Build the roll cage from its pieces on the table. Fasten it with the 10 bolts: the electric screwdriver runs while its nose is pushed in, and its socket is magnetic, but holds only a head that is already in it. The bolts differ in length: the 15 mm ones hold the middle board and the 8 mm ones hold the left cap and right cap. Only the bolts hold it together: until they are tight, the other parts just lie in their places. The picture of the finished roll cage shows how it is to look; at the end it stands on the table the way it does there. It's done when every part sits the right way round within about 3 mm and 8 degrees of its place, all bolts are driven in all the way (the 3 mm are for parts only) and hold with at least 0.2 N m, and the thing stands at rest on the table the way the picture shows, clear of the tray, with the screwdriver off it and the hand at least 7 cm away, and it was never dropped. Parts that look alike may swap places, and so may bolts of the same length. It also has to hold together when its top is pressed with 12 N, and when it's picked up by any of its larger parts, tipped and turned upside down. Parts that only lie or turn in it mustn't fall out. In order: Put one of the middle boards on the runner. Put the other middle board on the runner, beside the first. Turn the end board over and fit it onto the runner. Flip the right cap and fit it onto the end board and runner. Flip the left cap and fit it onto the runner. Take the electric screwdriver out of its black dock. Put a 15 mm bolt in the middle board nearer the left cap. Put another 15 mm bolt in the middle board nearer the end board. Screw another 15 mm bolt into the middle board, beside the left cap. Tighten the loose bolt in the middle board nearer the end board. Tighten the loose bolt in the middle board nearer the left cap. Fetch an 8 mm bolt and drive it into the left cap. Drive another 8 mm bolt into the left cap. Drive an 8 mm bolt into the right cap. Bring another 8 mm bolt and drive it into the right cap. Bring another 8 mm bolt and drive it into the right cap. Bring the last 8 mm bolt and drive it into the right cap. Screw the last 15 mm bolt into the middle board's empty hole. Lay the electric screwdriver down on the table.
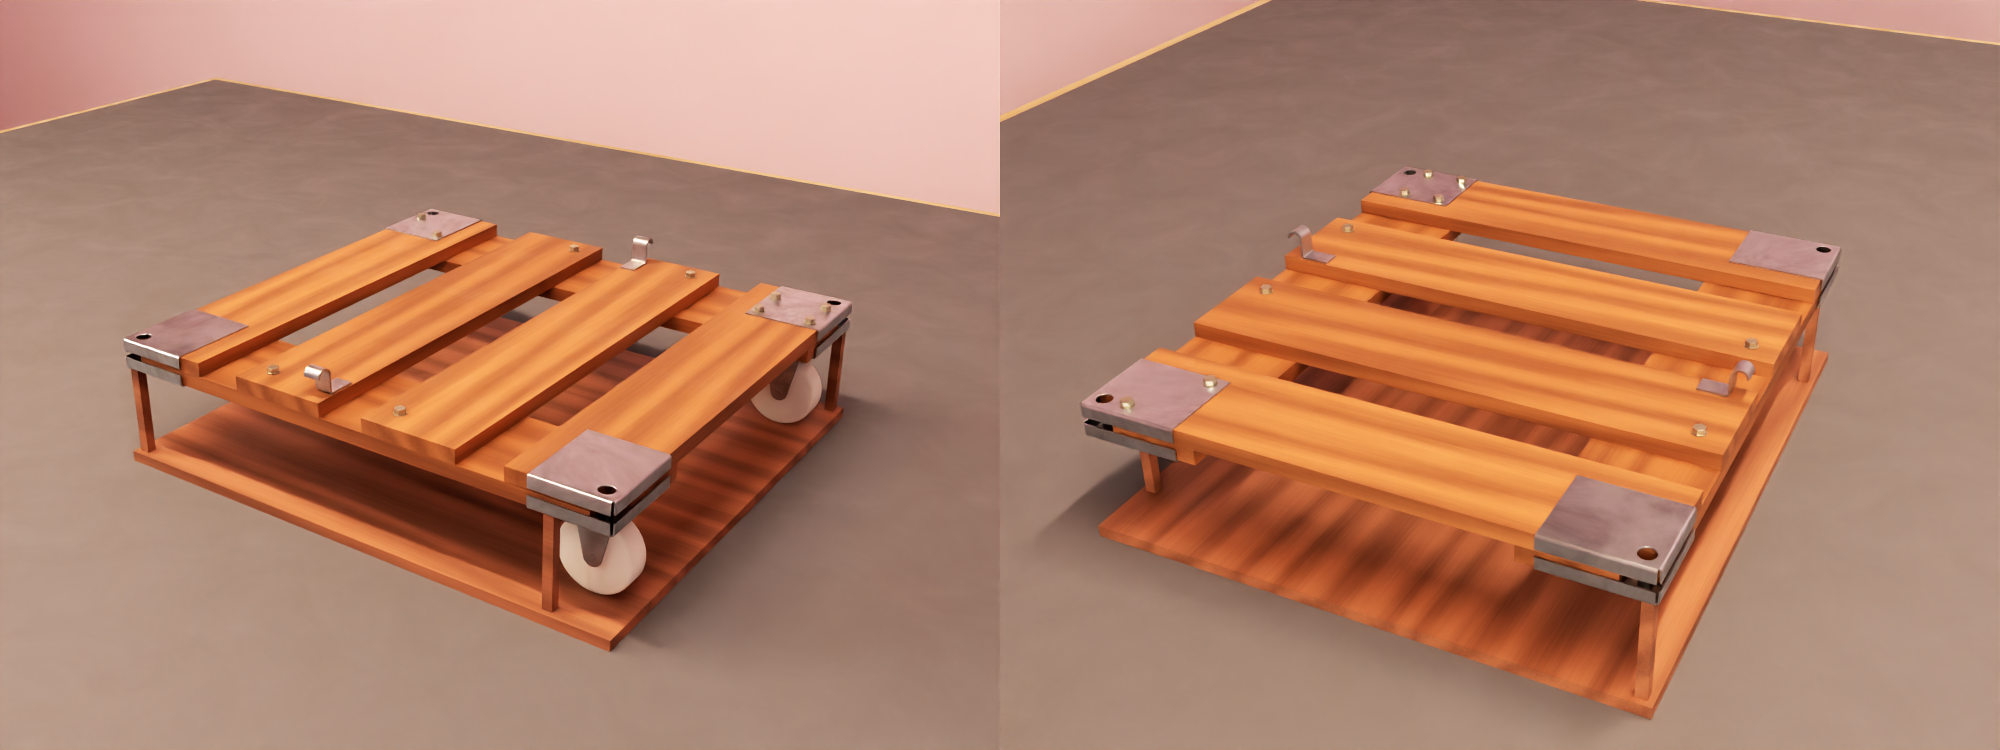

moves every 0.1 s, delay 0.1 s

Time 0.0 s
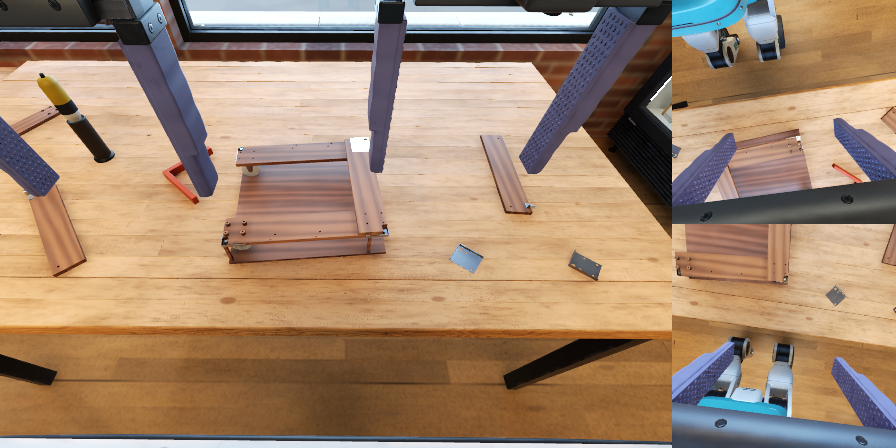C552 R531545308499600500600501499128e598511298 L460545301500600501400500500128e392504281 E500553

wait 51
E504500
E524499
E555497
E587495
E605495
E605495
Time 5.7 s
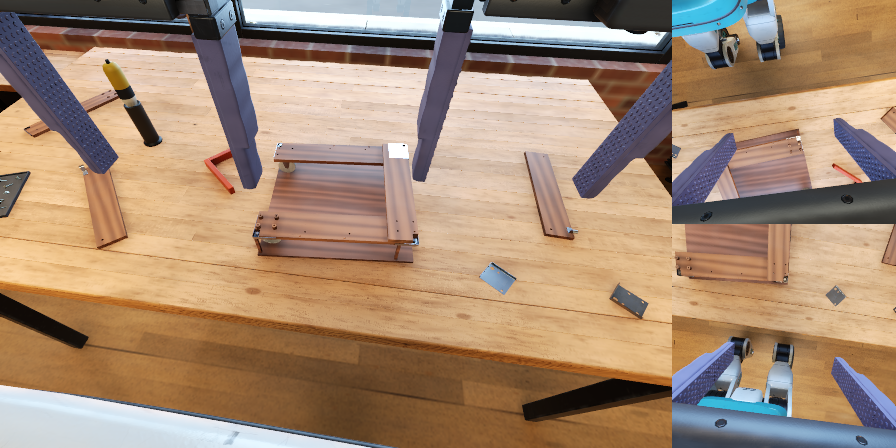C551 R548545299499600500597501475128e610511273 L477545309501600501403500524128e407504307 E515552

E583496
E550497
hold
hold
hold
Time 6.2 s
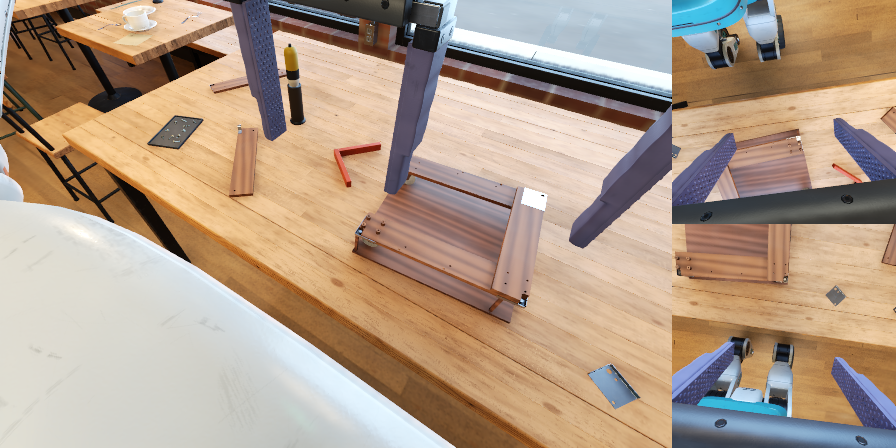C550 R567546280499600500582501443128e616512234 L504545314501600501417500556128e437504336 E535551

hold
hold
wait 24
B505500502
R499500502500499500500 L498500500500499500500 B516500508
R497501506500498500500 L495501502500498500500 B532500516
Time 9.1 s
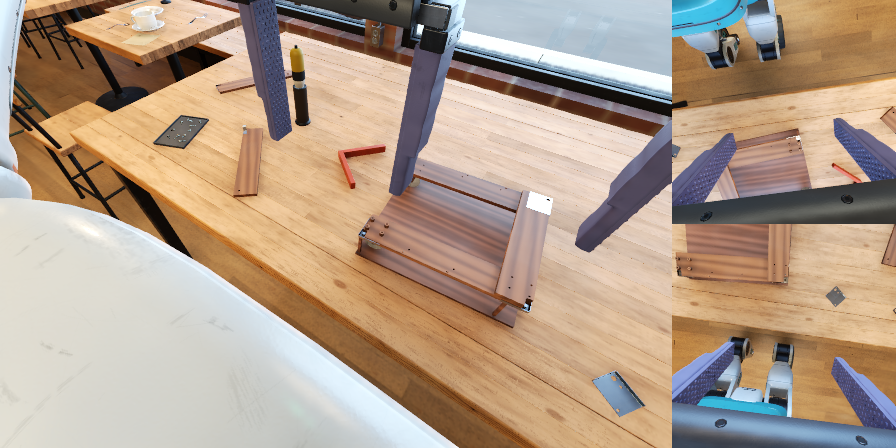C550 R567545280499600501582501443128e615512233 L504545314501600501417500555128e437504336 E535551

R496501509499497500500 L493501503500497500500 B545501523
R495501509499497500500 L492501503499497500500 B554502527
R495500506500498500500 L493500501 B556502529
R497500504 L495500500 B552501527
R500500500 L499500499 B543501522
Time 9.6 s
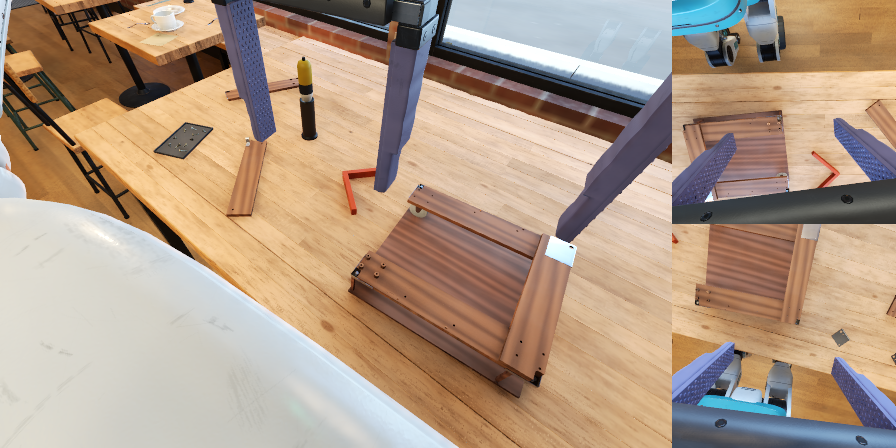C550 R564546283499600500584500446128e614511237 L500545314501600500415501553128e433505336 E535551

R502500496500501500500 L503500499 B530500516
R503499493500502500500 L506499499500502500500 B515500508
R504499492501503500500 L507499497501503500500
R504499492501503500500 L507499497501503500500
R503500494 L506499499
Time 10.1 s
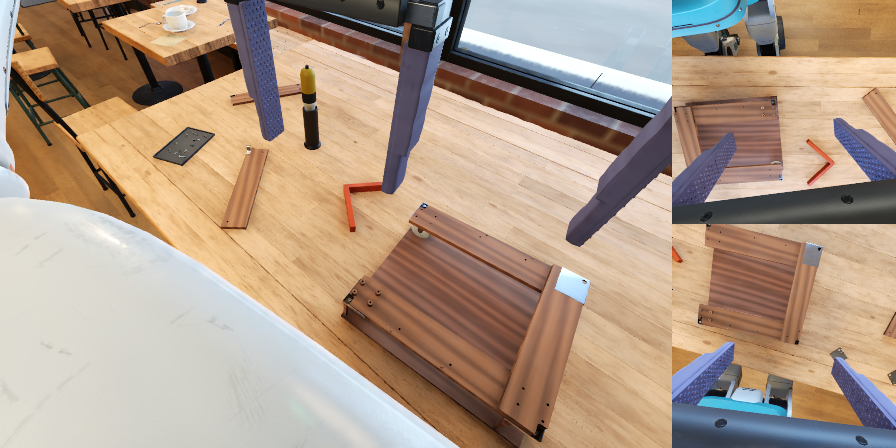C550 R566545280499600501582501443128e616512235 L504545314501600501417500556128e437504337 E535551

R502500498
R502500500 L502501501
hold
hold
hold
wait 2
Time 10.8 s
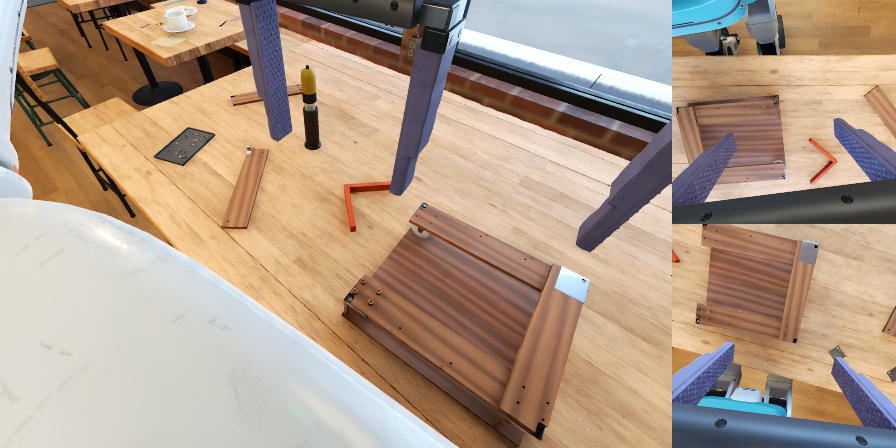C550 R567546280499600500582501443128e616512234 L504545314501600501417500556128e438504337 E535551

E498500
E483500
E455500
E420500
E391500
E373500
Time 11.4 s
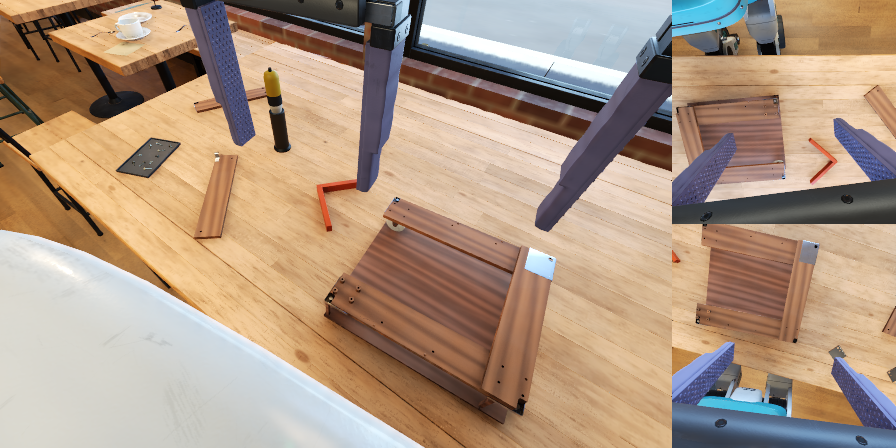C550 R556546292499600500592501462128e614512258 L488545312501600501407500537128e417504320 E523551

E371500
E385500
E412500
E448500
hold
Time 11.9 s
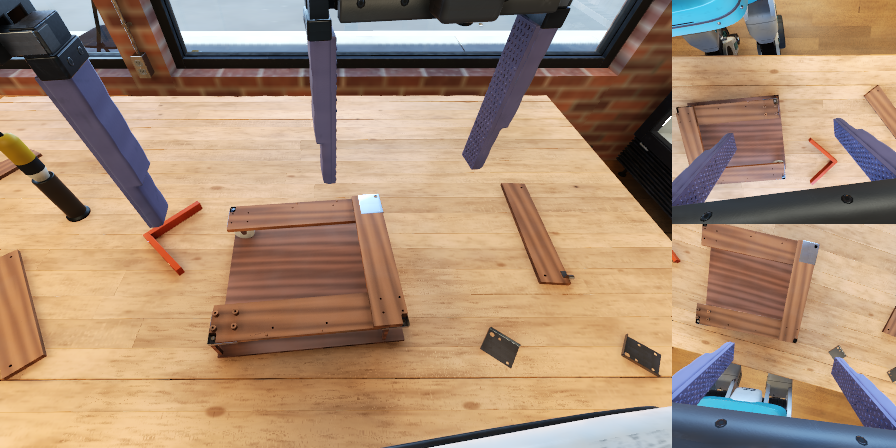C550 R512546312499600500597501524128e579512319 L445545287500600501403500475128e384504252 E486551

hold
hold
hold
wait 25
R501500501500501500500
R505500504499506501500e510496497
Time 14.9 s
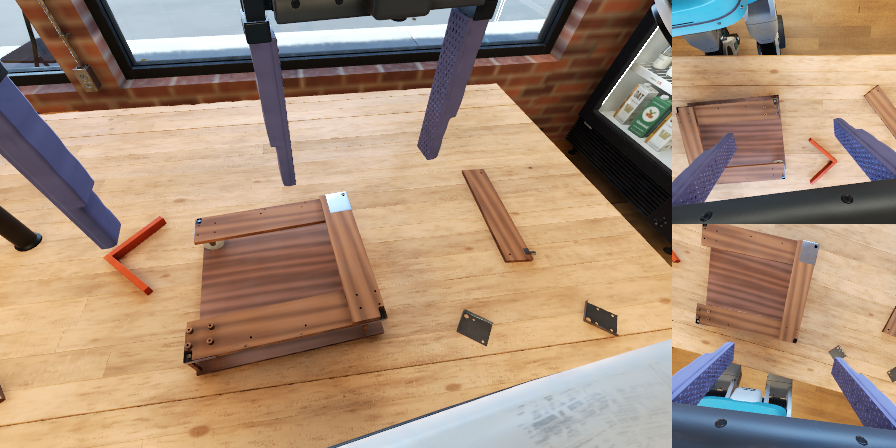C550 R511546312499600499597501525128e577512321 L444545286500600501404500472128e384504249 E485551

R510501509497512502460e521492493
R518505515495522503460e534490488
R525510521493531504460e544491482
R530515526492536504500e547495479
R532519529492539503500
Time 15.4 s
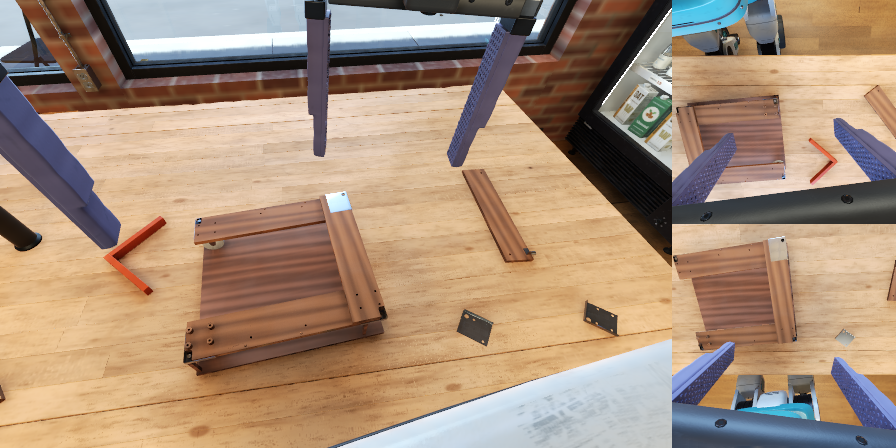C550 R523551323490599490596507473095e596508313 L444545286500600501404501472128e384504249 E485551

R533522529492540502473
R533526530492540501500e532517486
R533526530493539500500
R533526531493539499500
R533527530493538499500
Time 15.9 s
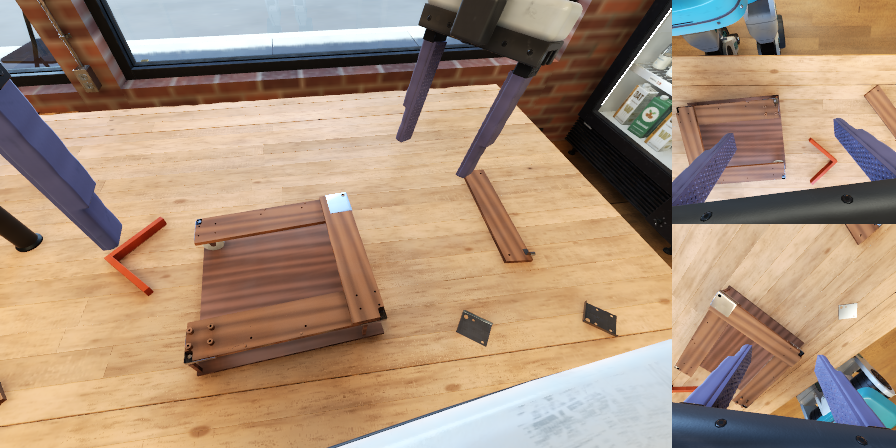C550 R541565339480597486551498414078e612517306 L444546286500600501404500472128e384504249 E485551

R533527531494538498500
R533528530494538497500
R533529530495537496500
R533530531495537495500
R533530530495537495500
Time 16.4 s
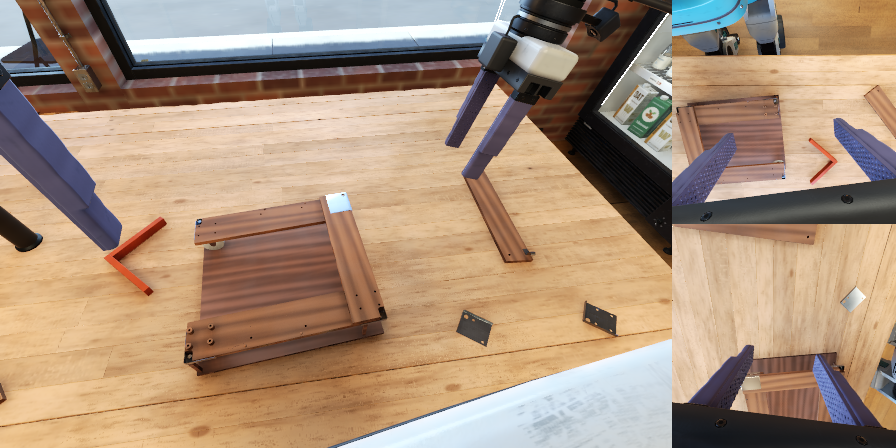C550 R557579354477597490488487402078e618524302 L444546286500600501404501472128e384504248 E485551

R533531529496536494500
R533531530497536494500
R533532530497535493500
R533533529498535493500
R533534529499535492500
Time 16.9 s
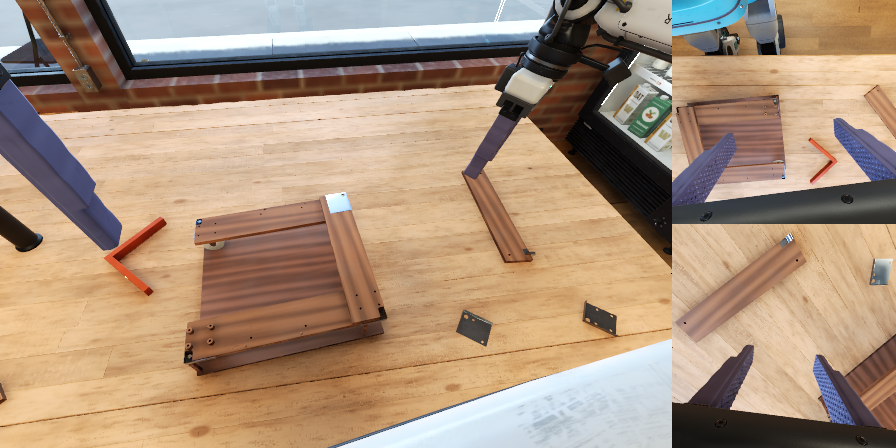C550 R575597370484599496427485433078e616528304 L444546286500600501404500472128e384504248 E485551

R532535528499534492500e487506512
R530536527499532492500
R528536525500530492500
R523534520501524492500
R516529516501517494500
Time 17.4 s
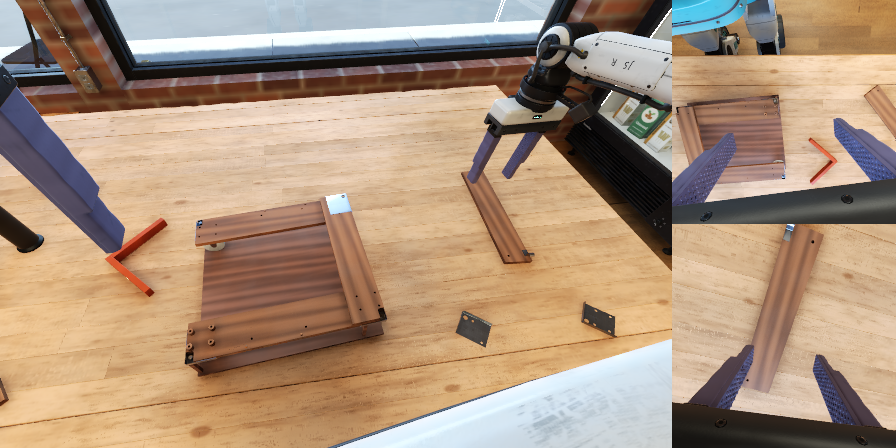C550 R593619385498600499401498488078e606535312 L444547286500600501404500472128e384505248 E485551

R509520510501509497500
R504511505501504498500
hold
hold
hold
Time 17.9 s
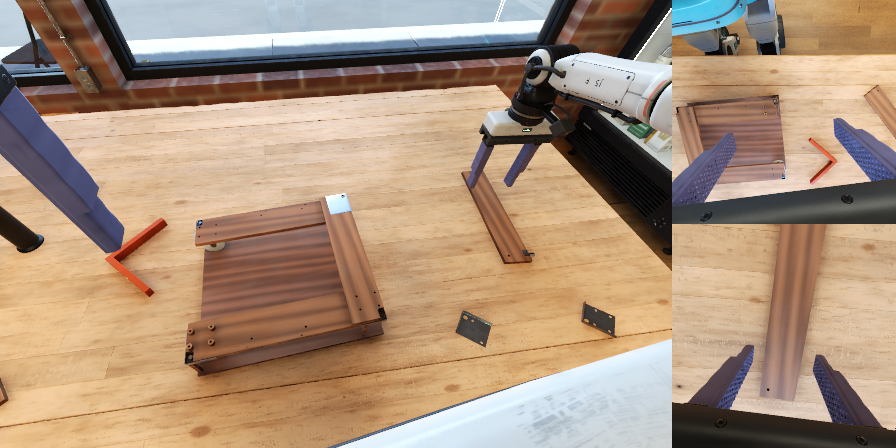C550 R594623387500600500400500494078e603538314 L444547286500600501404500472128e384505248 E485551

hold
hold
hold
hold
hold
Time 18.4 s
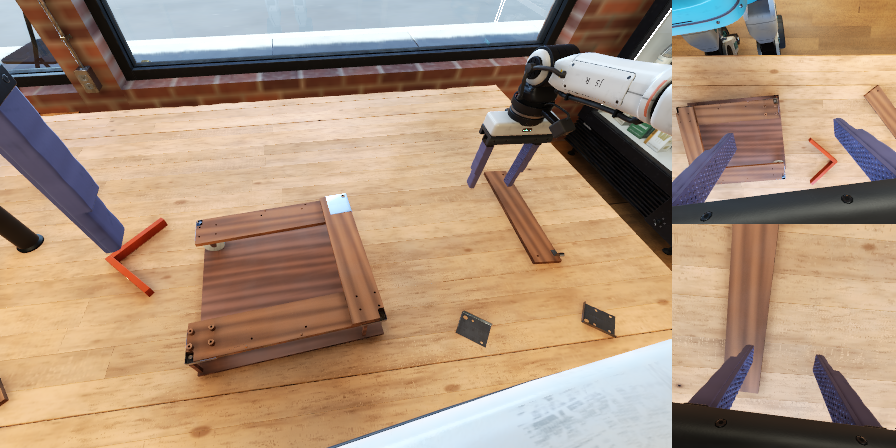C550 R594623387500600500400500494078e603538314 L444547286500600501404500472128e384505248 E485551

hold
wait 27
R503500500
R509497500500499500500
R520495500500498500500
R533495500500496500500
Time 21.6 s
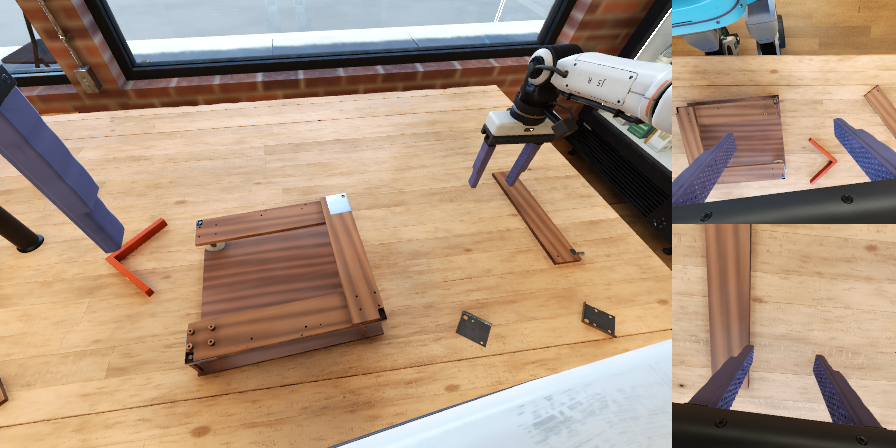C550 R599622387500600500400500492078e604538313 L444547286500600501404500472128e384505248 E485551

R540498499500495500500
R538502498500496500500
R528505498500497500500
R515504499500498500500
R506503500
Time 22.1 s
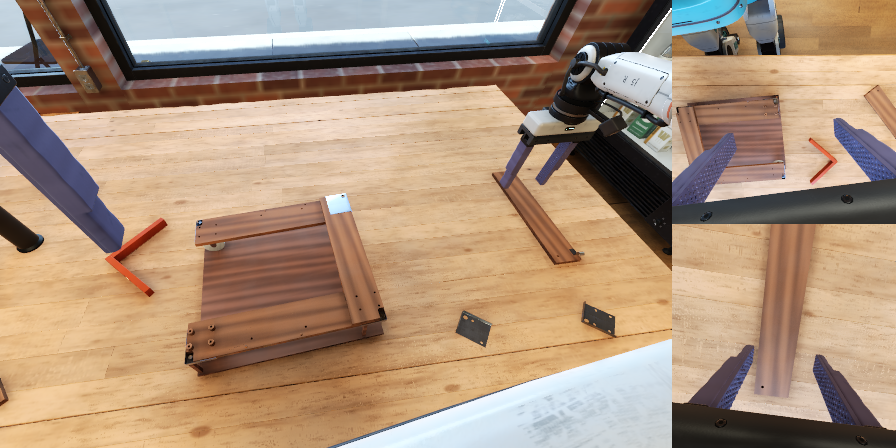C550 R615622386500600500401500485078e604540313 L444547286500600501404500472128e384505248 E485551

hold
hold
hold
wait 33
R500501500500500500492
R500504500
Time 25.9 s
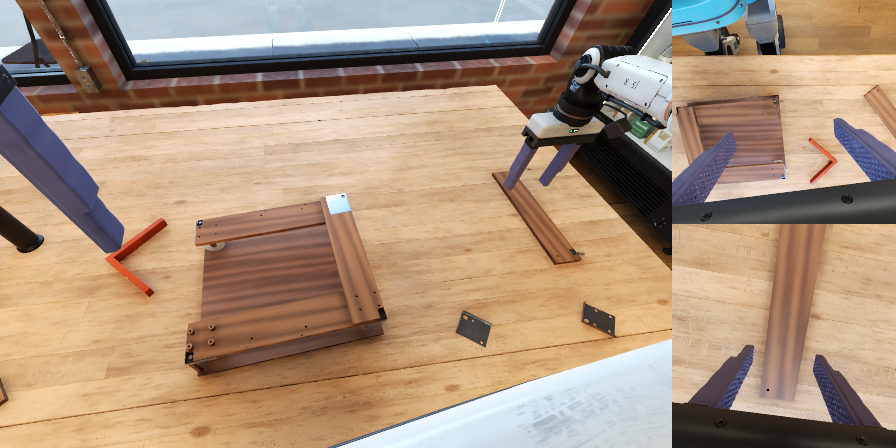C550 R616623386500600500401500485078e603541313 L444547286500600501404500472128e384505248 E485551

R500509499
R500514499
R499517500
R499516500
R500512500
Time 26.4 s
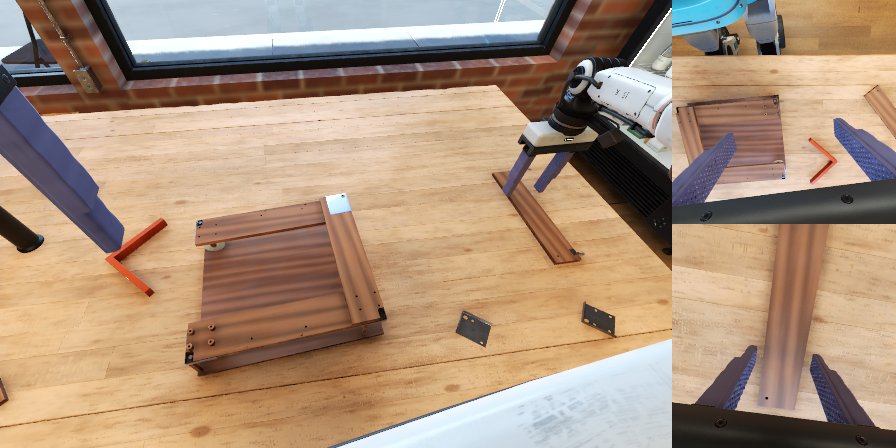C550 R615629386500600500401500485070e600545314 L444547286500600501404500472128e384505248 E485551

R501507500
hold
R500501501
R500500501500500500472
hold
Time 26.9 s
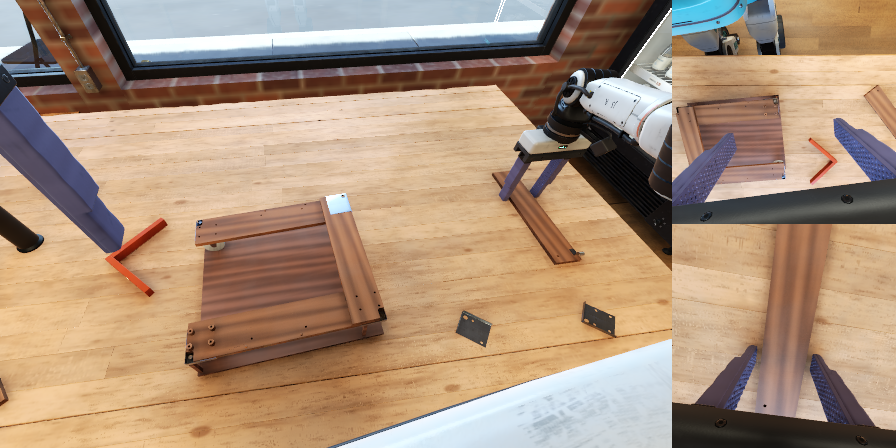C550 R615632386500600500401500485070e598546315 L444547286500600501404500472128e384505248 E485551

hold
hold
hold
hold
R500500500
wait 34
R500499500
R499495500
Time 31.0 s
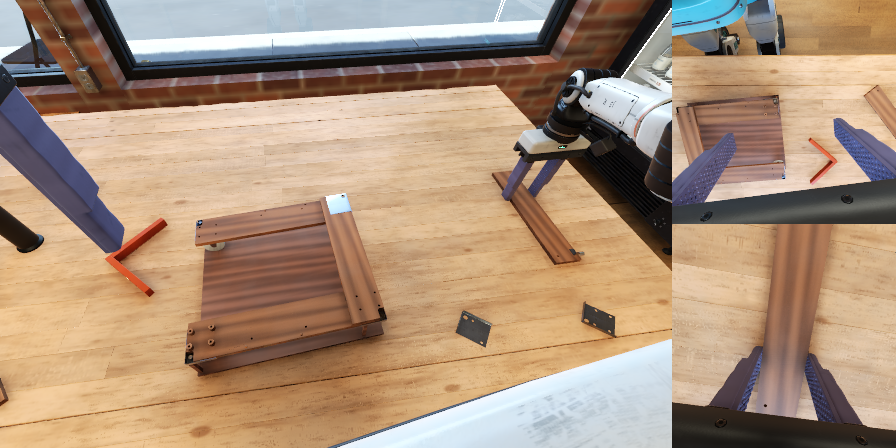C550 R615632386500600500401500485055e599546315 L444547286500600501404500472128e384505248 E485551

R496488500500498500500
R489478500500494500500
R479472502499490501500
R466472503498484502500
R456475503498478502500
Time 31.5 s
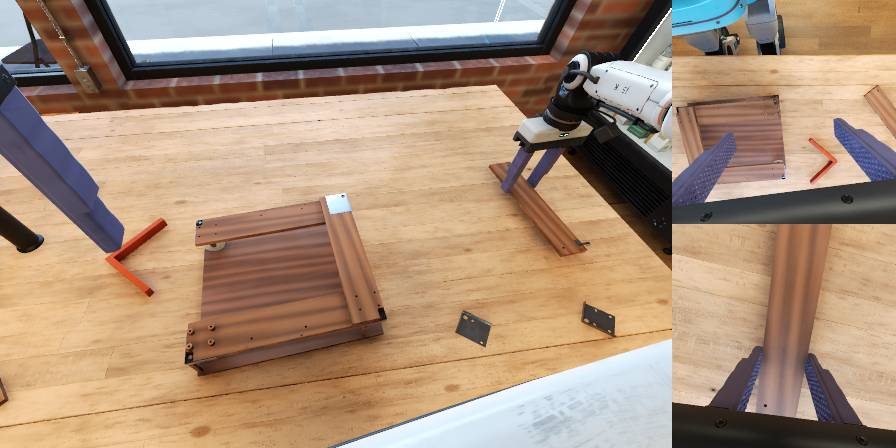C550 R609622387499600500403499474055e603539314 L444547286500600501404500472128e383505249 E485551

R451480501498475502500
R450484499498474503500
R448487498498473503500
R448488495498473503500
R448489492499473503500
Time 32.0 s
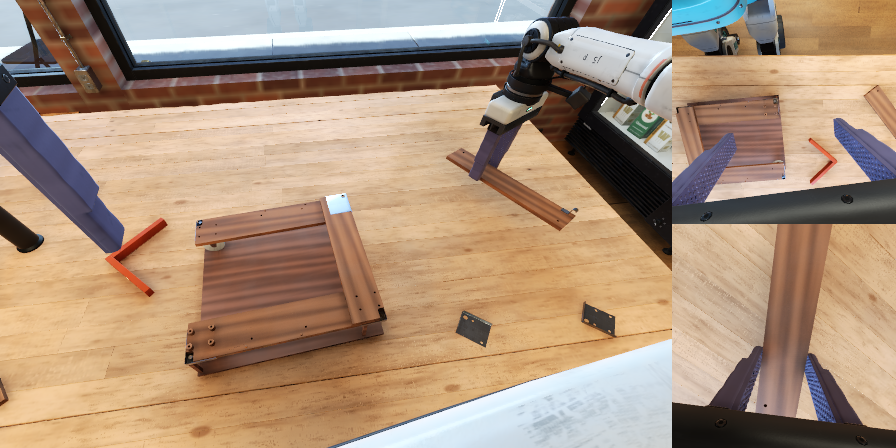C550 R581613386497600496427494432055e598535317 L444547286500600501404500472128e384505248 E485551

R449490489499473502500
R449490487499472502500e489492505
R449490485499472503500
R450491482500472503500
R452491480500472502500
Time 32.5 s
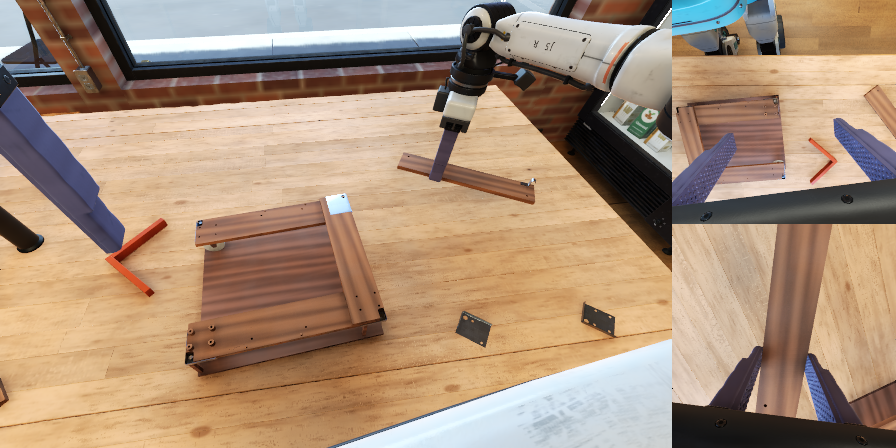C550 R551607378496600493477492403055e592532319 L444547286500600501404500472128e384505248 E485551

R453491478500471502500
R453492475500470502500
R454492473500470502500
R455492472500469502500
R458493469501468502500e485494504
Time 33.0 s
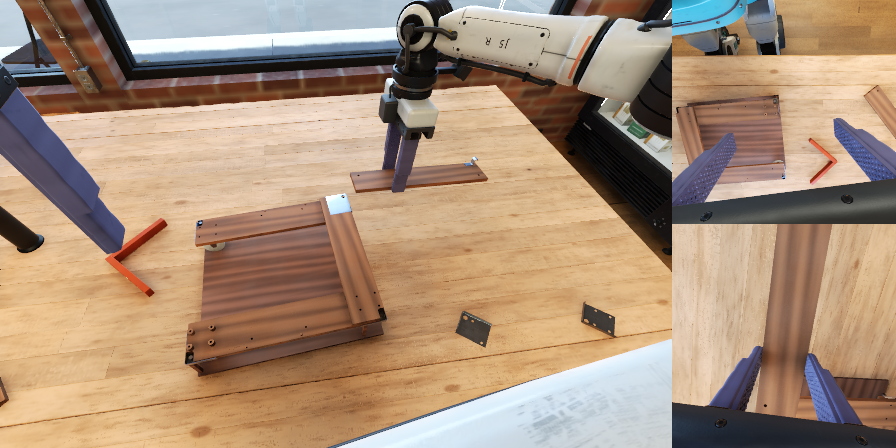C550 R528603366497600492528493404055e584530322 L444547286500600501404500472128e384505248 E485551

R461494466501468502500
R463495464501468502500
R464496462502467501500
R466498460502465501500
R470500457502464502500
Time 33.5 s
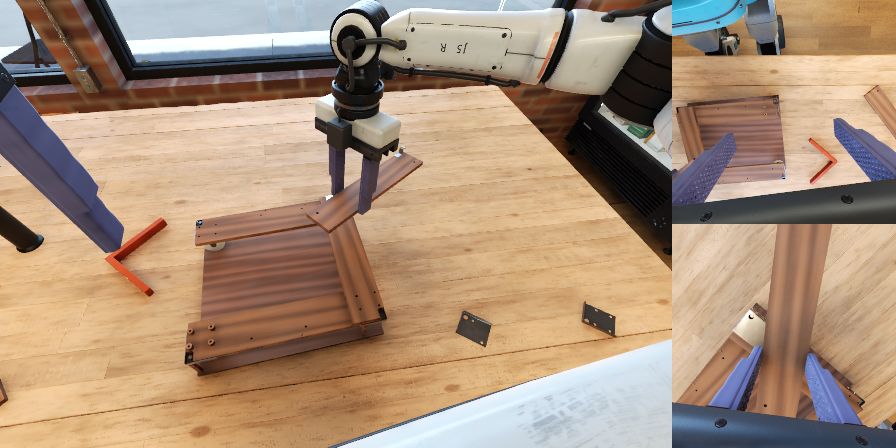C550 R505600344499600494584497445055e576528323 L444547286500600501404500472128e384505248 E485551

R474504455502464502500
R478508455502464501500
R483514457502465500500e485502502
R488519463502469501500
R492521472502478501500
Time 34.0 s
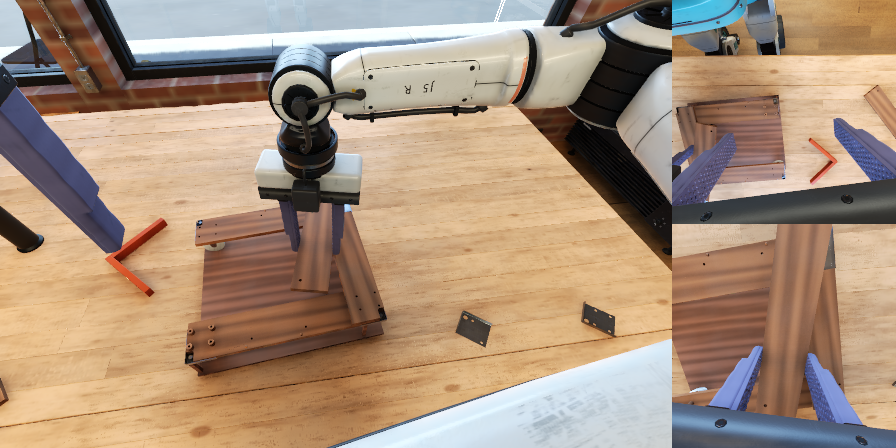C550 R495607321500600499600501508055e569531324 L444548286500600501404501472128e383505248 E485551

R495520482501486501500
R497512491500493500500
R499506496500498500500
hold
R500501500
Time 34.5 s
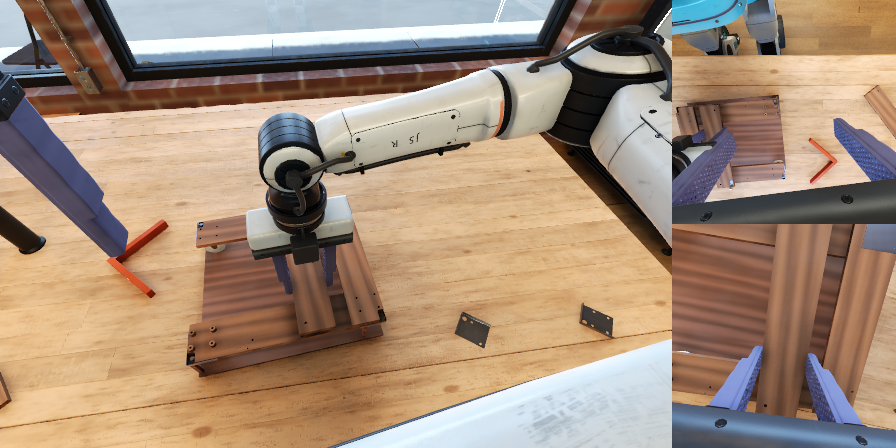C550 R493613316499600500598501522055e567534324 L444548286500600501404500472128e383505248 E485551

hold
hold
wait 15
R500501500
R500502500
R500504501
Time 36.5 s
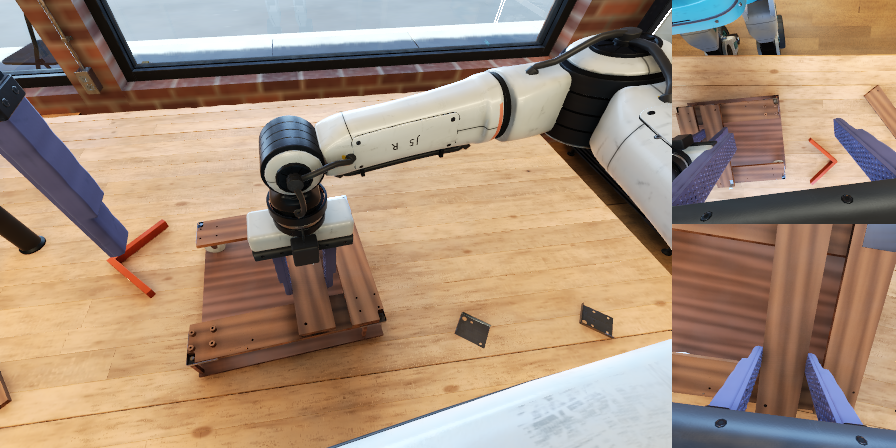C550 R493614316499600500598501521055e567534324 L444548286500600501404500472128e383505248 E485551

R499505501501500500500
R499505500
R500505500
R500504501
hold
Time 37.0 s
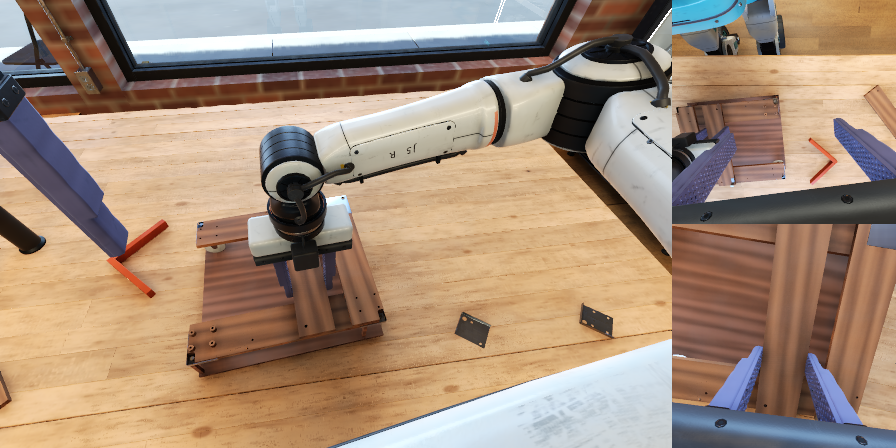C550 R493617316499600500598501521055e566536324 L444548286500600501404500472128e383505248 E485551

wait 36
E503500
E521500
E551500
E585500
E610500
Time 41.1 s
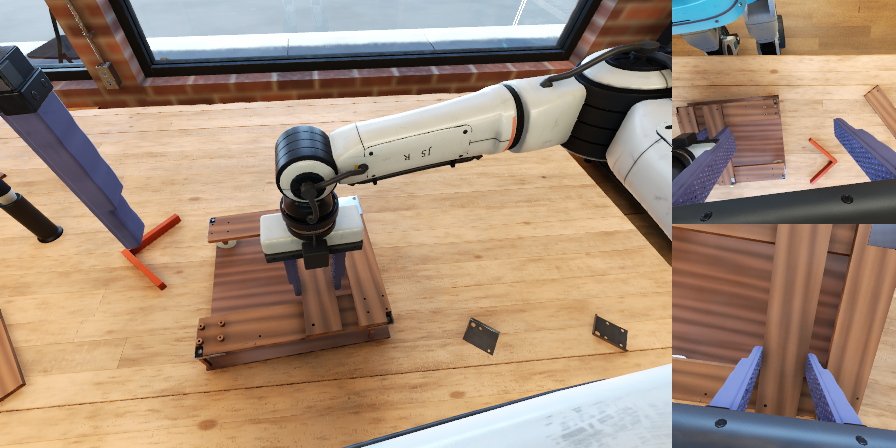C550 R503617317499600500600501509055e577536316 L450548293500600501401500484128e386505263 E492551

E620500
E612500
R500500500501500500500 E586500
hold
hold
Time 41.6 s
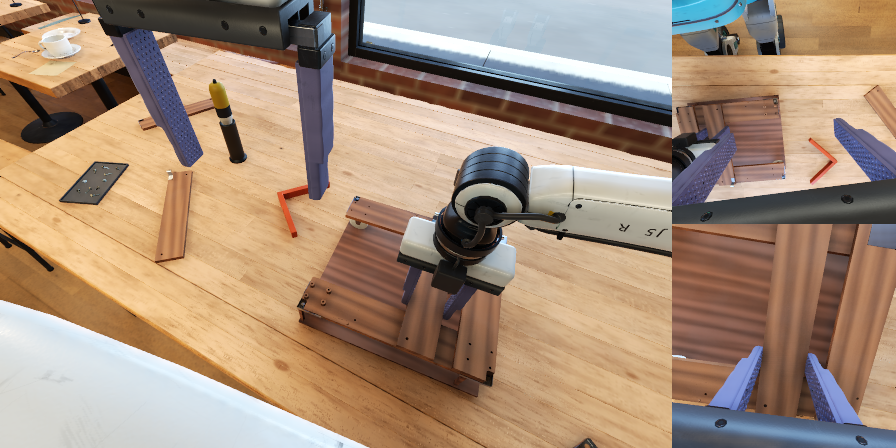C550 R547617305500600501589501454055e609536265 L490548313501600501408500539128e419505323 E524551

hold
hold
hold
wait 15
R500501500500500500514
R500501500500500500513
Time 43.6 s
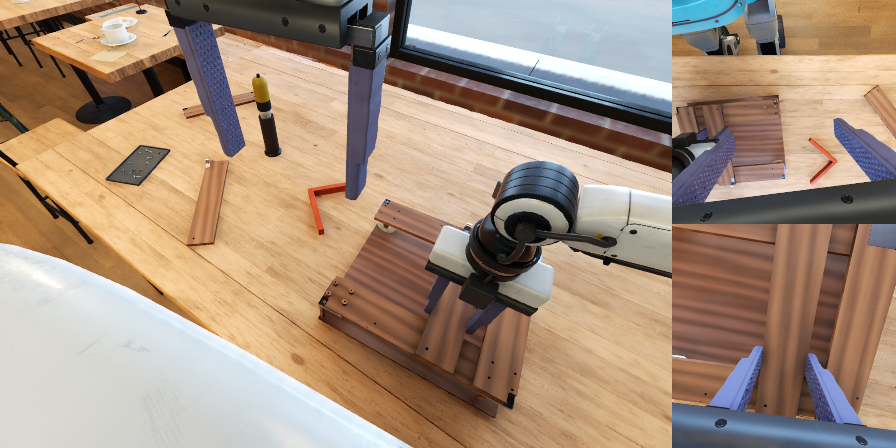C550 R550617303500600501587501450055e610536260 L493548313501600501410500544128e423505327 E527551

hold
hold
hold
R500497500 L496501503499499499500e493500497
R501492500 L491502508498497498460e483500493
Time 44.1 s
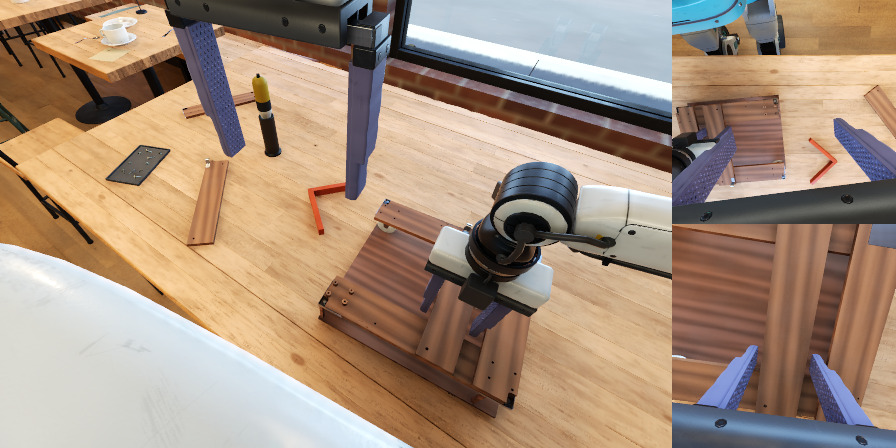C550 R550617303500600501587501450068e610535260 L493548314501600500410501543128e422505326 E527551

R506483497500502500500 L483507515497495496460
R512475492500505500500 L475514522495492495460
R521470486500509500500 L470522526495490494460
R530468482500513500500 L469527528496490495477
R536469478499515500500 L470530528497491496500
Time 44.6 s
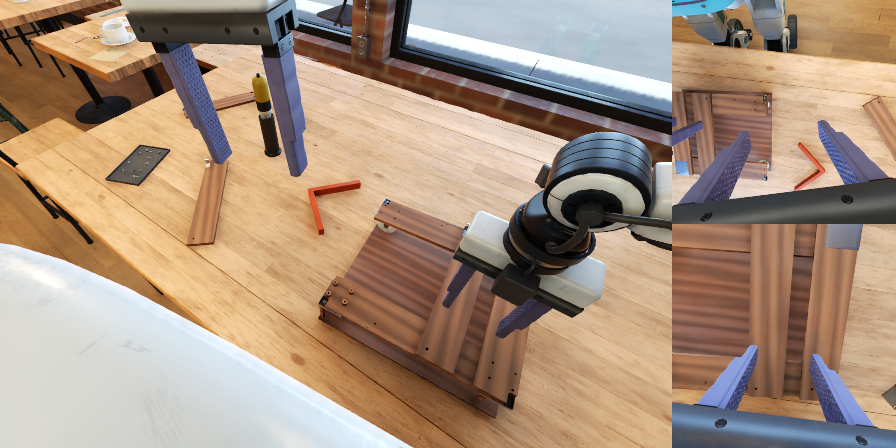C550 R559603297500600502579501439068e618529250 L479557326511599493405513529085e403517319 E527551

R538472476499516500500 L470532528498491497500
R540475475499516500500 L470533528499490498500
R541476474499516500500 L470533527500490499500
R542477474499516500500e516491453 L470533527501491499500
R542479474499517500500 L469534528501492500500e485509483
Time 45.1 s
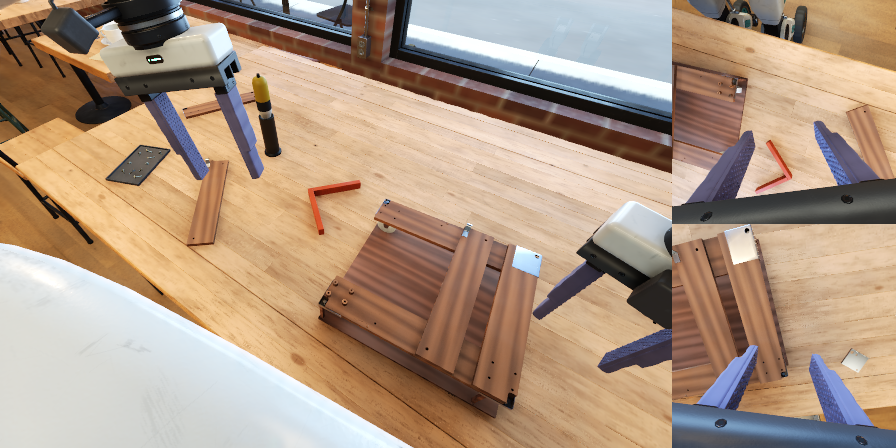C550 R581589284499600502558502418068e630523226 L463575341517598493402518511078e389528308 E527551

R542483473499518500500 L469535528501492502500
R543487473499518500500 L470535527502492503500
R539495476499516500500 L470537527502493503500
R532502480499513500500 L470537527502493504500
R522507487499509499500 L470538527502494505500
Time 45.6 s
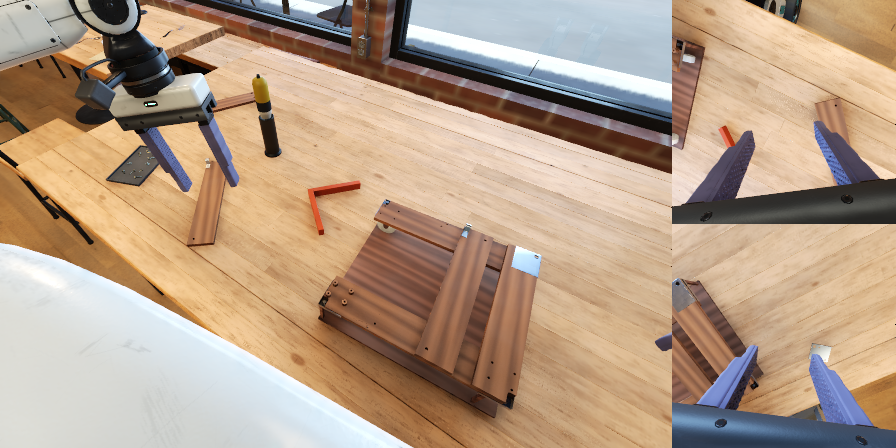C550 R602584271499600502531502405068e633525202 L446596356513599496401513498078e386531304 E527551

R512507493499505499500 L471539526503494506500
R504505497 L472540524503495506500
L474540522502496506500
L480537518502497505500
L485533513502498504500
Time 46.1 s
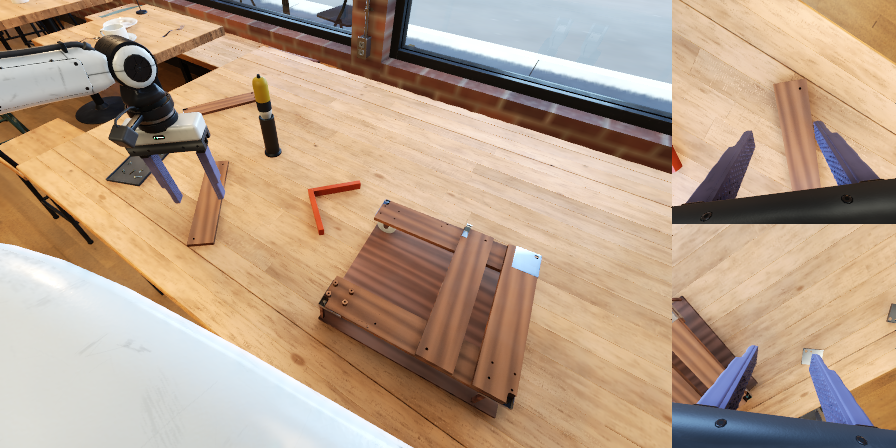C550 R605586269500600501526501404068e633526199 L430619369503600500401503489078e388534307 E527551

L491523508501499503500
L496513504501499502500e504499505
R501500500 L499506502
hold
R500500500
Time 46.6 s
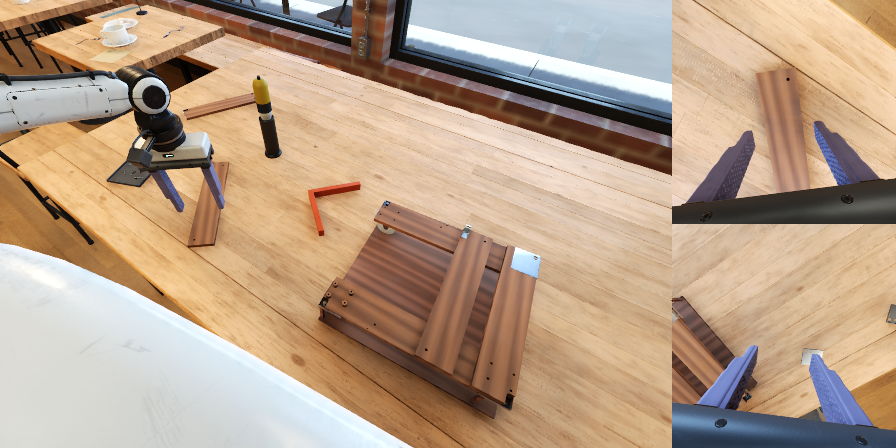C550 R605587269500600501526501404068e633526199 L429625370500600501401500488078e390535309 E527551

hold
hold
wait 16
L500502500500500500492
L500506500
L500511501
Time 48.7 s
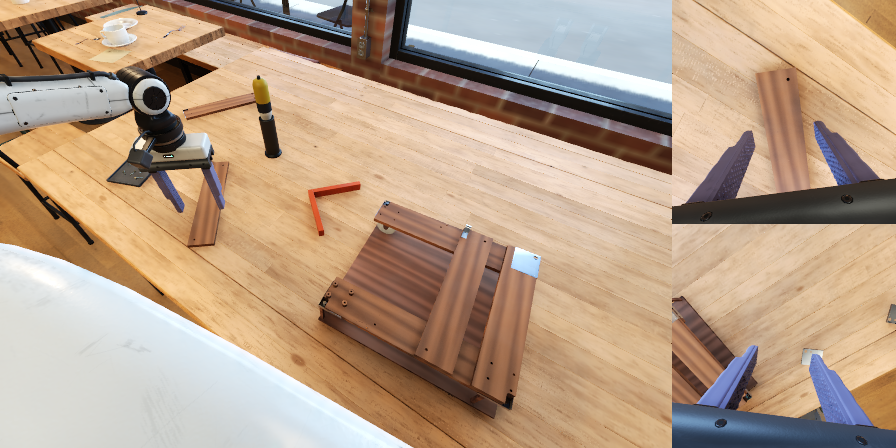C550 R605587269500600501526501404068e633526199 L429627370500600501401500488078e390536310 E527551

L500516501
L500518501
L501515501500501500500
L501510500
L500505500500500500500
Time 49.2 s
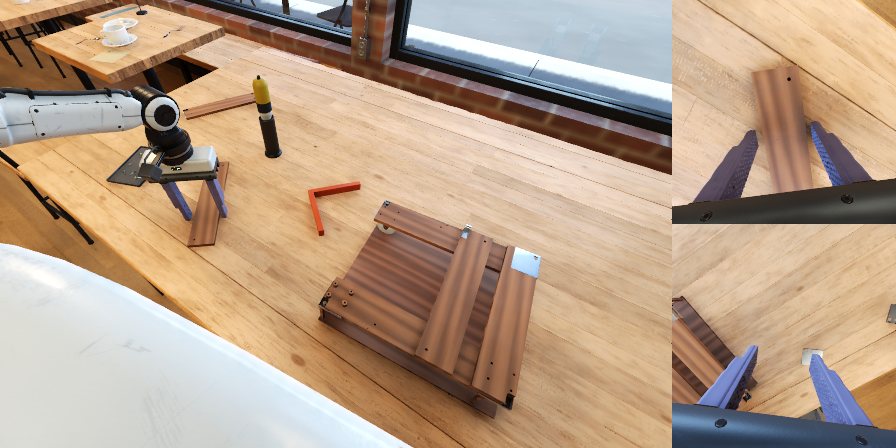C550 R605587269500600501526501404068e633526199 L429634371500600501401500489070e392538312 E527551

L500502500
L500501500
hold
L500500500500500500472
hold
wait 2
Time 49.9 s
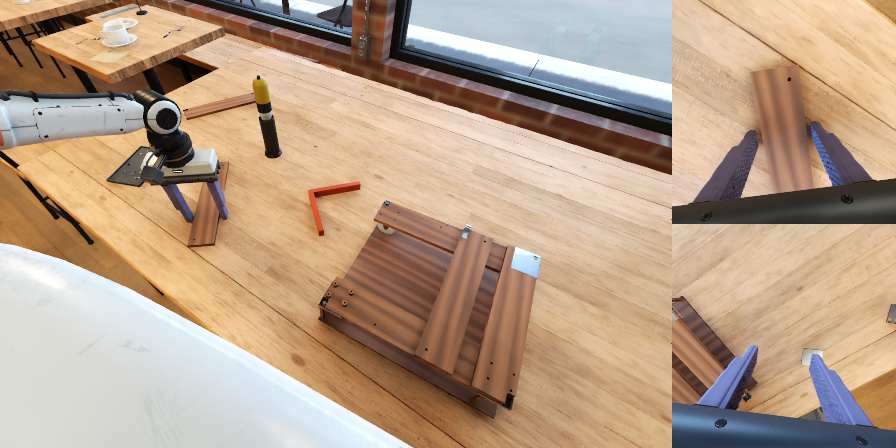C550 R605587269500600501526501404068e633526199 L429635371500600501401500488060e392538312 E527551

hold
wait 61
L500498500
L501493500
L505485501500504500500
L510475502500509500500
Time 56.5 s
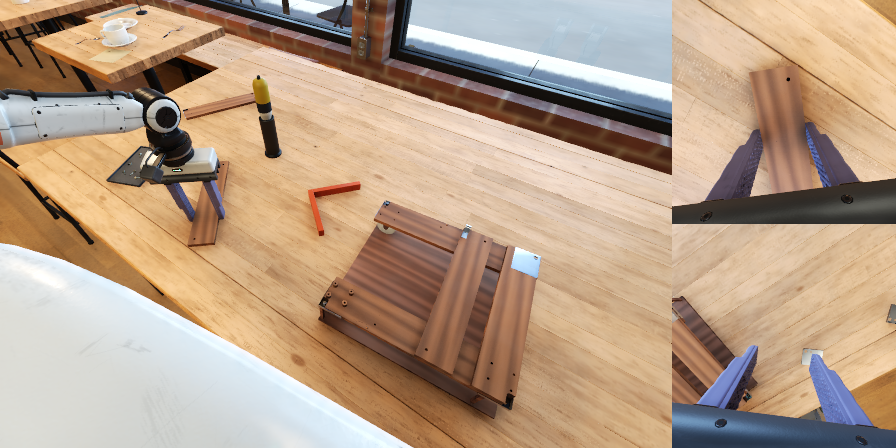C550 R605587269500600501526501404068e633526199 L430631371500600501400500491055e392537311 E527551

L520468503500517499500
L531467505500526499500
L540470506500533500500
L545475505500538499500e522494520
L547480503500541499500
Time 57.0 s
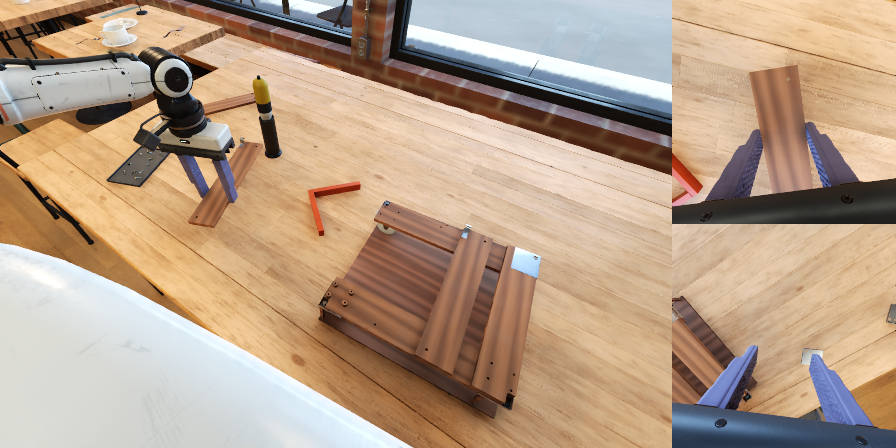C550 R605588269500600501526501404068e633526199 L448616373502600500409502542055e398535317 E527551

L548483501500541499500
L549486498500541499500
L549486497500541499500e528495518
L549488495501540499500
L549489492501540498500
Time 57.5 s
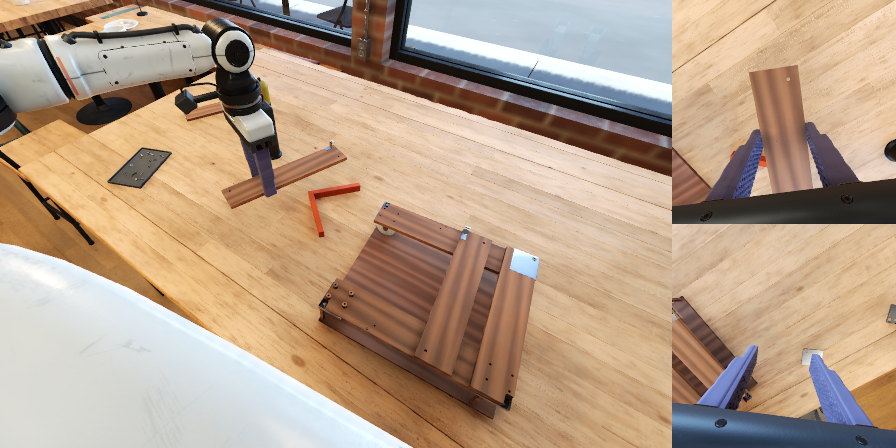C550 R605588269500600501526501404068e633526199 L472608372502600498458503591055e414533328 E527551

L549490490501541498500
L548492489501541499500e533495512
Re500501500 L547493488501541499500
L547494486501541499500e534497509
L546495483501541499500
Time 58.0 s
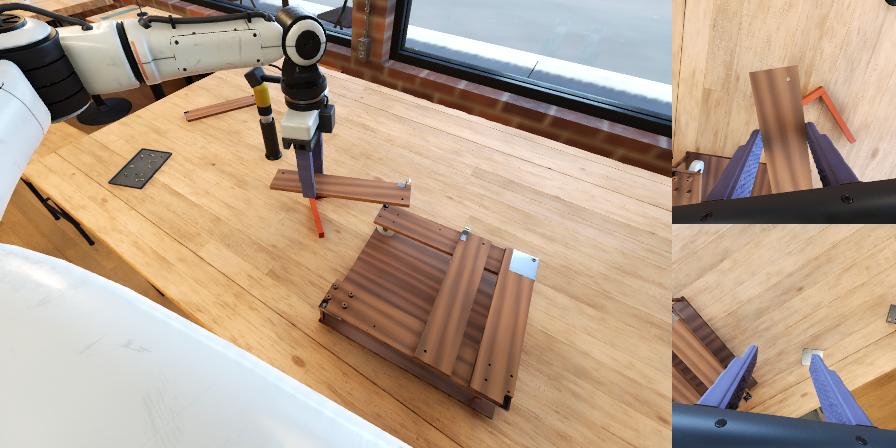C550 R605588269500600500526501404068e633527199 L501604365502600497542501591055e432532334 E527551

L545495482501541498500
L543499480501541499500
L543499479501541499500e535498502
Re500503500 L541500477501541499500
L539502476501541499500e533500499
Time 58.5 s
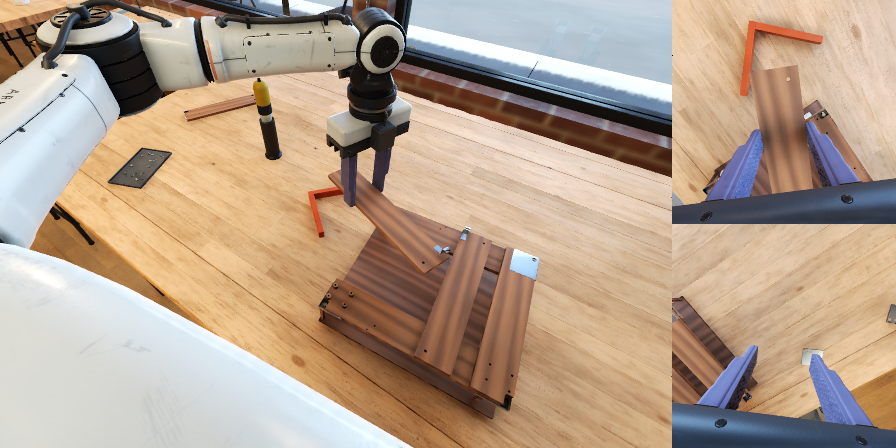C550 R605589269500600501526501404068e633527199 L525604354501600498594499535055e451533336 E527551

L537506475501540499500
L536509474501540499500
L531516473501538500500
L526519477501532500500
L519521483501523500500
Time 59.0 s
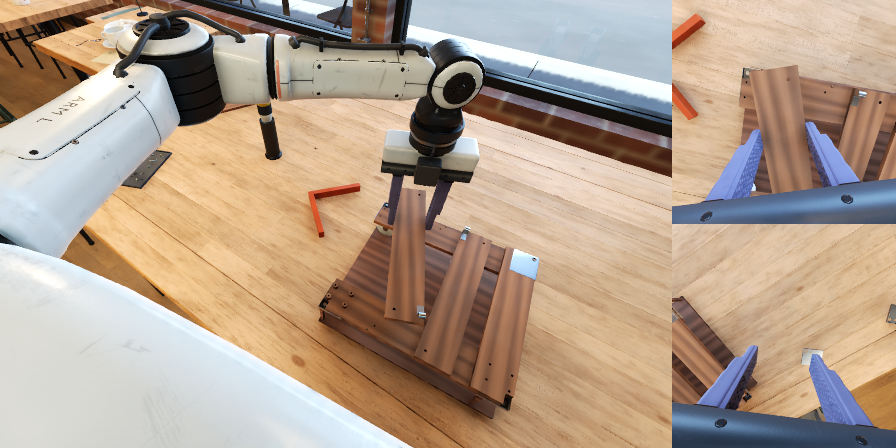C550 R605588269500600501526501404068e633527199 L541609341500600499595500469055e468536333 E527551

L511518489500514499500
L505512495500506499500
L502505499500502500500
L501502499
hold
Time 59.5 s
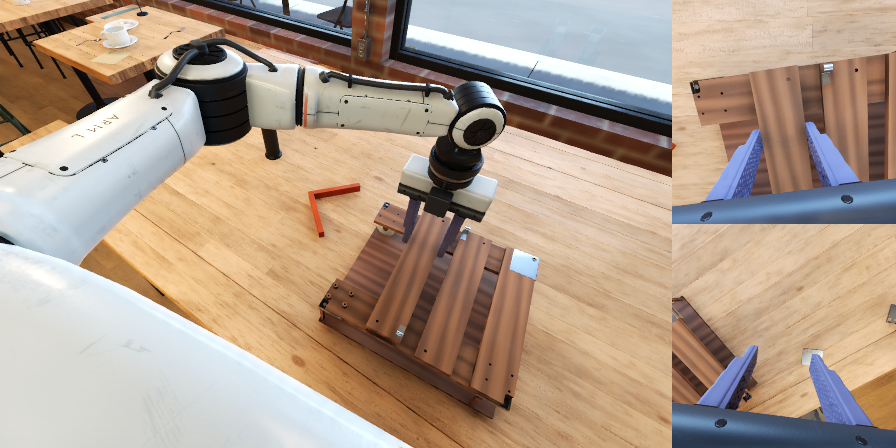C550 R605588269500600501526501404068e633527199 L546616337500600500588500452055e471539332 E527551

hold
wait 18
L500500500
L500501500
L500503500
L499505500499501501500
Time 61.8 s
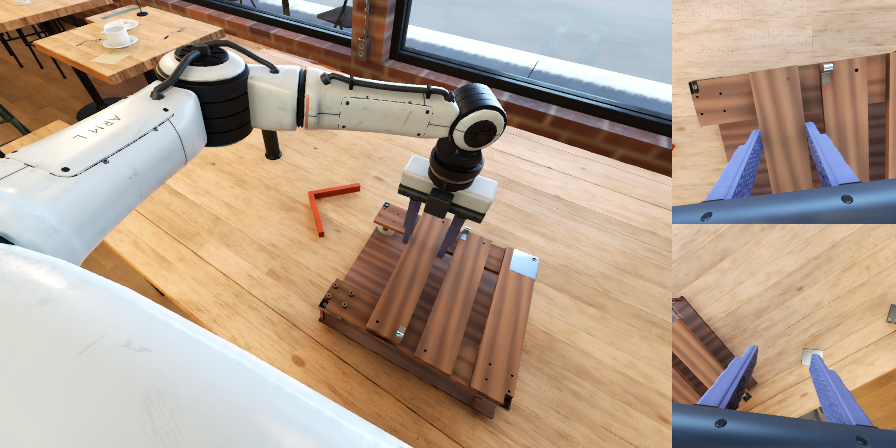C550 R605588269500600501526501404068e633527199 L546617337500600500588500452055e471540332 E527551

L499506500
L499506499
L500505500
L500503500
hold
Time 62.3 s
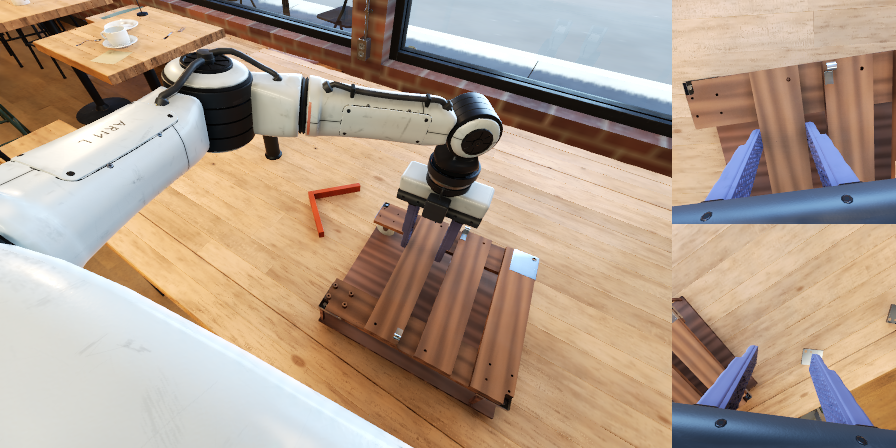C550 R605588269500600501526501404068e633527199 L545619337499600499587500452055e471541332 E527551

hold
hold
L499501500500500500500
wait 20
L499500500
L499499499
hold
hold
L499500499
hold
L499501499
hold
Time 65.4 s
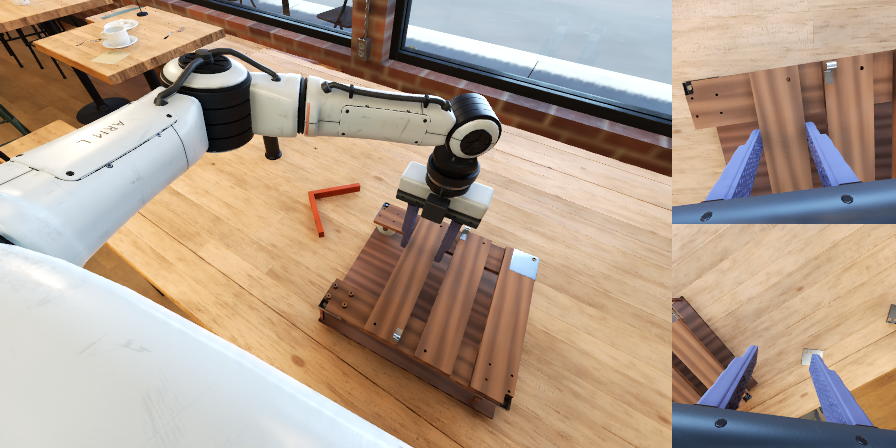C550 R605588269500600501526501404068e633527199 L545619337500600499587500452055e471541332 E527551

hold
hold
hold
hold
hold
hold
hold
hold
hold
hold
hold
hold
hold
hold
hold
hold
hold
hold
hold
hold
hold
L499500499
L499499498
hold
hold
L499500498
L499501498
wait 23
L499500498
hold
L498499498
hold
L499500498
hold
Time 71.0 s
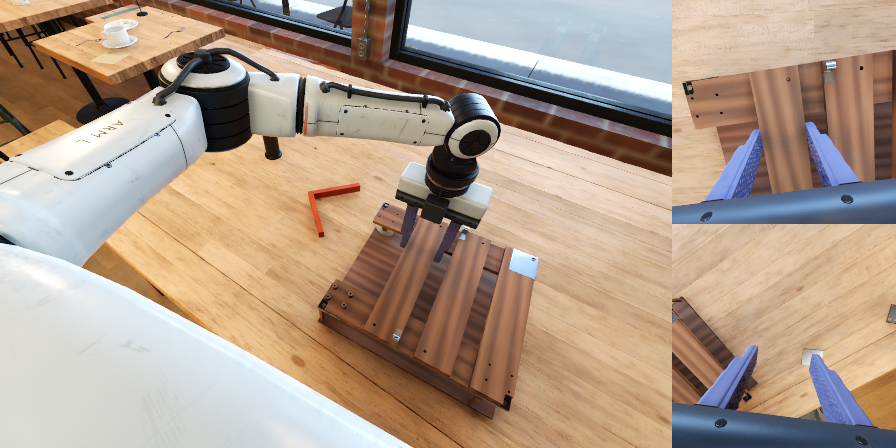C550 R605588269500600501526501404068e633527199 L545619337500600499588500452055e470541332 E527551

L499501498
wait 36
L499501498500501500514
L499501498500500500512
hold
hold
hold
L500497501
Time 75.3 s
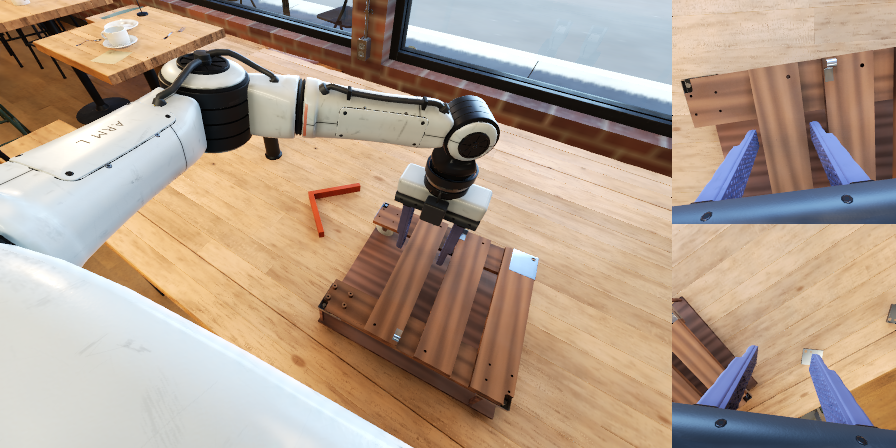C550 R605588269500600501526501404068e633527199 L544620336500600499588500452067e470542332 E527551

L499492501
L493484502500498500500
L485476504500495500500
L474472507500491500500
L464473509499488501500e465483507
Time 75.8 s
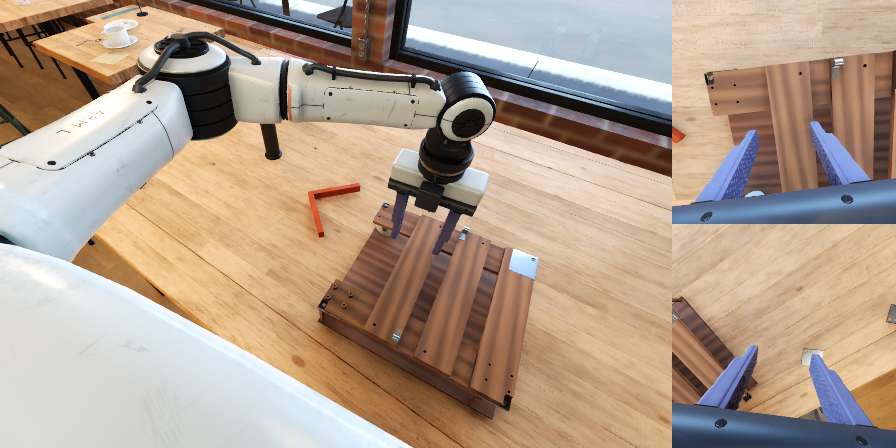C550 R605588269500600501526501404068e633527199 L538610338500600500591500459067e463537334 E527551

L457475511499486501500
L454477513499485501500
L452480514499485501500
L451482515499485501500
L451484515499485501500
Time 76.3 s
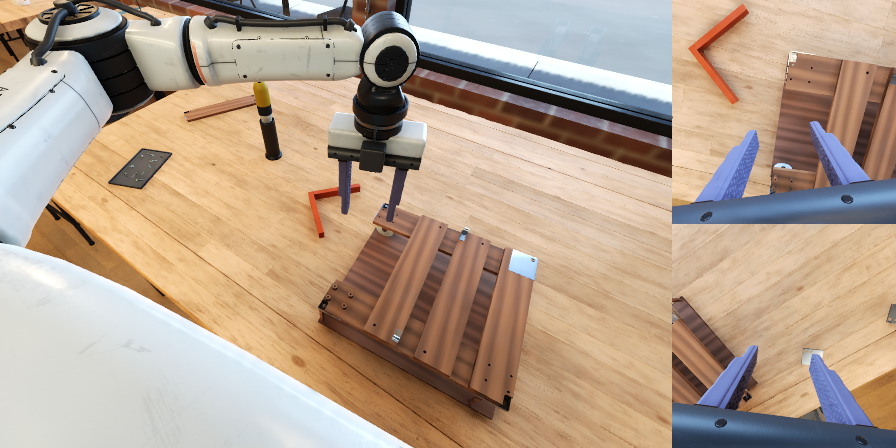C550 R605589269499600501526501404068e633527199 L513598345500600499599500485067e439531335 E527551

L451486515500485501500e457492491
L451489515500485500500
L450491514500485500500
L451496514500485501500
L453503513500485501500
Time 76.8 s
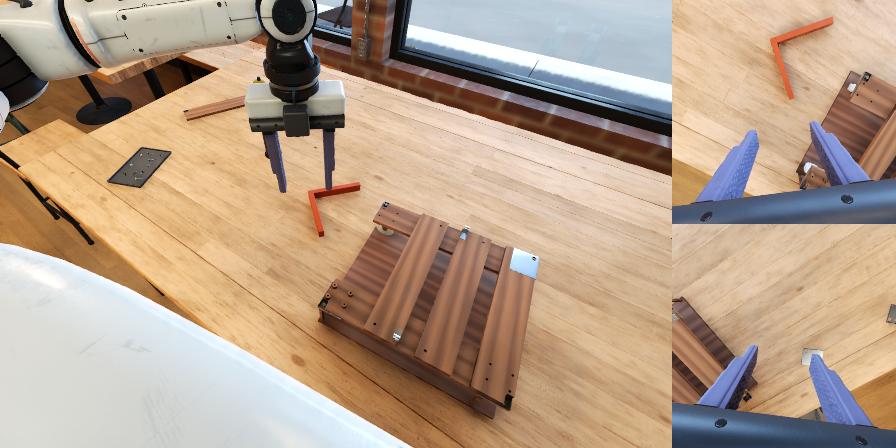C550 R605588269500600501526501404068e634527199 L486592353501600499599500514067e415529328 E527551

L463509510500488501500
L474512507500492500500e482501490
L486510505500496500500
L494506502
hold
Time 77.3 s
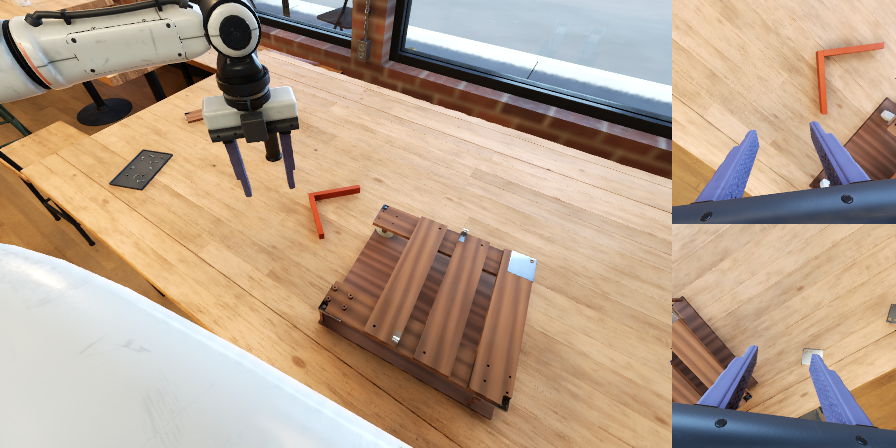C550 R605590269500600501526501404068e633527199 L473598357501600499596500527067e406532323 E527551

hold
hold
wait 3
R500500499 L501500501 B499500496
R502500497500501500500 L505500501 B499500491
R503500493500502500500 L509500501500501500500 B499500484
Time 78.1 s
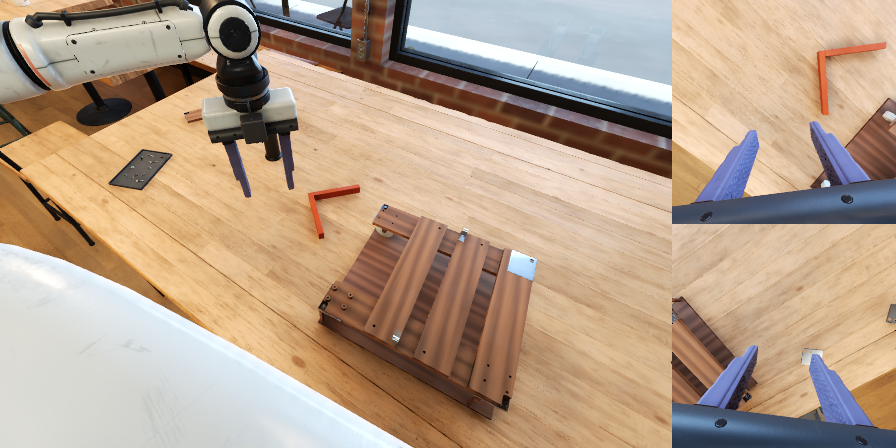C550 R605590268500600501526501403068e634527199 L474598357501600499596500527067e407532324 E527551

R504500491500503500500 L512500501500503500500 B498500478
R505500490500503500500 L513500502500503500500 B497500472
R504500489500502500500 L513499501500503500500 B497500467
R504500490500502500500 L512500501 B496500461
R504500490500503500500 L512500501500502500500 B495500455
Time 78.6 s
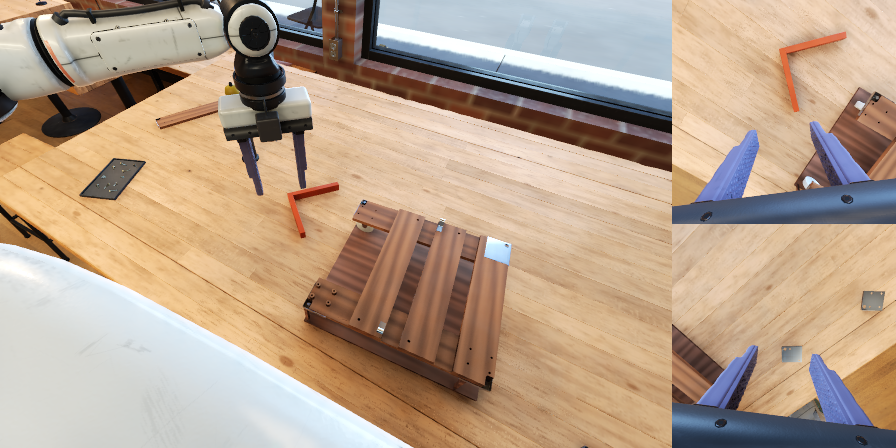C550 R607590263500600501521501402068e633528192 L481598358501600498597500522067e412532327 E527551

R504500490500503500500 L512500501501503500500 B495500450
R503500490500502500500 L512500501501503500500 B495501445
R503500491500502500500 L511500502500502500500 B495501441
R503500491500502500500 L511500501500502500500 B494500437
R503500492499502500500 L511500500500502500500 B493500433
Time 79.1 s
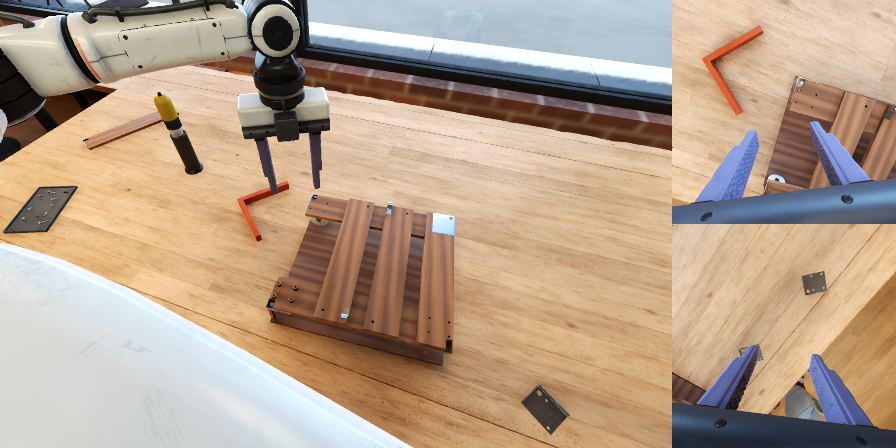C550 R609590258500600501517501401068e631529182 L487598358500600499598500518067e421532331 E527551

R503500492499502500500 L510499499500502500500 B493500428
R502500492500502500500 L508499500501502500500 B493501425
R502500493500502500500 L508500501501502500500 B493501423
R502500495 L507500501 B492501421
R502500496500501500500 L506500500500501500500 B492500419
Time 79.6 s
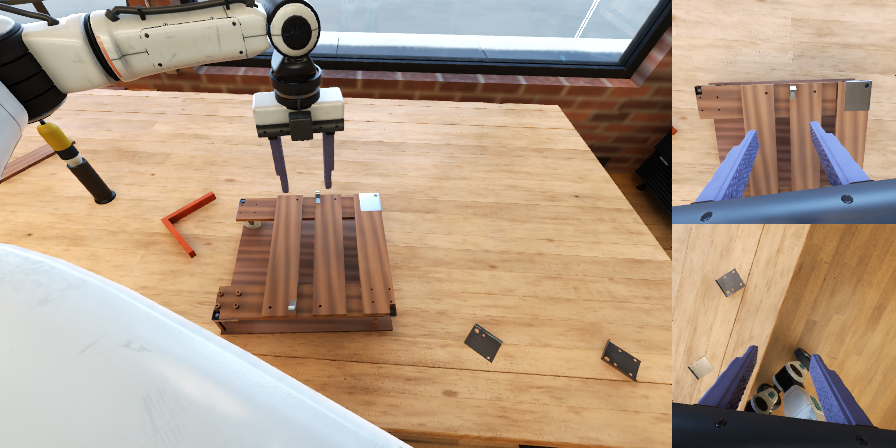C550 R610590254500600501513501401068e629530177 L492598359500600499599500515067e425532333 E527551

R501500495500501500500 L505500499 B492500417
R501500496500501500500 L504500500500501500500 B492501416
R500500497 L503500501 B492501415
B492501415
R501500499 L501500499 B492500416
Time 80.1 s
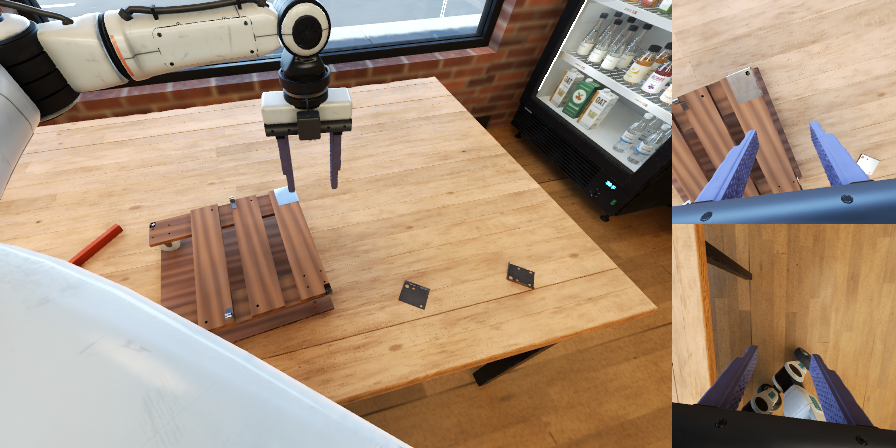C550 R611590252500600501512501401068e630531180 L494598359500600498599501513067e424532332 E527551

R501500500 B492500417
R500500501 L499500500 B492501418
R499500502 L498500500 B492501419
R498500503 L496500500 B492500421
R499500503500499500500 L496500500501499499500 B493500424
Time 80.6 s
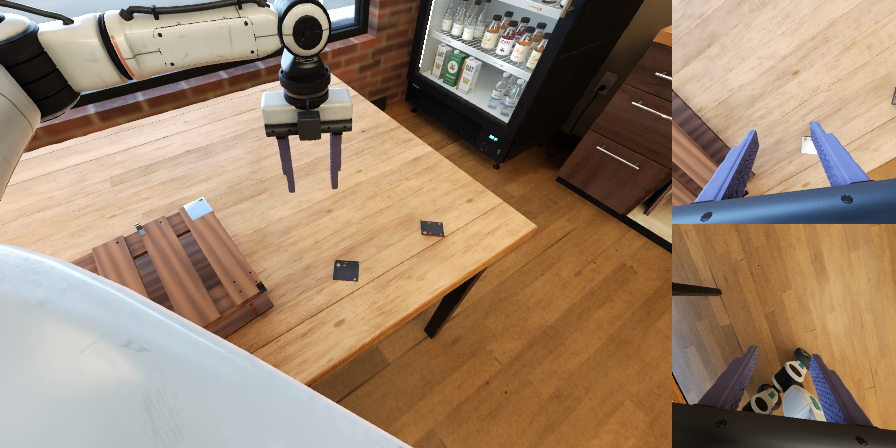C550 R611590253500600501512501401068e629530176 L493598358500600499599501513067e427532333 E527551

R499500504 L495500500 B493501427
R498500505499499500500 L493500500500499500500 B493501431
R497500506499498500500 L492500500500498500500 B494500435
R498500506500498500500 L492500500500498500500 B494500439
R499500507 L492500500500498500500 B494500443
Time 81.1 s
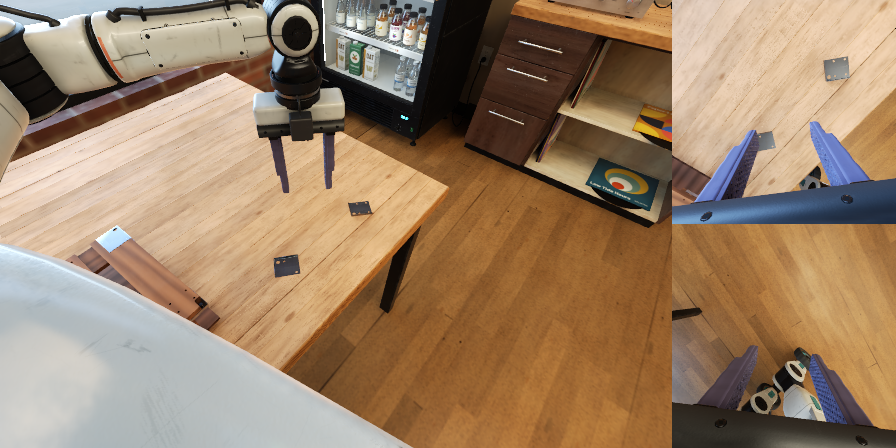C550 R610590255500600500515500401068e630530181 L490598358500600499599500516067e422533332 E527551

R498499507500498500500 L491500500 B495500447
R497500508 L490500499500498500500 B496500452
R497501509500498500500 L489500500500498500500 B496501458
R496500510500498500500 L488500500500498500500 B496501464
R495499510500497500500 L487500499500497500500 B497500470
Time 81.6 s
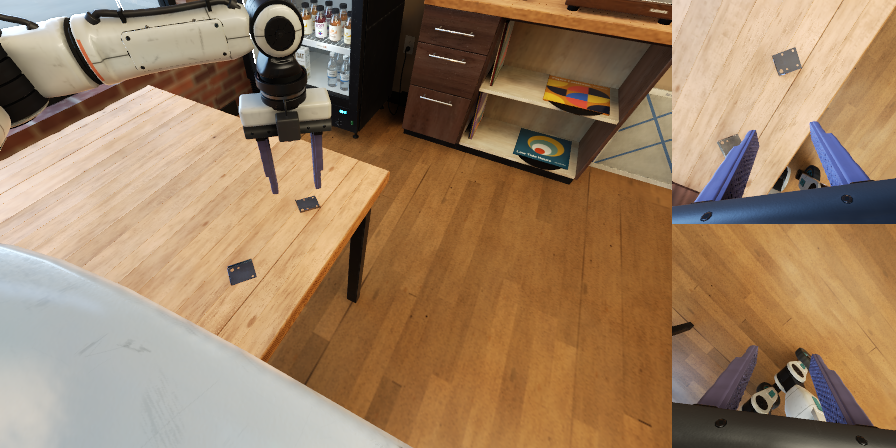C550 R608590260499600501518501402068e632529187 L485598358500600499598500519067e416533329 E527551

R496500510500497500500 L488500498500497500500e489496495 B498500475
R497500510500497500500 L488500498500497500500 B498500481
R496500510 L487500499 B499500488
R495500511500498500500 L486501498500498500500 B500500494
R496500511500497500500 L487500499500497500500 B498500498
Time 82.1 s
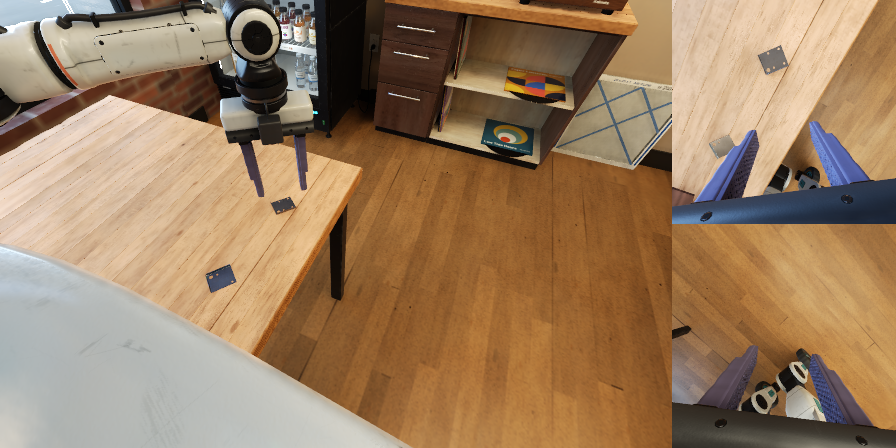C550 R606591265499600500523501403068e633529196 L478599358500600500597500524067e409533325 E527551

R496500509500497500500 L489500499499497500500 B493500501
R497499506 L492499498 B486500502
R498499503 L495499498500499500500 B479500502
R499500501500499500500 L497500498 B472500502
B465500502
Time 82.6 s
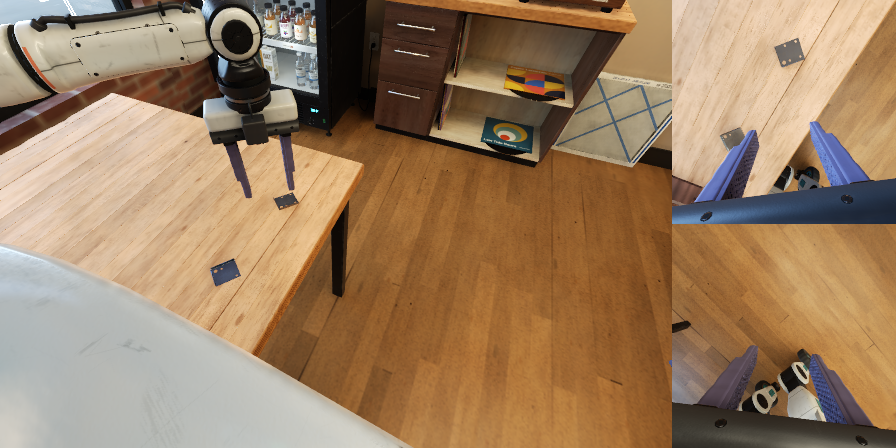C550 R605591269499600500526500404068e633528200 L473599357500600499596500527067e406533323 E527551

R499500500 B459500503
L498499499 B454500504
R499499501 B449499504
B444499504
L499499500500499500500 B440500505
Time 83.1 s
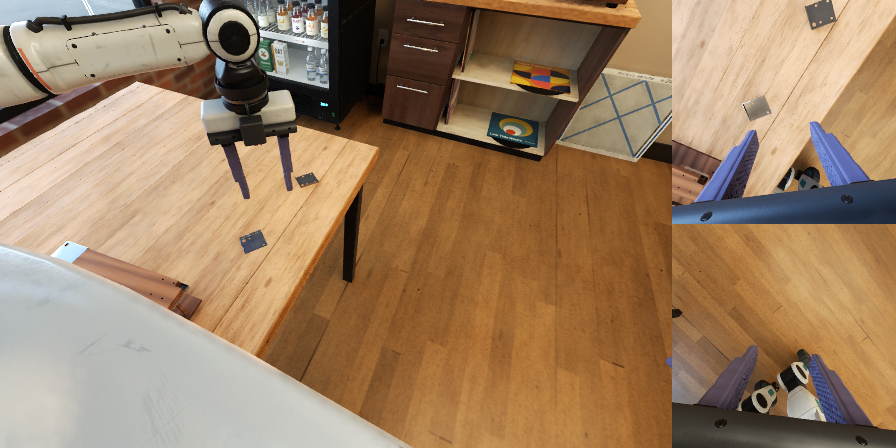C550 R604590269499600500527500404068e633528200 L473599356500600499596500527067e405533323 E527551

R499500500 L498500500 B436500506
R499500501 L498500500 B433500506
B431500505
B430500505
B429499506
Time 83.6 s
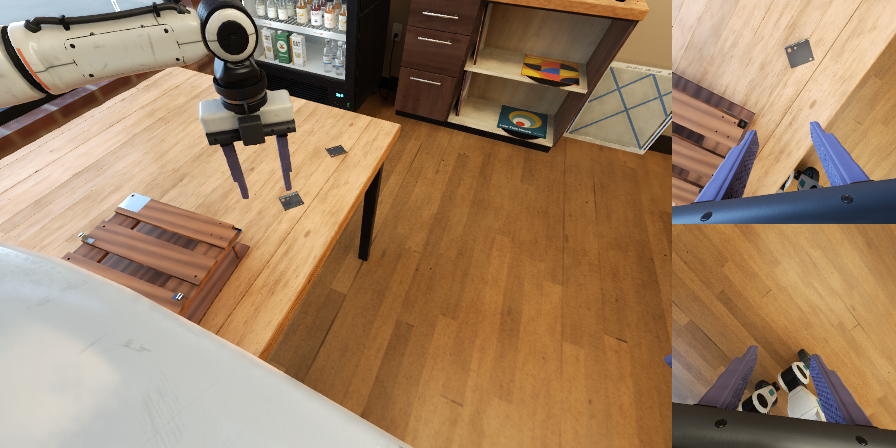C550 R604591270499600500527500404068e634528201 L472599357500600499596500528067e405533323 E527551

R500500500501499500500 L499500500 B428499506
R500500500 B429499506
R500500500500500500500 B430500506
B432500506
B434500505
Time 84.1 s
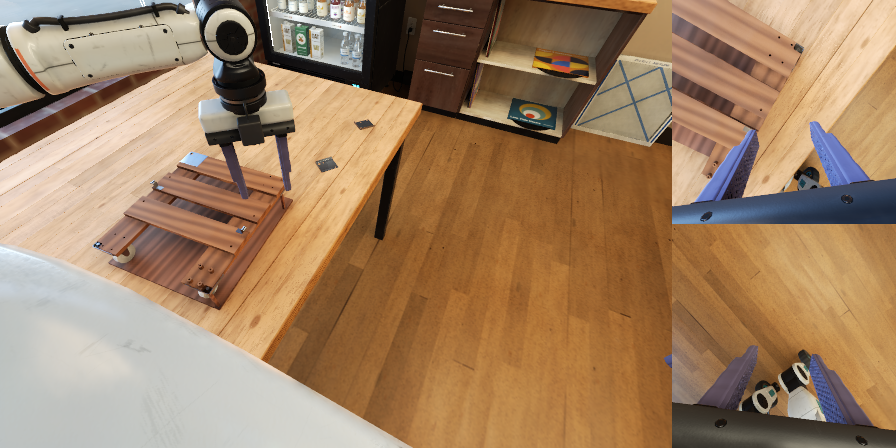C550 R604591270499600501527501404068e632528198 L472599357500600499596500528067e403533319 E527551

L501500500 B437500505
B441500505
R500500500 B445499505
L501501501 B450499504
R501500499 B455500503
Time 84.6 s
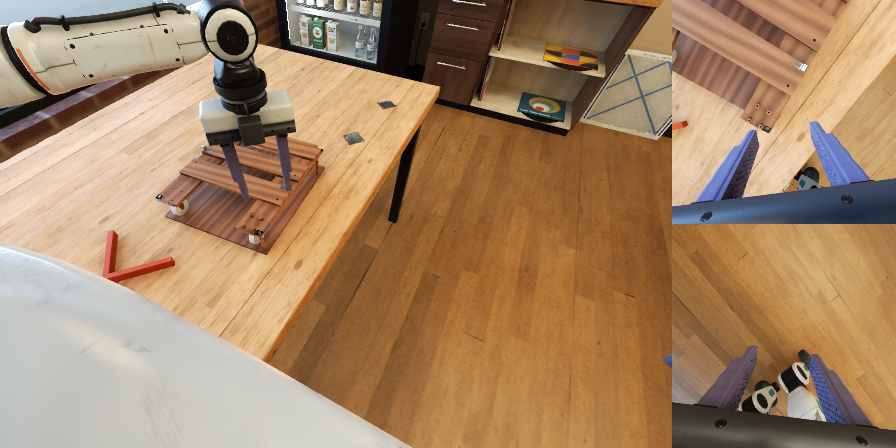C550 R604591270499600501527501404068e633528198 L472599357500600499596500528067e404533320 E527551

B461500503
R500500500 L501500501 B468500503
B474500502
R501501500500501500500 L502500501500501500500 B480500501
B487500501
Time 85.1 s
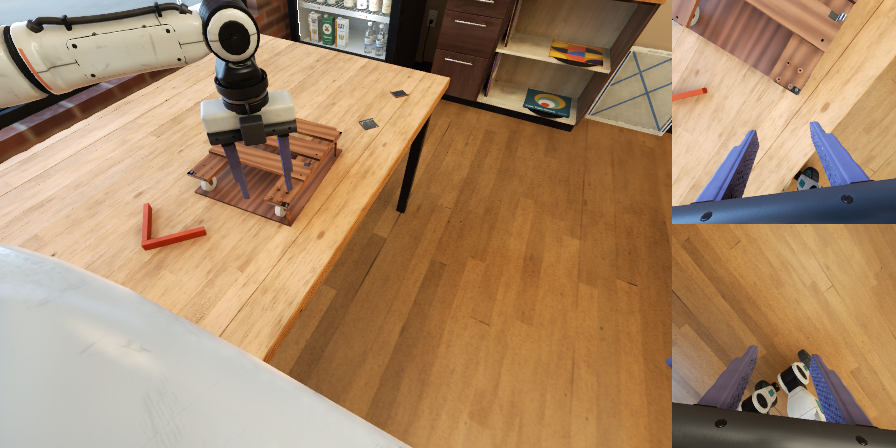C550 R605590269499600501527501404068e634528200 L473599357500600499596500528067e406533323 E527551

R501500499 L502501500
R501500501 L501501501 B500500504
R499501504499499500500 L497501500500499500500 B501500512
R496500508499498500500 L489500498500498500500 B501500521
R493499512500497500500 L483500497500497500500 B502500531
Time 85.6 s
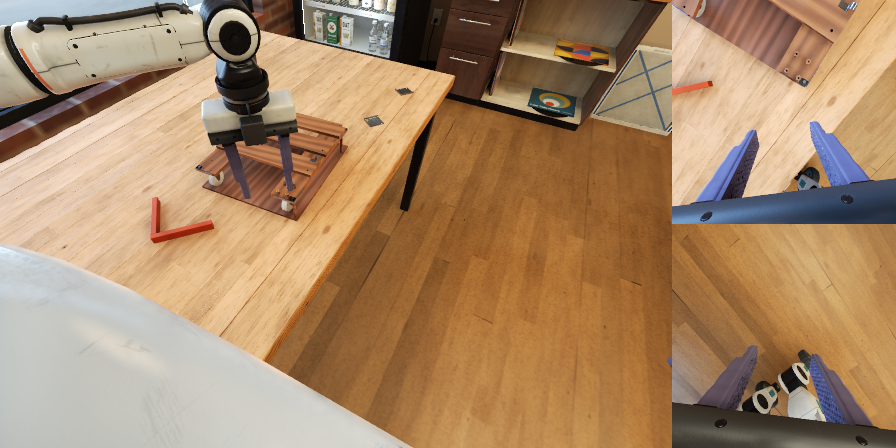C550 R604591271499600500528500404068e633528202 L471599356500600499596500529067e404533322 E527551

R492500515500496500500 L481500497500496500500 B503500540
R493501515500496500500 L481501496500496500500 B503500548
R493500514500496500500 L482500495500496500500 B504500555
R492499513501496500500 L483500495500496500500 B504501562
R493500512501497500500e498495513 L484500496499497500500 B505501568
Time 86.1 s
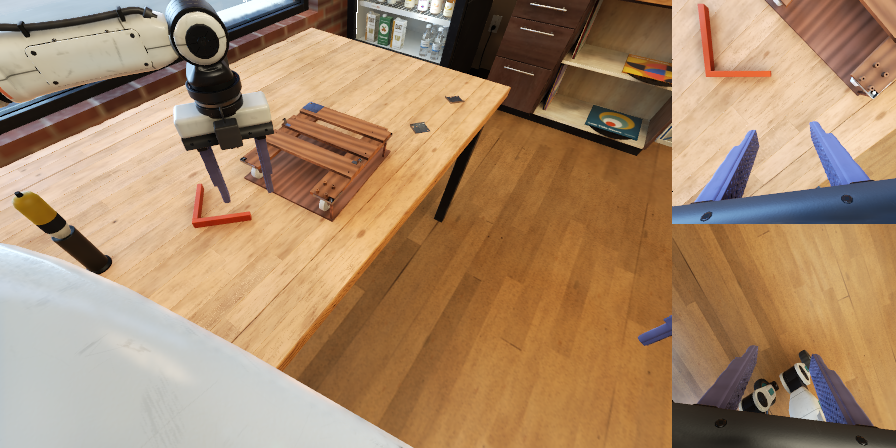C550 R600591278499600500534500406068e634528215 L462599354500600500594500535067e394533314 E527551

R494500511500497499500 L486500497499497500500 B505500572
R495499509500497499500 L489500497500497500500 B506500576
R497500507 L492500497 B506500579
R497500505501499500500 L493500497500499500500 B506501580
R497500504 L495500498 B506501580
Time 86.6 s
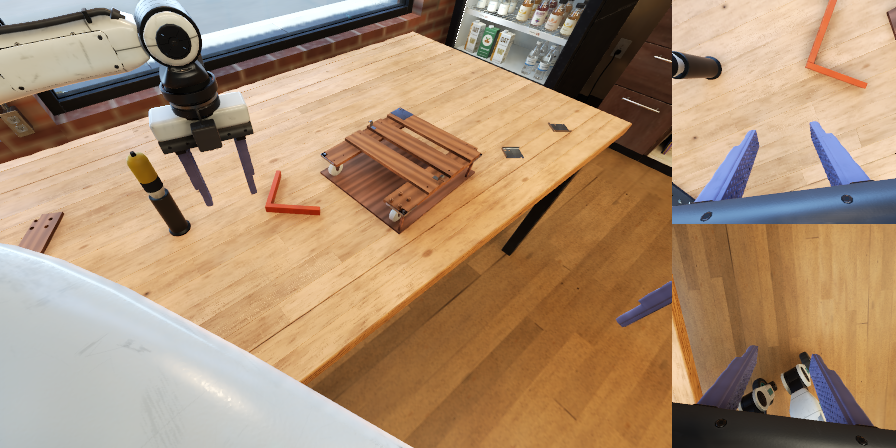C550 R597590283500600500539500408068e632526216 L455599352501600499592500540067e392533311 E527551

R498500502500499500500 L497500499 B506500579
R500500500 L500500500 B506500577
R502500497 L503500501 B505500574
R503500496501501500500 L505500502 B505501569
R503500494501502500500 L507500502500501501500 B505501564
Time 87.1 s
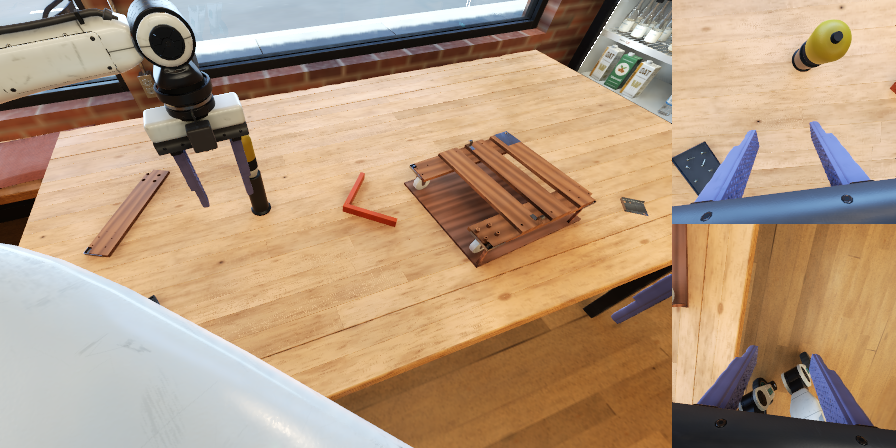C550 R598590282500600500539501408068e633526216 L456599353501600499592499540067e392533312 E527551

R504500492500503500500 L510500503500503501500 B504500557
R506500491500503500500 L513500504500503500500 B504500550
R507500489500503500500 L515499503500503500500 B503500542
R507500488500503500500 L516500504500503500500 B502500533
R507500487500503500500 L517500504500504500500 B502500524
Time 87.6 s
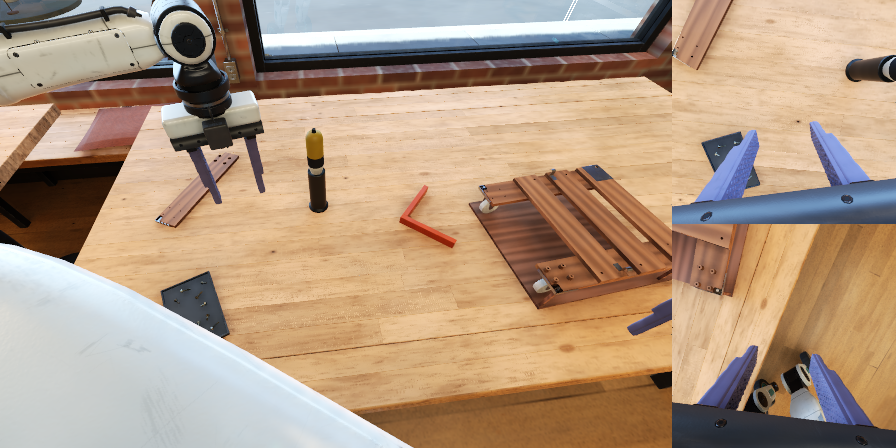C550 R601590277500600500534501406068e633527209 L463599354500600499594500535067e398533317 E527551

R508500485500504500500 L519499504500504500500e514496511 B501500515
R508500484500504500500e500501481 L520500505500504500500
R507500485500504500500 L519501504500504500500e515498511
R505500488500503500500e500505486 L514500502500503500500
R503499494500502500500 L509498502
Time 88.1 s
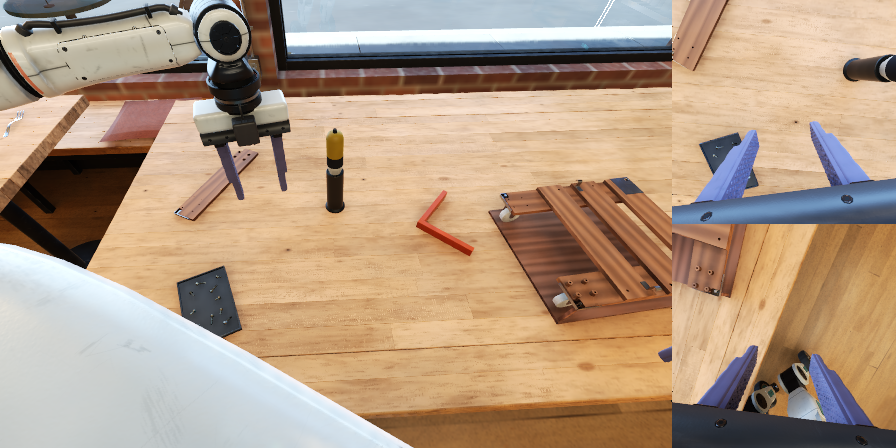C550 R604591270500600501527501404068e633528200 L473599357500600499596500528067e405533323 E527551

R501501496 L503501500500501500500
hold
hold
hold
hold
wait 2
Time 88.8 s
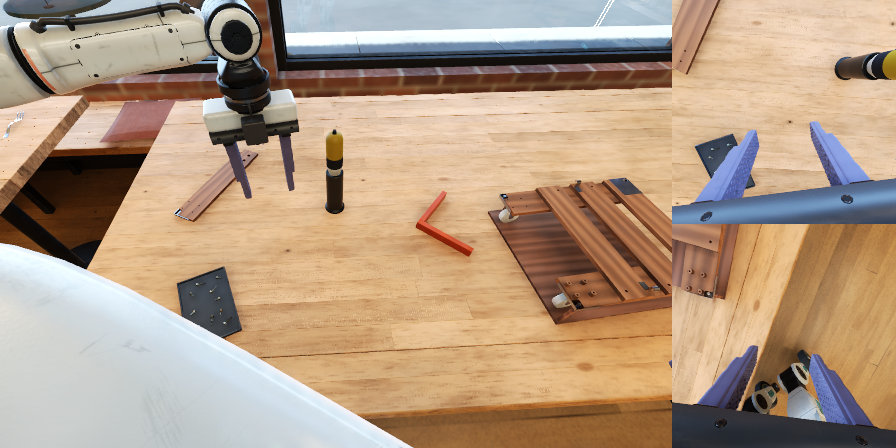C550 R605590269500600501527501404068e634528199 L473599357500600499596500527067e406533323 E527551

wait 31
L500499502500498500500
L498497505499493500500
L495496510499485499510
L492497517498474499500
L489500523497466499500
L486505526497462500500
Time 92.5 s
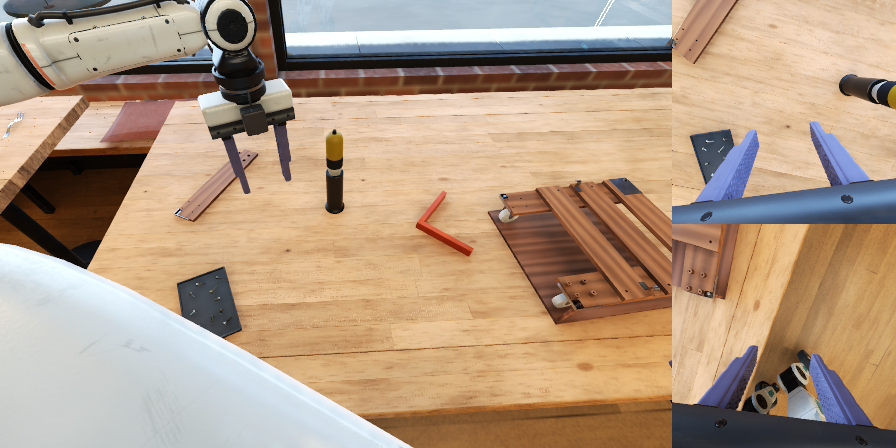C550 R605590269500600501527501404068e634528199 L471598363502600496584500555067e407533324 E527551

L483509527498460500500
L480512527499459500500e500501500
L477514527499458501500
L474515526499459502500
L471517525499459502500
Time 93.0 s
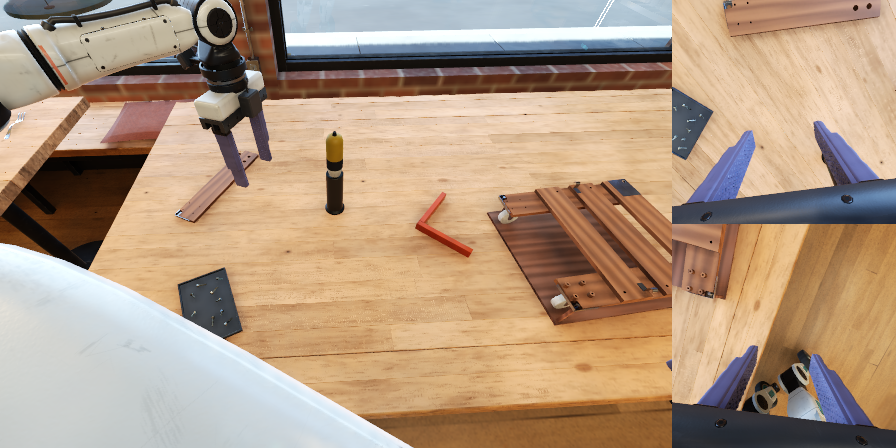C550 R605591269500600501527501404068e634528199 L460605377505600495522504598077e408536324 E527551

L469517524499459502500
L467519523500459502500
L465520522501459503500
L462522520501460503500e500503500
L461524517501460503500
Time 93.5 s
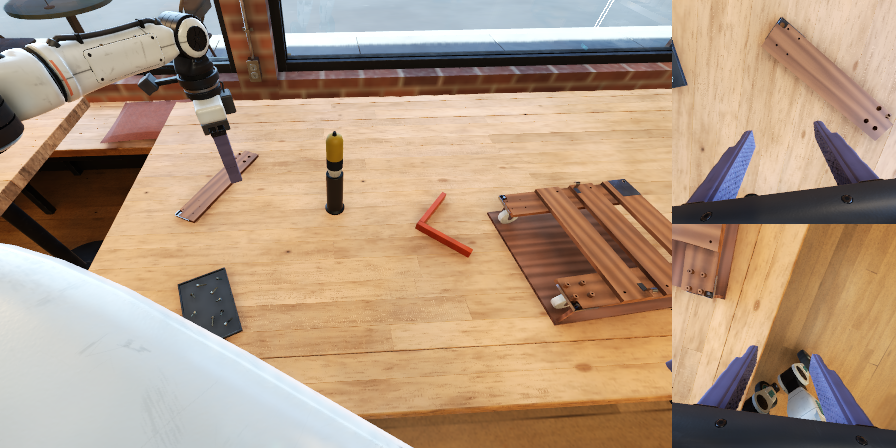C550 R605591269500600501527501404068e634528199 L440616391504600497440505580077e408539324 E527551

L463525515501463503500
L469526511502469503500
L477523509502477502500
L486516505501487502500
L494509502501495501500
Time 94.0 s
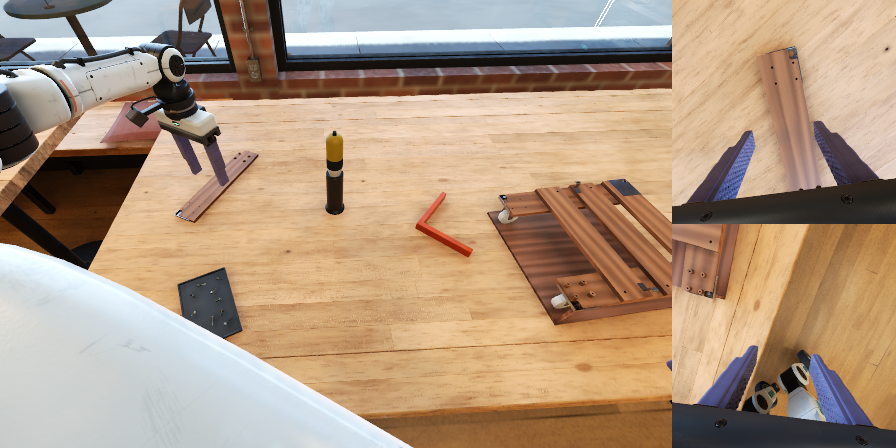C550 R605591269500600501526501404068e634528199 L425629397501600500408501540077e410544325 E527551

hold
hold
hold
L500500501
hold
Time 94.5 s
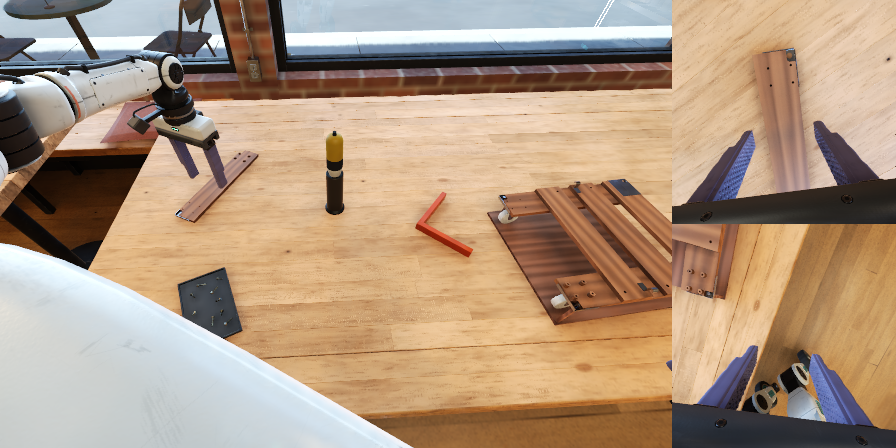C550 R605591269500600501527501404068e634528199 L424629397501600501408500539077e410544325 E527551

hold
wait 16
L500501500500500500492
L501504500
L501508501
L501513503
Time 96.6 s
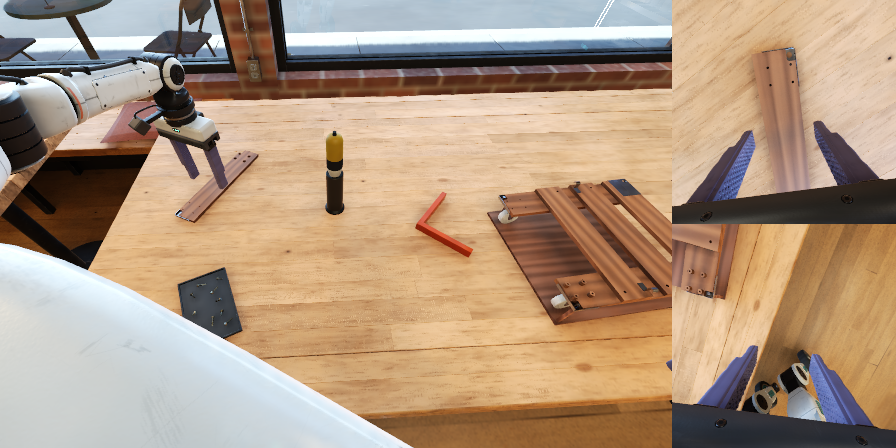C550 R605591269500600501527501404068e634528199 L425632397501600501408500539071e411545325 E527551

L501517504
L502516503
L501512502
L500508501
L500504500
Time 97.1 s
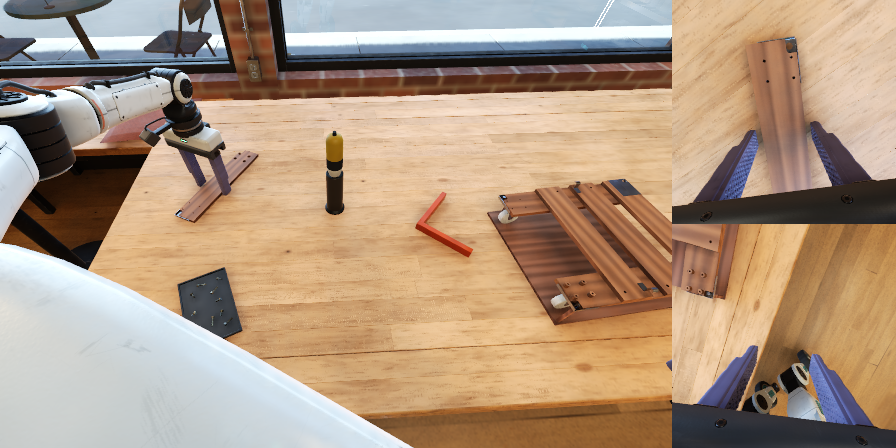C550 R605591269500600501527501404068e634528199 L425639398501600501408500539069e416549327 E527551

hold
L500500500
hold
L500500500500501500472
hold
hold
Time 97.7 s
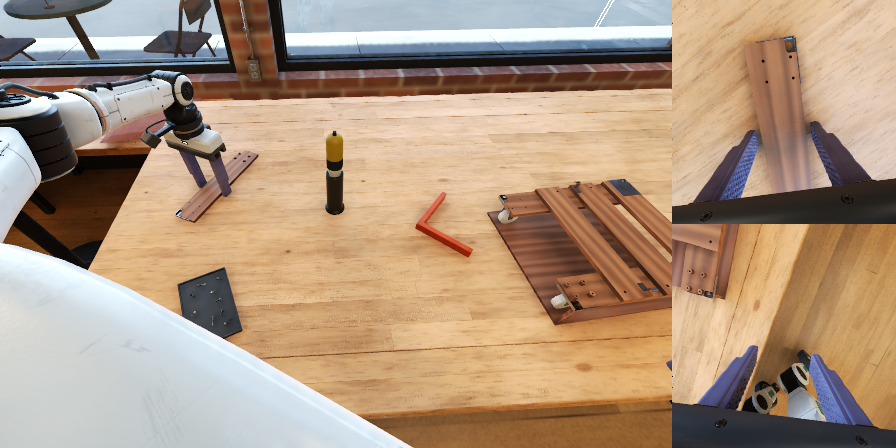C550 R605591269500600501527501404068e634528199 L425639398501600501408500540066e416549327 E527551

hold
hold
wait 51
R499499500
R496494504501499502500 L500497500
R492490507503497503500 L500494500
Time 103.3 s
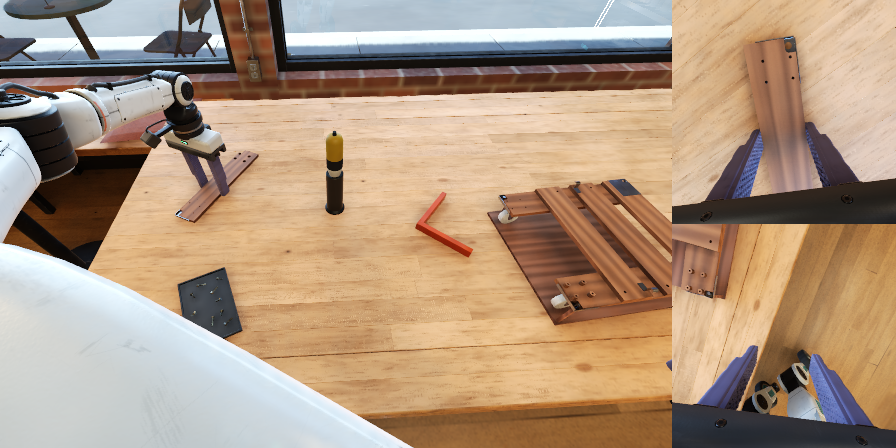C550 R604590270498600502528502404068e634528200 L425638398501600501408500540055e416549326 E527551

R494492505 L500494500
R498497501501499501500 Le498506498
Le499511497
Le500512498
Le500511498
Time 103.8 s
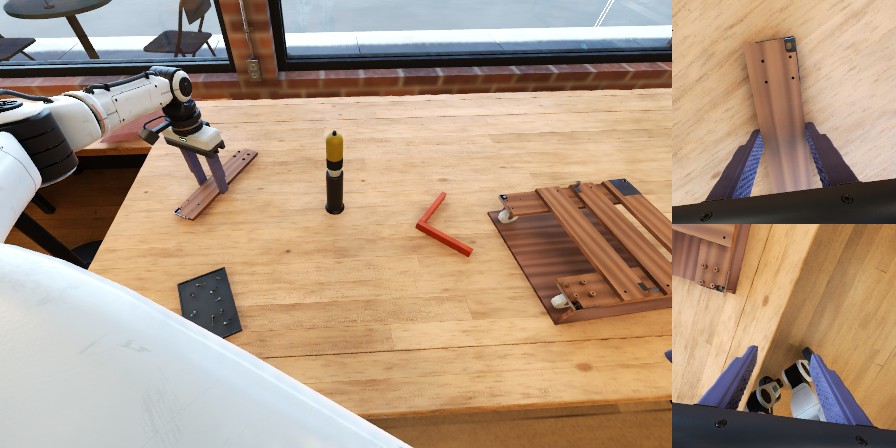C550 R602588271496600503529504404068e634528199 L425637398501600501408500540055e415552325 E527551

R500500500 Le501511498
Le502511498
Le503511498
L500500500e503511498
Le504511498
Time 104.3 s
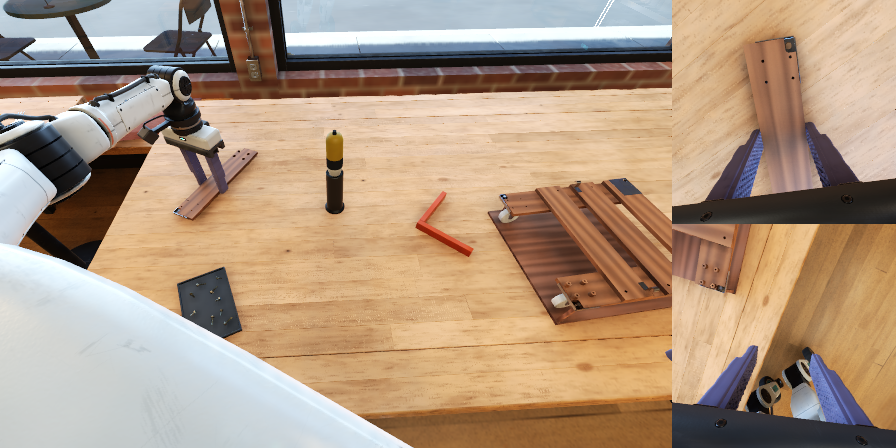C550 R602588271497600503529504404068e634528200 L425636398501600501408500540055e416557324 E527551

Le505511498
Le505511498
Le506511499
Le507510499
Le508510499
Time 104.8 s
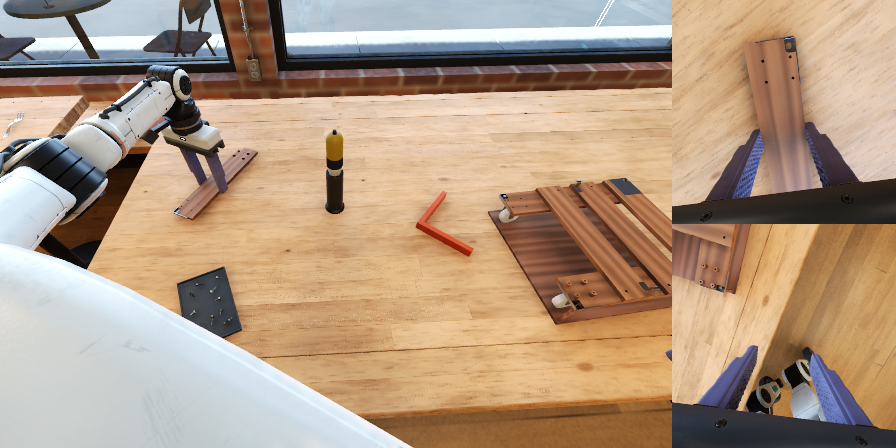C550 R602587271497600503529504404068e633528200 L425636398501600501408501540055e419563323 E527551

R499500500500500500508 Le508510499
R489492508503497504500 L503491498502501499500
R475481519507492509500 L508477496504502497500
R466475524510490513500 L515469493508505494500
R463475525511490514500 L523468491513508490500e467514472
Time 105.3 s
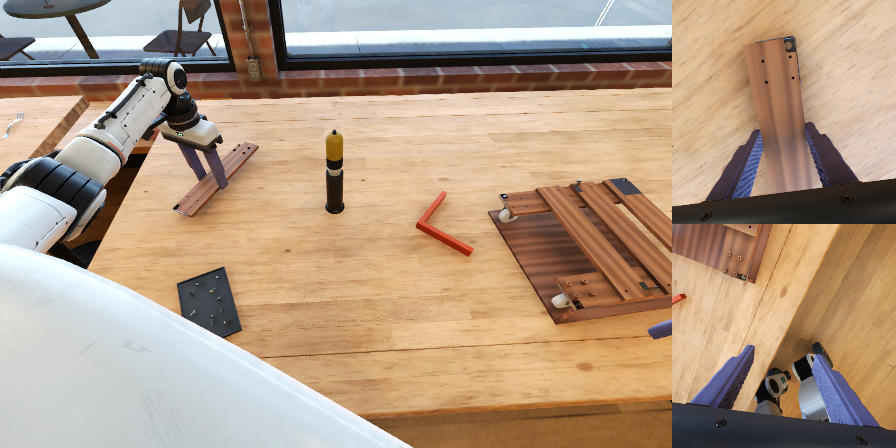C550 R593581277484598511537516409076e634527202 L429628397505600508410501544055e413568318 E527551

R461475525511490514500 L530469487517510486500e467519464
R459474524512490514500 L536471483520512484500
R457473523512490515500 L542472480523514482500
R456471522512490515500e499499511 L547473477525515481500e481526448
R455470522513491515500 L549474475525516480500e490529447
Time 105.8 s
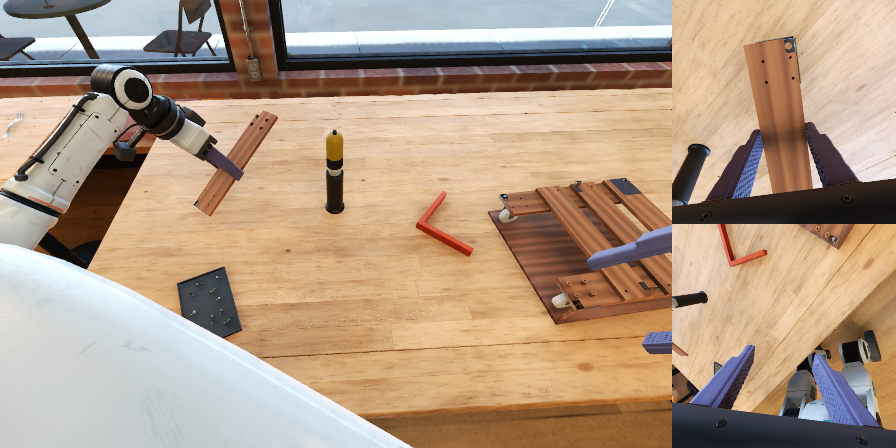C550 R571566290456586526545546423076e633526208 L449612387538583541423503564055e398579293 E527551

R454470520513492516500 L549476474525516480500
R454473518512492515500 L549477473526515480500
R456481517510494513500 L548477472526514480500
R461491516508496510500e498504517 L547477472526515481500
R469502513505497506500 L547478471525515481500
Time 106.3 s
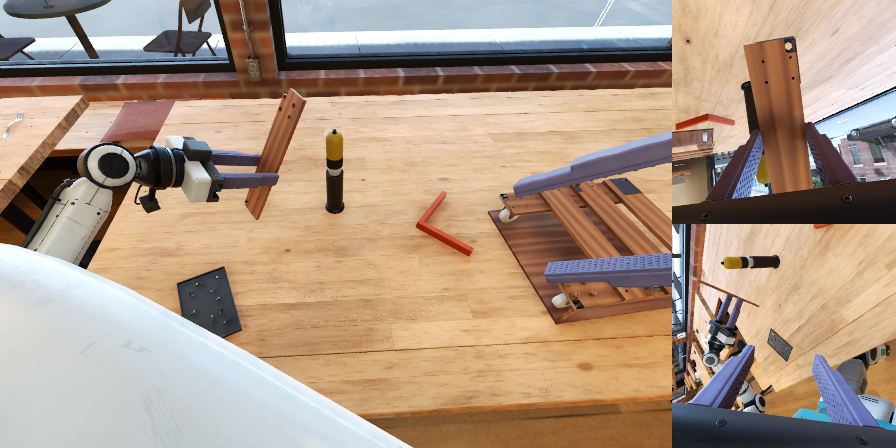C550 R545554301433565534539571441076e633528217 L477598371577533554446488583055e404596266 E527551

R477510510503499503500 L547480469525514481500
R485511508501500502500 L546480468525514482500
R491508505 L546479468525514482500
L546480468525514483500
R499502501 L545480467525514483500
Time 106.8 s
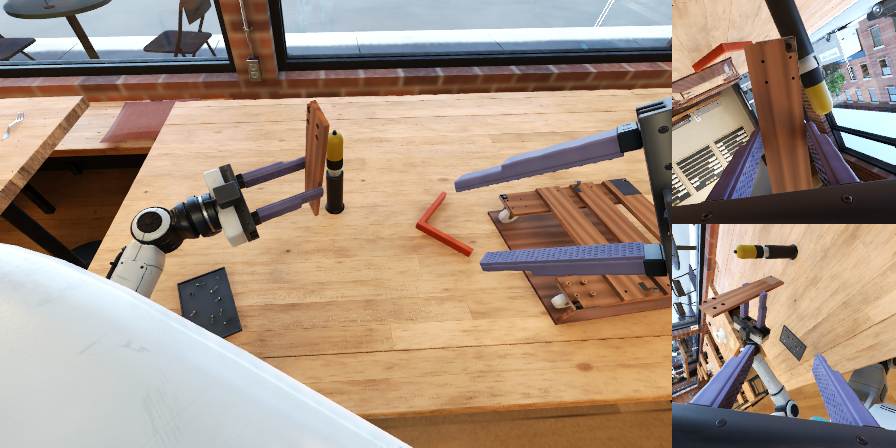C550 R539559304431563535538572442076e631530223 L502588353592482535460464584055e427607255 E527551

L544479465525514483500
L543480465525514483500
L542481465524514484500
L541481465523513484500
L540481465522512485500
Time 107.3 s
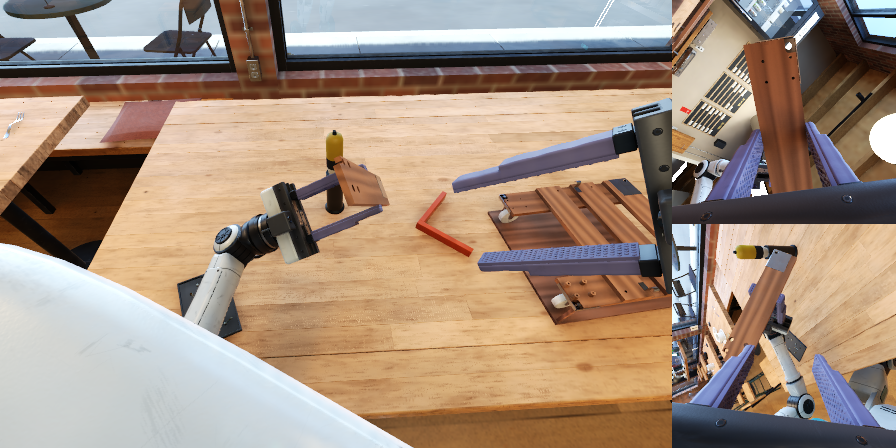C550 R539559304431563535538572442076e631530223 L525577334583445495464440572055e451610262 E527551

L540481466520512486500e527497525
L538481469518510488500e519496526
L533483474514508491500e515495522
L527484479509506494500e511495516
L521488486506503497500
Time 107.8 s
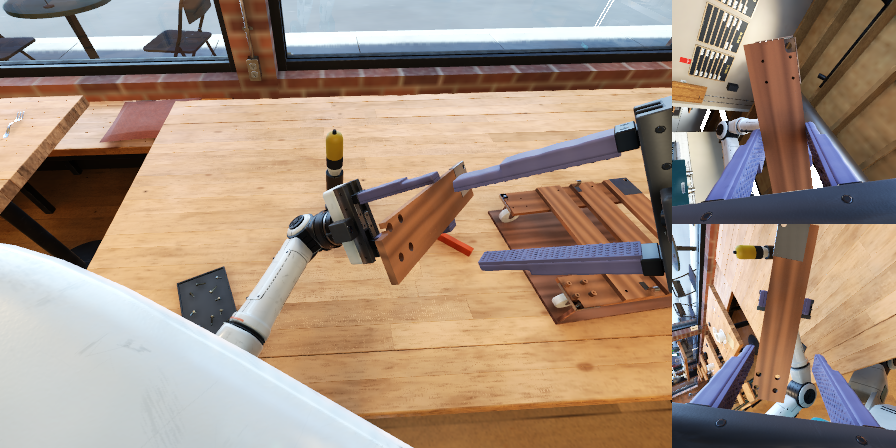C550 R539558304431563535538573442076e631530223 L543567319569436467463429560055e462607274 E527551

L512492493503501498500e502498506
L506496497
hold
hold
L500500500
hold
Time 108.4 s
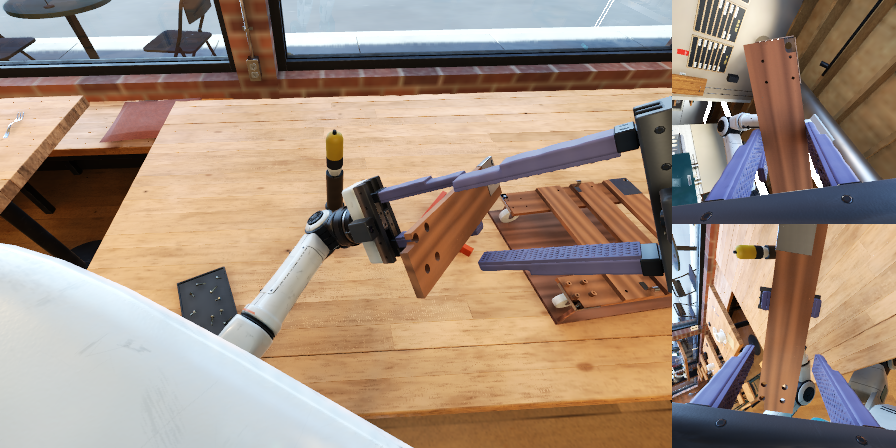C550 R539558304431563535538573442076e631530223 L546566318568435466462429559055e463607276 E527551

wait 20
R500500500500500500494
R499501501
R497503502
R494505503500500500504
R492508504
R491509505500500501500
R491508505
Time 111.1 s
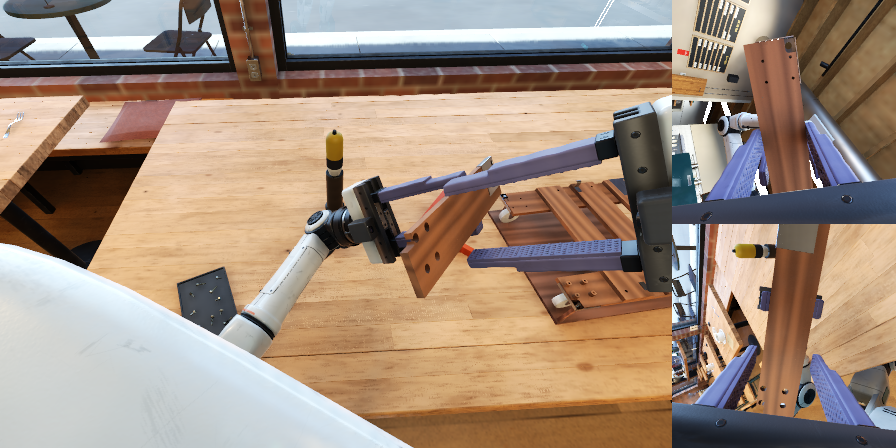C550 R536561306431563535538573442070e630531226 L546566318568435466462429559055e463607276 E527551

R494506503
R496503502
R498501501
hold
R500500501500500500472
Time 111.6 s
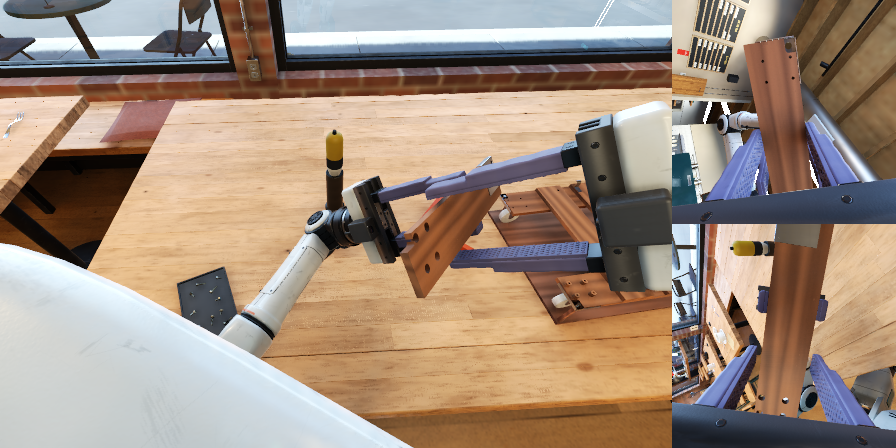C550 R533563307430563535537573442070e630532228 L546566318568435466462429559055e463607276 E527551

hold
hold
hold
hold
hold
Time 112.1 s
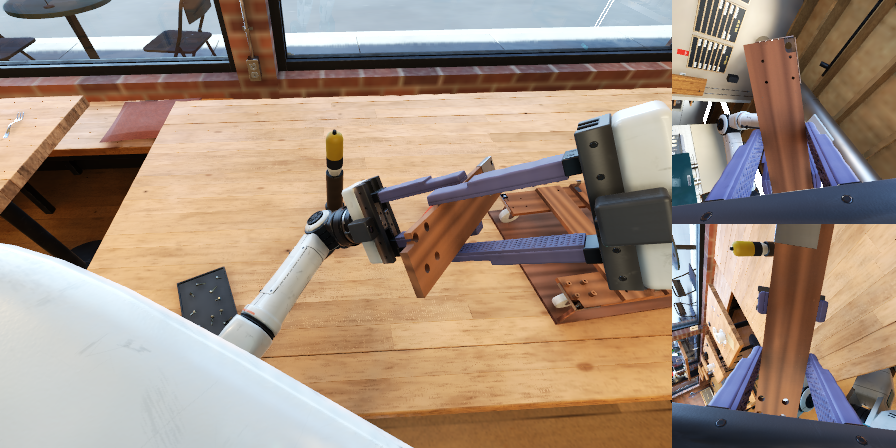C550 R533563307430563534537573442055e630532229 L546566318568435466462429559055e463607276 E527551

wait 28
L500500500500500500519
hold
hold
hold
L499501500
L497503501
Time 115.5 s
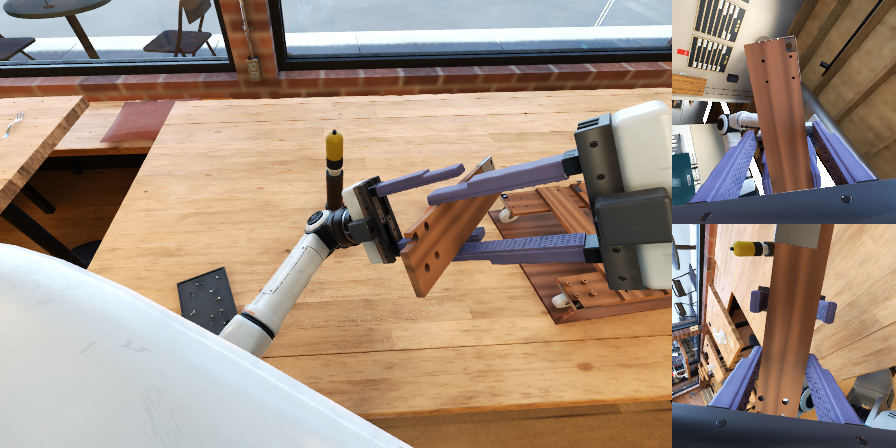C550 R533563307430563534537573442055e630532229 L545566318568435466462429559074e463607276 E527551

L492506503501500501500
L483511506504500504500
L473515508508501508500
L463516509514501514500e459497522
L456515508520501520500
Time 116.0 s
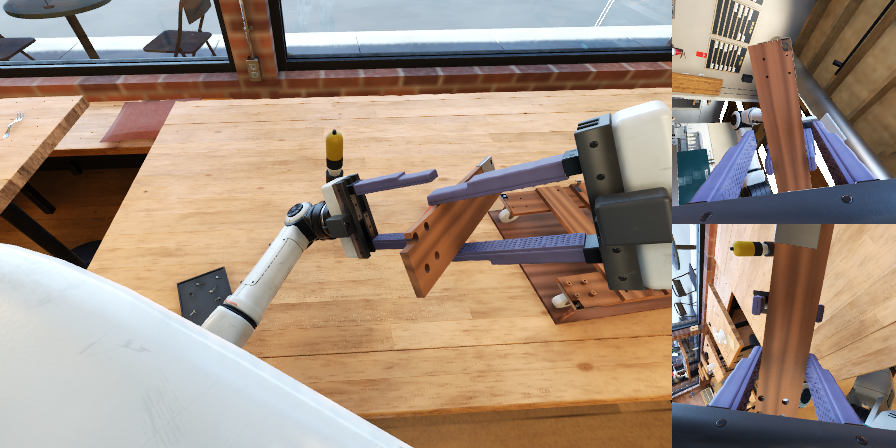C550 R533563307430563534537573442055e630532229 L534572322575449458472418549074e451606282 E527551

L452514508523502524500
L450513508524502527500
L448512509524502528500
L447512510524502529500
L447513510524502530500e451463524
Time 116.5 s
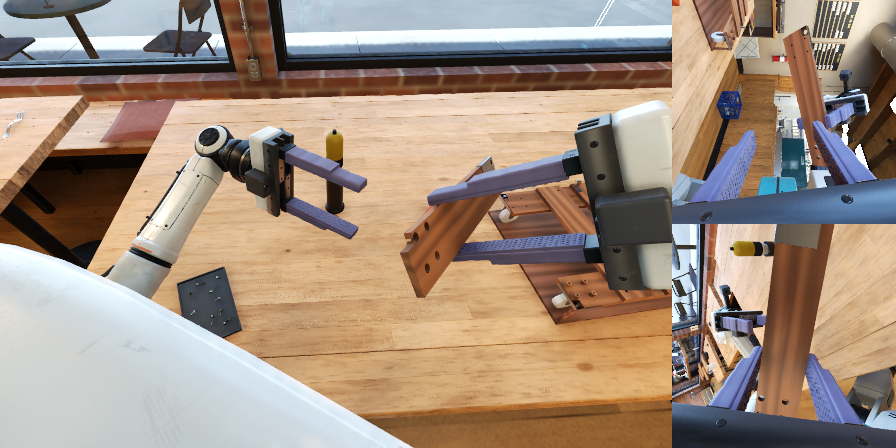C550 R533563307430563534537573442055e630532229 L503580327582521448527404503074e422594297 E527551

L445513511523502531500e448454521
L443514512522502531500e446444517
L442514513522502532500e448437511
L441513513522502532500e454434505
Re500496500 L440514514522501533500e465440499
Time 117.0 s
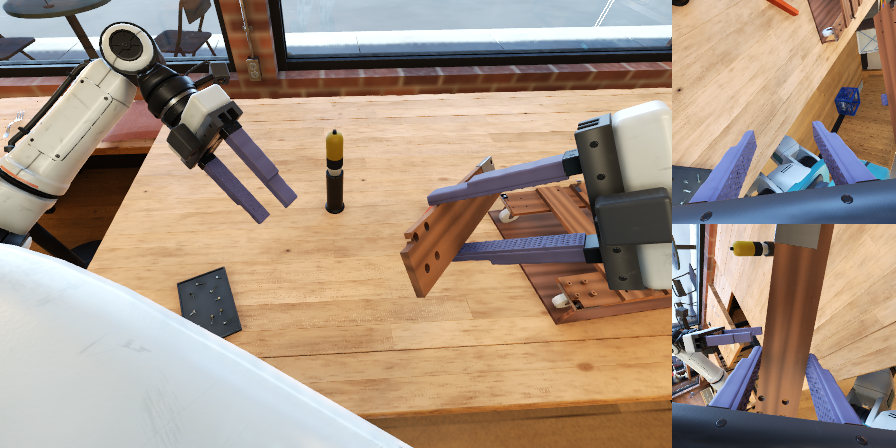C550 R533563307430563534537573442055e630532229 L472587334548582468575443467074e394564304 E527551

L441516515522501533500e473445494
L443518515521501531500
L452520513517501526500
L463520510513500521500
L478515506508500513500
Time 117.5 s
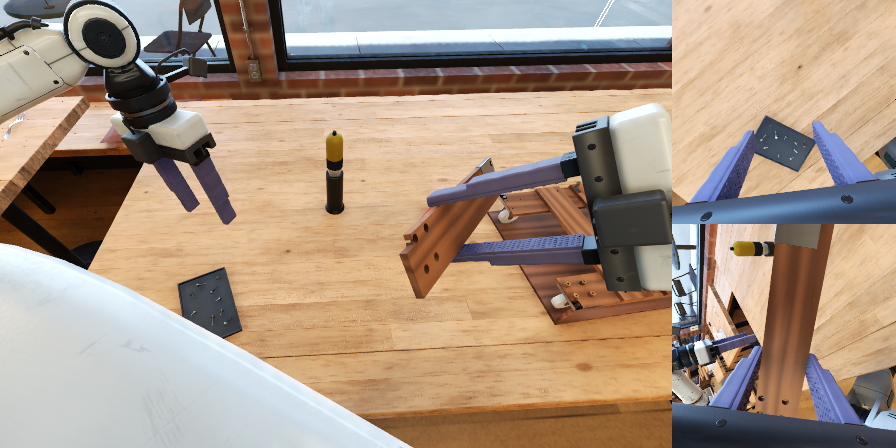C550 R533564307430563534537573442055e630532228 L447598340502600498590497457074e384544300 E527551

L490509502503500505500
L497505500501500501500
hold
hold
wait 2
B500500499
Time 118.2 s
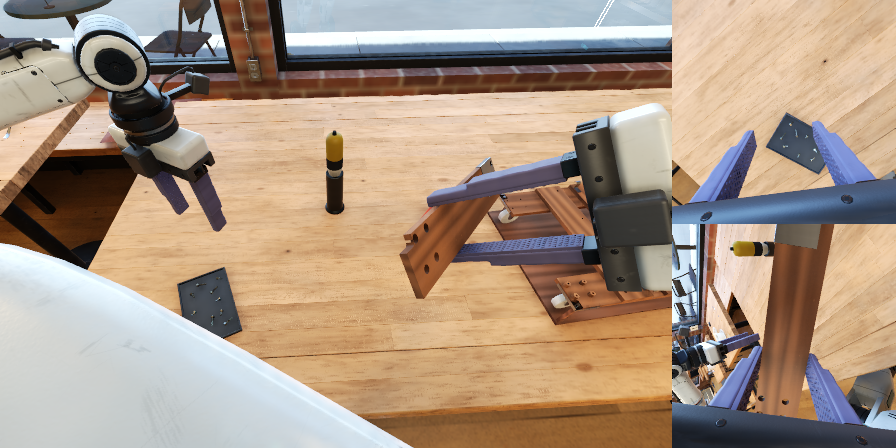C550 R533564307430563534537573442055e630532228 L445600340500600500590500456074e383542299 E527551

R502500499 L502500501 B499500493
R505500497500501500500 L507500503500502500500 B499500484
R509499495500503500500 L513499505500503501500 B498500474
R512499495500504500500 L517500506500504501500 B497500464
R513500494500504500500 L518500506500504500500 B496500456
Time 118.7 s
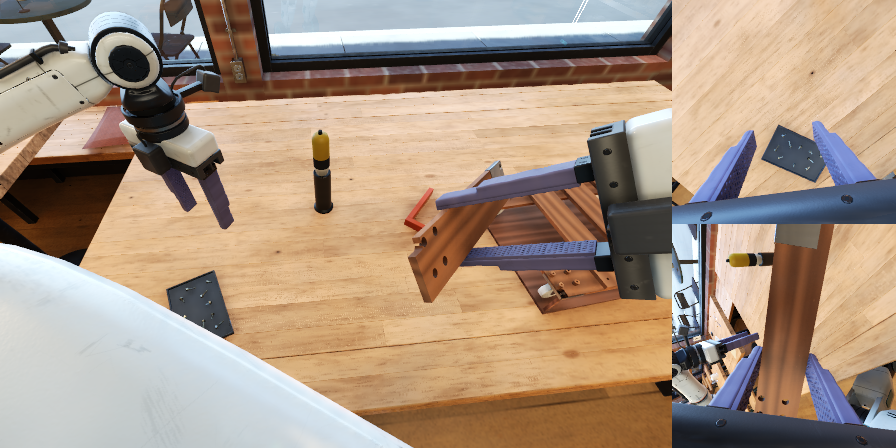C550 R537564305432563537534573440055e631531227 L451600343500600499588500452074e388552302 E527551

R512500494500504500500 L517500505500504500500 B495500448
R511500494500504500500 L516500505500504500500 B495500441
R510499495500503500500 L515500505500504500500 B494501435
R509499495500503500500 L513500504500503500500 B494501430
R507500495 L511500503500502500500 B494500426
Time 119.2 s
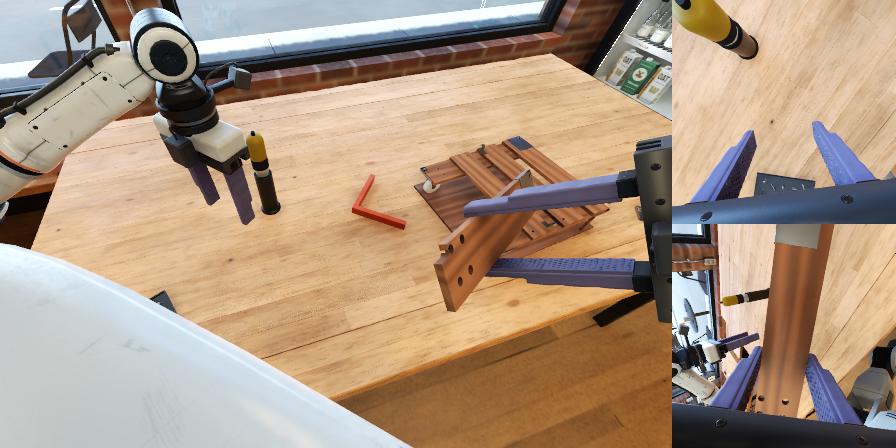C550 R543564302435563542530573438055e633532220 L459600345500600499585500447074e396560308 E527551

R506500496500502500500 L510500503501502500500 B494500422
R506500497500502500500 L509500502501502500500 B493501420
R504499498 L506500501 B493501420
B493500421
B493500422
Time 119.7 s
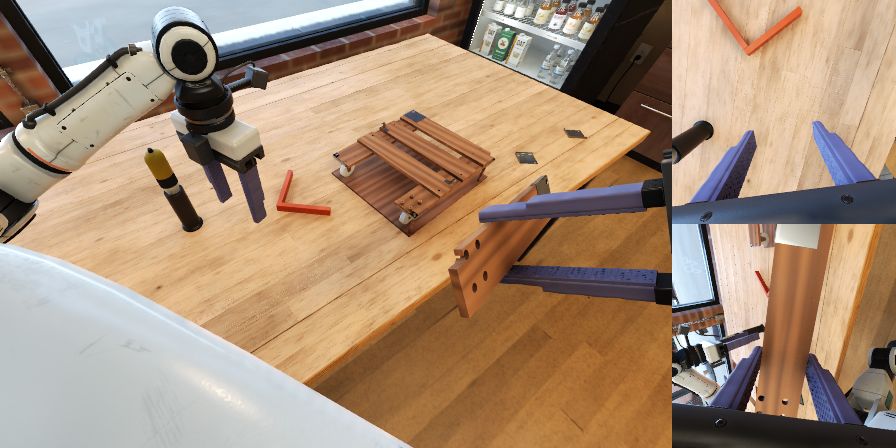C550 R545564301435563543529573438055e633532217 L462600346499600499583500445074e399562311 E527551

L499500500 B493500425
R497500501 L496500499 B494501429
R495500502500499500500 L493500498500499500500 B494501434
R493500504500498500500 L491500498500498500500 B495500440
R493500504500497500500 L490499497500497499500 B496500447
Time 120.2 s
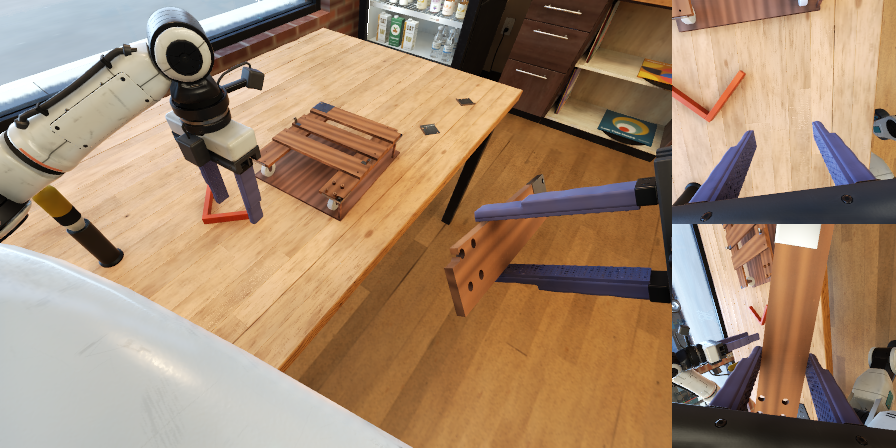C550 R543564302435563542530573438055e633532215 L460600346499600499584500446074e400560312 E527551

R492500504500497500500 L488500496500497499500 B496500454
R490500505500497500500 L485500496500497500500 B497500463
R489499506500497500500 L484500495500496500500 B498500472
R489500507500496500500 L483500495500496500500 B498500482
R488500506500496500500 L482500494500496500500 B499500491
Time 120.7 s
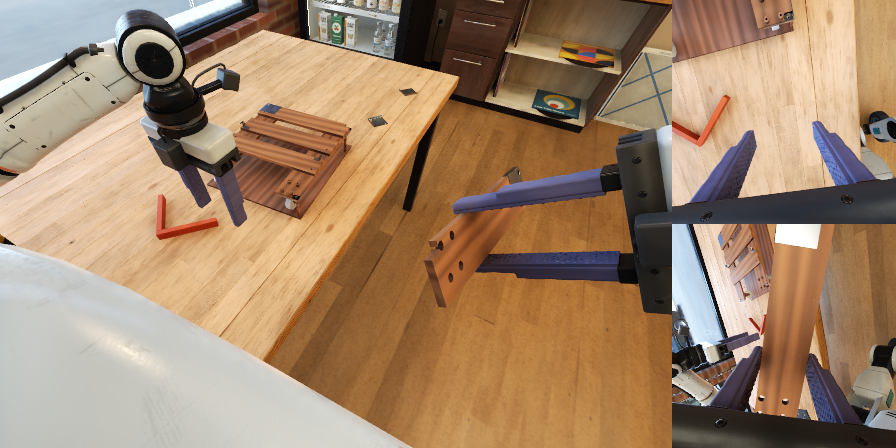C550 R538564305432563538534573440055e631532223 L452600343499600499588500452074e391554305 E527551

R487500505500496500500 L482500493500496500500 B503500497
R490500505500497500500 L486500495500497500500 B511500498
R495500504500498500500 L493500498 B520500497
B530500495
R502500500 L501501501 B539500493
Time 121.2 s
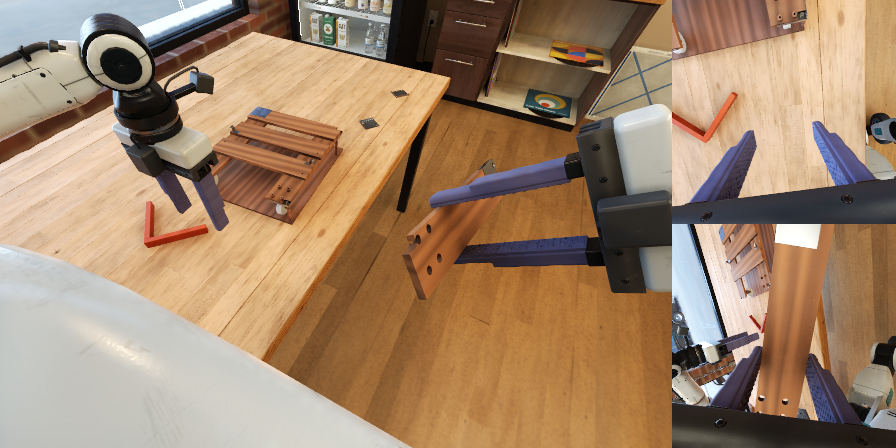C550 R534564307430563534537572442055e630533229 L446600341499600500590500455074e385545301 E527551

R503500500500501500500 L503501502 B547500491
R503501500 L504500502 B553499489
L503500502500501500500 B559499488
R502500499 L502500501 B563499488
L501501501 B566500488
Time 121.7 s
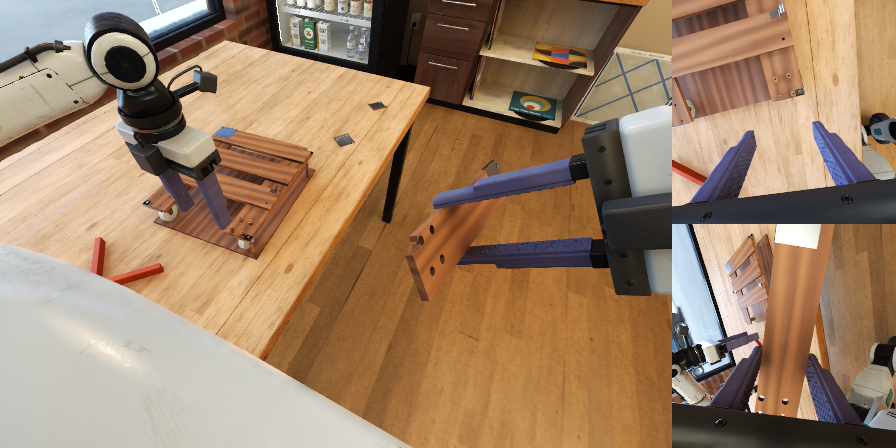C550 R535564306431563535536572441055e629533224 L448600341500600500589500455074e384548298 E527551

L501501501 B568499487
R500500500500501500500 B568499487
R501500500 B567499487
B565500488
B561500489
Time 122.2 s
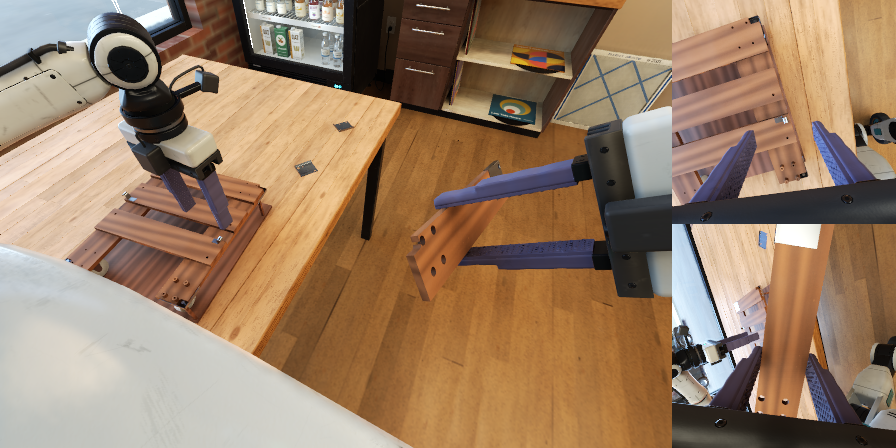C550 R535564306431563535536572441055e630532226 L448600342499600500589500455074e386548302 E527551

R499500501 B555499490
R499500500501499500500e500497500 L499499498 B548499490
B541500492
R499499500 L497500498500499500500 B533500494
R497499500 L496500498 B524500496
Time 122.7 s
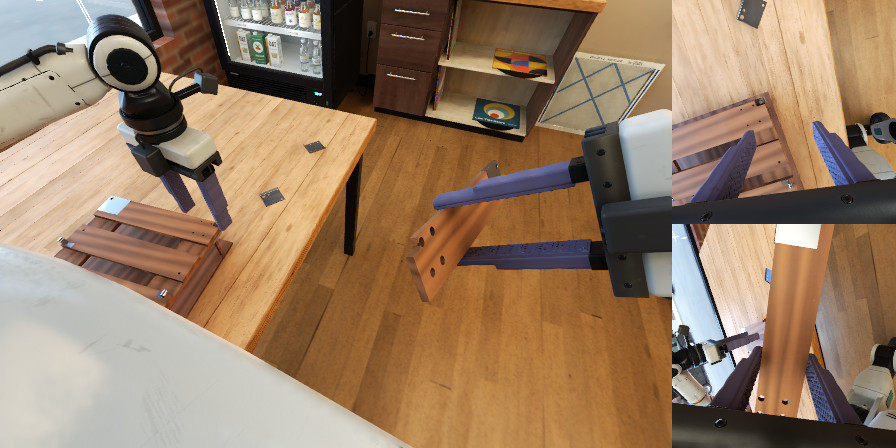C550 R535565306431563535536573442055e630532226 L447600341499600499589500455074e385547301 E527551

R497499500500499500500 L497499498 B514500497
R497499499 L497499498 B506500499
R496499500500499500500 L495500498500499499500 B501500504
R495499501500498500500 L493500497500498499500 B501500511
R492499503500498500500 L490500495500497500500e490453489 B502500519
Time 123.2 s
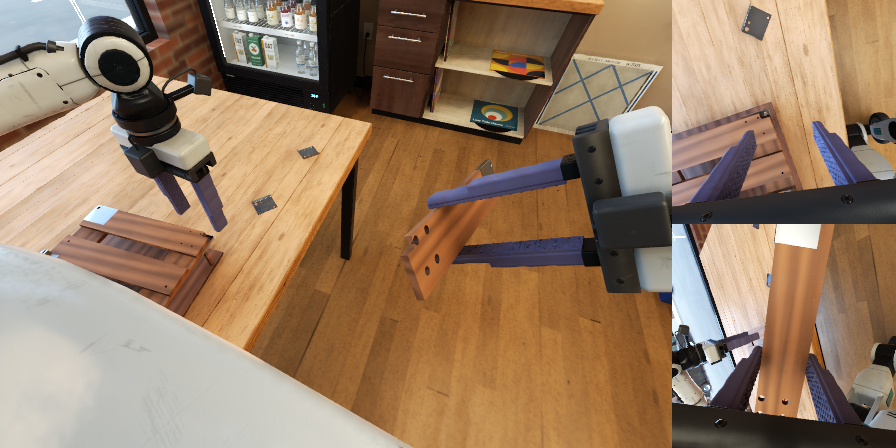C550 R533564307430563533538573443055e630532228 L444600340500600499590500457074e383540300 E527551

R491500505500497500500e496500511 L488500495500497500500e493441487 B504500527
R490500504500497500500 L487499494500497500500e496451486 B505500534
R490499504500497500500 L486498494500496499500 B506500540
R490500503500497500500 L487500494500497500500e497477486 B506500547
R491501503500497500500 L487501494500497500500 B507500553
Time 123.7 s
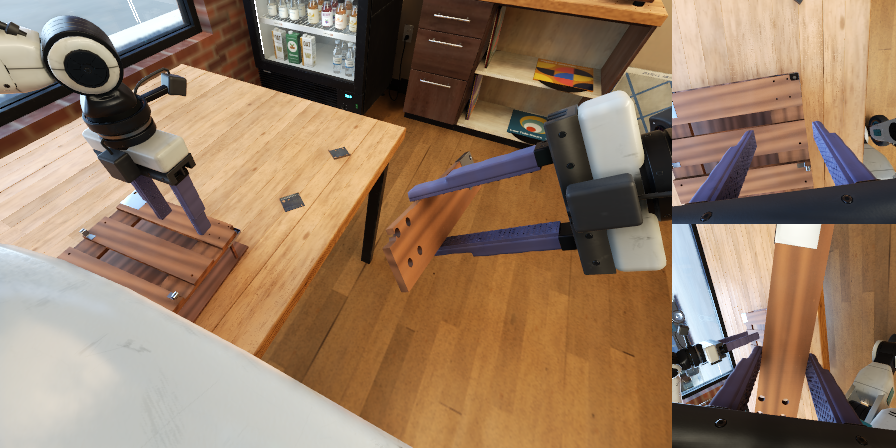C550 R528563309428563529541572444055e627531235 L438599337500600500593500462074e380516291 E527551

R491500504501497500500 L488500494500497500500e497487487 B507500559
R491499503501497500500 L489500494500497500500 B508501564
R491500502500498500500 L490500494500498500500 B509501568
R493500502500498500500 L490500495500498500500e499492491 B510501572
R495500502 L492500496500498500500 B510500576
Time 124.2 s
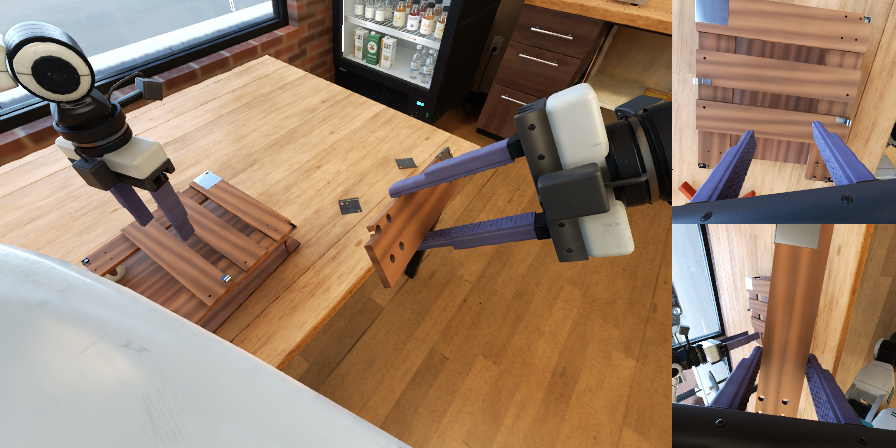C550 R523564311426563525543573447055e625532240 L432599334500600500594500467074e379509285 E527551

R495500501500498500500 L495501495 B510501579
R495500501 L501500497500500499500 B510501581
R496500502 L506498502501500498500 B510501582
R497500501 L506498502501501498500 B510501583
R498499500501499500500 L504499500 B510501583
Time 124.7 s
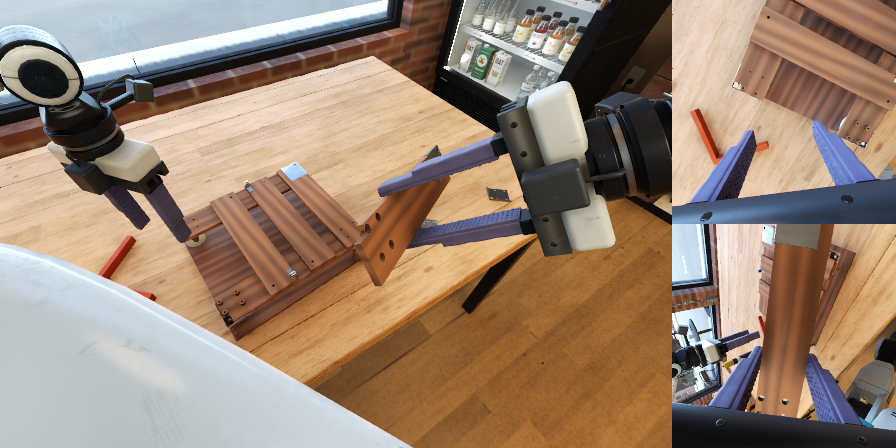C550 R521564311426563524545573448055e624532238 L433599333503600501594498467074e381508286 E527551

B510501583
R501500500 B510500581
R502500499500501500500 L498500499499499501500 B510500579
R503500499 L495500499499499502500 B510501576
R503500499500501500500 L492501500499499503500 B510501573
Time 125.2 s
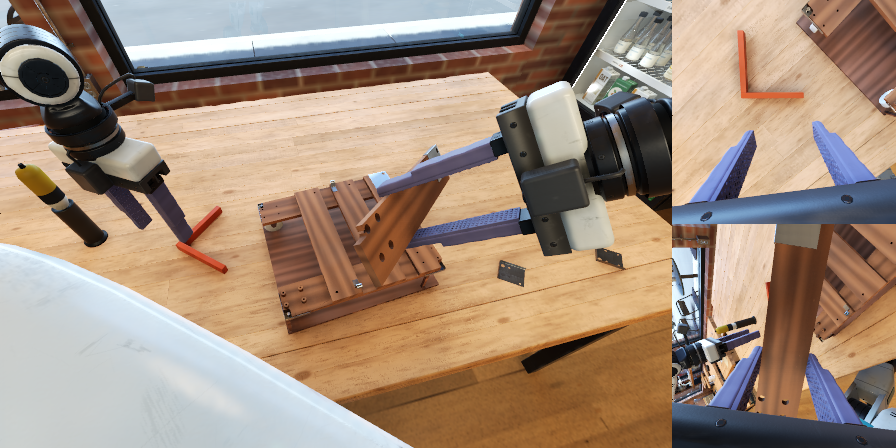C550 R521564311426563524545573448055e623532243 L432599333502600500595498468074e379508283 E527551

R504500499500501499500 B509500569
R505499498500502500500 L502500502500501501500 B508500564
R506499498500502500500 L507500503500502501500 B507501559
R507500498500502500500 L508501505500502501500 B507501553
R507500498500502500500 L509501506500502500500 B506500547
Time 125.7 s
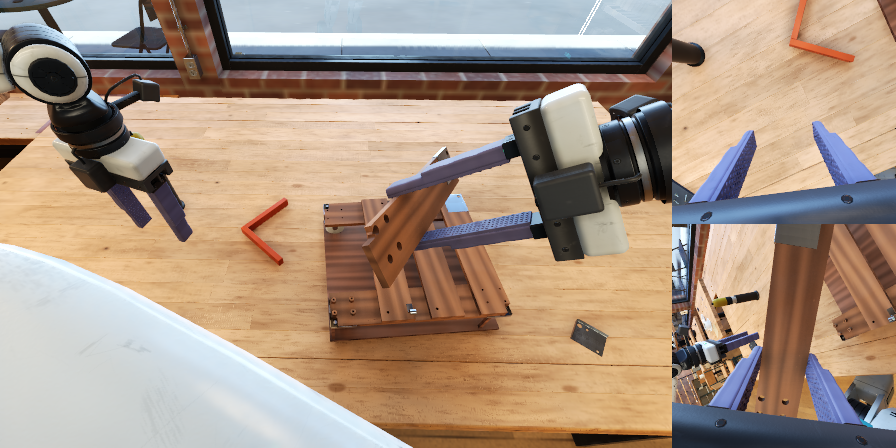C550 R524564310427563526543572446055e625532239 L433600335500600500594500466074e379512286 E527551

R508500497500503500500 L511499505500503500500 B505500541
R509500497500503500500 L512499505500503500500 B504500535
R509499497501503500500 L511500506500503500500 B504500527
R509499497500503500500 L512501506500503500500 B503500520
R511500496500503500500 L514500506500503500500 B501500512
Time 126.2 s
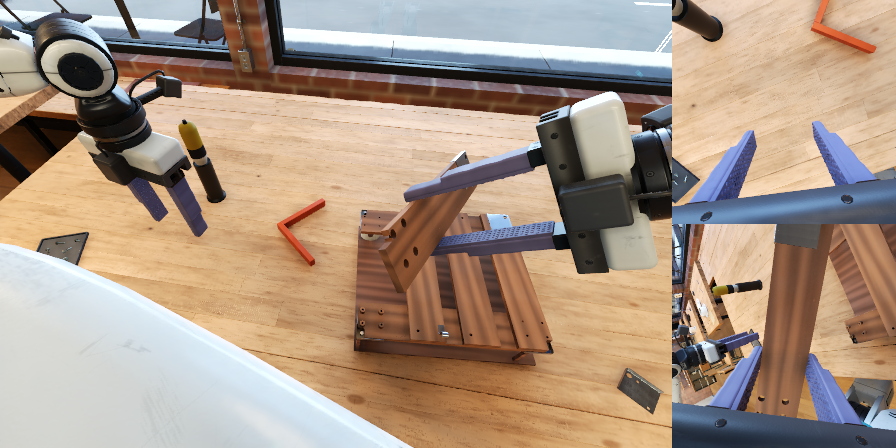C550 R529564309429563530540572444055e628531233 L440600338500600500592500461074e380522293 E527551

R511500496500503500500 L514500507500503500500
R509500496500503500500 L513500506500503500500e507540515
R508500497500503500500 L511500505500503500500
L506500503e506525507
R501498499e501496497
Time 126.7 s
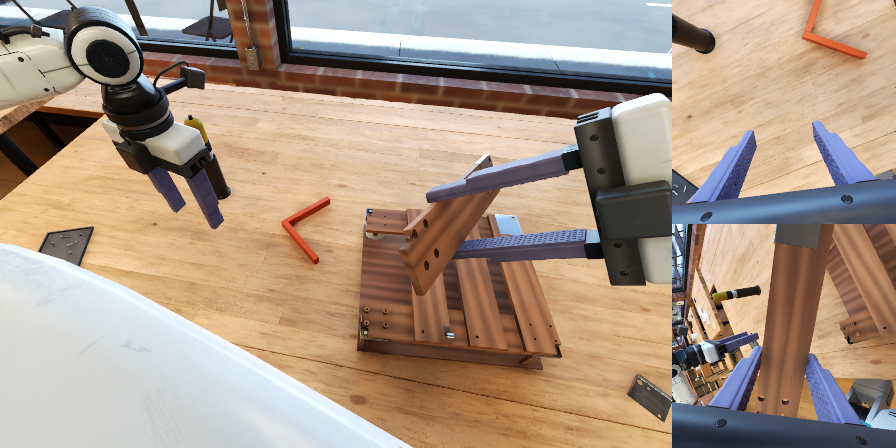C550 R533562307430563534537572442055e630530229 L445597340500600499590500457074e382536299 E527551

hold
hold
L501500500
hold
R501500500 Le503510501
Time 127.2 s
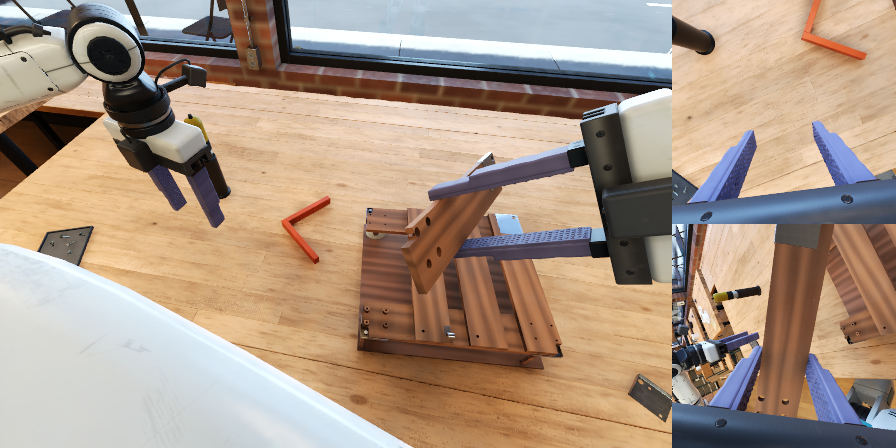C550 R533561307430563534537572442055e630529229 L445597340500600500590500457074e383537299 E527551

R500500500 Le500500500
hold
hold
hold
hold
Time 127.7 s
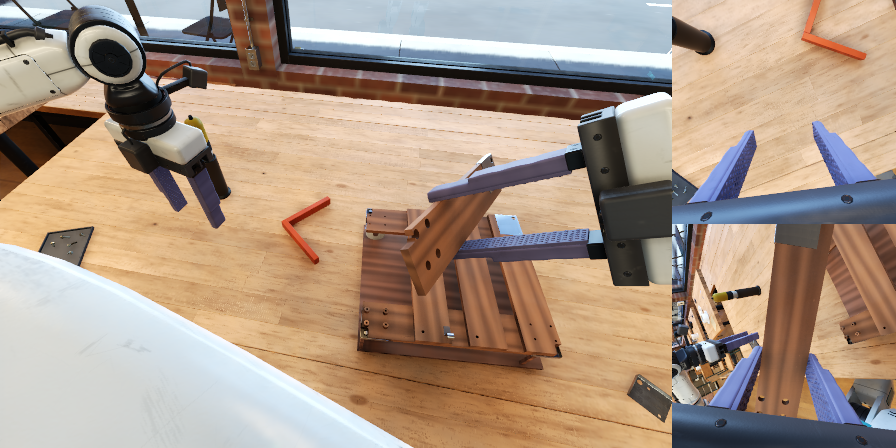C550 R533562307430563534537572442055e630529229 L445598340500600500590500457074e383538299 E527551

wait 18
R500500500500499499500
R502500501500497497500
R503502504499495492500
R501513509498490485500
R498527513497485479500
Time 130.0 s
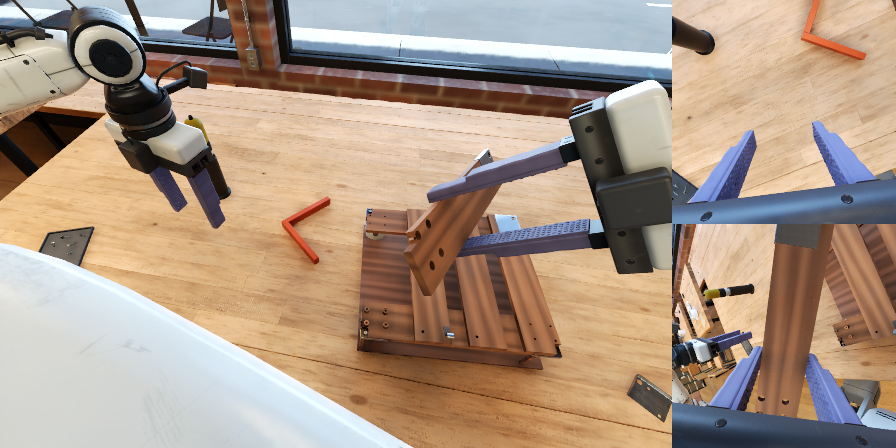C550 R534566310438575524555564446055e627527236 L445598340500600500590500457074e383538299 E527551

R493540515497482476500
R489548515498482476500
R488551513499483476500
R488552511499483476500e455495544
R488551509499483477500
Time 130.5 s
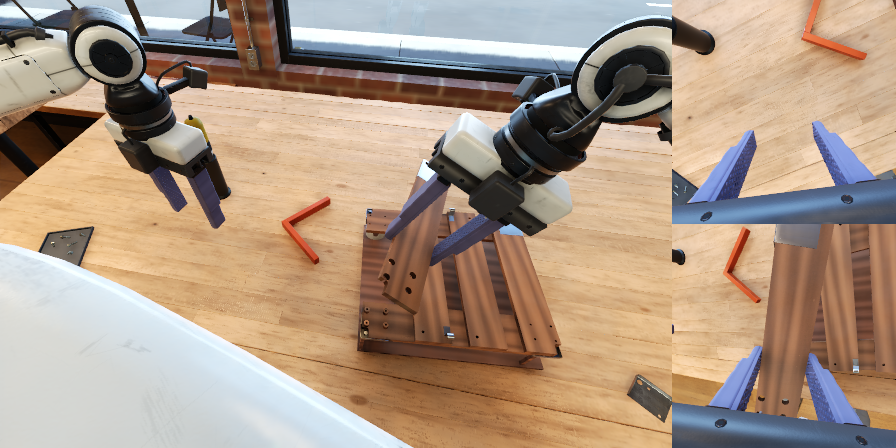C550 R528593317472596503591527470055e606524263 L445598340500600500590500457074e383538299 E527551

R489550508500484479500
R491548507500486482500
R493544505500489486500
R495534503501494491500
R497523502501497495500
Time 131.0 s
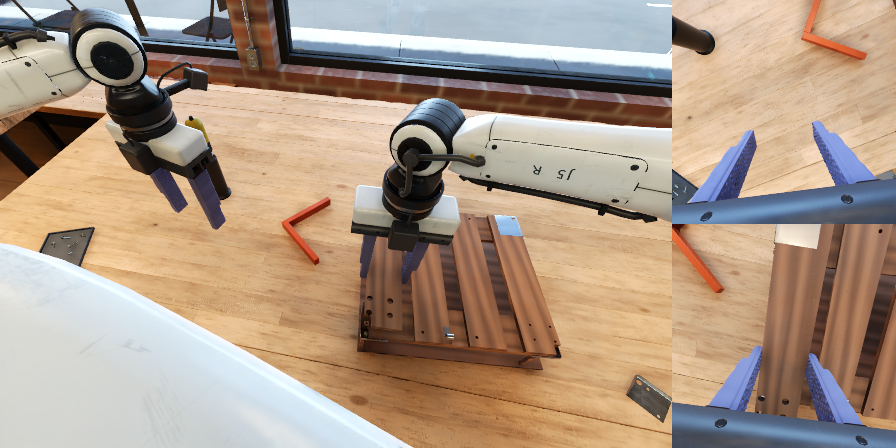C550 R524615319498600500599502488055e584530276 L445598340500600500590500457074e383538299 E527551

R499512501
R500505500
hold
hold
hold
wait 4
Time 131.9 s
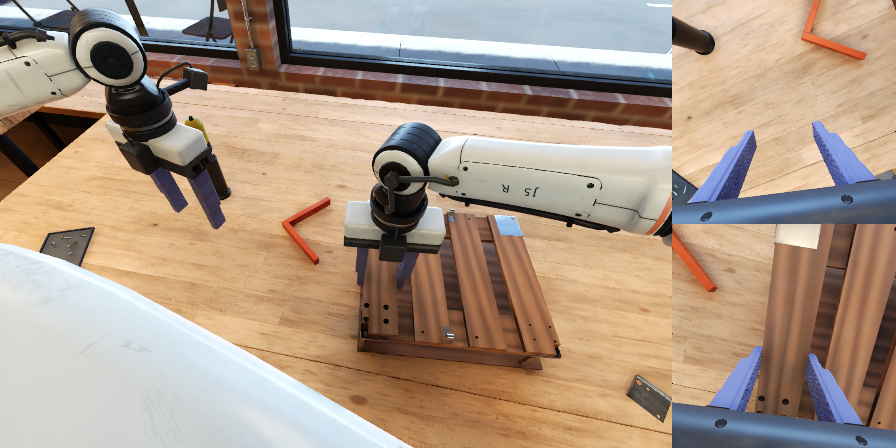C550 R524618320499600500599501489055e583531277 L445598340500600500590500457074e383538299 E527551

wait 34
R500500500
R500502500
R501504500501500499500
R501505501
R500504501
R500504500
R500503500
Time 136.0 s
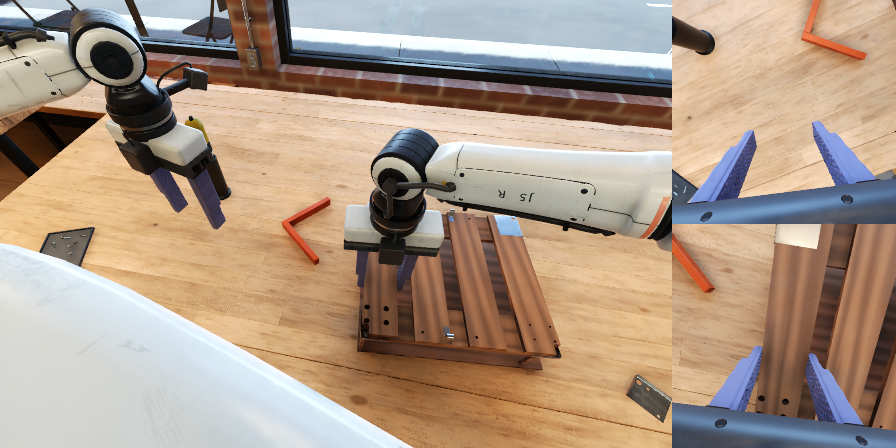C550 R524620320500600501599500489055e582532277 L445598340500600500590500457074e383538299 E527551

hold
hold
R500502500
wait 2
R500502499
hold
R501502499
R501502500
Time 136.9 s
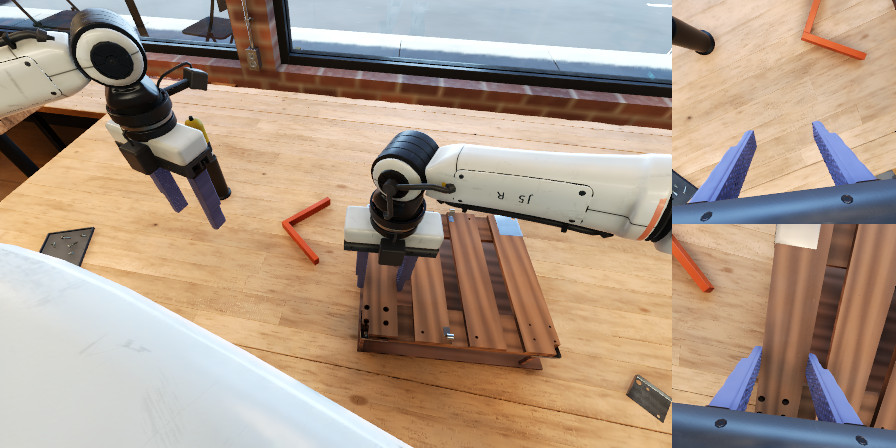C550 R524620320500600500599500489055e582533277 L445598340500600500590500457074e383538299 E527551

R501502501
R500502501
hold
R499501500
hold
R500501499
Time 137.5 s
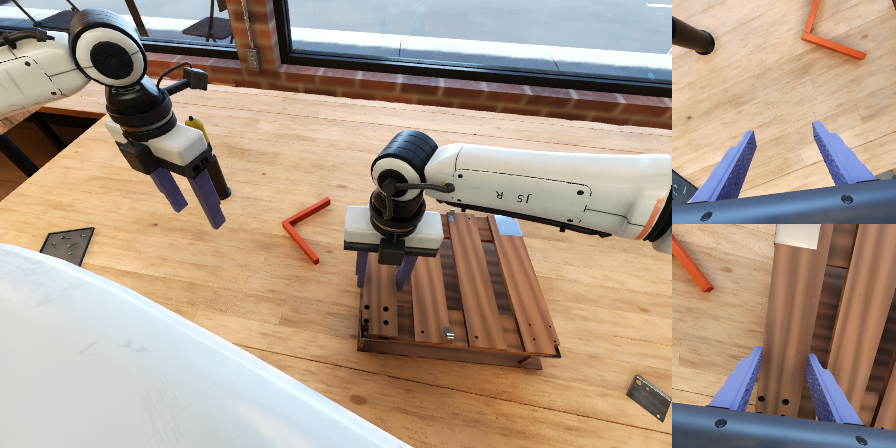C550 R524620320500600500599500490055e582533277 L445598340500600500590500457074e383538299 E527551

R501501499
hold
R501502500
R501502501
R500502501
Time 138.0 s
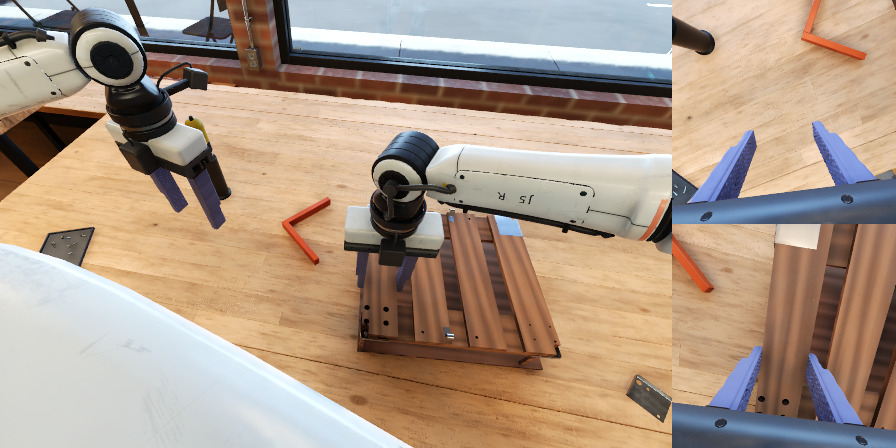C550 R524620320500600500599500489055e582533277 L445598340500600500590500457074e383538299 E527551

R499501501
R499501500
R500502500
hold
hold
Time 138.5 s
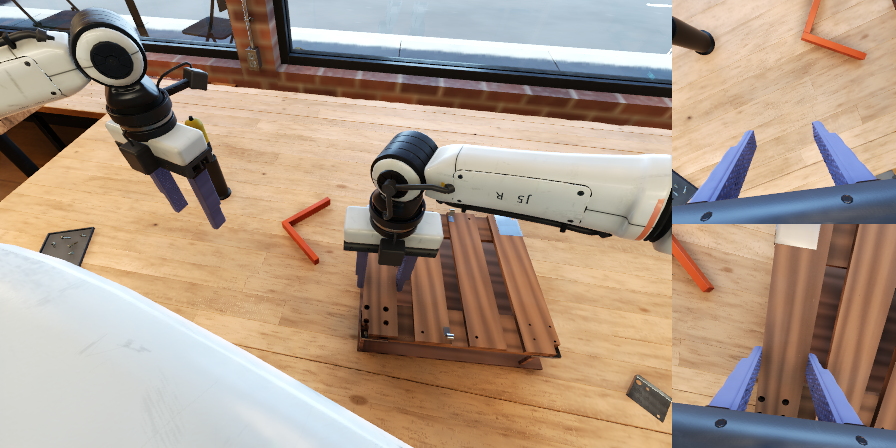C550 R524621320500600500599500489055e582533277 L445598340500600500590500457074e383538299 E527551

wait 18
R500501500
R500500500502500499500
R500499501
R500498500502500499500
R500499500
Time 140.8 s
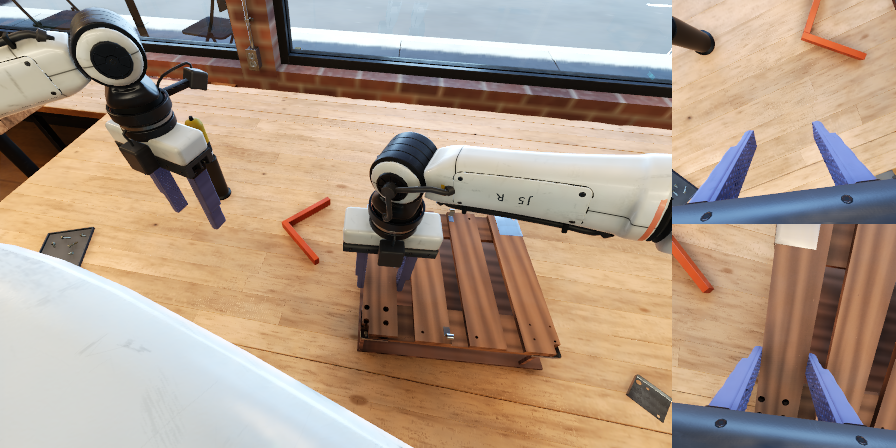C550 R524620320501600502599499489055e582532277 L445598340500600500590500457074e383538299 E527551

R500501500
R500502500
R500502500
hold
R501502500
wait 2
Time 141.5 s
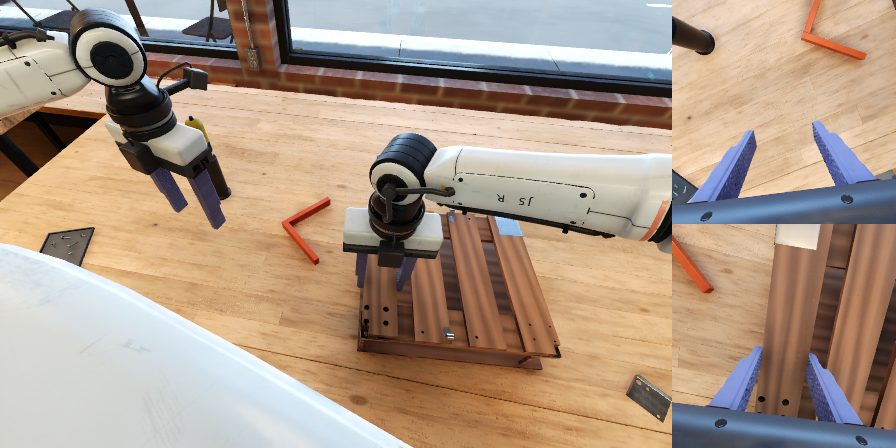C550 R524620320501600502599500489055e582532277 L445598340500600500590500457074e383538299 E527551

R501502501
hold
R500502501
hold
R500502500
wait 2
R501502500
hold
R502502501
R501502501
R500502501
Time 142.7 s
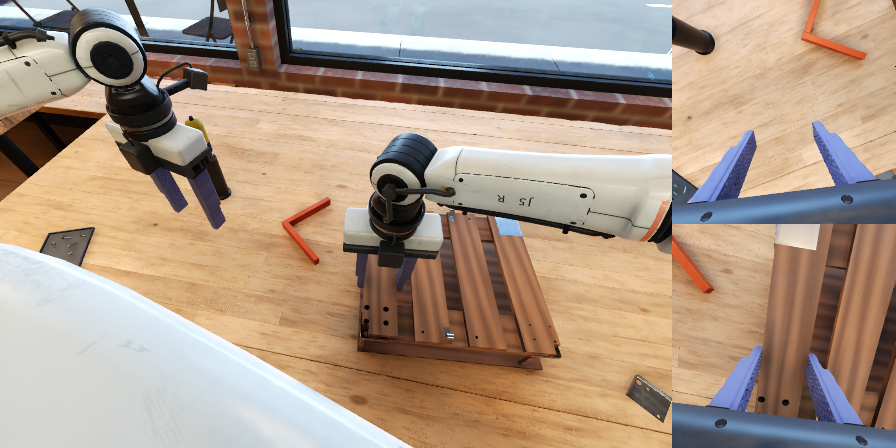C550 R524620320500600502599500489055e582532277 L445598340500600500590500457074e383538299 E527551

hold
R499502500
R500502499
R501502499
hold
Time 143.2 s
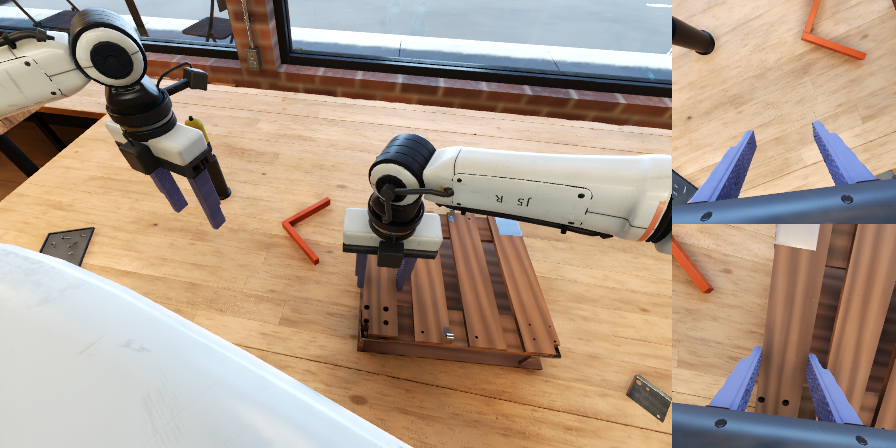C550 R524621320501600502599499489055e582532277 L445598340500600500590500457074e383538299 E527551

R500502500
hold
hold
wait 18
R500500500
R500499500502500500500
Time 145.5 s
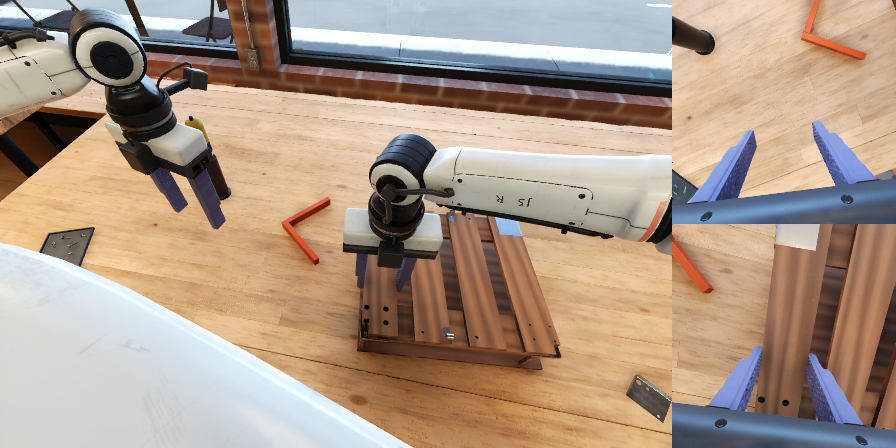C550 R524621320501600502599499489055e582532277 L445598340500600500590500457074e383538299 E527551

R500498500503500500500
hold
R500501500
hold
R500502500
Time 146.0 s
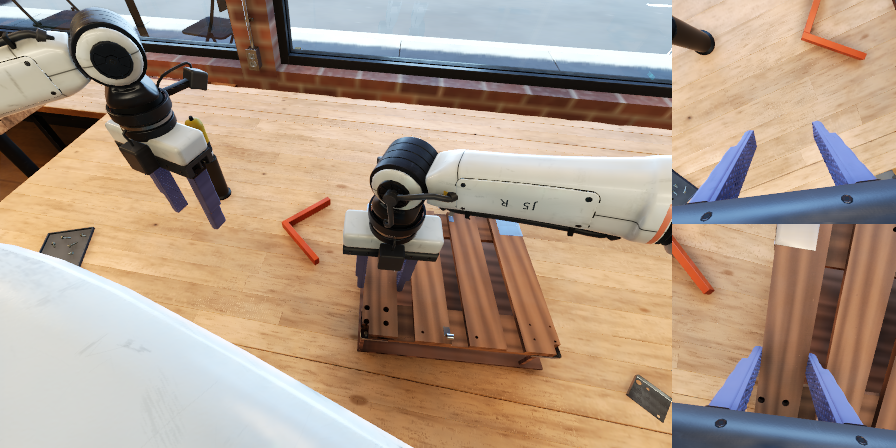C550 R524620320501600504599500489055e583532277 L445598340500600500590500457074e383538299 E527551

hold
R501502501
hold
R500501501501500499500
hold
hold
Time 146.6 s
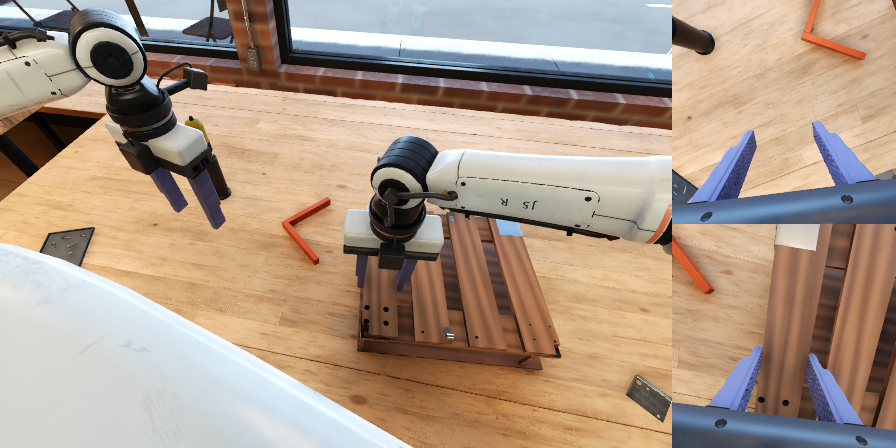C550 R524620320501600504599499489055e583532277 L445598340500600500590500457074e383538299 E527551

R500502500
hold
R501502500
hold
R501502501
R500502502
hold
R499502501
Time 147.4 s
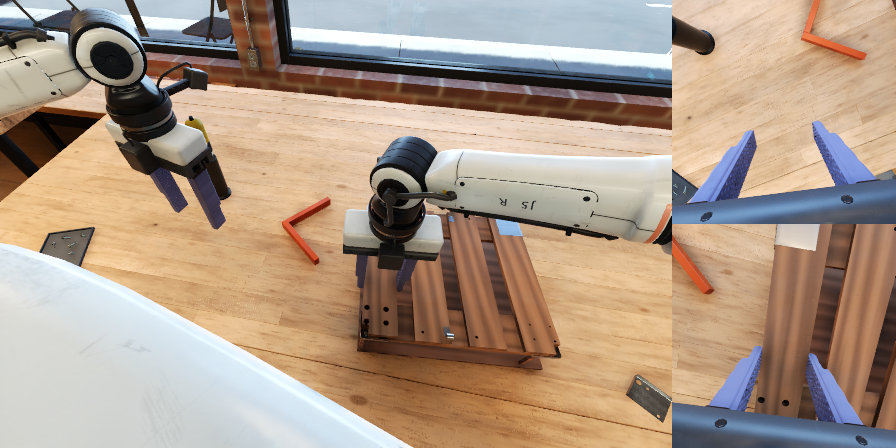C550 R524621320501600504599500490055e583532277 L445598340500600500590500457074e383538299 E527551

hold
R500502499
hold
R501502499
R502502500
R501502501
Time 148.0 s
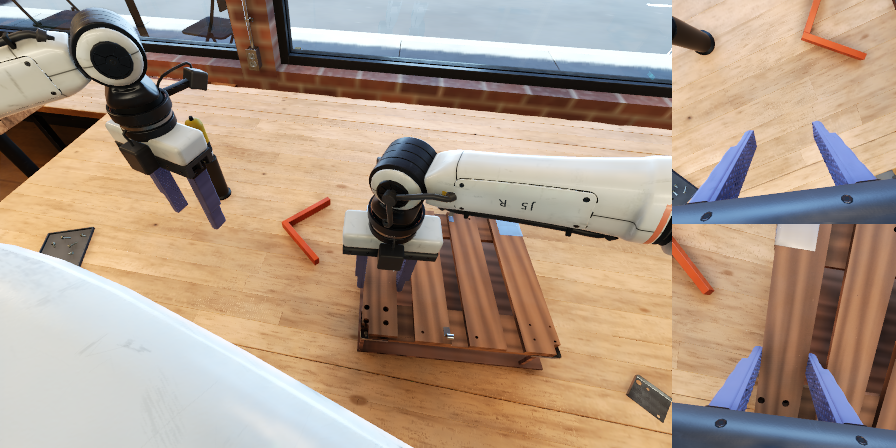C550 R524621320501600504599500489055e583532277 L445598340500600500590500457074e383538299 E527551

hold
R500502501
R500502500
hold
hold
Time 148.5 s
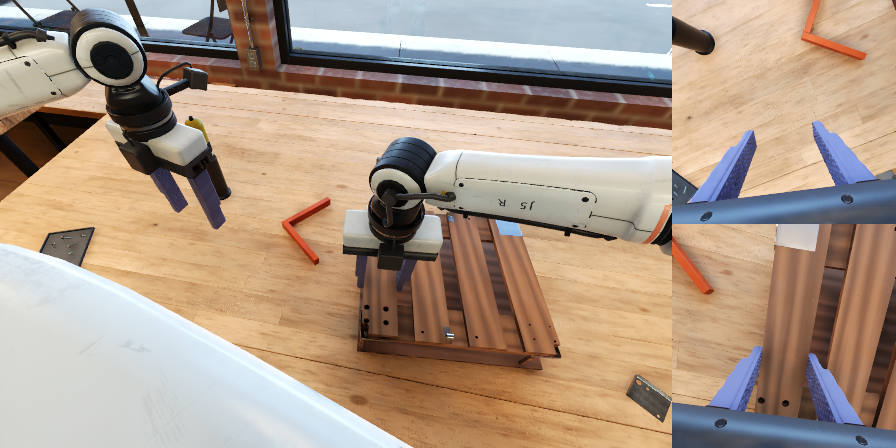C550 R524621320501600504599499489055e583532277 L445598340500600500590500457074e383538299 E527551

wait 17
R500500500
R500499500502500500500
R500498500
R500499500502500500500
R500500501
R500502501
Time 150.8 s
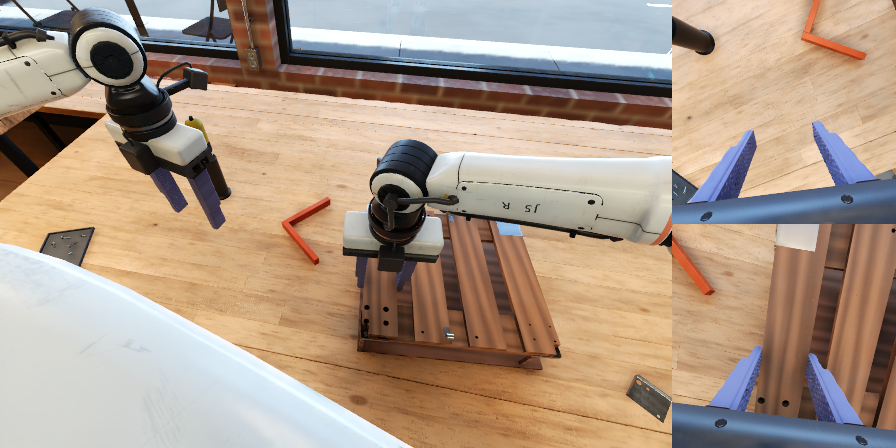C550 R524620320501600507599500489055e583531277 L445598340500600500590500457074e383538299 E527551

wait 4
R500502500
hold
R501502499
R501502500
hold
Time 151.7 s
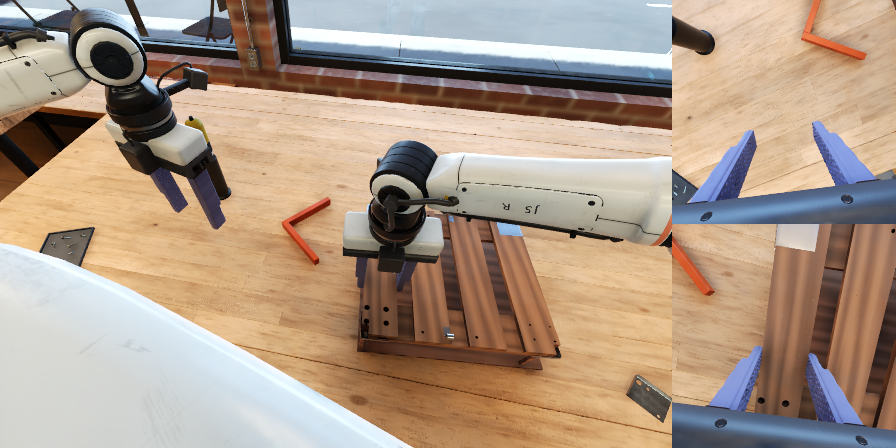C550 R524621320501600507599500489055e584531277 L445598340500600500590500457074e383538299 E527551

R501502501
R500502501
hold
R499502500
hold
R500502499
R501502499
R501502500
R501502501
R500501502
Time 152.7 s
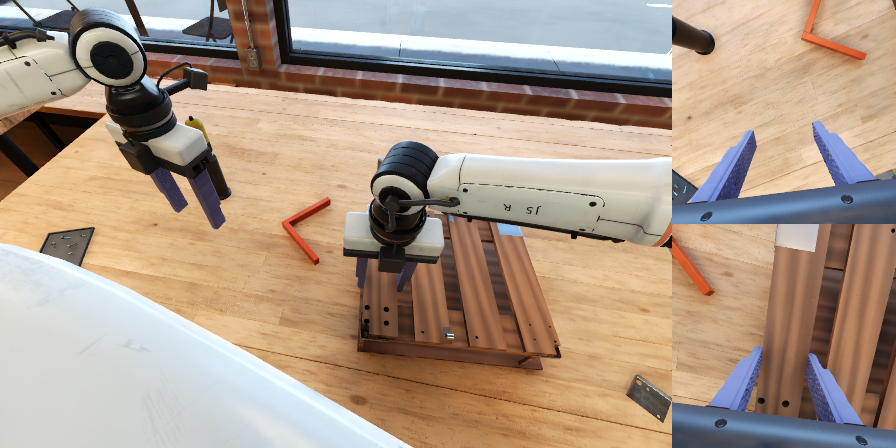C550 R524621320501600507599500489055e584532277 L445598340500600500590500457074e383538299 E527551

hold
R499500501
hold
R499500500
R500500500
hold
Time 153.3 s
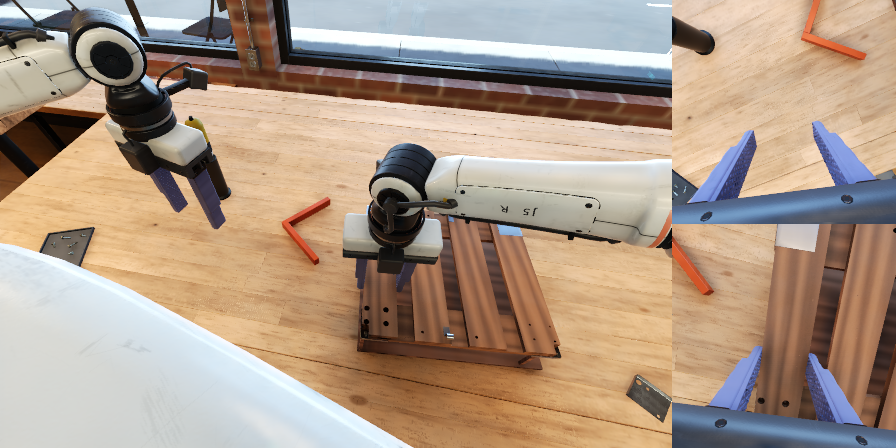C550 R524621320501600507599500490055e583532277 L445598340500600500590500457074e383538299 E527551

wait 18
R500501500
R500502500
R500503500501500499500
R500503500
R500503500501499500500
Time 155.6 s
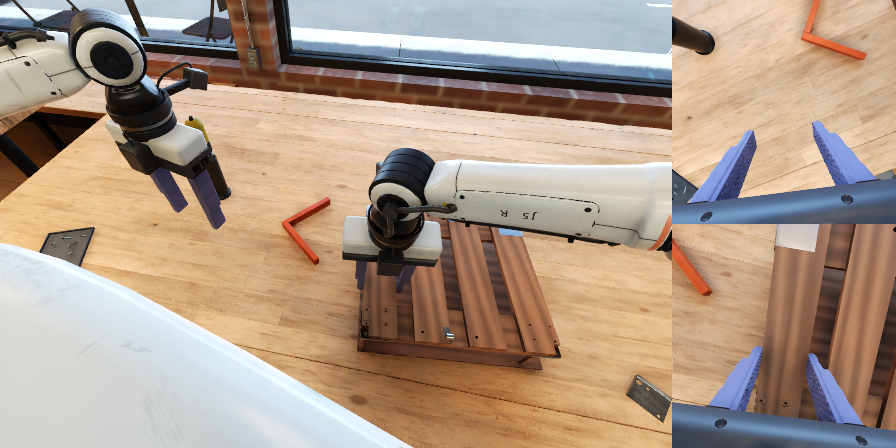C550 R524622320502600509599499489055e583532277 L445598340500600500590500457074e383538299 E527551

hold
hold
R500502500500500499500
hold
hold
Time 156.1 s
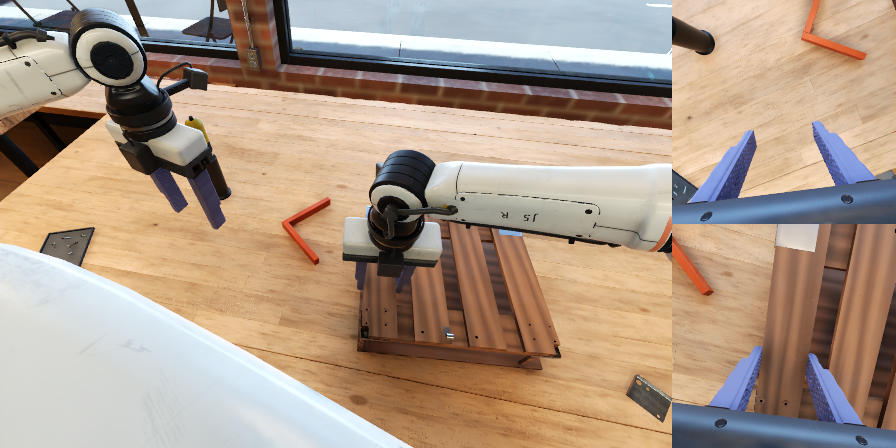C550 R524622320501600509600499490055e583532277 L445598340500600500590500457074e383538299 E527551

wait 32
E499500
E483500
E454500
E420500
E392500
E376500
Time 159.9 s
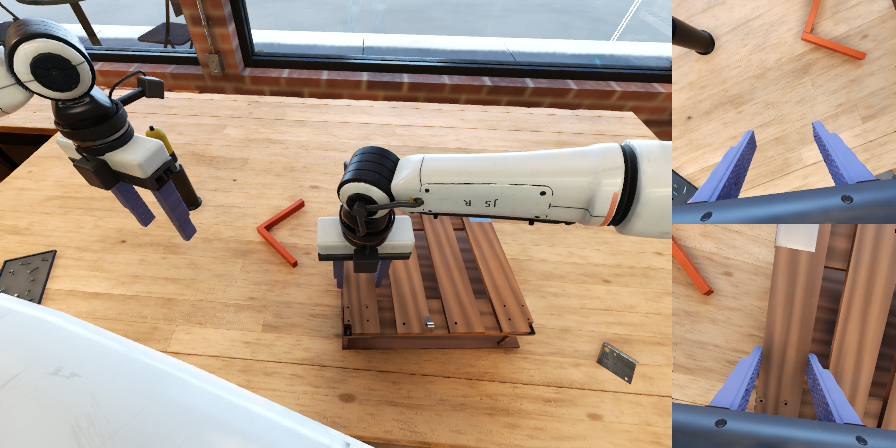C550 R505622322500600509599499512055e573532293 L424598325500600500597500477074e372538272 E514551

E376500
E392500
E423500
hold
hold
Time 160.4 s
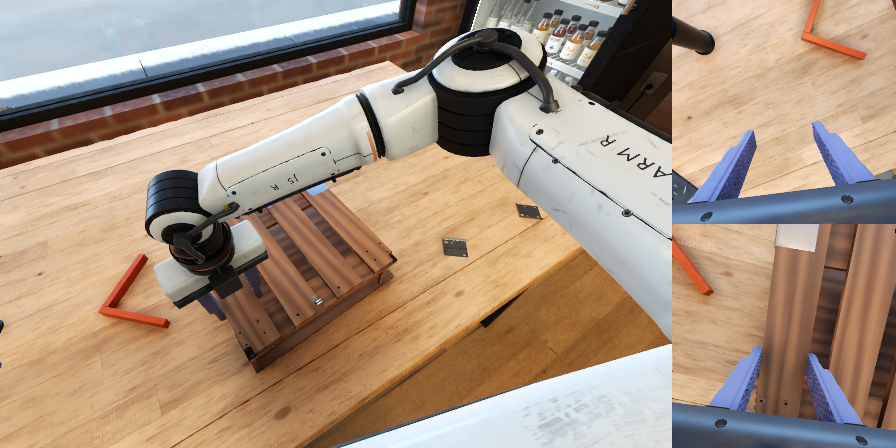C550 R457622308495600507576499565055e529532321 L388598265500600500594500535074e374538191 E480551

hold
hold
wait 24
R500502500500501500514
R500502500500501500513
hold
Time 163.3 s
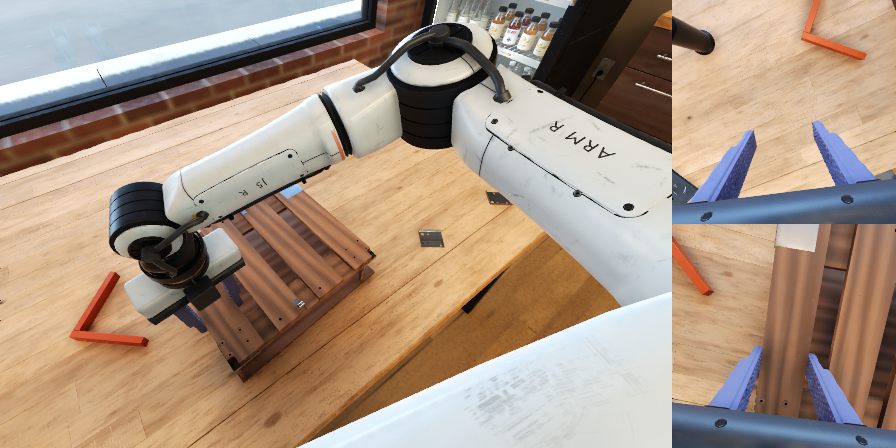C550 R455623307494600507575500567070e528532322 L387598263500600500593500537074e375538189 E479551

R500502501
R500499501
R501495501
R501489501
R502477504500503500500
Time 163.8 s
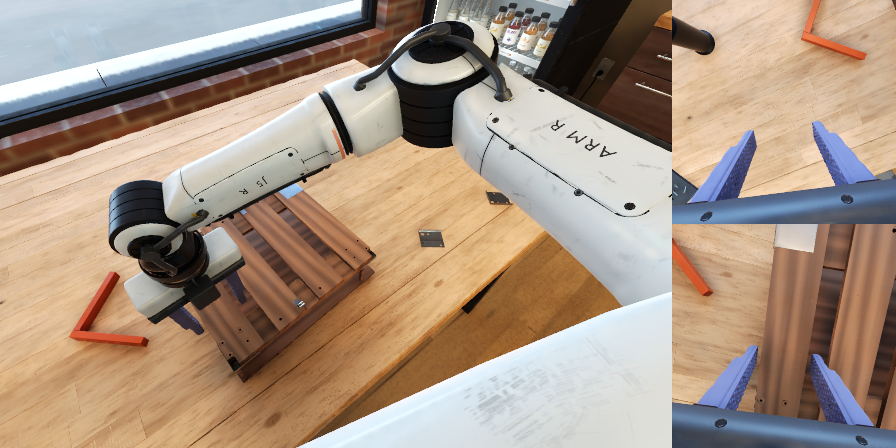C550 R456620307494600507575499566068e528531322 L387598263500600500593500537074e375538189 E479551

R504466509500506500500
R507461517499512500500
R511461524498519499460
R515465532498526499460
R519471537498531500460
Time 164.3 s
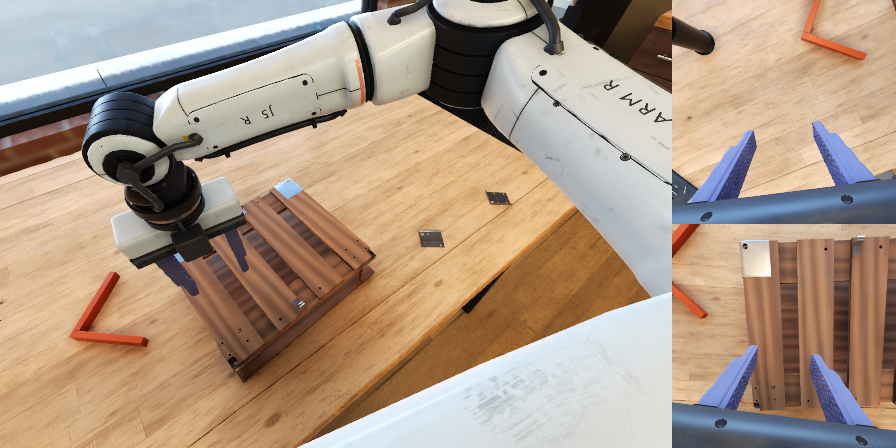C550 R461599320497600507593500536052e536521324 L387598263500600500593500537074e375538189 E479551

R524477541498534500460
R527483542498535500475
R530488542498535500500e524492504
R532491541498535500500
R534493539498535500500
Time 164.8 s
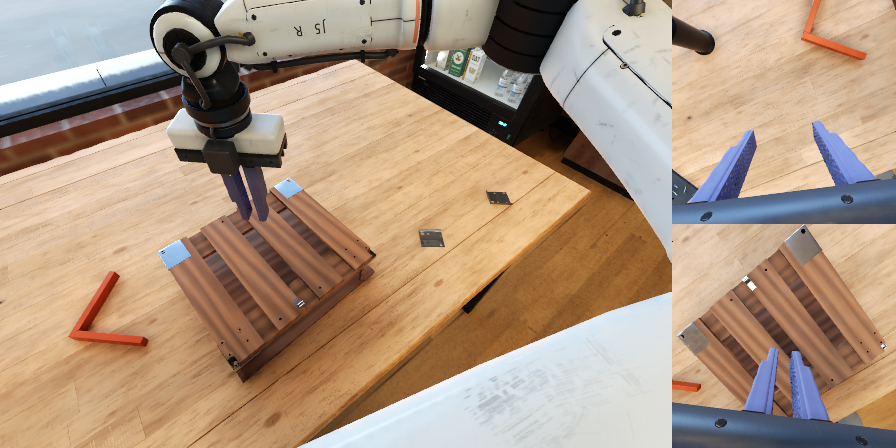C550 R475591340499600503597501477016e549516327 L387598263500600500593500537074e375538189 E479551

R536496538499534499500
R539499537499534499500
R540501536499534500500
R541503534499534500500
R542504532500533499500
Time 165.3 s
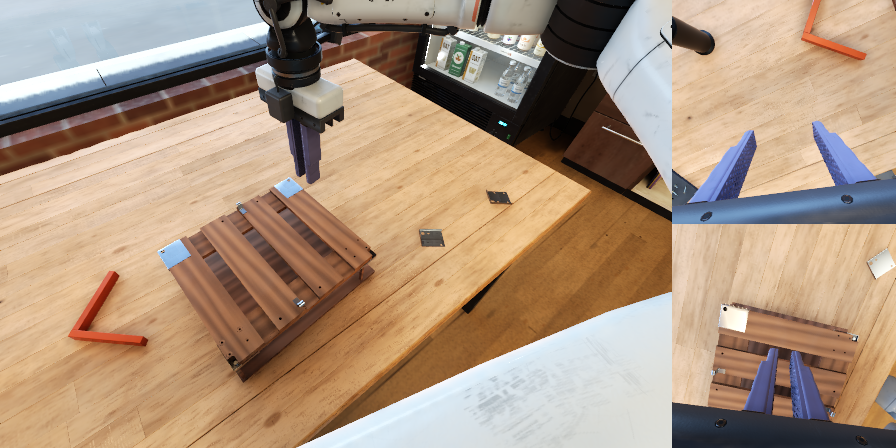C550 R496591360501600500563499423016e563517328 L387598263500600500593500537074e375538189 E479551

R543504530500533499500
R543504529500533500500e523500499
R545506526500532500500
R546507524500532500500
R548508522500532499500
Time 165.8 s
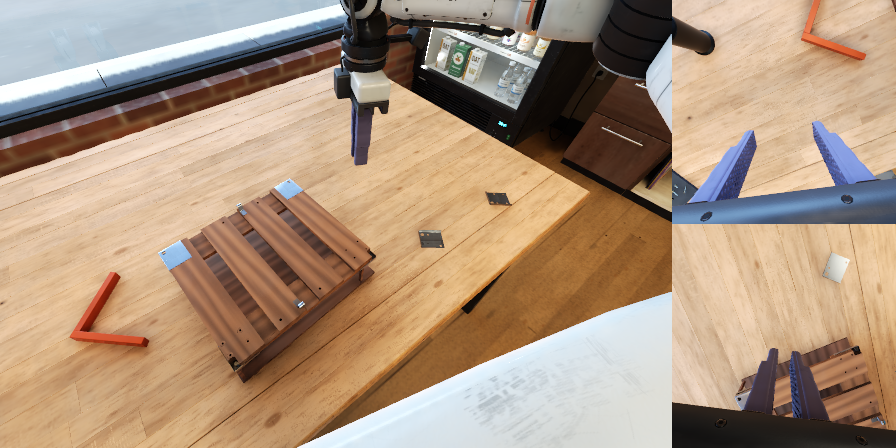C550 R521594376501600498506498400016e576519328 L387599263500600500593500537074e375538189 E479551

R549508521500531499500
R550510519500531499500
R550511517500531500500
R549511514500531500500
R550512512501531499500
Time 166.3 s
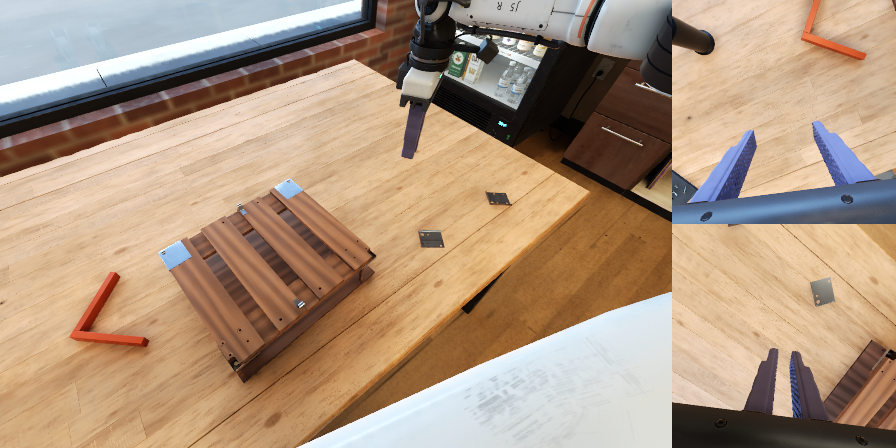C550 R550600386500600497443498418016e588523325 L387599263500600500593500537074e375538189 E479551

R550514510501530499500
R550515509501529499500e518504493
R550517507501529499500 Le500501500
R550519505501529500500
R549522502501529500500
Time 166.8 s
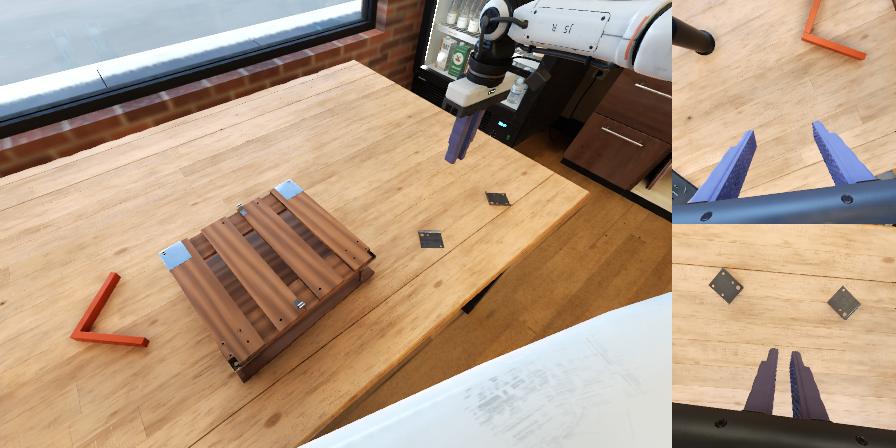C550 R578610390499600498408499461016e599527321 L387599263500600500593500537074e375538189 E479551

R546524501501528499500
R542528499501525499500
R536530499501522499500
R528531499501516499500
R519530499501510500500
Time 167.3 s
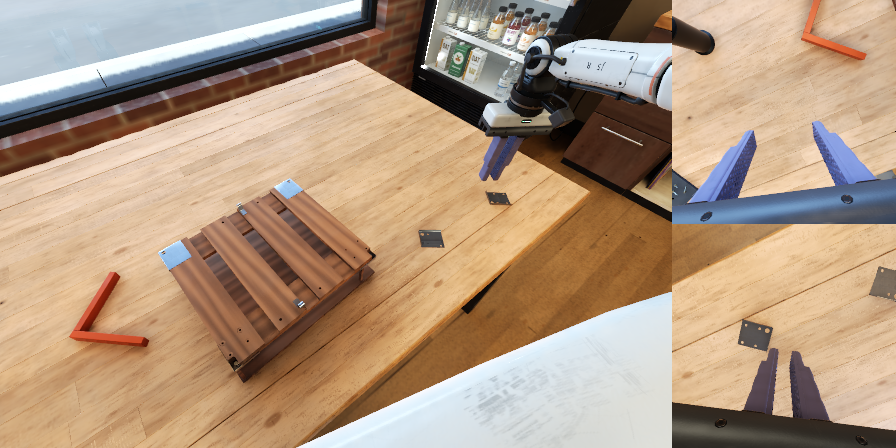C550 R597626389500600499400500500016e604535318 L387598263500600500593500537074e375538189 E479551

R511524499501506500500
R506516500
R502508501500501499500
R500503500
hold
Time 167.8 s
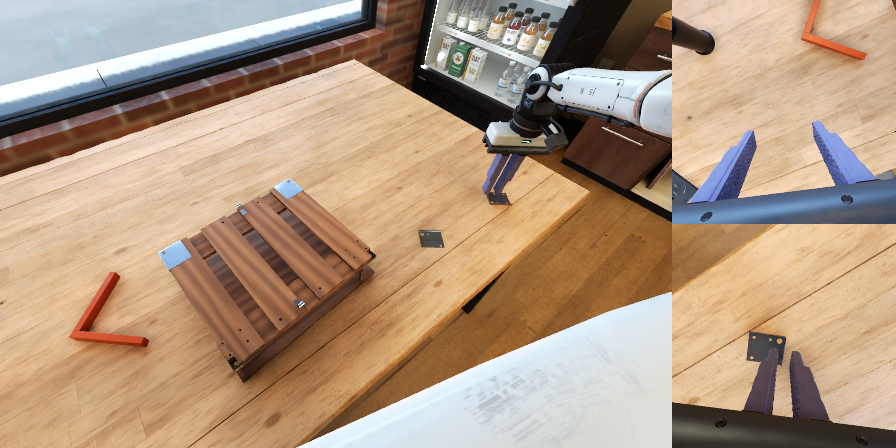C550 R600632389500600500400500505016e602539319 L387599263500600500593500537074e375538189 E479551

R501500500
hold
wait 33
R500500500500500500503
R500502500
R500505500
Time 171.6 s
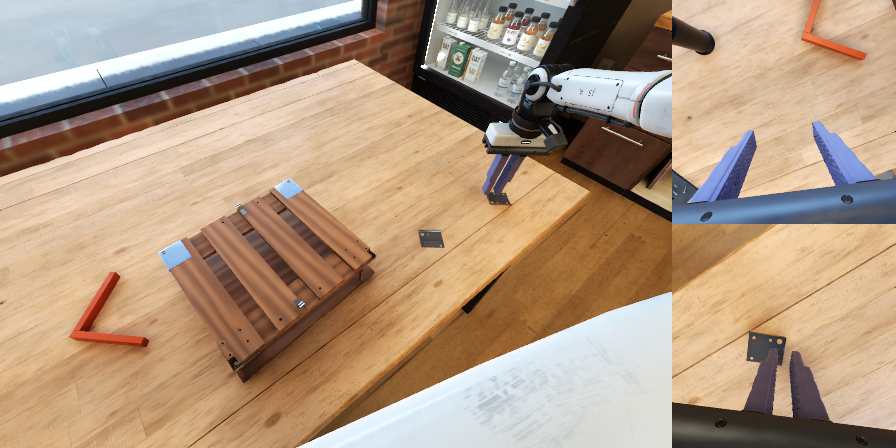C550 R600632389500600500400500505019e602539319 L387599263500600500593500537074e375538189 E479551

R500509499500501500497
R500511499
R500511499
R499508499
R499504500
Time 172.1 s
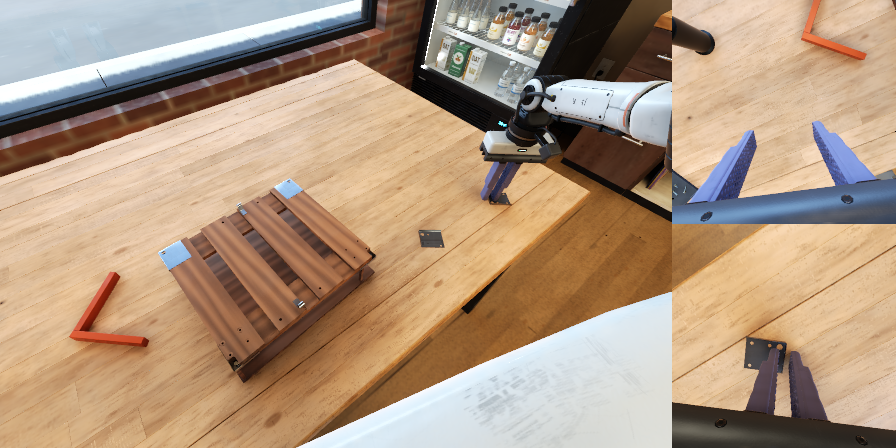C550 R600637389500600500400500506014e601542319 L387599263500600500593500537074e375538189 E479551

hold
hold
R500501500500500500486
hold
hold
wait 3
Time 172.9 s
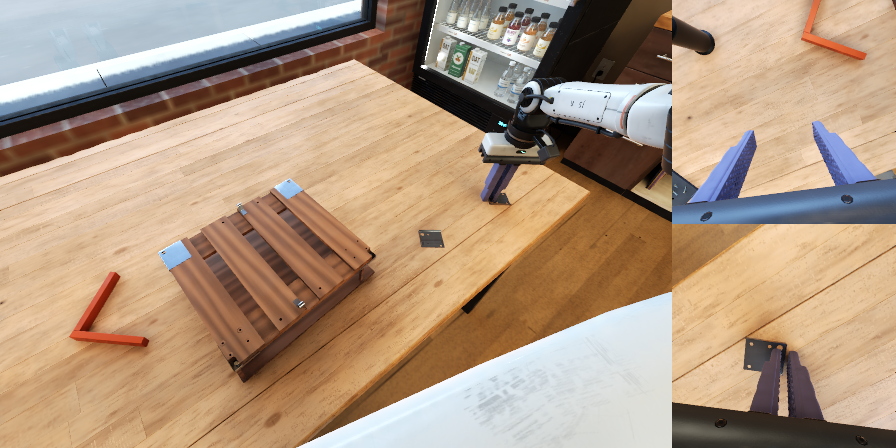C550 R600637389500600500400500506000e601542319 L387599263500600500593500537074e375538189 E479551

hold
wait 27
L501500501
R500498500 L508499504501499496500
R498493499500499501500 L517500509503498492486
R492484496499497504500 L530502515505497485500
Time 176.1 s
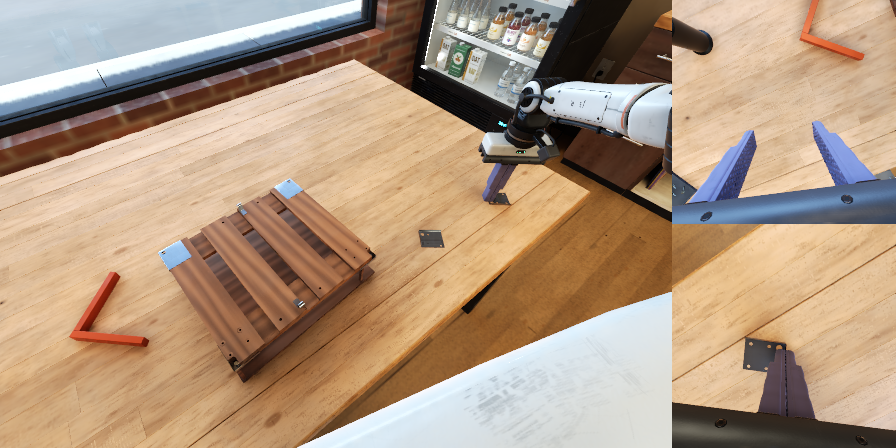C550 R600637389500600500400500505000e602541319 L389598264504600501592496538074e375539189 E479551

R482477492498494507500e510485495 L543505520507496479500
R470475487497489511500 L551506525508493476500
R460475482497485515500 L554505527508491474500
R454476478496483517500 L554502528507490472500
R451477477496483518500 L553498528507489470500
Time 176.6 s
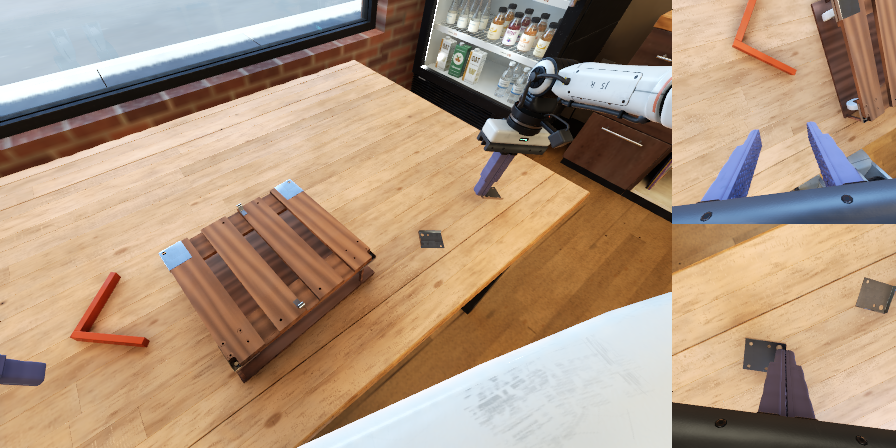C550 R585625382482598494403481487000e608535315 L414601276543589516577455545060e376549191 E479551

R450479477496483519500 L553493529505487469500
R449480476496483519500 L551488531504486468500
R449481475497484519500 L547484534502484467500e513538504
R449481475497485519500e498502501 L542482535500483465500
R450480475497485520500 L537481537498482464500
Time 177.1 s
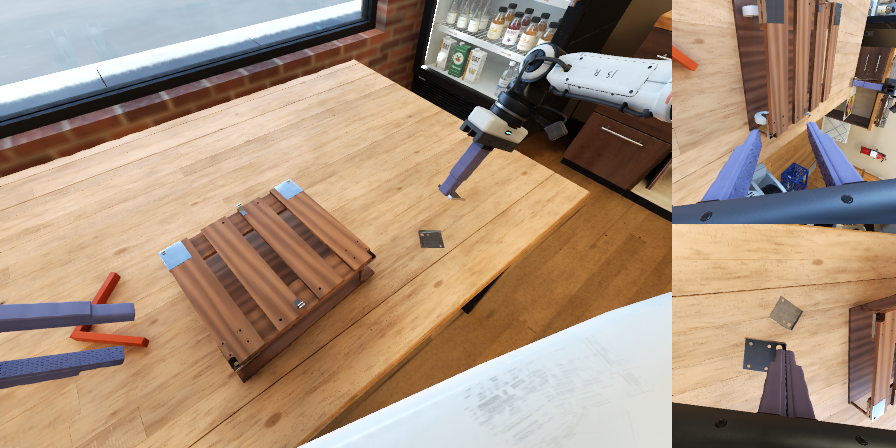C550 R557613369454586479423449461000e610536314 L442595293578549538524420555060e383568193 E479551

R450480475498486520500 L532482539496481464500
R450481474498487520500 L526485539494482467500
R451480475498487520500 L522488538493484471500e526536510
R452480475498487520500e489508507 L521493534495488479500
R452480475498488520500 L521496528497492487500
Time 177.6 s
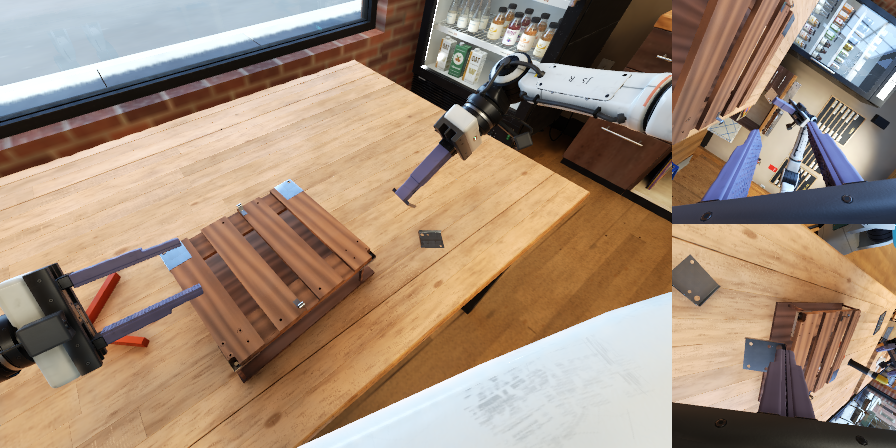C550 R527601354432561459463424446000e606540317 L458586315578503562455433559060e397588199 E479551

R453480476499490520500 L519498521498496494500
R453482475499491520500 L516500515
R452482475498491520500 L510501509500500500500
R452482475498491520500 L504500505
R454483475498493520500 L501500502
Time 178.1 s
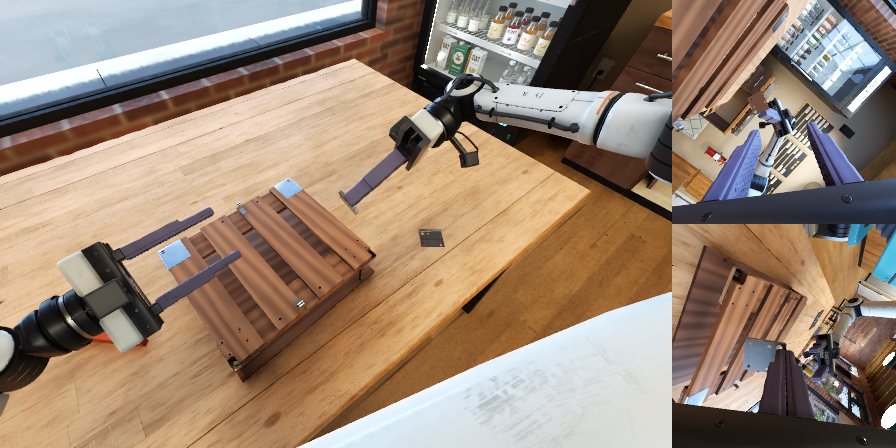C550 R504591341424536446500416445000e597548320 L465586323576499565449437559060e401592205 E479551

R455483475498494519500e478517505 L501500500
R456483474498494519500
R457485474498495518500
R462489477498497514500
R468491480499498510500
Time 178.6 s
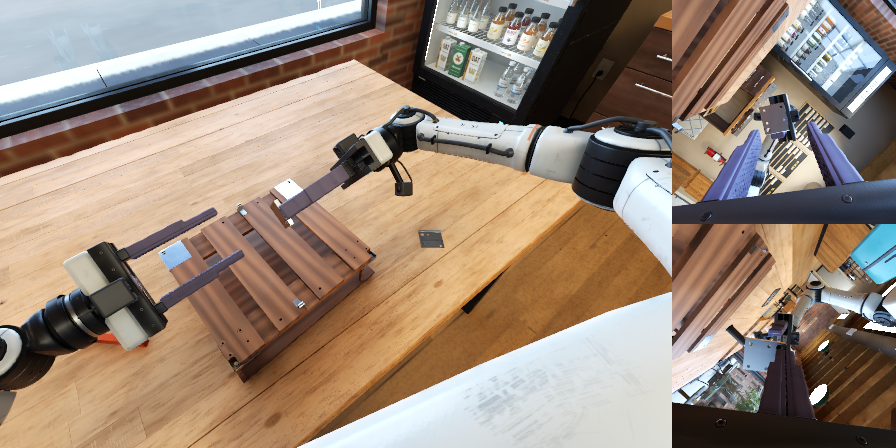C550 R480583327423507436535421450000e584559322 L465586323576499565450436558060e401593205 E479551

R479495486499499506500
R488498492e494501501
R495499497
hold
hold
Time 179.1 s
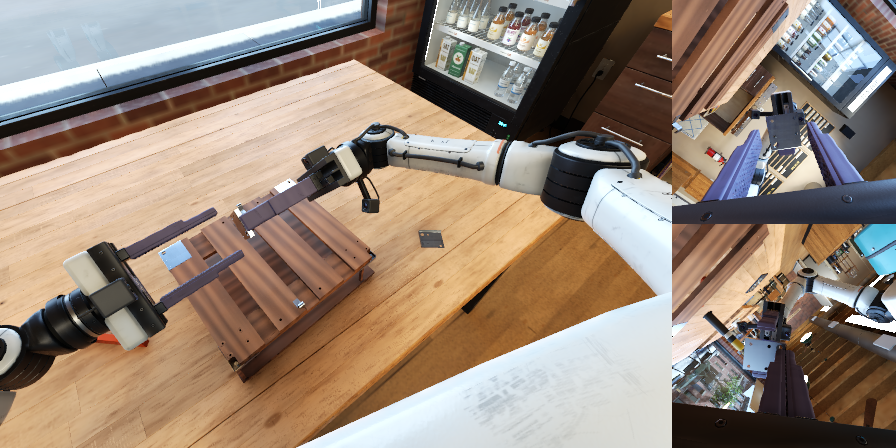C550 R471581322424501435541423451000e580560323 L465587323576499565450436558060e401593205 E479551

hold
hold
hold
R500500500500500501500
hold
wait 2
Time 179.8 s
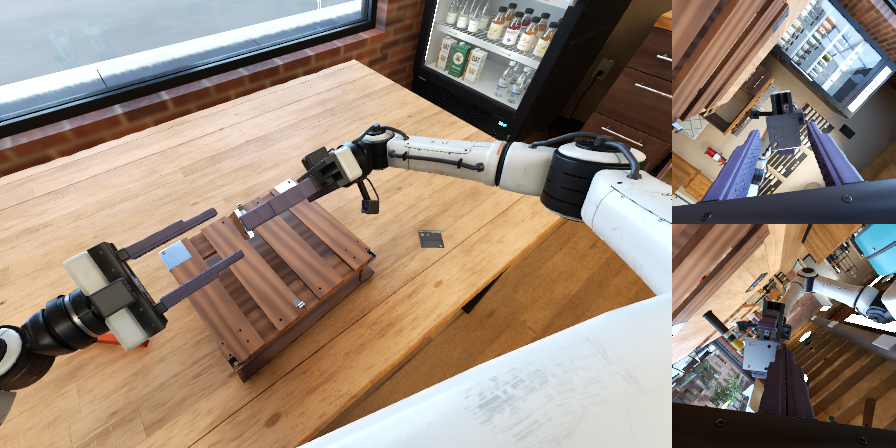C550 R472581322424500435542423451000e580561322 L465587323576499565450436558060e401593205 E479551

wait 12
L500500500500500500492
L501500501
L503500502
L506499504
L509499506499500500500e496499509
L508500506
L505500504
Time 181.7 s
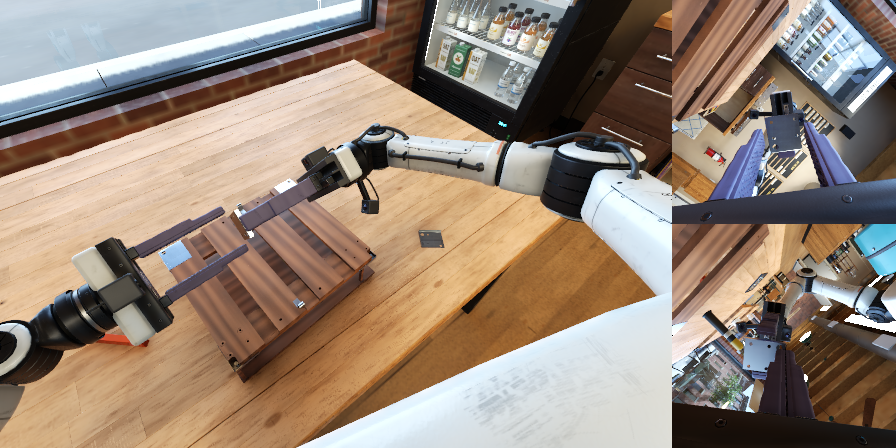C550 R472581322424500435542423451000e580561322 L468586325576500565450437559052e400592208 E479551

L503500502
hold
hold
L500500500500500500478
hold
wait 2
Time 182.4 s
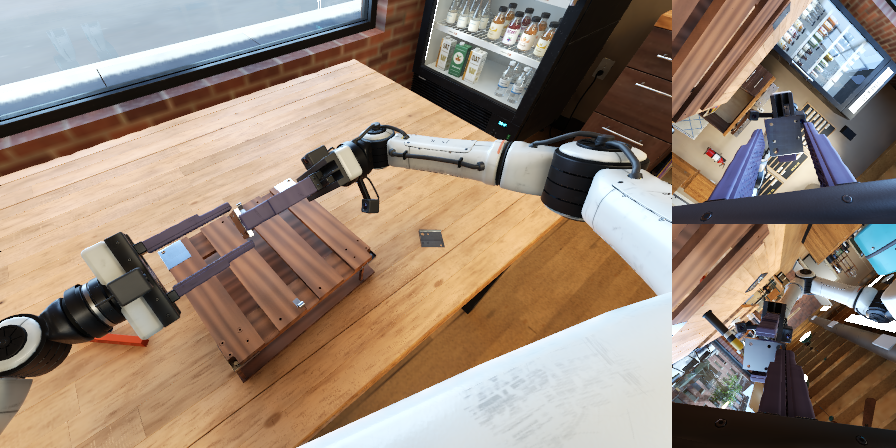C550 R472581322424500435542423451000e580560322 L469586326576500565450437559047e401592209 E479551

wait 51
R500500500500500500514
R500500500500500500512
hold
hold
R500500500
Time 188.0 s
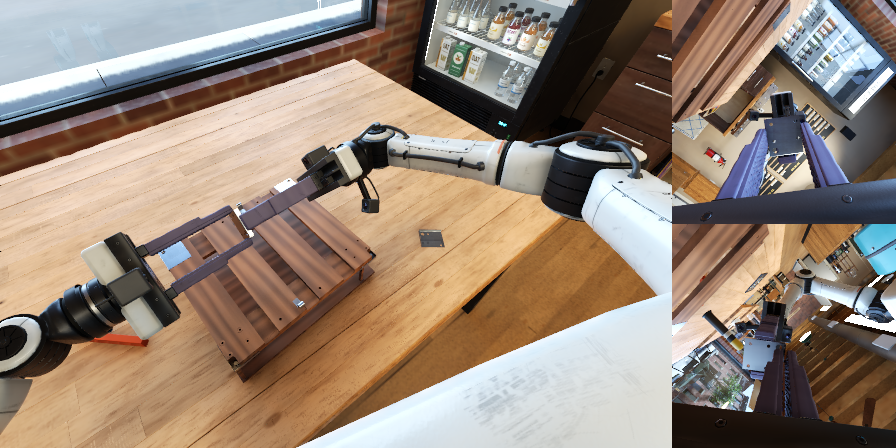C550 R472581322424500435542423451012e580560322 L469586326576500565450437559044e401592209 E479551

R503500502
R506500505
R515502510504499500500 L499500498499501502500
R524505515510498499504 L497499494499502504500
R535511519519495499500 L496500487497505511500
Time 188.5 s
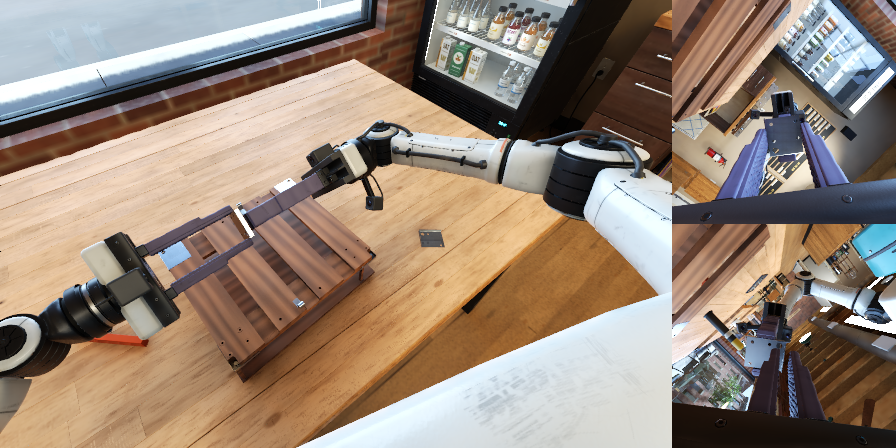C550 R478582326425505434542427447012e583558323 L469586325577503564452436560044e398591209 E479551

R543518519528491500500 L495502479494509520500
R547522519534488499500e511477504 L496507473492513528500
R548525519537486499500 L498513471490515534500
R549526519537483499500 L499517471489516536500
R549528518537481497500 L498519472489516537500
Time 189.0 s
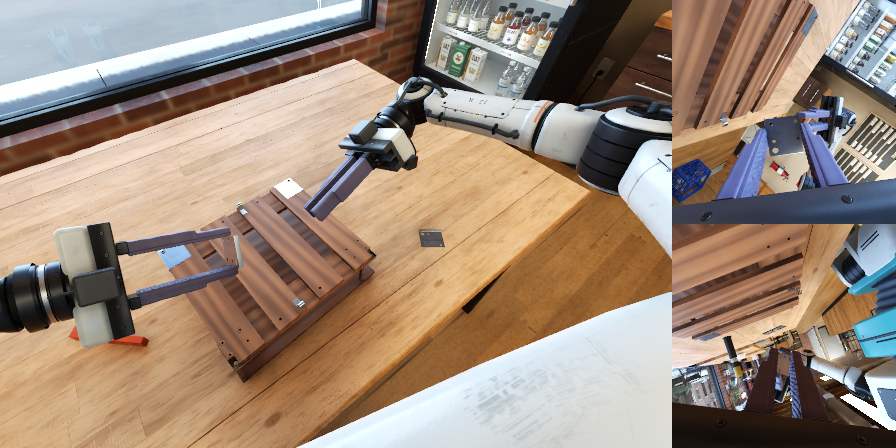C550 R500592336438543434554463425016e590548323 L468589312577546545497433574044e382570218 E479551

R548528518536479496500 L498521473489516537500
R548527519535477496500e518482495 L498523474489516537500
R547528520533476495500 L498526476489516537500
R547529520532475493500 L498529477489516536500
R547530520530474492500 L498531480491514532500
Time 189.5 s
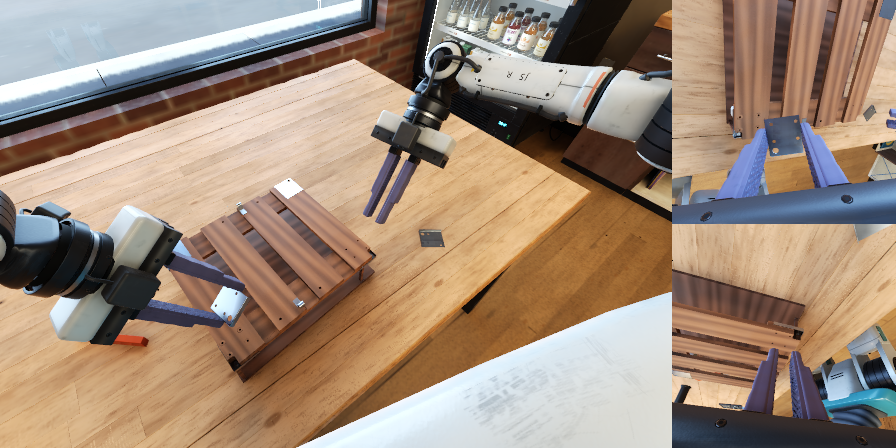C550 R529609347469587460585507448016e600540320 L467604297529595509561474575044e389562248 E479551

R546531519529473490500 L498532484493511527500e528494540
R541534517526474489500 L498526489495507518500e519493526
R536535516523477489500 L499517494497504509500e509493513
R527532512516483491500 L500509498
R516524508510489495500
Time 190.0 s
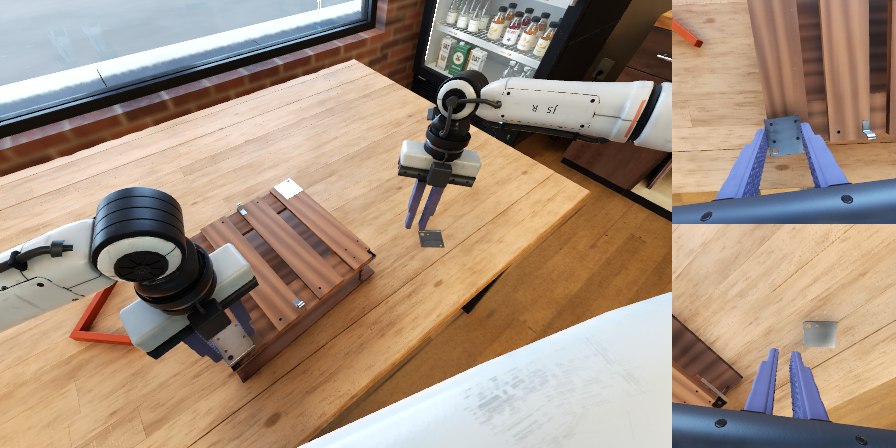C550 R549626355495600493599504491016e609540314 L466616292500600499573500568043e398559261 E479551

R508515504505494497500
R503507501
R500502500
R500501500
hold
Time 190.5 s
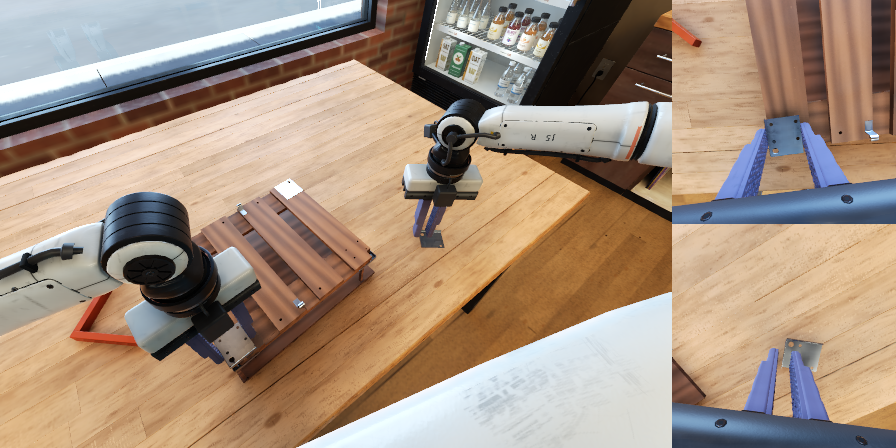C550 R552632357499600500600501499016e609542314 L466617292501600499573500568044e398560261 E479551

hold
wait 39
L500502500501500499500
L500504499502500499500
L500505499502500498500
L500505500502500498500
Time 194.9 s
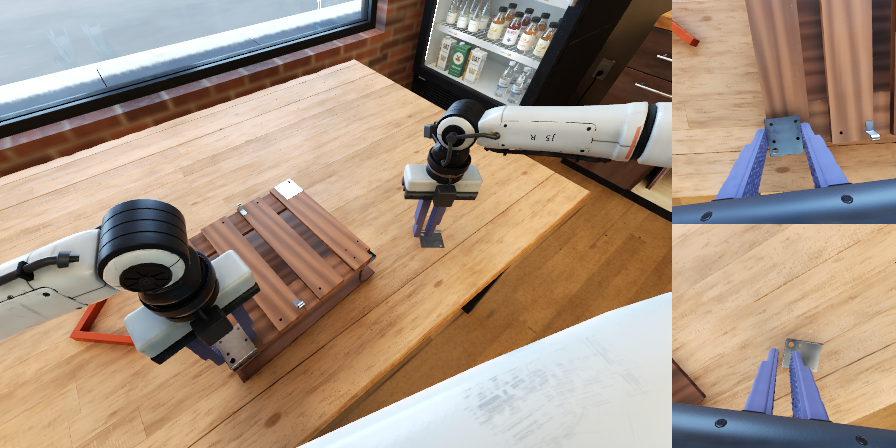C550 R552632357499600500600501499016e609542314 L466618292503600501573497568044e397561259 E479551

L500505501
L500504501
L500502500
L500502500
hold
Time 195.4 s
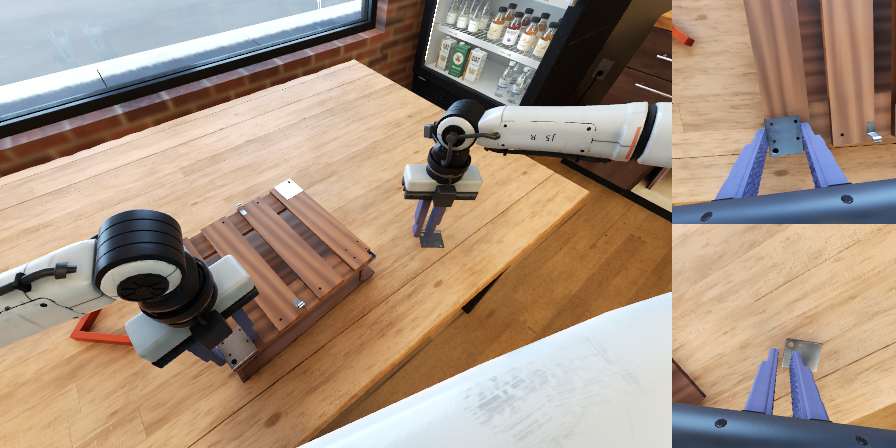C550 R552632357499600500600501499016e609542314 L466619292504600503573495568044e396561258 E479551

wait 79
R500500500501500500503
R500502500
R500505500
R499508500
R500511500500500500503
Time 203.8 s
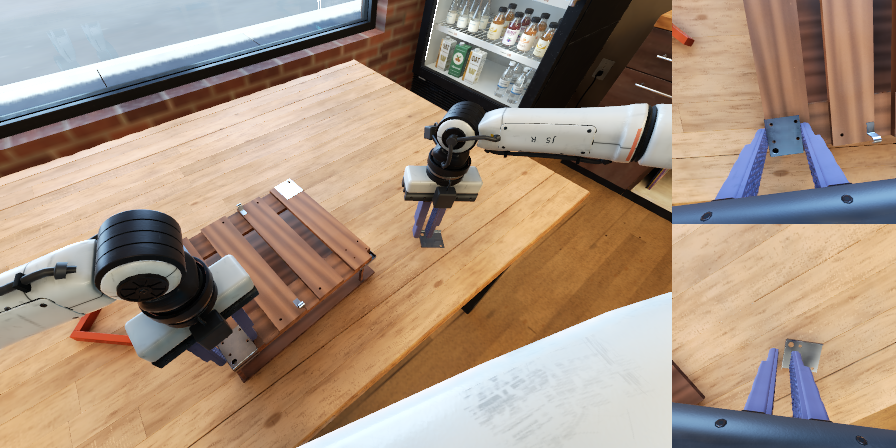C550 R552633357499600501600501499019e609542314 L466619292504600503573495568044e396561258 E479551

R500511500500500500495
R500508500
R499505500
R500503500500500500505
hold
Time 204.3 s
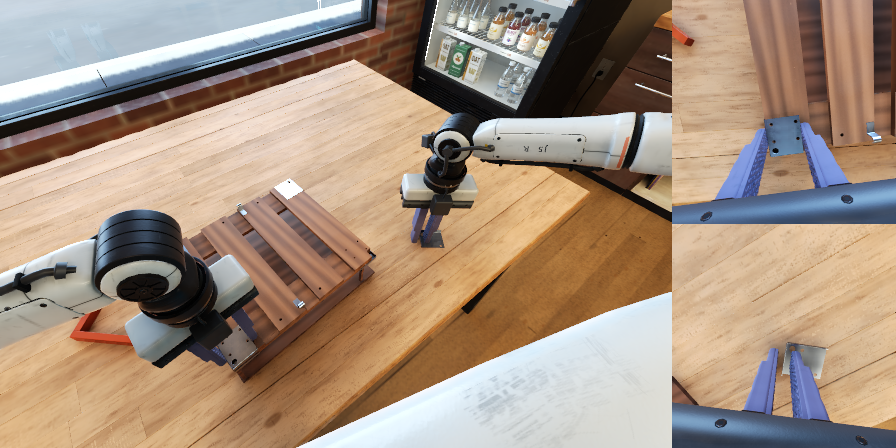C550 R552638357499600501600501499014e608544314 L466619292504600503573495568044e396561258 E479551

R500501500500500500486
hold
hold
hold
hold
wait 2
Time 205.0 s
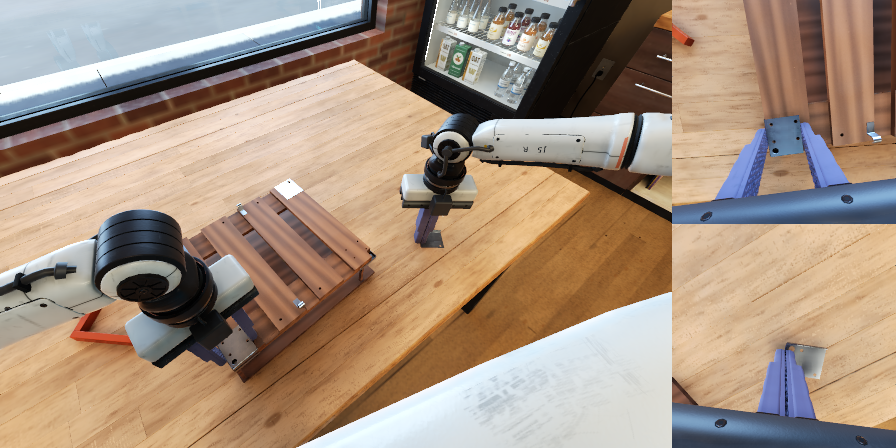C550 R552638357499600500600501499000e608544314 L466619292504600503573495568044e396561258 E479551

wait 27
L500502500500500500514
L500502500500500500508
hold
hold
R500500501 L500501500
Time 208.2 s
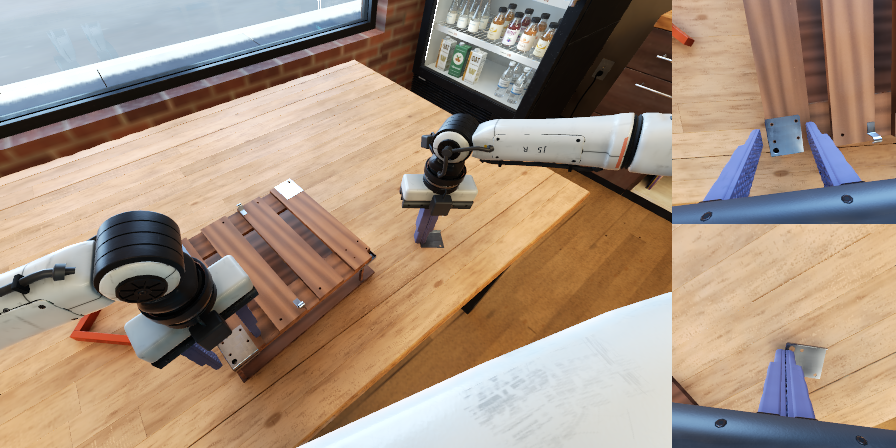C550 R552638357499600500600501499000e608544314 L466619292504600503573495568052e396561258 E479551

R500497500 L499497500499499500500
R500492500 L499493500498498499508
R497481499499501502500 L498486502493492496500
R494470496497503504500 L496481504488486493500
R487461492494505509500 L495480506483479489500
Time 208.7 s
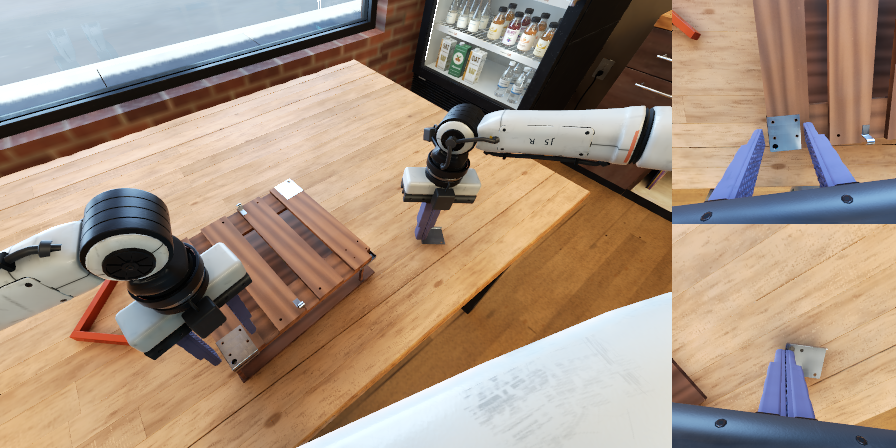C550 R550630356496600499600504496000e610541313 L465614293510599494565498576059e395560258 E479551

R479457486491508515500 L494481508479473485500
R471457481488511520500 L494482510476471483500
R463460477486514524500 L494482511476472483500
R458463475484515527500 L496482512476472483500
R455466474483516529500 L496482513476472482500
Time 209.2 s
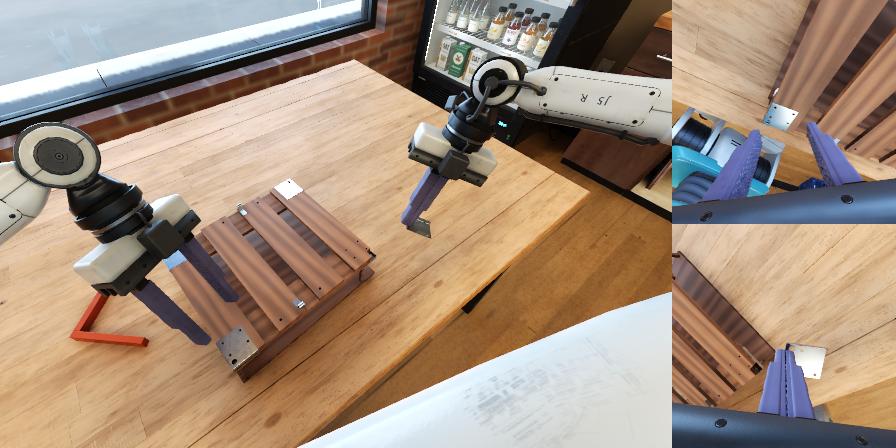C550 R534607345457589482588537471000e617539307 L462603299550581469521524595060e394561255 E479551

R453468474483516529500e514502485 L496482514476473481500
R452470474483516529500 L496481516476474480500
R450472476483516529500 L496481516476475479500
R449474477484516529500 L497481517476475479500e498512488
R449477479485515528500 L498481518476475478500
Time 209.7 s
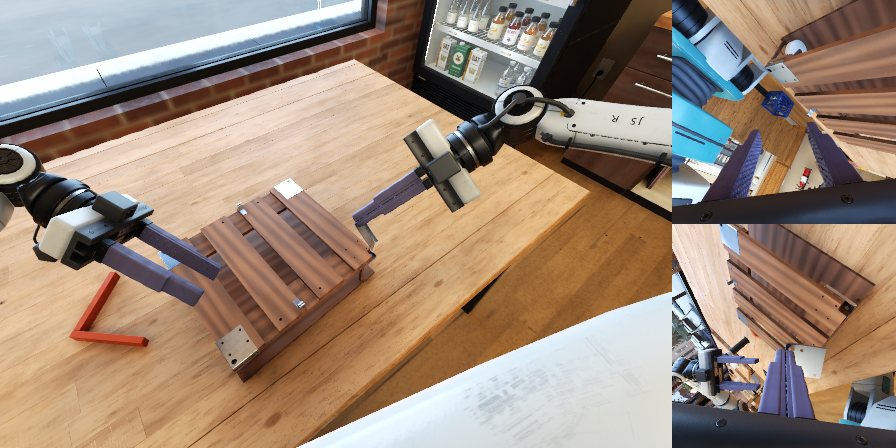C550 R504589330411542482542560432000e623542300 L459591309591535478493567574060e393567250 E479551

R450480482485514526500 L499482519477476477500
R450484485486513523500 L503484517480480479500
R451487486488512520500e484538505 L509487514485484482500
R455491488491510515500 L516492508491489488500
R461495491493507511500 L519496504495495494500
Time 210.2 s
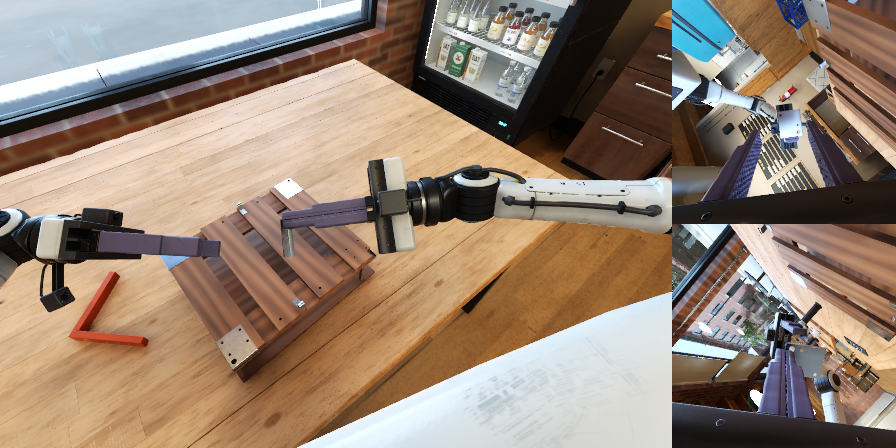C550 R479581323400505497505552415000e617558302 L464584316600501502499587550060e394577240 E479551

R471497495496504507500 L516498502498498498500
R482499498 L510499501e500499499
R491499498 L504500500
R497500499
L501501499
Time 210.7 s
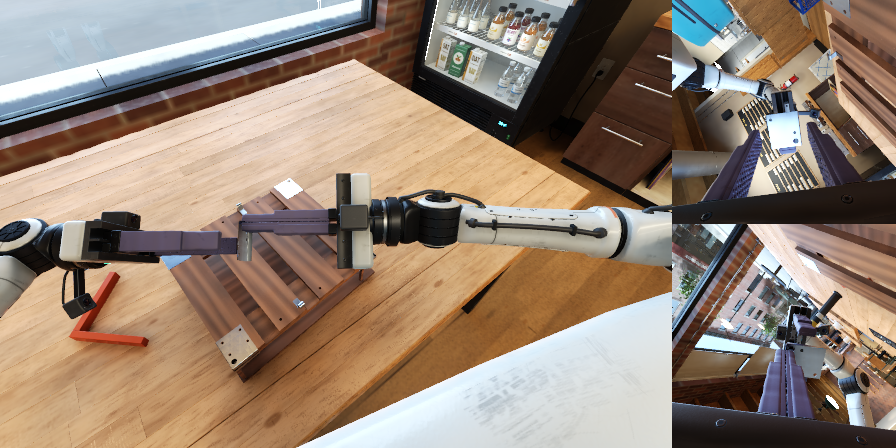C550 R472581322400500499501550413000e611567303 L467584316600500503499587549060e395578240 E479551

hold
hold
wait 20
L501500500500500500492
L503500501
L507500501
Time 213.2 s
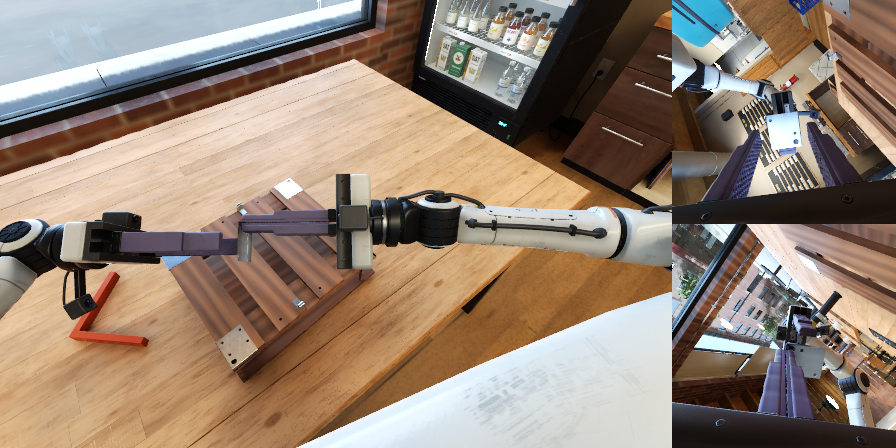C550 R472581322400501499501550413000e611567303 L469584316600500503499587549060e395578240 E479551

L510500501
L510501500
L508501500500500501500
L505500500
hold
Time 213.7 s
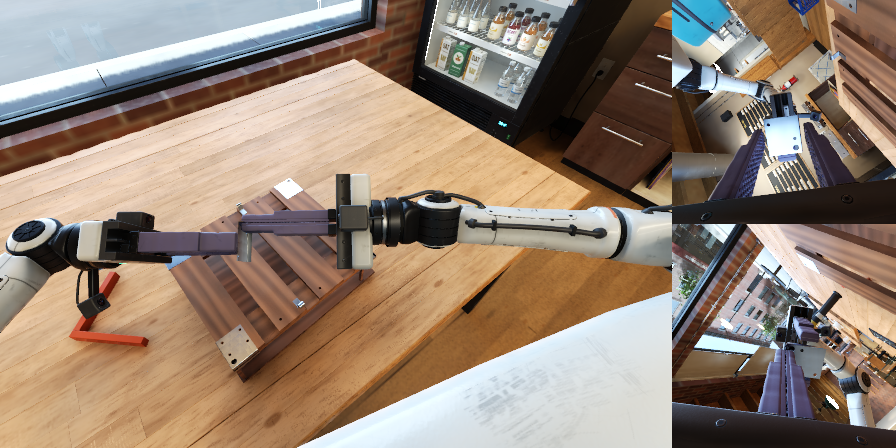C550 R472581322400501499501550413000e611567303 L473584316600501502498587549052e396579241 E479551

hold
L500500500500500500478
hold
hold
hold
hold
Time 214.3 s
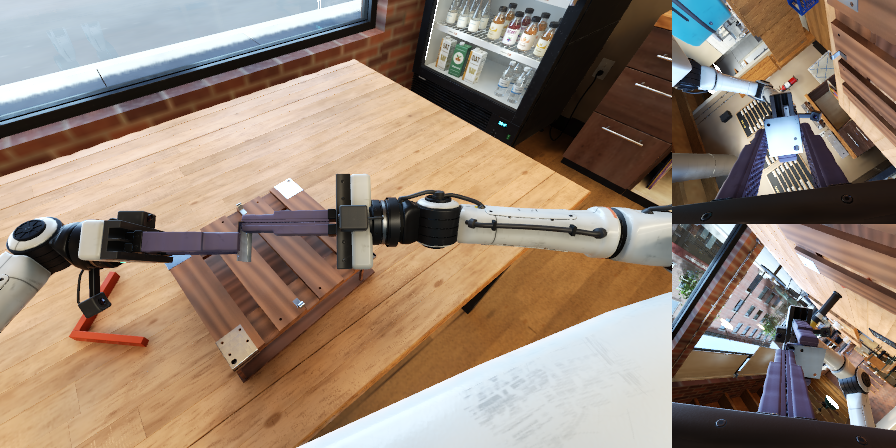C550 R472581322400501499501550413000e611567303 L473584316600501502498587549043e396579241 E479551

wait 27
R500500500500500501514
R500500500500500501512
L500500500
hold
R501500500
R505500500
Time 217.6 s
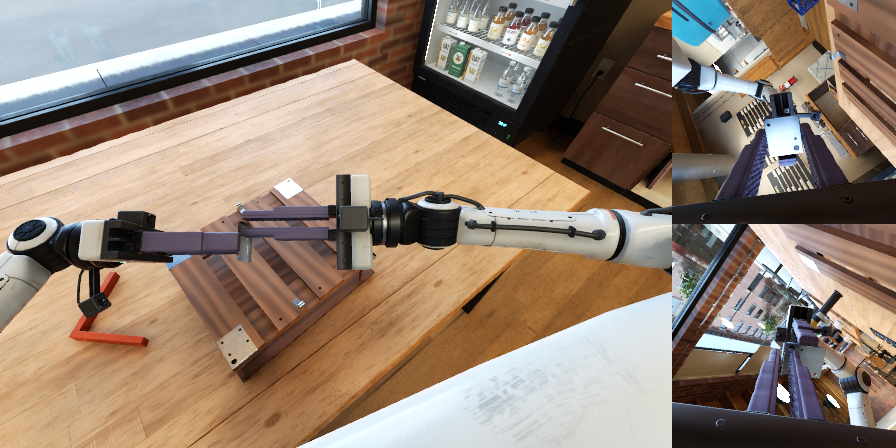C550 R472581322400500499501550413012e611567302 L473584316600501502498587549043e396579241 E479551

R512501500501499498500
R524501501503497494500
R535501501506494489500e523462497
R542503501510489483500
R546506502514486477500e519455496
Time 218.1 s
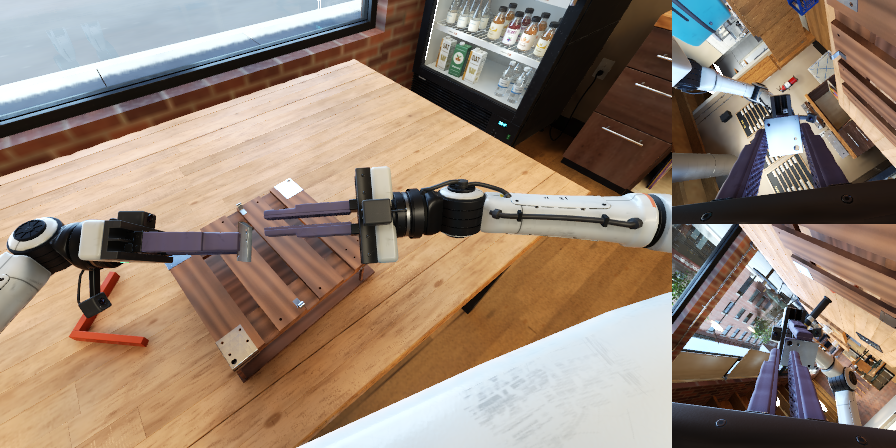C550 R486581322402516491517556419012e620551301 L473584316600501502498587549043e396579241 E479551

R550508504517484472500
R554510505518482468500
R556510508519481467500
R556511510519481467500
R555511511519481467500
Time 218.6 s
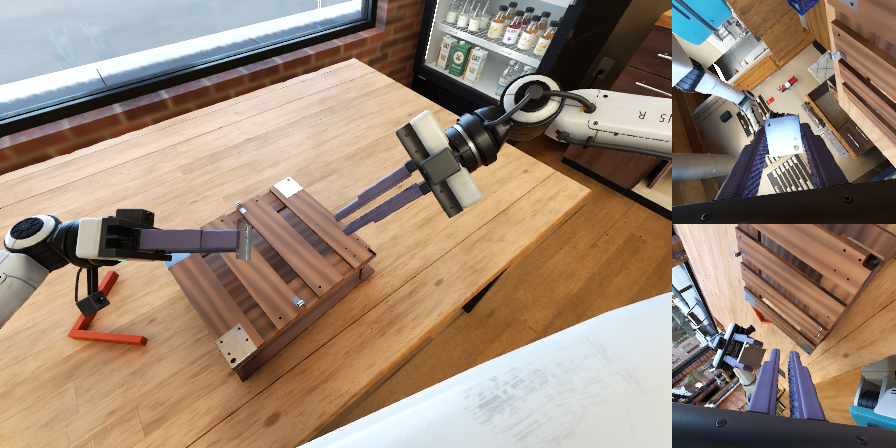C550 R512585325427565478566556449012e624536300 L473583317600501503498587549043e396579241 E479551

R555512511519482466500
R554513511519482467500
R551515511519482468500
R542517510516484473500e491494510
R532518508512488479500
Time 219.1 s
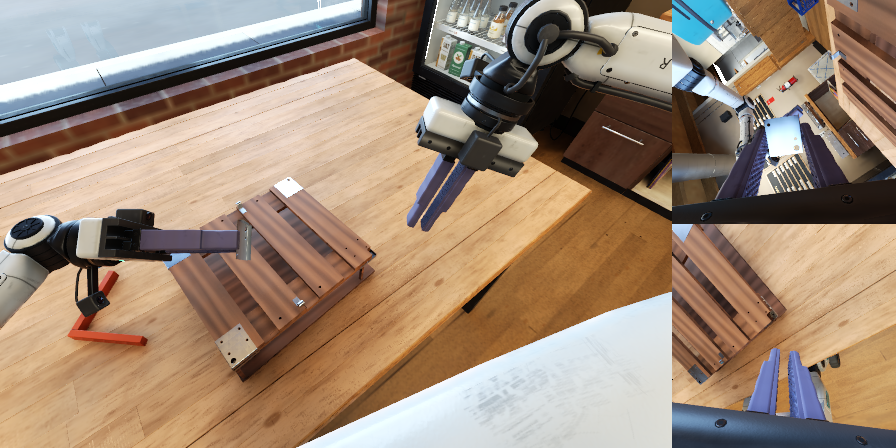C550 R541592330483598492598516491012e620533305 L473584316600501503498587549043e396578241 E479551

R519514505507493487500
R508509502503497494500
R502504500
hold
R500500500
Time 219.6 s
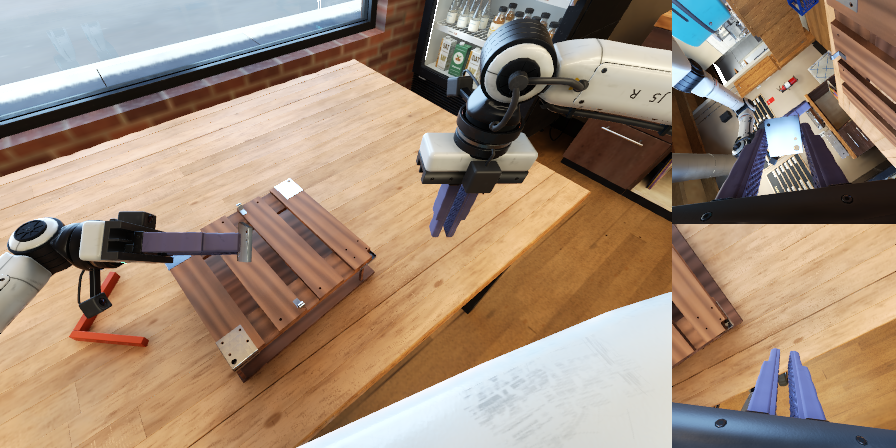C550 R548598332499600500600501501012e619534306 L473585316600501502498587549043e396579241 E479551

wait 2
B500500498
R503500499 L503500501500501500500 B498500489
R510500497500502500500 L509500503500503500500 B496500475
R518500493500505500500 L517500505500505500500 B494500460
R523500491500506500500 L521499506500506500500 B493500448
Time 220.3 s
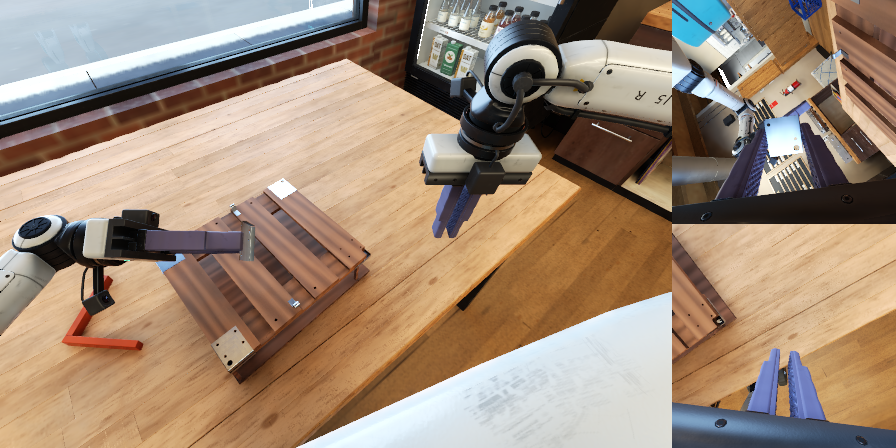C550 R551598331500600500600500498012e624534300 L475585317600500499500587549043e400579247 E479551

R522500491500505500500 L520499506500506500500 B491501439
R519500492500505500500 L517500505500504500500 B490501432
R515500493500504500500 L514500503500503500500 B489501428
R510500495499502500500 L510500502500502501500 B489500428
R504500498499501500500 B490500432
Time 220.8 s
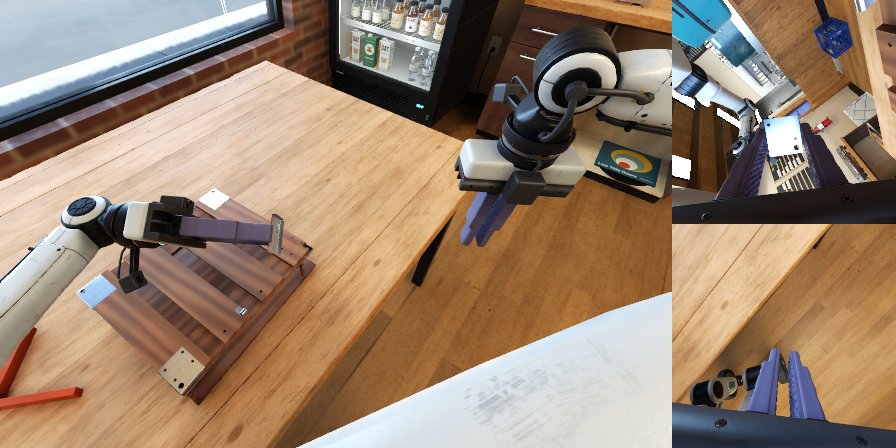C550 R561598327499600500599501489012e631533289 L485585320600500490505587549043e407579255 E479551

R498500501500500500500 L498500500 B491501439
R492500503500498499500 L492501498500498499500 B493501448
R487500505500497499500 L487500497500496499500 B494500459
R484500508500496500500 L484500496500495500500e485499485 B496500473
R480500509500495500500 L481500495500495500500 B498500487
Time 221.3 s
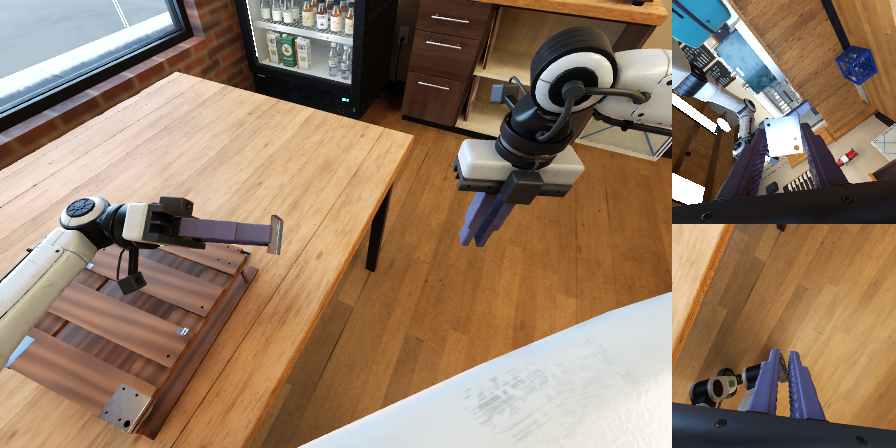C550 R557598328499600500600501492012e626534297 L481585319600500494503587549043e402579249 E479551

R476499509500494500500 L479500493500495500500
R479500507500495500500 L482500494500495500500
R487500505500497500500 L489500496500497500500
R494500502500498500500 L495500498
L498500499
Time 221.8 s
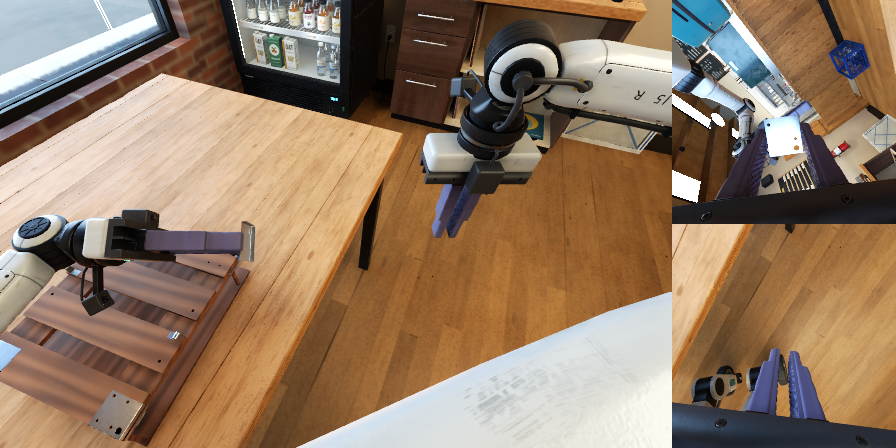C550 R548598332499600500600501500012e618535306 L473585317600501502499587549043e397579241 E479551

L499500500500499500500
hold
hold
hold
hold
E502500
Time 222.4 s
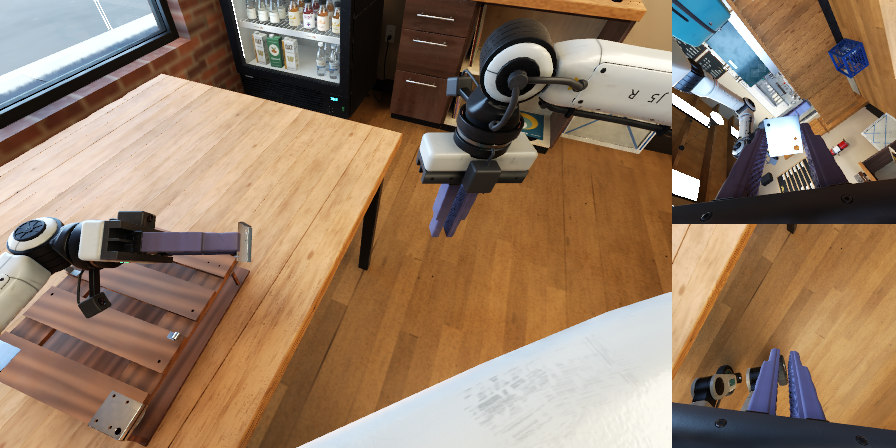C550 R548598332499600500600501501012e618535306 L473585316600501502498587549043e396579241 E479551

E517500
E545500
E580500
E609500
E627500
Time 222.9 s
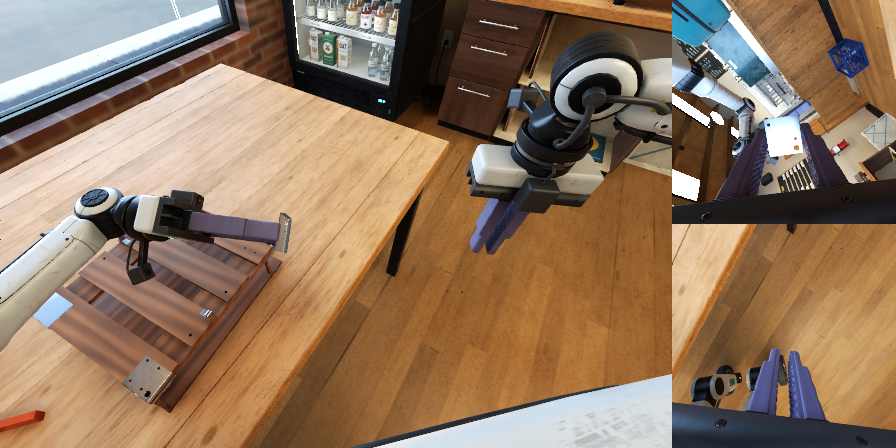C550 R579598311499600500594501466012e636535263 L503585322595501468515587547043e405579278 E499551

E629500
E616500
E588500
E552500
hold
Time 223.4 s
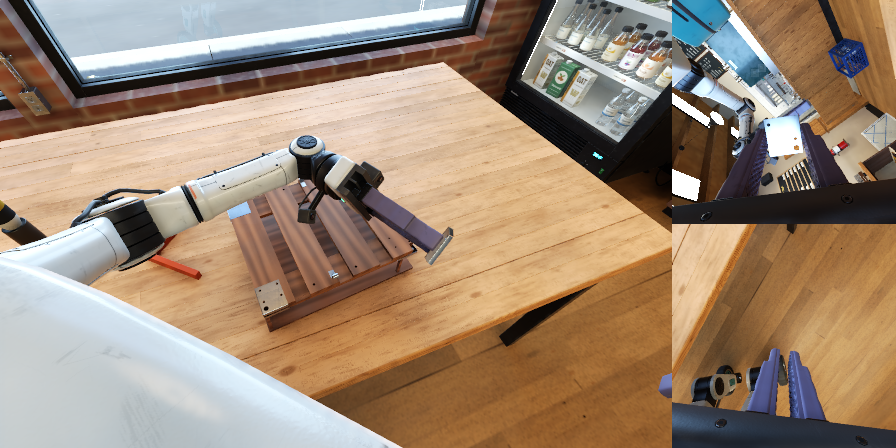C550 R606598265499600500566501425012e632535195 L545585312567501426536587533043e438579321 E529551

hold
hold
hold
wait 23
L498499504504502500500
L495499508509504500500
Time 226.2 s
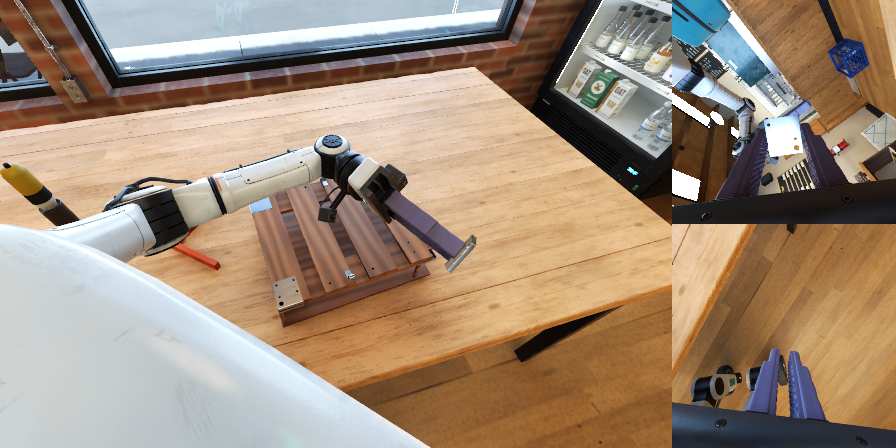C550 R607598263499600500564501424012e632535193 L546584312565502424537586534043e440578323 E530551

L494501512518509499500
L493506516527514499500
L495510518533518499500
L497514518536519499500
L499517517536520500500
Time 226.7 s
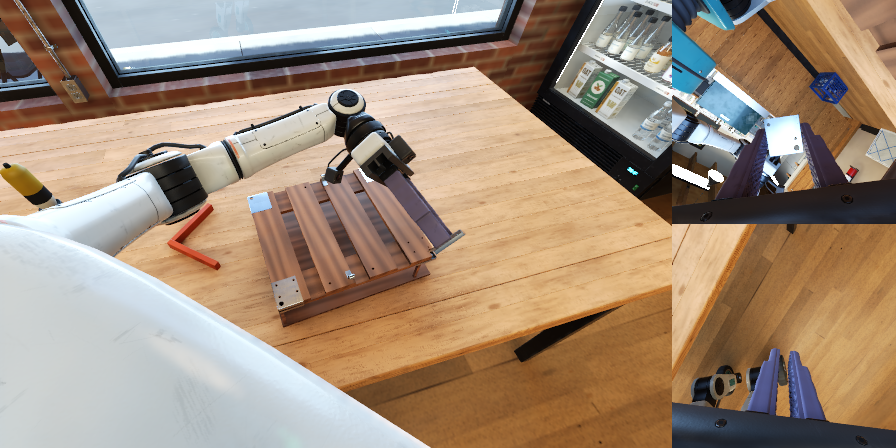C550 R607598263499600500564501424012e632535193 L543588320544541420552561560043e452565331 E530551

L500519517536521500500e525468511
L501520517536522500500
L502521518535522501500
L502523518535521502500
L503525519535521503500
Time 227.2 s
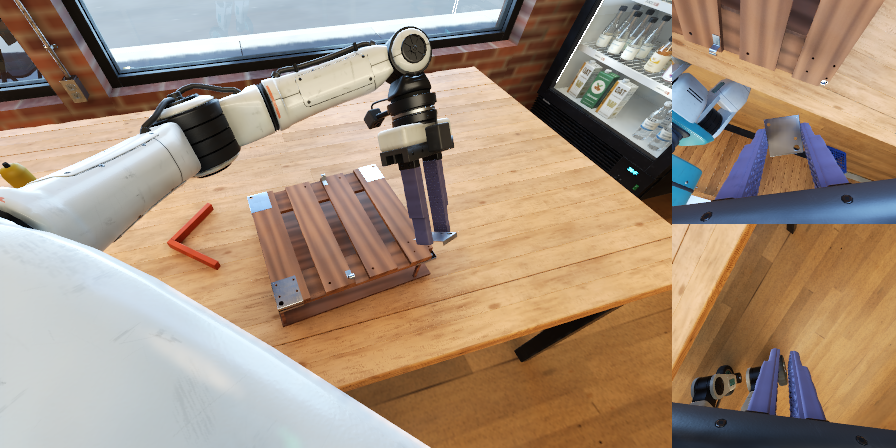C550 R607598263499600500564501424012e632535193 L544598329518583447575523562043e464551335 E530551

L503528519533521503500
L504530518530519504500
L503527513523515504500
L502522508516510502500
L501514504508504501500e502500499
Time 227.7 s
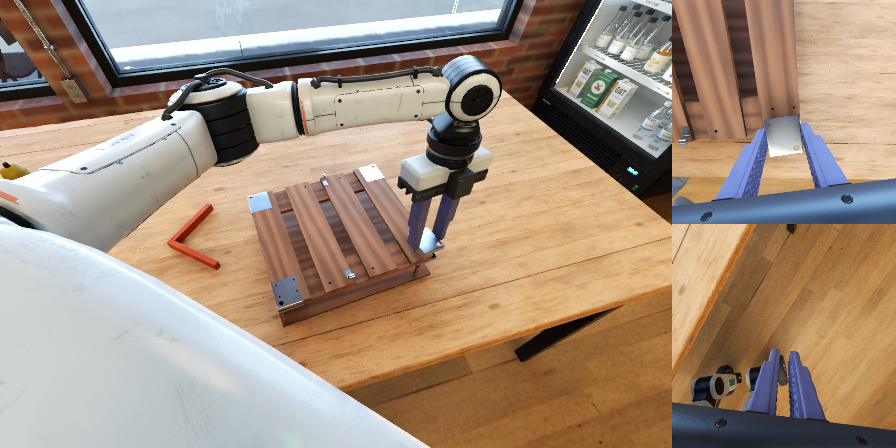C550 R607598264499600500564501424012e631535193 L546614338501600497593500538043e470549334 E530551

L500507501
L500502501500500500500
hold
L500500500
hold
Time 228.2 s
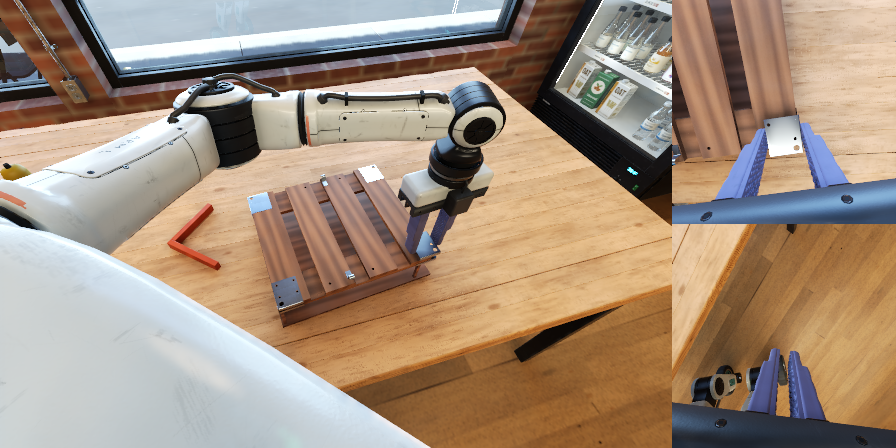C550 R607598263499600500564501424012e632535193 L546616338500600499593500537043e470550334 E530551

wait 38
L499501500500500501500
L499503501500500502500
L499505502499500503500
L499506501
L499506501500500502500
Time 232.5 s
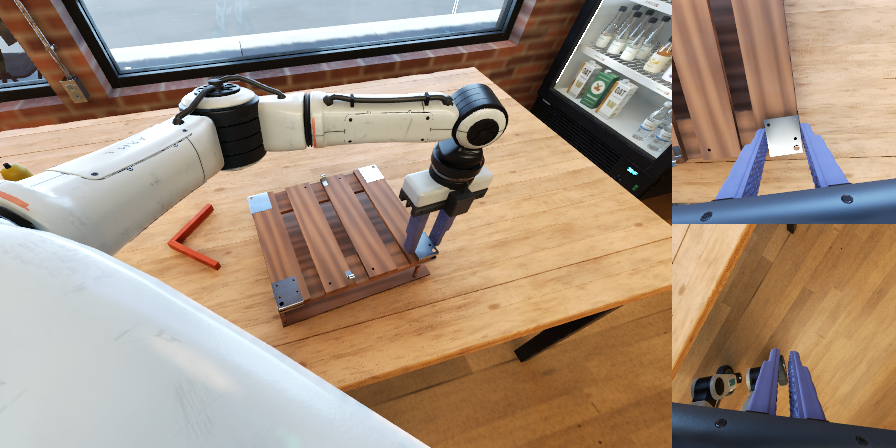C550 R607598263499600500564501424012e631535193 L545618338497600498593504537043e472550333 E530551

L499504501500500501500
L500502501
L500502500
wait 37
L500502500500500500514
L500502500500500500508
hold
hold
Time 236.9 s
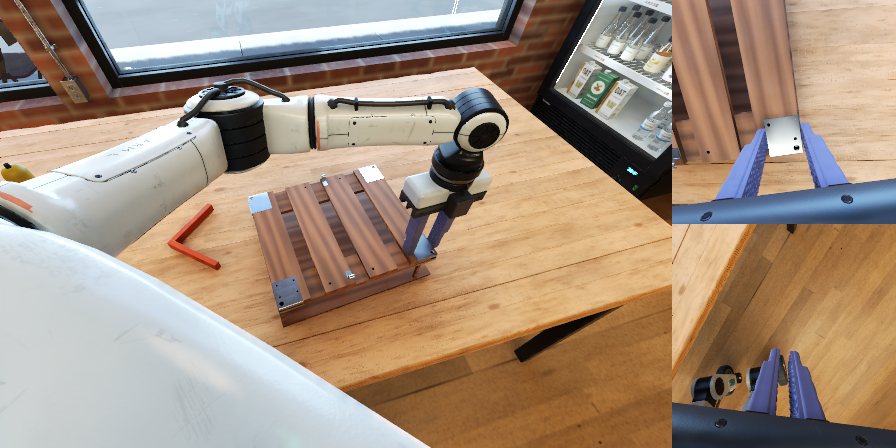C550 R607598264499600500564501424012e632535193 L545619339496600497593505537043e473550333 E530551

hold
hold
L499501500
L499497500
L499490501
L496477503
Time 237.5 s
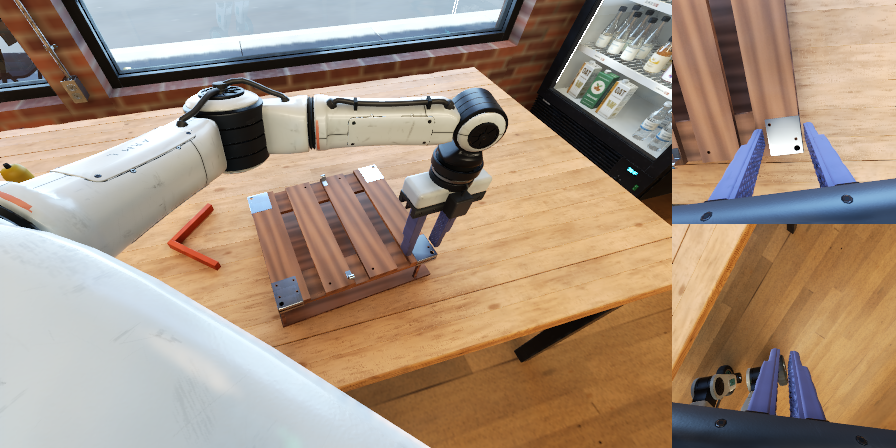C550 R607598263499600500564501424012e632535193 L545618339496600497593505537051e473549333 E530551

L491467506
L484462512500500499500
L476462516499500499500
L468465519
L463470521499500500500e466484507
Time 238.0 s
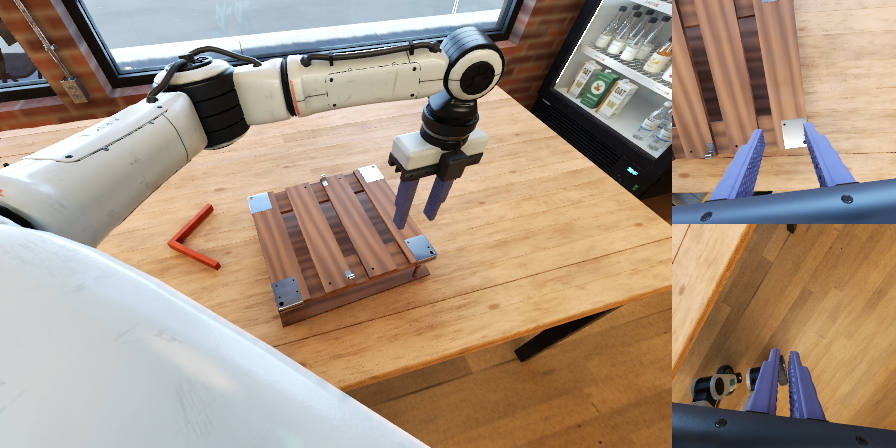C550 R607598264499600500564501424012e632535193 L534598346498600497593503537051e462541337 E530551

L458476520499500499500
L455479519
L453483517500500500500
L452487515500500500500
L449492512500500500500
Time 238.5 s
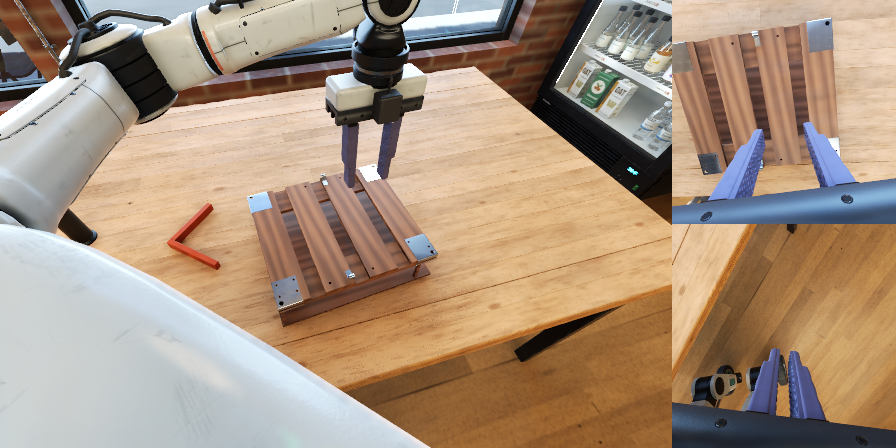C550 R607598264499600501564501424012e632535193 L509587356499600497593502537051e439536338 E530551

L448498509501500499500e452497490
L450506506
L454513503
L464522501500500500500
L474525500501500500500
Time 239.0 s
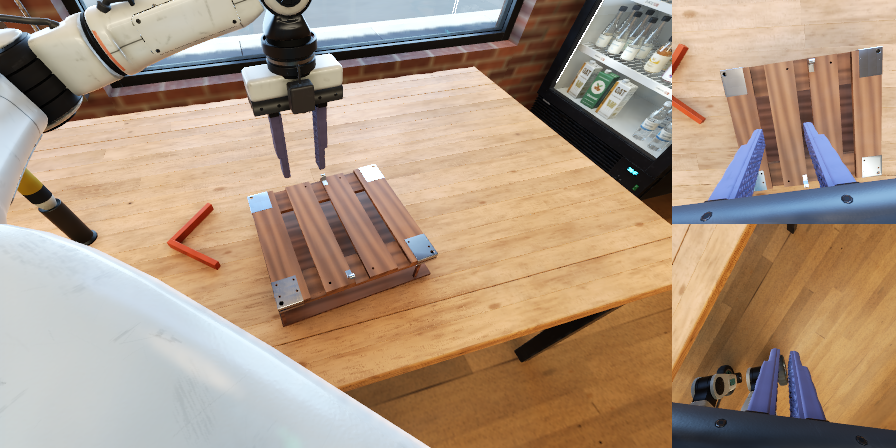C550 R607598263499600500564501424012e632535193 L486590359501600498593500537051e416538331 E530551

L485521500
L494514500
hold
L499502500
hold
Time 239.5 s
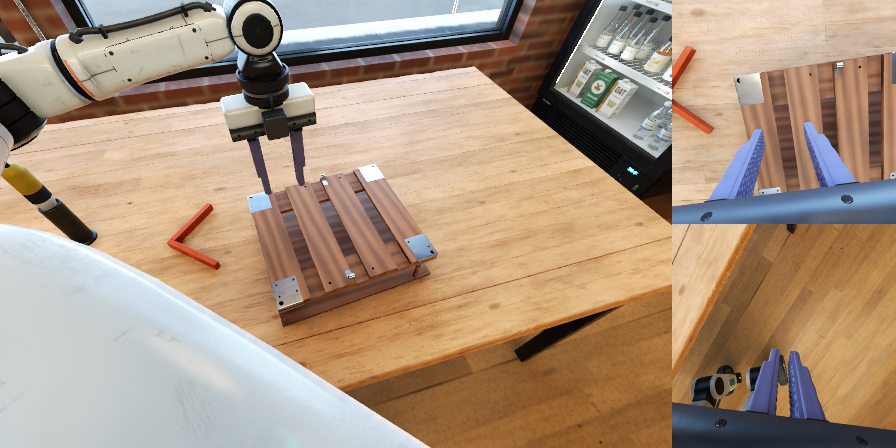C550 R607598263499600500564501424012e632535193 L480598358501600499593499537051e411539328 E530551

L500500500
hold
B500500501
R499500502 L498500500 B500500505
R498500505500499500500 L494500499500499500500 B500500512
R497500508500498500500 L489500499500498500500 B500500519
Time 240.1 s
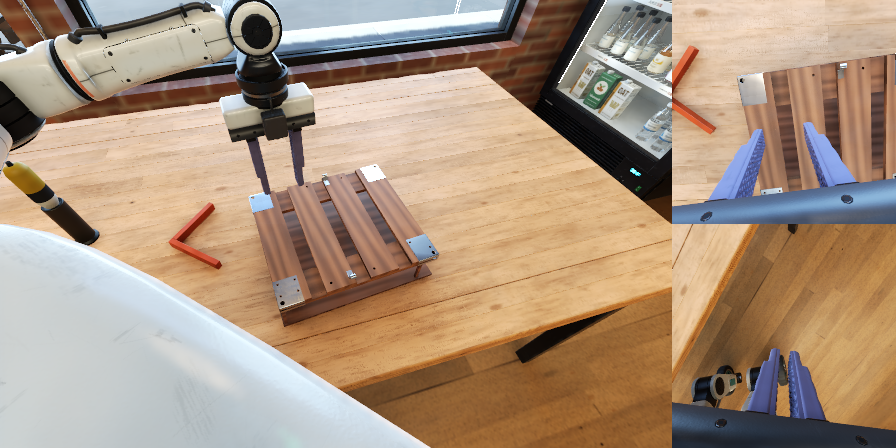C550 R606598265499600500565501424012e632535194 L479598358501600499593500537051e410539328 E530551

R495500511500497500500 L486500499500497500500 B500500526
R495500512500497500500 L486500498500497500500 B500500533
R495500511500497500500 L486500497500497500500 B500500539
R495500510500497500500 L486500497500497500500 B500500544
R495500510500497500500 L487500498499497500500 B500500550
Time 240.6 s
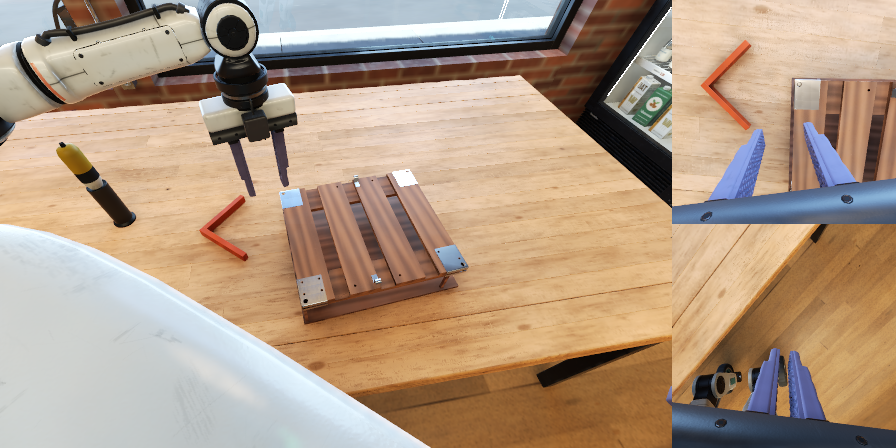C550 R603598271499600500569501428012e632535198 L471598357501600500590499543051e406538325 E530551

R496500510500497500500 L488500498499497500500 B501500555
R496500510 L488500498500497500500 B501500560
R495499509501498499500 L489500497 B500500565
R495499508501497499500 L489500497500498500500 B500500569
R496500507 L490500498500498500500 B500500572
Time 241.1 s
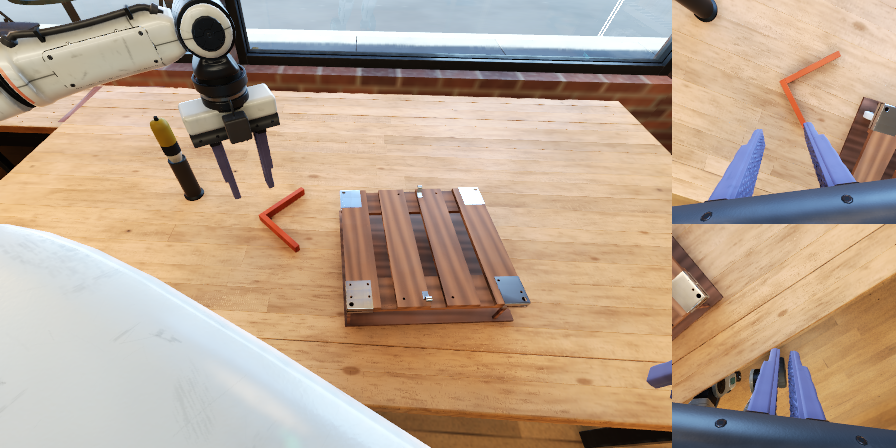C550 R601598275500600500573501431012e632536207 L465598356501600499588499547051e399537320 E530551

R497501507500498500500 L491500499500498500500 B500500576
R497500506 L492500498 B500500579
R497499505500499500500 L493500498500499500500 B501500581
R498500504500499500500 L495500498 B501500582
R498500504 L496500499500499501500 B500500583
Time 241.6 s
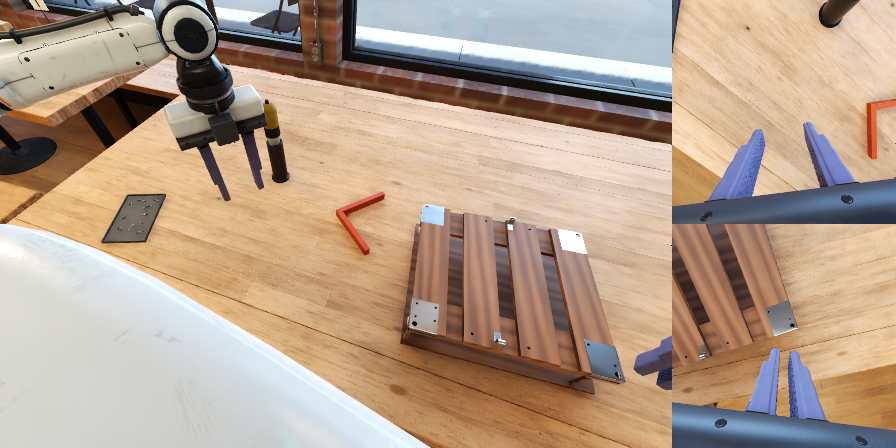C550 R600598278499600500574500433012e631536211 L461598355501600500587499549051e396537317 E530551

R498500502 L497500499 B500500584
R499500501501499500500 L498500499500499500500 B500500584
R500500501 L499500500 B500500583
R500500500500500500500 B500500582
R500500499 L501500500 B501500581
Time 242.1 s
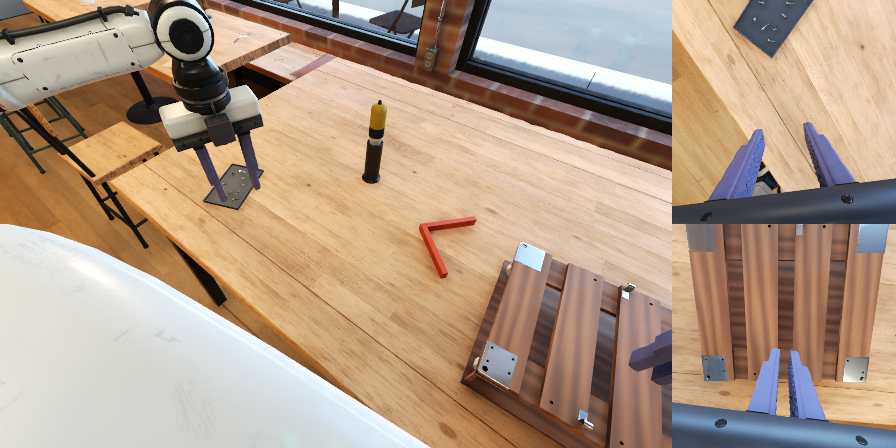C550 R599598279499600500575501434012e631536207 L460598355501600500587499550051e398537319 E530551

R501500498 L503500501 B501500578
R502500496500501500500 L505500501499501500500 B500500575
R503500495 L505500501500502500500 B500500572
R503500495501501500500 L505500501 B500500569
R503500495501502500500 L507500502500501501500 B500500565
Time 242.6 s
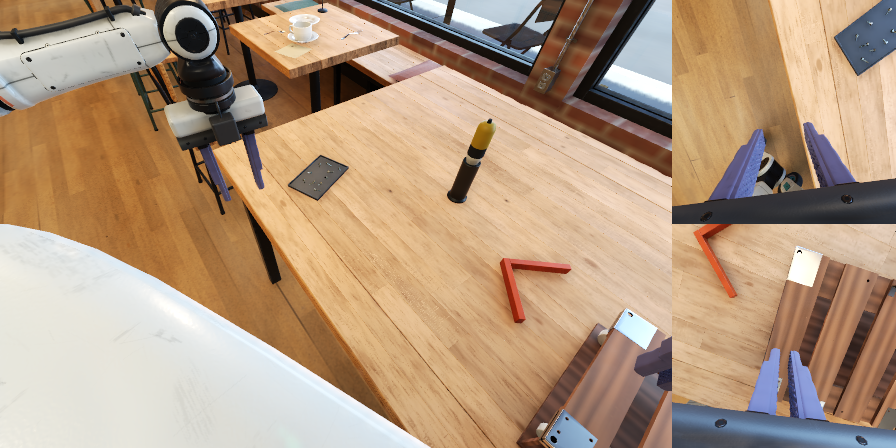C550 R600598277499600501574501432012e631536206 L463598355501600500588499548051e399537320 E530551

R503500494500502500500 L509500502500502501500 B500500560
R504500493500502500500 L510500502500502500500 B501500554
R504500492500502500500 L511500503500502500500 B501500549
R505500491500503500500 L511499503500502500500e508498507 B500500544
R505500491500503500500 L511499502500503500500 B500500538
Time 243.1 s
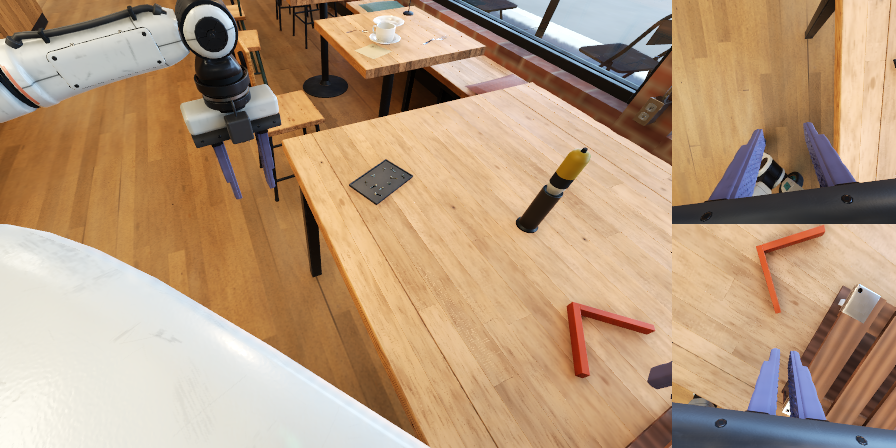C550 R602598273499600500571501430012e632536204 L468598357501600499589500545051e401537322 E530551

R504500490500502500500 L512500502500503500500 B500500531
R505500490500502500500 L514501502500503500500 B500500525
R505500489500503500500 L514500502500503500500 B500500518
R505500488500503500500e500495487 L514499502500503500500 B500500512
R505500488500503500500 L514500503500503500500
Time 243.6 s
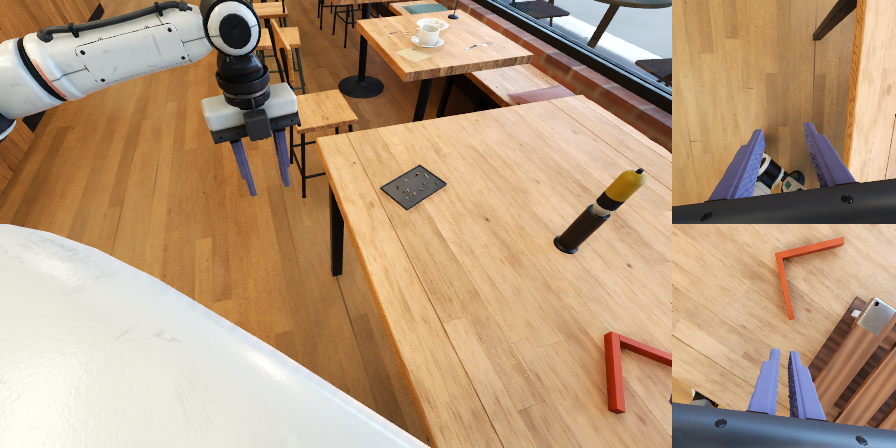C550 R605597268500600501567501426012e632534197 L475597358501600499592500540051e407538326 E530551

R505500489500503500500 L514500502
R504500491500503500500 L512499501500502500500
R502500495 L507500501
R501500498 L503501501
hold
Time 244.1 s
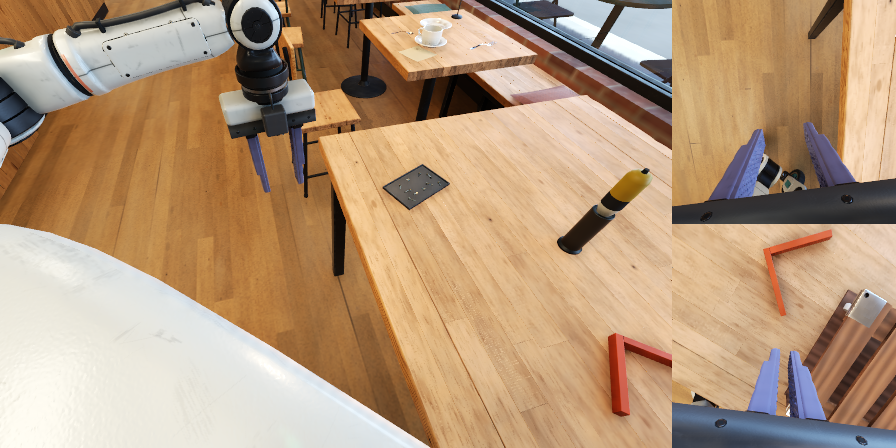C550 R607597264499600501564501424012e632533193 L480597359501600499593500537051e412538328 E530551

hold
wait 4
E496500
E478500
E448500
E414500
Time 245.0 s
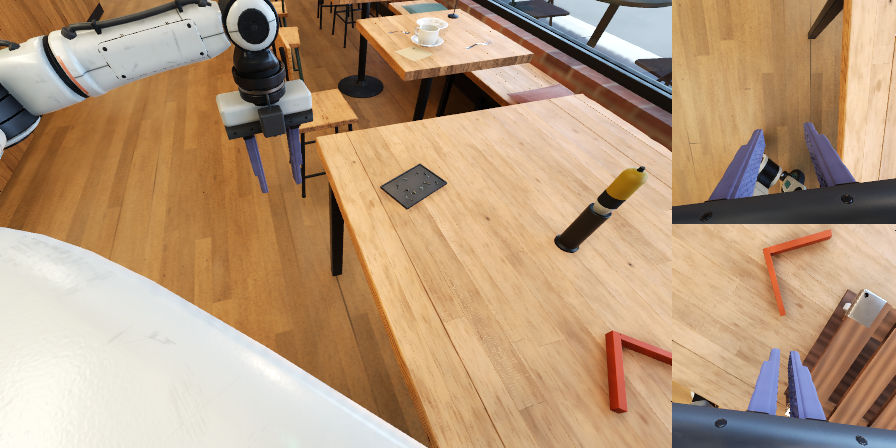C550 R605597268499600501568501427012e634533199 L474597357501600499591500542051e407538324 E527551

E387500
E374500
E377500
E397500
E430500
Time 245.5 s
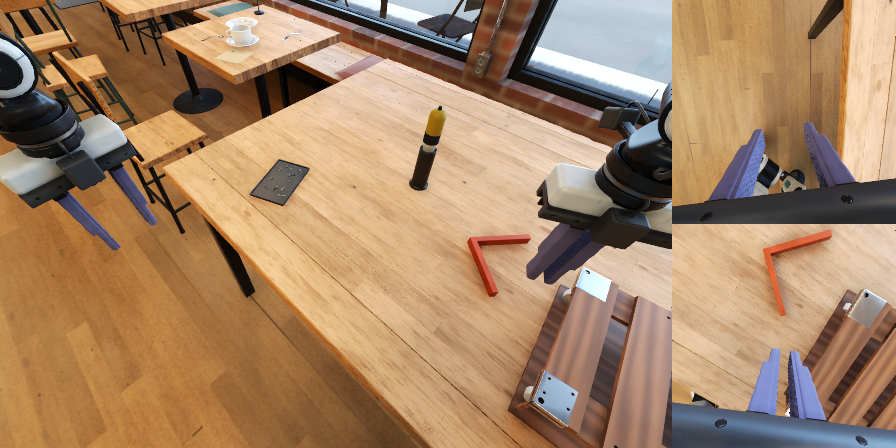C550 R569597320499600500598501478012e632533278 L411597319501600499551500586051e374538253 E492551

hold
hold
hold
hold
hold
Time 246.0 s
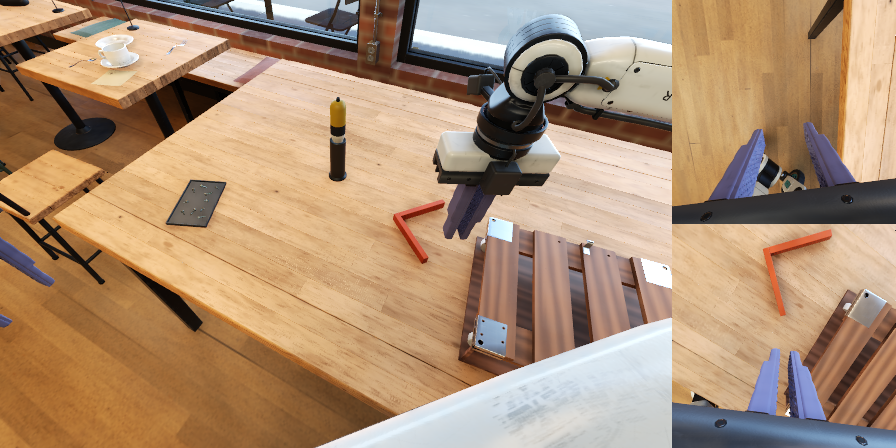C550 R552597330499600500600501496012e622533301 L397597300501600500535500594051e373538229 E482551

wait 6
R497497504501499500500
R494493510502499501540
R487490522504498502540
R480488533506496502540
R474489541508494503540
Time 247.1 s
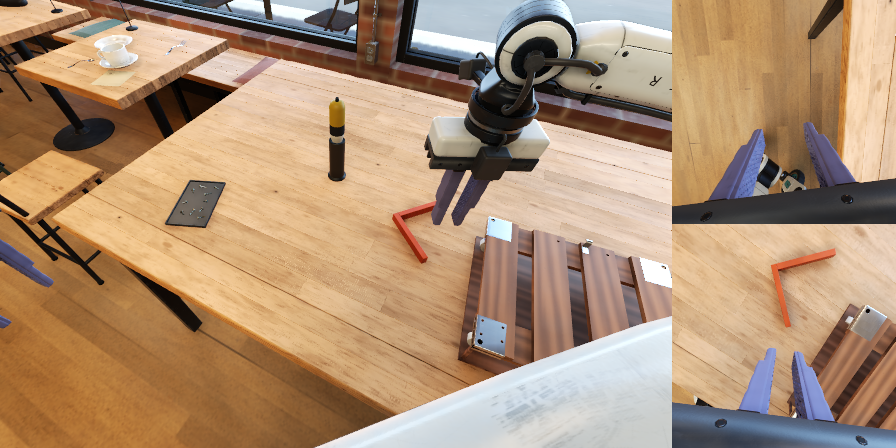C550 R545592341496600507600504501052e617533305 L397597300501600500535500594051e373538229 E482551

R471493545509493503521
R469496546509493502500
R468498546510493502500e473498519
R466500546511493502500 Le500500500
R466503544511493501500e472501516
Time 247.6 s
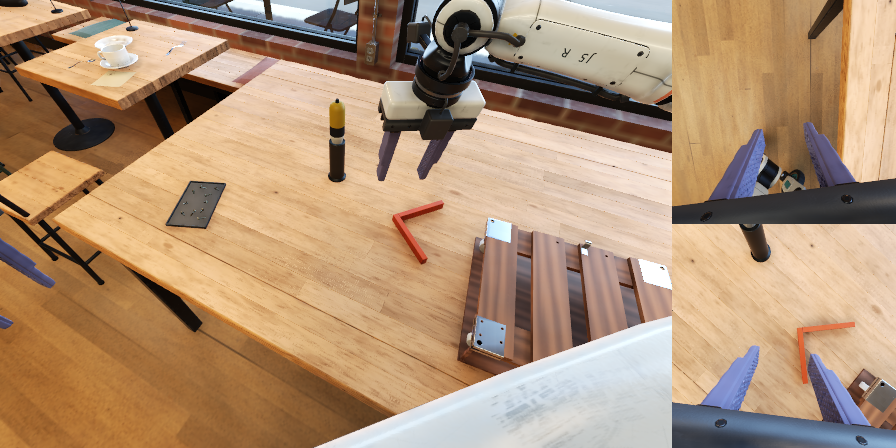C550 R530591364491597521599506514064e603534317 L397598300501600500535500594051e373539229 E482551

R466507543511492501500 Le500503500
R466509542512492501500e472504513
R470516536511493500500
R474516530510494500500
R484517518507495500500
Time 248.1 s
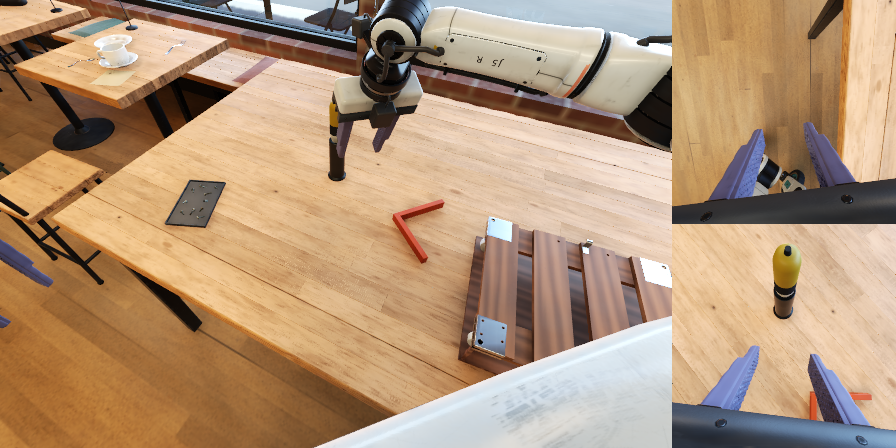C550 R512598385487592538596502529064e587536323 L397597300501600500535500594051e373539229 E482551

R492512509
R497507504502499500500
hold
hold
hold
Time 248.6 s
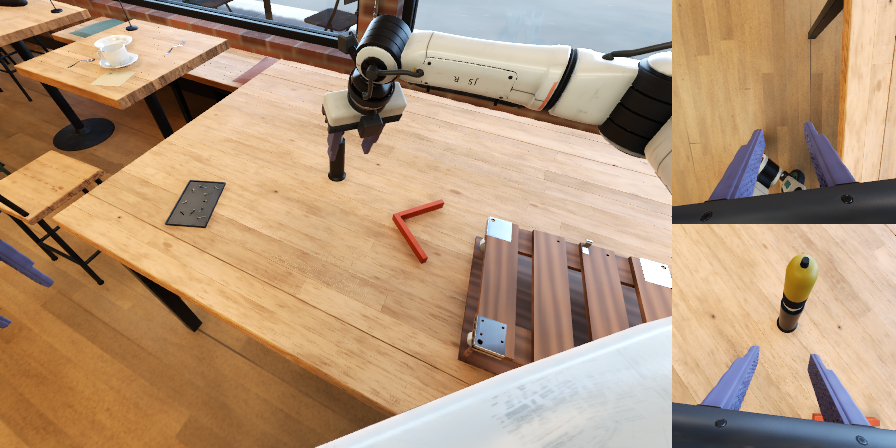C550 R511600387487591540595501530064e586538324 L397597300501600500535500594051e373539229 E482551

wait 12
R500500500500500500494
R499501504
R497502511
R494504521
R491506531
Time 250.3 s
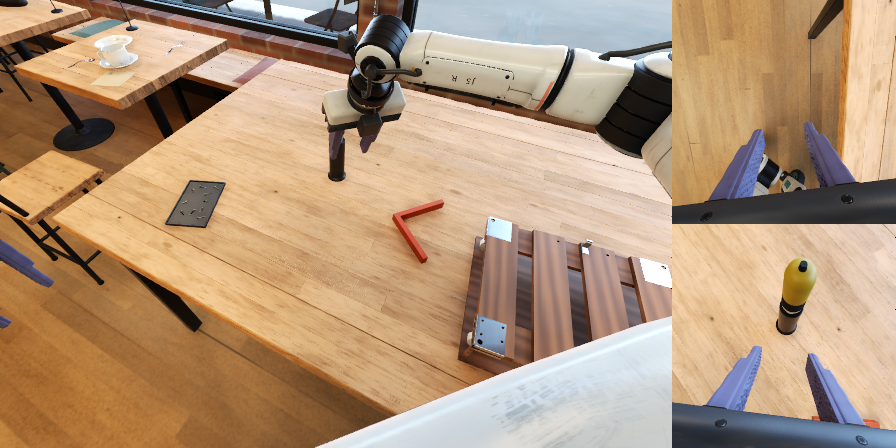C550 R510601392486591540595501530058e582538325 L397597300501600500535500594051e373539229 E482551

R490507536
R490507536
R492505532
R493503525
R494501517
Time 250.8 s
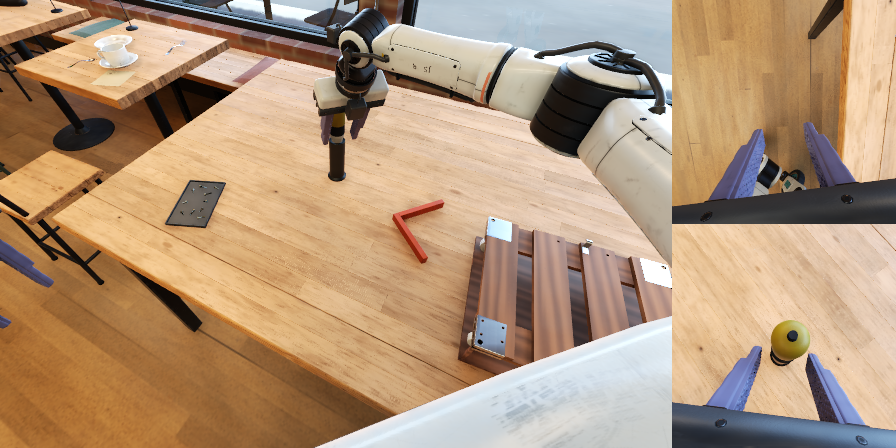C550 R505604409486591539595501530058e564540327 L397597300501600500535500594051e373539229 E482551

R496500510
R499499506
hold
hold
R500500500500500500462
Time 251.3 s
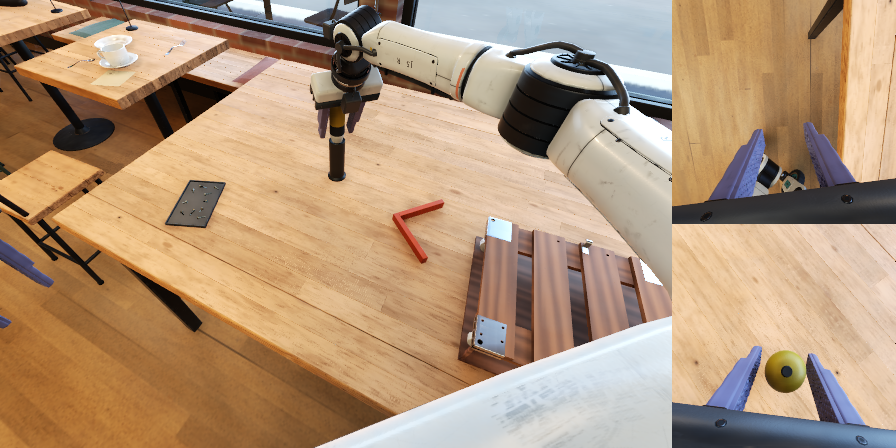C550 R504604412486591540595501530058e560540327 L397597300501600500535500594051e373539229 E482551

hold
hold
hold
hold
hold
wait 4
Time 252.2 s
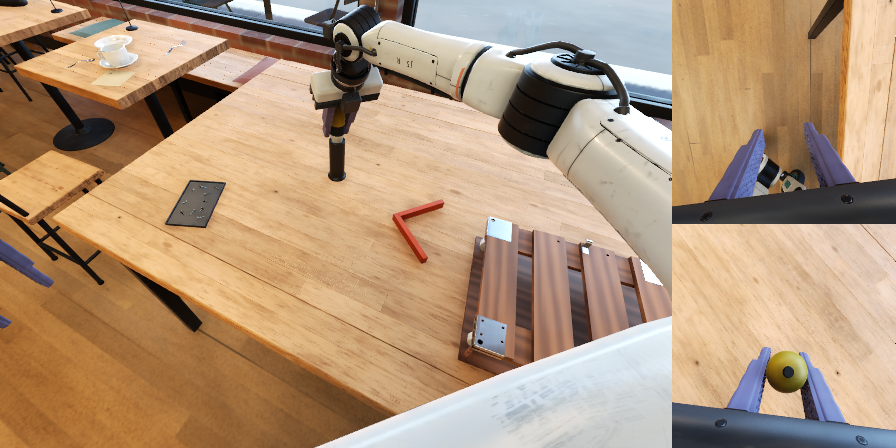C550 R504604412486591540595501530035e560540327 L397597300501600500535500594051e373539229 E482551

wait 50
R500498500
R500493500
R500482500
R500469500
R499458499
R499450500
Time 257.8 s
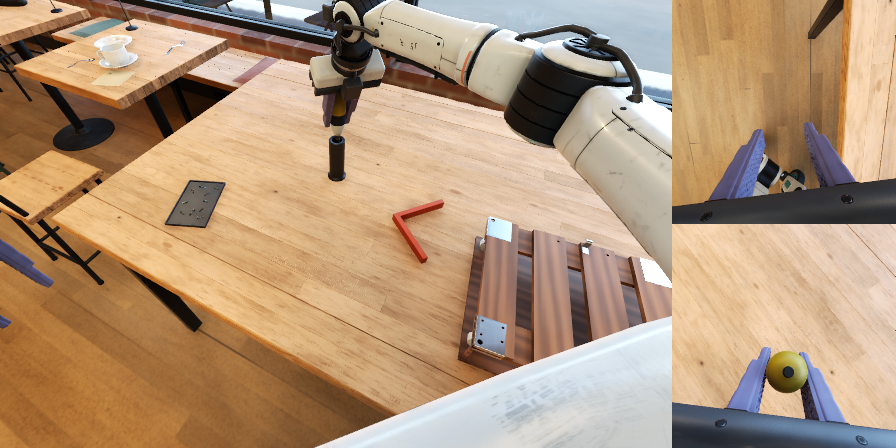C550 R504590412486591540595501530035e561534327 L397597300501600500535500594051e373539229 E482551

R501448497
R505450493500500501500
R513457485499500502500
R521466475498500503500
R527474467498500503500
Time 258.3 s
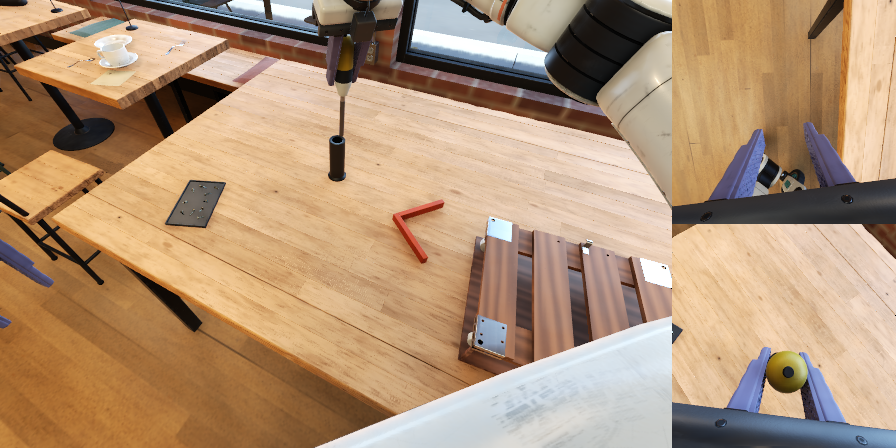C550 R511567404484591539595504530035e571523326 L397597300501600500535500594051e373539229 E482551

R530480462498500503500
R532485460
R533488459498500502500
R533490458
R534492458499499500500
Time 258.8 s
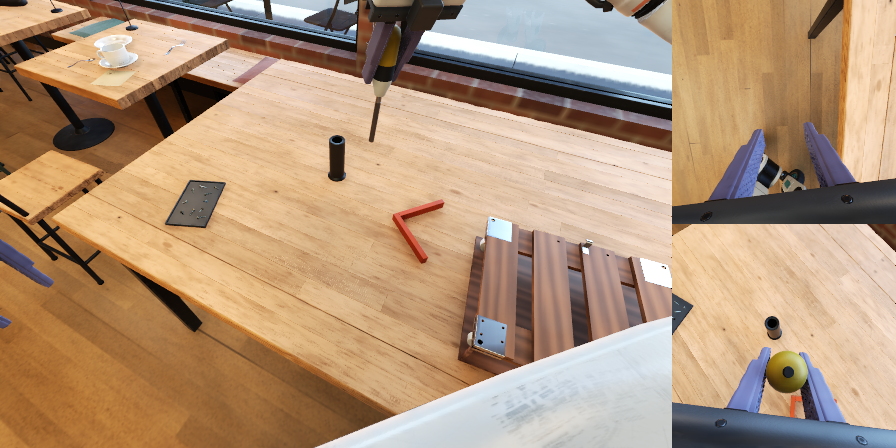C550 R527560384481590538595508530035e598523318 L397597300501600500535500594051e373539229 E482551

R535494458500499499500
R535497458500500498500
R534502459500500497500
R534507461500500497500
R529513467500500497500
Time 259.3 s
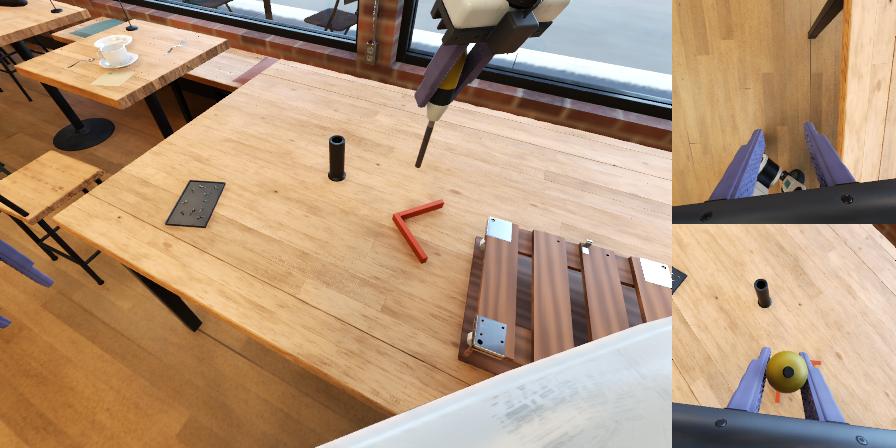C550 R545560362484590540595504531035e619526303 L397597300501600500535500594051e373539229 E482551

R522516475500501497500
R514514485
R506509493
R502505497
hold
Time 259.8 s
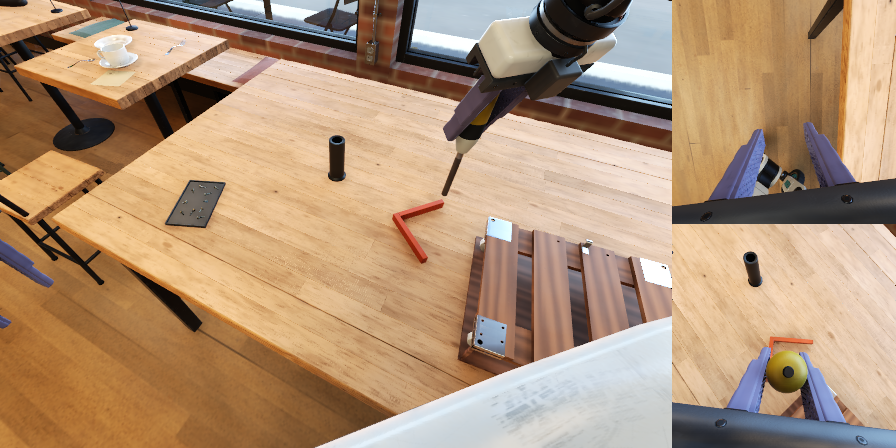C550 R552566355486591540595501530035e625528296 L397597300501600500535500594051e373539229 E482551

hold
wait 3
R501499499 L501500501 B498500494
R507499498500501500500 L504500506500502500500 B495500483
R517498494500503500500 L511499513500504500500 B491500469
R525499491500505500500 L516499519500505500500 B487501455
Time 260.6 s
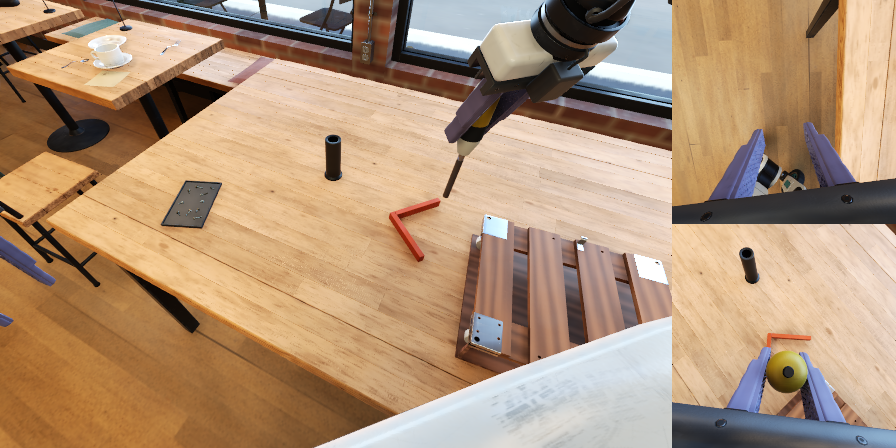C550 R556566354488591540596501528035e627528293 L399597303502600500538500593051e374539233 E482551

R527499490500506500500 L518500521500505501500 B484501444
R525499489500505500500 L517500519500505501500 B482501436
R521499491500504500500 L515499516501504500500 B480501430
R517499493500504500500 L511499512501503500500 B479501427
R510499495 L507500508501503500500 B479501427
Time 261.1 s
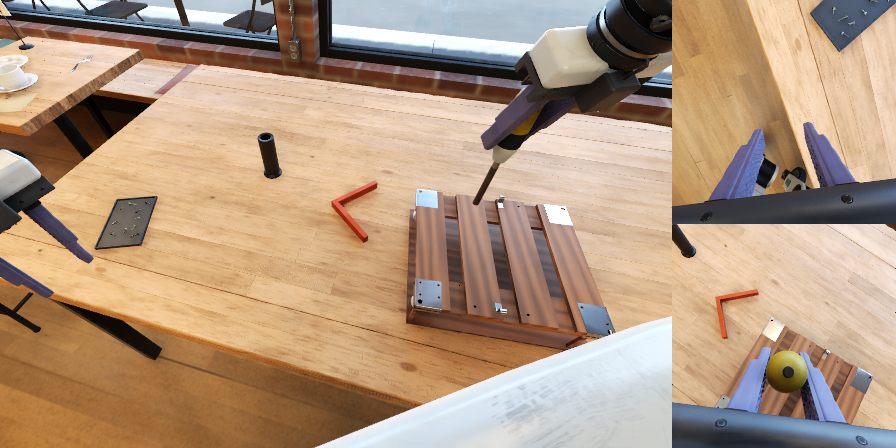C550 R568566349491591541598501519035e633530283 L407597313501600499545500589051e378540244 E482551

B480502431
R497499501 L498500498500499500500 B482502437
R491498503500499499500 L493500493500498500500 B485501446
R485499506500497499500 L489500489500497500500 B488500457
R480500508500496500500 L486501485500496500500 B491500470
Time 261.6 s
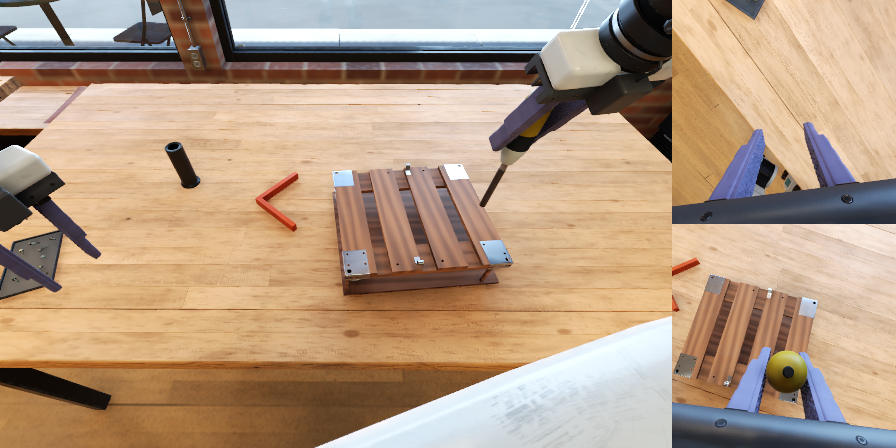C550 R565566350491591541598501521035e632530285 L406597311501600499544500590051e377540242 E482551

R476499509500495500500 L483501481500495500500 B495500484
R474498509500494500500 L482500479500494499500 B500500492
R479499507 L487500484500496499500 B506500487
R495500502 L497500498 B513500472
R514500496500503500500 L509500512500503500500e504497513 B518499457
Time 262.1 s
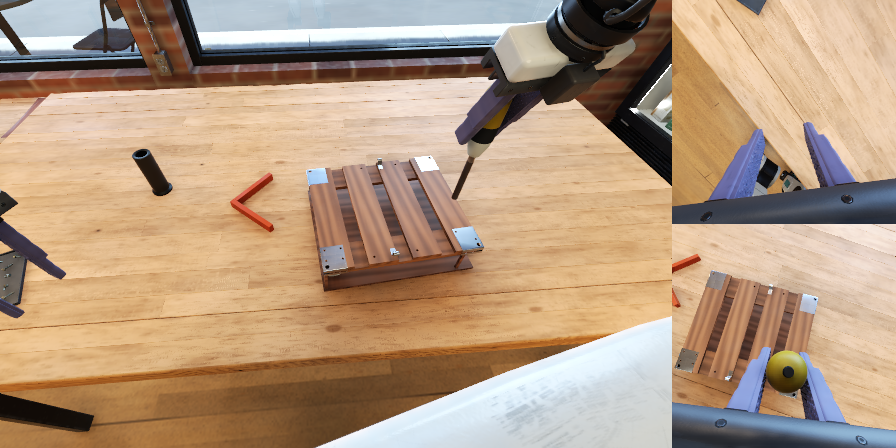C550 R556566354488591540596500528035e627529294 L399597303502600500537499593051e375540233 E482551

R525500492500505500500 L516500520500505501500 B522499445
R526500490500505500500 L517500520500505501500 B526498436
R521500490500504500500 L514500517500505500500 B528498431
R515499493499504500500 L510500513500504500500 B529498429
R509499495 L506500507 B529498429
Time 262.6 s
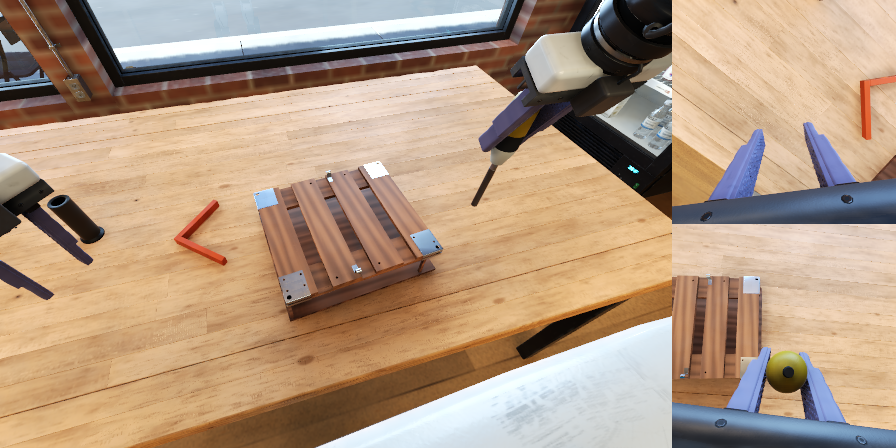C550 R566567349491591541598501520035e634530281 L406598312502600500545500589051e378540249 E482551

R503498498 B527498433
R497499502500499500500 L498500497 B524499441
R490499504500498500500 L493500491500498500500 B520499452
R483499506501497500500 L488500486500496500500 B514500464
R478499509501495500500 L485500482500495500500 B508500478
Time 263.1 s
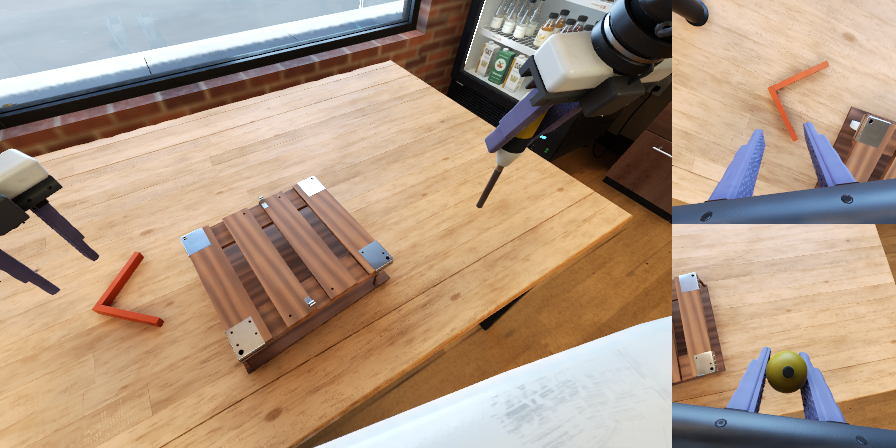C550 R564567350490591541598501522035e632530286 L404598310501600499543500590051e377540240 E482551

R474498509500494500500 L483499477501494500500
R474498508500494500500 L483499477501494500500
R479499506500496500500 L487500482500496500500
R488499504501498500500 L493500490500498500500
R495499502
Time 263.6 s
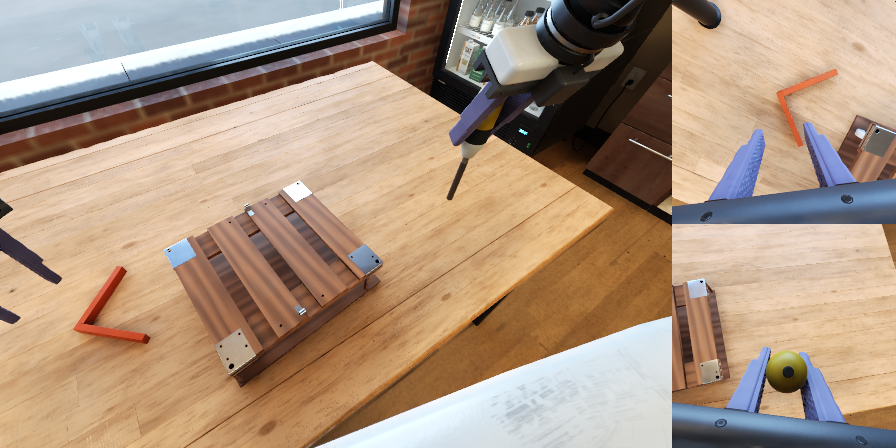C550 R553567355487591540595501530035e625529296 L397598300501600500535500594051e373540229 E482551

R498499500500499500500 L499500499
hold
R500499500
hold
hold
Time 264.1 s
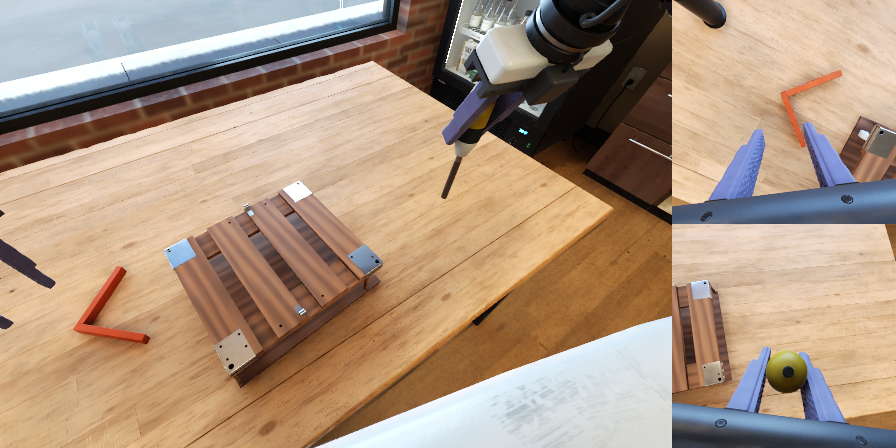C550 R552567355487591540595501531035e625529296 L397598300501600500535500594051e373540229 E482551

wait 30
L498500499500499500500
L492498496500496500500
L483498491499491500540
L472500485498485500540
L464504479497480501540
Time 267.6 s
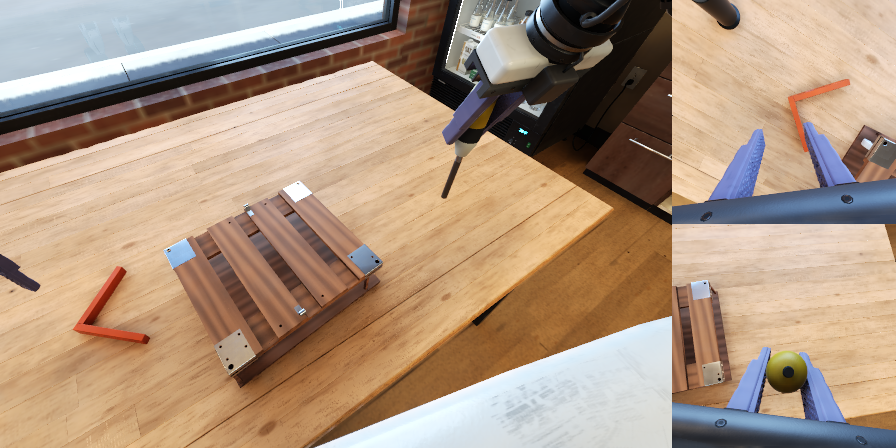C550 R552567355487591540595501531035e625529296 L390597297501600499523501597063e372539225 E482551

L459508473497478501540
L458511470497478502540
L459512468497479502524
L460512467498480503500
L460512465498480503500
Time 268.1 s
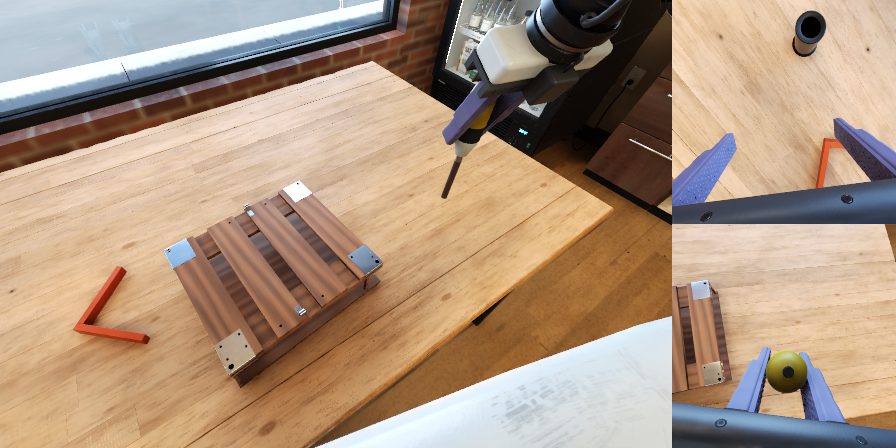C550 R552567355487591540595501531035e625529296 L365604278499600493478506597128e371538209 E482551

L461511463497481503500
L462510461497481504500
L464510460498482504500
L466510458498483504500
L467509457497483505500
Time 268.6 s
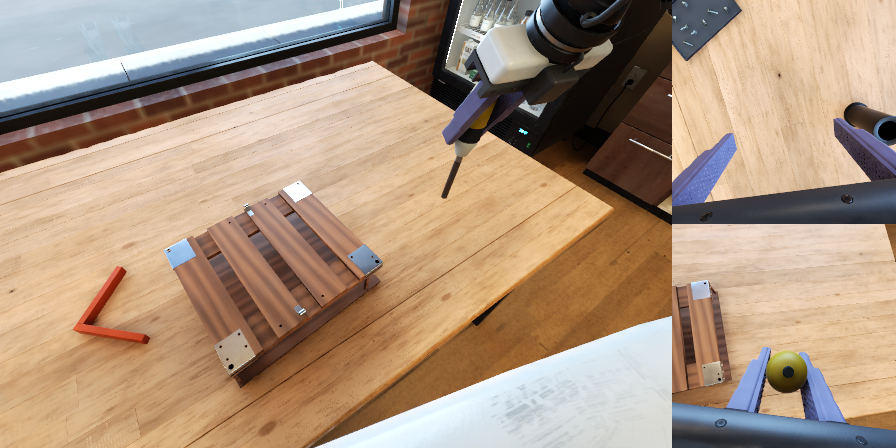C550 R552567355487591540595501531035e625529296 L347609259496599489449508585128e373534196 E482551

L469509456497483505500
L471508455498484505500
L472508454498484506500
L473508453497484506500
L475508453497485506500e506495484
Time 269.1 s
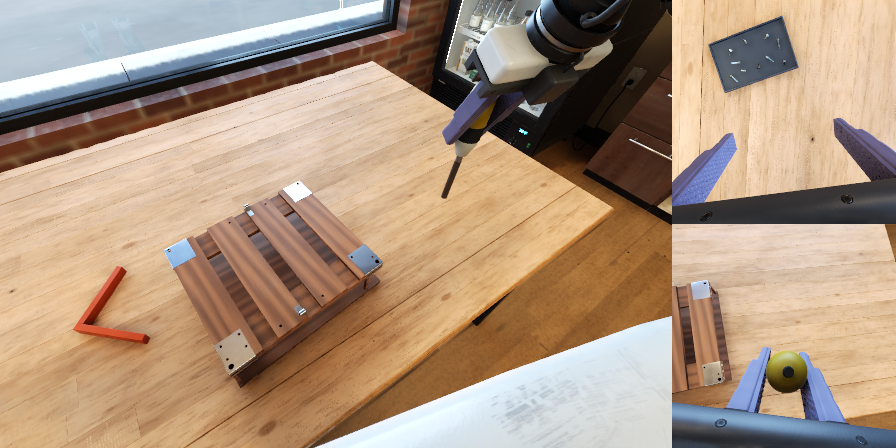C550 R552567355487591540595501531035e625529296 L331614234491598482424505565128e376529185 E482551

L477510453497485506500
L480512456498486506500
L485514462498489505500
L490513474498493503500
L494510485499496502500
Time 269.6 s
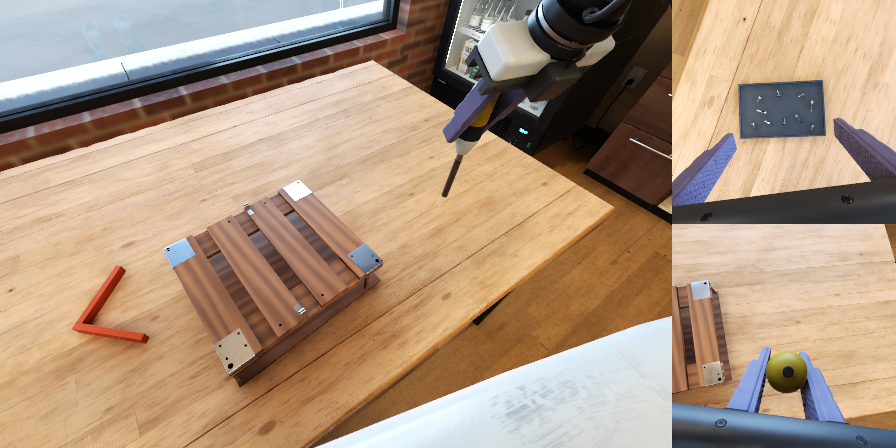C550 R552566355487591540595501531035e625529297 L321620212487596475411500545128e378526180 E482551

L497506493
hold
hold
hold
hold
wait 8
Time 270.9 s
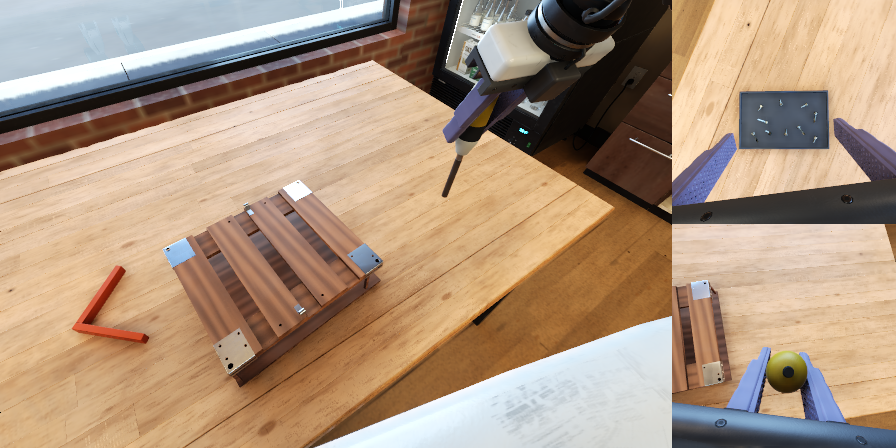C550 R552566355487591540595501531035e625529297 L321621211487596475411499545128e378526179 E482551

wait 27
L500501500501499500460
L498503500504495499460
L494506501507489497460
L491514502513482496500
L488519503517478495460
L488518502515481496460
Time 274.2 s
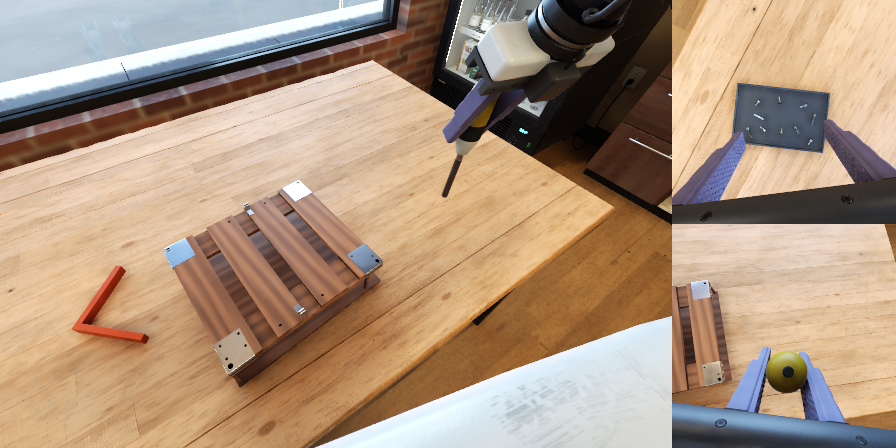C550 R552566355487591540595501531035e625529297 L318625212496599488403499525081e377528182 E482551

L491514502511486498460
L495507501506492499464
L498502500
hold
hold
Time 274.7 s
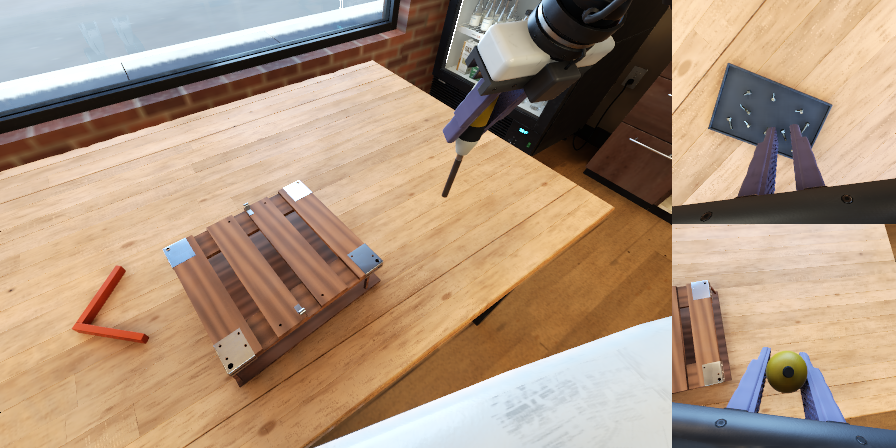C550 R552566355487591540595501530035e625529297 L314630213500600501400500507017e376530184 E482551

hold
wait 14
L500501500500500500494
L500503499
L501506497
L501509496500500500504
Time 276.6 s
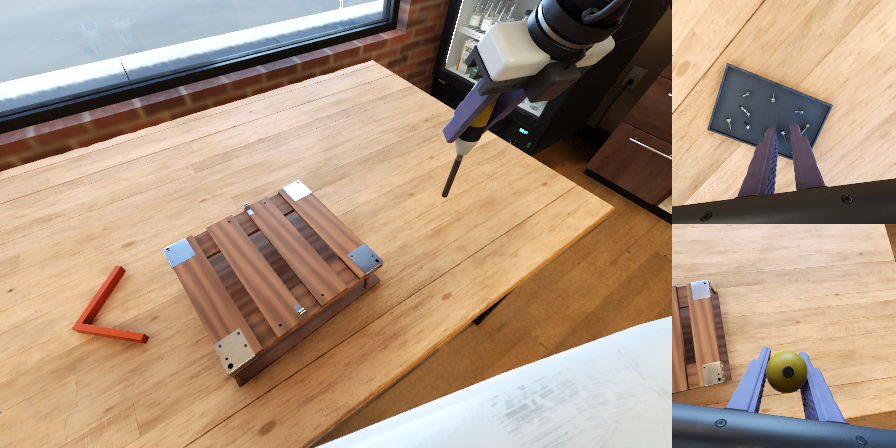C550 R552566355487591540595501531035e625529297 L315632212500600501400500507011e376531184 E482551

L501511496
L500509497
L500506498
L500504500
hold
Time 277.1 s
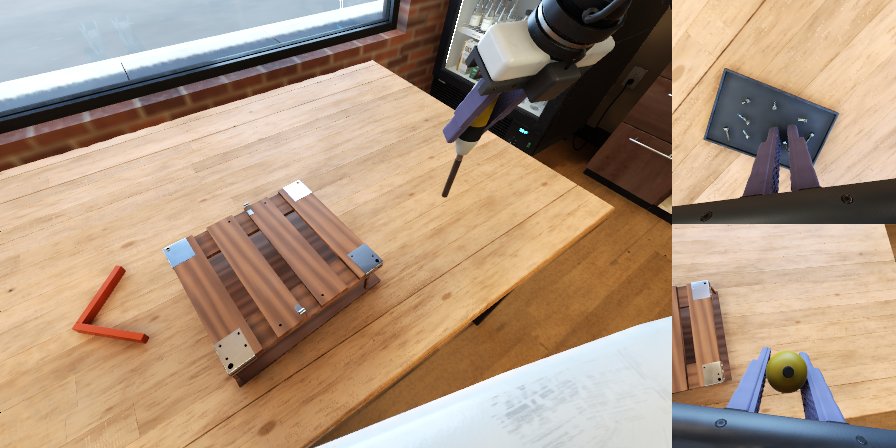C550 R552566355487591540595501531035e625529297 L315635211500600501400500507011e376532185 E482551

hold
L500502500500500500489
hold
hold
hold
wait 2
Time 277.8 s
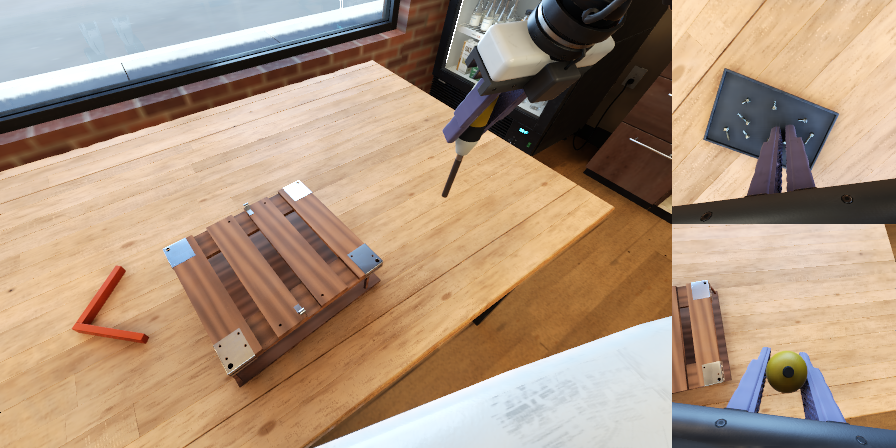C550 R552566355487591540595501531035e625529297 L314635211500600501400500507006e376531185 E482551

hold
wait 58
L501500501
L501497501
L502488503499501499500
L505476505498504499500
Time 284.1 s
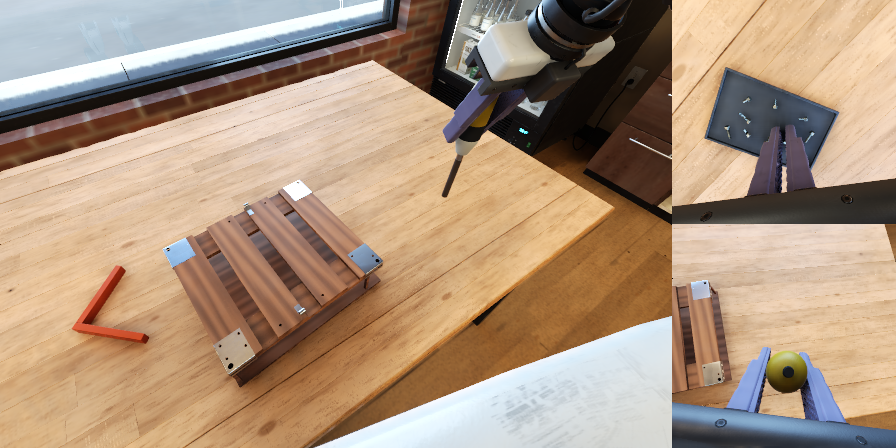C550 R552566355487591540595501531035e625529297 L315633211500600501400500508006e376531184 E482551

L510471510496510499500
L516472519492518497500
L520479528489526497500
L523489535487532498500
L525497539486535499500
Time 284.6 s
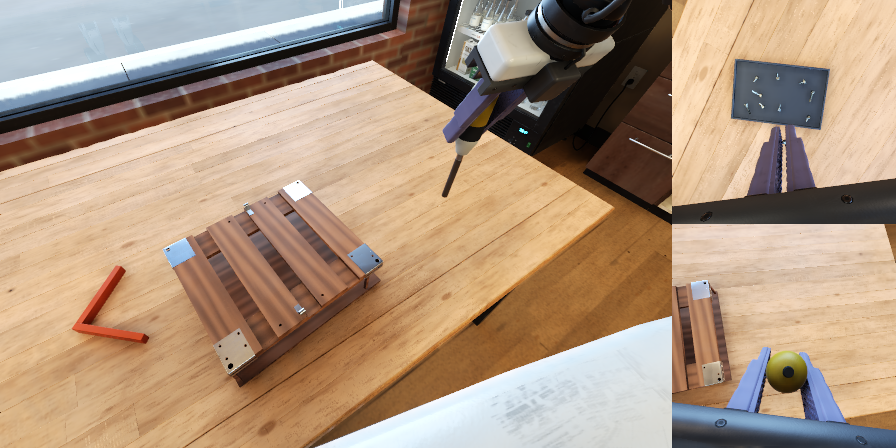C550 R552566355487591540595501530035e625529297 L324621223500599484411507544006e376530185 E482551

L524502542487535500500
L523504544490533501500
L522504546492531503500e494510527
L522504548494529504500
L521504549495528504500
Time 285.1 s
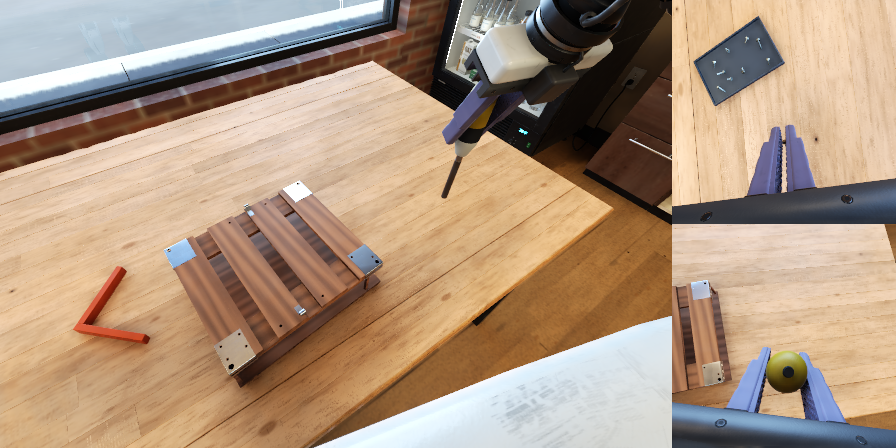C550 R552568355487591540595501530035e625529296 L338624250479593471456518588006e372538199 E482551

L521503548496527505500e497511529
L521501549497525506500
L522500549499524506500
L524501548499523505500
L525500548500522506500
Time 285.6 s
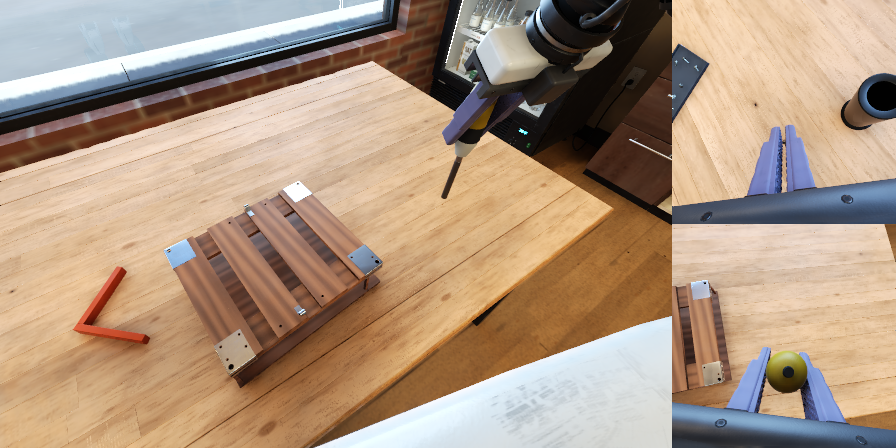C550 R552567355487591540595501531035e625529296 L349624274459589480494520598006e372543215 E482551

L526499548501521506500
L527498548502520506500e505506530
L528496547502520506500
L530494546503519506500
L532495545503518506500
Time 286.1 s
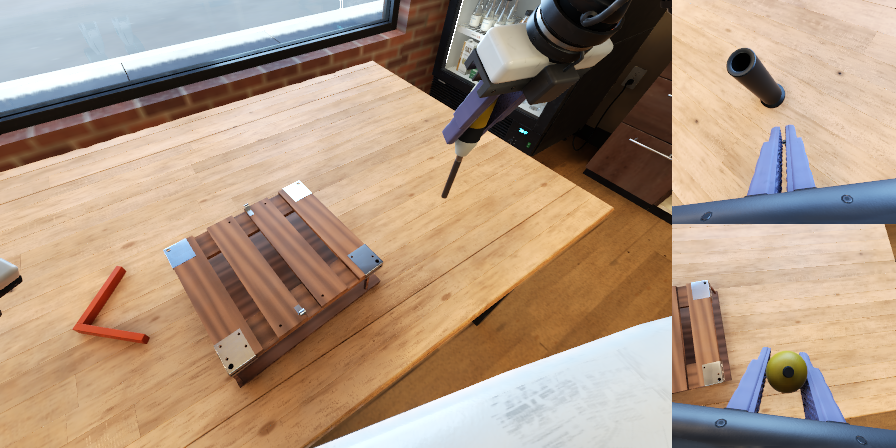C550 R552567355487591540595501531035e625529296 L364622300445583500529519594006e375547232 E482551

L534495544504518506500
L536493542505517506500
L537492541505517506500
L538492541505517506500
L539491540506516506500e514501526
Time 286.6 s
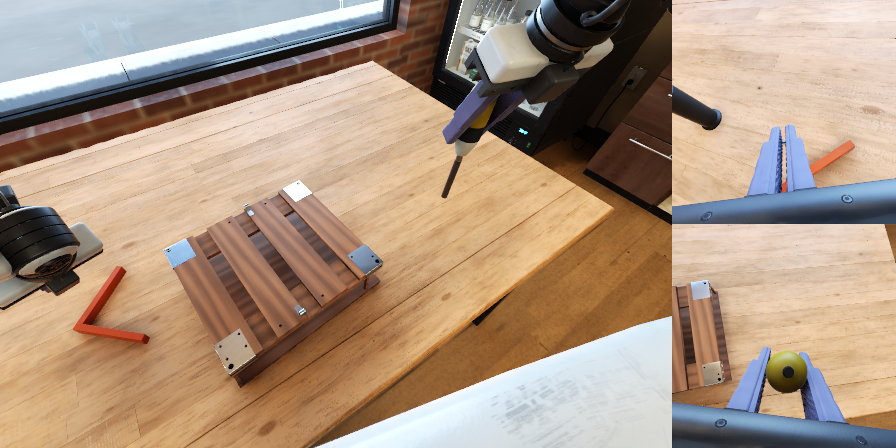C550 R552567355487591540595501530035e625529297 L384618323440575526556517581006e382551246 E482551

L539490538506515505500
L541490536507515505500
L543489534507515505500
L546488532507515505500
L547488531508515505500
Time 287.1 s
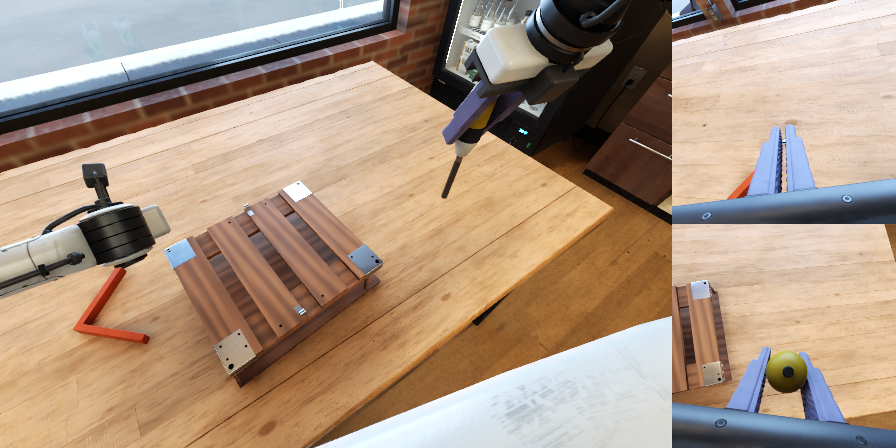C550 R552567355487591540595501530035e625529296 L410612345444563554577515563006e391552260 E482551

L548488529508514505500
L549488527508514504500
L550488524509514504500
L550488522510514504500
L551489520510514504500e521501517
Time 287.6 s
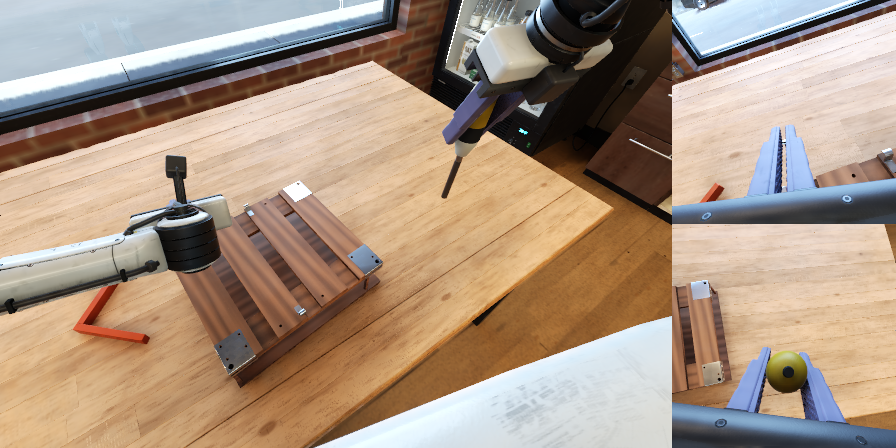C550 R552567355487591540595501530035e625529297 L437605358456548576589513543006e402554270 E482551

L552491517510514504500
L552494515510513503500
L549500513510512503500
L540506511508510502500
L530514509506508501500
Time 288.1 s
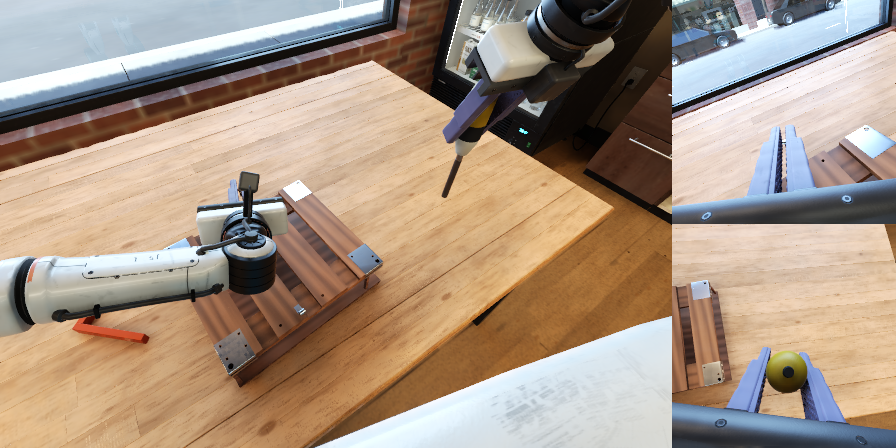C550 R552567355487591540595501530035e625529297 L462605366472532590596512526006e414558277 E482551

L519516507504505501500
L511513505502503500500
L506507502501502500500
L502503500
hold
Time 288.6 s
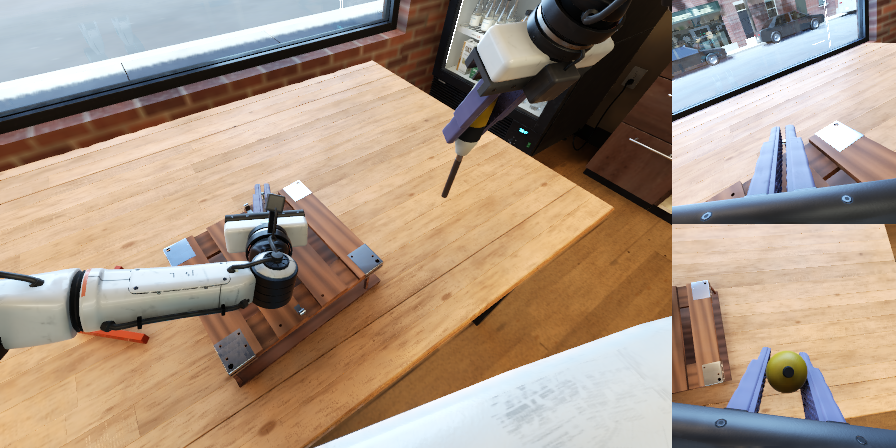C550 R552567355487591540595501531035e625529297 L466609368475528593597512522006e419562277 E482551

hold
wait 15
L500502500
L500505500
L500507500
L500508500
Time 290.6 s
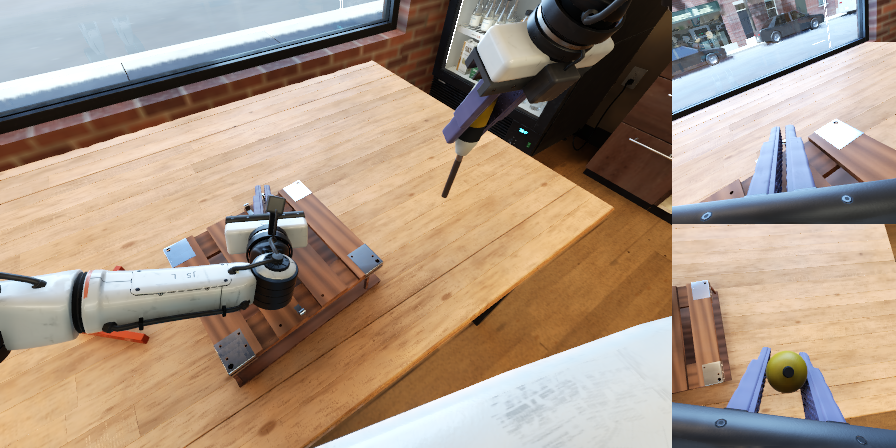C550 R552567355487591540595501531035e625529297 L466611368475529593597512522006e420563277 E482551

L500506500
L500504500
hold
hold
hold
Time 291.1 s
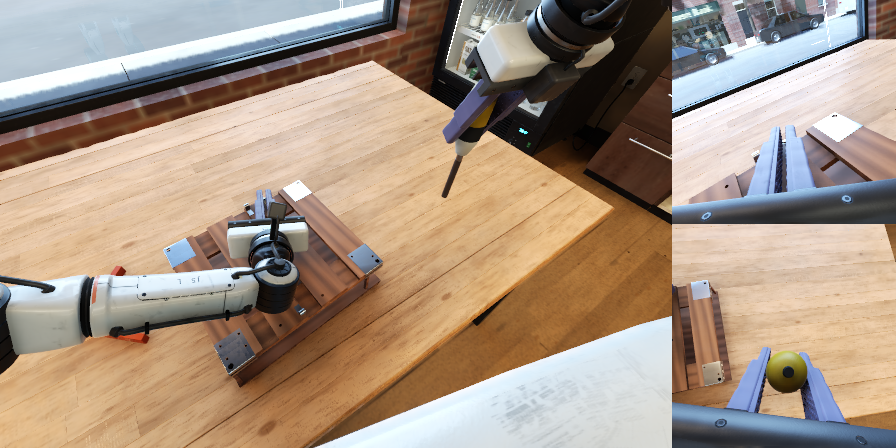C550 R552567355487591540595501531035e625529297 L466613368475529593597512522006e420564277 E482551

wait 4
L499501500
L499502500
L500503500
L500502500500500500514
L500501500500500500505
hold
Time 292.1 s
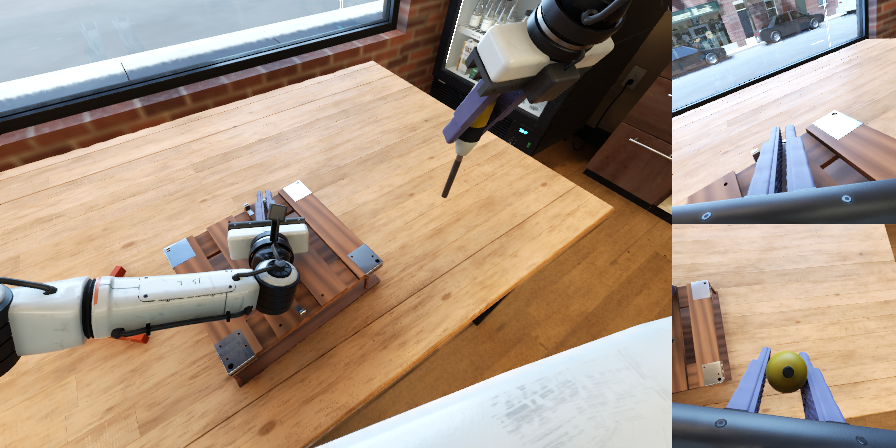C550 R552567355487591540595501531035e625529297 L466614368475529593597512522006e420564277 E482551

hold
hold
hold
hold
hold
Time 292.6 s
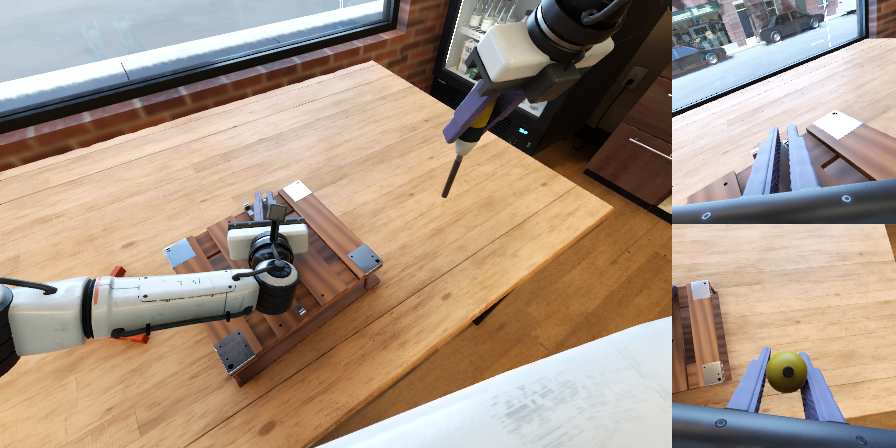C550 R552567355487591540595501531035e625529297 L466614368475529593597512522011e420564277 E482551

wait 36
L500499499
L501497497
L499493494500499500500
L496489489
L486488487499497500500
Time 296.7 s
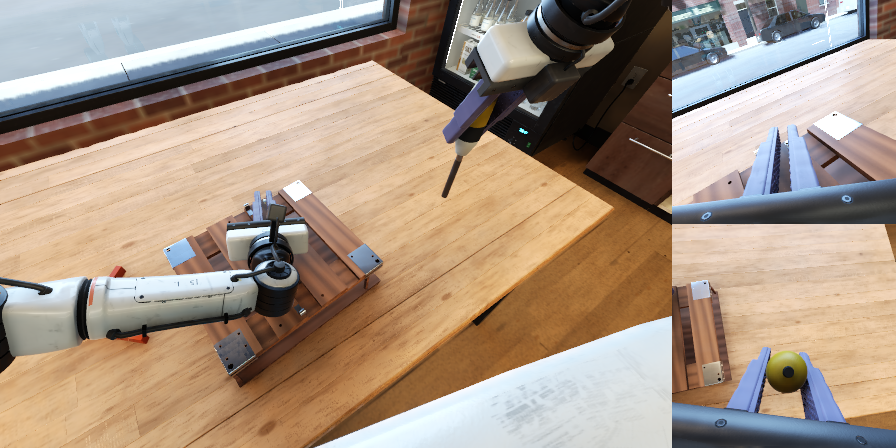C550 R552567355487591540595501531035e625529297 L465611364474529592597512523011e418563276 E482551

L471491489497494500500e483490495
L458496492497491500500
L449501495496489499500
L445504495496488499506
L444503494496487499500
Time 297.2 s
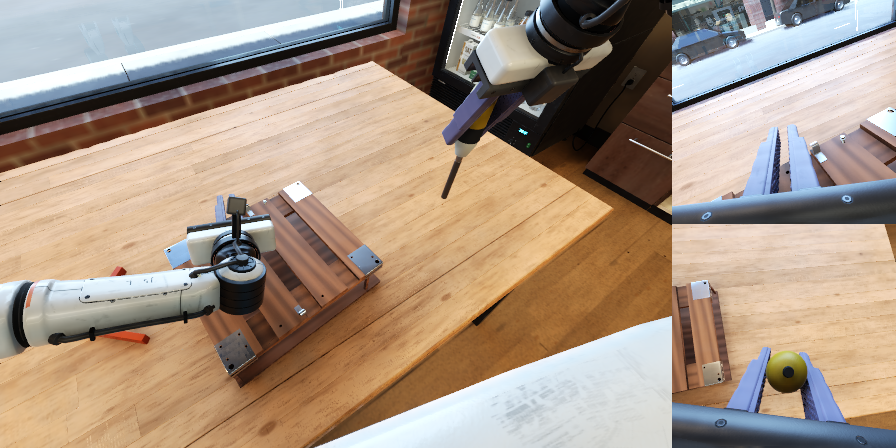C550 R552567355487591540595501531035e625529296 L440611360458535584591513540011e407560271 E482551

L445504492496487499500e480493488
L444503490497487498500
L444502488497487498500
L445502487497487498500
L446501485497487498500
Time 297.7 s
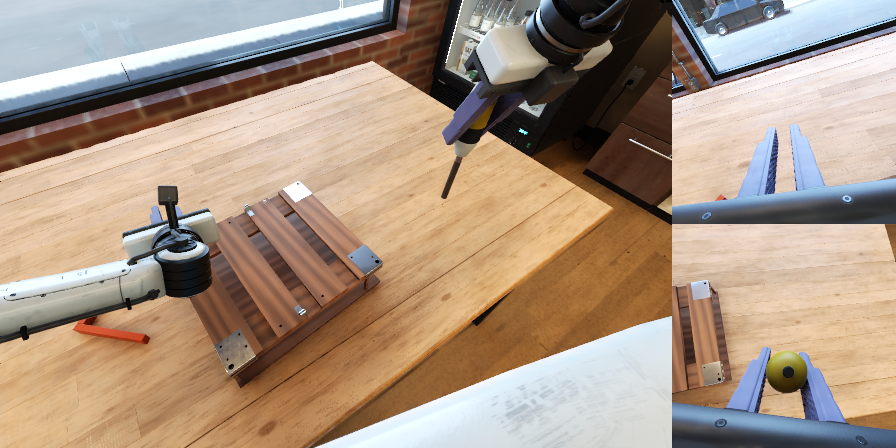C550 R552567355487591540595501531035e625529296 L410612354441542569579513560017e396557263 E482551

L447500482498487498500
L448500480498487498500e483491484
L448500479498487497500
L448499478498486497500
L450499475498486497500
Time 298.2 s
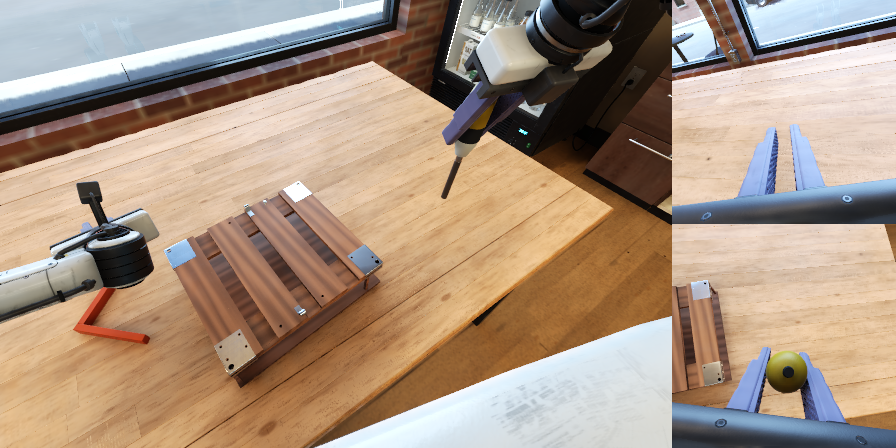C550 R552567355487591540595501531035e625529296 L381612343429548551563512577017e387553254 E482551

L452499472499486497500
L454498468500485497500
L455498466500485496500
L455498466500486496500
L456497466500485496500e489490480
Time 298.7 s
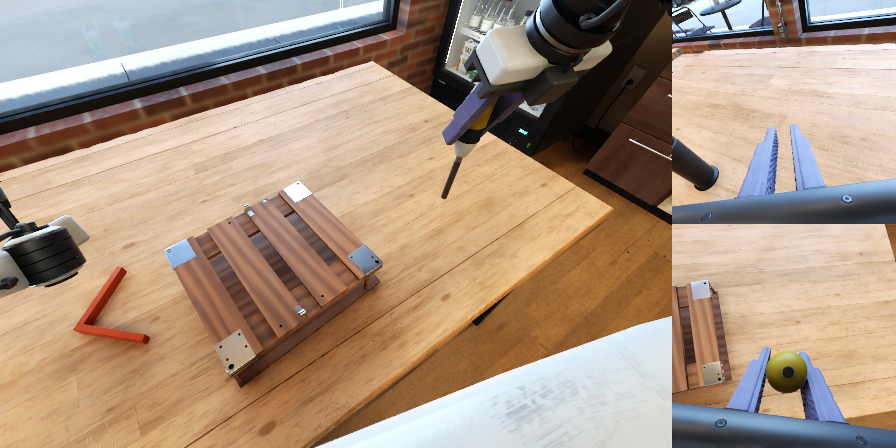C550 R552567355487591540595501531035e625529296 L358611327422553532543509590017e379550242 E482551

L458497464500484496500
L460497462501484496500
L463498459501484495500
L464498457501484495500
L465498456502483495500
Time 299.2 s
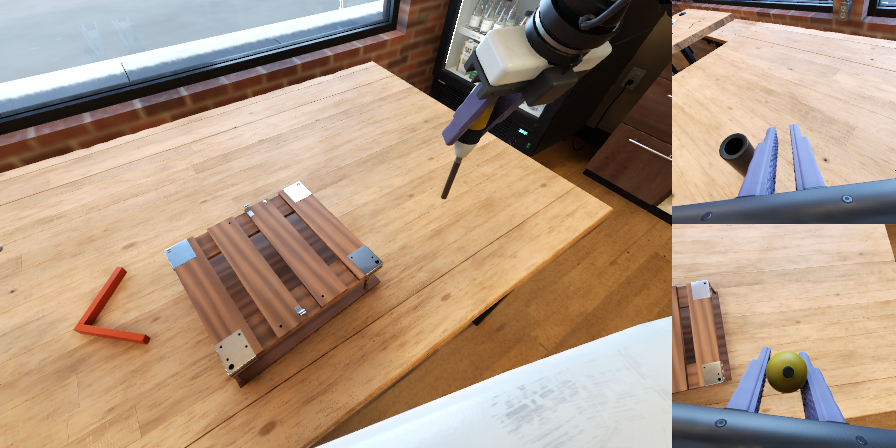C550 R552568355487591540595501531035e625529296 L335610304421561508513504599015e374546229 E482551

L467499454502483495500
L466502447501482495500
L470506445502481494500
L477503448504481494500
L481500449505481494500
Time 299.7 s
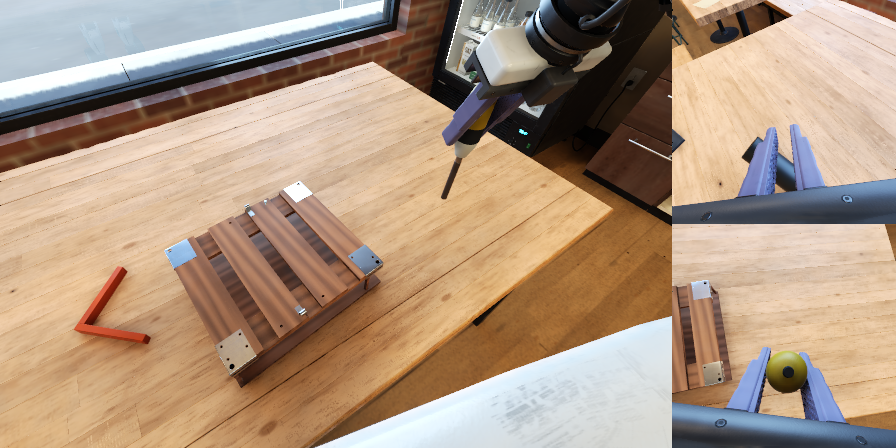C550 R552567355487591540595501530035e625529296 L321610279428568488482499598017e372542216 E482551

L481500449505481493500
L483502448505480493500
L489503446506479492500
L493504446507478492500
L496506445508478492500
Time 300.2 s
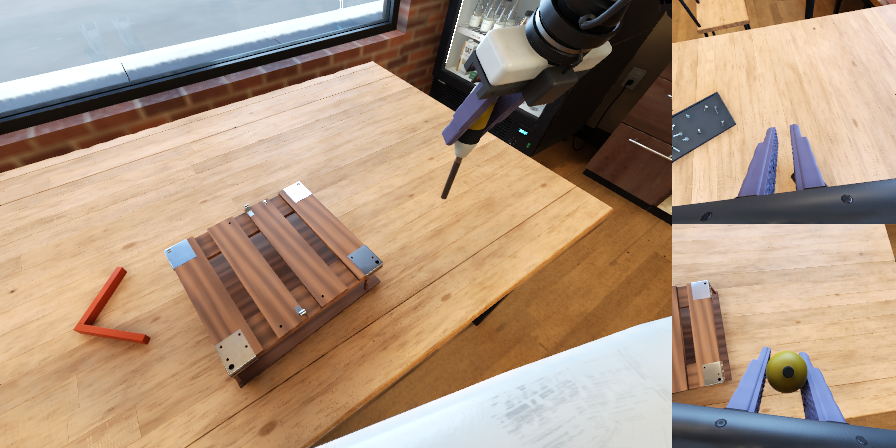C550 R552568355487591540595501531035e625529296 L314611250447580472446493584017e372537201 E482551

L501508446508477492500
L505510446509475491500
L510512448511474490500
L515514450512473490500e510491470
L520517454513472490500
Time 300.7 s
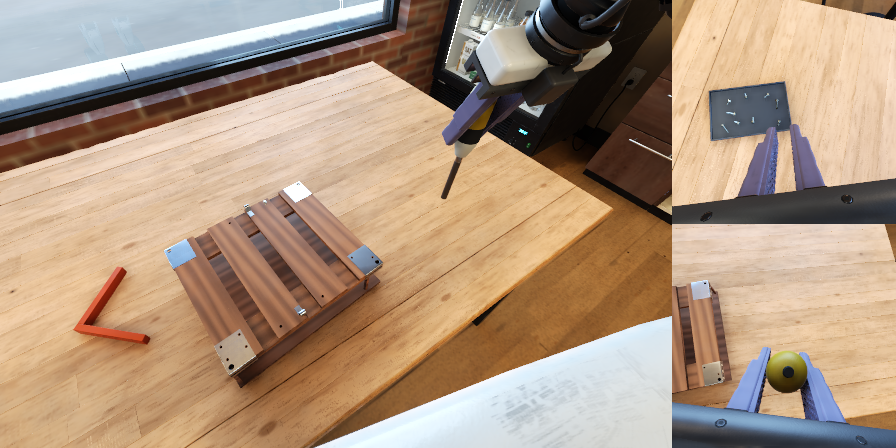C550 R552566355487591540595501531035e625528297 L319617219479593471410493543017e376529185 E482551

L525519460514471489500
L527521466514473489500e512492476
Re501496499 L525524473513477490500
L519521482510483493500e507499487
Re500498499 L510515489505489496500
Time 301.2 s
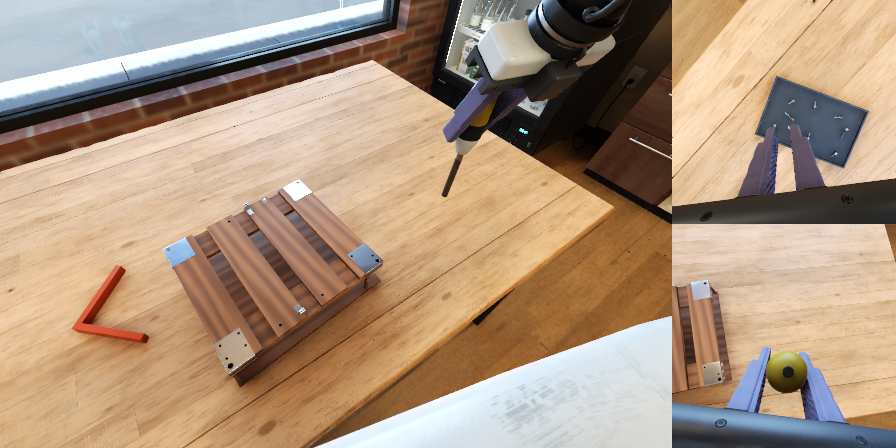C550 R552566355487591540595501531035e625529297 L330627205503599489400503503017e382526173 E482551

L505510496502495498500
hold
hold
hold
hold
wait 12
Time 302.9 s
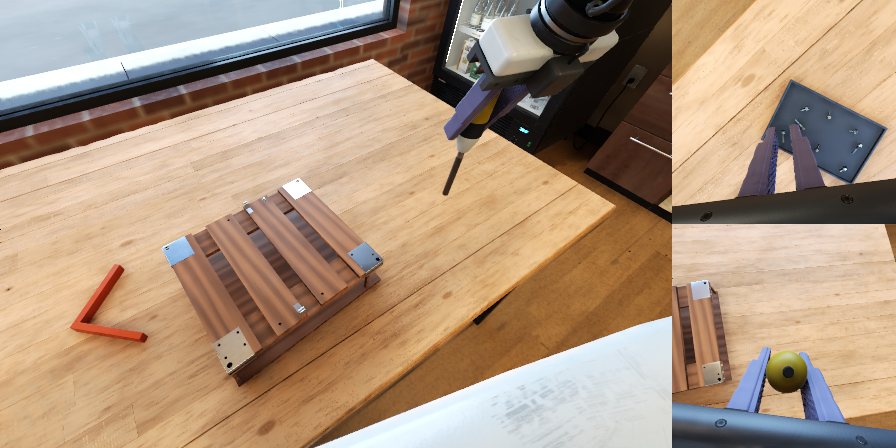C550 R552565355487591540595501531035e625527296 L331629204505599490400505499017e382526173 E482551

L500500499500500500494
L501503499
L501505498
L501508497500499500504
L502510496
L501509497
L501506498
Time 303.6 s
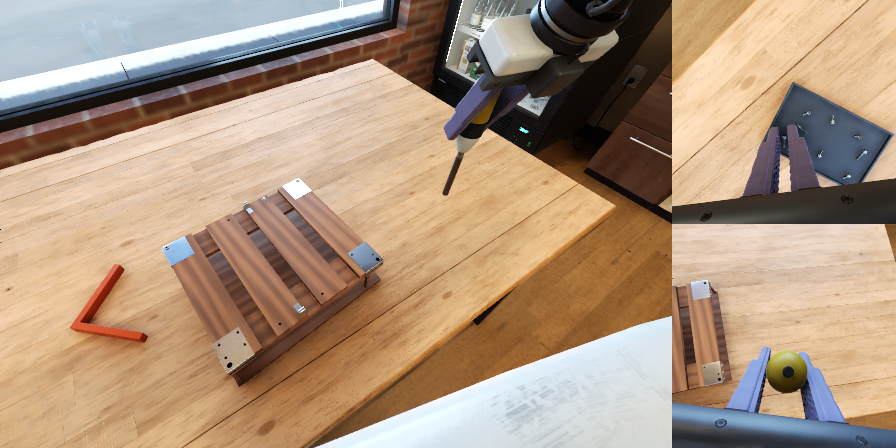C550 R552565355487591540595501531035e625527296 L332633202505599490400505498011e382526173 E482551

L500504500
hold
hold
L500501500501500500489
hold
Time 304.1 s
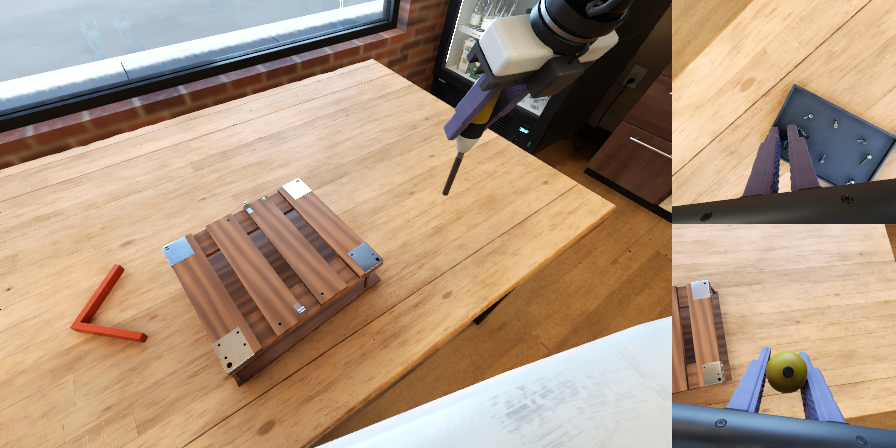C550 R552565355487591540595501531035e625527296 L332634202505599491400505498011e381526173 E482551

hold
L499502500500500500500
L499501500
hold
hold
hold
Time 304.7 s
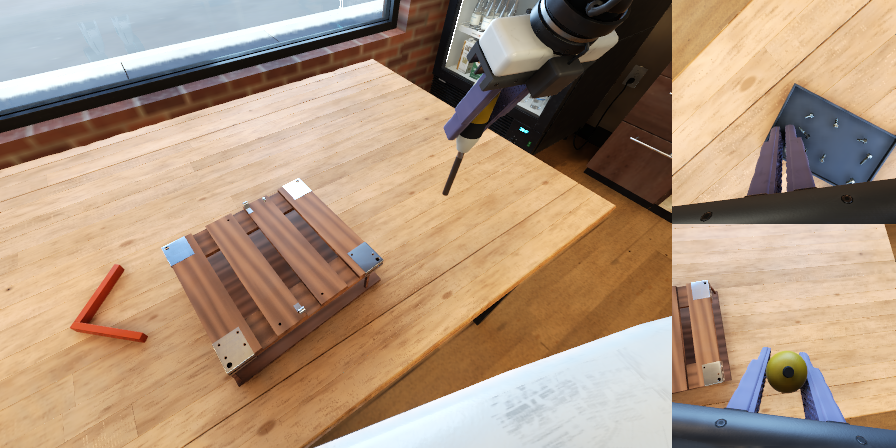C550 R552565355487591540595501531035e625527296 L332633202505599491400505498006e381526173 E482551

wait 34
L500497500
L501491501
L505481506498498498500
L510473513497495497500
L518469521495492495500
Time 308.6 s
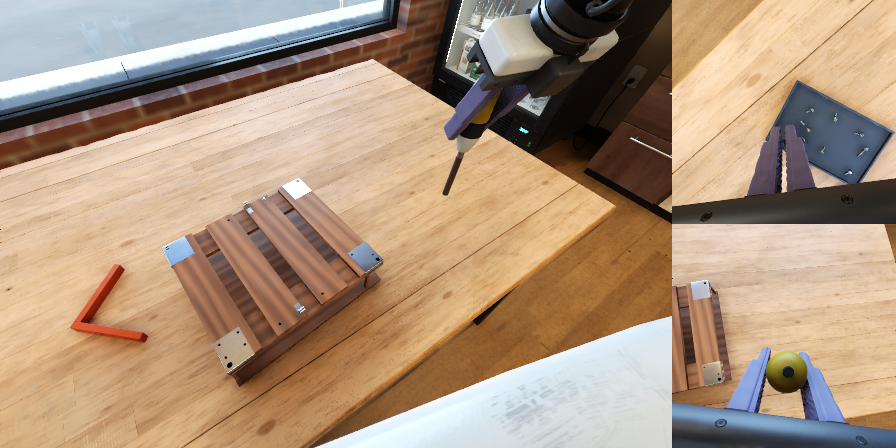C550 R552565355487591540595501530035e625527296 L335624206508599488401508492006e382525172 E482551

L524469528494490492500
L528473535492488490500
L531478539491487489500
L533481540491486489500
L533483541492486490500
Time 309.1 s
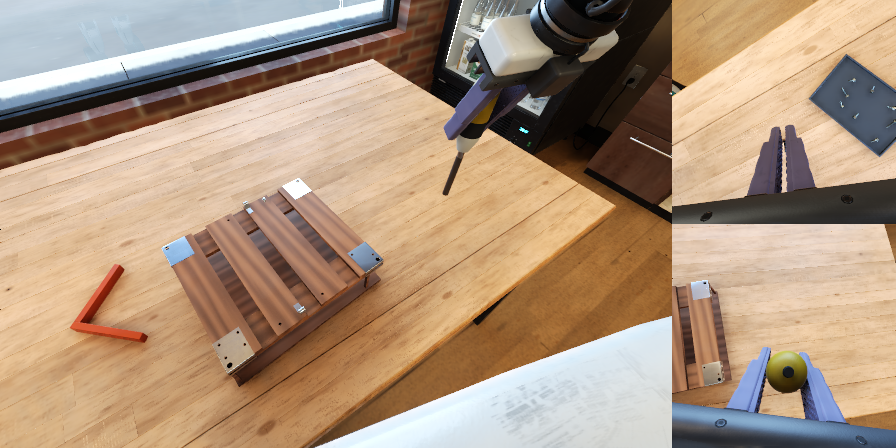C550 R552565355487591540595501530035e625527296 L351611226530593479408522467006e377529182 E482551

L534484541492486490500
L535485542492486490500
L534487542491487490500
L534488542491487489500
L534489543492486490500
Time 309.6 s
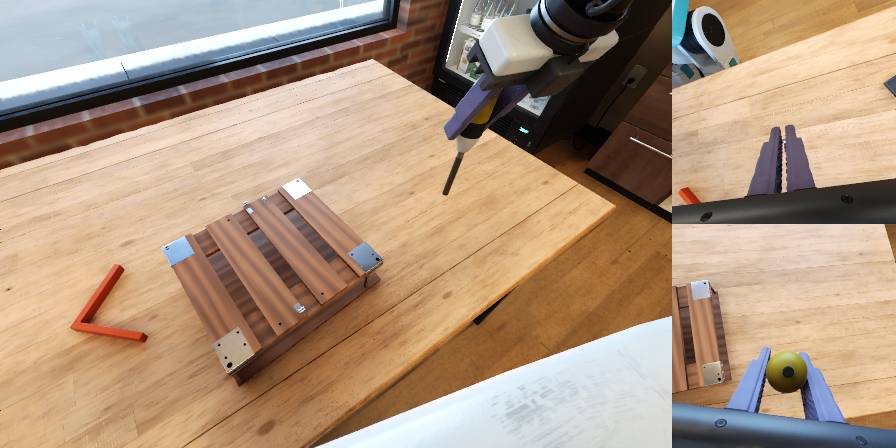C550 R552565355487591540595501531035e625527296 L370603249552581475425530441006e372537200 E482551

L535490543492486490500e497509533
L535491543492486490500
L533491544492486490500
L534492543492486490500
L534492544492486491500
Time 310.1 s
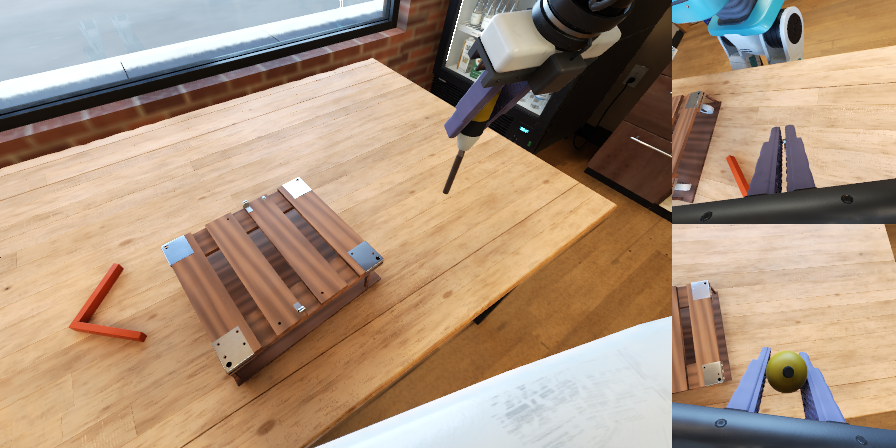C550 R552564355487591540595501530035e625527297 L389598273572566479449530420006e372541219 E482551

L534493545492486491500
L534494546492487490500
L534495545492487490500
L534496545492486491500
L533497545492486491500
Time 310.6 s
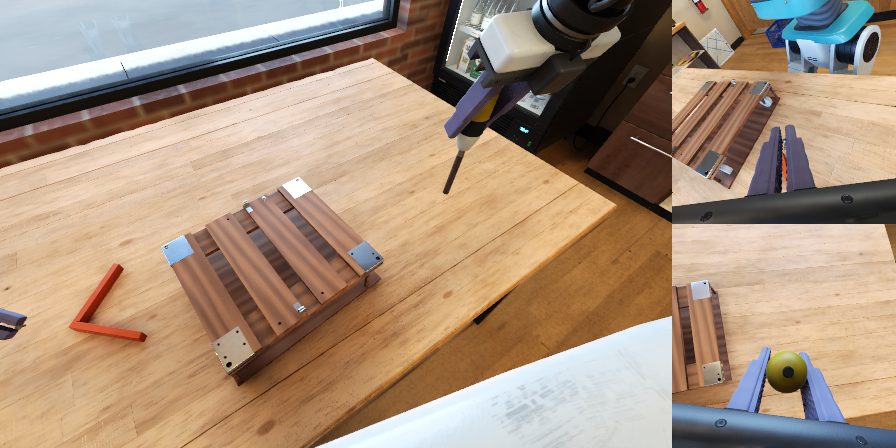C550 R552564355487591540595501531035e625527297 L407595298586549489476523406006e376548235 E482551

L533497545493486491500e511509522
L533499545493486491500
L533500544492485490500
L533501545492486490500
L533503545492486491500e517521517
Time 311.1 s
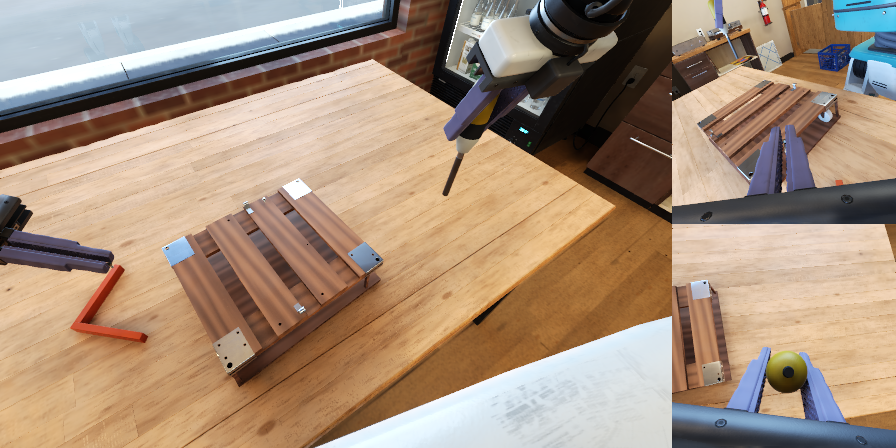C550 R552565355487591540595501531035e625527296 L424595320594534504501511401006e384555248 E482551

L533504545492486491500e520527515
L533506544492486491500
L532509543492486491500e523524514
L531512541493486492500
L528517536494488493500
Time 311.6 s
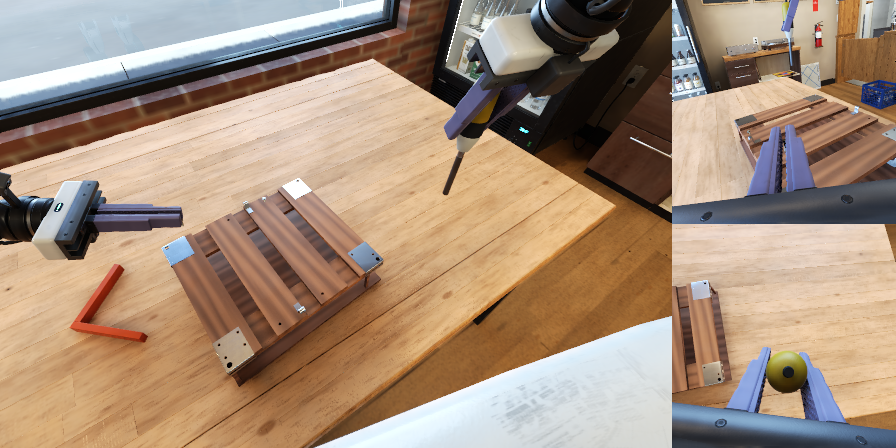C550 R552565355487591540595501530035e625527296 L443600345595518526528491404006e396568257 E482551

L523519530495491495500
L518519522497494497500
L513516514498496498500
L506510507
L502504502
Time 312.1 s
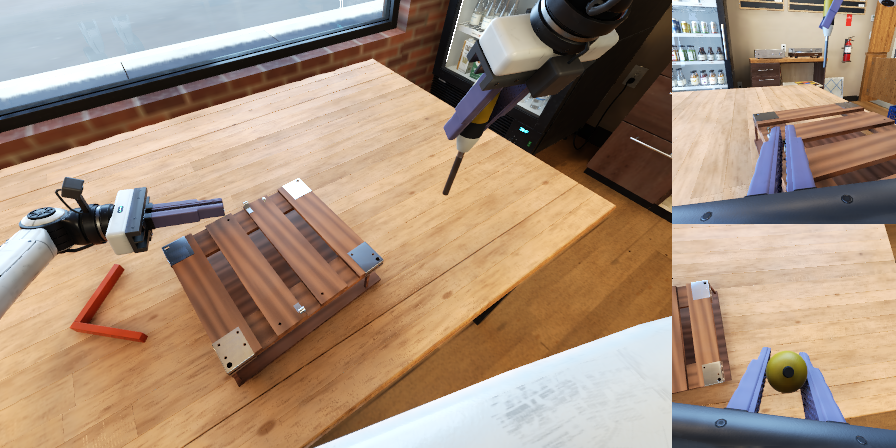C550 R552565355487591540595501531035e625527296 L451608354593514533535485407006e407572264 E482551

hold
L500500500
hold
hold
hold
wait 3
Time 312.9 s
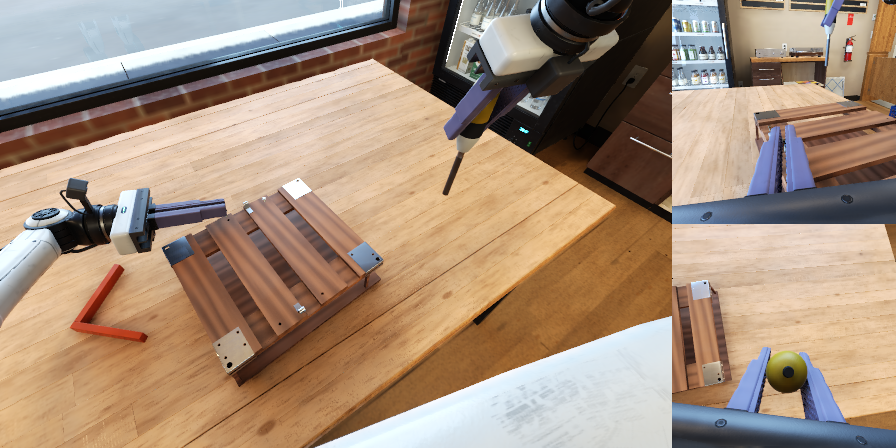C550 R552565355487591540595501531035e625527296 L451608354593515533535485407006e407572264 E482551

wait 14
L500503499
L501506499
L501507499
L501507500
L500506500
L500504500
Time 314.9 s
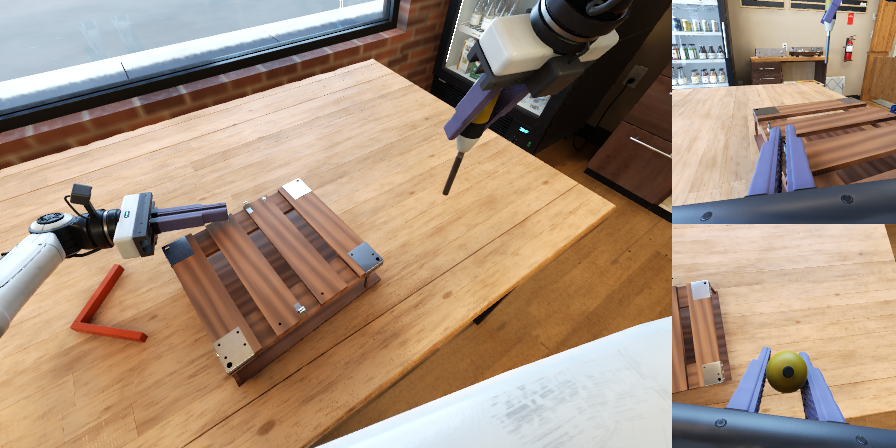C550 R552565355487591540595501531035e625527296 L451611354593515533535485407006e410572266 E482551

hold
hold
hold
hold
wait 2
L500501500
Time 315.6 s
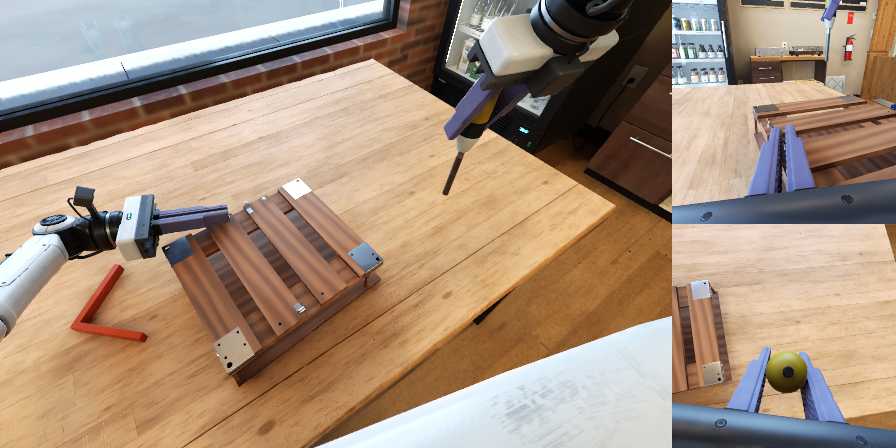C550 R552565355487591540595501531035e625527296 L451612354593515533535485407006e410572266 E482551

L500502500
L500502500
L500501499500500500515
L500501499500500500505
hold
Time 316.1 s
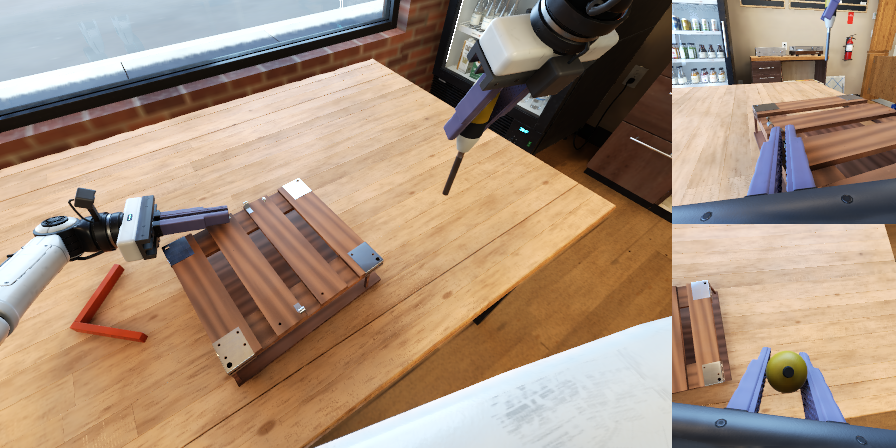C550 R552565355487591540595501531035e625527296 L451612354593515533535485407006e411572267 E482551

hold
hold
hold
hold
hold
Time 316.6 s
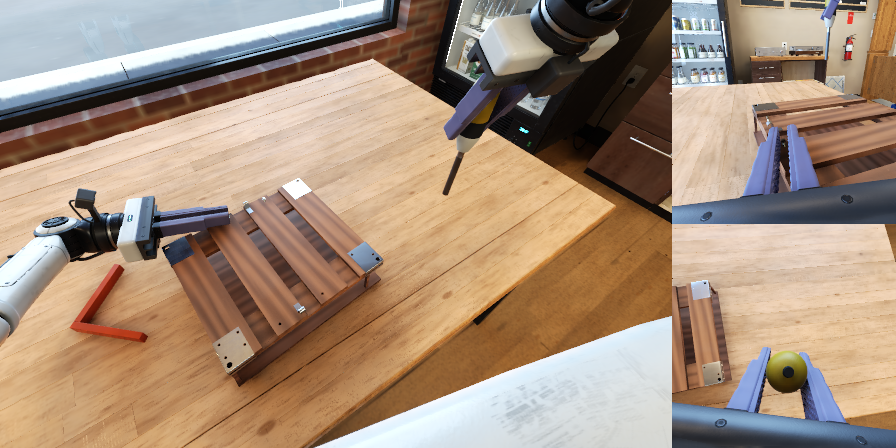C550 R552565355487591540595501531035e625527296 L451613353593515533535485407011e411572267 E482551

hold
hold
hold
hold
hold
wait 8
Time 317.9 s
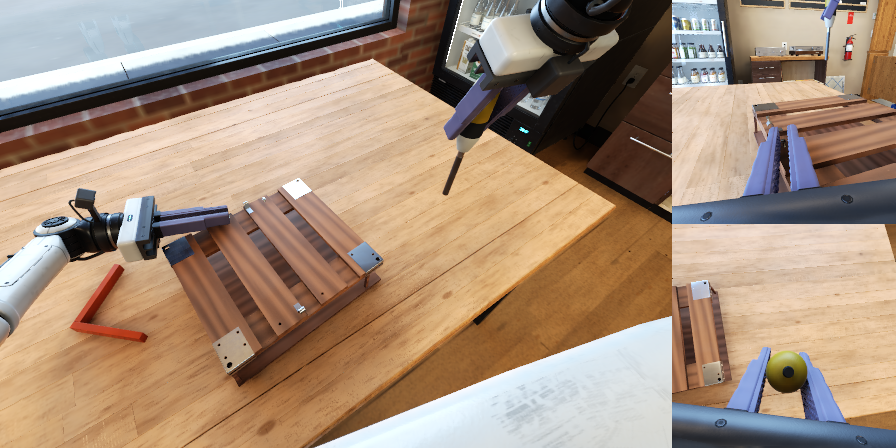C550 R552565355487591540595501531035e625527296 L451613353593515533535485407011e411572267 E482551

hold
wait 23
L499499500
L497498499
L494494498
L488488495500500501500
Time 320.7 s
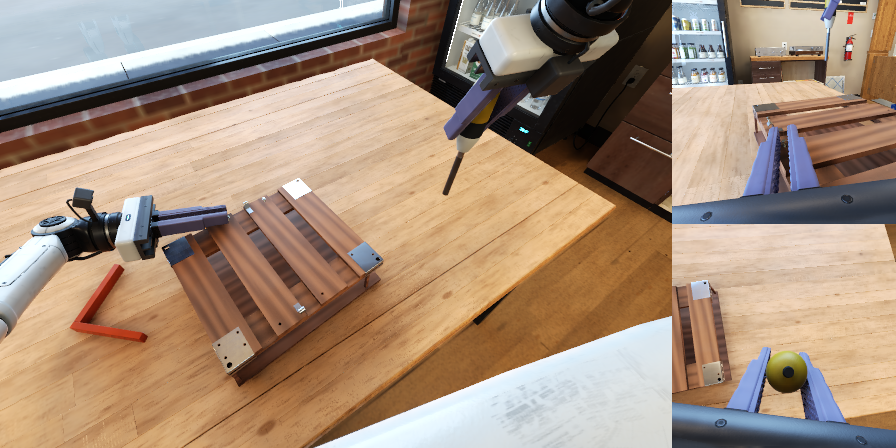C550 R552565355487591540595501531035e625527296 L450611353593515533535485407011e409572266 E482551

L481481493502500502500
L473475491504499504500
L467473489507500506506
L461478486512500511500
L456485484515500515500
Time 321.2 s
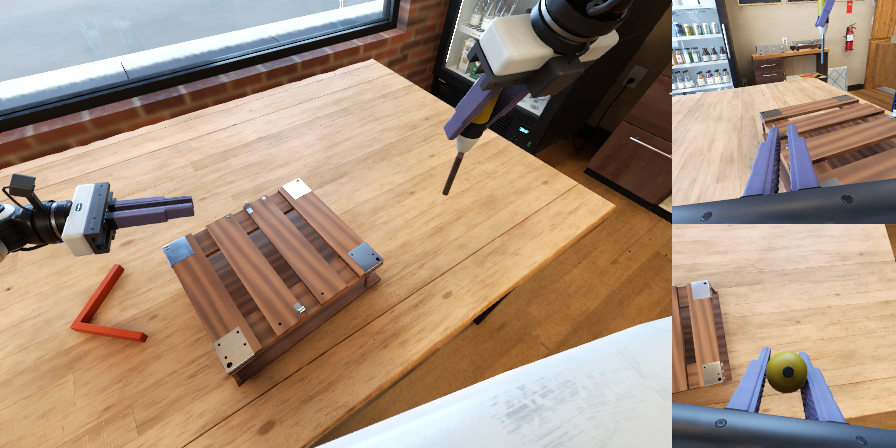C550 R552565355487591540595501531035e625527296 L434599348591522535536500407012e394568254 E482551

L452494481517501517500
L451500479517503518500
L451506477517504519500
L452508476516505520500
L453510473515506520500
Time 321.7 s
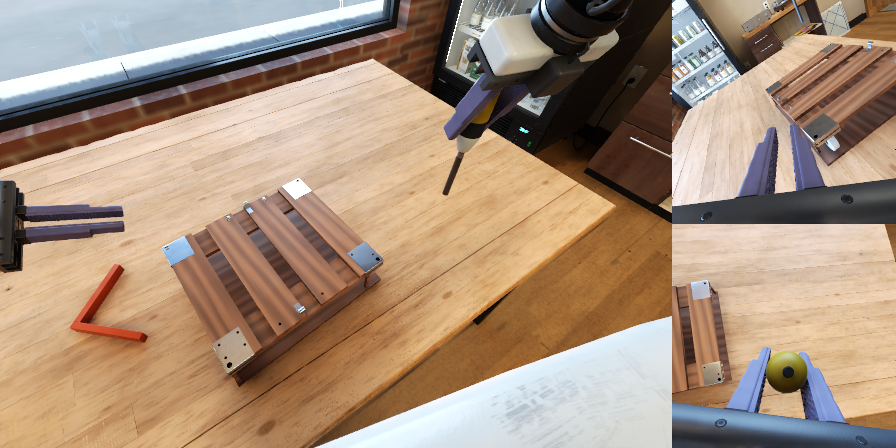C550 R552565355487591540595501531035e625527296 L405600335581543541522544413017e383563241 E482551

L454510472514506519500
L455511469513507519500
L456511468513509520500
L457511467512510520500e490487480
L458510466511510519500
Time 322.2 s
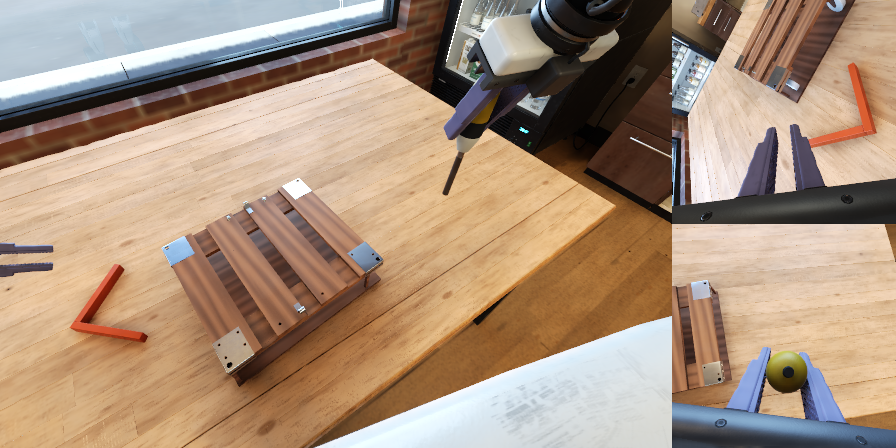C550 R552565355487591540595501531035e625528296 L381606318568560543488566426017e377558229 E482551

L458509465510511519500
L460510464509512519500
L460510462508513518500
L461510461507513518500
L462508461507514518500
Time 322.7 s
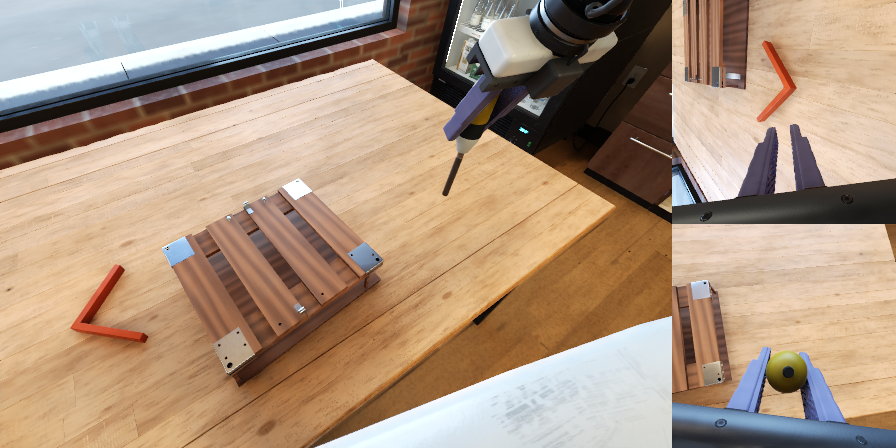C550 R552565355487591540595501531035e625527296 L359611297554574540450566445017e374553218 E482551

L463507460506515518500
L463507458505516518500
L464506457504516517500
L465505456503517517500
L466504455502518517500
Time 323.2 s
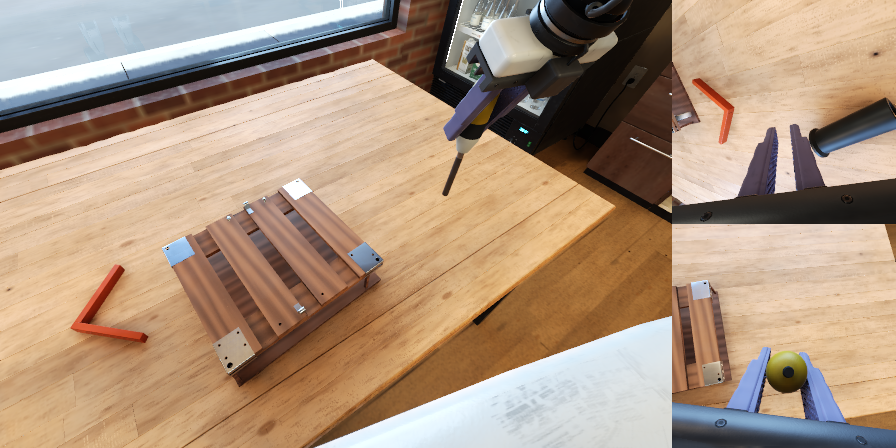C550 R552565355487591540595501531035e625527296 L341614276540585533420550468017e373548208 E482551

L468503454501518516500
L469502454501519515500
L470502453500520515500
L471502452498521515500
L472503451497521514500
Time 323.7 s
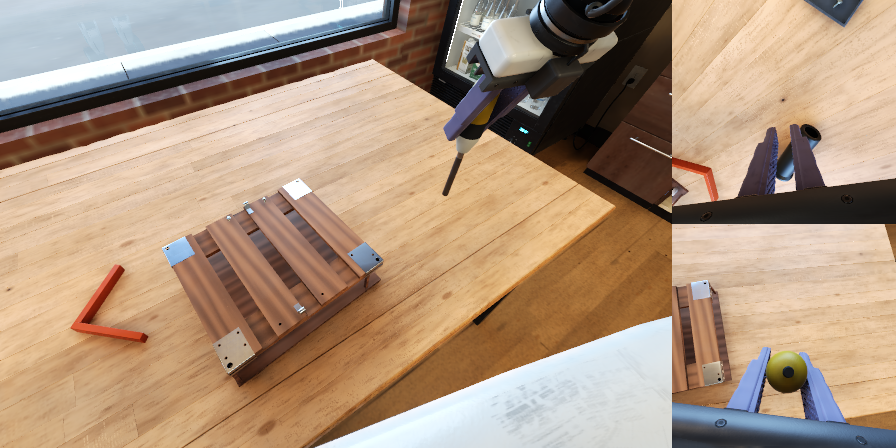C550 R552565355487591540595501531035e625527296 L324616251524595522403524502017e373541199 E482551

L473503451497522513500
L474504450496523513500
L476506450495523513500
L480510453494523511500
L484515458494520509500
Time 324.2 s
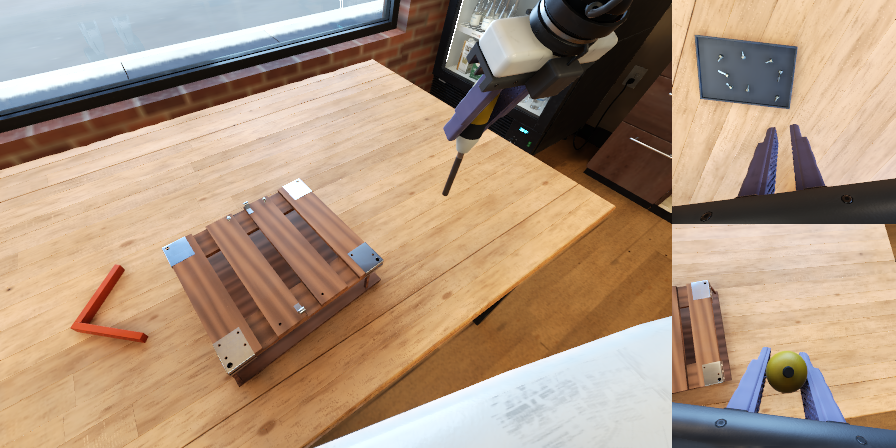C550 R552565355487591540595501531035e625527296 L311619224507599507409504542017e374533192 E482551

L488521469495515506500
L491523480497510504500
L495520489498505503500
L497512494
L499505498
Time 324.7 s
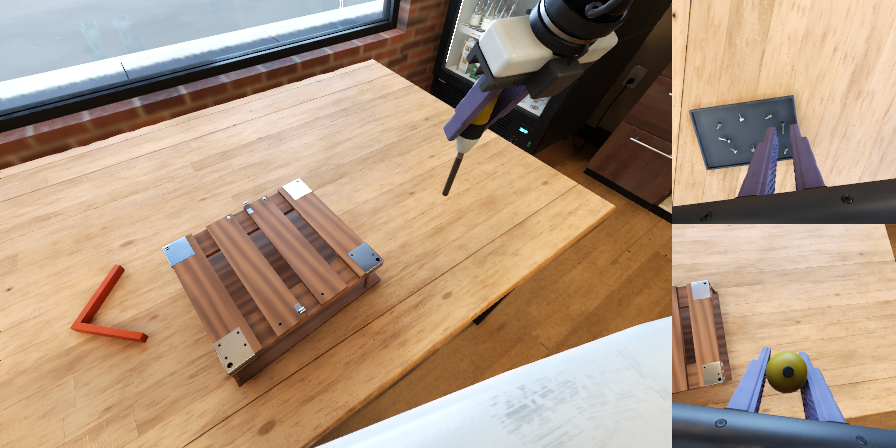C550 R552565355487591540595501531035e625527296 L307629213501600501417500556017e374535192 E482551

L500501499500500500500
L500500500
hold
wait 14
L500501500500500500494
L500503500
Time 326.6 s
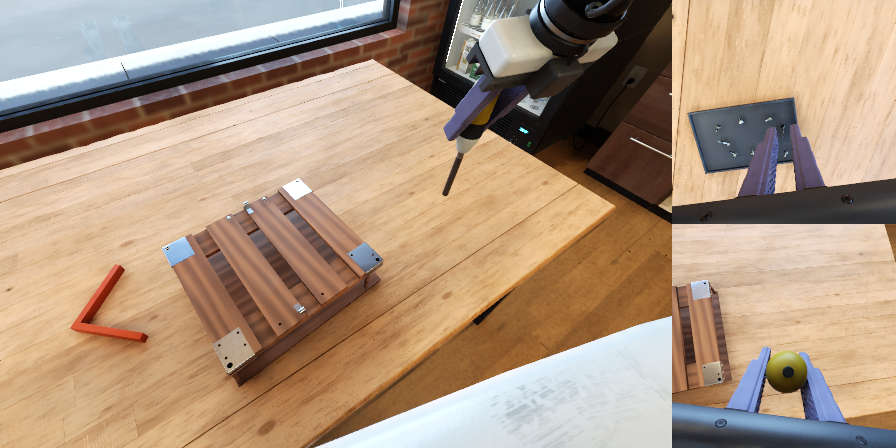C550 R552565355487591540595501531035e625527296 L307629214501600501417500556017e374535192 E482551

L501505500
L501507500500501500504
L501509500
L500509499
L499507498
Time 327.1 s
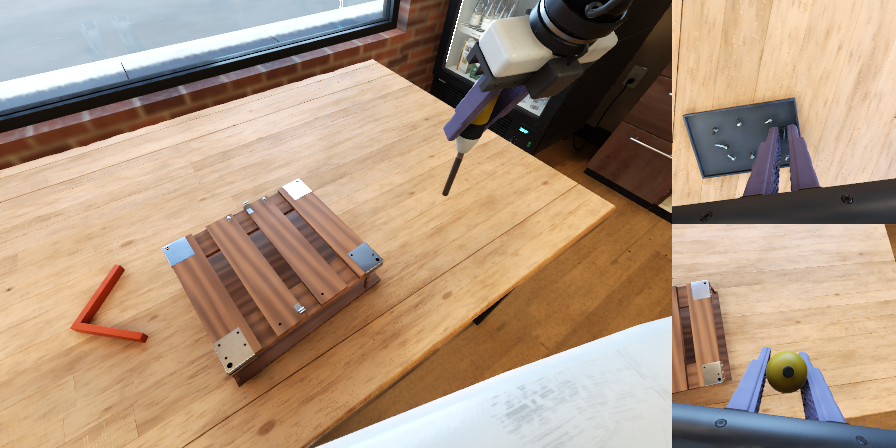C550 R552565355487591540595501531035e625527296 L307633213501600501418500557011e374537193 E482551

L497504496
L496501494
L495500494
L496501495
L498502498
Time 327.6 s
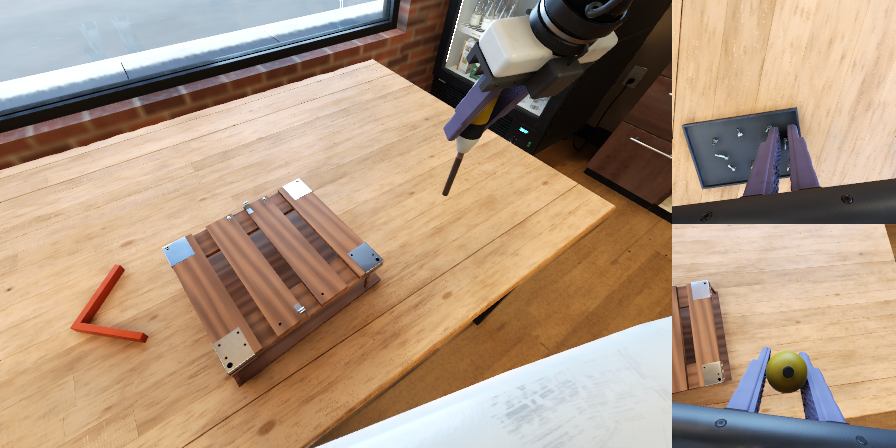C550 R552565355487591540595501531035e625527296 L305634211501600501418500557011e374540194 E482551

L499502499
hold
hold
L499502499500500500489
hold
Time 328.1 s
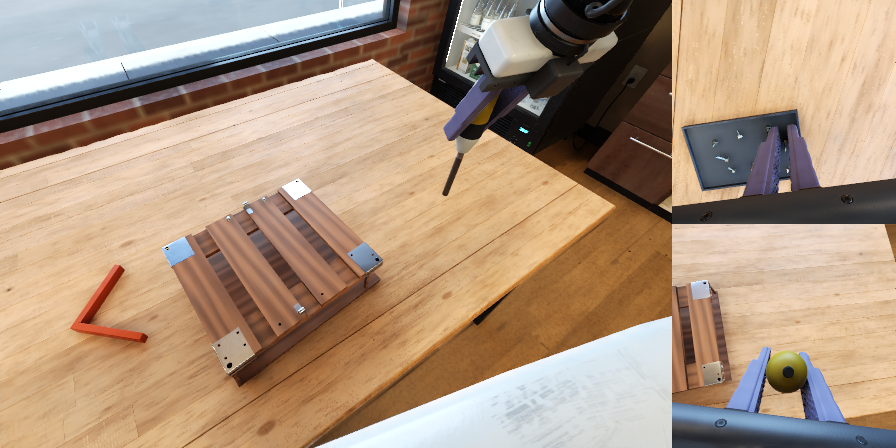C550 R552566355487591540595501531035e625527296 L305634211501600501418500557011e373541194 E482551

hold
hold
L500502500
hold
hold
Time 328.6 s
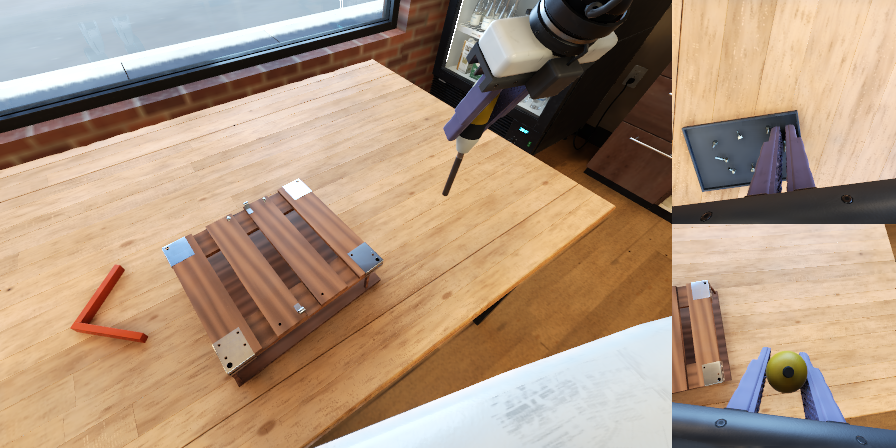C550 R552565355487591540595501531035e625527296 L305634211501600501418500557006e373541194 E482551

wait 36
L500501500
L501498501
L505493503500498499500
L513486507501494497500
L524482513502490494500
L536482520503486491500
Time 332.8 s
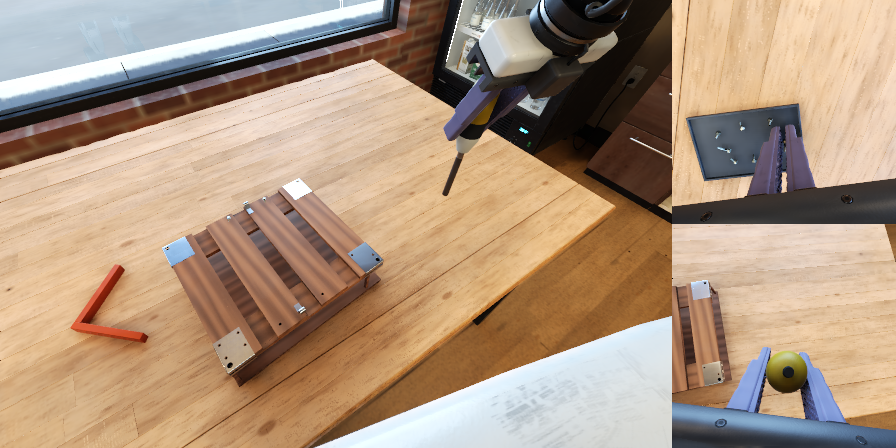C550 R552565355487591540595501530035e625527296 L311629214504600503413503550006e374533191 E482551

L545484525503483488500
L549485527503481486500
L550486528502481486500
L550487528501482486500
L549488529500482486500
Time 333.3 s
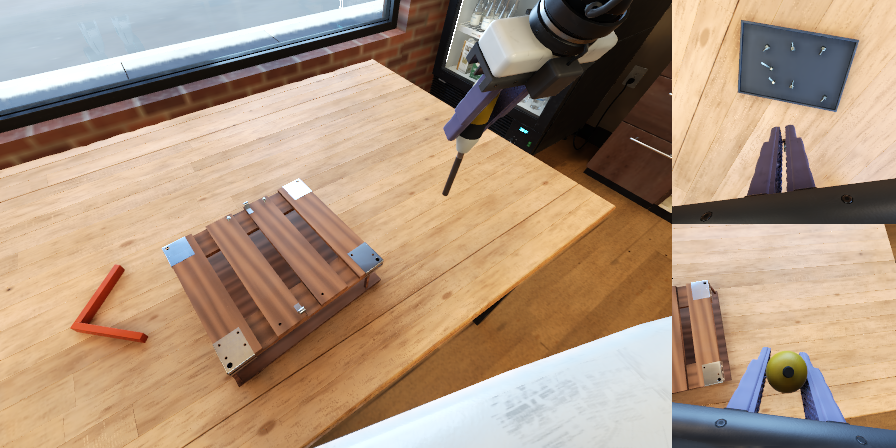C550 R552565355487591540595501530035e625527296 L333622227522597510404520522006e376520187 E482551

L549489529499483485500
L549490529498484485500
L549491528496484486500
L549491528495485486500
L548491528495486486500
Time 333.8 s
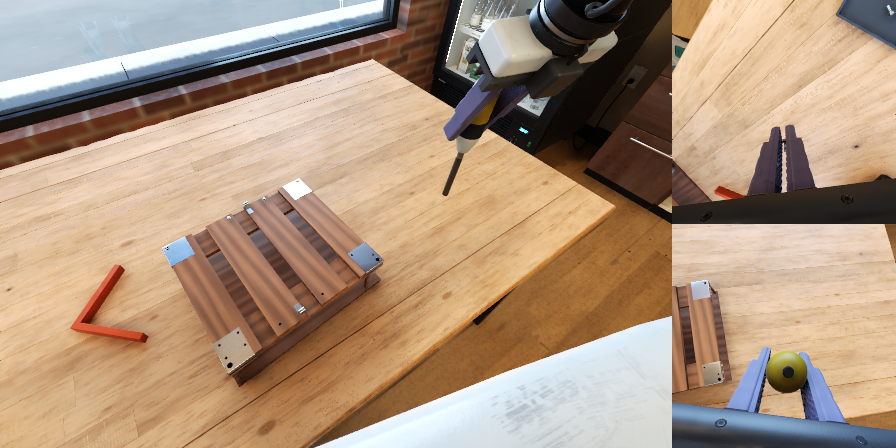C550 R552565355487591540595501530035e625527296 L363616244544588516412546487006e377517186 E482551

L548492527494486486500
L548492526493487486500
L548492526492488486500
L548492526491489486500
L549491526490489487500
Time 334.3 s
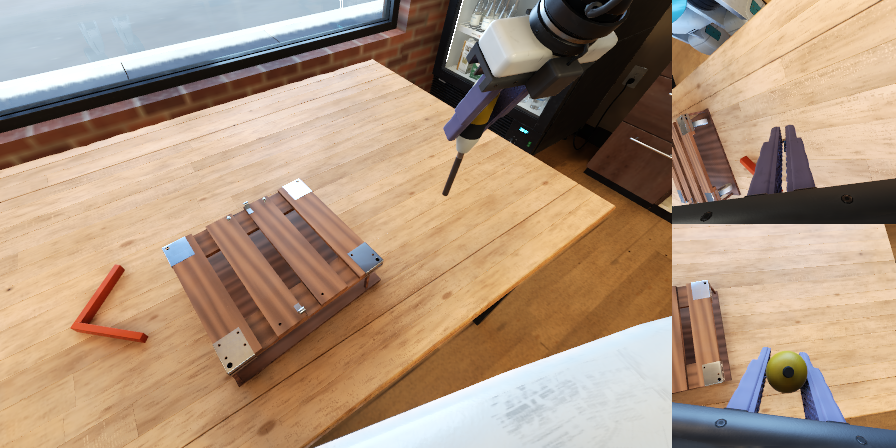C550 R552565355487591540595501531035e625527296 L389611258561577517432562461006e375522188 E482551

L549491525490490487500
L549492525489491487500
L548492525488492488500
L548493525488492489500
L548493526487493489500
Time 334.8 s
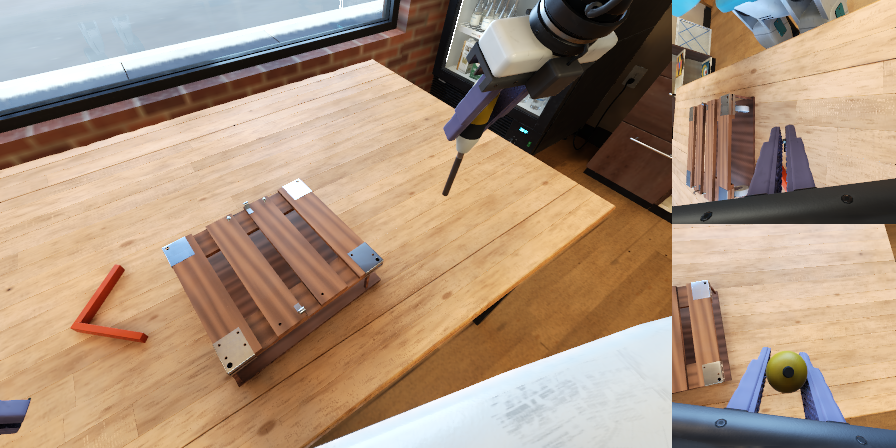C550 R552565355487591540595501530035e625527296 L416607272575565512455564437006e373538194 E482551

L547493526486494489500
L547493525486494490500
L548494524485495490500
L548494524485496491500
L547495525484497492500
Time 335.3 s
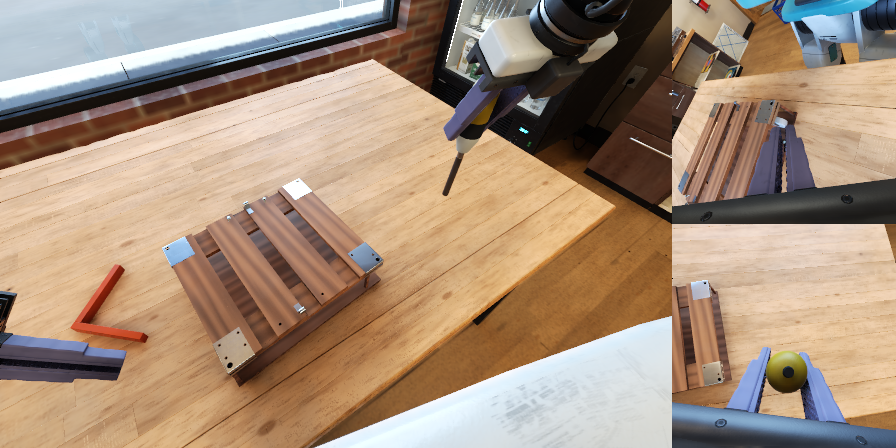C550 R552565355487591540595501530035e625527296 L440604284585553504471552419006e376560210 E482551

L547496525484497493500
L548497524483498493500
L547497523483498494500
L547497523483499495500
L547499523483500496500
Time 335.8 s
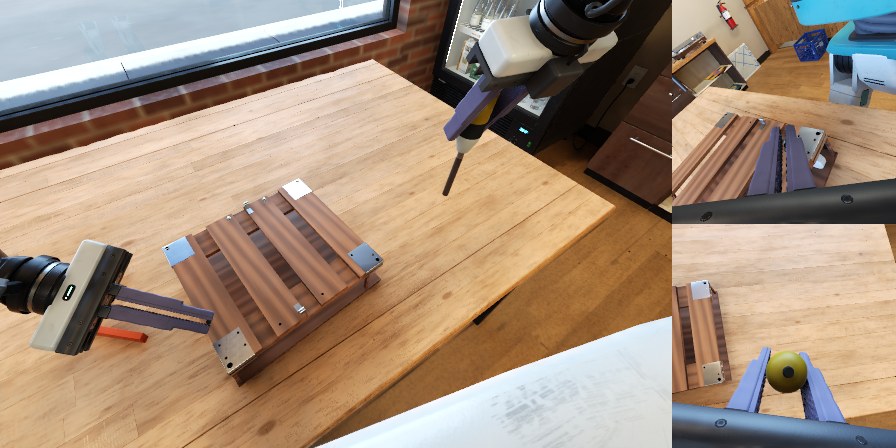C550 R552565355487591540595500530035e625527296 L468602299591540490479523405006e387574233 E482551

L547501523483501497500
L547503522483501498500
L545506520483502499500
L541509517486502500500
L534511513489501501500e529500528
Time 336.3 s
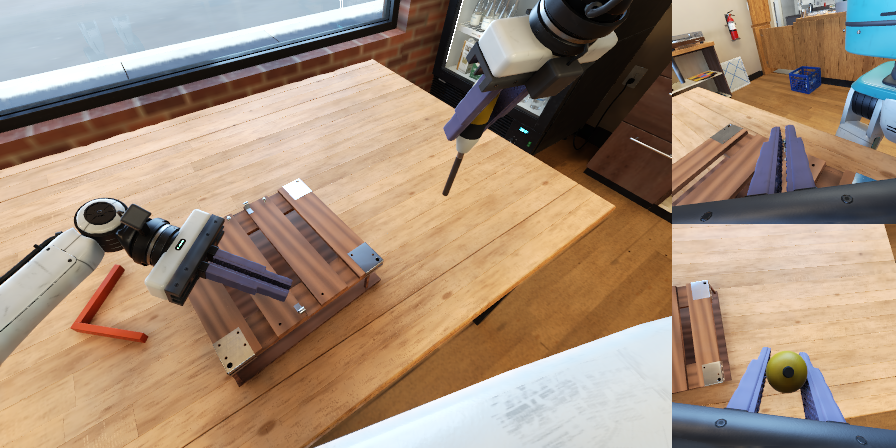C550 R552565355487591540595500530035e625527296 L491604309592531475476495403006e406580257 E482551

L523511509493500501500
L513508505497500500500
L506505502499500500500
hold
hold
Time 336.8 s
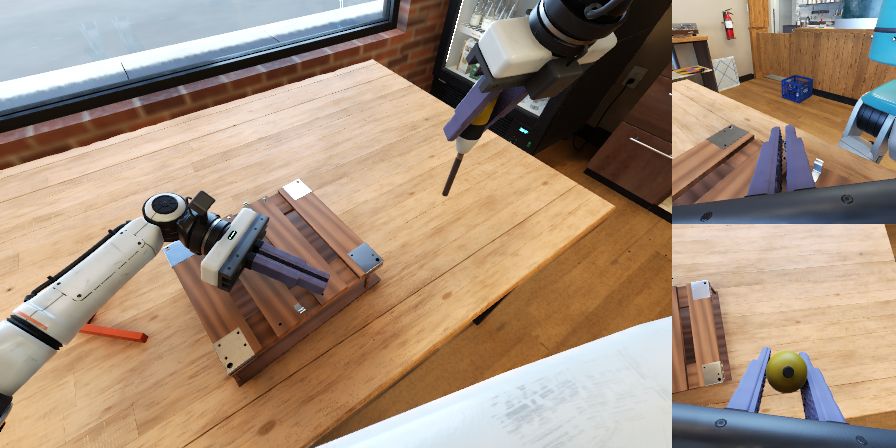C550 R552566355487591540595501531035e625527296 L501608312591529471475486404006e413580262 E482551

hold
hold
hold
hold
L500500500
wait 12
L500503500
L500506500
L500508499
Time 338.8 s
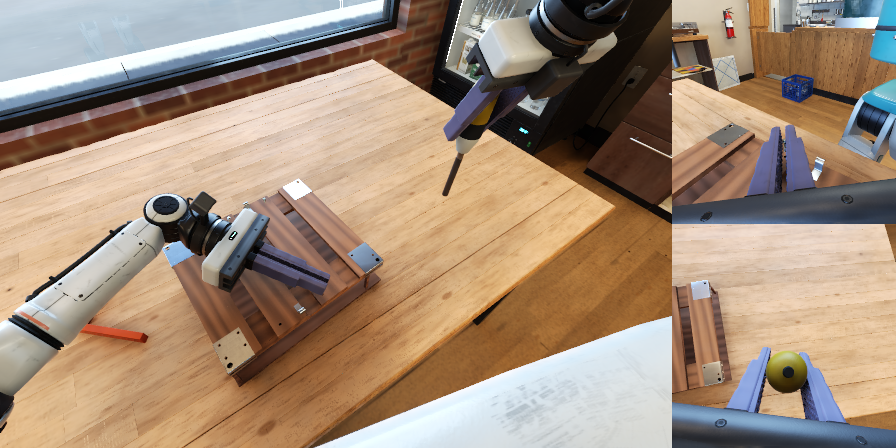C550 R552566355487591540595501531035e625527296 L500609313591529471475486404006e413580262 E482551

L501508499
L501506499
L500504500
hold
hold
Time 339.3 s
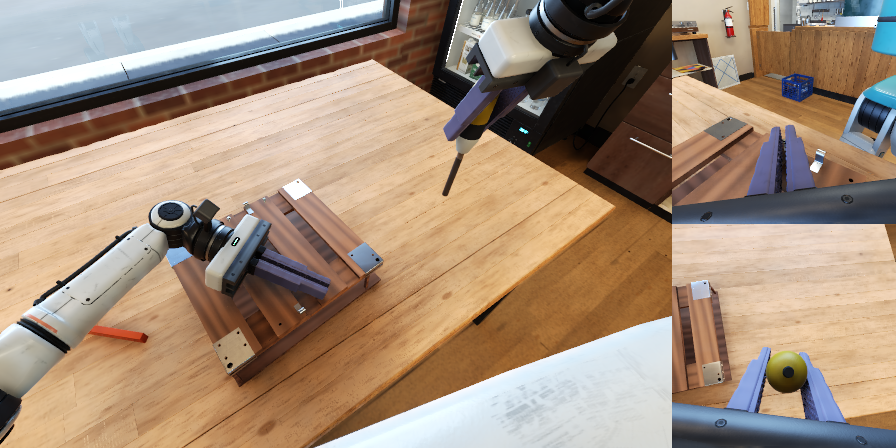C550 R552566355487591540595501531035e625527296 L501612312591529471475486404006e414581262 E482551

hold
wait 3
L500500500
L500502500
hold
L500502499500500500514
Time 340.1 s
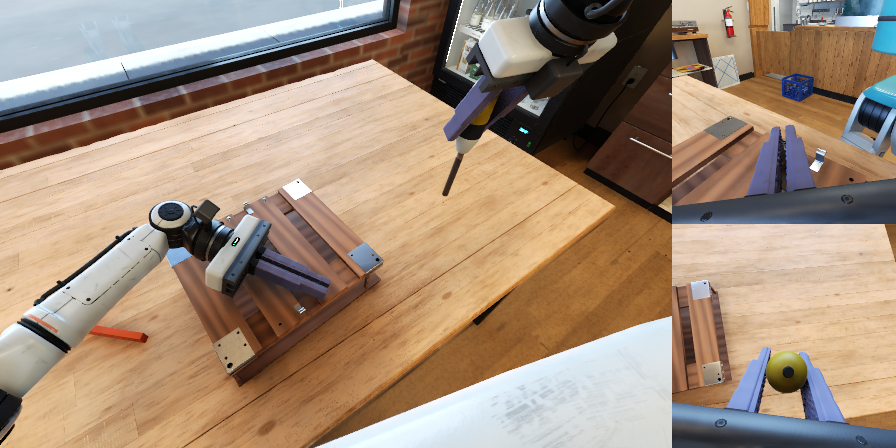C550 R552566355487591540595501531035e625527296 L501613312591529471475486404006e414581262 E482551

L500501500500500500505
hold
hold
hold
hold
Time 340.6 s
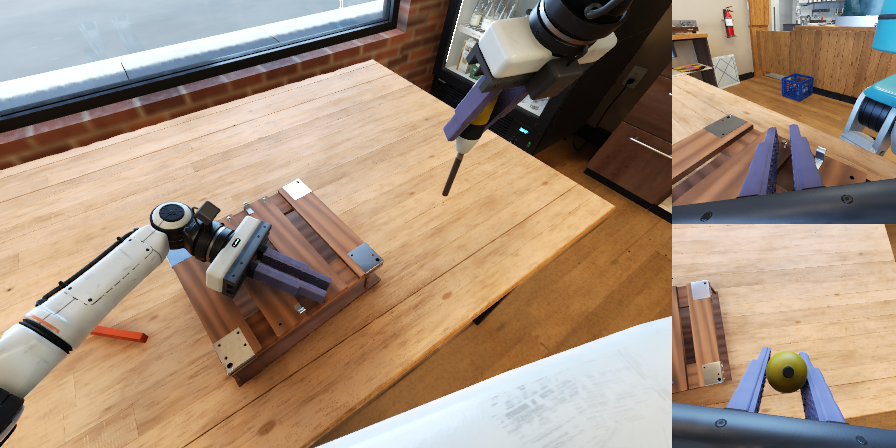C550 R552566355487591540595501531035e625527296 L501613312591529471475486404011e415581262 E482551

hold
hold
hold
hold
hold
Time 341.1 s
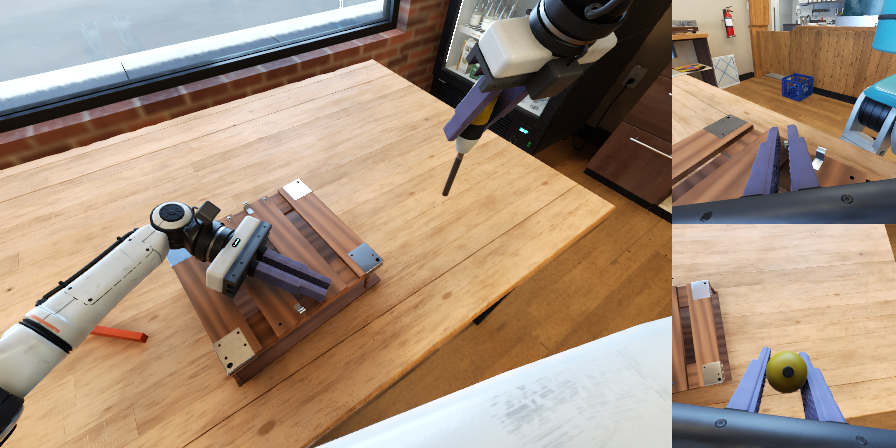C550 R552566355487591540595501531035e625527296 L501613312591529471475486404011e415581262 E482551

hold
hold
hold
hold
hold
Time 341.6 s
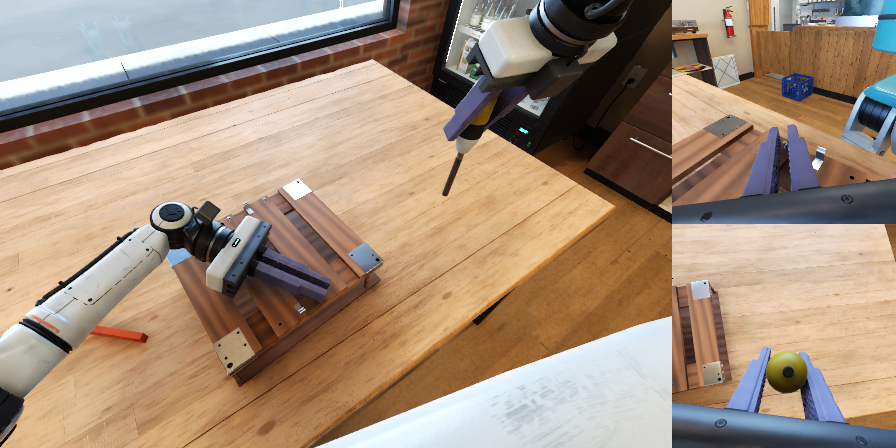C550 R552566355487591540595501531035e625527296 L501613312591529471475486404011e415581262 E482551

hold
hold
hold
hold
hold
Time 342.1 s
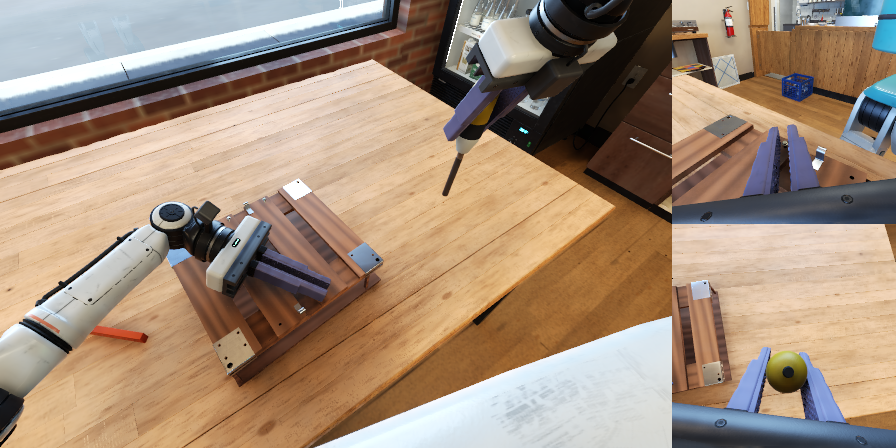C550 R552566355487591540595501531035e625527296 L501613312591529471475486404011e415581262 E482551

hold
hold
hold
hold
hold
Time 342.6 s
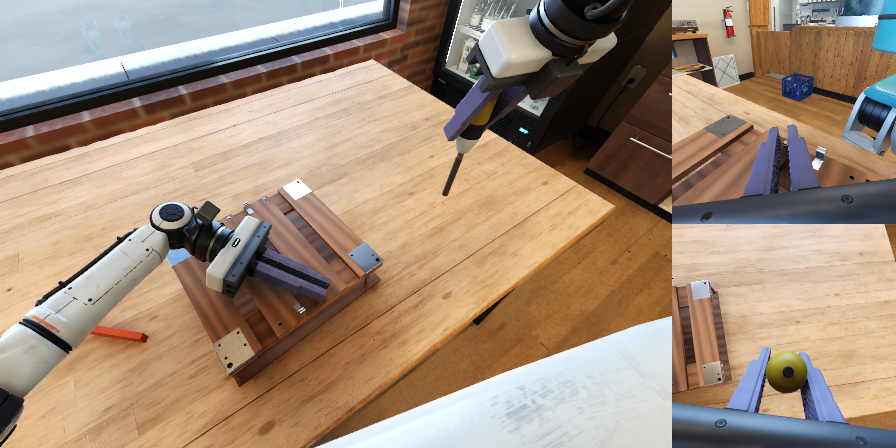C550 R552566355487591540595501531035e625527296 L501613312591529471475486404011e415581262 E482551

hold
hold
hold
hold
hold
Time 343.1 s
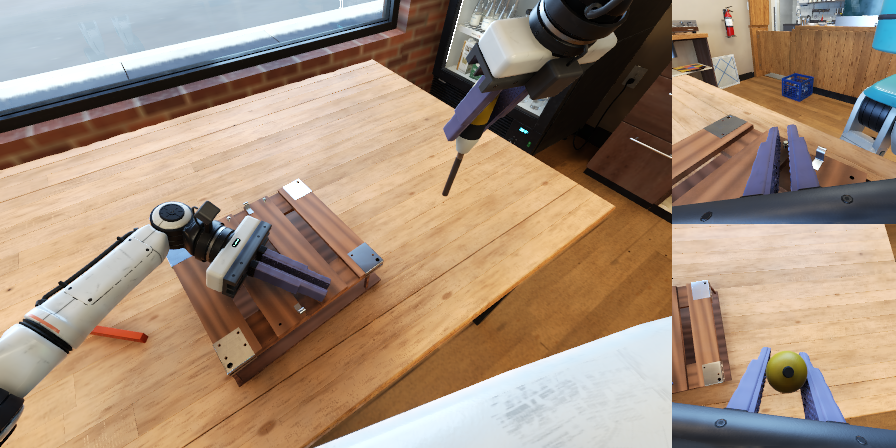C550 R552566355487591540595501531035e625527296 L501613312591529471475486404011e415581262 E482551

hold
hold
hold
hold
hold
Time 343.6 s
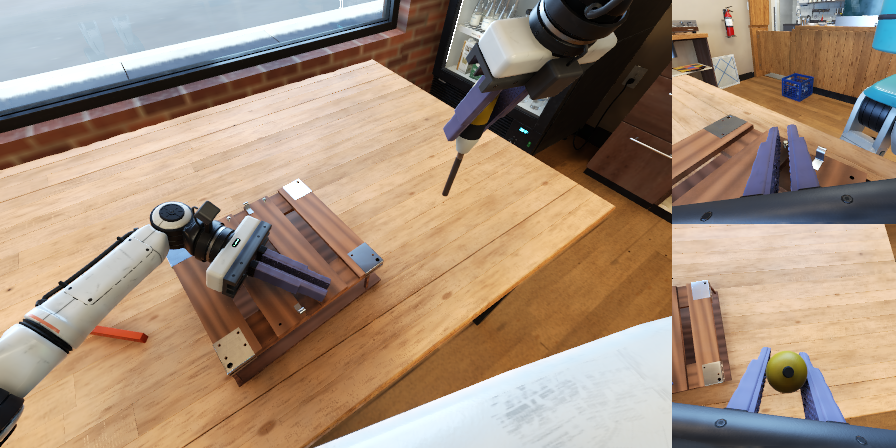C550 R552566355487591540595501531035e625527296 L501613312591529471475486404011e415581262 E482551

hold
hold
hold
hold
hold
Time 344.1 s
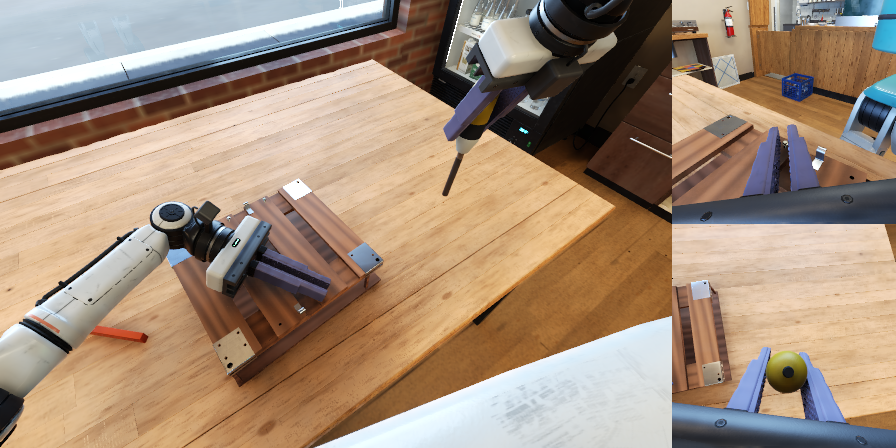C550 R552566355487591540595501531035e625527296 L501613312591529471475486404011e415581262 E482551

hold
hold
hold
hold
hold
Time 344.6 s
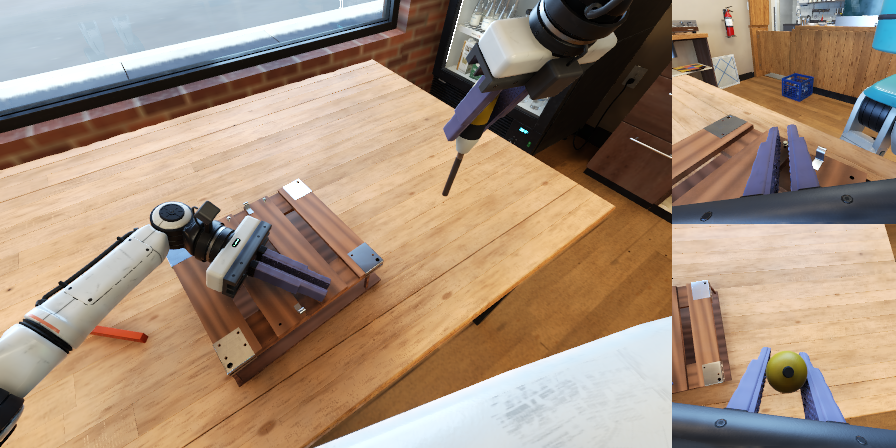C550 R552566355487591540595501531035e625527296 L501613312591529471475486404011e415581262 E482551

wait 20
R498498498 L499499500
R493495495 L497497500
R486492490499500500500 L494494501
R475490482 L488488501
R465491475499500500500 L480482501500499501500
R459496471 L470478497499497503500
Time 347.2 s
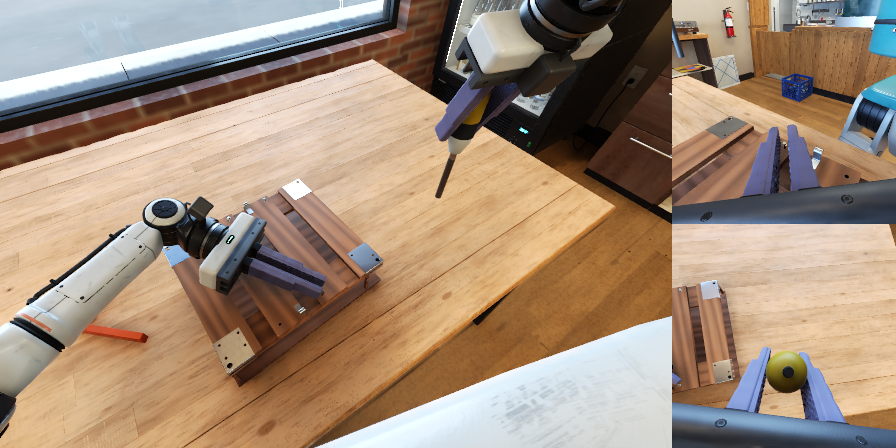C550 R544563349487591539595501530035e619525303 L496609313591529472475486404011e410579261 E482551

R457501469499499501500 L463477492498496505506
R458504468e468489524 L458480486497494506500
R459506468499500500500 L456485481497493507500
R458508468 L454490477496493508500
R457511470 L454494475496492509500
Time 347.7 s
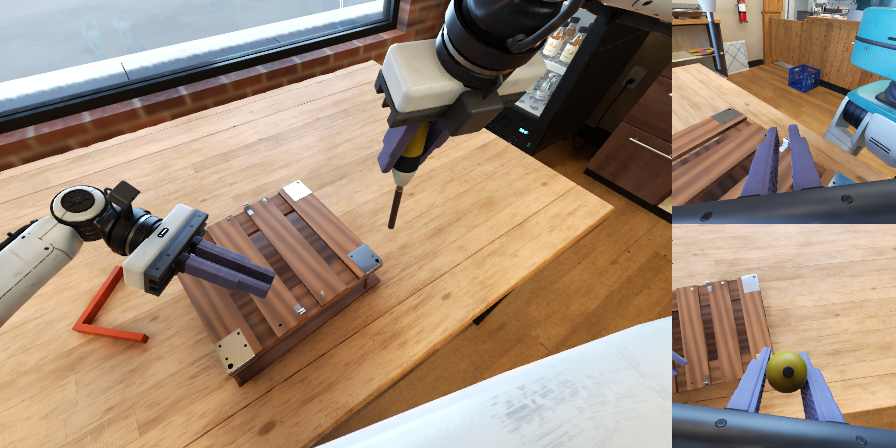C550 R521565332487591538595501531035e599521317 L475600306590539481488480403017e391572245 E482551

R458515471500500500500e450493519 L454495474496492509500
R461519473501500500500 L454496474496492509500e471476460
R468521477 L454498473496493509500
R476520482 L455499473496493509500
R486516489500499501500 L456501471495492509500
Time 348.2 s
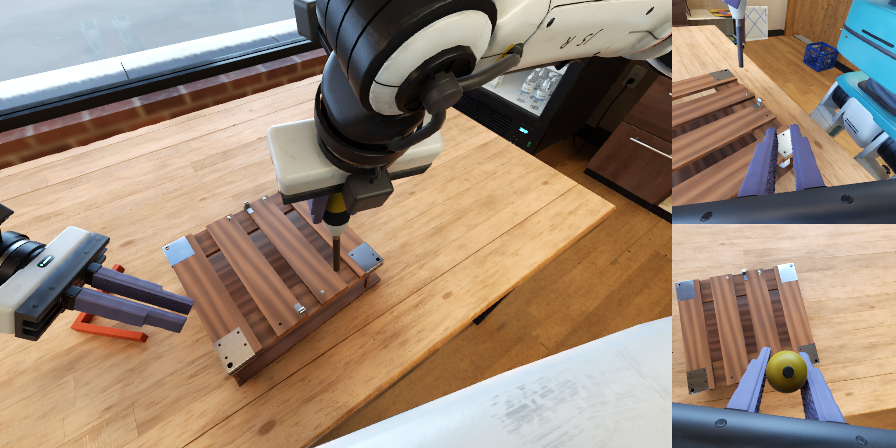C550 R501574318487591539595500530035e574519325 L450597292584553491508472404017e376558222 E482551

R493510495 L456500471496492509500
R498504498 L455501471496492509500
R500500500500500500500 L454502470496492509500
L453503470496492509500
L454504471496492509500
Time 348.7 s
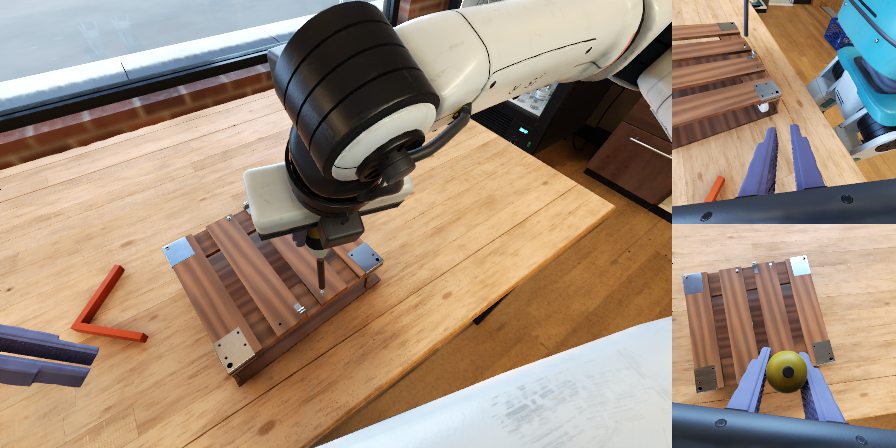C550 R498578316486591539595501531035e572520326 L425598275574567500528469409017e373541199 E482551

L455504471496492510500
L455505471496492510500
L454505470495492509500
L453506470495492509500
L454507470496492510500e510479481
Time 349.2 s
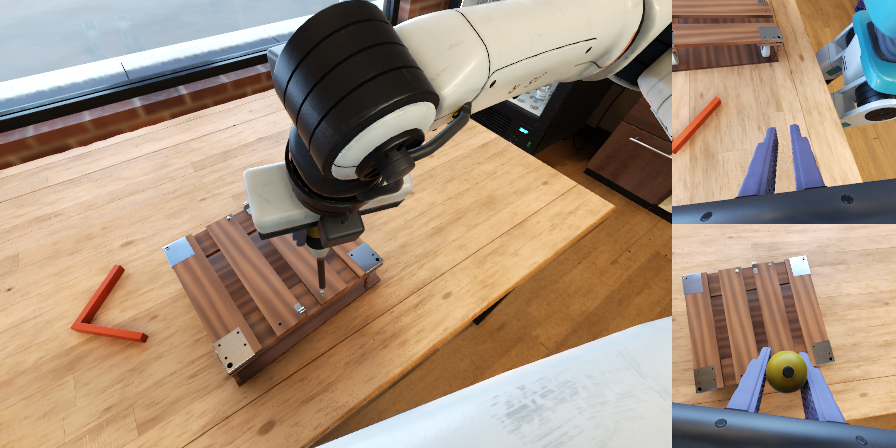C550 R498578316486591539595501531035e572520326 L397600258560580506550469419017e376524185 E482551

L455507470496492510500
R500499499 L455507469496492510500
L455508468496492510500
L455509468496492510500
L455509469496491510500
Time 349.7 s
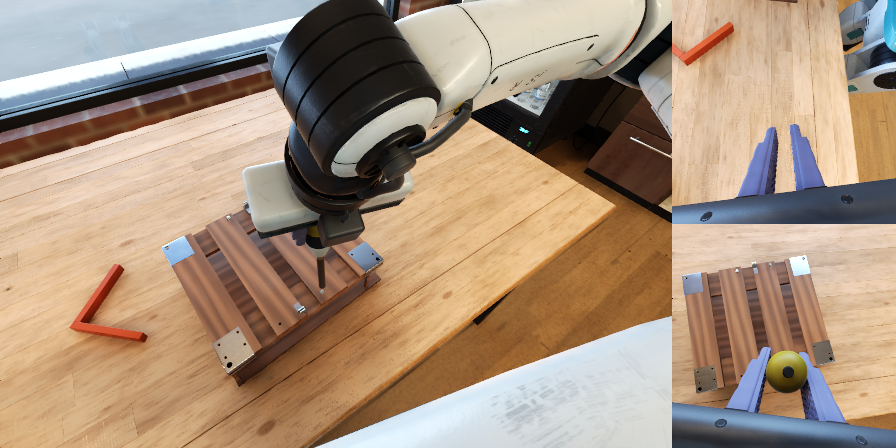C550 R498578316486591539595501531035e572520326 L375603242545589508565474429017e382514178 E482551

L455510469496491510500
L455511469495491510500
L455512469495492510500
L455512469496492510500
L455513469496491511500
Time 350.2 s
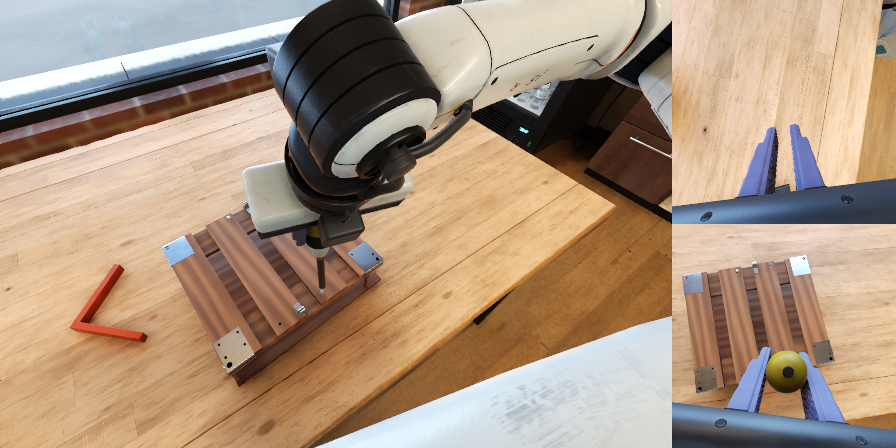C550 R498578316486591539595501531035e572520326 L350609225527596507580482443017e383511177 E482551

L455515468496491511500
L456517468496491510500
L458520470496491510500
L461523472496492510500
L466524476496493509500
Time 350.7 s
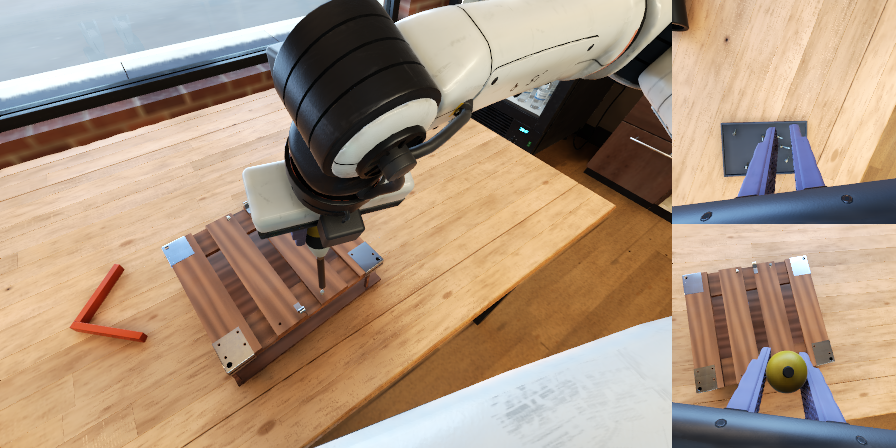C550 R498578316486591539595501531035e572520326 L326618208508600503591494459017e380516179 E482551

L475523482497495506500
L483520489498497504500
L491514494
L496507497500499502500
hold
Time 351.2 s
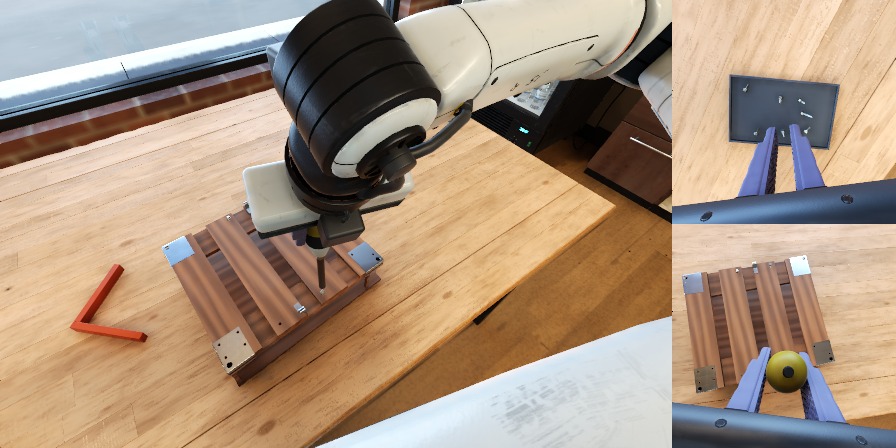C550 R498578316487591539595501531035e572520326 L316628201500600499594500465017e378522182 E482551

hold
hold
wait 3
L500501500
hold
hold
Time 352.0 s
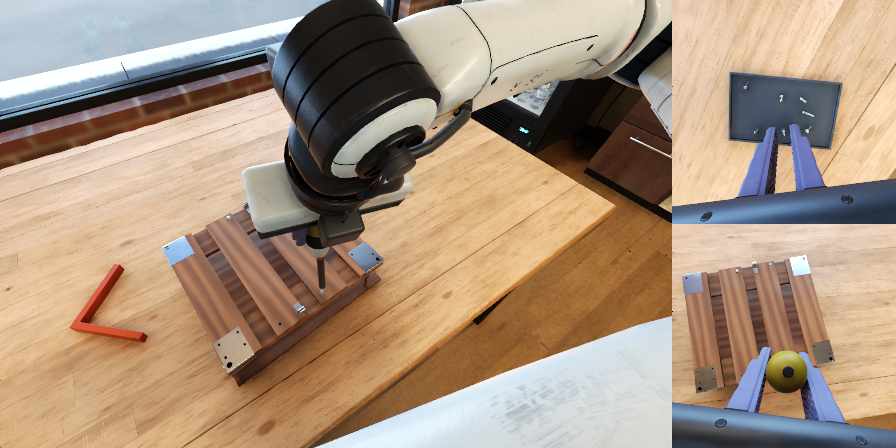C550 R498578316487591539595501531035e572520326 L316629201499600500594501465017e378522182 E482551

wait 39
R500500500
R500504500
R500509500
R500512501
R500512501
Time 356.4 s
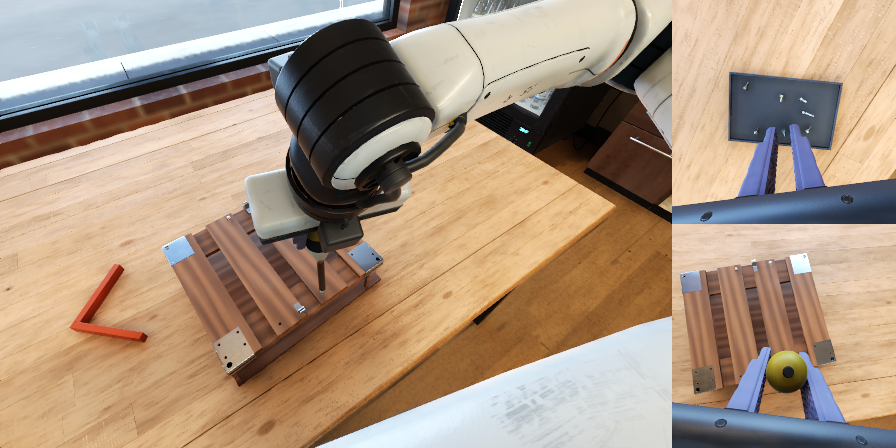C550 R498582316487591539595501531035e572522326 L316629201499600500594501465017e378522182 E482551

R500508501
R500505500
R500504500
R500505500
R500506500
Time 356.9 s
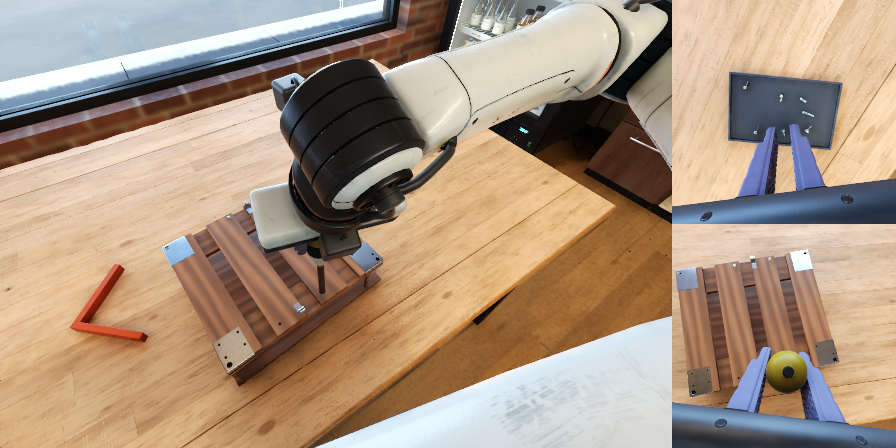C550 R498584316486591540595501531035e572524326 L316629201499600500594501465017e378522183 E482551

R500506500
R500505500
R500505500
R500505500
hold
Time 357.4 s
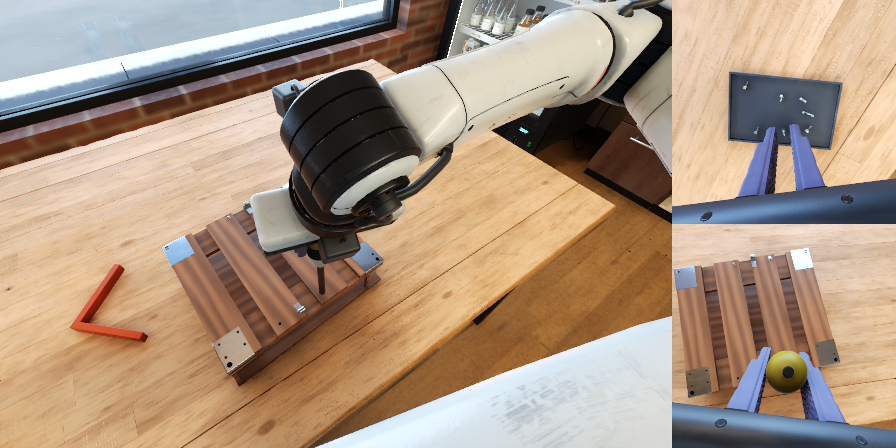C550 R498585317487591540595501531035e572524326 L316629201499600500594501465017e378522183 E482551

hold
R500505500
hold
hold
hold
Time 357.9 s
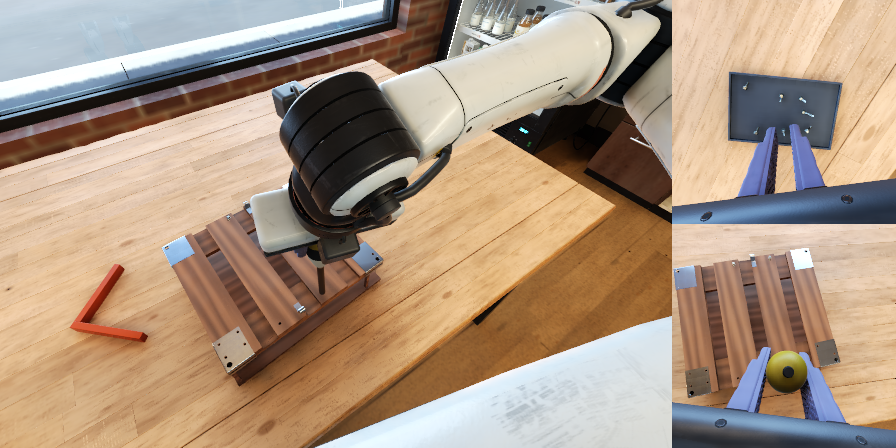C550 R498586317487591540595501531035e572524326 L316629201499600500594501465017e378522183 E482551

R500505500
hold
hold
R500505500
hold
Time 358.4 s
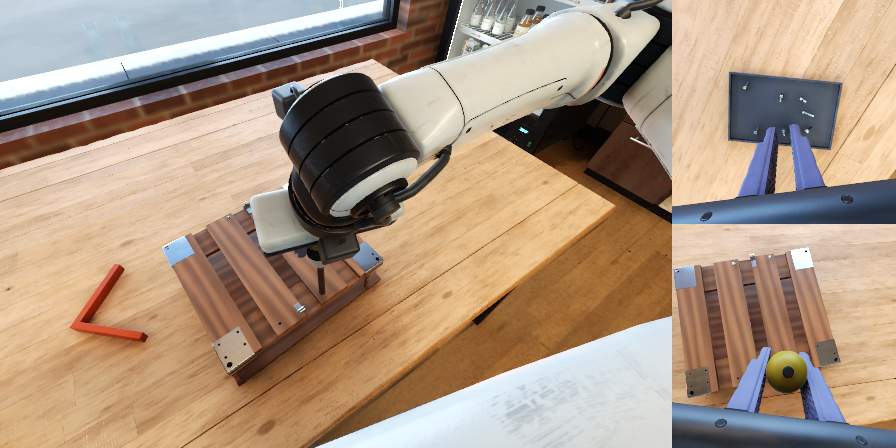C550 R498586317487591540595501531035e572525326 L316629201499600500594501465017e378522183 E482551

R500505500
R500506500
hold
hold
hold
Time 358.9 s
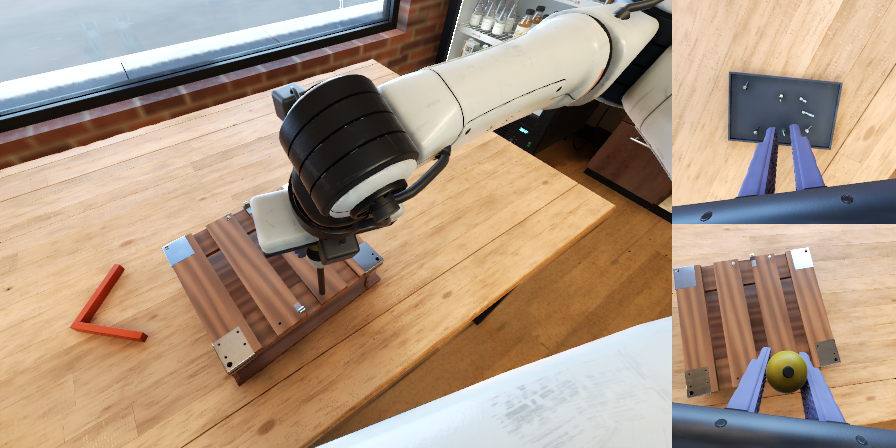C550 R497586317487591540595500531035e572525326 L316629201499600500594501465017e378522183 E482551

R500506500
hold
R500506500
hold
R500506500
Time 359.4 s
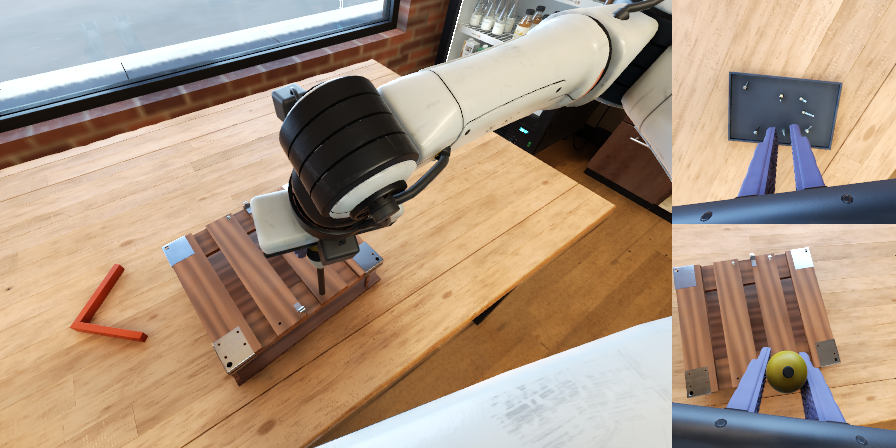C550 R497586317487591540595500531035e572525327 L316629201499600500594501465017e378522183 E482551

hold
R500507500
hold
hold
hold
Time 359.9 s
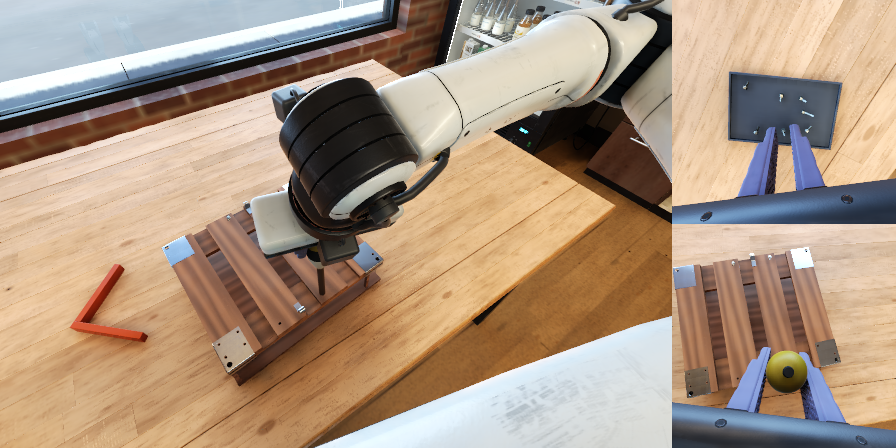C550 R497586317487591540595500531035e572525327 L316629201499600500594501465017e378522183 E482551

hold
R500507500
hold
hold
hold
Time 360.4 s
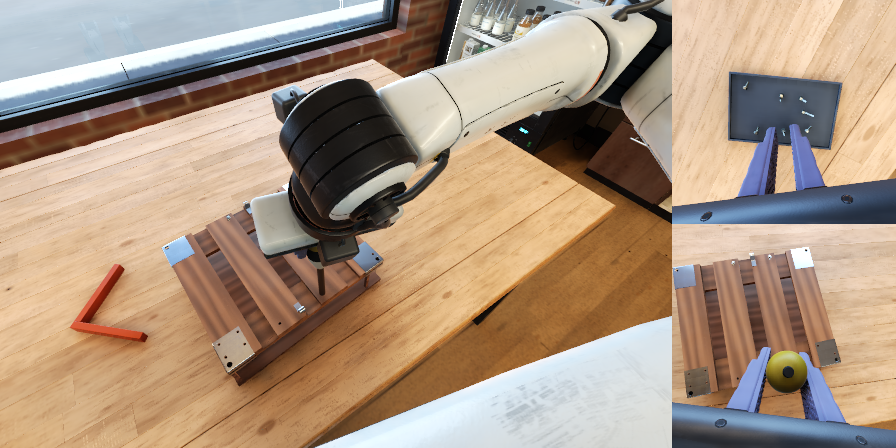C550 R497586317487591540595500531035e572525327 L316629201499600500594501465017e378522183 E482551

hold
hold
hold
hold
hold
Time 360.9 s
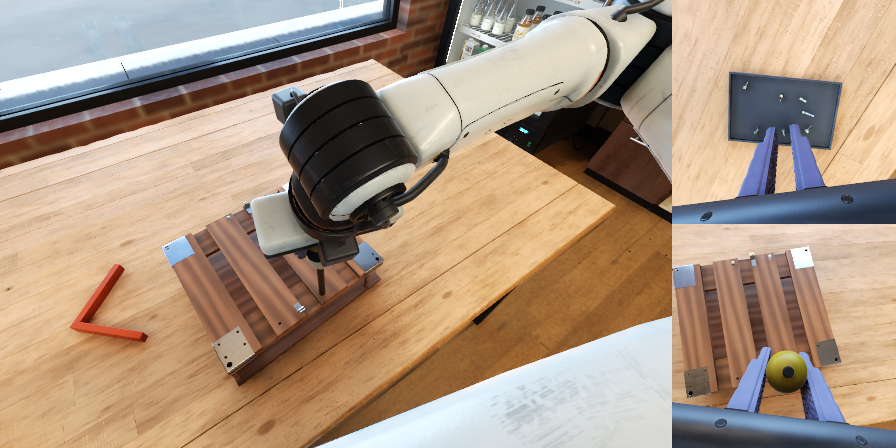C550 R497587317487591540595500531035e572525327 L316629201499600500594501465017e378522183 E482551

hold
hold
hold
hold
hold
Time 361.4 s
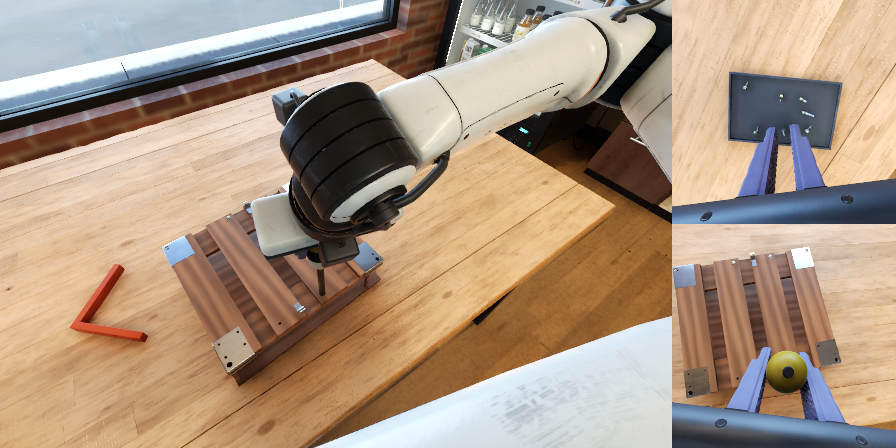C550 R497587317486591540595500532035e572525327 L316629201499600500594501465017e378522183 E482551

hold
hold
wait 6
R500504500
R500501500
R500498500
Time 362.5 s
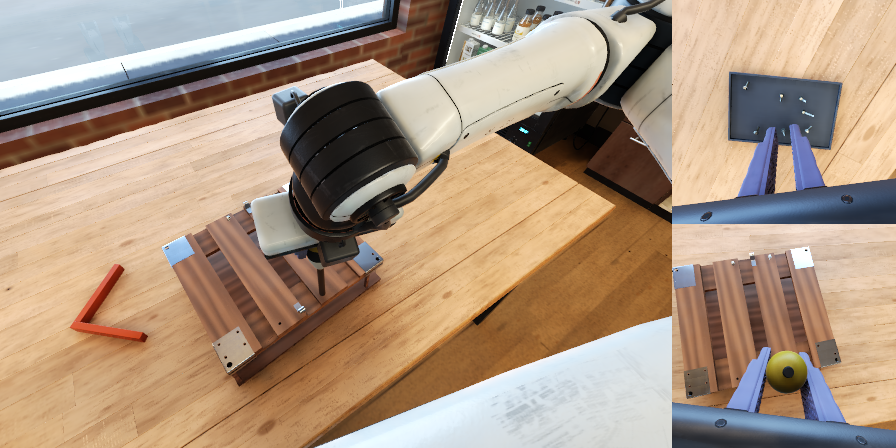C550 R497586317487591540595500531035e572525326 L316629201499600500594501465017e378522182 E482551

R500498500
R500499500
hold
hold
hold
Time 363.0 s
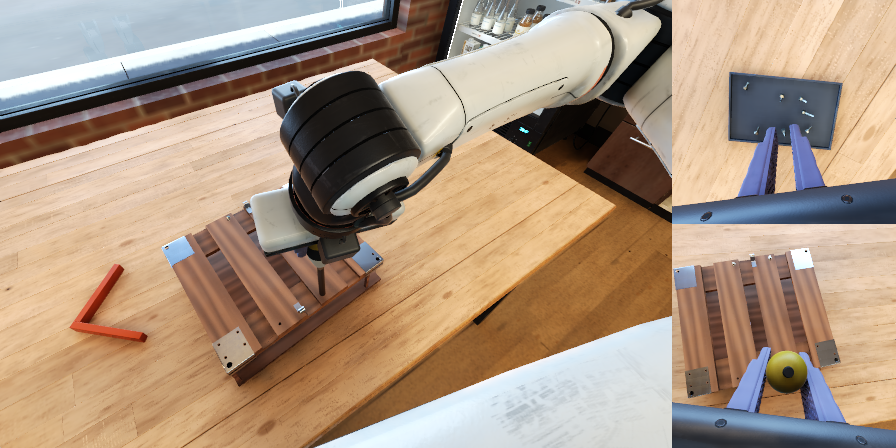C550 R498586317487591539595501531035e572524326 L316629201499600500594501465017e378522182 E482551

hold
L500500500
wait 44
R500499500
hold
R500497500
R500496499
R500493499
R500491499
R499492500
R498491503
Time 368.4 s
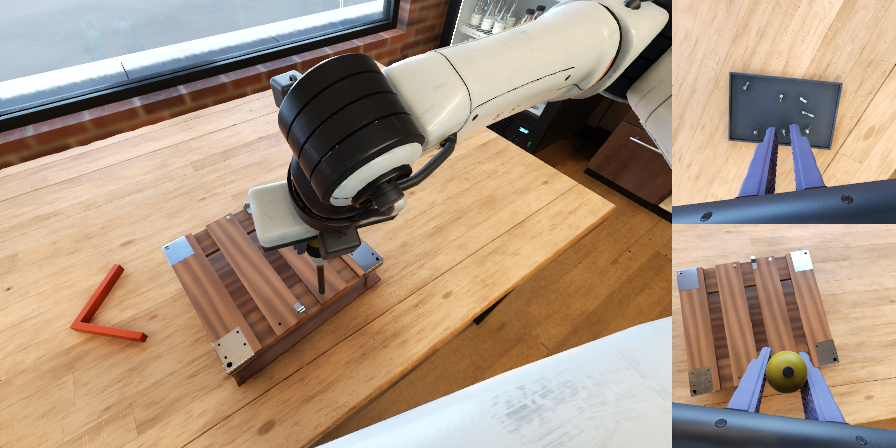C550 R497582317486591539595501531035e572523326 L316629201499600500594501465017e378522182 E482551

R495488505
R486484512
R476481520
R467483526
R462485530
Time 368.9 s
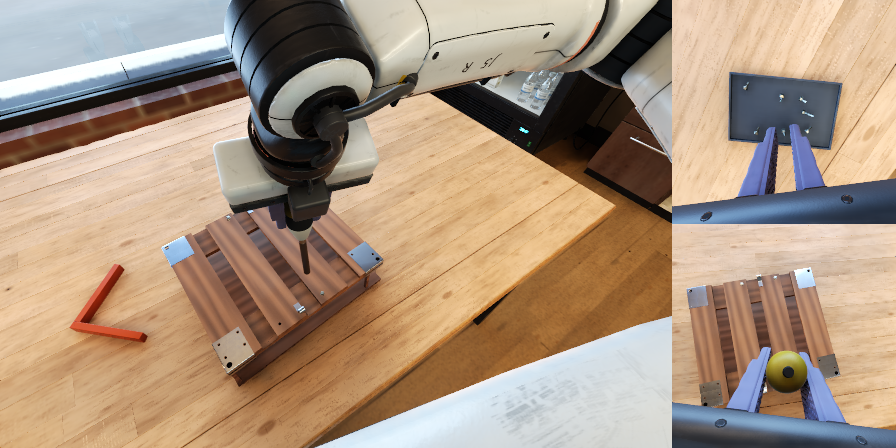C550 R487575325487591539595500531035e566519326 L316629201499600500594501465017e378522182 E482551

R460488533
R459491534
R459494535
R458497535
R459502534
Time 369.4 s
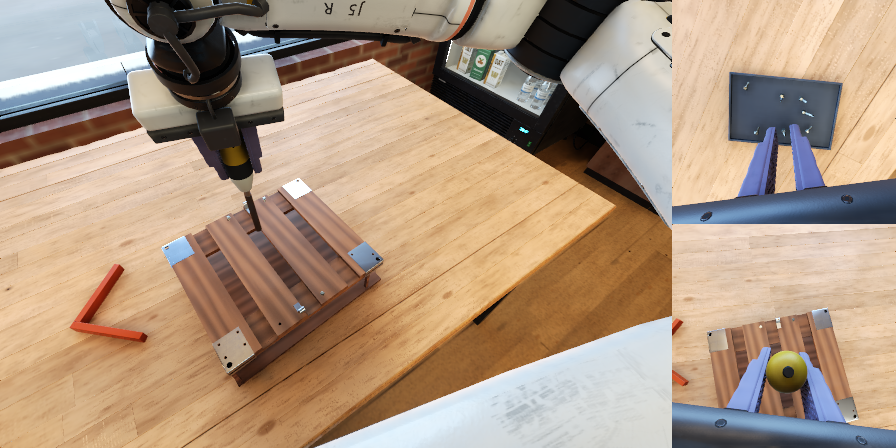C550 R465571343487591538595500531035e548518324 L316629201499600499594501465017e378522182 E482551

R460506532502500501500
R467510527
R474514521
R484512513
R493508506
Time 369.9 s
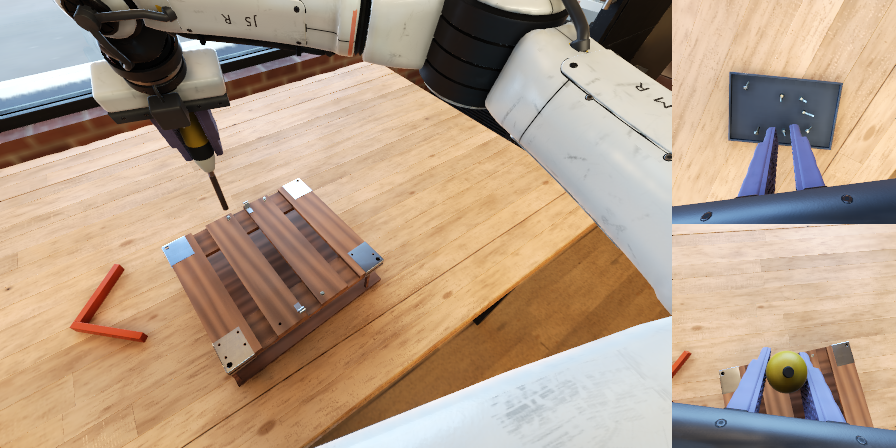C550 R449577356487591540595500530035e532522320 L316629201499600499594501465017e378522182 E482551

hold
hold
hold
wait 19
R500502500
R500507500
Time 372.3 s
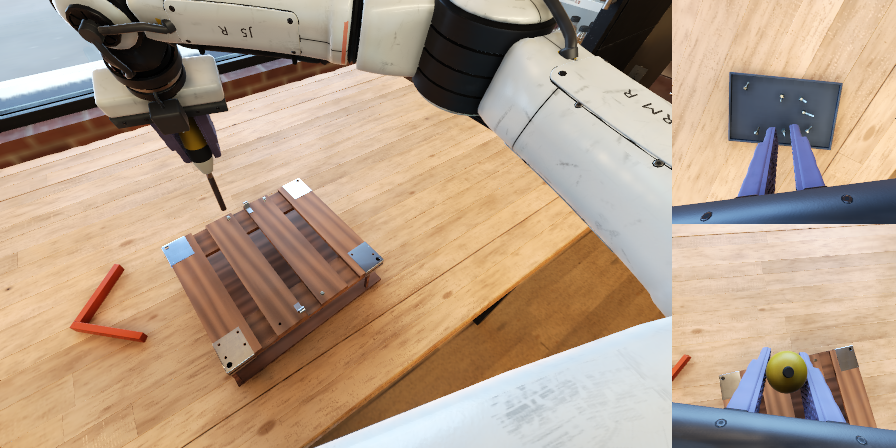C550 R449579357487591540595501531035e532523320 L316629201499600500594501465017e378522182 E482551

R500511500
R501512500
R501510499
R500507499
R499505499
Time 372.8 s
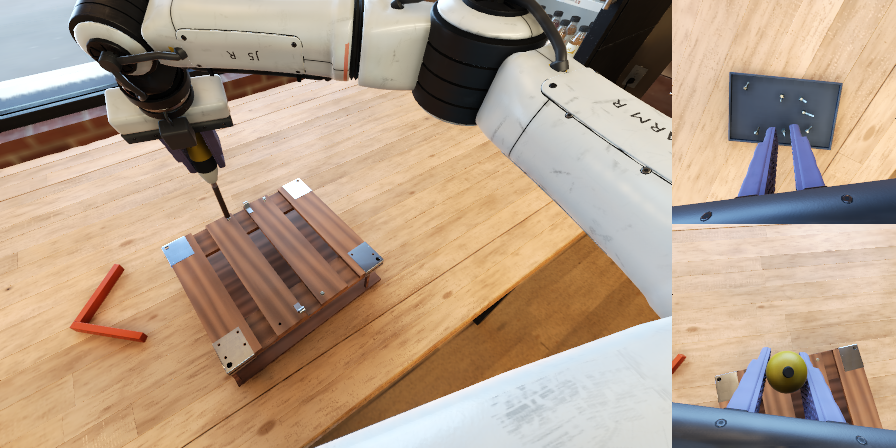C550 R449584357487591540595501530035e532525320 L316629201499600500594501465017e378522182 E482551

R499506499
R499507499
R499507498
R500507499
hold
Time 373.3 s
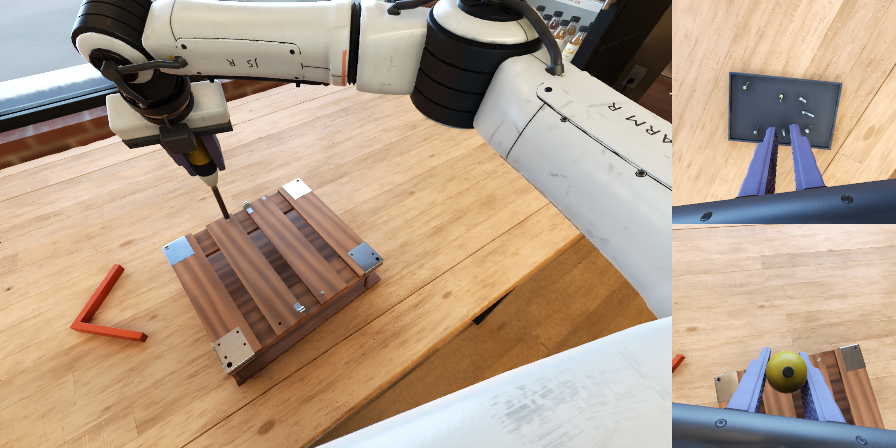C550 R449585357487590540595500531035e532526321 L316629201499600500594501465017e378522183 E482551

R500506500
hold
R500506500
hold
hold
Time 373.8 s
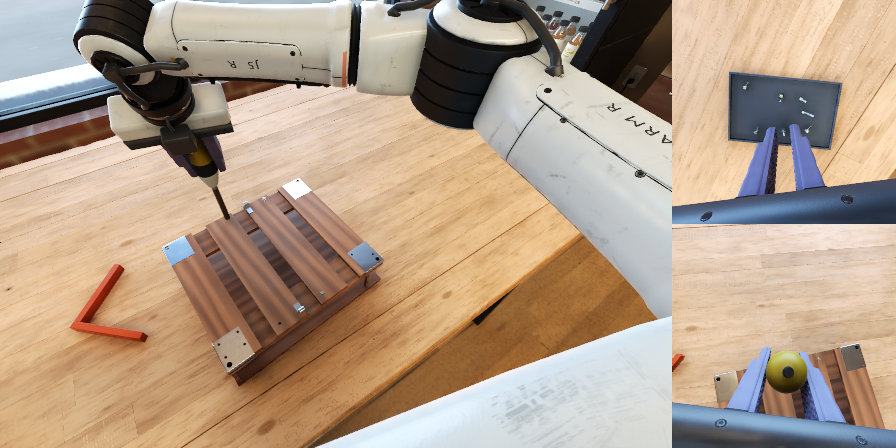C550 R449585357487590540595500531035e532526321 L316629201499600500594501465017e378522183 E482551

R500506500
hold
R500506500
hold
R500506500
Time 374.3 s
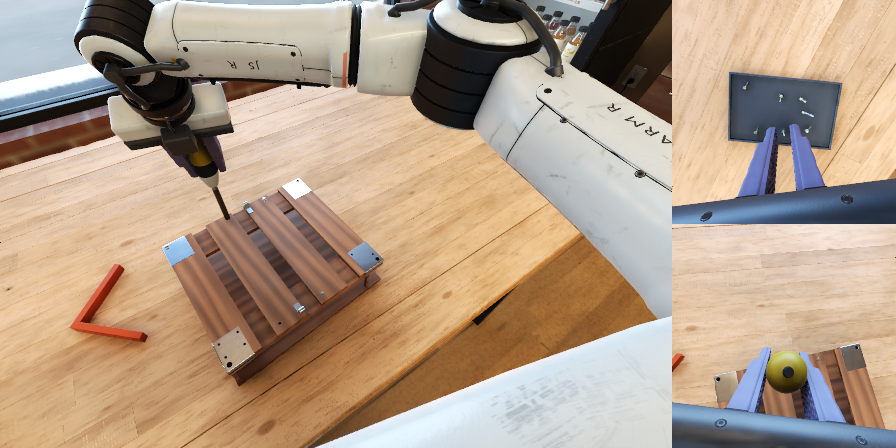C550 R449585357487590540595500531035e532526321 L316629201499600500594501465017e378522183 E482551

hold
R500507500
hold
hold
hold
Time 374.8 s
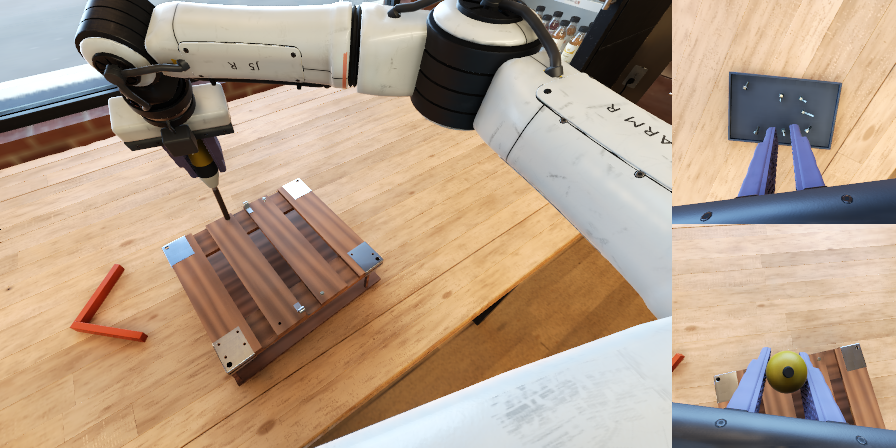C550 R449586357487590540595500531035e532526321 L316629201499600500594501465017e378522183 E482551

R500507500
hold
R500507500
hold
R500507500
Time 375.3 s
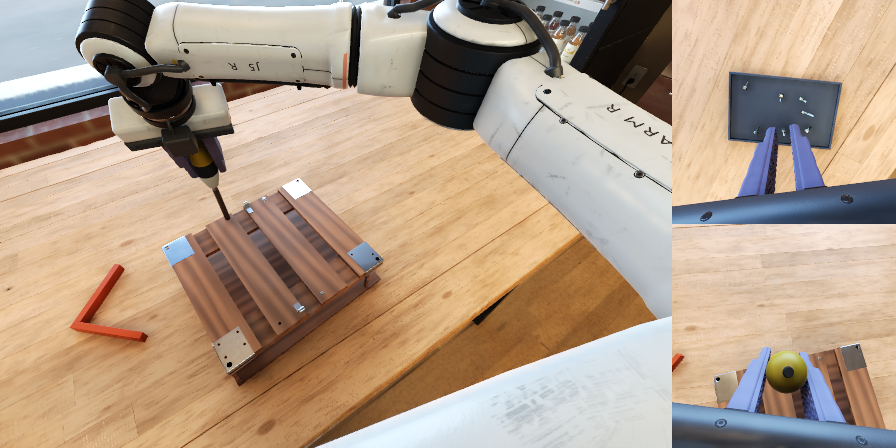C550 R449586357487590540595500531035e532526321 L316629201499600500594501465017e378522183 E482551

hold
R500507500
hold
R500507500
hold
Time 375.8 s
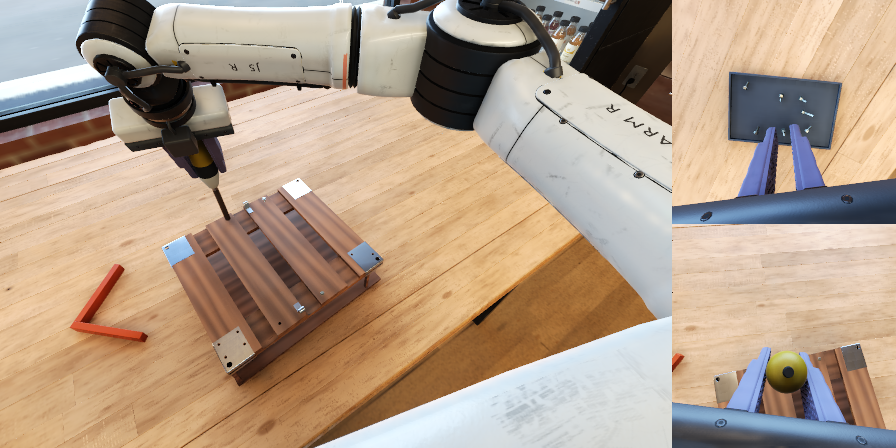C550 R449586357487590540595500531035e532526321 L316629201499600500594501465017e378522183 E482551

R500508500
hold
hold
hold
hold
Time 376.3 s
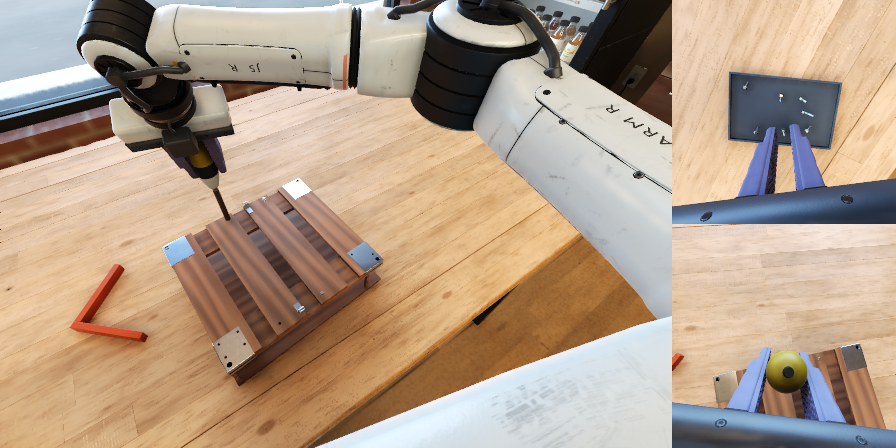C550 R449586357487590540595500531035e532526321 L316629201499600500594501465017e378522183 E482551

hold
hold
hold
hold
hold
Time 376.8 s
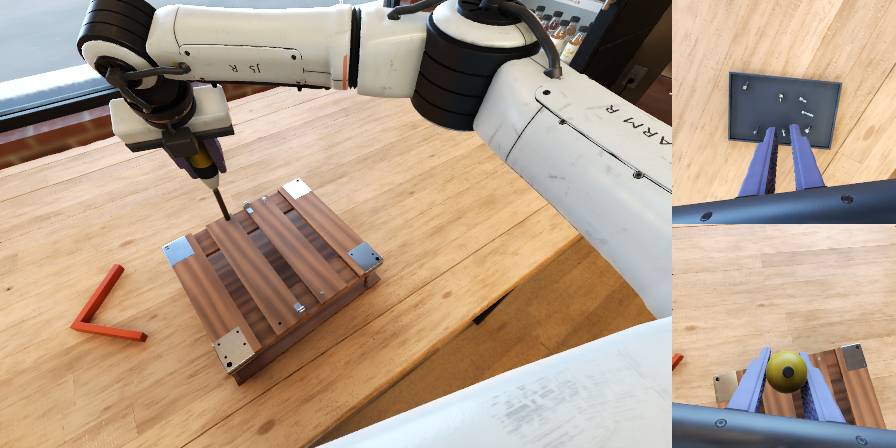C550 R449586357487590540595500531035e532527321 L316629201499600500594501465017e378522183 E482551

hold
hold
hold
hold
hold
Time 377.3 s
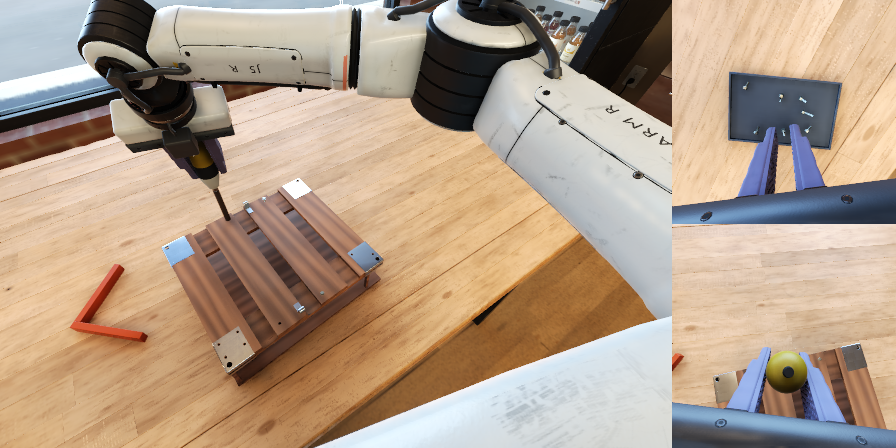C550 R449586357487590540595501531035e532527321 L316629201499600500594501465017e378522183 E482551

hold
hold
hold
hold
hold
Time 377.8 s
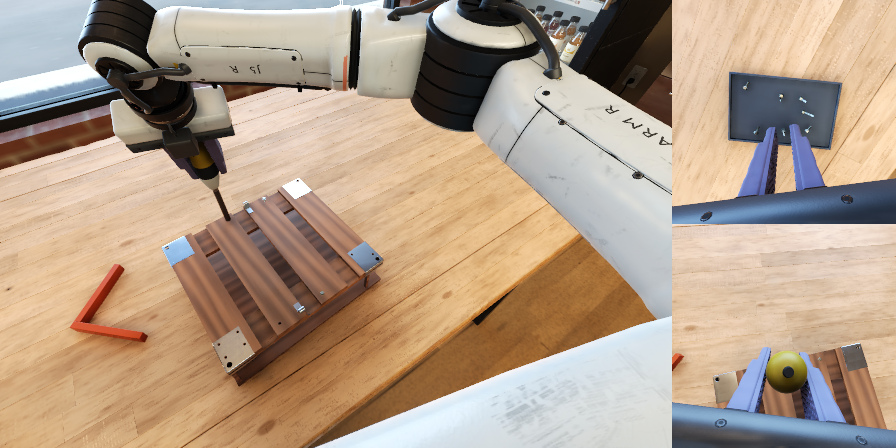C550 R449587357487590540595501531035e532527321 L316629201499600500594501465017e378522183 E482551

hold
hold
hold
R500506500
hold
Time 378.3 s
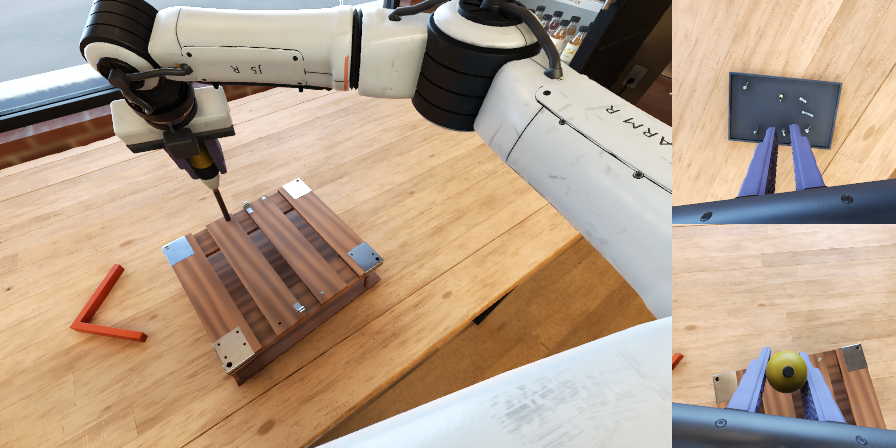C550 R449587357486590540595501531035e532527321 L316629201499600500594501465017e378522183 E482551

R500505500
R500503500
R500501500
R500499500
R500499500
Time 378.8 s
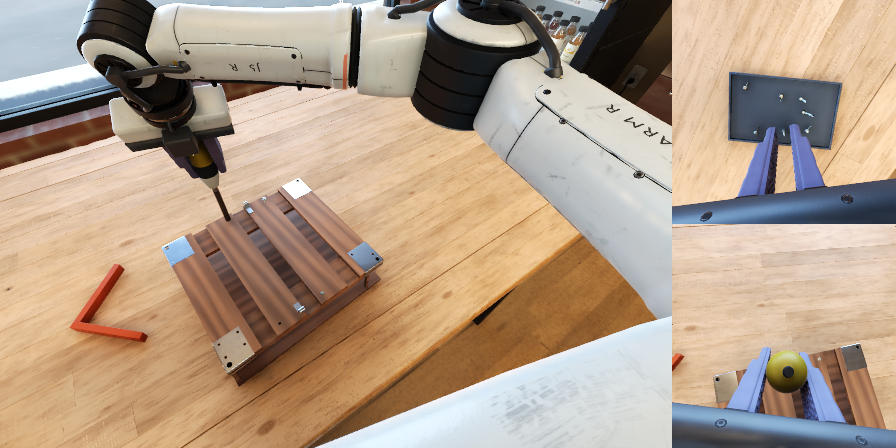C550 R449586357487591540595501531035e532526320 L316629201499600500594501465017e378522182 E482551

R500500499
R500500499
hold
R500500500
hold
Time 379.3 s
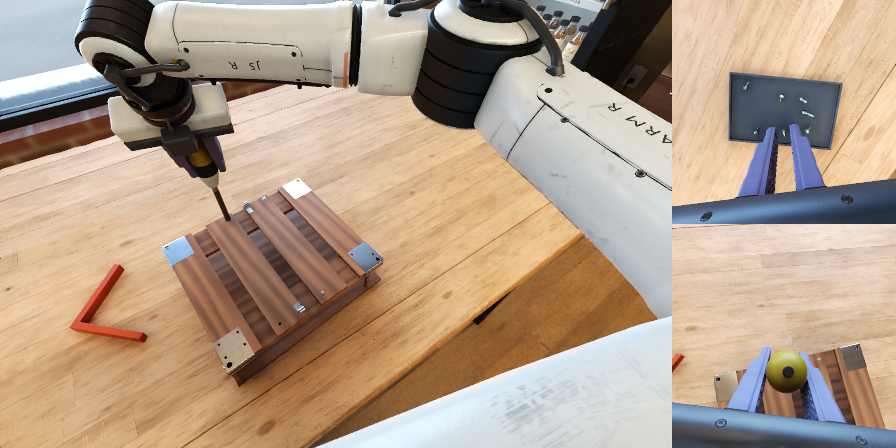C550 R449586357487591540595501531035e532526320 L316629201499600500594501465017e378522182 E482551

hold
hold
hold
hold
hold
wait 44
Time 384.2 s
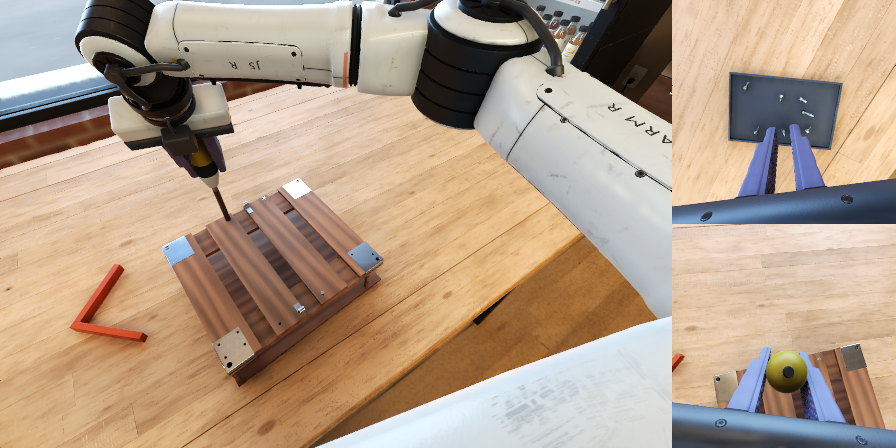C550 R449586357487591540595501531035e532526320 L316629201499600500594501465017e378522182 E482551

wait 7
R500499500
R500497500
R500495500
R500492499
R500490499
R502490501500498500500
R504490504500495500500
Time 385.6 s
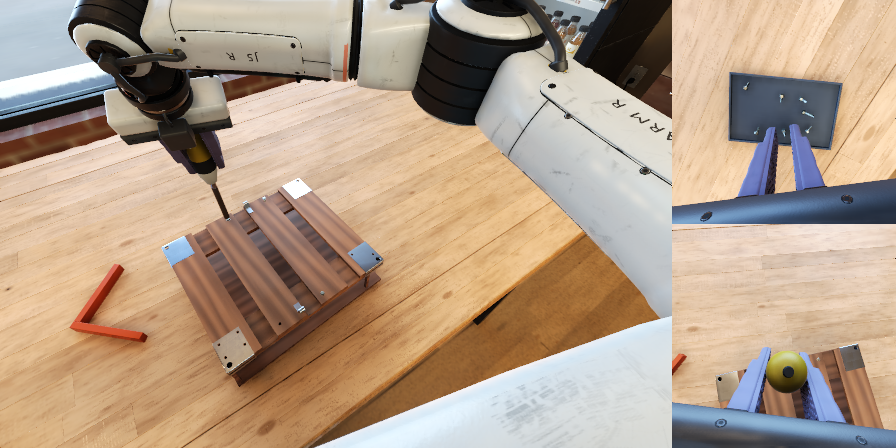C550 R449582357486591540595501532035e533524320 L316629201499600500594501465017e378522182 E482551

R512488510500488500500
R522485517500480500500
R527488522499474500500
R528495522499472500500
R521500517500478500500
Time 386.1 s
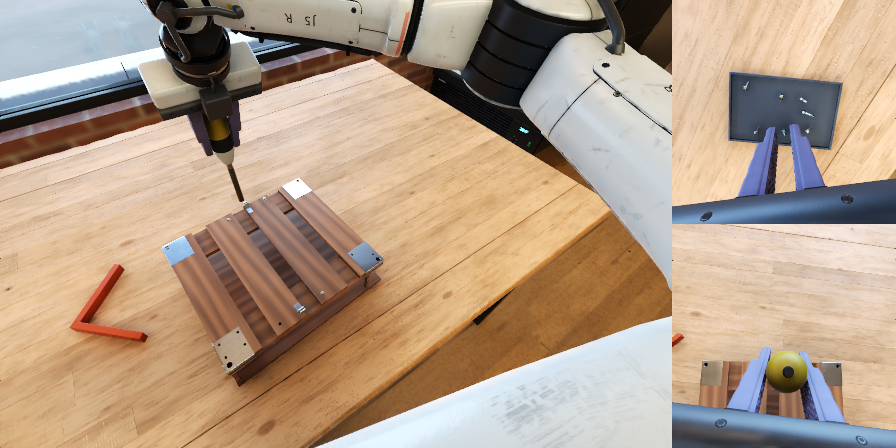C550 R460577366472591531576501565035e551524326 L316629201499600500594501465017e378522182 E482551

R513501510501487500500
R505501504501494500500
R502500501
hold
hold
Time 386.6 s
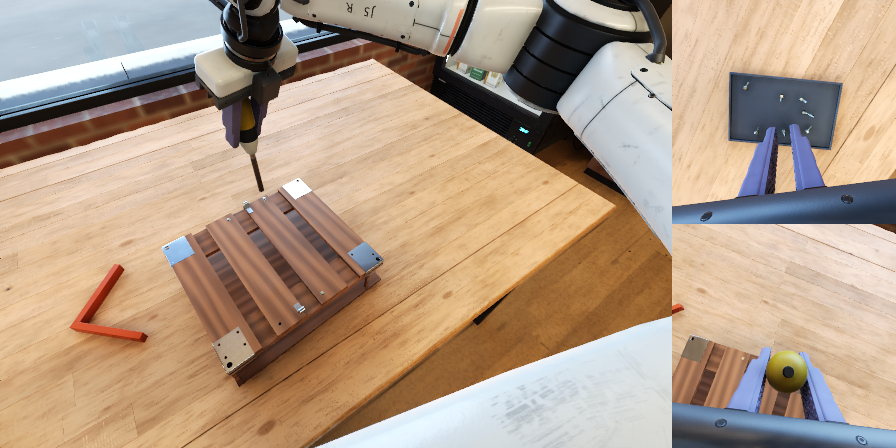C550 R464578369468590528567501574035e556526326 L316629201499600500594501465017e378522182 E482551

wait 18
R500500500
R500504500
R500509500
R501512500
R501511500
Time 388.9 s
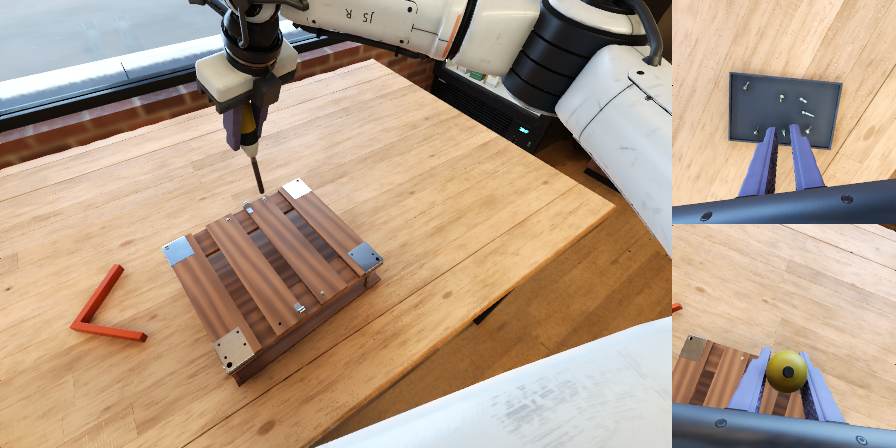C550 R464581369468590528567501574035e556528327 L316629201499600500594501465017e378522182 E482551

R501508500
R500505500
R500504499
R500506499
R500508499
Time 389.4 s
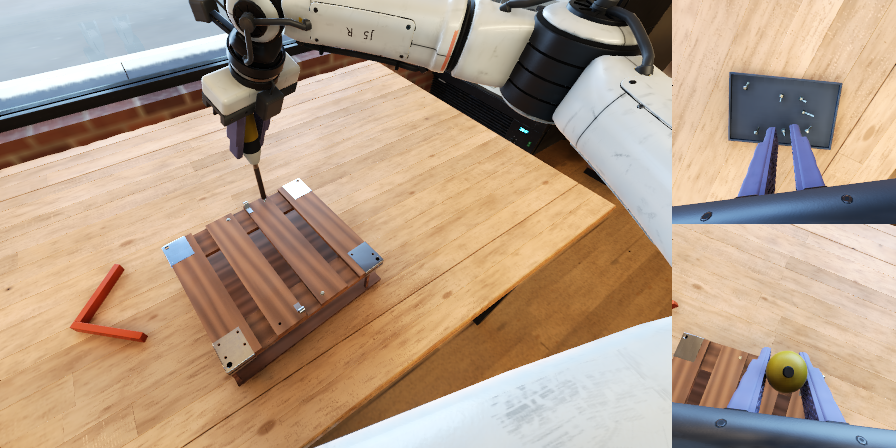C550 R464584369468590529567500574035e557529327 L316629201499600500594501465017e378522182 E482551

R500508499
R501507499
R501507500
hold
hold
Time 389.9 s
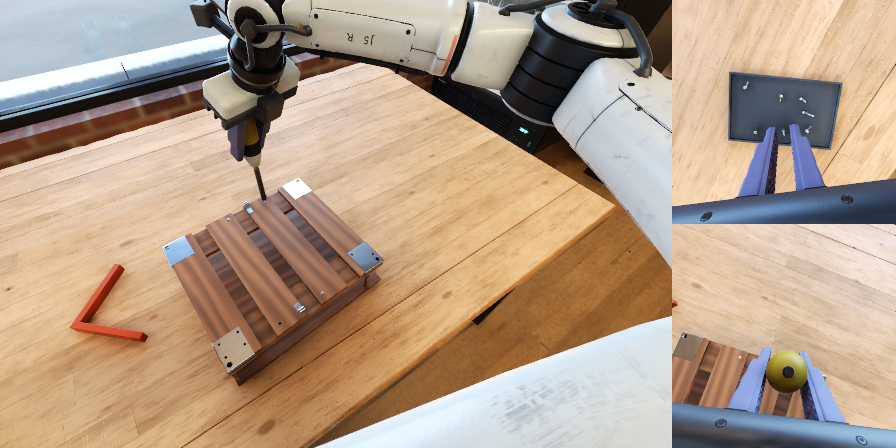C550 R464585369468590528567501574035e557530327 L316629201499600500594501465017e378522183 E482551

hold
hold
R500507500
hold
hold
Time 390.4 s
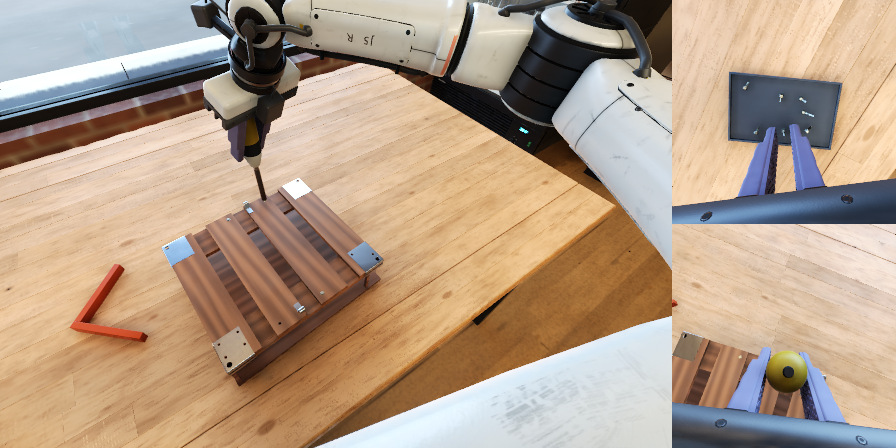C550 R464585369468590529567500574035e557530327 L316629201499600500594501465017e378522183 E482551

hold
hold
R500507500
hold
hold
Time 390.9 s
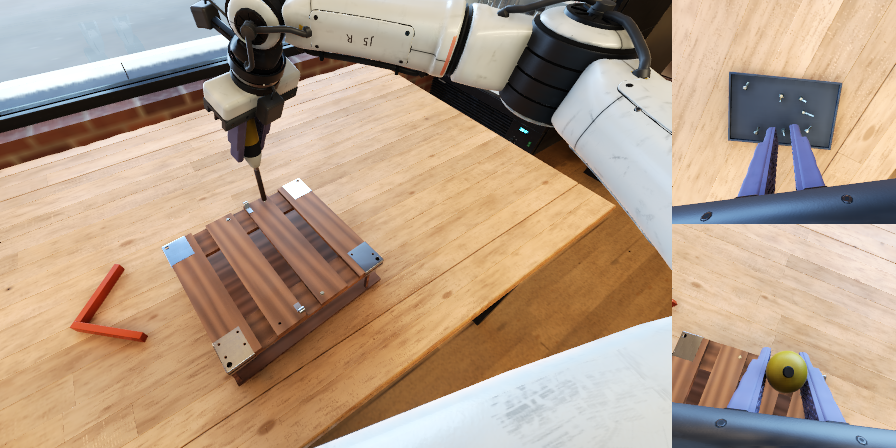C550 R464585369468590529567500574035e556530327 L316629201499600500594501465017e378522183 E482551

hold
R501507500
hold
hold
R500507501
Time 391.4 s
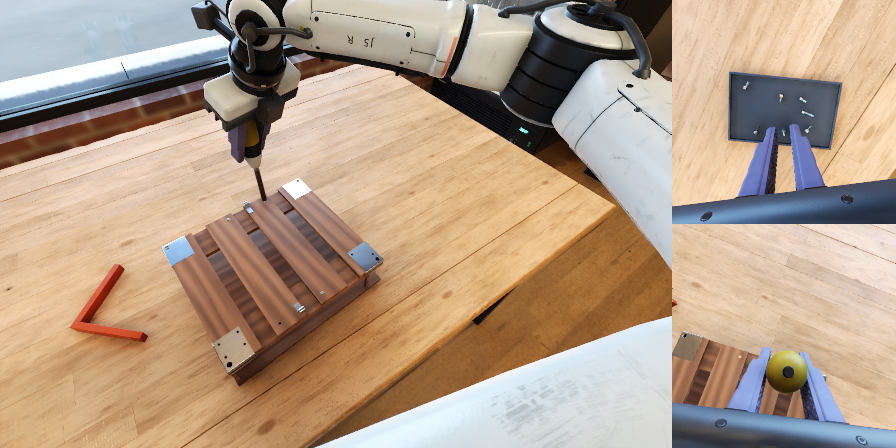C550 R464586369468590529567501574035e557530327 L316629201499600500594501465017e378522183 E482551

R500507501499500499500
hold
R501507500
hold
hold
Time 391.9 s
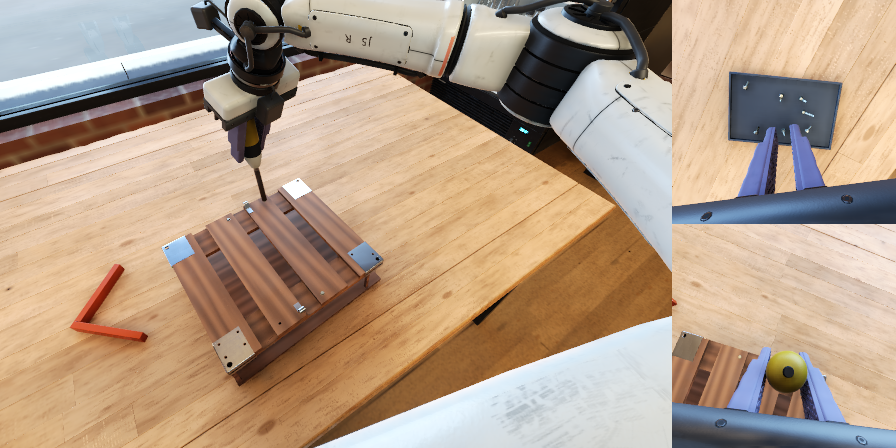C550 R464586369468591528567501574035e556530327 L316629201499600500594501465017e378522183 E482551

R501508500
hold
hold
hold
hold
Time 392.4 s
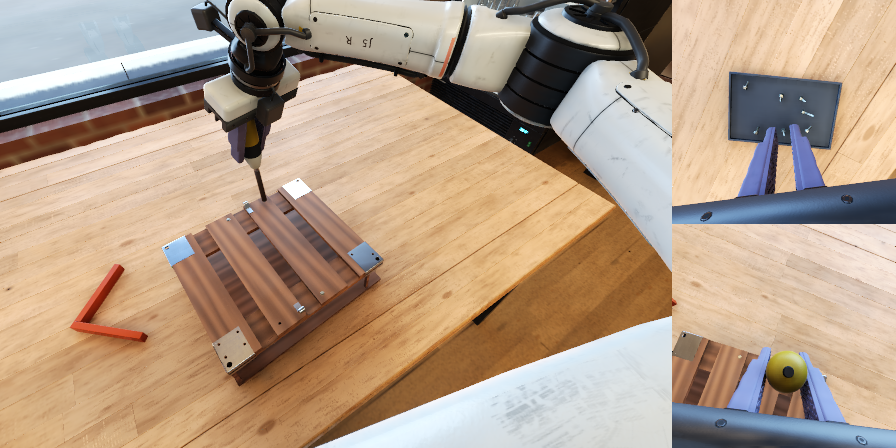C550 R464586369468590528567501574035e556530327 L316629201499600500594501465017e378522183 E482551

hold
hold
hold
hold
R501507500
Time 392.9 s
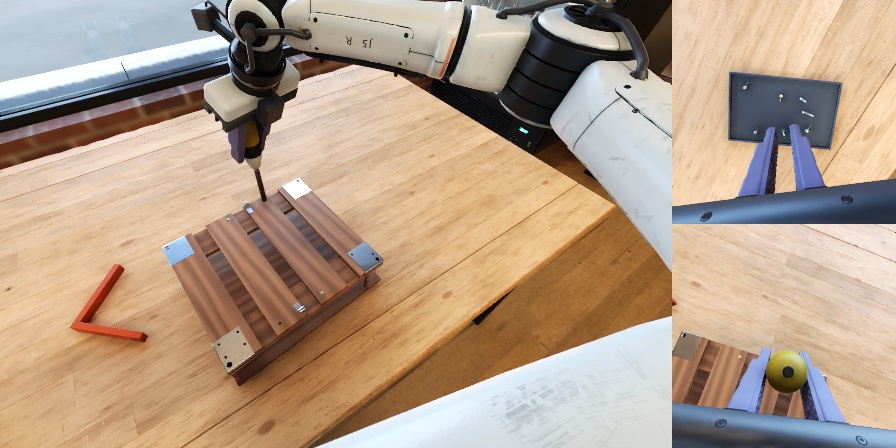C550 R464586369468590528567501574035e556530327 L316629201499600500594501465017e378522183 E482551

hold
hold
hold
hold
hold
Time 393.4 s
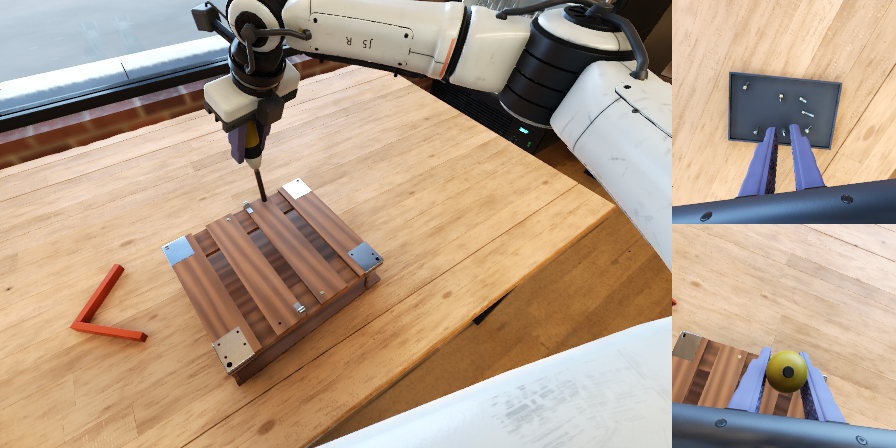C550 R464586369468590528567501574035e556530327 L316629201499600500594501465017e378522183 E482551

hold
hold
hold
hold
hold
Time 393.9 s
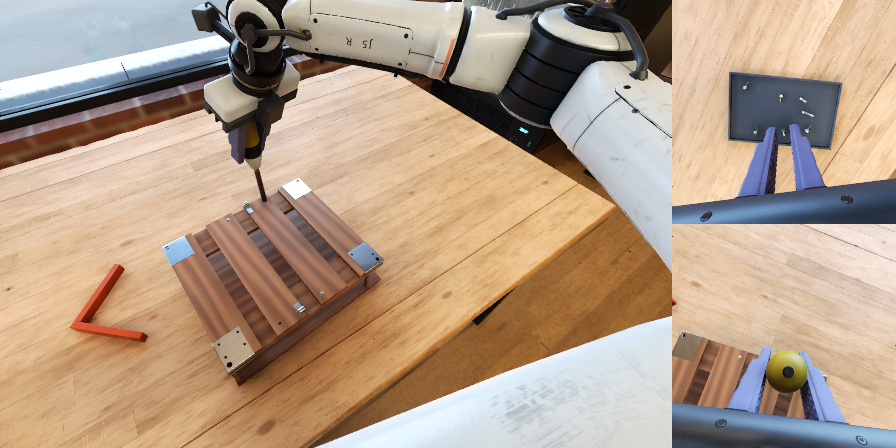C550 R464586369468590528567501574035e556530327 L316629201499600500594501465017e378522183 E482551

hold
hold
hold
hold
hold
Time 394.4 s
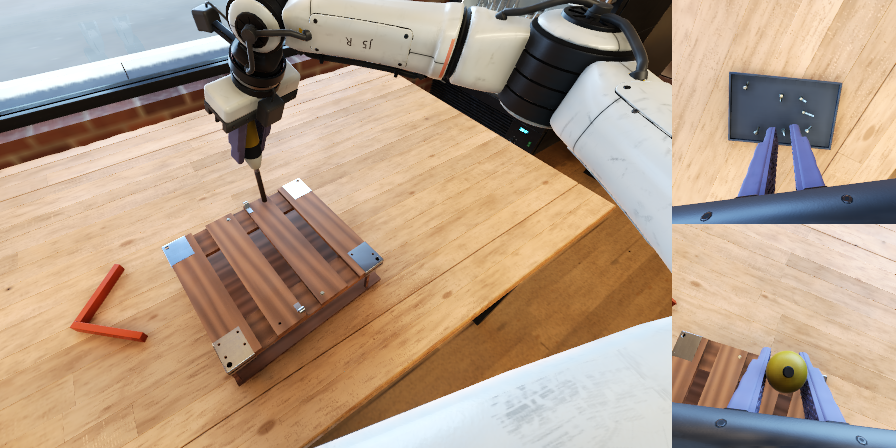C550 R464586369468590528567501574035e556530327 L316629201499600500594501465017e378522183 E482551

hold
R501507500
R501506500
R501504500
R501502500
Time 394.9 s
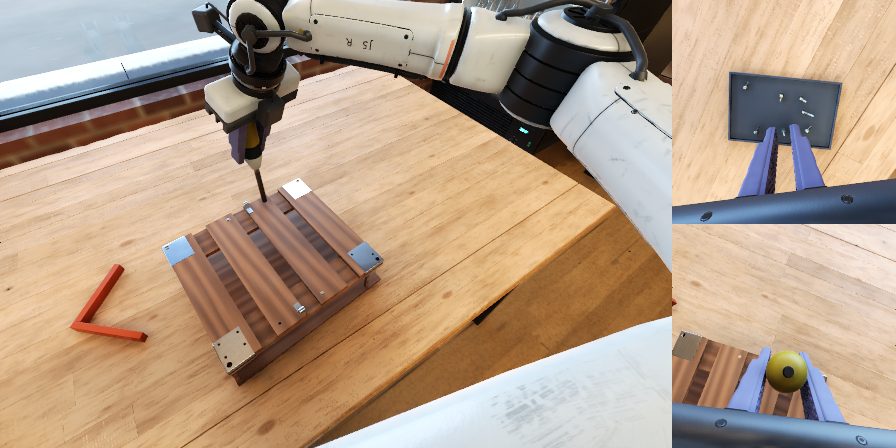C550 R464586369468590528567501574035e556530327 L316629201499600500594501465017e378522183 E482551

R501500500
R501499500
R500500500
hold
R500500500500500500500
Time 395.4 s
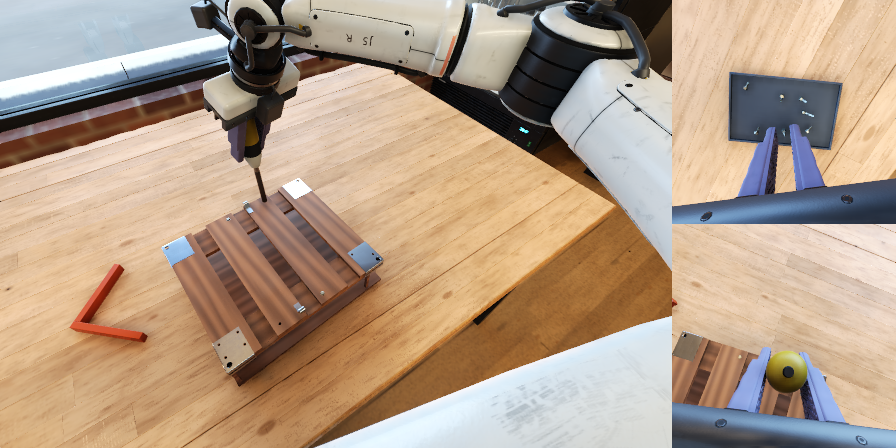C550 R464586369468591528567501574035e556530327 L316629201499600500594501465017e378522182 E482551

hold
hold
hold
hold
hold
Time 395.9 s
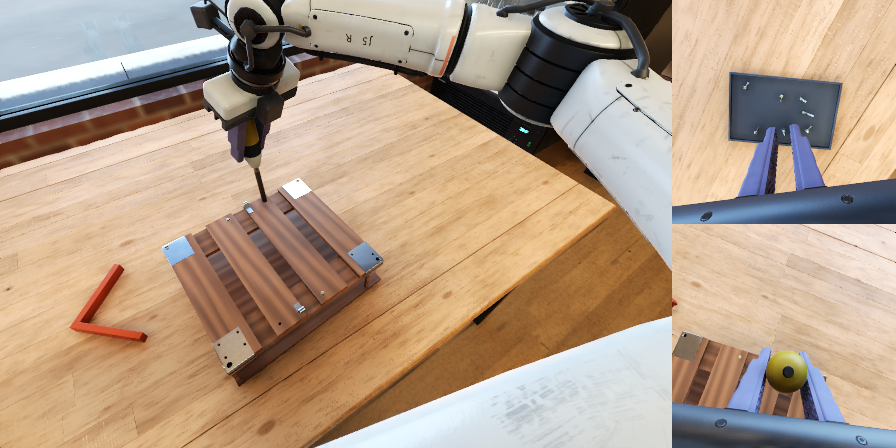C550 R464586369468591528567501574035e556530327 L316629201499600500594501465017e378522182 E482551

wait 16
L500501500500500500494
L500503501
L500506503
L501509504500500500504
L501510503500499500500
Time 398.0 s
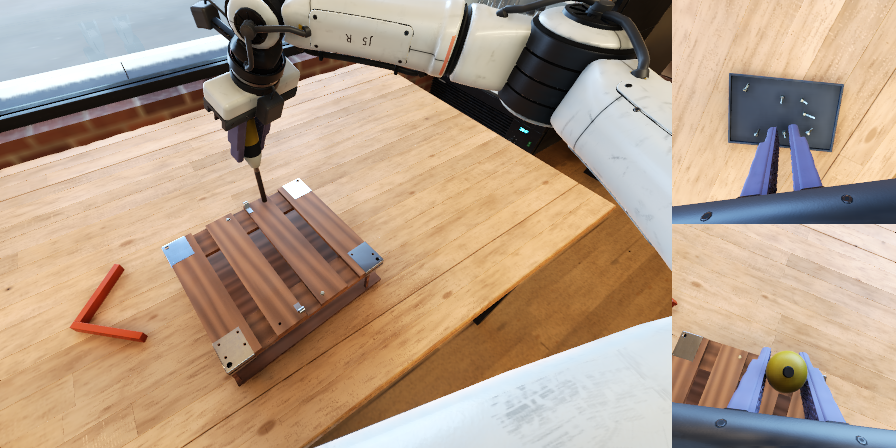C550 R464586369468591528567501574035e556530327 L316631202499600500594501465011e377524183 E482551

L501508502
L500506501
hold
L500502500
L500501500500500500489
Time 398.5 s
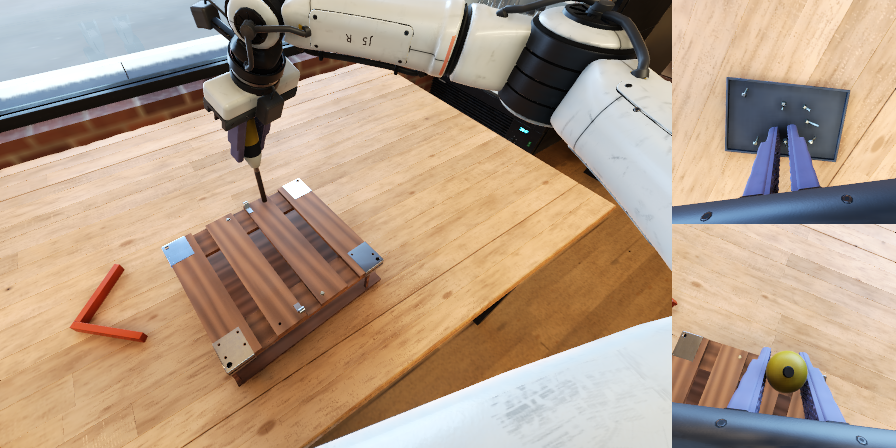C550 R464586369468591528567501574035e556530327 L316634202499600500594501466011e376525184 E482551

hold
hold
hold
hold
hold
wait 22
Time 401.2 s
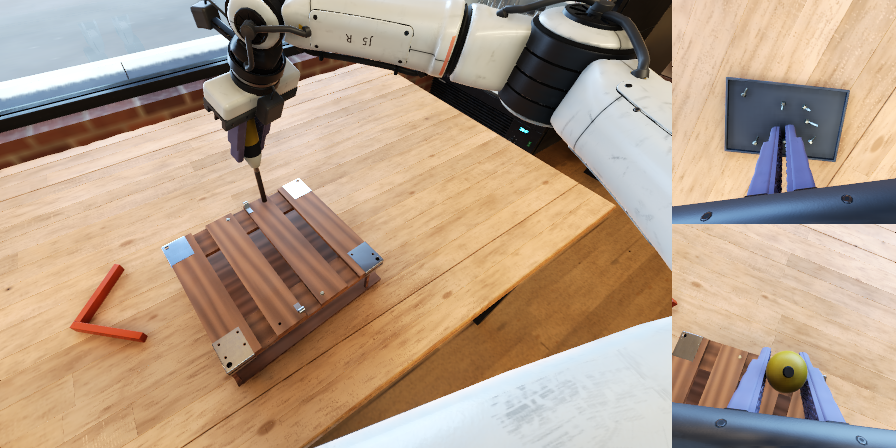C550 R464586369468591528567501574035e556530327 L316634202499600500594501466006e377525184 E482551

hold
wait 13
R500499500 L500498500
R500498500 L503494502500501499500
R500496500 L511487507501502498500
R501494500 L521482513503503497500
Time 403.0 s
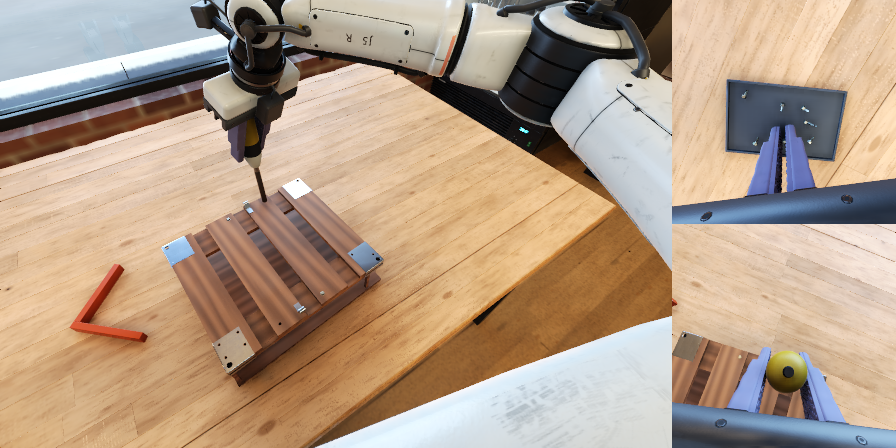C550 R464586369468591528567501574035e557530327 L318631204501600500594500465006e378523183 E482551

R501491499 L532481520505505494500
R501488499 L541482524506506492500
R502489496 L545485527506507491500
R504487493 L547487529507507491500
R512482484499500501500 L548488529507507491500
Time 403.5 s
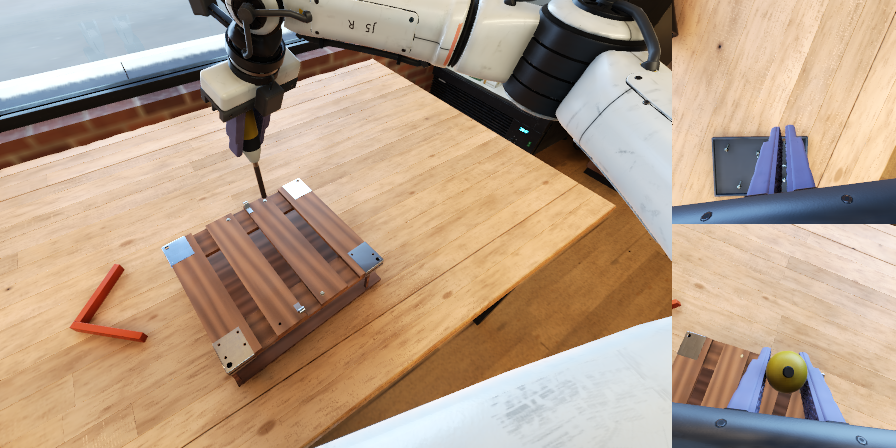C550 R465580367468591528567501574035e558527327 L340622217513599509588492454006e382513177 E482551

R520479474 L549488528507507491500
R527481466499500501500 L549488529507508492500
R530483461498499500500 L548489529507508492500
R531486459 L547490528506507491500
R532489459 L547491528506507491500
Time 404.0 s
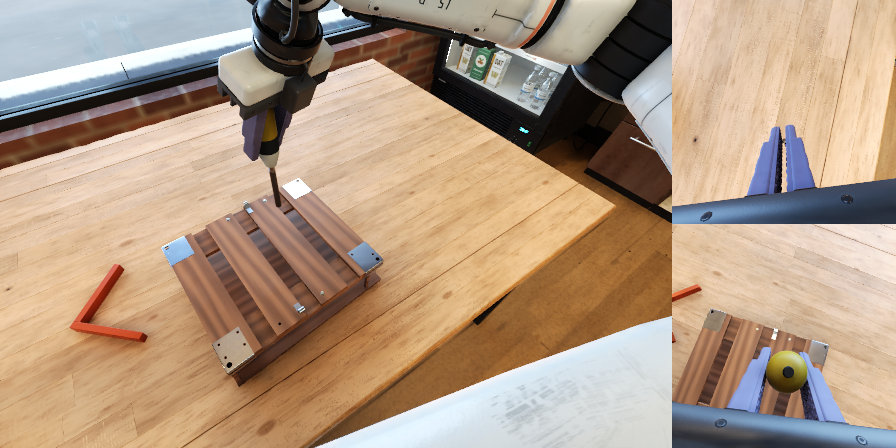C550 R479571349467590527567503574035e575523326 L366616233530594518579486441006e385509174 E482551

R532496458500500499500 L547491528507507492500
R532501459 L547491528507507493500
R527506466500500499500 L547490528506508492500
R520509475 L548491529506508492500e494512502
R511509486500500499500 L549491529507507492500
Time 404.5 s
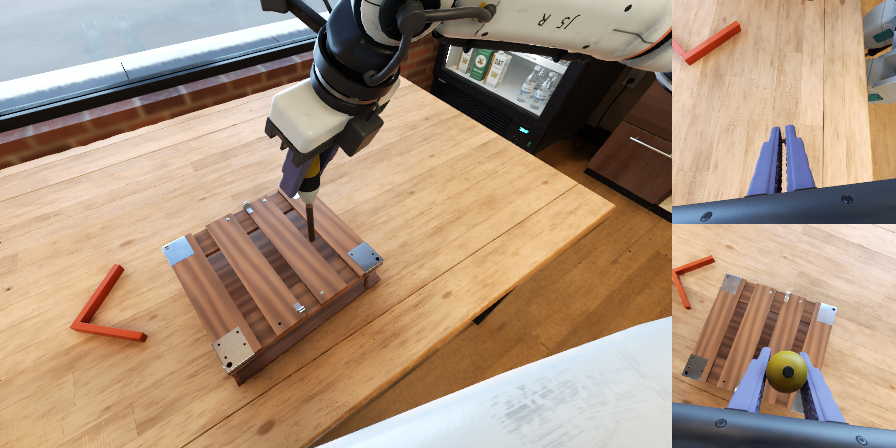C550 R494572330467590528567502574035e589523322 L392611248545586523568484428006e384512174 E482551

R505506493 L549491529507507492500
L548493528506507492500
L547494528506508493500
L547494527507508493500
L547493527507507493500
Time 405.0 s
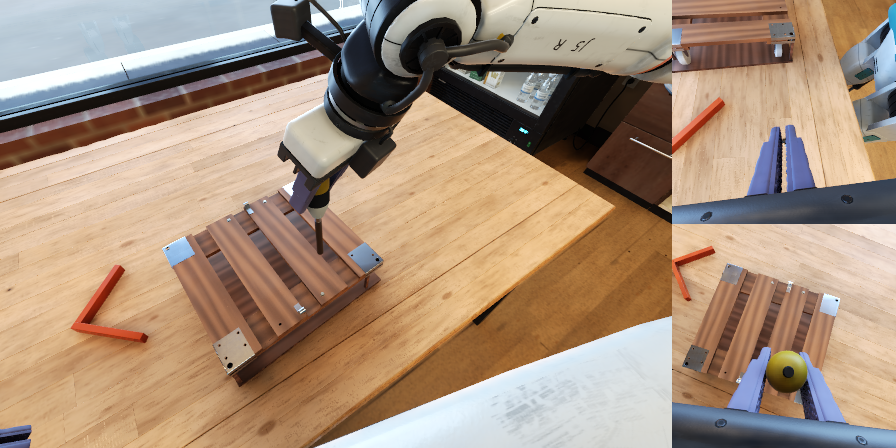C550 R495574328468591528567501574035e590524322 L421608265561575525553485416006e379521181 E482551

L548494527506507492500
L548495528506507492500
L547496527507508493500
L547495526507508493500
L547496526507507493500
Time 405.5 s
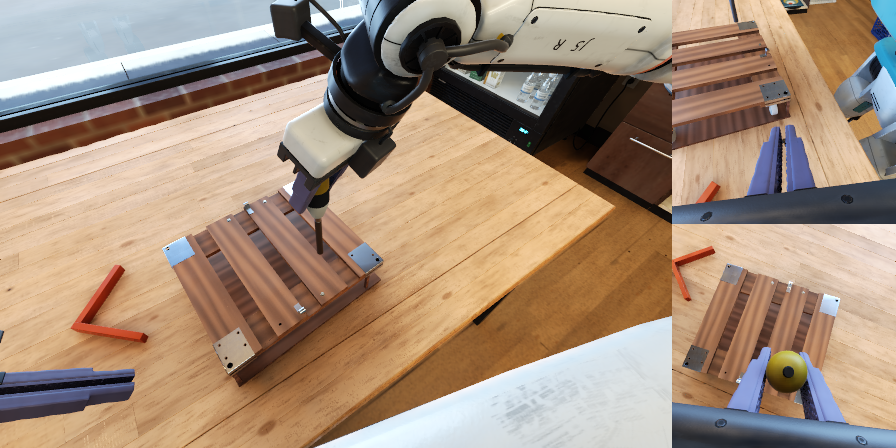C550 R495574329468591528567501574035e590524322 L447605280575563523538489408006e373538195 E482551

L547497527506507493500
L547499527506508493500
L547501526507508493500e506534542
L546505524507507493500
L543507523506507493500
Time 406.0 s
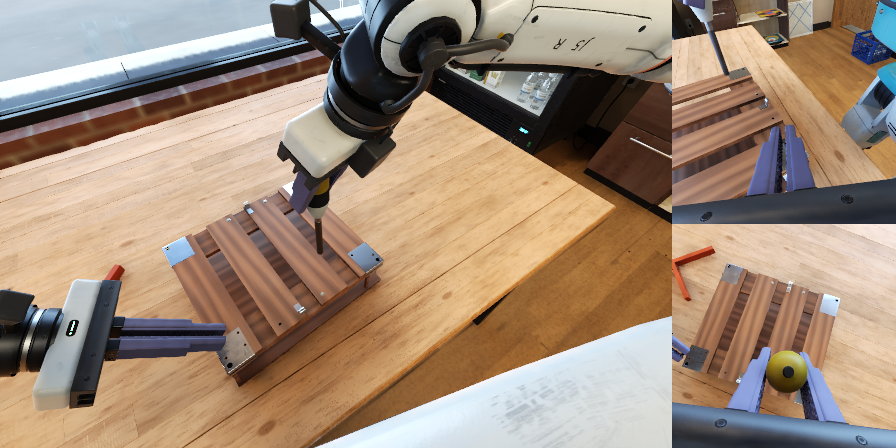C550 R495574328468591528567501574035e590524322 L470605293584551518524495403006e375557218 E482551

L537510519504506495500
L529512514503504497500
L518510508503502498500
L509507504
L503503502
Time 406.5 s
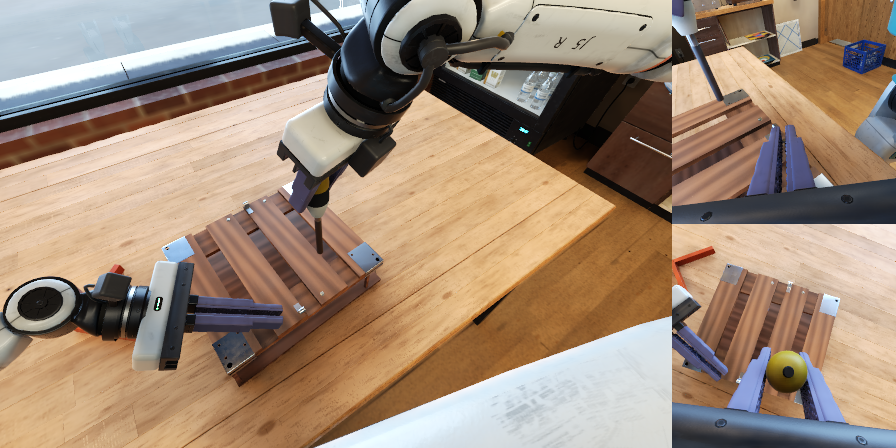C550 R495574329468591528567501574035e590524322 L484610300589544514516499401006e382568229 E482551

hold
L500500500
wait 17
L500501500
L501504500
L501507499
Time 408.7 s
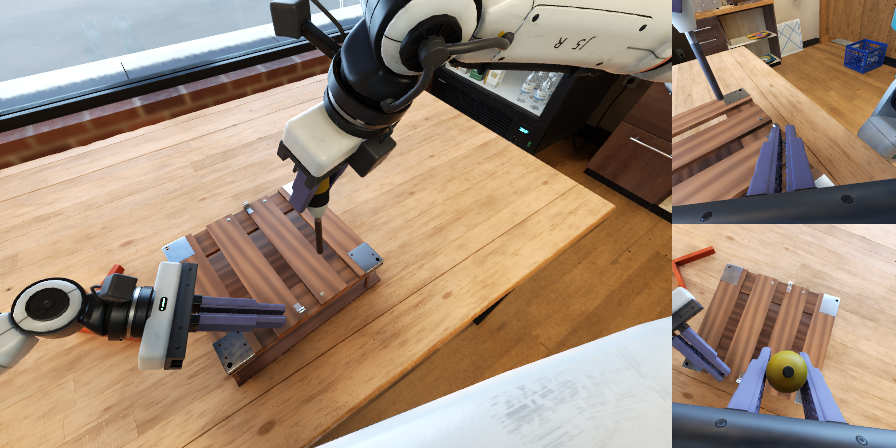C550 R495574329468591528567501574035e590524322 L484611300588544515517499401006e382569230 E482551

L501509499
L500508500
L500506500
L499507500
R500500500
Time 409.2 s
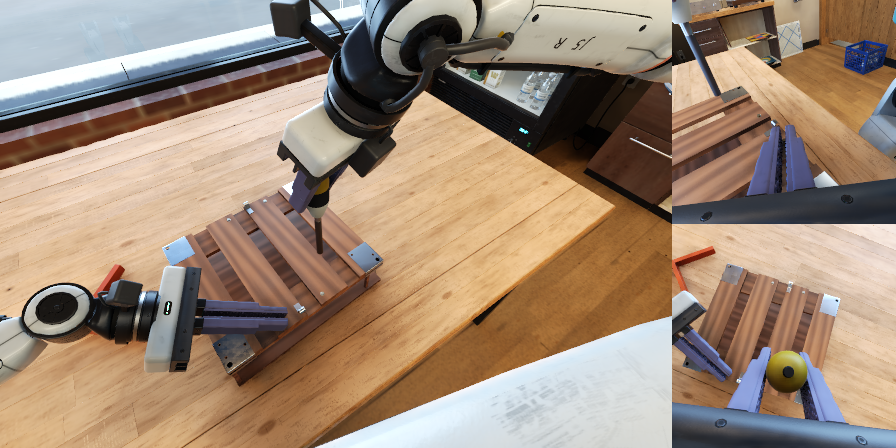C550 R495574329468590528567501574035e590524322 L485613301589543515516500401006e383570230 E482551

hold
hold
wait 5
L499506500
L499504500
L499503500
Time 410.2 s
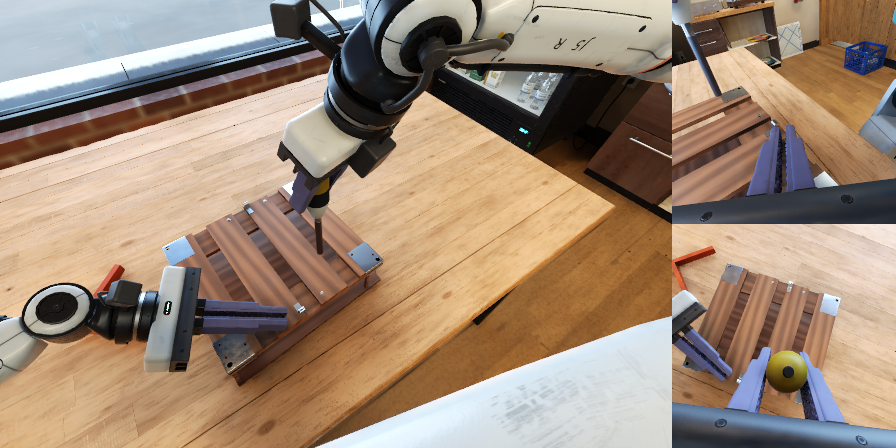C550 R495574328468591528567501574035e590524322 L485613301589543515516499401006e383570230 E482551

L499502500
hold
L499503499
L499505499
L499506499
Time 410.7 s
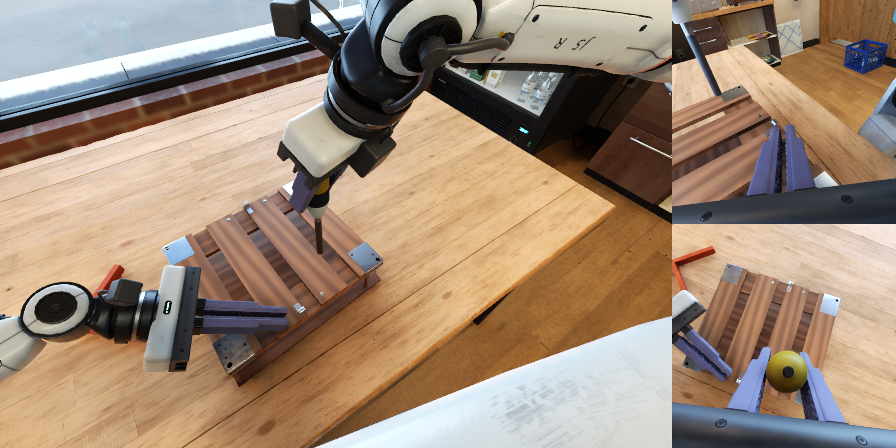C550 R495574328468591528567501574035e590524322 L485613300589544515517500401006e383570229 E482551

hold
hold
hold
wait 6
L499505499
L499503499
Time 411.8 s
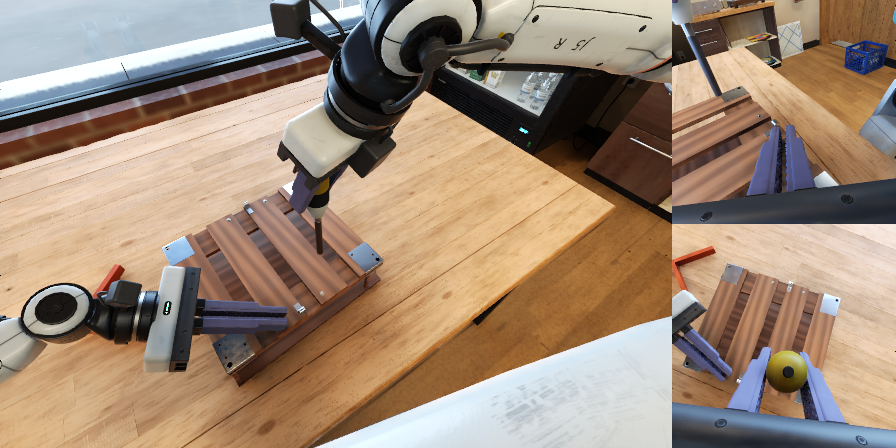C550 R495574328468591528567501574035e590524322 L485613301589543515517500401006e383570229 E482551

L499502499
hold
L499503498
L499504499
L499505499
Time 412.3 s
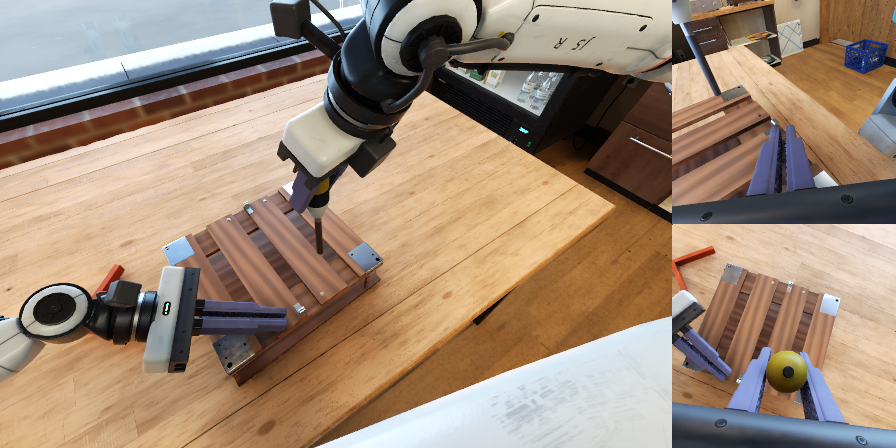C550 R495574328468591528567501574035e590524322 L484614300589544515517499401006e383570229 E482551

L501503500
hold
hold
hold
hold
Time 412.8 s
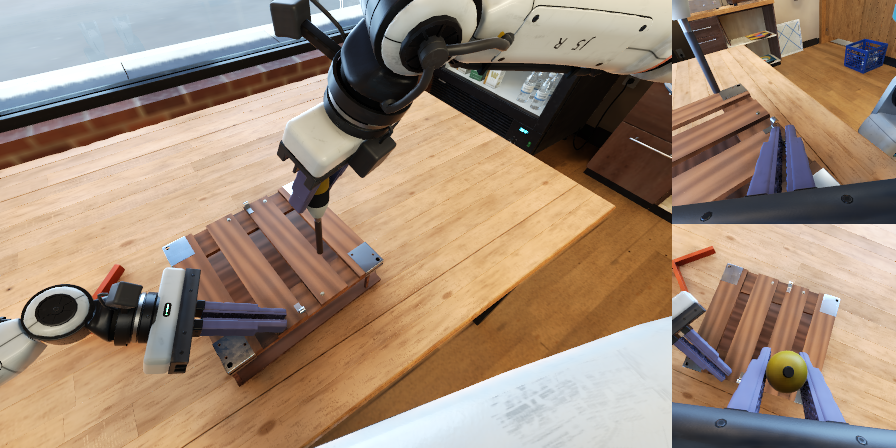C550 R495574328468591528567501574035e590524322 L484614300589544515517499401006e383570229 E482551

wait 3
L500502500
hold
L500500500
L500499500
L500498500
L500499501
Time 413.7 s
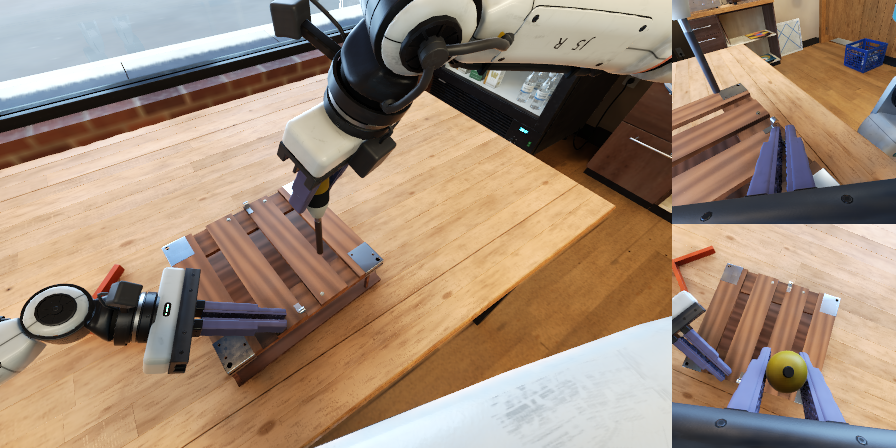C550 R495574328468591528567501574035e590524322 L484614300588544515517499401006e383570229 E482551

L500501502
L500503501
L500503501
hold
hold
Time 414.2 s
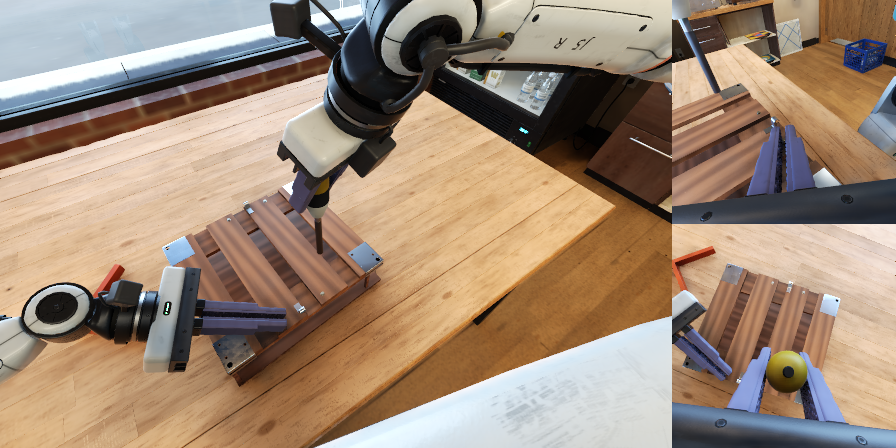C550 R495574328468590528567501574035e590524322 L484614300589544514516499401006e383570230 E482551

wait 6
L500502501
L500501501
L500499500
L501498500
L502499499
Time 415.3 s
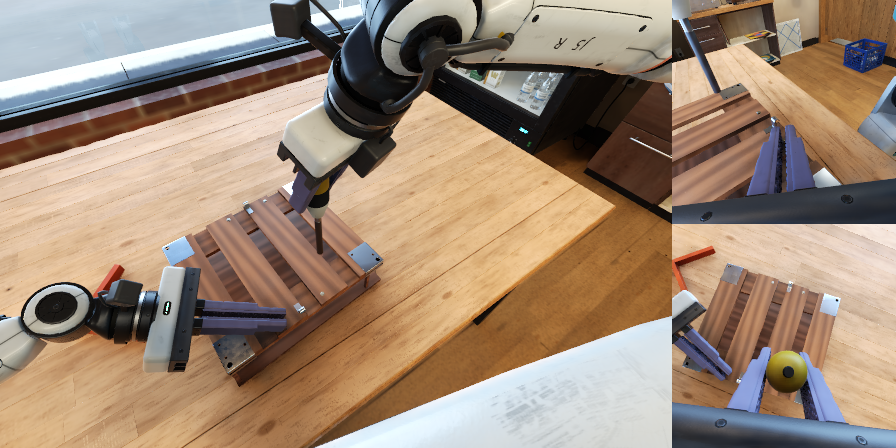C550 R495574328468591528567501574035e590524322 L484613300588544515517499401006e383570229 E482551

L502501499
L501502499
L501503499
hold
hold
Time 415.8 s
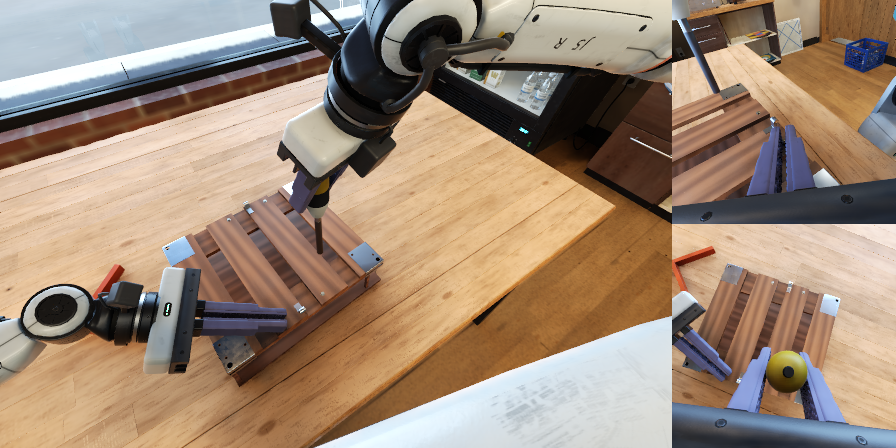C550 R495574328468591528567501574035e590524322 L484614300588544515517499401006e383570229 E482551

hold
hold
hold
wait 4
L501501499
L501500499
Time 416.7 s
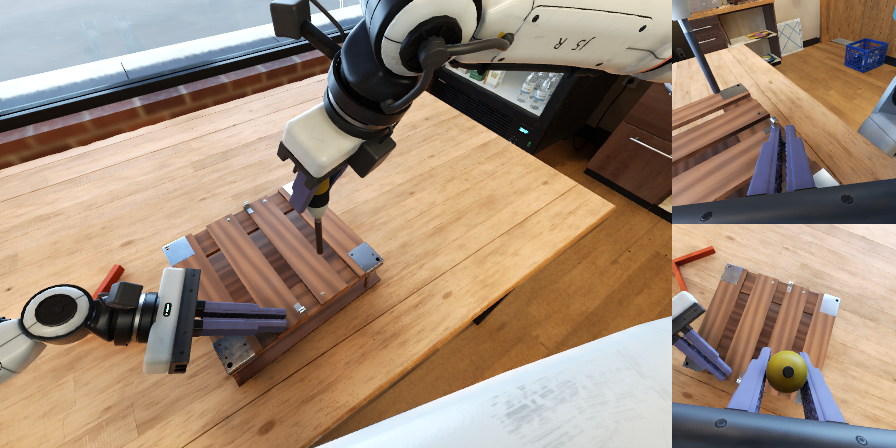C550 R495574328468591528567501574035e590524322 L484614300588544515517499401006e383570229 E482551

L502499499
L502498499
L502499499
L502501499
L502503499
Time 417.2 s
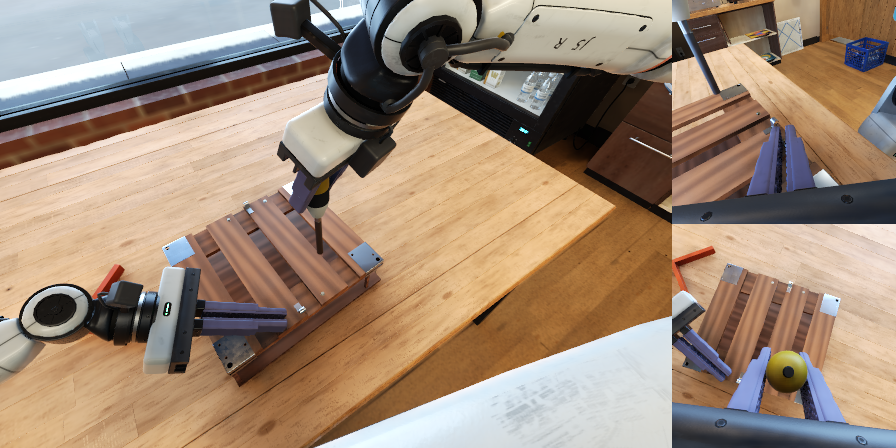C550 R495574328468591528567501574035e590524322 L484613300588545515517500401006e383570229 E482551

L502503499
L502503499
hold
hold
hold
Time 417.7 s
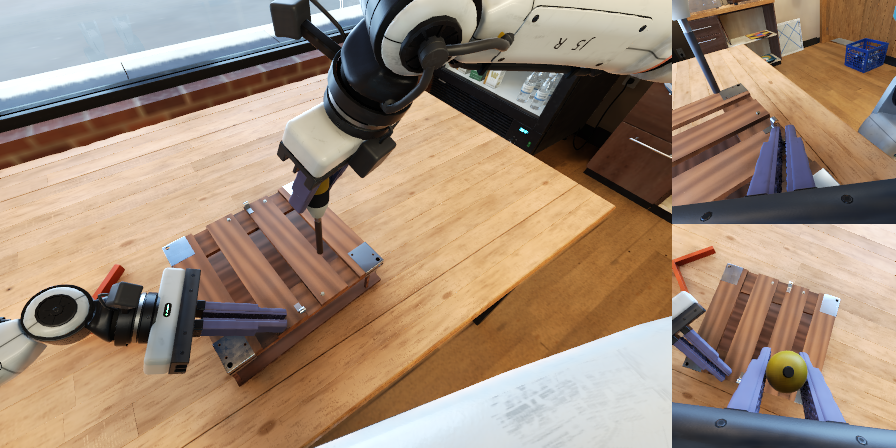C550 R495574328468591528567501574035e590524322 L484614300588544515517500401006e383570229 E482551

hold
hold
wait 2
L502502499
L502501499
L502499499
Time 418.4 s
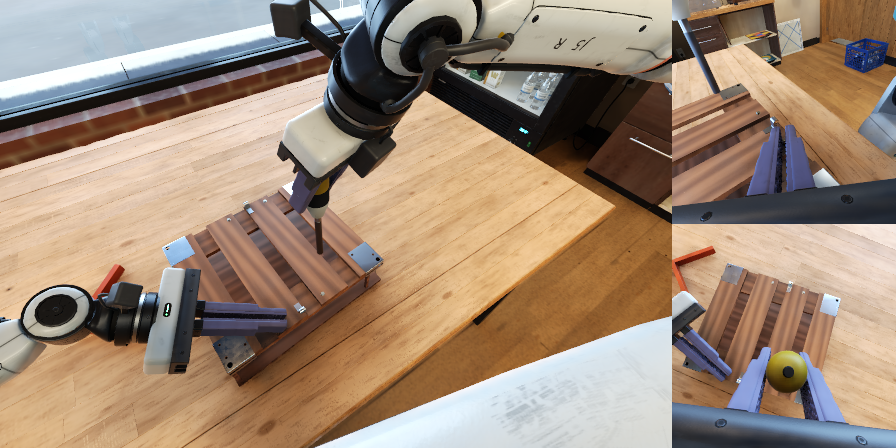C550 R495574328468591528567501574035e590524322 L484614300588544515517499401006e383570229 E482551

L503498499
hold
L503501499
L503502499
L503503499
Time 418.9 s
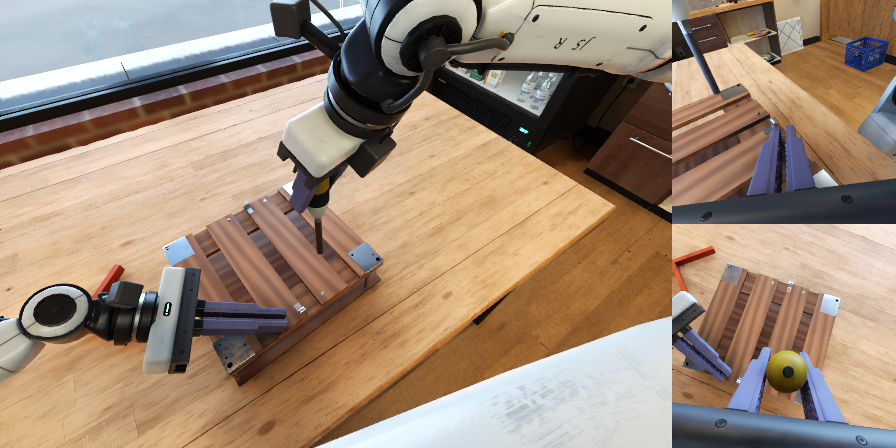C550 R495574328468591528567501574035e590524322 L484614300588545515517500401006e383570229 E482551

L503503499
hold
hold
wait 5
L503502499
L503501499
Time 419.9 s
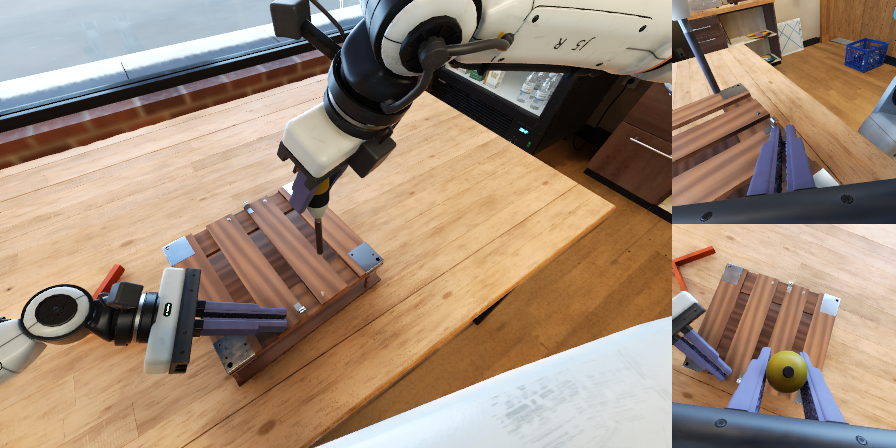C550 R495574328468591528567501574035e590524322 L484614300588544515517499401006e383570229 E482551

L503500499
L503498499
hold
L504500499
L504502498
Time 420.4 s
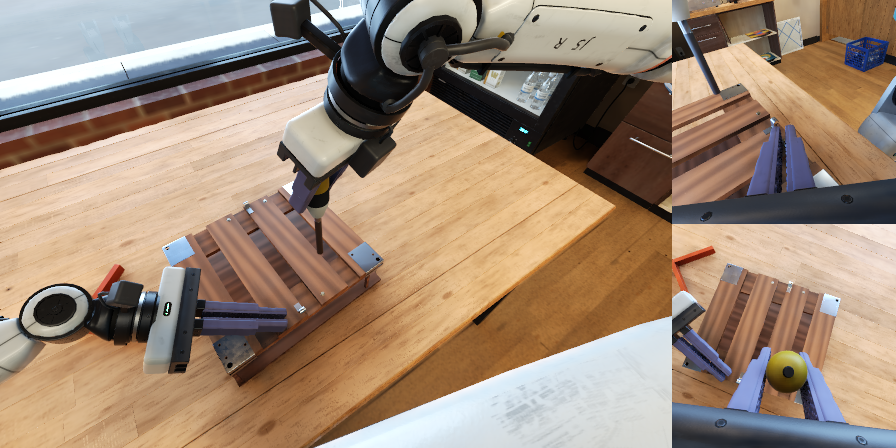C550 R495574328468591528567501574035e590524322 L484613300588545515517500401006e383570229 E482551

L503503498
L503503498
hold
hold
hold
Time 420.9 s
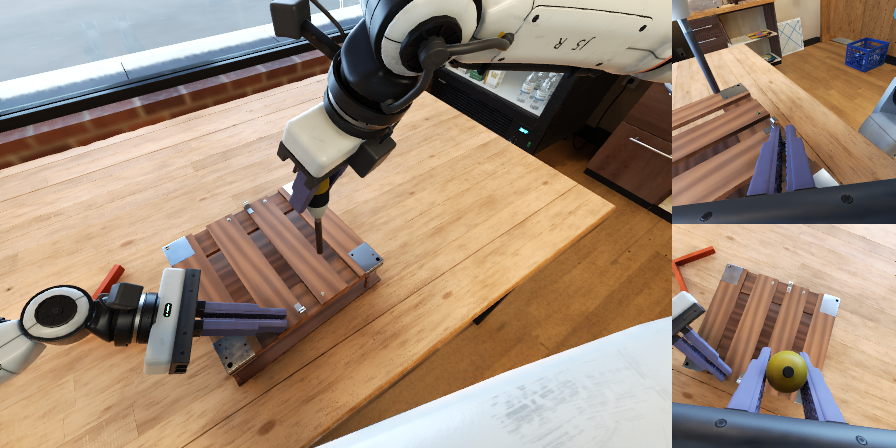C550 R495574328468591528567501574035e590524322 L484614300588544515517500401006e383570229 E482551

hold
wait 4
L504502498
L504500498
L504499498e499497503
L504498498
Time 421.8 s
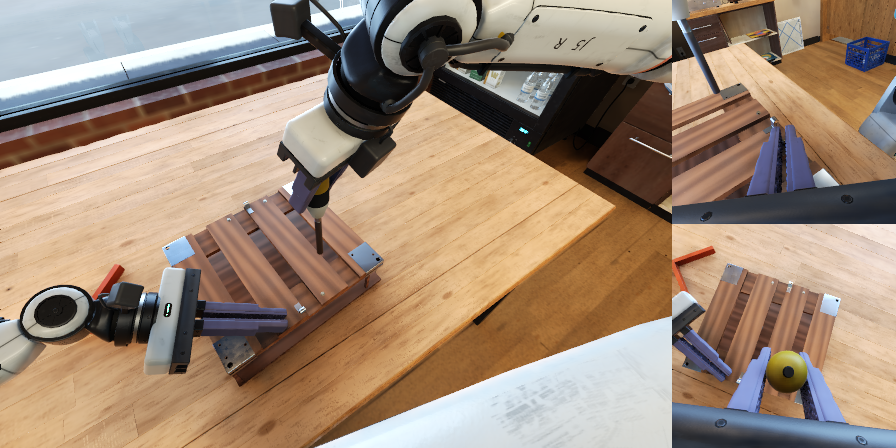C550 R495574328468591528567501574035e590524322 L485614300588545515517500401006e383569229 E482551

L505499498
L504501498
L504503498
L504504498
hold
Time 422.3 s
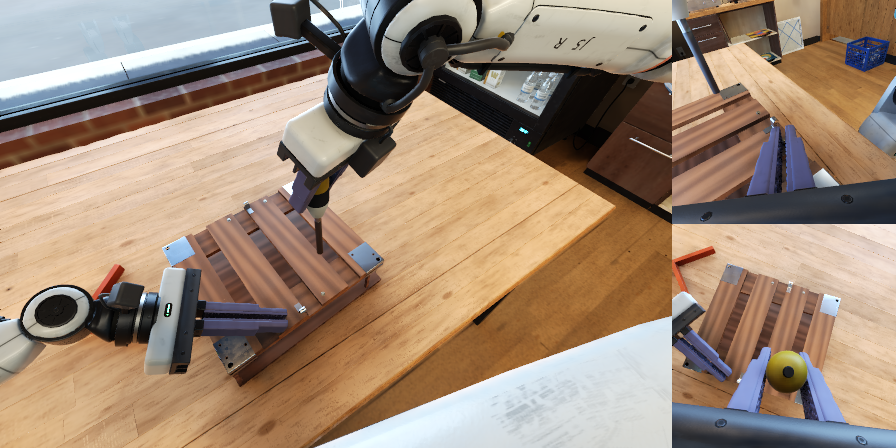C550 R495574328468591528567501574035e590524322 L485614300588545515517500401006e383569230 E482551

hold
hold
hold
hold
hold
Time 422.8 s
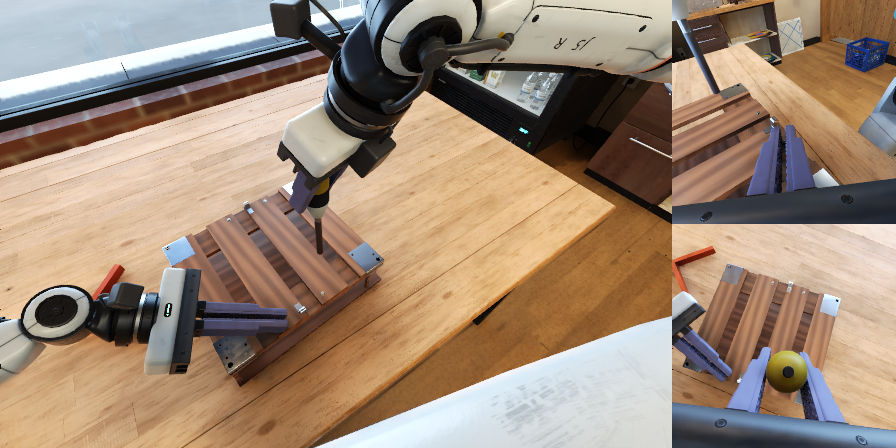C550 R495574328468591528567501574035e590524322 L485614300588545515517500401006e383569229 E482551

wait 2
L504502498
L505501498
L504500499
L504498499
L504498500
L503500501
L502502501
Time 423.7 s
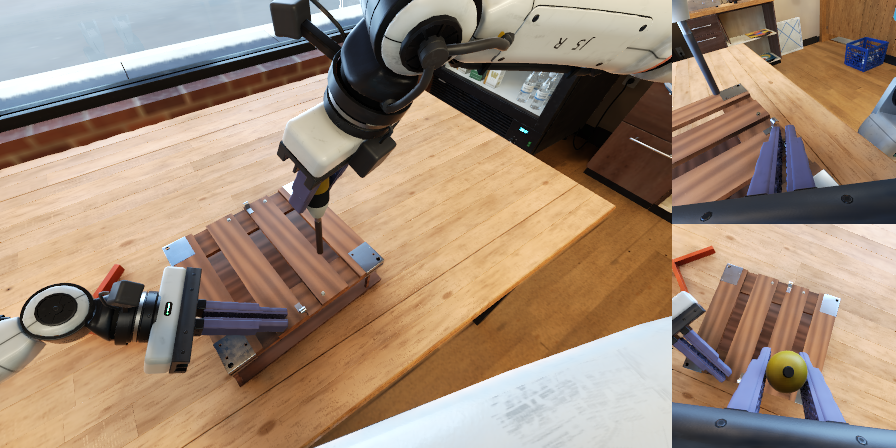C550 R495574328468591528567501574035e590524322 L485613300588545515517499401006e383569230 E482551

L502504501
hold
hold
hold
hold
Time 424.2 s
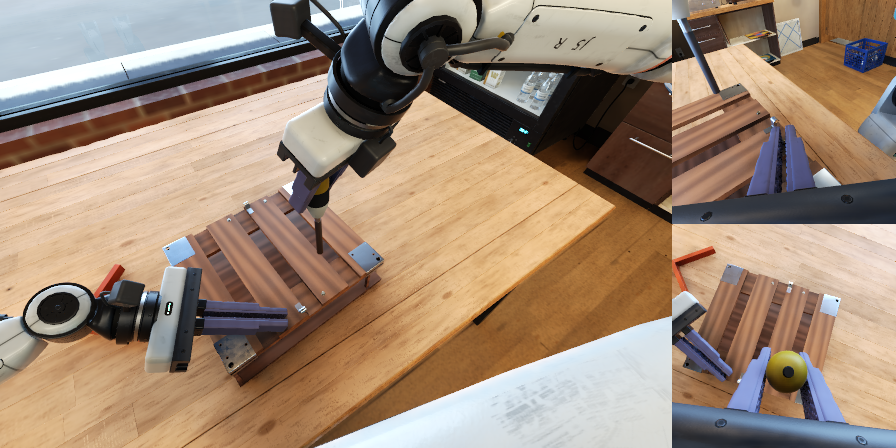C550 R495574328468591528567501574035e590524322 L485614300588544514516499401006e383570230 E482551

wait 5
L503501501
L502500501
L503499501
L503498501
L502499501
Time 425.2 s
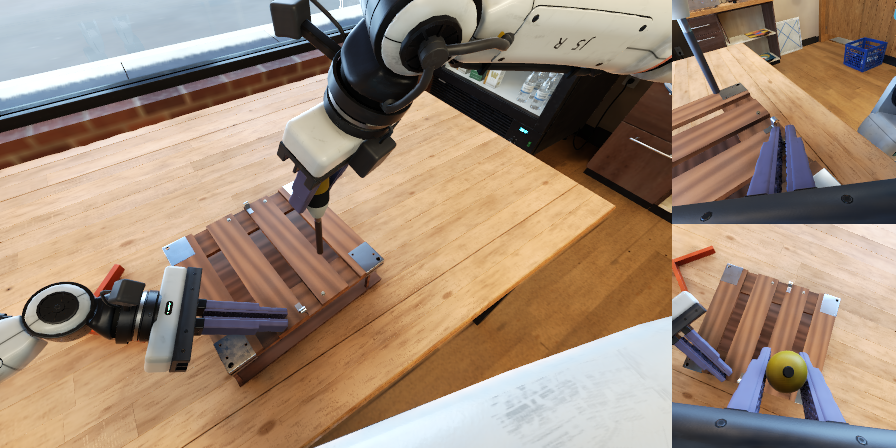C550 R495574328468591528567501574035e590524322 L485613300588545514516499401006e383569230 E482551

L502501502
L502503502
L502503502
hold
hold
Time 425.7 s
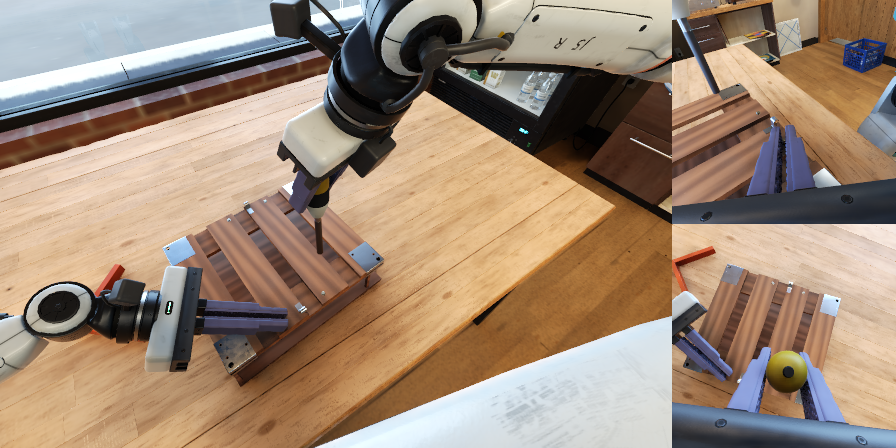C550 R495574329468591528567501574035e590524322 L485614300589544514516499401006e383570230 E482551

hold
hold
L502503502
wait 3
L502502502
L502501502
L502499502
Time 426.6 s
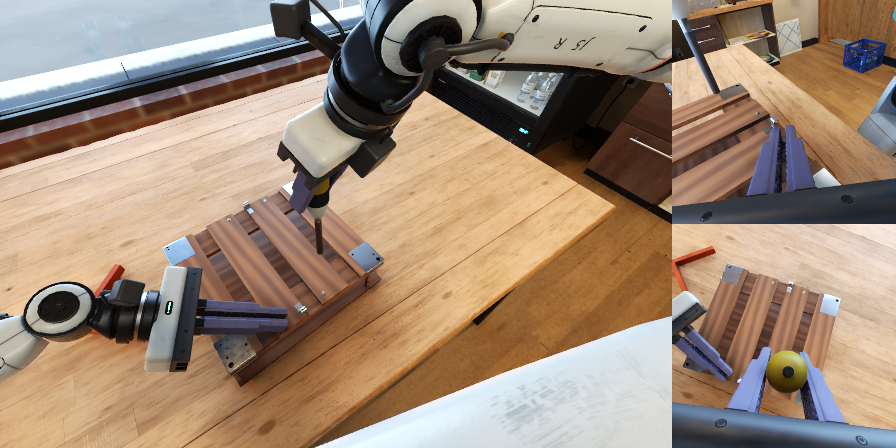C550 R495574328468591528567501574035e590524322 L485614300588544514516499401006e383570230 E482551

L502498502
L502499502
L502501502
L502502502
L502503502
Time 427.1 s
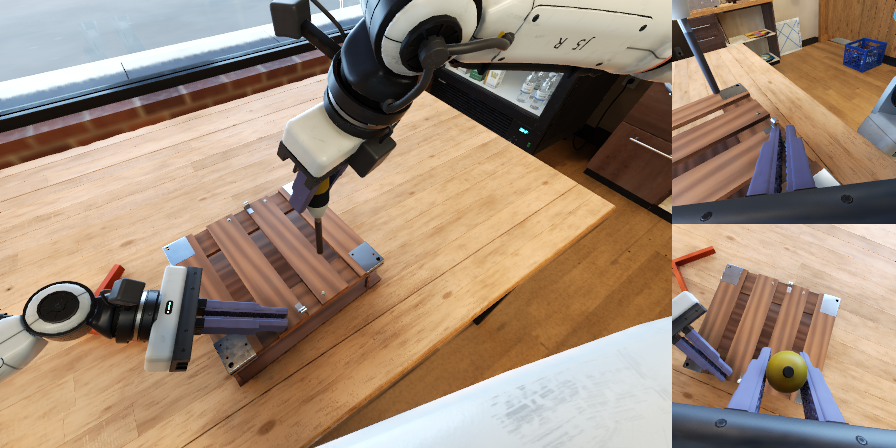C550 R495574328468591528567501574035e590524322 L485614300588545514516499401006e383570230 E482551

hold
hold
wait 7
L502501503
L502500503
L502499503
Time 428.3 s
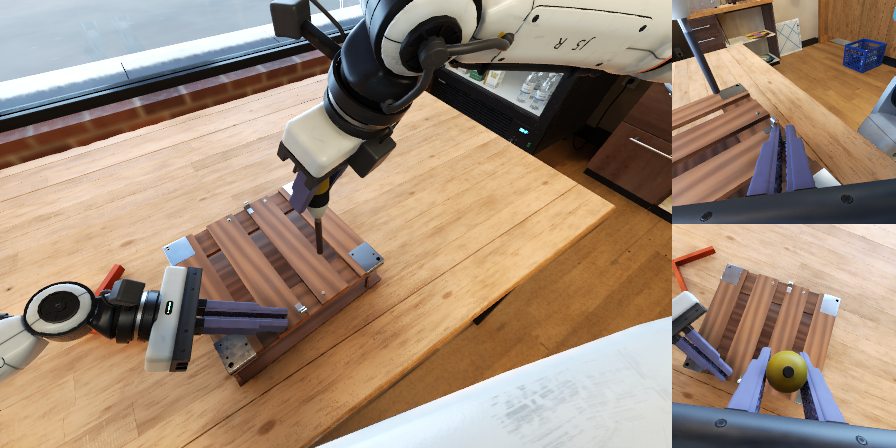C550 R495574328468591528567501574035e590524322 L485614300588545514516499401006e383570230 E482551

L502498503
L502499503
L501501503
L501503503
L502503503
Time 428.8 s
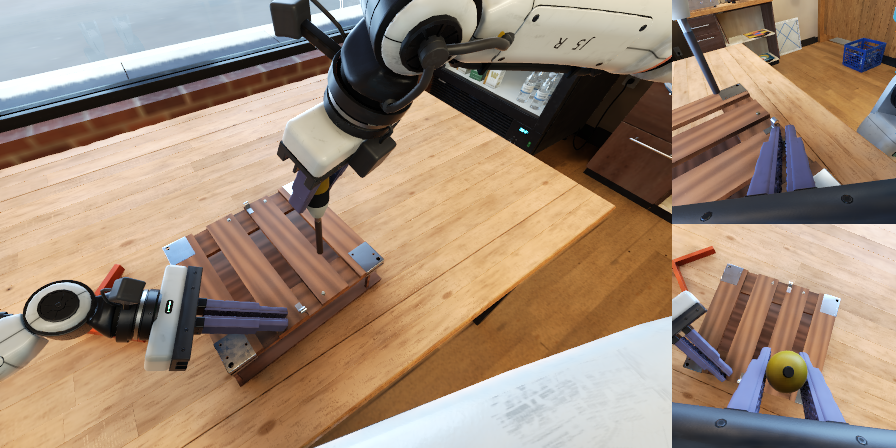C550 R495574328468591528567501574035e590524322 L485614300589544514516499401006e383570230 E482551

L502503503
hold
hold
hold
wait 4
L502502503
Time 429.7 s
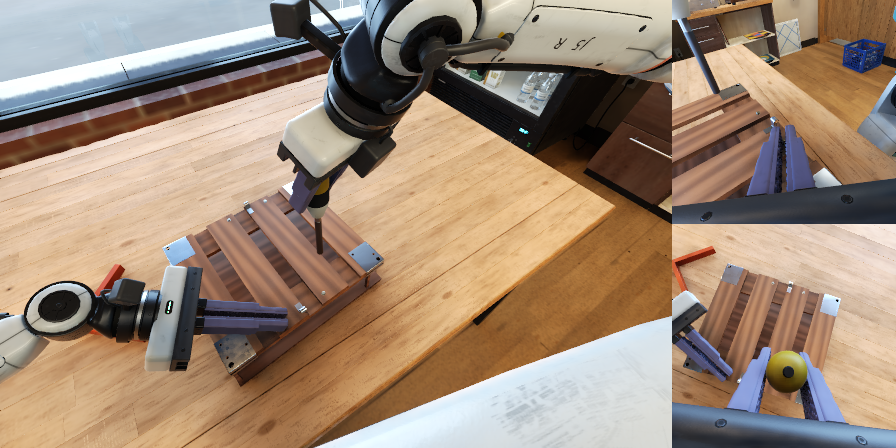C550 R495574329468591528567501574035e590524322 L485614301589544514516499401006e383570230 E482551

L502501503
L502499503
L502498503
L502499504
hold
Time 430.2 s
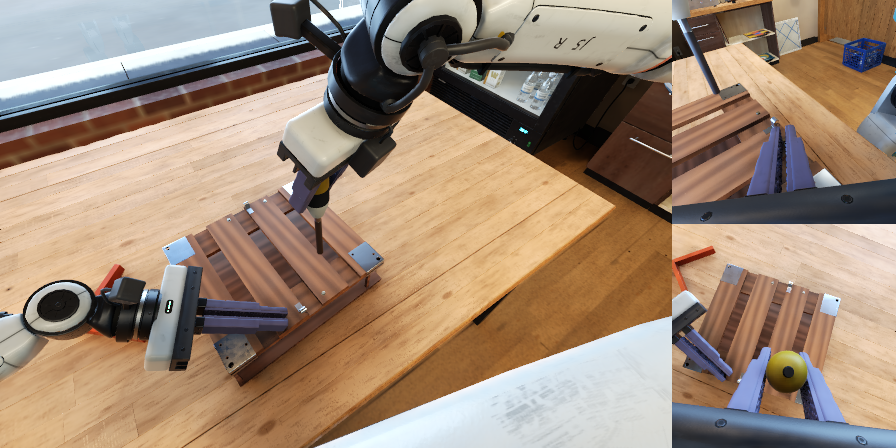C550 R495574328468591528567501574035e590524322 L485614300588545514516499401006e383570231 E482551

L501502504
L501503504
L502503504
hold
hold
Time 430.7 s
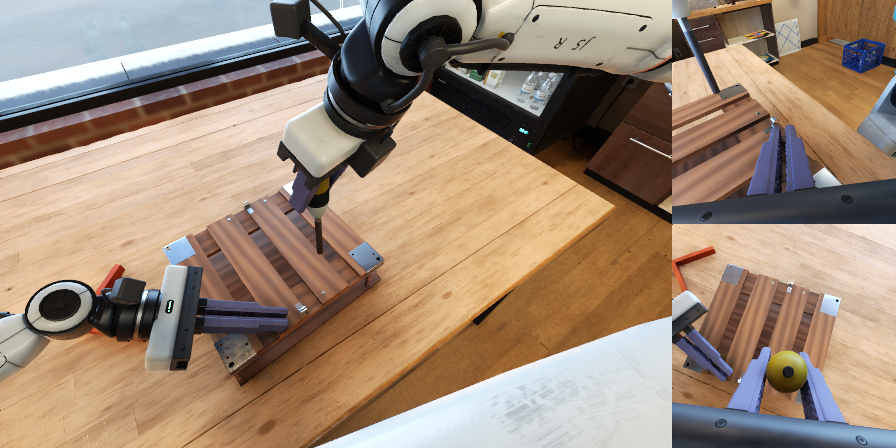C550 R495574329468591528567501574035e590524322 L485614301589544513516499401006e384570231 E482551

hold
hold
hold
hold
hold
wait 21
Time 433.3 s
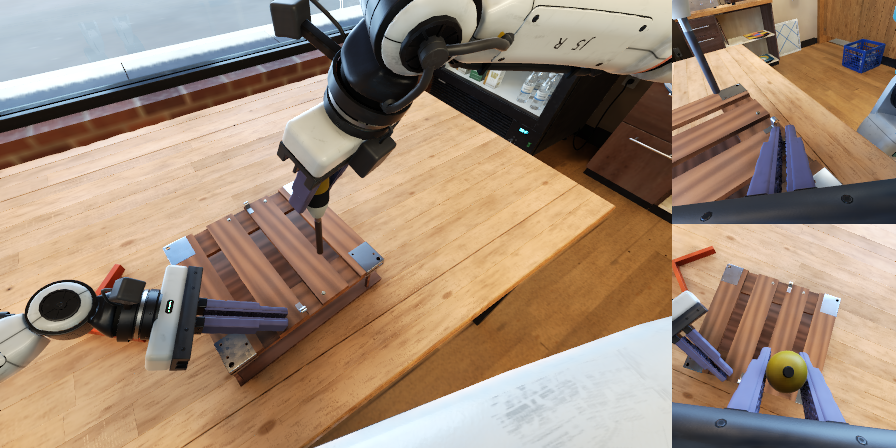C550 R495574329468591528567501574035e590524322 L485614301589544513516499401006e384570231 E482551

hold
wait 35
L501503503
hold
L500502502
L500501502
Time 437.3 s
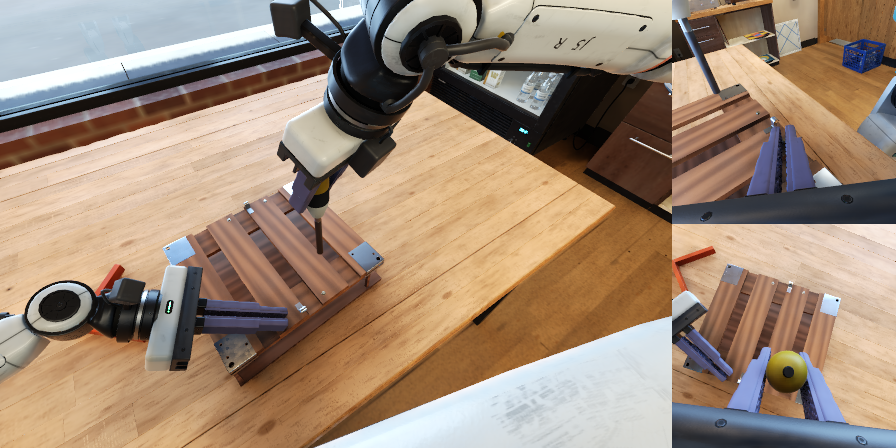C550 R495574328468591528567501574035e590524322 L485614301589544514516499401006e383570230 E482551

L499501501
L499500501
L499500501500499500514
L499500501500500500505
hold
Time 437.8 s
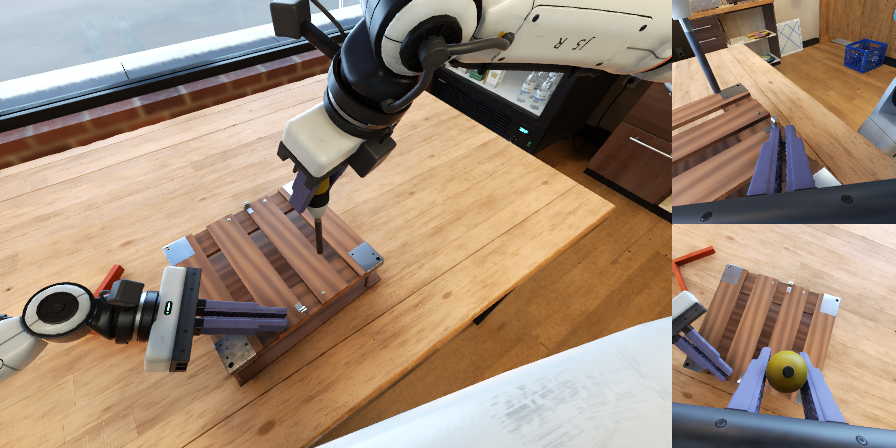C550 R495574328468591528567501574035e590524322 L484614300589544514516499401007e383570230 E482551

hold
hold
hold
hold
hold
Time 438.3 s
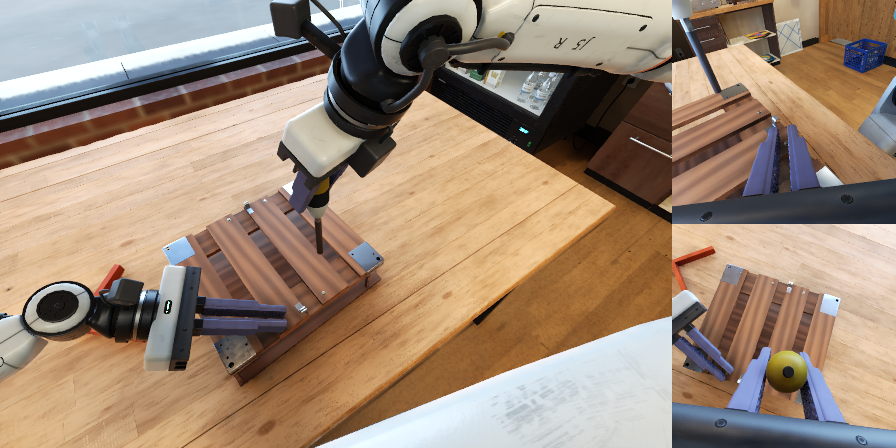C550 R495574328468591528567501574035e590524322 L484614301589544514516499401011e383570230 E482551

hold
hold
hold
hold
hold
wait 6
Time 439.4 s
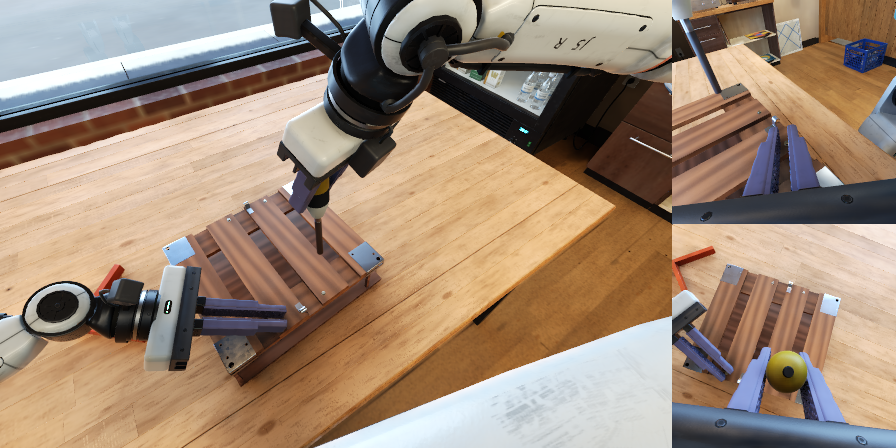C550 R495574328468591528567501574035e590524322 L484614301589544514516499401011e383570230 E482551

hold
hold
hold
hold
hold
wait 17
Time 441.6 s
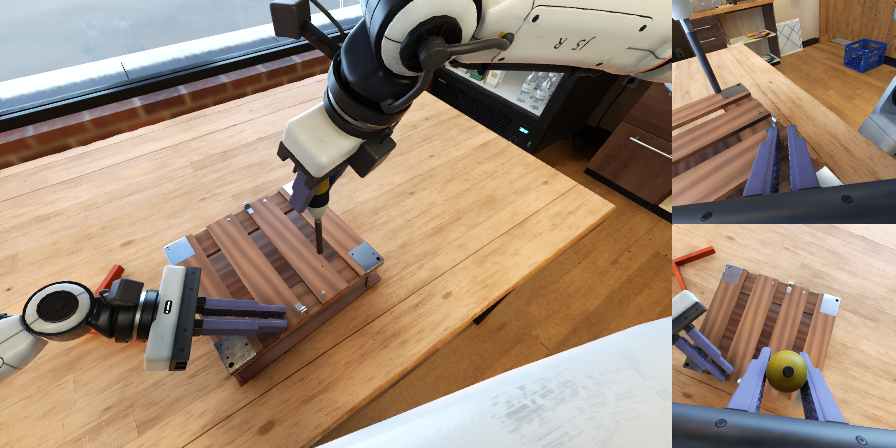C550 R495574328468591528567501574035e590524322 L484614301589544514516499401011e383570230 E482551

hold
hold
hold
hold
hold
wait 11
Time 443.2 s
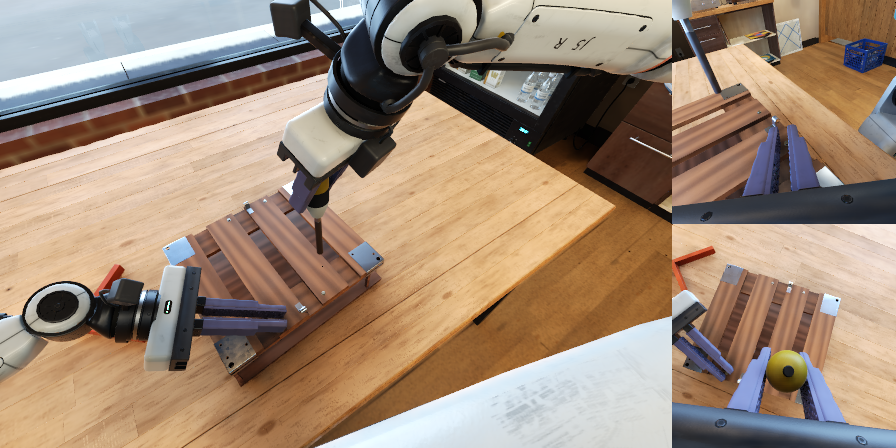C550 R495574328468591528567501574035e590524322 L484614301589544514516499401011e383570230 E482551

hold
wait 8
R499499498
R496497493 L498498499
R492496485 L495494498
R485497472 L489488497500499501500
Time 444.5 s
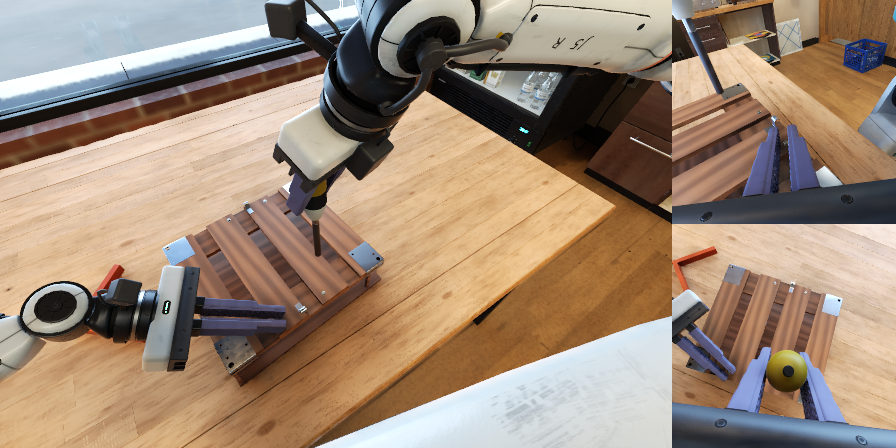C550 R493573325468591528567501574035e587523323 L483613300589544514516499401011e383569229 E482551

R480500462 L482485495
R478506458 L471485489499498503500
R478512460 L463487484498497505506
R483514468 L458491479497496506500
R488512478499500500500 L454497476496495507500
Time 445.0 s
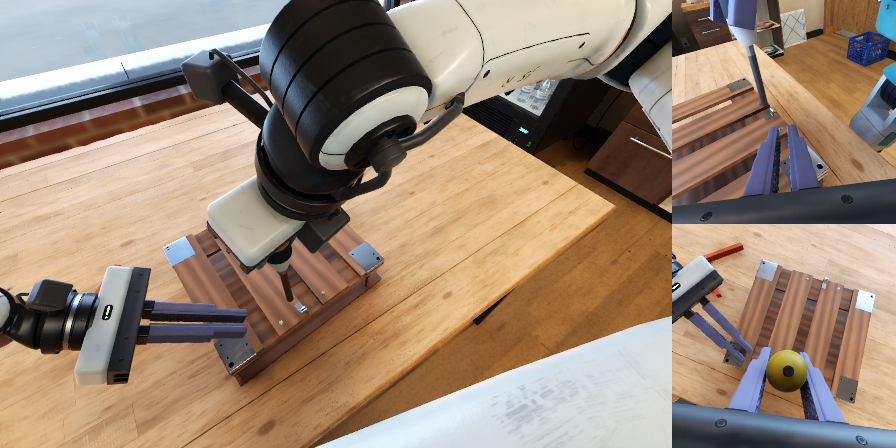C550 R482578305468591528567500574035e567521326 L467606293584551518522498402011e375557216 E482551

R494508488 L453500475495495508500
L453500474495495508500
L453501474496495508500
R500499500 L453503474496495508500
L452503474496495508500
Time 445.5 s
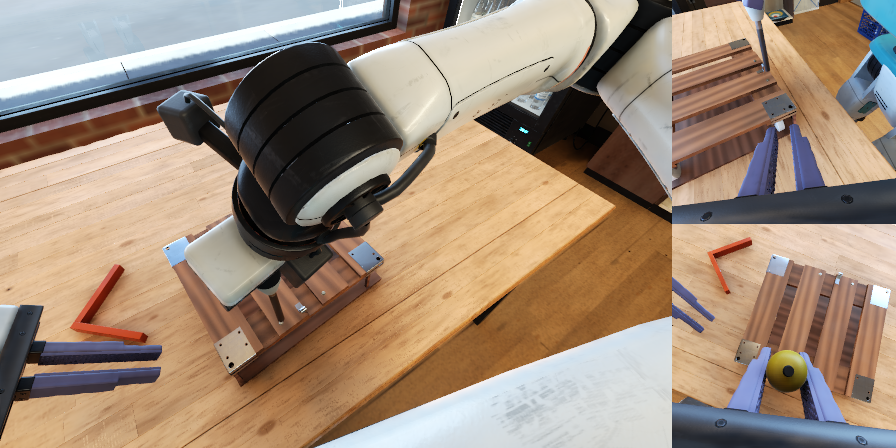C550 R481580302468591527567501574035e564522326 L440606279573565522533494406017e373538196 E482551

L451503475496495508500
L452504474496495508500
L452505473495495508500
L452504474495494508500e510478479
L452505474496494508500
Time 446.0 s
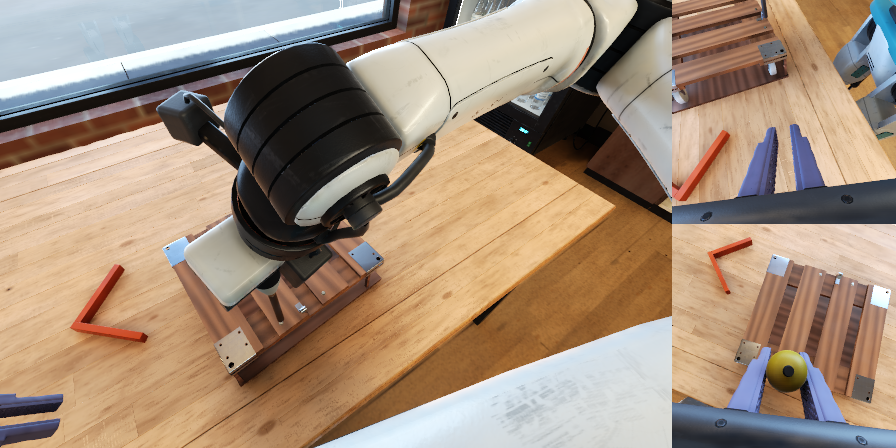C550 R481580302468591527567501574035e564522326 L414608265560577523544493410017e378523182 E482551

L451505473496495509500
L451506472495495509500
L451506473496495508500
L452507472496495508500
L452507472496494509500
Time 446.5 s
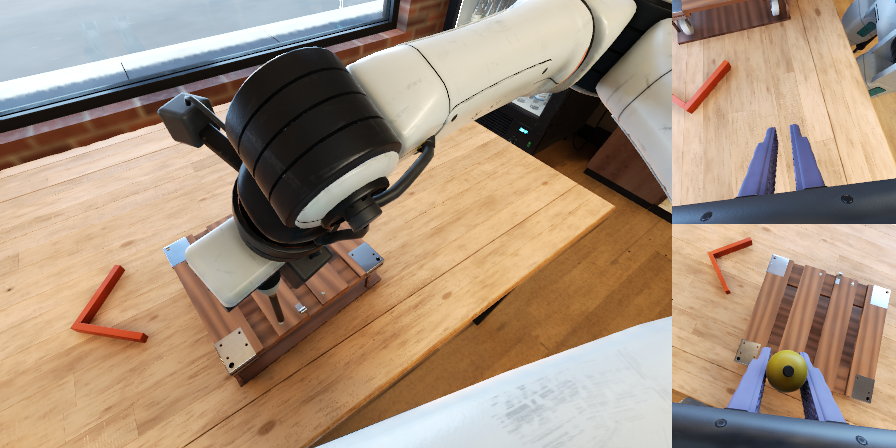C550 R481580302468591527567501574035e564522326 L385612248544587523555495416017e383514176 E482551

L452507472495494509500
L451506472496494508500
L451507472496495508500
L452507473495495509500
L452508473495494509500
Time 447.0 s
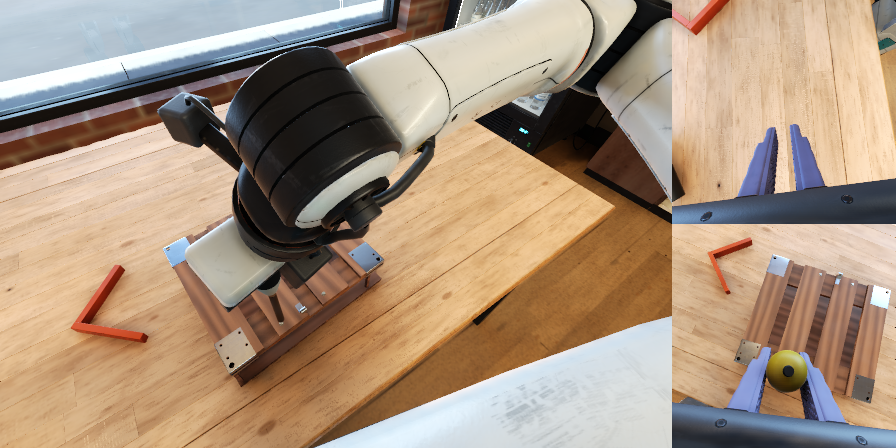C550 R481580302468591527567501574035e564522326 L358615233527594519564497423017e384512174 E482551

L452510473496494509500
L452511473496494509500
L451513473496494509500
L452515473495494509500
L456517475496495509500
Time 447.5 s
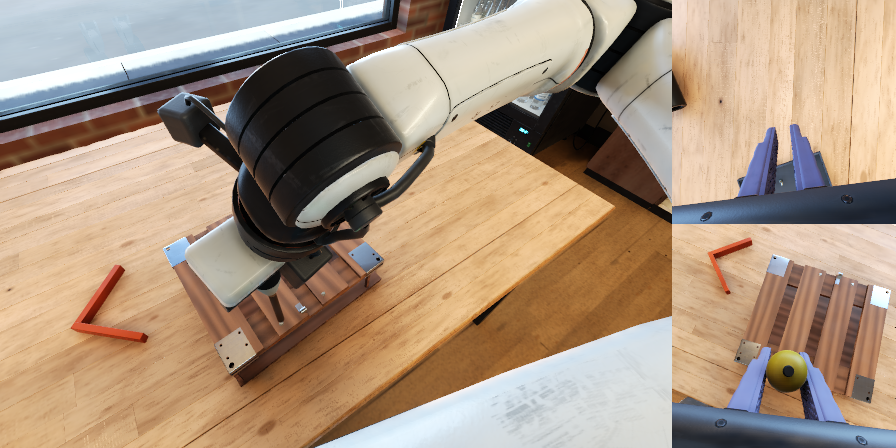C550 R481580302468591527567501574035e564522326 L332622218510598514572502431017e381516177 E482551

L463518478496496508500
L473517484497496506500
L483514490
L491508496499499502500
L497504499
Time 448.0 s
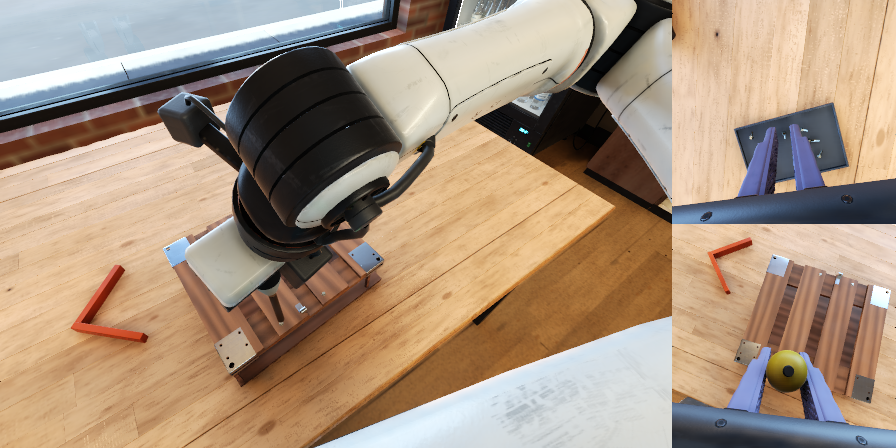C550 R481580302468591527567501574035e564522326 L321629212503599511575505434017e378522181 E482551

L500501500500500501500
hold
hold
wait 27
R500500500 L500501500500500500494
R499504500 L500503501500499500500
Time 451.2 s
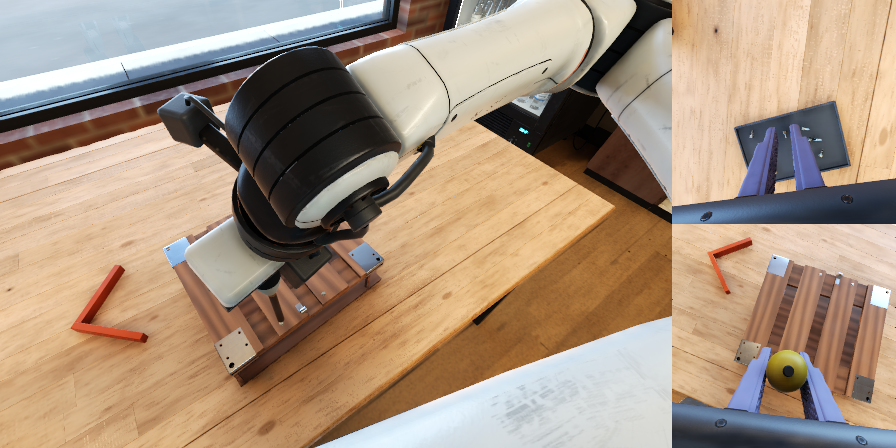C550 R481581302468591528567501574035e564522326 L321629212502599511575505434017e378522181 E482551

R499509500 L501506502
R499512500 L502509503500498500500
R499512500 L502510503500498500500
R499509501 L501509502
R500507501 L500506501
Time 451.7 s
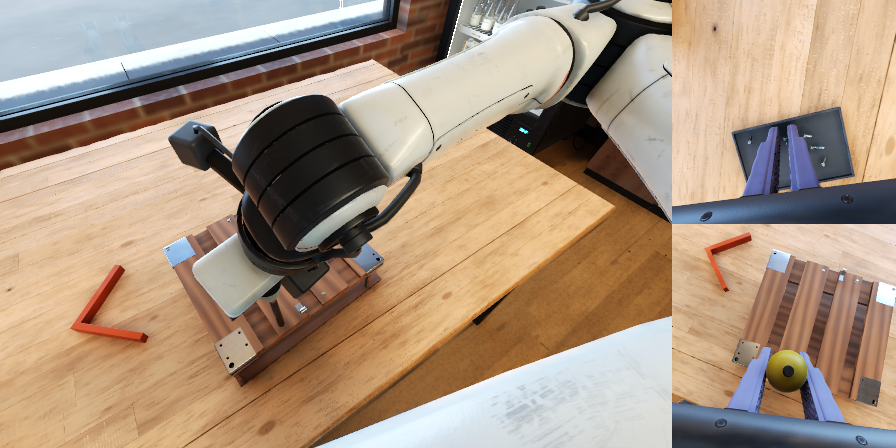C550 R480586303468591528567501574035e563525327 L322634213502599511577505436011e377524182 E482551

R501507500 L500503500
R501506500
hold
R500503500
R501501500
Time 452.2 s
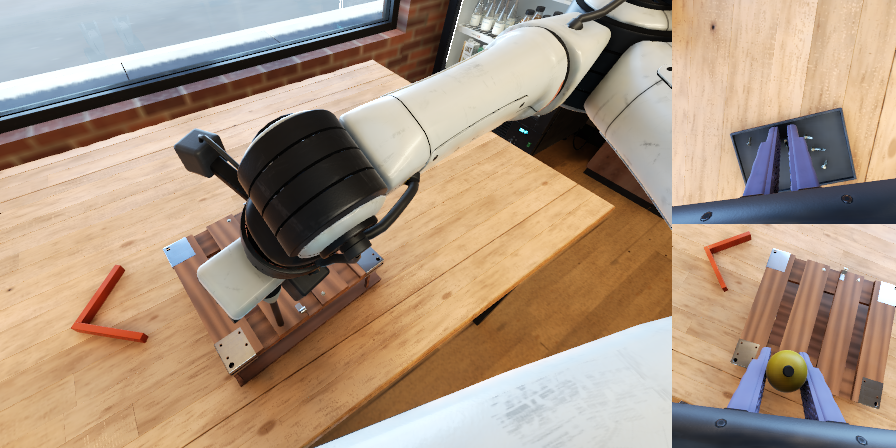C550 R480587303468590528567501574035e563526327 L322634213502599511577506436011e377524183 E482551

R501499500
R500495500
R500491500
R500484500
R500483499
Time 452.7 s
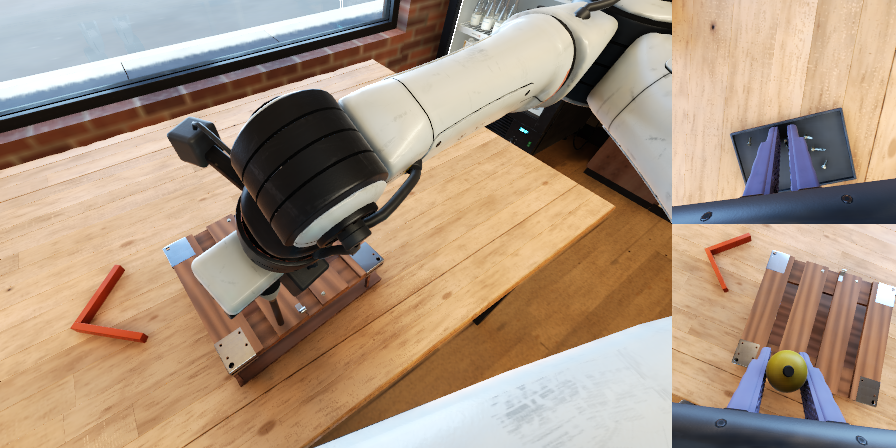C550 R480583303468591527567501574035e563523327 L322634213502599511577505436011e377524182 E482551

R500488500
R499494500
hold
R500498500
L500501500500500500489
hold
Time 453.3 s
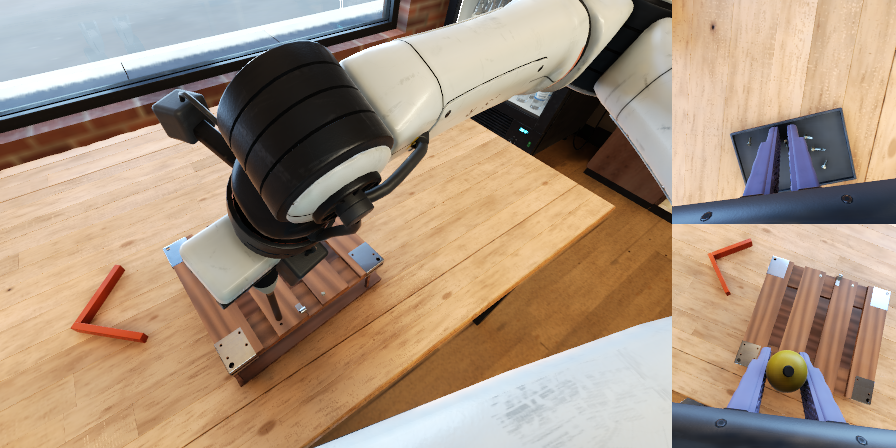C550 R480580303468591527567501574035e563522326 L322634213502599511577505436011e377524182 E482551

hold
hold
hold
hold
hold
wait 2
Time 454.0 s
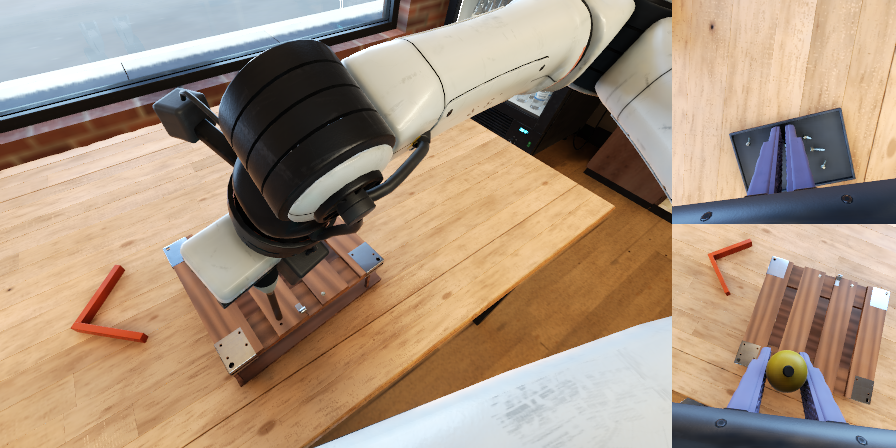C550 R480580303468591527567501574035e563522326 L322634213502599511577505436006e377524183 E482551

hold
hold
hold
hold
hold
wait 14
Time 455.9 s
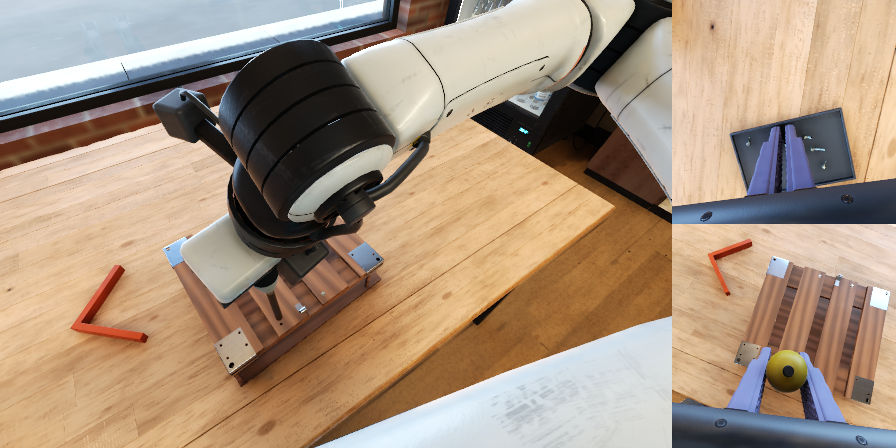C550 R480580303468591527567501574035e563522326 L322634213502599511577505436006e377524183 E482551

hold
hold
hold
hold
hold
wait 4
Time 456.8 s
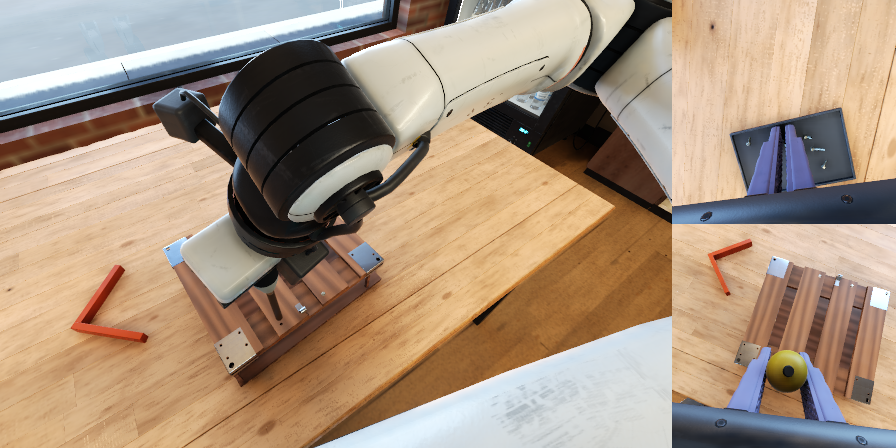C550 R480580303468591527567501574035e563522326 L322634213502599511577505436006e377524183 E482551

hold
hold
hold
hold
hold
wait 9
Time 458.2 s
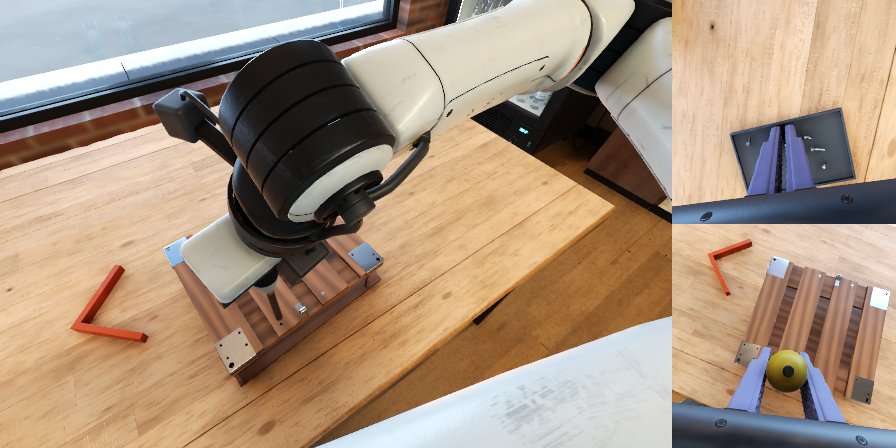C550 R480580303468591527567501574035e563522326 L322634213502599511577505436006e377524183 E482551

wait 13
R502497503 L500499501
R505494509 L501495501
R512490519 L508489504501501499500
R521489530 L517483509502502497500
R528491537 L528480516503503494500
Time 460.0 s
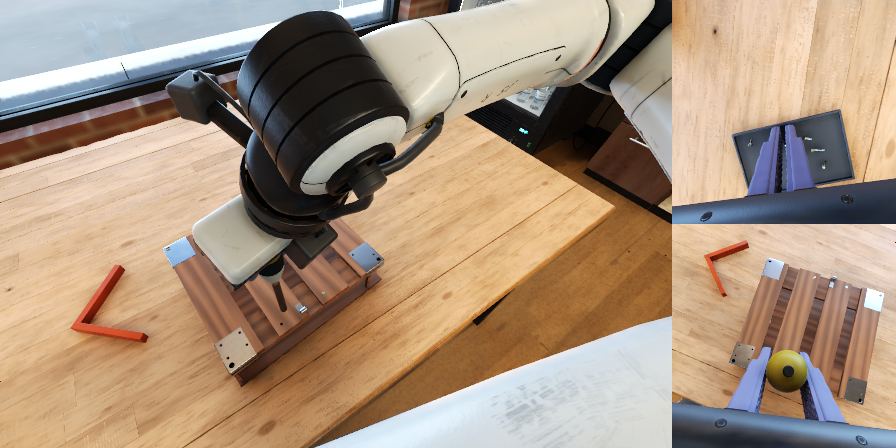C550 R485576311468591527567501574035e574522326 L326630215504599512576505435006e379521180 E482551

R532495540 L539480522504505492500
R534500539 L545483525504506491500
R537506536 L548485526505506490500
R534510531 L549487527505506490500
R529513524501501499500 L549488526505506490500e504498493
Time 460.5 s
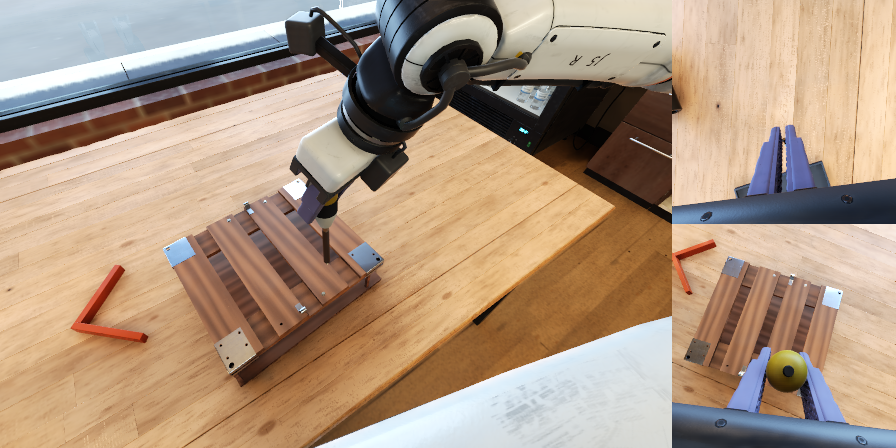C550 R503578331468591527567502574035e599528318 L349621229521596519569499428006e382514176 E482551

R519512515 L548489526505506490500
R510508507 L548490527505506490500
R504503502 L549491527505506490500
L548490528505505490500
L548490527505505491500
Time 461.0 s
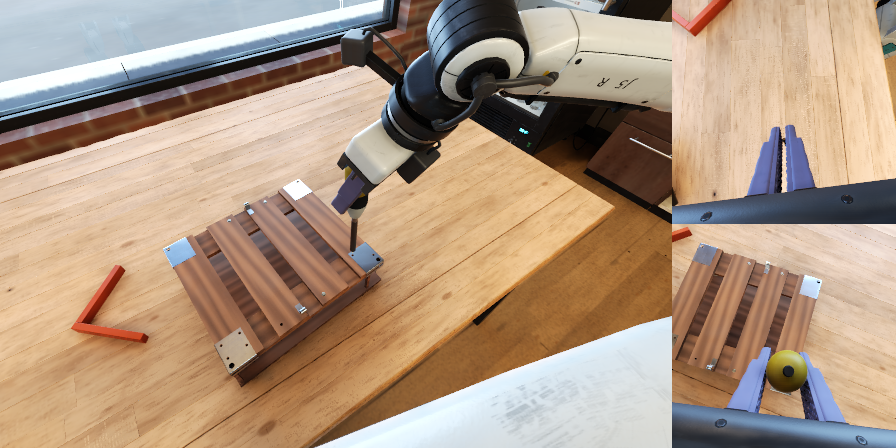C550 R509582335469591528568500574035e605530315 L376615244539589523560495420006e383514175 E482551

L548490527505506491500
L548491527505506491500
L548492527504506491500
L548492527504506491500
L549492526505506490500
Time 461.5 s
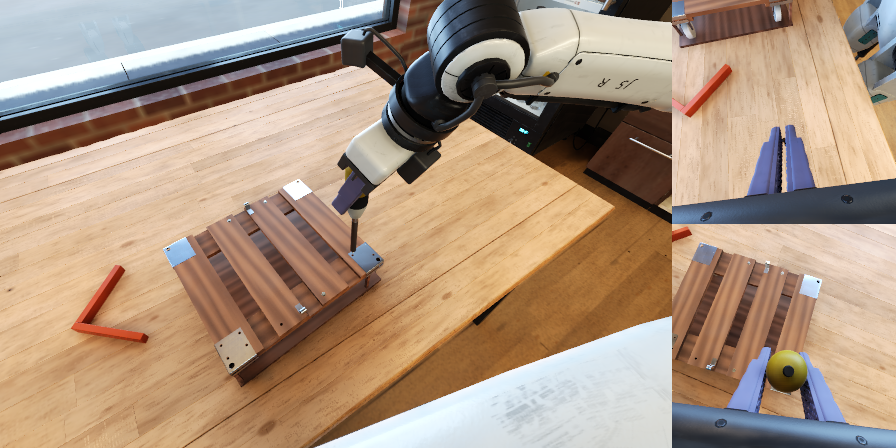C550 R509582335469591528568500574035e605530315 L402611258556579525549492413006e380519179 E482551

L549492526505505490500
L548492526505505491500
L548493526505505492500
L549493525505505491500
L549494525505506491500
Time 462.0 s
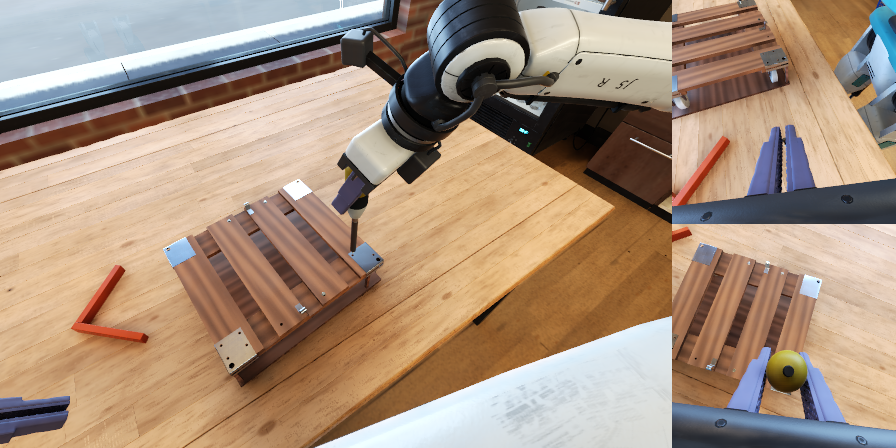C550 R509582335469591528568500574035e605530315 L426607271569568525540492409006e375530188 E482551

L549495525505506491500
L548496526505505491500
L548497525505505491500
L548498525505505491500
L548499525505505491500
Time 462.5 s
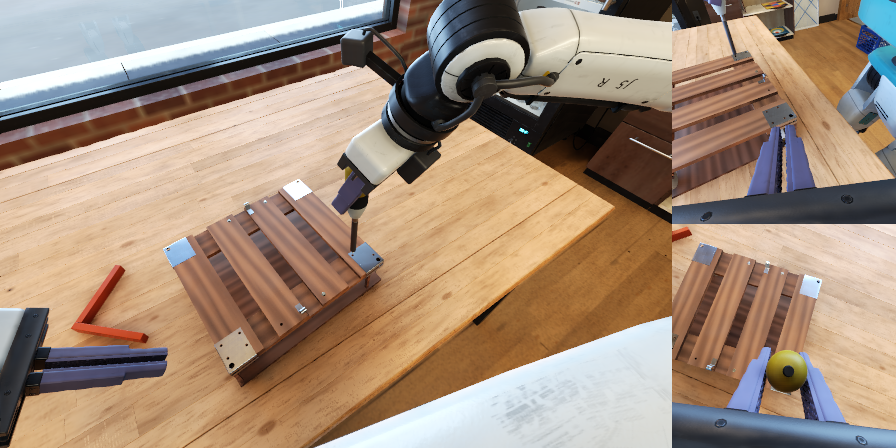C550 R509582335469591528568500574035e605530315 L456605287584551521527495404006e373549206 E482551

L547501525504505491500e508533540
Re501498499 L547504524504505492500
L542507521504505493500e515530535
L536511516504504494500
L525512511503502496500
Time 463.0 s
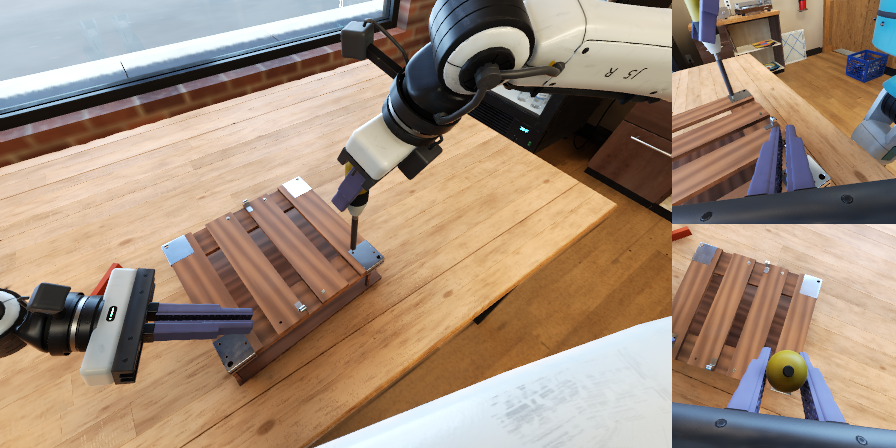C550 R509582335469591528568500574035e605528315 L480608299592536515517499401006e380566226 E482551

L515510507
L506505504
L502502500500500500500
hold
hold
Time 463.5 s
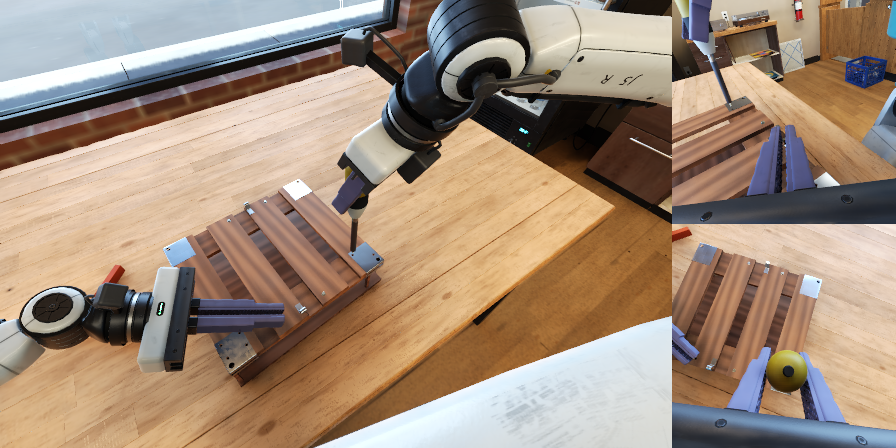C550 R509582335469591528568500574035e605528315 L484611301593535515516500401006e383570229 E482551

hold
L500500500
hold
hold
hold
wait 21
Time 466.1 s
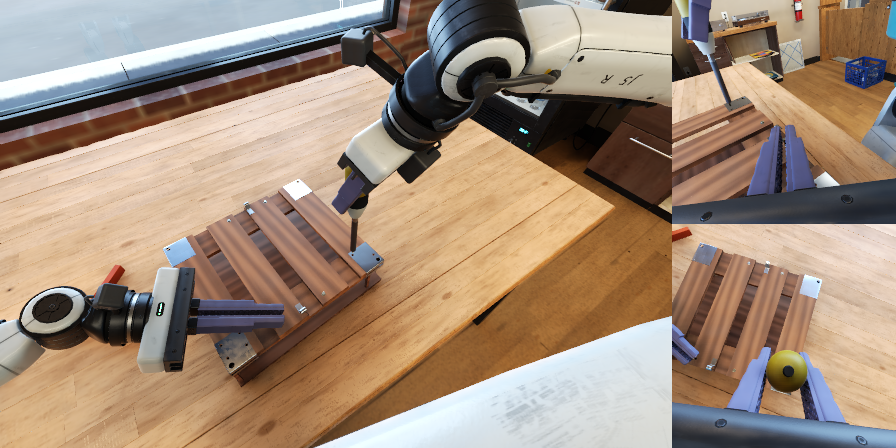C550 R509582335469591528568500574035e605528315 L484611301593535515516500401006e383570229 E482551

hold
hold
hold
hold
hold
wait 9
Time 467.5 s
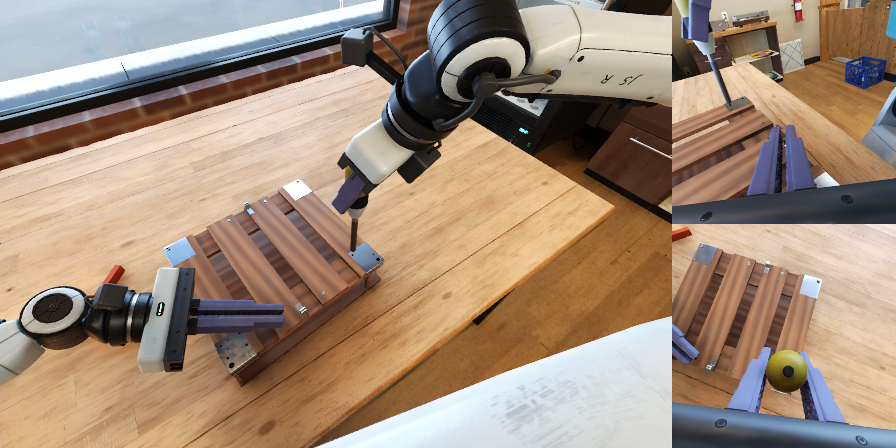C550 R509582335469591528568500574035e605528315 L484611301593535515516500401006e383570229 E482551

hold
hold
hold
hold
hold
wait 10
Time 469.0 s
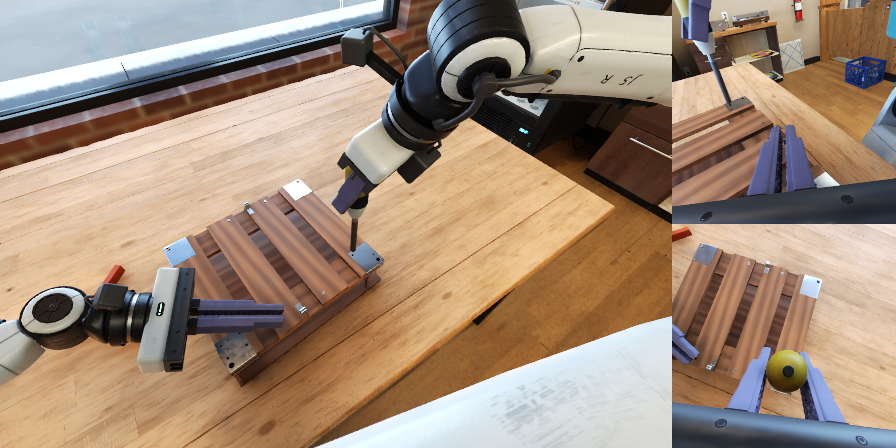C550 R509582335469591528568500574035e605528315 L484611301593535515516500401006e383570229 E482551

hold
hold
hold
hold
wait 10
R500500500
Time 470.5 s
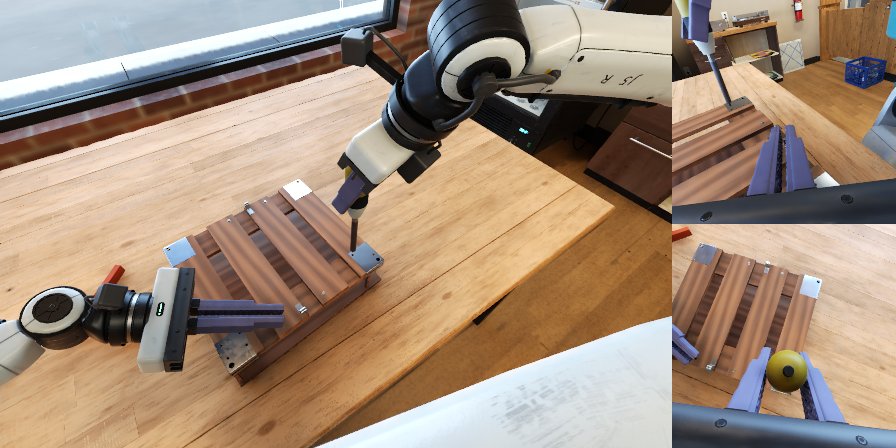C550 R509582335469591528568500574035e605528315 L484611301593535515516500401006e383570229 E482551

R500501500
R500502500
R500504499
R500504499
R500504500
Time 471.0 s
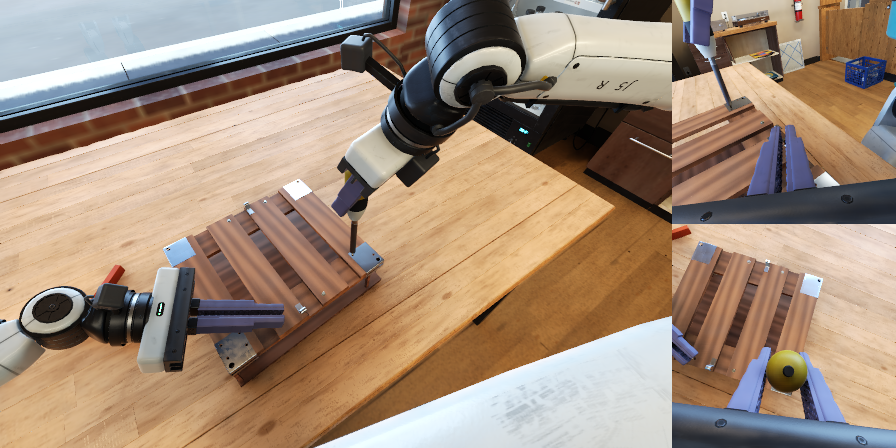C550 R509584335469591528568500574035e605529315 L484611301593535515516500401006e383570229 E482551

R500503500
R500502500
hold
R501500500
R500501500
hold
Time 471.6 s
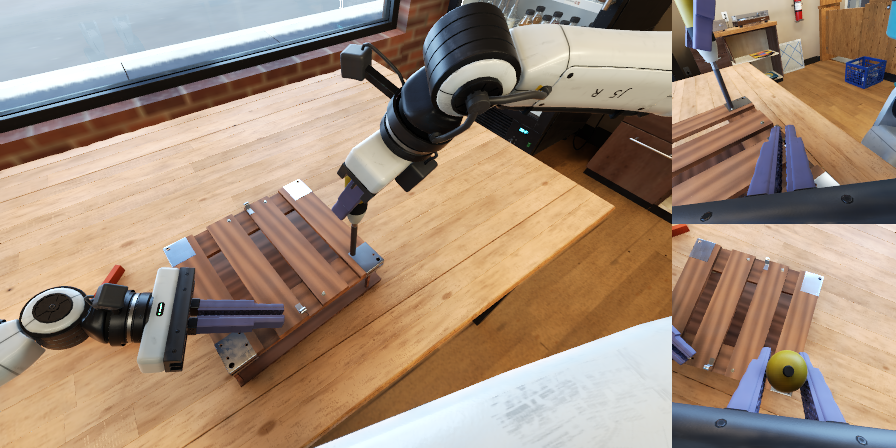C550 R509585335469591528568500574035e605530315 L484611301593535515516500401006e383570229 E482551

hold
R500501500500500501500
hold
hold
hold
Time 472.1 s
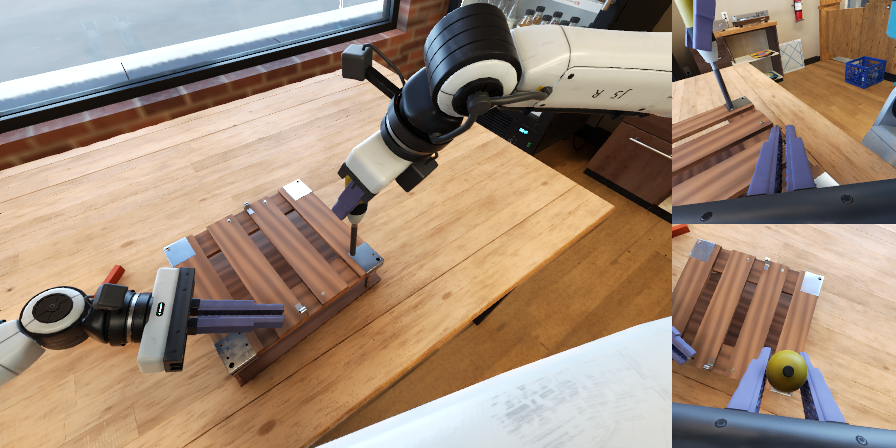C550 R509585335469591528568500574035e605530315 L484611301593535515516500401006e383570229 E482551

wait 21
R500502500
R500504500
R500506500
R500506500
hold
R499505500
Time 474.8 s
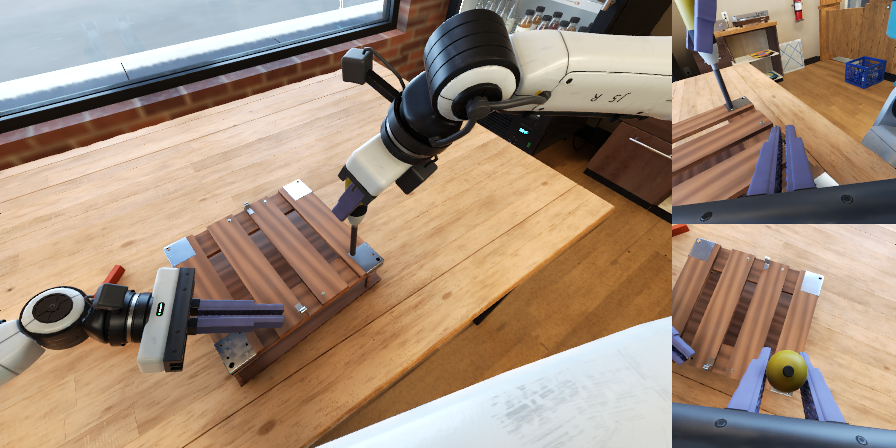C550 R509586335468591528568500574035e605530315 L484611301593535515516500401006e383570229 E482551

hold
hold
hold
hold
hold
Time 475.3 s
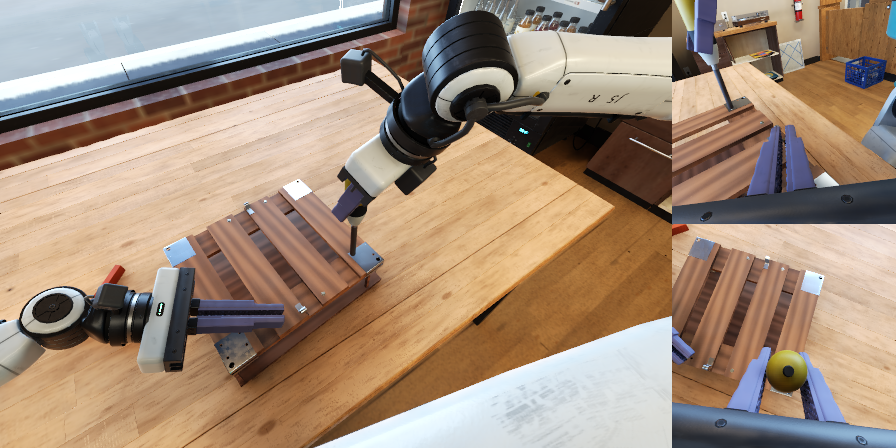C550 R509586335469591528568500574035e605530315 L484611301593535515516500401006e383570229 E482551

hold
hold
R500502500
R500500500
R500499500
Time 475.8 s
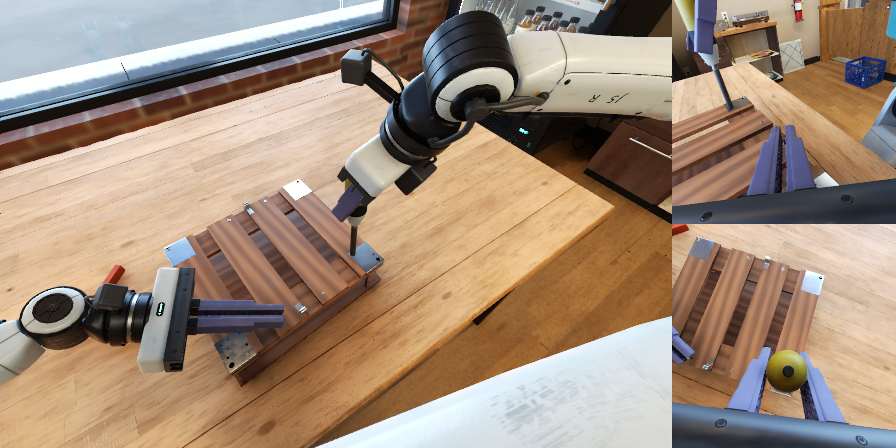C550 R509586335468591528568500574035e605530315 L484611301593535515516500401006e383570229 E482551

hold
R500500500
hold
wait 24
R499501500
R499502500
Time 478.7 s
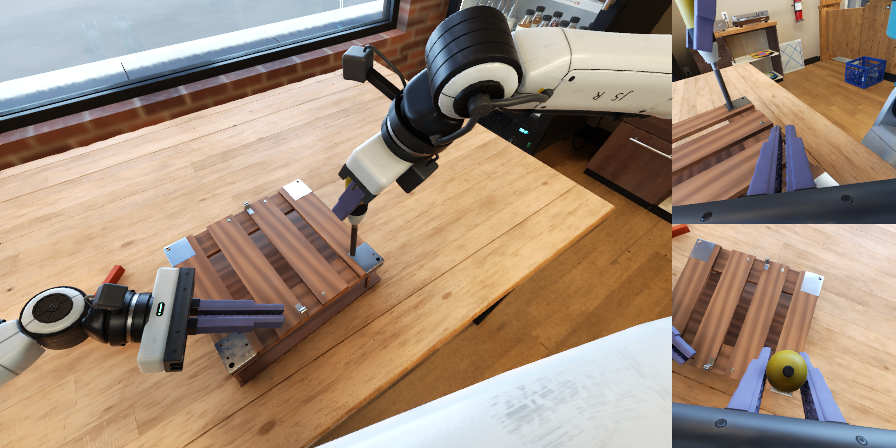C550 R509586335469591528568500574035e605530315 L484611301593535515516500401006e383570229 E482551

R499504500
R500506500
R500506500
R500506500
hold
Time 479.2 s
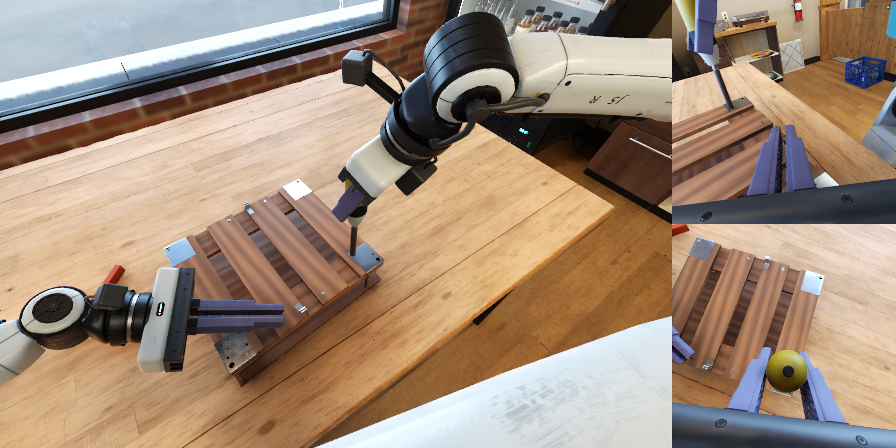C550 R509587335468591528568500574035e605531315 L484611301593535515516500401006e383570229 E482551

R499505501
hold
hold
R500505500
hold
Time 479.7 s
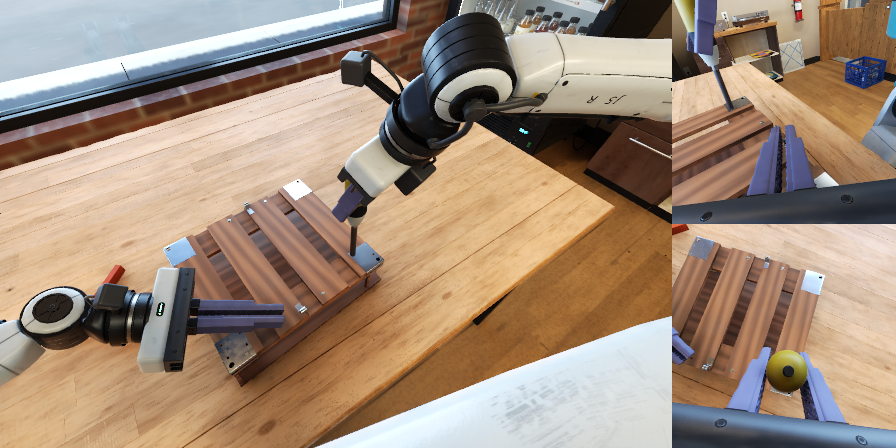C550 R509587335468591528568500574035e605531315 L484611301593535515516500401006e383570229 E482551

R499505500
R499506500
hold
hold
hold
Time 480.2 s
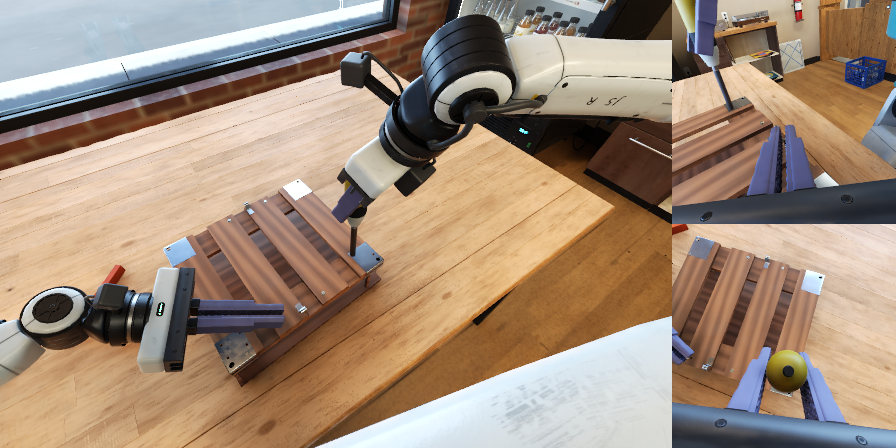C550 R509587335469591528568500574035e605531315 L484611301593535515516500401006e383570229 E482551

hold
hold
hold
hold
hold
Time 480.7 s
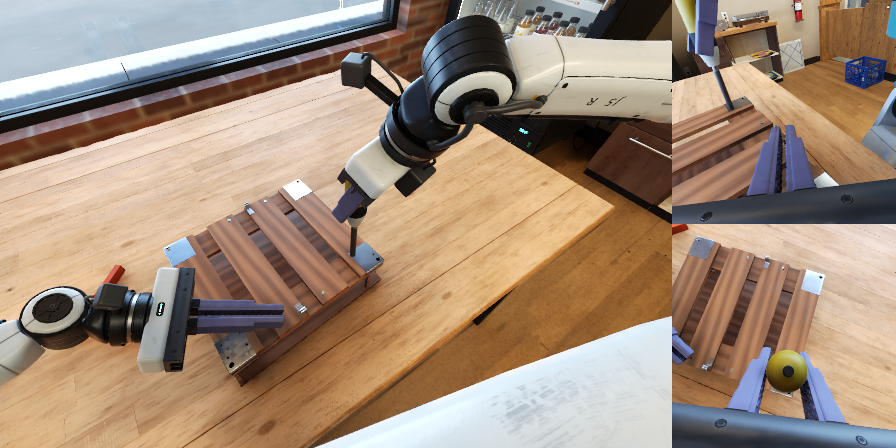C550 R509587335469591528567500574035e605531315 L484611301593535515516500401006e383570229 E482551

hold
hold
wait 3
R499504500
R499501500
R499499500
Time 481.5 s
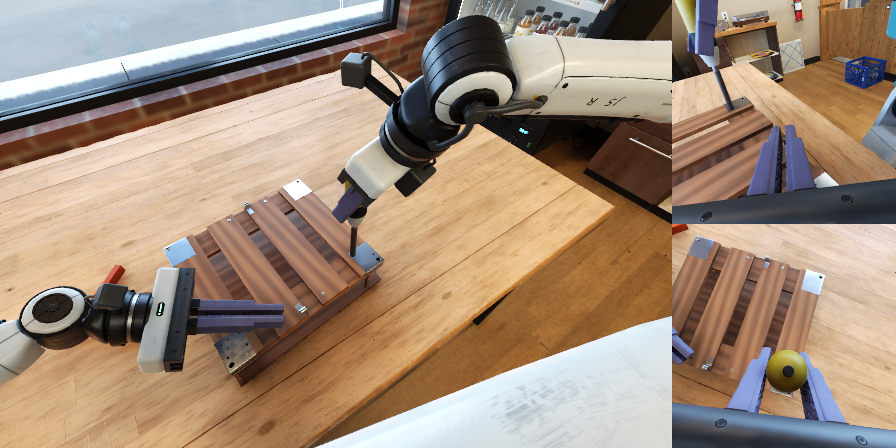C550 R509587335469591528568500574035e605531315 L484611301593535515516500401006e383570229 E482551

R500499500
R499499500
hold
R499500500
hold
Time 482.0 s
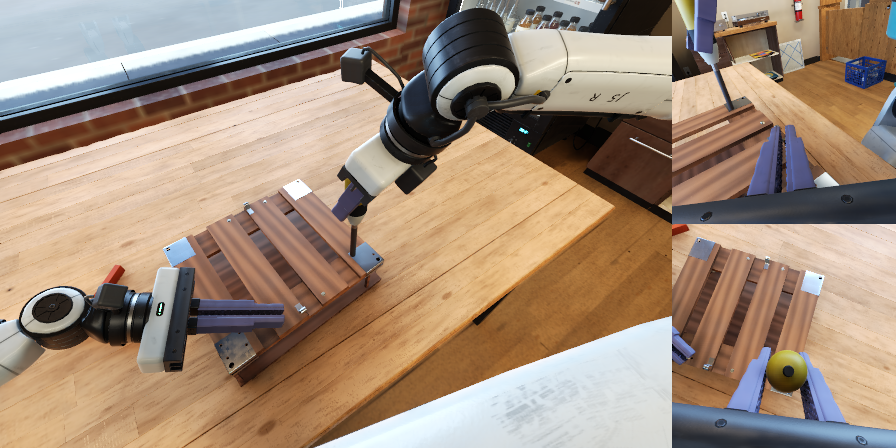C550 R509586335469591528568500574035e605530315 L484611301593535515516500401006e383570229 E482551

hold
hold
hold
hold
hold
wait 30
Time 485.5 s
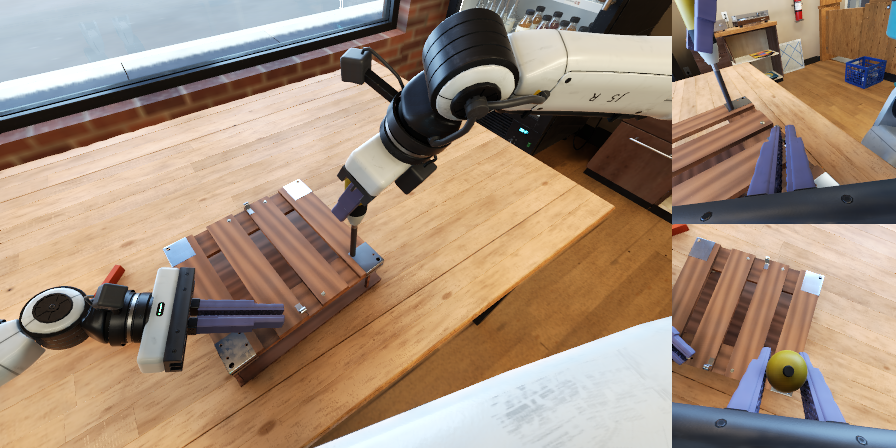C550 R509586335469591528568500574035e605530315 L484611301593535515516500401006e383570229 E482551

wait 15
L500501500
L501504499
L501507499
L501508499
L500507499
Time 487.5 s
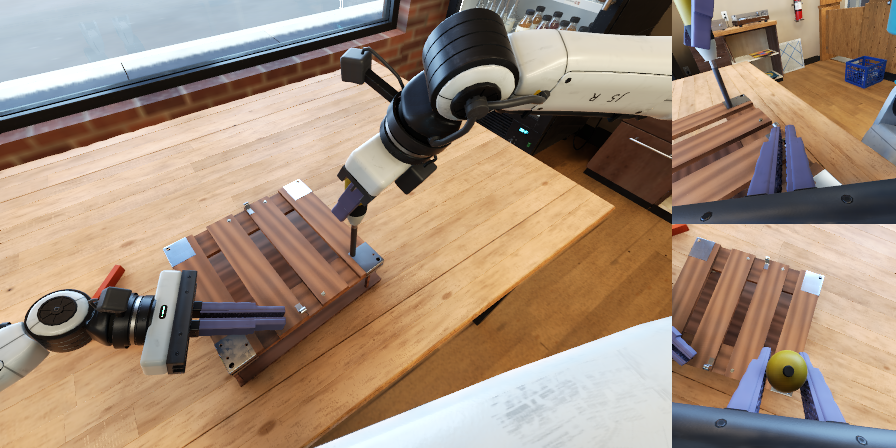C550 R509586335469591528568500574035e605530315 L484613300593535515516500401006e383571229 E482551

L500505499
hold
hold
hold
hold
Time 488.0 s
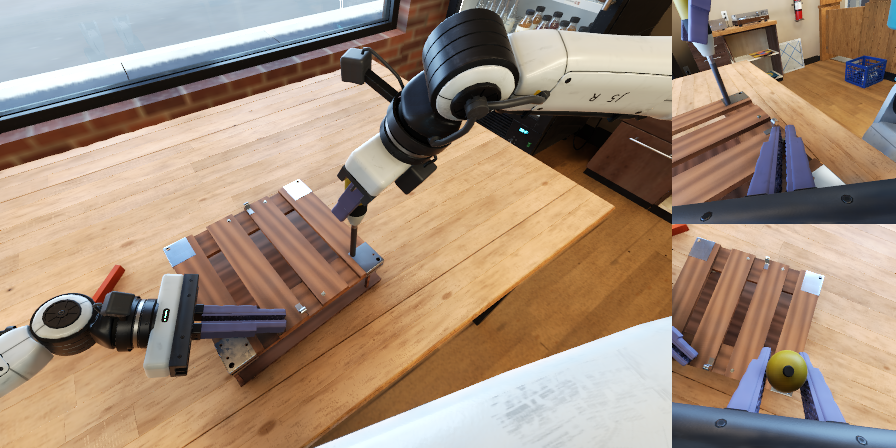C550 R509586335469591528568500574035e605530315 L484614300593534515516500401006e384572228 E482551

hold
hold
L500501500500500500514
L500501500500500500505
hold
hold
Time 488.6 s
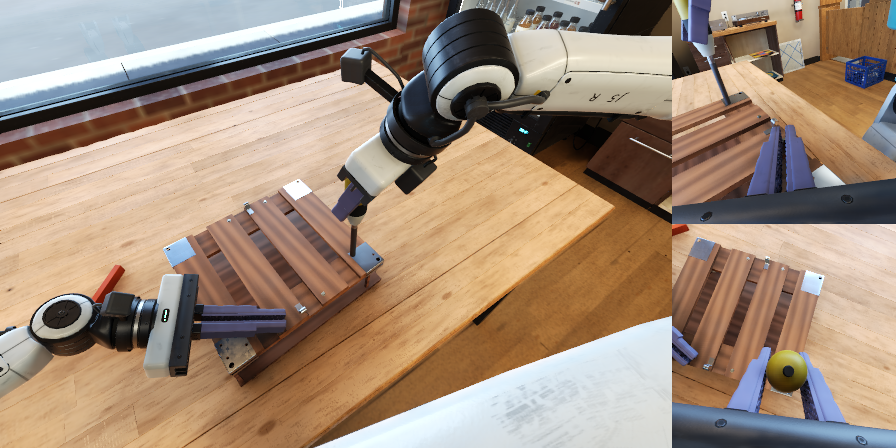C550 R509586335469591528568500574035e605530315 L484614301593534516517500401019e384572228 E482551

hold
hold
hold
hold
hold
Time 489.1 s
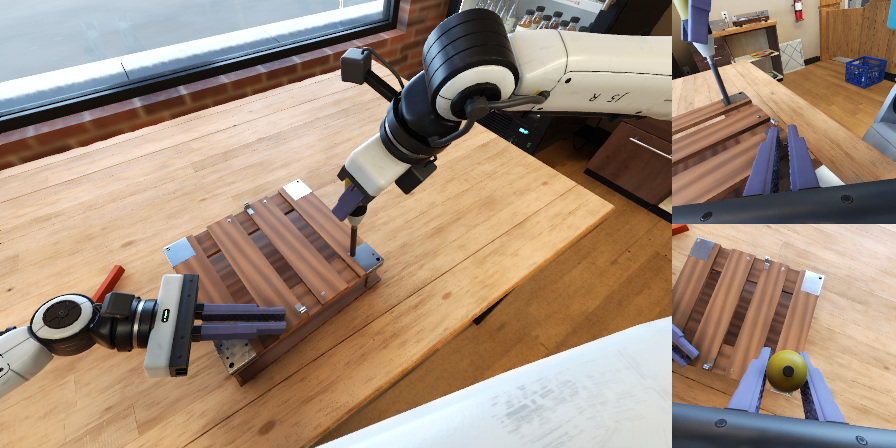C550 R509586335469591528568500574035e605530315 L484614300593534515516500401011e384572228 E482551

hold
hold
hold
hold
hold
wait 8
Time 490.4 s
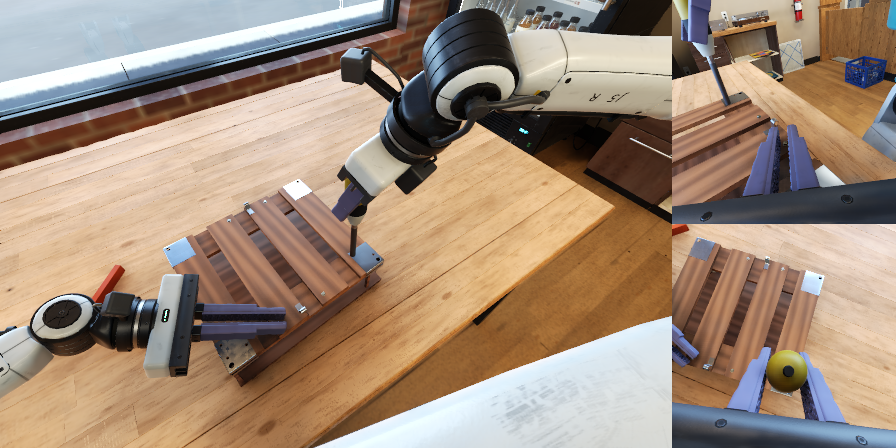C550 R509586335469591528568500574035e605530315 L484614300593534515516500401011e384572228 E482551

hold
hold
hold
hold
hold
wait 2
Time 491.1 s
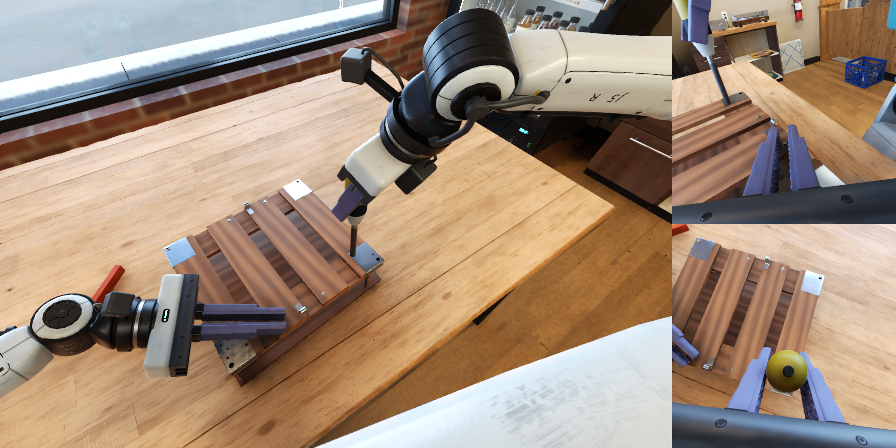C550 R509586335469591528568500574035e605530315 L484614300593534515516500401011e384572228 E482551

hold
hold
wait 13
L499500500
R500499500 L497499500
R500498500 L494495499
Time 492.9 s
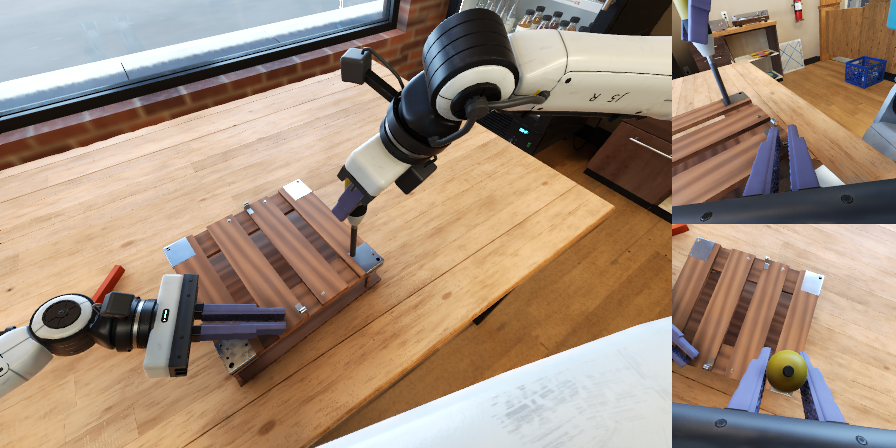C550 R509586335469591528568500574035e605530315 L484614300593534515516500401011e383571228 E482551

R500496500 L488488497499499501500
R500493500 L479484493498498501500
R499491500 L469485488494495502500
R499492499 L461488482490492503506
R497490497500498500500 L456492477487490505500
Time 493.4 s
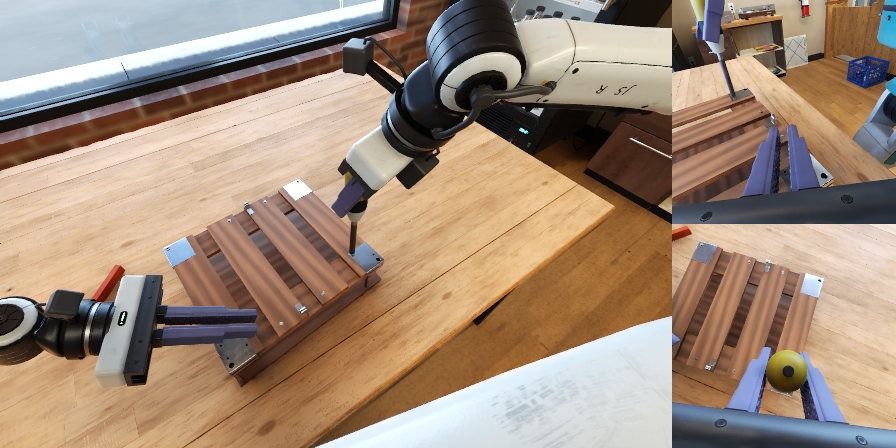C550 R509583335468591528568501574035e605529315 L470607295590539519524492403011e377561217 E482551

R493487491500496500500 L454496475485489505500
R484485481500492500500 L454499474485488505500
R475486471500487500500 L453502473485487506500
R469488464500484500500 L453502473485487506500
R466491459500483500500 L453503473485487505500
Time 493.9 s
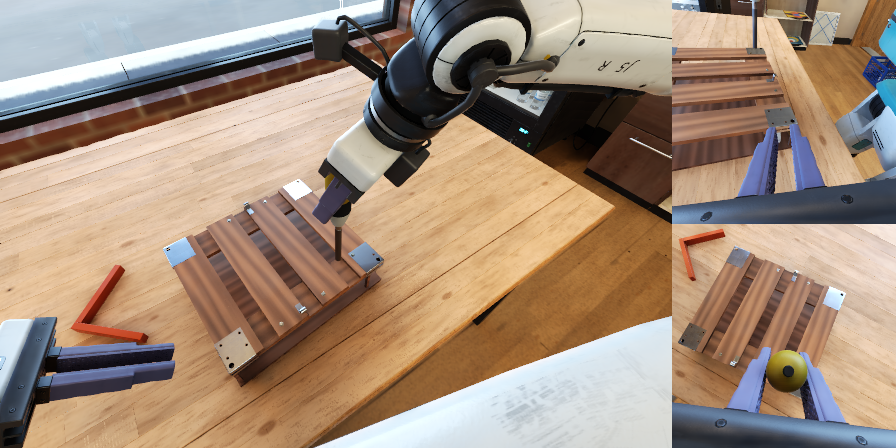C550 R497576321463591521550501587035e597526319 L442607279578557527550468420017e373539196 E482551

R464496458500482500500 L453503473485487505500
R465501459500482500500 L453504472486487505500
R470506463500484501500 L453504473486487506500e510474475
R477510471500487501500 L453505472486487506500
R486509482499492500500 L453505473487486506500
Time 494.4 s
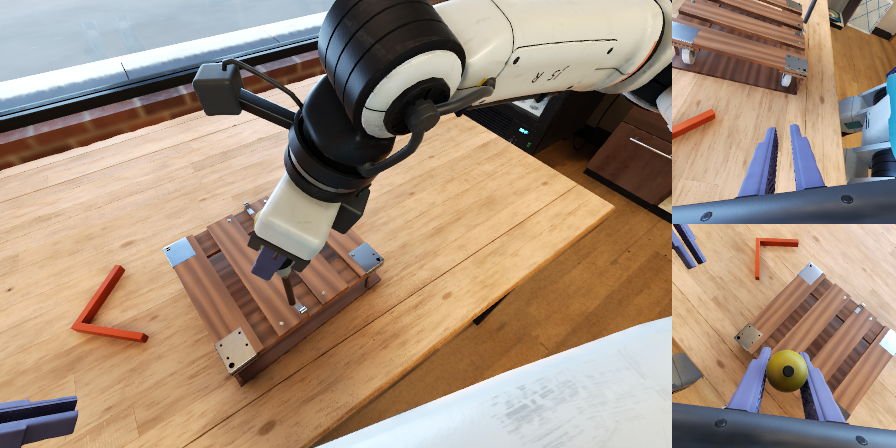C550 R482578303459590510525500597035e578526326 L419608265566570528570457443017e378523181 E482551

R493507491499496500500 L453506471487486506500
L453506471487487506500
L452506472487486507500
L452506472487486507500
L452506471488486507500
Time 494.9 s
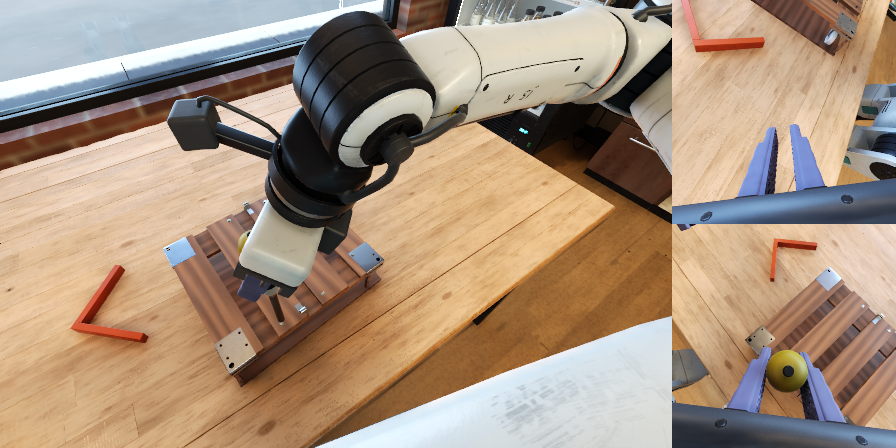C550 R480580300458591508521501598035e576527326 L393611249549583525586456475017e383512175 E482551

L451507471489486507500
L452507470489485507500
L452508470489485508500
L452508471489485508500
L452509471489485508500
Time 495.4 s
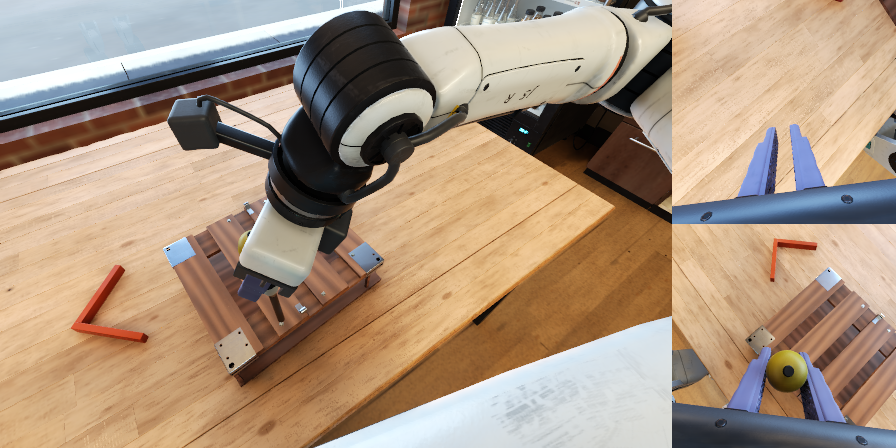C550 R480580300458591508521501598035e576527326 L366615233531593519594467509017e385507176 E482551

L451510470490485509500
L452510470490486510500
L452511469490486510500
L453513471491485510500
L455515473492485510500
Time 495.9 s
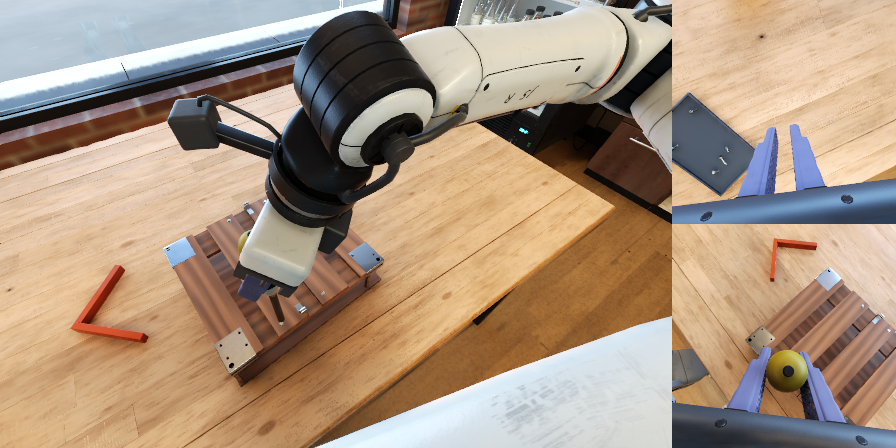C550 R480580300458591508521501598035e576527326 L340621217512599507591486540017e382508179 E482551

L462518476493488509500
L470518481494491507500
L481514488496494505500
L490509495
L497505498
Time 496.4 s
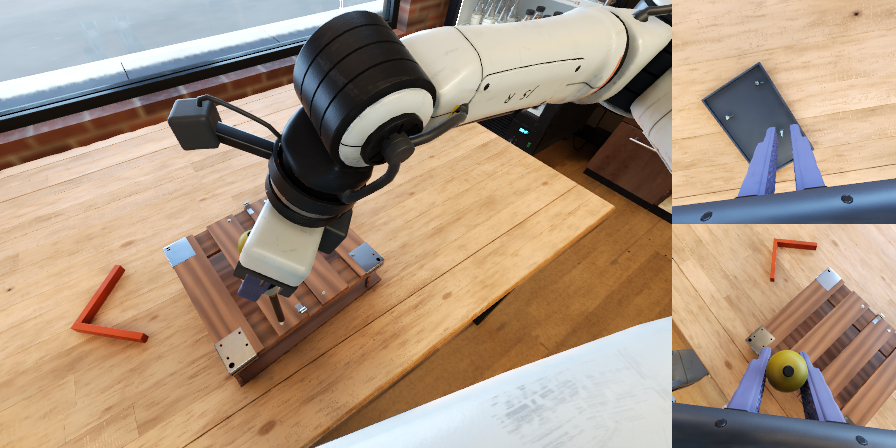C550 R480580300458591508521501598035e576527326 L326629208501600500584500554017e379515183 E482551

L500502499500499501500
hold
hold
hold
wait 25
R500501500 L499501500500500500494
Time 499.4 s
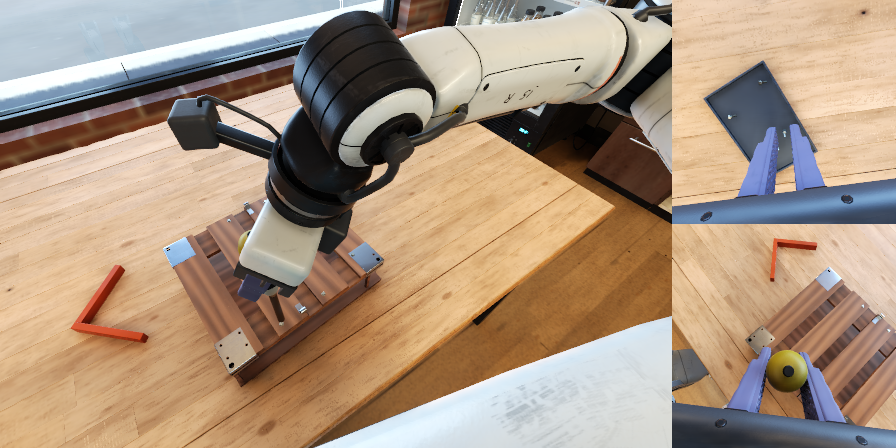C550 R480580301458591508521501598035e576527326 L326629208500600500584500555017e379515183 E482551

R499505501 L499504501
R498510501 L499508502500498500500
R498512501 L498511503500497500504
R498511500 L498510503
R499509500 L499508501500499500500
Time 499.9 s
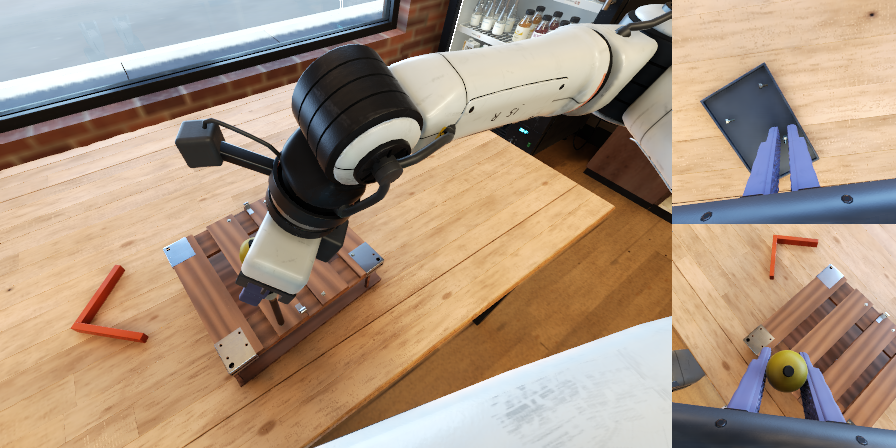C550 R479586301458591508521501598035e575530326 L325634209500600500582500557011e378518184 E482551

R500506500 L500505500
R501505500 L500502500
R501506500
hold
R500503500
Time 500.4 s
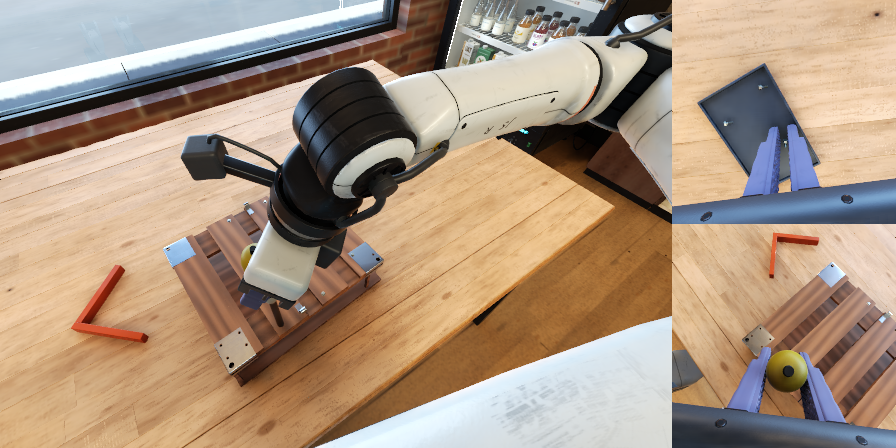C550 R479587301458590508521501598035e575531326 L325635209500600500582500557011e377519185 E482551

R500500500
R500497500
R500494500
R500488500
R500483500e500487499
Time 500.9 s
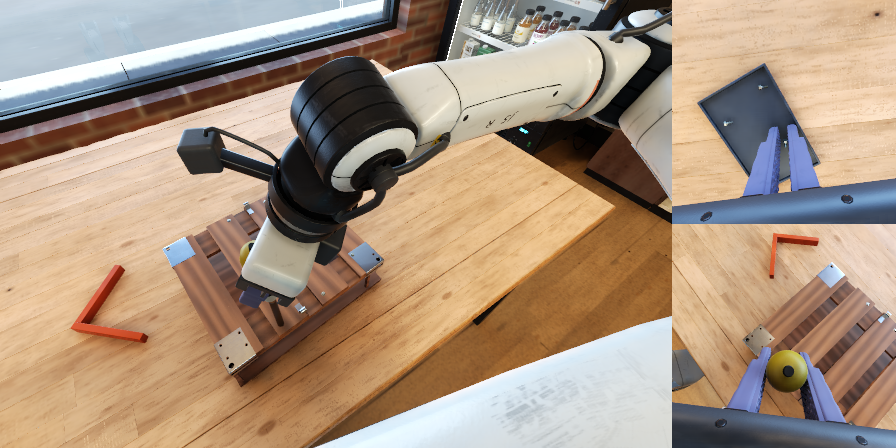C550 R479584301458591508521501598035e575530326 L325635209500600499582500557011e377519185 E482551

R500485500
R500490500
R500494500
hold
hold
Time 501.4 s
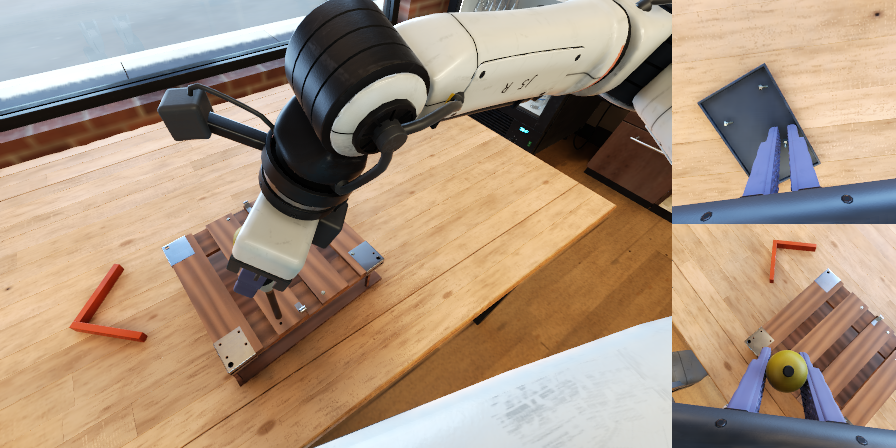C550 R479579301458591508521501598035e575525326 L325634209500600499582500557011e377518184 E482551

L500501500500500500489
hold
hold
hold
hold
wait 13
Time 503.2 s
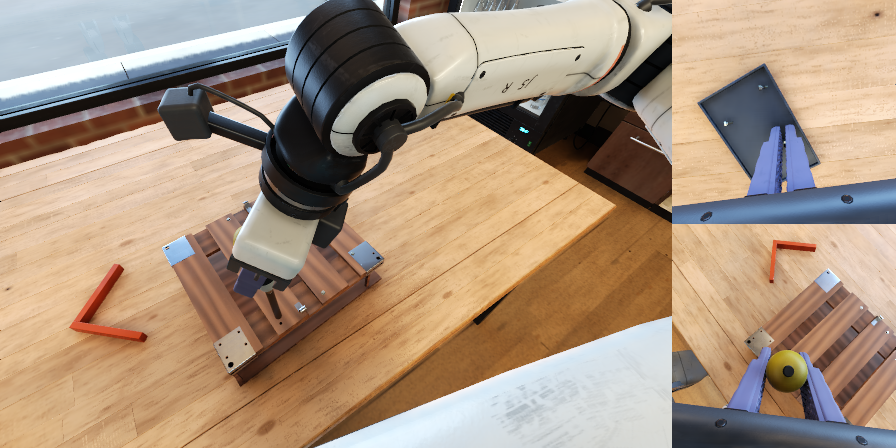C550 R479579301458591508521501598035e575525326 L325634209500600499582500557006e377518184 E482551

hold
hold
hold
hold
hold
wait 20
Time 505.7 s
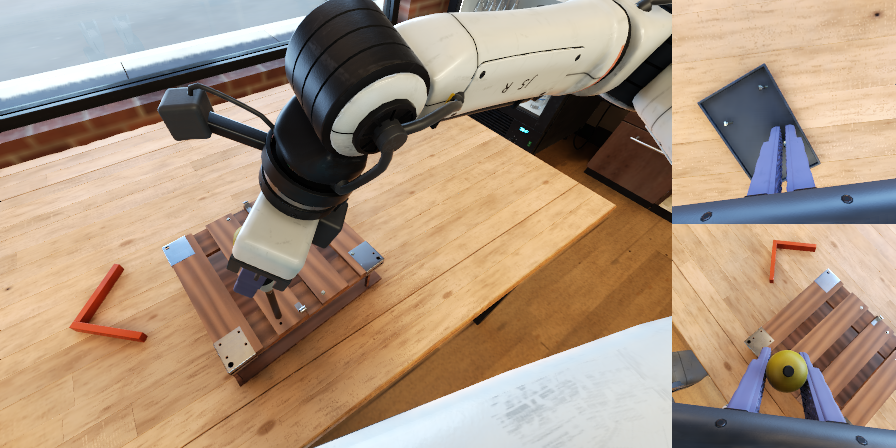C550 R479579301458591508521501598035e575525326 L325634209500600499582500557006e377518184 E482551

R501499500
R504495505500502500500 L501498501
R509491512500505500500 L503494502500501499500
R518488522500508500500 L511486506501503498500
R527487531500512500500 L521481512503506496500
R534489537501514500500 L532479520505509493500
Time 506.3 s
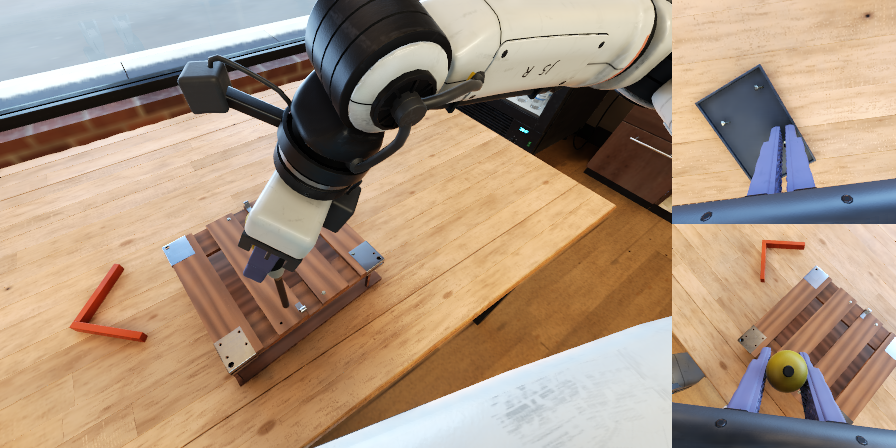C550 R487574310460591513533501594035e585524324 L330629212503600501584497553006e379514183 E482551

R538494538501515500500 L541481525506512490500
R540499537500515500500 L546483527507514490500
R542502534500515500500e539503481 L548485528508515490500
R542507530501515500500 L547486529508515490500e504496493
R541513525500514499500e532506478 L547488529508514490500
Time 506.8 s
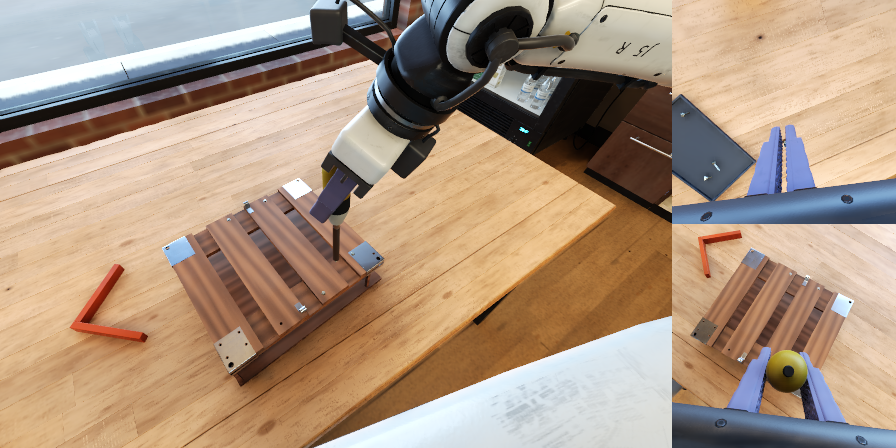C550 R506576328463590523556501583035e606529314 L352622225520598510592478531006e382509179 E482551

R533516518499511499500 L548490529508514491500e503503494
R522511512500508500500e516504488 L548488529509515492500
R511508505 L548490528509514492500e498502499
R504506501500501499500e502504498 L548492528509514491500
L547490528510514492500
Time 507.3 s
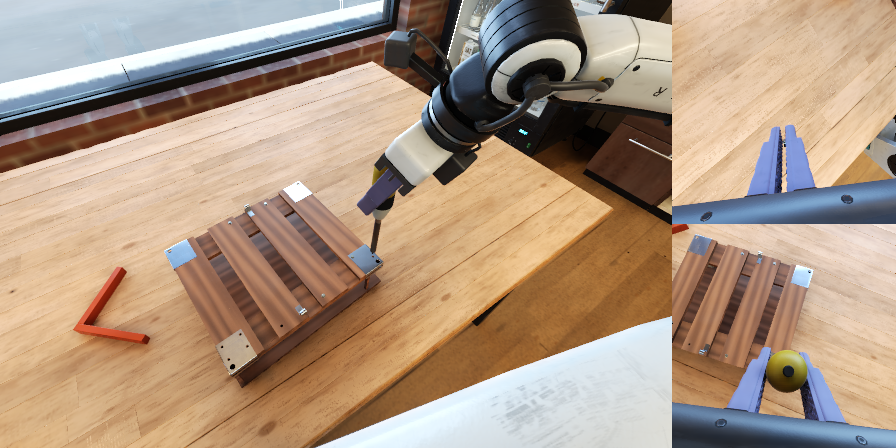C550 R519582335468591528567501574035e614530308 L380614242540590517592460498006e383510177 E482551

L547489528510514492500
L548490528510514492500
R500500500 L548491528510514493500
L547491528511513493500
L547491528511513493500
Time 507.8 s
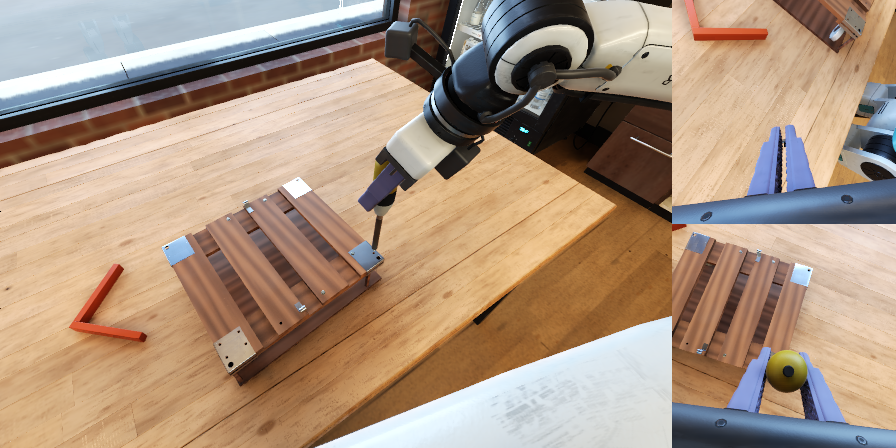C550 R519581335468591528567501574035e614529308 L404609256555581520582452469006e380517180 E482551

L547492528511513494500
L548494527511513494500
L548494527512513494500
L547494527512513494500
L547494526512513494500
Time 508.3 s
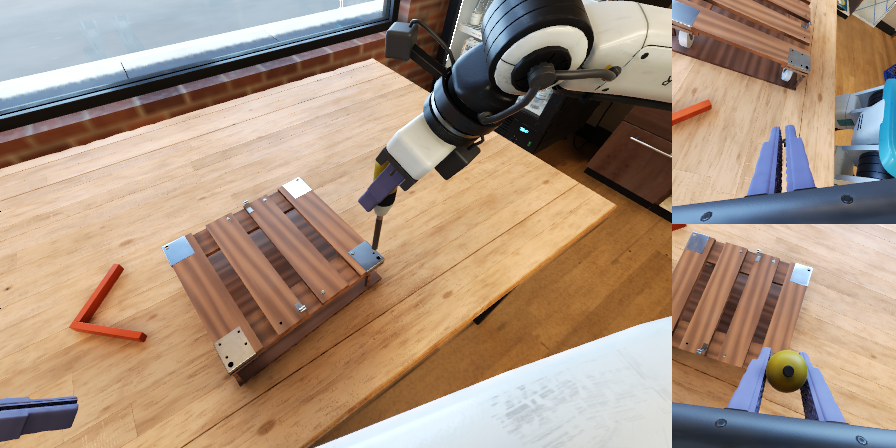C550 R519581335468591528567501574035e614529308 L430605271568570520565454440006e374531190 E482551

L548495526513513494500
L548496527513513494500e498535533
Re500499500 L548498527513512494500
L548500526513512494500e505536537
L547500525514512494500
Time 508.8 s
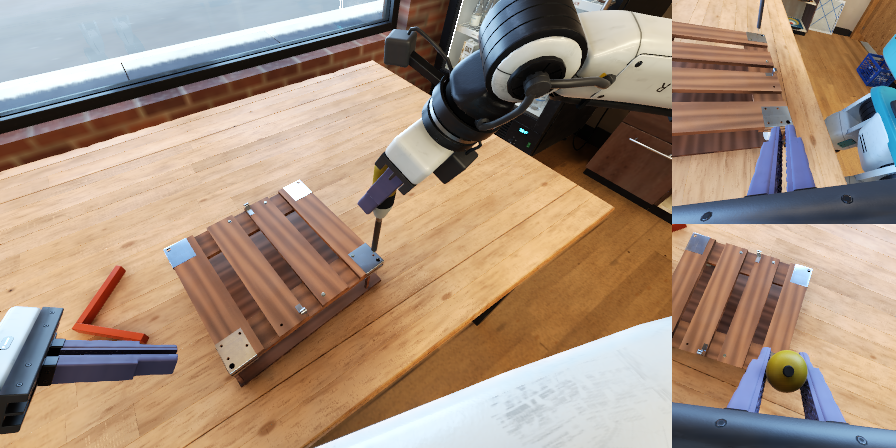C550 R519582335468591528567501574035e614530308 L456605286581557517542465416006e374553209 E482551

L546501525514512495500
L546506523513511495500
L540510520511508496500
L532513515509506497500
L521512510506504498500
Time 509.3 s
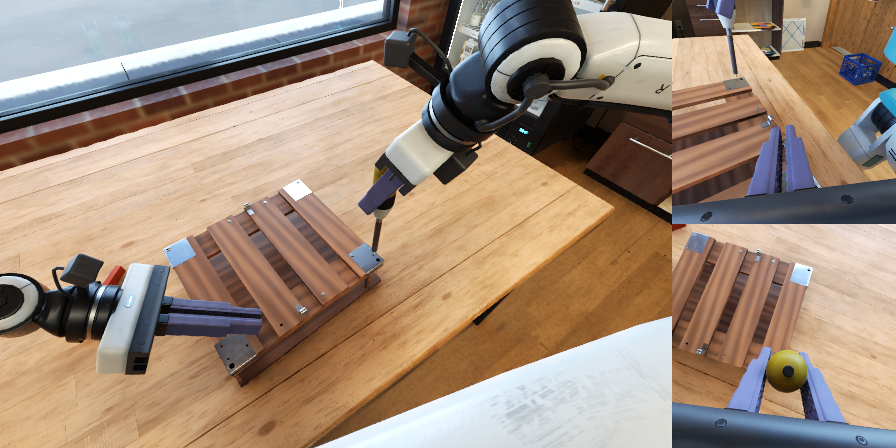C550 R519582335468591528567501574035e614530308 L480608298588546511521483404006e383571228 E482551

L511509506
L504504502501500500500
hold
hold
L499500500
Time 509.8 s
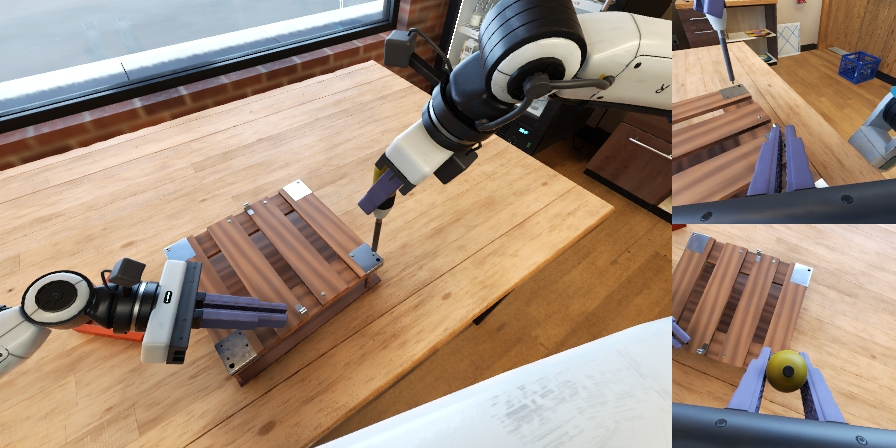C550 R519582335468591528567501574035e614530308 L485611301589544511518487403006e385574230 E482551

hold
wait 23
R500500500
R500502500
R501504500
R501505500
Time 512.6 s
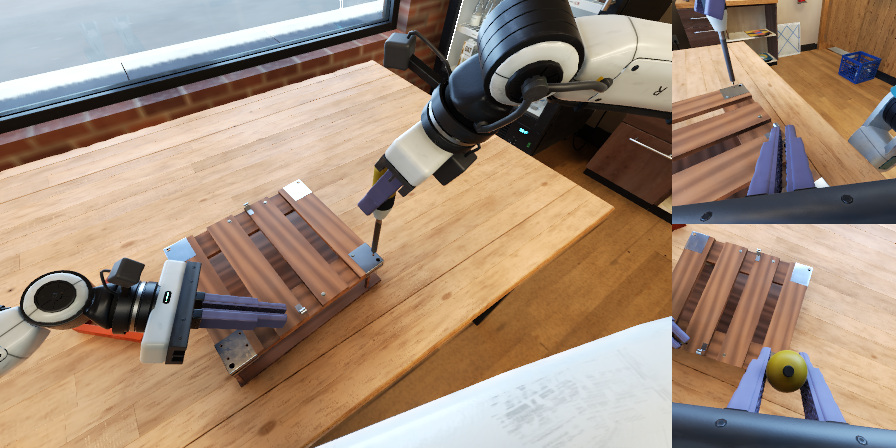C550 R519584335468591528567501574035e614531308 L485611301589544511519487403006e385574230 E482551

R500505500
R500503499
R500502499
hold
R500500500
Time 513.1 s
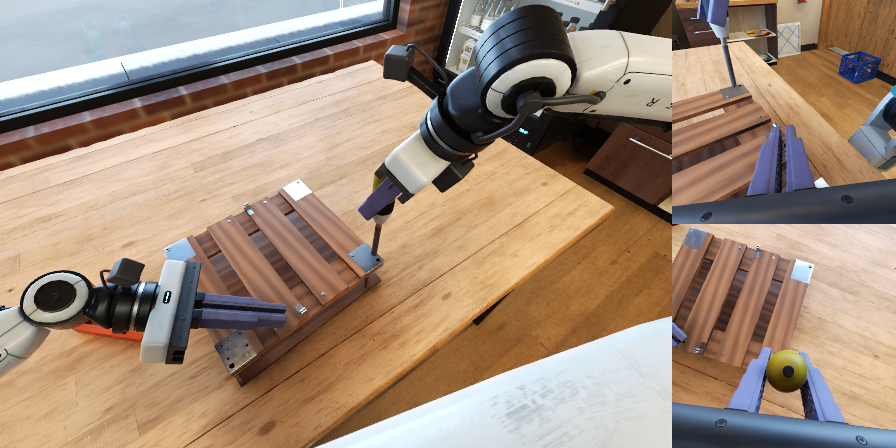C550 R519586335468591528567501574035e615531308 L485611301589544511519487403006e385574230 E482551

R500500500
hold
R500501500
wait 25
R500502500
R500503500
R500505500
R500507500
hold
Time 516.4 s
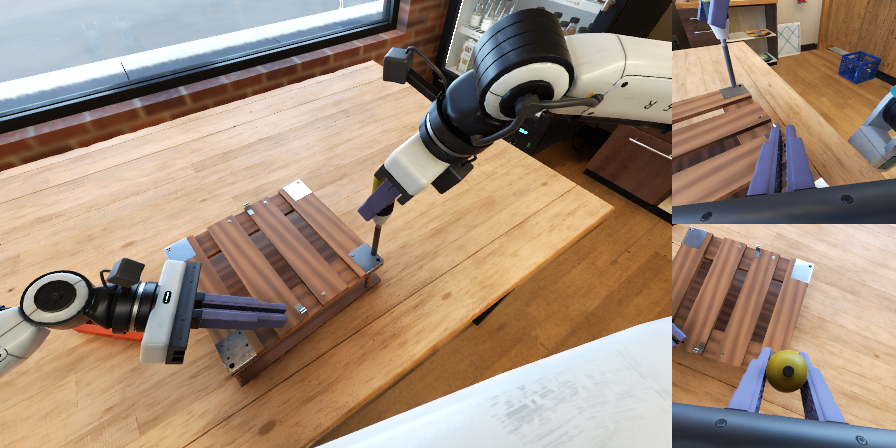C550 R519587335468591528567501574035e615532308 L485611301589544511519487403006e385574230 E482551

R500505500
hold
hold
hold
hold
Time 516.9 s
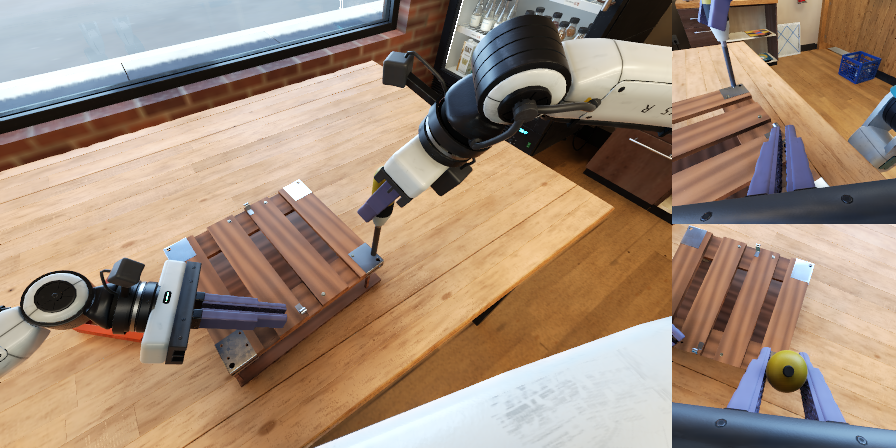C550 R519587335468590528567501574035e615532308 L485611301589544511519487403006e385574230 E482551

hold
hold
hold
R500503500
R500501500
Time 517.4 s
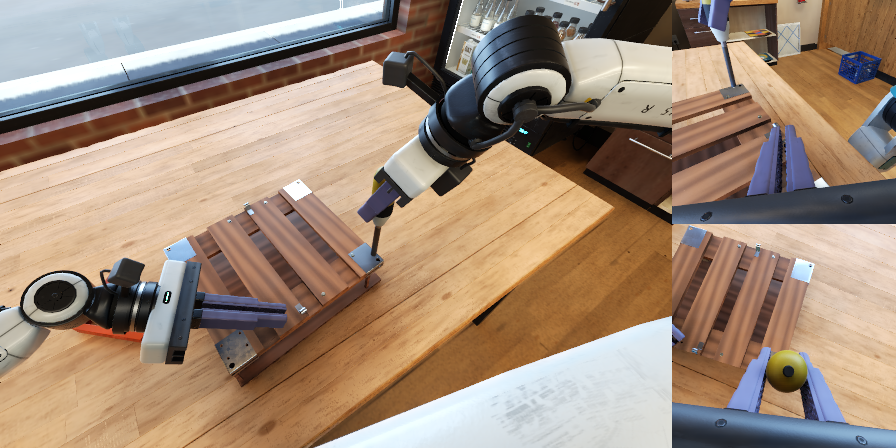C550 R519587335468590528567500574035e615532308 L485611301589544511519487403006e385574230 E482551

R500499500
R500499500
R500499500
hold
hold
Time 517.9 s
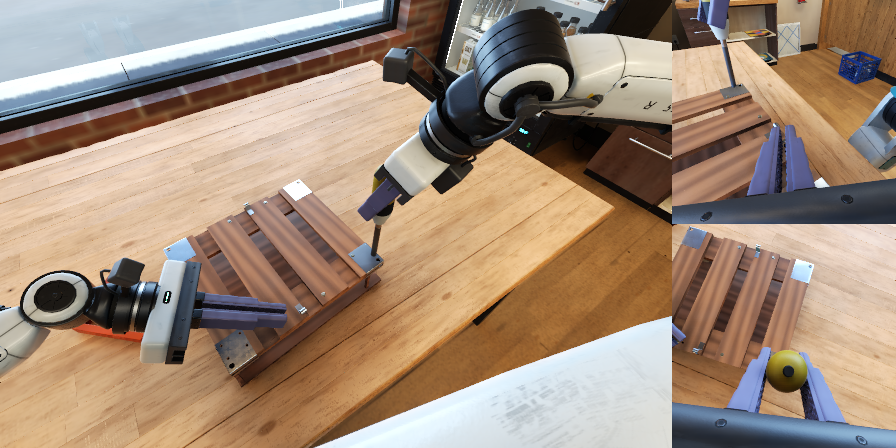C550 R519586335468591528567501574035e615532308 L485611301589544511519486403006e385574230 E482551

hold
hold
hold
hold
hold
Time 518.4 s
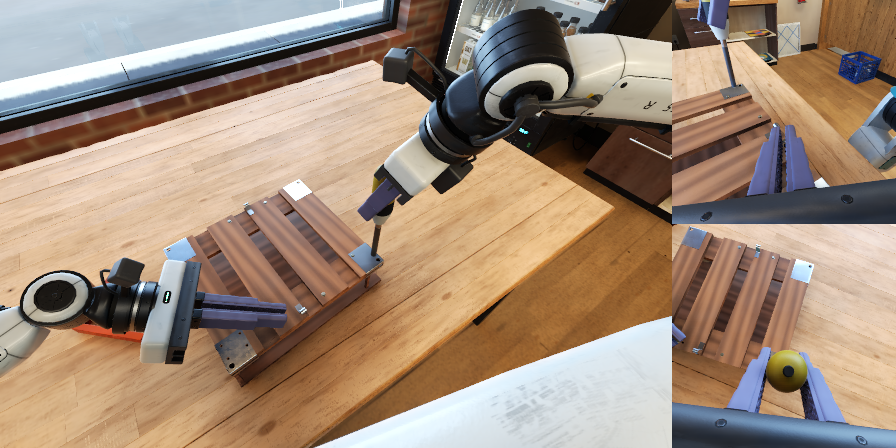C550 R519586335468591528567501574035e615532308 L485611301589544511519487403006e385574230 E482551

hold
hold
hold
hold
hold
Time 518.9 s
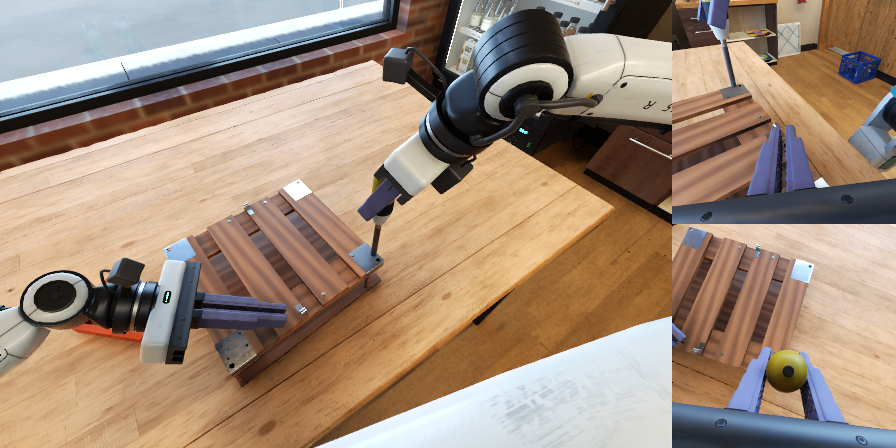C550 R519586335468591528567501574035e615532308 L485611301589544511519487403006e385574230 E482551

hold
hold
hold
hold
hold
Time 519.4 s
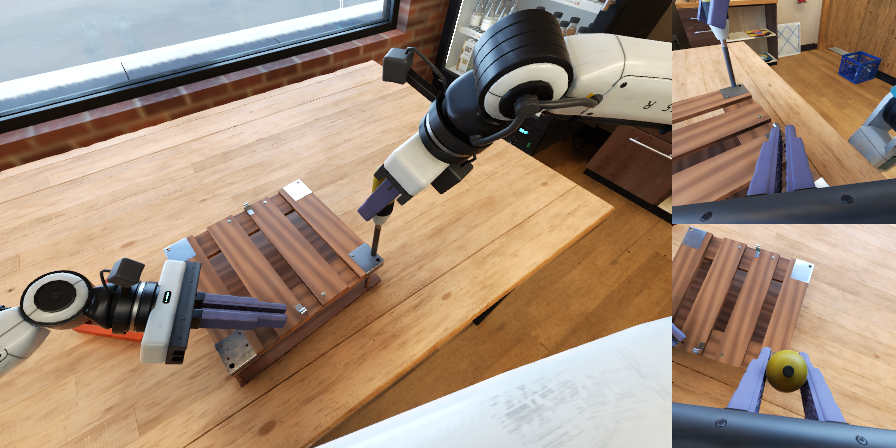C550 R519586335468591528567501574035e615532308 L485611301589544511519487403006e385574230 E482551

hold
hold
hold
hold
hold
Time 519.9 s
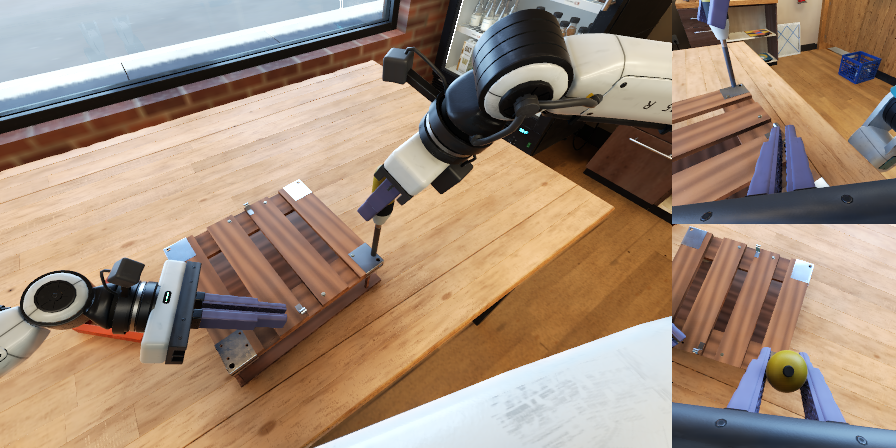C550 R519586335468591528567501574035e615532308 L485611301589544511519487403006e385574230 E482551

hold
hold
hold
R500501499
R500503499
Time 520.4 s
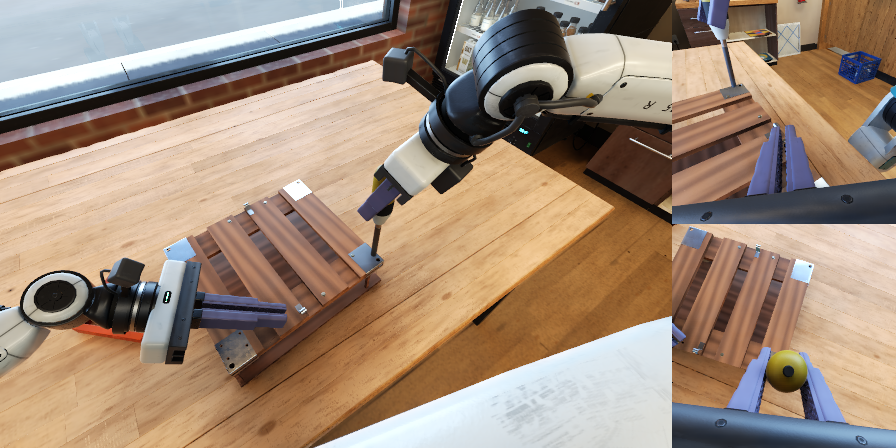C550 R519586335468591528567501574035e615532308 L485611301589544511519487403006e385574230 E482551

R500505500
R500507500
R500507500
hold
R500505500
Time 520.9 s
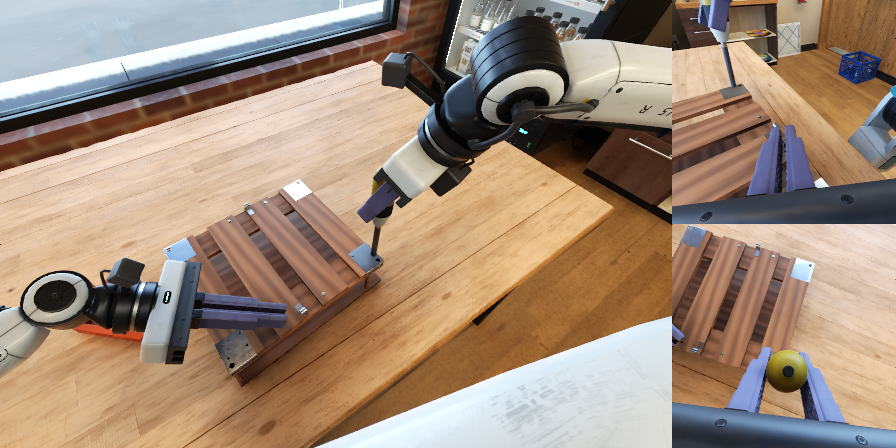C550 R519587336468591528567500574035e615532308 L485611301589544511519487403006e385574230 E482551

R500506500
hold
hold
hold
hold
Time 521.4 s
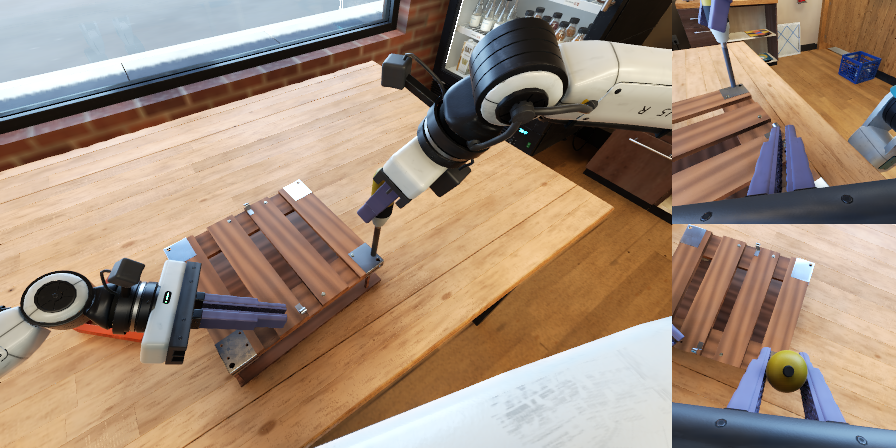C550 R519587336468591528567500574035e615532308 L485611301589544511519487403006e385574230 E482551

hold
hold
hold
hold
hold
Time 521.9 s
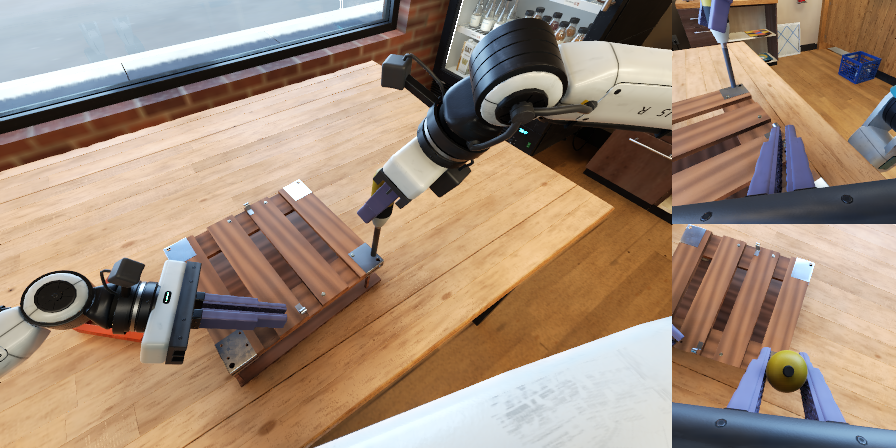C550 R519588336468591528567500574035e615532308 L485611301589544511519487403006e385574230 E482551

hold
hold
hold
hold
hold
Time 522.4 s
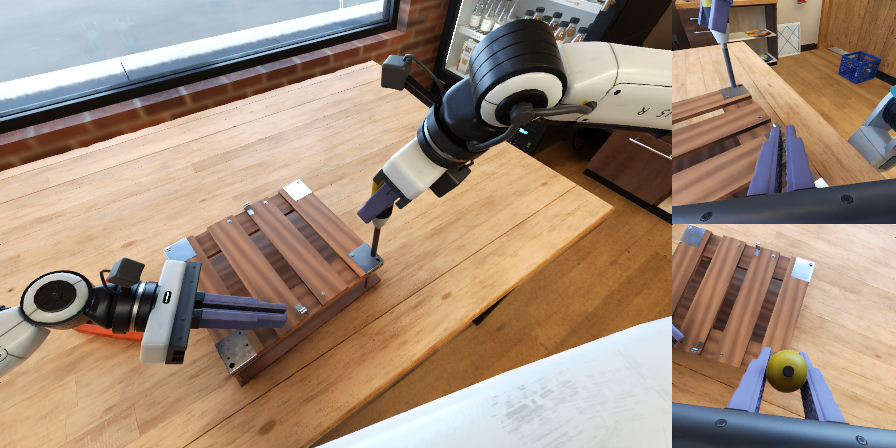C550 R519588335468591528567500575035e615532308 L485611301589544511519487403006e385574230 E482551

R501503500
R501502500
R501500500
R501498500
R500499500
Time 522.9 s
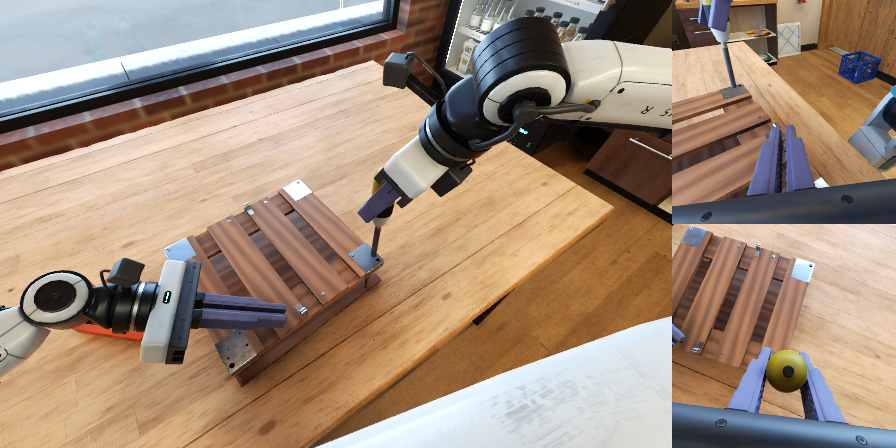C550 R519587335468590528567501574035e615532308 L485611301589544511519487403006e385574230 E482551

hold
hold
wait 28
L500502500
L500505499
L500507499
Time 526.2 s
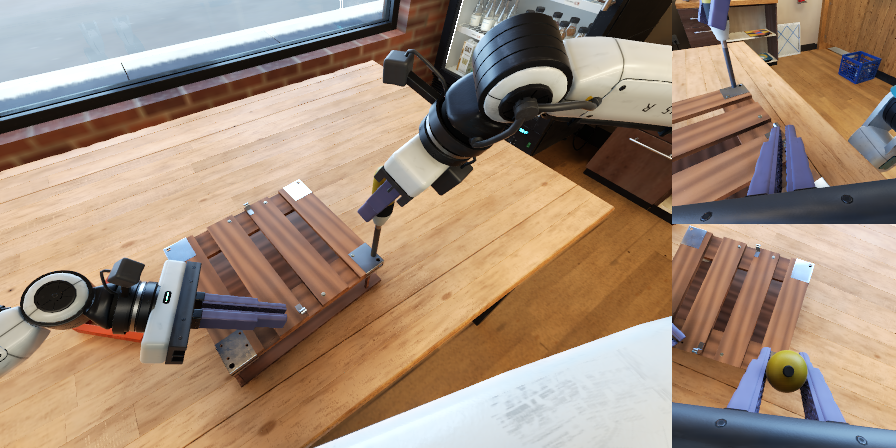C550 R519587335468590528567501574035e615532308 L485612301589544511518486403006e386574230 E482551

L500507499
L501506499
L501504500
L500502500
hold
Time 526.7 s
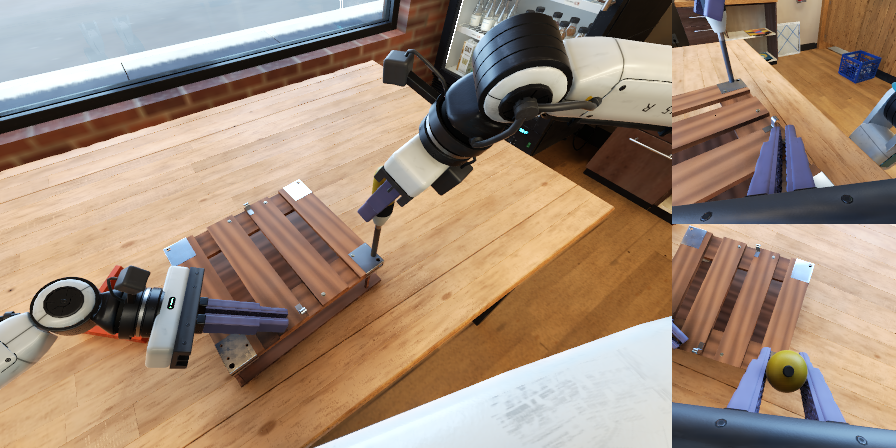C550 R519587335468590528567501574035e615532308 L485615300589544511518487403006e386575229 E482551

hold
hold
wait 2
L500502500500500501515
L500502500500500501505
hold
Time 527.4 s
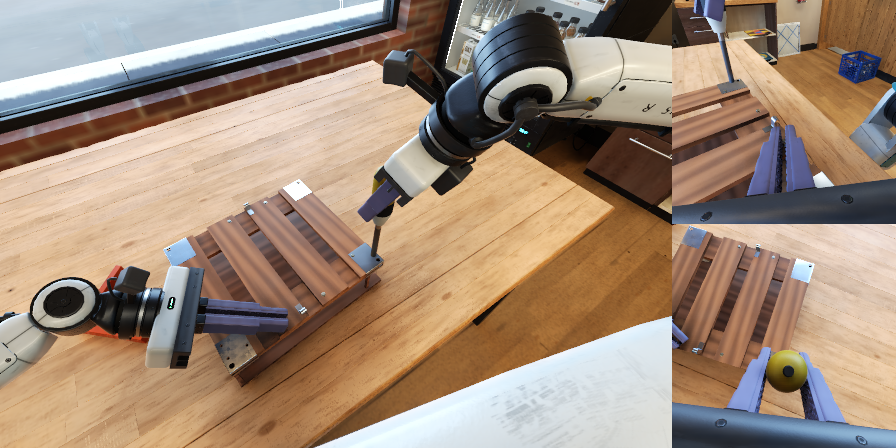C550 R519587335468590528567501574035e615532308 L485615300589544511518487403006e386575229 E482551

hold
hold
L500502500
hold
hold
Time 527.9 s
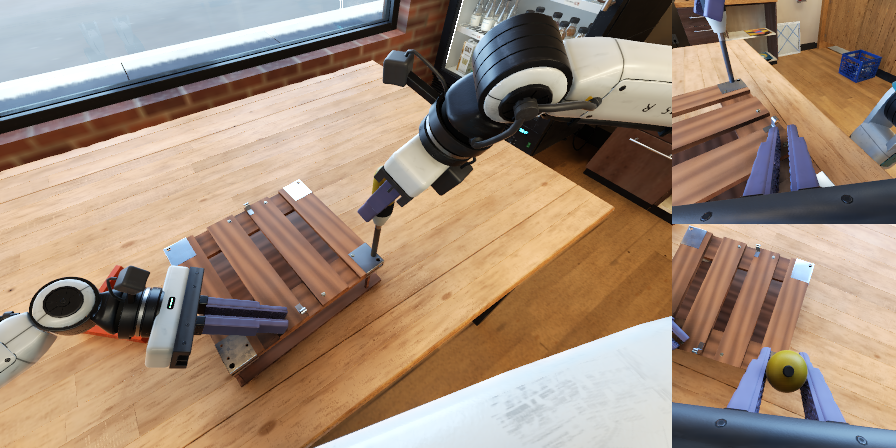C550 R519587335468590528567501574035e615532308 L485615300589544511518487403011e386575229 E482551

hold
hold
hold
hold
hold
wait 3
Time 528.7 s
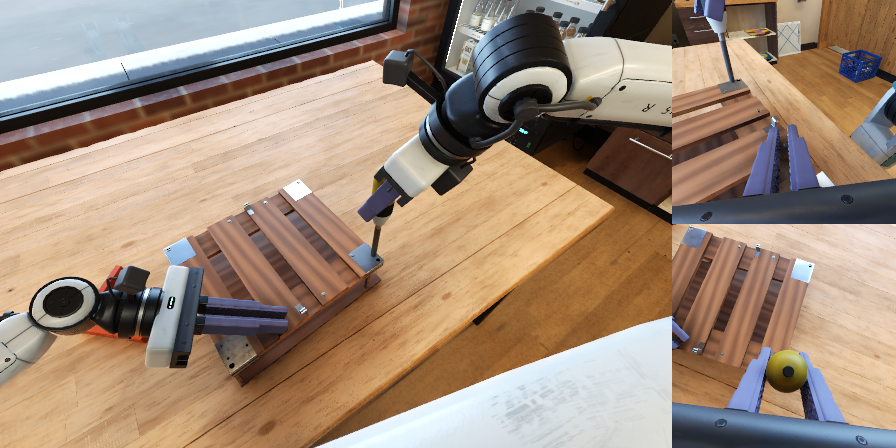C550 R519587335468590528567501574035e615532308 L485615301589544511519487403011e386575229 E482551

hold
hold
hold
hold
hold
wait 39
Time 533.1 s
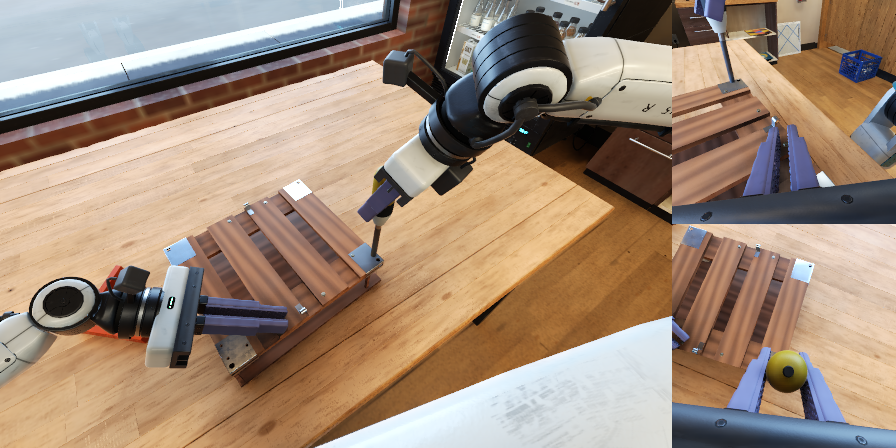C550 R519587335468590528567501574035e615532308 L485615301589544511519487403011e386575229 E482551

hold
hold
hold
hold
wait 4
R500499500 L502500501500500500500
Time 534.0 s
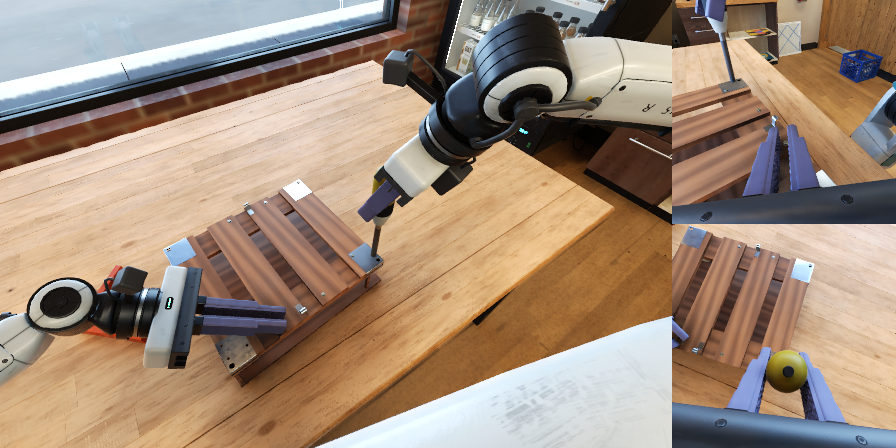C550 R519587335468590528567501574035e615532308 L484615301589544511519487403011e386575229 E482551

hold
hold
hold
hold
hold
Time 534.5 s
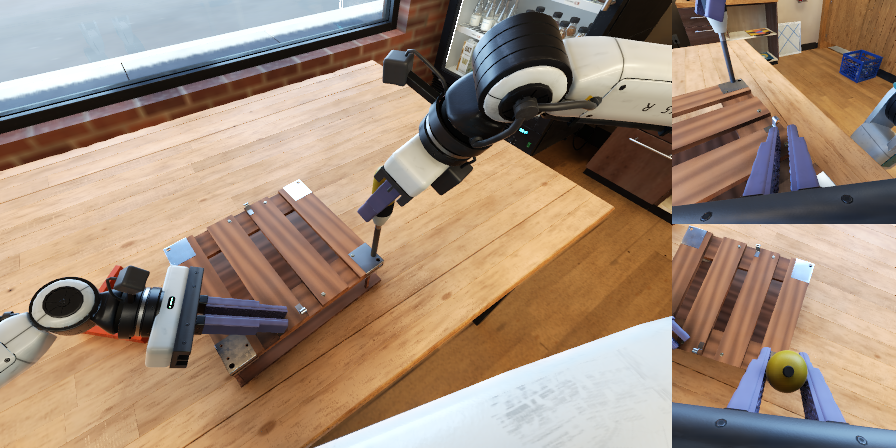C550 R519587335468591528567501574035e615532308 L485615301589544511519487403011e386575229 E482551

L499499500
L498497499
R500497500 L495494499
R500496500 L489489498501501500500
R500493500 L481485494503502502500
R500491500 L472485488509503505500
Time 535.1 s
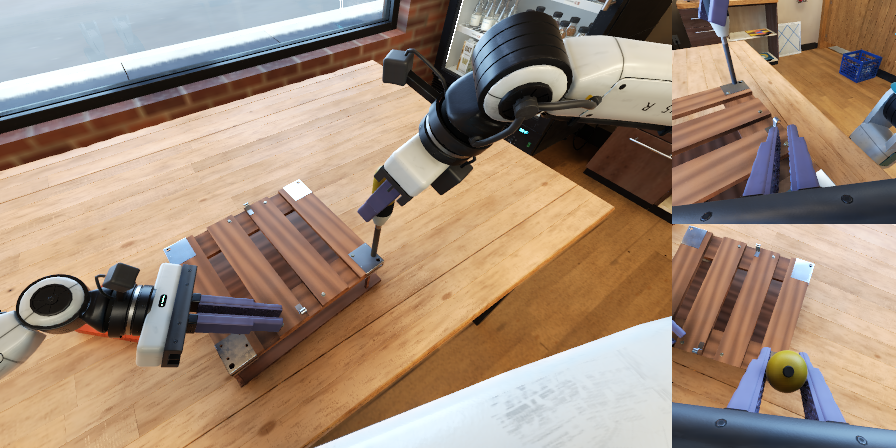C550 R519586335468591528567501574035e615532308 L481611300589544511518488402011e383572226 E482551

R500490499 L464487482515506508506
R497488498501499500500 L458492476520509511500
R492485495500497500500 L455496473523512513500
R480482488500494500500 L454499471523514514500
R469484481500490500500 L453501471523514515500
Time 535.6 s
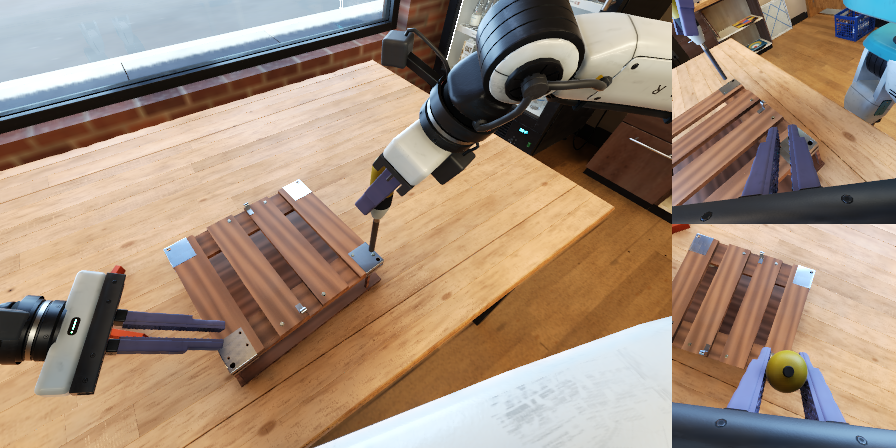C550 R515580333466590526564501577035e611530311 L457606287580558516499528404017e375555208 E482551

R460486475500487500500 L453502471522515515500
R457489470500486501500 L454503470520517515500
R457493466500485501500e463492519 L454504470519518515500
R460496464500484501500 L453504470519518516500
R463501462500485500500 L453504470517519516500
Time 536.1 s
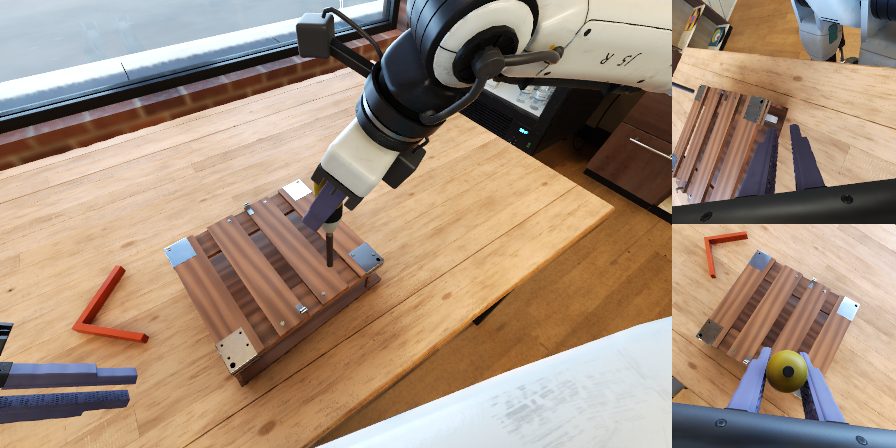C550 R494574318461590518544501590035e591525322 L434607272567572519464555424017e375529189 E482551

R468507462500486500500 L453504470516520516500
R475512468500488500500 L453505470515521516500
R482513475500490500500 L453504470514522516500
R490510485500494500500 L454505470512523515500
R496506493 L454506469511523515500
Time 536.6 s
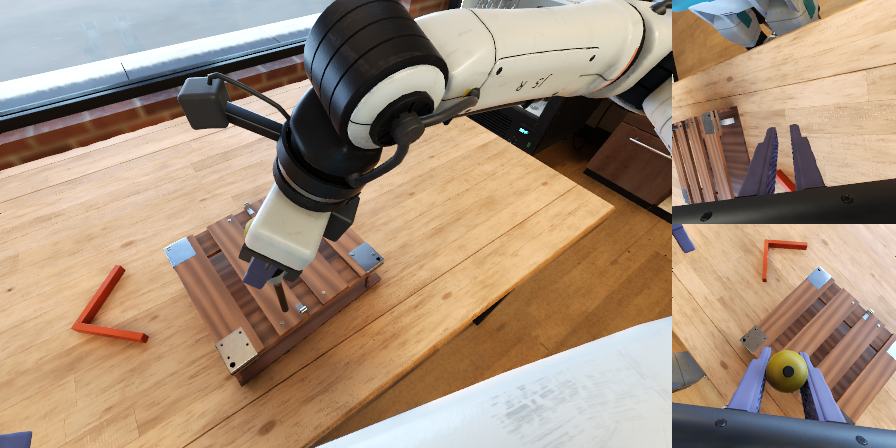C550 R480579302458590509522500598035e576527326 L408609256551584519425554463017e381511180 E482551

L454506469510524516500
L454505469509525516500
L453505469508525515500
L453506470506525514500
L453506470505526514500
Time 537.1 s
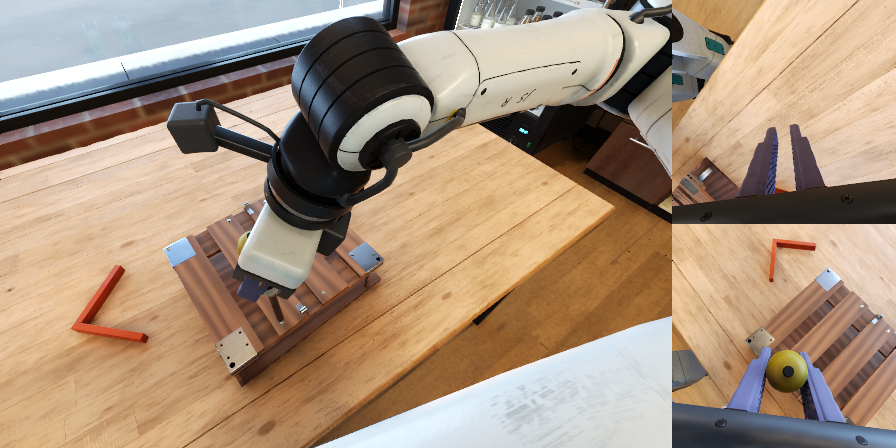C550 R480581301458590509522500598035e575527326 L382612239534593516406533511017e387506173 E482551

L453506469504526514500
L454506468503527514500
L455507468501527513500
L454508469500527513500
L453509469499528512500
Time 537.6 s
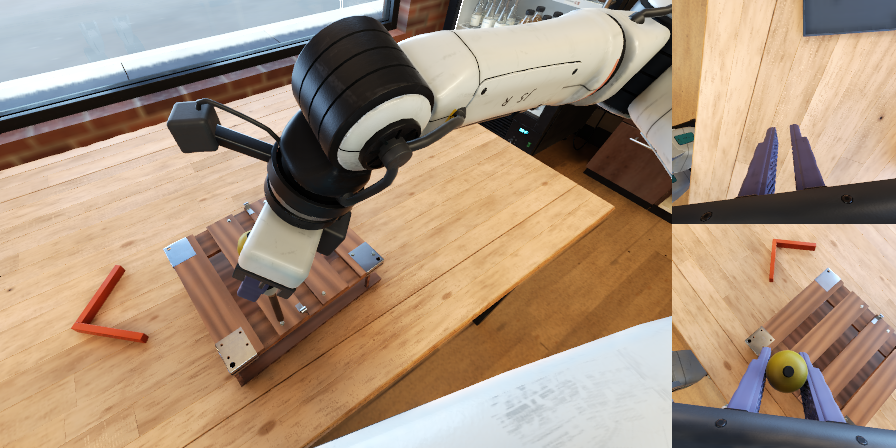C550 R480581301458590509522500598035e575527326 L357615222517598509418509557017e388507170 E482551

L453510469497529511500
L454511469496528511500
L455514469495528510500
L458516470494527509500
L465517476494523507500
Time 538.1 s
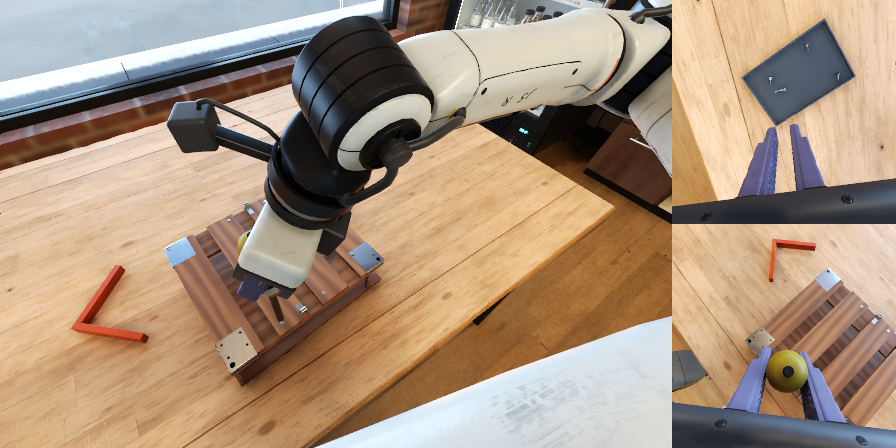C550 R480581301458590509522500598035e575527326 L330623203498600497463502593017e385513172 E482551

L473517482495517506500
L483513489497510504500
L492508494499505502500
L497504498
hold
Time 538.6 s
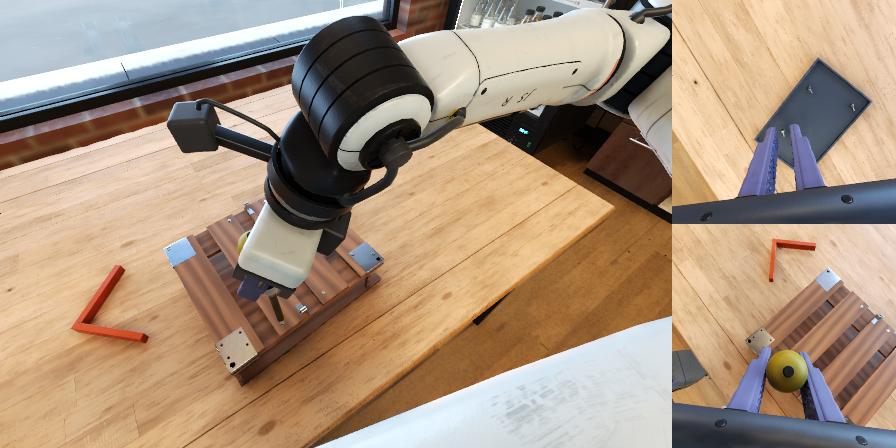C550 R480581301458590509522500598035e575527326 L322628197492599493480505598017e383517174 E482551

hold
hold
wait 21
R500501500 L500501500500500500494
R499505500 L499503499
R499509500 L499507498
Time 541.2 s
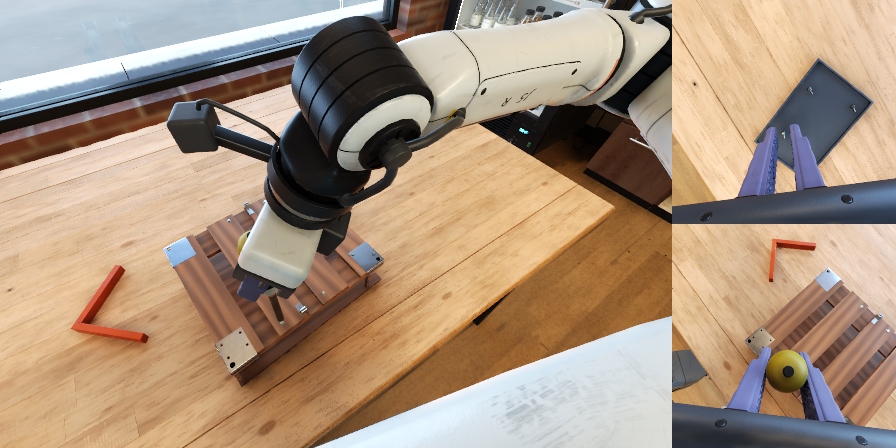C550 R479582301458590509522500598035e575528326 L322629197491599493480505598016e382518175 E482551

R499511500 L498510498500500500505
R500511500 L498511498
R500510500 L498509499
R501507501 L499507500
R501507500 L500504500
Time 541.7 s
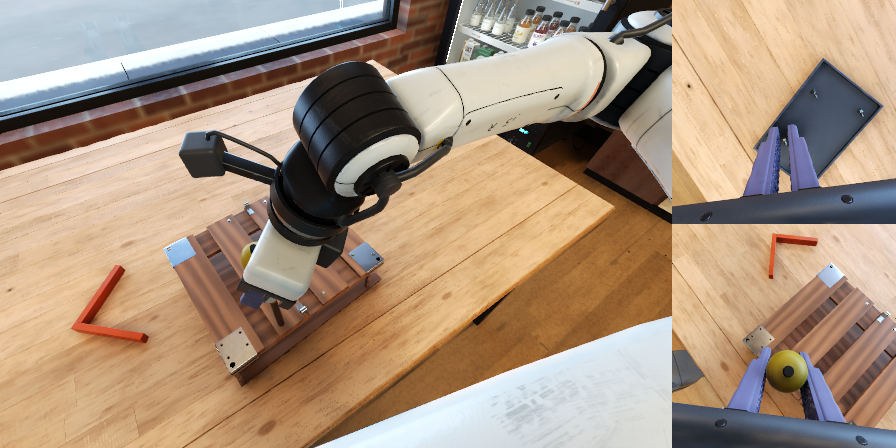C550 R479587301458590509522500598035e575531326 L321634197491599493480505598011e381520177 E482551

R501507500 L500502500
hold
hold
R501503500
R501498500
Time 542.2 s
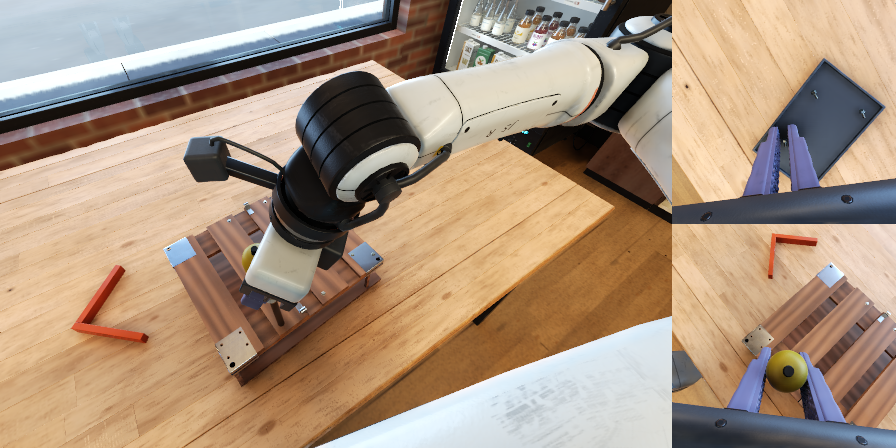C550 R479587301458590509522500598035e575531326 L321634197491599493480505598011e381520177 E482551

R501494499
R500490499
R500484500
R500483500
R500489500
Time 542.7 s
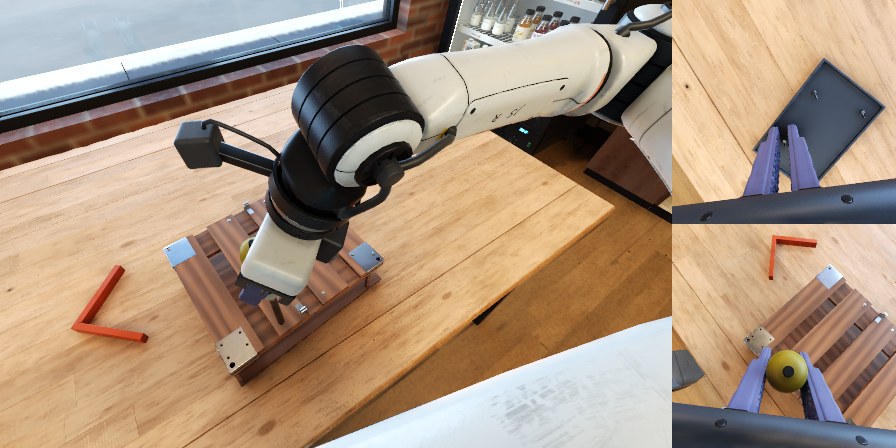C550 R479582301458590509522500598035e575528326 L321634197491599493480505598011e381520177 E482551

R500494500e501494500
hold
hold
hold
R499499500 L500501500500500499489
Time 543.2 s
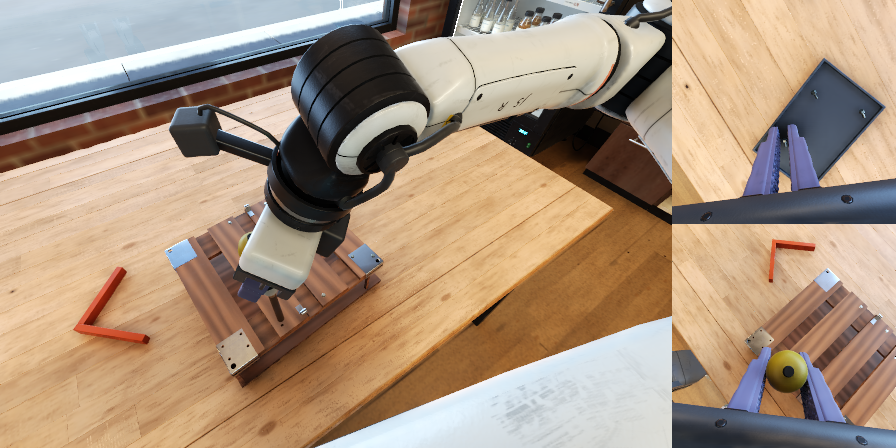C550 R480582301458590509522500598035e575528326 L321636197491599493480505598011e380521177 E482551

hold
hold
L500502501
hold
hold
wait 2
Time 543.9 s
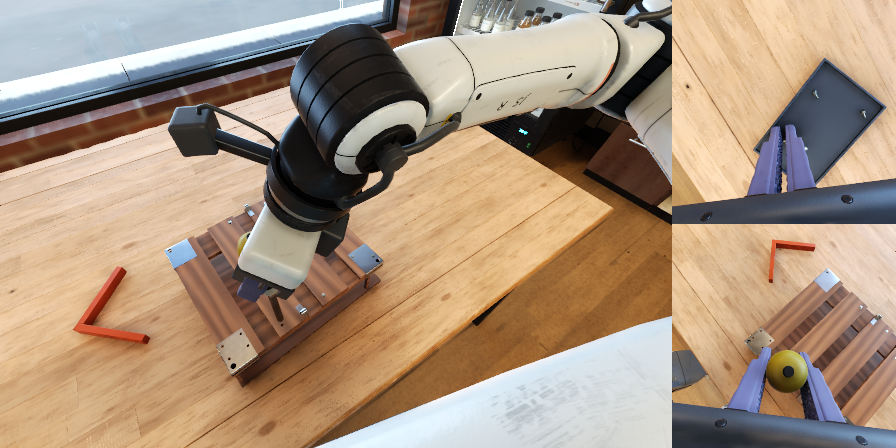C550 R479582301458590509522500598035e575528326 L321636196492599493480505598006e380521177 E482551

hold
hold
hold
hold
hold
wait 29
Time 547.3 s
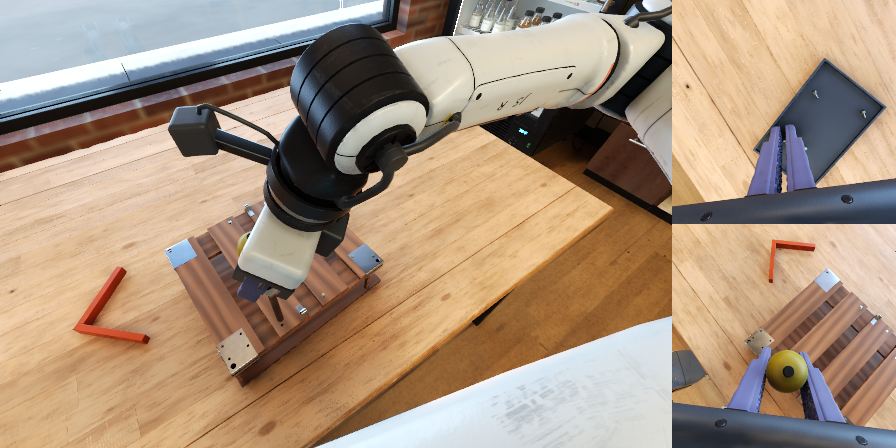C550 R479582301458590509522500598035e575528326 L321636196492599493480505598006e380521177 E482551

hold
R496498499
R489497497
R478498495
R468501493500499500500
R467504494
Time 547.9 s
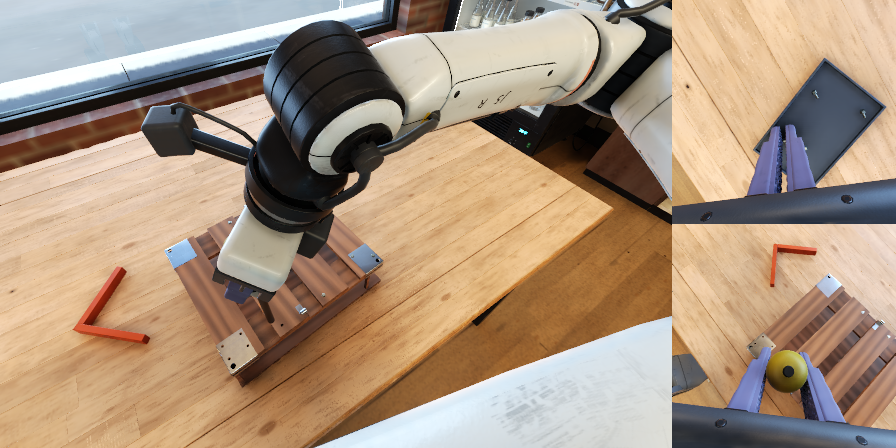C550 R472581299458591509522500598035e565527327 L321636196492599493480505598006e380521177 E482551

R474506496
R485505497
R494502499
hold
R500499500
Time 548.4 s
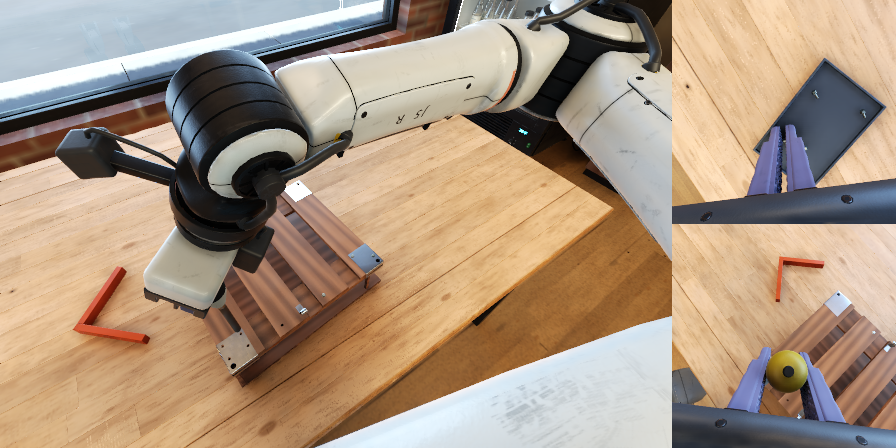C550 R463584298458590509521500598035e557528327 L321636196492599493480505598006e380521177 E482551

hold
hold
hold
hold
hold
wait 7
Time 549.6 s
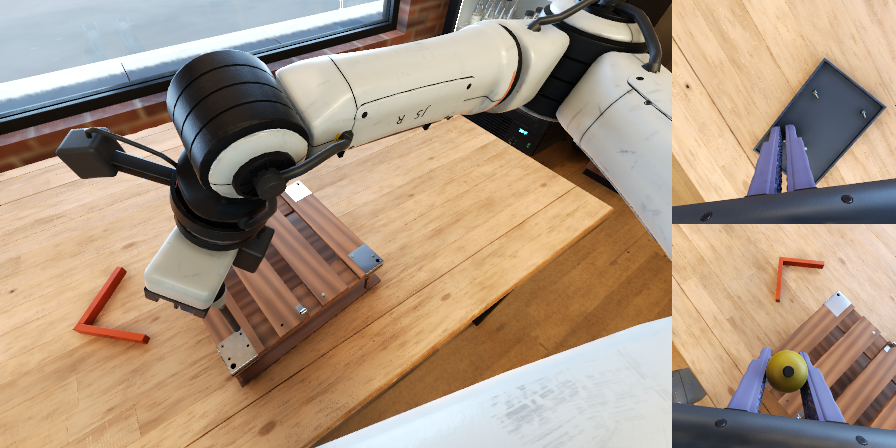C550 R463584298458590508521501598035e557528327 L321636196492599493480505598006e380521177 E482551

hold
hold
hold
hold
hold
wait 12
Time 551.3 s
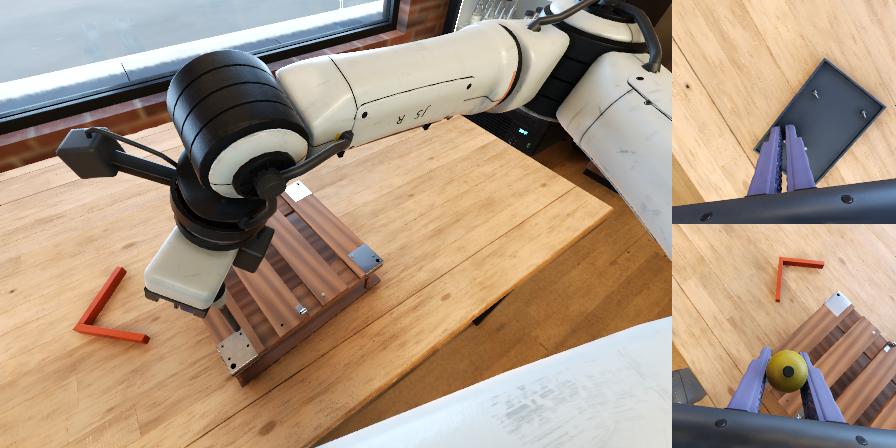C550 R463584298458590508521501598035e557528327 L321636196492599493480505598006e380521177 E482551

hold
hold
hold
hold
hold
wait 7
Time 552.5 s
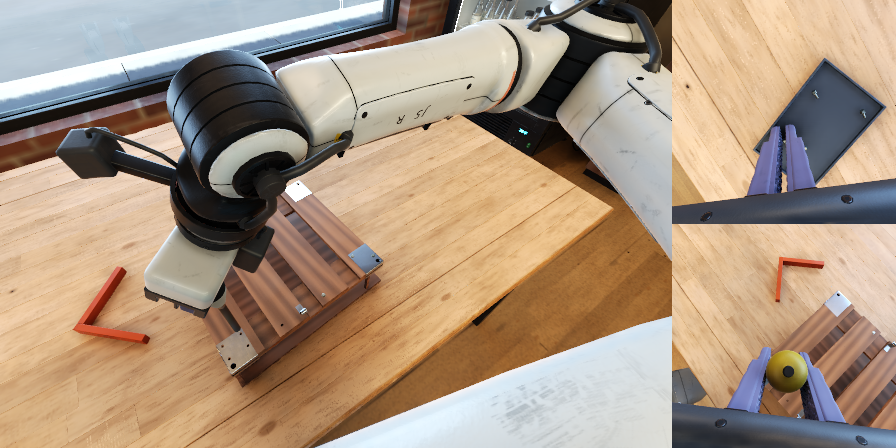C550 R463584298458590508521501598035e557528327 L321636196492599493480505598006e380521177 E482551

hold
hold
hold
hold
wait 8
R500501499
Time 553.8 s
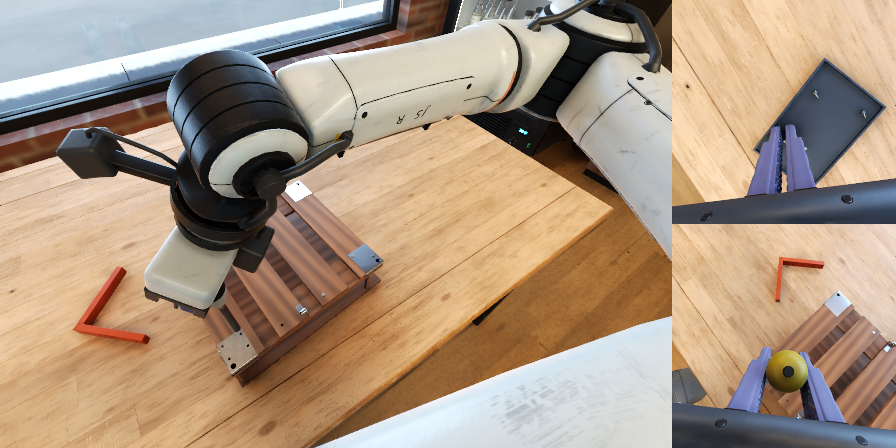C550 R463584298458590508521501598035e557528327 L321636196492599493480505598006e380521177 E482551

R500503499
R500504499
R501505499
R501505500
R500504500
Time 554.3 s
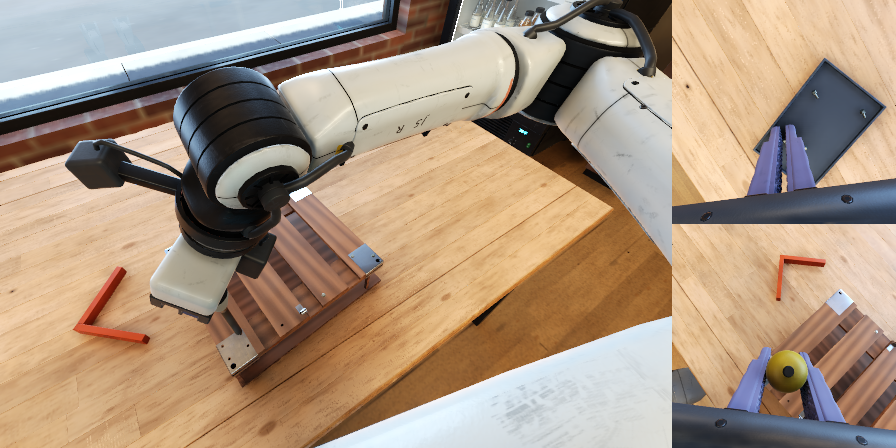C550 R463586297458590508521501598035e557530327 L321636196492599493480505598006e380521177 E482551

hold
R500500500
R500500500
R500501500
hold
hold
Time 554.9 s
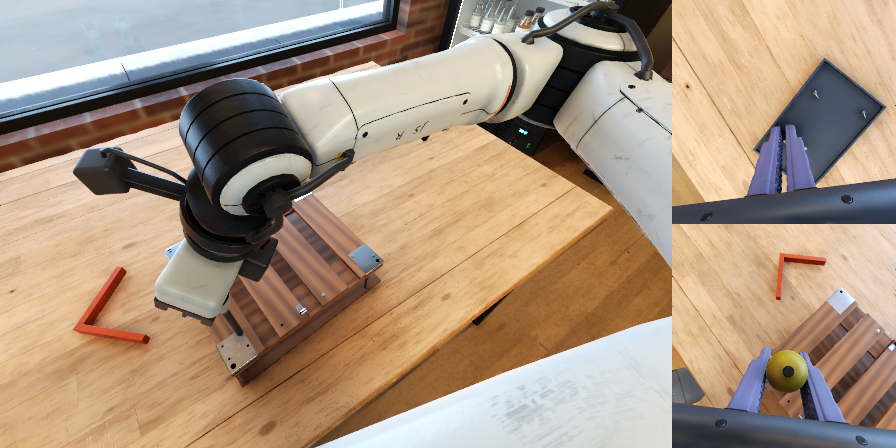C550 R463587297458590508521501598035e557530327 L321636197492599493480505598006e380521177 E482551

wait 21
R500501500
R500502500
R500504500
R500506500
R500506500
R500506500
hold
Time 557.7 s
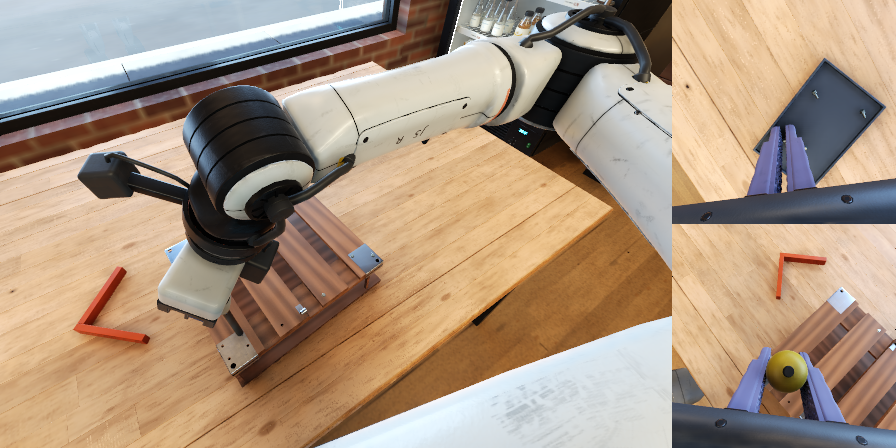C550 R463588297458590509521500598035e557531327 L321636197492599493480505598006e380521177 E482551

hold
R500505500
hold
hold
R499505501
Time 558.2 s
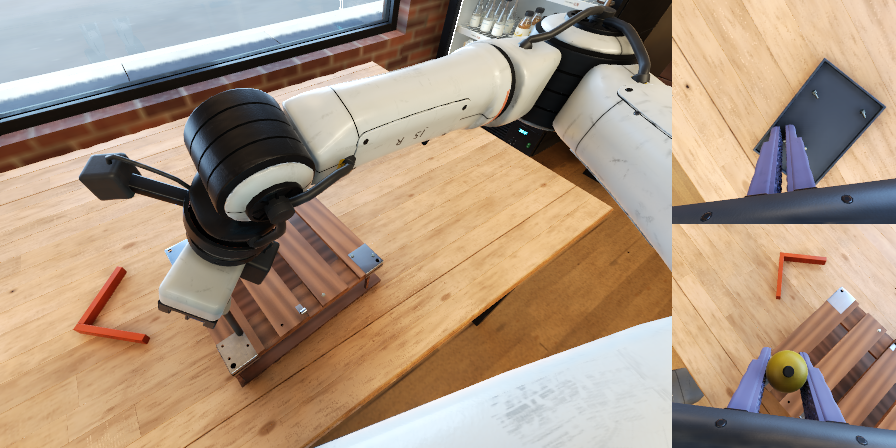C550 R463588297458590509521500598035e557531327 L321636197492599493480505598006e380521177 E482551

hold
hold
R500506500
hold
hold
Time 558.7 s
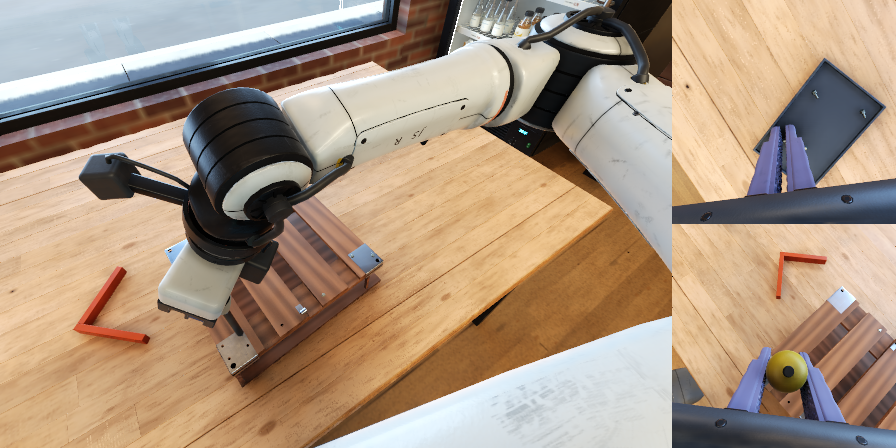C550 R463588298458590509521501598035e557531327 L321636197492599493480505598006e380521177 E482551

hold
R499506500
hold
R500506500
hold
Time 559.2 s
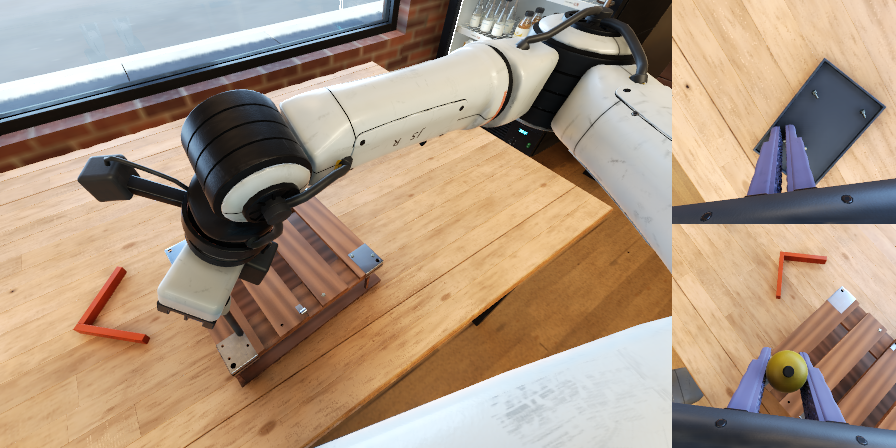C550 R463589298458590509521500598035e557531327 L321636197492599493480505598006e380521177 E482551

hold
hold
hold
hold
hold
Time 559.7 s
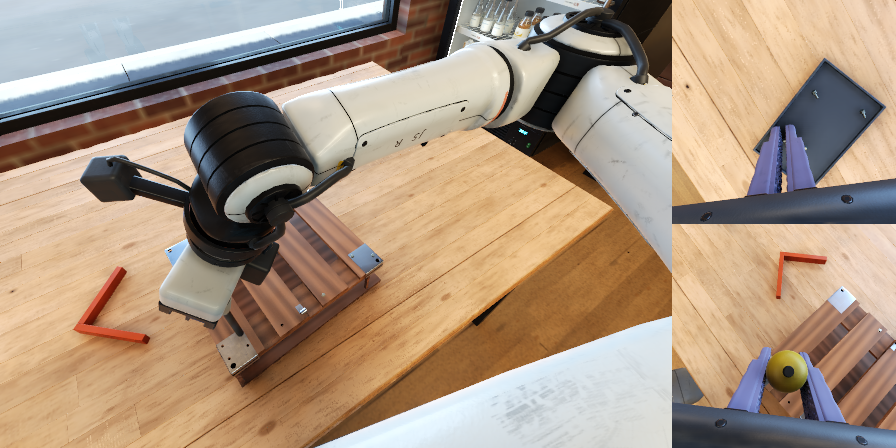C550 R463589298458590509521500598035e557531327 L321636197492599493480505598006e380521177 E482551

hold
hold
hold
hold
hold
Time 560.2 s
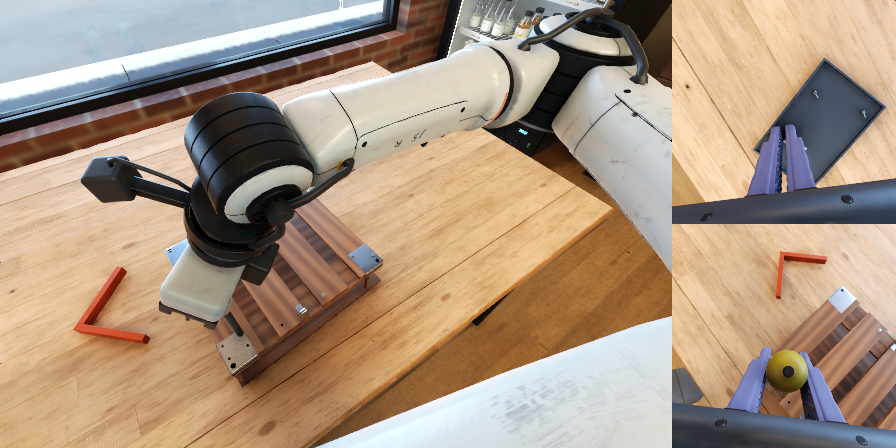C550 R463589297458590509521500598035e557531327 L321636197492599493480505598006e380521177 E482551

hold
hold
hold
hold
R500504500
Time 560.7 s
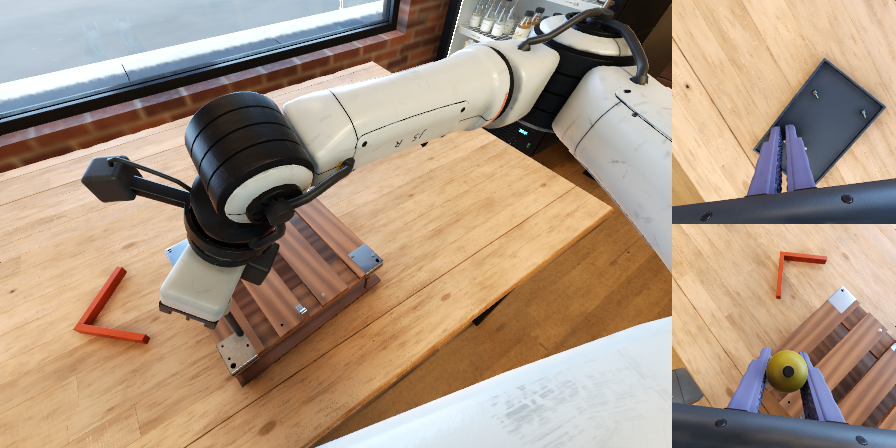C550 R463589298458590508521501598035e557531327 L321636197492599493480505598006e380521177 E482551

R500501500
R500499500
R500499500
R500499500
hold
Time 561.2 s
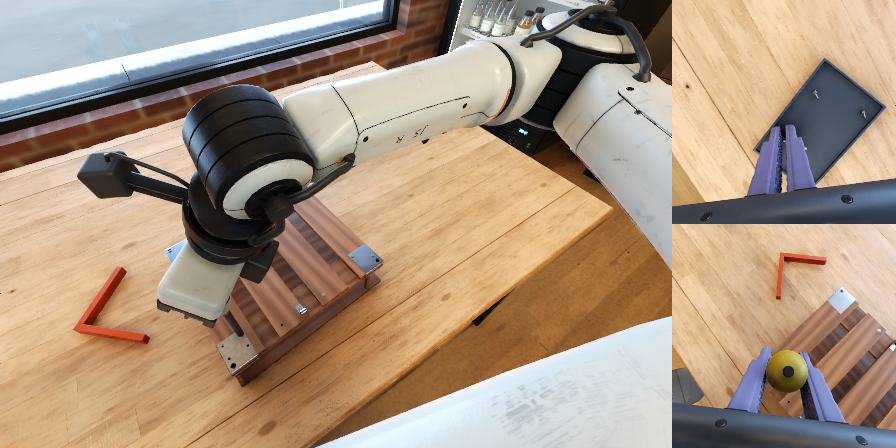C550 R463588297458590508521501598035e558531327 L321636196492599493480505598006e380521177 E482551

hold
hold
hold
hold
hold
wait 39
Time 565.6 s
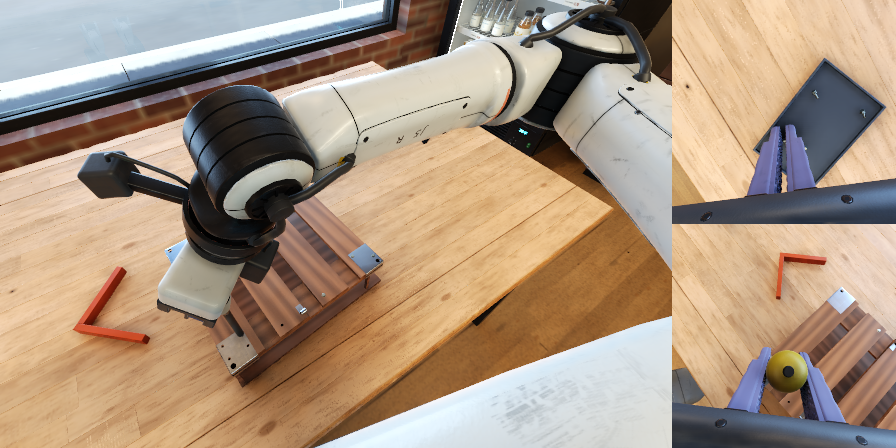C550 R463588297458590508521501598035e558531327 L321636196492599493480505598006e380521177 E482551

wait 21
L500501501
R500499500 L501498501500499500500
R500498500 L505493503501498500500
R500496500 L513485508502493498500
R500493500 L523481515504487496500
R500491500 L533481523506481493500
R501491500 L541483529507476491500
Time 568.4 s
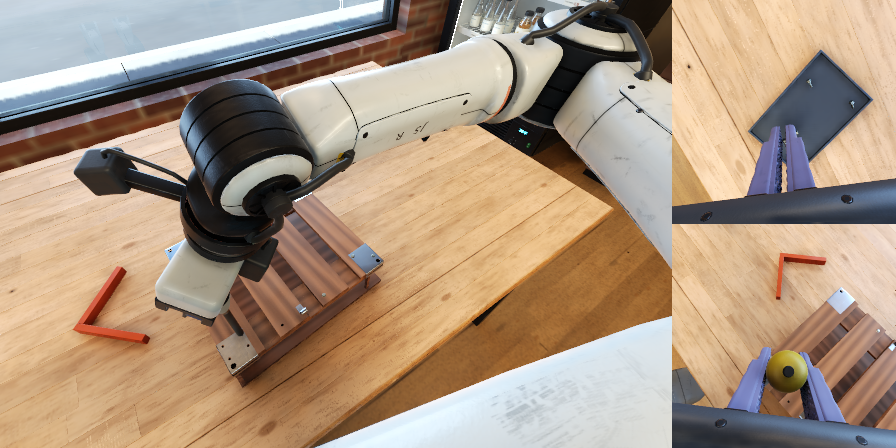C550 R463586297458590508521501598035e557530327 L331628203498600498462501592006e384516173 E482551

R503490502500501500500 L545485532507474489500
R508487507500502500500 L547487532506473488500
R516482516500504500500 L547488533504474487500
R525480525500506500500 L547489532502475486500
R533482531499508500500 L547490531501475486500
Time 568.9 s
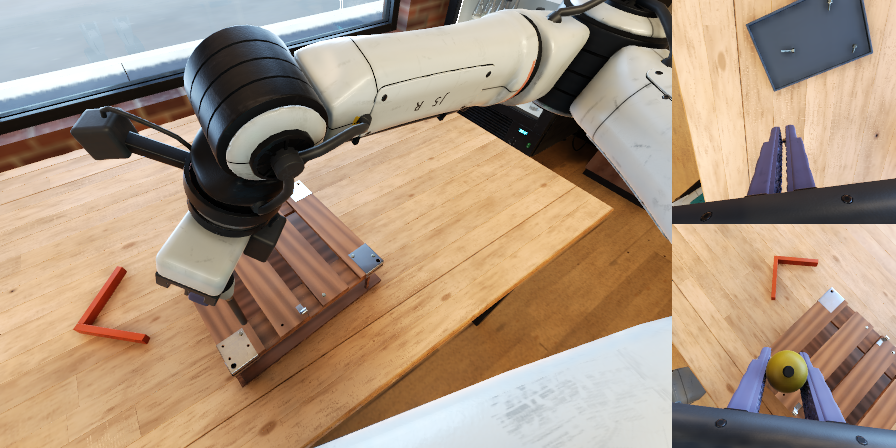C550 R470578304459590511527501596035e566526327 L355621221517598510423507564006e387510171 E482551

R537485535500509500500 L546490531500475486500
R539489537500509500500 L546490531499476485500
R537494536500509500500 L547491531497477484500
R533500532500508499500 L548491531495477484500
R526505525501506499500 L548492531494478484500
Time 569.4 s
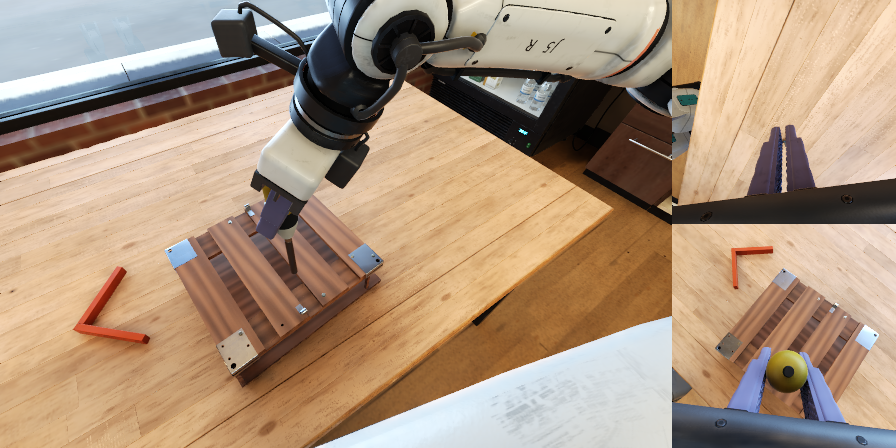C550 R488573322460590516541502591035e589527322 L378616236535592518408530527006e386510173 E482551

R517507516500504500500 L547492531493479484500
R508506508500503500500 L546492531492479484500
R503502504 L546493530490480484500
L546493530489481483500
L546493530488482483500
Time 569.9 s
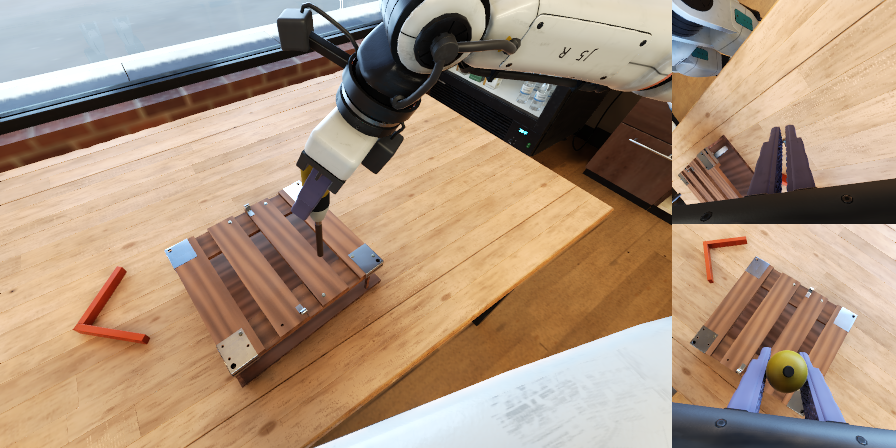C550 R495576328462590519546501589035e594529321 L404612253553582521419557485006e380515179 E482551

L546493530486482484500
L547493530485483484500
L547494530484484484500
L546494529483485484500
L546495528482486484500
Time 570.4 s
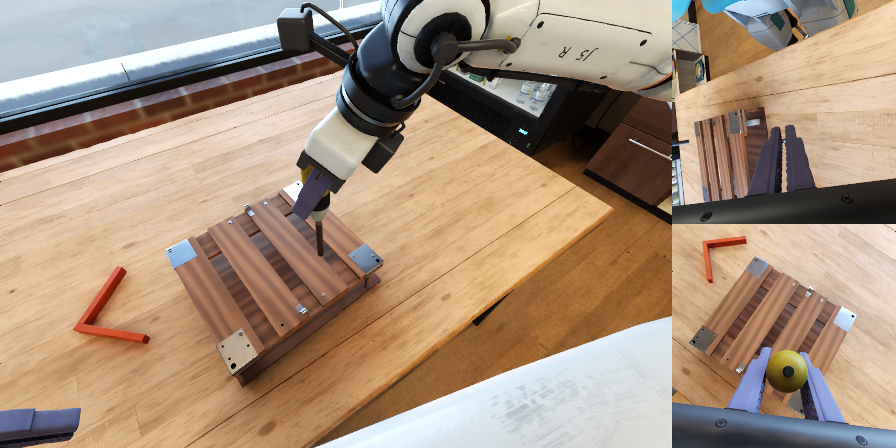C550 R495576328462590519546501589035e594529321 L430609269570569519449567446006e374532191 E482551

L546495528480487485500
L546495528479488486500
L546496528478489486500
L547498527477490486500
L546500527476491487500
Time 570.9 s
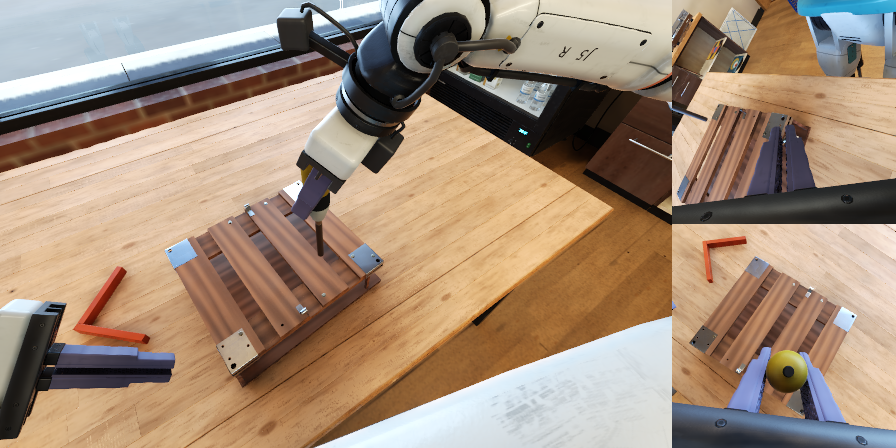C550 R495576328462590519546501589035e594529321 L458606286585551511484545412006e375556210 E482551

L545502527476492488500e514531544
L544505525476494490500
L541508522478495491500
L534511517483496493500
L524511512489497496500
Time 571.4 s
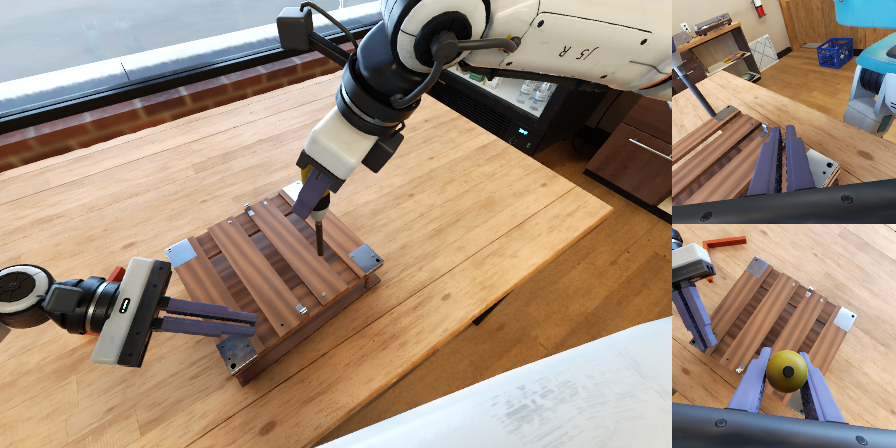C550 R495576328462590519546501589035e594528321 L480610298593537500498506400006e385571232 E482551

L513508507494499498500
L505504503
L502502501
hold
hold
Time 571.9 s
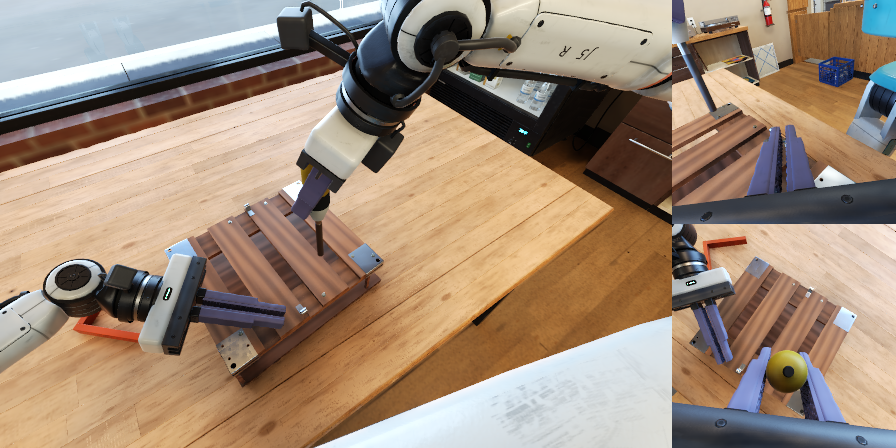C550 R495576328462590519546501589035e594528321 L484612301594535499499501400006e388574236 E482551

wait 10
L500500500499500500500
hold
hold
hold
hold
hold
L500500499
L500503499
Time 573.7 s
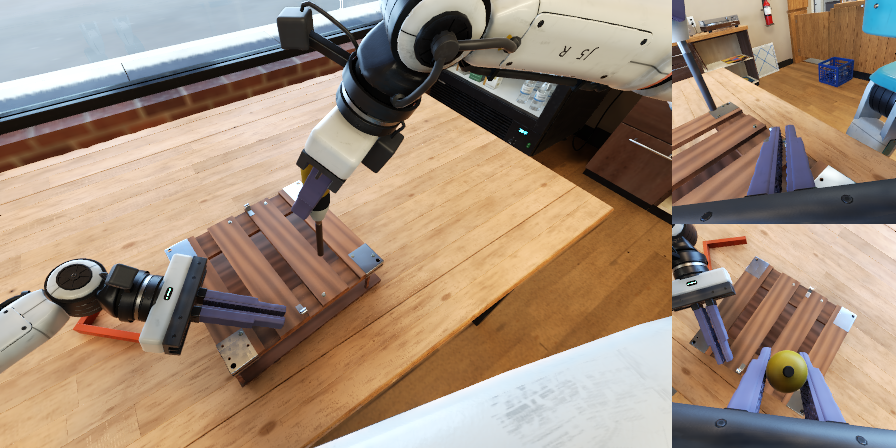C550 R495576328462590519546501589035e594528321 L484612300594535499499500400006e388574236 E482551

L501506499501500500500
L501507499
L501507499
L500506499
hold
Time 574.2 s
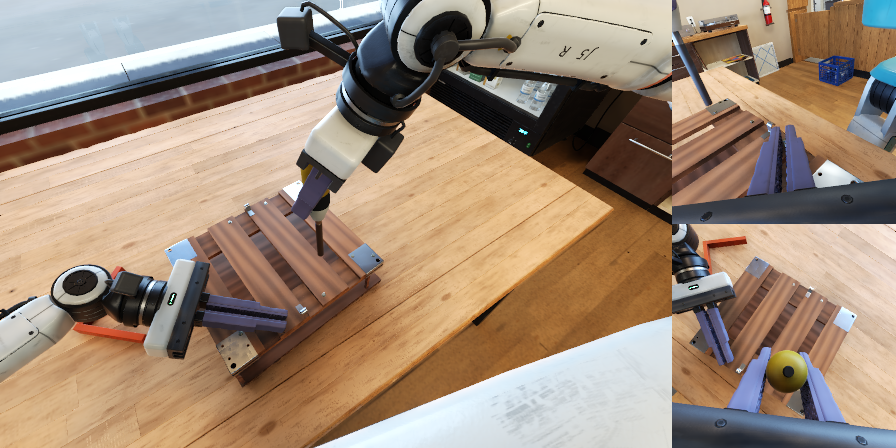C550 R495576328462590519546501589035e594528321 L484616300594535499499501400006e388575235 E482551

L500501500
hold
hold
hold
hold
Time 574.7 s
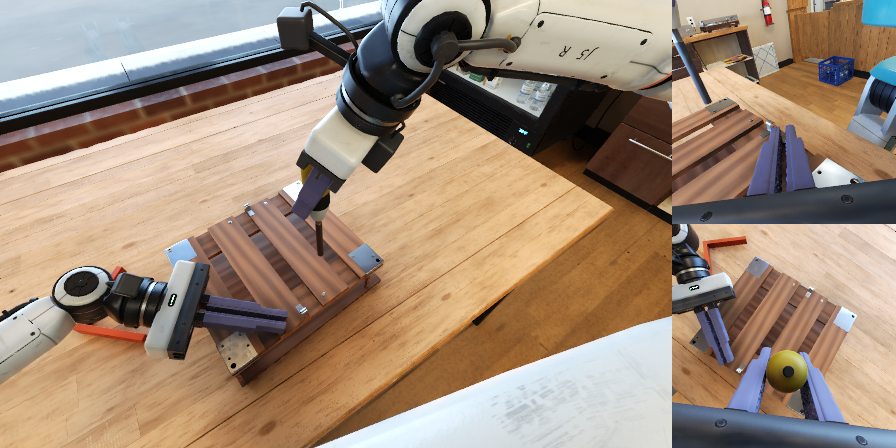C550 R495576328462590519546501589035e594528321 L484616300594535499499501400006e388576235 E482551

L500501500500499501514
L500501500500499501505
hold
hold
hold
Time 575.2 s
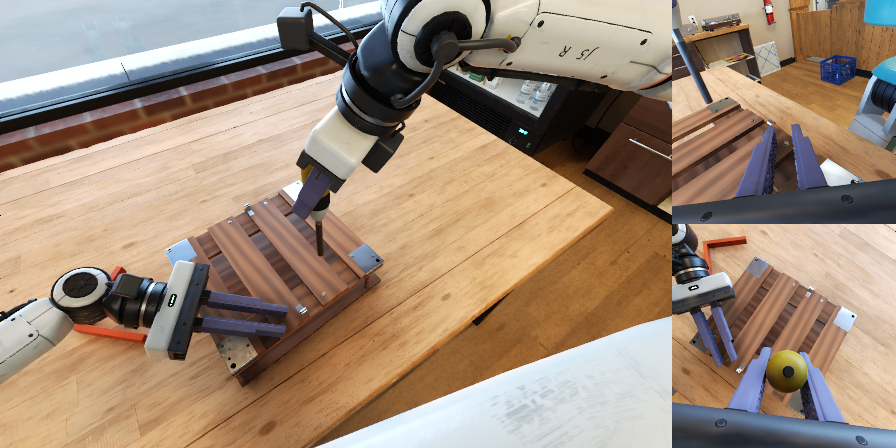C550 R495576328462590519546501589035e594528321 L484616300594535500500501400020e388575235 E482551

hold
hold
hold
hold
hold
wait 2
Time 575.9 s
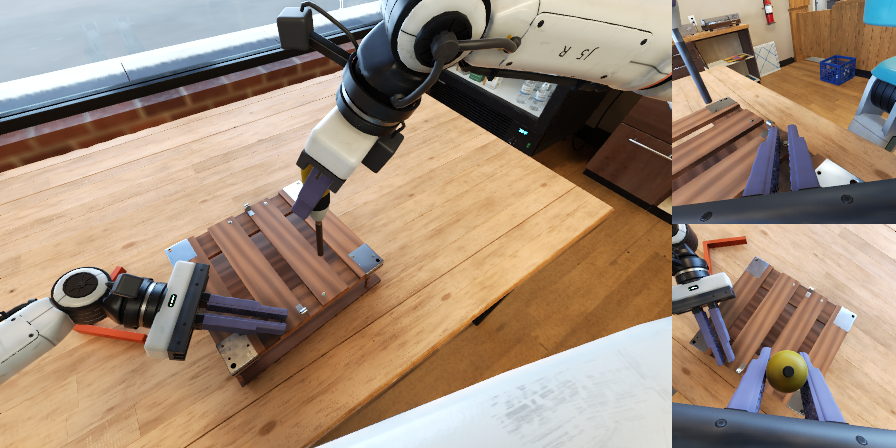C550 R495576328462590519546501589035e594528321 L484616300594535500500501400011e388575235 E482551

hold
hold
hold
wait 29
R500499499
R497497494500498500500 L498499500
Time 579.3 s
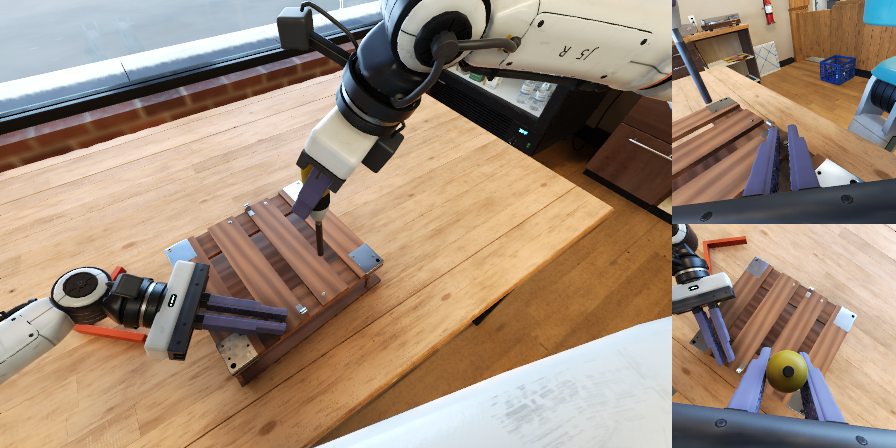C550 R495576328462590519546501589035e594528321 L484616300594535500500501400011e388575235 E482551

R492495486500496500500e493494503 L496497499
R485496474500493500500 L489491498501501500500
R480499463500490500500 L481486497502502500500
R477506457500488500500 L471484492504505501500
R477510457500488500500 L463485485506509503506
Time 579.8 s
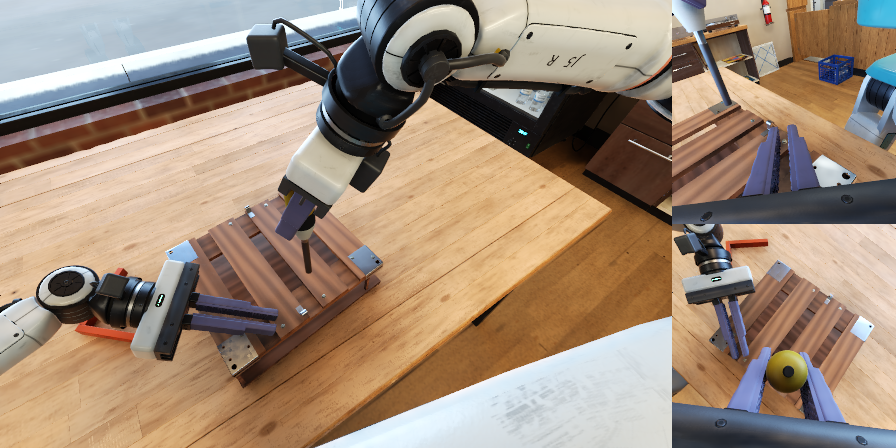C550 R486577312459590513532501595035e584528324 L476612298593536498496504400011e385572232 E482551

R482513465500490500500 L456490480509513504500
R487513475500493500500 L452494476511516504500
R493509486499496500500 L451498475511517504500
R498504495e498500500 L450500474511518505500
L450501474512518505500e490485493
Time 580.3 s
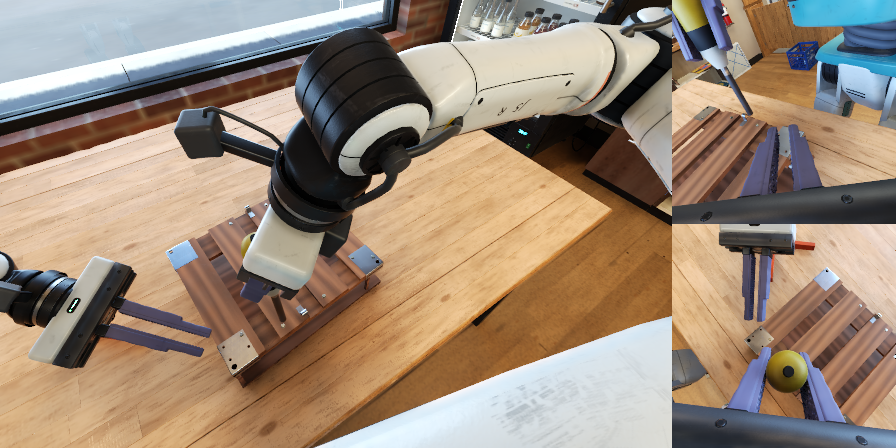C550 R480582301458591508521501598035e576529326 L450608286587546481468522408017e379563226 E482551

R501500500 L451502474512517505500
L450502474512517505500
L449503473511517505500
R500499500 L449503474511517505500
L449504474511517505500
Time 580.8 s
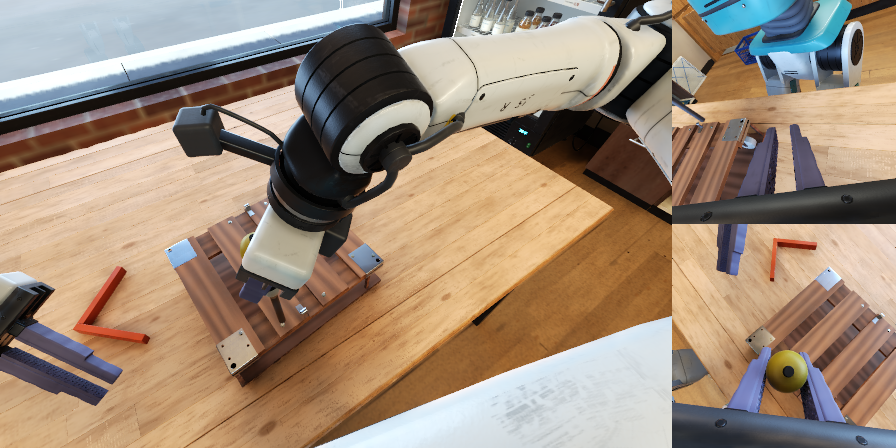C550 R480582301458591508521501598035e576529326 L423608271574559468440536429017e375555220 E482551

L450505474512517505500
L450506474512517505500
L450506475511517505500
L449506476511517505500
L449506477511517506500
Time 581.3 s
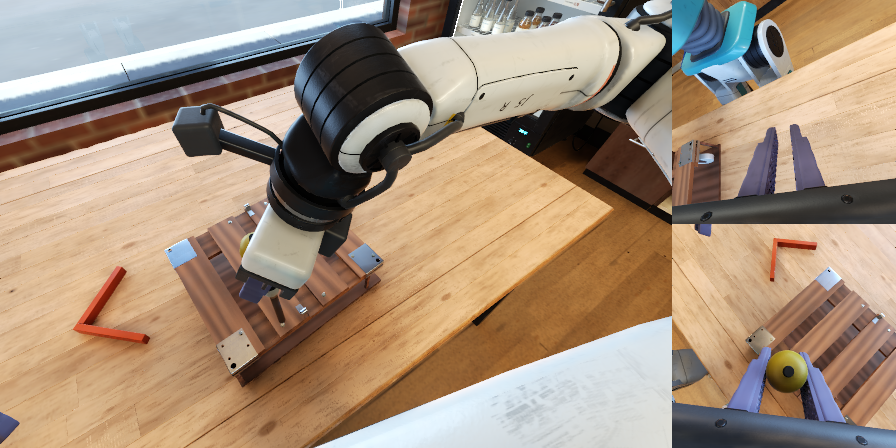C550 R480582301458591508521501598035e576529326 L396611258557573462419543460017e373549211 E482551

L449506476511516506500
L449506476512516505500
L450506476512517505500
L450507477512517505500
L450508477511517505500
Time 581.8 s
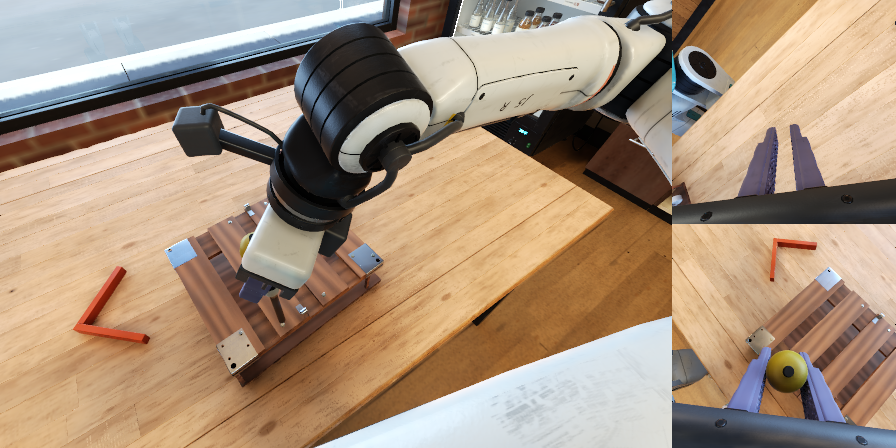C550 R480582301458591508521501598035e576529326 L368614245538586465408540496017e372542201 E482551

L449508477511517506500
L449508477512517506500
L450508478512517505500
L451509479512517505500
L451510479513517506500
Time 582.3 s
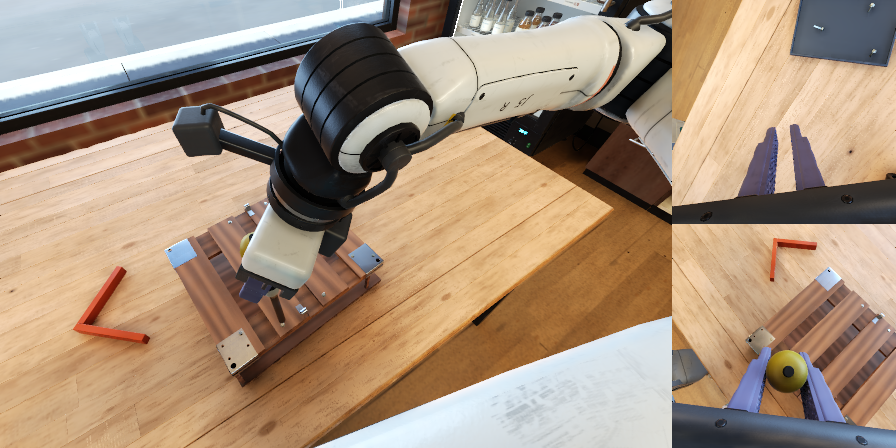C550 R480582301458591508521501598035e576529326 L343618234522594475409530529017e373535193 E482551

L451511479513517506500
L452514480512517506500
L455517481512516505500
L464518485510513504500
L473517489507510504500
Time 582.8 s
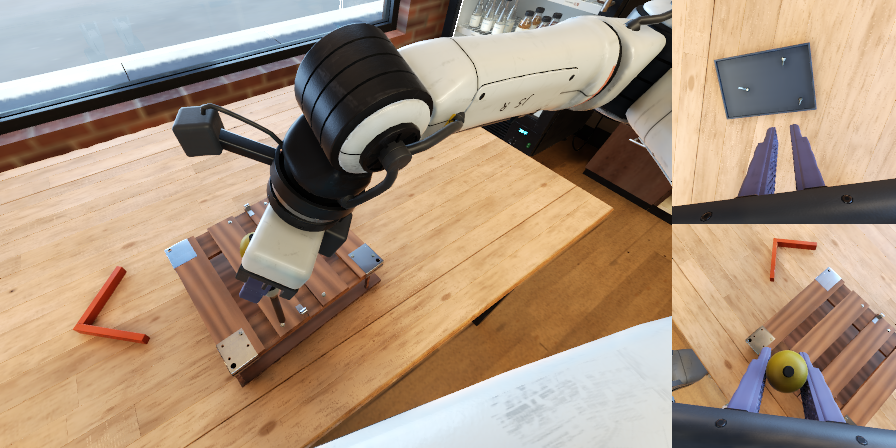C550 R480582301458591508521501598035e576529326 L316627222508599494422510562017e374534192 E482551

L484513494504506503500
L492508497
L497504500501501501500
hold
hold
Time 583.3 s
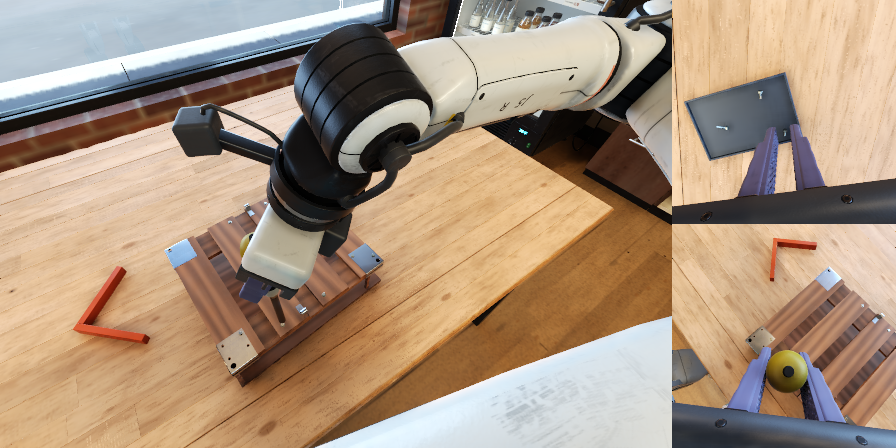C550 R480582301459591508521501598035e576529326 L312631220505600498426505567017e373537194 E482551

L501500500
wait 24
L500500500500500500494
R499503500 L500502499500498500500
R499507501 L499505498501495501500
R498510501 L498508497502493502500
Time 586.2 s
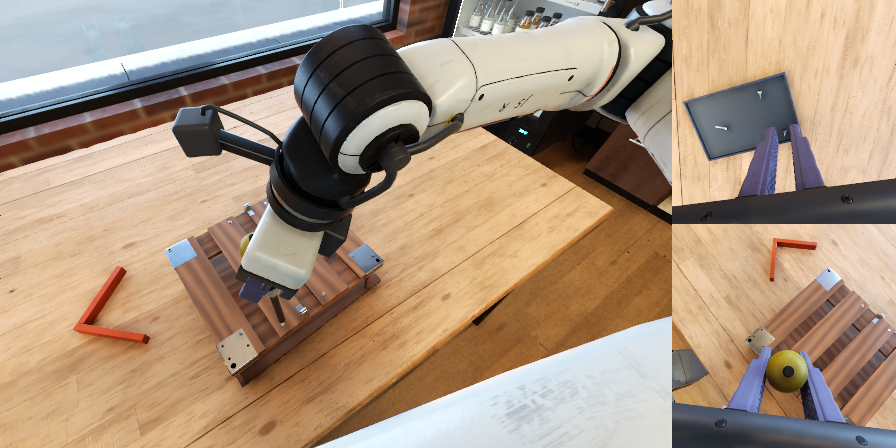C550 R480583301459591508521501598035e576530326 L312632220504600498423504564011e374537193 E482551

R498512501 L498510497502491503500
R499511500 L499510498502493503500
R500508500 L500507499501496501500
R501506500 L500504499
R501508500500500500500
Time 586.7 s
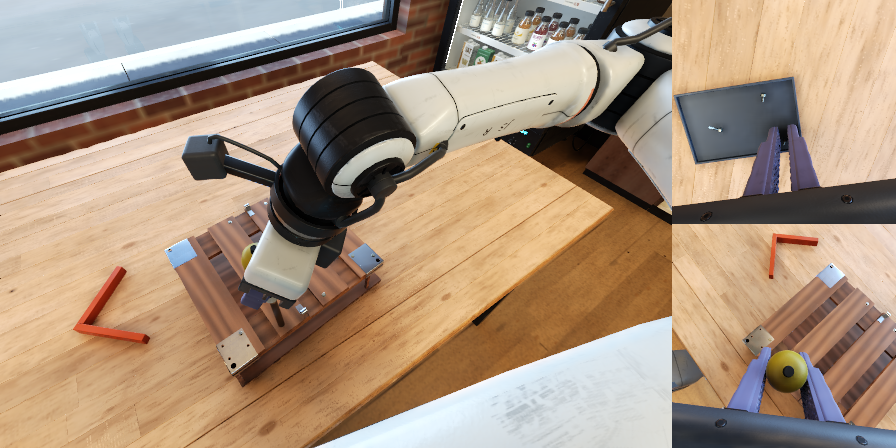C550 R479588301458590508521501598035e575533326 L311636219501600501417500556011e374537193 E482551

hold
hold
R500504499
R500502501
R501497499
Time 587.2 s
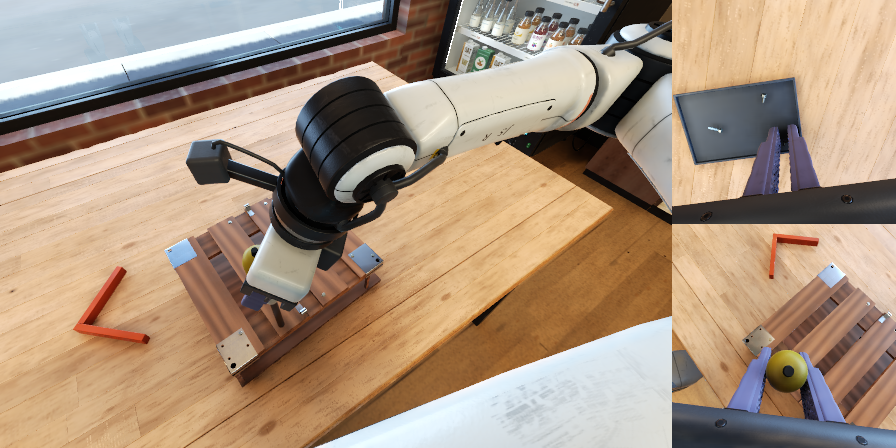C550 R479588301458590508521501598035e576533326 L311636219501600501417500556011e374537193 E482551

R501492499
R500487500
R499482500
R499485500
R499491500
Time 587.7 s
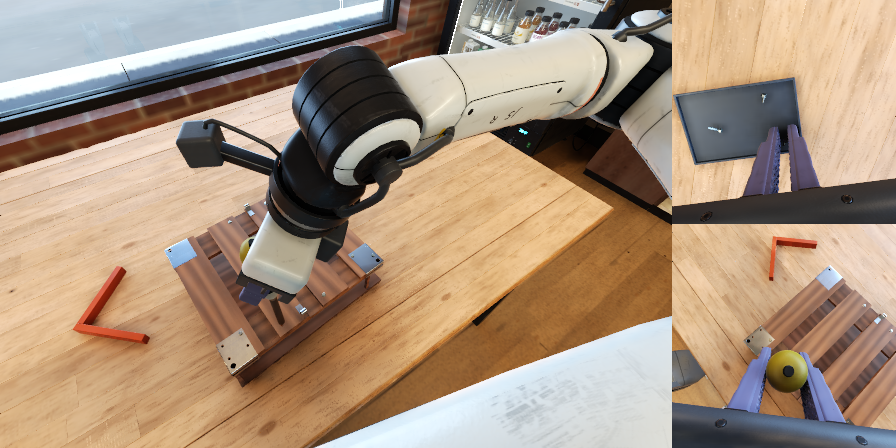C550 R479582301458590508521501598035e575529326 L311636219501600501417500556011e374537192 E482551

hold
hold
L500501500500500500489
hold
hold
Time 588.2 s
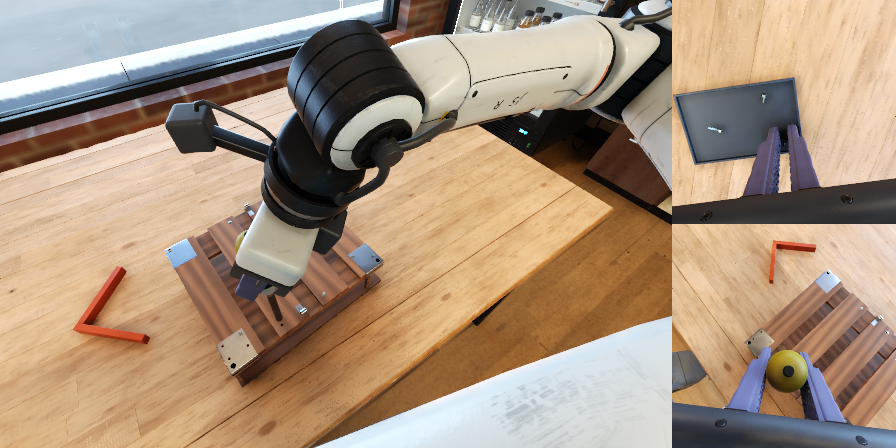C550 R479581301458590508521501598035e575529326 L311636219501600501417500556011e374537192 E482551

hold
hold
hold
hold
hold
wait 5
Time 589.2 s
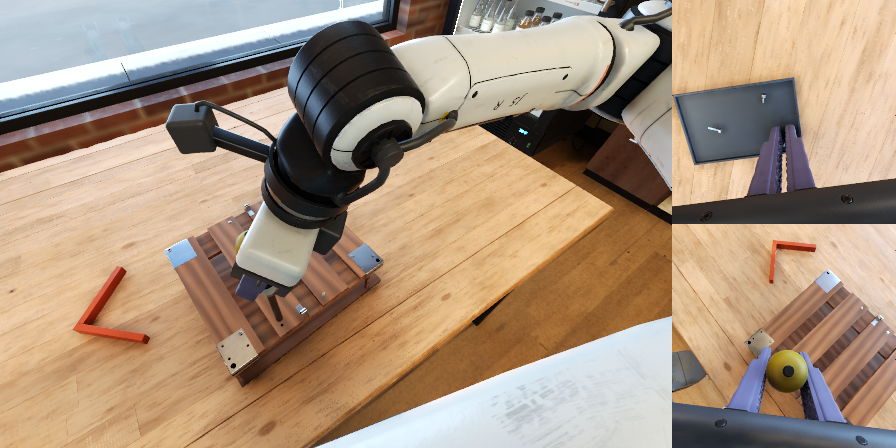C550 R479581301458590508521501598035e575529326 L311636219501600501417500556006e374536192 E482551

hold
hold
hold
hold
hold
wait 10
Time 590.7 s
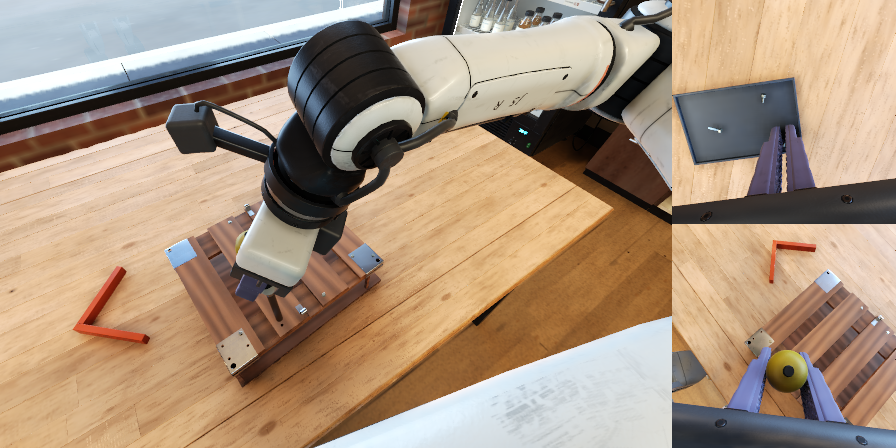C550 R479581301458590508521501598035e575529326 L311636219501600501417500556006e374536192 E482551

hold
hold
hold
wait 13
R495497496
R488496491
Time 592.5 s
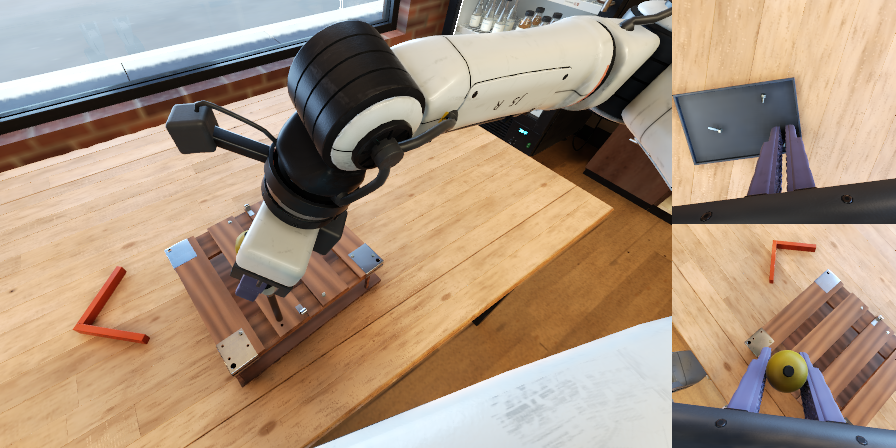C550 R478581300458590508521501598035e574529326 L311636219501600501417500556006e374537192 E482551

R476496484
R467498477
R466502476500500501500
R472507479
R482507487
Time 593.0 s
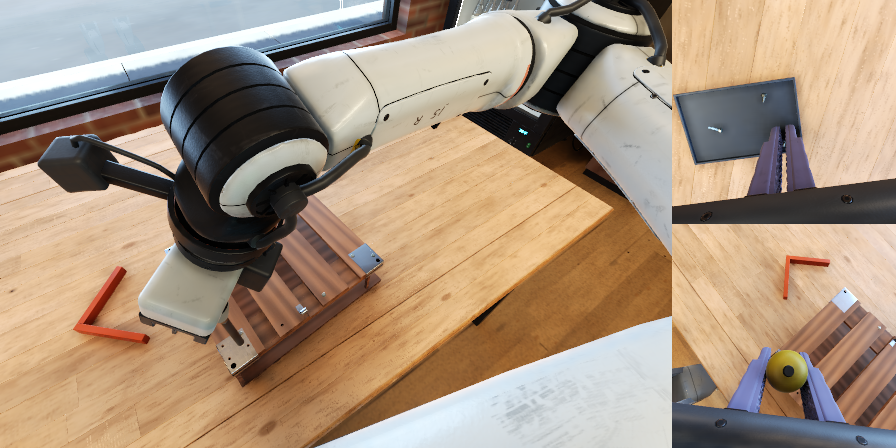C550 R462583289458590508521501598035e553527326 L311636219501600501417501556006e374536192 E482551

R491505494
hold
hold
hold
hold
hold
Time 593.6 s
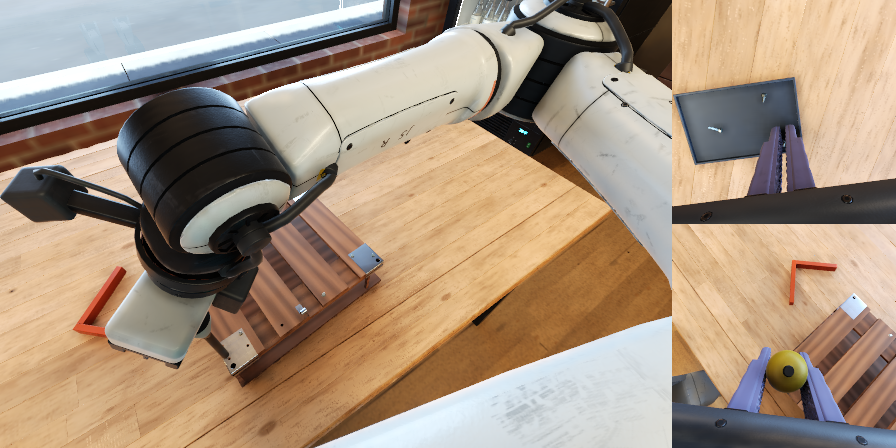C550 R461584288458590508521501598035e550528326 L311636219501600501417500556006e374537192 E482551

hold
hold
hold
hold
hold
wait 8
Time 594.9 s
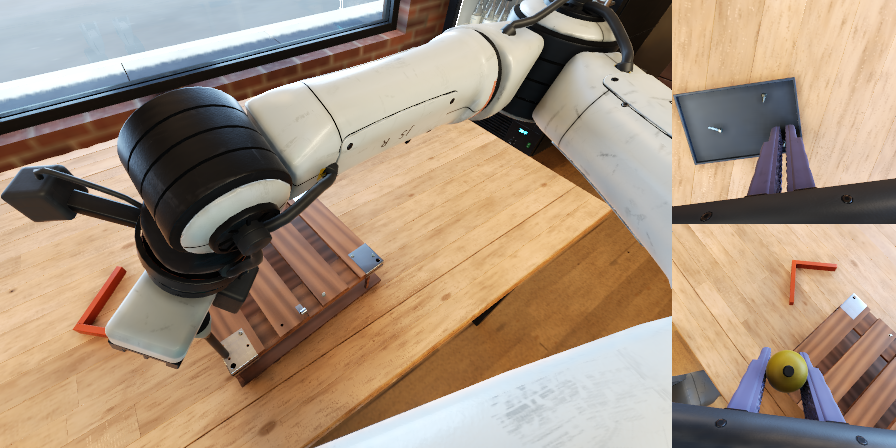C550 R461584288458590508521501598035e550528326 L311636219501600501417500556006e374537192 E482551

hold
hold
hold
hold
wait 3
R500501500
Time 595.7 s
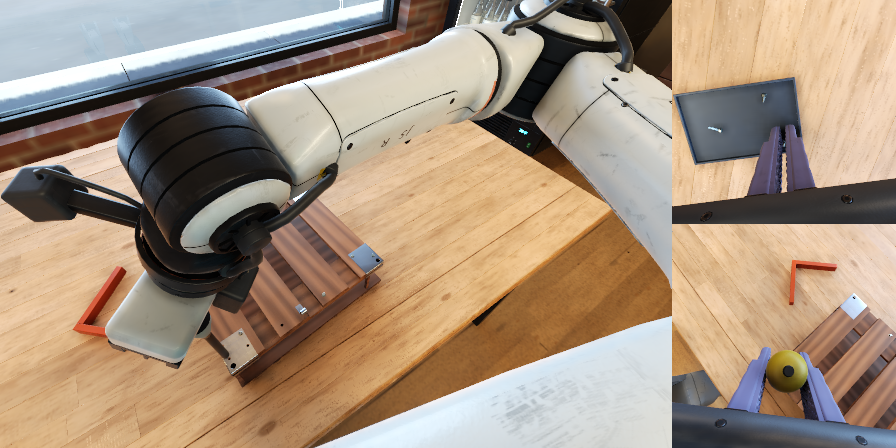C550 R461584288458590508521501598035e550528326 L311636219501600501417500556006e374537192 E482551

R500502500
R500503500
R500504500
R500505500
R500504500
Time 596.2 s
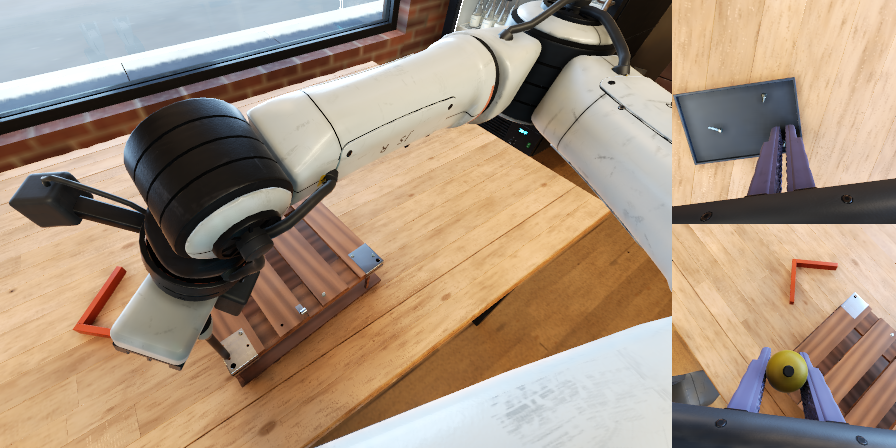C550 R461585288458590508521501598035e550529326 L311636219501600501417500556006e374537192 E482551

R500502500
R500501500
R500501500
hold
R500501499
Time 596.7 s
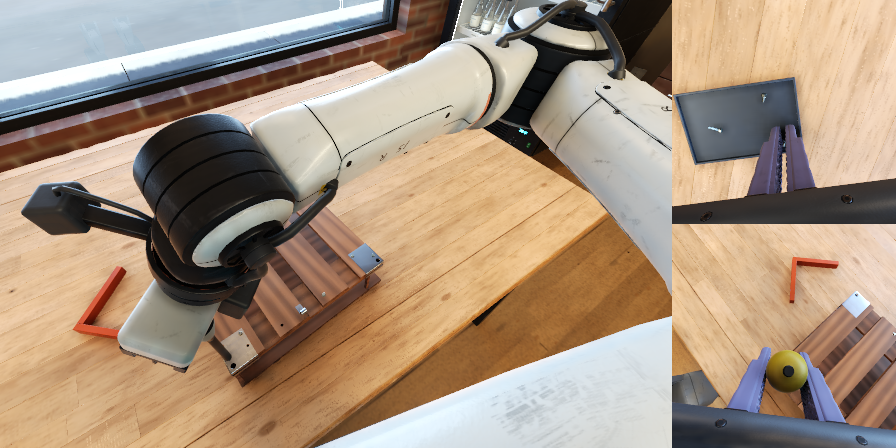C550 R461587288458590508521501598035e550530326 L311636219501600501417500556006e374537192 E482551

hold
hold
R500501500
hold
hold
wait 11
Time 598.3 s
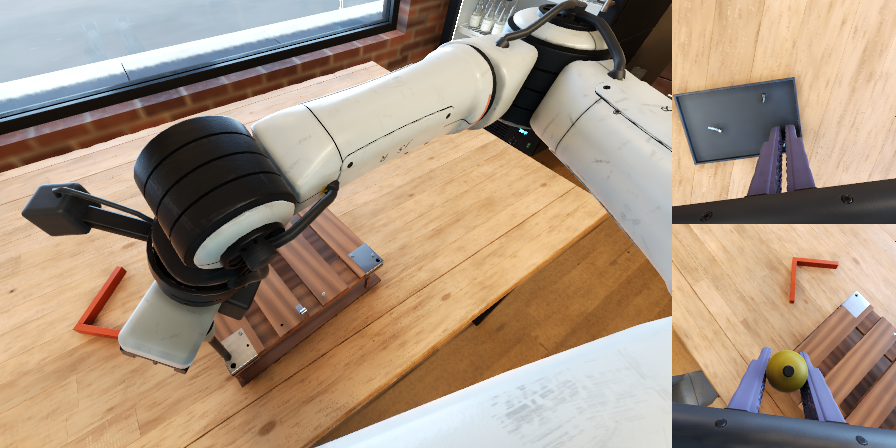C550 R461587288458590508521501598035e550530326 L311636219501600501417500556006e374537192 E482551

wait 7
R500500500
hold
R500499500
R499497500
hold
hold
R500500500
hold
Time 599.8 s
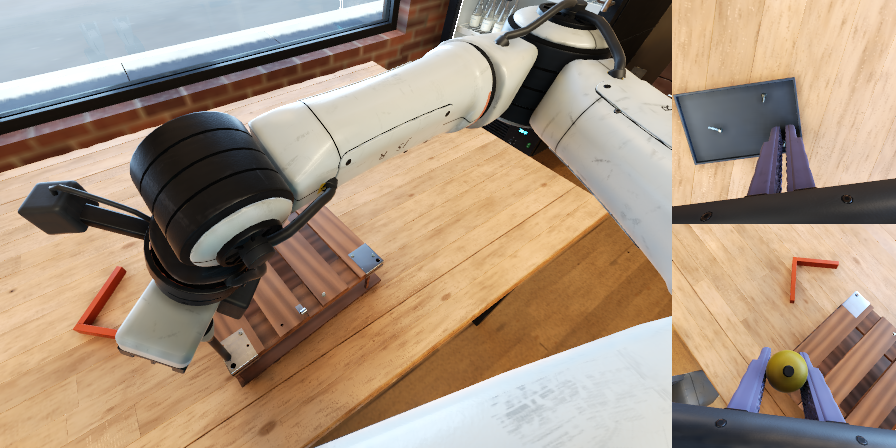C550 R461587288458590508521501598035e550530326 L311636219501600501417501556006e374536192 E482551

R500501500
hold
R500501499
hold
hold
R500501500
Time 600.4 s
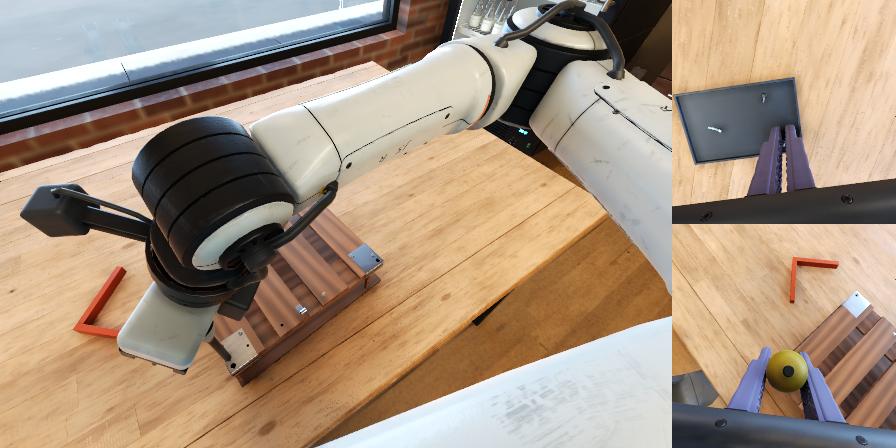C550 R461587288457590508521501598035e550530326 L311636219501600501417500556006e374537193 E482551

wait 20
R500500500
hold
R500499500
R500498500
hold
hold
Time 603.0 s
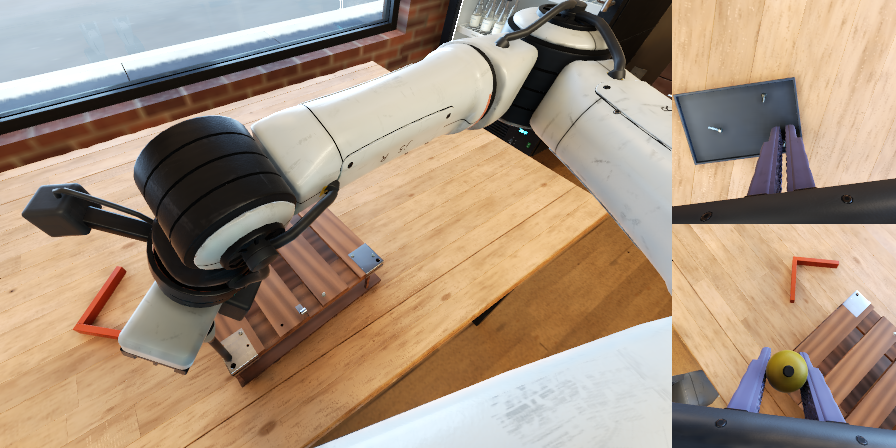C550 R461587288458590508521501598035e550530326 L311636219501600501417501556006e374537192 E482551

hold
R499500500
hold
hold
R500500500
R500501500
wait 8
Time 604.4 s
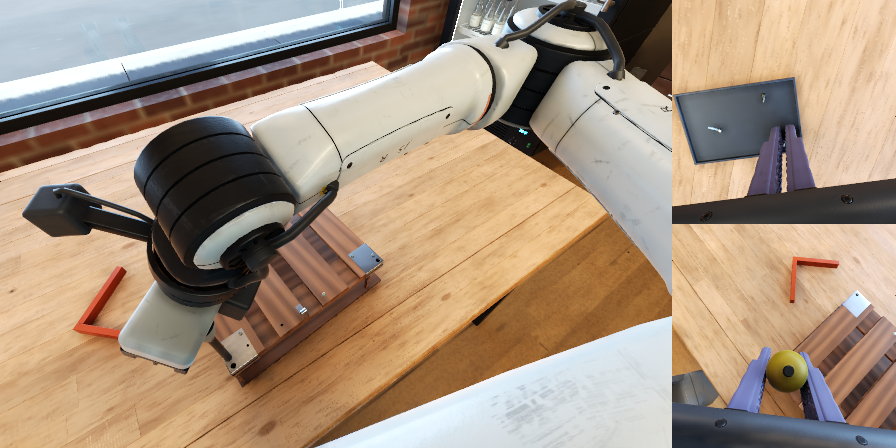C550 R461587288458590508521501598035e550530326 L311636219501600501417500556006e374537193 E482551

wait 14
R500502500
R500504500
R500505500
R500506500
R499506500
hold
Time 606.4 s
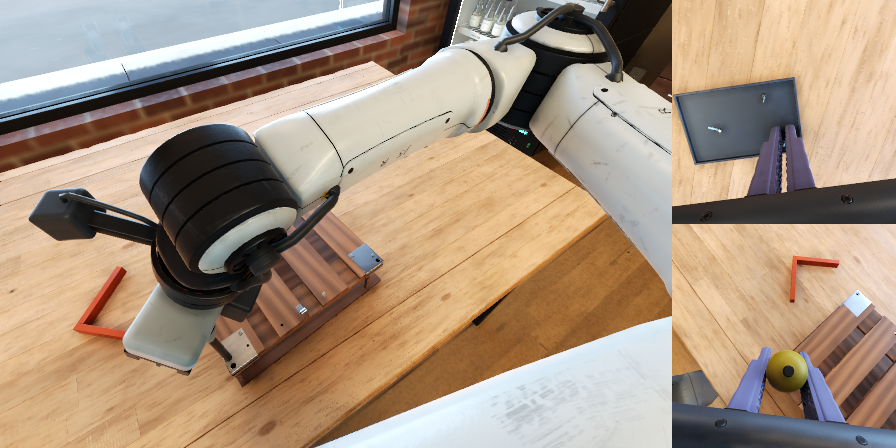C550 R461588288458590508522501598035e550530326 L311636219501600501417500556006e373537193 E482551

hold
hold
hold
hold
R500504500
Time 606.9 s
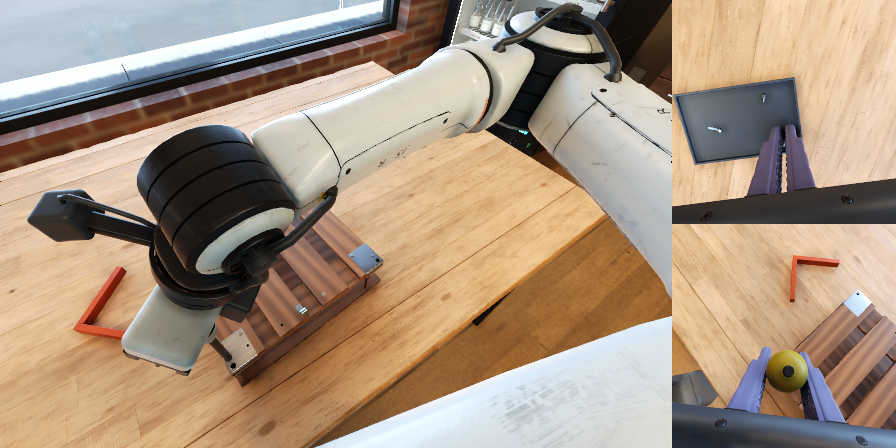C550 R461588288458590508521501598035e550530326 L311636219501600501417500556006e374537193 E482551

hold
hold
R499503500
R499501500
R499499500
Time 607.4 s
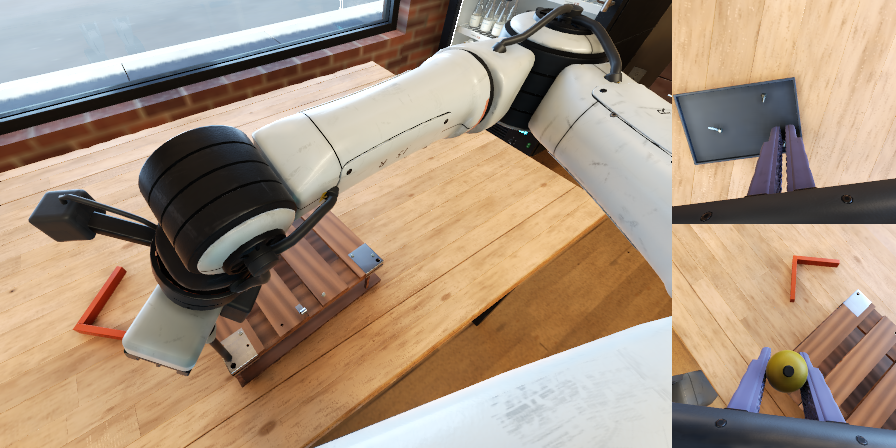C550 R461588288458590508521501598035e550530326 L311636219501600501417500556006e374537193 E482551

R500499500
R500499500
hold
hold
hold
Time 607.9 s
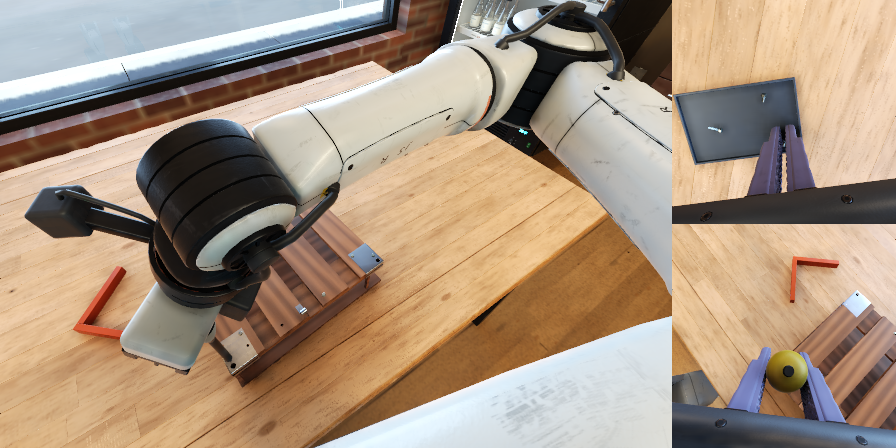C550 R461587288458590508522501598035e550530326 L311636219501600501417500556006e374537192 E482551

hold
hold
hold
hold
hold
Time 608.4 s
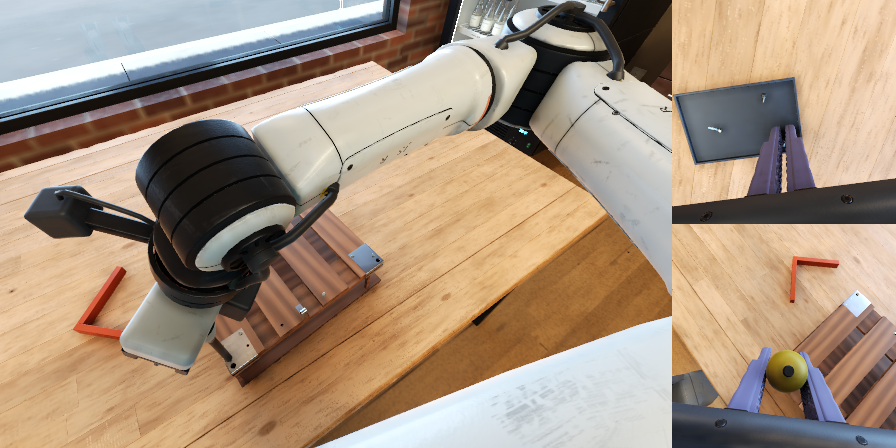C550 R461587288458590508521501598035e550530326 L311636219501600501417500556006e374537192 E482551

hold
hold
hold
hold
hold
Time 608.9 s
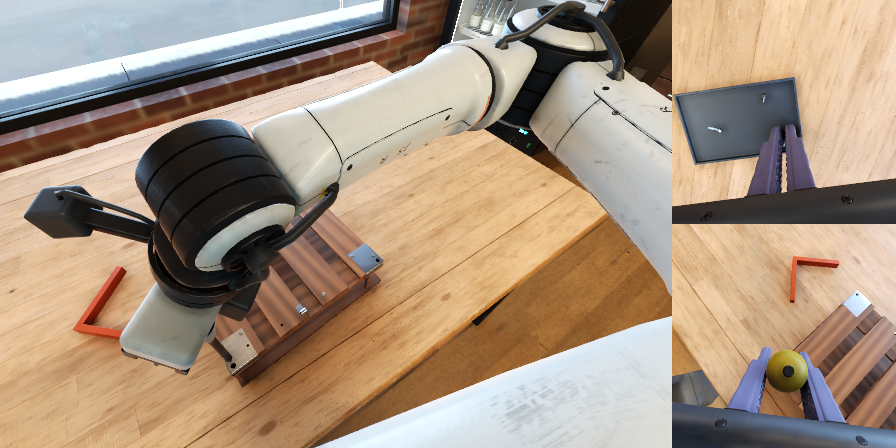C550 R461587288458590508521501598035e550530326 L311636219501600501417500556006e374537192 E482551

hold
hold
hold
hold
hold
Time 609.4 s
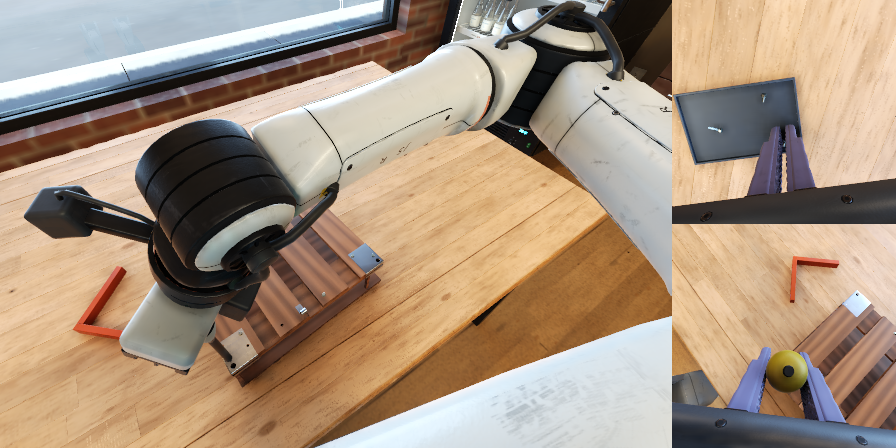C550 R461587288458590508521501598035e550530326 L311636219501600501417500556006e374537192 E482551

hold
hold
hold
R499501500
R500502500
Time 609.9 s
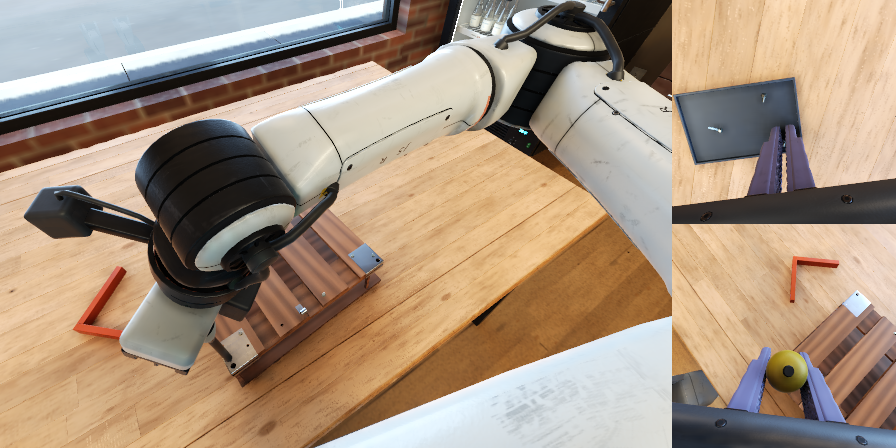C550 R461587288458590508521501598035e550530326 L311636219501600501417500556006e374537193 E482551

R500504500
R500506501
R500506501
R500506501
hold
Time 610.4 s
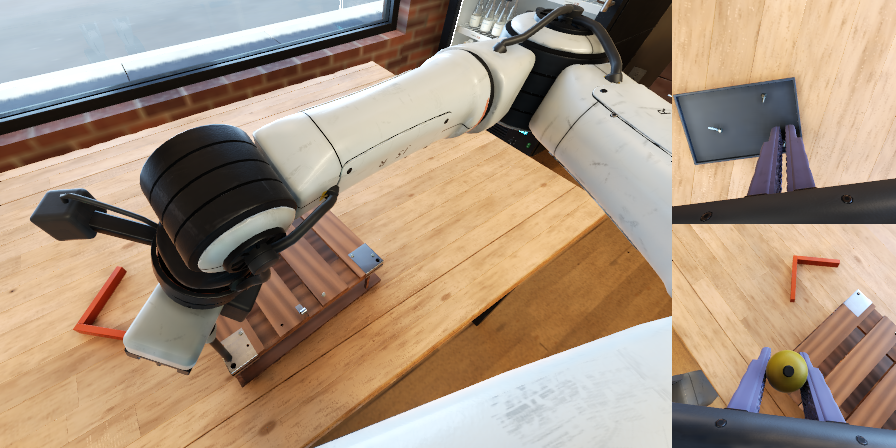C550 R461588288457590508521501598035e550531326 L311636219501600501417500556006e374537193 E482551

R500505500
hold
hold
R500505500
R500506500
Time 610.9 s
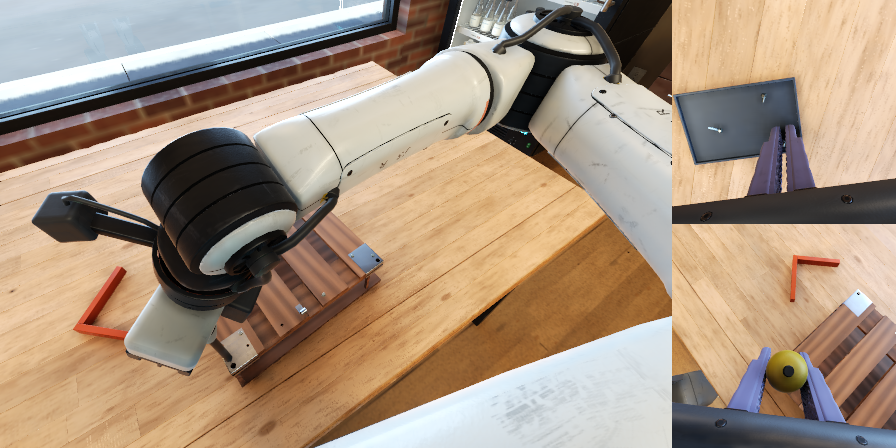C550 R461588288457590508521501598035e550531326 L311636219501600501417500556006e374537193 E482551

hold
hold
hold
hold
hold
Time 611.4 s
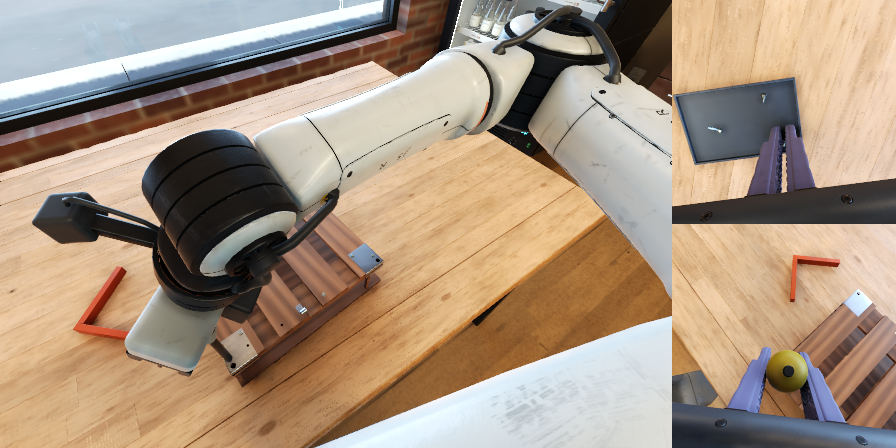C550 R461589288457590508521501598035e550531326 L311636219501600501417500556006e374537193 E482551

hold
hold
hold
hold
R500505501
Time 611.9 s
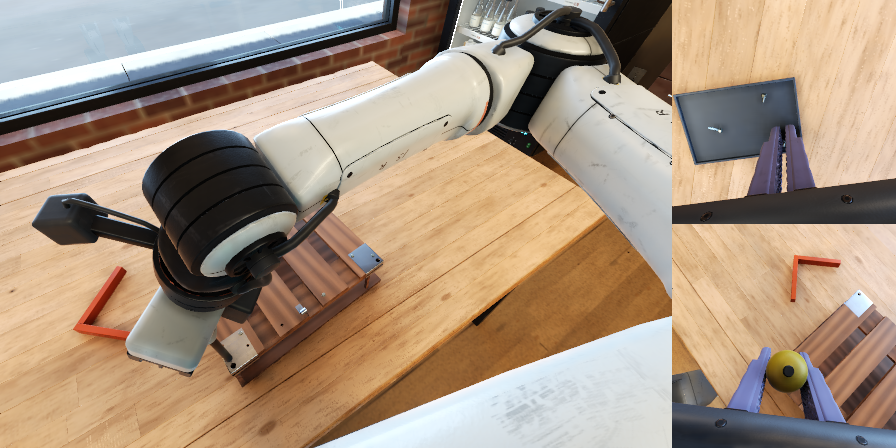C550 R461589288457590508521501598035e550531326 L311636219501600501417500556006e374537193 E482551

hold
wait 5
R500503501
R500500500
R499499500
R499499500
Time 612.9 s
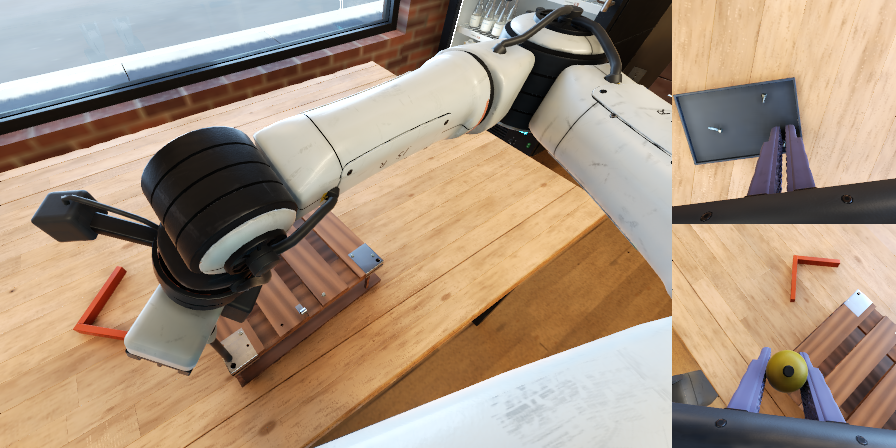C550 R461588288458590508521501598035e550530326 L311636219501600501417500556006e374537193 E482551

hold
hold
hold
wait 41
R500499500 L501498500
R500498501 L504493502499499500500
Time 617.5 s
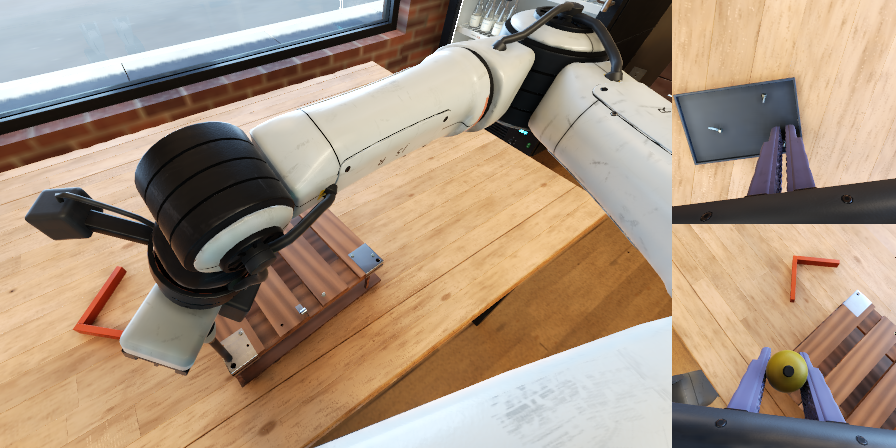C550 R461588288458590508521501598035e550530326 L312636219501600501417501556006e374536192 E482551

R500496501 L512486505497495499500
R500494500 L523481510495490497500
R500491500501500500500 L535480514491484495500
R500491500 L543482517489480494500
R502490503 L547484519488478493500
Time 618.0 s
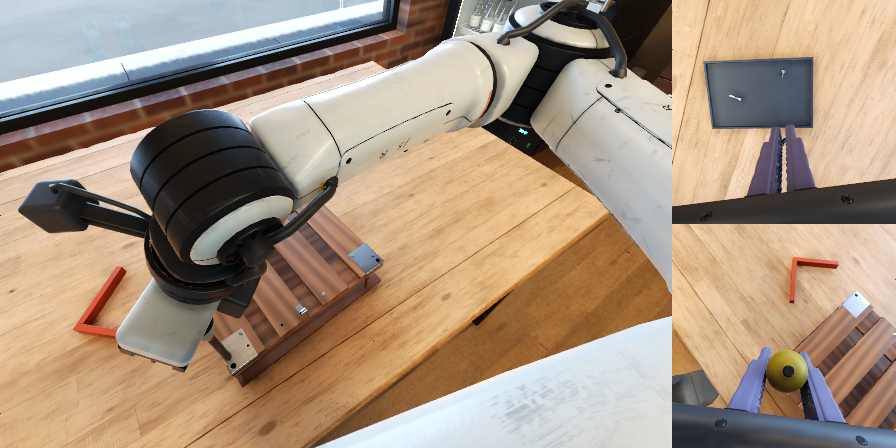C550 R461585288458590509521501598035e550528326 L326627225508599489407511535006e375530189 E482551

R506486508500502500500 L549486519487478493500
R515482516500504500500 L551487520487478493500
R522480525500505500500 L551488521488478493500
R529481533500506500500 L551488522488478493500
R532484538500507500500 L551489522488478493500
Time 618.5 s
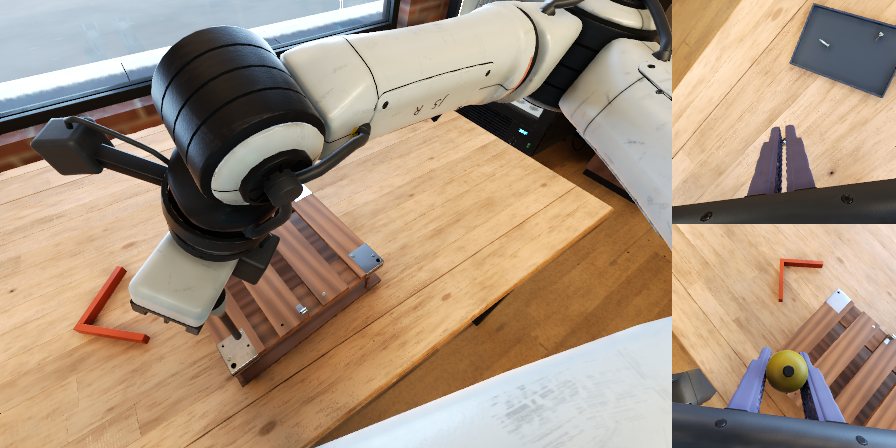C550 R470576299458590512529501596035e563525327 L353620236527593474404525491006e373535193 E482551

R534488539500507500500 L551490522488478493500e497512515
R534491540500508500500 L551490523488478493500
R534495540500508500500 L551490523488479493500
R533500539500508499500 L552491522488479493500
R527506532501506499500 L552491523488479494500
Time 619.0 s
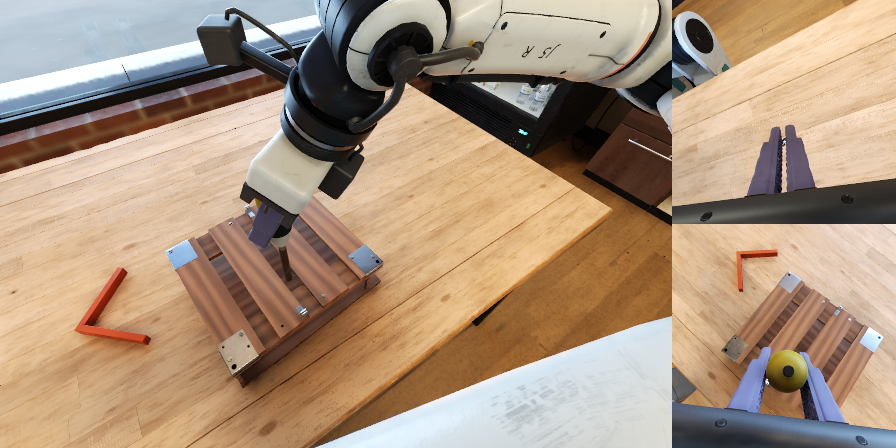C550 R488573321460590517542502591035e588527323 L381615248549582469419529448006e373542200 E482551

R520509524501505499500 L551491523488478494500
R512508514 L551492524489478494500e499505508
R505505506500501500500e507501497 L551493524489478494500
L551493525489478493500
L551493525488478493500
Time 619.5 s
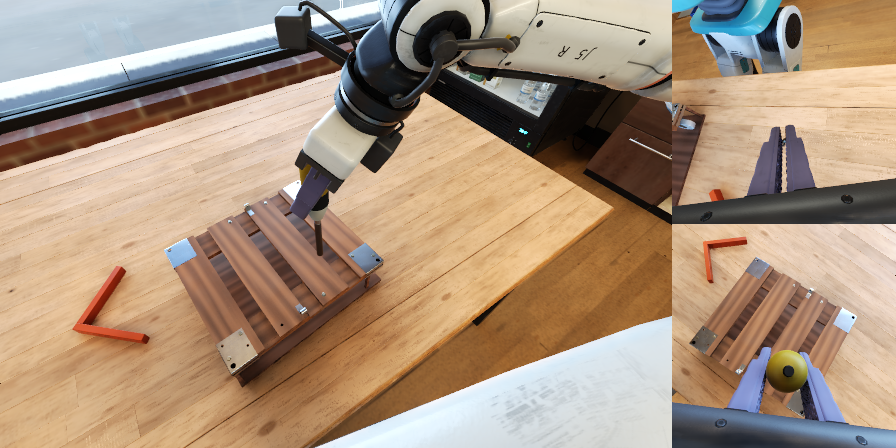C550 R494575328461590519546501589035e594528321 L409609261568569476450521416006e372545205 E482551

L550494526488478494500
L550494526489478494500
L550495526489478494500
L549495527489478494500
L549496529489478494500
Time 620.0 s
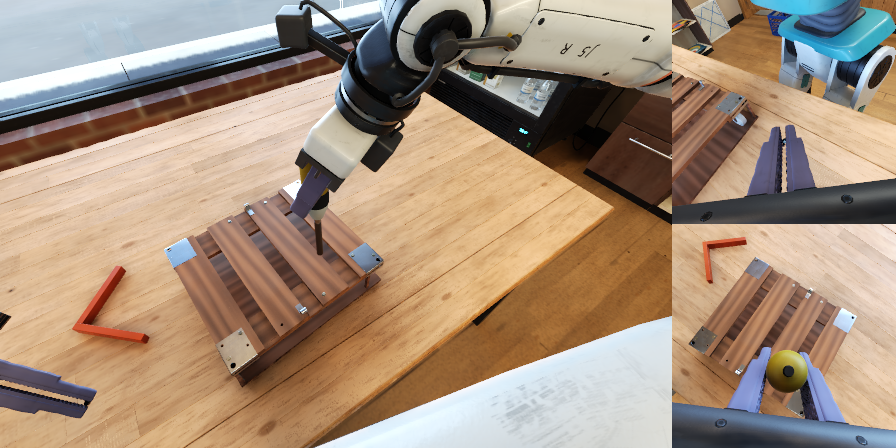C550 R494575328461590519546501589035e594528321 L433606274581558490484505401006e373550208 E482551

L549497529489478494500
L549498528489478494500
L548499528489477494500e503508508
L548502528488477494500
L547505528489478494500
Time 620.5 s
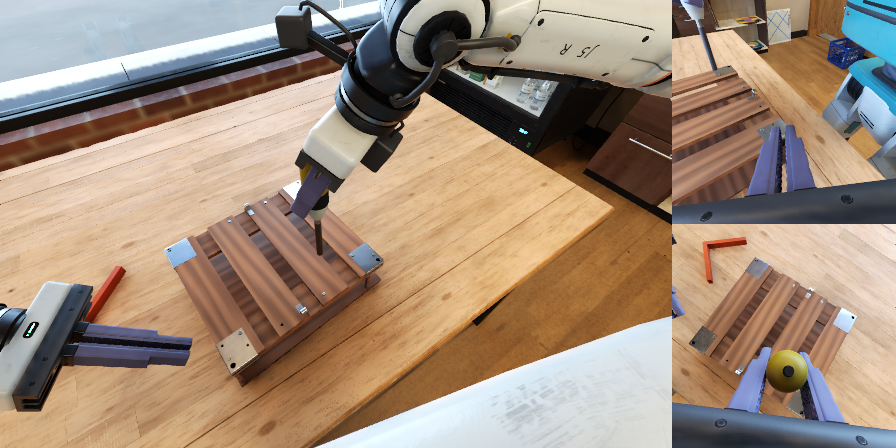C550 R494576328461590519546501589035e594528321 L460605289587549512523482404006e375556214 E482551

L544509526490479495500
L540511524490481495500
L531512519493485496500
L522513514496490498500
L512509508498494499500
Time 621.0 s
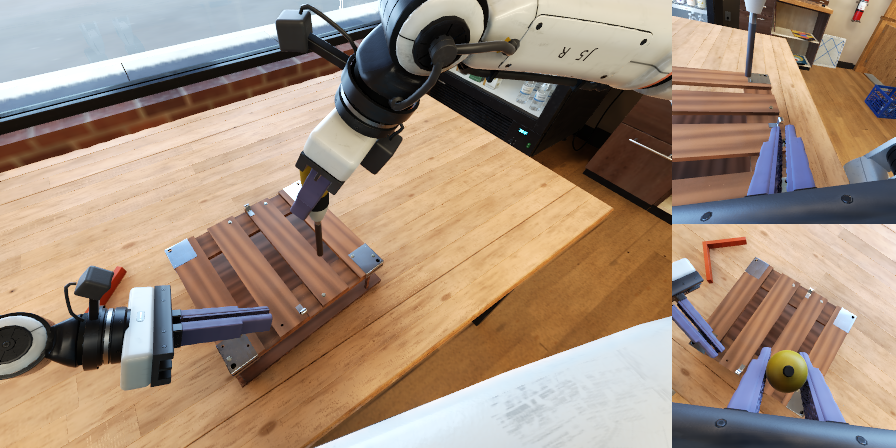C550 R494576328461590519546501589035e594528321 L483611301584544532550462422006e379565223 E482551

L505505504
hold
L500501500
hold
hold
hold
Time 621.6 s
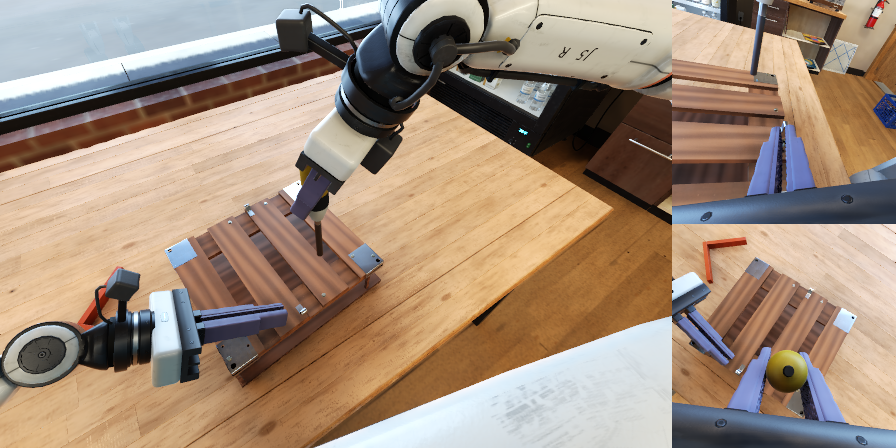C550 R494576328461590519546501589035e594528321 L484612302583544533551462423006e380566224 E482551

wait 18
L501503500
L501505499
L501507498
L500507499
L500506499
L500505500
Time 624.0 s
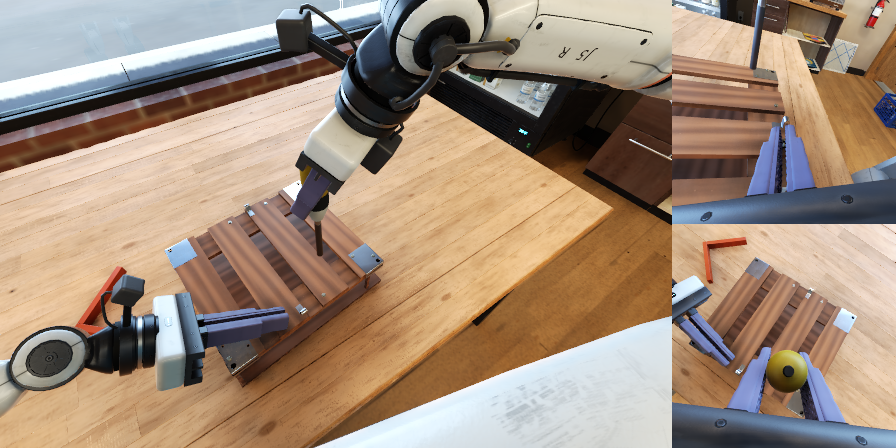C550 R494576328461590519546501589035e594528321 L484615302583544533551462423006e380567224 E482551

hold
hold
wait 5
L500504500
L500503500
L500501499
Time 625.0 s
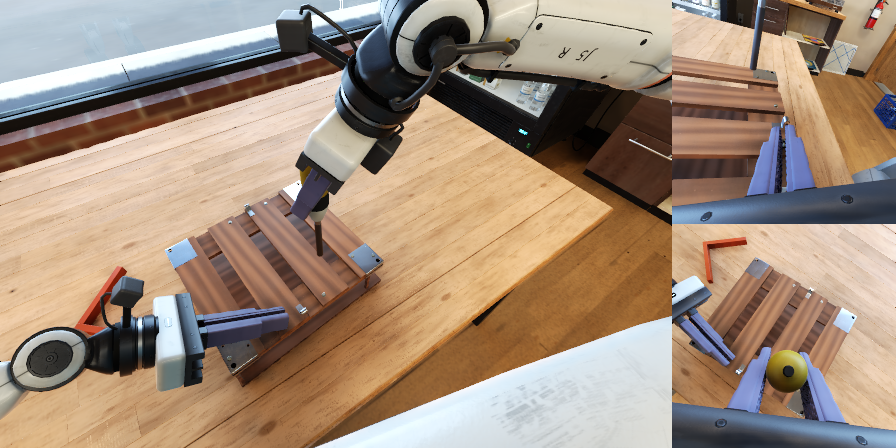C550 R494576328461590519546501589035e594528321 L484615302583544534551462423006e380567224 E482551

hold
L499502499
L499503499
L499504499
L499505499
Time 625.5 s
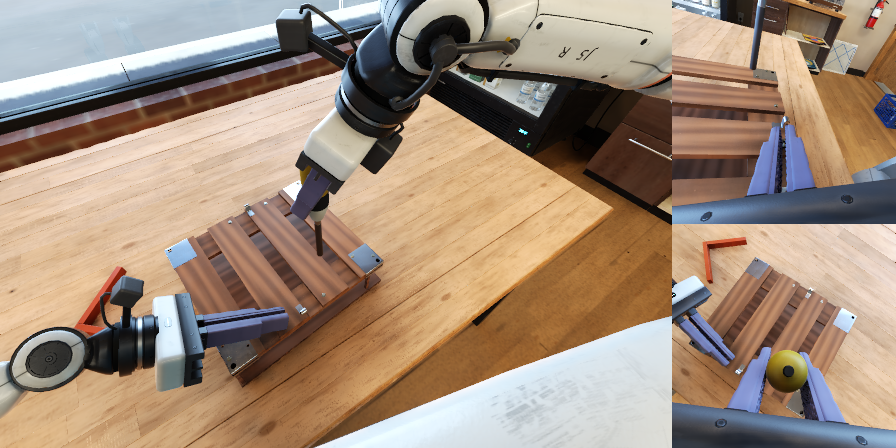C550 R494576328461590519546501589035e594528321 L484615302583544534551462423006e380567224 E482551

hold
hold
hold
hold
hold
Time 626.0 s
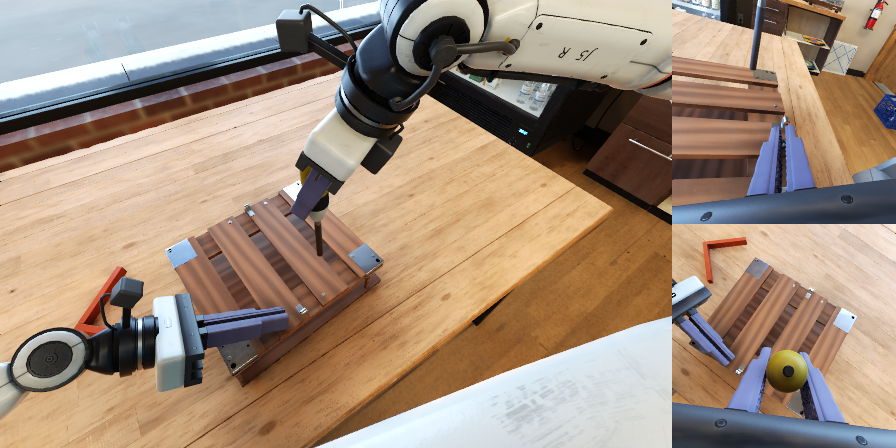C550 R494576328461590519546501589035e594528321 L484615302584543534551462423006e380567224 E482551

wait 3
L499504499
L499503499
L499502499
L499501499
hold
L498503498
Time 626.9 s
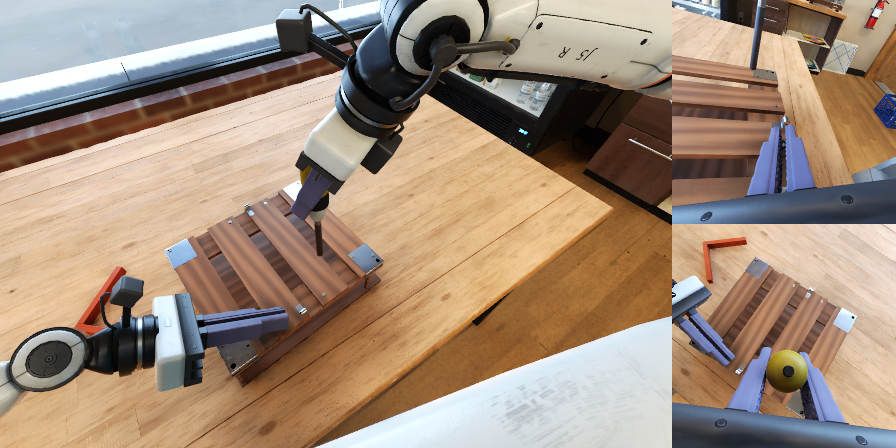C550 R494576328461590519546501589035e594528321 L484615301583544534551462423006e380567224 E482551

L498504499
L498505499
hold
hold
hold
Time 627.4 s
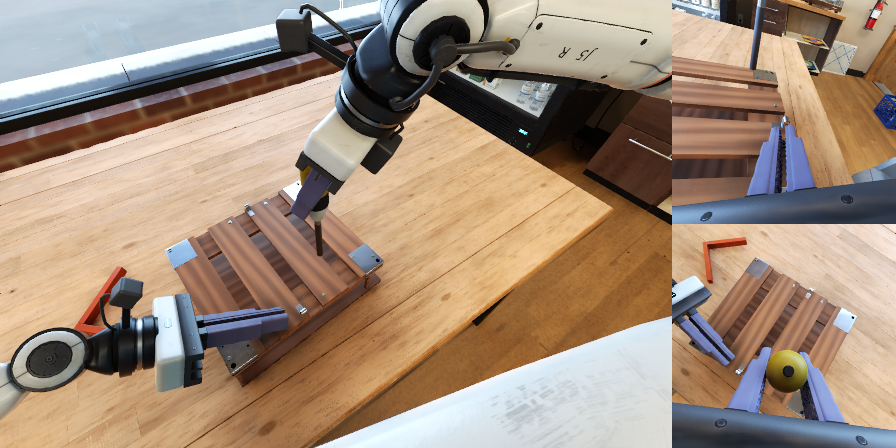C550 R494576328461590519546501589035e594528321 L484615302584543534551462423006e380568223 E482551

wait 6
L498504498
L498502498
L499501498
hold
L498502499499500501500
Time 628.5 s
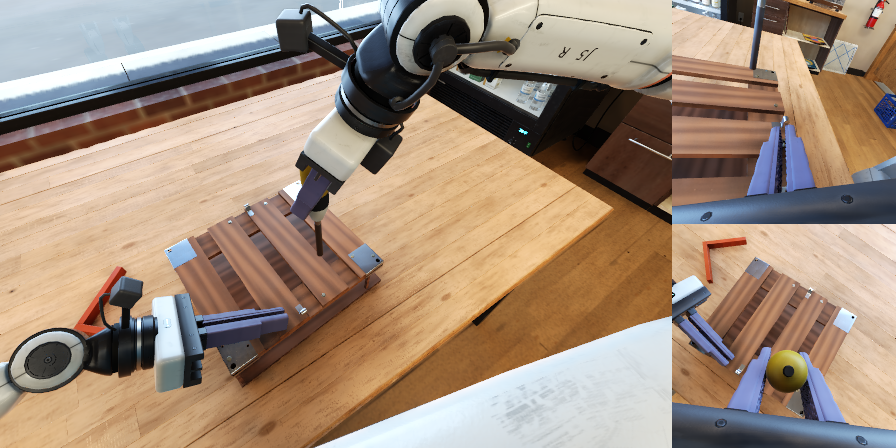C550 R494576328461590519546501589035e594528321 L484615301583544534551462423006e380567223 E482551

L498503499
L498505499
hold
hold
hold
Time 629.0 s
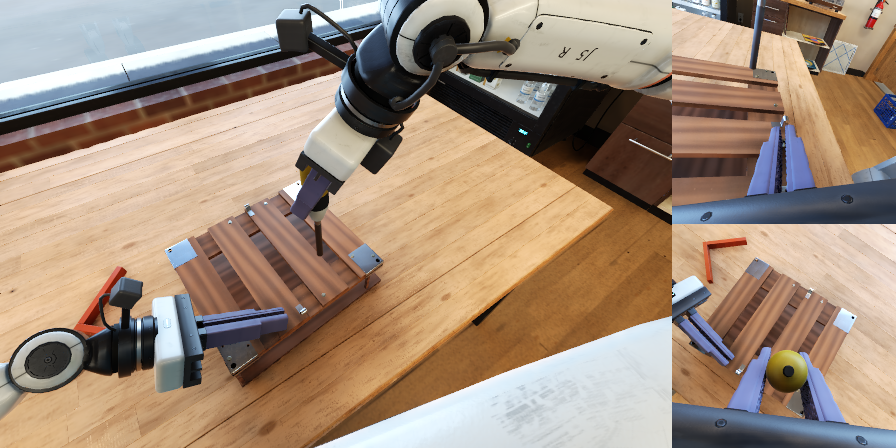C550 R494576328461590519546501589035e594528321 L484615301583544534551462423006e380567223 E482551

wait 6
L499504499
L499503499
L499501500
hold
hold
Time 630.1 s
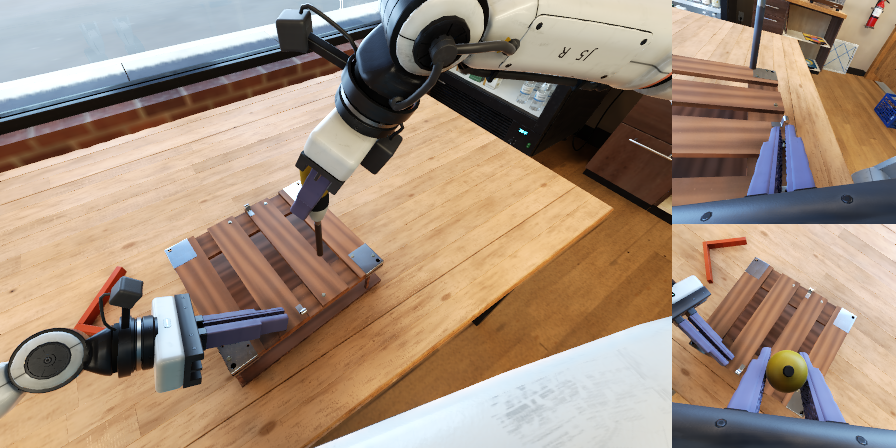C550 R494576328461590519546501589035e594528321 L484615301583545533551461423006e380567224 E482551

L498503501
L498504501
L498505501
hold
hold
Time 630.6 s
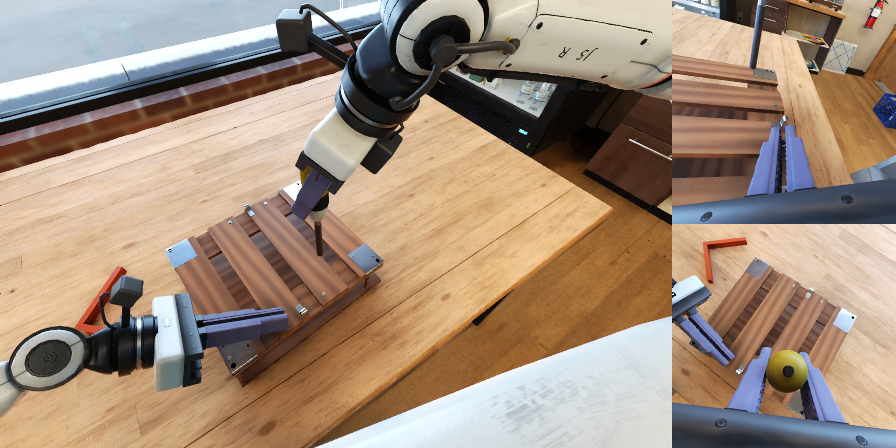C550 R494576328461590519546501589035e594528321 L484615301584544533551461423006e380567224 E482551

hold
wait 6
L498503501
L498502501e498495503
L498501501
hold
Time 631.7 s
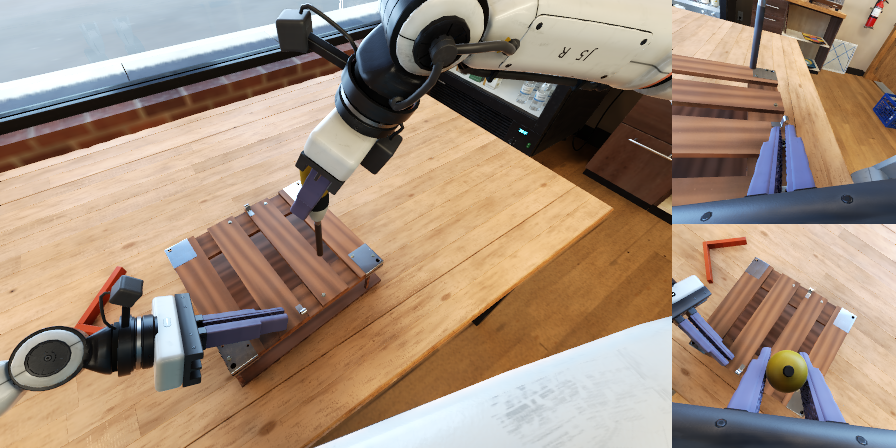C550 R494576328461590519546501589035e594528321 L484615301583544533551461423006e380566224 E482551

L498502501
L498504501
L498505501
hold
hold
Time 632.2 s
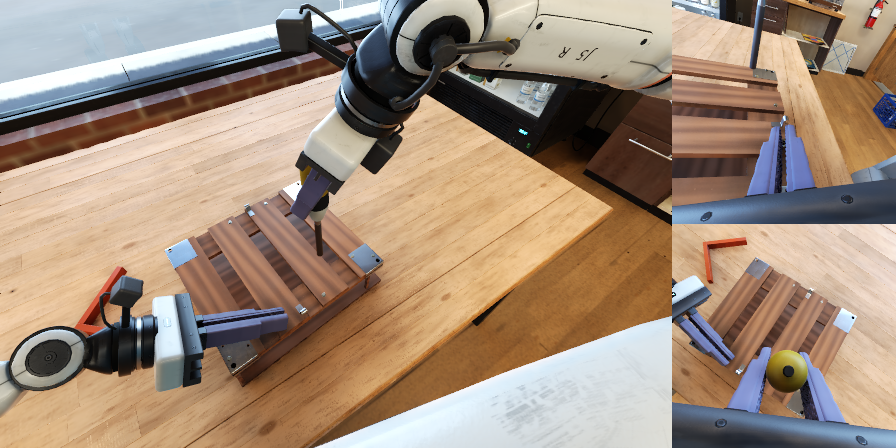C550 R494576328461590519546501589035e594528321 L484615301584544533551461423006e380567224 E482551

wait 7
L498504501
L498502502
L498501502
L498500502
L498501502
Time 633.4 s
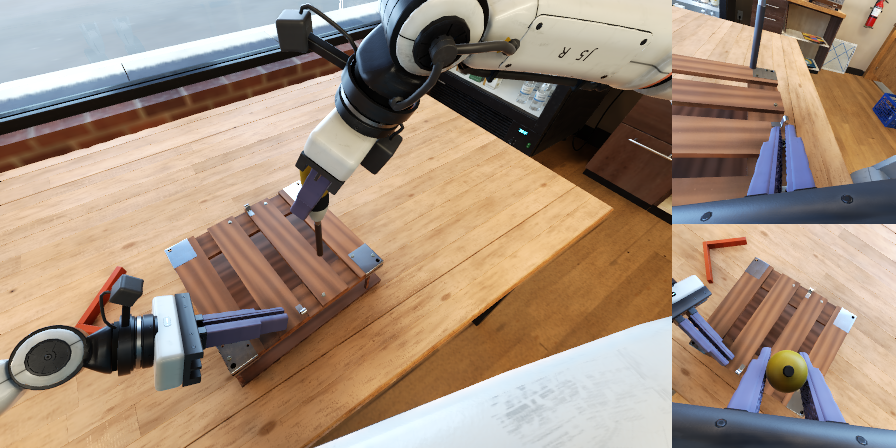C550 R494576328461590519546501589035e594528321 L484615301583545533551461423006e380566224 E482551

L498503502
L499504501
L499505501
hold
hold
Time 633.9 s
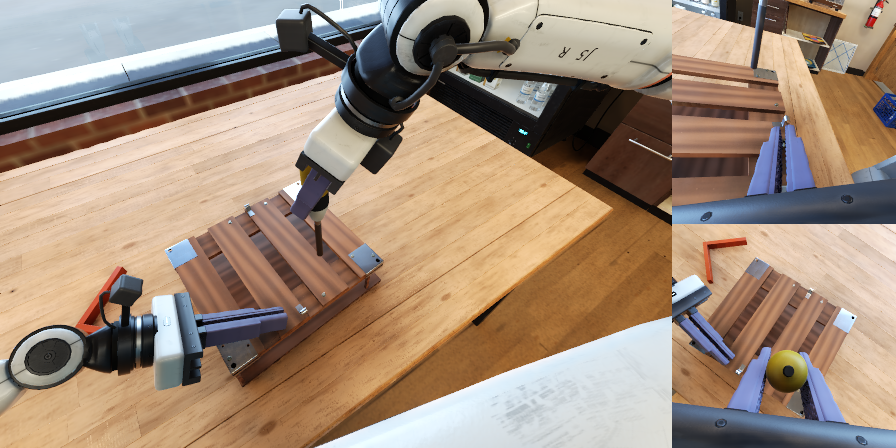C550 R494576328461590519546501589035e594528321 L484615302583544533551462423006e380567224 E482551

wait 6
L499504502
L499503502
L500502501
L500501501
L501501500
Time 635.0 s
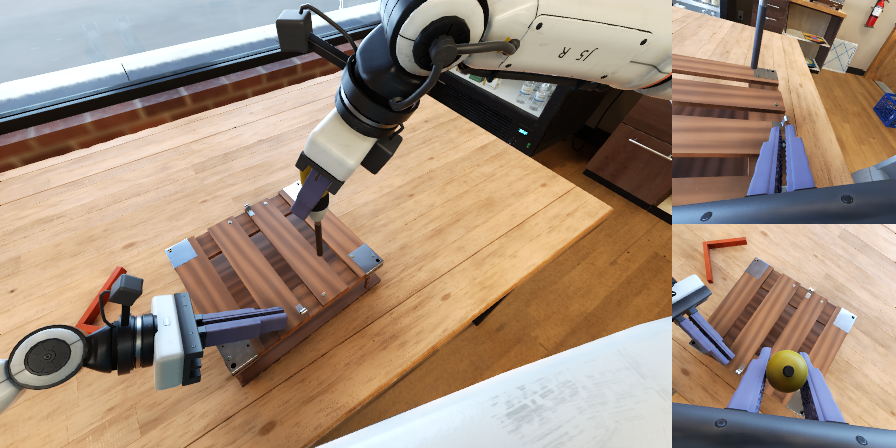C550 R494576328461590519546501589035e594528321 L484615302583545533551461423006e380566224 E482551

L502502500
L502504500
L502505500
hold
hold
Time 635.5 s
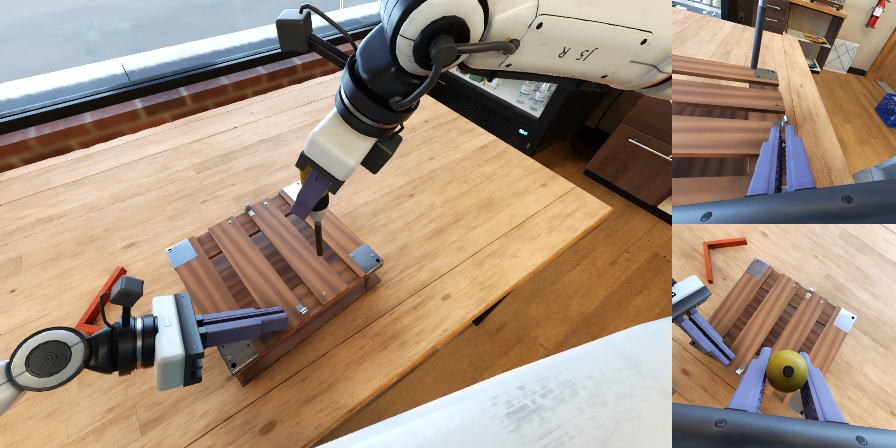C550 R494576328461590519546501589035e594528321 L484615302583544534552462423006e380566224 E482551

hold
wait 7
L502504499
L502502499
L502501499
R501499500
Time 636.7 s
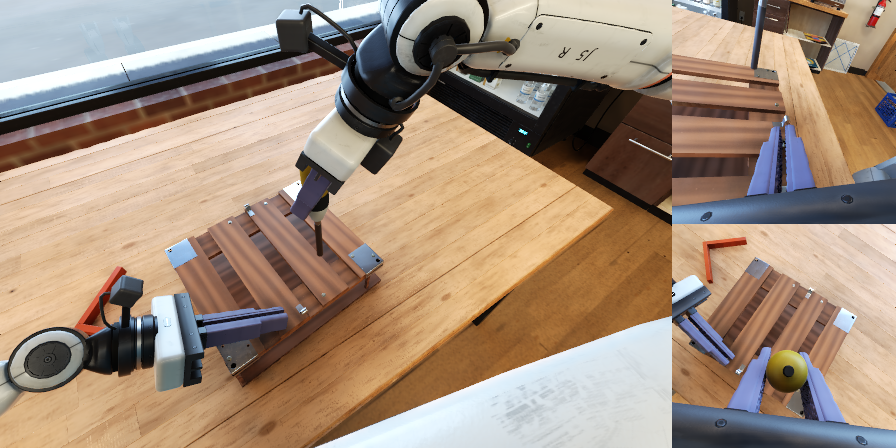C550 R494576328461590519546501589035e594528321 L484615302583545534552462424006e380566224 E482551

L503501499
L503503499
L503504499
L502505499
hold
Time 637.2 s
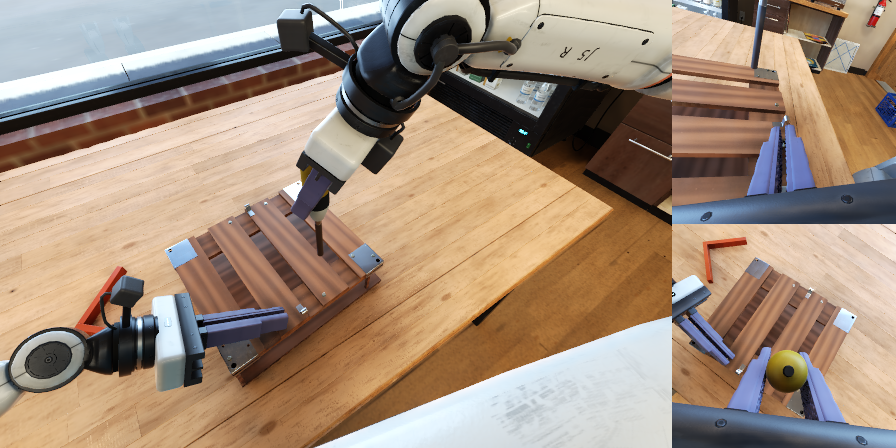C550 R494576328461590519546501589035e594528321 L484615302583544534552462423006e380566224 E482551

hold
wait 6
L503504499
L503503499
L503502499
L503500499
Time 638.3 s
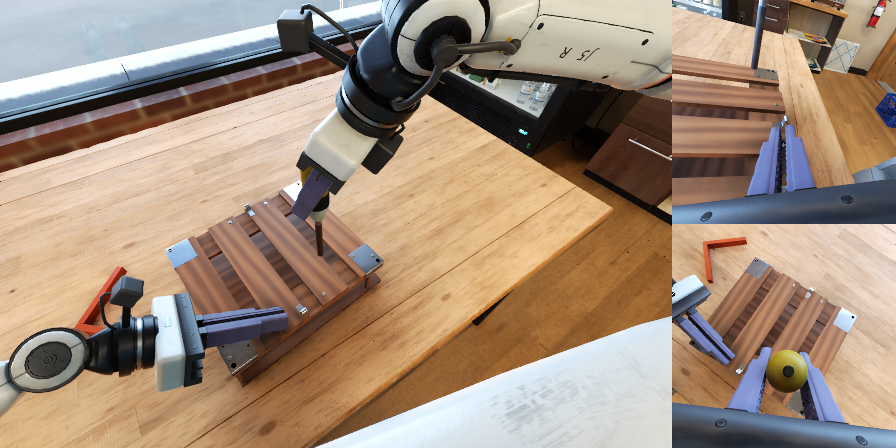C550 R494576328461590519546501589035e594528321 L484615302583545534552462423006e380566224 E482551

L503501499
L503502499
L502504499
L502505499
hold
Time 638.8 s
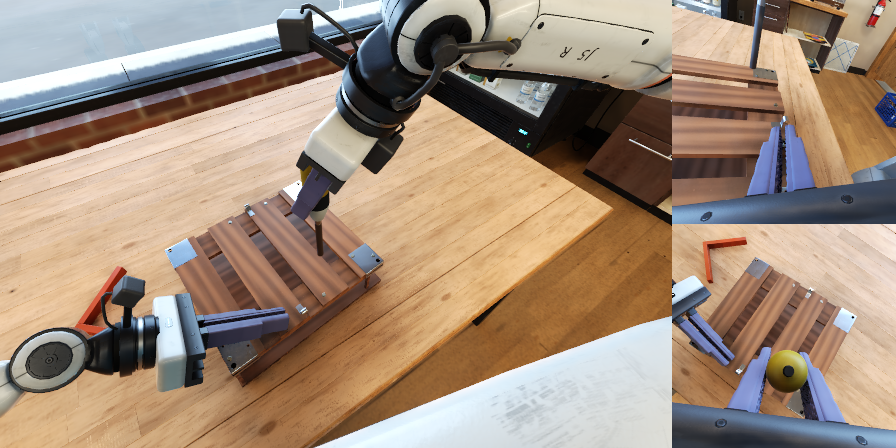C550 R494576328461590519546501589035e594528321 L484615301583544534552462423006e380566224 E482551

hold
hold
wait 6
L502504499
L502502499
L502501500
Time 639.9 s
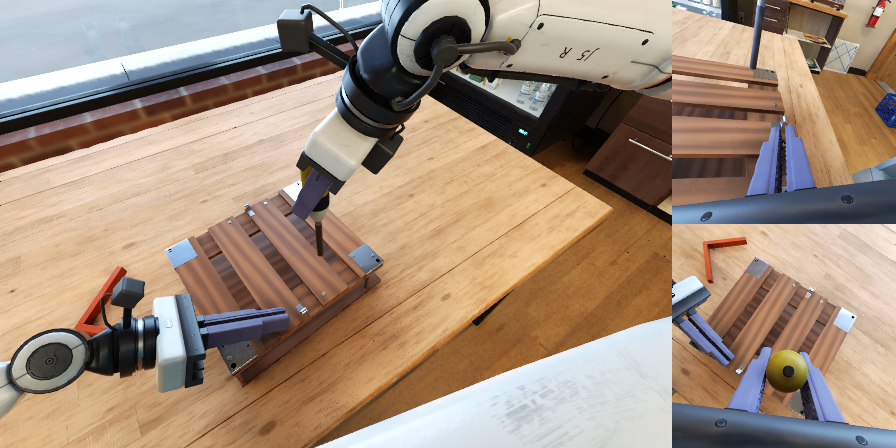C550 R494576328461590519546501589035e594528321 L484615301583545534552462423006e380566224 E482551

L501501501
L501502501
L501503502
L501505502
hold
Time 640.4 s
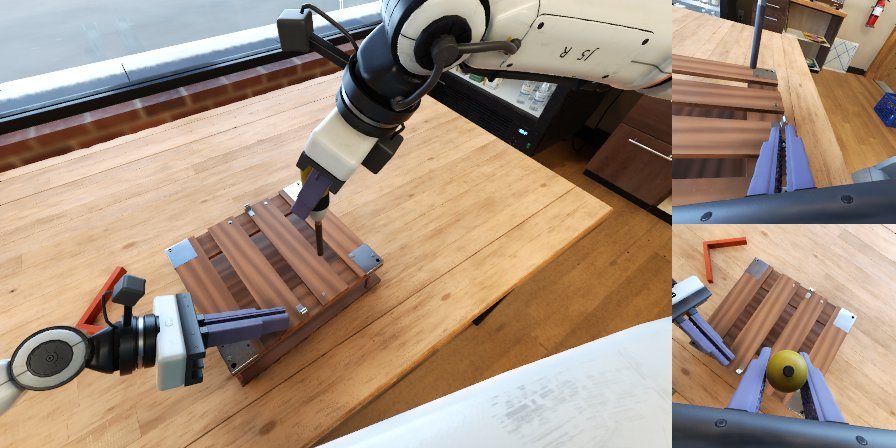C550 R494576328461590519546501589035e594528321 L484615302583545533551461423006e380566225 E482551

hold
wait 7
L501504502
L501503502
L501502502
L501501502
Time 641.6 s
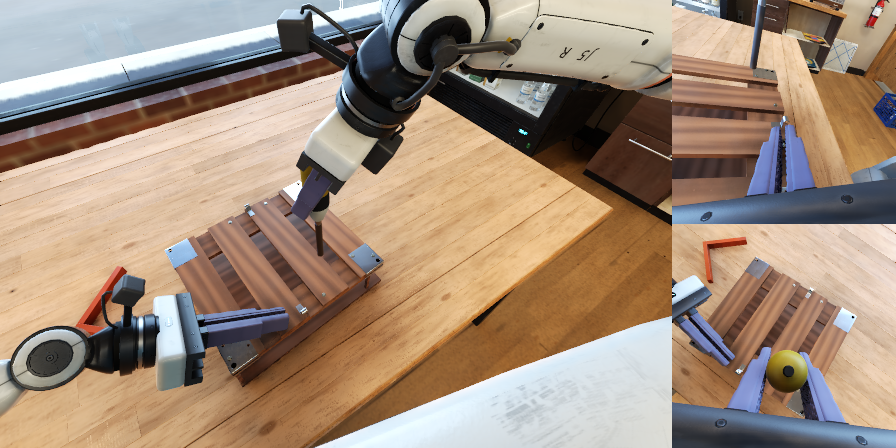C550 R494576328461590519546501589035e594528321 L484615302583545533551461423006e380566225 E482551

L501501503
L501502503
L501504502
L501505502
hold
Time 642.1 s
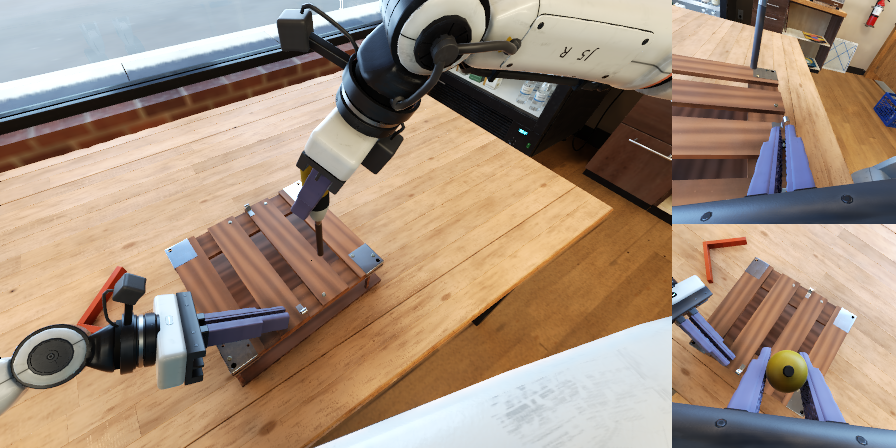C550 R494576328461590519546501589035e594528321 L484615302583544533551462423006e380567225 E482551

hold
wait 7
L501503502
L501502502
L501501502
L500501502
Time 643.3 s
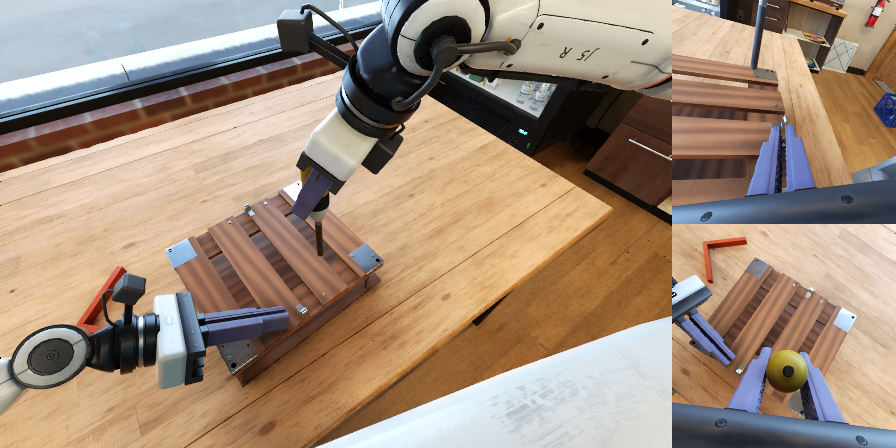C550 R494576328461590519546501589035e594528321 L484615302583545533551461423006e380566225 E482551

L500502502
L500503502
L500505502
hold
hold
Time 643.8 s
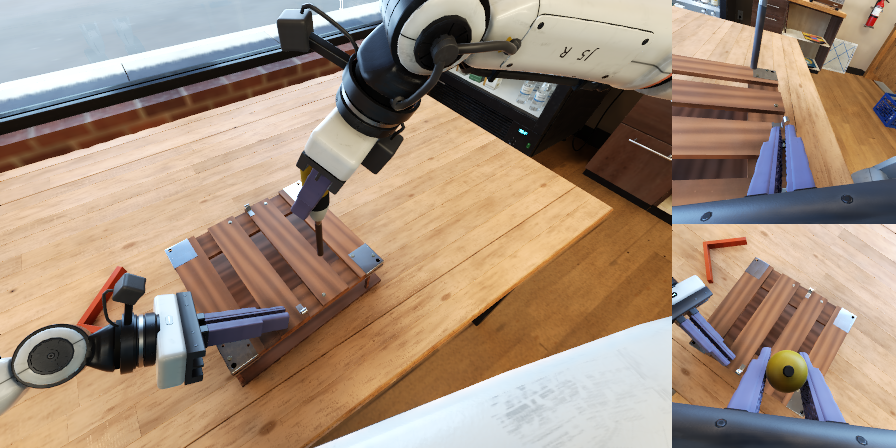C550 R494576328461590519546501589035e594528321 L484615302583544533551461423006e380567225 E482551

hold
hold
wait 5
L500504502
L500503502
L500501502
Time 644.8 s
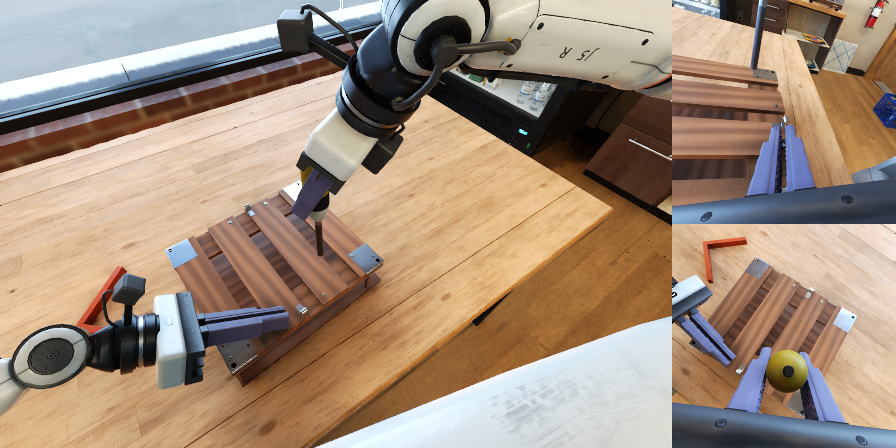C550 R494576328461590519546501589035e594528321 L484615302583544533551461423006e380567225 E482551

hold
hold
L499503503
L499504503
L499505503
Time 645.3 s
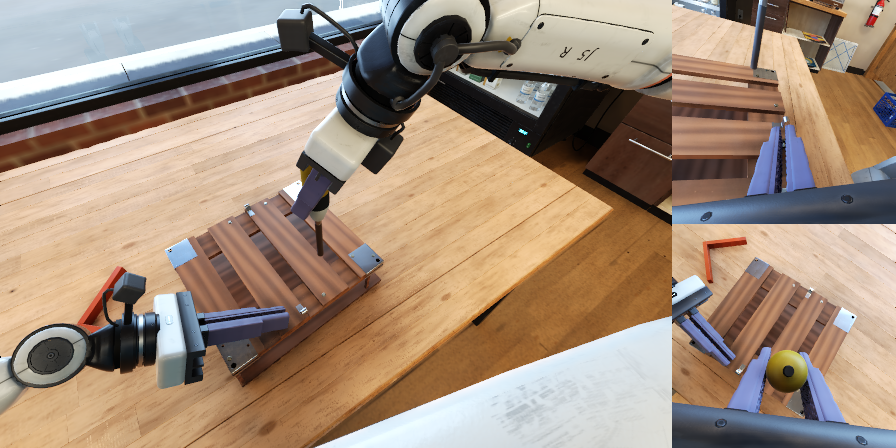C550 R494576328461590519546501589035e594528321 L484615302583545533551461423006e380567225 E482551

hold
hold
hold
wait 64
L499503503
L499500502
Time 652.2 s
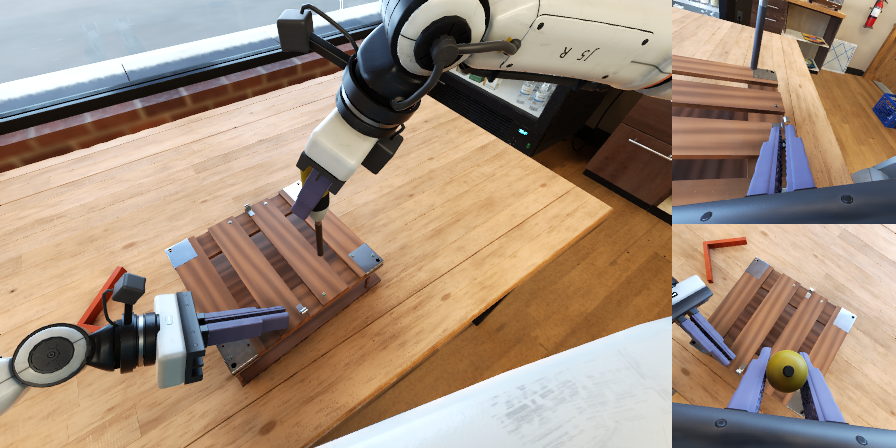C550 R494576328461590519546501589035e594528321 L484615302583544533551461423006e380567225 E482551

L497495501
L494488499501500501500
L485485492500501503500
L474487485499502506500
L463492479498503507500
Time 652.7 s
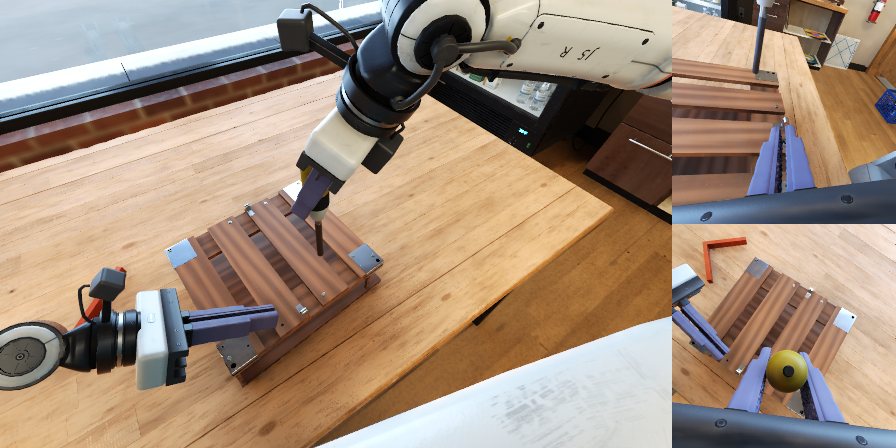C550 R494576328461590519546501589035e594528321 L477610299581549532553464423006e376560220 E482551

L456496475498503508500
L453499473498504509500
L452500473498504510500
L452501472499504510500
L452502472499504509500
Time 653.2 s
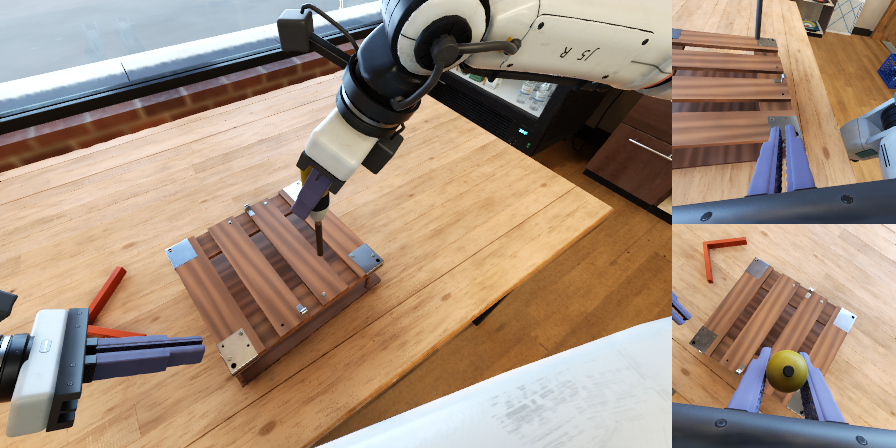C550 R494576328461590519546501589035e594528321 L452608284573564526554471421006e373544201 E482551

L452503472498503509500
L452504473497503509500
L451504473498504509500
L451505473498504510500
L451505473498503510500
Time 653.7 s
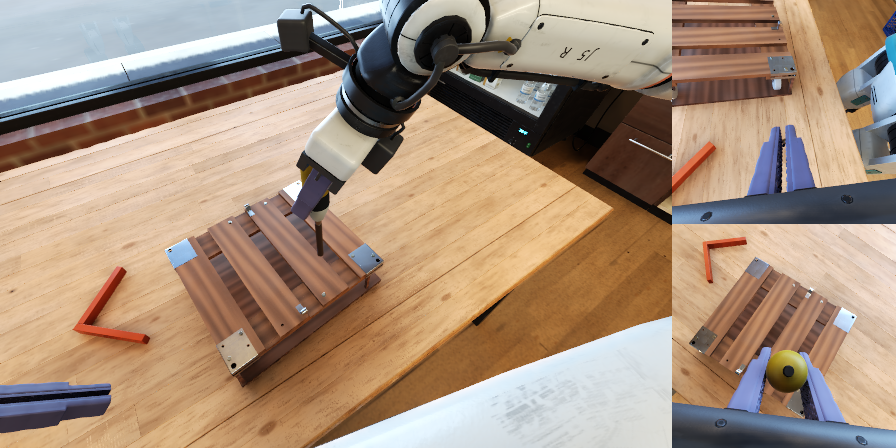C550 R494576328461590519546501589035e594528321 L423610268561577519554478418006e375529187 E482551

L451505473498503509500e508485482
L452505473498503509500
L452505474498503509500
L451505474498503510500
L452505475498503510500
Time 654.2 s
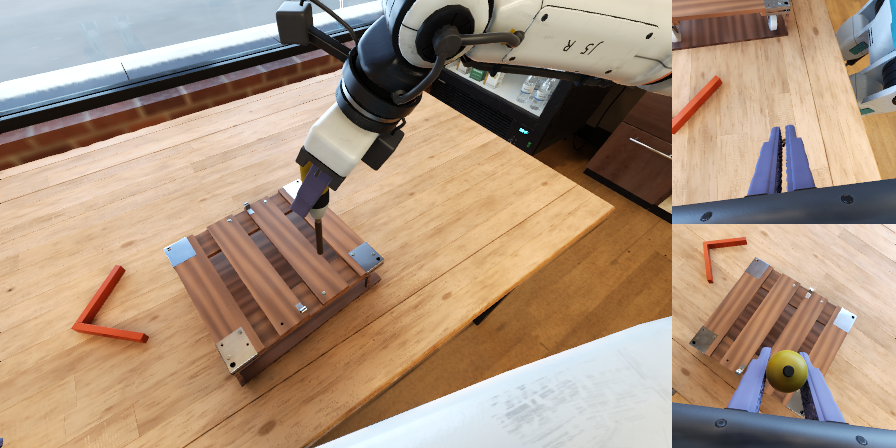C550 R494575328461590519546501589035e594527321 L396612253547587514552485416006e379520179 E482551

L451506474498503509500e504495492
L450507473498503509500
L450507474498503510500
L451508473498503510500
L451507473498503510500
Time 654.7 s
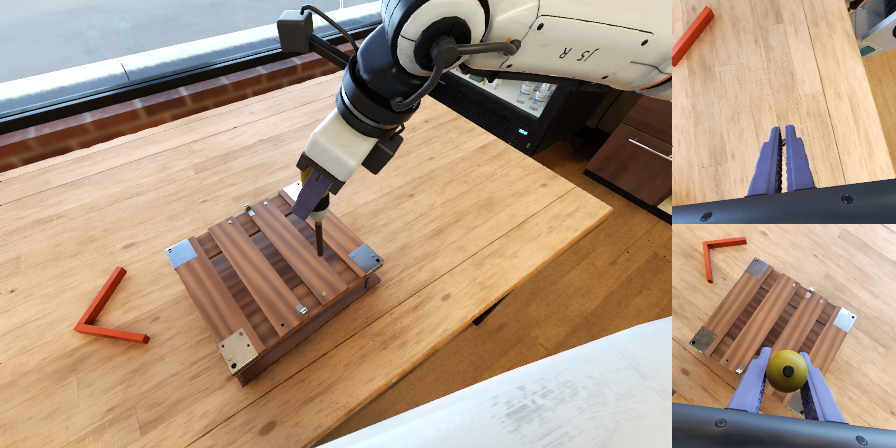C550 R494576328461590519546501589035e594528321 L372616240534594509550491414006e381518176 E482551

L452507473498503510500
L451508474498503510500
L451509474498503510500
L451510474498503510500
L452511474498503510500
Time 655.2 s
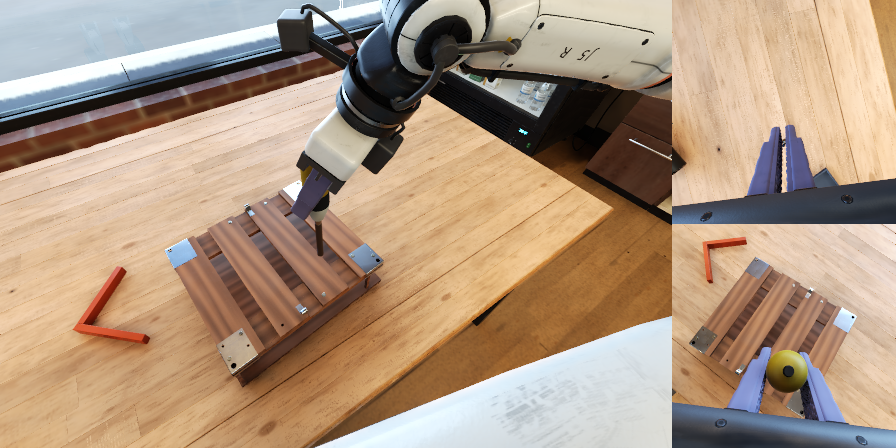C550 R494576328461590519546501589035e594528321 L342621224516599504545497411006e381519177 E482551

L453513474498503510500
L453515474498503510500
L457517477499503509500
L463518481499503508500
L474516487499502506500
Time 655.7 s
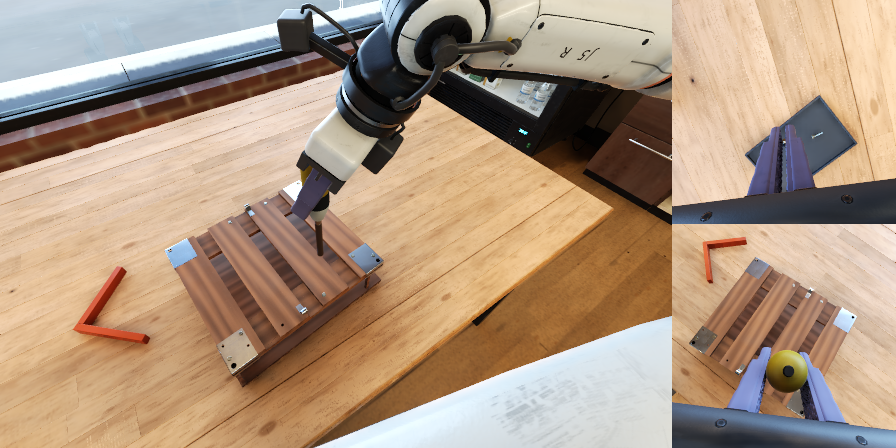C550 R494576328461590519546501589035e594528321 L321629213502600502541501409006e378524182 E482551

L484512492499501504500
L492507497
L498503499
L500501500
hold
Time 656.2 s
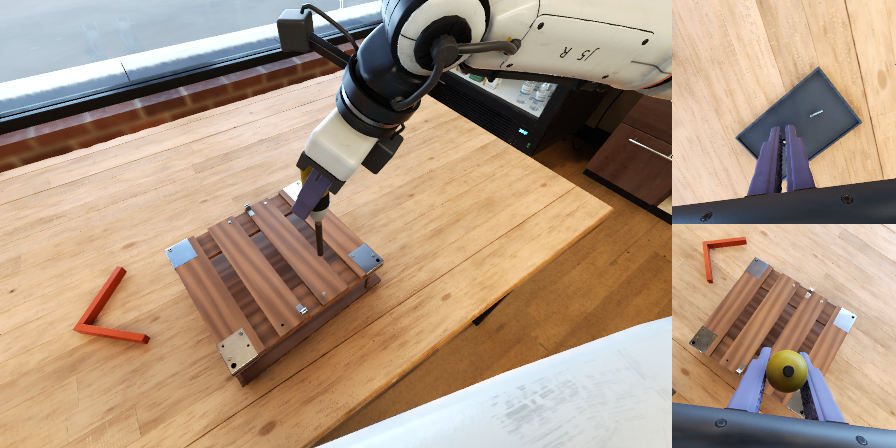C550 R494576328461590519546501589035e594528321 L317632211499600501540501408006e377527183 E482551

hold
hold
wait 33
L500502500
L500505499
L501507498
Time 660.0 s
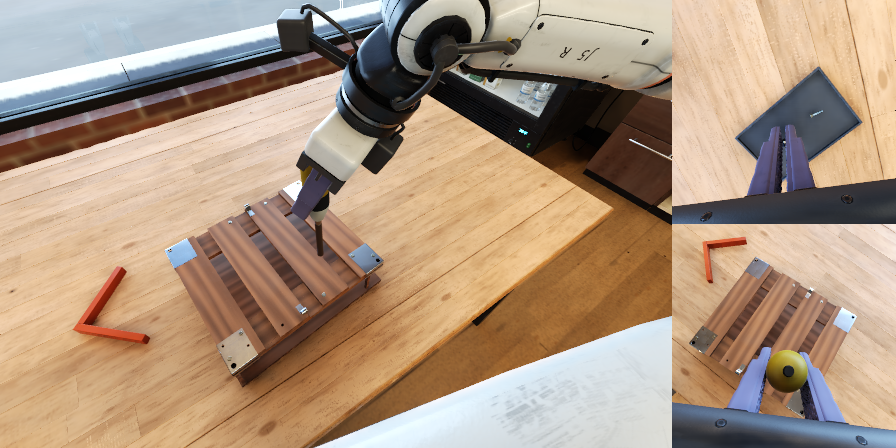C550 R494576328461590519546501589035e594528321 L317634210499600501540501408006e377527184 E482551

L501508498499499500500
L500507499
L499505499
L500503500500500500514
L500502500500500500505
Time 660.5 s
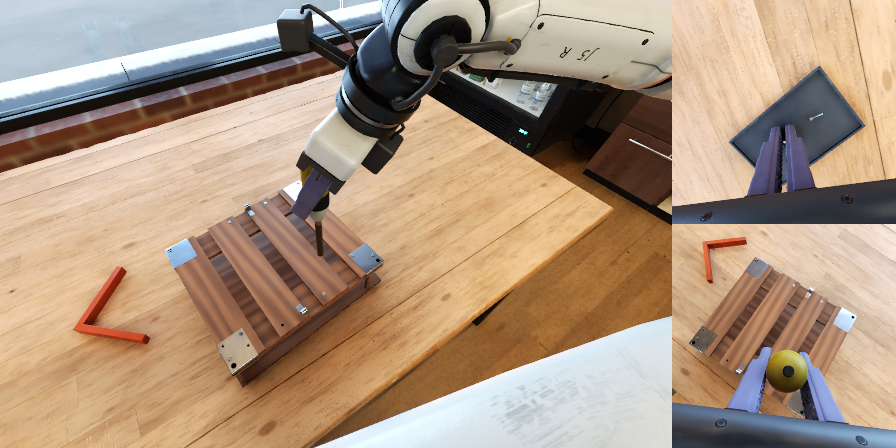C550 R494576328461590519546501589035e594528321 L317636210499600500541500409006e376529185 E482551

hold
hold
hold
hold
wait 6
L501501499500501500500
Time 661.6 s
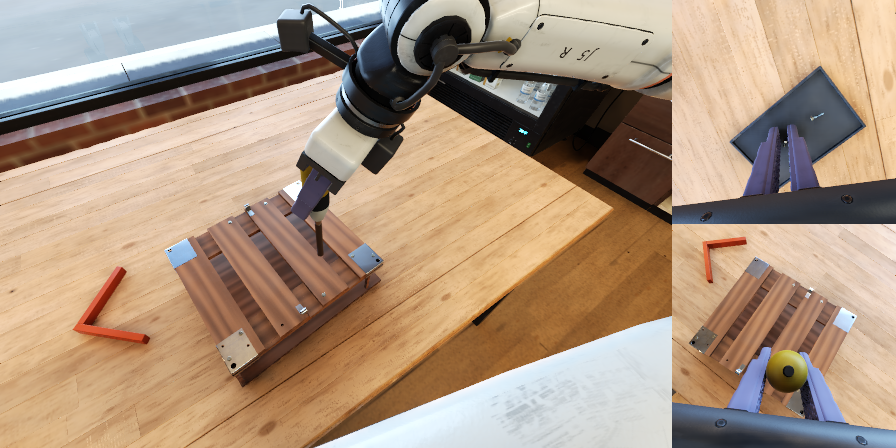C550 R494576328461590519546501589035e594528321 L317636210499600500541501409011e376529185 E482551

L500498499500502500500
L500495499500505500506
L499491499500513500500
L498490498500521500500
L497491498500524500500
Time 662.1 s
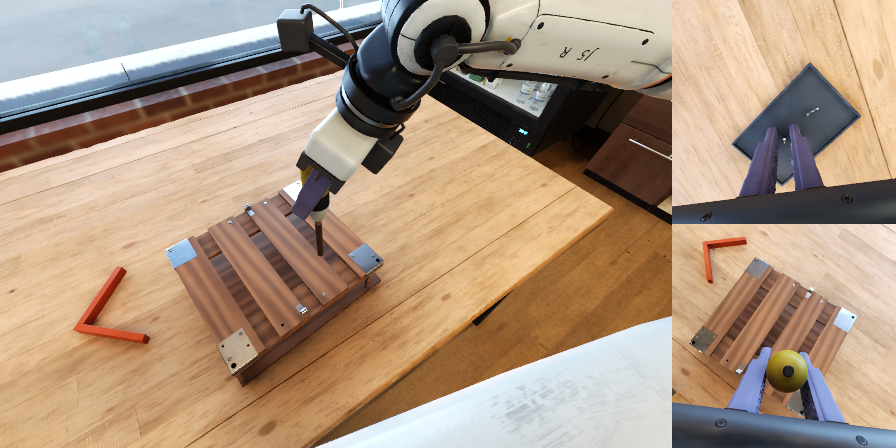C550 R494576328461590519546501589035e594528321 L316633210499600500523500403017e377527184 E482551

L497494498500522500500
L498497499500514500500
hold
L500500500500501500500
hold
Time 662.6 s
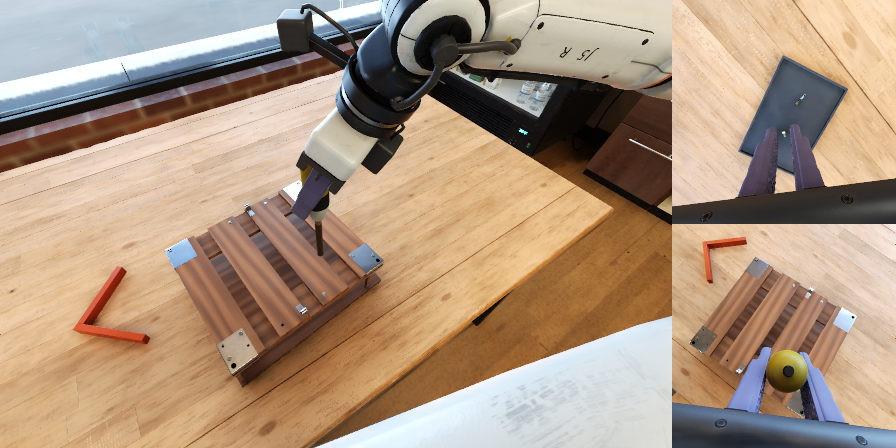C550 R494576328461590519546501589035e594528321 L316631209499600500501500400017e377527184 E482551

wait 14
L501501500500500500494
L502503500500499500500
L502506500500498500500
L503509500500497500504
L503510500500497500500
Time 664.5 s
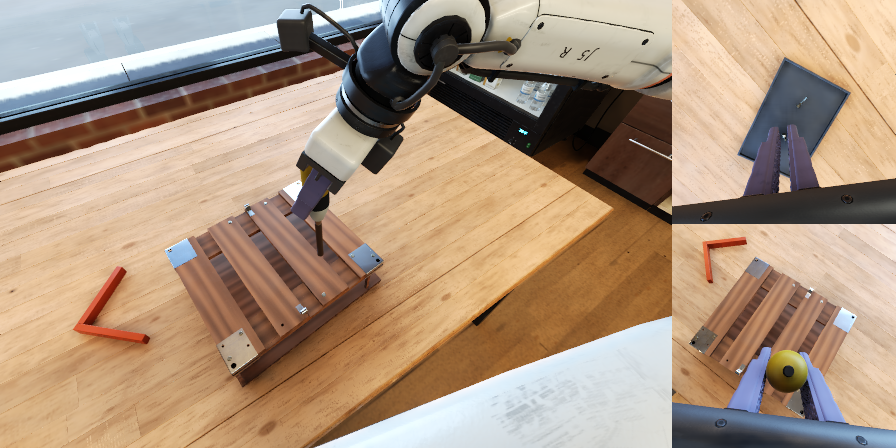C550 R494576328461590519546501589035e594528321 L317634209499600500504500400011e377527184 E482551

L502508500
L500505500
L500503500
hold
L500502500500500500489
hold
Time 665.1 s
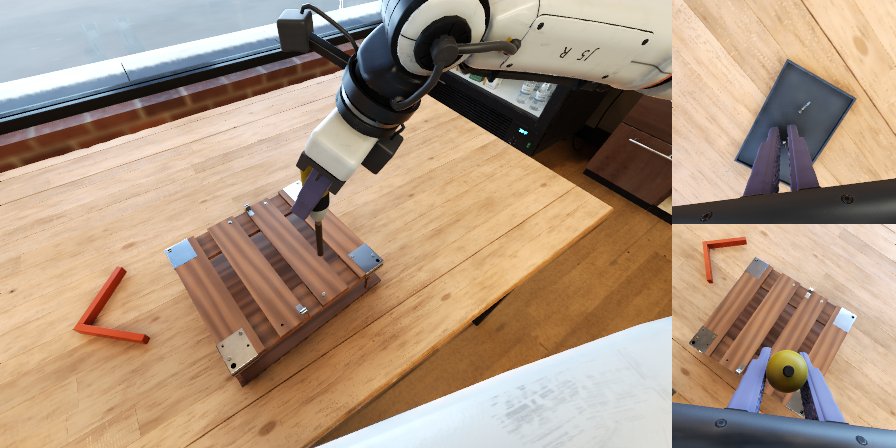C550 R494576328461590519546501589035e594528321 L317636209499600500505500400010e376528185 E482551

hold
L500502501
hold
hold
hold
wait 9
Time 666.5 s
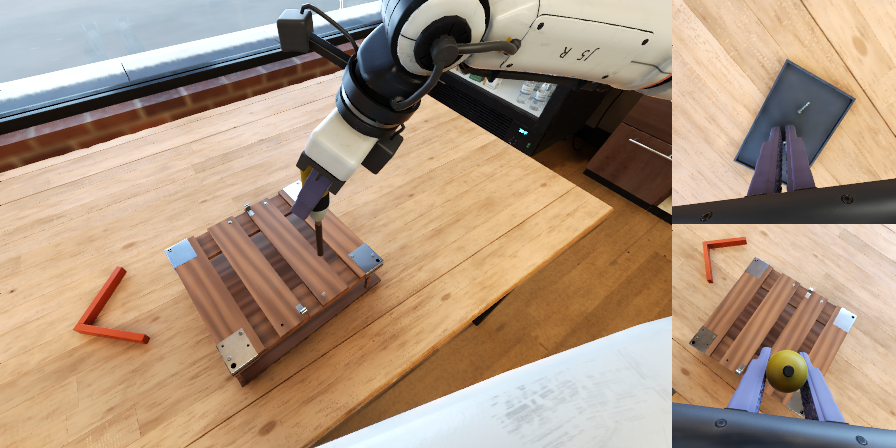C550 R494576328461590519546501589035e594528321 L317636209499600500505500400006e376528185 E482551

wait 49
L500500501
L501497501
L506491504500500499500
L515484508500500497500
L525481514501499495500
L536481520501499492500e506491488
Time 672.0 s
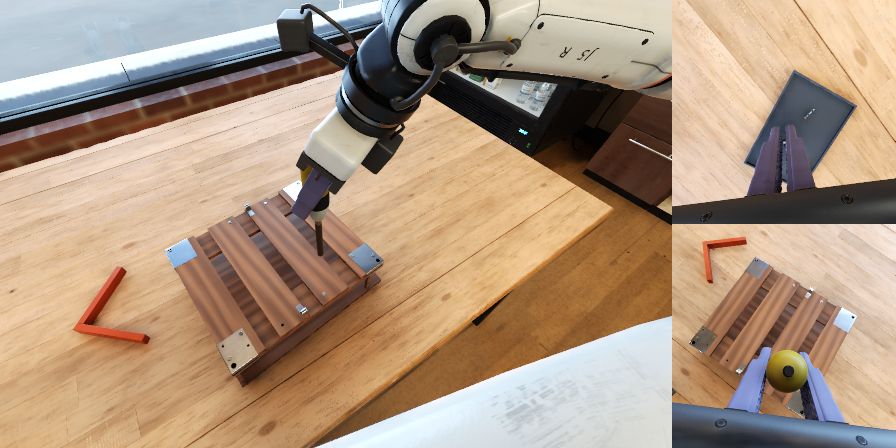C550 R494576328461590519546501589035e594528321 L325629214504600501506501400006e378524181 E482551

L544483524501499490500
L547485526501499489500
L548487526501499489500
L549488527501499489500
L549489526501499490500
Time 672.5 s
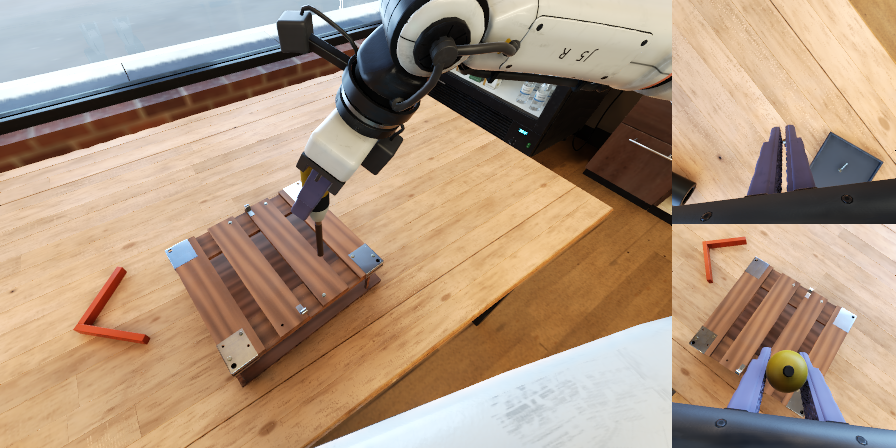C550 R494576328461590519546501589035e594528321 L351622228522598502507501400006e380521177 E482551

L549489527501499490500
L549490527502499490500
L549490526501500489500
L549490526501499490500
L549492527501499490500
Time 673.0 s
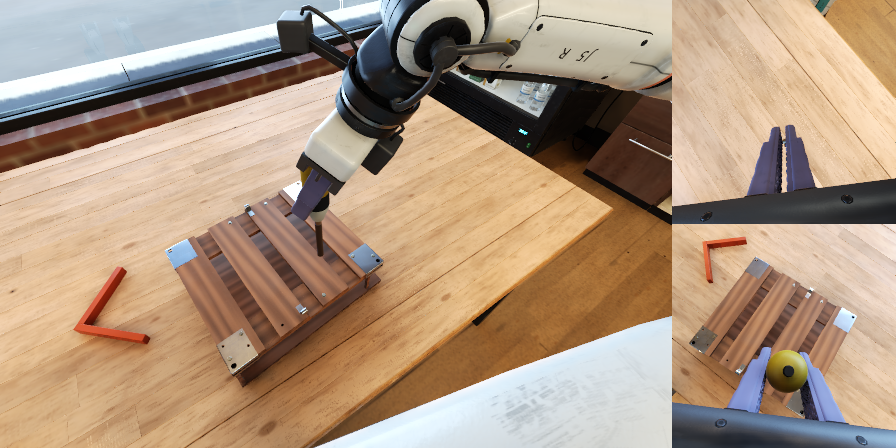C550 R494576328461590519546501589035e594528321 L378616243538592504509501400006e380521178 E482551

L549492527502499490500
L549491527501499490500
L548490527501499490500
L549491527501499490500
L549492526502499490500
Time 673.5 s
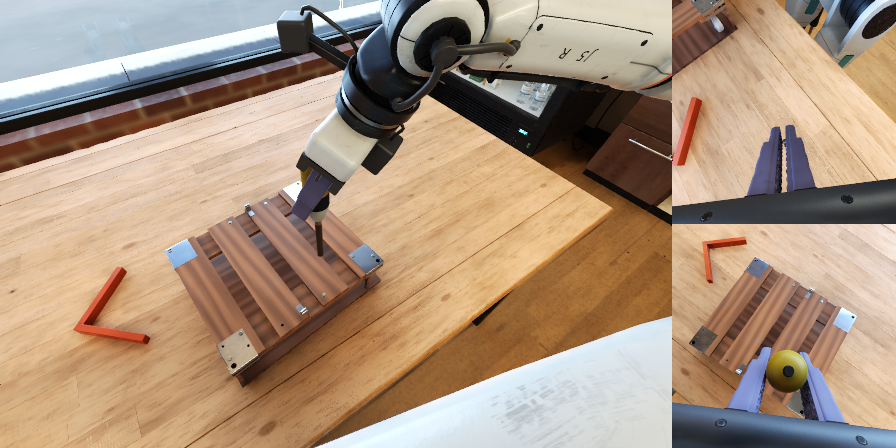C550 R494576328461590519546501589035e594528321 L402612256553585506511501401006e377526184 E482551

L548493526502499490500
L548493526501499491500
L548493526501499491500
L548494526501499490500
L549495526501499490500
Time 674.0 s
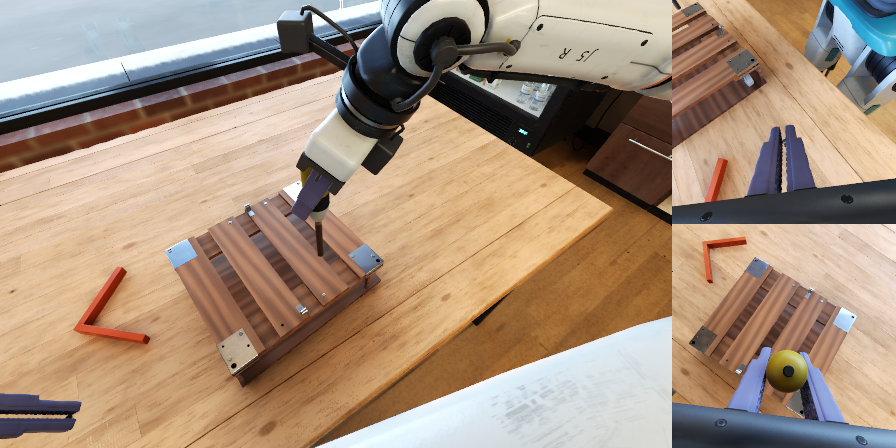C550 R494576328461590519546501589035e594528321 L431608272568572509513500401006e373536194 E482551

L549496527502499491500
L549496527502499491500e498521529
L549496527501498490500
L548497527501498490500
L547499526501499491500
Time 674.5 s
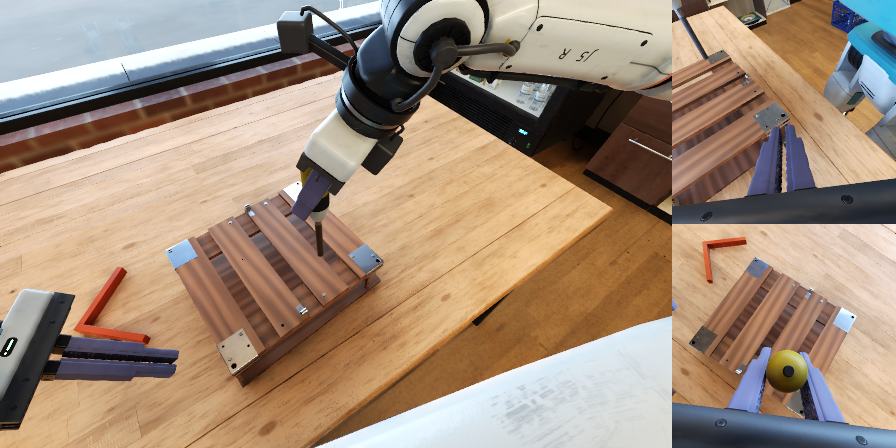C550 R494576328461590519546501589035e594528321 L458607287580559511514499401006e373549211 E482551

L547501525502499491500
L546503524502498491500
L544507523501498491500
L538510519501499493500e514523527
L528512514501499495500
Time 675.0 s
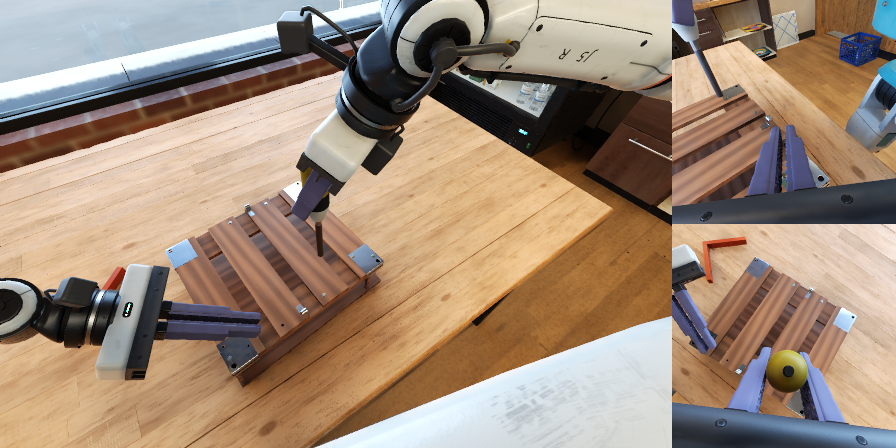C550 R494576328461590519546501589035e594528321 L482609298588546513515499401006e380564228 E482551

L517511509
L508507504
L503503501
hold
L500501500
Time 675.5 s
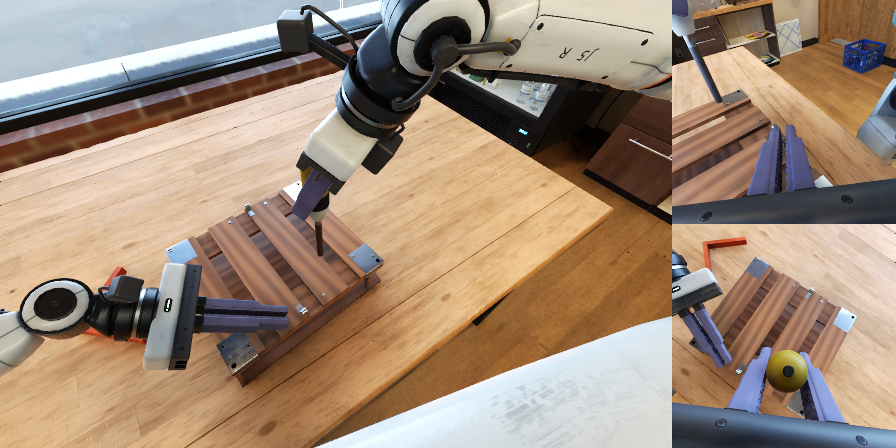C550 R494576328461590519546501589035e594528321 L485612300588545514516499401006e382567231 E482551

hold
L500500500500500499500
hold
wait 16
L500501500
L500504500
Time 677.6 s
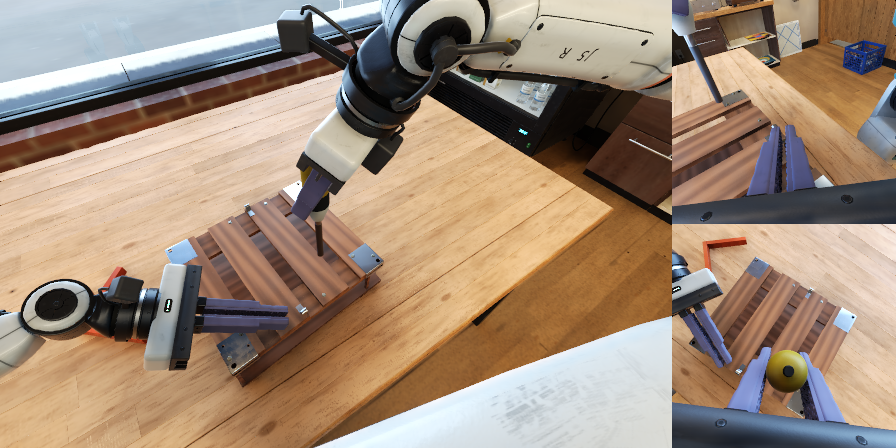C550 R494576328461590519546501589035e594528321 L485612300589544514516499401006e382568231 E482551

L500506500
L500507499
L499507499
L500505500
L500503500
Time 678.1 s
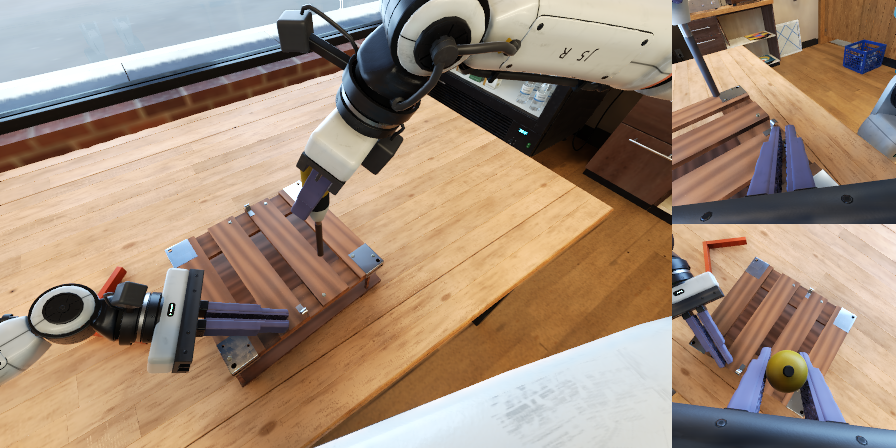C550 R494576328461590519546501589035e594528321 L485616300589544514516499401006e383569231 E482551

hold
hold
hold
hold
hold
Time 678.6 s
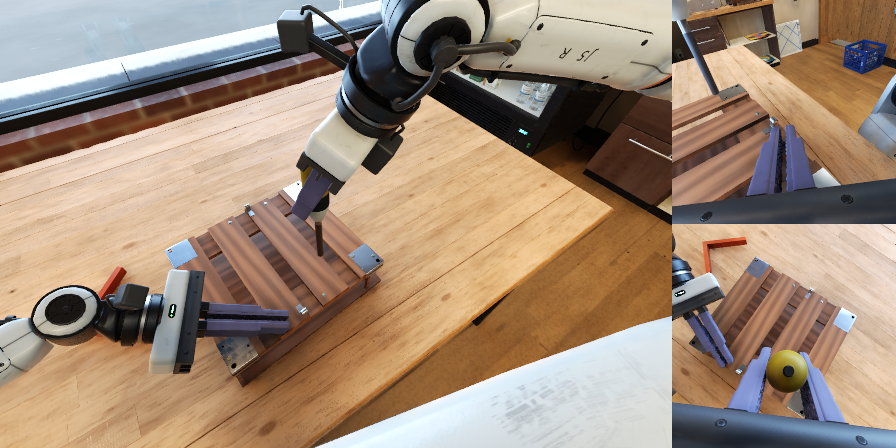C550 R494576328461590519546501589035e594528321 L485616300589544514516499401006e383569231 E482551

L500501500500500501515
L500501500500500501505
hold
hold
hold
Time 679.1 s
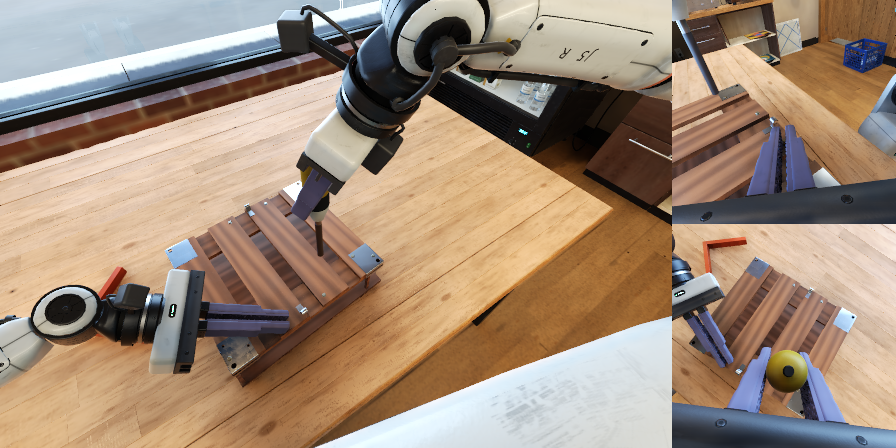C550 R494576328461590519546501589035e594528321 L485616300589544514516499401006e383569231 E482551

hold
hold
hold
hold
hold
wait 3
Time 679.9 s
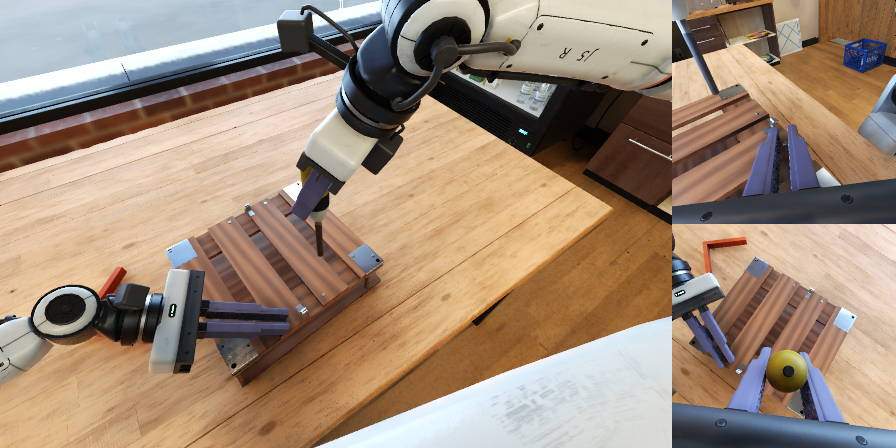C550 R494576328461590519546501589035e594528321 L485616300589544514516499401011e383569231 E482551

hold
hold
hold
hold
hold
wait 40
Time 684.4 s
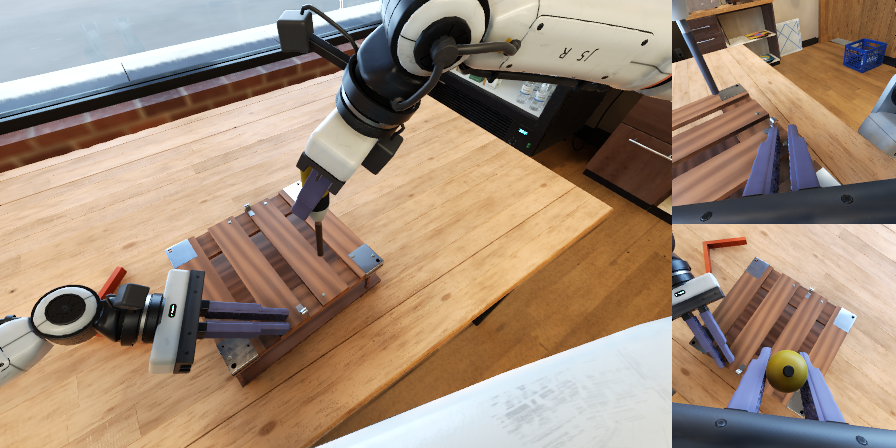C550 R494576328461590519546501589035e594528321 L485616300589544514516499401011e383569231 E482551

hold
hold
hold
hold
hold
hold
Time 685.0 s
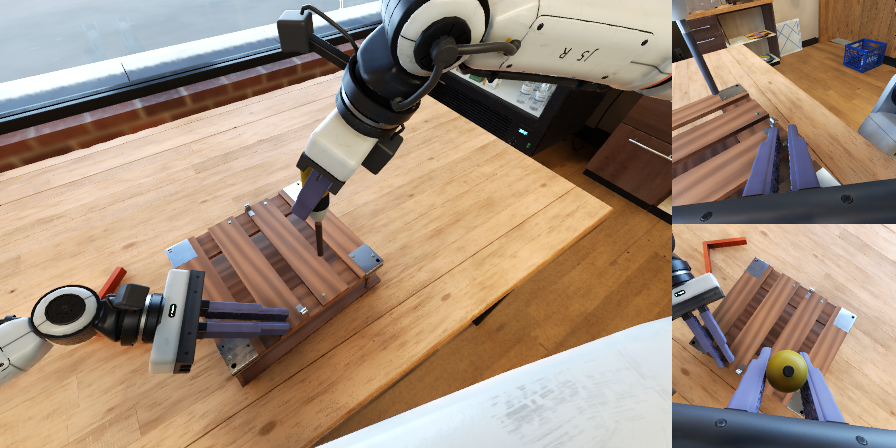C550 R494576328461590519546501589035e594528321 L485616300589544514516499401011e383569231 E482551

hold
hold
R498498496500499500500 L499499500
R494496490500497500500 L497497500
R488496480500494500500 L493492499
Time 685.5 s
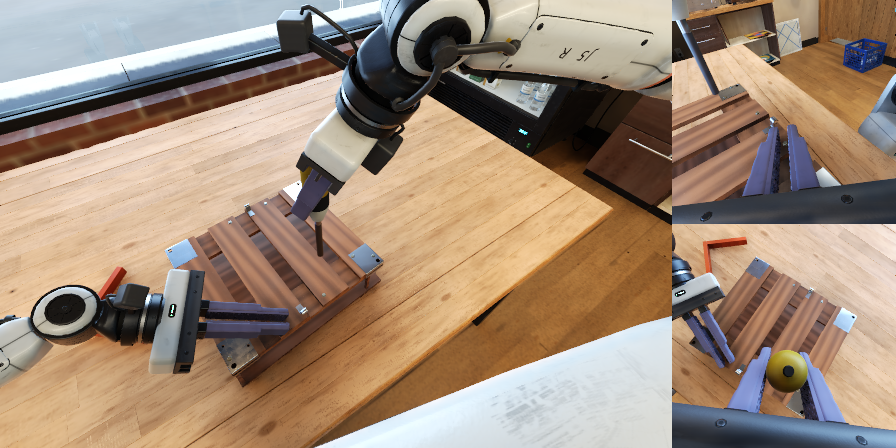C550 R493576326461590518544501590035e593528321 L484615300588545514516499401011e383569231 E482551

R482498468500491500500 L487486497501500500500
R478503460500489500500 L478480494504501502500
R477509456500488500500 L470476490507503504500
R480513461499489500500 L463476487512505507506
R485514471499492501500 L458480484518508510500
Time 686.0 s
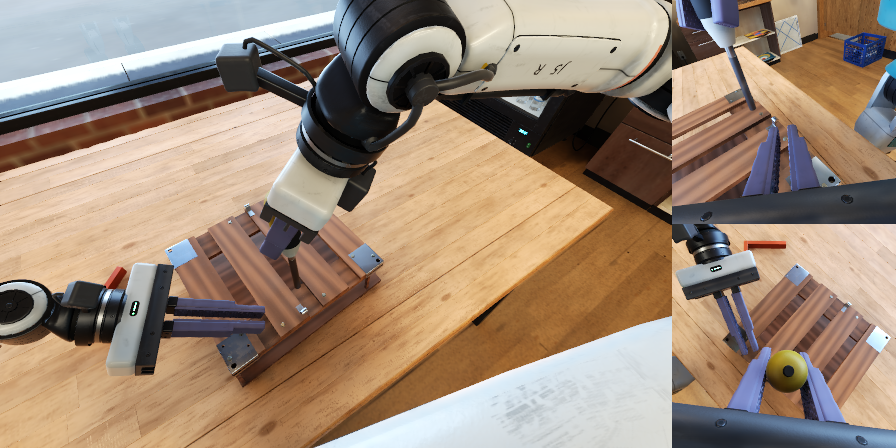C550 R482579306459590511526501597035e580528325 L471605296586549516512511401011e376559221 E482551

R491510483500495501500 L455486480522510512500
R497505493 L453491477523512514500
L452494476523514516500
R500500500 L452496476523515516500
L451497476522516516500
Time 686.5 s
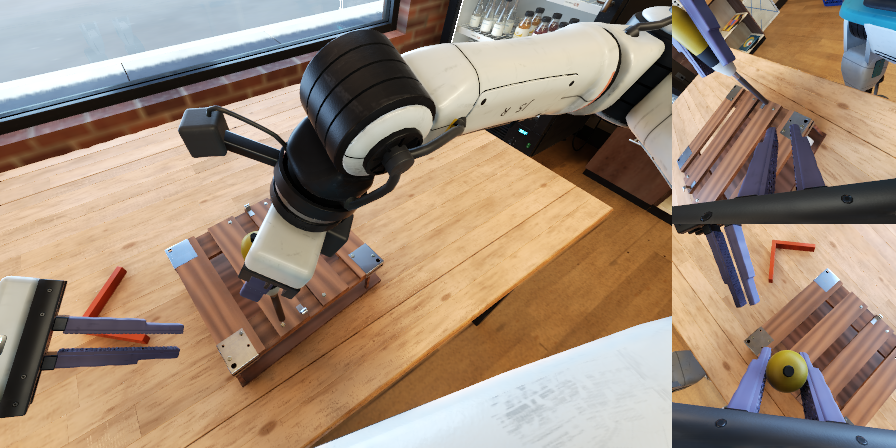C550 R480582301457590509522501598035e577530326 L447600286576561522486548413017e373541199 E482551

L451499475521517517500
L451500474520518518500
L451501474519519518500e510471471
L451502474517520517500
L450503474517521518500
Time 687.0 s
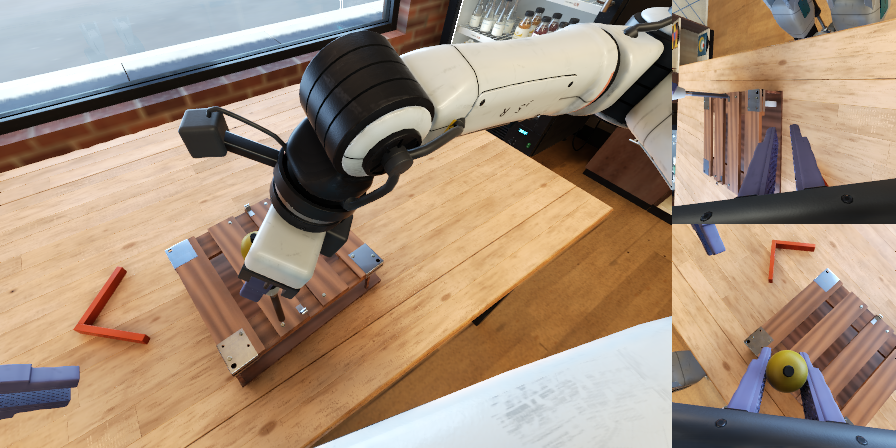C550 R480583302457590509522501598035e577530326 L418600271560576526440564452017e377524182 E482551

L450504473515522518500
L450503474514523518500
L451504474513524518500
L451505474511524518500
L452507474510524518500
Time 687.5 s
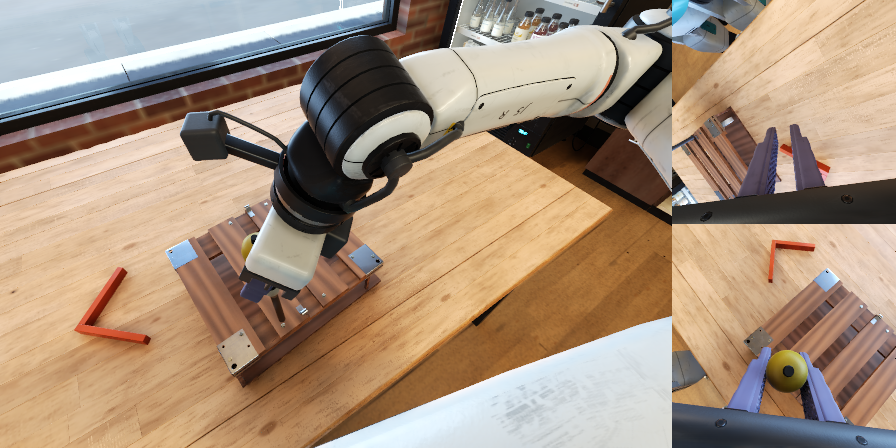C550 R480583301457590509522501598035e577530326 L393601257545586525412547495017e384517173 E482551

L452507474509525518500
L452508473507526517500
L451508473506527517500
L451509473505527516500
L451509473503527516500
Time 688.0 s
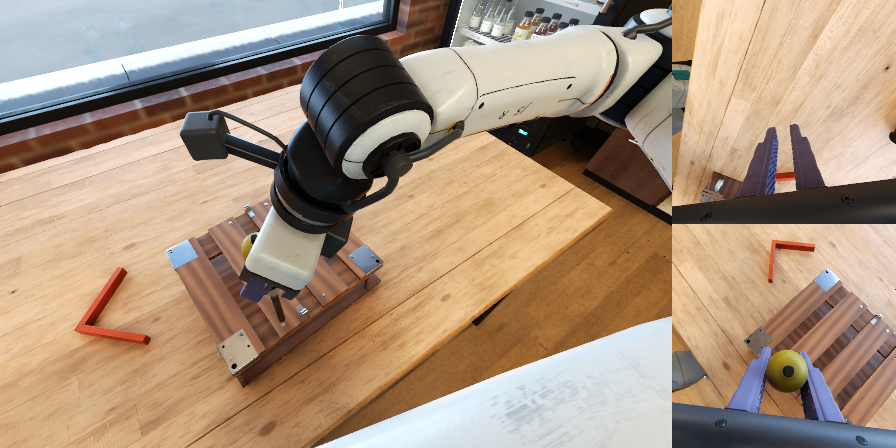C550 R480583301457590509522501598035e577530326 L367605243527594521412516544017e386516169 E482551

L451510472501528515500
L451511472500528515500
L451512473499529514500
L452513473498529513500
L454515473497529512500
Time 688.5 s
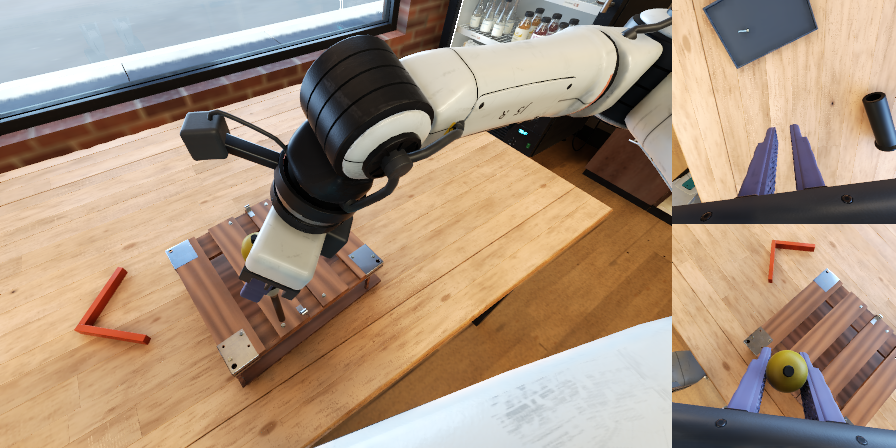C550 R480583301457590509522501598035e577530326 L340611228511599512446496584017e384519171 E482551

L454516473496529512500
L455518473495529511500
L457522474493528510500
L461525477493525509500
L467526481494521507500
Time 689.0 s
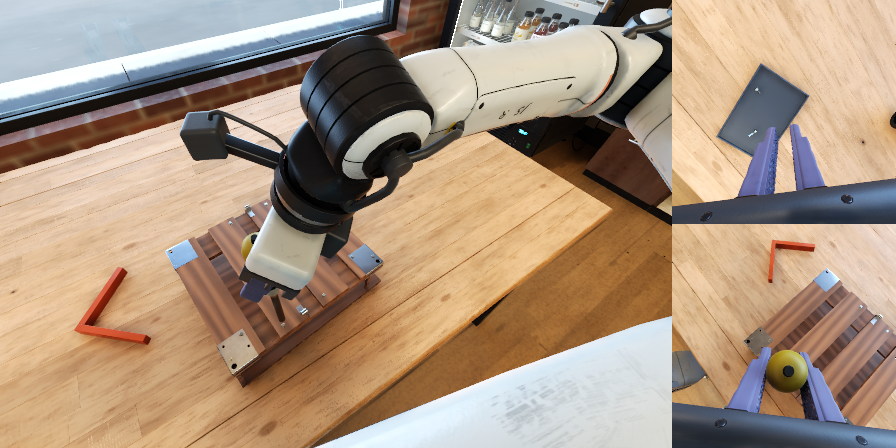C550 R480583301457590509522501598035e577530326 L316622213496600501497499600017e379525179 E482551

L476524486495515505500
L486519492497508503500
L493512496499504502500
L497505499
hold
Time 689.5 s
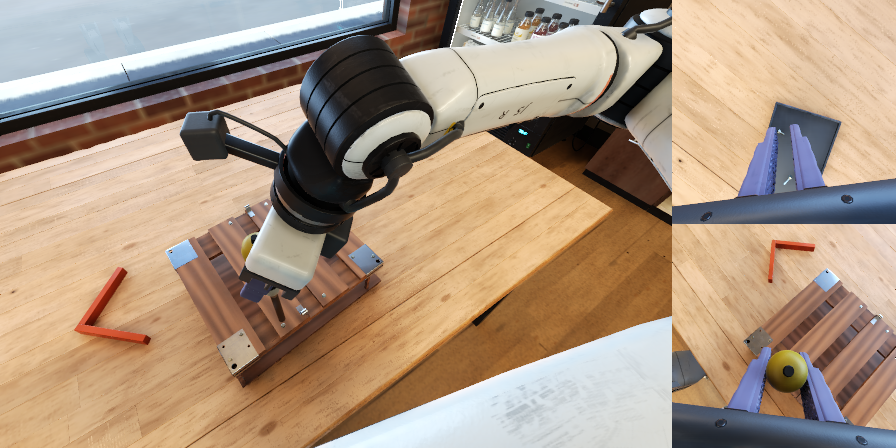C550 R480583301457590509522501598035e577530326 L307631207490599497517505598017e376530184 E482551

hold
hold
hold
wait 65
L500500500500498500500
L500500499500493500500
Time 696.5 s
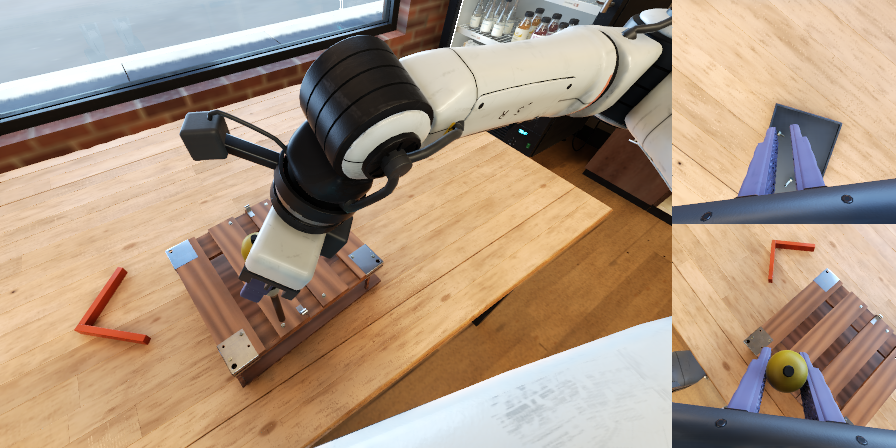C550 R480583301457590509522501598035e577530326 L307631207489599497514505599017e376530184 E482551

L499500498500485500500
L499500497500474500500
L499500497500467499500
L499499496500465500500
L500500497500469500500
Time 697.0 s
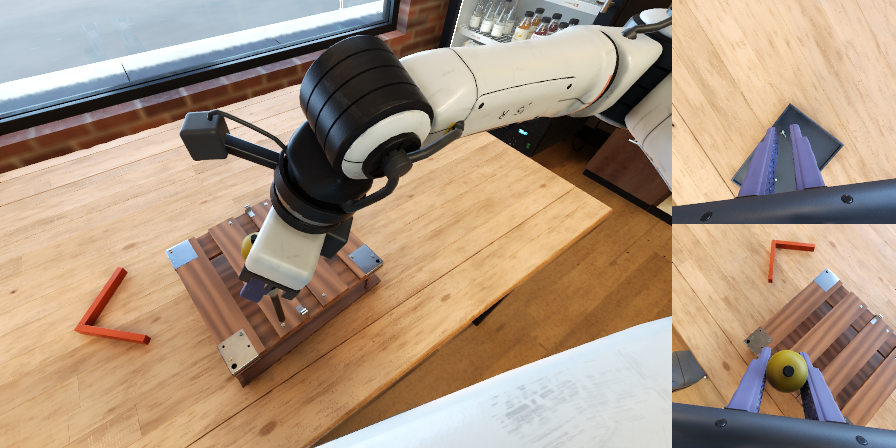C550 R480583301457590509522501598035e577530326 L307631206493599493467505594017e375532187 E482551

L500500498500479500500
L500500499500489500500
L500500499500495500500
hold
L500500500
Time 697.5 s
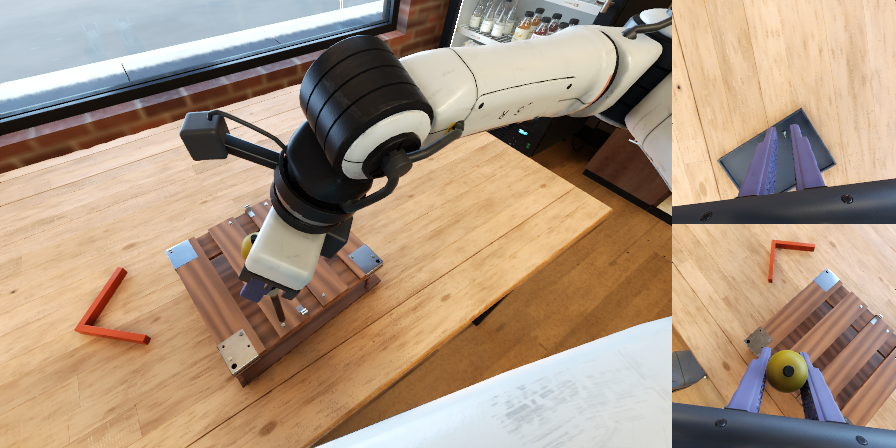C550 R480583301457590509522501598035e577530326 L306631205495599491448505585017e375533188 E482551

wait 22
L500500500500500500494
R500502500 L499502500
R500506500 L499504499
R500509499 L498507498
R500511499 L497509497
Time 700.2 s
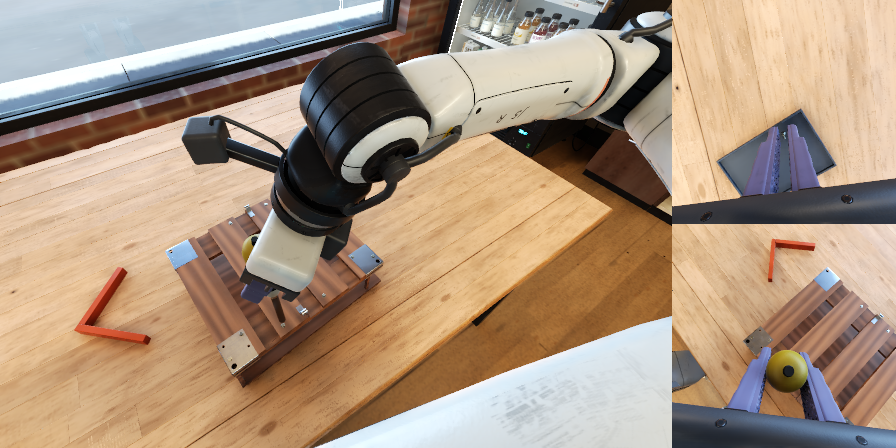C550 R480585301457590509522501598035e577532326 L306633205495599491448505585011e374534189 E482551

R500511499 L498509498499499500500
R499509499 L499507499
R500506499 L500504500500500500500
R501507500 L500502500
R501505501 L500501500
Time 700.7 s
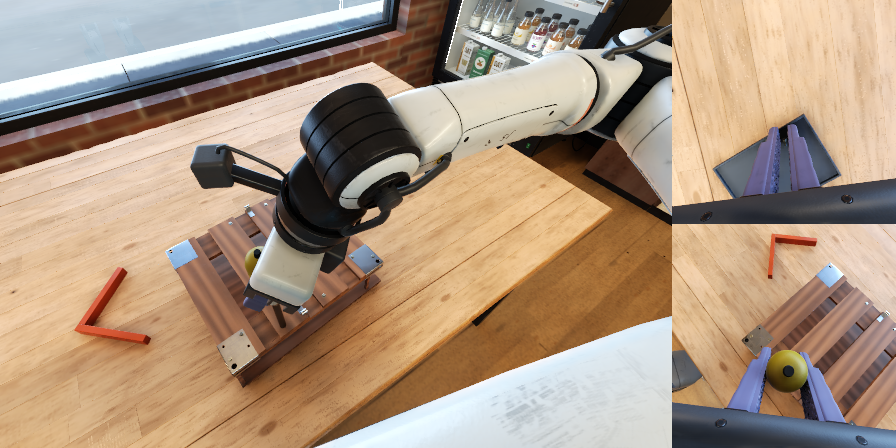C550 R479589301457590509522500598035e576534326 L305636204495599491447505585011e374536192 E482551

R500505500
R500503500
R501500500
R501498500
R501494499
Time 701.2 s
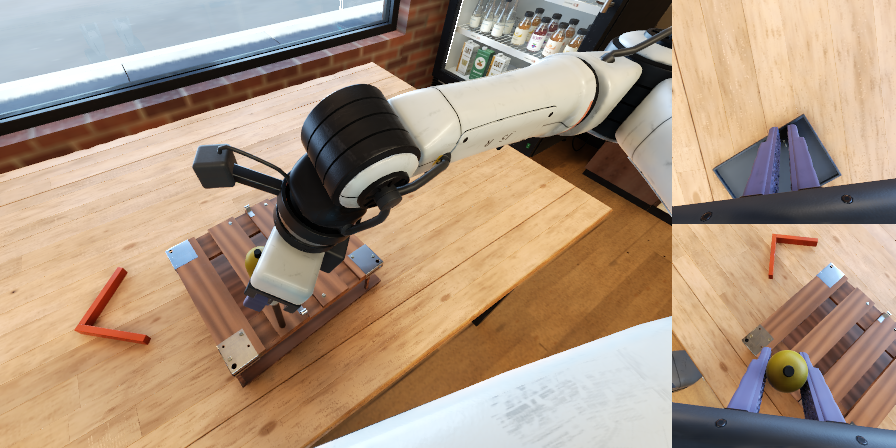C550 R479589301457590509522501598035e577534326 L305636204495599491447505585011e374536192 E482551

R501488500
R500482500
R500485500
R499491500
R500495500
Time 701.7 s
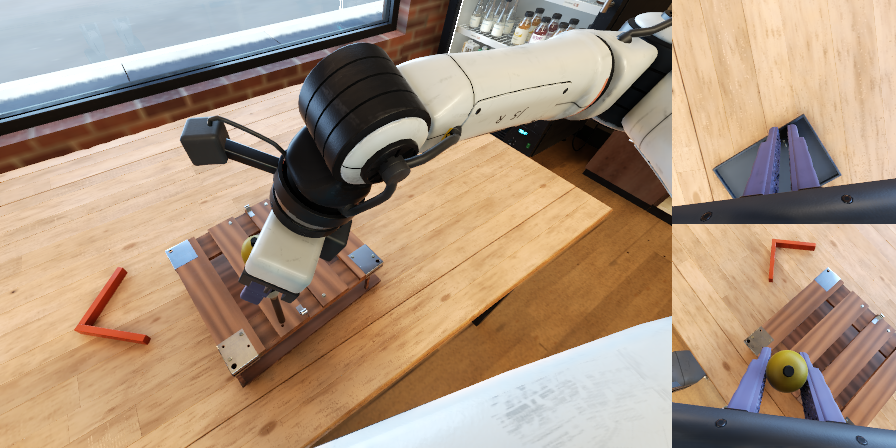C550 R480583301458590509522501598035e576530326 L305636204495599491447505585011e374536192 E482551

R500498500
hold
L500501500500500500489
hold
hold
hold
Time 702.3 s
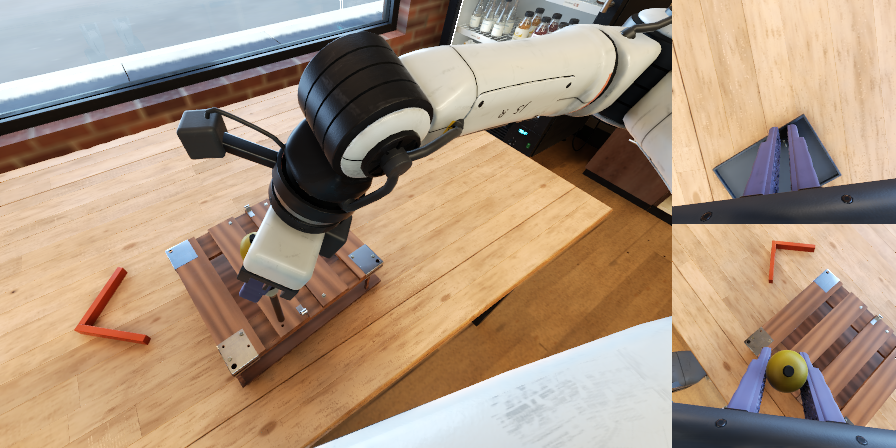C550 R480582301457590509522501598035e576530326 L305636204495599491447505585011e374536191 E482551

hold
hold
hold
hold
hold
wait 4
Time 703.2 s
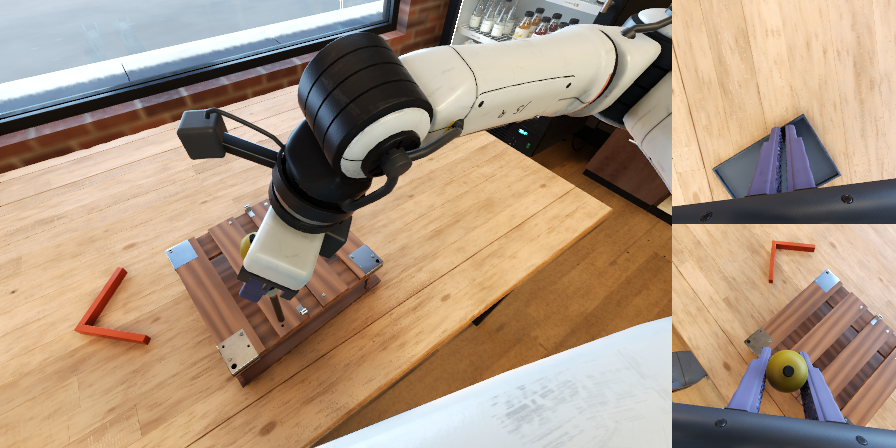C550 R480582301457590509522501598035e576530326 L305636204495599491447505585006e374536191 E482551

hold
hold
hold
hold
hold
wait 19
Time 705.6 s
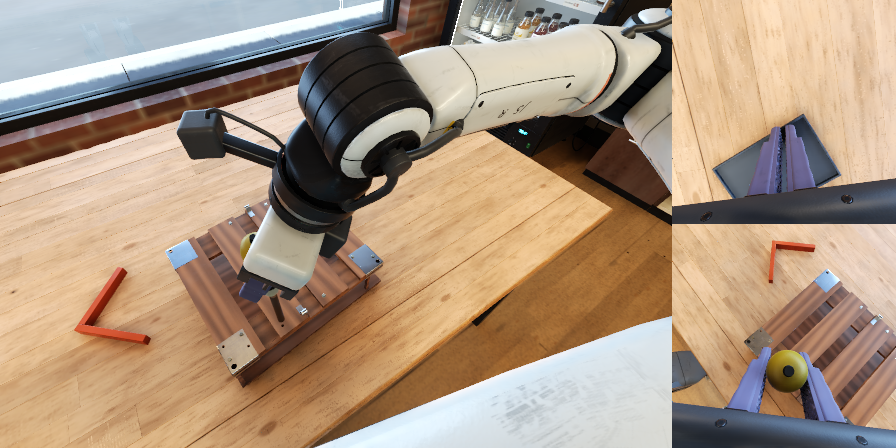C550 R480582301457590509522501598035e576530326 L305636204495599491447505585006e374536191 E482551

hold
hold
hold
hold
hold
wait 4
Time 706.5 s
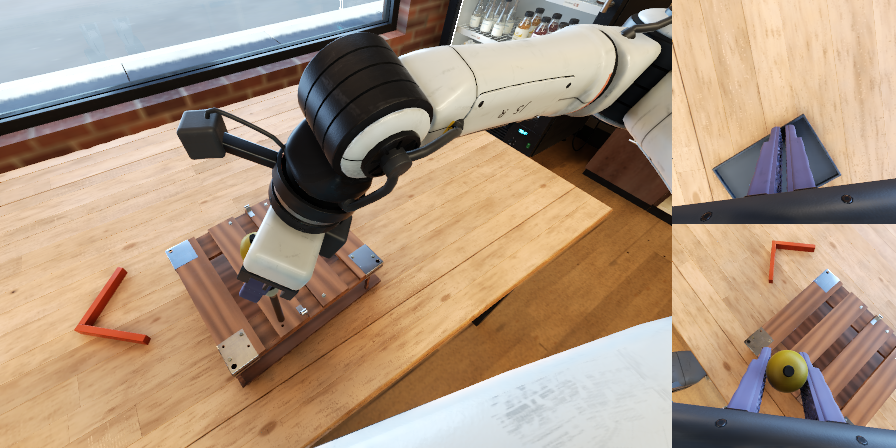C550 R480582301457590509522501598035e576530326 L305636204495599491447505585006e374536191 E482551

hold
hold
hold
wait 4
R496498498
R490497495
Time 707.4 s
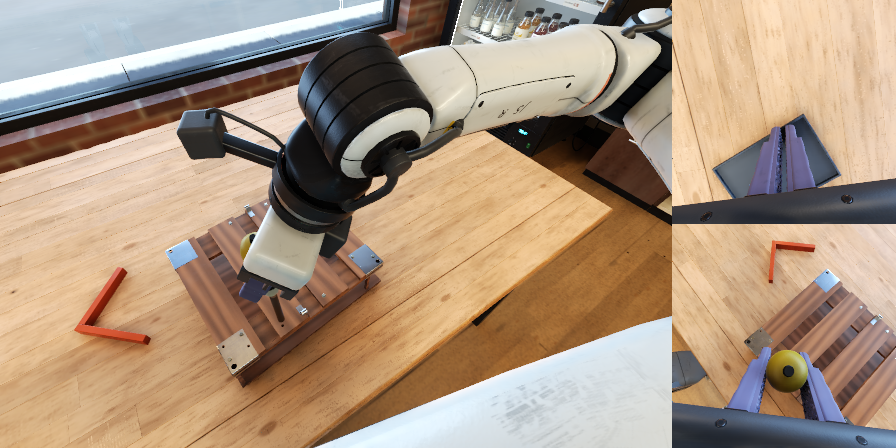C550 R478582301457590509522501598035e575530326 L305636204494599491447505585006e374536191 E482551

R481498490
R473501484
R474504483
R481505488
R490504493
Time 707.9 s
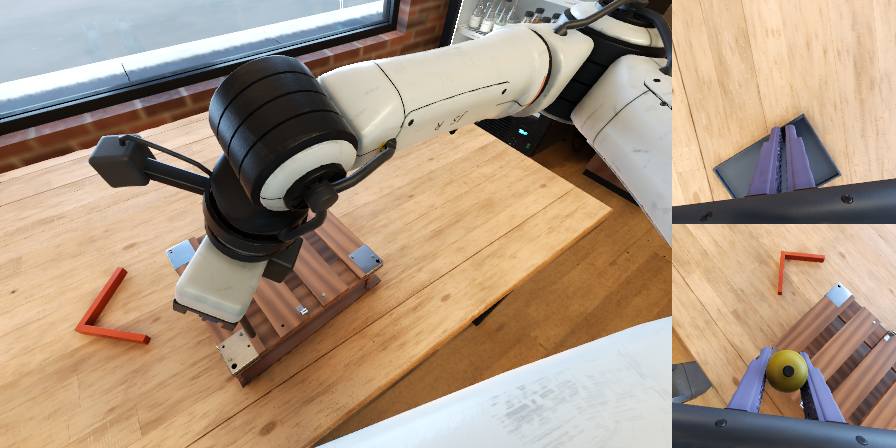C550 R467584294458590509522501598035e560529327 L305636204495599491447505585006e374536191 E482551

R497501497499499500500
R500499499
R500499500500500500500
hold
hold
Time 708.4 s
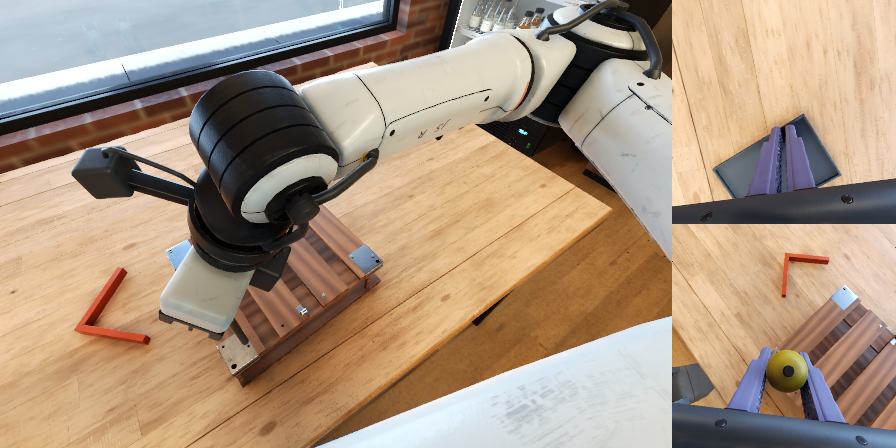C550 R467584293458590508521501598035e559530327 L305636204495599491447505585006e374536191 E482551

hold
hold
hold
hold
hold
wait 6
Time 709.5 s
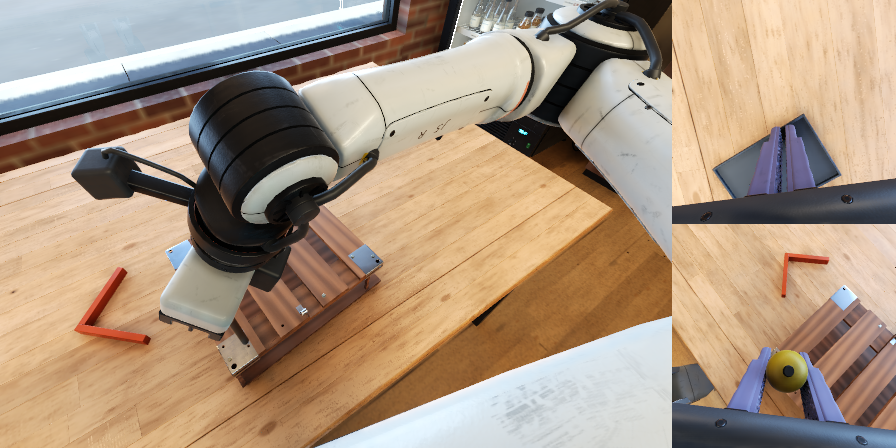C550 R467584293458590508521501598035e559530327 L305636204495599491447505585006e374536191 E482551

hold
hold
hold
hold
hold
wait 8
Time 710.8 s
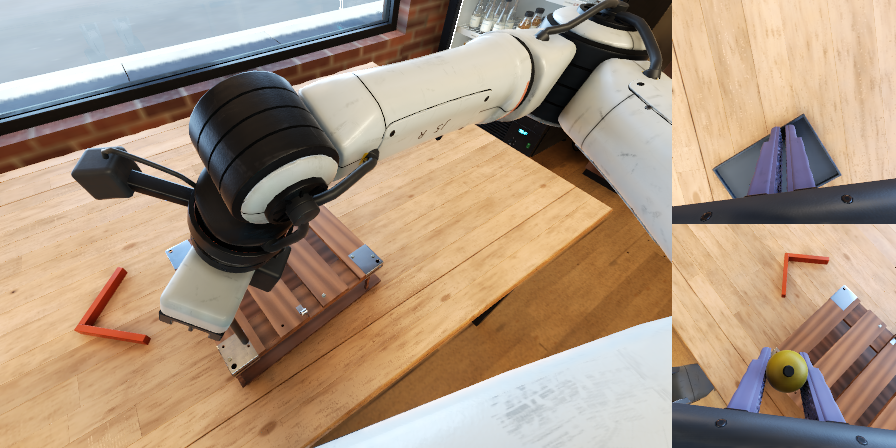C550 R467584293458590508521501598035e559530327 L305636204495599491447505585006e374536191 E482551

hold
hold
hold
hold
hold
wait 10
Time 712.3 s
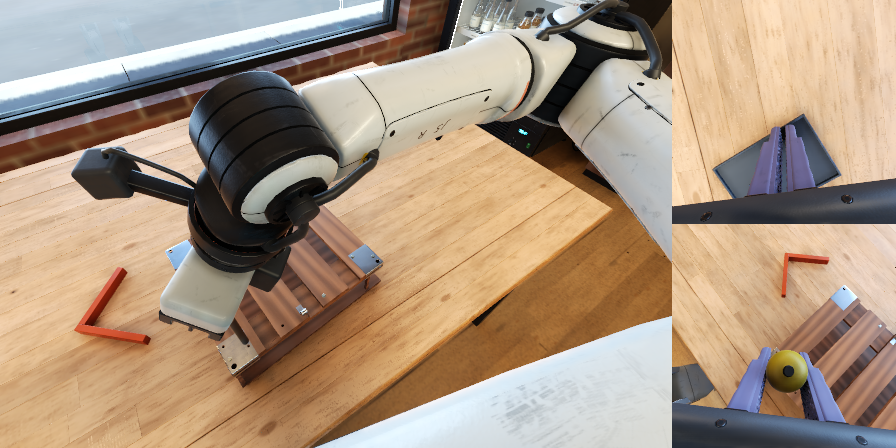C550 R467584293458590508521501598035e559530327 L305636204495599491447505585006e374536191 E482551

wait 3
R500500500
R500501500
R500503499
R501504499
R501504499
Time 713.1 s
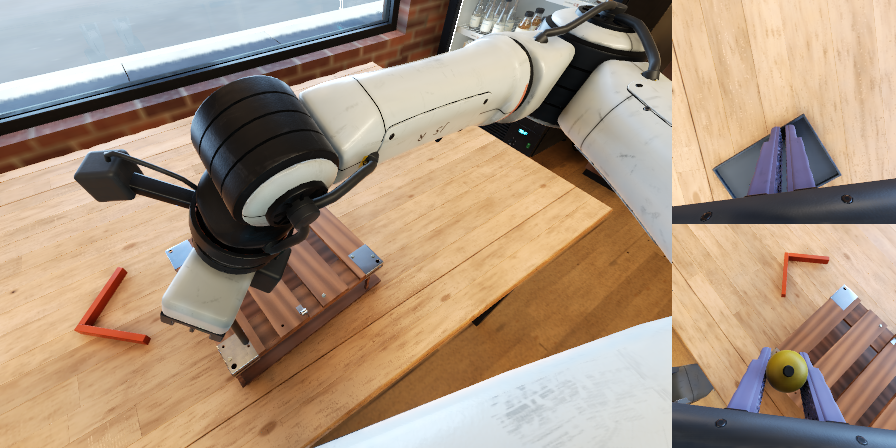C550 R467585293458590508521501598035e559531327 L305636204495599491447505585006e374536191 E482551

R501504500
R500503500
R500502500
R500501500
R500501500
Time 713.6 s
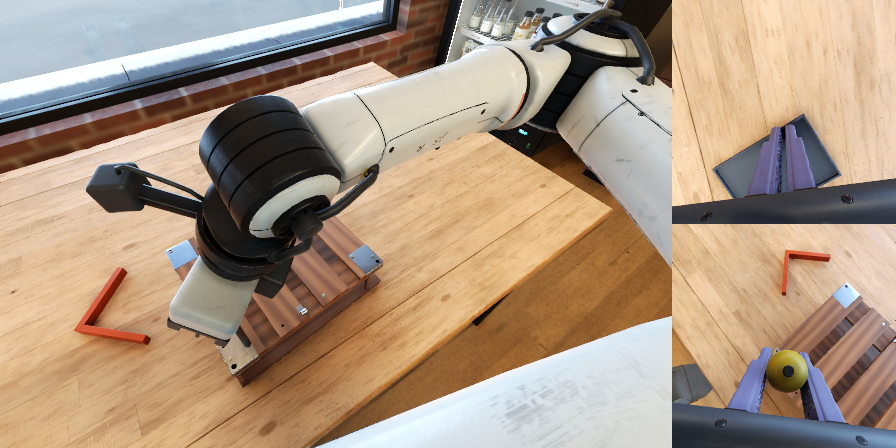C550 R467587293458590508521501598035e559532327 L305636204495599491447505585006e374536191 E482551

R500501500
hold
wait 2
R500501499
hold
hold
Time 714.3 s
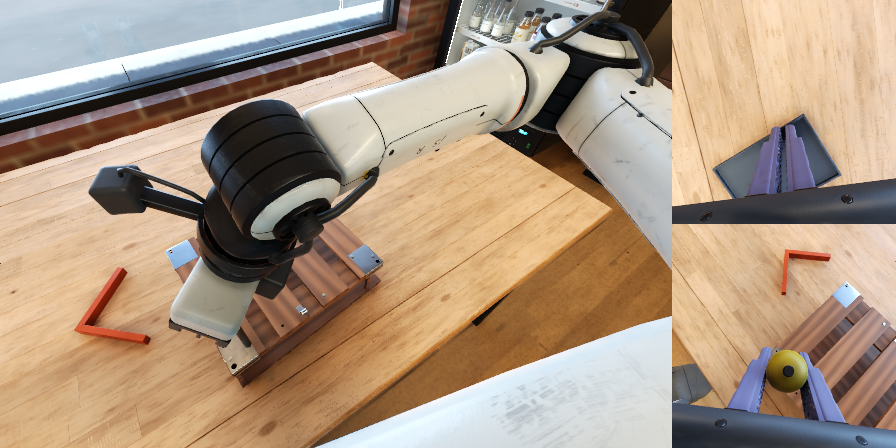C550 R467588293458590509521501598035e559532327 L305636204495599491447505585006e374536191 E482551

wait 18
R500500500
R500499500
R500498500
hold
hold
hold
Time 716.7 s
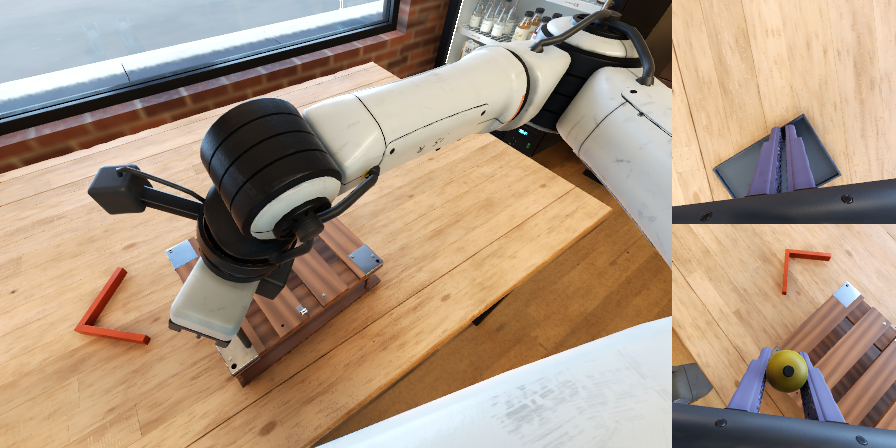C550 R467587293458590508521501598035e559532327 L305636204495599491447505585006e374536191 E482551

hold
hold
R500500500
R500501500
hold
R500501499
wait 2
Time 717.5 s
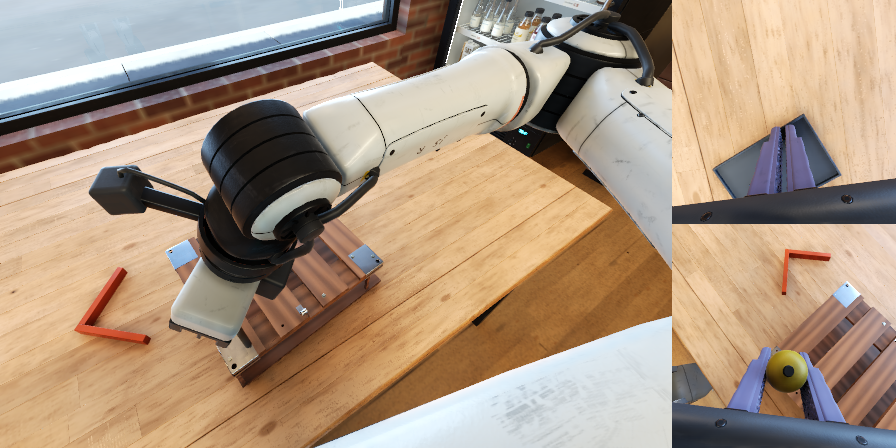C550 R467588293458590508521501598035e559532327 L305636204495599491447505585006e374536191 E482551

hold
hold
hold
hold
hold
R500501500
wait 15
R500500500
hold
R500499500
R500498500
hold
hold
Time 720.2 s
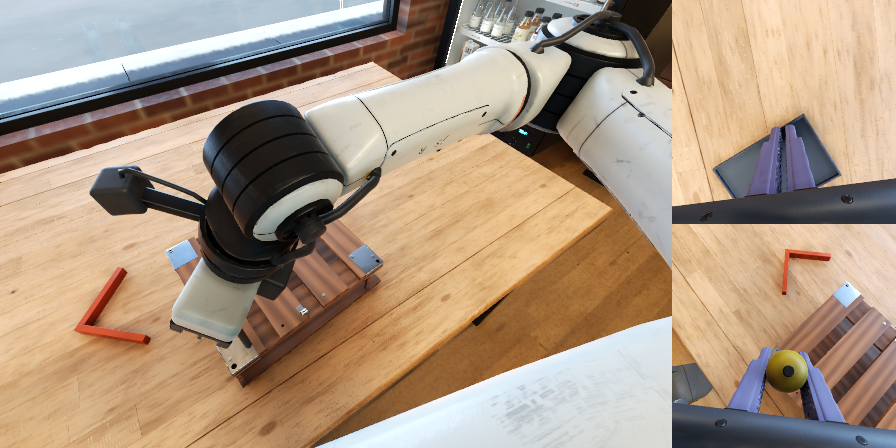C550 R467587293458590508521501598035e559532327 L305636204495599491447505585006e374536191 E482551

hold
hold
R500500500
R500501500
hold
hold
R500501500
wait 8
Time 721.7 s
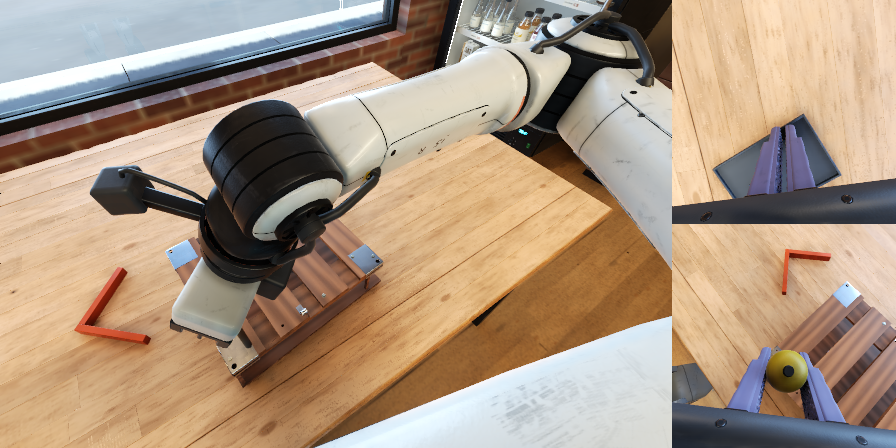C550 R467588293458590508521501598035e559532327 L305636204495599491447505585006e374536191 E482551

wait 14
R500500500
R499499499
R499498499
hold
R500498500
hold
R500499500
R500500500
R500501500
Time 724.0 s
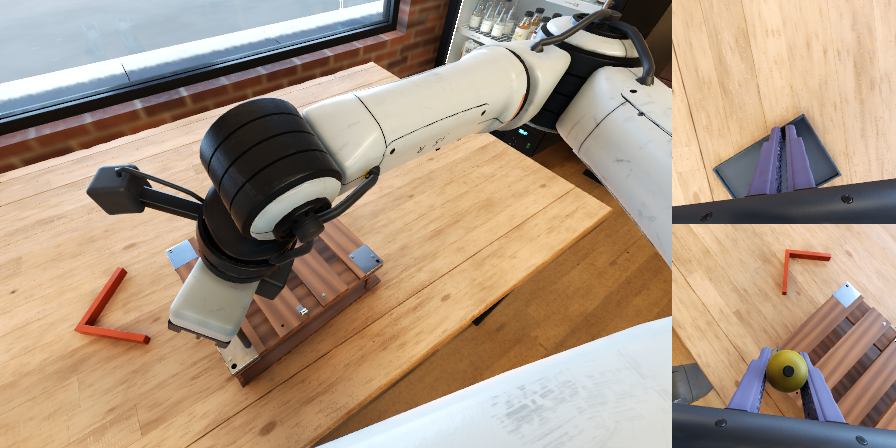C550 R467587293458590508521501598035e559532327 L305636204495599491447505585006e374536191 E482551

hold
hold
R500501500
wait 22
R500502500
R500503500
R500505500
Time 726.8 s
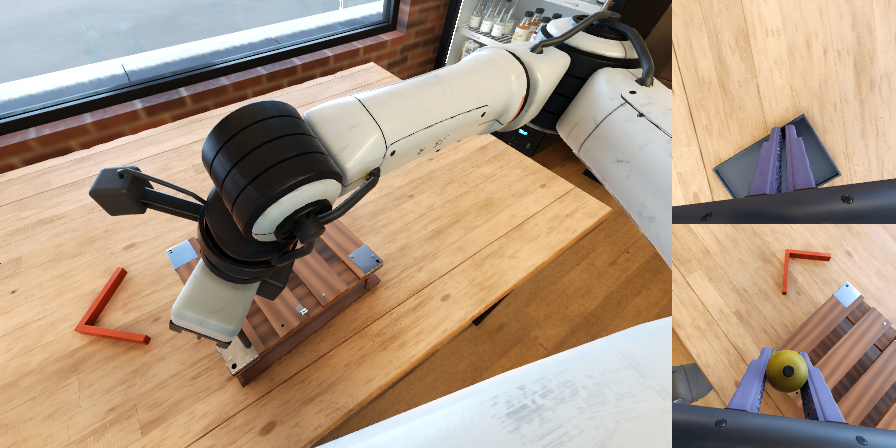C550 R467588293458590508521501598035e559532327 L305636204495599491447505585006e374536192 E482551

R500506500
R500506500
hold
hold
hold
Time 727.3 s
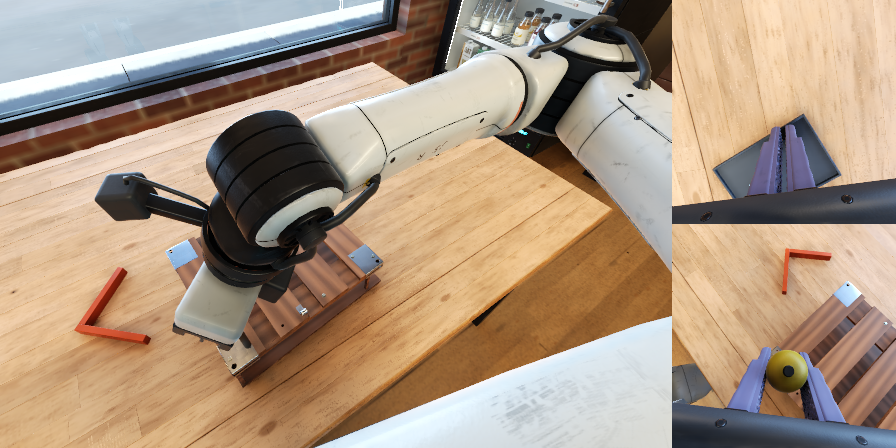C550 R467589293457590508521501598035e559533327 L305636204495599491447505585006e374536192 E482551

hold
hold
hold
hold
hold
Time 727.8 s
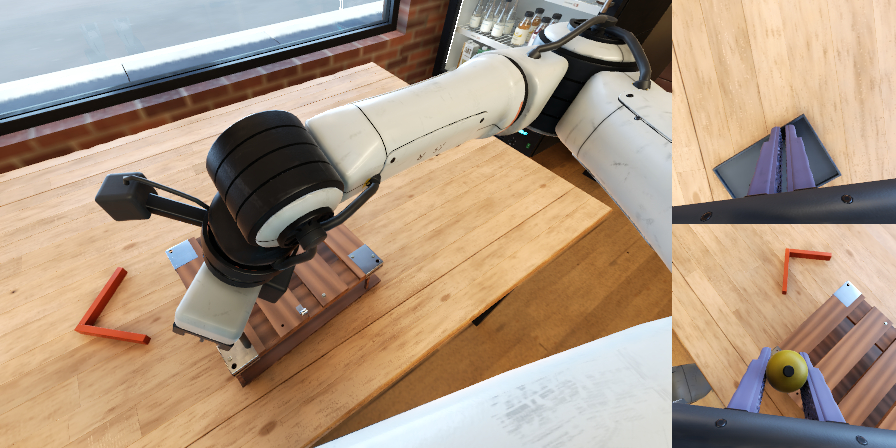C550 R467589293457590508521501598035e559533327 L305636204495599491447505585006e374536192 E482551

R500502500
R500500500
R500499500
R500499500
R500499500
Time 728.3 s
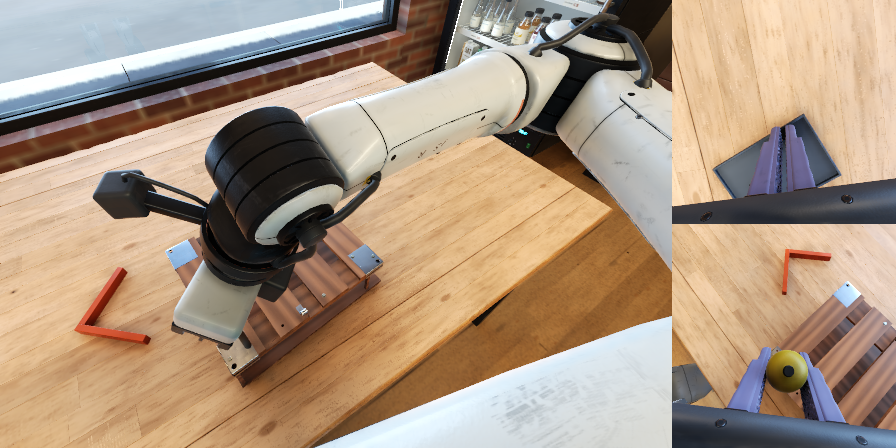C550 R467588293457590508521501598035e559532327 L305636204495599491447505585006e374536191 E482551

hold
hold
hold
hold
hold
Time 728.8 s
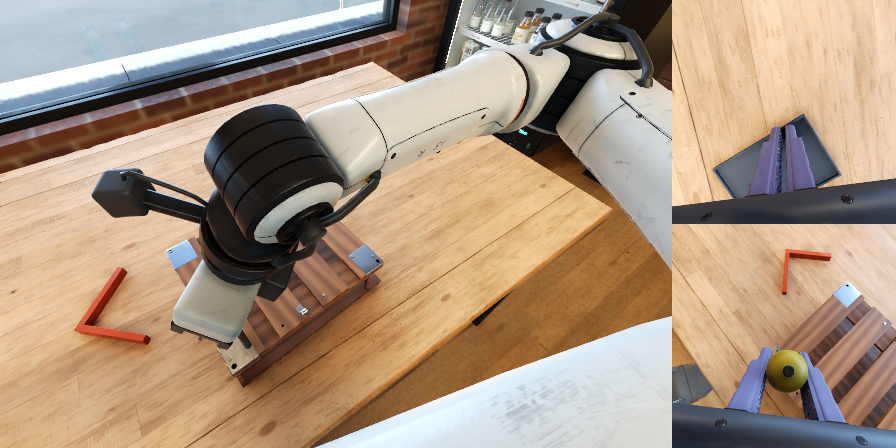C550 R467588293457590508521501598035e559532327 L305636204495599491447505585006e374536191 E482551

hold
hold
hold
hold
hold
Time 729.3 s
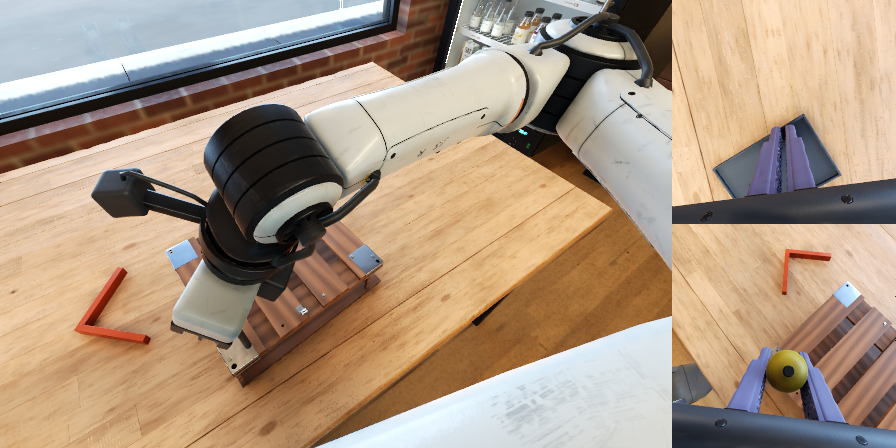C550 R467588293457590508521501598035e559532327 L305636204495599491447505585006e374536191 E482551

R500499499
hold
hold
hold
R500499500
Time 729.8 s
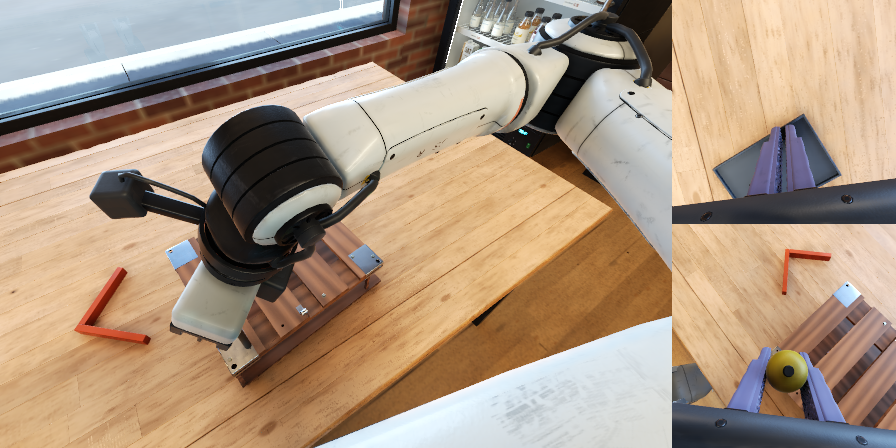C550 R467588293458590509521501598035e559532327 L305636204495599491447505585006e374536191 E482551

hold
hold
hold
hold
hold
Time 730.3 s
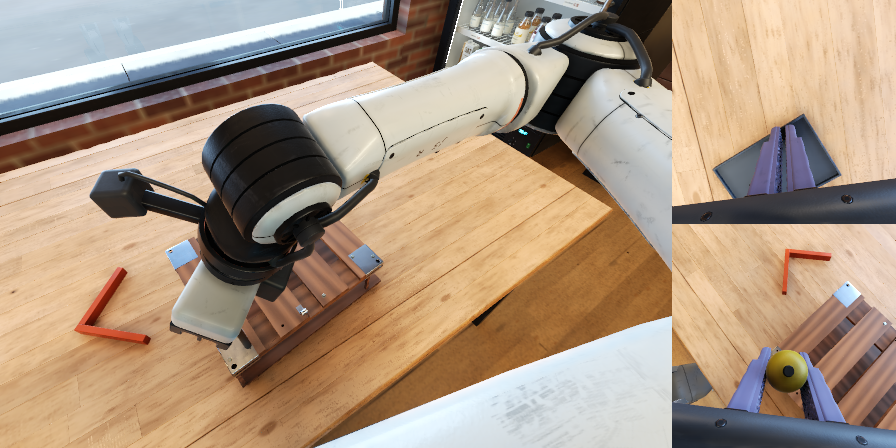C550 R467588293458590508521501598035e559532327 L305636204495599491447505585006e374536191 E482551

hold
R500500500
R500501500
R500503500
R500505499
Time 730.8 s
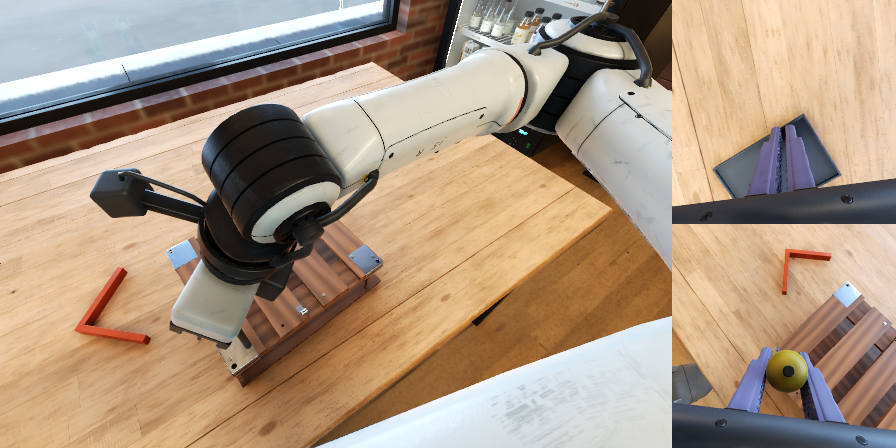C550 R467588293458590508521501598035e559532327 L305636204495599491447505585006e374536192 E482551

R500507499
hold
R500505500
R500505500
hold
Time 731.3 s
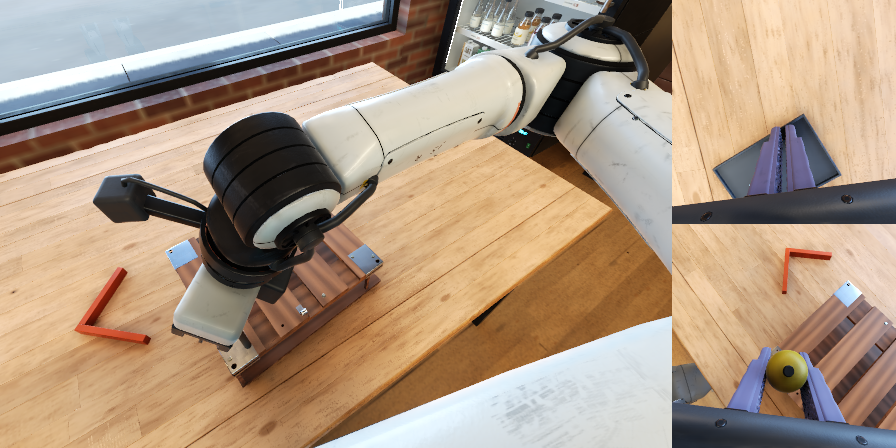C550 R467589293458590508521501598035e559533327 L305636204494599491447505585006e374536192 E482551

R500505500
hold
R501505500
hold
R500505500
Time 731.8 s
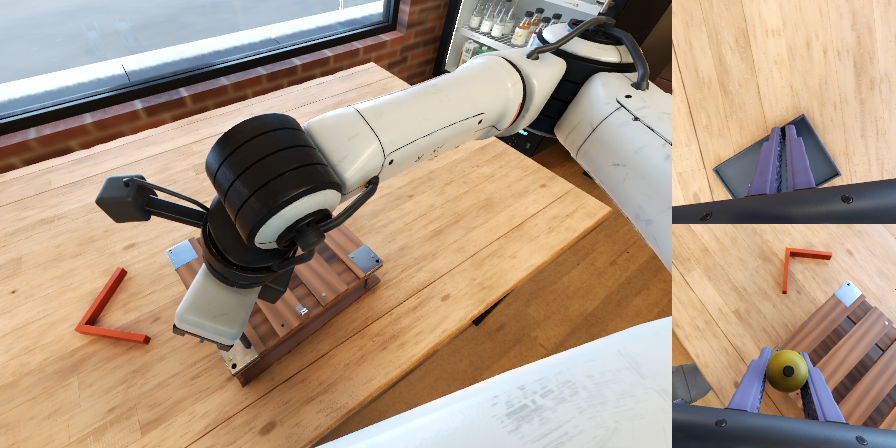C550 R467589293457590508521501598035e559533327 L305636204495599491447505585006e374536192 E482551

R500505500
hold
hold
hold
hold
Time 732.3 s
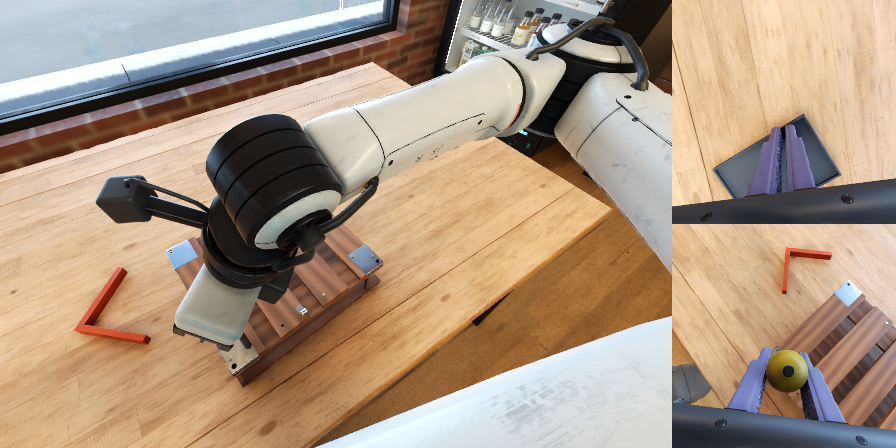C550 R467589293457590508521501598035e559533327 L305636204495599491447505585006e374536192 E482551

hold
hold
hold
hold
hold
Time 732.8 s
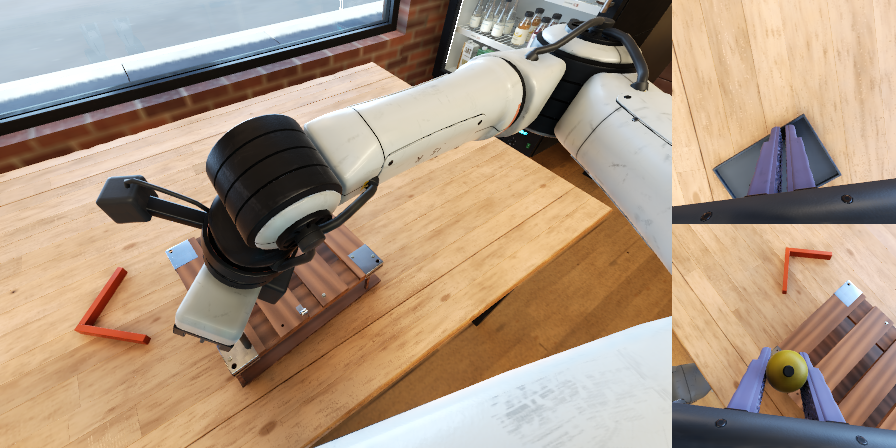C550 R467589293458590508520501598035e559533327 L305636204495599491447505585006e374536192 E482551

R500503500
R500501500
R500499500
R500499500
R500499500
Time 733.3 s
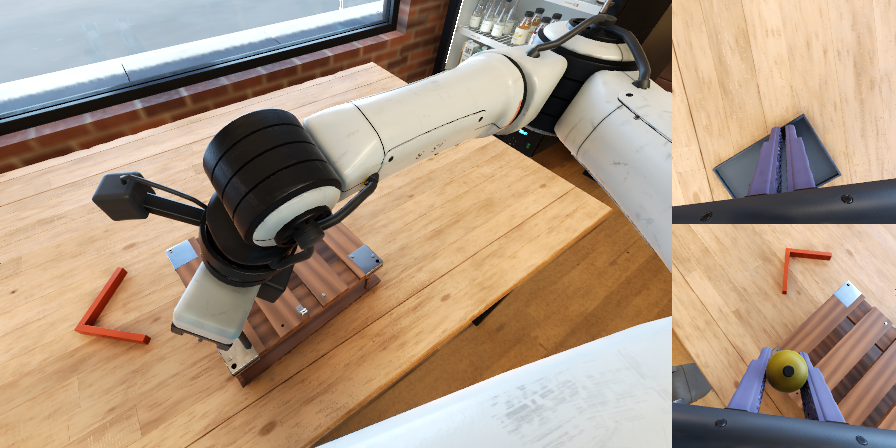C550 R467589293458590508521501598035e559532327 L305636204495599491447505585006e374536191 E482551

hold
R500499500
hold
hold
hold
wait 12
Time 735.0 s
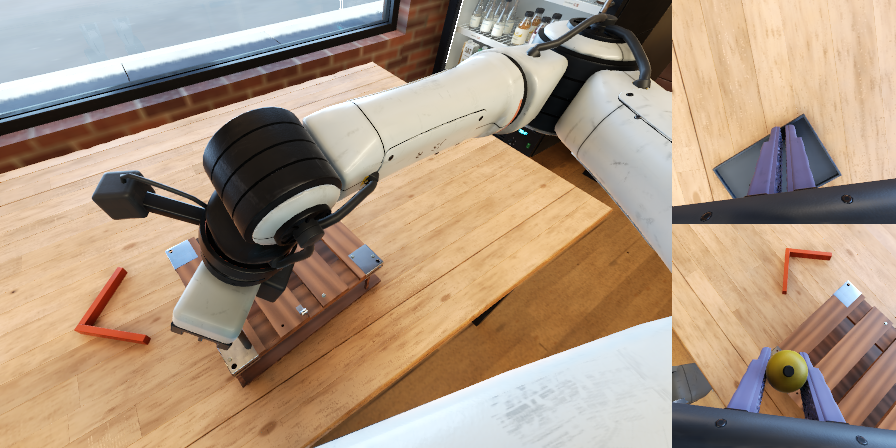C550 R467589293458590508521501598035e559532327 L305636204495599491447505585006e374536191 E482551

hold
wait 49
L500500500
R500498500 L501496500
R500496500 L507490504501497499500
R500494500 L516484510503493498500
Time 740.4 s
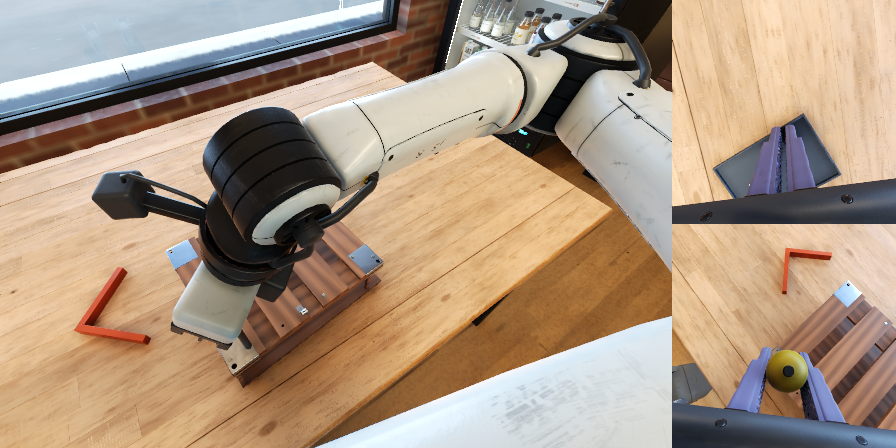C550 R467589293458590508521501598035e559532327 L306635205495599491447505585006e375534190 E482551

R500492500 L527481516505488496500
R501494500 L538482522506483494500e509486477
R501493502 L544484527507480492500
R503489506500501500500 L547486528506479491500
R507485513500503500500 L548488528505478490500
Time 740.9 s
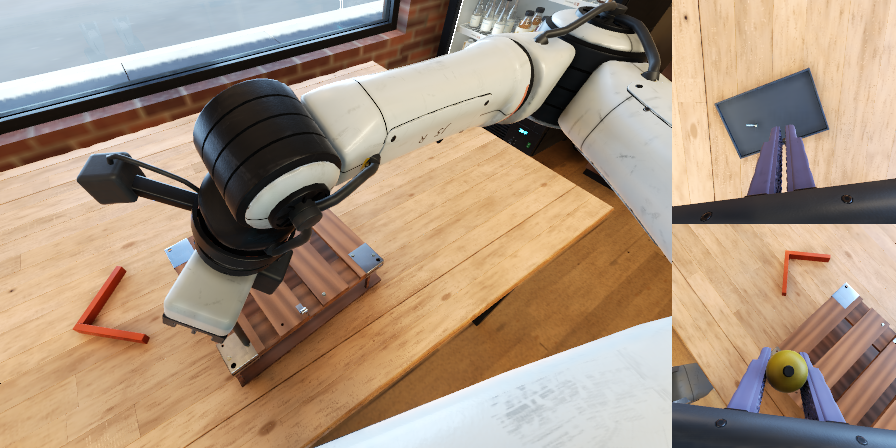C550 R468583294458590508522501598035e560529327 L326624217506600502423504564006e379525178 E482551

R514483524500505499500 L549490528504478489500
R521482534500507499500 L549491528503479488500
R527483540501508499500 L549492528502479488500
R531486541501508500500e540494495 L549492529501479487500
R533489540500509500500 L549491528500480487500e502500497
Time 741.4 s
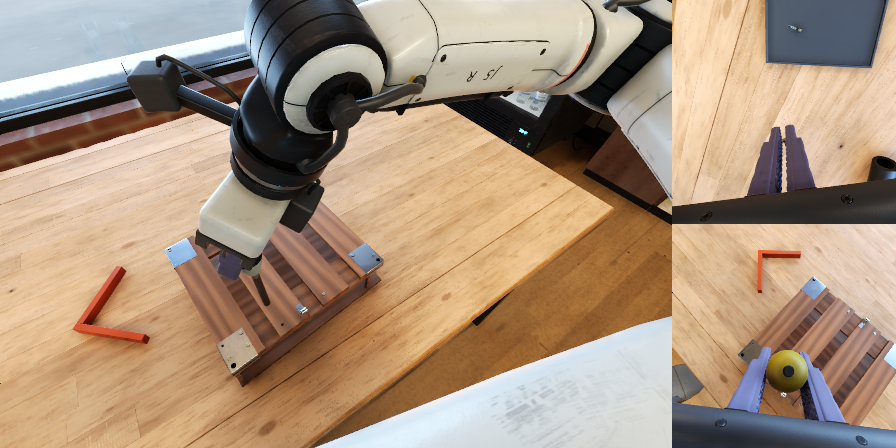C550 R478575310460591513532500595035e577526326 L350620231522597511407517532006e382520175 E482551

R533495537500509500500e539501490 L549492528499481487500
R532501532500508500500 L550491527497481486500
R525502525501506500500 L549489527496481486500
R516506514500504500500 L549491528495482485500
R507505506500502500500 L549492527494482485500
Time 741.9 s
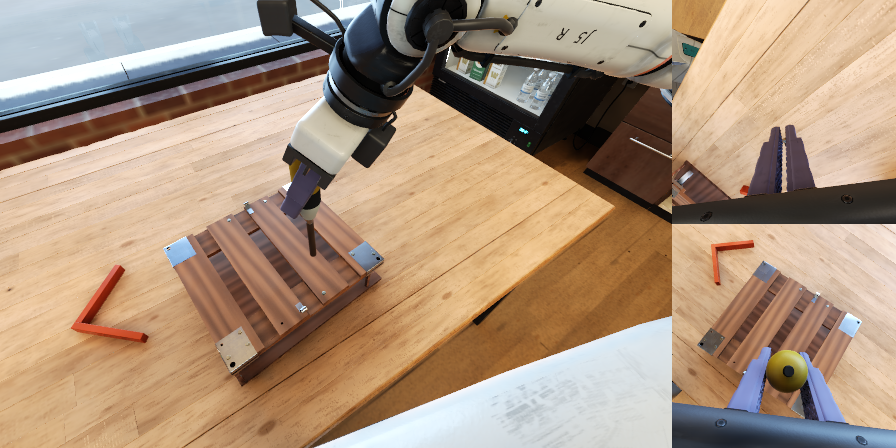C550 R493573327461590519545501589035e593527321 L377613246539590518409540497006e381521175 E482551

R502502502 L548492527493483485500
L548493526492484485500
L549493526491484485500
L550493526489484485500
L549493526488485485500
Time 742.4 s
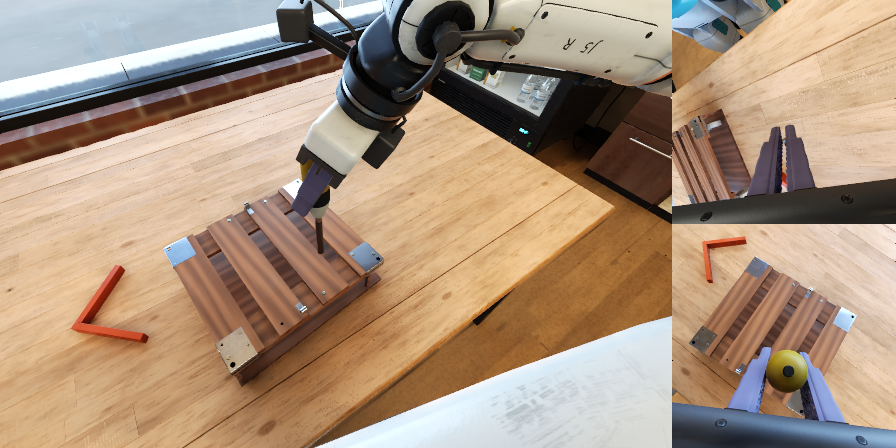C550 R495575328462590519546501589035e594528321 L403610261557580520429560462006e378525182 E482551

L549494526487486485500
L548494526487487485500
L549494525485488486500e492518528
L549494525484488486500
L548495525483488486500
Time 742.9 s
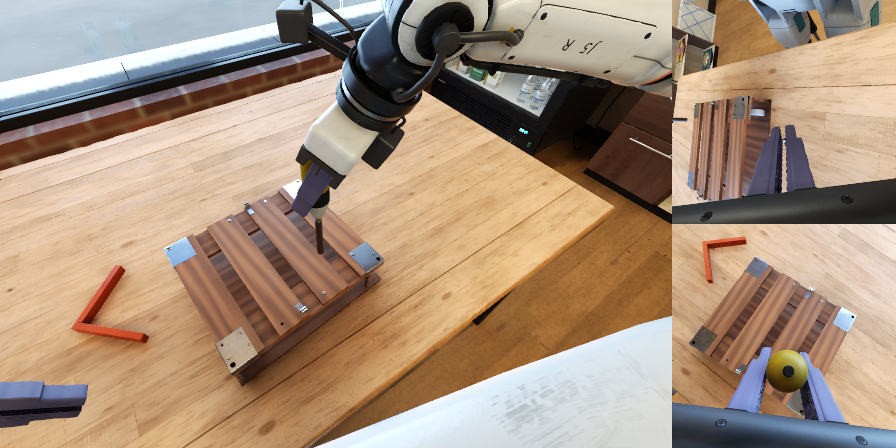C550 R494576328462590519546501589035e594528321 L430608275573567516460561432006e373537196 E482551

L548497525482489486500e497524536
L548497526481491487500
L548498526481492488500
L548499524480492488500
L548501523479493488500
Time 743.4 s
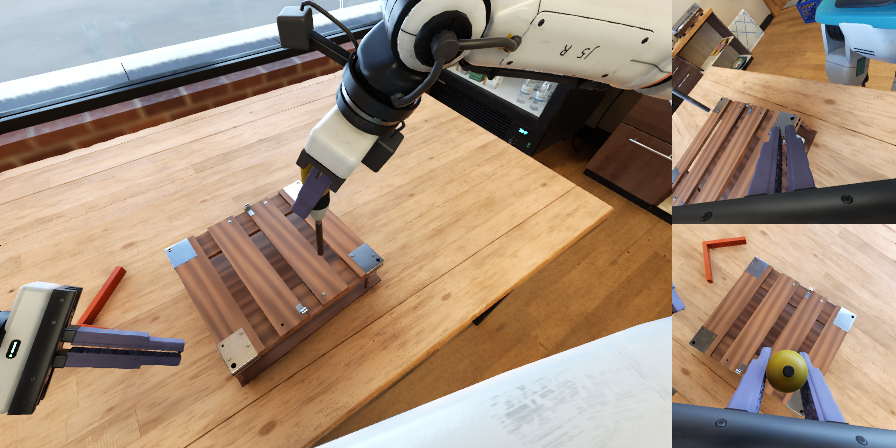C550 R495576328462590519546501589035e594528321 L457606289585551509486538409006e374551218 E482551

L547504522479495489500
L544507520480496490500
L536510517483496492500
L527511512489497495500
L517509507494499498500
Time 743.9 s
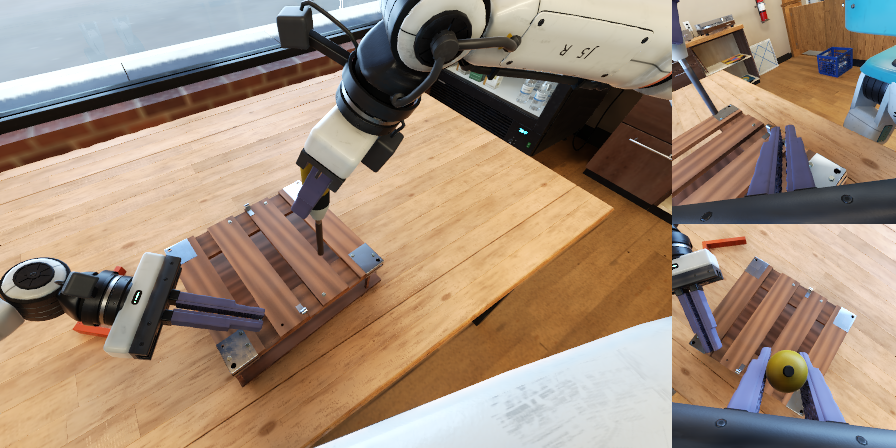C550 R495576328462590519546501589035e594528321 L481610300594535499498503400006e383564238 E482551

L508506503497499499500e505502508
L503503501
hold
hold
hold
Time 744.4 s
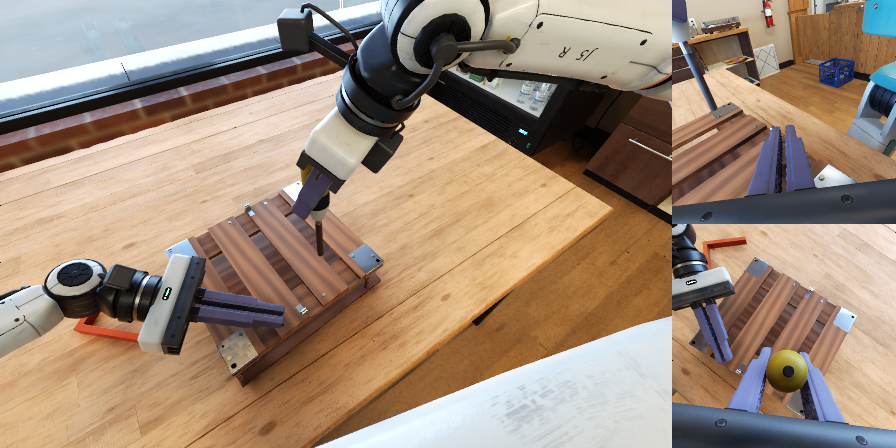C550 R495576328462590519546501589035e594528321 L484612301594534499499500400006e384565240 E482551

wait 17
L501503499
L501506498
L501508499
L500507500
L500505499
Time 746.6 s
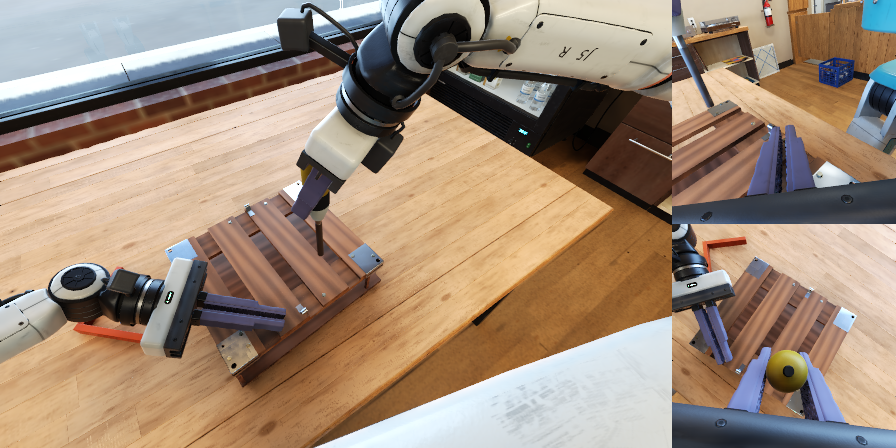C550 R495576328462590519546501589035e594528321 L484615300594534499499500400006e385567240 E482551

hold
L500501500
hold
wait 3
L500500500500500500515
L500500500500500500505
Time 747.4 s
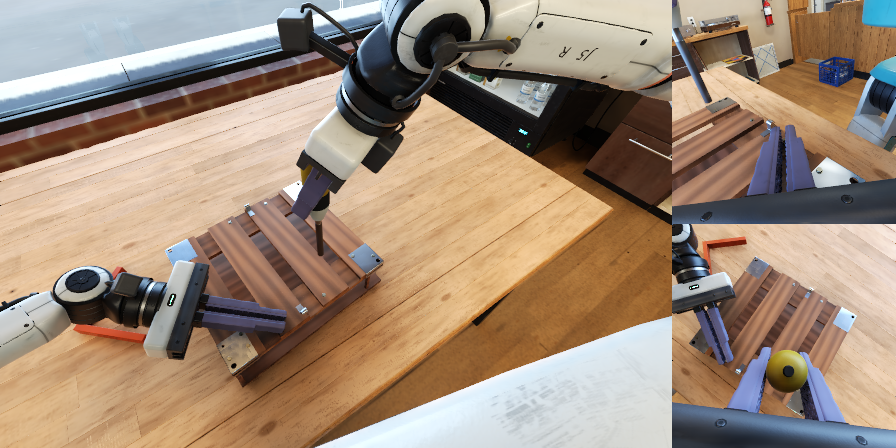C550 R495576328462590519546501589035e594528321 L484616300594534499499500400006e385567240 E482551

hold
hold
hold
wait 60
R500499499
R497498494500499500500 L499498500
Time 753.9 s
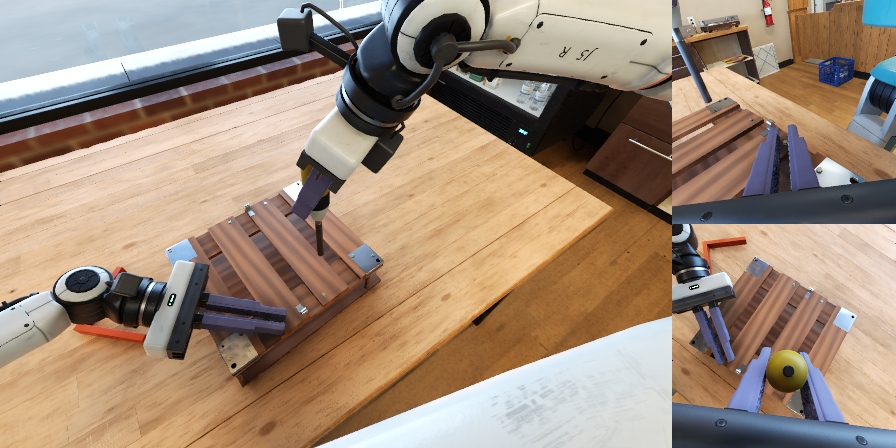C550 R495576328462590519546501589035e594528321 L484616300594534499499500400011e385567240 E482551

R493496487500496500500 L496496500
R487496476500493500500 L490491499500499501500
R481499465500490500500 L483486497499499501500
R477504458500489500500 L473484492496496502500
R476510457500488500500 L464486486493493504506
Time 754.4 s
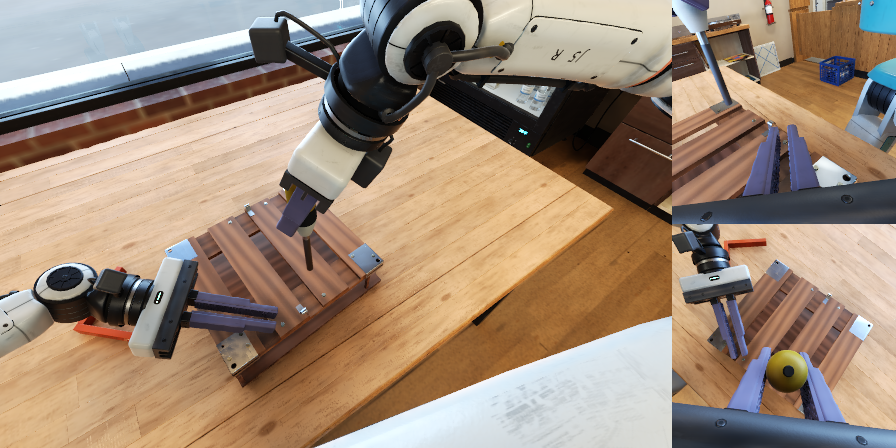C550 R486576313460590514533501594035e585527324 L476610299593536501502497400011e381562234 E482551

R480514463500490501500 L459491479490490506500
R486514473500493501500 L456497476487488508500
R493509485499495500500 L454500474486487508500
R498504494 L454501473486487508500
L454502472486486507500
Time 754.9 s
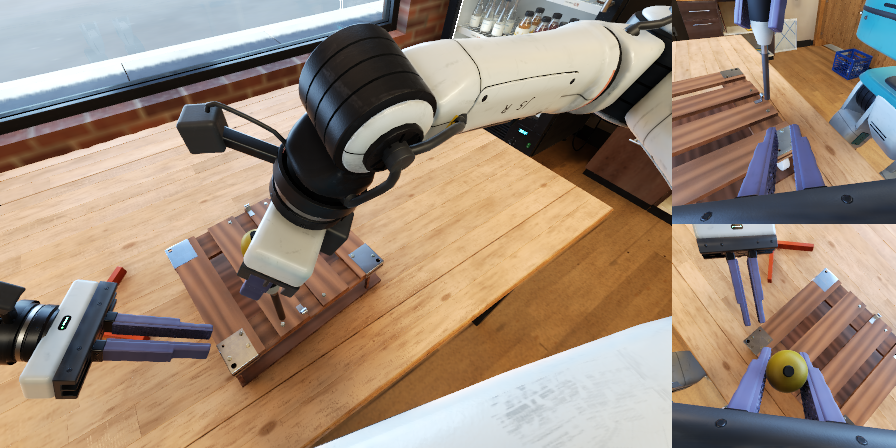C550 R480582301458590508521501598035e576530326 L452608285585551512527477406017e372547211 E482551

L454502472486486507500
L453503471487487507500
L453503472487487507500
L454504472487486507500
L454504471487485508500
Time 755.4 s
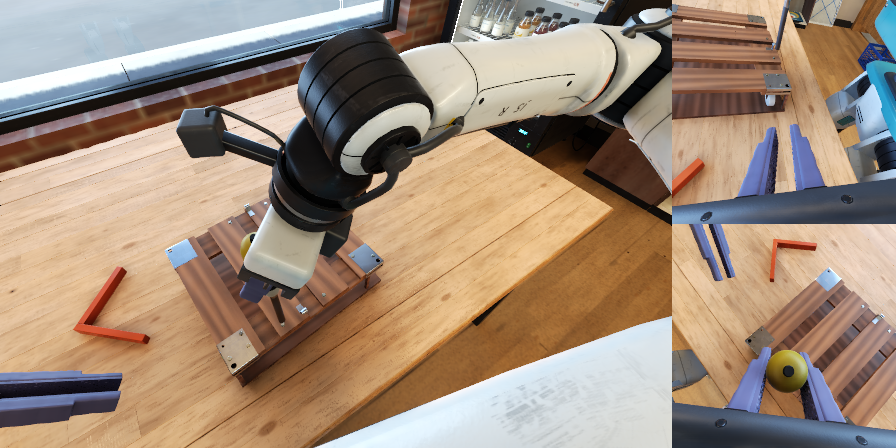C550 R480582301458590508521501598035e576530326 L429609271575564519552462423017e375533189 E482551

L453504471488485508500e512483470
L454504471488485507500
L454505472488485507500
L453505471488485507500
L453506470488485507500e510488484
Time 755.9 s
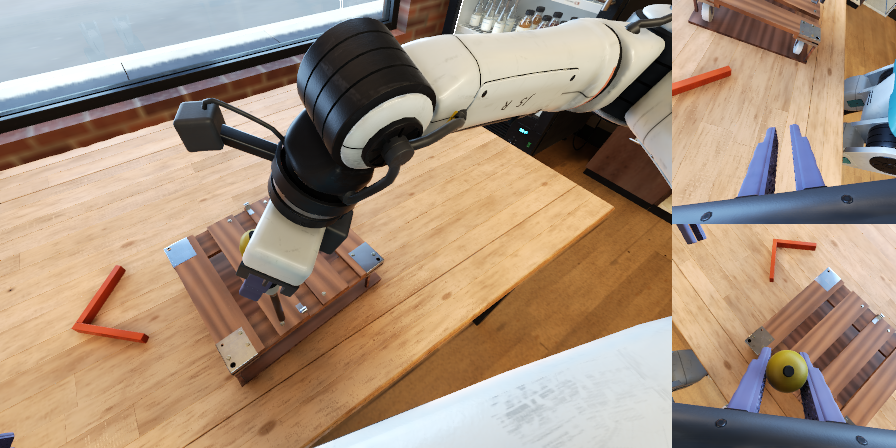C550 R480581301458590508521501598035e576530326 L401611254557579522578457455017e381522175 E482551

L453506470488485507500
L453507471489484508500
L453507469489484508500
L453507469489484508500
L454508470490484508500
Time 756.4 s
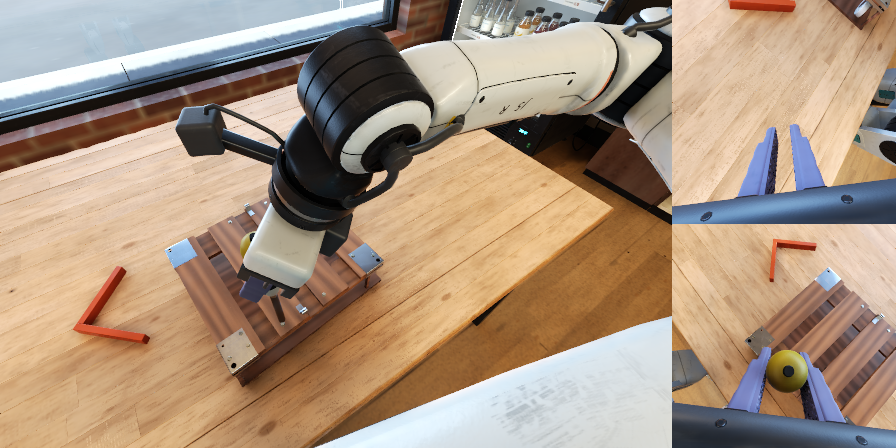C550 R480582301458590508521501598035e576530326 L378614239541589520591461486017e385517170 E482551

L453508470490484508500e503496497
L453508469490483508500
L453510470490483509500
L452511470490483509500
L453512470491483510500
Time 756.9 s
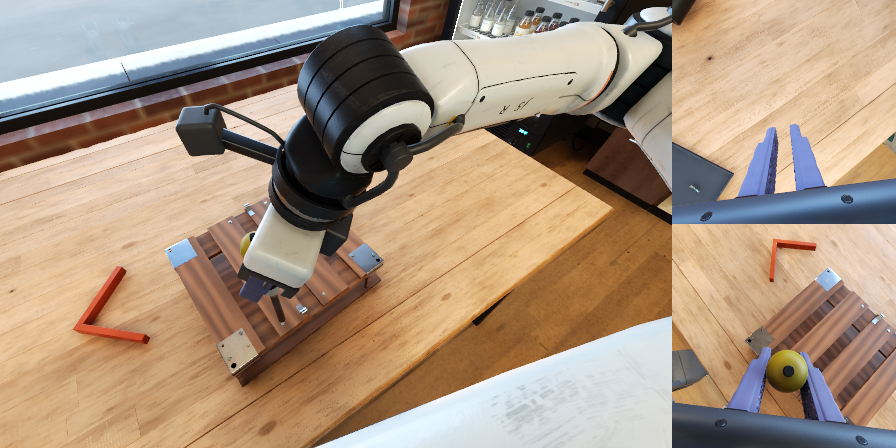C550 R480582301458590508521501598035e576530326 L352619222522597512594476523017e385515171 E482551

L454513469491482510500
L457515471492483510500
L461517474493485509500
L470517479494489507500
L480515486496493505500
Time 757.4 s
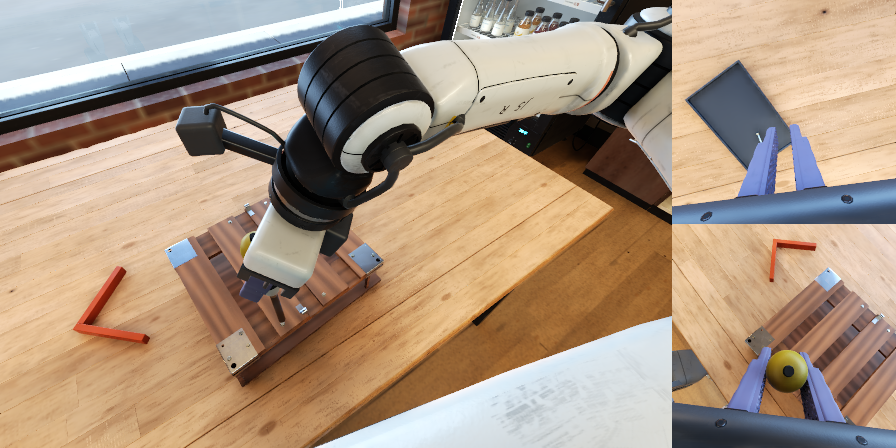C550 R480582301458590508521501598035e576530326 L328628206503600501584497554017e381519176 E482551

L489510493498496503500
L495504497
hold
hold
hold
hold
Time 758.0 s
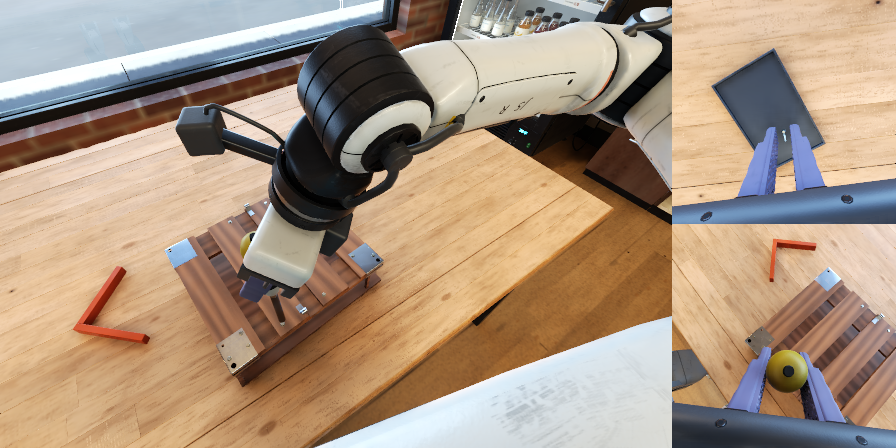C550 R480582301458590508521501598035e576530326 L325631204500600499582500557017e380520177 E482551

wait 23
R500500500 L500501500500500500494
R499504500 L499504500500499500500
R499508500 L498506501
R499511501 L498509502500498500504
R499512500 L498510502500498500500
R499510500 L498509502
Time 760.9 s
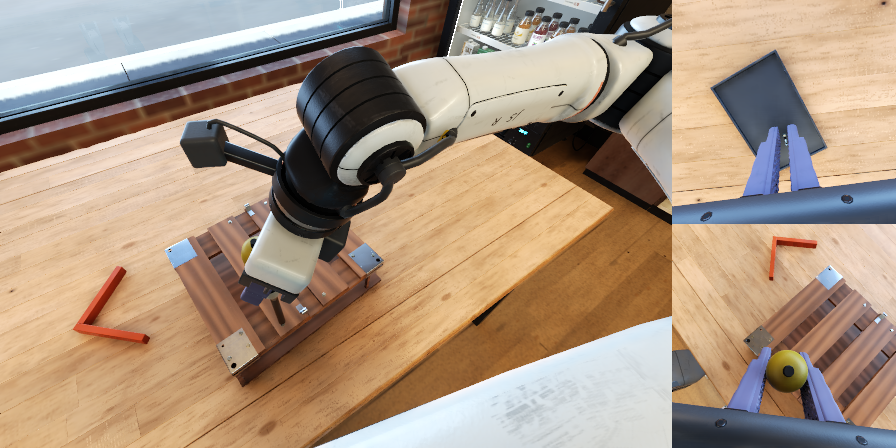C550 R480586301458590508521501598035e576533326 L324634205501600499581500559011e379523179 E482551

R500507500 L498506500
R500507500 L500503500
R500507500
R501506500 L500501501500499500500
hold
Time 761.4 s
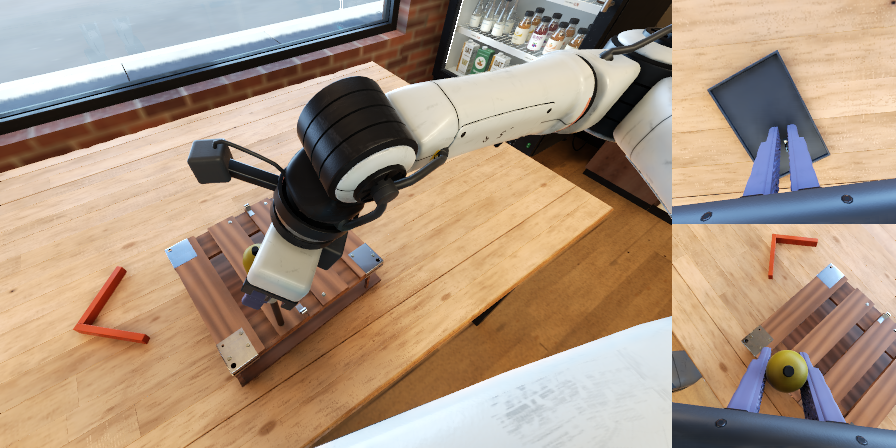C550 R479588301457590508521501598035e576534326 L324636205500600499581500559011e378524180 E482551

R501503500
R501499500
R501495499
R500491500
R500485500
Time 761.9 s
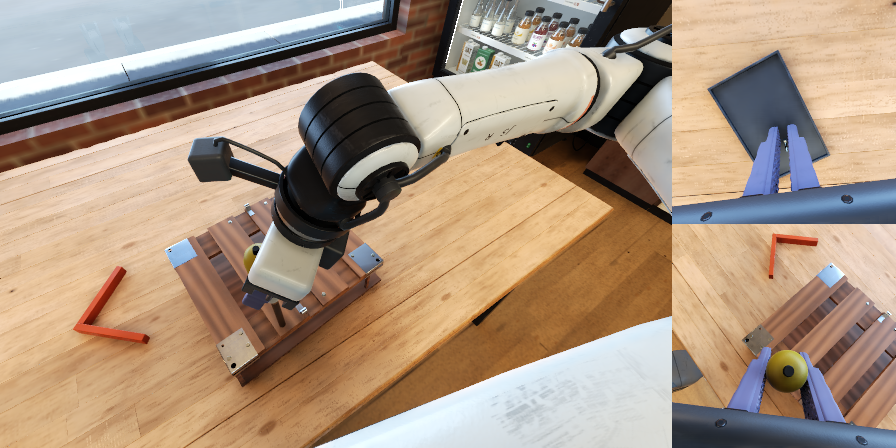C550 R479587301458590508521501598035e576533326 L324636205501600499580500560011e378524180 E482551

R500483500
R500487500
R500493500
hold
hold
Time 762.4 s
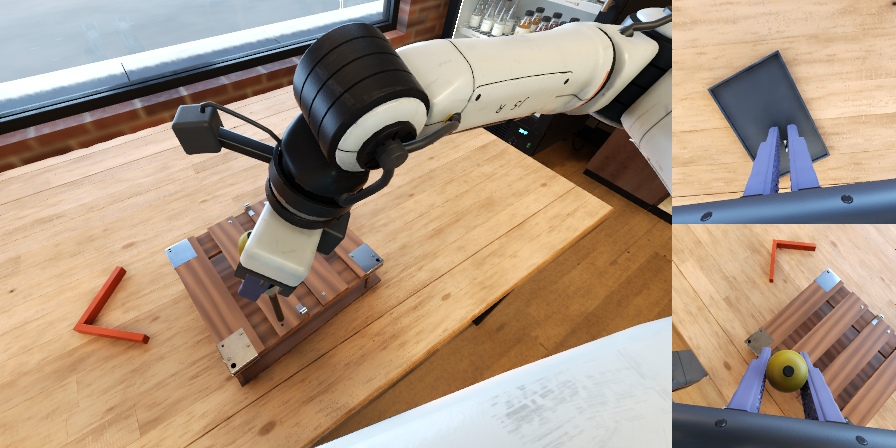C550 R479581301458590508521501598035e576530326 L324636205501600499580500560011e378524180 E482551

L500501500500500500489
hold
hold
hold
hold
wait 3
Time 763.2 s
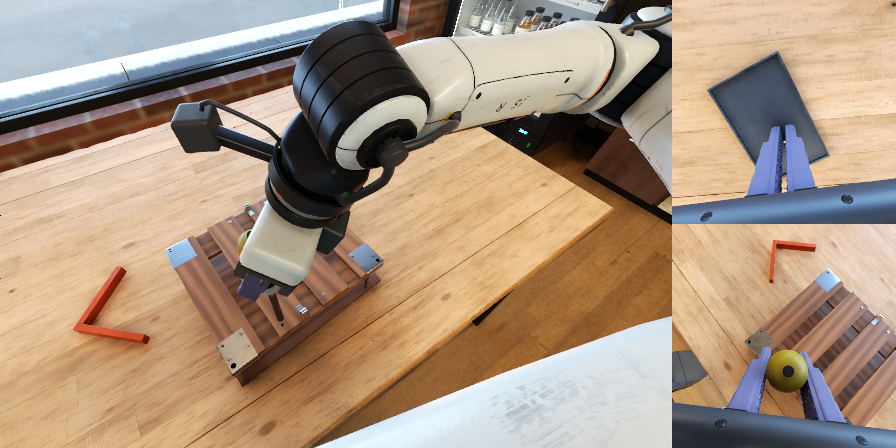C550 R479581301458590508521501598035e576530326 L324636205500600499580500560006e378524180 E482551

hold
hold
hold
hold
hold
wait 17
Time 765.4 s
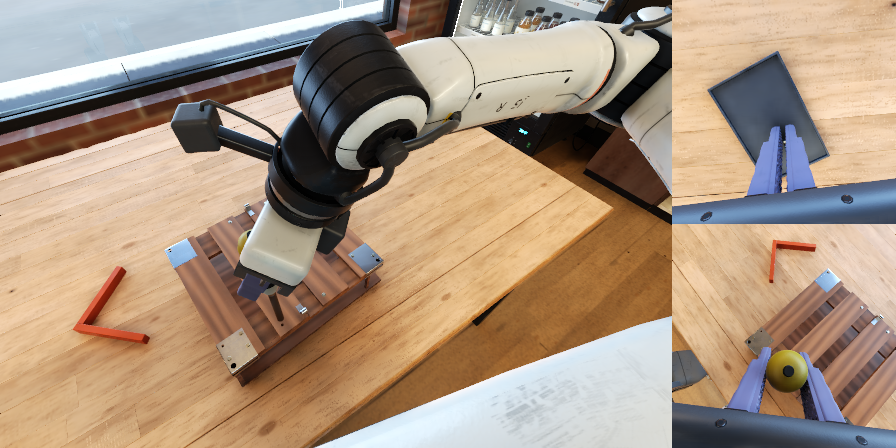C550 R479581301458590508521501598035e576530326 L324636205500600499580500560006e378524180 E482551

hold
hold
hold
hold
hold
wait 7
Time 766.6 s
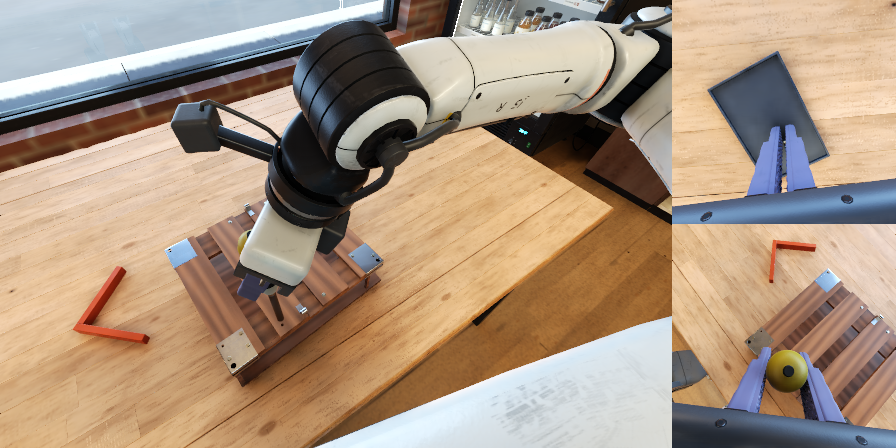C550 R479581301458590508521501598035e576530326 L324636205500600499580500560006e378524180 E482551

hold
hold
R497498499
R490496496
R479495492
R467496487
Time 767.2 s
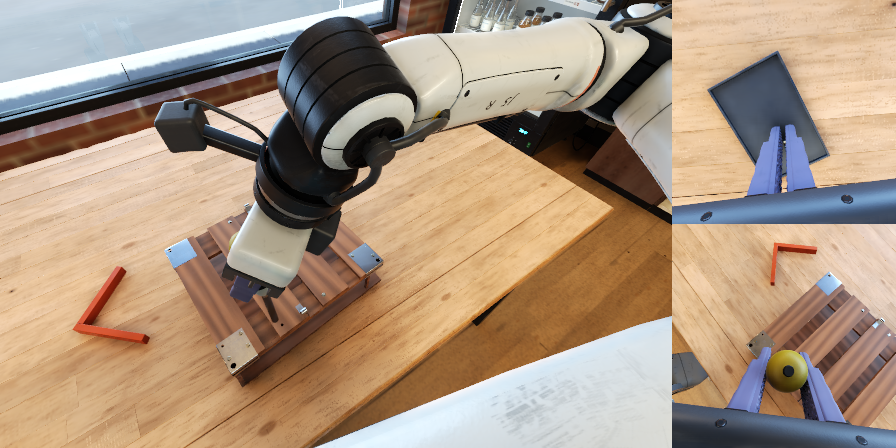C550 R475580300458590508521501598035e570529327 L324636205500600499580500560006e378524180 E482551

R461500484
R462505485
R470507489
R482506494
R493504497
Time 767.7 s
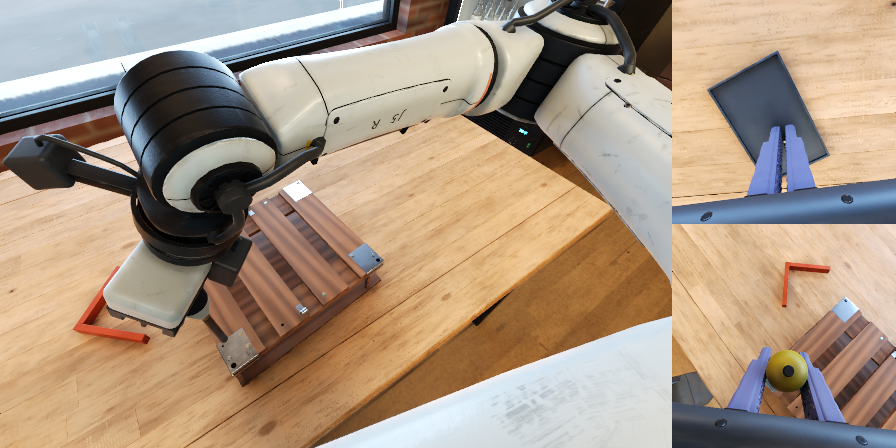C550 R458583293458591508521501598035e550529326 L324636205501600499580500560006e379523180 E482551

R498501499
hold
hold
hold
hold
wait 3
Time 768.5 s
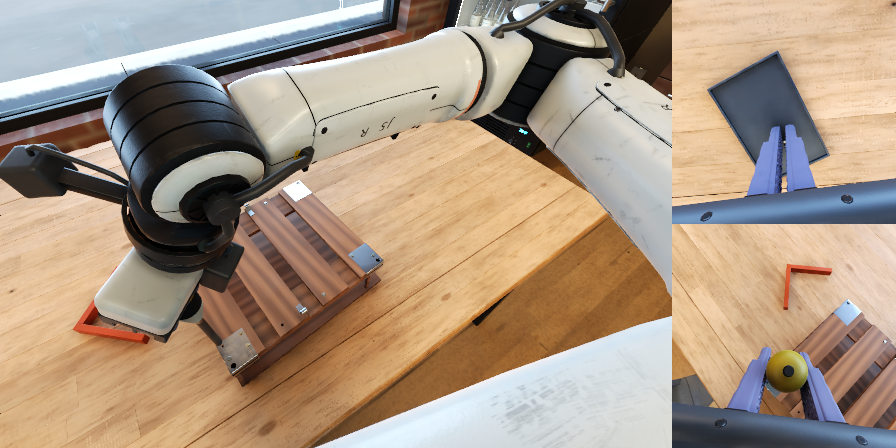C550 R457583293458590508521501598035e549529326 L324636205501600499580500560006e378524180 E482551

hold
hold
hold
hold
hold
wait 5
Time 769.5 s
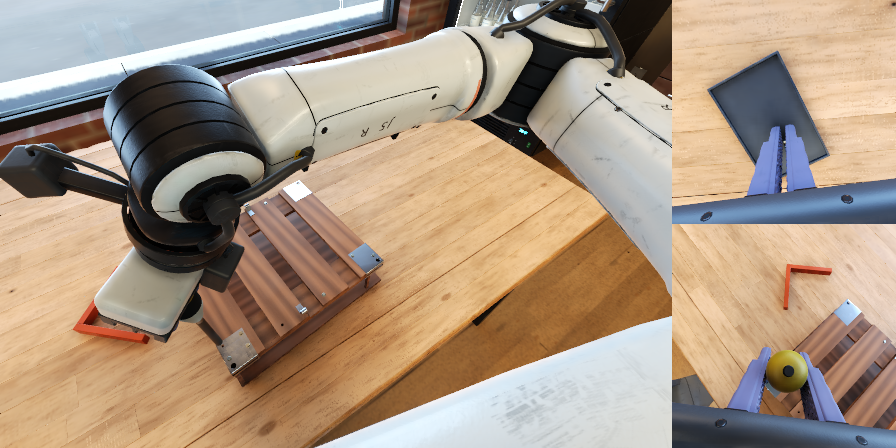C550 R457583293458590508521501598035e549529326 L324636205501600499580500560006e378524180 E482551

hold
hold
hold
hold
hold
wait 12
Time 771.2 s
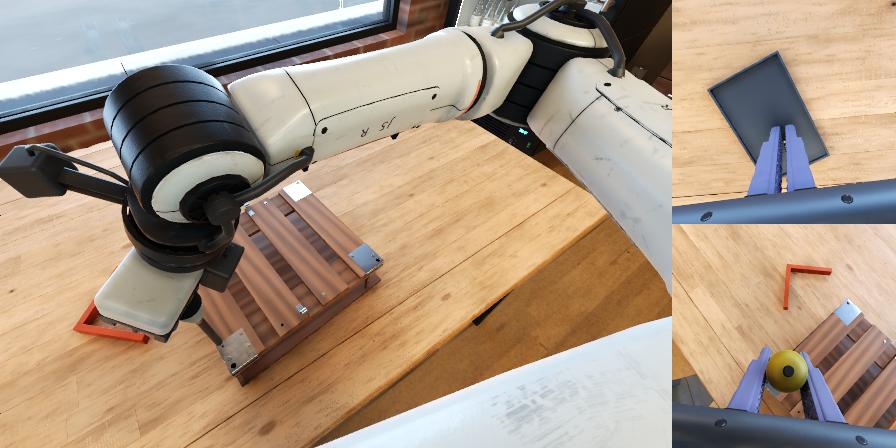C550 R457583293458590508521501598035e549529326 L324636205501600499580500560006e378524180 E482551

hold
hold
hold
hold
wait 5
R500501500
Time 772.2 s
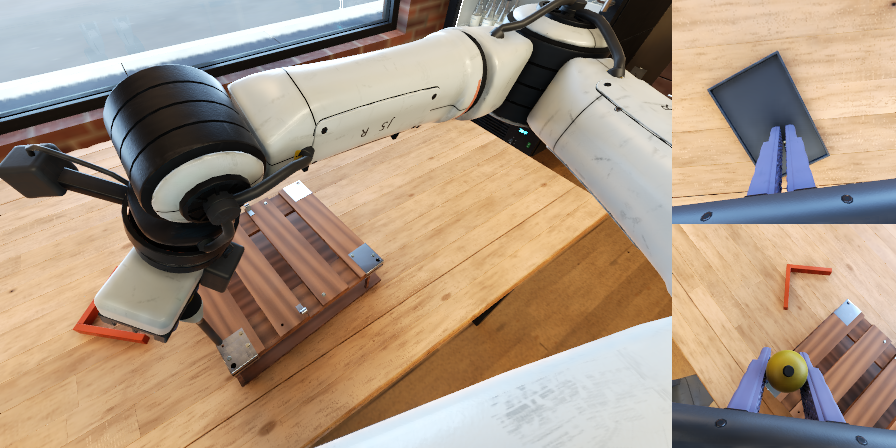C550 R457583293458590508521501598035e549529326 L324636205501600499580500560006e378524180 E482551

R500502500
R500504500
R500505500
R500505500
R500504500
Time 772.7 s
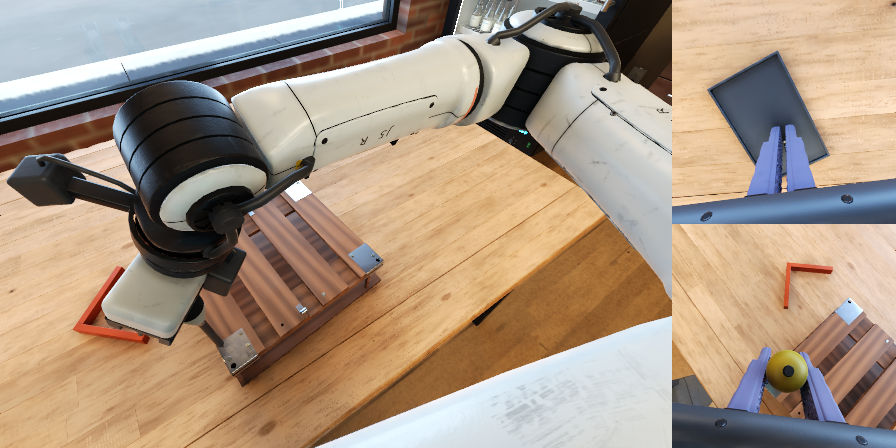C550 R457586293458590508521501598035e550531326 L324636205501600499580500560006e378524180 E482551

hold
R500501500
hold
hold
R500500499
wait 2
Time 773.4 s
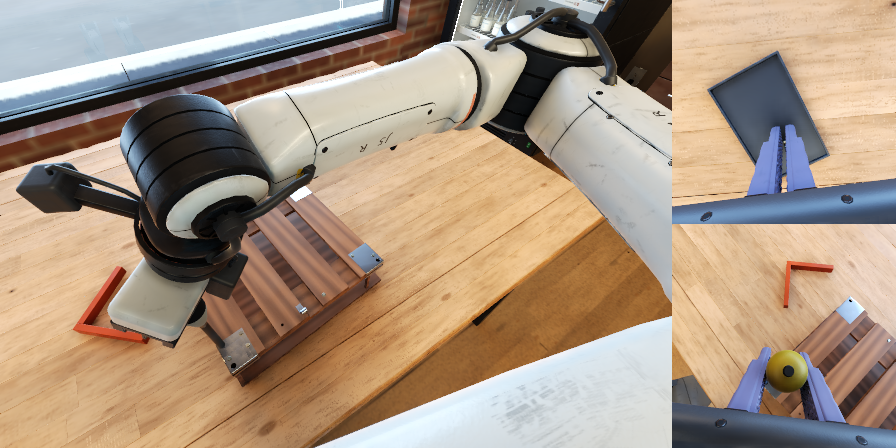C550 R457587293458590508521501598035e549531326 L324636205501600499580500560006e378524180 E482551

R500500500
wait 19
R500501500
R500503500
R500505500
R500506500
R500506500
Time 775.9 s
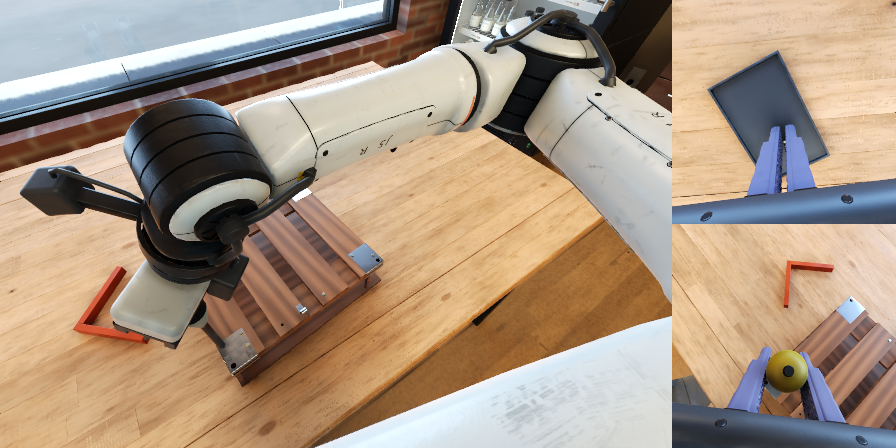C550 R457588293458590508521501598035e550532326 L324636205500600499580500560006e378524180 E482551

hold
R500505500
hold
R500505500
hold
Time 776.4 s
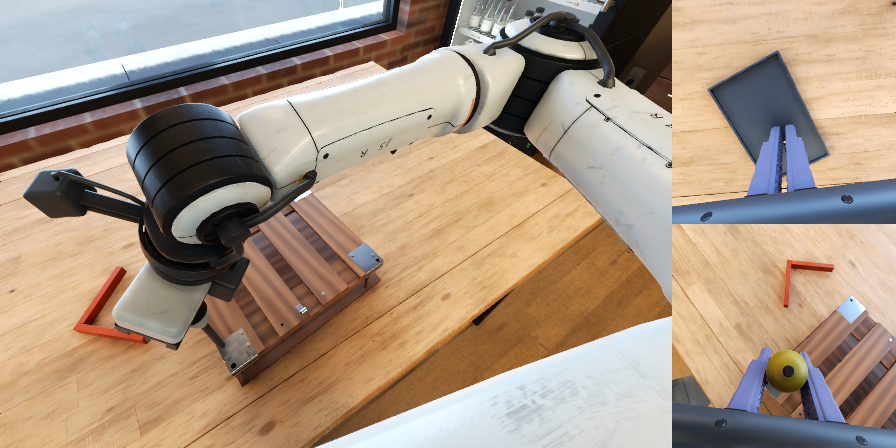C550 R457588293458590508521501598035e550532326 L324636205500600499580500560006e378524180 E482551

R500506500
hold
hold
hold
R500506500
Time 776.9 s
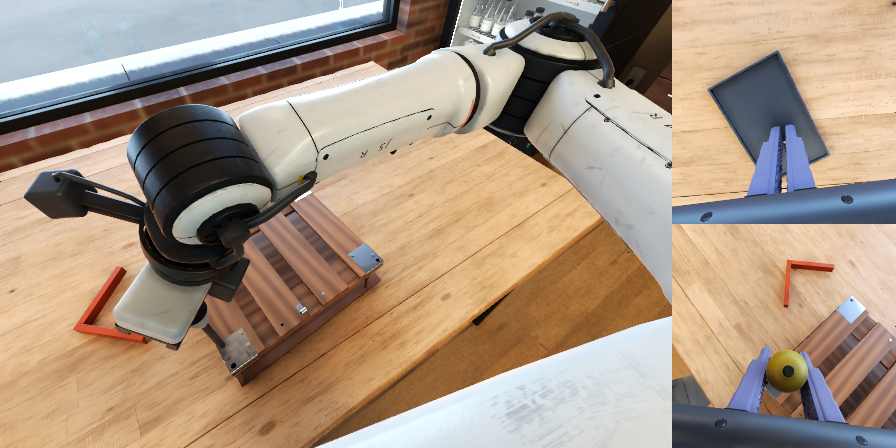C550 R457588293458590508521501598035e550532326 L324636205500600499580500560006e378524180 E482551

hold
R500506500
hold
R500507500
hold
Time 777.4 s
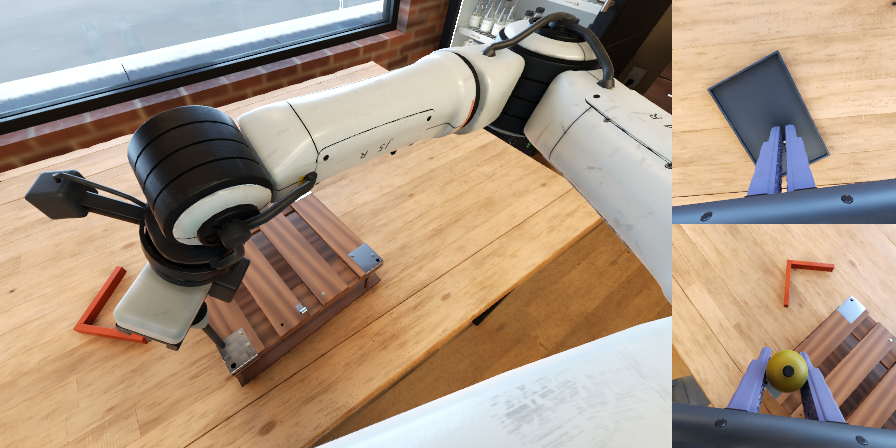C550 R457588293458590508521501598035e550532326 L324636205500600499580500560006e378524180 E482551

hold
hold
hold
hold
hold
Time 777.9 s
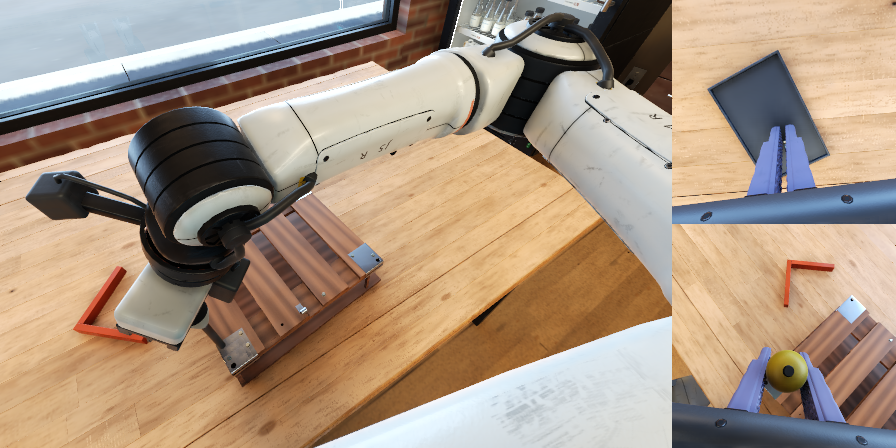C550 R457588293458590508521501598035e550532326 L324636205500600499580500560006e378524180 E482551

hold
hold
hold
hold
hold
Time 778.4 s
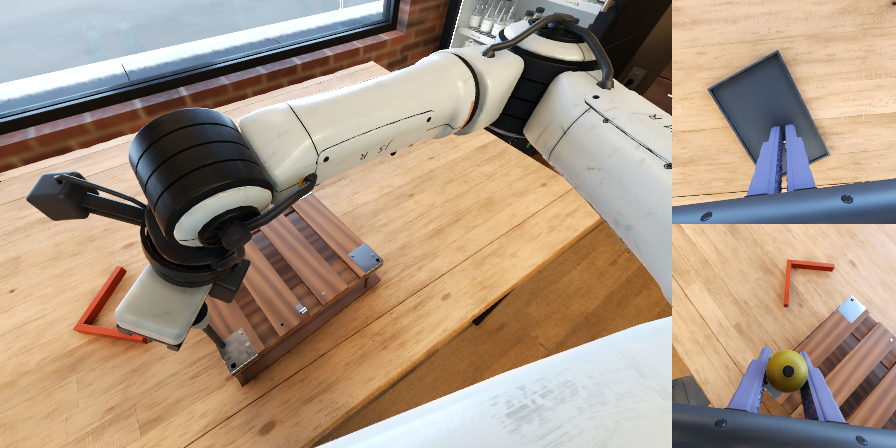C550 R457589293458590508521501598035e550532326 L324636205500600499580500560006e378524180 E482551

hold
hold
hold
hold
R500505500500501500500
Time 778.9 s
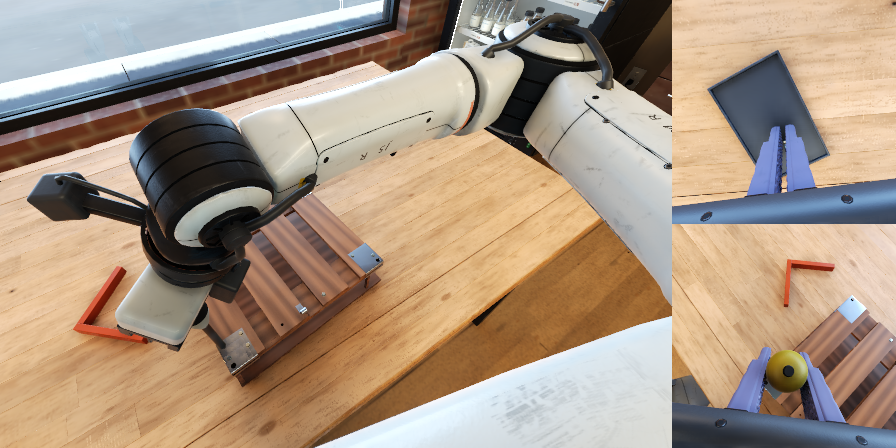C550 R457589293458590508521501598035e550532326 L324636205500600499580500560006e378524180 E482551

hold
R500503500
R500500500
R500499500
R500499500
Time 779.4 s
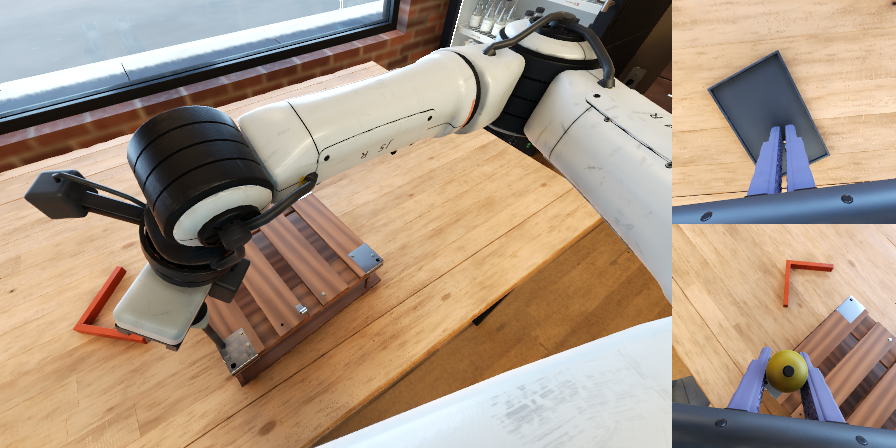C550 R457588293458590509522501598035e550532326 L324636205501600499580500560006e378524180 E482551

R500499500
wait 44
R500499500 L500497501
R500498500 L501492502500501500500
R500496500 L503481504501502499500
R500494500 L506471509502503499500
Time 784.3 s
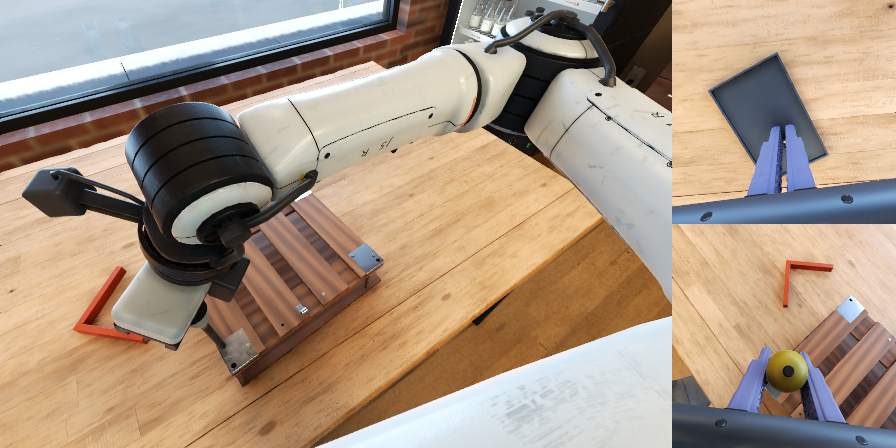C550 R458588293458590508522501598035e550531326 L324632206501600500581500559006e380521179 E482551

R500491500 L512467519503506497500e507490488
R501492500 L517469529504510495500
R502490502 L523476538506513494500
R507488506500501500500 L528485543507515493500
R515483514500503500500 L531490545508516492500
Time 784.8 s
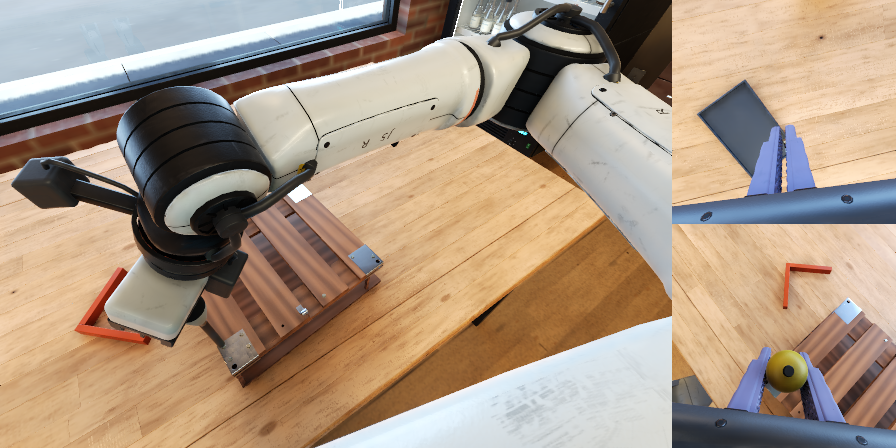C550 R459583294458590509523501597035e551529326 L335619223510599507590488541006e382519175 E482551

R523480522500505500500 L534494545508516492500
R531480530500506500500 L536496543509515493500
R536483535500507500500 L538496541509515493500
R538487536500508500500 L539496540509515493500
R539490536500508499500 L540497539509515493500
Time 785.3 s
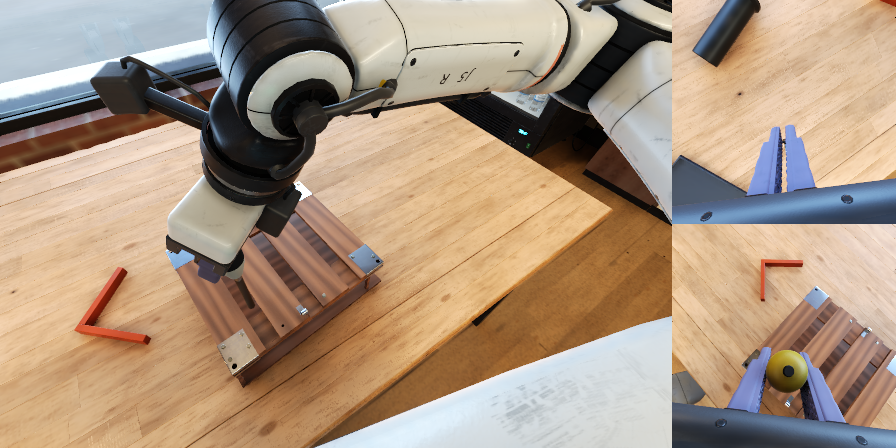C550 R473575308458590513533501595035e573526326 L352616244525595517595473513006e379523179 E482551

R539495536500508499500 L541497538509514493500
R538500535501508499500 L543497537509514493500
R532506529501506500500 L543497536510514493500
R523509521500505500500 L543496534510514493500
R513508512 L544495533510514494500
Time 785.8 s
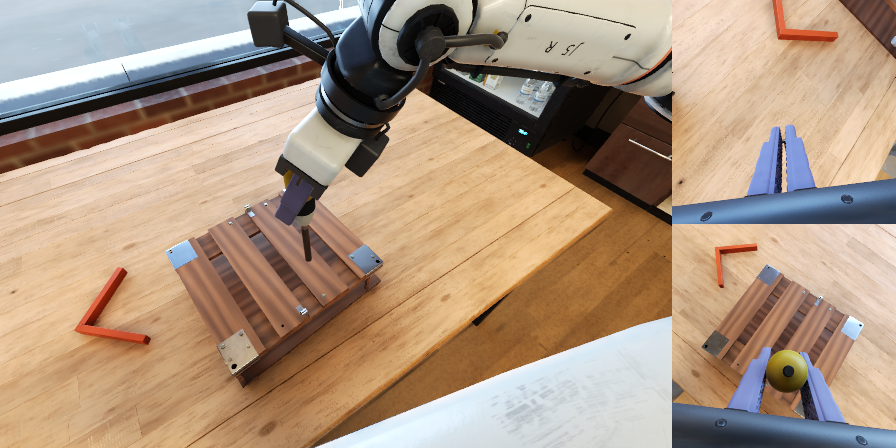C550 R493575327461590519545501589035e593530321 L377614266544587524589461478006e376529185 E482551

R505504505 L546495532511513494500
R501501501 L547494529511513493500
L547493527511513493500
L548492526511513493500
L549491525511512493500
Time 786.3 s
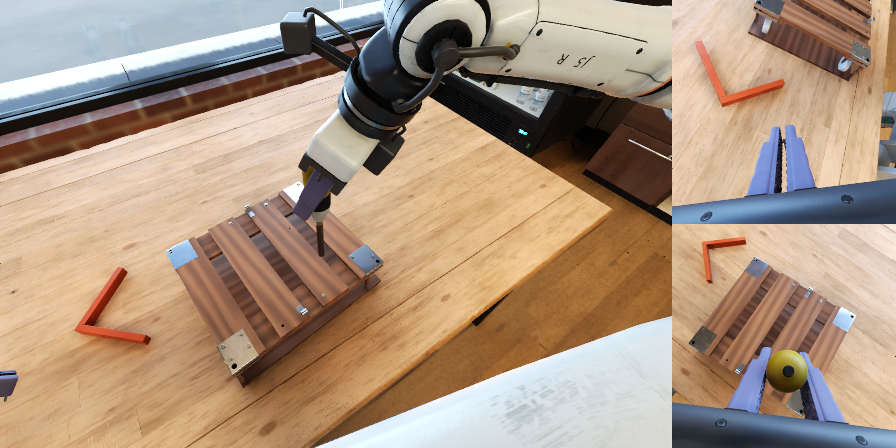C550 R495577328461590519546501589035e594530321 L401611280558577527577459452006e373535193 E482551

L551490523512512493500
L551490522512512493500
L551490520513512493500
L552490518513512492500
L552489516513512492500
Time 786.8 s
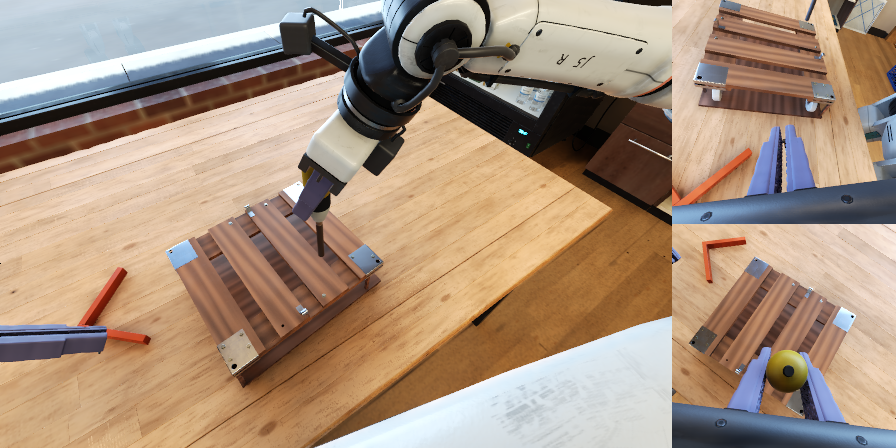C550 R495577328461590519546501589035e594530321 L428606293574562527558464427006e372543204 E482551

L553489514514512492500e501516524
L553490512514511492500
R500499500 L553490510515511492500
L554493507515511491500
L553497505515511490500
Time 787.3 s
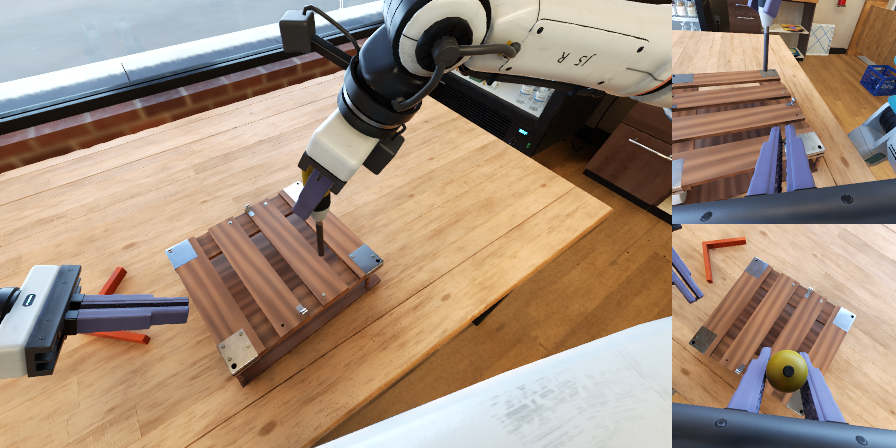C550 R495576328461590519546501589035e594530321 L461600300589541522532481407006e374554217 E482551

L549504502514510491500
L543510500513508492500
L533517500509506494500
L523521500506503497500e512520512
L514519500503501499500
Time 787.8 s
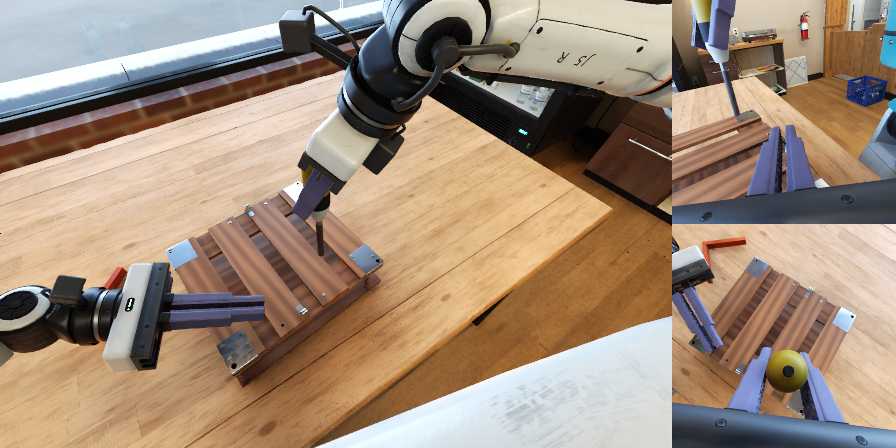C550 R495576328461590519546501589035e594530321 L481605301596525516517497402006e382570227 E482551

L508513500501501500500
L504507500
L501503500500500500500
hold
hold
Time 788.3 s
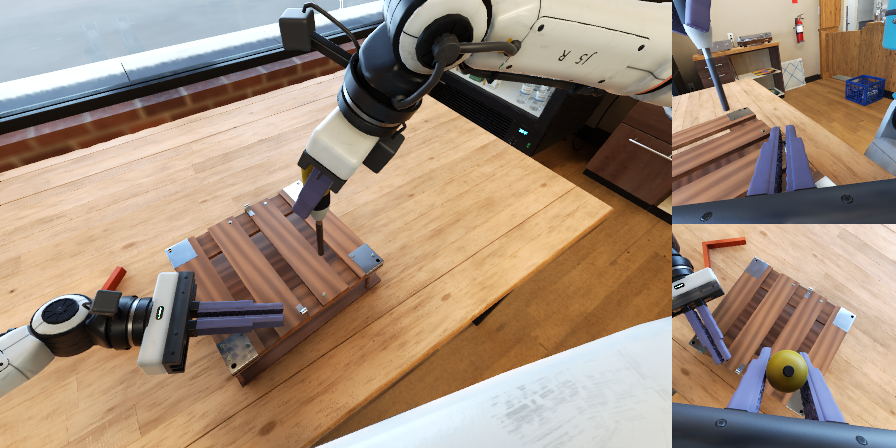C550 R495576328461590519546501589035e594530321 L484610301596524515516499401006e384572228 E482551

hold
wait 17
L501502500
L501505499
L501507499
L501508499
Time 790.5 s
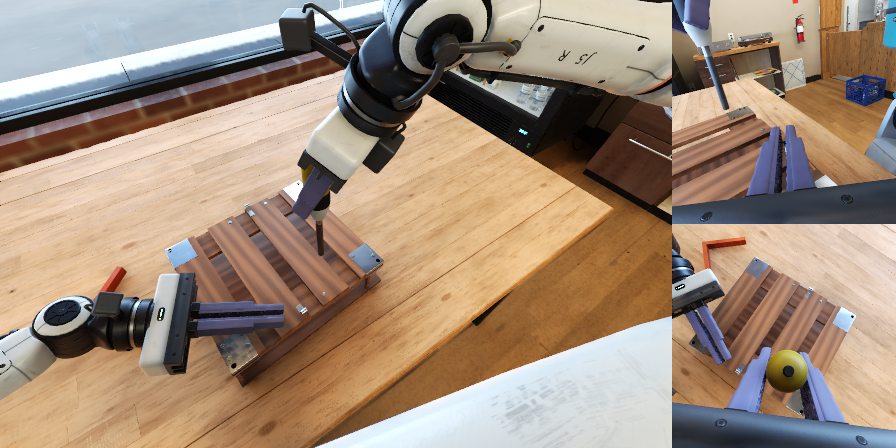C550 R495576328461590519546501589035e594530321 L484612301596524515516498401006e384573228 E482551

L500506499
L500504500
hold
hold
hold
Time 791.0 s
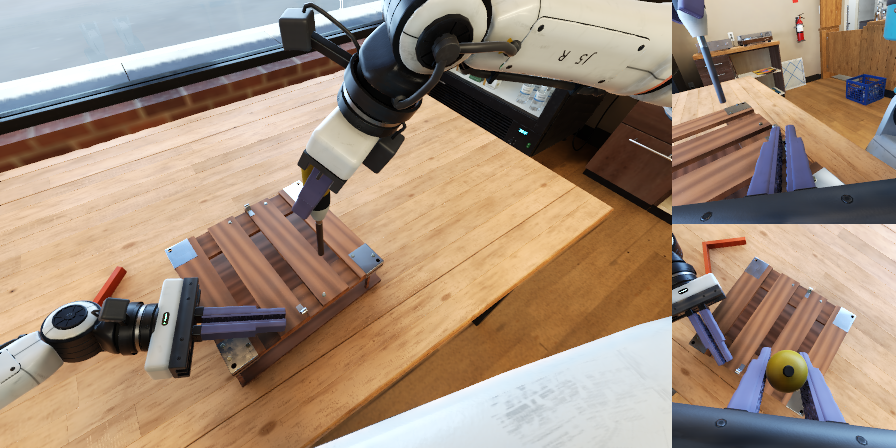C550 R495576328461590519546501589035e594530321 L485614300596524515516499401006e385574228 E482551

hold
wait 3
L500501500
L500502500
L500503500500500500515
L500502500500500500505
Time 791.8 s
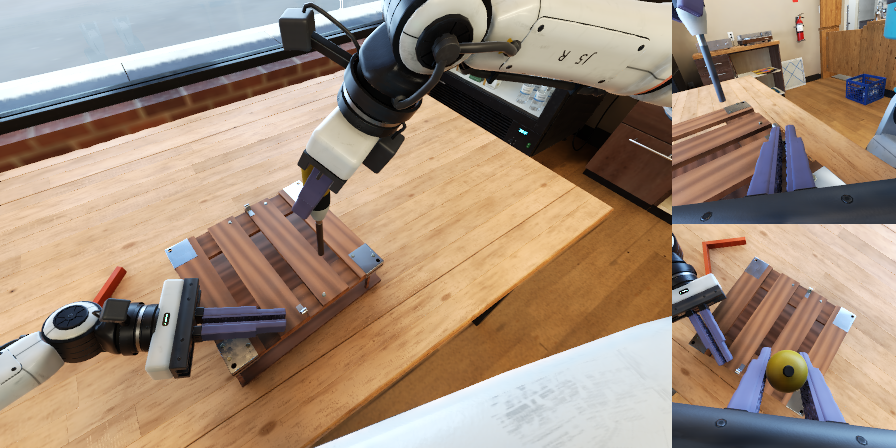C550 R495576328461590519546501589035e594530321 L484615301596524515516499401006e385574228 E482551

hold
hold
hold
hold
hold
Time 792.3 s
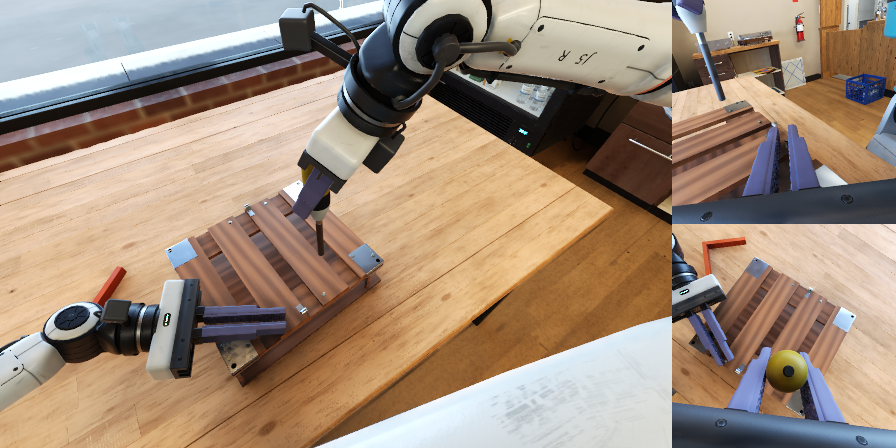C550 R495576328461590519546501589035e594530321 L485615301596524515516499401011e385574228 E482551

hold
hold
hold
hold
hold
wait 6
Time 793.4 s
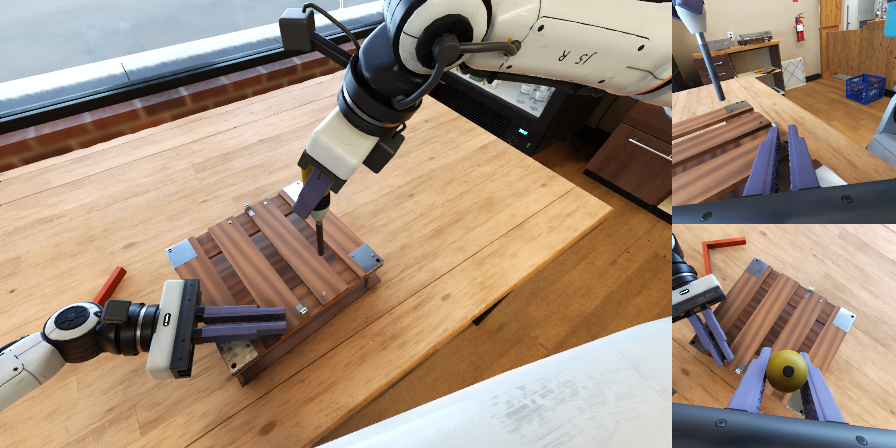C550 R495576328461590519546501589035e594530321 L485615301596524515516499401011e385574228 E482551

hold
hold
hold
hold
hold
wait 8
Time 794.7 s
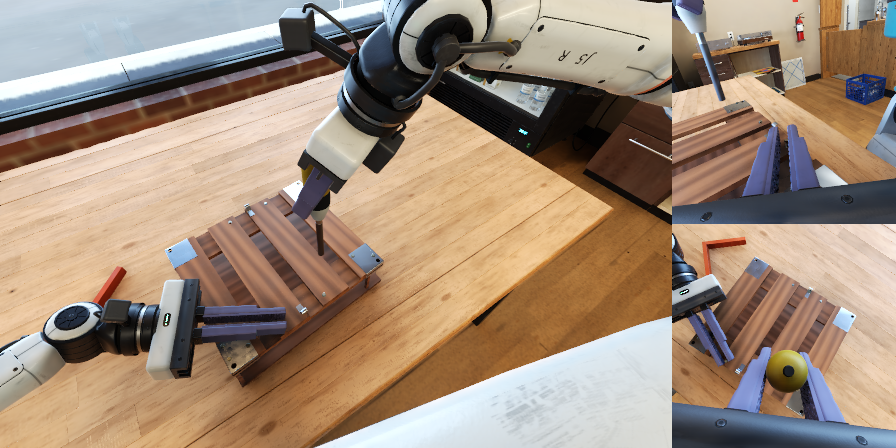C550 R495576328461590519546501589035e594530321 L485615301596524515516499401011e385574228 E482551

hold
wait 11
R498498496500499500500 L499498500
R495495489500497500500e495494502 L496497499
R488494478500494500500 L490493498501500501500e494493496
R481496466500491500500e480493507 L483488496502501501500
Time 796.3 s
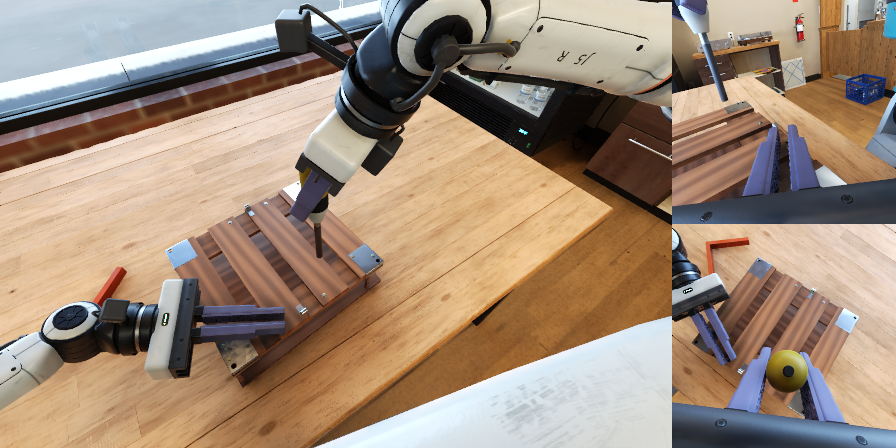C550 R492576323460590517542501591035e591530322 L482614300596525515516499401011e384573227 E482551

R478501458500489500500 L473485494504504503500
R477505456500488500500 L462483493508508506540
R481511462500489500500 L455487490512512508540
R485513472500492500500 L450491489515515510540
R491510483499495500500 L448494488516516512540
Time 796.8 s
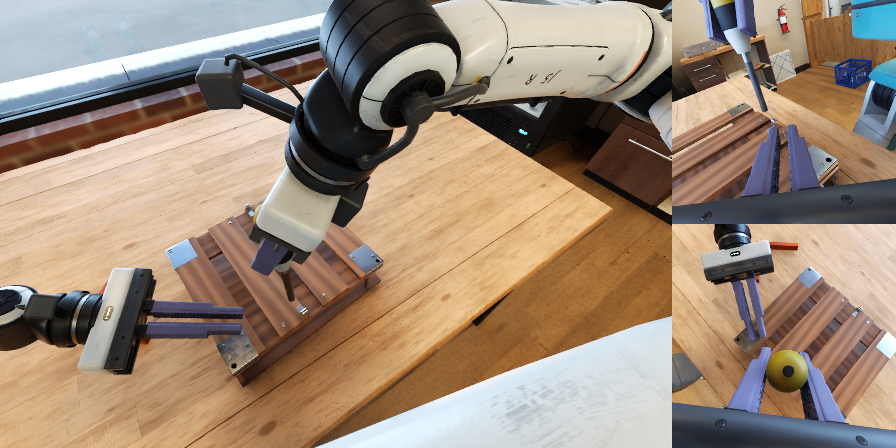C550 R482578304458590511525500597035e578529326 L464607296594533507502515401029e378563223 E482551

R496505493 L447496488517516512526
L446498488517517512500
L445499489517517512500
L445500489517517512500e494484498
L444500489517517512500
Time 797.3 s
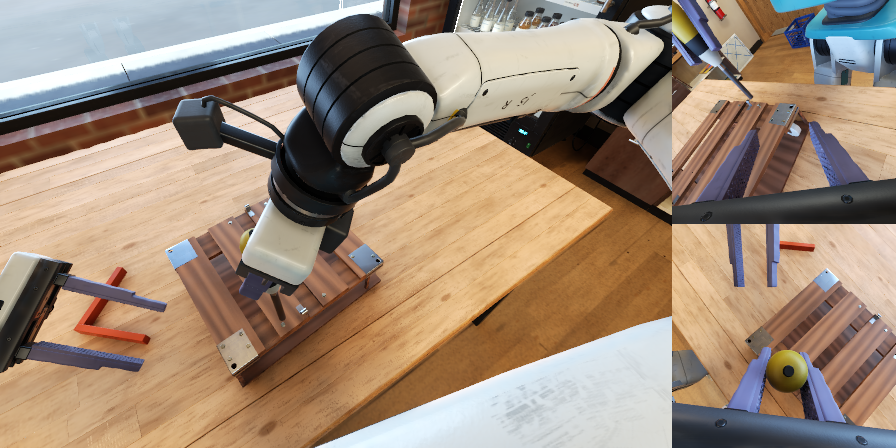C550 R480581301458590508522501598035e576530326 L435605290584553494467541415066e375554221 E482551

L444500490517516512500
L445501491516516512500
L445502491516516513500
L445502491517517513500
L444501491517517513500
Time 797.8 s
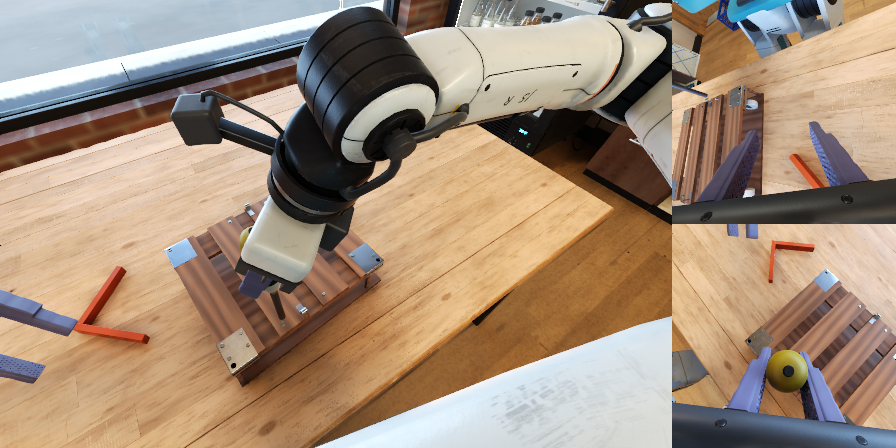C550 R480580301458590509522501598035e576529326 L405604285567574491435553445066e373548217 E482551

L444502492517516512500
L444502493517516512500
L444503493517516513500e498488488
L444503493517516513500
L444504493517516513500
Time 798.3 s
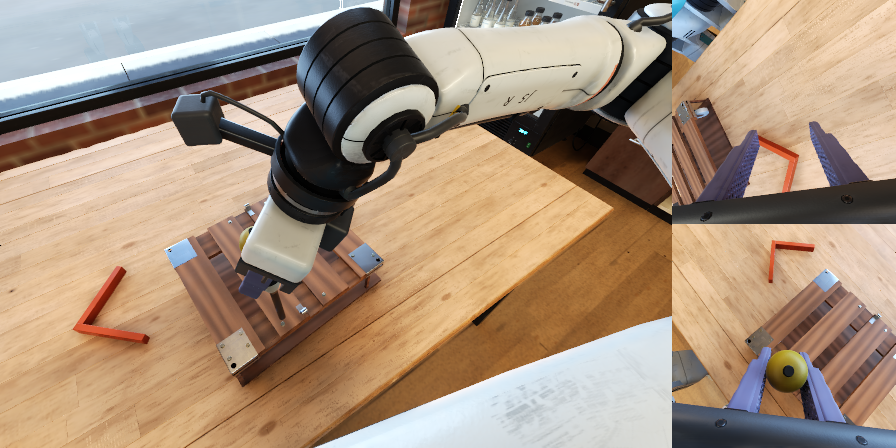C550 R480580301458590509522501598035e576530326 L374605281547588500413546485066e372543211 E482551

L444505493517517513500
L444505493518517513500
L445506494518517513500
L445509494518517513500
L450513496517515513500
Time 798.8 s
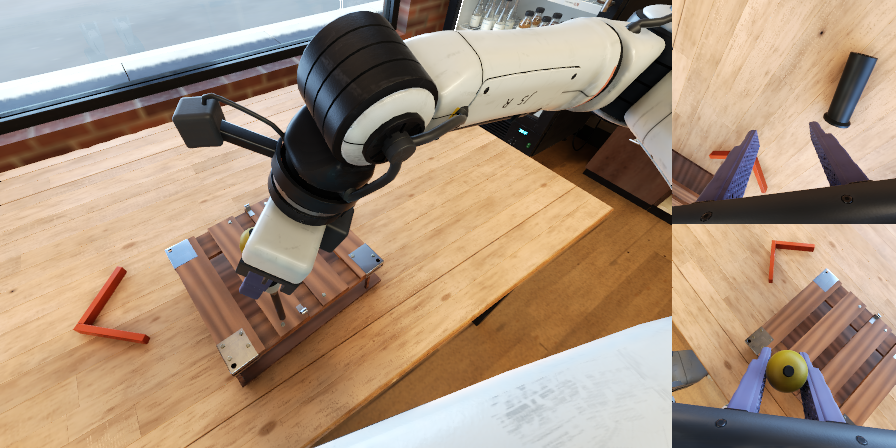C550 R480580301458590509522501598035e576530326 L344608277528594519406523527066e372541205 E482551

L457516496515513512500
L468516498511510508500
L480513499507506505500
L491509500
hold
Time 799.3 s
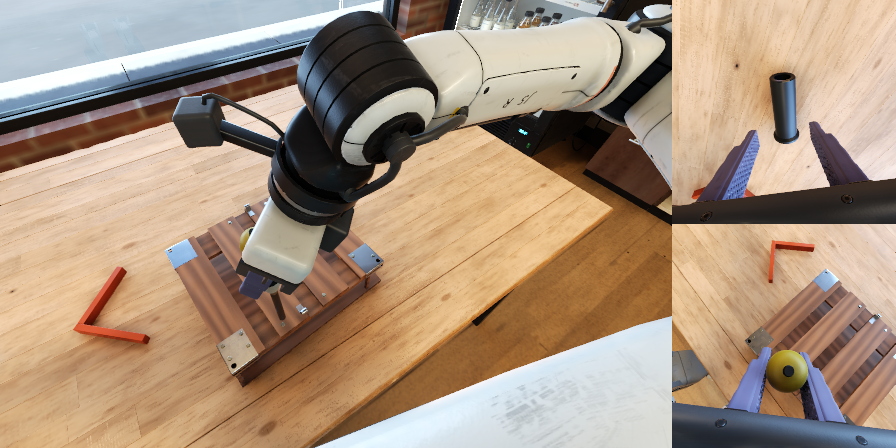C550 R480580301458590509522501598035e576530326 L326616275519592534412501547066e372543206 E482551

L500501501500500501500
hold
L500500500500500500500
hold
hold
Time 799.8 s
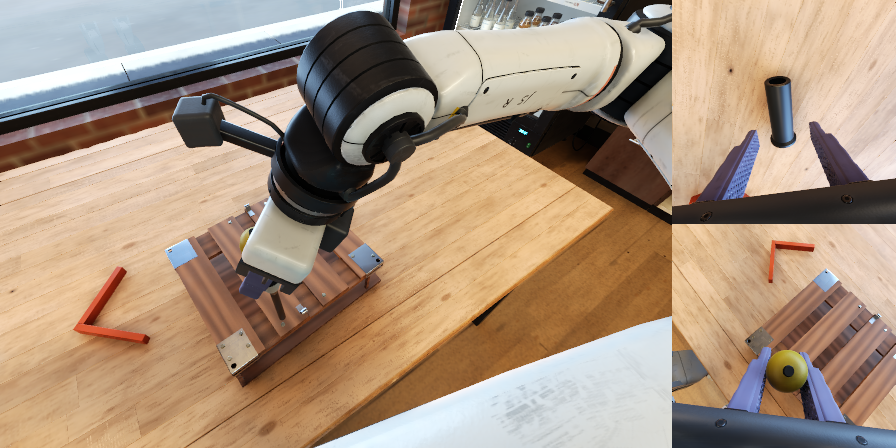C550 R480580301458590509522501598035e576530326 L326616275519592534412500547066e372544206 E482551

hold
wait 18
R500501500
R499505500
R498510500
R498512500
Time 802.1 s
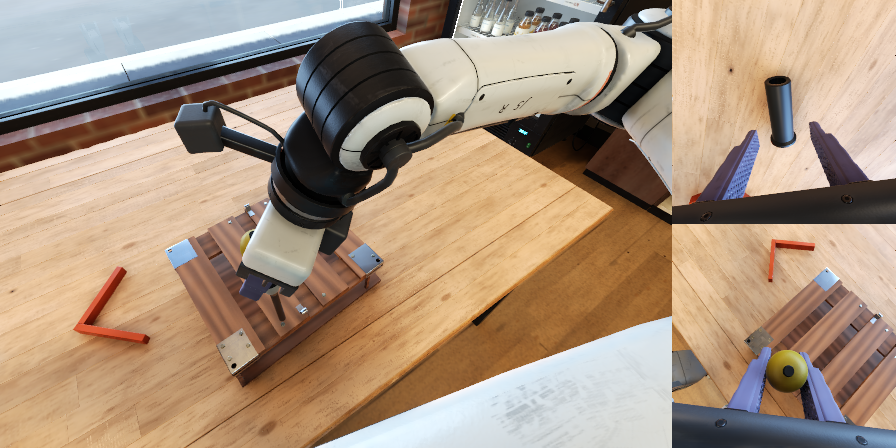C550 R480584301458590509522501598035e576531326 L326616275519592534412501547066e372544206 E482551

R498511500
R499508499
R500505499
R501505500
R500506500
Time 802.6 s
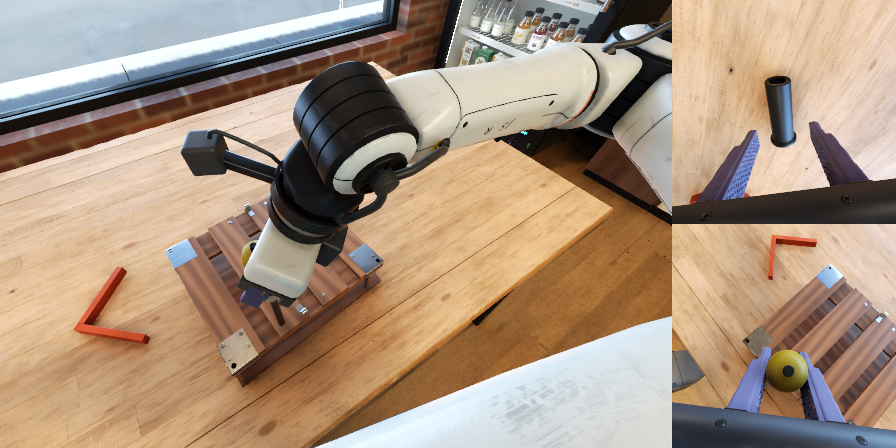C550 R479587301458590509522501598035e575533326 L326616275519592534412500547066e372544206 E482551

R500507500
R500507500
R500507500
hold
R500506500
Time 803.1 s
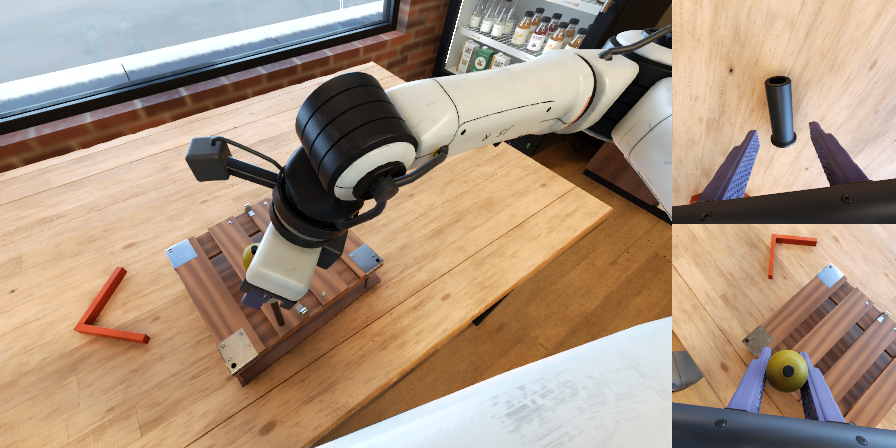C550 R479588301458590509522501598035e575534326 L326616275519592534412500547066e372544206 E482551

hold
R500506500
hold
hold
R500506500
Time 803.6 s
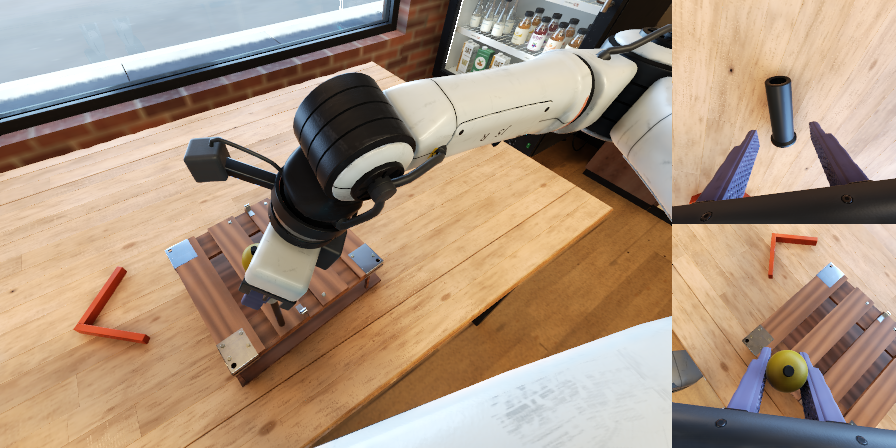C550 R479588301458590509522501598035e575534326 L326616275519592534412500547066e372544206 E482551

hold
R500506500
hold
R500506500
hold
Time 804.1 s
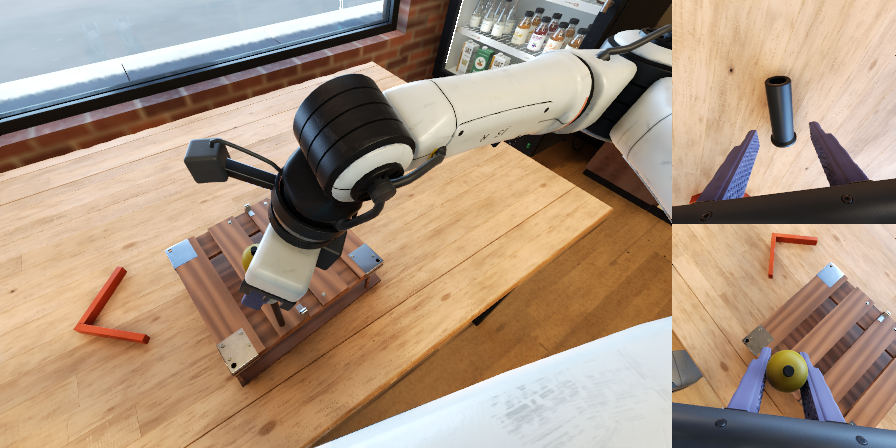C550 R479588301458590509522501598035e575534326 L326616275519592534412500547066e372544206 E482551

R500507500
hold
hold
hold
hold
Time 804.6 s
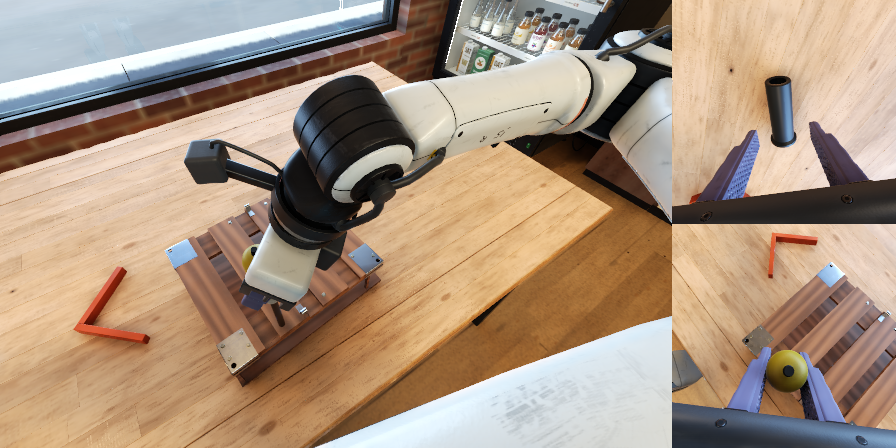C550 R479588301458590509522501598035e575534326 L326616275519592534412500547066e372544206 E482551

R500507500
hold
R500507500
hold
R500507500
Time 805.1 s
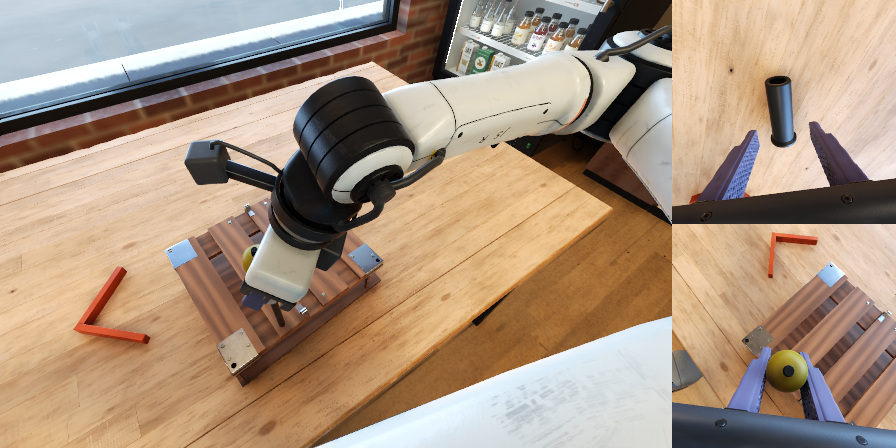C550 R479588301458590509522501598035e575534326 L326616275519592534412500547066e372544206 E482551

hold
R500507500
hold
R500508500
hold
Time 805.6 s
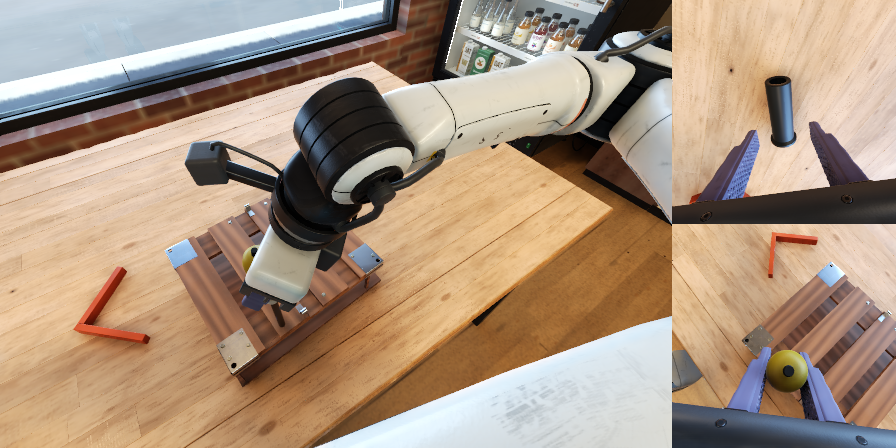C550 R479589301458590509522501598035e575535326 L326616275519592534412500547066e372544206 E482551

hold
hold
hold
hold
hold
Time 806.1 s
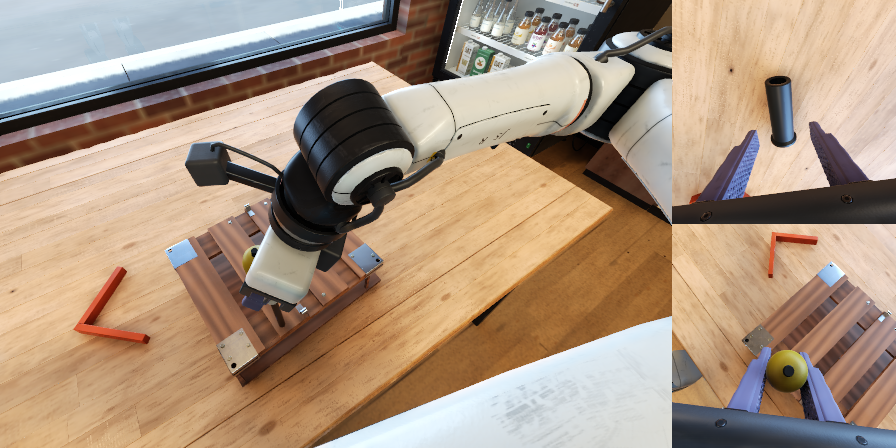C550 R479589301458590509522501598035e575535326 L326616275519592534412500547066e372544206 E482551

hold
hold
hold
hold
hold
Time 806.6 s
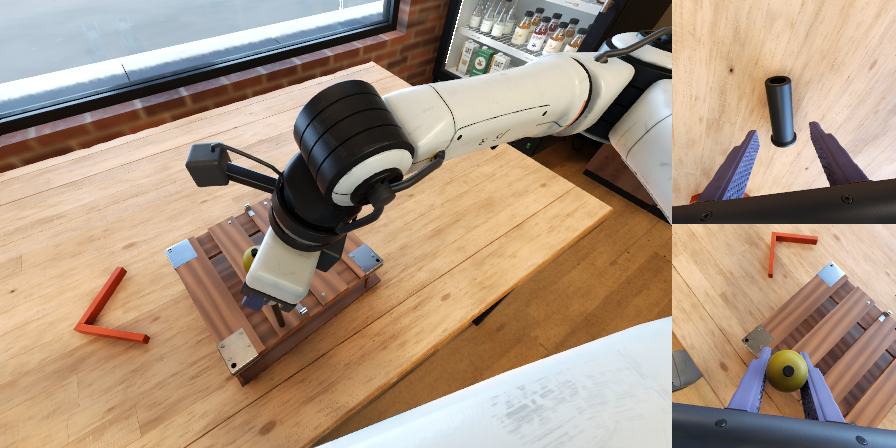C550 R479589301458590509522501598035e575535326 L326616275519592534412500547066e372544206 E482551

hold
hold
hold
hold
hold
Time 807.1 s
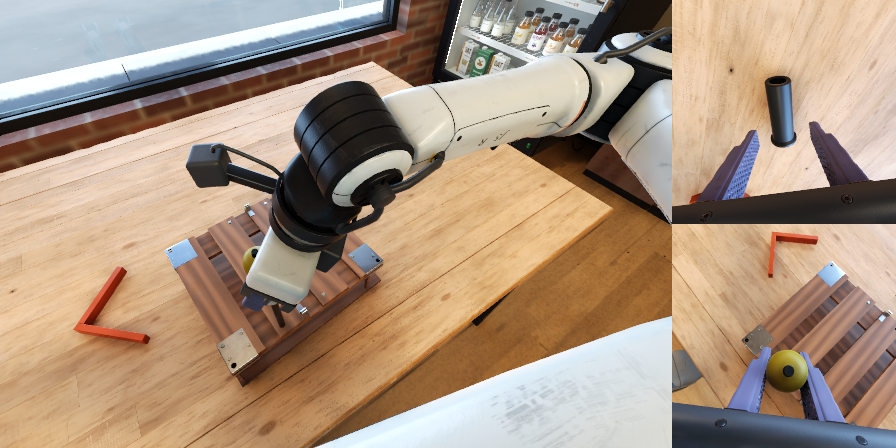C550 R479589301458590509522501598035e575535326 L326616275519592534412500547066e372544206 E482551

hold
hold
hold
hold
hold
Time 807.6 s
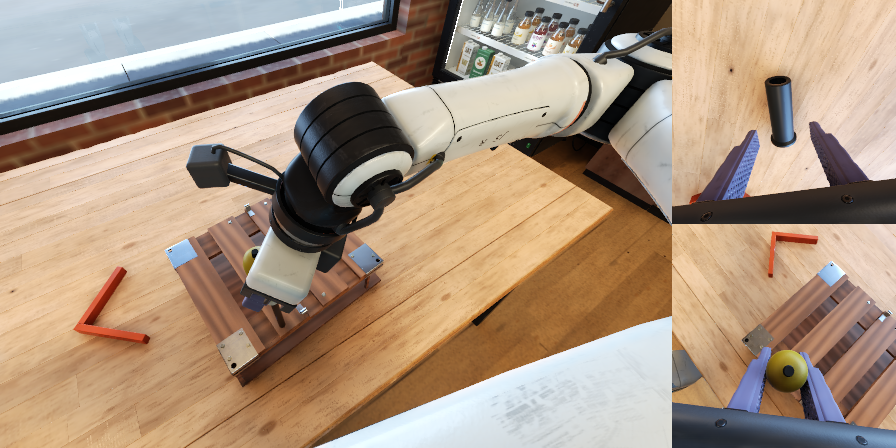C550 R479589301458590509521501598035e575535326 L326616275519592534412500547066e372544206 E482551

hold
hold
hold
R500505500
R500503500
R500501500
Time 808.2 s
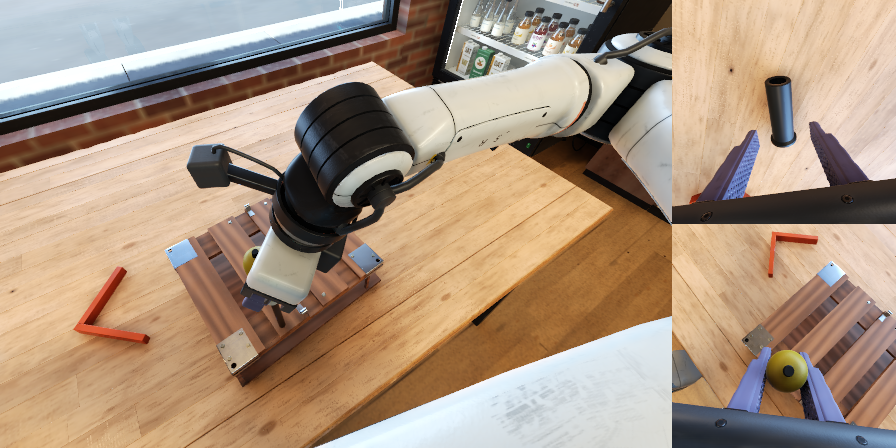C550 R479589301458590509522501598035e575535326 L326616275519592534412500547066e372544206 E482551

R500499500
R500498500
hold
R500500500
hold
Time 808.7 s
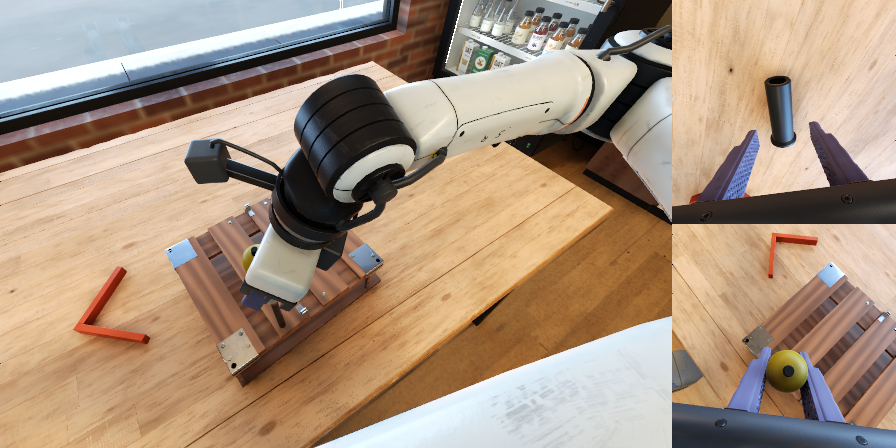C550 R479588301458590509522501598035e575534326 L326616275519592534412501547066e372543206 E482551

hold
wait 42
L500500500500500500496
L500504500
L500510500500501500500
L501518501500503500506
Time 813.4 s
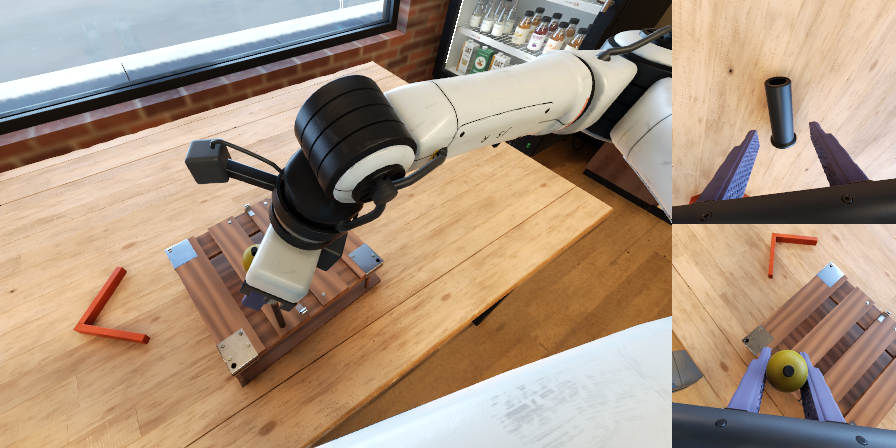C550 R479588301458590509522501598035e575534326 L326619275519592534412501548062e372544207 E482551

L502525502500504500500
L503528501500504500500
L502526500
L500520500500501500500
L500516500
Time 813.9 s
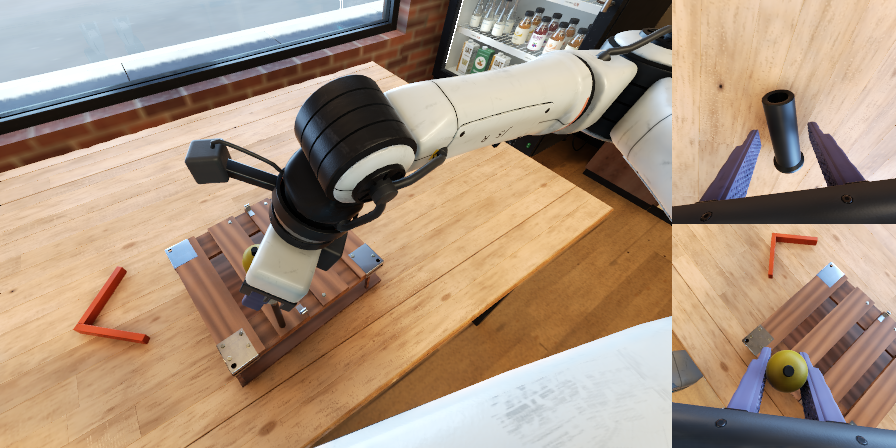C550 R479588301458590509522501598035e575534326 L327632276521592533415501552062e373551212 E482551

L500510500
L500506500
Le499497500
hold
hold
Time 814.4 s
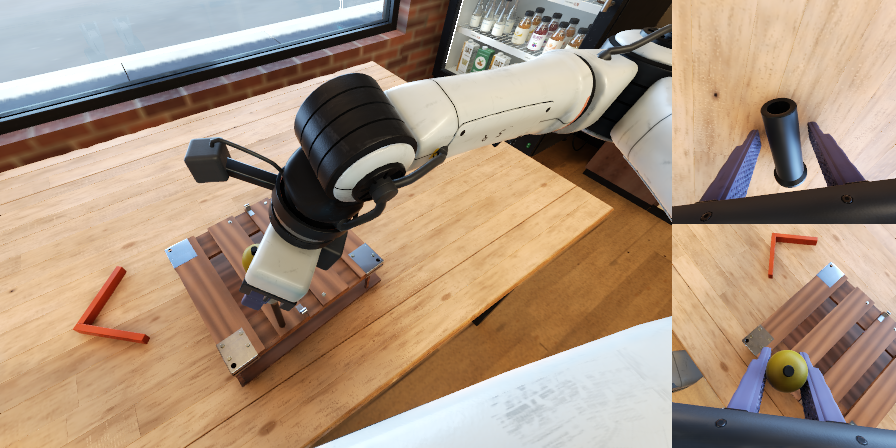C550 R479588301458590509522501598035e575534326 L327634276521592533415501552062e373551214 E482551

L500500500500500500460
hold
hold
hold
hold
hold
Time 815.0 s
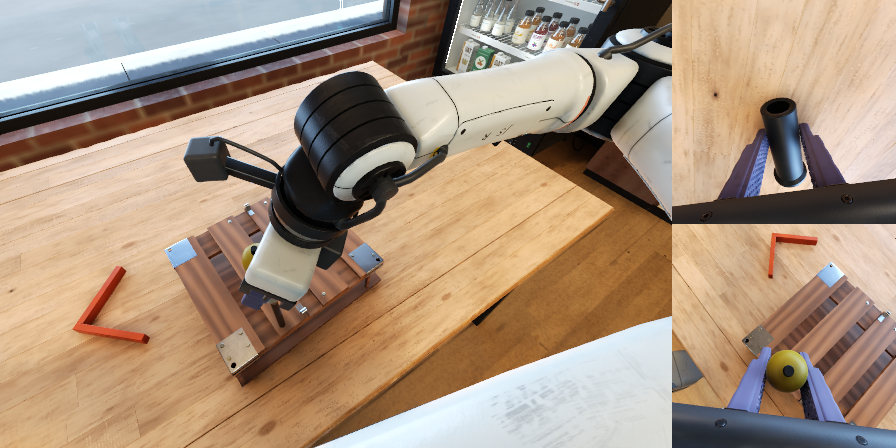C550 R479588301458590509522501598035e575534326 L327634276521592533415501552041e373551214 E482551

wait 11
L500499500
R500499500 L500496500
R500498500 L501490500
R500495500 L506480500500498498500
R501493500 L515470500499494494500
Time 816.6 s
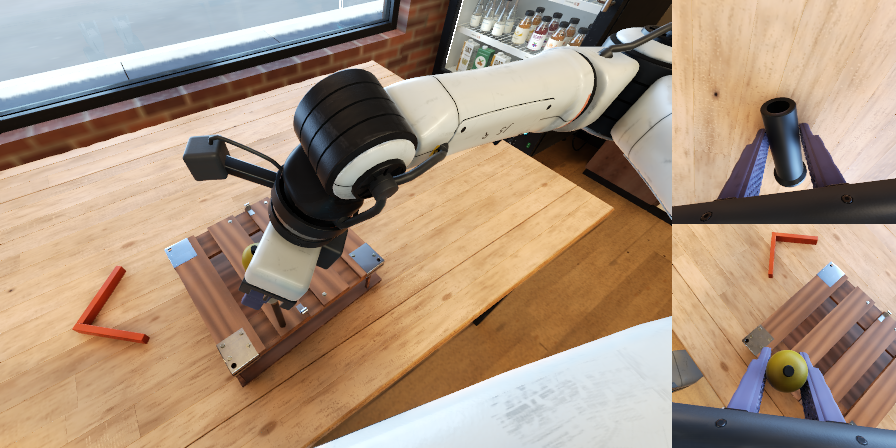C550 R480587301459591508522501598035e576533326 L328632275521592532414502551040e374549211 E482551

R501490499501500502500 L530464501497489487500
R502489500 L543465504495484482500
R505489504500501501500 L554467506493481479500
R507488511500503500500 L557483500488480477500
R498501499500500500500 L492503500502503503500
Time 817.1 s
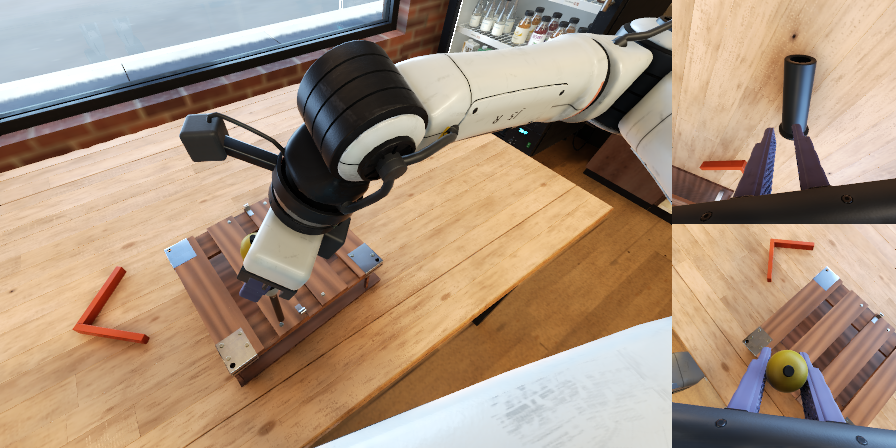C550 R480582304458590510524501597035e577531326 L350619276540587528409534522022e372543203 E482551

R496506493500498500500
hold
R501499500 L500501500500500500500
L500500500
hold
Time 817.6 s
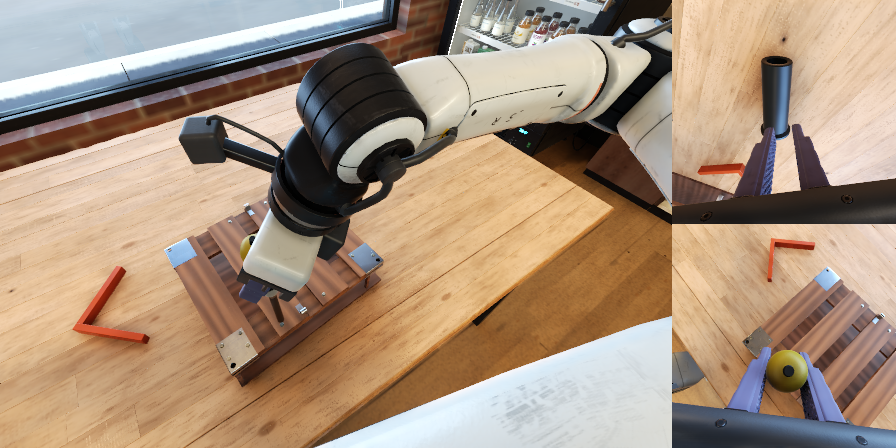C550 R479584302457590509522501597035e576532326 L342620276533589530408523532022e372544204 E482551

hold
hold
hold
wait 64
L500500500500500500540
L500500498500501501540
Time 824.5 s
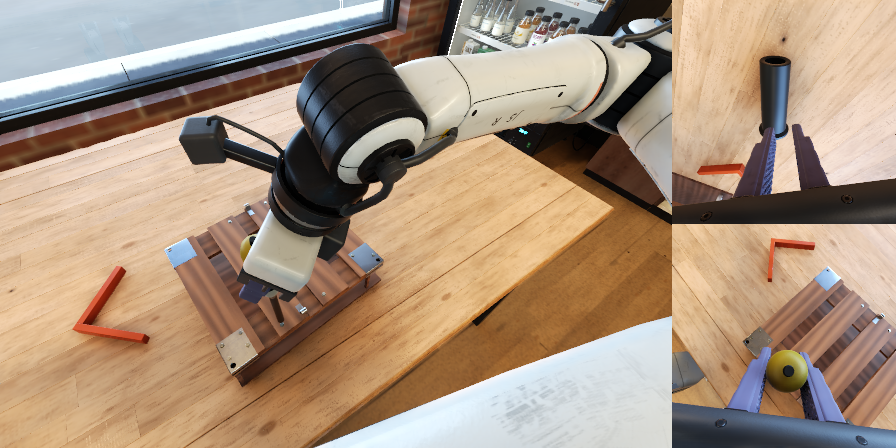C550 R479584302457590509522501597035e576532326 L342621276533589530408523532022e372544204 E482551

L501501497501502503540
L502502494502505505540
L504502491504508508523
L504503489505508510500
L504505489504508510500
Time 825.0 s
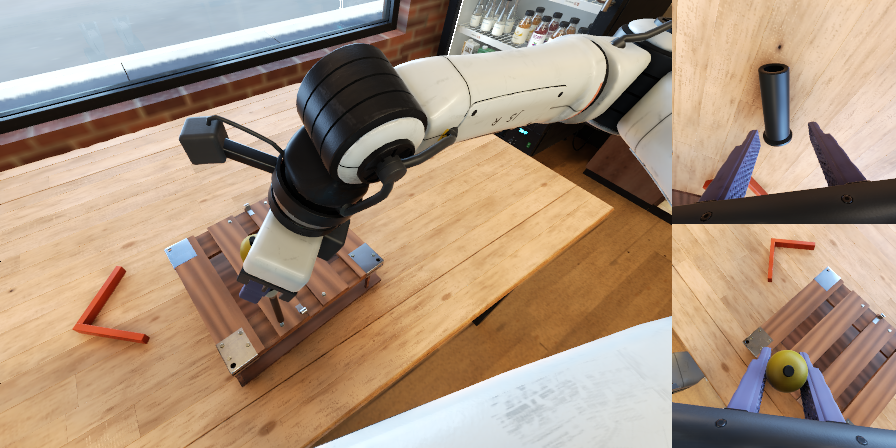C550 R479584302457590509522501598035e576532326 L343622272525591532410510542064e373538196 E482551

L504509492503507507500
L503514494503505505500
L501518497502503503500
L500519499
L500517500
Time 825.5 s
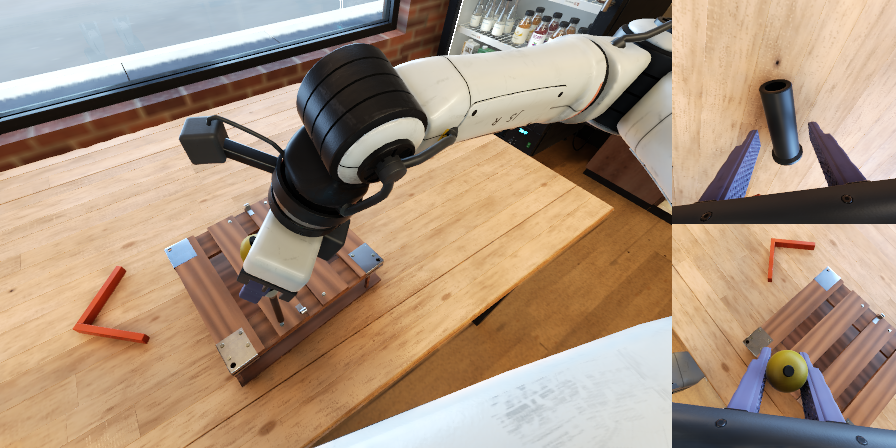C550 R479584302457590509522501597035e576532326 L344630270520592534413500550064e373536193 E482551

L500514500
L501509500
L500505500
L499502500
hold
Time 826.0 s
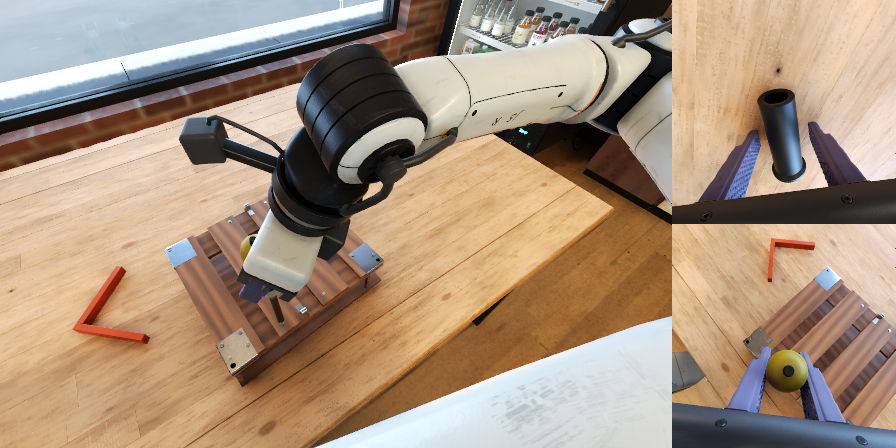C550 R479584302457590509522501597035e576532326 L344634270520592534413500550064e373538195 E482551

hold
L500500500500500500460
L500500500500500500460
L500500500500500500460
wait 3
L501500500500500500460
L500500501500500500490
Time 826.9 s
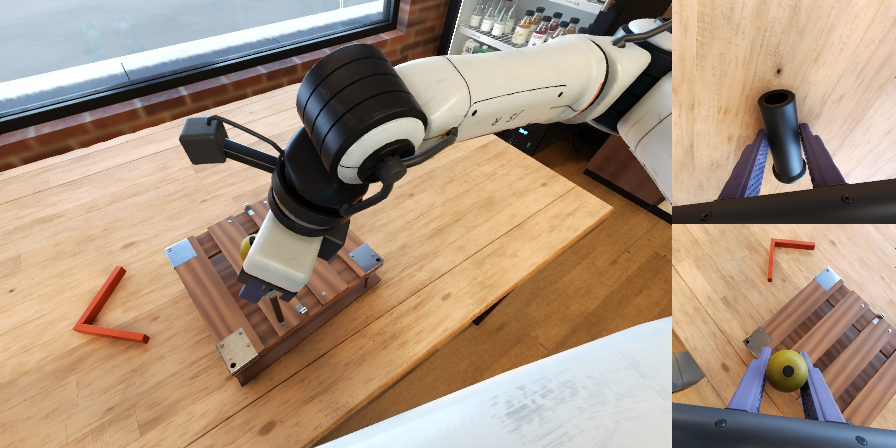C550 R479584302457590509522501597035e576532326 L344634270520592533413501550041e373538195 E482551

L500500501500500500490
L500500500500500500490
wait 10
L499498500
L499495501
L500490501
L500485501
L500482501
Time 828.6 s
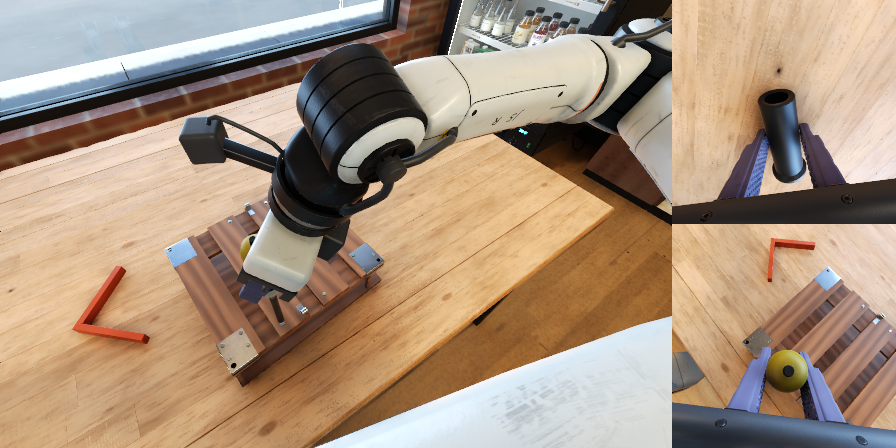C550 R480584302458590509522501597035e577532326 L345633269520593532413501550041e374537194 E482551

L499482501
hold
L498481499
hold
L498489499501500501490
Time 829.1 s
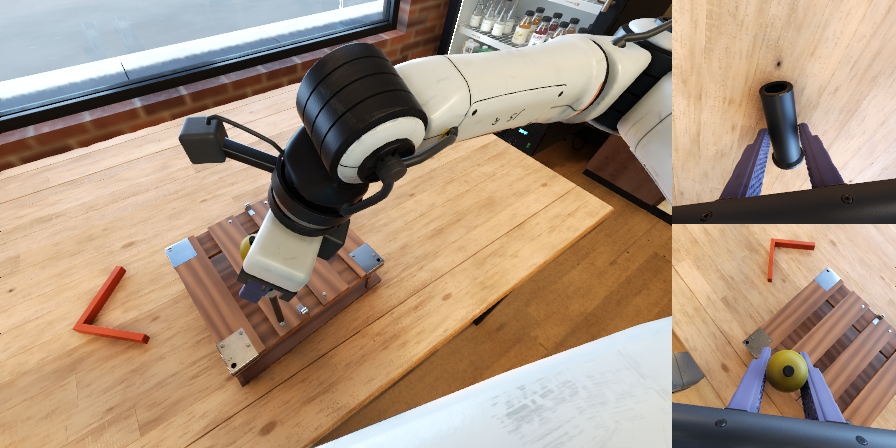C550 R479584302457590509522501597035e576532326 L344626270520592533413501550030e373535193 E482551

L499499498501500501490
L502514499500500500469
L500500500500500500500
hold
hold
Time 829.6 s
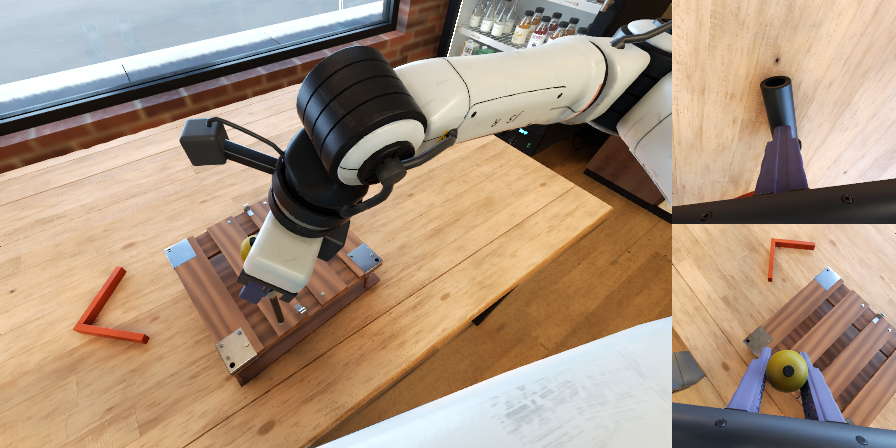C550 R479584302458590509522501597035e576532326 L344625270520592534413500550000e374534192 E482551

hold
hold
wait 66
R500498500 L501502499
R500495500 L501498499
R501491500 L502491499
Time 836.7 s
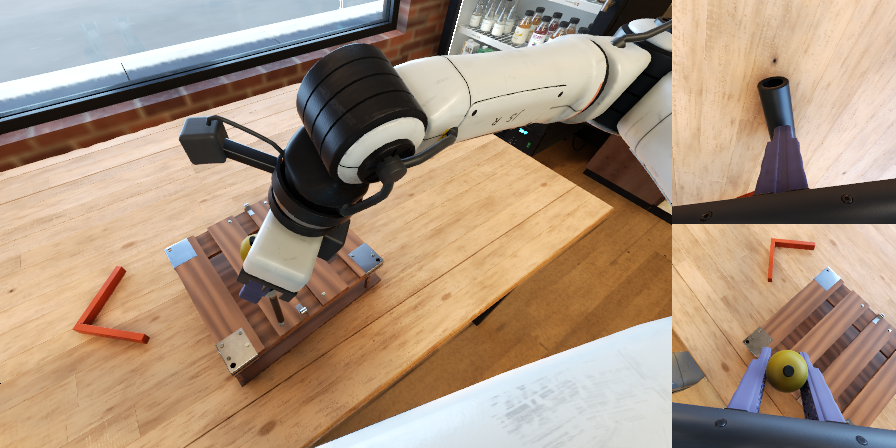C550 R479583302457590509522501597035e576532326 L344625270520592534413500550000e374534192 E482551

R504486503496503499500 L502480500500501500500
R510484508490506499500 L504472500500502499500
R518489515482512498500 L512466500499506498500
R525497521475518497500 L523464499498512497500
R529505525470521497500 L532464499497518498500
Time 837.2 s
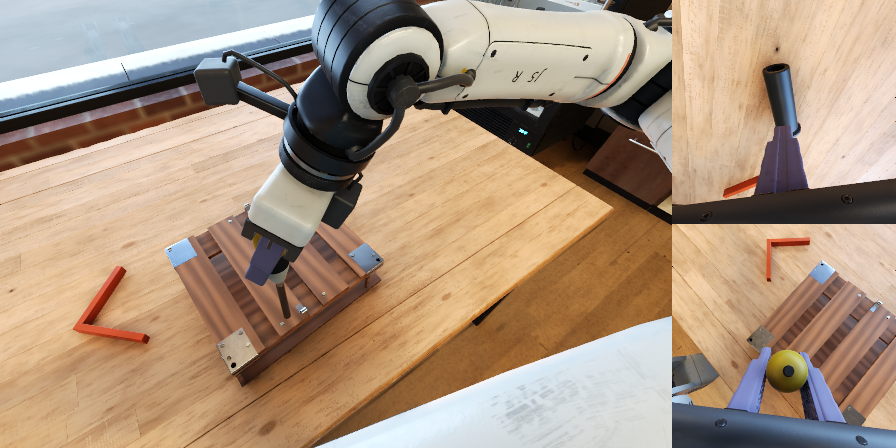C550 R487578308461592492539524589035e586532324 L349609270525592531419503558000e375530189 E482551

R531510527468523498500 L539466498495523499500
R531513528467524499500 L543468498494524501500
R531513529468525499500 L545472498494524505500
R530513531469526499500 L545475498494523509500
R530514532469527499500 L544478498495522513500
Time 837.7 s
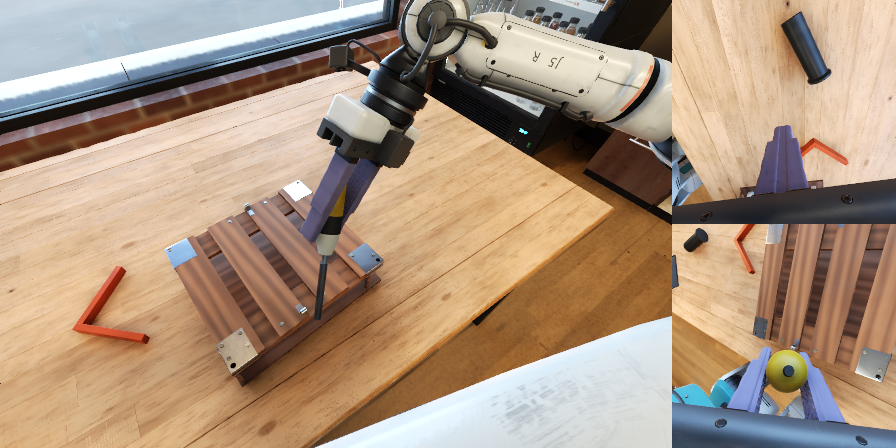C550 R503584323450576459570563534035e602543316 L372593269526596509450506586000e374530190 E482551

R530516533470527500500e518511487 L540486499496520516500
R530516534471528501500 L535493500497516516500
R529516536472529501500 L525499500498511512500
R529518537472529501500 L515502501499506508500
R529519537474530502500 L507503501
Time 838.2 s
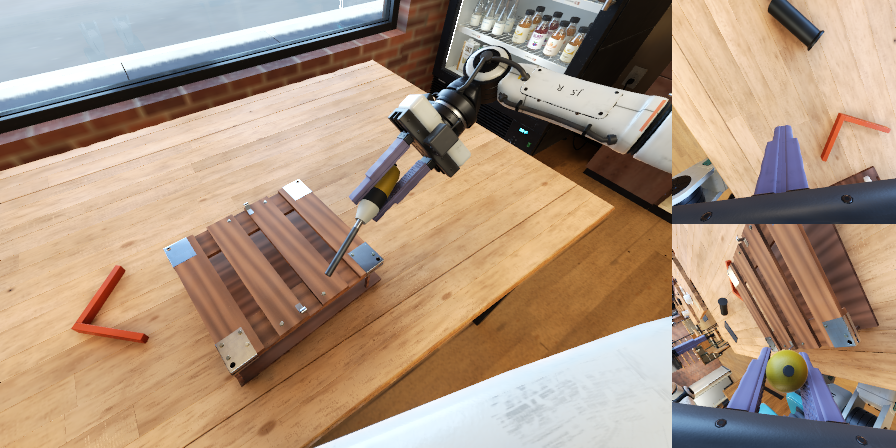C550 R520593343425549456566562458035e610550309 L388588268501600500473500596000e373534196 E482551

R529520538475531502500
R529520539476531501500 L500501499
R530521540477531501500
R530522540479532502500 L500500500500501500500
R530524540481533502500e509505488 L500500500
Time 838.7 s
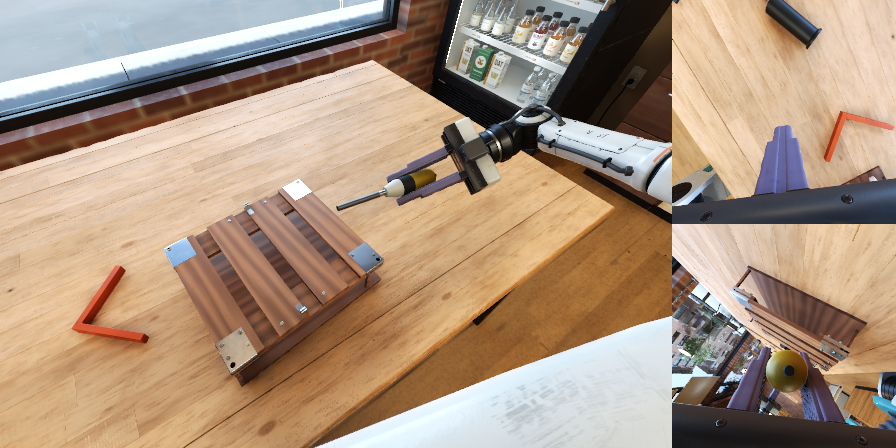C550 R534603362407534485527536411035e614556303 L389589268501600500473500596000e373535196 E482551

R531527540482533501500 L500500500500500500500
R531530540484533501500
R528532536486531501500
R525531531489527501500
R519527522492519500500
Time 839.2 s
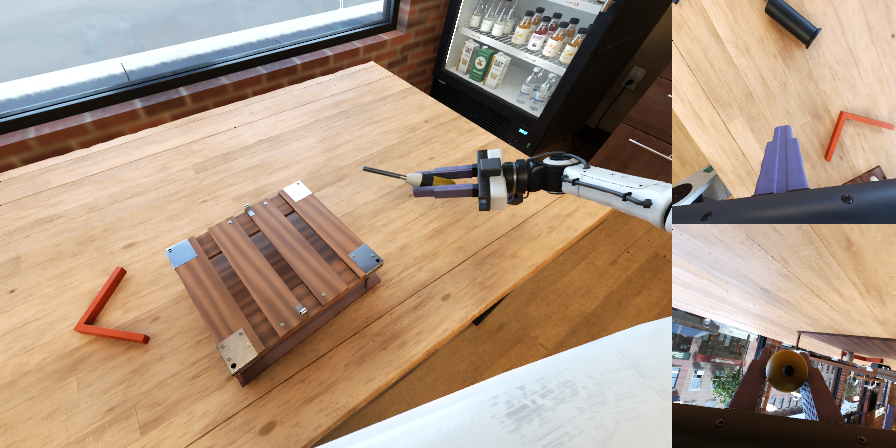C550 R552622385412533535464504407035e617561297 L389590269501600500474500597000e373535196 E482551

R511520513496512500500
R505511507498506500500
R501504502
R500500501
hold
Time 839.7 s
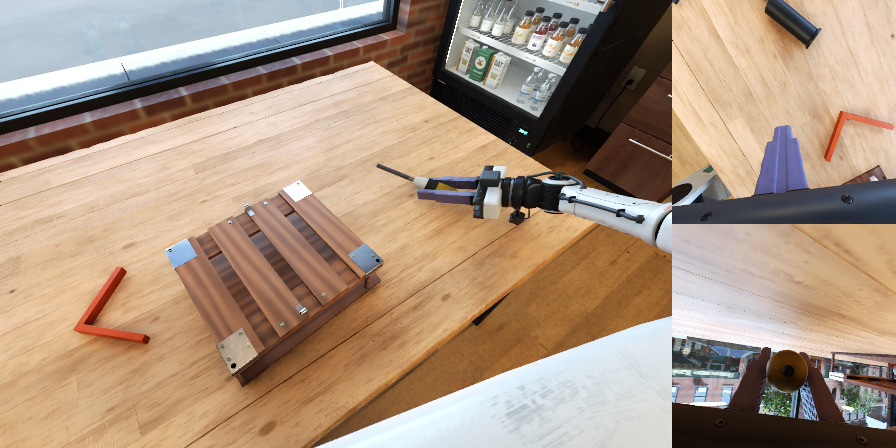C550 R556629389417535543454499411035e616564297 L389590269501600500474500597000e373535196 E482551

hold
R499499499
hold
hold
hold
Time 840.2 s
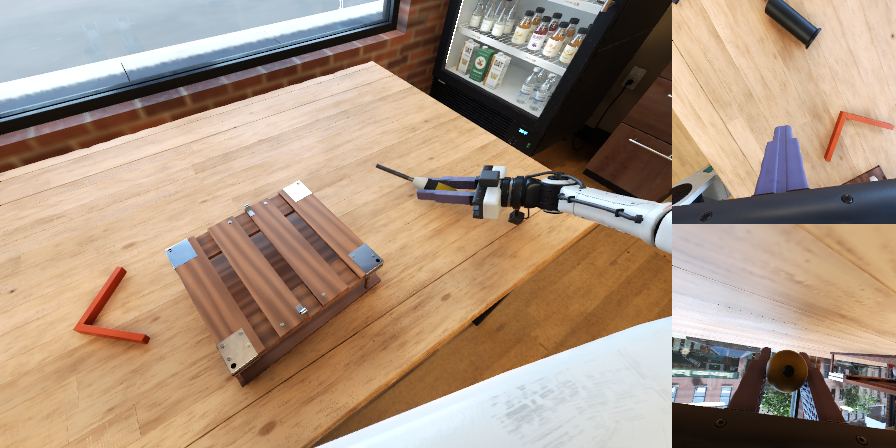C550 R556629389417535543454500411035e616564297 L389590269501600500474500597000e373535196 E482551

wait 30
R500500500
R500501500
R500503499
R501504499
R501504500
R500504500
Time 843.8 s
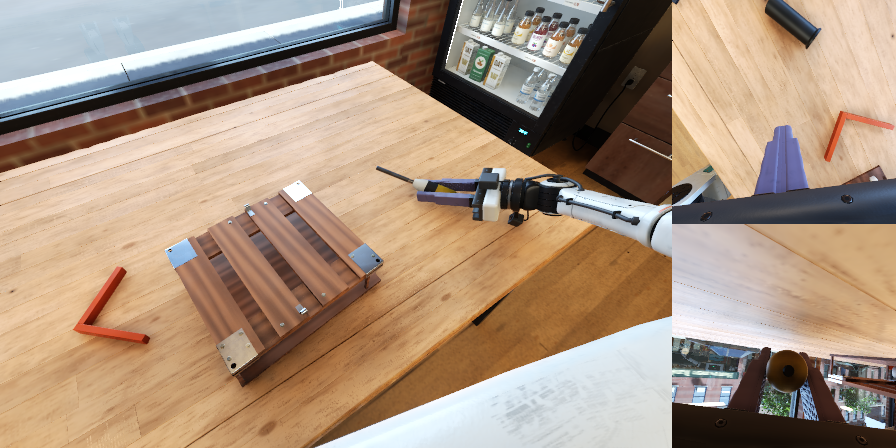C550 R556631389417535543454500411035e615565297 L389590269501600500474500597000e373535196 E482551

R500505500
R500505500
R500505500
R500504500
R500504500
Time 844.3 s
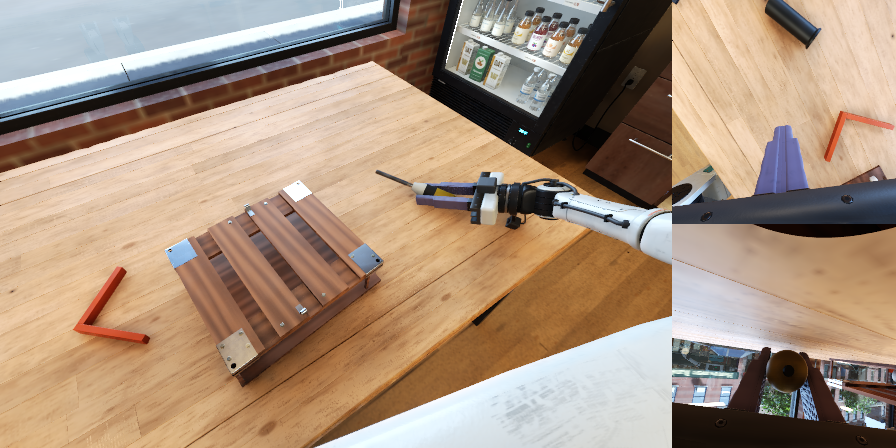C550 R556634389417535543454500411035e613568298 L389590269501600500474500597000e373535196 E482551

R501504500
R500503499
hold
R500500500500500500500
hold
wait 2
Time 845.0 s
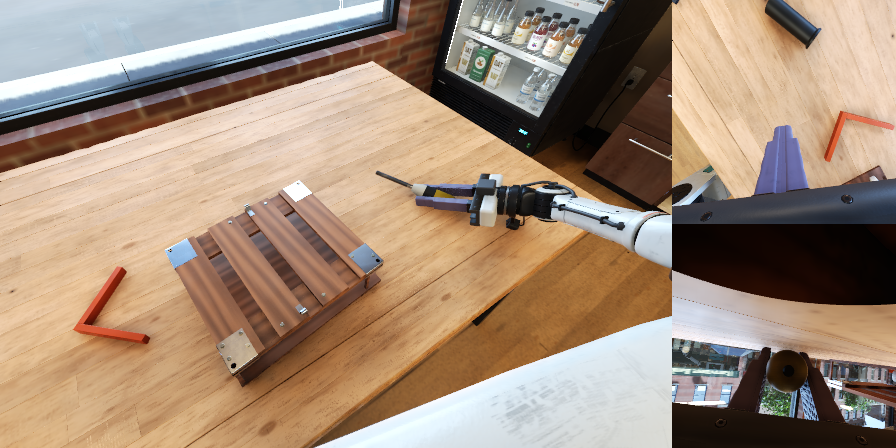C550 R556634389417534543454500411035e612568298 L389590269501600500474500597000e373535196 E482551

hold
hold
hold
hold
R500500500500500499514
R500500500500500499506
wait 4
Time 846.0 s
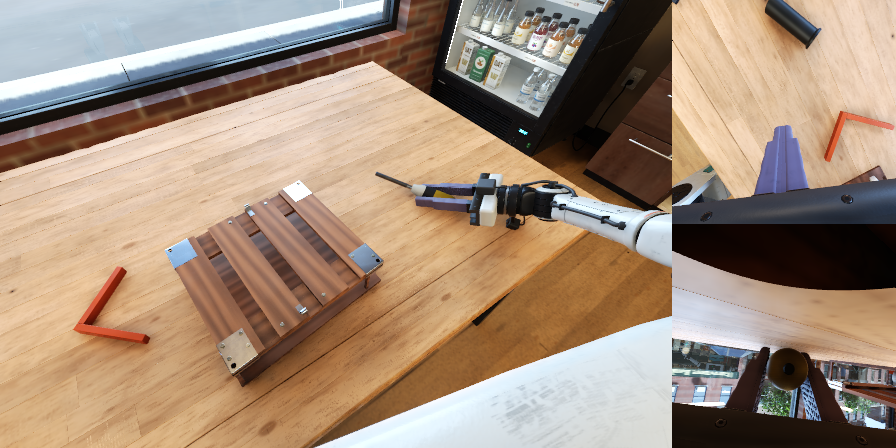C550 R556634389417535543454500411041e612568298 L389590269501600500474500597000e373535196 E482551

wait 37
R500500500500500500519
hold
hold
hold
hold
hold
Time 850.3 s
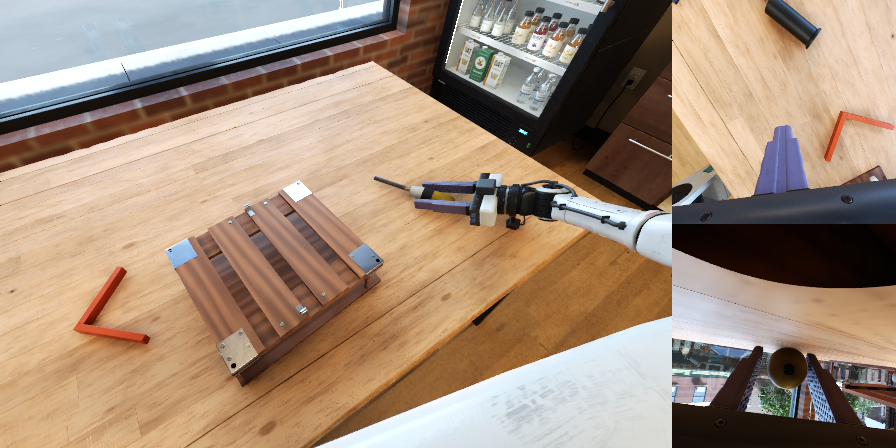C550 R556634389417535543454500411060e613568298 L389590269501600500474500597000e373535196 E482551

R500498500
R500494500
R501487500
R502478499
R505469497
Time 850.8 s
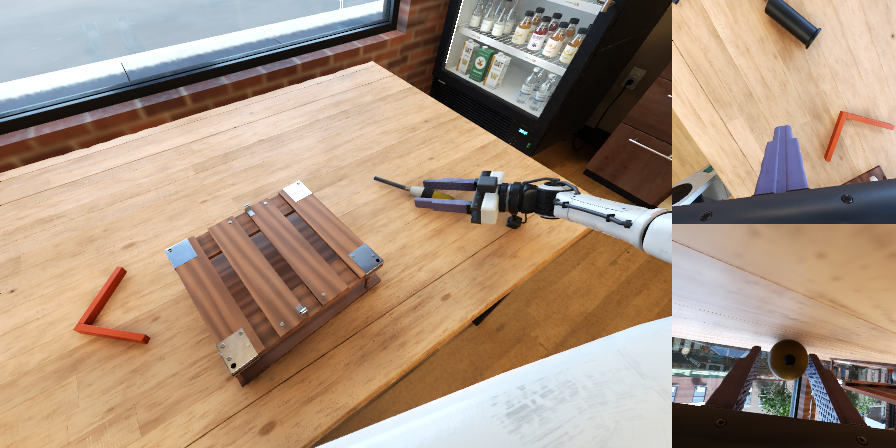C550 R556630389417535543454500411060e616564296 L389590269501600500474500597000e373535196 E482551

R510461495
R514456493
R516455492
R515461492
R510471494
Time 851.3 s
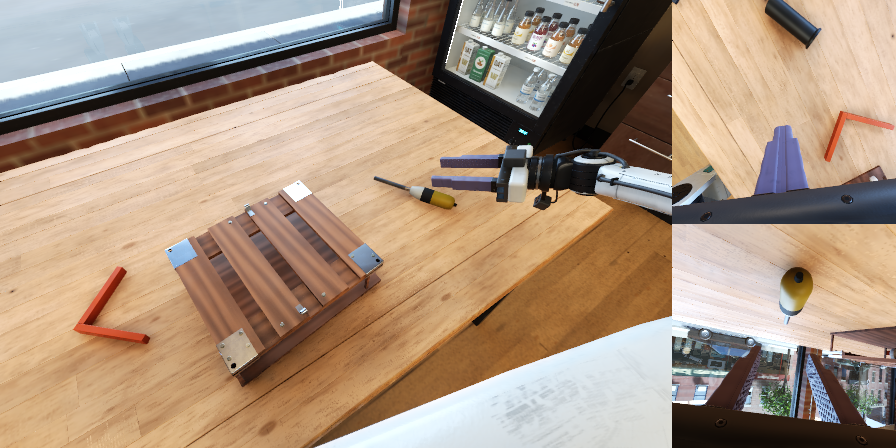C550 R563608385417535544454500411060e628549289 L389590269501600500474500597000e373535196 E482551

R506483497
R503493499
hold
hold
hold
hold
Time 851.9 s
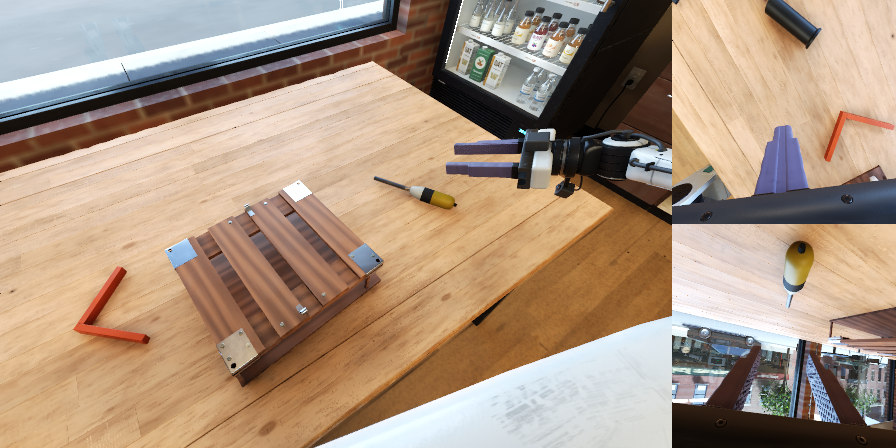C550 R565602384417535543454500411060e630547287 L389590269501600500474500597000e373535196 E482551

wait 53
L500500500500500500540
L500500500500500500540
L500500500500500500540
L500500500500500500540
L500500500500500500540
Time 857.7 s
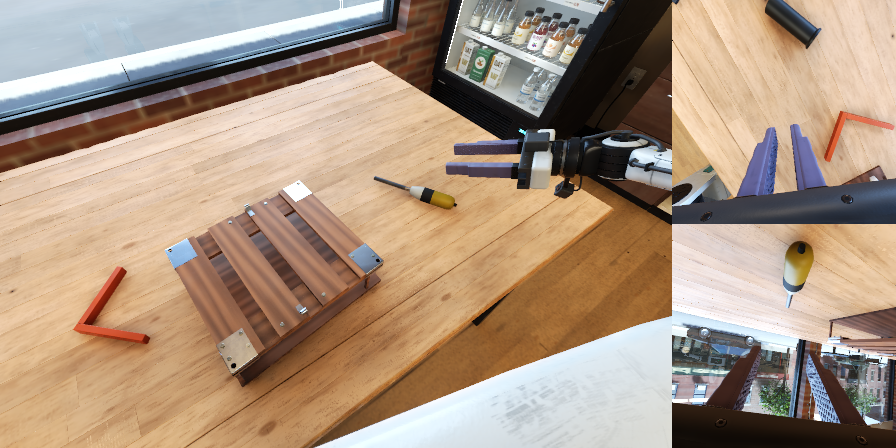C550 R565602384417535543454500411060e630547287 L389590269501600500474500597039e373535196 E482551

L500500500500500500520
hold
hold
hold
hold
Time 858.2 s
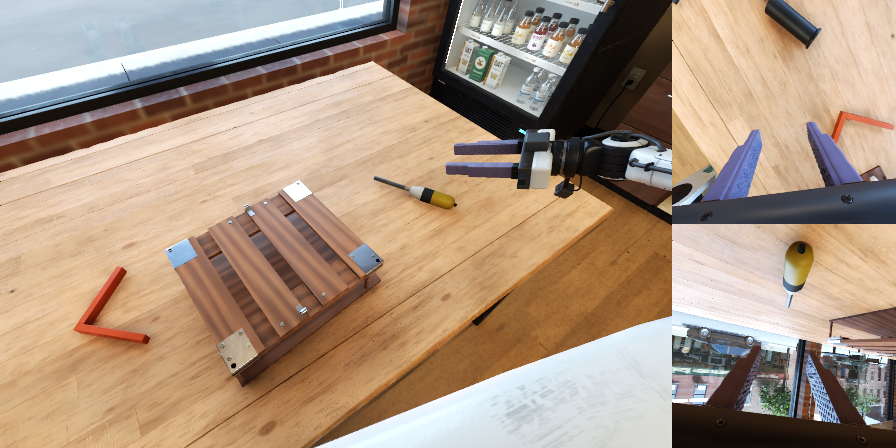C550 R565602384417535543454500411060e630547287 L389590269501600500474500597059e373535196 E482551

hold
hold
hold
hold
hold
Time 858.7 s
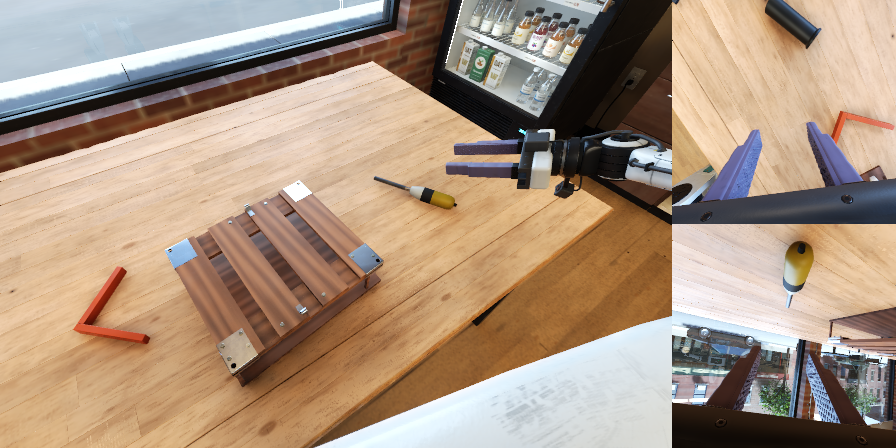C550 R565602384417535543454500411060e630547287 L389590269501600500474500597059e373535196 E482551

done
